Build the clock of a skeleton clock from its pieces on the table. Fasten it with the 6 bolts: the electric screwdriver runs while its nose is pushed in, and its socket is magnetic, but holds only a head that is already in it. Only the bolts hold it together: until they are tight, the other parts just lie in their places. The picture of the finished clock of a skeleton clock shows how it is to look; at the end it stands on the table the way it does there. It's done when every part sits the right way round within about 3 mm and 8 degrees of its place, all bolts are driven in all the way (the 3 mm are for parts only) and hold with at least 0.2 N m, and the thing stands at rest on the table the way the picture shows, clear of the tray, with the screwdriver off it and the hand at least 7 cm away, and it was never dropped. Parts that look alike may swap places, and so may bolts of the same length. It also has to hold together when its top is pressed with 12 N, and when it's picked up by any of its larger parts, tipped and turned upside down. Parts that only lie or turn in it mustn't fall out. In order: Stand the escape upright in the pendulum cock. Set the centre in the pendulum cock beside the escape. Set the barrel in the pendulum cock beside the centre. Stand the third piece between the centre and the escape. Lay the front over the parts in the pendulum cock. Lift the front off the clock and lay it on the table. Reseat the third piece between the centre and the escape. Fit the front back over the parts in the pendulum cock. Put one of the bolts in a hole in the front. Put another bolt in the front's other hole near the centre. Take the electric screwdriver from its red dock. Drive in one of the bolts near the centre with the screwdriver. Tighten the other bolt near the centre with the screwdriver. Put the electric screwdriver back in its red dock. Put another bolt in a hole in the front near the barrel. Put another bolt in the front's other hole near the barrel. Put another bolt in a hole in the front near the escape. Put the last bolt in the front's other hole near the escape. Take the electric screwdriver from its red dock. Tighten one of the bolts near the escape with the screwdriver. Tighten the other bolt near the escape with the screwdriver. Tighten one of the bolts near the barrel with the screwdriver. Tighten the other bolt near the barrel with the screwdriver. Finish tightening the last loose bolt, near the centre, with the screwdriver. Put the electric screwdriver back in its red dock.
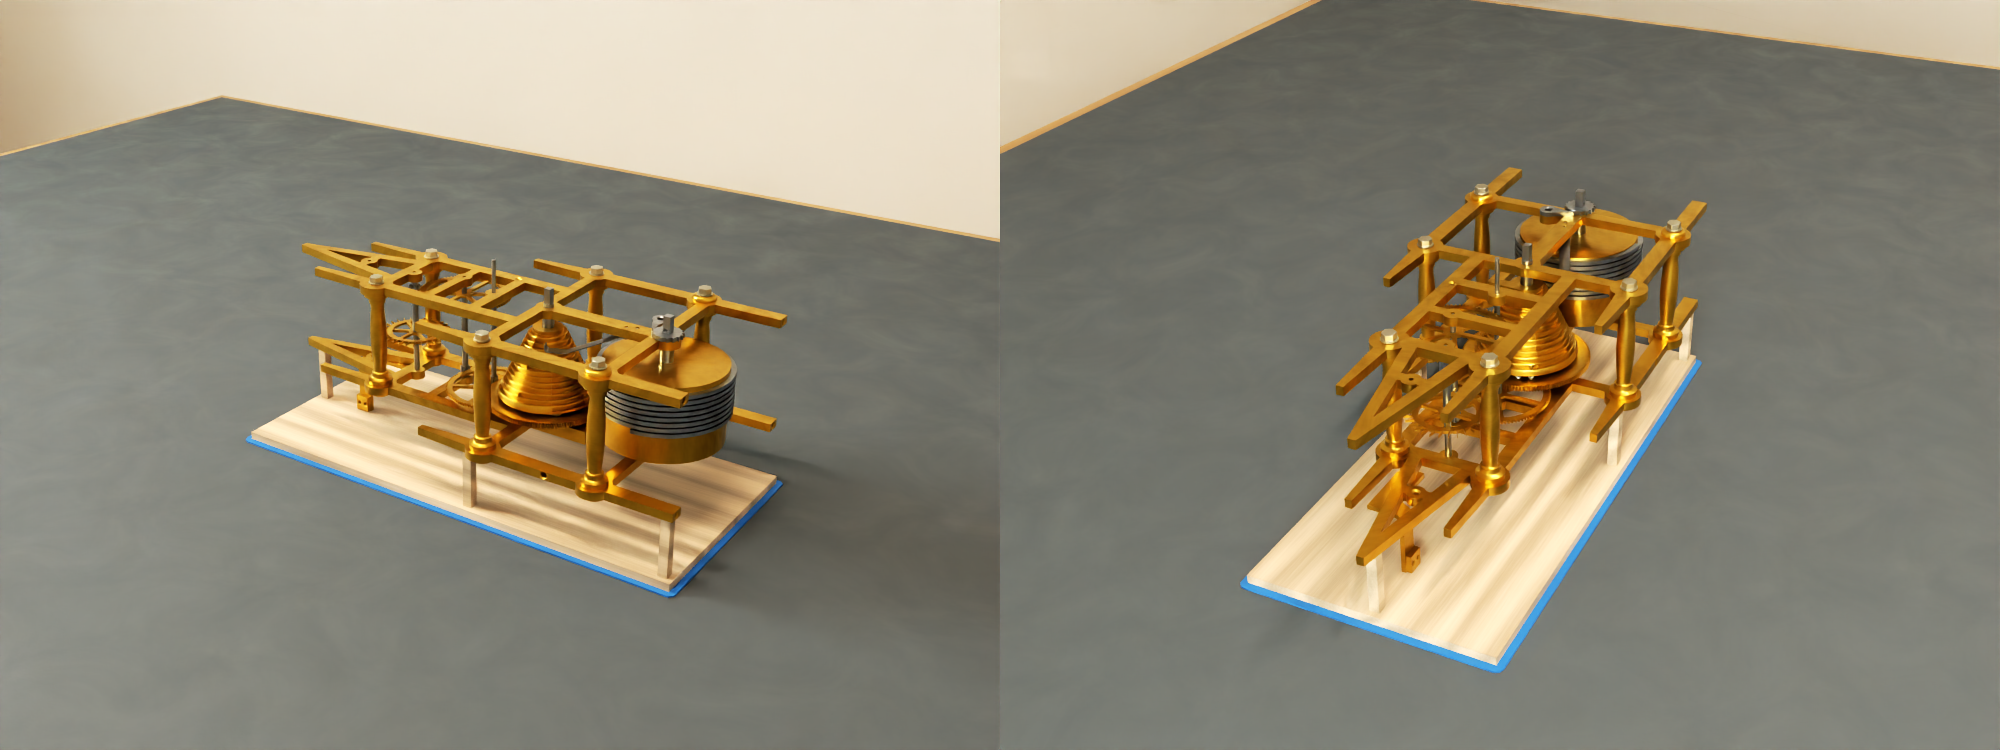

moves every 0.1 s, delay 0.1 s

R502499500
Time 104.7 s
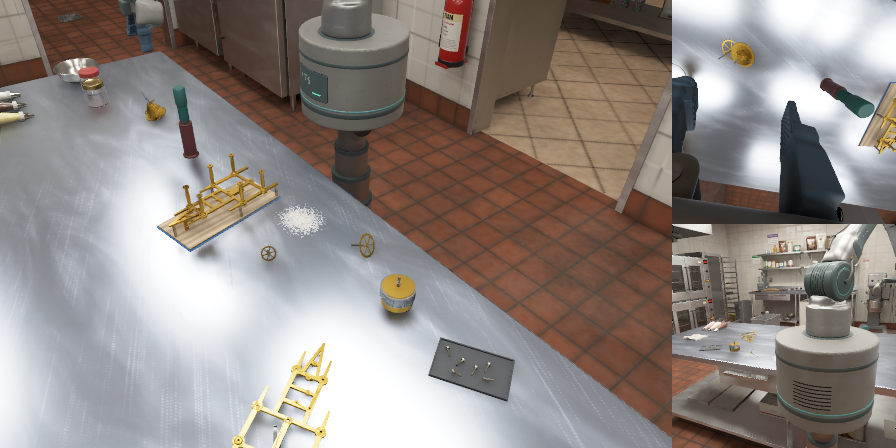C538 R364641639500600499558499419090e440519650

hold
hold
hold
hold
hold
hold
R501498500
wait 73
R503498497500499500500
R504497493498497500500
R508496486496494500493
R514494479495490499500
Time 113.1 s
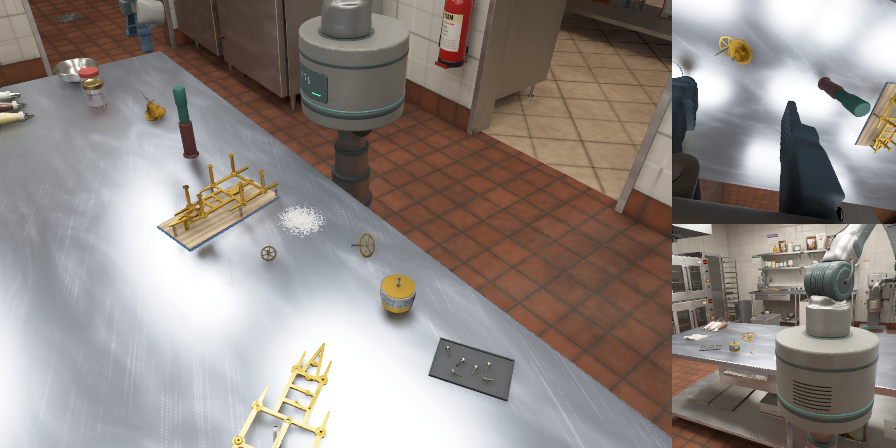C538 R365641636500600496562497421090e441518650

R521493470493487499486
R527493462490484499500
R529493456488482499492
R528493455488481500500
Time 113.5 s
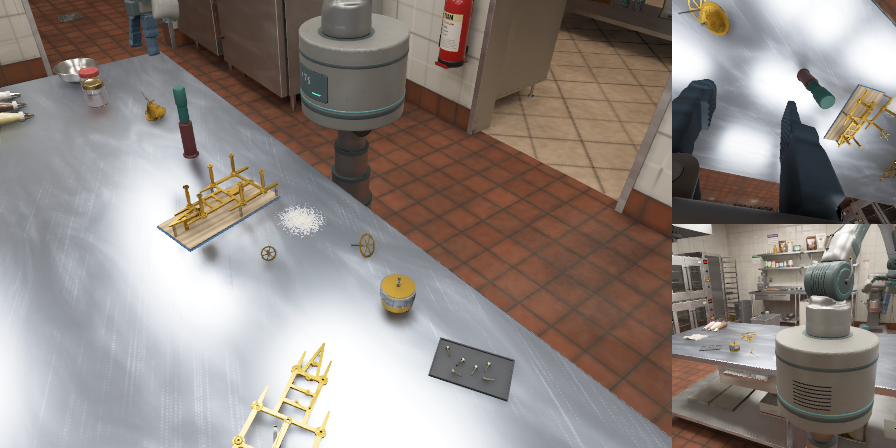C538 R374639623503599486576489436068e444515647

R527495455487480500492
R527498456487481501500
R527500456487481502494
R528500455486481503500
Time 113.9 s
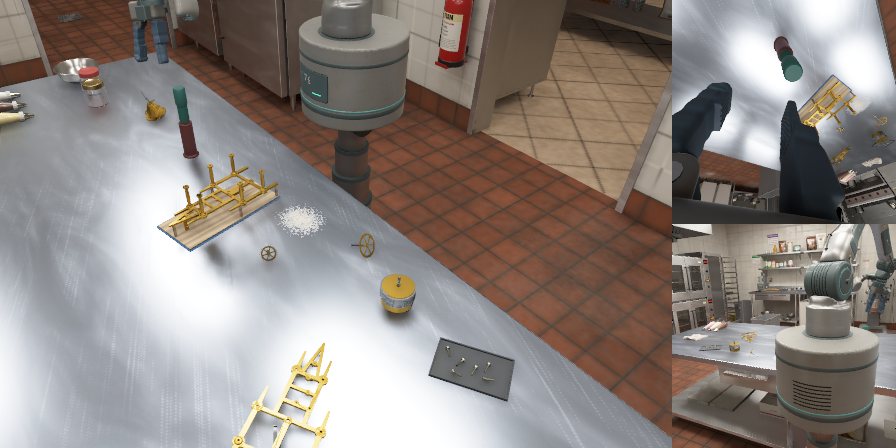C538 R385638603508595470591481463056e448513643

R527502455486482504500
R527505455486482505500
R527508455486483505500
R526510456485484505500
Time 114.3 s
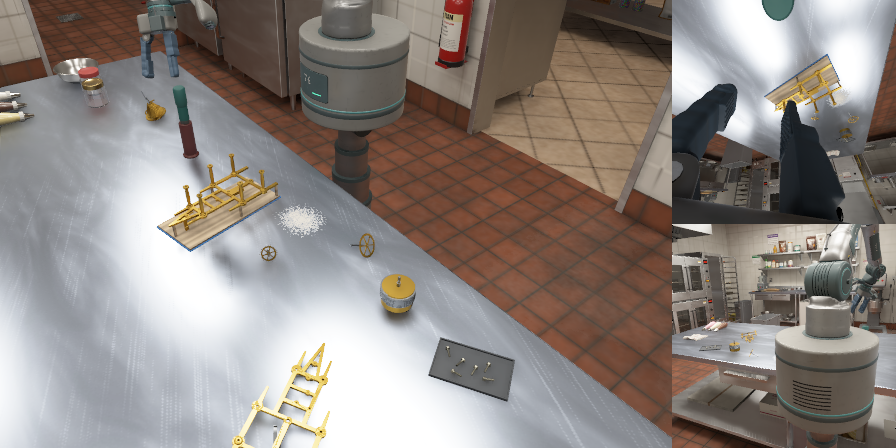C538 R396640584512589455598483493056e450513638

R524510459486485506503
R520508465488487506500
R515506474491491504500
R511505482494494503495
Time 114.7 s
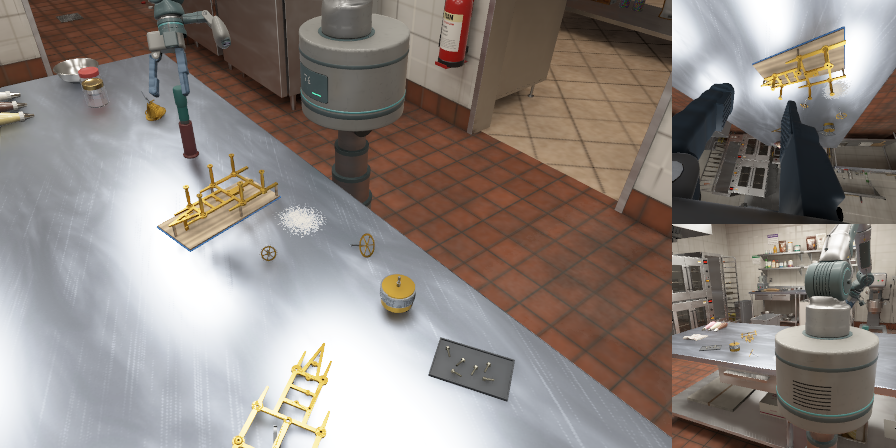C538 R405644566516580442598493517059e448517630

R507503490496496502500
R504501496
hold
hold
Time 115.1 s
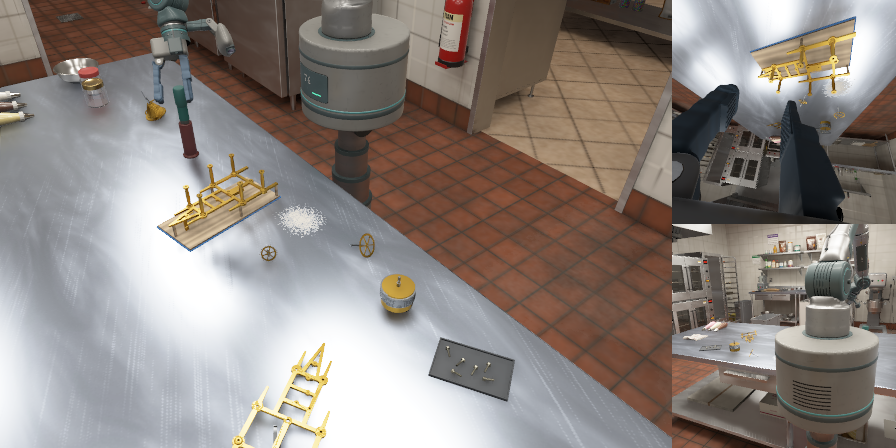C538 R407645563516578440598496521054e448518628

hold
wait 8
B500502500
B499509500
B498519500
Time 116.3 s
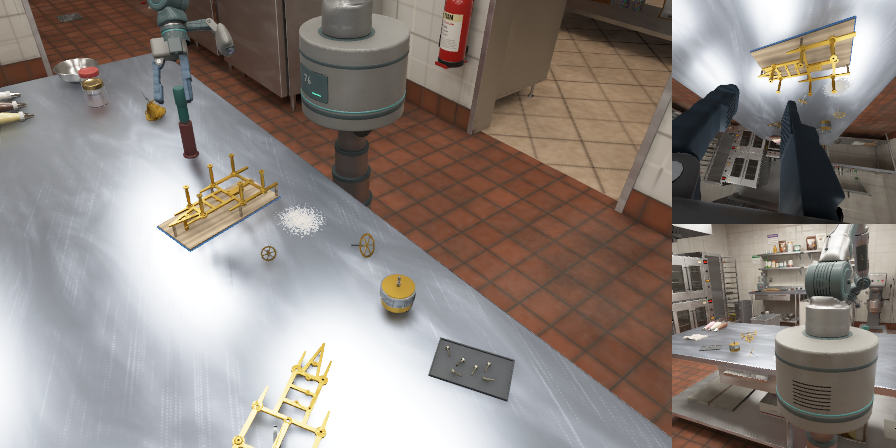C538 R407645563516578440598496521054e448518628

B497530500
B496540500
B495549500
B495556500
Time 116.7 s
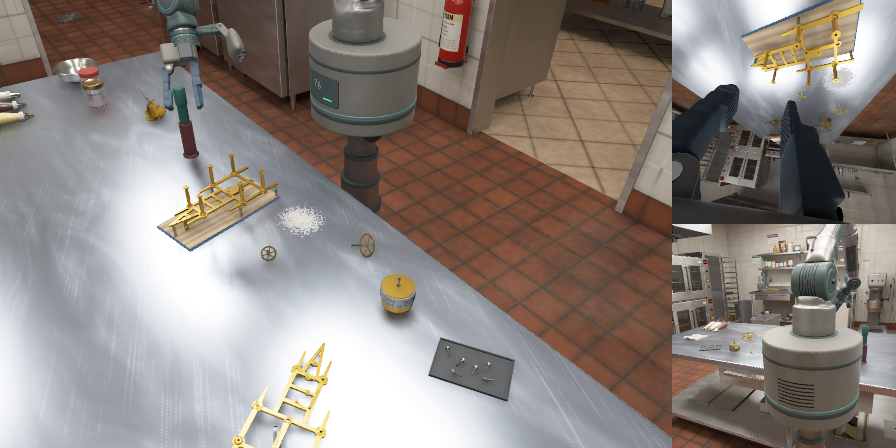C538 R419645550516578440598496521054e460518615

B494562501
B493565501
B493567500
B494567500
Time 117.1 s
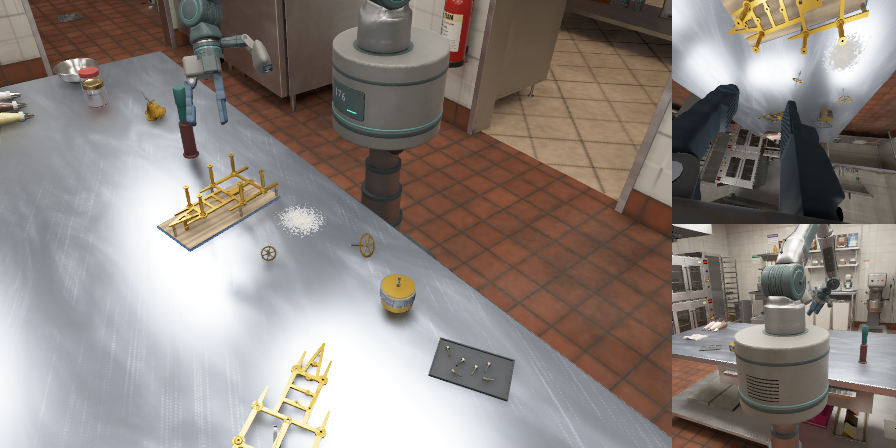C538 R438645529516578440598496521054e478518594

B494565501
B494560501
B495555500
B496548500
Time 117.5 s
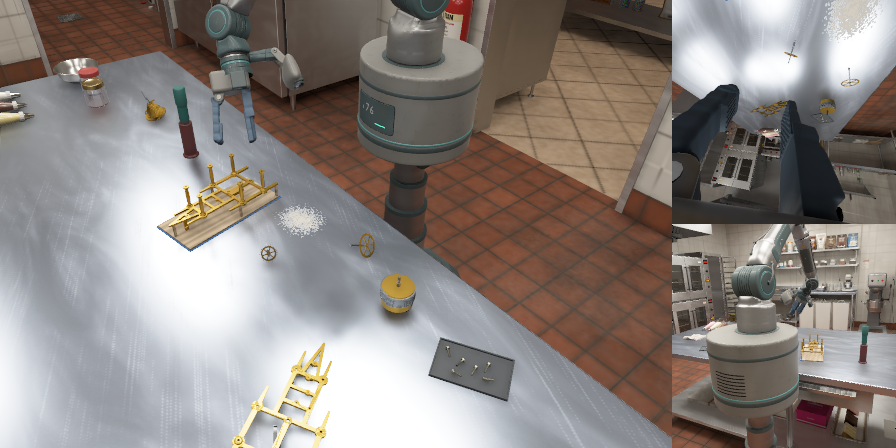C538 R454645511516578440598496521054e492518578

B496539500
B497529500
B498518500
hold
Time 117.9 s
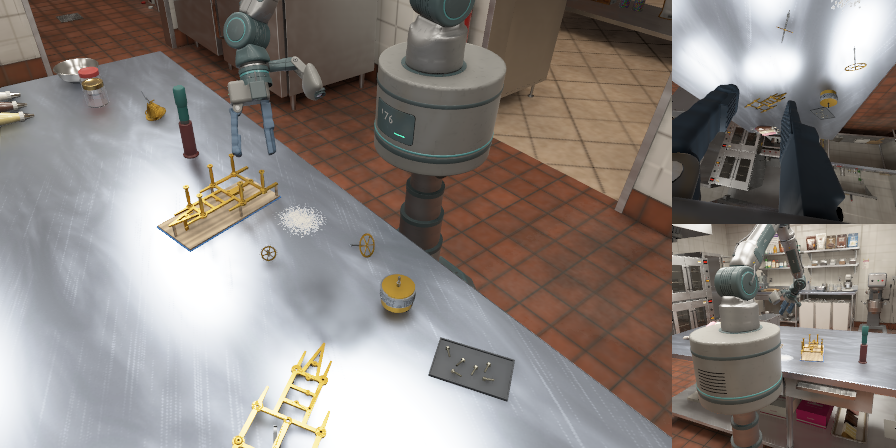C538 R464645499516579440598496521054e503518565

hold
hold
hold
hold
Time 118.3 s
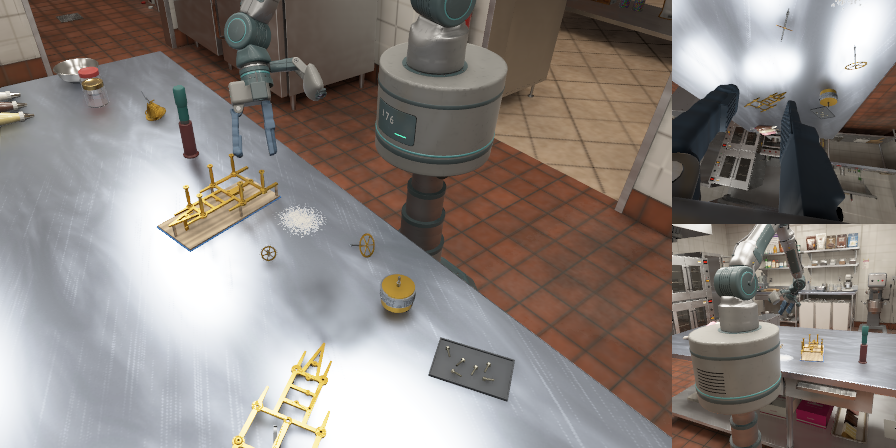C538 R464645499517578440598496521054e504518564

hold
hold
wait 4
R501500500
R501503500
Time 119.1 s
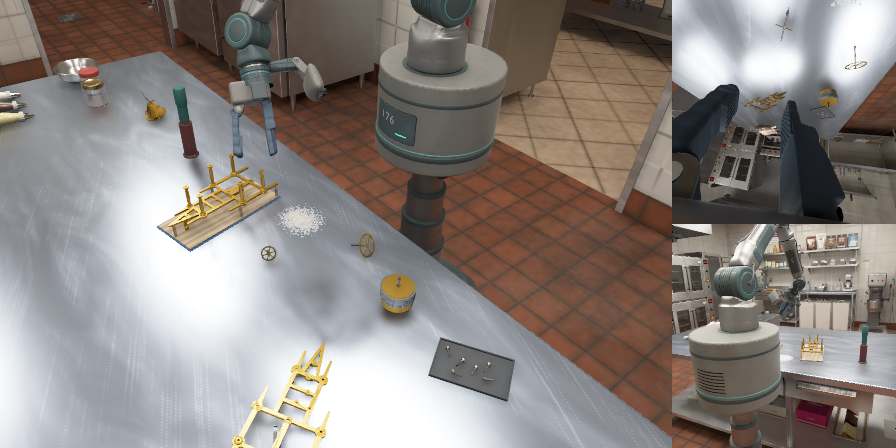C538 R464645499517578440598496521054e504518564

R501509500e499512499
R501515501e500519500
R502520501e501524500
R501522500e500526500
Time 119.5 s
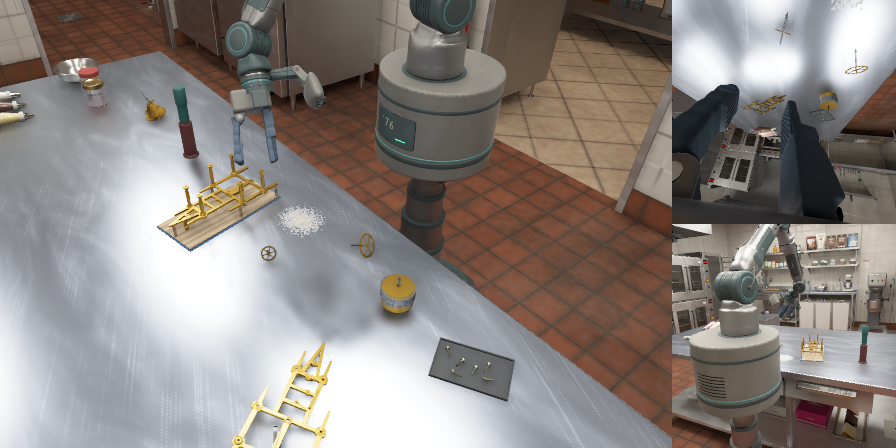C538 R464652499517578440598496521054e504525564

R501527500e499531499
R501531500e500535500
R501534501e502539501
R501535501e504542502
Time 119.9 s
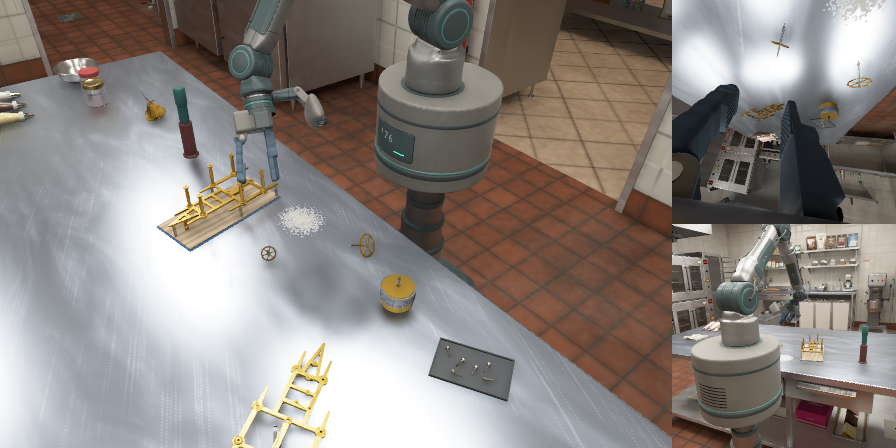C538 R464666499516578440598496521054e502537563

R501534501e507544504
R501532500e510545505
R501531500e512545506
R501529500e515544507
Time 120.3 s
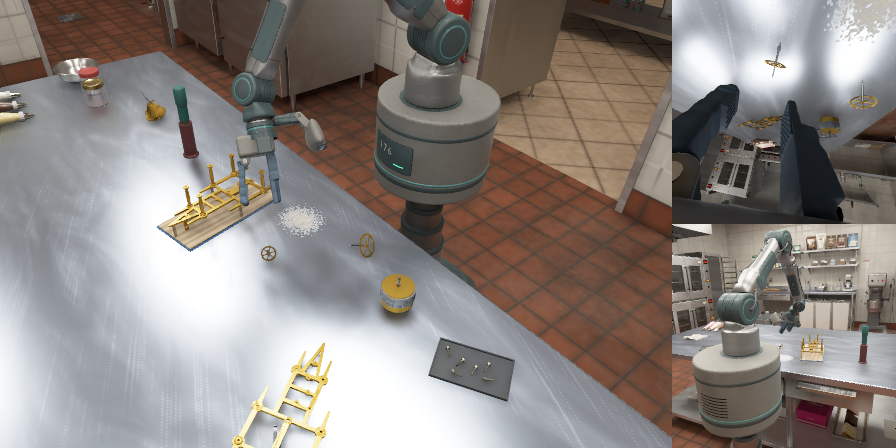C538 R464679499516578440598496521054e500547562

R501524500e517542509
R501519501e518537509
R501514501e518532510
R501508500e517526509
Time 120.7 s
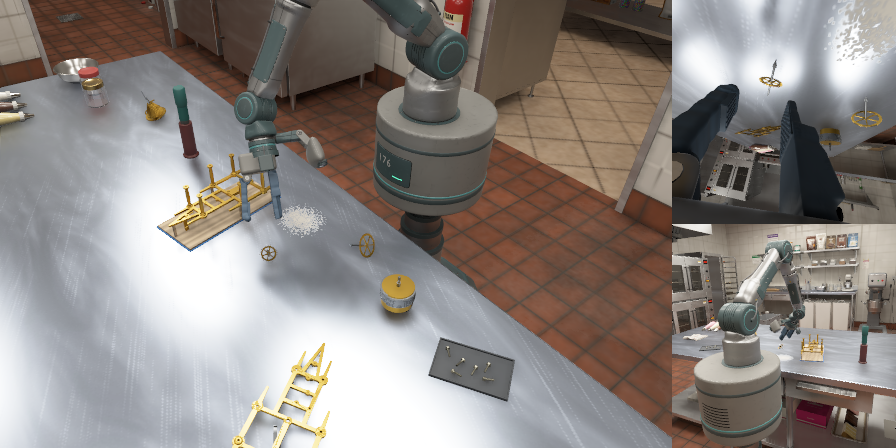C538 R464690499516578440598496521054e500558561

Re515519508
Re512513506
hold
hold
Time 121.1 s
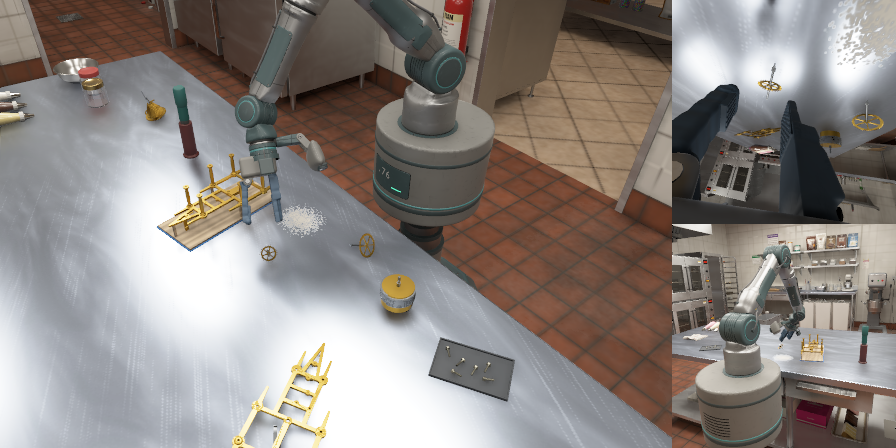C538 R464691499516578440598496521054e504564564

R500499500
hold
R501502500
R502504499
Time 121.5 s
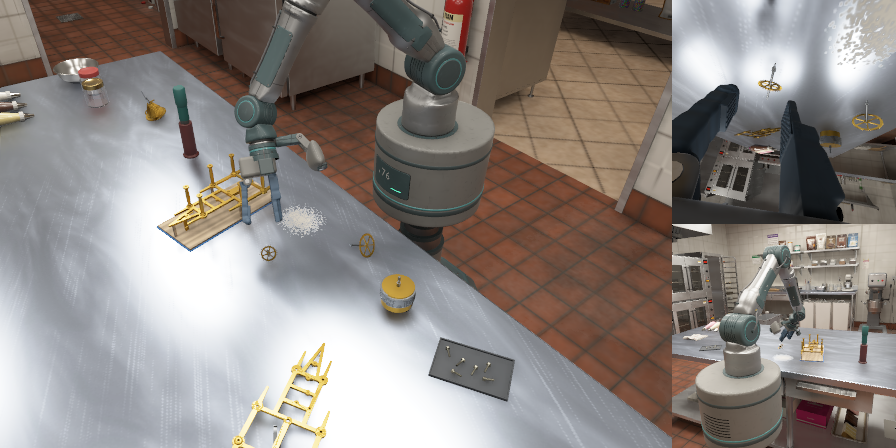C538 R464691499517578440598496521054e504564564

R502507499
R501510499
R501510499
R501509499
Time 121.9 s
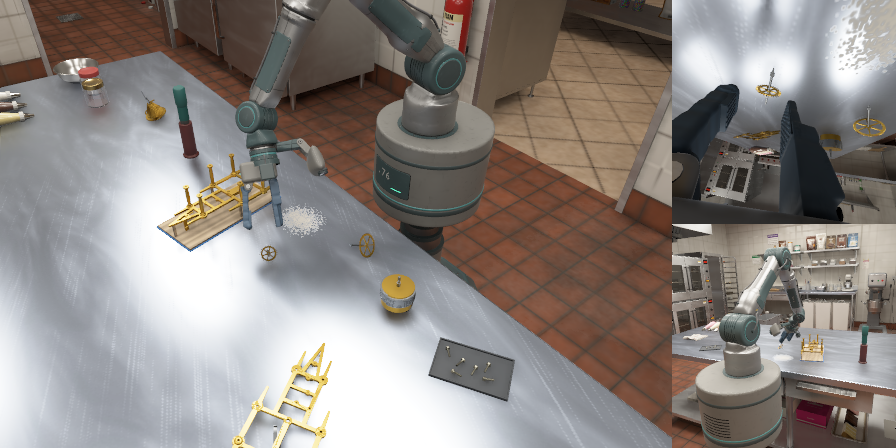C538 R464695498517578440598495521054e502566562

R501505499
hold
hold
hold
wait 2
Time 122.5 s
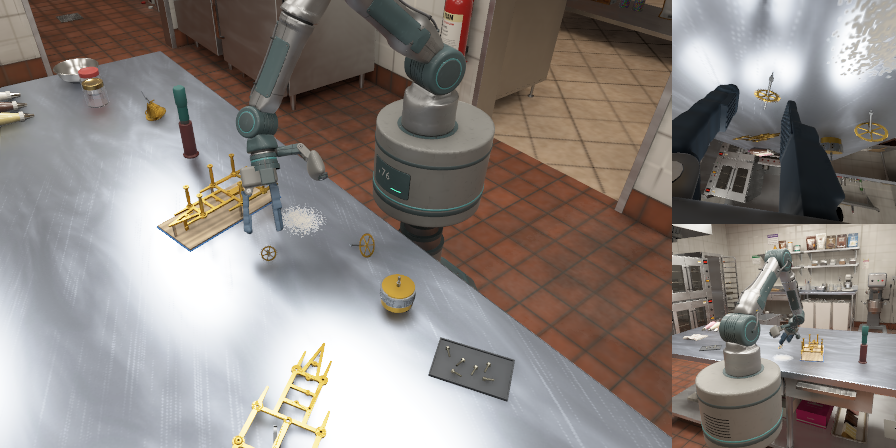C538 R464697498516578440598496521054e501567561

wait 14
R501499501
hold
hold
R501499500
hold
hold
hold
hold
hold
hold
hold
hold
R501501499
R502503496
R502506493501499500500
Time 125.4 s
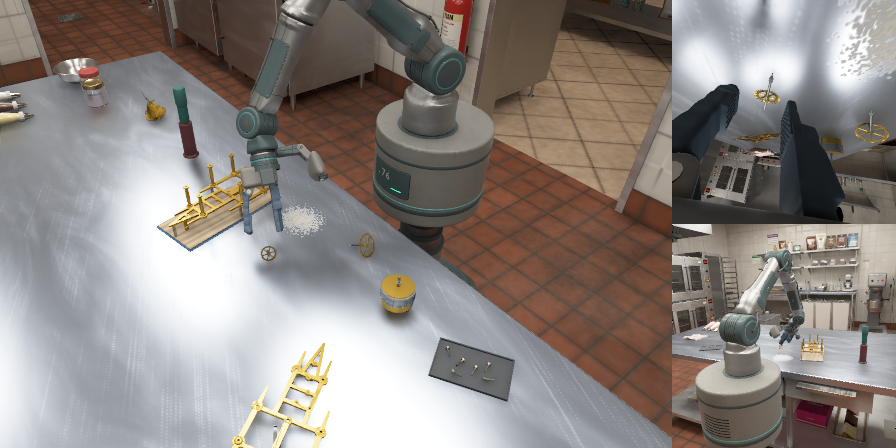C538 R464698497517578440598496521054e501568561

R502508492
R503511489
R505513487
R505512488
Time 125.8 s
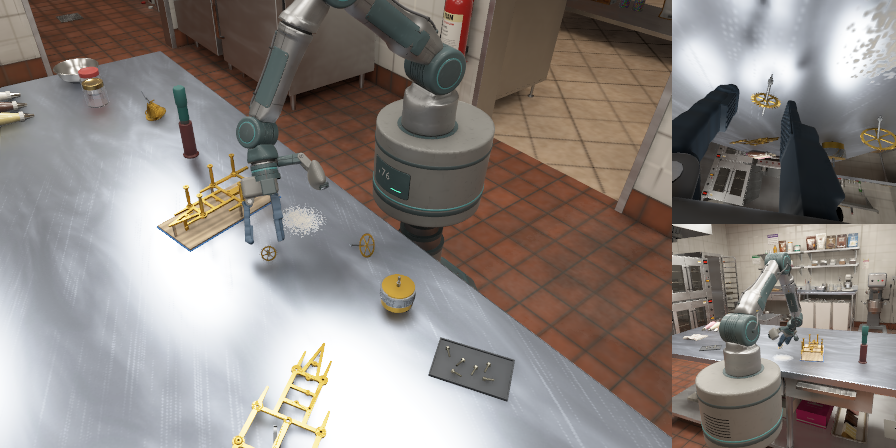C538 R465702493517579441597495522054e500571558

R503510490
R502508493
R502506496
R503504498
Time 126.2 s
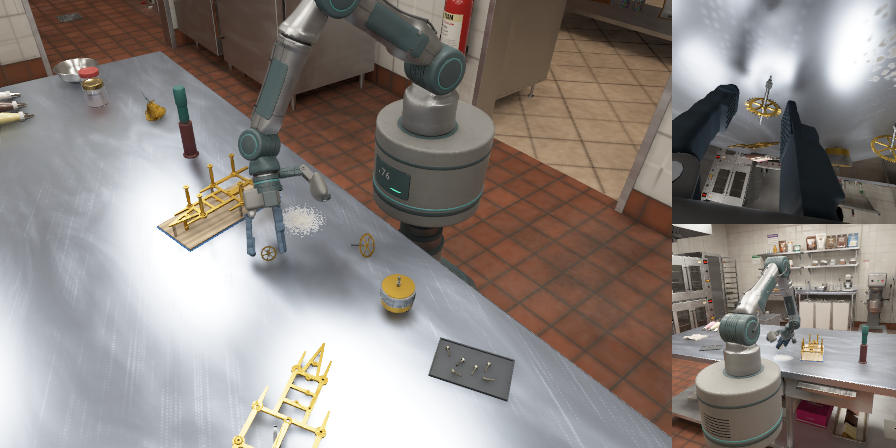C538 R466707489517579441597495522054e498575553

R502502498
hold
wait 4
R501499501500500500503
R500499501500500500503
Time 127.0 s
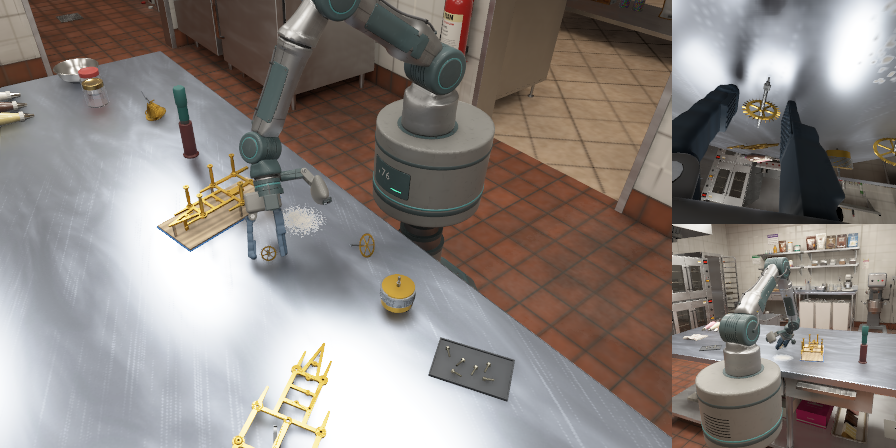C538 R467708488517579441597495522054e498576553

R500499500500500500503
R499498500500500500495
R499498500500500500494
hold
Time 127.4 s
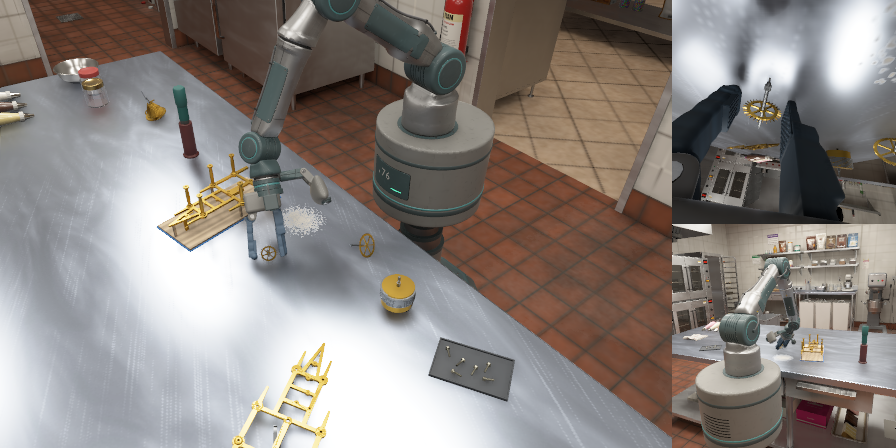C538 R466708488517579441597495522052e498576553

R499499500
hold
R500500500
R500499500500500501495
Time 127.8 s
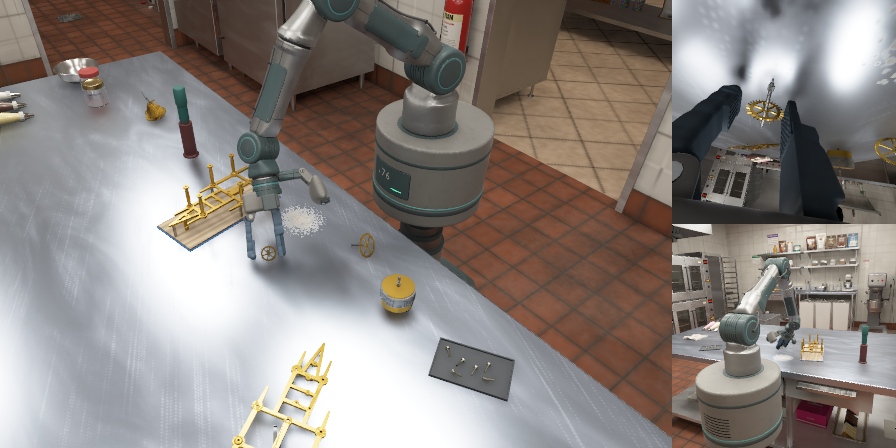C538 R466708488517579441597495522051e497576553

hold
R501499501500500500500
R501499501500500500493
hold
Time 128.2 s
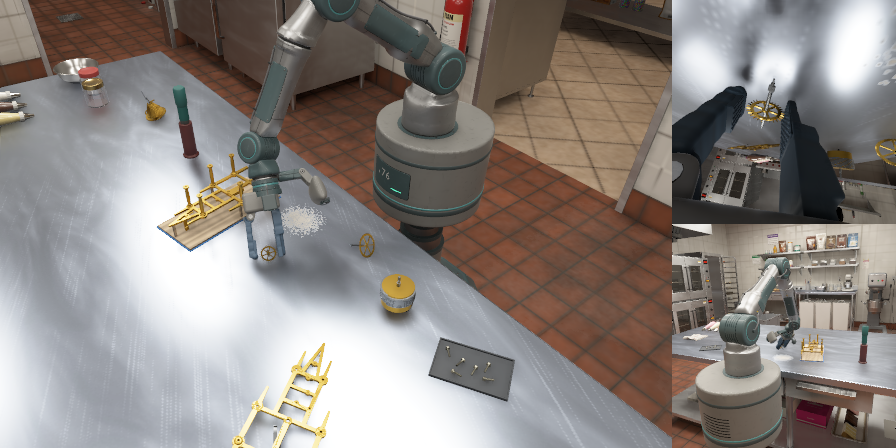C538 R466708488517579441597495522046e498576553

hold
R501499500500500500490
R501499500500500500490
R501499500500500500490
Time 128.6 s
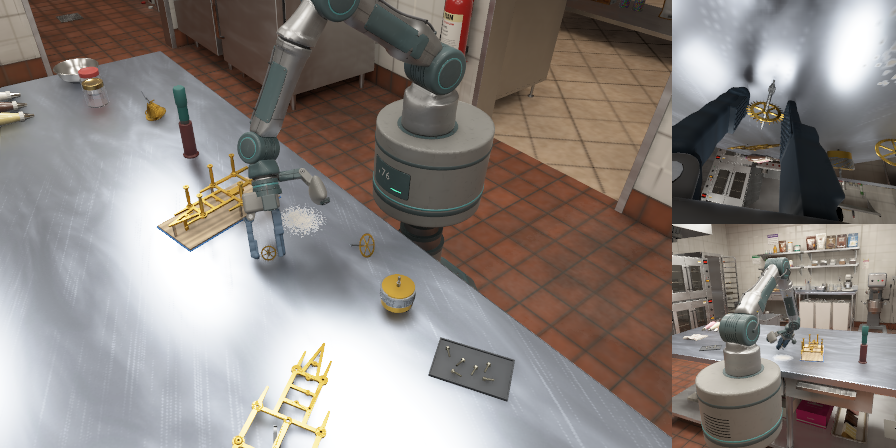C538 R466708488517579441597495522042e498576553

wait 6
R501498501
R500496501
R500492501
R501488501
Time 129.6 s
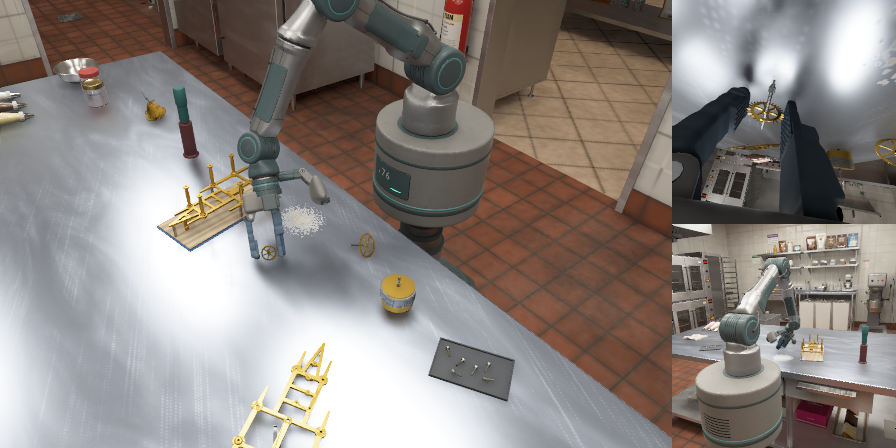C538 R465708488517579441597495522042e498575553

R502483501
R502480501
R501478500
R501480500
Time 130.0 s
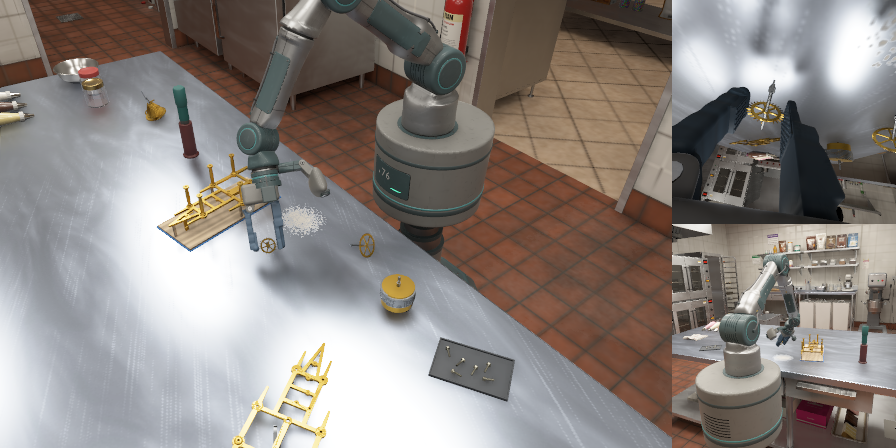C538 R466701488517579441598496522042e501572555

R501484500
R502489500
R501493500
hold
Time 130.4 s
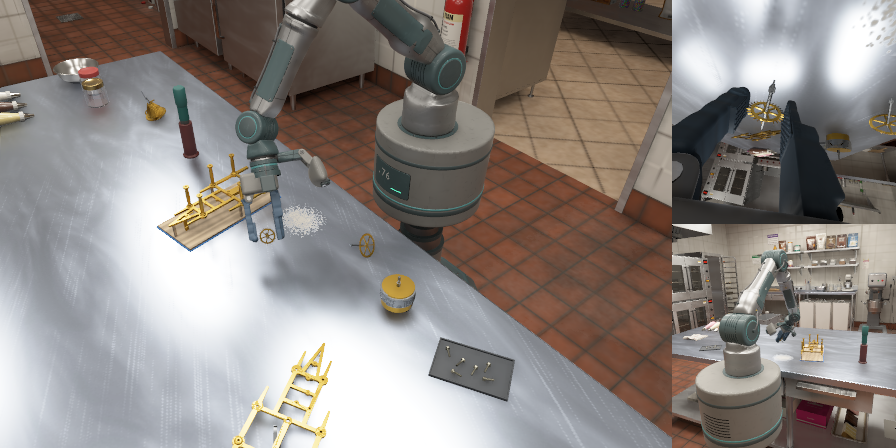C538 R466695488517579441597495522042e504567557

hold
hold
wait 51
R500499501
R498497503503500501500
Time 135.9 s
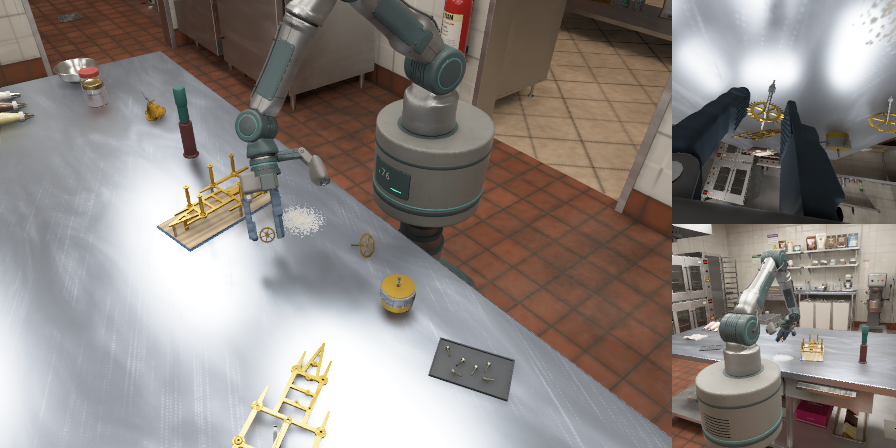C538 R466694488517579441597495522042e504567557

R496495506506499503500
R493493508509499506500
R489491511512499508500
R485490515516498509500
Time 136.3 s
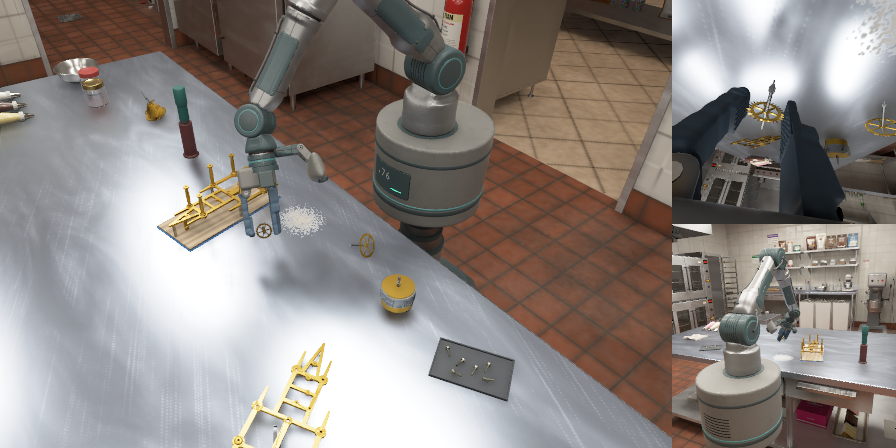C538 R463693491513585450597499523042e506565557

R483489518519498510500
R483489518521498511500
R482488517521498512500
R482489518521498511500
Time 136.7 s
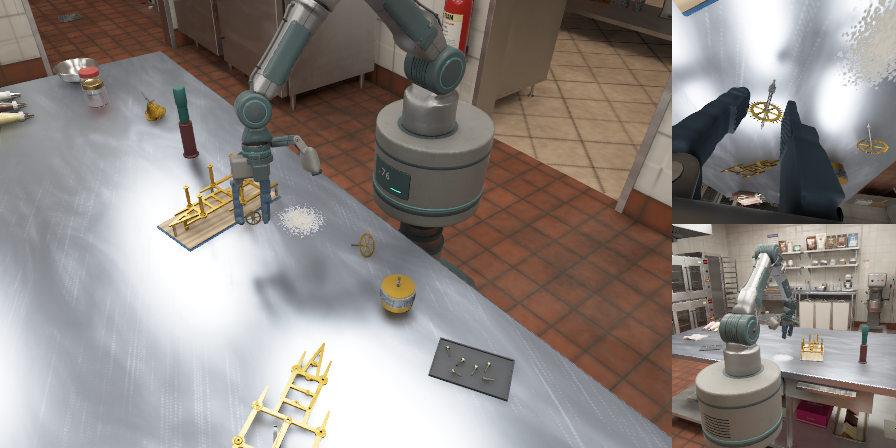C538 R455688499499598479596507527042e512561555

R482490519521498511500
R482491518521498511500
R482490518521498510500
R482490518522498510500
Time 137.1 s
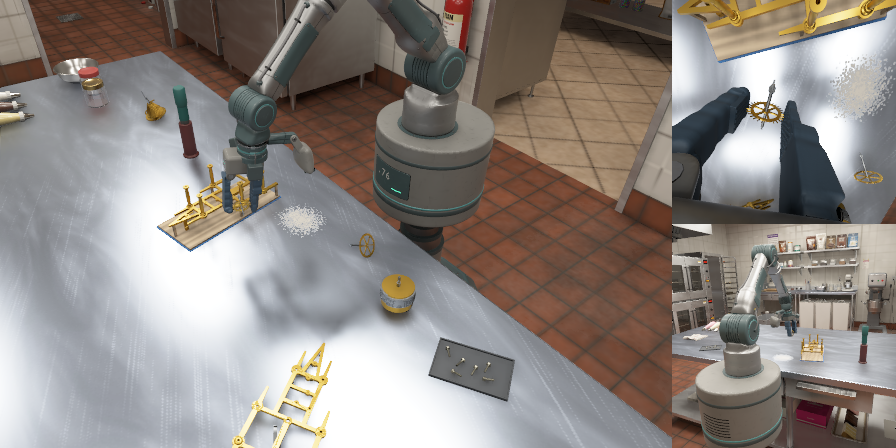C538 R447684506485599508594511533042e514562550

R482490518522498510500
R483490518522498510500
R484489519522498510500
R484489519522498509500
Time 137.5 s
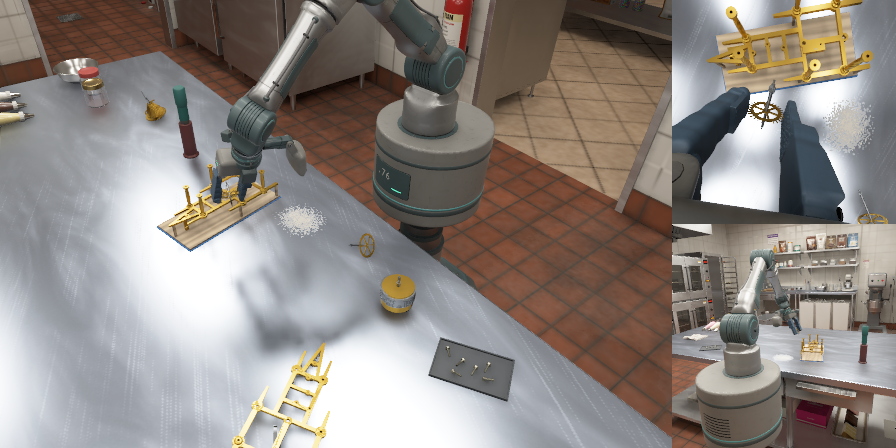C538 R440681513473590534591512539042e514566545

R483489518522498509500
R483489516522499509500
R484490516522499509500
R484491518522499508500
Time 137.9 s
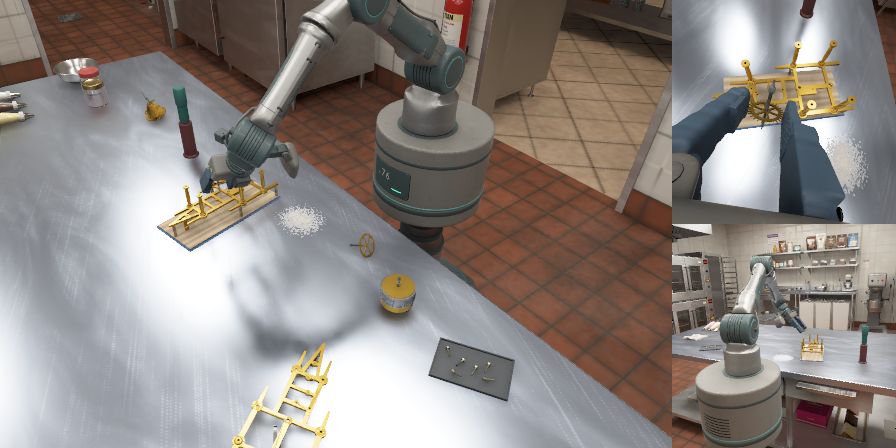C538 R433677520462572559589510545042e512573539

R484492519522499508500
R483494518522499508500
R484497516522499508500
R484499515522500507500
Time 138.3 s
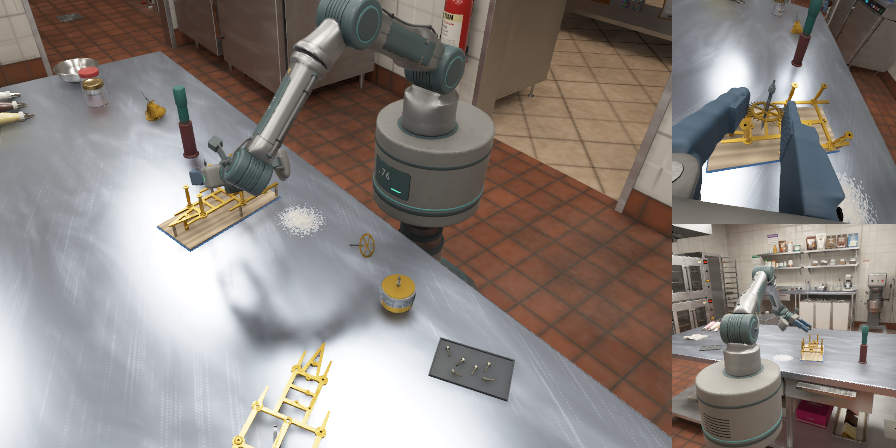C538 R425674528454542578587504549042e506588531

R486502514519500507500
R490506512515500505500
R494509509511500504500
R497511505507500502500
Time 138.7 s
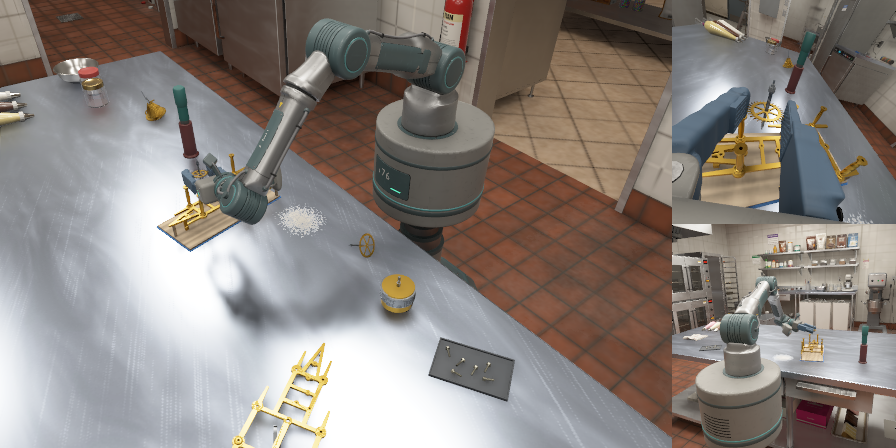C538 R420676533452519586587499549042e501601528

R499511503503500501500
R500508502
R501504502500499500500
R501501502
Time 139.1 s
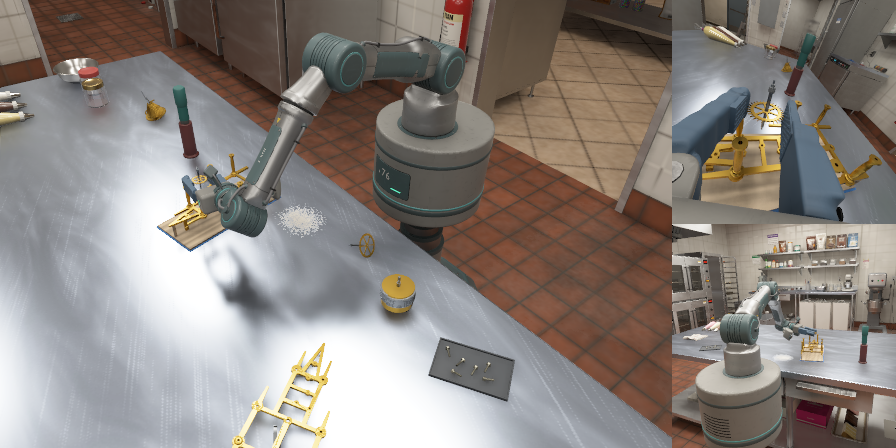C538 R419680533451516586587499549042e500605527

R501499501500500500500
hold
hold
hold
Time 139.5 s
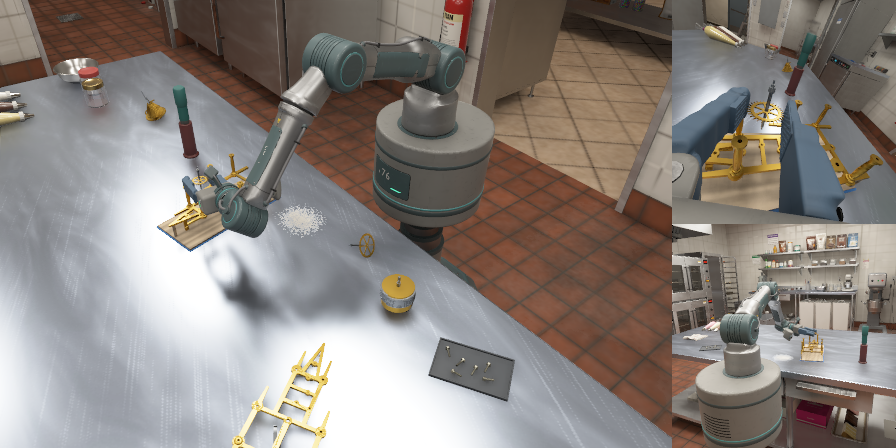C538 R419681533451516586587499549042e500605527

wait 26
R500500500
R499501499500500501500
R499501498500499501500
R499501498500499501500
R500502499
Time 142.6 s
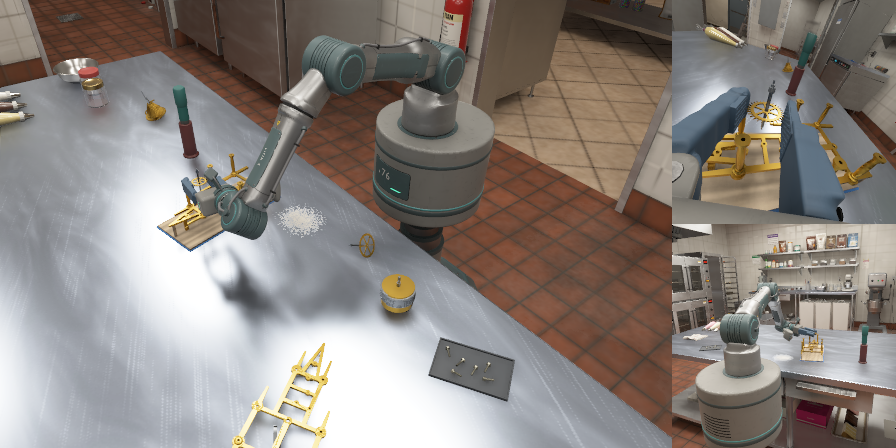C538 R419681532451516586587499550042e500606527

R500503500
R500503501
R500503501
R500503501
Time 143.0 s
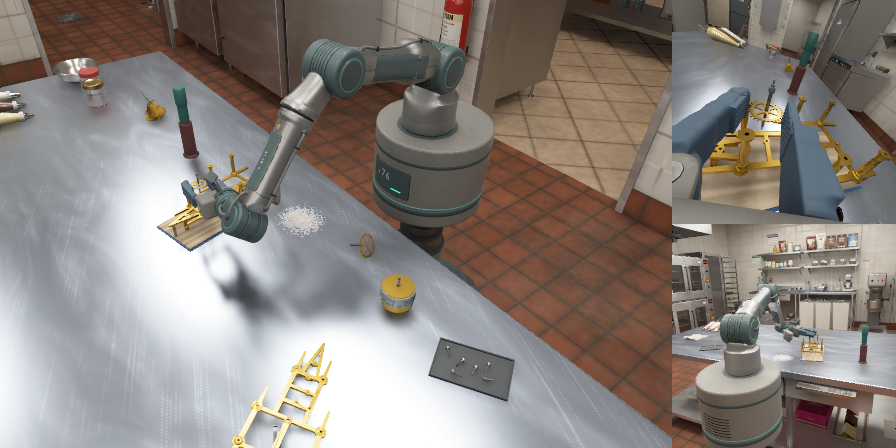C538 R418683532451515586587500550042e499608526

R500503501
R501504501
R501504501
R500503500
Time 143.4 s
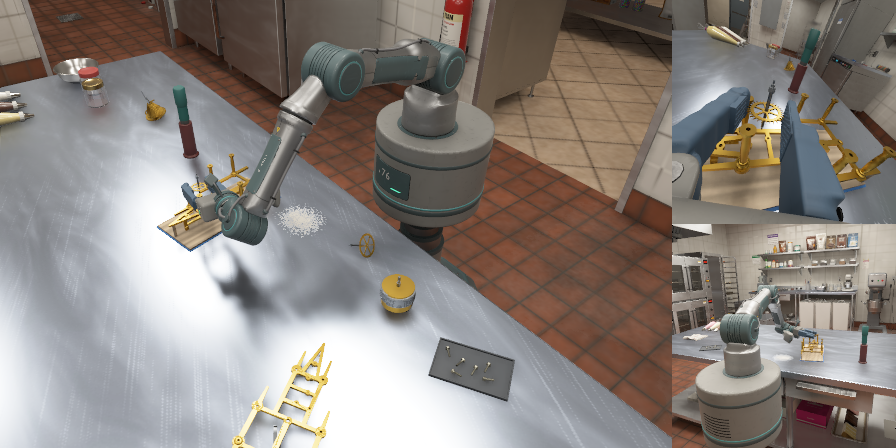C538 R418685532451515586587500550042e499610526

R500503500
R501503501
R501502501
R500502500
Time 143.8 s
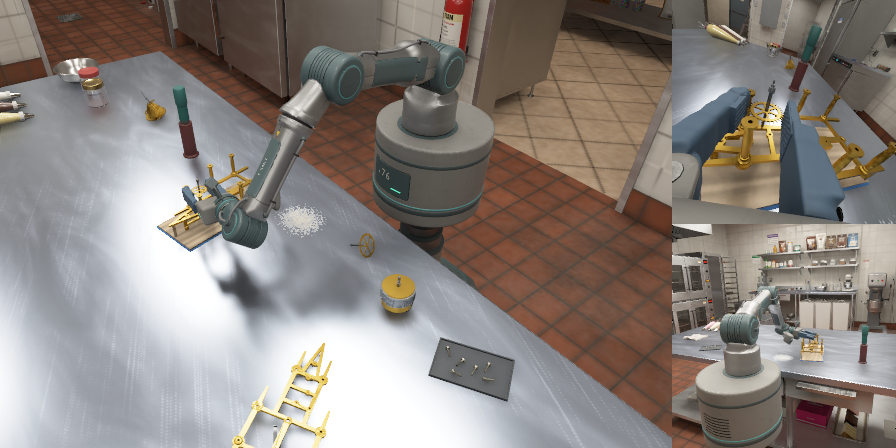C538 R418687532451515586587500550042e499612526

R500503500
R499503500
R498502500
R498501500
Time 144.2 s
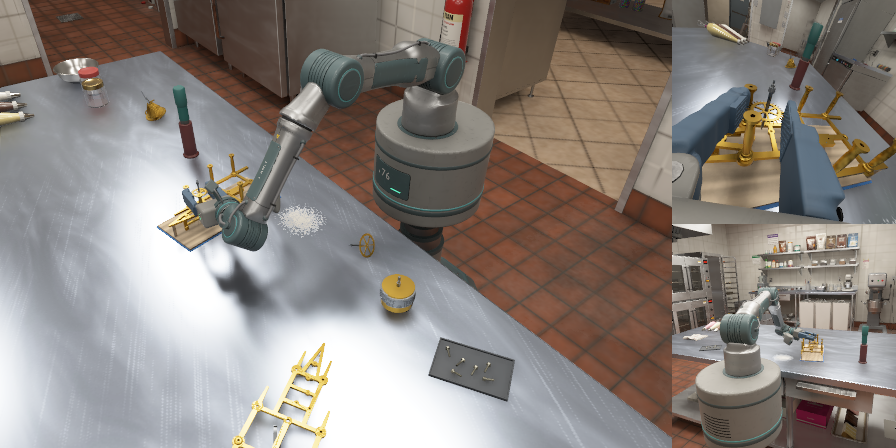C538 R418689531451515586587500550042e498614525

R499501499
R499502498
R499502497
R499501499
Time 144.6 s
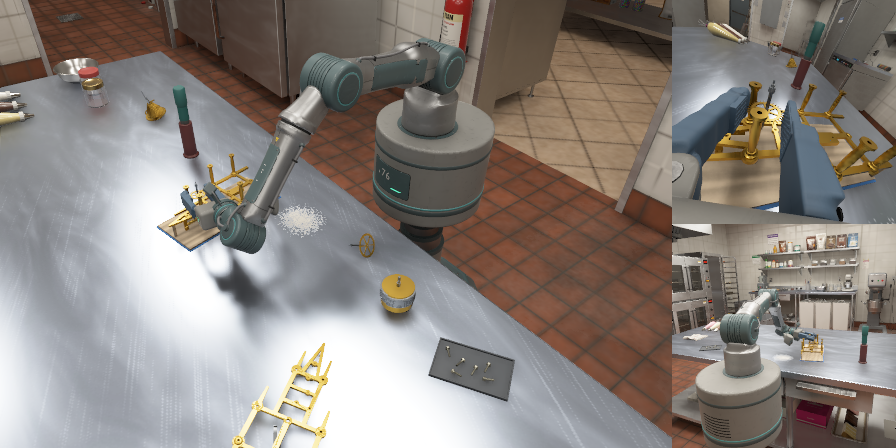C538 R417690530451515586587500550042e498615525

R500500500
hold
hold
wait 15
R500500501
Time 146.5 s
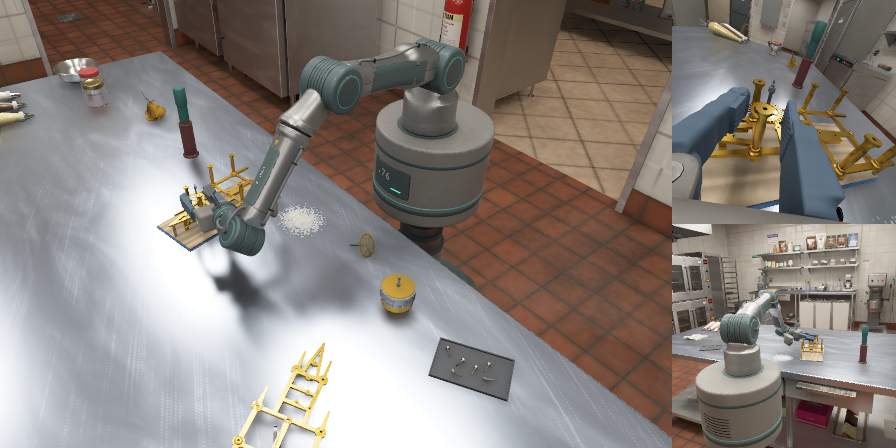C538 R417691530451515586587500550042e498617525

R499502500501499500500
hold
R500500500
R501500500
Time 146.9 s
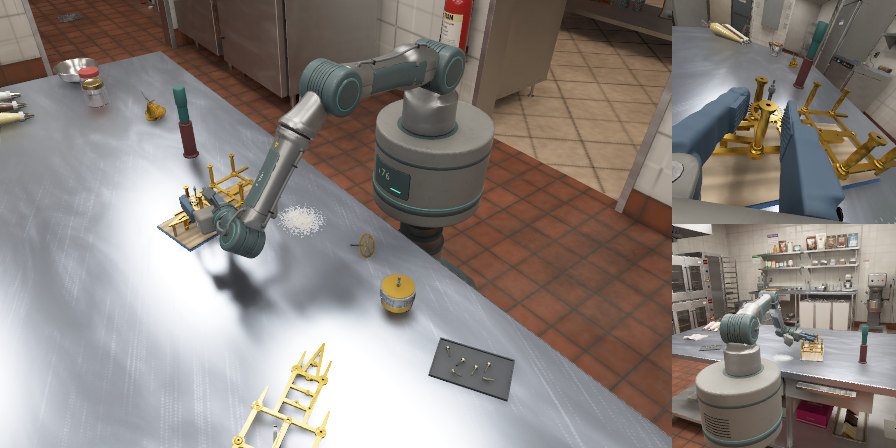C538 R416691529450515585586499551042e498618525

R500501500
R500501501
hold
R501501502
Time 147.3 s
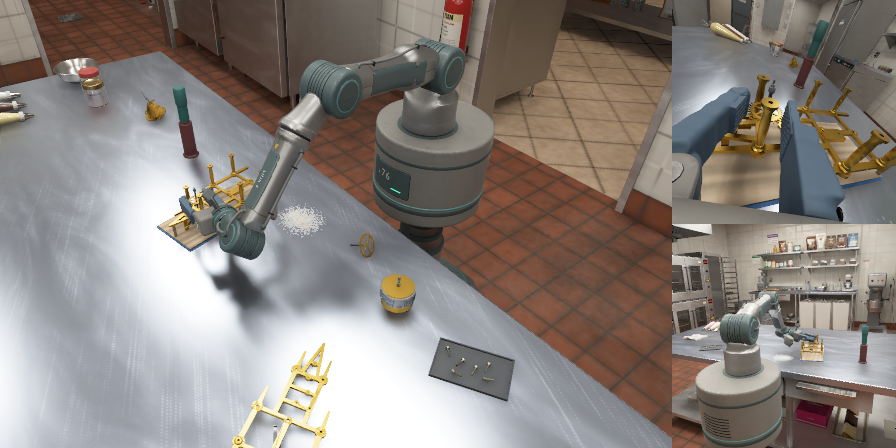C538 R416692529450515585586499551042e498619524

hold
R501502502
R501499502
hold
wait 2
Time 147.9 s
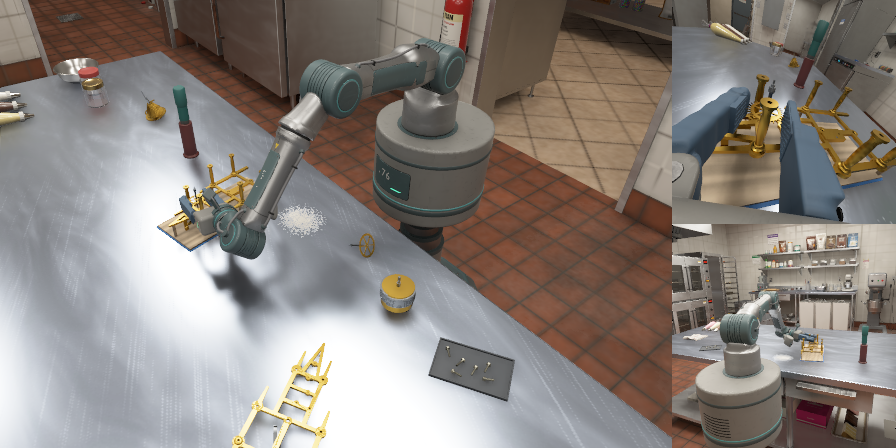C538 R416692529450515585586499551042e498618524

hold
hold
hold
hold
hold
R500499501
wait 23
R501500502
R501500501500501499500
hold
hold
R501500502
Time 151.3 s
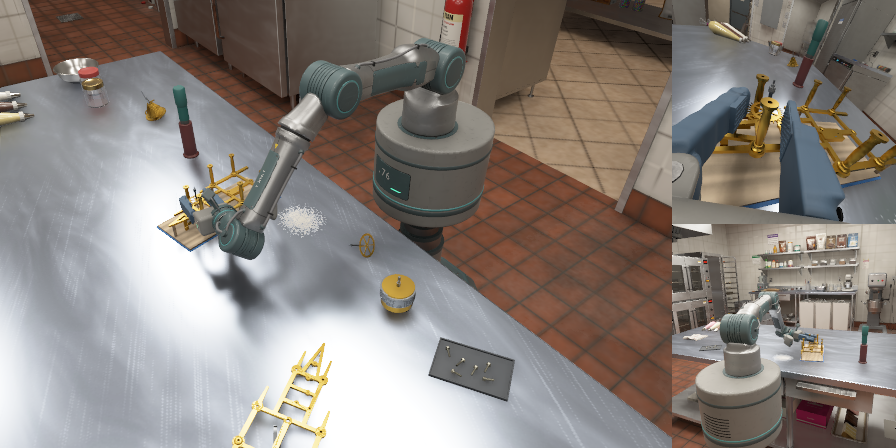C538 R416692529451515586587499550042e498619524

hold
hold
hold
R500499502
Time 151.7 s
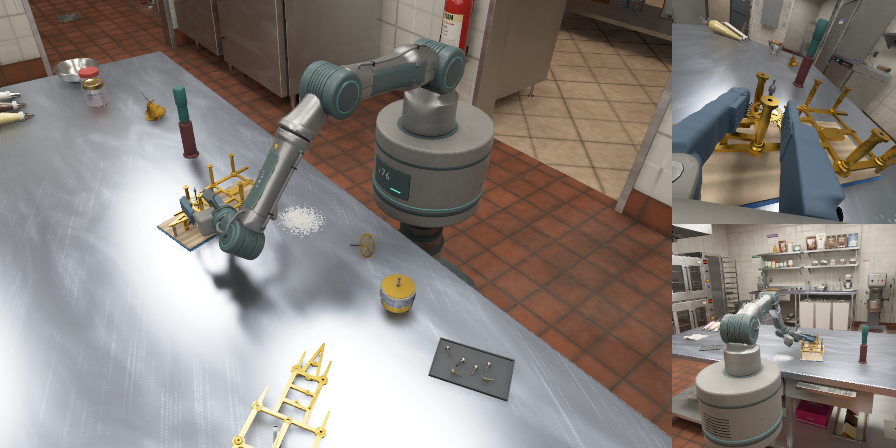C538 R416693529451515586587498550042e498619524

R500500502
R500501501
hold
R501500501
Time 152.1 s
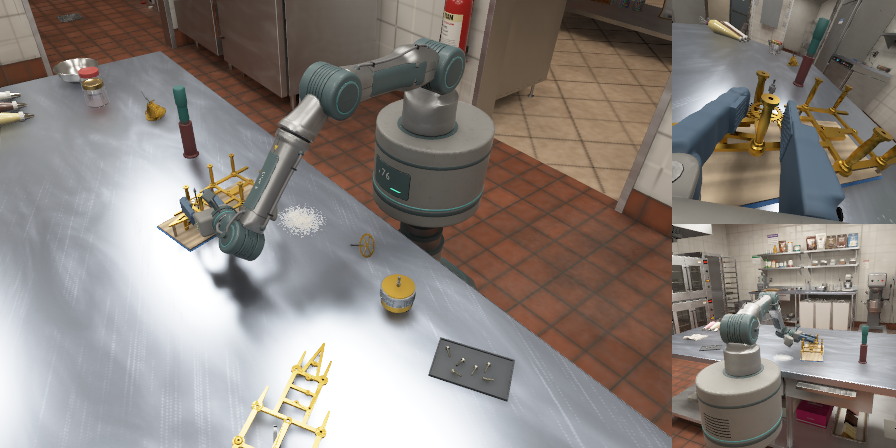C538 R416693529451515586587498550042e498620524

R501500501
hold
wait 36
R501500502499500500500
hold
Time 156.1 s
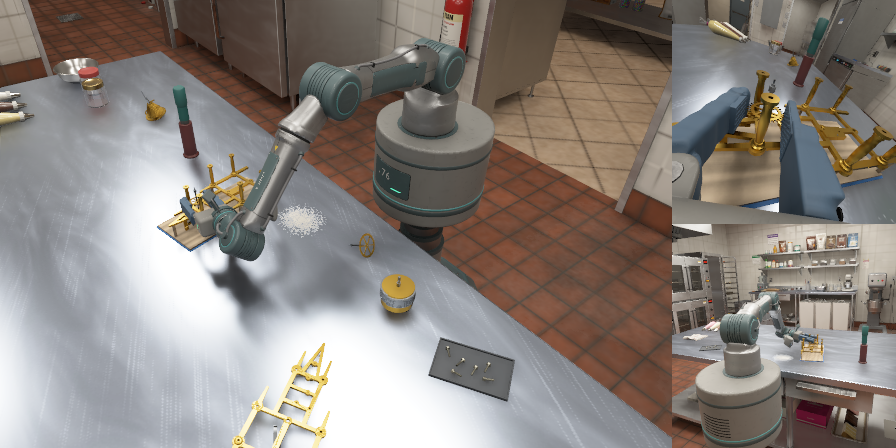C538 R416693529451515586587499550042e498620524

R501500501499500500507
hold
R501500501500500500514
hold
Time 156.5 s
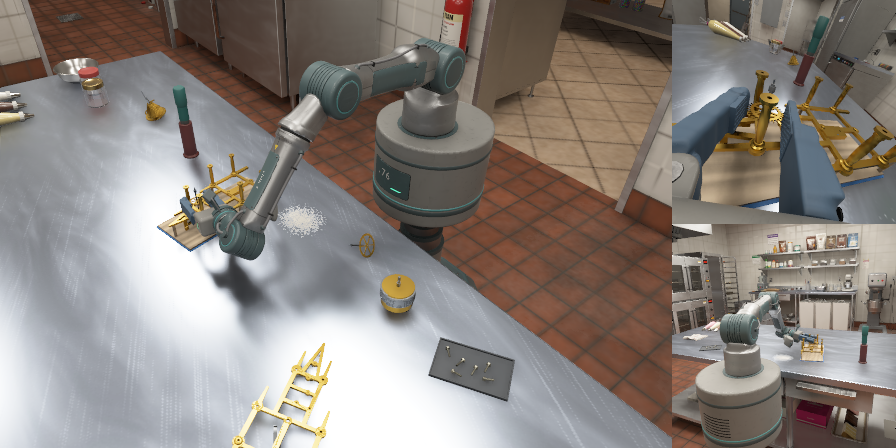C538 R416694530451515586587499550056e498620524

R501498501500500500491
hold
R502499501
hold
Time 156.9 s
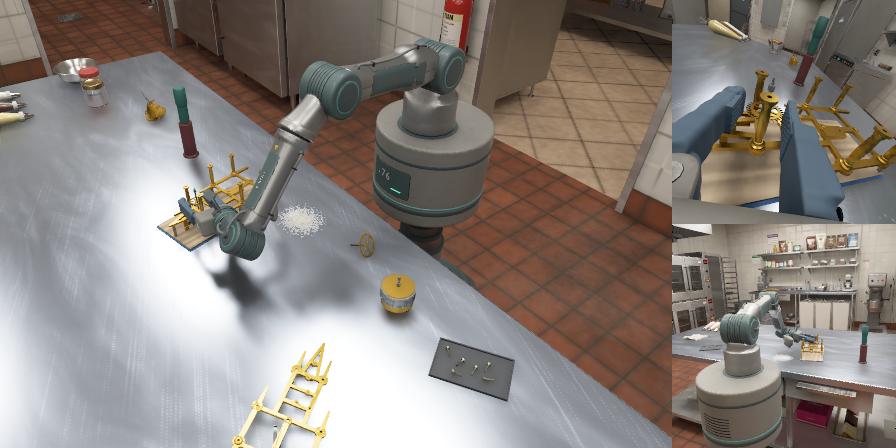C538 R416693530451515586587499550048e498619524

hold
R500498502
hold
R501499501498500499505
R501499501496501498500
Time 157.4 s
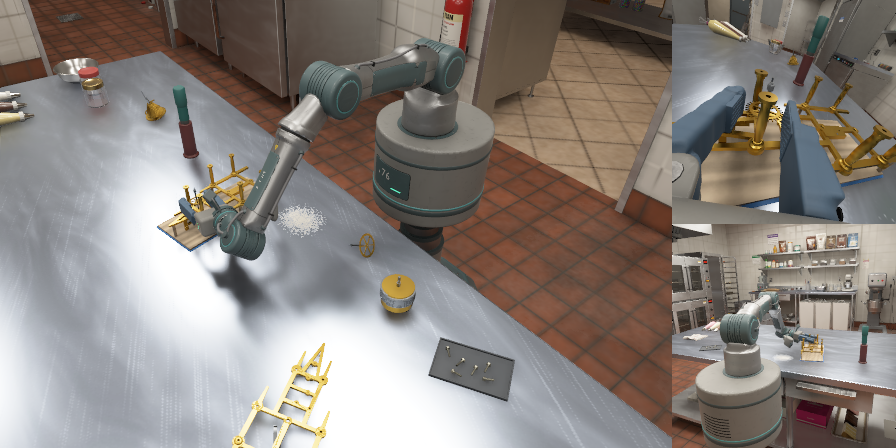C538 R417693530451515586587499550047e498619524

R501499501494501497500
R501500501492502496500
R502500499490503495497
R502501499489503494500
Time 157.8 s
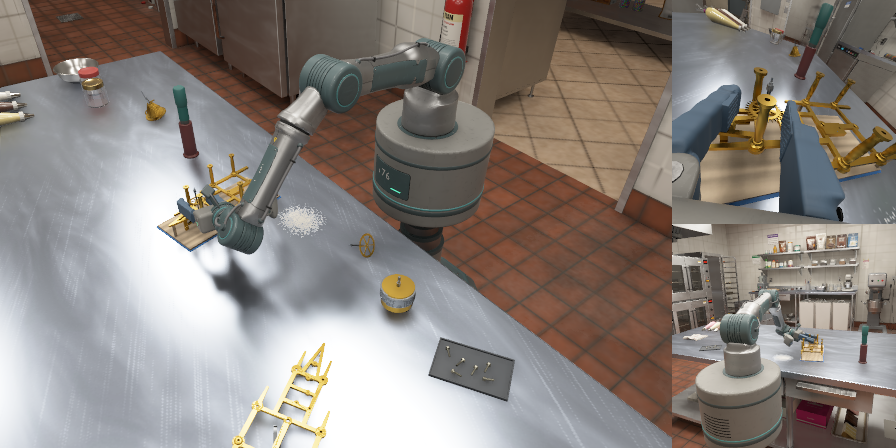C538 R417694530453524585587500549052e498615525

R502501499488503494500
R502501499488503494500
R502501498488504494500
R502501499488504494500
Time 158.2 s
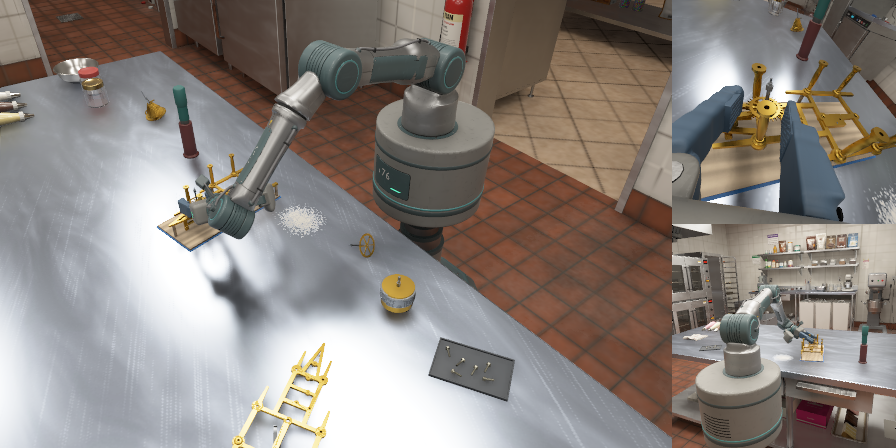C538 R418695528461544580590500544049e497607529

R501500499487504495500
R501500500487503495500
R502499500487502494500
R502500500488502494504
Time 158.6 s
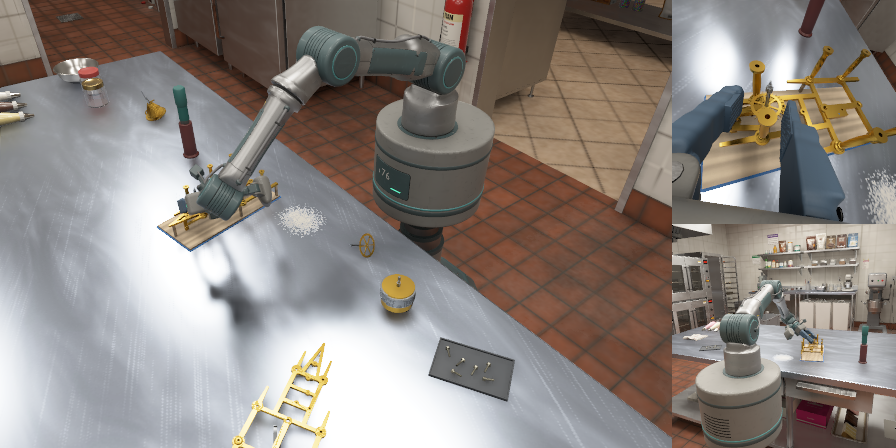C538 R418696528468559574592501540049e497602532

R501499499488501494500
R501500499487501495500
R501499500486501495500
R502499500487500494497
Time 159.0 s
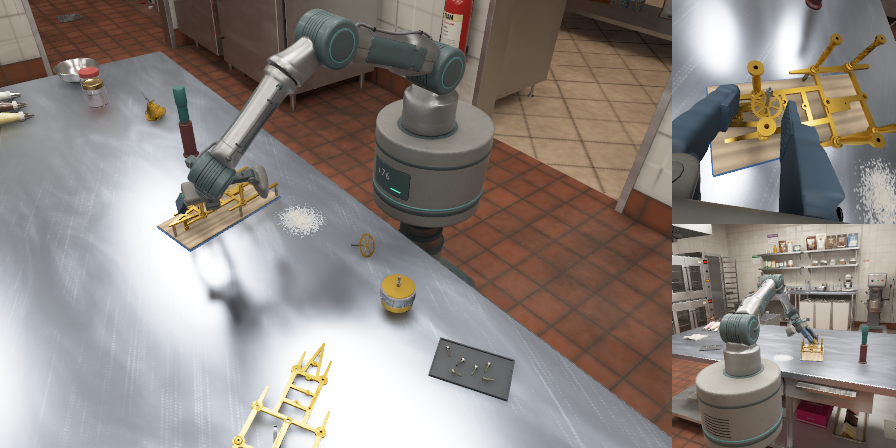C538 R418696527474574562593500538053e496595537

R502499499487500495500
R501499499488500495500
R501499499490500496500
R501499500492500497500
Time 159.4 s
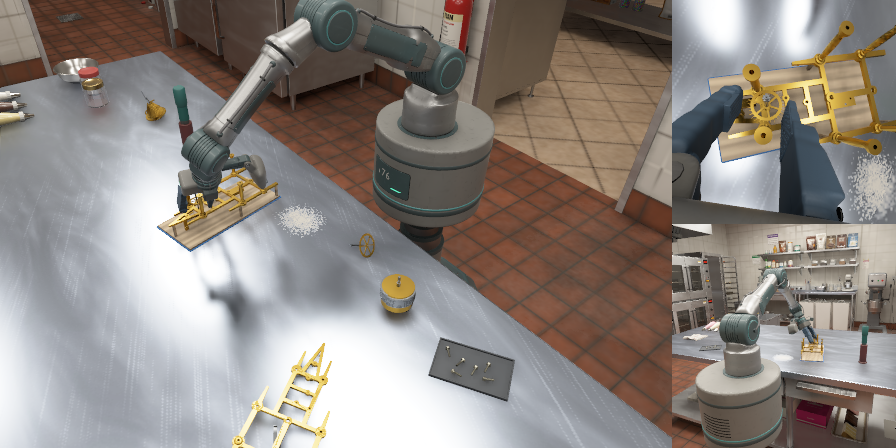C538 R418696526481587545593500538050e495587544

R502498500494500498500
R502498500496500498500
hold
hold
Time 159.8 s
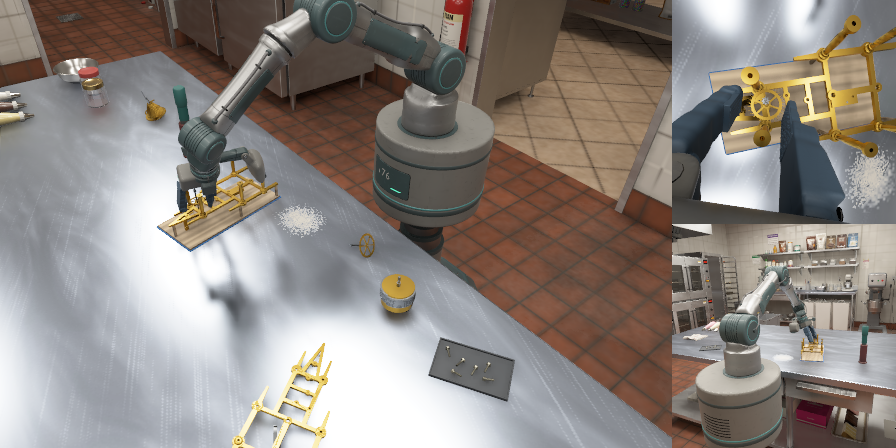C538 R419696526484591539593501538050e495585546

hold
hold
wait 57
R501499500498500499500
R501500500494500498500
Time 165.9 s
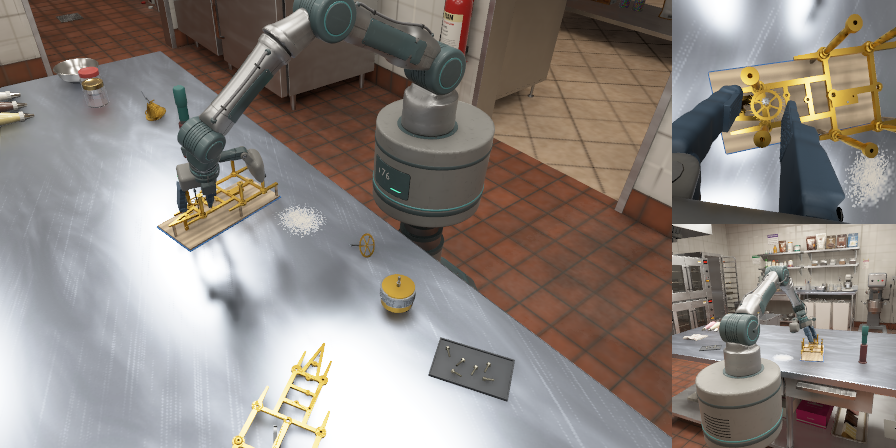C538 R419696526484591538593500538050e495585546

R502500500490500496500
R503500498487500495500
R502500498487500495500
R502500499489500496496
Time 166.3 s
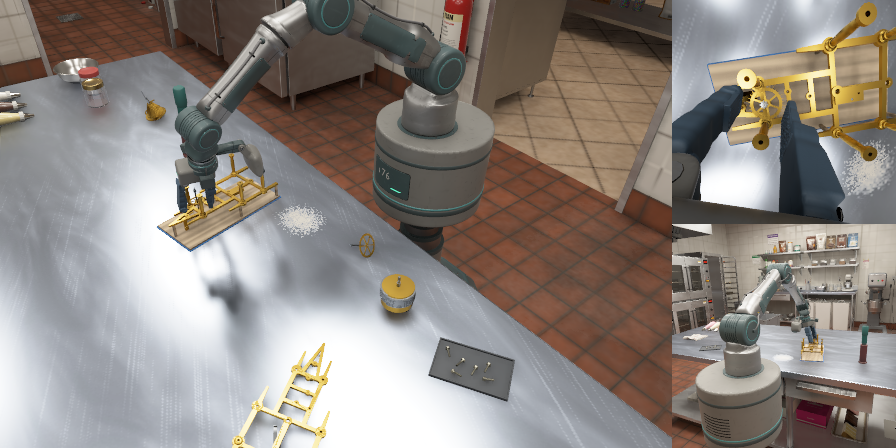C538 R419697525490597524593501537050e494582551

R500499499493500497500
hold
R500499500
R500498500500500500492
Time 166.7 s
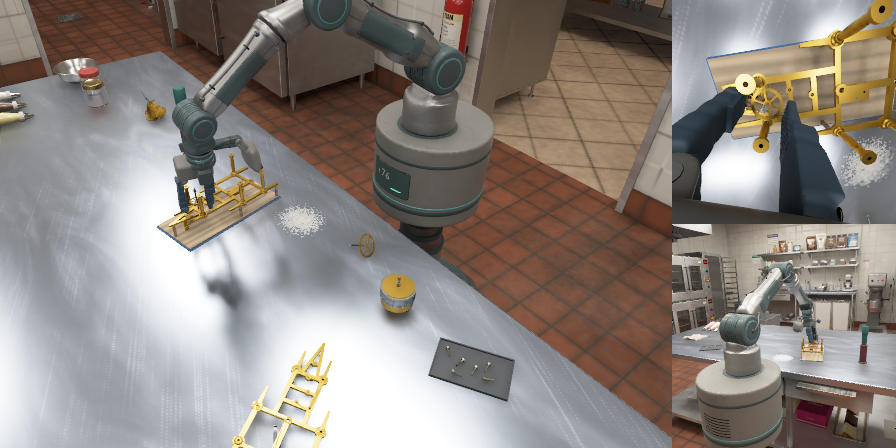C538 R419697525493599516593500538046e493581554

hold
hold
R500499501500496501500
R500499502502490502495
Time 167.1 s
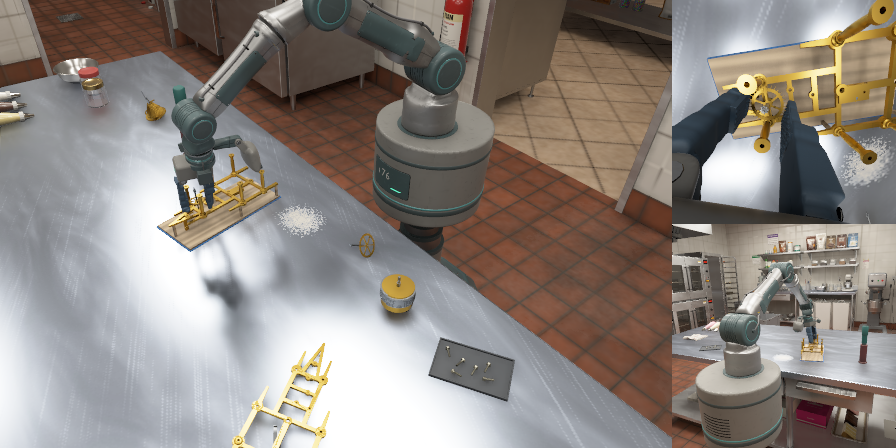C538 R419697525493599516592501540042e493581554

R500499503503486503500
R500498502504484502500
R500498502504484501500
R500499503503485501500
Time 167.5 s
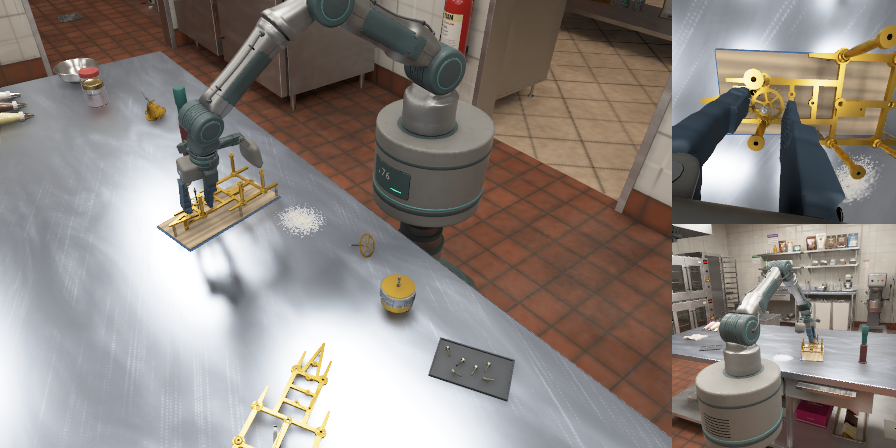C538 R418697526486597518581501559042e495579554

R500499503501485501500
R499499503501485501500
R499499502500489500500
R500499501500495500515
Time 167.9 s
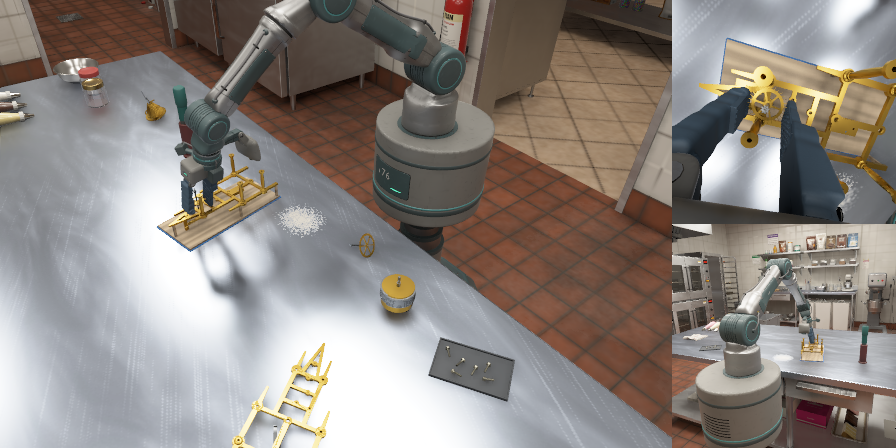C538 R418697527481597516567501574042e496577555

R501499501500499500505
R501499500
hold
R501499500500500500503
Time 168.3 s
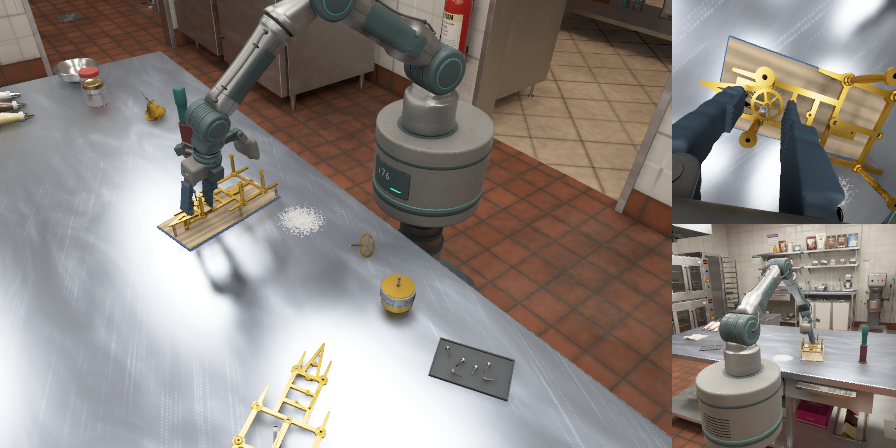C538 R417697527481597516566501575047e496577555

hold
R502498501
R502498502
hold
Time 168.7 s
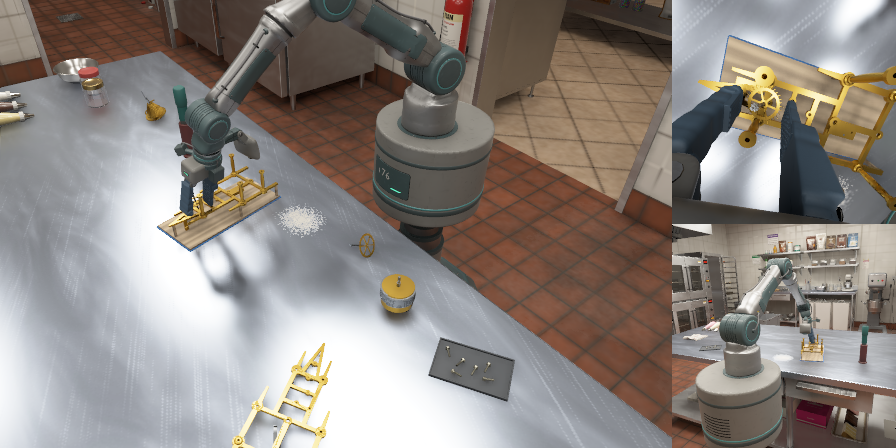C538 R418697527481597516566501575050e496577555

hold
R501499500
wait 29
R502499500500503500500
R502499499499506500500
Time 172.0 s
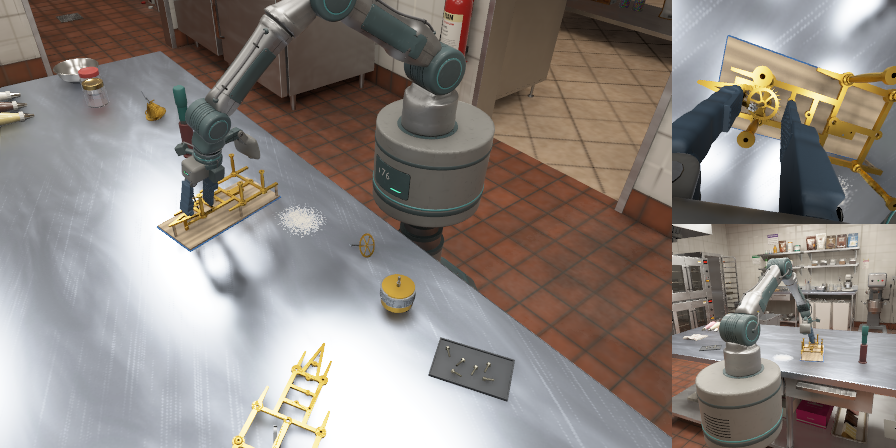C538 R418697527482597516566500575050e496577555

R502499497498511499500
R502499496497515499500
R502499496498516499500
R502498497498517499500
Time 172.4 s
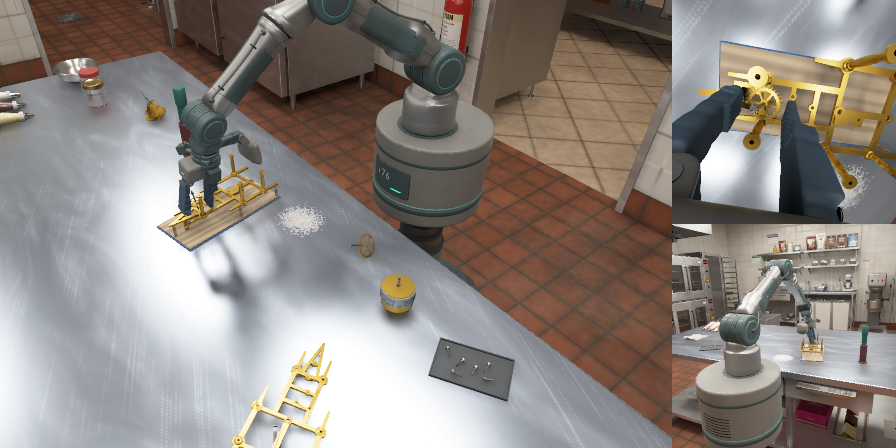C538 R418698526486598516579502562050e495578554

R502499497498517498500
R502499497498517498500
R502499498498515499500
R502498498499511499497
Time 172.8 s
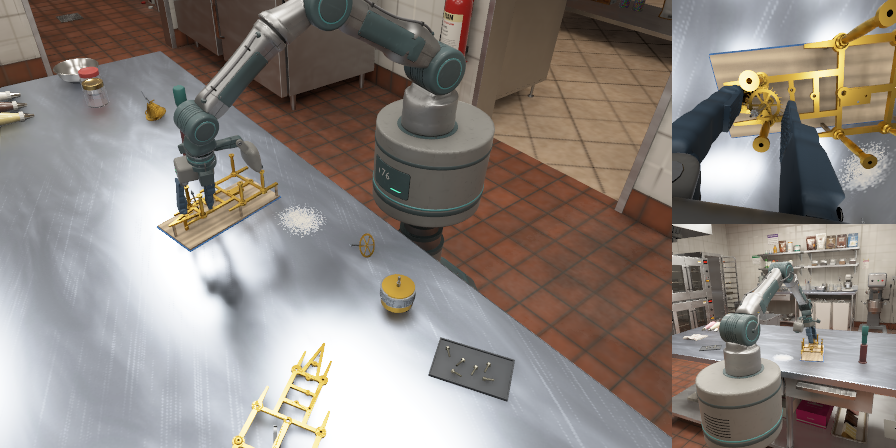C538 R419698524493598516593501537050e493581554

R500498499499506500500
R499498499
R500498500500500500500
hold
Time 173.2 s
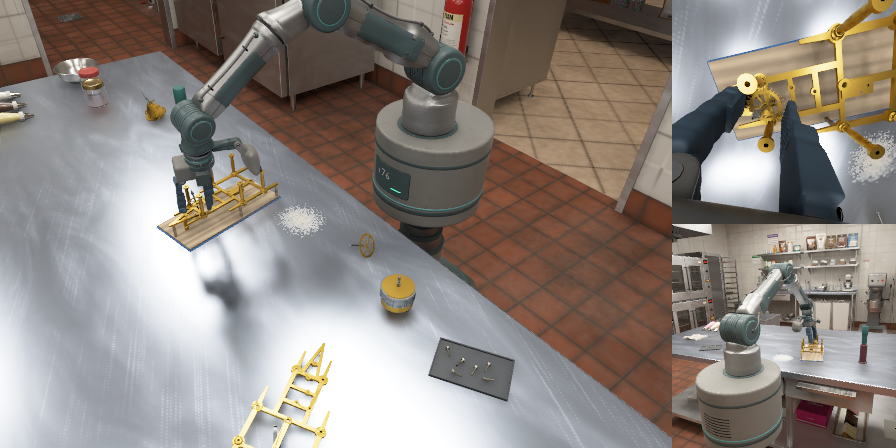C538 R418697524494599516595501532047e493582553

hold
R501499500500500500491
hold
hold
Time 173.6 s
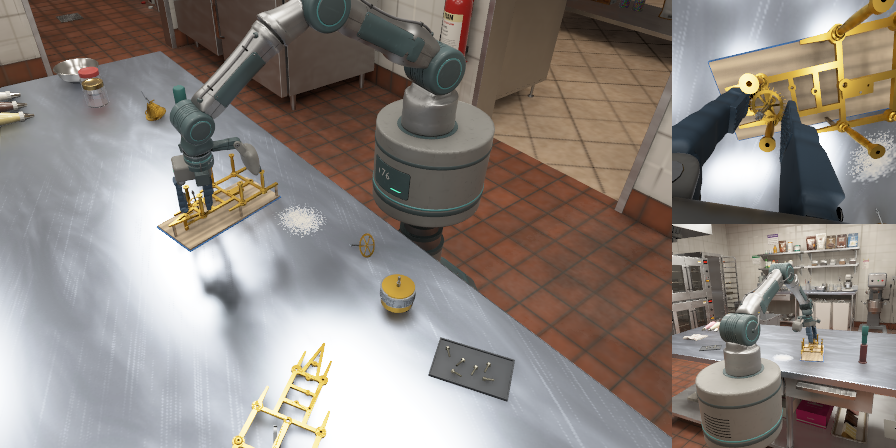C538 R418697524494599516595501532042e492582553

R502499502498495501500
R502499503495488503495
R501500504494485504500
R501500504494484503500
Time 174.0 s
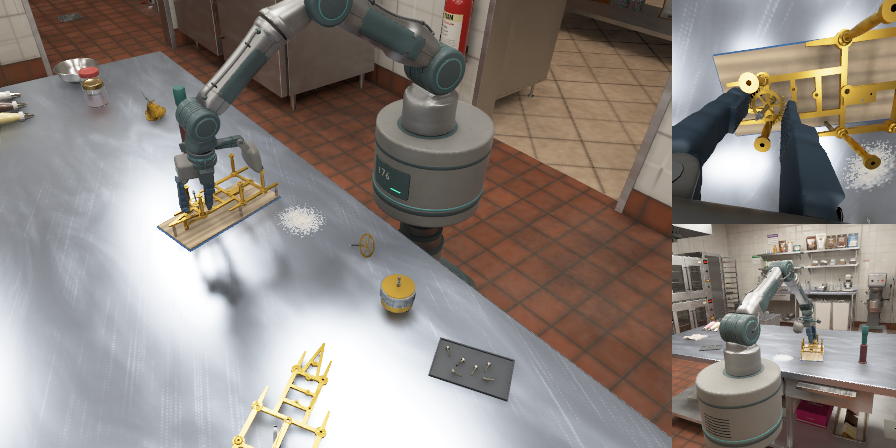C538 R418697524489599510590506543042e494579555

R501500504495484503500
R500500503496484503500
R500499503497484502500
R500499502499484500500
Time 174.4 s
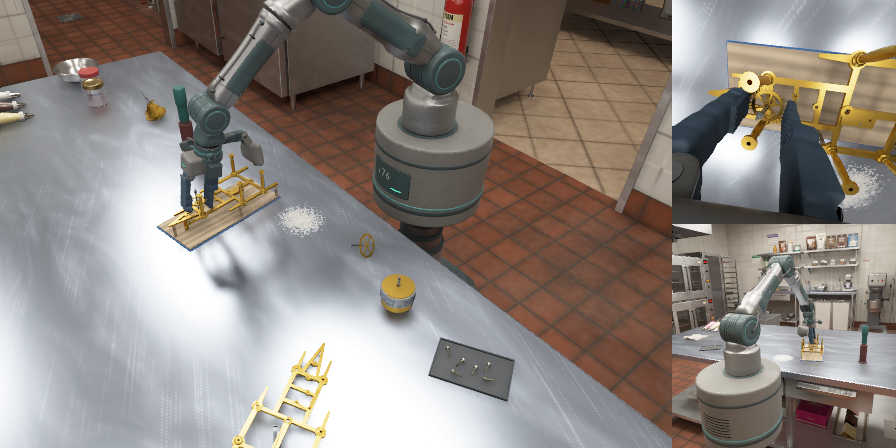C538 R418698526483598499575514565042e495574560

R500499501500488500500
R500499500500495500514
R501499500500499500505
hold
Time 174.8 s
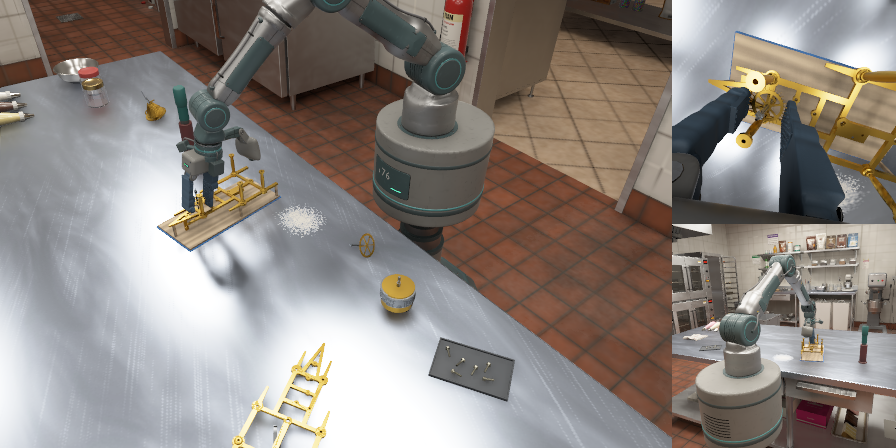C538 R418698526483599497567514573048e495574561

hold
hold
hold
R501498500500500500503
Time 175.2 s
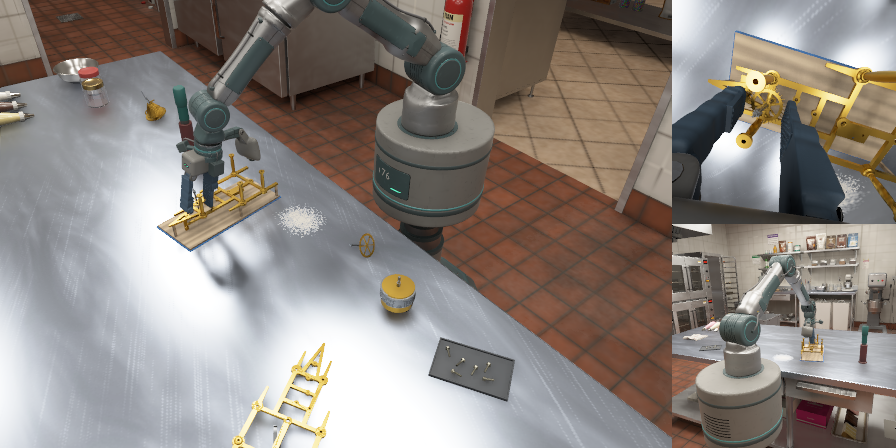C538 R418698526483599497567514573047e495574561

R501499501
R502499501
R502499501
hold
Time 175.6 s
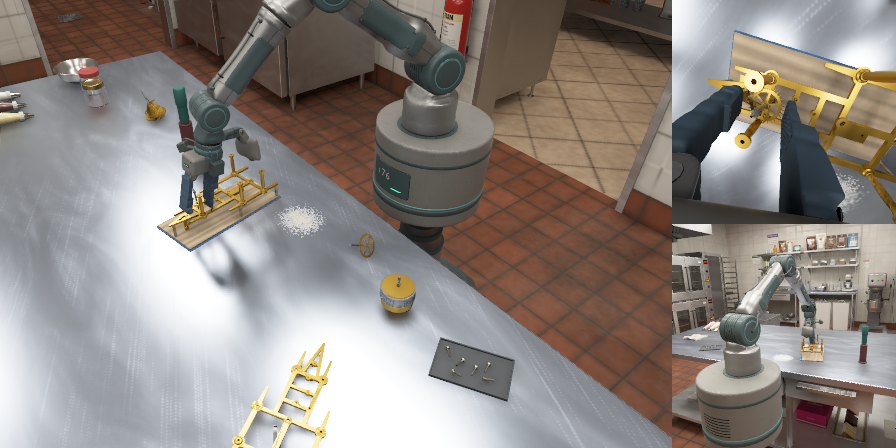C538 R418698526483599497567514573050e495574561

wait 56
R501498501
R502497501
R502495501
R502491500
R503487500
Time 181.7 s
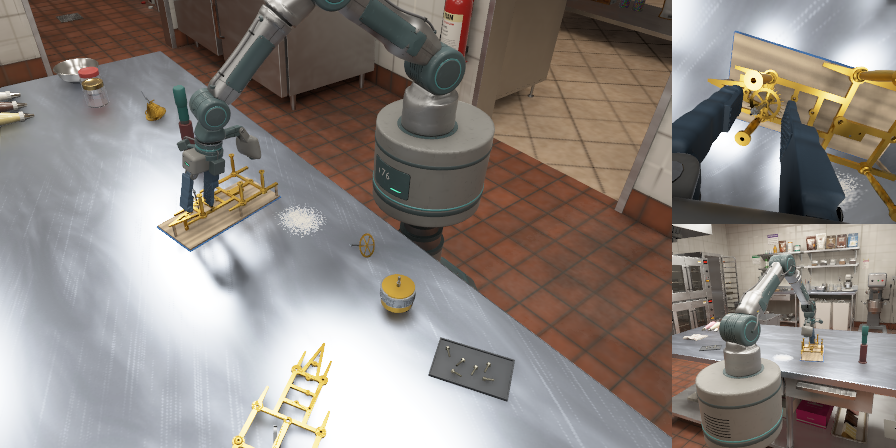C538 R418697527483599497567514573050e496573561

R503483500
R503479501500501500500
R503474503499504500500
R503471506499507499500
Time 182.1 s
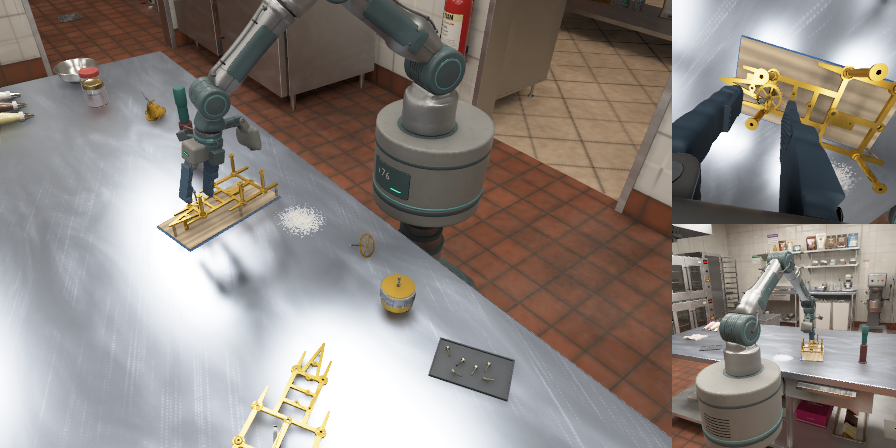C538 R419688527483599497569514571050e500568563

R501472508499513499500
R499476510498519498500
R497480513497526497500
R495483515497531497504
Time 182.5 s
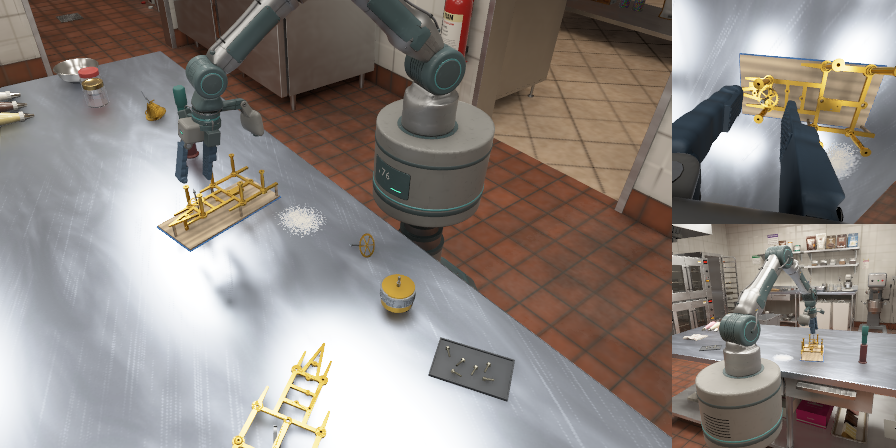C538 R419678531485599498586514548050e502564567

R495485516497533497500
R495487516498534498500
R495487516498535498497
R496487515498535498500
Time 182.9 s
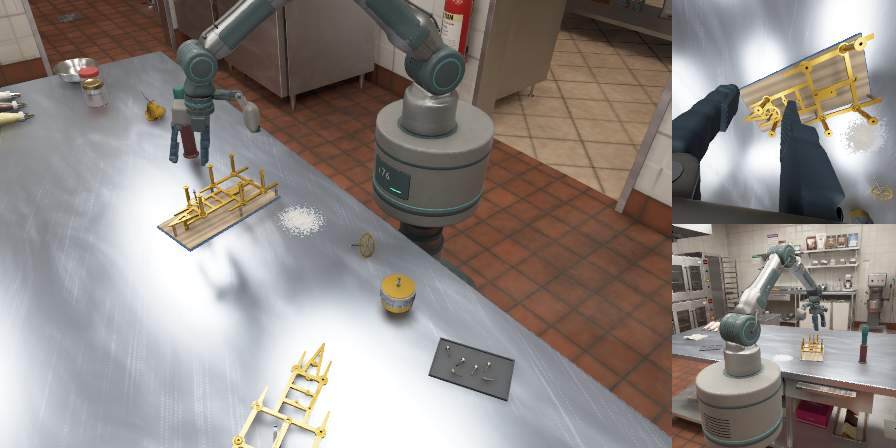C538 R416672538489599501599511499054e501563570

R496488516498535498500
R495489516499534498500
R495489517499534498500
R495488518499535499500
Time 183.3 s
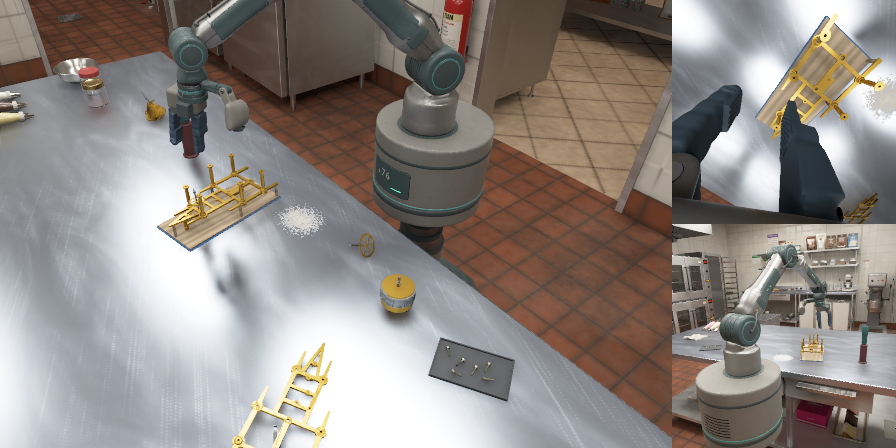C538 R413668545494600503586507449051e500564572

R496488518500535499500
R496488518501535499500
R495489517501535499504
R495489515501534500500
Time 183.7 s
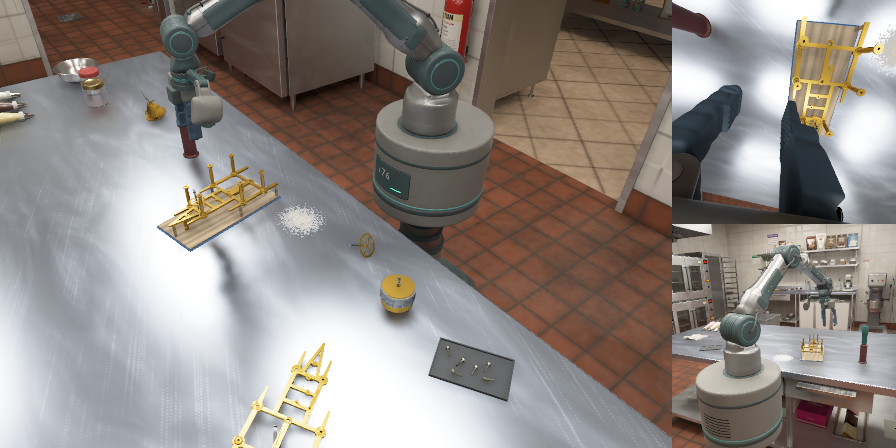C538 R411663552497600505553506415051e498564575

R495489515501534500500
R495489516502535500500
R495490516502535500497
R495491516502534501500
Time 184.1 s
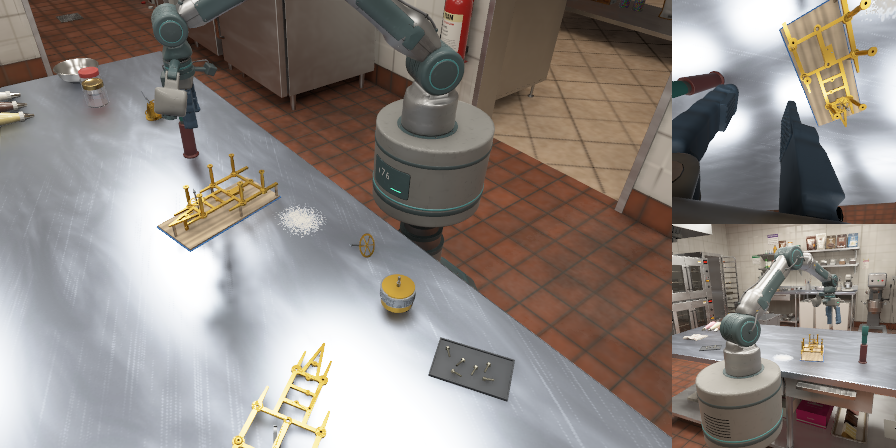C538 R409659559502600507503507400055e496566577

R496491517503534501500
R496491517503535501500
R495491517504535501500
R495491517504534501500
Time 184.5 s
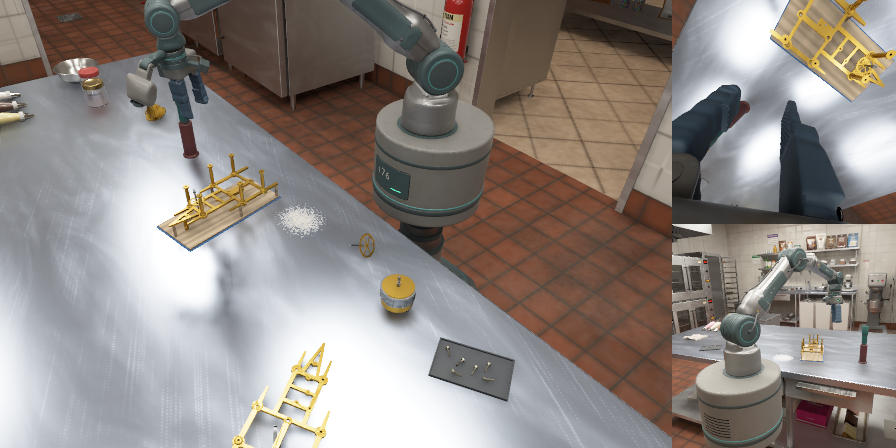C538 R406656567506599510447512416053e493569580

R495491516504534501500
R496491516505534502500
R496492515505534502500
R496492514505534502500
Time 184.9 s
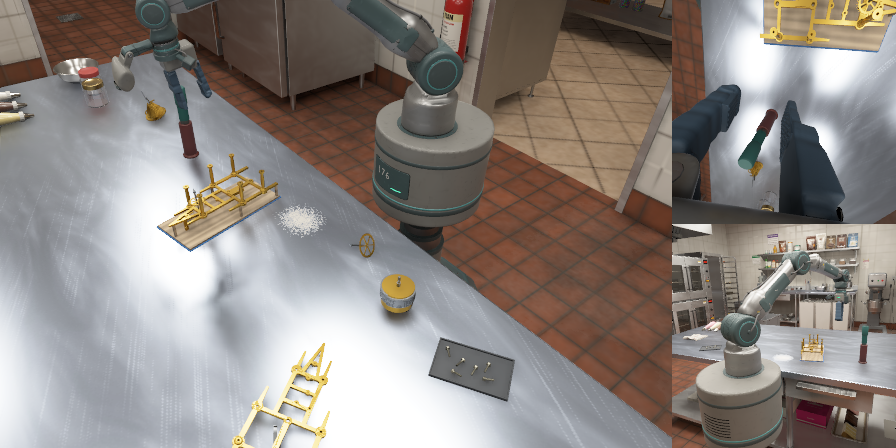C538 R403652574510599512412515455053e489572583

R495494516506534502500
R495494517506534503500
R495494517506534503500
R496493516507534503500
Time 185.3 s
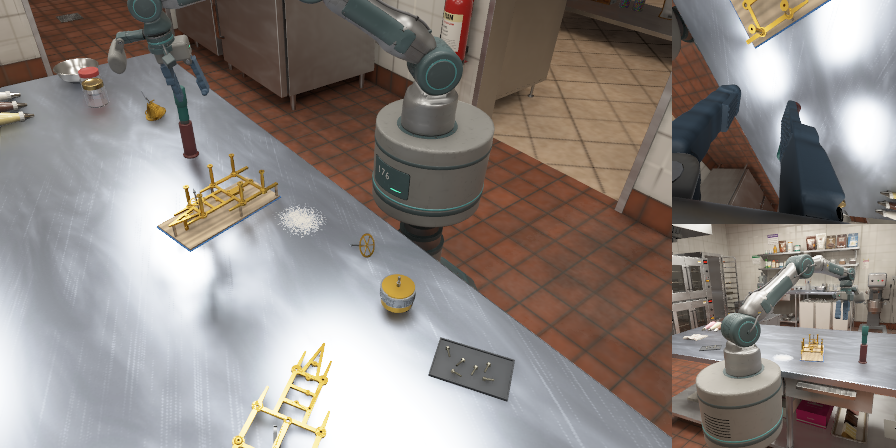C538 R400650581514598514401514506053e485577585

R495493516508534503500
R495494516508534503500
R495495516507533503500
R496495516508532504500
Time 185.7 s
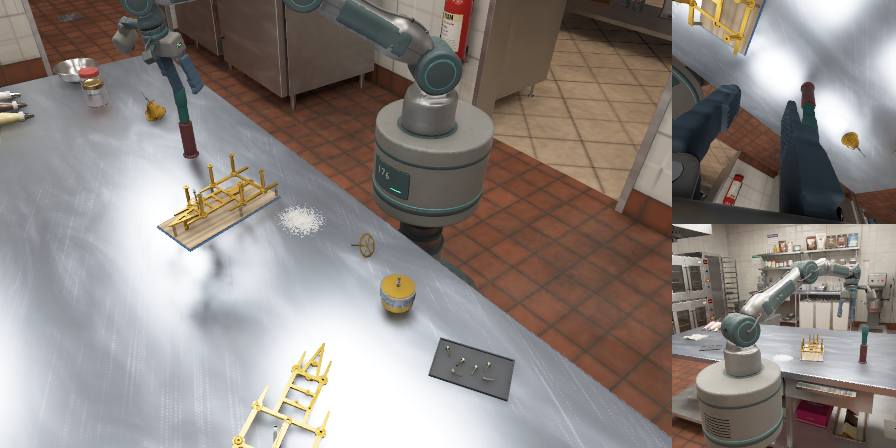C538 R398648588518597516414508550053e482582587

R497495514507529503500
R498495511506524503500
R499497508505516502500
R500498505503510501500
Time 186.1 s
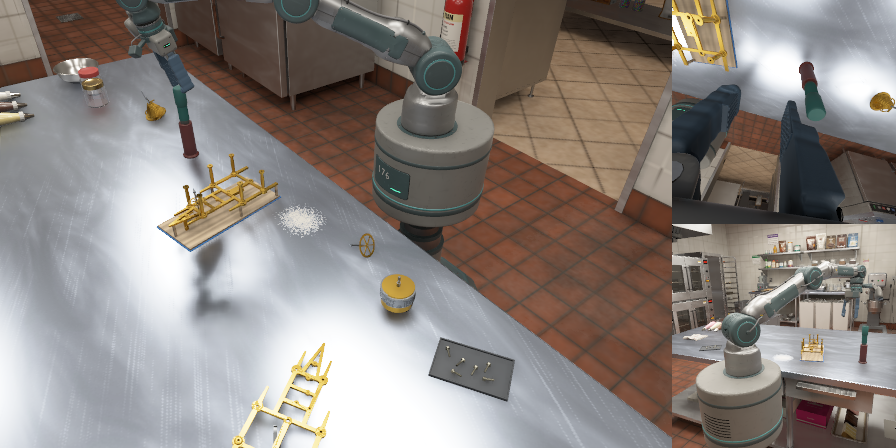C538 R395647593520596517440498580053e478589589

R501498503502505501500
R502499502501502500500
hold
hold
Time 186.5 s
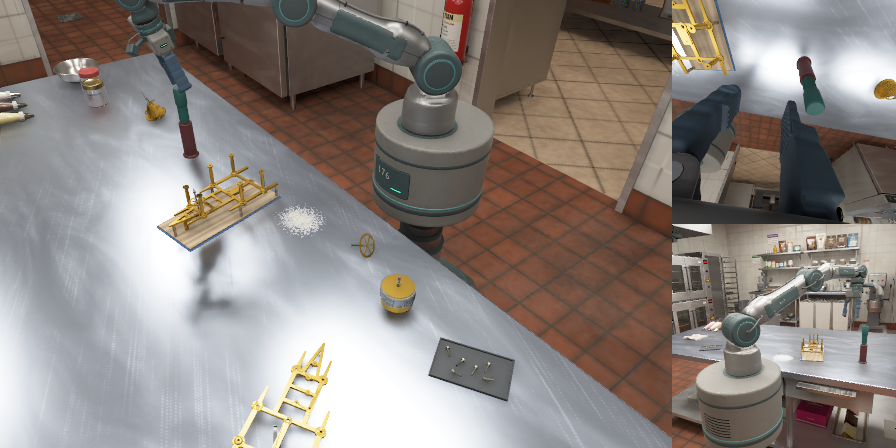C538 R395647595521596518446496584053e476592590

hold
hold
B500496500
B500487500
B500477500
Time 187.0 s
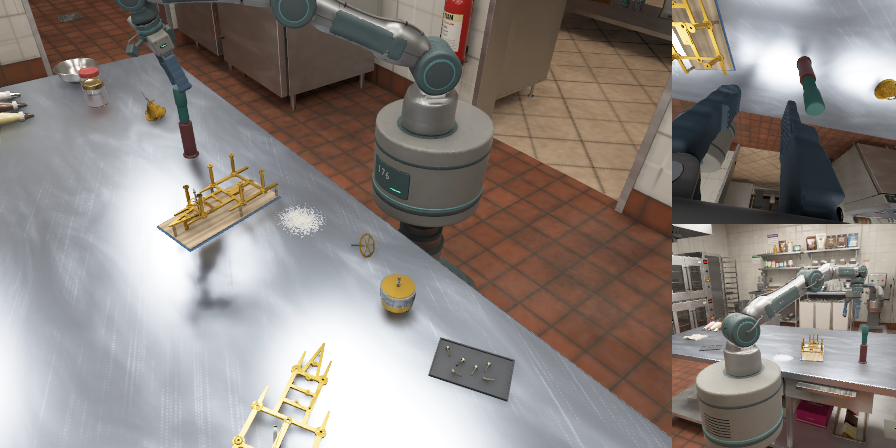C538 R395646595521596518446496584053e476592590

B500468501
B500459501
B500451501
R502498500 B500445500
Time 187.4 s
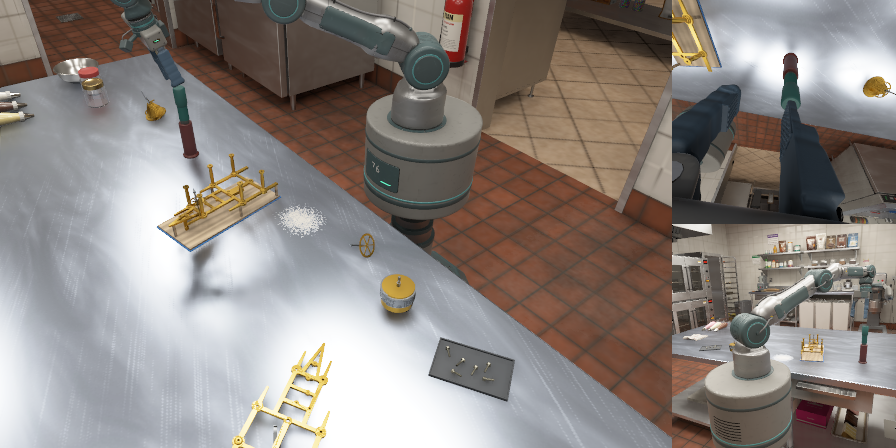C538 R386647607521596518446496584053e465592605

B499440500
B499435501
B500432501
B500431501
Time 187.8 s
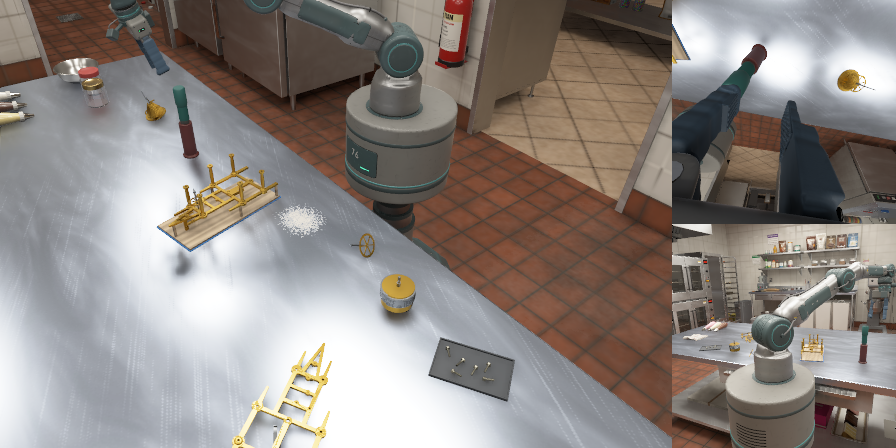C538 R372646626521596518446496584053e453592621

B500431501
B500433501
B500436500
B499440500
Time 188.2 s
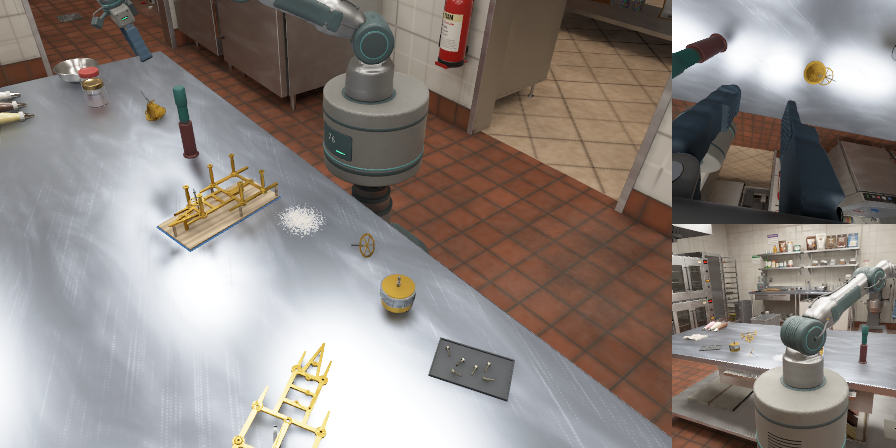C538 R352647652521596518446496584053e432592650

B499446501
B500454501
B500462500
B500470500
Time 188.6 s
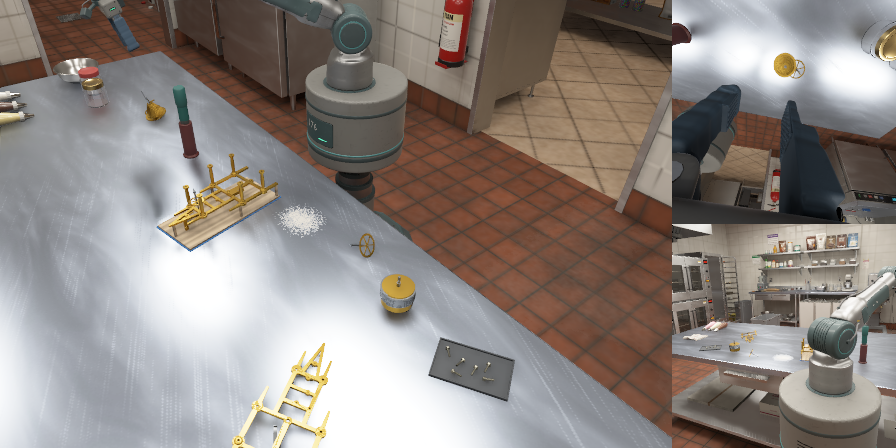C538 R339646670521596518446496584053e420591667

B500479501
B500490500
hold
hold
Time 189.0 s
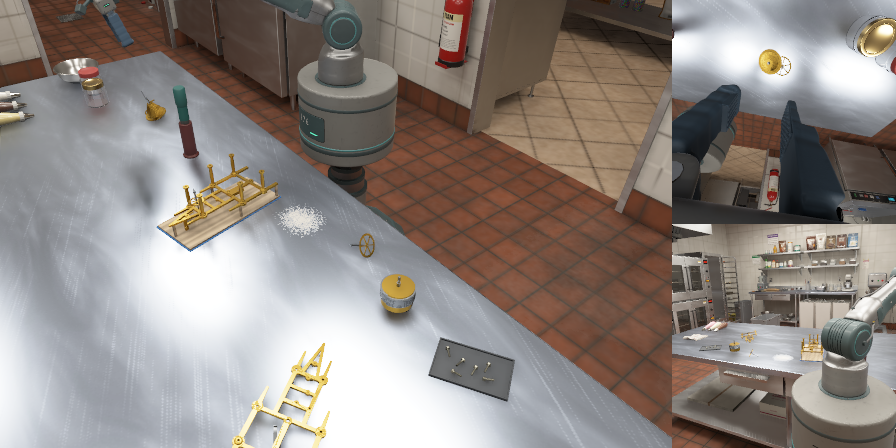C538 R335646676521596518446496584053e416591671

hold
hold
hold
hold
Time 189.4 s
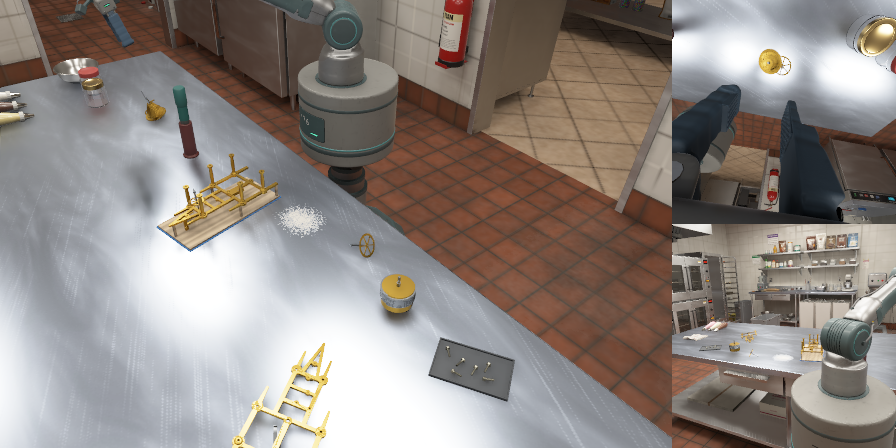C538 R335646675521596518445496584053e416592671

hold
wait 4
R503502500
R503506500
R503513501
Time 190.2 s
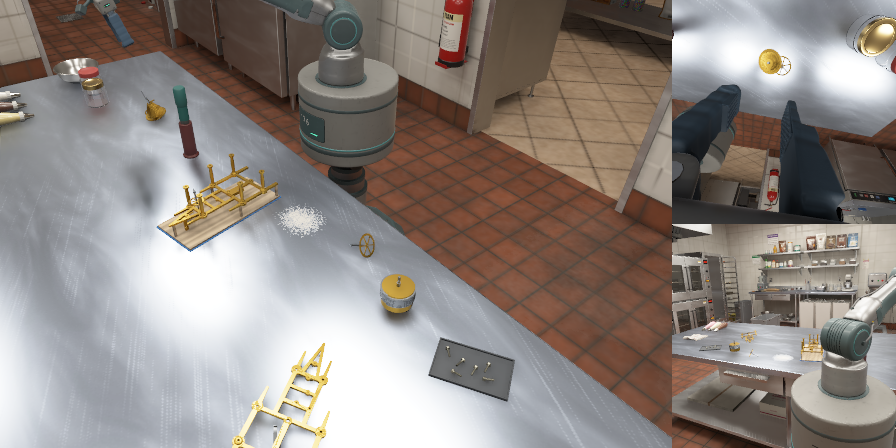C538 R335647675521596518445496584053e416591671

R503520501
R503528501
R503534501
R504539500
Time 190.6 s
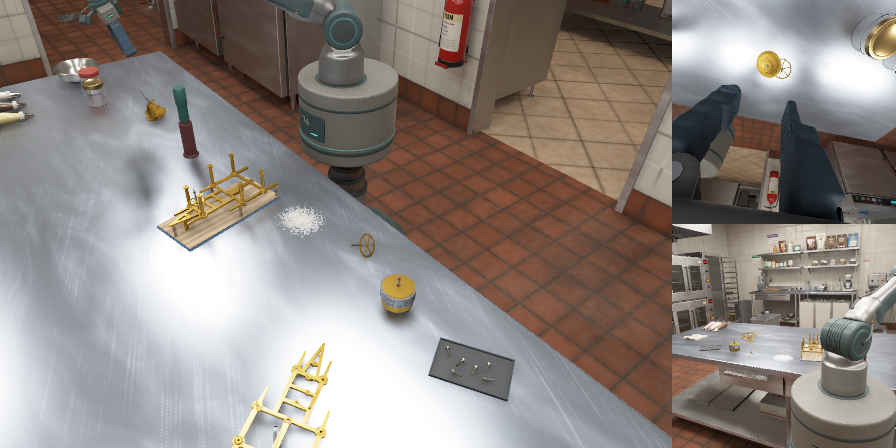C538 R336658676522596518446496584053e417590672

R506540499
R505536498500500501500
R504530498
R503521499
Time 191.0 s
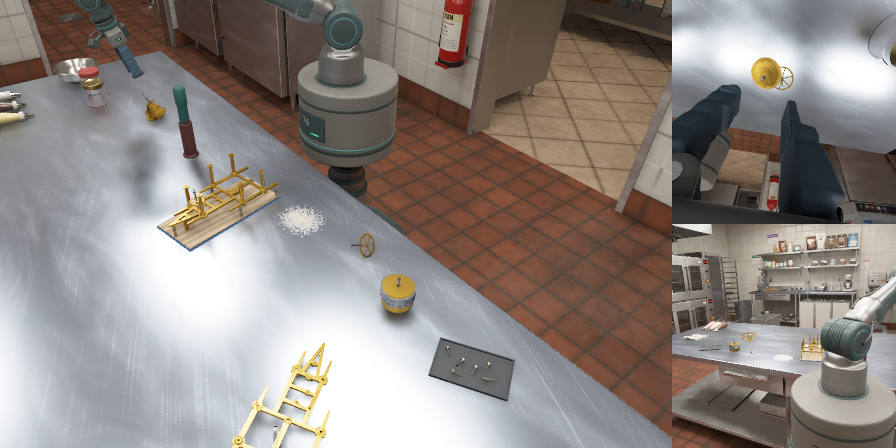C538 R337673676521596518446496584053e416591671

R502513500
R502506500
R502501500
hold
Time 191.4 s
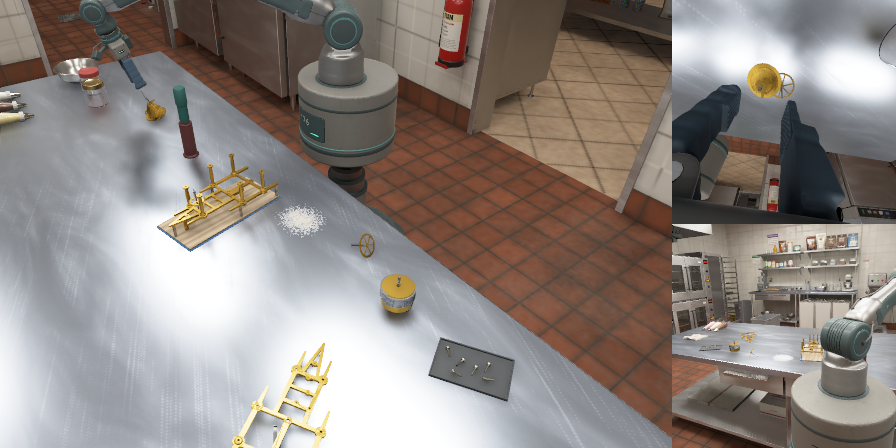C538 R338681675521596518446496584053e416593671

hold
hold
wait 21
R502501501
R503504502500501500500
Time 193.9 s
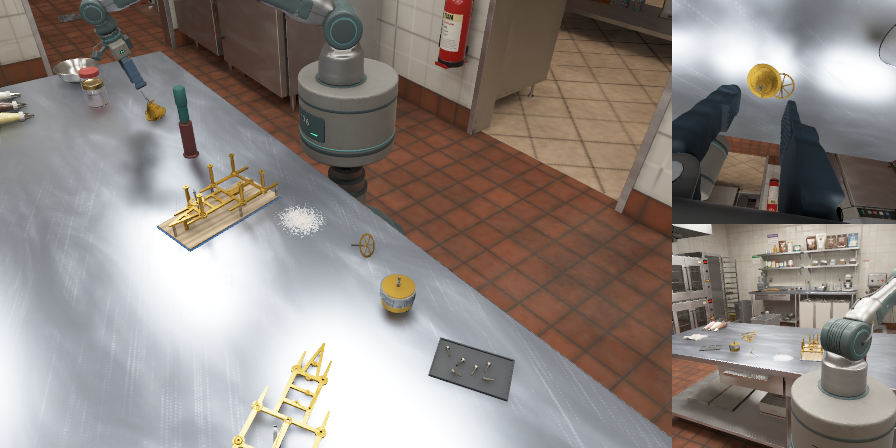C538 R337681675521596518446496584053e416593671

R504510503500501499500
R504515503499501499500
R504518504499501499500
R505518504500501499500
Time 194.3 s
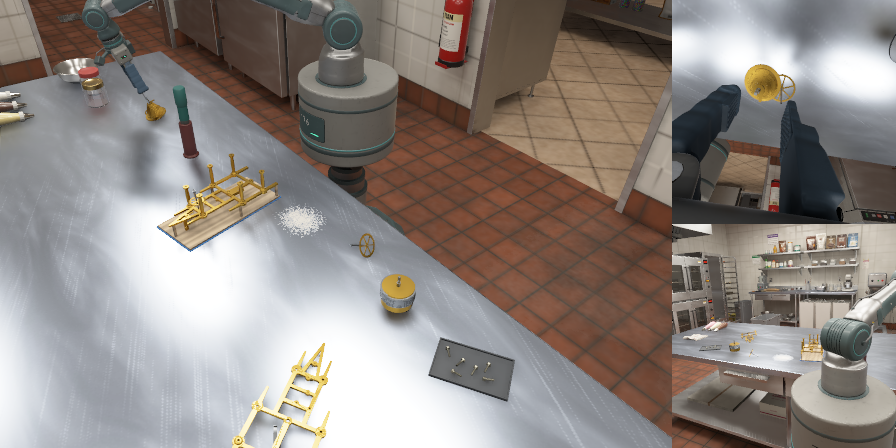C538 R338686677522596517447497585053e415595672

R506518504
R506516504
R505512503
R503508502
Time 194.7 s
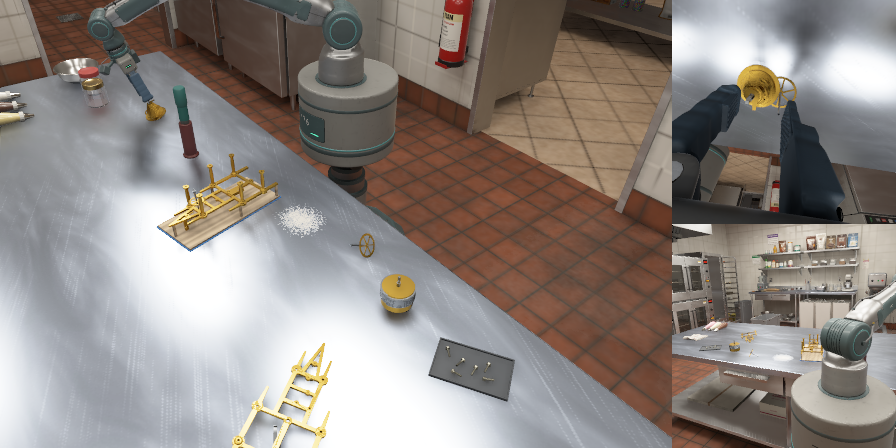C538 R340695679523596517448498585053e414597673

R502504501
R502502501
hold
R501499500
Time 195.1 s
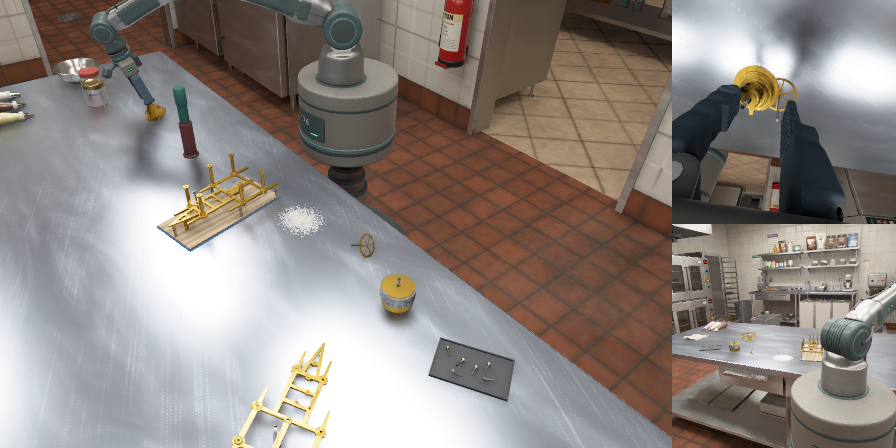C538 R340697679523596517448497585053e413598673

hold
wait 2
R502498499500500500503
R502499499500500500503
R501499498500500500496
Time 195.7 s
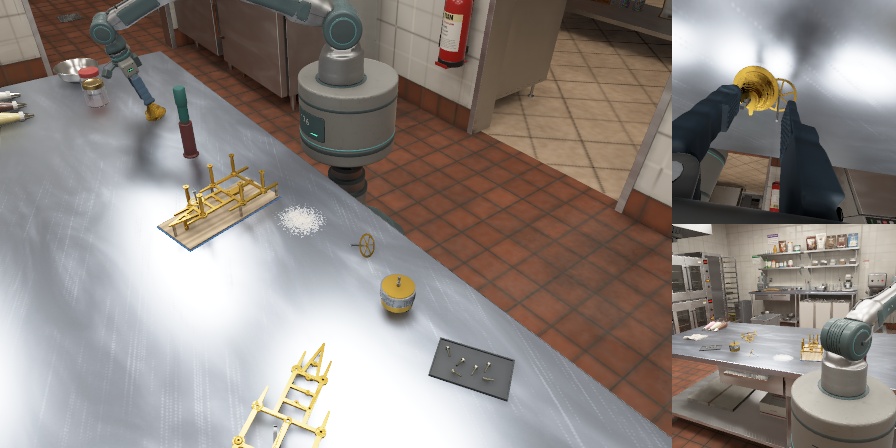C538 R340697679523596517448498585053e413598673

R502498498
R502497498500500500491
R502498498
hold
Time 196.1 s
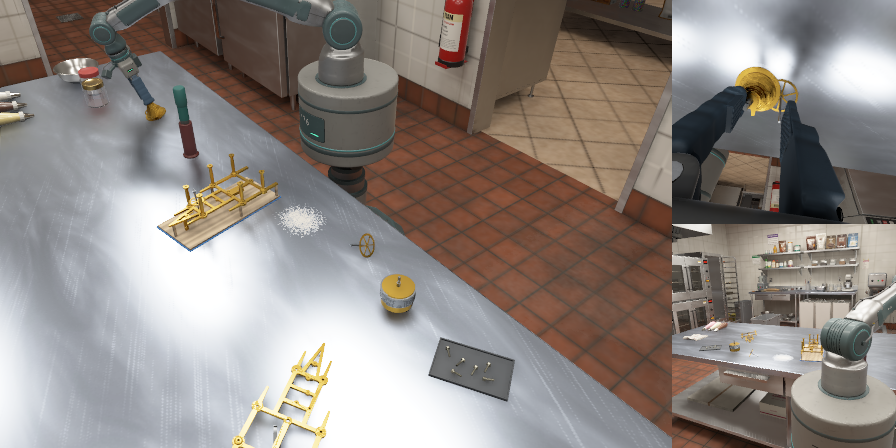C538 R341697678524596517448498585047e413598673

R502499499500500500496
R502498500
R502498500500500501496
hold
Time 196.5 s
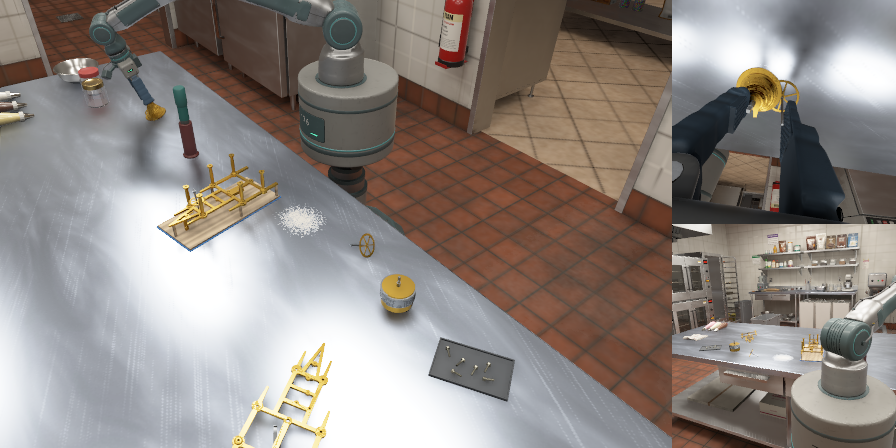C538 R341697678524596517448498585043e413598673

R501498501500500500500
R501498501500500500490
hold
hold
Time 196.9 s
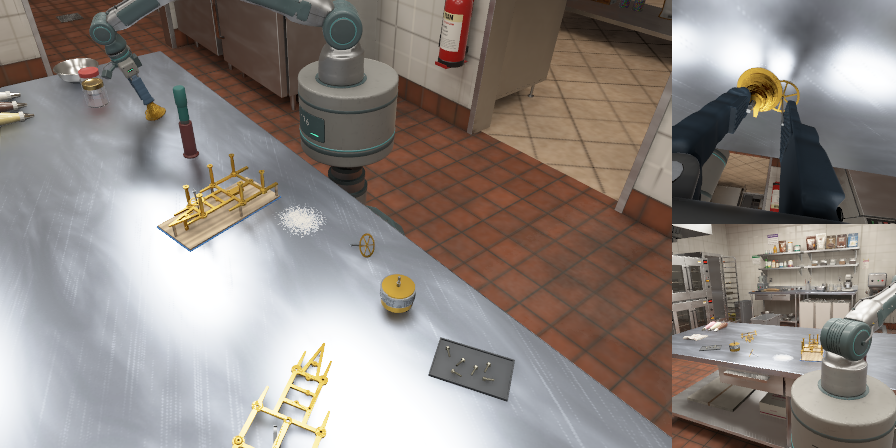C538 R341697678524596516448498585042e414598673

hold
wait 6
R502498501500500501500
R503498501498500503500
R503498502497500505500
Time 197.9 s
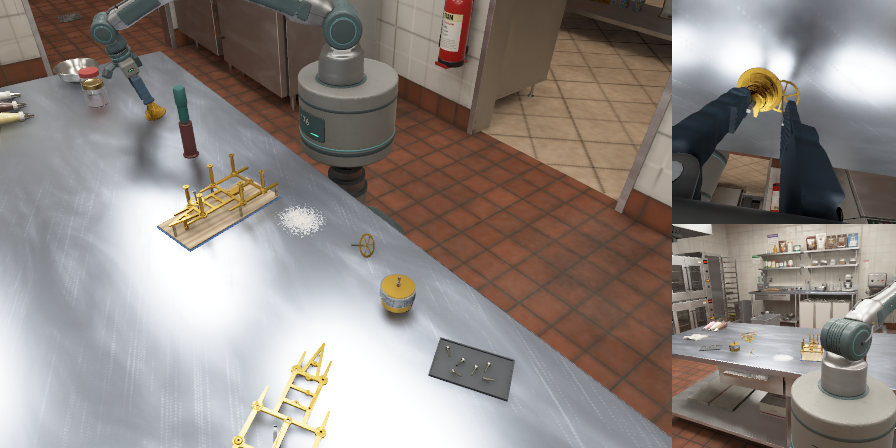C538 R341697678522596515448498585042e414595673

R504497503495500507500
R505497504494500508500
R507496504493500510500
R506494504493500509500
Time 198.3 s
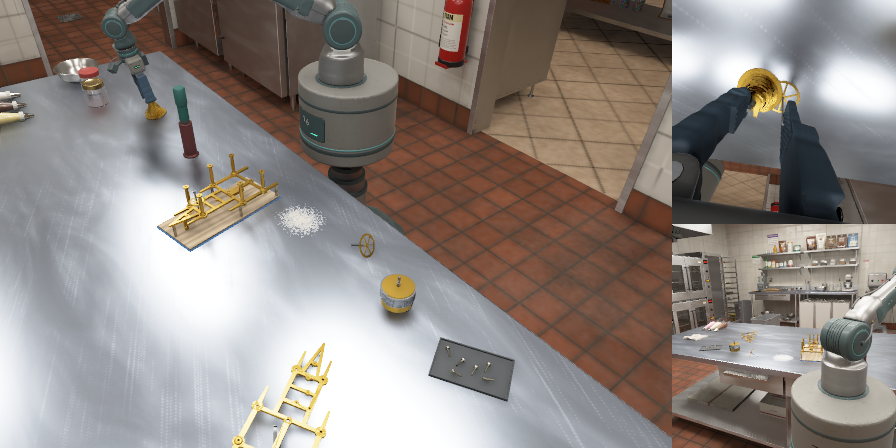C538 R343697679510599507448499586042e420585677

R505491503494500508500
R503485502495500505500
R503478500497499503500
R504473496498498502500
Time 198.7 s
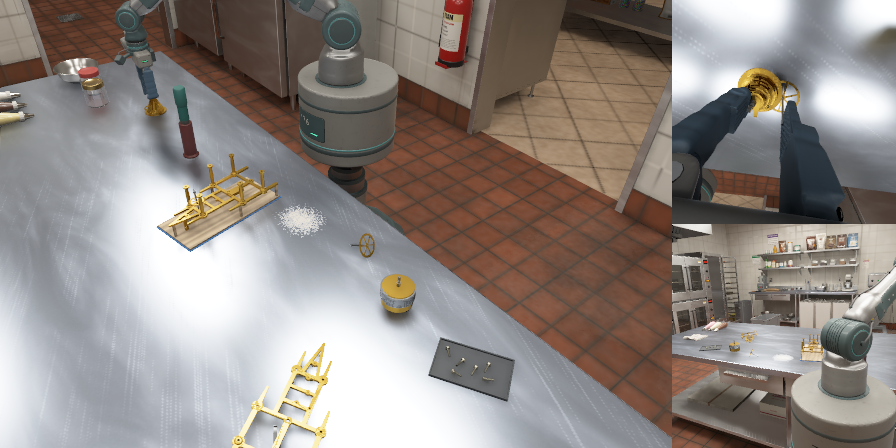C538 R344693681501600501448500586042e424578679

R507469491499496500500
R512466485499494499500
R514465479499492500500
R517464472499490500500
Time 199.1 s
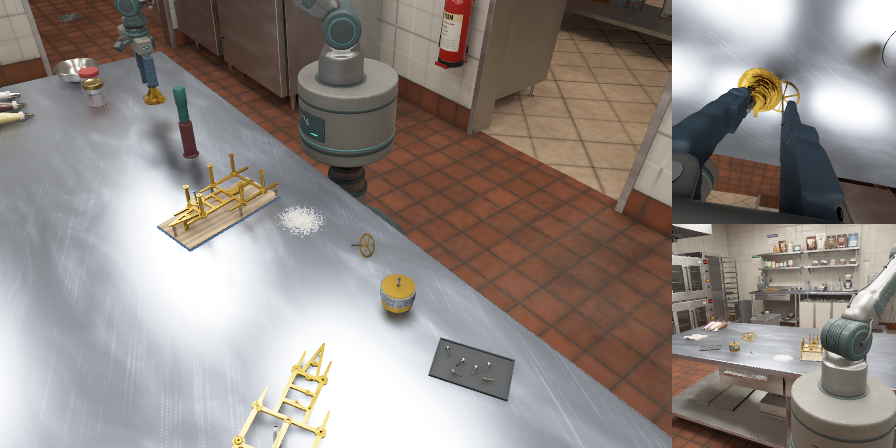C538 R347681676500600500442500582042e430571678

R518465467500489499500
R520466465500489499500
R521467465499488500500
R521467466499488500500
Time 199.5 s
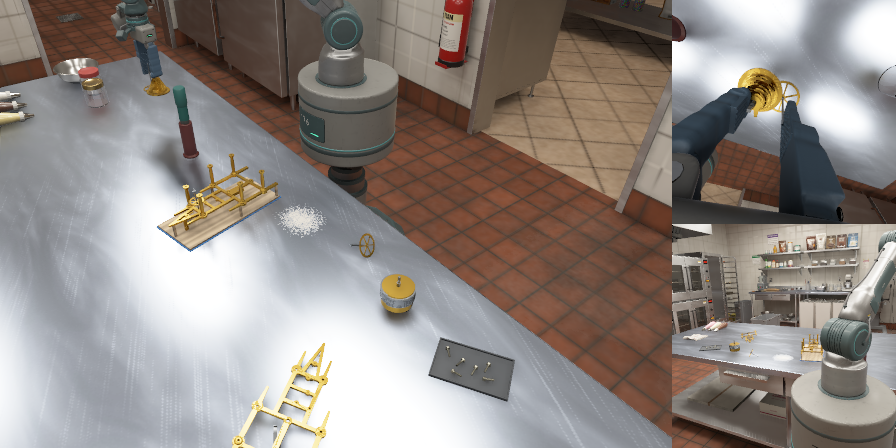C538 R356666660500600500428500569042e441559670

R518466467499488499500
R516466468499488499500
R517466468499488499500
R519465467499488500500
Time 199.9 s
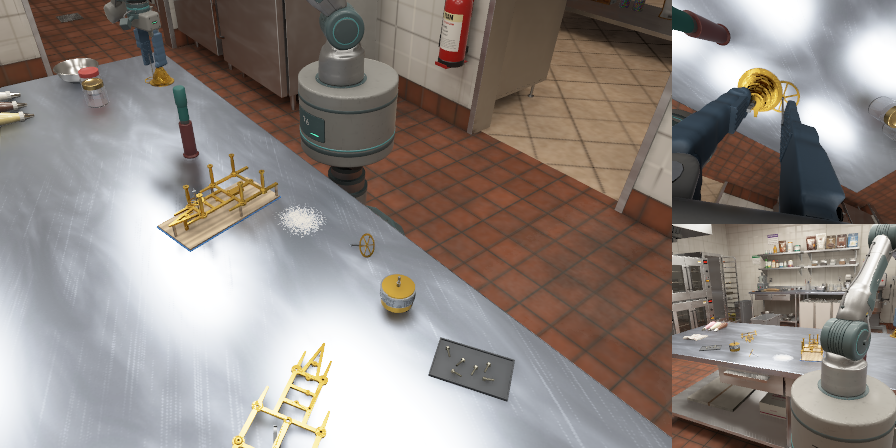C538 R363652646500600500416500555042e450553666

R520465466499488500500
R520469465500488499500
R520474463500487499500
R522482462499486499500
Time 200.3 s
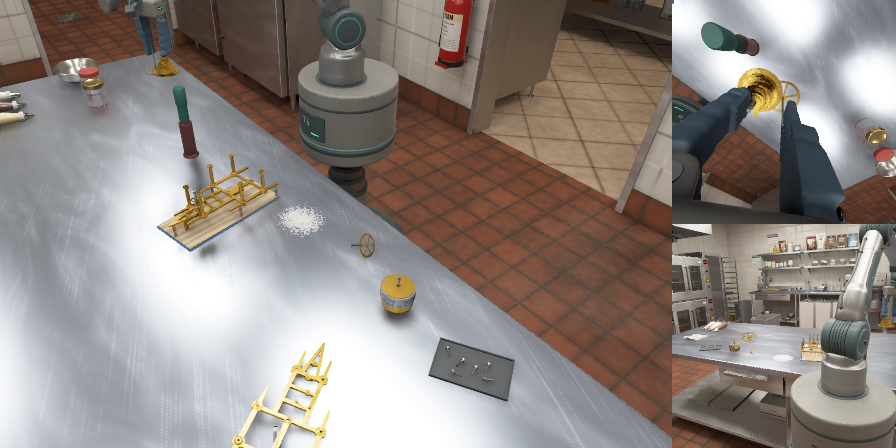C538 R370641632500600500408500540042e456550662

R526488461499485499500
R527493459499485500500
R526494457499485500500
R526497455500485499500
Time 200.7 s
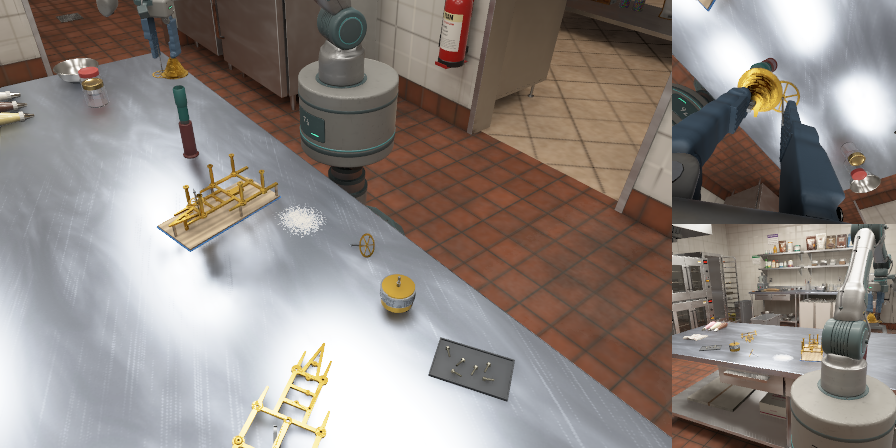C538 R380637615499600500402499518042e462547657

R525500454500485499500
R525504457499484499500
R525506460499484499500
R524508461499485499500
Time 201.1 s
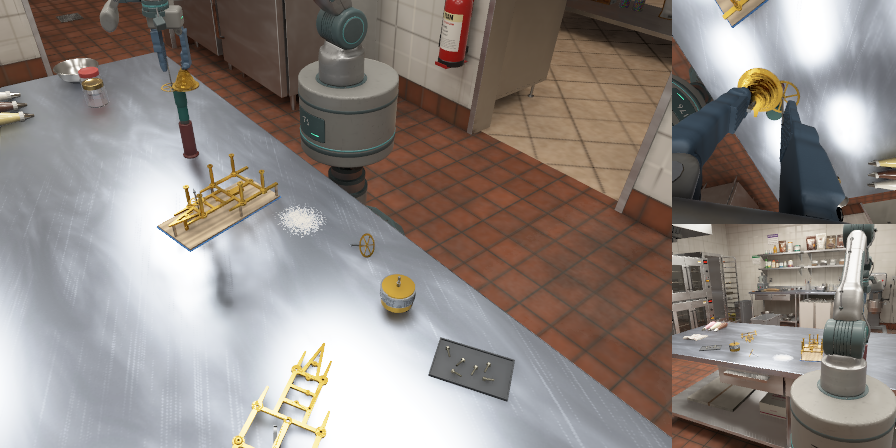C538 R392639593499600500400499492042e466548648

R522511461499486499500
R521515462500486499500
R520517463500486499500
R521517464500486499500
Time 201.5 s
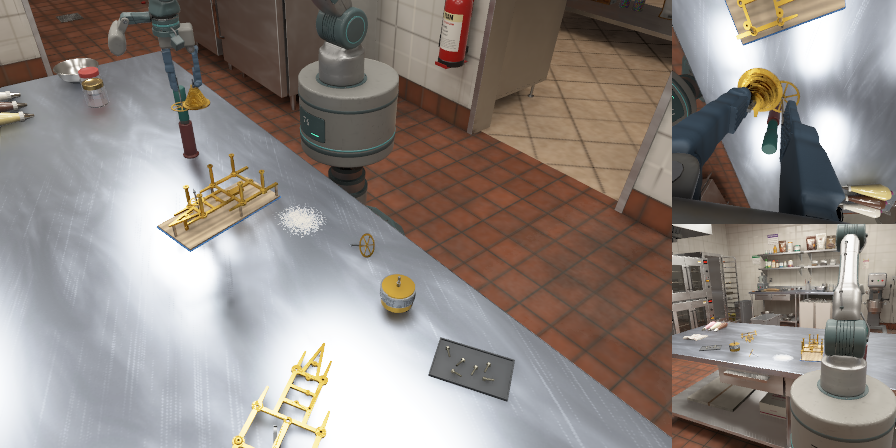C538 R399645578500600500404500473042e466551641

R522517464499486499500
R523517461499486499500
R524517460500486499500
R523517461500486499500
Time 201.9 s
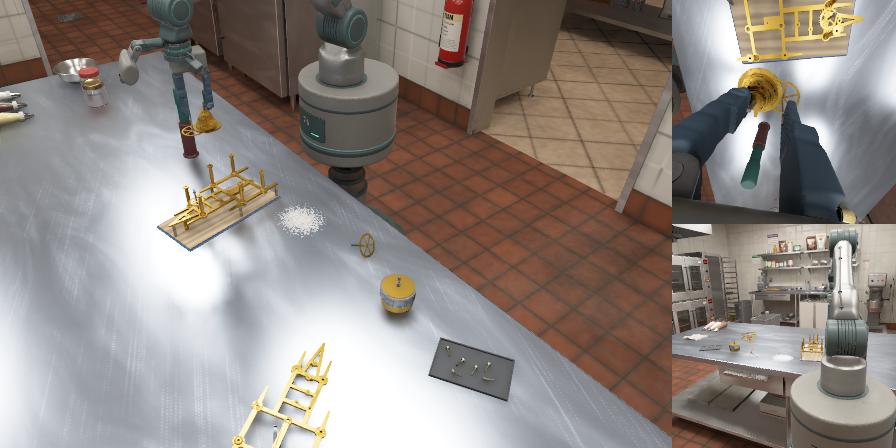C538 R410655559500600500413500451042e467558628

R521516464499485499500
R519517465499486499500
R519518467500487499500
R518519472500489500500
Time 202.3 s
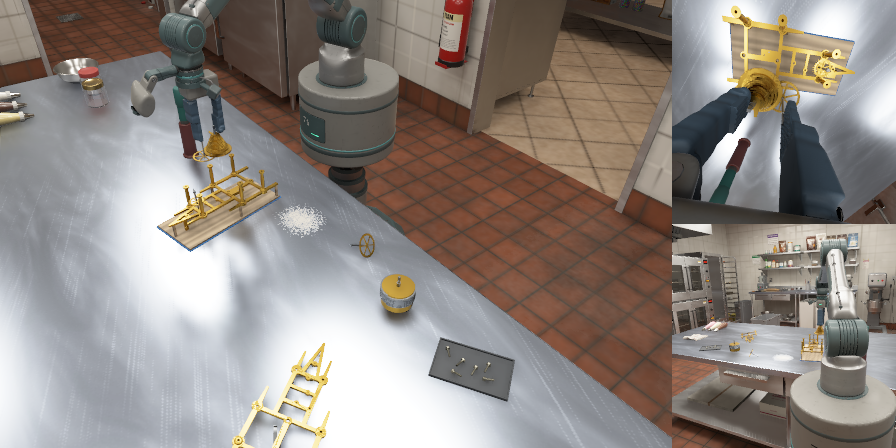C538 R417663544500600500424500435042e467563620

R516520479500491500500
R511520486500494499500
R506521492500497499500
R502518496
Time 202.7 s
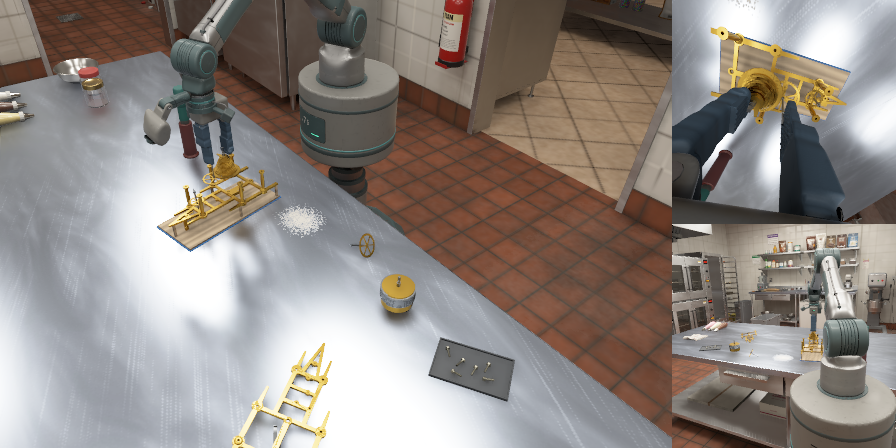C538 R423673535500600500432500427042e468571612

R501513499
R500508501
R501503502
R501499502
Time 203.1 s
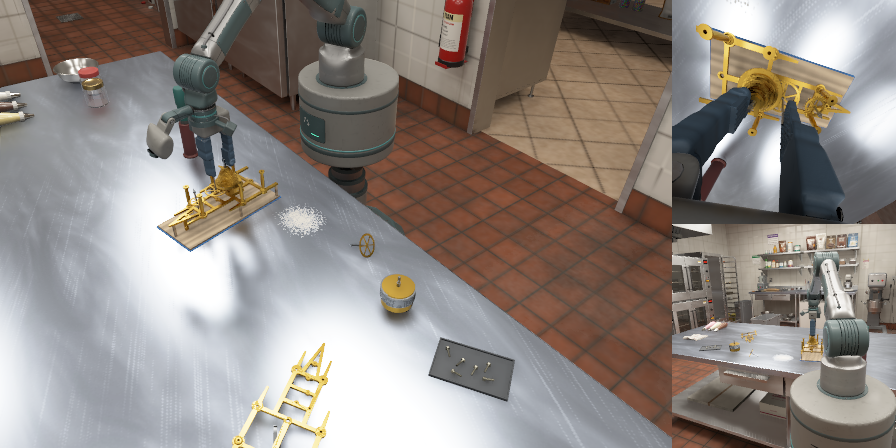C538 R423680534500600500432500426042e467574609

hold
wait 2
R500497502501499499500
hold
hold
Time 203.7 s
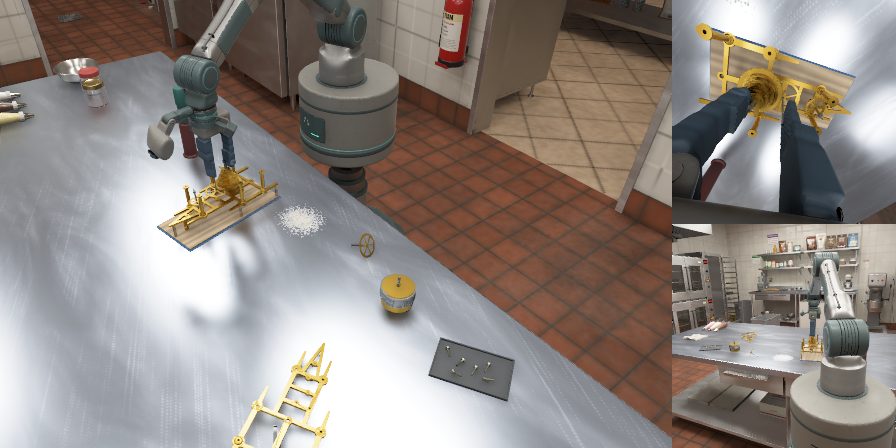C538 R424680534500600500433500426042e467575609

hold
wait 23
R500499502500499501500
R500500502
R500501502500499501500
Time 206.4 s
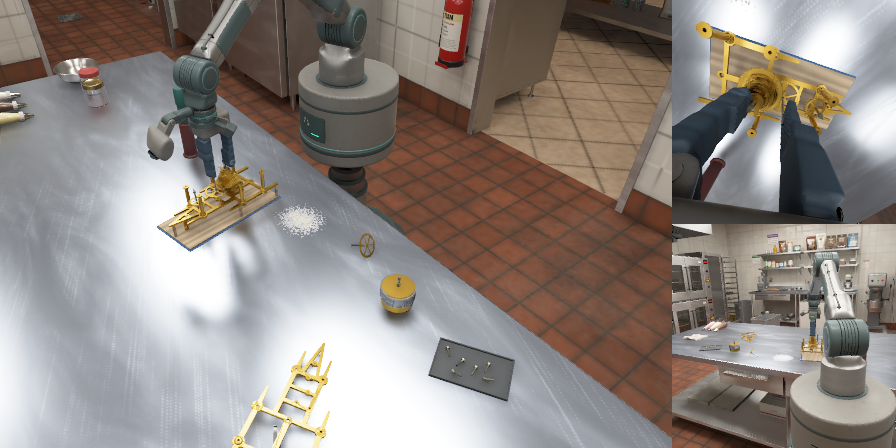C538 R423681534499600500434499425042e467574609

R500501501501499500500
R501501501501499500500
R501500501
R501499502
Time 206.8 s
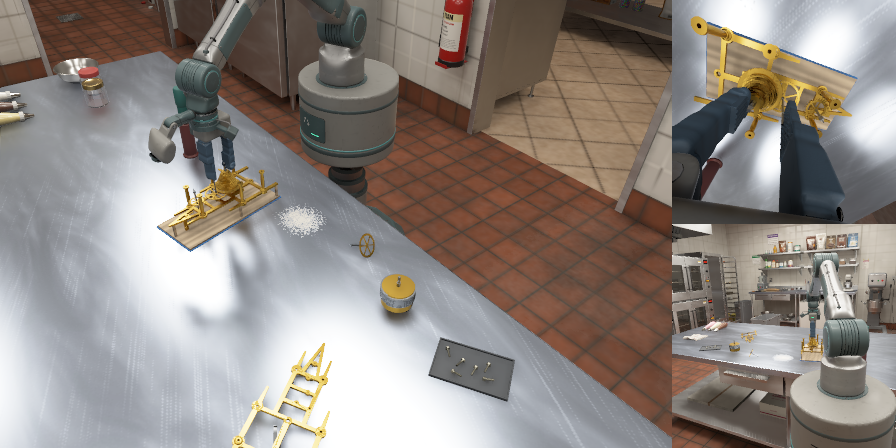C538 R423682534498600500434499424042e467575608

hold
R501498502
R501498502
R500498502
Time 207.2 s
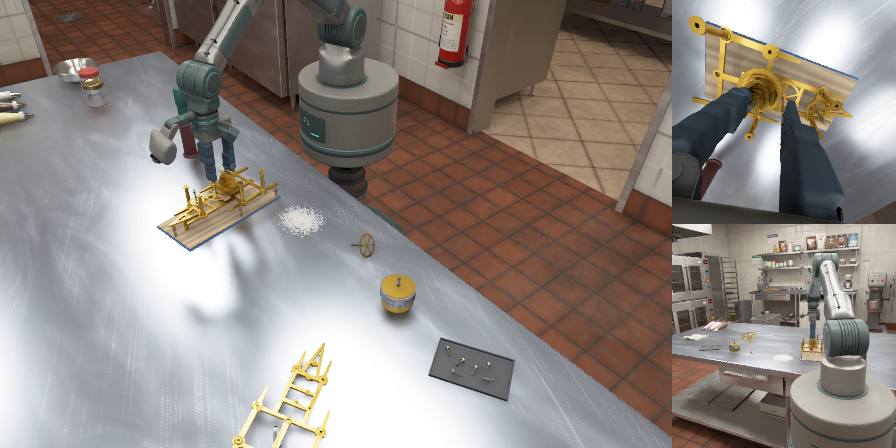C538 R424683534498600500434499424042e467575608

R500498501
R500499501
hold
R500498501
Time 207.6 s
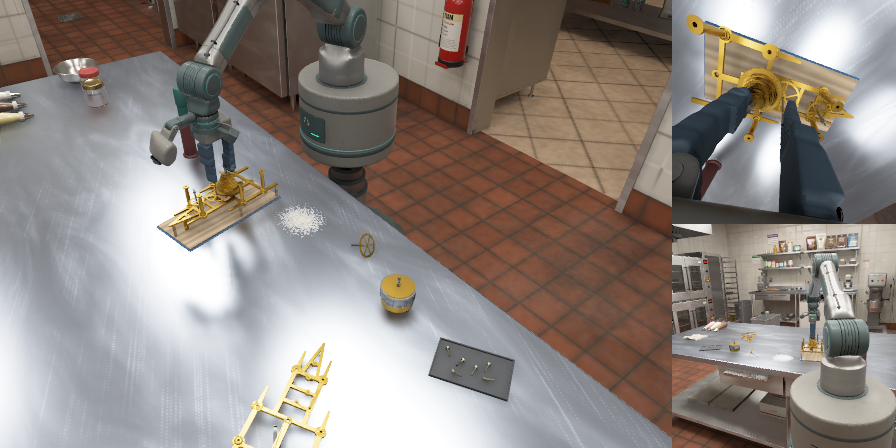C538 R423684534498600500434499424042e467576608

hold
R501498502
R501499502
R500499501
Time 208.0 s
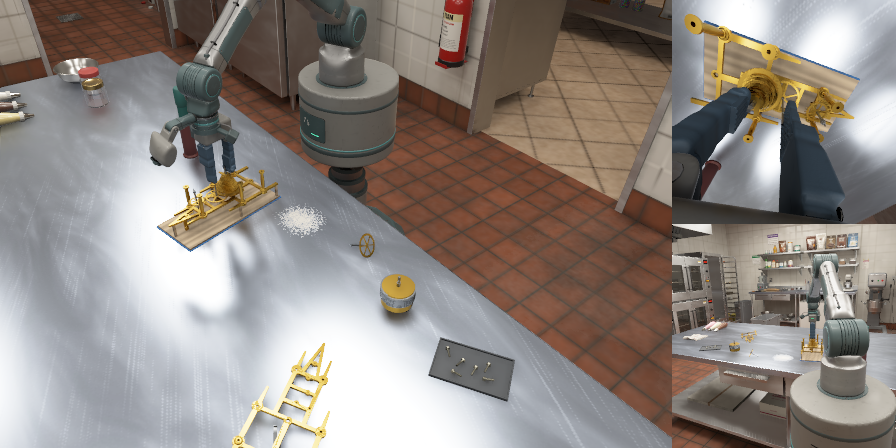C538 R423684534498600500434499424042e467576607

R500498501
R500498502
R500499502
hold
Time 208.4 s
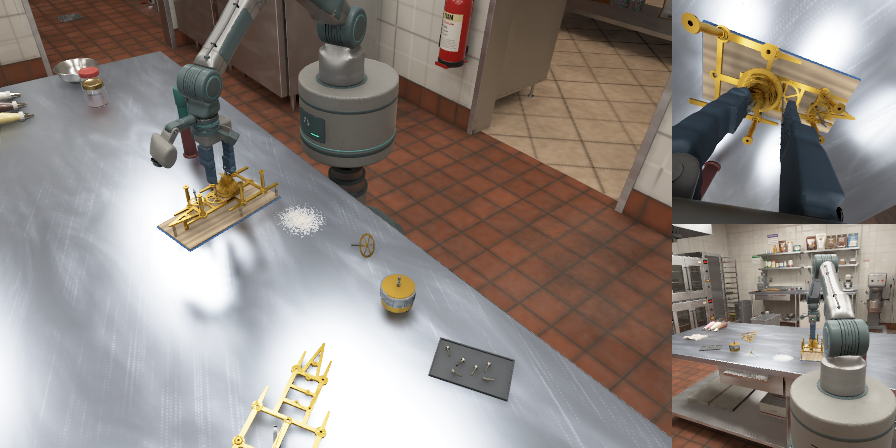C538 R423685534498600500434499424042e467576607

R501498501
R501498501
R501499502
hold
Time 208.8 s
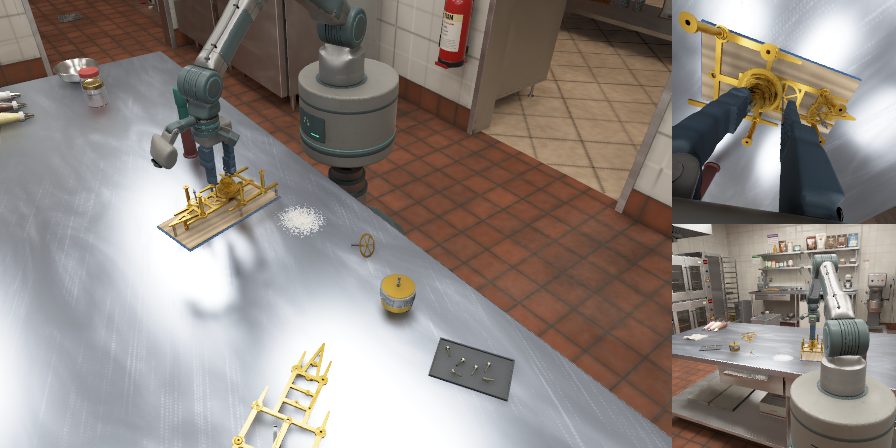C538 R423686534498600500434499424042e467577607

R501499502
hold
hold
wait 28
R501501502499500500515
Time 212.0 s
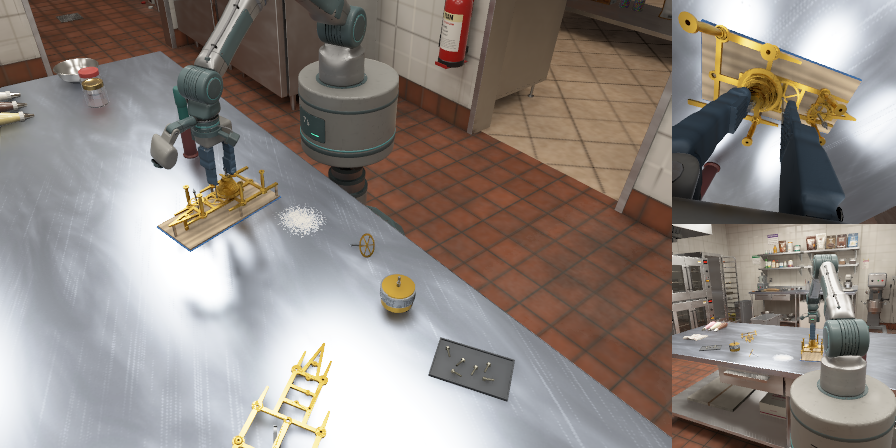C538 R423686534498600500434499424042e467577607

hold
R500501502500500500504
R499501501
R499500501500500500494
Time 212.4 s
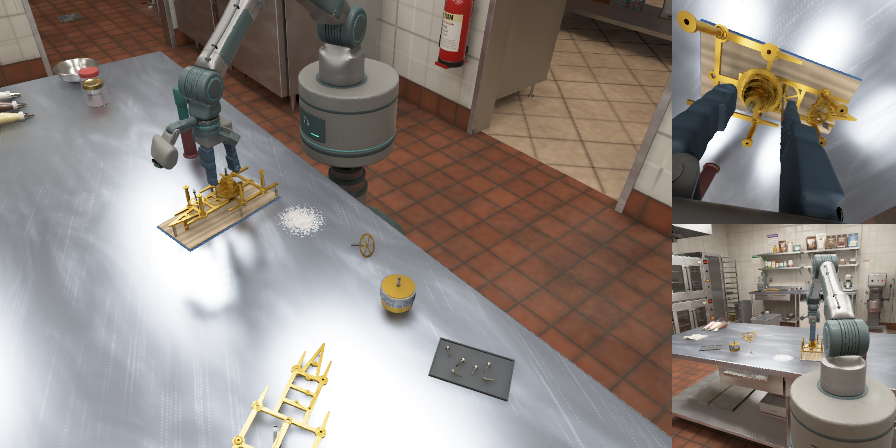C538 R423687534498600500435499424048e467577607

R499499501
R499498500500500500507
hold
R500498500
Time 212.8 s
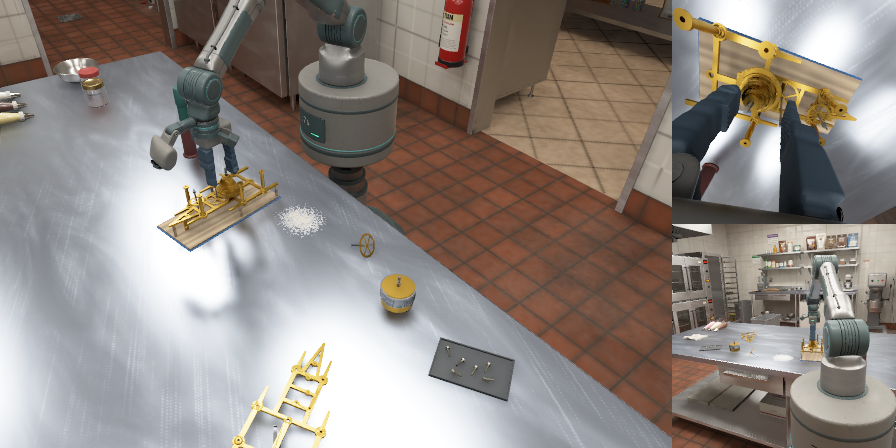C538 R423687534498600500435499424053e466577607

hold
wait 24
R500497501
R500494501
R500491501
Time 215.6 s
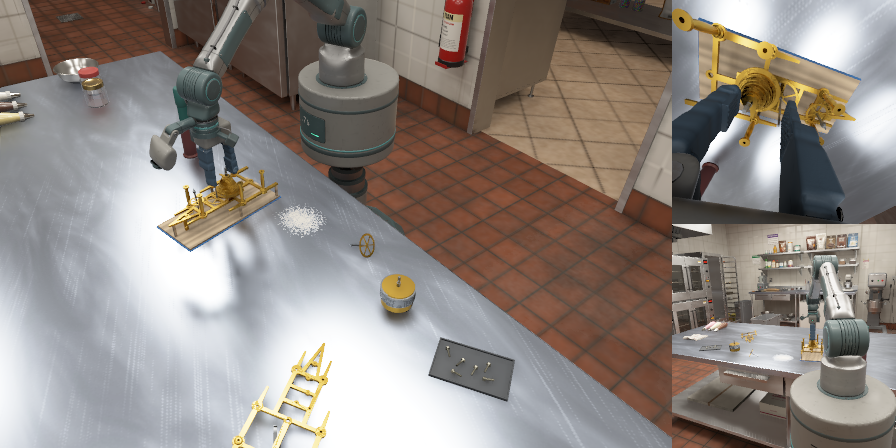C538 R423686533498600500435499424053e466577607

R501487502
R501482501500500500504
R503476500
R507475498500500500505
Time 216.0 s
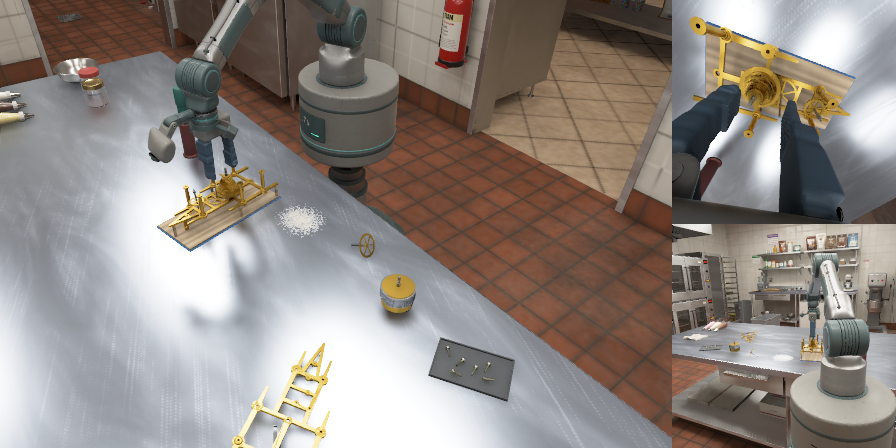C538 R423679533498600500435499424053e468574608

R513477494
R521480488499500499507
R530483484
R537488480500500500509
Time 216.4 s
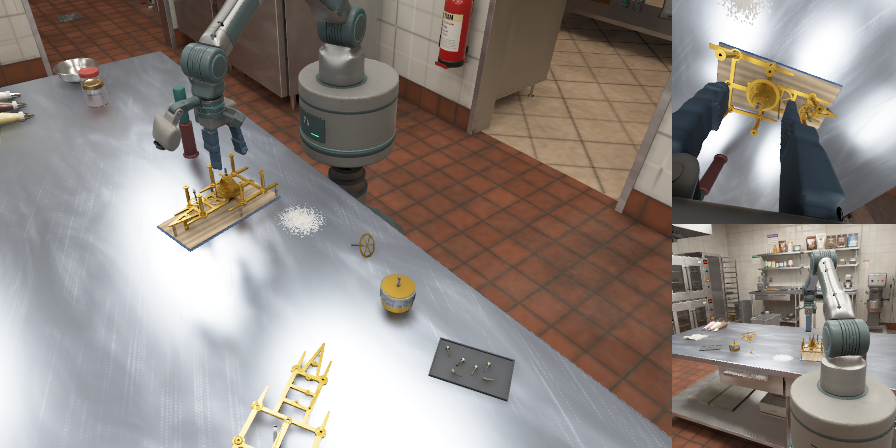C538 R432671528499600499434499424065e473572608

R543494477
R545499475500500499509
R545502474
R544504474500500499507
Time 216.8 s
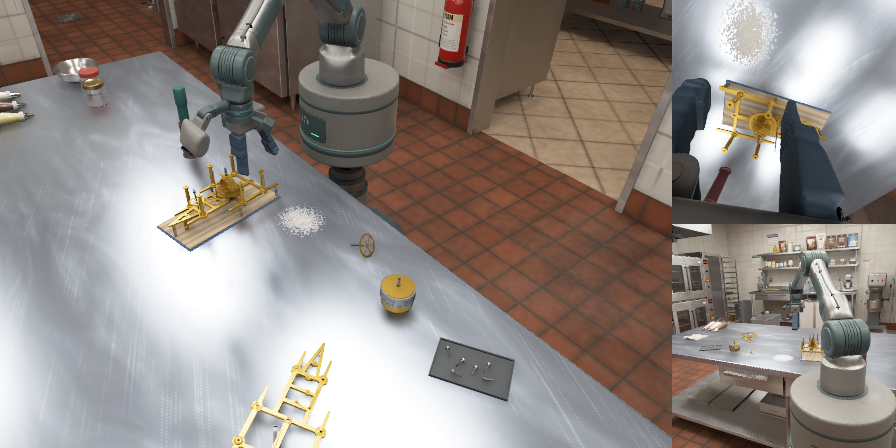C538 R451670517499600500434500425081e481575602

R544507475
R544510476499499499503
R543511477
R543511477
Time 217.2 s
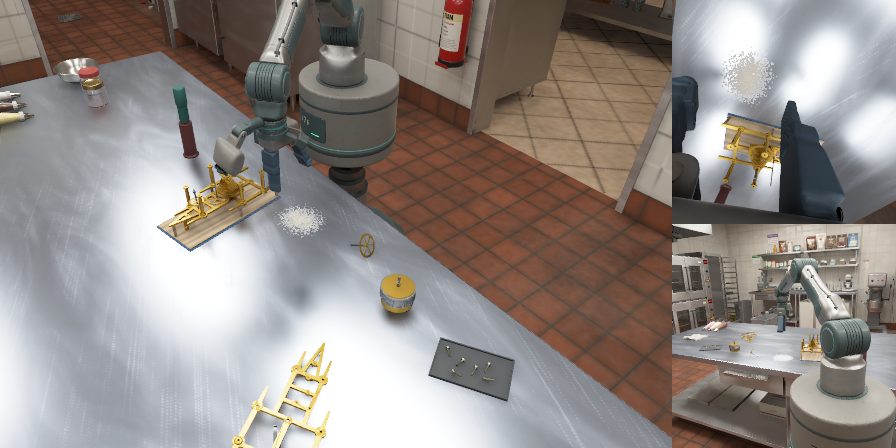C538 R468674507500600500435500424090e487580596

R543512477
R541512479
R534511482499500499500
R526509487
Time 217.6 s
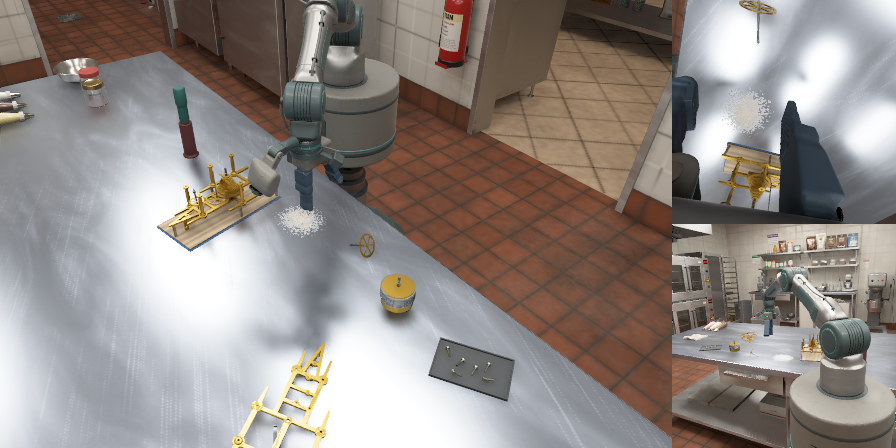C538 R487680495500600500435500424090e497593587

R518507492
R511504496
R505500499
hold
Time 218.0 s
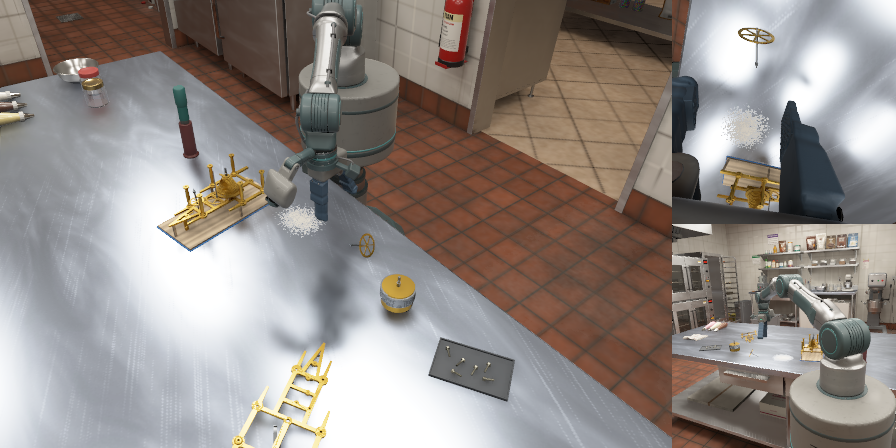C538 R492683493501600500435500424090e500597585

hold
hold
hold
B500504500
B500515500
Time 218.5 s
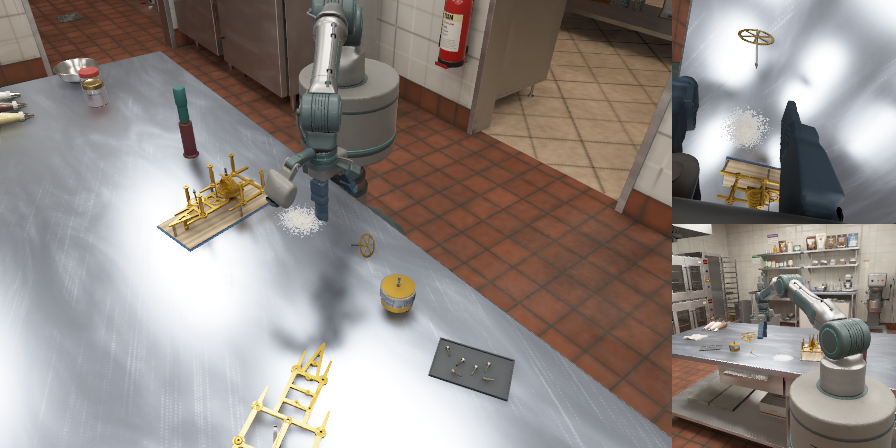C538 R492682492501600499435500424090e500597585

B501529499
B501542499
B501552499
B501558499
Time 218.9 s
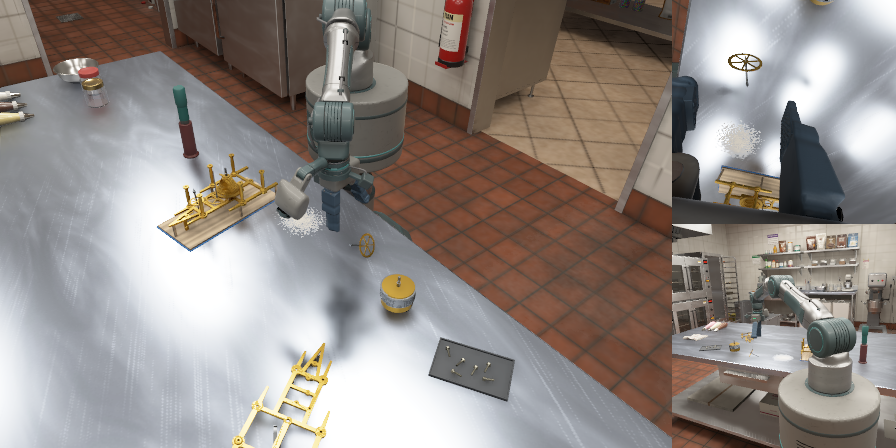C538 R500683481501600499435500424090e506597576

R500498502 B501559499
B501557500
B501551500
B501541499
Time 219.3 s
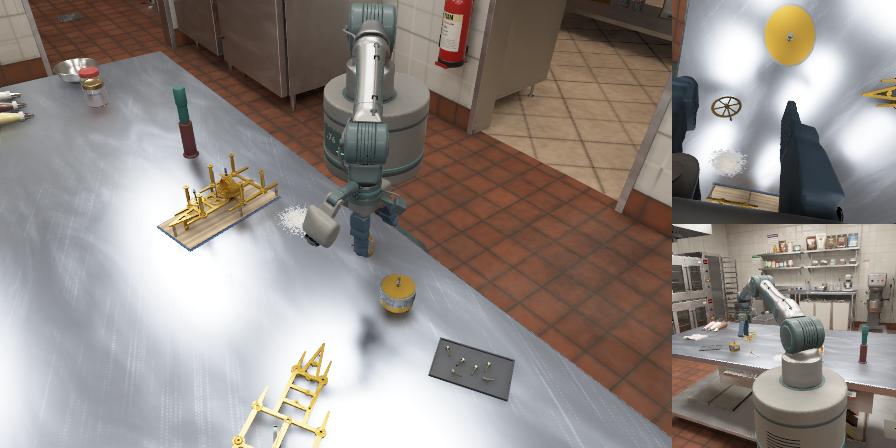C538 R516683458501600500435500424090e523597552

B500528499
B500513500
hold
hold
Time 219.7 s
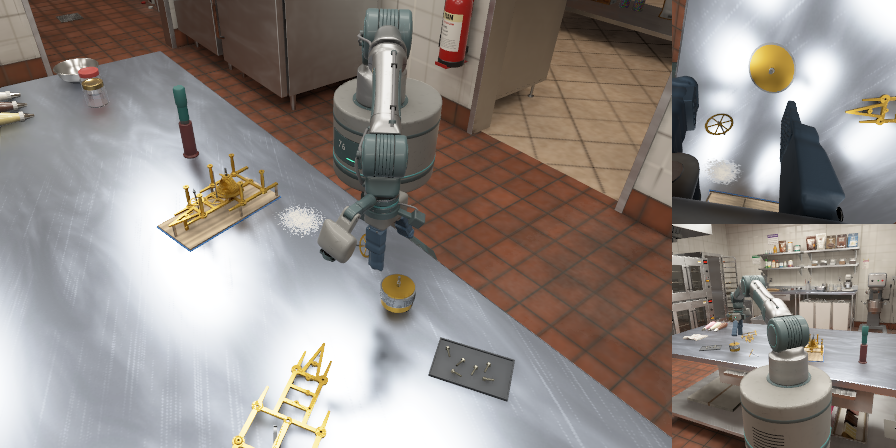C538 R520683453501600500435500424090e528596546

hold
hold
hold
hold
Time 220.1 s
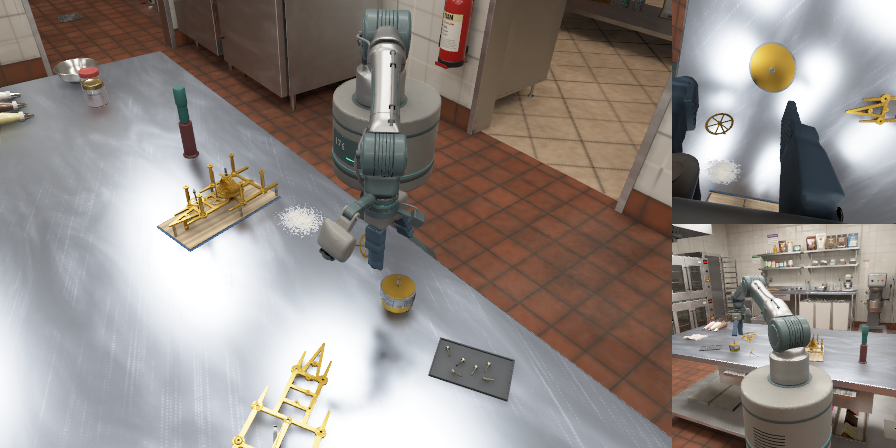C538 R520683453501600500435500424090e528597546

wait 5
R501501501
R502504501
R503506500
R503506500
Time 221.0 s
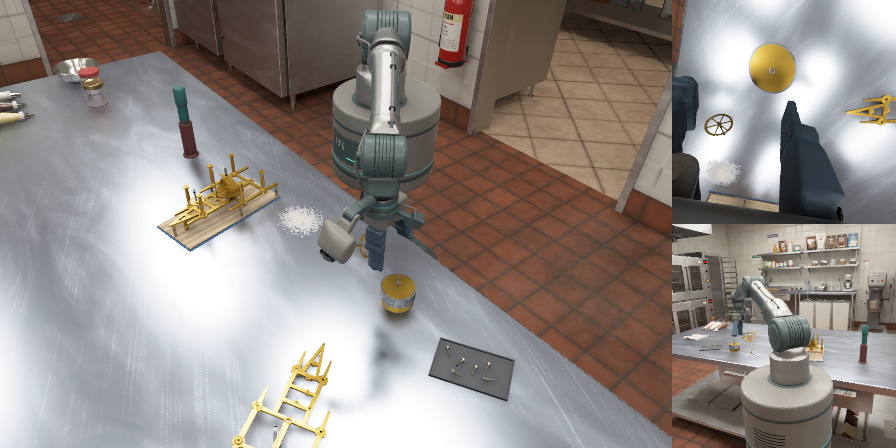C538 R520684453501600500435500424090e528598545

R503506500
R502505500500500500500
hold
hold
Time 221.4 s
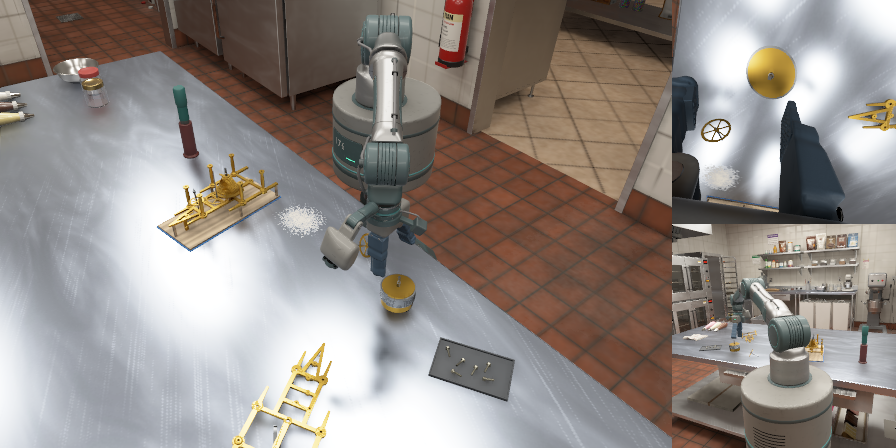C538 R521687452501600500435500424090e528600544

hold
hold
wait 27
R501499501500498500500
R502499501500495500500
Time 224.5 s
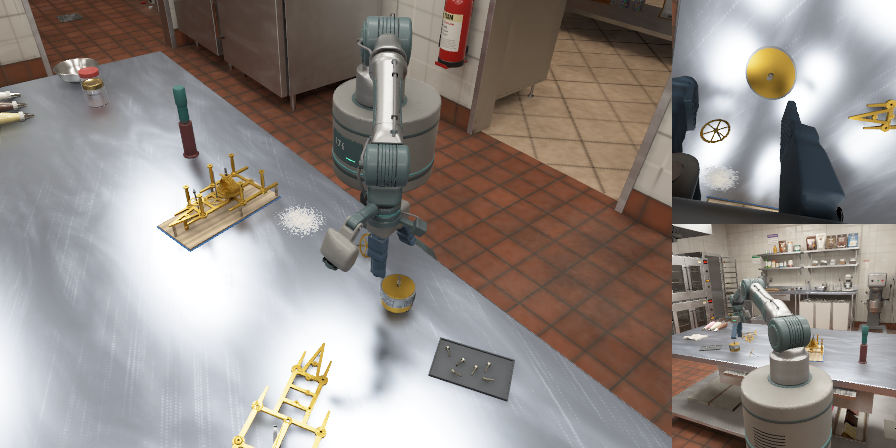C538 R521687452501600500435500424090e528600544

R504499501500490500500
R505498502499485500500
R506498503499480500500
R508497503500476500500
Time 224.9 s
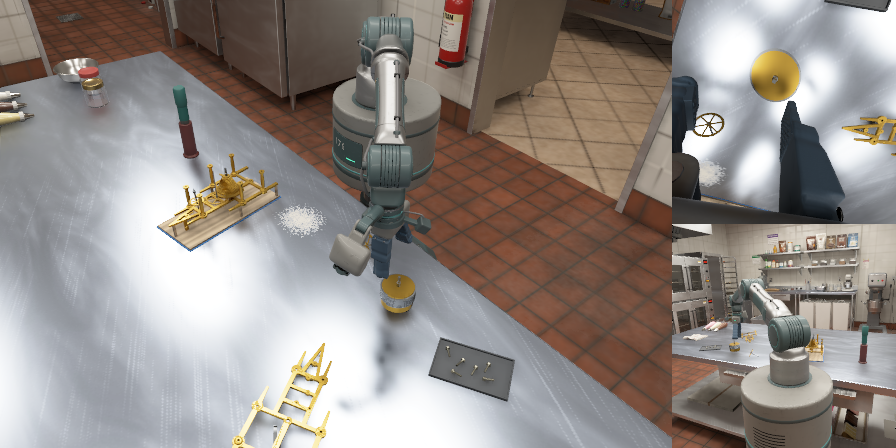C538 R523688452501600499449500414090e529600544

R509498502500473500500
R510499501499472500500
R509499501499472500500
R509498501500473500500
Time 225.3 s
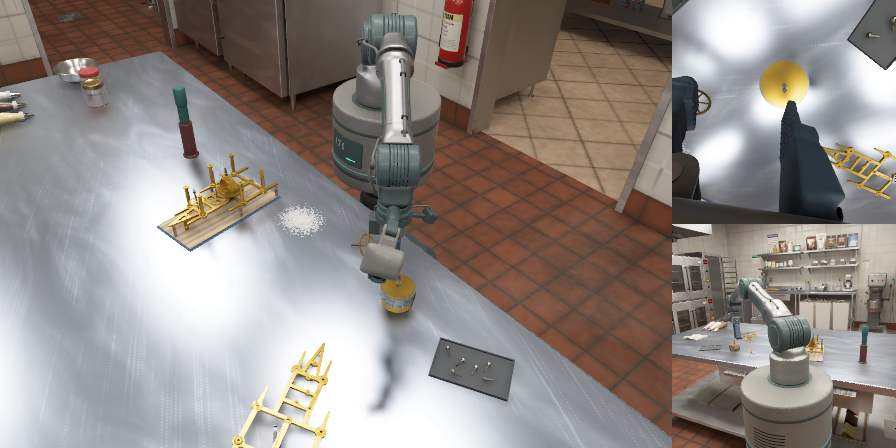C538 R527688452501600499488499401090e531599544

R509498501500473499500
R509498502499472499500
R509498503499472500500
R509498502499473500500
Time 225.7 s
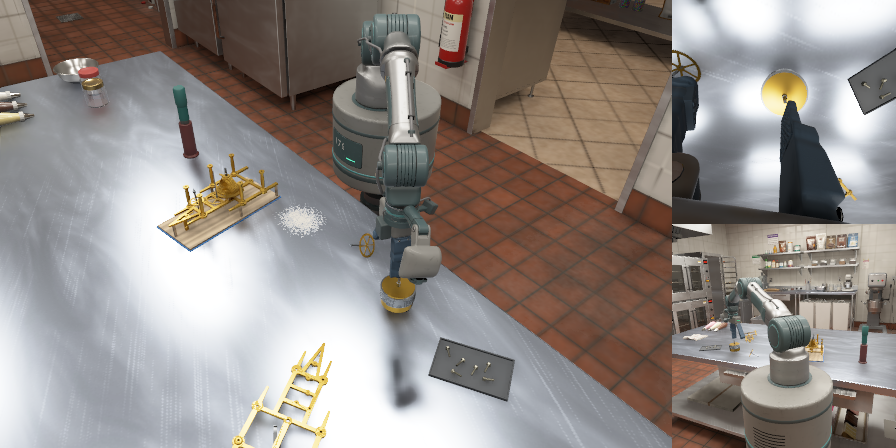C538 R530688452502600499530498405090e532599544

R510499502499473500500
R510499502499473500500
R510499502500472500500
R509499502500472500500
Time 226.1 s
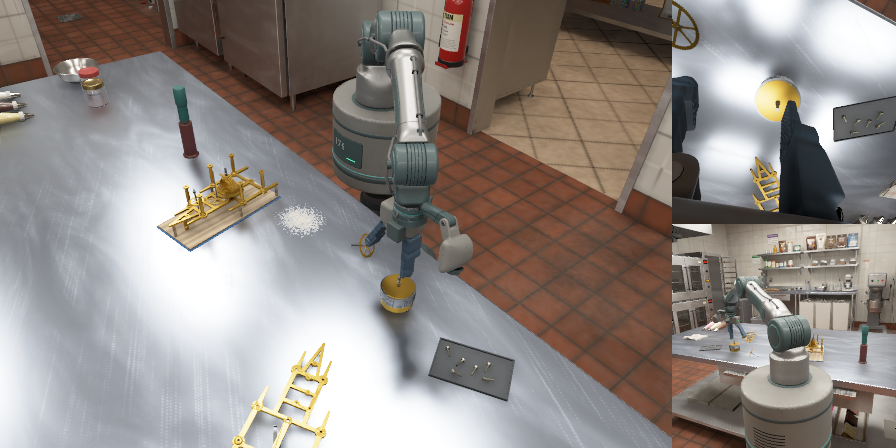C538 R535688452502600498566497425090e535597545

R509500502499473500500
R509499503499473500500
R509499503499473500500
R509500503499473501500
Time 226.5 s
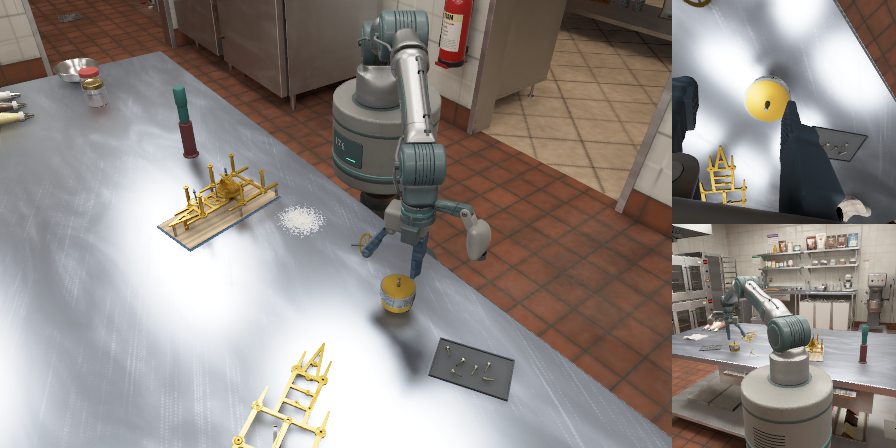C538 R538688452502600498591497459090e536597545

R508503502500476501500
R507506502500480500500
R505509501500485500500
R503509501499490500500
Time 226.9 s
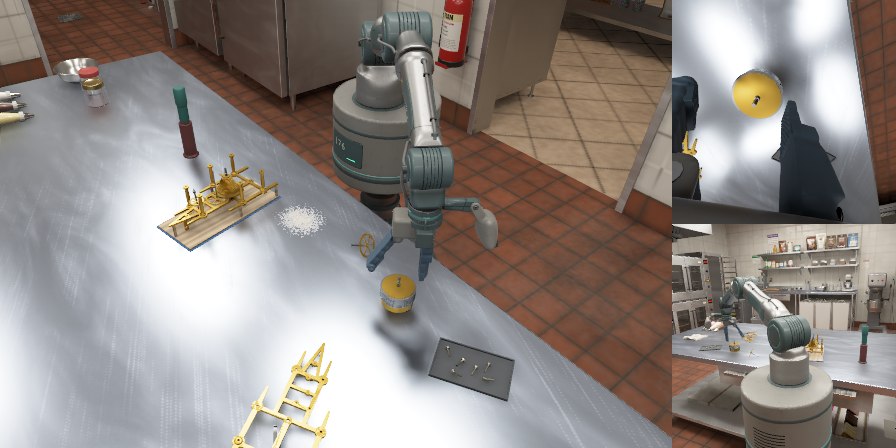C538 R542691452502600498600498494090e538598545

R502509501499495500500
R501506501
R501503502
hold
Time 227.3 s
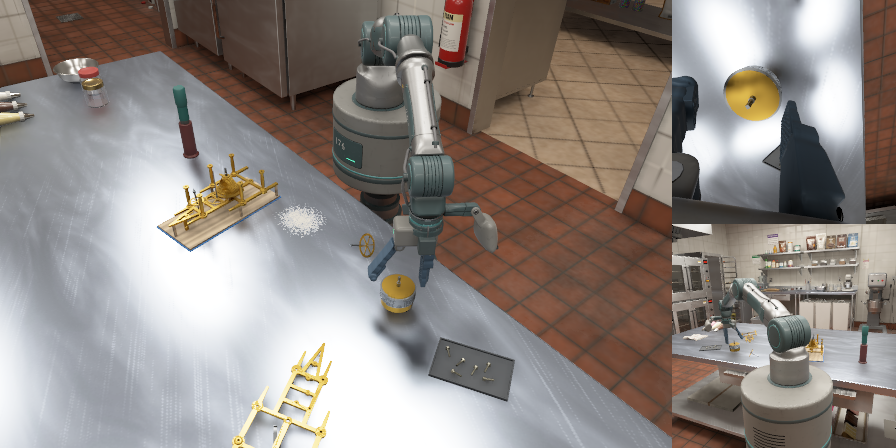C538 R542695452502600497600498499090e539599544

R500499502500500500500
hold
hold
hold
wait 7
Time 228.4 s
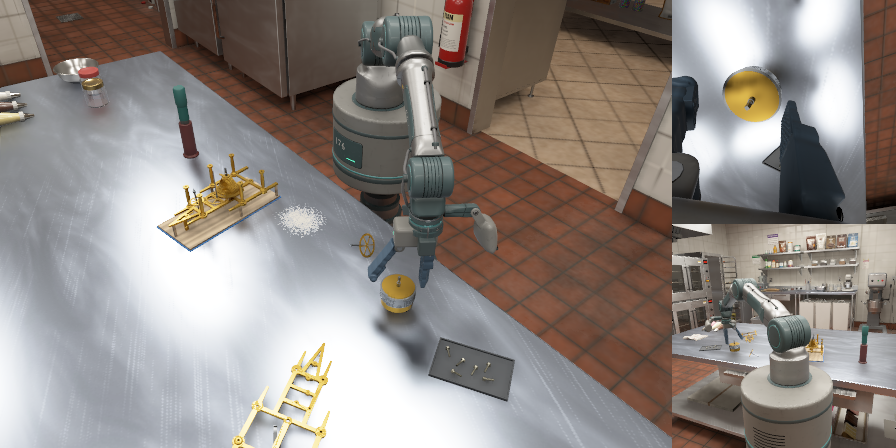C538 R542695452502600497600498499090e539600544

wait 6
R500501501
R500504501501500501500
R500508502
R501510502
R500512502500499501500
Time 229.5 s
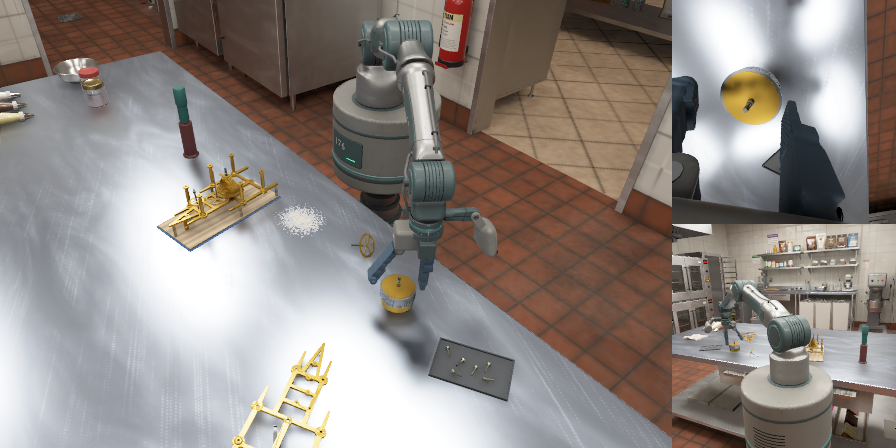C538 R542698452501600499600499499090e539603543

R500514501
R500512501
R500508501
R500504501
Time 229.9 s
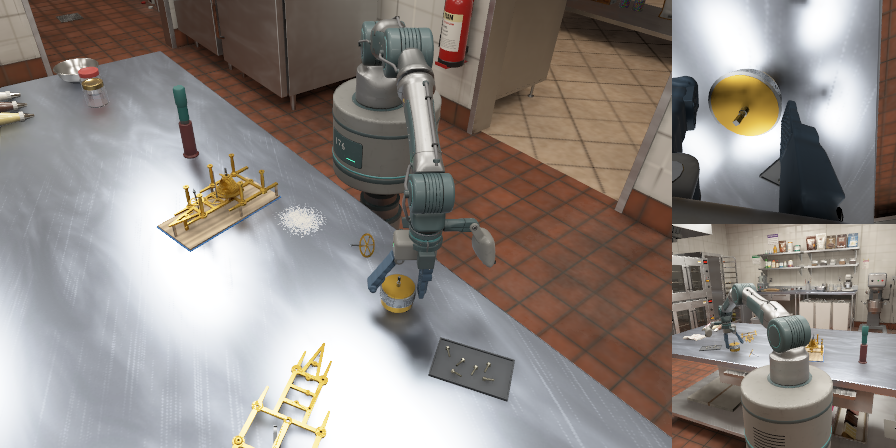C538 R542704452500600499600500500090e539606542

R500502502
hold
hold
hold
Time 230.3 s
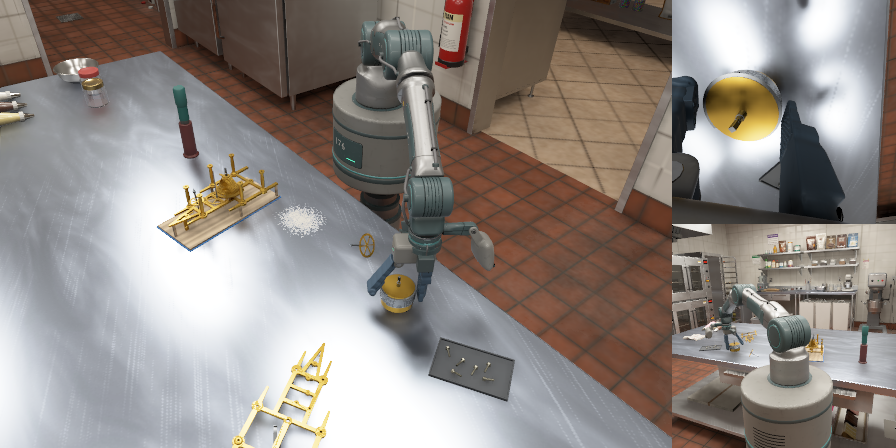C538 R542705452501600499600499500090e539606542

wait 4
R499499501500500500495
hold
R498498502500500500493
hold
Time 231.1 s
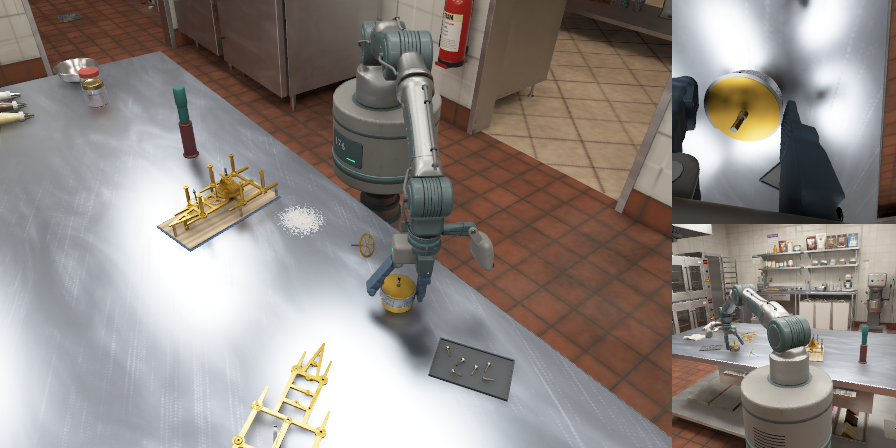C538 R542705452501600499600499500083e539607542

R499498502
R499499501500500500496
hold
hold
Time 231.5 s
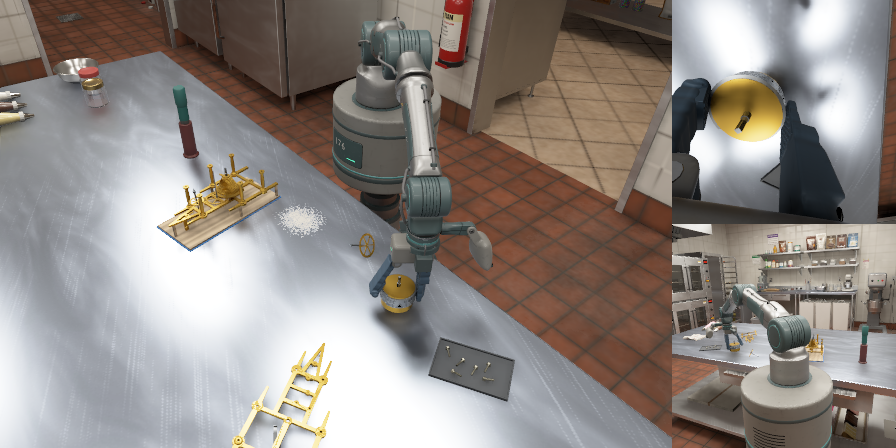C538 R541705452501600499600499500080e539607542

R500499502500500500494
hold
R500499502500500500490
R500499501500500500490
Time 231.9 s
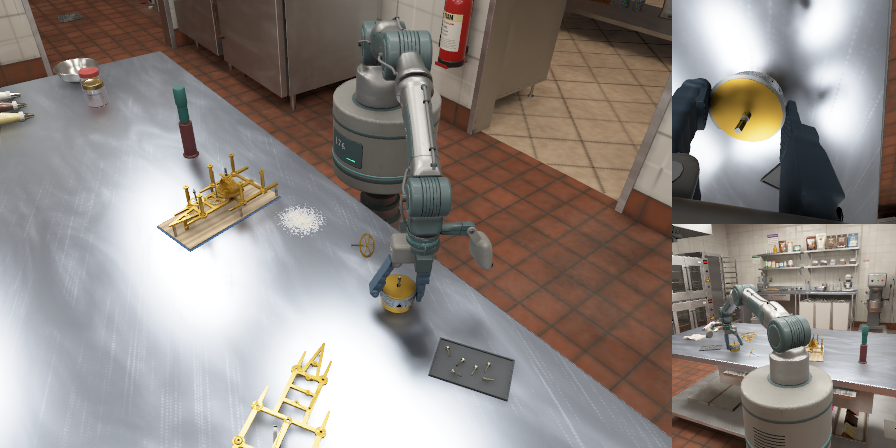C538 R541705452500600499600500500080e539607542

R501499501500500500490
hold
hold
hold
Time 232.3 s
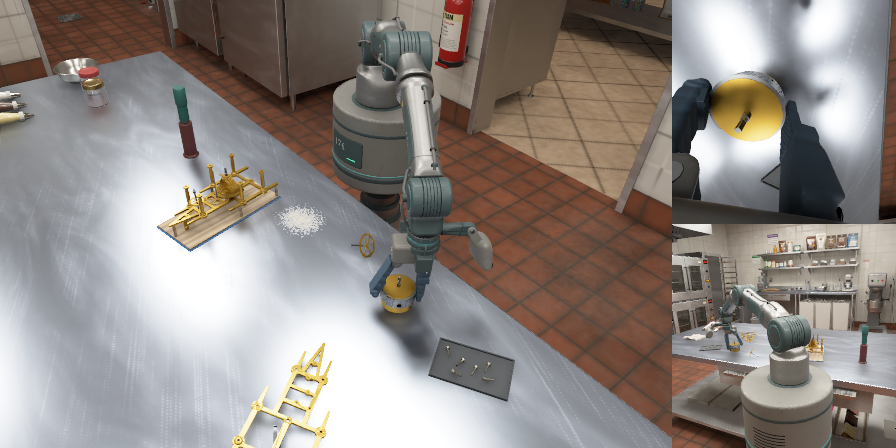C538 R541705452500600499600500500079e539607542

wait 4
R500498502
R500496502
R500490501
R500484501
R497477504499499501500
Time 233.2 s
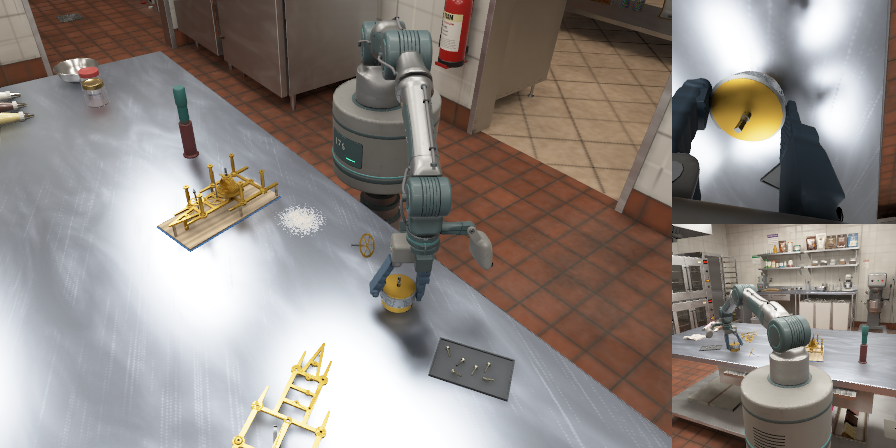C538 R541704452501600499600499500079e538605542

R494473508499498501500
R489471514500495501500
R484474519501492501500
R478478526501489501500
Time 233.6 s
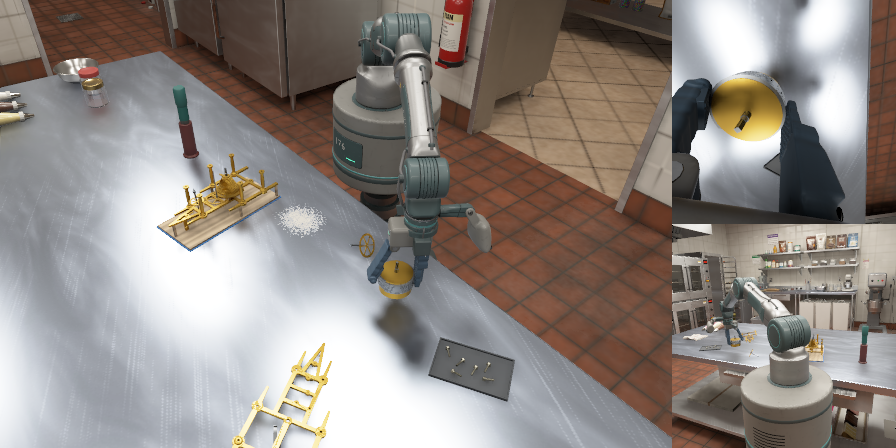C538 R539695455500600498600500504079e537597545

R473481533501487501500
R471483537500486501500
R469484537500486501500
R468485537501486501500
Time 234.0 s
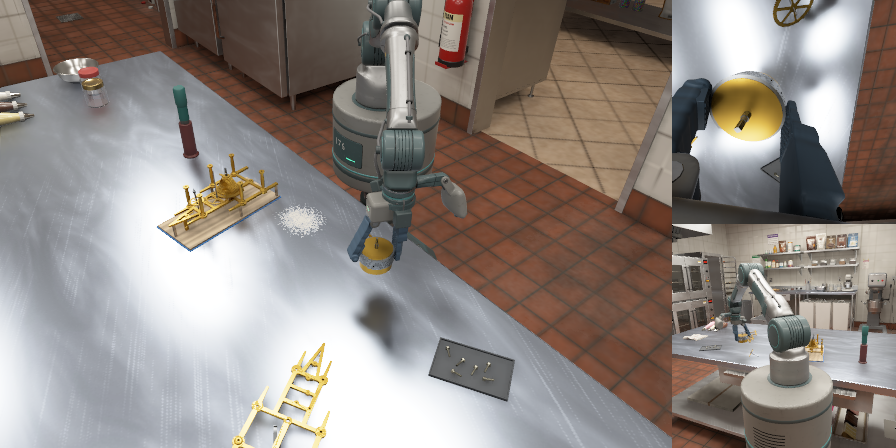C538 R526687469500600498597500525079e530576557

R468486538502486501500
R468488538501485501500
R467489538501485501500
R467489539501486501500
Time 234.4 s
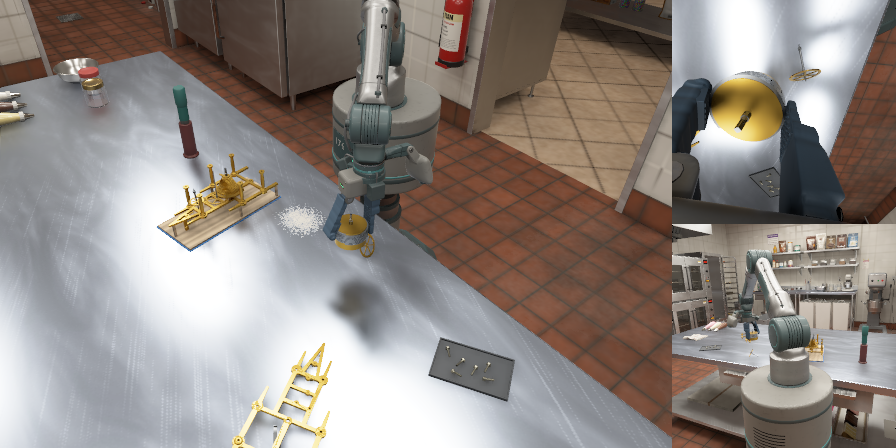C538 R514683483500600499590500544079e525568564

R467489539501486501500
R467490538501485501500
R467491537501485501500
R468491536500485501500
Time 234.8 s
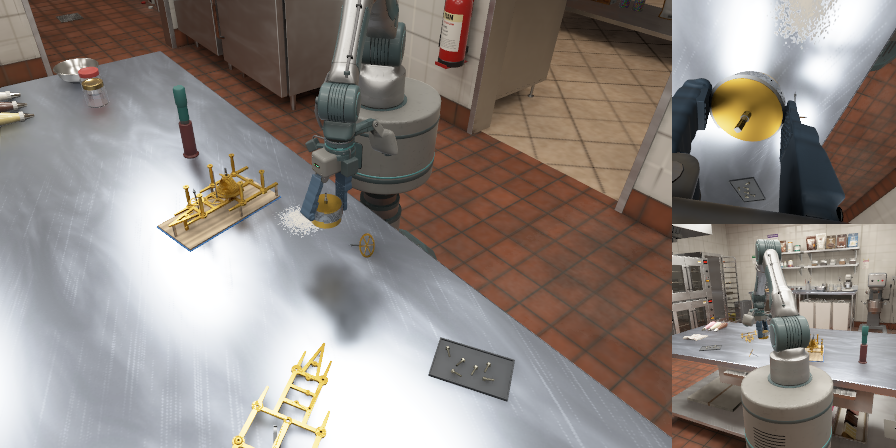C538 R498679502500600499576500565079e518557577

R468490536500486501500
R467490538501486501500
R465491539501485501500
R465492538500485501500
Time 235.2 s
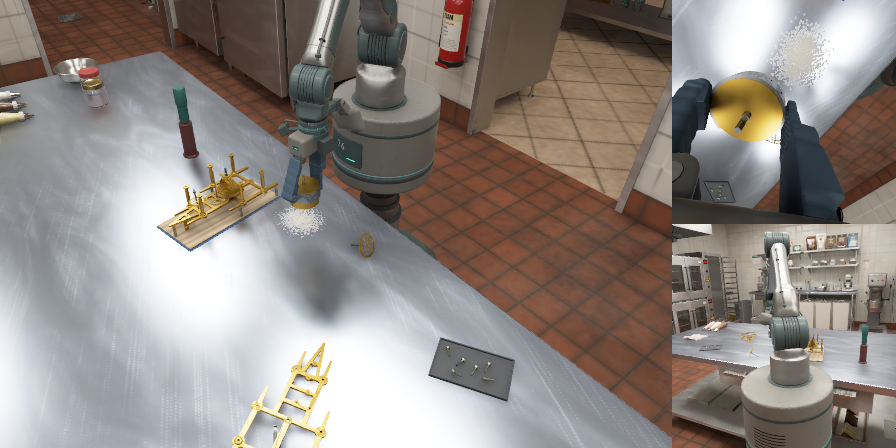C538 R485677515500600500562500579079e514553585

R466492537500485501500
R468492537500485501500
R469492537501485501500
R469493537501486501500
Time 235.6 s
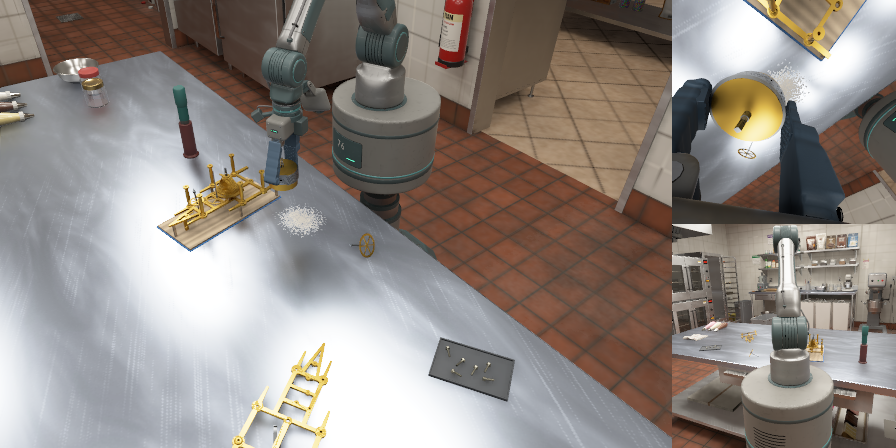C538 R469674534500600499539500592079e508548596

R469494536500486501500
R469495537500485500500
R469496537500485501500
R470500534500486501500
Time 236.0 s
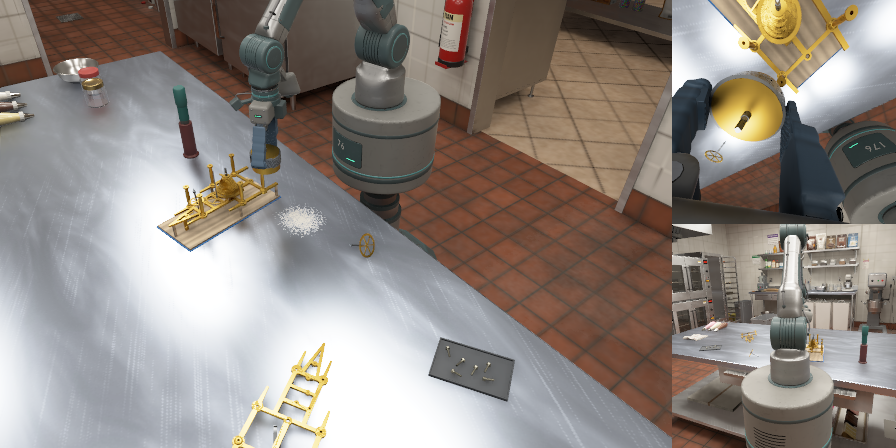C538 R455673549501600500517500599079e503546604

R472504531500487501500
R477510526501490501500
R482515522500492501500
R489518515500495501500
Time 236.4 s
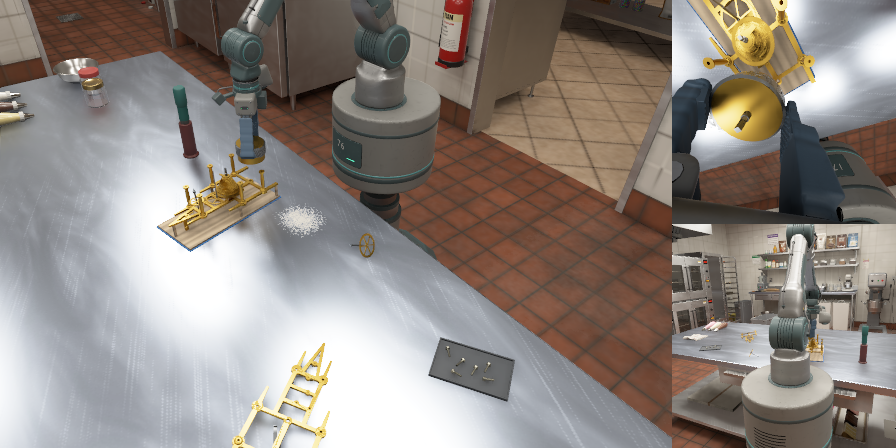C538 R444676562500600500499500600079e497547607

R495519509500498500500
R499518504
R500515502
R501510501
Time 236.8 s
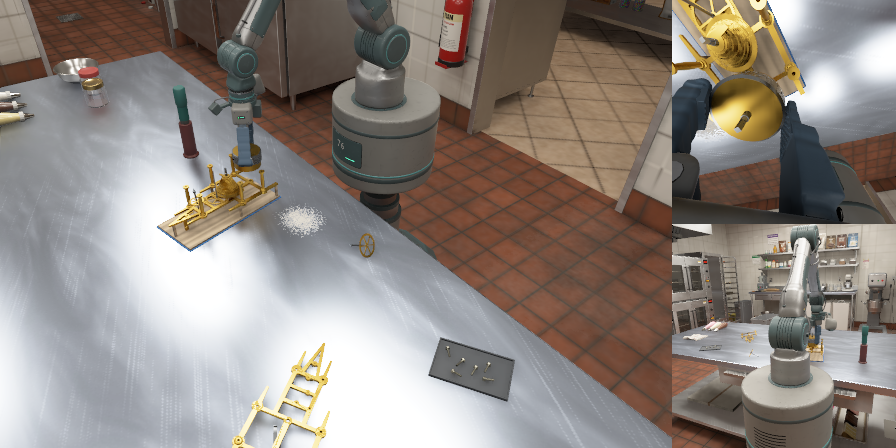C538 R442685565500600501496499600079e493550605

R501505500
R501501500
hold
hold
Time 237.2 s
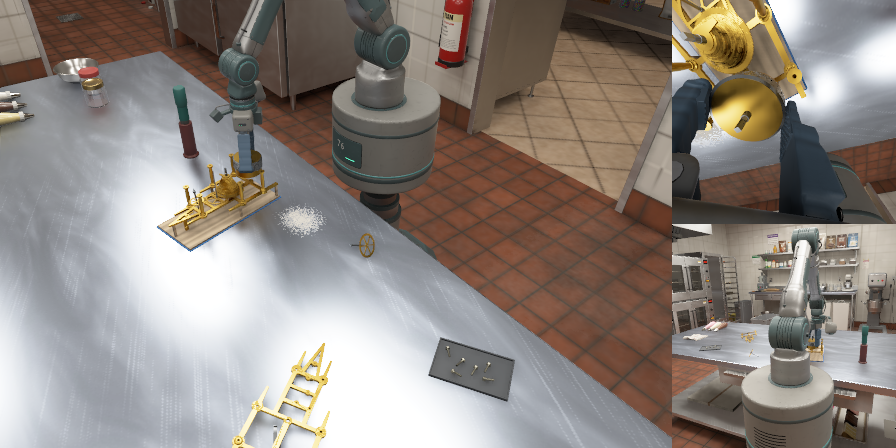C538 R442688565500600501496499600079e491552604

hold
hold
hold
R500497500499500500500
hold
hold
R501498501
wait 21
R501499500
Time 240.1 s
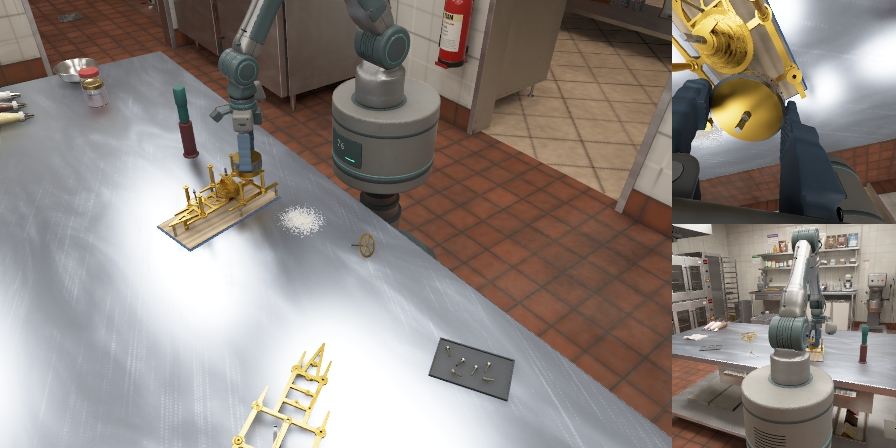C538 R442688565500600501496499600079e491552604

R501500499498499500500
R502502499498499499500
R502502500
R501502500499500499500
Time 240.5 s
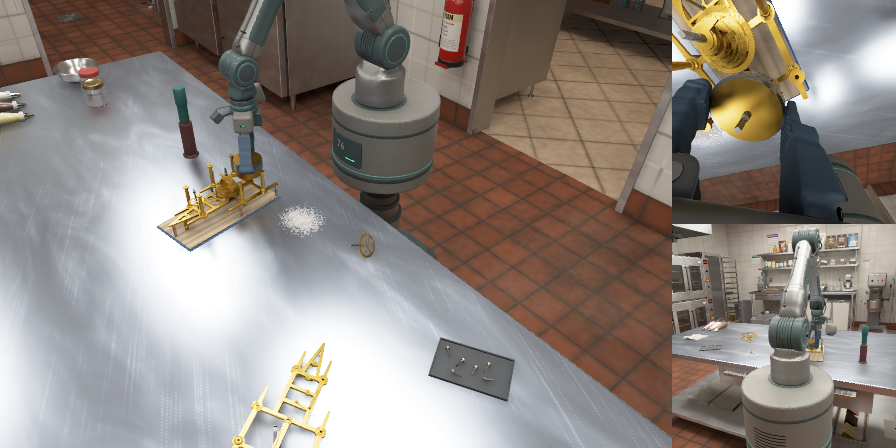C538 R442690565501600499495501600079e490552603

R501502500
R501502501
R502501501
R502501501
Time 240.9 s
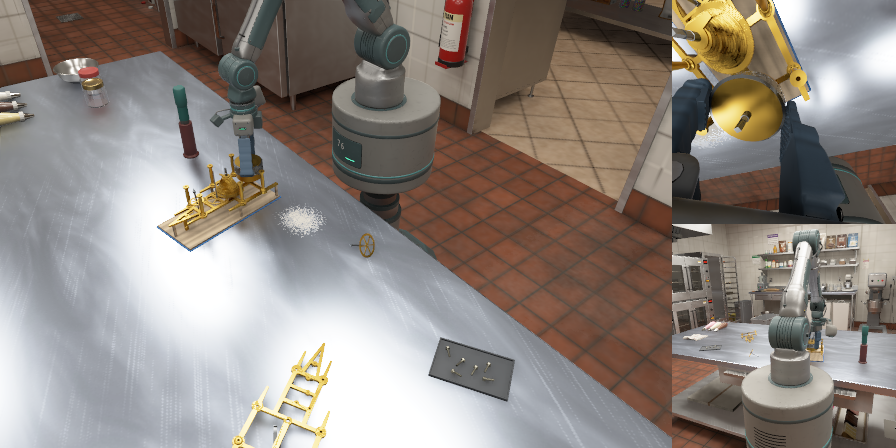C538 R442692565502600499495501600079e489553603

R501501500
R501500500
R501499500
hold
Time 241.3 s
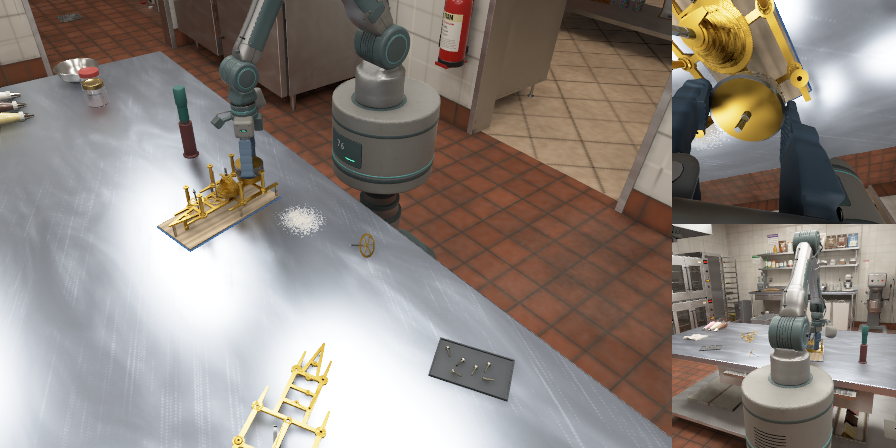C538 R442693565502600499495501600079e488554602

R501499500
R501500501
hold
R500499501
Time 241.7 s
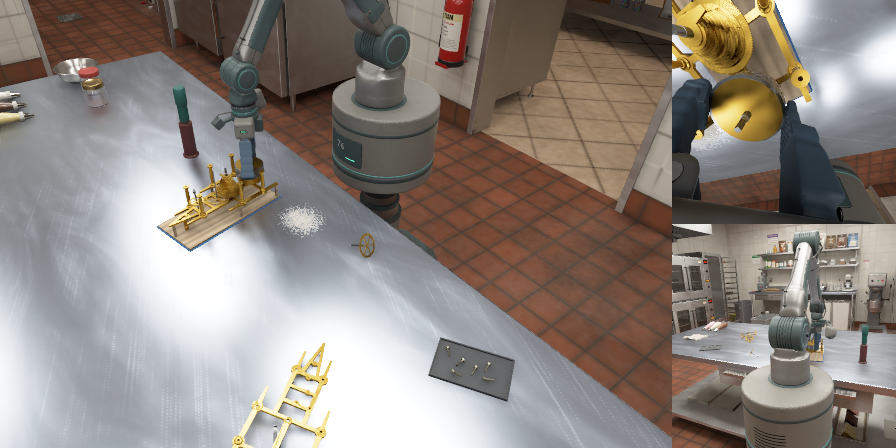C538 R442694565501600499495501600079e488554602

R501499501
R501499501
R501499501
R500499501
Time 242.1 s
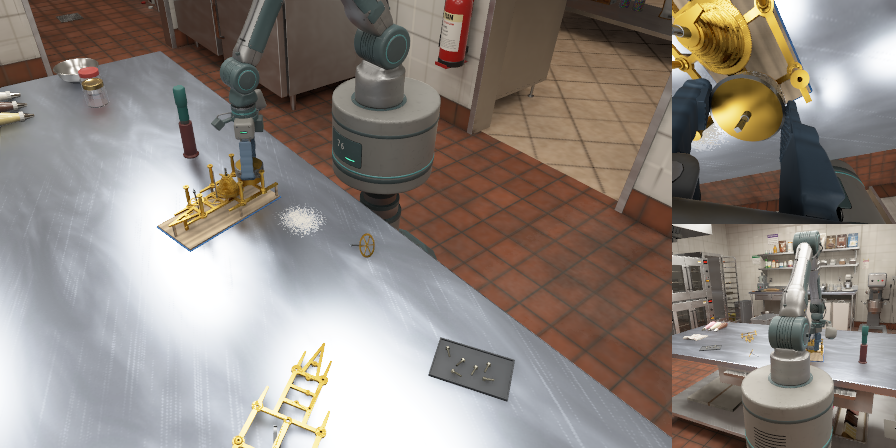C538 R442694565501600499495501600079e488554602

R500500501
hold
hold
hold
hold
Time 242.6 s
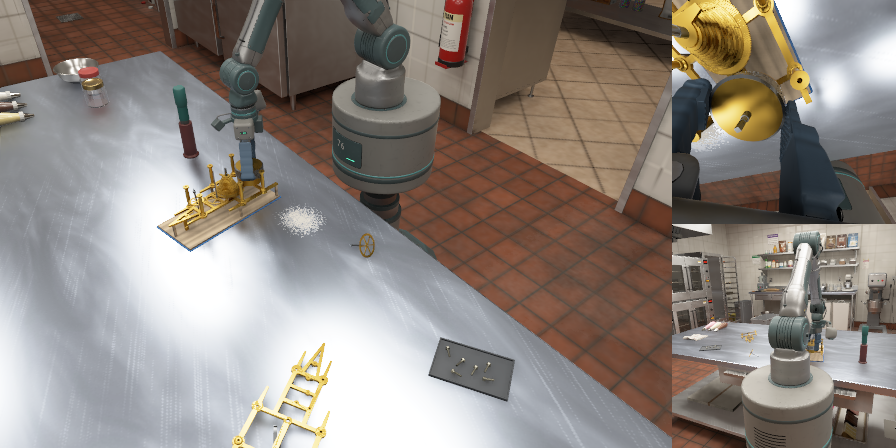C538 R442695565502600499495502600079e487555602

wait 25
R501499501500500500508
hold
R501500501500500500514
R500500501
R500499501500500500495
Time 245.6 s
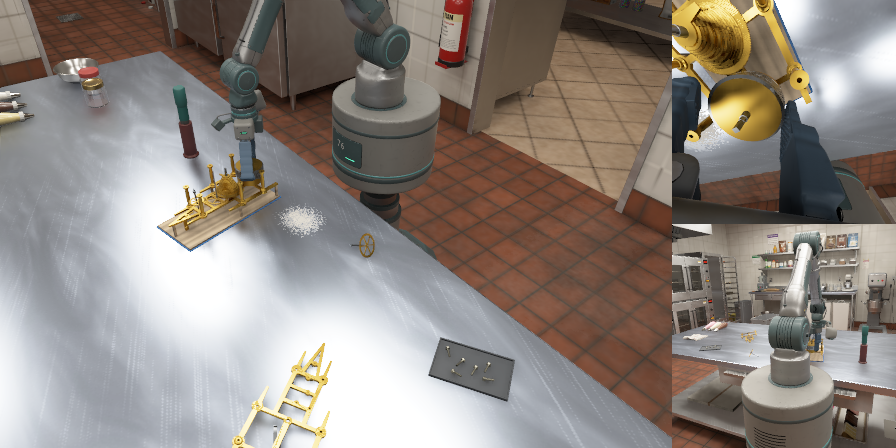C538 R442695565502600499495502600090e487555601

R500499502
R501499502
R501499502500500500503
R501499502
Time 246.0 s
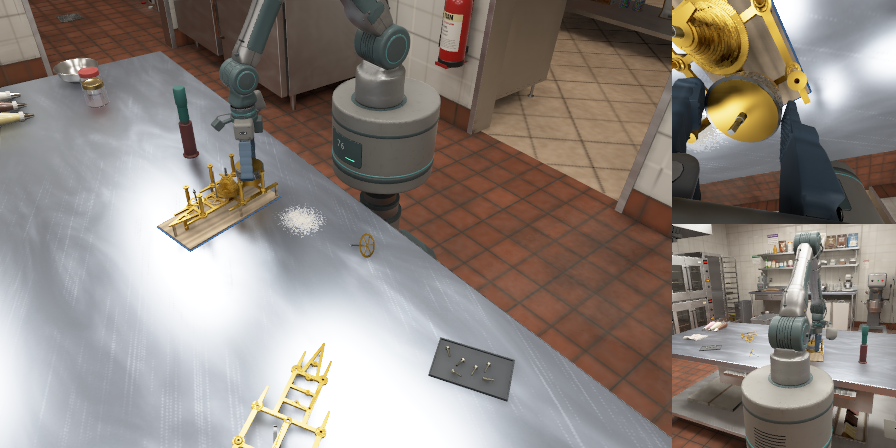C538 R442695566502600499495502600085e487555602

hold
hold
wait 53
R500498501
R501496501
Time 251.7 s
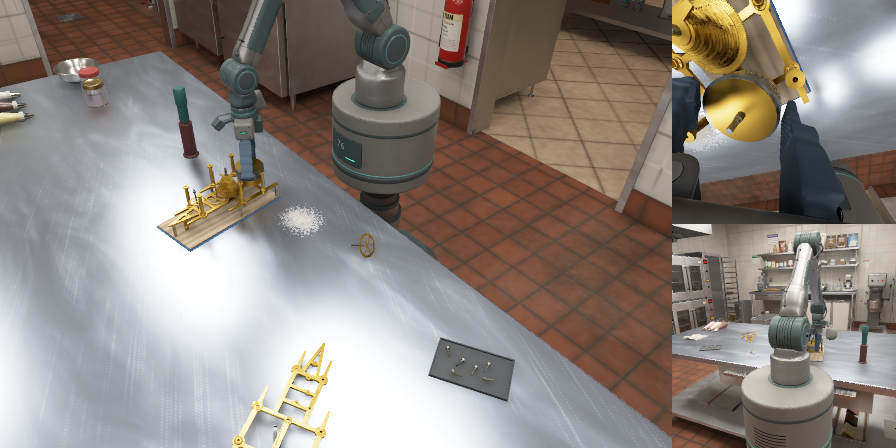C538 R442695566502600499495501600088e487555602

R501493501
R500488500
R500483500
R500478500
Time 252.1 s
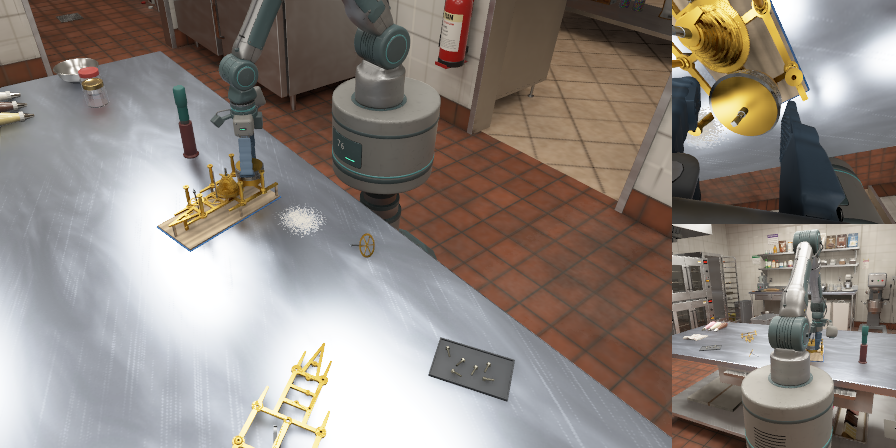C538 R442692566502600499495501600088e488553603

R501475500
R504473498501501501500
R508475495502502502500
R515480488503503504500
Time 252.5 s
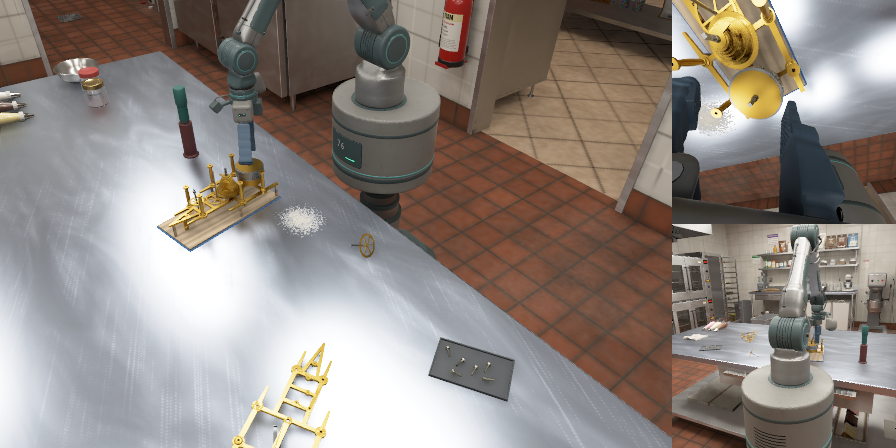C538 R443681565501600499496501600088e494549606

R521486482504504506495
R530493476505506507500
R536499473505507509492
R540503472505507510500
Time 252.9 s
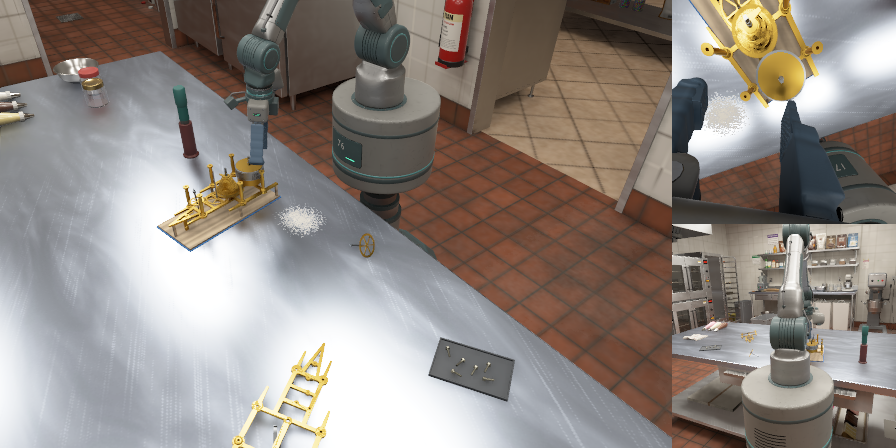C538 R453676556492599506504494600079e503546604

R541504471505508510500
R540505470505508510497
R539506470505508510494
R539507471504508511500
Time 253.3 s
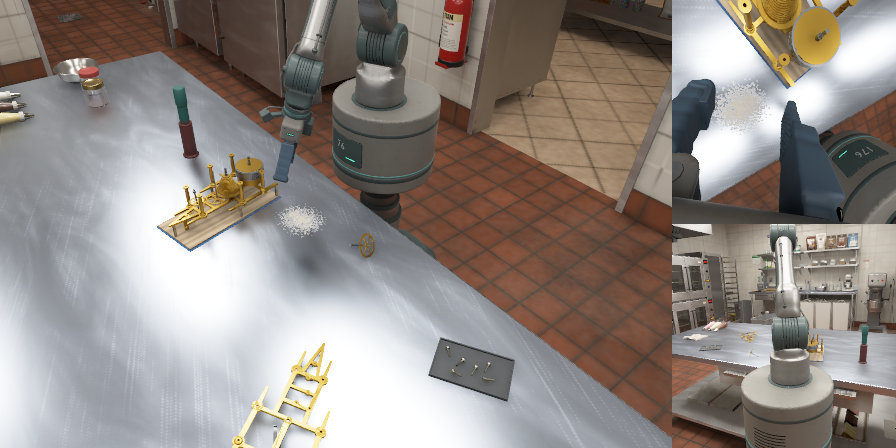C538 R471679543477596517517487598073e513548594

R539506471504507511500
R538506471504507511500
R537506472503507511496
R536506473503507511500
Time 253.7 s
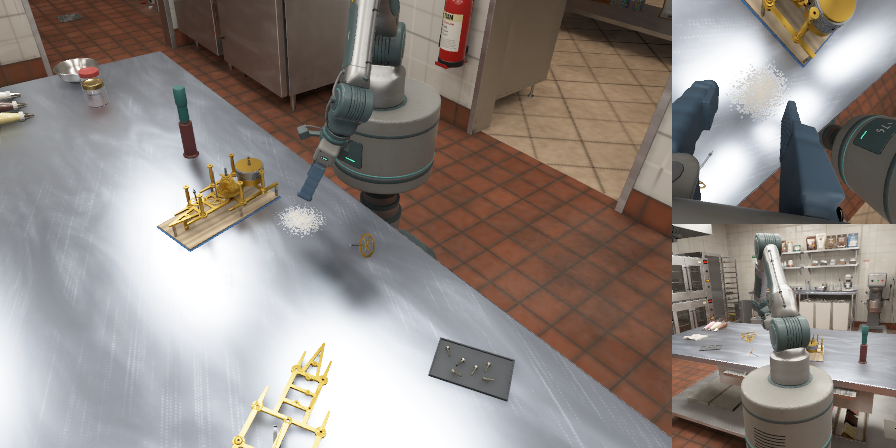C538 R489682528462588528532484593070e525557575

R537506474503506511500
R538508471502506511500
R540509469502506512500
R540510469503506512500
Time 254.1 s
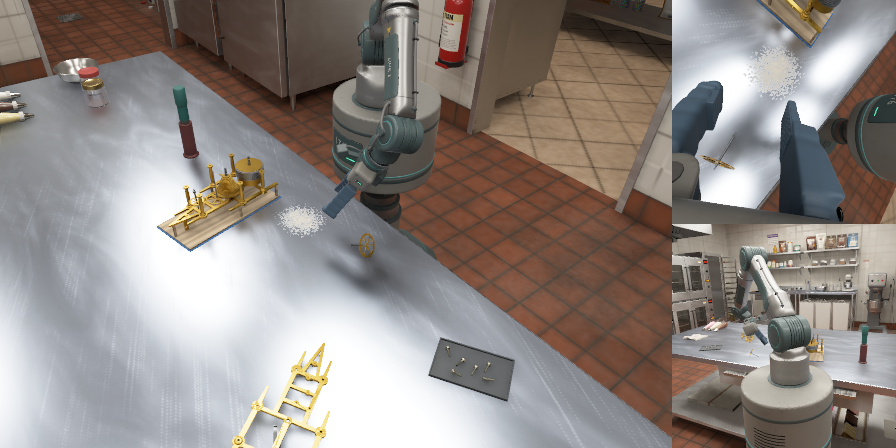C538 R504686517452580535542486589070e534566565

R538511471502505512500
R535513473502505511500
R532515476501504511500
R526516480501503509500
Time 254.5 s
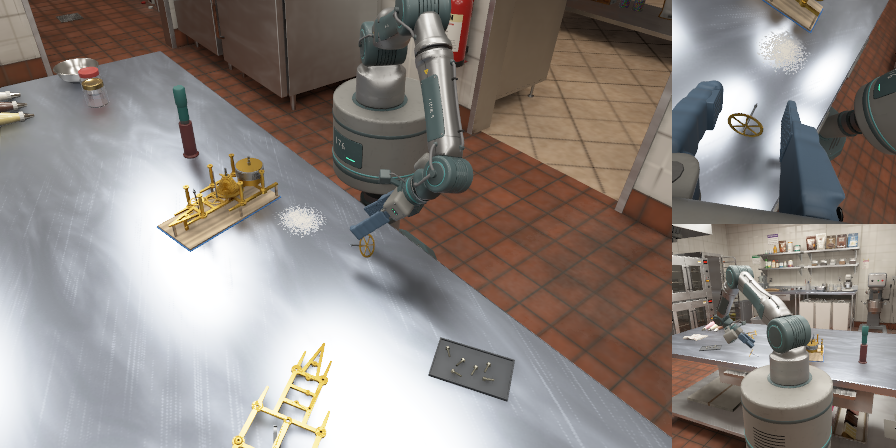C538 R520691504442569543552490585070e547585552

R519514486501503507500
R512512491500502505500
R507509494
R503504498500500501500
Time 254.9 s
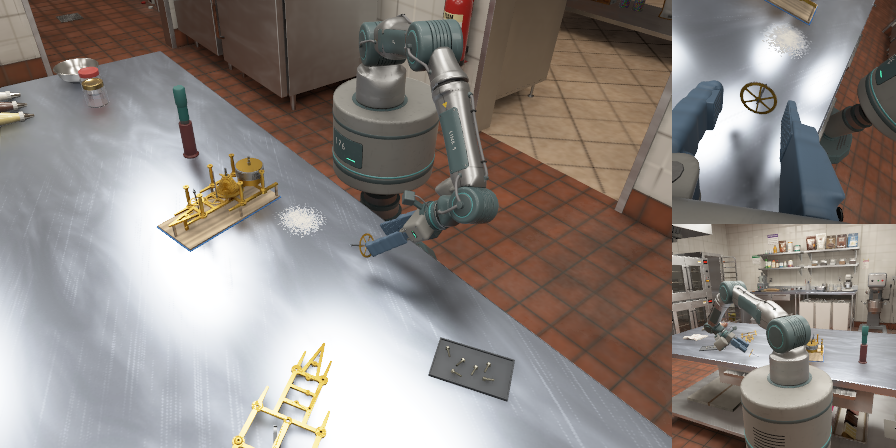C538 R528698498437562546556495583070e554602545

hold
hold
R500498501
hold
hold
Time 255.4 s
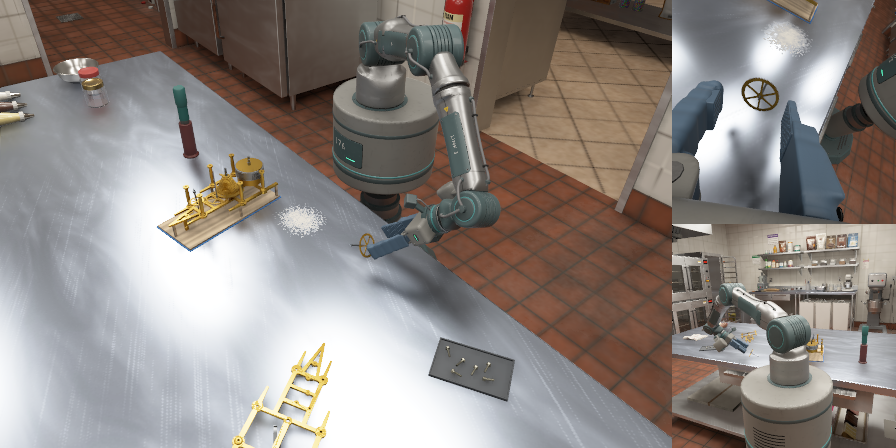C538 R528698497437562547556495583070e554605544

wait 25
R499500501499500501500
R498501502498502502500
R496504503497503502500
R493506504496503503500
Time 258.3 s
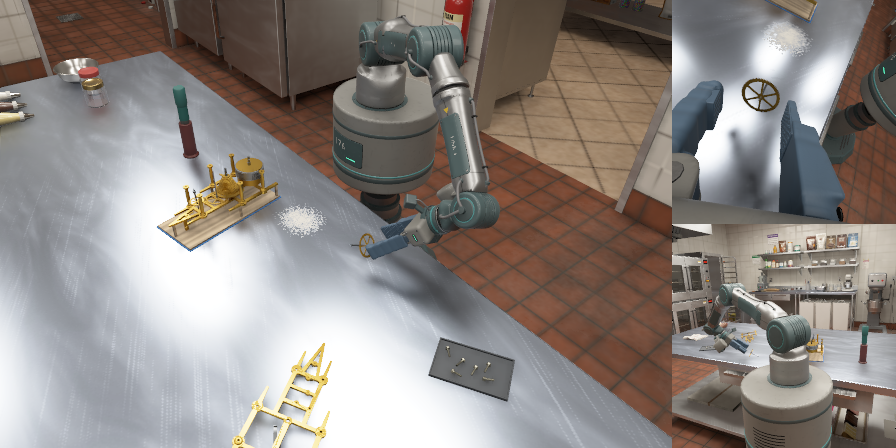C538 R527699497437562547558497582070e554605544

R491508505496503503500
R490509506497503503500
R489509507498503502500
R491508507
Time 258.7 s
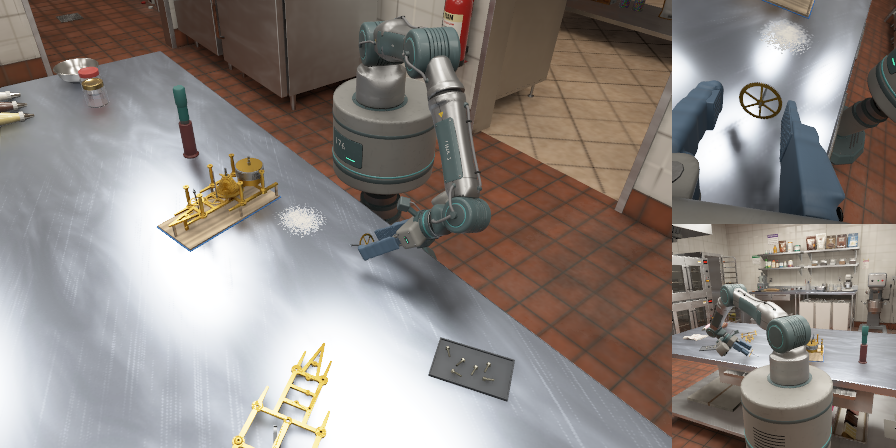C538 R523704499436561547562504579070e552606543

R492505505499500500500
R494504504
R495502504
R497501503
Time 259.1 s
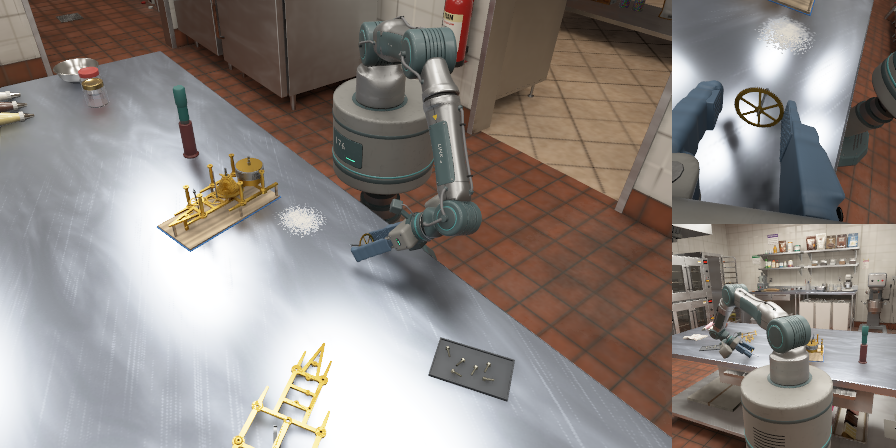C538 R520706501436561547562505579070e551606543

R498500503
hold
R499499502
R499499501500500500476
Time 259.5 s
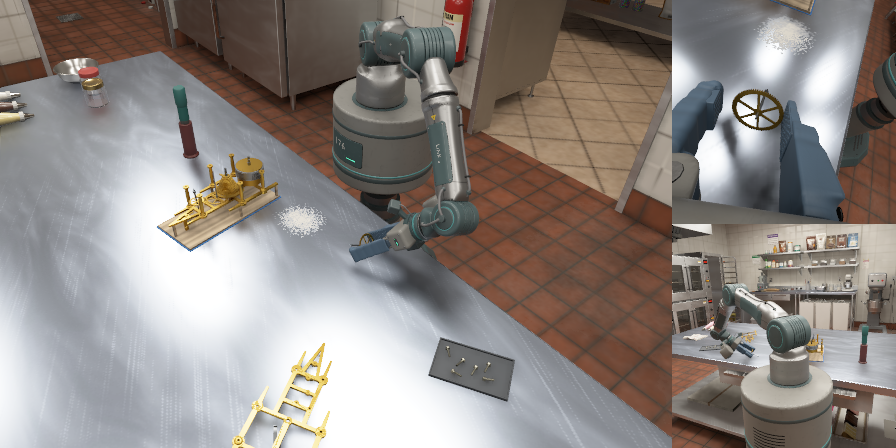C538 R519707501436561546562505579070e550606543

hold
hold
hold
hold
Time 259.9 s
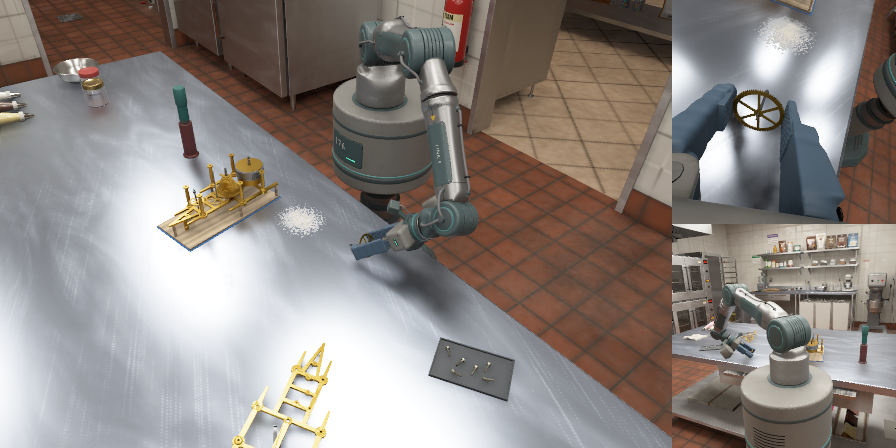C538 R519707501436561547562505579057e550606543

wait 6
R501498502
R501497502
R500493501
R499490501
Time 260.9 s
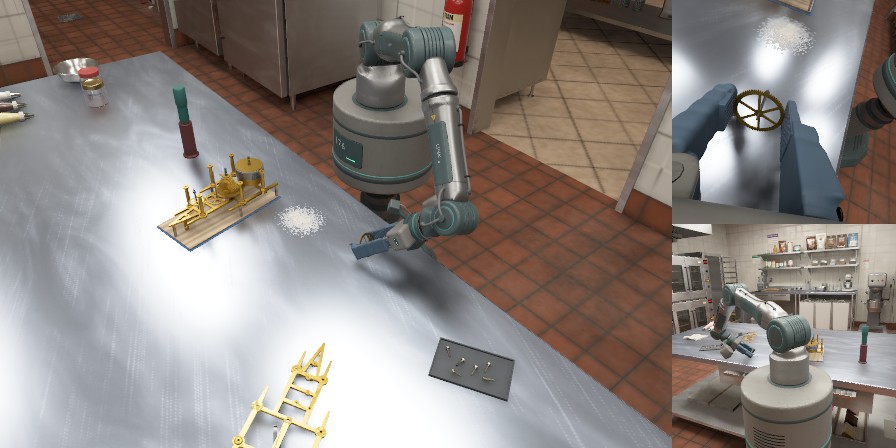C538 R519707502436561547562505579056e550606543

R499485501
R500479501
R500477501
R501478502
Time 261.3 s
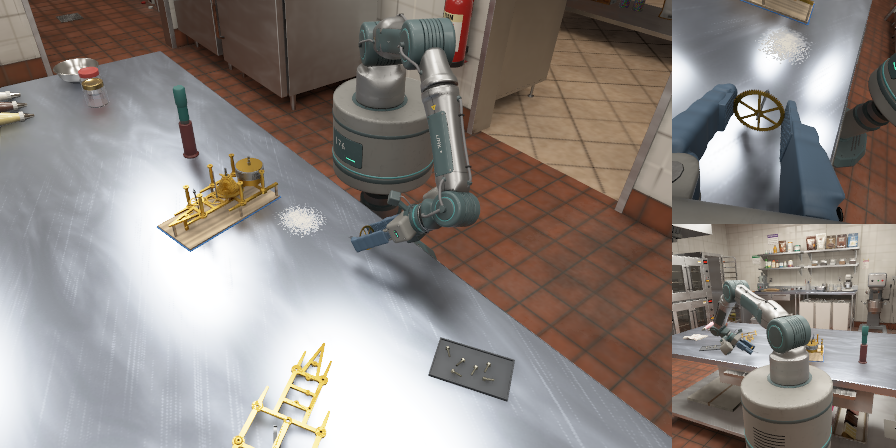C538 R519699501436562546561505579056e550600545

R501483502
R501487501
R500492501
hold
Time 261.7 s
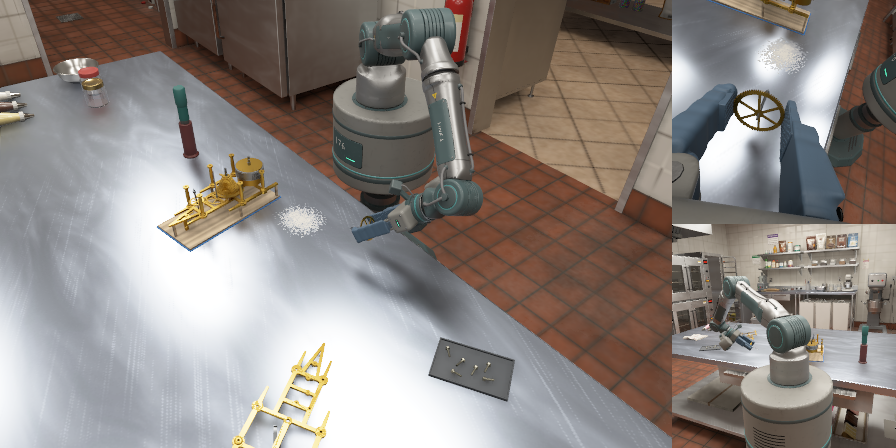C538 R519693501436561546562505579056e550596546

hold
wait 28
R497497502498501500500
R492495504496502500500
R485492505493503499500
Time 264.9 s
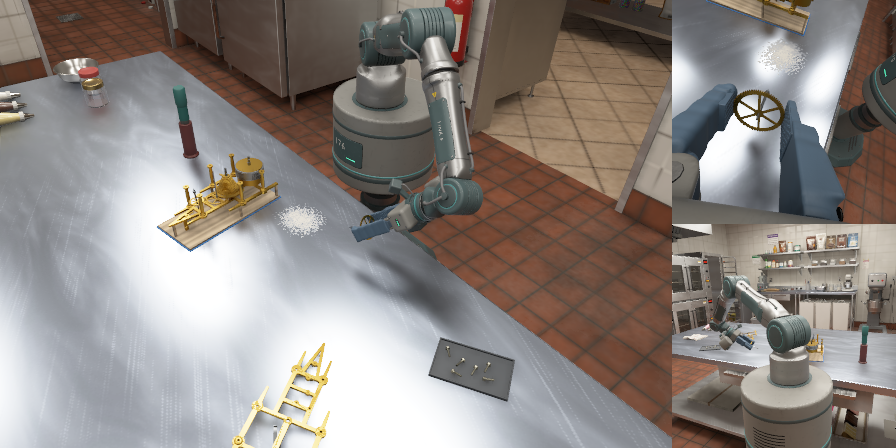C538 R519693502436562546562505578056e549596547

R477489506490505499500
R470487508486507498500
R464485511483509498500
R460483513482511497500
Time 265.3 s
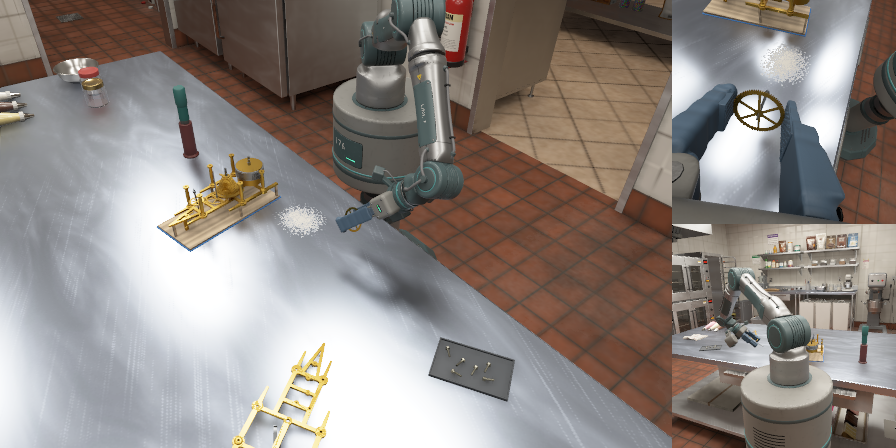C538 R509690504440569541568515572056e543585551

R457482513481512496500
R456482513481512496500
R456482514482513496500
R457484513483513496500
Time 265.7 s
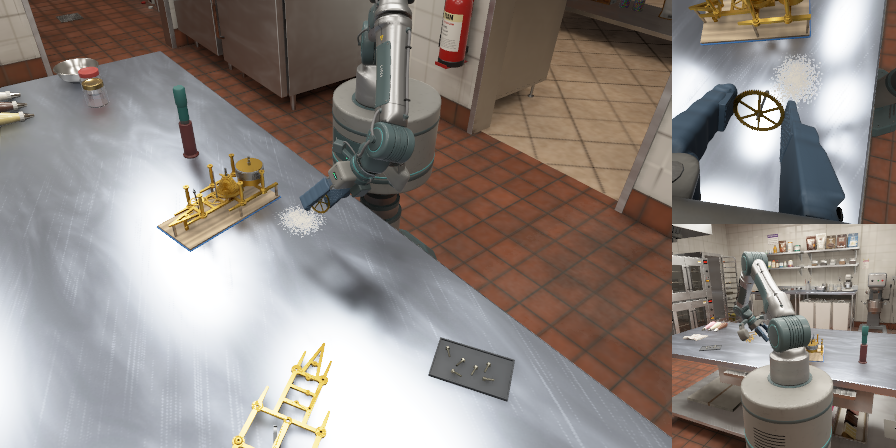C538 R488682510452583528581531549056e526566566

R456487513483513495500
R456488513483514494500
R456486514483515494500
R456485514484515494500
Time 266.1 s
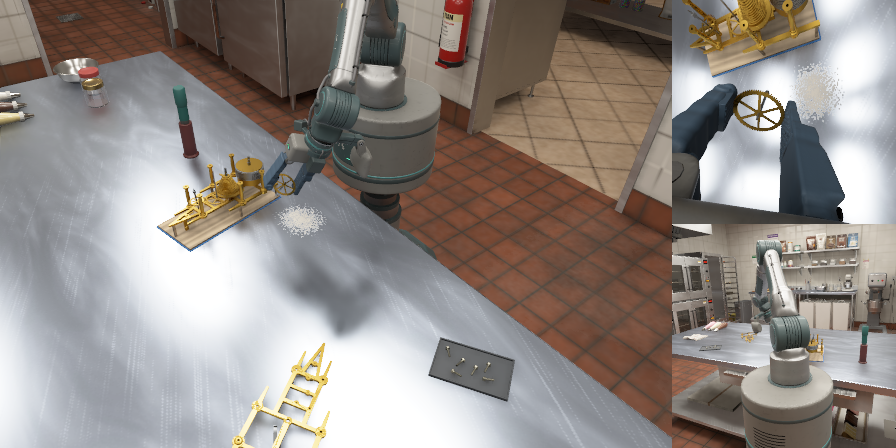C538 R469677515464592515592533522056e514557578

R456486513485514493500
R455485512486515492500
R455483511486515491500
R457485512486515491500
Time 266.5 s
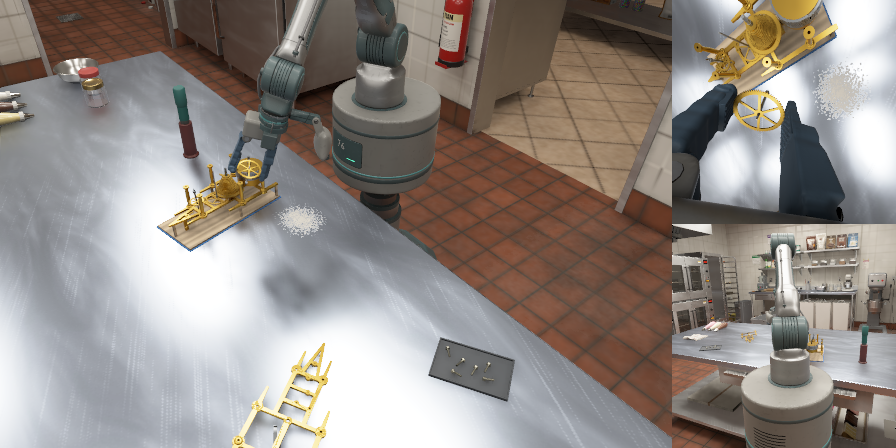C538 R452672519475597503597525497056e506554586

R459489514487515491500
R462496514489514492500
R465504512490513492500
R471512509492511493500
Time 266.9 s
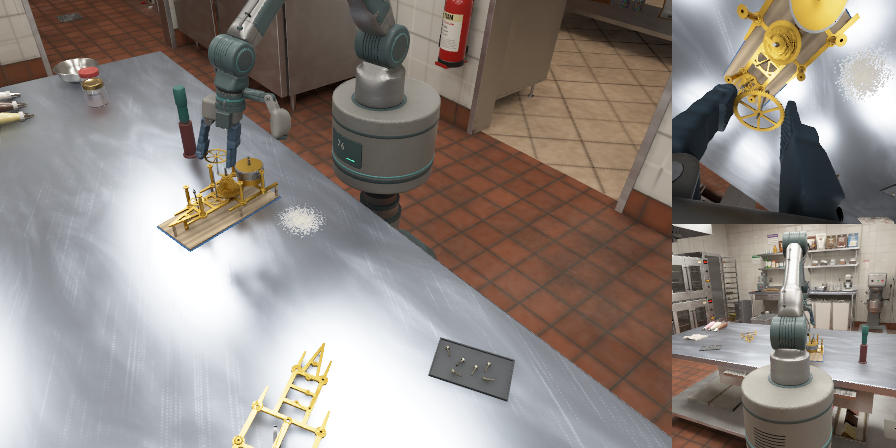C538 R434667525487598488596509472056e496554593

R478518507494509494500
R486520505496506496500
R492518503
R497513502499501500500
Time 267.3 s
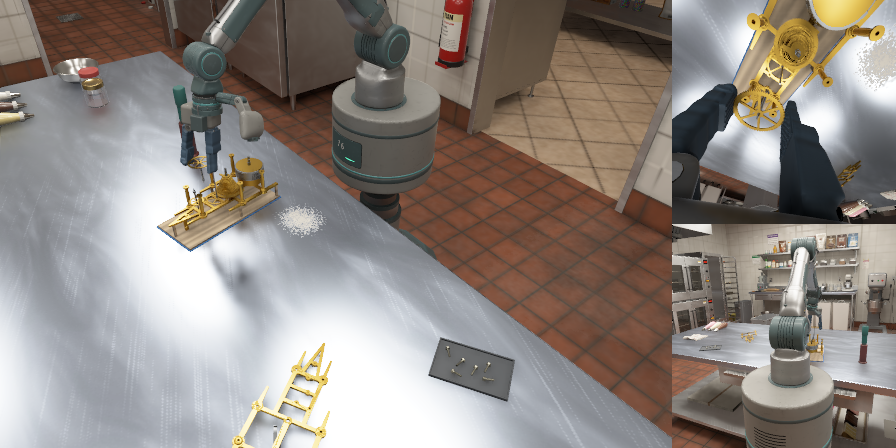C538 R423676528495598480591496459056e485560594

R500508501
R500504501
hold
hold
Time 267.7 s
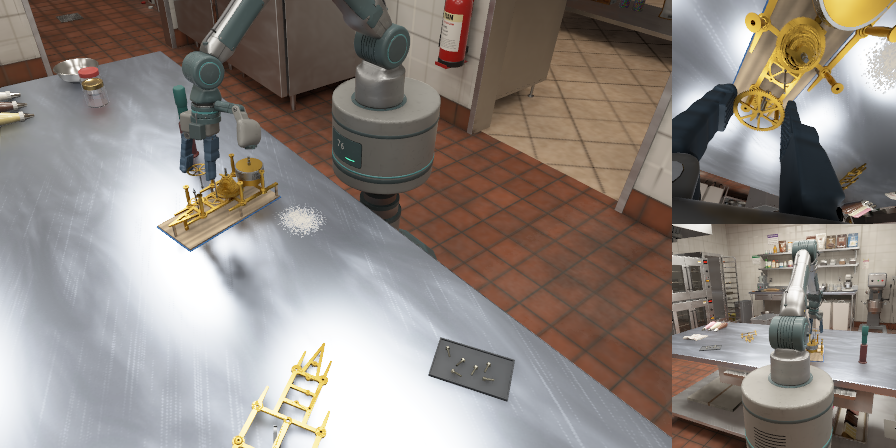C538 R422679528495598479591496458056e484561593

hold
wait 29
R500500500
R499502500
R499503500500499501500
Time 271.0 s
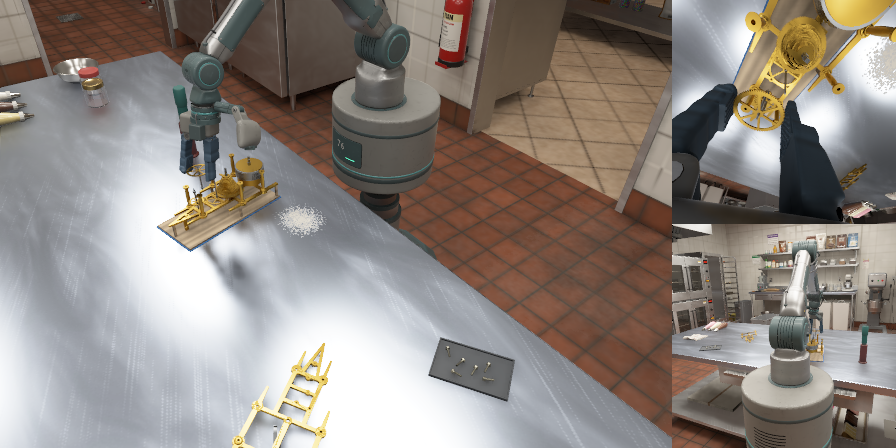C538 R422680528495598479591496458056e484562593

R499503501
R500503501
R500503501
R500504500
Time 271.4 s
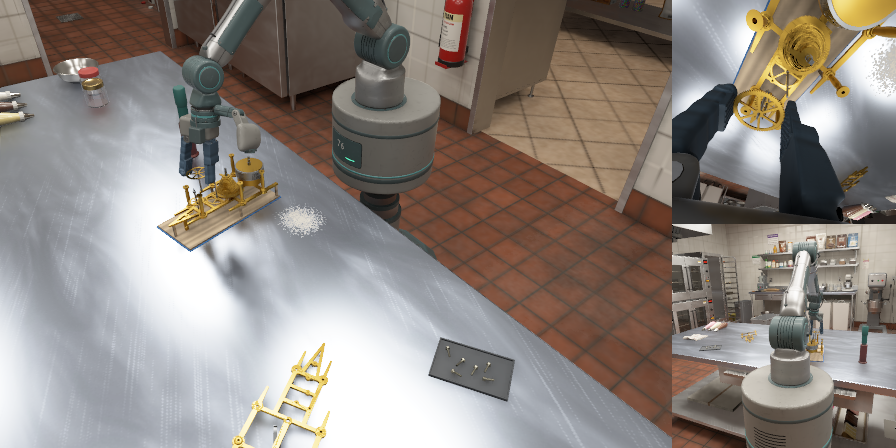C538 R421682528494598479591497459056e483562592

R501504501
R501504501
R501503501
R501504501
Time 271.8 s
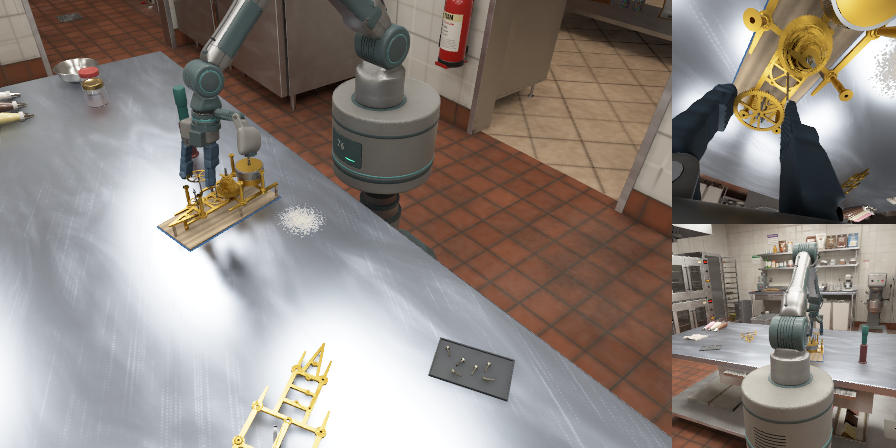C538 R421684528494598479591497459056e482563592

R501504502
R501504501
R502504501
R502504501
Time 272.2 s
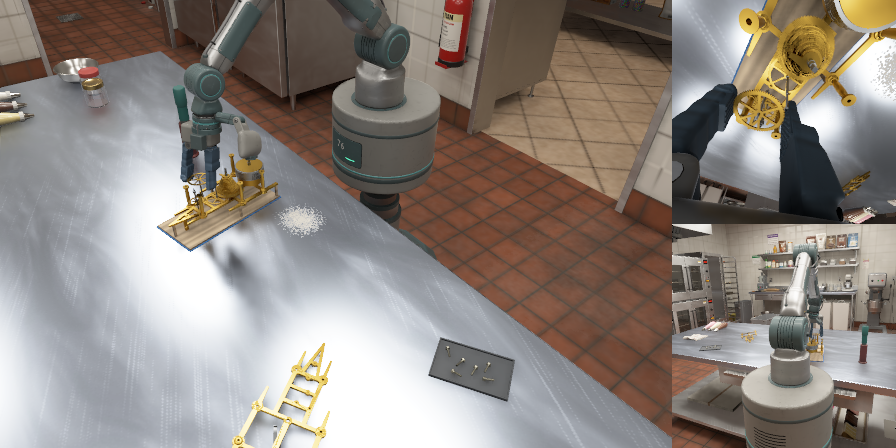C538 R422687528494598479591497459056e482564591

R502503501
hold
hold
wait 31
R501501501499501501500
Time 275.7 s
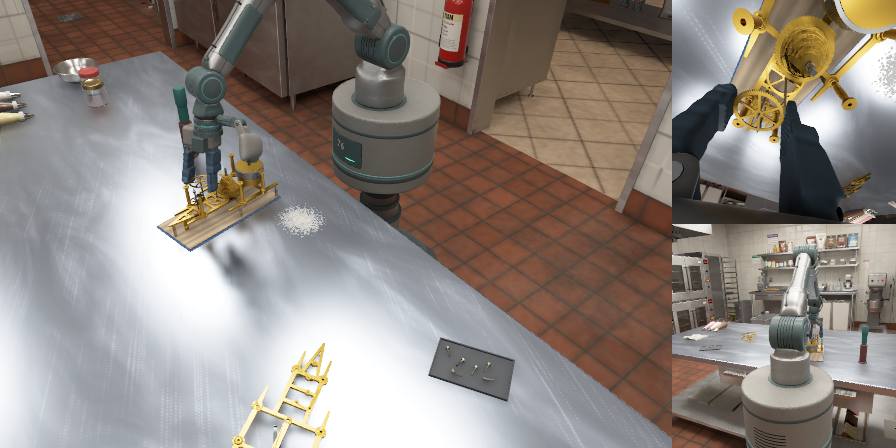C538 R422688528494598479591497459056e481565591

R501502501
R501501501
R501500501
R501500501
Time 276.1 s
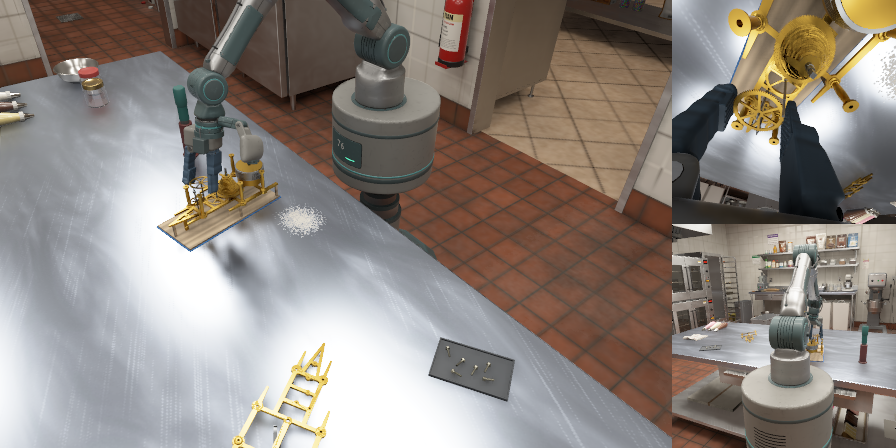C538 R422689528493597479591497458056e482565591

R501500501
R501500501
R501501501
R501501501
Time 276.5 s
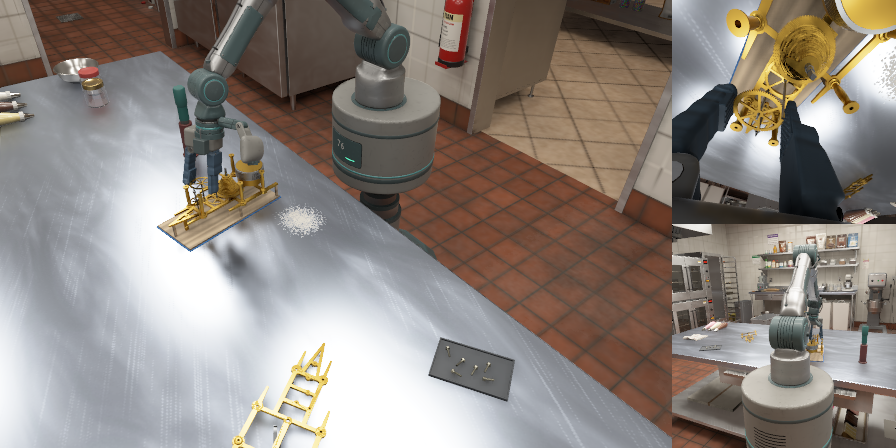C538 R422689528493597479591497458056e481565590

R501502501
R501503501
R500499501500500500500
R500495501
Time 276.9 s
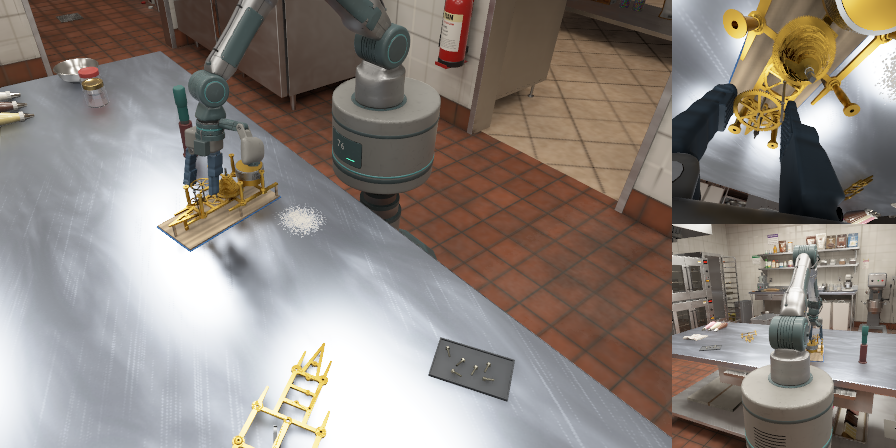C538 R422690528493597479591497458056e481565590

hold
hold
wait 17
R501499501499499500500
R502500501499496500500
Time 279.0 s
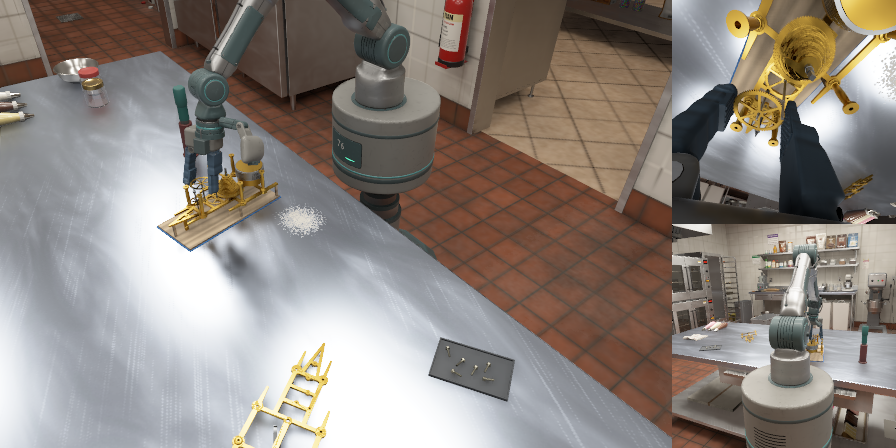C538 R422689528493597479591498458056e482565591

R502501502499494501500
R502501502499494500500
R501501501
R501501500500503500500
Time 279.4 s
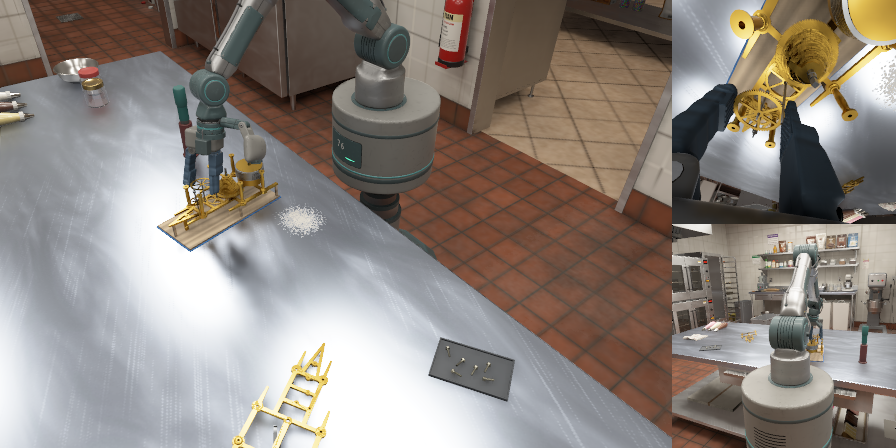C538 R423690529494597476594497466056e481565591

R501501499501507500500
R500501499500507500500
R500501500500507499500
R499501500500507499500
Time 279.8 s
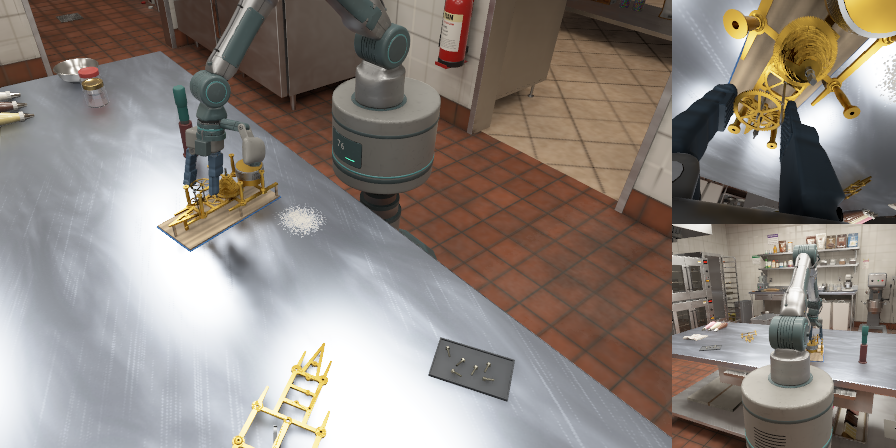C538 R422690528491597478591498458056e482565590

R500501500500505499500
R500501500499501500500
R501501501499497500500
R501501502500495499500
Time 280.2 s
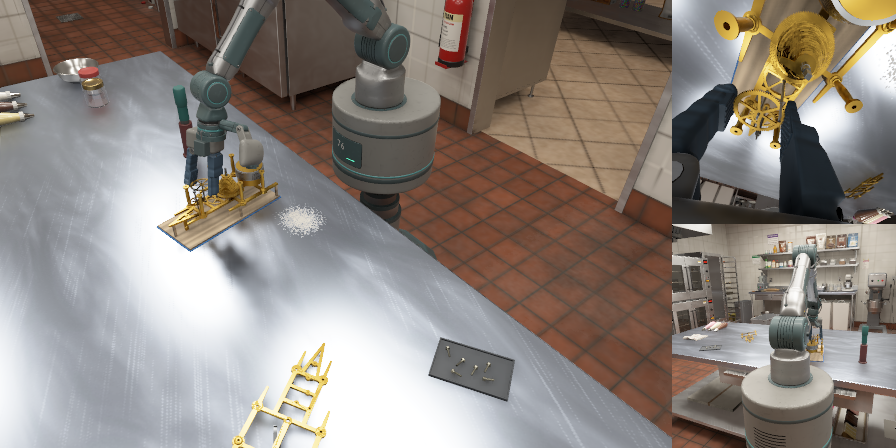C538 R422690528491597478588498453056e482565590

R501501502500496499500
R501501501500497500500
hold
R501500501
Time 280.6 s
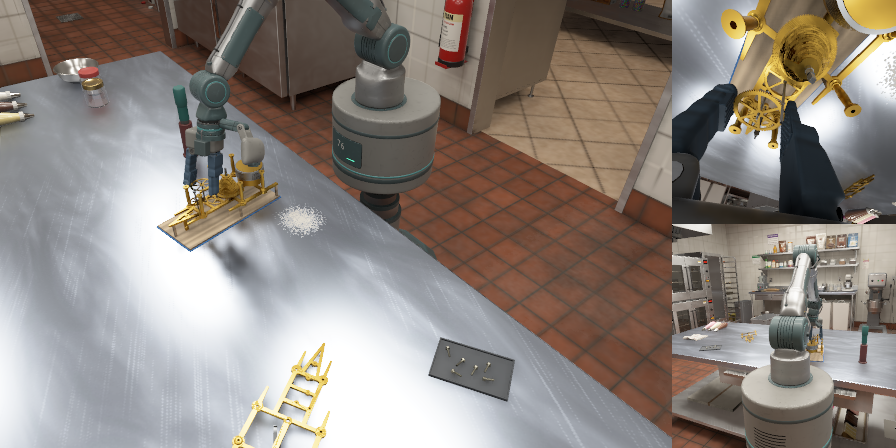C538 R422690528492597478591498458056e481565590

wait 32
R501501501
R501501501500500500500
R501501501500500500508
hold
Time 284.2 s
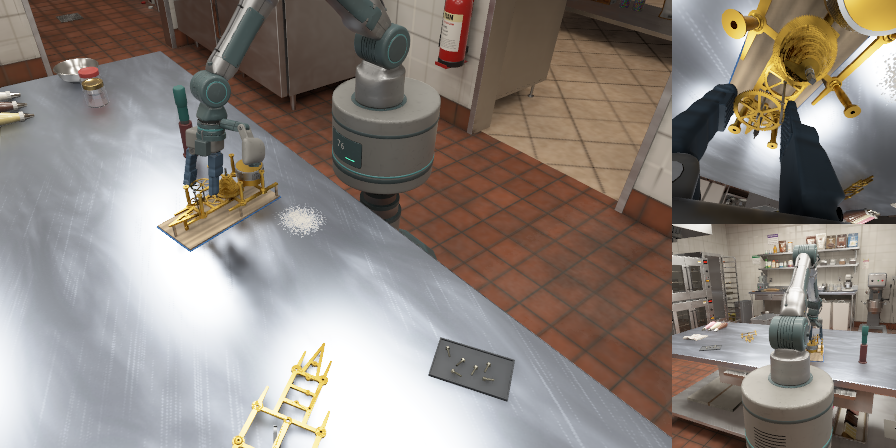C538 R422691528491597478591499459056e482565590

R500501501500500499515
R501501501
R501499500500500500491
hold
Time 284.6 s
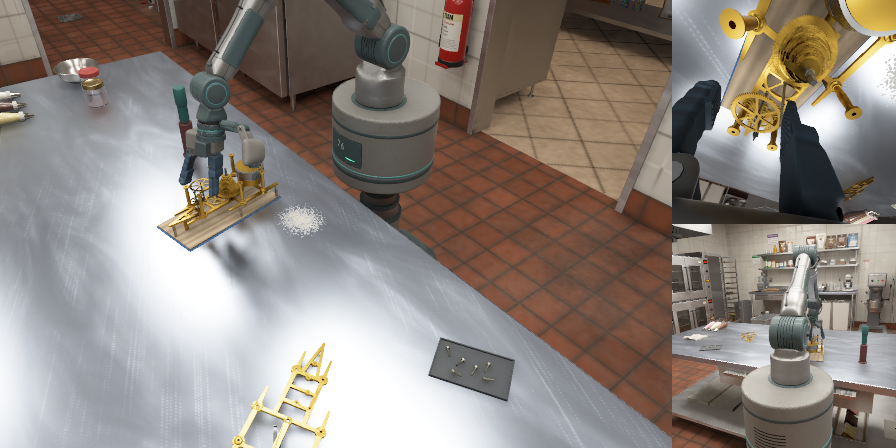C538 R422691528492597478591498459071e481565590

R501499500
hold
R501499501500500500503
R501498501
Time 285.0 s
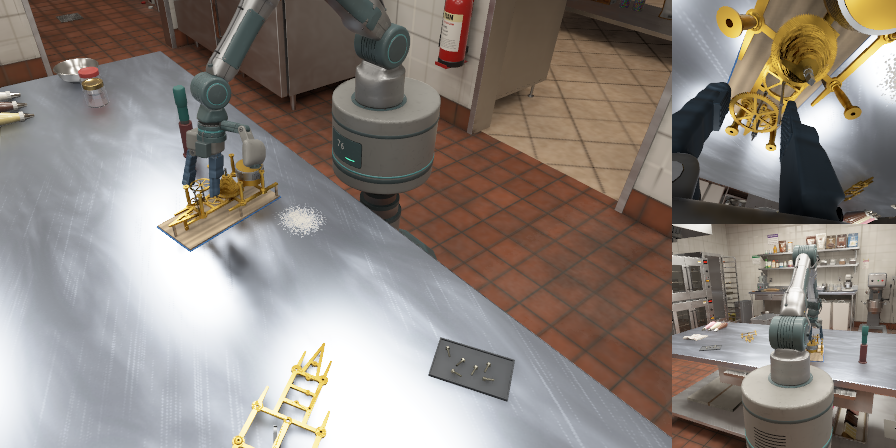C538 R423691528492597478591498459063e481565590

hold
R501497500
hold
R501496501
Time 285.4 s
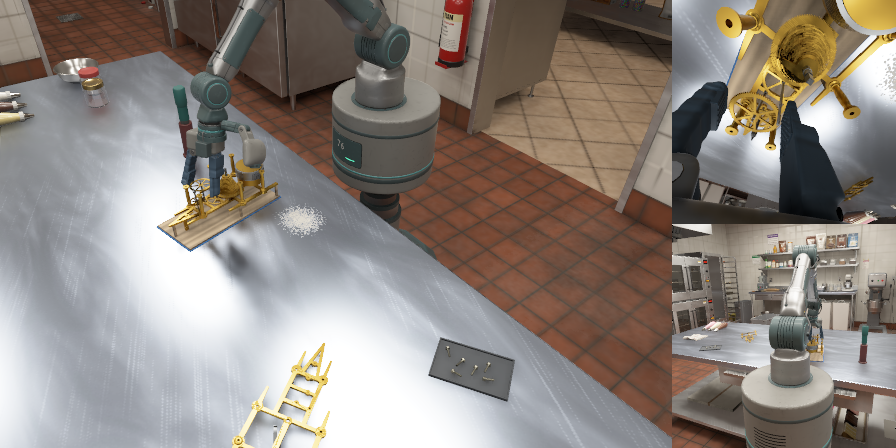C538 R423691528492597478591498459066e482565590

R500496502
R500494502
R501492502
R502488502
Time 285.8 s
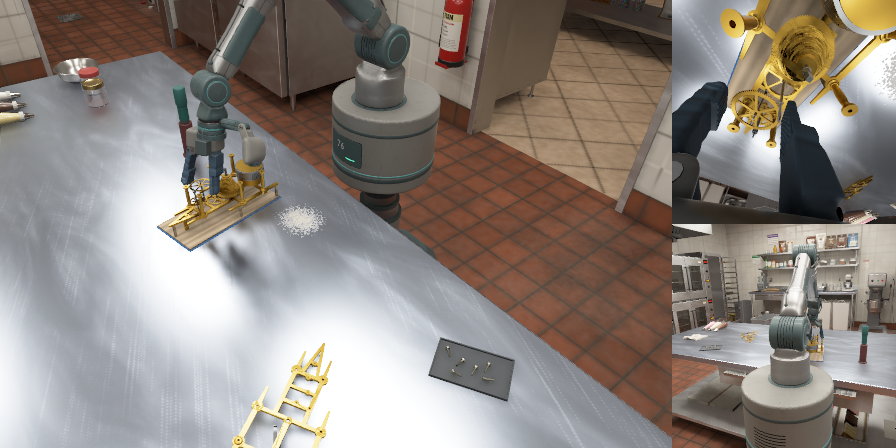C538 R423690528492597478591498459066e482565590

R502485503
R502483504
R503482505
R503481505
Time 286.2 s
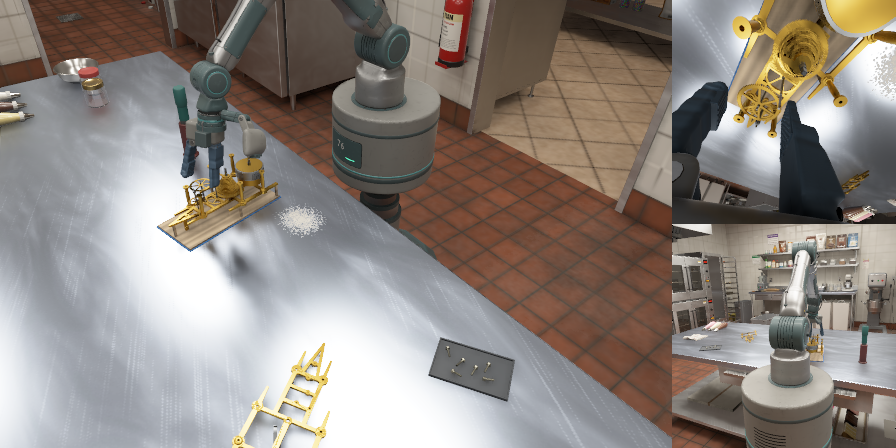C538 R424683529492597478591498459066e485560594

R503483505
R501487503
R500492502
hold
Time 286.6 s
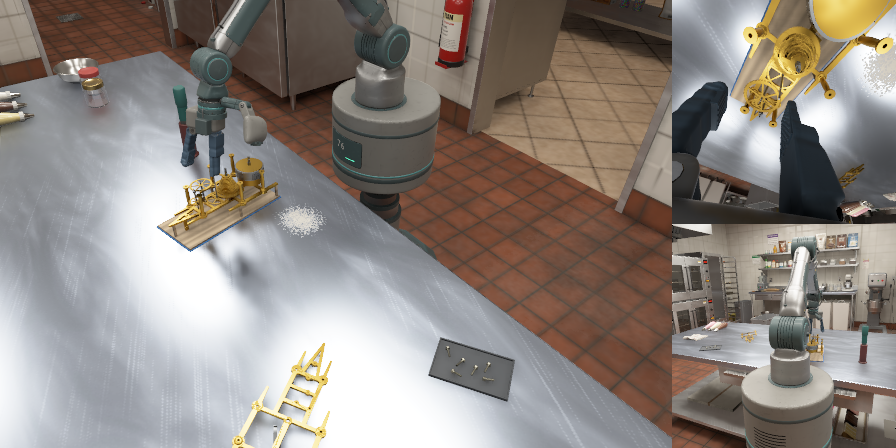C538 R424677530492597478591498459066e487558596

R501498501
hold
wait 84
R497497498
R493495494501499500500
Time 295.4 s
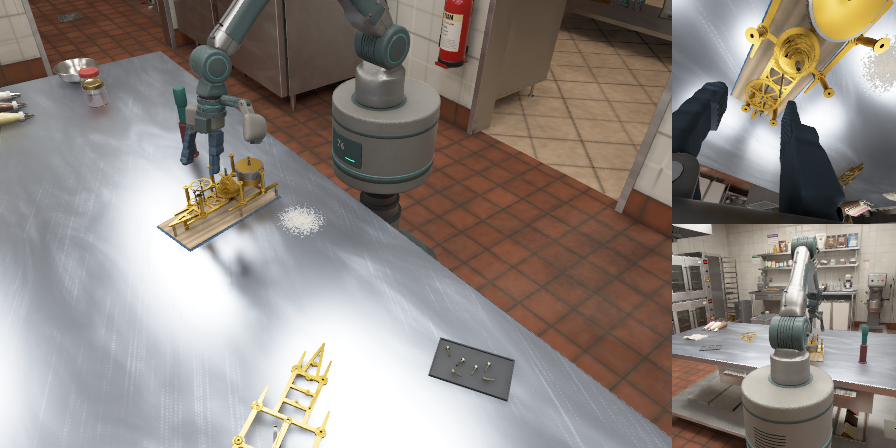C538 R424677531492597478591498459066e487558596

R486495489503499499500
R480497484504499499500
R474502476504498498500
R471508471505497498500
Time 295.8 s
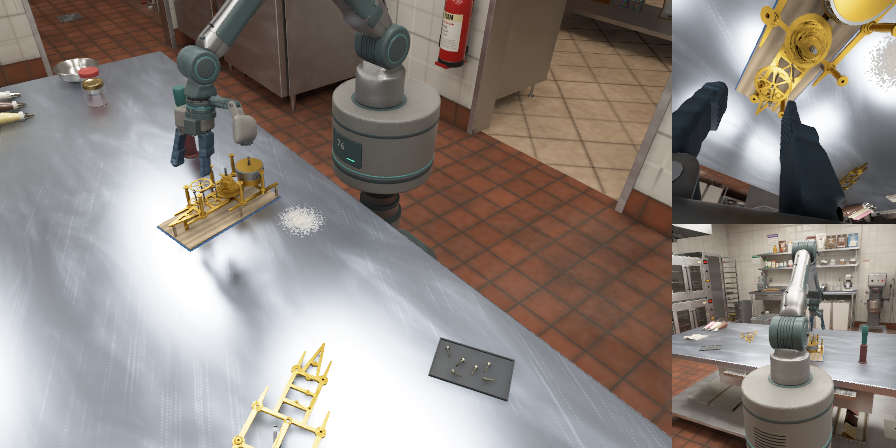C538 R418675526493598482592499460066e483563592

R471516470506497498500
R473521473505497499500
R477523477504497499500
R480522481503498499500
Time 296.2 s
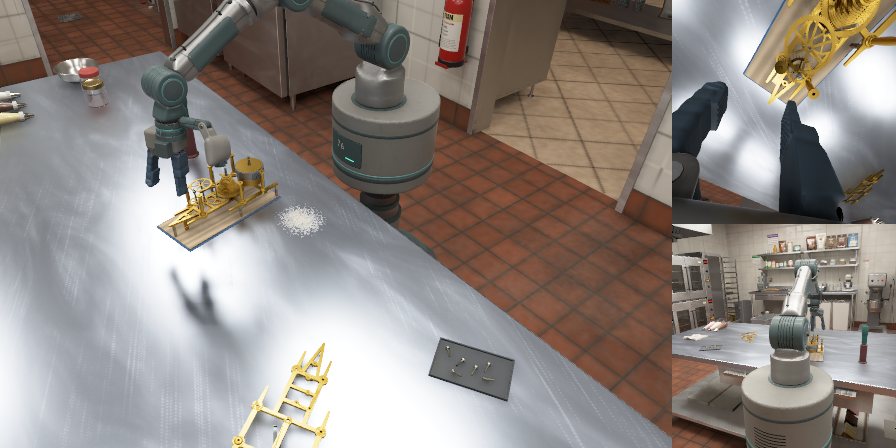C538 R406682513498599490593498464066e472583580

R486518487502499500500
R491513493
R496505498
R499501501500500500500
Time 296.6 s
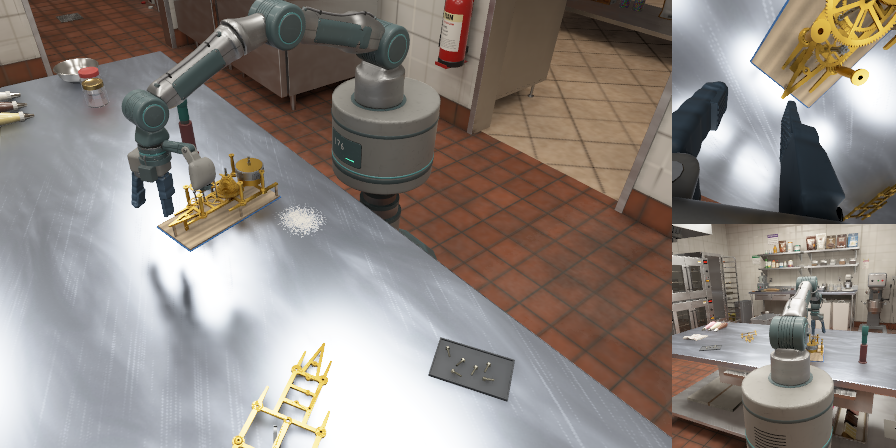C538 R399690507499600494594498466066e467600574

hold
hold
hold
hold
B500504500
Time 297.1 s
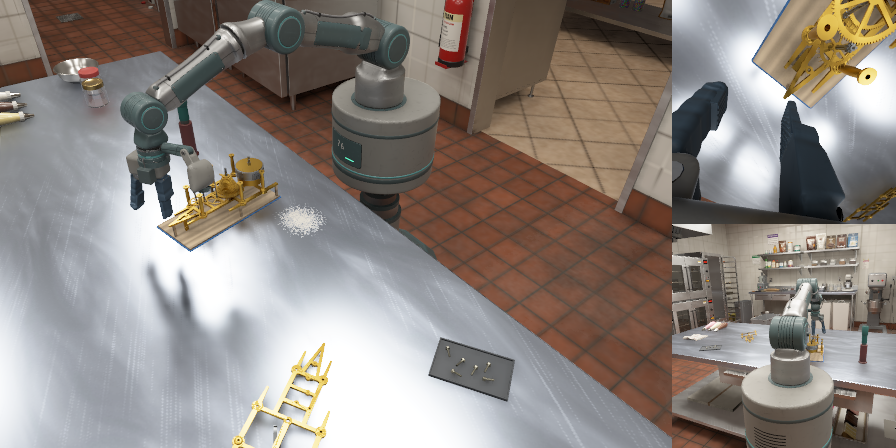C538 R398691507500600494594498466066e466602574

B500510500
B500518500
B500525500
B500532500
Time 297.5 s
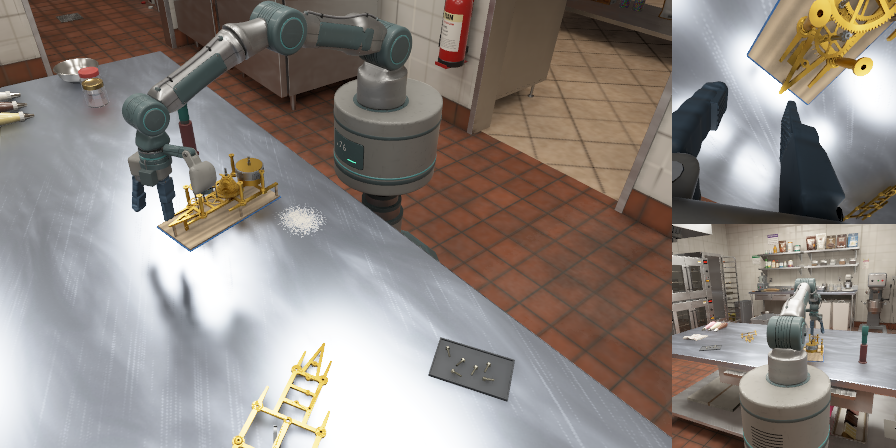C538 R401691502500600494594498466066e470602568

B500538500
B500545500
B500551499
B500556499
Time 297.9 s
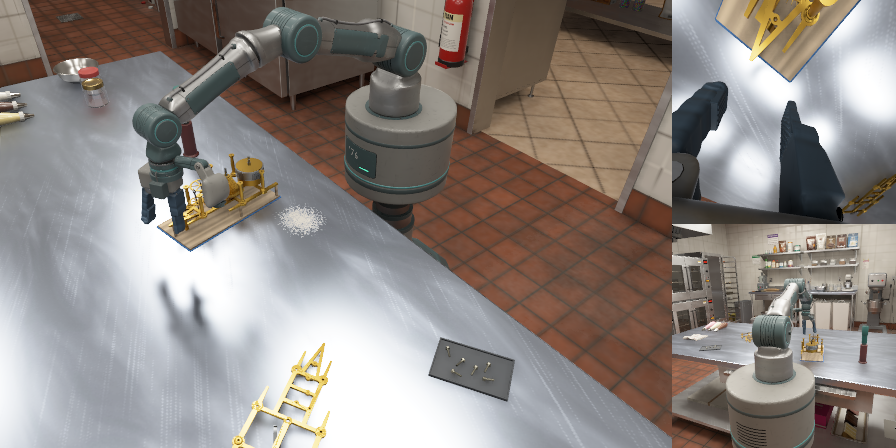C538 R412691488500600494594498466066e481602553

B500560500
B500564500
B500567500
B500569500
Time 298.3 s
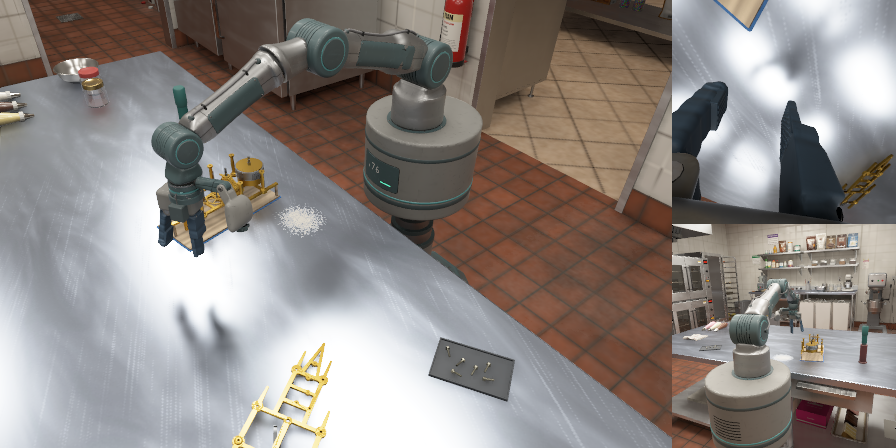C538 R425691470500600494594498466066e493602537

B500571500
B500572499
B500573499
B500572500
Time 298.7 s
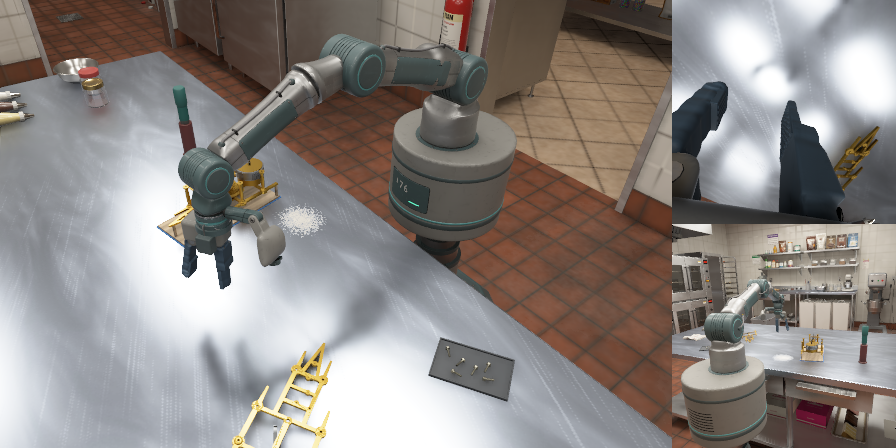C538 R445691442500600494594498466066e516602506

B500570500
B500568500
B500565500
B500561500
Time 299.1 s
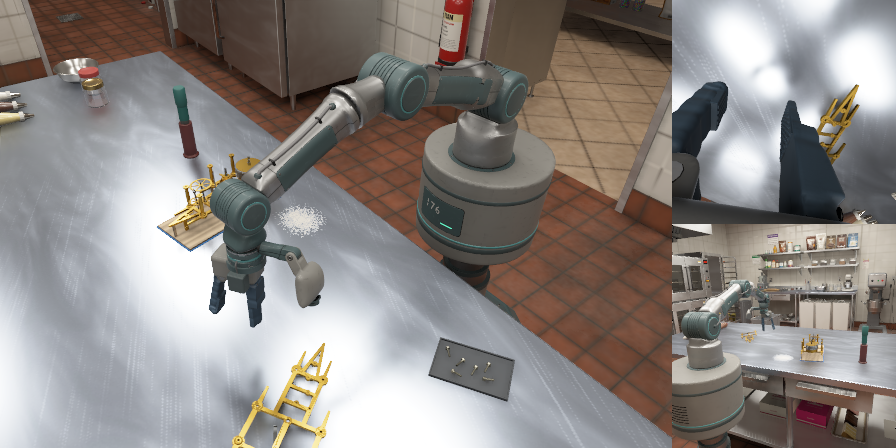C538 R463691418499600494594498466066e533602482

B500557499
B500552499
B500547500
B500541500
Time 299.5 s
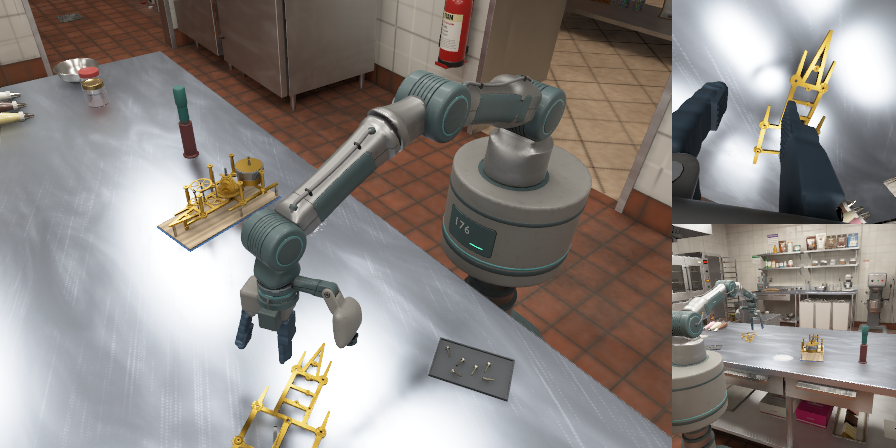C538 R477691398499600494594498466066e546602463

B500534500
B500527500
B500520500
B500513500
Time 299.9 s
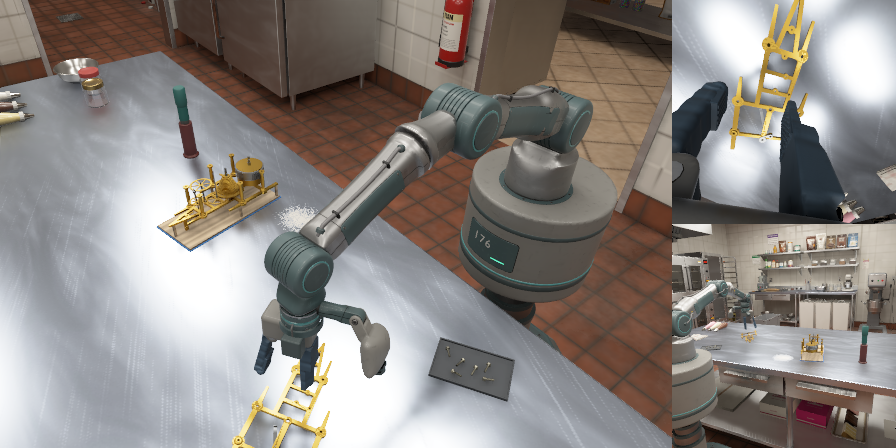C538 R484691388499600494594499466066e552602455

hold
hold
hold
hold
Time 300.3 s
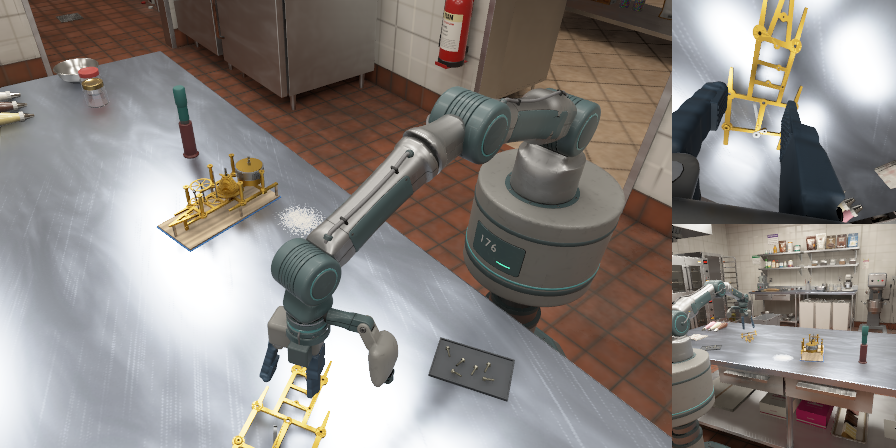C538 R486691385499600494594498466066e554602452

hold
hold
hold
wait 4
R501499501
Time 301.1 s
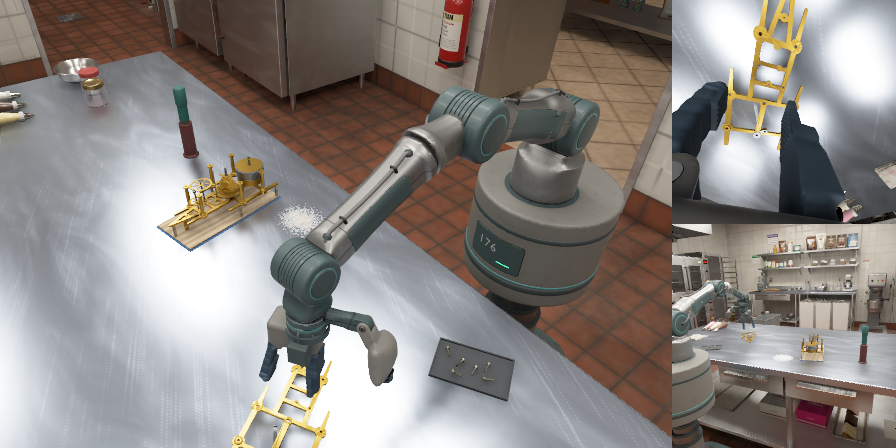C538 R486691386500600494594498466066e554602452

R501502501
R501506502
R501508502
R501509503
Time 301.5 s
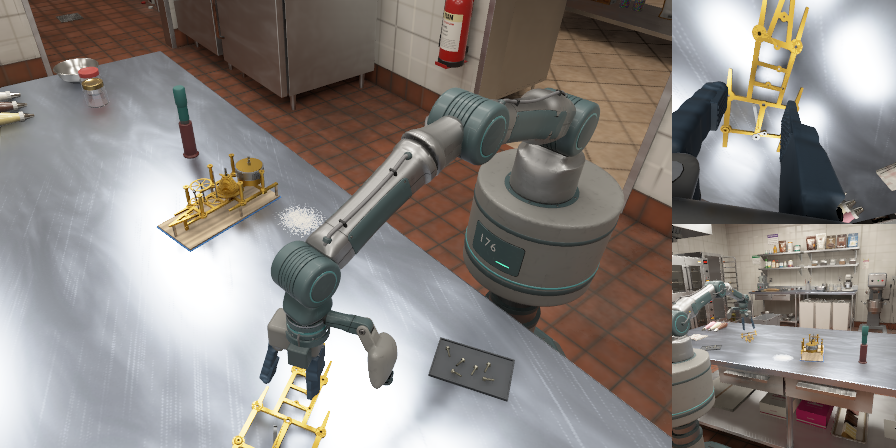C538 R486693386500600494594498466066e554602452

R502508503500499500500
R502507502
hold
hold
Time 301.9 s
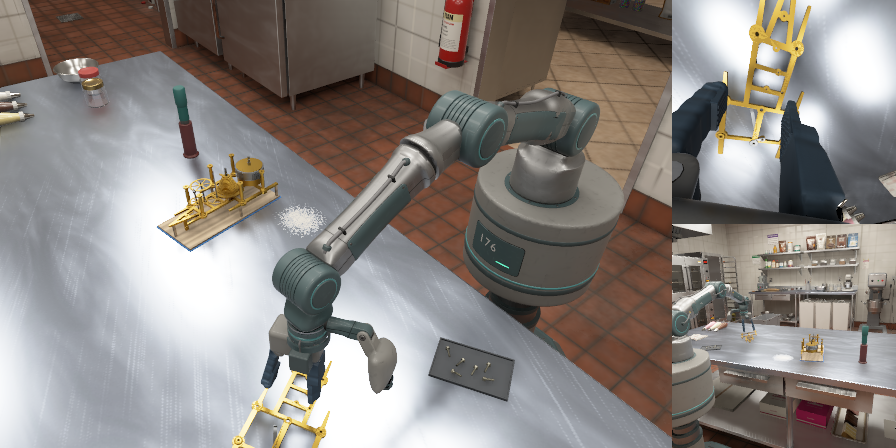C538 R487697386500600494594498466066e554603452

hold
hold
R501499502
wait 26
R501499501
R501501500
R501505500
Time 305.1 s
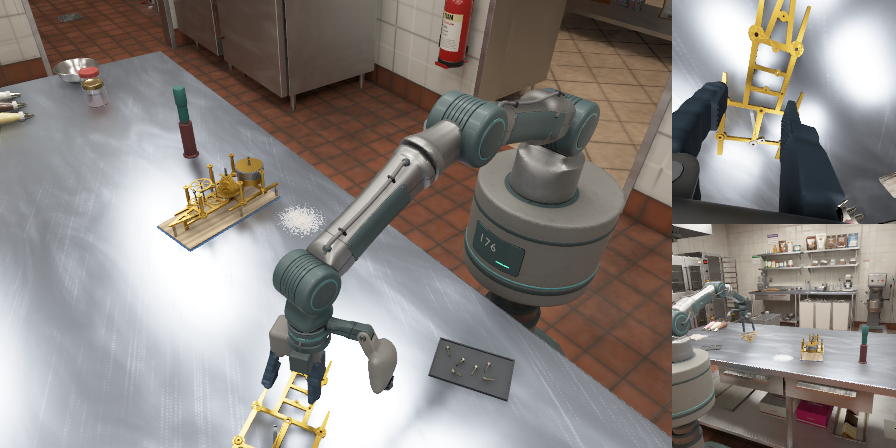C538 R487697386500600494594498466066e554604452

R501510500
R501513500501500500500
R501516500
R502517500
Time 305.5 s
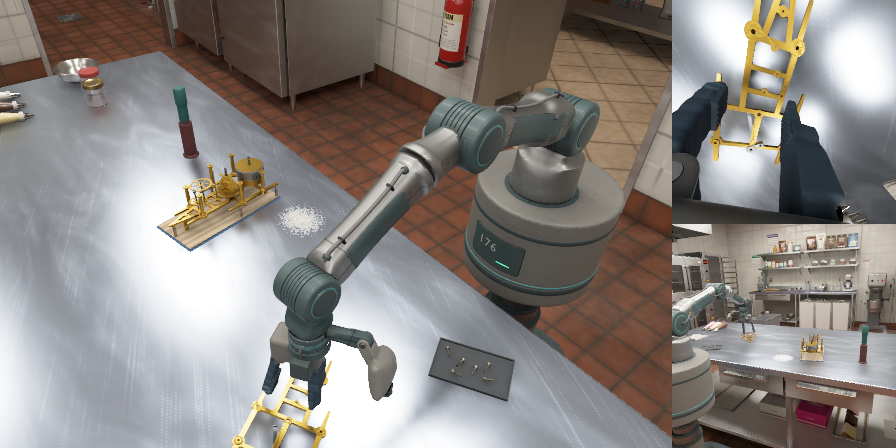C538 R487702386500600495594498466066e553608450

R501515500
R501512501
R501509501
R501505501
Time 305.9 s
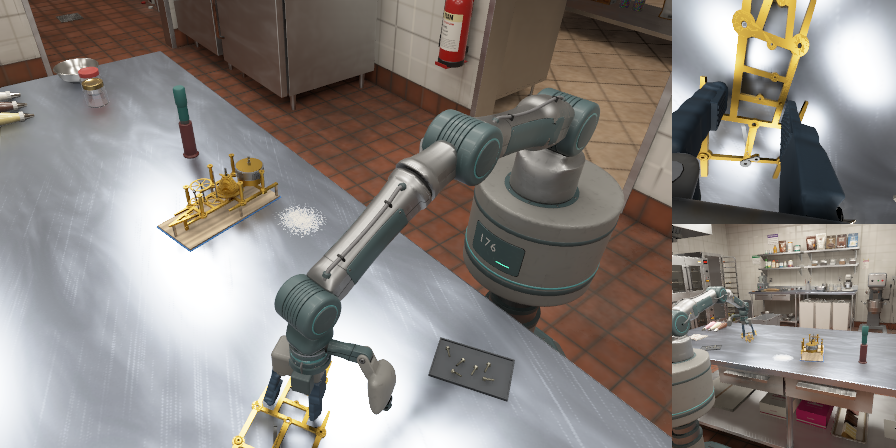C538 R487709385500600495594499466066e553611450

R501503501
hold
R501499501
hold
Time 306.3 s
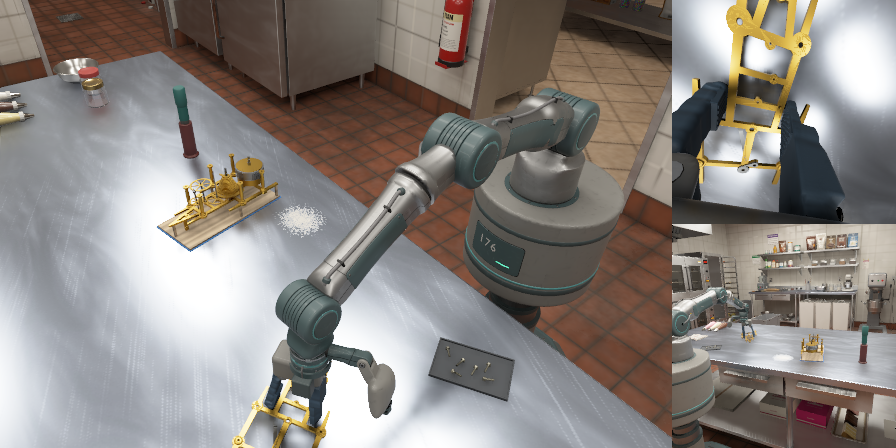C538 R487711385500600495594499466066e552613449

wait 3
R501499501500500501503
R500499501500500501503
R500499501500500500503
R500499502500501500495
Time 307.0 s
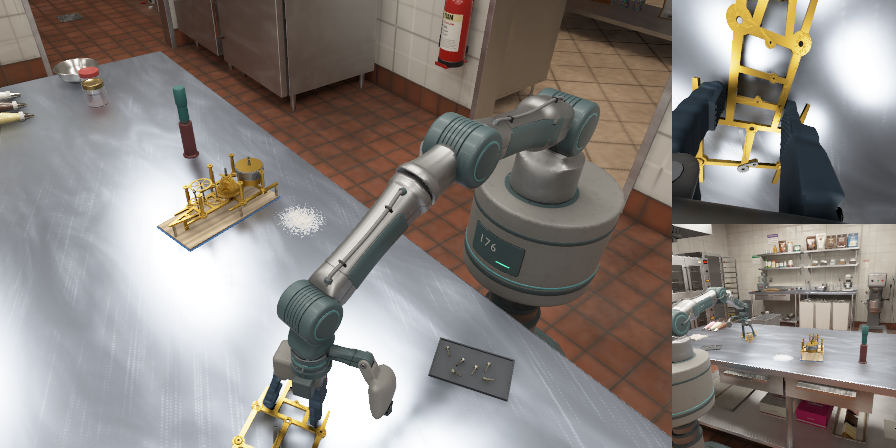C538 R487711385499600495594499466069e553612449

hold
R500499501500500500500
R500499501500499500492
hold
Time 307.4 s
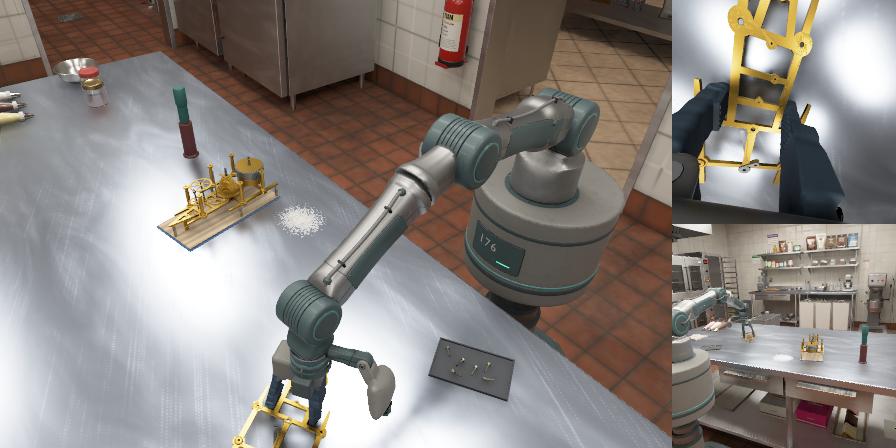C538 R487711385499600496594499466062e552613449

R500498501
hold
R500498501500500500490
R500499501
R499499501
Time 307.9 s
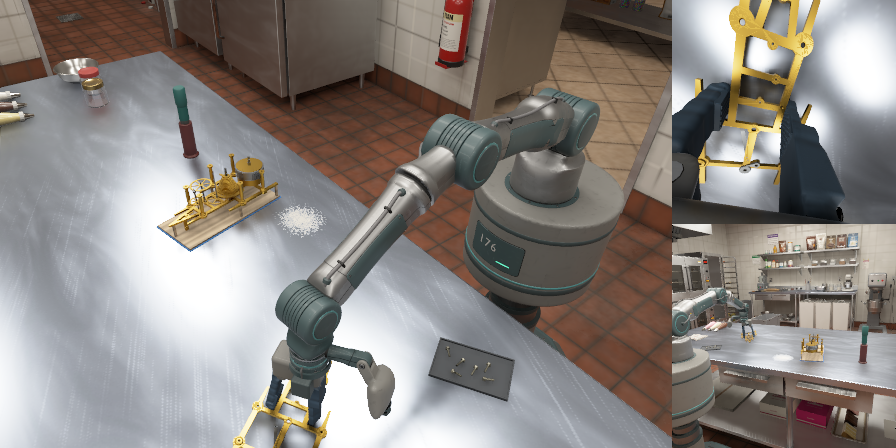C538 R487711385499600496594499466062e552613449

hold
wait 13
R501498501
R501497501
R501495502
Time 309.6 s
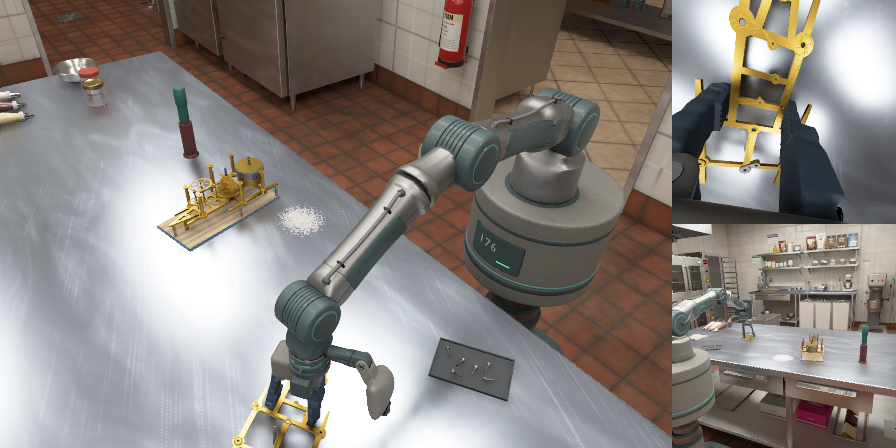C538 R486711385499600496594499466061e552614449

R501493502
R501490501
R501486501
R501482501
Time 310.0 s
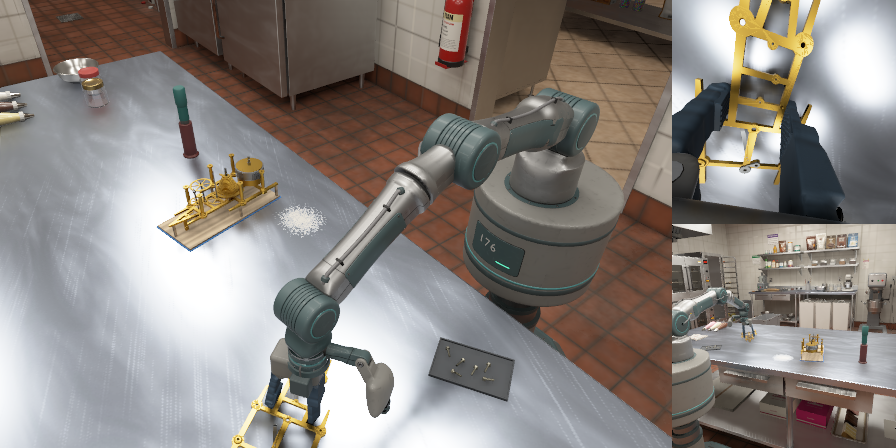C538 R486709385500600496594499466061e553612450

R500478503500502501500
R498476506500504501500
R496476510500508500500
R494478516500512500500
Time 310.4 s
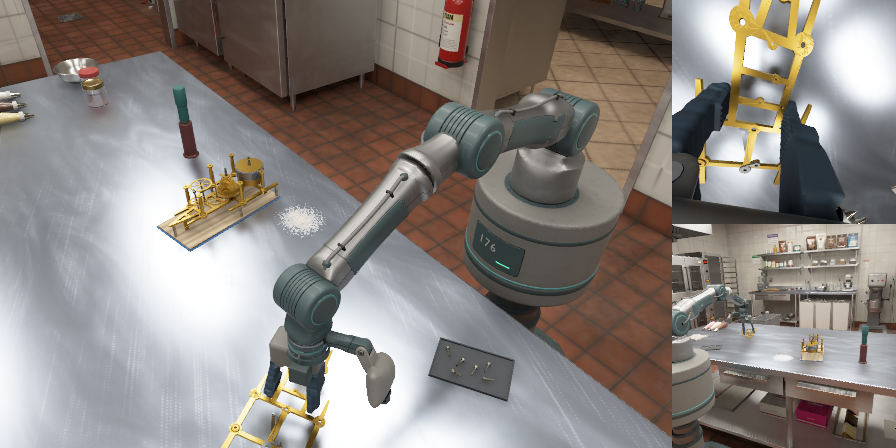C538 R486701387499600496592499462061e553606452

R492480522500516501500
R490481527501519501500
R489484531501521500500
R488486532501522500500
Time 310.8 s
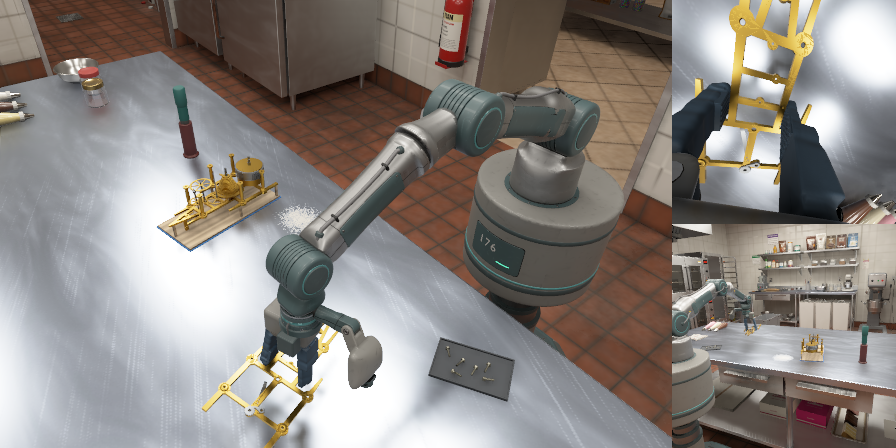C538 R482694395498600497582499442061e553599456

R488486532501522501500
R488485531501522501500
R488485532501522501500
R488486532501522501500
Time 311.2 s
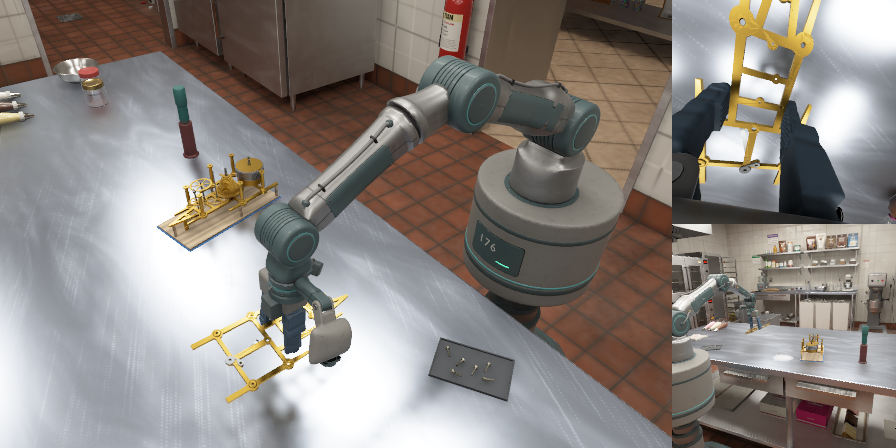C538 R477689408498600498558500418061e551592463

R488487530501522502500
R488487529501522502500
R488487530501522501500
R487487531501522501500
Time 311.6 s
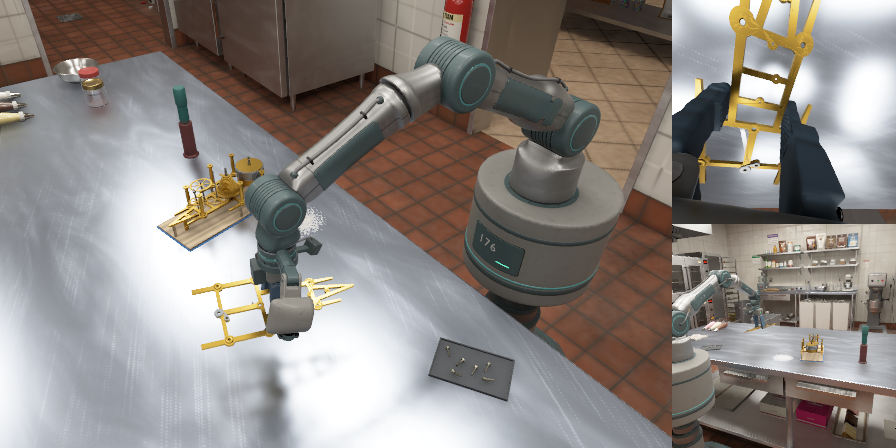C538 R471684421496600500526501404061e550586469

R488487531500522502500
R489487531500522502500
R491486532501522502500
R491487531501522501500
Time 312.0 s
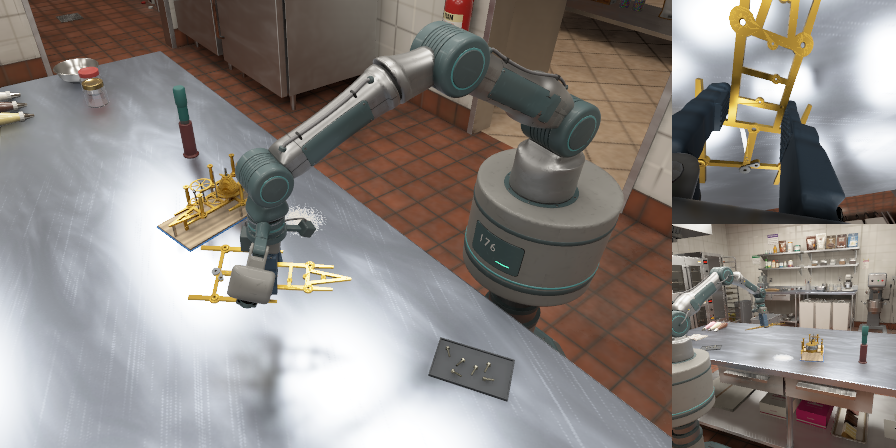C538 R466680435495600501492501400061e548582476

R491488530501522502500
R490488529501522502500
R489488529501522502500
R489487528500522502500
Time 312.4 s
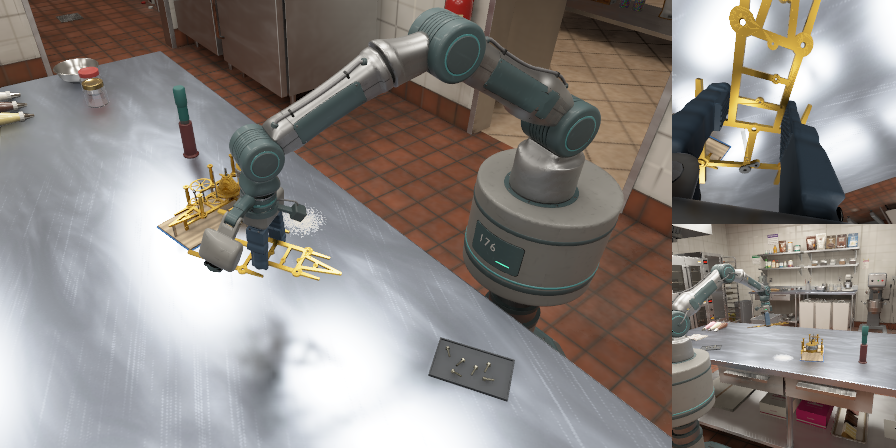C538 R461675448494600503459501409061e547579483

R489488529500522502500
R489488530501522502500
R490489531501522502500
R491490531500522502500
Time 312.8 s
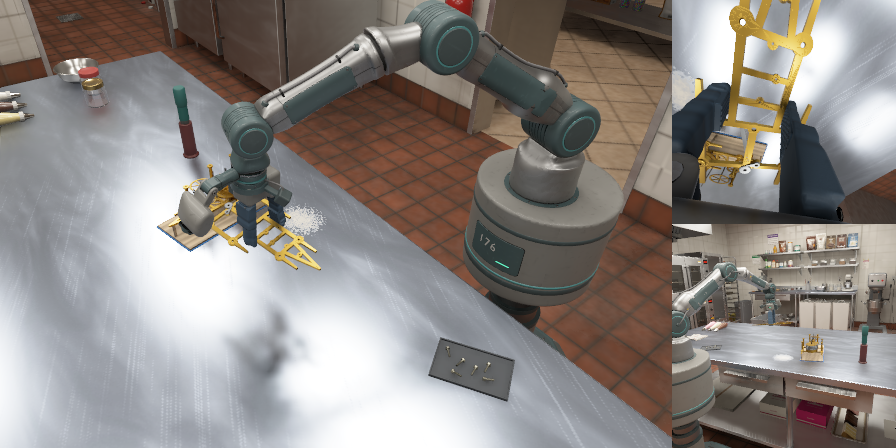C538 R456671460494600505430499428061e546578489

R491491530500522503500
R490492530501522502500
R490492531501522502500
R488492532500522503500
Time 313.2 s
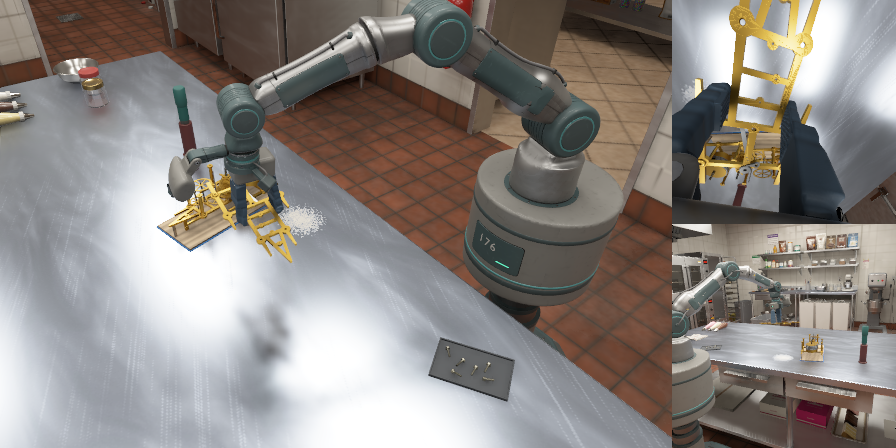C538 R450668476493599507408496460061e544578496

R488491532500522503500
R488491531500522502500
R488492530500522503500
R489492529500521503500
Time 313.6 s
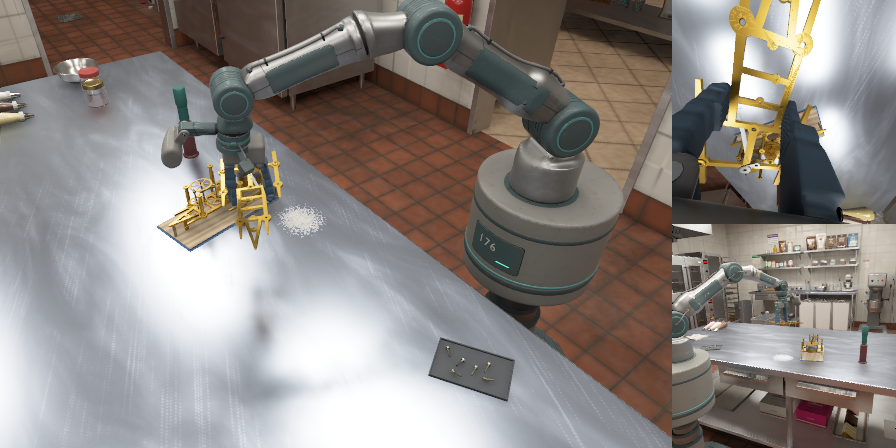C538 R444666489492599509401493493061e541580502

R491492528500521503500
R490492529499522503500
R490493530499522503500
R490493531500522503500
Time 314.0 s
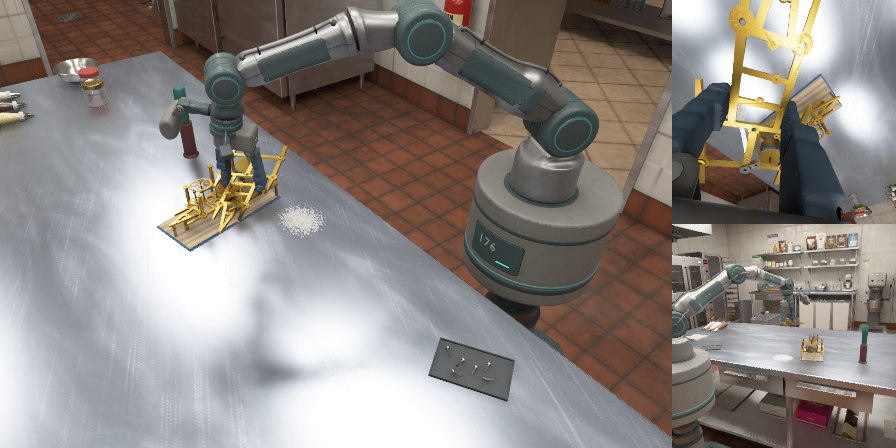C538 R439663502491599510404488527061e539582508

R490493530500522503500
R491494528499520503500
R492495523499517503500
R494496518500513502500
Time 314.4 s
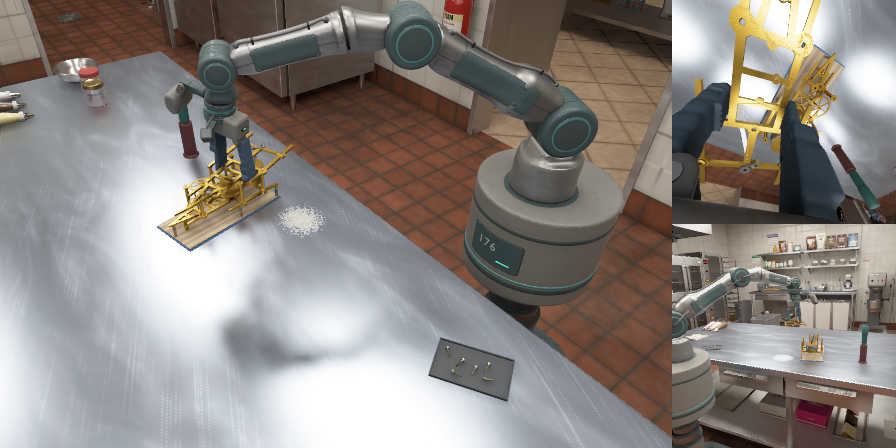C538 R434662515490599512418485556061e536586513

R496497512500509501500
R499497508500506501500
R501497504
hold
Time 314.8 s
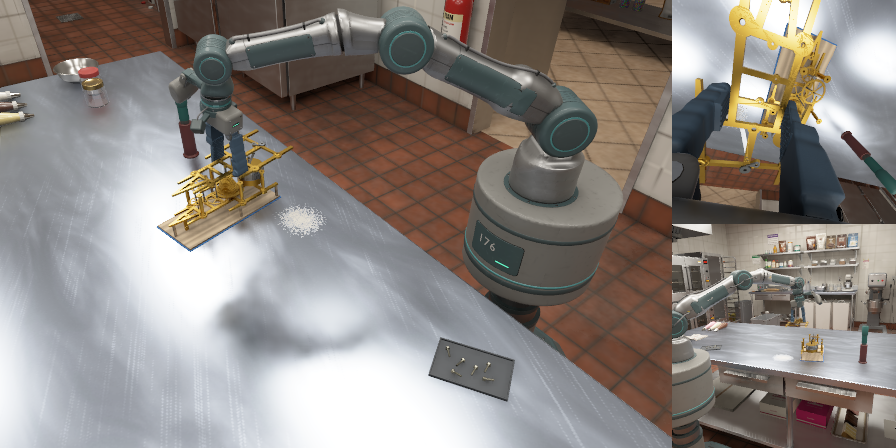C538 R432662520489599513426484566061e534589514

hold
hold
hold
B500495500
B499482500
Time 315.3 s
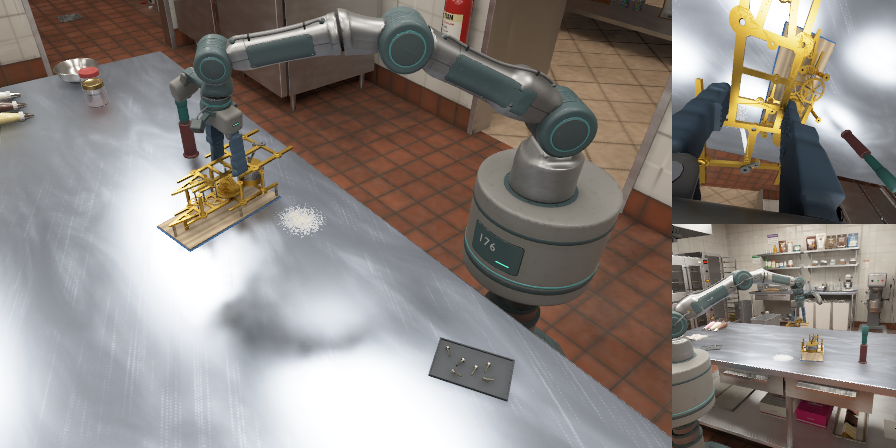C538 R432662520489599513426483566061e534589515

R502498501499500499500 B498467500
B497456500
R501498502 B497453499
B497458499
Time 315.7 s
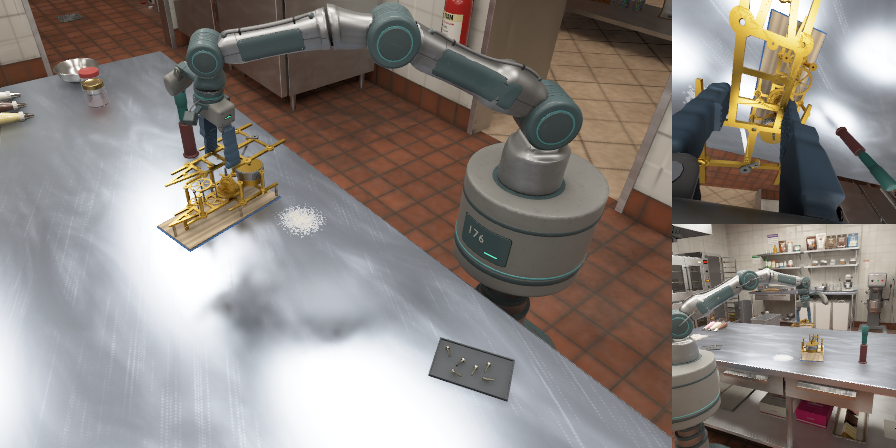C538 R425662531490599512426484566061e527589525

B498470500
B499486500
hold
hold
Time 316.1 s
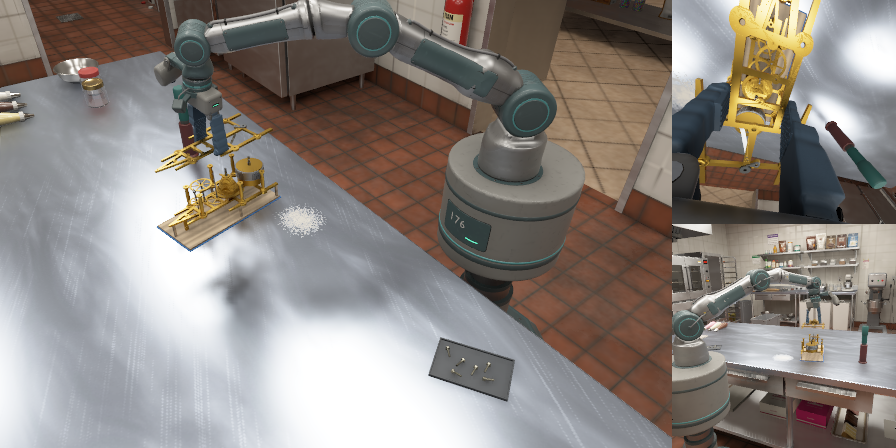C538 R418662542490599512426484566061e521589536

hold
hold
hold
hold
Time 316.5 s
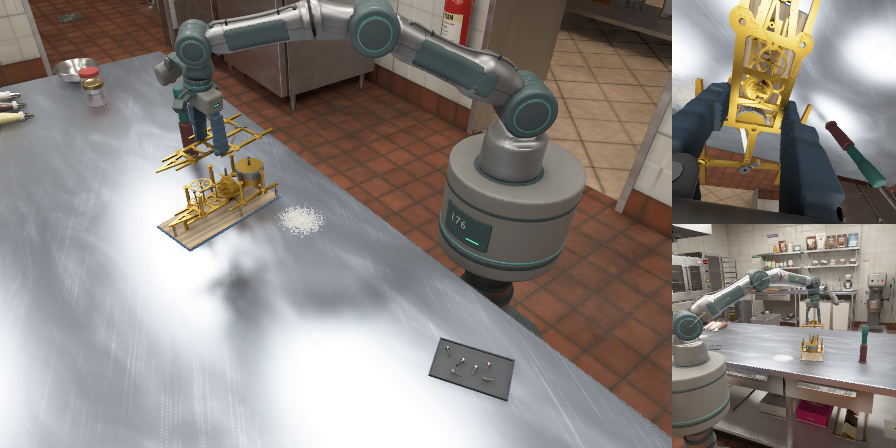C538 R418662542490599512426484566061e520589536

hold
hold
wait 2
R502498500
R503502499
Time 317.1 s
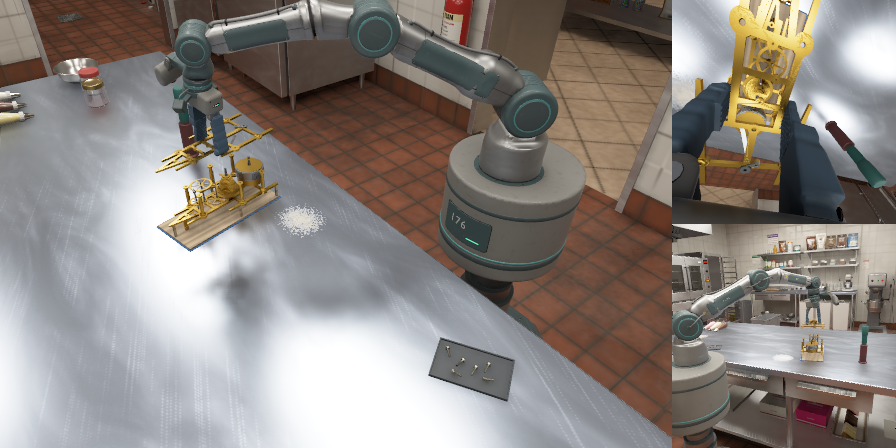C538 R418662542490599512426484566061e520589536

R504506499
R504510498
R503513498
R504518499500500500500
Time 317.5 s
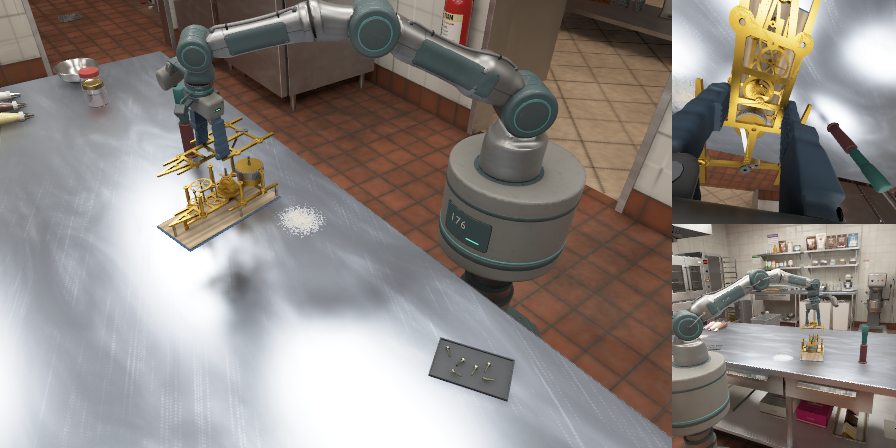C538 R419666541490599512426484566061e520590536

R503519500
R503516500
R503512499
R503507499
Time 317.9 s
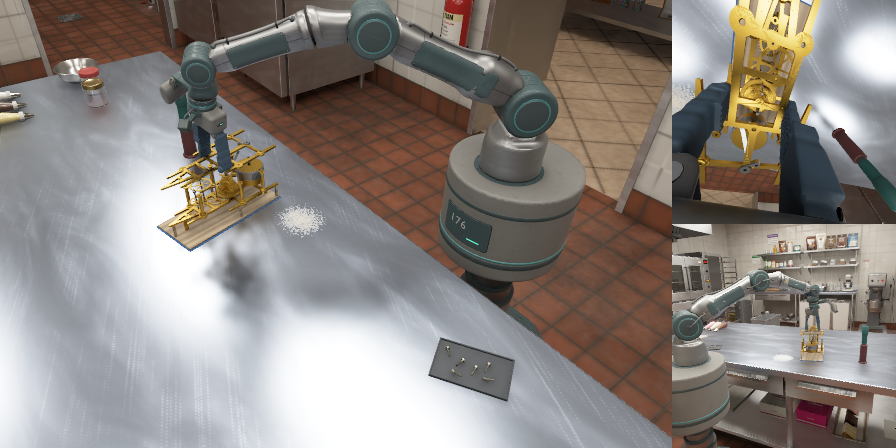C538 R419674541489599513427484566061e520590536

R502503500
hold
hold
hold
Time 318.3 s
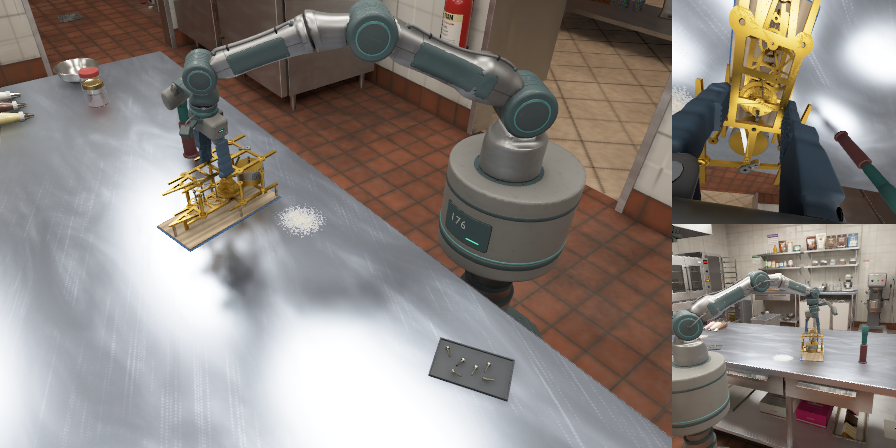C538 R419677541489599513427484566061e519591536

hold
R502497499
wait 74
R501498501499501500500
R501500501
R501500502499501499500
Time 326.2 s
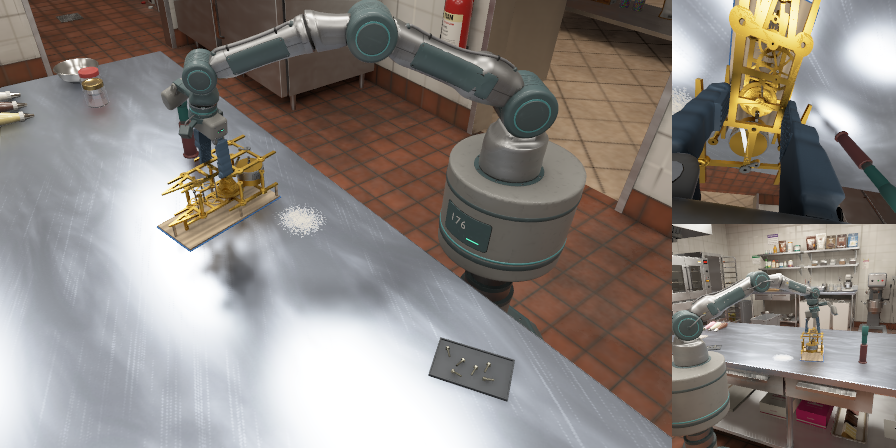C538 R419678542489599512427484567061e519592536

R501500501
R501499501
R501499501
R502499500
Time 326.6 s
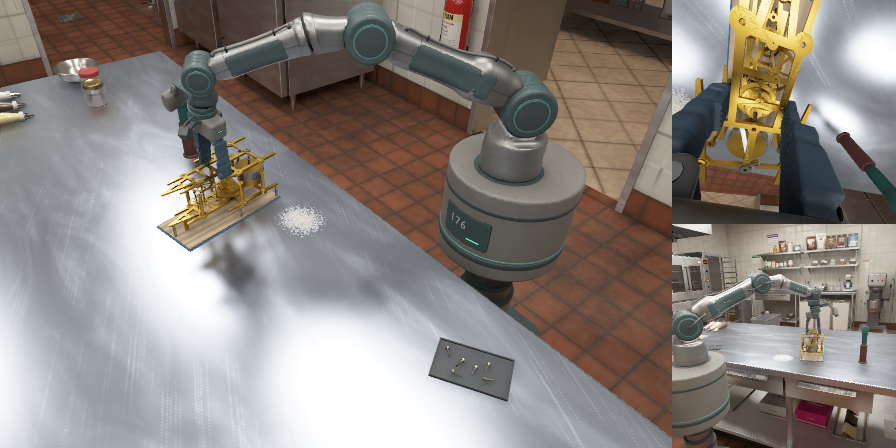C538 R418679542490599511427485567061e519593537

R502500500
R502500499
R502500499
R502501499
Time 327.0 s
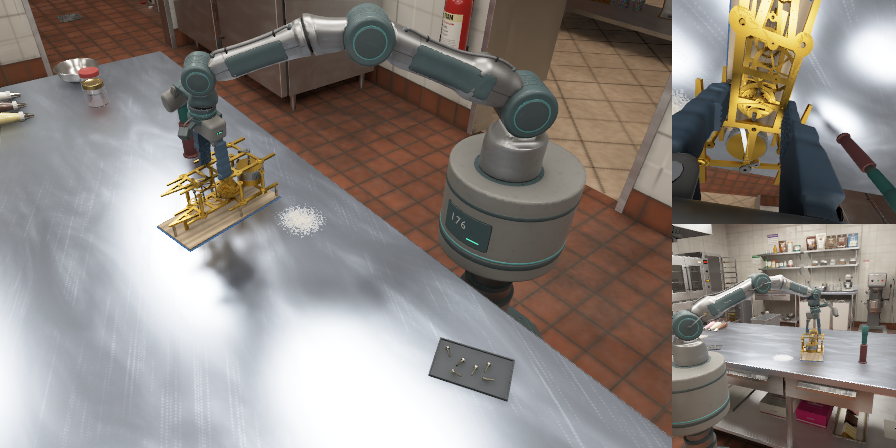C538 R418679542490599511428485567061e518594537

R502497501
hold
hold
hold
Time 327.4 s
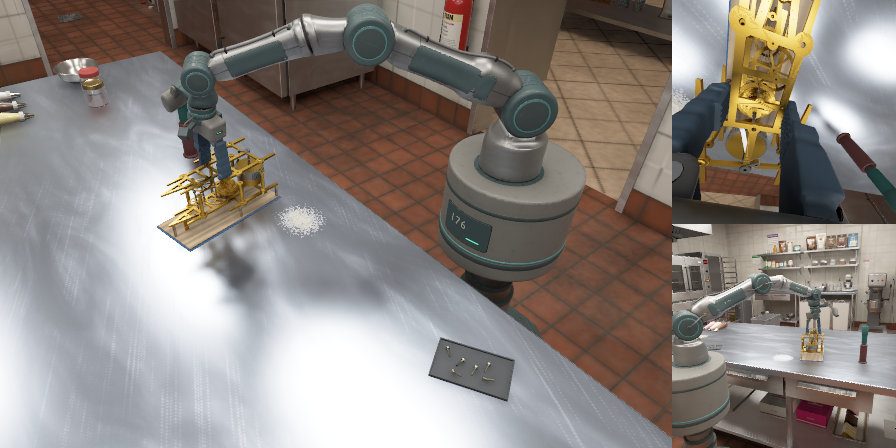C538 R418679542490599511427485567061e518594537

hold
hold
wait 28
R502495500
hold
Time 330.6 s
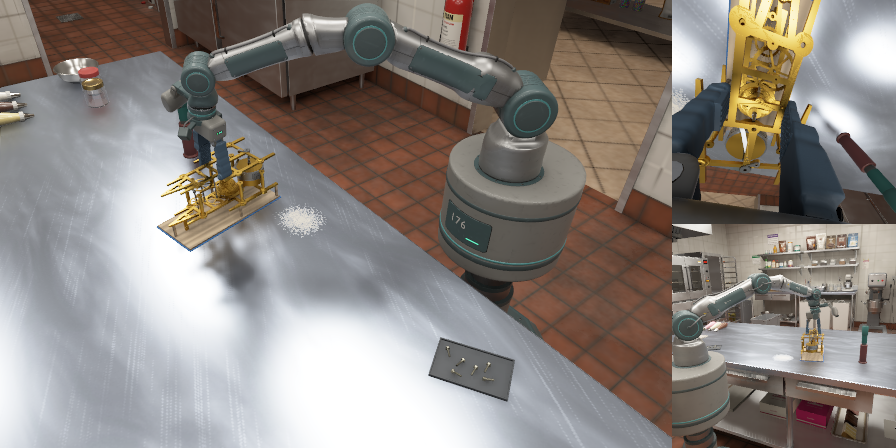C538 R418679542490599512427485567061e518594537

R502494500
R503495499
R504496498
R503498497500499500500
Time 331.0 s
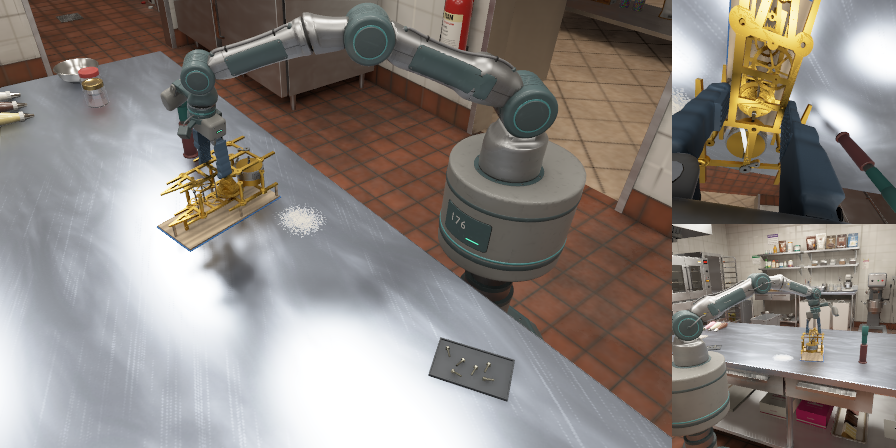C538 R418678542490599511427485567061e518593537

R502499498
R502499499
R502499500
R502500500
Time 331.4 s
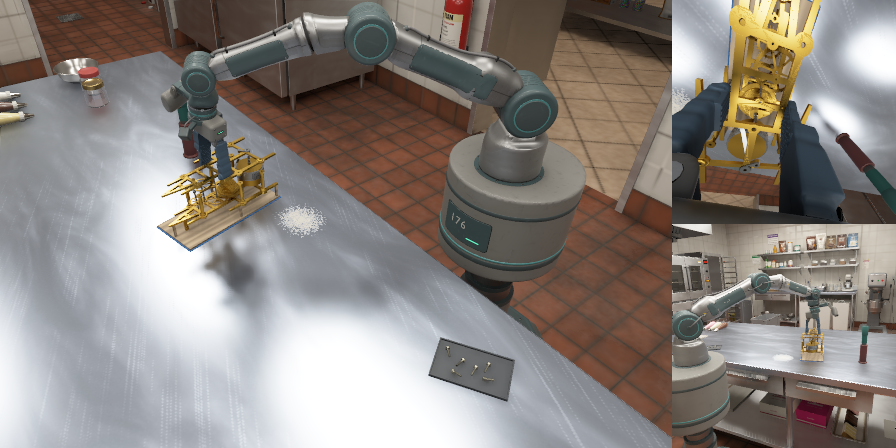C538 R419679541490599512427485566061e519593536

R502500500
R503500500
R503499500
R503499500
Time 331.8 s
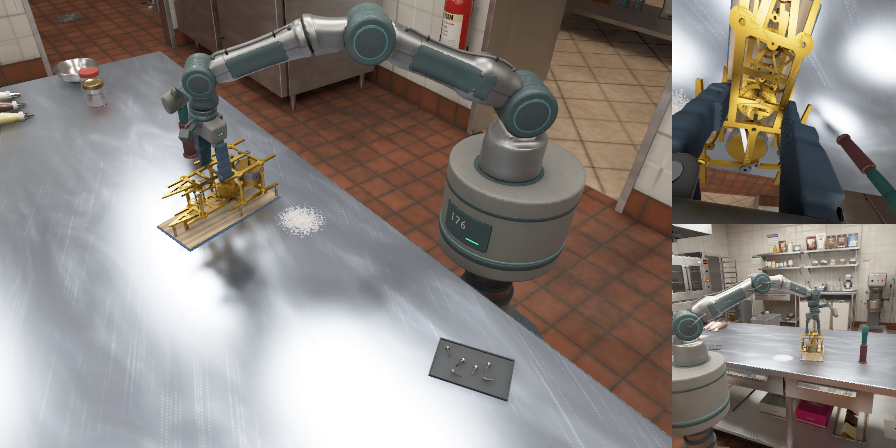C538 R419680542490599512427485567061e519593536

R503499499500500499500
R503499499
R503499499
R503499499
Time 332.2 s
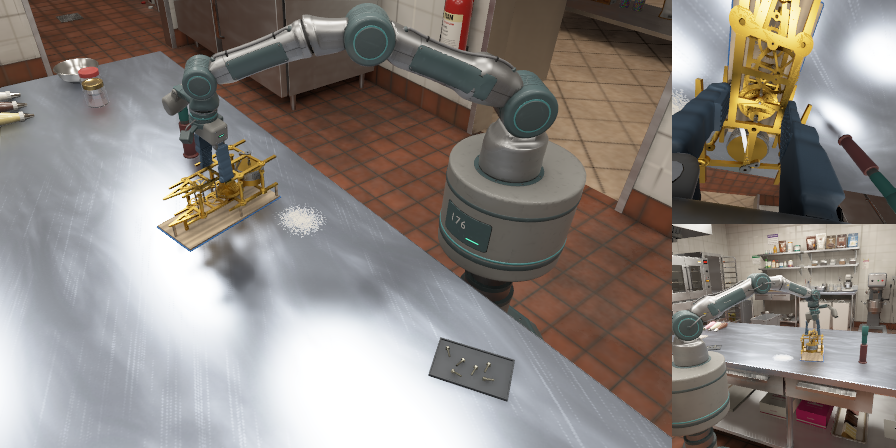C538 R419681541490599512427485567061e518594536

R503499499
R503499499501500499500
R502499500
R502499500
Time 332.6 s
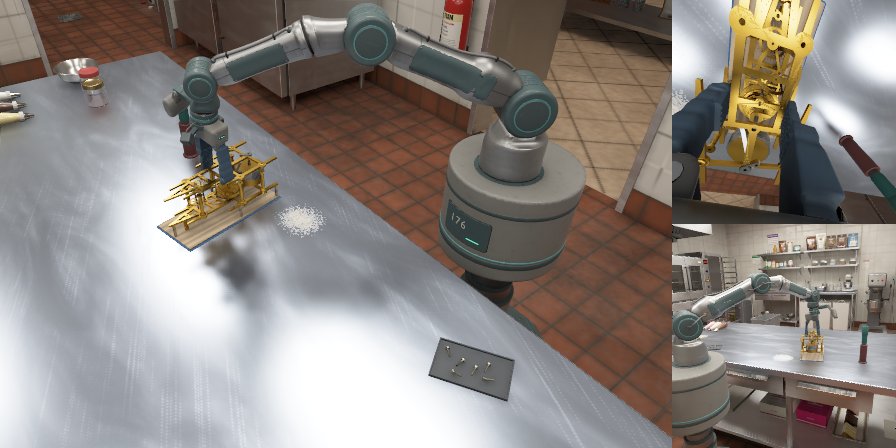C538 R419682541491599512427485566061e518594536

R502499500
R502499500
R503499499
hold
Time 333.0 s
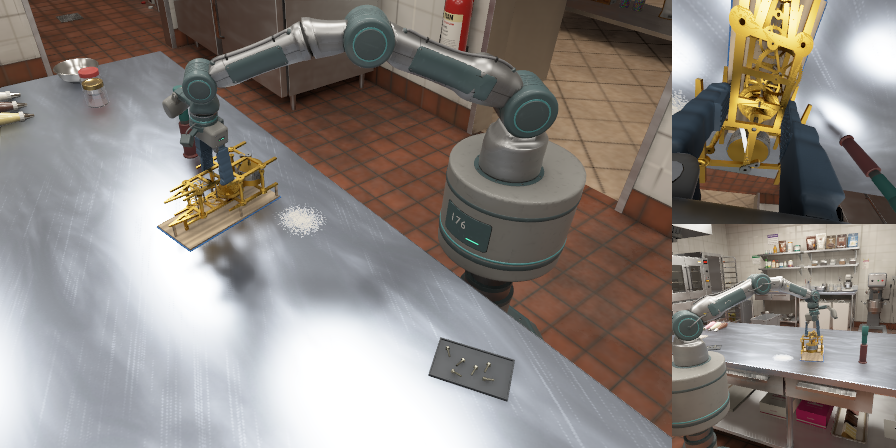C538 R419683541491599513427485566061e518594536

hold
R502497500
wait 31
R501497500
R501497500500500499500
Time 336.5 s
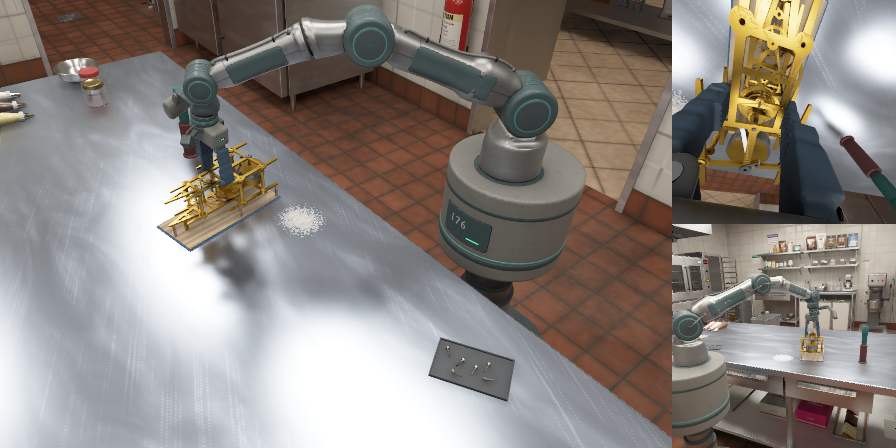C538 R420683541491599513427485566061e518595536

R500497499
R500497499
hold
R501497499
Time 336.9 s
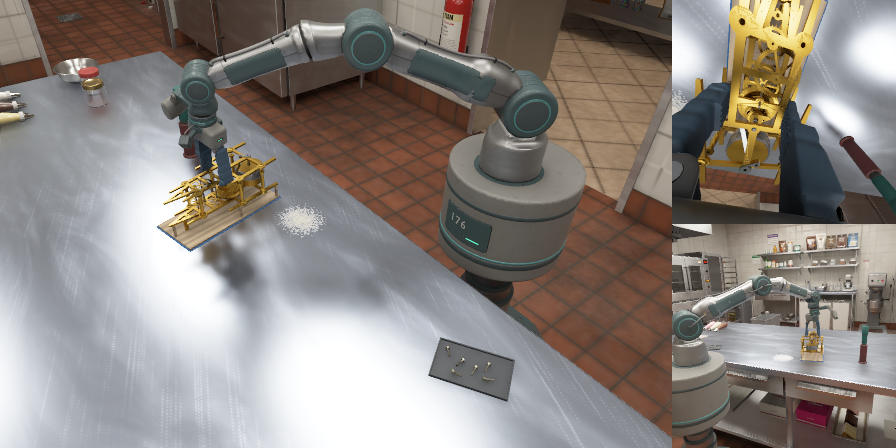C538 R419683541492599513427485566061e517596536

R500497499500500499500
hold
R500497499
hold
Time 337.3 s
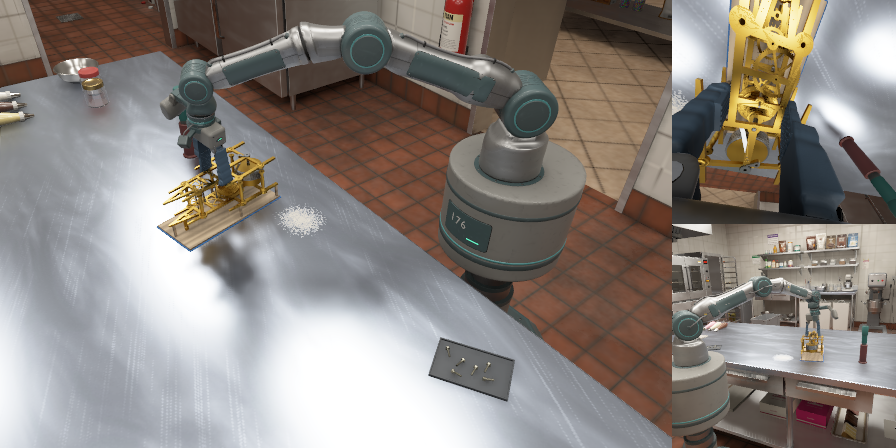C538 R418683541493599513426486566061e517598536

R501498498500500499500
R501499498501501499500
R501499498501501499500
R501499499501500499500
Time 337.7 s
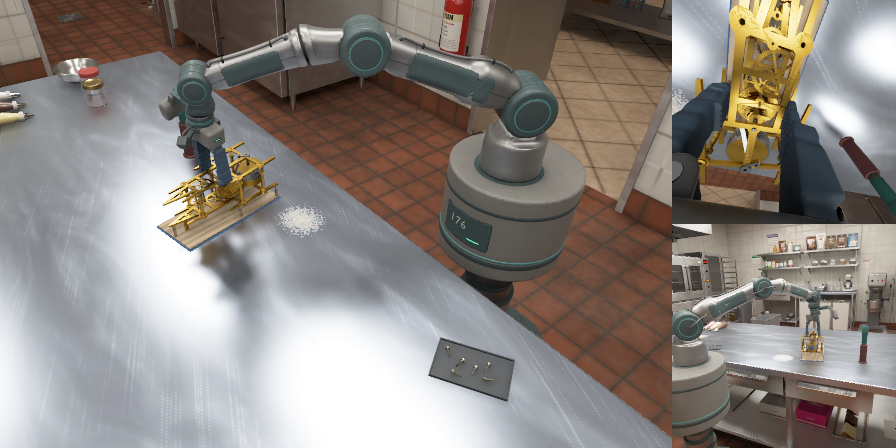C538 R418683541494599514426486566061e516600535

hold
hold
hold
hold
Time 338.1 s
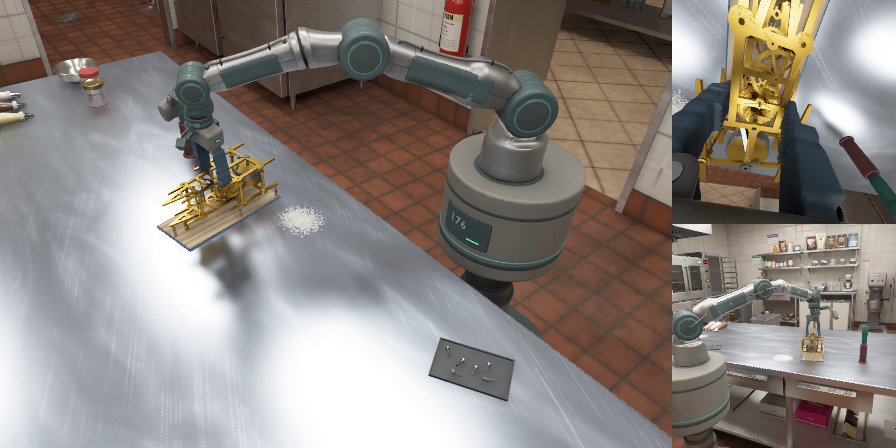C538 R418684541495599515426486566061e515601535

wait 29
R502497499
R502496499500500501500
R502495499
hold
R502496499500501500500
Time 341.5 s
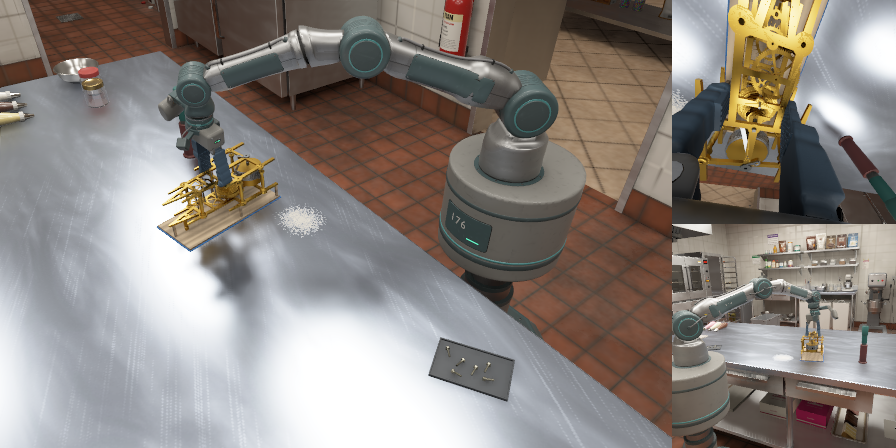C538 R418683541494599515426485566061e516600535

R502497499501501499500
R502498499
R502499499501500499500
R502499499501500499500
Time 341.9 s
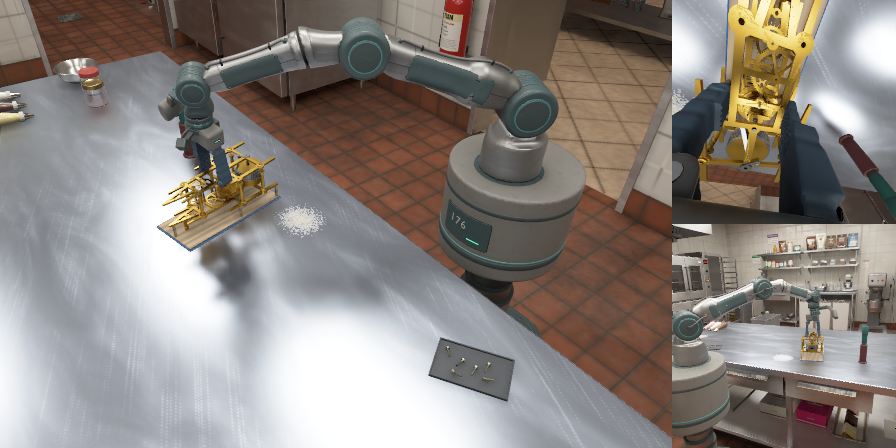C538 R418683541495599516426485566061e516601535

hold
hold
hold
hold
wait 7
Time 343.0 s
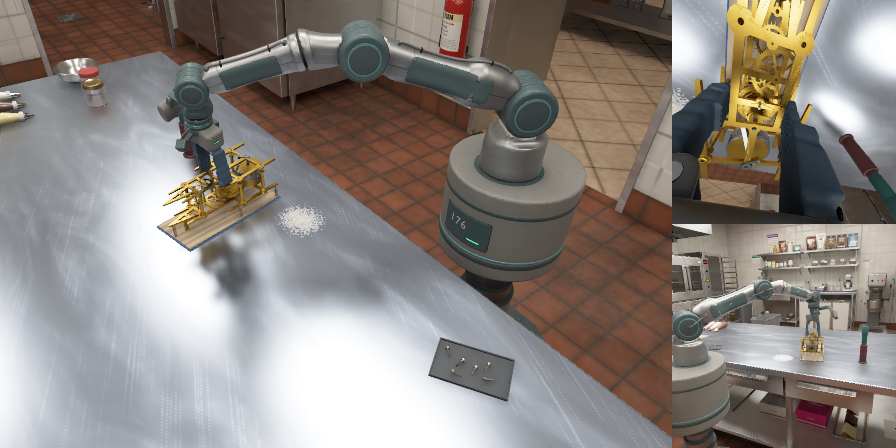C538 R418684541496598517426485566061e515602534

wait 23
R502496499
hold
R501495498500501501500
hold
R502495498
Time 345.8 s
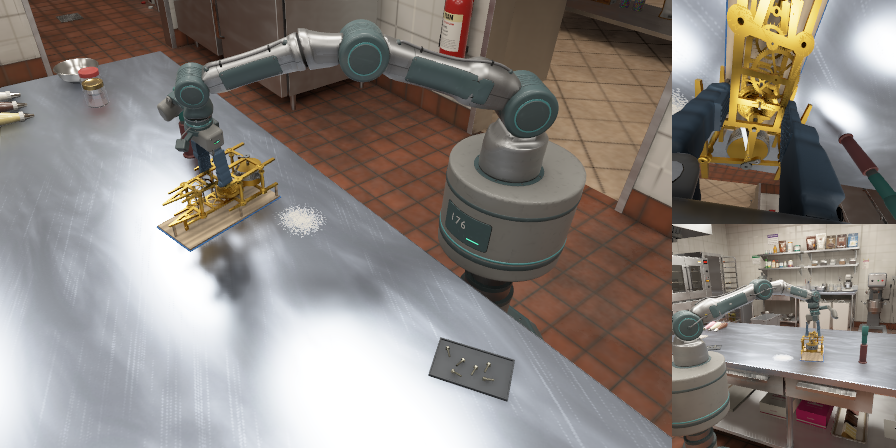C538 R418683541495598517427485566061e515601534

R502496498500500499500
hold
R502498498501501499500
R502499498501501499500
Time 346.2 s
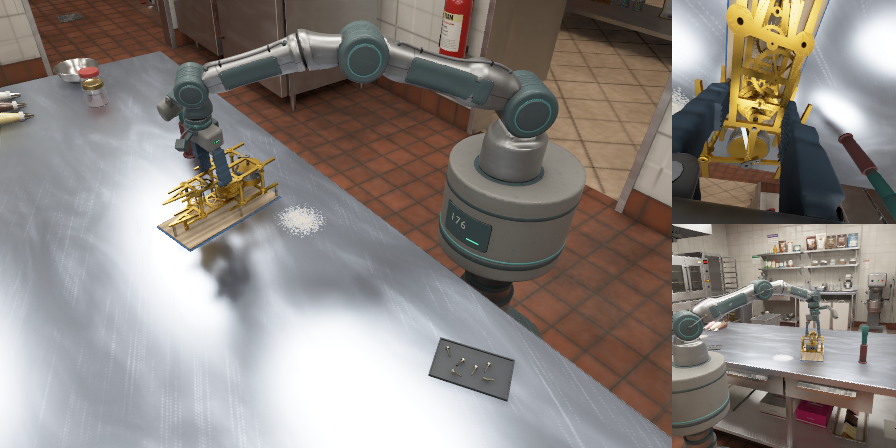C538 R418683541496598518426485566061e515602534

hold
hold
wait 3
R502497499500500500500
hold
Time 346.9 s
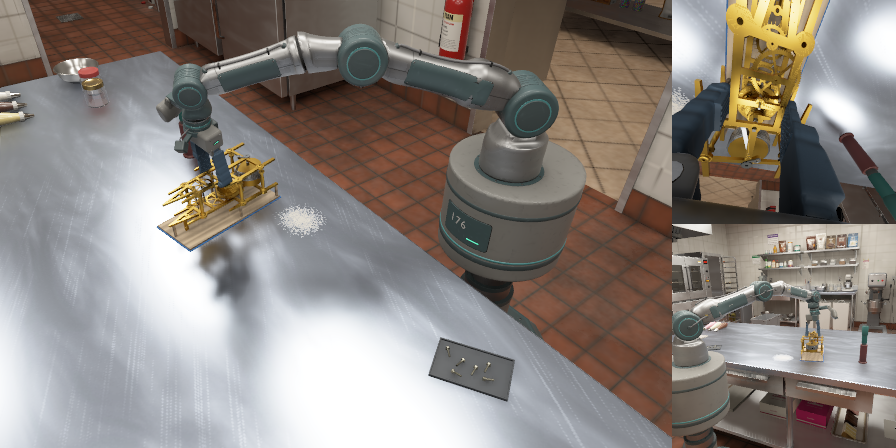C538 R418684541497598519426485566061e515604534

hold
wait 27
R502496498
R502495499
R502494499
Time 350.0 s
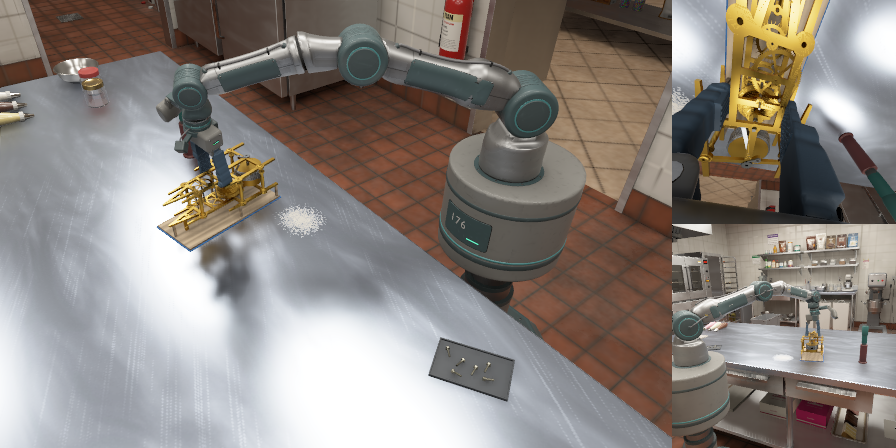C538 R418684541497598519426485566061e515603534

hold
R502496500
R502496500500501500500
R502497500
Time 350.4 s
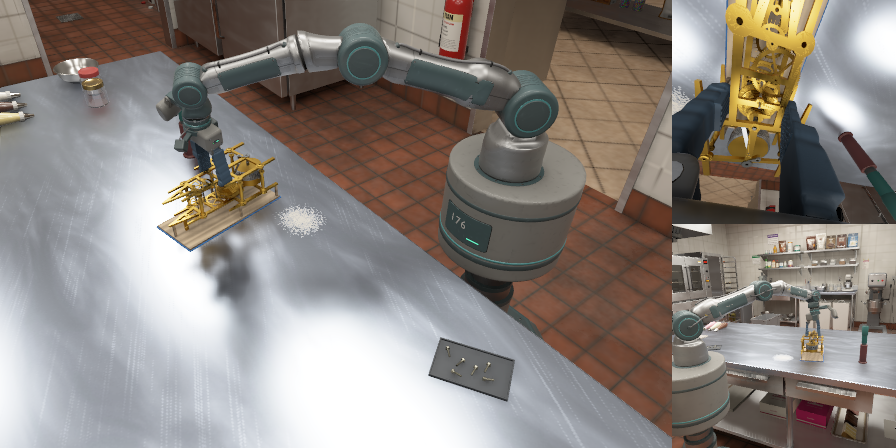C538 R418683541497598519426485566061e515603534

R502498499501500500500
R502499499501500499500
R502499499501500499500
R502499499501500499500
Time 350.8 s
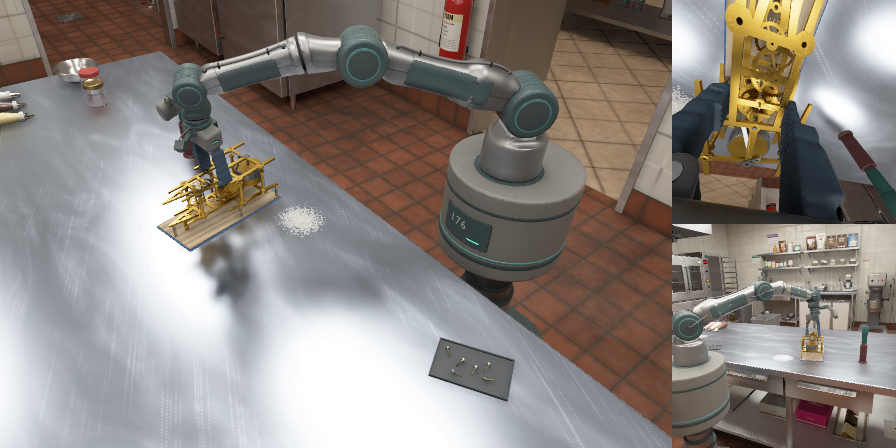C538 R418683541498598520426485566061e514604533

hold
hold
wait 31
R502496499
R503495498
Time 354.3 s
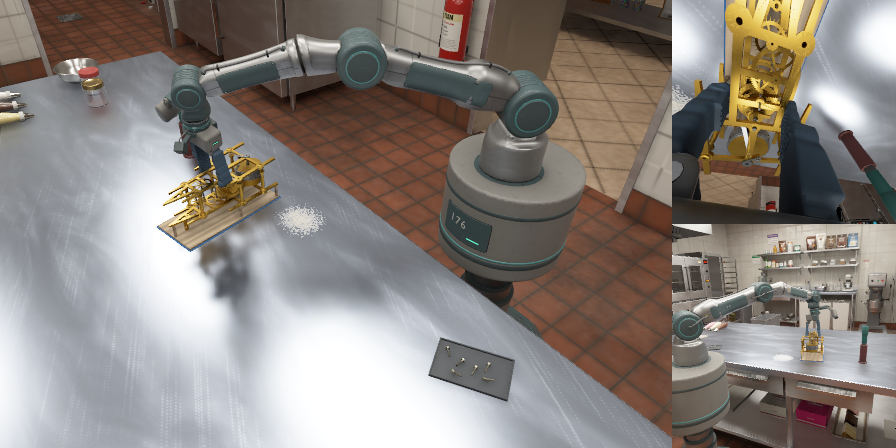C538 R418683541498598521426484566061e514605533

hold
R502496498
R501497498500501500500
R501497498
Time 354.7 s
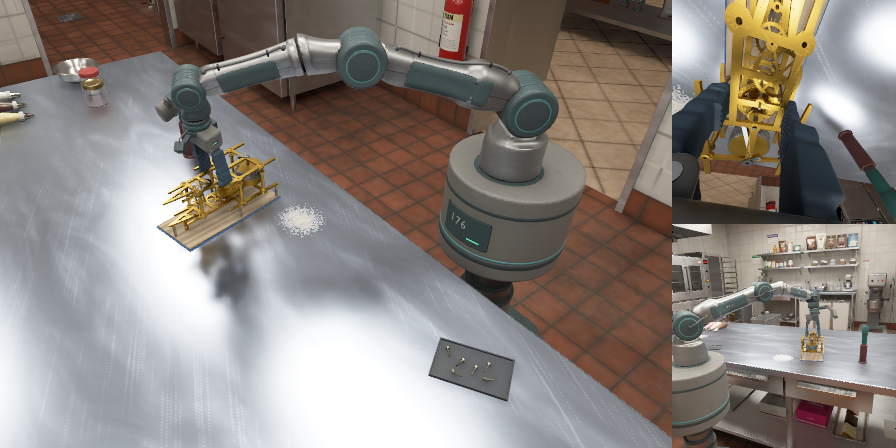C538 R418683541498598521426484566061e514605533

hold
R501498498501500499500
R501499499
R502500499501501499500
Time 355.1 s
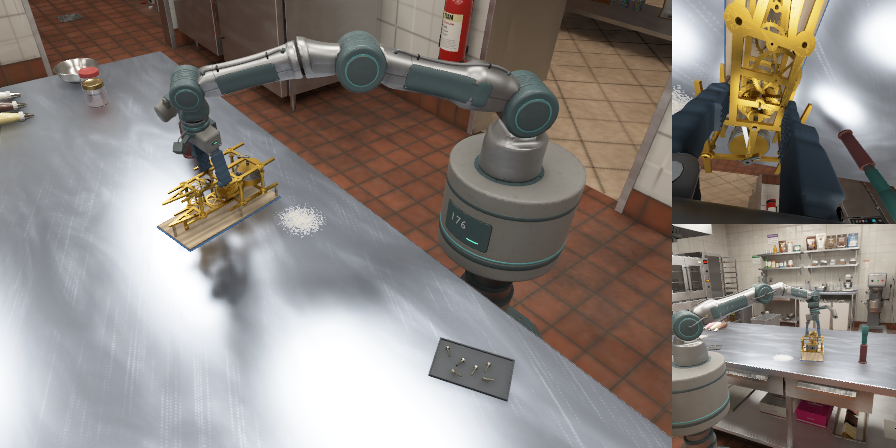C538 R418683541499597522426484565061e514607532

hold
hold
hold
hold
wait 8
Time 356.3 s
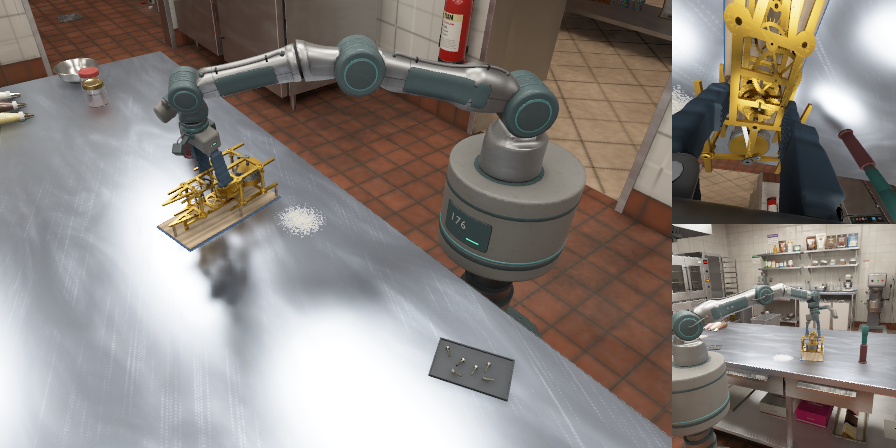C538 R418683541500597523426484566061e513609532

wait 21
R502498499
R502497499
R502496499
hold
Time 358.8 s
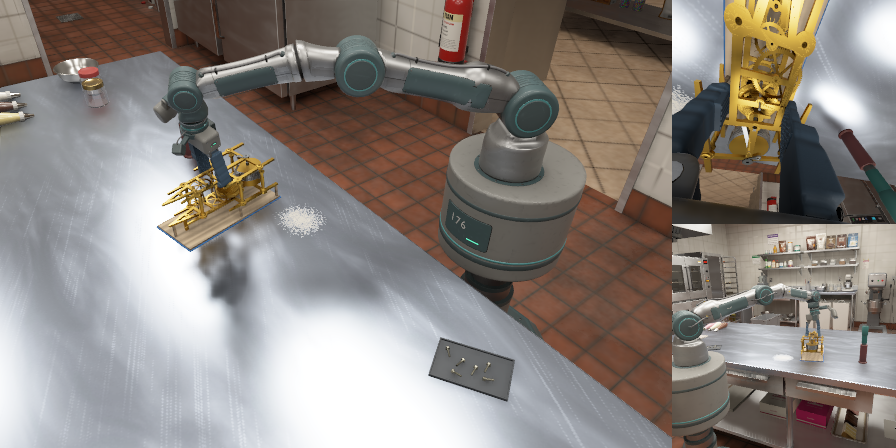C538 R418683541500597523426484566061e513609532

hold
R503496500
hold
R503497499500500500500
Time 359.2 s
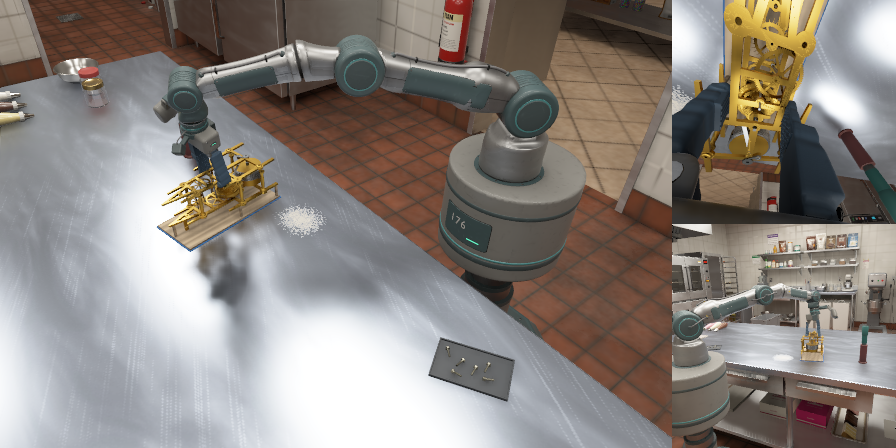C538 R418683541500597523426484566061e513609532

R503498499501500499500
hold
R502499499501500499500
hold
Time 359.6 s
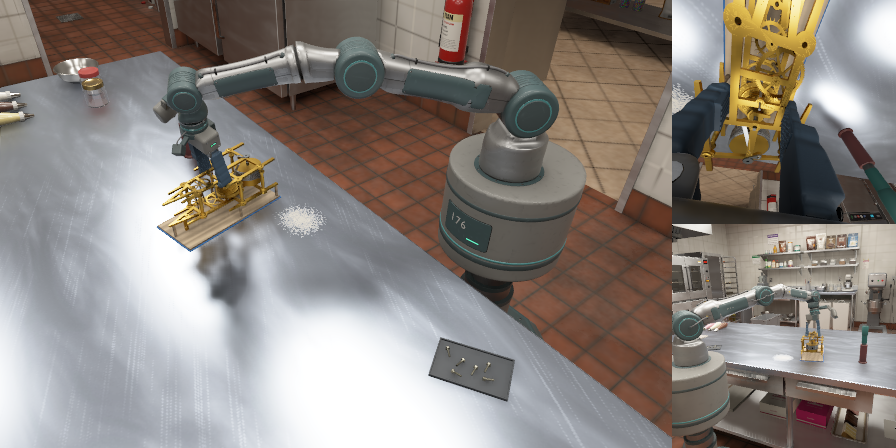C538 R418683541501597524426484565061e513610532

hold
hold
hold
hold
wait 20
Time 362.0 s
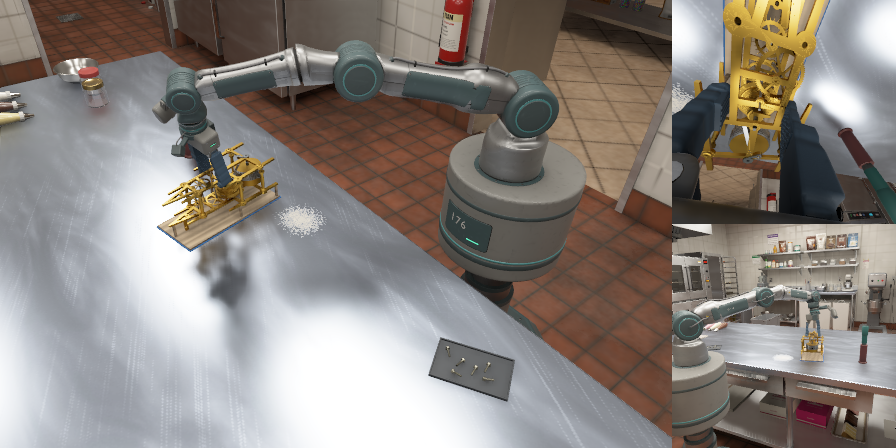C538 R418683541501597525426484565061e512612532

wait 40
R503499500
R504499500
R504499501
R504499501
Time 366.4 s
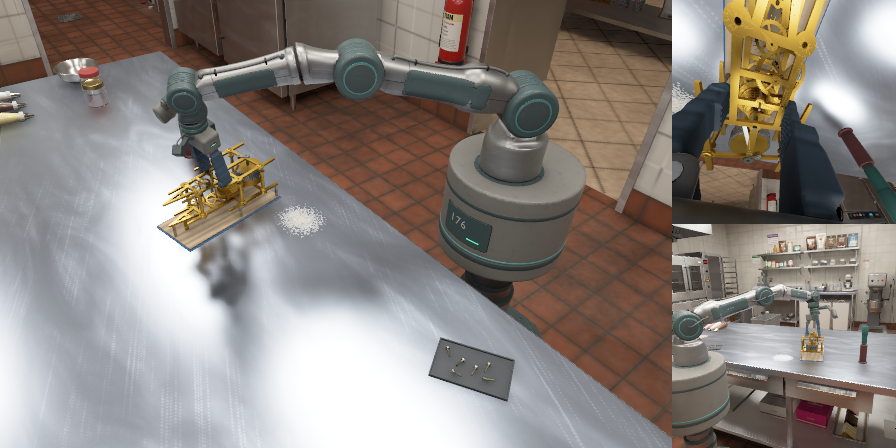C538 R419683541501597525426484565061e513610532

R504499501
hold
hold
hold
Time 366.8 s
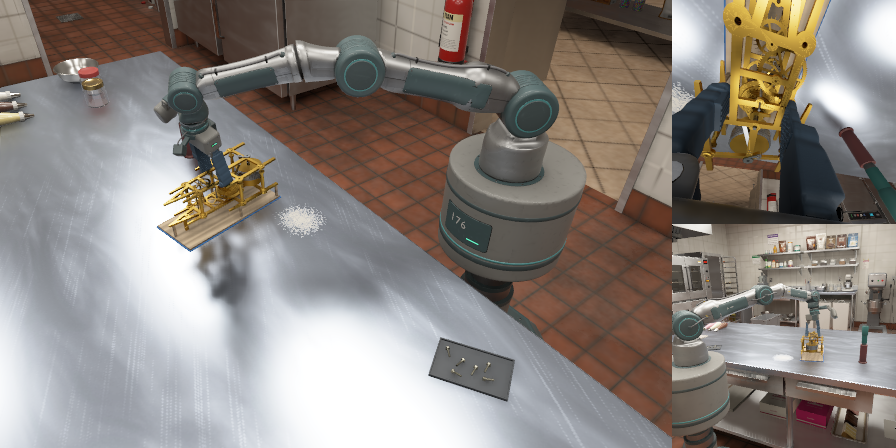C538 R419683541501597525426484565061e513609532

hold
R503499500
hold
hold
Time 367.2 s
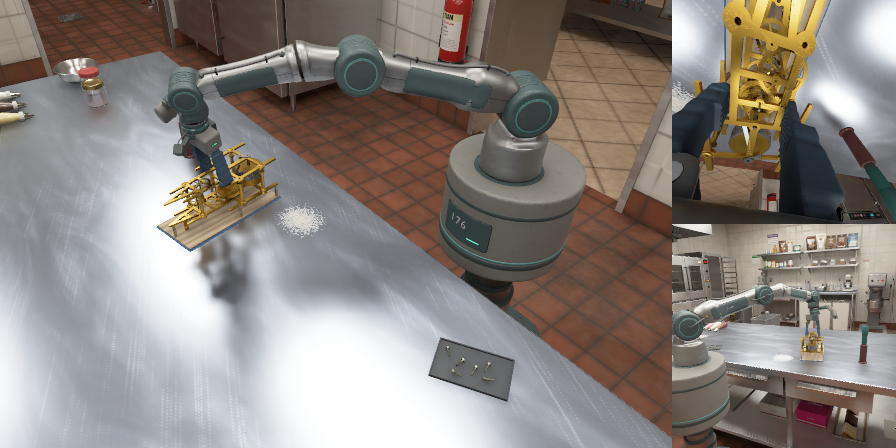C538 R419683541501597525426484565061e513609532

hold
hold
hold
hold
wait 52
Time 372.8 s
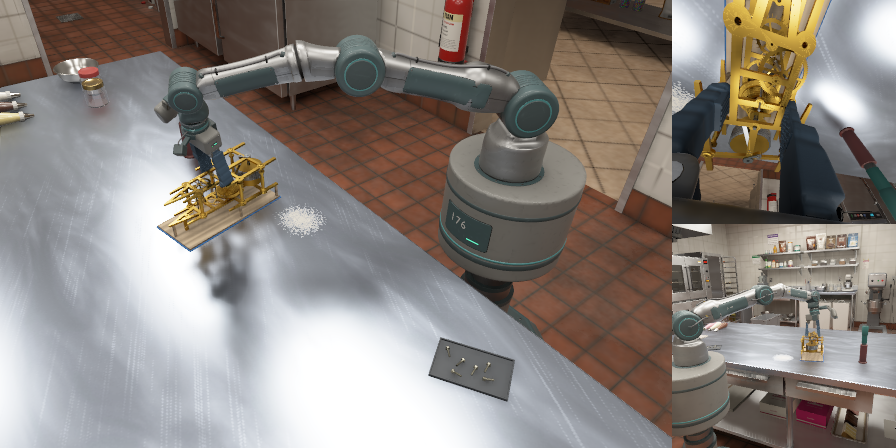C538 R419683541501597525426484565061e513609532

hold
R502498500
R502497500
R502496500
R503495500
R503494500
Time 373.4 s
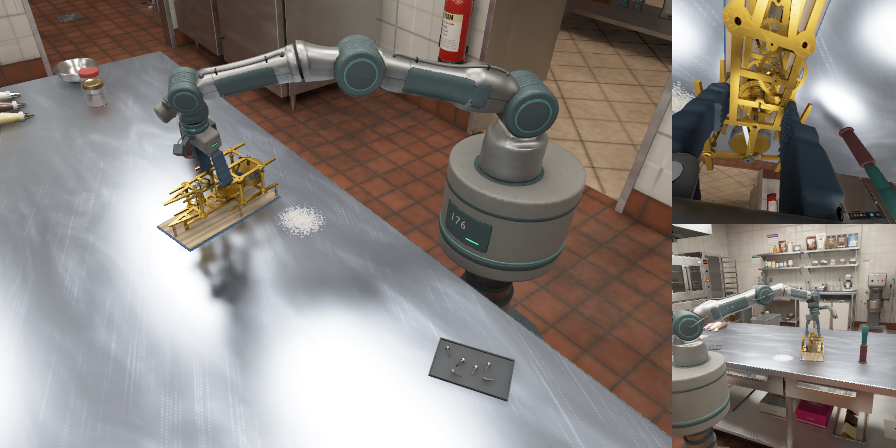C538 R419683542501597525426484565061e513609532

R503493500
R503493500500500501500
R502493500499501501500
R502493500
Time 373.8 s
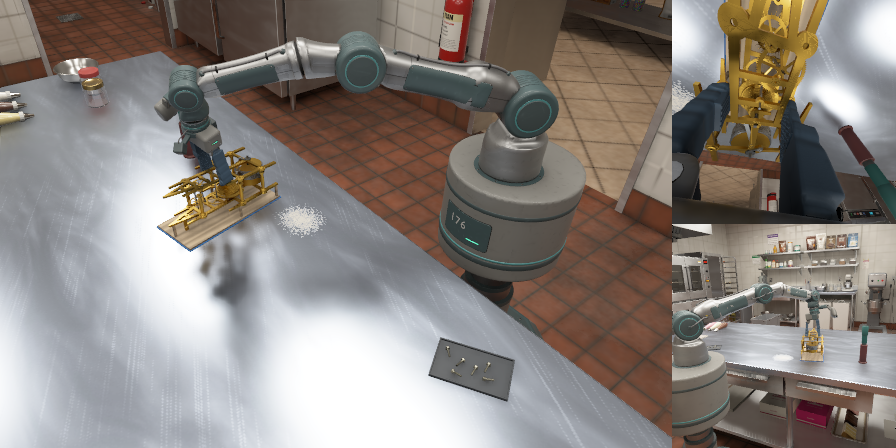C538 R419682542500597525427483566061e514606532

R502493500
R502492500499500501500
R502491499
R502491499
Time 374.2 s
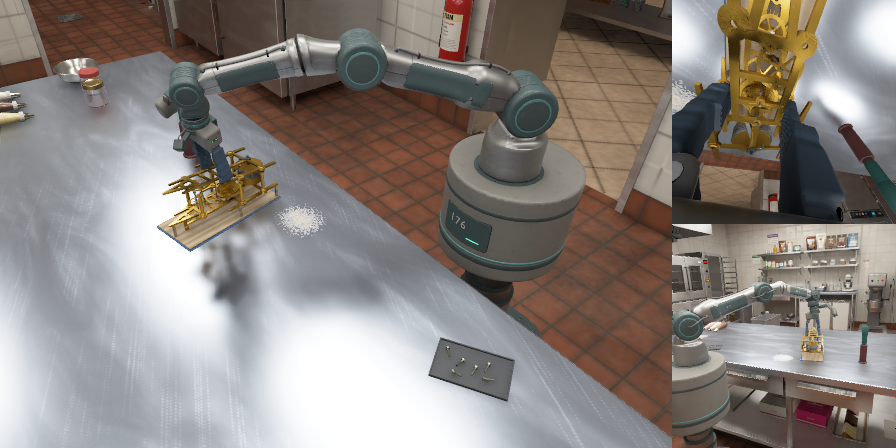C538 R419680542500597524427483566061e514605532

R502491499
R501490499
R501491499498500501500
hold
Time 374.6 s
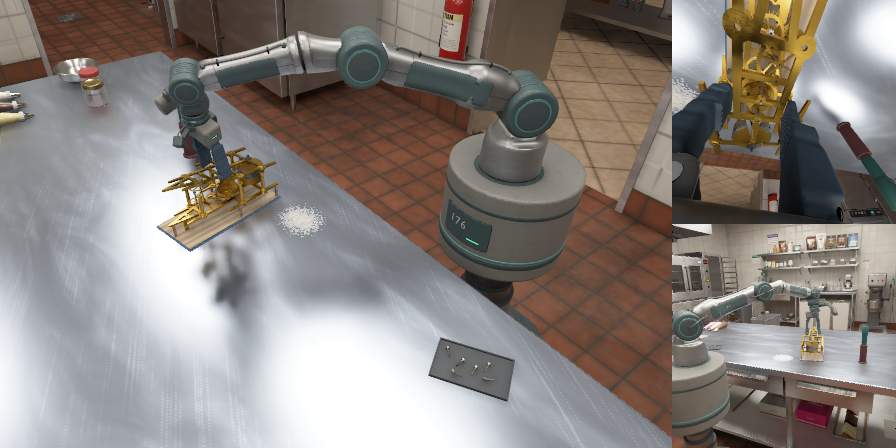C538 R419678542499597524427483566055e515604533

R502496500499500501491
hold
R502498500
hold
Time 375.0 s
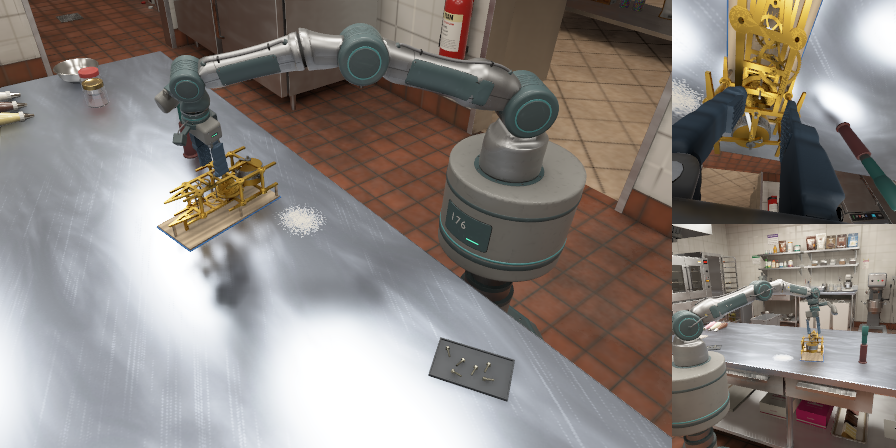C538 R419678542499597523427483566046e515603533

R502497500
hold
hold
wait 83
R502498499500500500505
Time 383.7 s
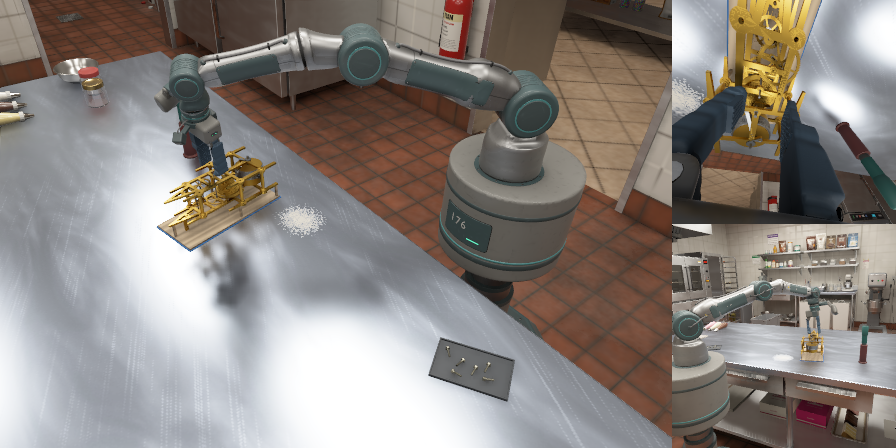C538 R419677542499597523427483566046e515603533

R502496499
R503494498500500500507
R507491495
R511488490499500501505
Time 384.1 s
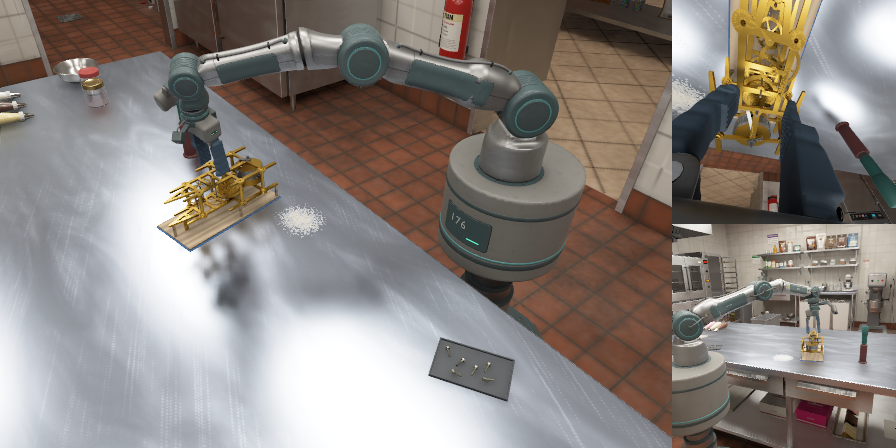C538 R420676541499597523427484566053e515601532

R516484483498499502500
R521483476497499502504
R525485468497499502500
R528489463497499503500
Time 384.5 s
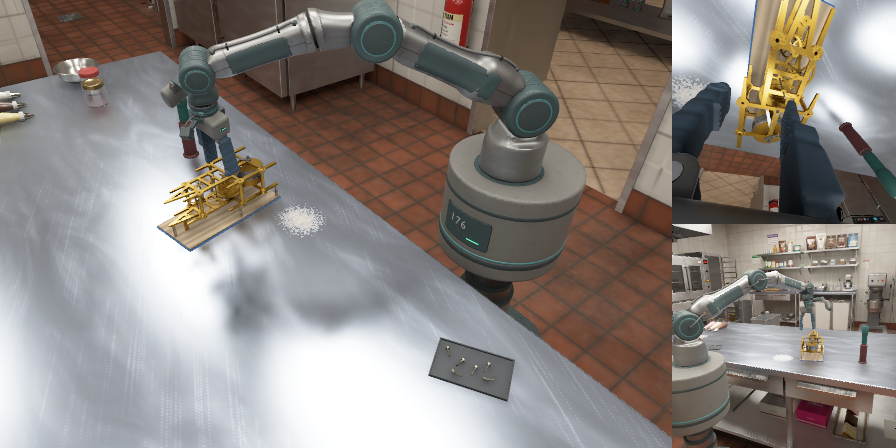C538 R427670531496598519427484566063e523585529

R530491461496499503500
R531492461495499503504
R531495462495499502500
R531499464496499502500
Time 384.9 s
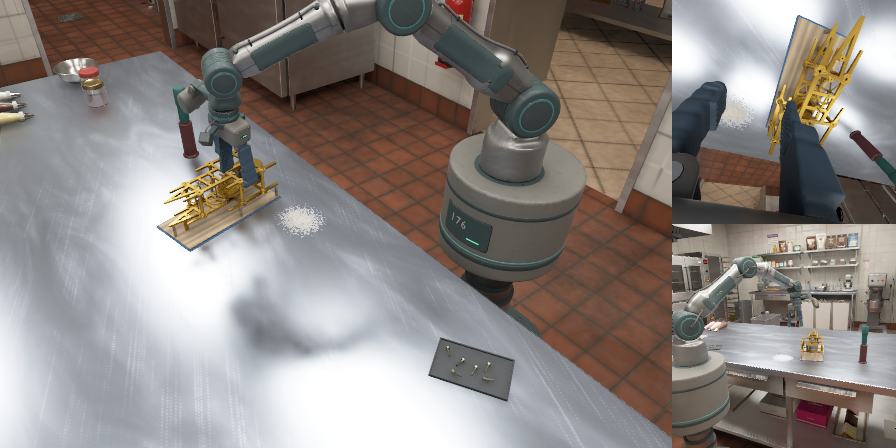C538 R440667514491599514427484566067e534571523

R527502469497499502500
R522502474497499502500
R516502481
R510501488498500500500
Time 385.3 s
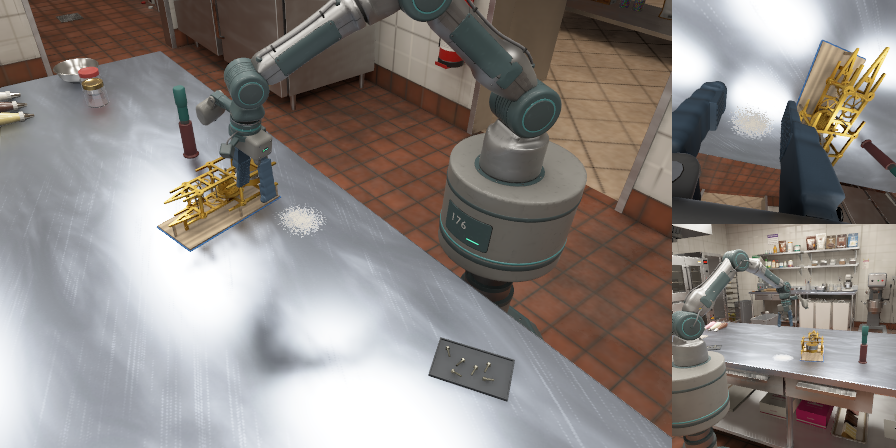C538 R448668503487599510426484566067e540565520

R505500494
hold
hold
hold
hold
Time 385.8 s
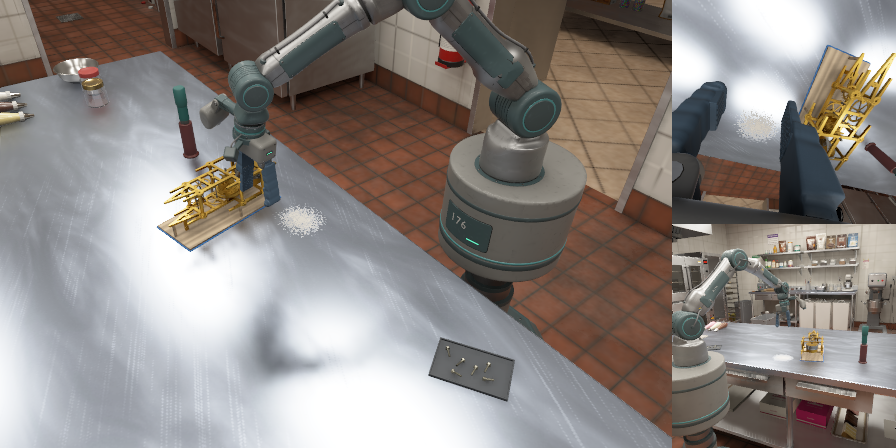C538 R450669501488599509426485566067e541564519

B500496500
B500485500
B501471499
B501459499
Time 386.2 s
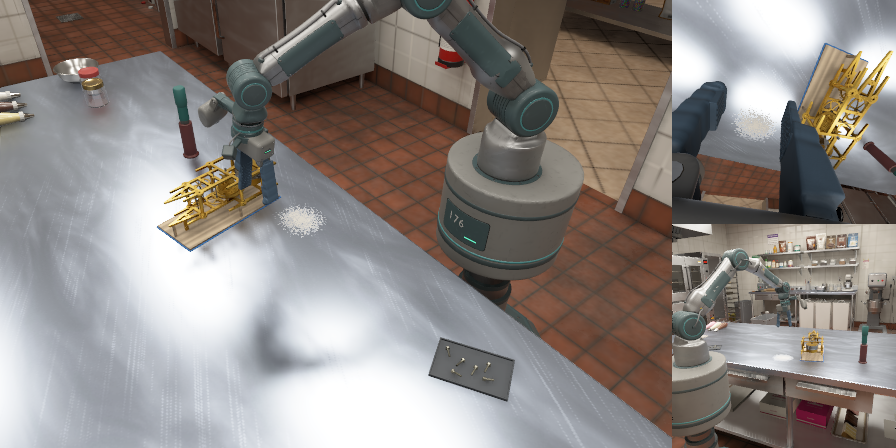C538 R448669504487599509426484566067e540564521

B501449499
B501442499
B501440499
B501442499
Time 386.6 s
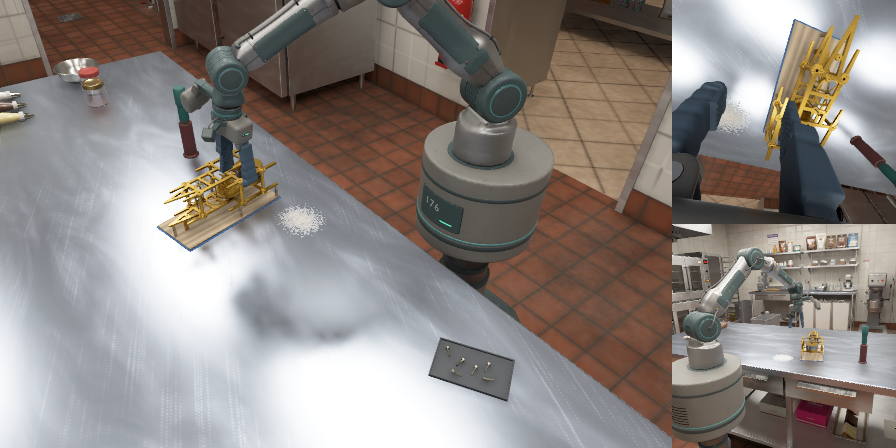C538 R432669526488599509427485566067e523564543

B501447498
B500456498
B500469499
B500483500
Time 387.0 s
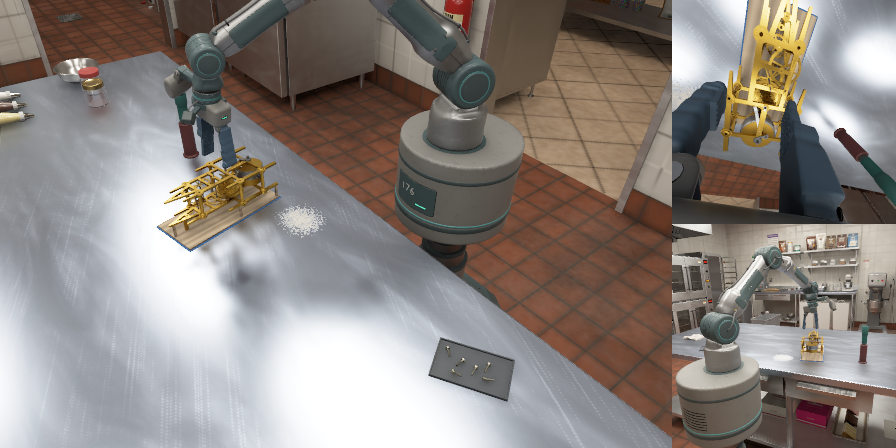C538 R421669541488599509427485567067e514564557

hold
hold
hold
hold
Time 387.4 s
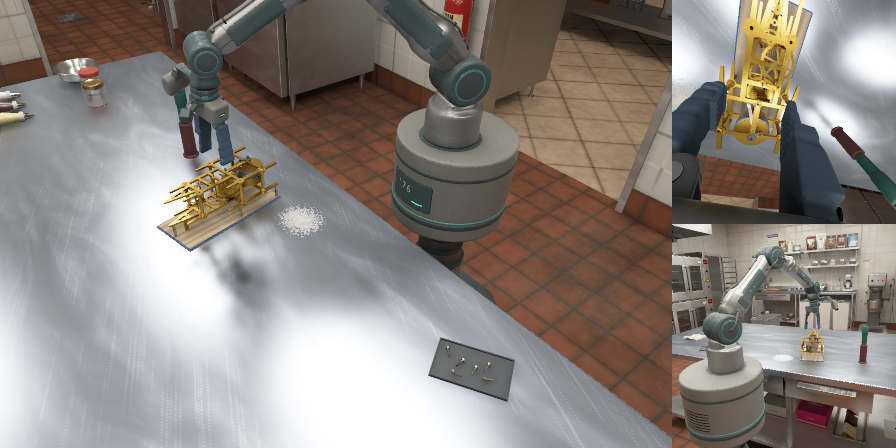C538 R420669543488599509427485566067e511564560

R501499501
hold
hold
hold
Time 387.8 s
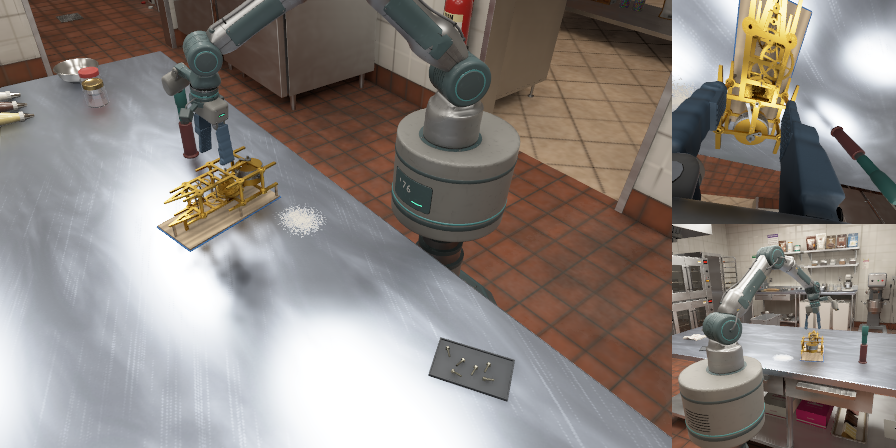C538 R420669543488599509427485567067e511564560

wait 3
R501499499
R501502498
R502506498
R501510498
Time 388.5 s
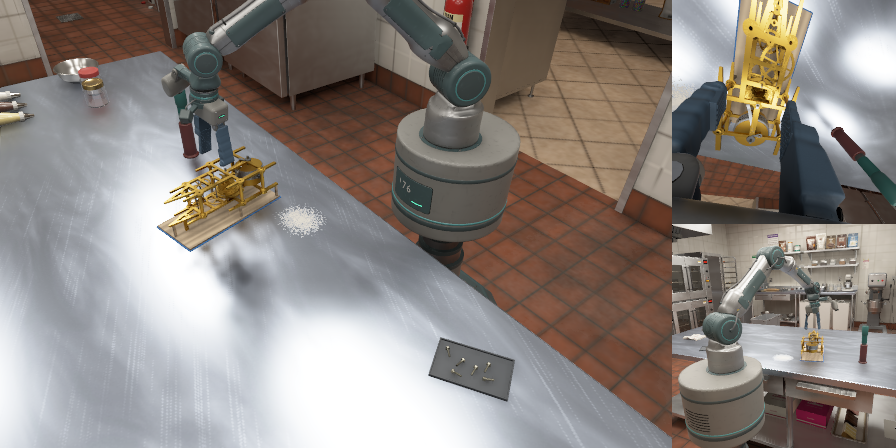C538 R420670542488599509427485567067e511565560

R500513497
R500514497500499501500
R501512498
R501507499
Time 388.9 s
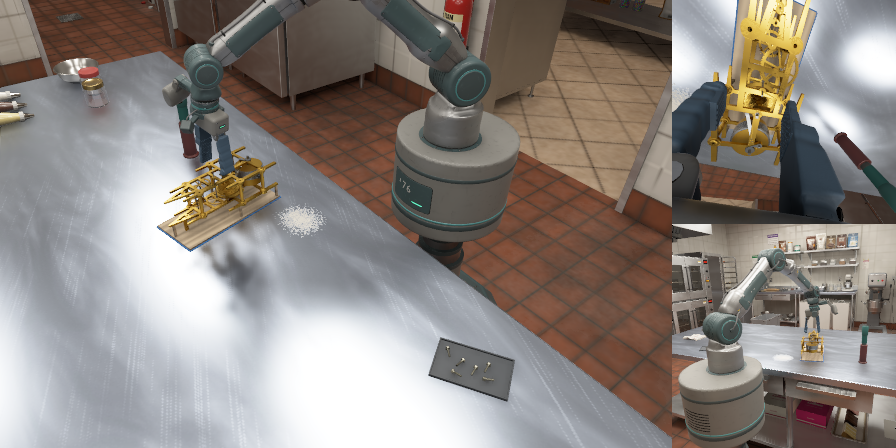C538 R419676541487599509426485566067e509567559

R501503499
hold
R502499500
hold
hold
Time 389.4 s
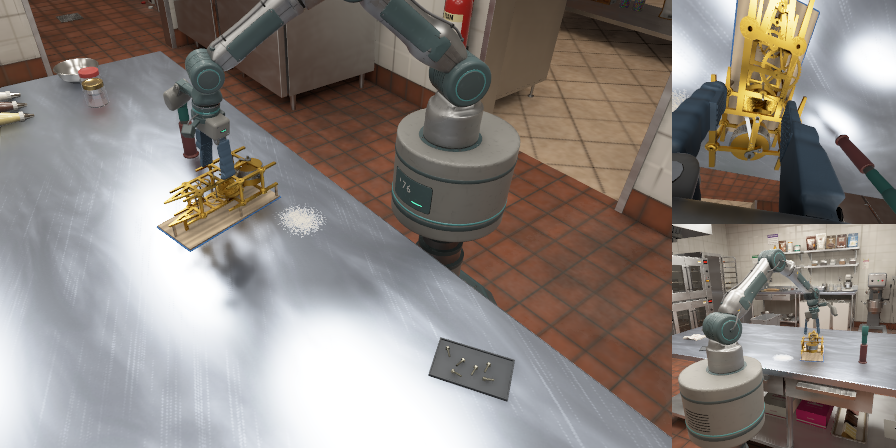C538 R419678541487599509426484566067e508568558

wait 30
R501500500
R501502501
R501504501
R501505501
R501507501
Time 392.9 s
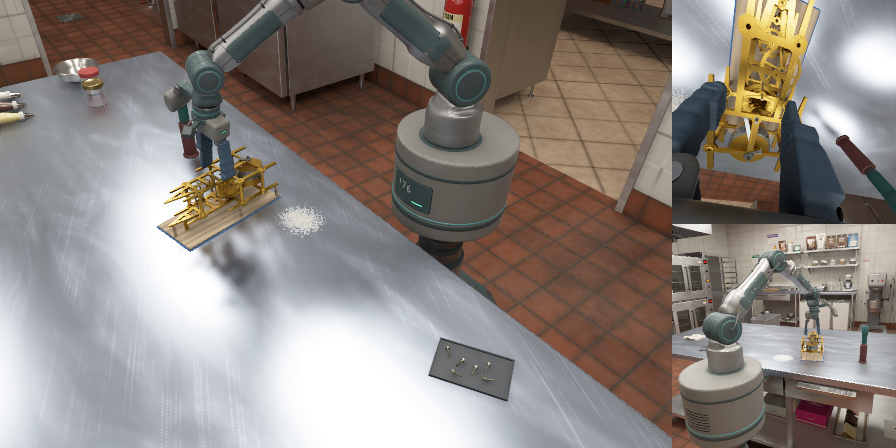C538 R419680541487599509426485566067e508569558

R500509501
R500508500
R500506500
R501504500
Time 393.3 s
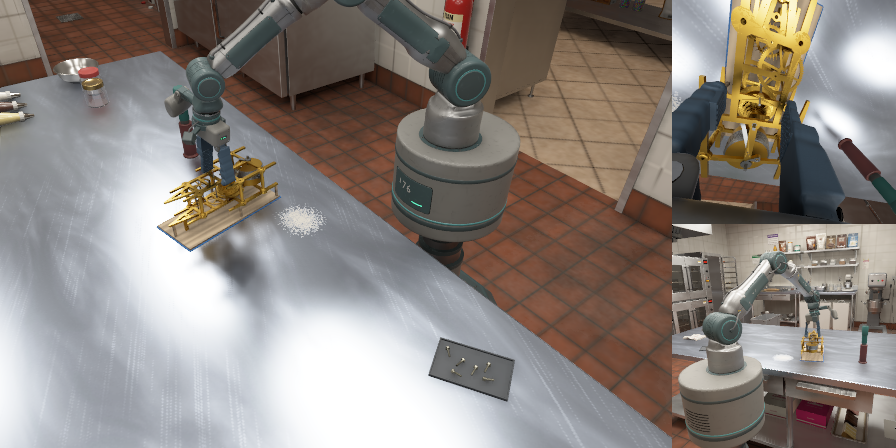C538 R419684542487599509426485566067e506570558

R501502501
hold
R501499500
hold
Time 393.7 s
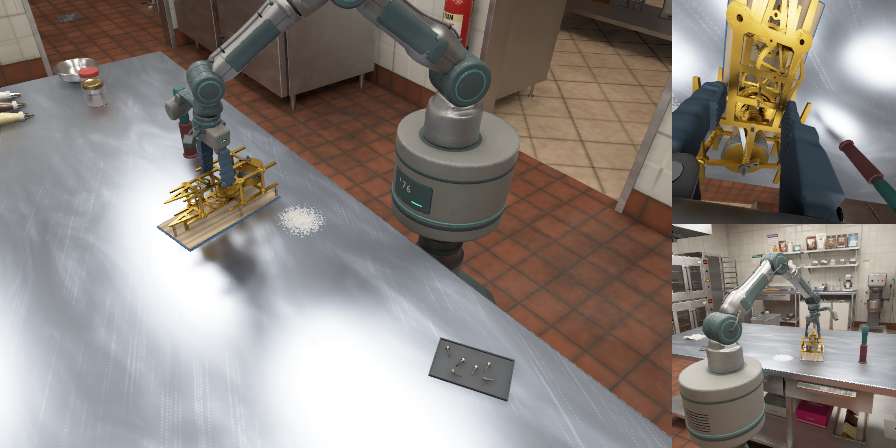C538 R419685542487599509426484566067e506571558

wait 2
R501498500500500500496
hold
R502499499
R502499499500500500496
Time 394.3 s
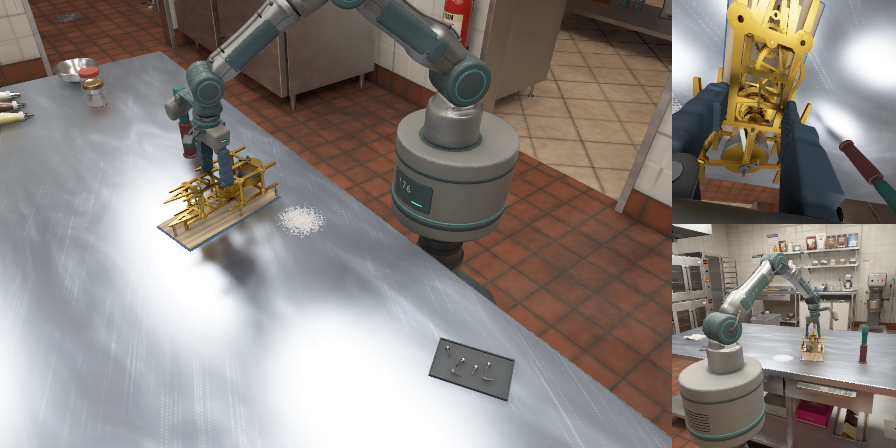C538 R419685542487599509426485566063e505571558

hold
R502498499500500501490
hold
R502498499500500500500
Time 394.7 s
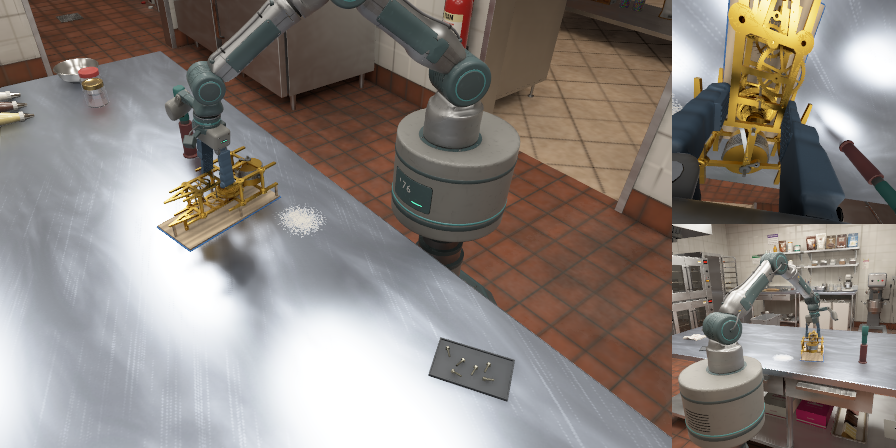C538 R419685542487599509426484566061e506571558

hold
hold
hold
hold
hold
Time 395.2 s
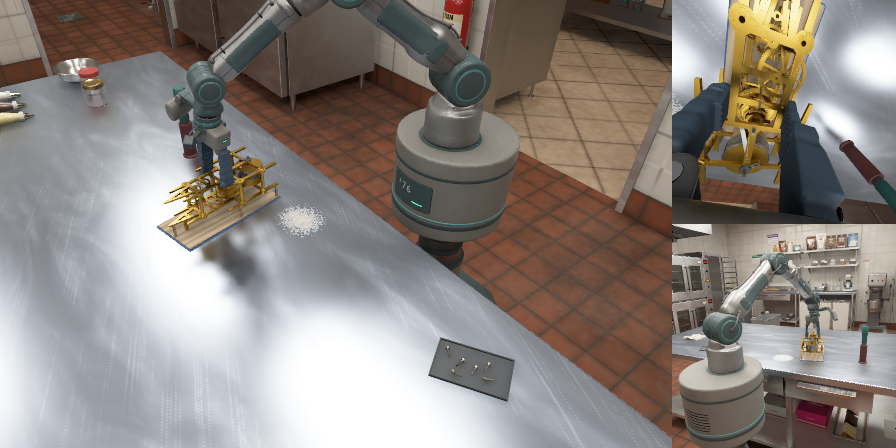C538 R419685541487599509426484566061e506571558

hold
R501498500
hold
hold
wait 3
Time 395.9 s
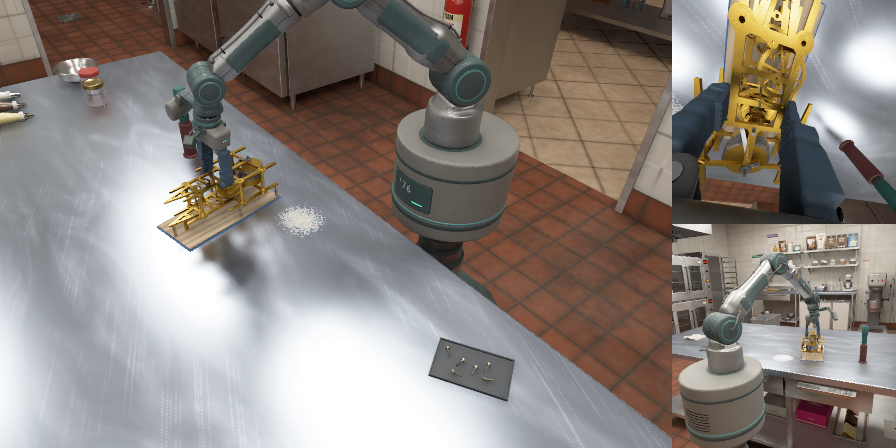C538 R419685542487599509427484566061e506571558

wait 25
R501497500
R501496500500500499500
R502496500
R502495500501500499500
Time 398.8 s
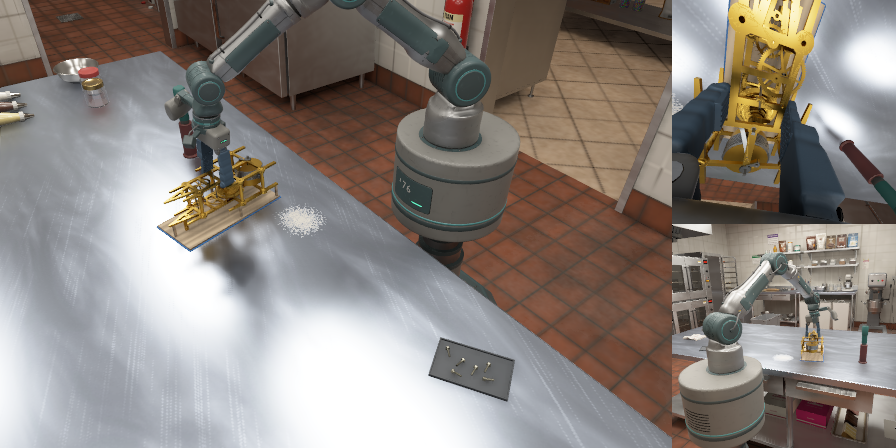C538 R419685542488599509426485566061e506571558

R502494500
R502494499
R502493500
R502493500500500499500
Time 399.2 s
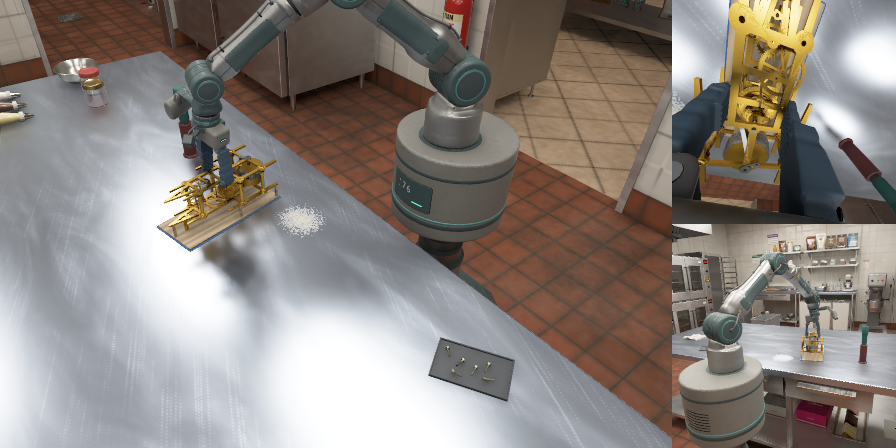C538 R419684542488599510426484566061e506571558

R501493501
R501494500
R502494500
R502494499
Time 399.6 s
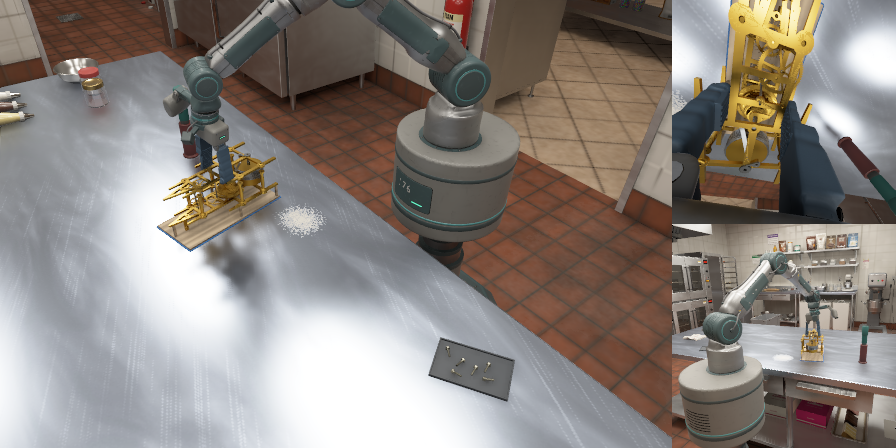C538 R419682542489599510426485566061e506570558

R502495499
R502495500500500499500
R501494501
R501493501
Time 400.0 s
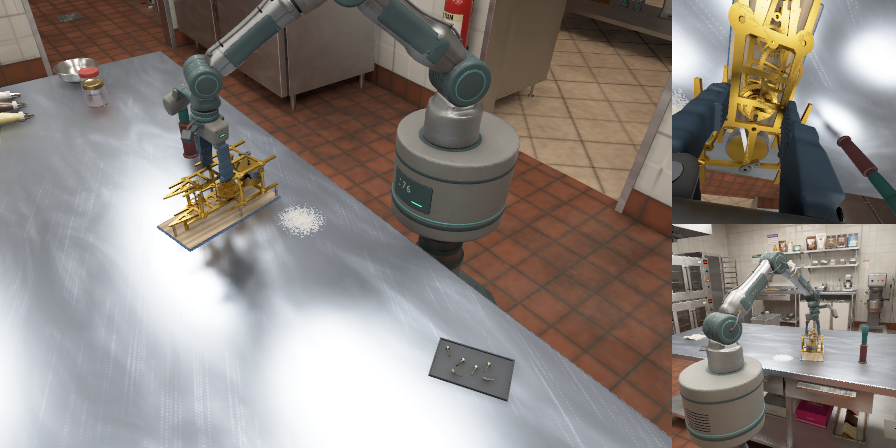C538 R419681542489599511426485566061e506570558

R501493500
R502493500
R502493500
R502493500
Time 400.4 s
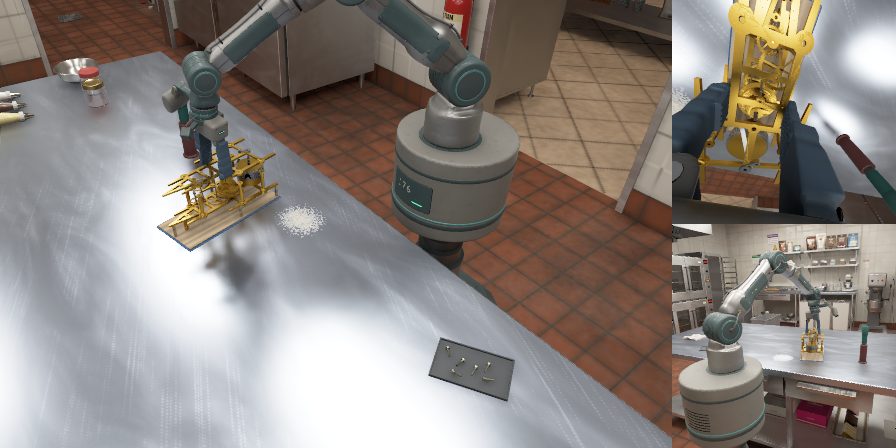C538 R419679542489599511426485566061e507569558

R502494500
hold
hold
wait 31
R501495500
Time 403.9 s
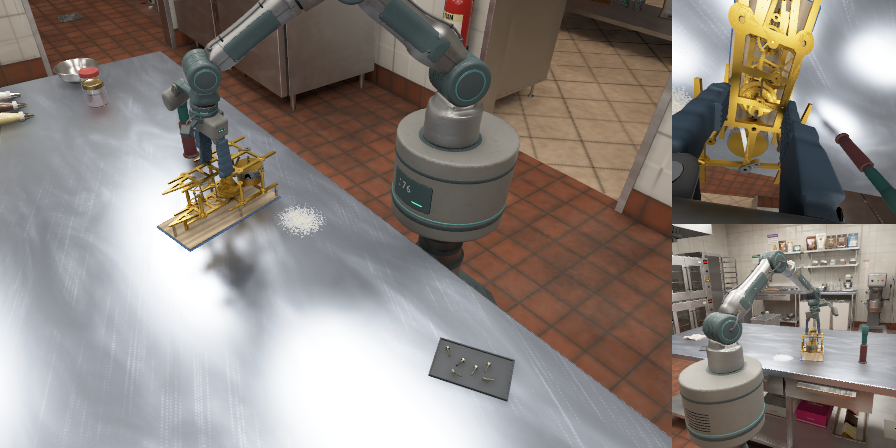C538 R419678542489599511426485566061e507569558

R501492499
R502488498
R504485496500500499500
R507485492500499499500
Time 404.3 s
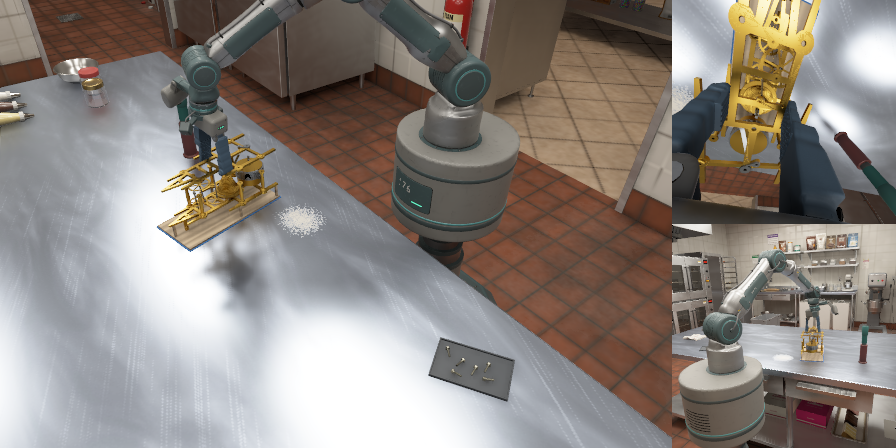C538 R419675542489599511426485566061e508568558

R510488486500498499500
R513493478500496498500
R516497472500495498500
R520502469500495498500
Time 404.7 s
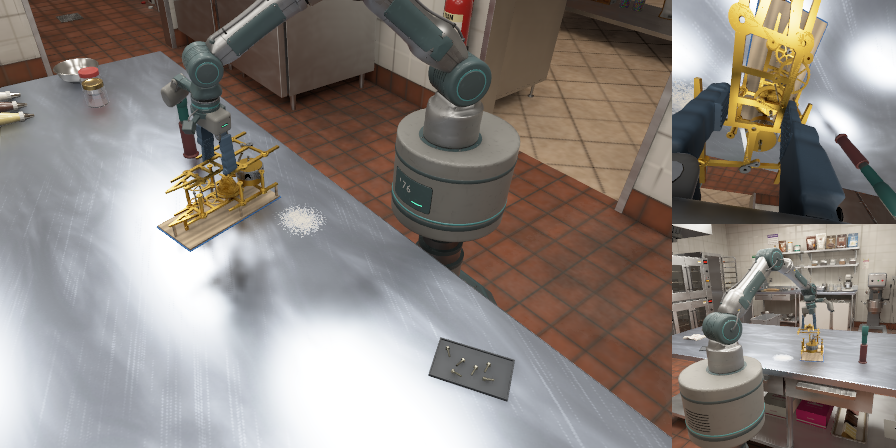C538 R424672533491599510422487562061e511566555

R522504467499495498500
R522506466499495497500
R521506465499494497500
R520506465499494497500
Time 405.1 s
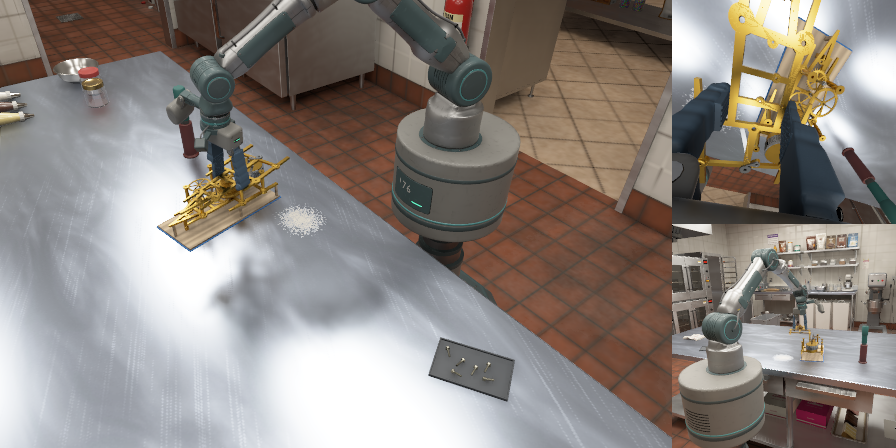C538 R433676518493599509417489555061e514566548

R520506465499495497500
R520509467499495498500
R521512469499494498500
R520514471499494498500
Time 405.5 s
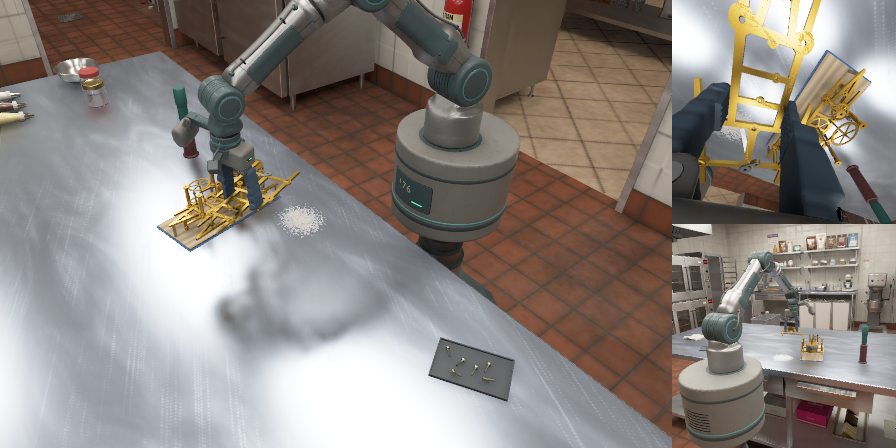C538 R440680505495600508413492549061e515568542

R517515471499495498500
R517518471499496497500
R518521471499496497500
R518521472499495498500
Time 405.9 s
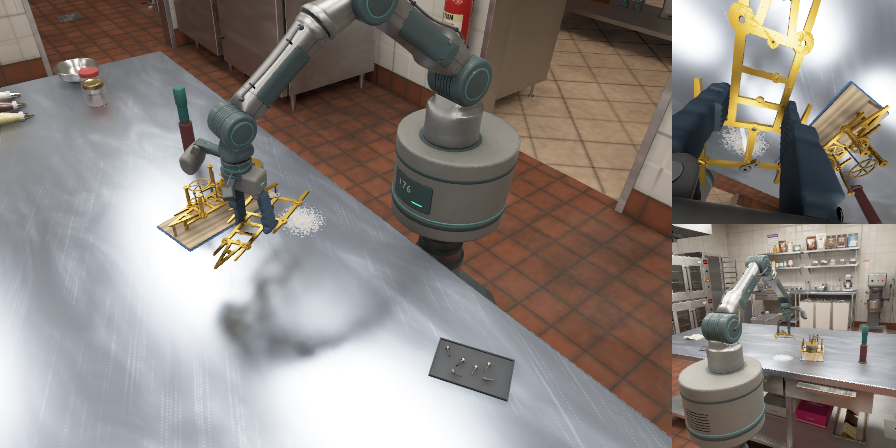C538 R448689490498600507409495542061e515574533

R518521472499495499500
R516520475499496499500
R515519478499496498500
R513519482499497498500
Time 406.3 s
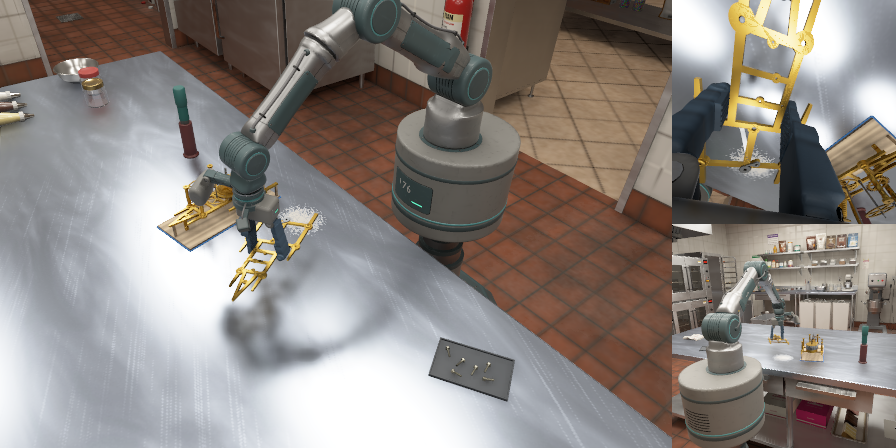C538 R455699479499600506407497536061e516580525

R510519487499498499500
R506516492499498499500
R503511497
R501506500
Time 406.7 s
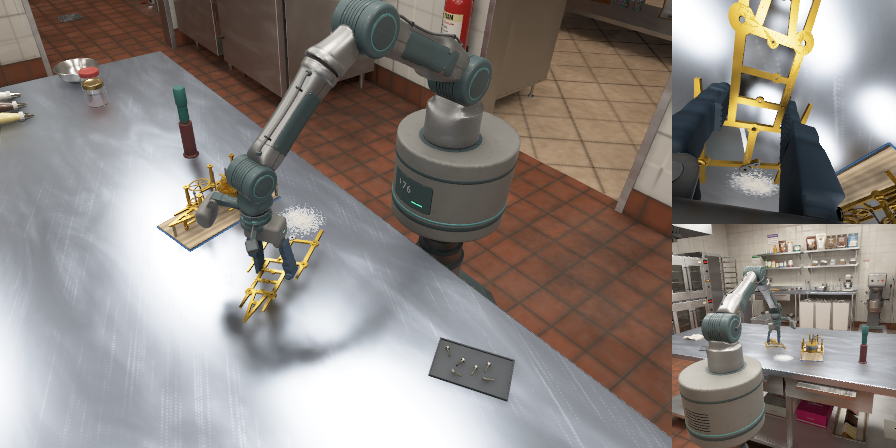C538 R458707475500600506406498533061e515585521

R501502501
hold
R501498501
hold
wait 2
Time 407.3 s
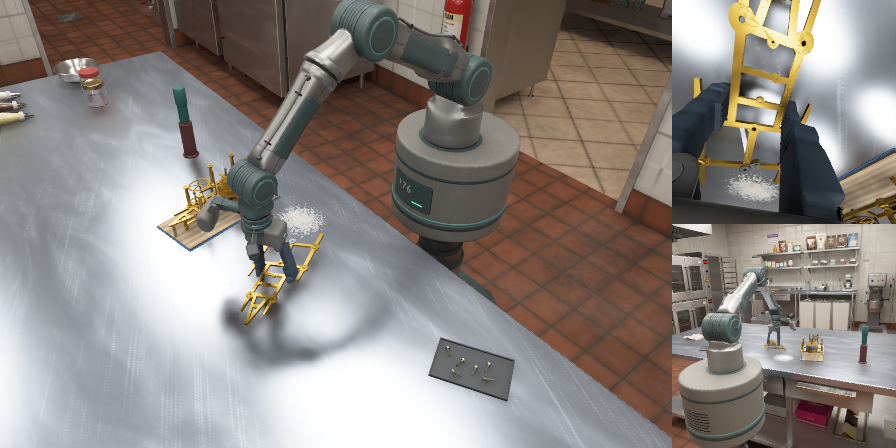C538 R458709475500600506406498533061e515586521

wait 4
R500498502
R500500503
R500500504
R500499502
R500499501
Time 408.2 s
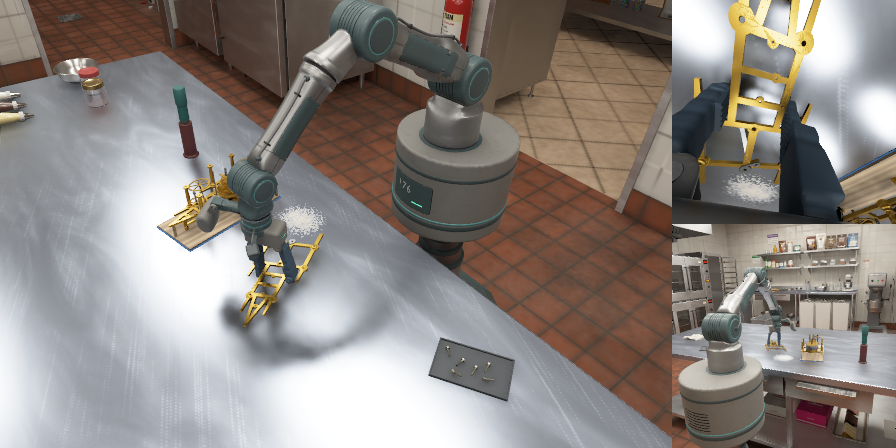C538 R457710475500600506406498533061e514586521

hold
R501499501
R501498500
R501499500
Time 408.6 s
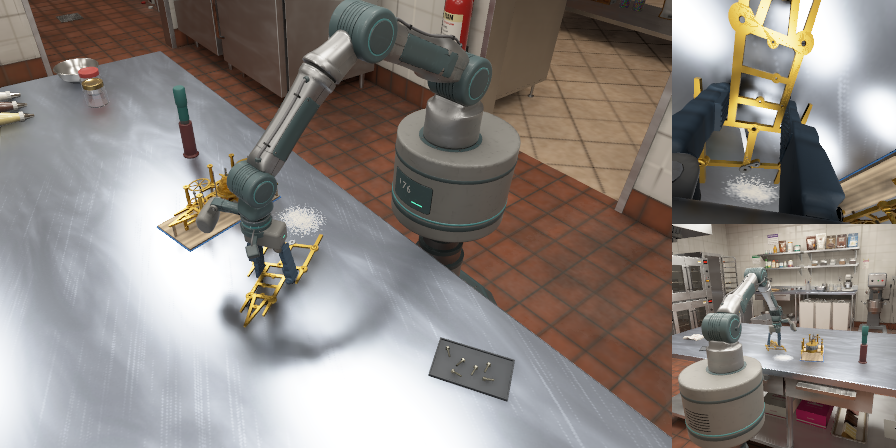C538 R457710475500600506406498533061e514586521

R501499501
R501499502
hold
R500499502
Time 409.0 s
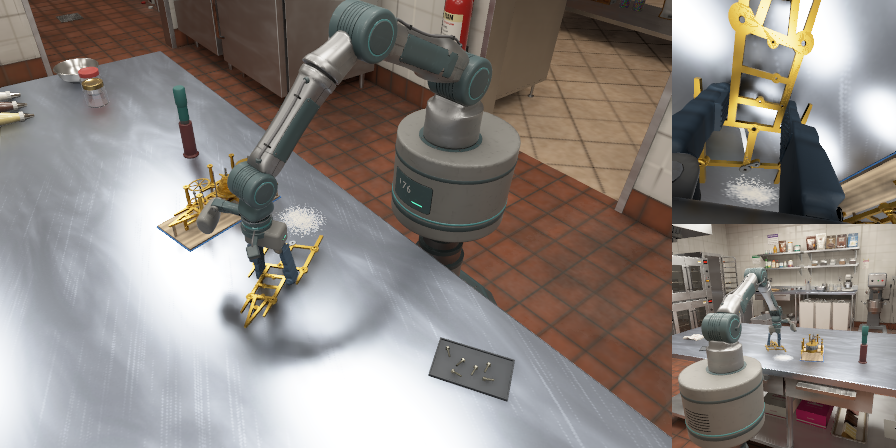C538 R457711475500600505406498533061e514586521

R501497501
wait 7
R500498501500500500509
hold
R501497501500500499514
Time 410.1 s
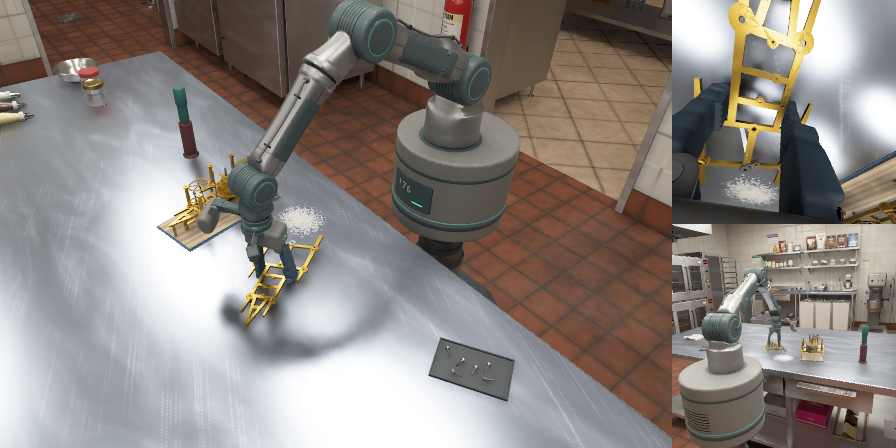C538 R457711476500600506406498533061e514586521

R501499501500500500500
R501500501500500500486
hold
hold
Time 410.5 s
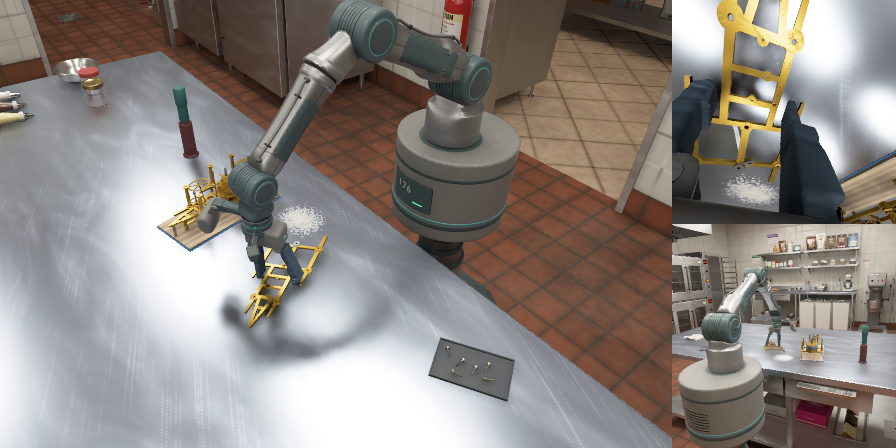C538 R457711476500600506406498533075e514586521

hold
hold
hold
R500499501500500500504
hold
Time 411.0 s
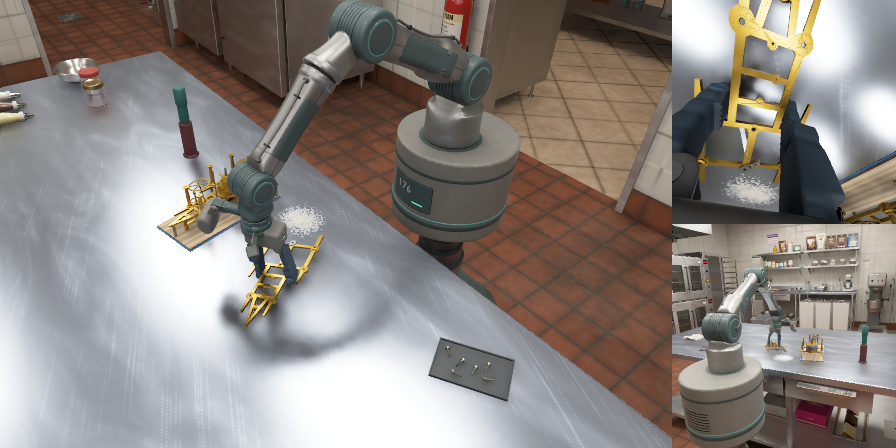C538 R457711476500600506406498533062e514587521

R499499501499500500506
R498499501
hold
hold
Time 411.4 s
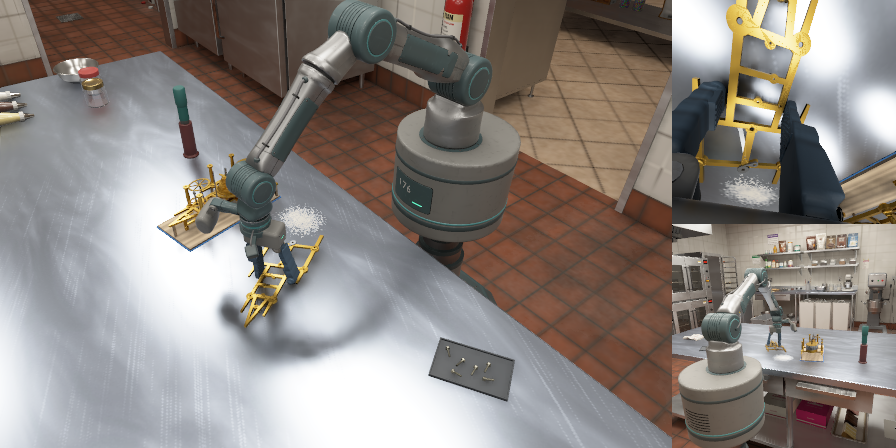C538 R457711476500600505406499533068e513587521

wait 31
R501498500
R501496500
R501493500
R501488501
R498483504
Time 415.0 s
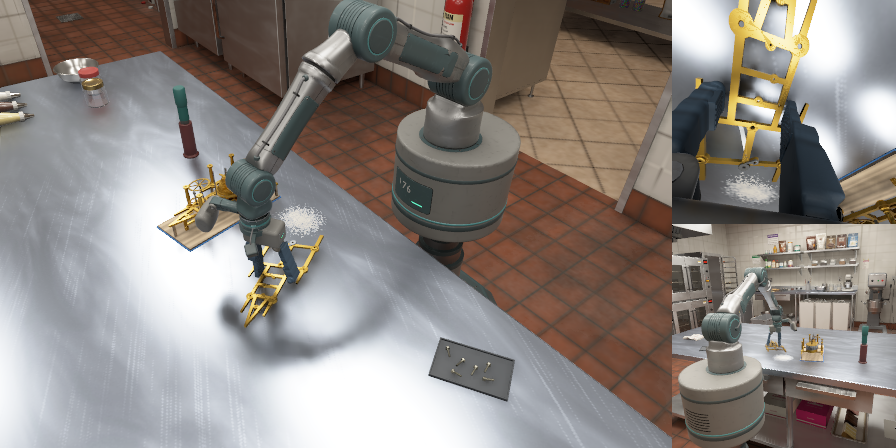C538 R457708475500600505406499533068e514585522

R494479508500499500500
R490475513500499500503
R486471519500499500500
R480471526499498500497
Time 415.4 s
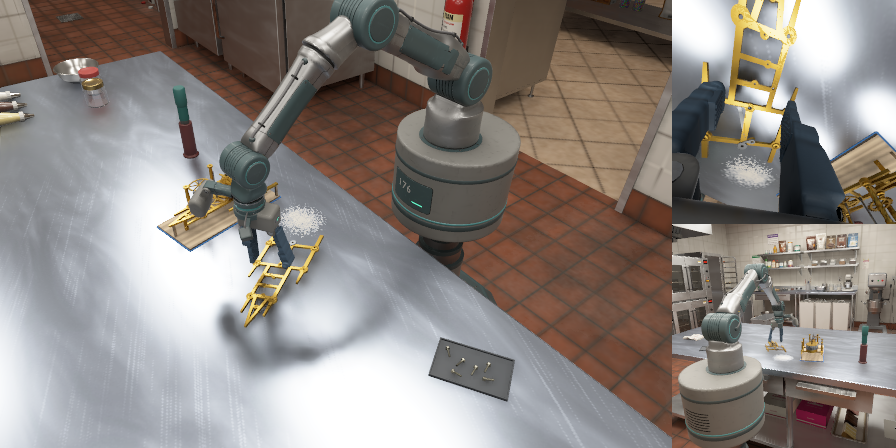C538 R453698481500600505405498532072e515580527

R476473530
R473474533500498500494
R473473535500498500500
R473474536499498500500
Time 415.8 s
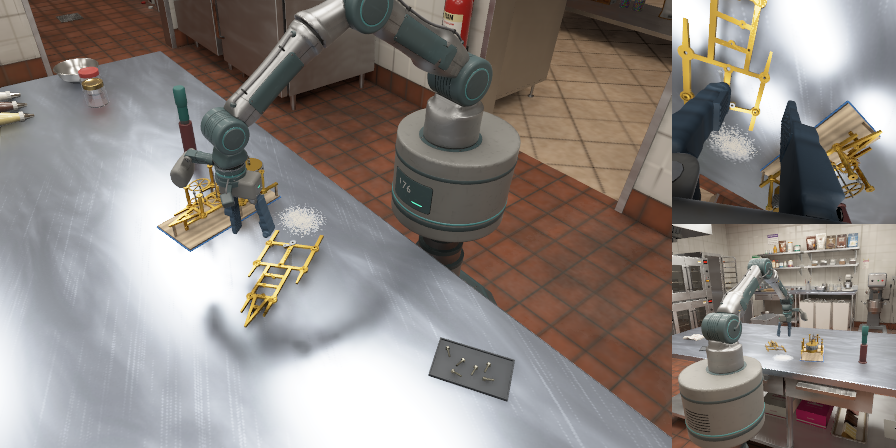C538 R441687494500600503404499529063e512575536

R474477537499498500500
R473479537499498500497
R473479537499498500500
R472481538500498500500
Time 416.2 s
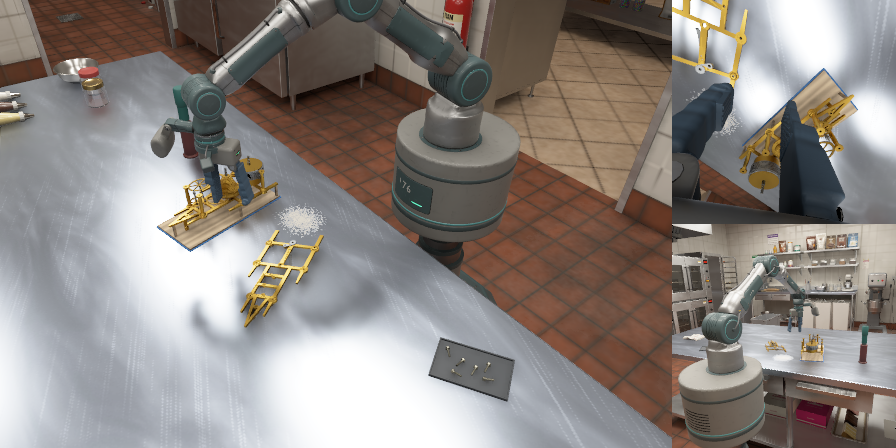C538 R429678510500600501403500526060e508573546

R472483540500498500500
R473488537499498500500
R476494532499498500500
R480500526
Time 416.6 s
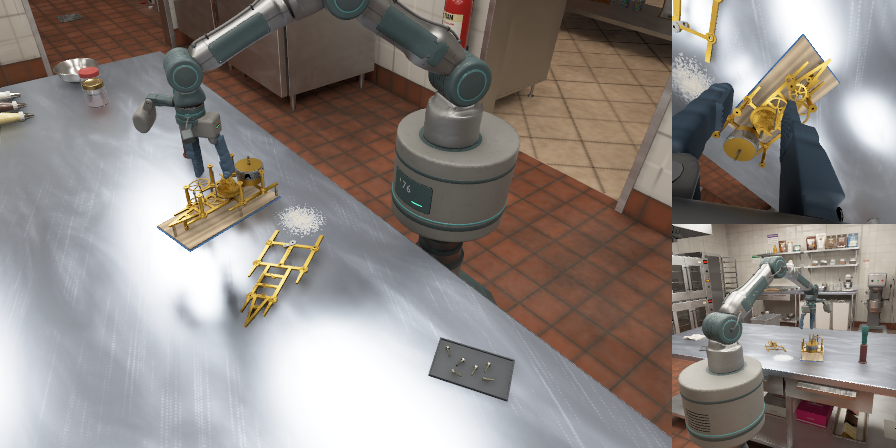C538 R418673525501600500403501523060e504575553

R485503519500499501500
R491504512
R497505505
R500503501
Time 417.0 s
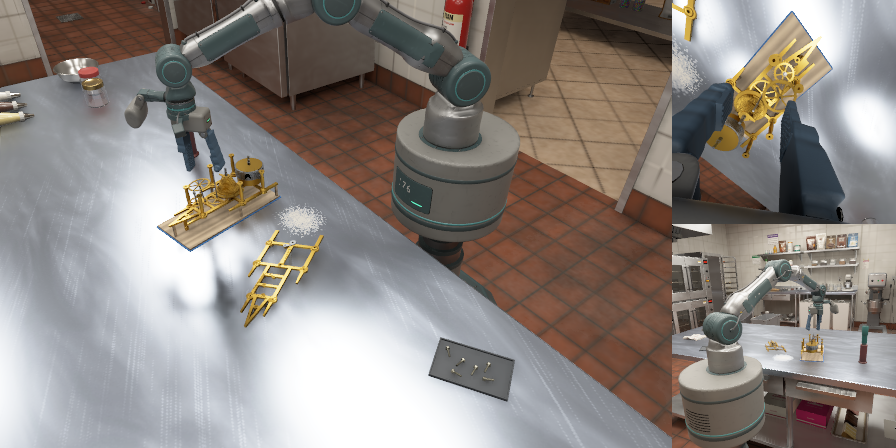C538 R412675532501600499402501522060e500579557

hold
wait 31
R502498500
R503499499
R504501499
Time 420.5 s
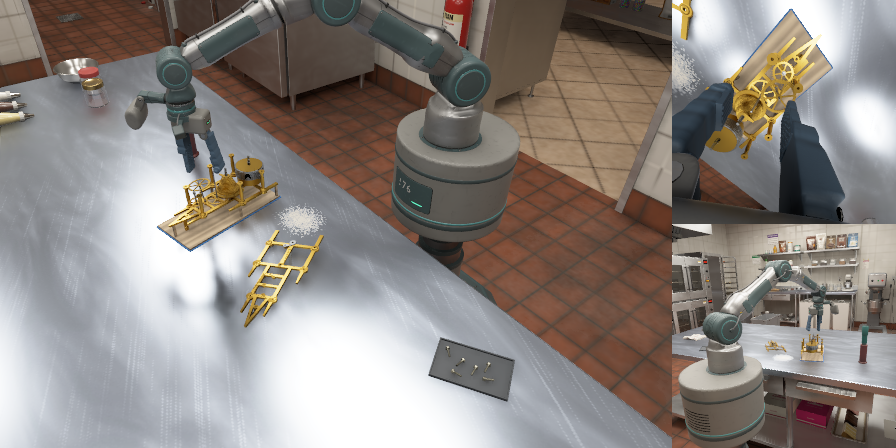C538 R412676532500600499402500522060e499579557

R506505498
R507509498
R506511499
R505511499
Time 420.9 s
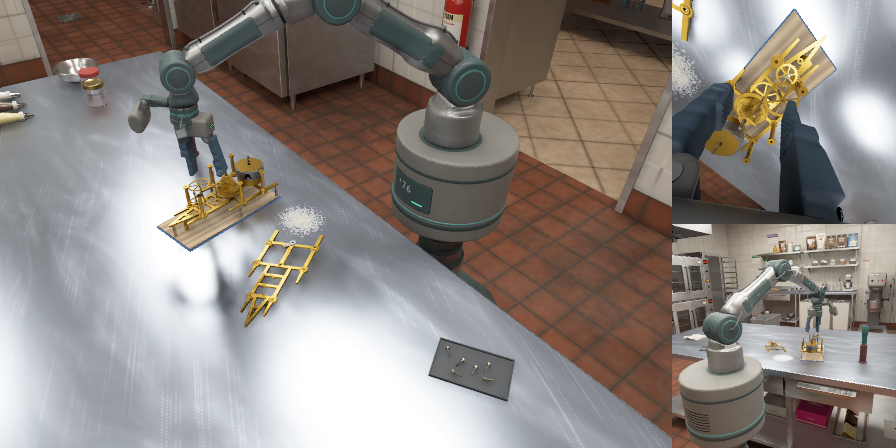C538 R414678532500600500402500522060e500579556

R505508500
R503504500
hold
hold
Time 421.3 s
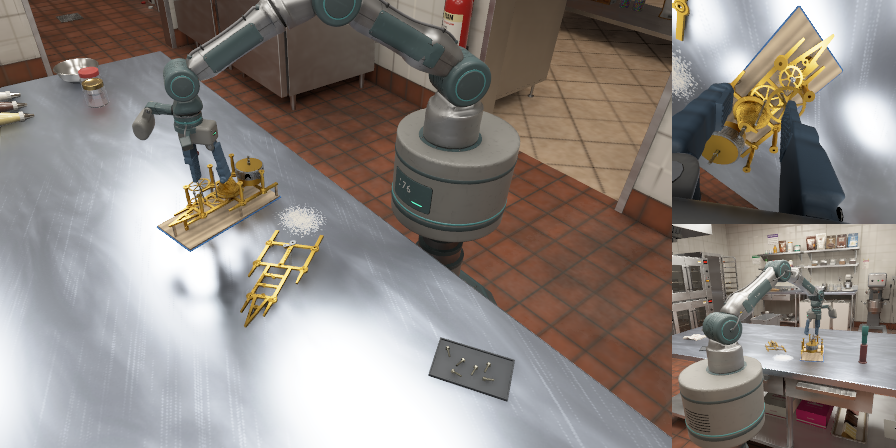C538 R415682531500600500402500522060e499580556

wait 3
R502499500
hold
R501500500
R501500500
R501501500
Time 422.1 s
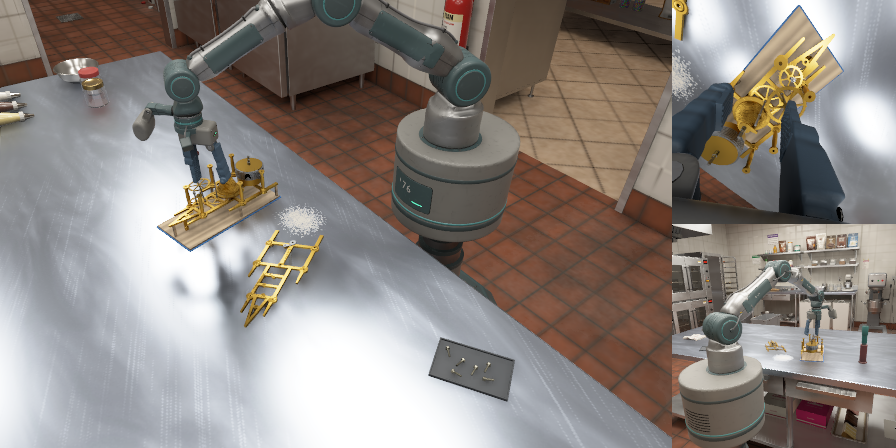C538 R415683531500600500402500522060e499580556

hold
R502500499
R502500499
R501501500
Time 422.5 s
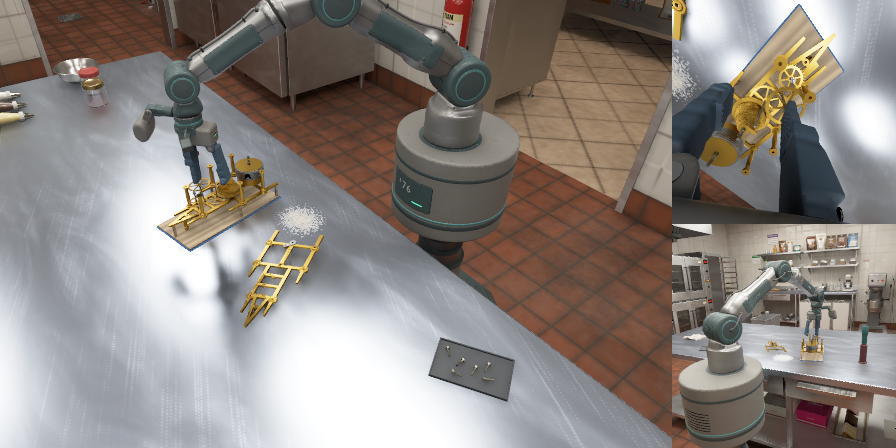C538 R415683531500600500402500522060e499580556

R501499500
hold
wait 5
R504499499
R507499499
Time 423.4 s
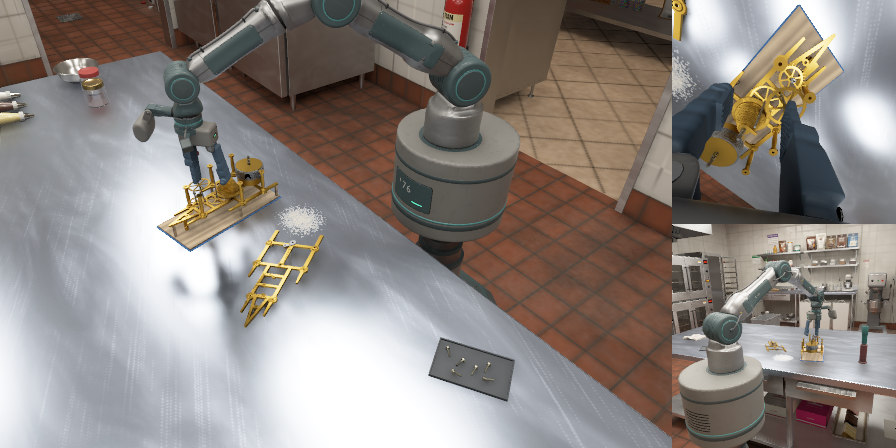C538 R415683531500600500402500522060e499580556

R509499499
R509500499
R507500499
hold
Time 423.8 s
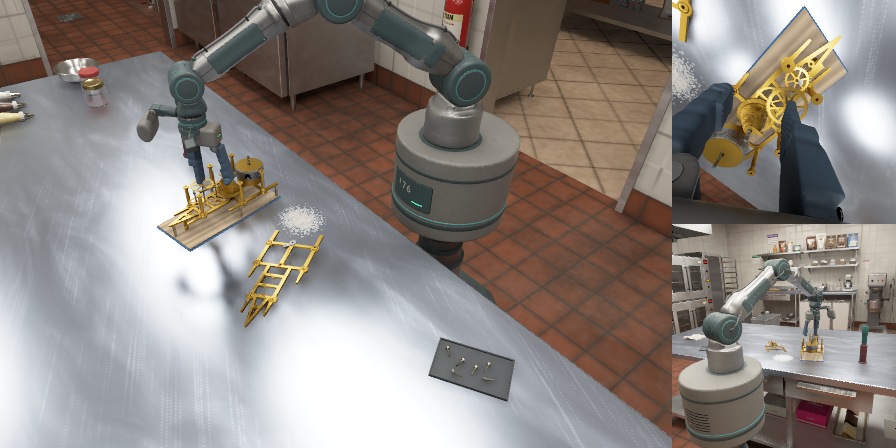C538 R418683531500600500402500522060e501578556

R500499501
R497499502
hold
hold
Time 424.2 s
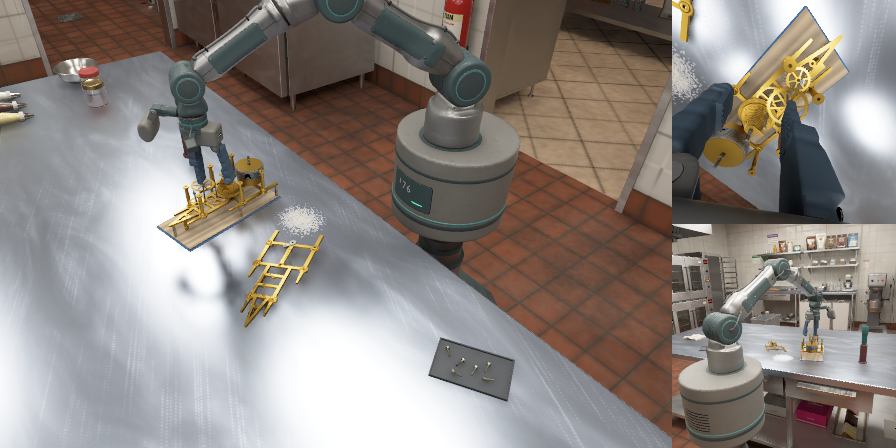C538 R417683531500600500402500522060e500578556

R501499500
R501497500
R501495501
R502494501
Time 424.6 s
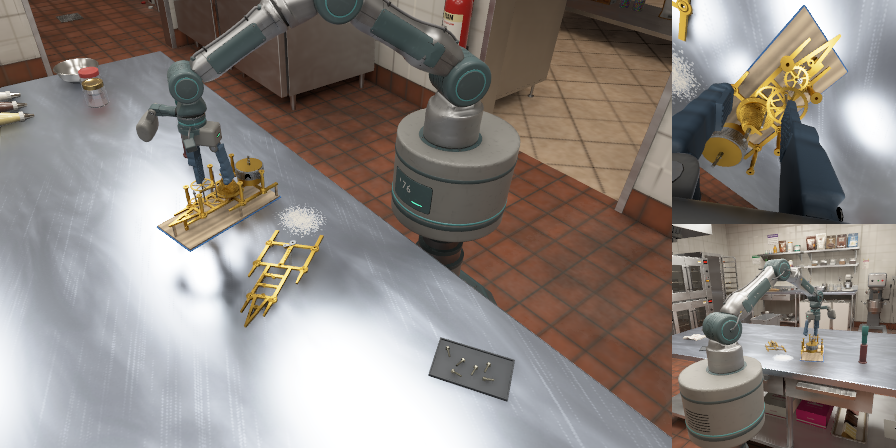C538 R417683531500600500402500522060e501578556

R502495500
hold
hold
hold
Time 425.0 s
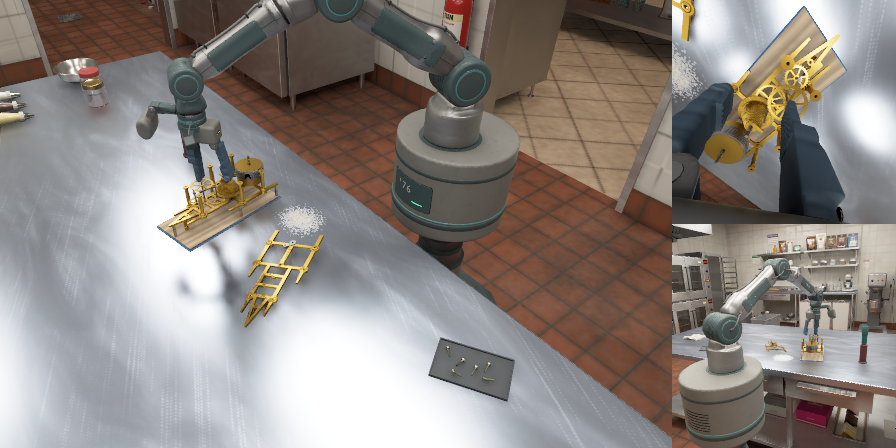C538 R417682531500600500402500522060e501577556

hold
R501498500
R500497500
R499496500
R499495500
R498493501
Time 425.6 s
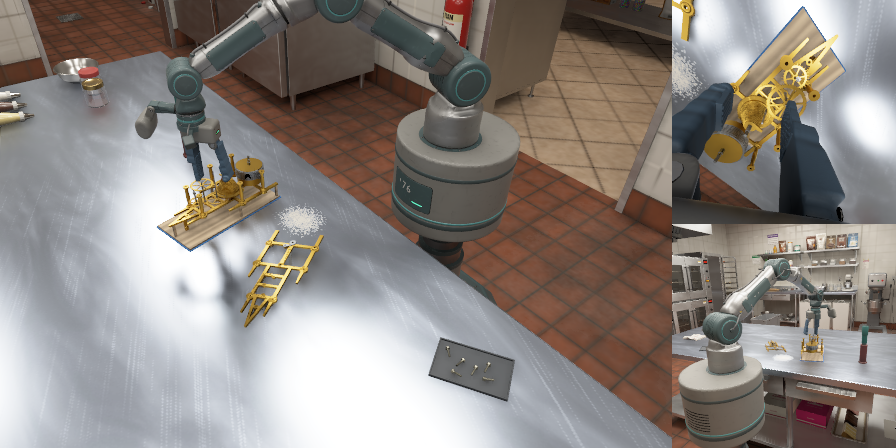C538 R417681532500600500402500522060e501578556

R497491501
R496491501
R497493501
R498494500
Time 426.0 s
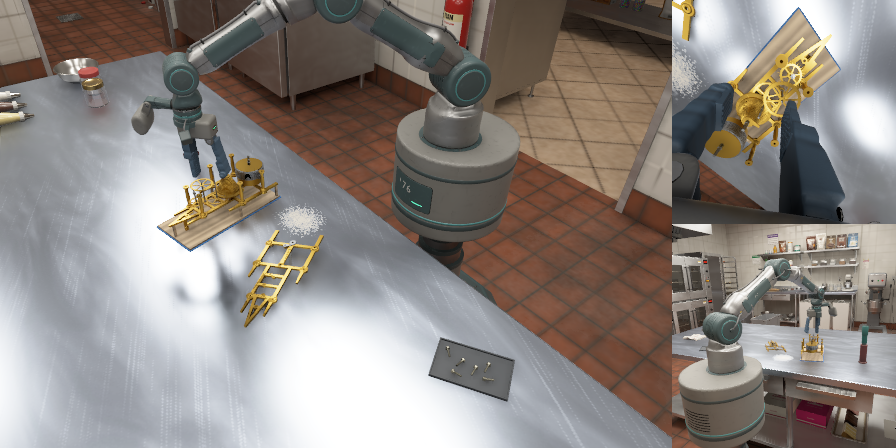C538 R415678532500600499402500522060e500578557

hold
hold
hold
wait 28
R501499500500501500500
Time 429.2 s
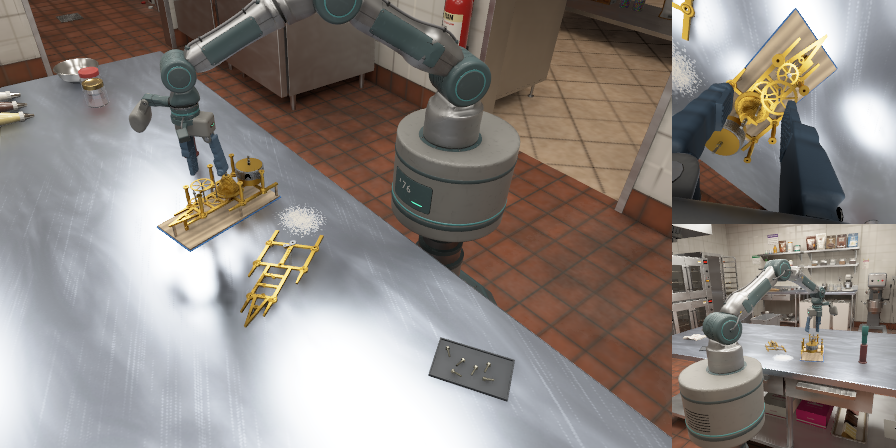C538 R414677532500600500402500522060e500578557

R500500501500503500505
R498502502500507500500
R497504503500510500504
R496506504501513500500
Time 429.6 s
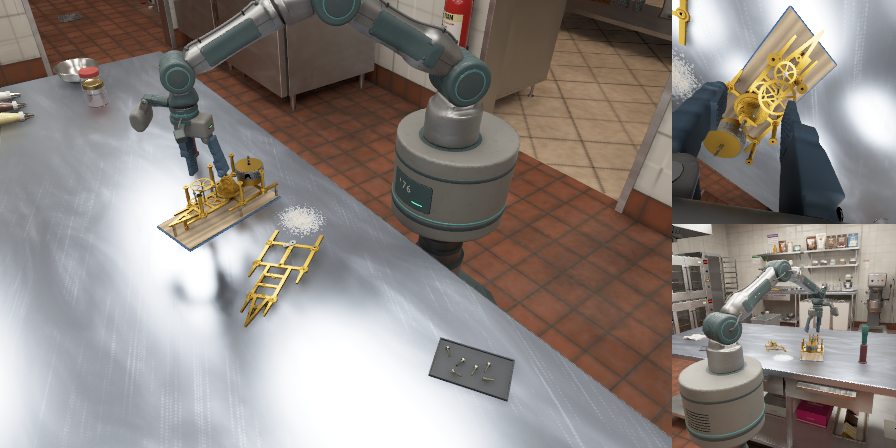C538 R413679533501600499405501531065e499580557

R496507505501515500500
R496508505500514500500
R496508504500513500500
R497508503500511500500
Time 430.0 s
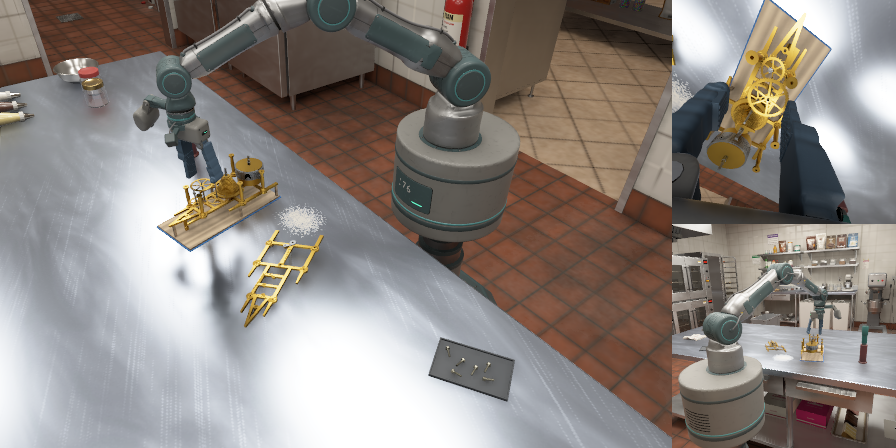C538 R411683535501600500414501550064e496584557

R498507502500508501500
R500504502500504501500
R501502501500501500505
R501500500500500500500
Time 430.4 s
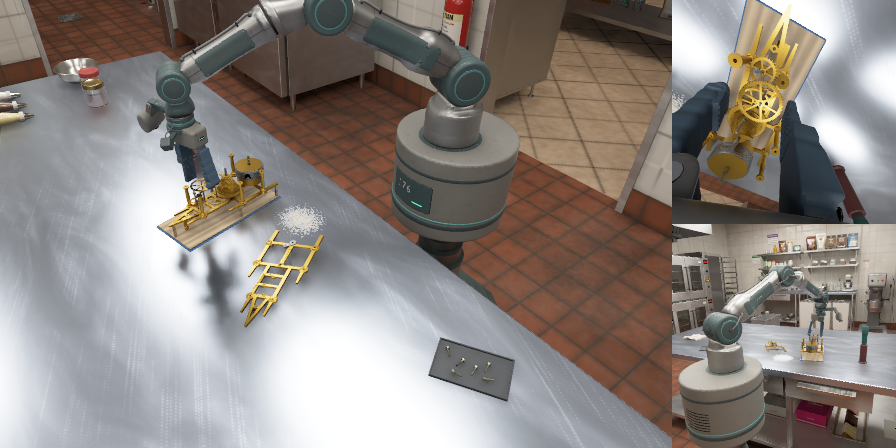C538 R410686536501600500418501557064e495585558

hold
hold
R502498500500500500497
hold
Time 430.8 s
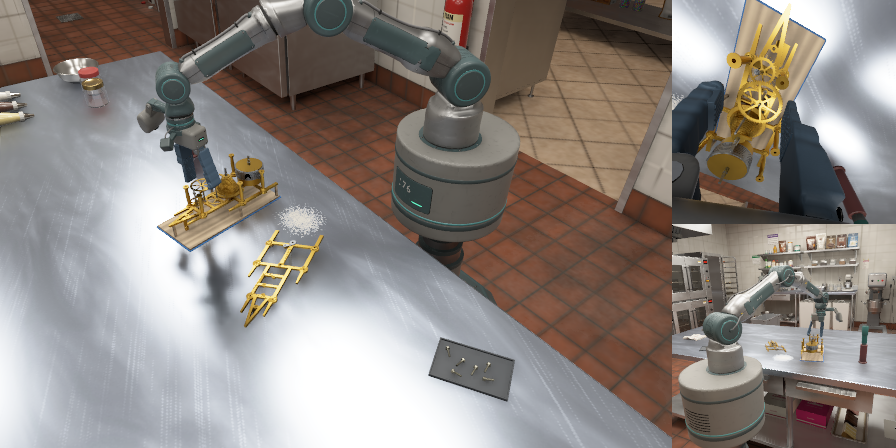C538 R410686536501600500418501557069e495585558

hold
hold
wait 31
R501500500
R502502500
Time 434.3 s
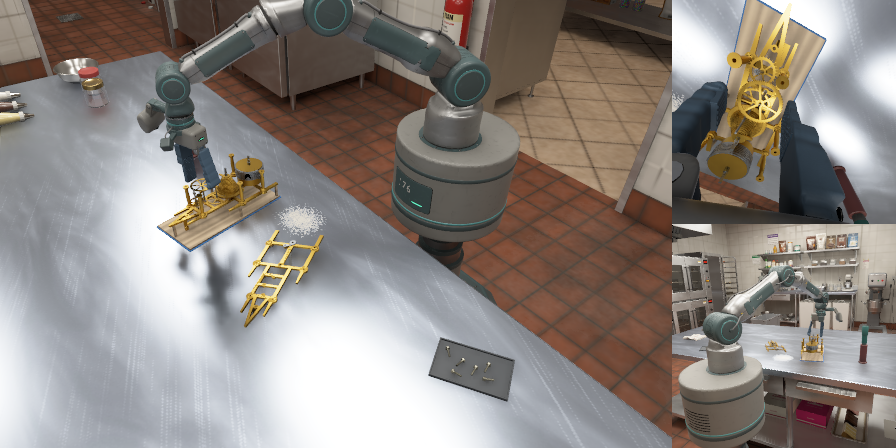C538 R410686536501600500418501557066e495586558

R502505500
R502508500
R502509500500500501500
R501507500
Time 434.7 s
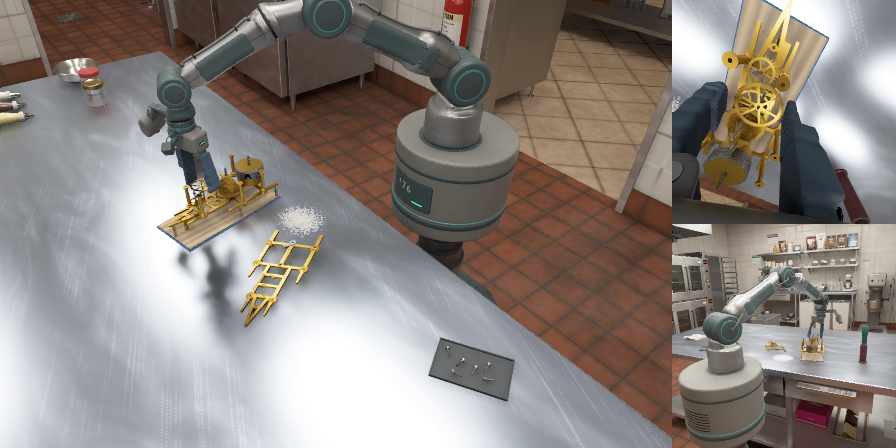C538 R410689536501600500418501557066e495587557

R502503499500500500496
R503500499500500500500
R504499499
R503498499
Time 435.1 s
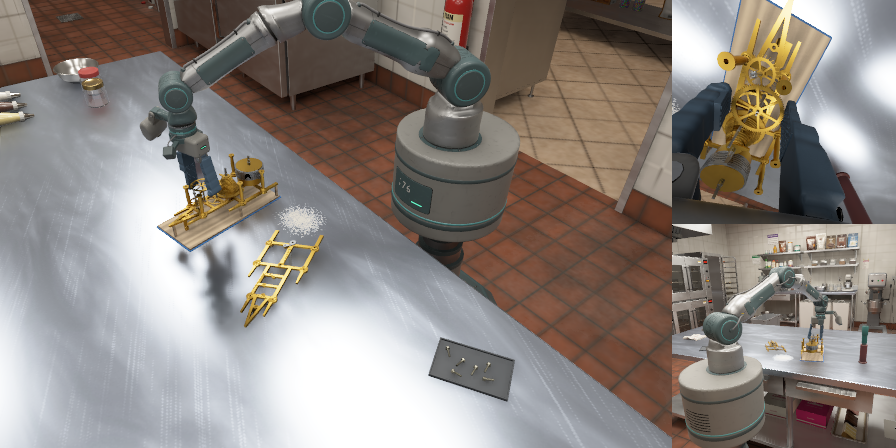C538 R410691535501600500418501557062e495587557

hold
R501498500500500500491
hold
hold
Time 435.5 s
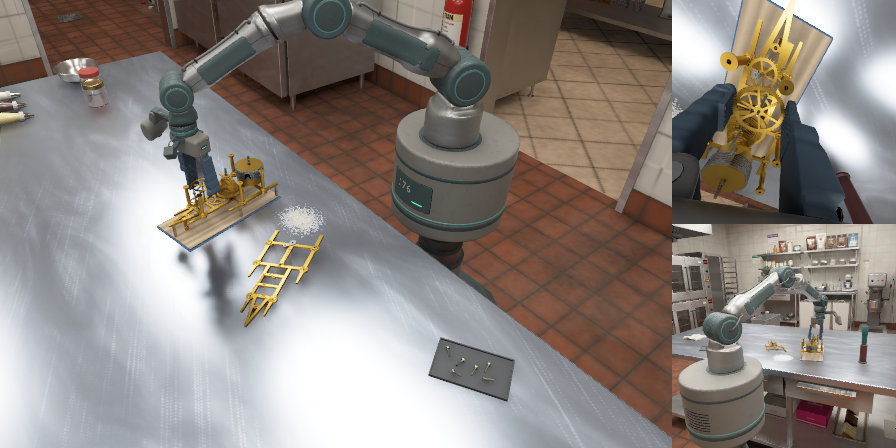C538 R411691535501600500418501557057e495587557

hold
R501499500500500501495
R500499499500496500500
R499500499499492499500
R499500499499490499500
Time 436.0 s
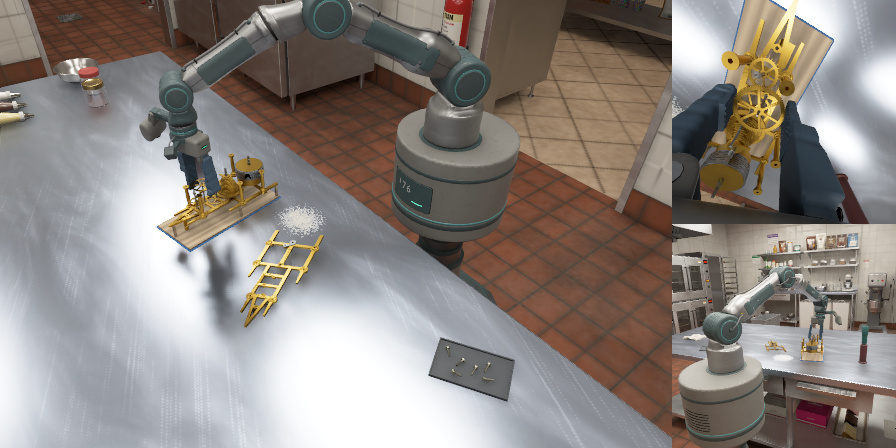C538 R410691535502600499415502552057e494588557

R499500499499490500500
R500499499500494501500
R500499500500498501514
R501499500501500501505
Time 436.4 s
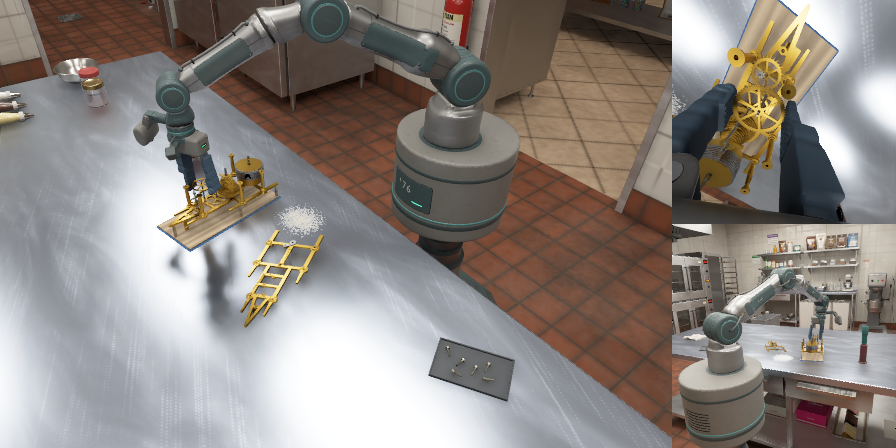C538 R410691534503600498410503543058e493589557

hold
hold
hold
R501499500
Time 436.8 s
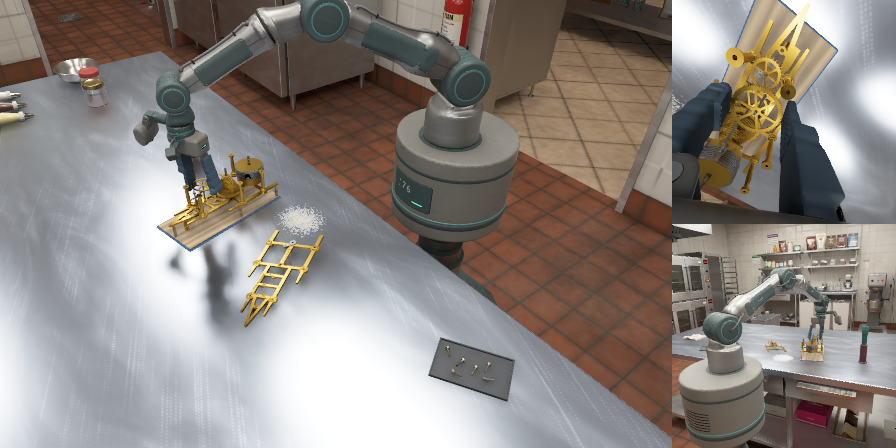C538 R410691535502600499410503544062e494589557

R501499500500500500504
R500498500
R499498501
hold
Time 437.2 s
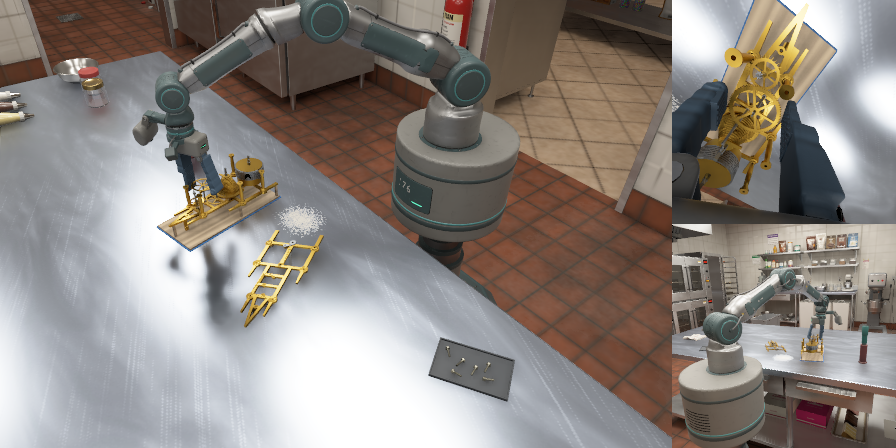C538 R409691535502600499410503544066e493589557

hold
hold
hold
R501498500
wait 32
R501498500500500501503
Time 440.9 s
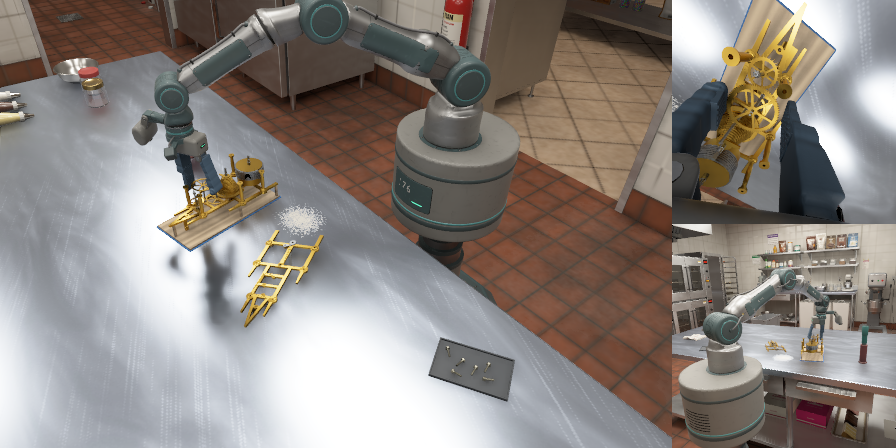C538 R409691535502600499410503544066e493590557

hold
hold
hold
hold
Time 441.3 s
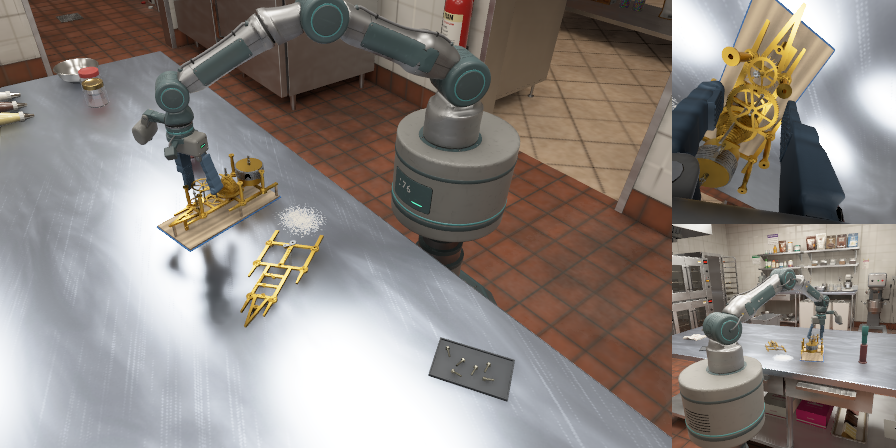C538 R409691535502600499410502544069e493589557

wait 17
R502498500
R502496500
R502494500
R502492500
R502489500
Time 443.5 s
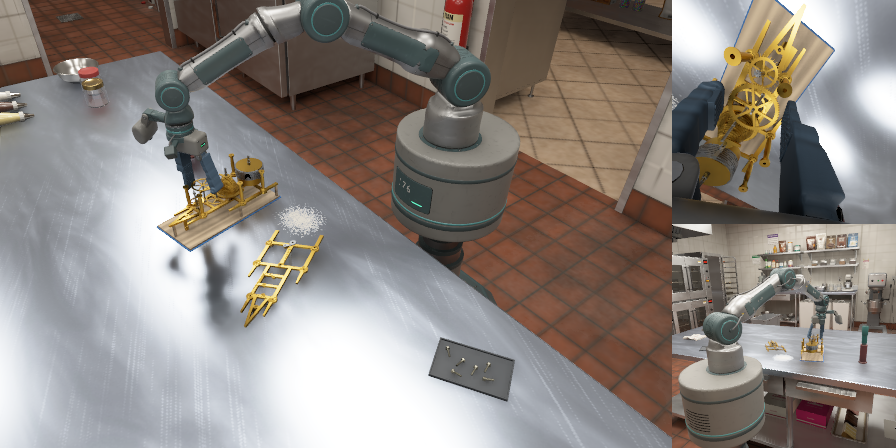C538 R409690535501600499410502544069e494588557

R501486499
R502484498
R502483496
R503484494
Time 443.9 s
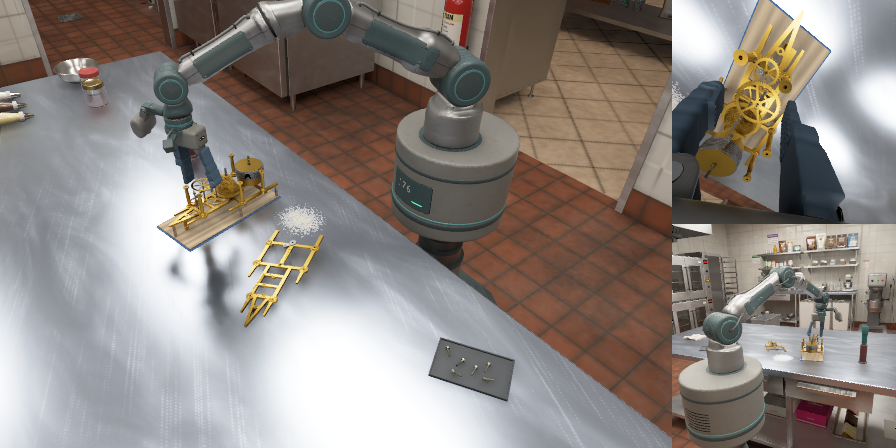C538 R409684534501600499410502544069e495586557

R505489491
R506493487
R508497483
R509499482500500501500
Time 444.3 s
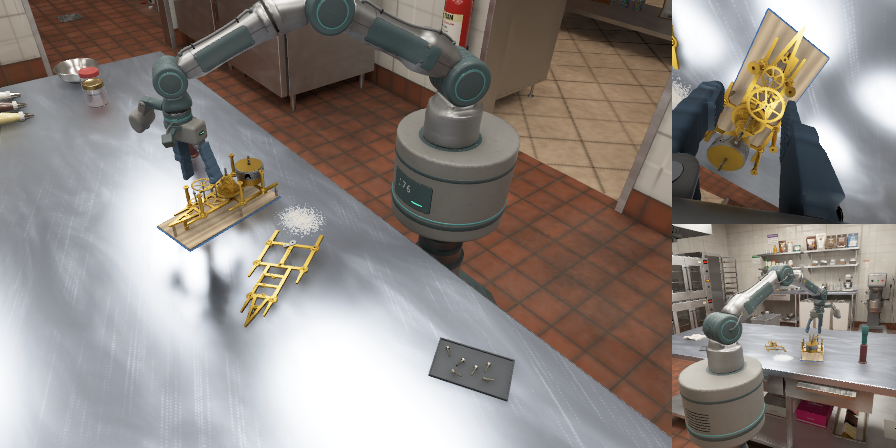C538 R410681531502600499410502544069e496584556

R508500483
R508501485501500501500
R506502488
R505502492
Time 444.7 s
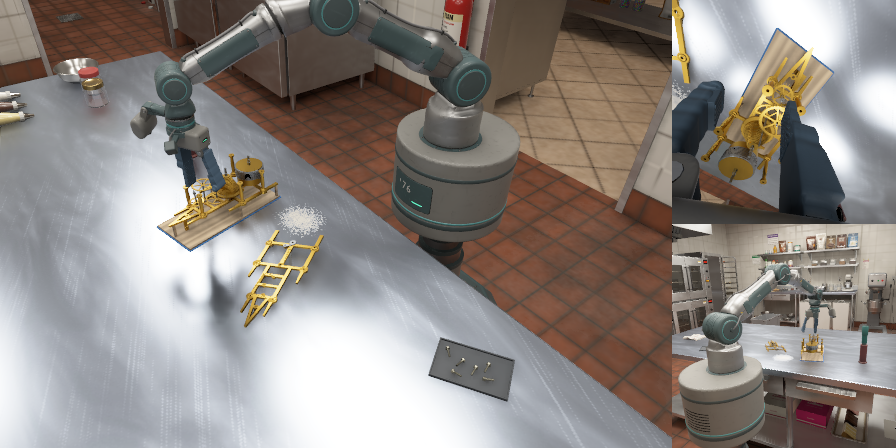C538 R413681523500600499410501544069e498583552

hold
R503500499
hold
hold
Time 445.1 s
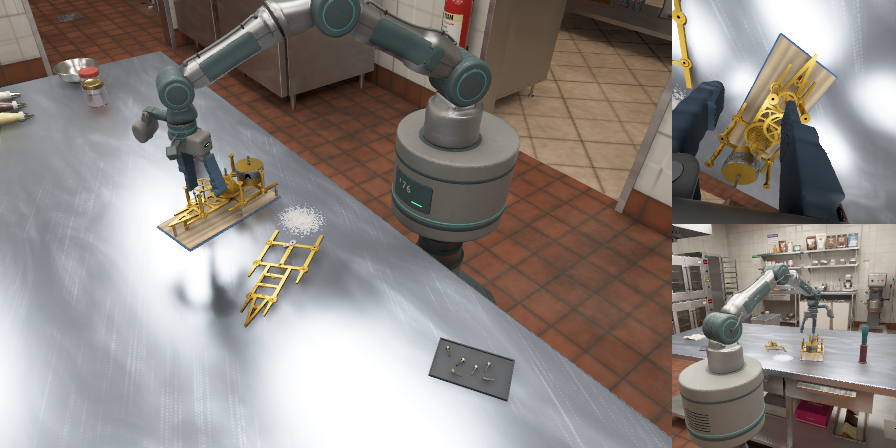C538 R414682521500600500410500544069e499583551

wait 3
R501499500
R501500500
R501501500
R501501500
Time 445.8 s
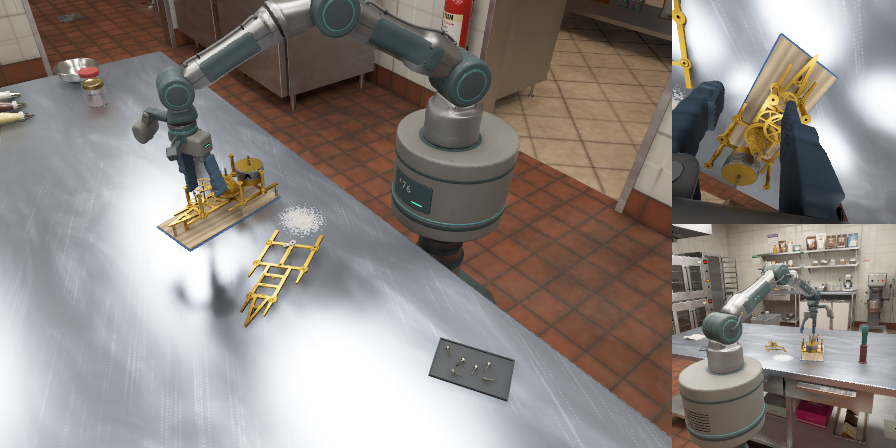C538 R414683521500600500410501544069e498584551

hold
R502500500
R502500500
R502500500
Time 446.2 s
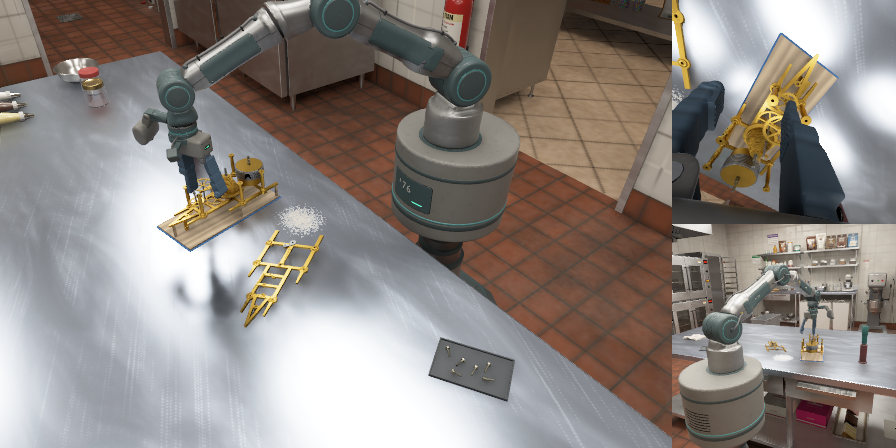C538 R414684521500600500410500544069e498584551

R502498500
hold
hold
R501499500
hold
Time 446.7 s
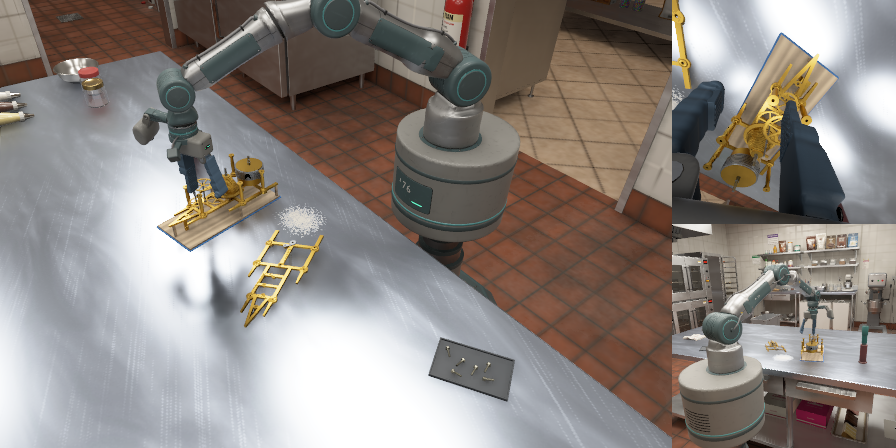C538 R414684521500600500410500544069e498584551

hold
R502499501
R502499502
R503499504
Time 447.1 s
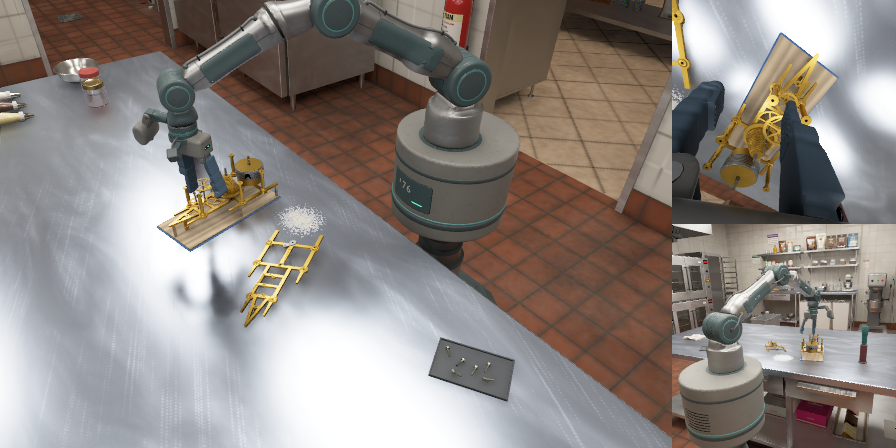C538 R414684522500600500410500544069e498584551

R503499505
R502499504
hold
hold
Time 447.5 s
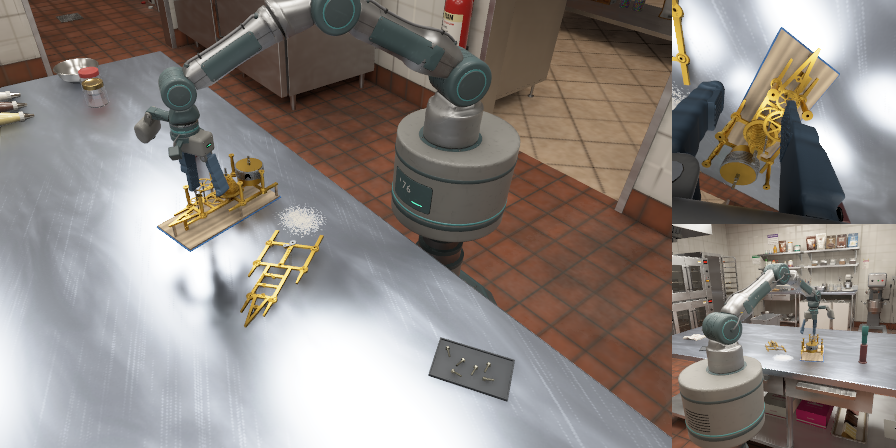C538 R415684523500600500410500544069e499583552

R501497500
R501495500
R501493500
R502494500
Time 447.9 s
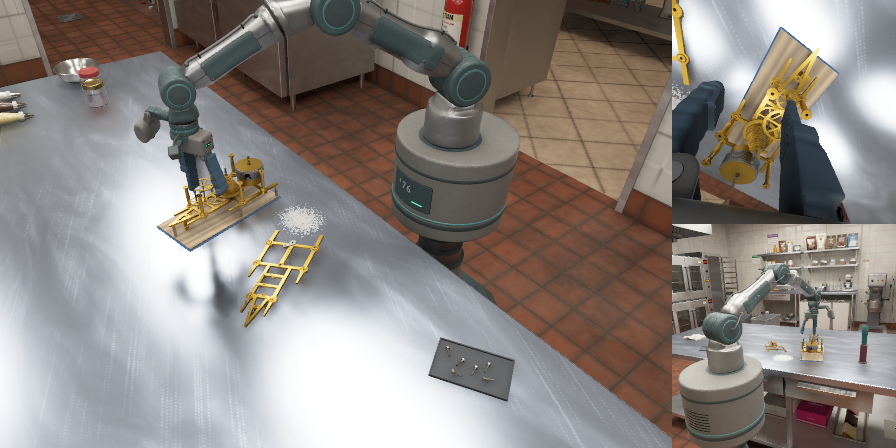C538 R414683523500600500410500544069e499583552

hold
hold
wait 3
R501497500
R500496500
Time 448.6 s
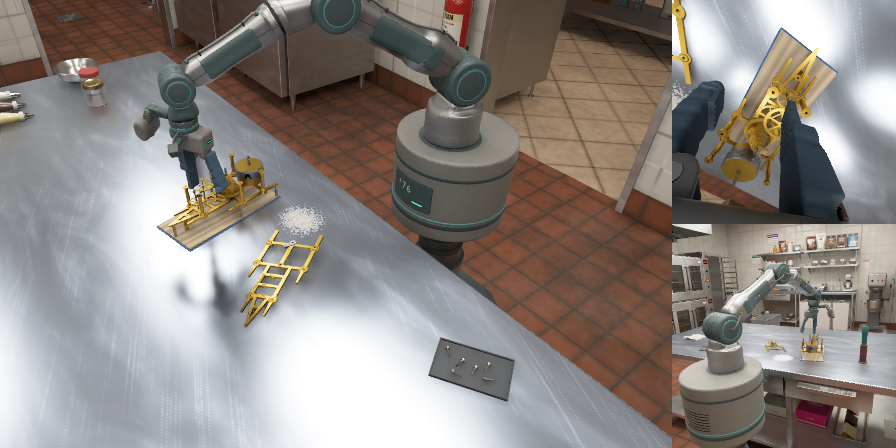C538 R415682523500600500410501544069e499582552

R499495501
R499494501
R498492501
R497490502
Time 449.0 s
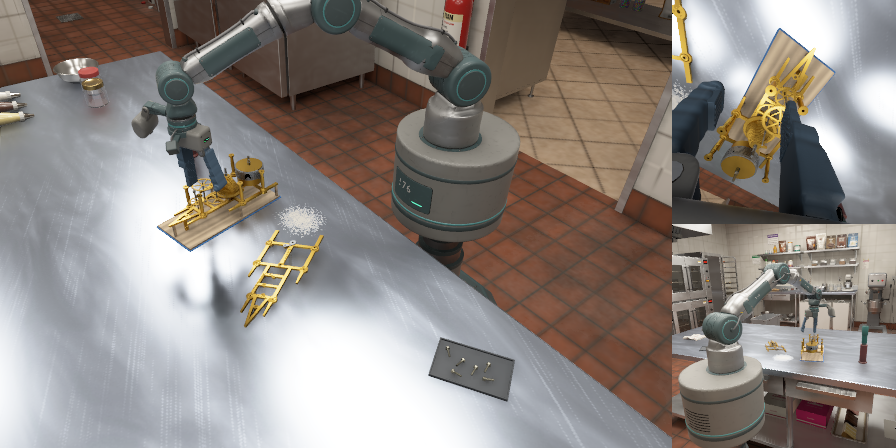C538 R414680524500600500410500544069e499582552

R497491502
R498494501
R500497501
hold
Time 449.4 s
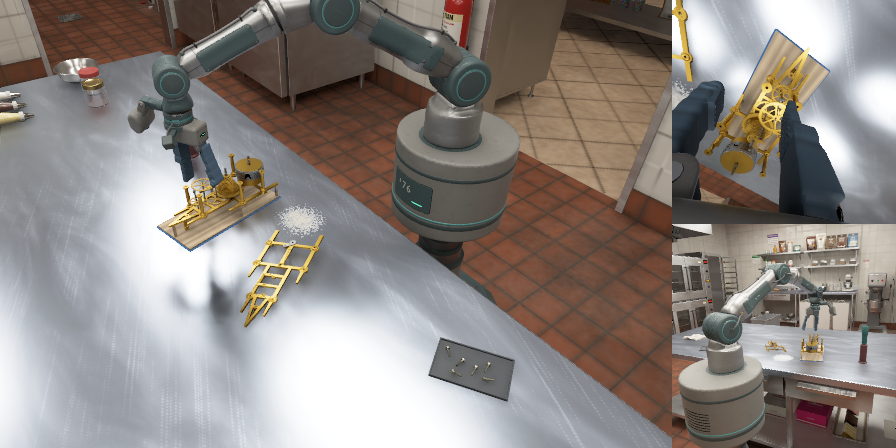C538 R412677524500600500410501544069e498583553

R501498500
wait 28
R502498500
R502497500
R503497501
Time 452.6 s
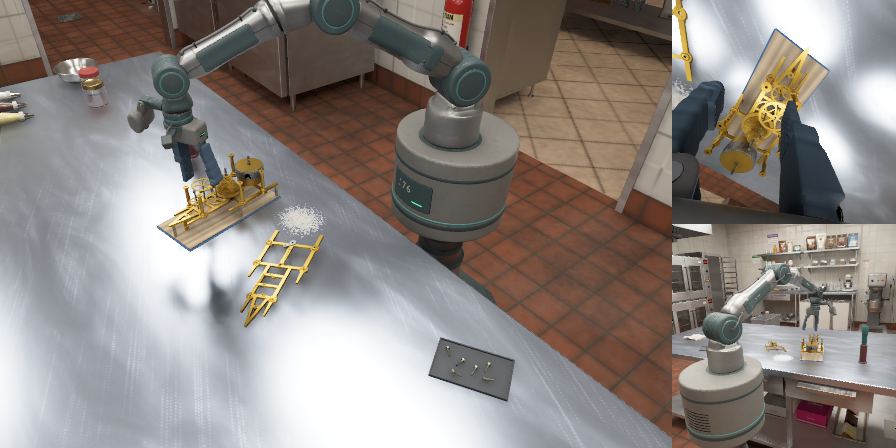C538 R412677524500600500410500544069e498583553

R504498503
R506499505
R509502507
R510504508
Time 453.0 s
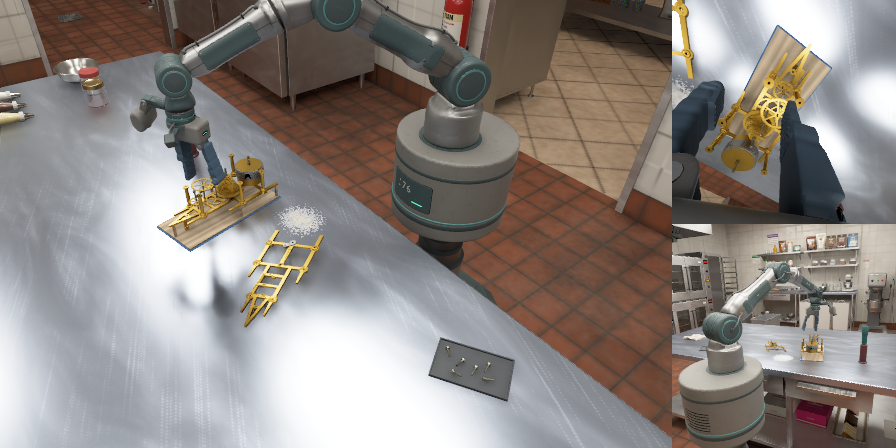C538 R413677526500600500410500544069e499581553

R510507509
R509508509
R508507507
R506505504
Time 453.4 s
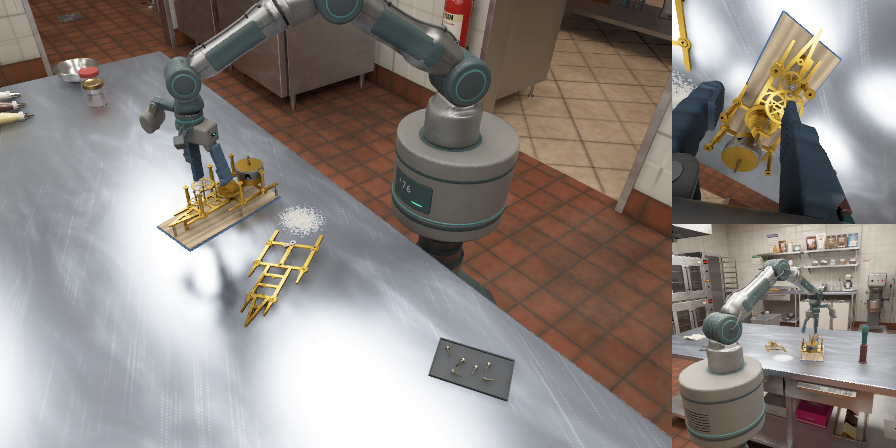C538 R417681530500600500410500544069e501578555

R504504503
R503502502
hold
hold
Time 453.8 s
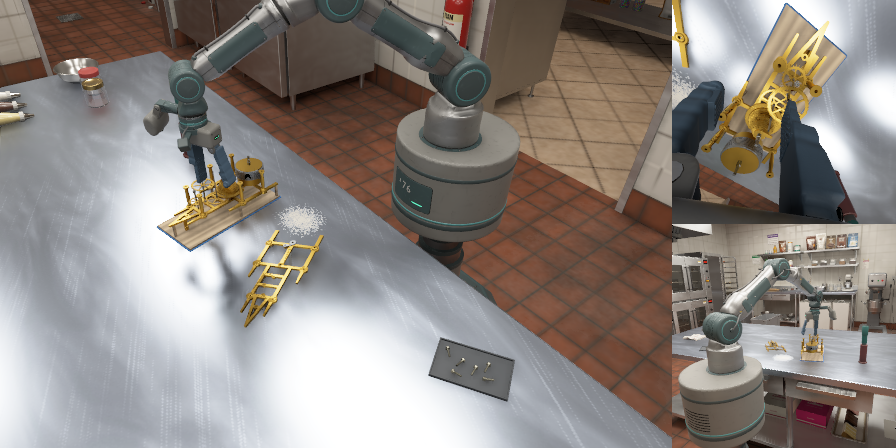C538 R418683531500600500410500544069e501577556

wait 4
R502499500
R502500500
R501500500
R501501499
hold
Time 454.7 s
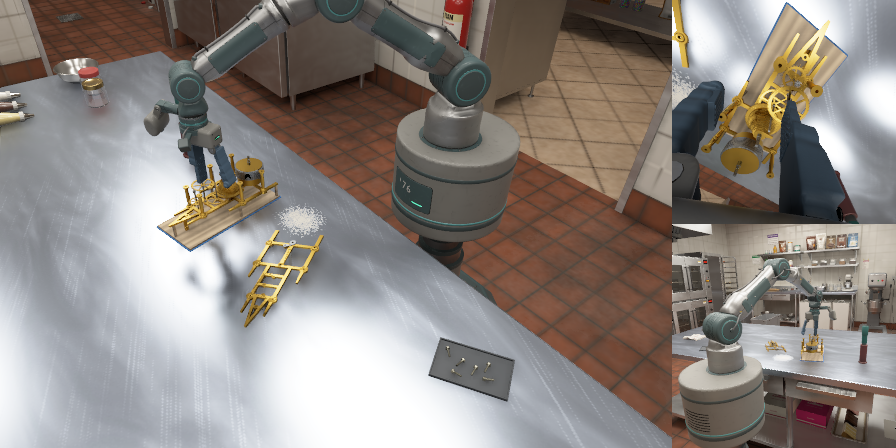C538 R418683531500600500410500544069e501578556

R501500500
R501498500
hold
hold
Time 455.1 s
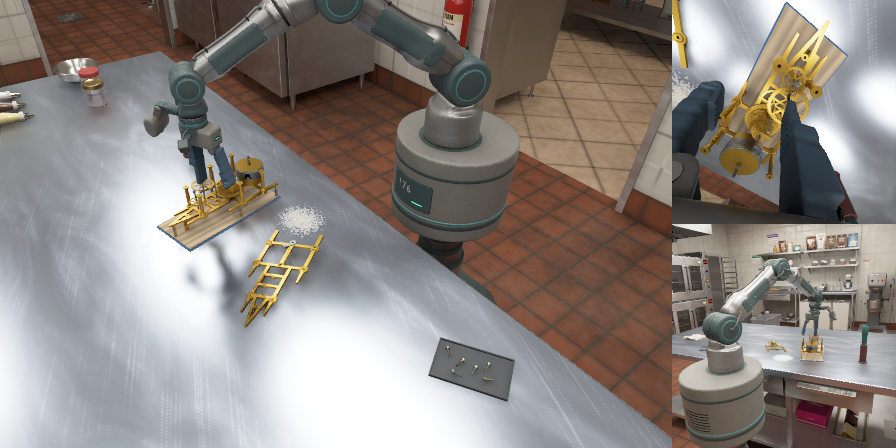C538 R418684531500600500410500544069e501578556

R502499500
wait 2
R501499500
R500500500
R499500500
R499500500
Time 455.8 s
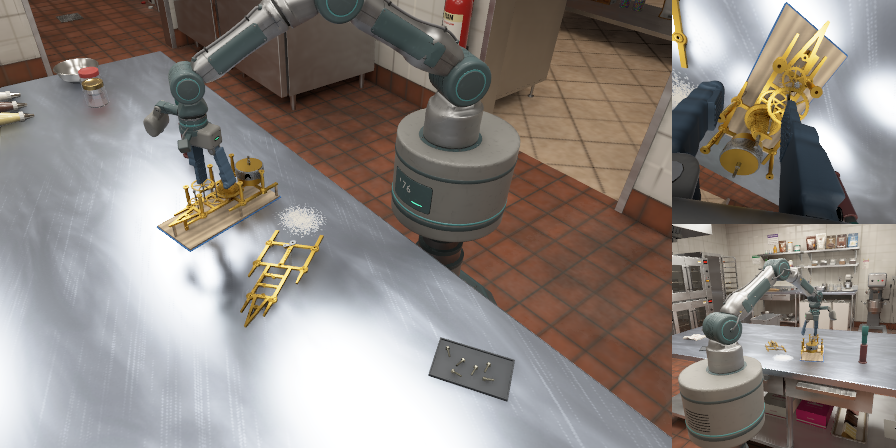C538 R418684531500600500410500544069e501578556

R499500501
hold
R501499500
R501498500
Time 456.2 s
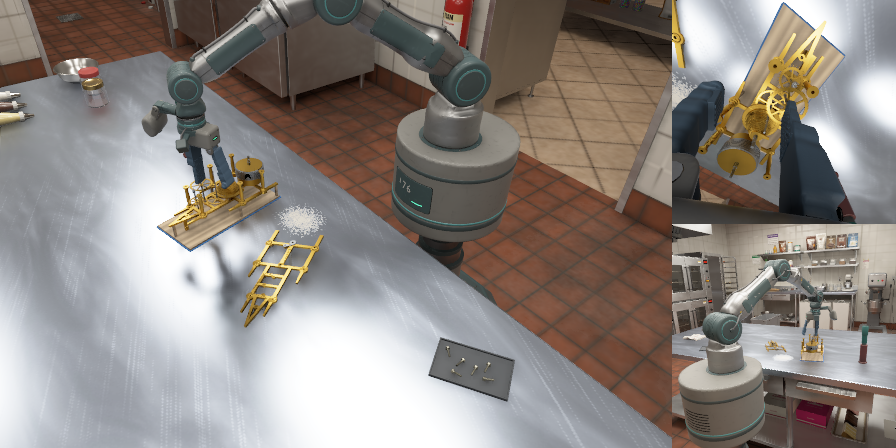C538 R417684531500600500410500544069e500579556

R501496500
R502494499
R502494499
hold
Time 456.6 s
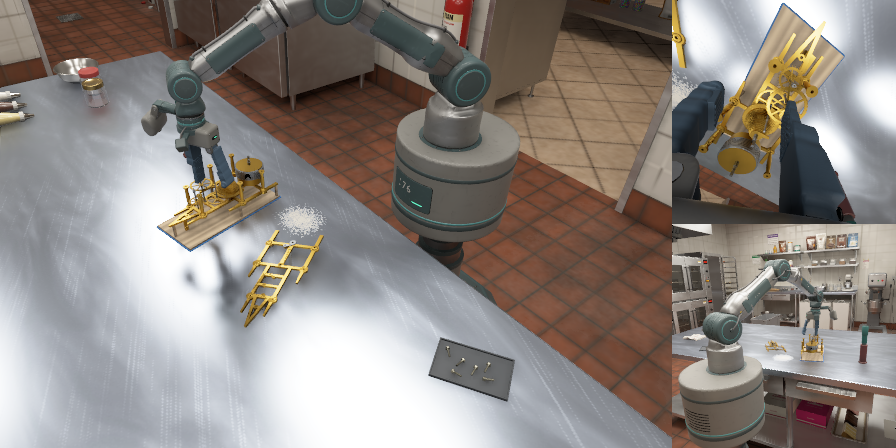C538 R417682531500600500410500544069e501578556

hold
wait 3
R501498500
R500496500
R499494501
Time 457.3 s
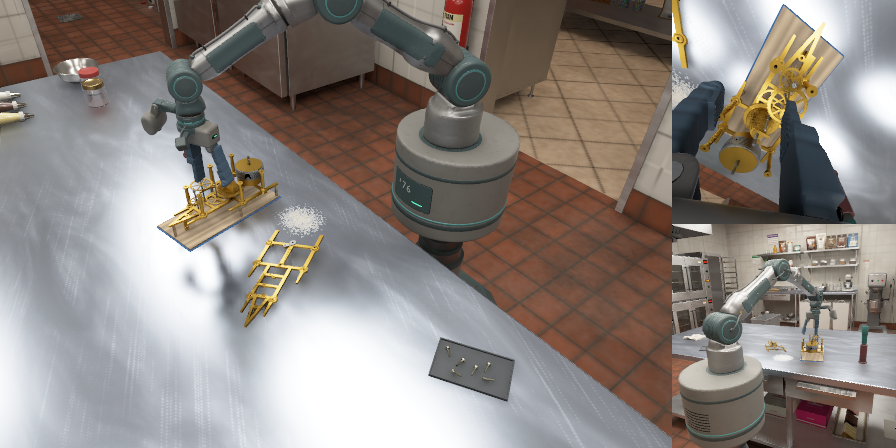C538 R417682531500600500410500544069e500578556

R498493502
R498492503
R498491502
R498492501
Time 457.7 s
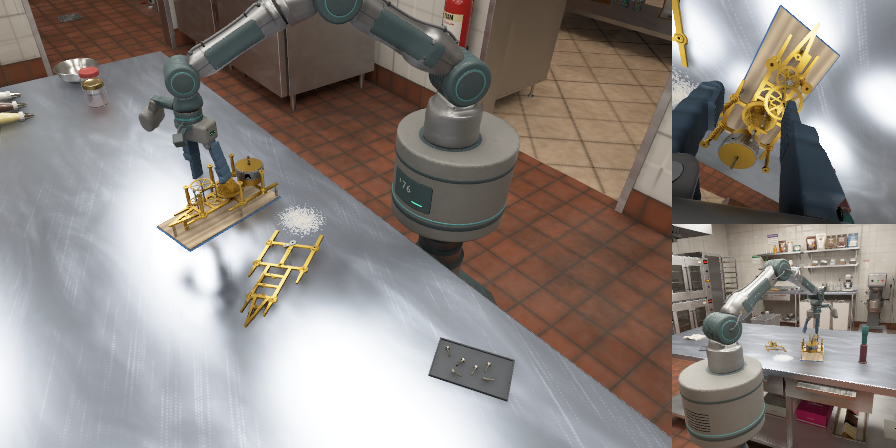C538 R416680532500600500410500544069e500578556

R498494501
R499496501
R501497501
hold
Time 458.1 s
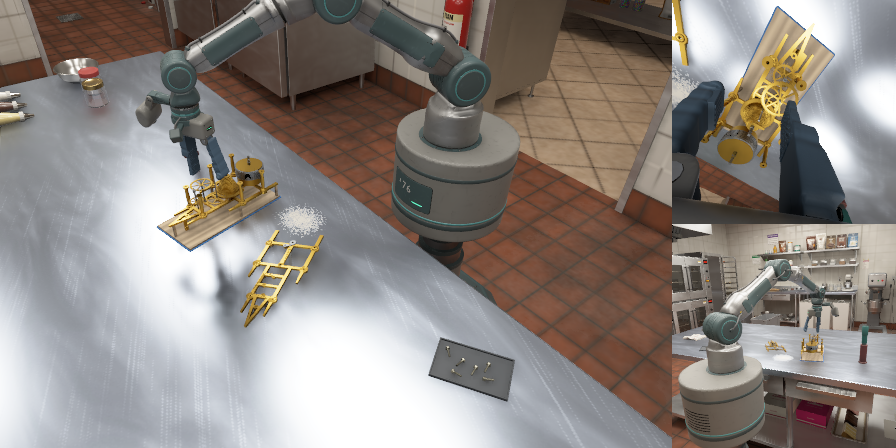C538 R414678532500600500410501544069e500578557

hold
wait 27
R502497498
R506495494500499500500
R510493489
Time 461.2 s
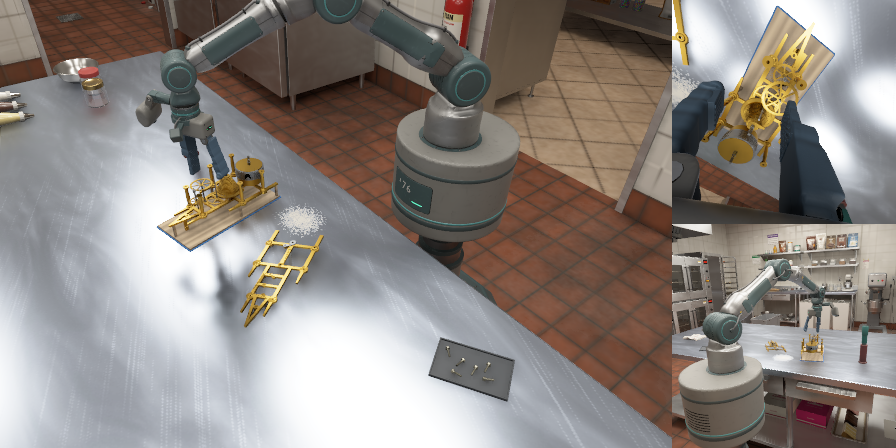C538 R415677532500600500410501544069e501578556

R515493482
R519495475501499500503
R524499467501498500500
R528505461501497500500
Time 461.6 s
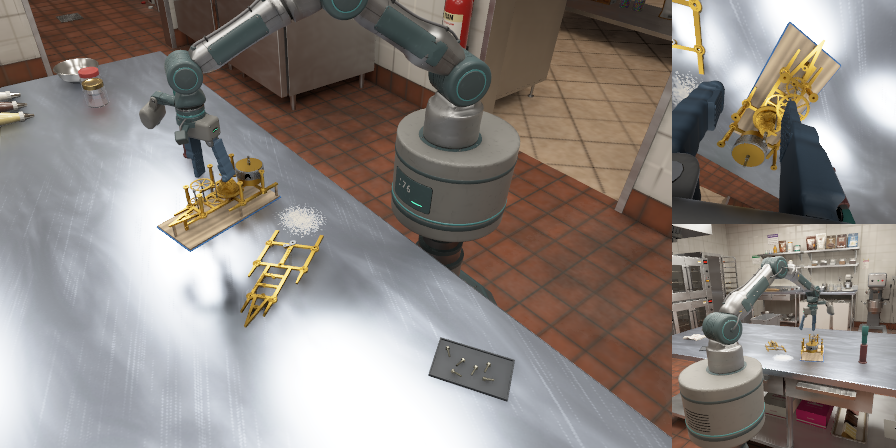C538 R421675523500600500409500542069e505574551

R531511459501497500494
R532515459501498500500
R532515460500498500500
R532515462500498500500
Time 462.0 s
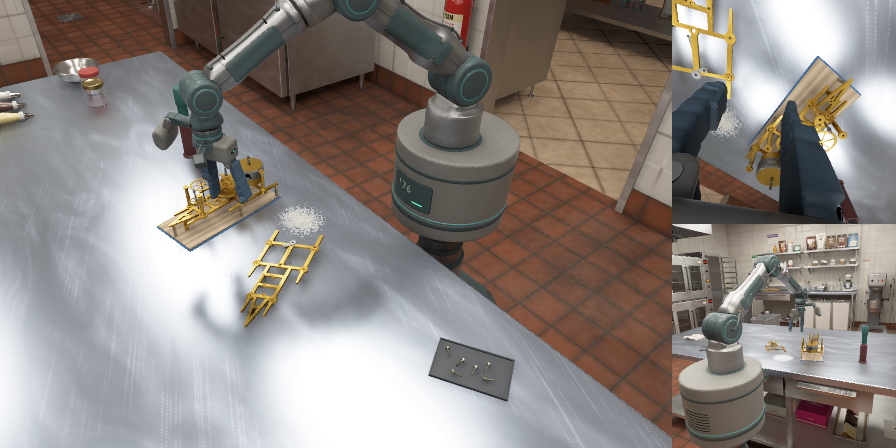C538 R432680507500600502408499539067e509573544

R530516463501498500500
R529518463501498500500
R530519462500497500500
R529519465
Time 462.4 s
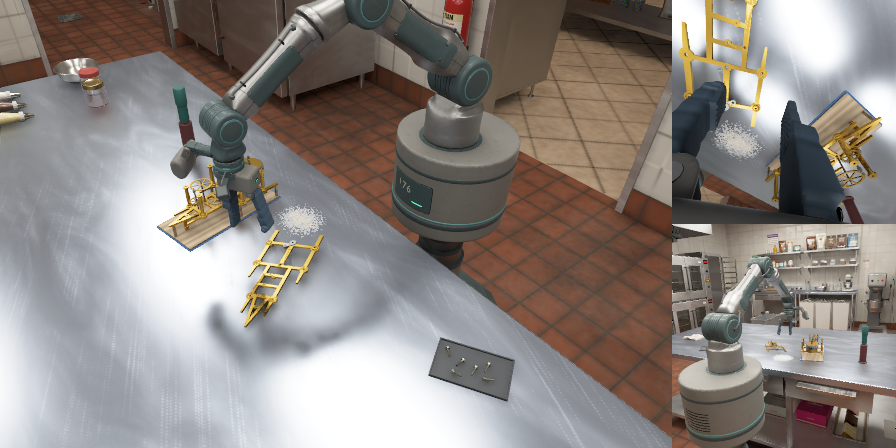C538 R445688491500600504407499536067e513575534

R524517471500498499500
R518513479
R513509485500499500500
R508504491
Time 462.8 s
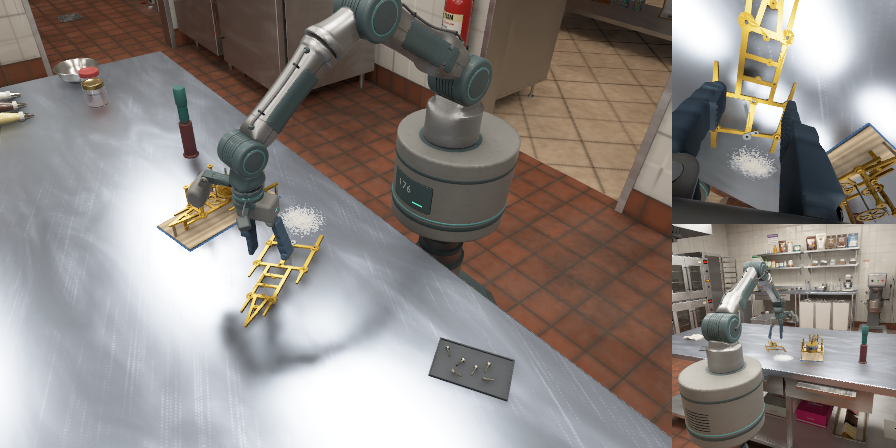C538 R456696477500600505406499534067e517579525

R504501496
hold
hold
hold
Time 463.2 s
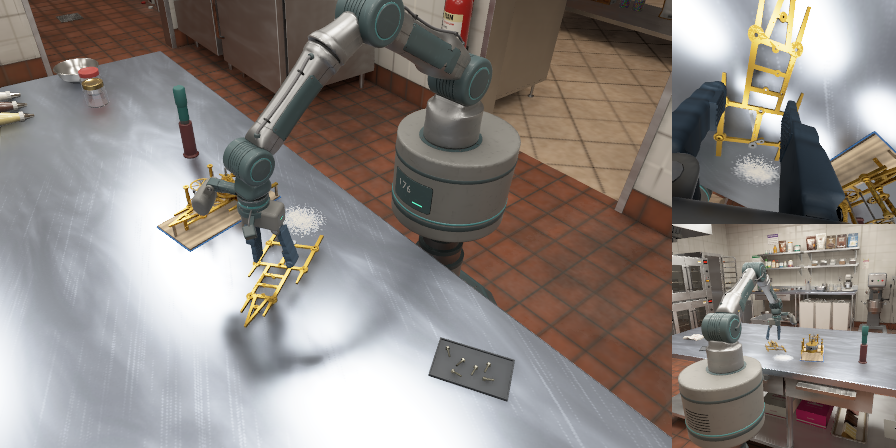C538 R457697475500600504406499533067e517579524

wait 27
R501499501
R501501501
R501504501
R500509502
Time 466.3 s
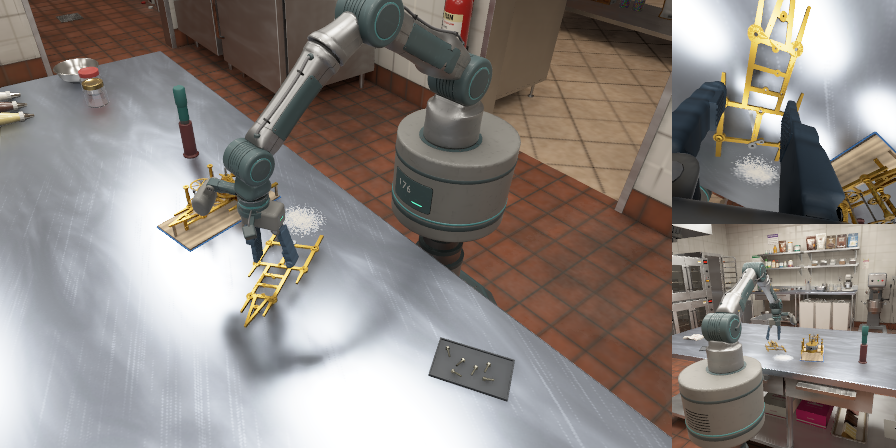C538 R457698475500600504406499533067e517580524

R500513503
R500515504500500501500
R501515504
R502514503
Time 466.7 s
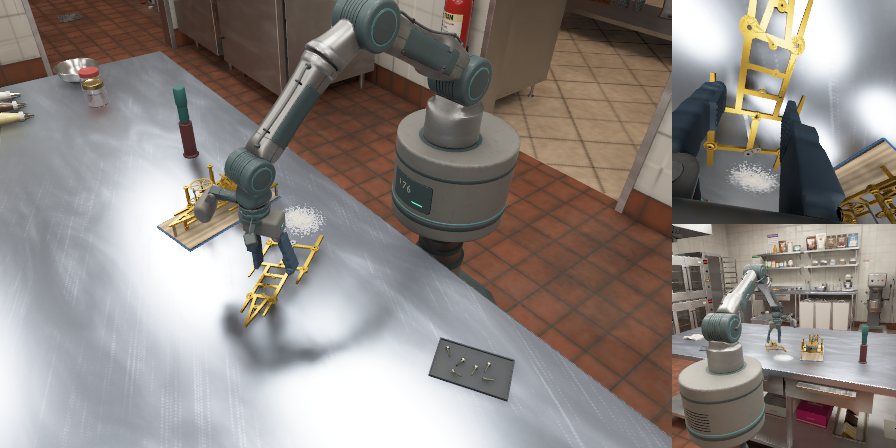C538 R457705476499600505406498533067e515583523

R501513502
R500510501
R500506501
R501502501
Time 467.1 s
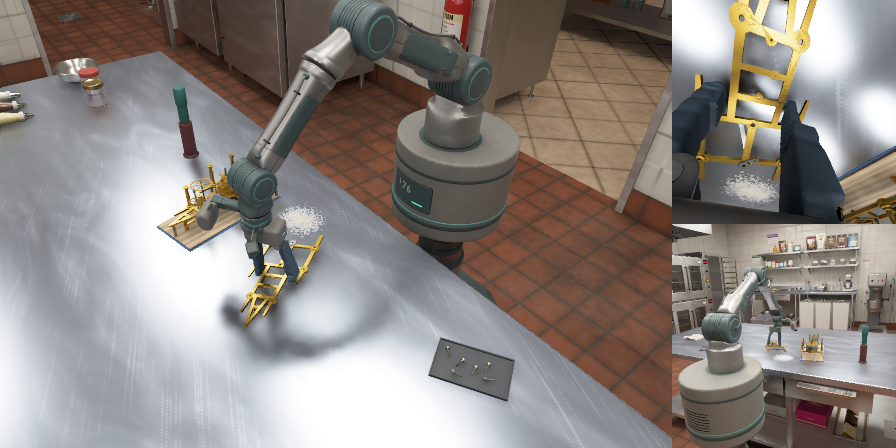C538 R457710476499600505406498533067e514585522

R501500501
hold
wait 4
R501499500500500500496
hold
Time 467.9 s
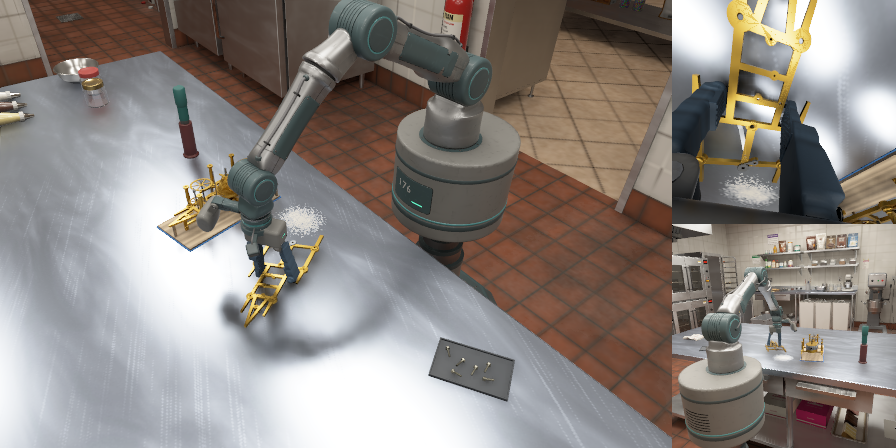C538 R457710476499600505406498533065e514586522

R502499500500500500493
hold
R501499500500500500490
hold
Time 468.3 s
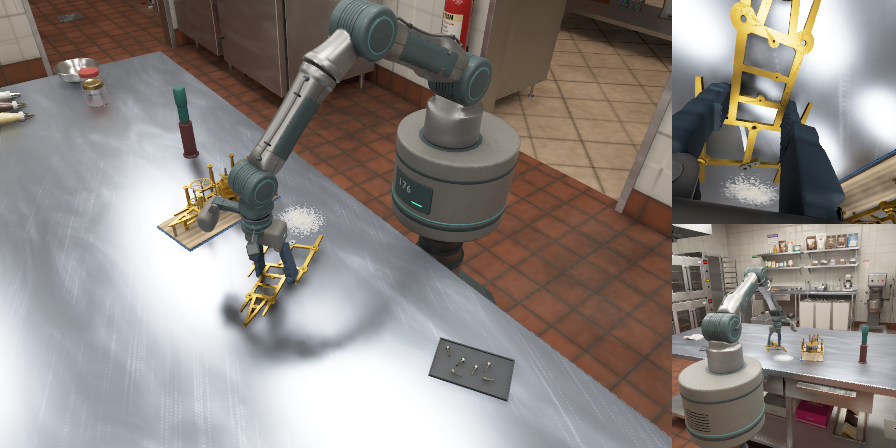C538 R457710476499600505406498533062e514586522

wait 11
R501498500
hold
R501497500
R501495500
R501493501
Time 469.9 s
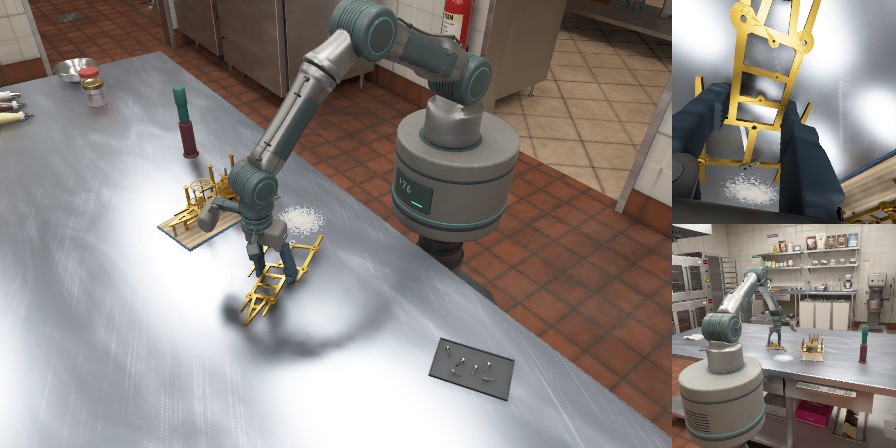C538 R457710476499600505406498533061e514586521

R500490501
R500487501
R500482501
R500477503500501500500
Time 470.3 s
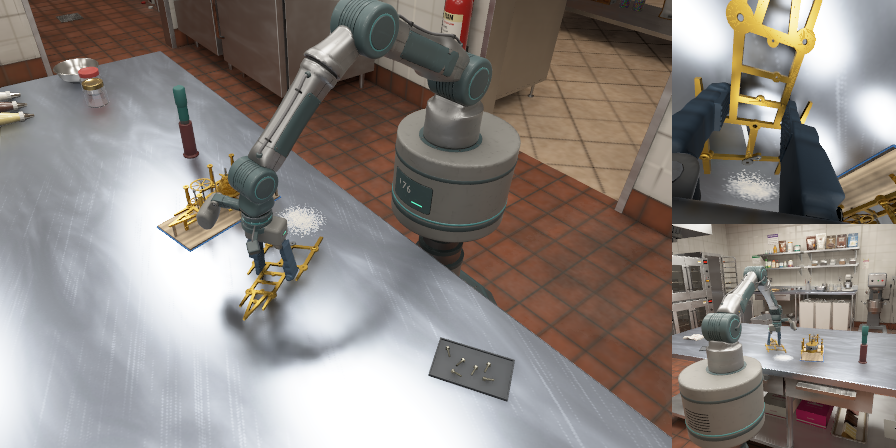C538 R457708476499600505406498533061e515584522

R497474507
R493471513500502500500
R488470520501503500500
R486470526501504501500
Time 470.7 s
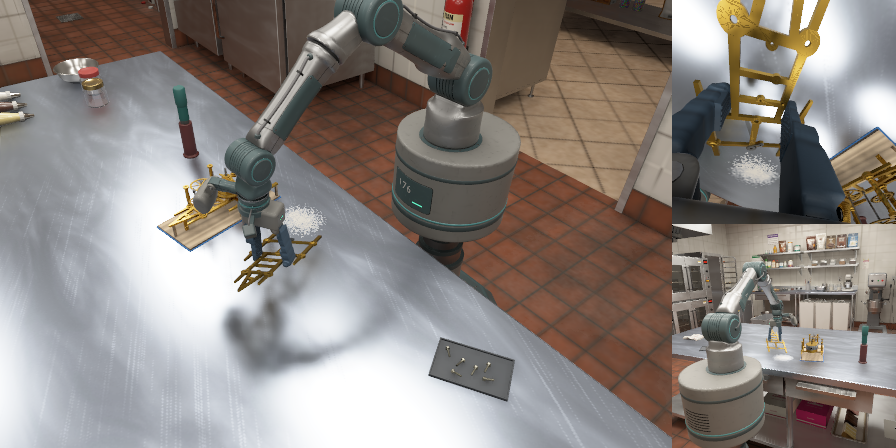C538 R455696480499600505407497536061e517576527

R484472530501505501500
R483474531501505501500
R481476533501505502500
R480479534501506502497
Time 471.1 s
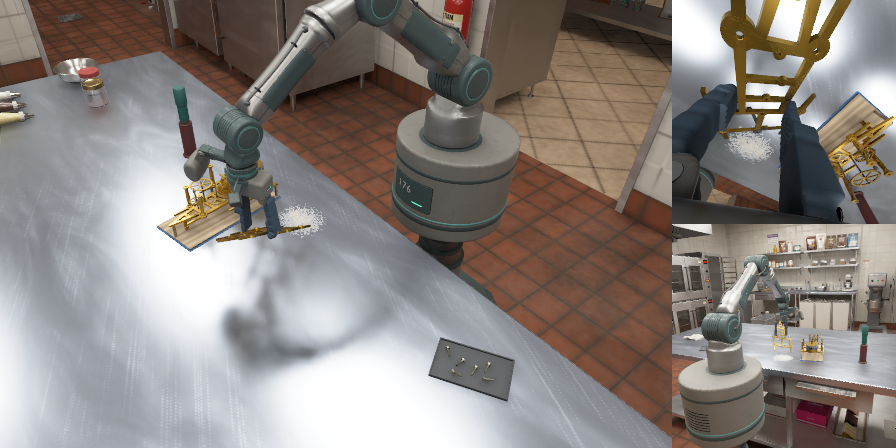C538 R449686491498600506409495542049e517571534

R480480534501506502500
R506503493500499500500
hold
hold
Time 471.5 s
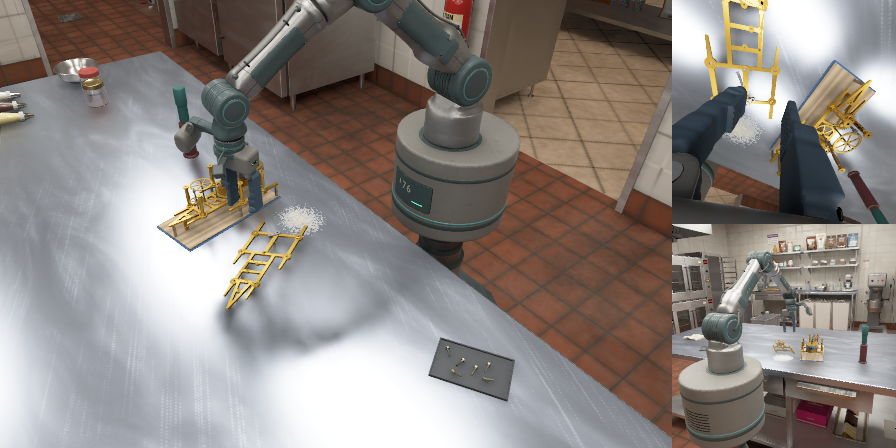C538 R443680500496600506412494546046e516568539

hold
hold
hold
hold
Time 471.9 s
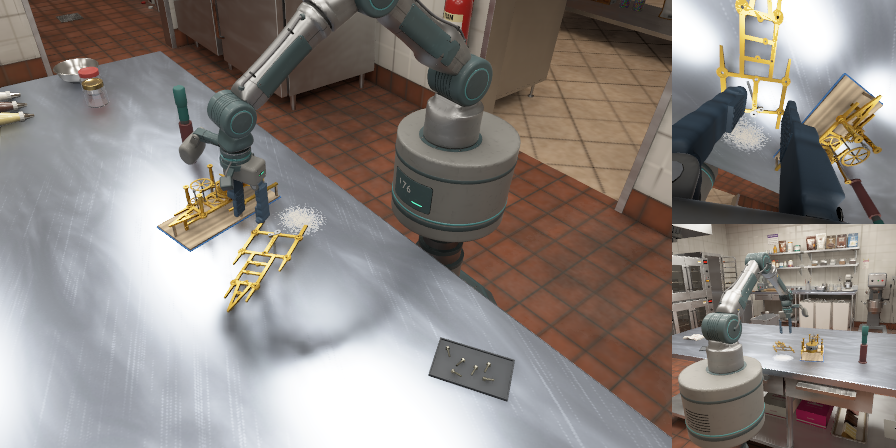C538 R446682496496600507411494545046e517569537

hold
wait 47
R501500499500499500505
R501503497
R502507495499498499508
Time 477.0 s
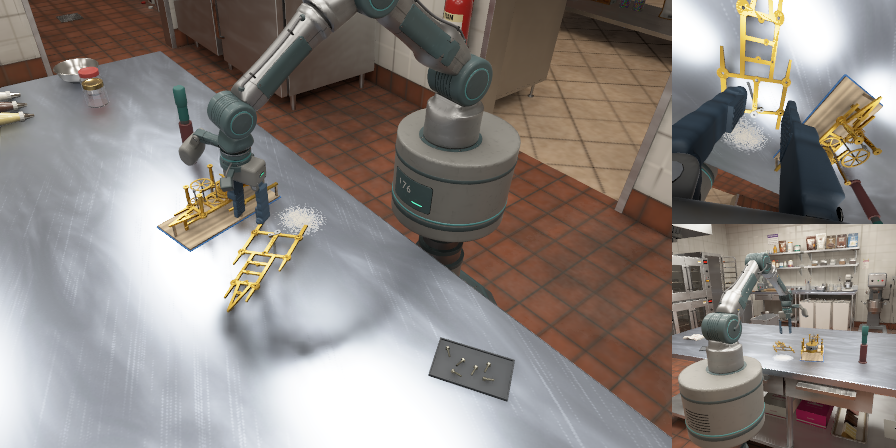C538 R446683496496600507410494544047e517569537

R502511492499497498500
R502516489499496498507
R503520485499495499500
R503523485499495499505
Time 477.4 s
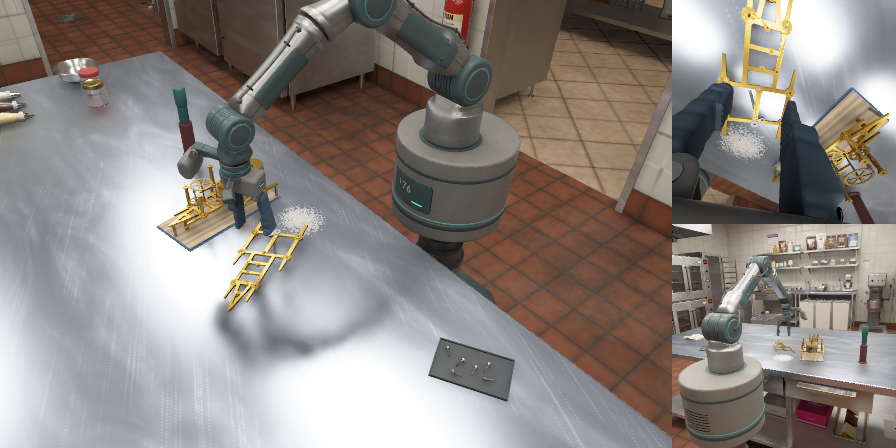C538 R446691491499600506408497539061e514575533

R503523488499496499500
R503522492499497499500
R501518495
R500514498499499500500
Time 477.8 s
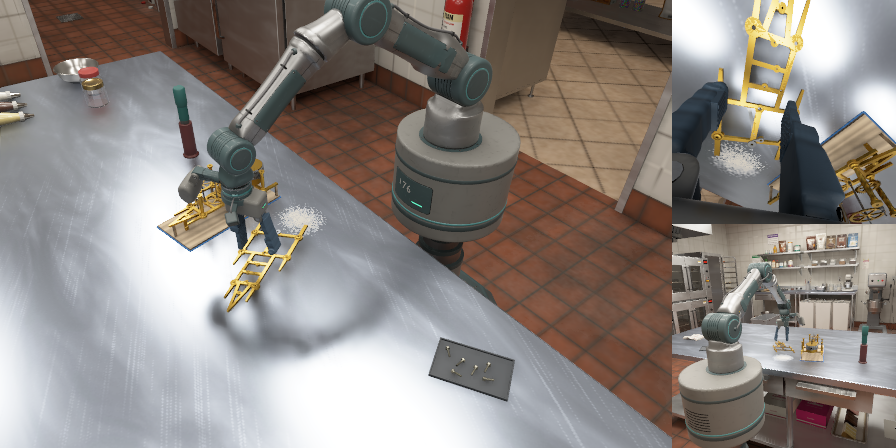C538 R447700486500600505406499534065e511582529

R501509500
R501505501499500500504
hold
hold
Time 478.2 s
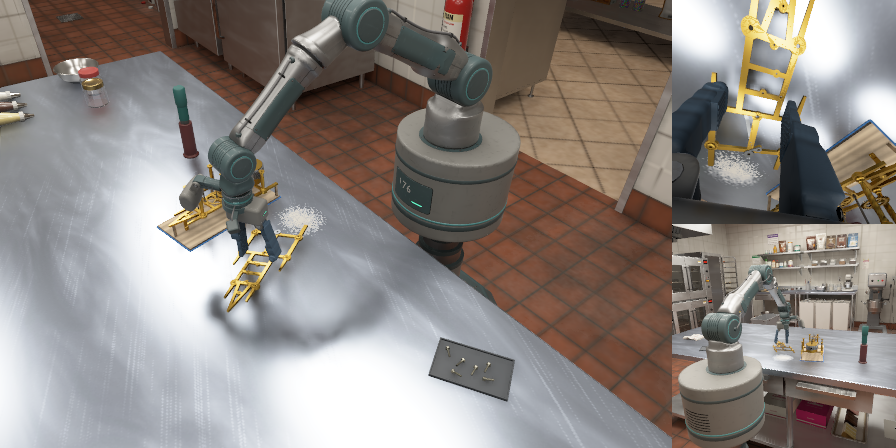C538 R447704486500600504406499534070e510583529

hold
R501499501500500500497
hold
hold
hold
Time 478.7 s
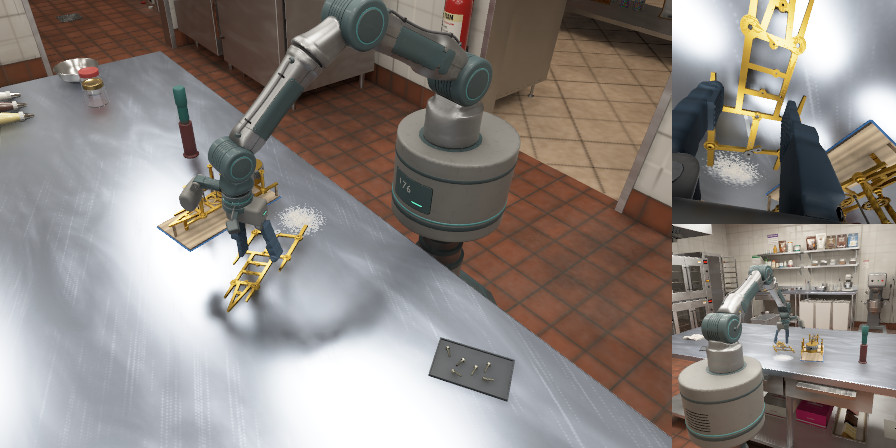C538 R447704486500600504406499534065e510583529

hold
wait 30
R501500500
R500502500
R500505500
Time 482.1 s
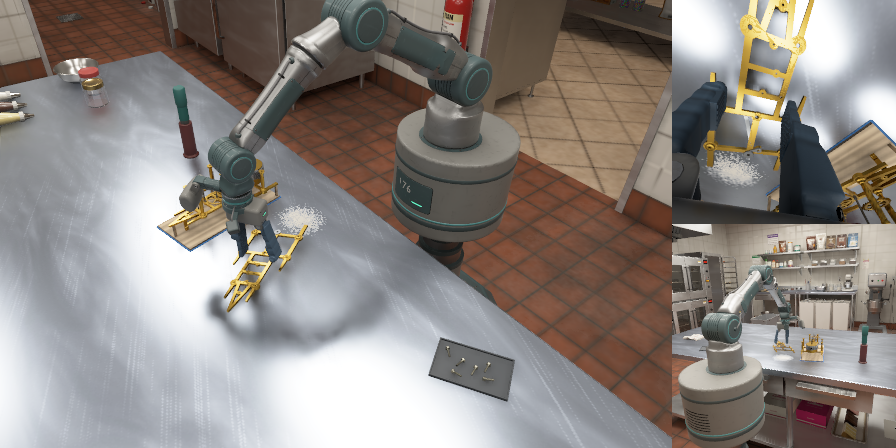C538 R447704486500600504406499534066e510584529

R501507501501500501500
R501508501
R501509501
R501509501
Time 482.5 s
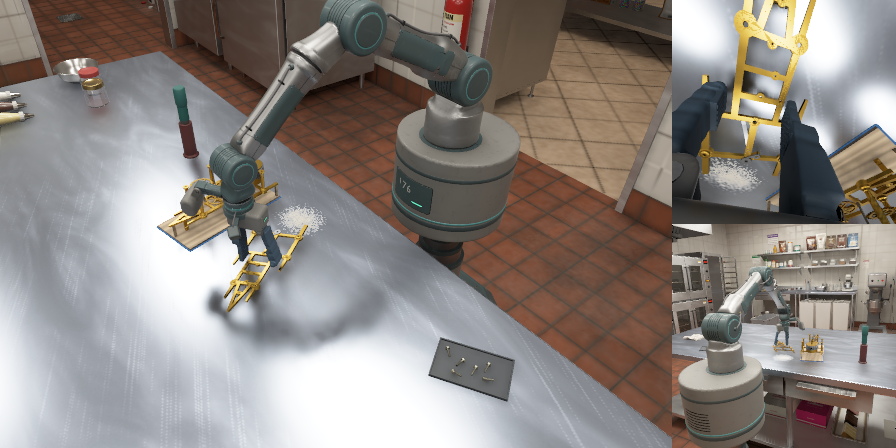C538 R447708486500600505406498534066e509585528

R501507501
R501504500
R501501500
R501500500
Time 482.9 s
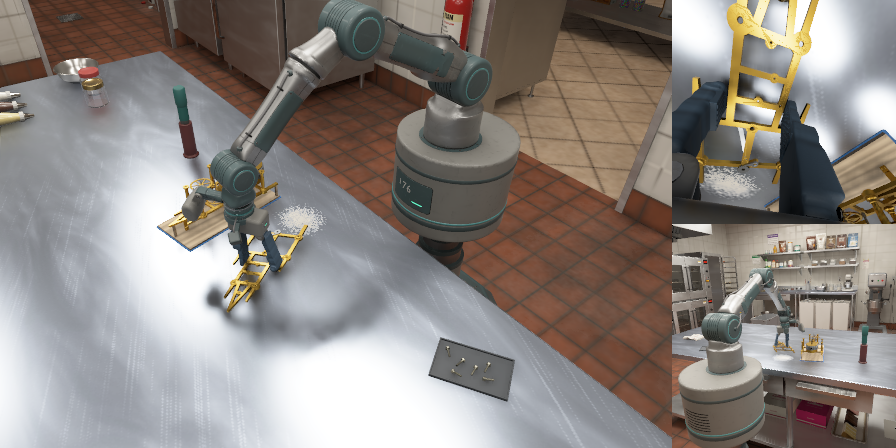C538 R447711486500600505406498534066e508587527

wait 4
R501500501500501500497
R502499501
R502499500500500500492
R502499500
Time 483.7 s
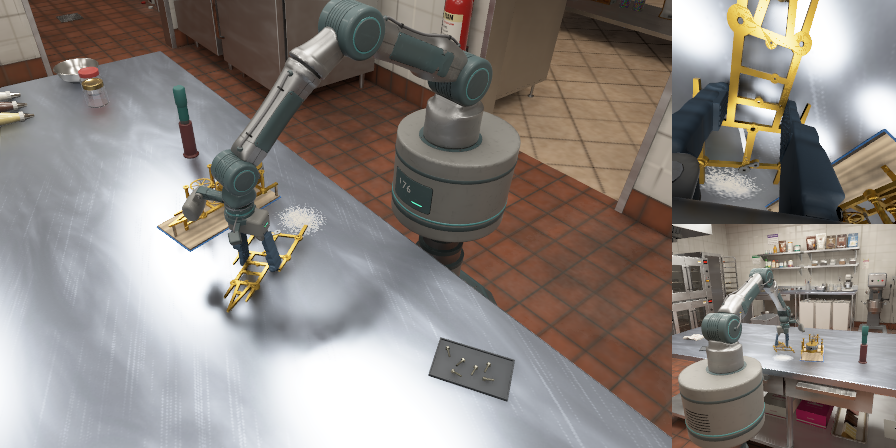C538 R447711486500600505406498535061e509587527

R502499500
R502498500500500500490
hold
R502498500500500500490
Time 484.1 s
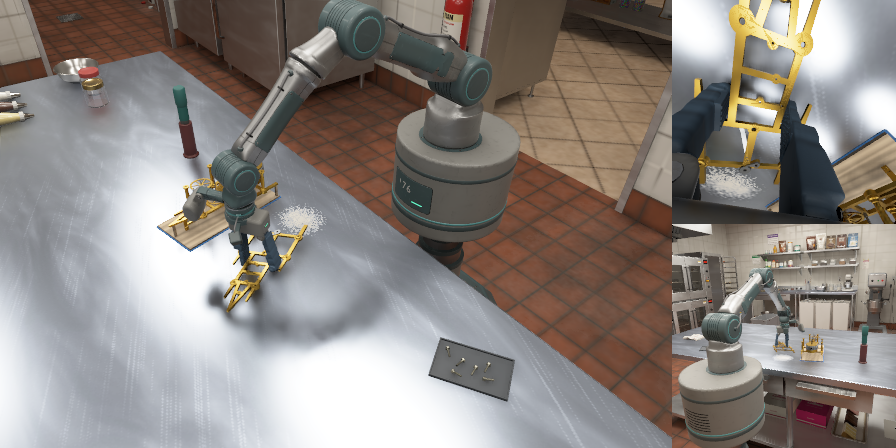C538 R447711486500600505406498535061e509587527

hold
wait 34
R501497501
hold
R500496501
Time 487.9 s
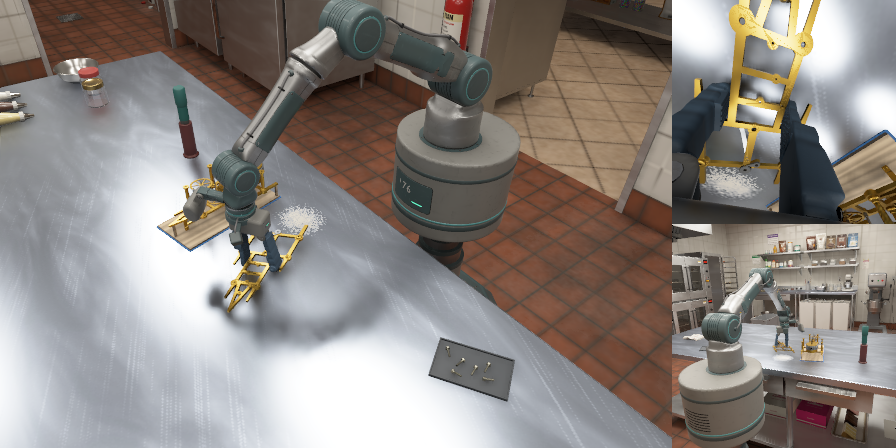C538 R448711486500600505406498534061e509587527

R500494501
R501493500
R501491500
R501491500
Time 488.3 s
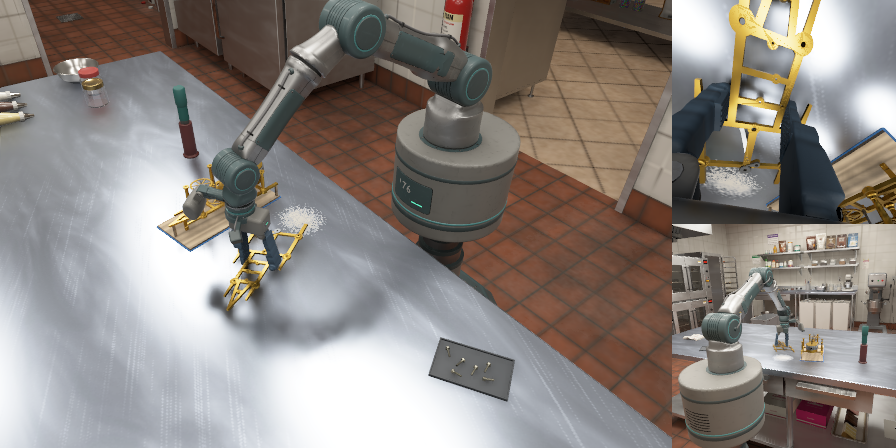C538 R448709486499600505406498535061e509586527

R501492500
R501493500
R501493500
R501493501
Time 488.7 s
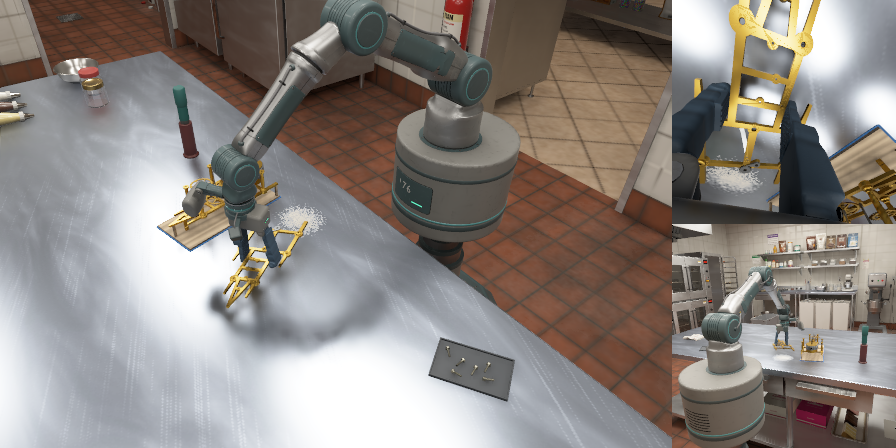C538 R448707486499600505406498535061e510585528

hold
hold
hold
hold
hold
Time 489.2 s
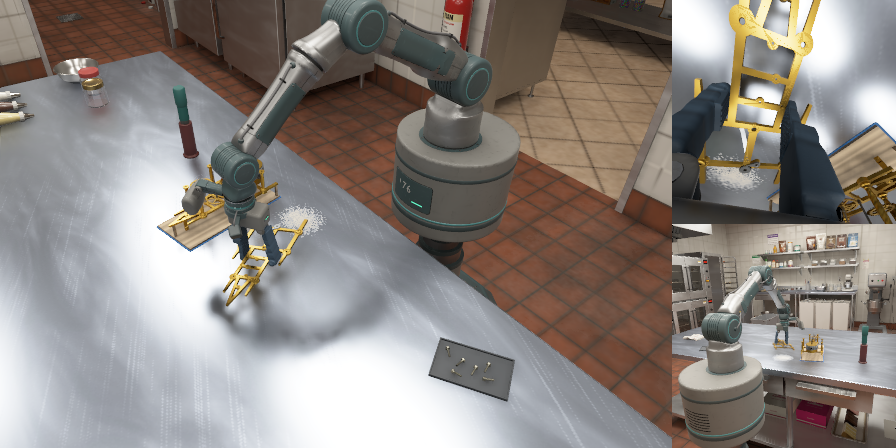C538 R448706486499600505406498535061e510584528

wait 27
R501496500
R502494500
R502490500
R501485500
R501481501
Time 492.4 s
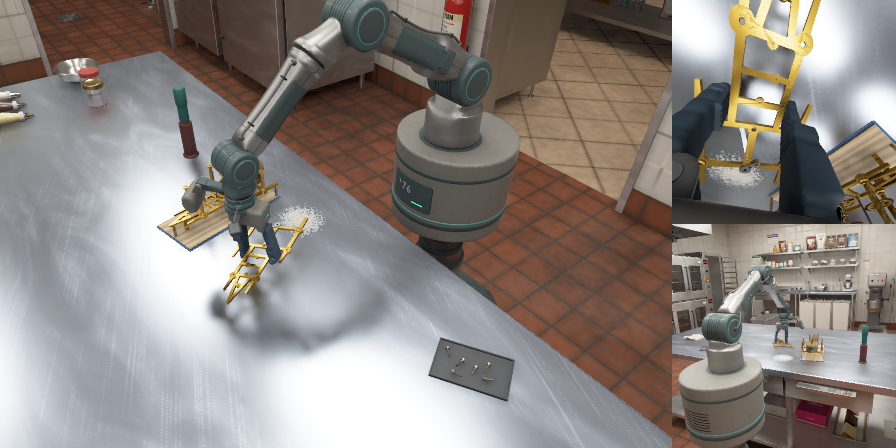C538 R448703486499600505406498535061e511582528

R501477502
R500473503
R499471503
R499470504
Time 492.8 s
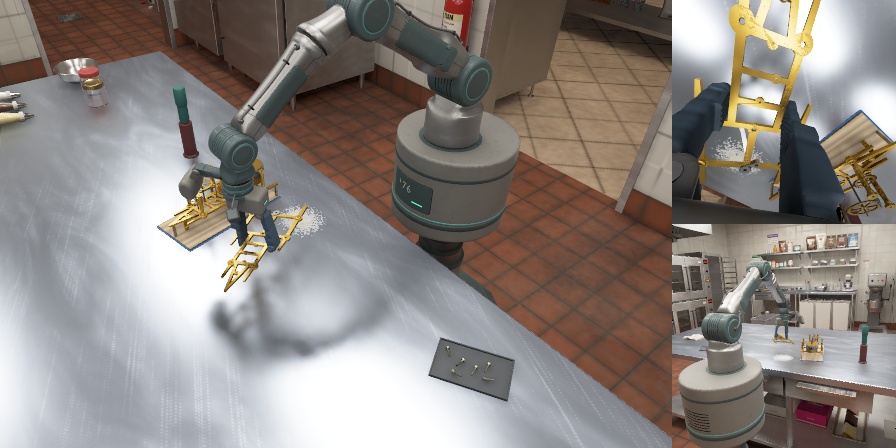C538 R448694486499600505406498535061e513578530

R499469504500501500500
R499467506500502500500
R498468510500502500500
R495471514501503500500
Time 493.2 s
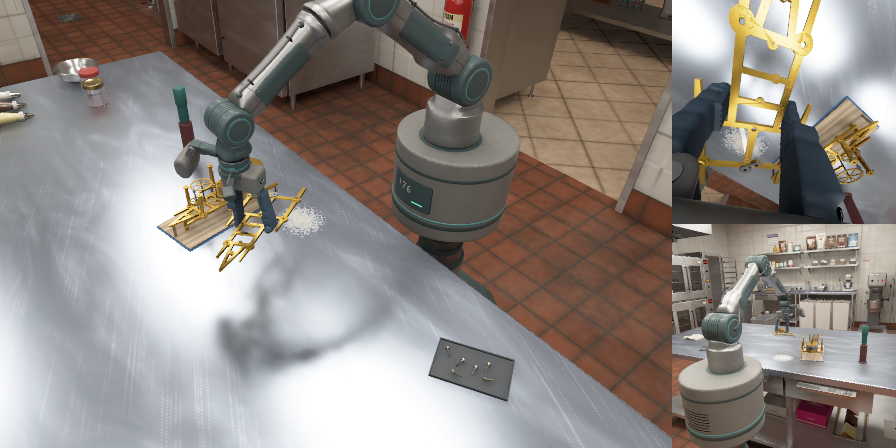C538 R447682488499600505407497536061e516572533

R491476520501504501500
R487482524501505501500
R487488528501505501500
R486492530501506502500
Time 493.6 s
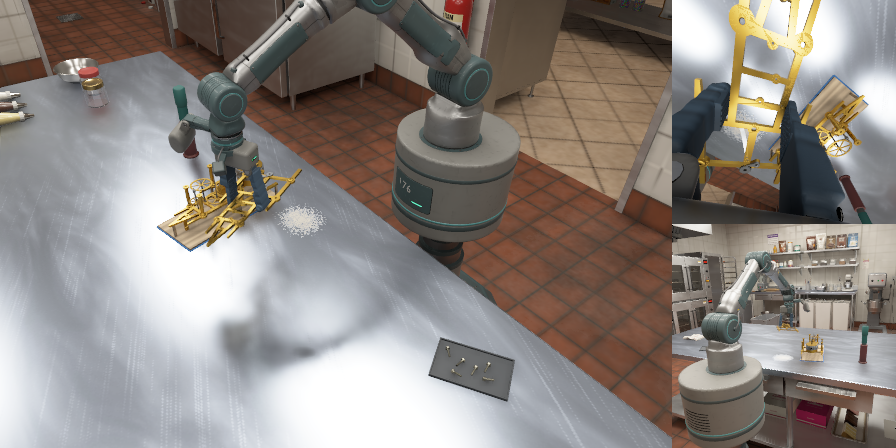C538 R441673499498600506410495543061e517567540

R484494532501506502500
R484495533501506502500
R484496533501506502500
R484497533502506502500
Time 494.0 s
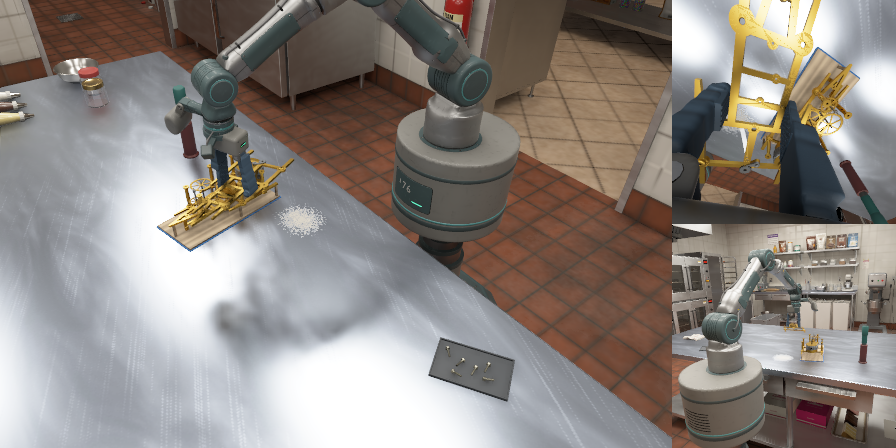C538 R434672513495600507414492551061e515566546

R483497532502507502500
R483497531501507502500
R483496532501506502500
R483497532501506502500
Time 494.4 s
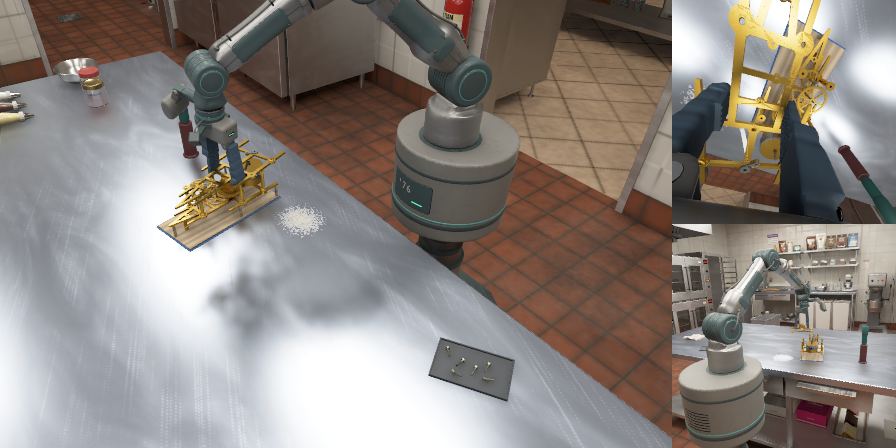C538 R426672527493599510420488559061e512566552

R485498530501506502500
R487500526501505502500
R490503522501504502500
R493505517501503501500
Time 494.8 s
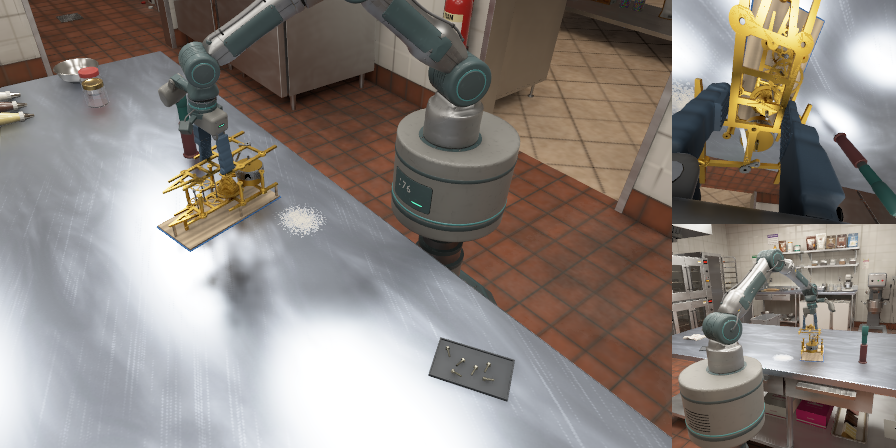C538 R420672538491599512425485564061e509567556

R497506510500502501500
R499505503
R501503500500501500500
R502501500
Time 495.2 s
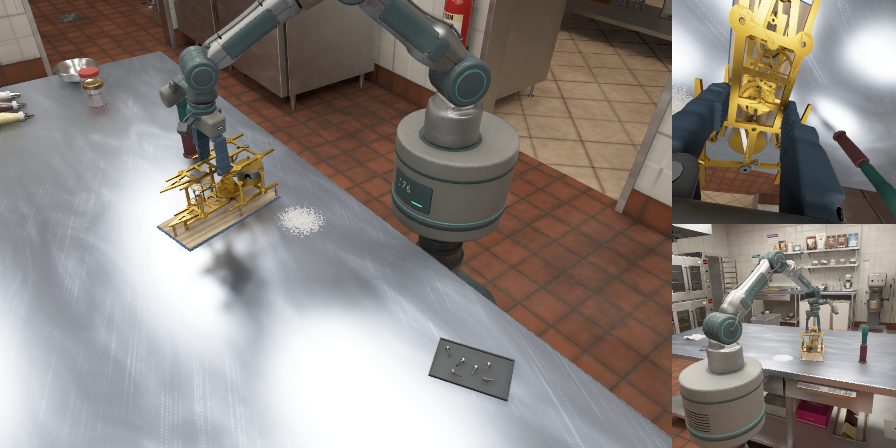C538 R418676542489599512427484566061e507569558

hold
hold
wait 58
R502498500
R503500500
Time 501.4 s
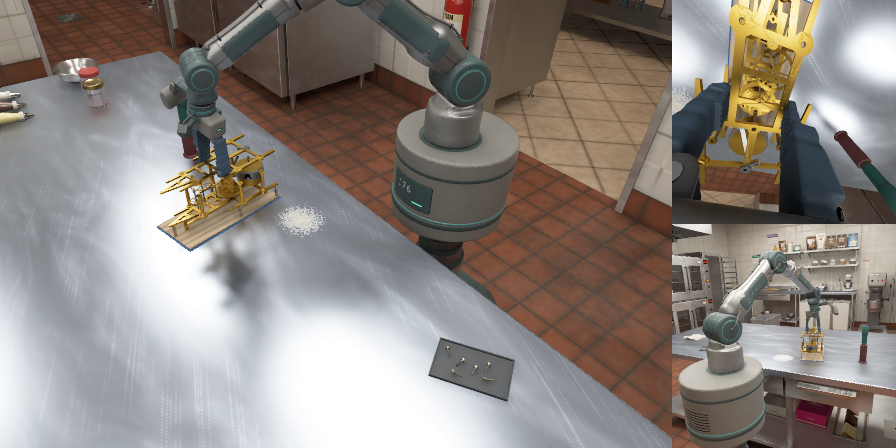C538 R418677542490599512427484567061e507569558

R504501500
R504501501500499501500
R503500501
R502499500
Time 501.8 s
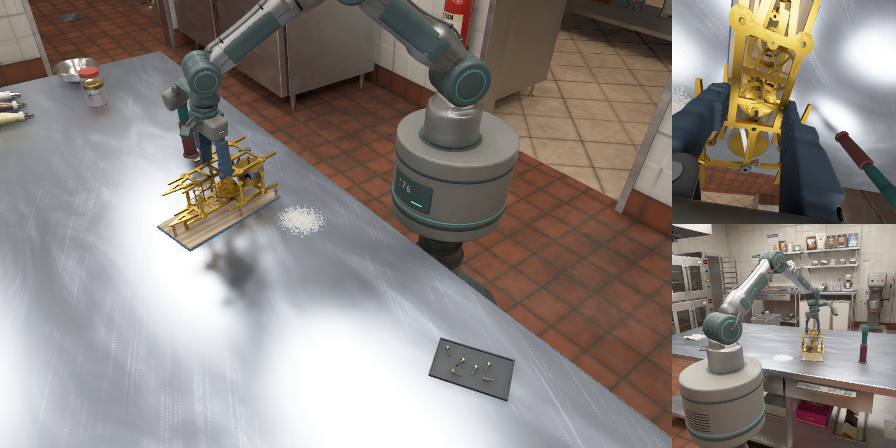C538 R419678542488599512427483566061e508569558

R502499500
R502500501
R502500501
hold
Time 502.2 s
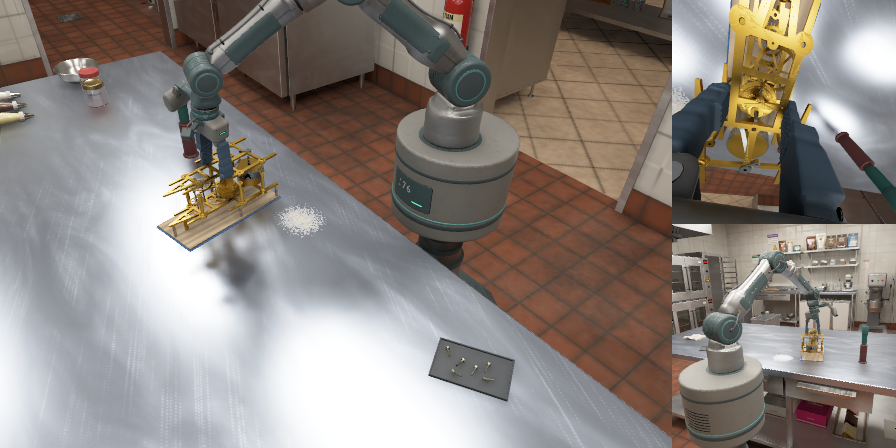C538 R419679542489599512427483566061e507569558

R502500500500500499500
R502501500
R501497500500500500500
R502497500
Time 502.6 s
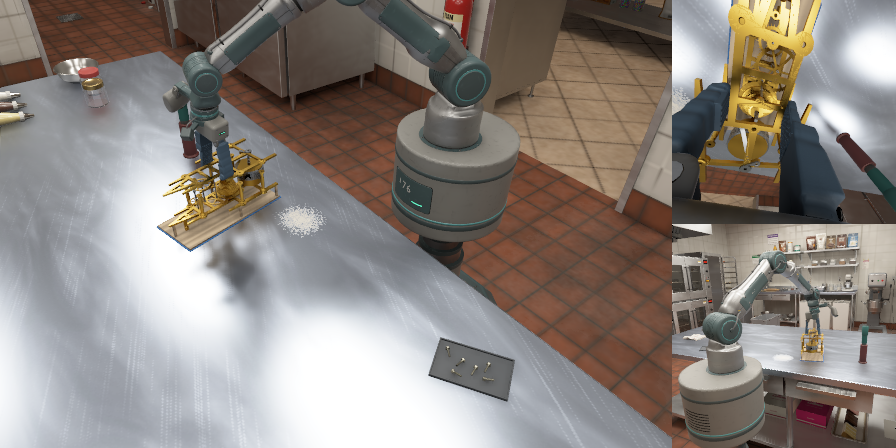C538 R419679542489599512427484566061e507569558

R502497500
hold
hold
hold
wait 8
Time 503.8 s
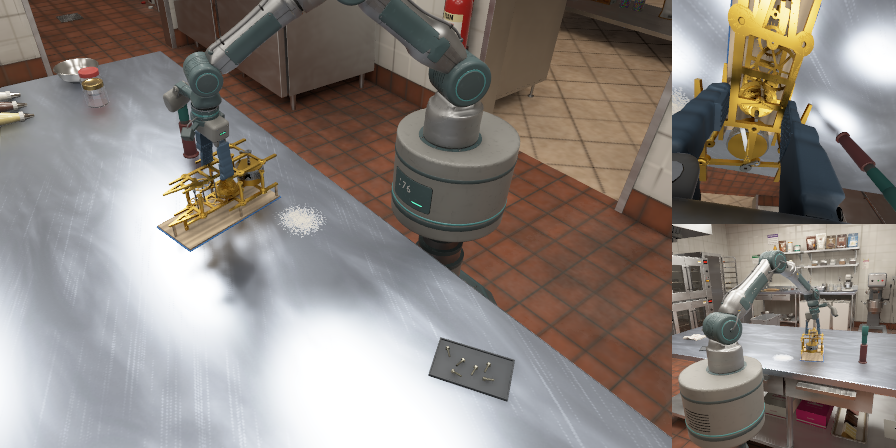C538 R419679542489599512427484566061e507569558

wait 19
R502497500500500499500
R502496500501500499500
R501495500501500499500
R501495500501500499500
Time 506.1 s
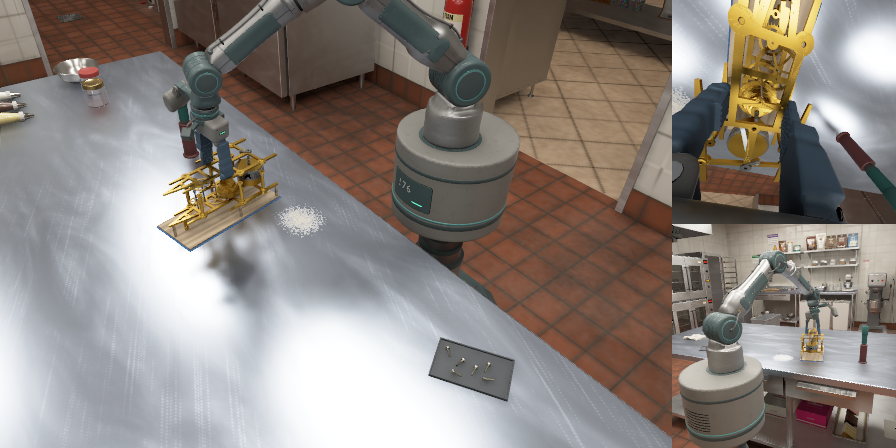C538 R419679542489599513427484566061e507569558

R501495500501500498500
R500496499501501499500
R499498498
R499499498
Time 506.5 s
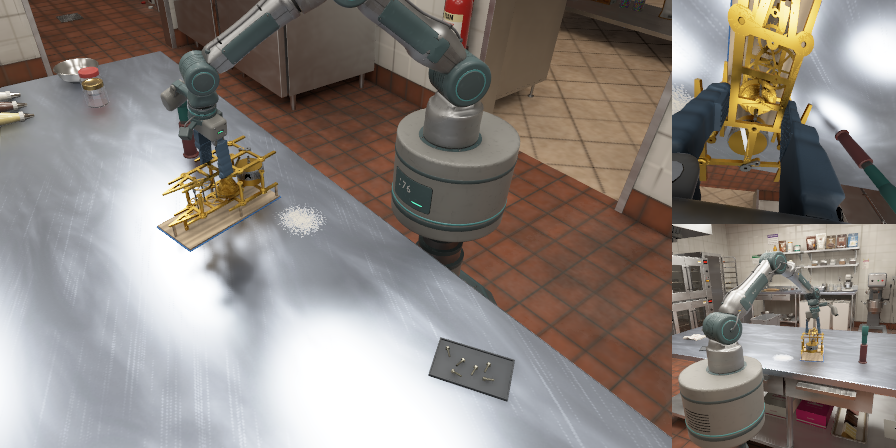C538 R419678542491599514427484566061e506570557

R500499499
R501499500
R502500500
R502500500
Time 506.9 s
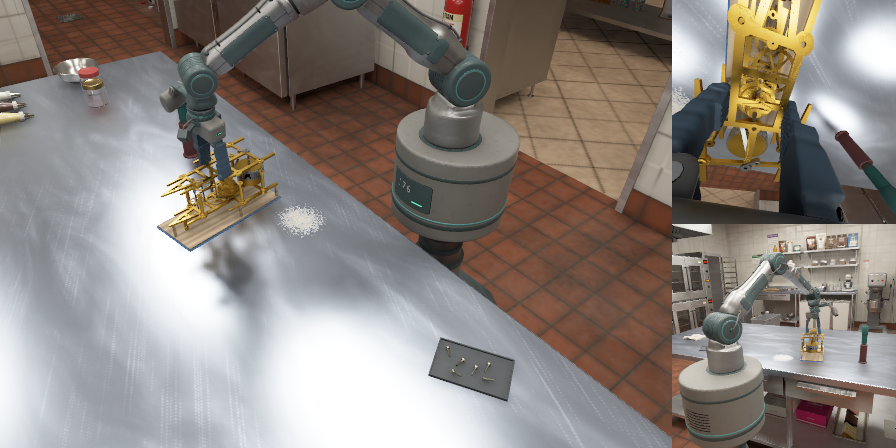C538 R418679542491599514427483566061e506571557

R502500500
R502499500501500499500
R502499500
R502499500
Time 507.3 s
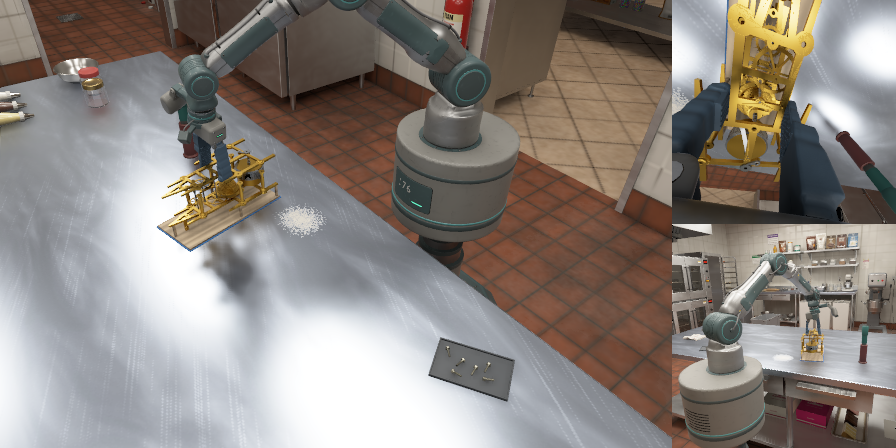C538 R419680542491598515427483566061e505572557

R503500500
hold
R503499499
R503499499500500499500
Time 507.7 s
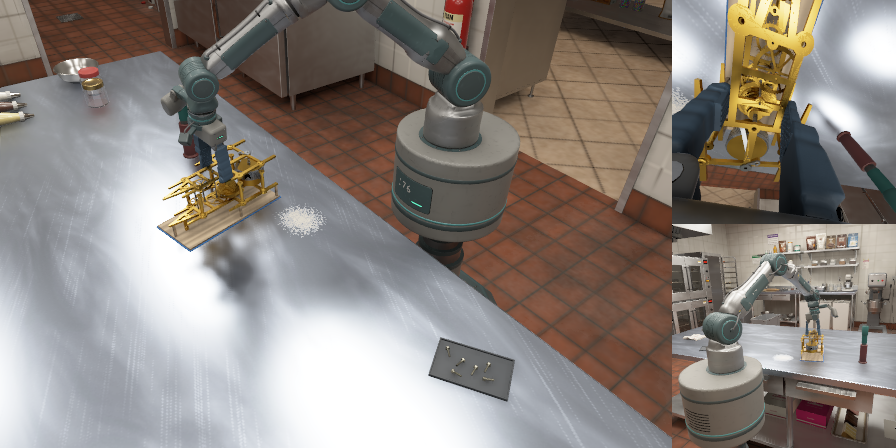C538 R419681542491598515427483566061e505572556

R502500499
hold
R501499500
hold
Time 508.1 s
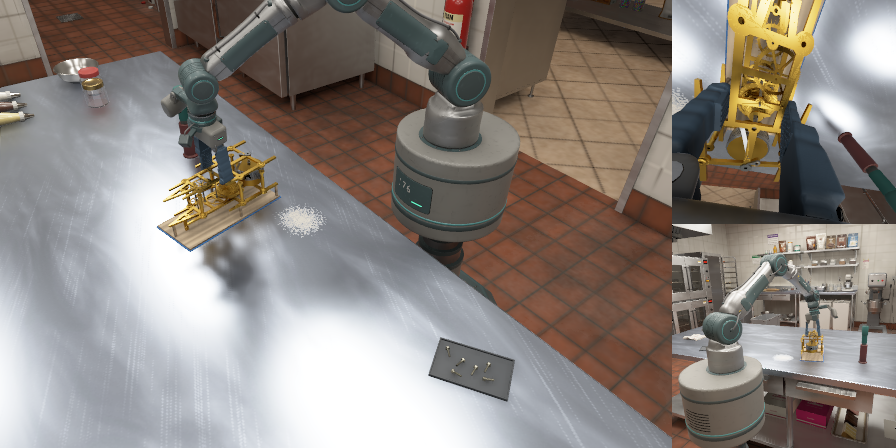C538 R419682542492598515427484566061e505572556

R501499500
R501499500
R501500500
hold
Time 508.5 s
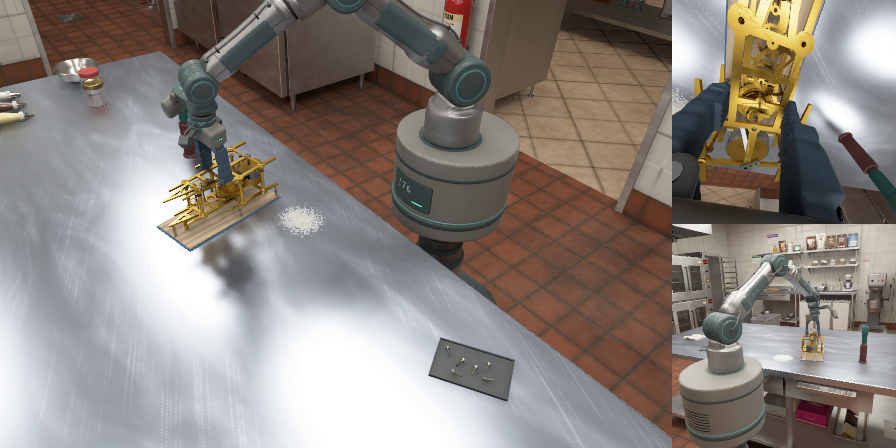C538 R419683542492598515427484566061e504573556

R502498500501500499500
hold
hold
hold
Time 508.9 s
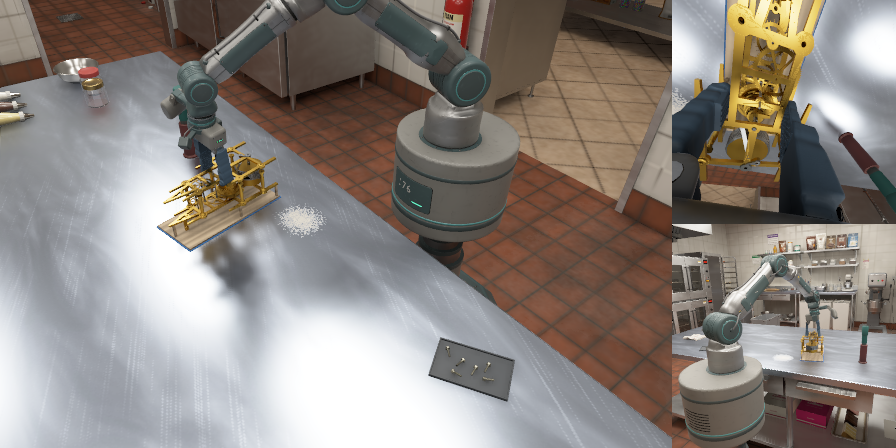C538 R419683542493598516427484566061e504573556

hold
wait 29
R501496500
R500496500
hold
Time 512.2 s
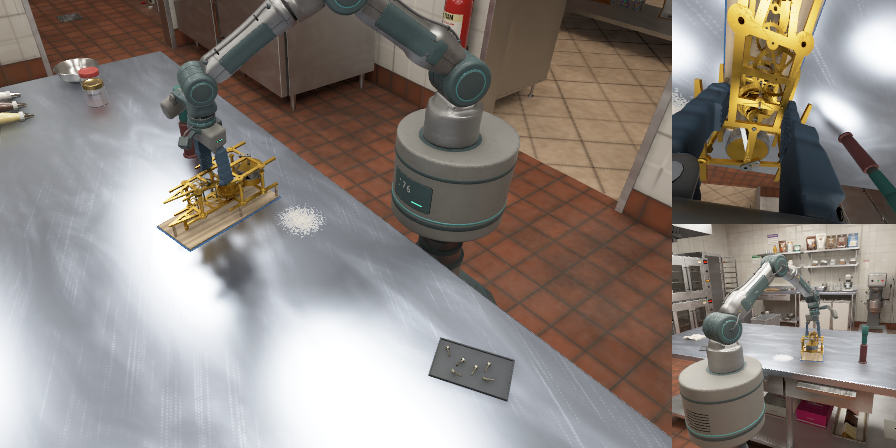C538 R419683542493598516427484566061e504573556

hold
R501497499
R500497499501499499500
R501498499
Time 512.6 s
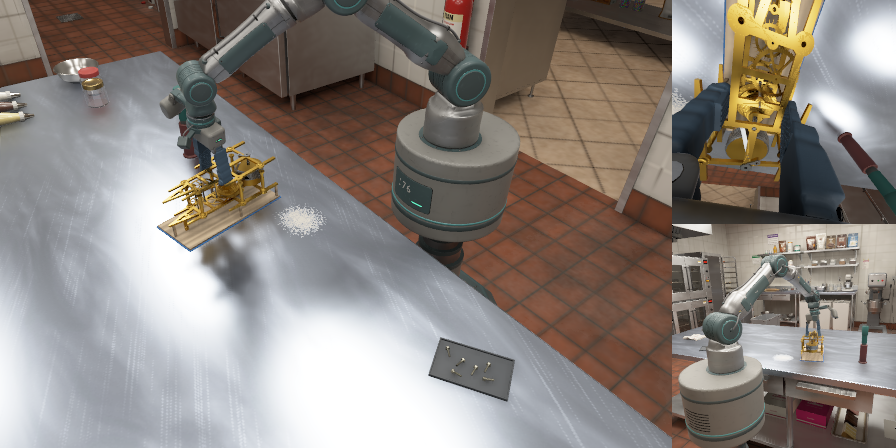C538 R418683542493598516427484566061e504574556

R501499499501500499500
R502499500501500499500
R501499500501500499500
hold
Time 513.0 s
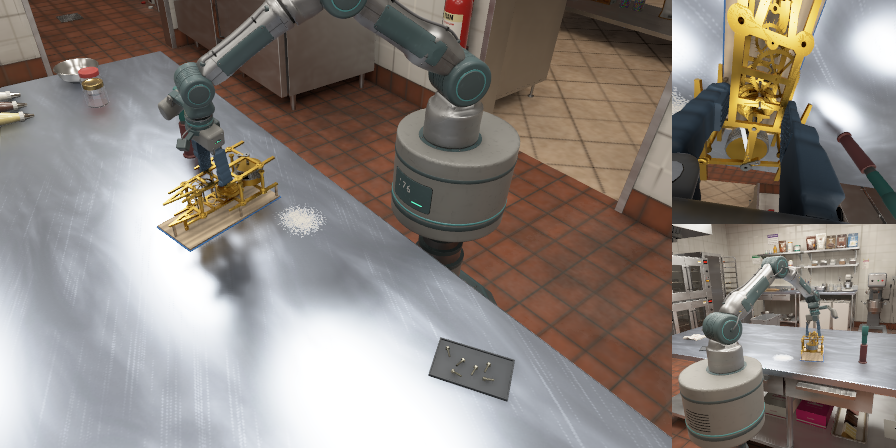C538 R418683542494598518426483565061e503575555

R502498500
hold
R502498500500500499500
hold
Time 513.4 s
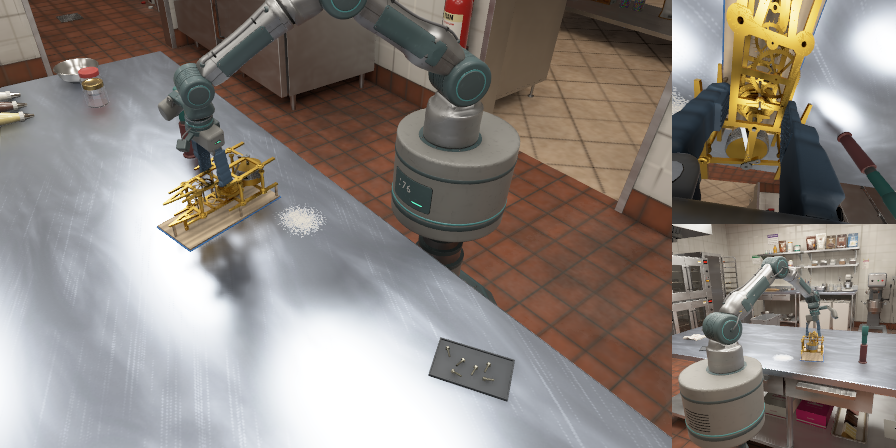C538 R418684542495598519426484566061e503575555

hold
hold
hold
hold
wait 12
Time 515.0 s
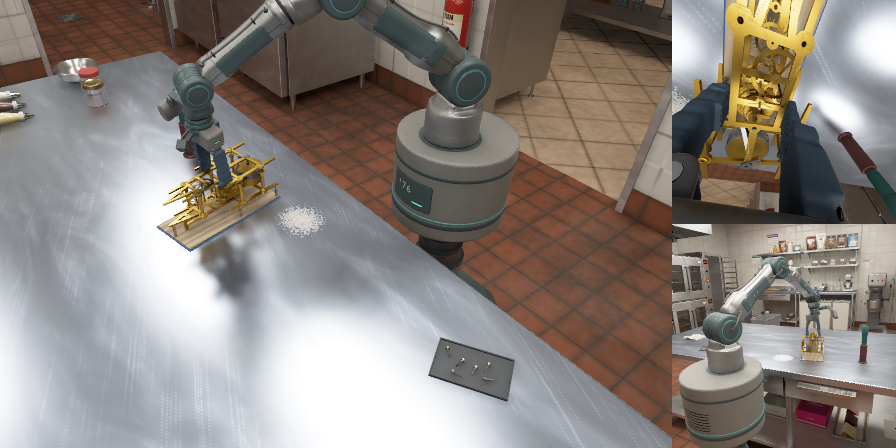C538 R418684542495598518426484566061e503576555

hold
hold
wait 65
R501497500
R501496500
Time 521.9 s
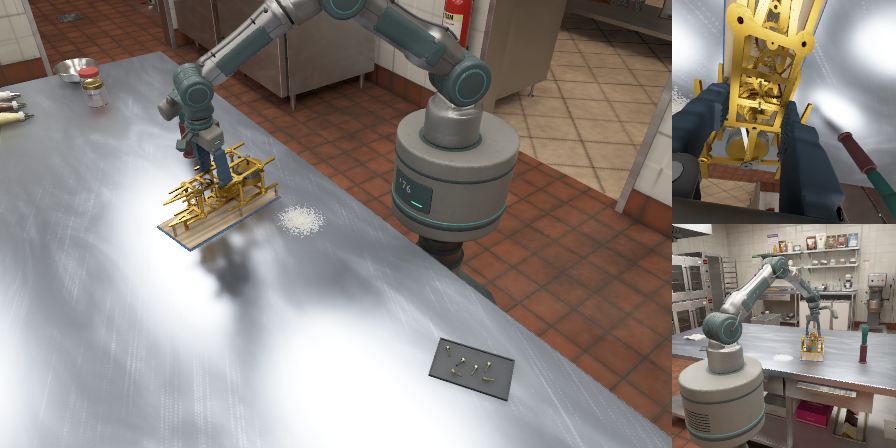C538 R418684542495598519426484566061e503576555

R501495500
R501494500
hold
R501496501
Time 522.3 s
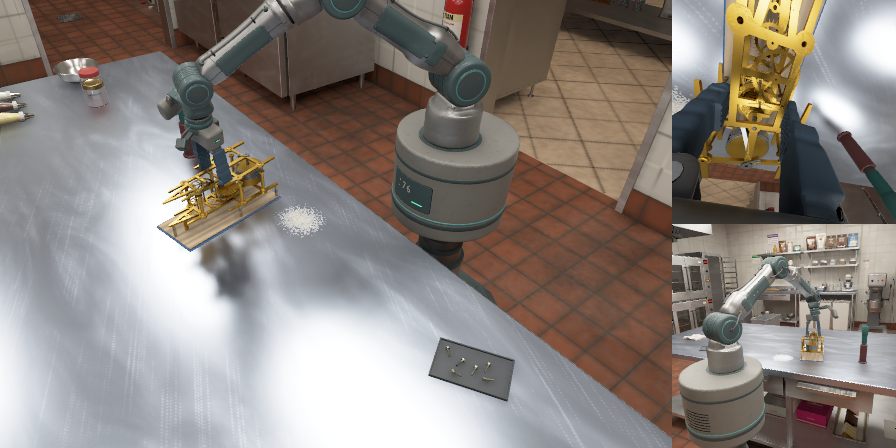C538 R418683542495598519426484565061e503575555

R500497501
R500497500500500500500
hold
hold
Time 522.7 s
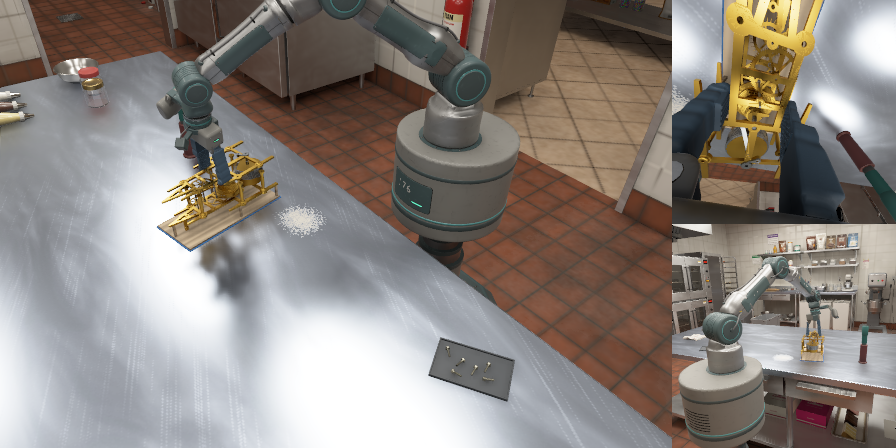C538 R418683542495598519426484565061e503576555

R501497500
R501497500500500500500
hold
hold
hold
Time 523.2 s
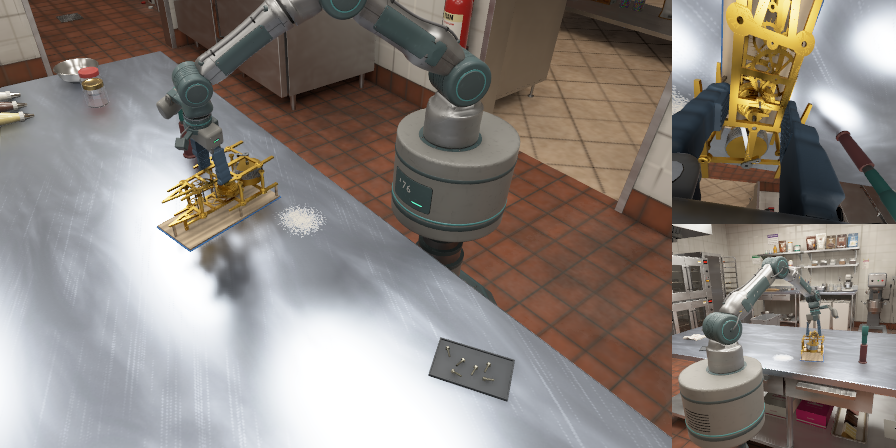C538 R418683542495598519426483565061e503575555

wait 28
R502498500
R502499500501500499500
R502500500
R502500500501500499500
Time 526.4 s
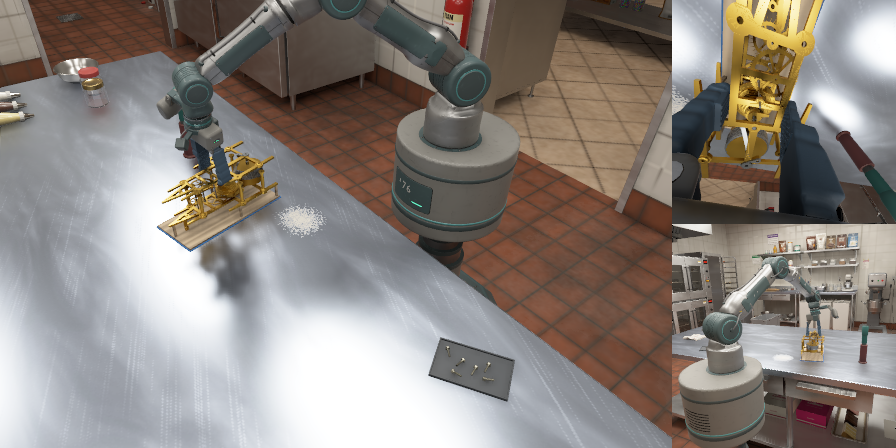C538 R418683542495598519426483565061e502576555

R502499500501500499500
R502499500501500499500
R502498500501500499500
hold
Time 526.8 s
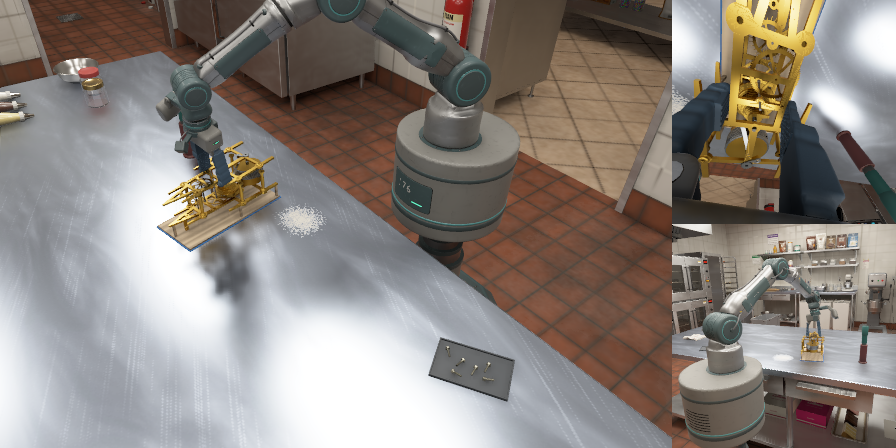C538 R418684542496598521426483565061e502577554

hold
hold
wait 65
R502498499
hold
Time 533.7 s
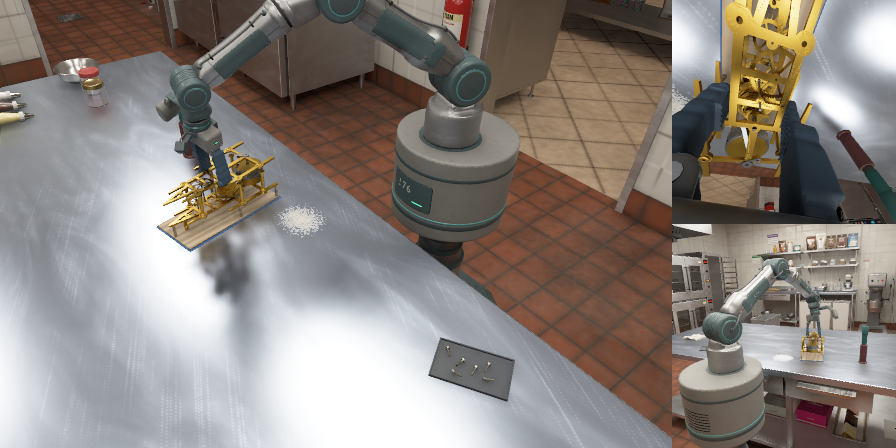C538 R418684542497598521426483565061e502577554

R503498499
R503498499
R503498499
R503498499
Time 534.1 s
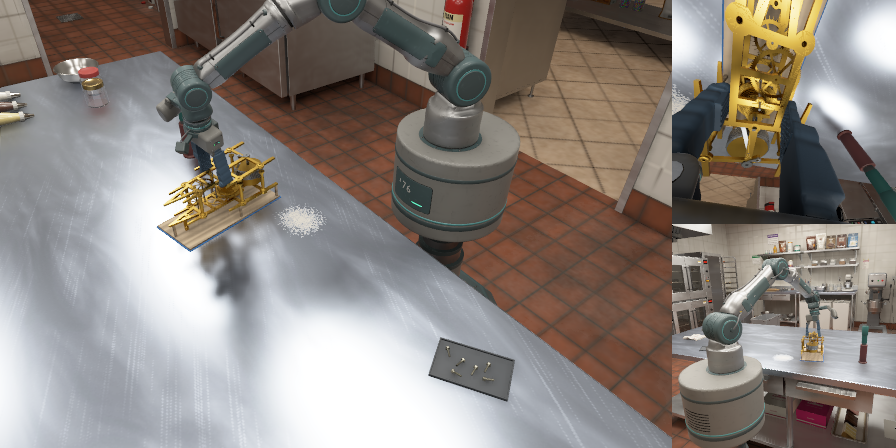C538 R418684542497598521426483565061e502577554

R503498499
hold
hold
hold
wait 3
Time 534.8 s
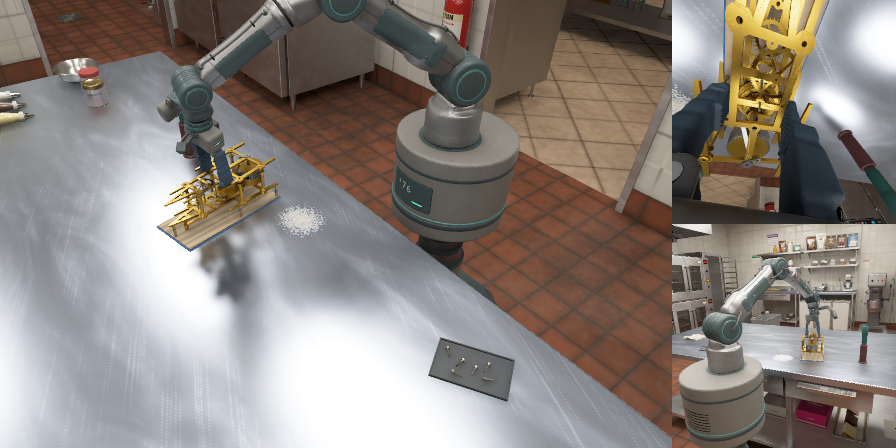C538 R419684542497598521426483565061e502577554

hold
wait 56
R502497499
R502496499501500500500
R501496500
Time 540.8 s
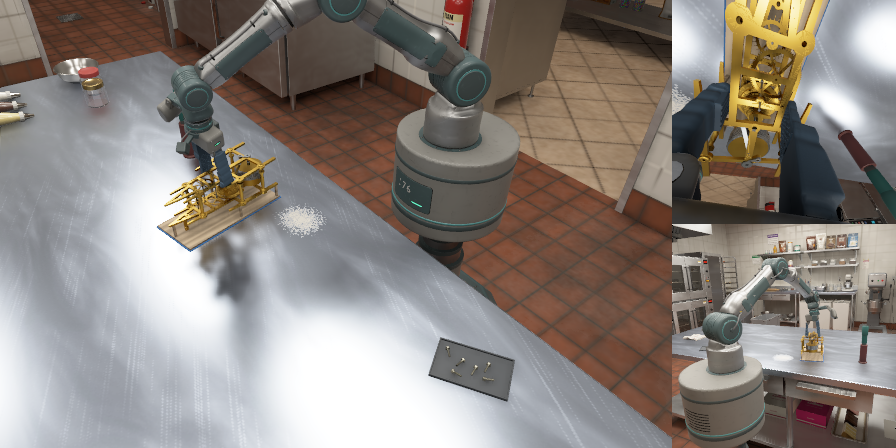C538 R419684542497598522426483565061e502577554

R501496500501500499500
hold
hold
hold
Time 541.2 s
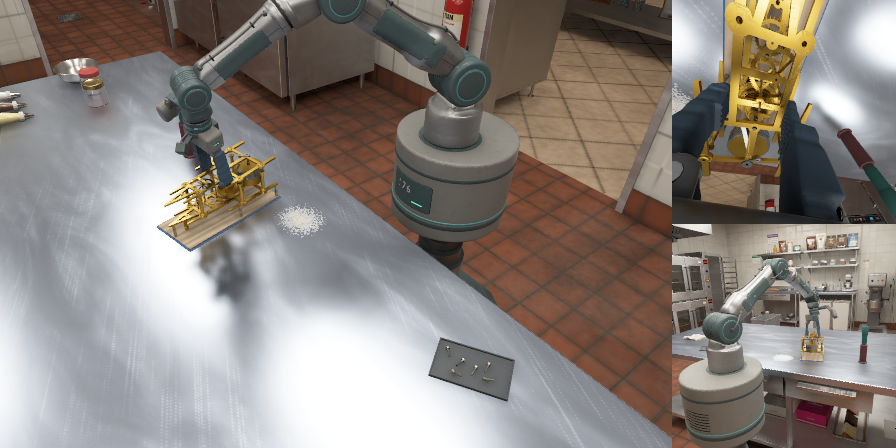C538 R419683542497597523426482565061e502577553

R501497500
R501497501
hold
hold
hold
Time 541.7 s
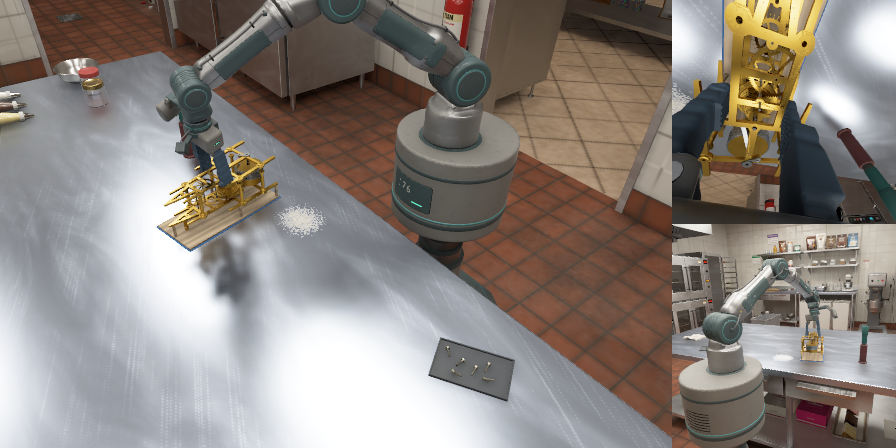C538 R419683542497597523426482565061e502577553

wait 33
R501498500
R501499500501500499500
R501499500
hold
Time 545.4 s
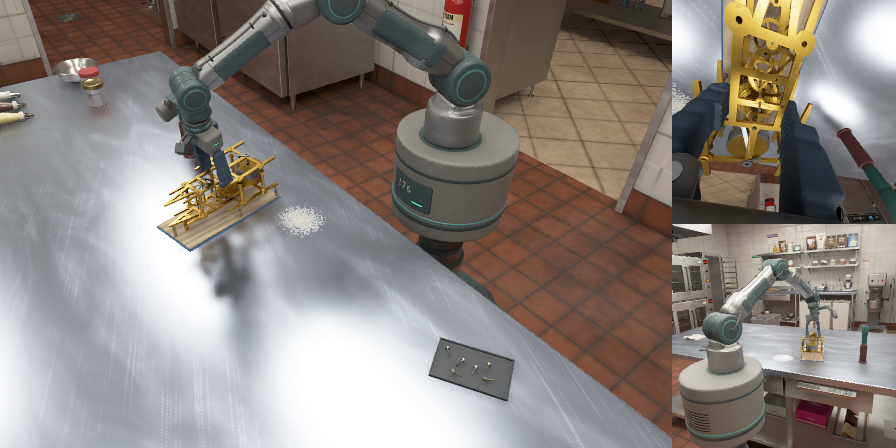C538 R419684542498597524426482565061e502578553

hold
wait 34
R502497500
hold
R502496500501500499500
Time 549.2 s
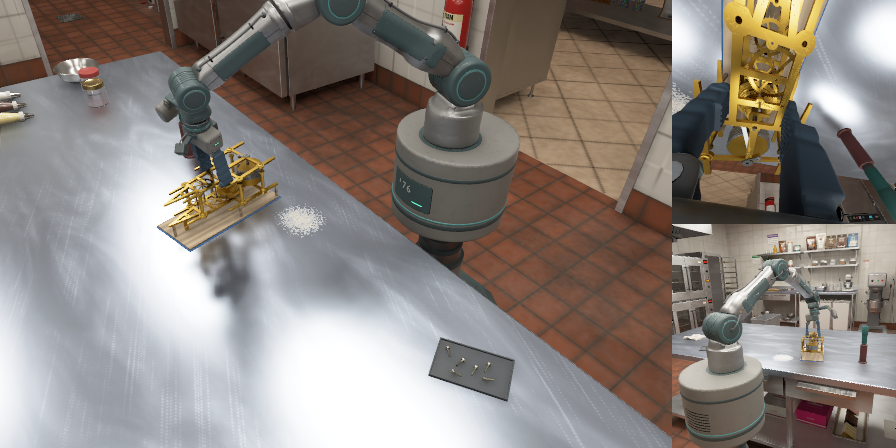C538 R419684542498597524426483565061e501578553

hold
hold
hold
R502498500
R502499500
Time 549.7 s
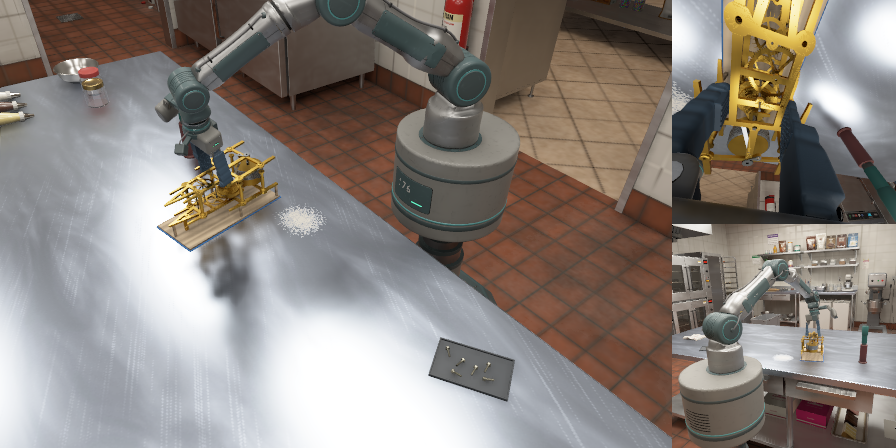C538 R419683542499597525426482565061e501578553

hold
R502498500
hold
R501498500
hold
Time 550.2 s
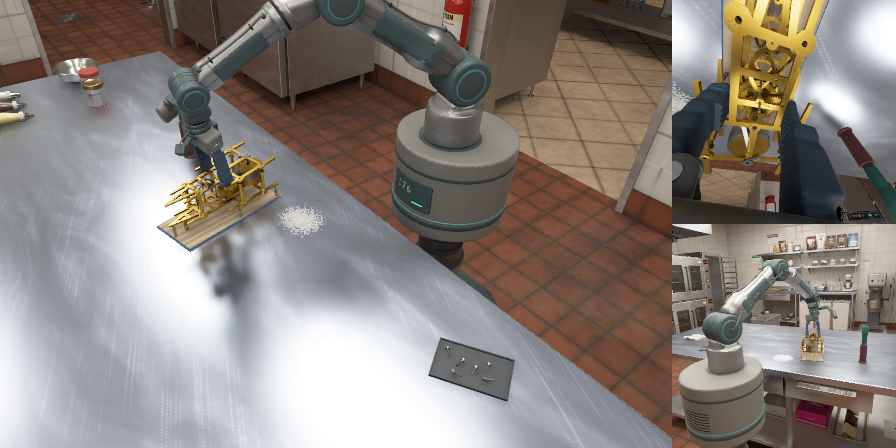C538 R419684542499597525426482565061e501578553

hold
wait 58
R502498500
R503498500
R503498500500501500500
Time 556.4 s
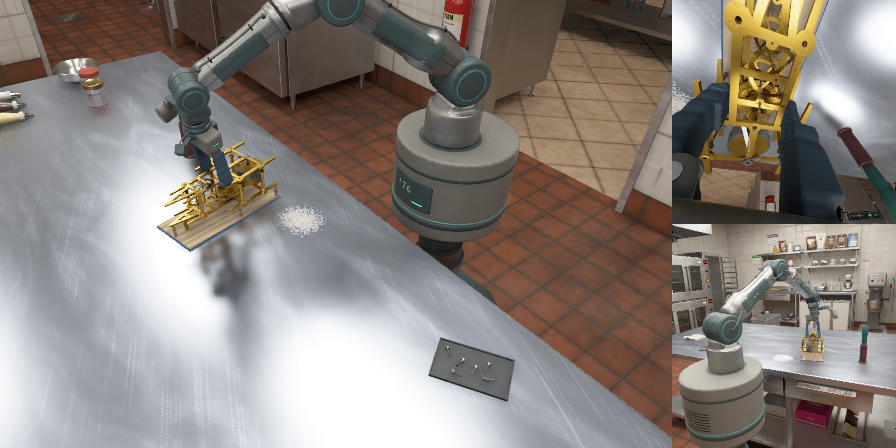C538 R419684542499597525426483565061e501579553

hold
hold
R502499499499500500500
R501499500498500501500
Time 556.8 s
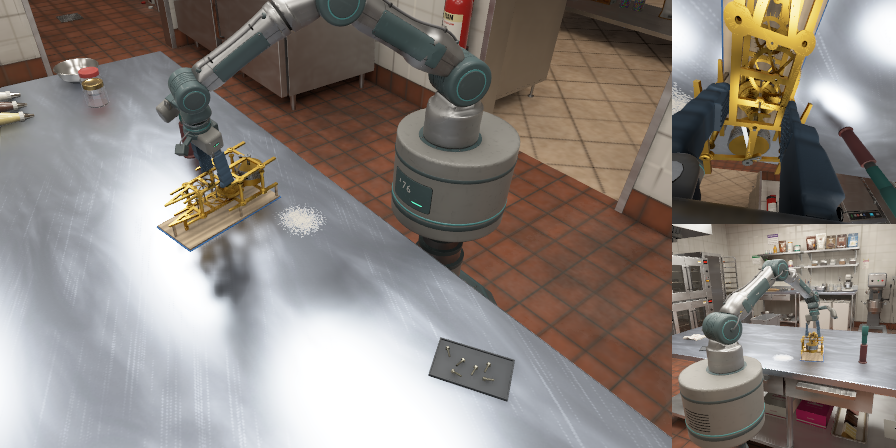C538 R419684542499597525426483565061e501578553

R501500500
R501501500498500502500
R500502500
R500503501498499502500
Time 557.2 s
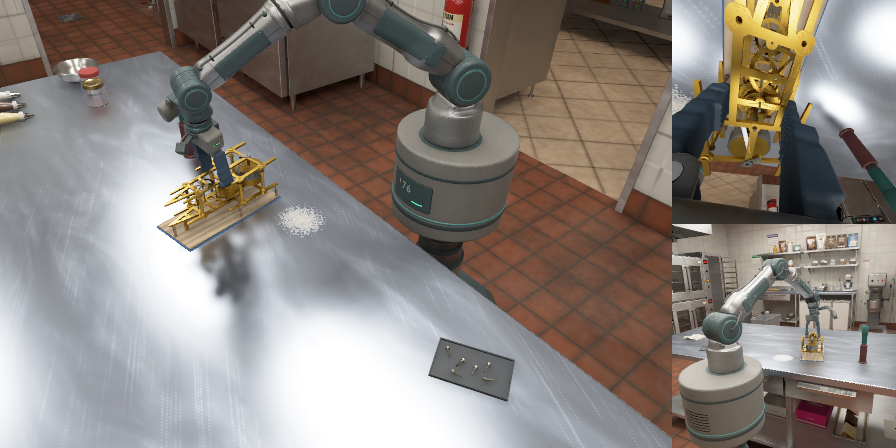C538 R419684542497597522427483566061e502577554

hold
R501504501499500502500
R502503501499501502500
R501500500499500501500
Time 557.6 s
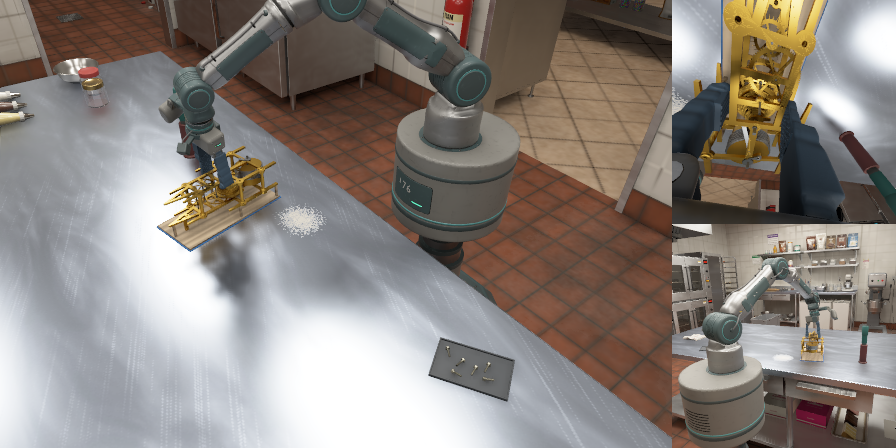C538 R419685542495598520427483566061e502577554

R501500499
hold
R502500498
R502500499
R503500500
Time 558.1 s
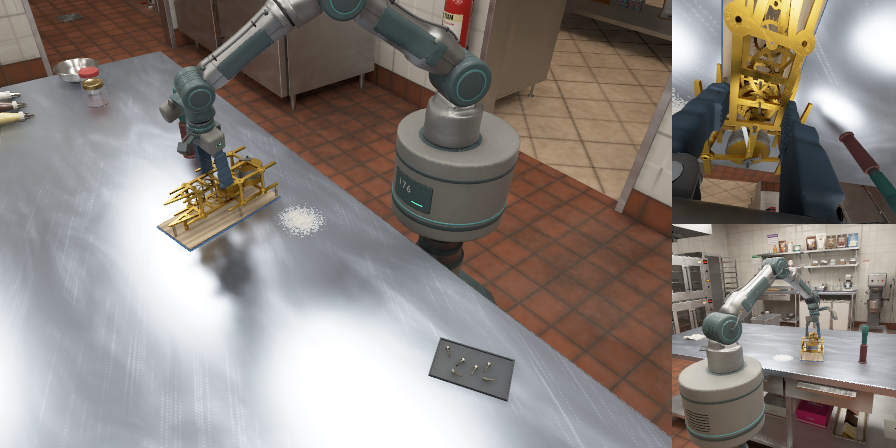C538 R419685542495598519427483566061e502576554

R503501500501500501500
R502501500501500502500
R502501500502500503500
R501502500
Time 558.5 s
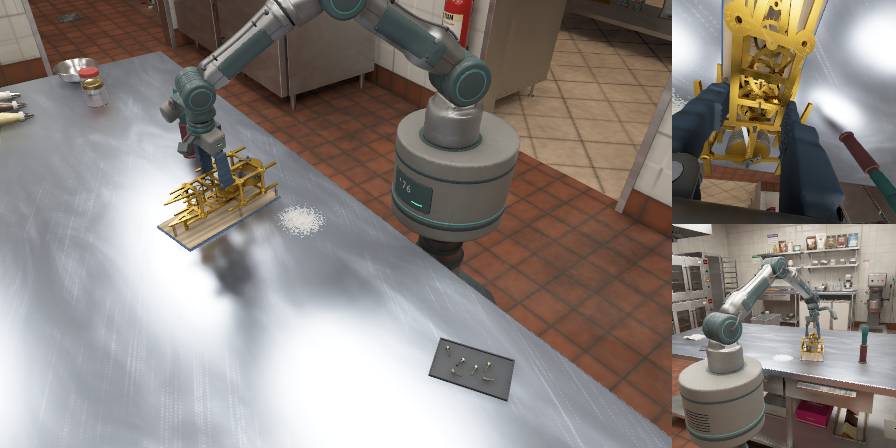C538 R419685542494598520427482566061e503575554

R501502500501500501500
R501503500500500500500
R502503500499500499500
R502503500498500498500
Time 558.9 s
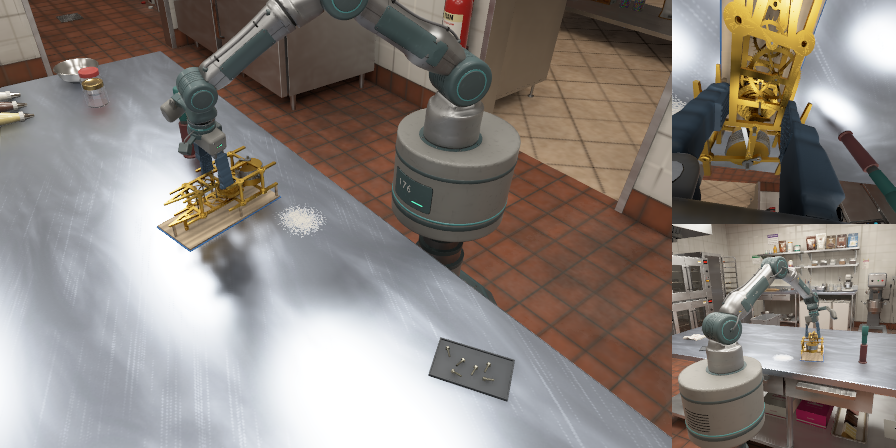C538 R419685542493598520427481566061e503576554

R502504500497500497500
R502503499497500497500
R502502499499500499500
R502501499501500501500
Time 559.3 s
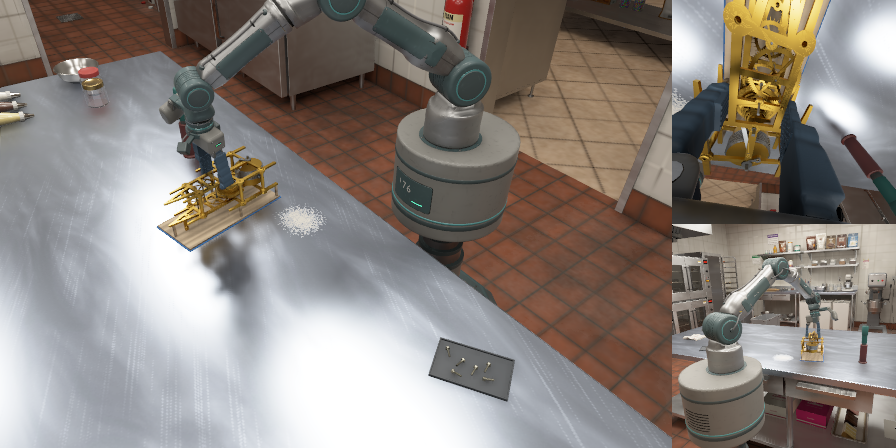C538 R419686542496598517427485566061e502577555

R502501499502500502500
R502500500502500503500
R502499499
hold
R502498499
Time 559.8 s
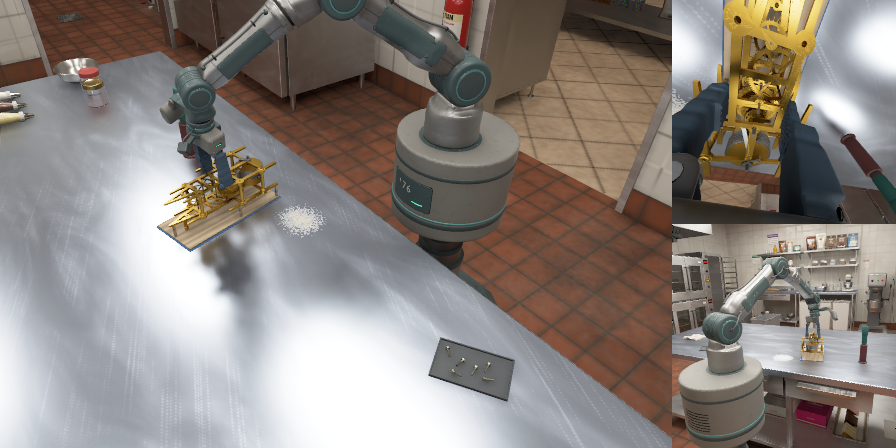C538 R419686542495598518427484566061e502576555

R502497500
hold
hold
hold
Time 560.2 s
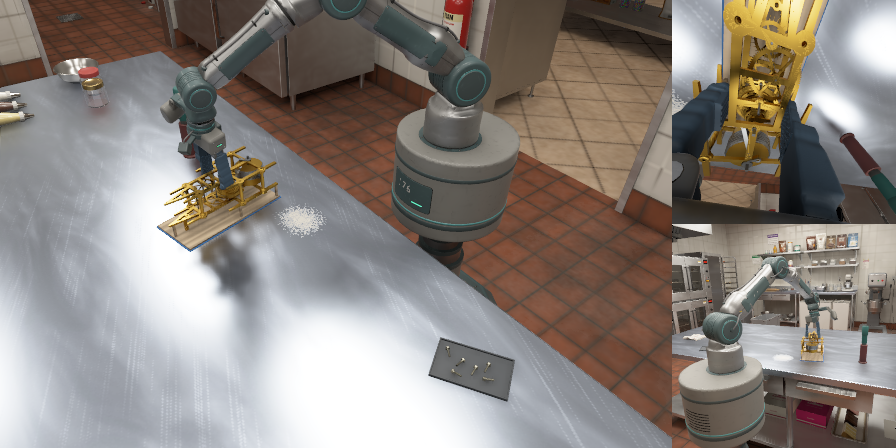C538 R419686542494598519427483566061e503575555

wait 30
R501497500
R501497500500501500500
hold
R502497499500501500500
R502498499
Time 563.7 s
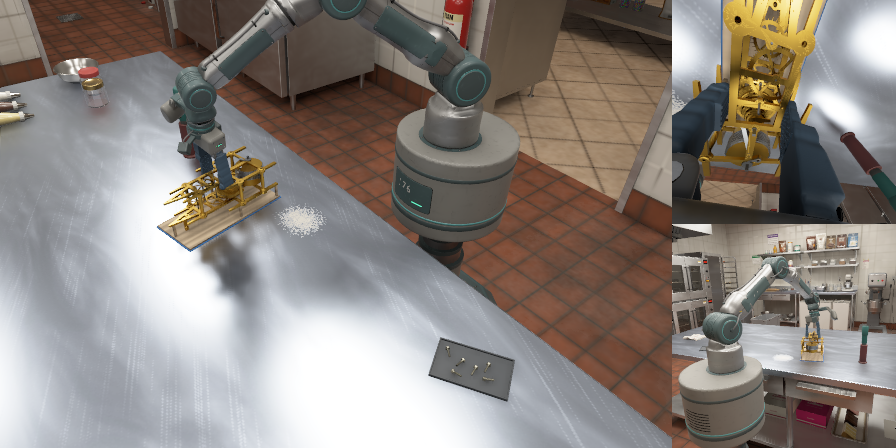C538 R419685542494598519428483567061e503576555

hold
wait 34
R501499500500501500515
hold
hold
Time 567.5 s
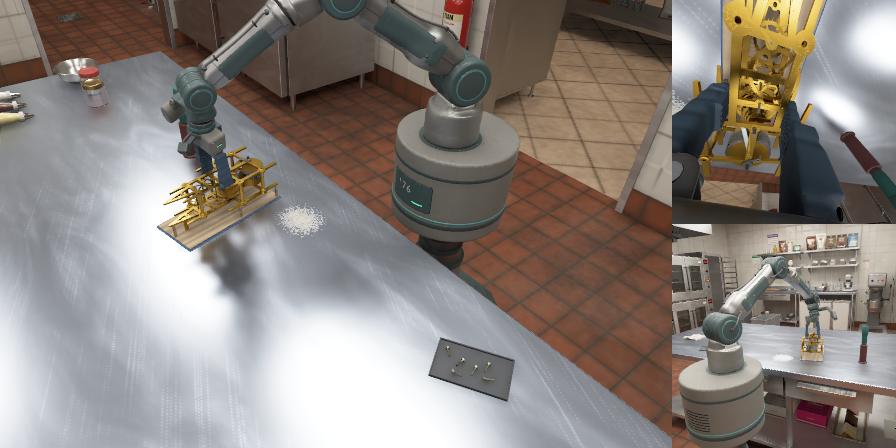C538 R419685542494598519428482567061e503576555

R502499500499500500492
R503498499499500500490
R502498499
hold
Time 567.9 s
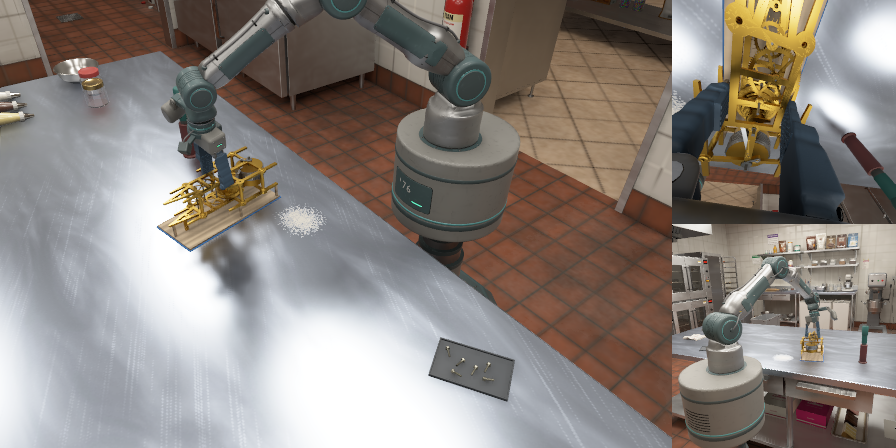C538 R419685542494598518428483567064e503576555

R500499501
R500498501
R501496500
R502494499
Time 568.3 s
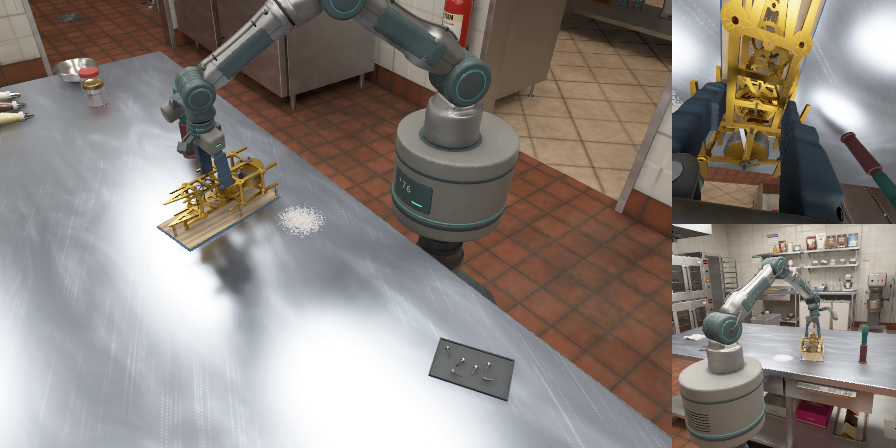C538 R419685542494598518428483567065e503576555

R502491499
R502487499
R502483499
R502480499
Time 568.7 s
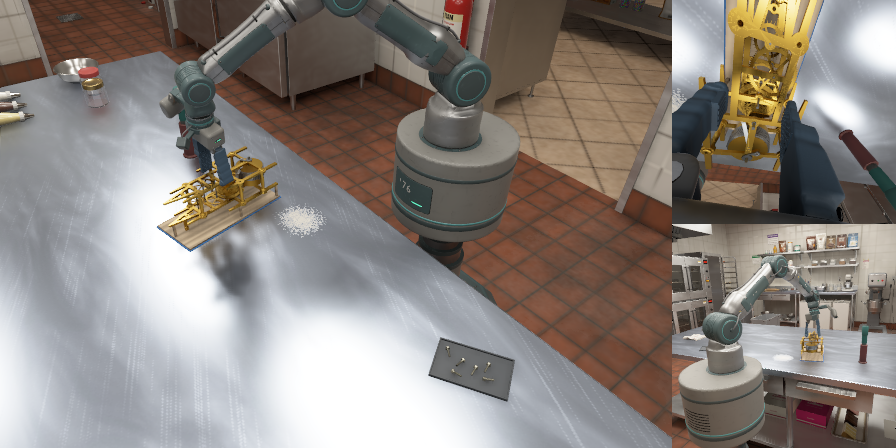C538 R419680541494598518428483567065e504573555

R502480499
R503483499
R503488499
R502492500
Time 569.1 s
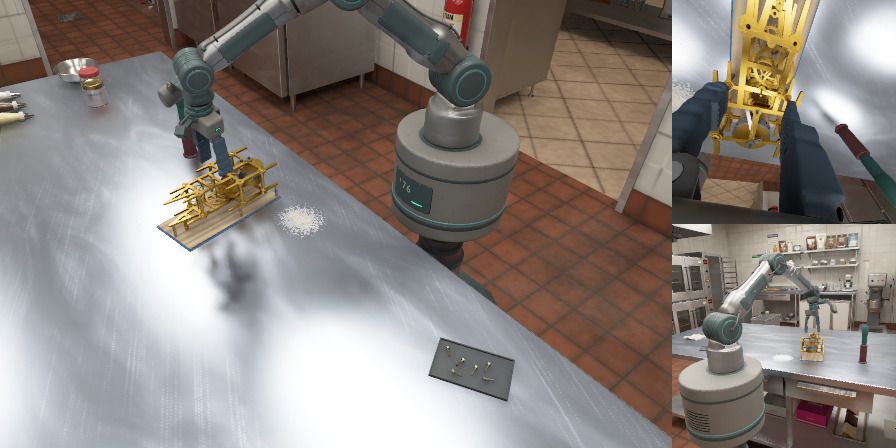C538 R419674541494598518428483567065e506571556

hold
hold
hold
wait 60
R501499499499500501500
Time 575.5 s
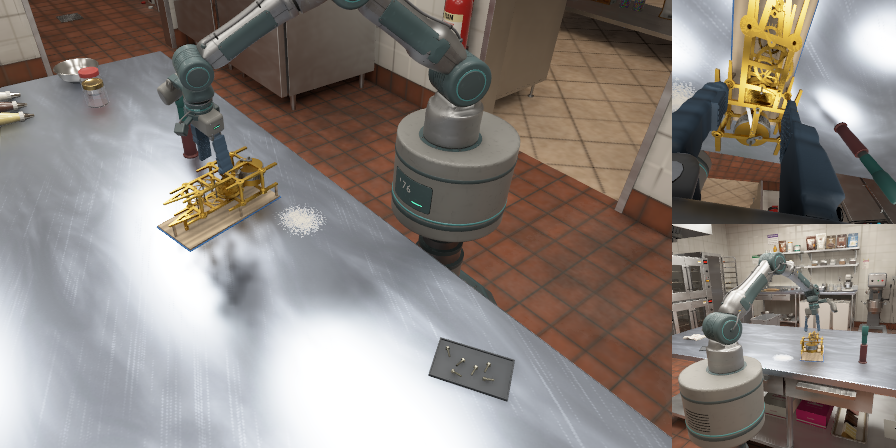C538 R419673541494598518428483567065e507571556

R501500499498500502504
R502502498497500503500
R502505498496499503500
R501507498496499503497
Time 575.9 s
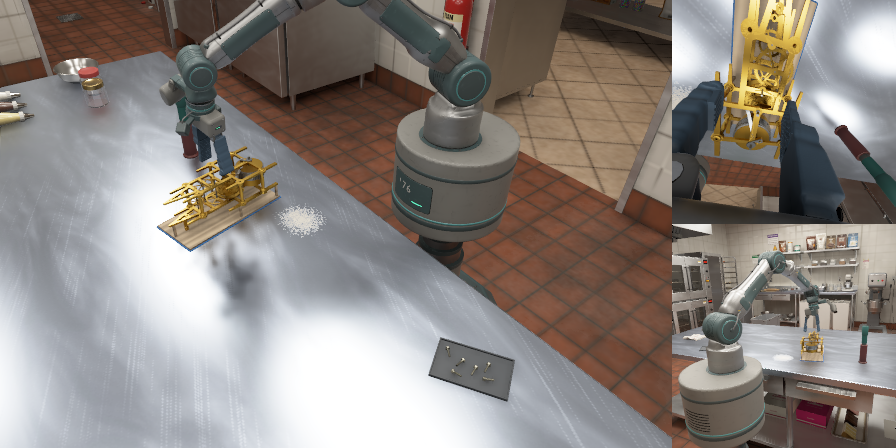C538 R419675541491599514428483568069e508569557

R501508499497499502500
R501507500498500501500
R500505500499500501500
R500502500
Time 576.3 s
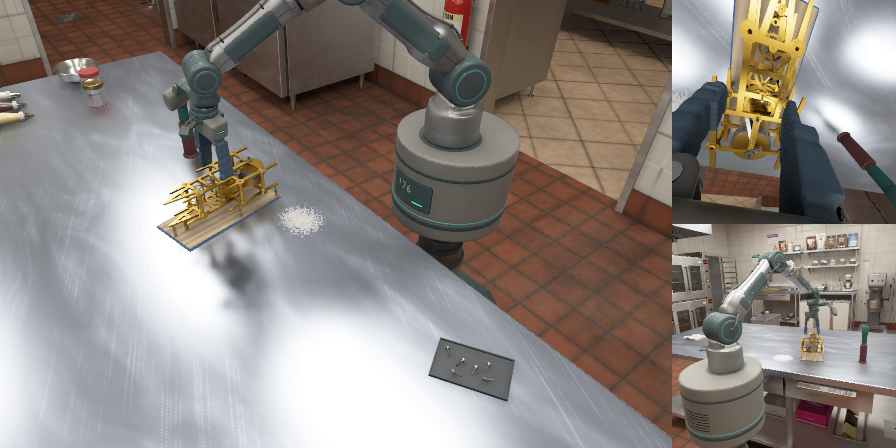C538 R419678541489599511428484568066e507569557

R501500500
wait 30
R501500500
R501502500
R500504501499500500500
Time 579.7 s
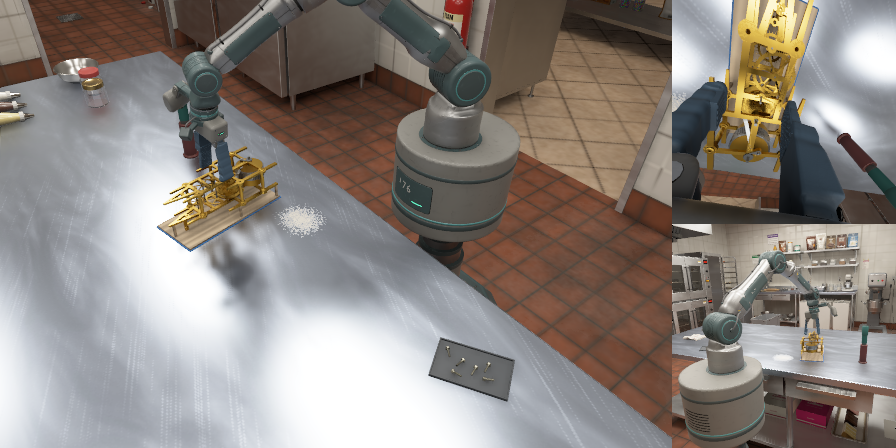C538 R419679541488599511428484568066e507570557

R500506502
R500507502
R501508501
R501506500
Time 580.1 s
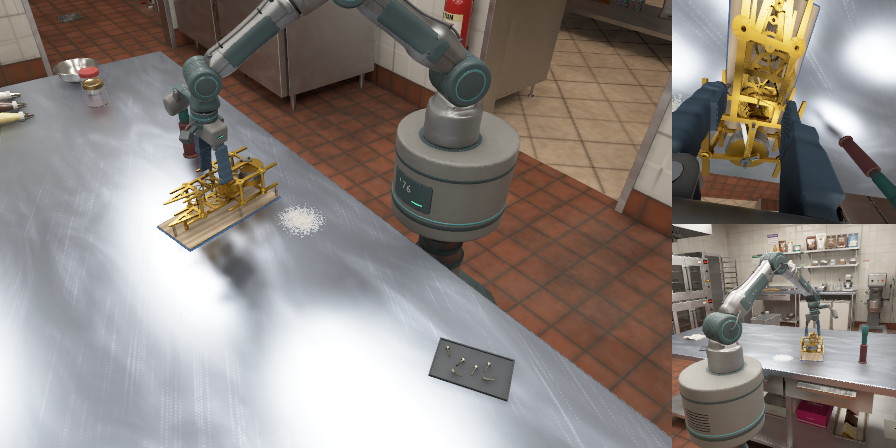C538 R418682541488599510428485568066e506571558

R501504500
R500502500
R501501500
R501500500
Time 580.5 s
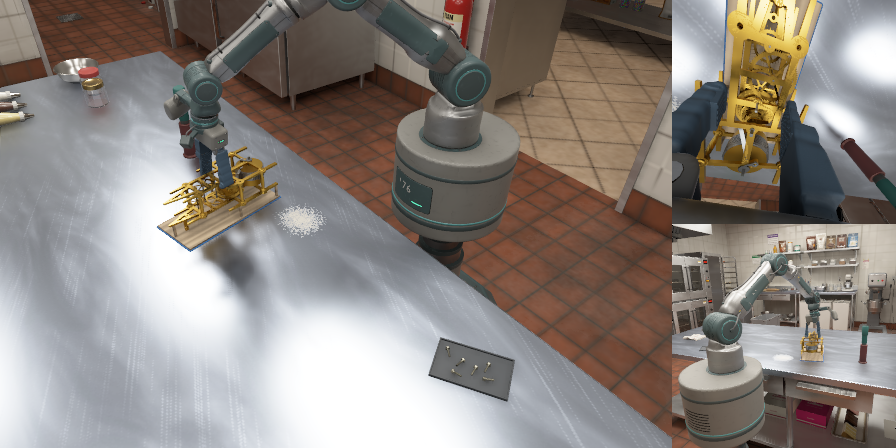C538 R418685541488599510428485568066e505572557

hold
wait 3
R502499500500500500497
hold
R502499499500500500493
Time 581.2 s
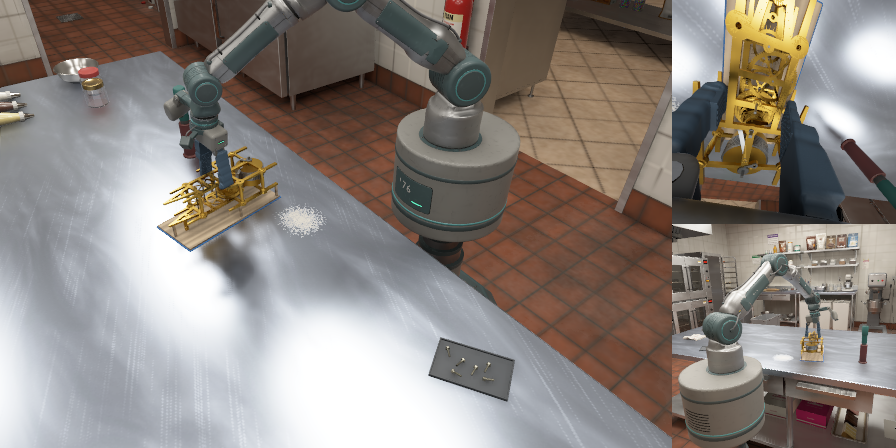C538 R418685541488599510428485568066e505572557

R502499499
R502499499500500500492
hold
R502499499500500500490
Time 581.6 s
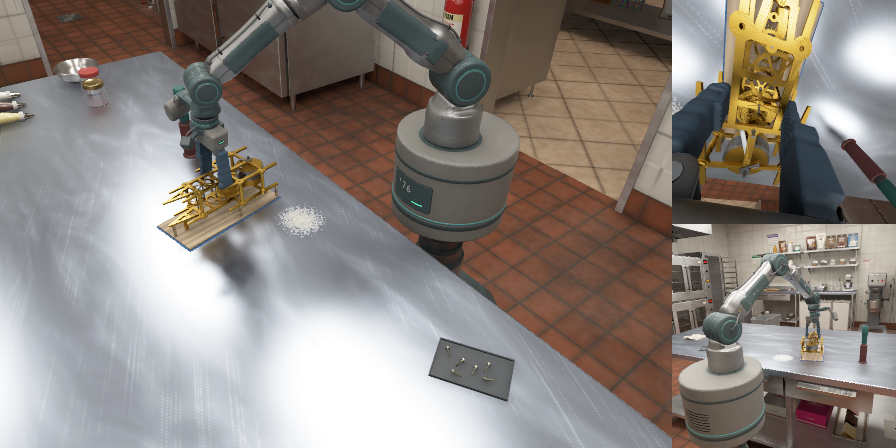C538 R418685541489599510428485568062e505572557

hold
hold
hold
hold
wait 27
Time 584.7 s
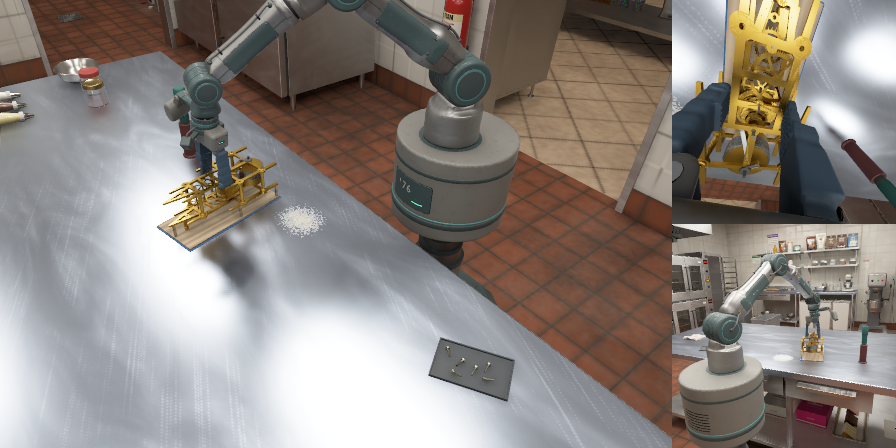C538 R418685541489599510428485568061e505572557

hold
hold
hold
hold
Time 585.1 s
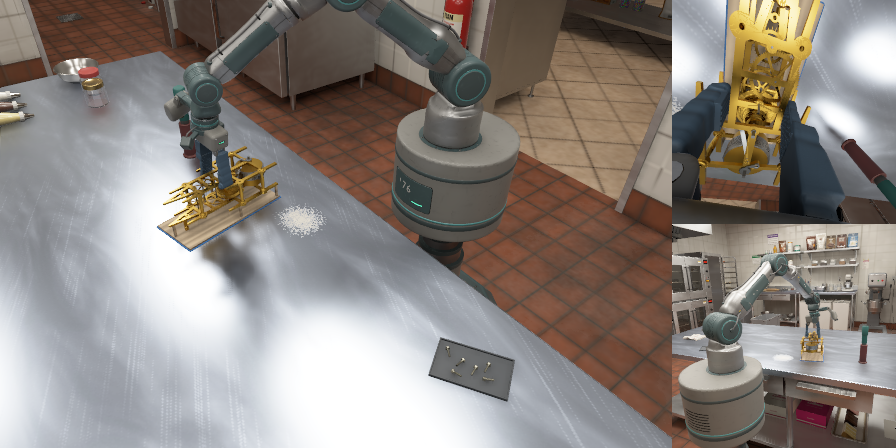C538 R418685541489599510428485568061e505572557

hold
R502499500500499500500
hold
R501499500
R501499500500499500500
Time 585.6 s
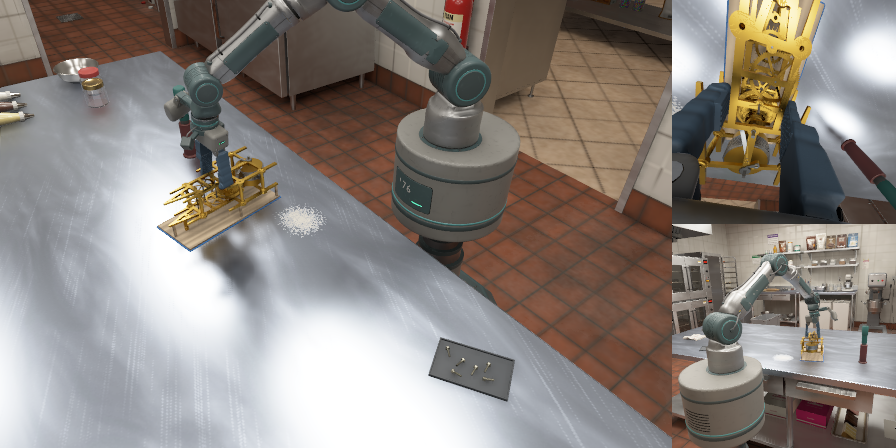C538 R419685541489599510428485567061e505572557

hold
hold
hold
hold
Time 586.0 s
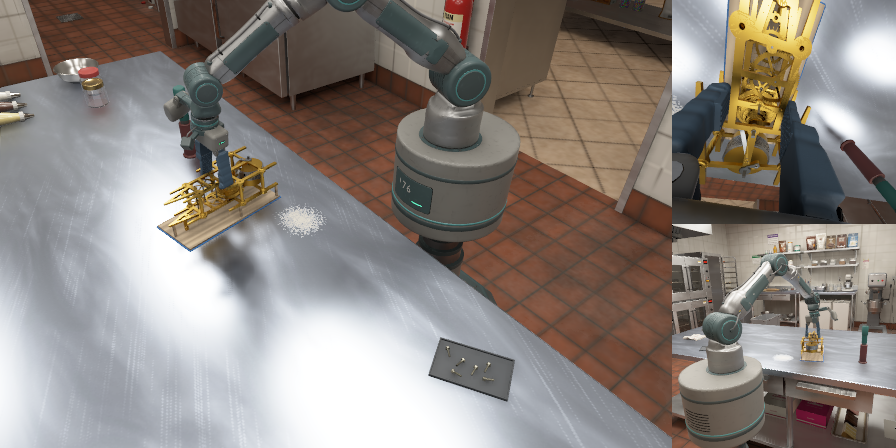C538 R418685541488599510427484567061e505572557

hold
hold
hold
hold
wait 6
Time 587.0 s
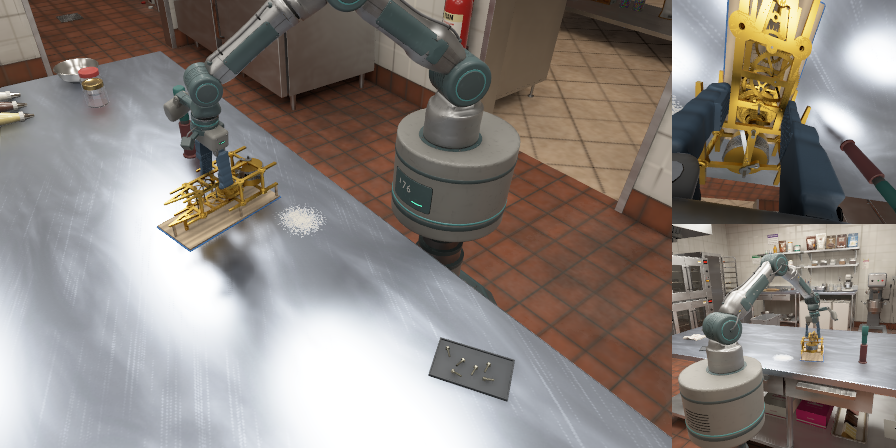C538 R418685541488599510427484567061e505572557

hold
hold
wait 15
R501499500499500500515
hold
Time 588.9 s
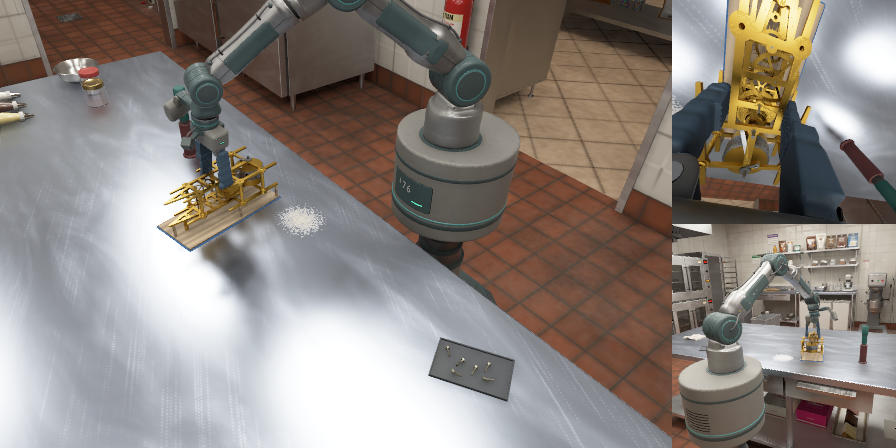C538 R418685541488599511427484567061e505572557

hold
R502499500500500500493
R503498499500500500490
hold
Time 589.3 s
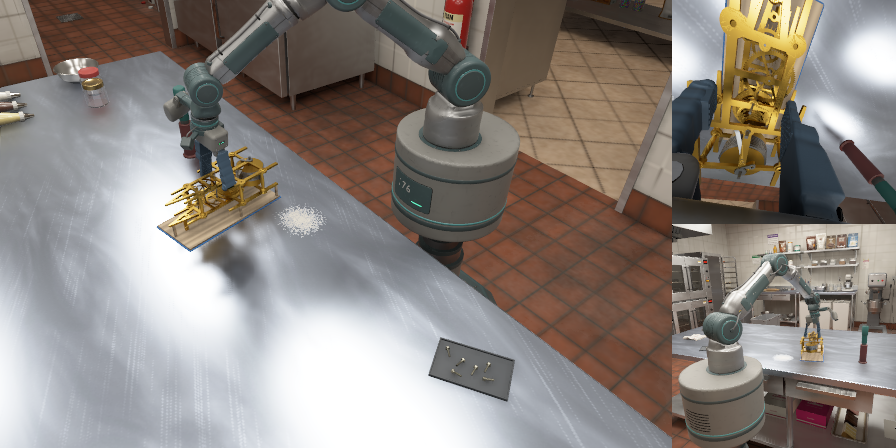C538 R418686541488599510427484567069e505572557

R501497500
hold
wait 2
R501498500
R501497500
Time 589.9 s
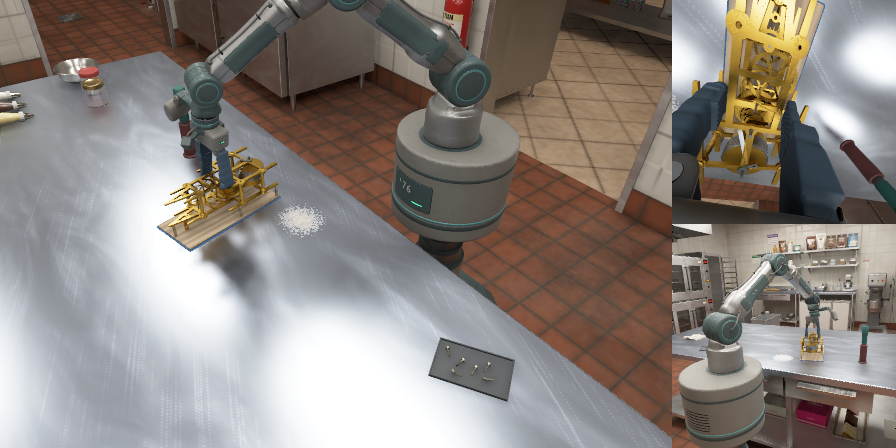C538 R418685541488599510427484567065e505572557

R502494500
R502491499
R502487499
R502482498
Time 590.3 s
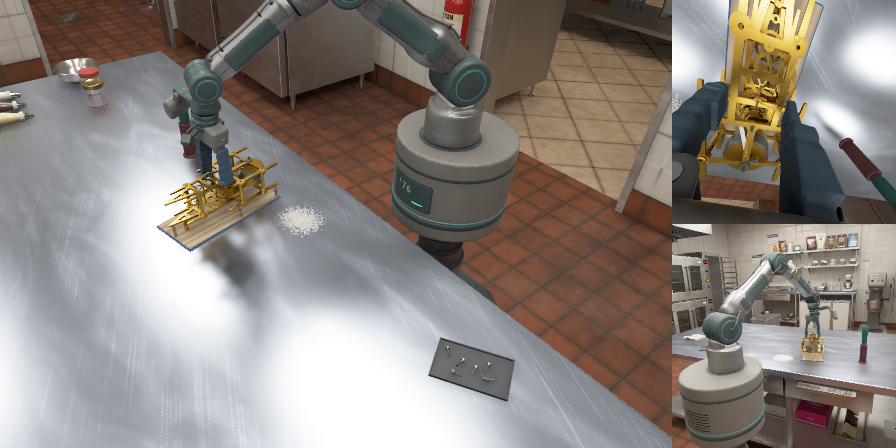C538 R419683541488599510427484567065e506571557

R502479498
R502480498
R502483499
R502487500
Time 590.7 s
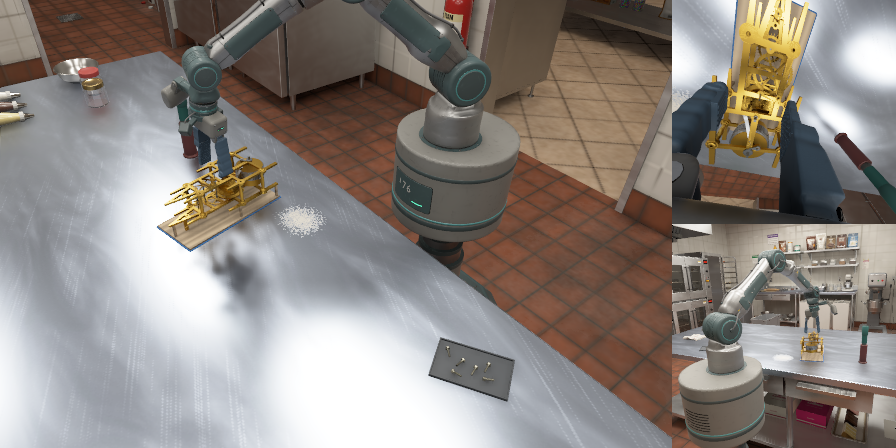C538 R419674540488599510427484567065e509567558

R502492500
R501496500
hold
hold
R502498500
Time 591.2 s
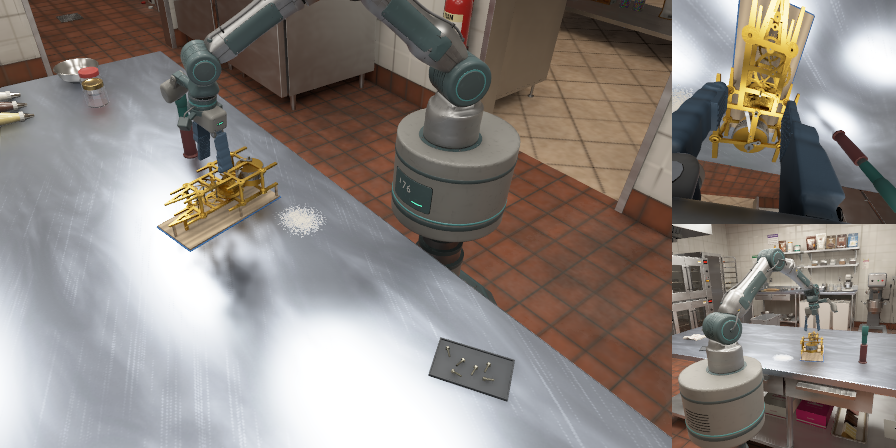C538 R419672540488599510427484567065e509567558

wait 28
R501500500
R501503500
R501507500
R502511500
R501514500
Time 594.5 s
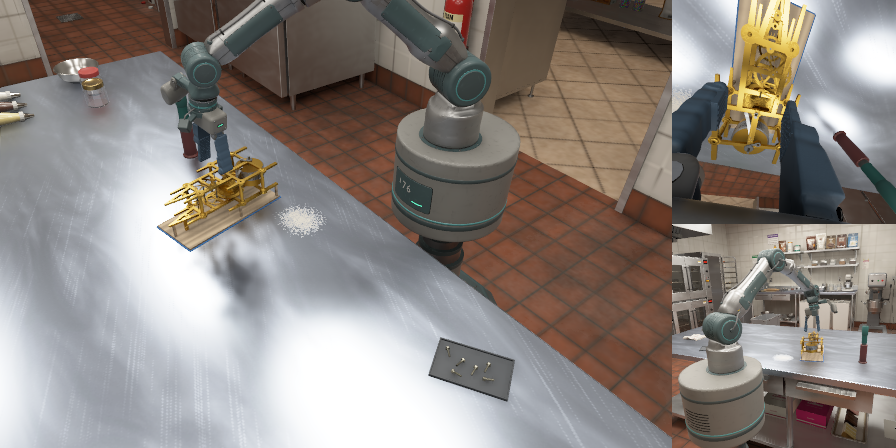C538 R419675540488599510427484567065e508568558

R501515501500500500504
R501514502
R501513501
R501511501500500500496
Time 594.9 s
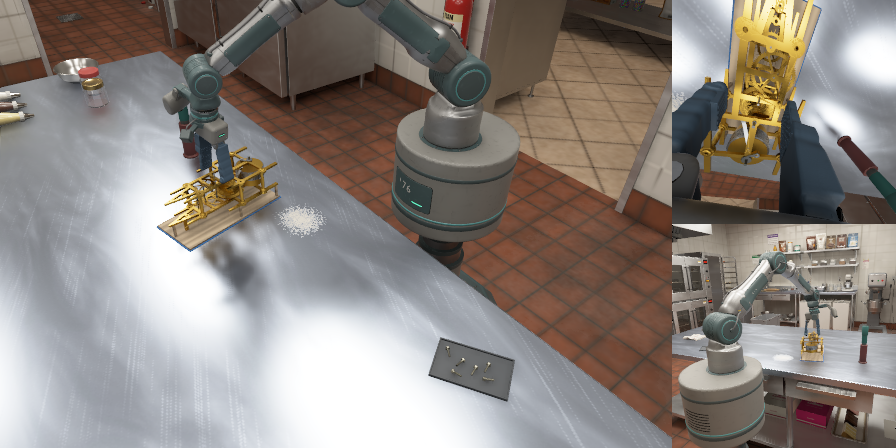C538 R419681541488599510427485567071e506570558

R501507501
R501504501
hold
R502500500
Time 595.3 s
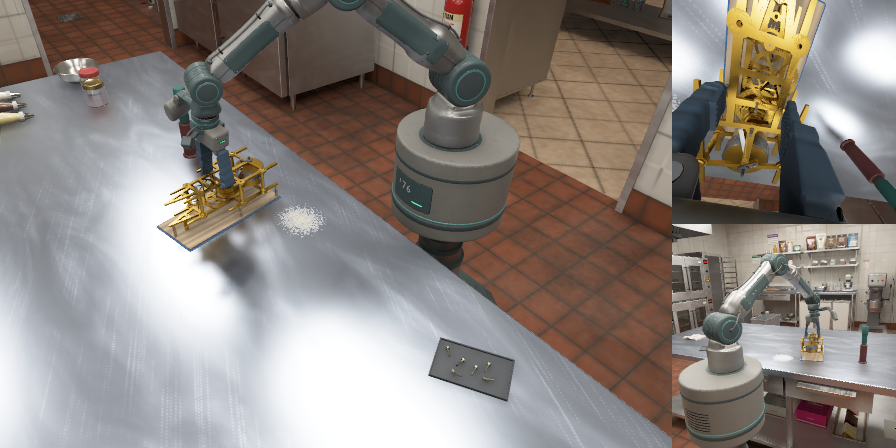C538 R419685541489599510427485567067e505572557

hold
R501499500
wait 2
R502498500500500500496
hold
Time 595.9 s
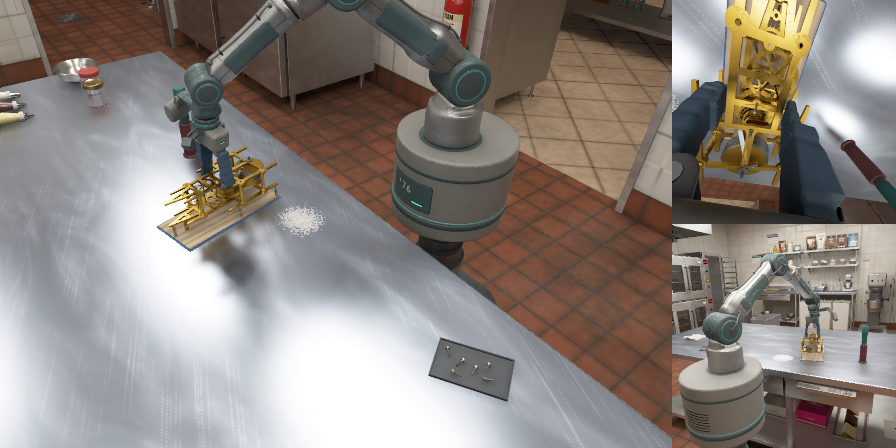C538 R419686541489599510427485567067e505572557

hold
R501499499500500501497
hold
R502499500500500500500
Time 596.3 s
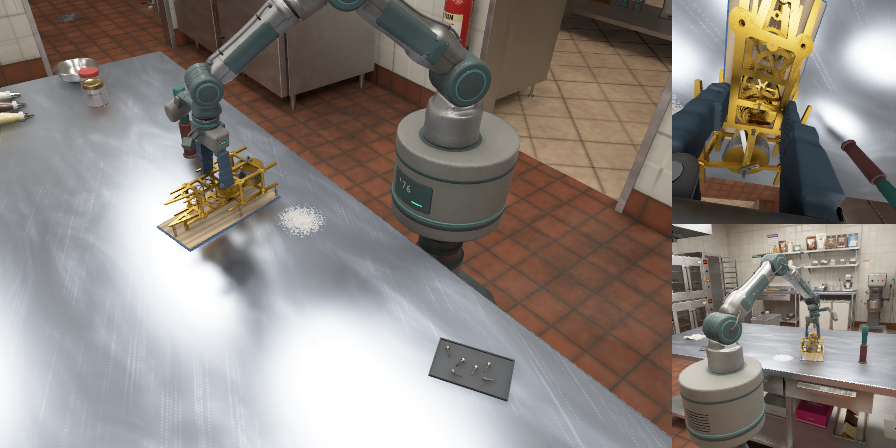C538 R419686541488599510427485567062e505572557

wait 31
R501499500
hold
hold
R500498500
hold
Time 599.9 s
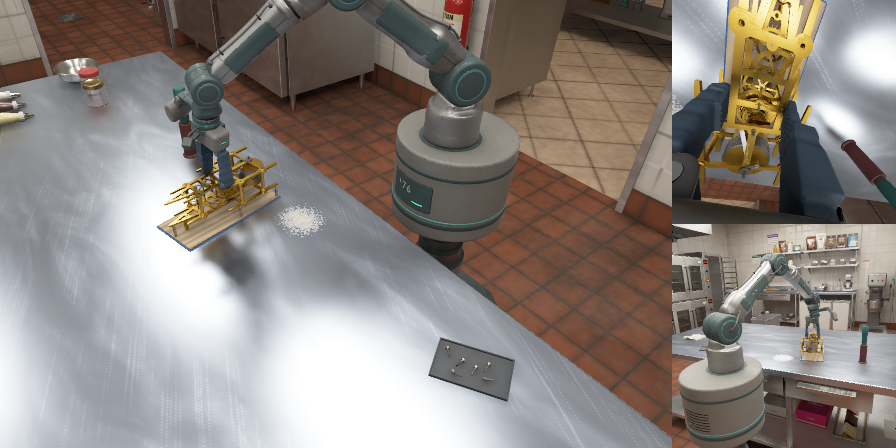C538 R419686541488599510427485567062e505572557

hold
hold
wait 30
R502498500500500500504
hold
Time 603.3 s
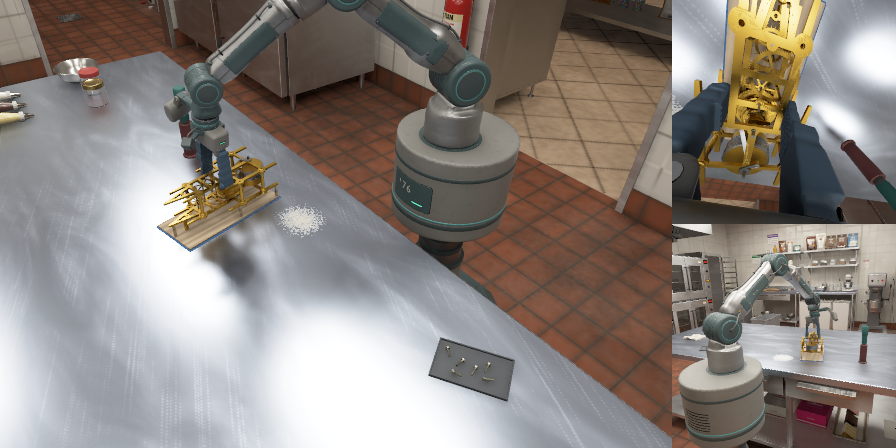C538 R419686541488599510427485567062e505572557

hold
hold
hold
R501499500
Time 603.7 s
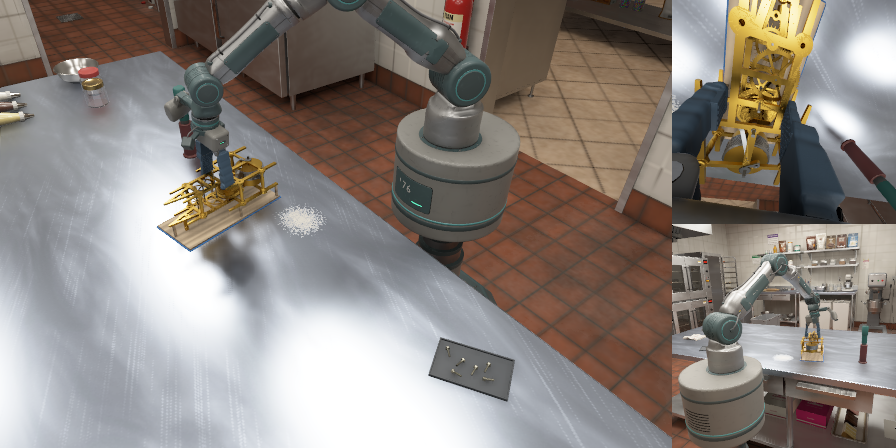C538 R419686541489599510427485567066e505572557

R500499500
R500498501
hold
R501497500
R502496499
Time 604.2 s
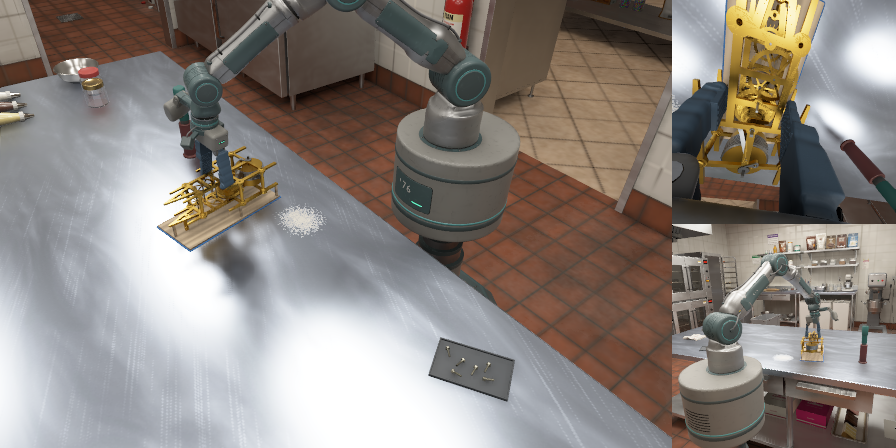C538 R418685542489599510427485567066e505572558

R502493499
R503489499
R502483499
R502479499
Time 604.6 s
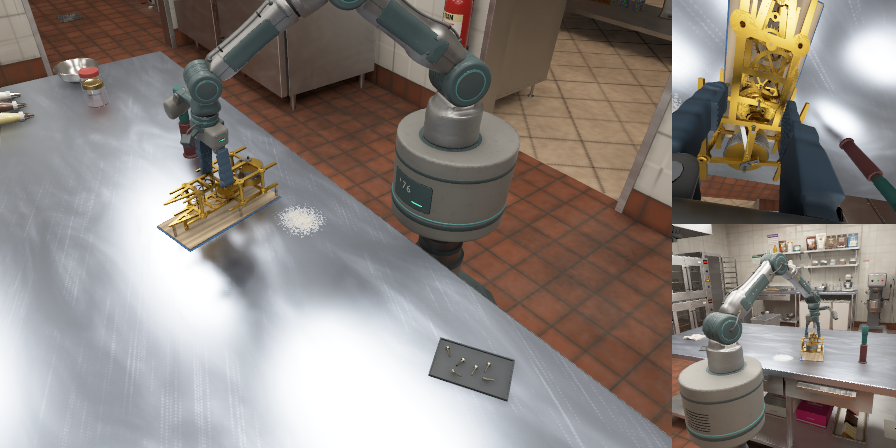C538 R419682541489599510427485567066e506570558

R502479500
R502482500
R502485499
R501490499
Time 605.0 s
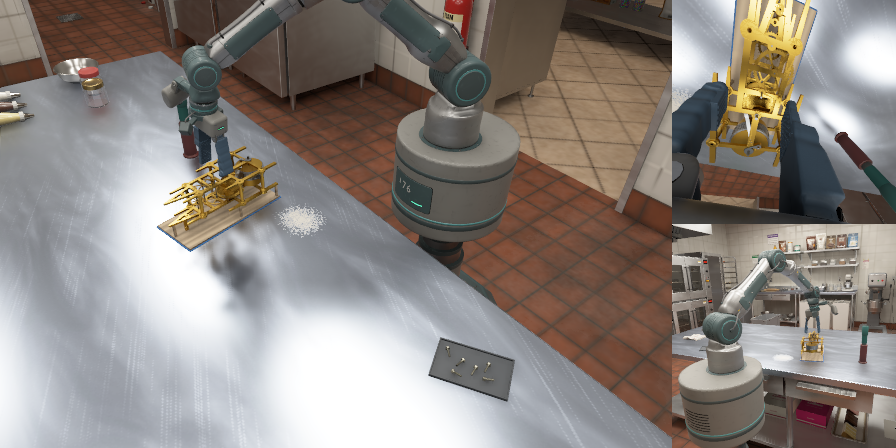C538 R419674541489599510427485567066e509567558

R501495499
hold
hold
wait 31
R503498498500498500500
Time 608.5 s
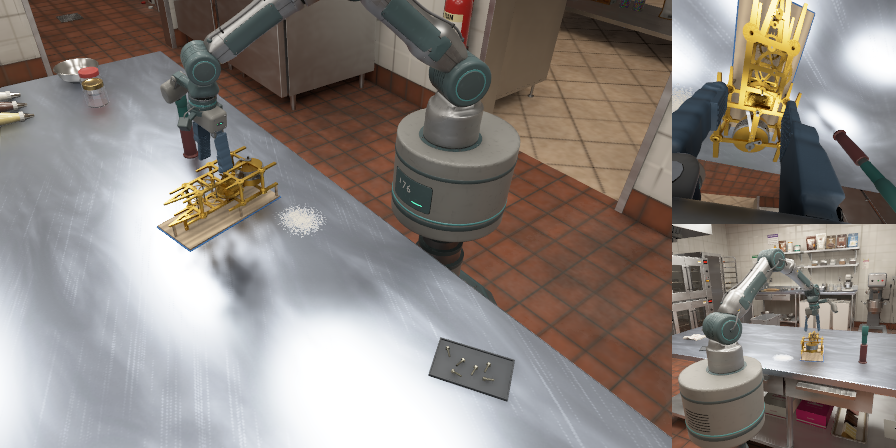C538 R419673541489599510427485567066e509567558

R506498496500495500500
R512498491501490499503
R519498486502483498500
R525499482502477497495
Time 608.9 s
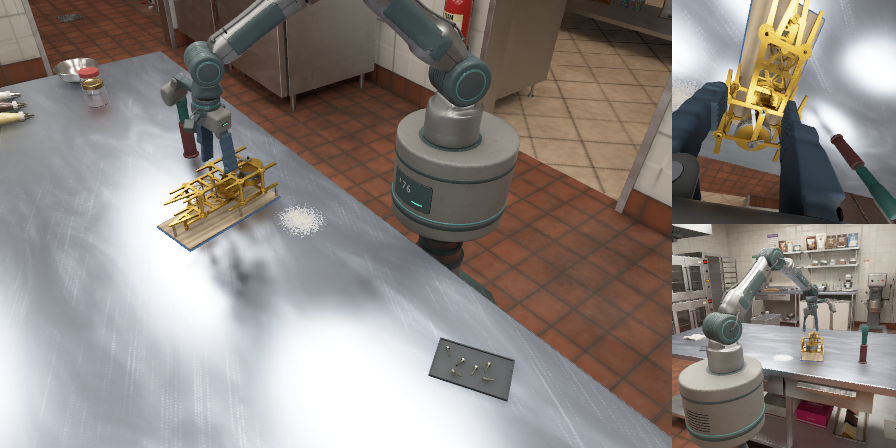C538 R424673537489599510417485555069e512565557

R529499479503471497500
R531498476503468496489
R532498475503466496500
R533499475502466496497
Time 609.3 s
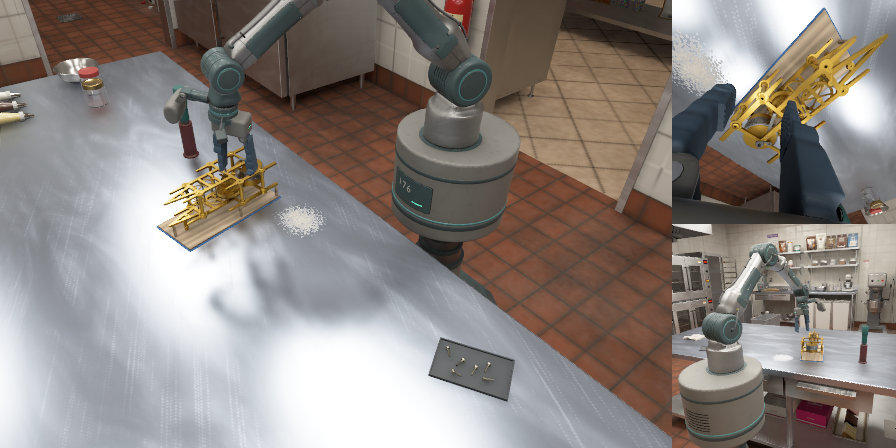C538 R436673527489599509401488510058e519560553

R534500474502466495500
R534500474503466495497
R532502475503466496500
R531502475502466496497
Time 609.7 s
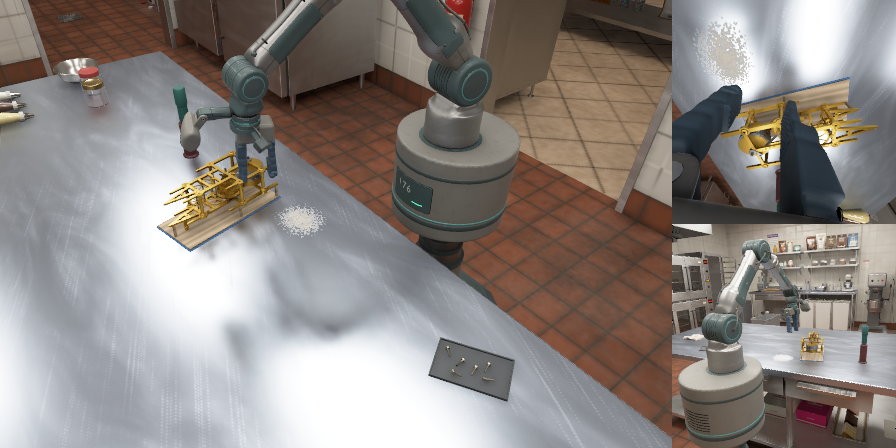C538 R448673517490599509406494465051e524557550

R532502475502466496500
R533502474502465496497
R535502474502465496500
R536503474502466496497
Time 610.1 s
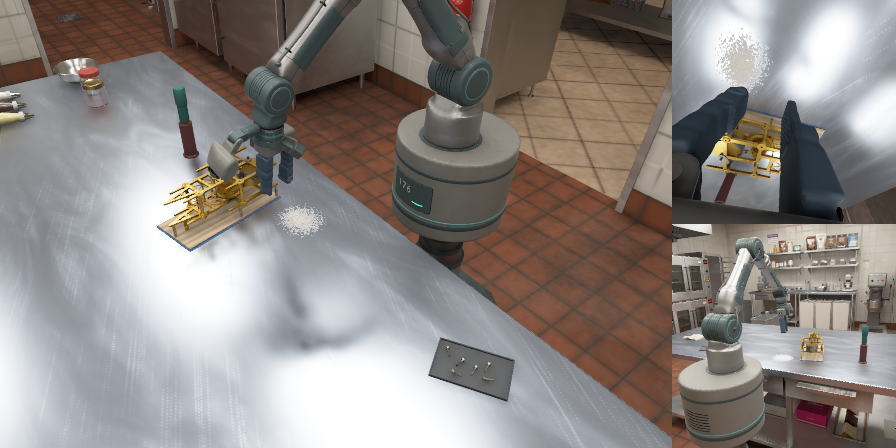C538 R464675504491599508442501418045e532554544

R535503475501466496500
R534502475501466496497
R534502475502466496500
R534502475502466496500
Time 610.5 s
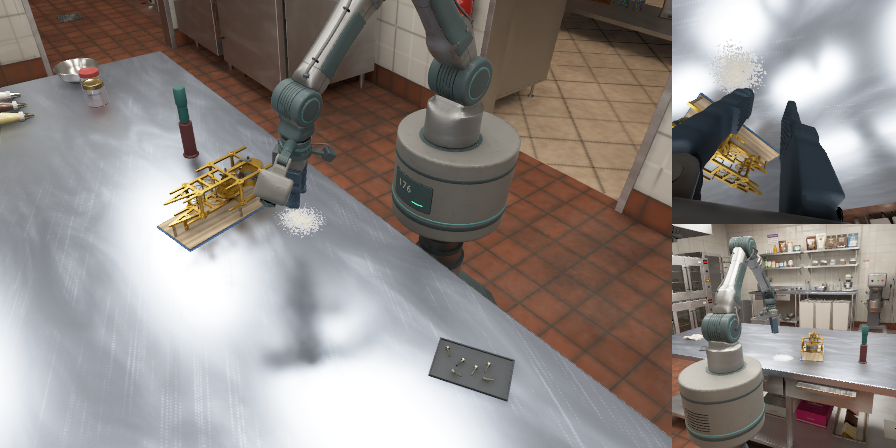C538 R477676494492599506484505401038e537553541

R533501475501466496497
R533501475501466496494
R535503474501466497500
R536504474501466497497
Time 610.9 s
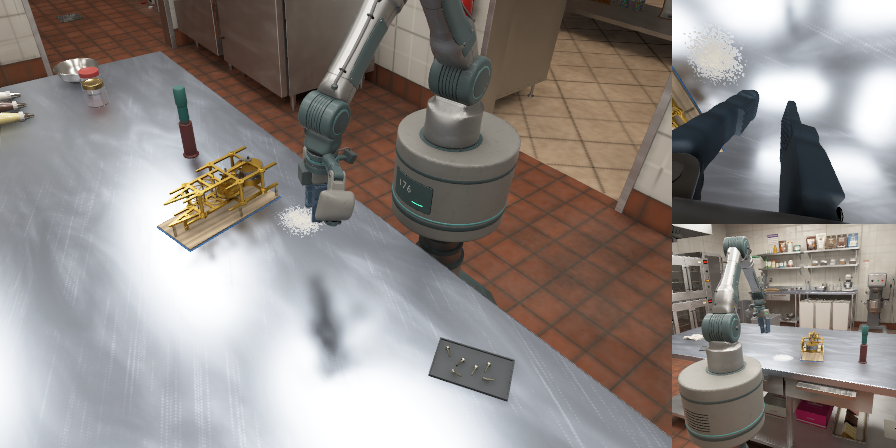C538 R493678481494600506542508410032e544552534

R536503476501465496500
R534503476501465496500
R532505475501466497500
R532505475501466497496
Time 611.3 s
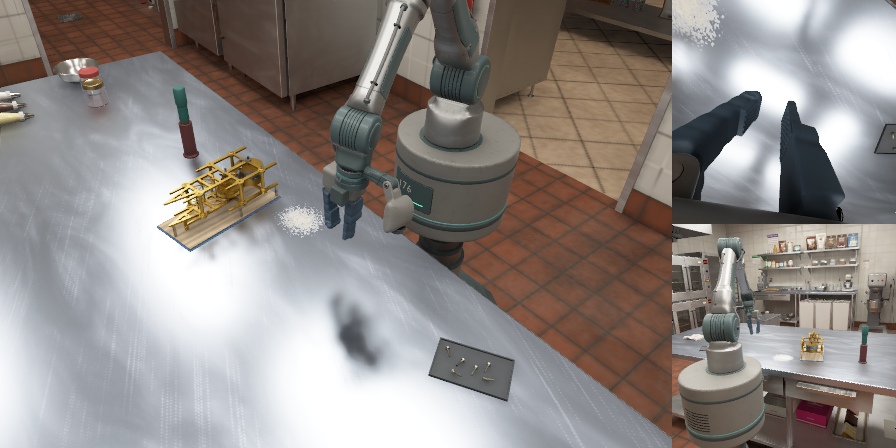C538 R508680470495600505582507444029e549554528

R532505475500466497500
R531505476500466497500
R531505476500465497500
R530505475500465498500
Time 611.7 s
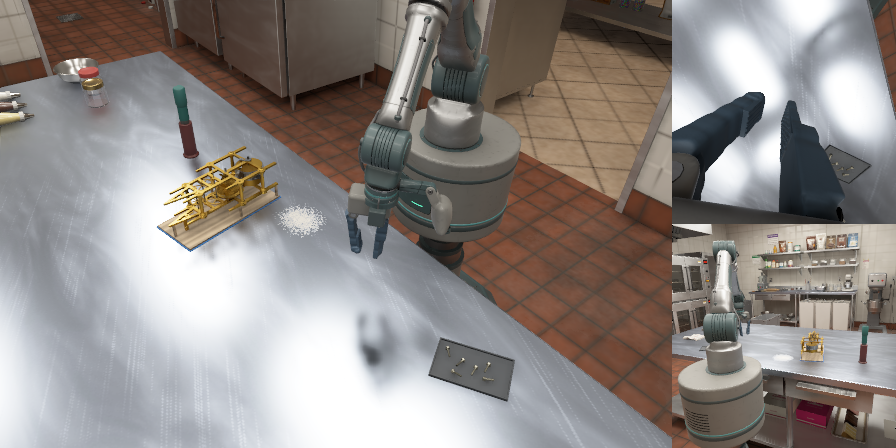C538 R520683460496600504599504486025e553556523

R530506475500466498500
R530507476500466498503
R531505475500465498503
R532505475500465498503
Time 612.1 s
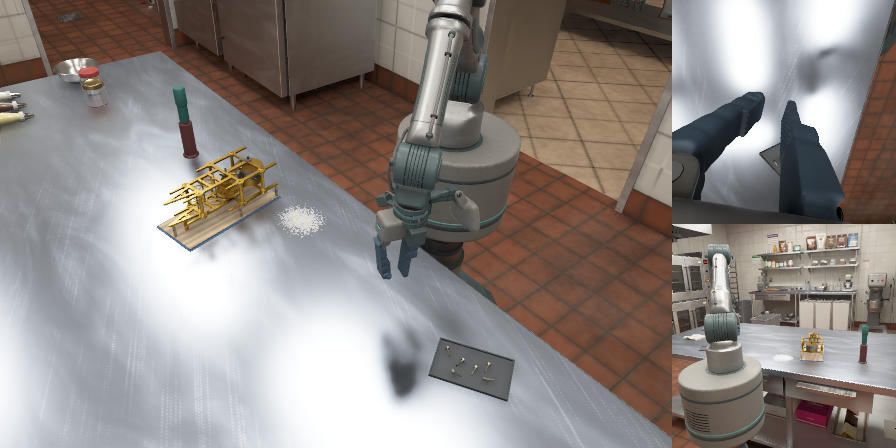C538 R535686447497600503590502544028e560560515

R532506475500466498496
R533508475500466498500
R533508475500465498500
R533508476499465498500
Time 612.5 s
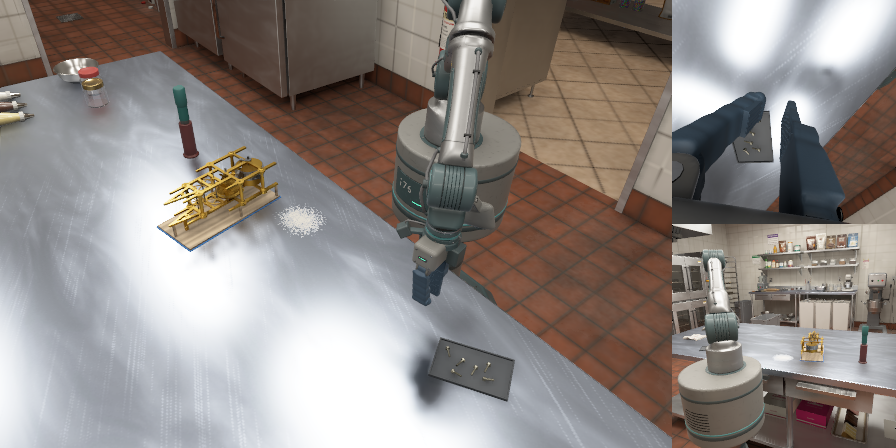C538 R547689437498600502561499580024e564564509

R533508478499466498500
R533507478499466499500
R534506476499466499500
R532506477499468499500
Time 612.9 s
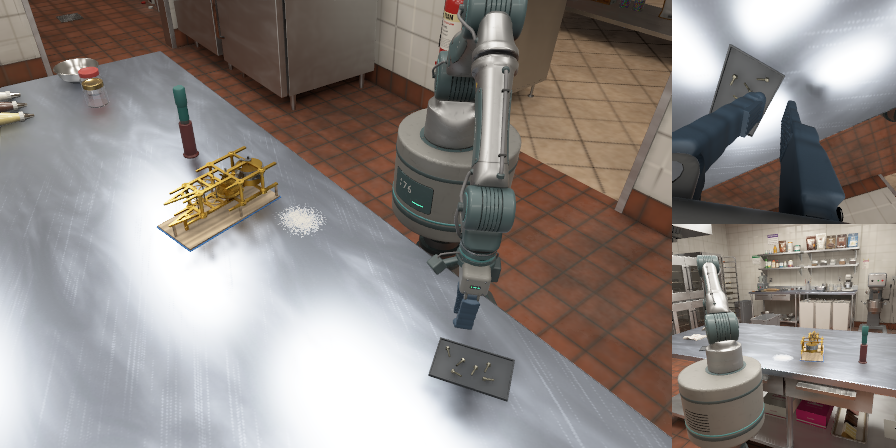C538 R561693426499600501512499599024e571570502

R526507481499473499500
R519507485499479499500
R513505490499486499500
R508501495499492499500
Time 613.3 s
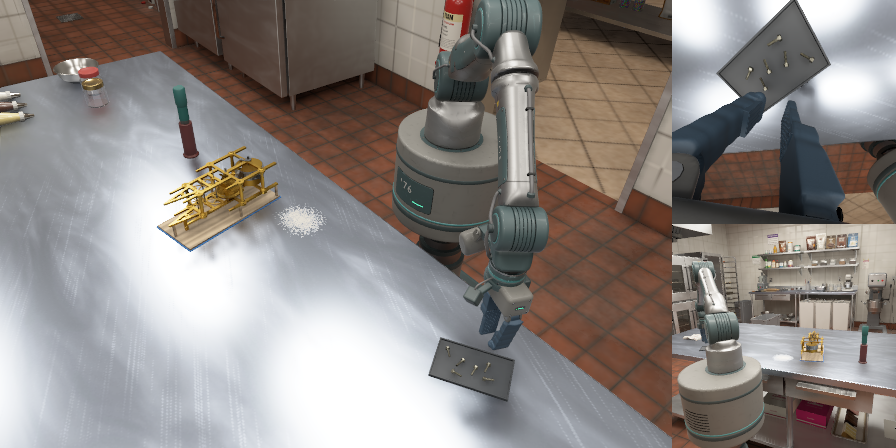C538 R572697418500600500475500597024e576577496

R504499499
hold
hold
hold
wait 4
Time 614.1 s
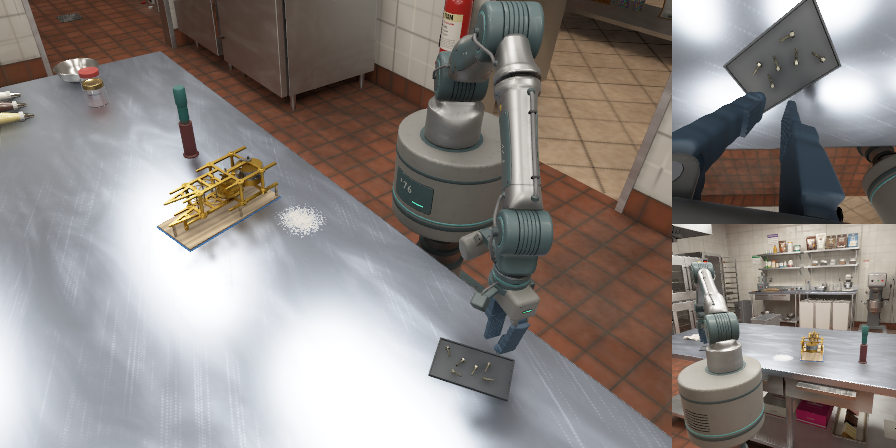C538 R573697417501600500471500596024e577578496

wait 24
R500499500500502500500
R500499499500506500500
R500499498500513499500
R500499497500519499500
R500499494500525498500
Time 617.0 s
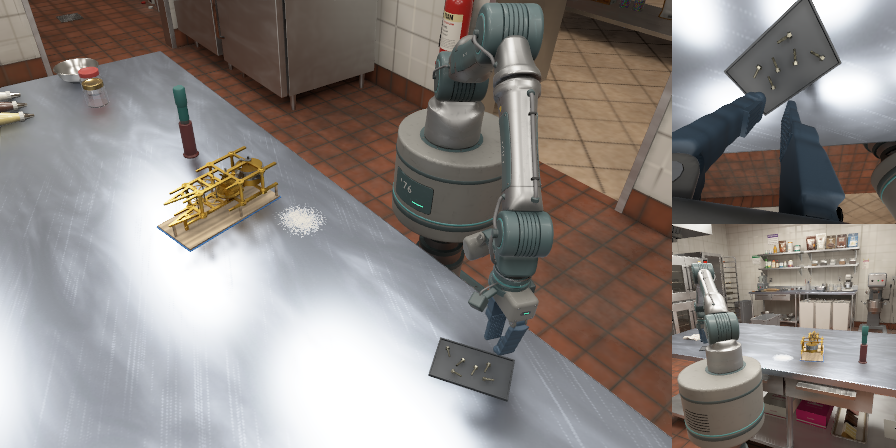C538 R573697416501600500480500598024e577579495

R500500492501531498500
R499501491501534498500
R499502491501535497500
R499502492501535497500
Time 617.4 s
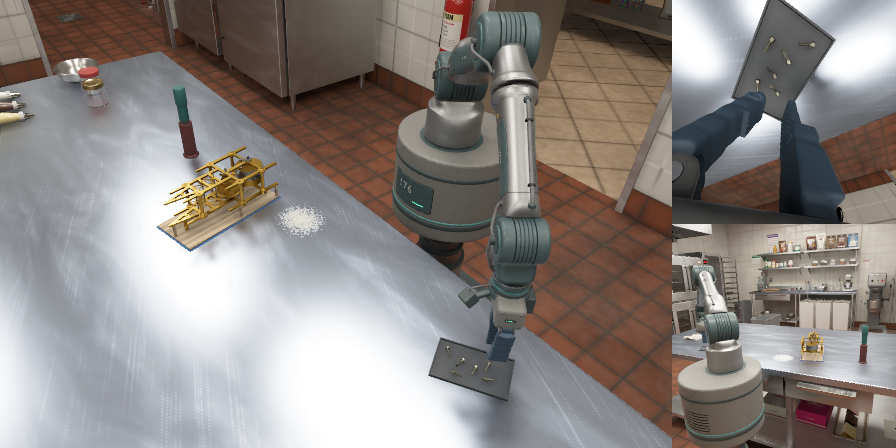C538 R573698412504600500524499597024e576583493

R500503492502535497500
R501503492502535498500
R500504491502535498500
R500503491502535497500
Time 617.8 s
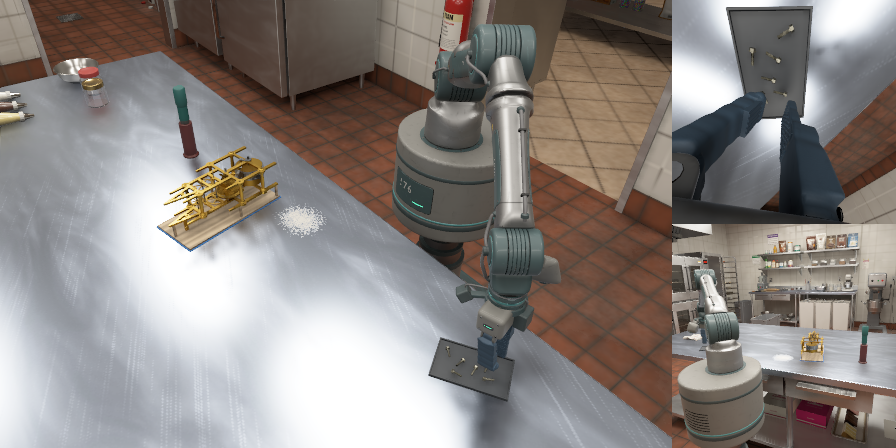C538 R573700408508600500575493566024e574589490

R500504491503535497500
R500505491503533497500
R500508492503530498500
R500508495502524498500
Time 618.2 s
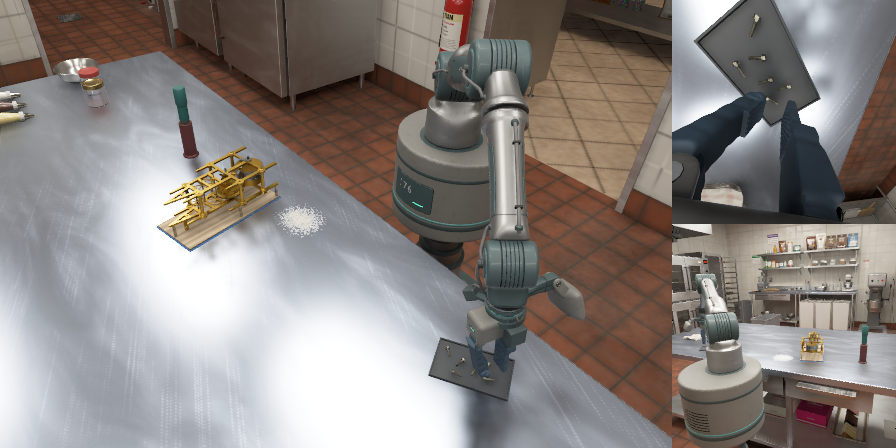C538 R573702404512599500596488526024e573593487

R500508497501518499500
R500505499501511499500
R500505501501505499500
R499503501500502500500
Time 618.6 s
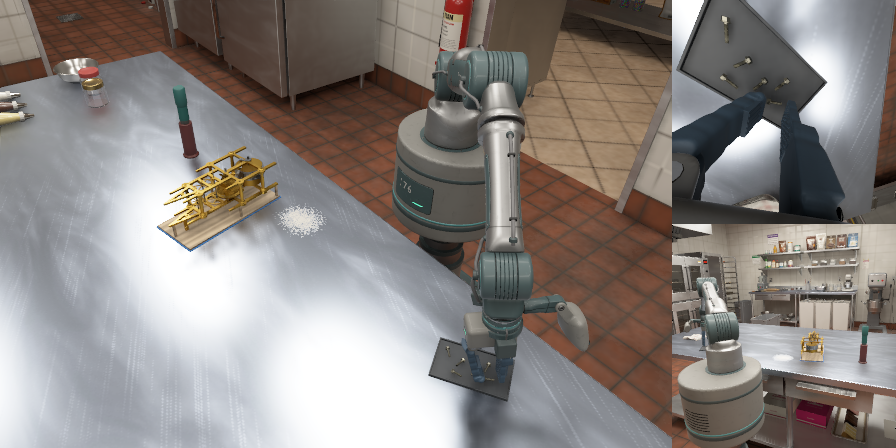C538 R573706402514599500599486497024e572598486

hold
hold
hold
hold
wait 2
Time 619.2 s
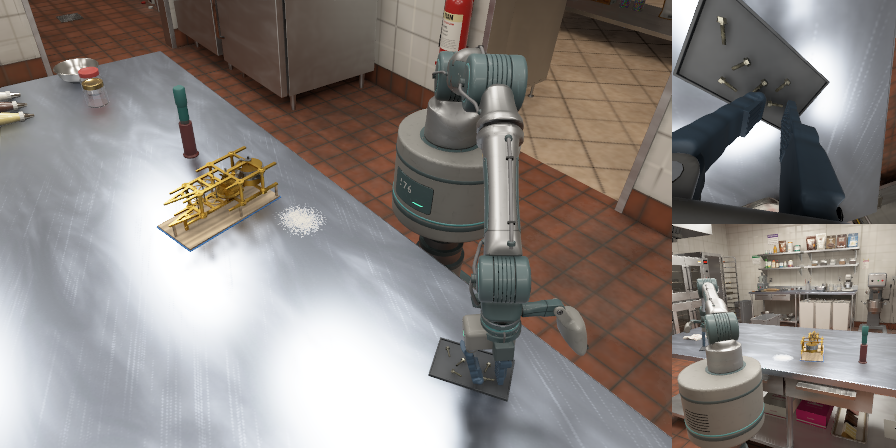C538 R572707402514599500599486495024e572598485

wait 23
R500497502500502500500
R500495502500506500500
R498493502501511501500
R497492503502517502500
R496492503503523502500
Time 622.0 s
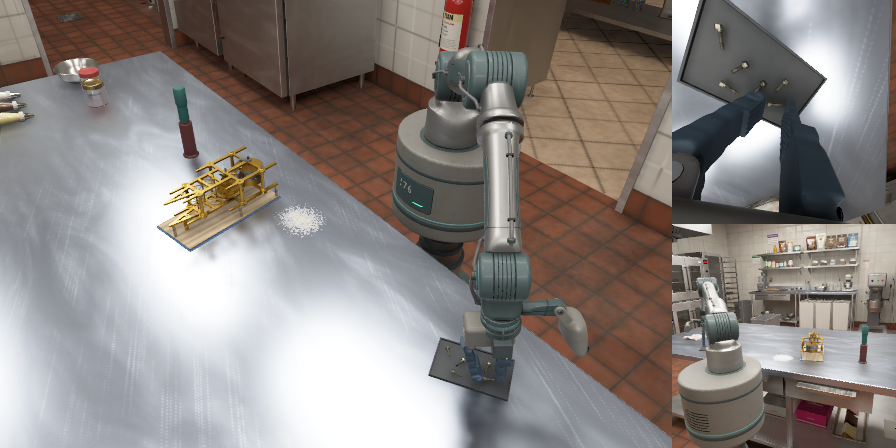C538 R572706402514599499598486486024e572597486

R495492504503528502500
R494493504503531502500
R495495504503531503500
R495498505503532503500
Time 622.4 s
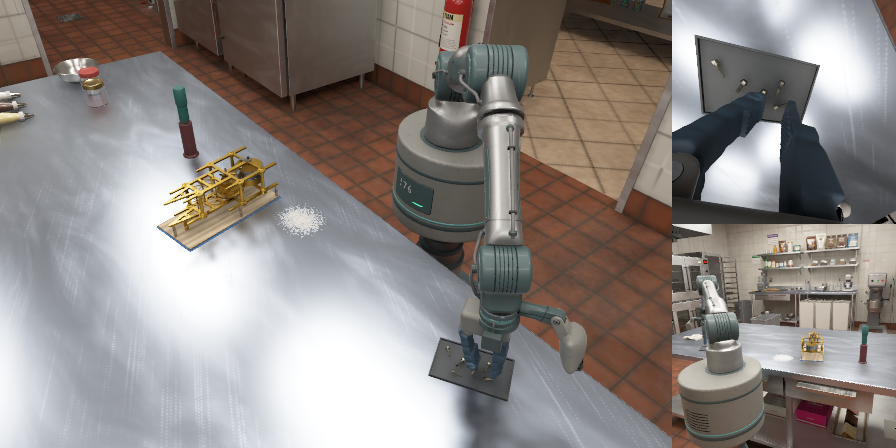C538 R569703403510599499582491443024e572594487

R495499505502532503500
R495498505502532502500
R495498505502532502500
R495499505502532503500
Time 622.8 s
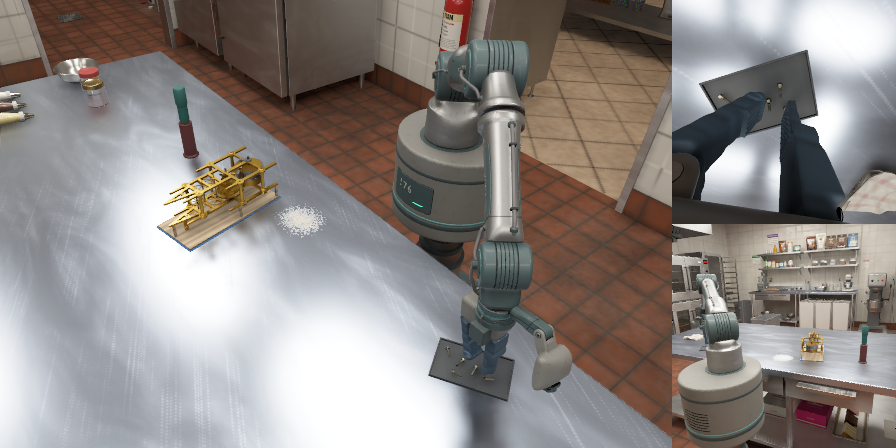C538 R568703404507600500551496414024e572593488

R495499505501532503500
R495499504501532503500
R494501504501531503500
R496503504500528502500
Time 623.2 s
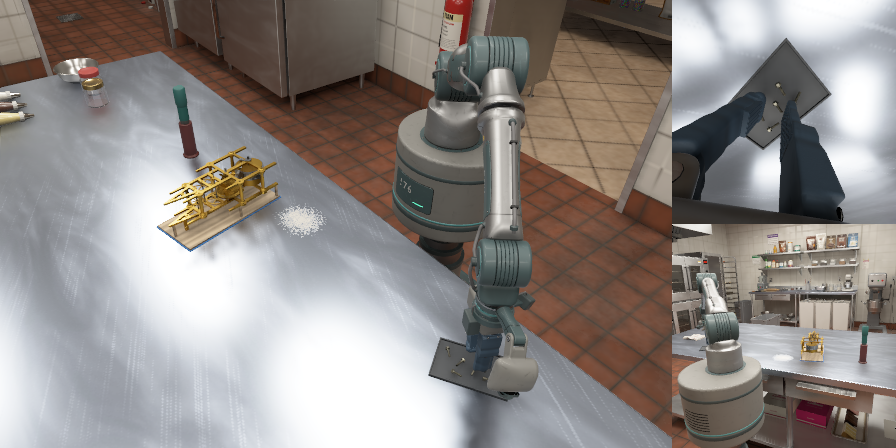C538 R565704406503600500505500400024e572591488

R497503504500523502500
R498502503500516502500
R499503502500510501500
R500502502500505501500
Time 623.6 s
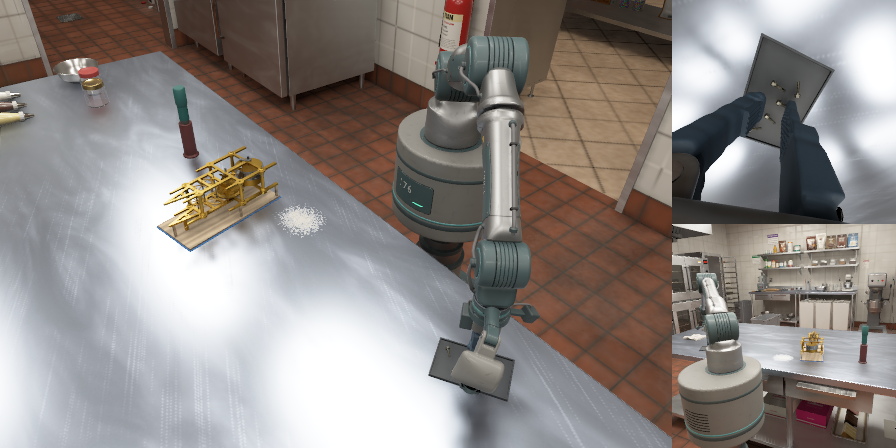C538 R564705407501600500470500405024e572592488

hold
hold
hold
hold
R500498501
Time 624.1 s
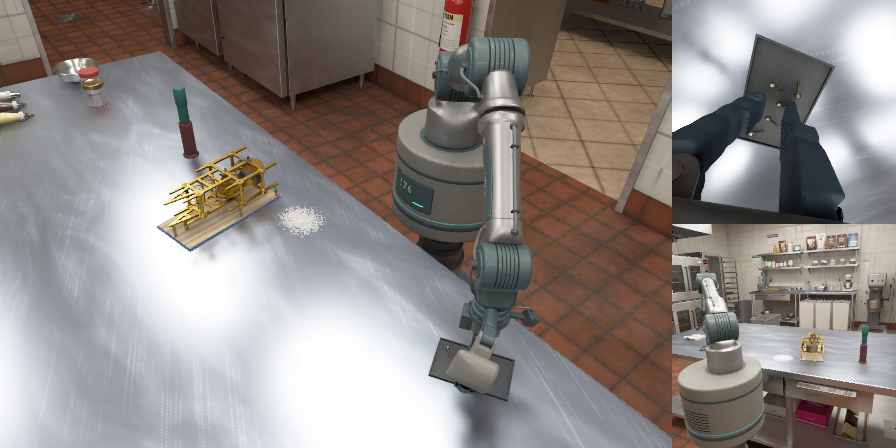C538 R564706407500600500466500406024e572592488

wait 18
R500499501
R500502502500500499500
R500504502
R500505502499501499500
R501503502
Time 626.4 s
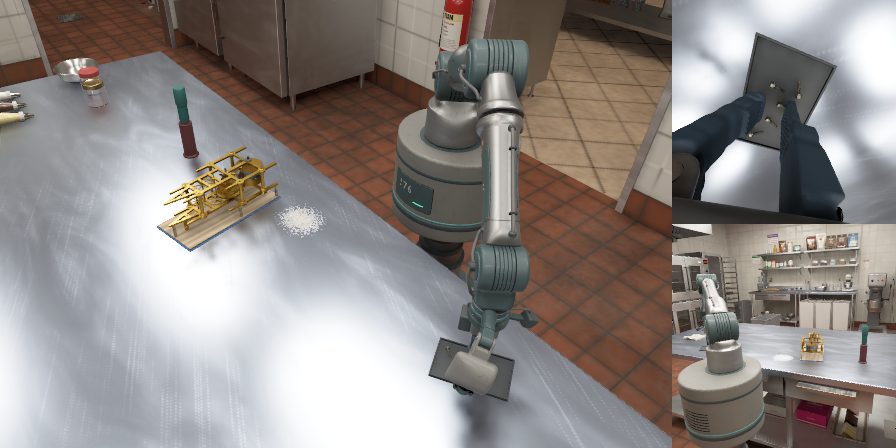C538 R563708407501600500466501406024e572593488

R501501503
R502499504
R502499506
R503499507
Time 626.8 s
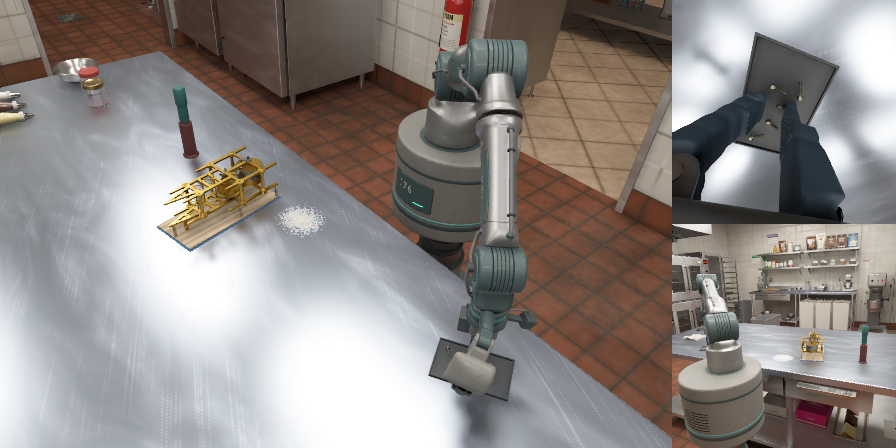C538 R564709408501600499465500406024e571592488

R502499507
R502500508
R502500508
R503499508
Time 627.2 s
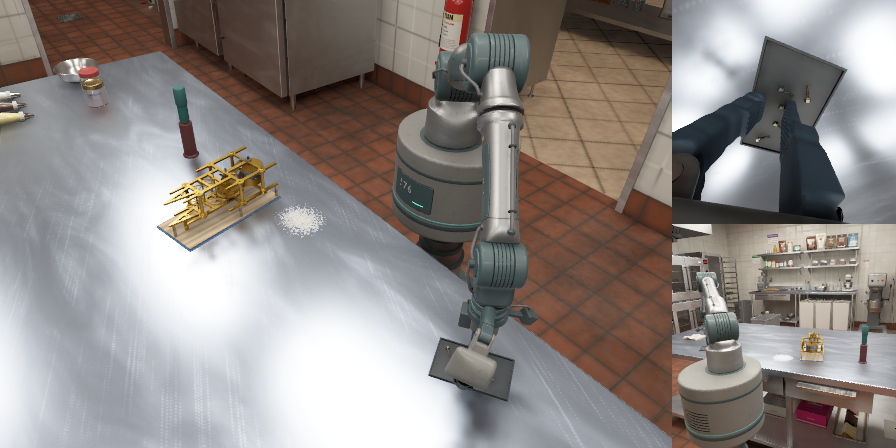C538 R565709410501600499465500406024e572590489

R502499508
R501500507
hold
R500499502
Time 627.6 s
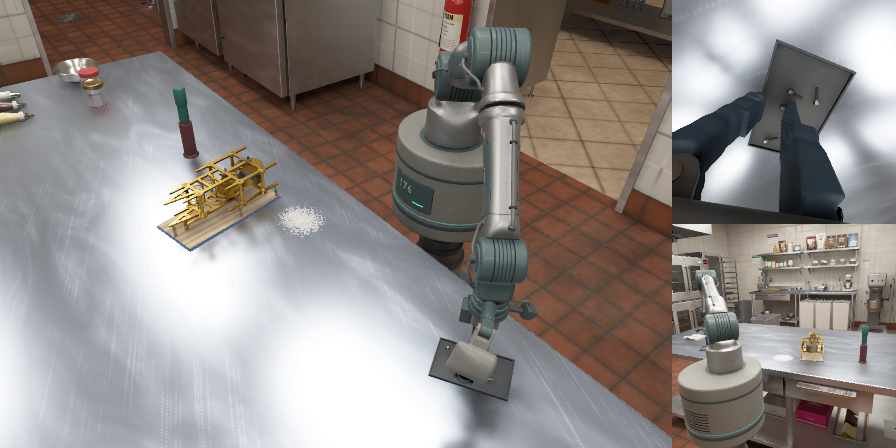C538 R565709413501600499465500406024e572588490

R500498500
R500496499
hold
hold
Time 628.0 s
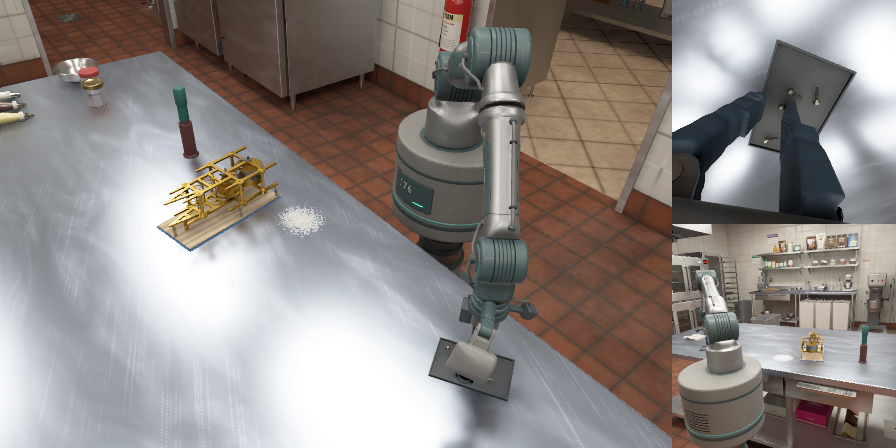C538 R565708412501600500465500406024e572588490

hold
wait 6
R499497501
R499495500499500501500
R498494498496501502500
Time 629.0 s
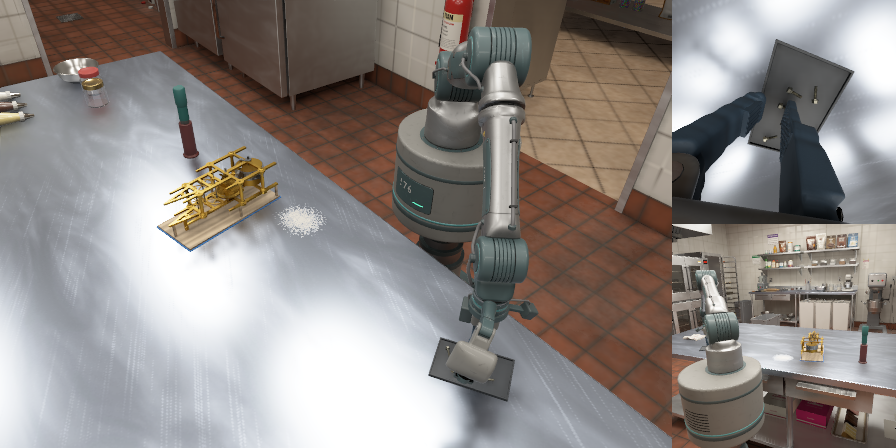C538 R565708412501600499465500406024e572588490

R499495496493502503500
R498497495492502503500
R498499495491502503500
R499501496492502503500
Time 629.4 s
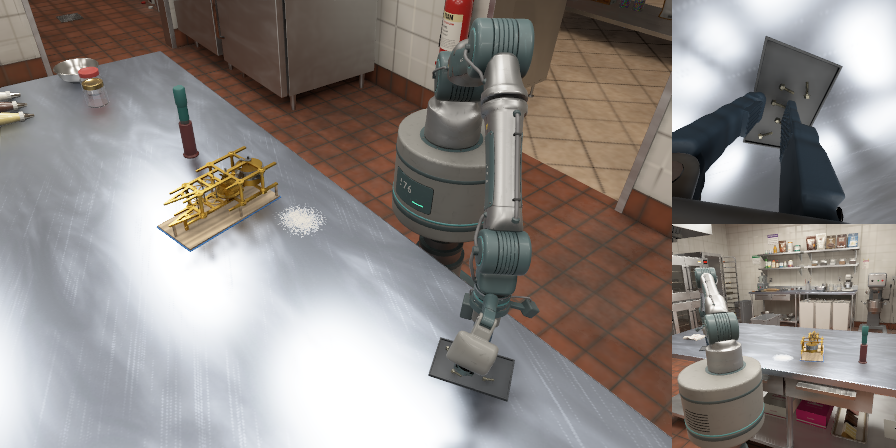C538 R564707410497599490463489408024e573585492

R500502498494501502500
hold
hold
R500499501
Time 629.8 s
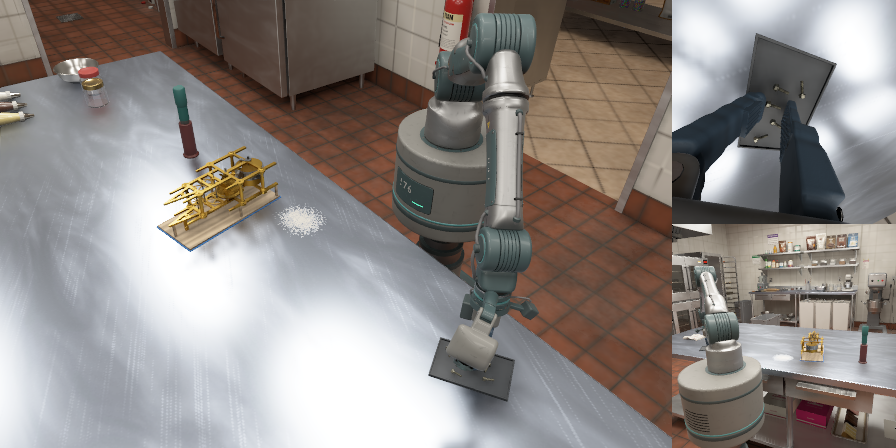C538 R564708409494598483462482409024e574583493

hold
hold
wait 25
R500499502500506501500
R500500502500514501500
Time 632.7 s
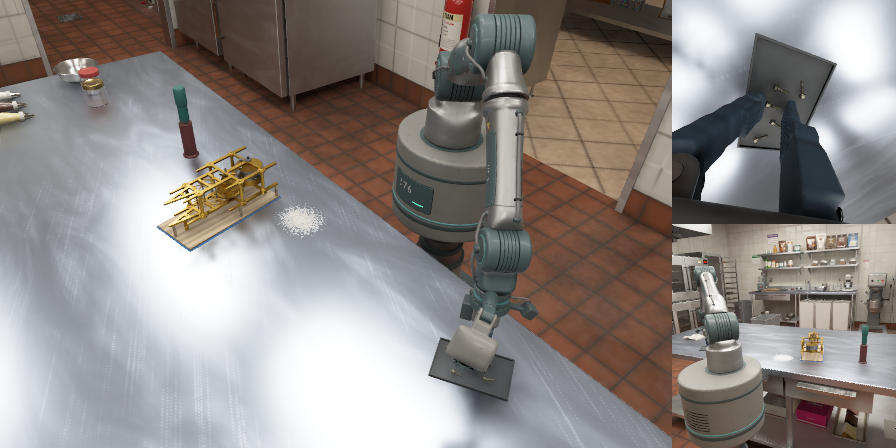C538 R564708409494598483461482410024e574583493

R500500502500513501500
R499500501500508500500
R499500501499504500500
R500501501
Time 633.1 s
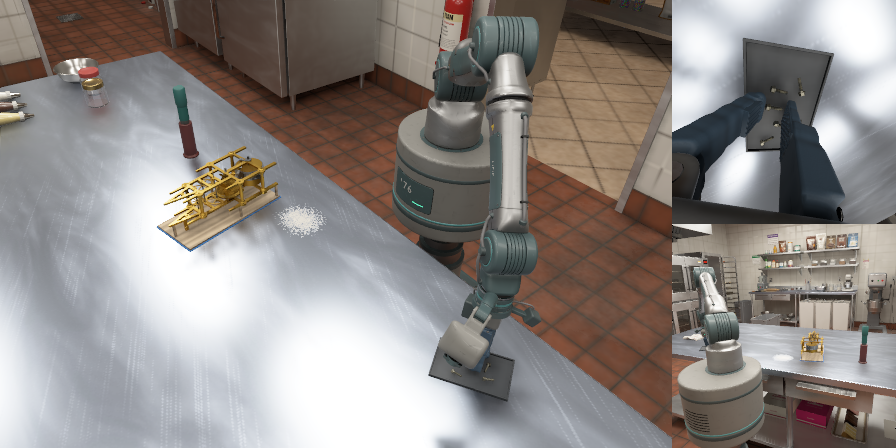C538 R564709409491598485447482417024e575584492

hold
R500500500
R500500501
R500501502
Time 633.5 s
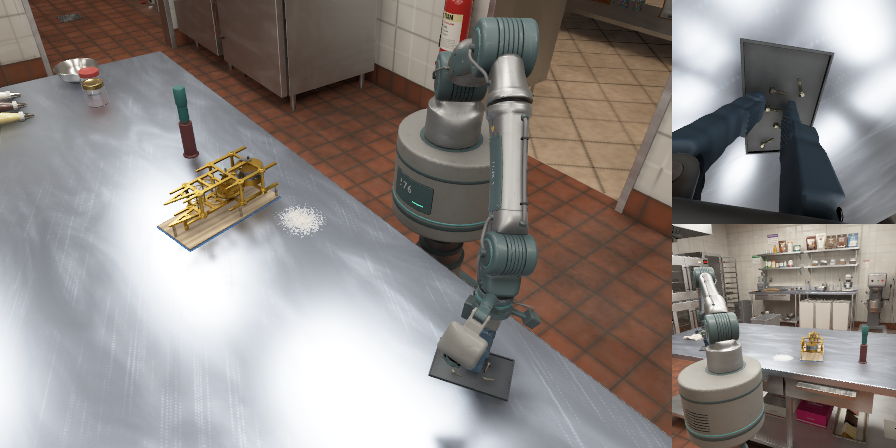C538 R564710409490598484447481418024e575585492

hold
R500500501
R500498501
hold
hold
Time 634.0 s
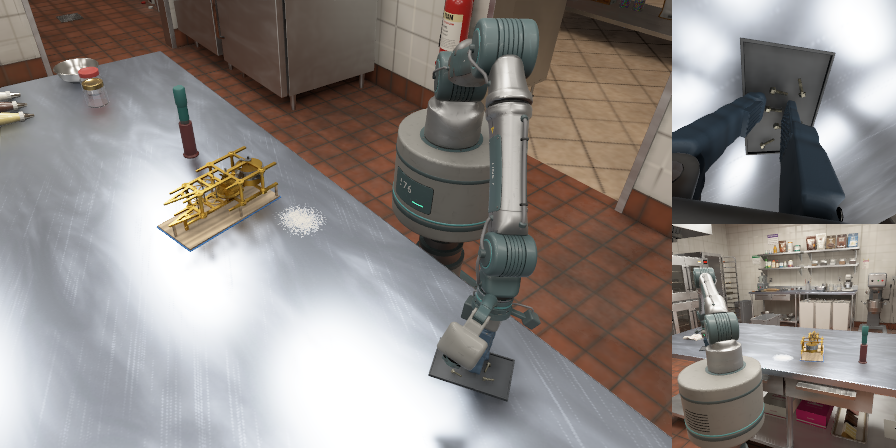C538 R564710409490598484447482418024e575585492

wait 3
R500499501499500501496
R500500501498500502500
R501501502498500502492
hold
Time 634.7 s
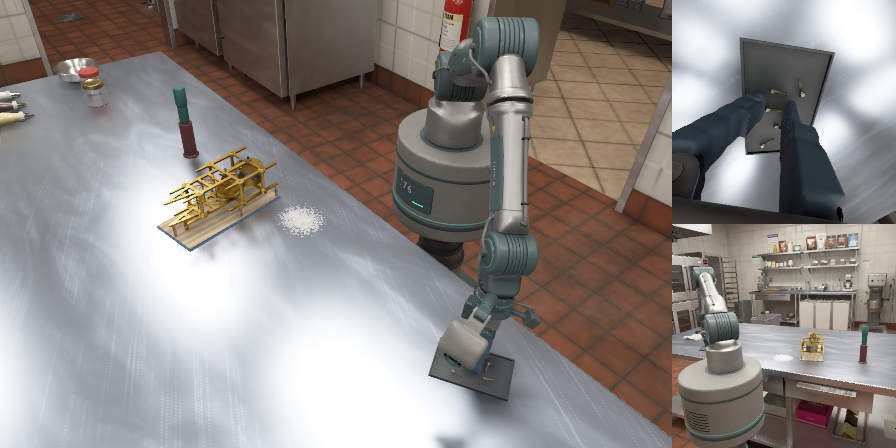C538 R564710409489598482447479418018e576584492

R500500502499500500500
hold
R500500502500500500497
hold
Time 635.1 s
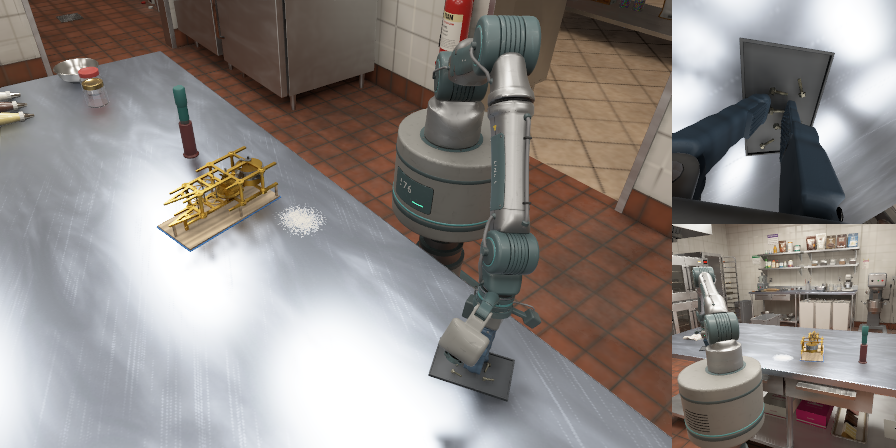C538 R564710409488597481447478418019e576584492

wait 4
R500501501503500498500
R500501501508500495500
R500502501513500492500
R500503501515500491500
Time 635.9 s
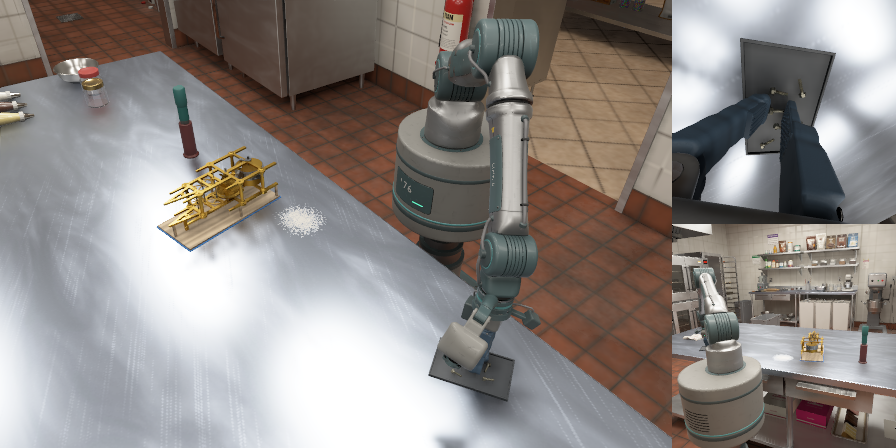C538 R564710409493599489446487417019e574588490

R502502504512498492500
R504502509507495495500
R507502513503493498500
R508502516502493499500
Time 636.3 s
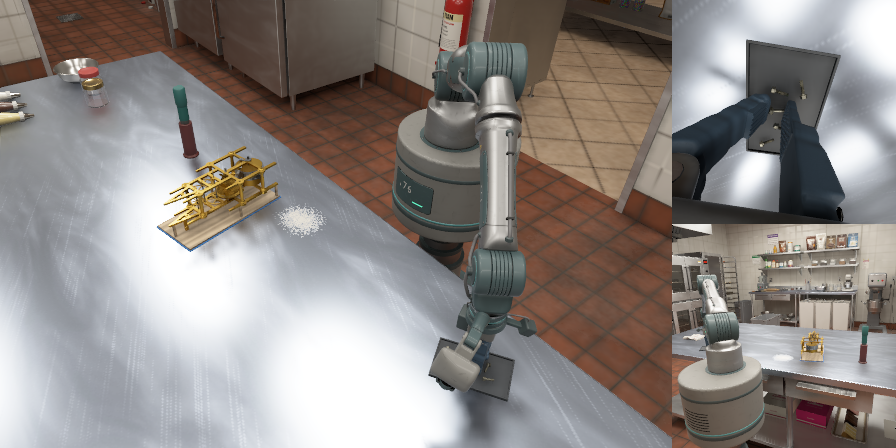C538 R565710410503600504450505413019e572593488

R508502516501493500507
R507503515501492500500
R505502513501494500500
R503502509
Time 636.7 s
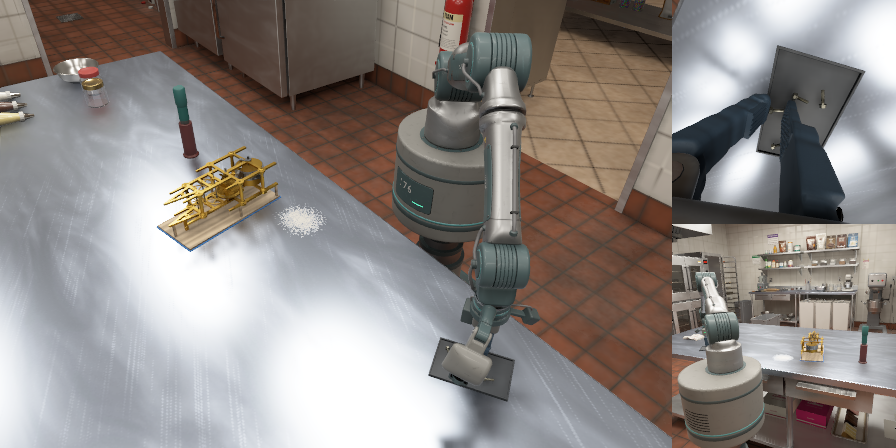C538 R567710415502600504459505409019e573590489

hold
hold
hold
hold
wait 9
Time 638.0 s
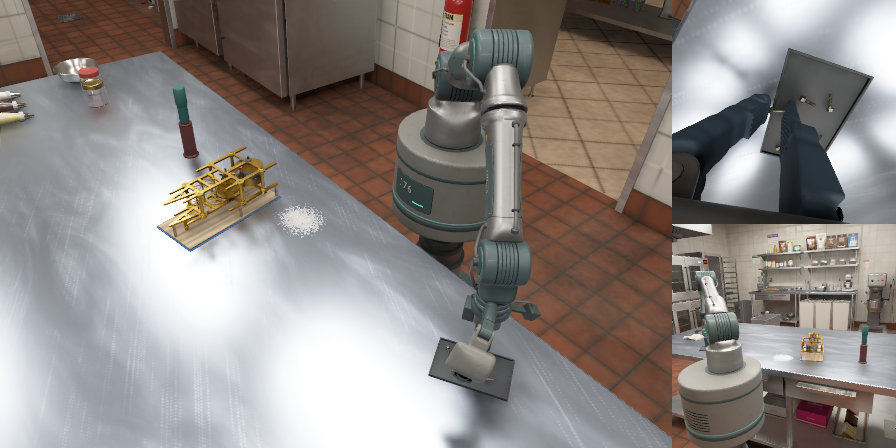C538 R568710416502600505461505408018e573589490

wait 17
R501503503499500500500
R501503503496500501500
R501503504493500503500
R501502505490500505500
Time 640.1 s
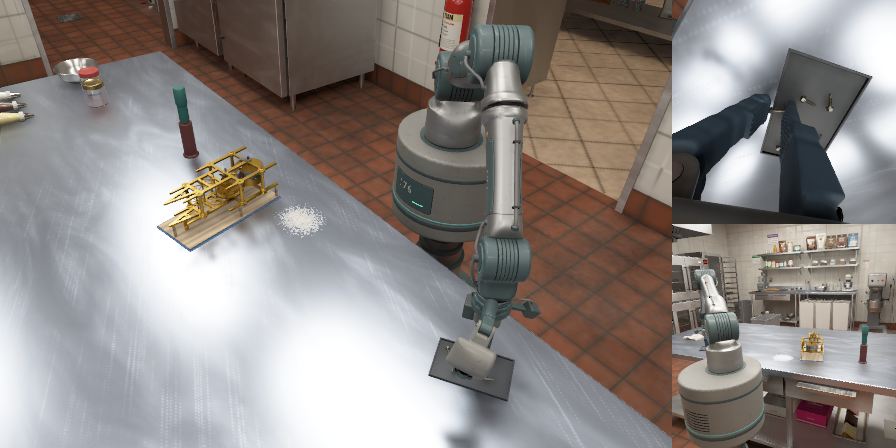C538 R568710417500600498460498408018e574586491

R501501506487500506500
R501501507485500506500
R502501507488499505500
R503503506
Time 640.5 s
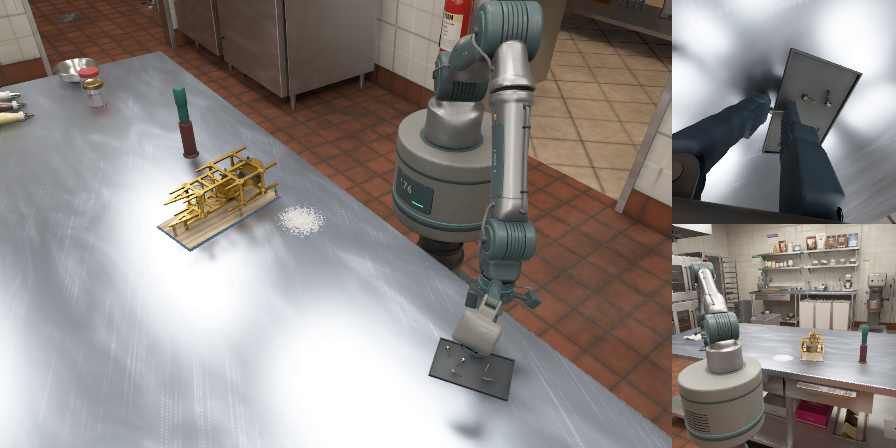C538 R568710418491597478462476411018e577577497

R503506504500500500500
hold
R502507503
R501508503
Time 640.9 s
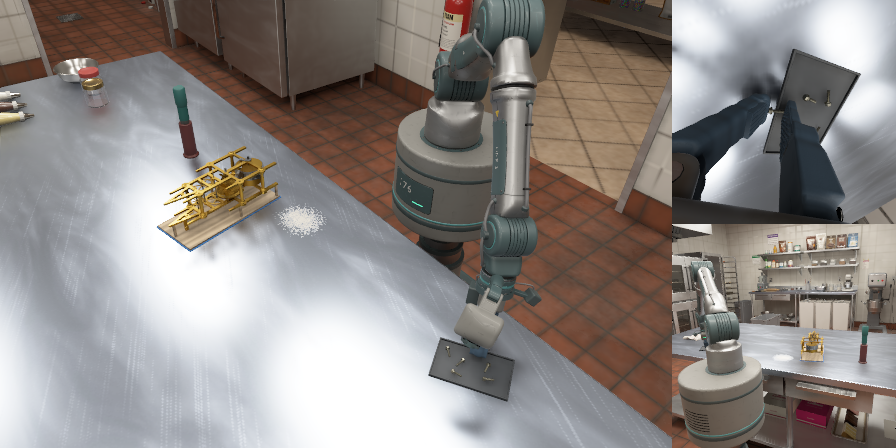C538 R568710418491597477462475411019e577577497

R501508502501500500505
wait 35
R501506502
R501504502
R501501502
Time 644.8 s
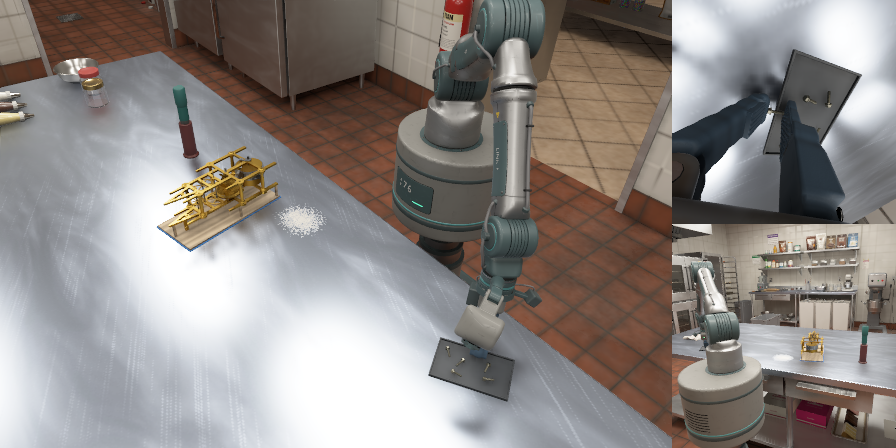C538 R568710417490597478462476411020e577578496

R500497503
R495492507
R489486511499501500500
R482484516
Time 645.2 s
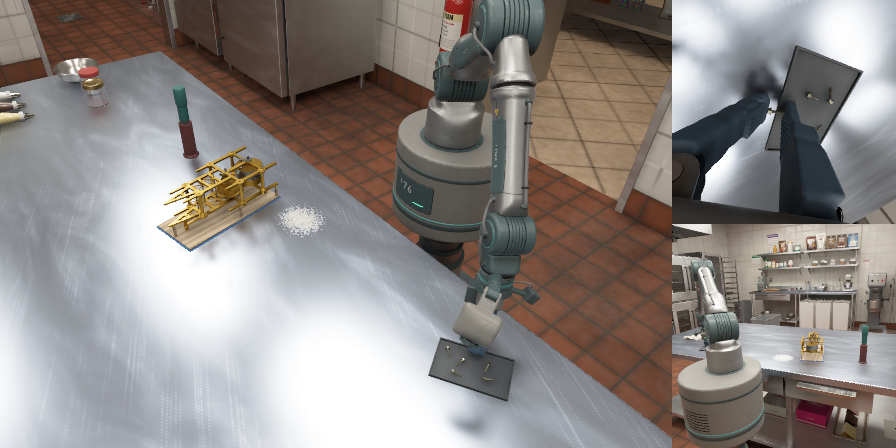C538 R567709419491597478462476411020e577576497

R475486521501502500500
R469488526501502499500
R467489530501502499500
R465488533501503500500
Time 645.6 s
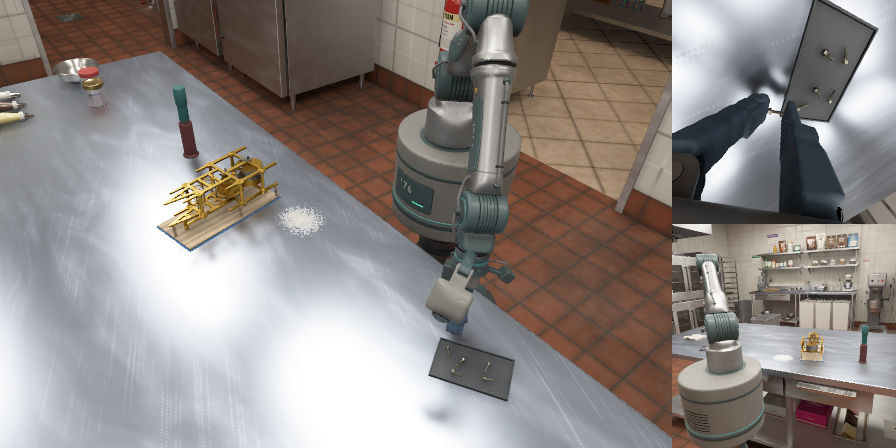C538 R553703430491597478459476412020e569567505

R464487535
R464488534501502500500
R465489532501503500500
R464489532501503500500
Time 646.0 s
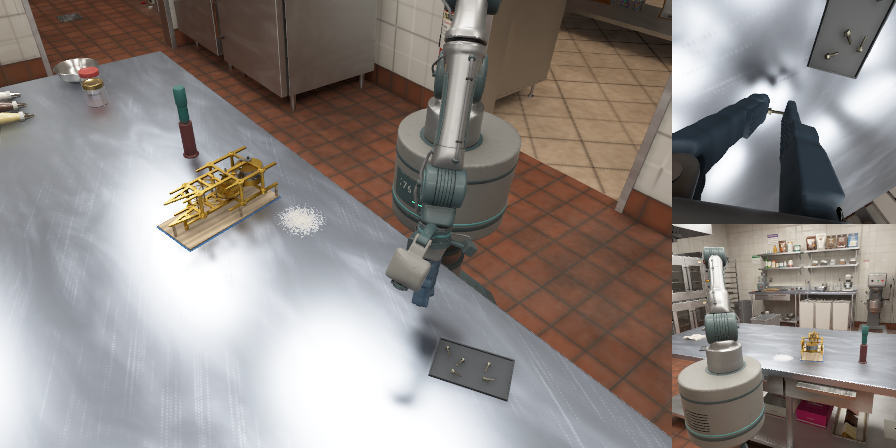C538 R538698444491597479456477413020e561560514

R464488534501502500500
R464487535501502500500
R464487534501503500500
R464488534501503500500
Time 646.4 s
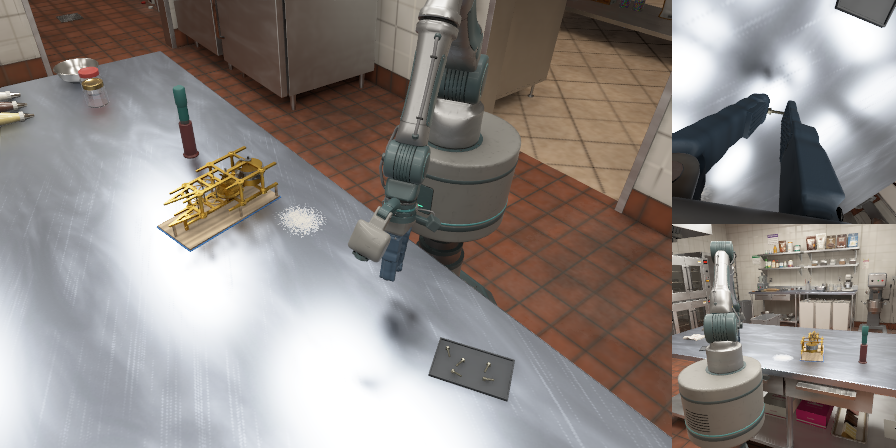C538 R524694457491597480453478415020e556556522

R463489534501503500500
R463490534
R463489533501502501500
R464490531501503501500
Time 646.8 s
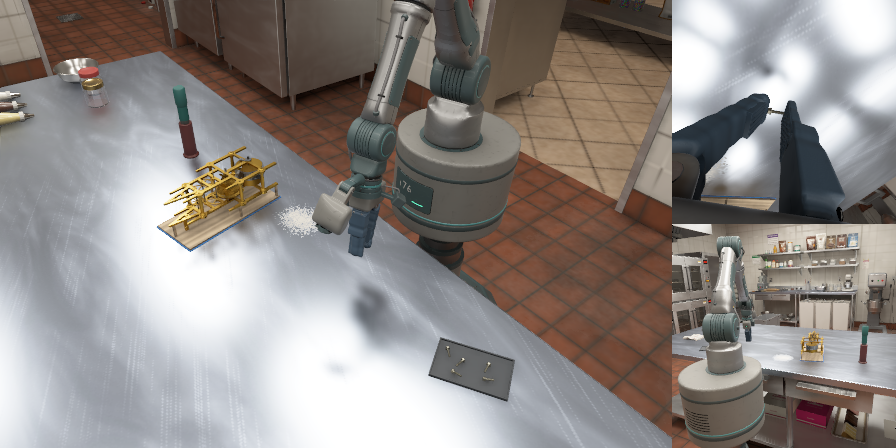C538 R506689473490598481450479416020e548551534

R464491530501503500500
R464492531501503500500
R464491533501502500500
R463491533501502500500
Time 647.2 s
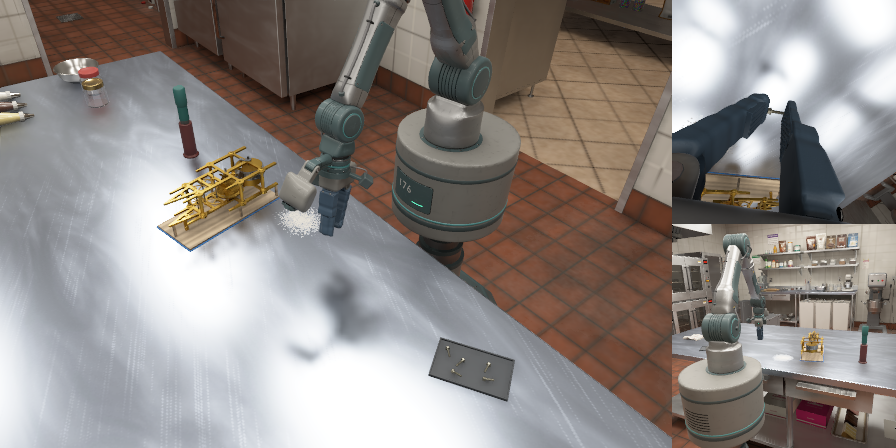C538 R491685486490598482446479418020e542550541

R461493534501503500500
R462494533501503501500
R464493532501502501500
R465491532501502501500
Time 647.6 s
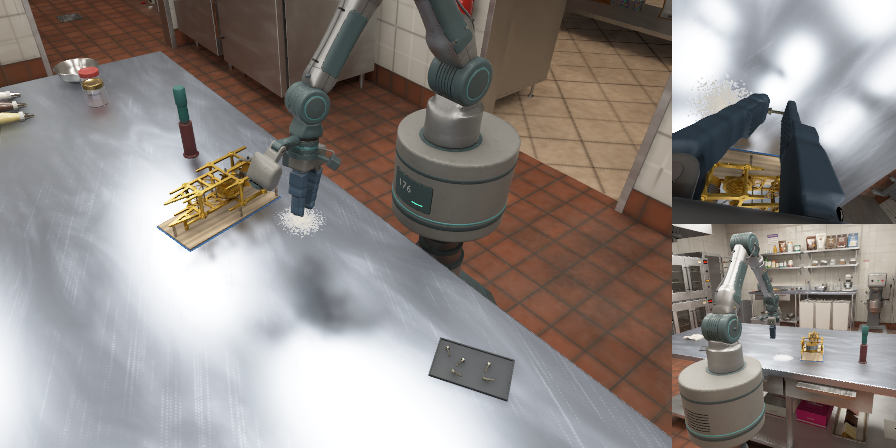C538 R474683501490598483444480420020e535550549

R464491533501503500500
R462490533501503500500
R462490533501503500500
R464491532
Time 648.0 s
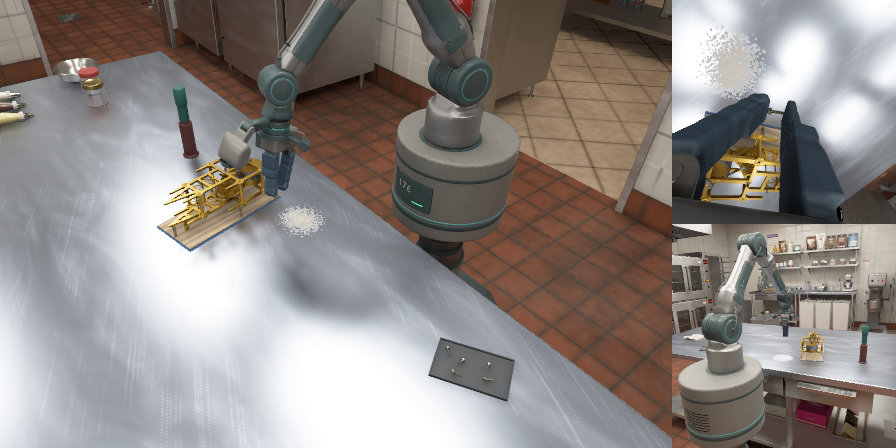C538 R458679515490598484440481422020e529552555

R465491531501502501500
R465490530501503501500
R465490529501503500500
R463492531501503500500
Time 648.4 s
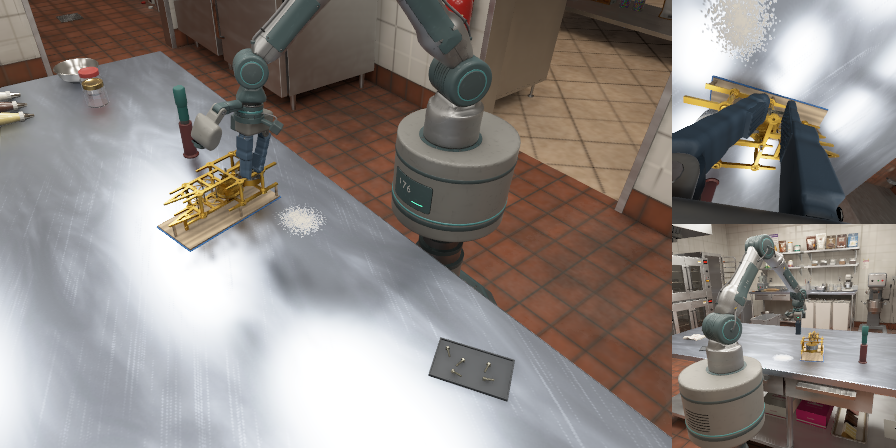C538 R444676527489598485438482424020e524554560

R463494533
R464497533501502501500
R466500532501503501500
R471505527
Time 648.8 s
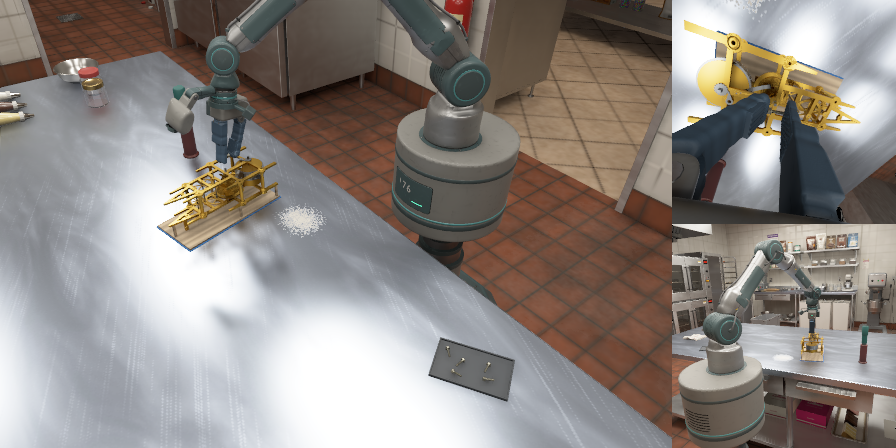C538 R428674541489598486435483426020e516559565

R476509521501502501500
R483512515
R490512511
R496509506
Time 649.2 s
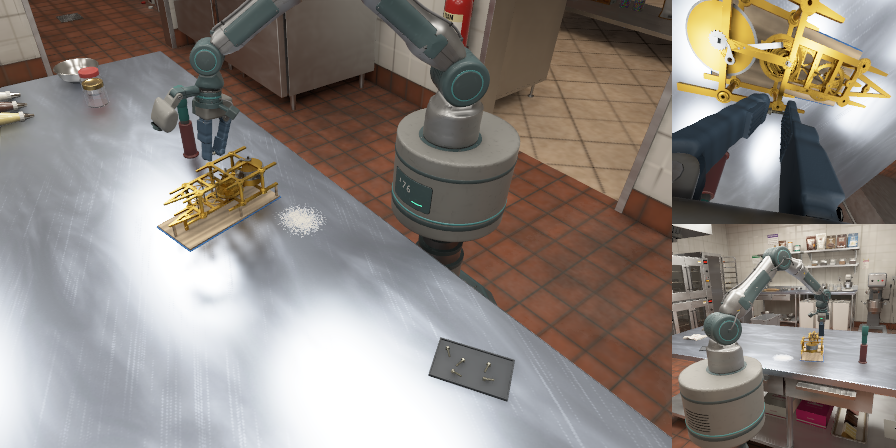C538 R418680550489599487434483427020e507567569

R500505502
R502502500
hold
hold
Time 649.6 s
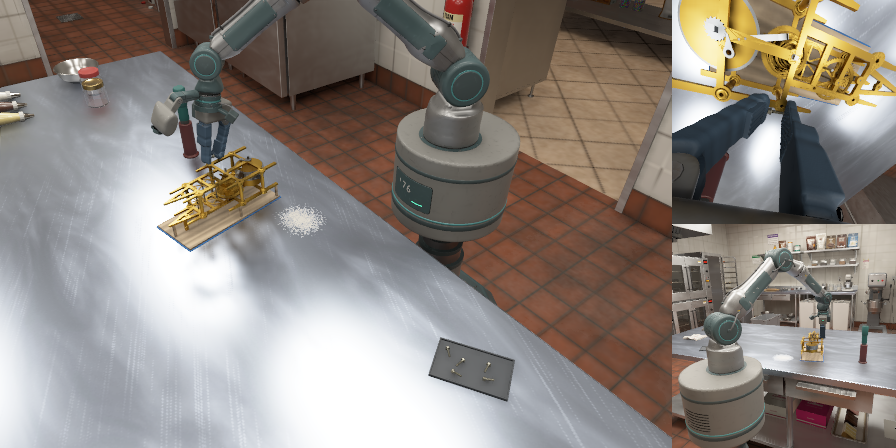C538 R417682551488599487434483427020e506568570

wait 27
R502500499
R503501499499501500500
R503502499
R502501500
R501501500
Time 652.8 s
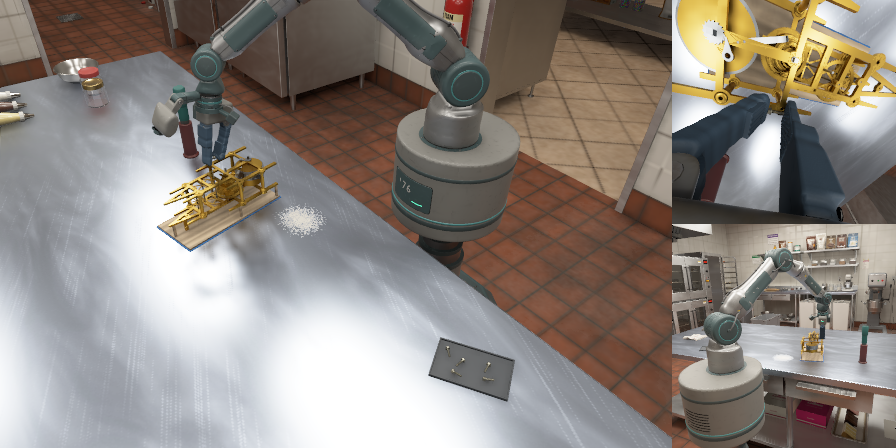C538 R418683551488598487433482428020e506568570

hold
R501499500
R501500500
R502501500
R501498500
hold
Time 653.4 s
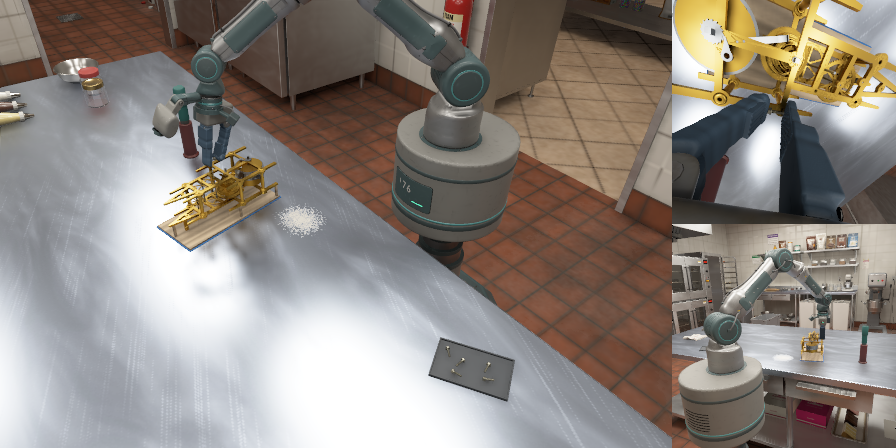C538 R418683551488598487433482428020e505568570

hold
R502499500
hold
hold
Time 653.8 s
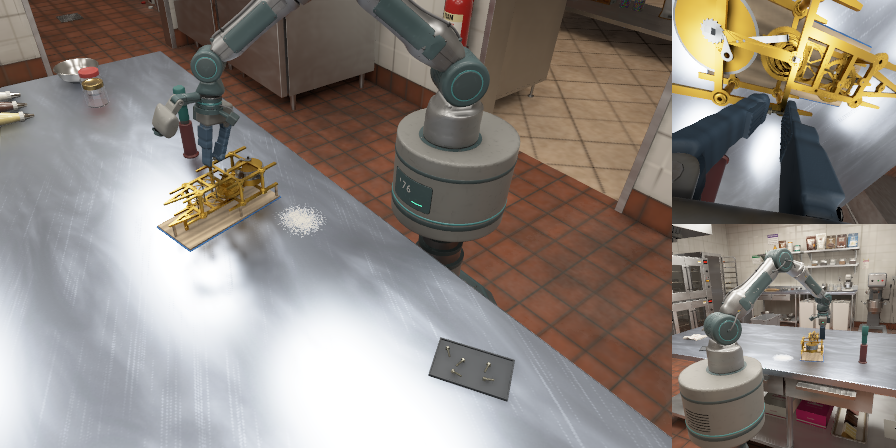C538 R418683551488598487433482428020e505568570

R501499500500500500514
hold
hold
R503501500500500499487
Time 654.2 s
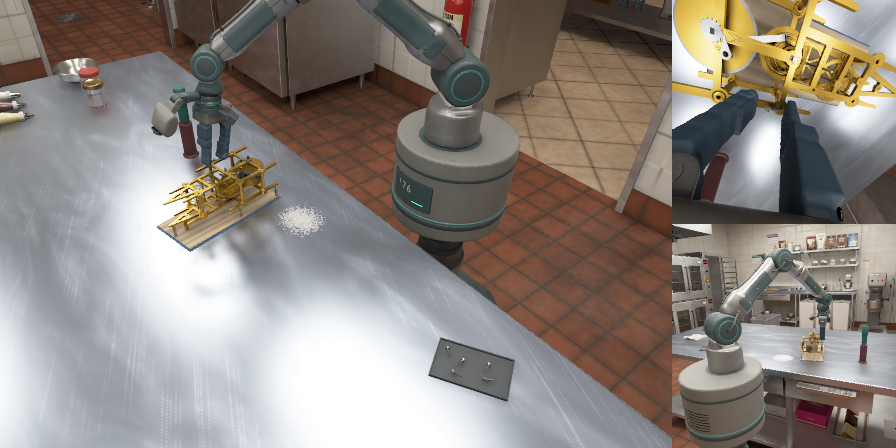C538 R417682551488598487433482428032e505568570

hold
hold
hold
hold
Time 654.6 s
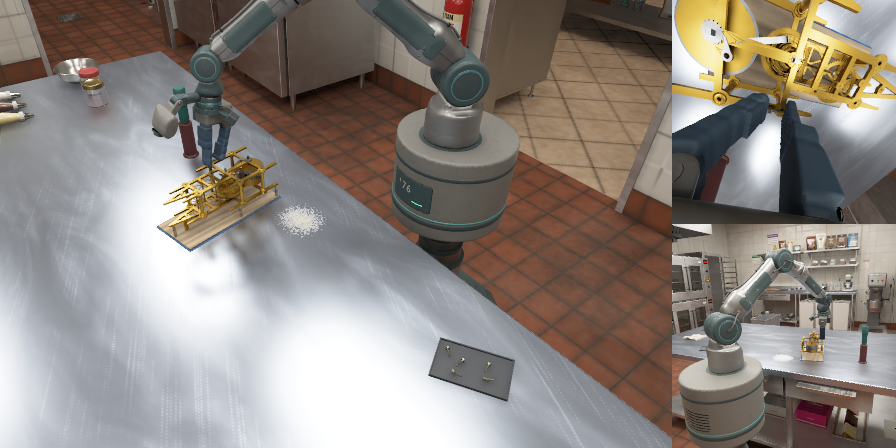C538 R418683551489599487433483428020e505569570

hold
hold
hold
hold
hold
hold
hold
R501499500
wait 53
R502498501501500501500
hold
R503499500499500502500
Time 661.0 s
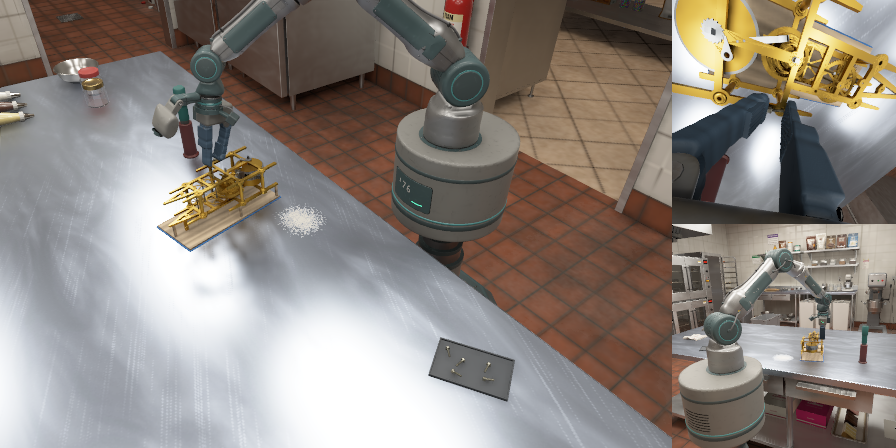C538 R418683551488599487433483428020e505568570

R502500499498500502500
R502501500497500503500
R502502500
R502502501499500501500
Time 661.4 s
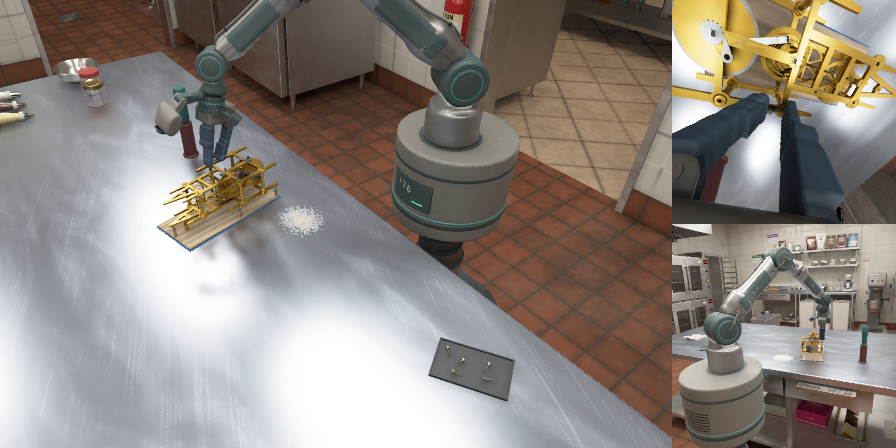C538 R418683551485598484434478428020e507567570

hold
R502502500500500500495
hold
R502502500500500500495
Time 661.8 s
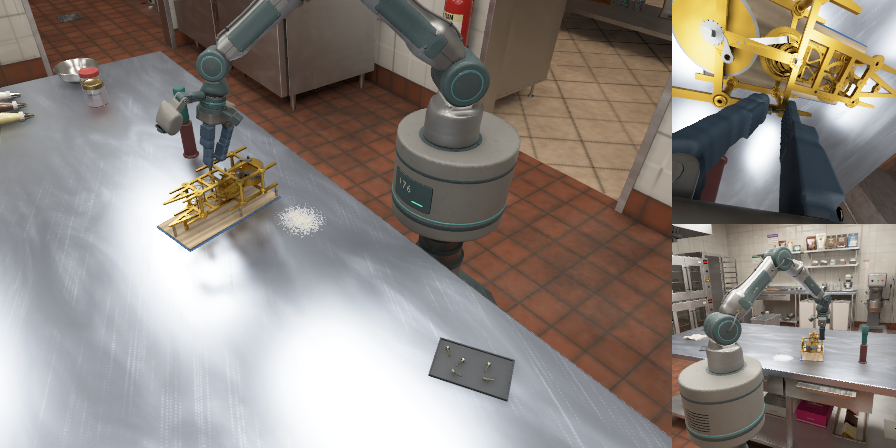C538 R418683551484597484434477428019e507567571

hold
hold
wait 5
R501503500503500497500
R501503500508500493500
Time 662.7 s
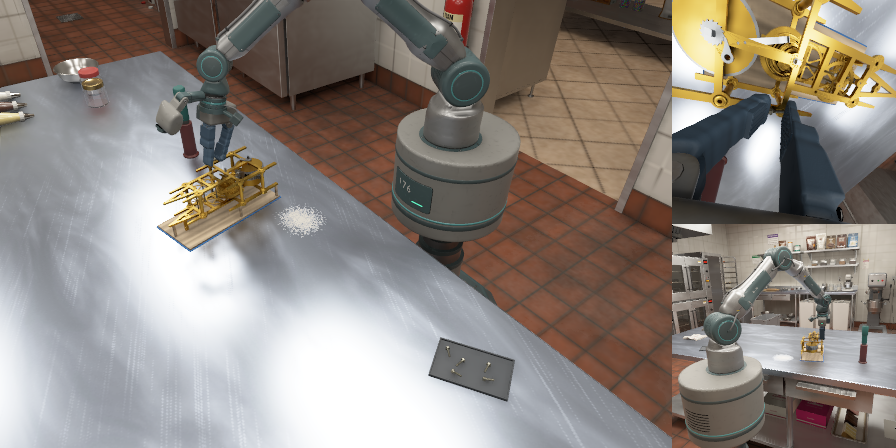C538 R418683551484597484434478428018e506567570

R501504500511500490500
R501504499511500490500
R502503499511500490500
R502503500511500491500
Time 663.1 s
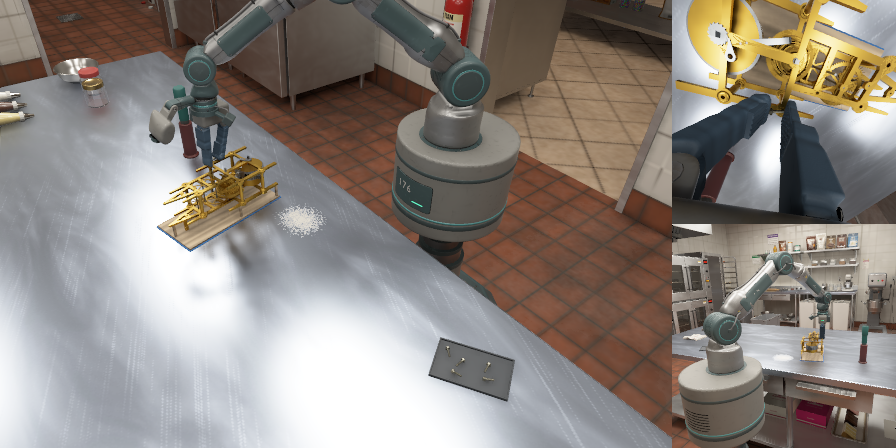C538 R418683551497600496432495427018e503572567

R502503500508500494500
R502503500
hold
hold
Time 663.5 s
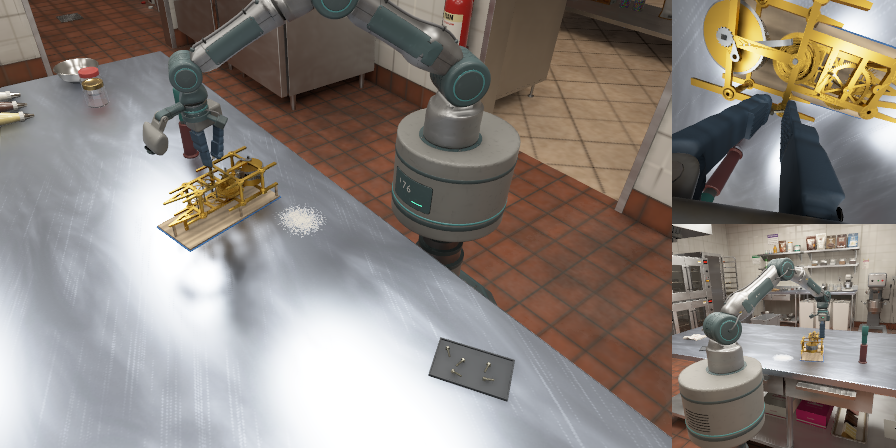C538 R418683551506600507432509427017e499578563

hold
R502503500500500499492
hold
hold
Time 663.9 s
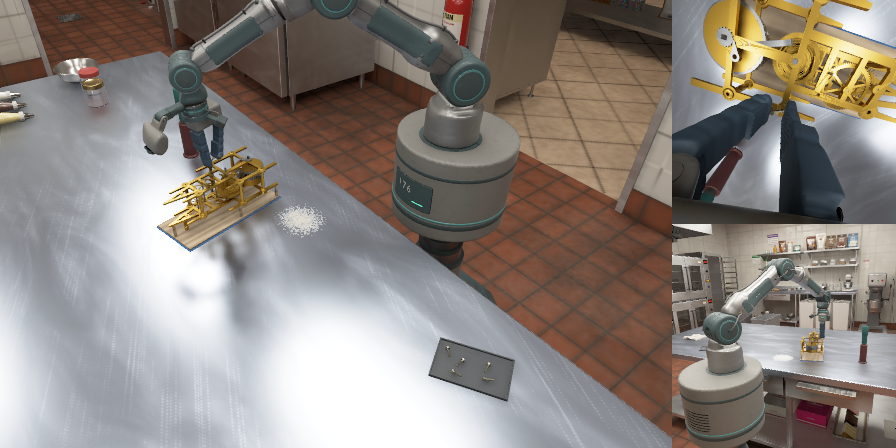C538 R418682551507600507432510427010e499578563

hold
hold
R501506499501500499500
R501506499503499498497
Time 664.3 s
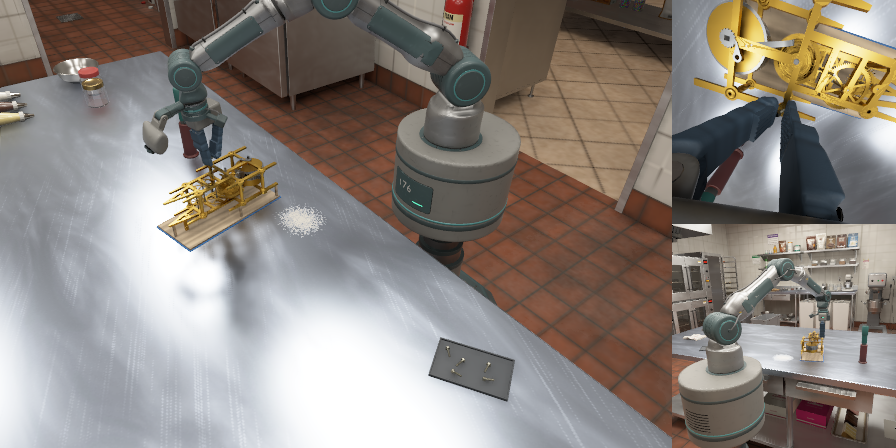C538 R418682551507599508432510427009e499578563

R501505499502499498505
hold
hold
hold
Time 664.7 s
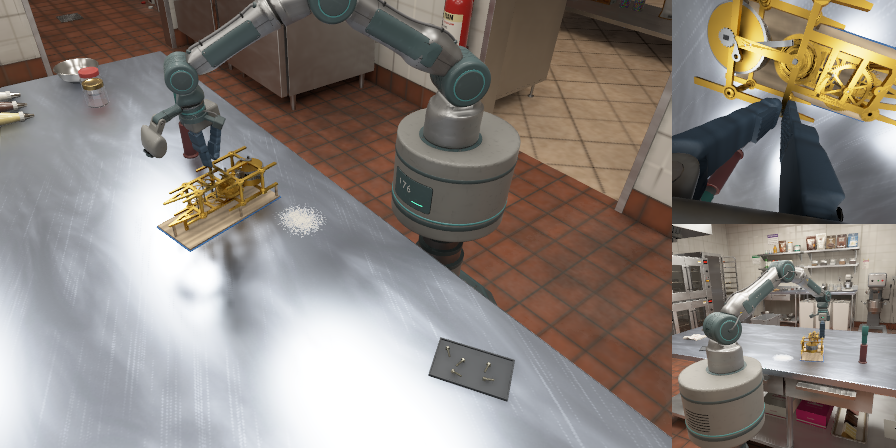C538 R418683551509599510433513427004e498580562

R501498500
hold
hold
hold
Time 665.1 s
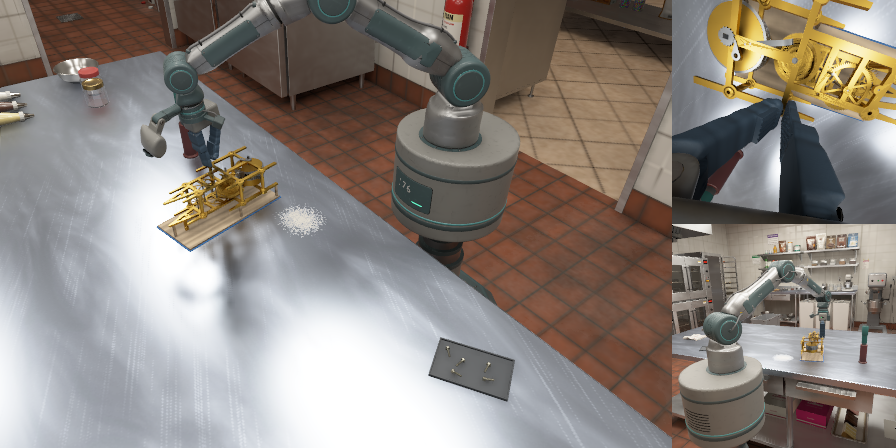C538 R418683551509599510433513427004e498580562

hold
hold
R502499500500500500512
R502498499
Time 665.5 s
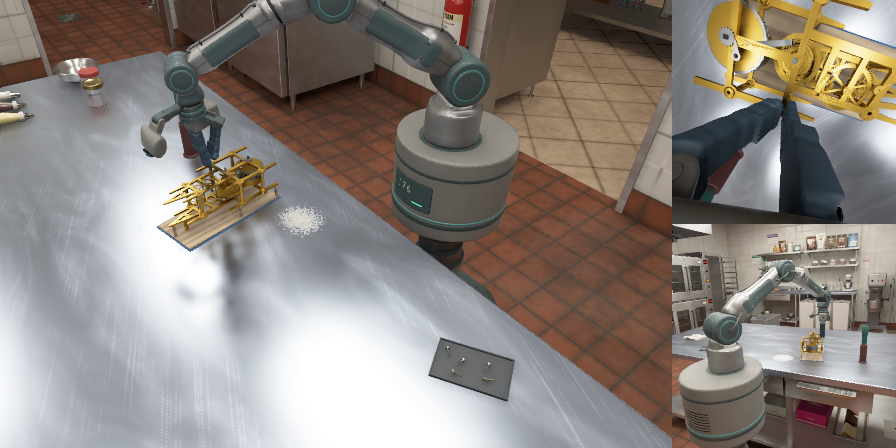C538 R418683551509599510433513427004e498580562

R501498498
R500497497
R500497498
hold
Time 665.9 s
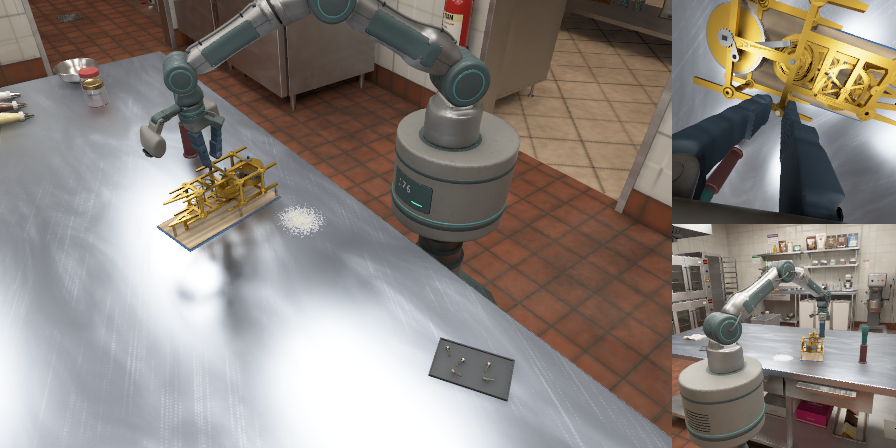C538 R418682550509599510433514427016e498580562

hold
hold
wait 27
R501498500
R501497500
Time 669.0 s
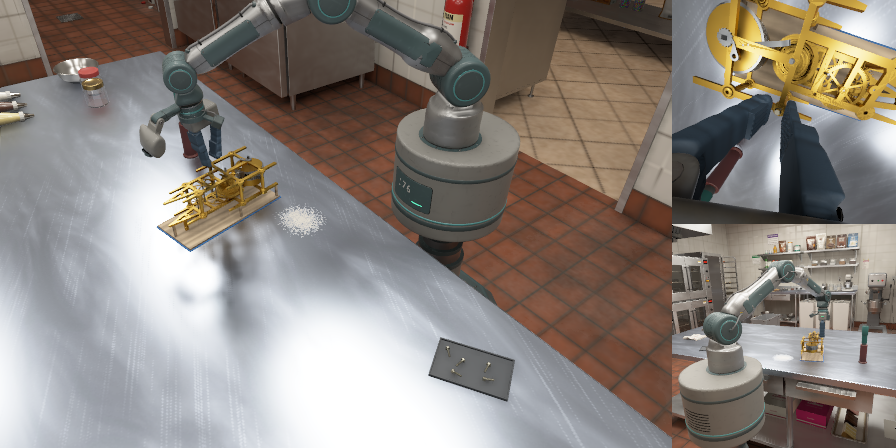C538 R418682550509599510433513427016e498580562

R502494500
R503490499
R507487496500499500500
R514484490499496499500
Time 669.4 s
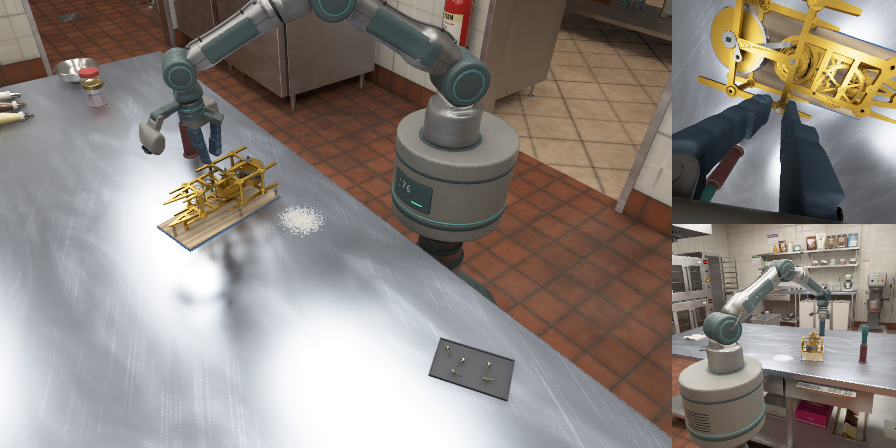C538 R418680550509599510433513427016e498579562

R521484482498493499500
R528488473498491499500
R533493465498490499504
R536498462498489498500
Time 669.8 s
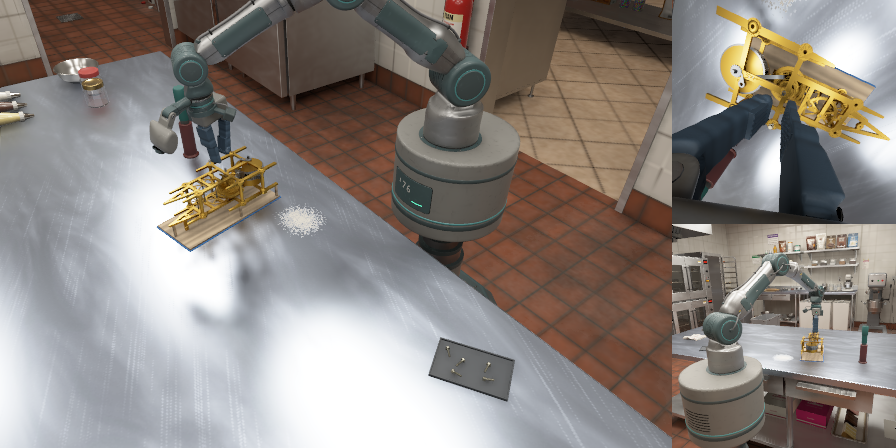C538 R429674538509599508444512418016e507570557

R538502463497487498500
R537504463497487498500
R537504463497488498500
R537504462497488498500
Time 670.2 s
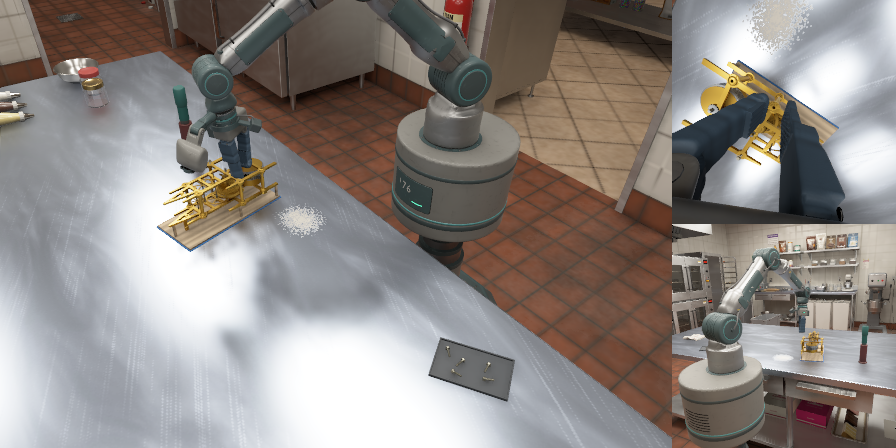C538 R443676524510599507459510410020e513566552

R539504462496487499500
R539505463496487499500
R540505463497488498500
R538505462497488498500
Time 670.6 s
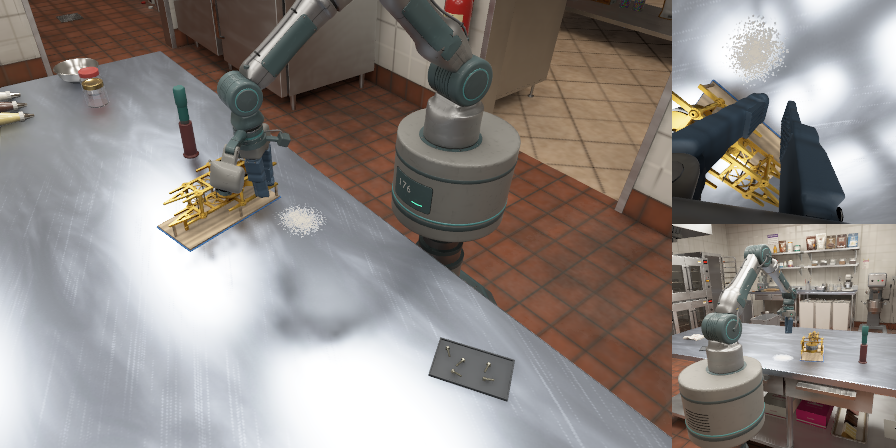C538 R461679505511599504479506402020e522561543

R538505461496487499504
R539506462496487499500
R539506462496488499500
R538507463497488498500
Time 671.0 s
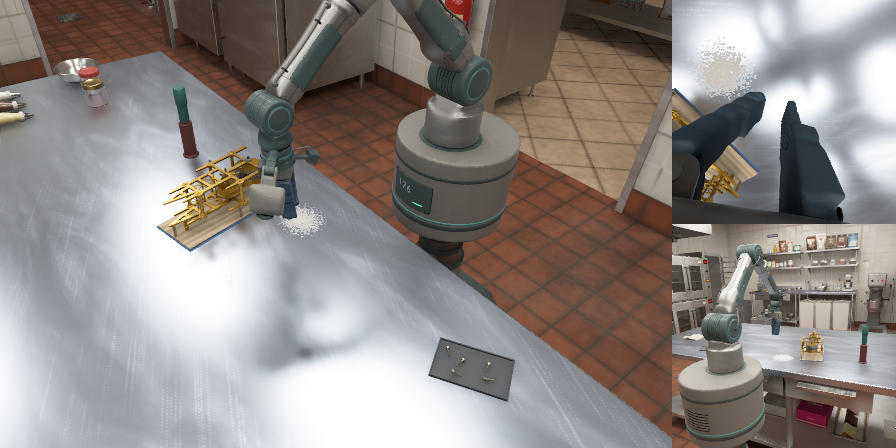C538 R478682488511599502498502400024e529560536

R538508464497488499500
R539507465496487499500
R540506464496487499500
R538507462496488499503
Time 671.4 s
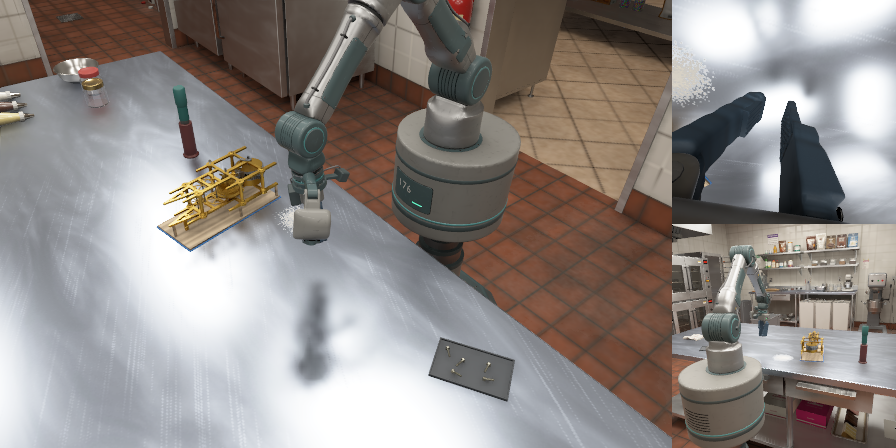C538 R492685474512599500515498401024e534561530

R536508461496488499500
R536507464496488499500
R537507466496487499500
R536507465496487499503
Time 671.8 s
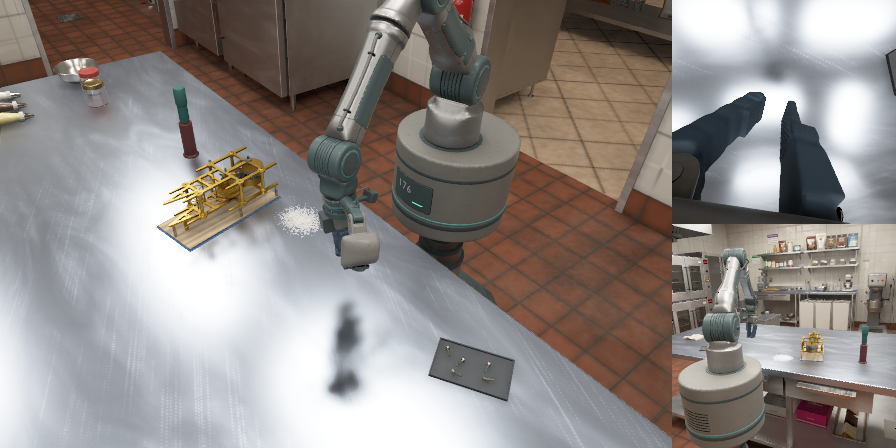C538 R508689457513599498533493406024e540563521

R536508464496488500503
R536509465496488500503
R537508465496488500496
R536509464496488499500
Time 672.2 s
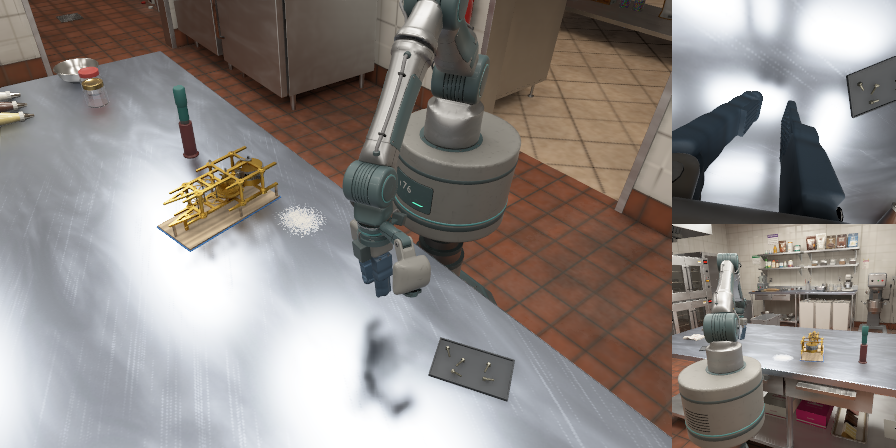C538 R524693441513599496551489414028e547568512

R535509463495488499500
R535510464495487500500
R536509465496487500500
R536509464496488500500
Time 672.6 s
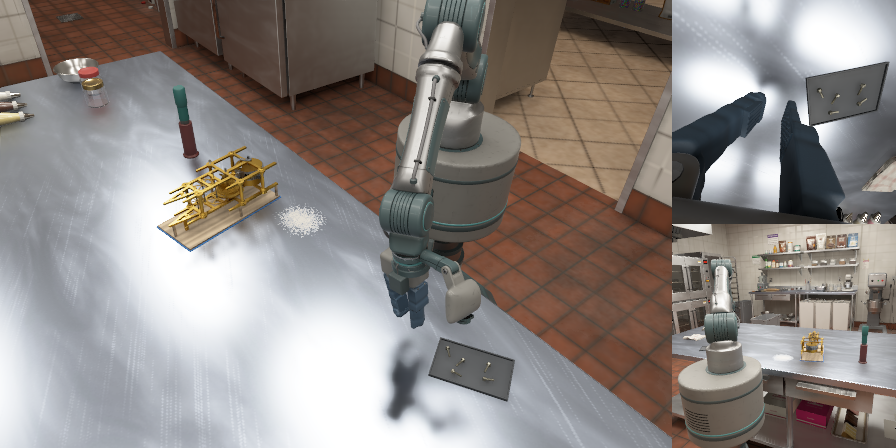C538 R541699423515599493568485428024e555577500

R534508465496489500500
R531509468496489500500
R526510473496491500500
R520511480497493500500
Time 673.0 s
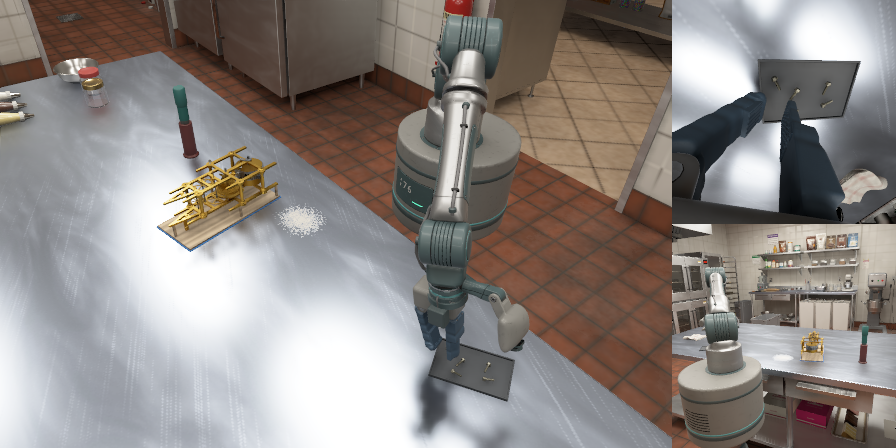C538 R554703410515598491578483440024e561585494

R514510487498495500500
R508508494
R503504498
R500501501499500500500
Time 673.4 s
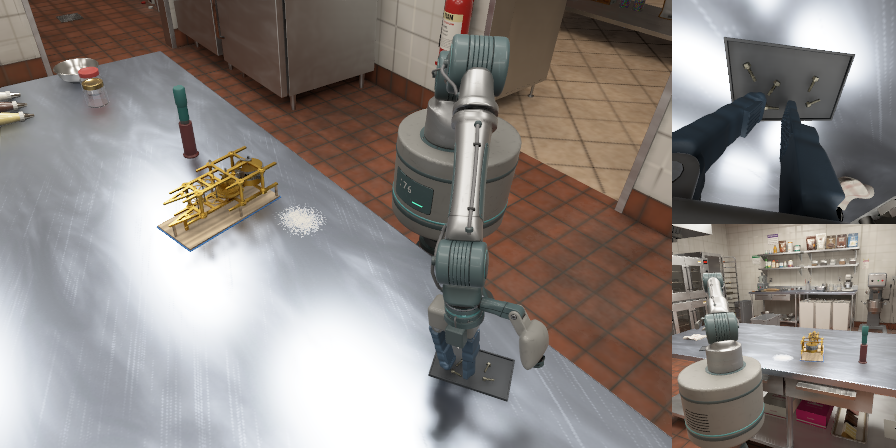C538 R559707405516598490581482445024e564591490

hold
hold
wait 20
R500499501
R499500501
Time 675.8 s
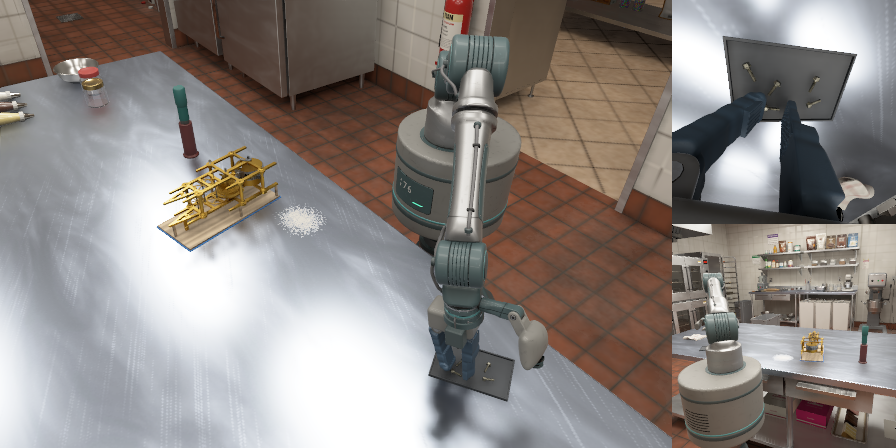C538 R559708405516598490581481445024e564591490

R498502502
R498503502499499500500
R499503502
R500502501
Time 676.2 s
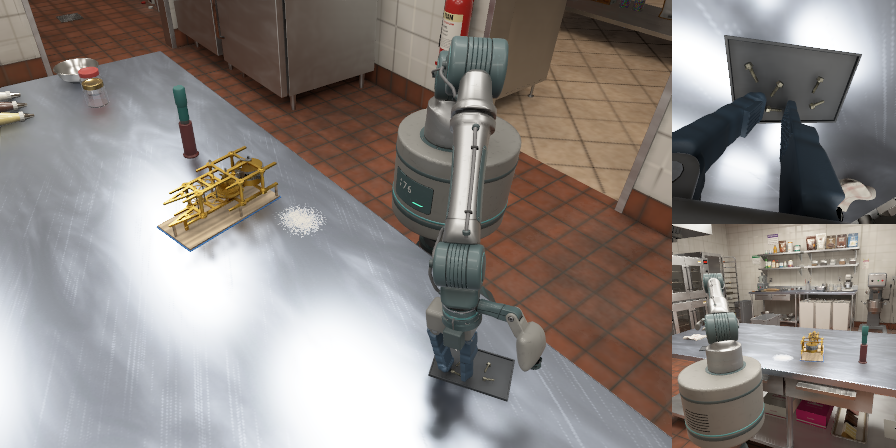C538 R558709405516598489582481446024e563592489

hold
R501500501
R500500502
R500501502
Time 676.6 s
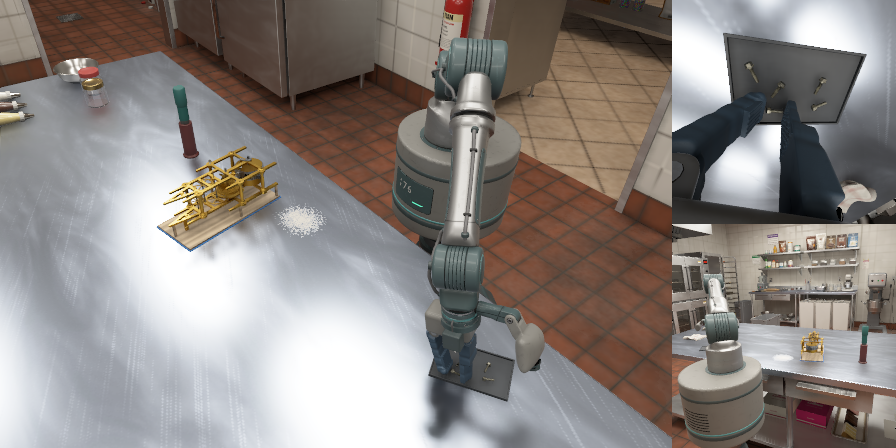C538 R558710405516598489582481446024e563593489

R500498501
R501498501
hold
hold
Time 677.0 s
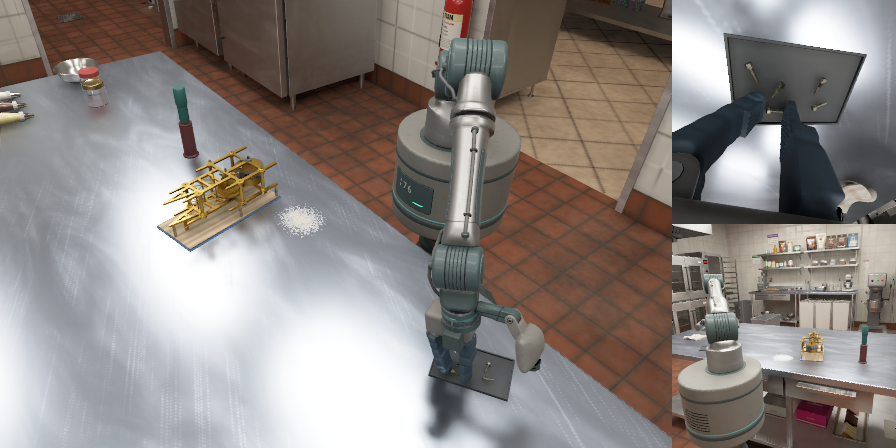C538 R558710405516598489582481446024e563593489

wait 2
R500499501500500499497
R500500501499500498500
R500501502498500498492
hold
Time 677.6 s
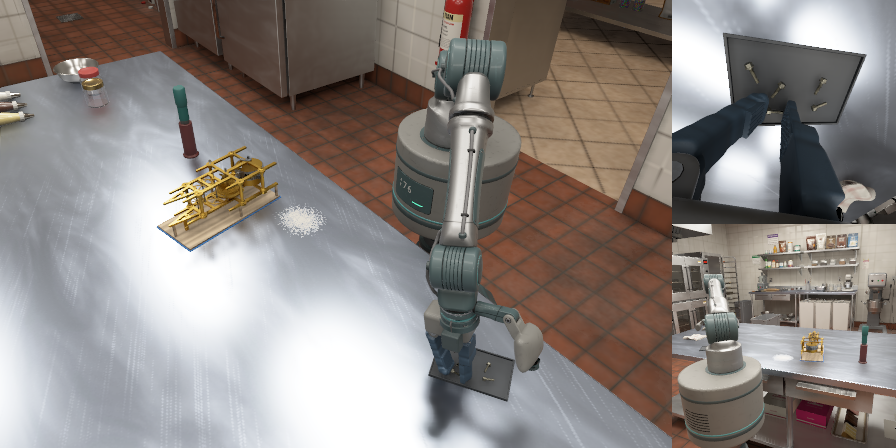C538 R558710405518598488581479446019e562593489

hold
hold
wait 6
R501501501502500503500
R501501501505500508500
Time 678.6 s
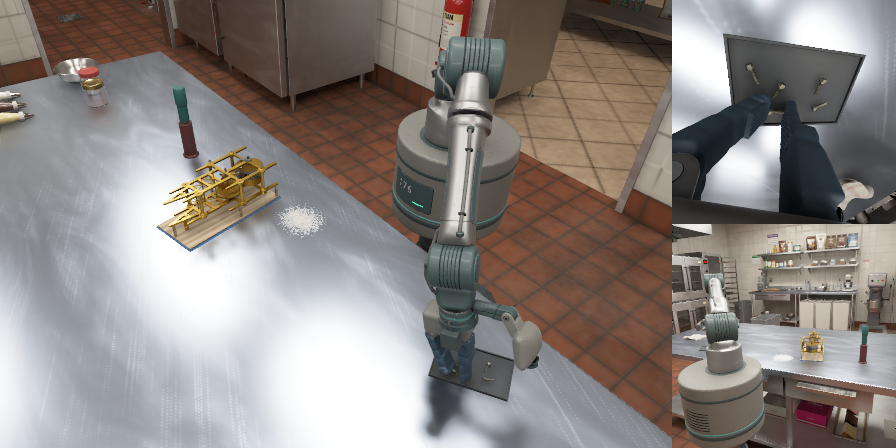C538 R558710405517598488581479446018e562592489

R501502501508500512500
R501502501510500514500
R501502501508497513500
R501502501504492508500
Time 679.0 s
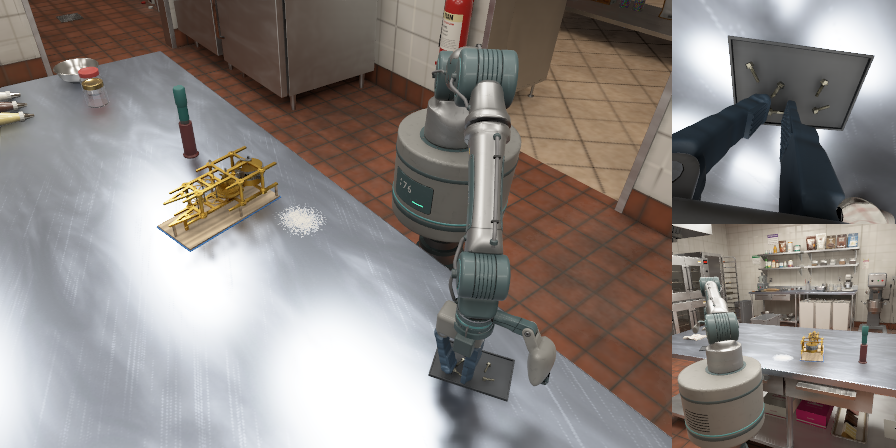C538 R558710405498600501584502446018e569598486

R500502502501489503500
R500502502500488501500
R496502504500490500500
R491502506
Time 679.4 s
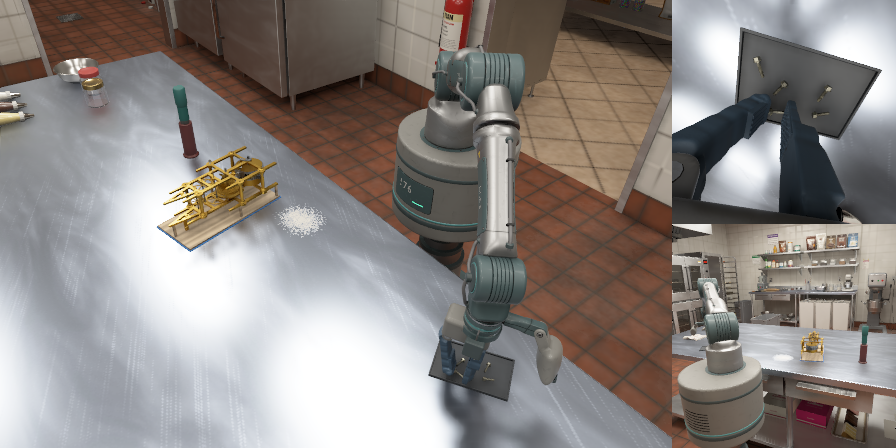C538 R558710405495600501591505459018e571598486

R487502508
R486502508
R486502507
R487502507
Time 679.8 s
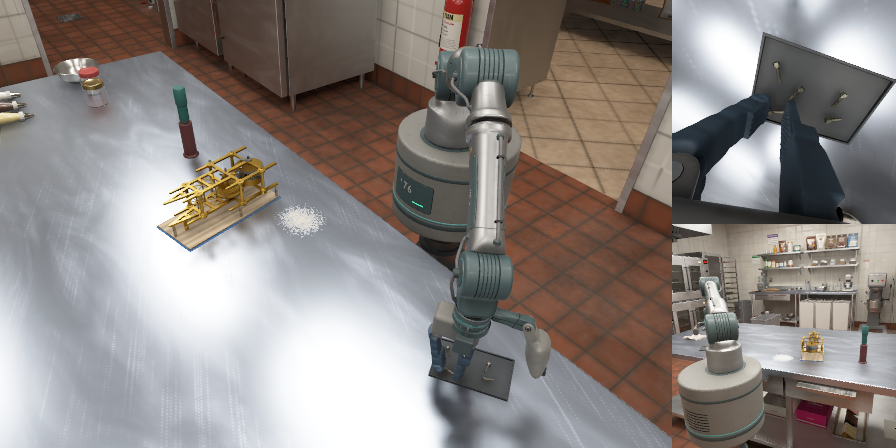C538 R553710407496600501592505461018e568596487

R487502508
R486502508
R489502506
R494502504
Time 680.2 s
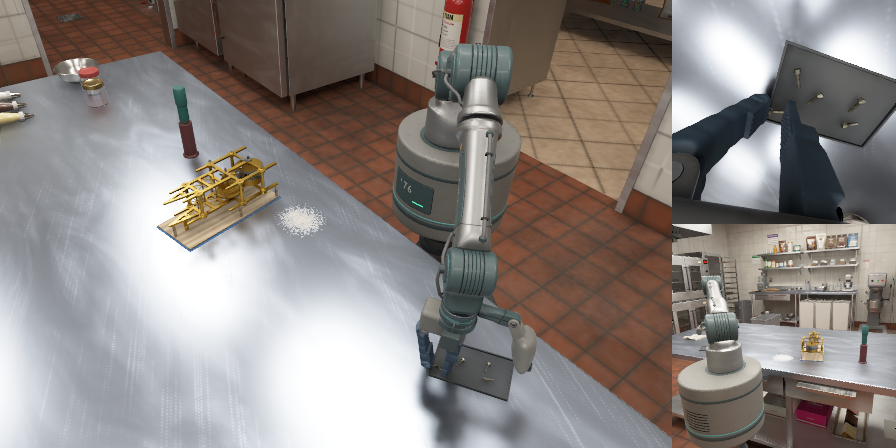C538 R548710409496600501592504461018e565595488

hold
hold
hold
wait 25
R500502502500500499500
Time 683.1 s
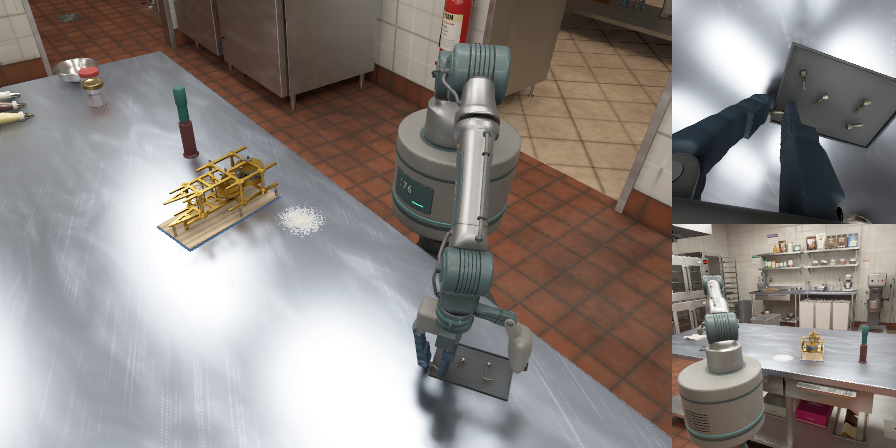C538 R547710409495600501592505461018e564595488

R499502503499500496500
R498502504497500492500
R497501504495500488500
R497501503494500486500
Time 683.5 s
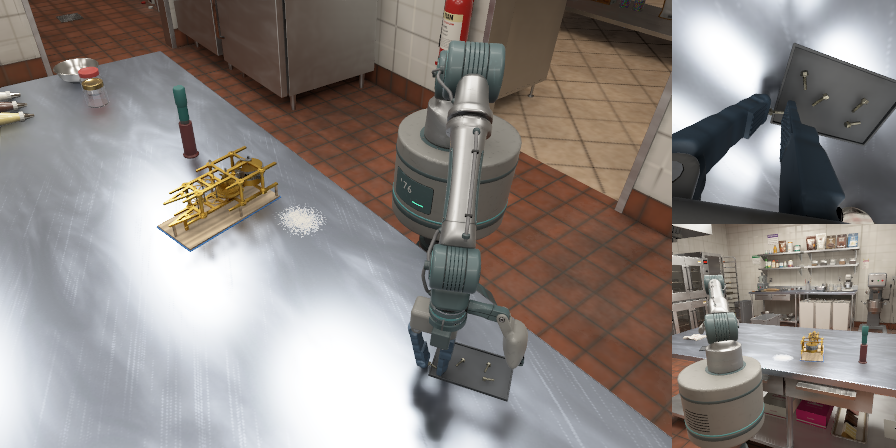C538 R547710409507600497592493461018e560593489

R496501503494500486500
R496501503495500488500
R497503503
hold
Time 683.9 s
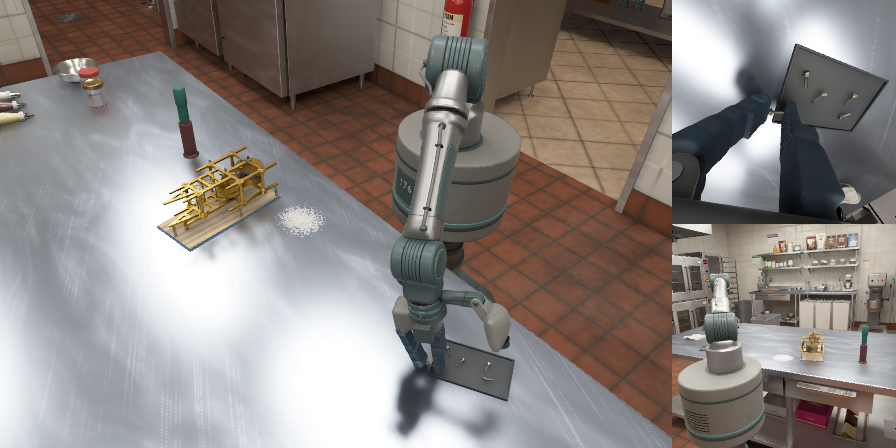C538 R546709410523597489589475463018e554593491

R500506502
R500507502
R500507502
R500506502501500500505
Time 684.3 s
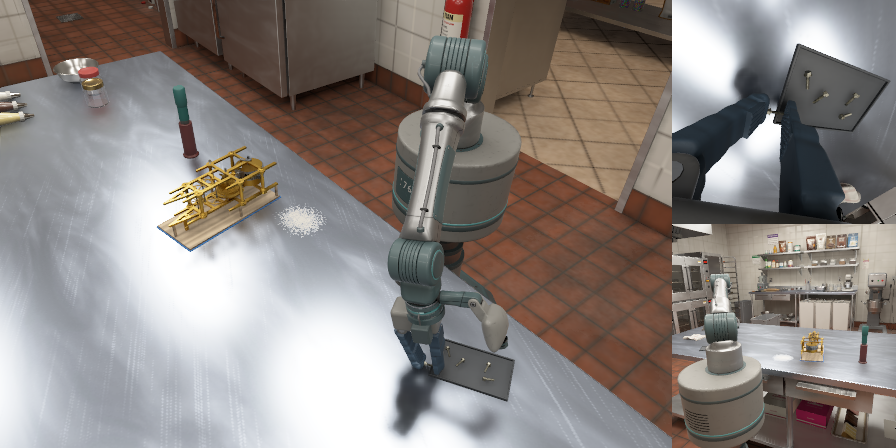C538 R546710410523597490589475463020e554593491

hold
R500506502500500500500
hold
hold
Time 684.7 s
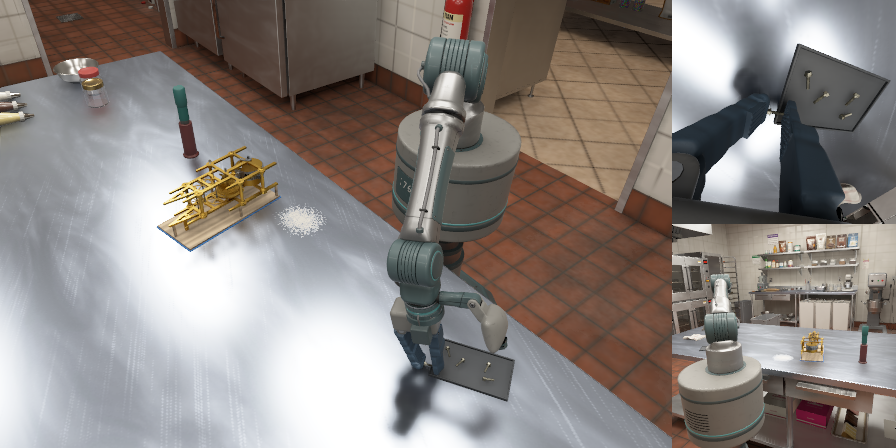C538 R546710410523597490589475462020e554594491

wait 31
R501504502
R501502502
R500499502
R499495503
R495489508500498501500
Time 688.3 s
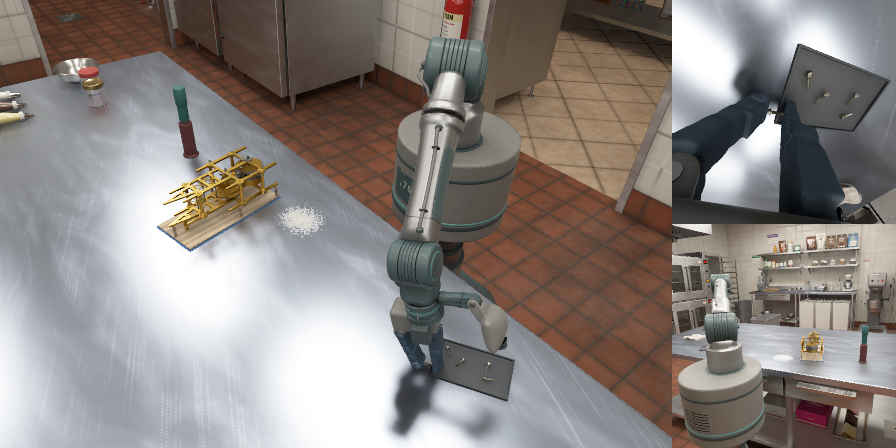C538 R546710410523597490589475462020e554593491

R490483514499496501500
R484481522499494501500
R478482527500493501500
R473483531500492501500
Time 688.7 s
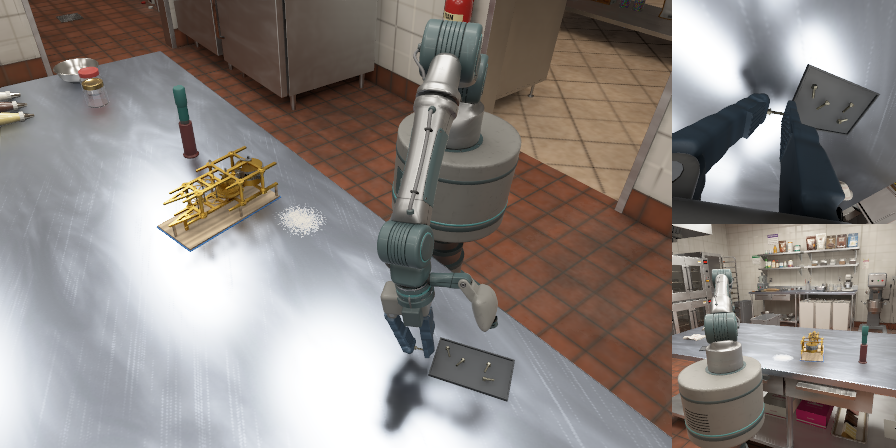C538 R540704417522597490592476469020e552587495

R469484534501490502500
R469484537501489502500
R469485538500490502500
R468486537500490502500
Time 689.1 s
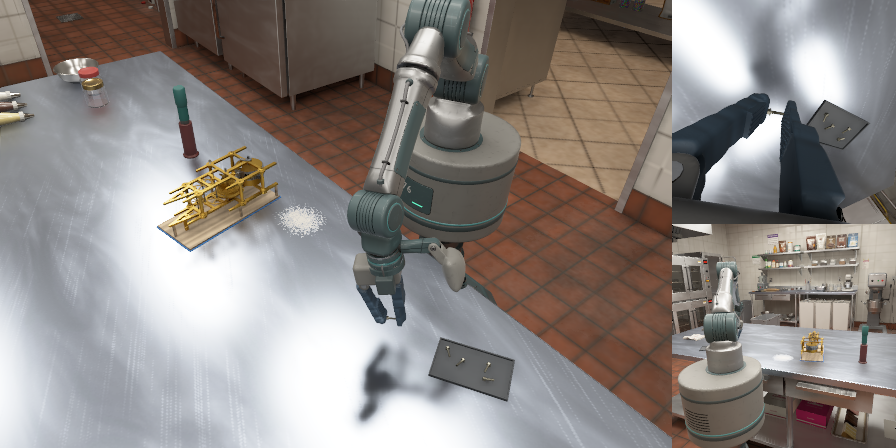C538 R527698431521598493596478483020e547578503

R467486537501489502500
R467486537501489501500
R468486538501490501500
R469487540501490502500
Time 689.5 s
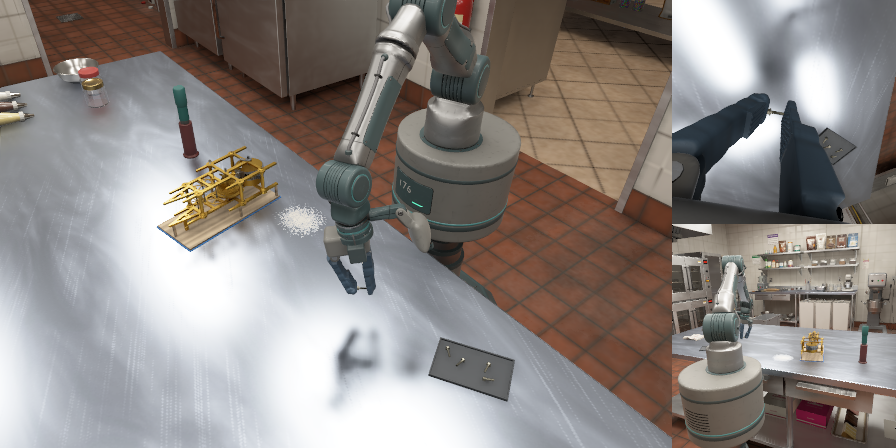C538 R511691449520598496598480500020e539569515

R469489540500489502500
R468489540500489501500
R467490540501490501500
R467488539501490501500
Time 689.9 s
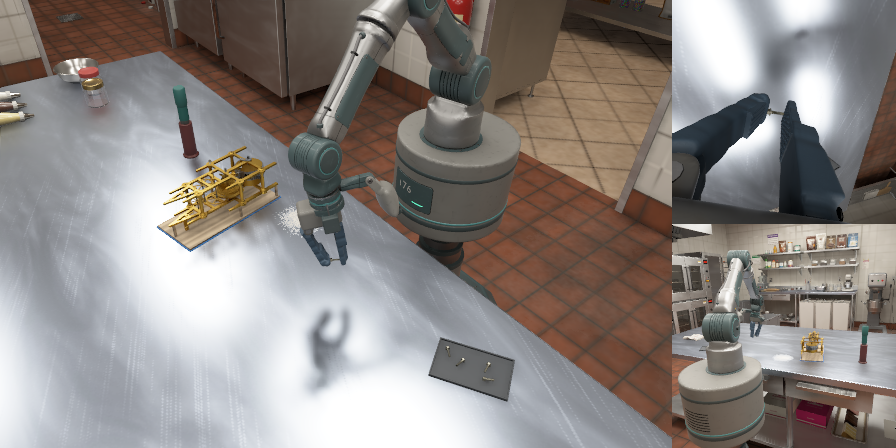C538 R499688464518598498597482514020e536565522

R468488537501489502500
R468487536501489502500
R468489536501489501500
R466490537501490501500
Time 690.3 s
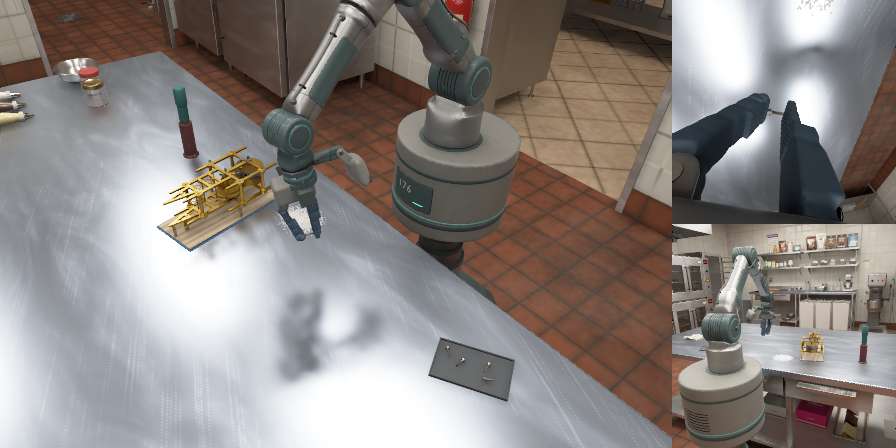C538 R485683480517599502594484530020e531562530

R466490539501490501500
R468491540501489501500
R470493539501489501500
R470496537501489501500
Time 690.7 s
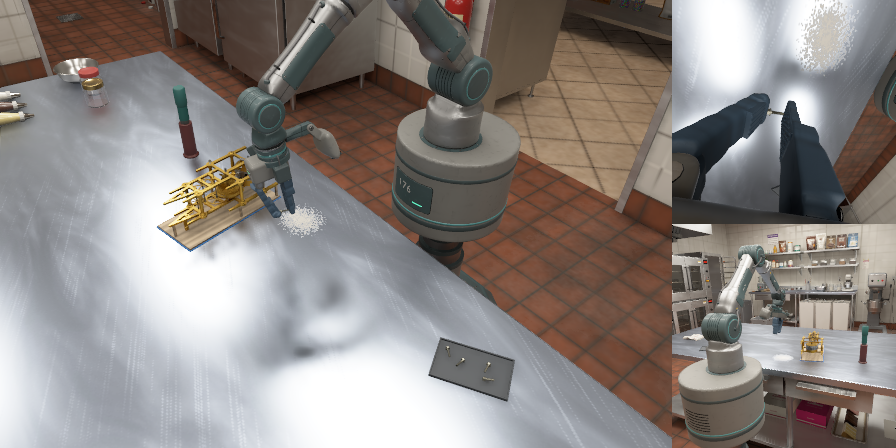C538 R469679499515599505587484547020e524561540

R470497537501489501500
R468496537501489501500
R466494538501490501500
R466495538501490501500
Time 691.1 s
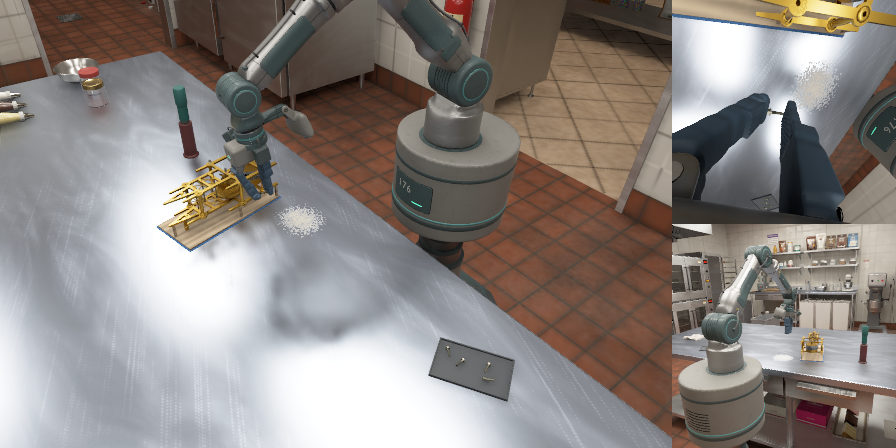C538 R457678513514599507579485559020e520562545

R469497537501490500500
R473500531501491500500
R478503524501492501500
R486506517501495501500
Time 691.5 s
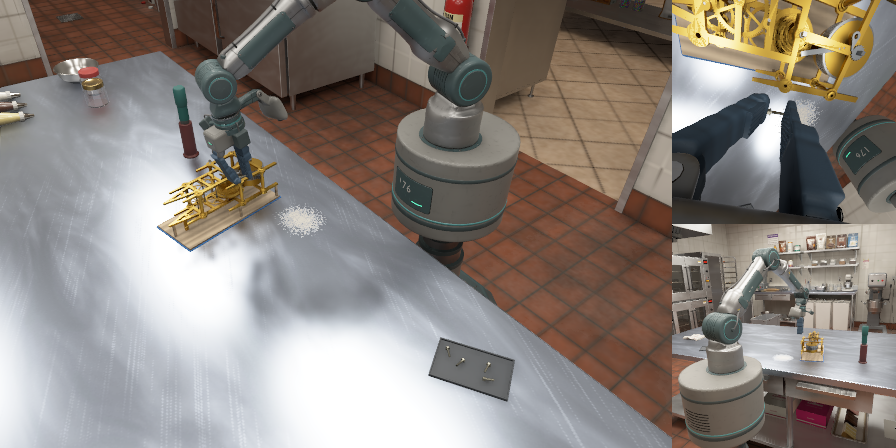C538 R444678528513599510570484569020e513565552

R492506511501497501500
R496505505
R499505501
hold
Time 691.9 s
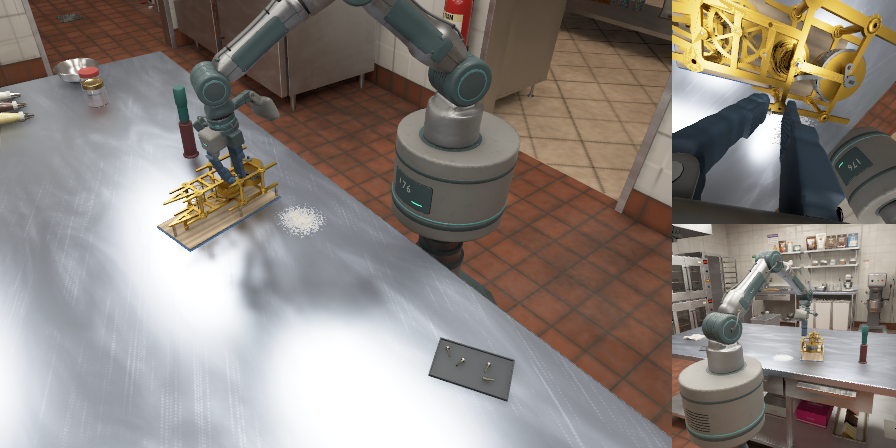C538 R440681532512599511567484572020e510568553

hold
hold
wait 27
R502500499
R503502499
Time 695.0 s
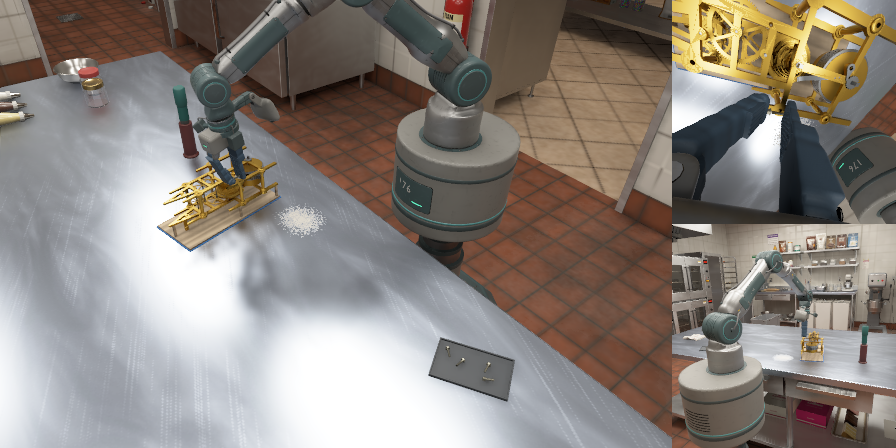C538 R440681532512599511567484572020e509569553

R503502499
R502501499
R501501499
R501502499
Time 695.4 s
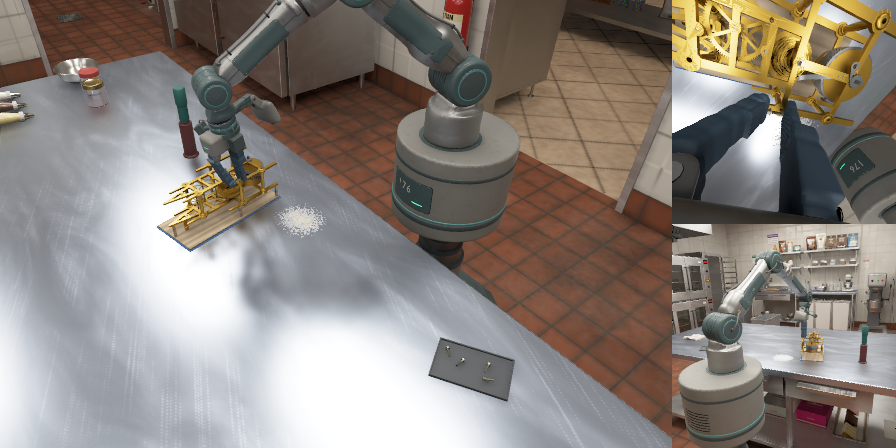C538 R440683531512599511567484572020e509569553

hold
R501499500
hold
hold
hold
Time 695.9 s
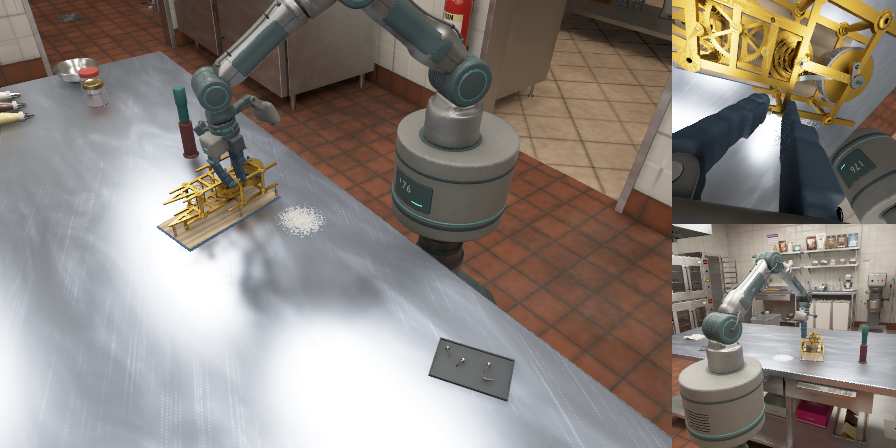C538 R440683531512599511567484572020e509569552

R502499500
hold
R502499500500500500515
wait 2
R500501499500500501489
R501501499
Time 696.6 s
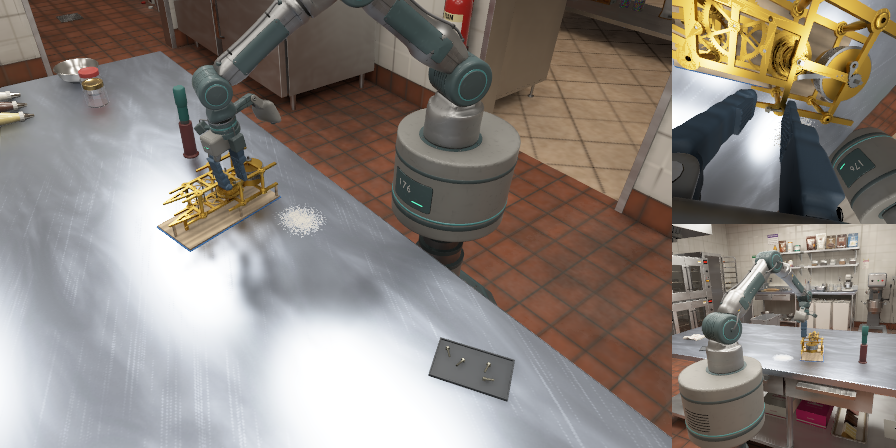C538 R440683531511599511567484572034e509569553

hold
hold
hold
hold
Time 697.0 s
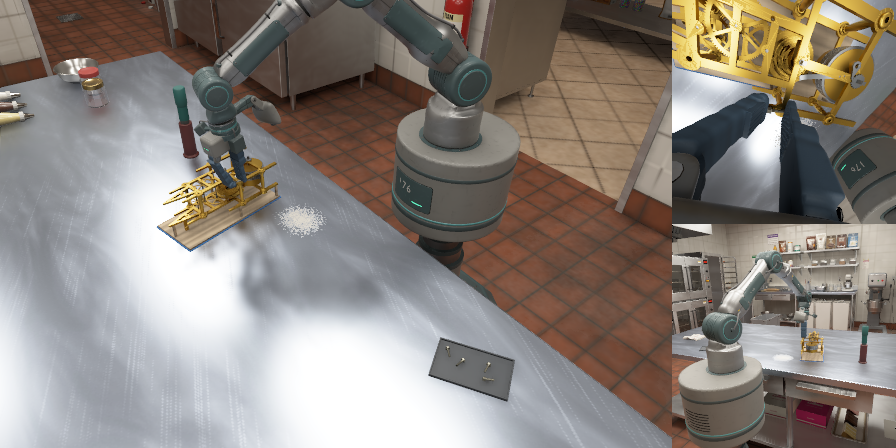C538 R440683531511599511567484572021e509569552

hold
hold
hold
hold
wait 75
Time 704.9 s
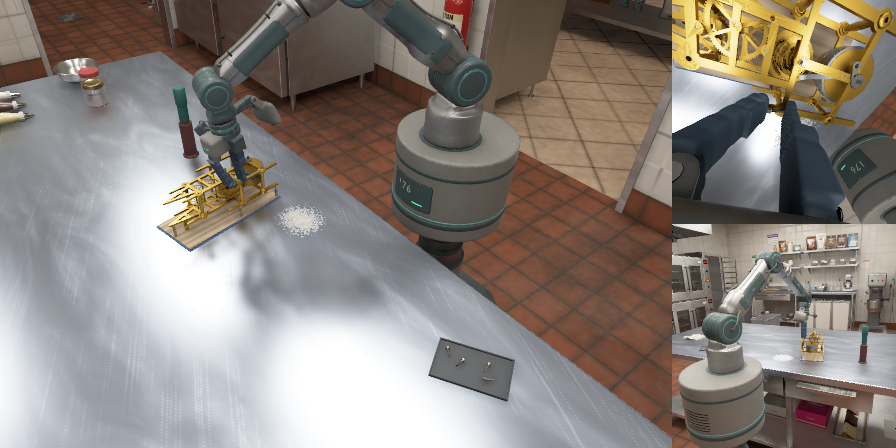C538 R440683531511599511567484572021e509569552

hold
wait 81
R501499500500499499500
R501499500501499498500
R501500500502500498500
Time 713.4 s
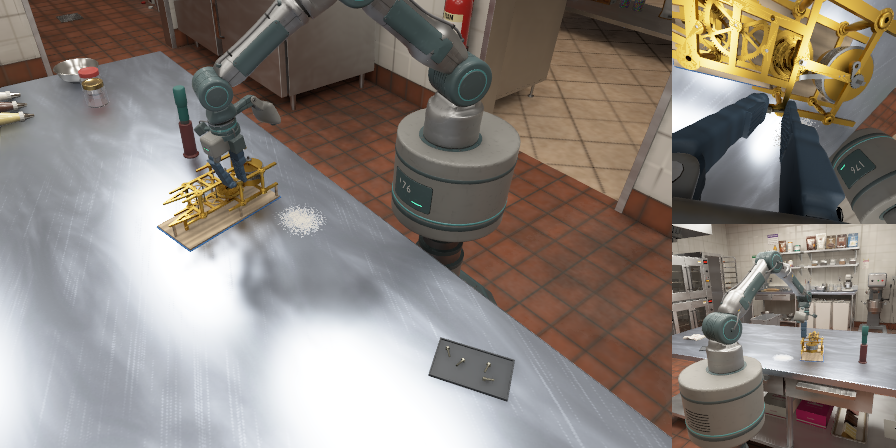C538 R440683531512599511567484573021e509569552

R501501499503500498500
R502502499503500498500
hold
R502502500500500499495
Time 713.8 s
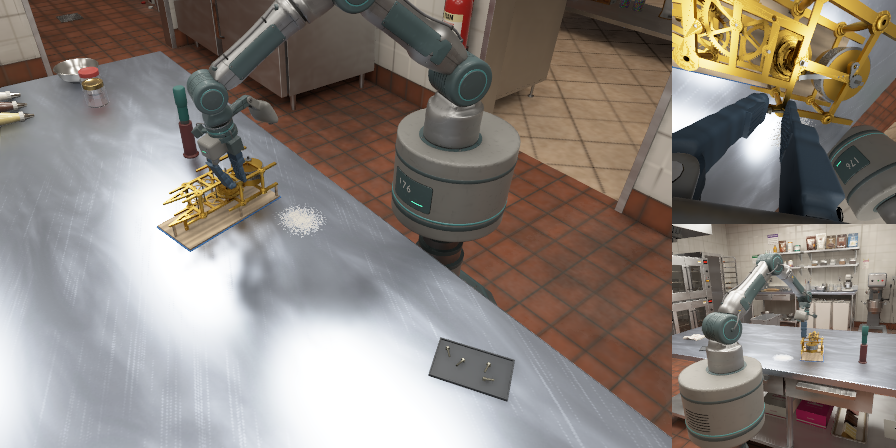C538 R440683531515598516566478572021e507572551

hold
R502502500500500500500
hold
R502502500500500500497
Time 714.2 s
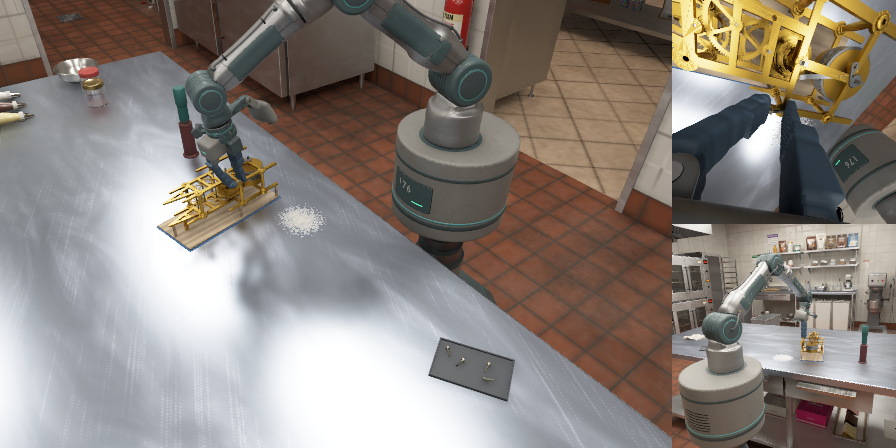C538 R440683531515598516566478572018e507572551

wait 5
R502502500499500501500
R502503500495500505500
R501503500491500508500
R501503500489500509500
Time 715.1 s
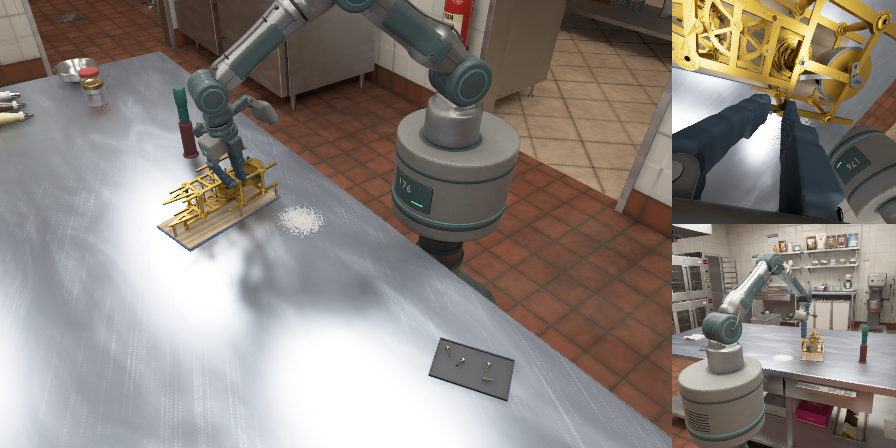C538 R440683531510599511567485573018e510568553

R501504500489500509500
R501503500489500510500
R501503500490500509500
hold
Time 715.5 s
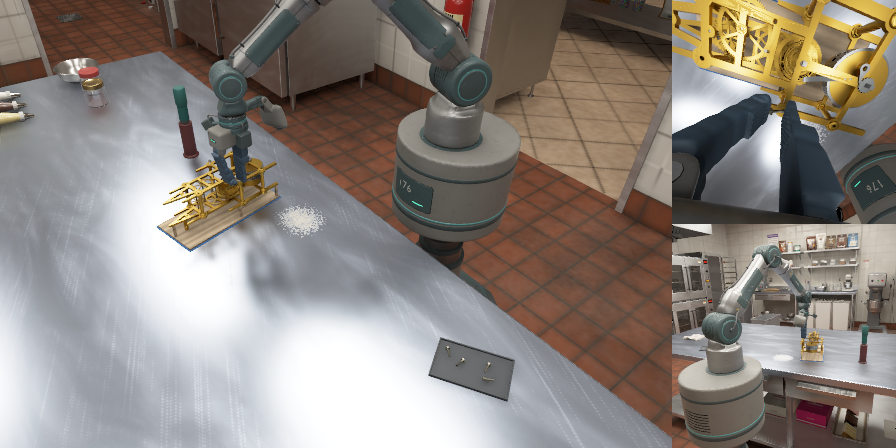C538 R440683531495600494567507573017e516561559

R501503500499500501500
hold
hold
hold
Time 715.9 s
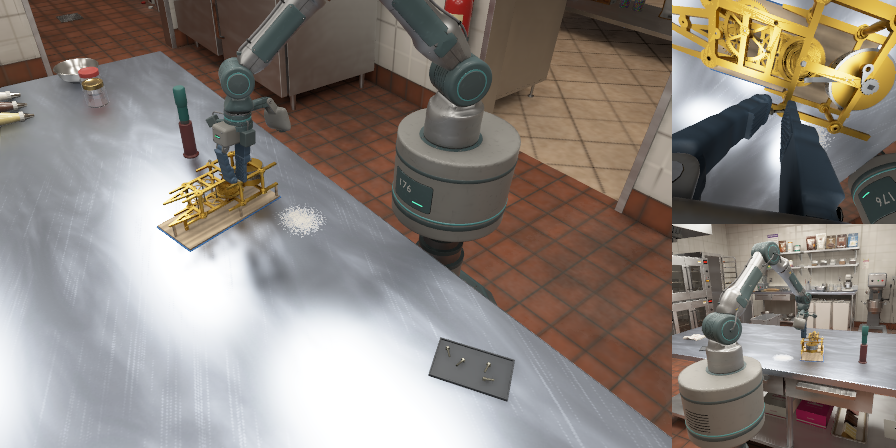C538 R440683531493599492567511573017e516560559

R501503501500500500491
R501503501500500500491
R501503501500500500491
hold
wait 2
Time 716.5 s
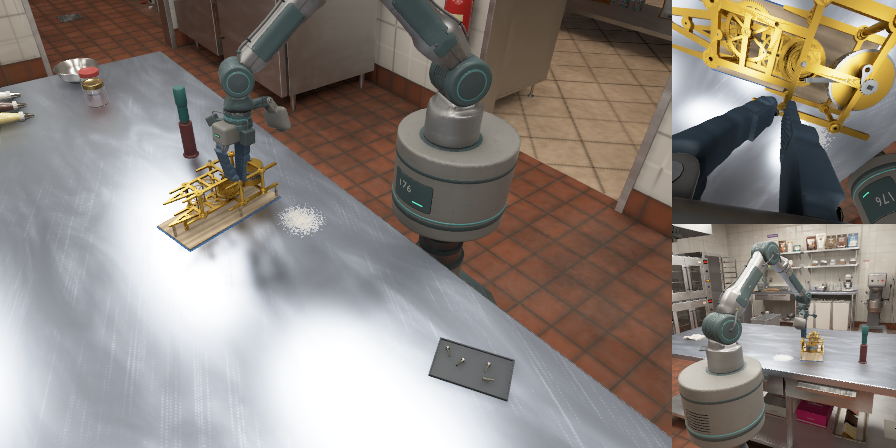C538 R440682531493599491567511573005e516560559

R500503499499500501503
R501499500500500500500
hold
hold
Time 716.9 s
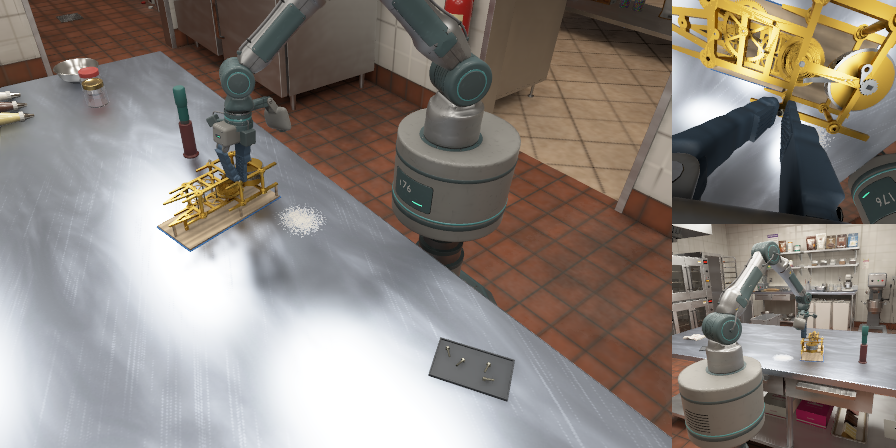C538 R440683531493599491567511573009e516560559

hold
hold
hold
R501499500500500501507
R502498500
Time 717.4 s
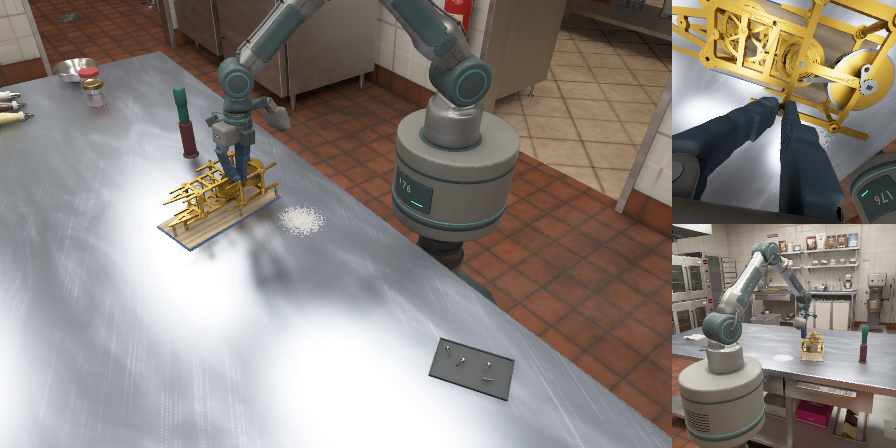C538 R440683531493599492567511573009e516560559

R502498500500501501500
R503497501
R503496502
R502496501500500500500
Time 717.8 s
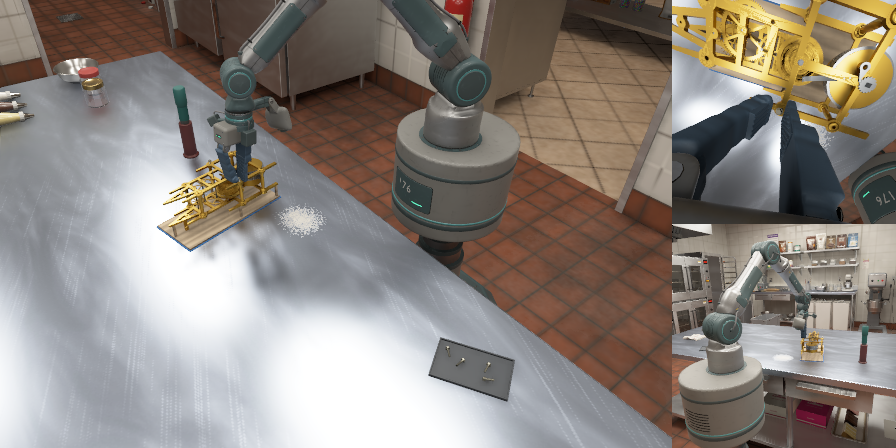C538 R441683531493599492568511573016e517559559

hold
R501499500
hold
hold
hold
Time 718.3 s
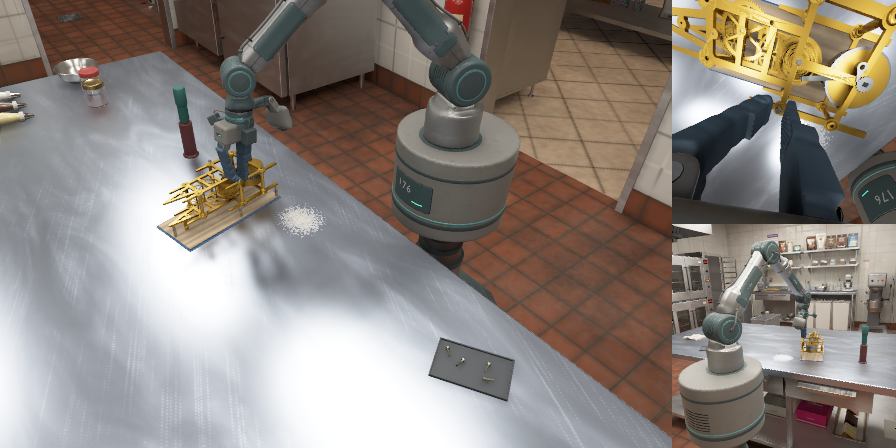C538 R441682532493599492568511573016e517559559

hold
hold
hold
hold
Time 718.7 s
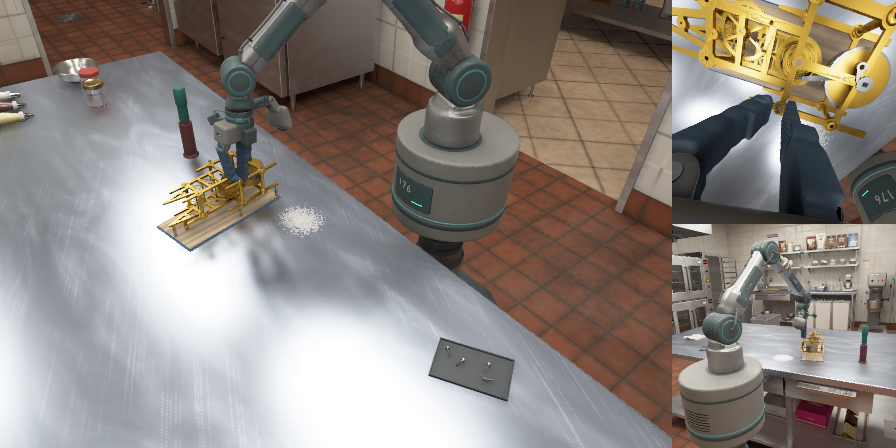C538 R441682532493599492568511573016e517559559

hold
hold
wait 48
R501499500500500500507
R500499500503500497500
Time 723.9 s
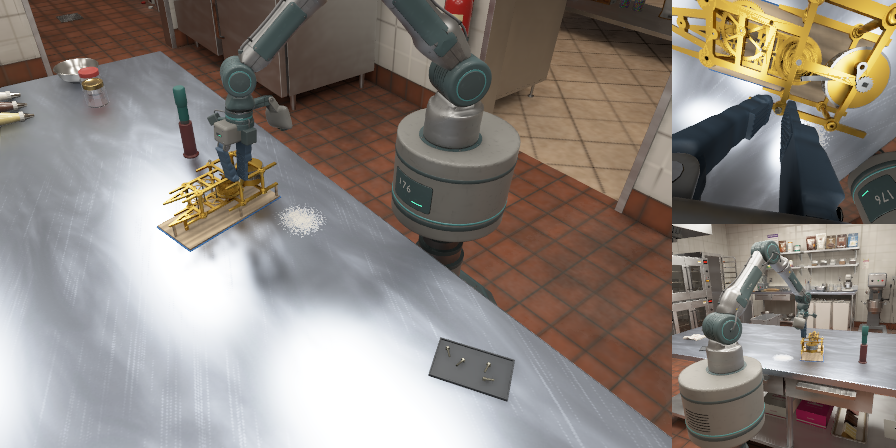C538 R441682532493599492568511573016e517559559

R499498501507500494500
R499499500508500493500
R501500499509500492500
R502499499509500492500
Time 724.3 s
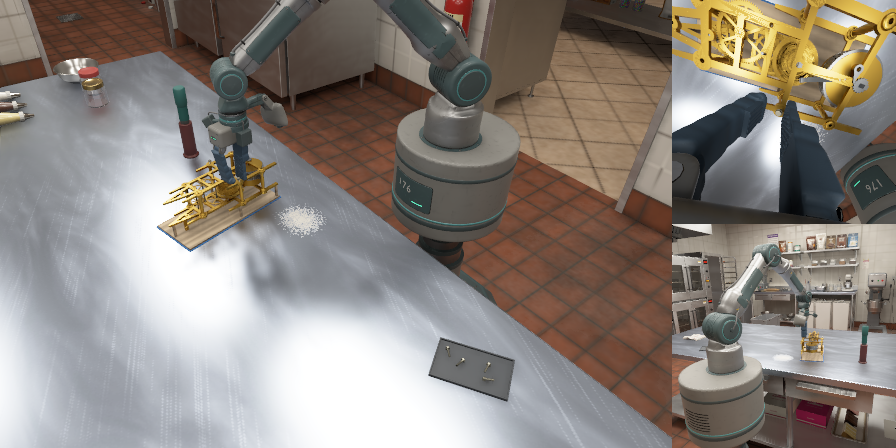C538 R440682532500600500568500573023e514563557

R502498500509500492500
R501498501506500495500
R501499500
hold
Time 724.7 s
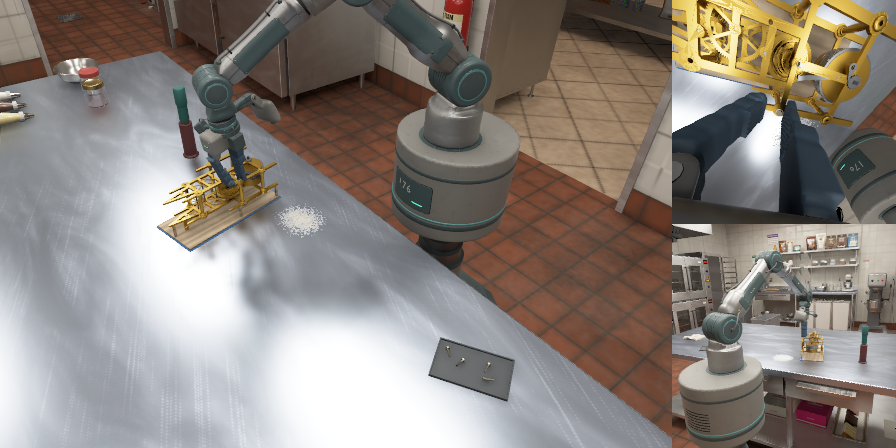C538 R440682532512599512567484572023e509569553

hold
hold
hold
R501500500
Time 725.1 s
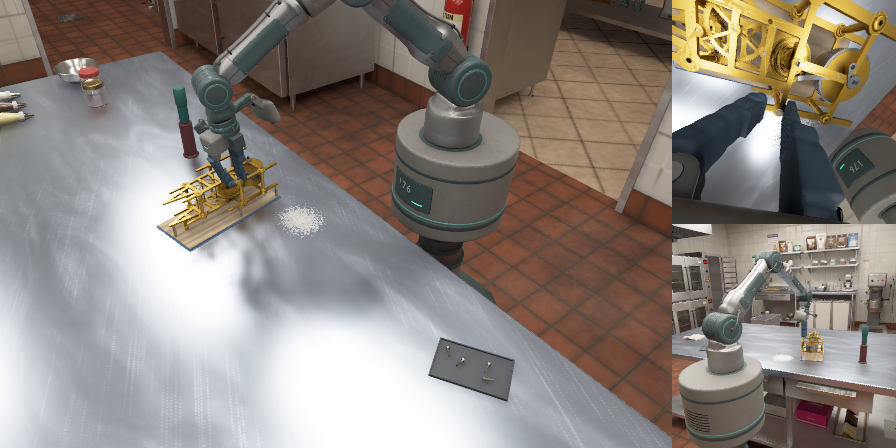C538 R440682532511599512567484572023e509569553

R502501500
R501501500
R501500499
R501500500
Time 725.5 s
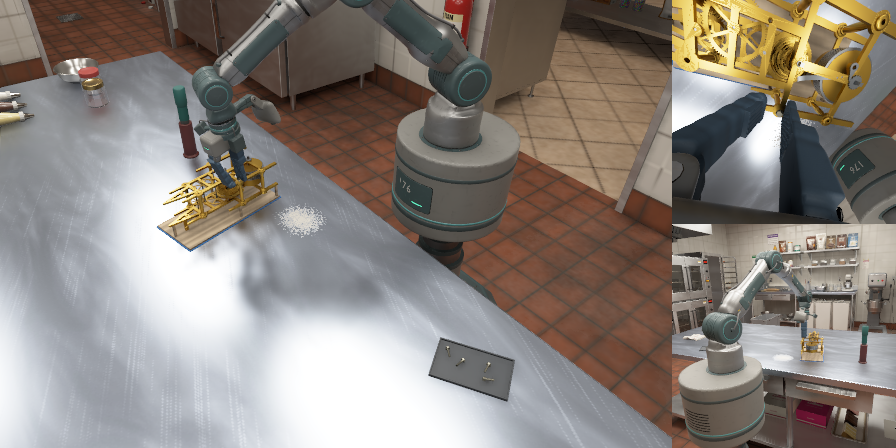C538 R440683532511599511567484572023e509569553

R500501500
R501499500
hold
hold
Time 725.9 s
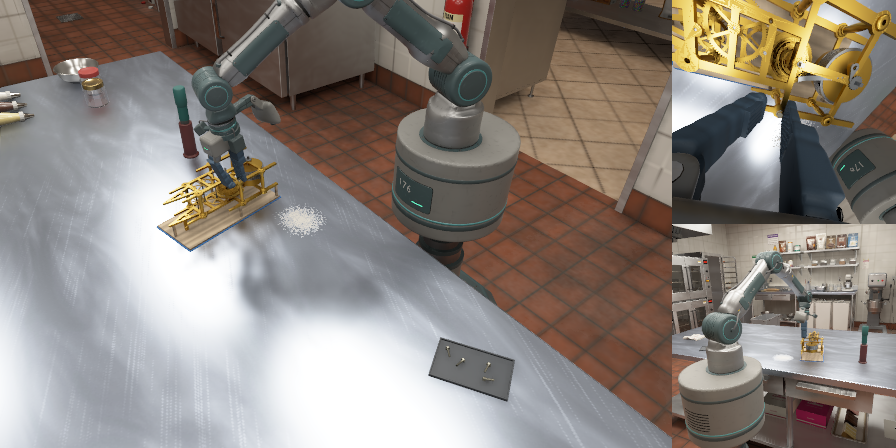C538 R440683532511599512567484572023e509569553

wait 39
R502497500
R502496501
R502493502
R502491502
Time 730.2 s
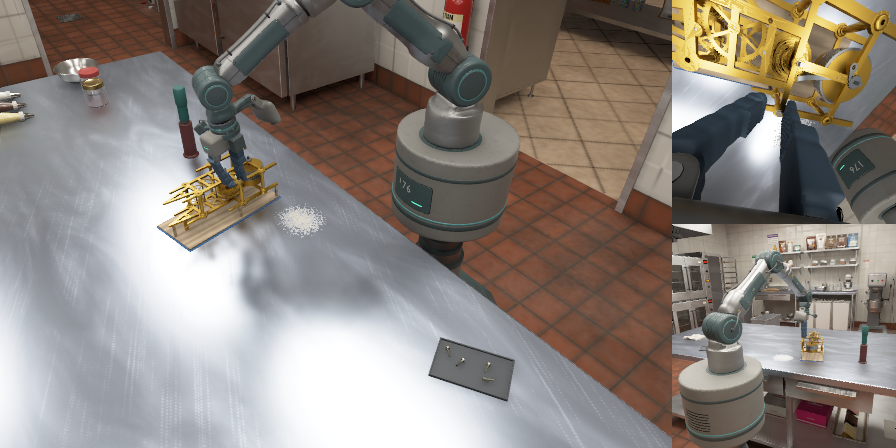C538 R440683532511599511567484572023e509569553

R503490501
R503492500
R502493499
R501495499
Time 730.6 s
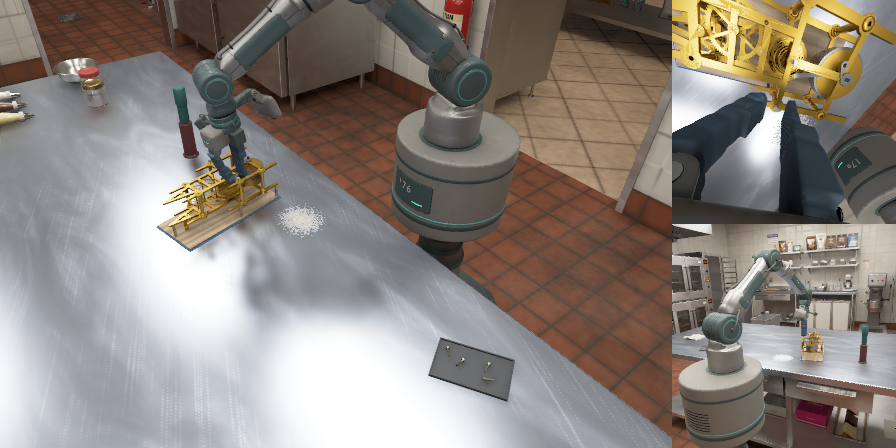C538 R441679532511599511567484572023e511567553

R501496500
hold
hold
hold
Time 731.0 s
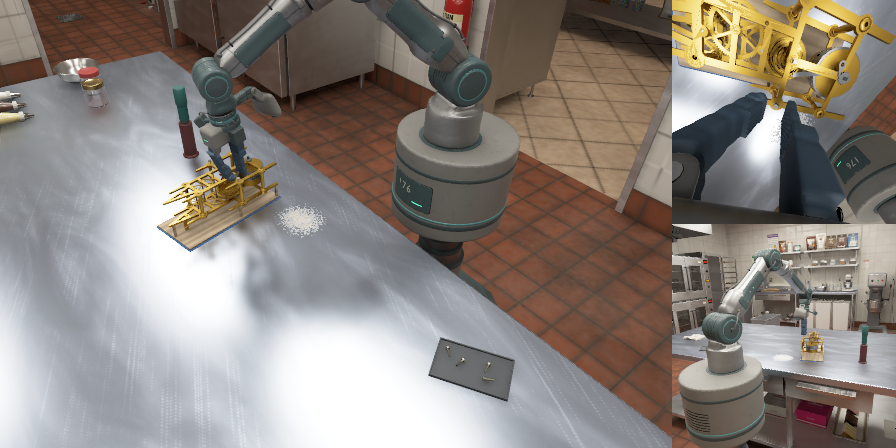C538 R441678532511599511567484572023e511566553

hold
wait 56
R501497501
R501495502
R499491505500500500503
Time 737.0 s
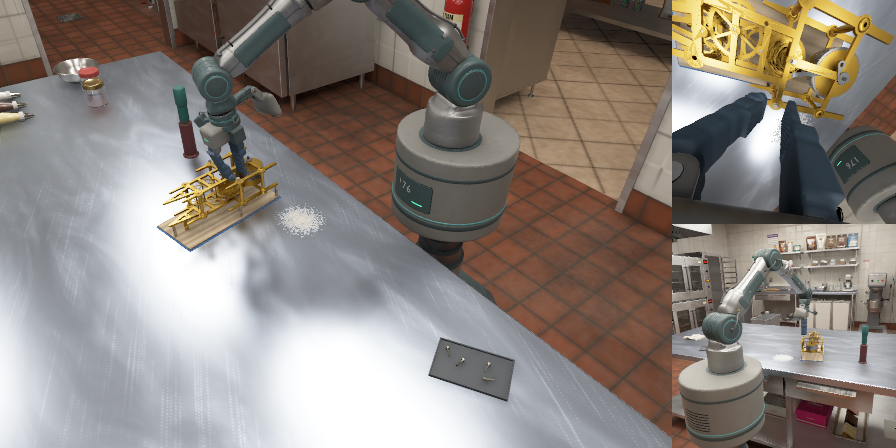C538 R441677533511599511567484572023e511566554

R496486510499500500500
R493480517499500501506
R490476524499500502500
R487474530498500502509
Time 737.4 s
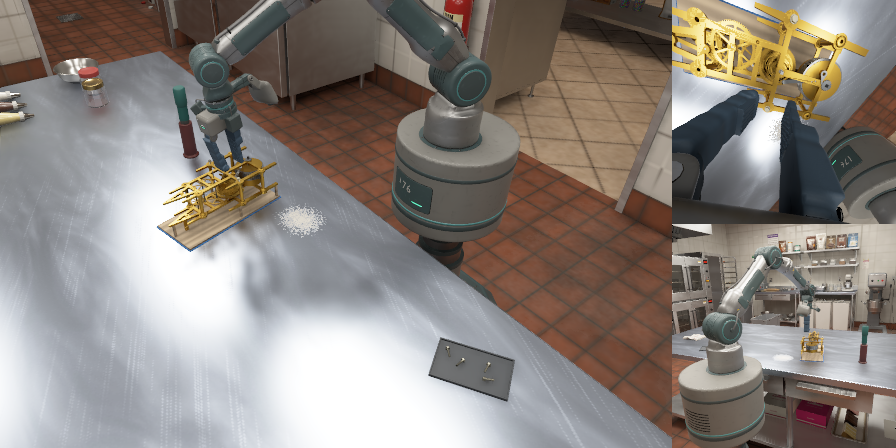C538 R438670540510599510567486573033e513563558

R484474536498500502500
R482475538498500502509
R481475538498500502500
R481478538498500502508
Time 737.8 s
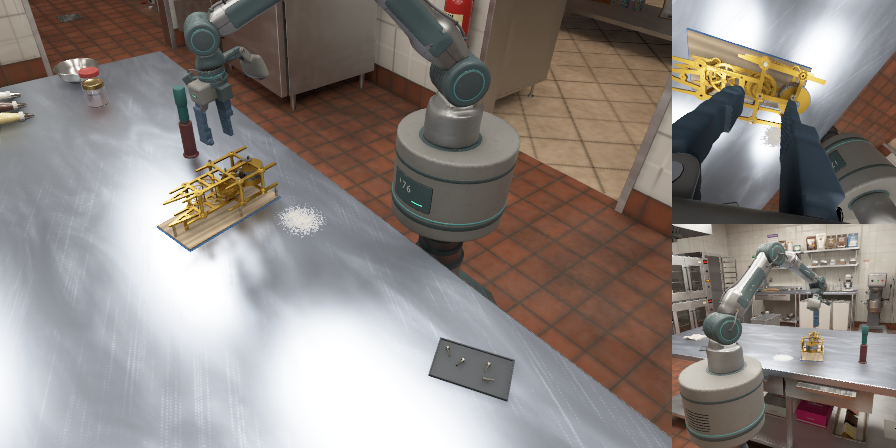C538 R429659556507600506568491573049e513561567

R482480540498500502500
R481482541498499502505
R481482540499499503500
R481484539499500503500
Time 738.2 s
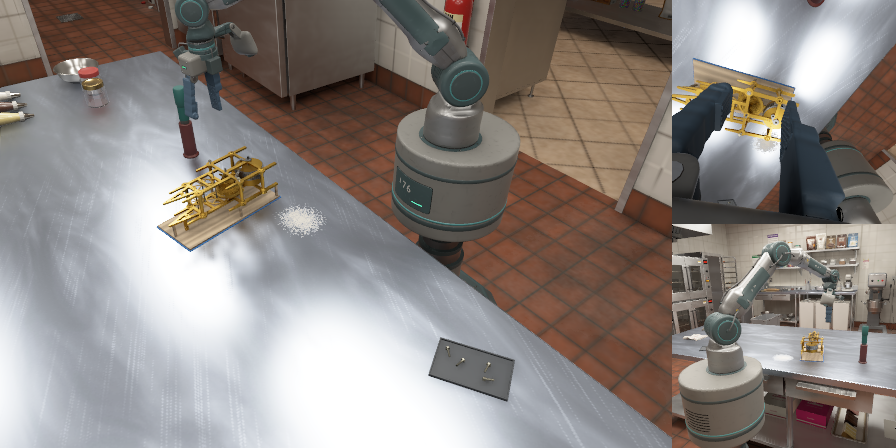C538 R422653571505600503567495574061e511562574

R482486540498500502500
R482489538498500502500
R484492533499500502500
R489495525499500502504
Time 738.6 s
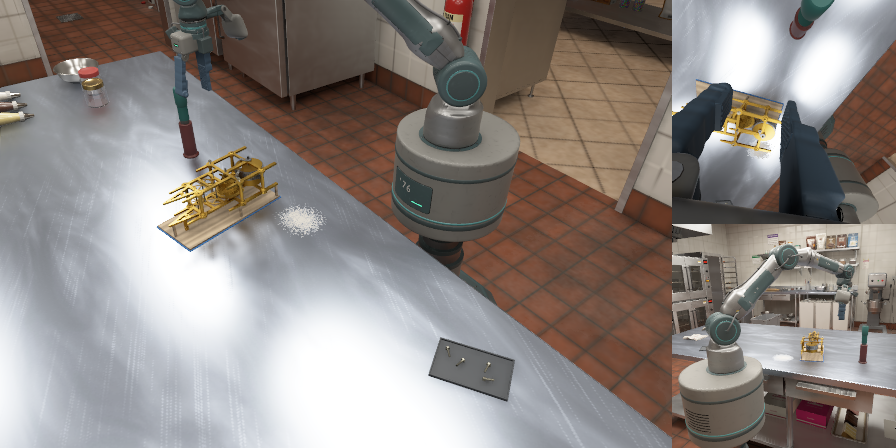C538 R413647588502600500567499574061e507566582

R494496517
R498497510500500501496
hold
R501499500
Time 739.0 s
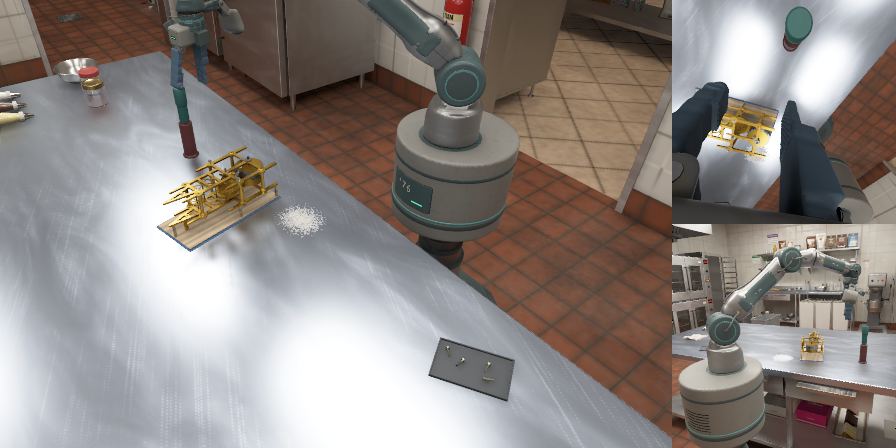C538 R410647595500600499567501574062e505569586

hold
hold
hold
R502498500
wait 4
B500495500
B501482500
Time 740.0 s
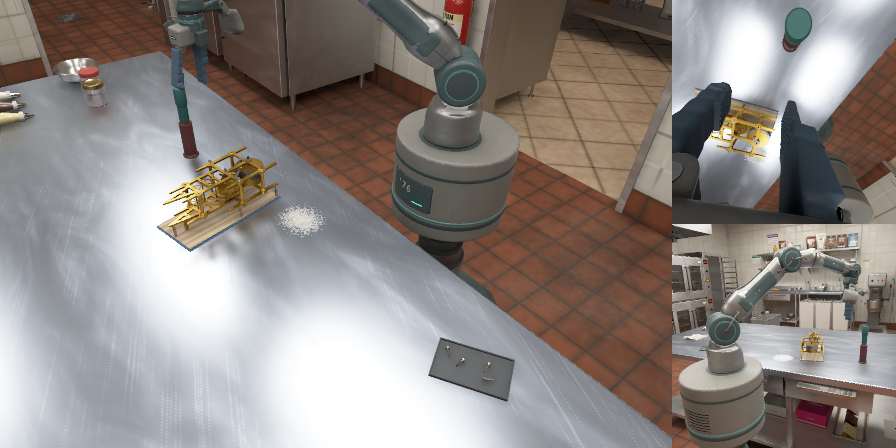C538 R410647595500600499567500574062e504569587

B501466500
B501456499
B501453499
B501459500
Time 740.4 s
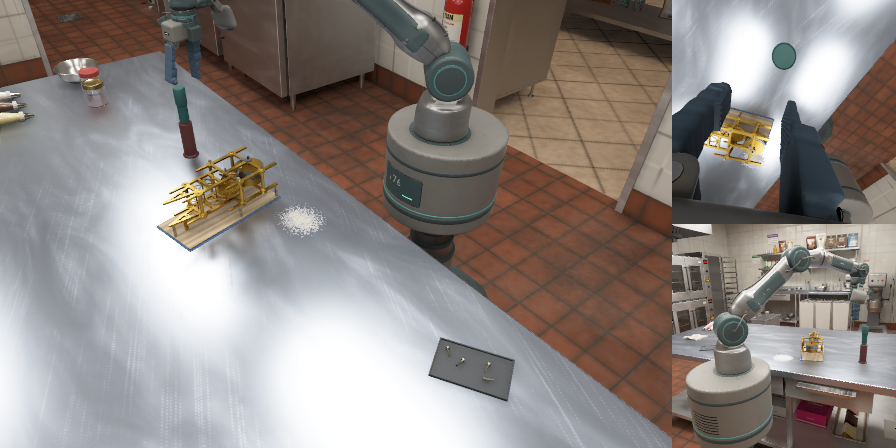C538 R401647607500600499567500574062e494569601

B501472500
B501488500
hold
hold
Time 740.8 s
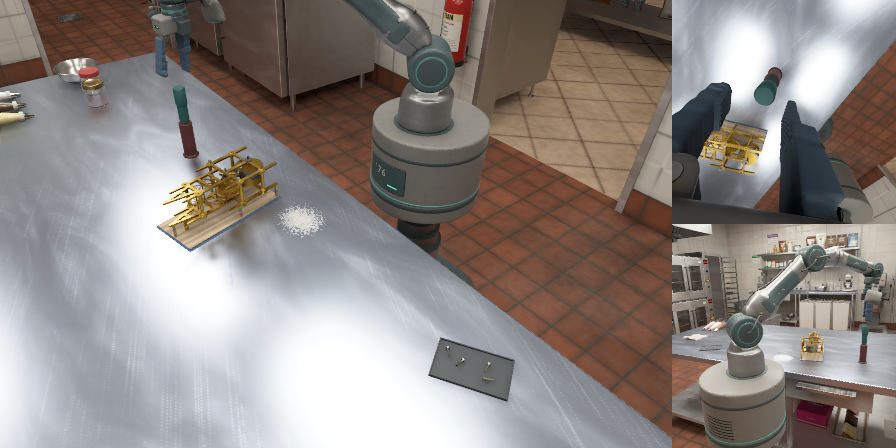C538 R395647615500600499567501574062e490568606

hold
hold
hold
hold
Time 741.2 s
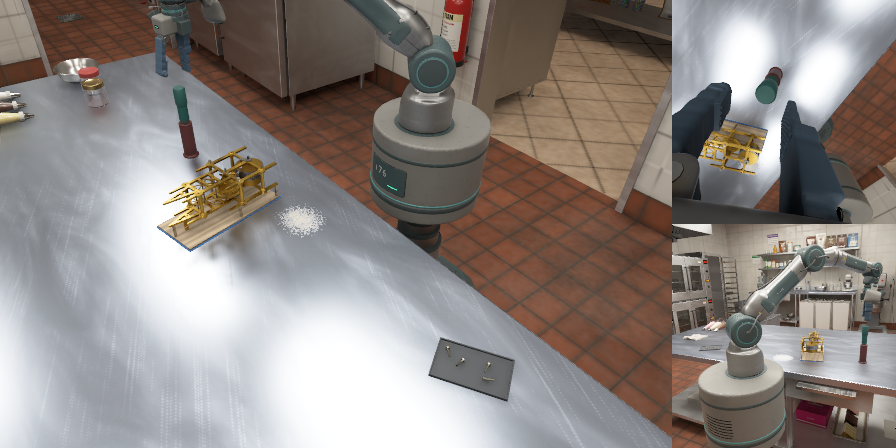C538 R395647615500600499567500574062e489569606

hold
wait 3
R502500500
R502503500
R501505500
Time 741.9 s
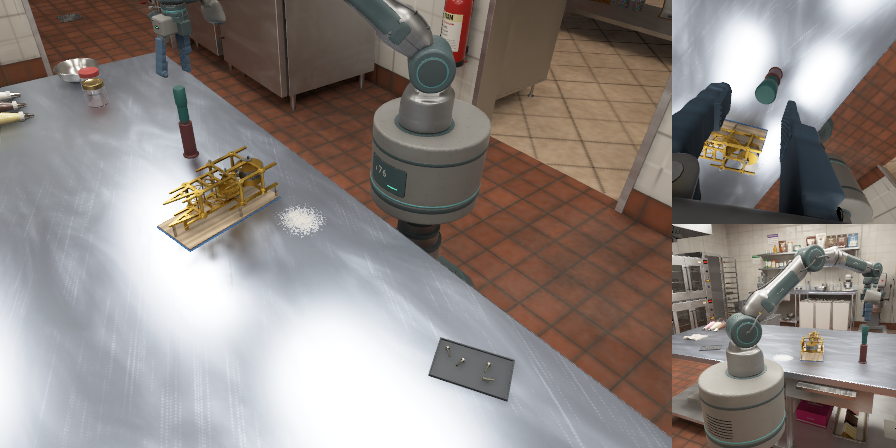C538 R395647615500600499567500574062e489569606

R500506500
R501507500
R502507500
R503505500
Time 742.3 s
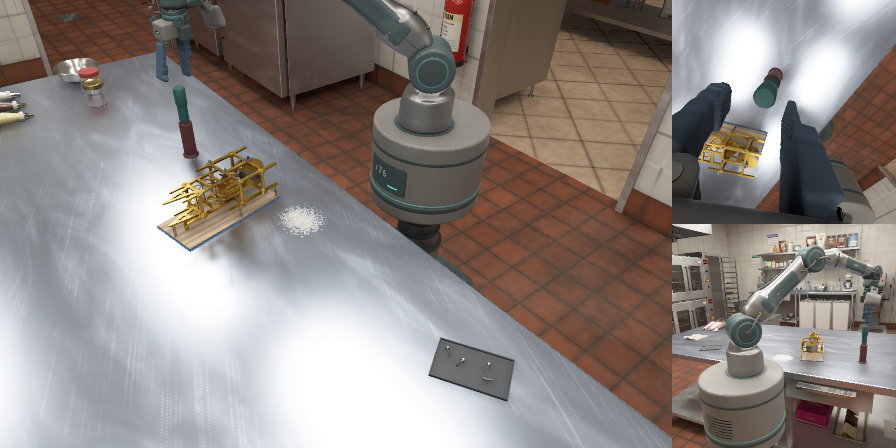C538 R395651615500600499567500574062e489570606

hold
hold
hold
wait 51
R502500499
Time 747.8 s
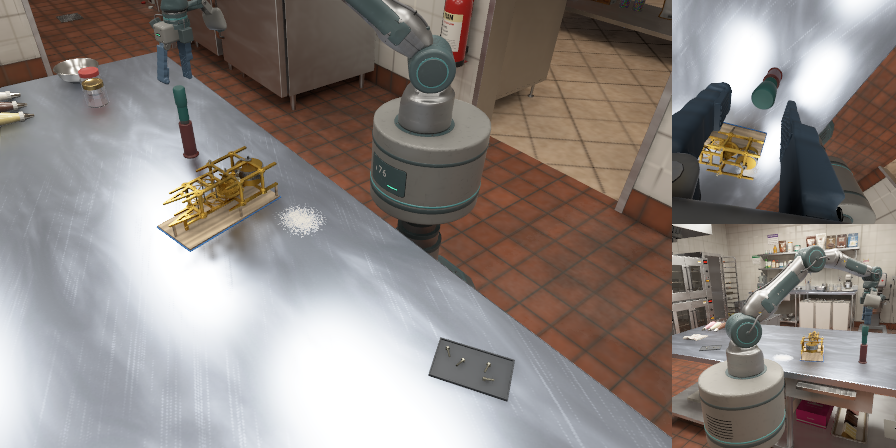C538 R395652615500600499567500574062e489570606

R501503498
R500507497
R500512497
R500517497500501501500
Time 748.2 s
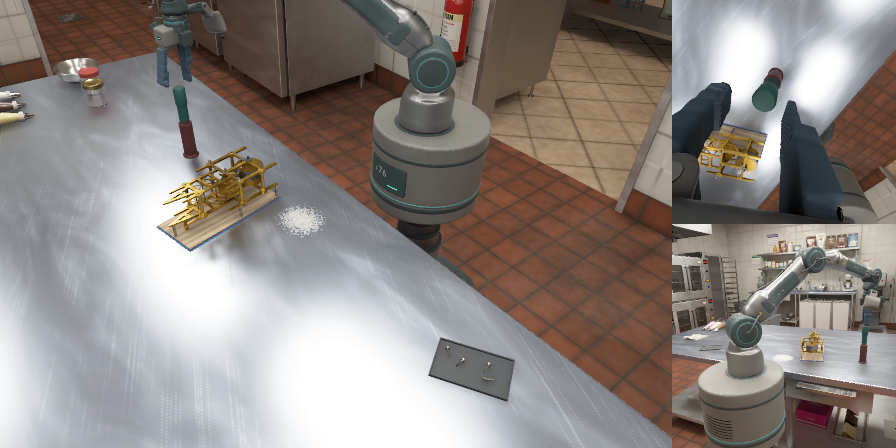C538 R395655614500600499567500574062e488571606

R499521496
R500523497
R499524498
R499523499500500500495
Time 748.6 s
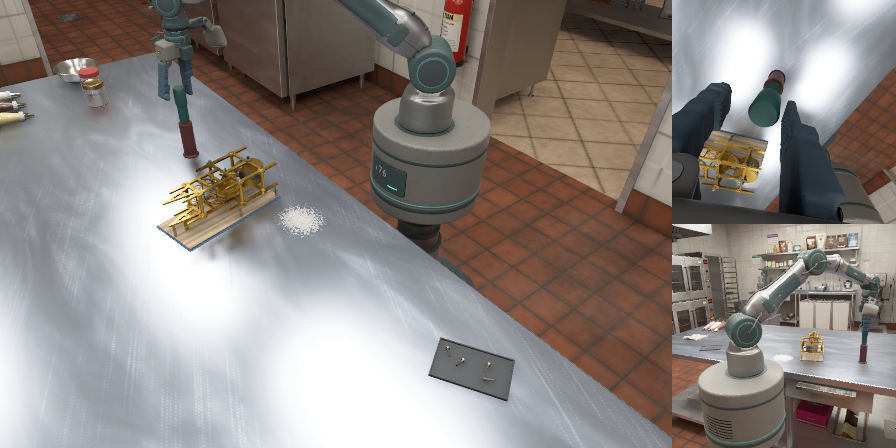C538 R394666613500600499568501574062e486574606

R499519498
R500514498500500501491
R501509497
R501504498
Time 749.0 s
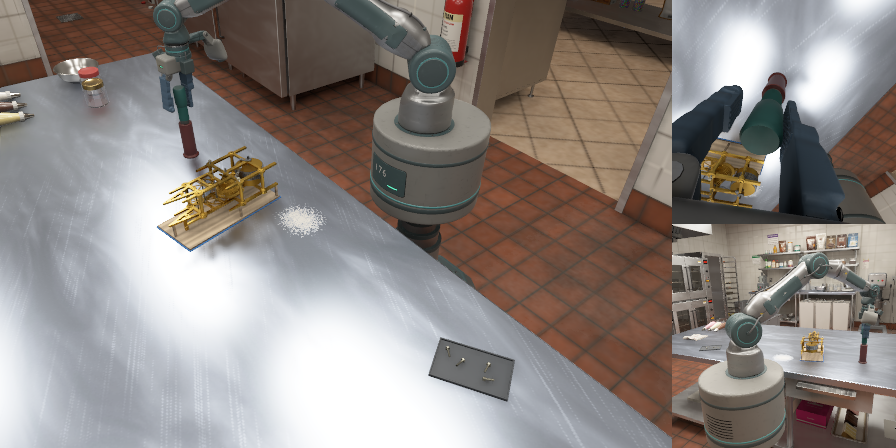C538 R393673612499600499568501573049e484576606

hold
hold
R501498500500500500495
hold
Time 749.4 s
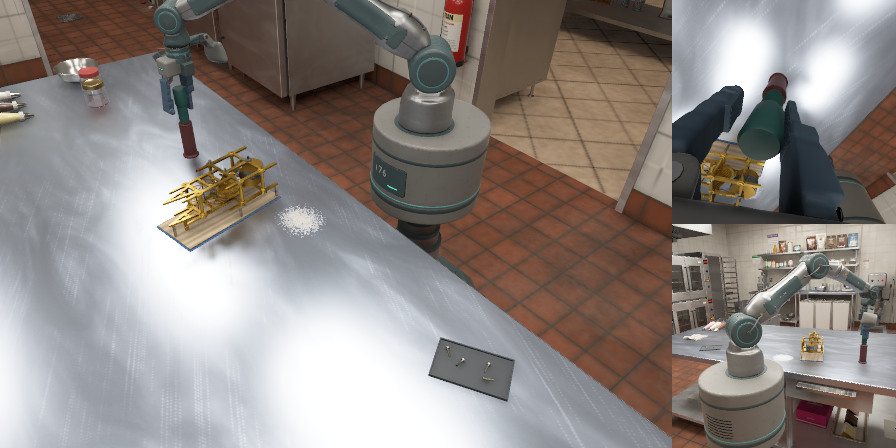C538 R393674612499600499568501573044e483576606

hold
R502498499500500500460
R502498499500500500460
R502499499500500500490
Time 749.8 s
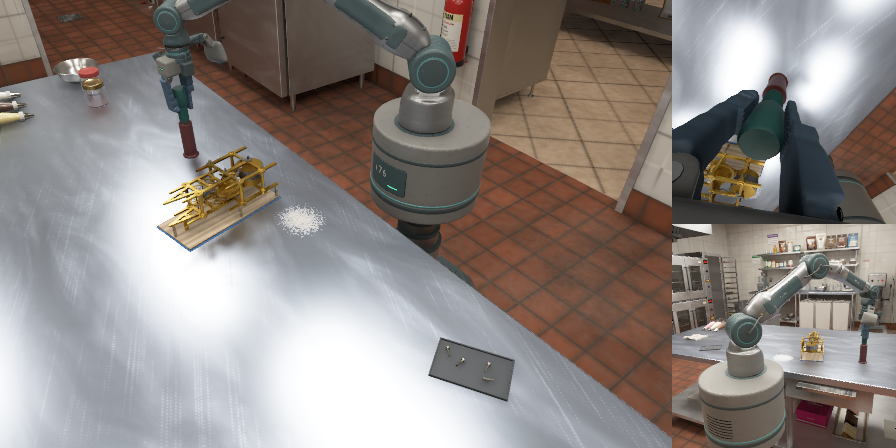C538 R393674612499600499568501573032e483576605

R502499499500500500490
R501499499500500500490
hold
hold
hold
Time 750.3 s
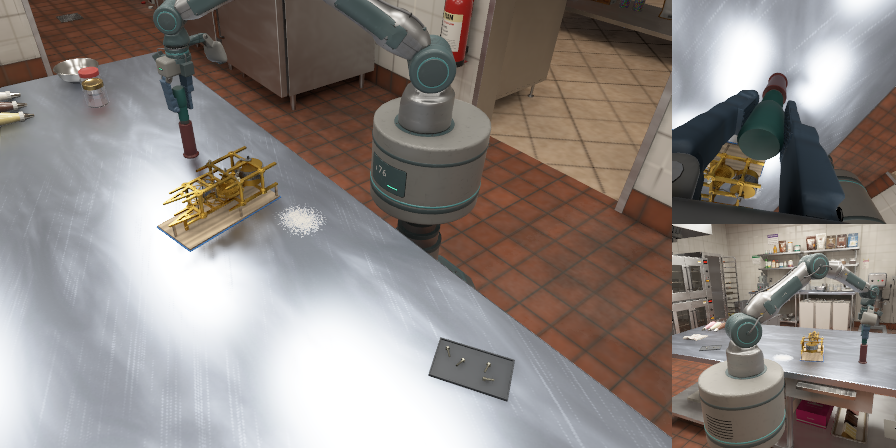C538 R393674612500600500568500573032e483577605

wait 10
R502498500
R502497500
R502494500
R502488500
R501482501
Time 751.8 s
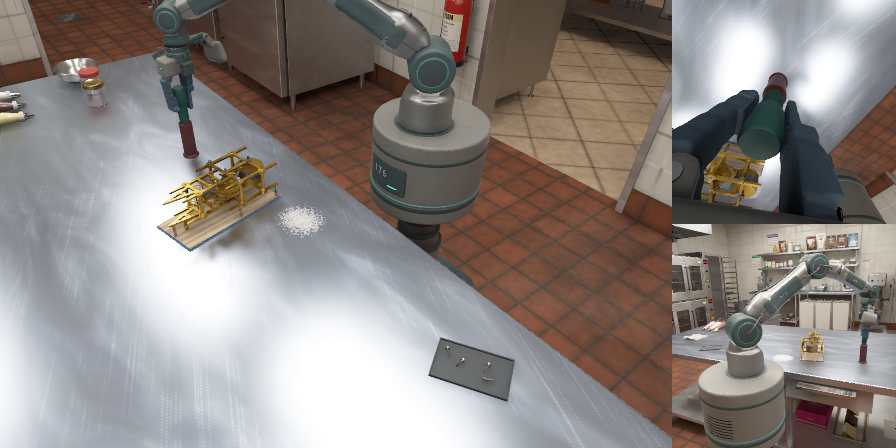C538 R393672612500600499568501573032e484576605

R502474500
R502468498
R503462498
R503459498
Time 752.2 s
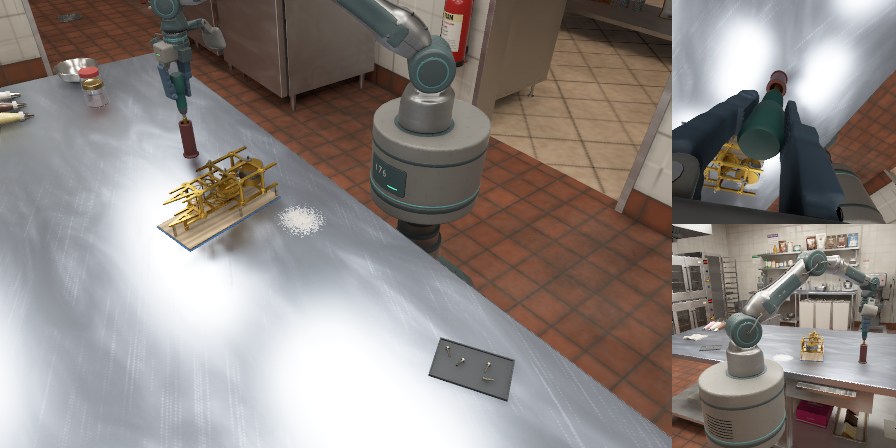C538 R393662612500600499568501574032e486573605

R504458496499500500500
R507461491
R511467484
R516472476
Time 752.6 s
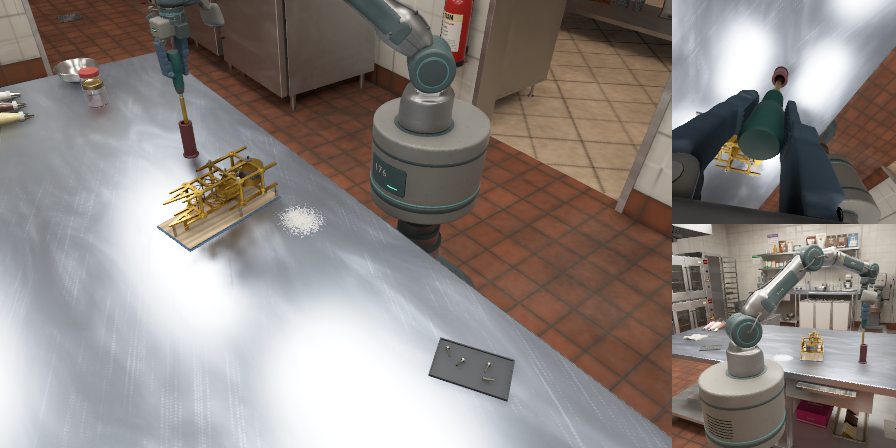C538 R395645609499600499568501574032e490568604

R520477470
R524480464
R527483460
R528486459
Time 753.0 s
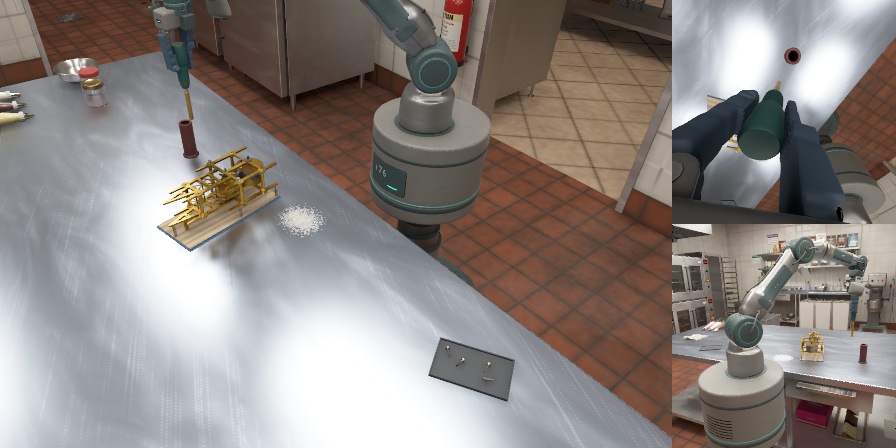C538 R405636593499600499568501574032e500558597

R528488460
R528489460
R529492459
R530495459
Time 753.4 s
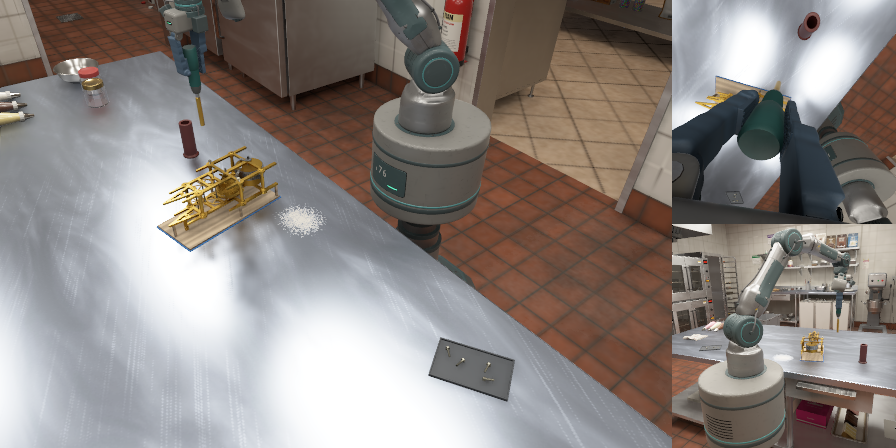C538 R415632577499600499568501573032e508553592

R530497459
R530497458
R530499457
R530501457
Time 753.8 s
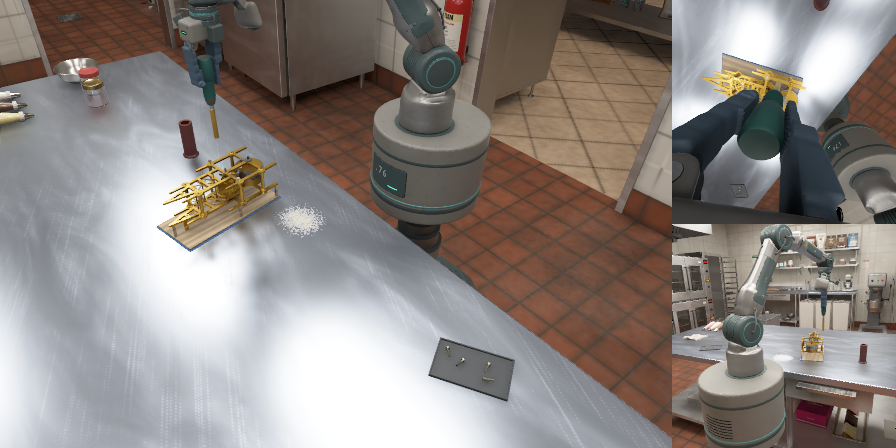C538 R429632557499600499568501573032e518547585

R529503457
R527504458
R524508464
R519510471
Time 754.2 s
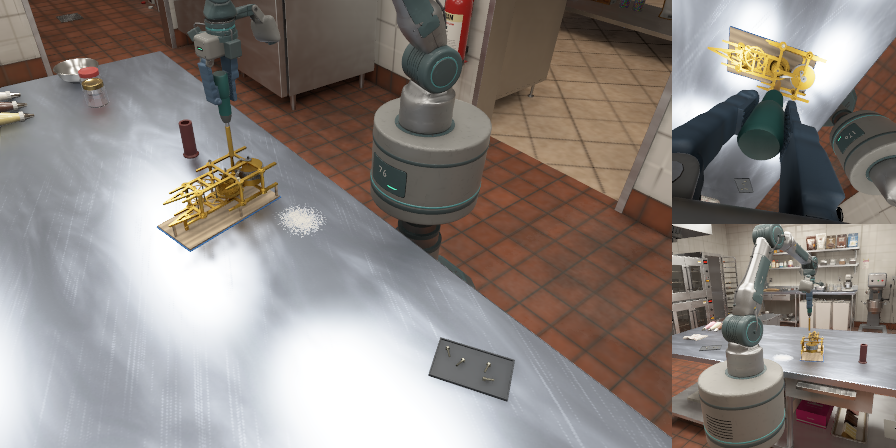C538 R440635539500600499568501573032e523545579

R514510480
R509509487
R505507494
R502504498499500500500
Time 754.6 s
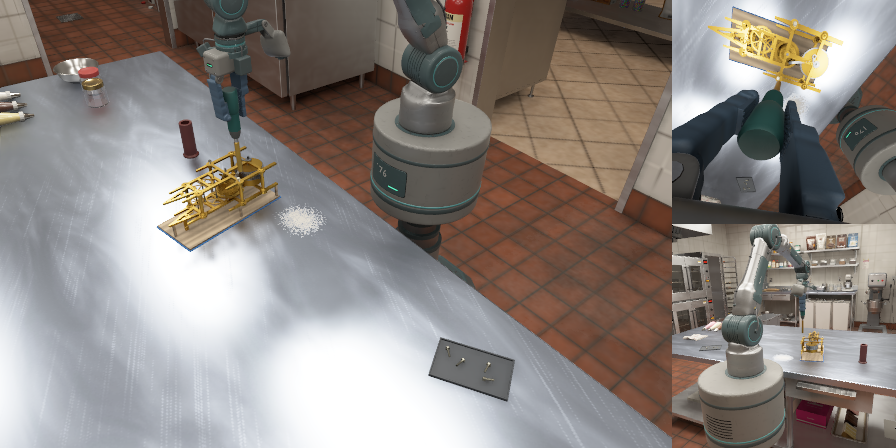C538 R444640532500600499568501574032e524546577

hold
hold
R501498501
hold
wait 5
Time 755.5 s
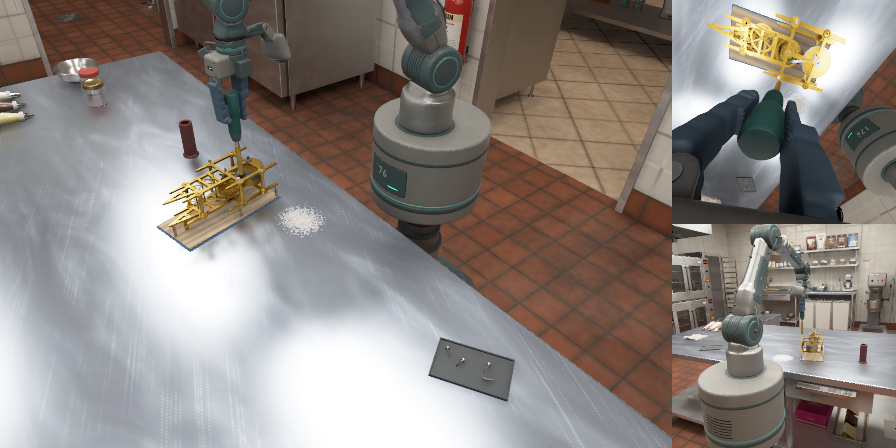C538 R444641532500600498568501573032e524546576

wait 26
R499499501
R497500501
R497501501
R497501502
R498501502
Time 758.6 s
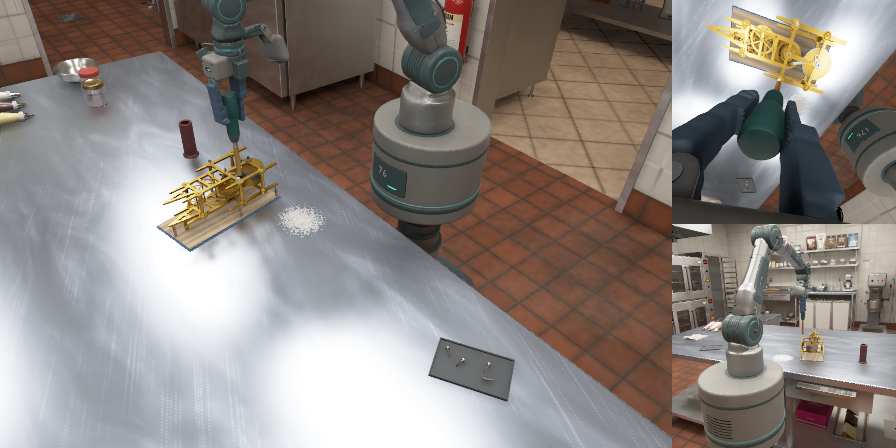C538 R443642533500600498568501573032e522547576

R499502501
R501502500
hold
R502499501
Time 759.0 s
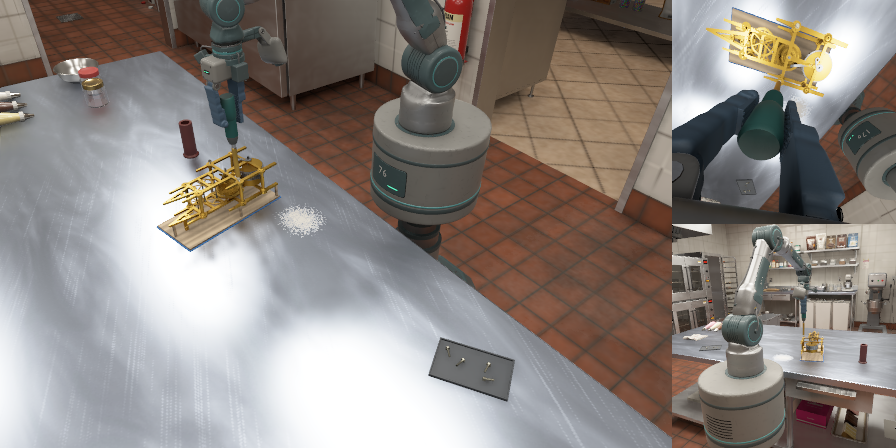C538 R442644533500600498568501573032e522547576

R502500501
R502501500
R502501500
hold
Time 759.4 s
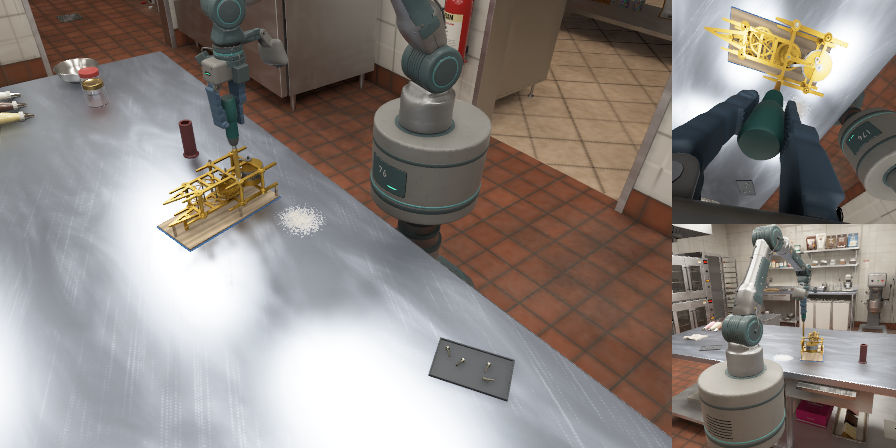C538 R442644533500600498568501573032e522547576

R501498500
hold
hold
hold
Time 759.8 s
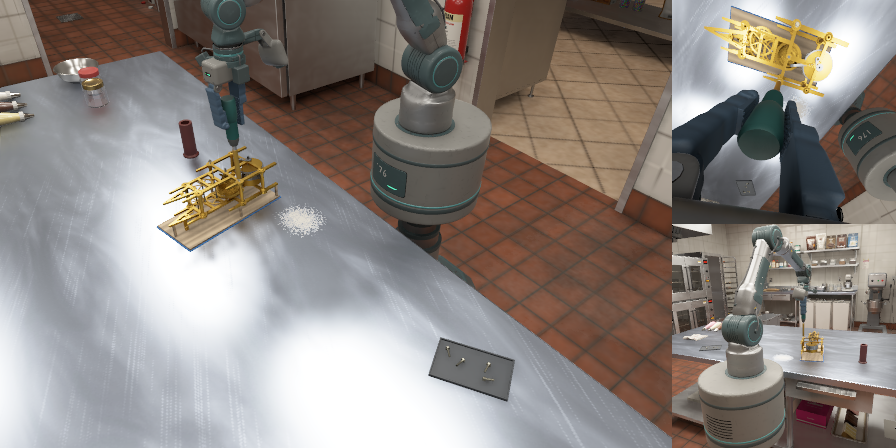C538 R442644533500600498568501573032e522547576

hold
R501498501
hold
hold
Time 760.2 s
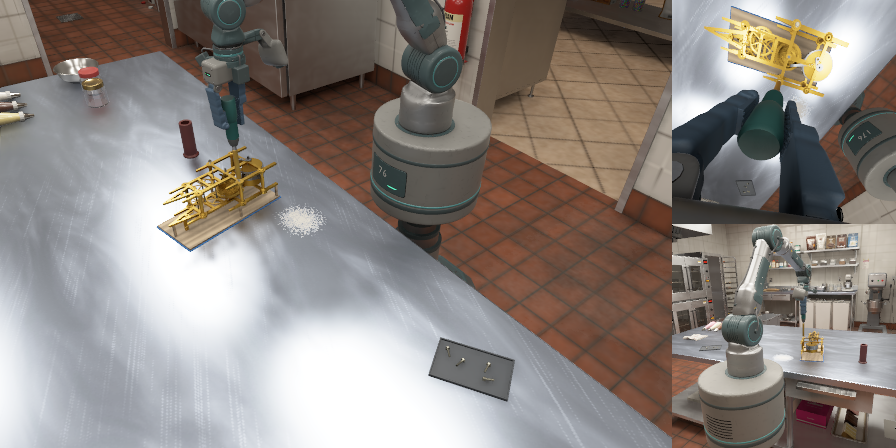C538 R442644533500600498568501573032e522547576

hold
hold
hold
hold
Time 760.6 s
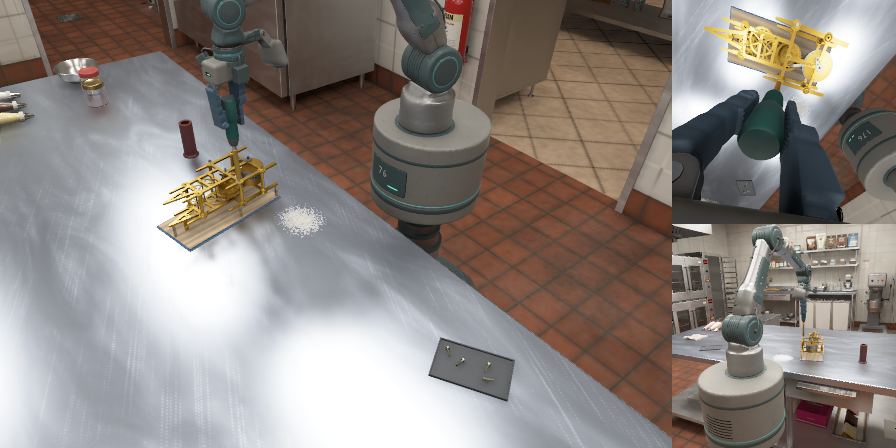C538 R442644533500600498568501573032e522547576

hold
hold
hold
hold
hold
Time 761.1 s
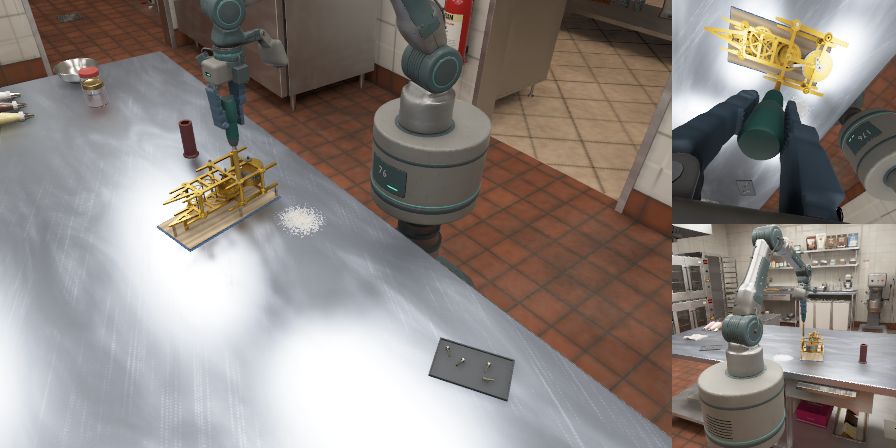C538 R442644533500600498568501573032e522547576

hold
hold
hold
hold
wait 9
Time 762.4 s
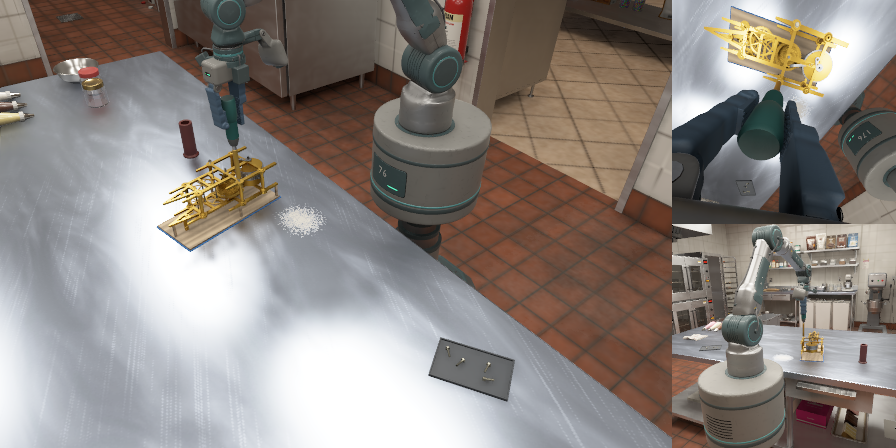C538 R442644533500600498568501573032e522547576

hold
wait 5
R501497501
R500497501
hold
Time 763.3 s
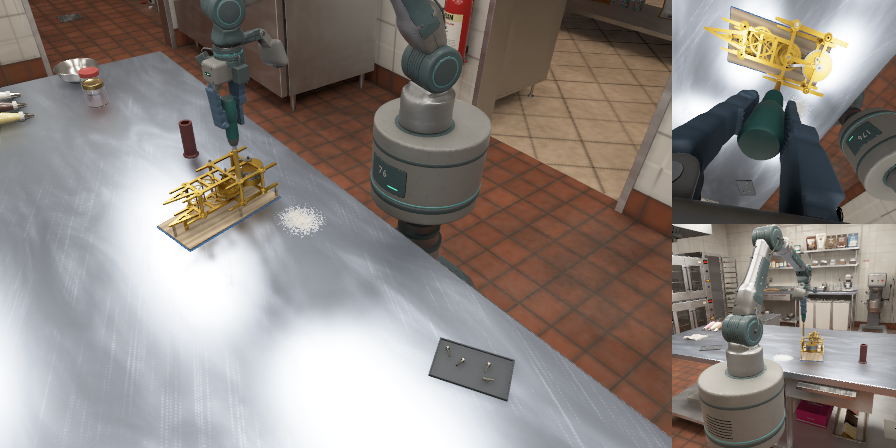C538 R442644533500600498568501573032e522547576

hold
hold
hold
hold
hold
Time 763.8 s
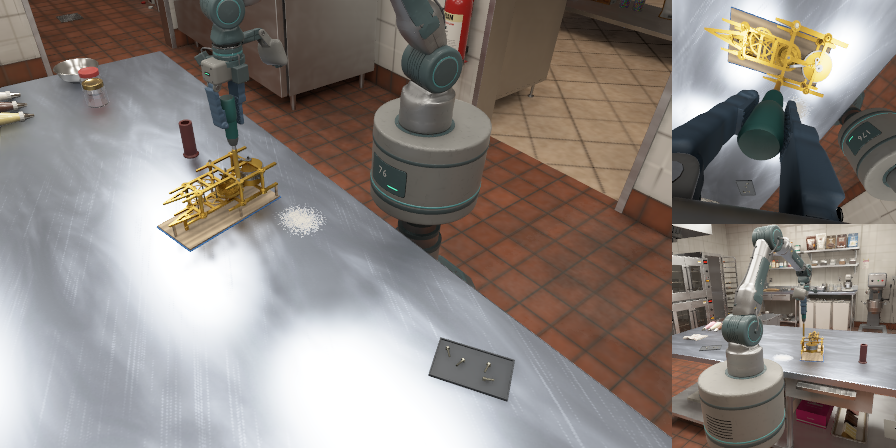C538 R442644533500600498568501573032e522547576

hold
R501501501
R501504501
R501505500
R501505500
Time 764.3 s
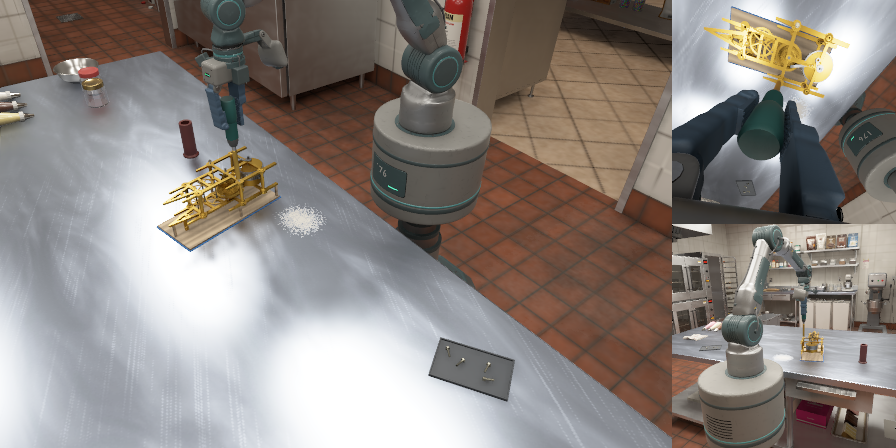C538 R442645533500600498568502573032e521547576

hold
R501504501
hold
R502504501
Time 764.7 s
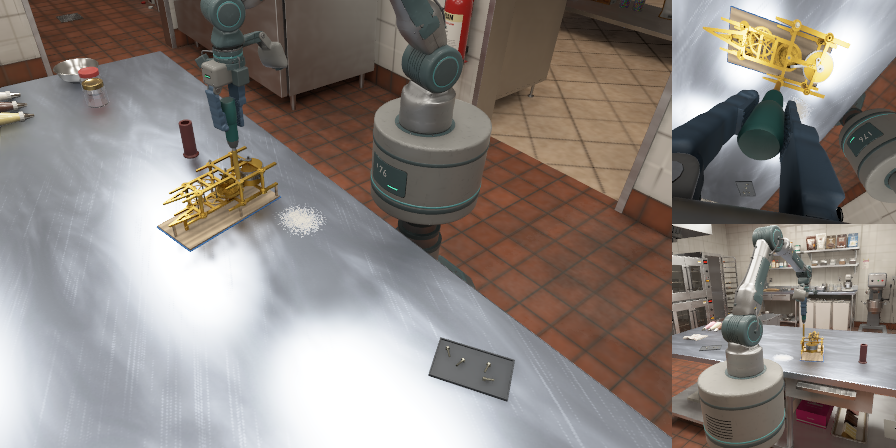C538 R442646533500600498568502573032e521548576

R502505502
hold
R502505502
hold
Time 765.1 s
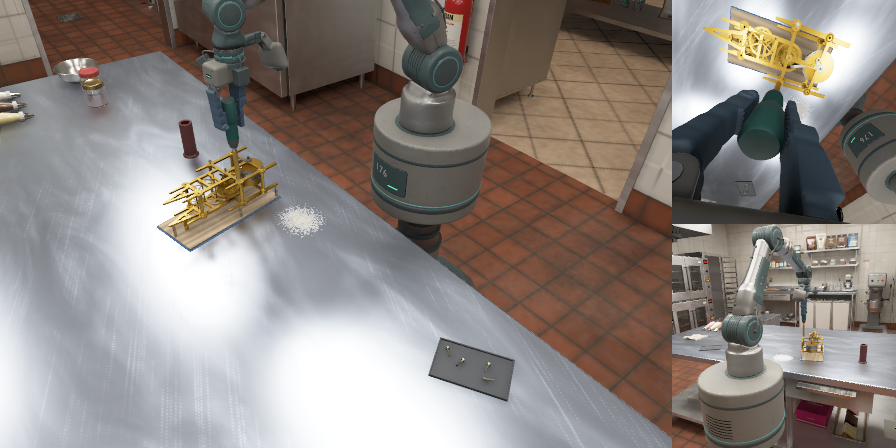C538 R442646533499600497568502573032e521547576

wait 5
R502504501
R502503501
R502501501
R502499501
R502498501
hold
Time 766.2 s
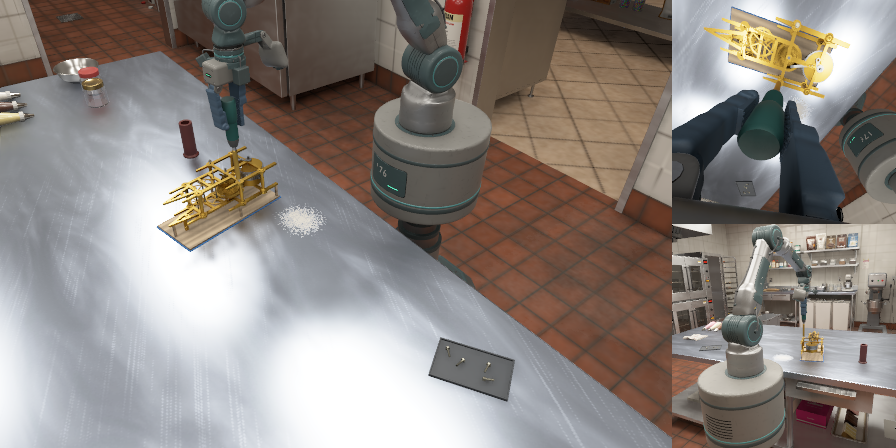C538 R442645533499600498568502573032e522547576

hold
hold
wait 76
R502499501
R502497502
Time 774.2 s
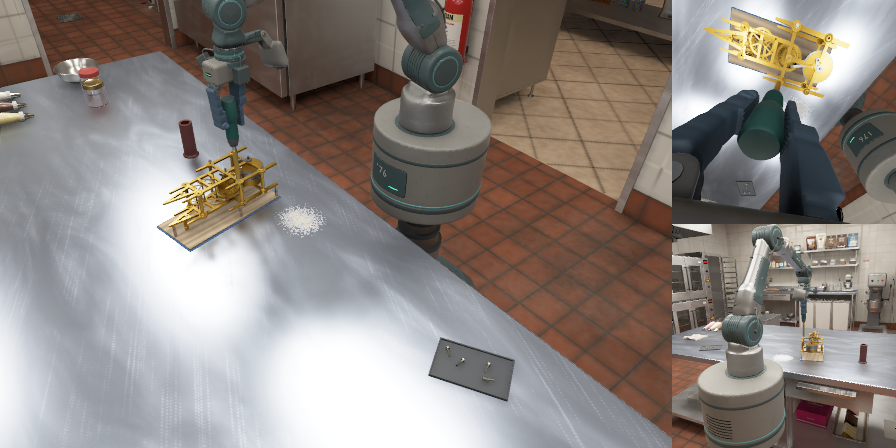C538 R442645533499600498568502573032e522547576

R503497502
hold
R502497502
hold
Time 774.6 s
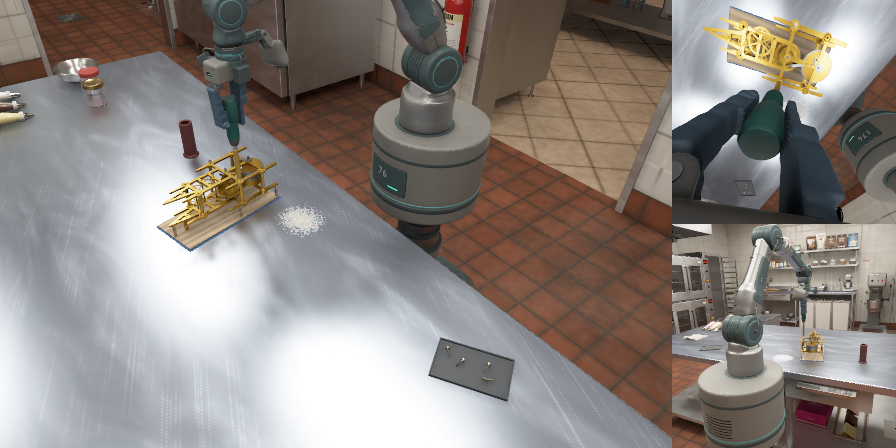C538 R443645534500600498568502573032e522547576

hold
hold
hold
hold
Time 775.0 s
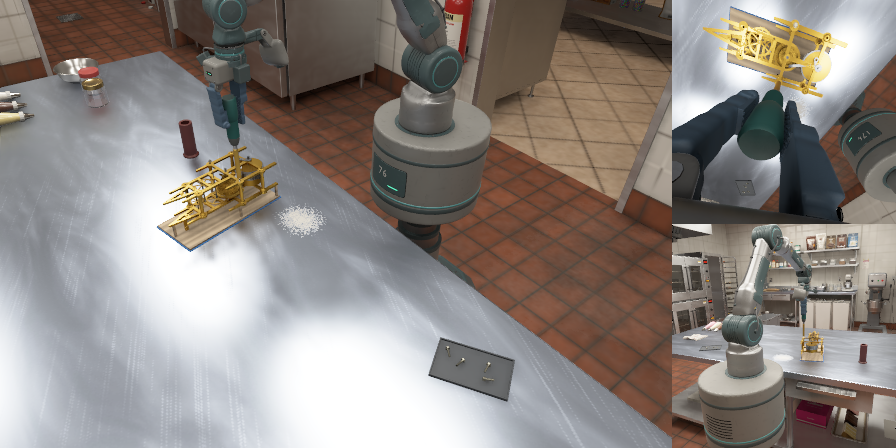C538 R443645534500600498568502573032e522547577

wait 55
R502500500
R502503500
R501505501
R501506501
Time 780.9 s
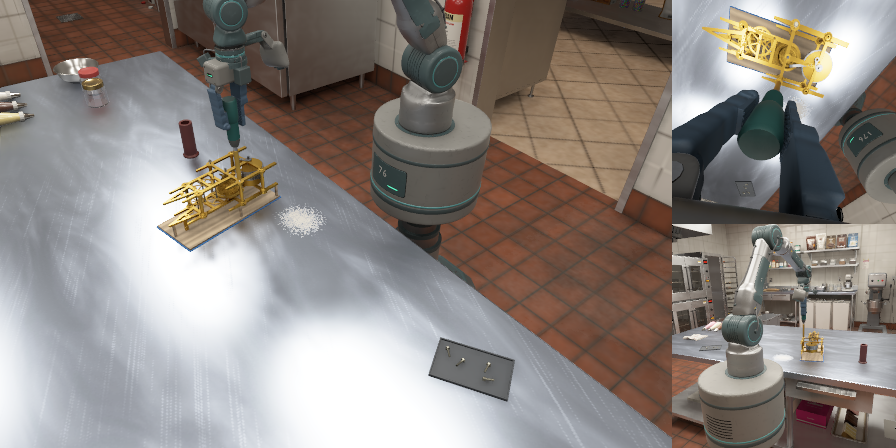C538 R443646534499600498568502573032e522547576

hold
hold
R501504501
hold
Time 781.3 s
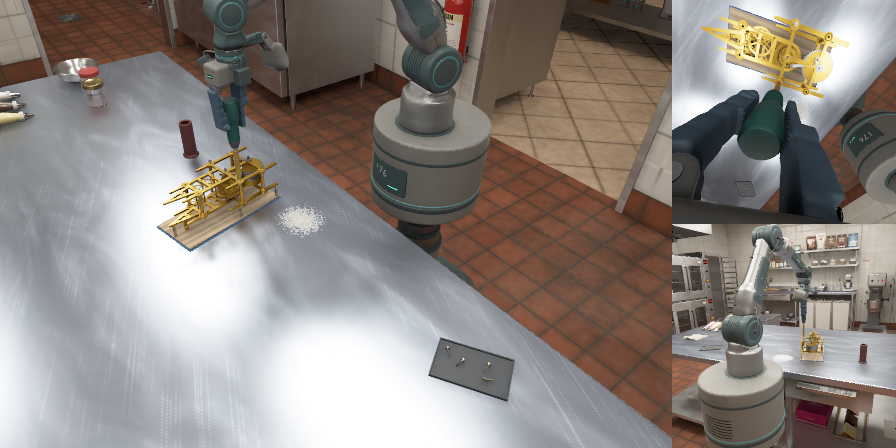C538 R443646534500600498568502573032e522547576

R501505501
hold
hold
R502505501
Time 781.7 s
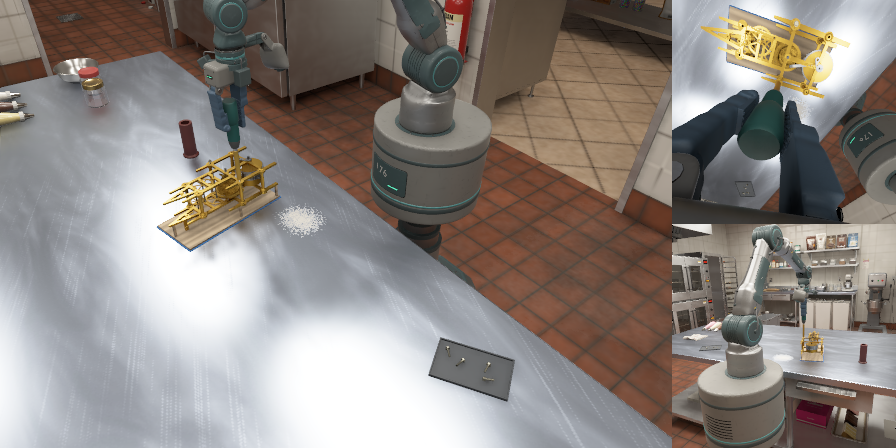C538 R443647534500600497568502573032e521547576

hold
hold
hold
hold
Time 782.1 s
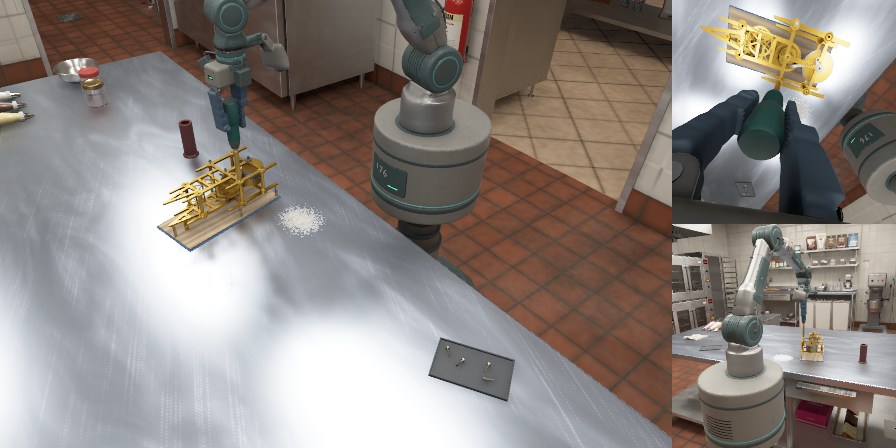C538 R443647534499600497568502573032e522547576

hold
hold
hold
hold
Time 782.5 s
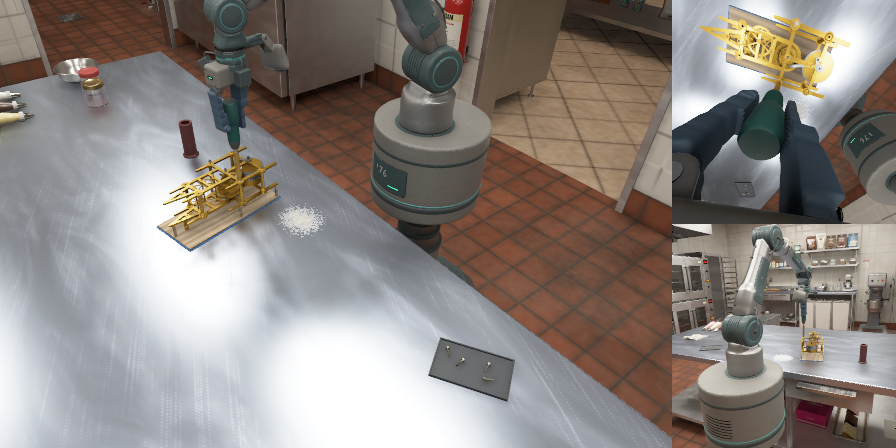C538 R443647534499600497568502573032e522547576

hold
R501502501
R502500501
R502498501
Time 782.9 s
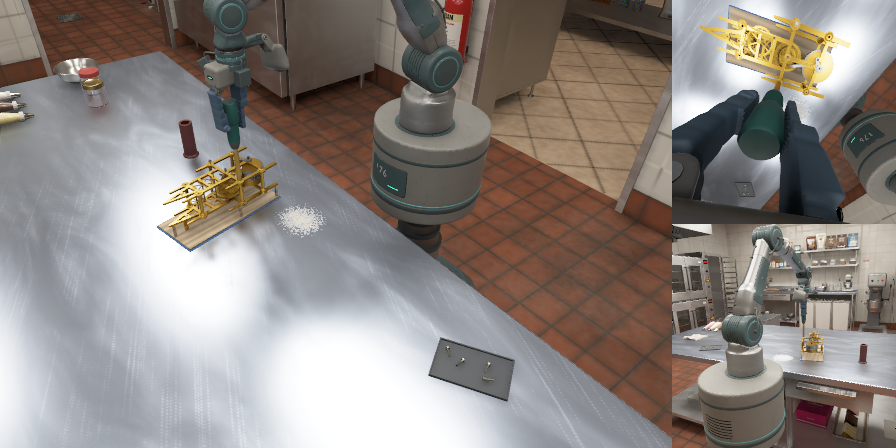C538 R443647534500600498568502573032e522547576

R502496501
hold
hold
hold
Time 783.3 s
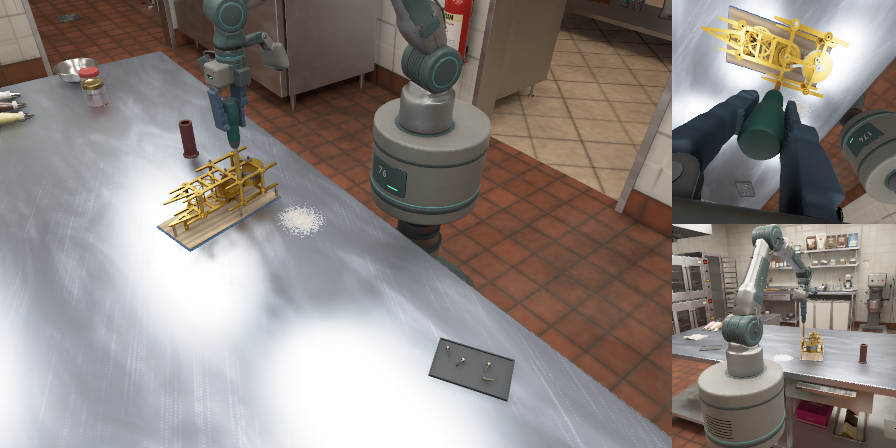C538 R443646534500600498568502573032e522547576

hold
hold
hold
hold
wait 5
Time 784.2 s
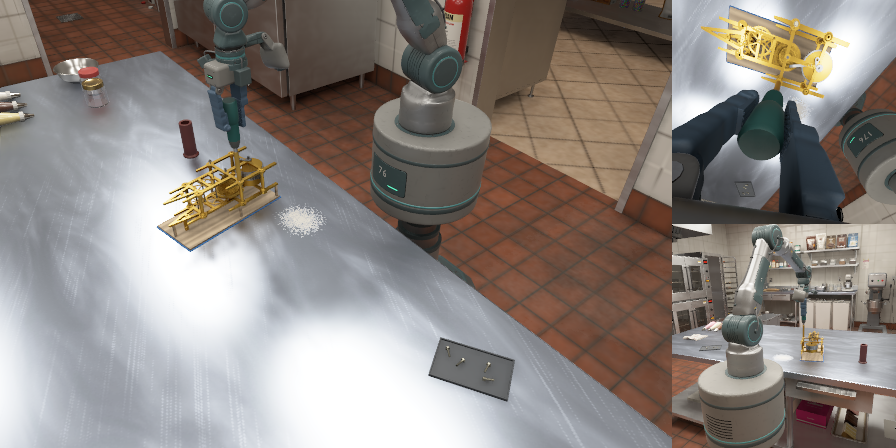C538 R443646534499600498568502573032e522547576

hold
hold
hold
hold
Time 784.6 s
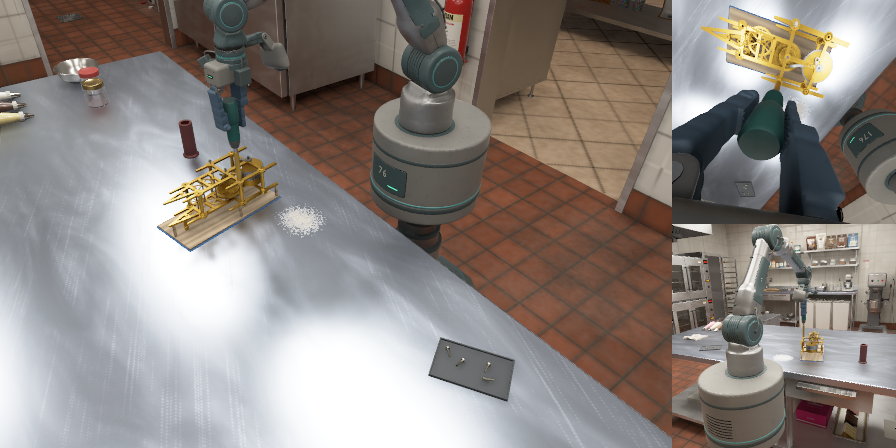C538 R443646534499600498568502573032e522547576

hold
hold
hold
hold
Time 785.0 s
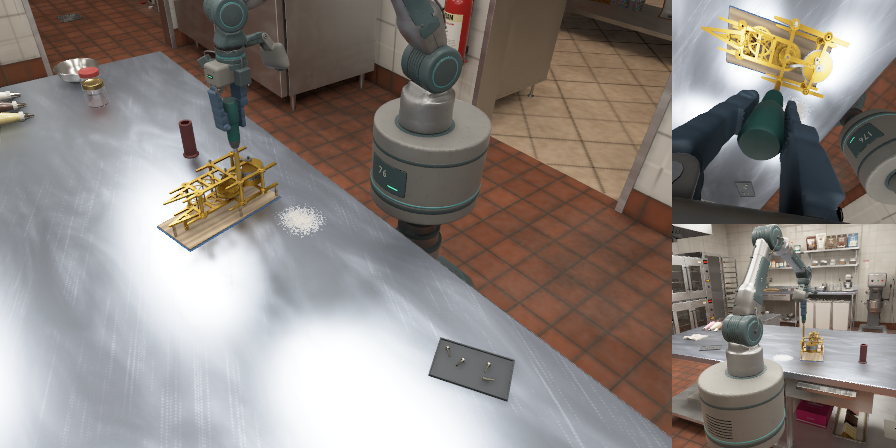C538 R443646534499600498568502573032e522547576

hold
hold
hold
hold
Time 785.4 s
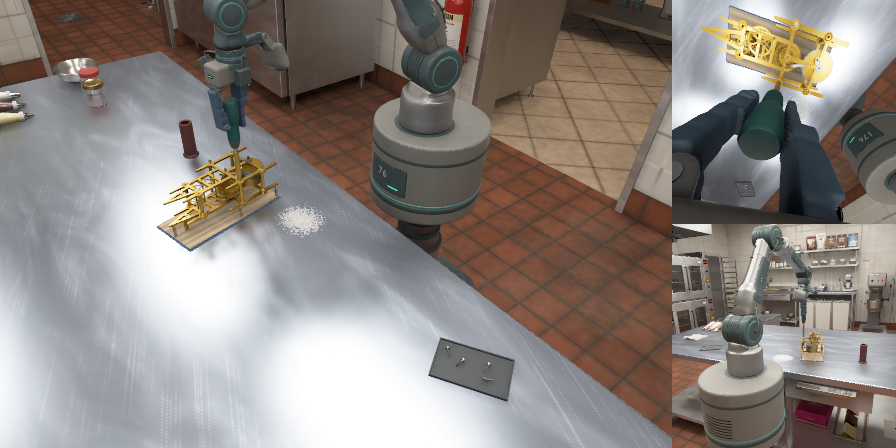C538 R443646534499600498568502573032e522547576

hold
hold
hold
hold
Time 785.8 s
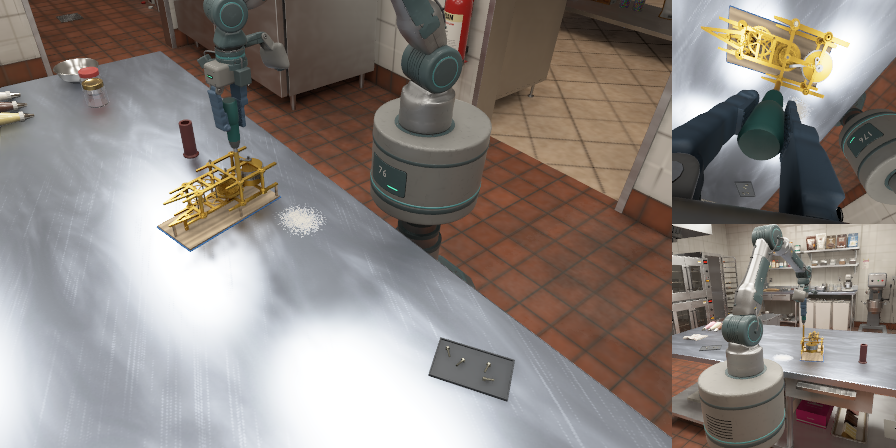C538 R443646534499600498568502573032e522547576

hold
hold
hold
hold
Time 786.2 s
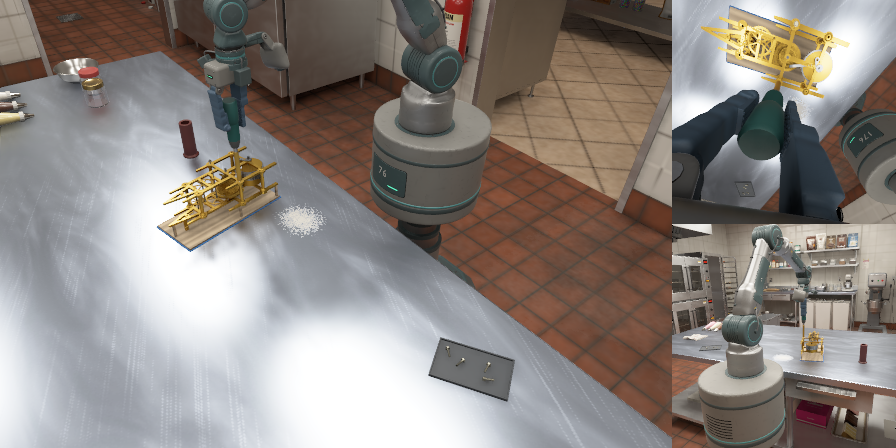C538 R443646534499600498568502573032e522547576

hold
hold
hold
hold
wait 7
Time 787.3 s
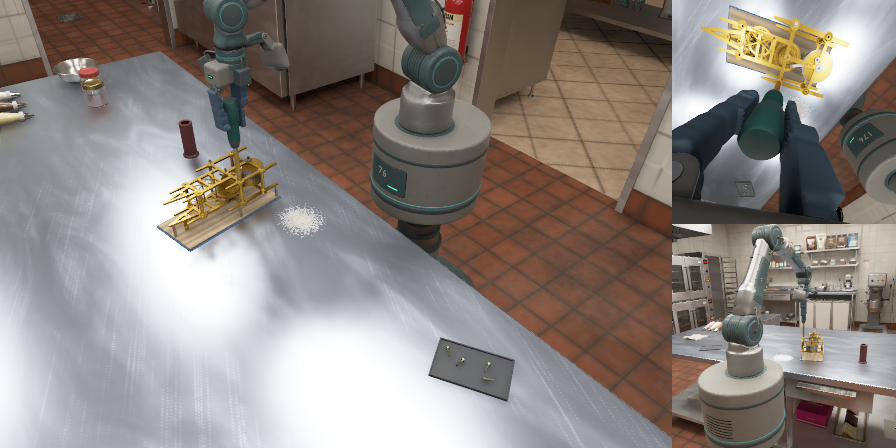C538 R443646534499600498568502573032e522547576

hold
hold
hold
hold
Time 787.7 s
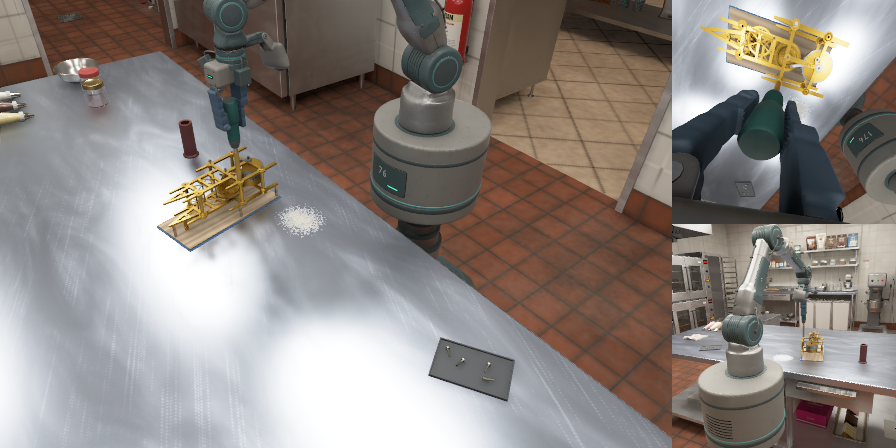C538 R443646534499600498568502573032e522547576

hold
hold
hold
hold
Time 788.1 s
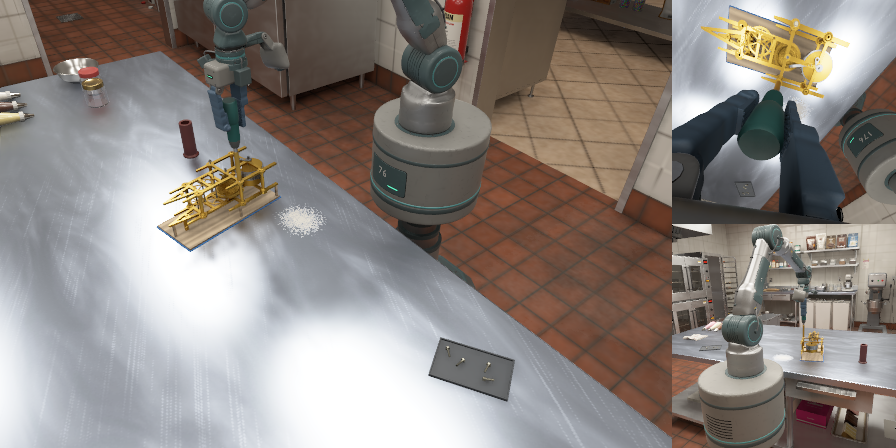C538 R443646534499600498568502573032e522547576

hold
hold
hold
hold
hold
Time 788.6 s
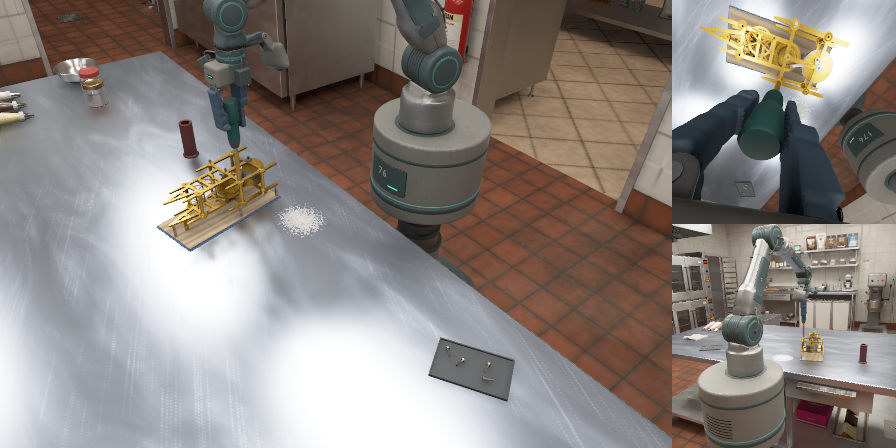C538 R443646534499600498568502573032e522547576

hold
hold
R502497500
R501496500
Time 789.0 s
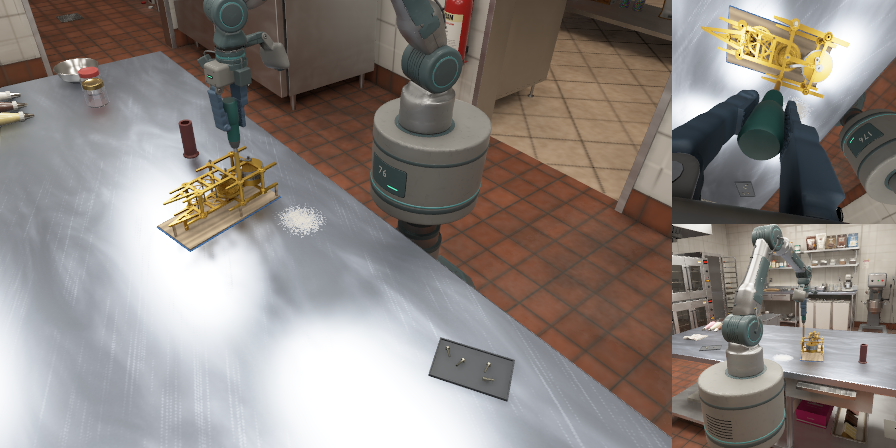C538 R443646534499600498568502573032e522547576

R501494501
R501492501
R501490502
R498488503
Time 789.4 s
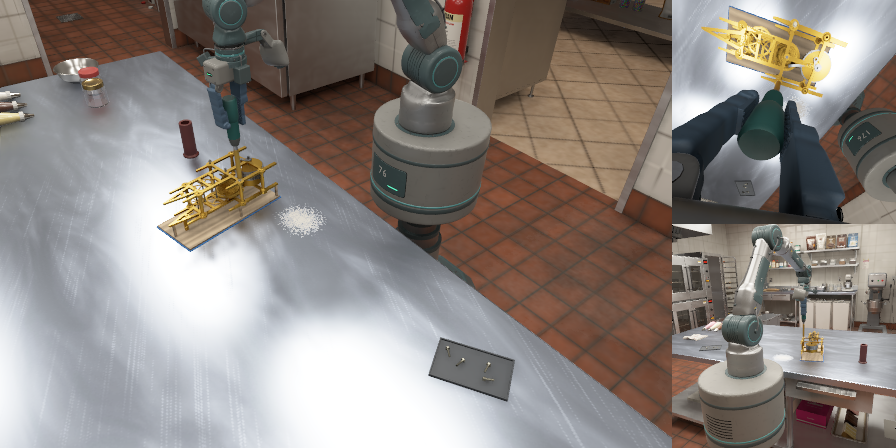C538 R443644534500600498568501573032e522547577

R495486506
R490485511
R485486516
R480490521500499500500
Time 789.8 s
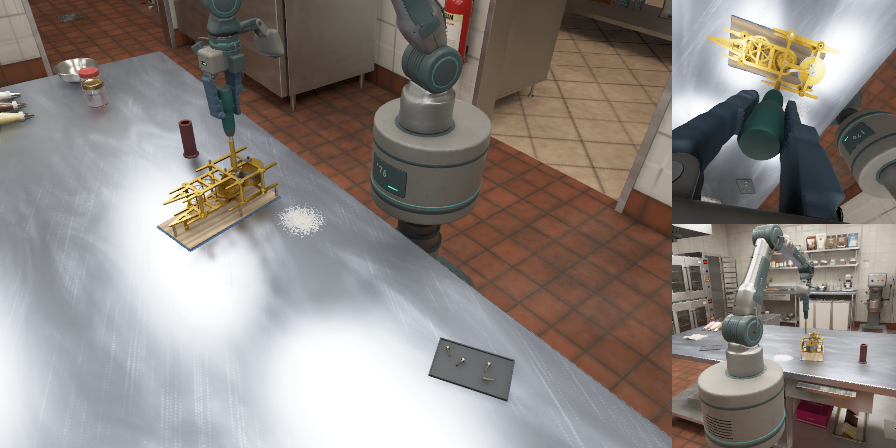C538 R439639538500600498568501574032e522547578

R477495524
R476499524
R477501523500500501500
R481503519
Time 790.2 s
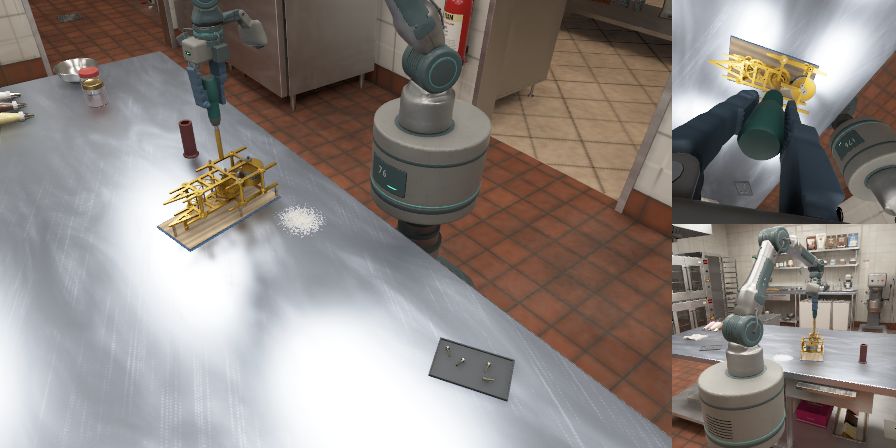C538 R429638548500600498567501574032e516549580

R486505514
R492504508
R496501503
R499498501
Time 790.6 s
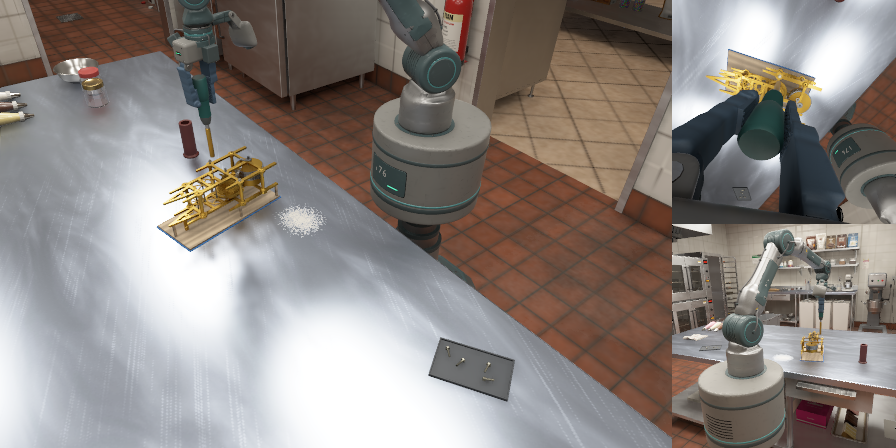C538 R423641553500600498567501574032e511552582

hold
hold
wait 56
R501498500
R499500502
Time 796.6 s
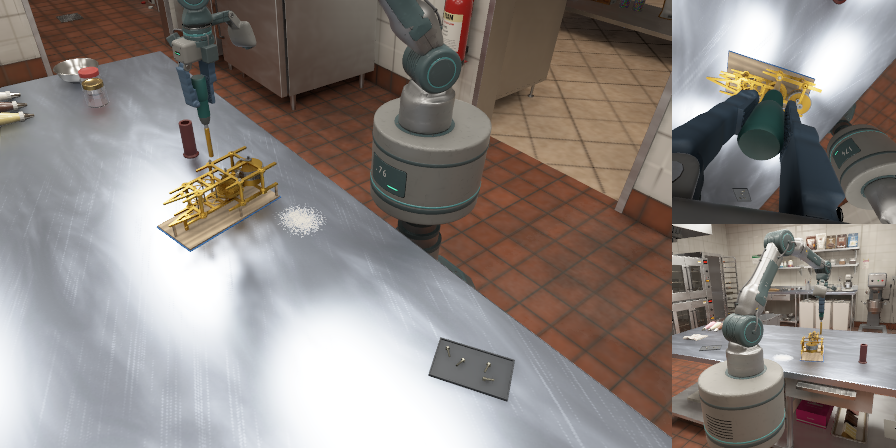C538 R423641553500600498567502574032e511552582

R498501503
R497501503
R498501502
R499502501
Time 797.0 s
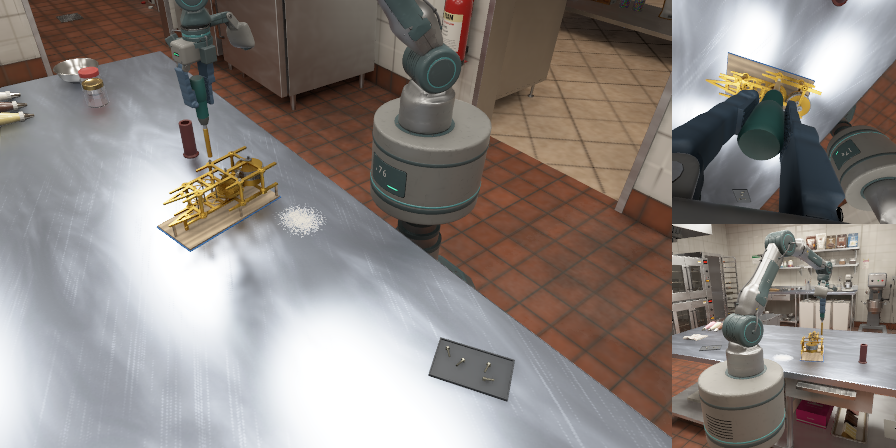C538 R421642554500600498567502574032e510553582

R500502500
R501501500
R501500500
hold
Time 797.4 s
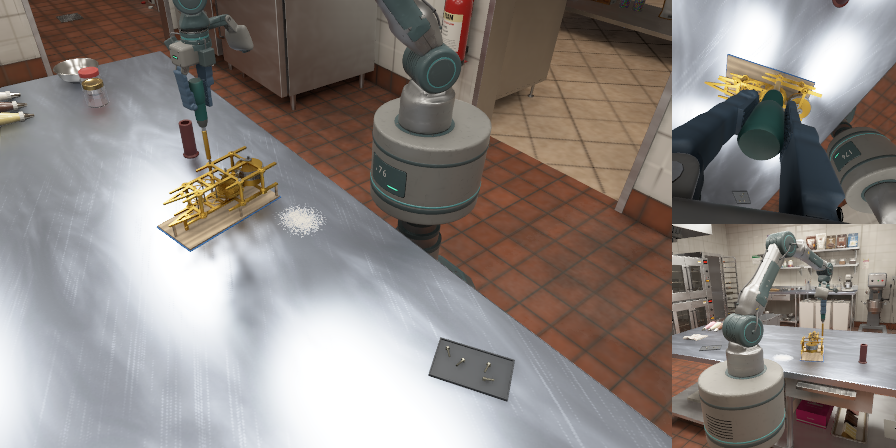C538 R421644555500600498567502574032e509553582

R502499500
R502499500
R502499500
R502500499
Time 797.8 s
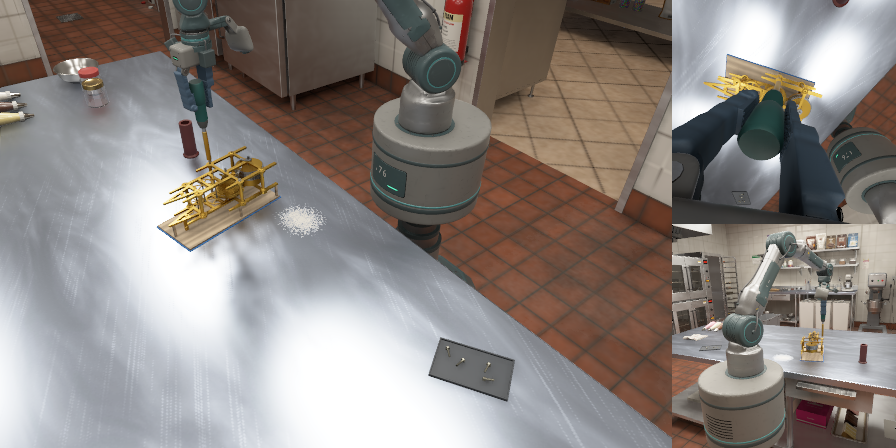C538 R421644555500600498567502574032e509553582

R502500499
R501500500
R501498500
hold
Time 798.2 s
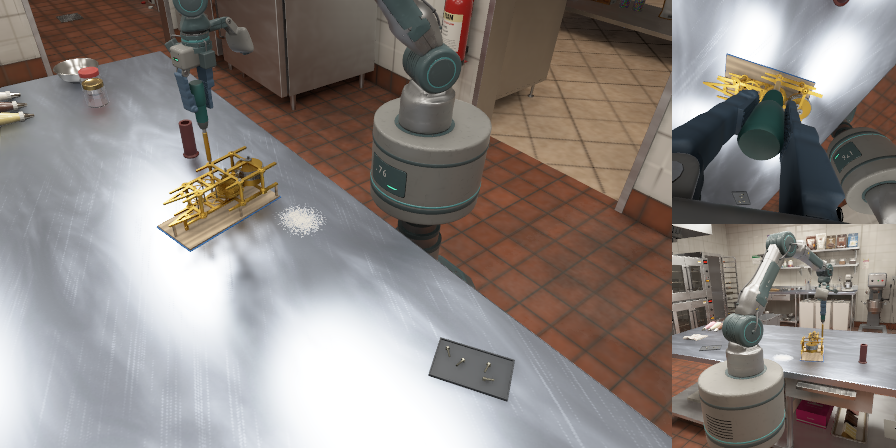C538 R421645555500600498567501574032e508554582

hold
hold
hold
hold
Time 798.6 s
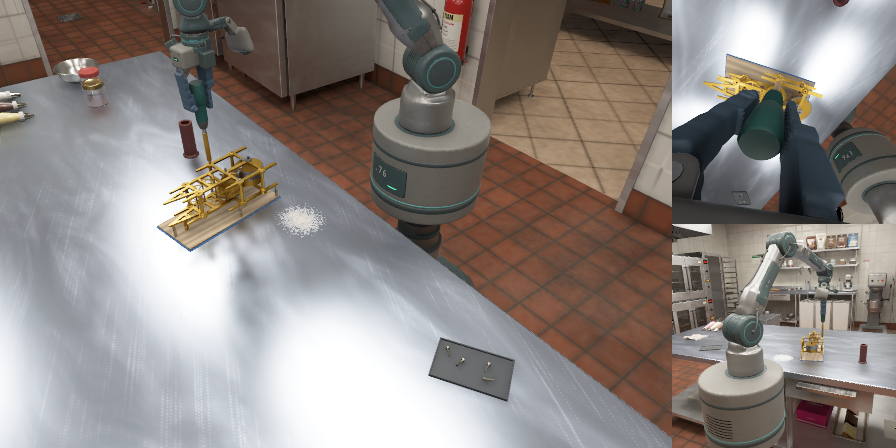C538 R421645555500600498567501574032e509553582

hold
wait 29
R501498500
R500497499
hold
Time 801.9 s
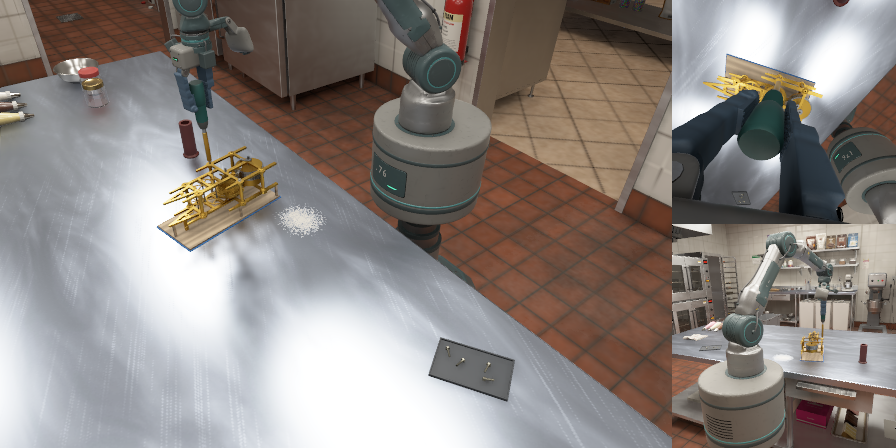C538 R421645555500600498567501574032e509553582

hold
R502498499
hold
hold
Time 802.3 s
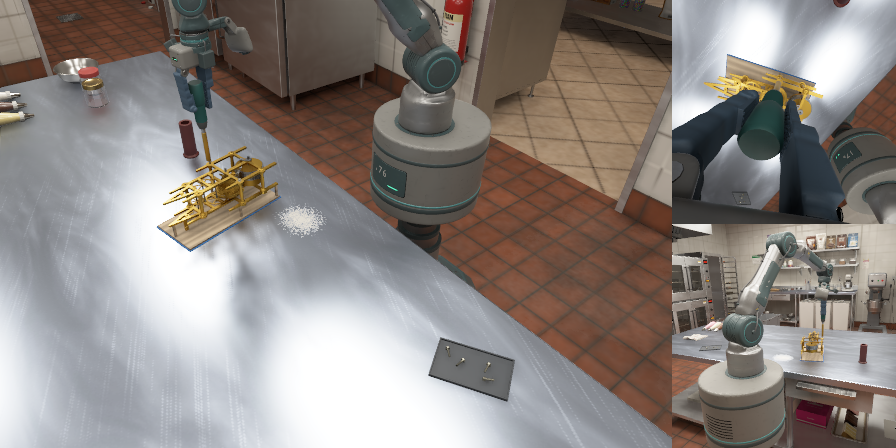C538 R420645554500600498567502574032e508554582

hold
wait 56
R502497500
R503497501
hold
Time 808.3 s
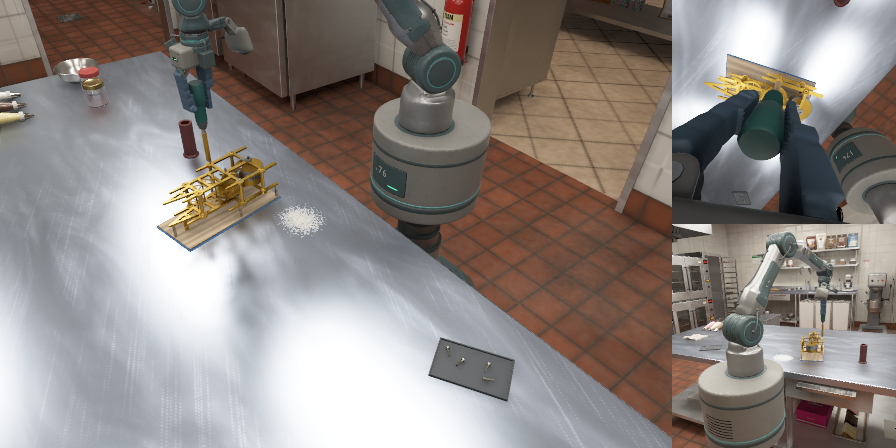C538 R421644554500600498567502574032e509553582

R503498501
hold
hold
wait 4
R501500500
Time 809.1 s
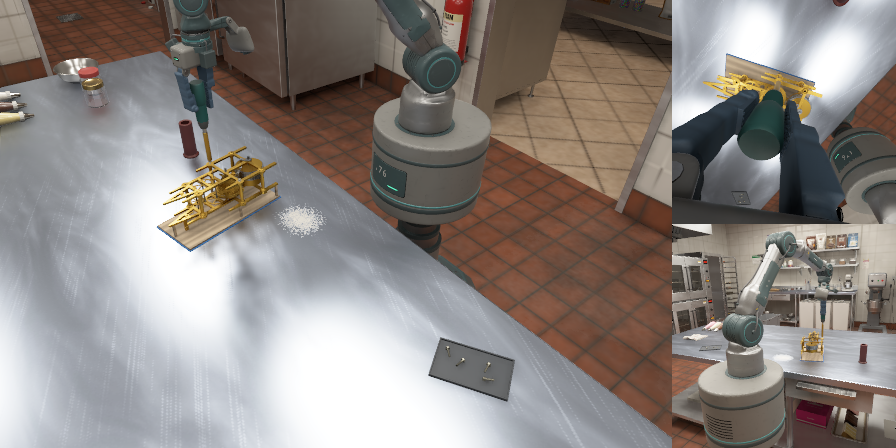C538 R421645555500600498567502574032e509553582

R501503500
R501504500
R501506500
hold
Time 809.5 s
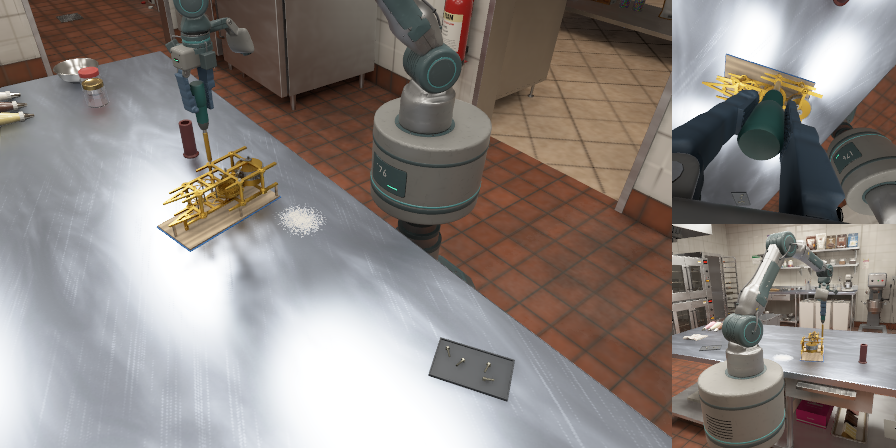C538 R421646555500600498567502574032e508554582

hold
R501504499
hold
hold
hold
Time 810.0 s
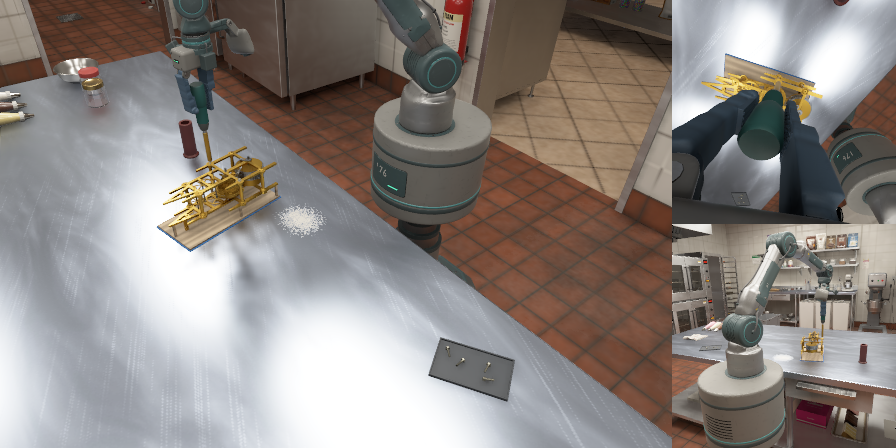C538 R421646555500600498567501574032e508554582

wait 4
R501502500
R501500500
R501499500
R501499499
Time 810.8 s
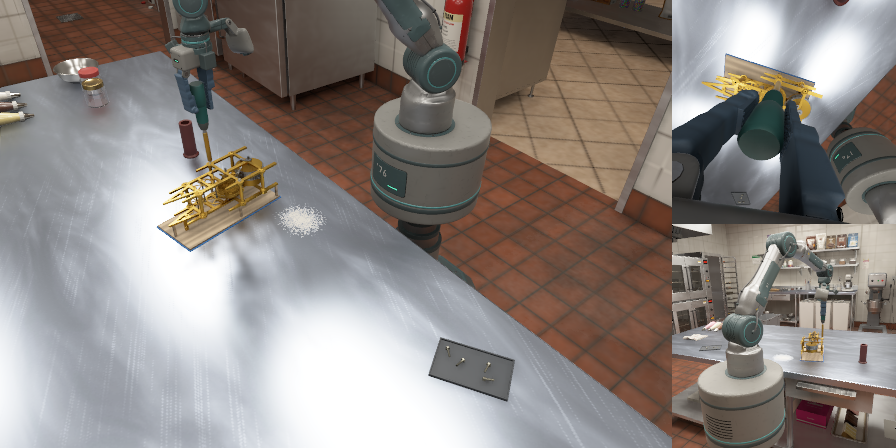C538 R421645555500600498567501574032e508554582

hold
R500501498
R500501498
R501501498499500501500
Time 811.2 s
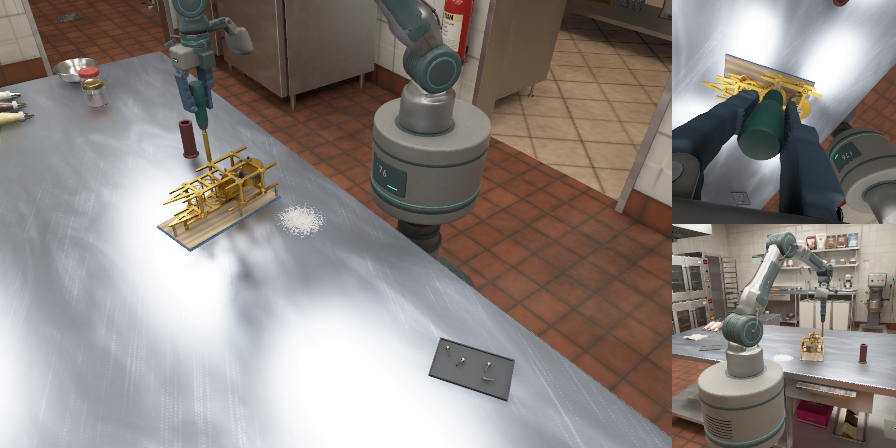C538 R421645554500600499567501574032e508554582

R501501499
hold
hold
hold
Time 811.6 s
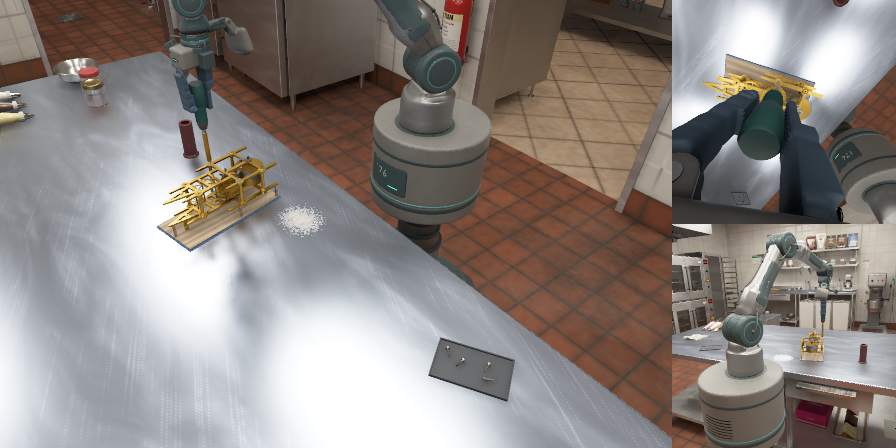C538 R420645554500600499567501574032e508554582

hold
hold
hold
hold
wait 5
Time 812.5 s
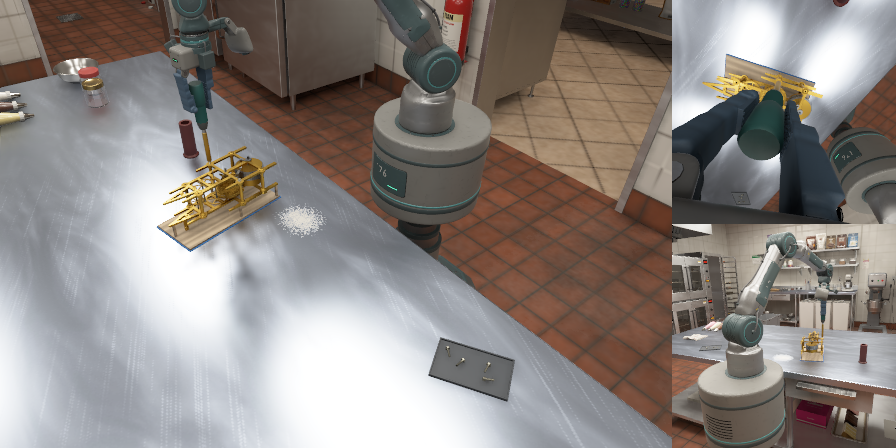C538 R420645554500600499567501574032e508554582

hold
hold
hold
hold
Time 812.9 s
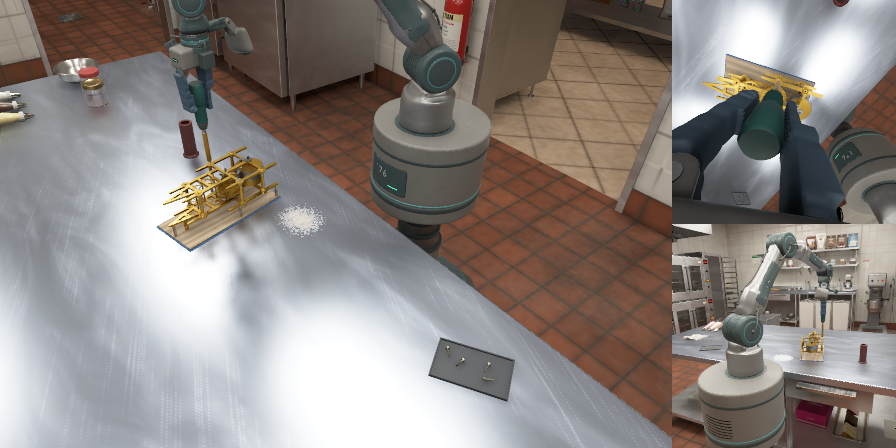C538 R420645554500600499567501574032e508554582

hold
hold
hold
hold
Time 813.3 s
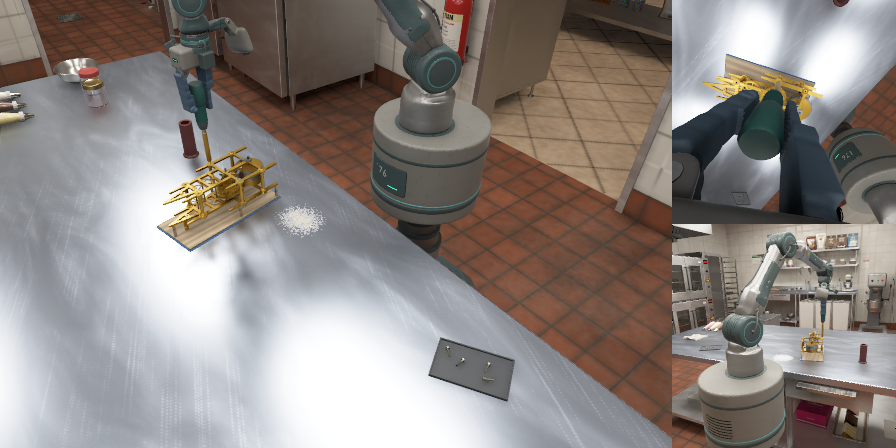C538 R420645554500600499567501574032e508554582

hold
hold
hold
hold
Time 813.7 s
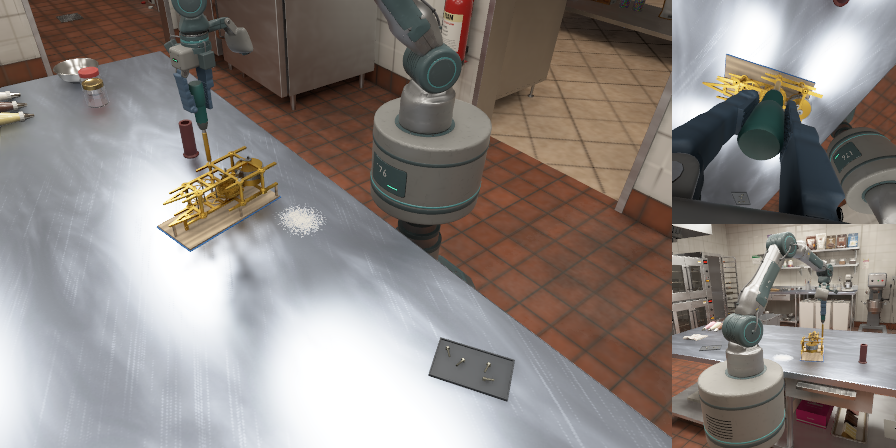C538 R420645554500600498567501574032e508554582

hold
hold
hold
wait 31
R501500498
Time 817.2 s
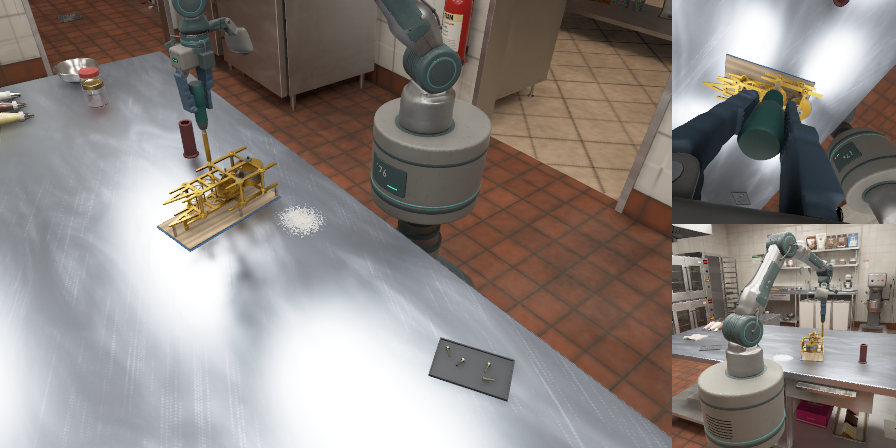C538 R420645554500600498567501574032e508554582

R501499498
R501500498
R501500498
hold
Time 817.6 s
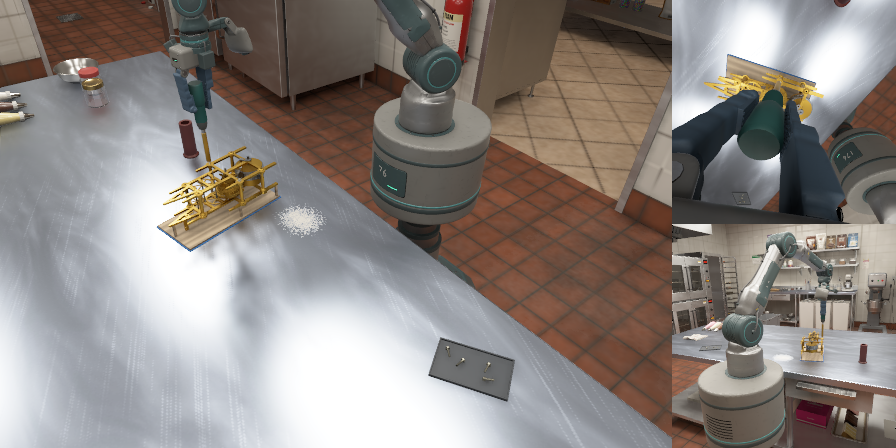C538 R420645554500600498567502574032e508554582

hold
hold
hold
hold
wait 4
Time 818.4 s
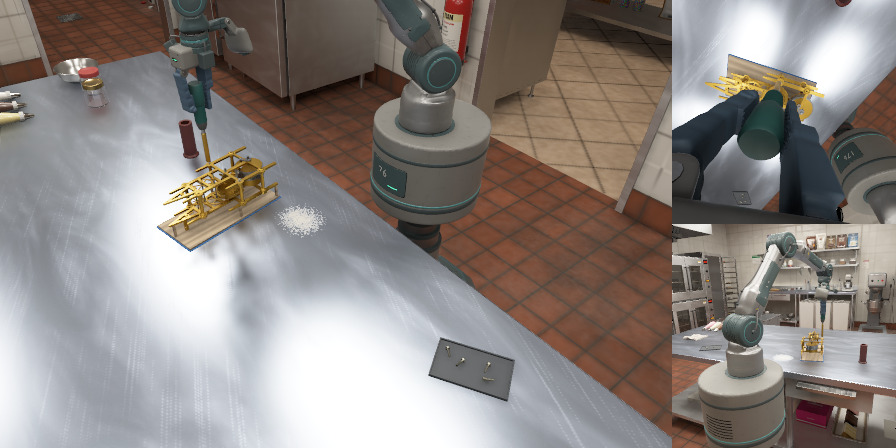C538 R420645554500600498567502574032e508554582

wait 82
R502499500
R502498500
R502498501
R502497502
R502497502
R502497501
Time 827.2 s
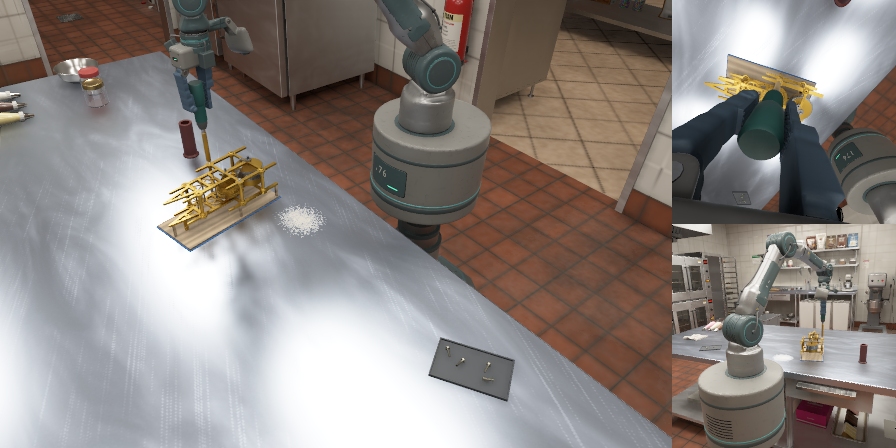C538 R420645554500600498567502574032e509554582

R502498500
R502499499
R502500499
hold
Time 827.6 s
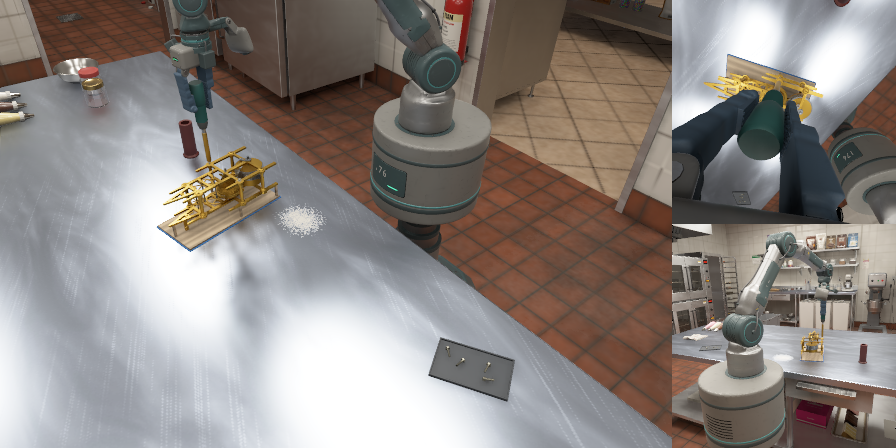C538 R421645554500600498567502574032e509553582

hold
hold
hold
hold
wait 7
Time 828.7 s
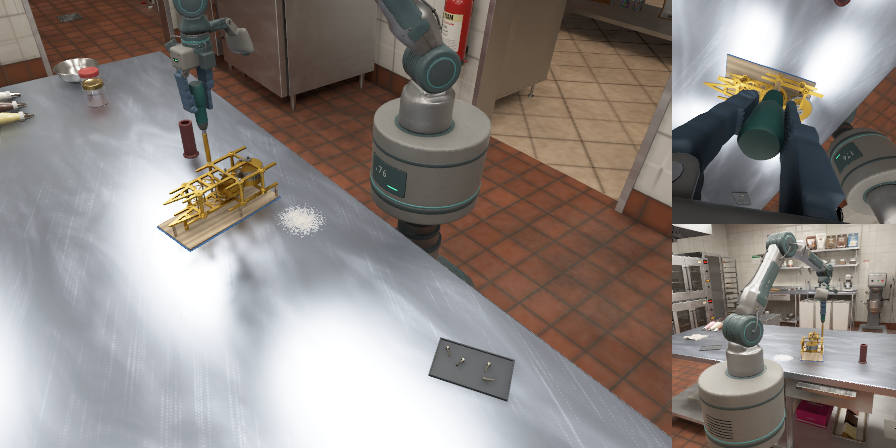C538 R421645554500600498567502574032e509553582

hold
hold
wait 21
R502499500
R501501500
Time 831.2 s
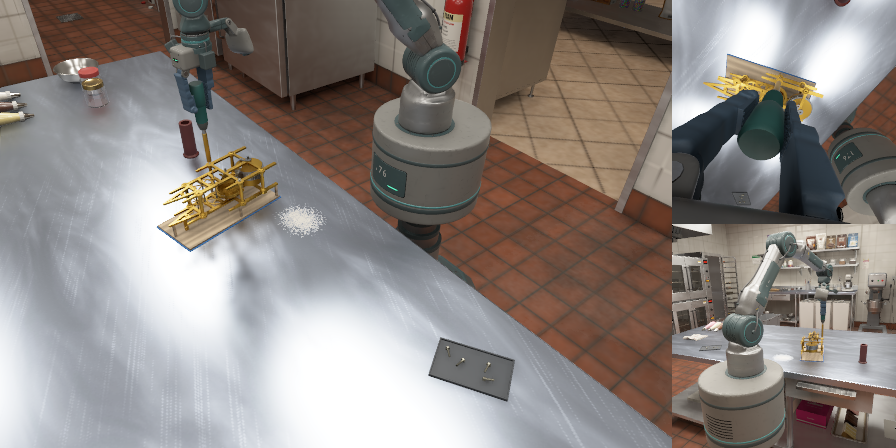C538 R421645554500600498567502574032e509553582

R501503499
R501505499
R501506499
hold
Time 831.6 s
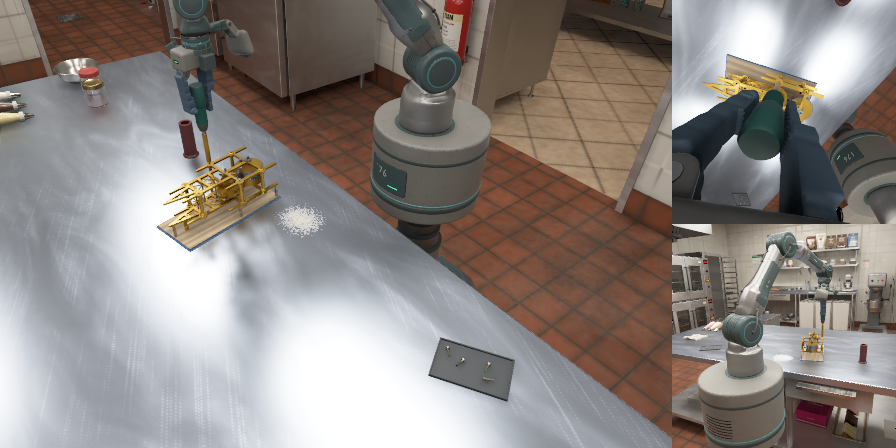C538 R421646554499600498567502574032e508554582

hold
R501504499
R501505499
hold
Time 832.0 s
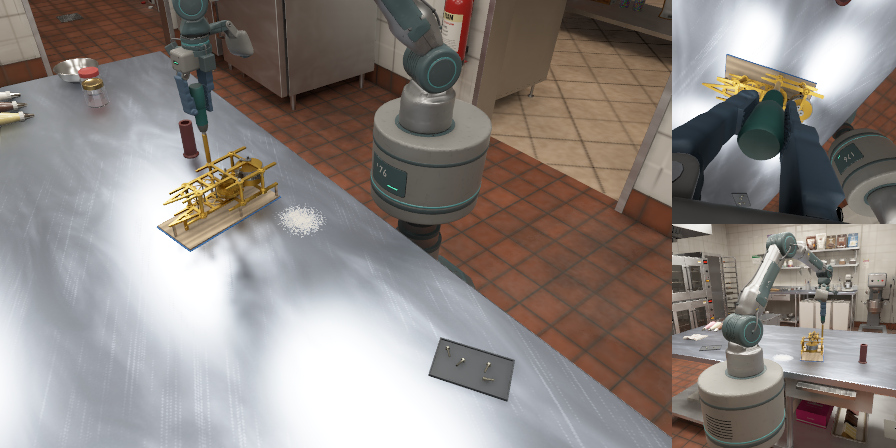C538 R420647554500600498567502574032e508554582

R502505500
hold
hold
R501505499
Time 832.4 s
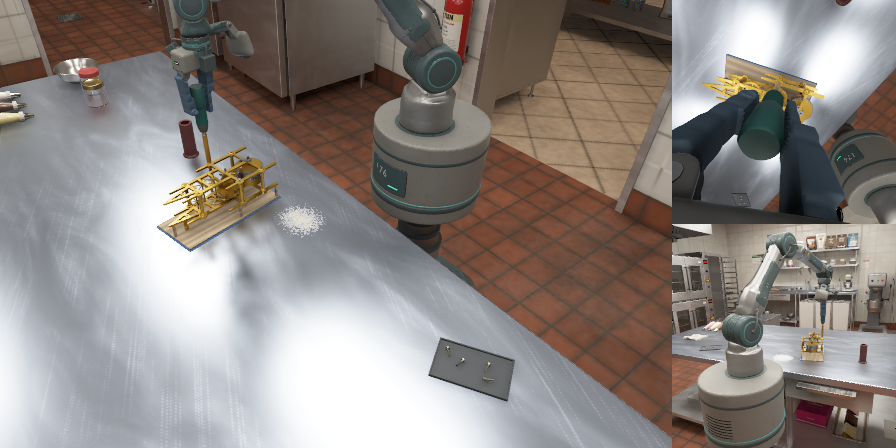C538 R421647554499600498567502574032e508554582

hold
hold
hold
hold
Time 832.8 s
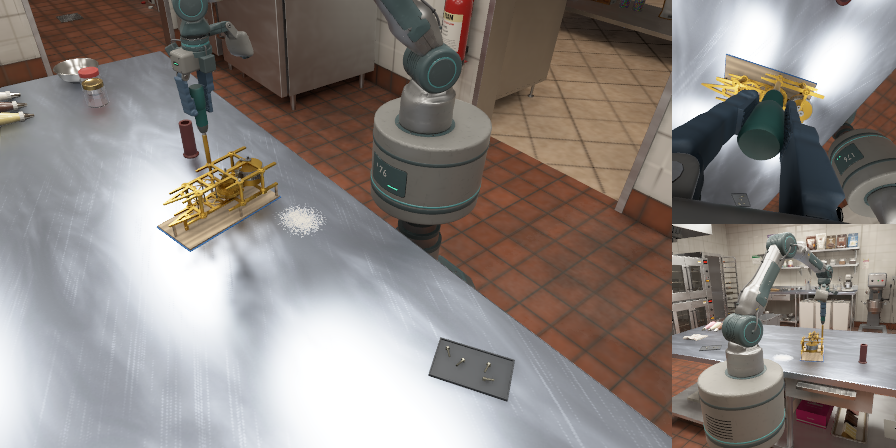C538 R420647554500600498567502574032e508554581

hold
hold
hold
hold
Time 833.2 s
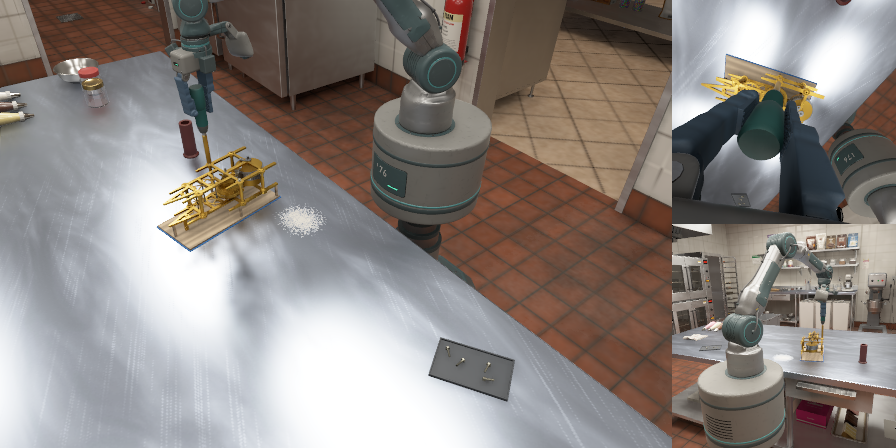C538 R420647554500600498567502574032e508554581

R502505500
hold
hold
R501505499
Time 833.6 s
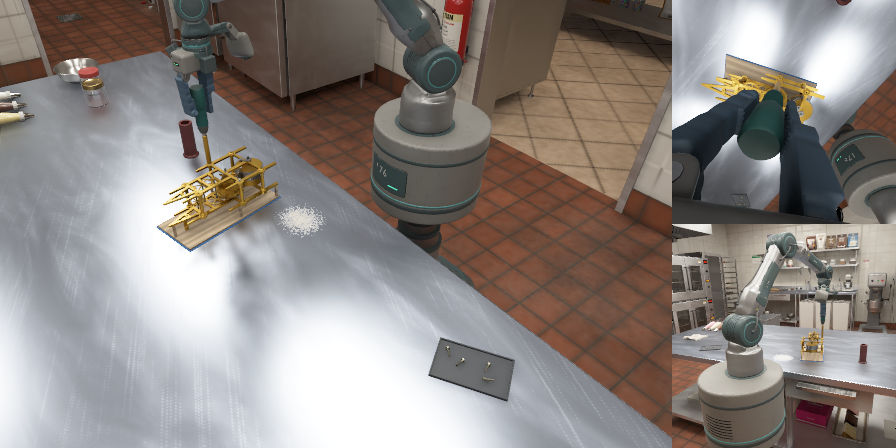C538 R421647554499600498567502574032e508554582

hold
hold
hold
R502505500
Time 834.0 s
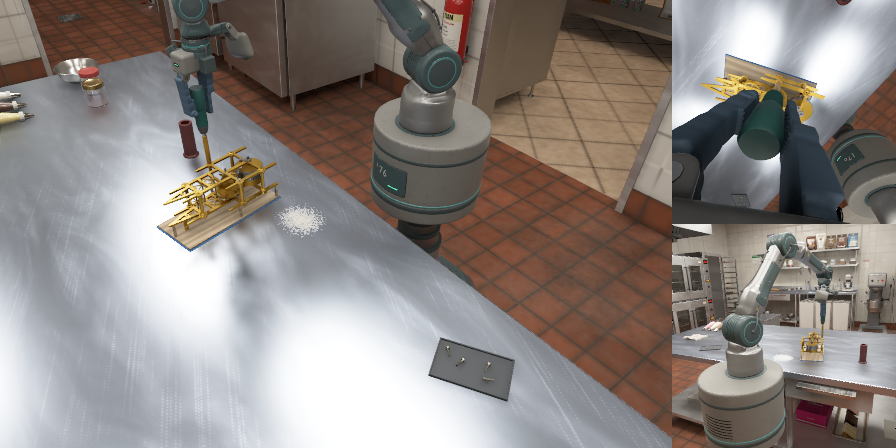C538 R420648554500600498567502574032e507554581

hold
R501505500
R501505499
hold
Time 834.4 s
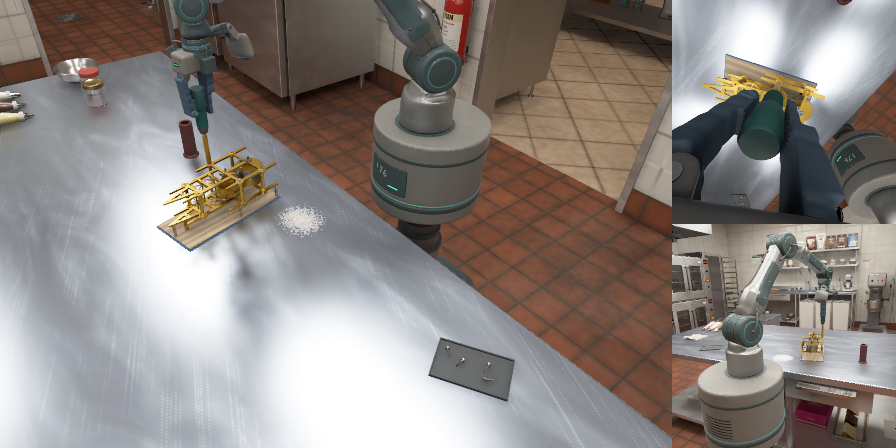C538 R420648554500600498567502574032e508554582

hold
R502505500
hold
R501505500
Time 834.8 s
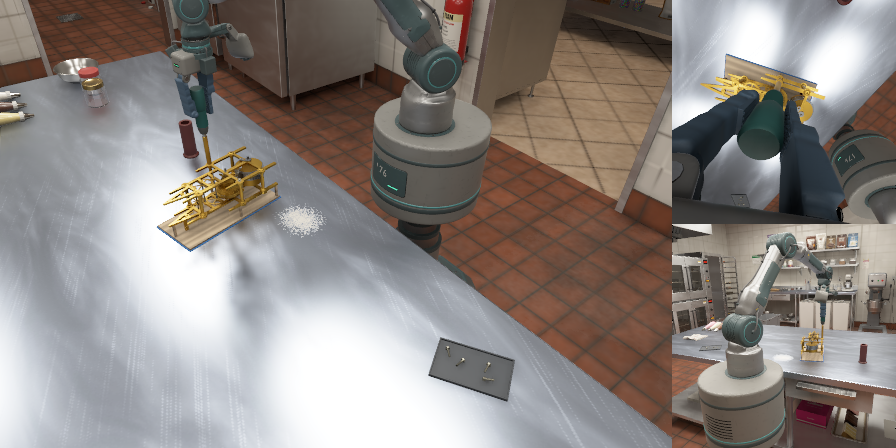C538 R421648554499600498566502575032e508554581

hold
R501506500
hold
hold
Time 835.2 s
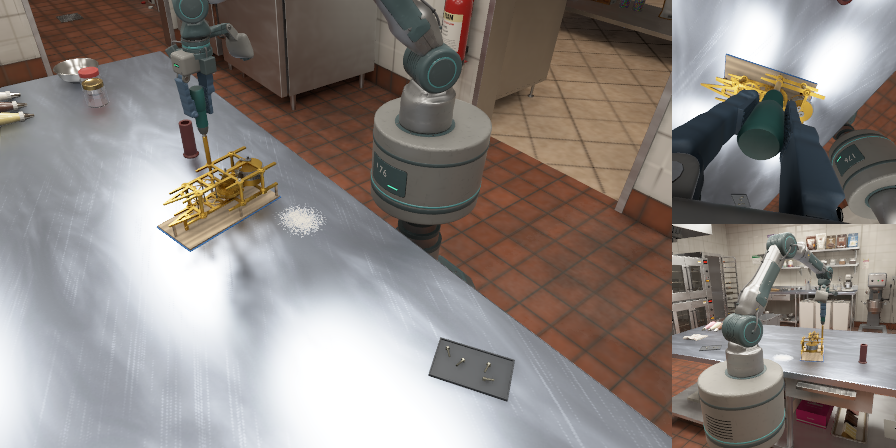C538 R420648554499600498567502574032e507554582

R501505500
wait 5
R502506500
hold
hold
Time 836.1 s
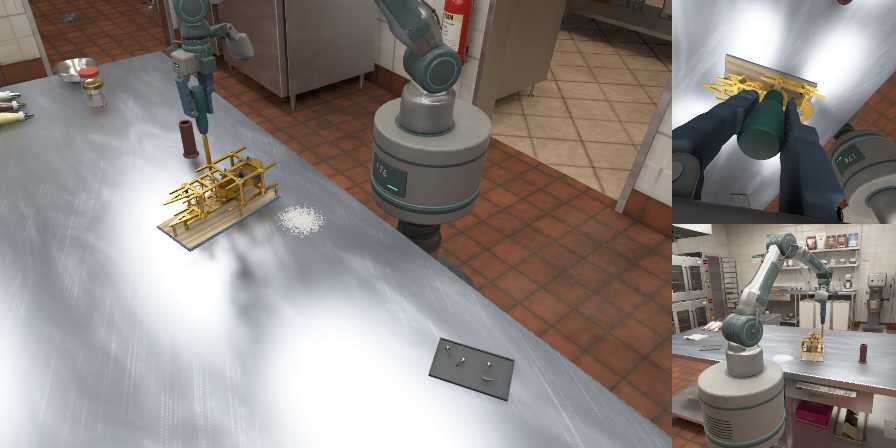C538 R421648554499600498567502574032e507554582

R501505499
hold
hold
hold
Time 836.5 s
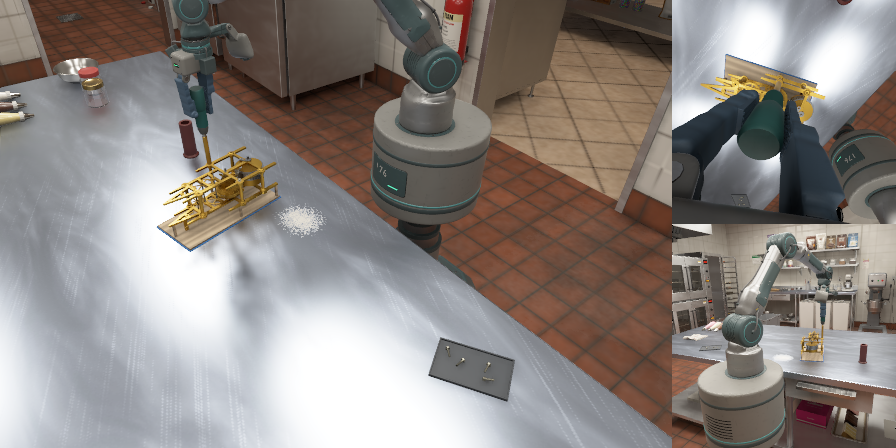C538 R420648554499600498567502574032e507554581

hold
hold
hold
hold
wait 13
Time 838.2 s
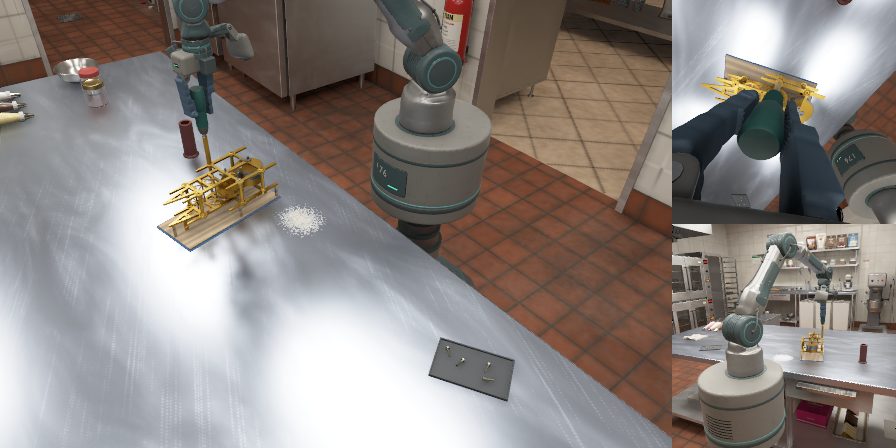C538 R420648554499600498567502574032e507554581

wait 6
R502504500
R502502500
R501500500
R501496500
R500492502
R499489506
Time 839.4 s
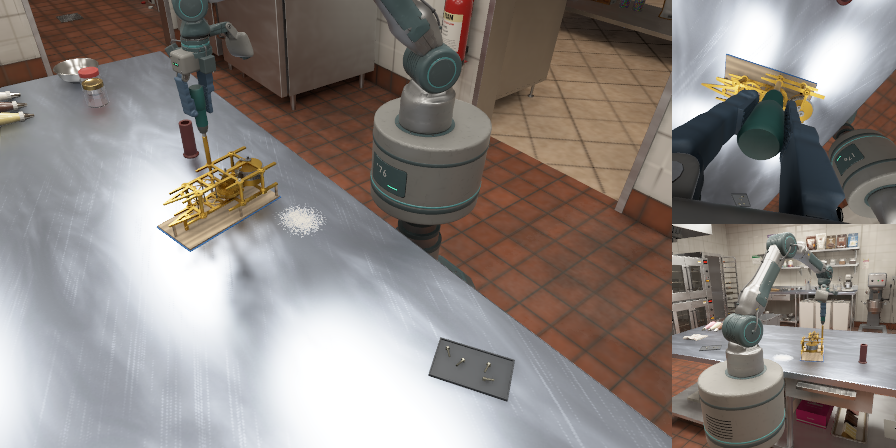C538 R420647554500600498567502574032e508554582

R495483514
R492483522
R487484530
R484486536
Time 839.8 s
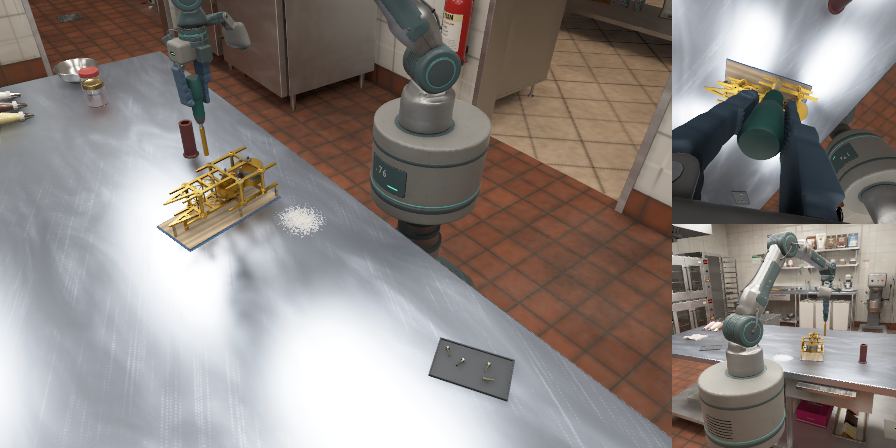C538 R418642559500600498567502574032e508554584

R482487542
R481489546
R480492546
R479496545500500501500
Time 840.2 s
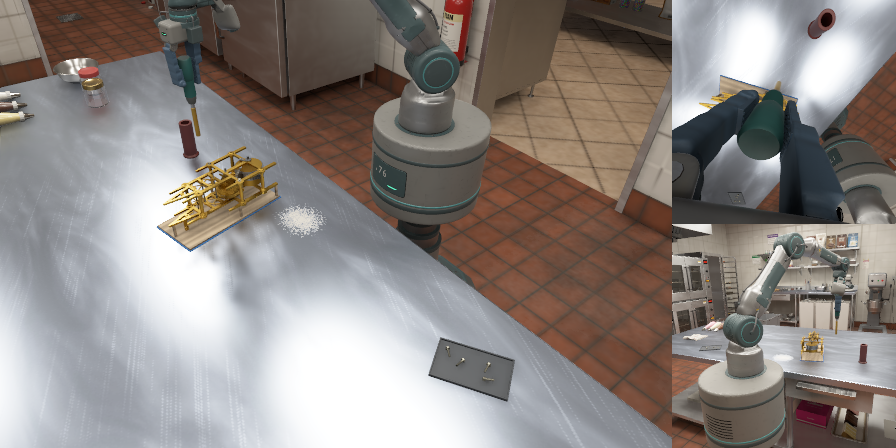C538 R410637577500600497567502574032e503556591

R479500546
R479503546
R481507542500501501500
R484512535
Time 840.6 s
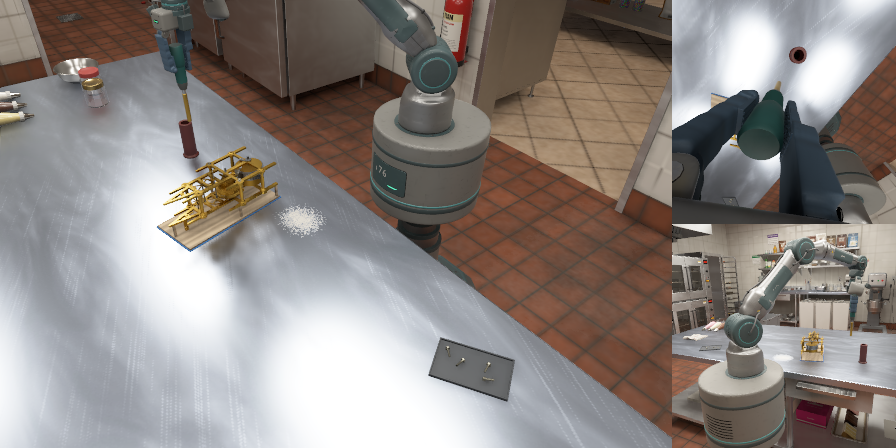C538 R400638597500600497567503574032e495562599

R488517528
R491521520
R495524511
R499526504
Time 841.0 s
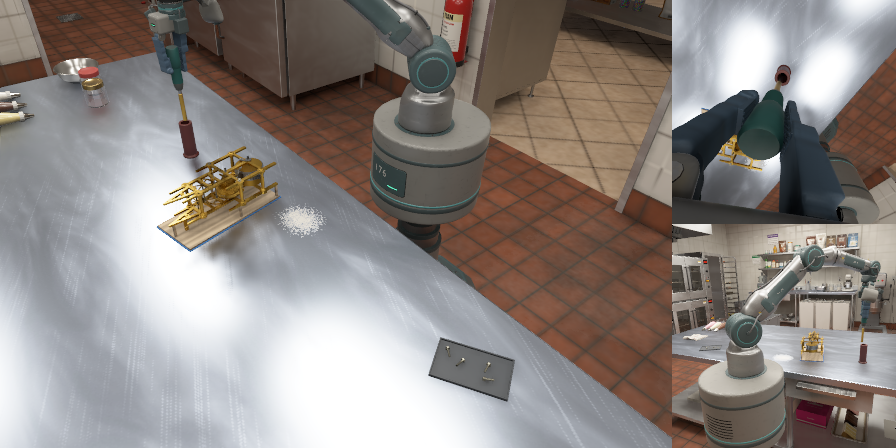C538 R393647611499600497567503574032e488570606

R501527501
R502527501
R502526501
R501524500
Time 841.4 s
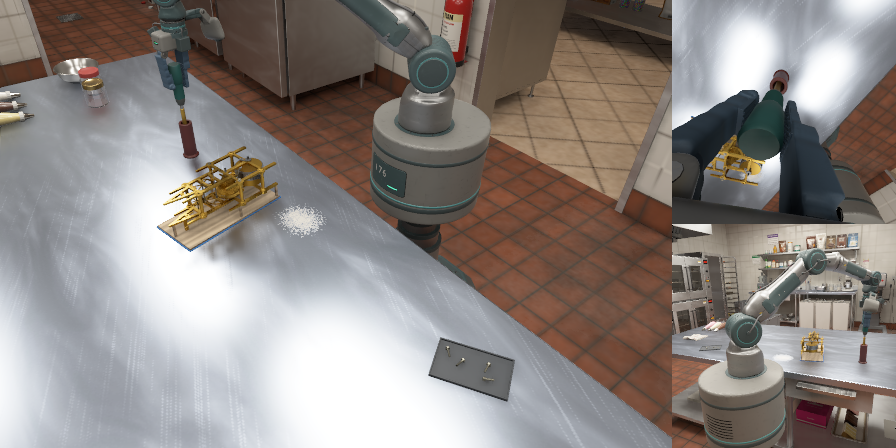C538 R393660612499600497567503574032e486573606

R501519501
R502514501
R502509500
R502505499
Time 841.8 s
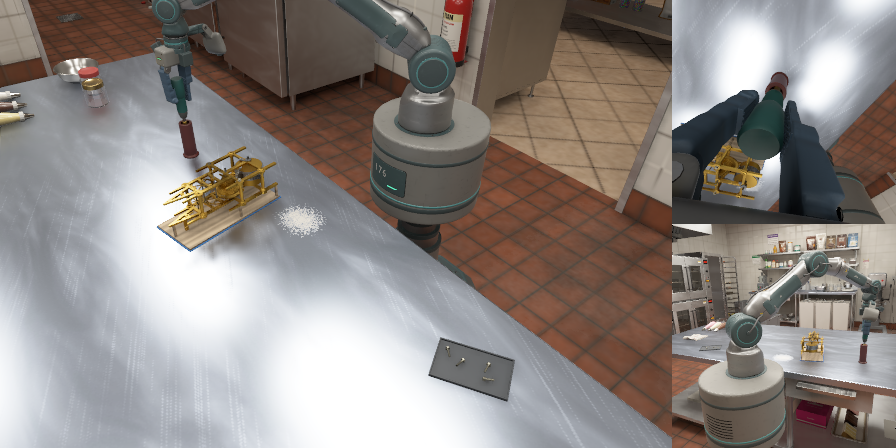C538 R393669612499600497567503574032e485575606

hold
hold
hold
R501498500
hold
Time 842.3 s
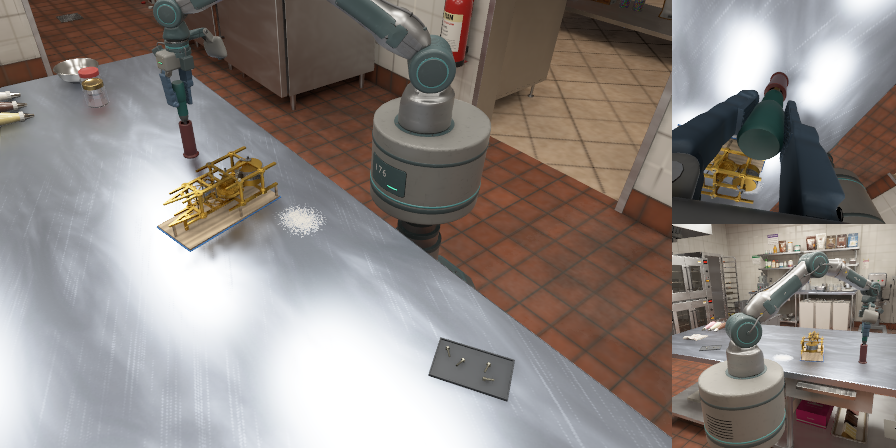C538 R393670612499600497567503574032e484575606

hold
R502497500
hold
hold
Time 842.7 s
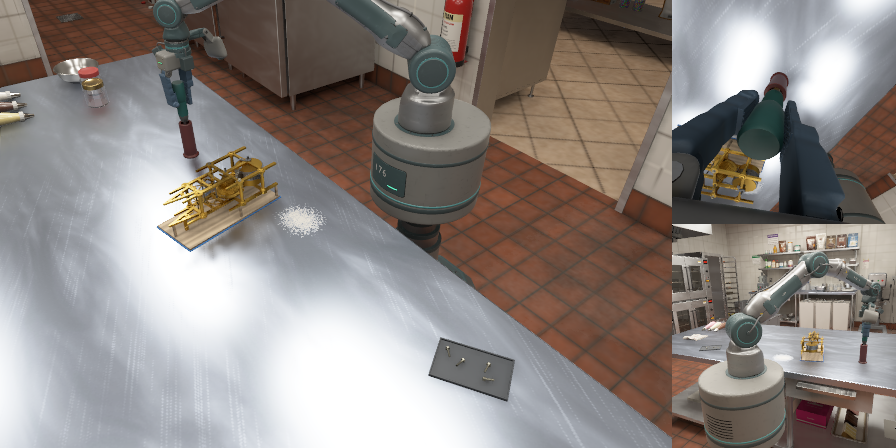C538 R393670612499600497567503574032e484575606

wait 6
R502500500
R502501500
R502502500
R502501499500500501500
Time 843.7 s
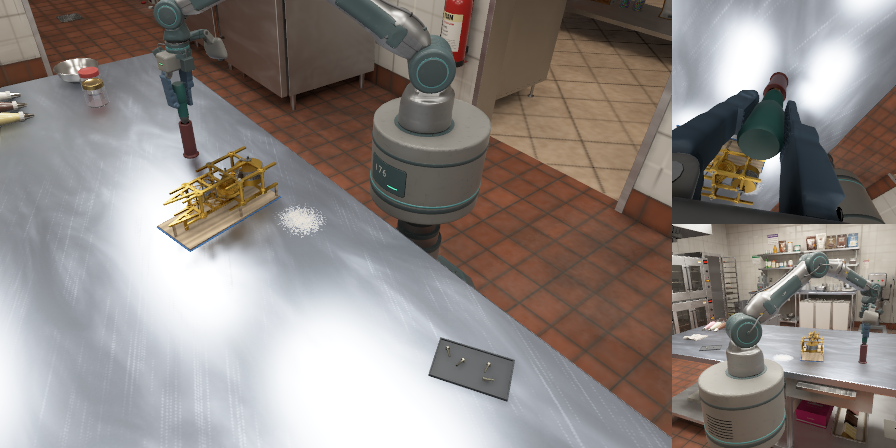C538 R393671612499600497567503574032e484575606

R502501499
R502500499
R502500500
R501500500
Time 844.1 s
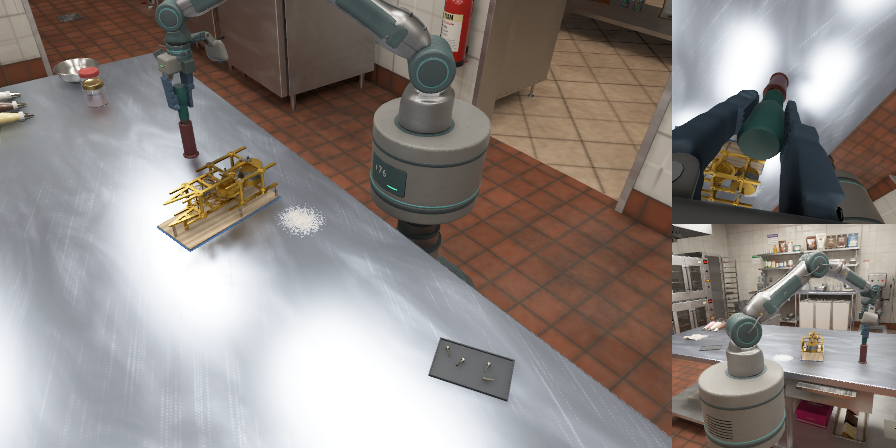C538 R393673612498600497567503574032e484575606

R501499500
R501499500
hold
R502499500
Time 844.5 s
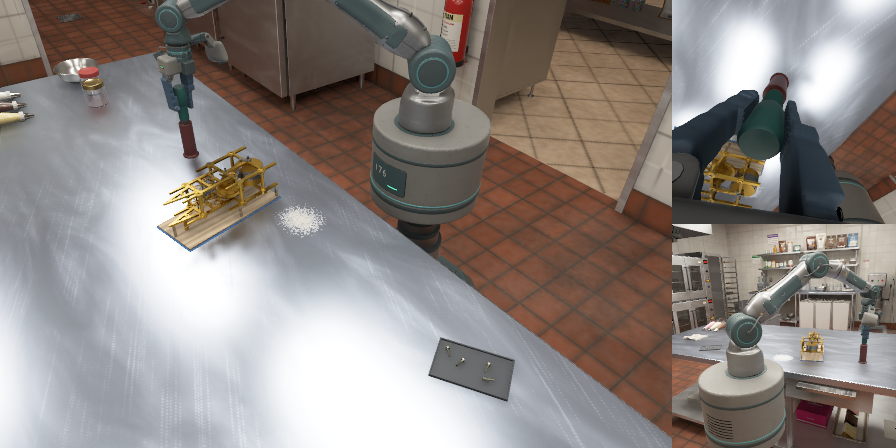C538 R393673612498600497567503574032e484576606

hold
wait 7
R501498500500500500518
hold
R501498501501500500500
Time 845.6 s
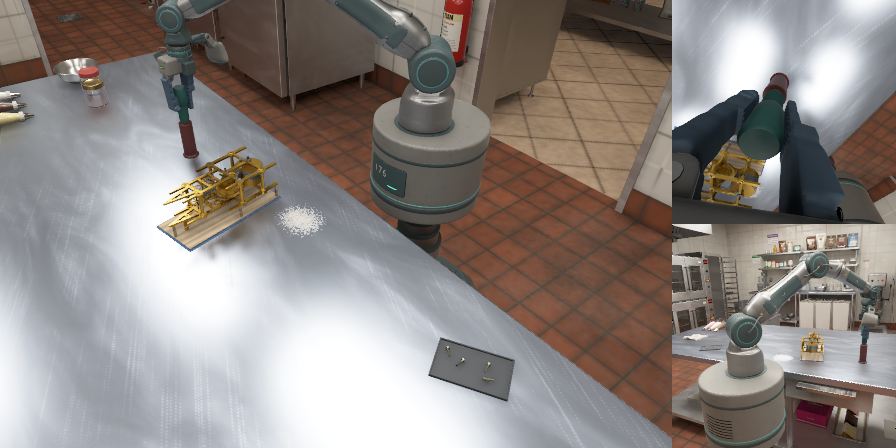C538 R393674612498600497567504574032e484576606

hold
R502499499
hold
hold
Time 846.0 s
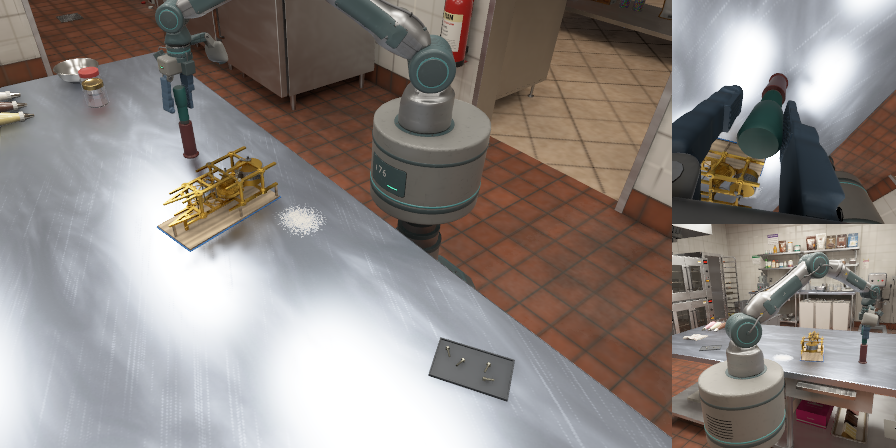C538 R393673612498600497567503574050e484576606

hold
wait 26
R501498500500500500504
hold
R502498500
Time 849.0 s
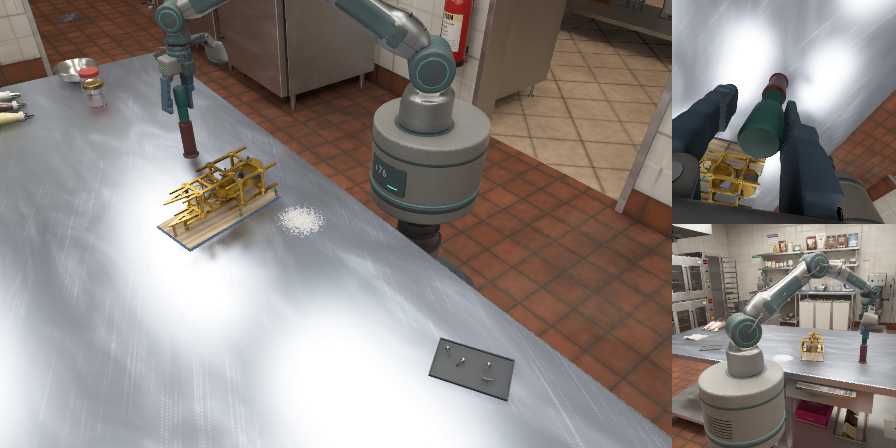C538 R393673612498600498567503574054e484576606

R503495500
R503490501
R503483501
R503477501
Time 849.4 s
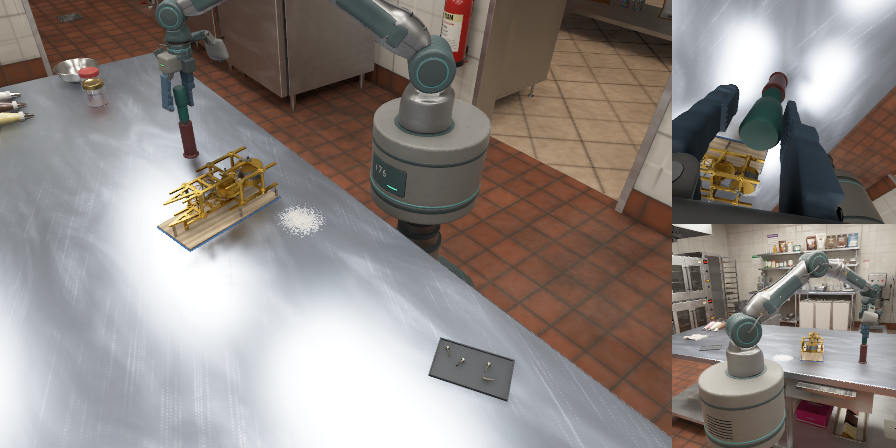C538 R394671613498600498567503574054e485575606

R505471498
R506468495500500500503
R510470490500500500503
R514474484500500500496
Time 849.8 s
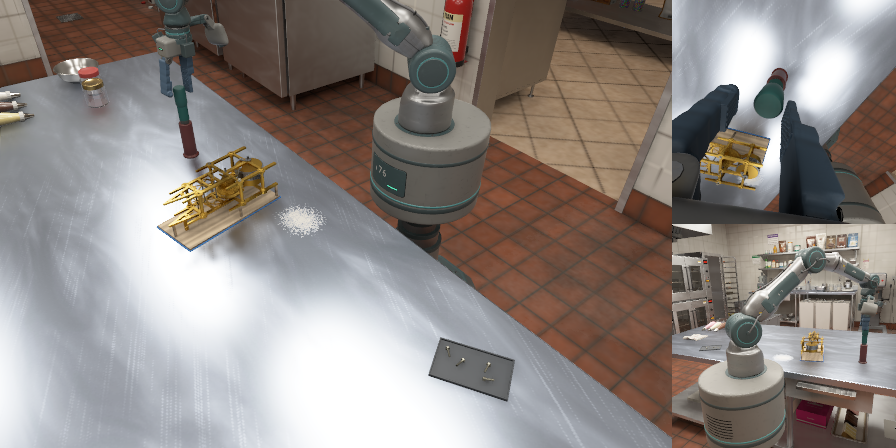C538 R395659611498600498567503574054e488570606

R522482476
R529490469
R534497464
R535502463500500499496
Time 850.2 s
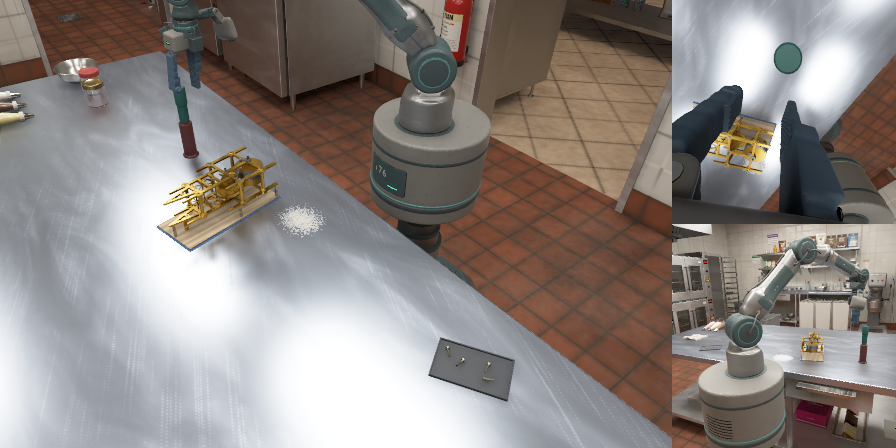C538 R407653598498600498568503574050e499559599

R536505463
R537506463
R537505462
R536504460500499500495
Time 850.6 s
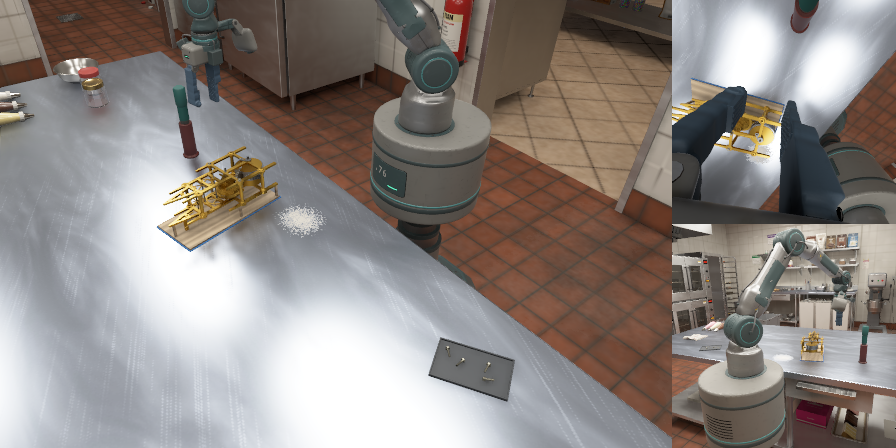C538 R420656584498600498568502574046e507553594

R535504459
R536504460
R537505460
R537507459499500499496
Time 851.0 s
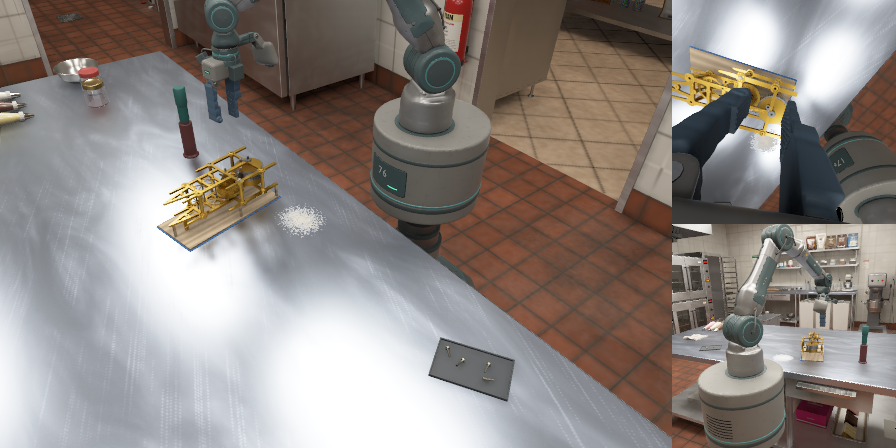C538 R437659564498600499567502574041e518547586

R538508459
R538508461
R538507462
R538506463500500500495
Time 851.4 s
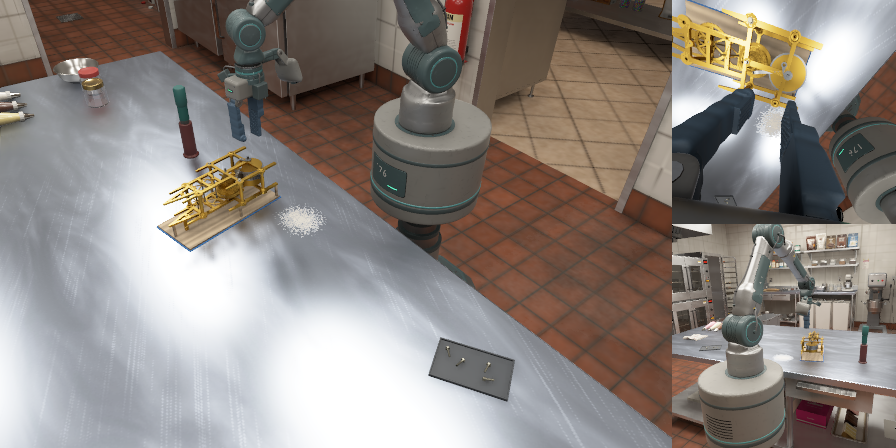C538 R453663547499600499567502574037e525544581

R538505463
R538505462499500499500
R537506461
R536508459499500499496
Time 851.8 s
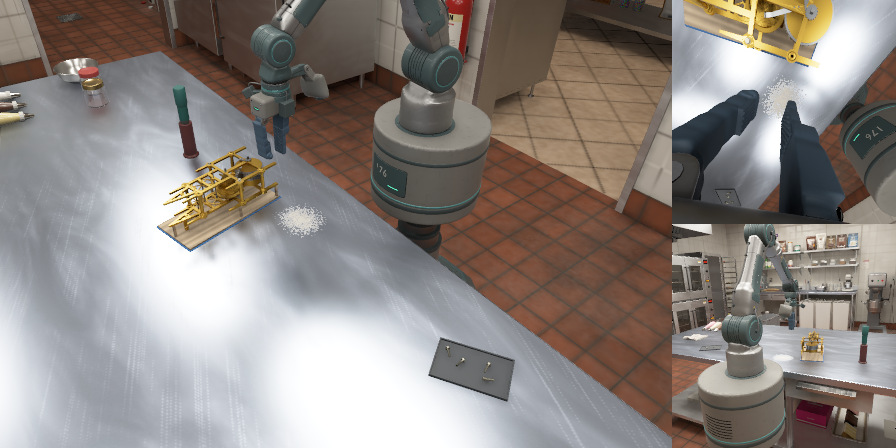C538 R467665532499600499567502574032e530543576

R536509458
R536508458
R537507460
R537506462500500499496
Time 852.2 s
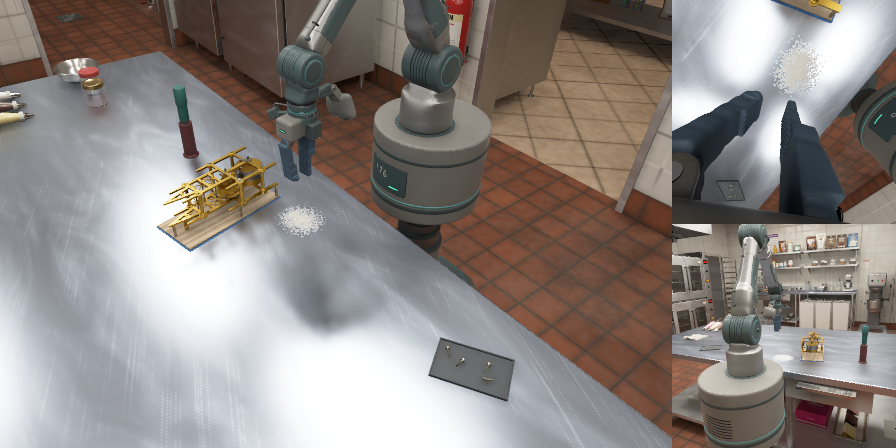C538 R483669514499600499568501574028e534544568

R536506462
R535508462
R534509462
R533508462
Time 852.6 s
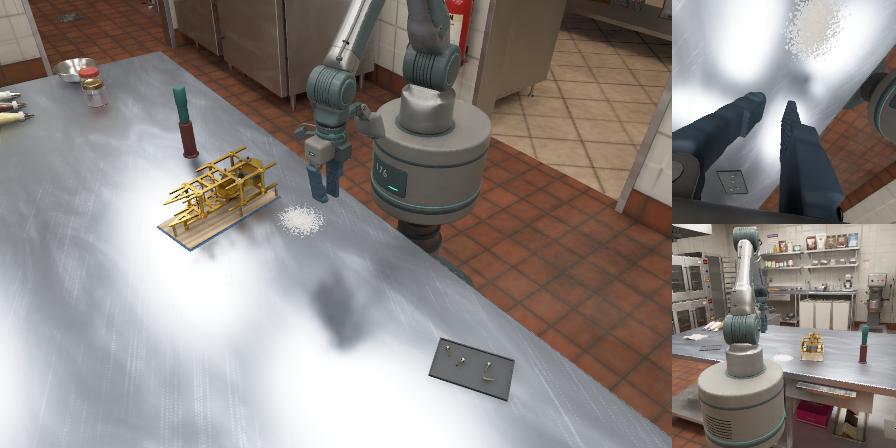C538 R500673495499600500568500574024e539547557

R533507462
R533507462
R533509462
R533509461
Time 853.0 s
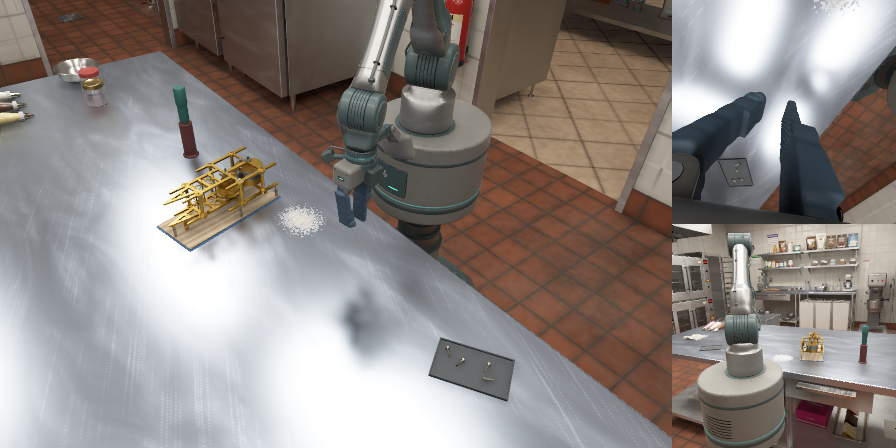C538 R515677478499600500568500574024e544552546

R533508461
R534507462
R534508462
R535510462
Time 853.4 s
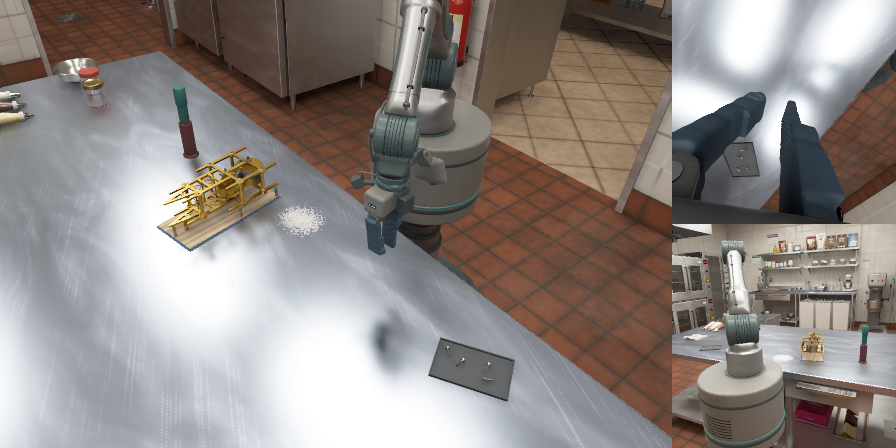C538 R527681463500600500568500574024e548557537

R535512462
R536513462
R535512463
R534510464
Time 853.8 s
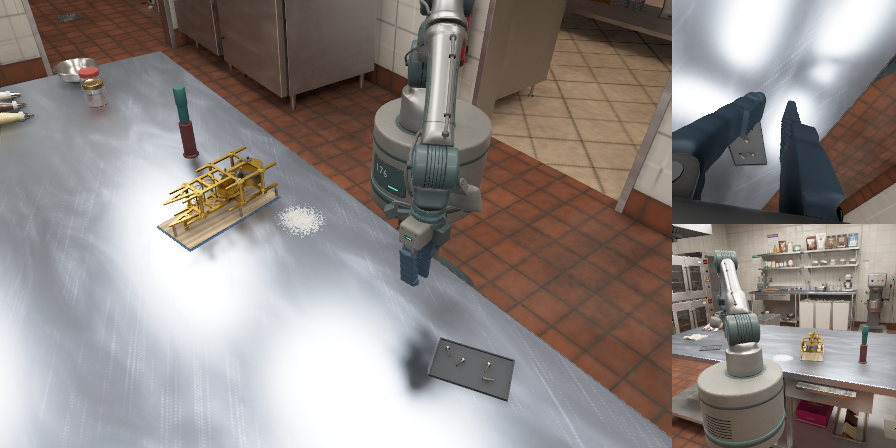C538 R543687446500600500568500574024e554567525

R530508468
R525507474
R519505481
R515502487
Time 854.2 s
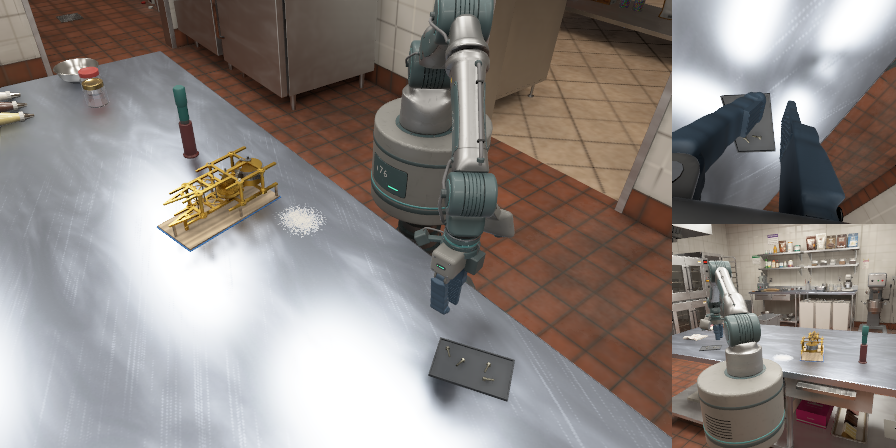C538 R555691433500600500568500574024e560578516

R509500493
hold
hold
R500498501
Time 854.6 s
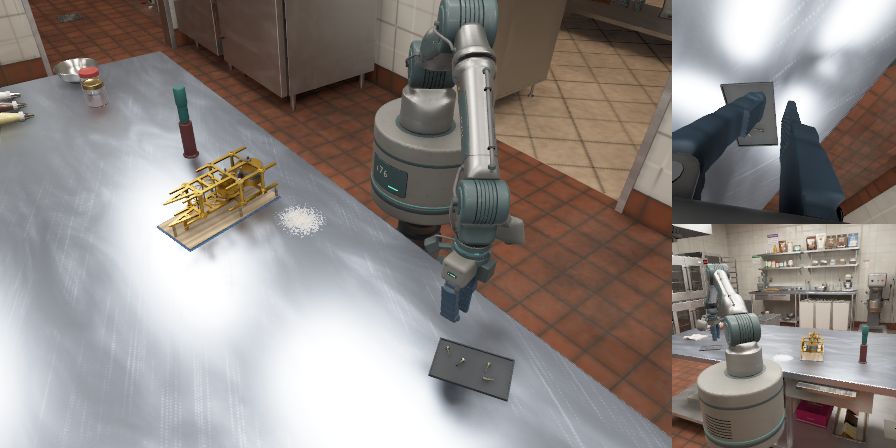C538 R558691430500600500568500574024e562581514

hold
hold
B500507500
B500521500
B499537500
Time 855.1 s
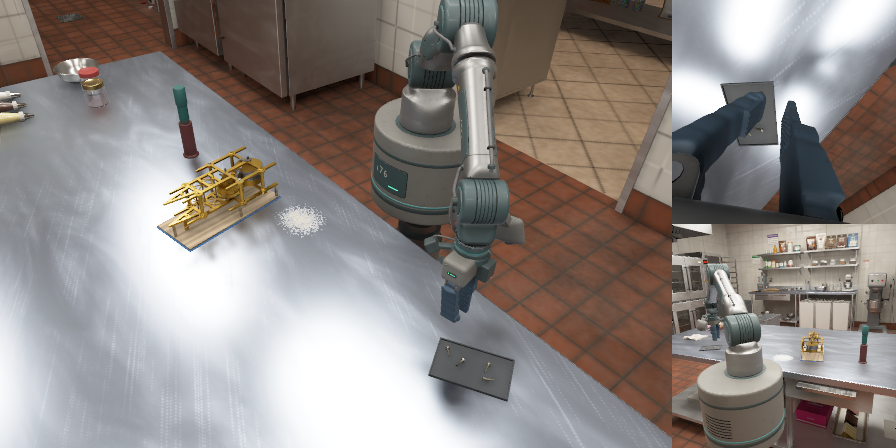C538 R559691429500600499568500574024e564581510

B499547501
B499550501
B500546500
B500536500
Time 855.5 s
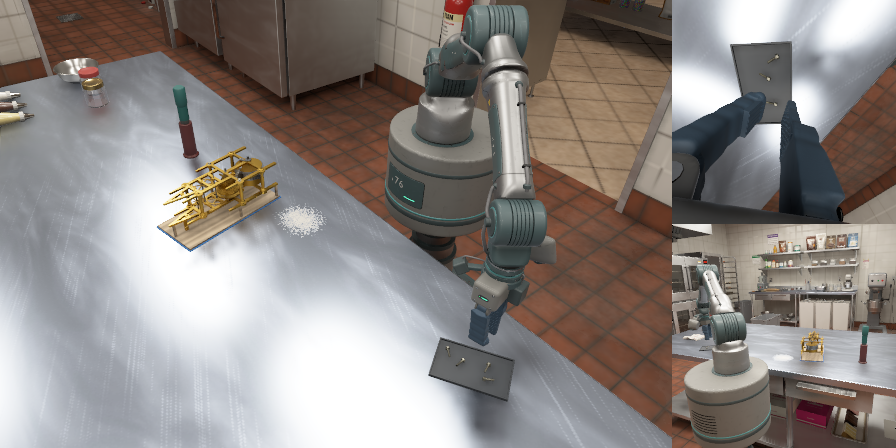C538 R570692414500600500567500574024e574581498

B500520500
hold
hold
hold
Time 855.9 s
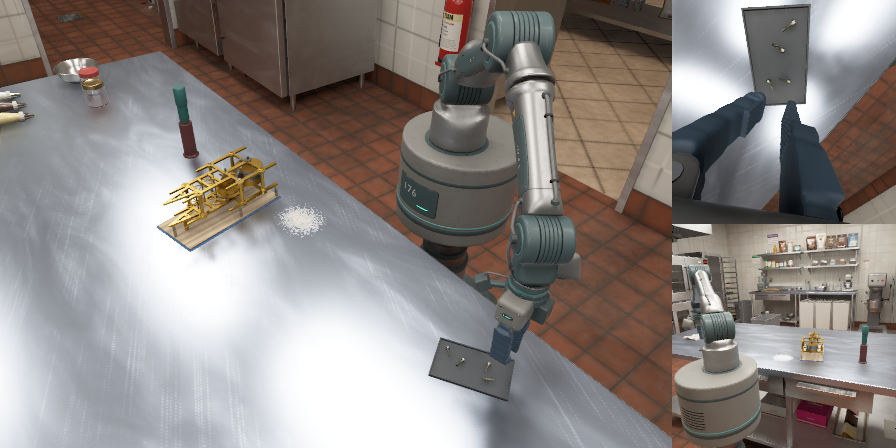C538 R576691406500600500567500574024e579580490

hold
hold
hold
hold
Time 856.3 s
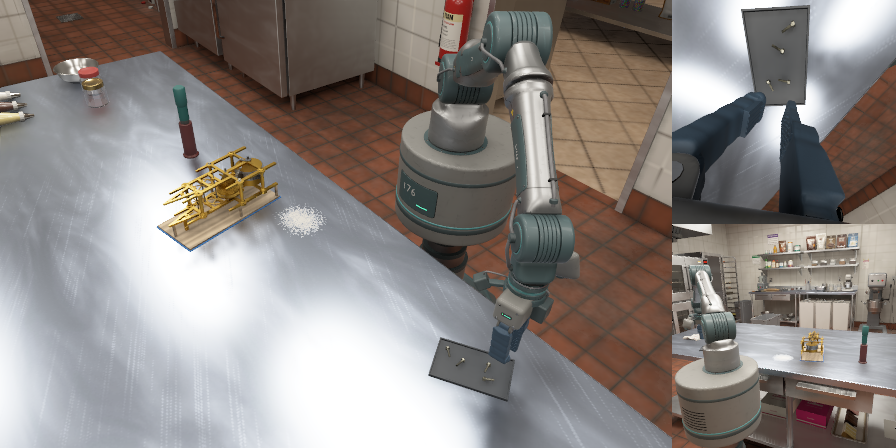C538 R575691406500600500567500574024e579581490

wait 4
R500501501
R500505501
R500507501
R499507501
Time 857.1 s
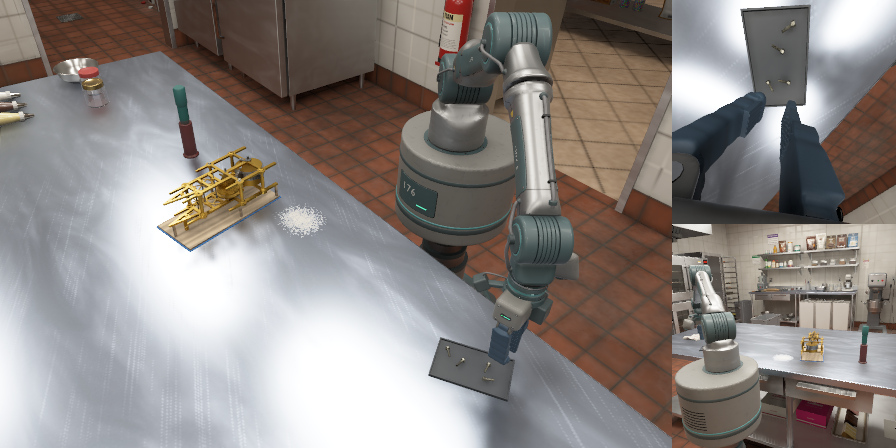C538 R575693406500600500567500574024e579582489

R500507501
R501506501
R501503501500500499500
hold
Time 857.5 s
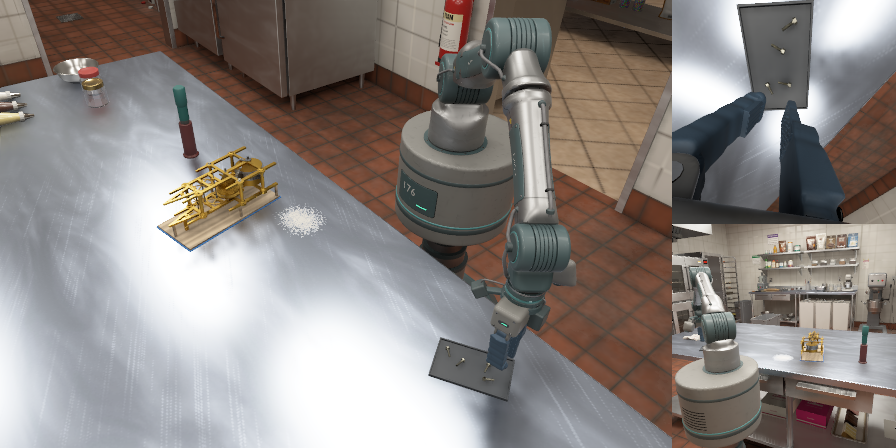C538 R575696406500600500567500574024e579584489

hold
hold
hold
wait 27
R499498501499503501500
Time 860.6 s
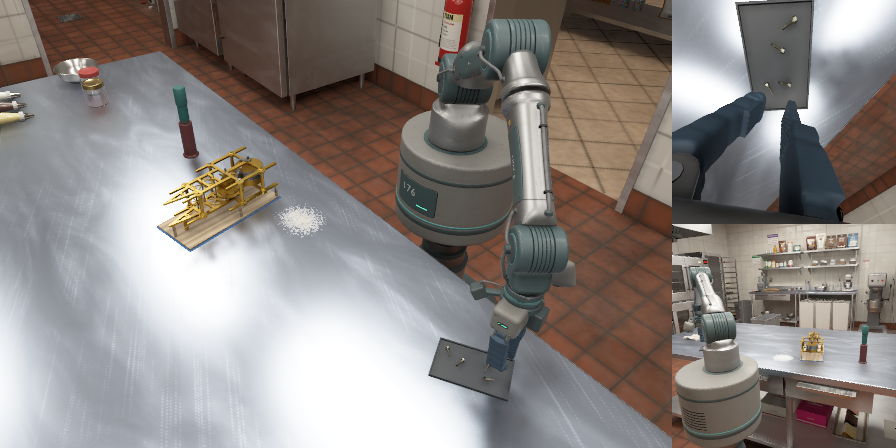C538 R575697406501600500567499574024e579584488

R498498501499508501500
R498499502500514500500
R496500503499519500500
R494500503499525501500
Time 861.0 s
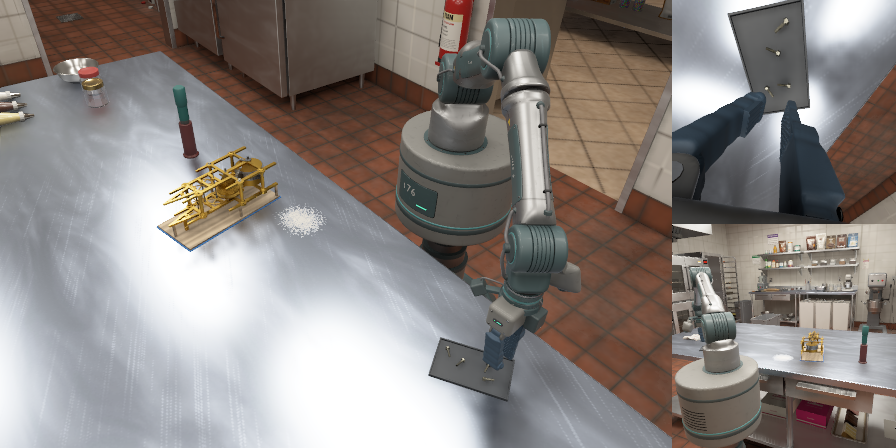C538 R574697406500600499578500562024e579584489

R493499503499530501500
R493500503498532501500
R494500503498533501500
R494499503498533501500
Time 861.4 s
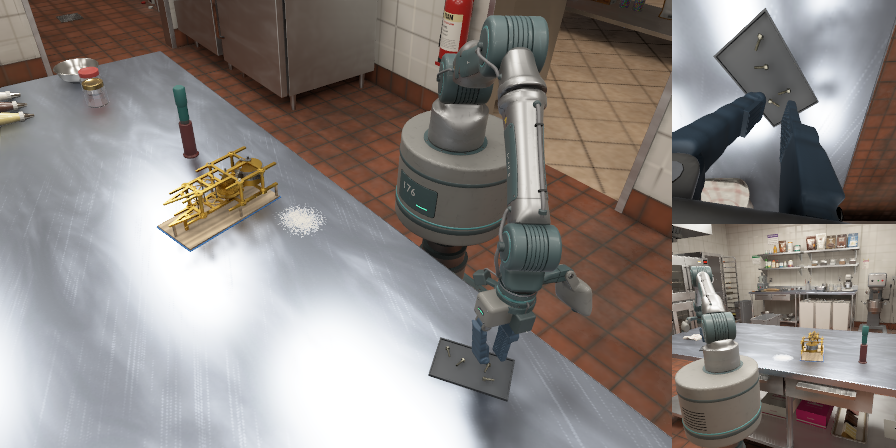C538 R571698407498600498599502516024e578582489

R493499502497533501500
R493500502497533501500
R494500502497534501500
R494501502497534500500
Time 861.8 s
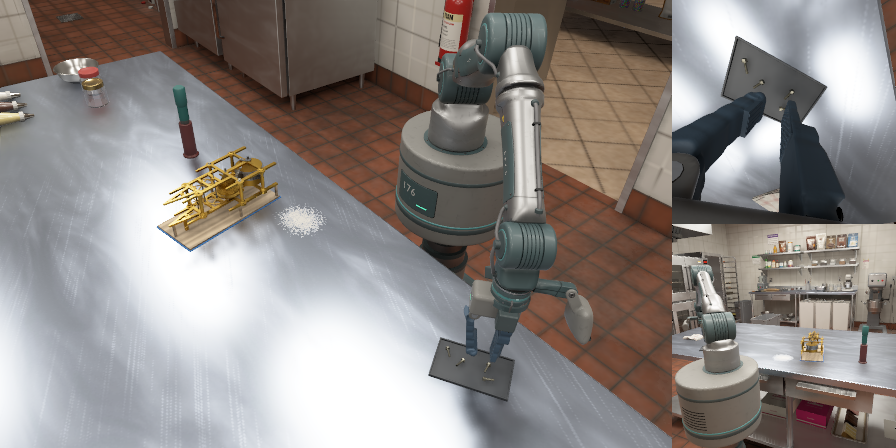C538 R569698407495600496596503472024e577582490

R493501502497533500500
R493500502497533500500
R493500502496533500500
R493501503496533500500
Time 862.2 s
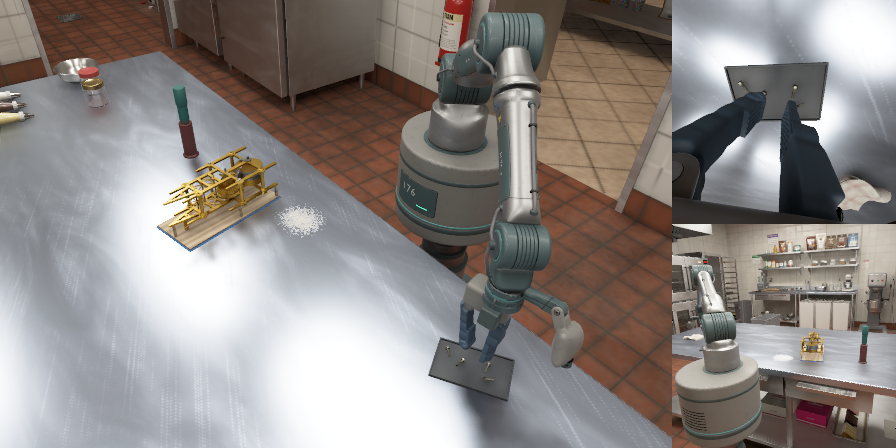C538 R566699408494600495570501428024e576582490

R494501503496533500500
R494501503496533500500
R493502503496533500500
R493503503495533499500
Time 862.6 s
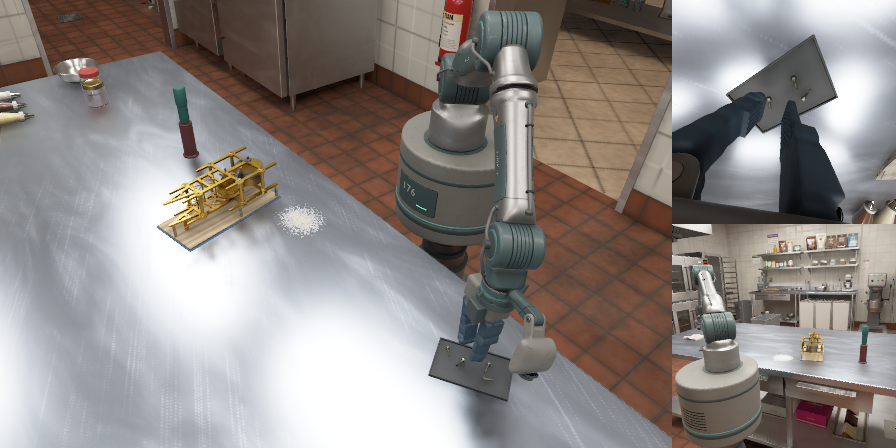C538 R563700409491599494526496404024e576581490

R493503503495533499500
R493502503495533499500
R493502503495533499500
R494502502495533499500
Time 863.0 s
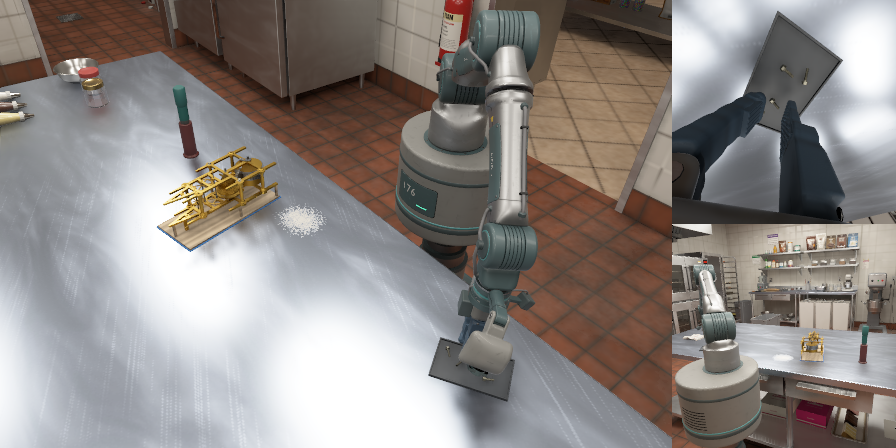C538 R559702409489599492476490403024e574581491

R494503502495532499500
R494505502495530499500
R495505502495527499500
R496505502496521499500
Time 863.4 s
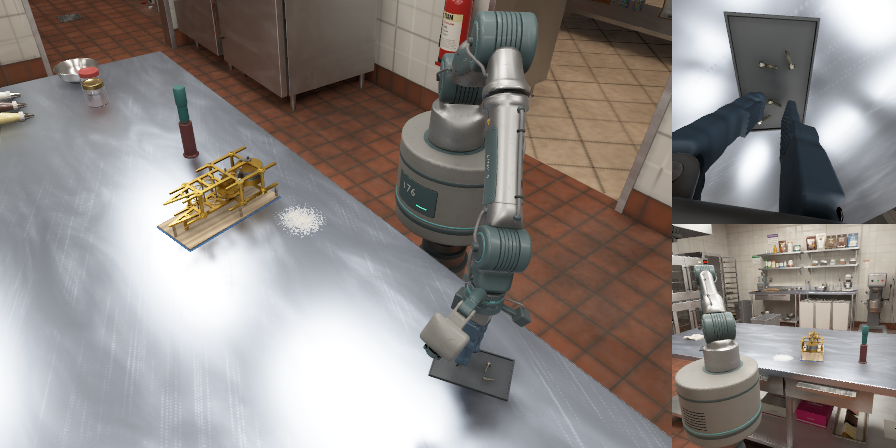C538 R556705410487599490431484429024e573581490

R496506502497515499500
R497505502498509499500
R499503502499504500500
R500501502
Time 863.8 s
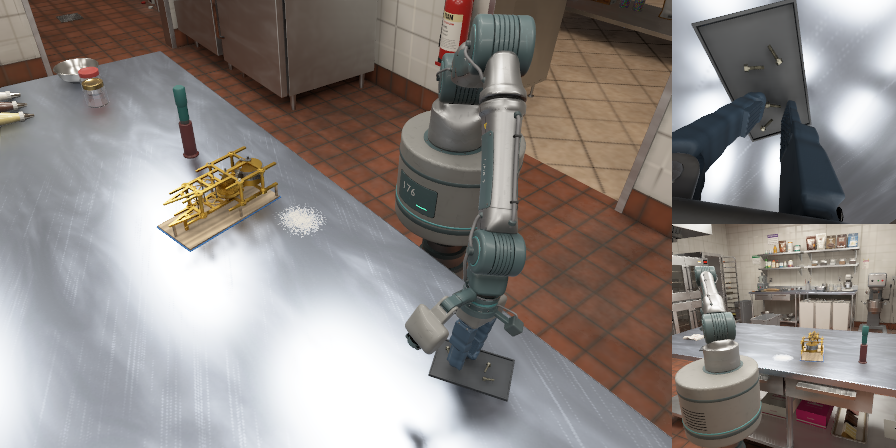C538 R555707410487599489421483441024e573582490

hold
hold
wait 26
R501501501
R502502501
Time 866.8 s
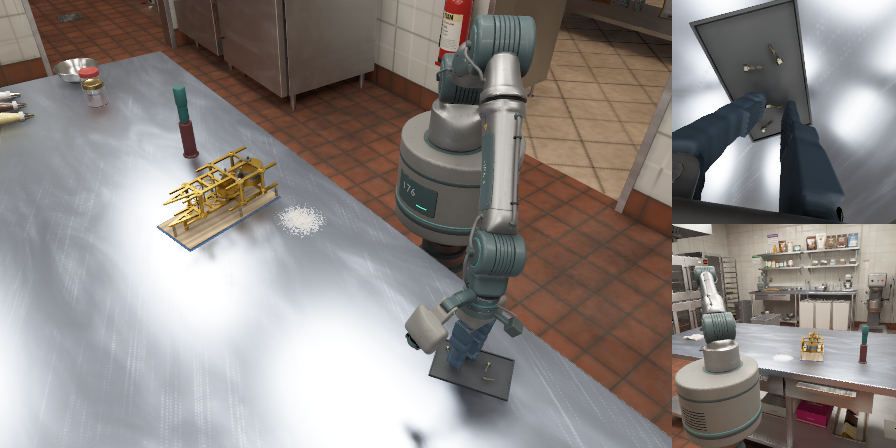C538 R555708410486598489421483441024e573583489

R502503501
R501502502
hold
R500499501
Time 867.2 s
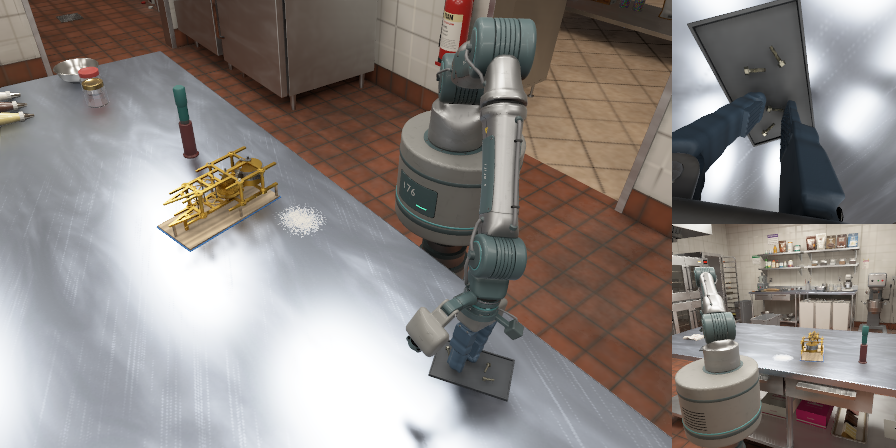C538 R556710410486598489421483441024e573584489

R500500501
R500501501
hold
R500498501
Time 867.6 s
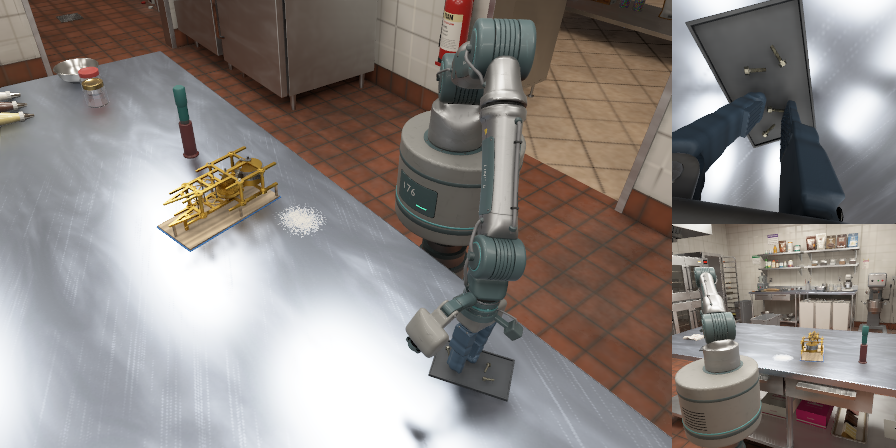C538 R556710410486598489421483441024e573584489

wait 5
R500499501500500500496
R500499501499500501500
R500500501498500503497
R501500502498500503500
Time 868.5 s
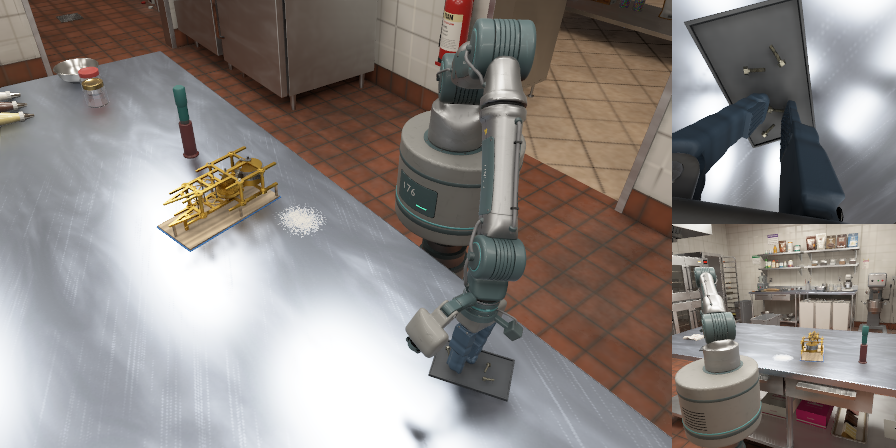C538 R556710410486598489421482442020e573584489

hold
hold
R500501501500500500497
hold
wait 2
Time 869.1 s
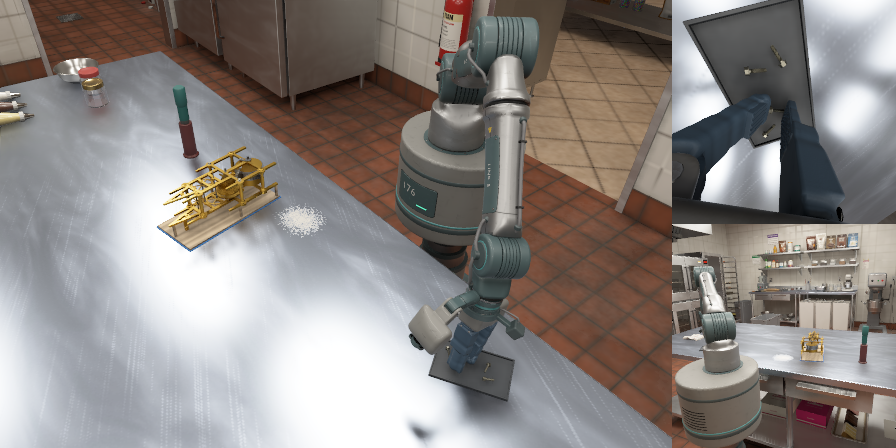C538 R556710410483598487422479442018e574583489

R500501501500500499500
R500501501503500495500
R500502501507500491500
R499502501510500488500
R500502502511500486500
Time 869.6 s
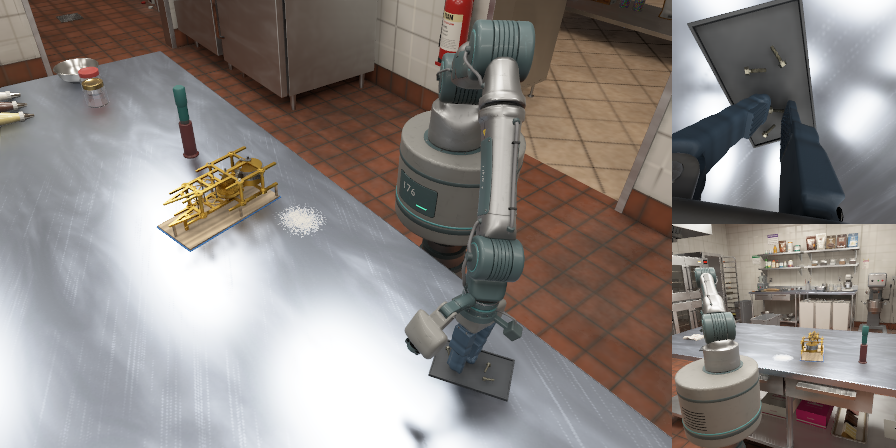C538 R556710410492599494420490441018e570587487

R503502504508494489500
R506502506504487494500
R508502509501483498500
R509502511501482500500
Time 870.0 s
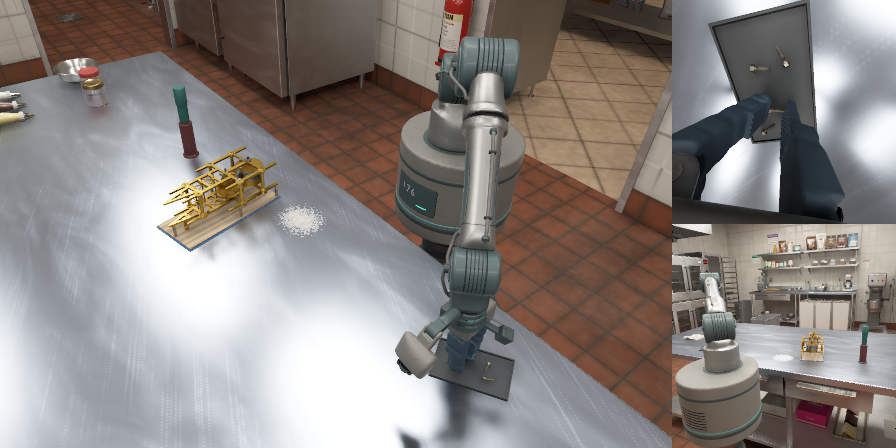C538 R557710411505600503426506433018e567591486

R508502511501482500500
R507502511500482500500
R506502512500482499500
R506503512501483499500
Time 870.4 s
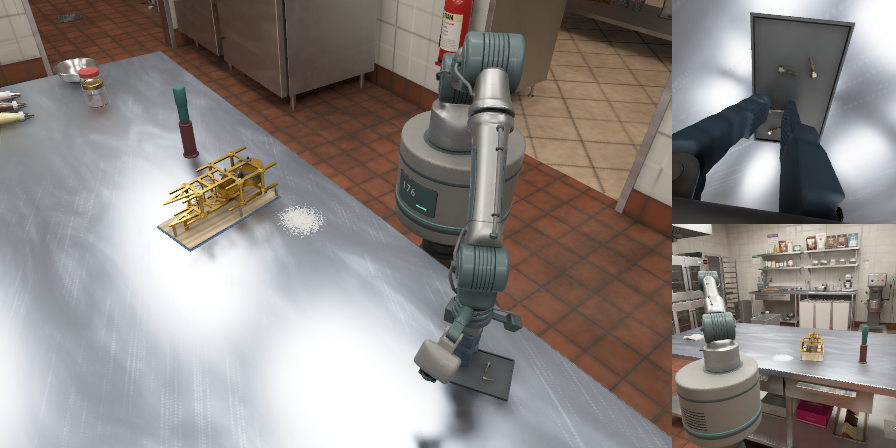C538 R560710414503600504449505414018e570588487

R506502513501489500500
R506503514
R504503511
hold
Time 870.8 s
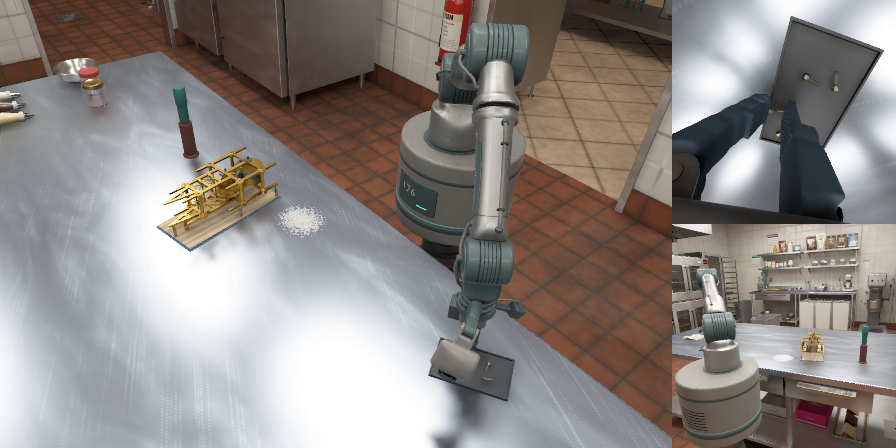C538 R562710418502600505461505408018e571585488

R501502504
hold
hold
hold
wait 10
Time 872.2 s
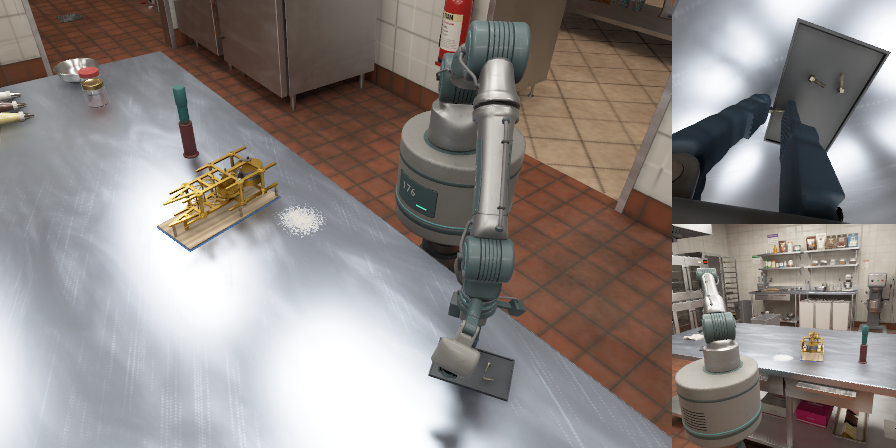C538 R562710419503600505461506408018e571585488

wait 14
R501503503498500501500
R501503504495500502500
R502502505491500503500
R502501506488500505500
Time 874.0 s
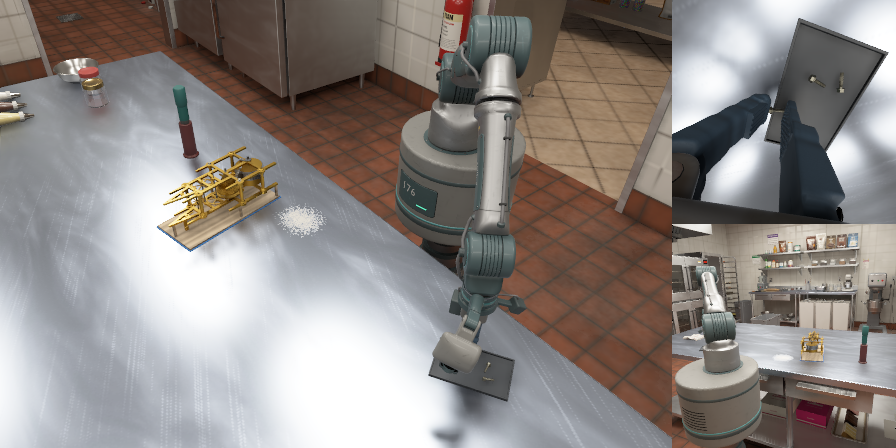C538 R562710419500600500461500408018e571583490

R502500506486500506500
R502501507486500506500
R502502506490500504500
R502504505
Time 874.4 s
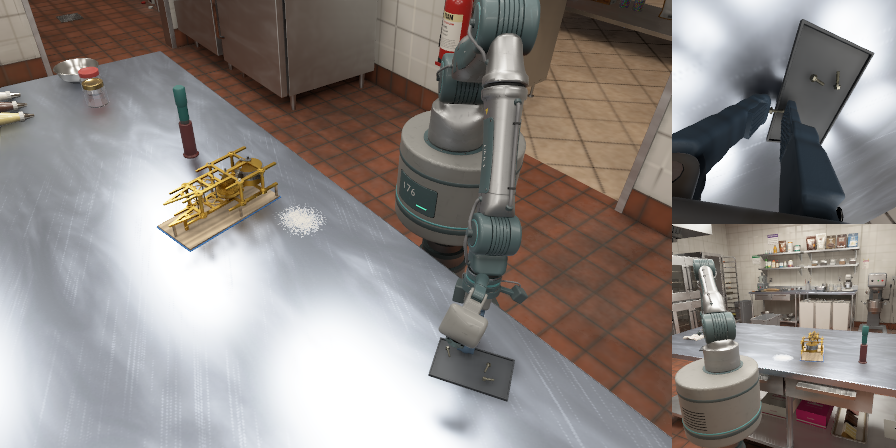C538 R563710420491597478462477411018e574575495

R501506504
R500507504
R500508504
R500508503
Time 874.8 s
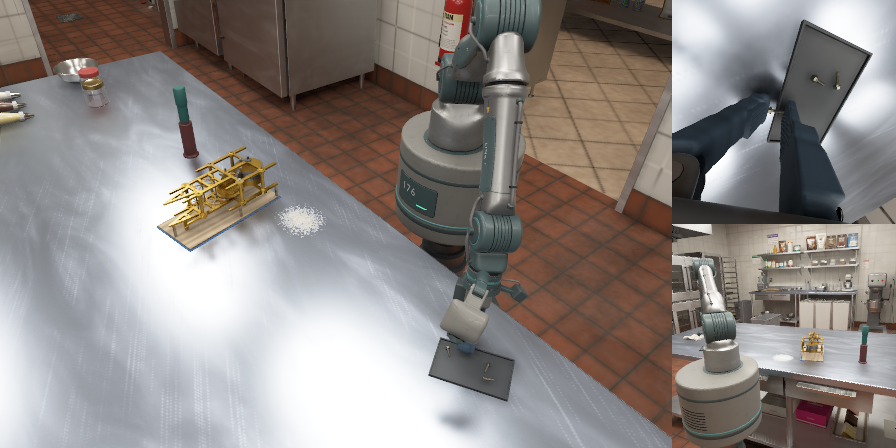C538 R563710420491597477462475411020e575574495

hold
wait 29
R500506503
R499505503
R499502502
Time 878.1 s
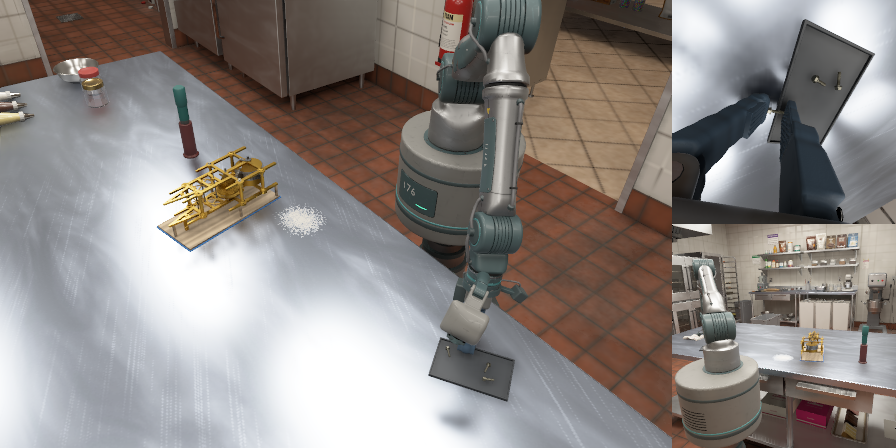C538 R563710420491597477462475411020e575574495

R499499502
R497495504501499500500
R493489509501496500500
R488485515501493501500
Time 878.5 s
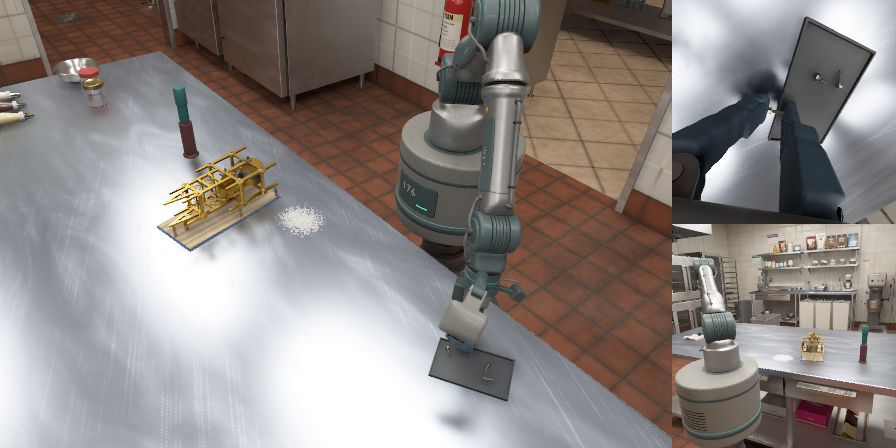C538 R562709421491597478463477410020e575574496

R481484522502489501500
R476484528504486502500
R471484533505483502500
R469485537505481502500
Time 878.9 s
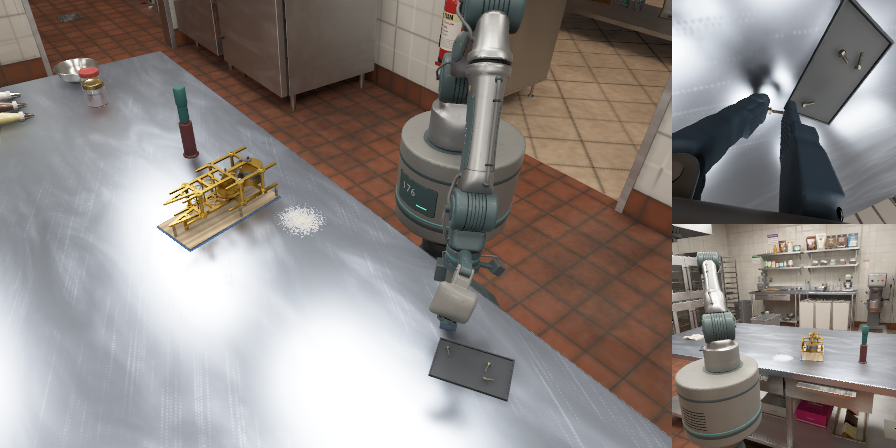C538 R553703431493598480481479404020e570567502

R467486538504480501500
R466487538504480501500
R464487537505480501500
R464487536505480501500
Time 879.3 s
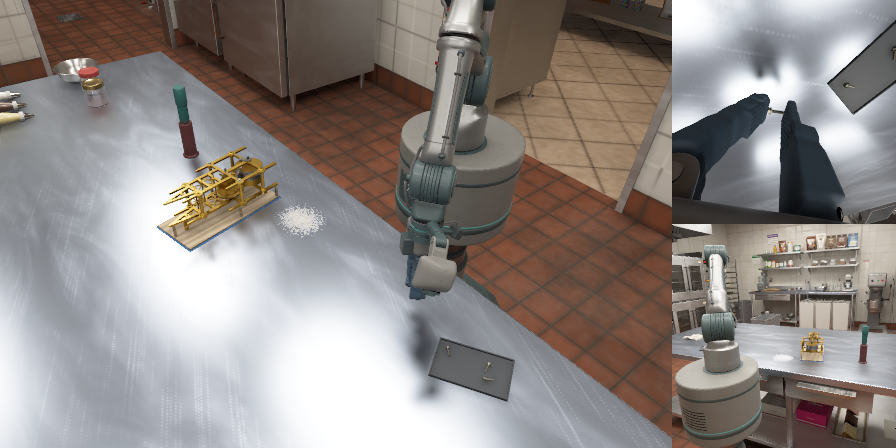C538 R536697449497599485514486402020e560558514

R465488536504480501500
R466488537504480501500
R466490538504480501500
R467490538504480501500
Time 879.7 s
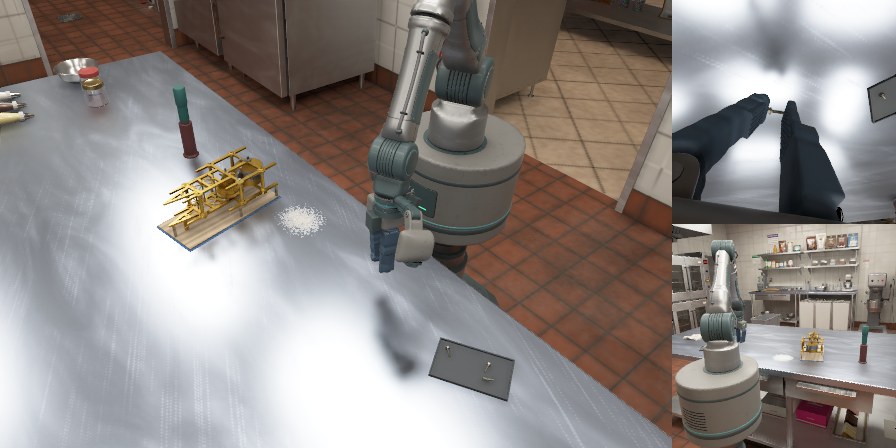C538 R523692463499599489540490409020e554555521

R468491538504480500500
R468490537504480500500
R467489536504480500500
R466488536503480500500
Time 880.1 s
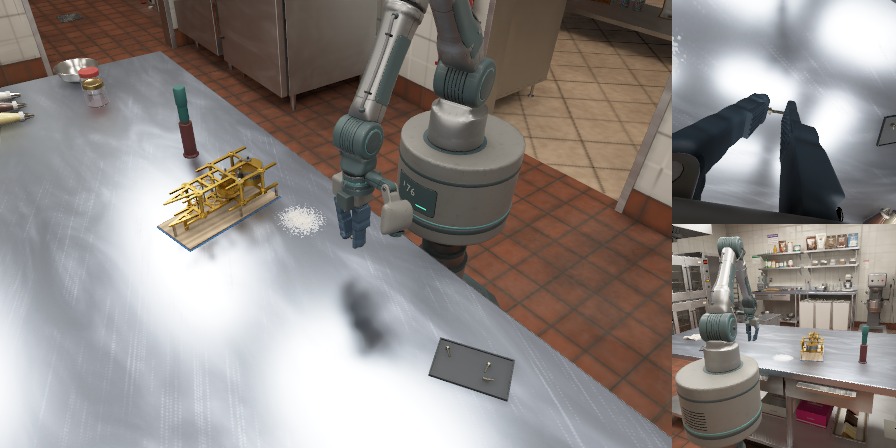C538 R509689479502600494566494425020e548552530

R466488536503480499500
R466490536503479499500
R466493537503479499500
R465494537503480499500
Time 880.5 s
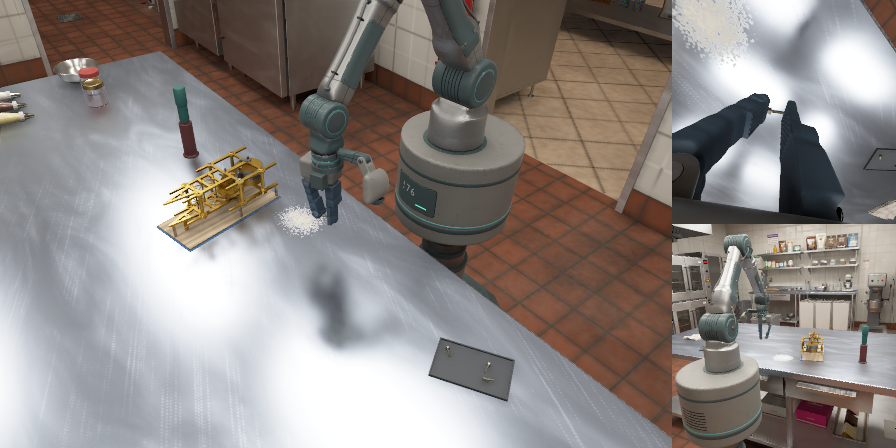C538 R493684496506600498587494452020e540551540

R466494538503480498500
R467494538503479498500
R466493537503479498500
R464492537502480498500
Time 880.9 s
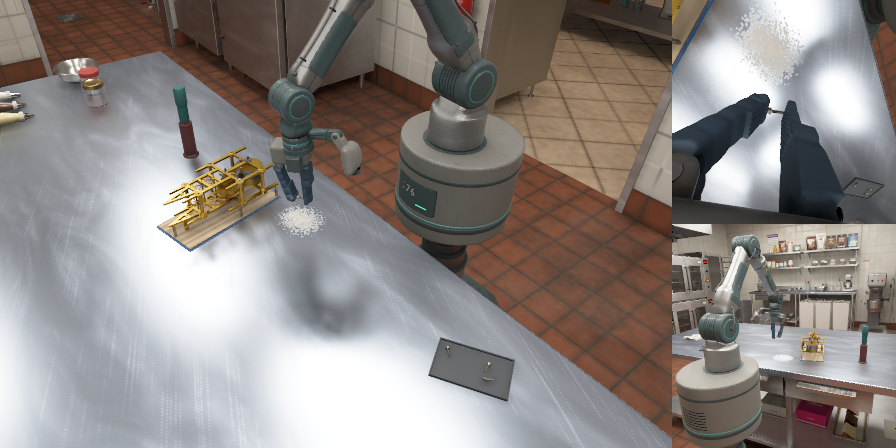C538 R480682510508600502597492477020e534552544

R465494539502480498500
R466494540502480497500
R466493537502479497500
R466492535502479497500
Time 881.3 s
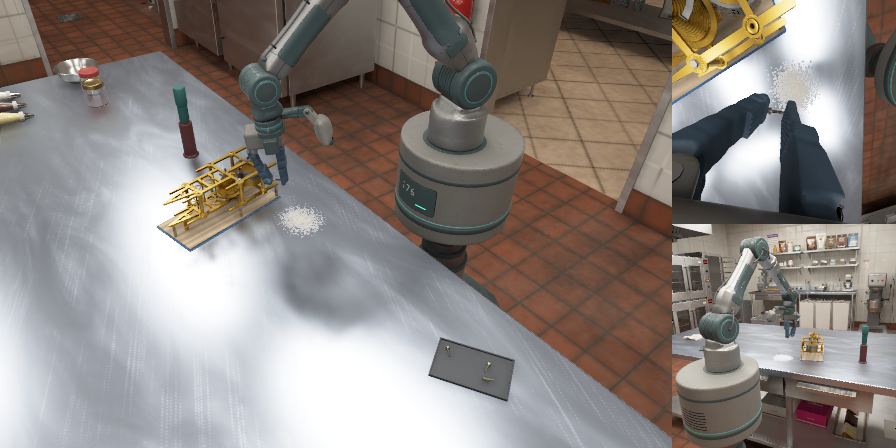C538 R463679529512599507598487511020e524556552

R467492534502480497500
R467492535502480497500
R467493536501480496500
R466494536501480496500
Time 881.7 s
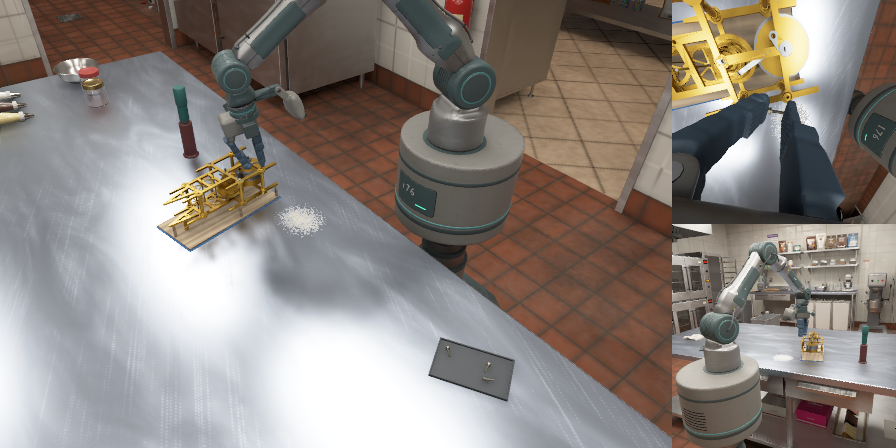C538 R450677542514598512591482537020e518560556

R467495537501480496500
R469498536501481496500
R474503531500484496500
R479507524500487497500
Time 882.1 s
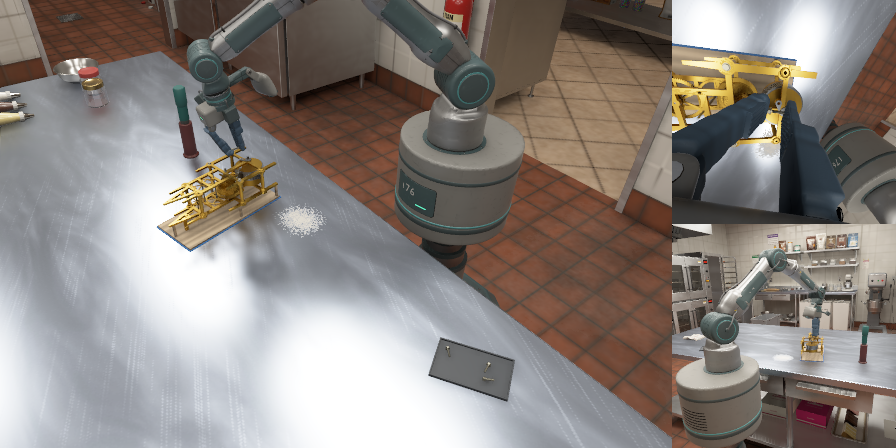C538 R436676558518597516575476562020e509567562

R485510517500490499500
R492510511501494499500
R498507505501497500500
R500504501
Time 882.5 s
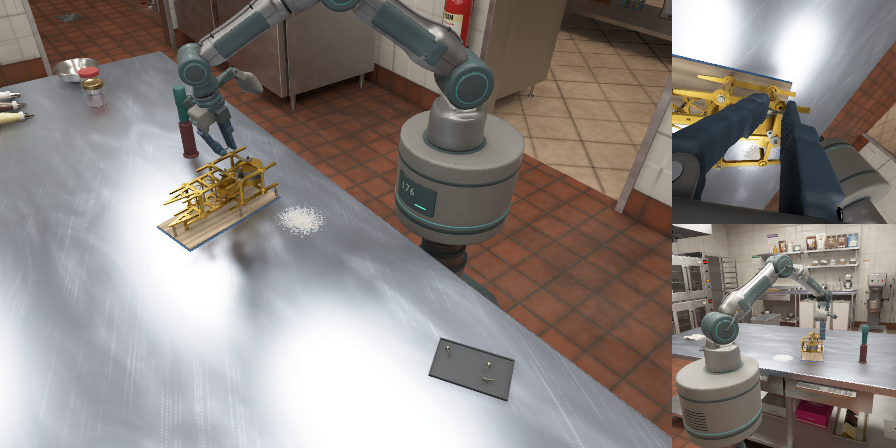C538 R430680565519596519566474571020e503574565

hold
R501500499
hold
hold
hold
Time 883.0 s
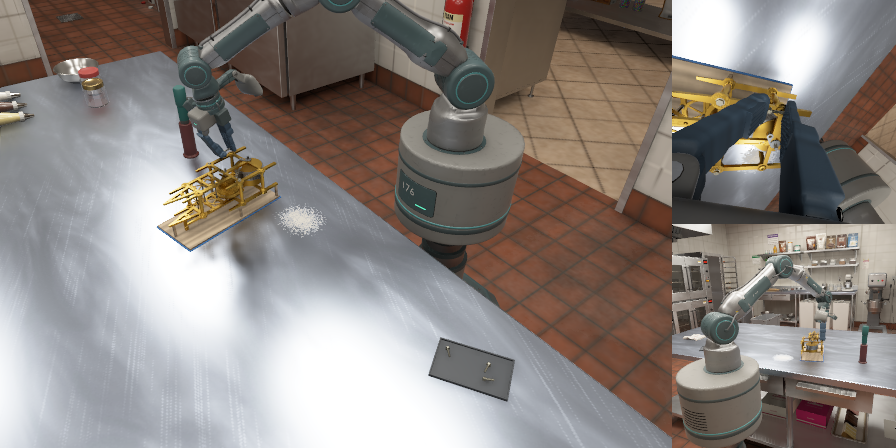C538 R430681565518597519566474571020e502575564

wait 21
R502499500
R504499499
R505499498
R505500498
hold
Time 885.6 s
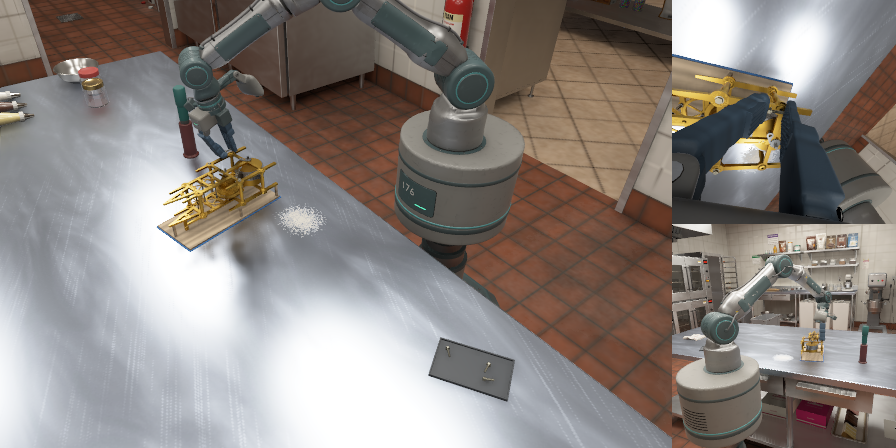C538 R431682565518597519566474571020e503574564

R502500500
hold
R501500500
R501500500
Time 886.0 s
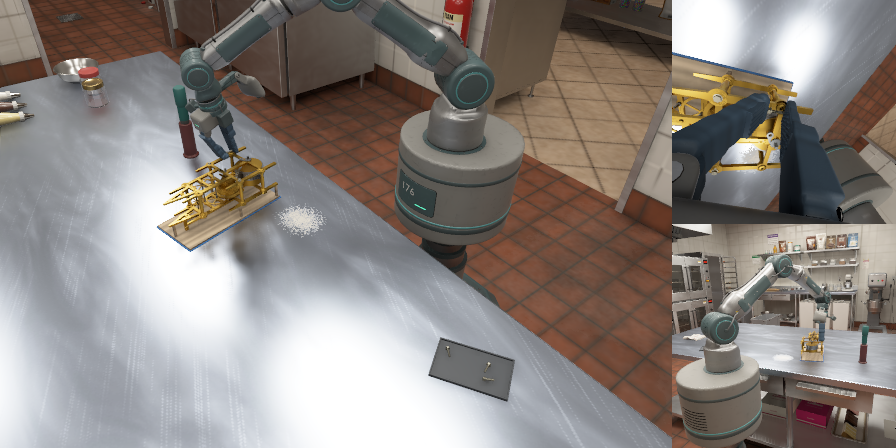C538 R431682565518597519566474571020e503574564

R501499500
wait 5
R502499500500500500514
hold
hold
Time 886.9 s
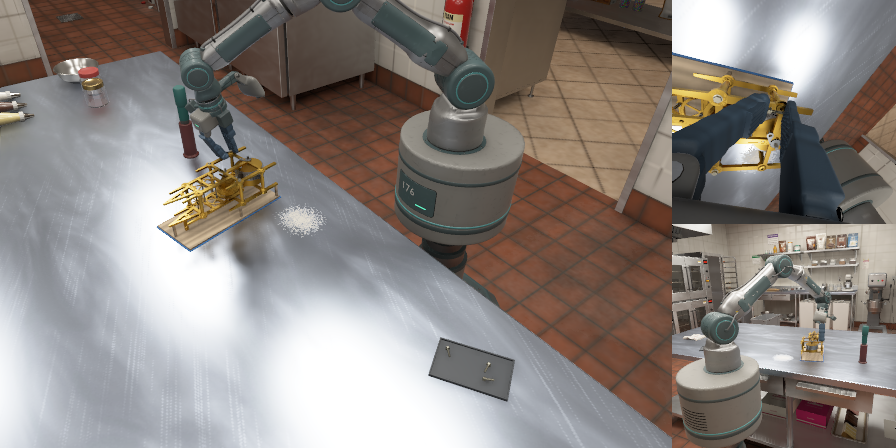C538 R431682565518597519566474571021e503574564

R501499499500500500496
hold
hold
hold
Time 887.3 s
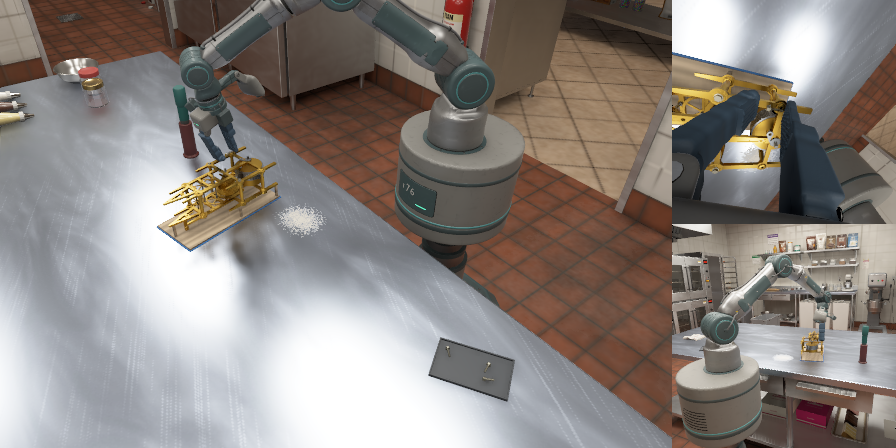C538 R431682565518597519566474571032e503574564

hold
hold
hold
hold
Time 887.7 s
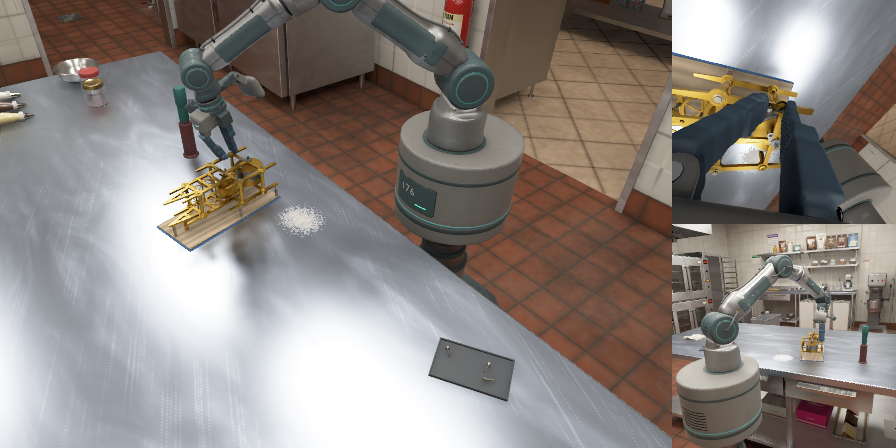C538 R431682564518596519565474571021e502575564

hold
hold
hold
hold
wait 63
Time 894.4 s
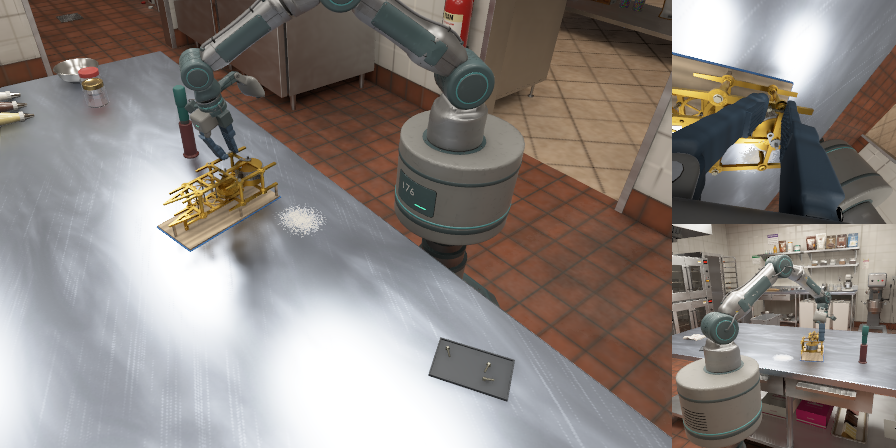C538 R431682564518596519565474571021e503575564

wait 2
R501500500502500498500
R501501500504500496500
R501501499504500496500
R501502499503500498495
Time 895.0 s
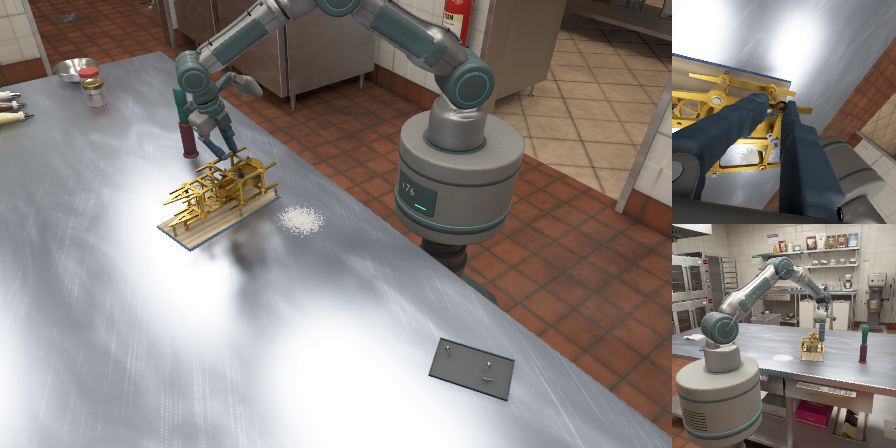C538 R431682564523595523564468570020e500578563

hold
R502502500500500500495
hold
hold
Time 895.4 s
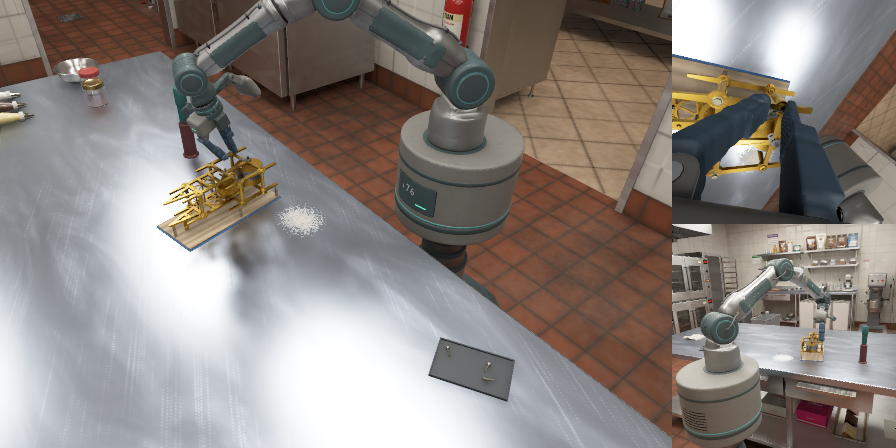C538 R431682564523594524564467569018e500578562

R502501501
hold
R501501501
hold
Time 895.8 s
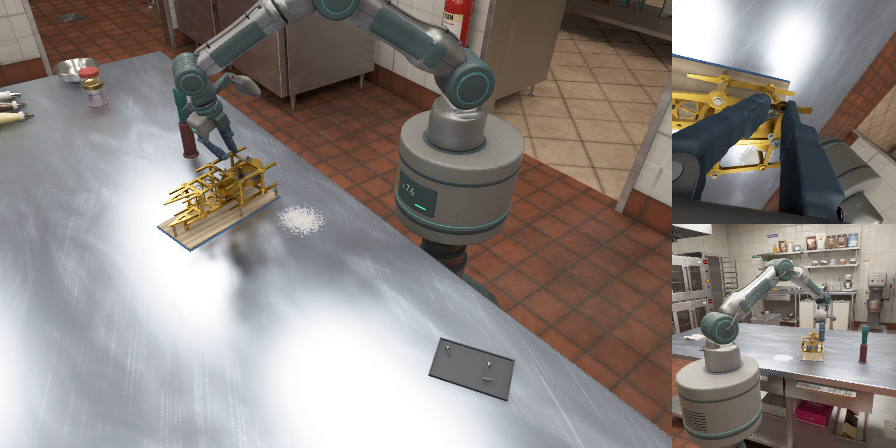C538 R431682564523594524564467569018e500578562

R501501501
hold
hold
hold
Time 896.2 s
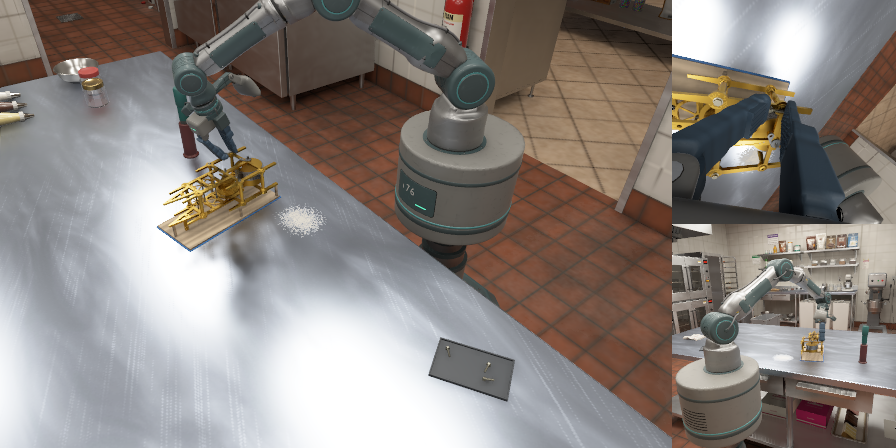C538 R431682564523594524564467569018e500579562

hold
R502501501496500503500
R502503501492500508500
R502503501489501510500
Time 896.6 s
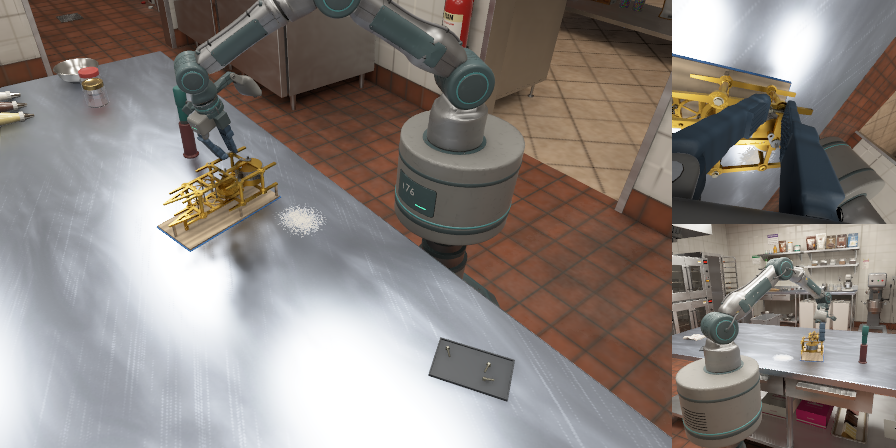C538 R431682565518597519565474571018e502575564

R502504500489501510500
R501504500489500510500
R501504500489500510500
R501504500488500509500
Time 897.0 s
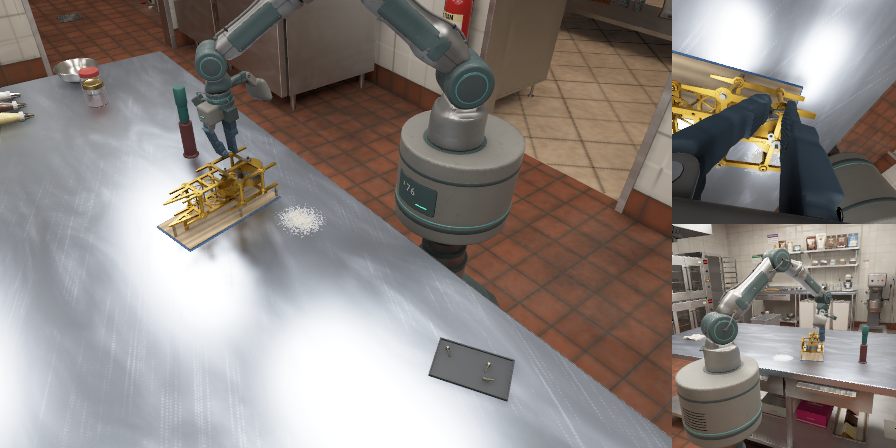C538 R430682565502600502568497573018e509566570

R502503499489500509500
R502503500493500507500
hold
hold
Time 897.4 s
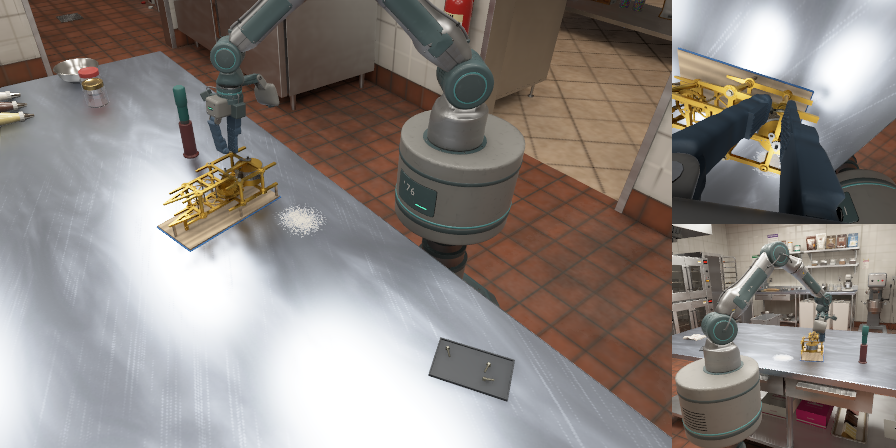C538 R430682565492599491568512573017e513562573

hold
hold
R502503500500500500491
R502503500500500500491
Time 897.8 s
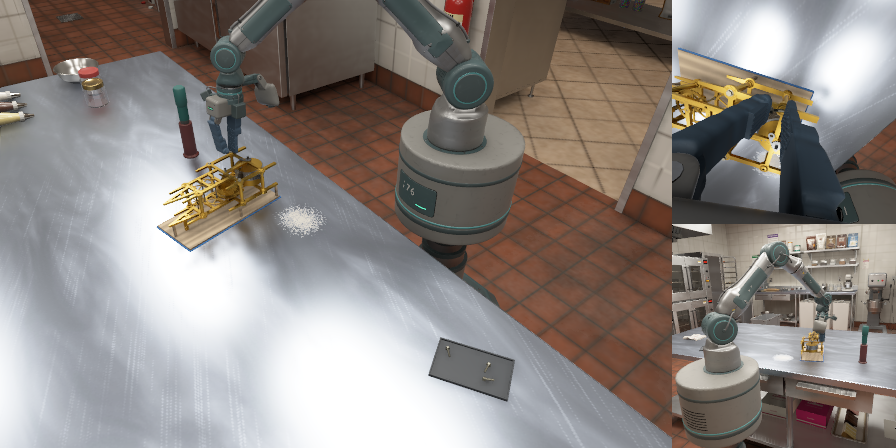C538 R430682565492599491568512573017e513562573

R502503500500500500491
hold
hold
R500503500499500501504
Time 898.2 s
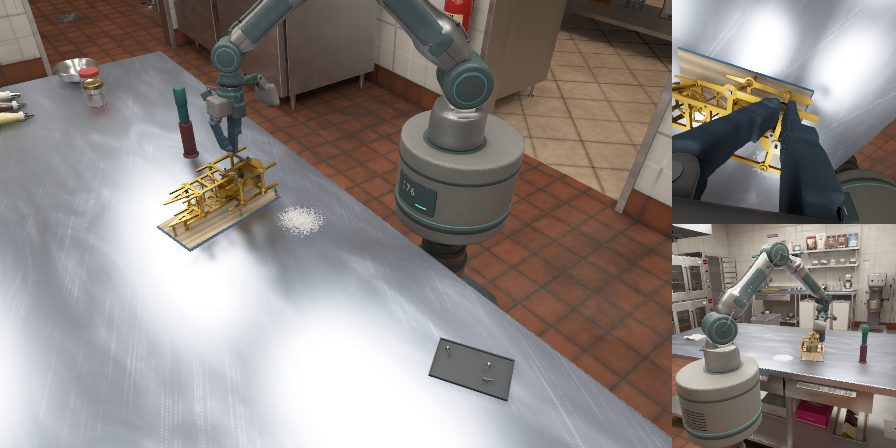C538 R431682565492599491568512573006e513562573

R500502500498500502500
hold
R500502500499500501497
hold
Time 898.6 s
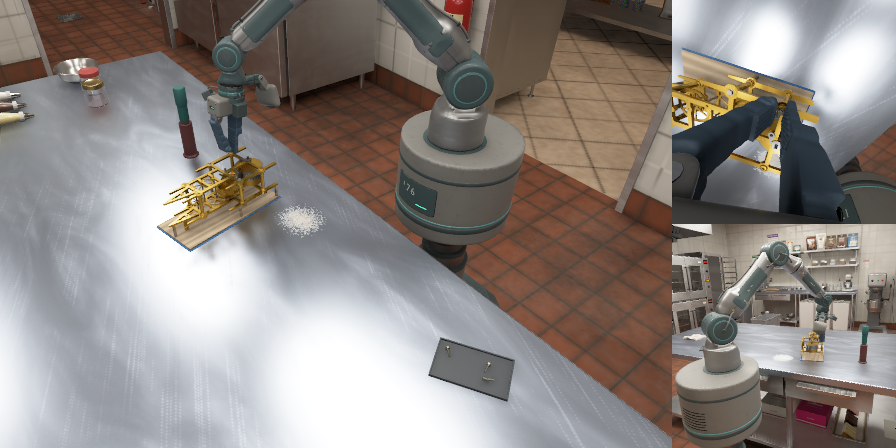C538 R431682565491599489567514573010e513562574

hold
hold
hold
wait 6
R501501500500501501510
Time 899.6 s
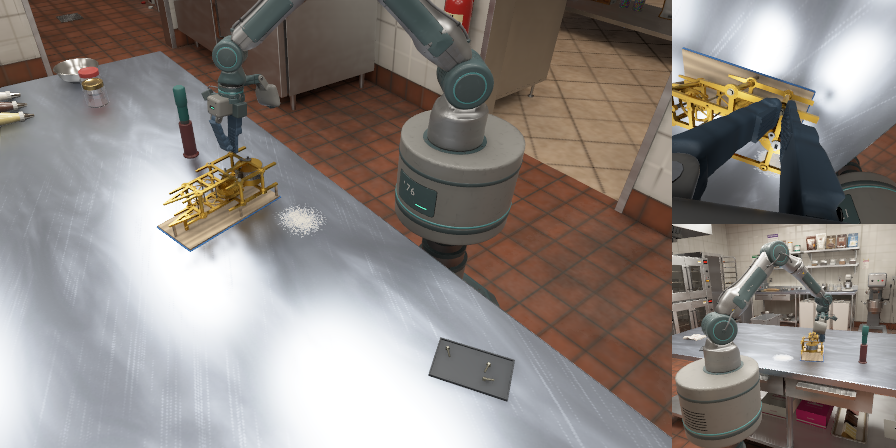C538 R430682565491599488567515573006e513562574

R501499500
R501498501
R502496502
hold
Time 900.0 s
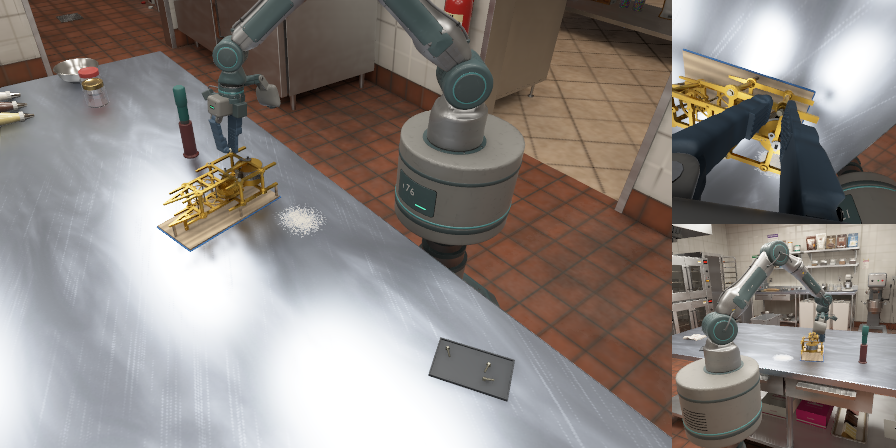C538 R430682565490599488568515572016e513561574

hold
R502498500
hold
hold
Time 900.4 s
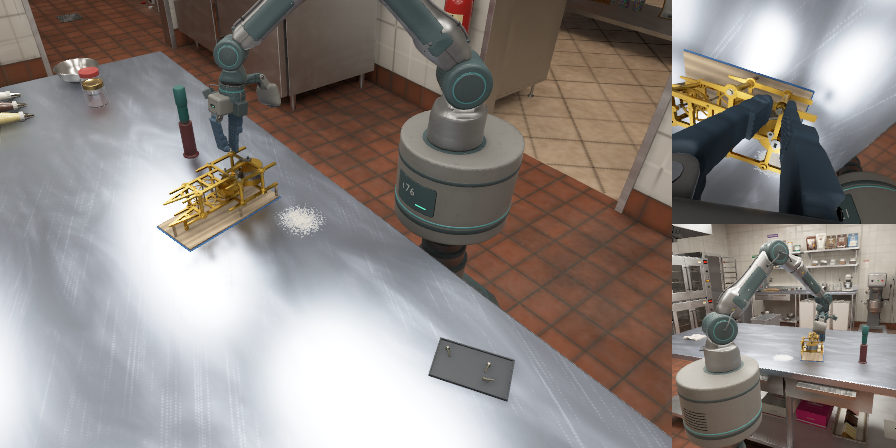C538 R431682565490599488568515572016e514561574

hold
hold
hold
hold
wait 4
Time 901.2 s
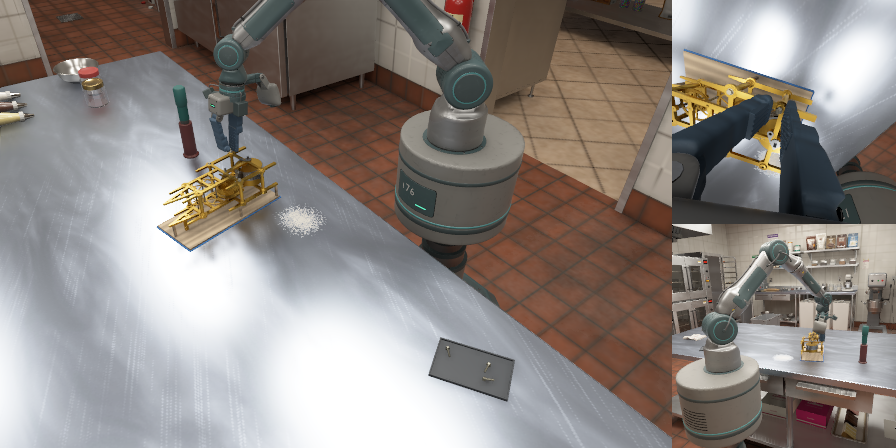C538 R431682565490599488568515572016e514561574

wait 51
R501497500
R502494500
R504491498501500500500
R508489495501500499500
R513488488500501499500
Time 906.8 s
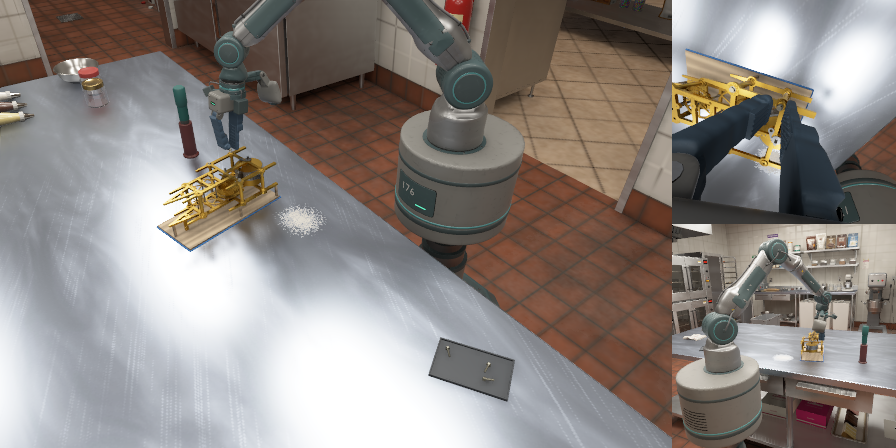C538 R432679564491599489568514572016e516559574

R520489480500503499504
R527492472501504498500
R532495466501505498500
R534498462500505497500
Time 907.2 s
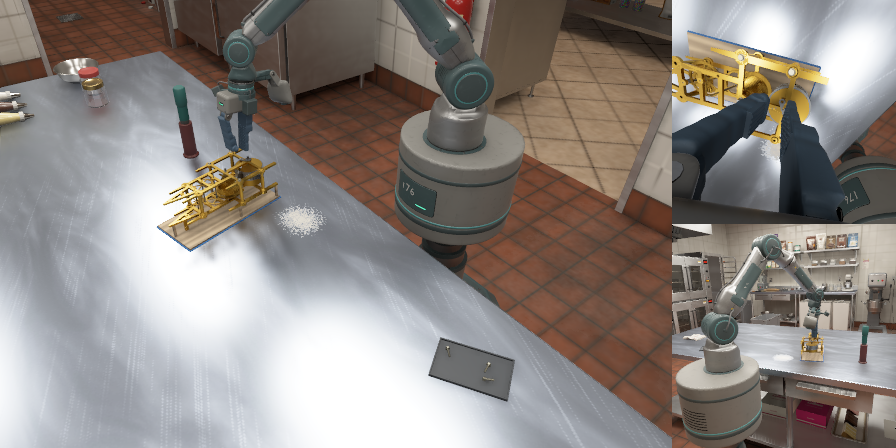C538 R441676555492599490572512569020e521555570

R535500461500505497500
R535501459500506497500
R535502458500506497500
R535504459500506497500
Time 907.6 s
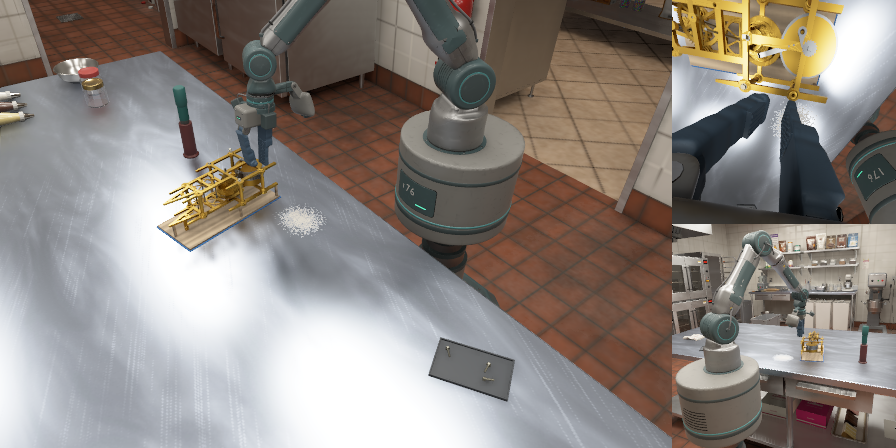C538 R455676537495600492578509562020e528551562

R536506461499506497500
R536506461499506497500
R535506460500506497500
R535505460500505497500
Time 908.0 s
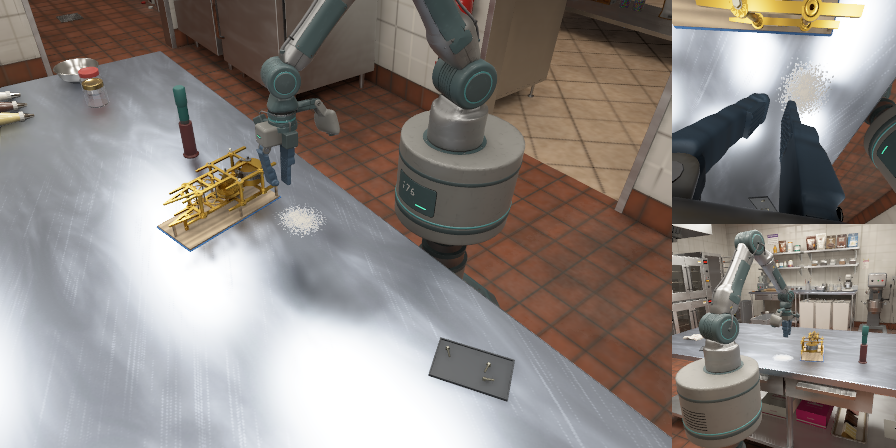C538 R472680518498600493584505554020e535549552

R536504461500505497504
R537503461500506497500
R537504459500506497497
R536504459500506497500
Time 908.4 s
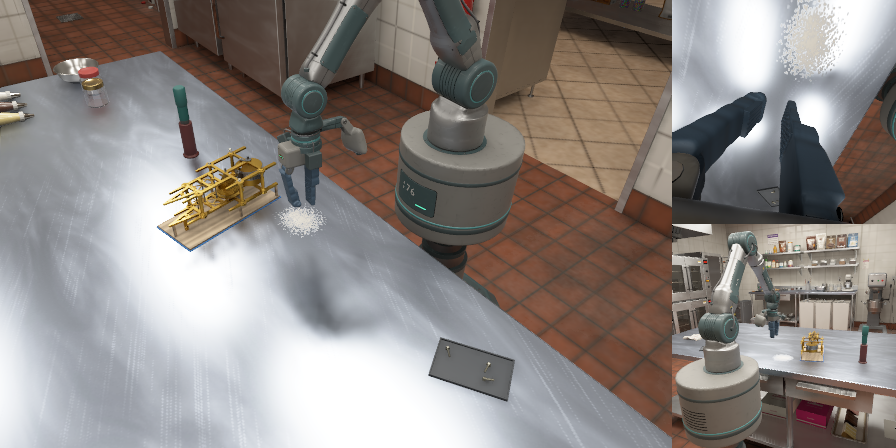C538 R485682503501600494588502547024e539549546

R534504459500506497500
R535506459500506497500
R536508460500506497500
R536507461500505497500
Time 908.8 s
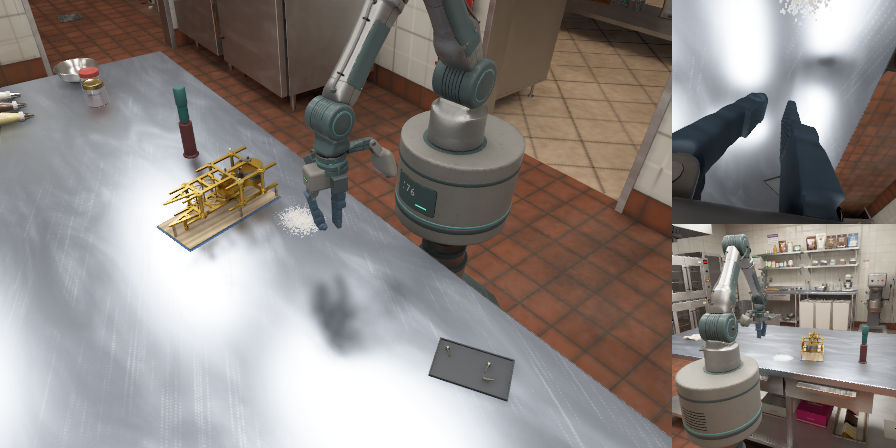C538 R500684485504600495592498538022e543551536

R537506462500505497500
R537506462500506497505
R536507462500506498500
R535508462500506498500
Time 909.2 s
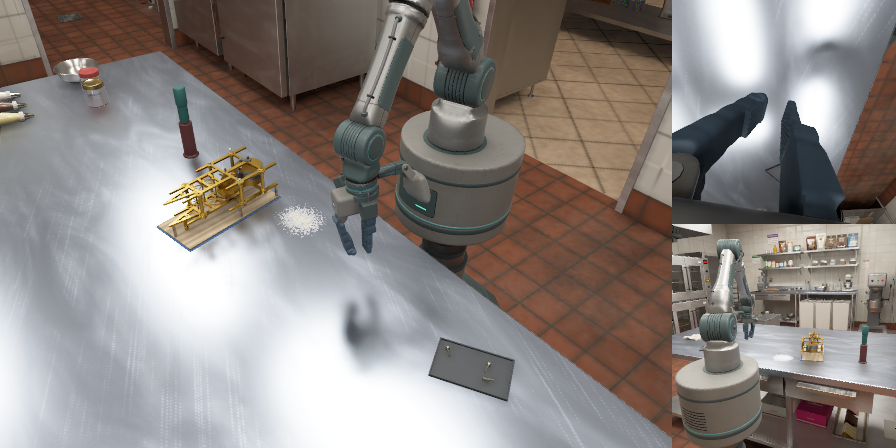C538 R518688466507600496595494529028e549555523

R536509461500506497496
R535508460500506497500
R534506460500506497500
R533507459500505497500
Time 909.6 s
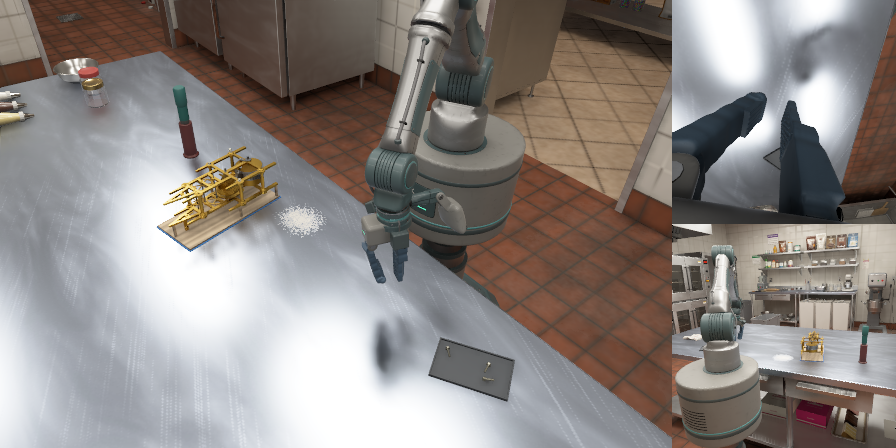C538 R531692450510599497597491521024e553560515

R533508460500505497500
R533509461500506497500
R533508462500506498500
R534507461500506498500
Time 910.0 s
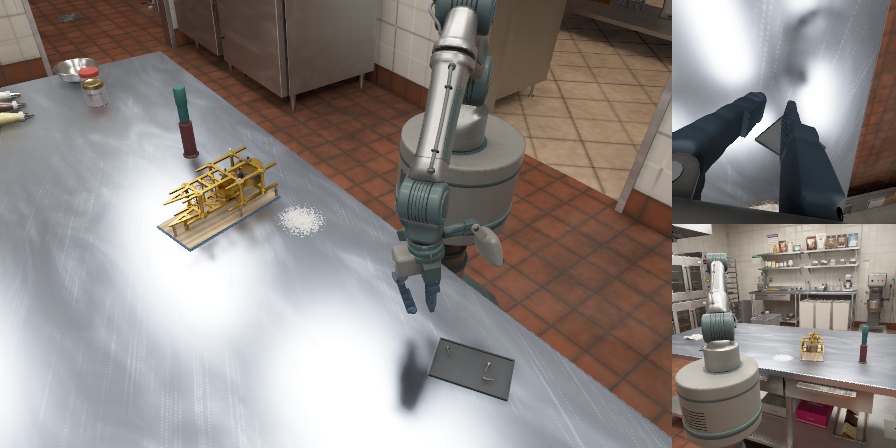C538 R546696433513599498598487512024e559568504

R535507460500506497500
R535510460501506497500
R534512461501505498500
R532513465500505498500
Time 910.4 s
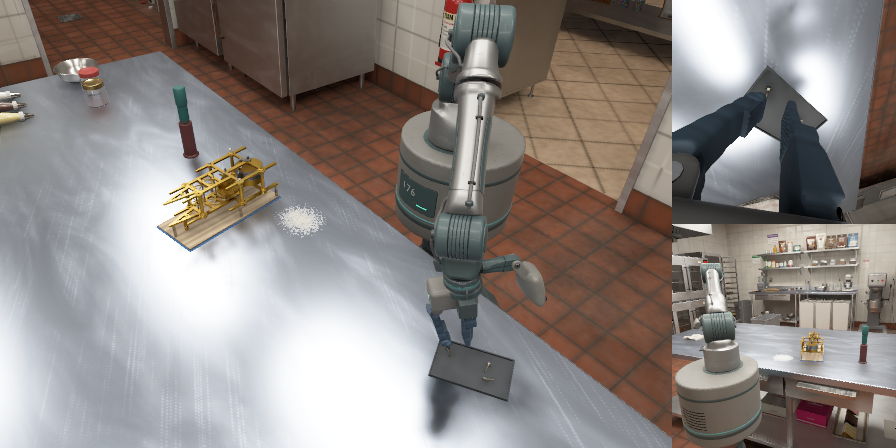C538 R561700415516599499599484503024e565579493

R528513471500505498500
R521512478500503498500
R515510484499502499500
R508506492499501499500
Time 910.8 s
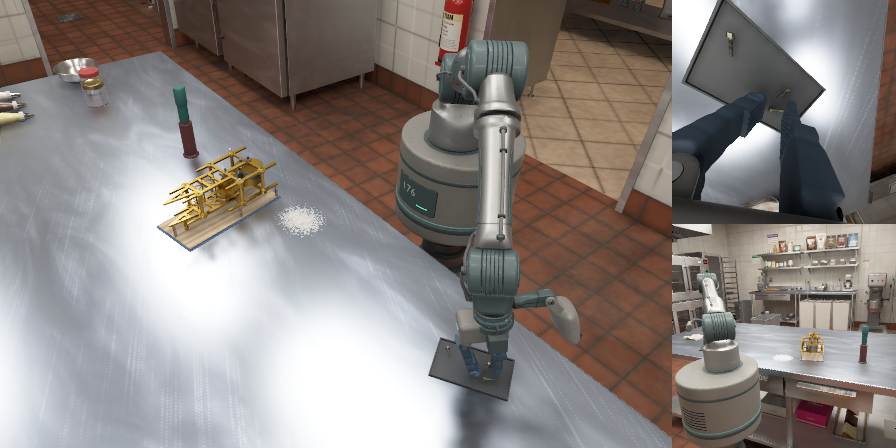C538 R572707403518598500598482497024e571594484

R503503498
R500501500
hold
hold
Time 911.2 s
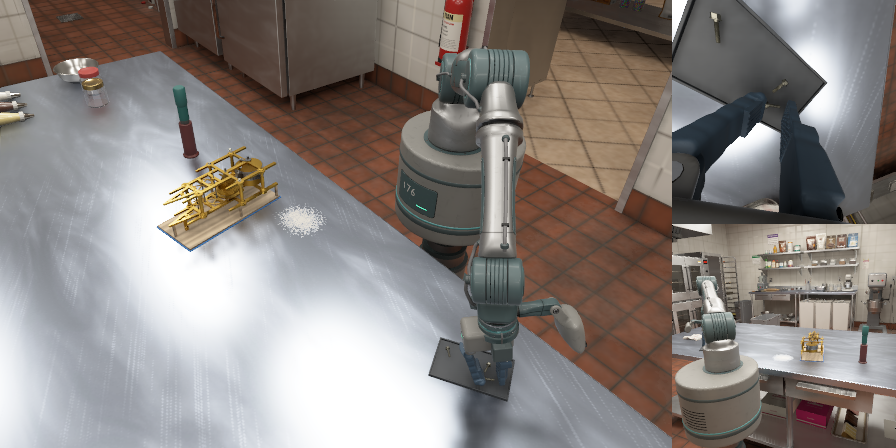C538 R573708402519598500598481497024e571595483

hold
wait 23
R500499502500501500500
R499499503499502500500
R498500503499503500500
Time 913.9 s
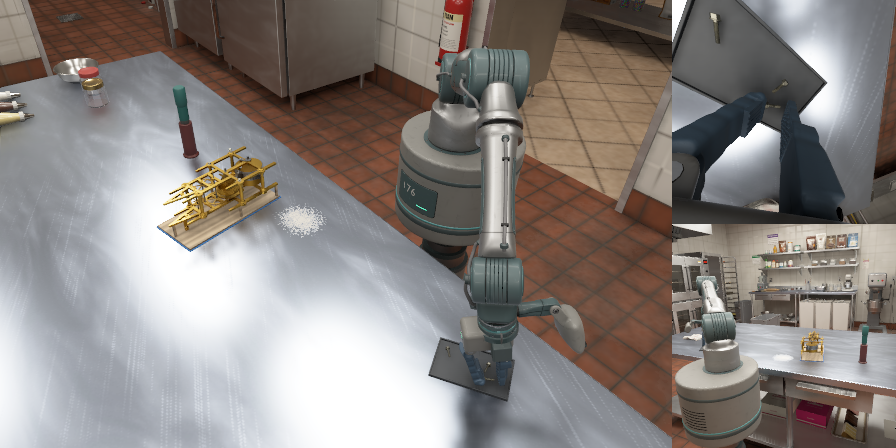C538 R573708402519598499598481495024e571595483

R498500502
R499502502500501501500
R499501502
R500500502500500500500
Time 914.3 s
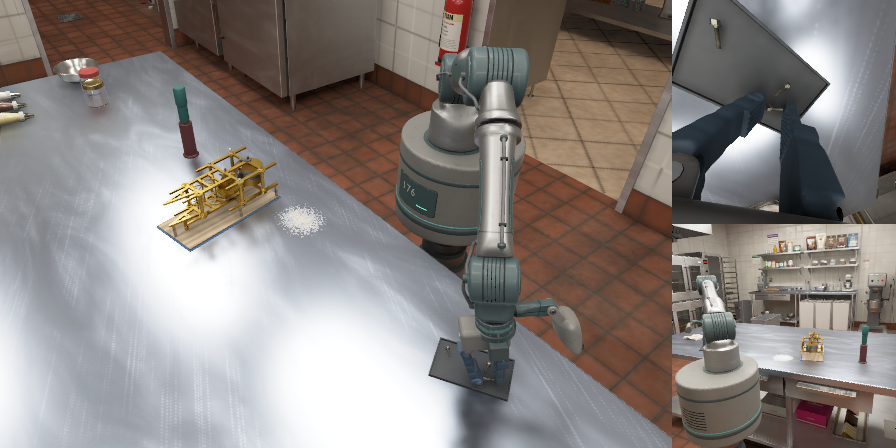C538 R572709402518598498598482493024e571595483

hold
R500500501
hold
R499499502
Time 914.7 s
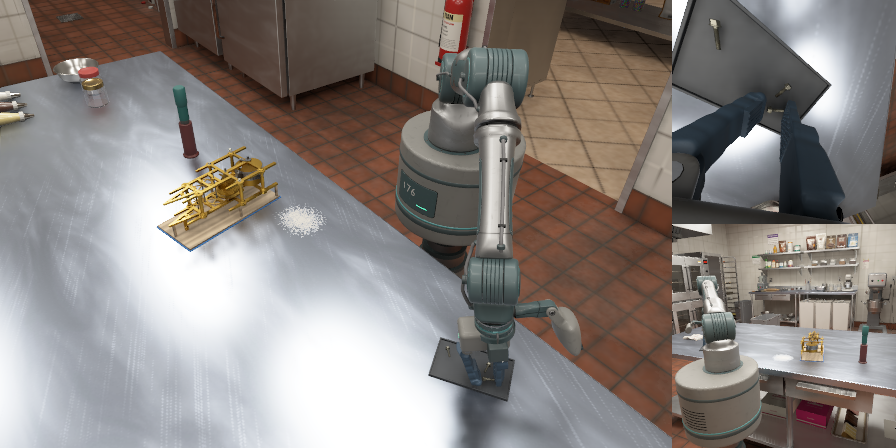C538 R572710402519598498598481493024e571595483

R499499502
hold
R500500501
R501501501
R500498501
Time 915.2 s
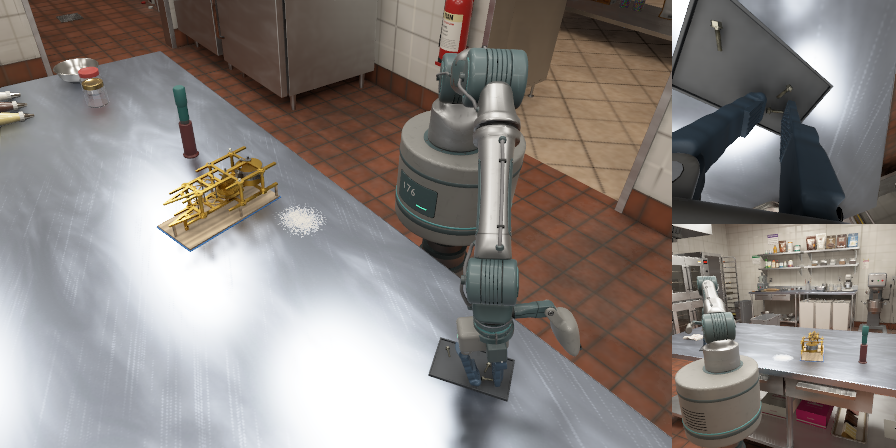C538 R572710402519598498598481493023e571595483

hold
hold
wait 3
R501499502500500500497
R501499502500500499500
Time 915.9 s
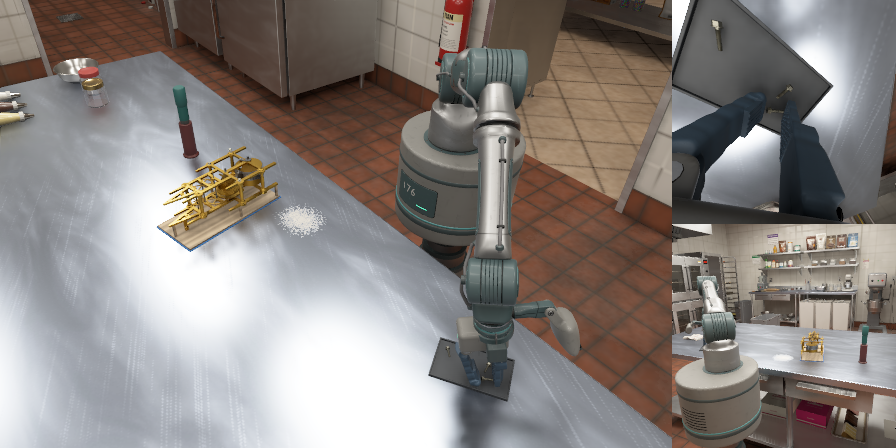C538 R572710402519598498598481493024e571595483

R501500501500500497492
R500500501499500497500
hold
hold
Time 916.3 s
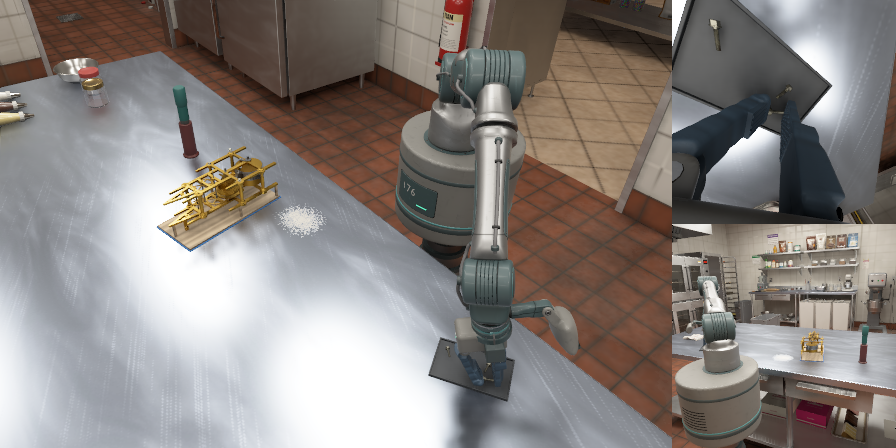C538 R572710402522598498597478493018e570596483

hold
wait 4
R501501502501500504500
R501502502501500511500
R501502502501500516500
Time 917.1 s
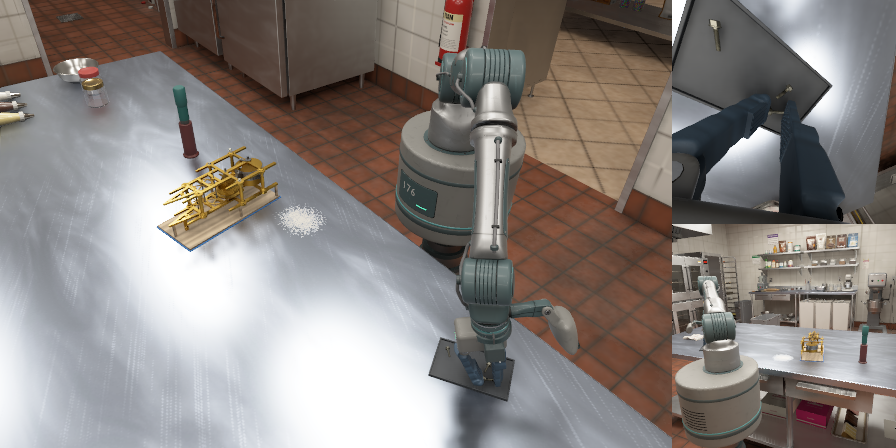C538 R572710402518598498598482493018e572595483

R501502502501500517500
R501502502500497514500
R501502501500492508500
R500503502500490503500
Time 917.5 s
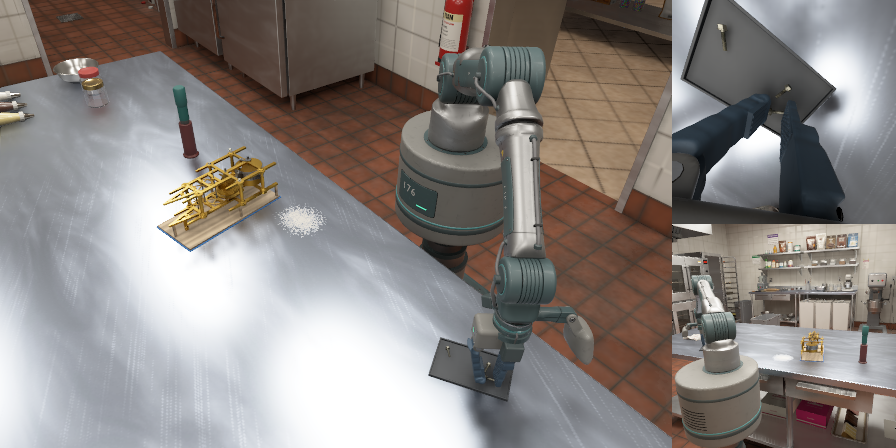C538 R572710403496600499600504497018e579594483

R500502502500489501500
R499503502500487501500
R498503502500484500500
R496503502500482500500
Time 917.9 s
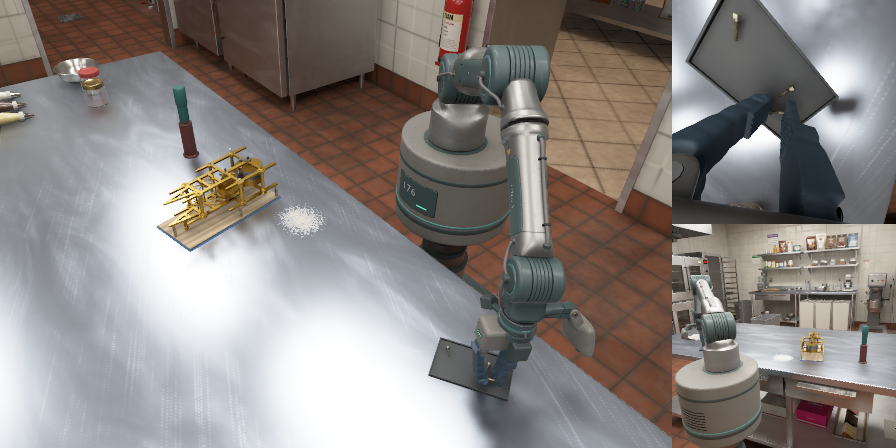C538 R572710402494600498599506512018e579594483

R495503502500482500500
R495503501500482500500
R495502501500482501500
R495502501500482501500
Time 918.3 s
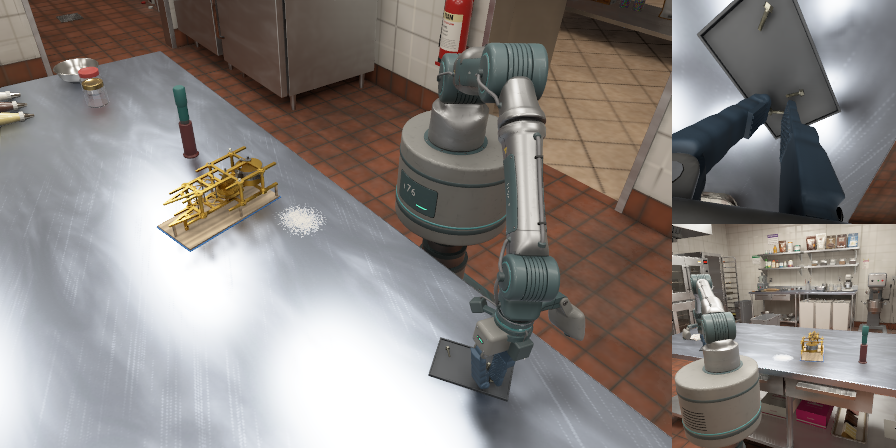C538 R571710402496600496591505541018e578593484

R496502500501482501500
R496502500501483500500
R496502499500483500500
R495502499500482500500
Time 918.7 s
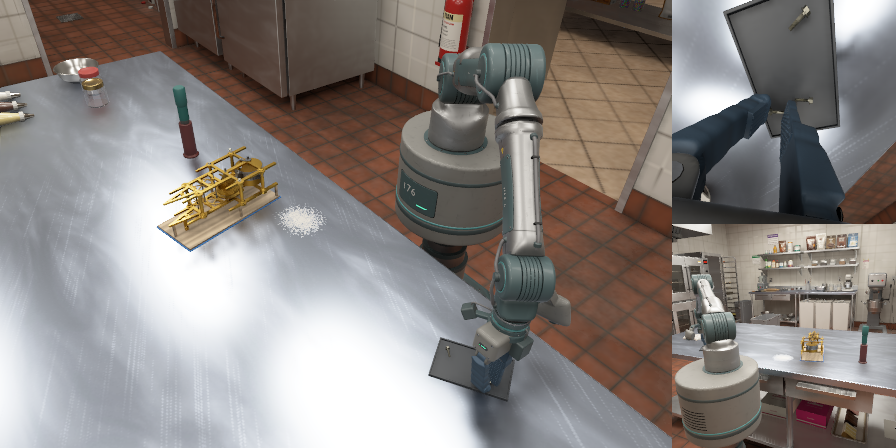C538 R569710401497600496578505563018e577593484

R496502499500482501500
R496502499500482501500
R497502499500482501500
R497502499500482500500
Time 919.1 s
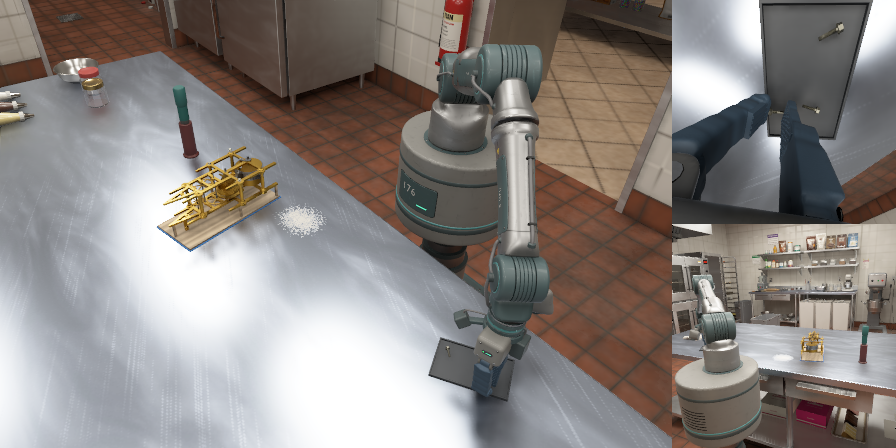C538 R568710400498600495558506581018e576594483

R498503499500482500500
R498502499500488500500
R498502499500495501500
hold
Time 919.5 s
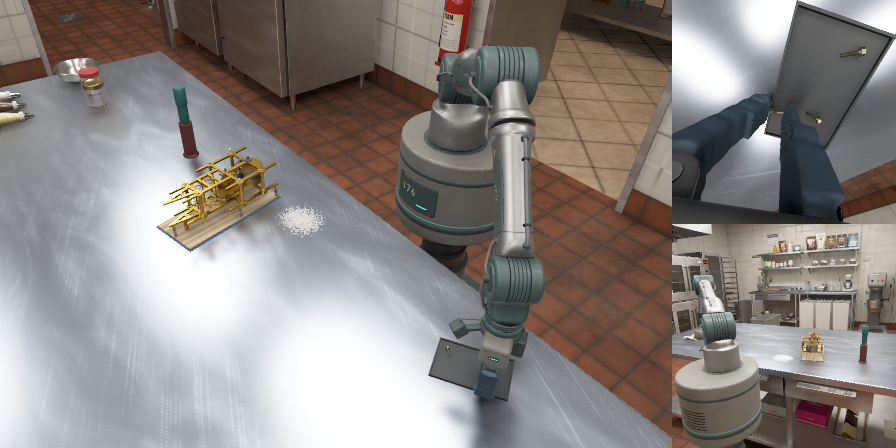C538 R567710399499600494540506591018e575595483

hold
R500502501499500500500
hold
hold
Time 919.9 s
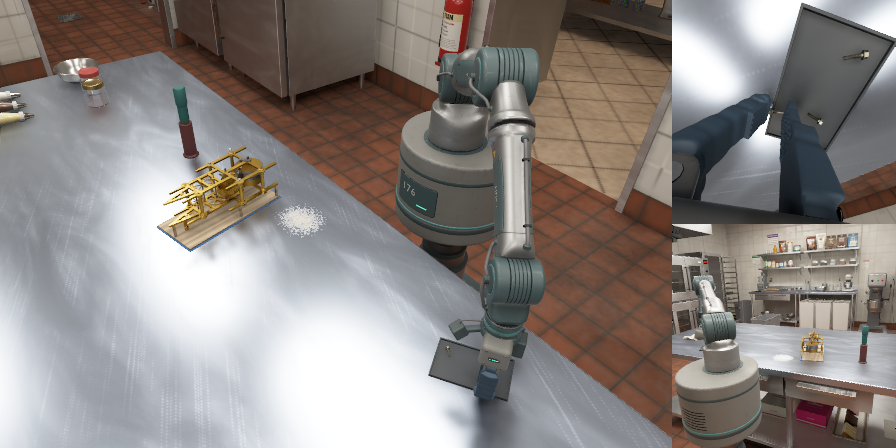C538 R567710399499600494539506592018e575595483

hold
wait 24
R500503500501500499500
R499503498504500498500
R499502497508500497500
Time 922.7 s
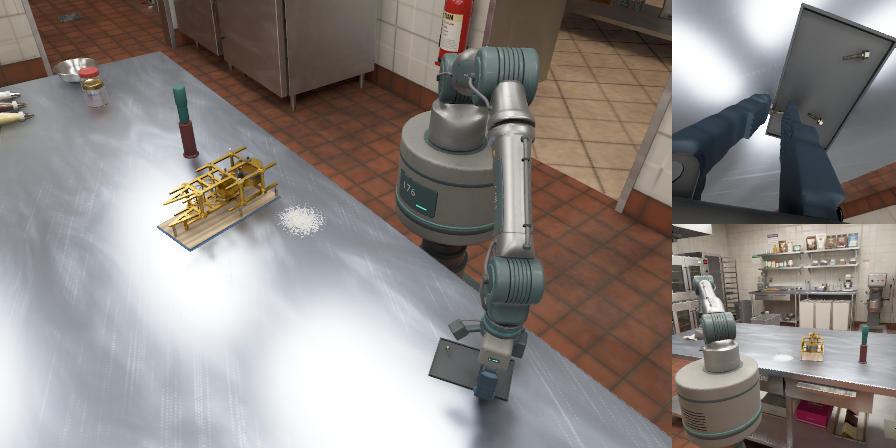C538 R567710399499600494539506592018e575595483

R499501497511500496500
R499500497513500495500
R498500497512500495500
R499501498511500495500
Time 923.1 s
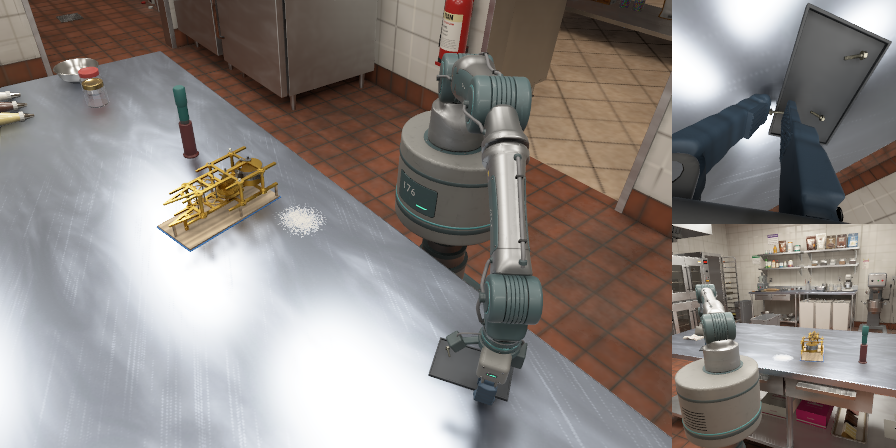C538 R567709397506599513538485591018e572615477

R499503500507500497500
R500505501
R500506502
R500507502
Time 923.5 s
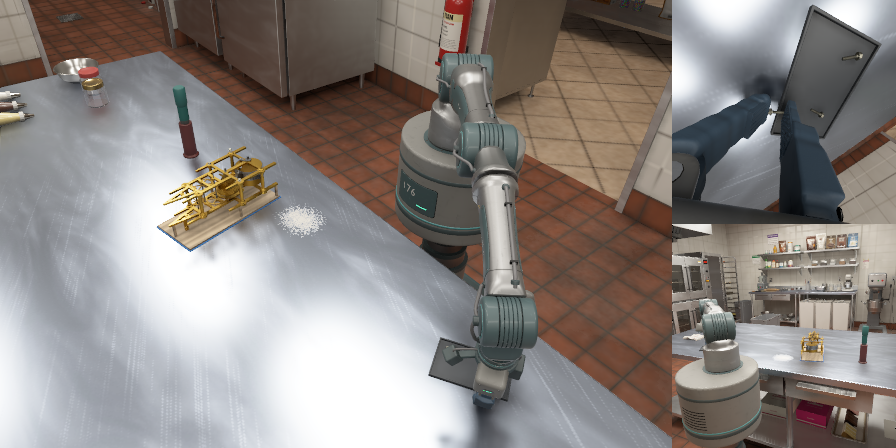C538 R567709397510597522537476589019e571628475

R500506502500500500505
R500506503
hold
hold
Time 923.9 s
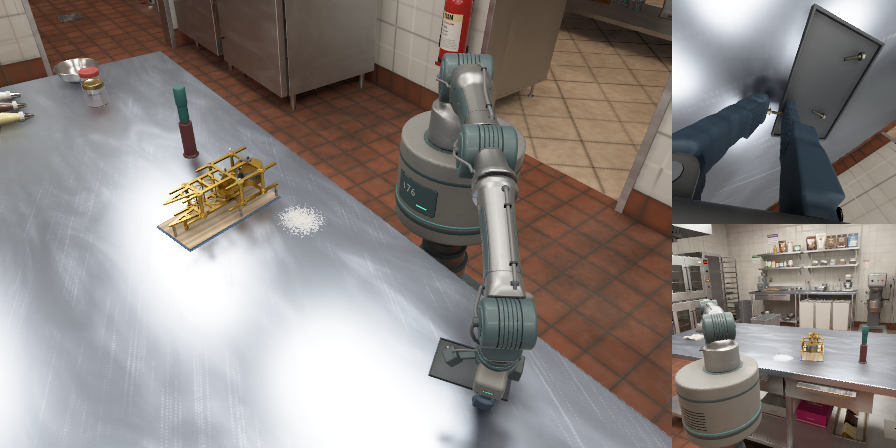C538 R567710397510597522537476590020e571629475

hold
hold
hold
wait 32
R501505504
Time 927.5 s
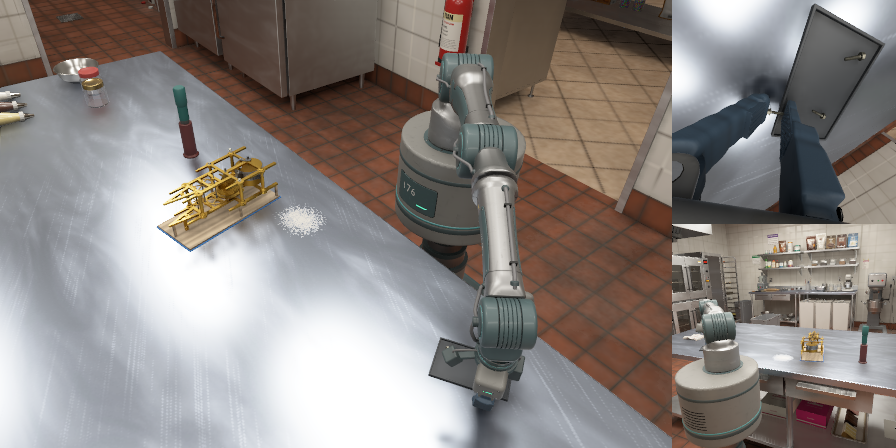C538 R567710397510597522537476590020e571629475

R500502504
R500499505
R497494508
R494488513500501500500
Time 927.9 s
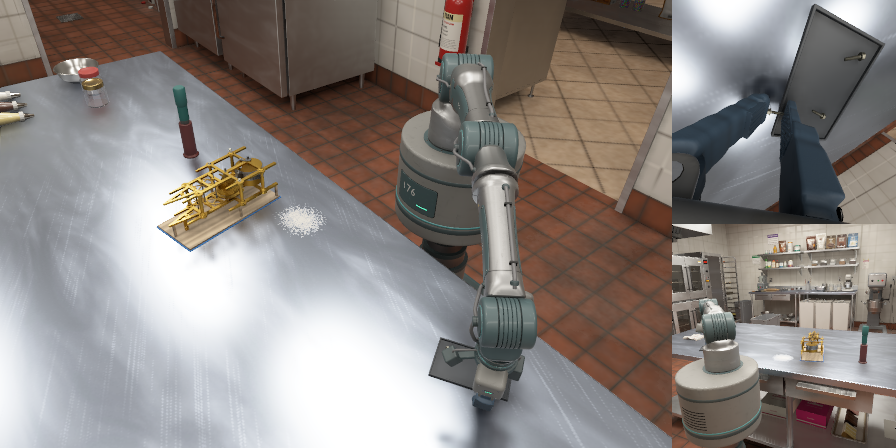C538 R567710397510597522537476590020e571627475

R489483519
R483483525500502500500
R478484531500502500500
R475484535500502500500
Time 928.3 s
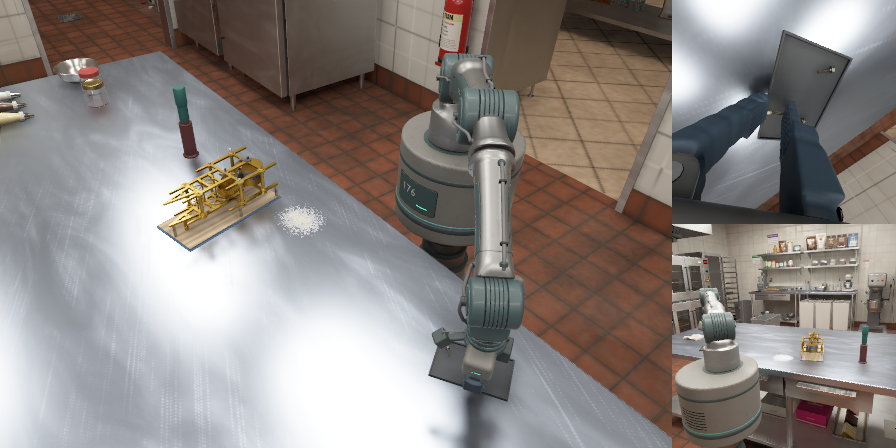C538 R561704406511597521540476589020e567604481

R471484537501502500500
R469485537501503500500
R468486536501503500500
R469487537
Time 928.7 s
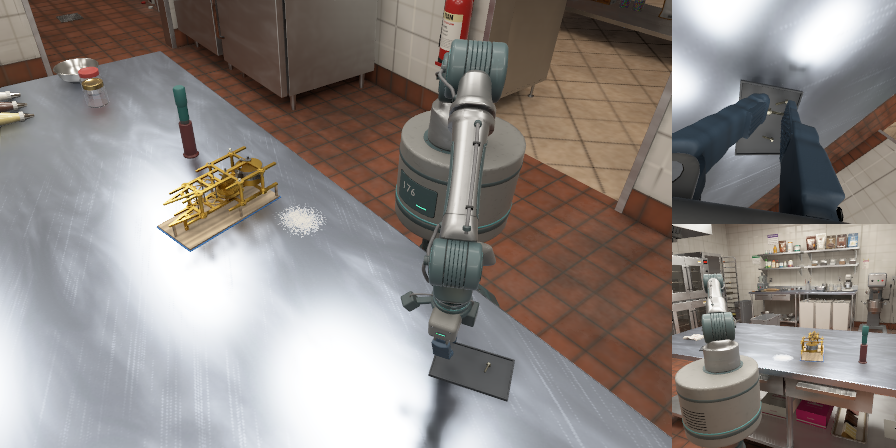C538 R550699419512597521542476587020e562591487

R470488538501502500500
R472488538501503500500
R472487537501503501500
R472486537501502501500
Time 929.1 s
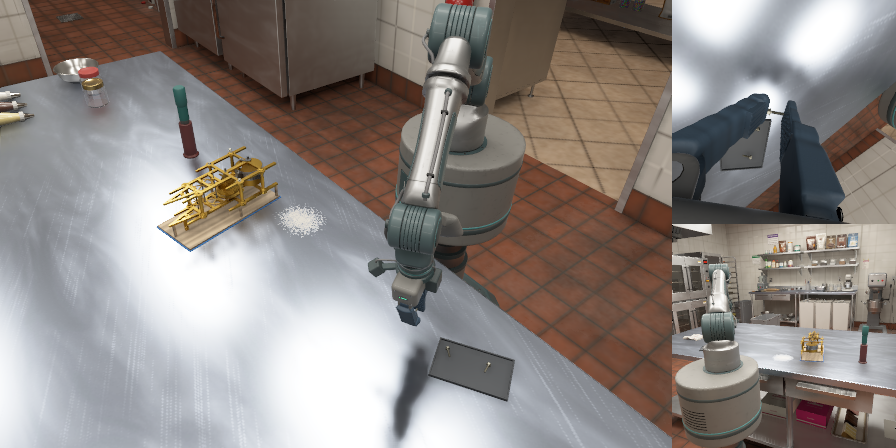C538 R535694437513597520546476585020e553576499

R472486538500502500500
R472487539500503500500
R471489539501503500500
R471491539501502500500
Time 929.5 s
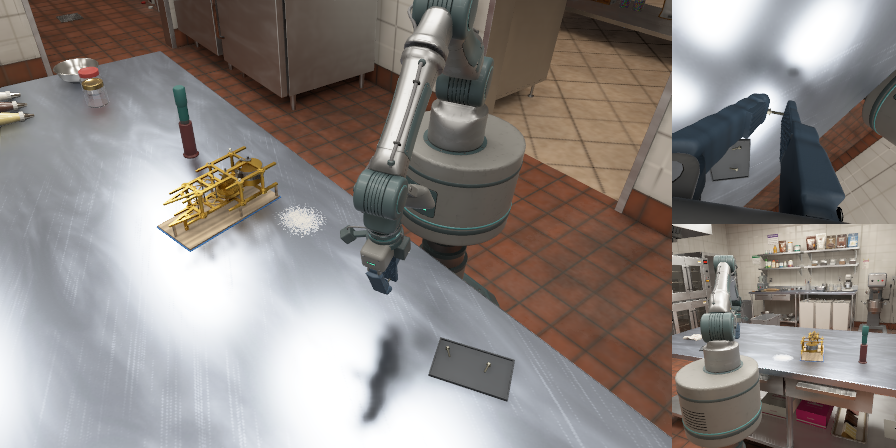C538 R524689451514597519549476584020e549569507

R471492539501502500500
R471492539501502501500
R471491539501502501500
R471490538501503500500
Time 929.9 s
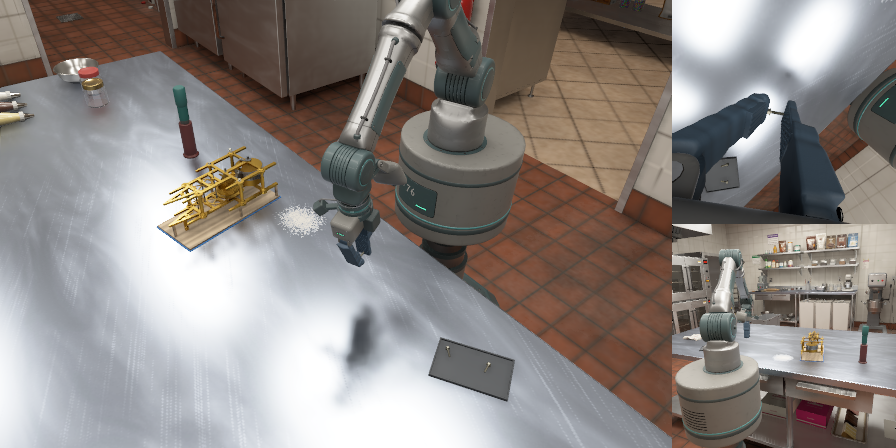C538 R510686470514597520552476582020e542562519

R471489538501503500500
R471490539501502500500
R471491539501502500500
R471492539501503500500
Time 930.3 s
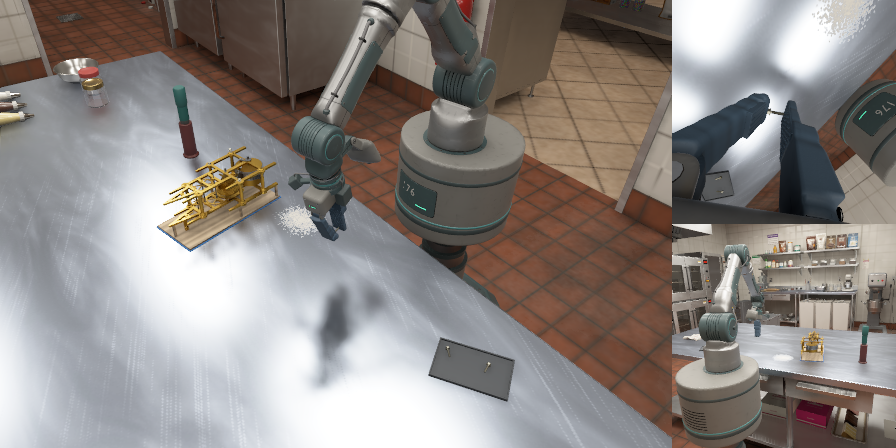C538 R497682486516597519555475580020e537558528

R471493538501503501500
R471493538500502501500
R471493538500502500500
R471493538501503500500
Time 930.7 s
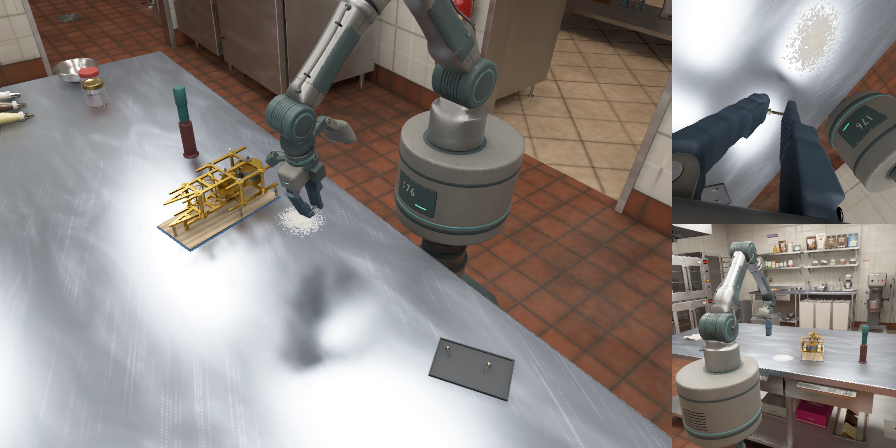C538 R484679503516597519558475577020e532557537

R471494538
R472495539501502501500
R472495539501503501500
R472496538501503500500
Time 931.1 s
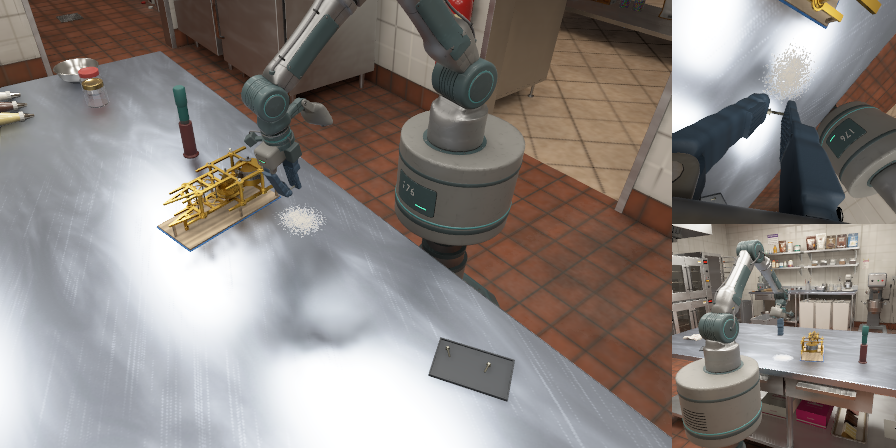C538 R473677517517597519561475575020e528557543

R472498537501502500500
R472499536501502501500
R475501533501502501500
R479503529501502500500
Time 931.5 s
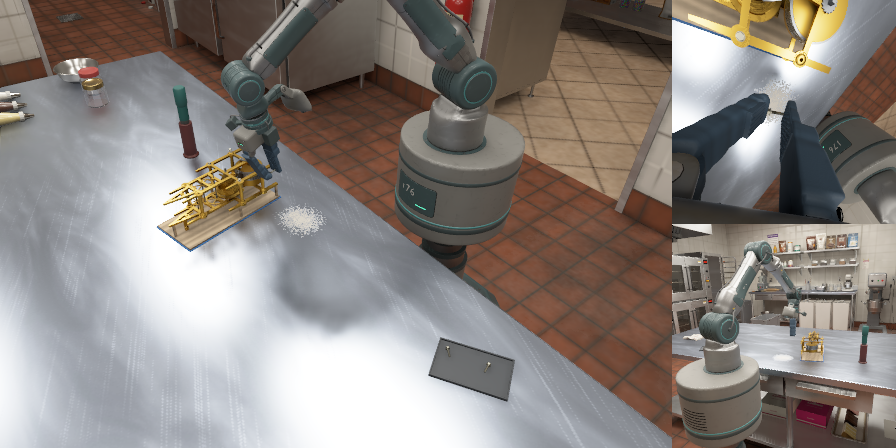C538 R461677534518597518564474573020e521559551

R484505522
R489506516500501501500
R494506509
R498505503
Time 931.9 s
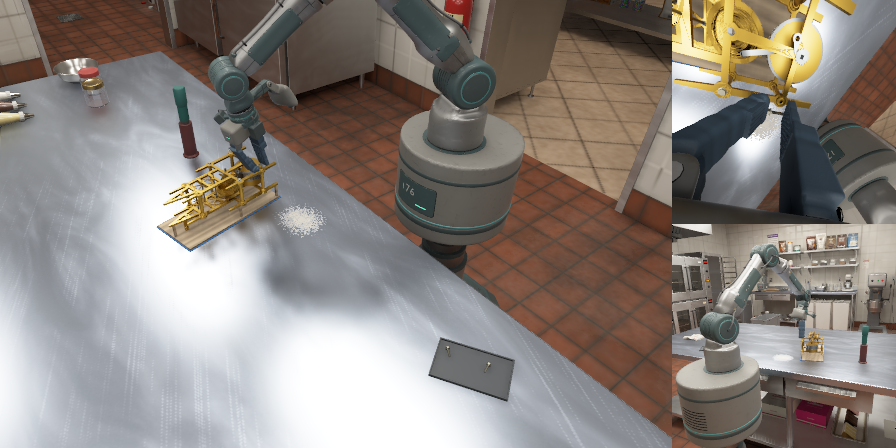C538 R453679544519596518565474571020e516562555

R501503500
hold
R501499499
hold
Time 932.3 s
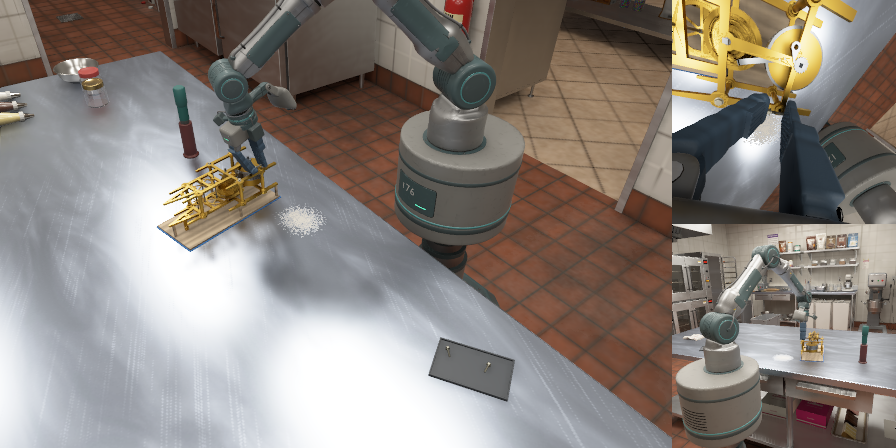C538 R452681545518597518566474571020e515563555

hold
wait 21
R502500500
R503501500501500500500
R503501500
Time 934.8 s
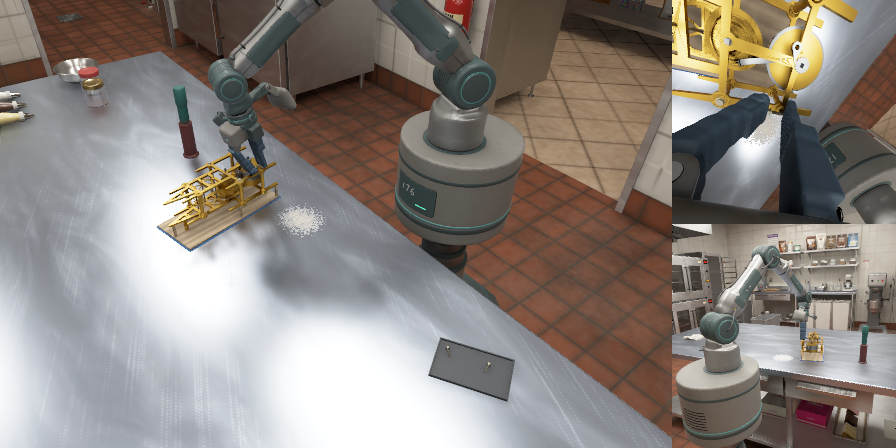C538 R452681545518597518566474571020e515563555

R502501499
R501501500
R501501500
hold
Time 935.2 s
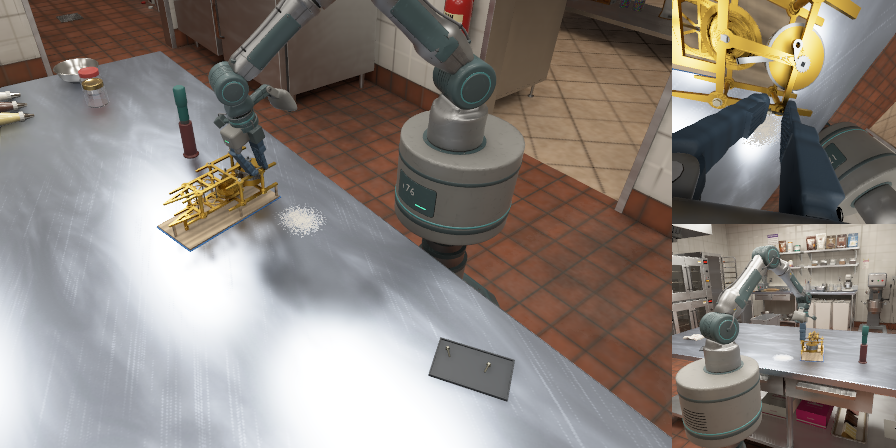C538 R453682545519596519565473571020e514564555

R501499500
hold
hold
hold
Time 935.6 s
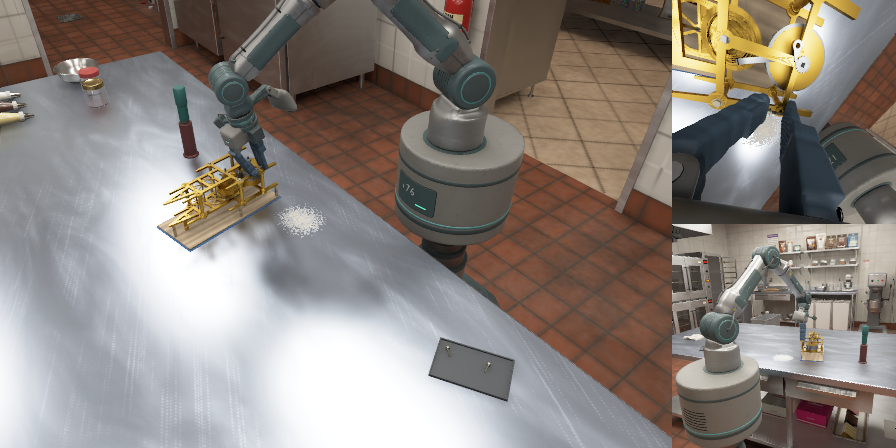C538 R452682545519596519565473571020e514564555

hold
hold
R502499500500500500515
hold
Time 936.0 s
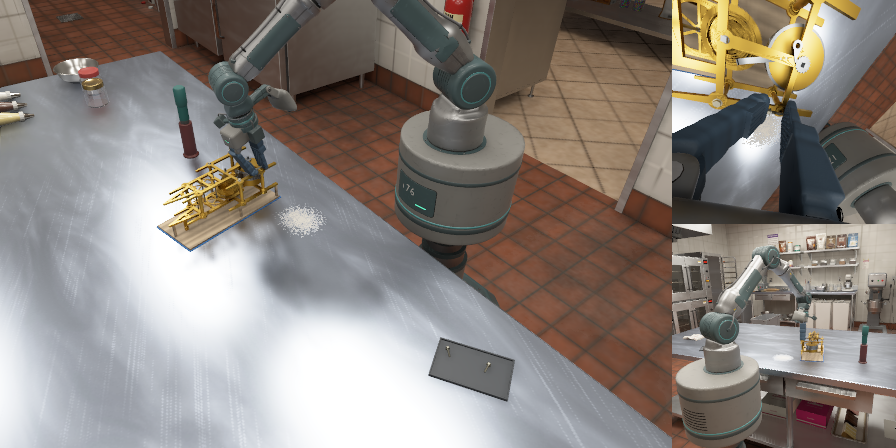C538 R452682545519596519566473571020e514564555

hold
R501500499500500501495
hold
hold
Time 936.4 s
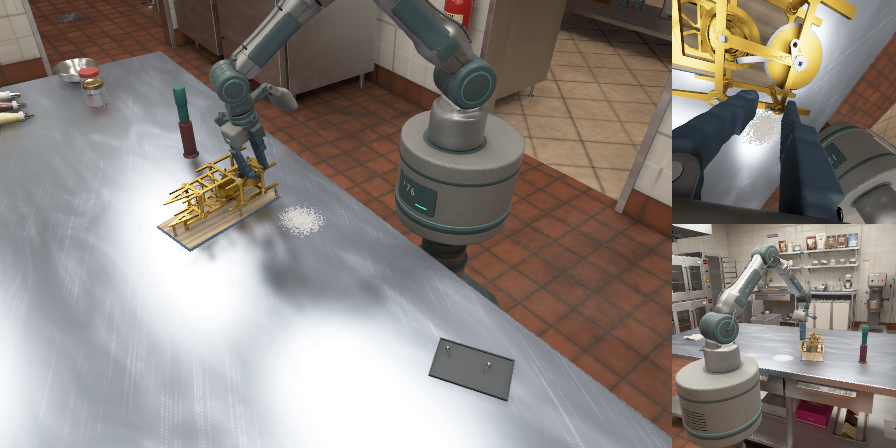C538 R453682545518597519566474571032e515563555

hold
hold
hold
hold
hold
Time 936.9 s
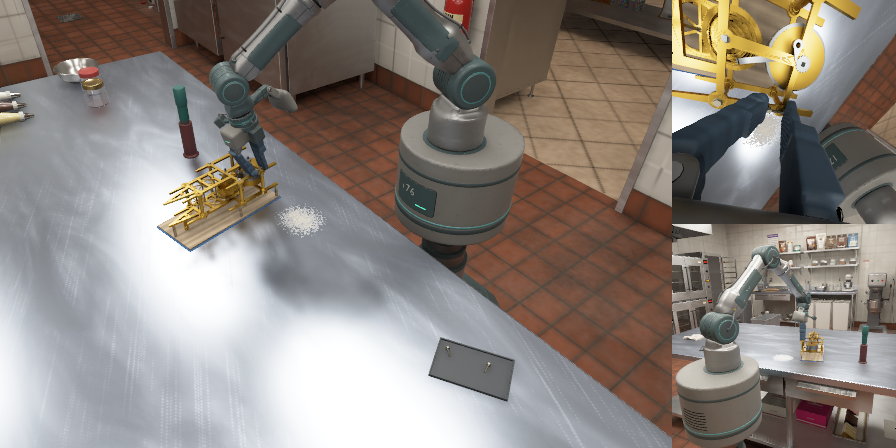C538 R453682545518597519566474571021e515563555

hold
hold
hold
hold
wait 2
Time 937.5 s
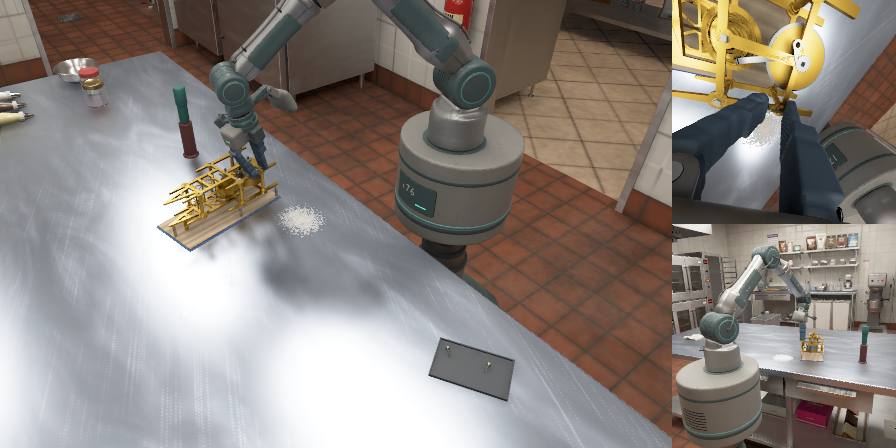C538 R453682545518597519566474571021e515563555

hold
hold
hold
hold
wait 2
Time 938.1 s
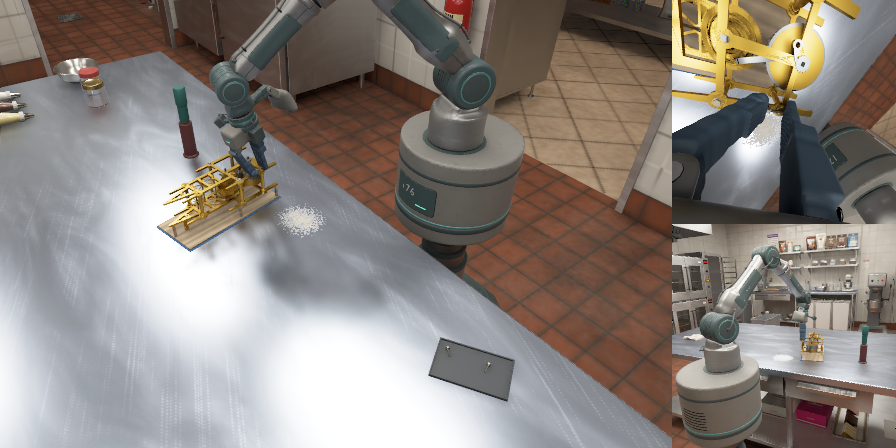C538 R453682545518597519566474571021e515563555

hold
hold
hold
hold
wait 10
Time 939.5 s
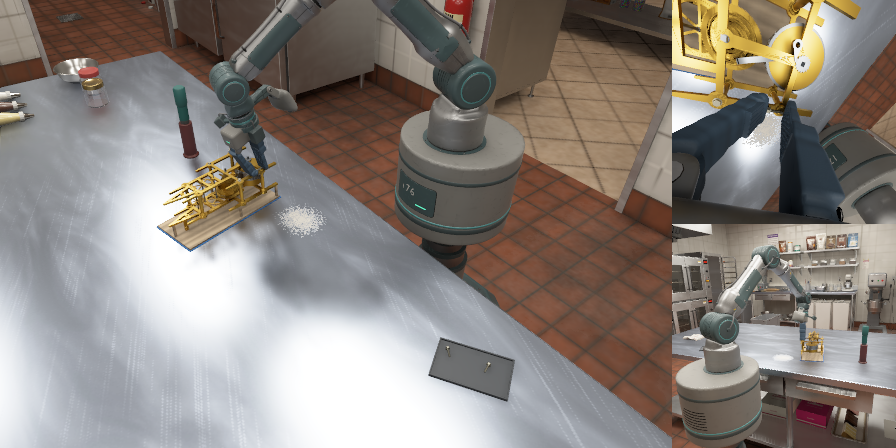C538 R453682545518596519566474571021e515563555

hold
hold
hold
hold
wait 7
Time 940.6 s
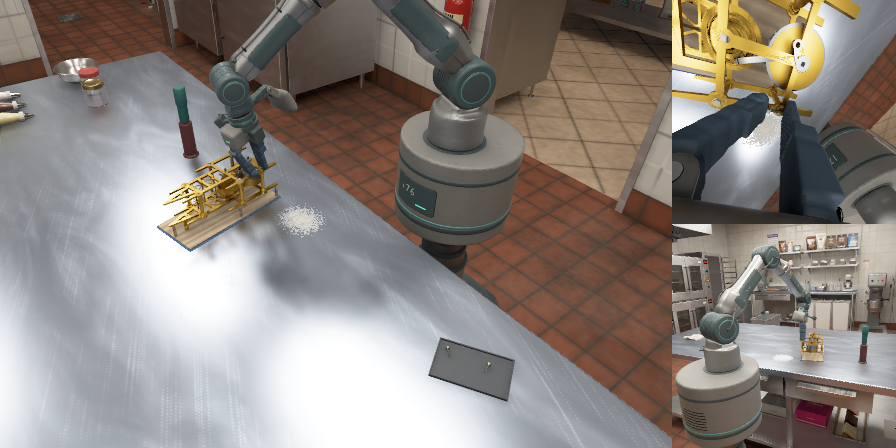C538 R453682545518596519566474571021e515563555

hold
hold
hold
hold
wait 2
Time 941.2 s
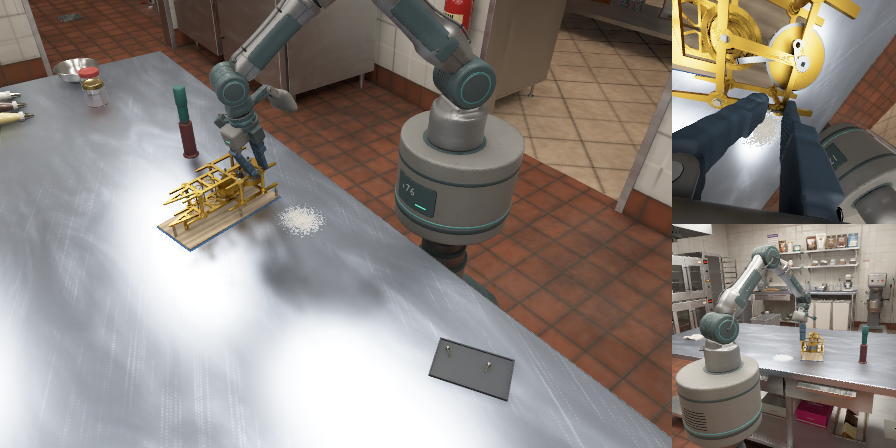C538 R453682545518596519566474571021e515563555

hold
hold
hold
hold
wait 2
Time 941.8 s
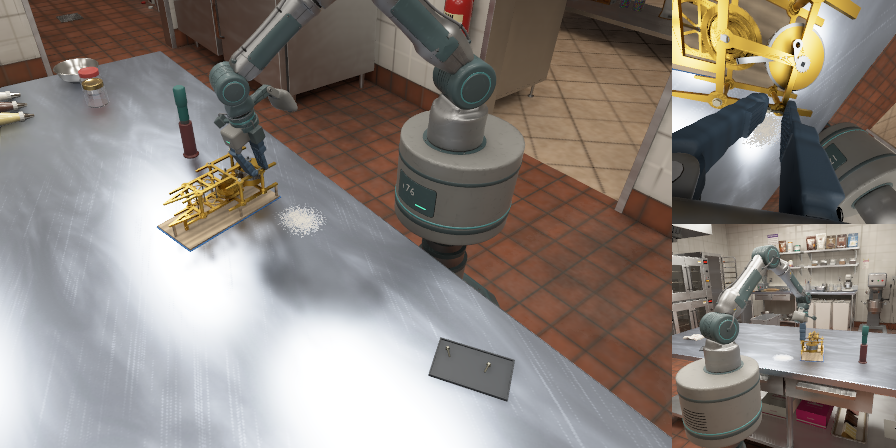C538 R453682545518596519566474571021e515563555

hold
hold
hold
hold
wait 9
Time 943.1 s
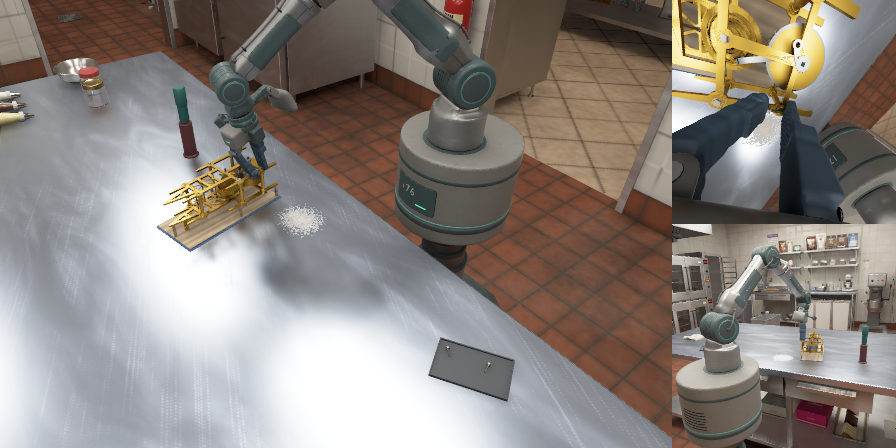C538 R453682545518596519566474571021e515563555

hold
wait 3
R501498500
R501498499500499500500
R501498499501499499500
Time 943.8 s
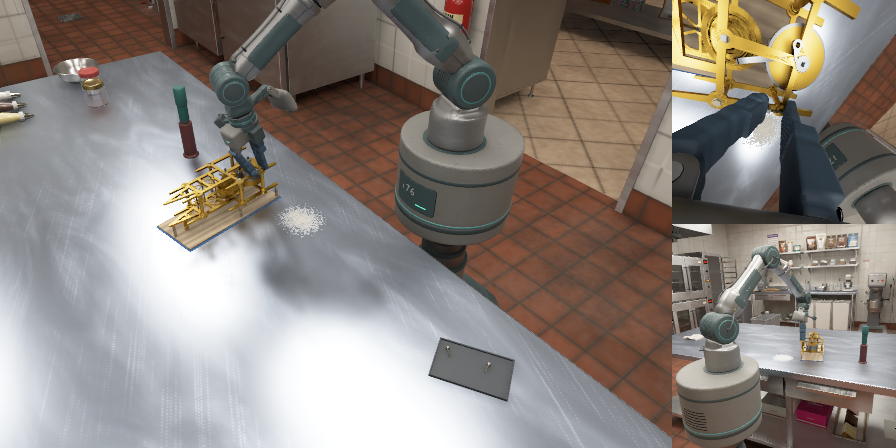C538 R453682545518596519566474571021e515563555

R501499499503500497500
R501501500504500496500
R501501500504500496500
R501501500503500498494
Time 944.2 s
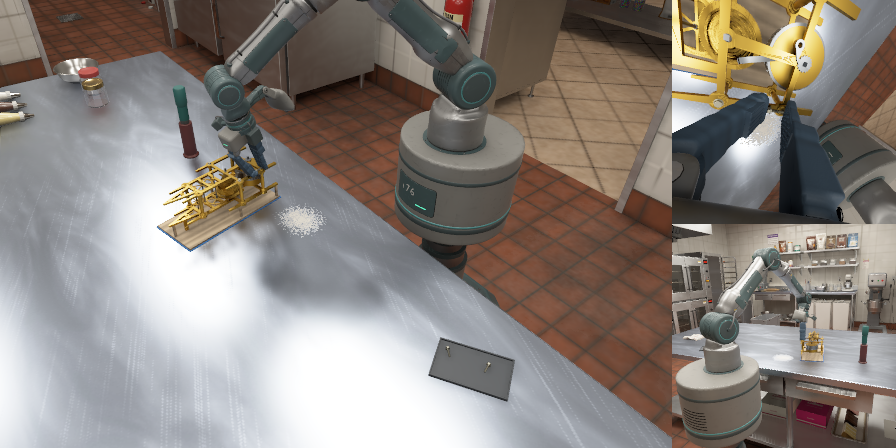C538 R452682544522595523564468570020e513566553

R502501501
hold
hold
hold
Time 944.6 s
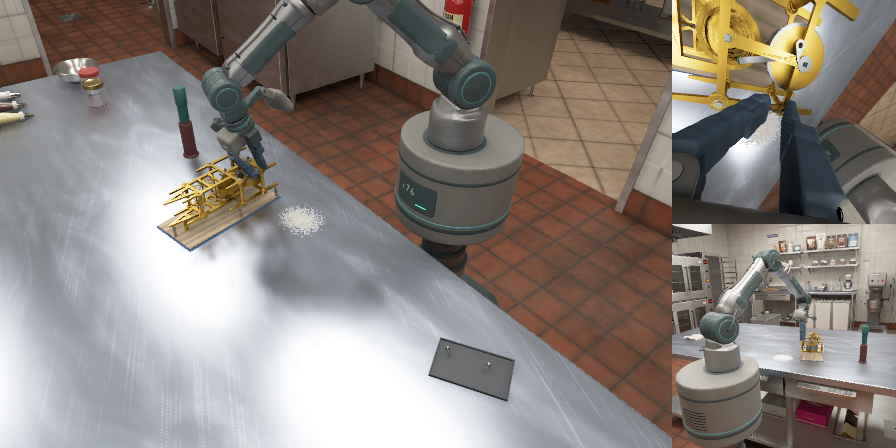C538 R452682544523594525563466570018e512567552

hold
hold
hold
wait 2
R502501501498500501500
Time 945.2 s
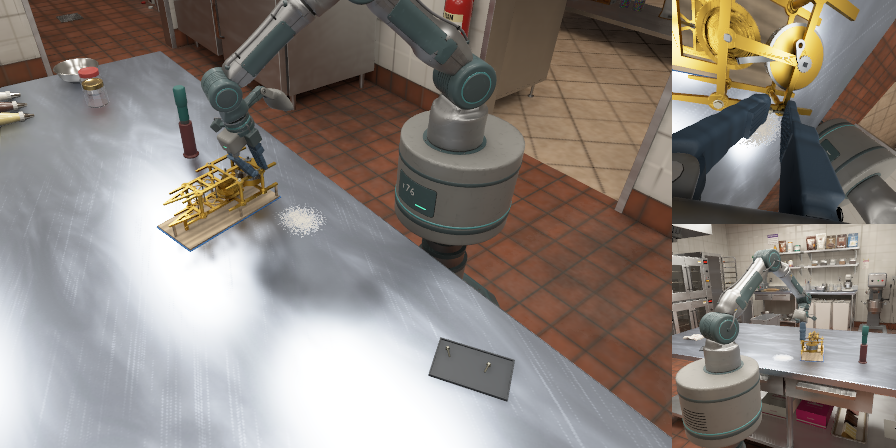C538 R452682544523594525563466570018e512567552

R502502501494500505500
R502502501491500508500
R501503501489500510500
R501503501488500510500
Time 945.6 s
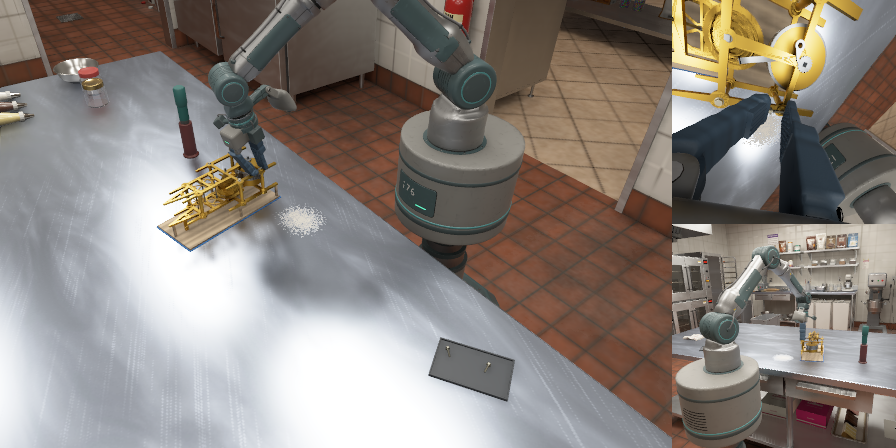C538 R452682544515598516566478572018e517561557

R501504501489500510500
R501504500489500509500
R501503500489500510500
R501503501490501509500
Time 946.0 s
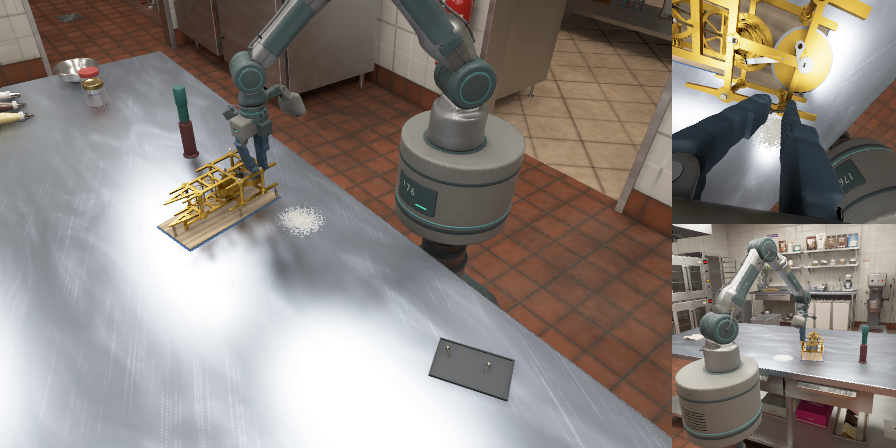C538 R452682544501600500567499574018e522556561

R501502501
R501502501499500501500
hold
hold
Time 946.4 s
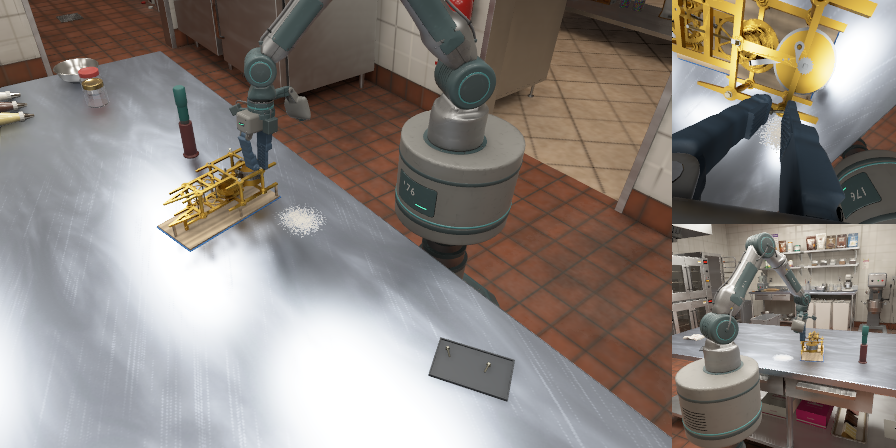C538 R452682544493599491567511573017e525553564

hold
R501502501500500500491
R501502501500500500491
R501502501500500500491
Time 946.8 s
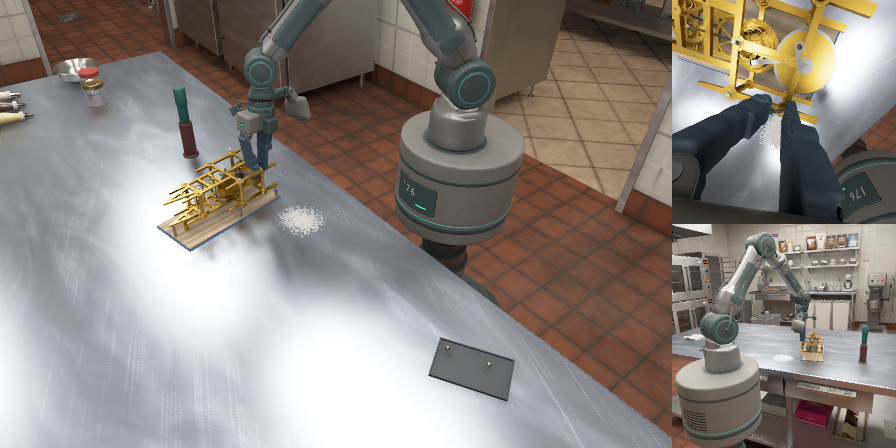C538 R452682544493599491567511573017e525553564

hold
hold
R501506501501500500504
hold
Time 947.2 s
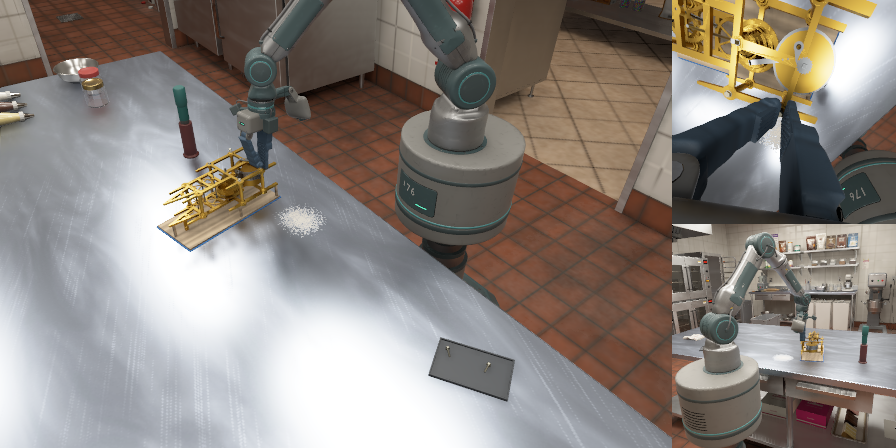C538 R452682545493599491567511573011e525553564

R501499500500500500500
hold
hold
hold
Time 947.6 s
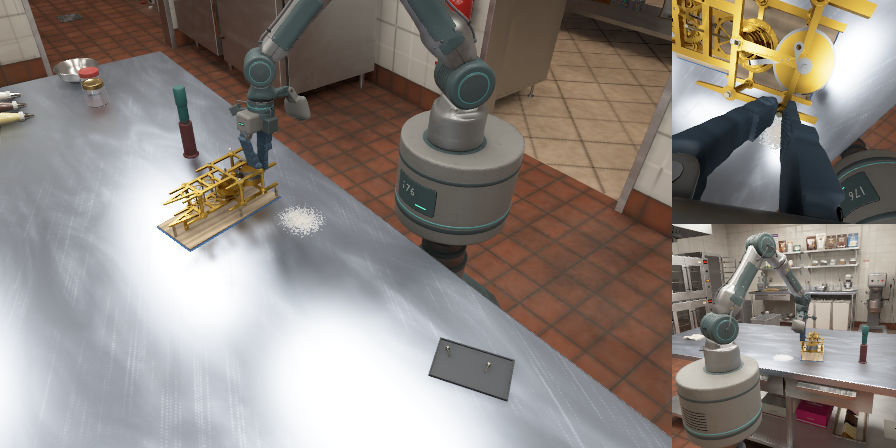C538 R452682545494599491567511574010e525553564

hold
R501499500500500500506
R502498500
R502497499500501501500
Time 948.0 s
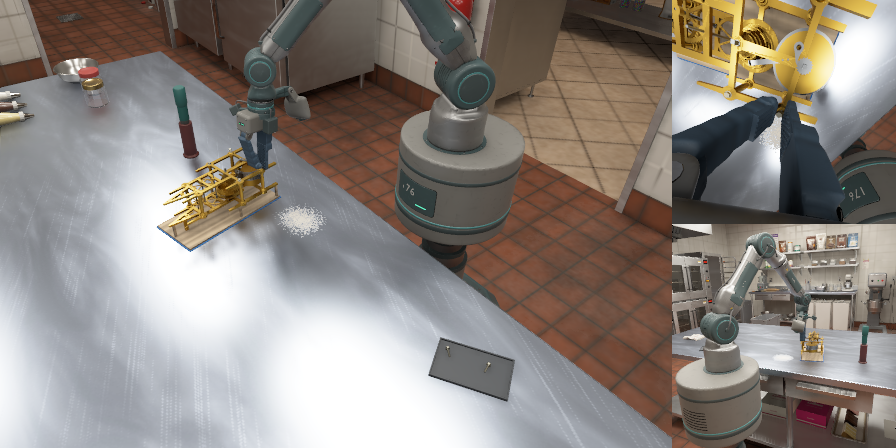C538 R452682545494599491567511574016e525553564

R502496500
R503496501
hold
R502498501
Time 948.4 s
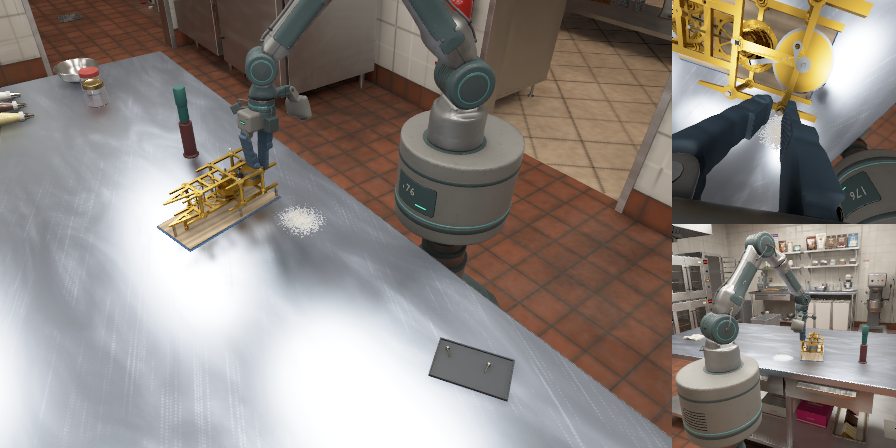C538 R453681545493599491567511573016e526552564

hold
hold
R501499500
hold
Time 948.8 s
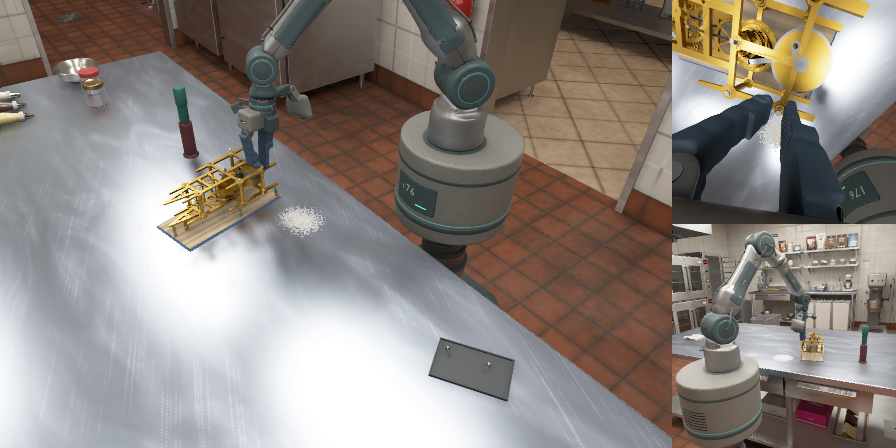C538 R453681545493599491567511573016e526552564

hold
hold
hold
hold
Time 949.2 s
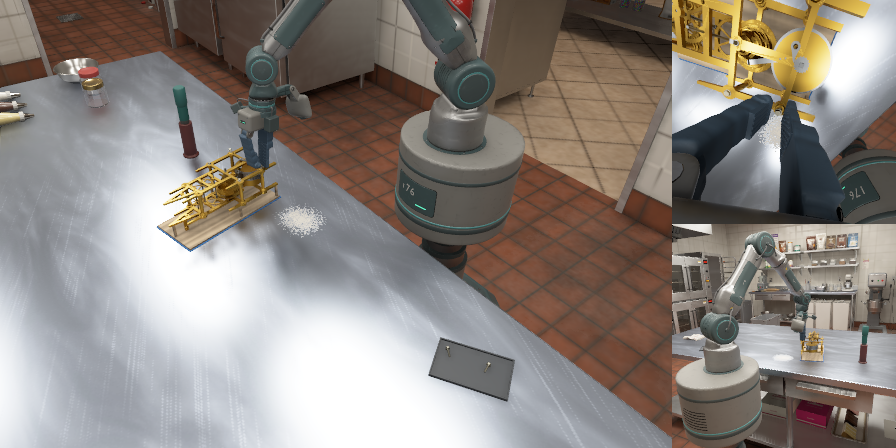C538 R453681545493599491567511573016e526552564

hold
hold
hold
hold
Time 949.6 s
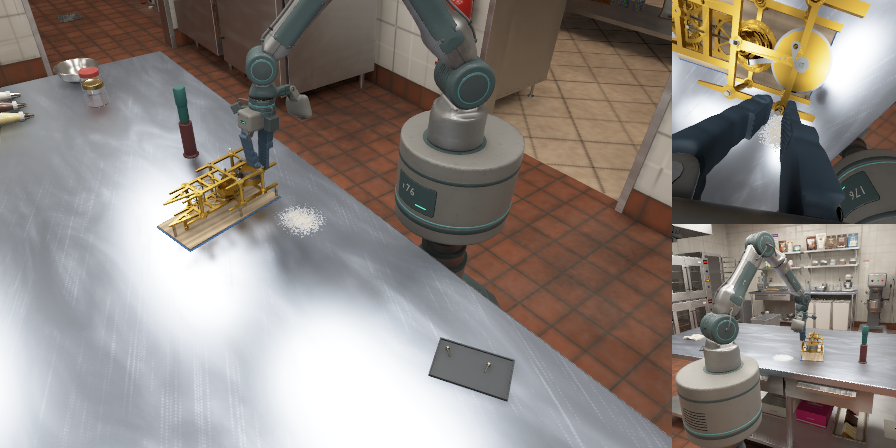C538 R453681545493599491567511573016e526552564

hold
hold
hold
hold
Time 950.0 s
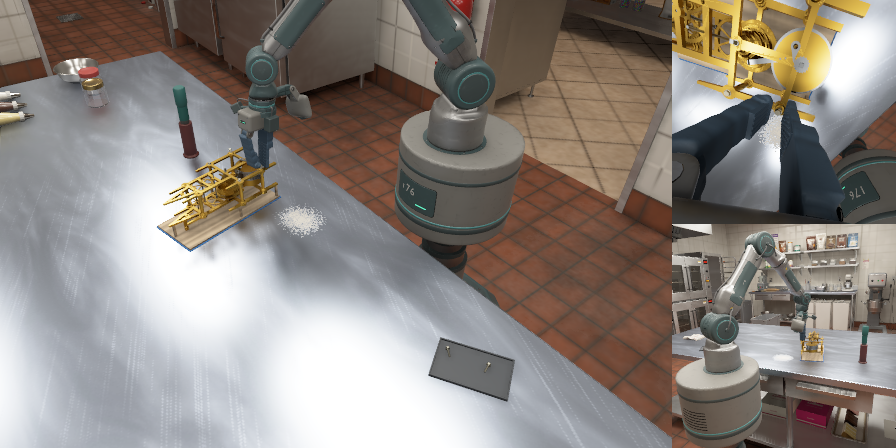C538 R453681545493599491567511573016e526552564

hold
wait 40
R501497500
R501495500501500500500
R503492498501501500500
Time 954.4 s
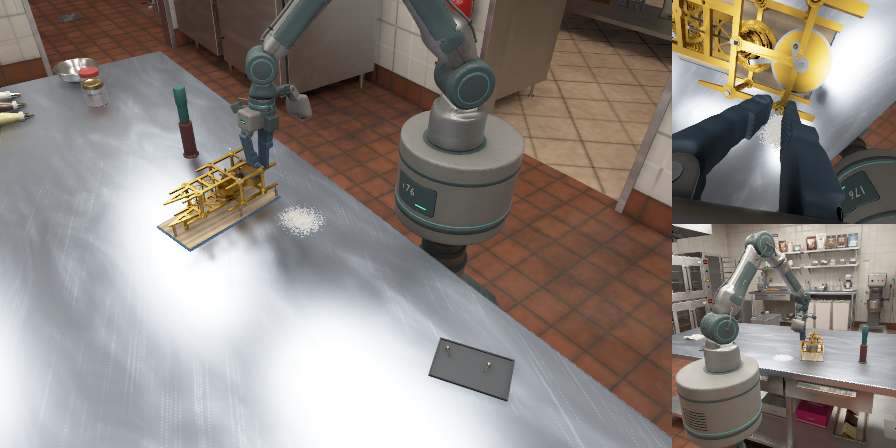C538 R453681545493599491567511573016e526552564

R505490494500503500500
R511490488499507500500
R517491482499511499504
R524494474499516499500
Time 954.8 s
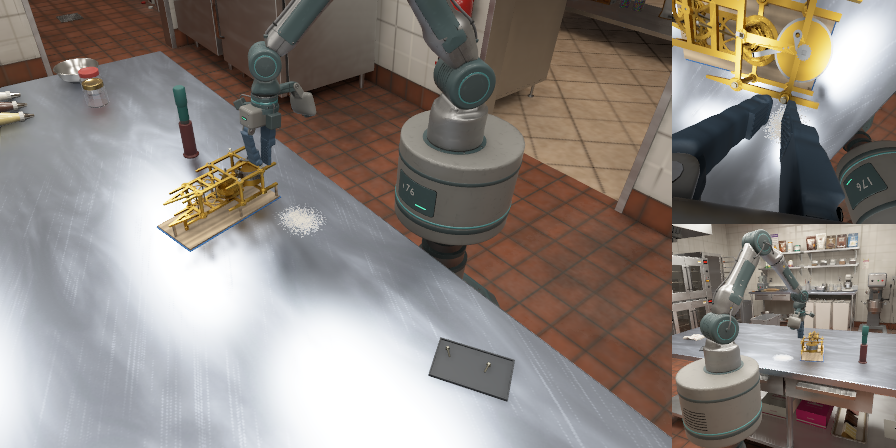C538 R457677540493599492575511566016e531549563

R529496468498520499500
R533500463498523498497
R534501461497525497500
R534501460497525498500
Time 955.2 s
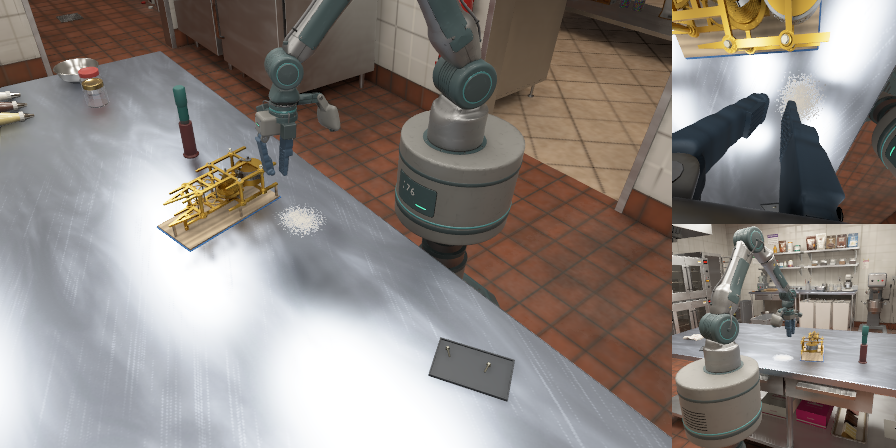C538 R470677525492599492592510537018e538547557

R534500460497525498500
R536501459496525497500
R537503459496525497500
R537504459496525498500
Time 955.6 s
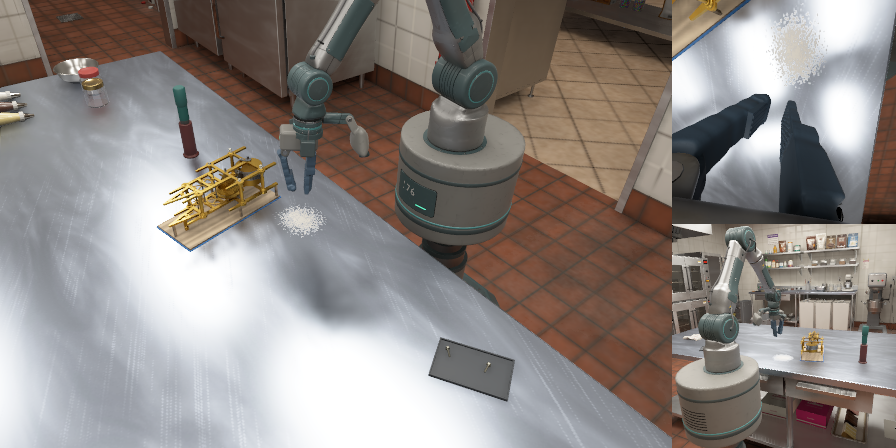C538 R483678509492599491600508504018e543545552

R535505459496525498503
R535505460496525497500
R535505460496525497504
R536505459496525497500
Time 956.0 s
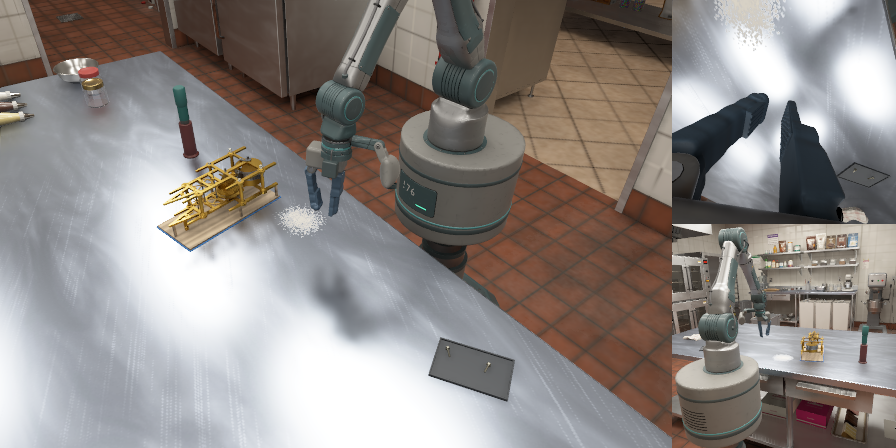C538 R498681492491599490594505466023e548546544

R535505458496524497500
R533506459496524497500
R532506463496525497500
R532508463496525496500
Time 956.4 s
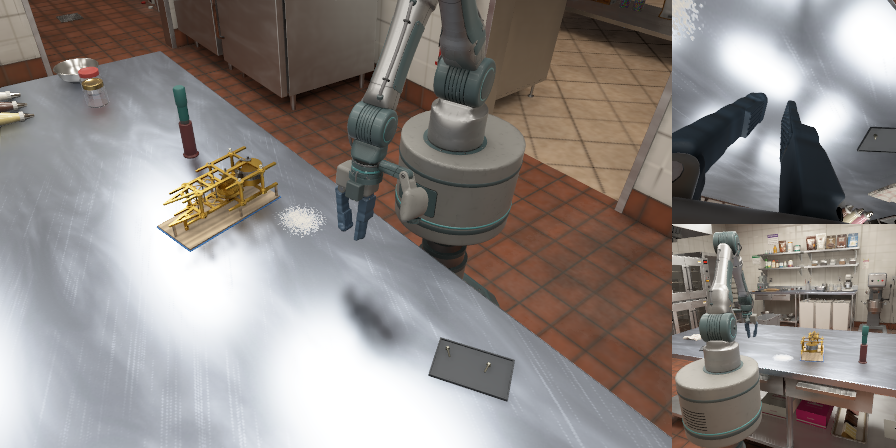C538 R514684472491599489571499430022e555549532

R533509461496524497504
R533511459496524497500
R534510459496525497500
R534510460496525497500
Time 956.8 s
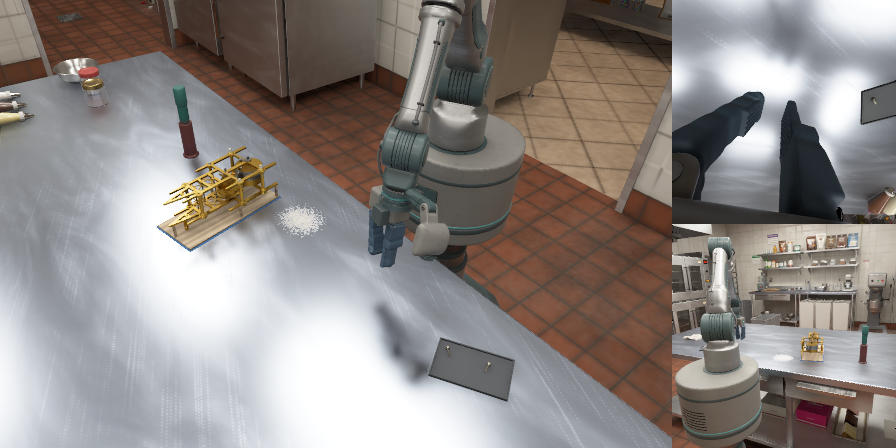C538 R528689454491599488541493409026e559554520

R534509460496525497500
R534511461496524497500
R533512461496524496500
R533512461495524496503
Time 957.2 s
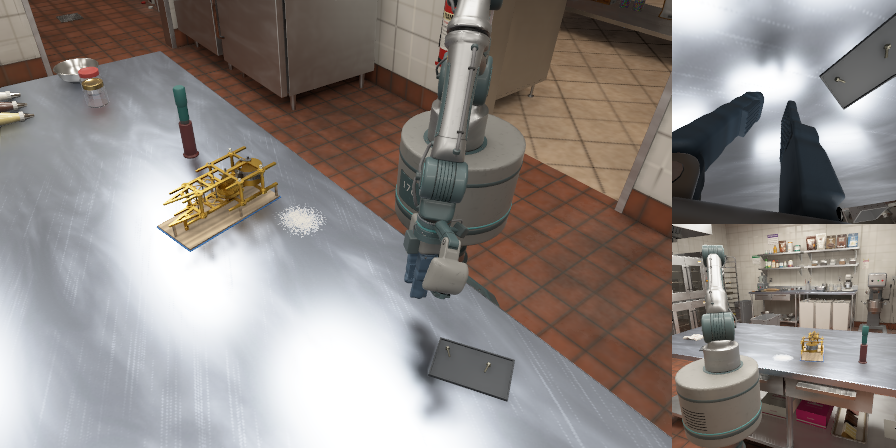C538 R543694436491599488504488401026e566561509

R532511461495524497500
R533510462496524497500
R534510461496524497495
R531511463496523497500
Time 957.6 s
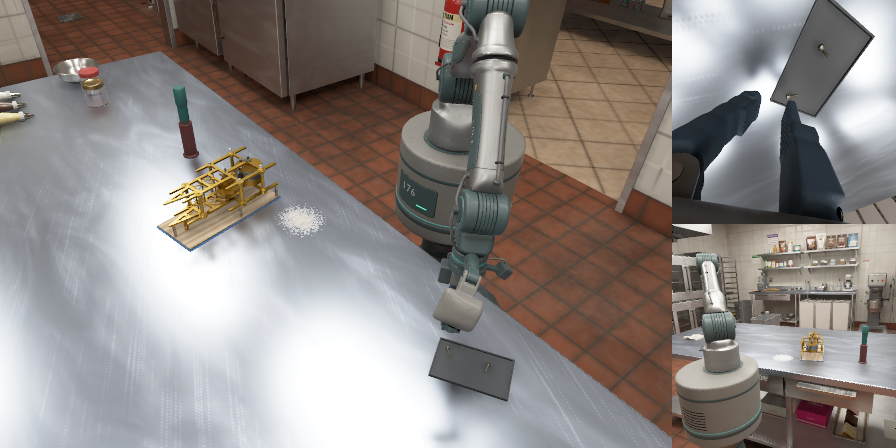C538 R557699419490599486468484407029e573571498

R527512466496521497500
R521512474497517497500
R517511483498512498500
R511509491498507499500
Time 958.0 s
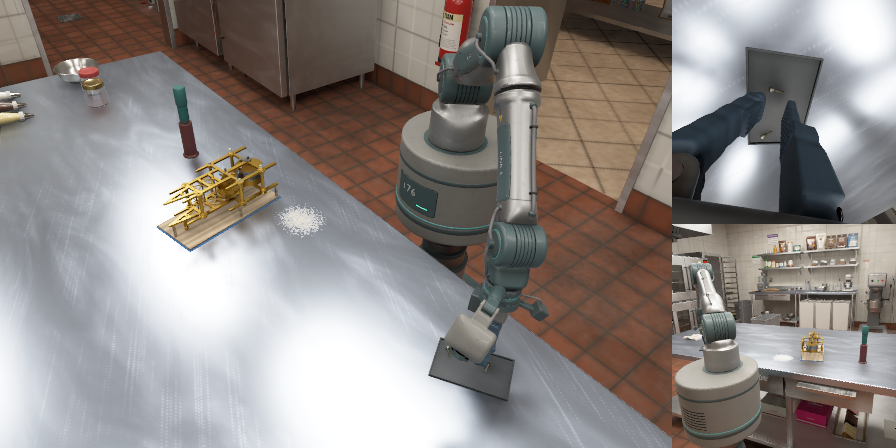C538 R567705407490598486444483419024e578581490

R506507496
R502503498499501500500
hold
hold
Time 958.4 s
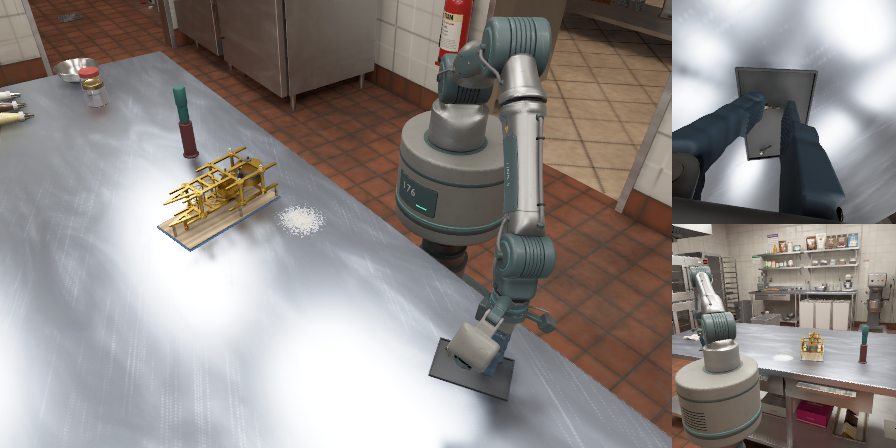C538 R569707405490598485441482421024e579583489

hold
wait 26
R501501503
R501503504500501500500
R501504504
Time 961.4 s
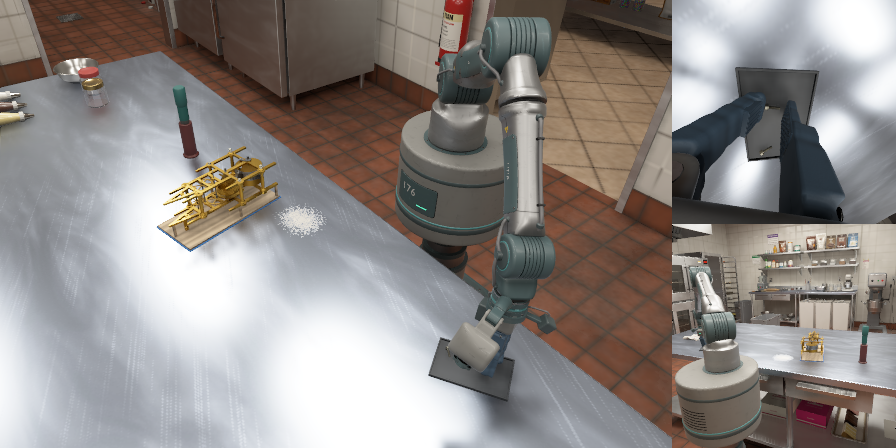C538 R569708406490598485441482421024e579583489

R501503503
R500502502
R500501502
R500500501
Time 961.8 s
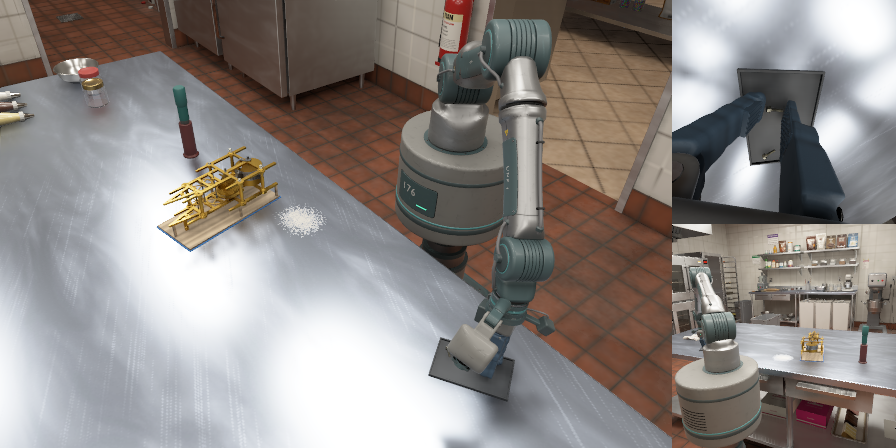C538 R569710406490598485441482421024e579584488

R500500501
R500501501
R500498501
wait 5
R500499501499500500496
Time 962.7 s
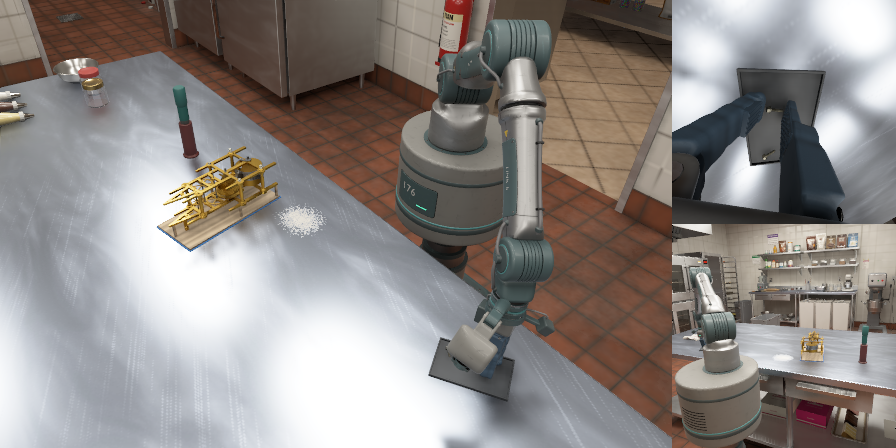C538 R569710406490598485441482421024e579584488

R500501501498500501500
R500502501497500502491
hold
hold
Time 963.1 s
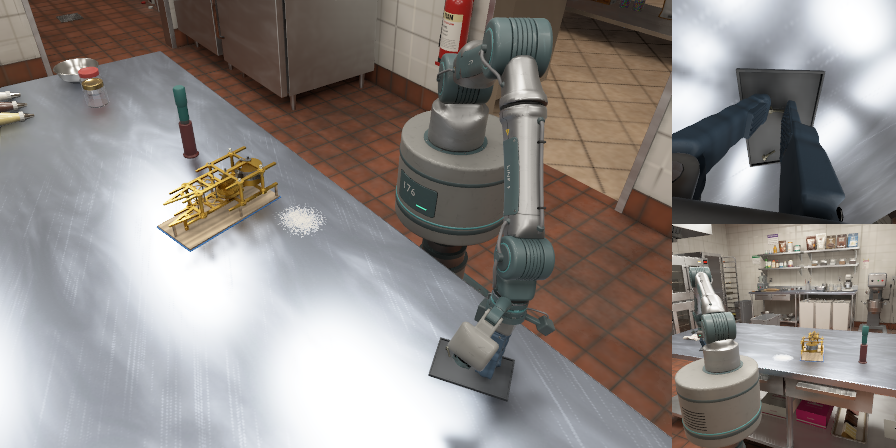C538 R569710406488598482441478422018e580583489

hold
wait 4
R500502501502500498500
R500502501507500495500
R500502501511500492500
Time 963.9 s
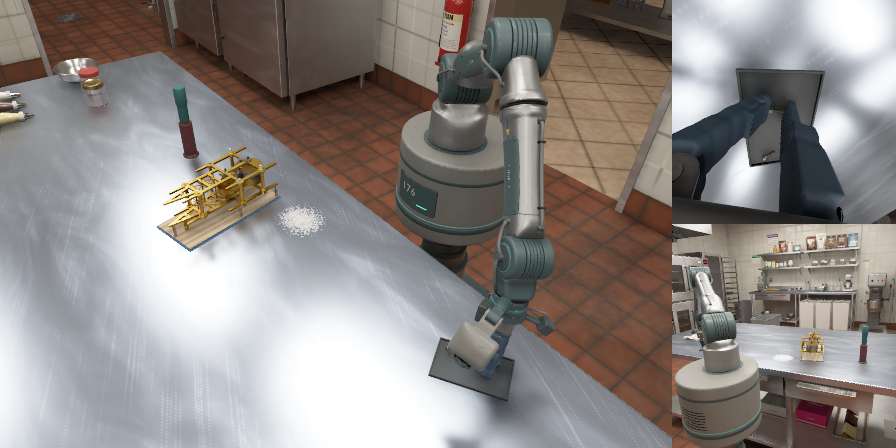C538 R569710406490598485441482421018e579585488

R500502501514500490500
R501502503512498490500
R504502508508494494500
R507502512503490497500
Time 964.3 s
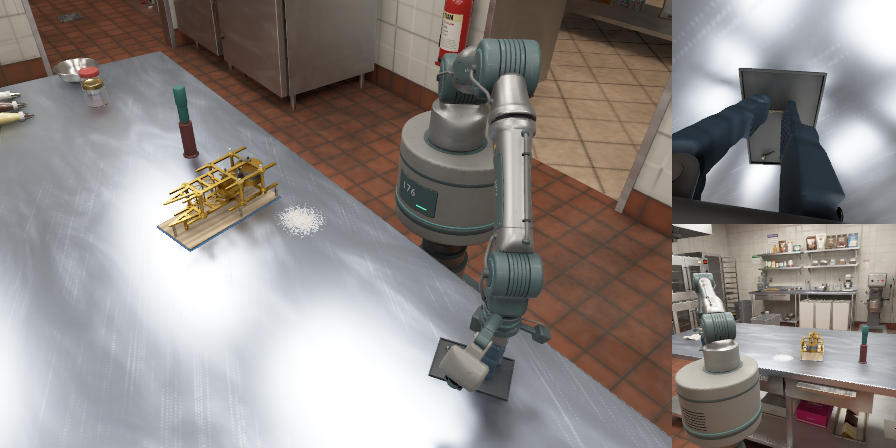C538 R569710406503600503442504419018e575593484

R509502515501489499500
R508502516501489500500
R507502515501489500500
R506502513501491499500
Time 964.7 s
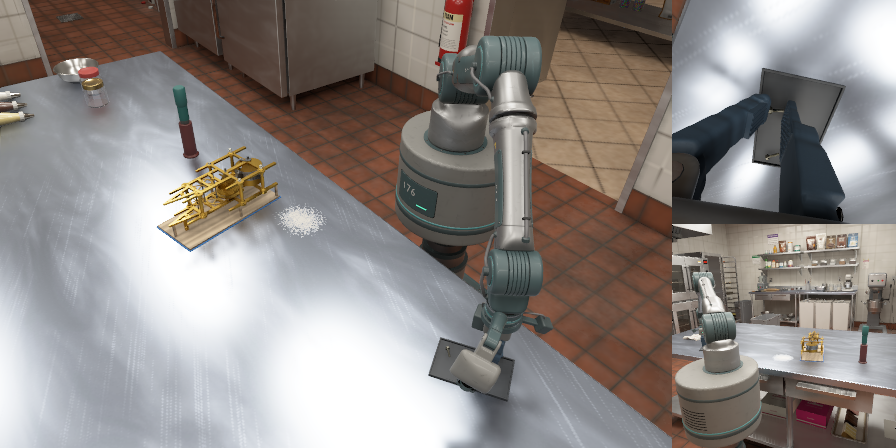C538 R572710411503600504456505410018e576589486

R504502511
R502502508501499500500
R501502504
R501502503
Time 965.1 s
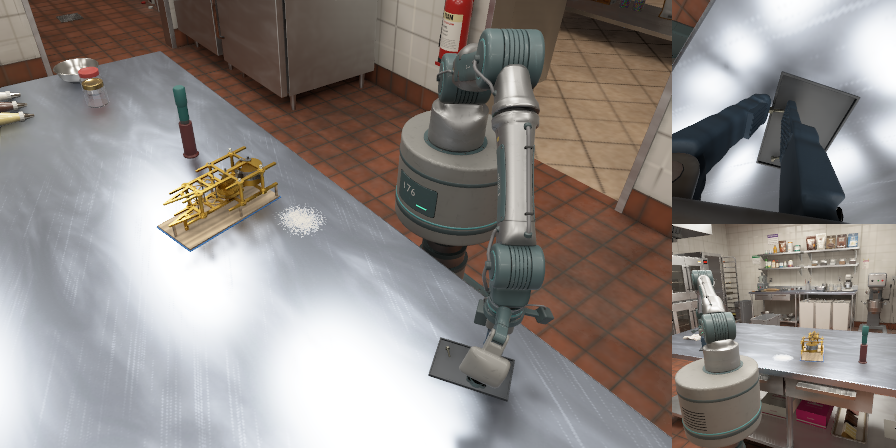C538 R573710414503600505461505408018e577587486

hold
hold
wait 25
R501502503499500500500
R501502505496500502500
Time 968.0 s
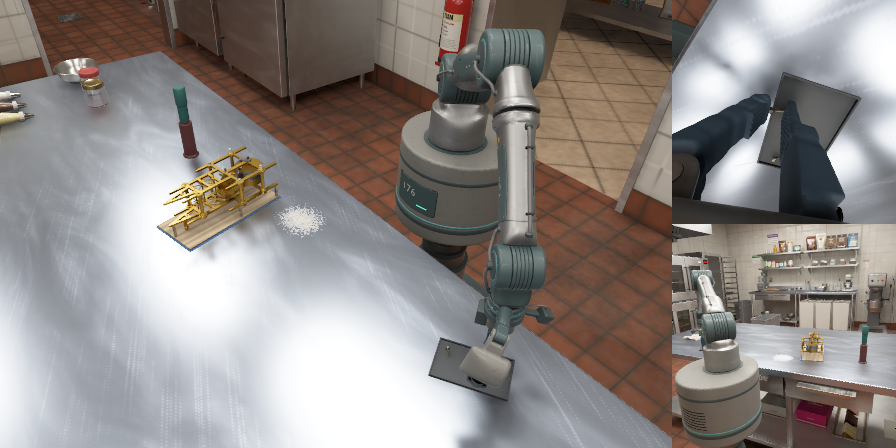C538 R573710414503600505461506408018e577588486

R501502507492500504500
R502501507488500505500
R502501507486500505500
R502501508486500506500
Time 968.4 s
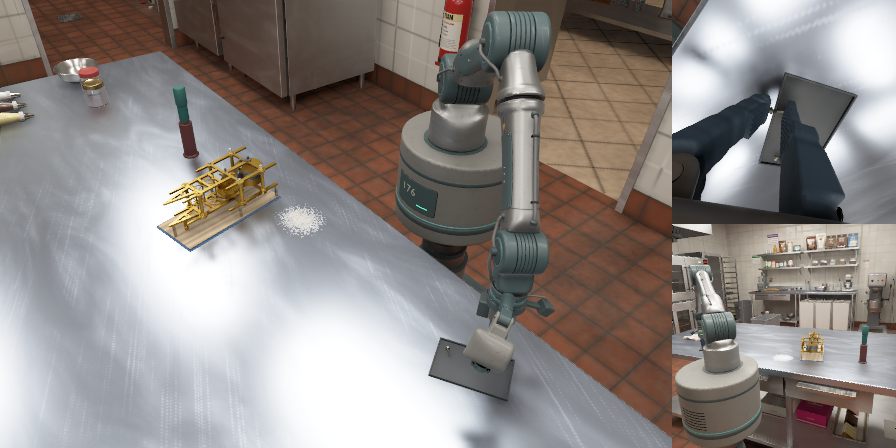C538 R574710415497599490461489408018e579581490

R502502507490500505500
R502505505496500502500
R501506504
R501507504
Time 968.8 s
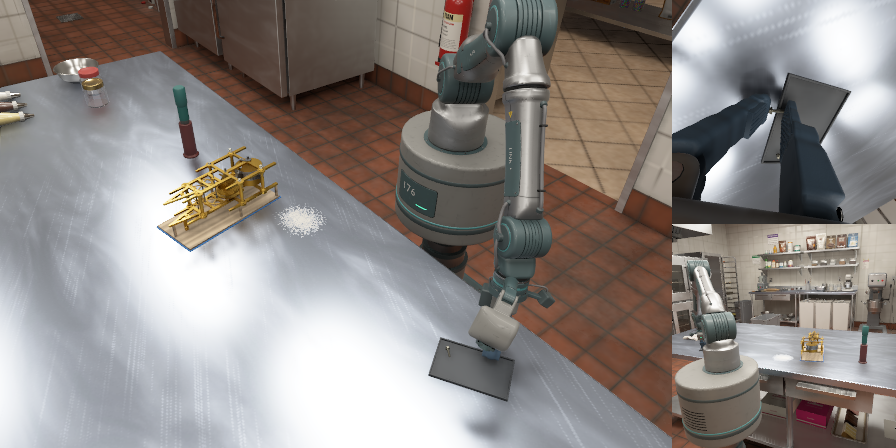C538 R574710416491597477462475411019e581576494

R500507504
R500506502
hold
R500506501
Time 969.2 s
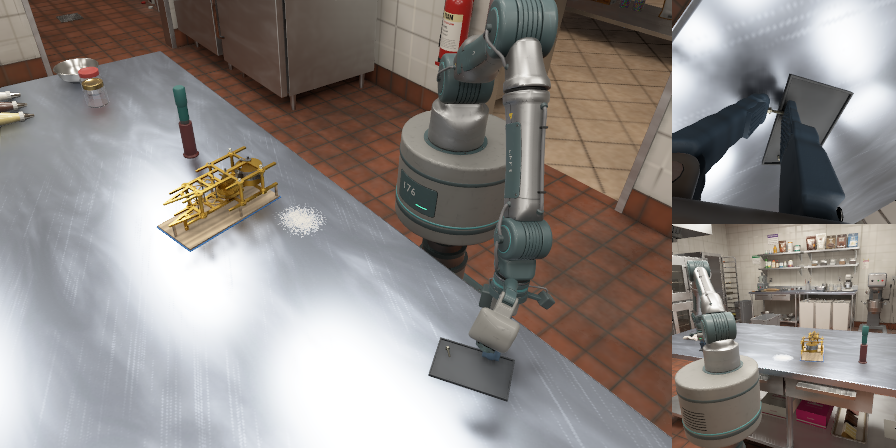C538 R574710416491597477462476411020e581576493

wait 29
R500505502
R499504502
R499501501
R498498501
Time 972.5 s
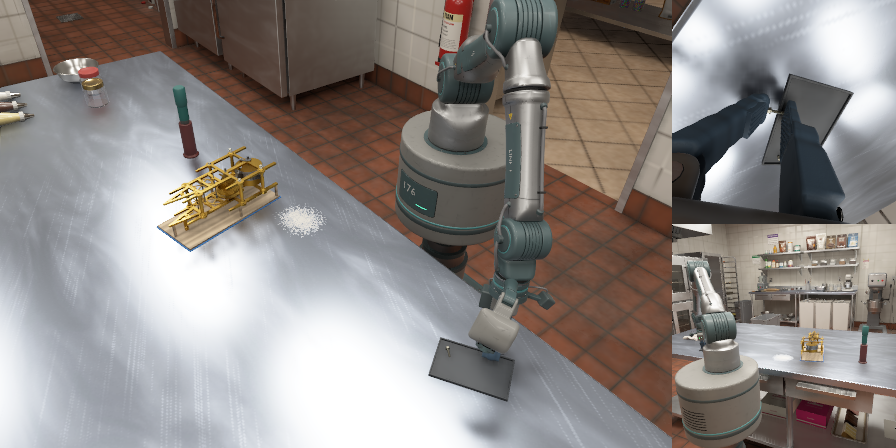C538 R574710416491597478462476411020e581576493

R494492504500498500500
R490486508500495501500
R483483513501492501500
R475484517503489501500
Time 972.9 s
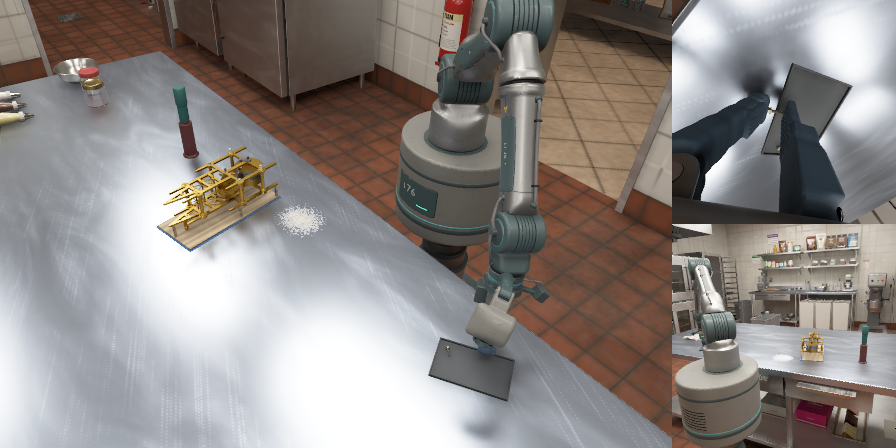C538 R569706419492597478469476408020e579572497

R468484521504486502500
R463485525504483502500
R461486527504481502500
R461488528504481502500
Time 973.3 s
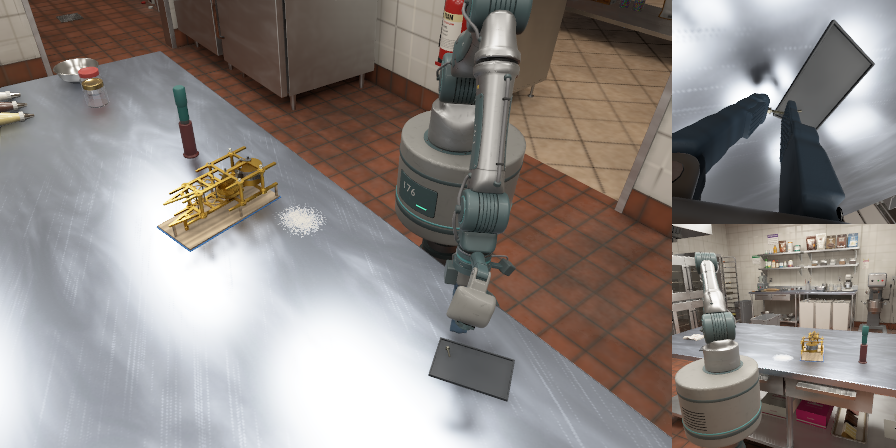C538 R556701427494598481490480402020e572567501

R461488527504481503500
R459488526504481503500
R459488527503481502500
R459489528503481501500
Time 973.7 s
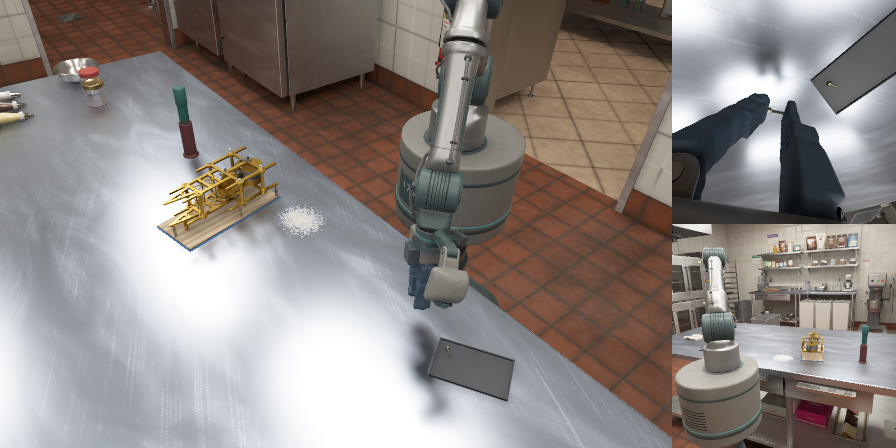C538 R539696438496599484519486403020e563562509

R459489528504481502500
R459490528504481502500
R460490527503481501500
R461491527503481501500
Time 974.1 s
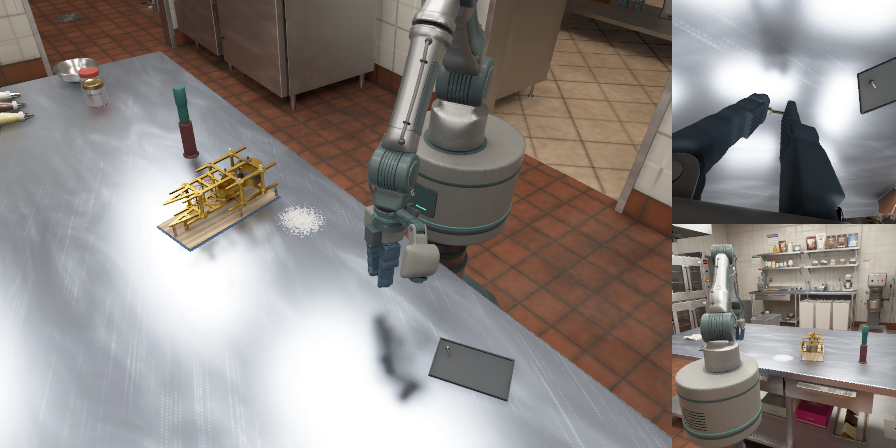C538 R521692450498599488546490412020e554559516

R462492527503481501500
R464492527503481501500
R464490528503481501500
R462489529503481501500
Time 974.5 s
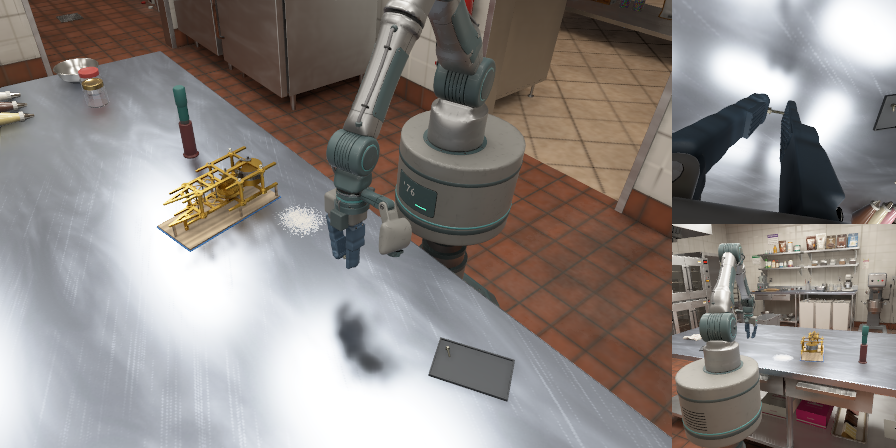C538 R505689462500600491570493429020e546558522

R459490529503481500500
R457491527503481500500
R457493526503481500500
R458494527503481500500
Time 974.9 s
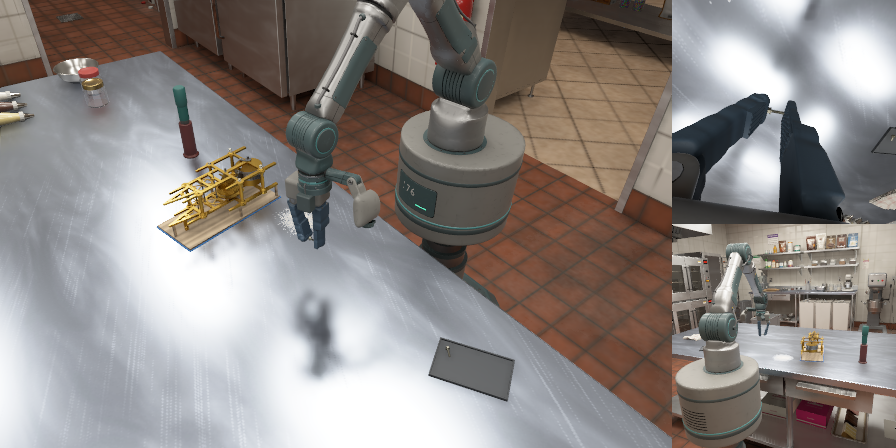C538 R484685475503600495589495455020e535559529

R459495528503481500500
R459494528502480500500
R460494527502480499500
R461494525502481499500
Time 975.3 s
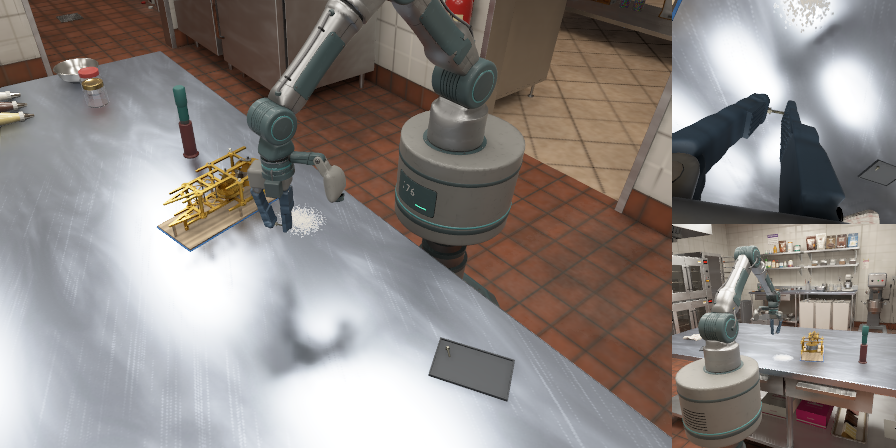C538 R466682487505600499598495483020e526563534

R462494525502481499500
R462493526502481499500
R462494529502481499500
R461495530502480499500
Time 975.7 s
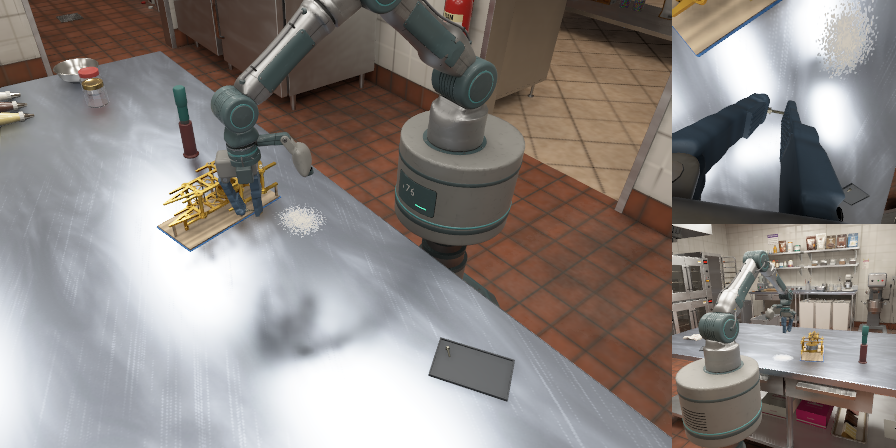C538 R451680497507600502599493509020e519567536

R461495530501480499500
R460494529501481498500
R460494529501481498500
R460494528501481498500
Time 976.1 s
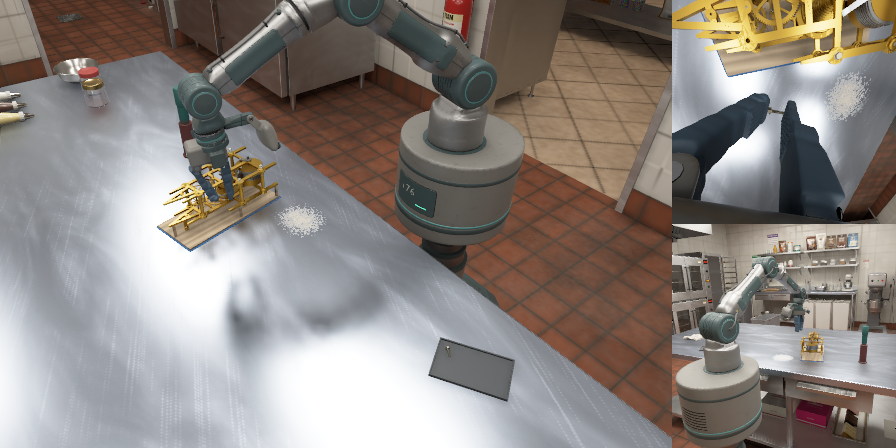C538 R434678509509599506592489538020e509575541

R460495526501481498500
R461497525501481498500
R465500523501483498500
R470502519501486499500
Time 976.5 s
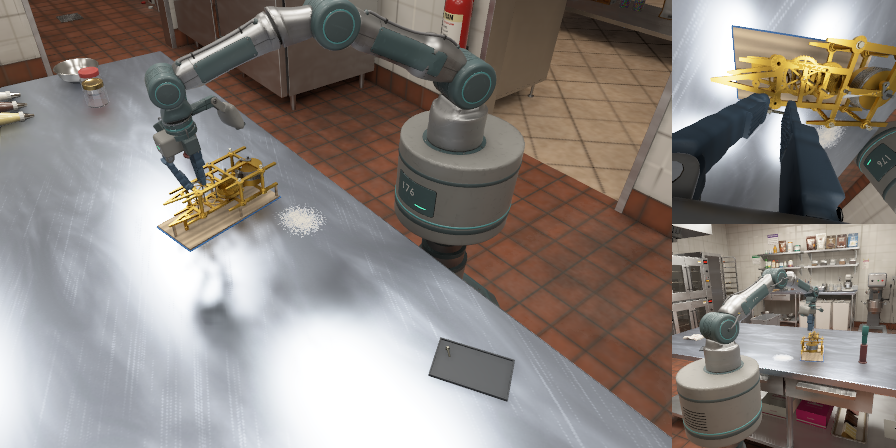C538 R415677522511599510575485565020e496593546

R479504513501489499500
R487506509501493500500
R494506506500496500500
R499505502
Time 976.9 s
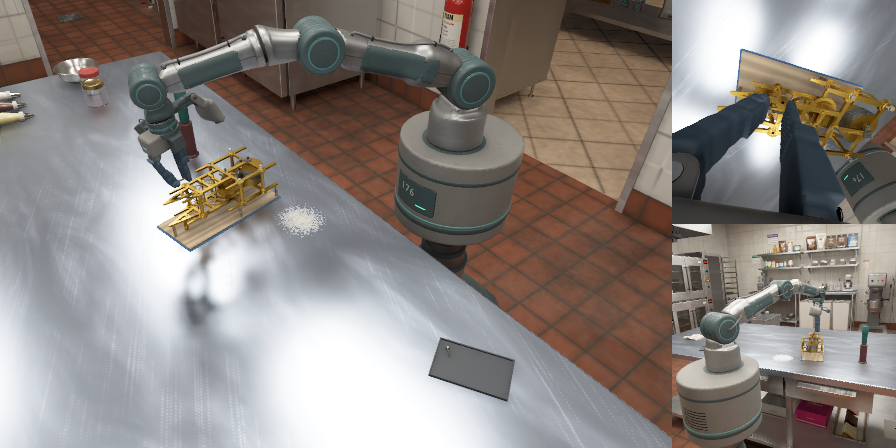C538 R407680527511599512566484573020e490604547

R502503500
hold
hold
hold
R502499500
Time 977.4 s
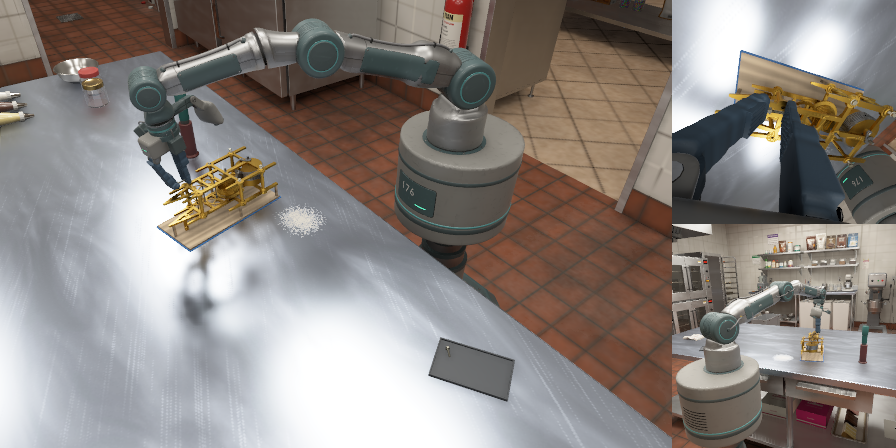C538 R407681527511599511566484573020e490605547

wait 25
R503499500
R504500501500501501500
R504501501
R503501501
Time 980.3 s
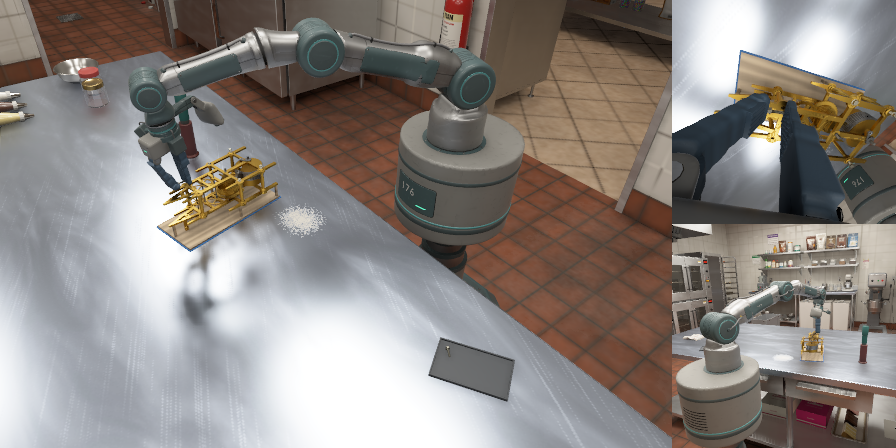C538 R407682527511599511567484573020e491604547

R502502501
R501501501
R502501501
R502501500
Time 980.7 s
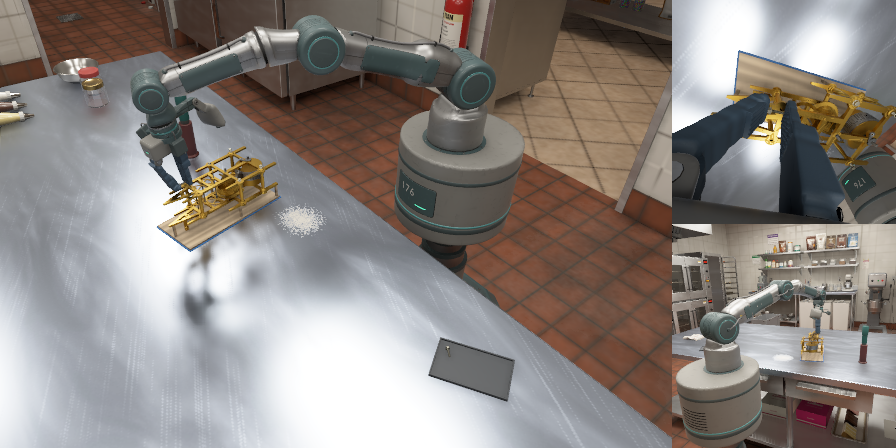C538 R408683528511599511567484573020e491603548

hold
R502499500
hold
hold
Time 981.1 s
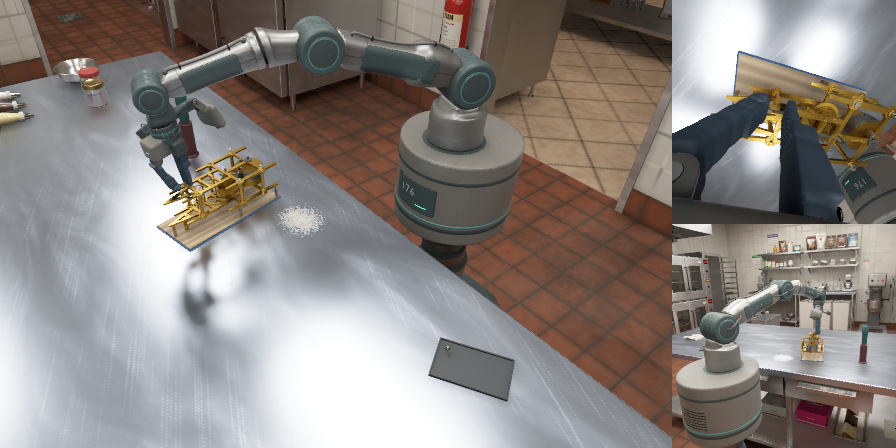C538 R408683528511599511567484573020e491603548

hold
hold
hold
R502499500500500500515
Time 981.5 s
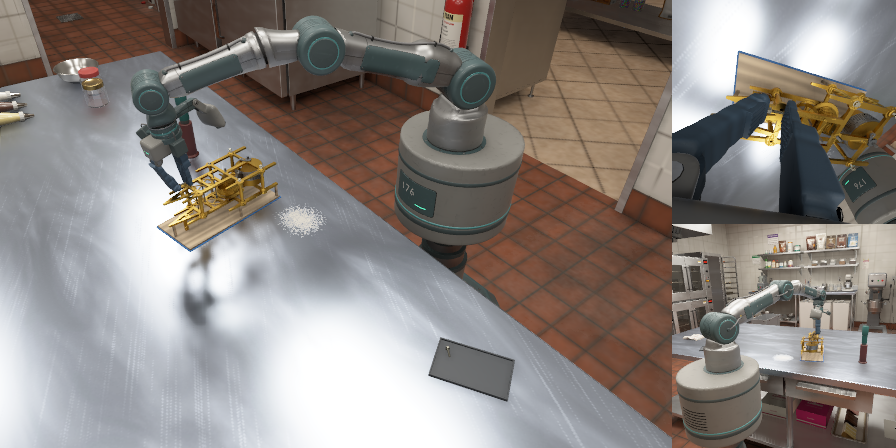C538 R408683528511599511567484573020e491603548

hold
hold
R502500499500501500490
hold
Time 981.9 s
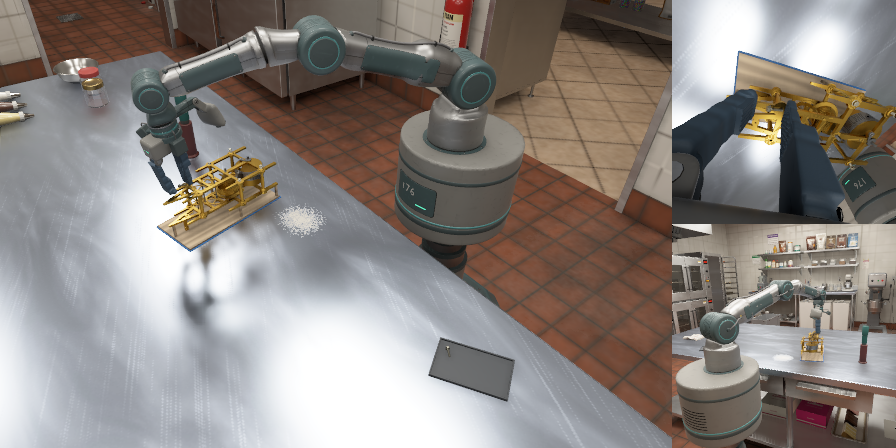C538 R408683528511599511567484572034e491604548

hold
hold
hold
hold
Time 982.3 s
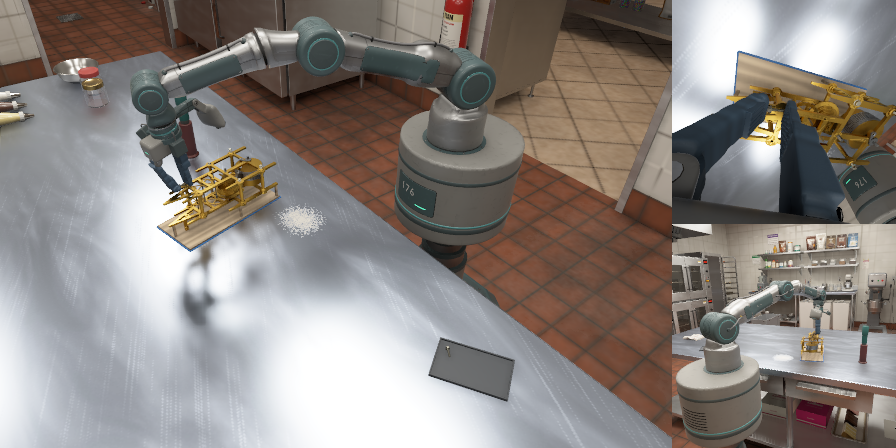C538 R408683527511599511567484572021e491604547

hold
hold
hold
hold
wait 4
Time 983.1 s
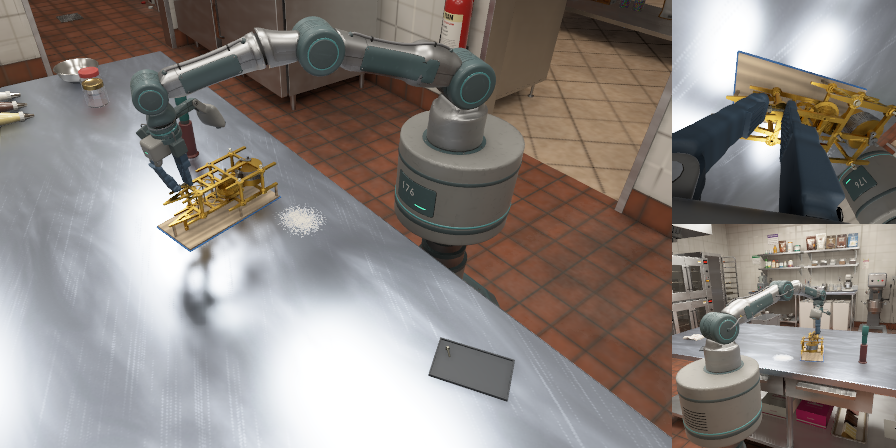C538 R408683527511599511567484572021e491604547

hold
hold
hold
hold
hold
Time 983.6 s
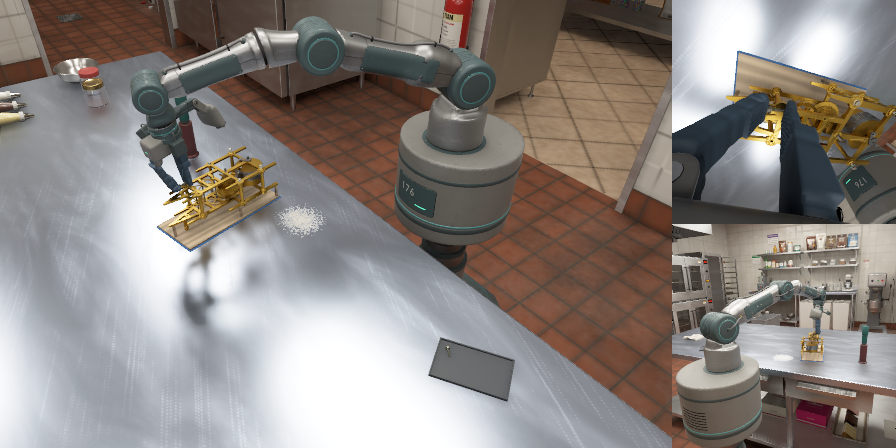C538 R408683527511599511567484572021e491604548

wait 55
R501499500500499500500
R501499499
R501500499501500499500
R501501499502500499500
R501502499502500498500
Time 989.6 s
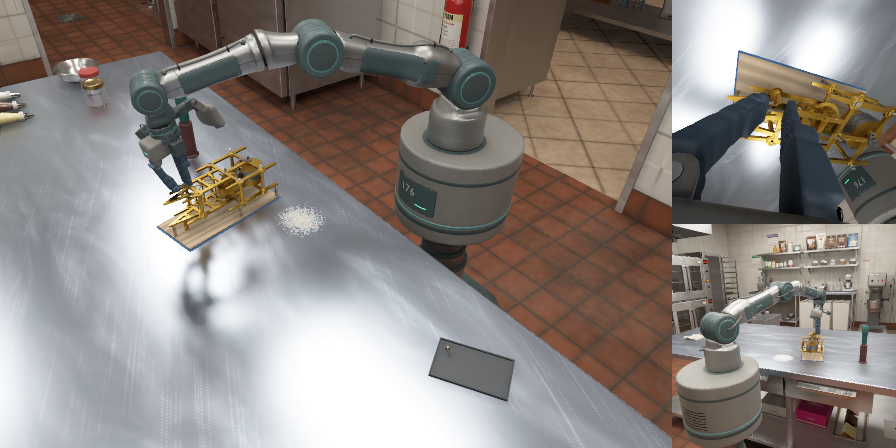C538 R407683527512598512567483572021e490608547

R501503500503500497500
R502503500502500498495
hold
R503503500500500500494
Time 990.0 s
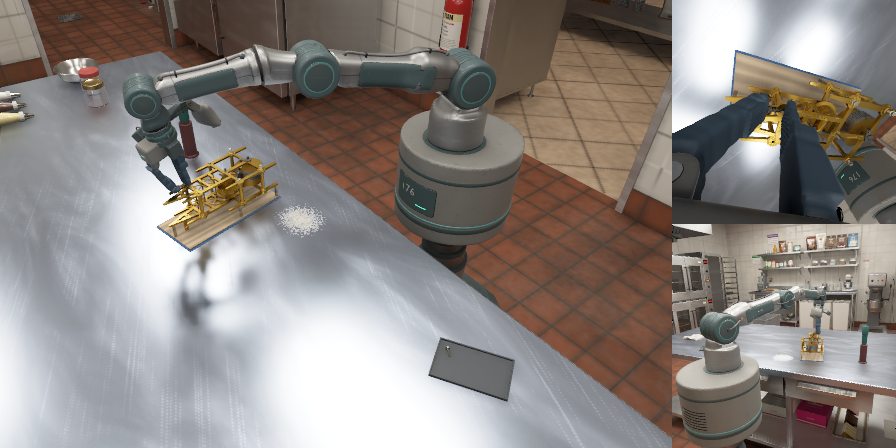C538 R407683527515598515566478572021e488616546

R503503500500500500496
hold
hold
hold
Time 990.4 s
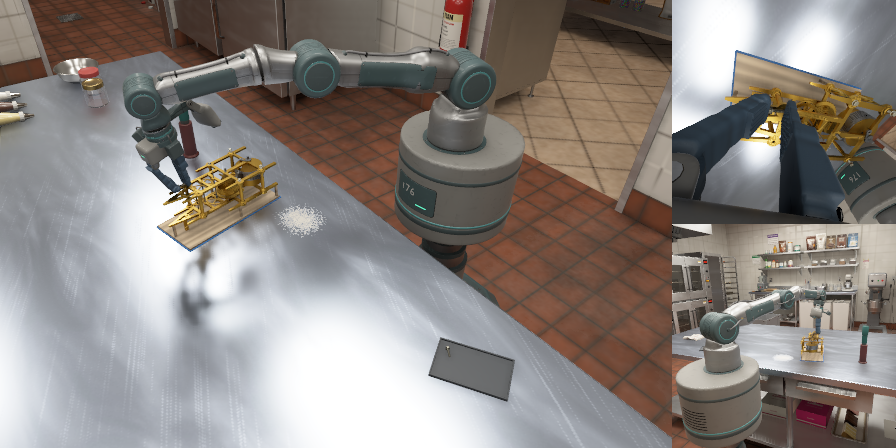C538 R407683527515598516566478572018e488616545

hold
hold
hold
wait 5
R502504500497500502500
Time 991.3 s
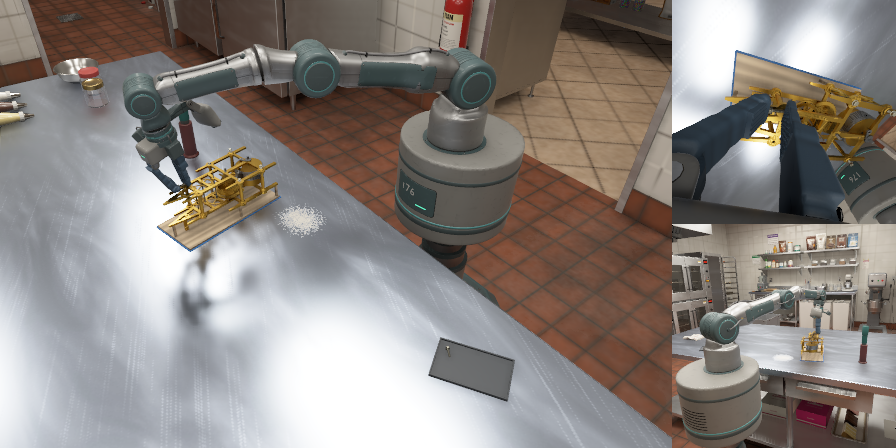C538 R407683527515598516566478572018e488616545

R502504501493500506500
R502505501491500509500
R502505501490500509500
R502504500489500509500
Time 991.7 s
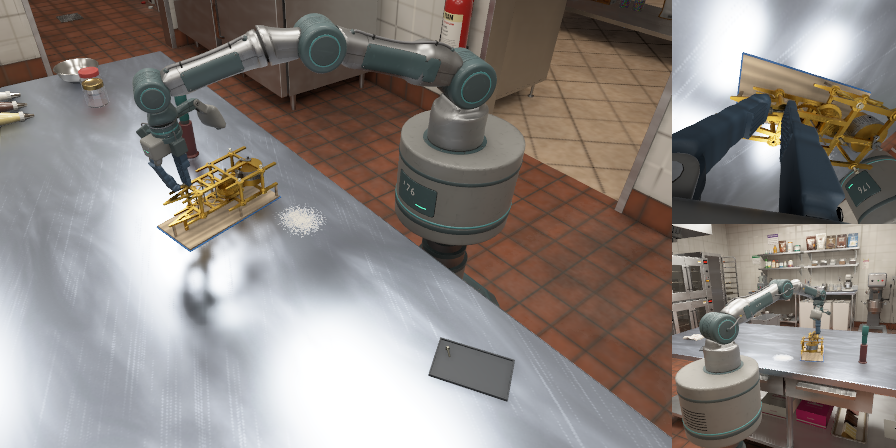C538 R407683527505600505568493573018e493595550

R502504500489500509500
R502504501492500507500
hold
hold
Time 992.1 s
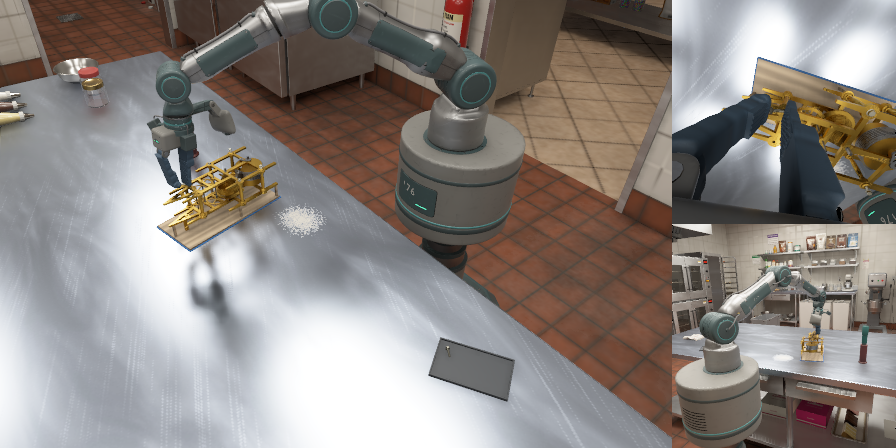C538 R407683527493599492567511573018e498585554

R502504501500500500500
hold
hold
R501504501500500499491
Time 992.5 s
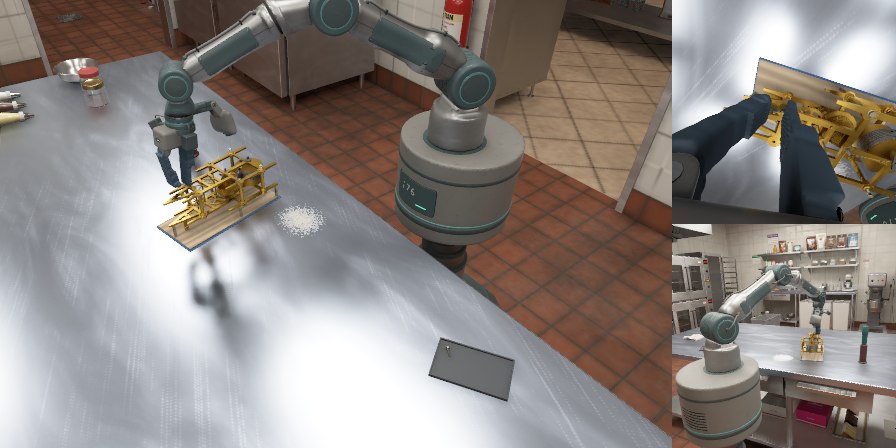C538 R407683527492599491567512573018e498584554

hold
hold
hold
hold
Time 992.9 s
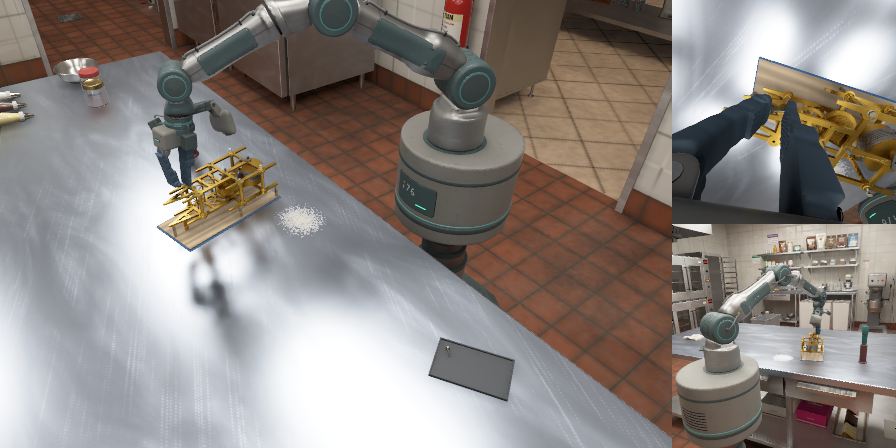C538 R407683527493599491567511573017e498585554

R502504501499500501500
R502503501498500503500
hold
R501504500
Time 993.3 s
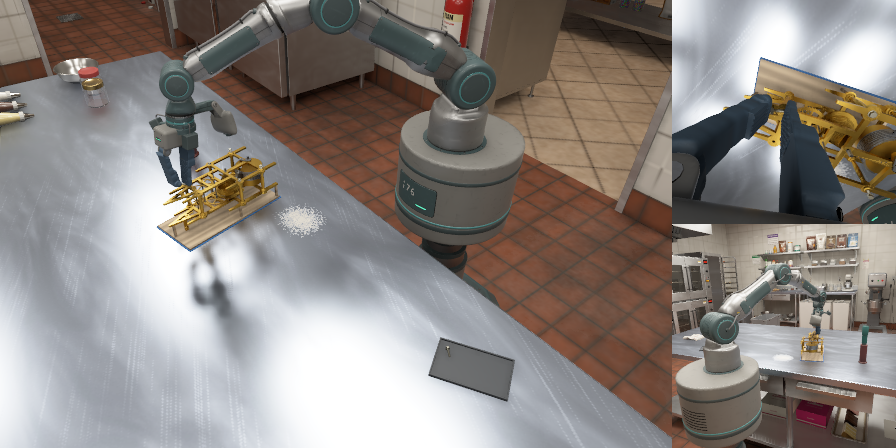C538 R407683527491599489567514573016e499583555

R501506500500501499497
hold
hold
hold
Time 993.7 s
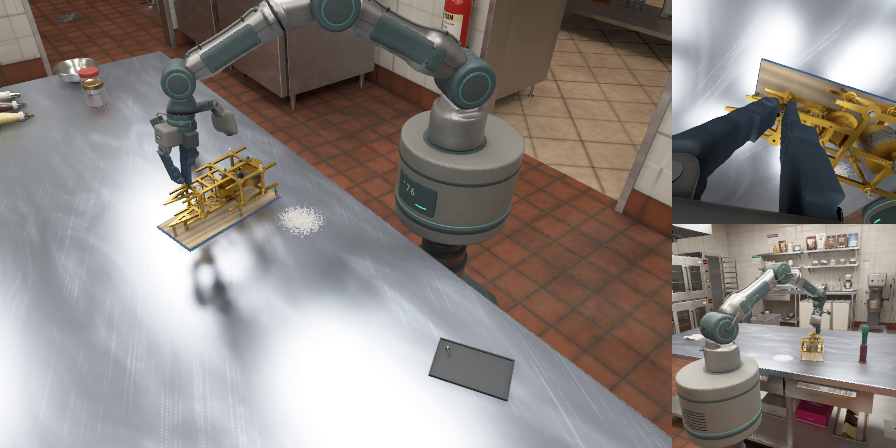C538 R407682527490599489567515572008e499582555

hold
hold
hold
R501503499500500501508
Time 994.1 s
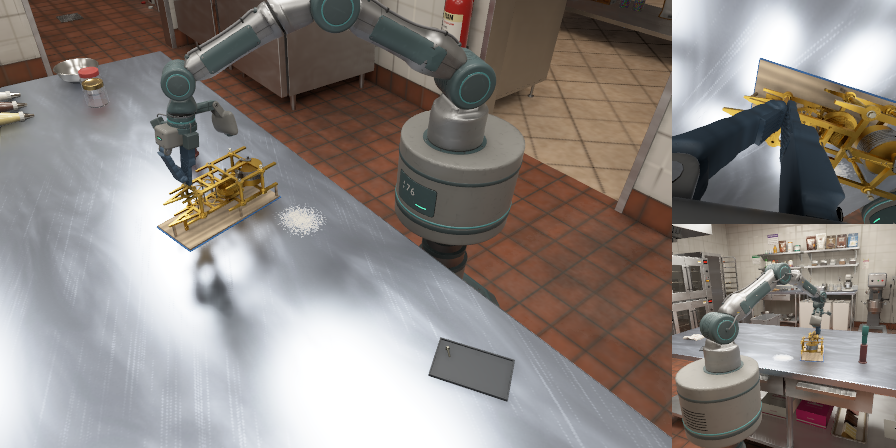C538 R407683528491599489568514572001e499583555

hold
R501499500500500500500
hold
hold
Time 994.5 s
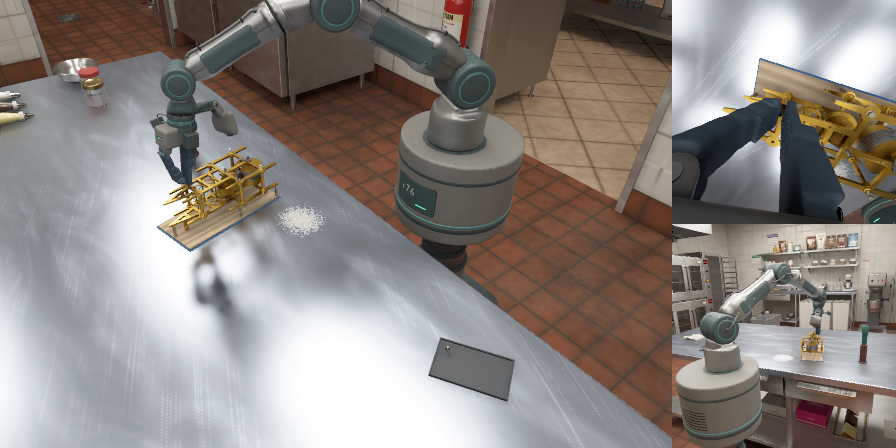C538 R407683528491599489568514572006e499583555

hold
hold
hold
R501498499500500500510
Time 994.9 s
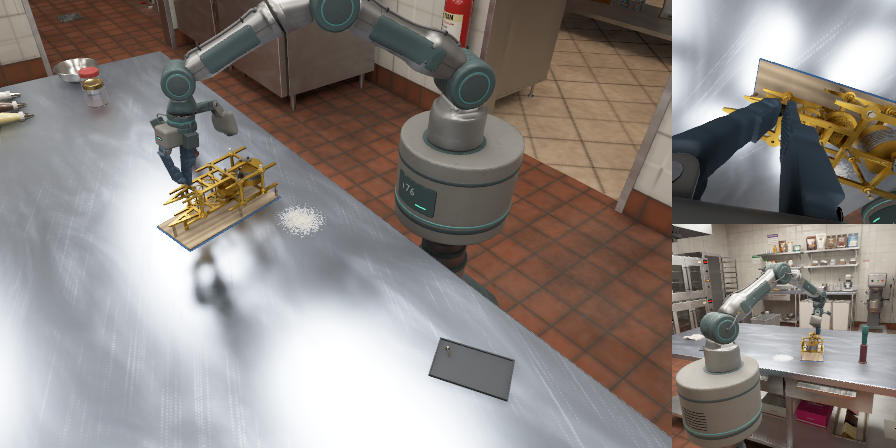C538 R407683528491599489568514572006e499582555

R501497499
R502496499
hold
R503496500
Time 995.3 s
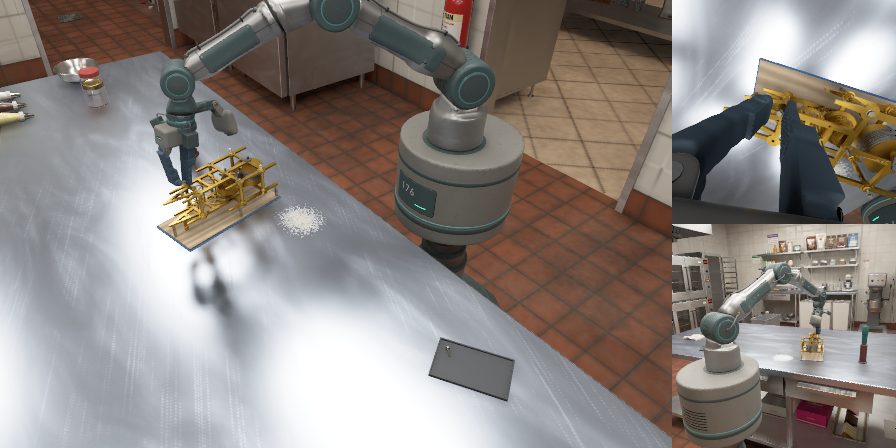C538 R407682527491599489568514572016e499582555

hold
hold
hold
hold
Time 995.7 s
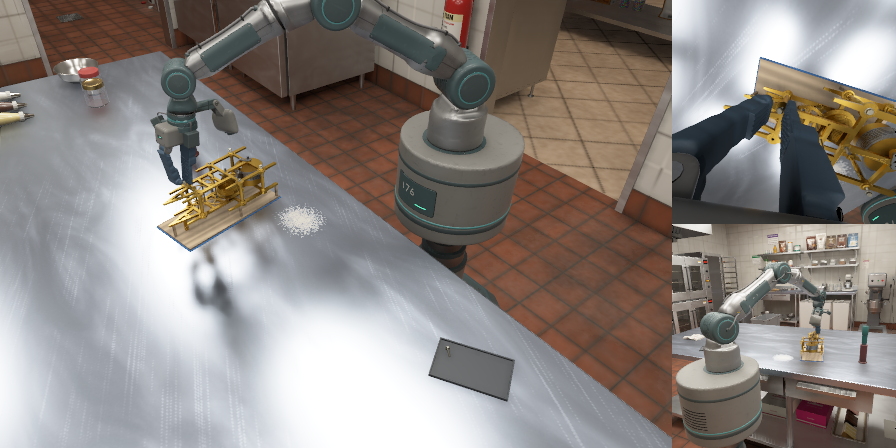C538 R407682527491599489568514572016e499582555

hold
hold
hold
R501499500
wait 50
R502497500
R502495501
R505492499
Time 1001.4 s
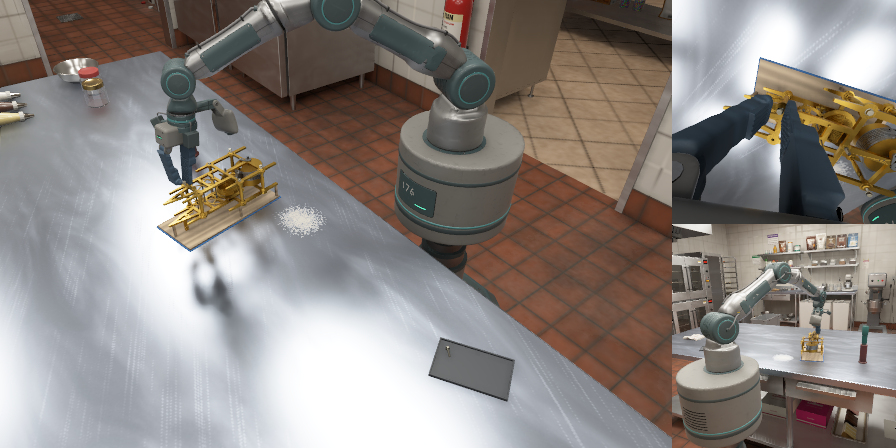C538 R407682528491599489568514572016e499581555

R508490496500499500500
R515489491500498500500
R522491487501496500504
R530493480501495500500
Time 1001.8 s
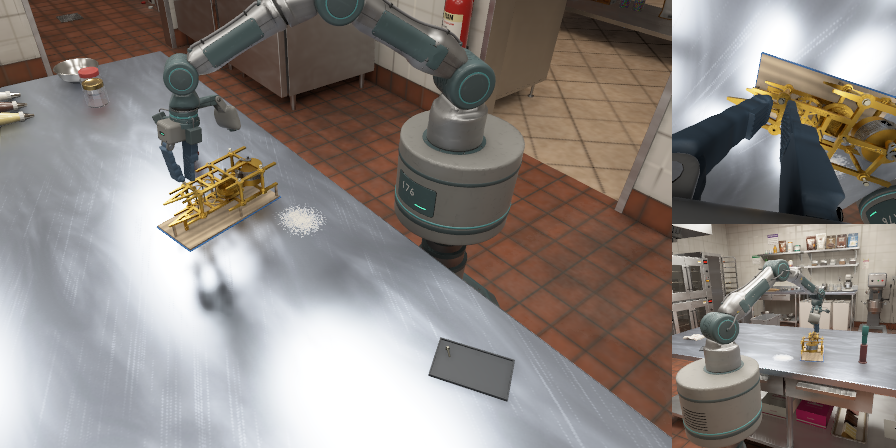C538 R410679526491599489567514573016e502578555

R537497474501494500500
R542500471502493500500
R543502471502493500503
R543502471501493499500
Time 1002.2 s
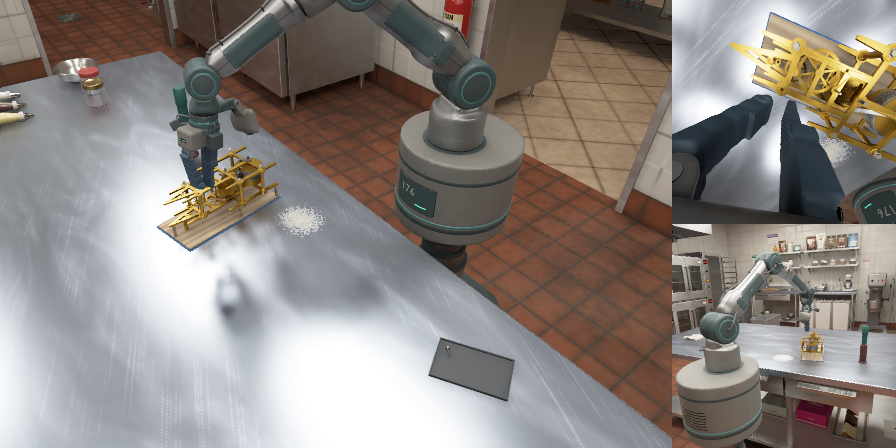C538 R425678515491599490560513579016e511569550

R543500471501493499500
R544499469501493499500
R545499469501493499500
R546501469501492499500
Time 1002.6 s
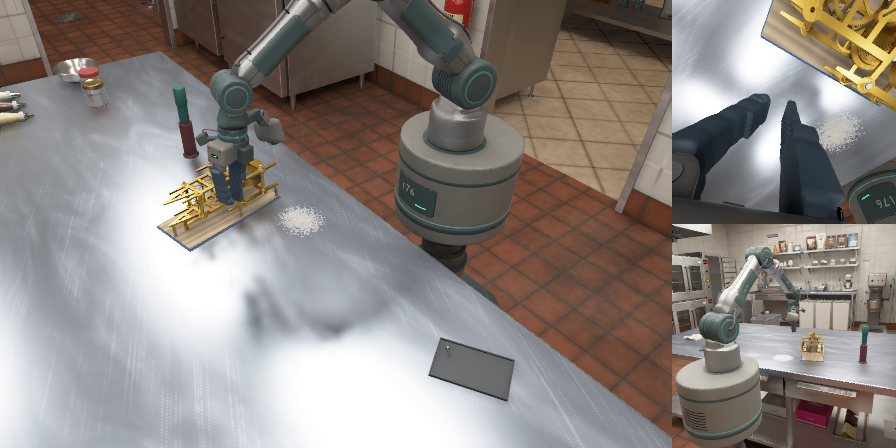C538 R446679501493599492550511586019e522561542

R546502469501492499505
R544504469501493499500
R542505470501493499503
R542506470501493499500
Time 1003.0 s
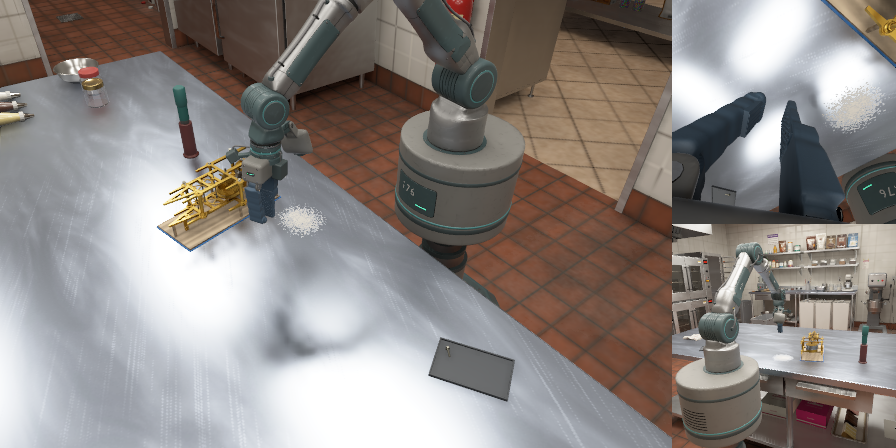C538 R465680487494600493540509591024e531558535

R542507470501493500500
R543508471501493499500
R543508471501493499500
R542508471501493499500
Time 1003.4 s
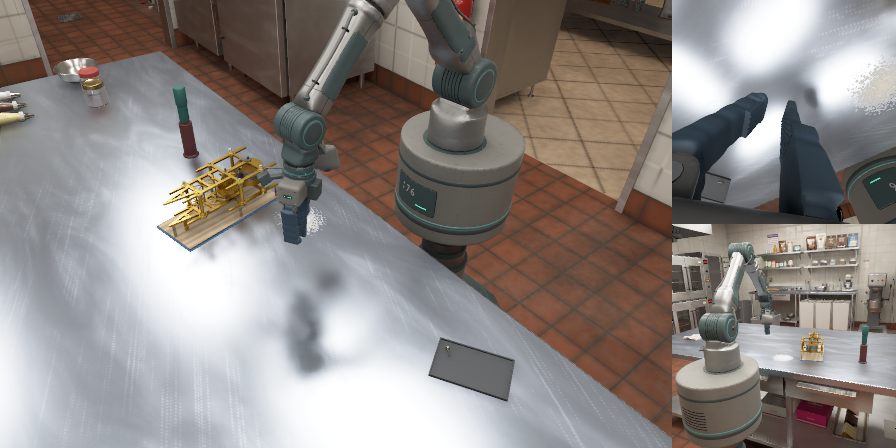C538 R481684475495600495532506595022e536558530

R541508470500492499500
R541508470500492499500
R542507471501493499505
R542508471501493499500
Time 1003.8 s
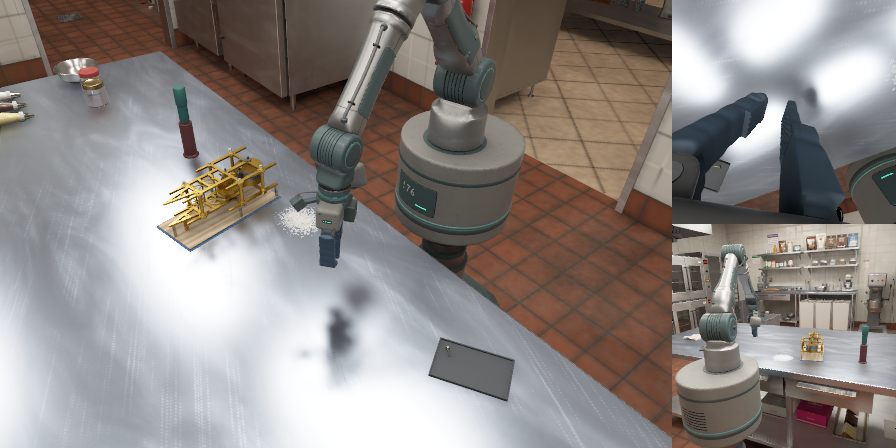C538 R501688460497600496520504598022e545560519

R541510471500493499500
R541510471500493499500
R542508471500493499505
R544508472500493498505
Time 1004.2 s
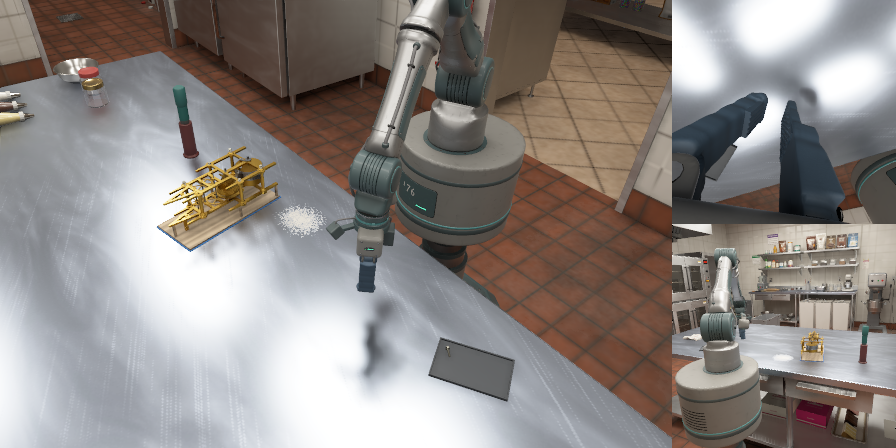C538 R519693447498600498509503600028e553564510

R544509472500493498497
R543510473500493499500
R541511473500493499500
R538512474500493499500
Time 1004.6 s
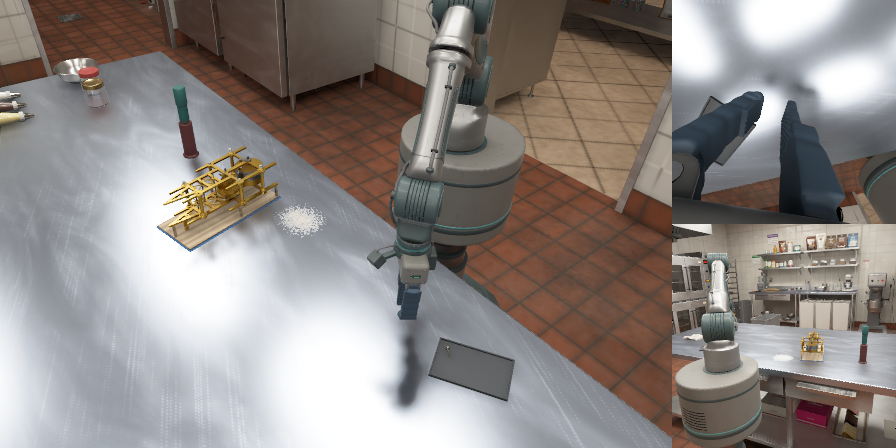C538 R535697435499600499500501600024e559568504

R535513475500494499500
R529512480500495499500
R523510486500496499500
R514508492
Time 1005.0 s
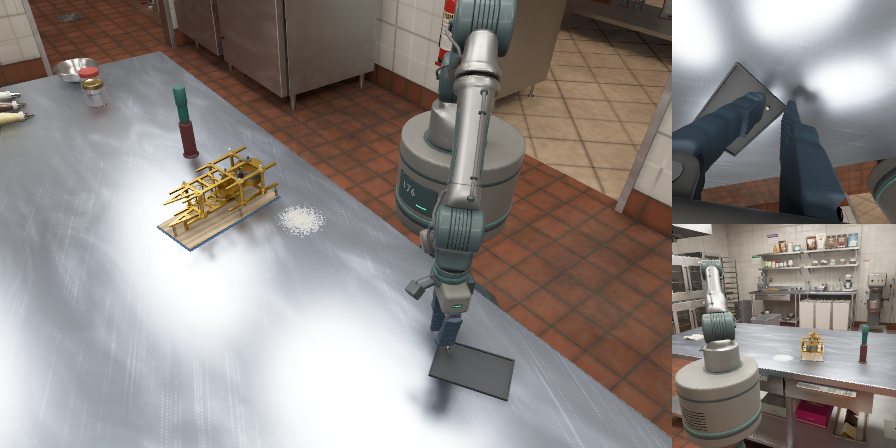C538 R550703424500600500491500600024e566576495

R507506496
R502503500
hold
hold
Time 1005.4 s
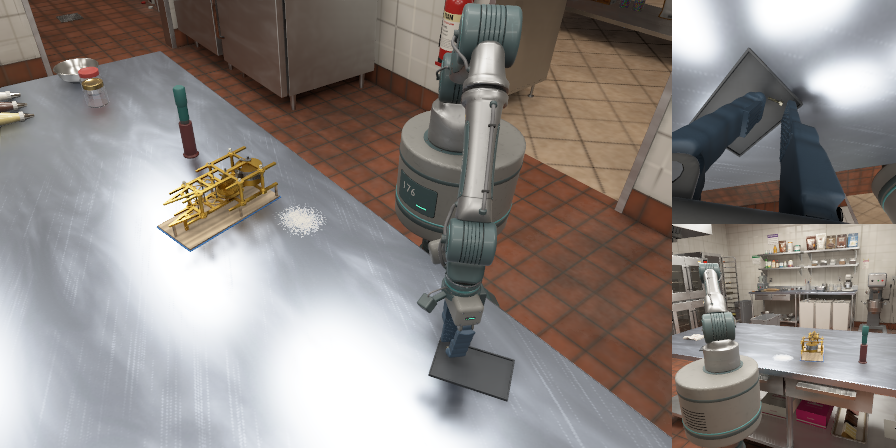C538 R554706422501600500489500599024e568579493

hold
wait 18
R499499501
R497502500500499500500
R496504500
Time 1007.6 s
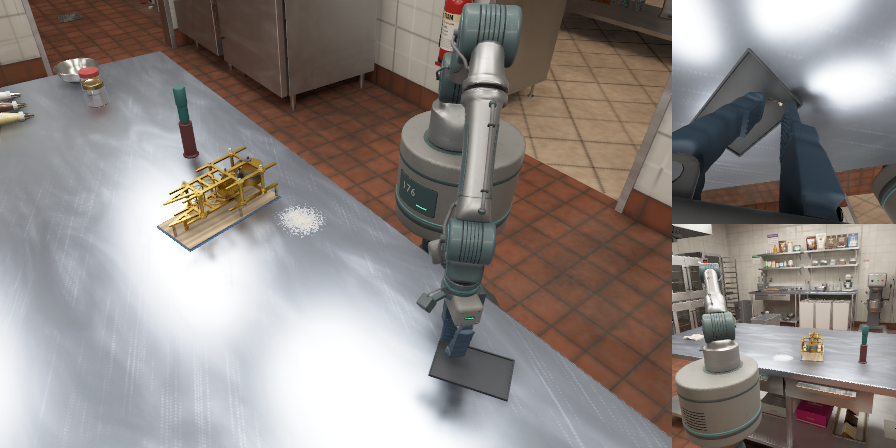C538 R554706422501600500489500599024e567579493

R497504500
R498502500
hold
R500499499
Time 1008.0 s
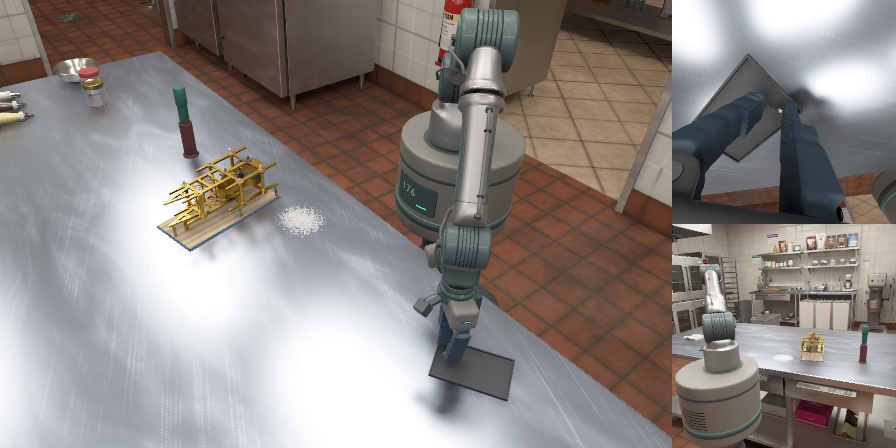C538 R553708421501600500488500599024e566581492

R501499497
R501499496
R501498495
R500498494
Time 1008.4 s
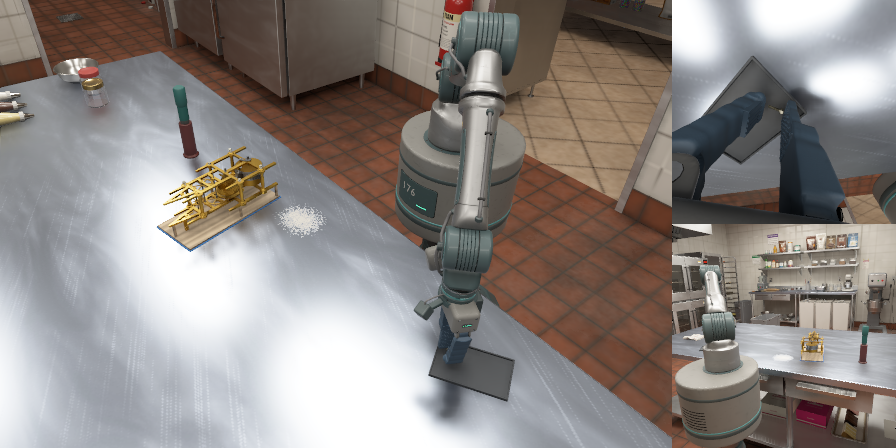C538 R553708419501600500488500599024e567582491

R501499495
R501499495
R502498495
R501498495
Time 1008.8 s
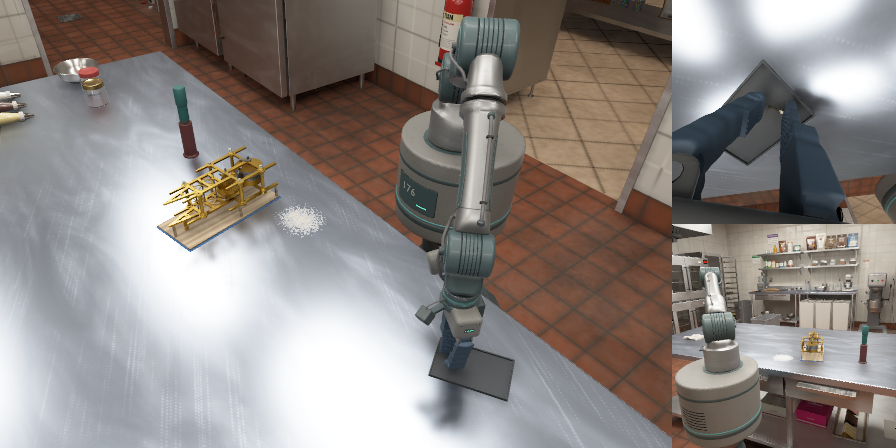C538 R553708416501600500488500599024e567584490

R501498495
R501499496
R501499498
R501498500
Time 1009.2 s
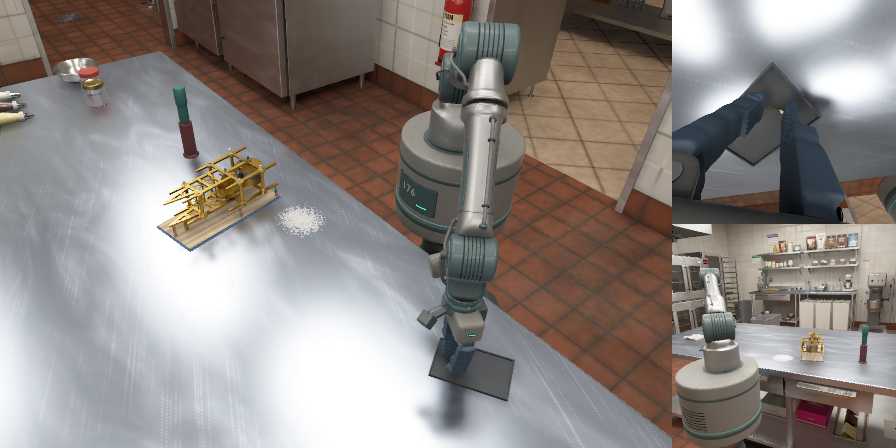C538 R554708414501600500488500599024e567586489

R500496503
R500496504
hold
R500498501
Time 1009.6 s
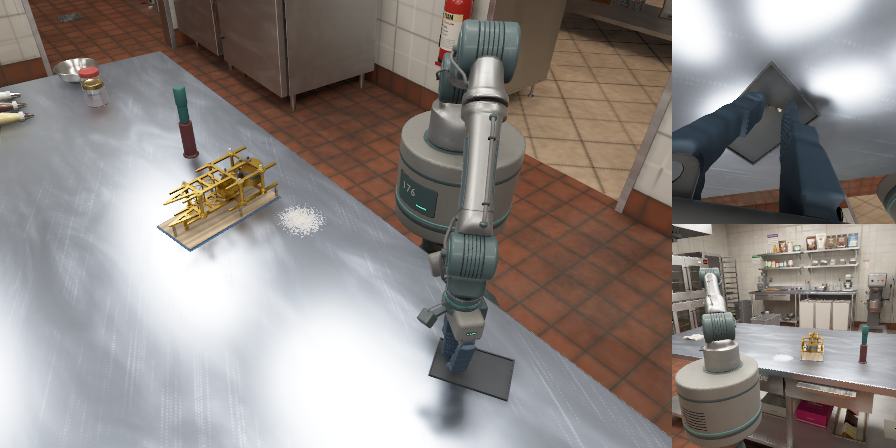C538 R554708415501600500488500599024e567585489

hold
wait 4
R501496502
R501494502500502500500
R501493502499506500500
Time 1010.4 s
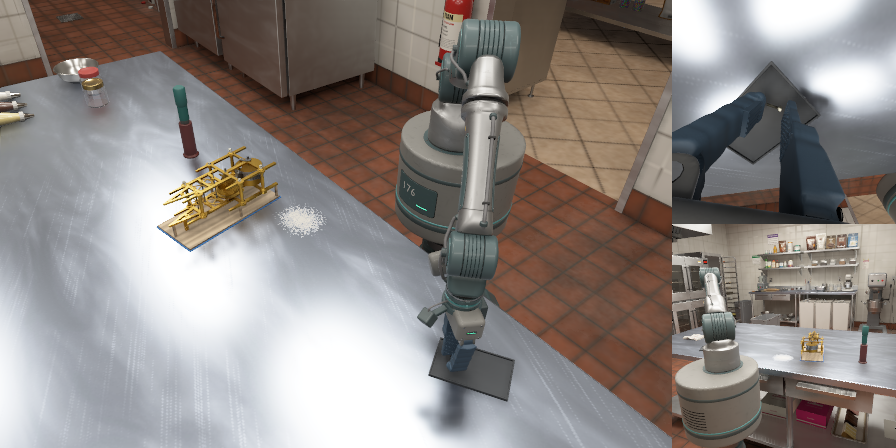C538 R554707415501600500490500599024e567584490

R500493502499511500500
R500492501499517500500
R501492500499523499500
R501494500498528499500
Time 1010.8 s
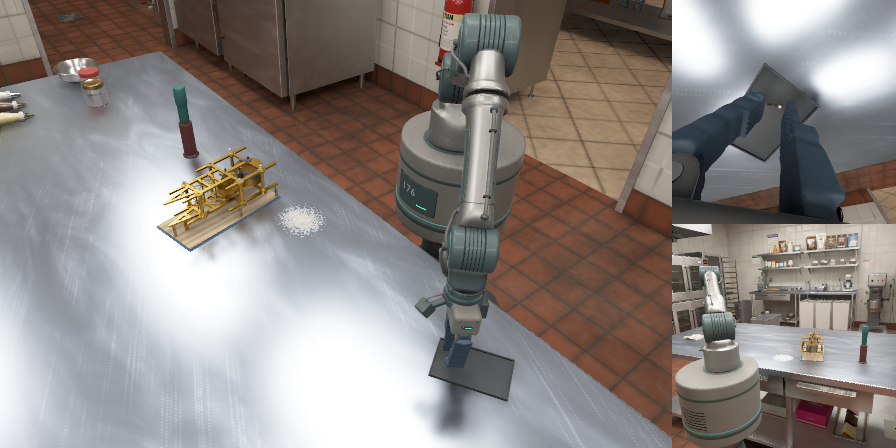C538 R554704415501600498514502599024e567582491

R500496499498531499500
R500497499498531499500
R500498499498531499500
R500499499498531498500
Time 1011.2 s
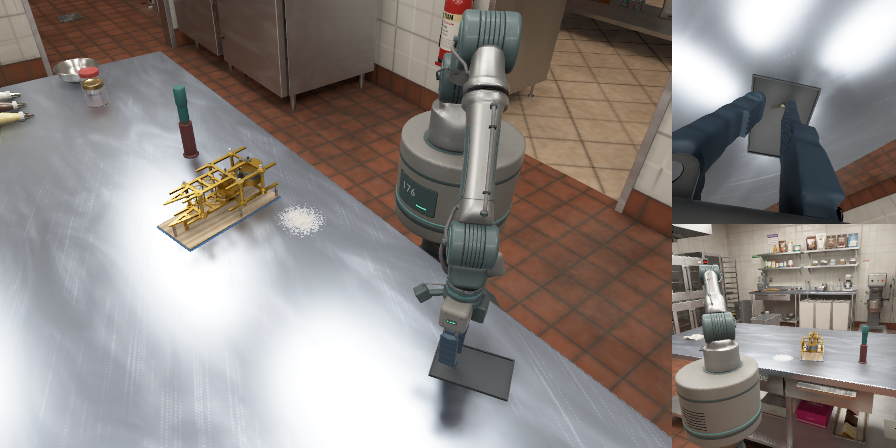C538 R554704414501600496553503585024e567581491

R500499499498532498500
R499498499498532498500
R500497499498531498500
R500498499498531497500
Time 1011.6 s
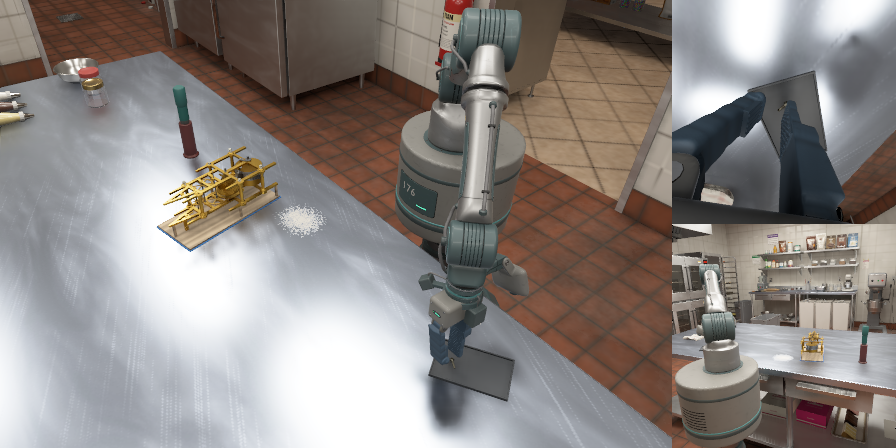C538 R554703413501600492589503545024e567580492

R501498499498531497500
R500498499499532497500
R500498499499532497500
R500498499498531496500
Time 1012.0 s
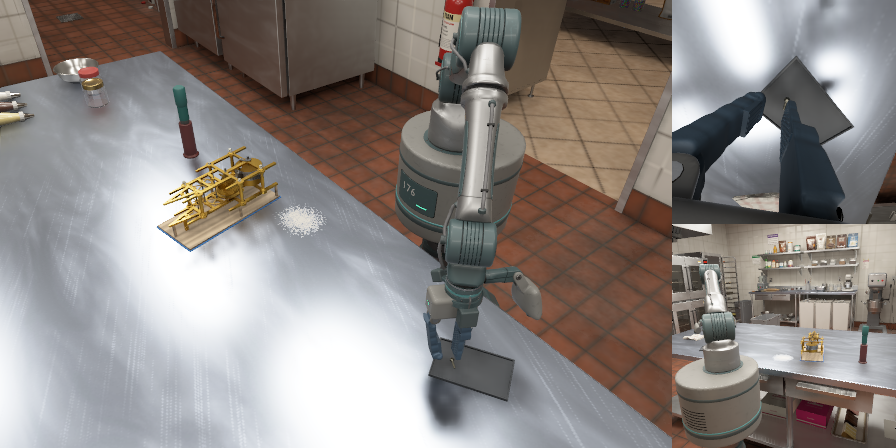C538 R554703412501600490600499498024e567580492

R500498499498531496500
R500498499498531496500
R501499499498531496500
R501499500499531496500
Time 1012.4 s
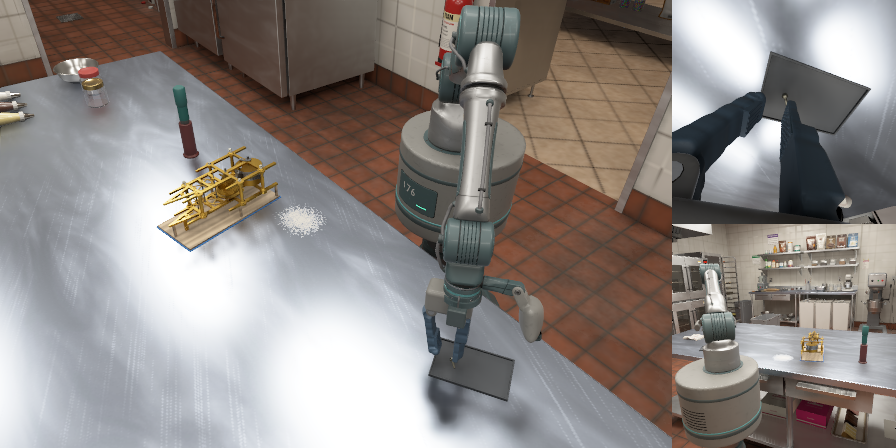C538 R554703411502599487588492453024e567580493

R501499500499531496500
R500500499498532496500
R500500500498532495500
R500501500498530495500
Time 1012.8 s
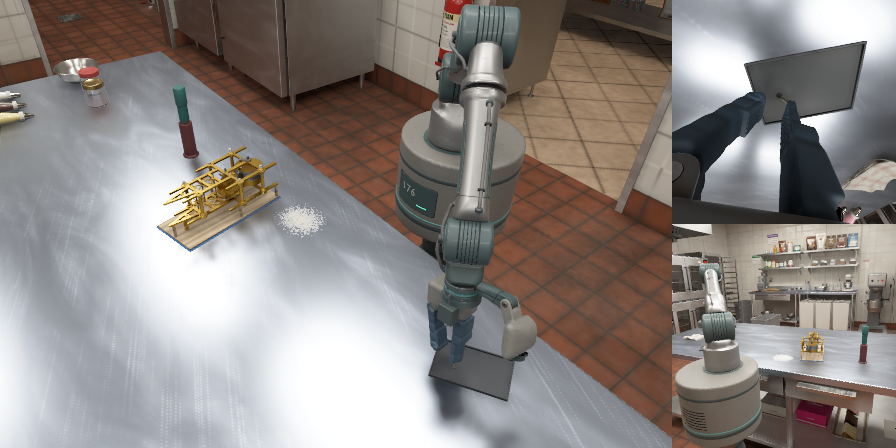C538 R554704410502599485560487421024e567579493

R500502499499529495500
R501504499499525496500
R501505500499520497500
R501505501499514498500
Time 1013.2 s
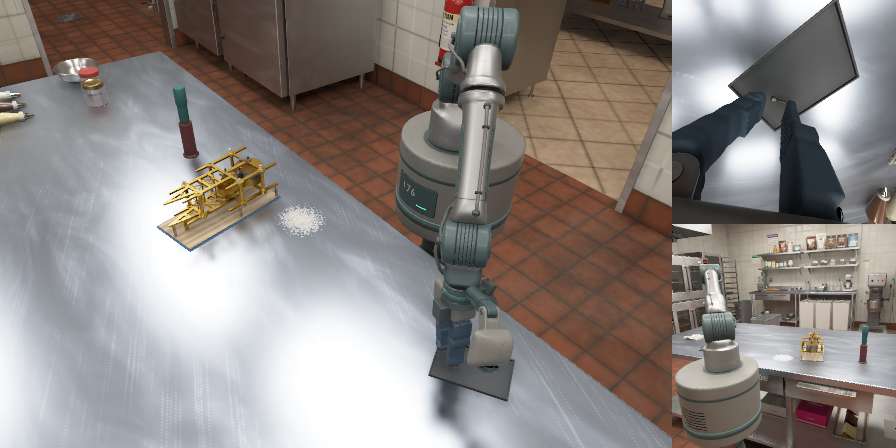C538 R554706410502598483523483404024e566580492

R500504501500508498500
R500501501500504499500
hold
hold
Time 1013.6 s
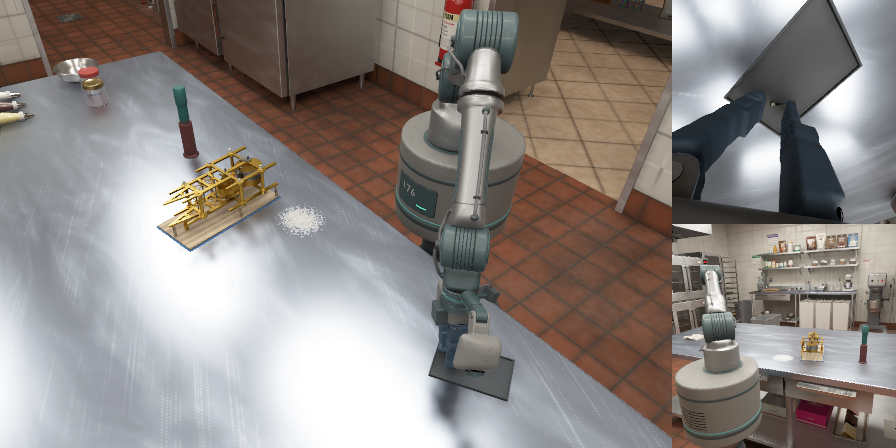C538 R554707410503598482511482402024e566581492

hold
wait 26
R501497501
R501494501
R502494500
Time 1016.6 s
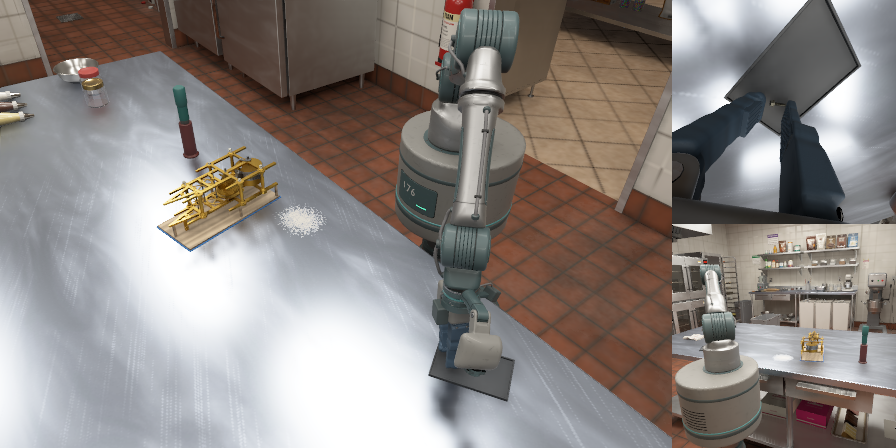C538 R554707409503598482511482402024e567581492

R502495500499499500500
R503497499
R503498499
R503501500
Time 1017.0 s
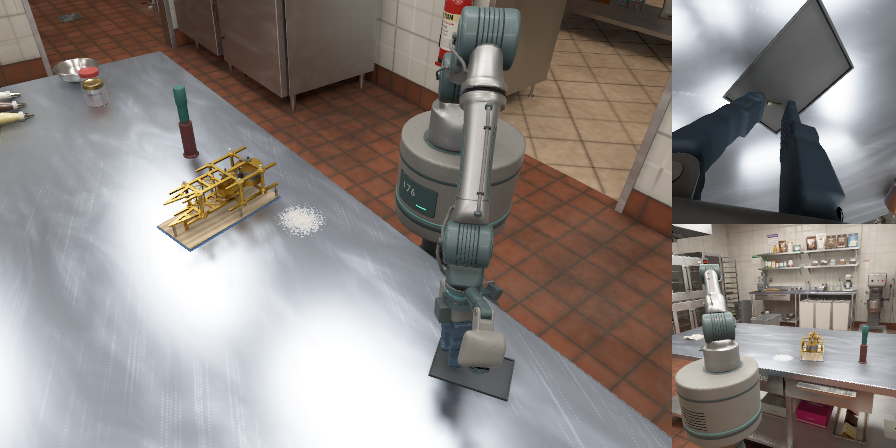C538 R555706409503598481512481403024e567580492

R502503501
hold
hold
R500498501
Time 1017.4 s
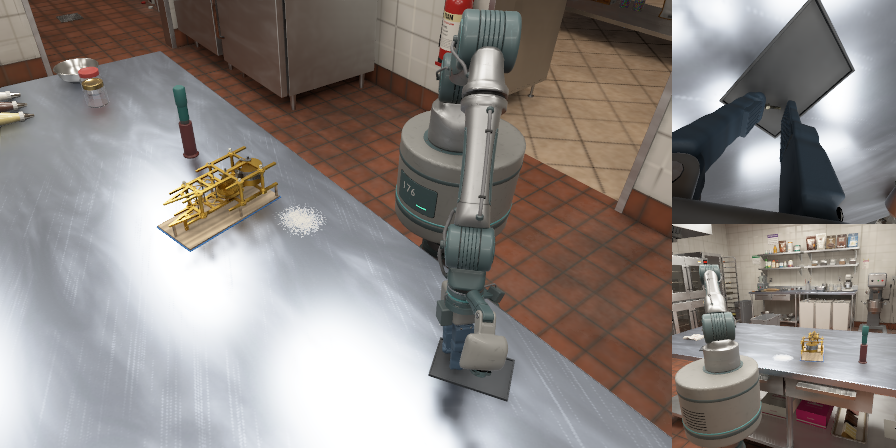C538 R556707408503598481512481403024e567581492

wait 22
R500500502
R500501502
R500502502
R500502502
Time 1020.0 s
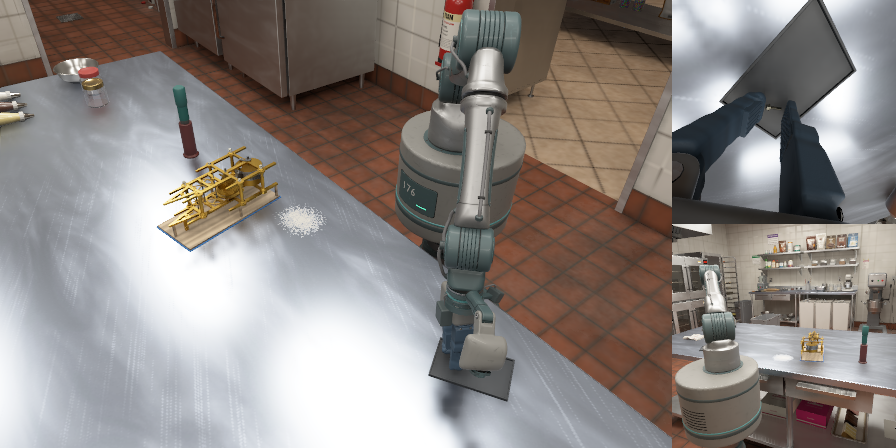C538 R556708409503598481512481403024e567581491

R500501502
R500500501
R500500501
R500501501
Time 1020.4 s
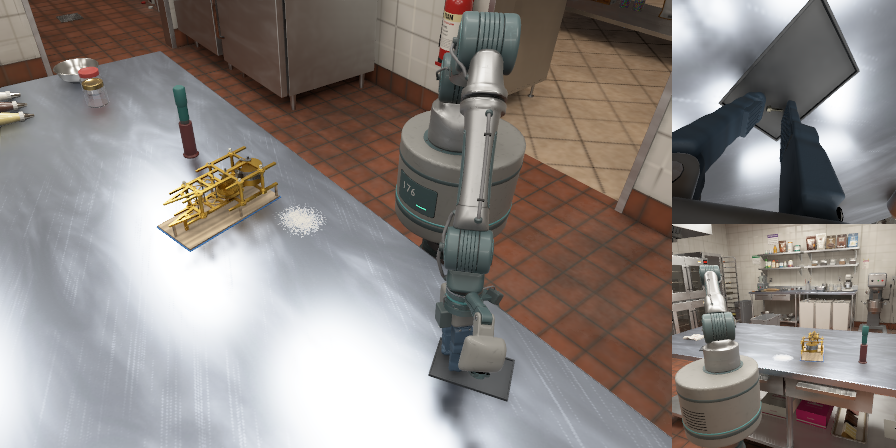C538 R555709409503598481512481403024e567582491

hold
R500500501
R500500501
R500500501
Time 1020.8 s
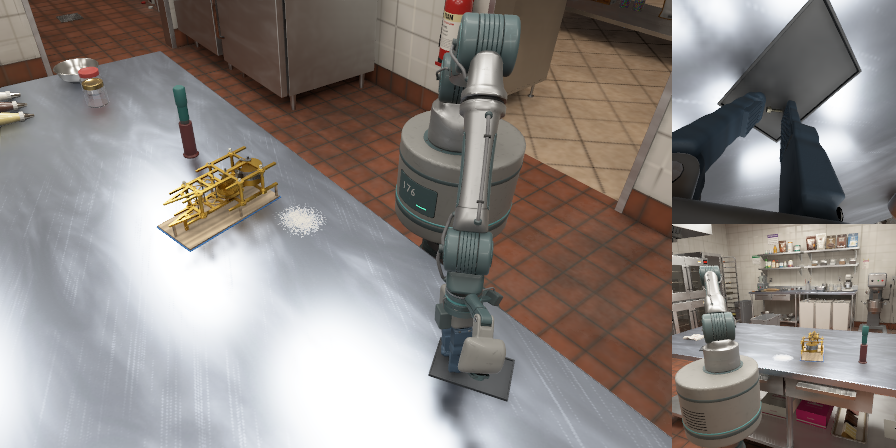C538 R555710409503598481512481403024e567582491

R500500501
hold
R500500502
R500500502
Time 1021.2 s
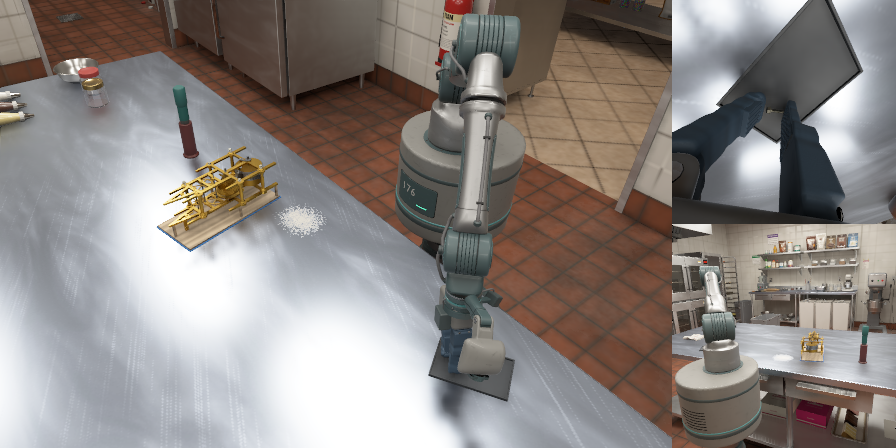C538 R555710409503598481512481403024e567583490

R500498501
hold
hold
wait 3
R500499502500500500496
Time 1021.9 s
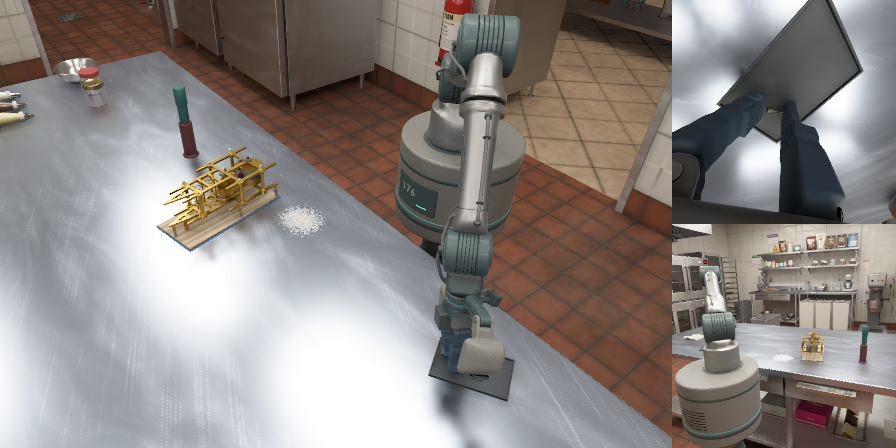C538 R555710409503598482512481403024e567583490

R500500502499500500500
R500500502497500500491
R499501501497500500500
hold
hold
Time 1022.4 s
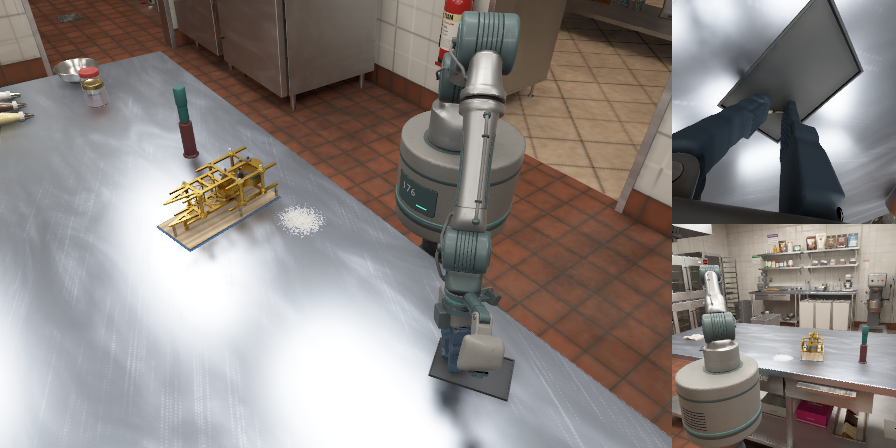C538 R555710409503598479512478403018e567582491

hold
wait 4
R501501501504500500500
R501501501511500501500
R501502501516500502500
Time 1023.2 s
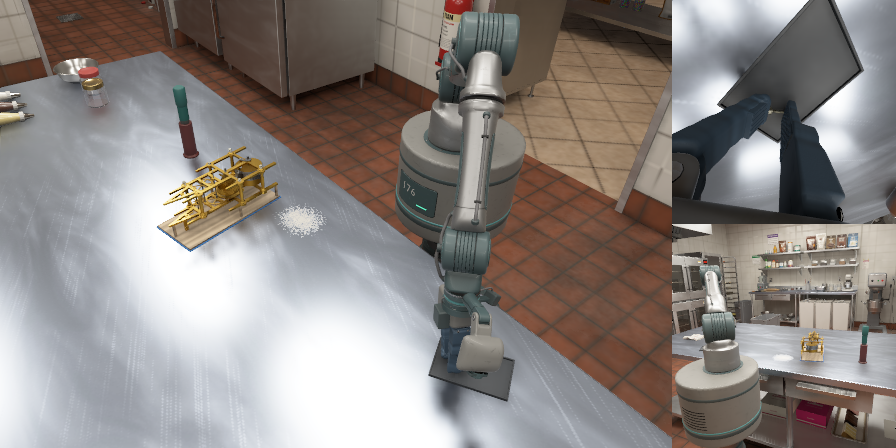C538 R555710409503599483512483402018e567585489

R500502501517501503500
R500502506512506502500
R500502512507513501500
R500502517503516500500
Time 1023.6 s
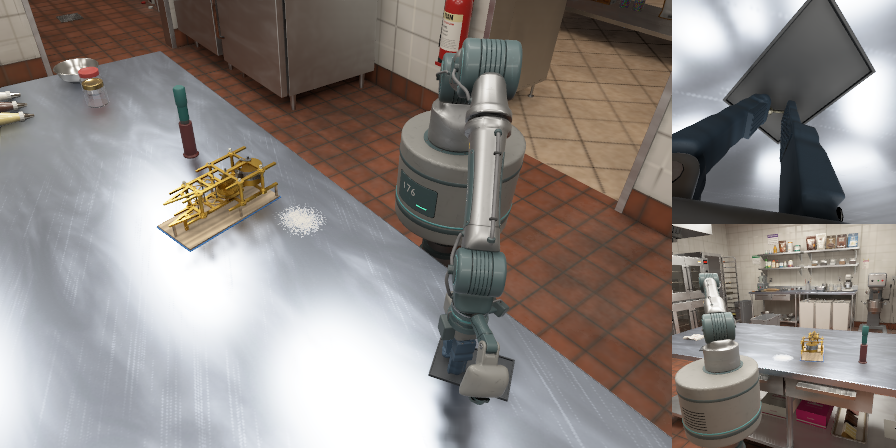C538 R555710409500600503509503400018e568592485

R500502518501517500500
R502502518501517500500
R503502518501517500500
R504502517501518499507
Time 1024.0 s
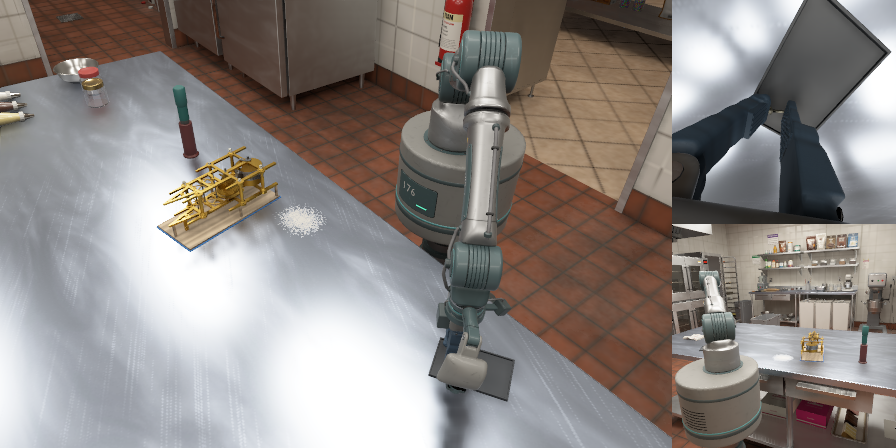C538 R555710415501600505484505401018e568588487

R505502517501517499500
R504502514501511500500
R504502511
R503502507500501500500
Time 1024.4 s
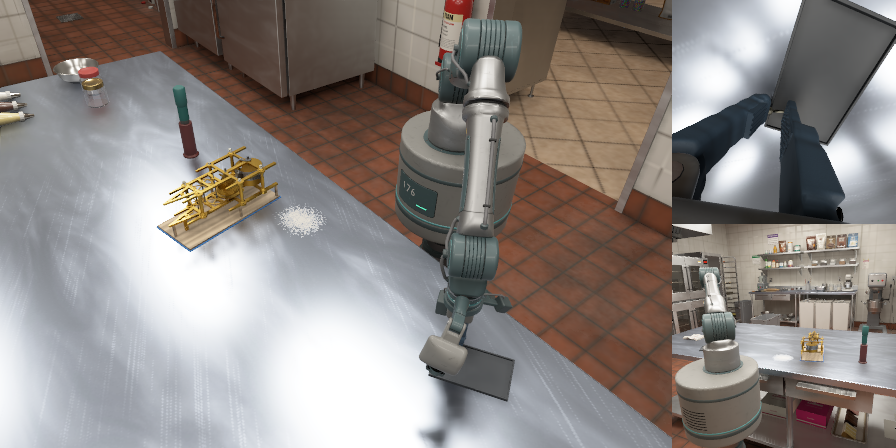C538 R557710421502600505462506408018e568584490

hold
R501502503
R501502502501500500500
hold
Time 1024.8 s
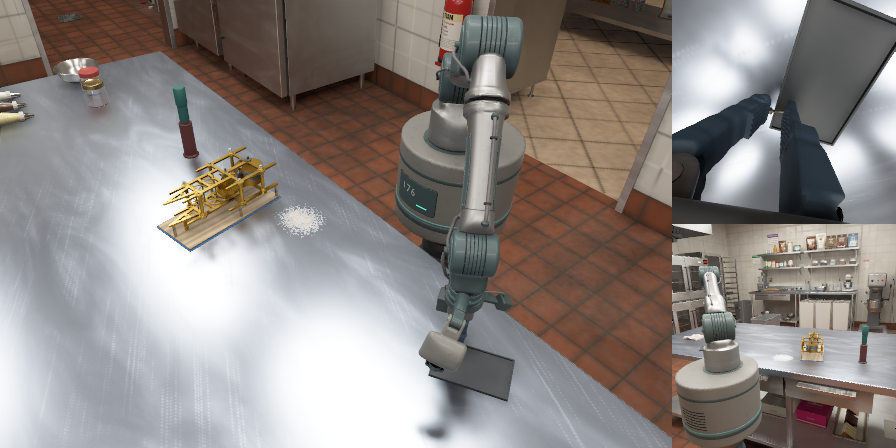C538 R557710422503600505461505408018e568583490

hold
hold
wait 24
R501502503498500501500
R501502503494500502500
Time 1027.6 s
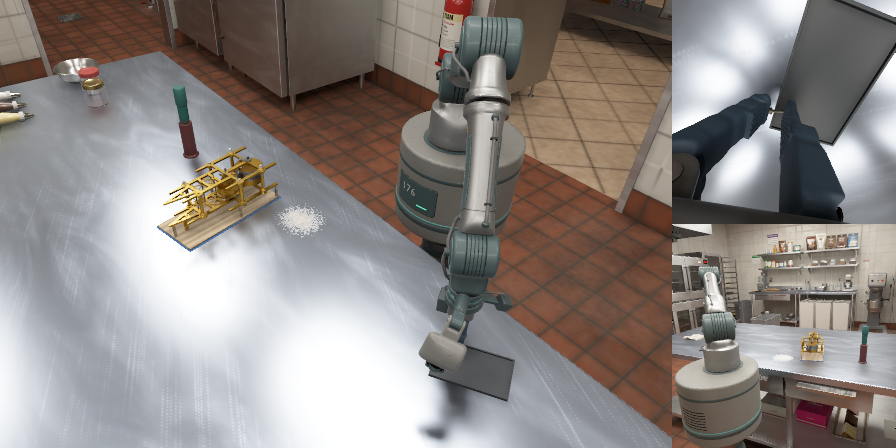C538 R557710422502600504461505408018e568583490

R501502504490500504500
R502501506488500505500
R502500507487500506500
R502500507487500506500
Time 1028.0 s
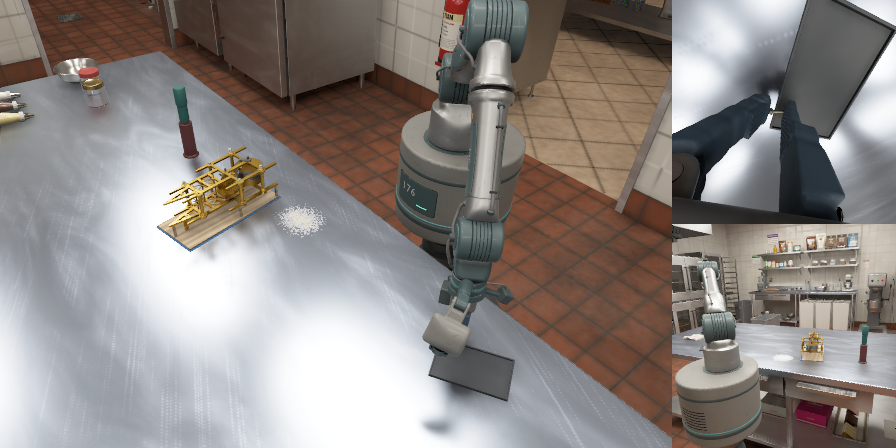C538 R557710422495599488461487409018e570577494

R503502506491500504500
R502504504
R502506502
R501507502
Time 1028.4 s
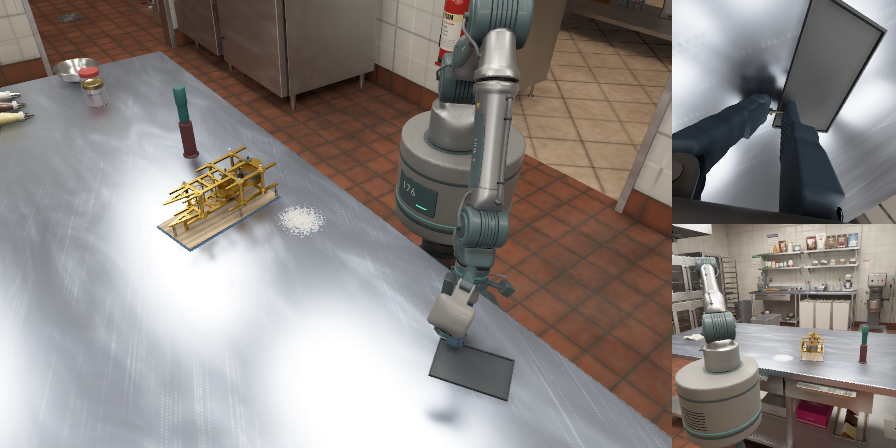C538 R557710423490597477462475411019e572572497

R501506502
R501506502
hold
hold
hold
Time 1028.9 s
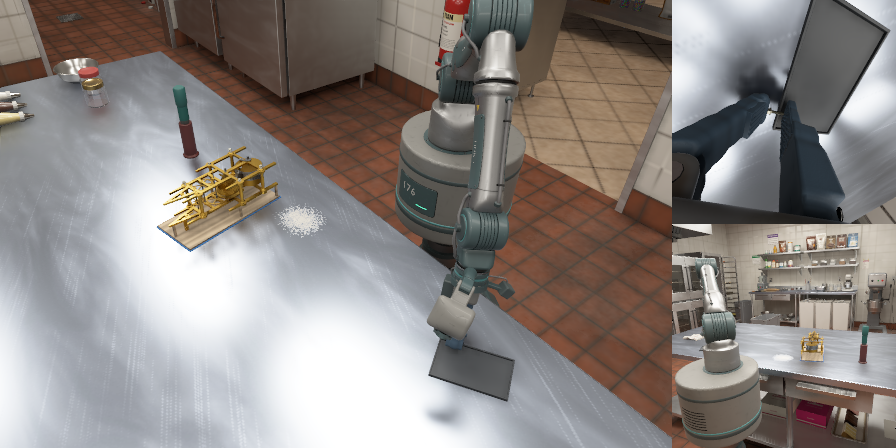C538 R557710423490597477462475411020e572573496

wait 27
R501505502
R501504502
R500501502
R499497502
R497493503
R493487506
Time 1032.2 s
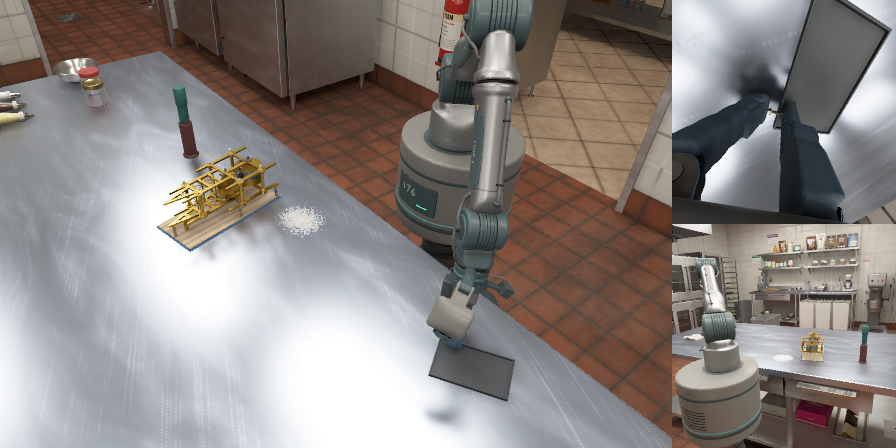C538 R557710423490597478462476411020e572573496

R486485511
R477485515500502499500
R470485520
R465485524501503500500
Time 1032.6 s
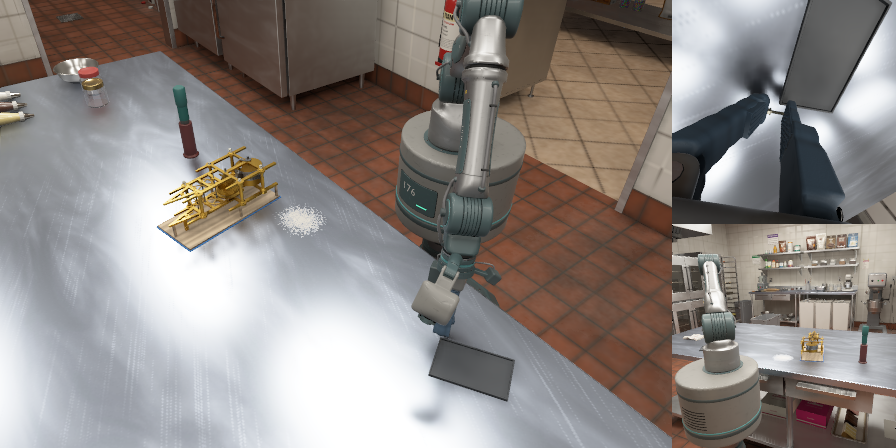C538 R549704428491597478460476411020e569569501

R461484527501503500500
R459484527501503500500
R459485527501503500500
R458486526501503500500
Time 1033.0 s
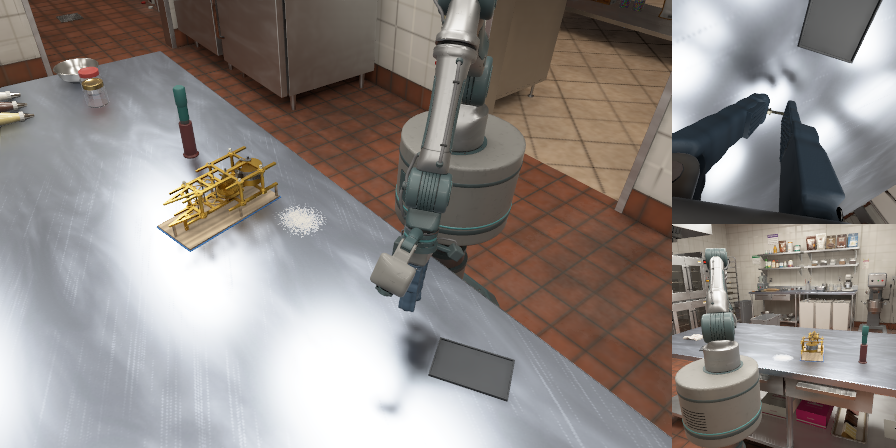C538 R530697441491597479456477413020e558561511

R459486526501503500500
R461487528501503500500
R462487528501503500500
R462488529501503500500
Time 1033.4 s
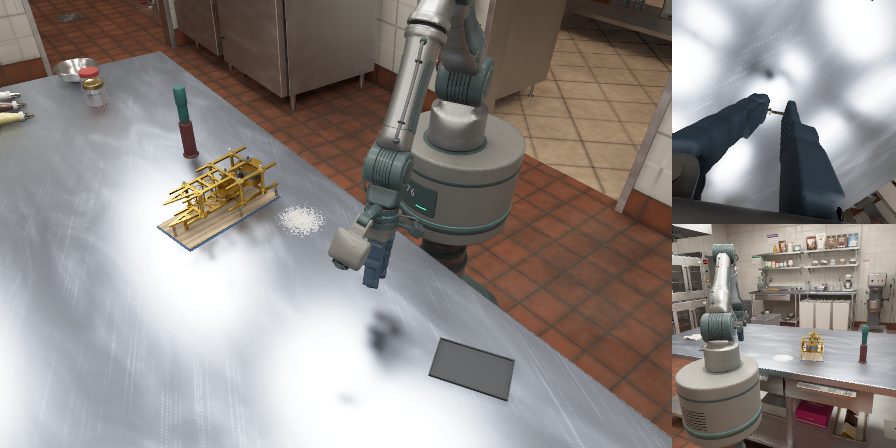C538 R515693451491598481453478414020e552558517

R461488528501503500500
R460488528501503501500
R460489528501503500500
R460489528501503500500
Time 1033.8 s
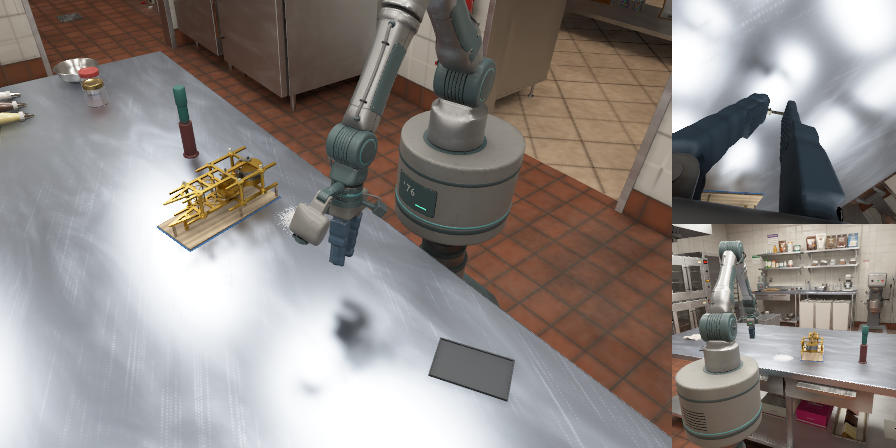C538 R496688464490598482449480417020e544556527

R459490528500503500500
R458490529500503501500
R458491529501503501500
R460490528501503500500
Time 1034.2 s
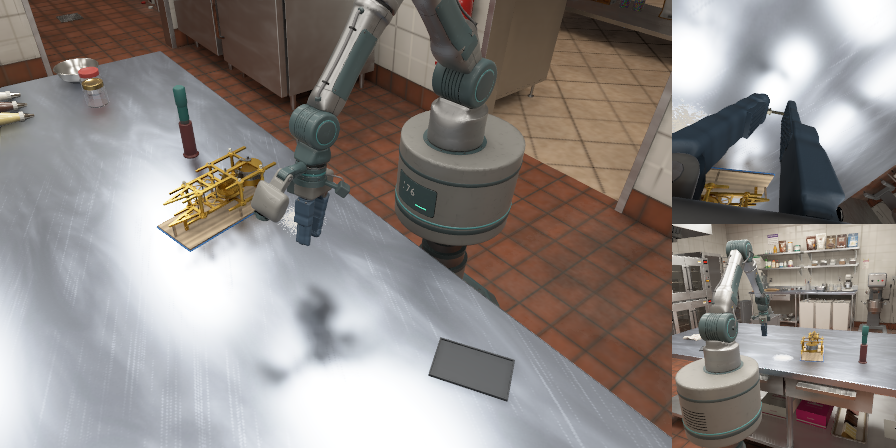C538 R480684475490598482446480419020e538555533

R461491527501503500500
R461492526501503500500
R460494527501503500500
R458496528501503501500
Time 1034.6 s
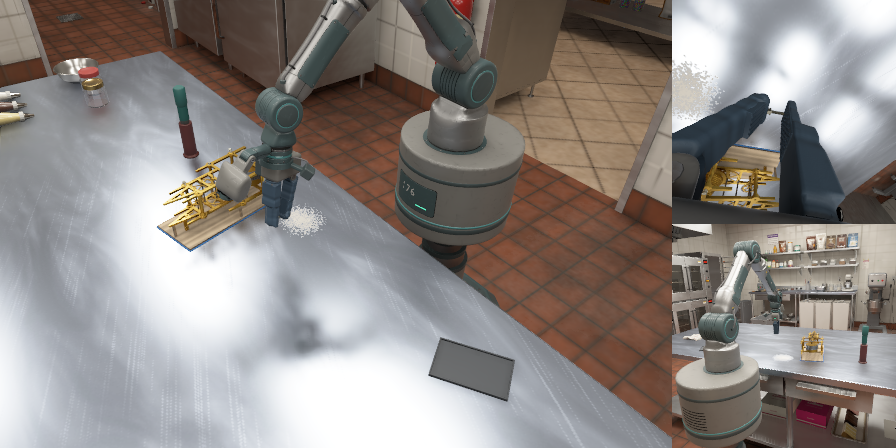C538 R462681486490598484442481421020e531557538

R457496529501503501500
R459496528501503500500
R460495527501503500500
R461495526501503501500
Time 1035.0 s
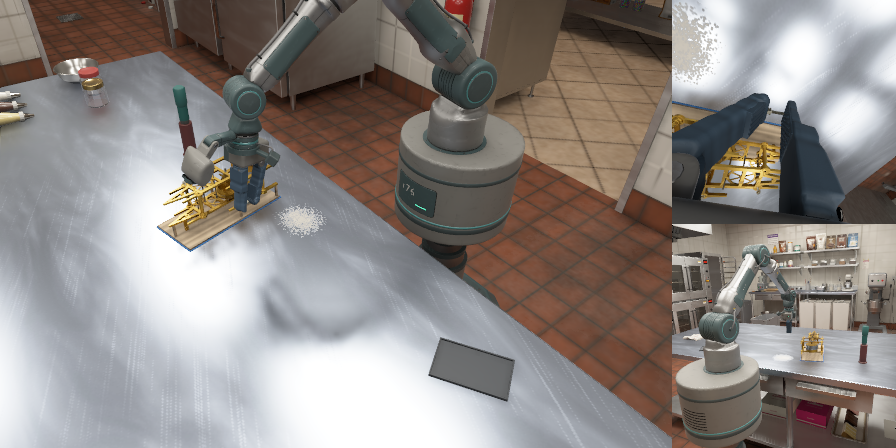C538 R444680499490598486439483423020e522561543

R461495527500503501500
R462496527500503501500
R464498526501503501500
R468500522501503501500
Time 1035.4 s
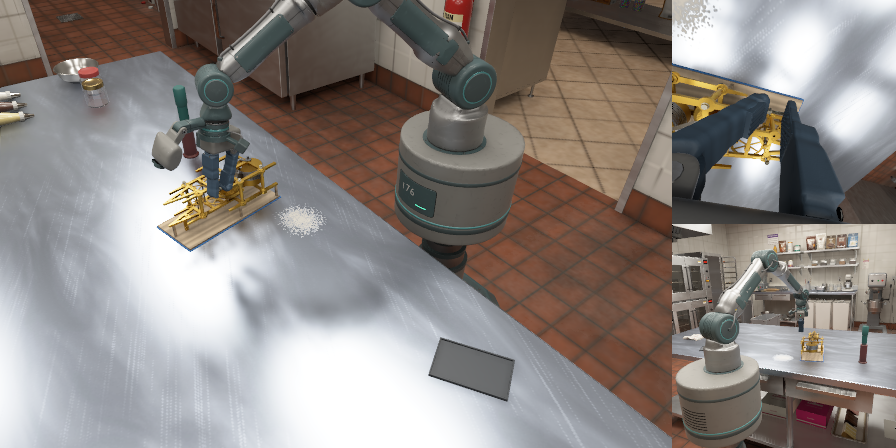C538 R427678510489598486435483426020e513567548

R476503517
R484506511500501500500
R491506506
R497504502
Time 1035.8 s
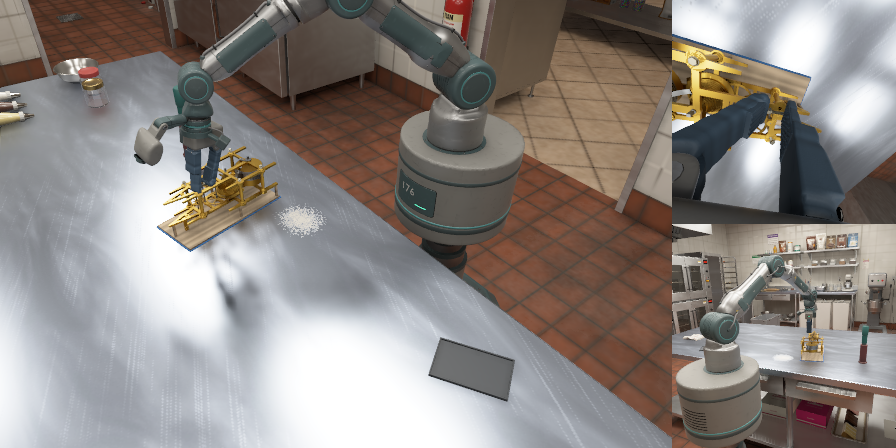C538 R417681517489599487434483427020e506574551

R501502500
hold
hold
R501499500
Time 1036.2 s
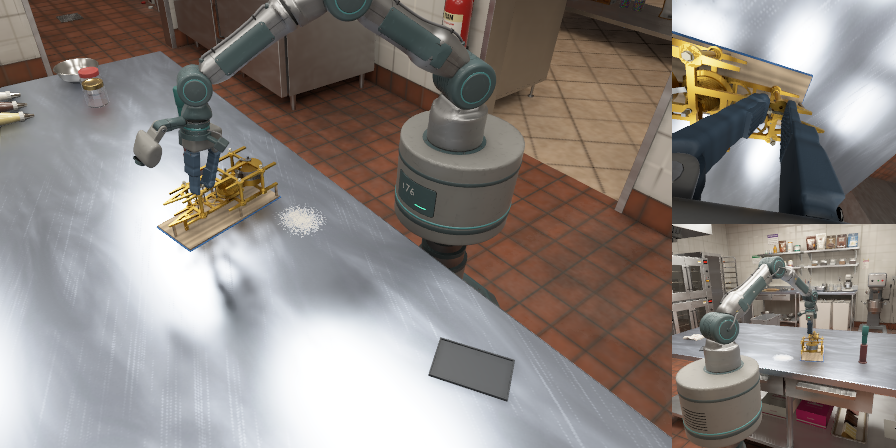C538 R416682517489599487434483427020e505575551

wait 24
R503499499501501501500
R504500499
hold
R502500501
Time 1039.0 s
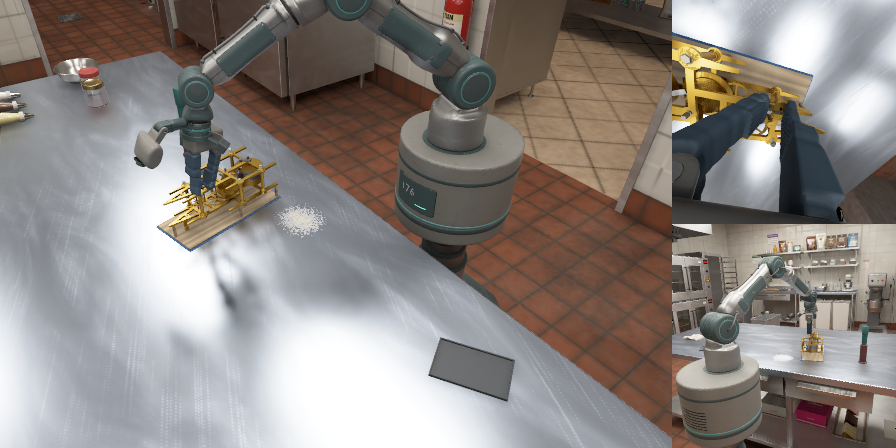C538 R417682517488599488433483428020e506575551

hold
R502500501
R502501500
hold
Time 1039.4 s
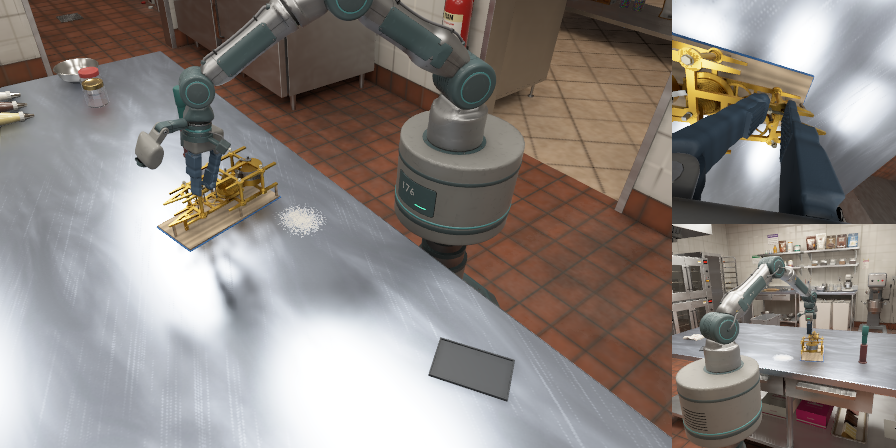C538 R417683517488599488433483428020e505575551

R501500500
R501499500
hold
hold
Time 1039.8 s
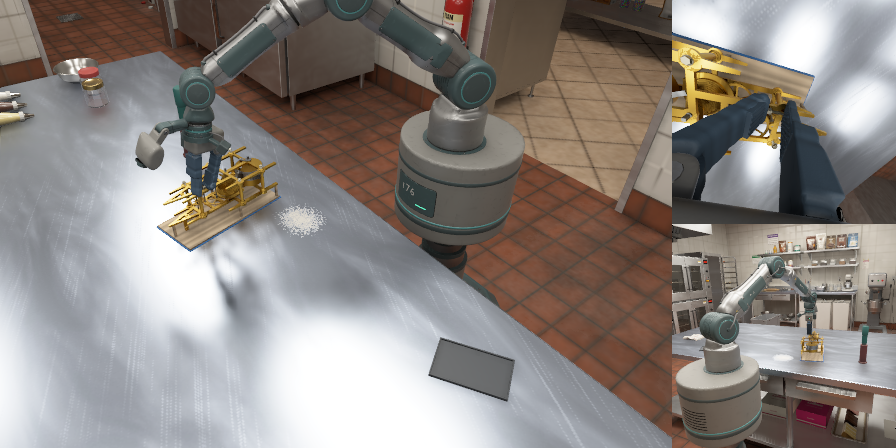C538 R417683517488599488433483428020e505575551

hold
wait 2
R502499499500500500514
hold
hold
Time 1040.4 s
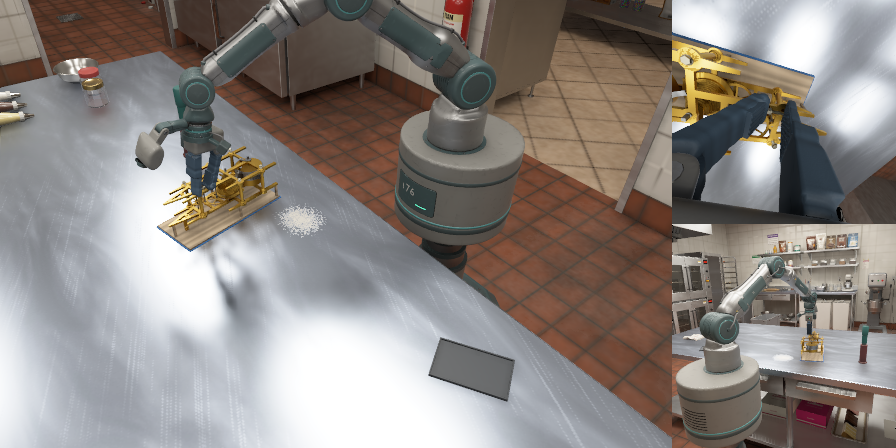C538 R417683517488599488433483428020e505575551

hold
R502501501500500500488
hold
hold
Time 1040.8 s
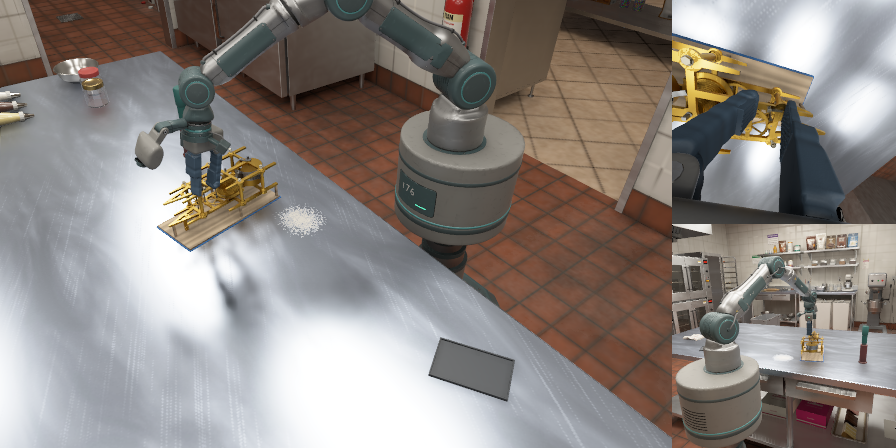C538 R417683517488599488433483428029e505575551

hold
hold
hold
hold
hold
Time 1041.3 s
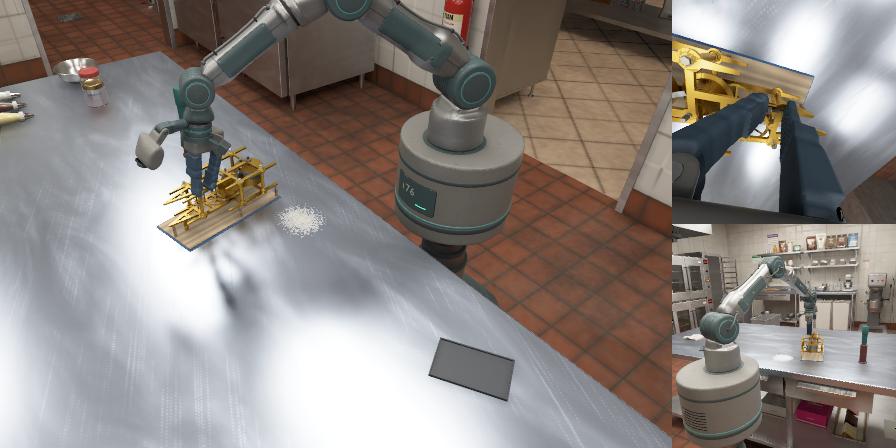C538 R417683517488599488433483428021e505575551

hold
hold
hold
hold
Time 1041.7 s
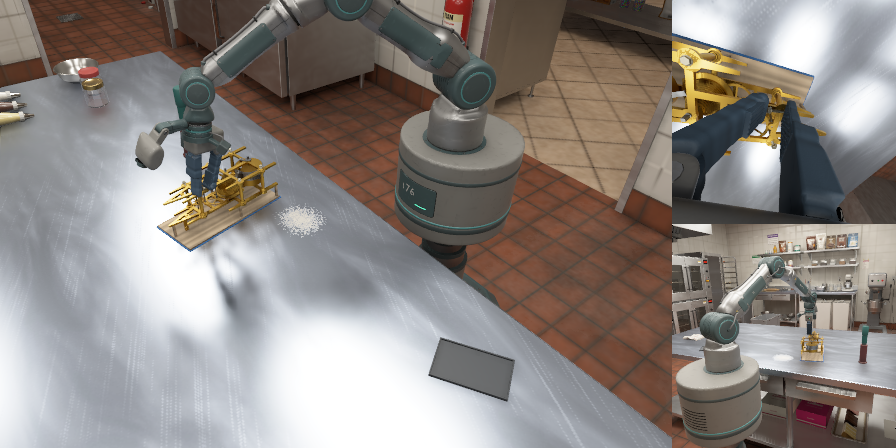C538 R417683517488599488433483428021e505575551

hold
hold
hold
hold
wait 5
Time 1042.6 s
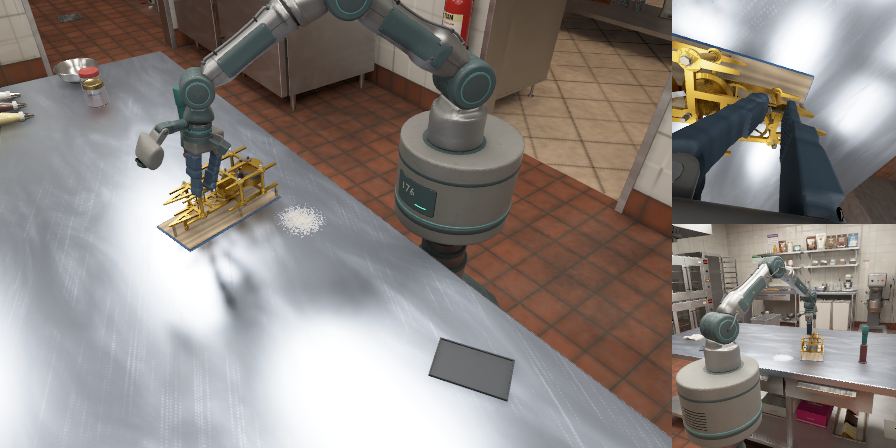C538 R417683517488599488433483428021e505575551

hold
hold
hold
hold
hold
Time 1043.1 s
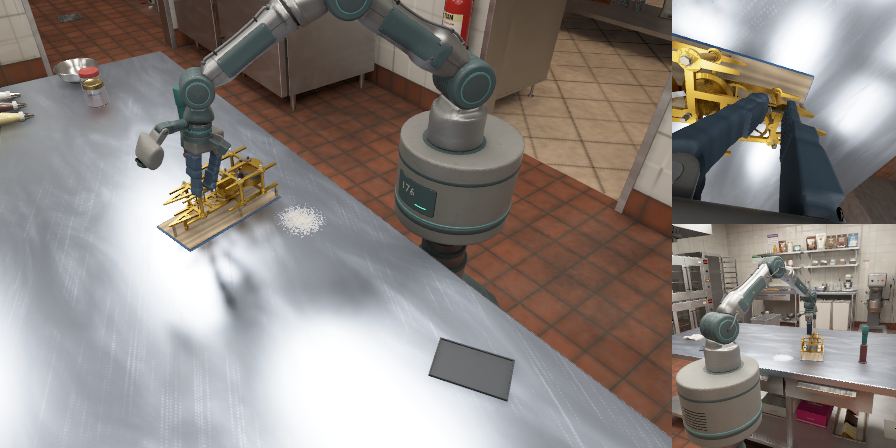C538 R417683517488599488433483428021e505575551

hold
hold
hold
hold
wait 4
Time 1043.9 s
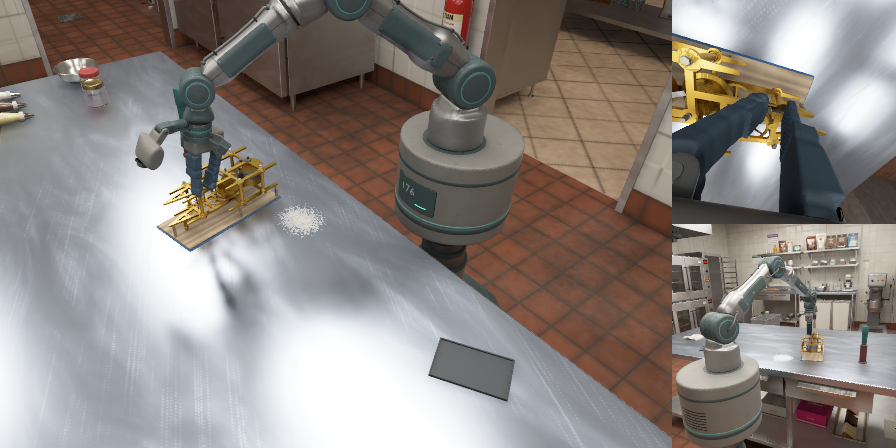C538 R417683517488599488433483428021e505575551

hold
hold
hold
hold
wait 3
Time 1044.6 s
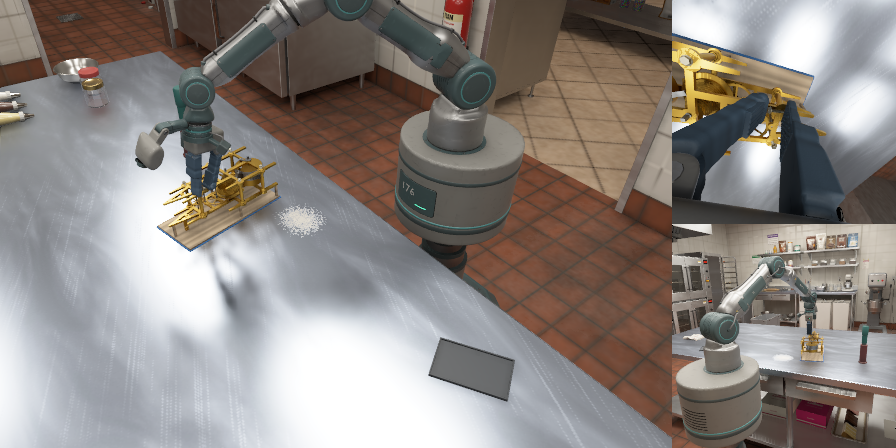C538 R417683517488599488433483428021e505575551

hold
hold
hold
hold
hold
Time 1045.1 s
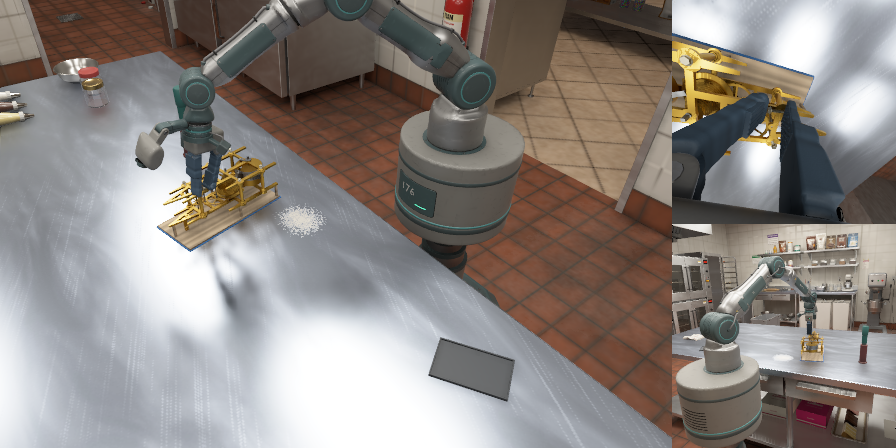C538 R417683517488599488433483428021e505575551

hold
hold
hold
hold
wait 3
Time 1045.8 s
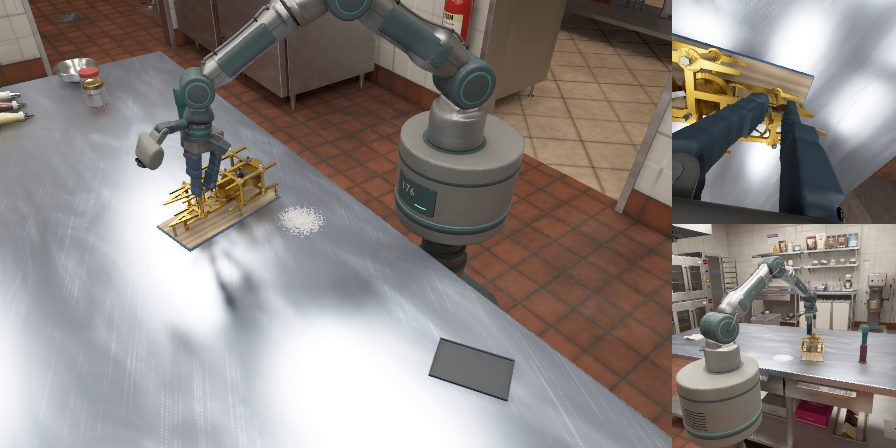C538 R417683517488599488433483428021e505575551

hold
hold
hold
hold
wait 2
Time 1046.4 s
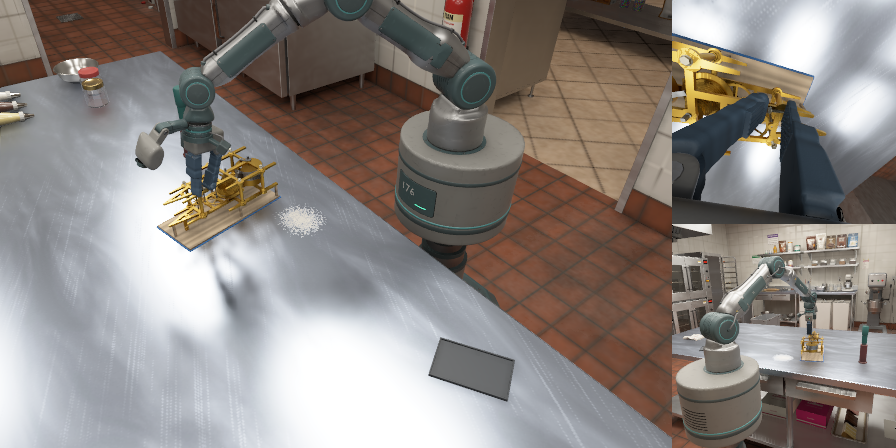C538 R417683517488599488433483428021e505575551

hold
hold
hold
hold
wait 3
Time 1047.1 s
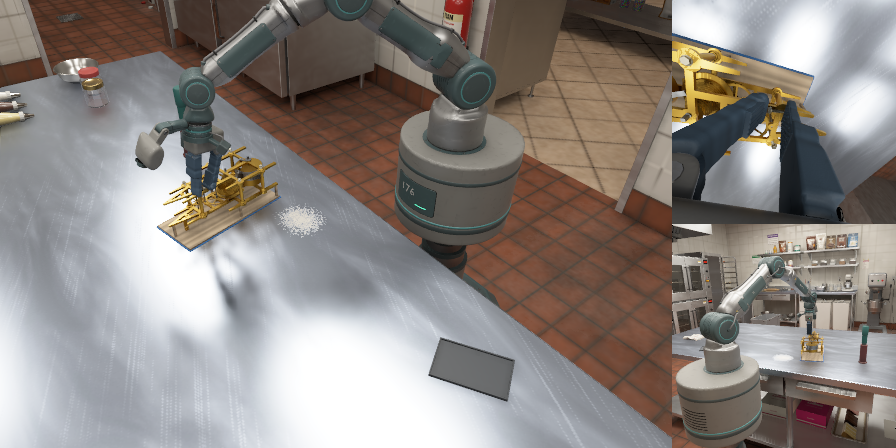C538 R417683517488599488433483428021e505575551

hold
hold
hold
hold
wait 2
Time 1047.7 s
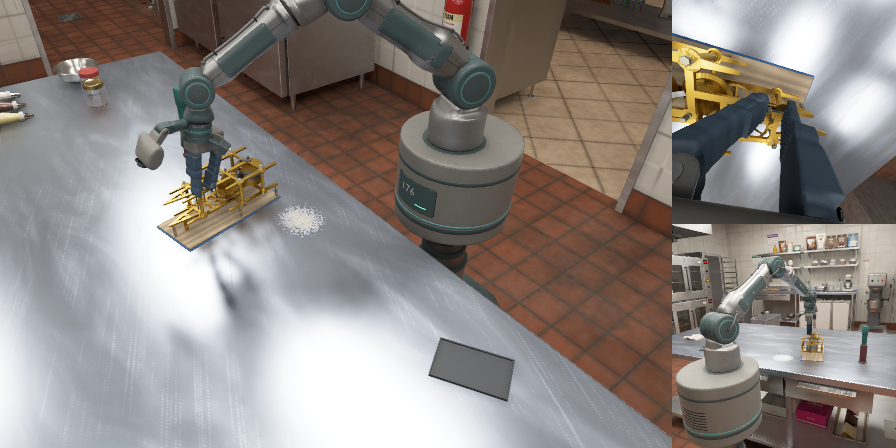C538 R417683517488599488433483428021e505575551

hold
R501499500499500500500
R501499500498499501500
R501500500497499502500
R501501501497500503500
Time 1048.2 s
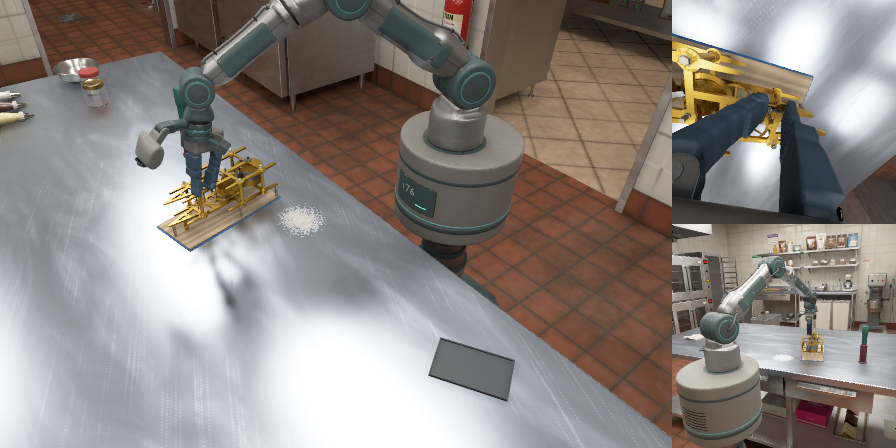C538 R417683517488598486434482427021e505575551

R501501501498500502500
hold
hold
R501501500500500500495
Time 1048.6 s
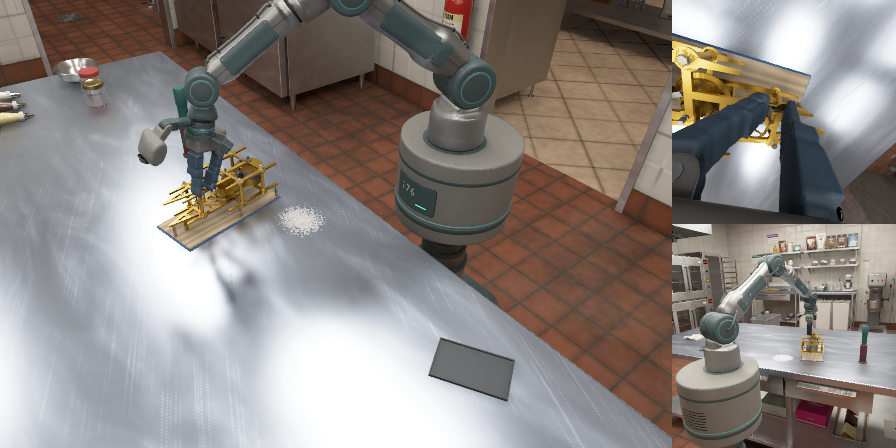C538 R417683517485597483434478428020e506573552

hold
hold
hold
hold
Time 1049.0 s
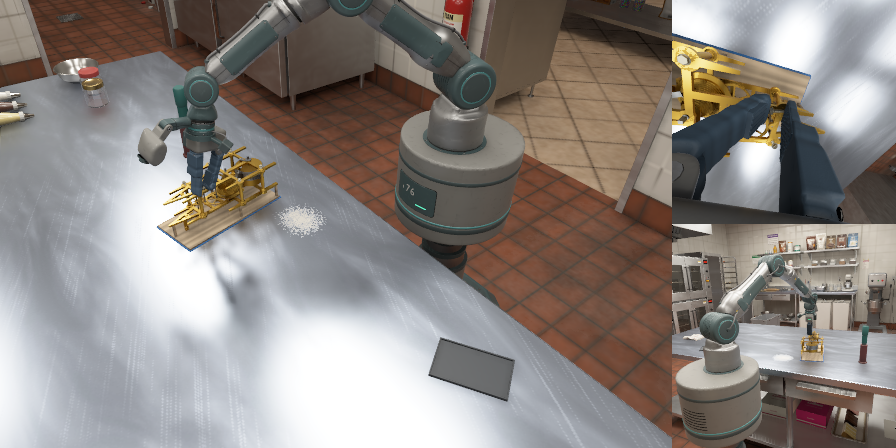C538 R417683517485597483434477428018e506573553

hold
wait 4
R501502500501500500500
R501502500504500496500
R501502500508500492500
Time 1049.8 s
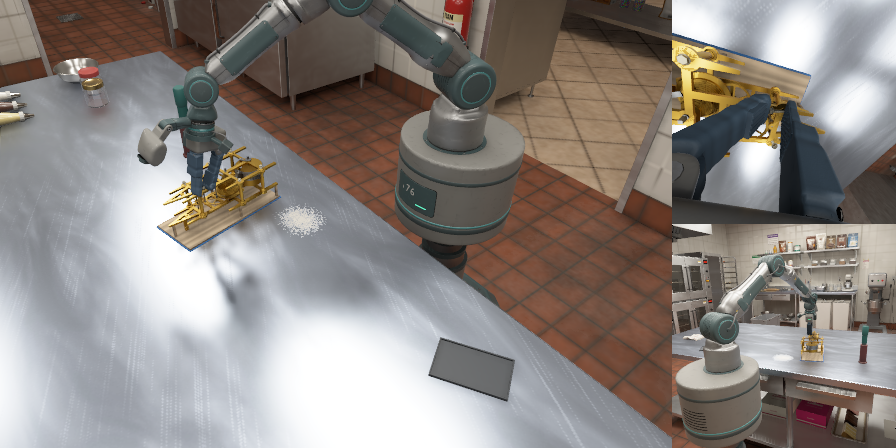C538 R417683517486598484434479428018e506573552

R501503500511500491500
R502503500511499491500
R502503500511500490500
R503503500511500491500
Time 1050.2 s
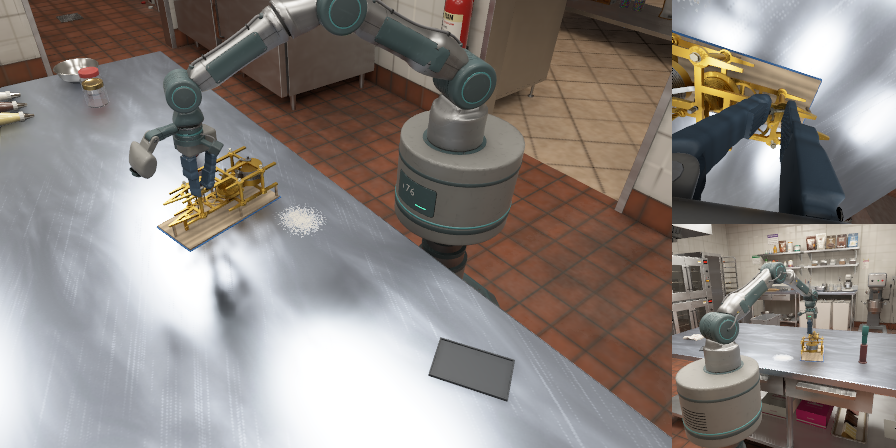C538 R417683517500600499433499426018e501582548

R503503500507500494500
hold
hold
hold
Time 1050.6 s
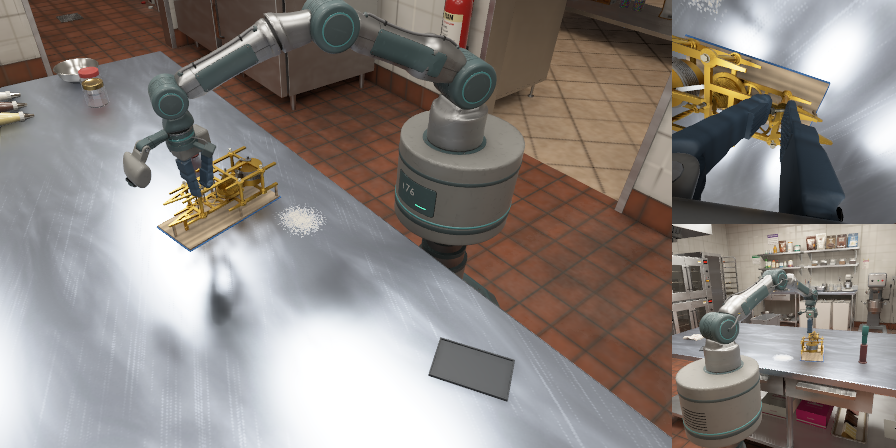C538 R417683517507600507433510426017e498590544

hold
R502504500500500500491
R502504500500500500491
R502504500500500500491
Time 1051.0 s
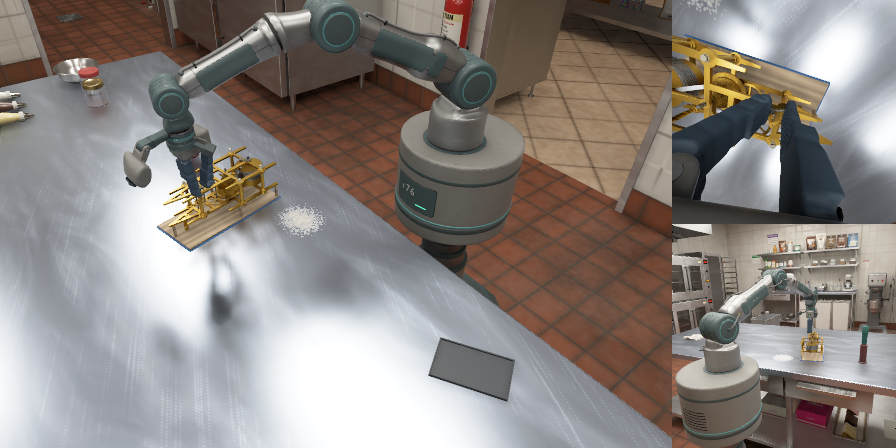C538 R417683517507600506433509426017e498590544

R502505499500500499496
R503505500501500499500
R503504501502500498500
R501499500500500500500
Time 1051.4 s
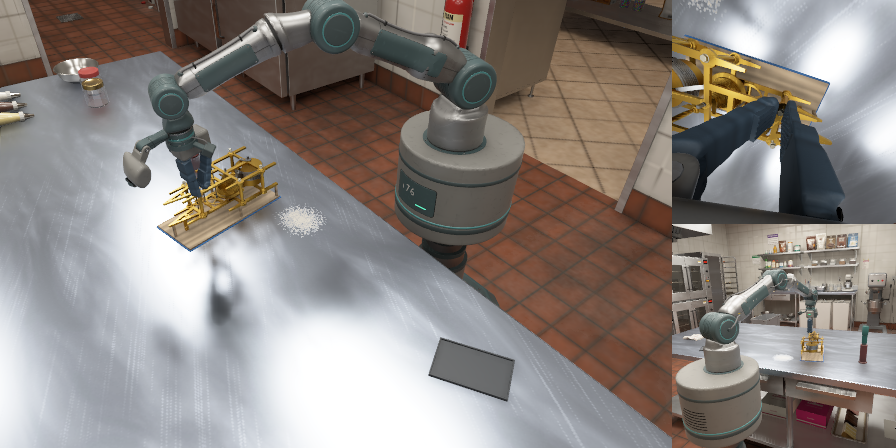C538 R417683517508599507433511427009e497591544

hold
hold
hold
hold
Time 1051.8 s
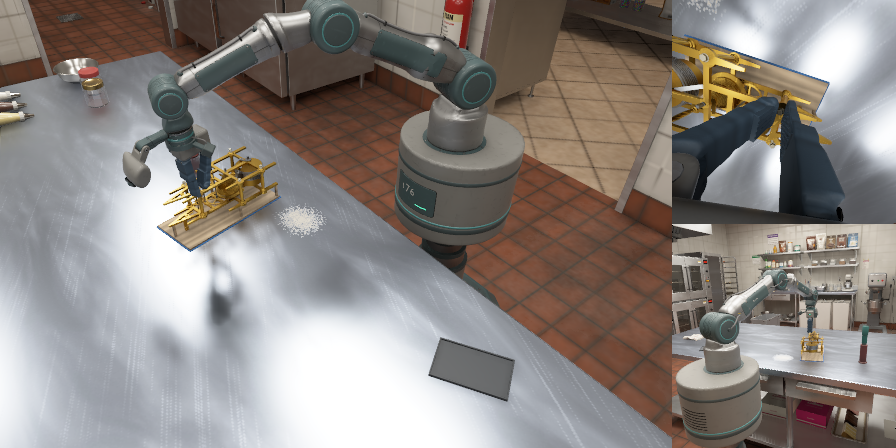C538 R417683517507600506433510427009e498590544

R502499500500500500507
R503499500
R504499499
R503498498
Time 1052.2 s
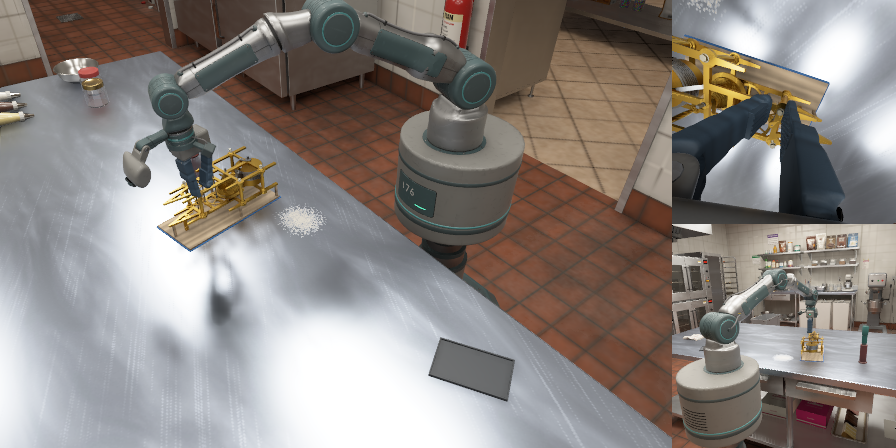C538 R417683517507600506433510427016e498590544

R502497498
hold
R501498500500500501500
R501498500
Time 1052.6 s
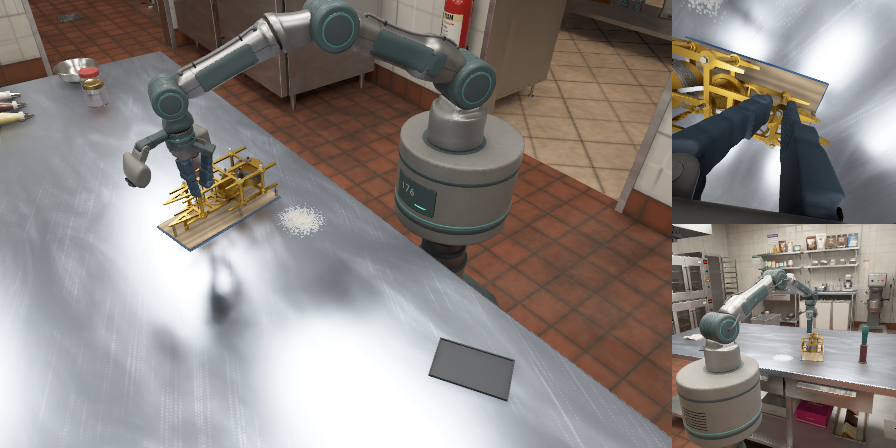C538 R417683517507600506433510427016e498590544

hold
hold
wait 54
R501497500
R501496500
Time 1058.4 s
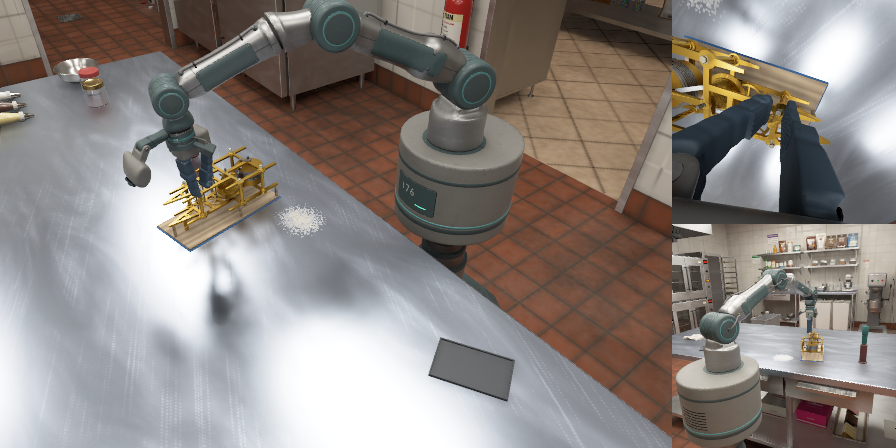C538 R417682517507600506433509427016e498589544

R501492500
R501488501501500500504
R499483507
R498479514500500500512
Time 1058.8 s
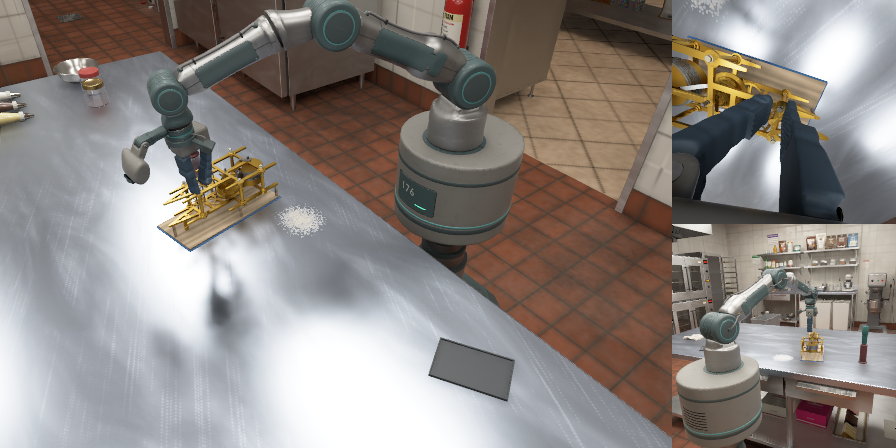C538 R417680517507600507433510427016e498589544

R495475524499500501500
R493473532499500501511
R492471537499500501500
R491471538499500501511
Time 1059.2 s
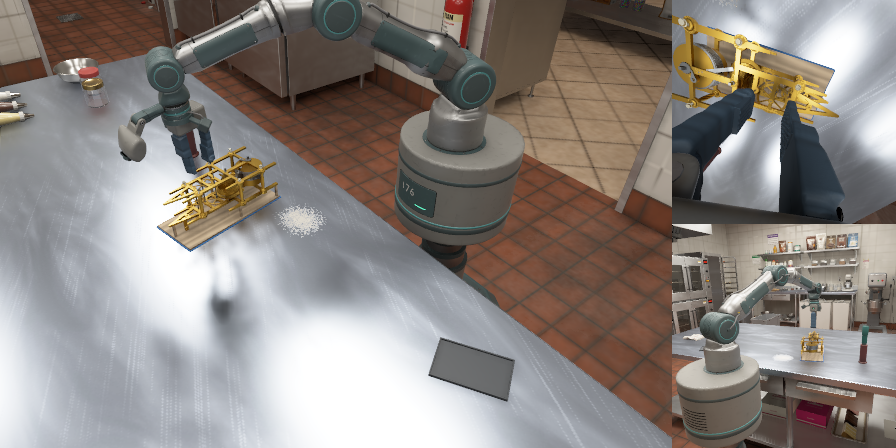C538 R414670527506600506433509426037e499584550

R492473539499500501500
R492475540499500501509
R491477542499500502500
R490479544499500502506
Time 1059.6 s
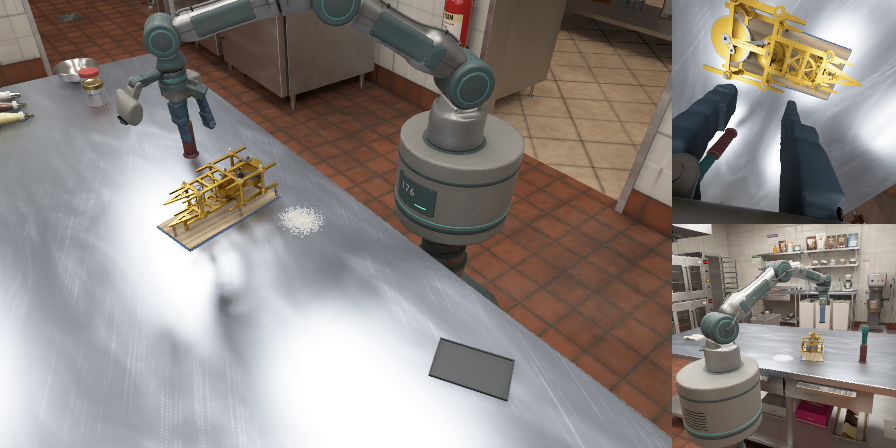C538 R409658546504600504433505426056e500579562

R491481545499500501500
R492483546499500501500
R493485545499500501500
R493486544499500502500
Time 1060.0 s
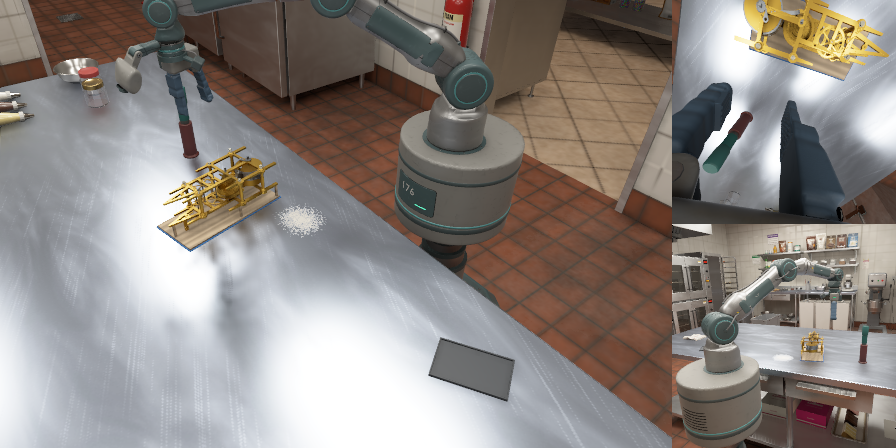C538 R405650566502600502433502426061e499579572

R494490539499500501500
R495494532499500501500
R495497522
R497496514
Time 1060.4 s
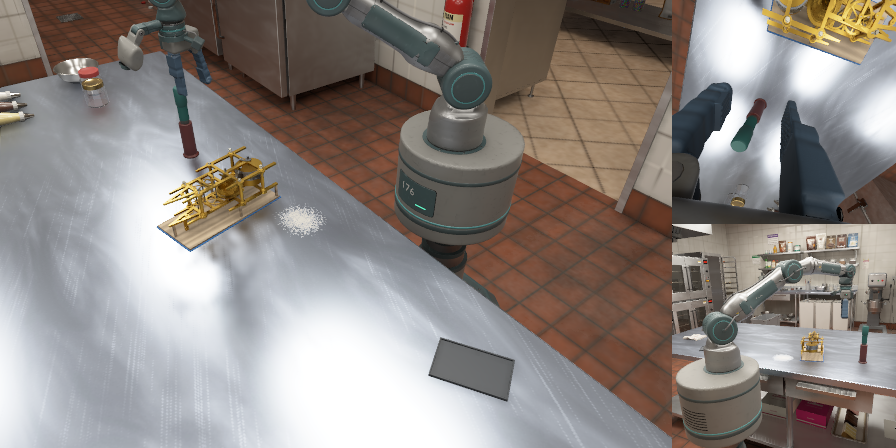C538 R402647580500600500433500426061e497581578

R500497507
hold
hold
hold
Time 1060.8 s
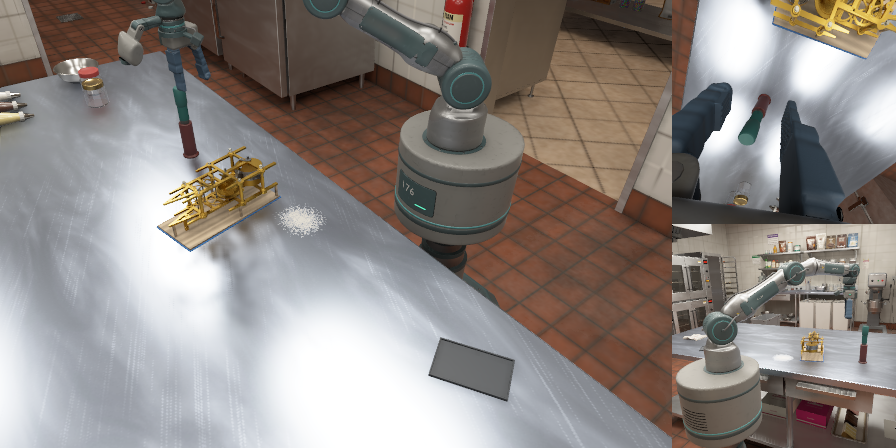C538 R401646584500600500433500426061e496583580

hold
B500498500
B501489501
B501474502
B502460503
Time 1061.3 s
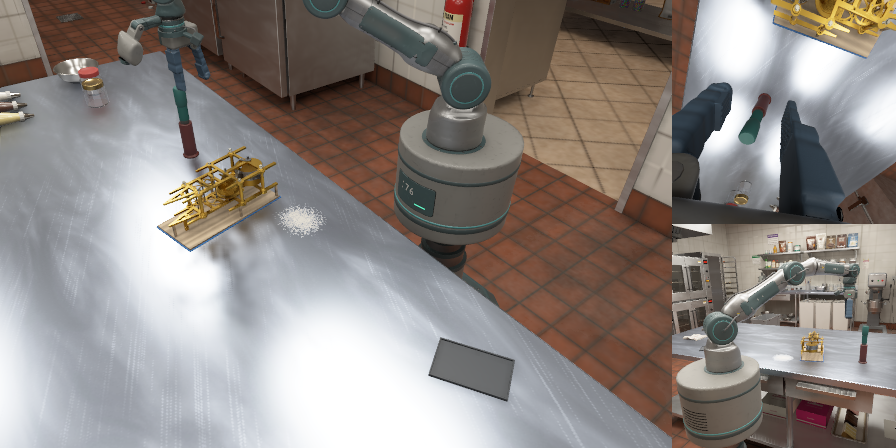C538 R400646585500600500433500426061e495583581

R500500503 B503453503
B503455503
B502465502
B501482501
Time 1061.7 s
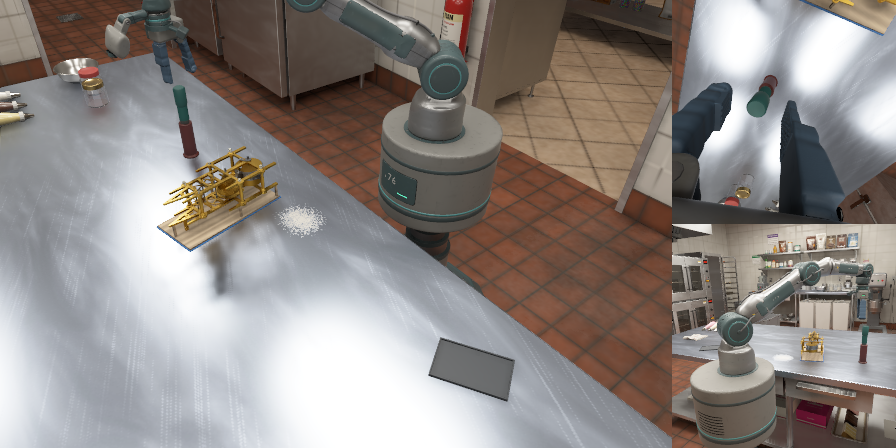C538 R387647599500600500434500425061e483584595

hold
hold
hold
hold
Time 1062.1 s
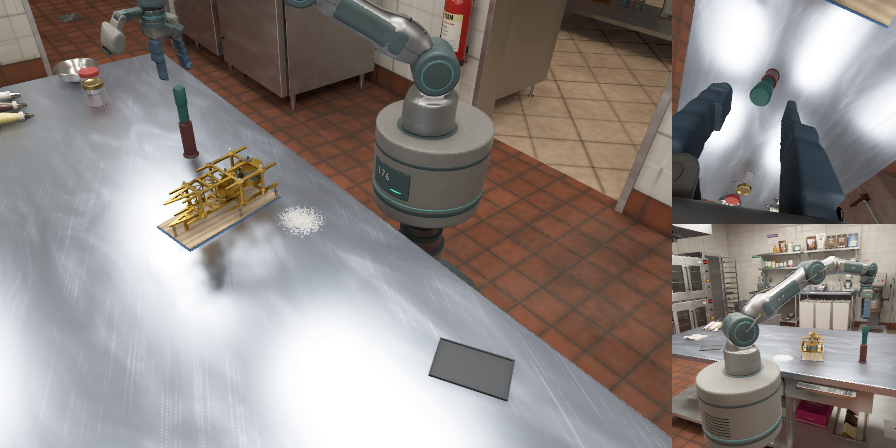C538 R385646601500600500434500425061e481582598

hold
hold
hold
hold
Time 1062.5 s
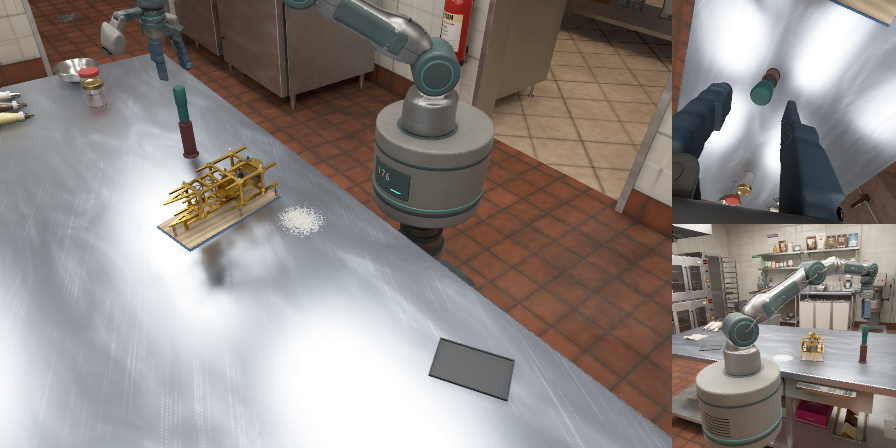C538 R385647601500600500434500425061e481583598

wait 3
R502501501
R503504503
R503506504500501500500
R503507503
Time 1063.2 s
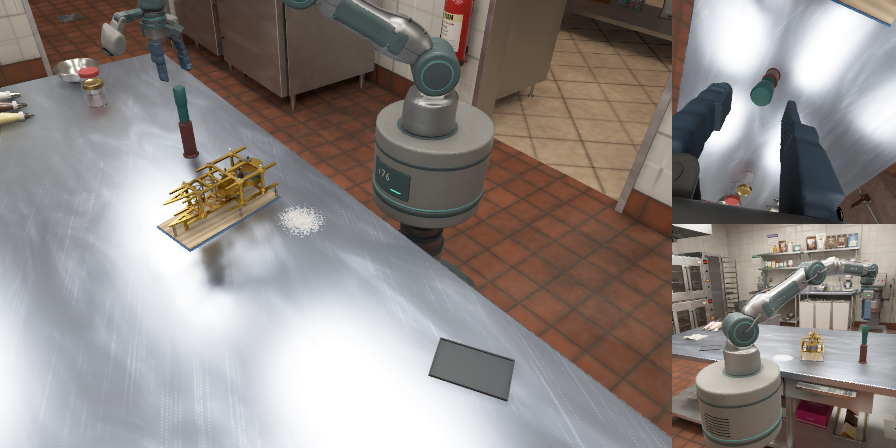C538 R385648602500600500434500425061e481583598

R503507503
R503506503499501501500
R502503503
hold
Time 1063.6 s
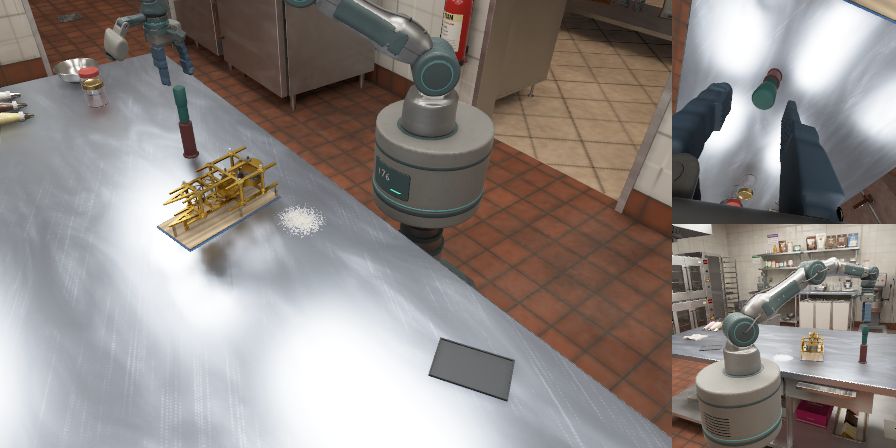C538 R386652604500600499432499426061e481582599

hold
hold
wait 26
R502500500
R503502500
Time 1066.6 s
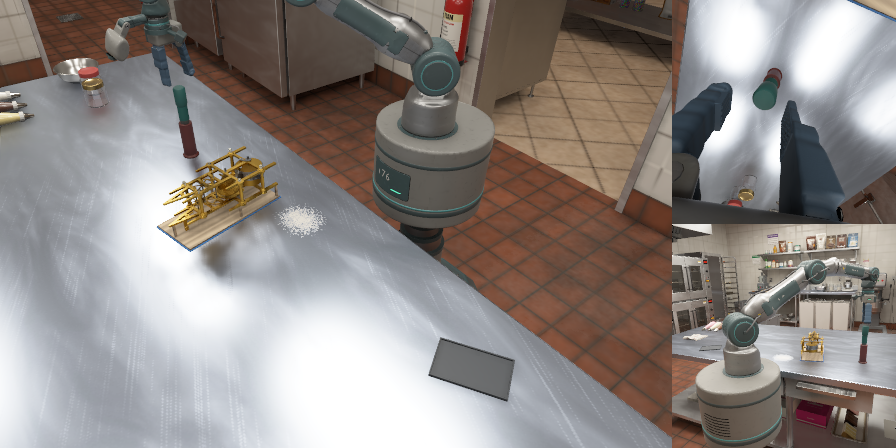C538 R386652604500600499432499426061e481582600

R503506501
R503510501501500500500
R503516501
R504521501
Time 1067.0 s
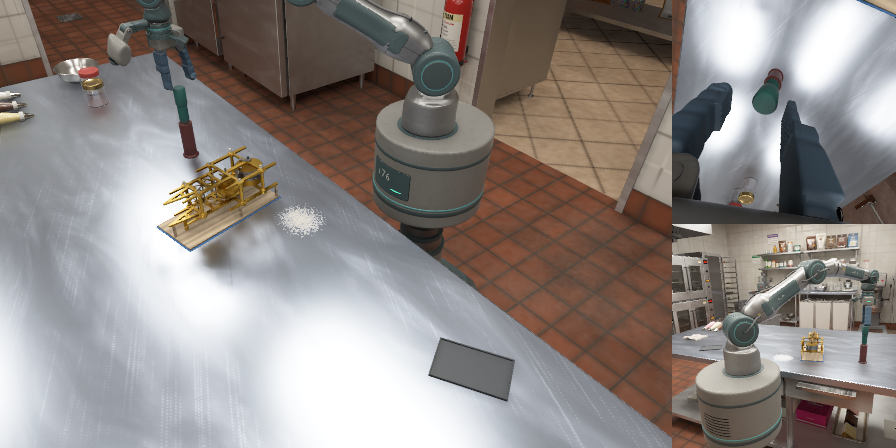C538 R386656604500600500432500426061e481582600

R504524501
R503524501
R503522501500499500495
R503519501
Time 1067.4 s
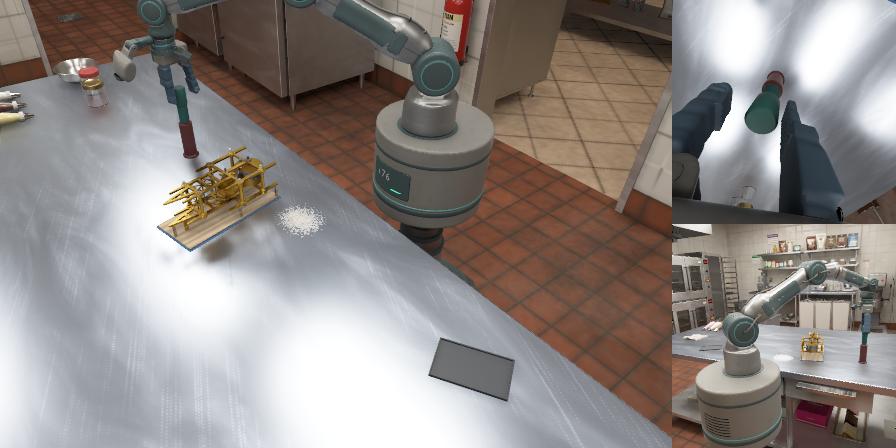C538 R387667605500600500432500426061e481583600

R502514501500500500488
R503509501
R503504501
R502500501
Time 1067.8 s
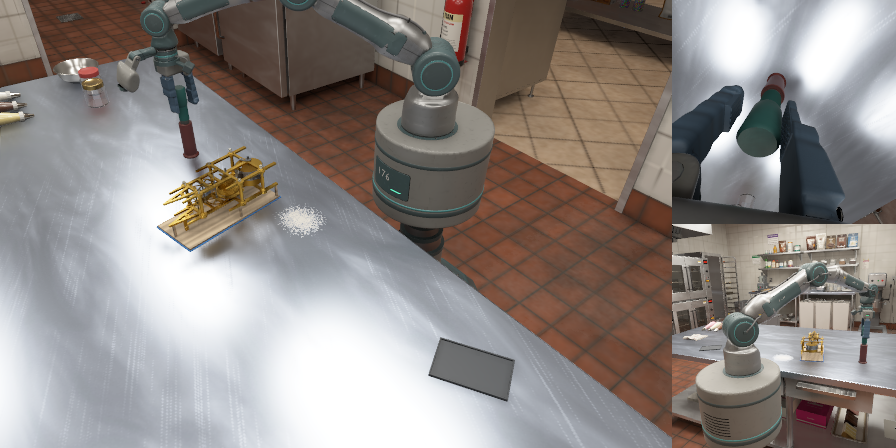C538 R387673605500600500433500426049e480585600

hold
hold
R502499499500500500495
hold
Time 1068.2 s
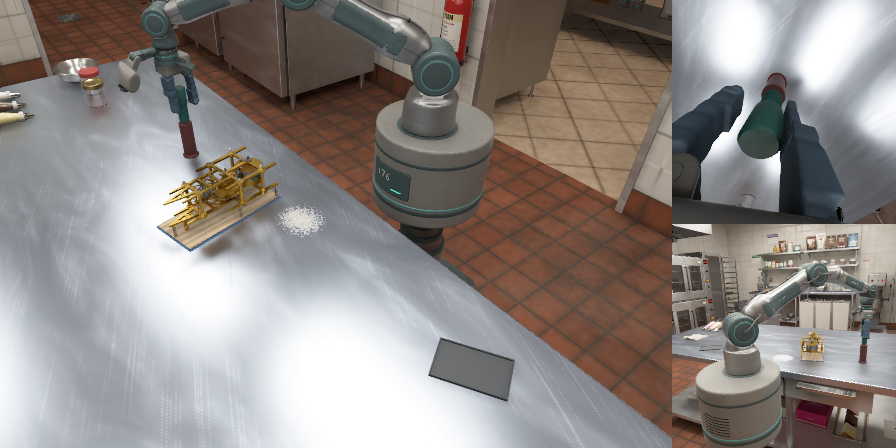C538 R387673606500600500433500426049e480585600

R501499500
hold
R501498500500500501460
R502498500500500501460
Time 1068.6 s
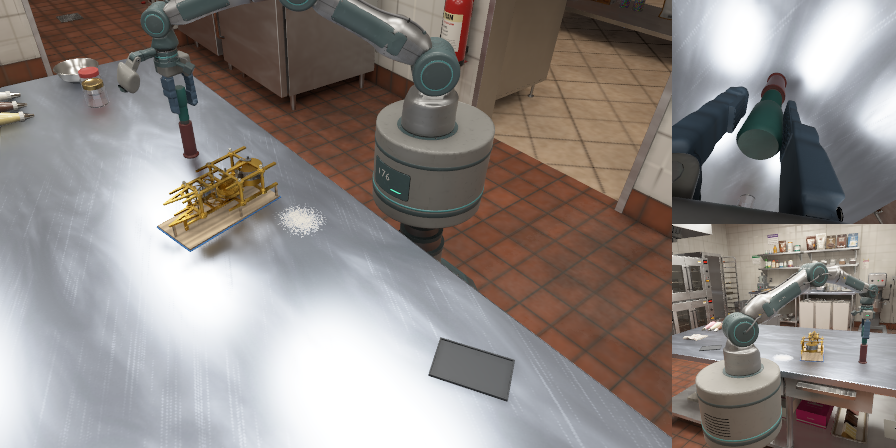C538 R387673606500600500433500426032e480585600

R502498499500500500490
R501498499500500500490
R501498499500500500490
hold
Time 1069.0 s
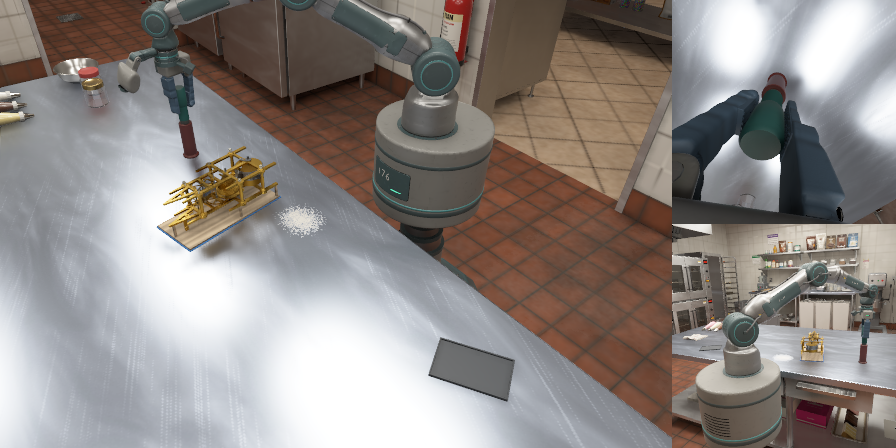C538 R387673606500600500433500426032e480585600

hold
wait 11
R502497499
R502494500
R502490500
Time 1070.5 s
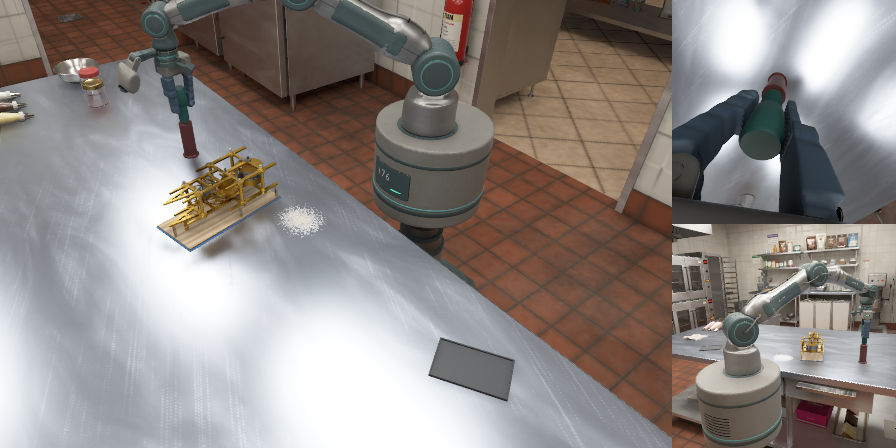C538 R387673606500600500433500426032e480584600

R502485500
R502478500
R502471499
R503465499
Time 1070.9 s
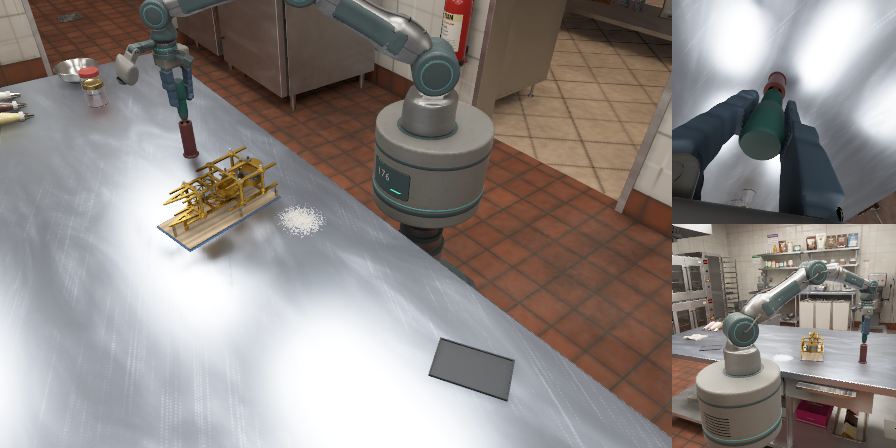C538 R387665606500600500433500426032e481582600

R504461499
R503458498
R502458495
R502462487
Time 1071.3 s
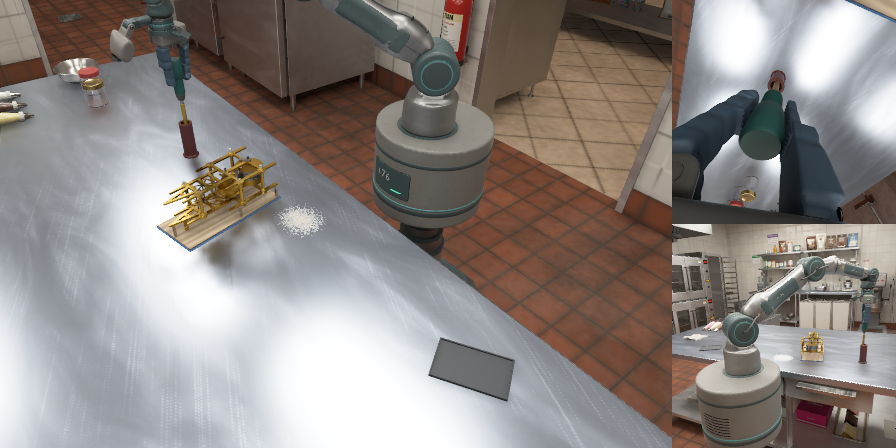C538 R388648605500600500433500426032e483579599

R504468478
R506474468
R509480459
R511484454
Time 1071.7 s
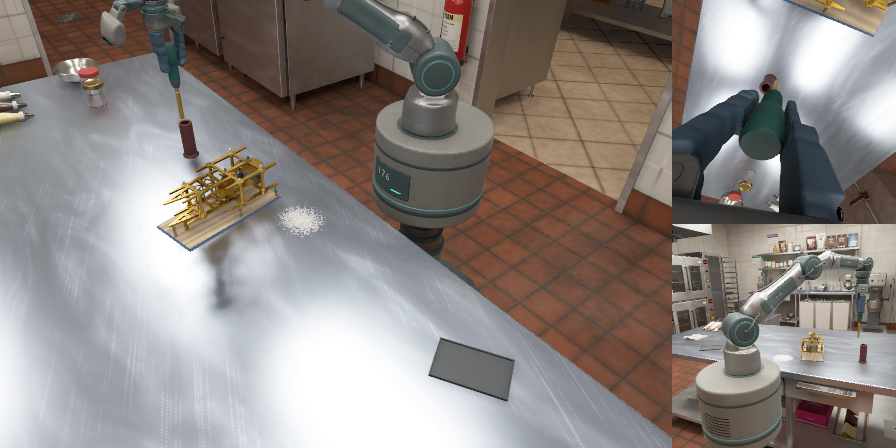C538 R389638594500600500433500426032e484577596

R511486453
R511487453
R510489453
R510492451
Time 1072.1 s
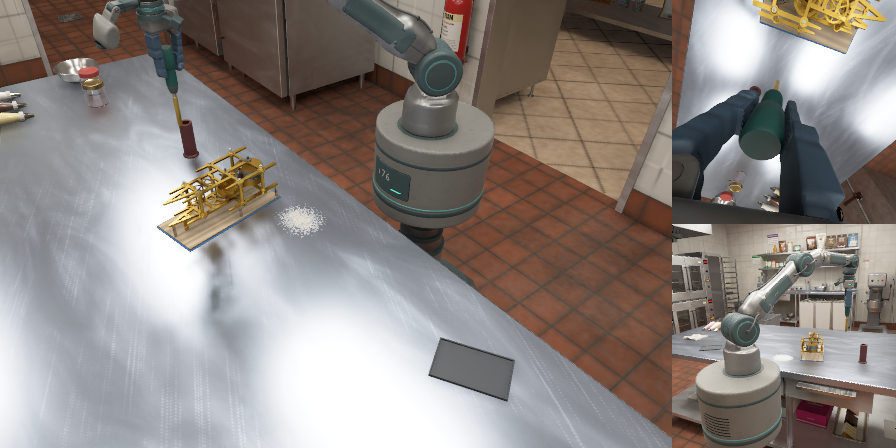C538 R393633573500600500433500426032e487574586

R511498448
R510501447
R509501450
R510502452
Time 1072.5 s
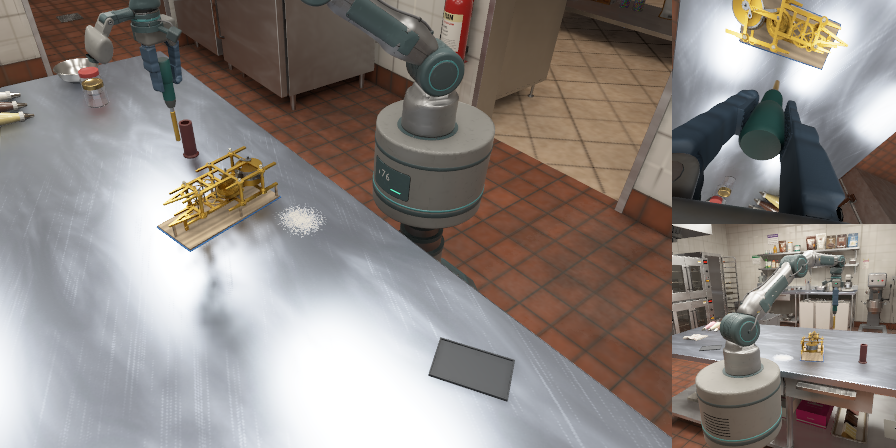C538 R397633548500600500433500426032e488576573

R512504453
R513506456
R511509463
R508509473
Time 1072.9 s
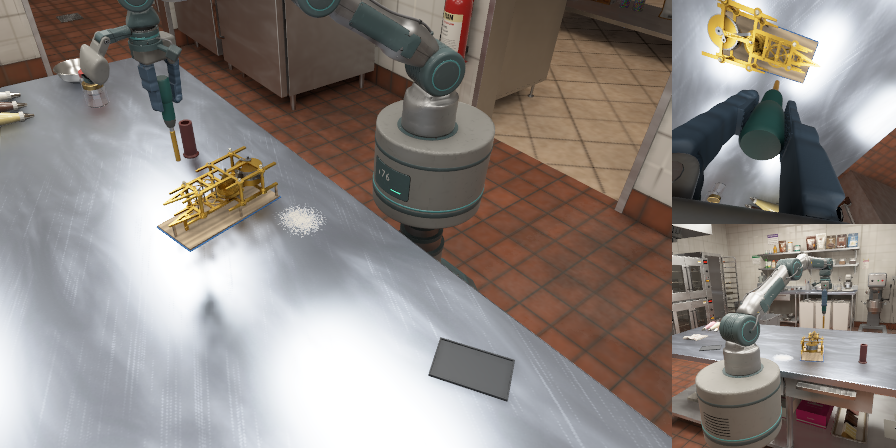C538 R401637530500600500433500426032e489579564

R506508482
R505506491
R504505497500500501500
R502502500
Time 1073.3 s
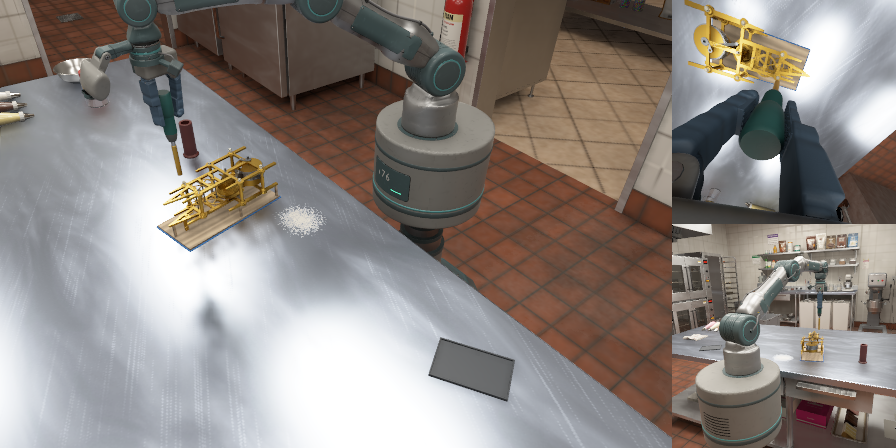C538 R402641524500600500433500426032e490579562

R502499500
hold
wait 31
R504499500
R506501500
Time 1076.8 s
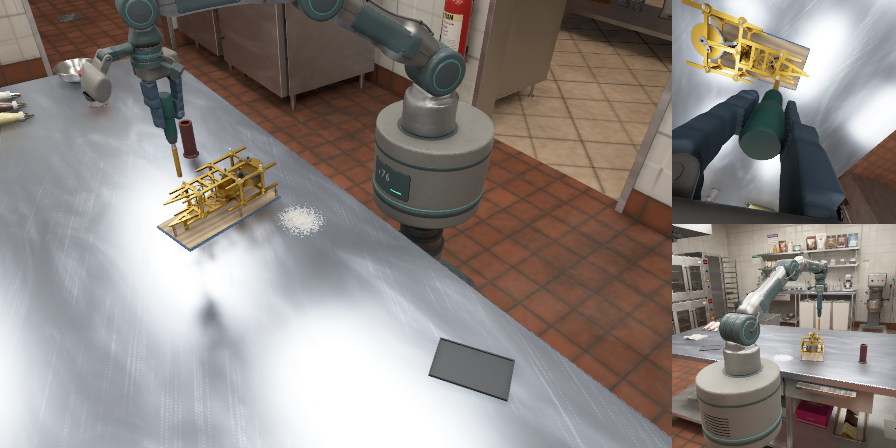C538 R402641524500600500433500426032e490579562

R507501500
R506501500
R505501500
R504501500
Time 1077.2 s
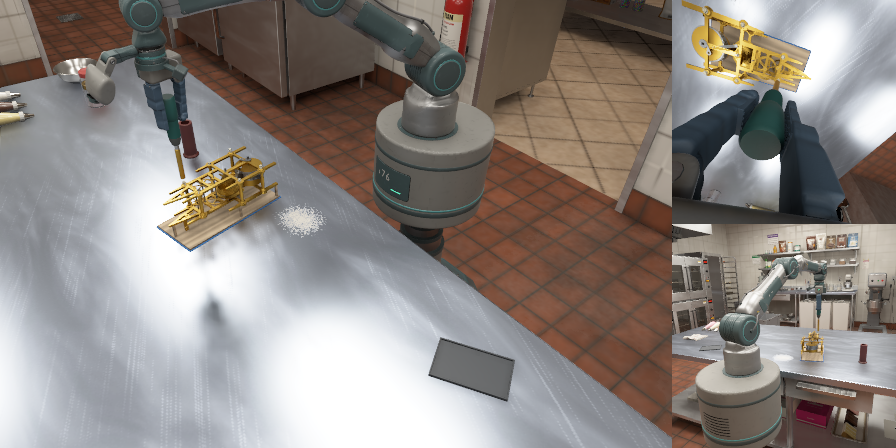C538 R404642524500600500433500426032e492576562

hold
R502499500
hold
R502500500
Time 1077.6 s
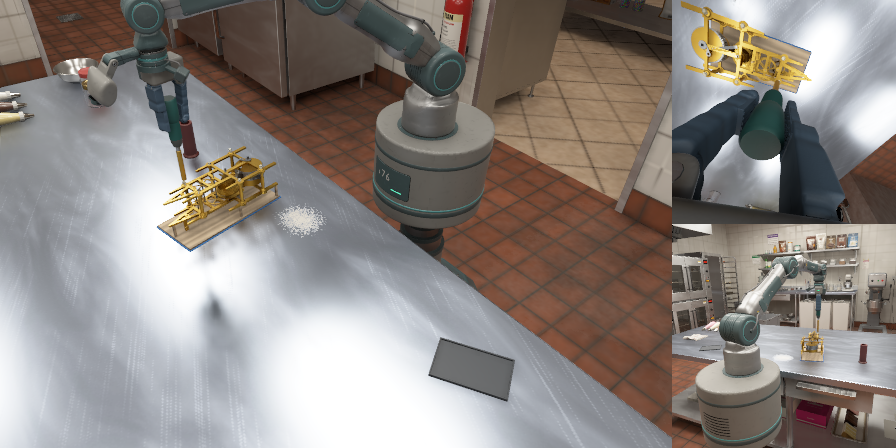C538 R404643524500600500433500426032e492576562

R502500500
R502500500
R502500500
hold
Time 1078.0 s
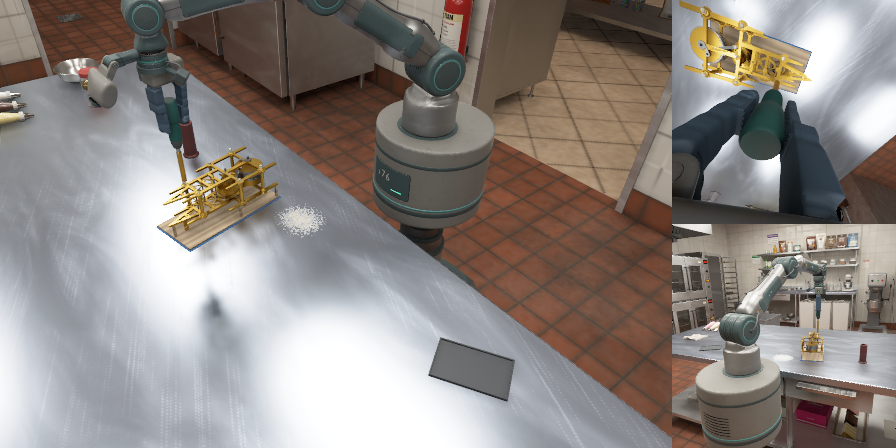C538 R404644524500600500433500426032e492576562

R502498500
hold
hold
hold
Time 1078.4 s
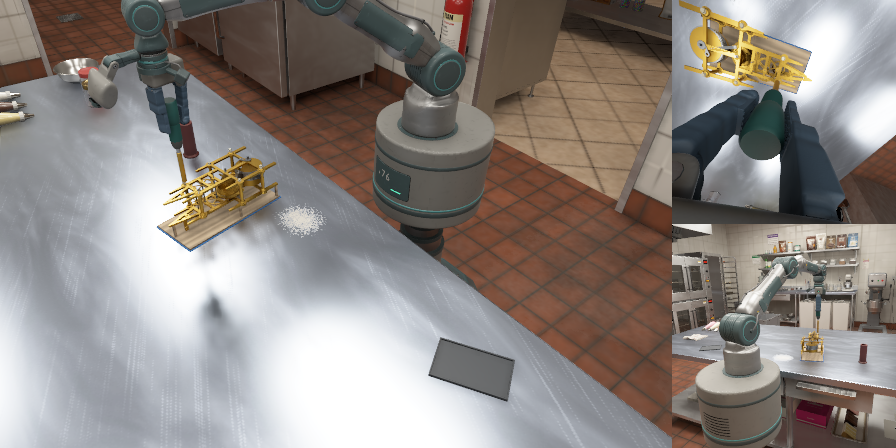C538 R404644524500600500433500426032e492576562

hold
hold
hold
hold
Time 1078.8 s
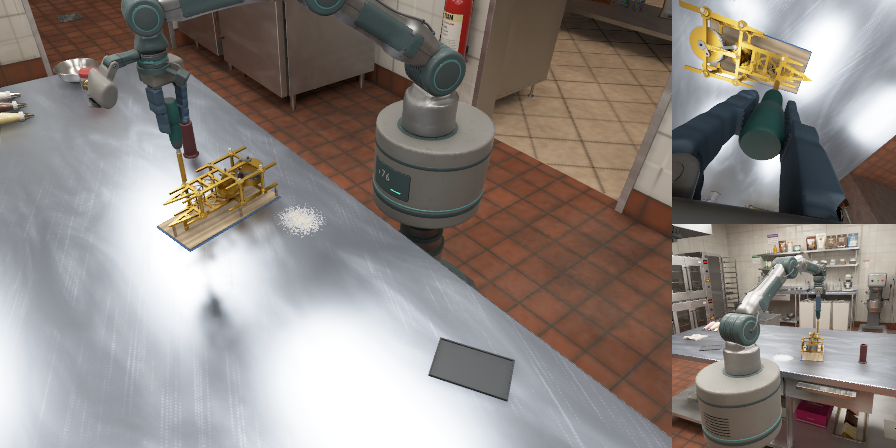C538 R404644524500600500433500426032e492576562

hold
hold
hold
hold
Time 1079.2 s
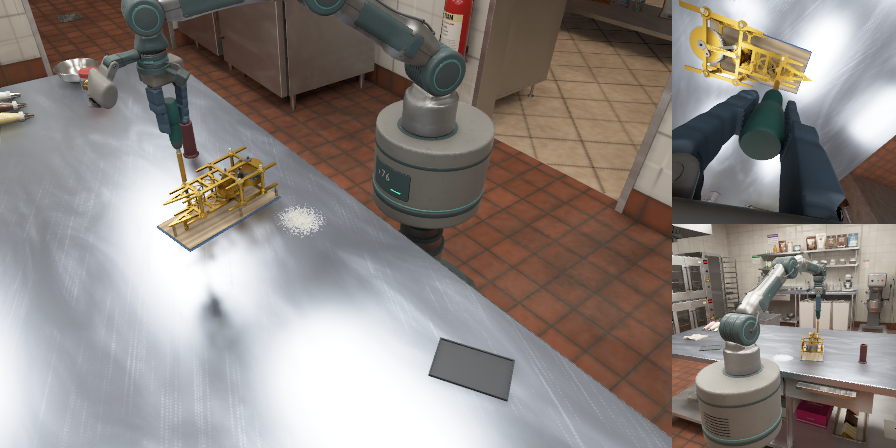C538 R404644524500600500433500426032e492576562

hold
hold
hold
hold
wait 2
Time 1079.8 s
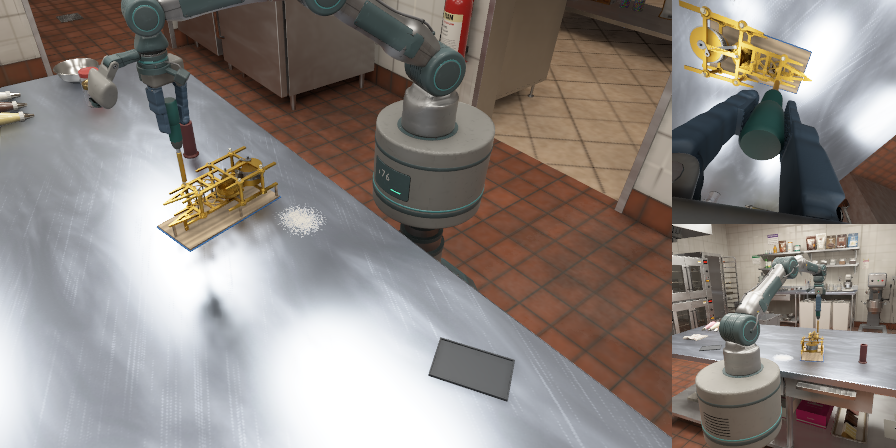C538 R404644524500600500433500426032e492576562

hold
hold
hold
hold
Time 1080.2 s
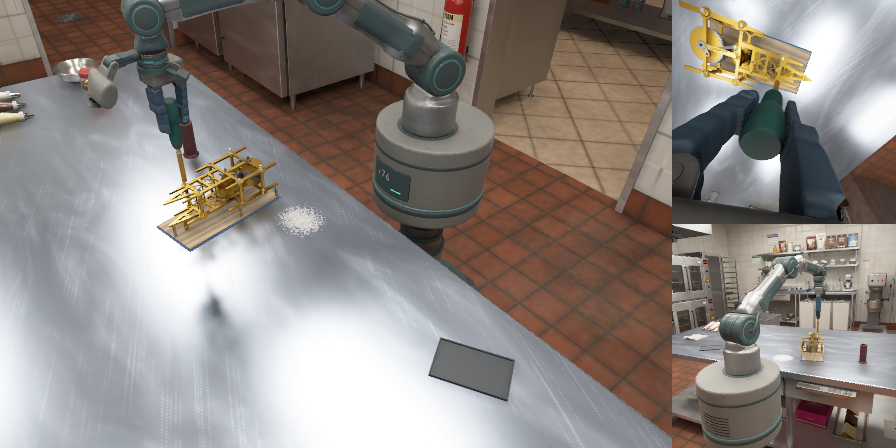C538 R404644524500600500433500426032e492576562

hold
hold
hold
hold
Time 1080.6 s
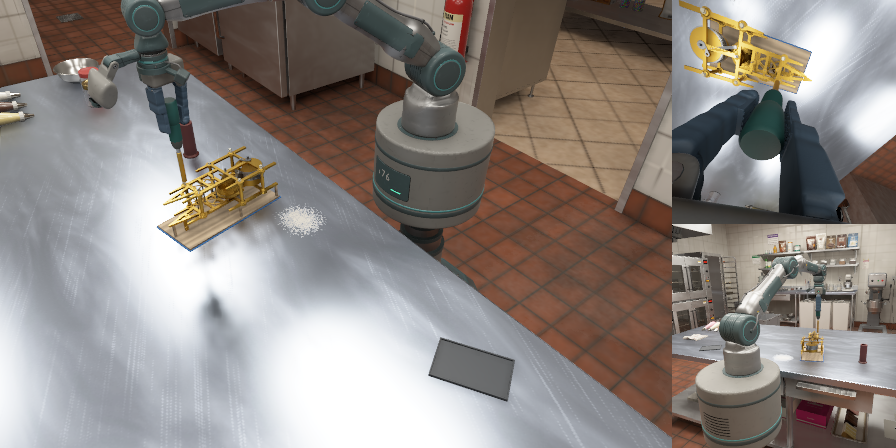C538 R404644524500600500433500426032e492576562

hold
hold
hold
hold
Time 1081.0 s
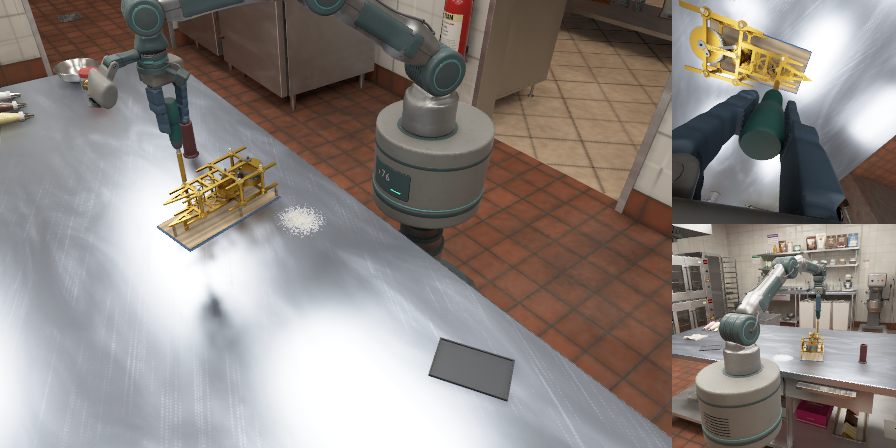C538 R404644524500600500433500426032e492576562

hold
hold
hold
hold
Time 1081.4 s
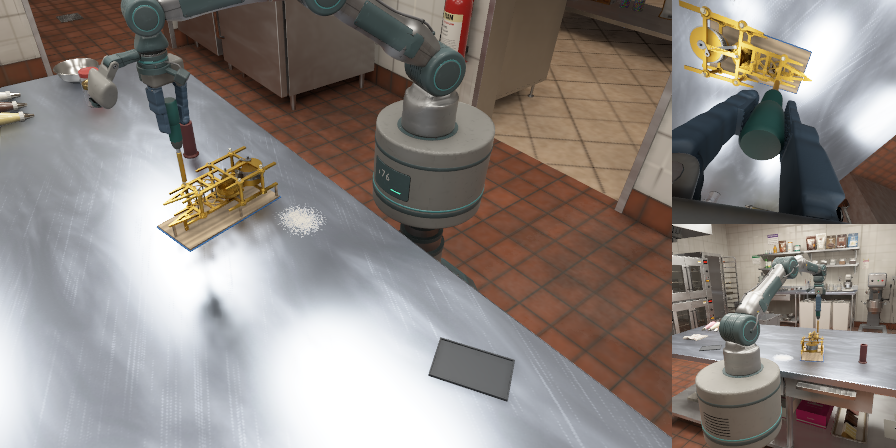C538 R404644524500600500433500426032e492576562

hold
R501497500
hold
R502497499
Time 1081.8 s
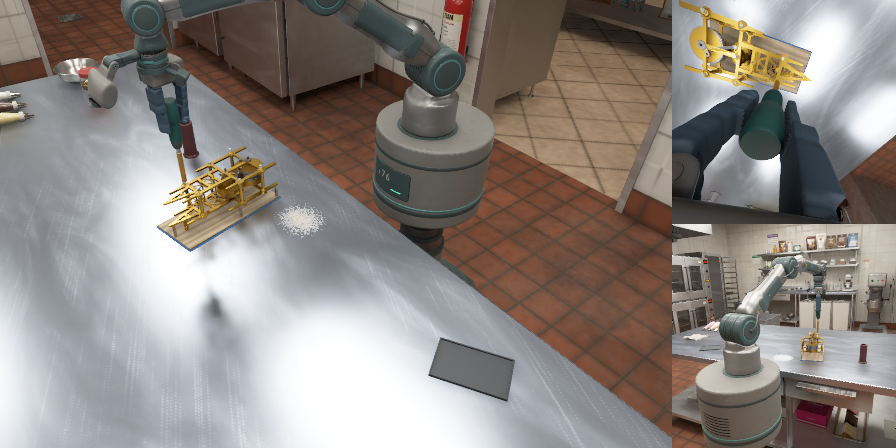C538 R404644524500600500433500426032e492576562

R502497499
hold
hold
hold
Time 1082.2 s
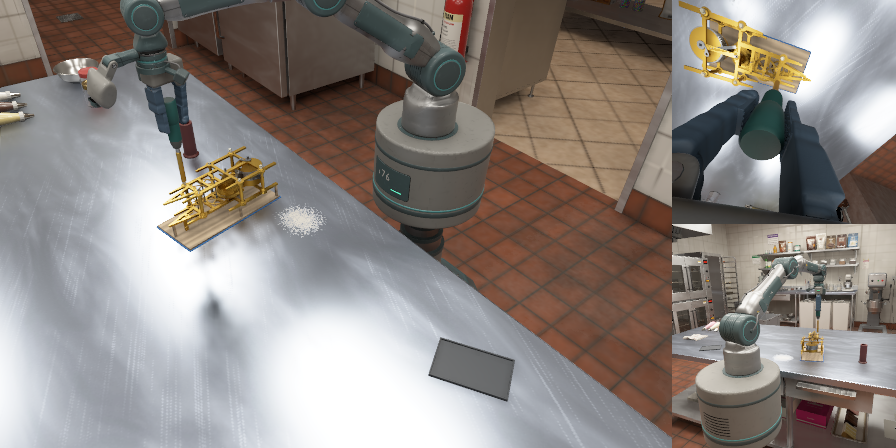C538 R404644524500600500433500426032e492576562

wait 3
R501499500
R501501500
R502504500
R502505500
R502506500
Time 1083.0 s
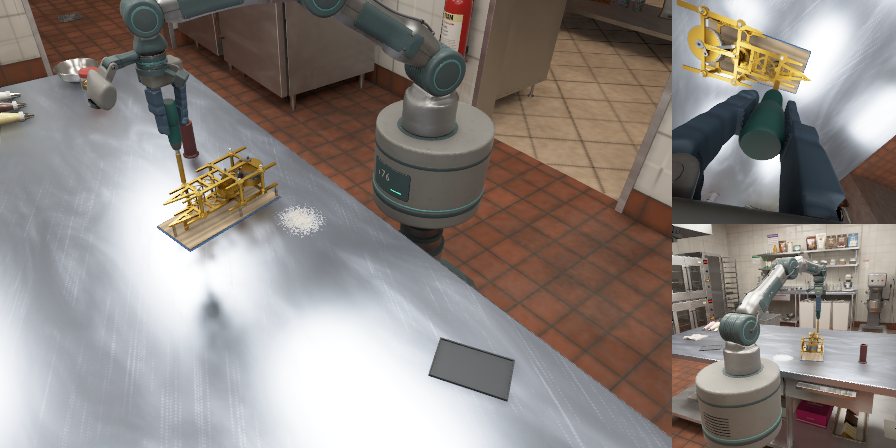C538 R404645524500600500433500426032e492577562

hold
R501504500
R501505500
hold
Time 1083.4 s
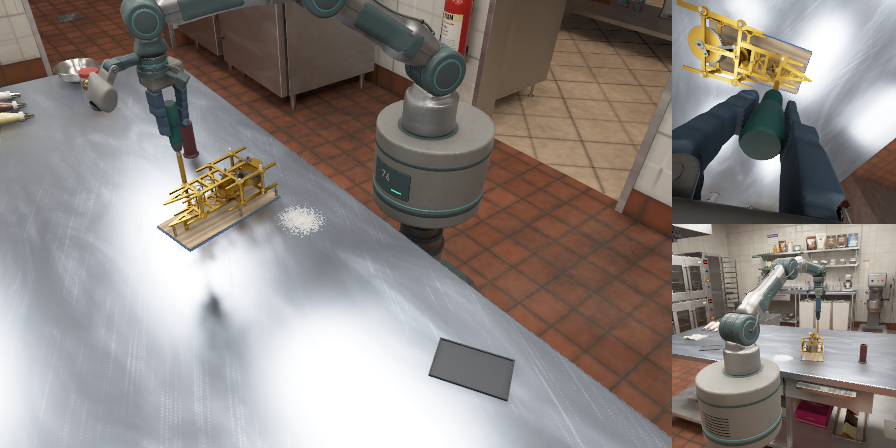C538 R404646524500600500433500426032e491577562

hold
hold
hold
hold
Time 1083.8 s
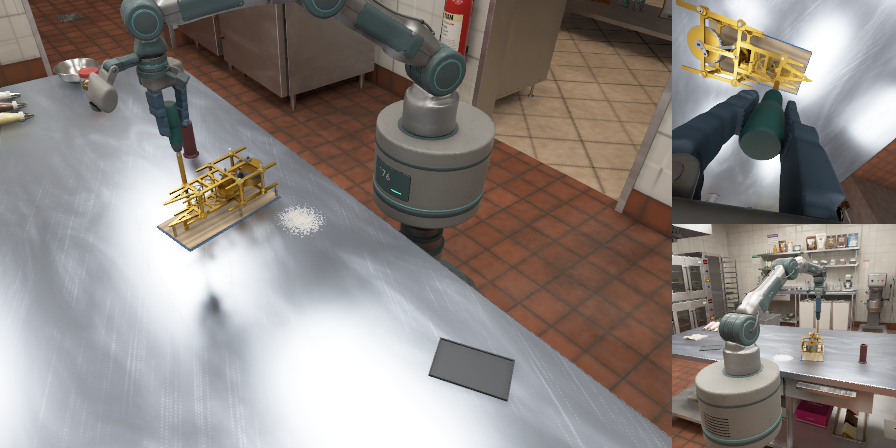C538 R404646524500600500433500426032e491577562

hold
R501501500
R502498500
R502496501
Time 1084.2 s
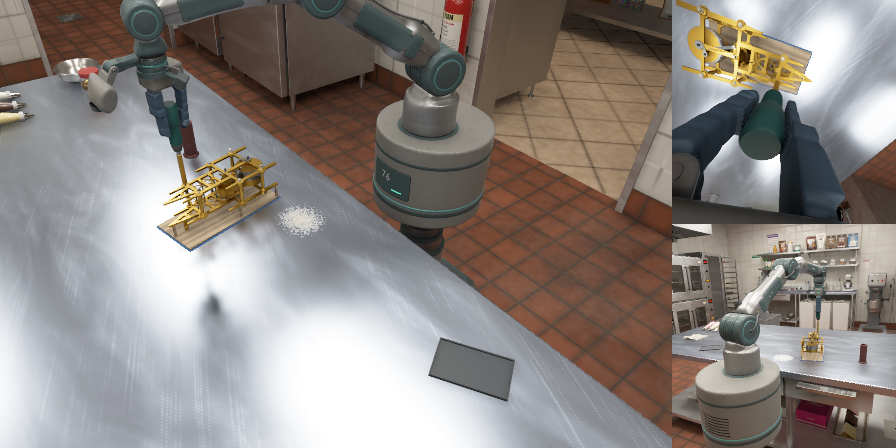C538 R404646524500600500433500426032e491577562

R502495501
R502494501
hold
R503495501
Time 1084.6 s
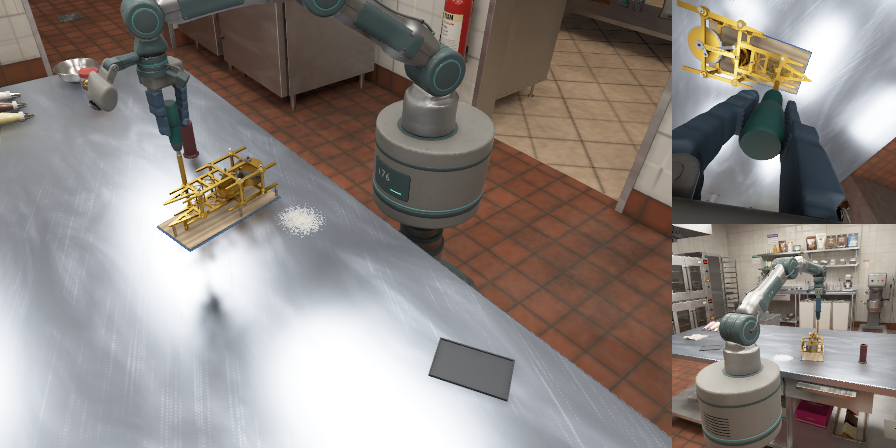C538 R404645524500600500433500426032e492576562

hold
hold
hold
hold
hold
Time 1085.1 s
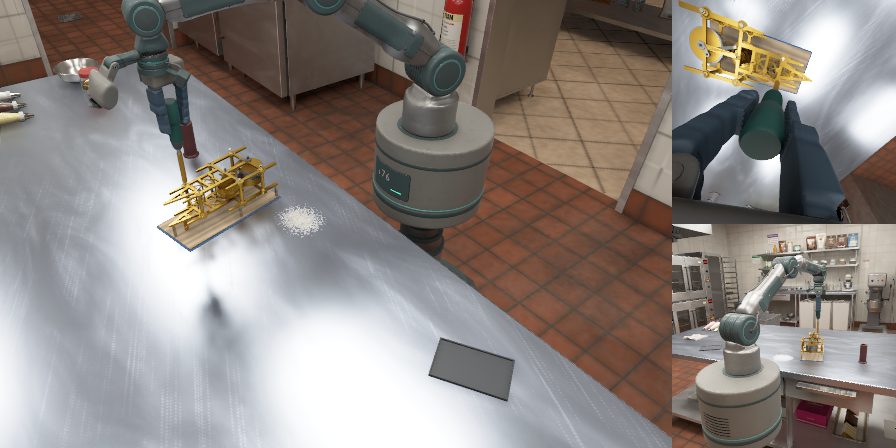C538 R404645524500600500433500426032e492576562

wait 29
R501499500
R501501500
R502504500
R502506500
hold
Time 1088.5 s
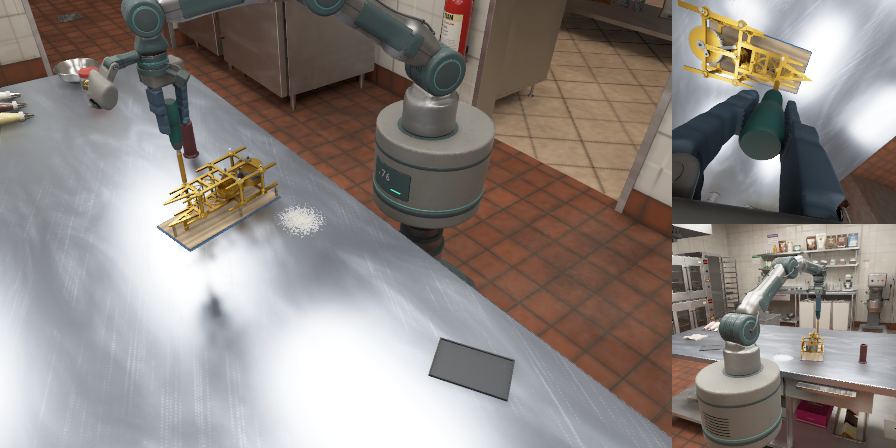C538 R404645524500600500433499426032e492576562

R501505500
R500505500
hold
R502505500
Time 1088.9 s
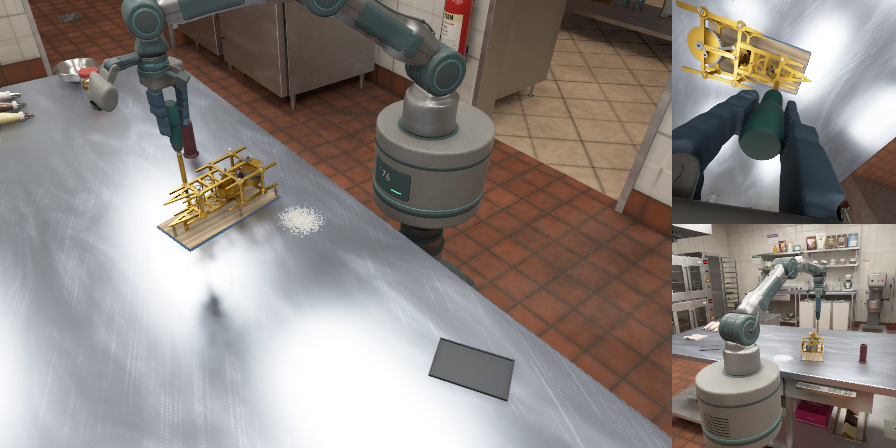C538 R404646524500600500433499426032e492576562

hold
R502504501
R502505501
hold
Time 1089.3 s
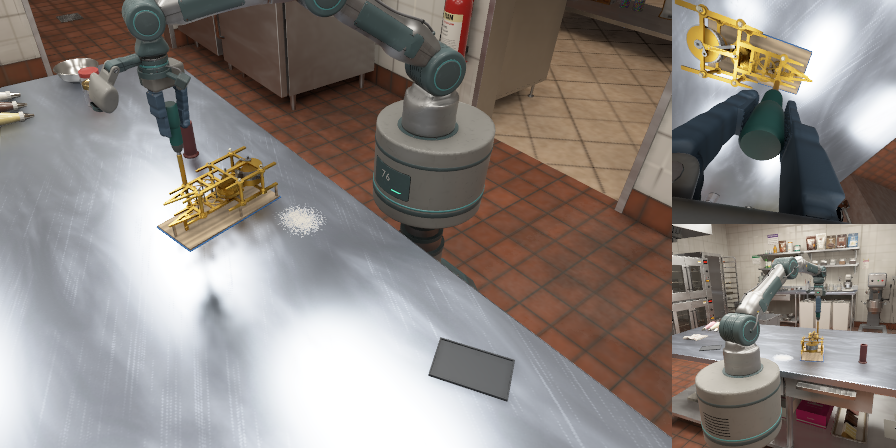C538 R404647524500600500433499426032e492576562

R502505500
hold
R502505500
hold
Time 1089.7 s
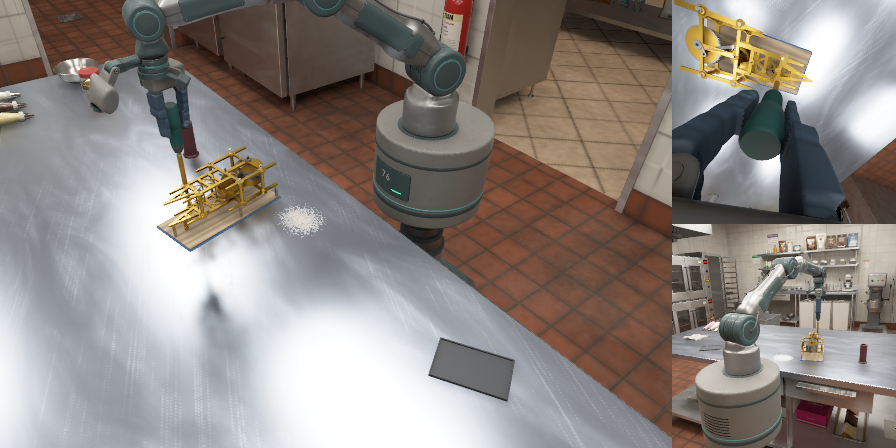C538 R404647524499600500433500426032e492577562

R501506501
hold
hold
hold
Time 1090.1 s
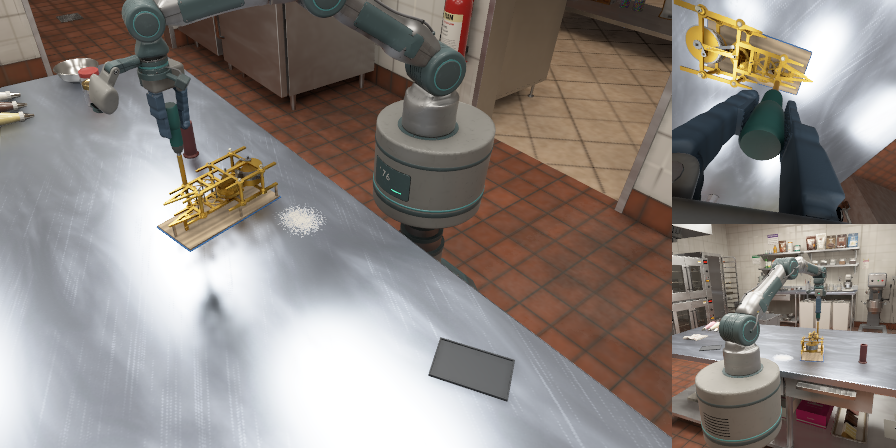C538 R404647524500600500433500426032e492577562

hold
R502505501
R502506501
hold
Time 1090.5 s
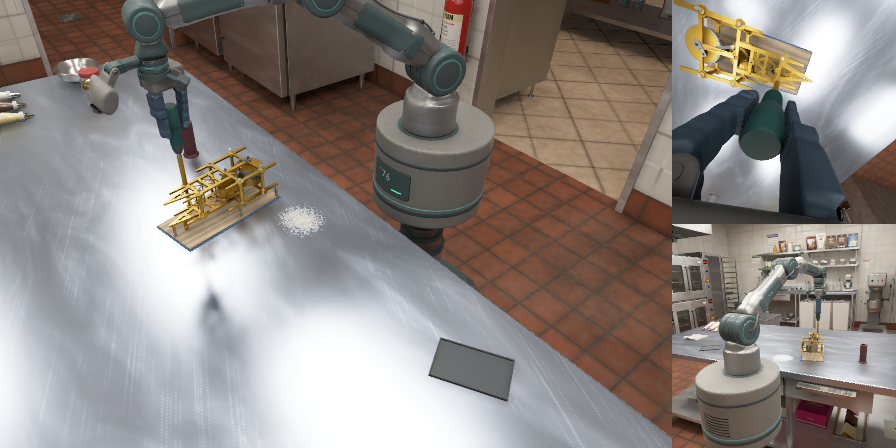C538 R404647524500600500433500426032e492577562

hold
hold
hold
hold
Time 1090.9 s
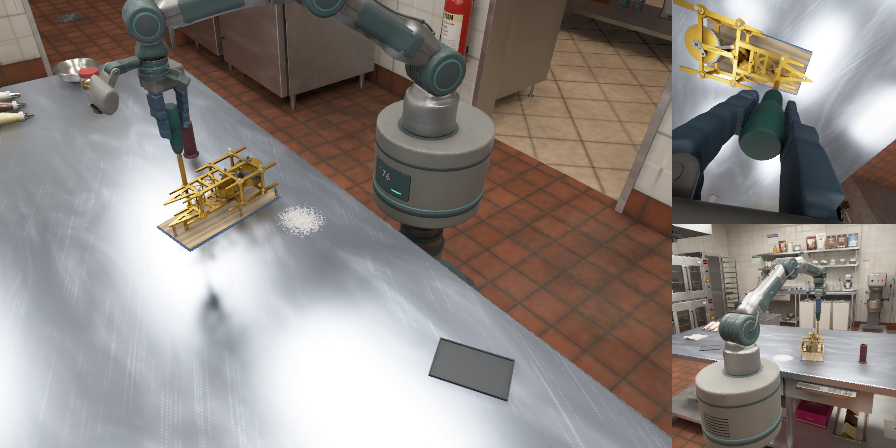C538 R404648524500600500433500426032e491577562

R502506500
hold
hold
hold
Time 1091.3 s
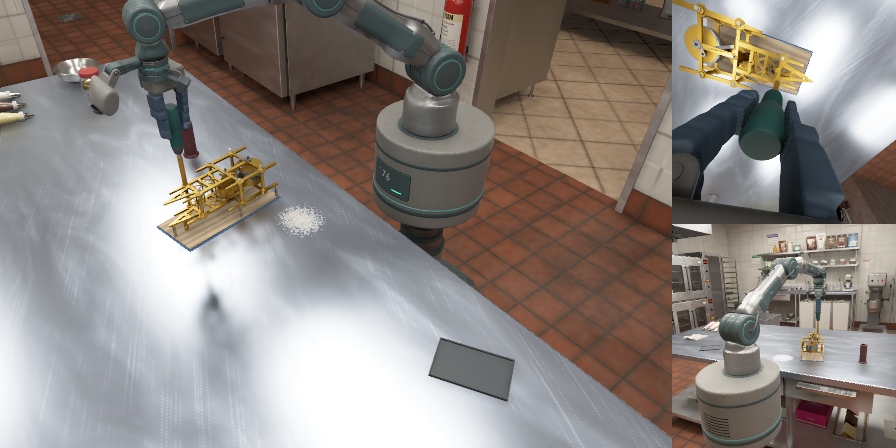C538 R404648524499600500433500426032e492577562

R501506501
hold
hold
hold
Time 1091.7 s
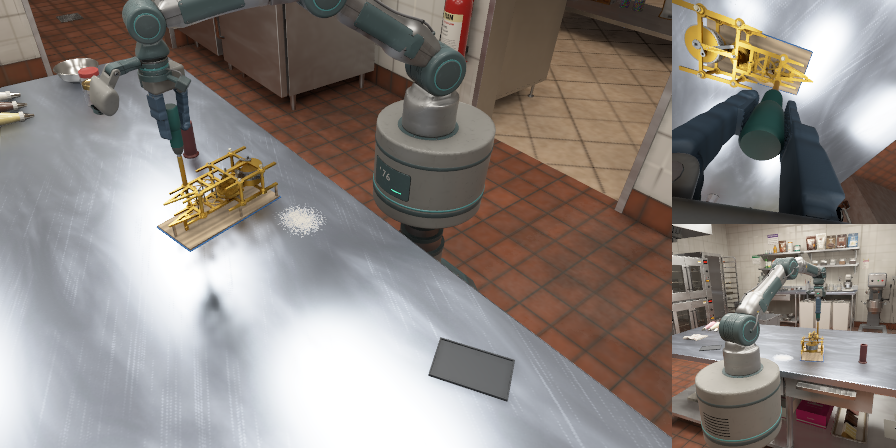C538 R404648524500600500433500426032e491577562

hold
R502507501
hold
R502506501
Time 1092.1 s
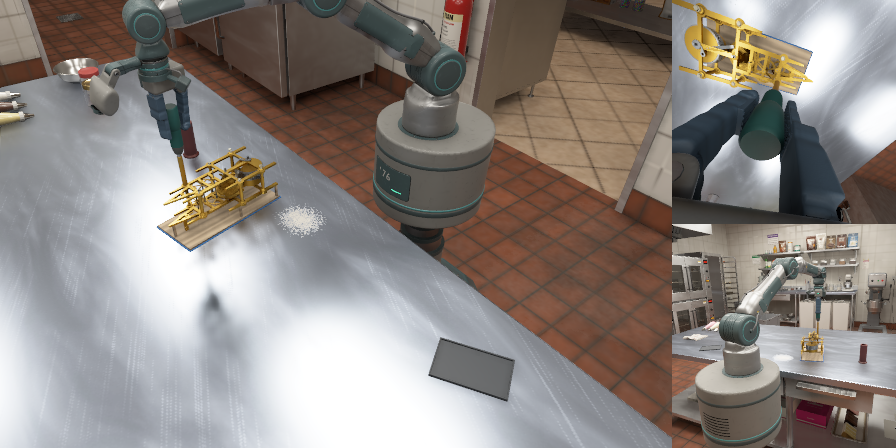C538 R404648524499600500433500426032e492577562

hold
hold
hold
hold
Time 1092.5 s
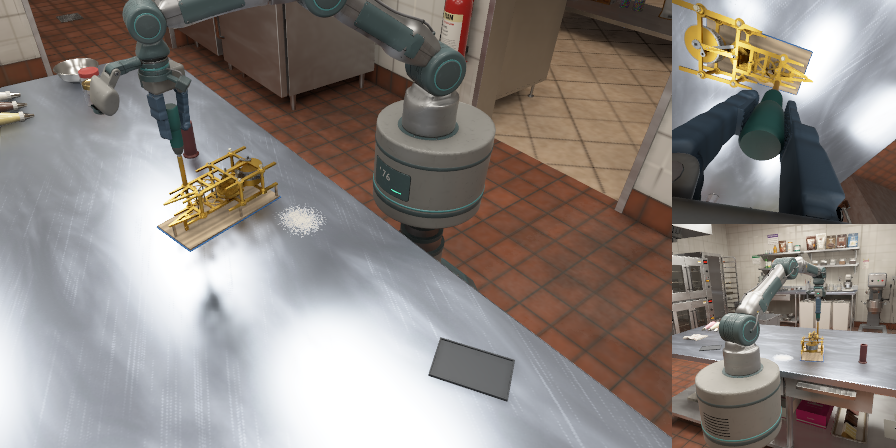C538 R404648524499600500433500426032e492577562

hold
hold
hold
hold
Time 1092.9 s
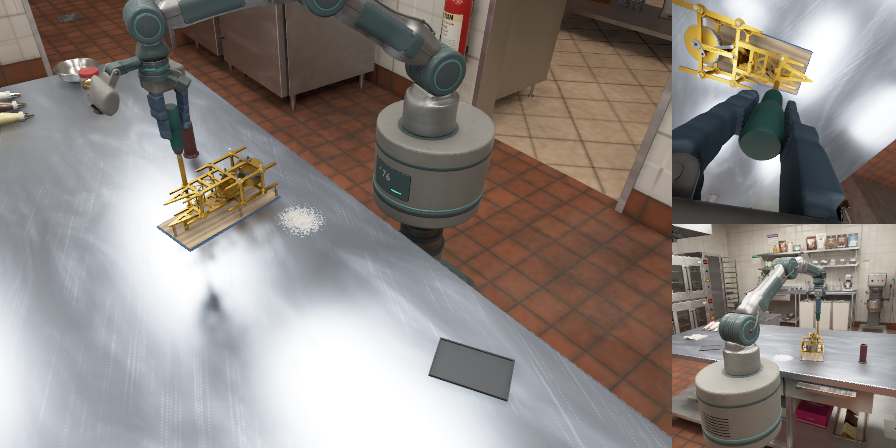C538 R404648524499600500433500426032e492577562

hold
hold
hold
hold
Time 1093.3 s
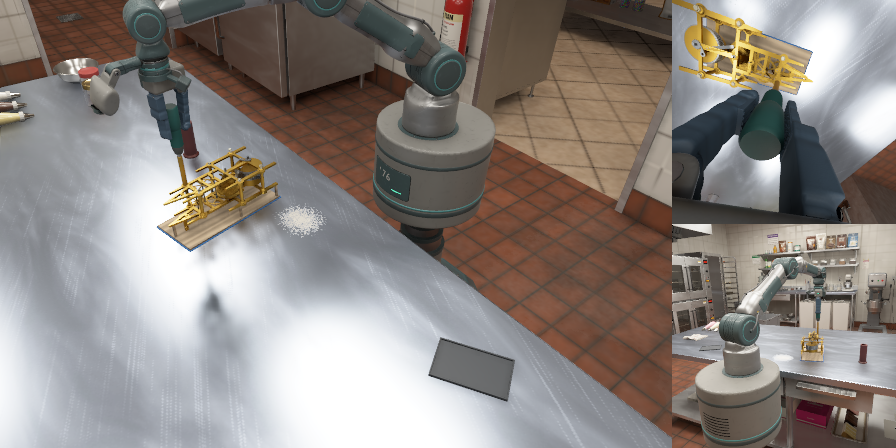C538 R404648524499600500433500426032e492577562

hold
hold
hold
hold
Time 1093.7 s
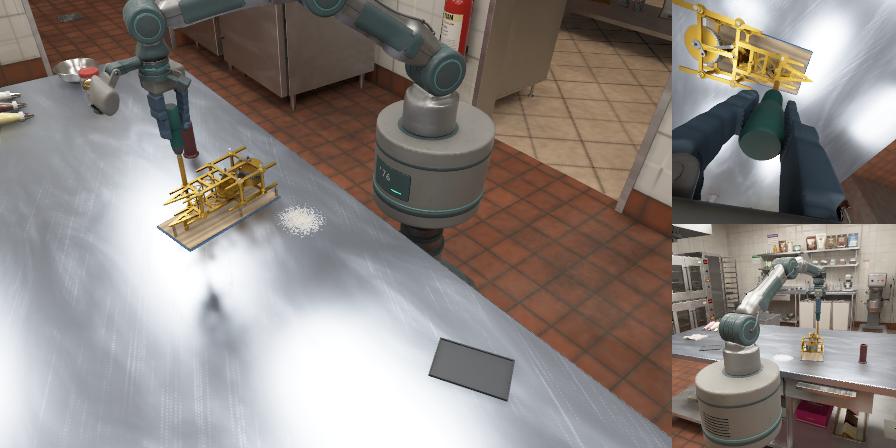C538 R404648524499600500433500426032e492577562

hold
hold
hold
hold
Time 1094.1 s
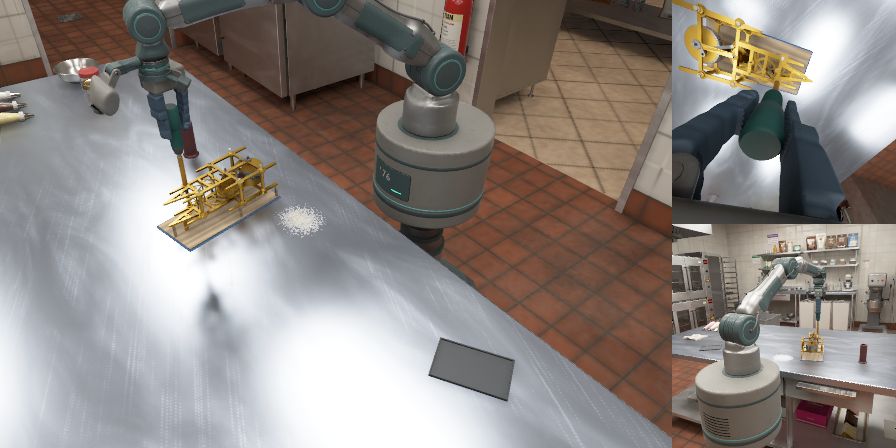C538 R404648524499600500433500426032e492577562

hold
hold
hold
hold
hold
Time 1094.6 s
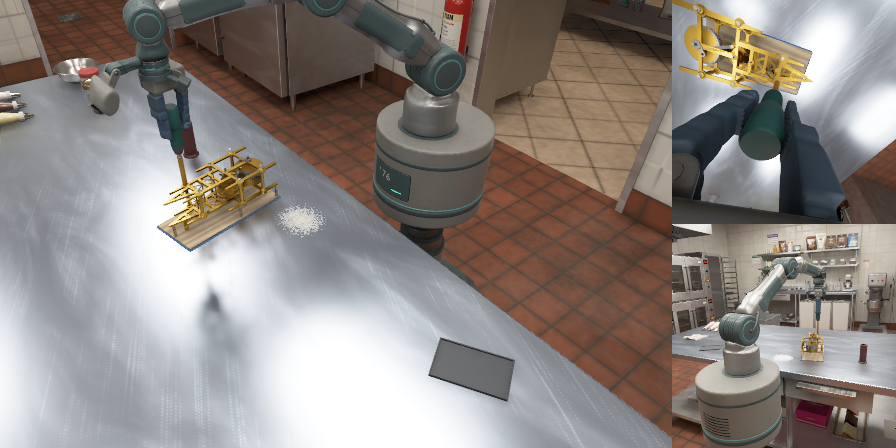C538 R404648524499600500433500426032e492577562

hold
R502505501
R502504501
R502501501
R502499500
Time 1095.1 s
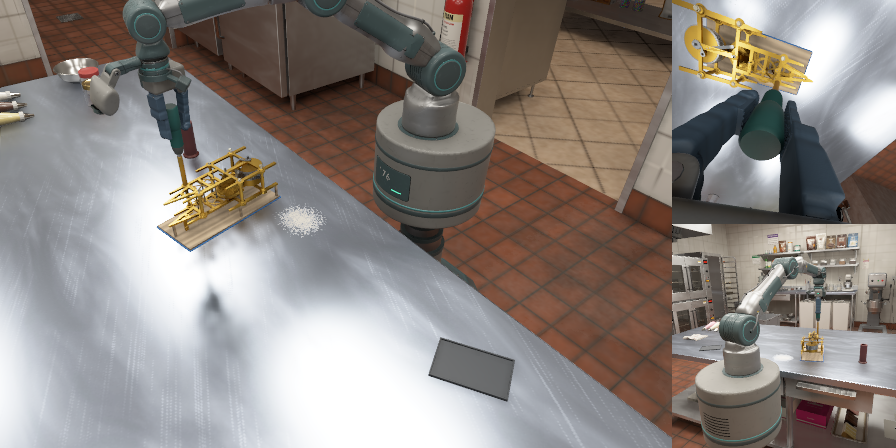C538 R404648524499600500433500426032e492576562

R503496500
R504492500
R505488498
R508484494
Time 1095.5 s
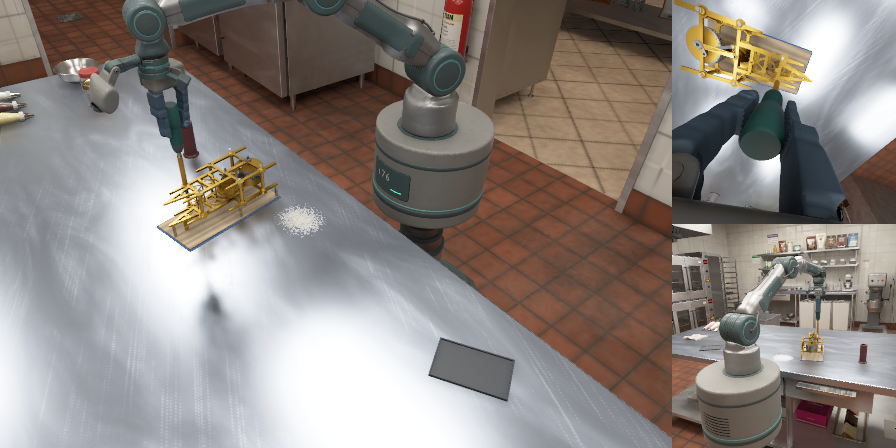C538 R405645523499600500433499426032e493575562

R512487490
R515491487
R516494487
R515496489
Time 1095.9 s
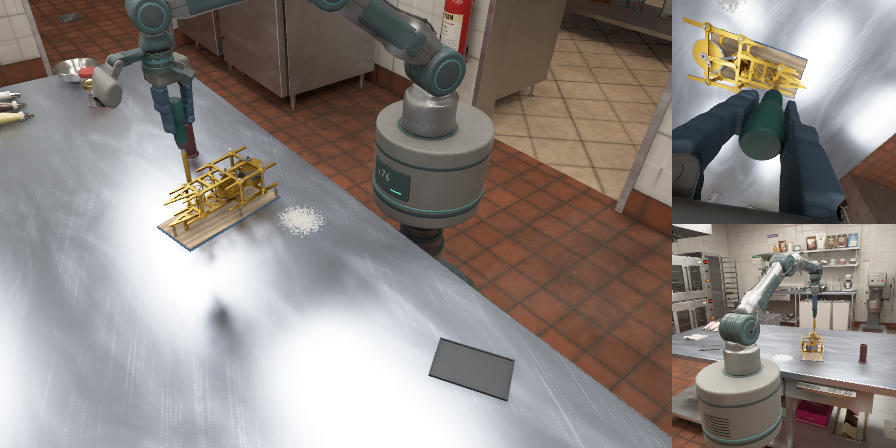C538 R410641518499600500433500426032e496572560

R511499494
R507500497
hold
hold
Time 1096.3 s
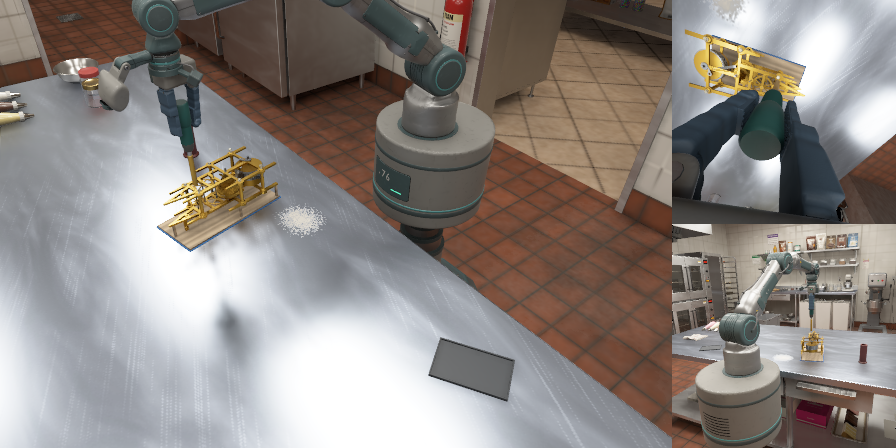C538 R413642516500600500433500426032e498570560

hold
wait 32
R503498499
R504500498
R505501497
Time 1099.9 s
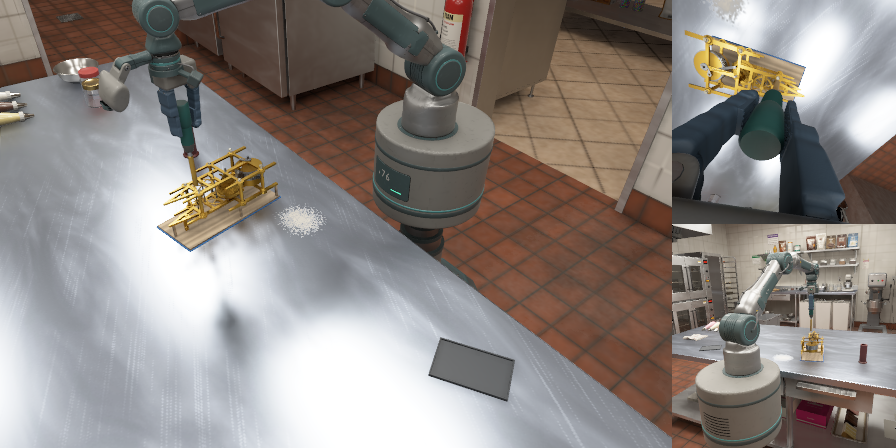C538 R413642516500600500433500426032e498570559

R504501498
R504501500
R503501501
R502500500
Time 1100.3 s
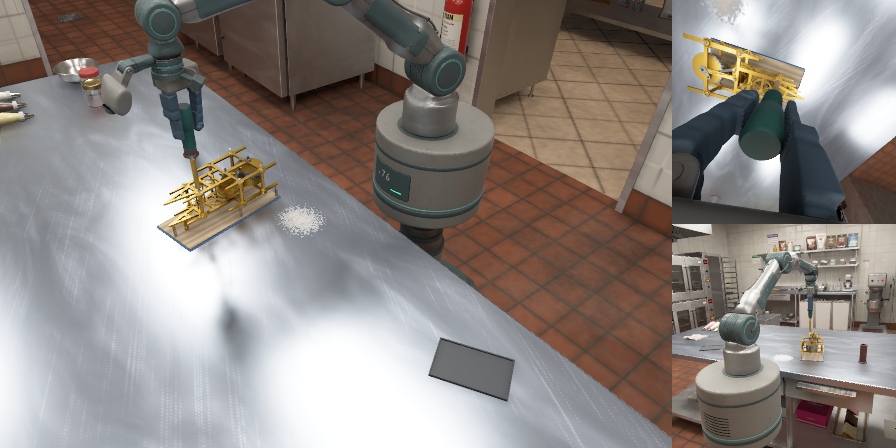C538 R414644515500600500433500426032e499570559

R501499500
R501499500
R501499501
R501499501
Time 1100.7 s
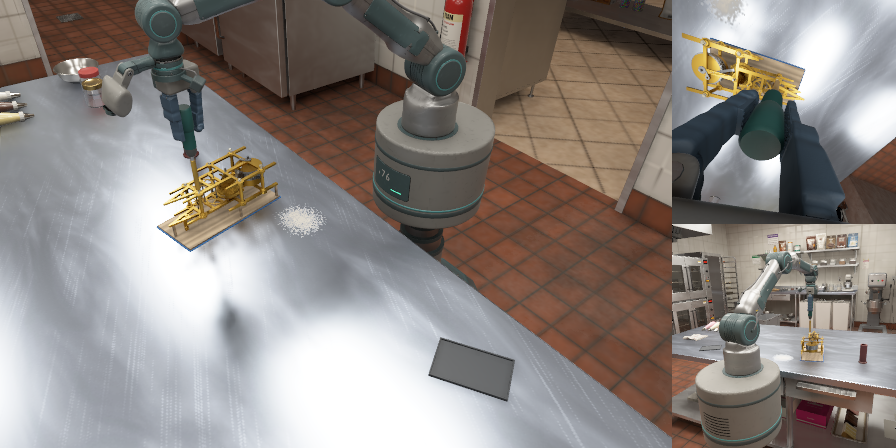C538 R414644515500600500433500426032e499570559

R502500501
hold
R501498500
hold
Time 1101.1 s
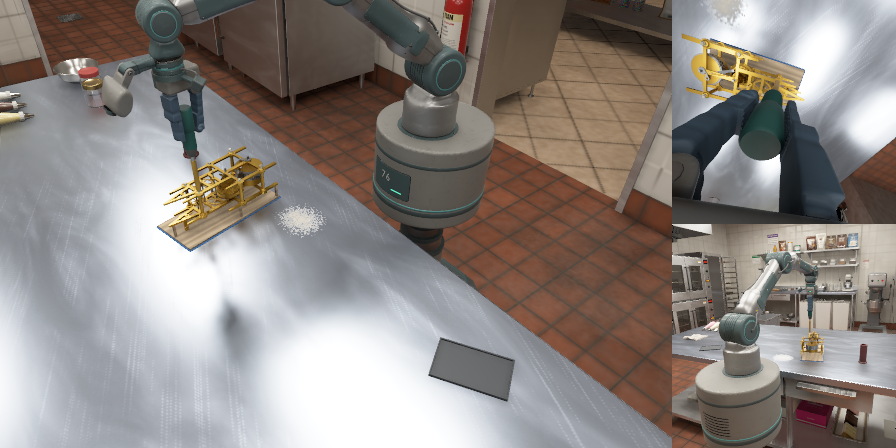C538 R414644515500600499433500426032e499570559

R501498501
hold
hold
hold
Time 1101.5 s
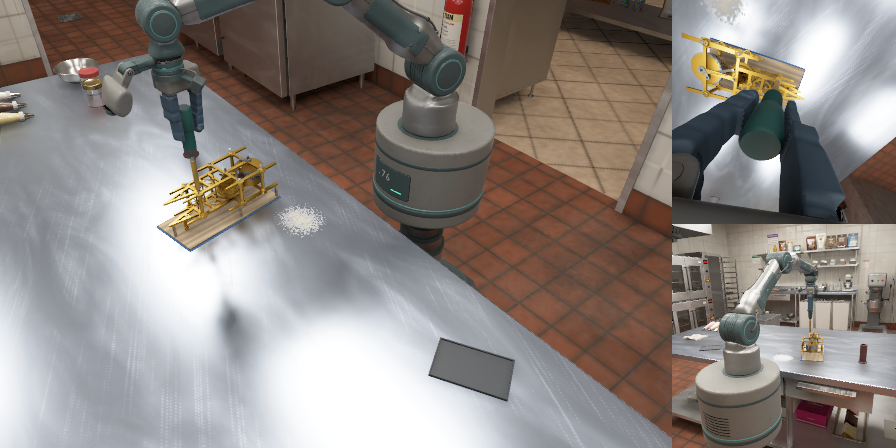C538 R414644515500600500433499426032e499570559

hold
hold
hold
hold
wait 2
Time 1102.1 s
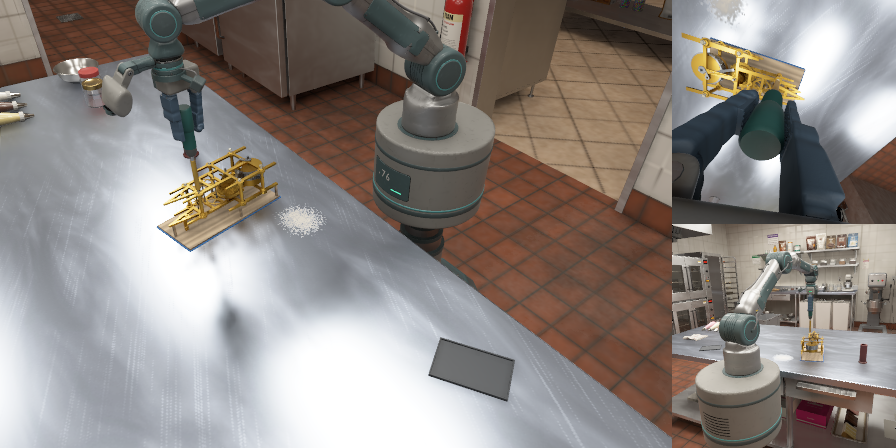C538 R414644515500600500433499426032e499570559

hold
hold
hold
hold
hold
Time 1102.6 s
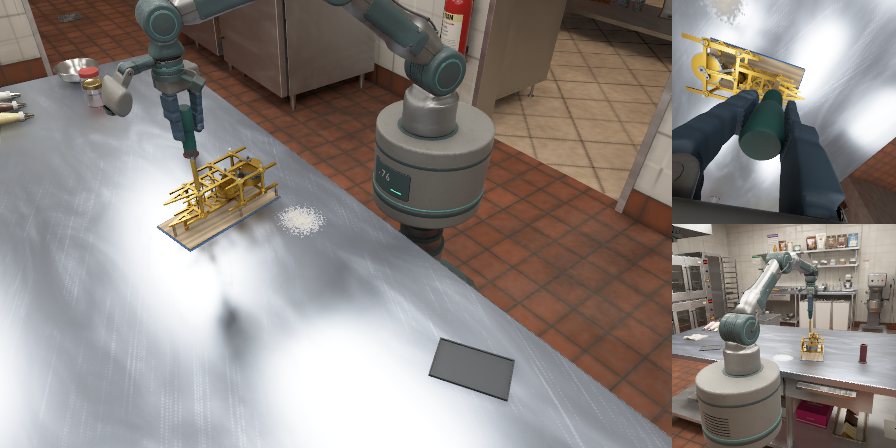C538 R414644515500600500433499426032e499570559

hold
hold
hold
hold
hold
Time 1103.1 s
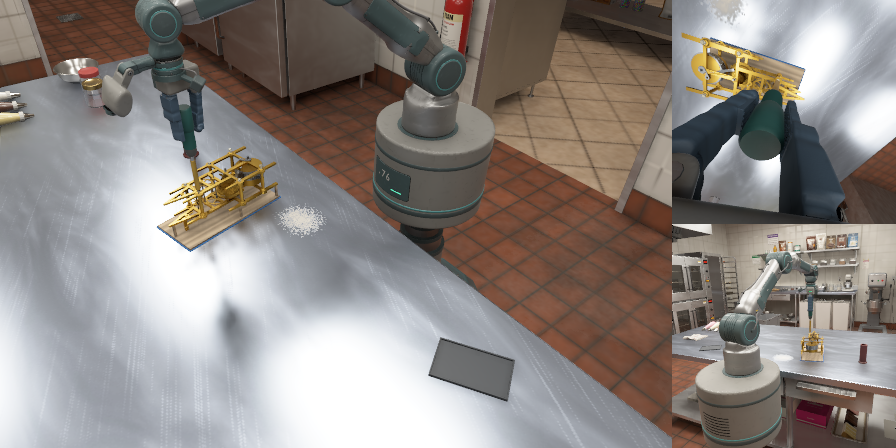C538 R414644515500600500433499426032e499570559

hold
hold
hold
hold
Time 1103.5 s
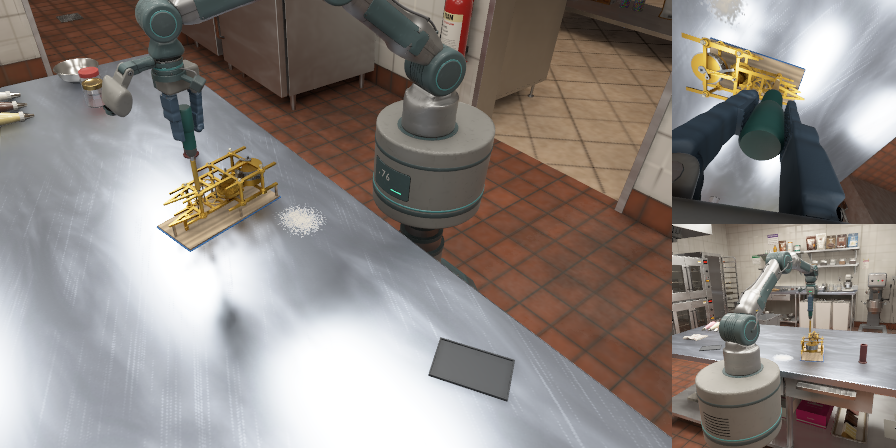C538 R414644515500600500433499426032e499570559

hold
hold
hold
hold
hold
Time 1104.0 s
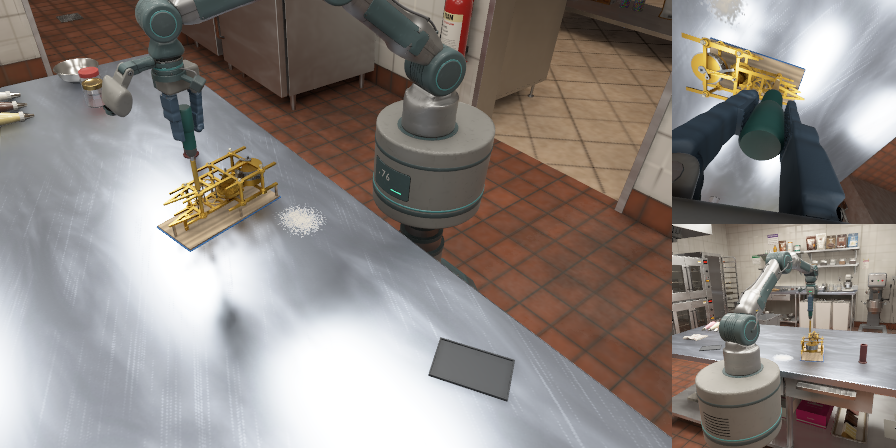C538 R414644515500600500433499426032e499570559

hold
hold
hold
hold
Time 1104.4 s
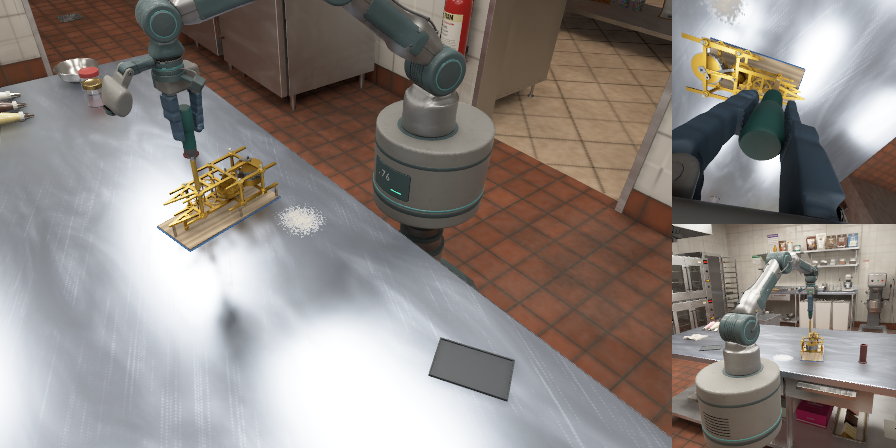C538 R414644515500600500433499426032e499570559

R502498501
R502497501
hold
R503498500
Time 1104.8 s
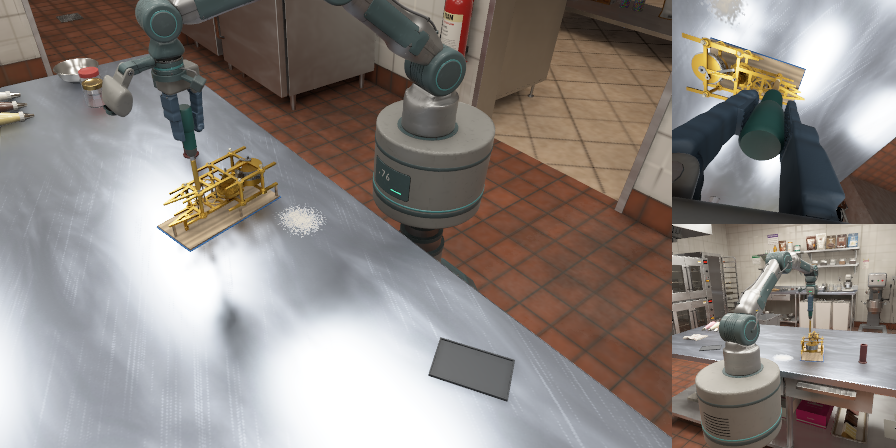C538 R414644516500600500433500426032e499570559

hold
hold
hold
hold
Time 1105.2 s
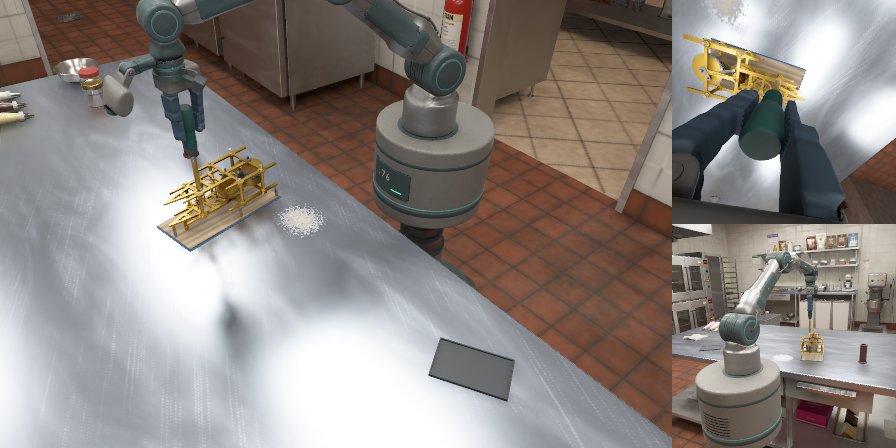C538 R415644515500600500433500426032e499569559

hold
hold
hold
hold
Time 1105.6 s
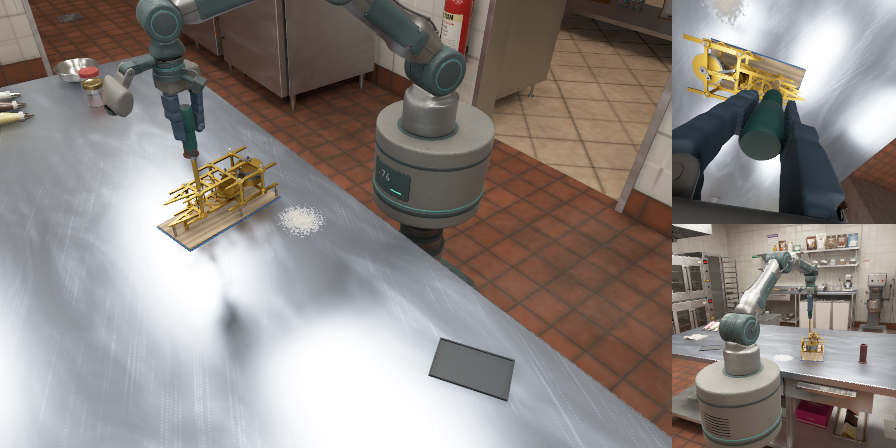C538 R415644515500600500433500426032e499569559

R502500500
R502503500
R501506500
hold
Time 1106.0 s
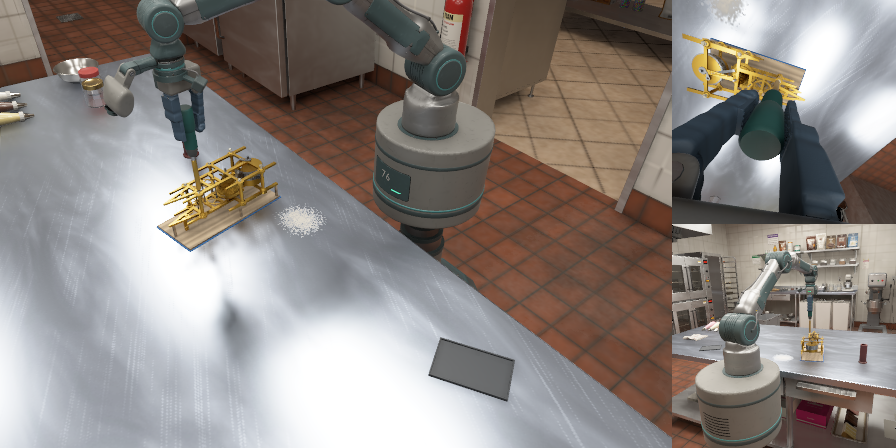C538 R415645515499600500433499426032e499569559

R501504501
R502505501
hold
R501505500
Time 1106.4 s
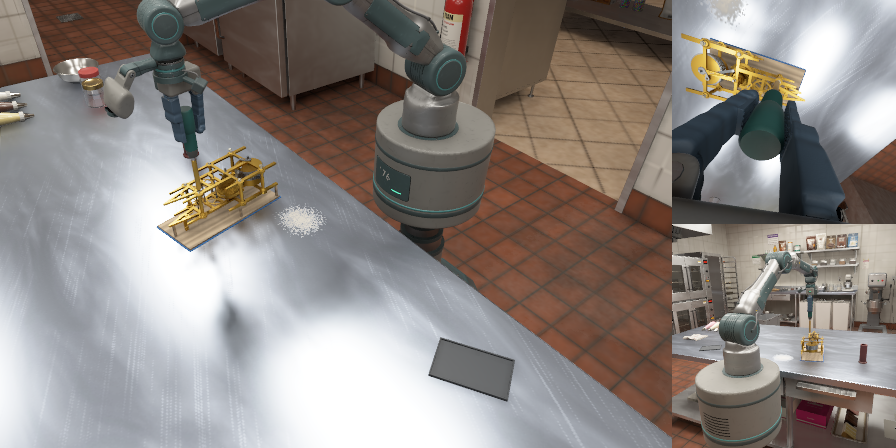C538 R415645515499600500433499426032e499570559

hold
R500506500
R501506500
hold
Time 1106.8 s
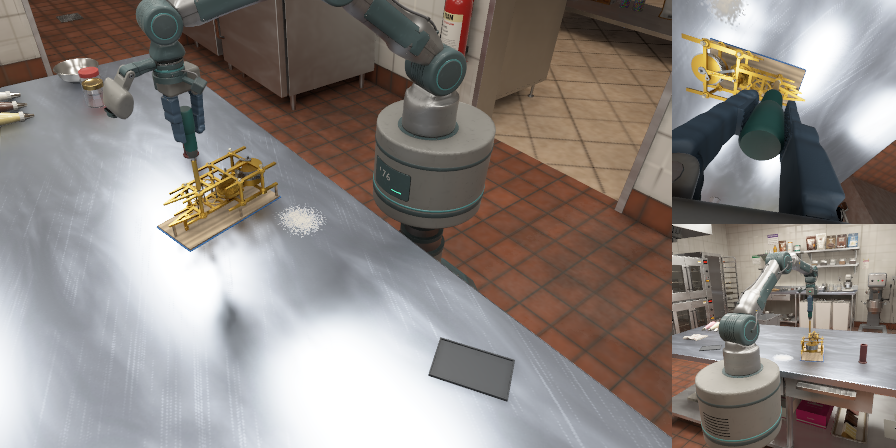C538 R414645515500600500433500426032e499570559

hold
hold
R501505500
hold
R501505501499500500500
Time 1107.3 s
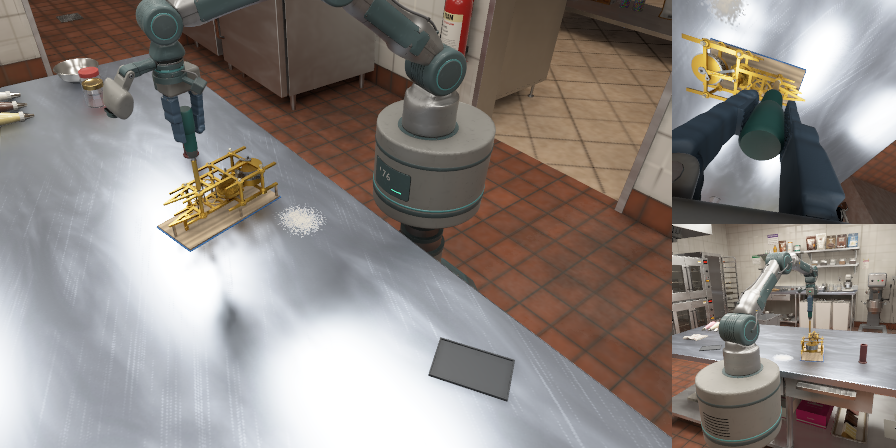C538 R414645515500600500433500426032e498570559

hold
hold
hold
hold
hold
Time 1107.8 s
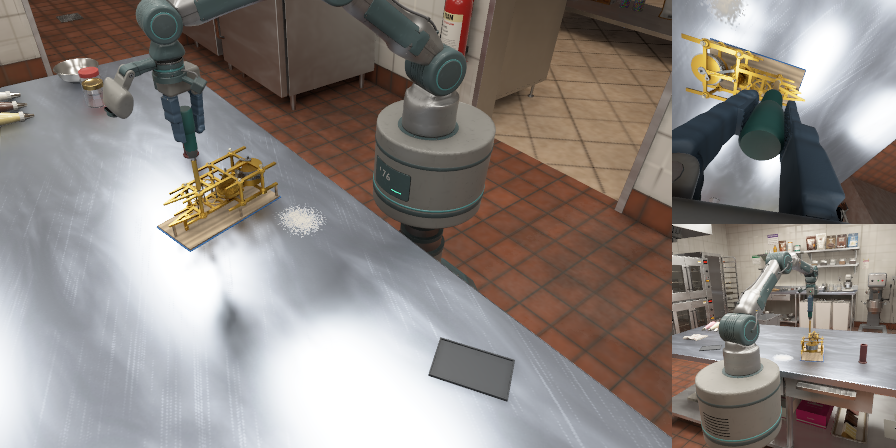C538 R414645515500600500433500426032e498570559

R502502500
R502500499
R502497499
R502496500
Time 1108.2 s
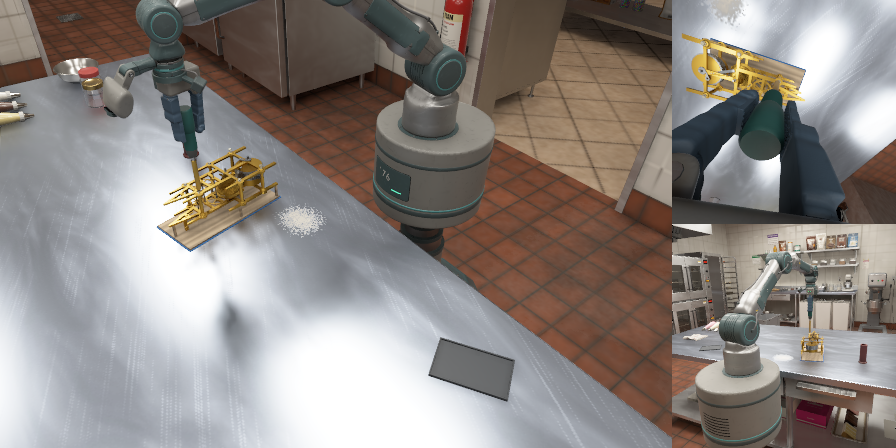C538 R414645515500600500433500426032e499570559

hold
R501498501
hold
hold
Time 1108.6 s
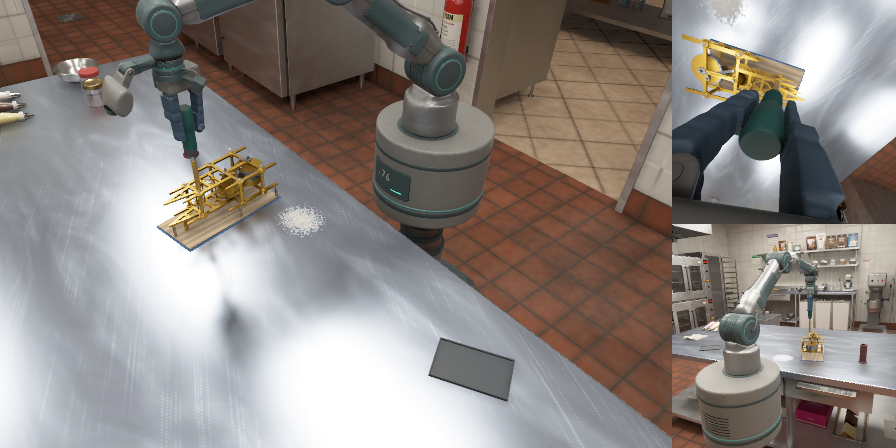C538 R414644515500600499433499426032e499569559

R502498500
hold
hold
hold
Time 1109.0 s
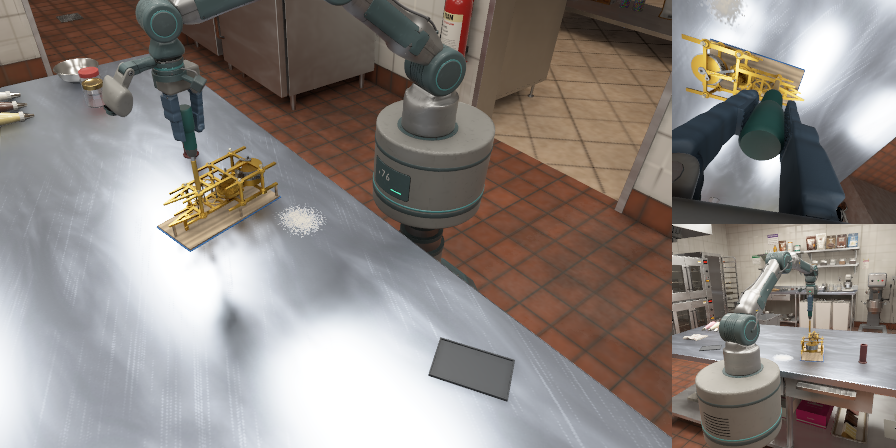C538 R414644515500600499433499426032e499569559

hold
hold
hold
hold
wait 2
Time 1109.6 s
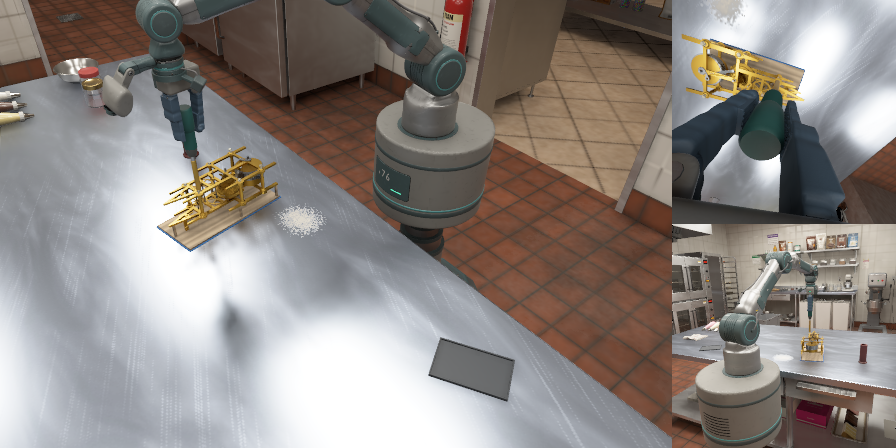C538 R414644515500600499433499426032e499570559

hold
hold
hold
hold
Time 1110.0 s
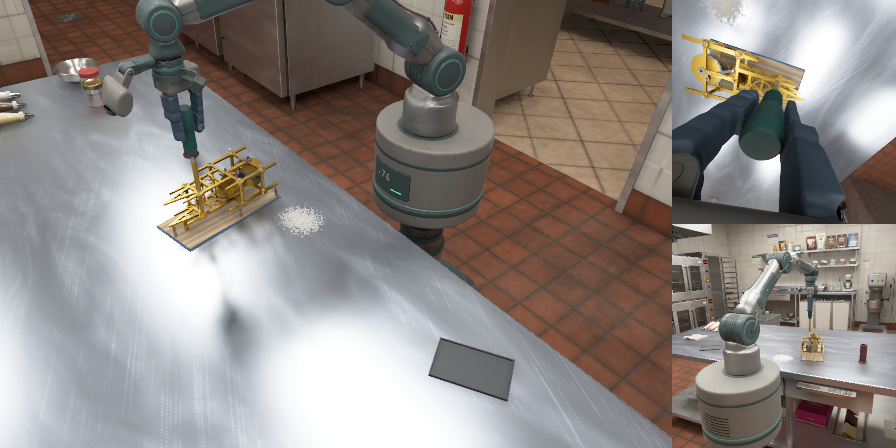C538 R414644515500600499433499426032e499569559

hold
hold
hold
hold
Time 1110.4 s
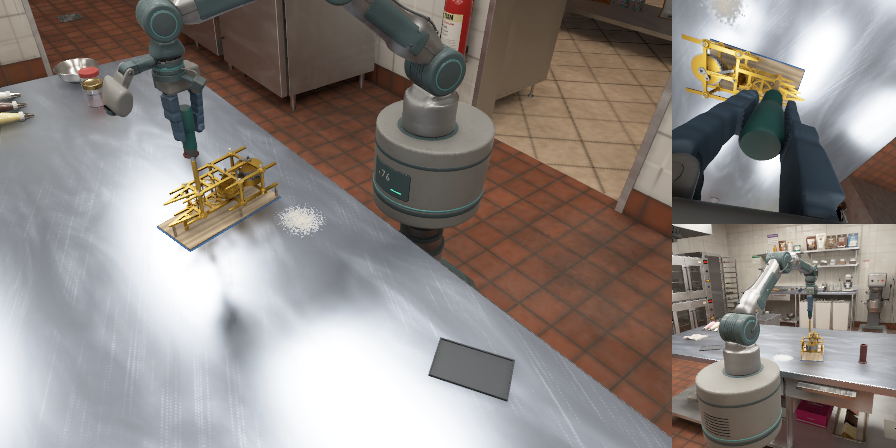C538 R414644515500600499433499426032e499570559

hold
hold
hold
hold
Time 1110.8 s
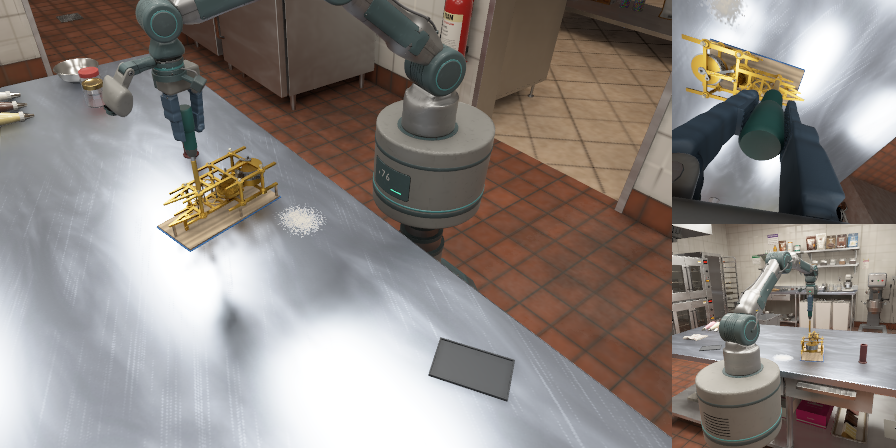C538 R414644515500600499433499426032e499569559

hold
hold
hold
hold
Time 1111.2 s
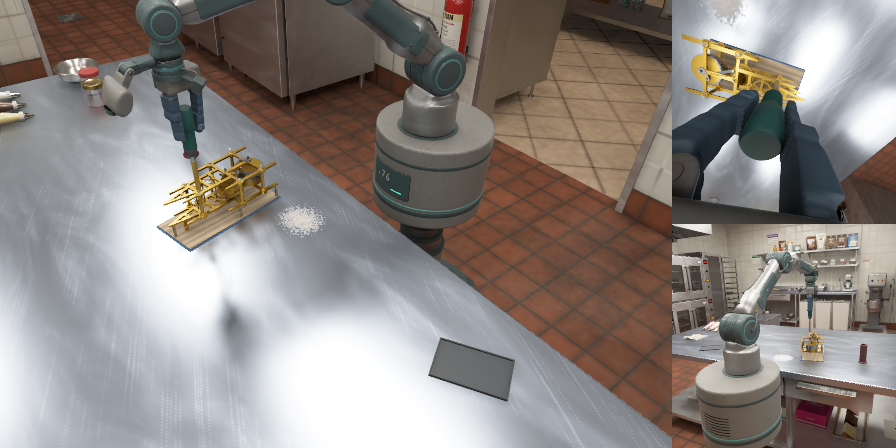C538 R414644515500600499433499426032e499570559

hold
hold
hold
hold
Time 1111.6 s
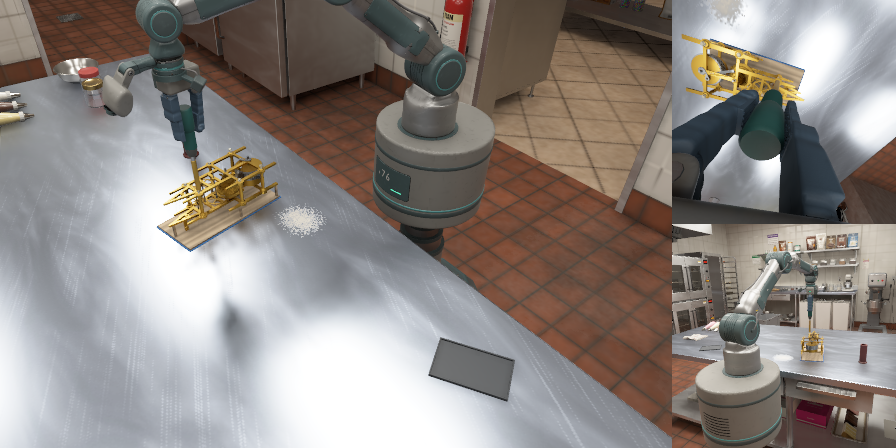C538 R414644515500600499433499426032e499570559

hold
hold
hold
hold
hold
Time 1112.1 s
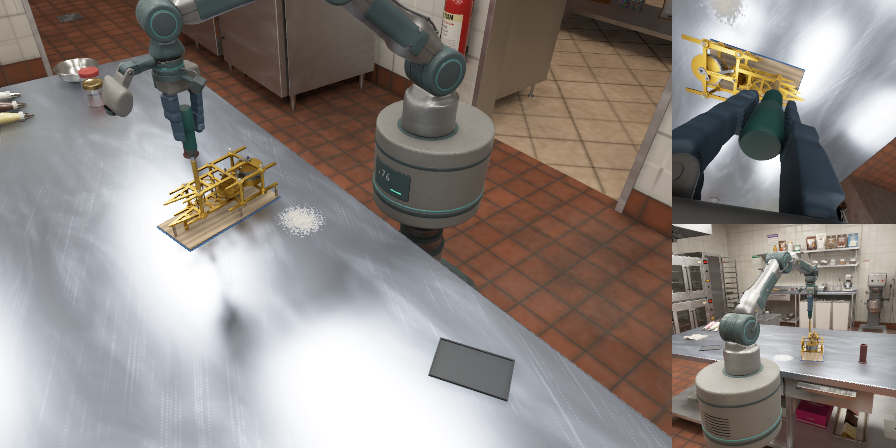C538 R414644515500600499433499426032e499570559

hold
hold
hold
hold
hold
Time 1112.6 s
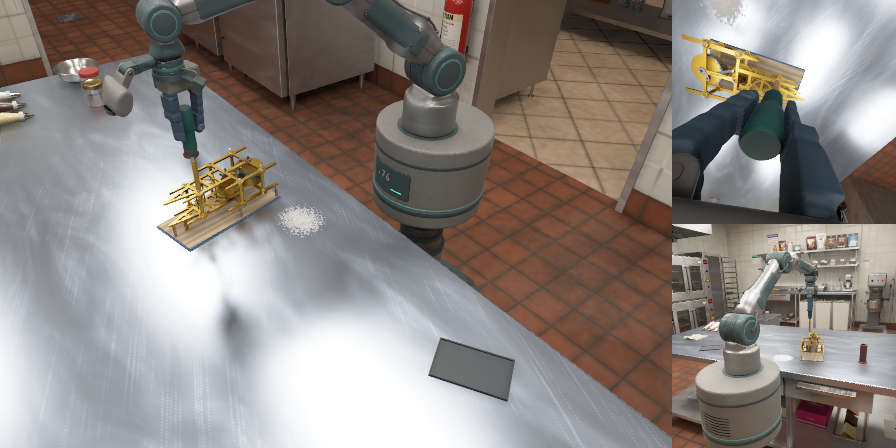C538 R414644515500600499433499426032e499569559

hold
hold
hold
hold
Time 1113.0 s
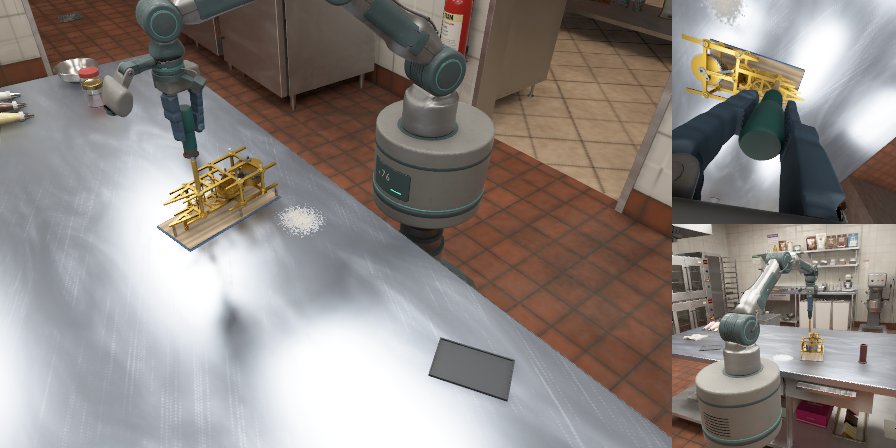C538 R414644515500600499433499426032e499570559

hold
hold
hold
hold
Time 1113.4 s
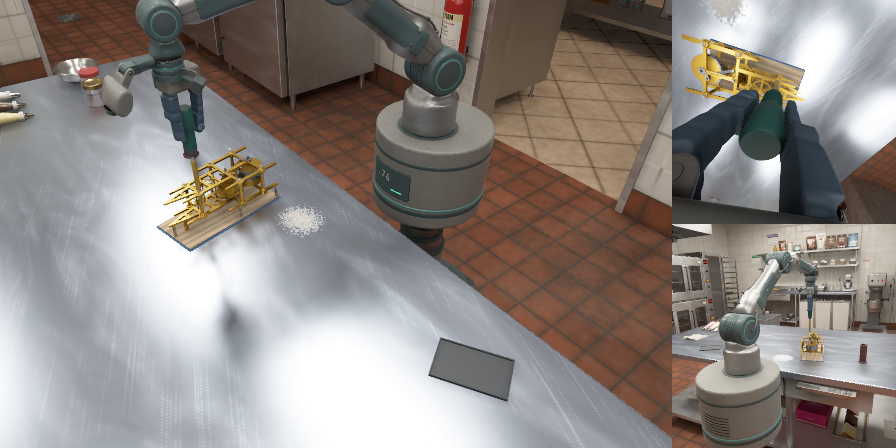C538 R414644515500600499433499426032e499570559

hold
hold
R501497500
hold
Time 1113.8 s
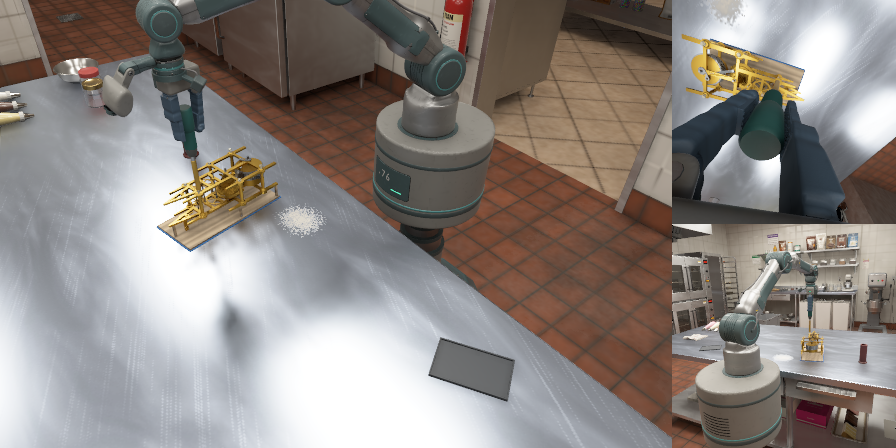C538 R414644515500600499433499426032e499569559

R501497500
hold
R501498500
hold
hold
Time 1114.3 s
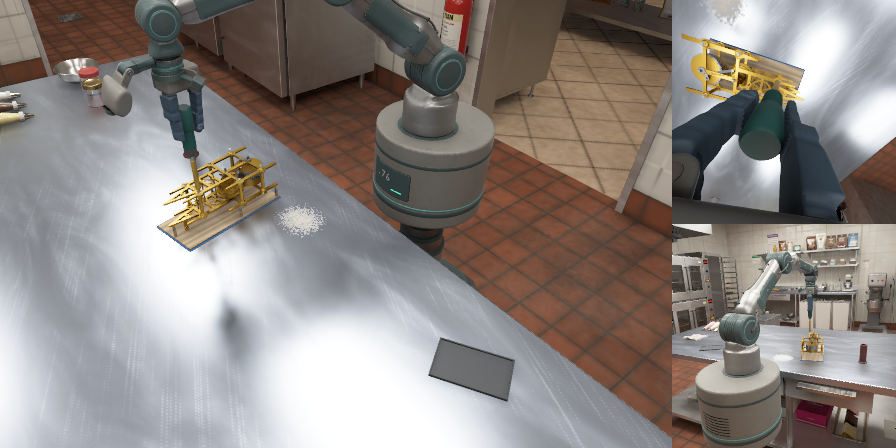C538 R414644515500600499433499426032e499570559

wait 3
R502499501
R502501501
R501504500
R501506500
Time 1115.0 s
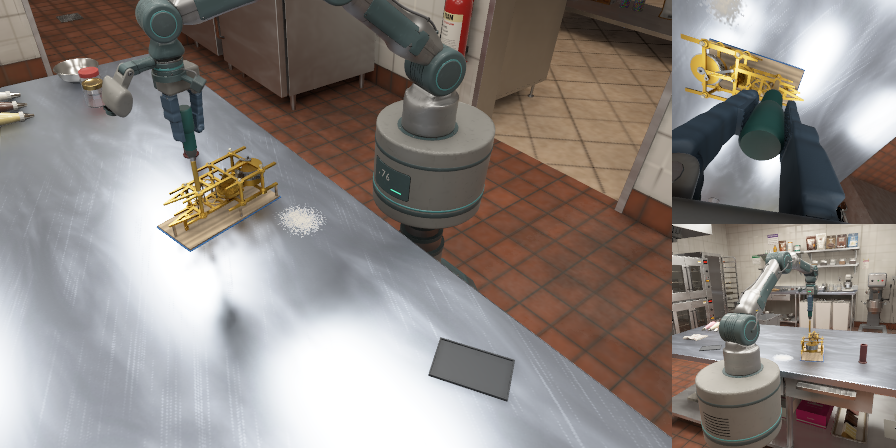C538 R414645515500600499433499426032e499570559

hold
R502503500
R502504500
hold
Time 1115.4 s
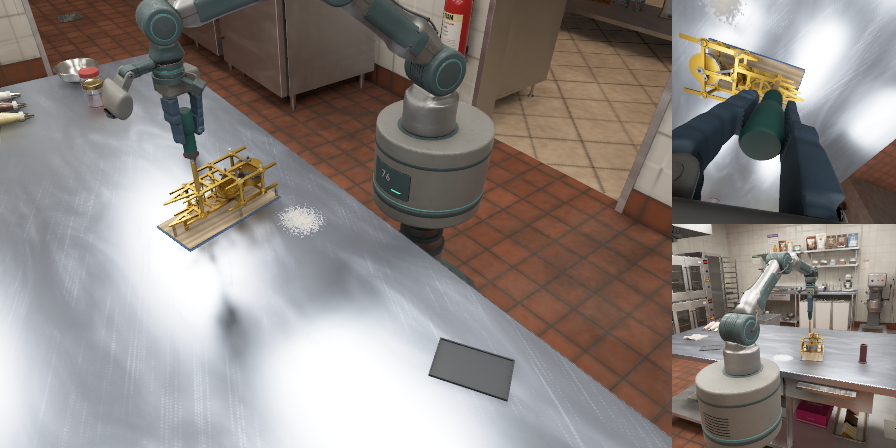C538 R414646515500600499433499426032e499570559

R501505500
hold
hold
R502504501
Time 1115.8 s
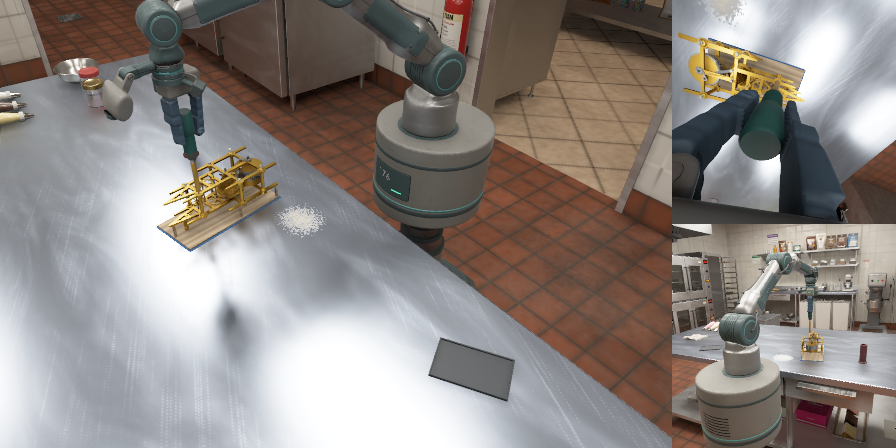C538 R414646515500600500433500426032e498571559

hold
hold
hold
hold
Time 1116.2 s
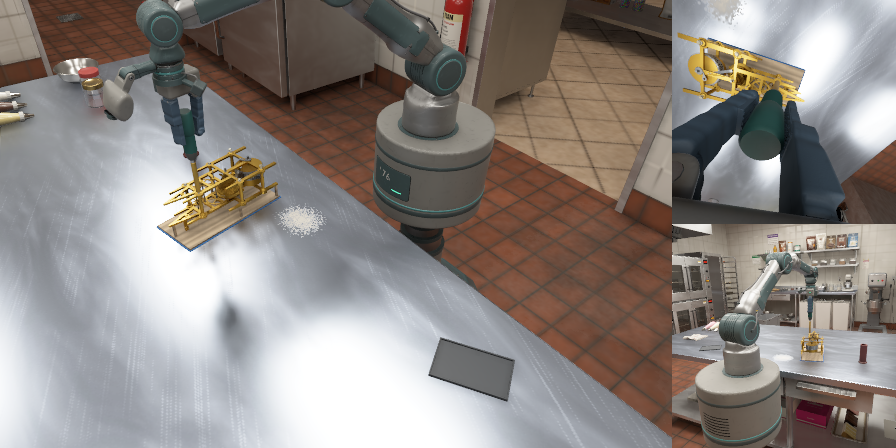C538 R414647515500600499433499426032e498570559

R501501500
R501499501
R501498501
R501496502
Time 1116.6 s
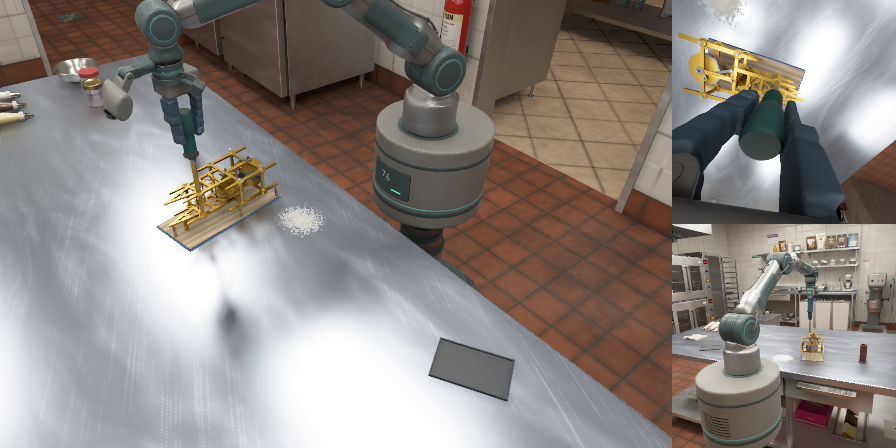C538 R414646515500600499433500426032e498571559

R501496502
hold
hold
hold
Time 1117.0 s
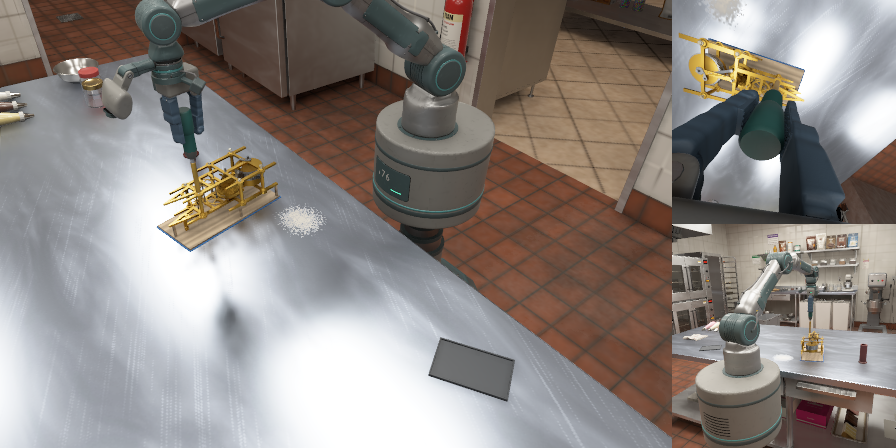C538 R414646515500600499433499426032e498570559

hold
hold
hold
hold
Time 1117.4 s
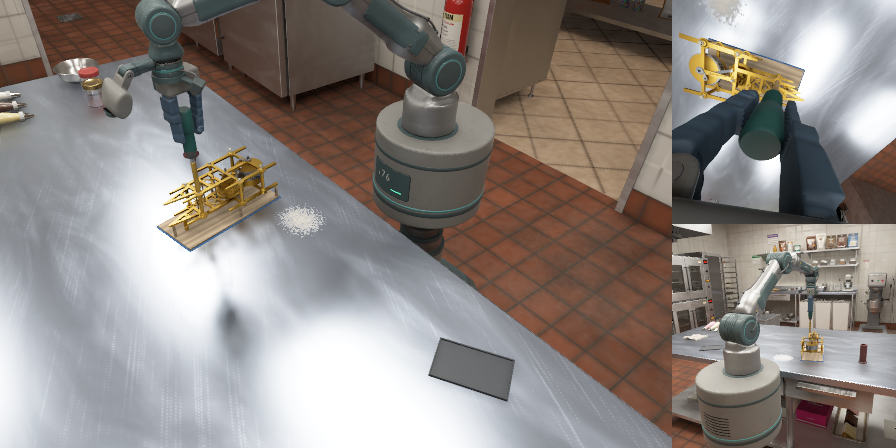C538 R414645515500600499433499426032e498570560

hold
hold
hold
hold
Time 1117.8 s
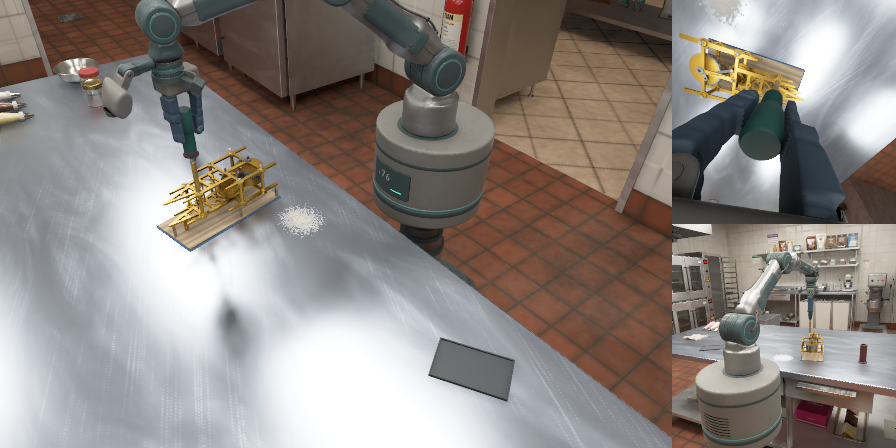C538 R414645515500600499433499426032e498570560

hold
hold
hold
hold
hold
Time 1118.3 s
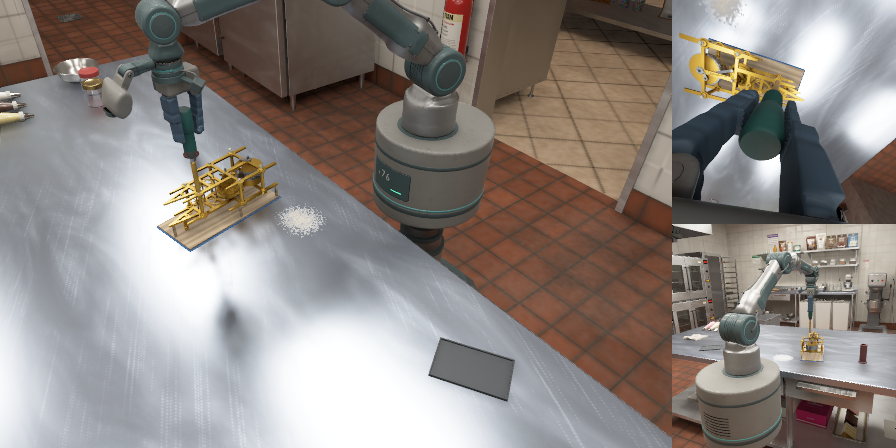C538 R414645515500600499433499426032e498570559

hold
hold
hold
hold
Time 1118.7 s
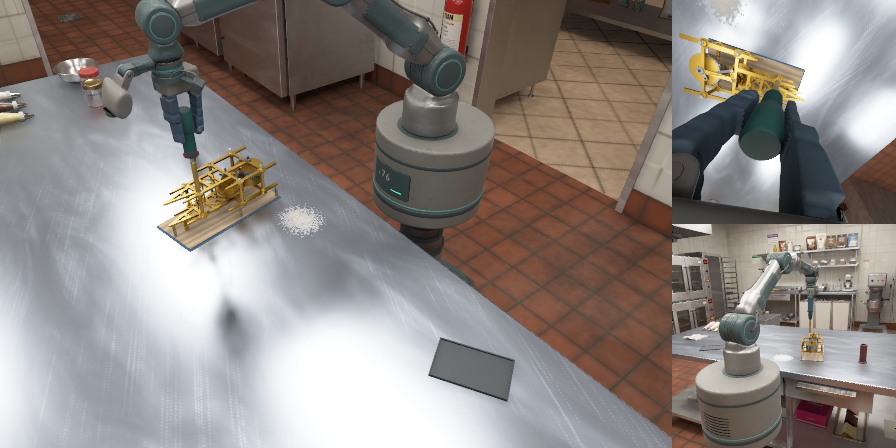C538 R414645515500600499433499426032e498570559

hold
hold
hold
hold
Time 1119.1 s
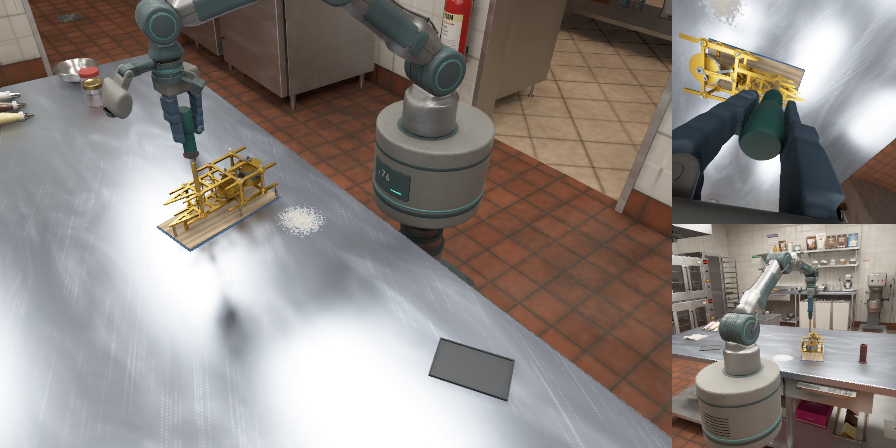C538 R414645515500600499433499426032e498570559

hold
hold
hold
hold
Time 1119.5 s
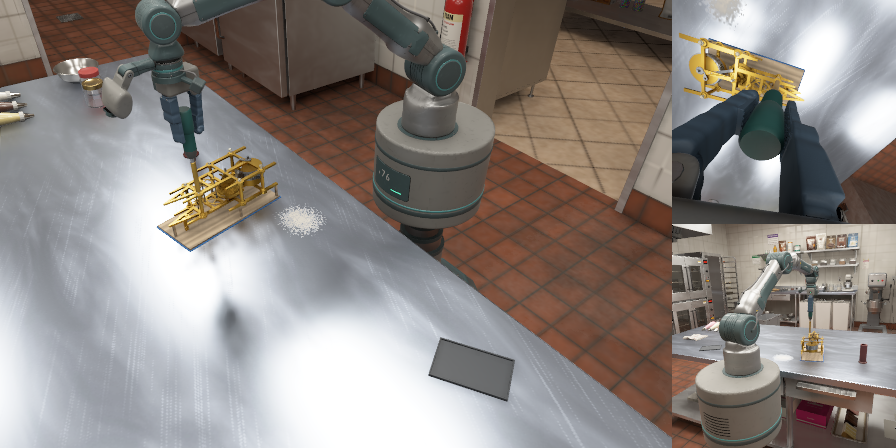C538 R414645515500600499433499426032e498570559

hold
hold
hold
hold
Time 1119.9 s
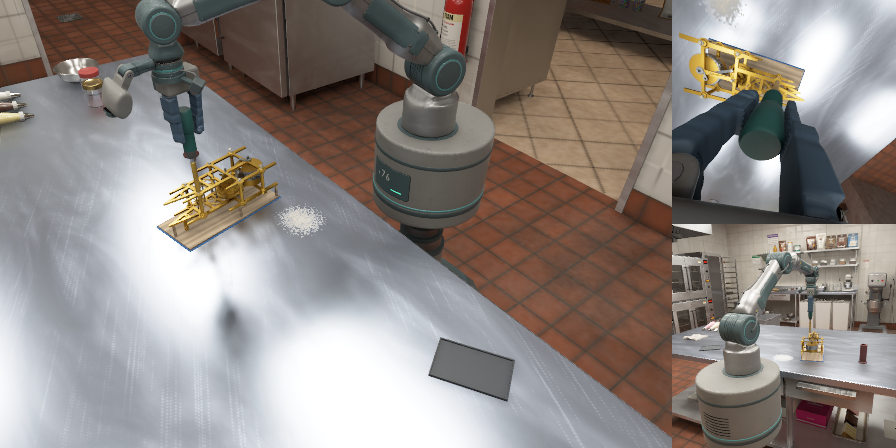C538 R414645515500600499433499426032e498570559

hold
hold
R501498502
R501501502
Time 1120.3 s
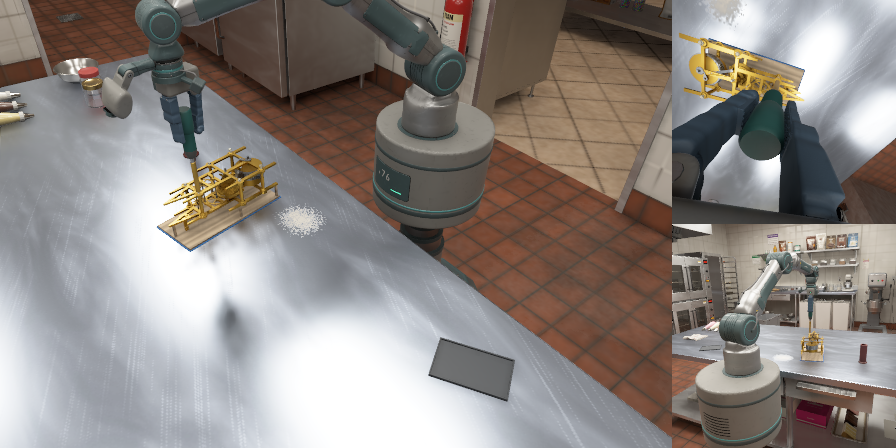C538 R414646515500600499433499426032e498570560

R501503502
R501505501
R501507502
hold
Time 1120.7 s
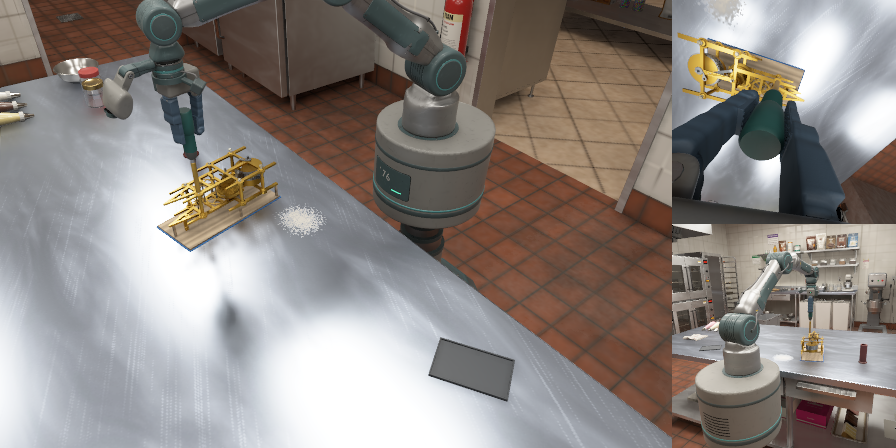C538 R414647515500600498433499426032e498570560

R501504502
R501505502
hold
R501505502
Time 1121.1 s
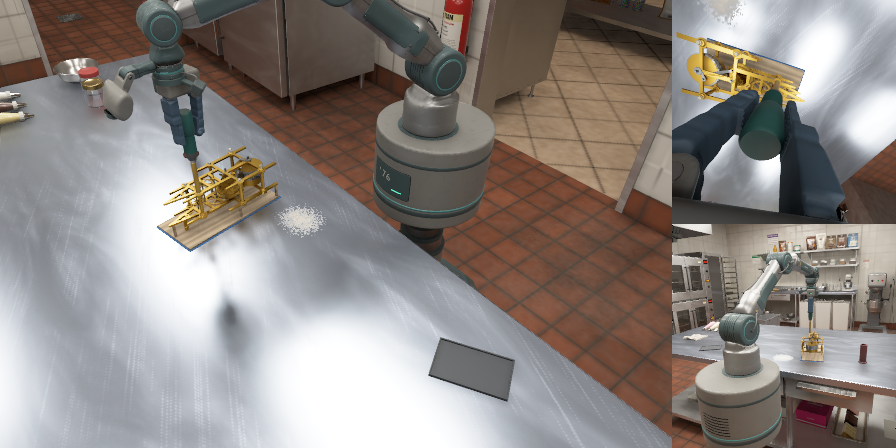C538 R414647516500600498433499426032e498570560

hold
R501506502
hold
hold
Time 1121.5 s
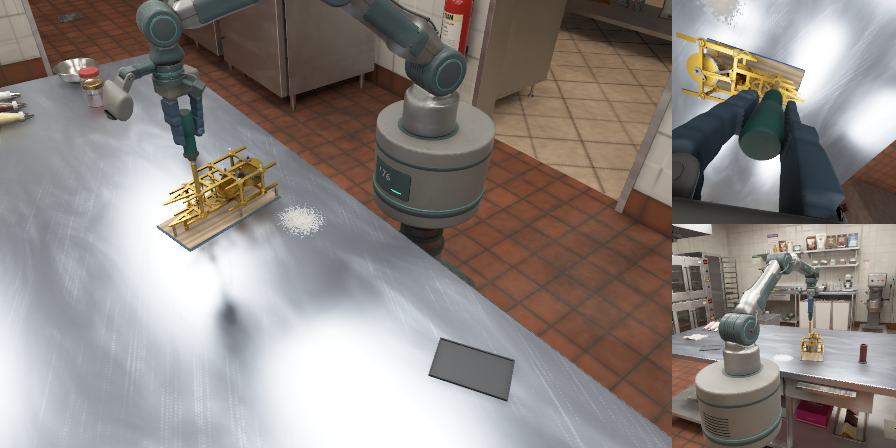C538 R414647516500600498433499426032e498570560

hold
R501506502
hold
hold
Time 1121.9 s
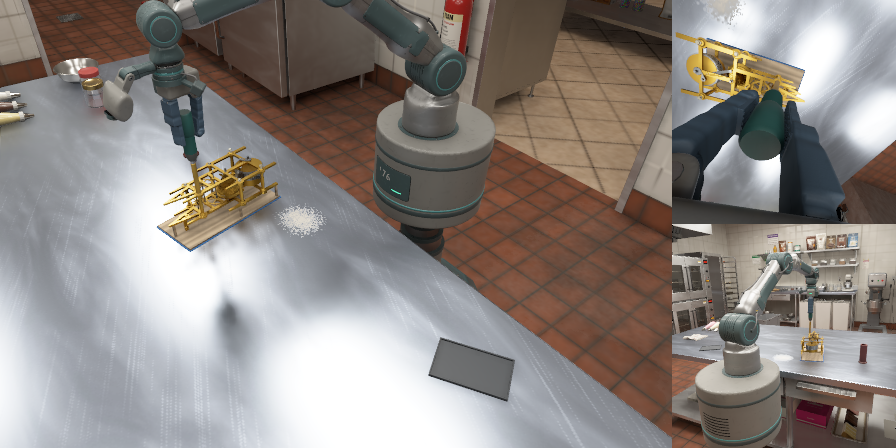C538 R414647516500600498433499426032e498571560

hold
hold
R501506502
hold
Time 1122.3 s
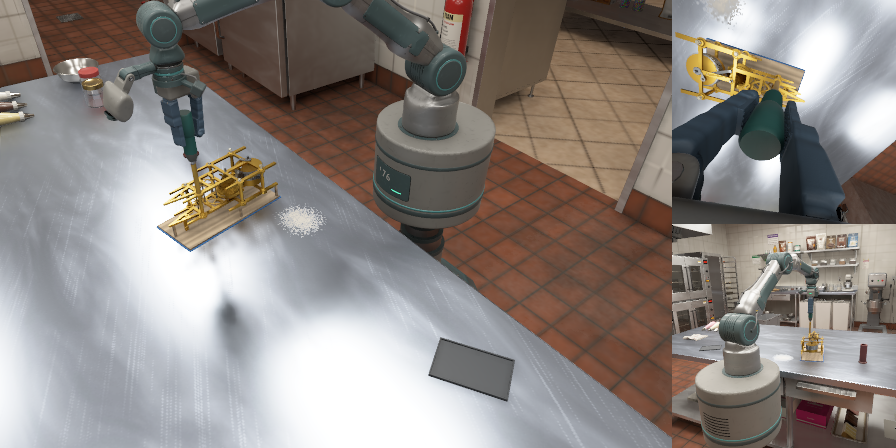C538 R414648516500600498433499426032e498571560

hold
hold
hold
R501506502
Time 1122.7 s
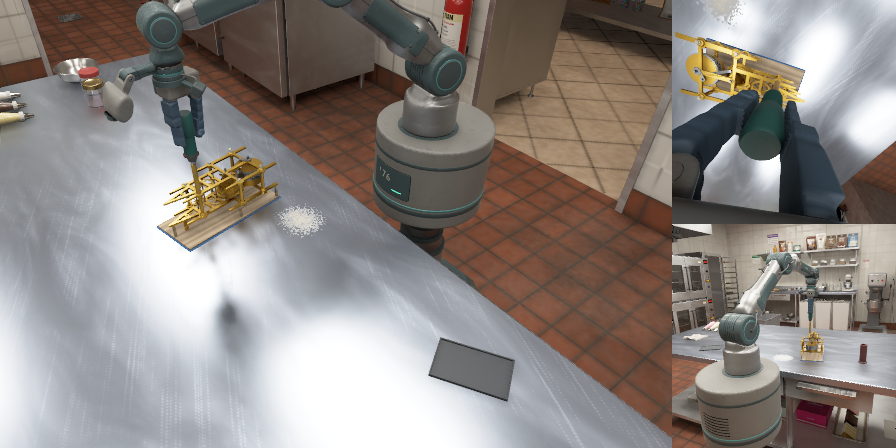C538 R414648516500600498433499426032e498571559

hold
R501506501
hold
hold
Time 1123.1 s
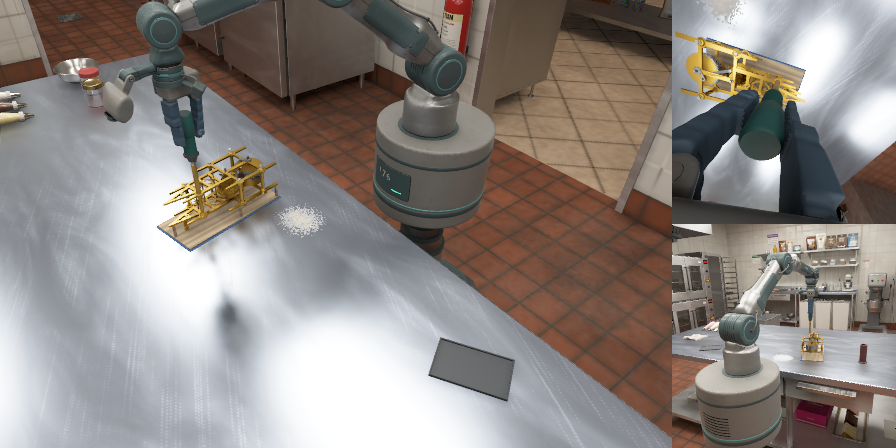C538 R414648516500600499433499426032e498571559

R502506502
hold
hold
hold
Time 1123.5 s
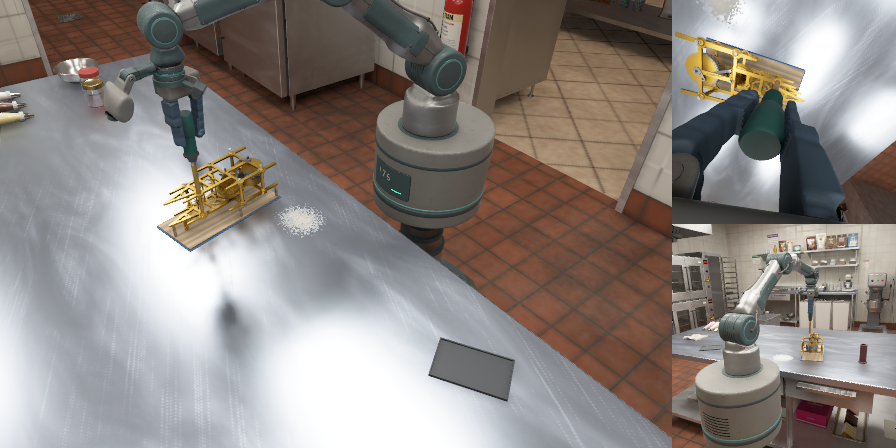C538 R414648516500600498433499426032e498570559

hold
hold
hold
hold
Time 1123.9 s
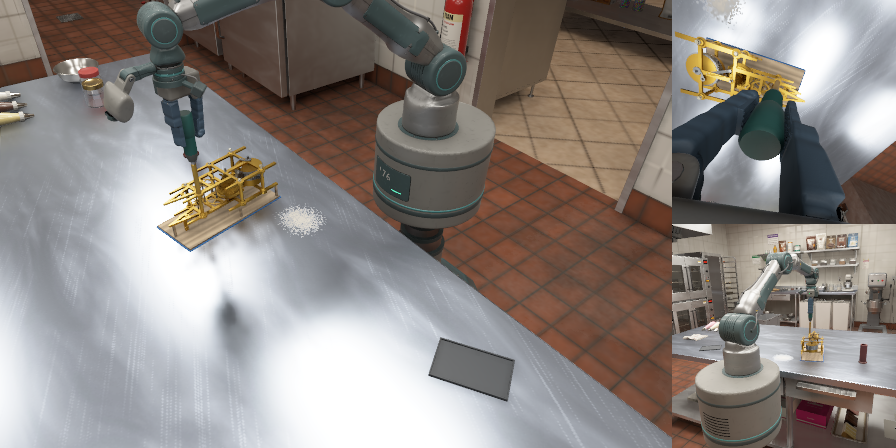C538 R414648516500600498433499426032e498571559

hold
hold
hold
hold
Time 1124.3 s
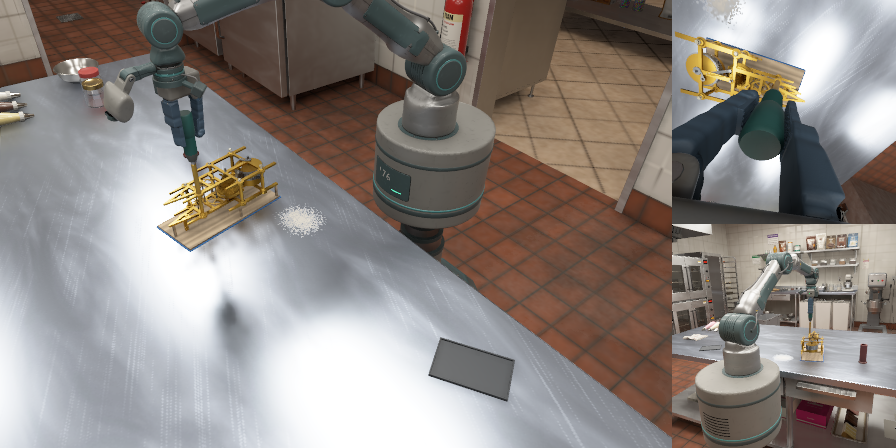C538 R414648516500600498433499426032e498571559

hold
hold
hold
hold
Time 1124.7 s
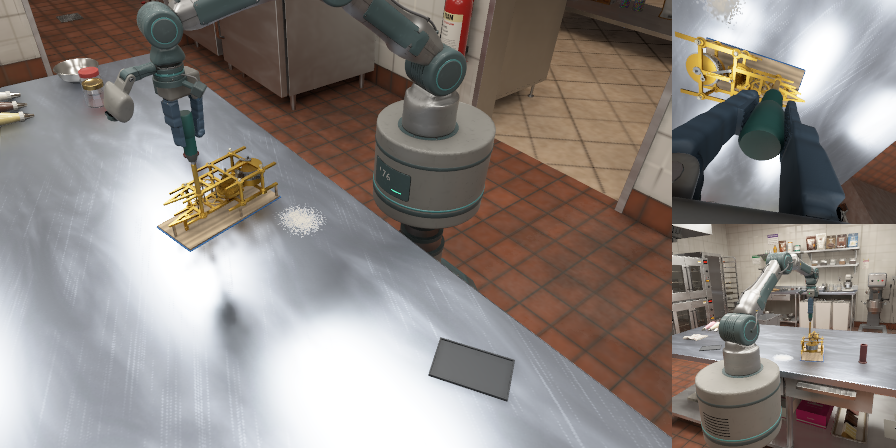C538 R414648516500600498433499426032e498571559

hold
hold
hold
hold
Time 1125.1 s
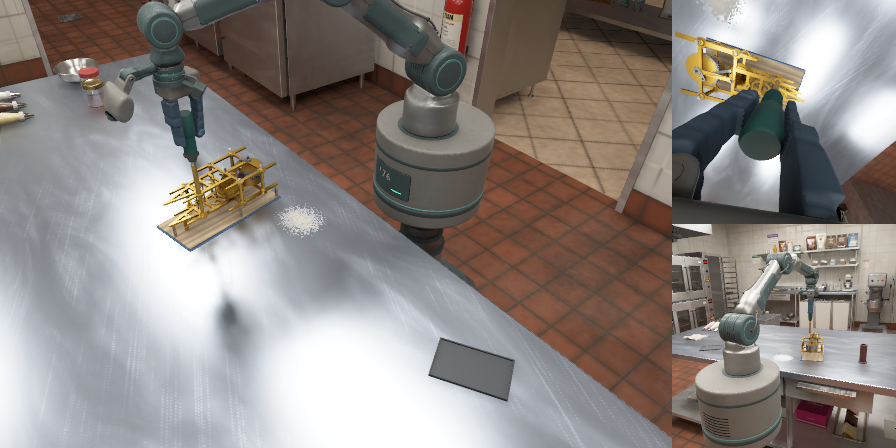C538 R414648516500600498433499426032e498571559

hold
hold
hold
hold
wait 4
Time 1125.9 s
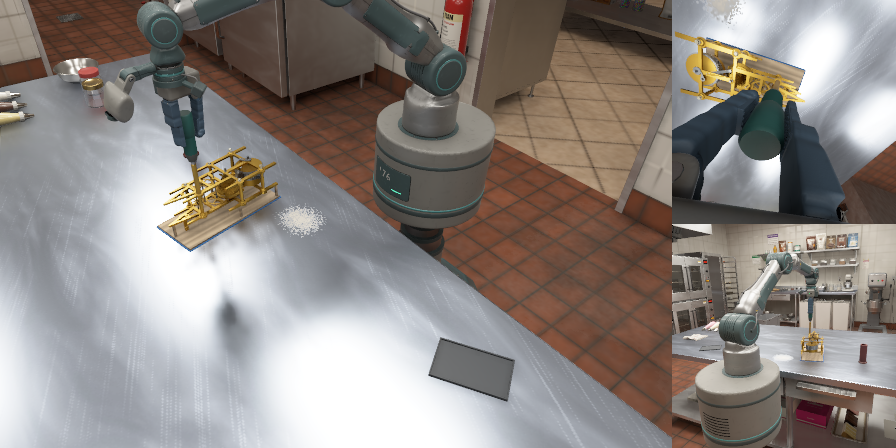C538 R414648516500600498433499426032e498571559

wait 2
R501505501
R501504501
R501503501
R502500501
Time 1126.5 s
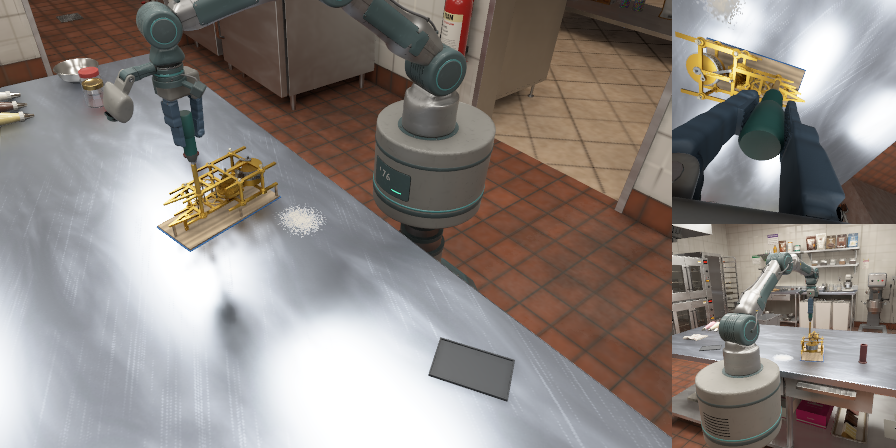C538 R414648516500600499433499426032e498571559

R502497502
R502493503
R502490504
R503483509
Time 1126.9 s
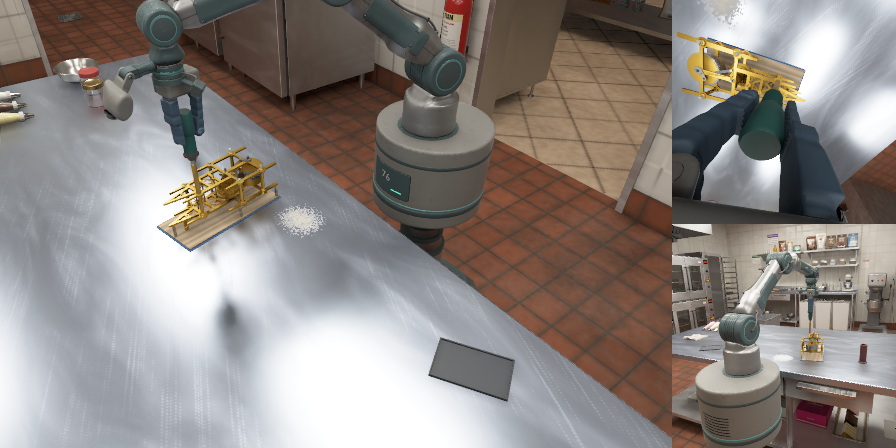C538 R414647516500600498433499426032e499569560

R505480515
R508482520
R509485526
R509487532501501500500
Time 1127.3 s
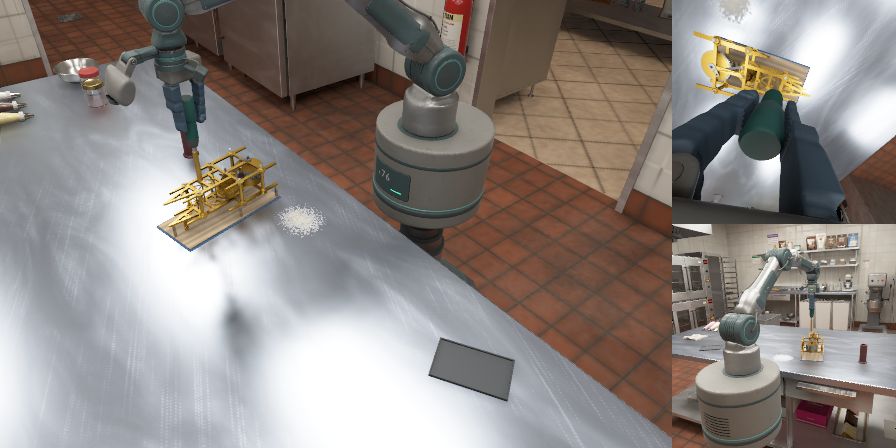C538 R416640523499600499433499426032e503563565

R509491536
R509494538501500500500
R509497538
R510498538
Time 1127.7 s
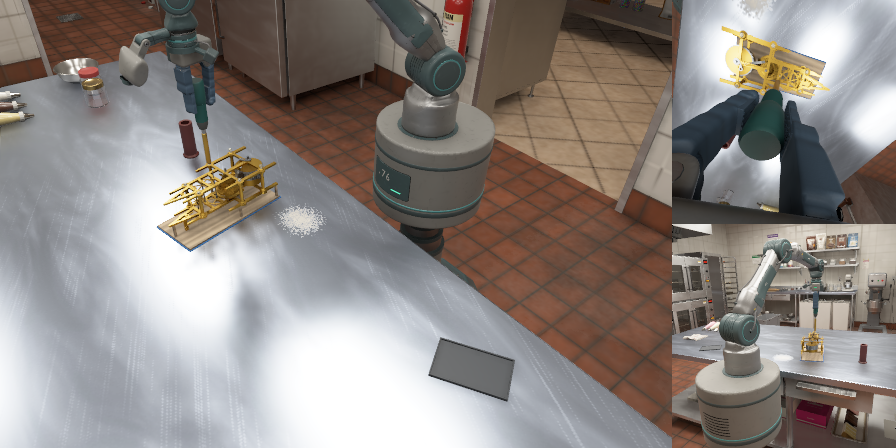C538 R419637539499600500432499426032e509556573

R511499538501500500500
R510500537
R510501535
R508503529
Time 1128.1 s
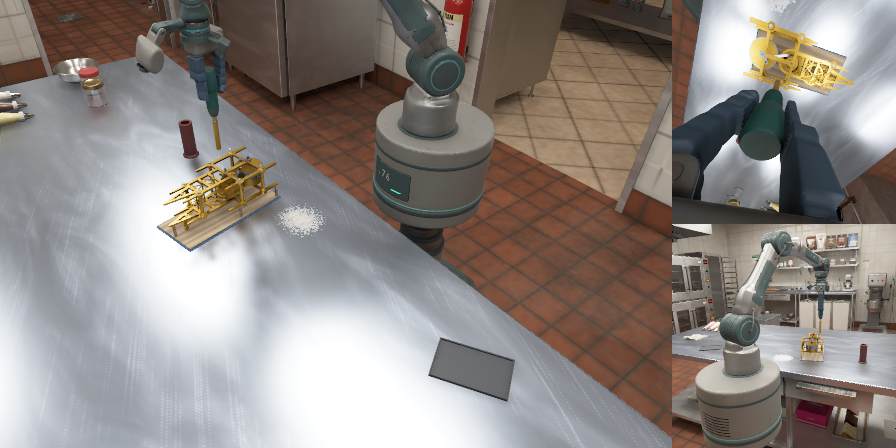C538 R423638553499600500432499426032e513551579

R506504522501500500500
R504504513
R503503507
R502501503
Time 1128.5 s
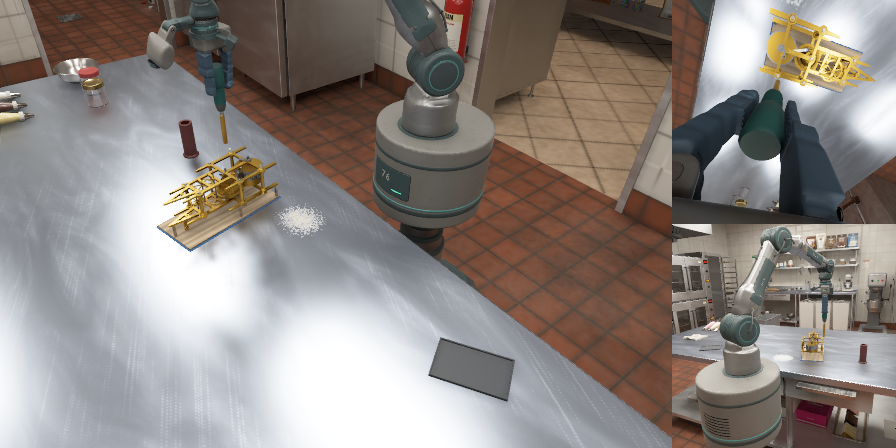C538 R425640563499600500432499426032e515549583

hold
hold
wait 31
R503498499
R505498497
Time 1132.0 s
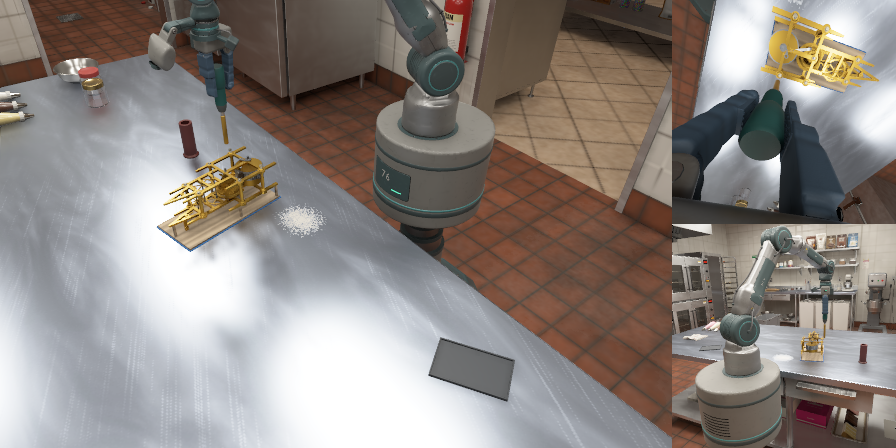C538 R425641564499600501432500426032e515549583

R506499495
R507501494
R507502495
R506500497
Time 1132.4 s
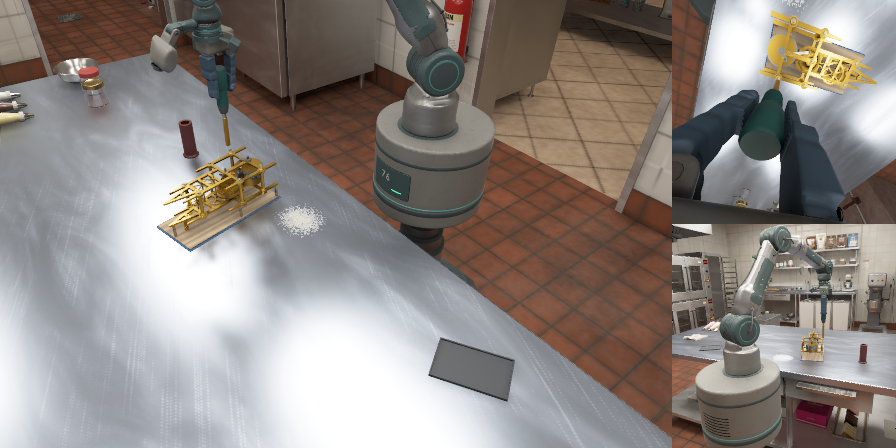C538 R427642562499600501432500426032e517549582

R503499499
hold
hold
hold
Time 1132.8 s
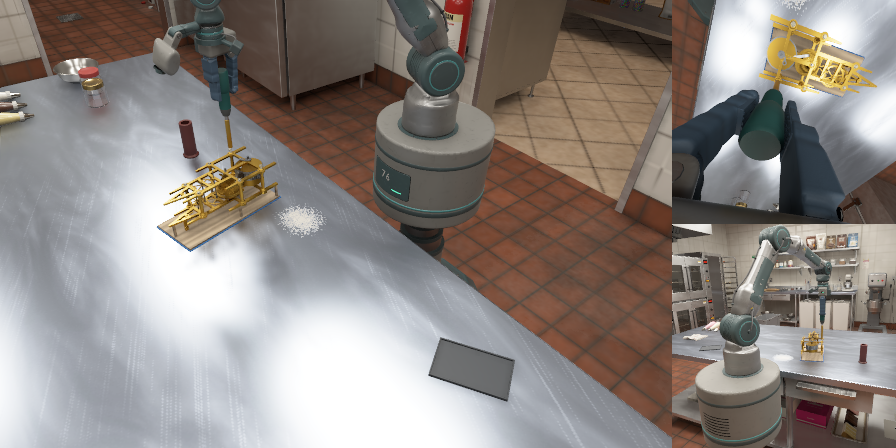C538 R427642561499600501432500426032e517549582

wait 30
R501500500
hold
R502500500
R502499500
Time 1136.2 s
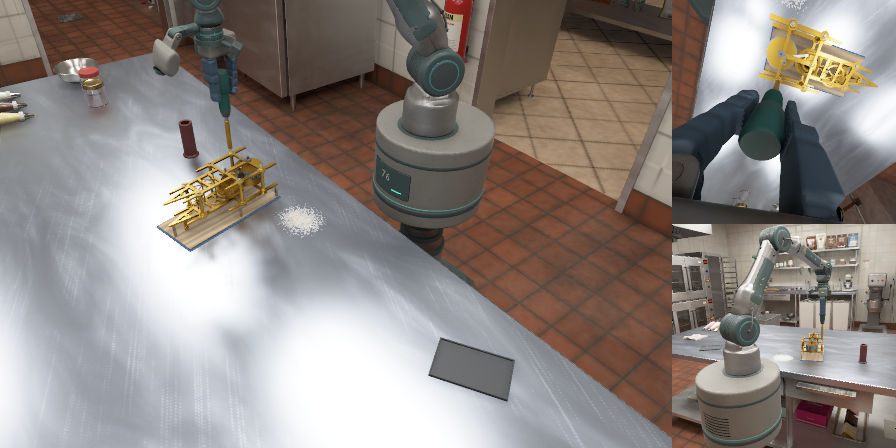C538 R427643561499600501432500426032e516549582

R501499499
R501500499
R501500500
R502500500
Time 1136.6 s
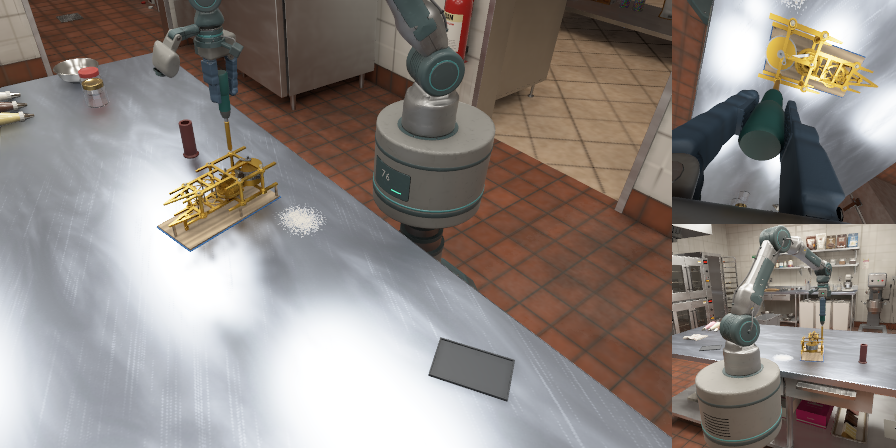C538 R427644561499600501432500426032e516549582

R502500500
hold
R502499500
R502499500
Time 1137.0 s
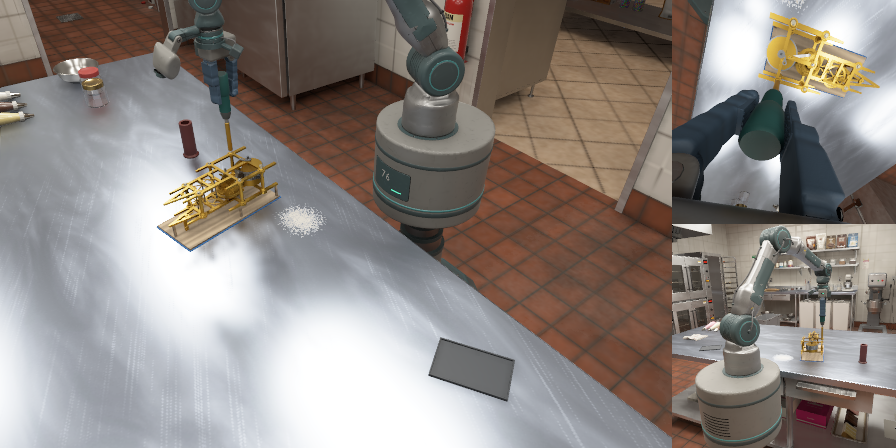C538 R427645561499600501432500426032e516549582

hold
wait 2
R501498500
hold
hold
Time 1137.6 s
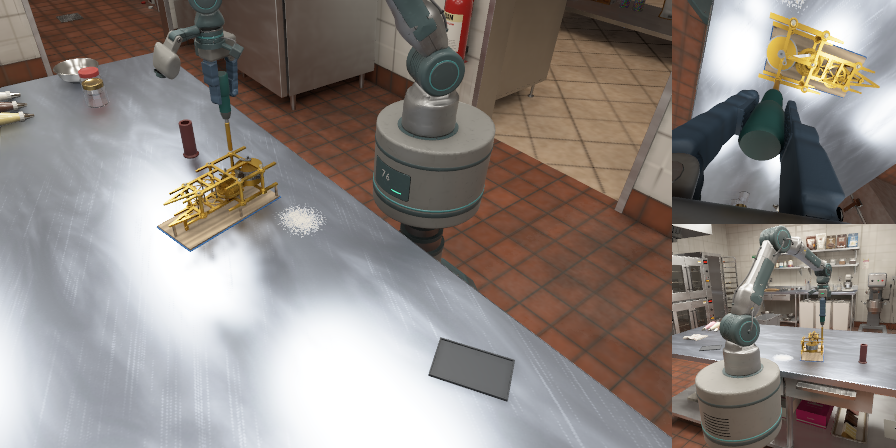C538 R427645561499600501432500426032e516549582

hold
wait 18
R502498500500500501500
hold
hold
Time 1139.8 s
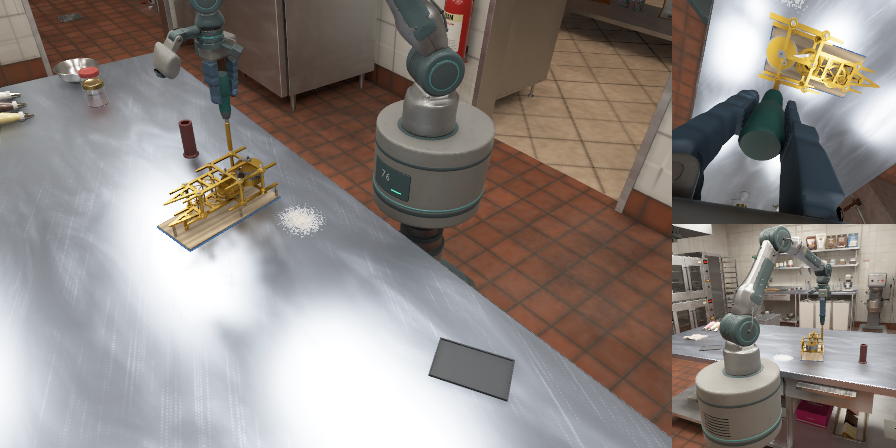C538 R427645561498600501432500426032e516549582

hold
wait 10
R501501499
R501503499
R501504500
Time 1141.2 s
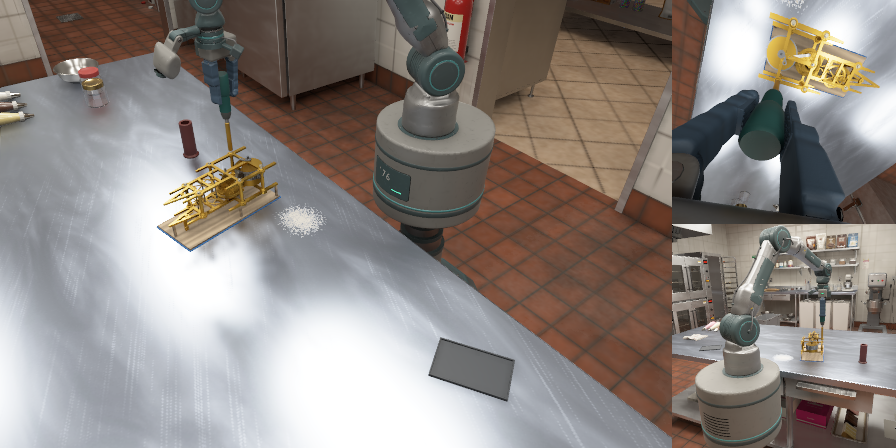C538 R427645561499600501432500426032e516549582

R502504500
hold
R502503500
R501504500
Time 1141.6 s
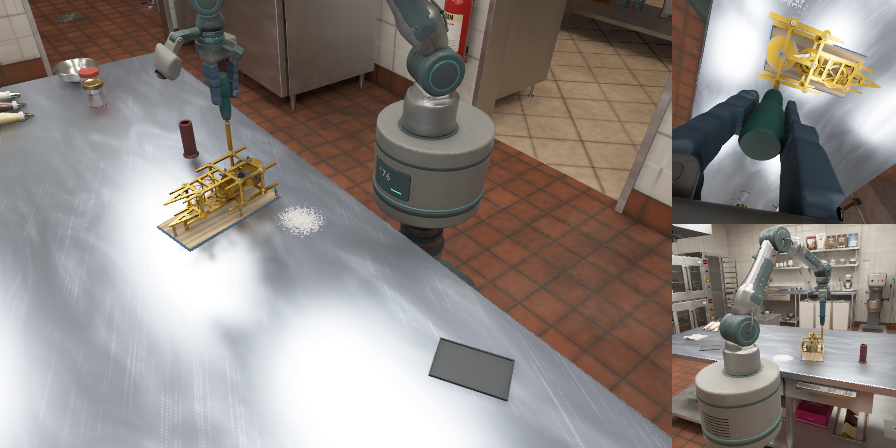C538 R428645561498600501432500426032e516549582

R501505500
hold
hold
R501504500
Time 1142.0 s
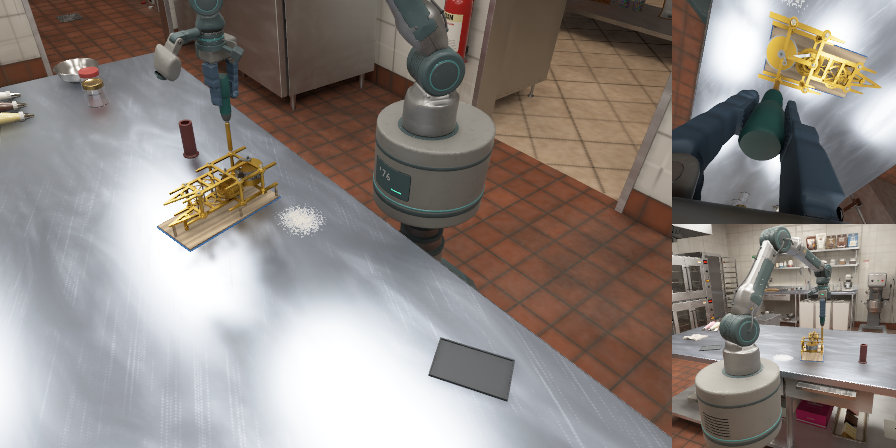C538 R427646561498600501432500426032e516549582

hold
R502505500
hold
hold
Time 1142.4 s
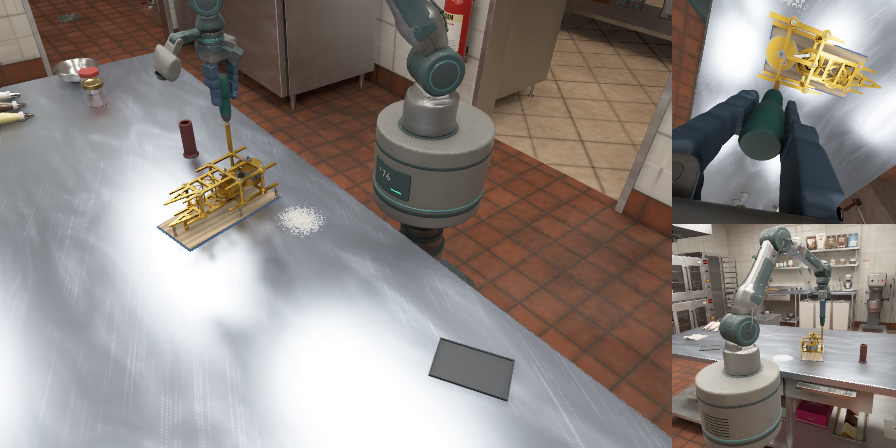C538 R427646561498600501432499426032e516549582

hold
R501504500
hold
hold
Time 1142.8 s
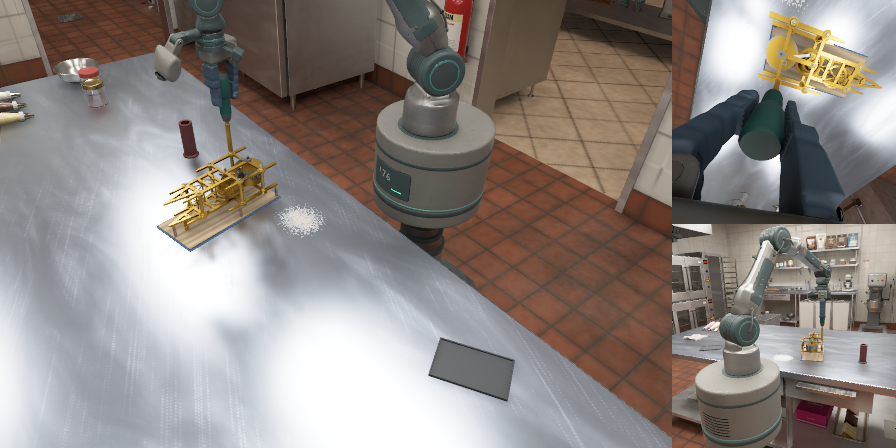C538 R427646561498600501432500426032e515549582

hold
hold
hold
hold
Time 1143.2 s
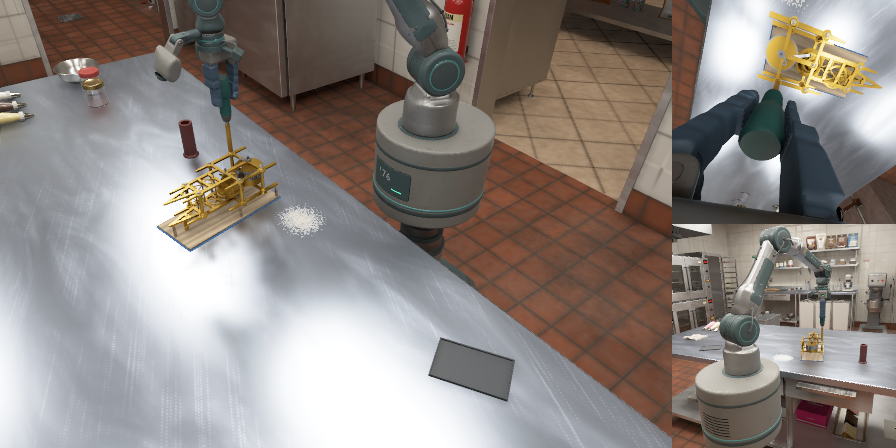C538 R427646561498600501432500426032e515549582

R501504500
hold
R502504500
R502505500
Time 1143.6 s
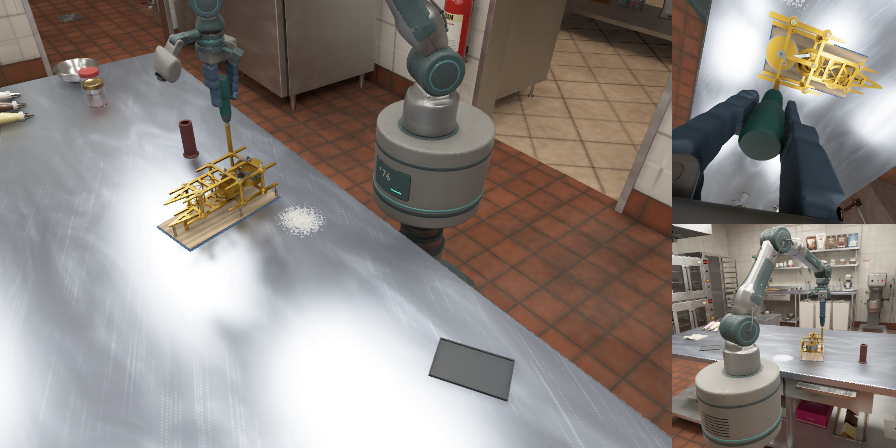C538 R427647561498600501432500426032e515549582

hold
hold
hold
hold
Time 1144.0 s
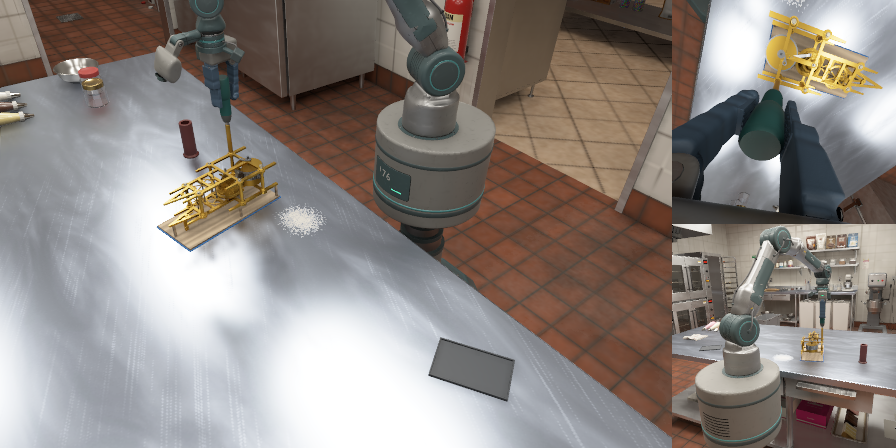C538 R427647561498600501432500426032e515549582

hold
R501505500
hold
hold
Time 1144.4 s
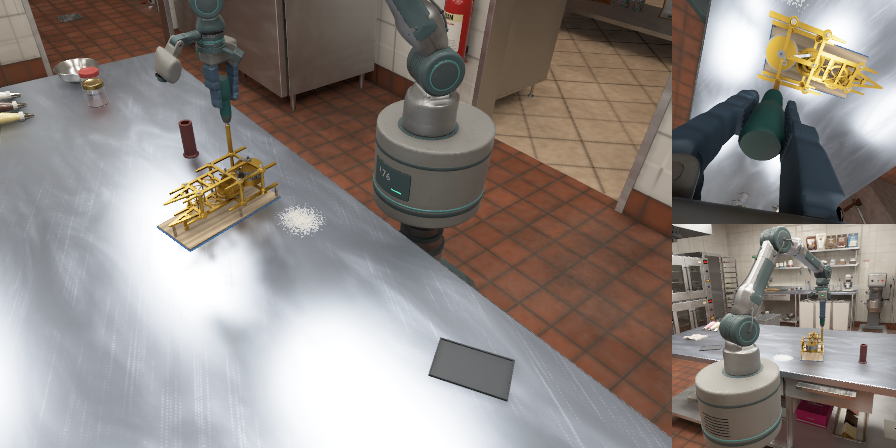C538 R427647561499600501432500426032e515549582

hold
hold
hold
hold
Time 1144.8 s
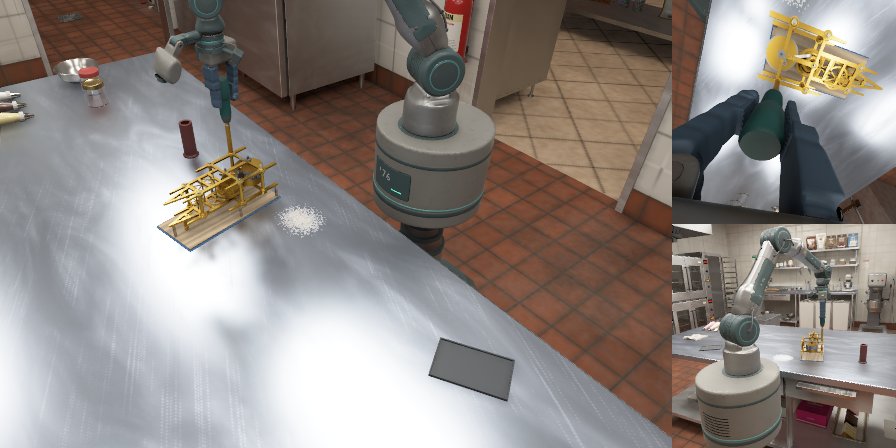C538 R427647561499600501433500426032e515550582

R502505500
hold
hold
hold
hold
hold
R502504500
hold
R502505500
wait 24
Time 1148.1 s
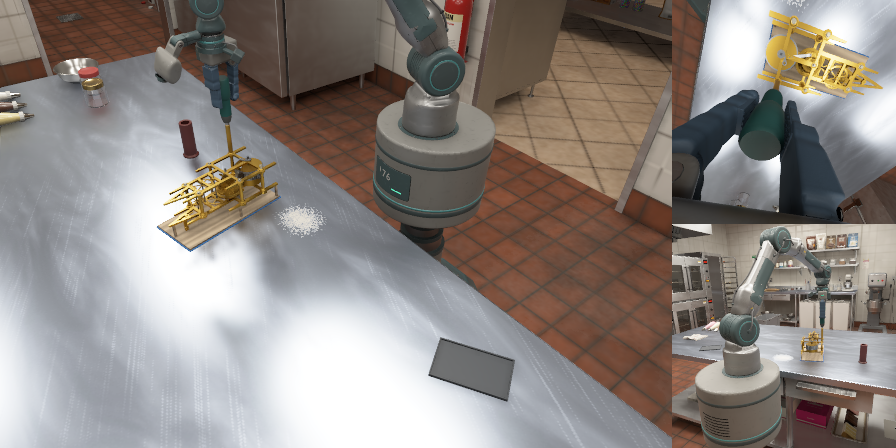C538 R427647561498600501432500426032e515549582

hold
hold
R501504500
R501503500
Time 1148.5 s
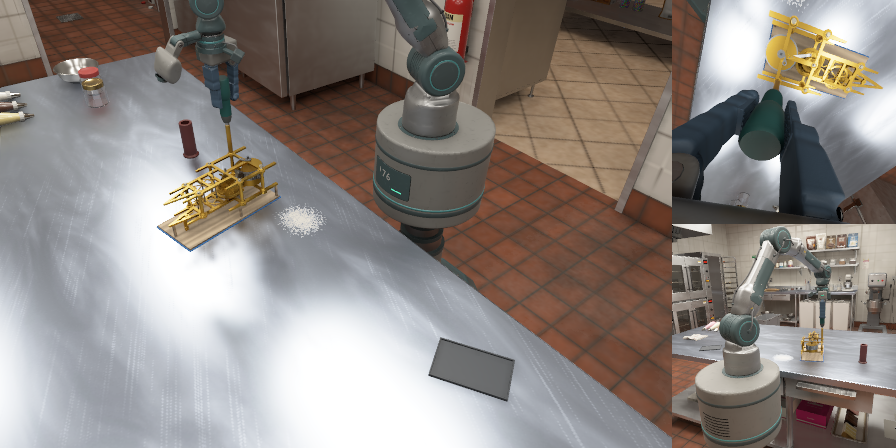C538 R427647561498600501432500426032e515550582

R501501500
R502498501
R502495500
R504491499
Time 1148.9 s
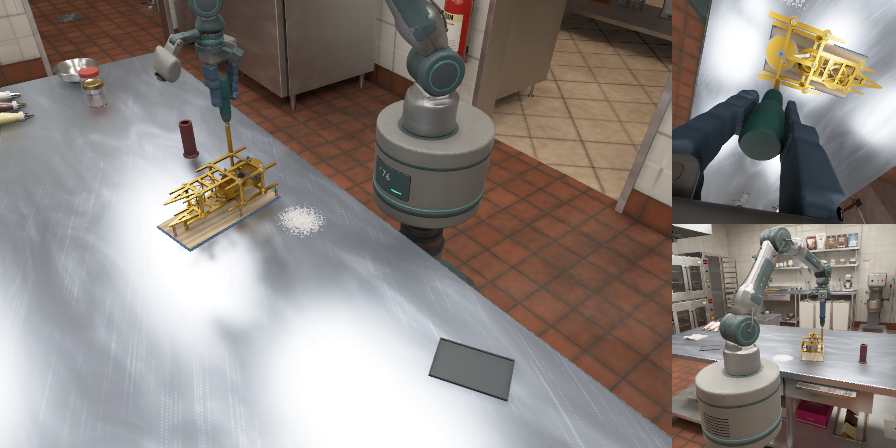C538 R427646561499600501432500426032e515549582

R507487495
R513482489
R518484483
R523488478
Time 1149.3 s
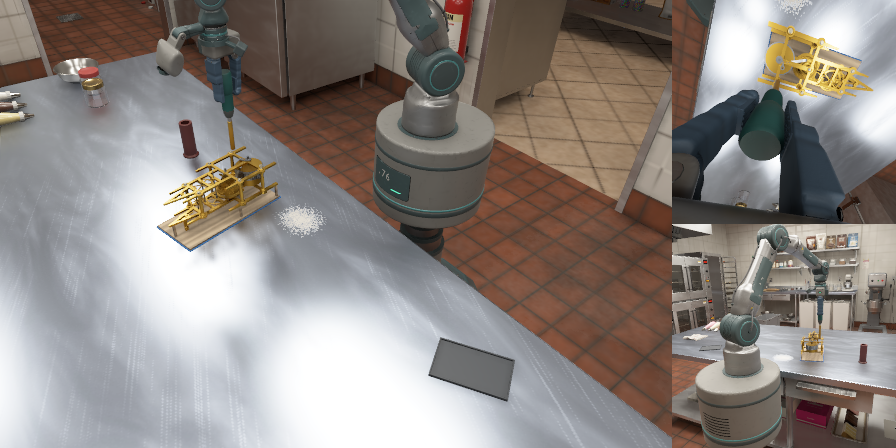C538 R432641557498600501432499426032e520547581

R527492476
R530496476499500499500
R528499479
R523501482
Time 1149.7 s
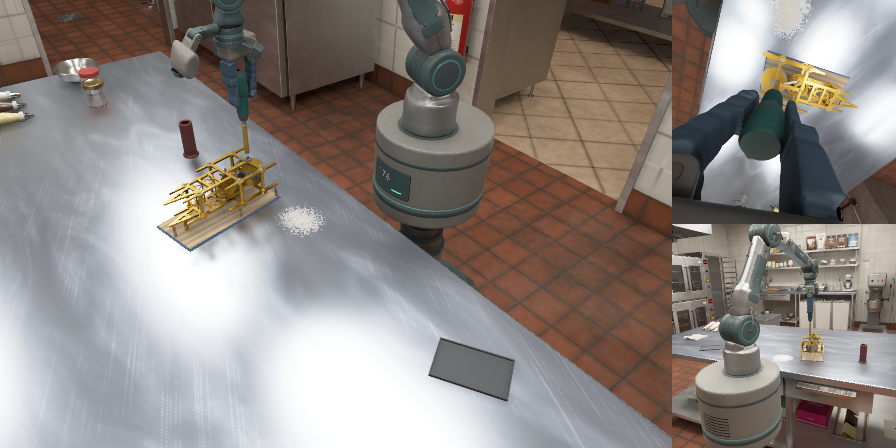C538 R442640548498600500432499426032e526544580

R517501487
R510501492
R506500497
hold
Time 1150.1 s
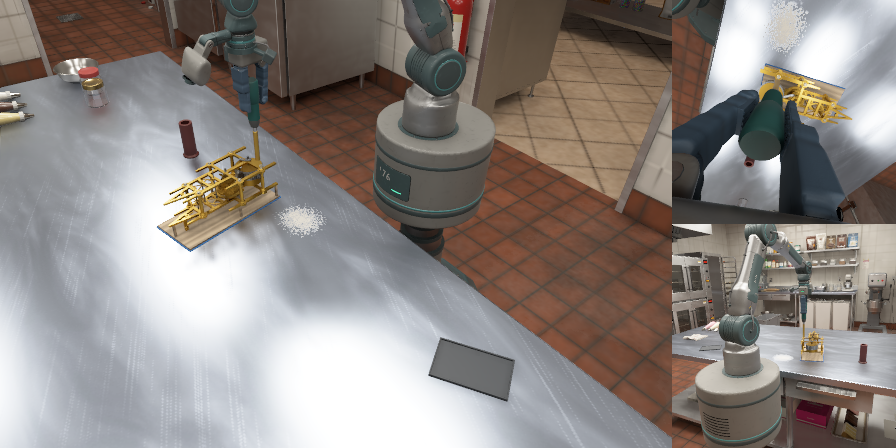C538 R448641543499600500432499426032e530542579

hold
hold
R501498500
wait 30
R502499499
R504499498
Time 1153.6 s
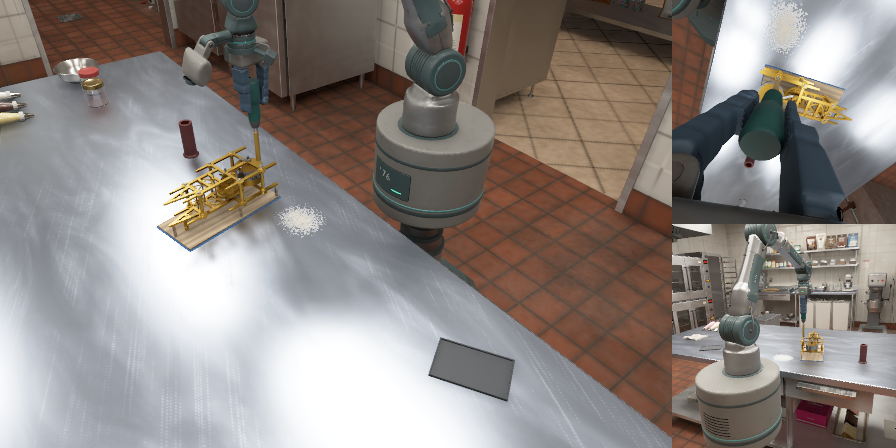C538 R448641543499600500432499426032e530542578

R504500498
R504500498
R503500499
R502500500
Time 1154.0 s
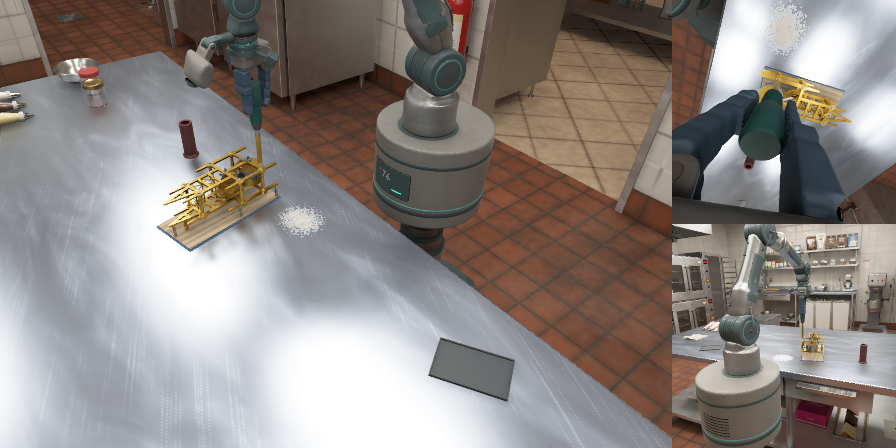C538 R449642541499600500432499426032e531542578

hold
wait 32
R501499500
R502500499
R502500500
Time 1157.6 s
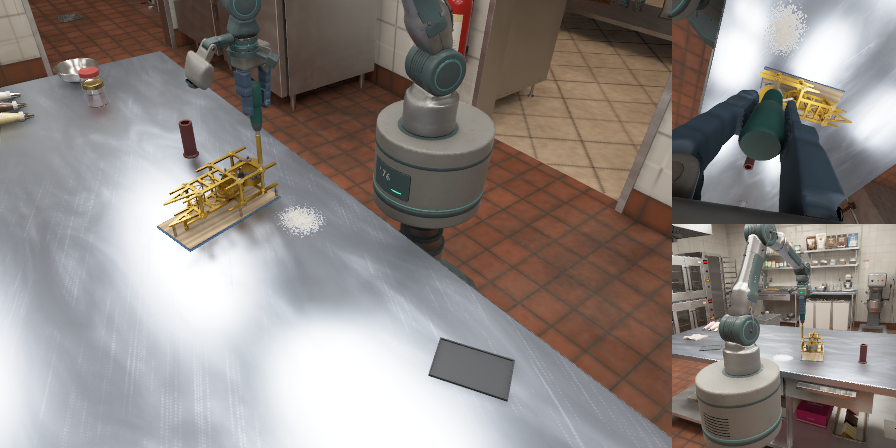C538 R449642542499600500432499426032e531542578

R501499500
R501499500
R502500500
R502500500
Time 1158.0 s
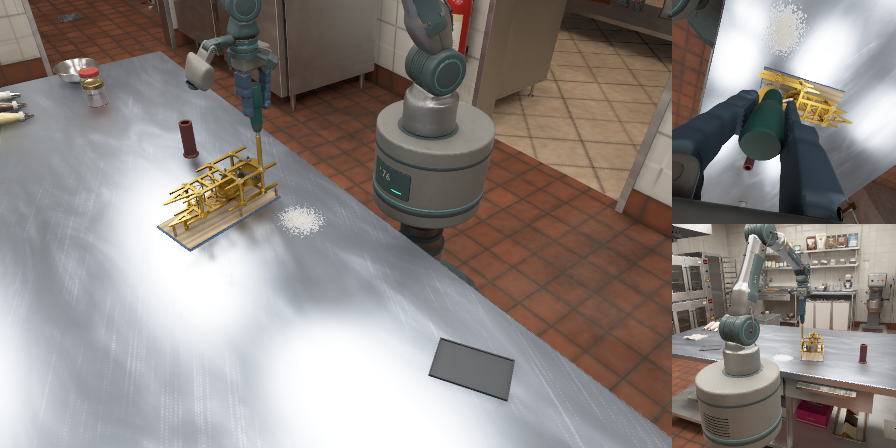C538 R449643541499600500432499426032e530543578

R502500501
R502500501
R501498500
R501498500
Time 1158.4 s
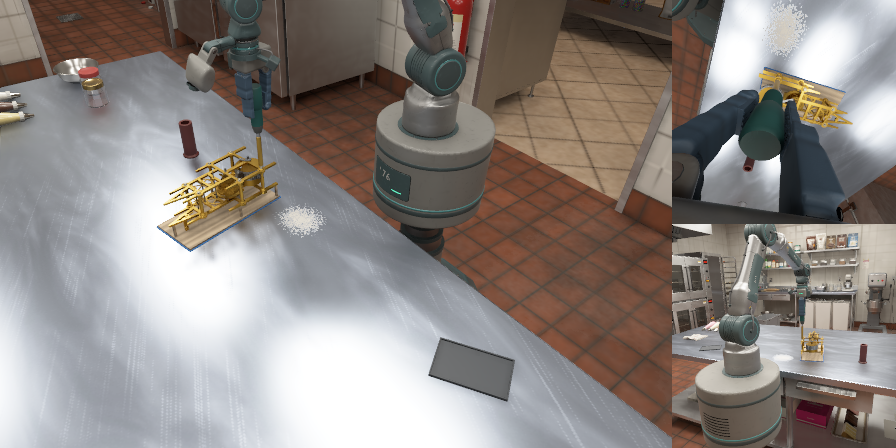C538 R450644541499600500432499426032e531542578

hold
hold
hold
hold
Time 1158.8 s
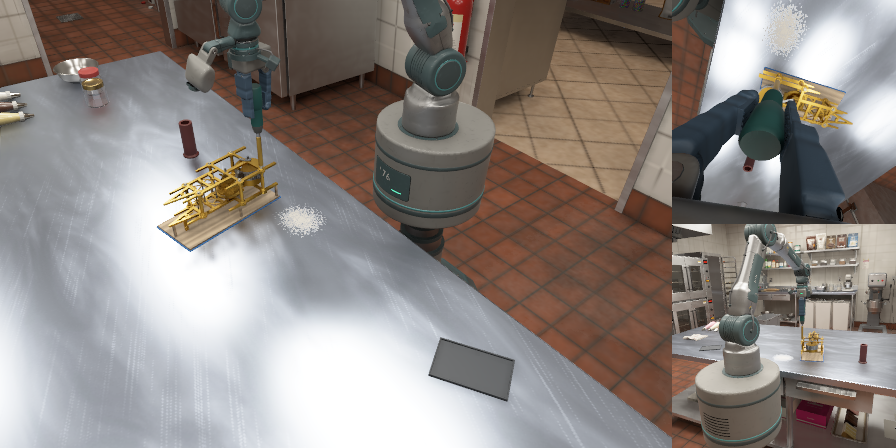C538 R449644541499600500432499426032e530543578

hold
hold
hold
hold
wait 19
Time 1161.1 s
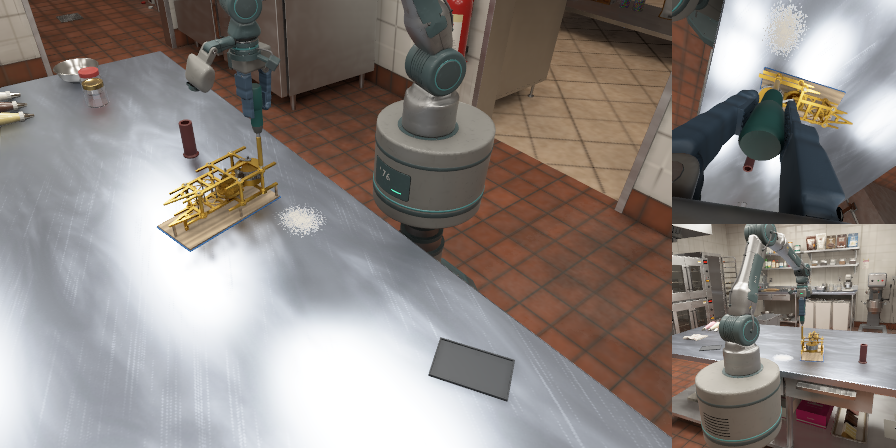C538 R449644541499600500432499426032e530543578

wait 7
R502500500
R501503500
R501506501
hold
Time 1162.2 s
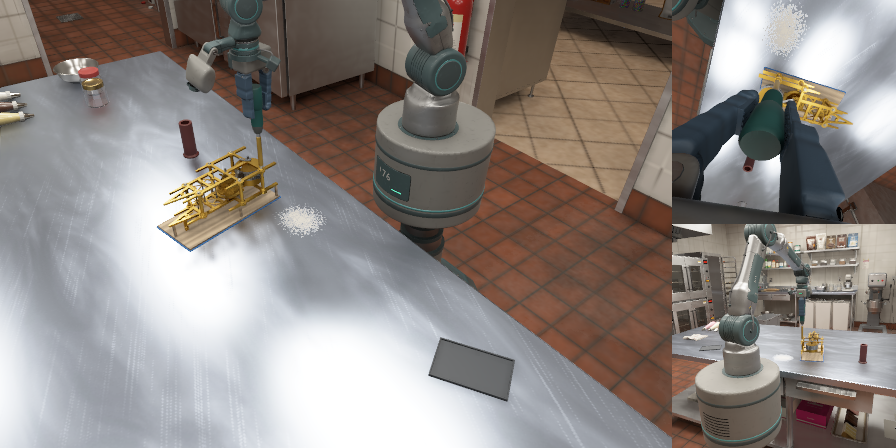C538 R449644541499600500432499426032e530543578

hold
R501503500
R501503500
R501504500
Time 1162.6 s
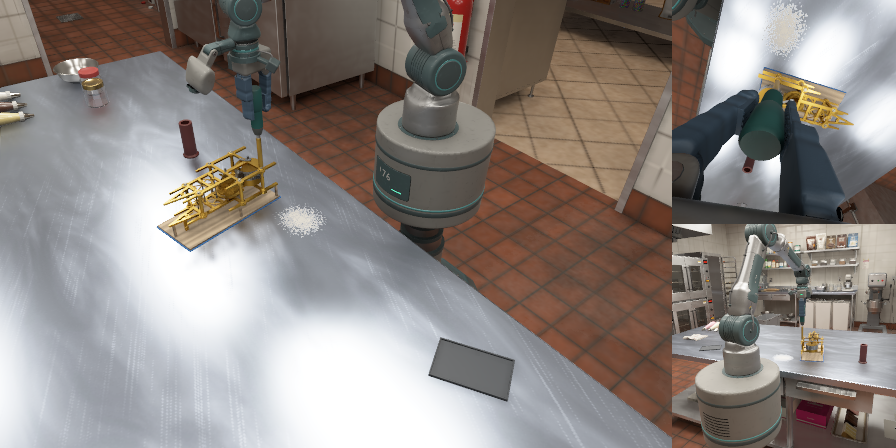C538 R449645541499600500432499426032e530543578

R502504501
R501504501
R501504501
hold
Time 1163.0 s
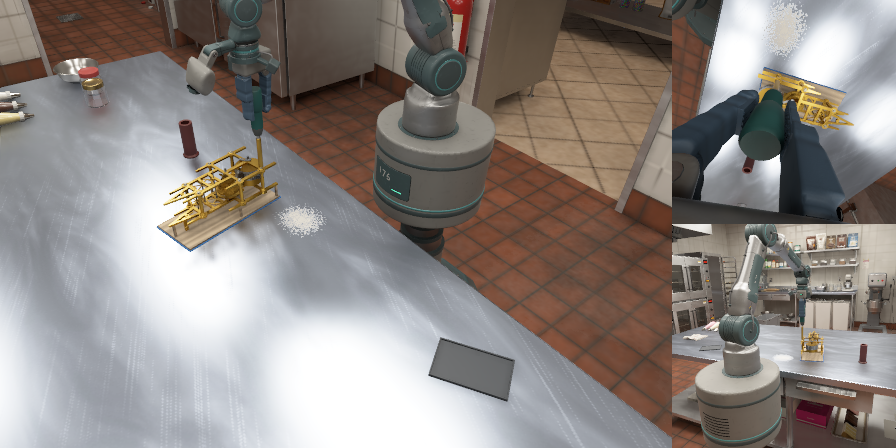C538 R449646541499600500432499426032e530543578

R502504501
R502505501
hold
hold
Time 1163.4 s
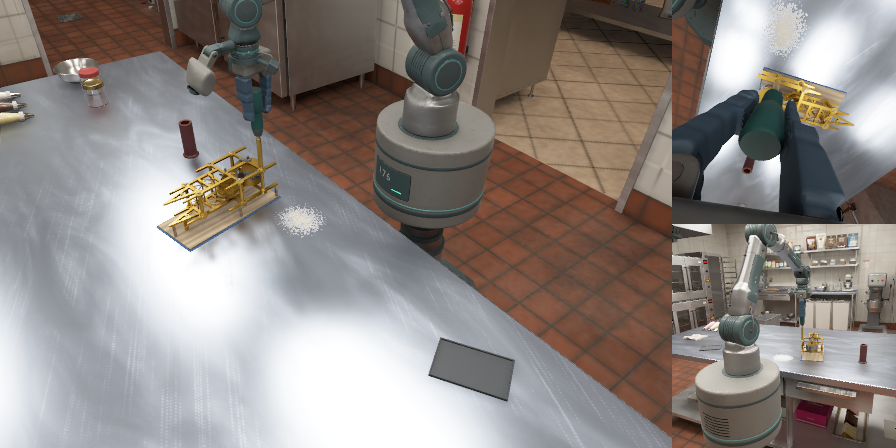C538 R449646541499600500432499426032e529543577

hold
hold
hold
hold
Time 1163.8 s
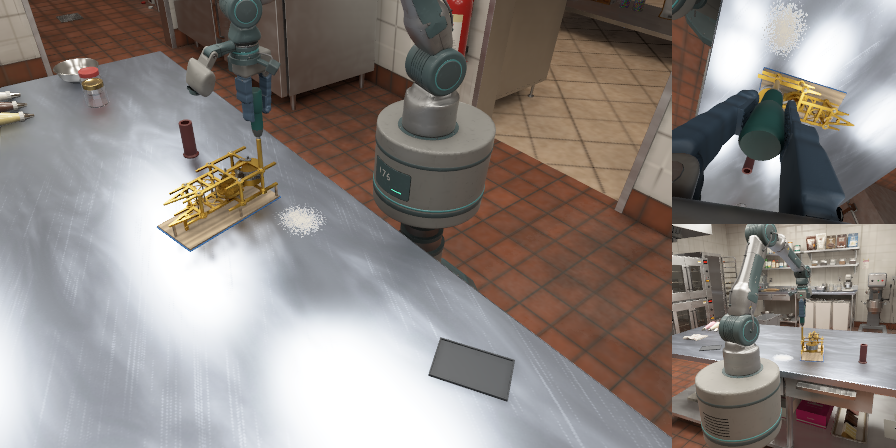C538 R449646541499600500432499426032e529543577

hold
hold
hold
R501504501
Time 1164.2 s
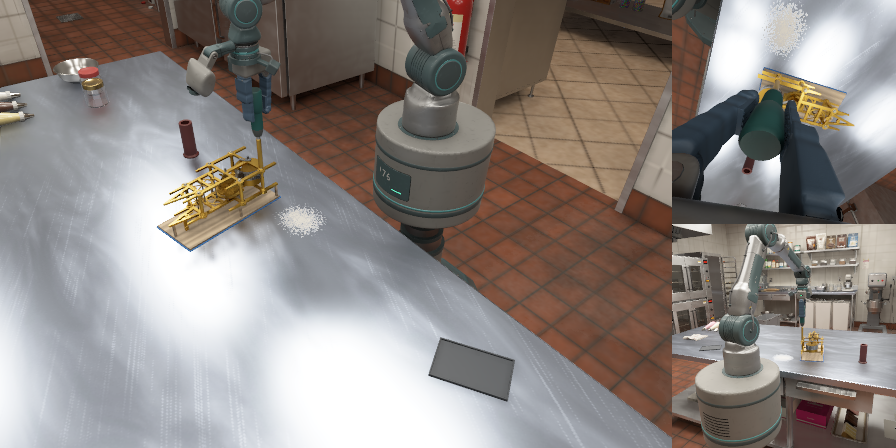C538 R449646541499600500432499426032e529543577

R501505501
hold
R502504501
R502505501
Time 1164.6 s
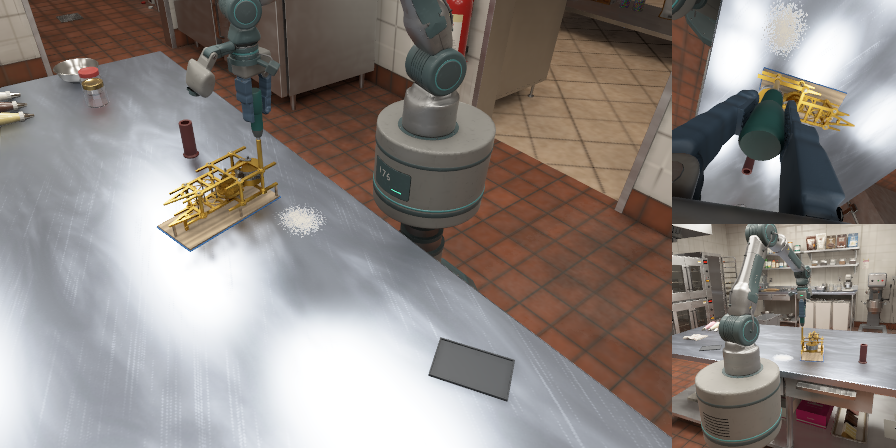C538 R449647541499600500432499426032e529543577

hold
hold
hold
R502505501
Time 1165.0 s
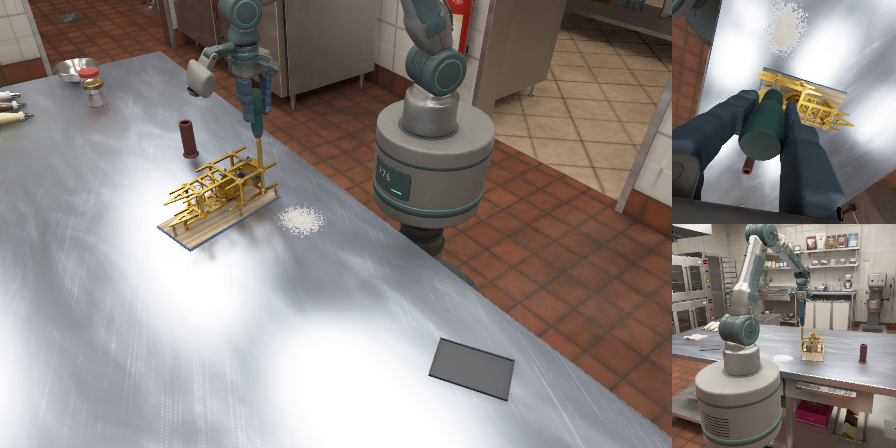C538 R449647541499600500432499426032e529543577

hold
R502505501
hold
R501505501
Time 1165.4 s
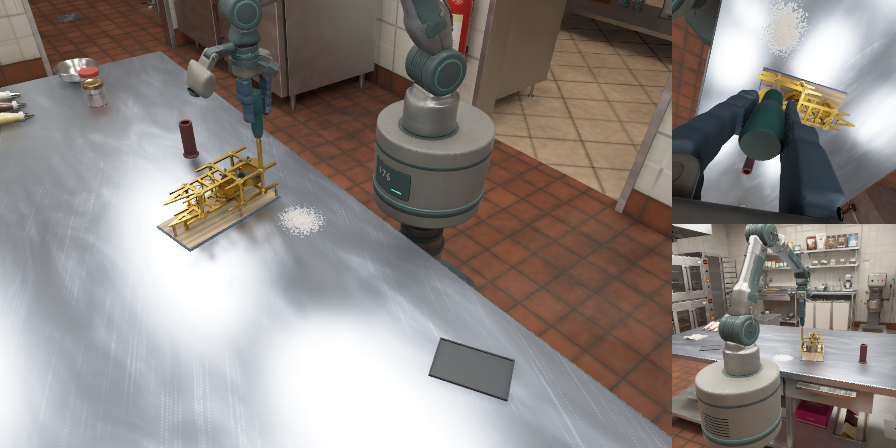C538 R449647541499600500432499426032e529543577

hold
R502505501
R502505501
hold
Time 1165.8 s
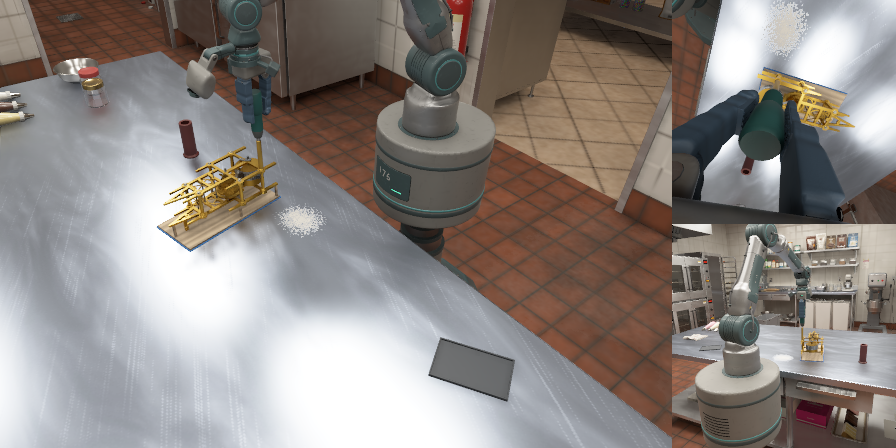C538 R449647541499600500433499426032e529543577

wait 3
R502506501
hold
R502505501
hold
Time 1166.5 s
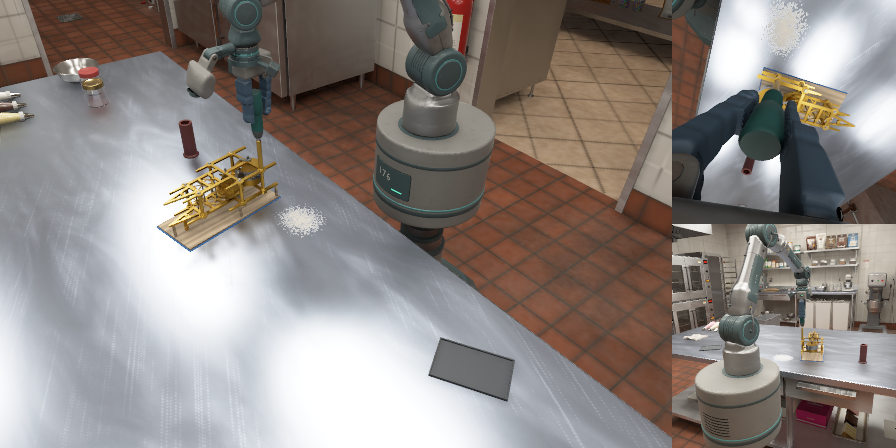C538 R449647541499600500432499426032e529543577

hold
hold
hold
hold
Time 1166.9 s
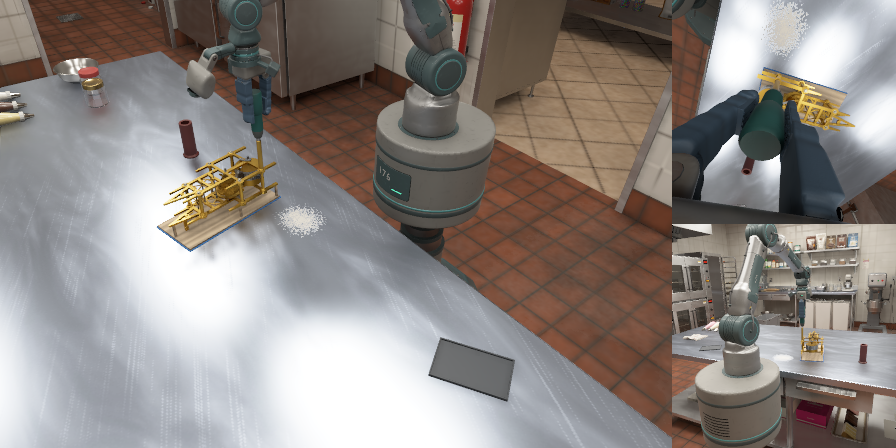C538 R449647541499600500432499426032e529543577

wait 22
R502504502
R502503502
R502501501
R502498500
R500494500
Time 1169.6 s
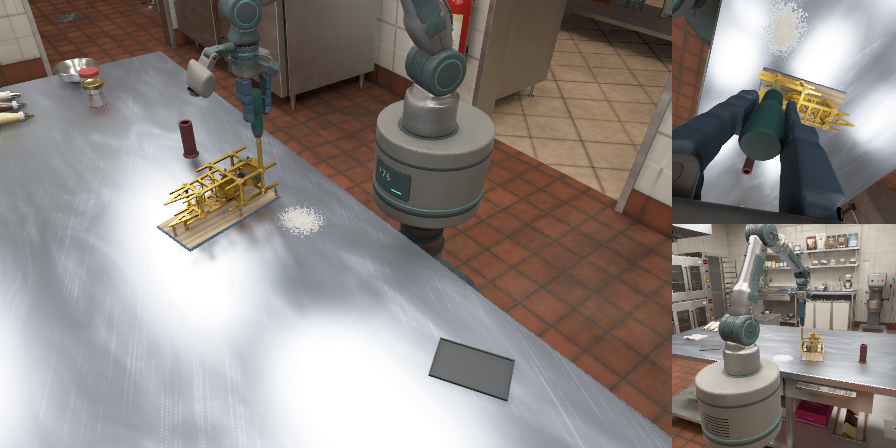C538 R449646541499600500432499426032e529543577

R499491499
R495487494
R492486488
R488489484
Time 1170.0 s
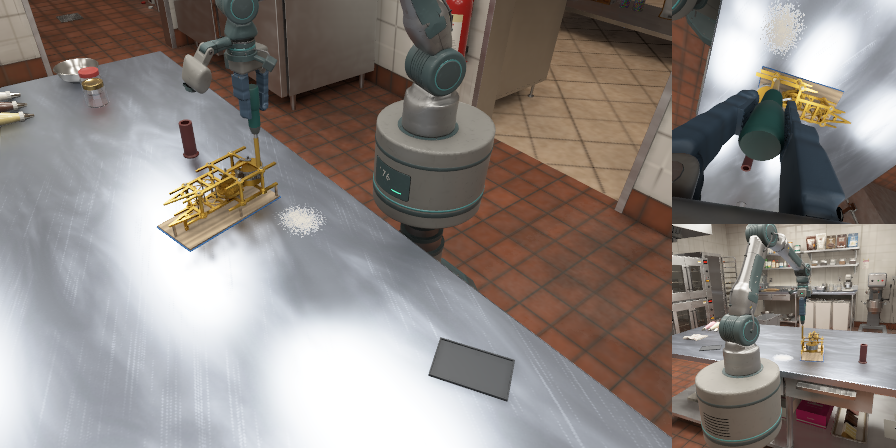C538 R447642539499600500432499426032e528544576

R483492481
R482497480
R485502482
R491505487
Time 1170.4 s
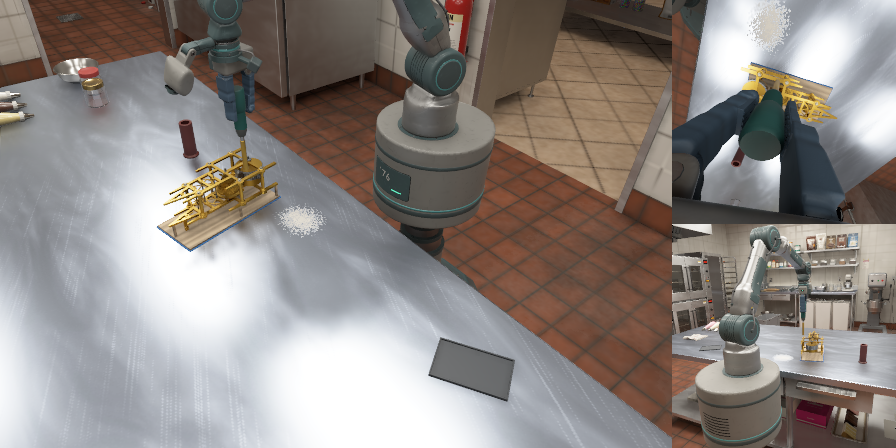C538 R439642530499600500432500426032e521548571

R495506492
R497504496
R499503499
hold
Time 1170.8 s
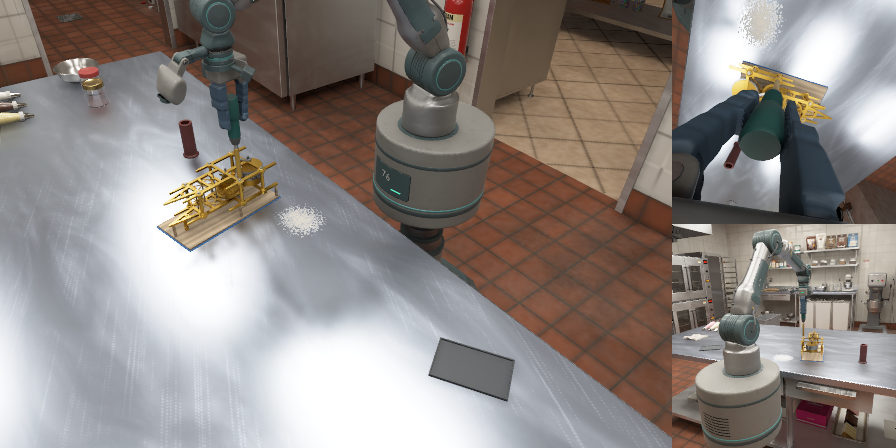C538 R437645528499600500432499426032e519550570

hold
hold
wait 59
R501501501
R500504501
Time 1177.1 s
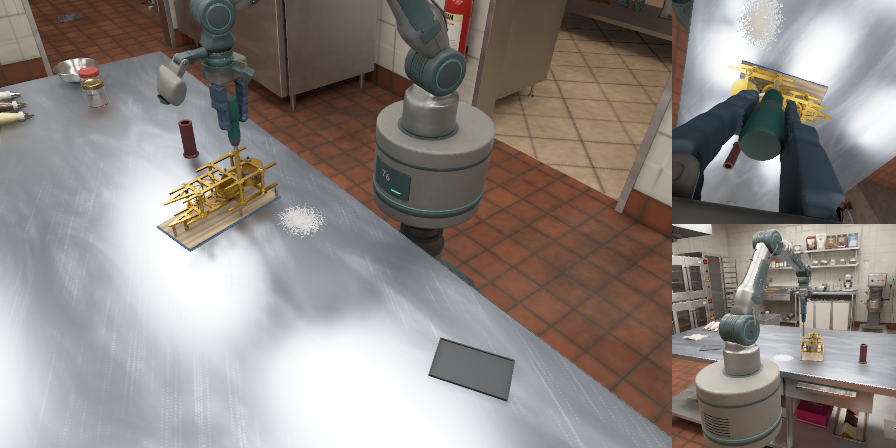C538 R437645528499600500432499426032e519550570

R500505501
R501506500501500500500
hold
hold
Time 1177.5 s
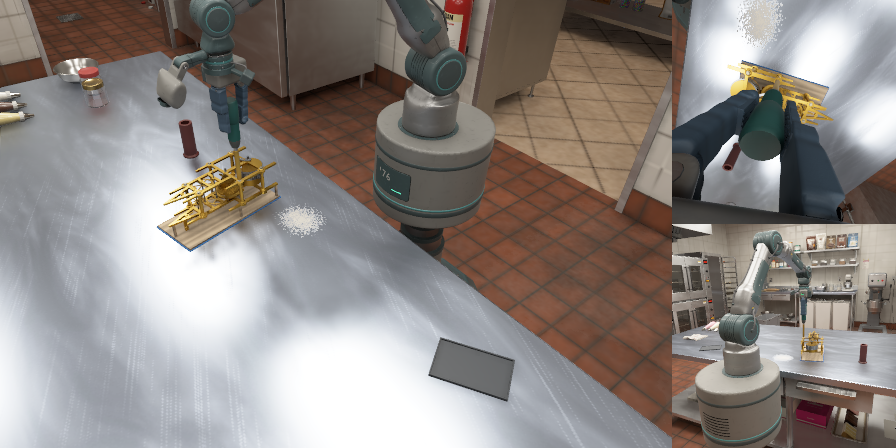C538 R437646528499600500432500426032e518551569

R501504502
R502505502
hold
R500505500
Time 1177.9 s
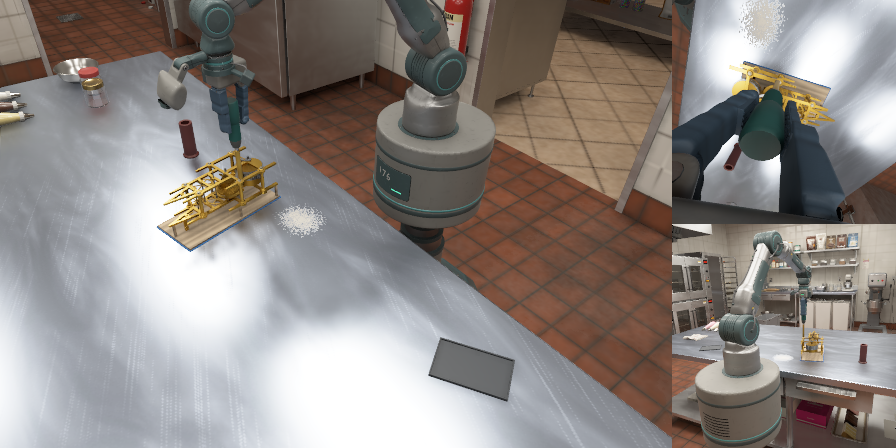C538 R437646528500600501432501426032e517551569

hold
hold
hold
hold
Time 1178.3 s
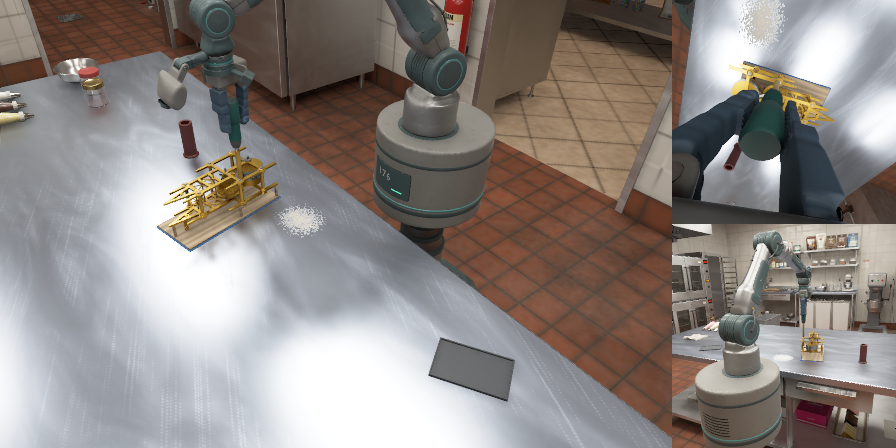C538 R437646528500600500432500426032e517551569

hold
hold
hold
hold
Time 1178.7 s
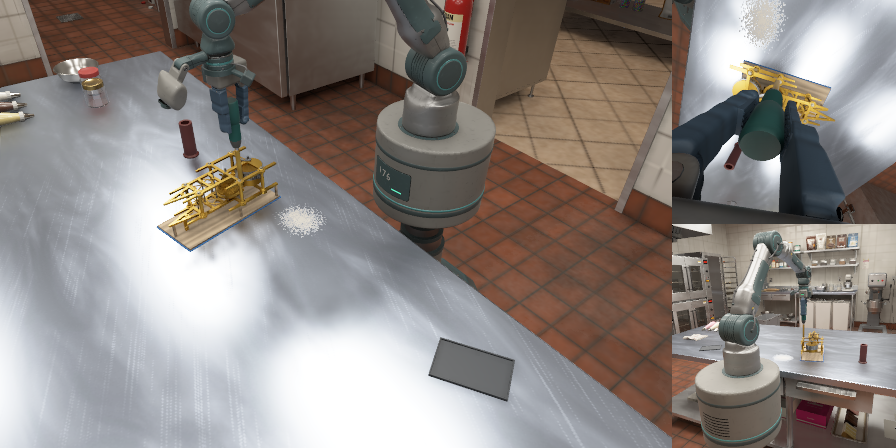C538 R437646528500600500432500426032e517551569

R500505502
hold
hold
hold
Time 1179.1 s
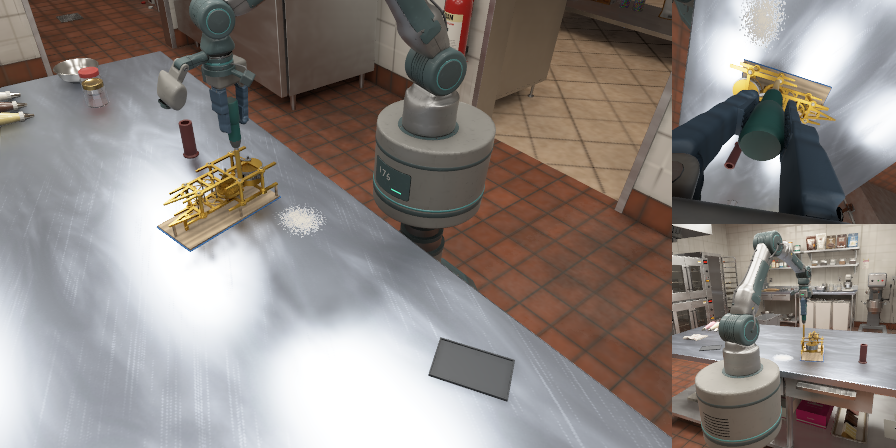C538 R437647528501600501432502426032e517552569

hold
hold
hold
hold
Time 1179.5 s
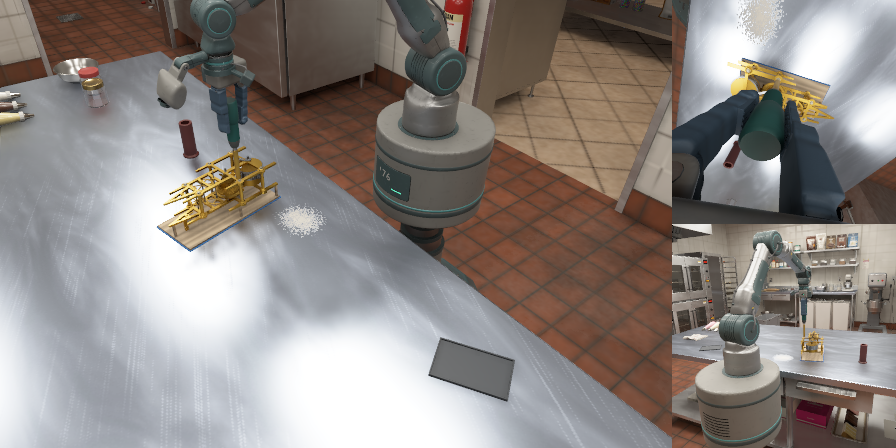C538 R437647529499600502432500426032e518551569

hold
hold
hold
hold
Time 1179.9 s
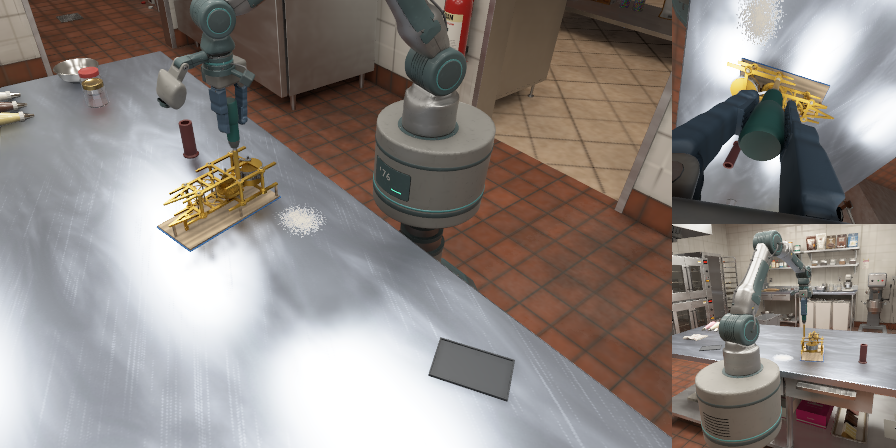C538 R437647528499600502432501426032e517551569

hold
hold
R504503502
R503501498
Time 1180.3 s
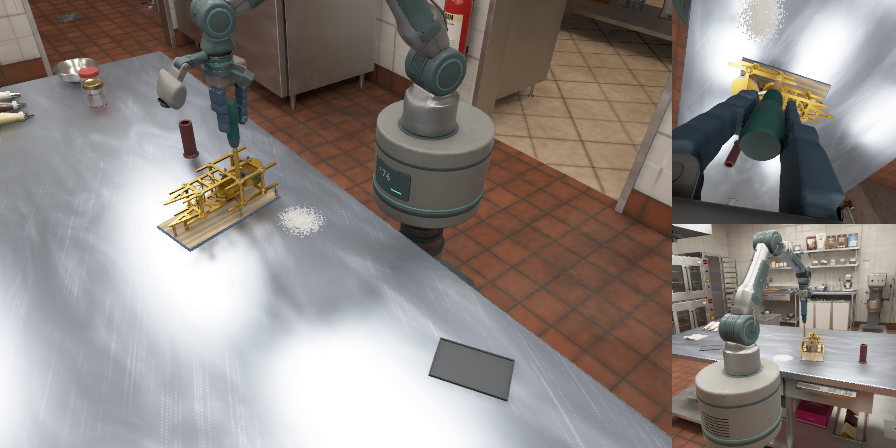C538 R437647529499600503432501426032e518551569

R500498499
R500496501
R502497503
R502498502
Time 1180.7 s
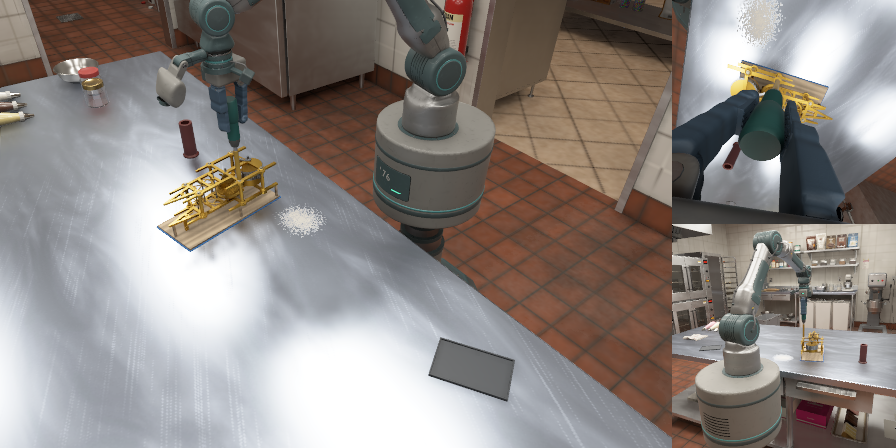C538 R437646528499600500432500426032e518551569

hold
hold
hold
hold
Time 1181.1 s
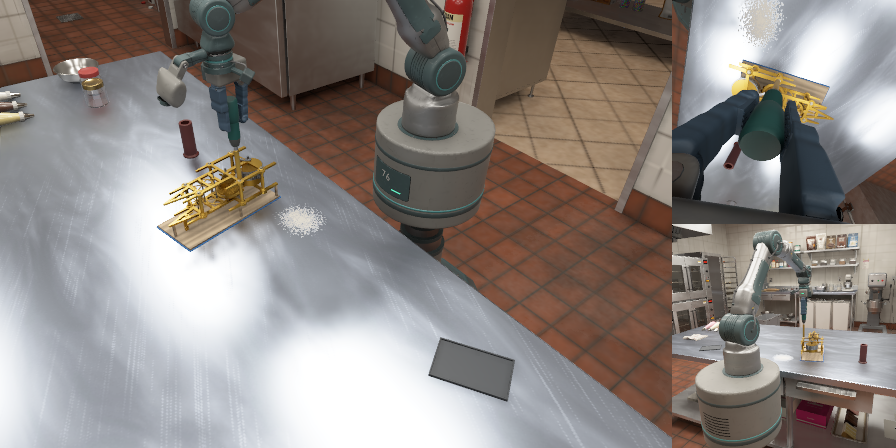C538 R437646528499600501432500426032e518550569

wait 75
R501497500
R501497499
R501497499
R501497499
hold
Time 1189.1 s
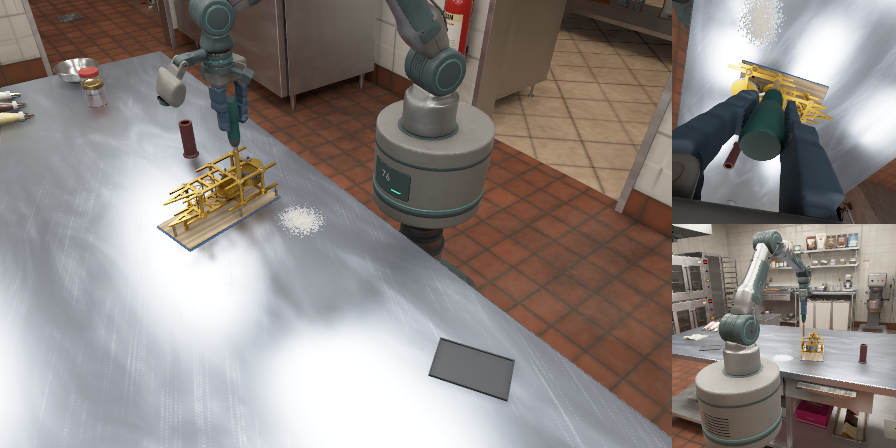C538 R437645528499600501432500426032e518551569

R501498500
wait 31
R501500500
R501503501
R501505501
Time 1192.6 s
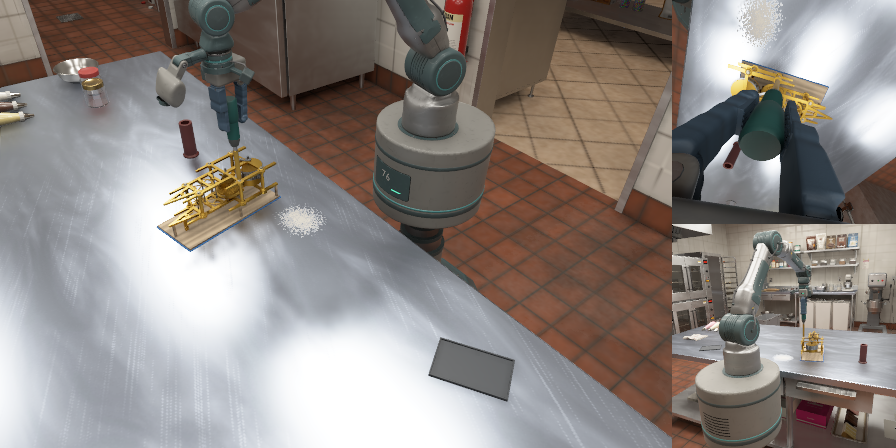C538 R437645528499600501432500426032e518551569

R501505501
R501506500
hold
R501504500
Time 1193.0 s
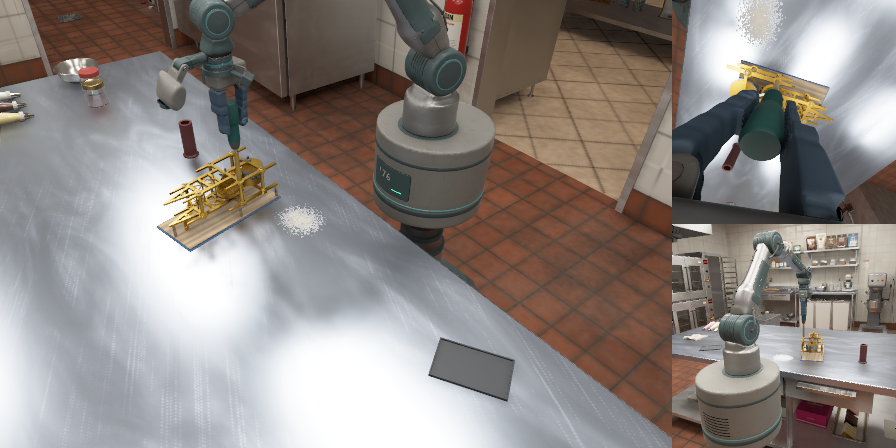C538 R437647528499600501432500426032e517551569

R501504501
hold
R501504501
hold
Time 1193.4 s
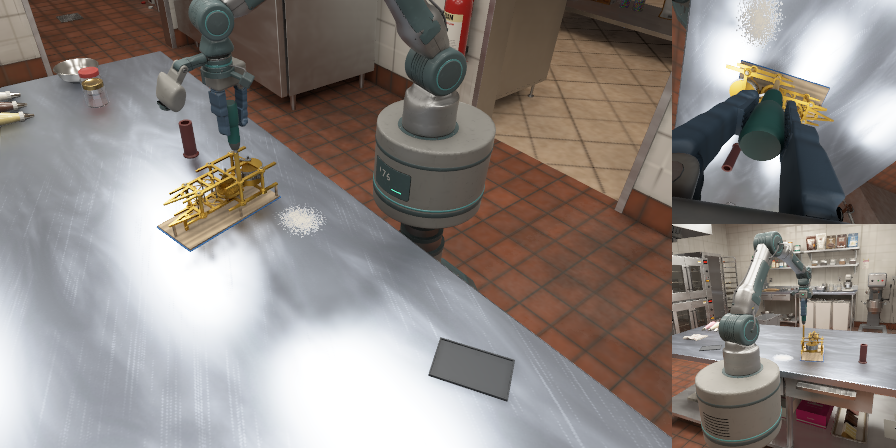C538 R437648528500600501432500426032e517552569

R501505501
hold
hold
hold
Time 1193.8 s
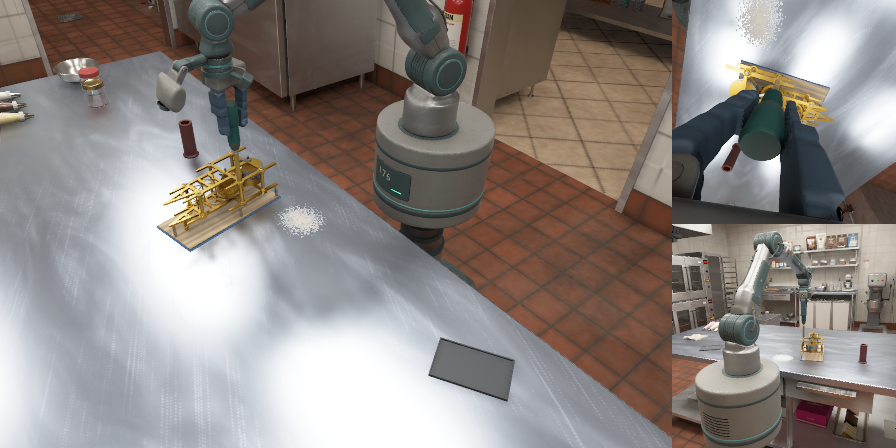C538 R437648528500600501432500426032e517552568

hold
hold
R501504501
hold
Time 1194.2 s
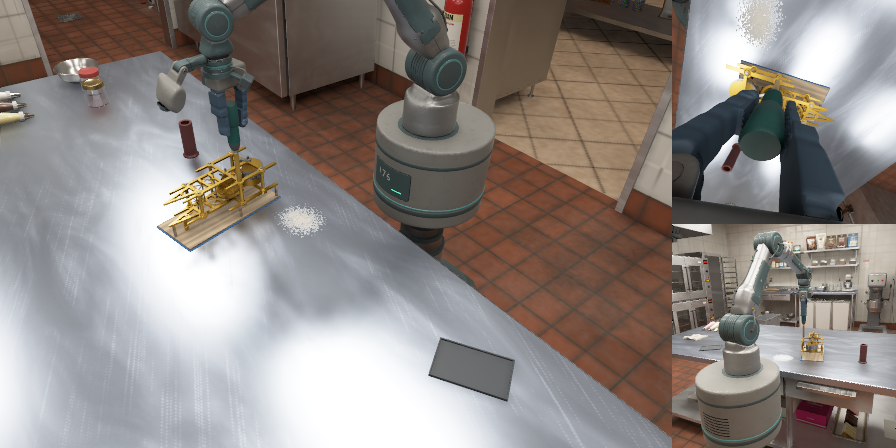C538 R437648528500600501433500426032e517552568

R501505501
hold
hold
hold
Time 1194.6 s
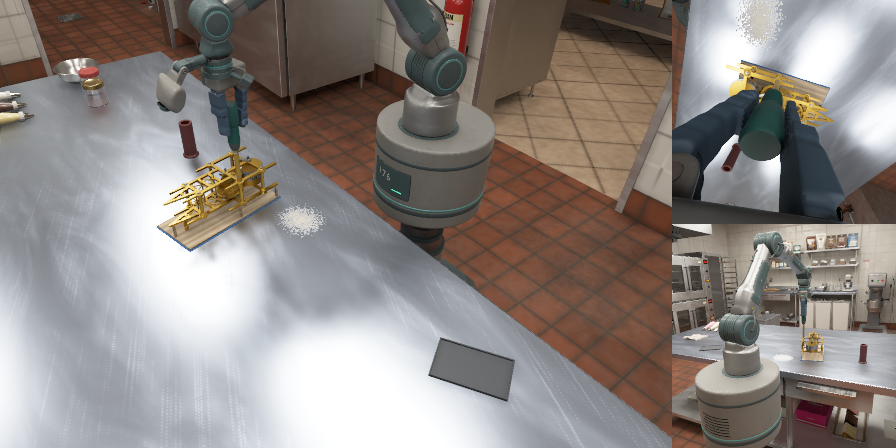C538 R437648528500600501432500426032e517552568

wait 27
R501504501
R502503501
R502500501
R502497501
R501494501
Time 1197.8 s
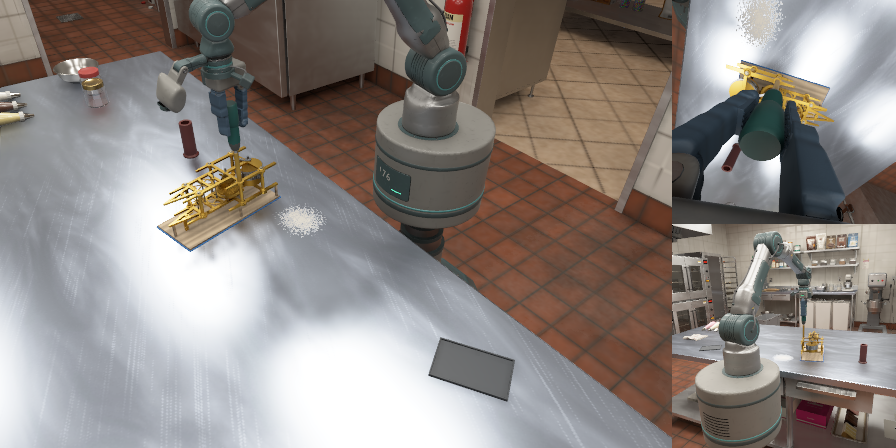C538 R437647528499600501432500426032e517551569

R500491502
R496486505
R492482509
R488484513
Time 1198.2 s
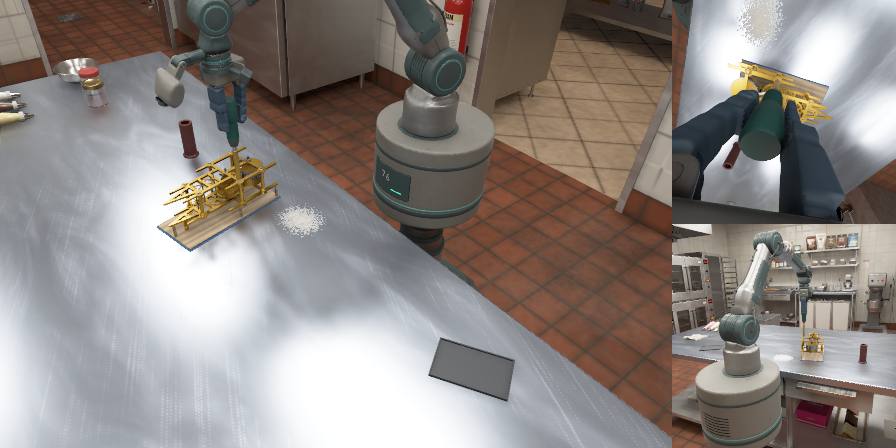C538 R435644529499600501432500426032e517551570

R483486516
R479489520
R477492523
R477496524500500501500
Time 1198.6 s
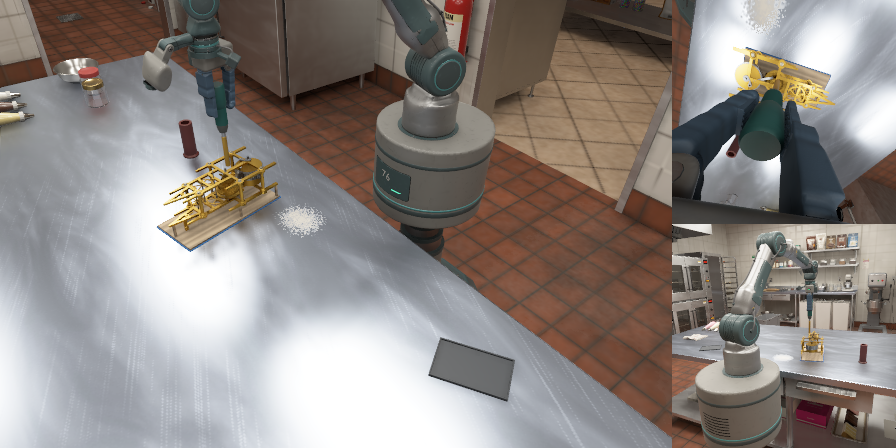C538 R427639537499600501432500426032e513553573

R477500523
R480504519
R484508514
R490509509
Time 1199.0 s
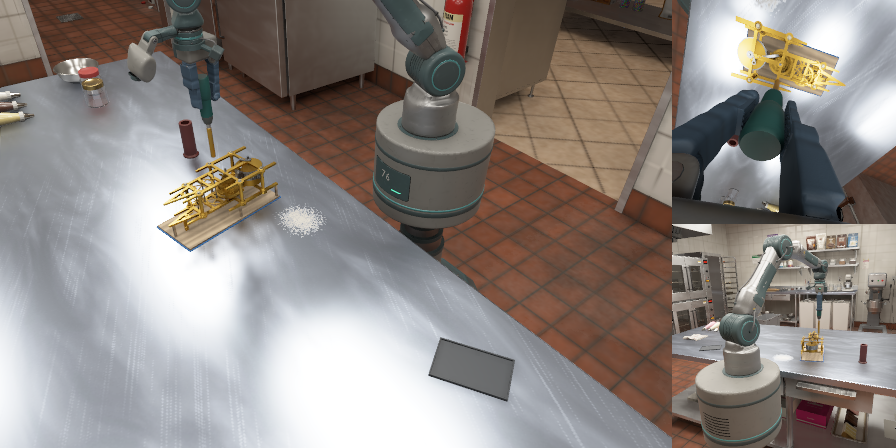C538 R418640545499600500433499426032e508556575

R496509506
R499506503
R500503501
hold
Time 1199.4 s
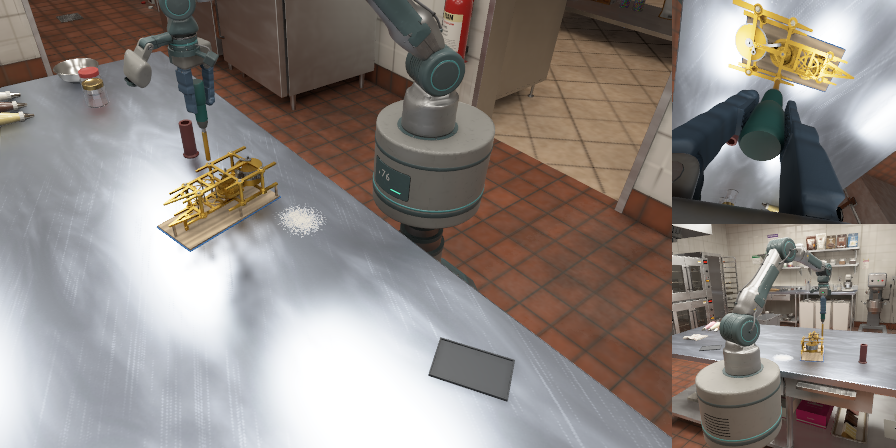C538 R415644548498600500432499426032e505558575

R502499500
hold
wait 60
R502498499
R503498500
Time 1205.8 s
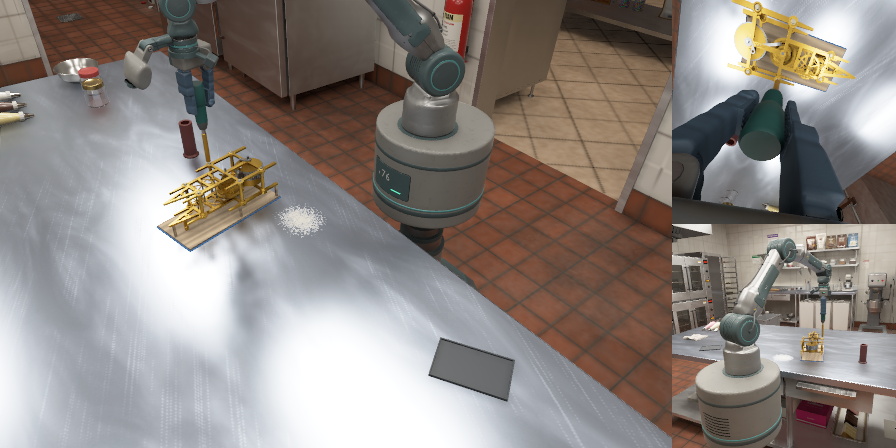C538 R415645548498600500432499426032e505558575

hold
hold
R502497500
hold
hold
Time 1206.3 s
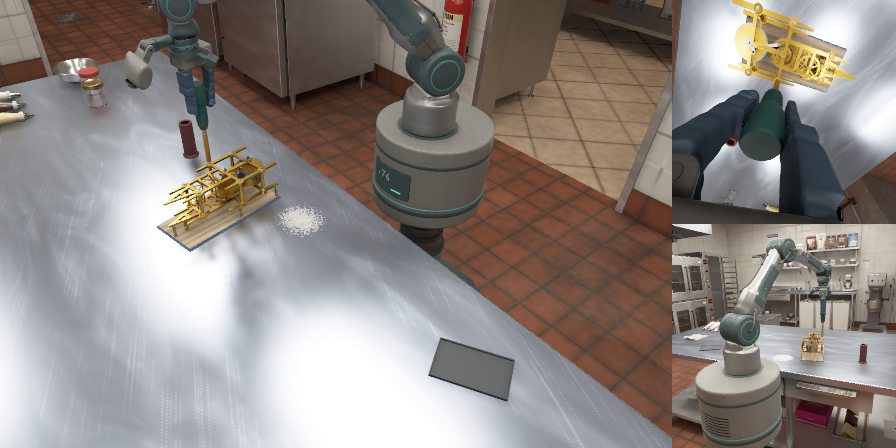C538 R415645548498600500432499426032e505558575

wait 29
R502499500
R502501500
R501504500
R501505500
R502505500
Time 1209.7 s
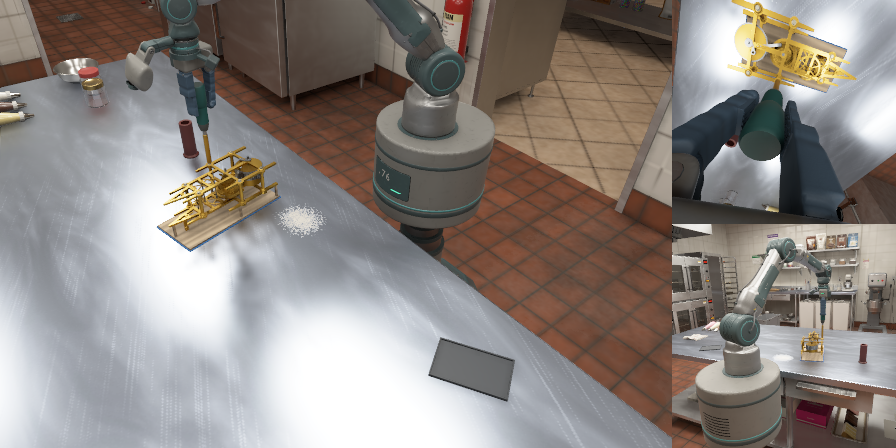C538 R415647548498600500432499426032e505558575

R502505500
hold
R501504500
R501505501
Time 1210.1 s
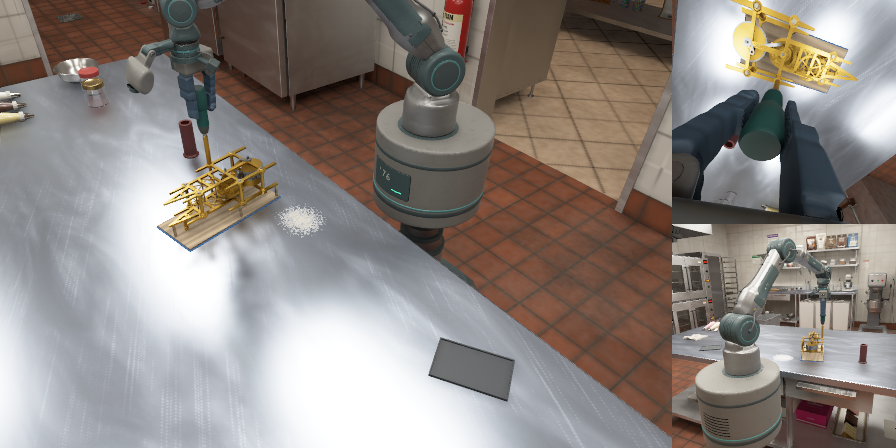C538 R415648548498600500433499426032e504559575

hold
hold
R502505500
hold
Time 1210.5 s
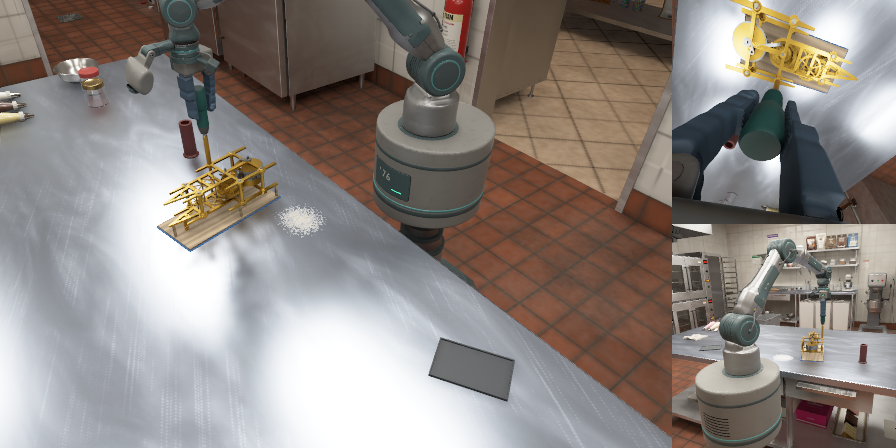C538 R415648548499600500432499426032e504559575

hold
hold
hold
R502506501
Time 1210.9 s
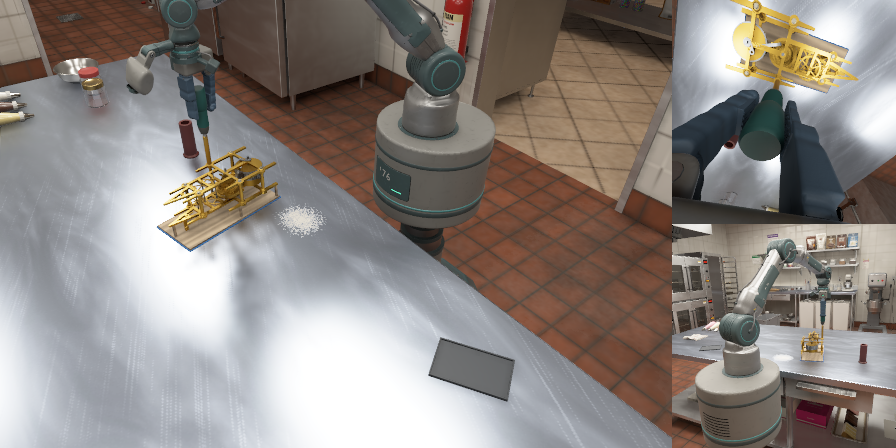C538 R415648548498600501432499426032e504559575

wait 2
R501505500
hold
R502505501
hold
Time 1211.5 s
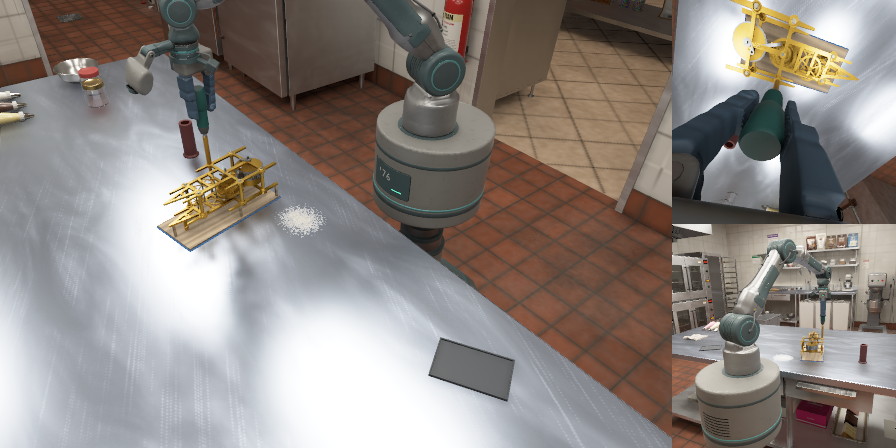C538 R415648548499600501432500426032e504559575

hold
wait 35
R502504500
R502502500
R503500501
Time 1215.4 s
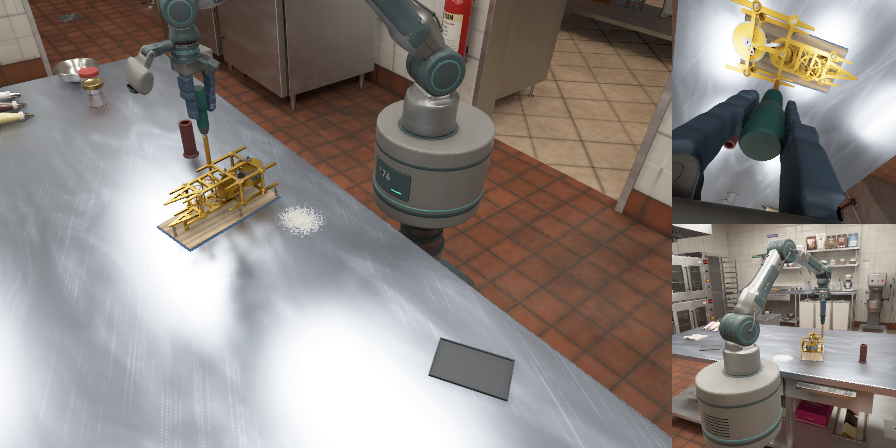C538 R415648548498600501432499426032e504559575

R503496502
R502492503
R499489507
R495483515
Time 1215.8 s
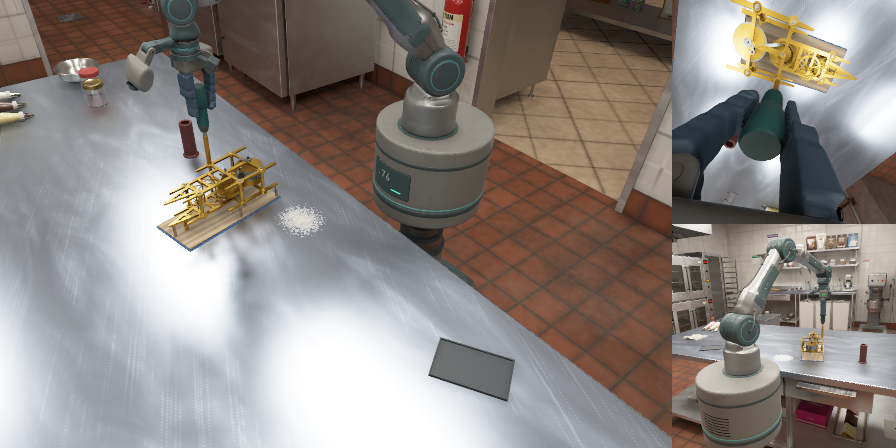C538 R415645549499600499433499426032e505558576

R490482523
R486484530
R483486537
R481488543
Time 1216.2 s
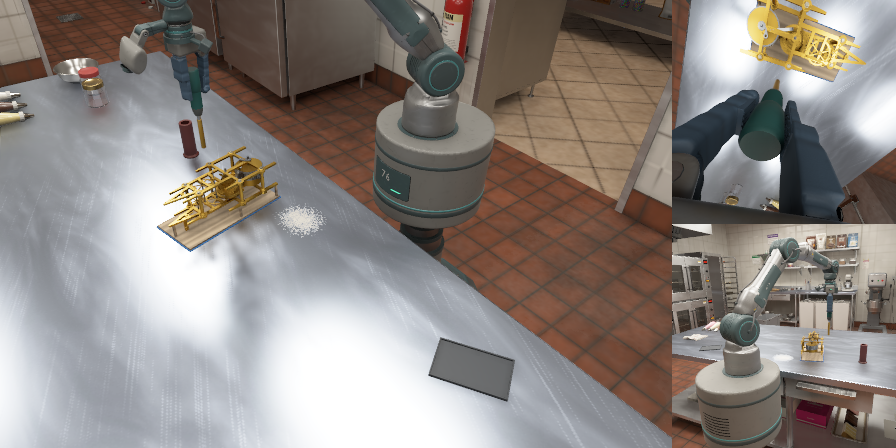C538 R409639562499600500433499426032e502559581

R479490546
R479492548
R479495548
R480499547
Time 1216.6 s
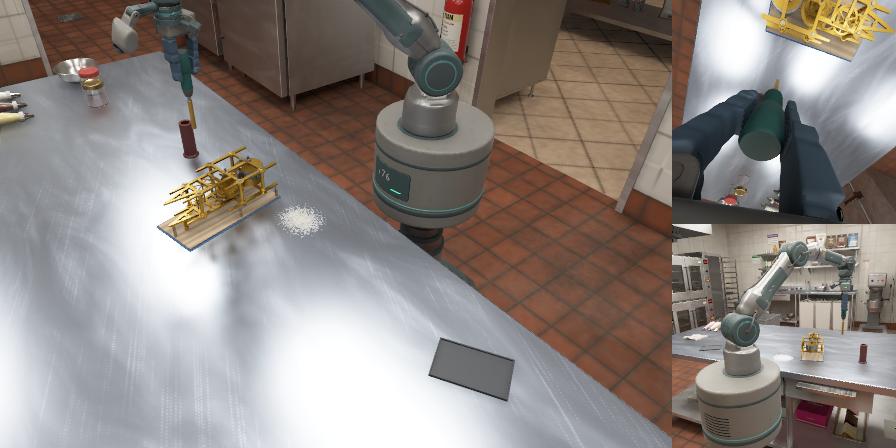C538 R399637583499600500433499426032e495565590

R481503544
R482507540
R484511534
R488516527
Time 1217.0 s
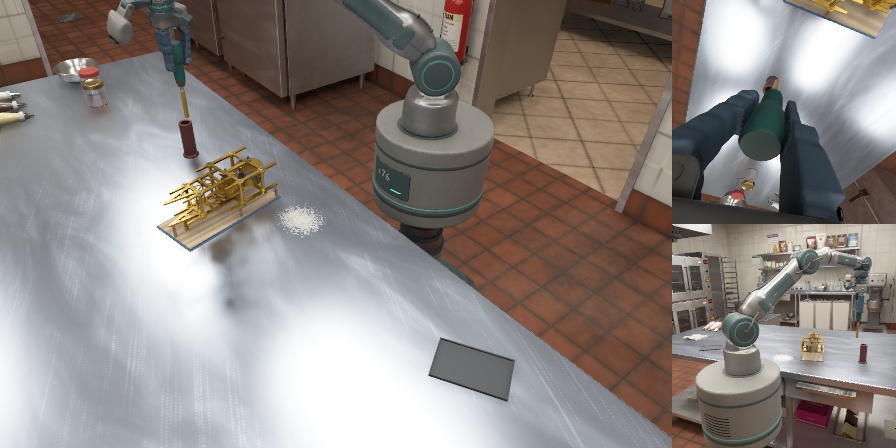C538 R391639599498600500433499426032e489571596

R493520519
R497523510
R500525504
R501527501
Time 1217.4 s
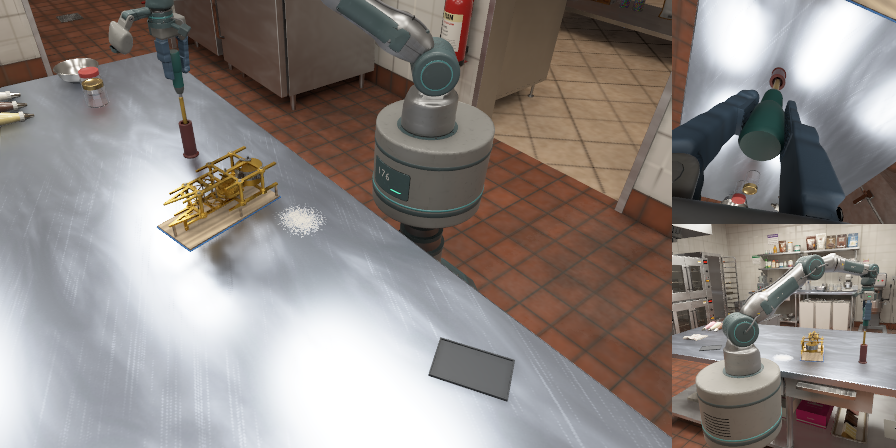C538 R388651606498600500433499426032e484578600

R501527500
R502526499
R503523499
R502519499
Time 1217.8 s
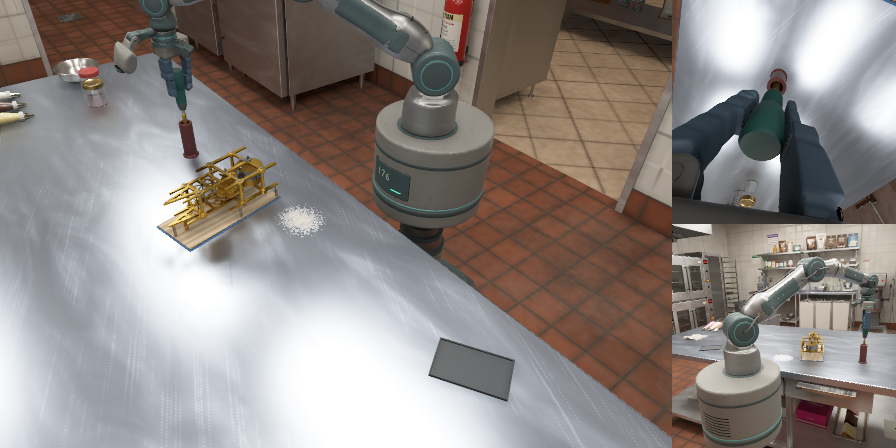C538 R388662606498600500433499426032e483580600

R501515499
R501511499
R502505500
hold
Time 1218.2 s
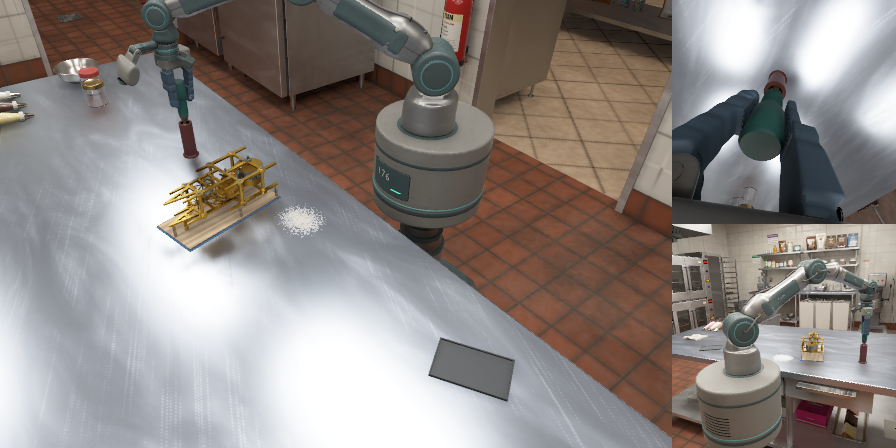C538 R388669606498600500432499426032e482582600

hold
R501497500
hold
hold
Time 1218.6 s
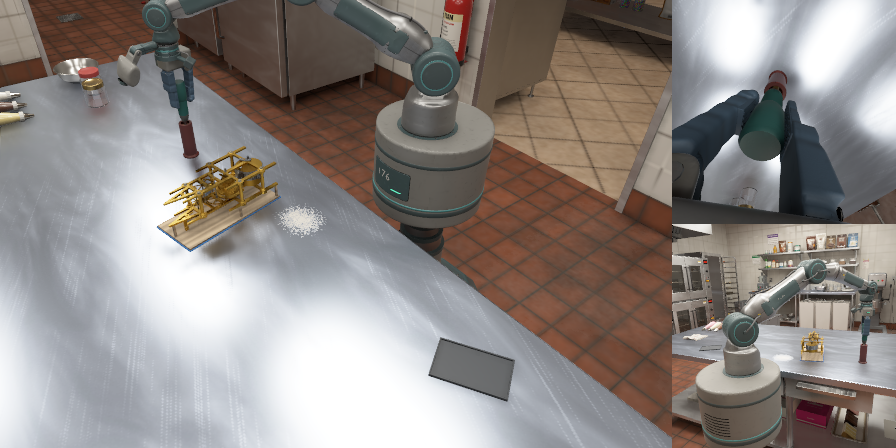C538 R387669606498600500432499426032e482582600

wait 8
R502499500
R502501500
R502502501500500501500
R502502501
R502501500
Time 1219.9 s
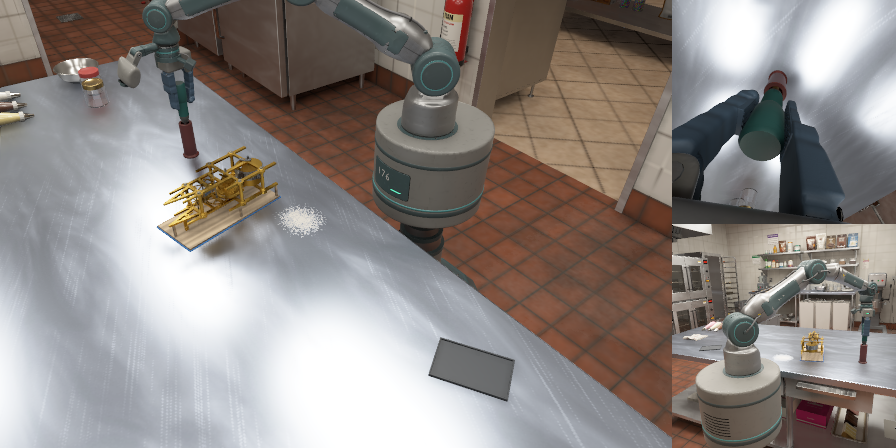C538 R388671606497600500432498426032e482581600

R501502499
R501502499
R502501499
hold
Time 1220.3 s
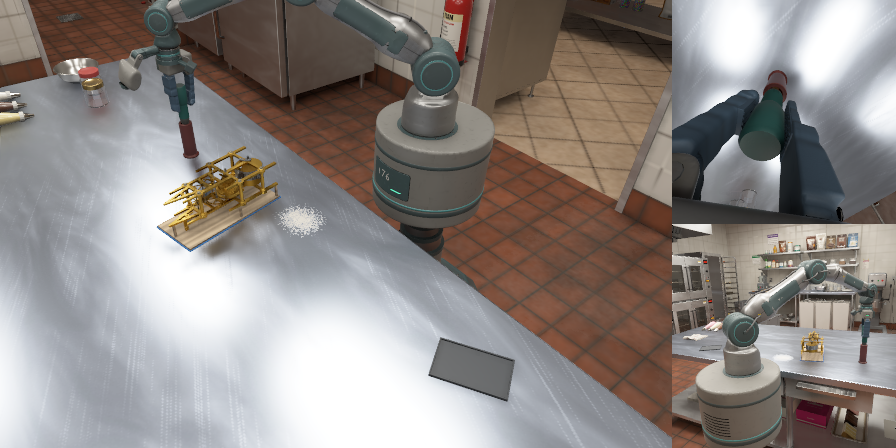C538 R387672606497600500432499426032e481582600

R502499500
R502499500
R502500500
R502500500
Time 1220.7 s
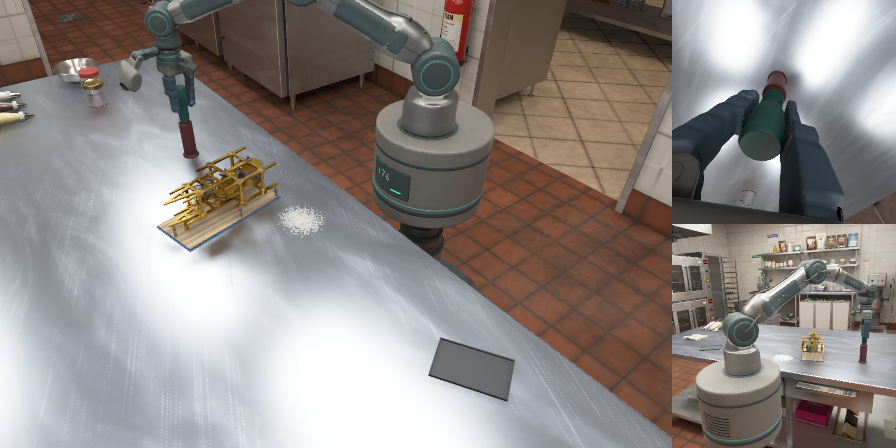C538 R388673606497600500432498426032e481582600

hold
R502497500
hold
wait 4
R502498500501500500518
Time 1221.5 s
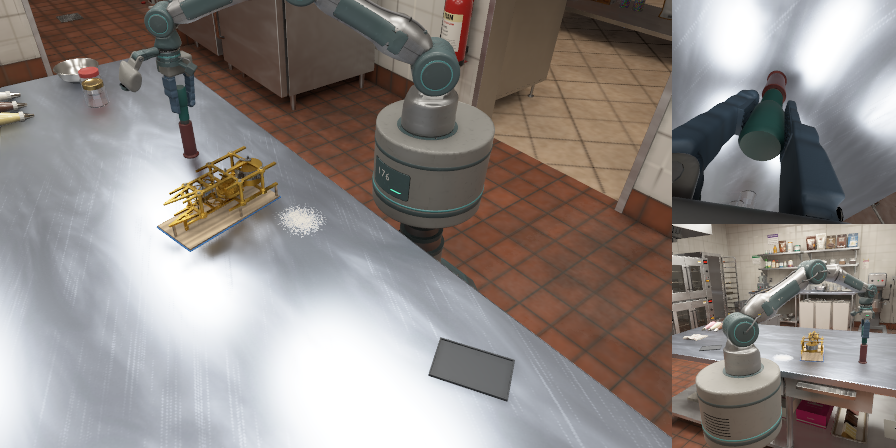C538 R387673606497600500432498426032e481582600

hold
hold
hold
hold
hold
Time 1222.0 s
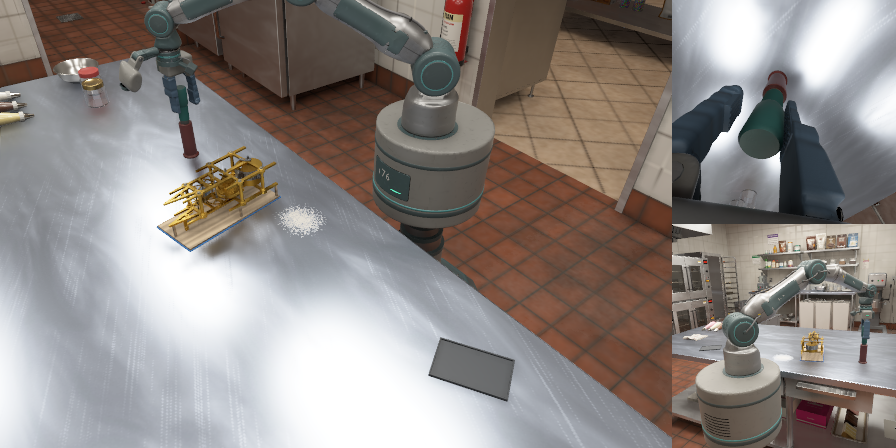C538 R388673606497600501432499426050e481582600

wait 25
R502499500500500500504
R501498500
R501496499
R501493499
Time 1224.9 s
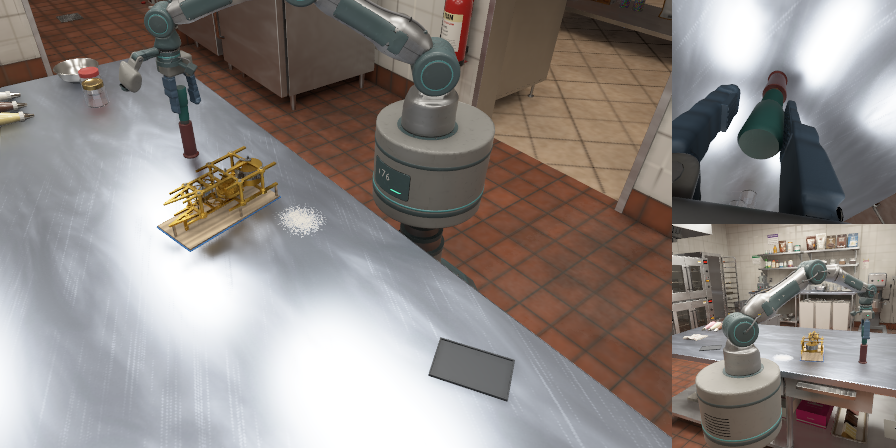C538 R387673606497600501432499426054e481582600

R501488498
R501482499
R502476499
R502472500
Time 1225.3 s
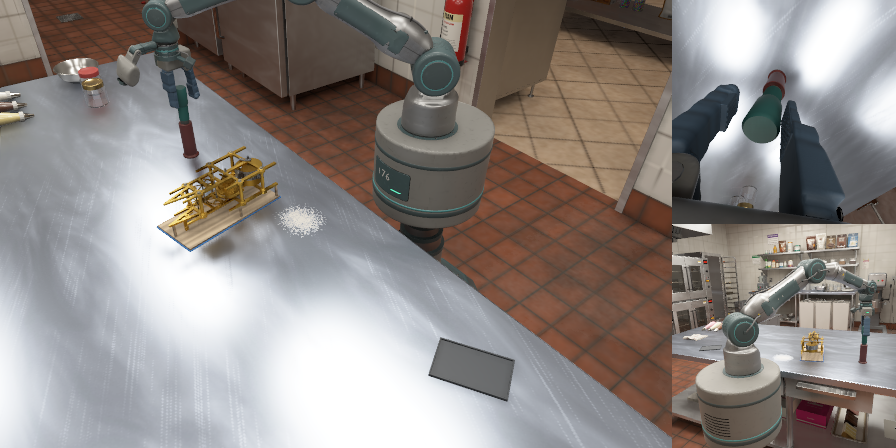C538 R387666606497600501432499426054e482580600

R501472500
R501477500
R501482500
R502486500
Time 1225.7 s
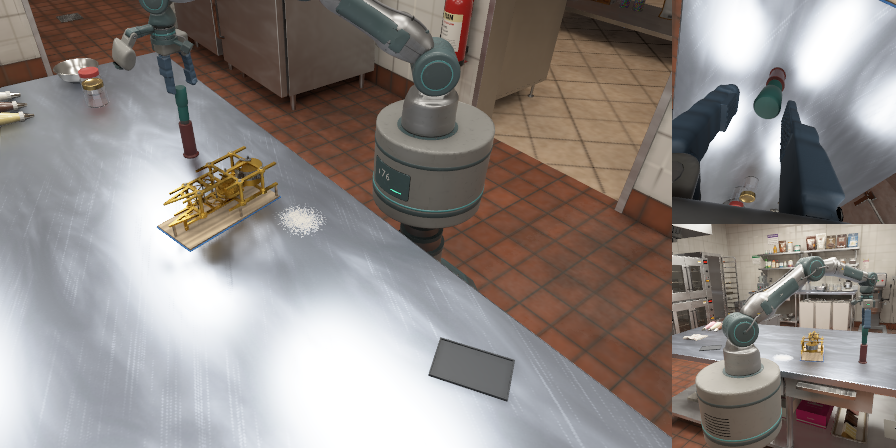C538 R387657606497600501433499426054e484578600

R502491500
hold
hold
hold
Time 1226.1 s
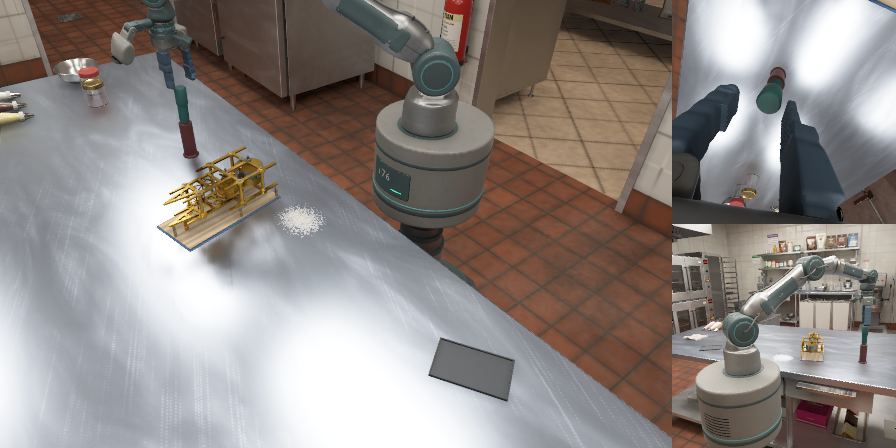C538 R387655606497600501433499426054e484578600

R502498500
hold
hold
hold
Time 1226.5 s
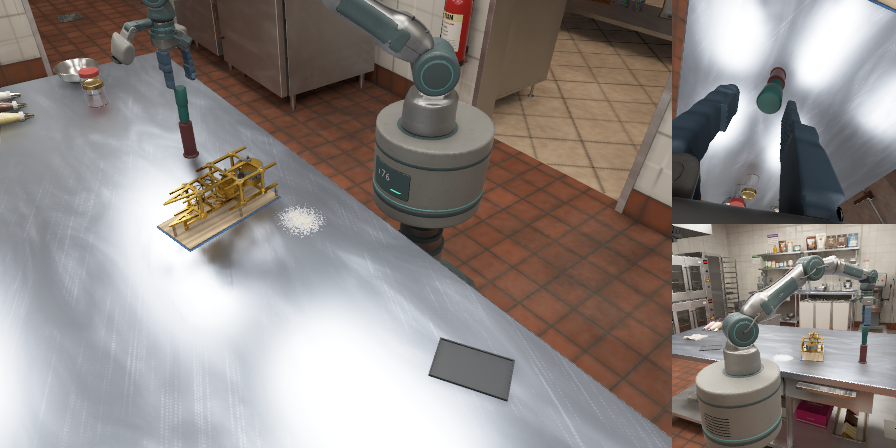C538 R387655606497600501433499426054e484578600

hold
hold
hold
hold
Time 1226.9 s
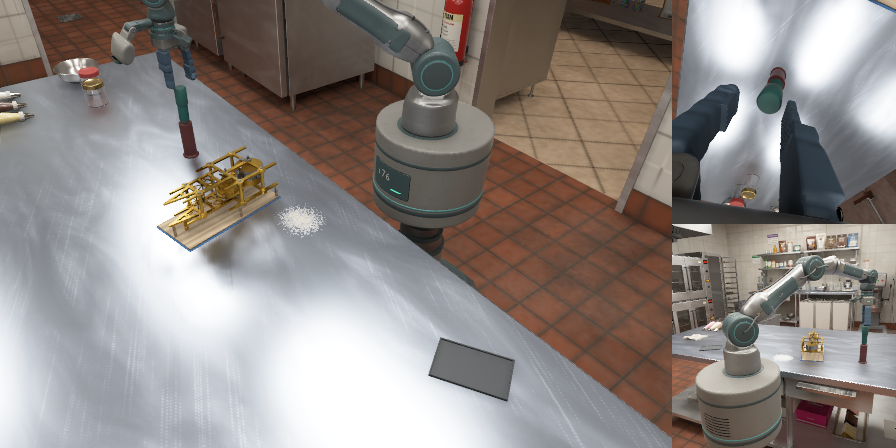C538 R387655606497600501433499426054e484578600

done
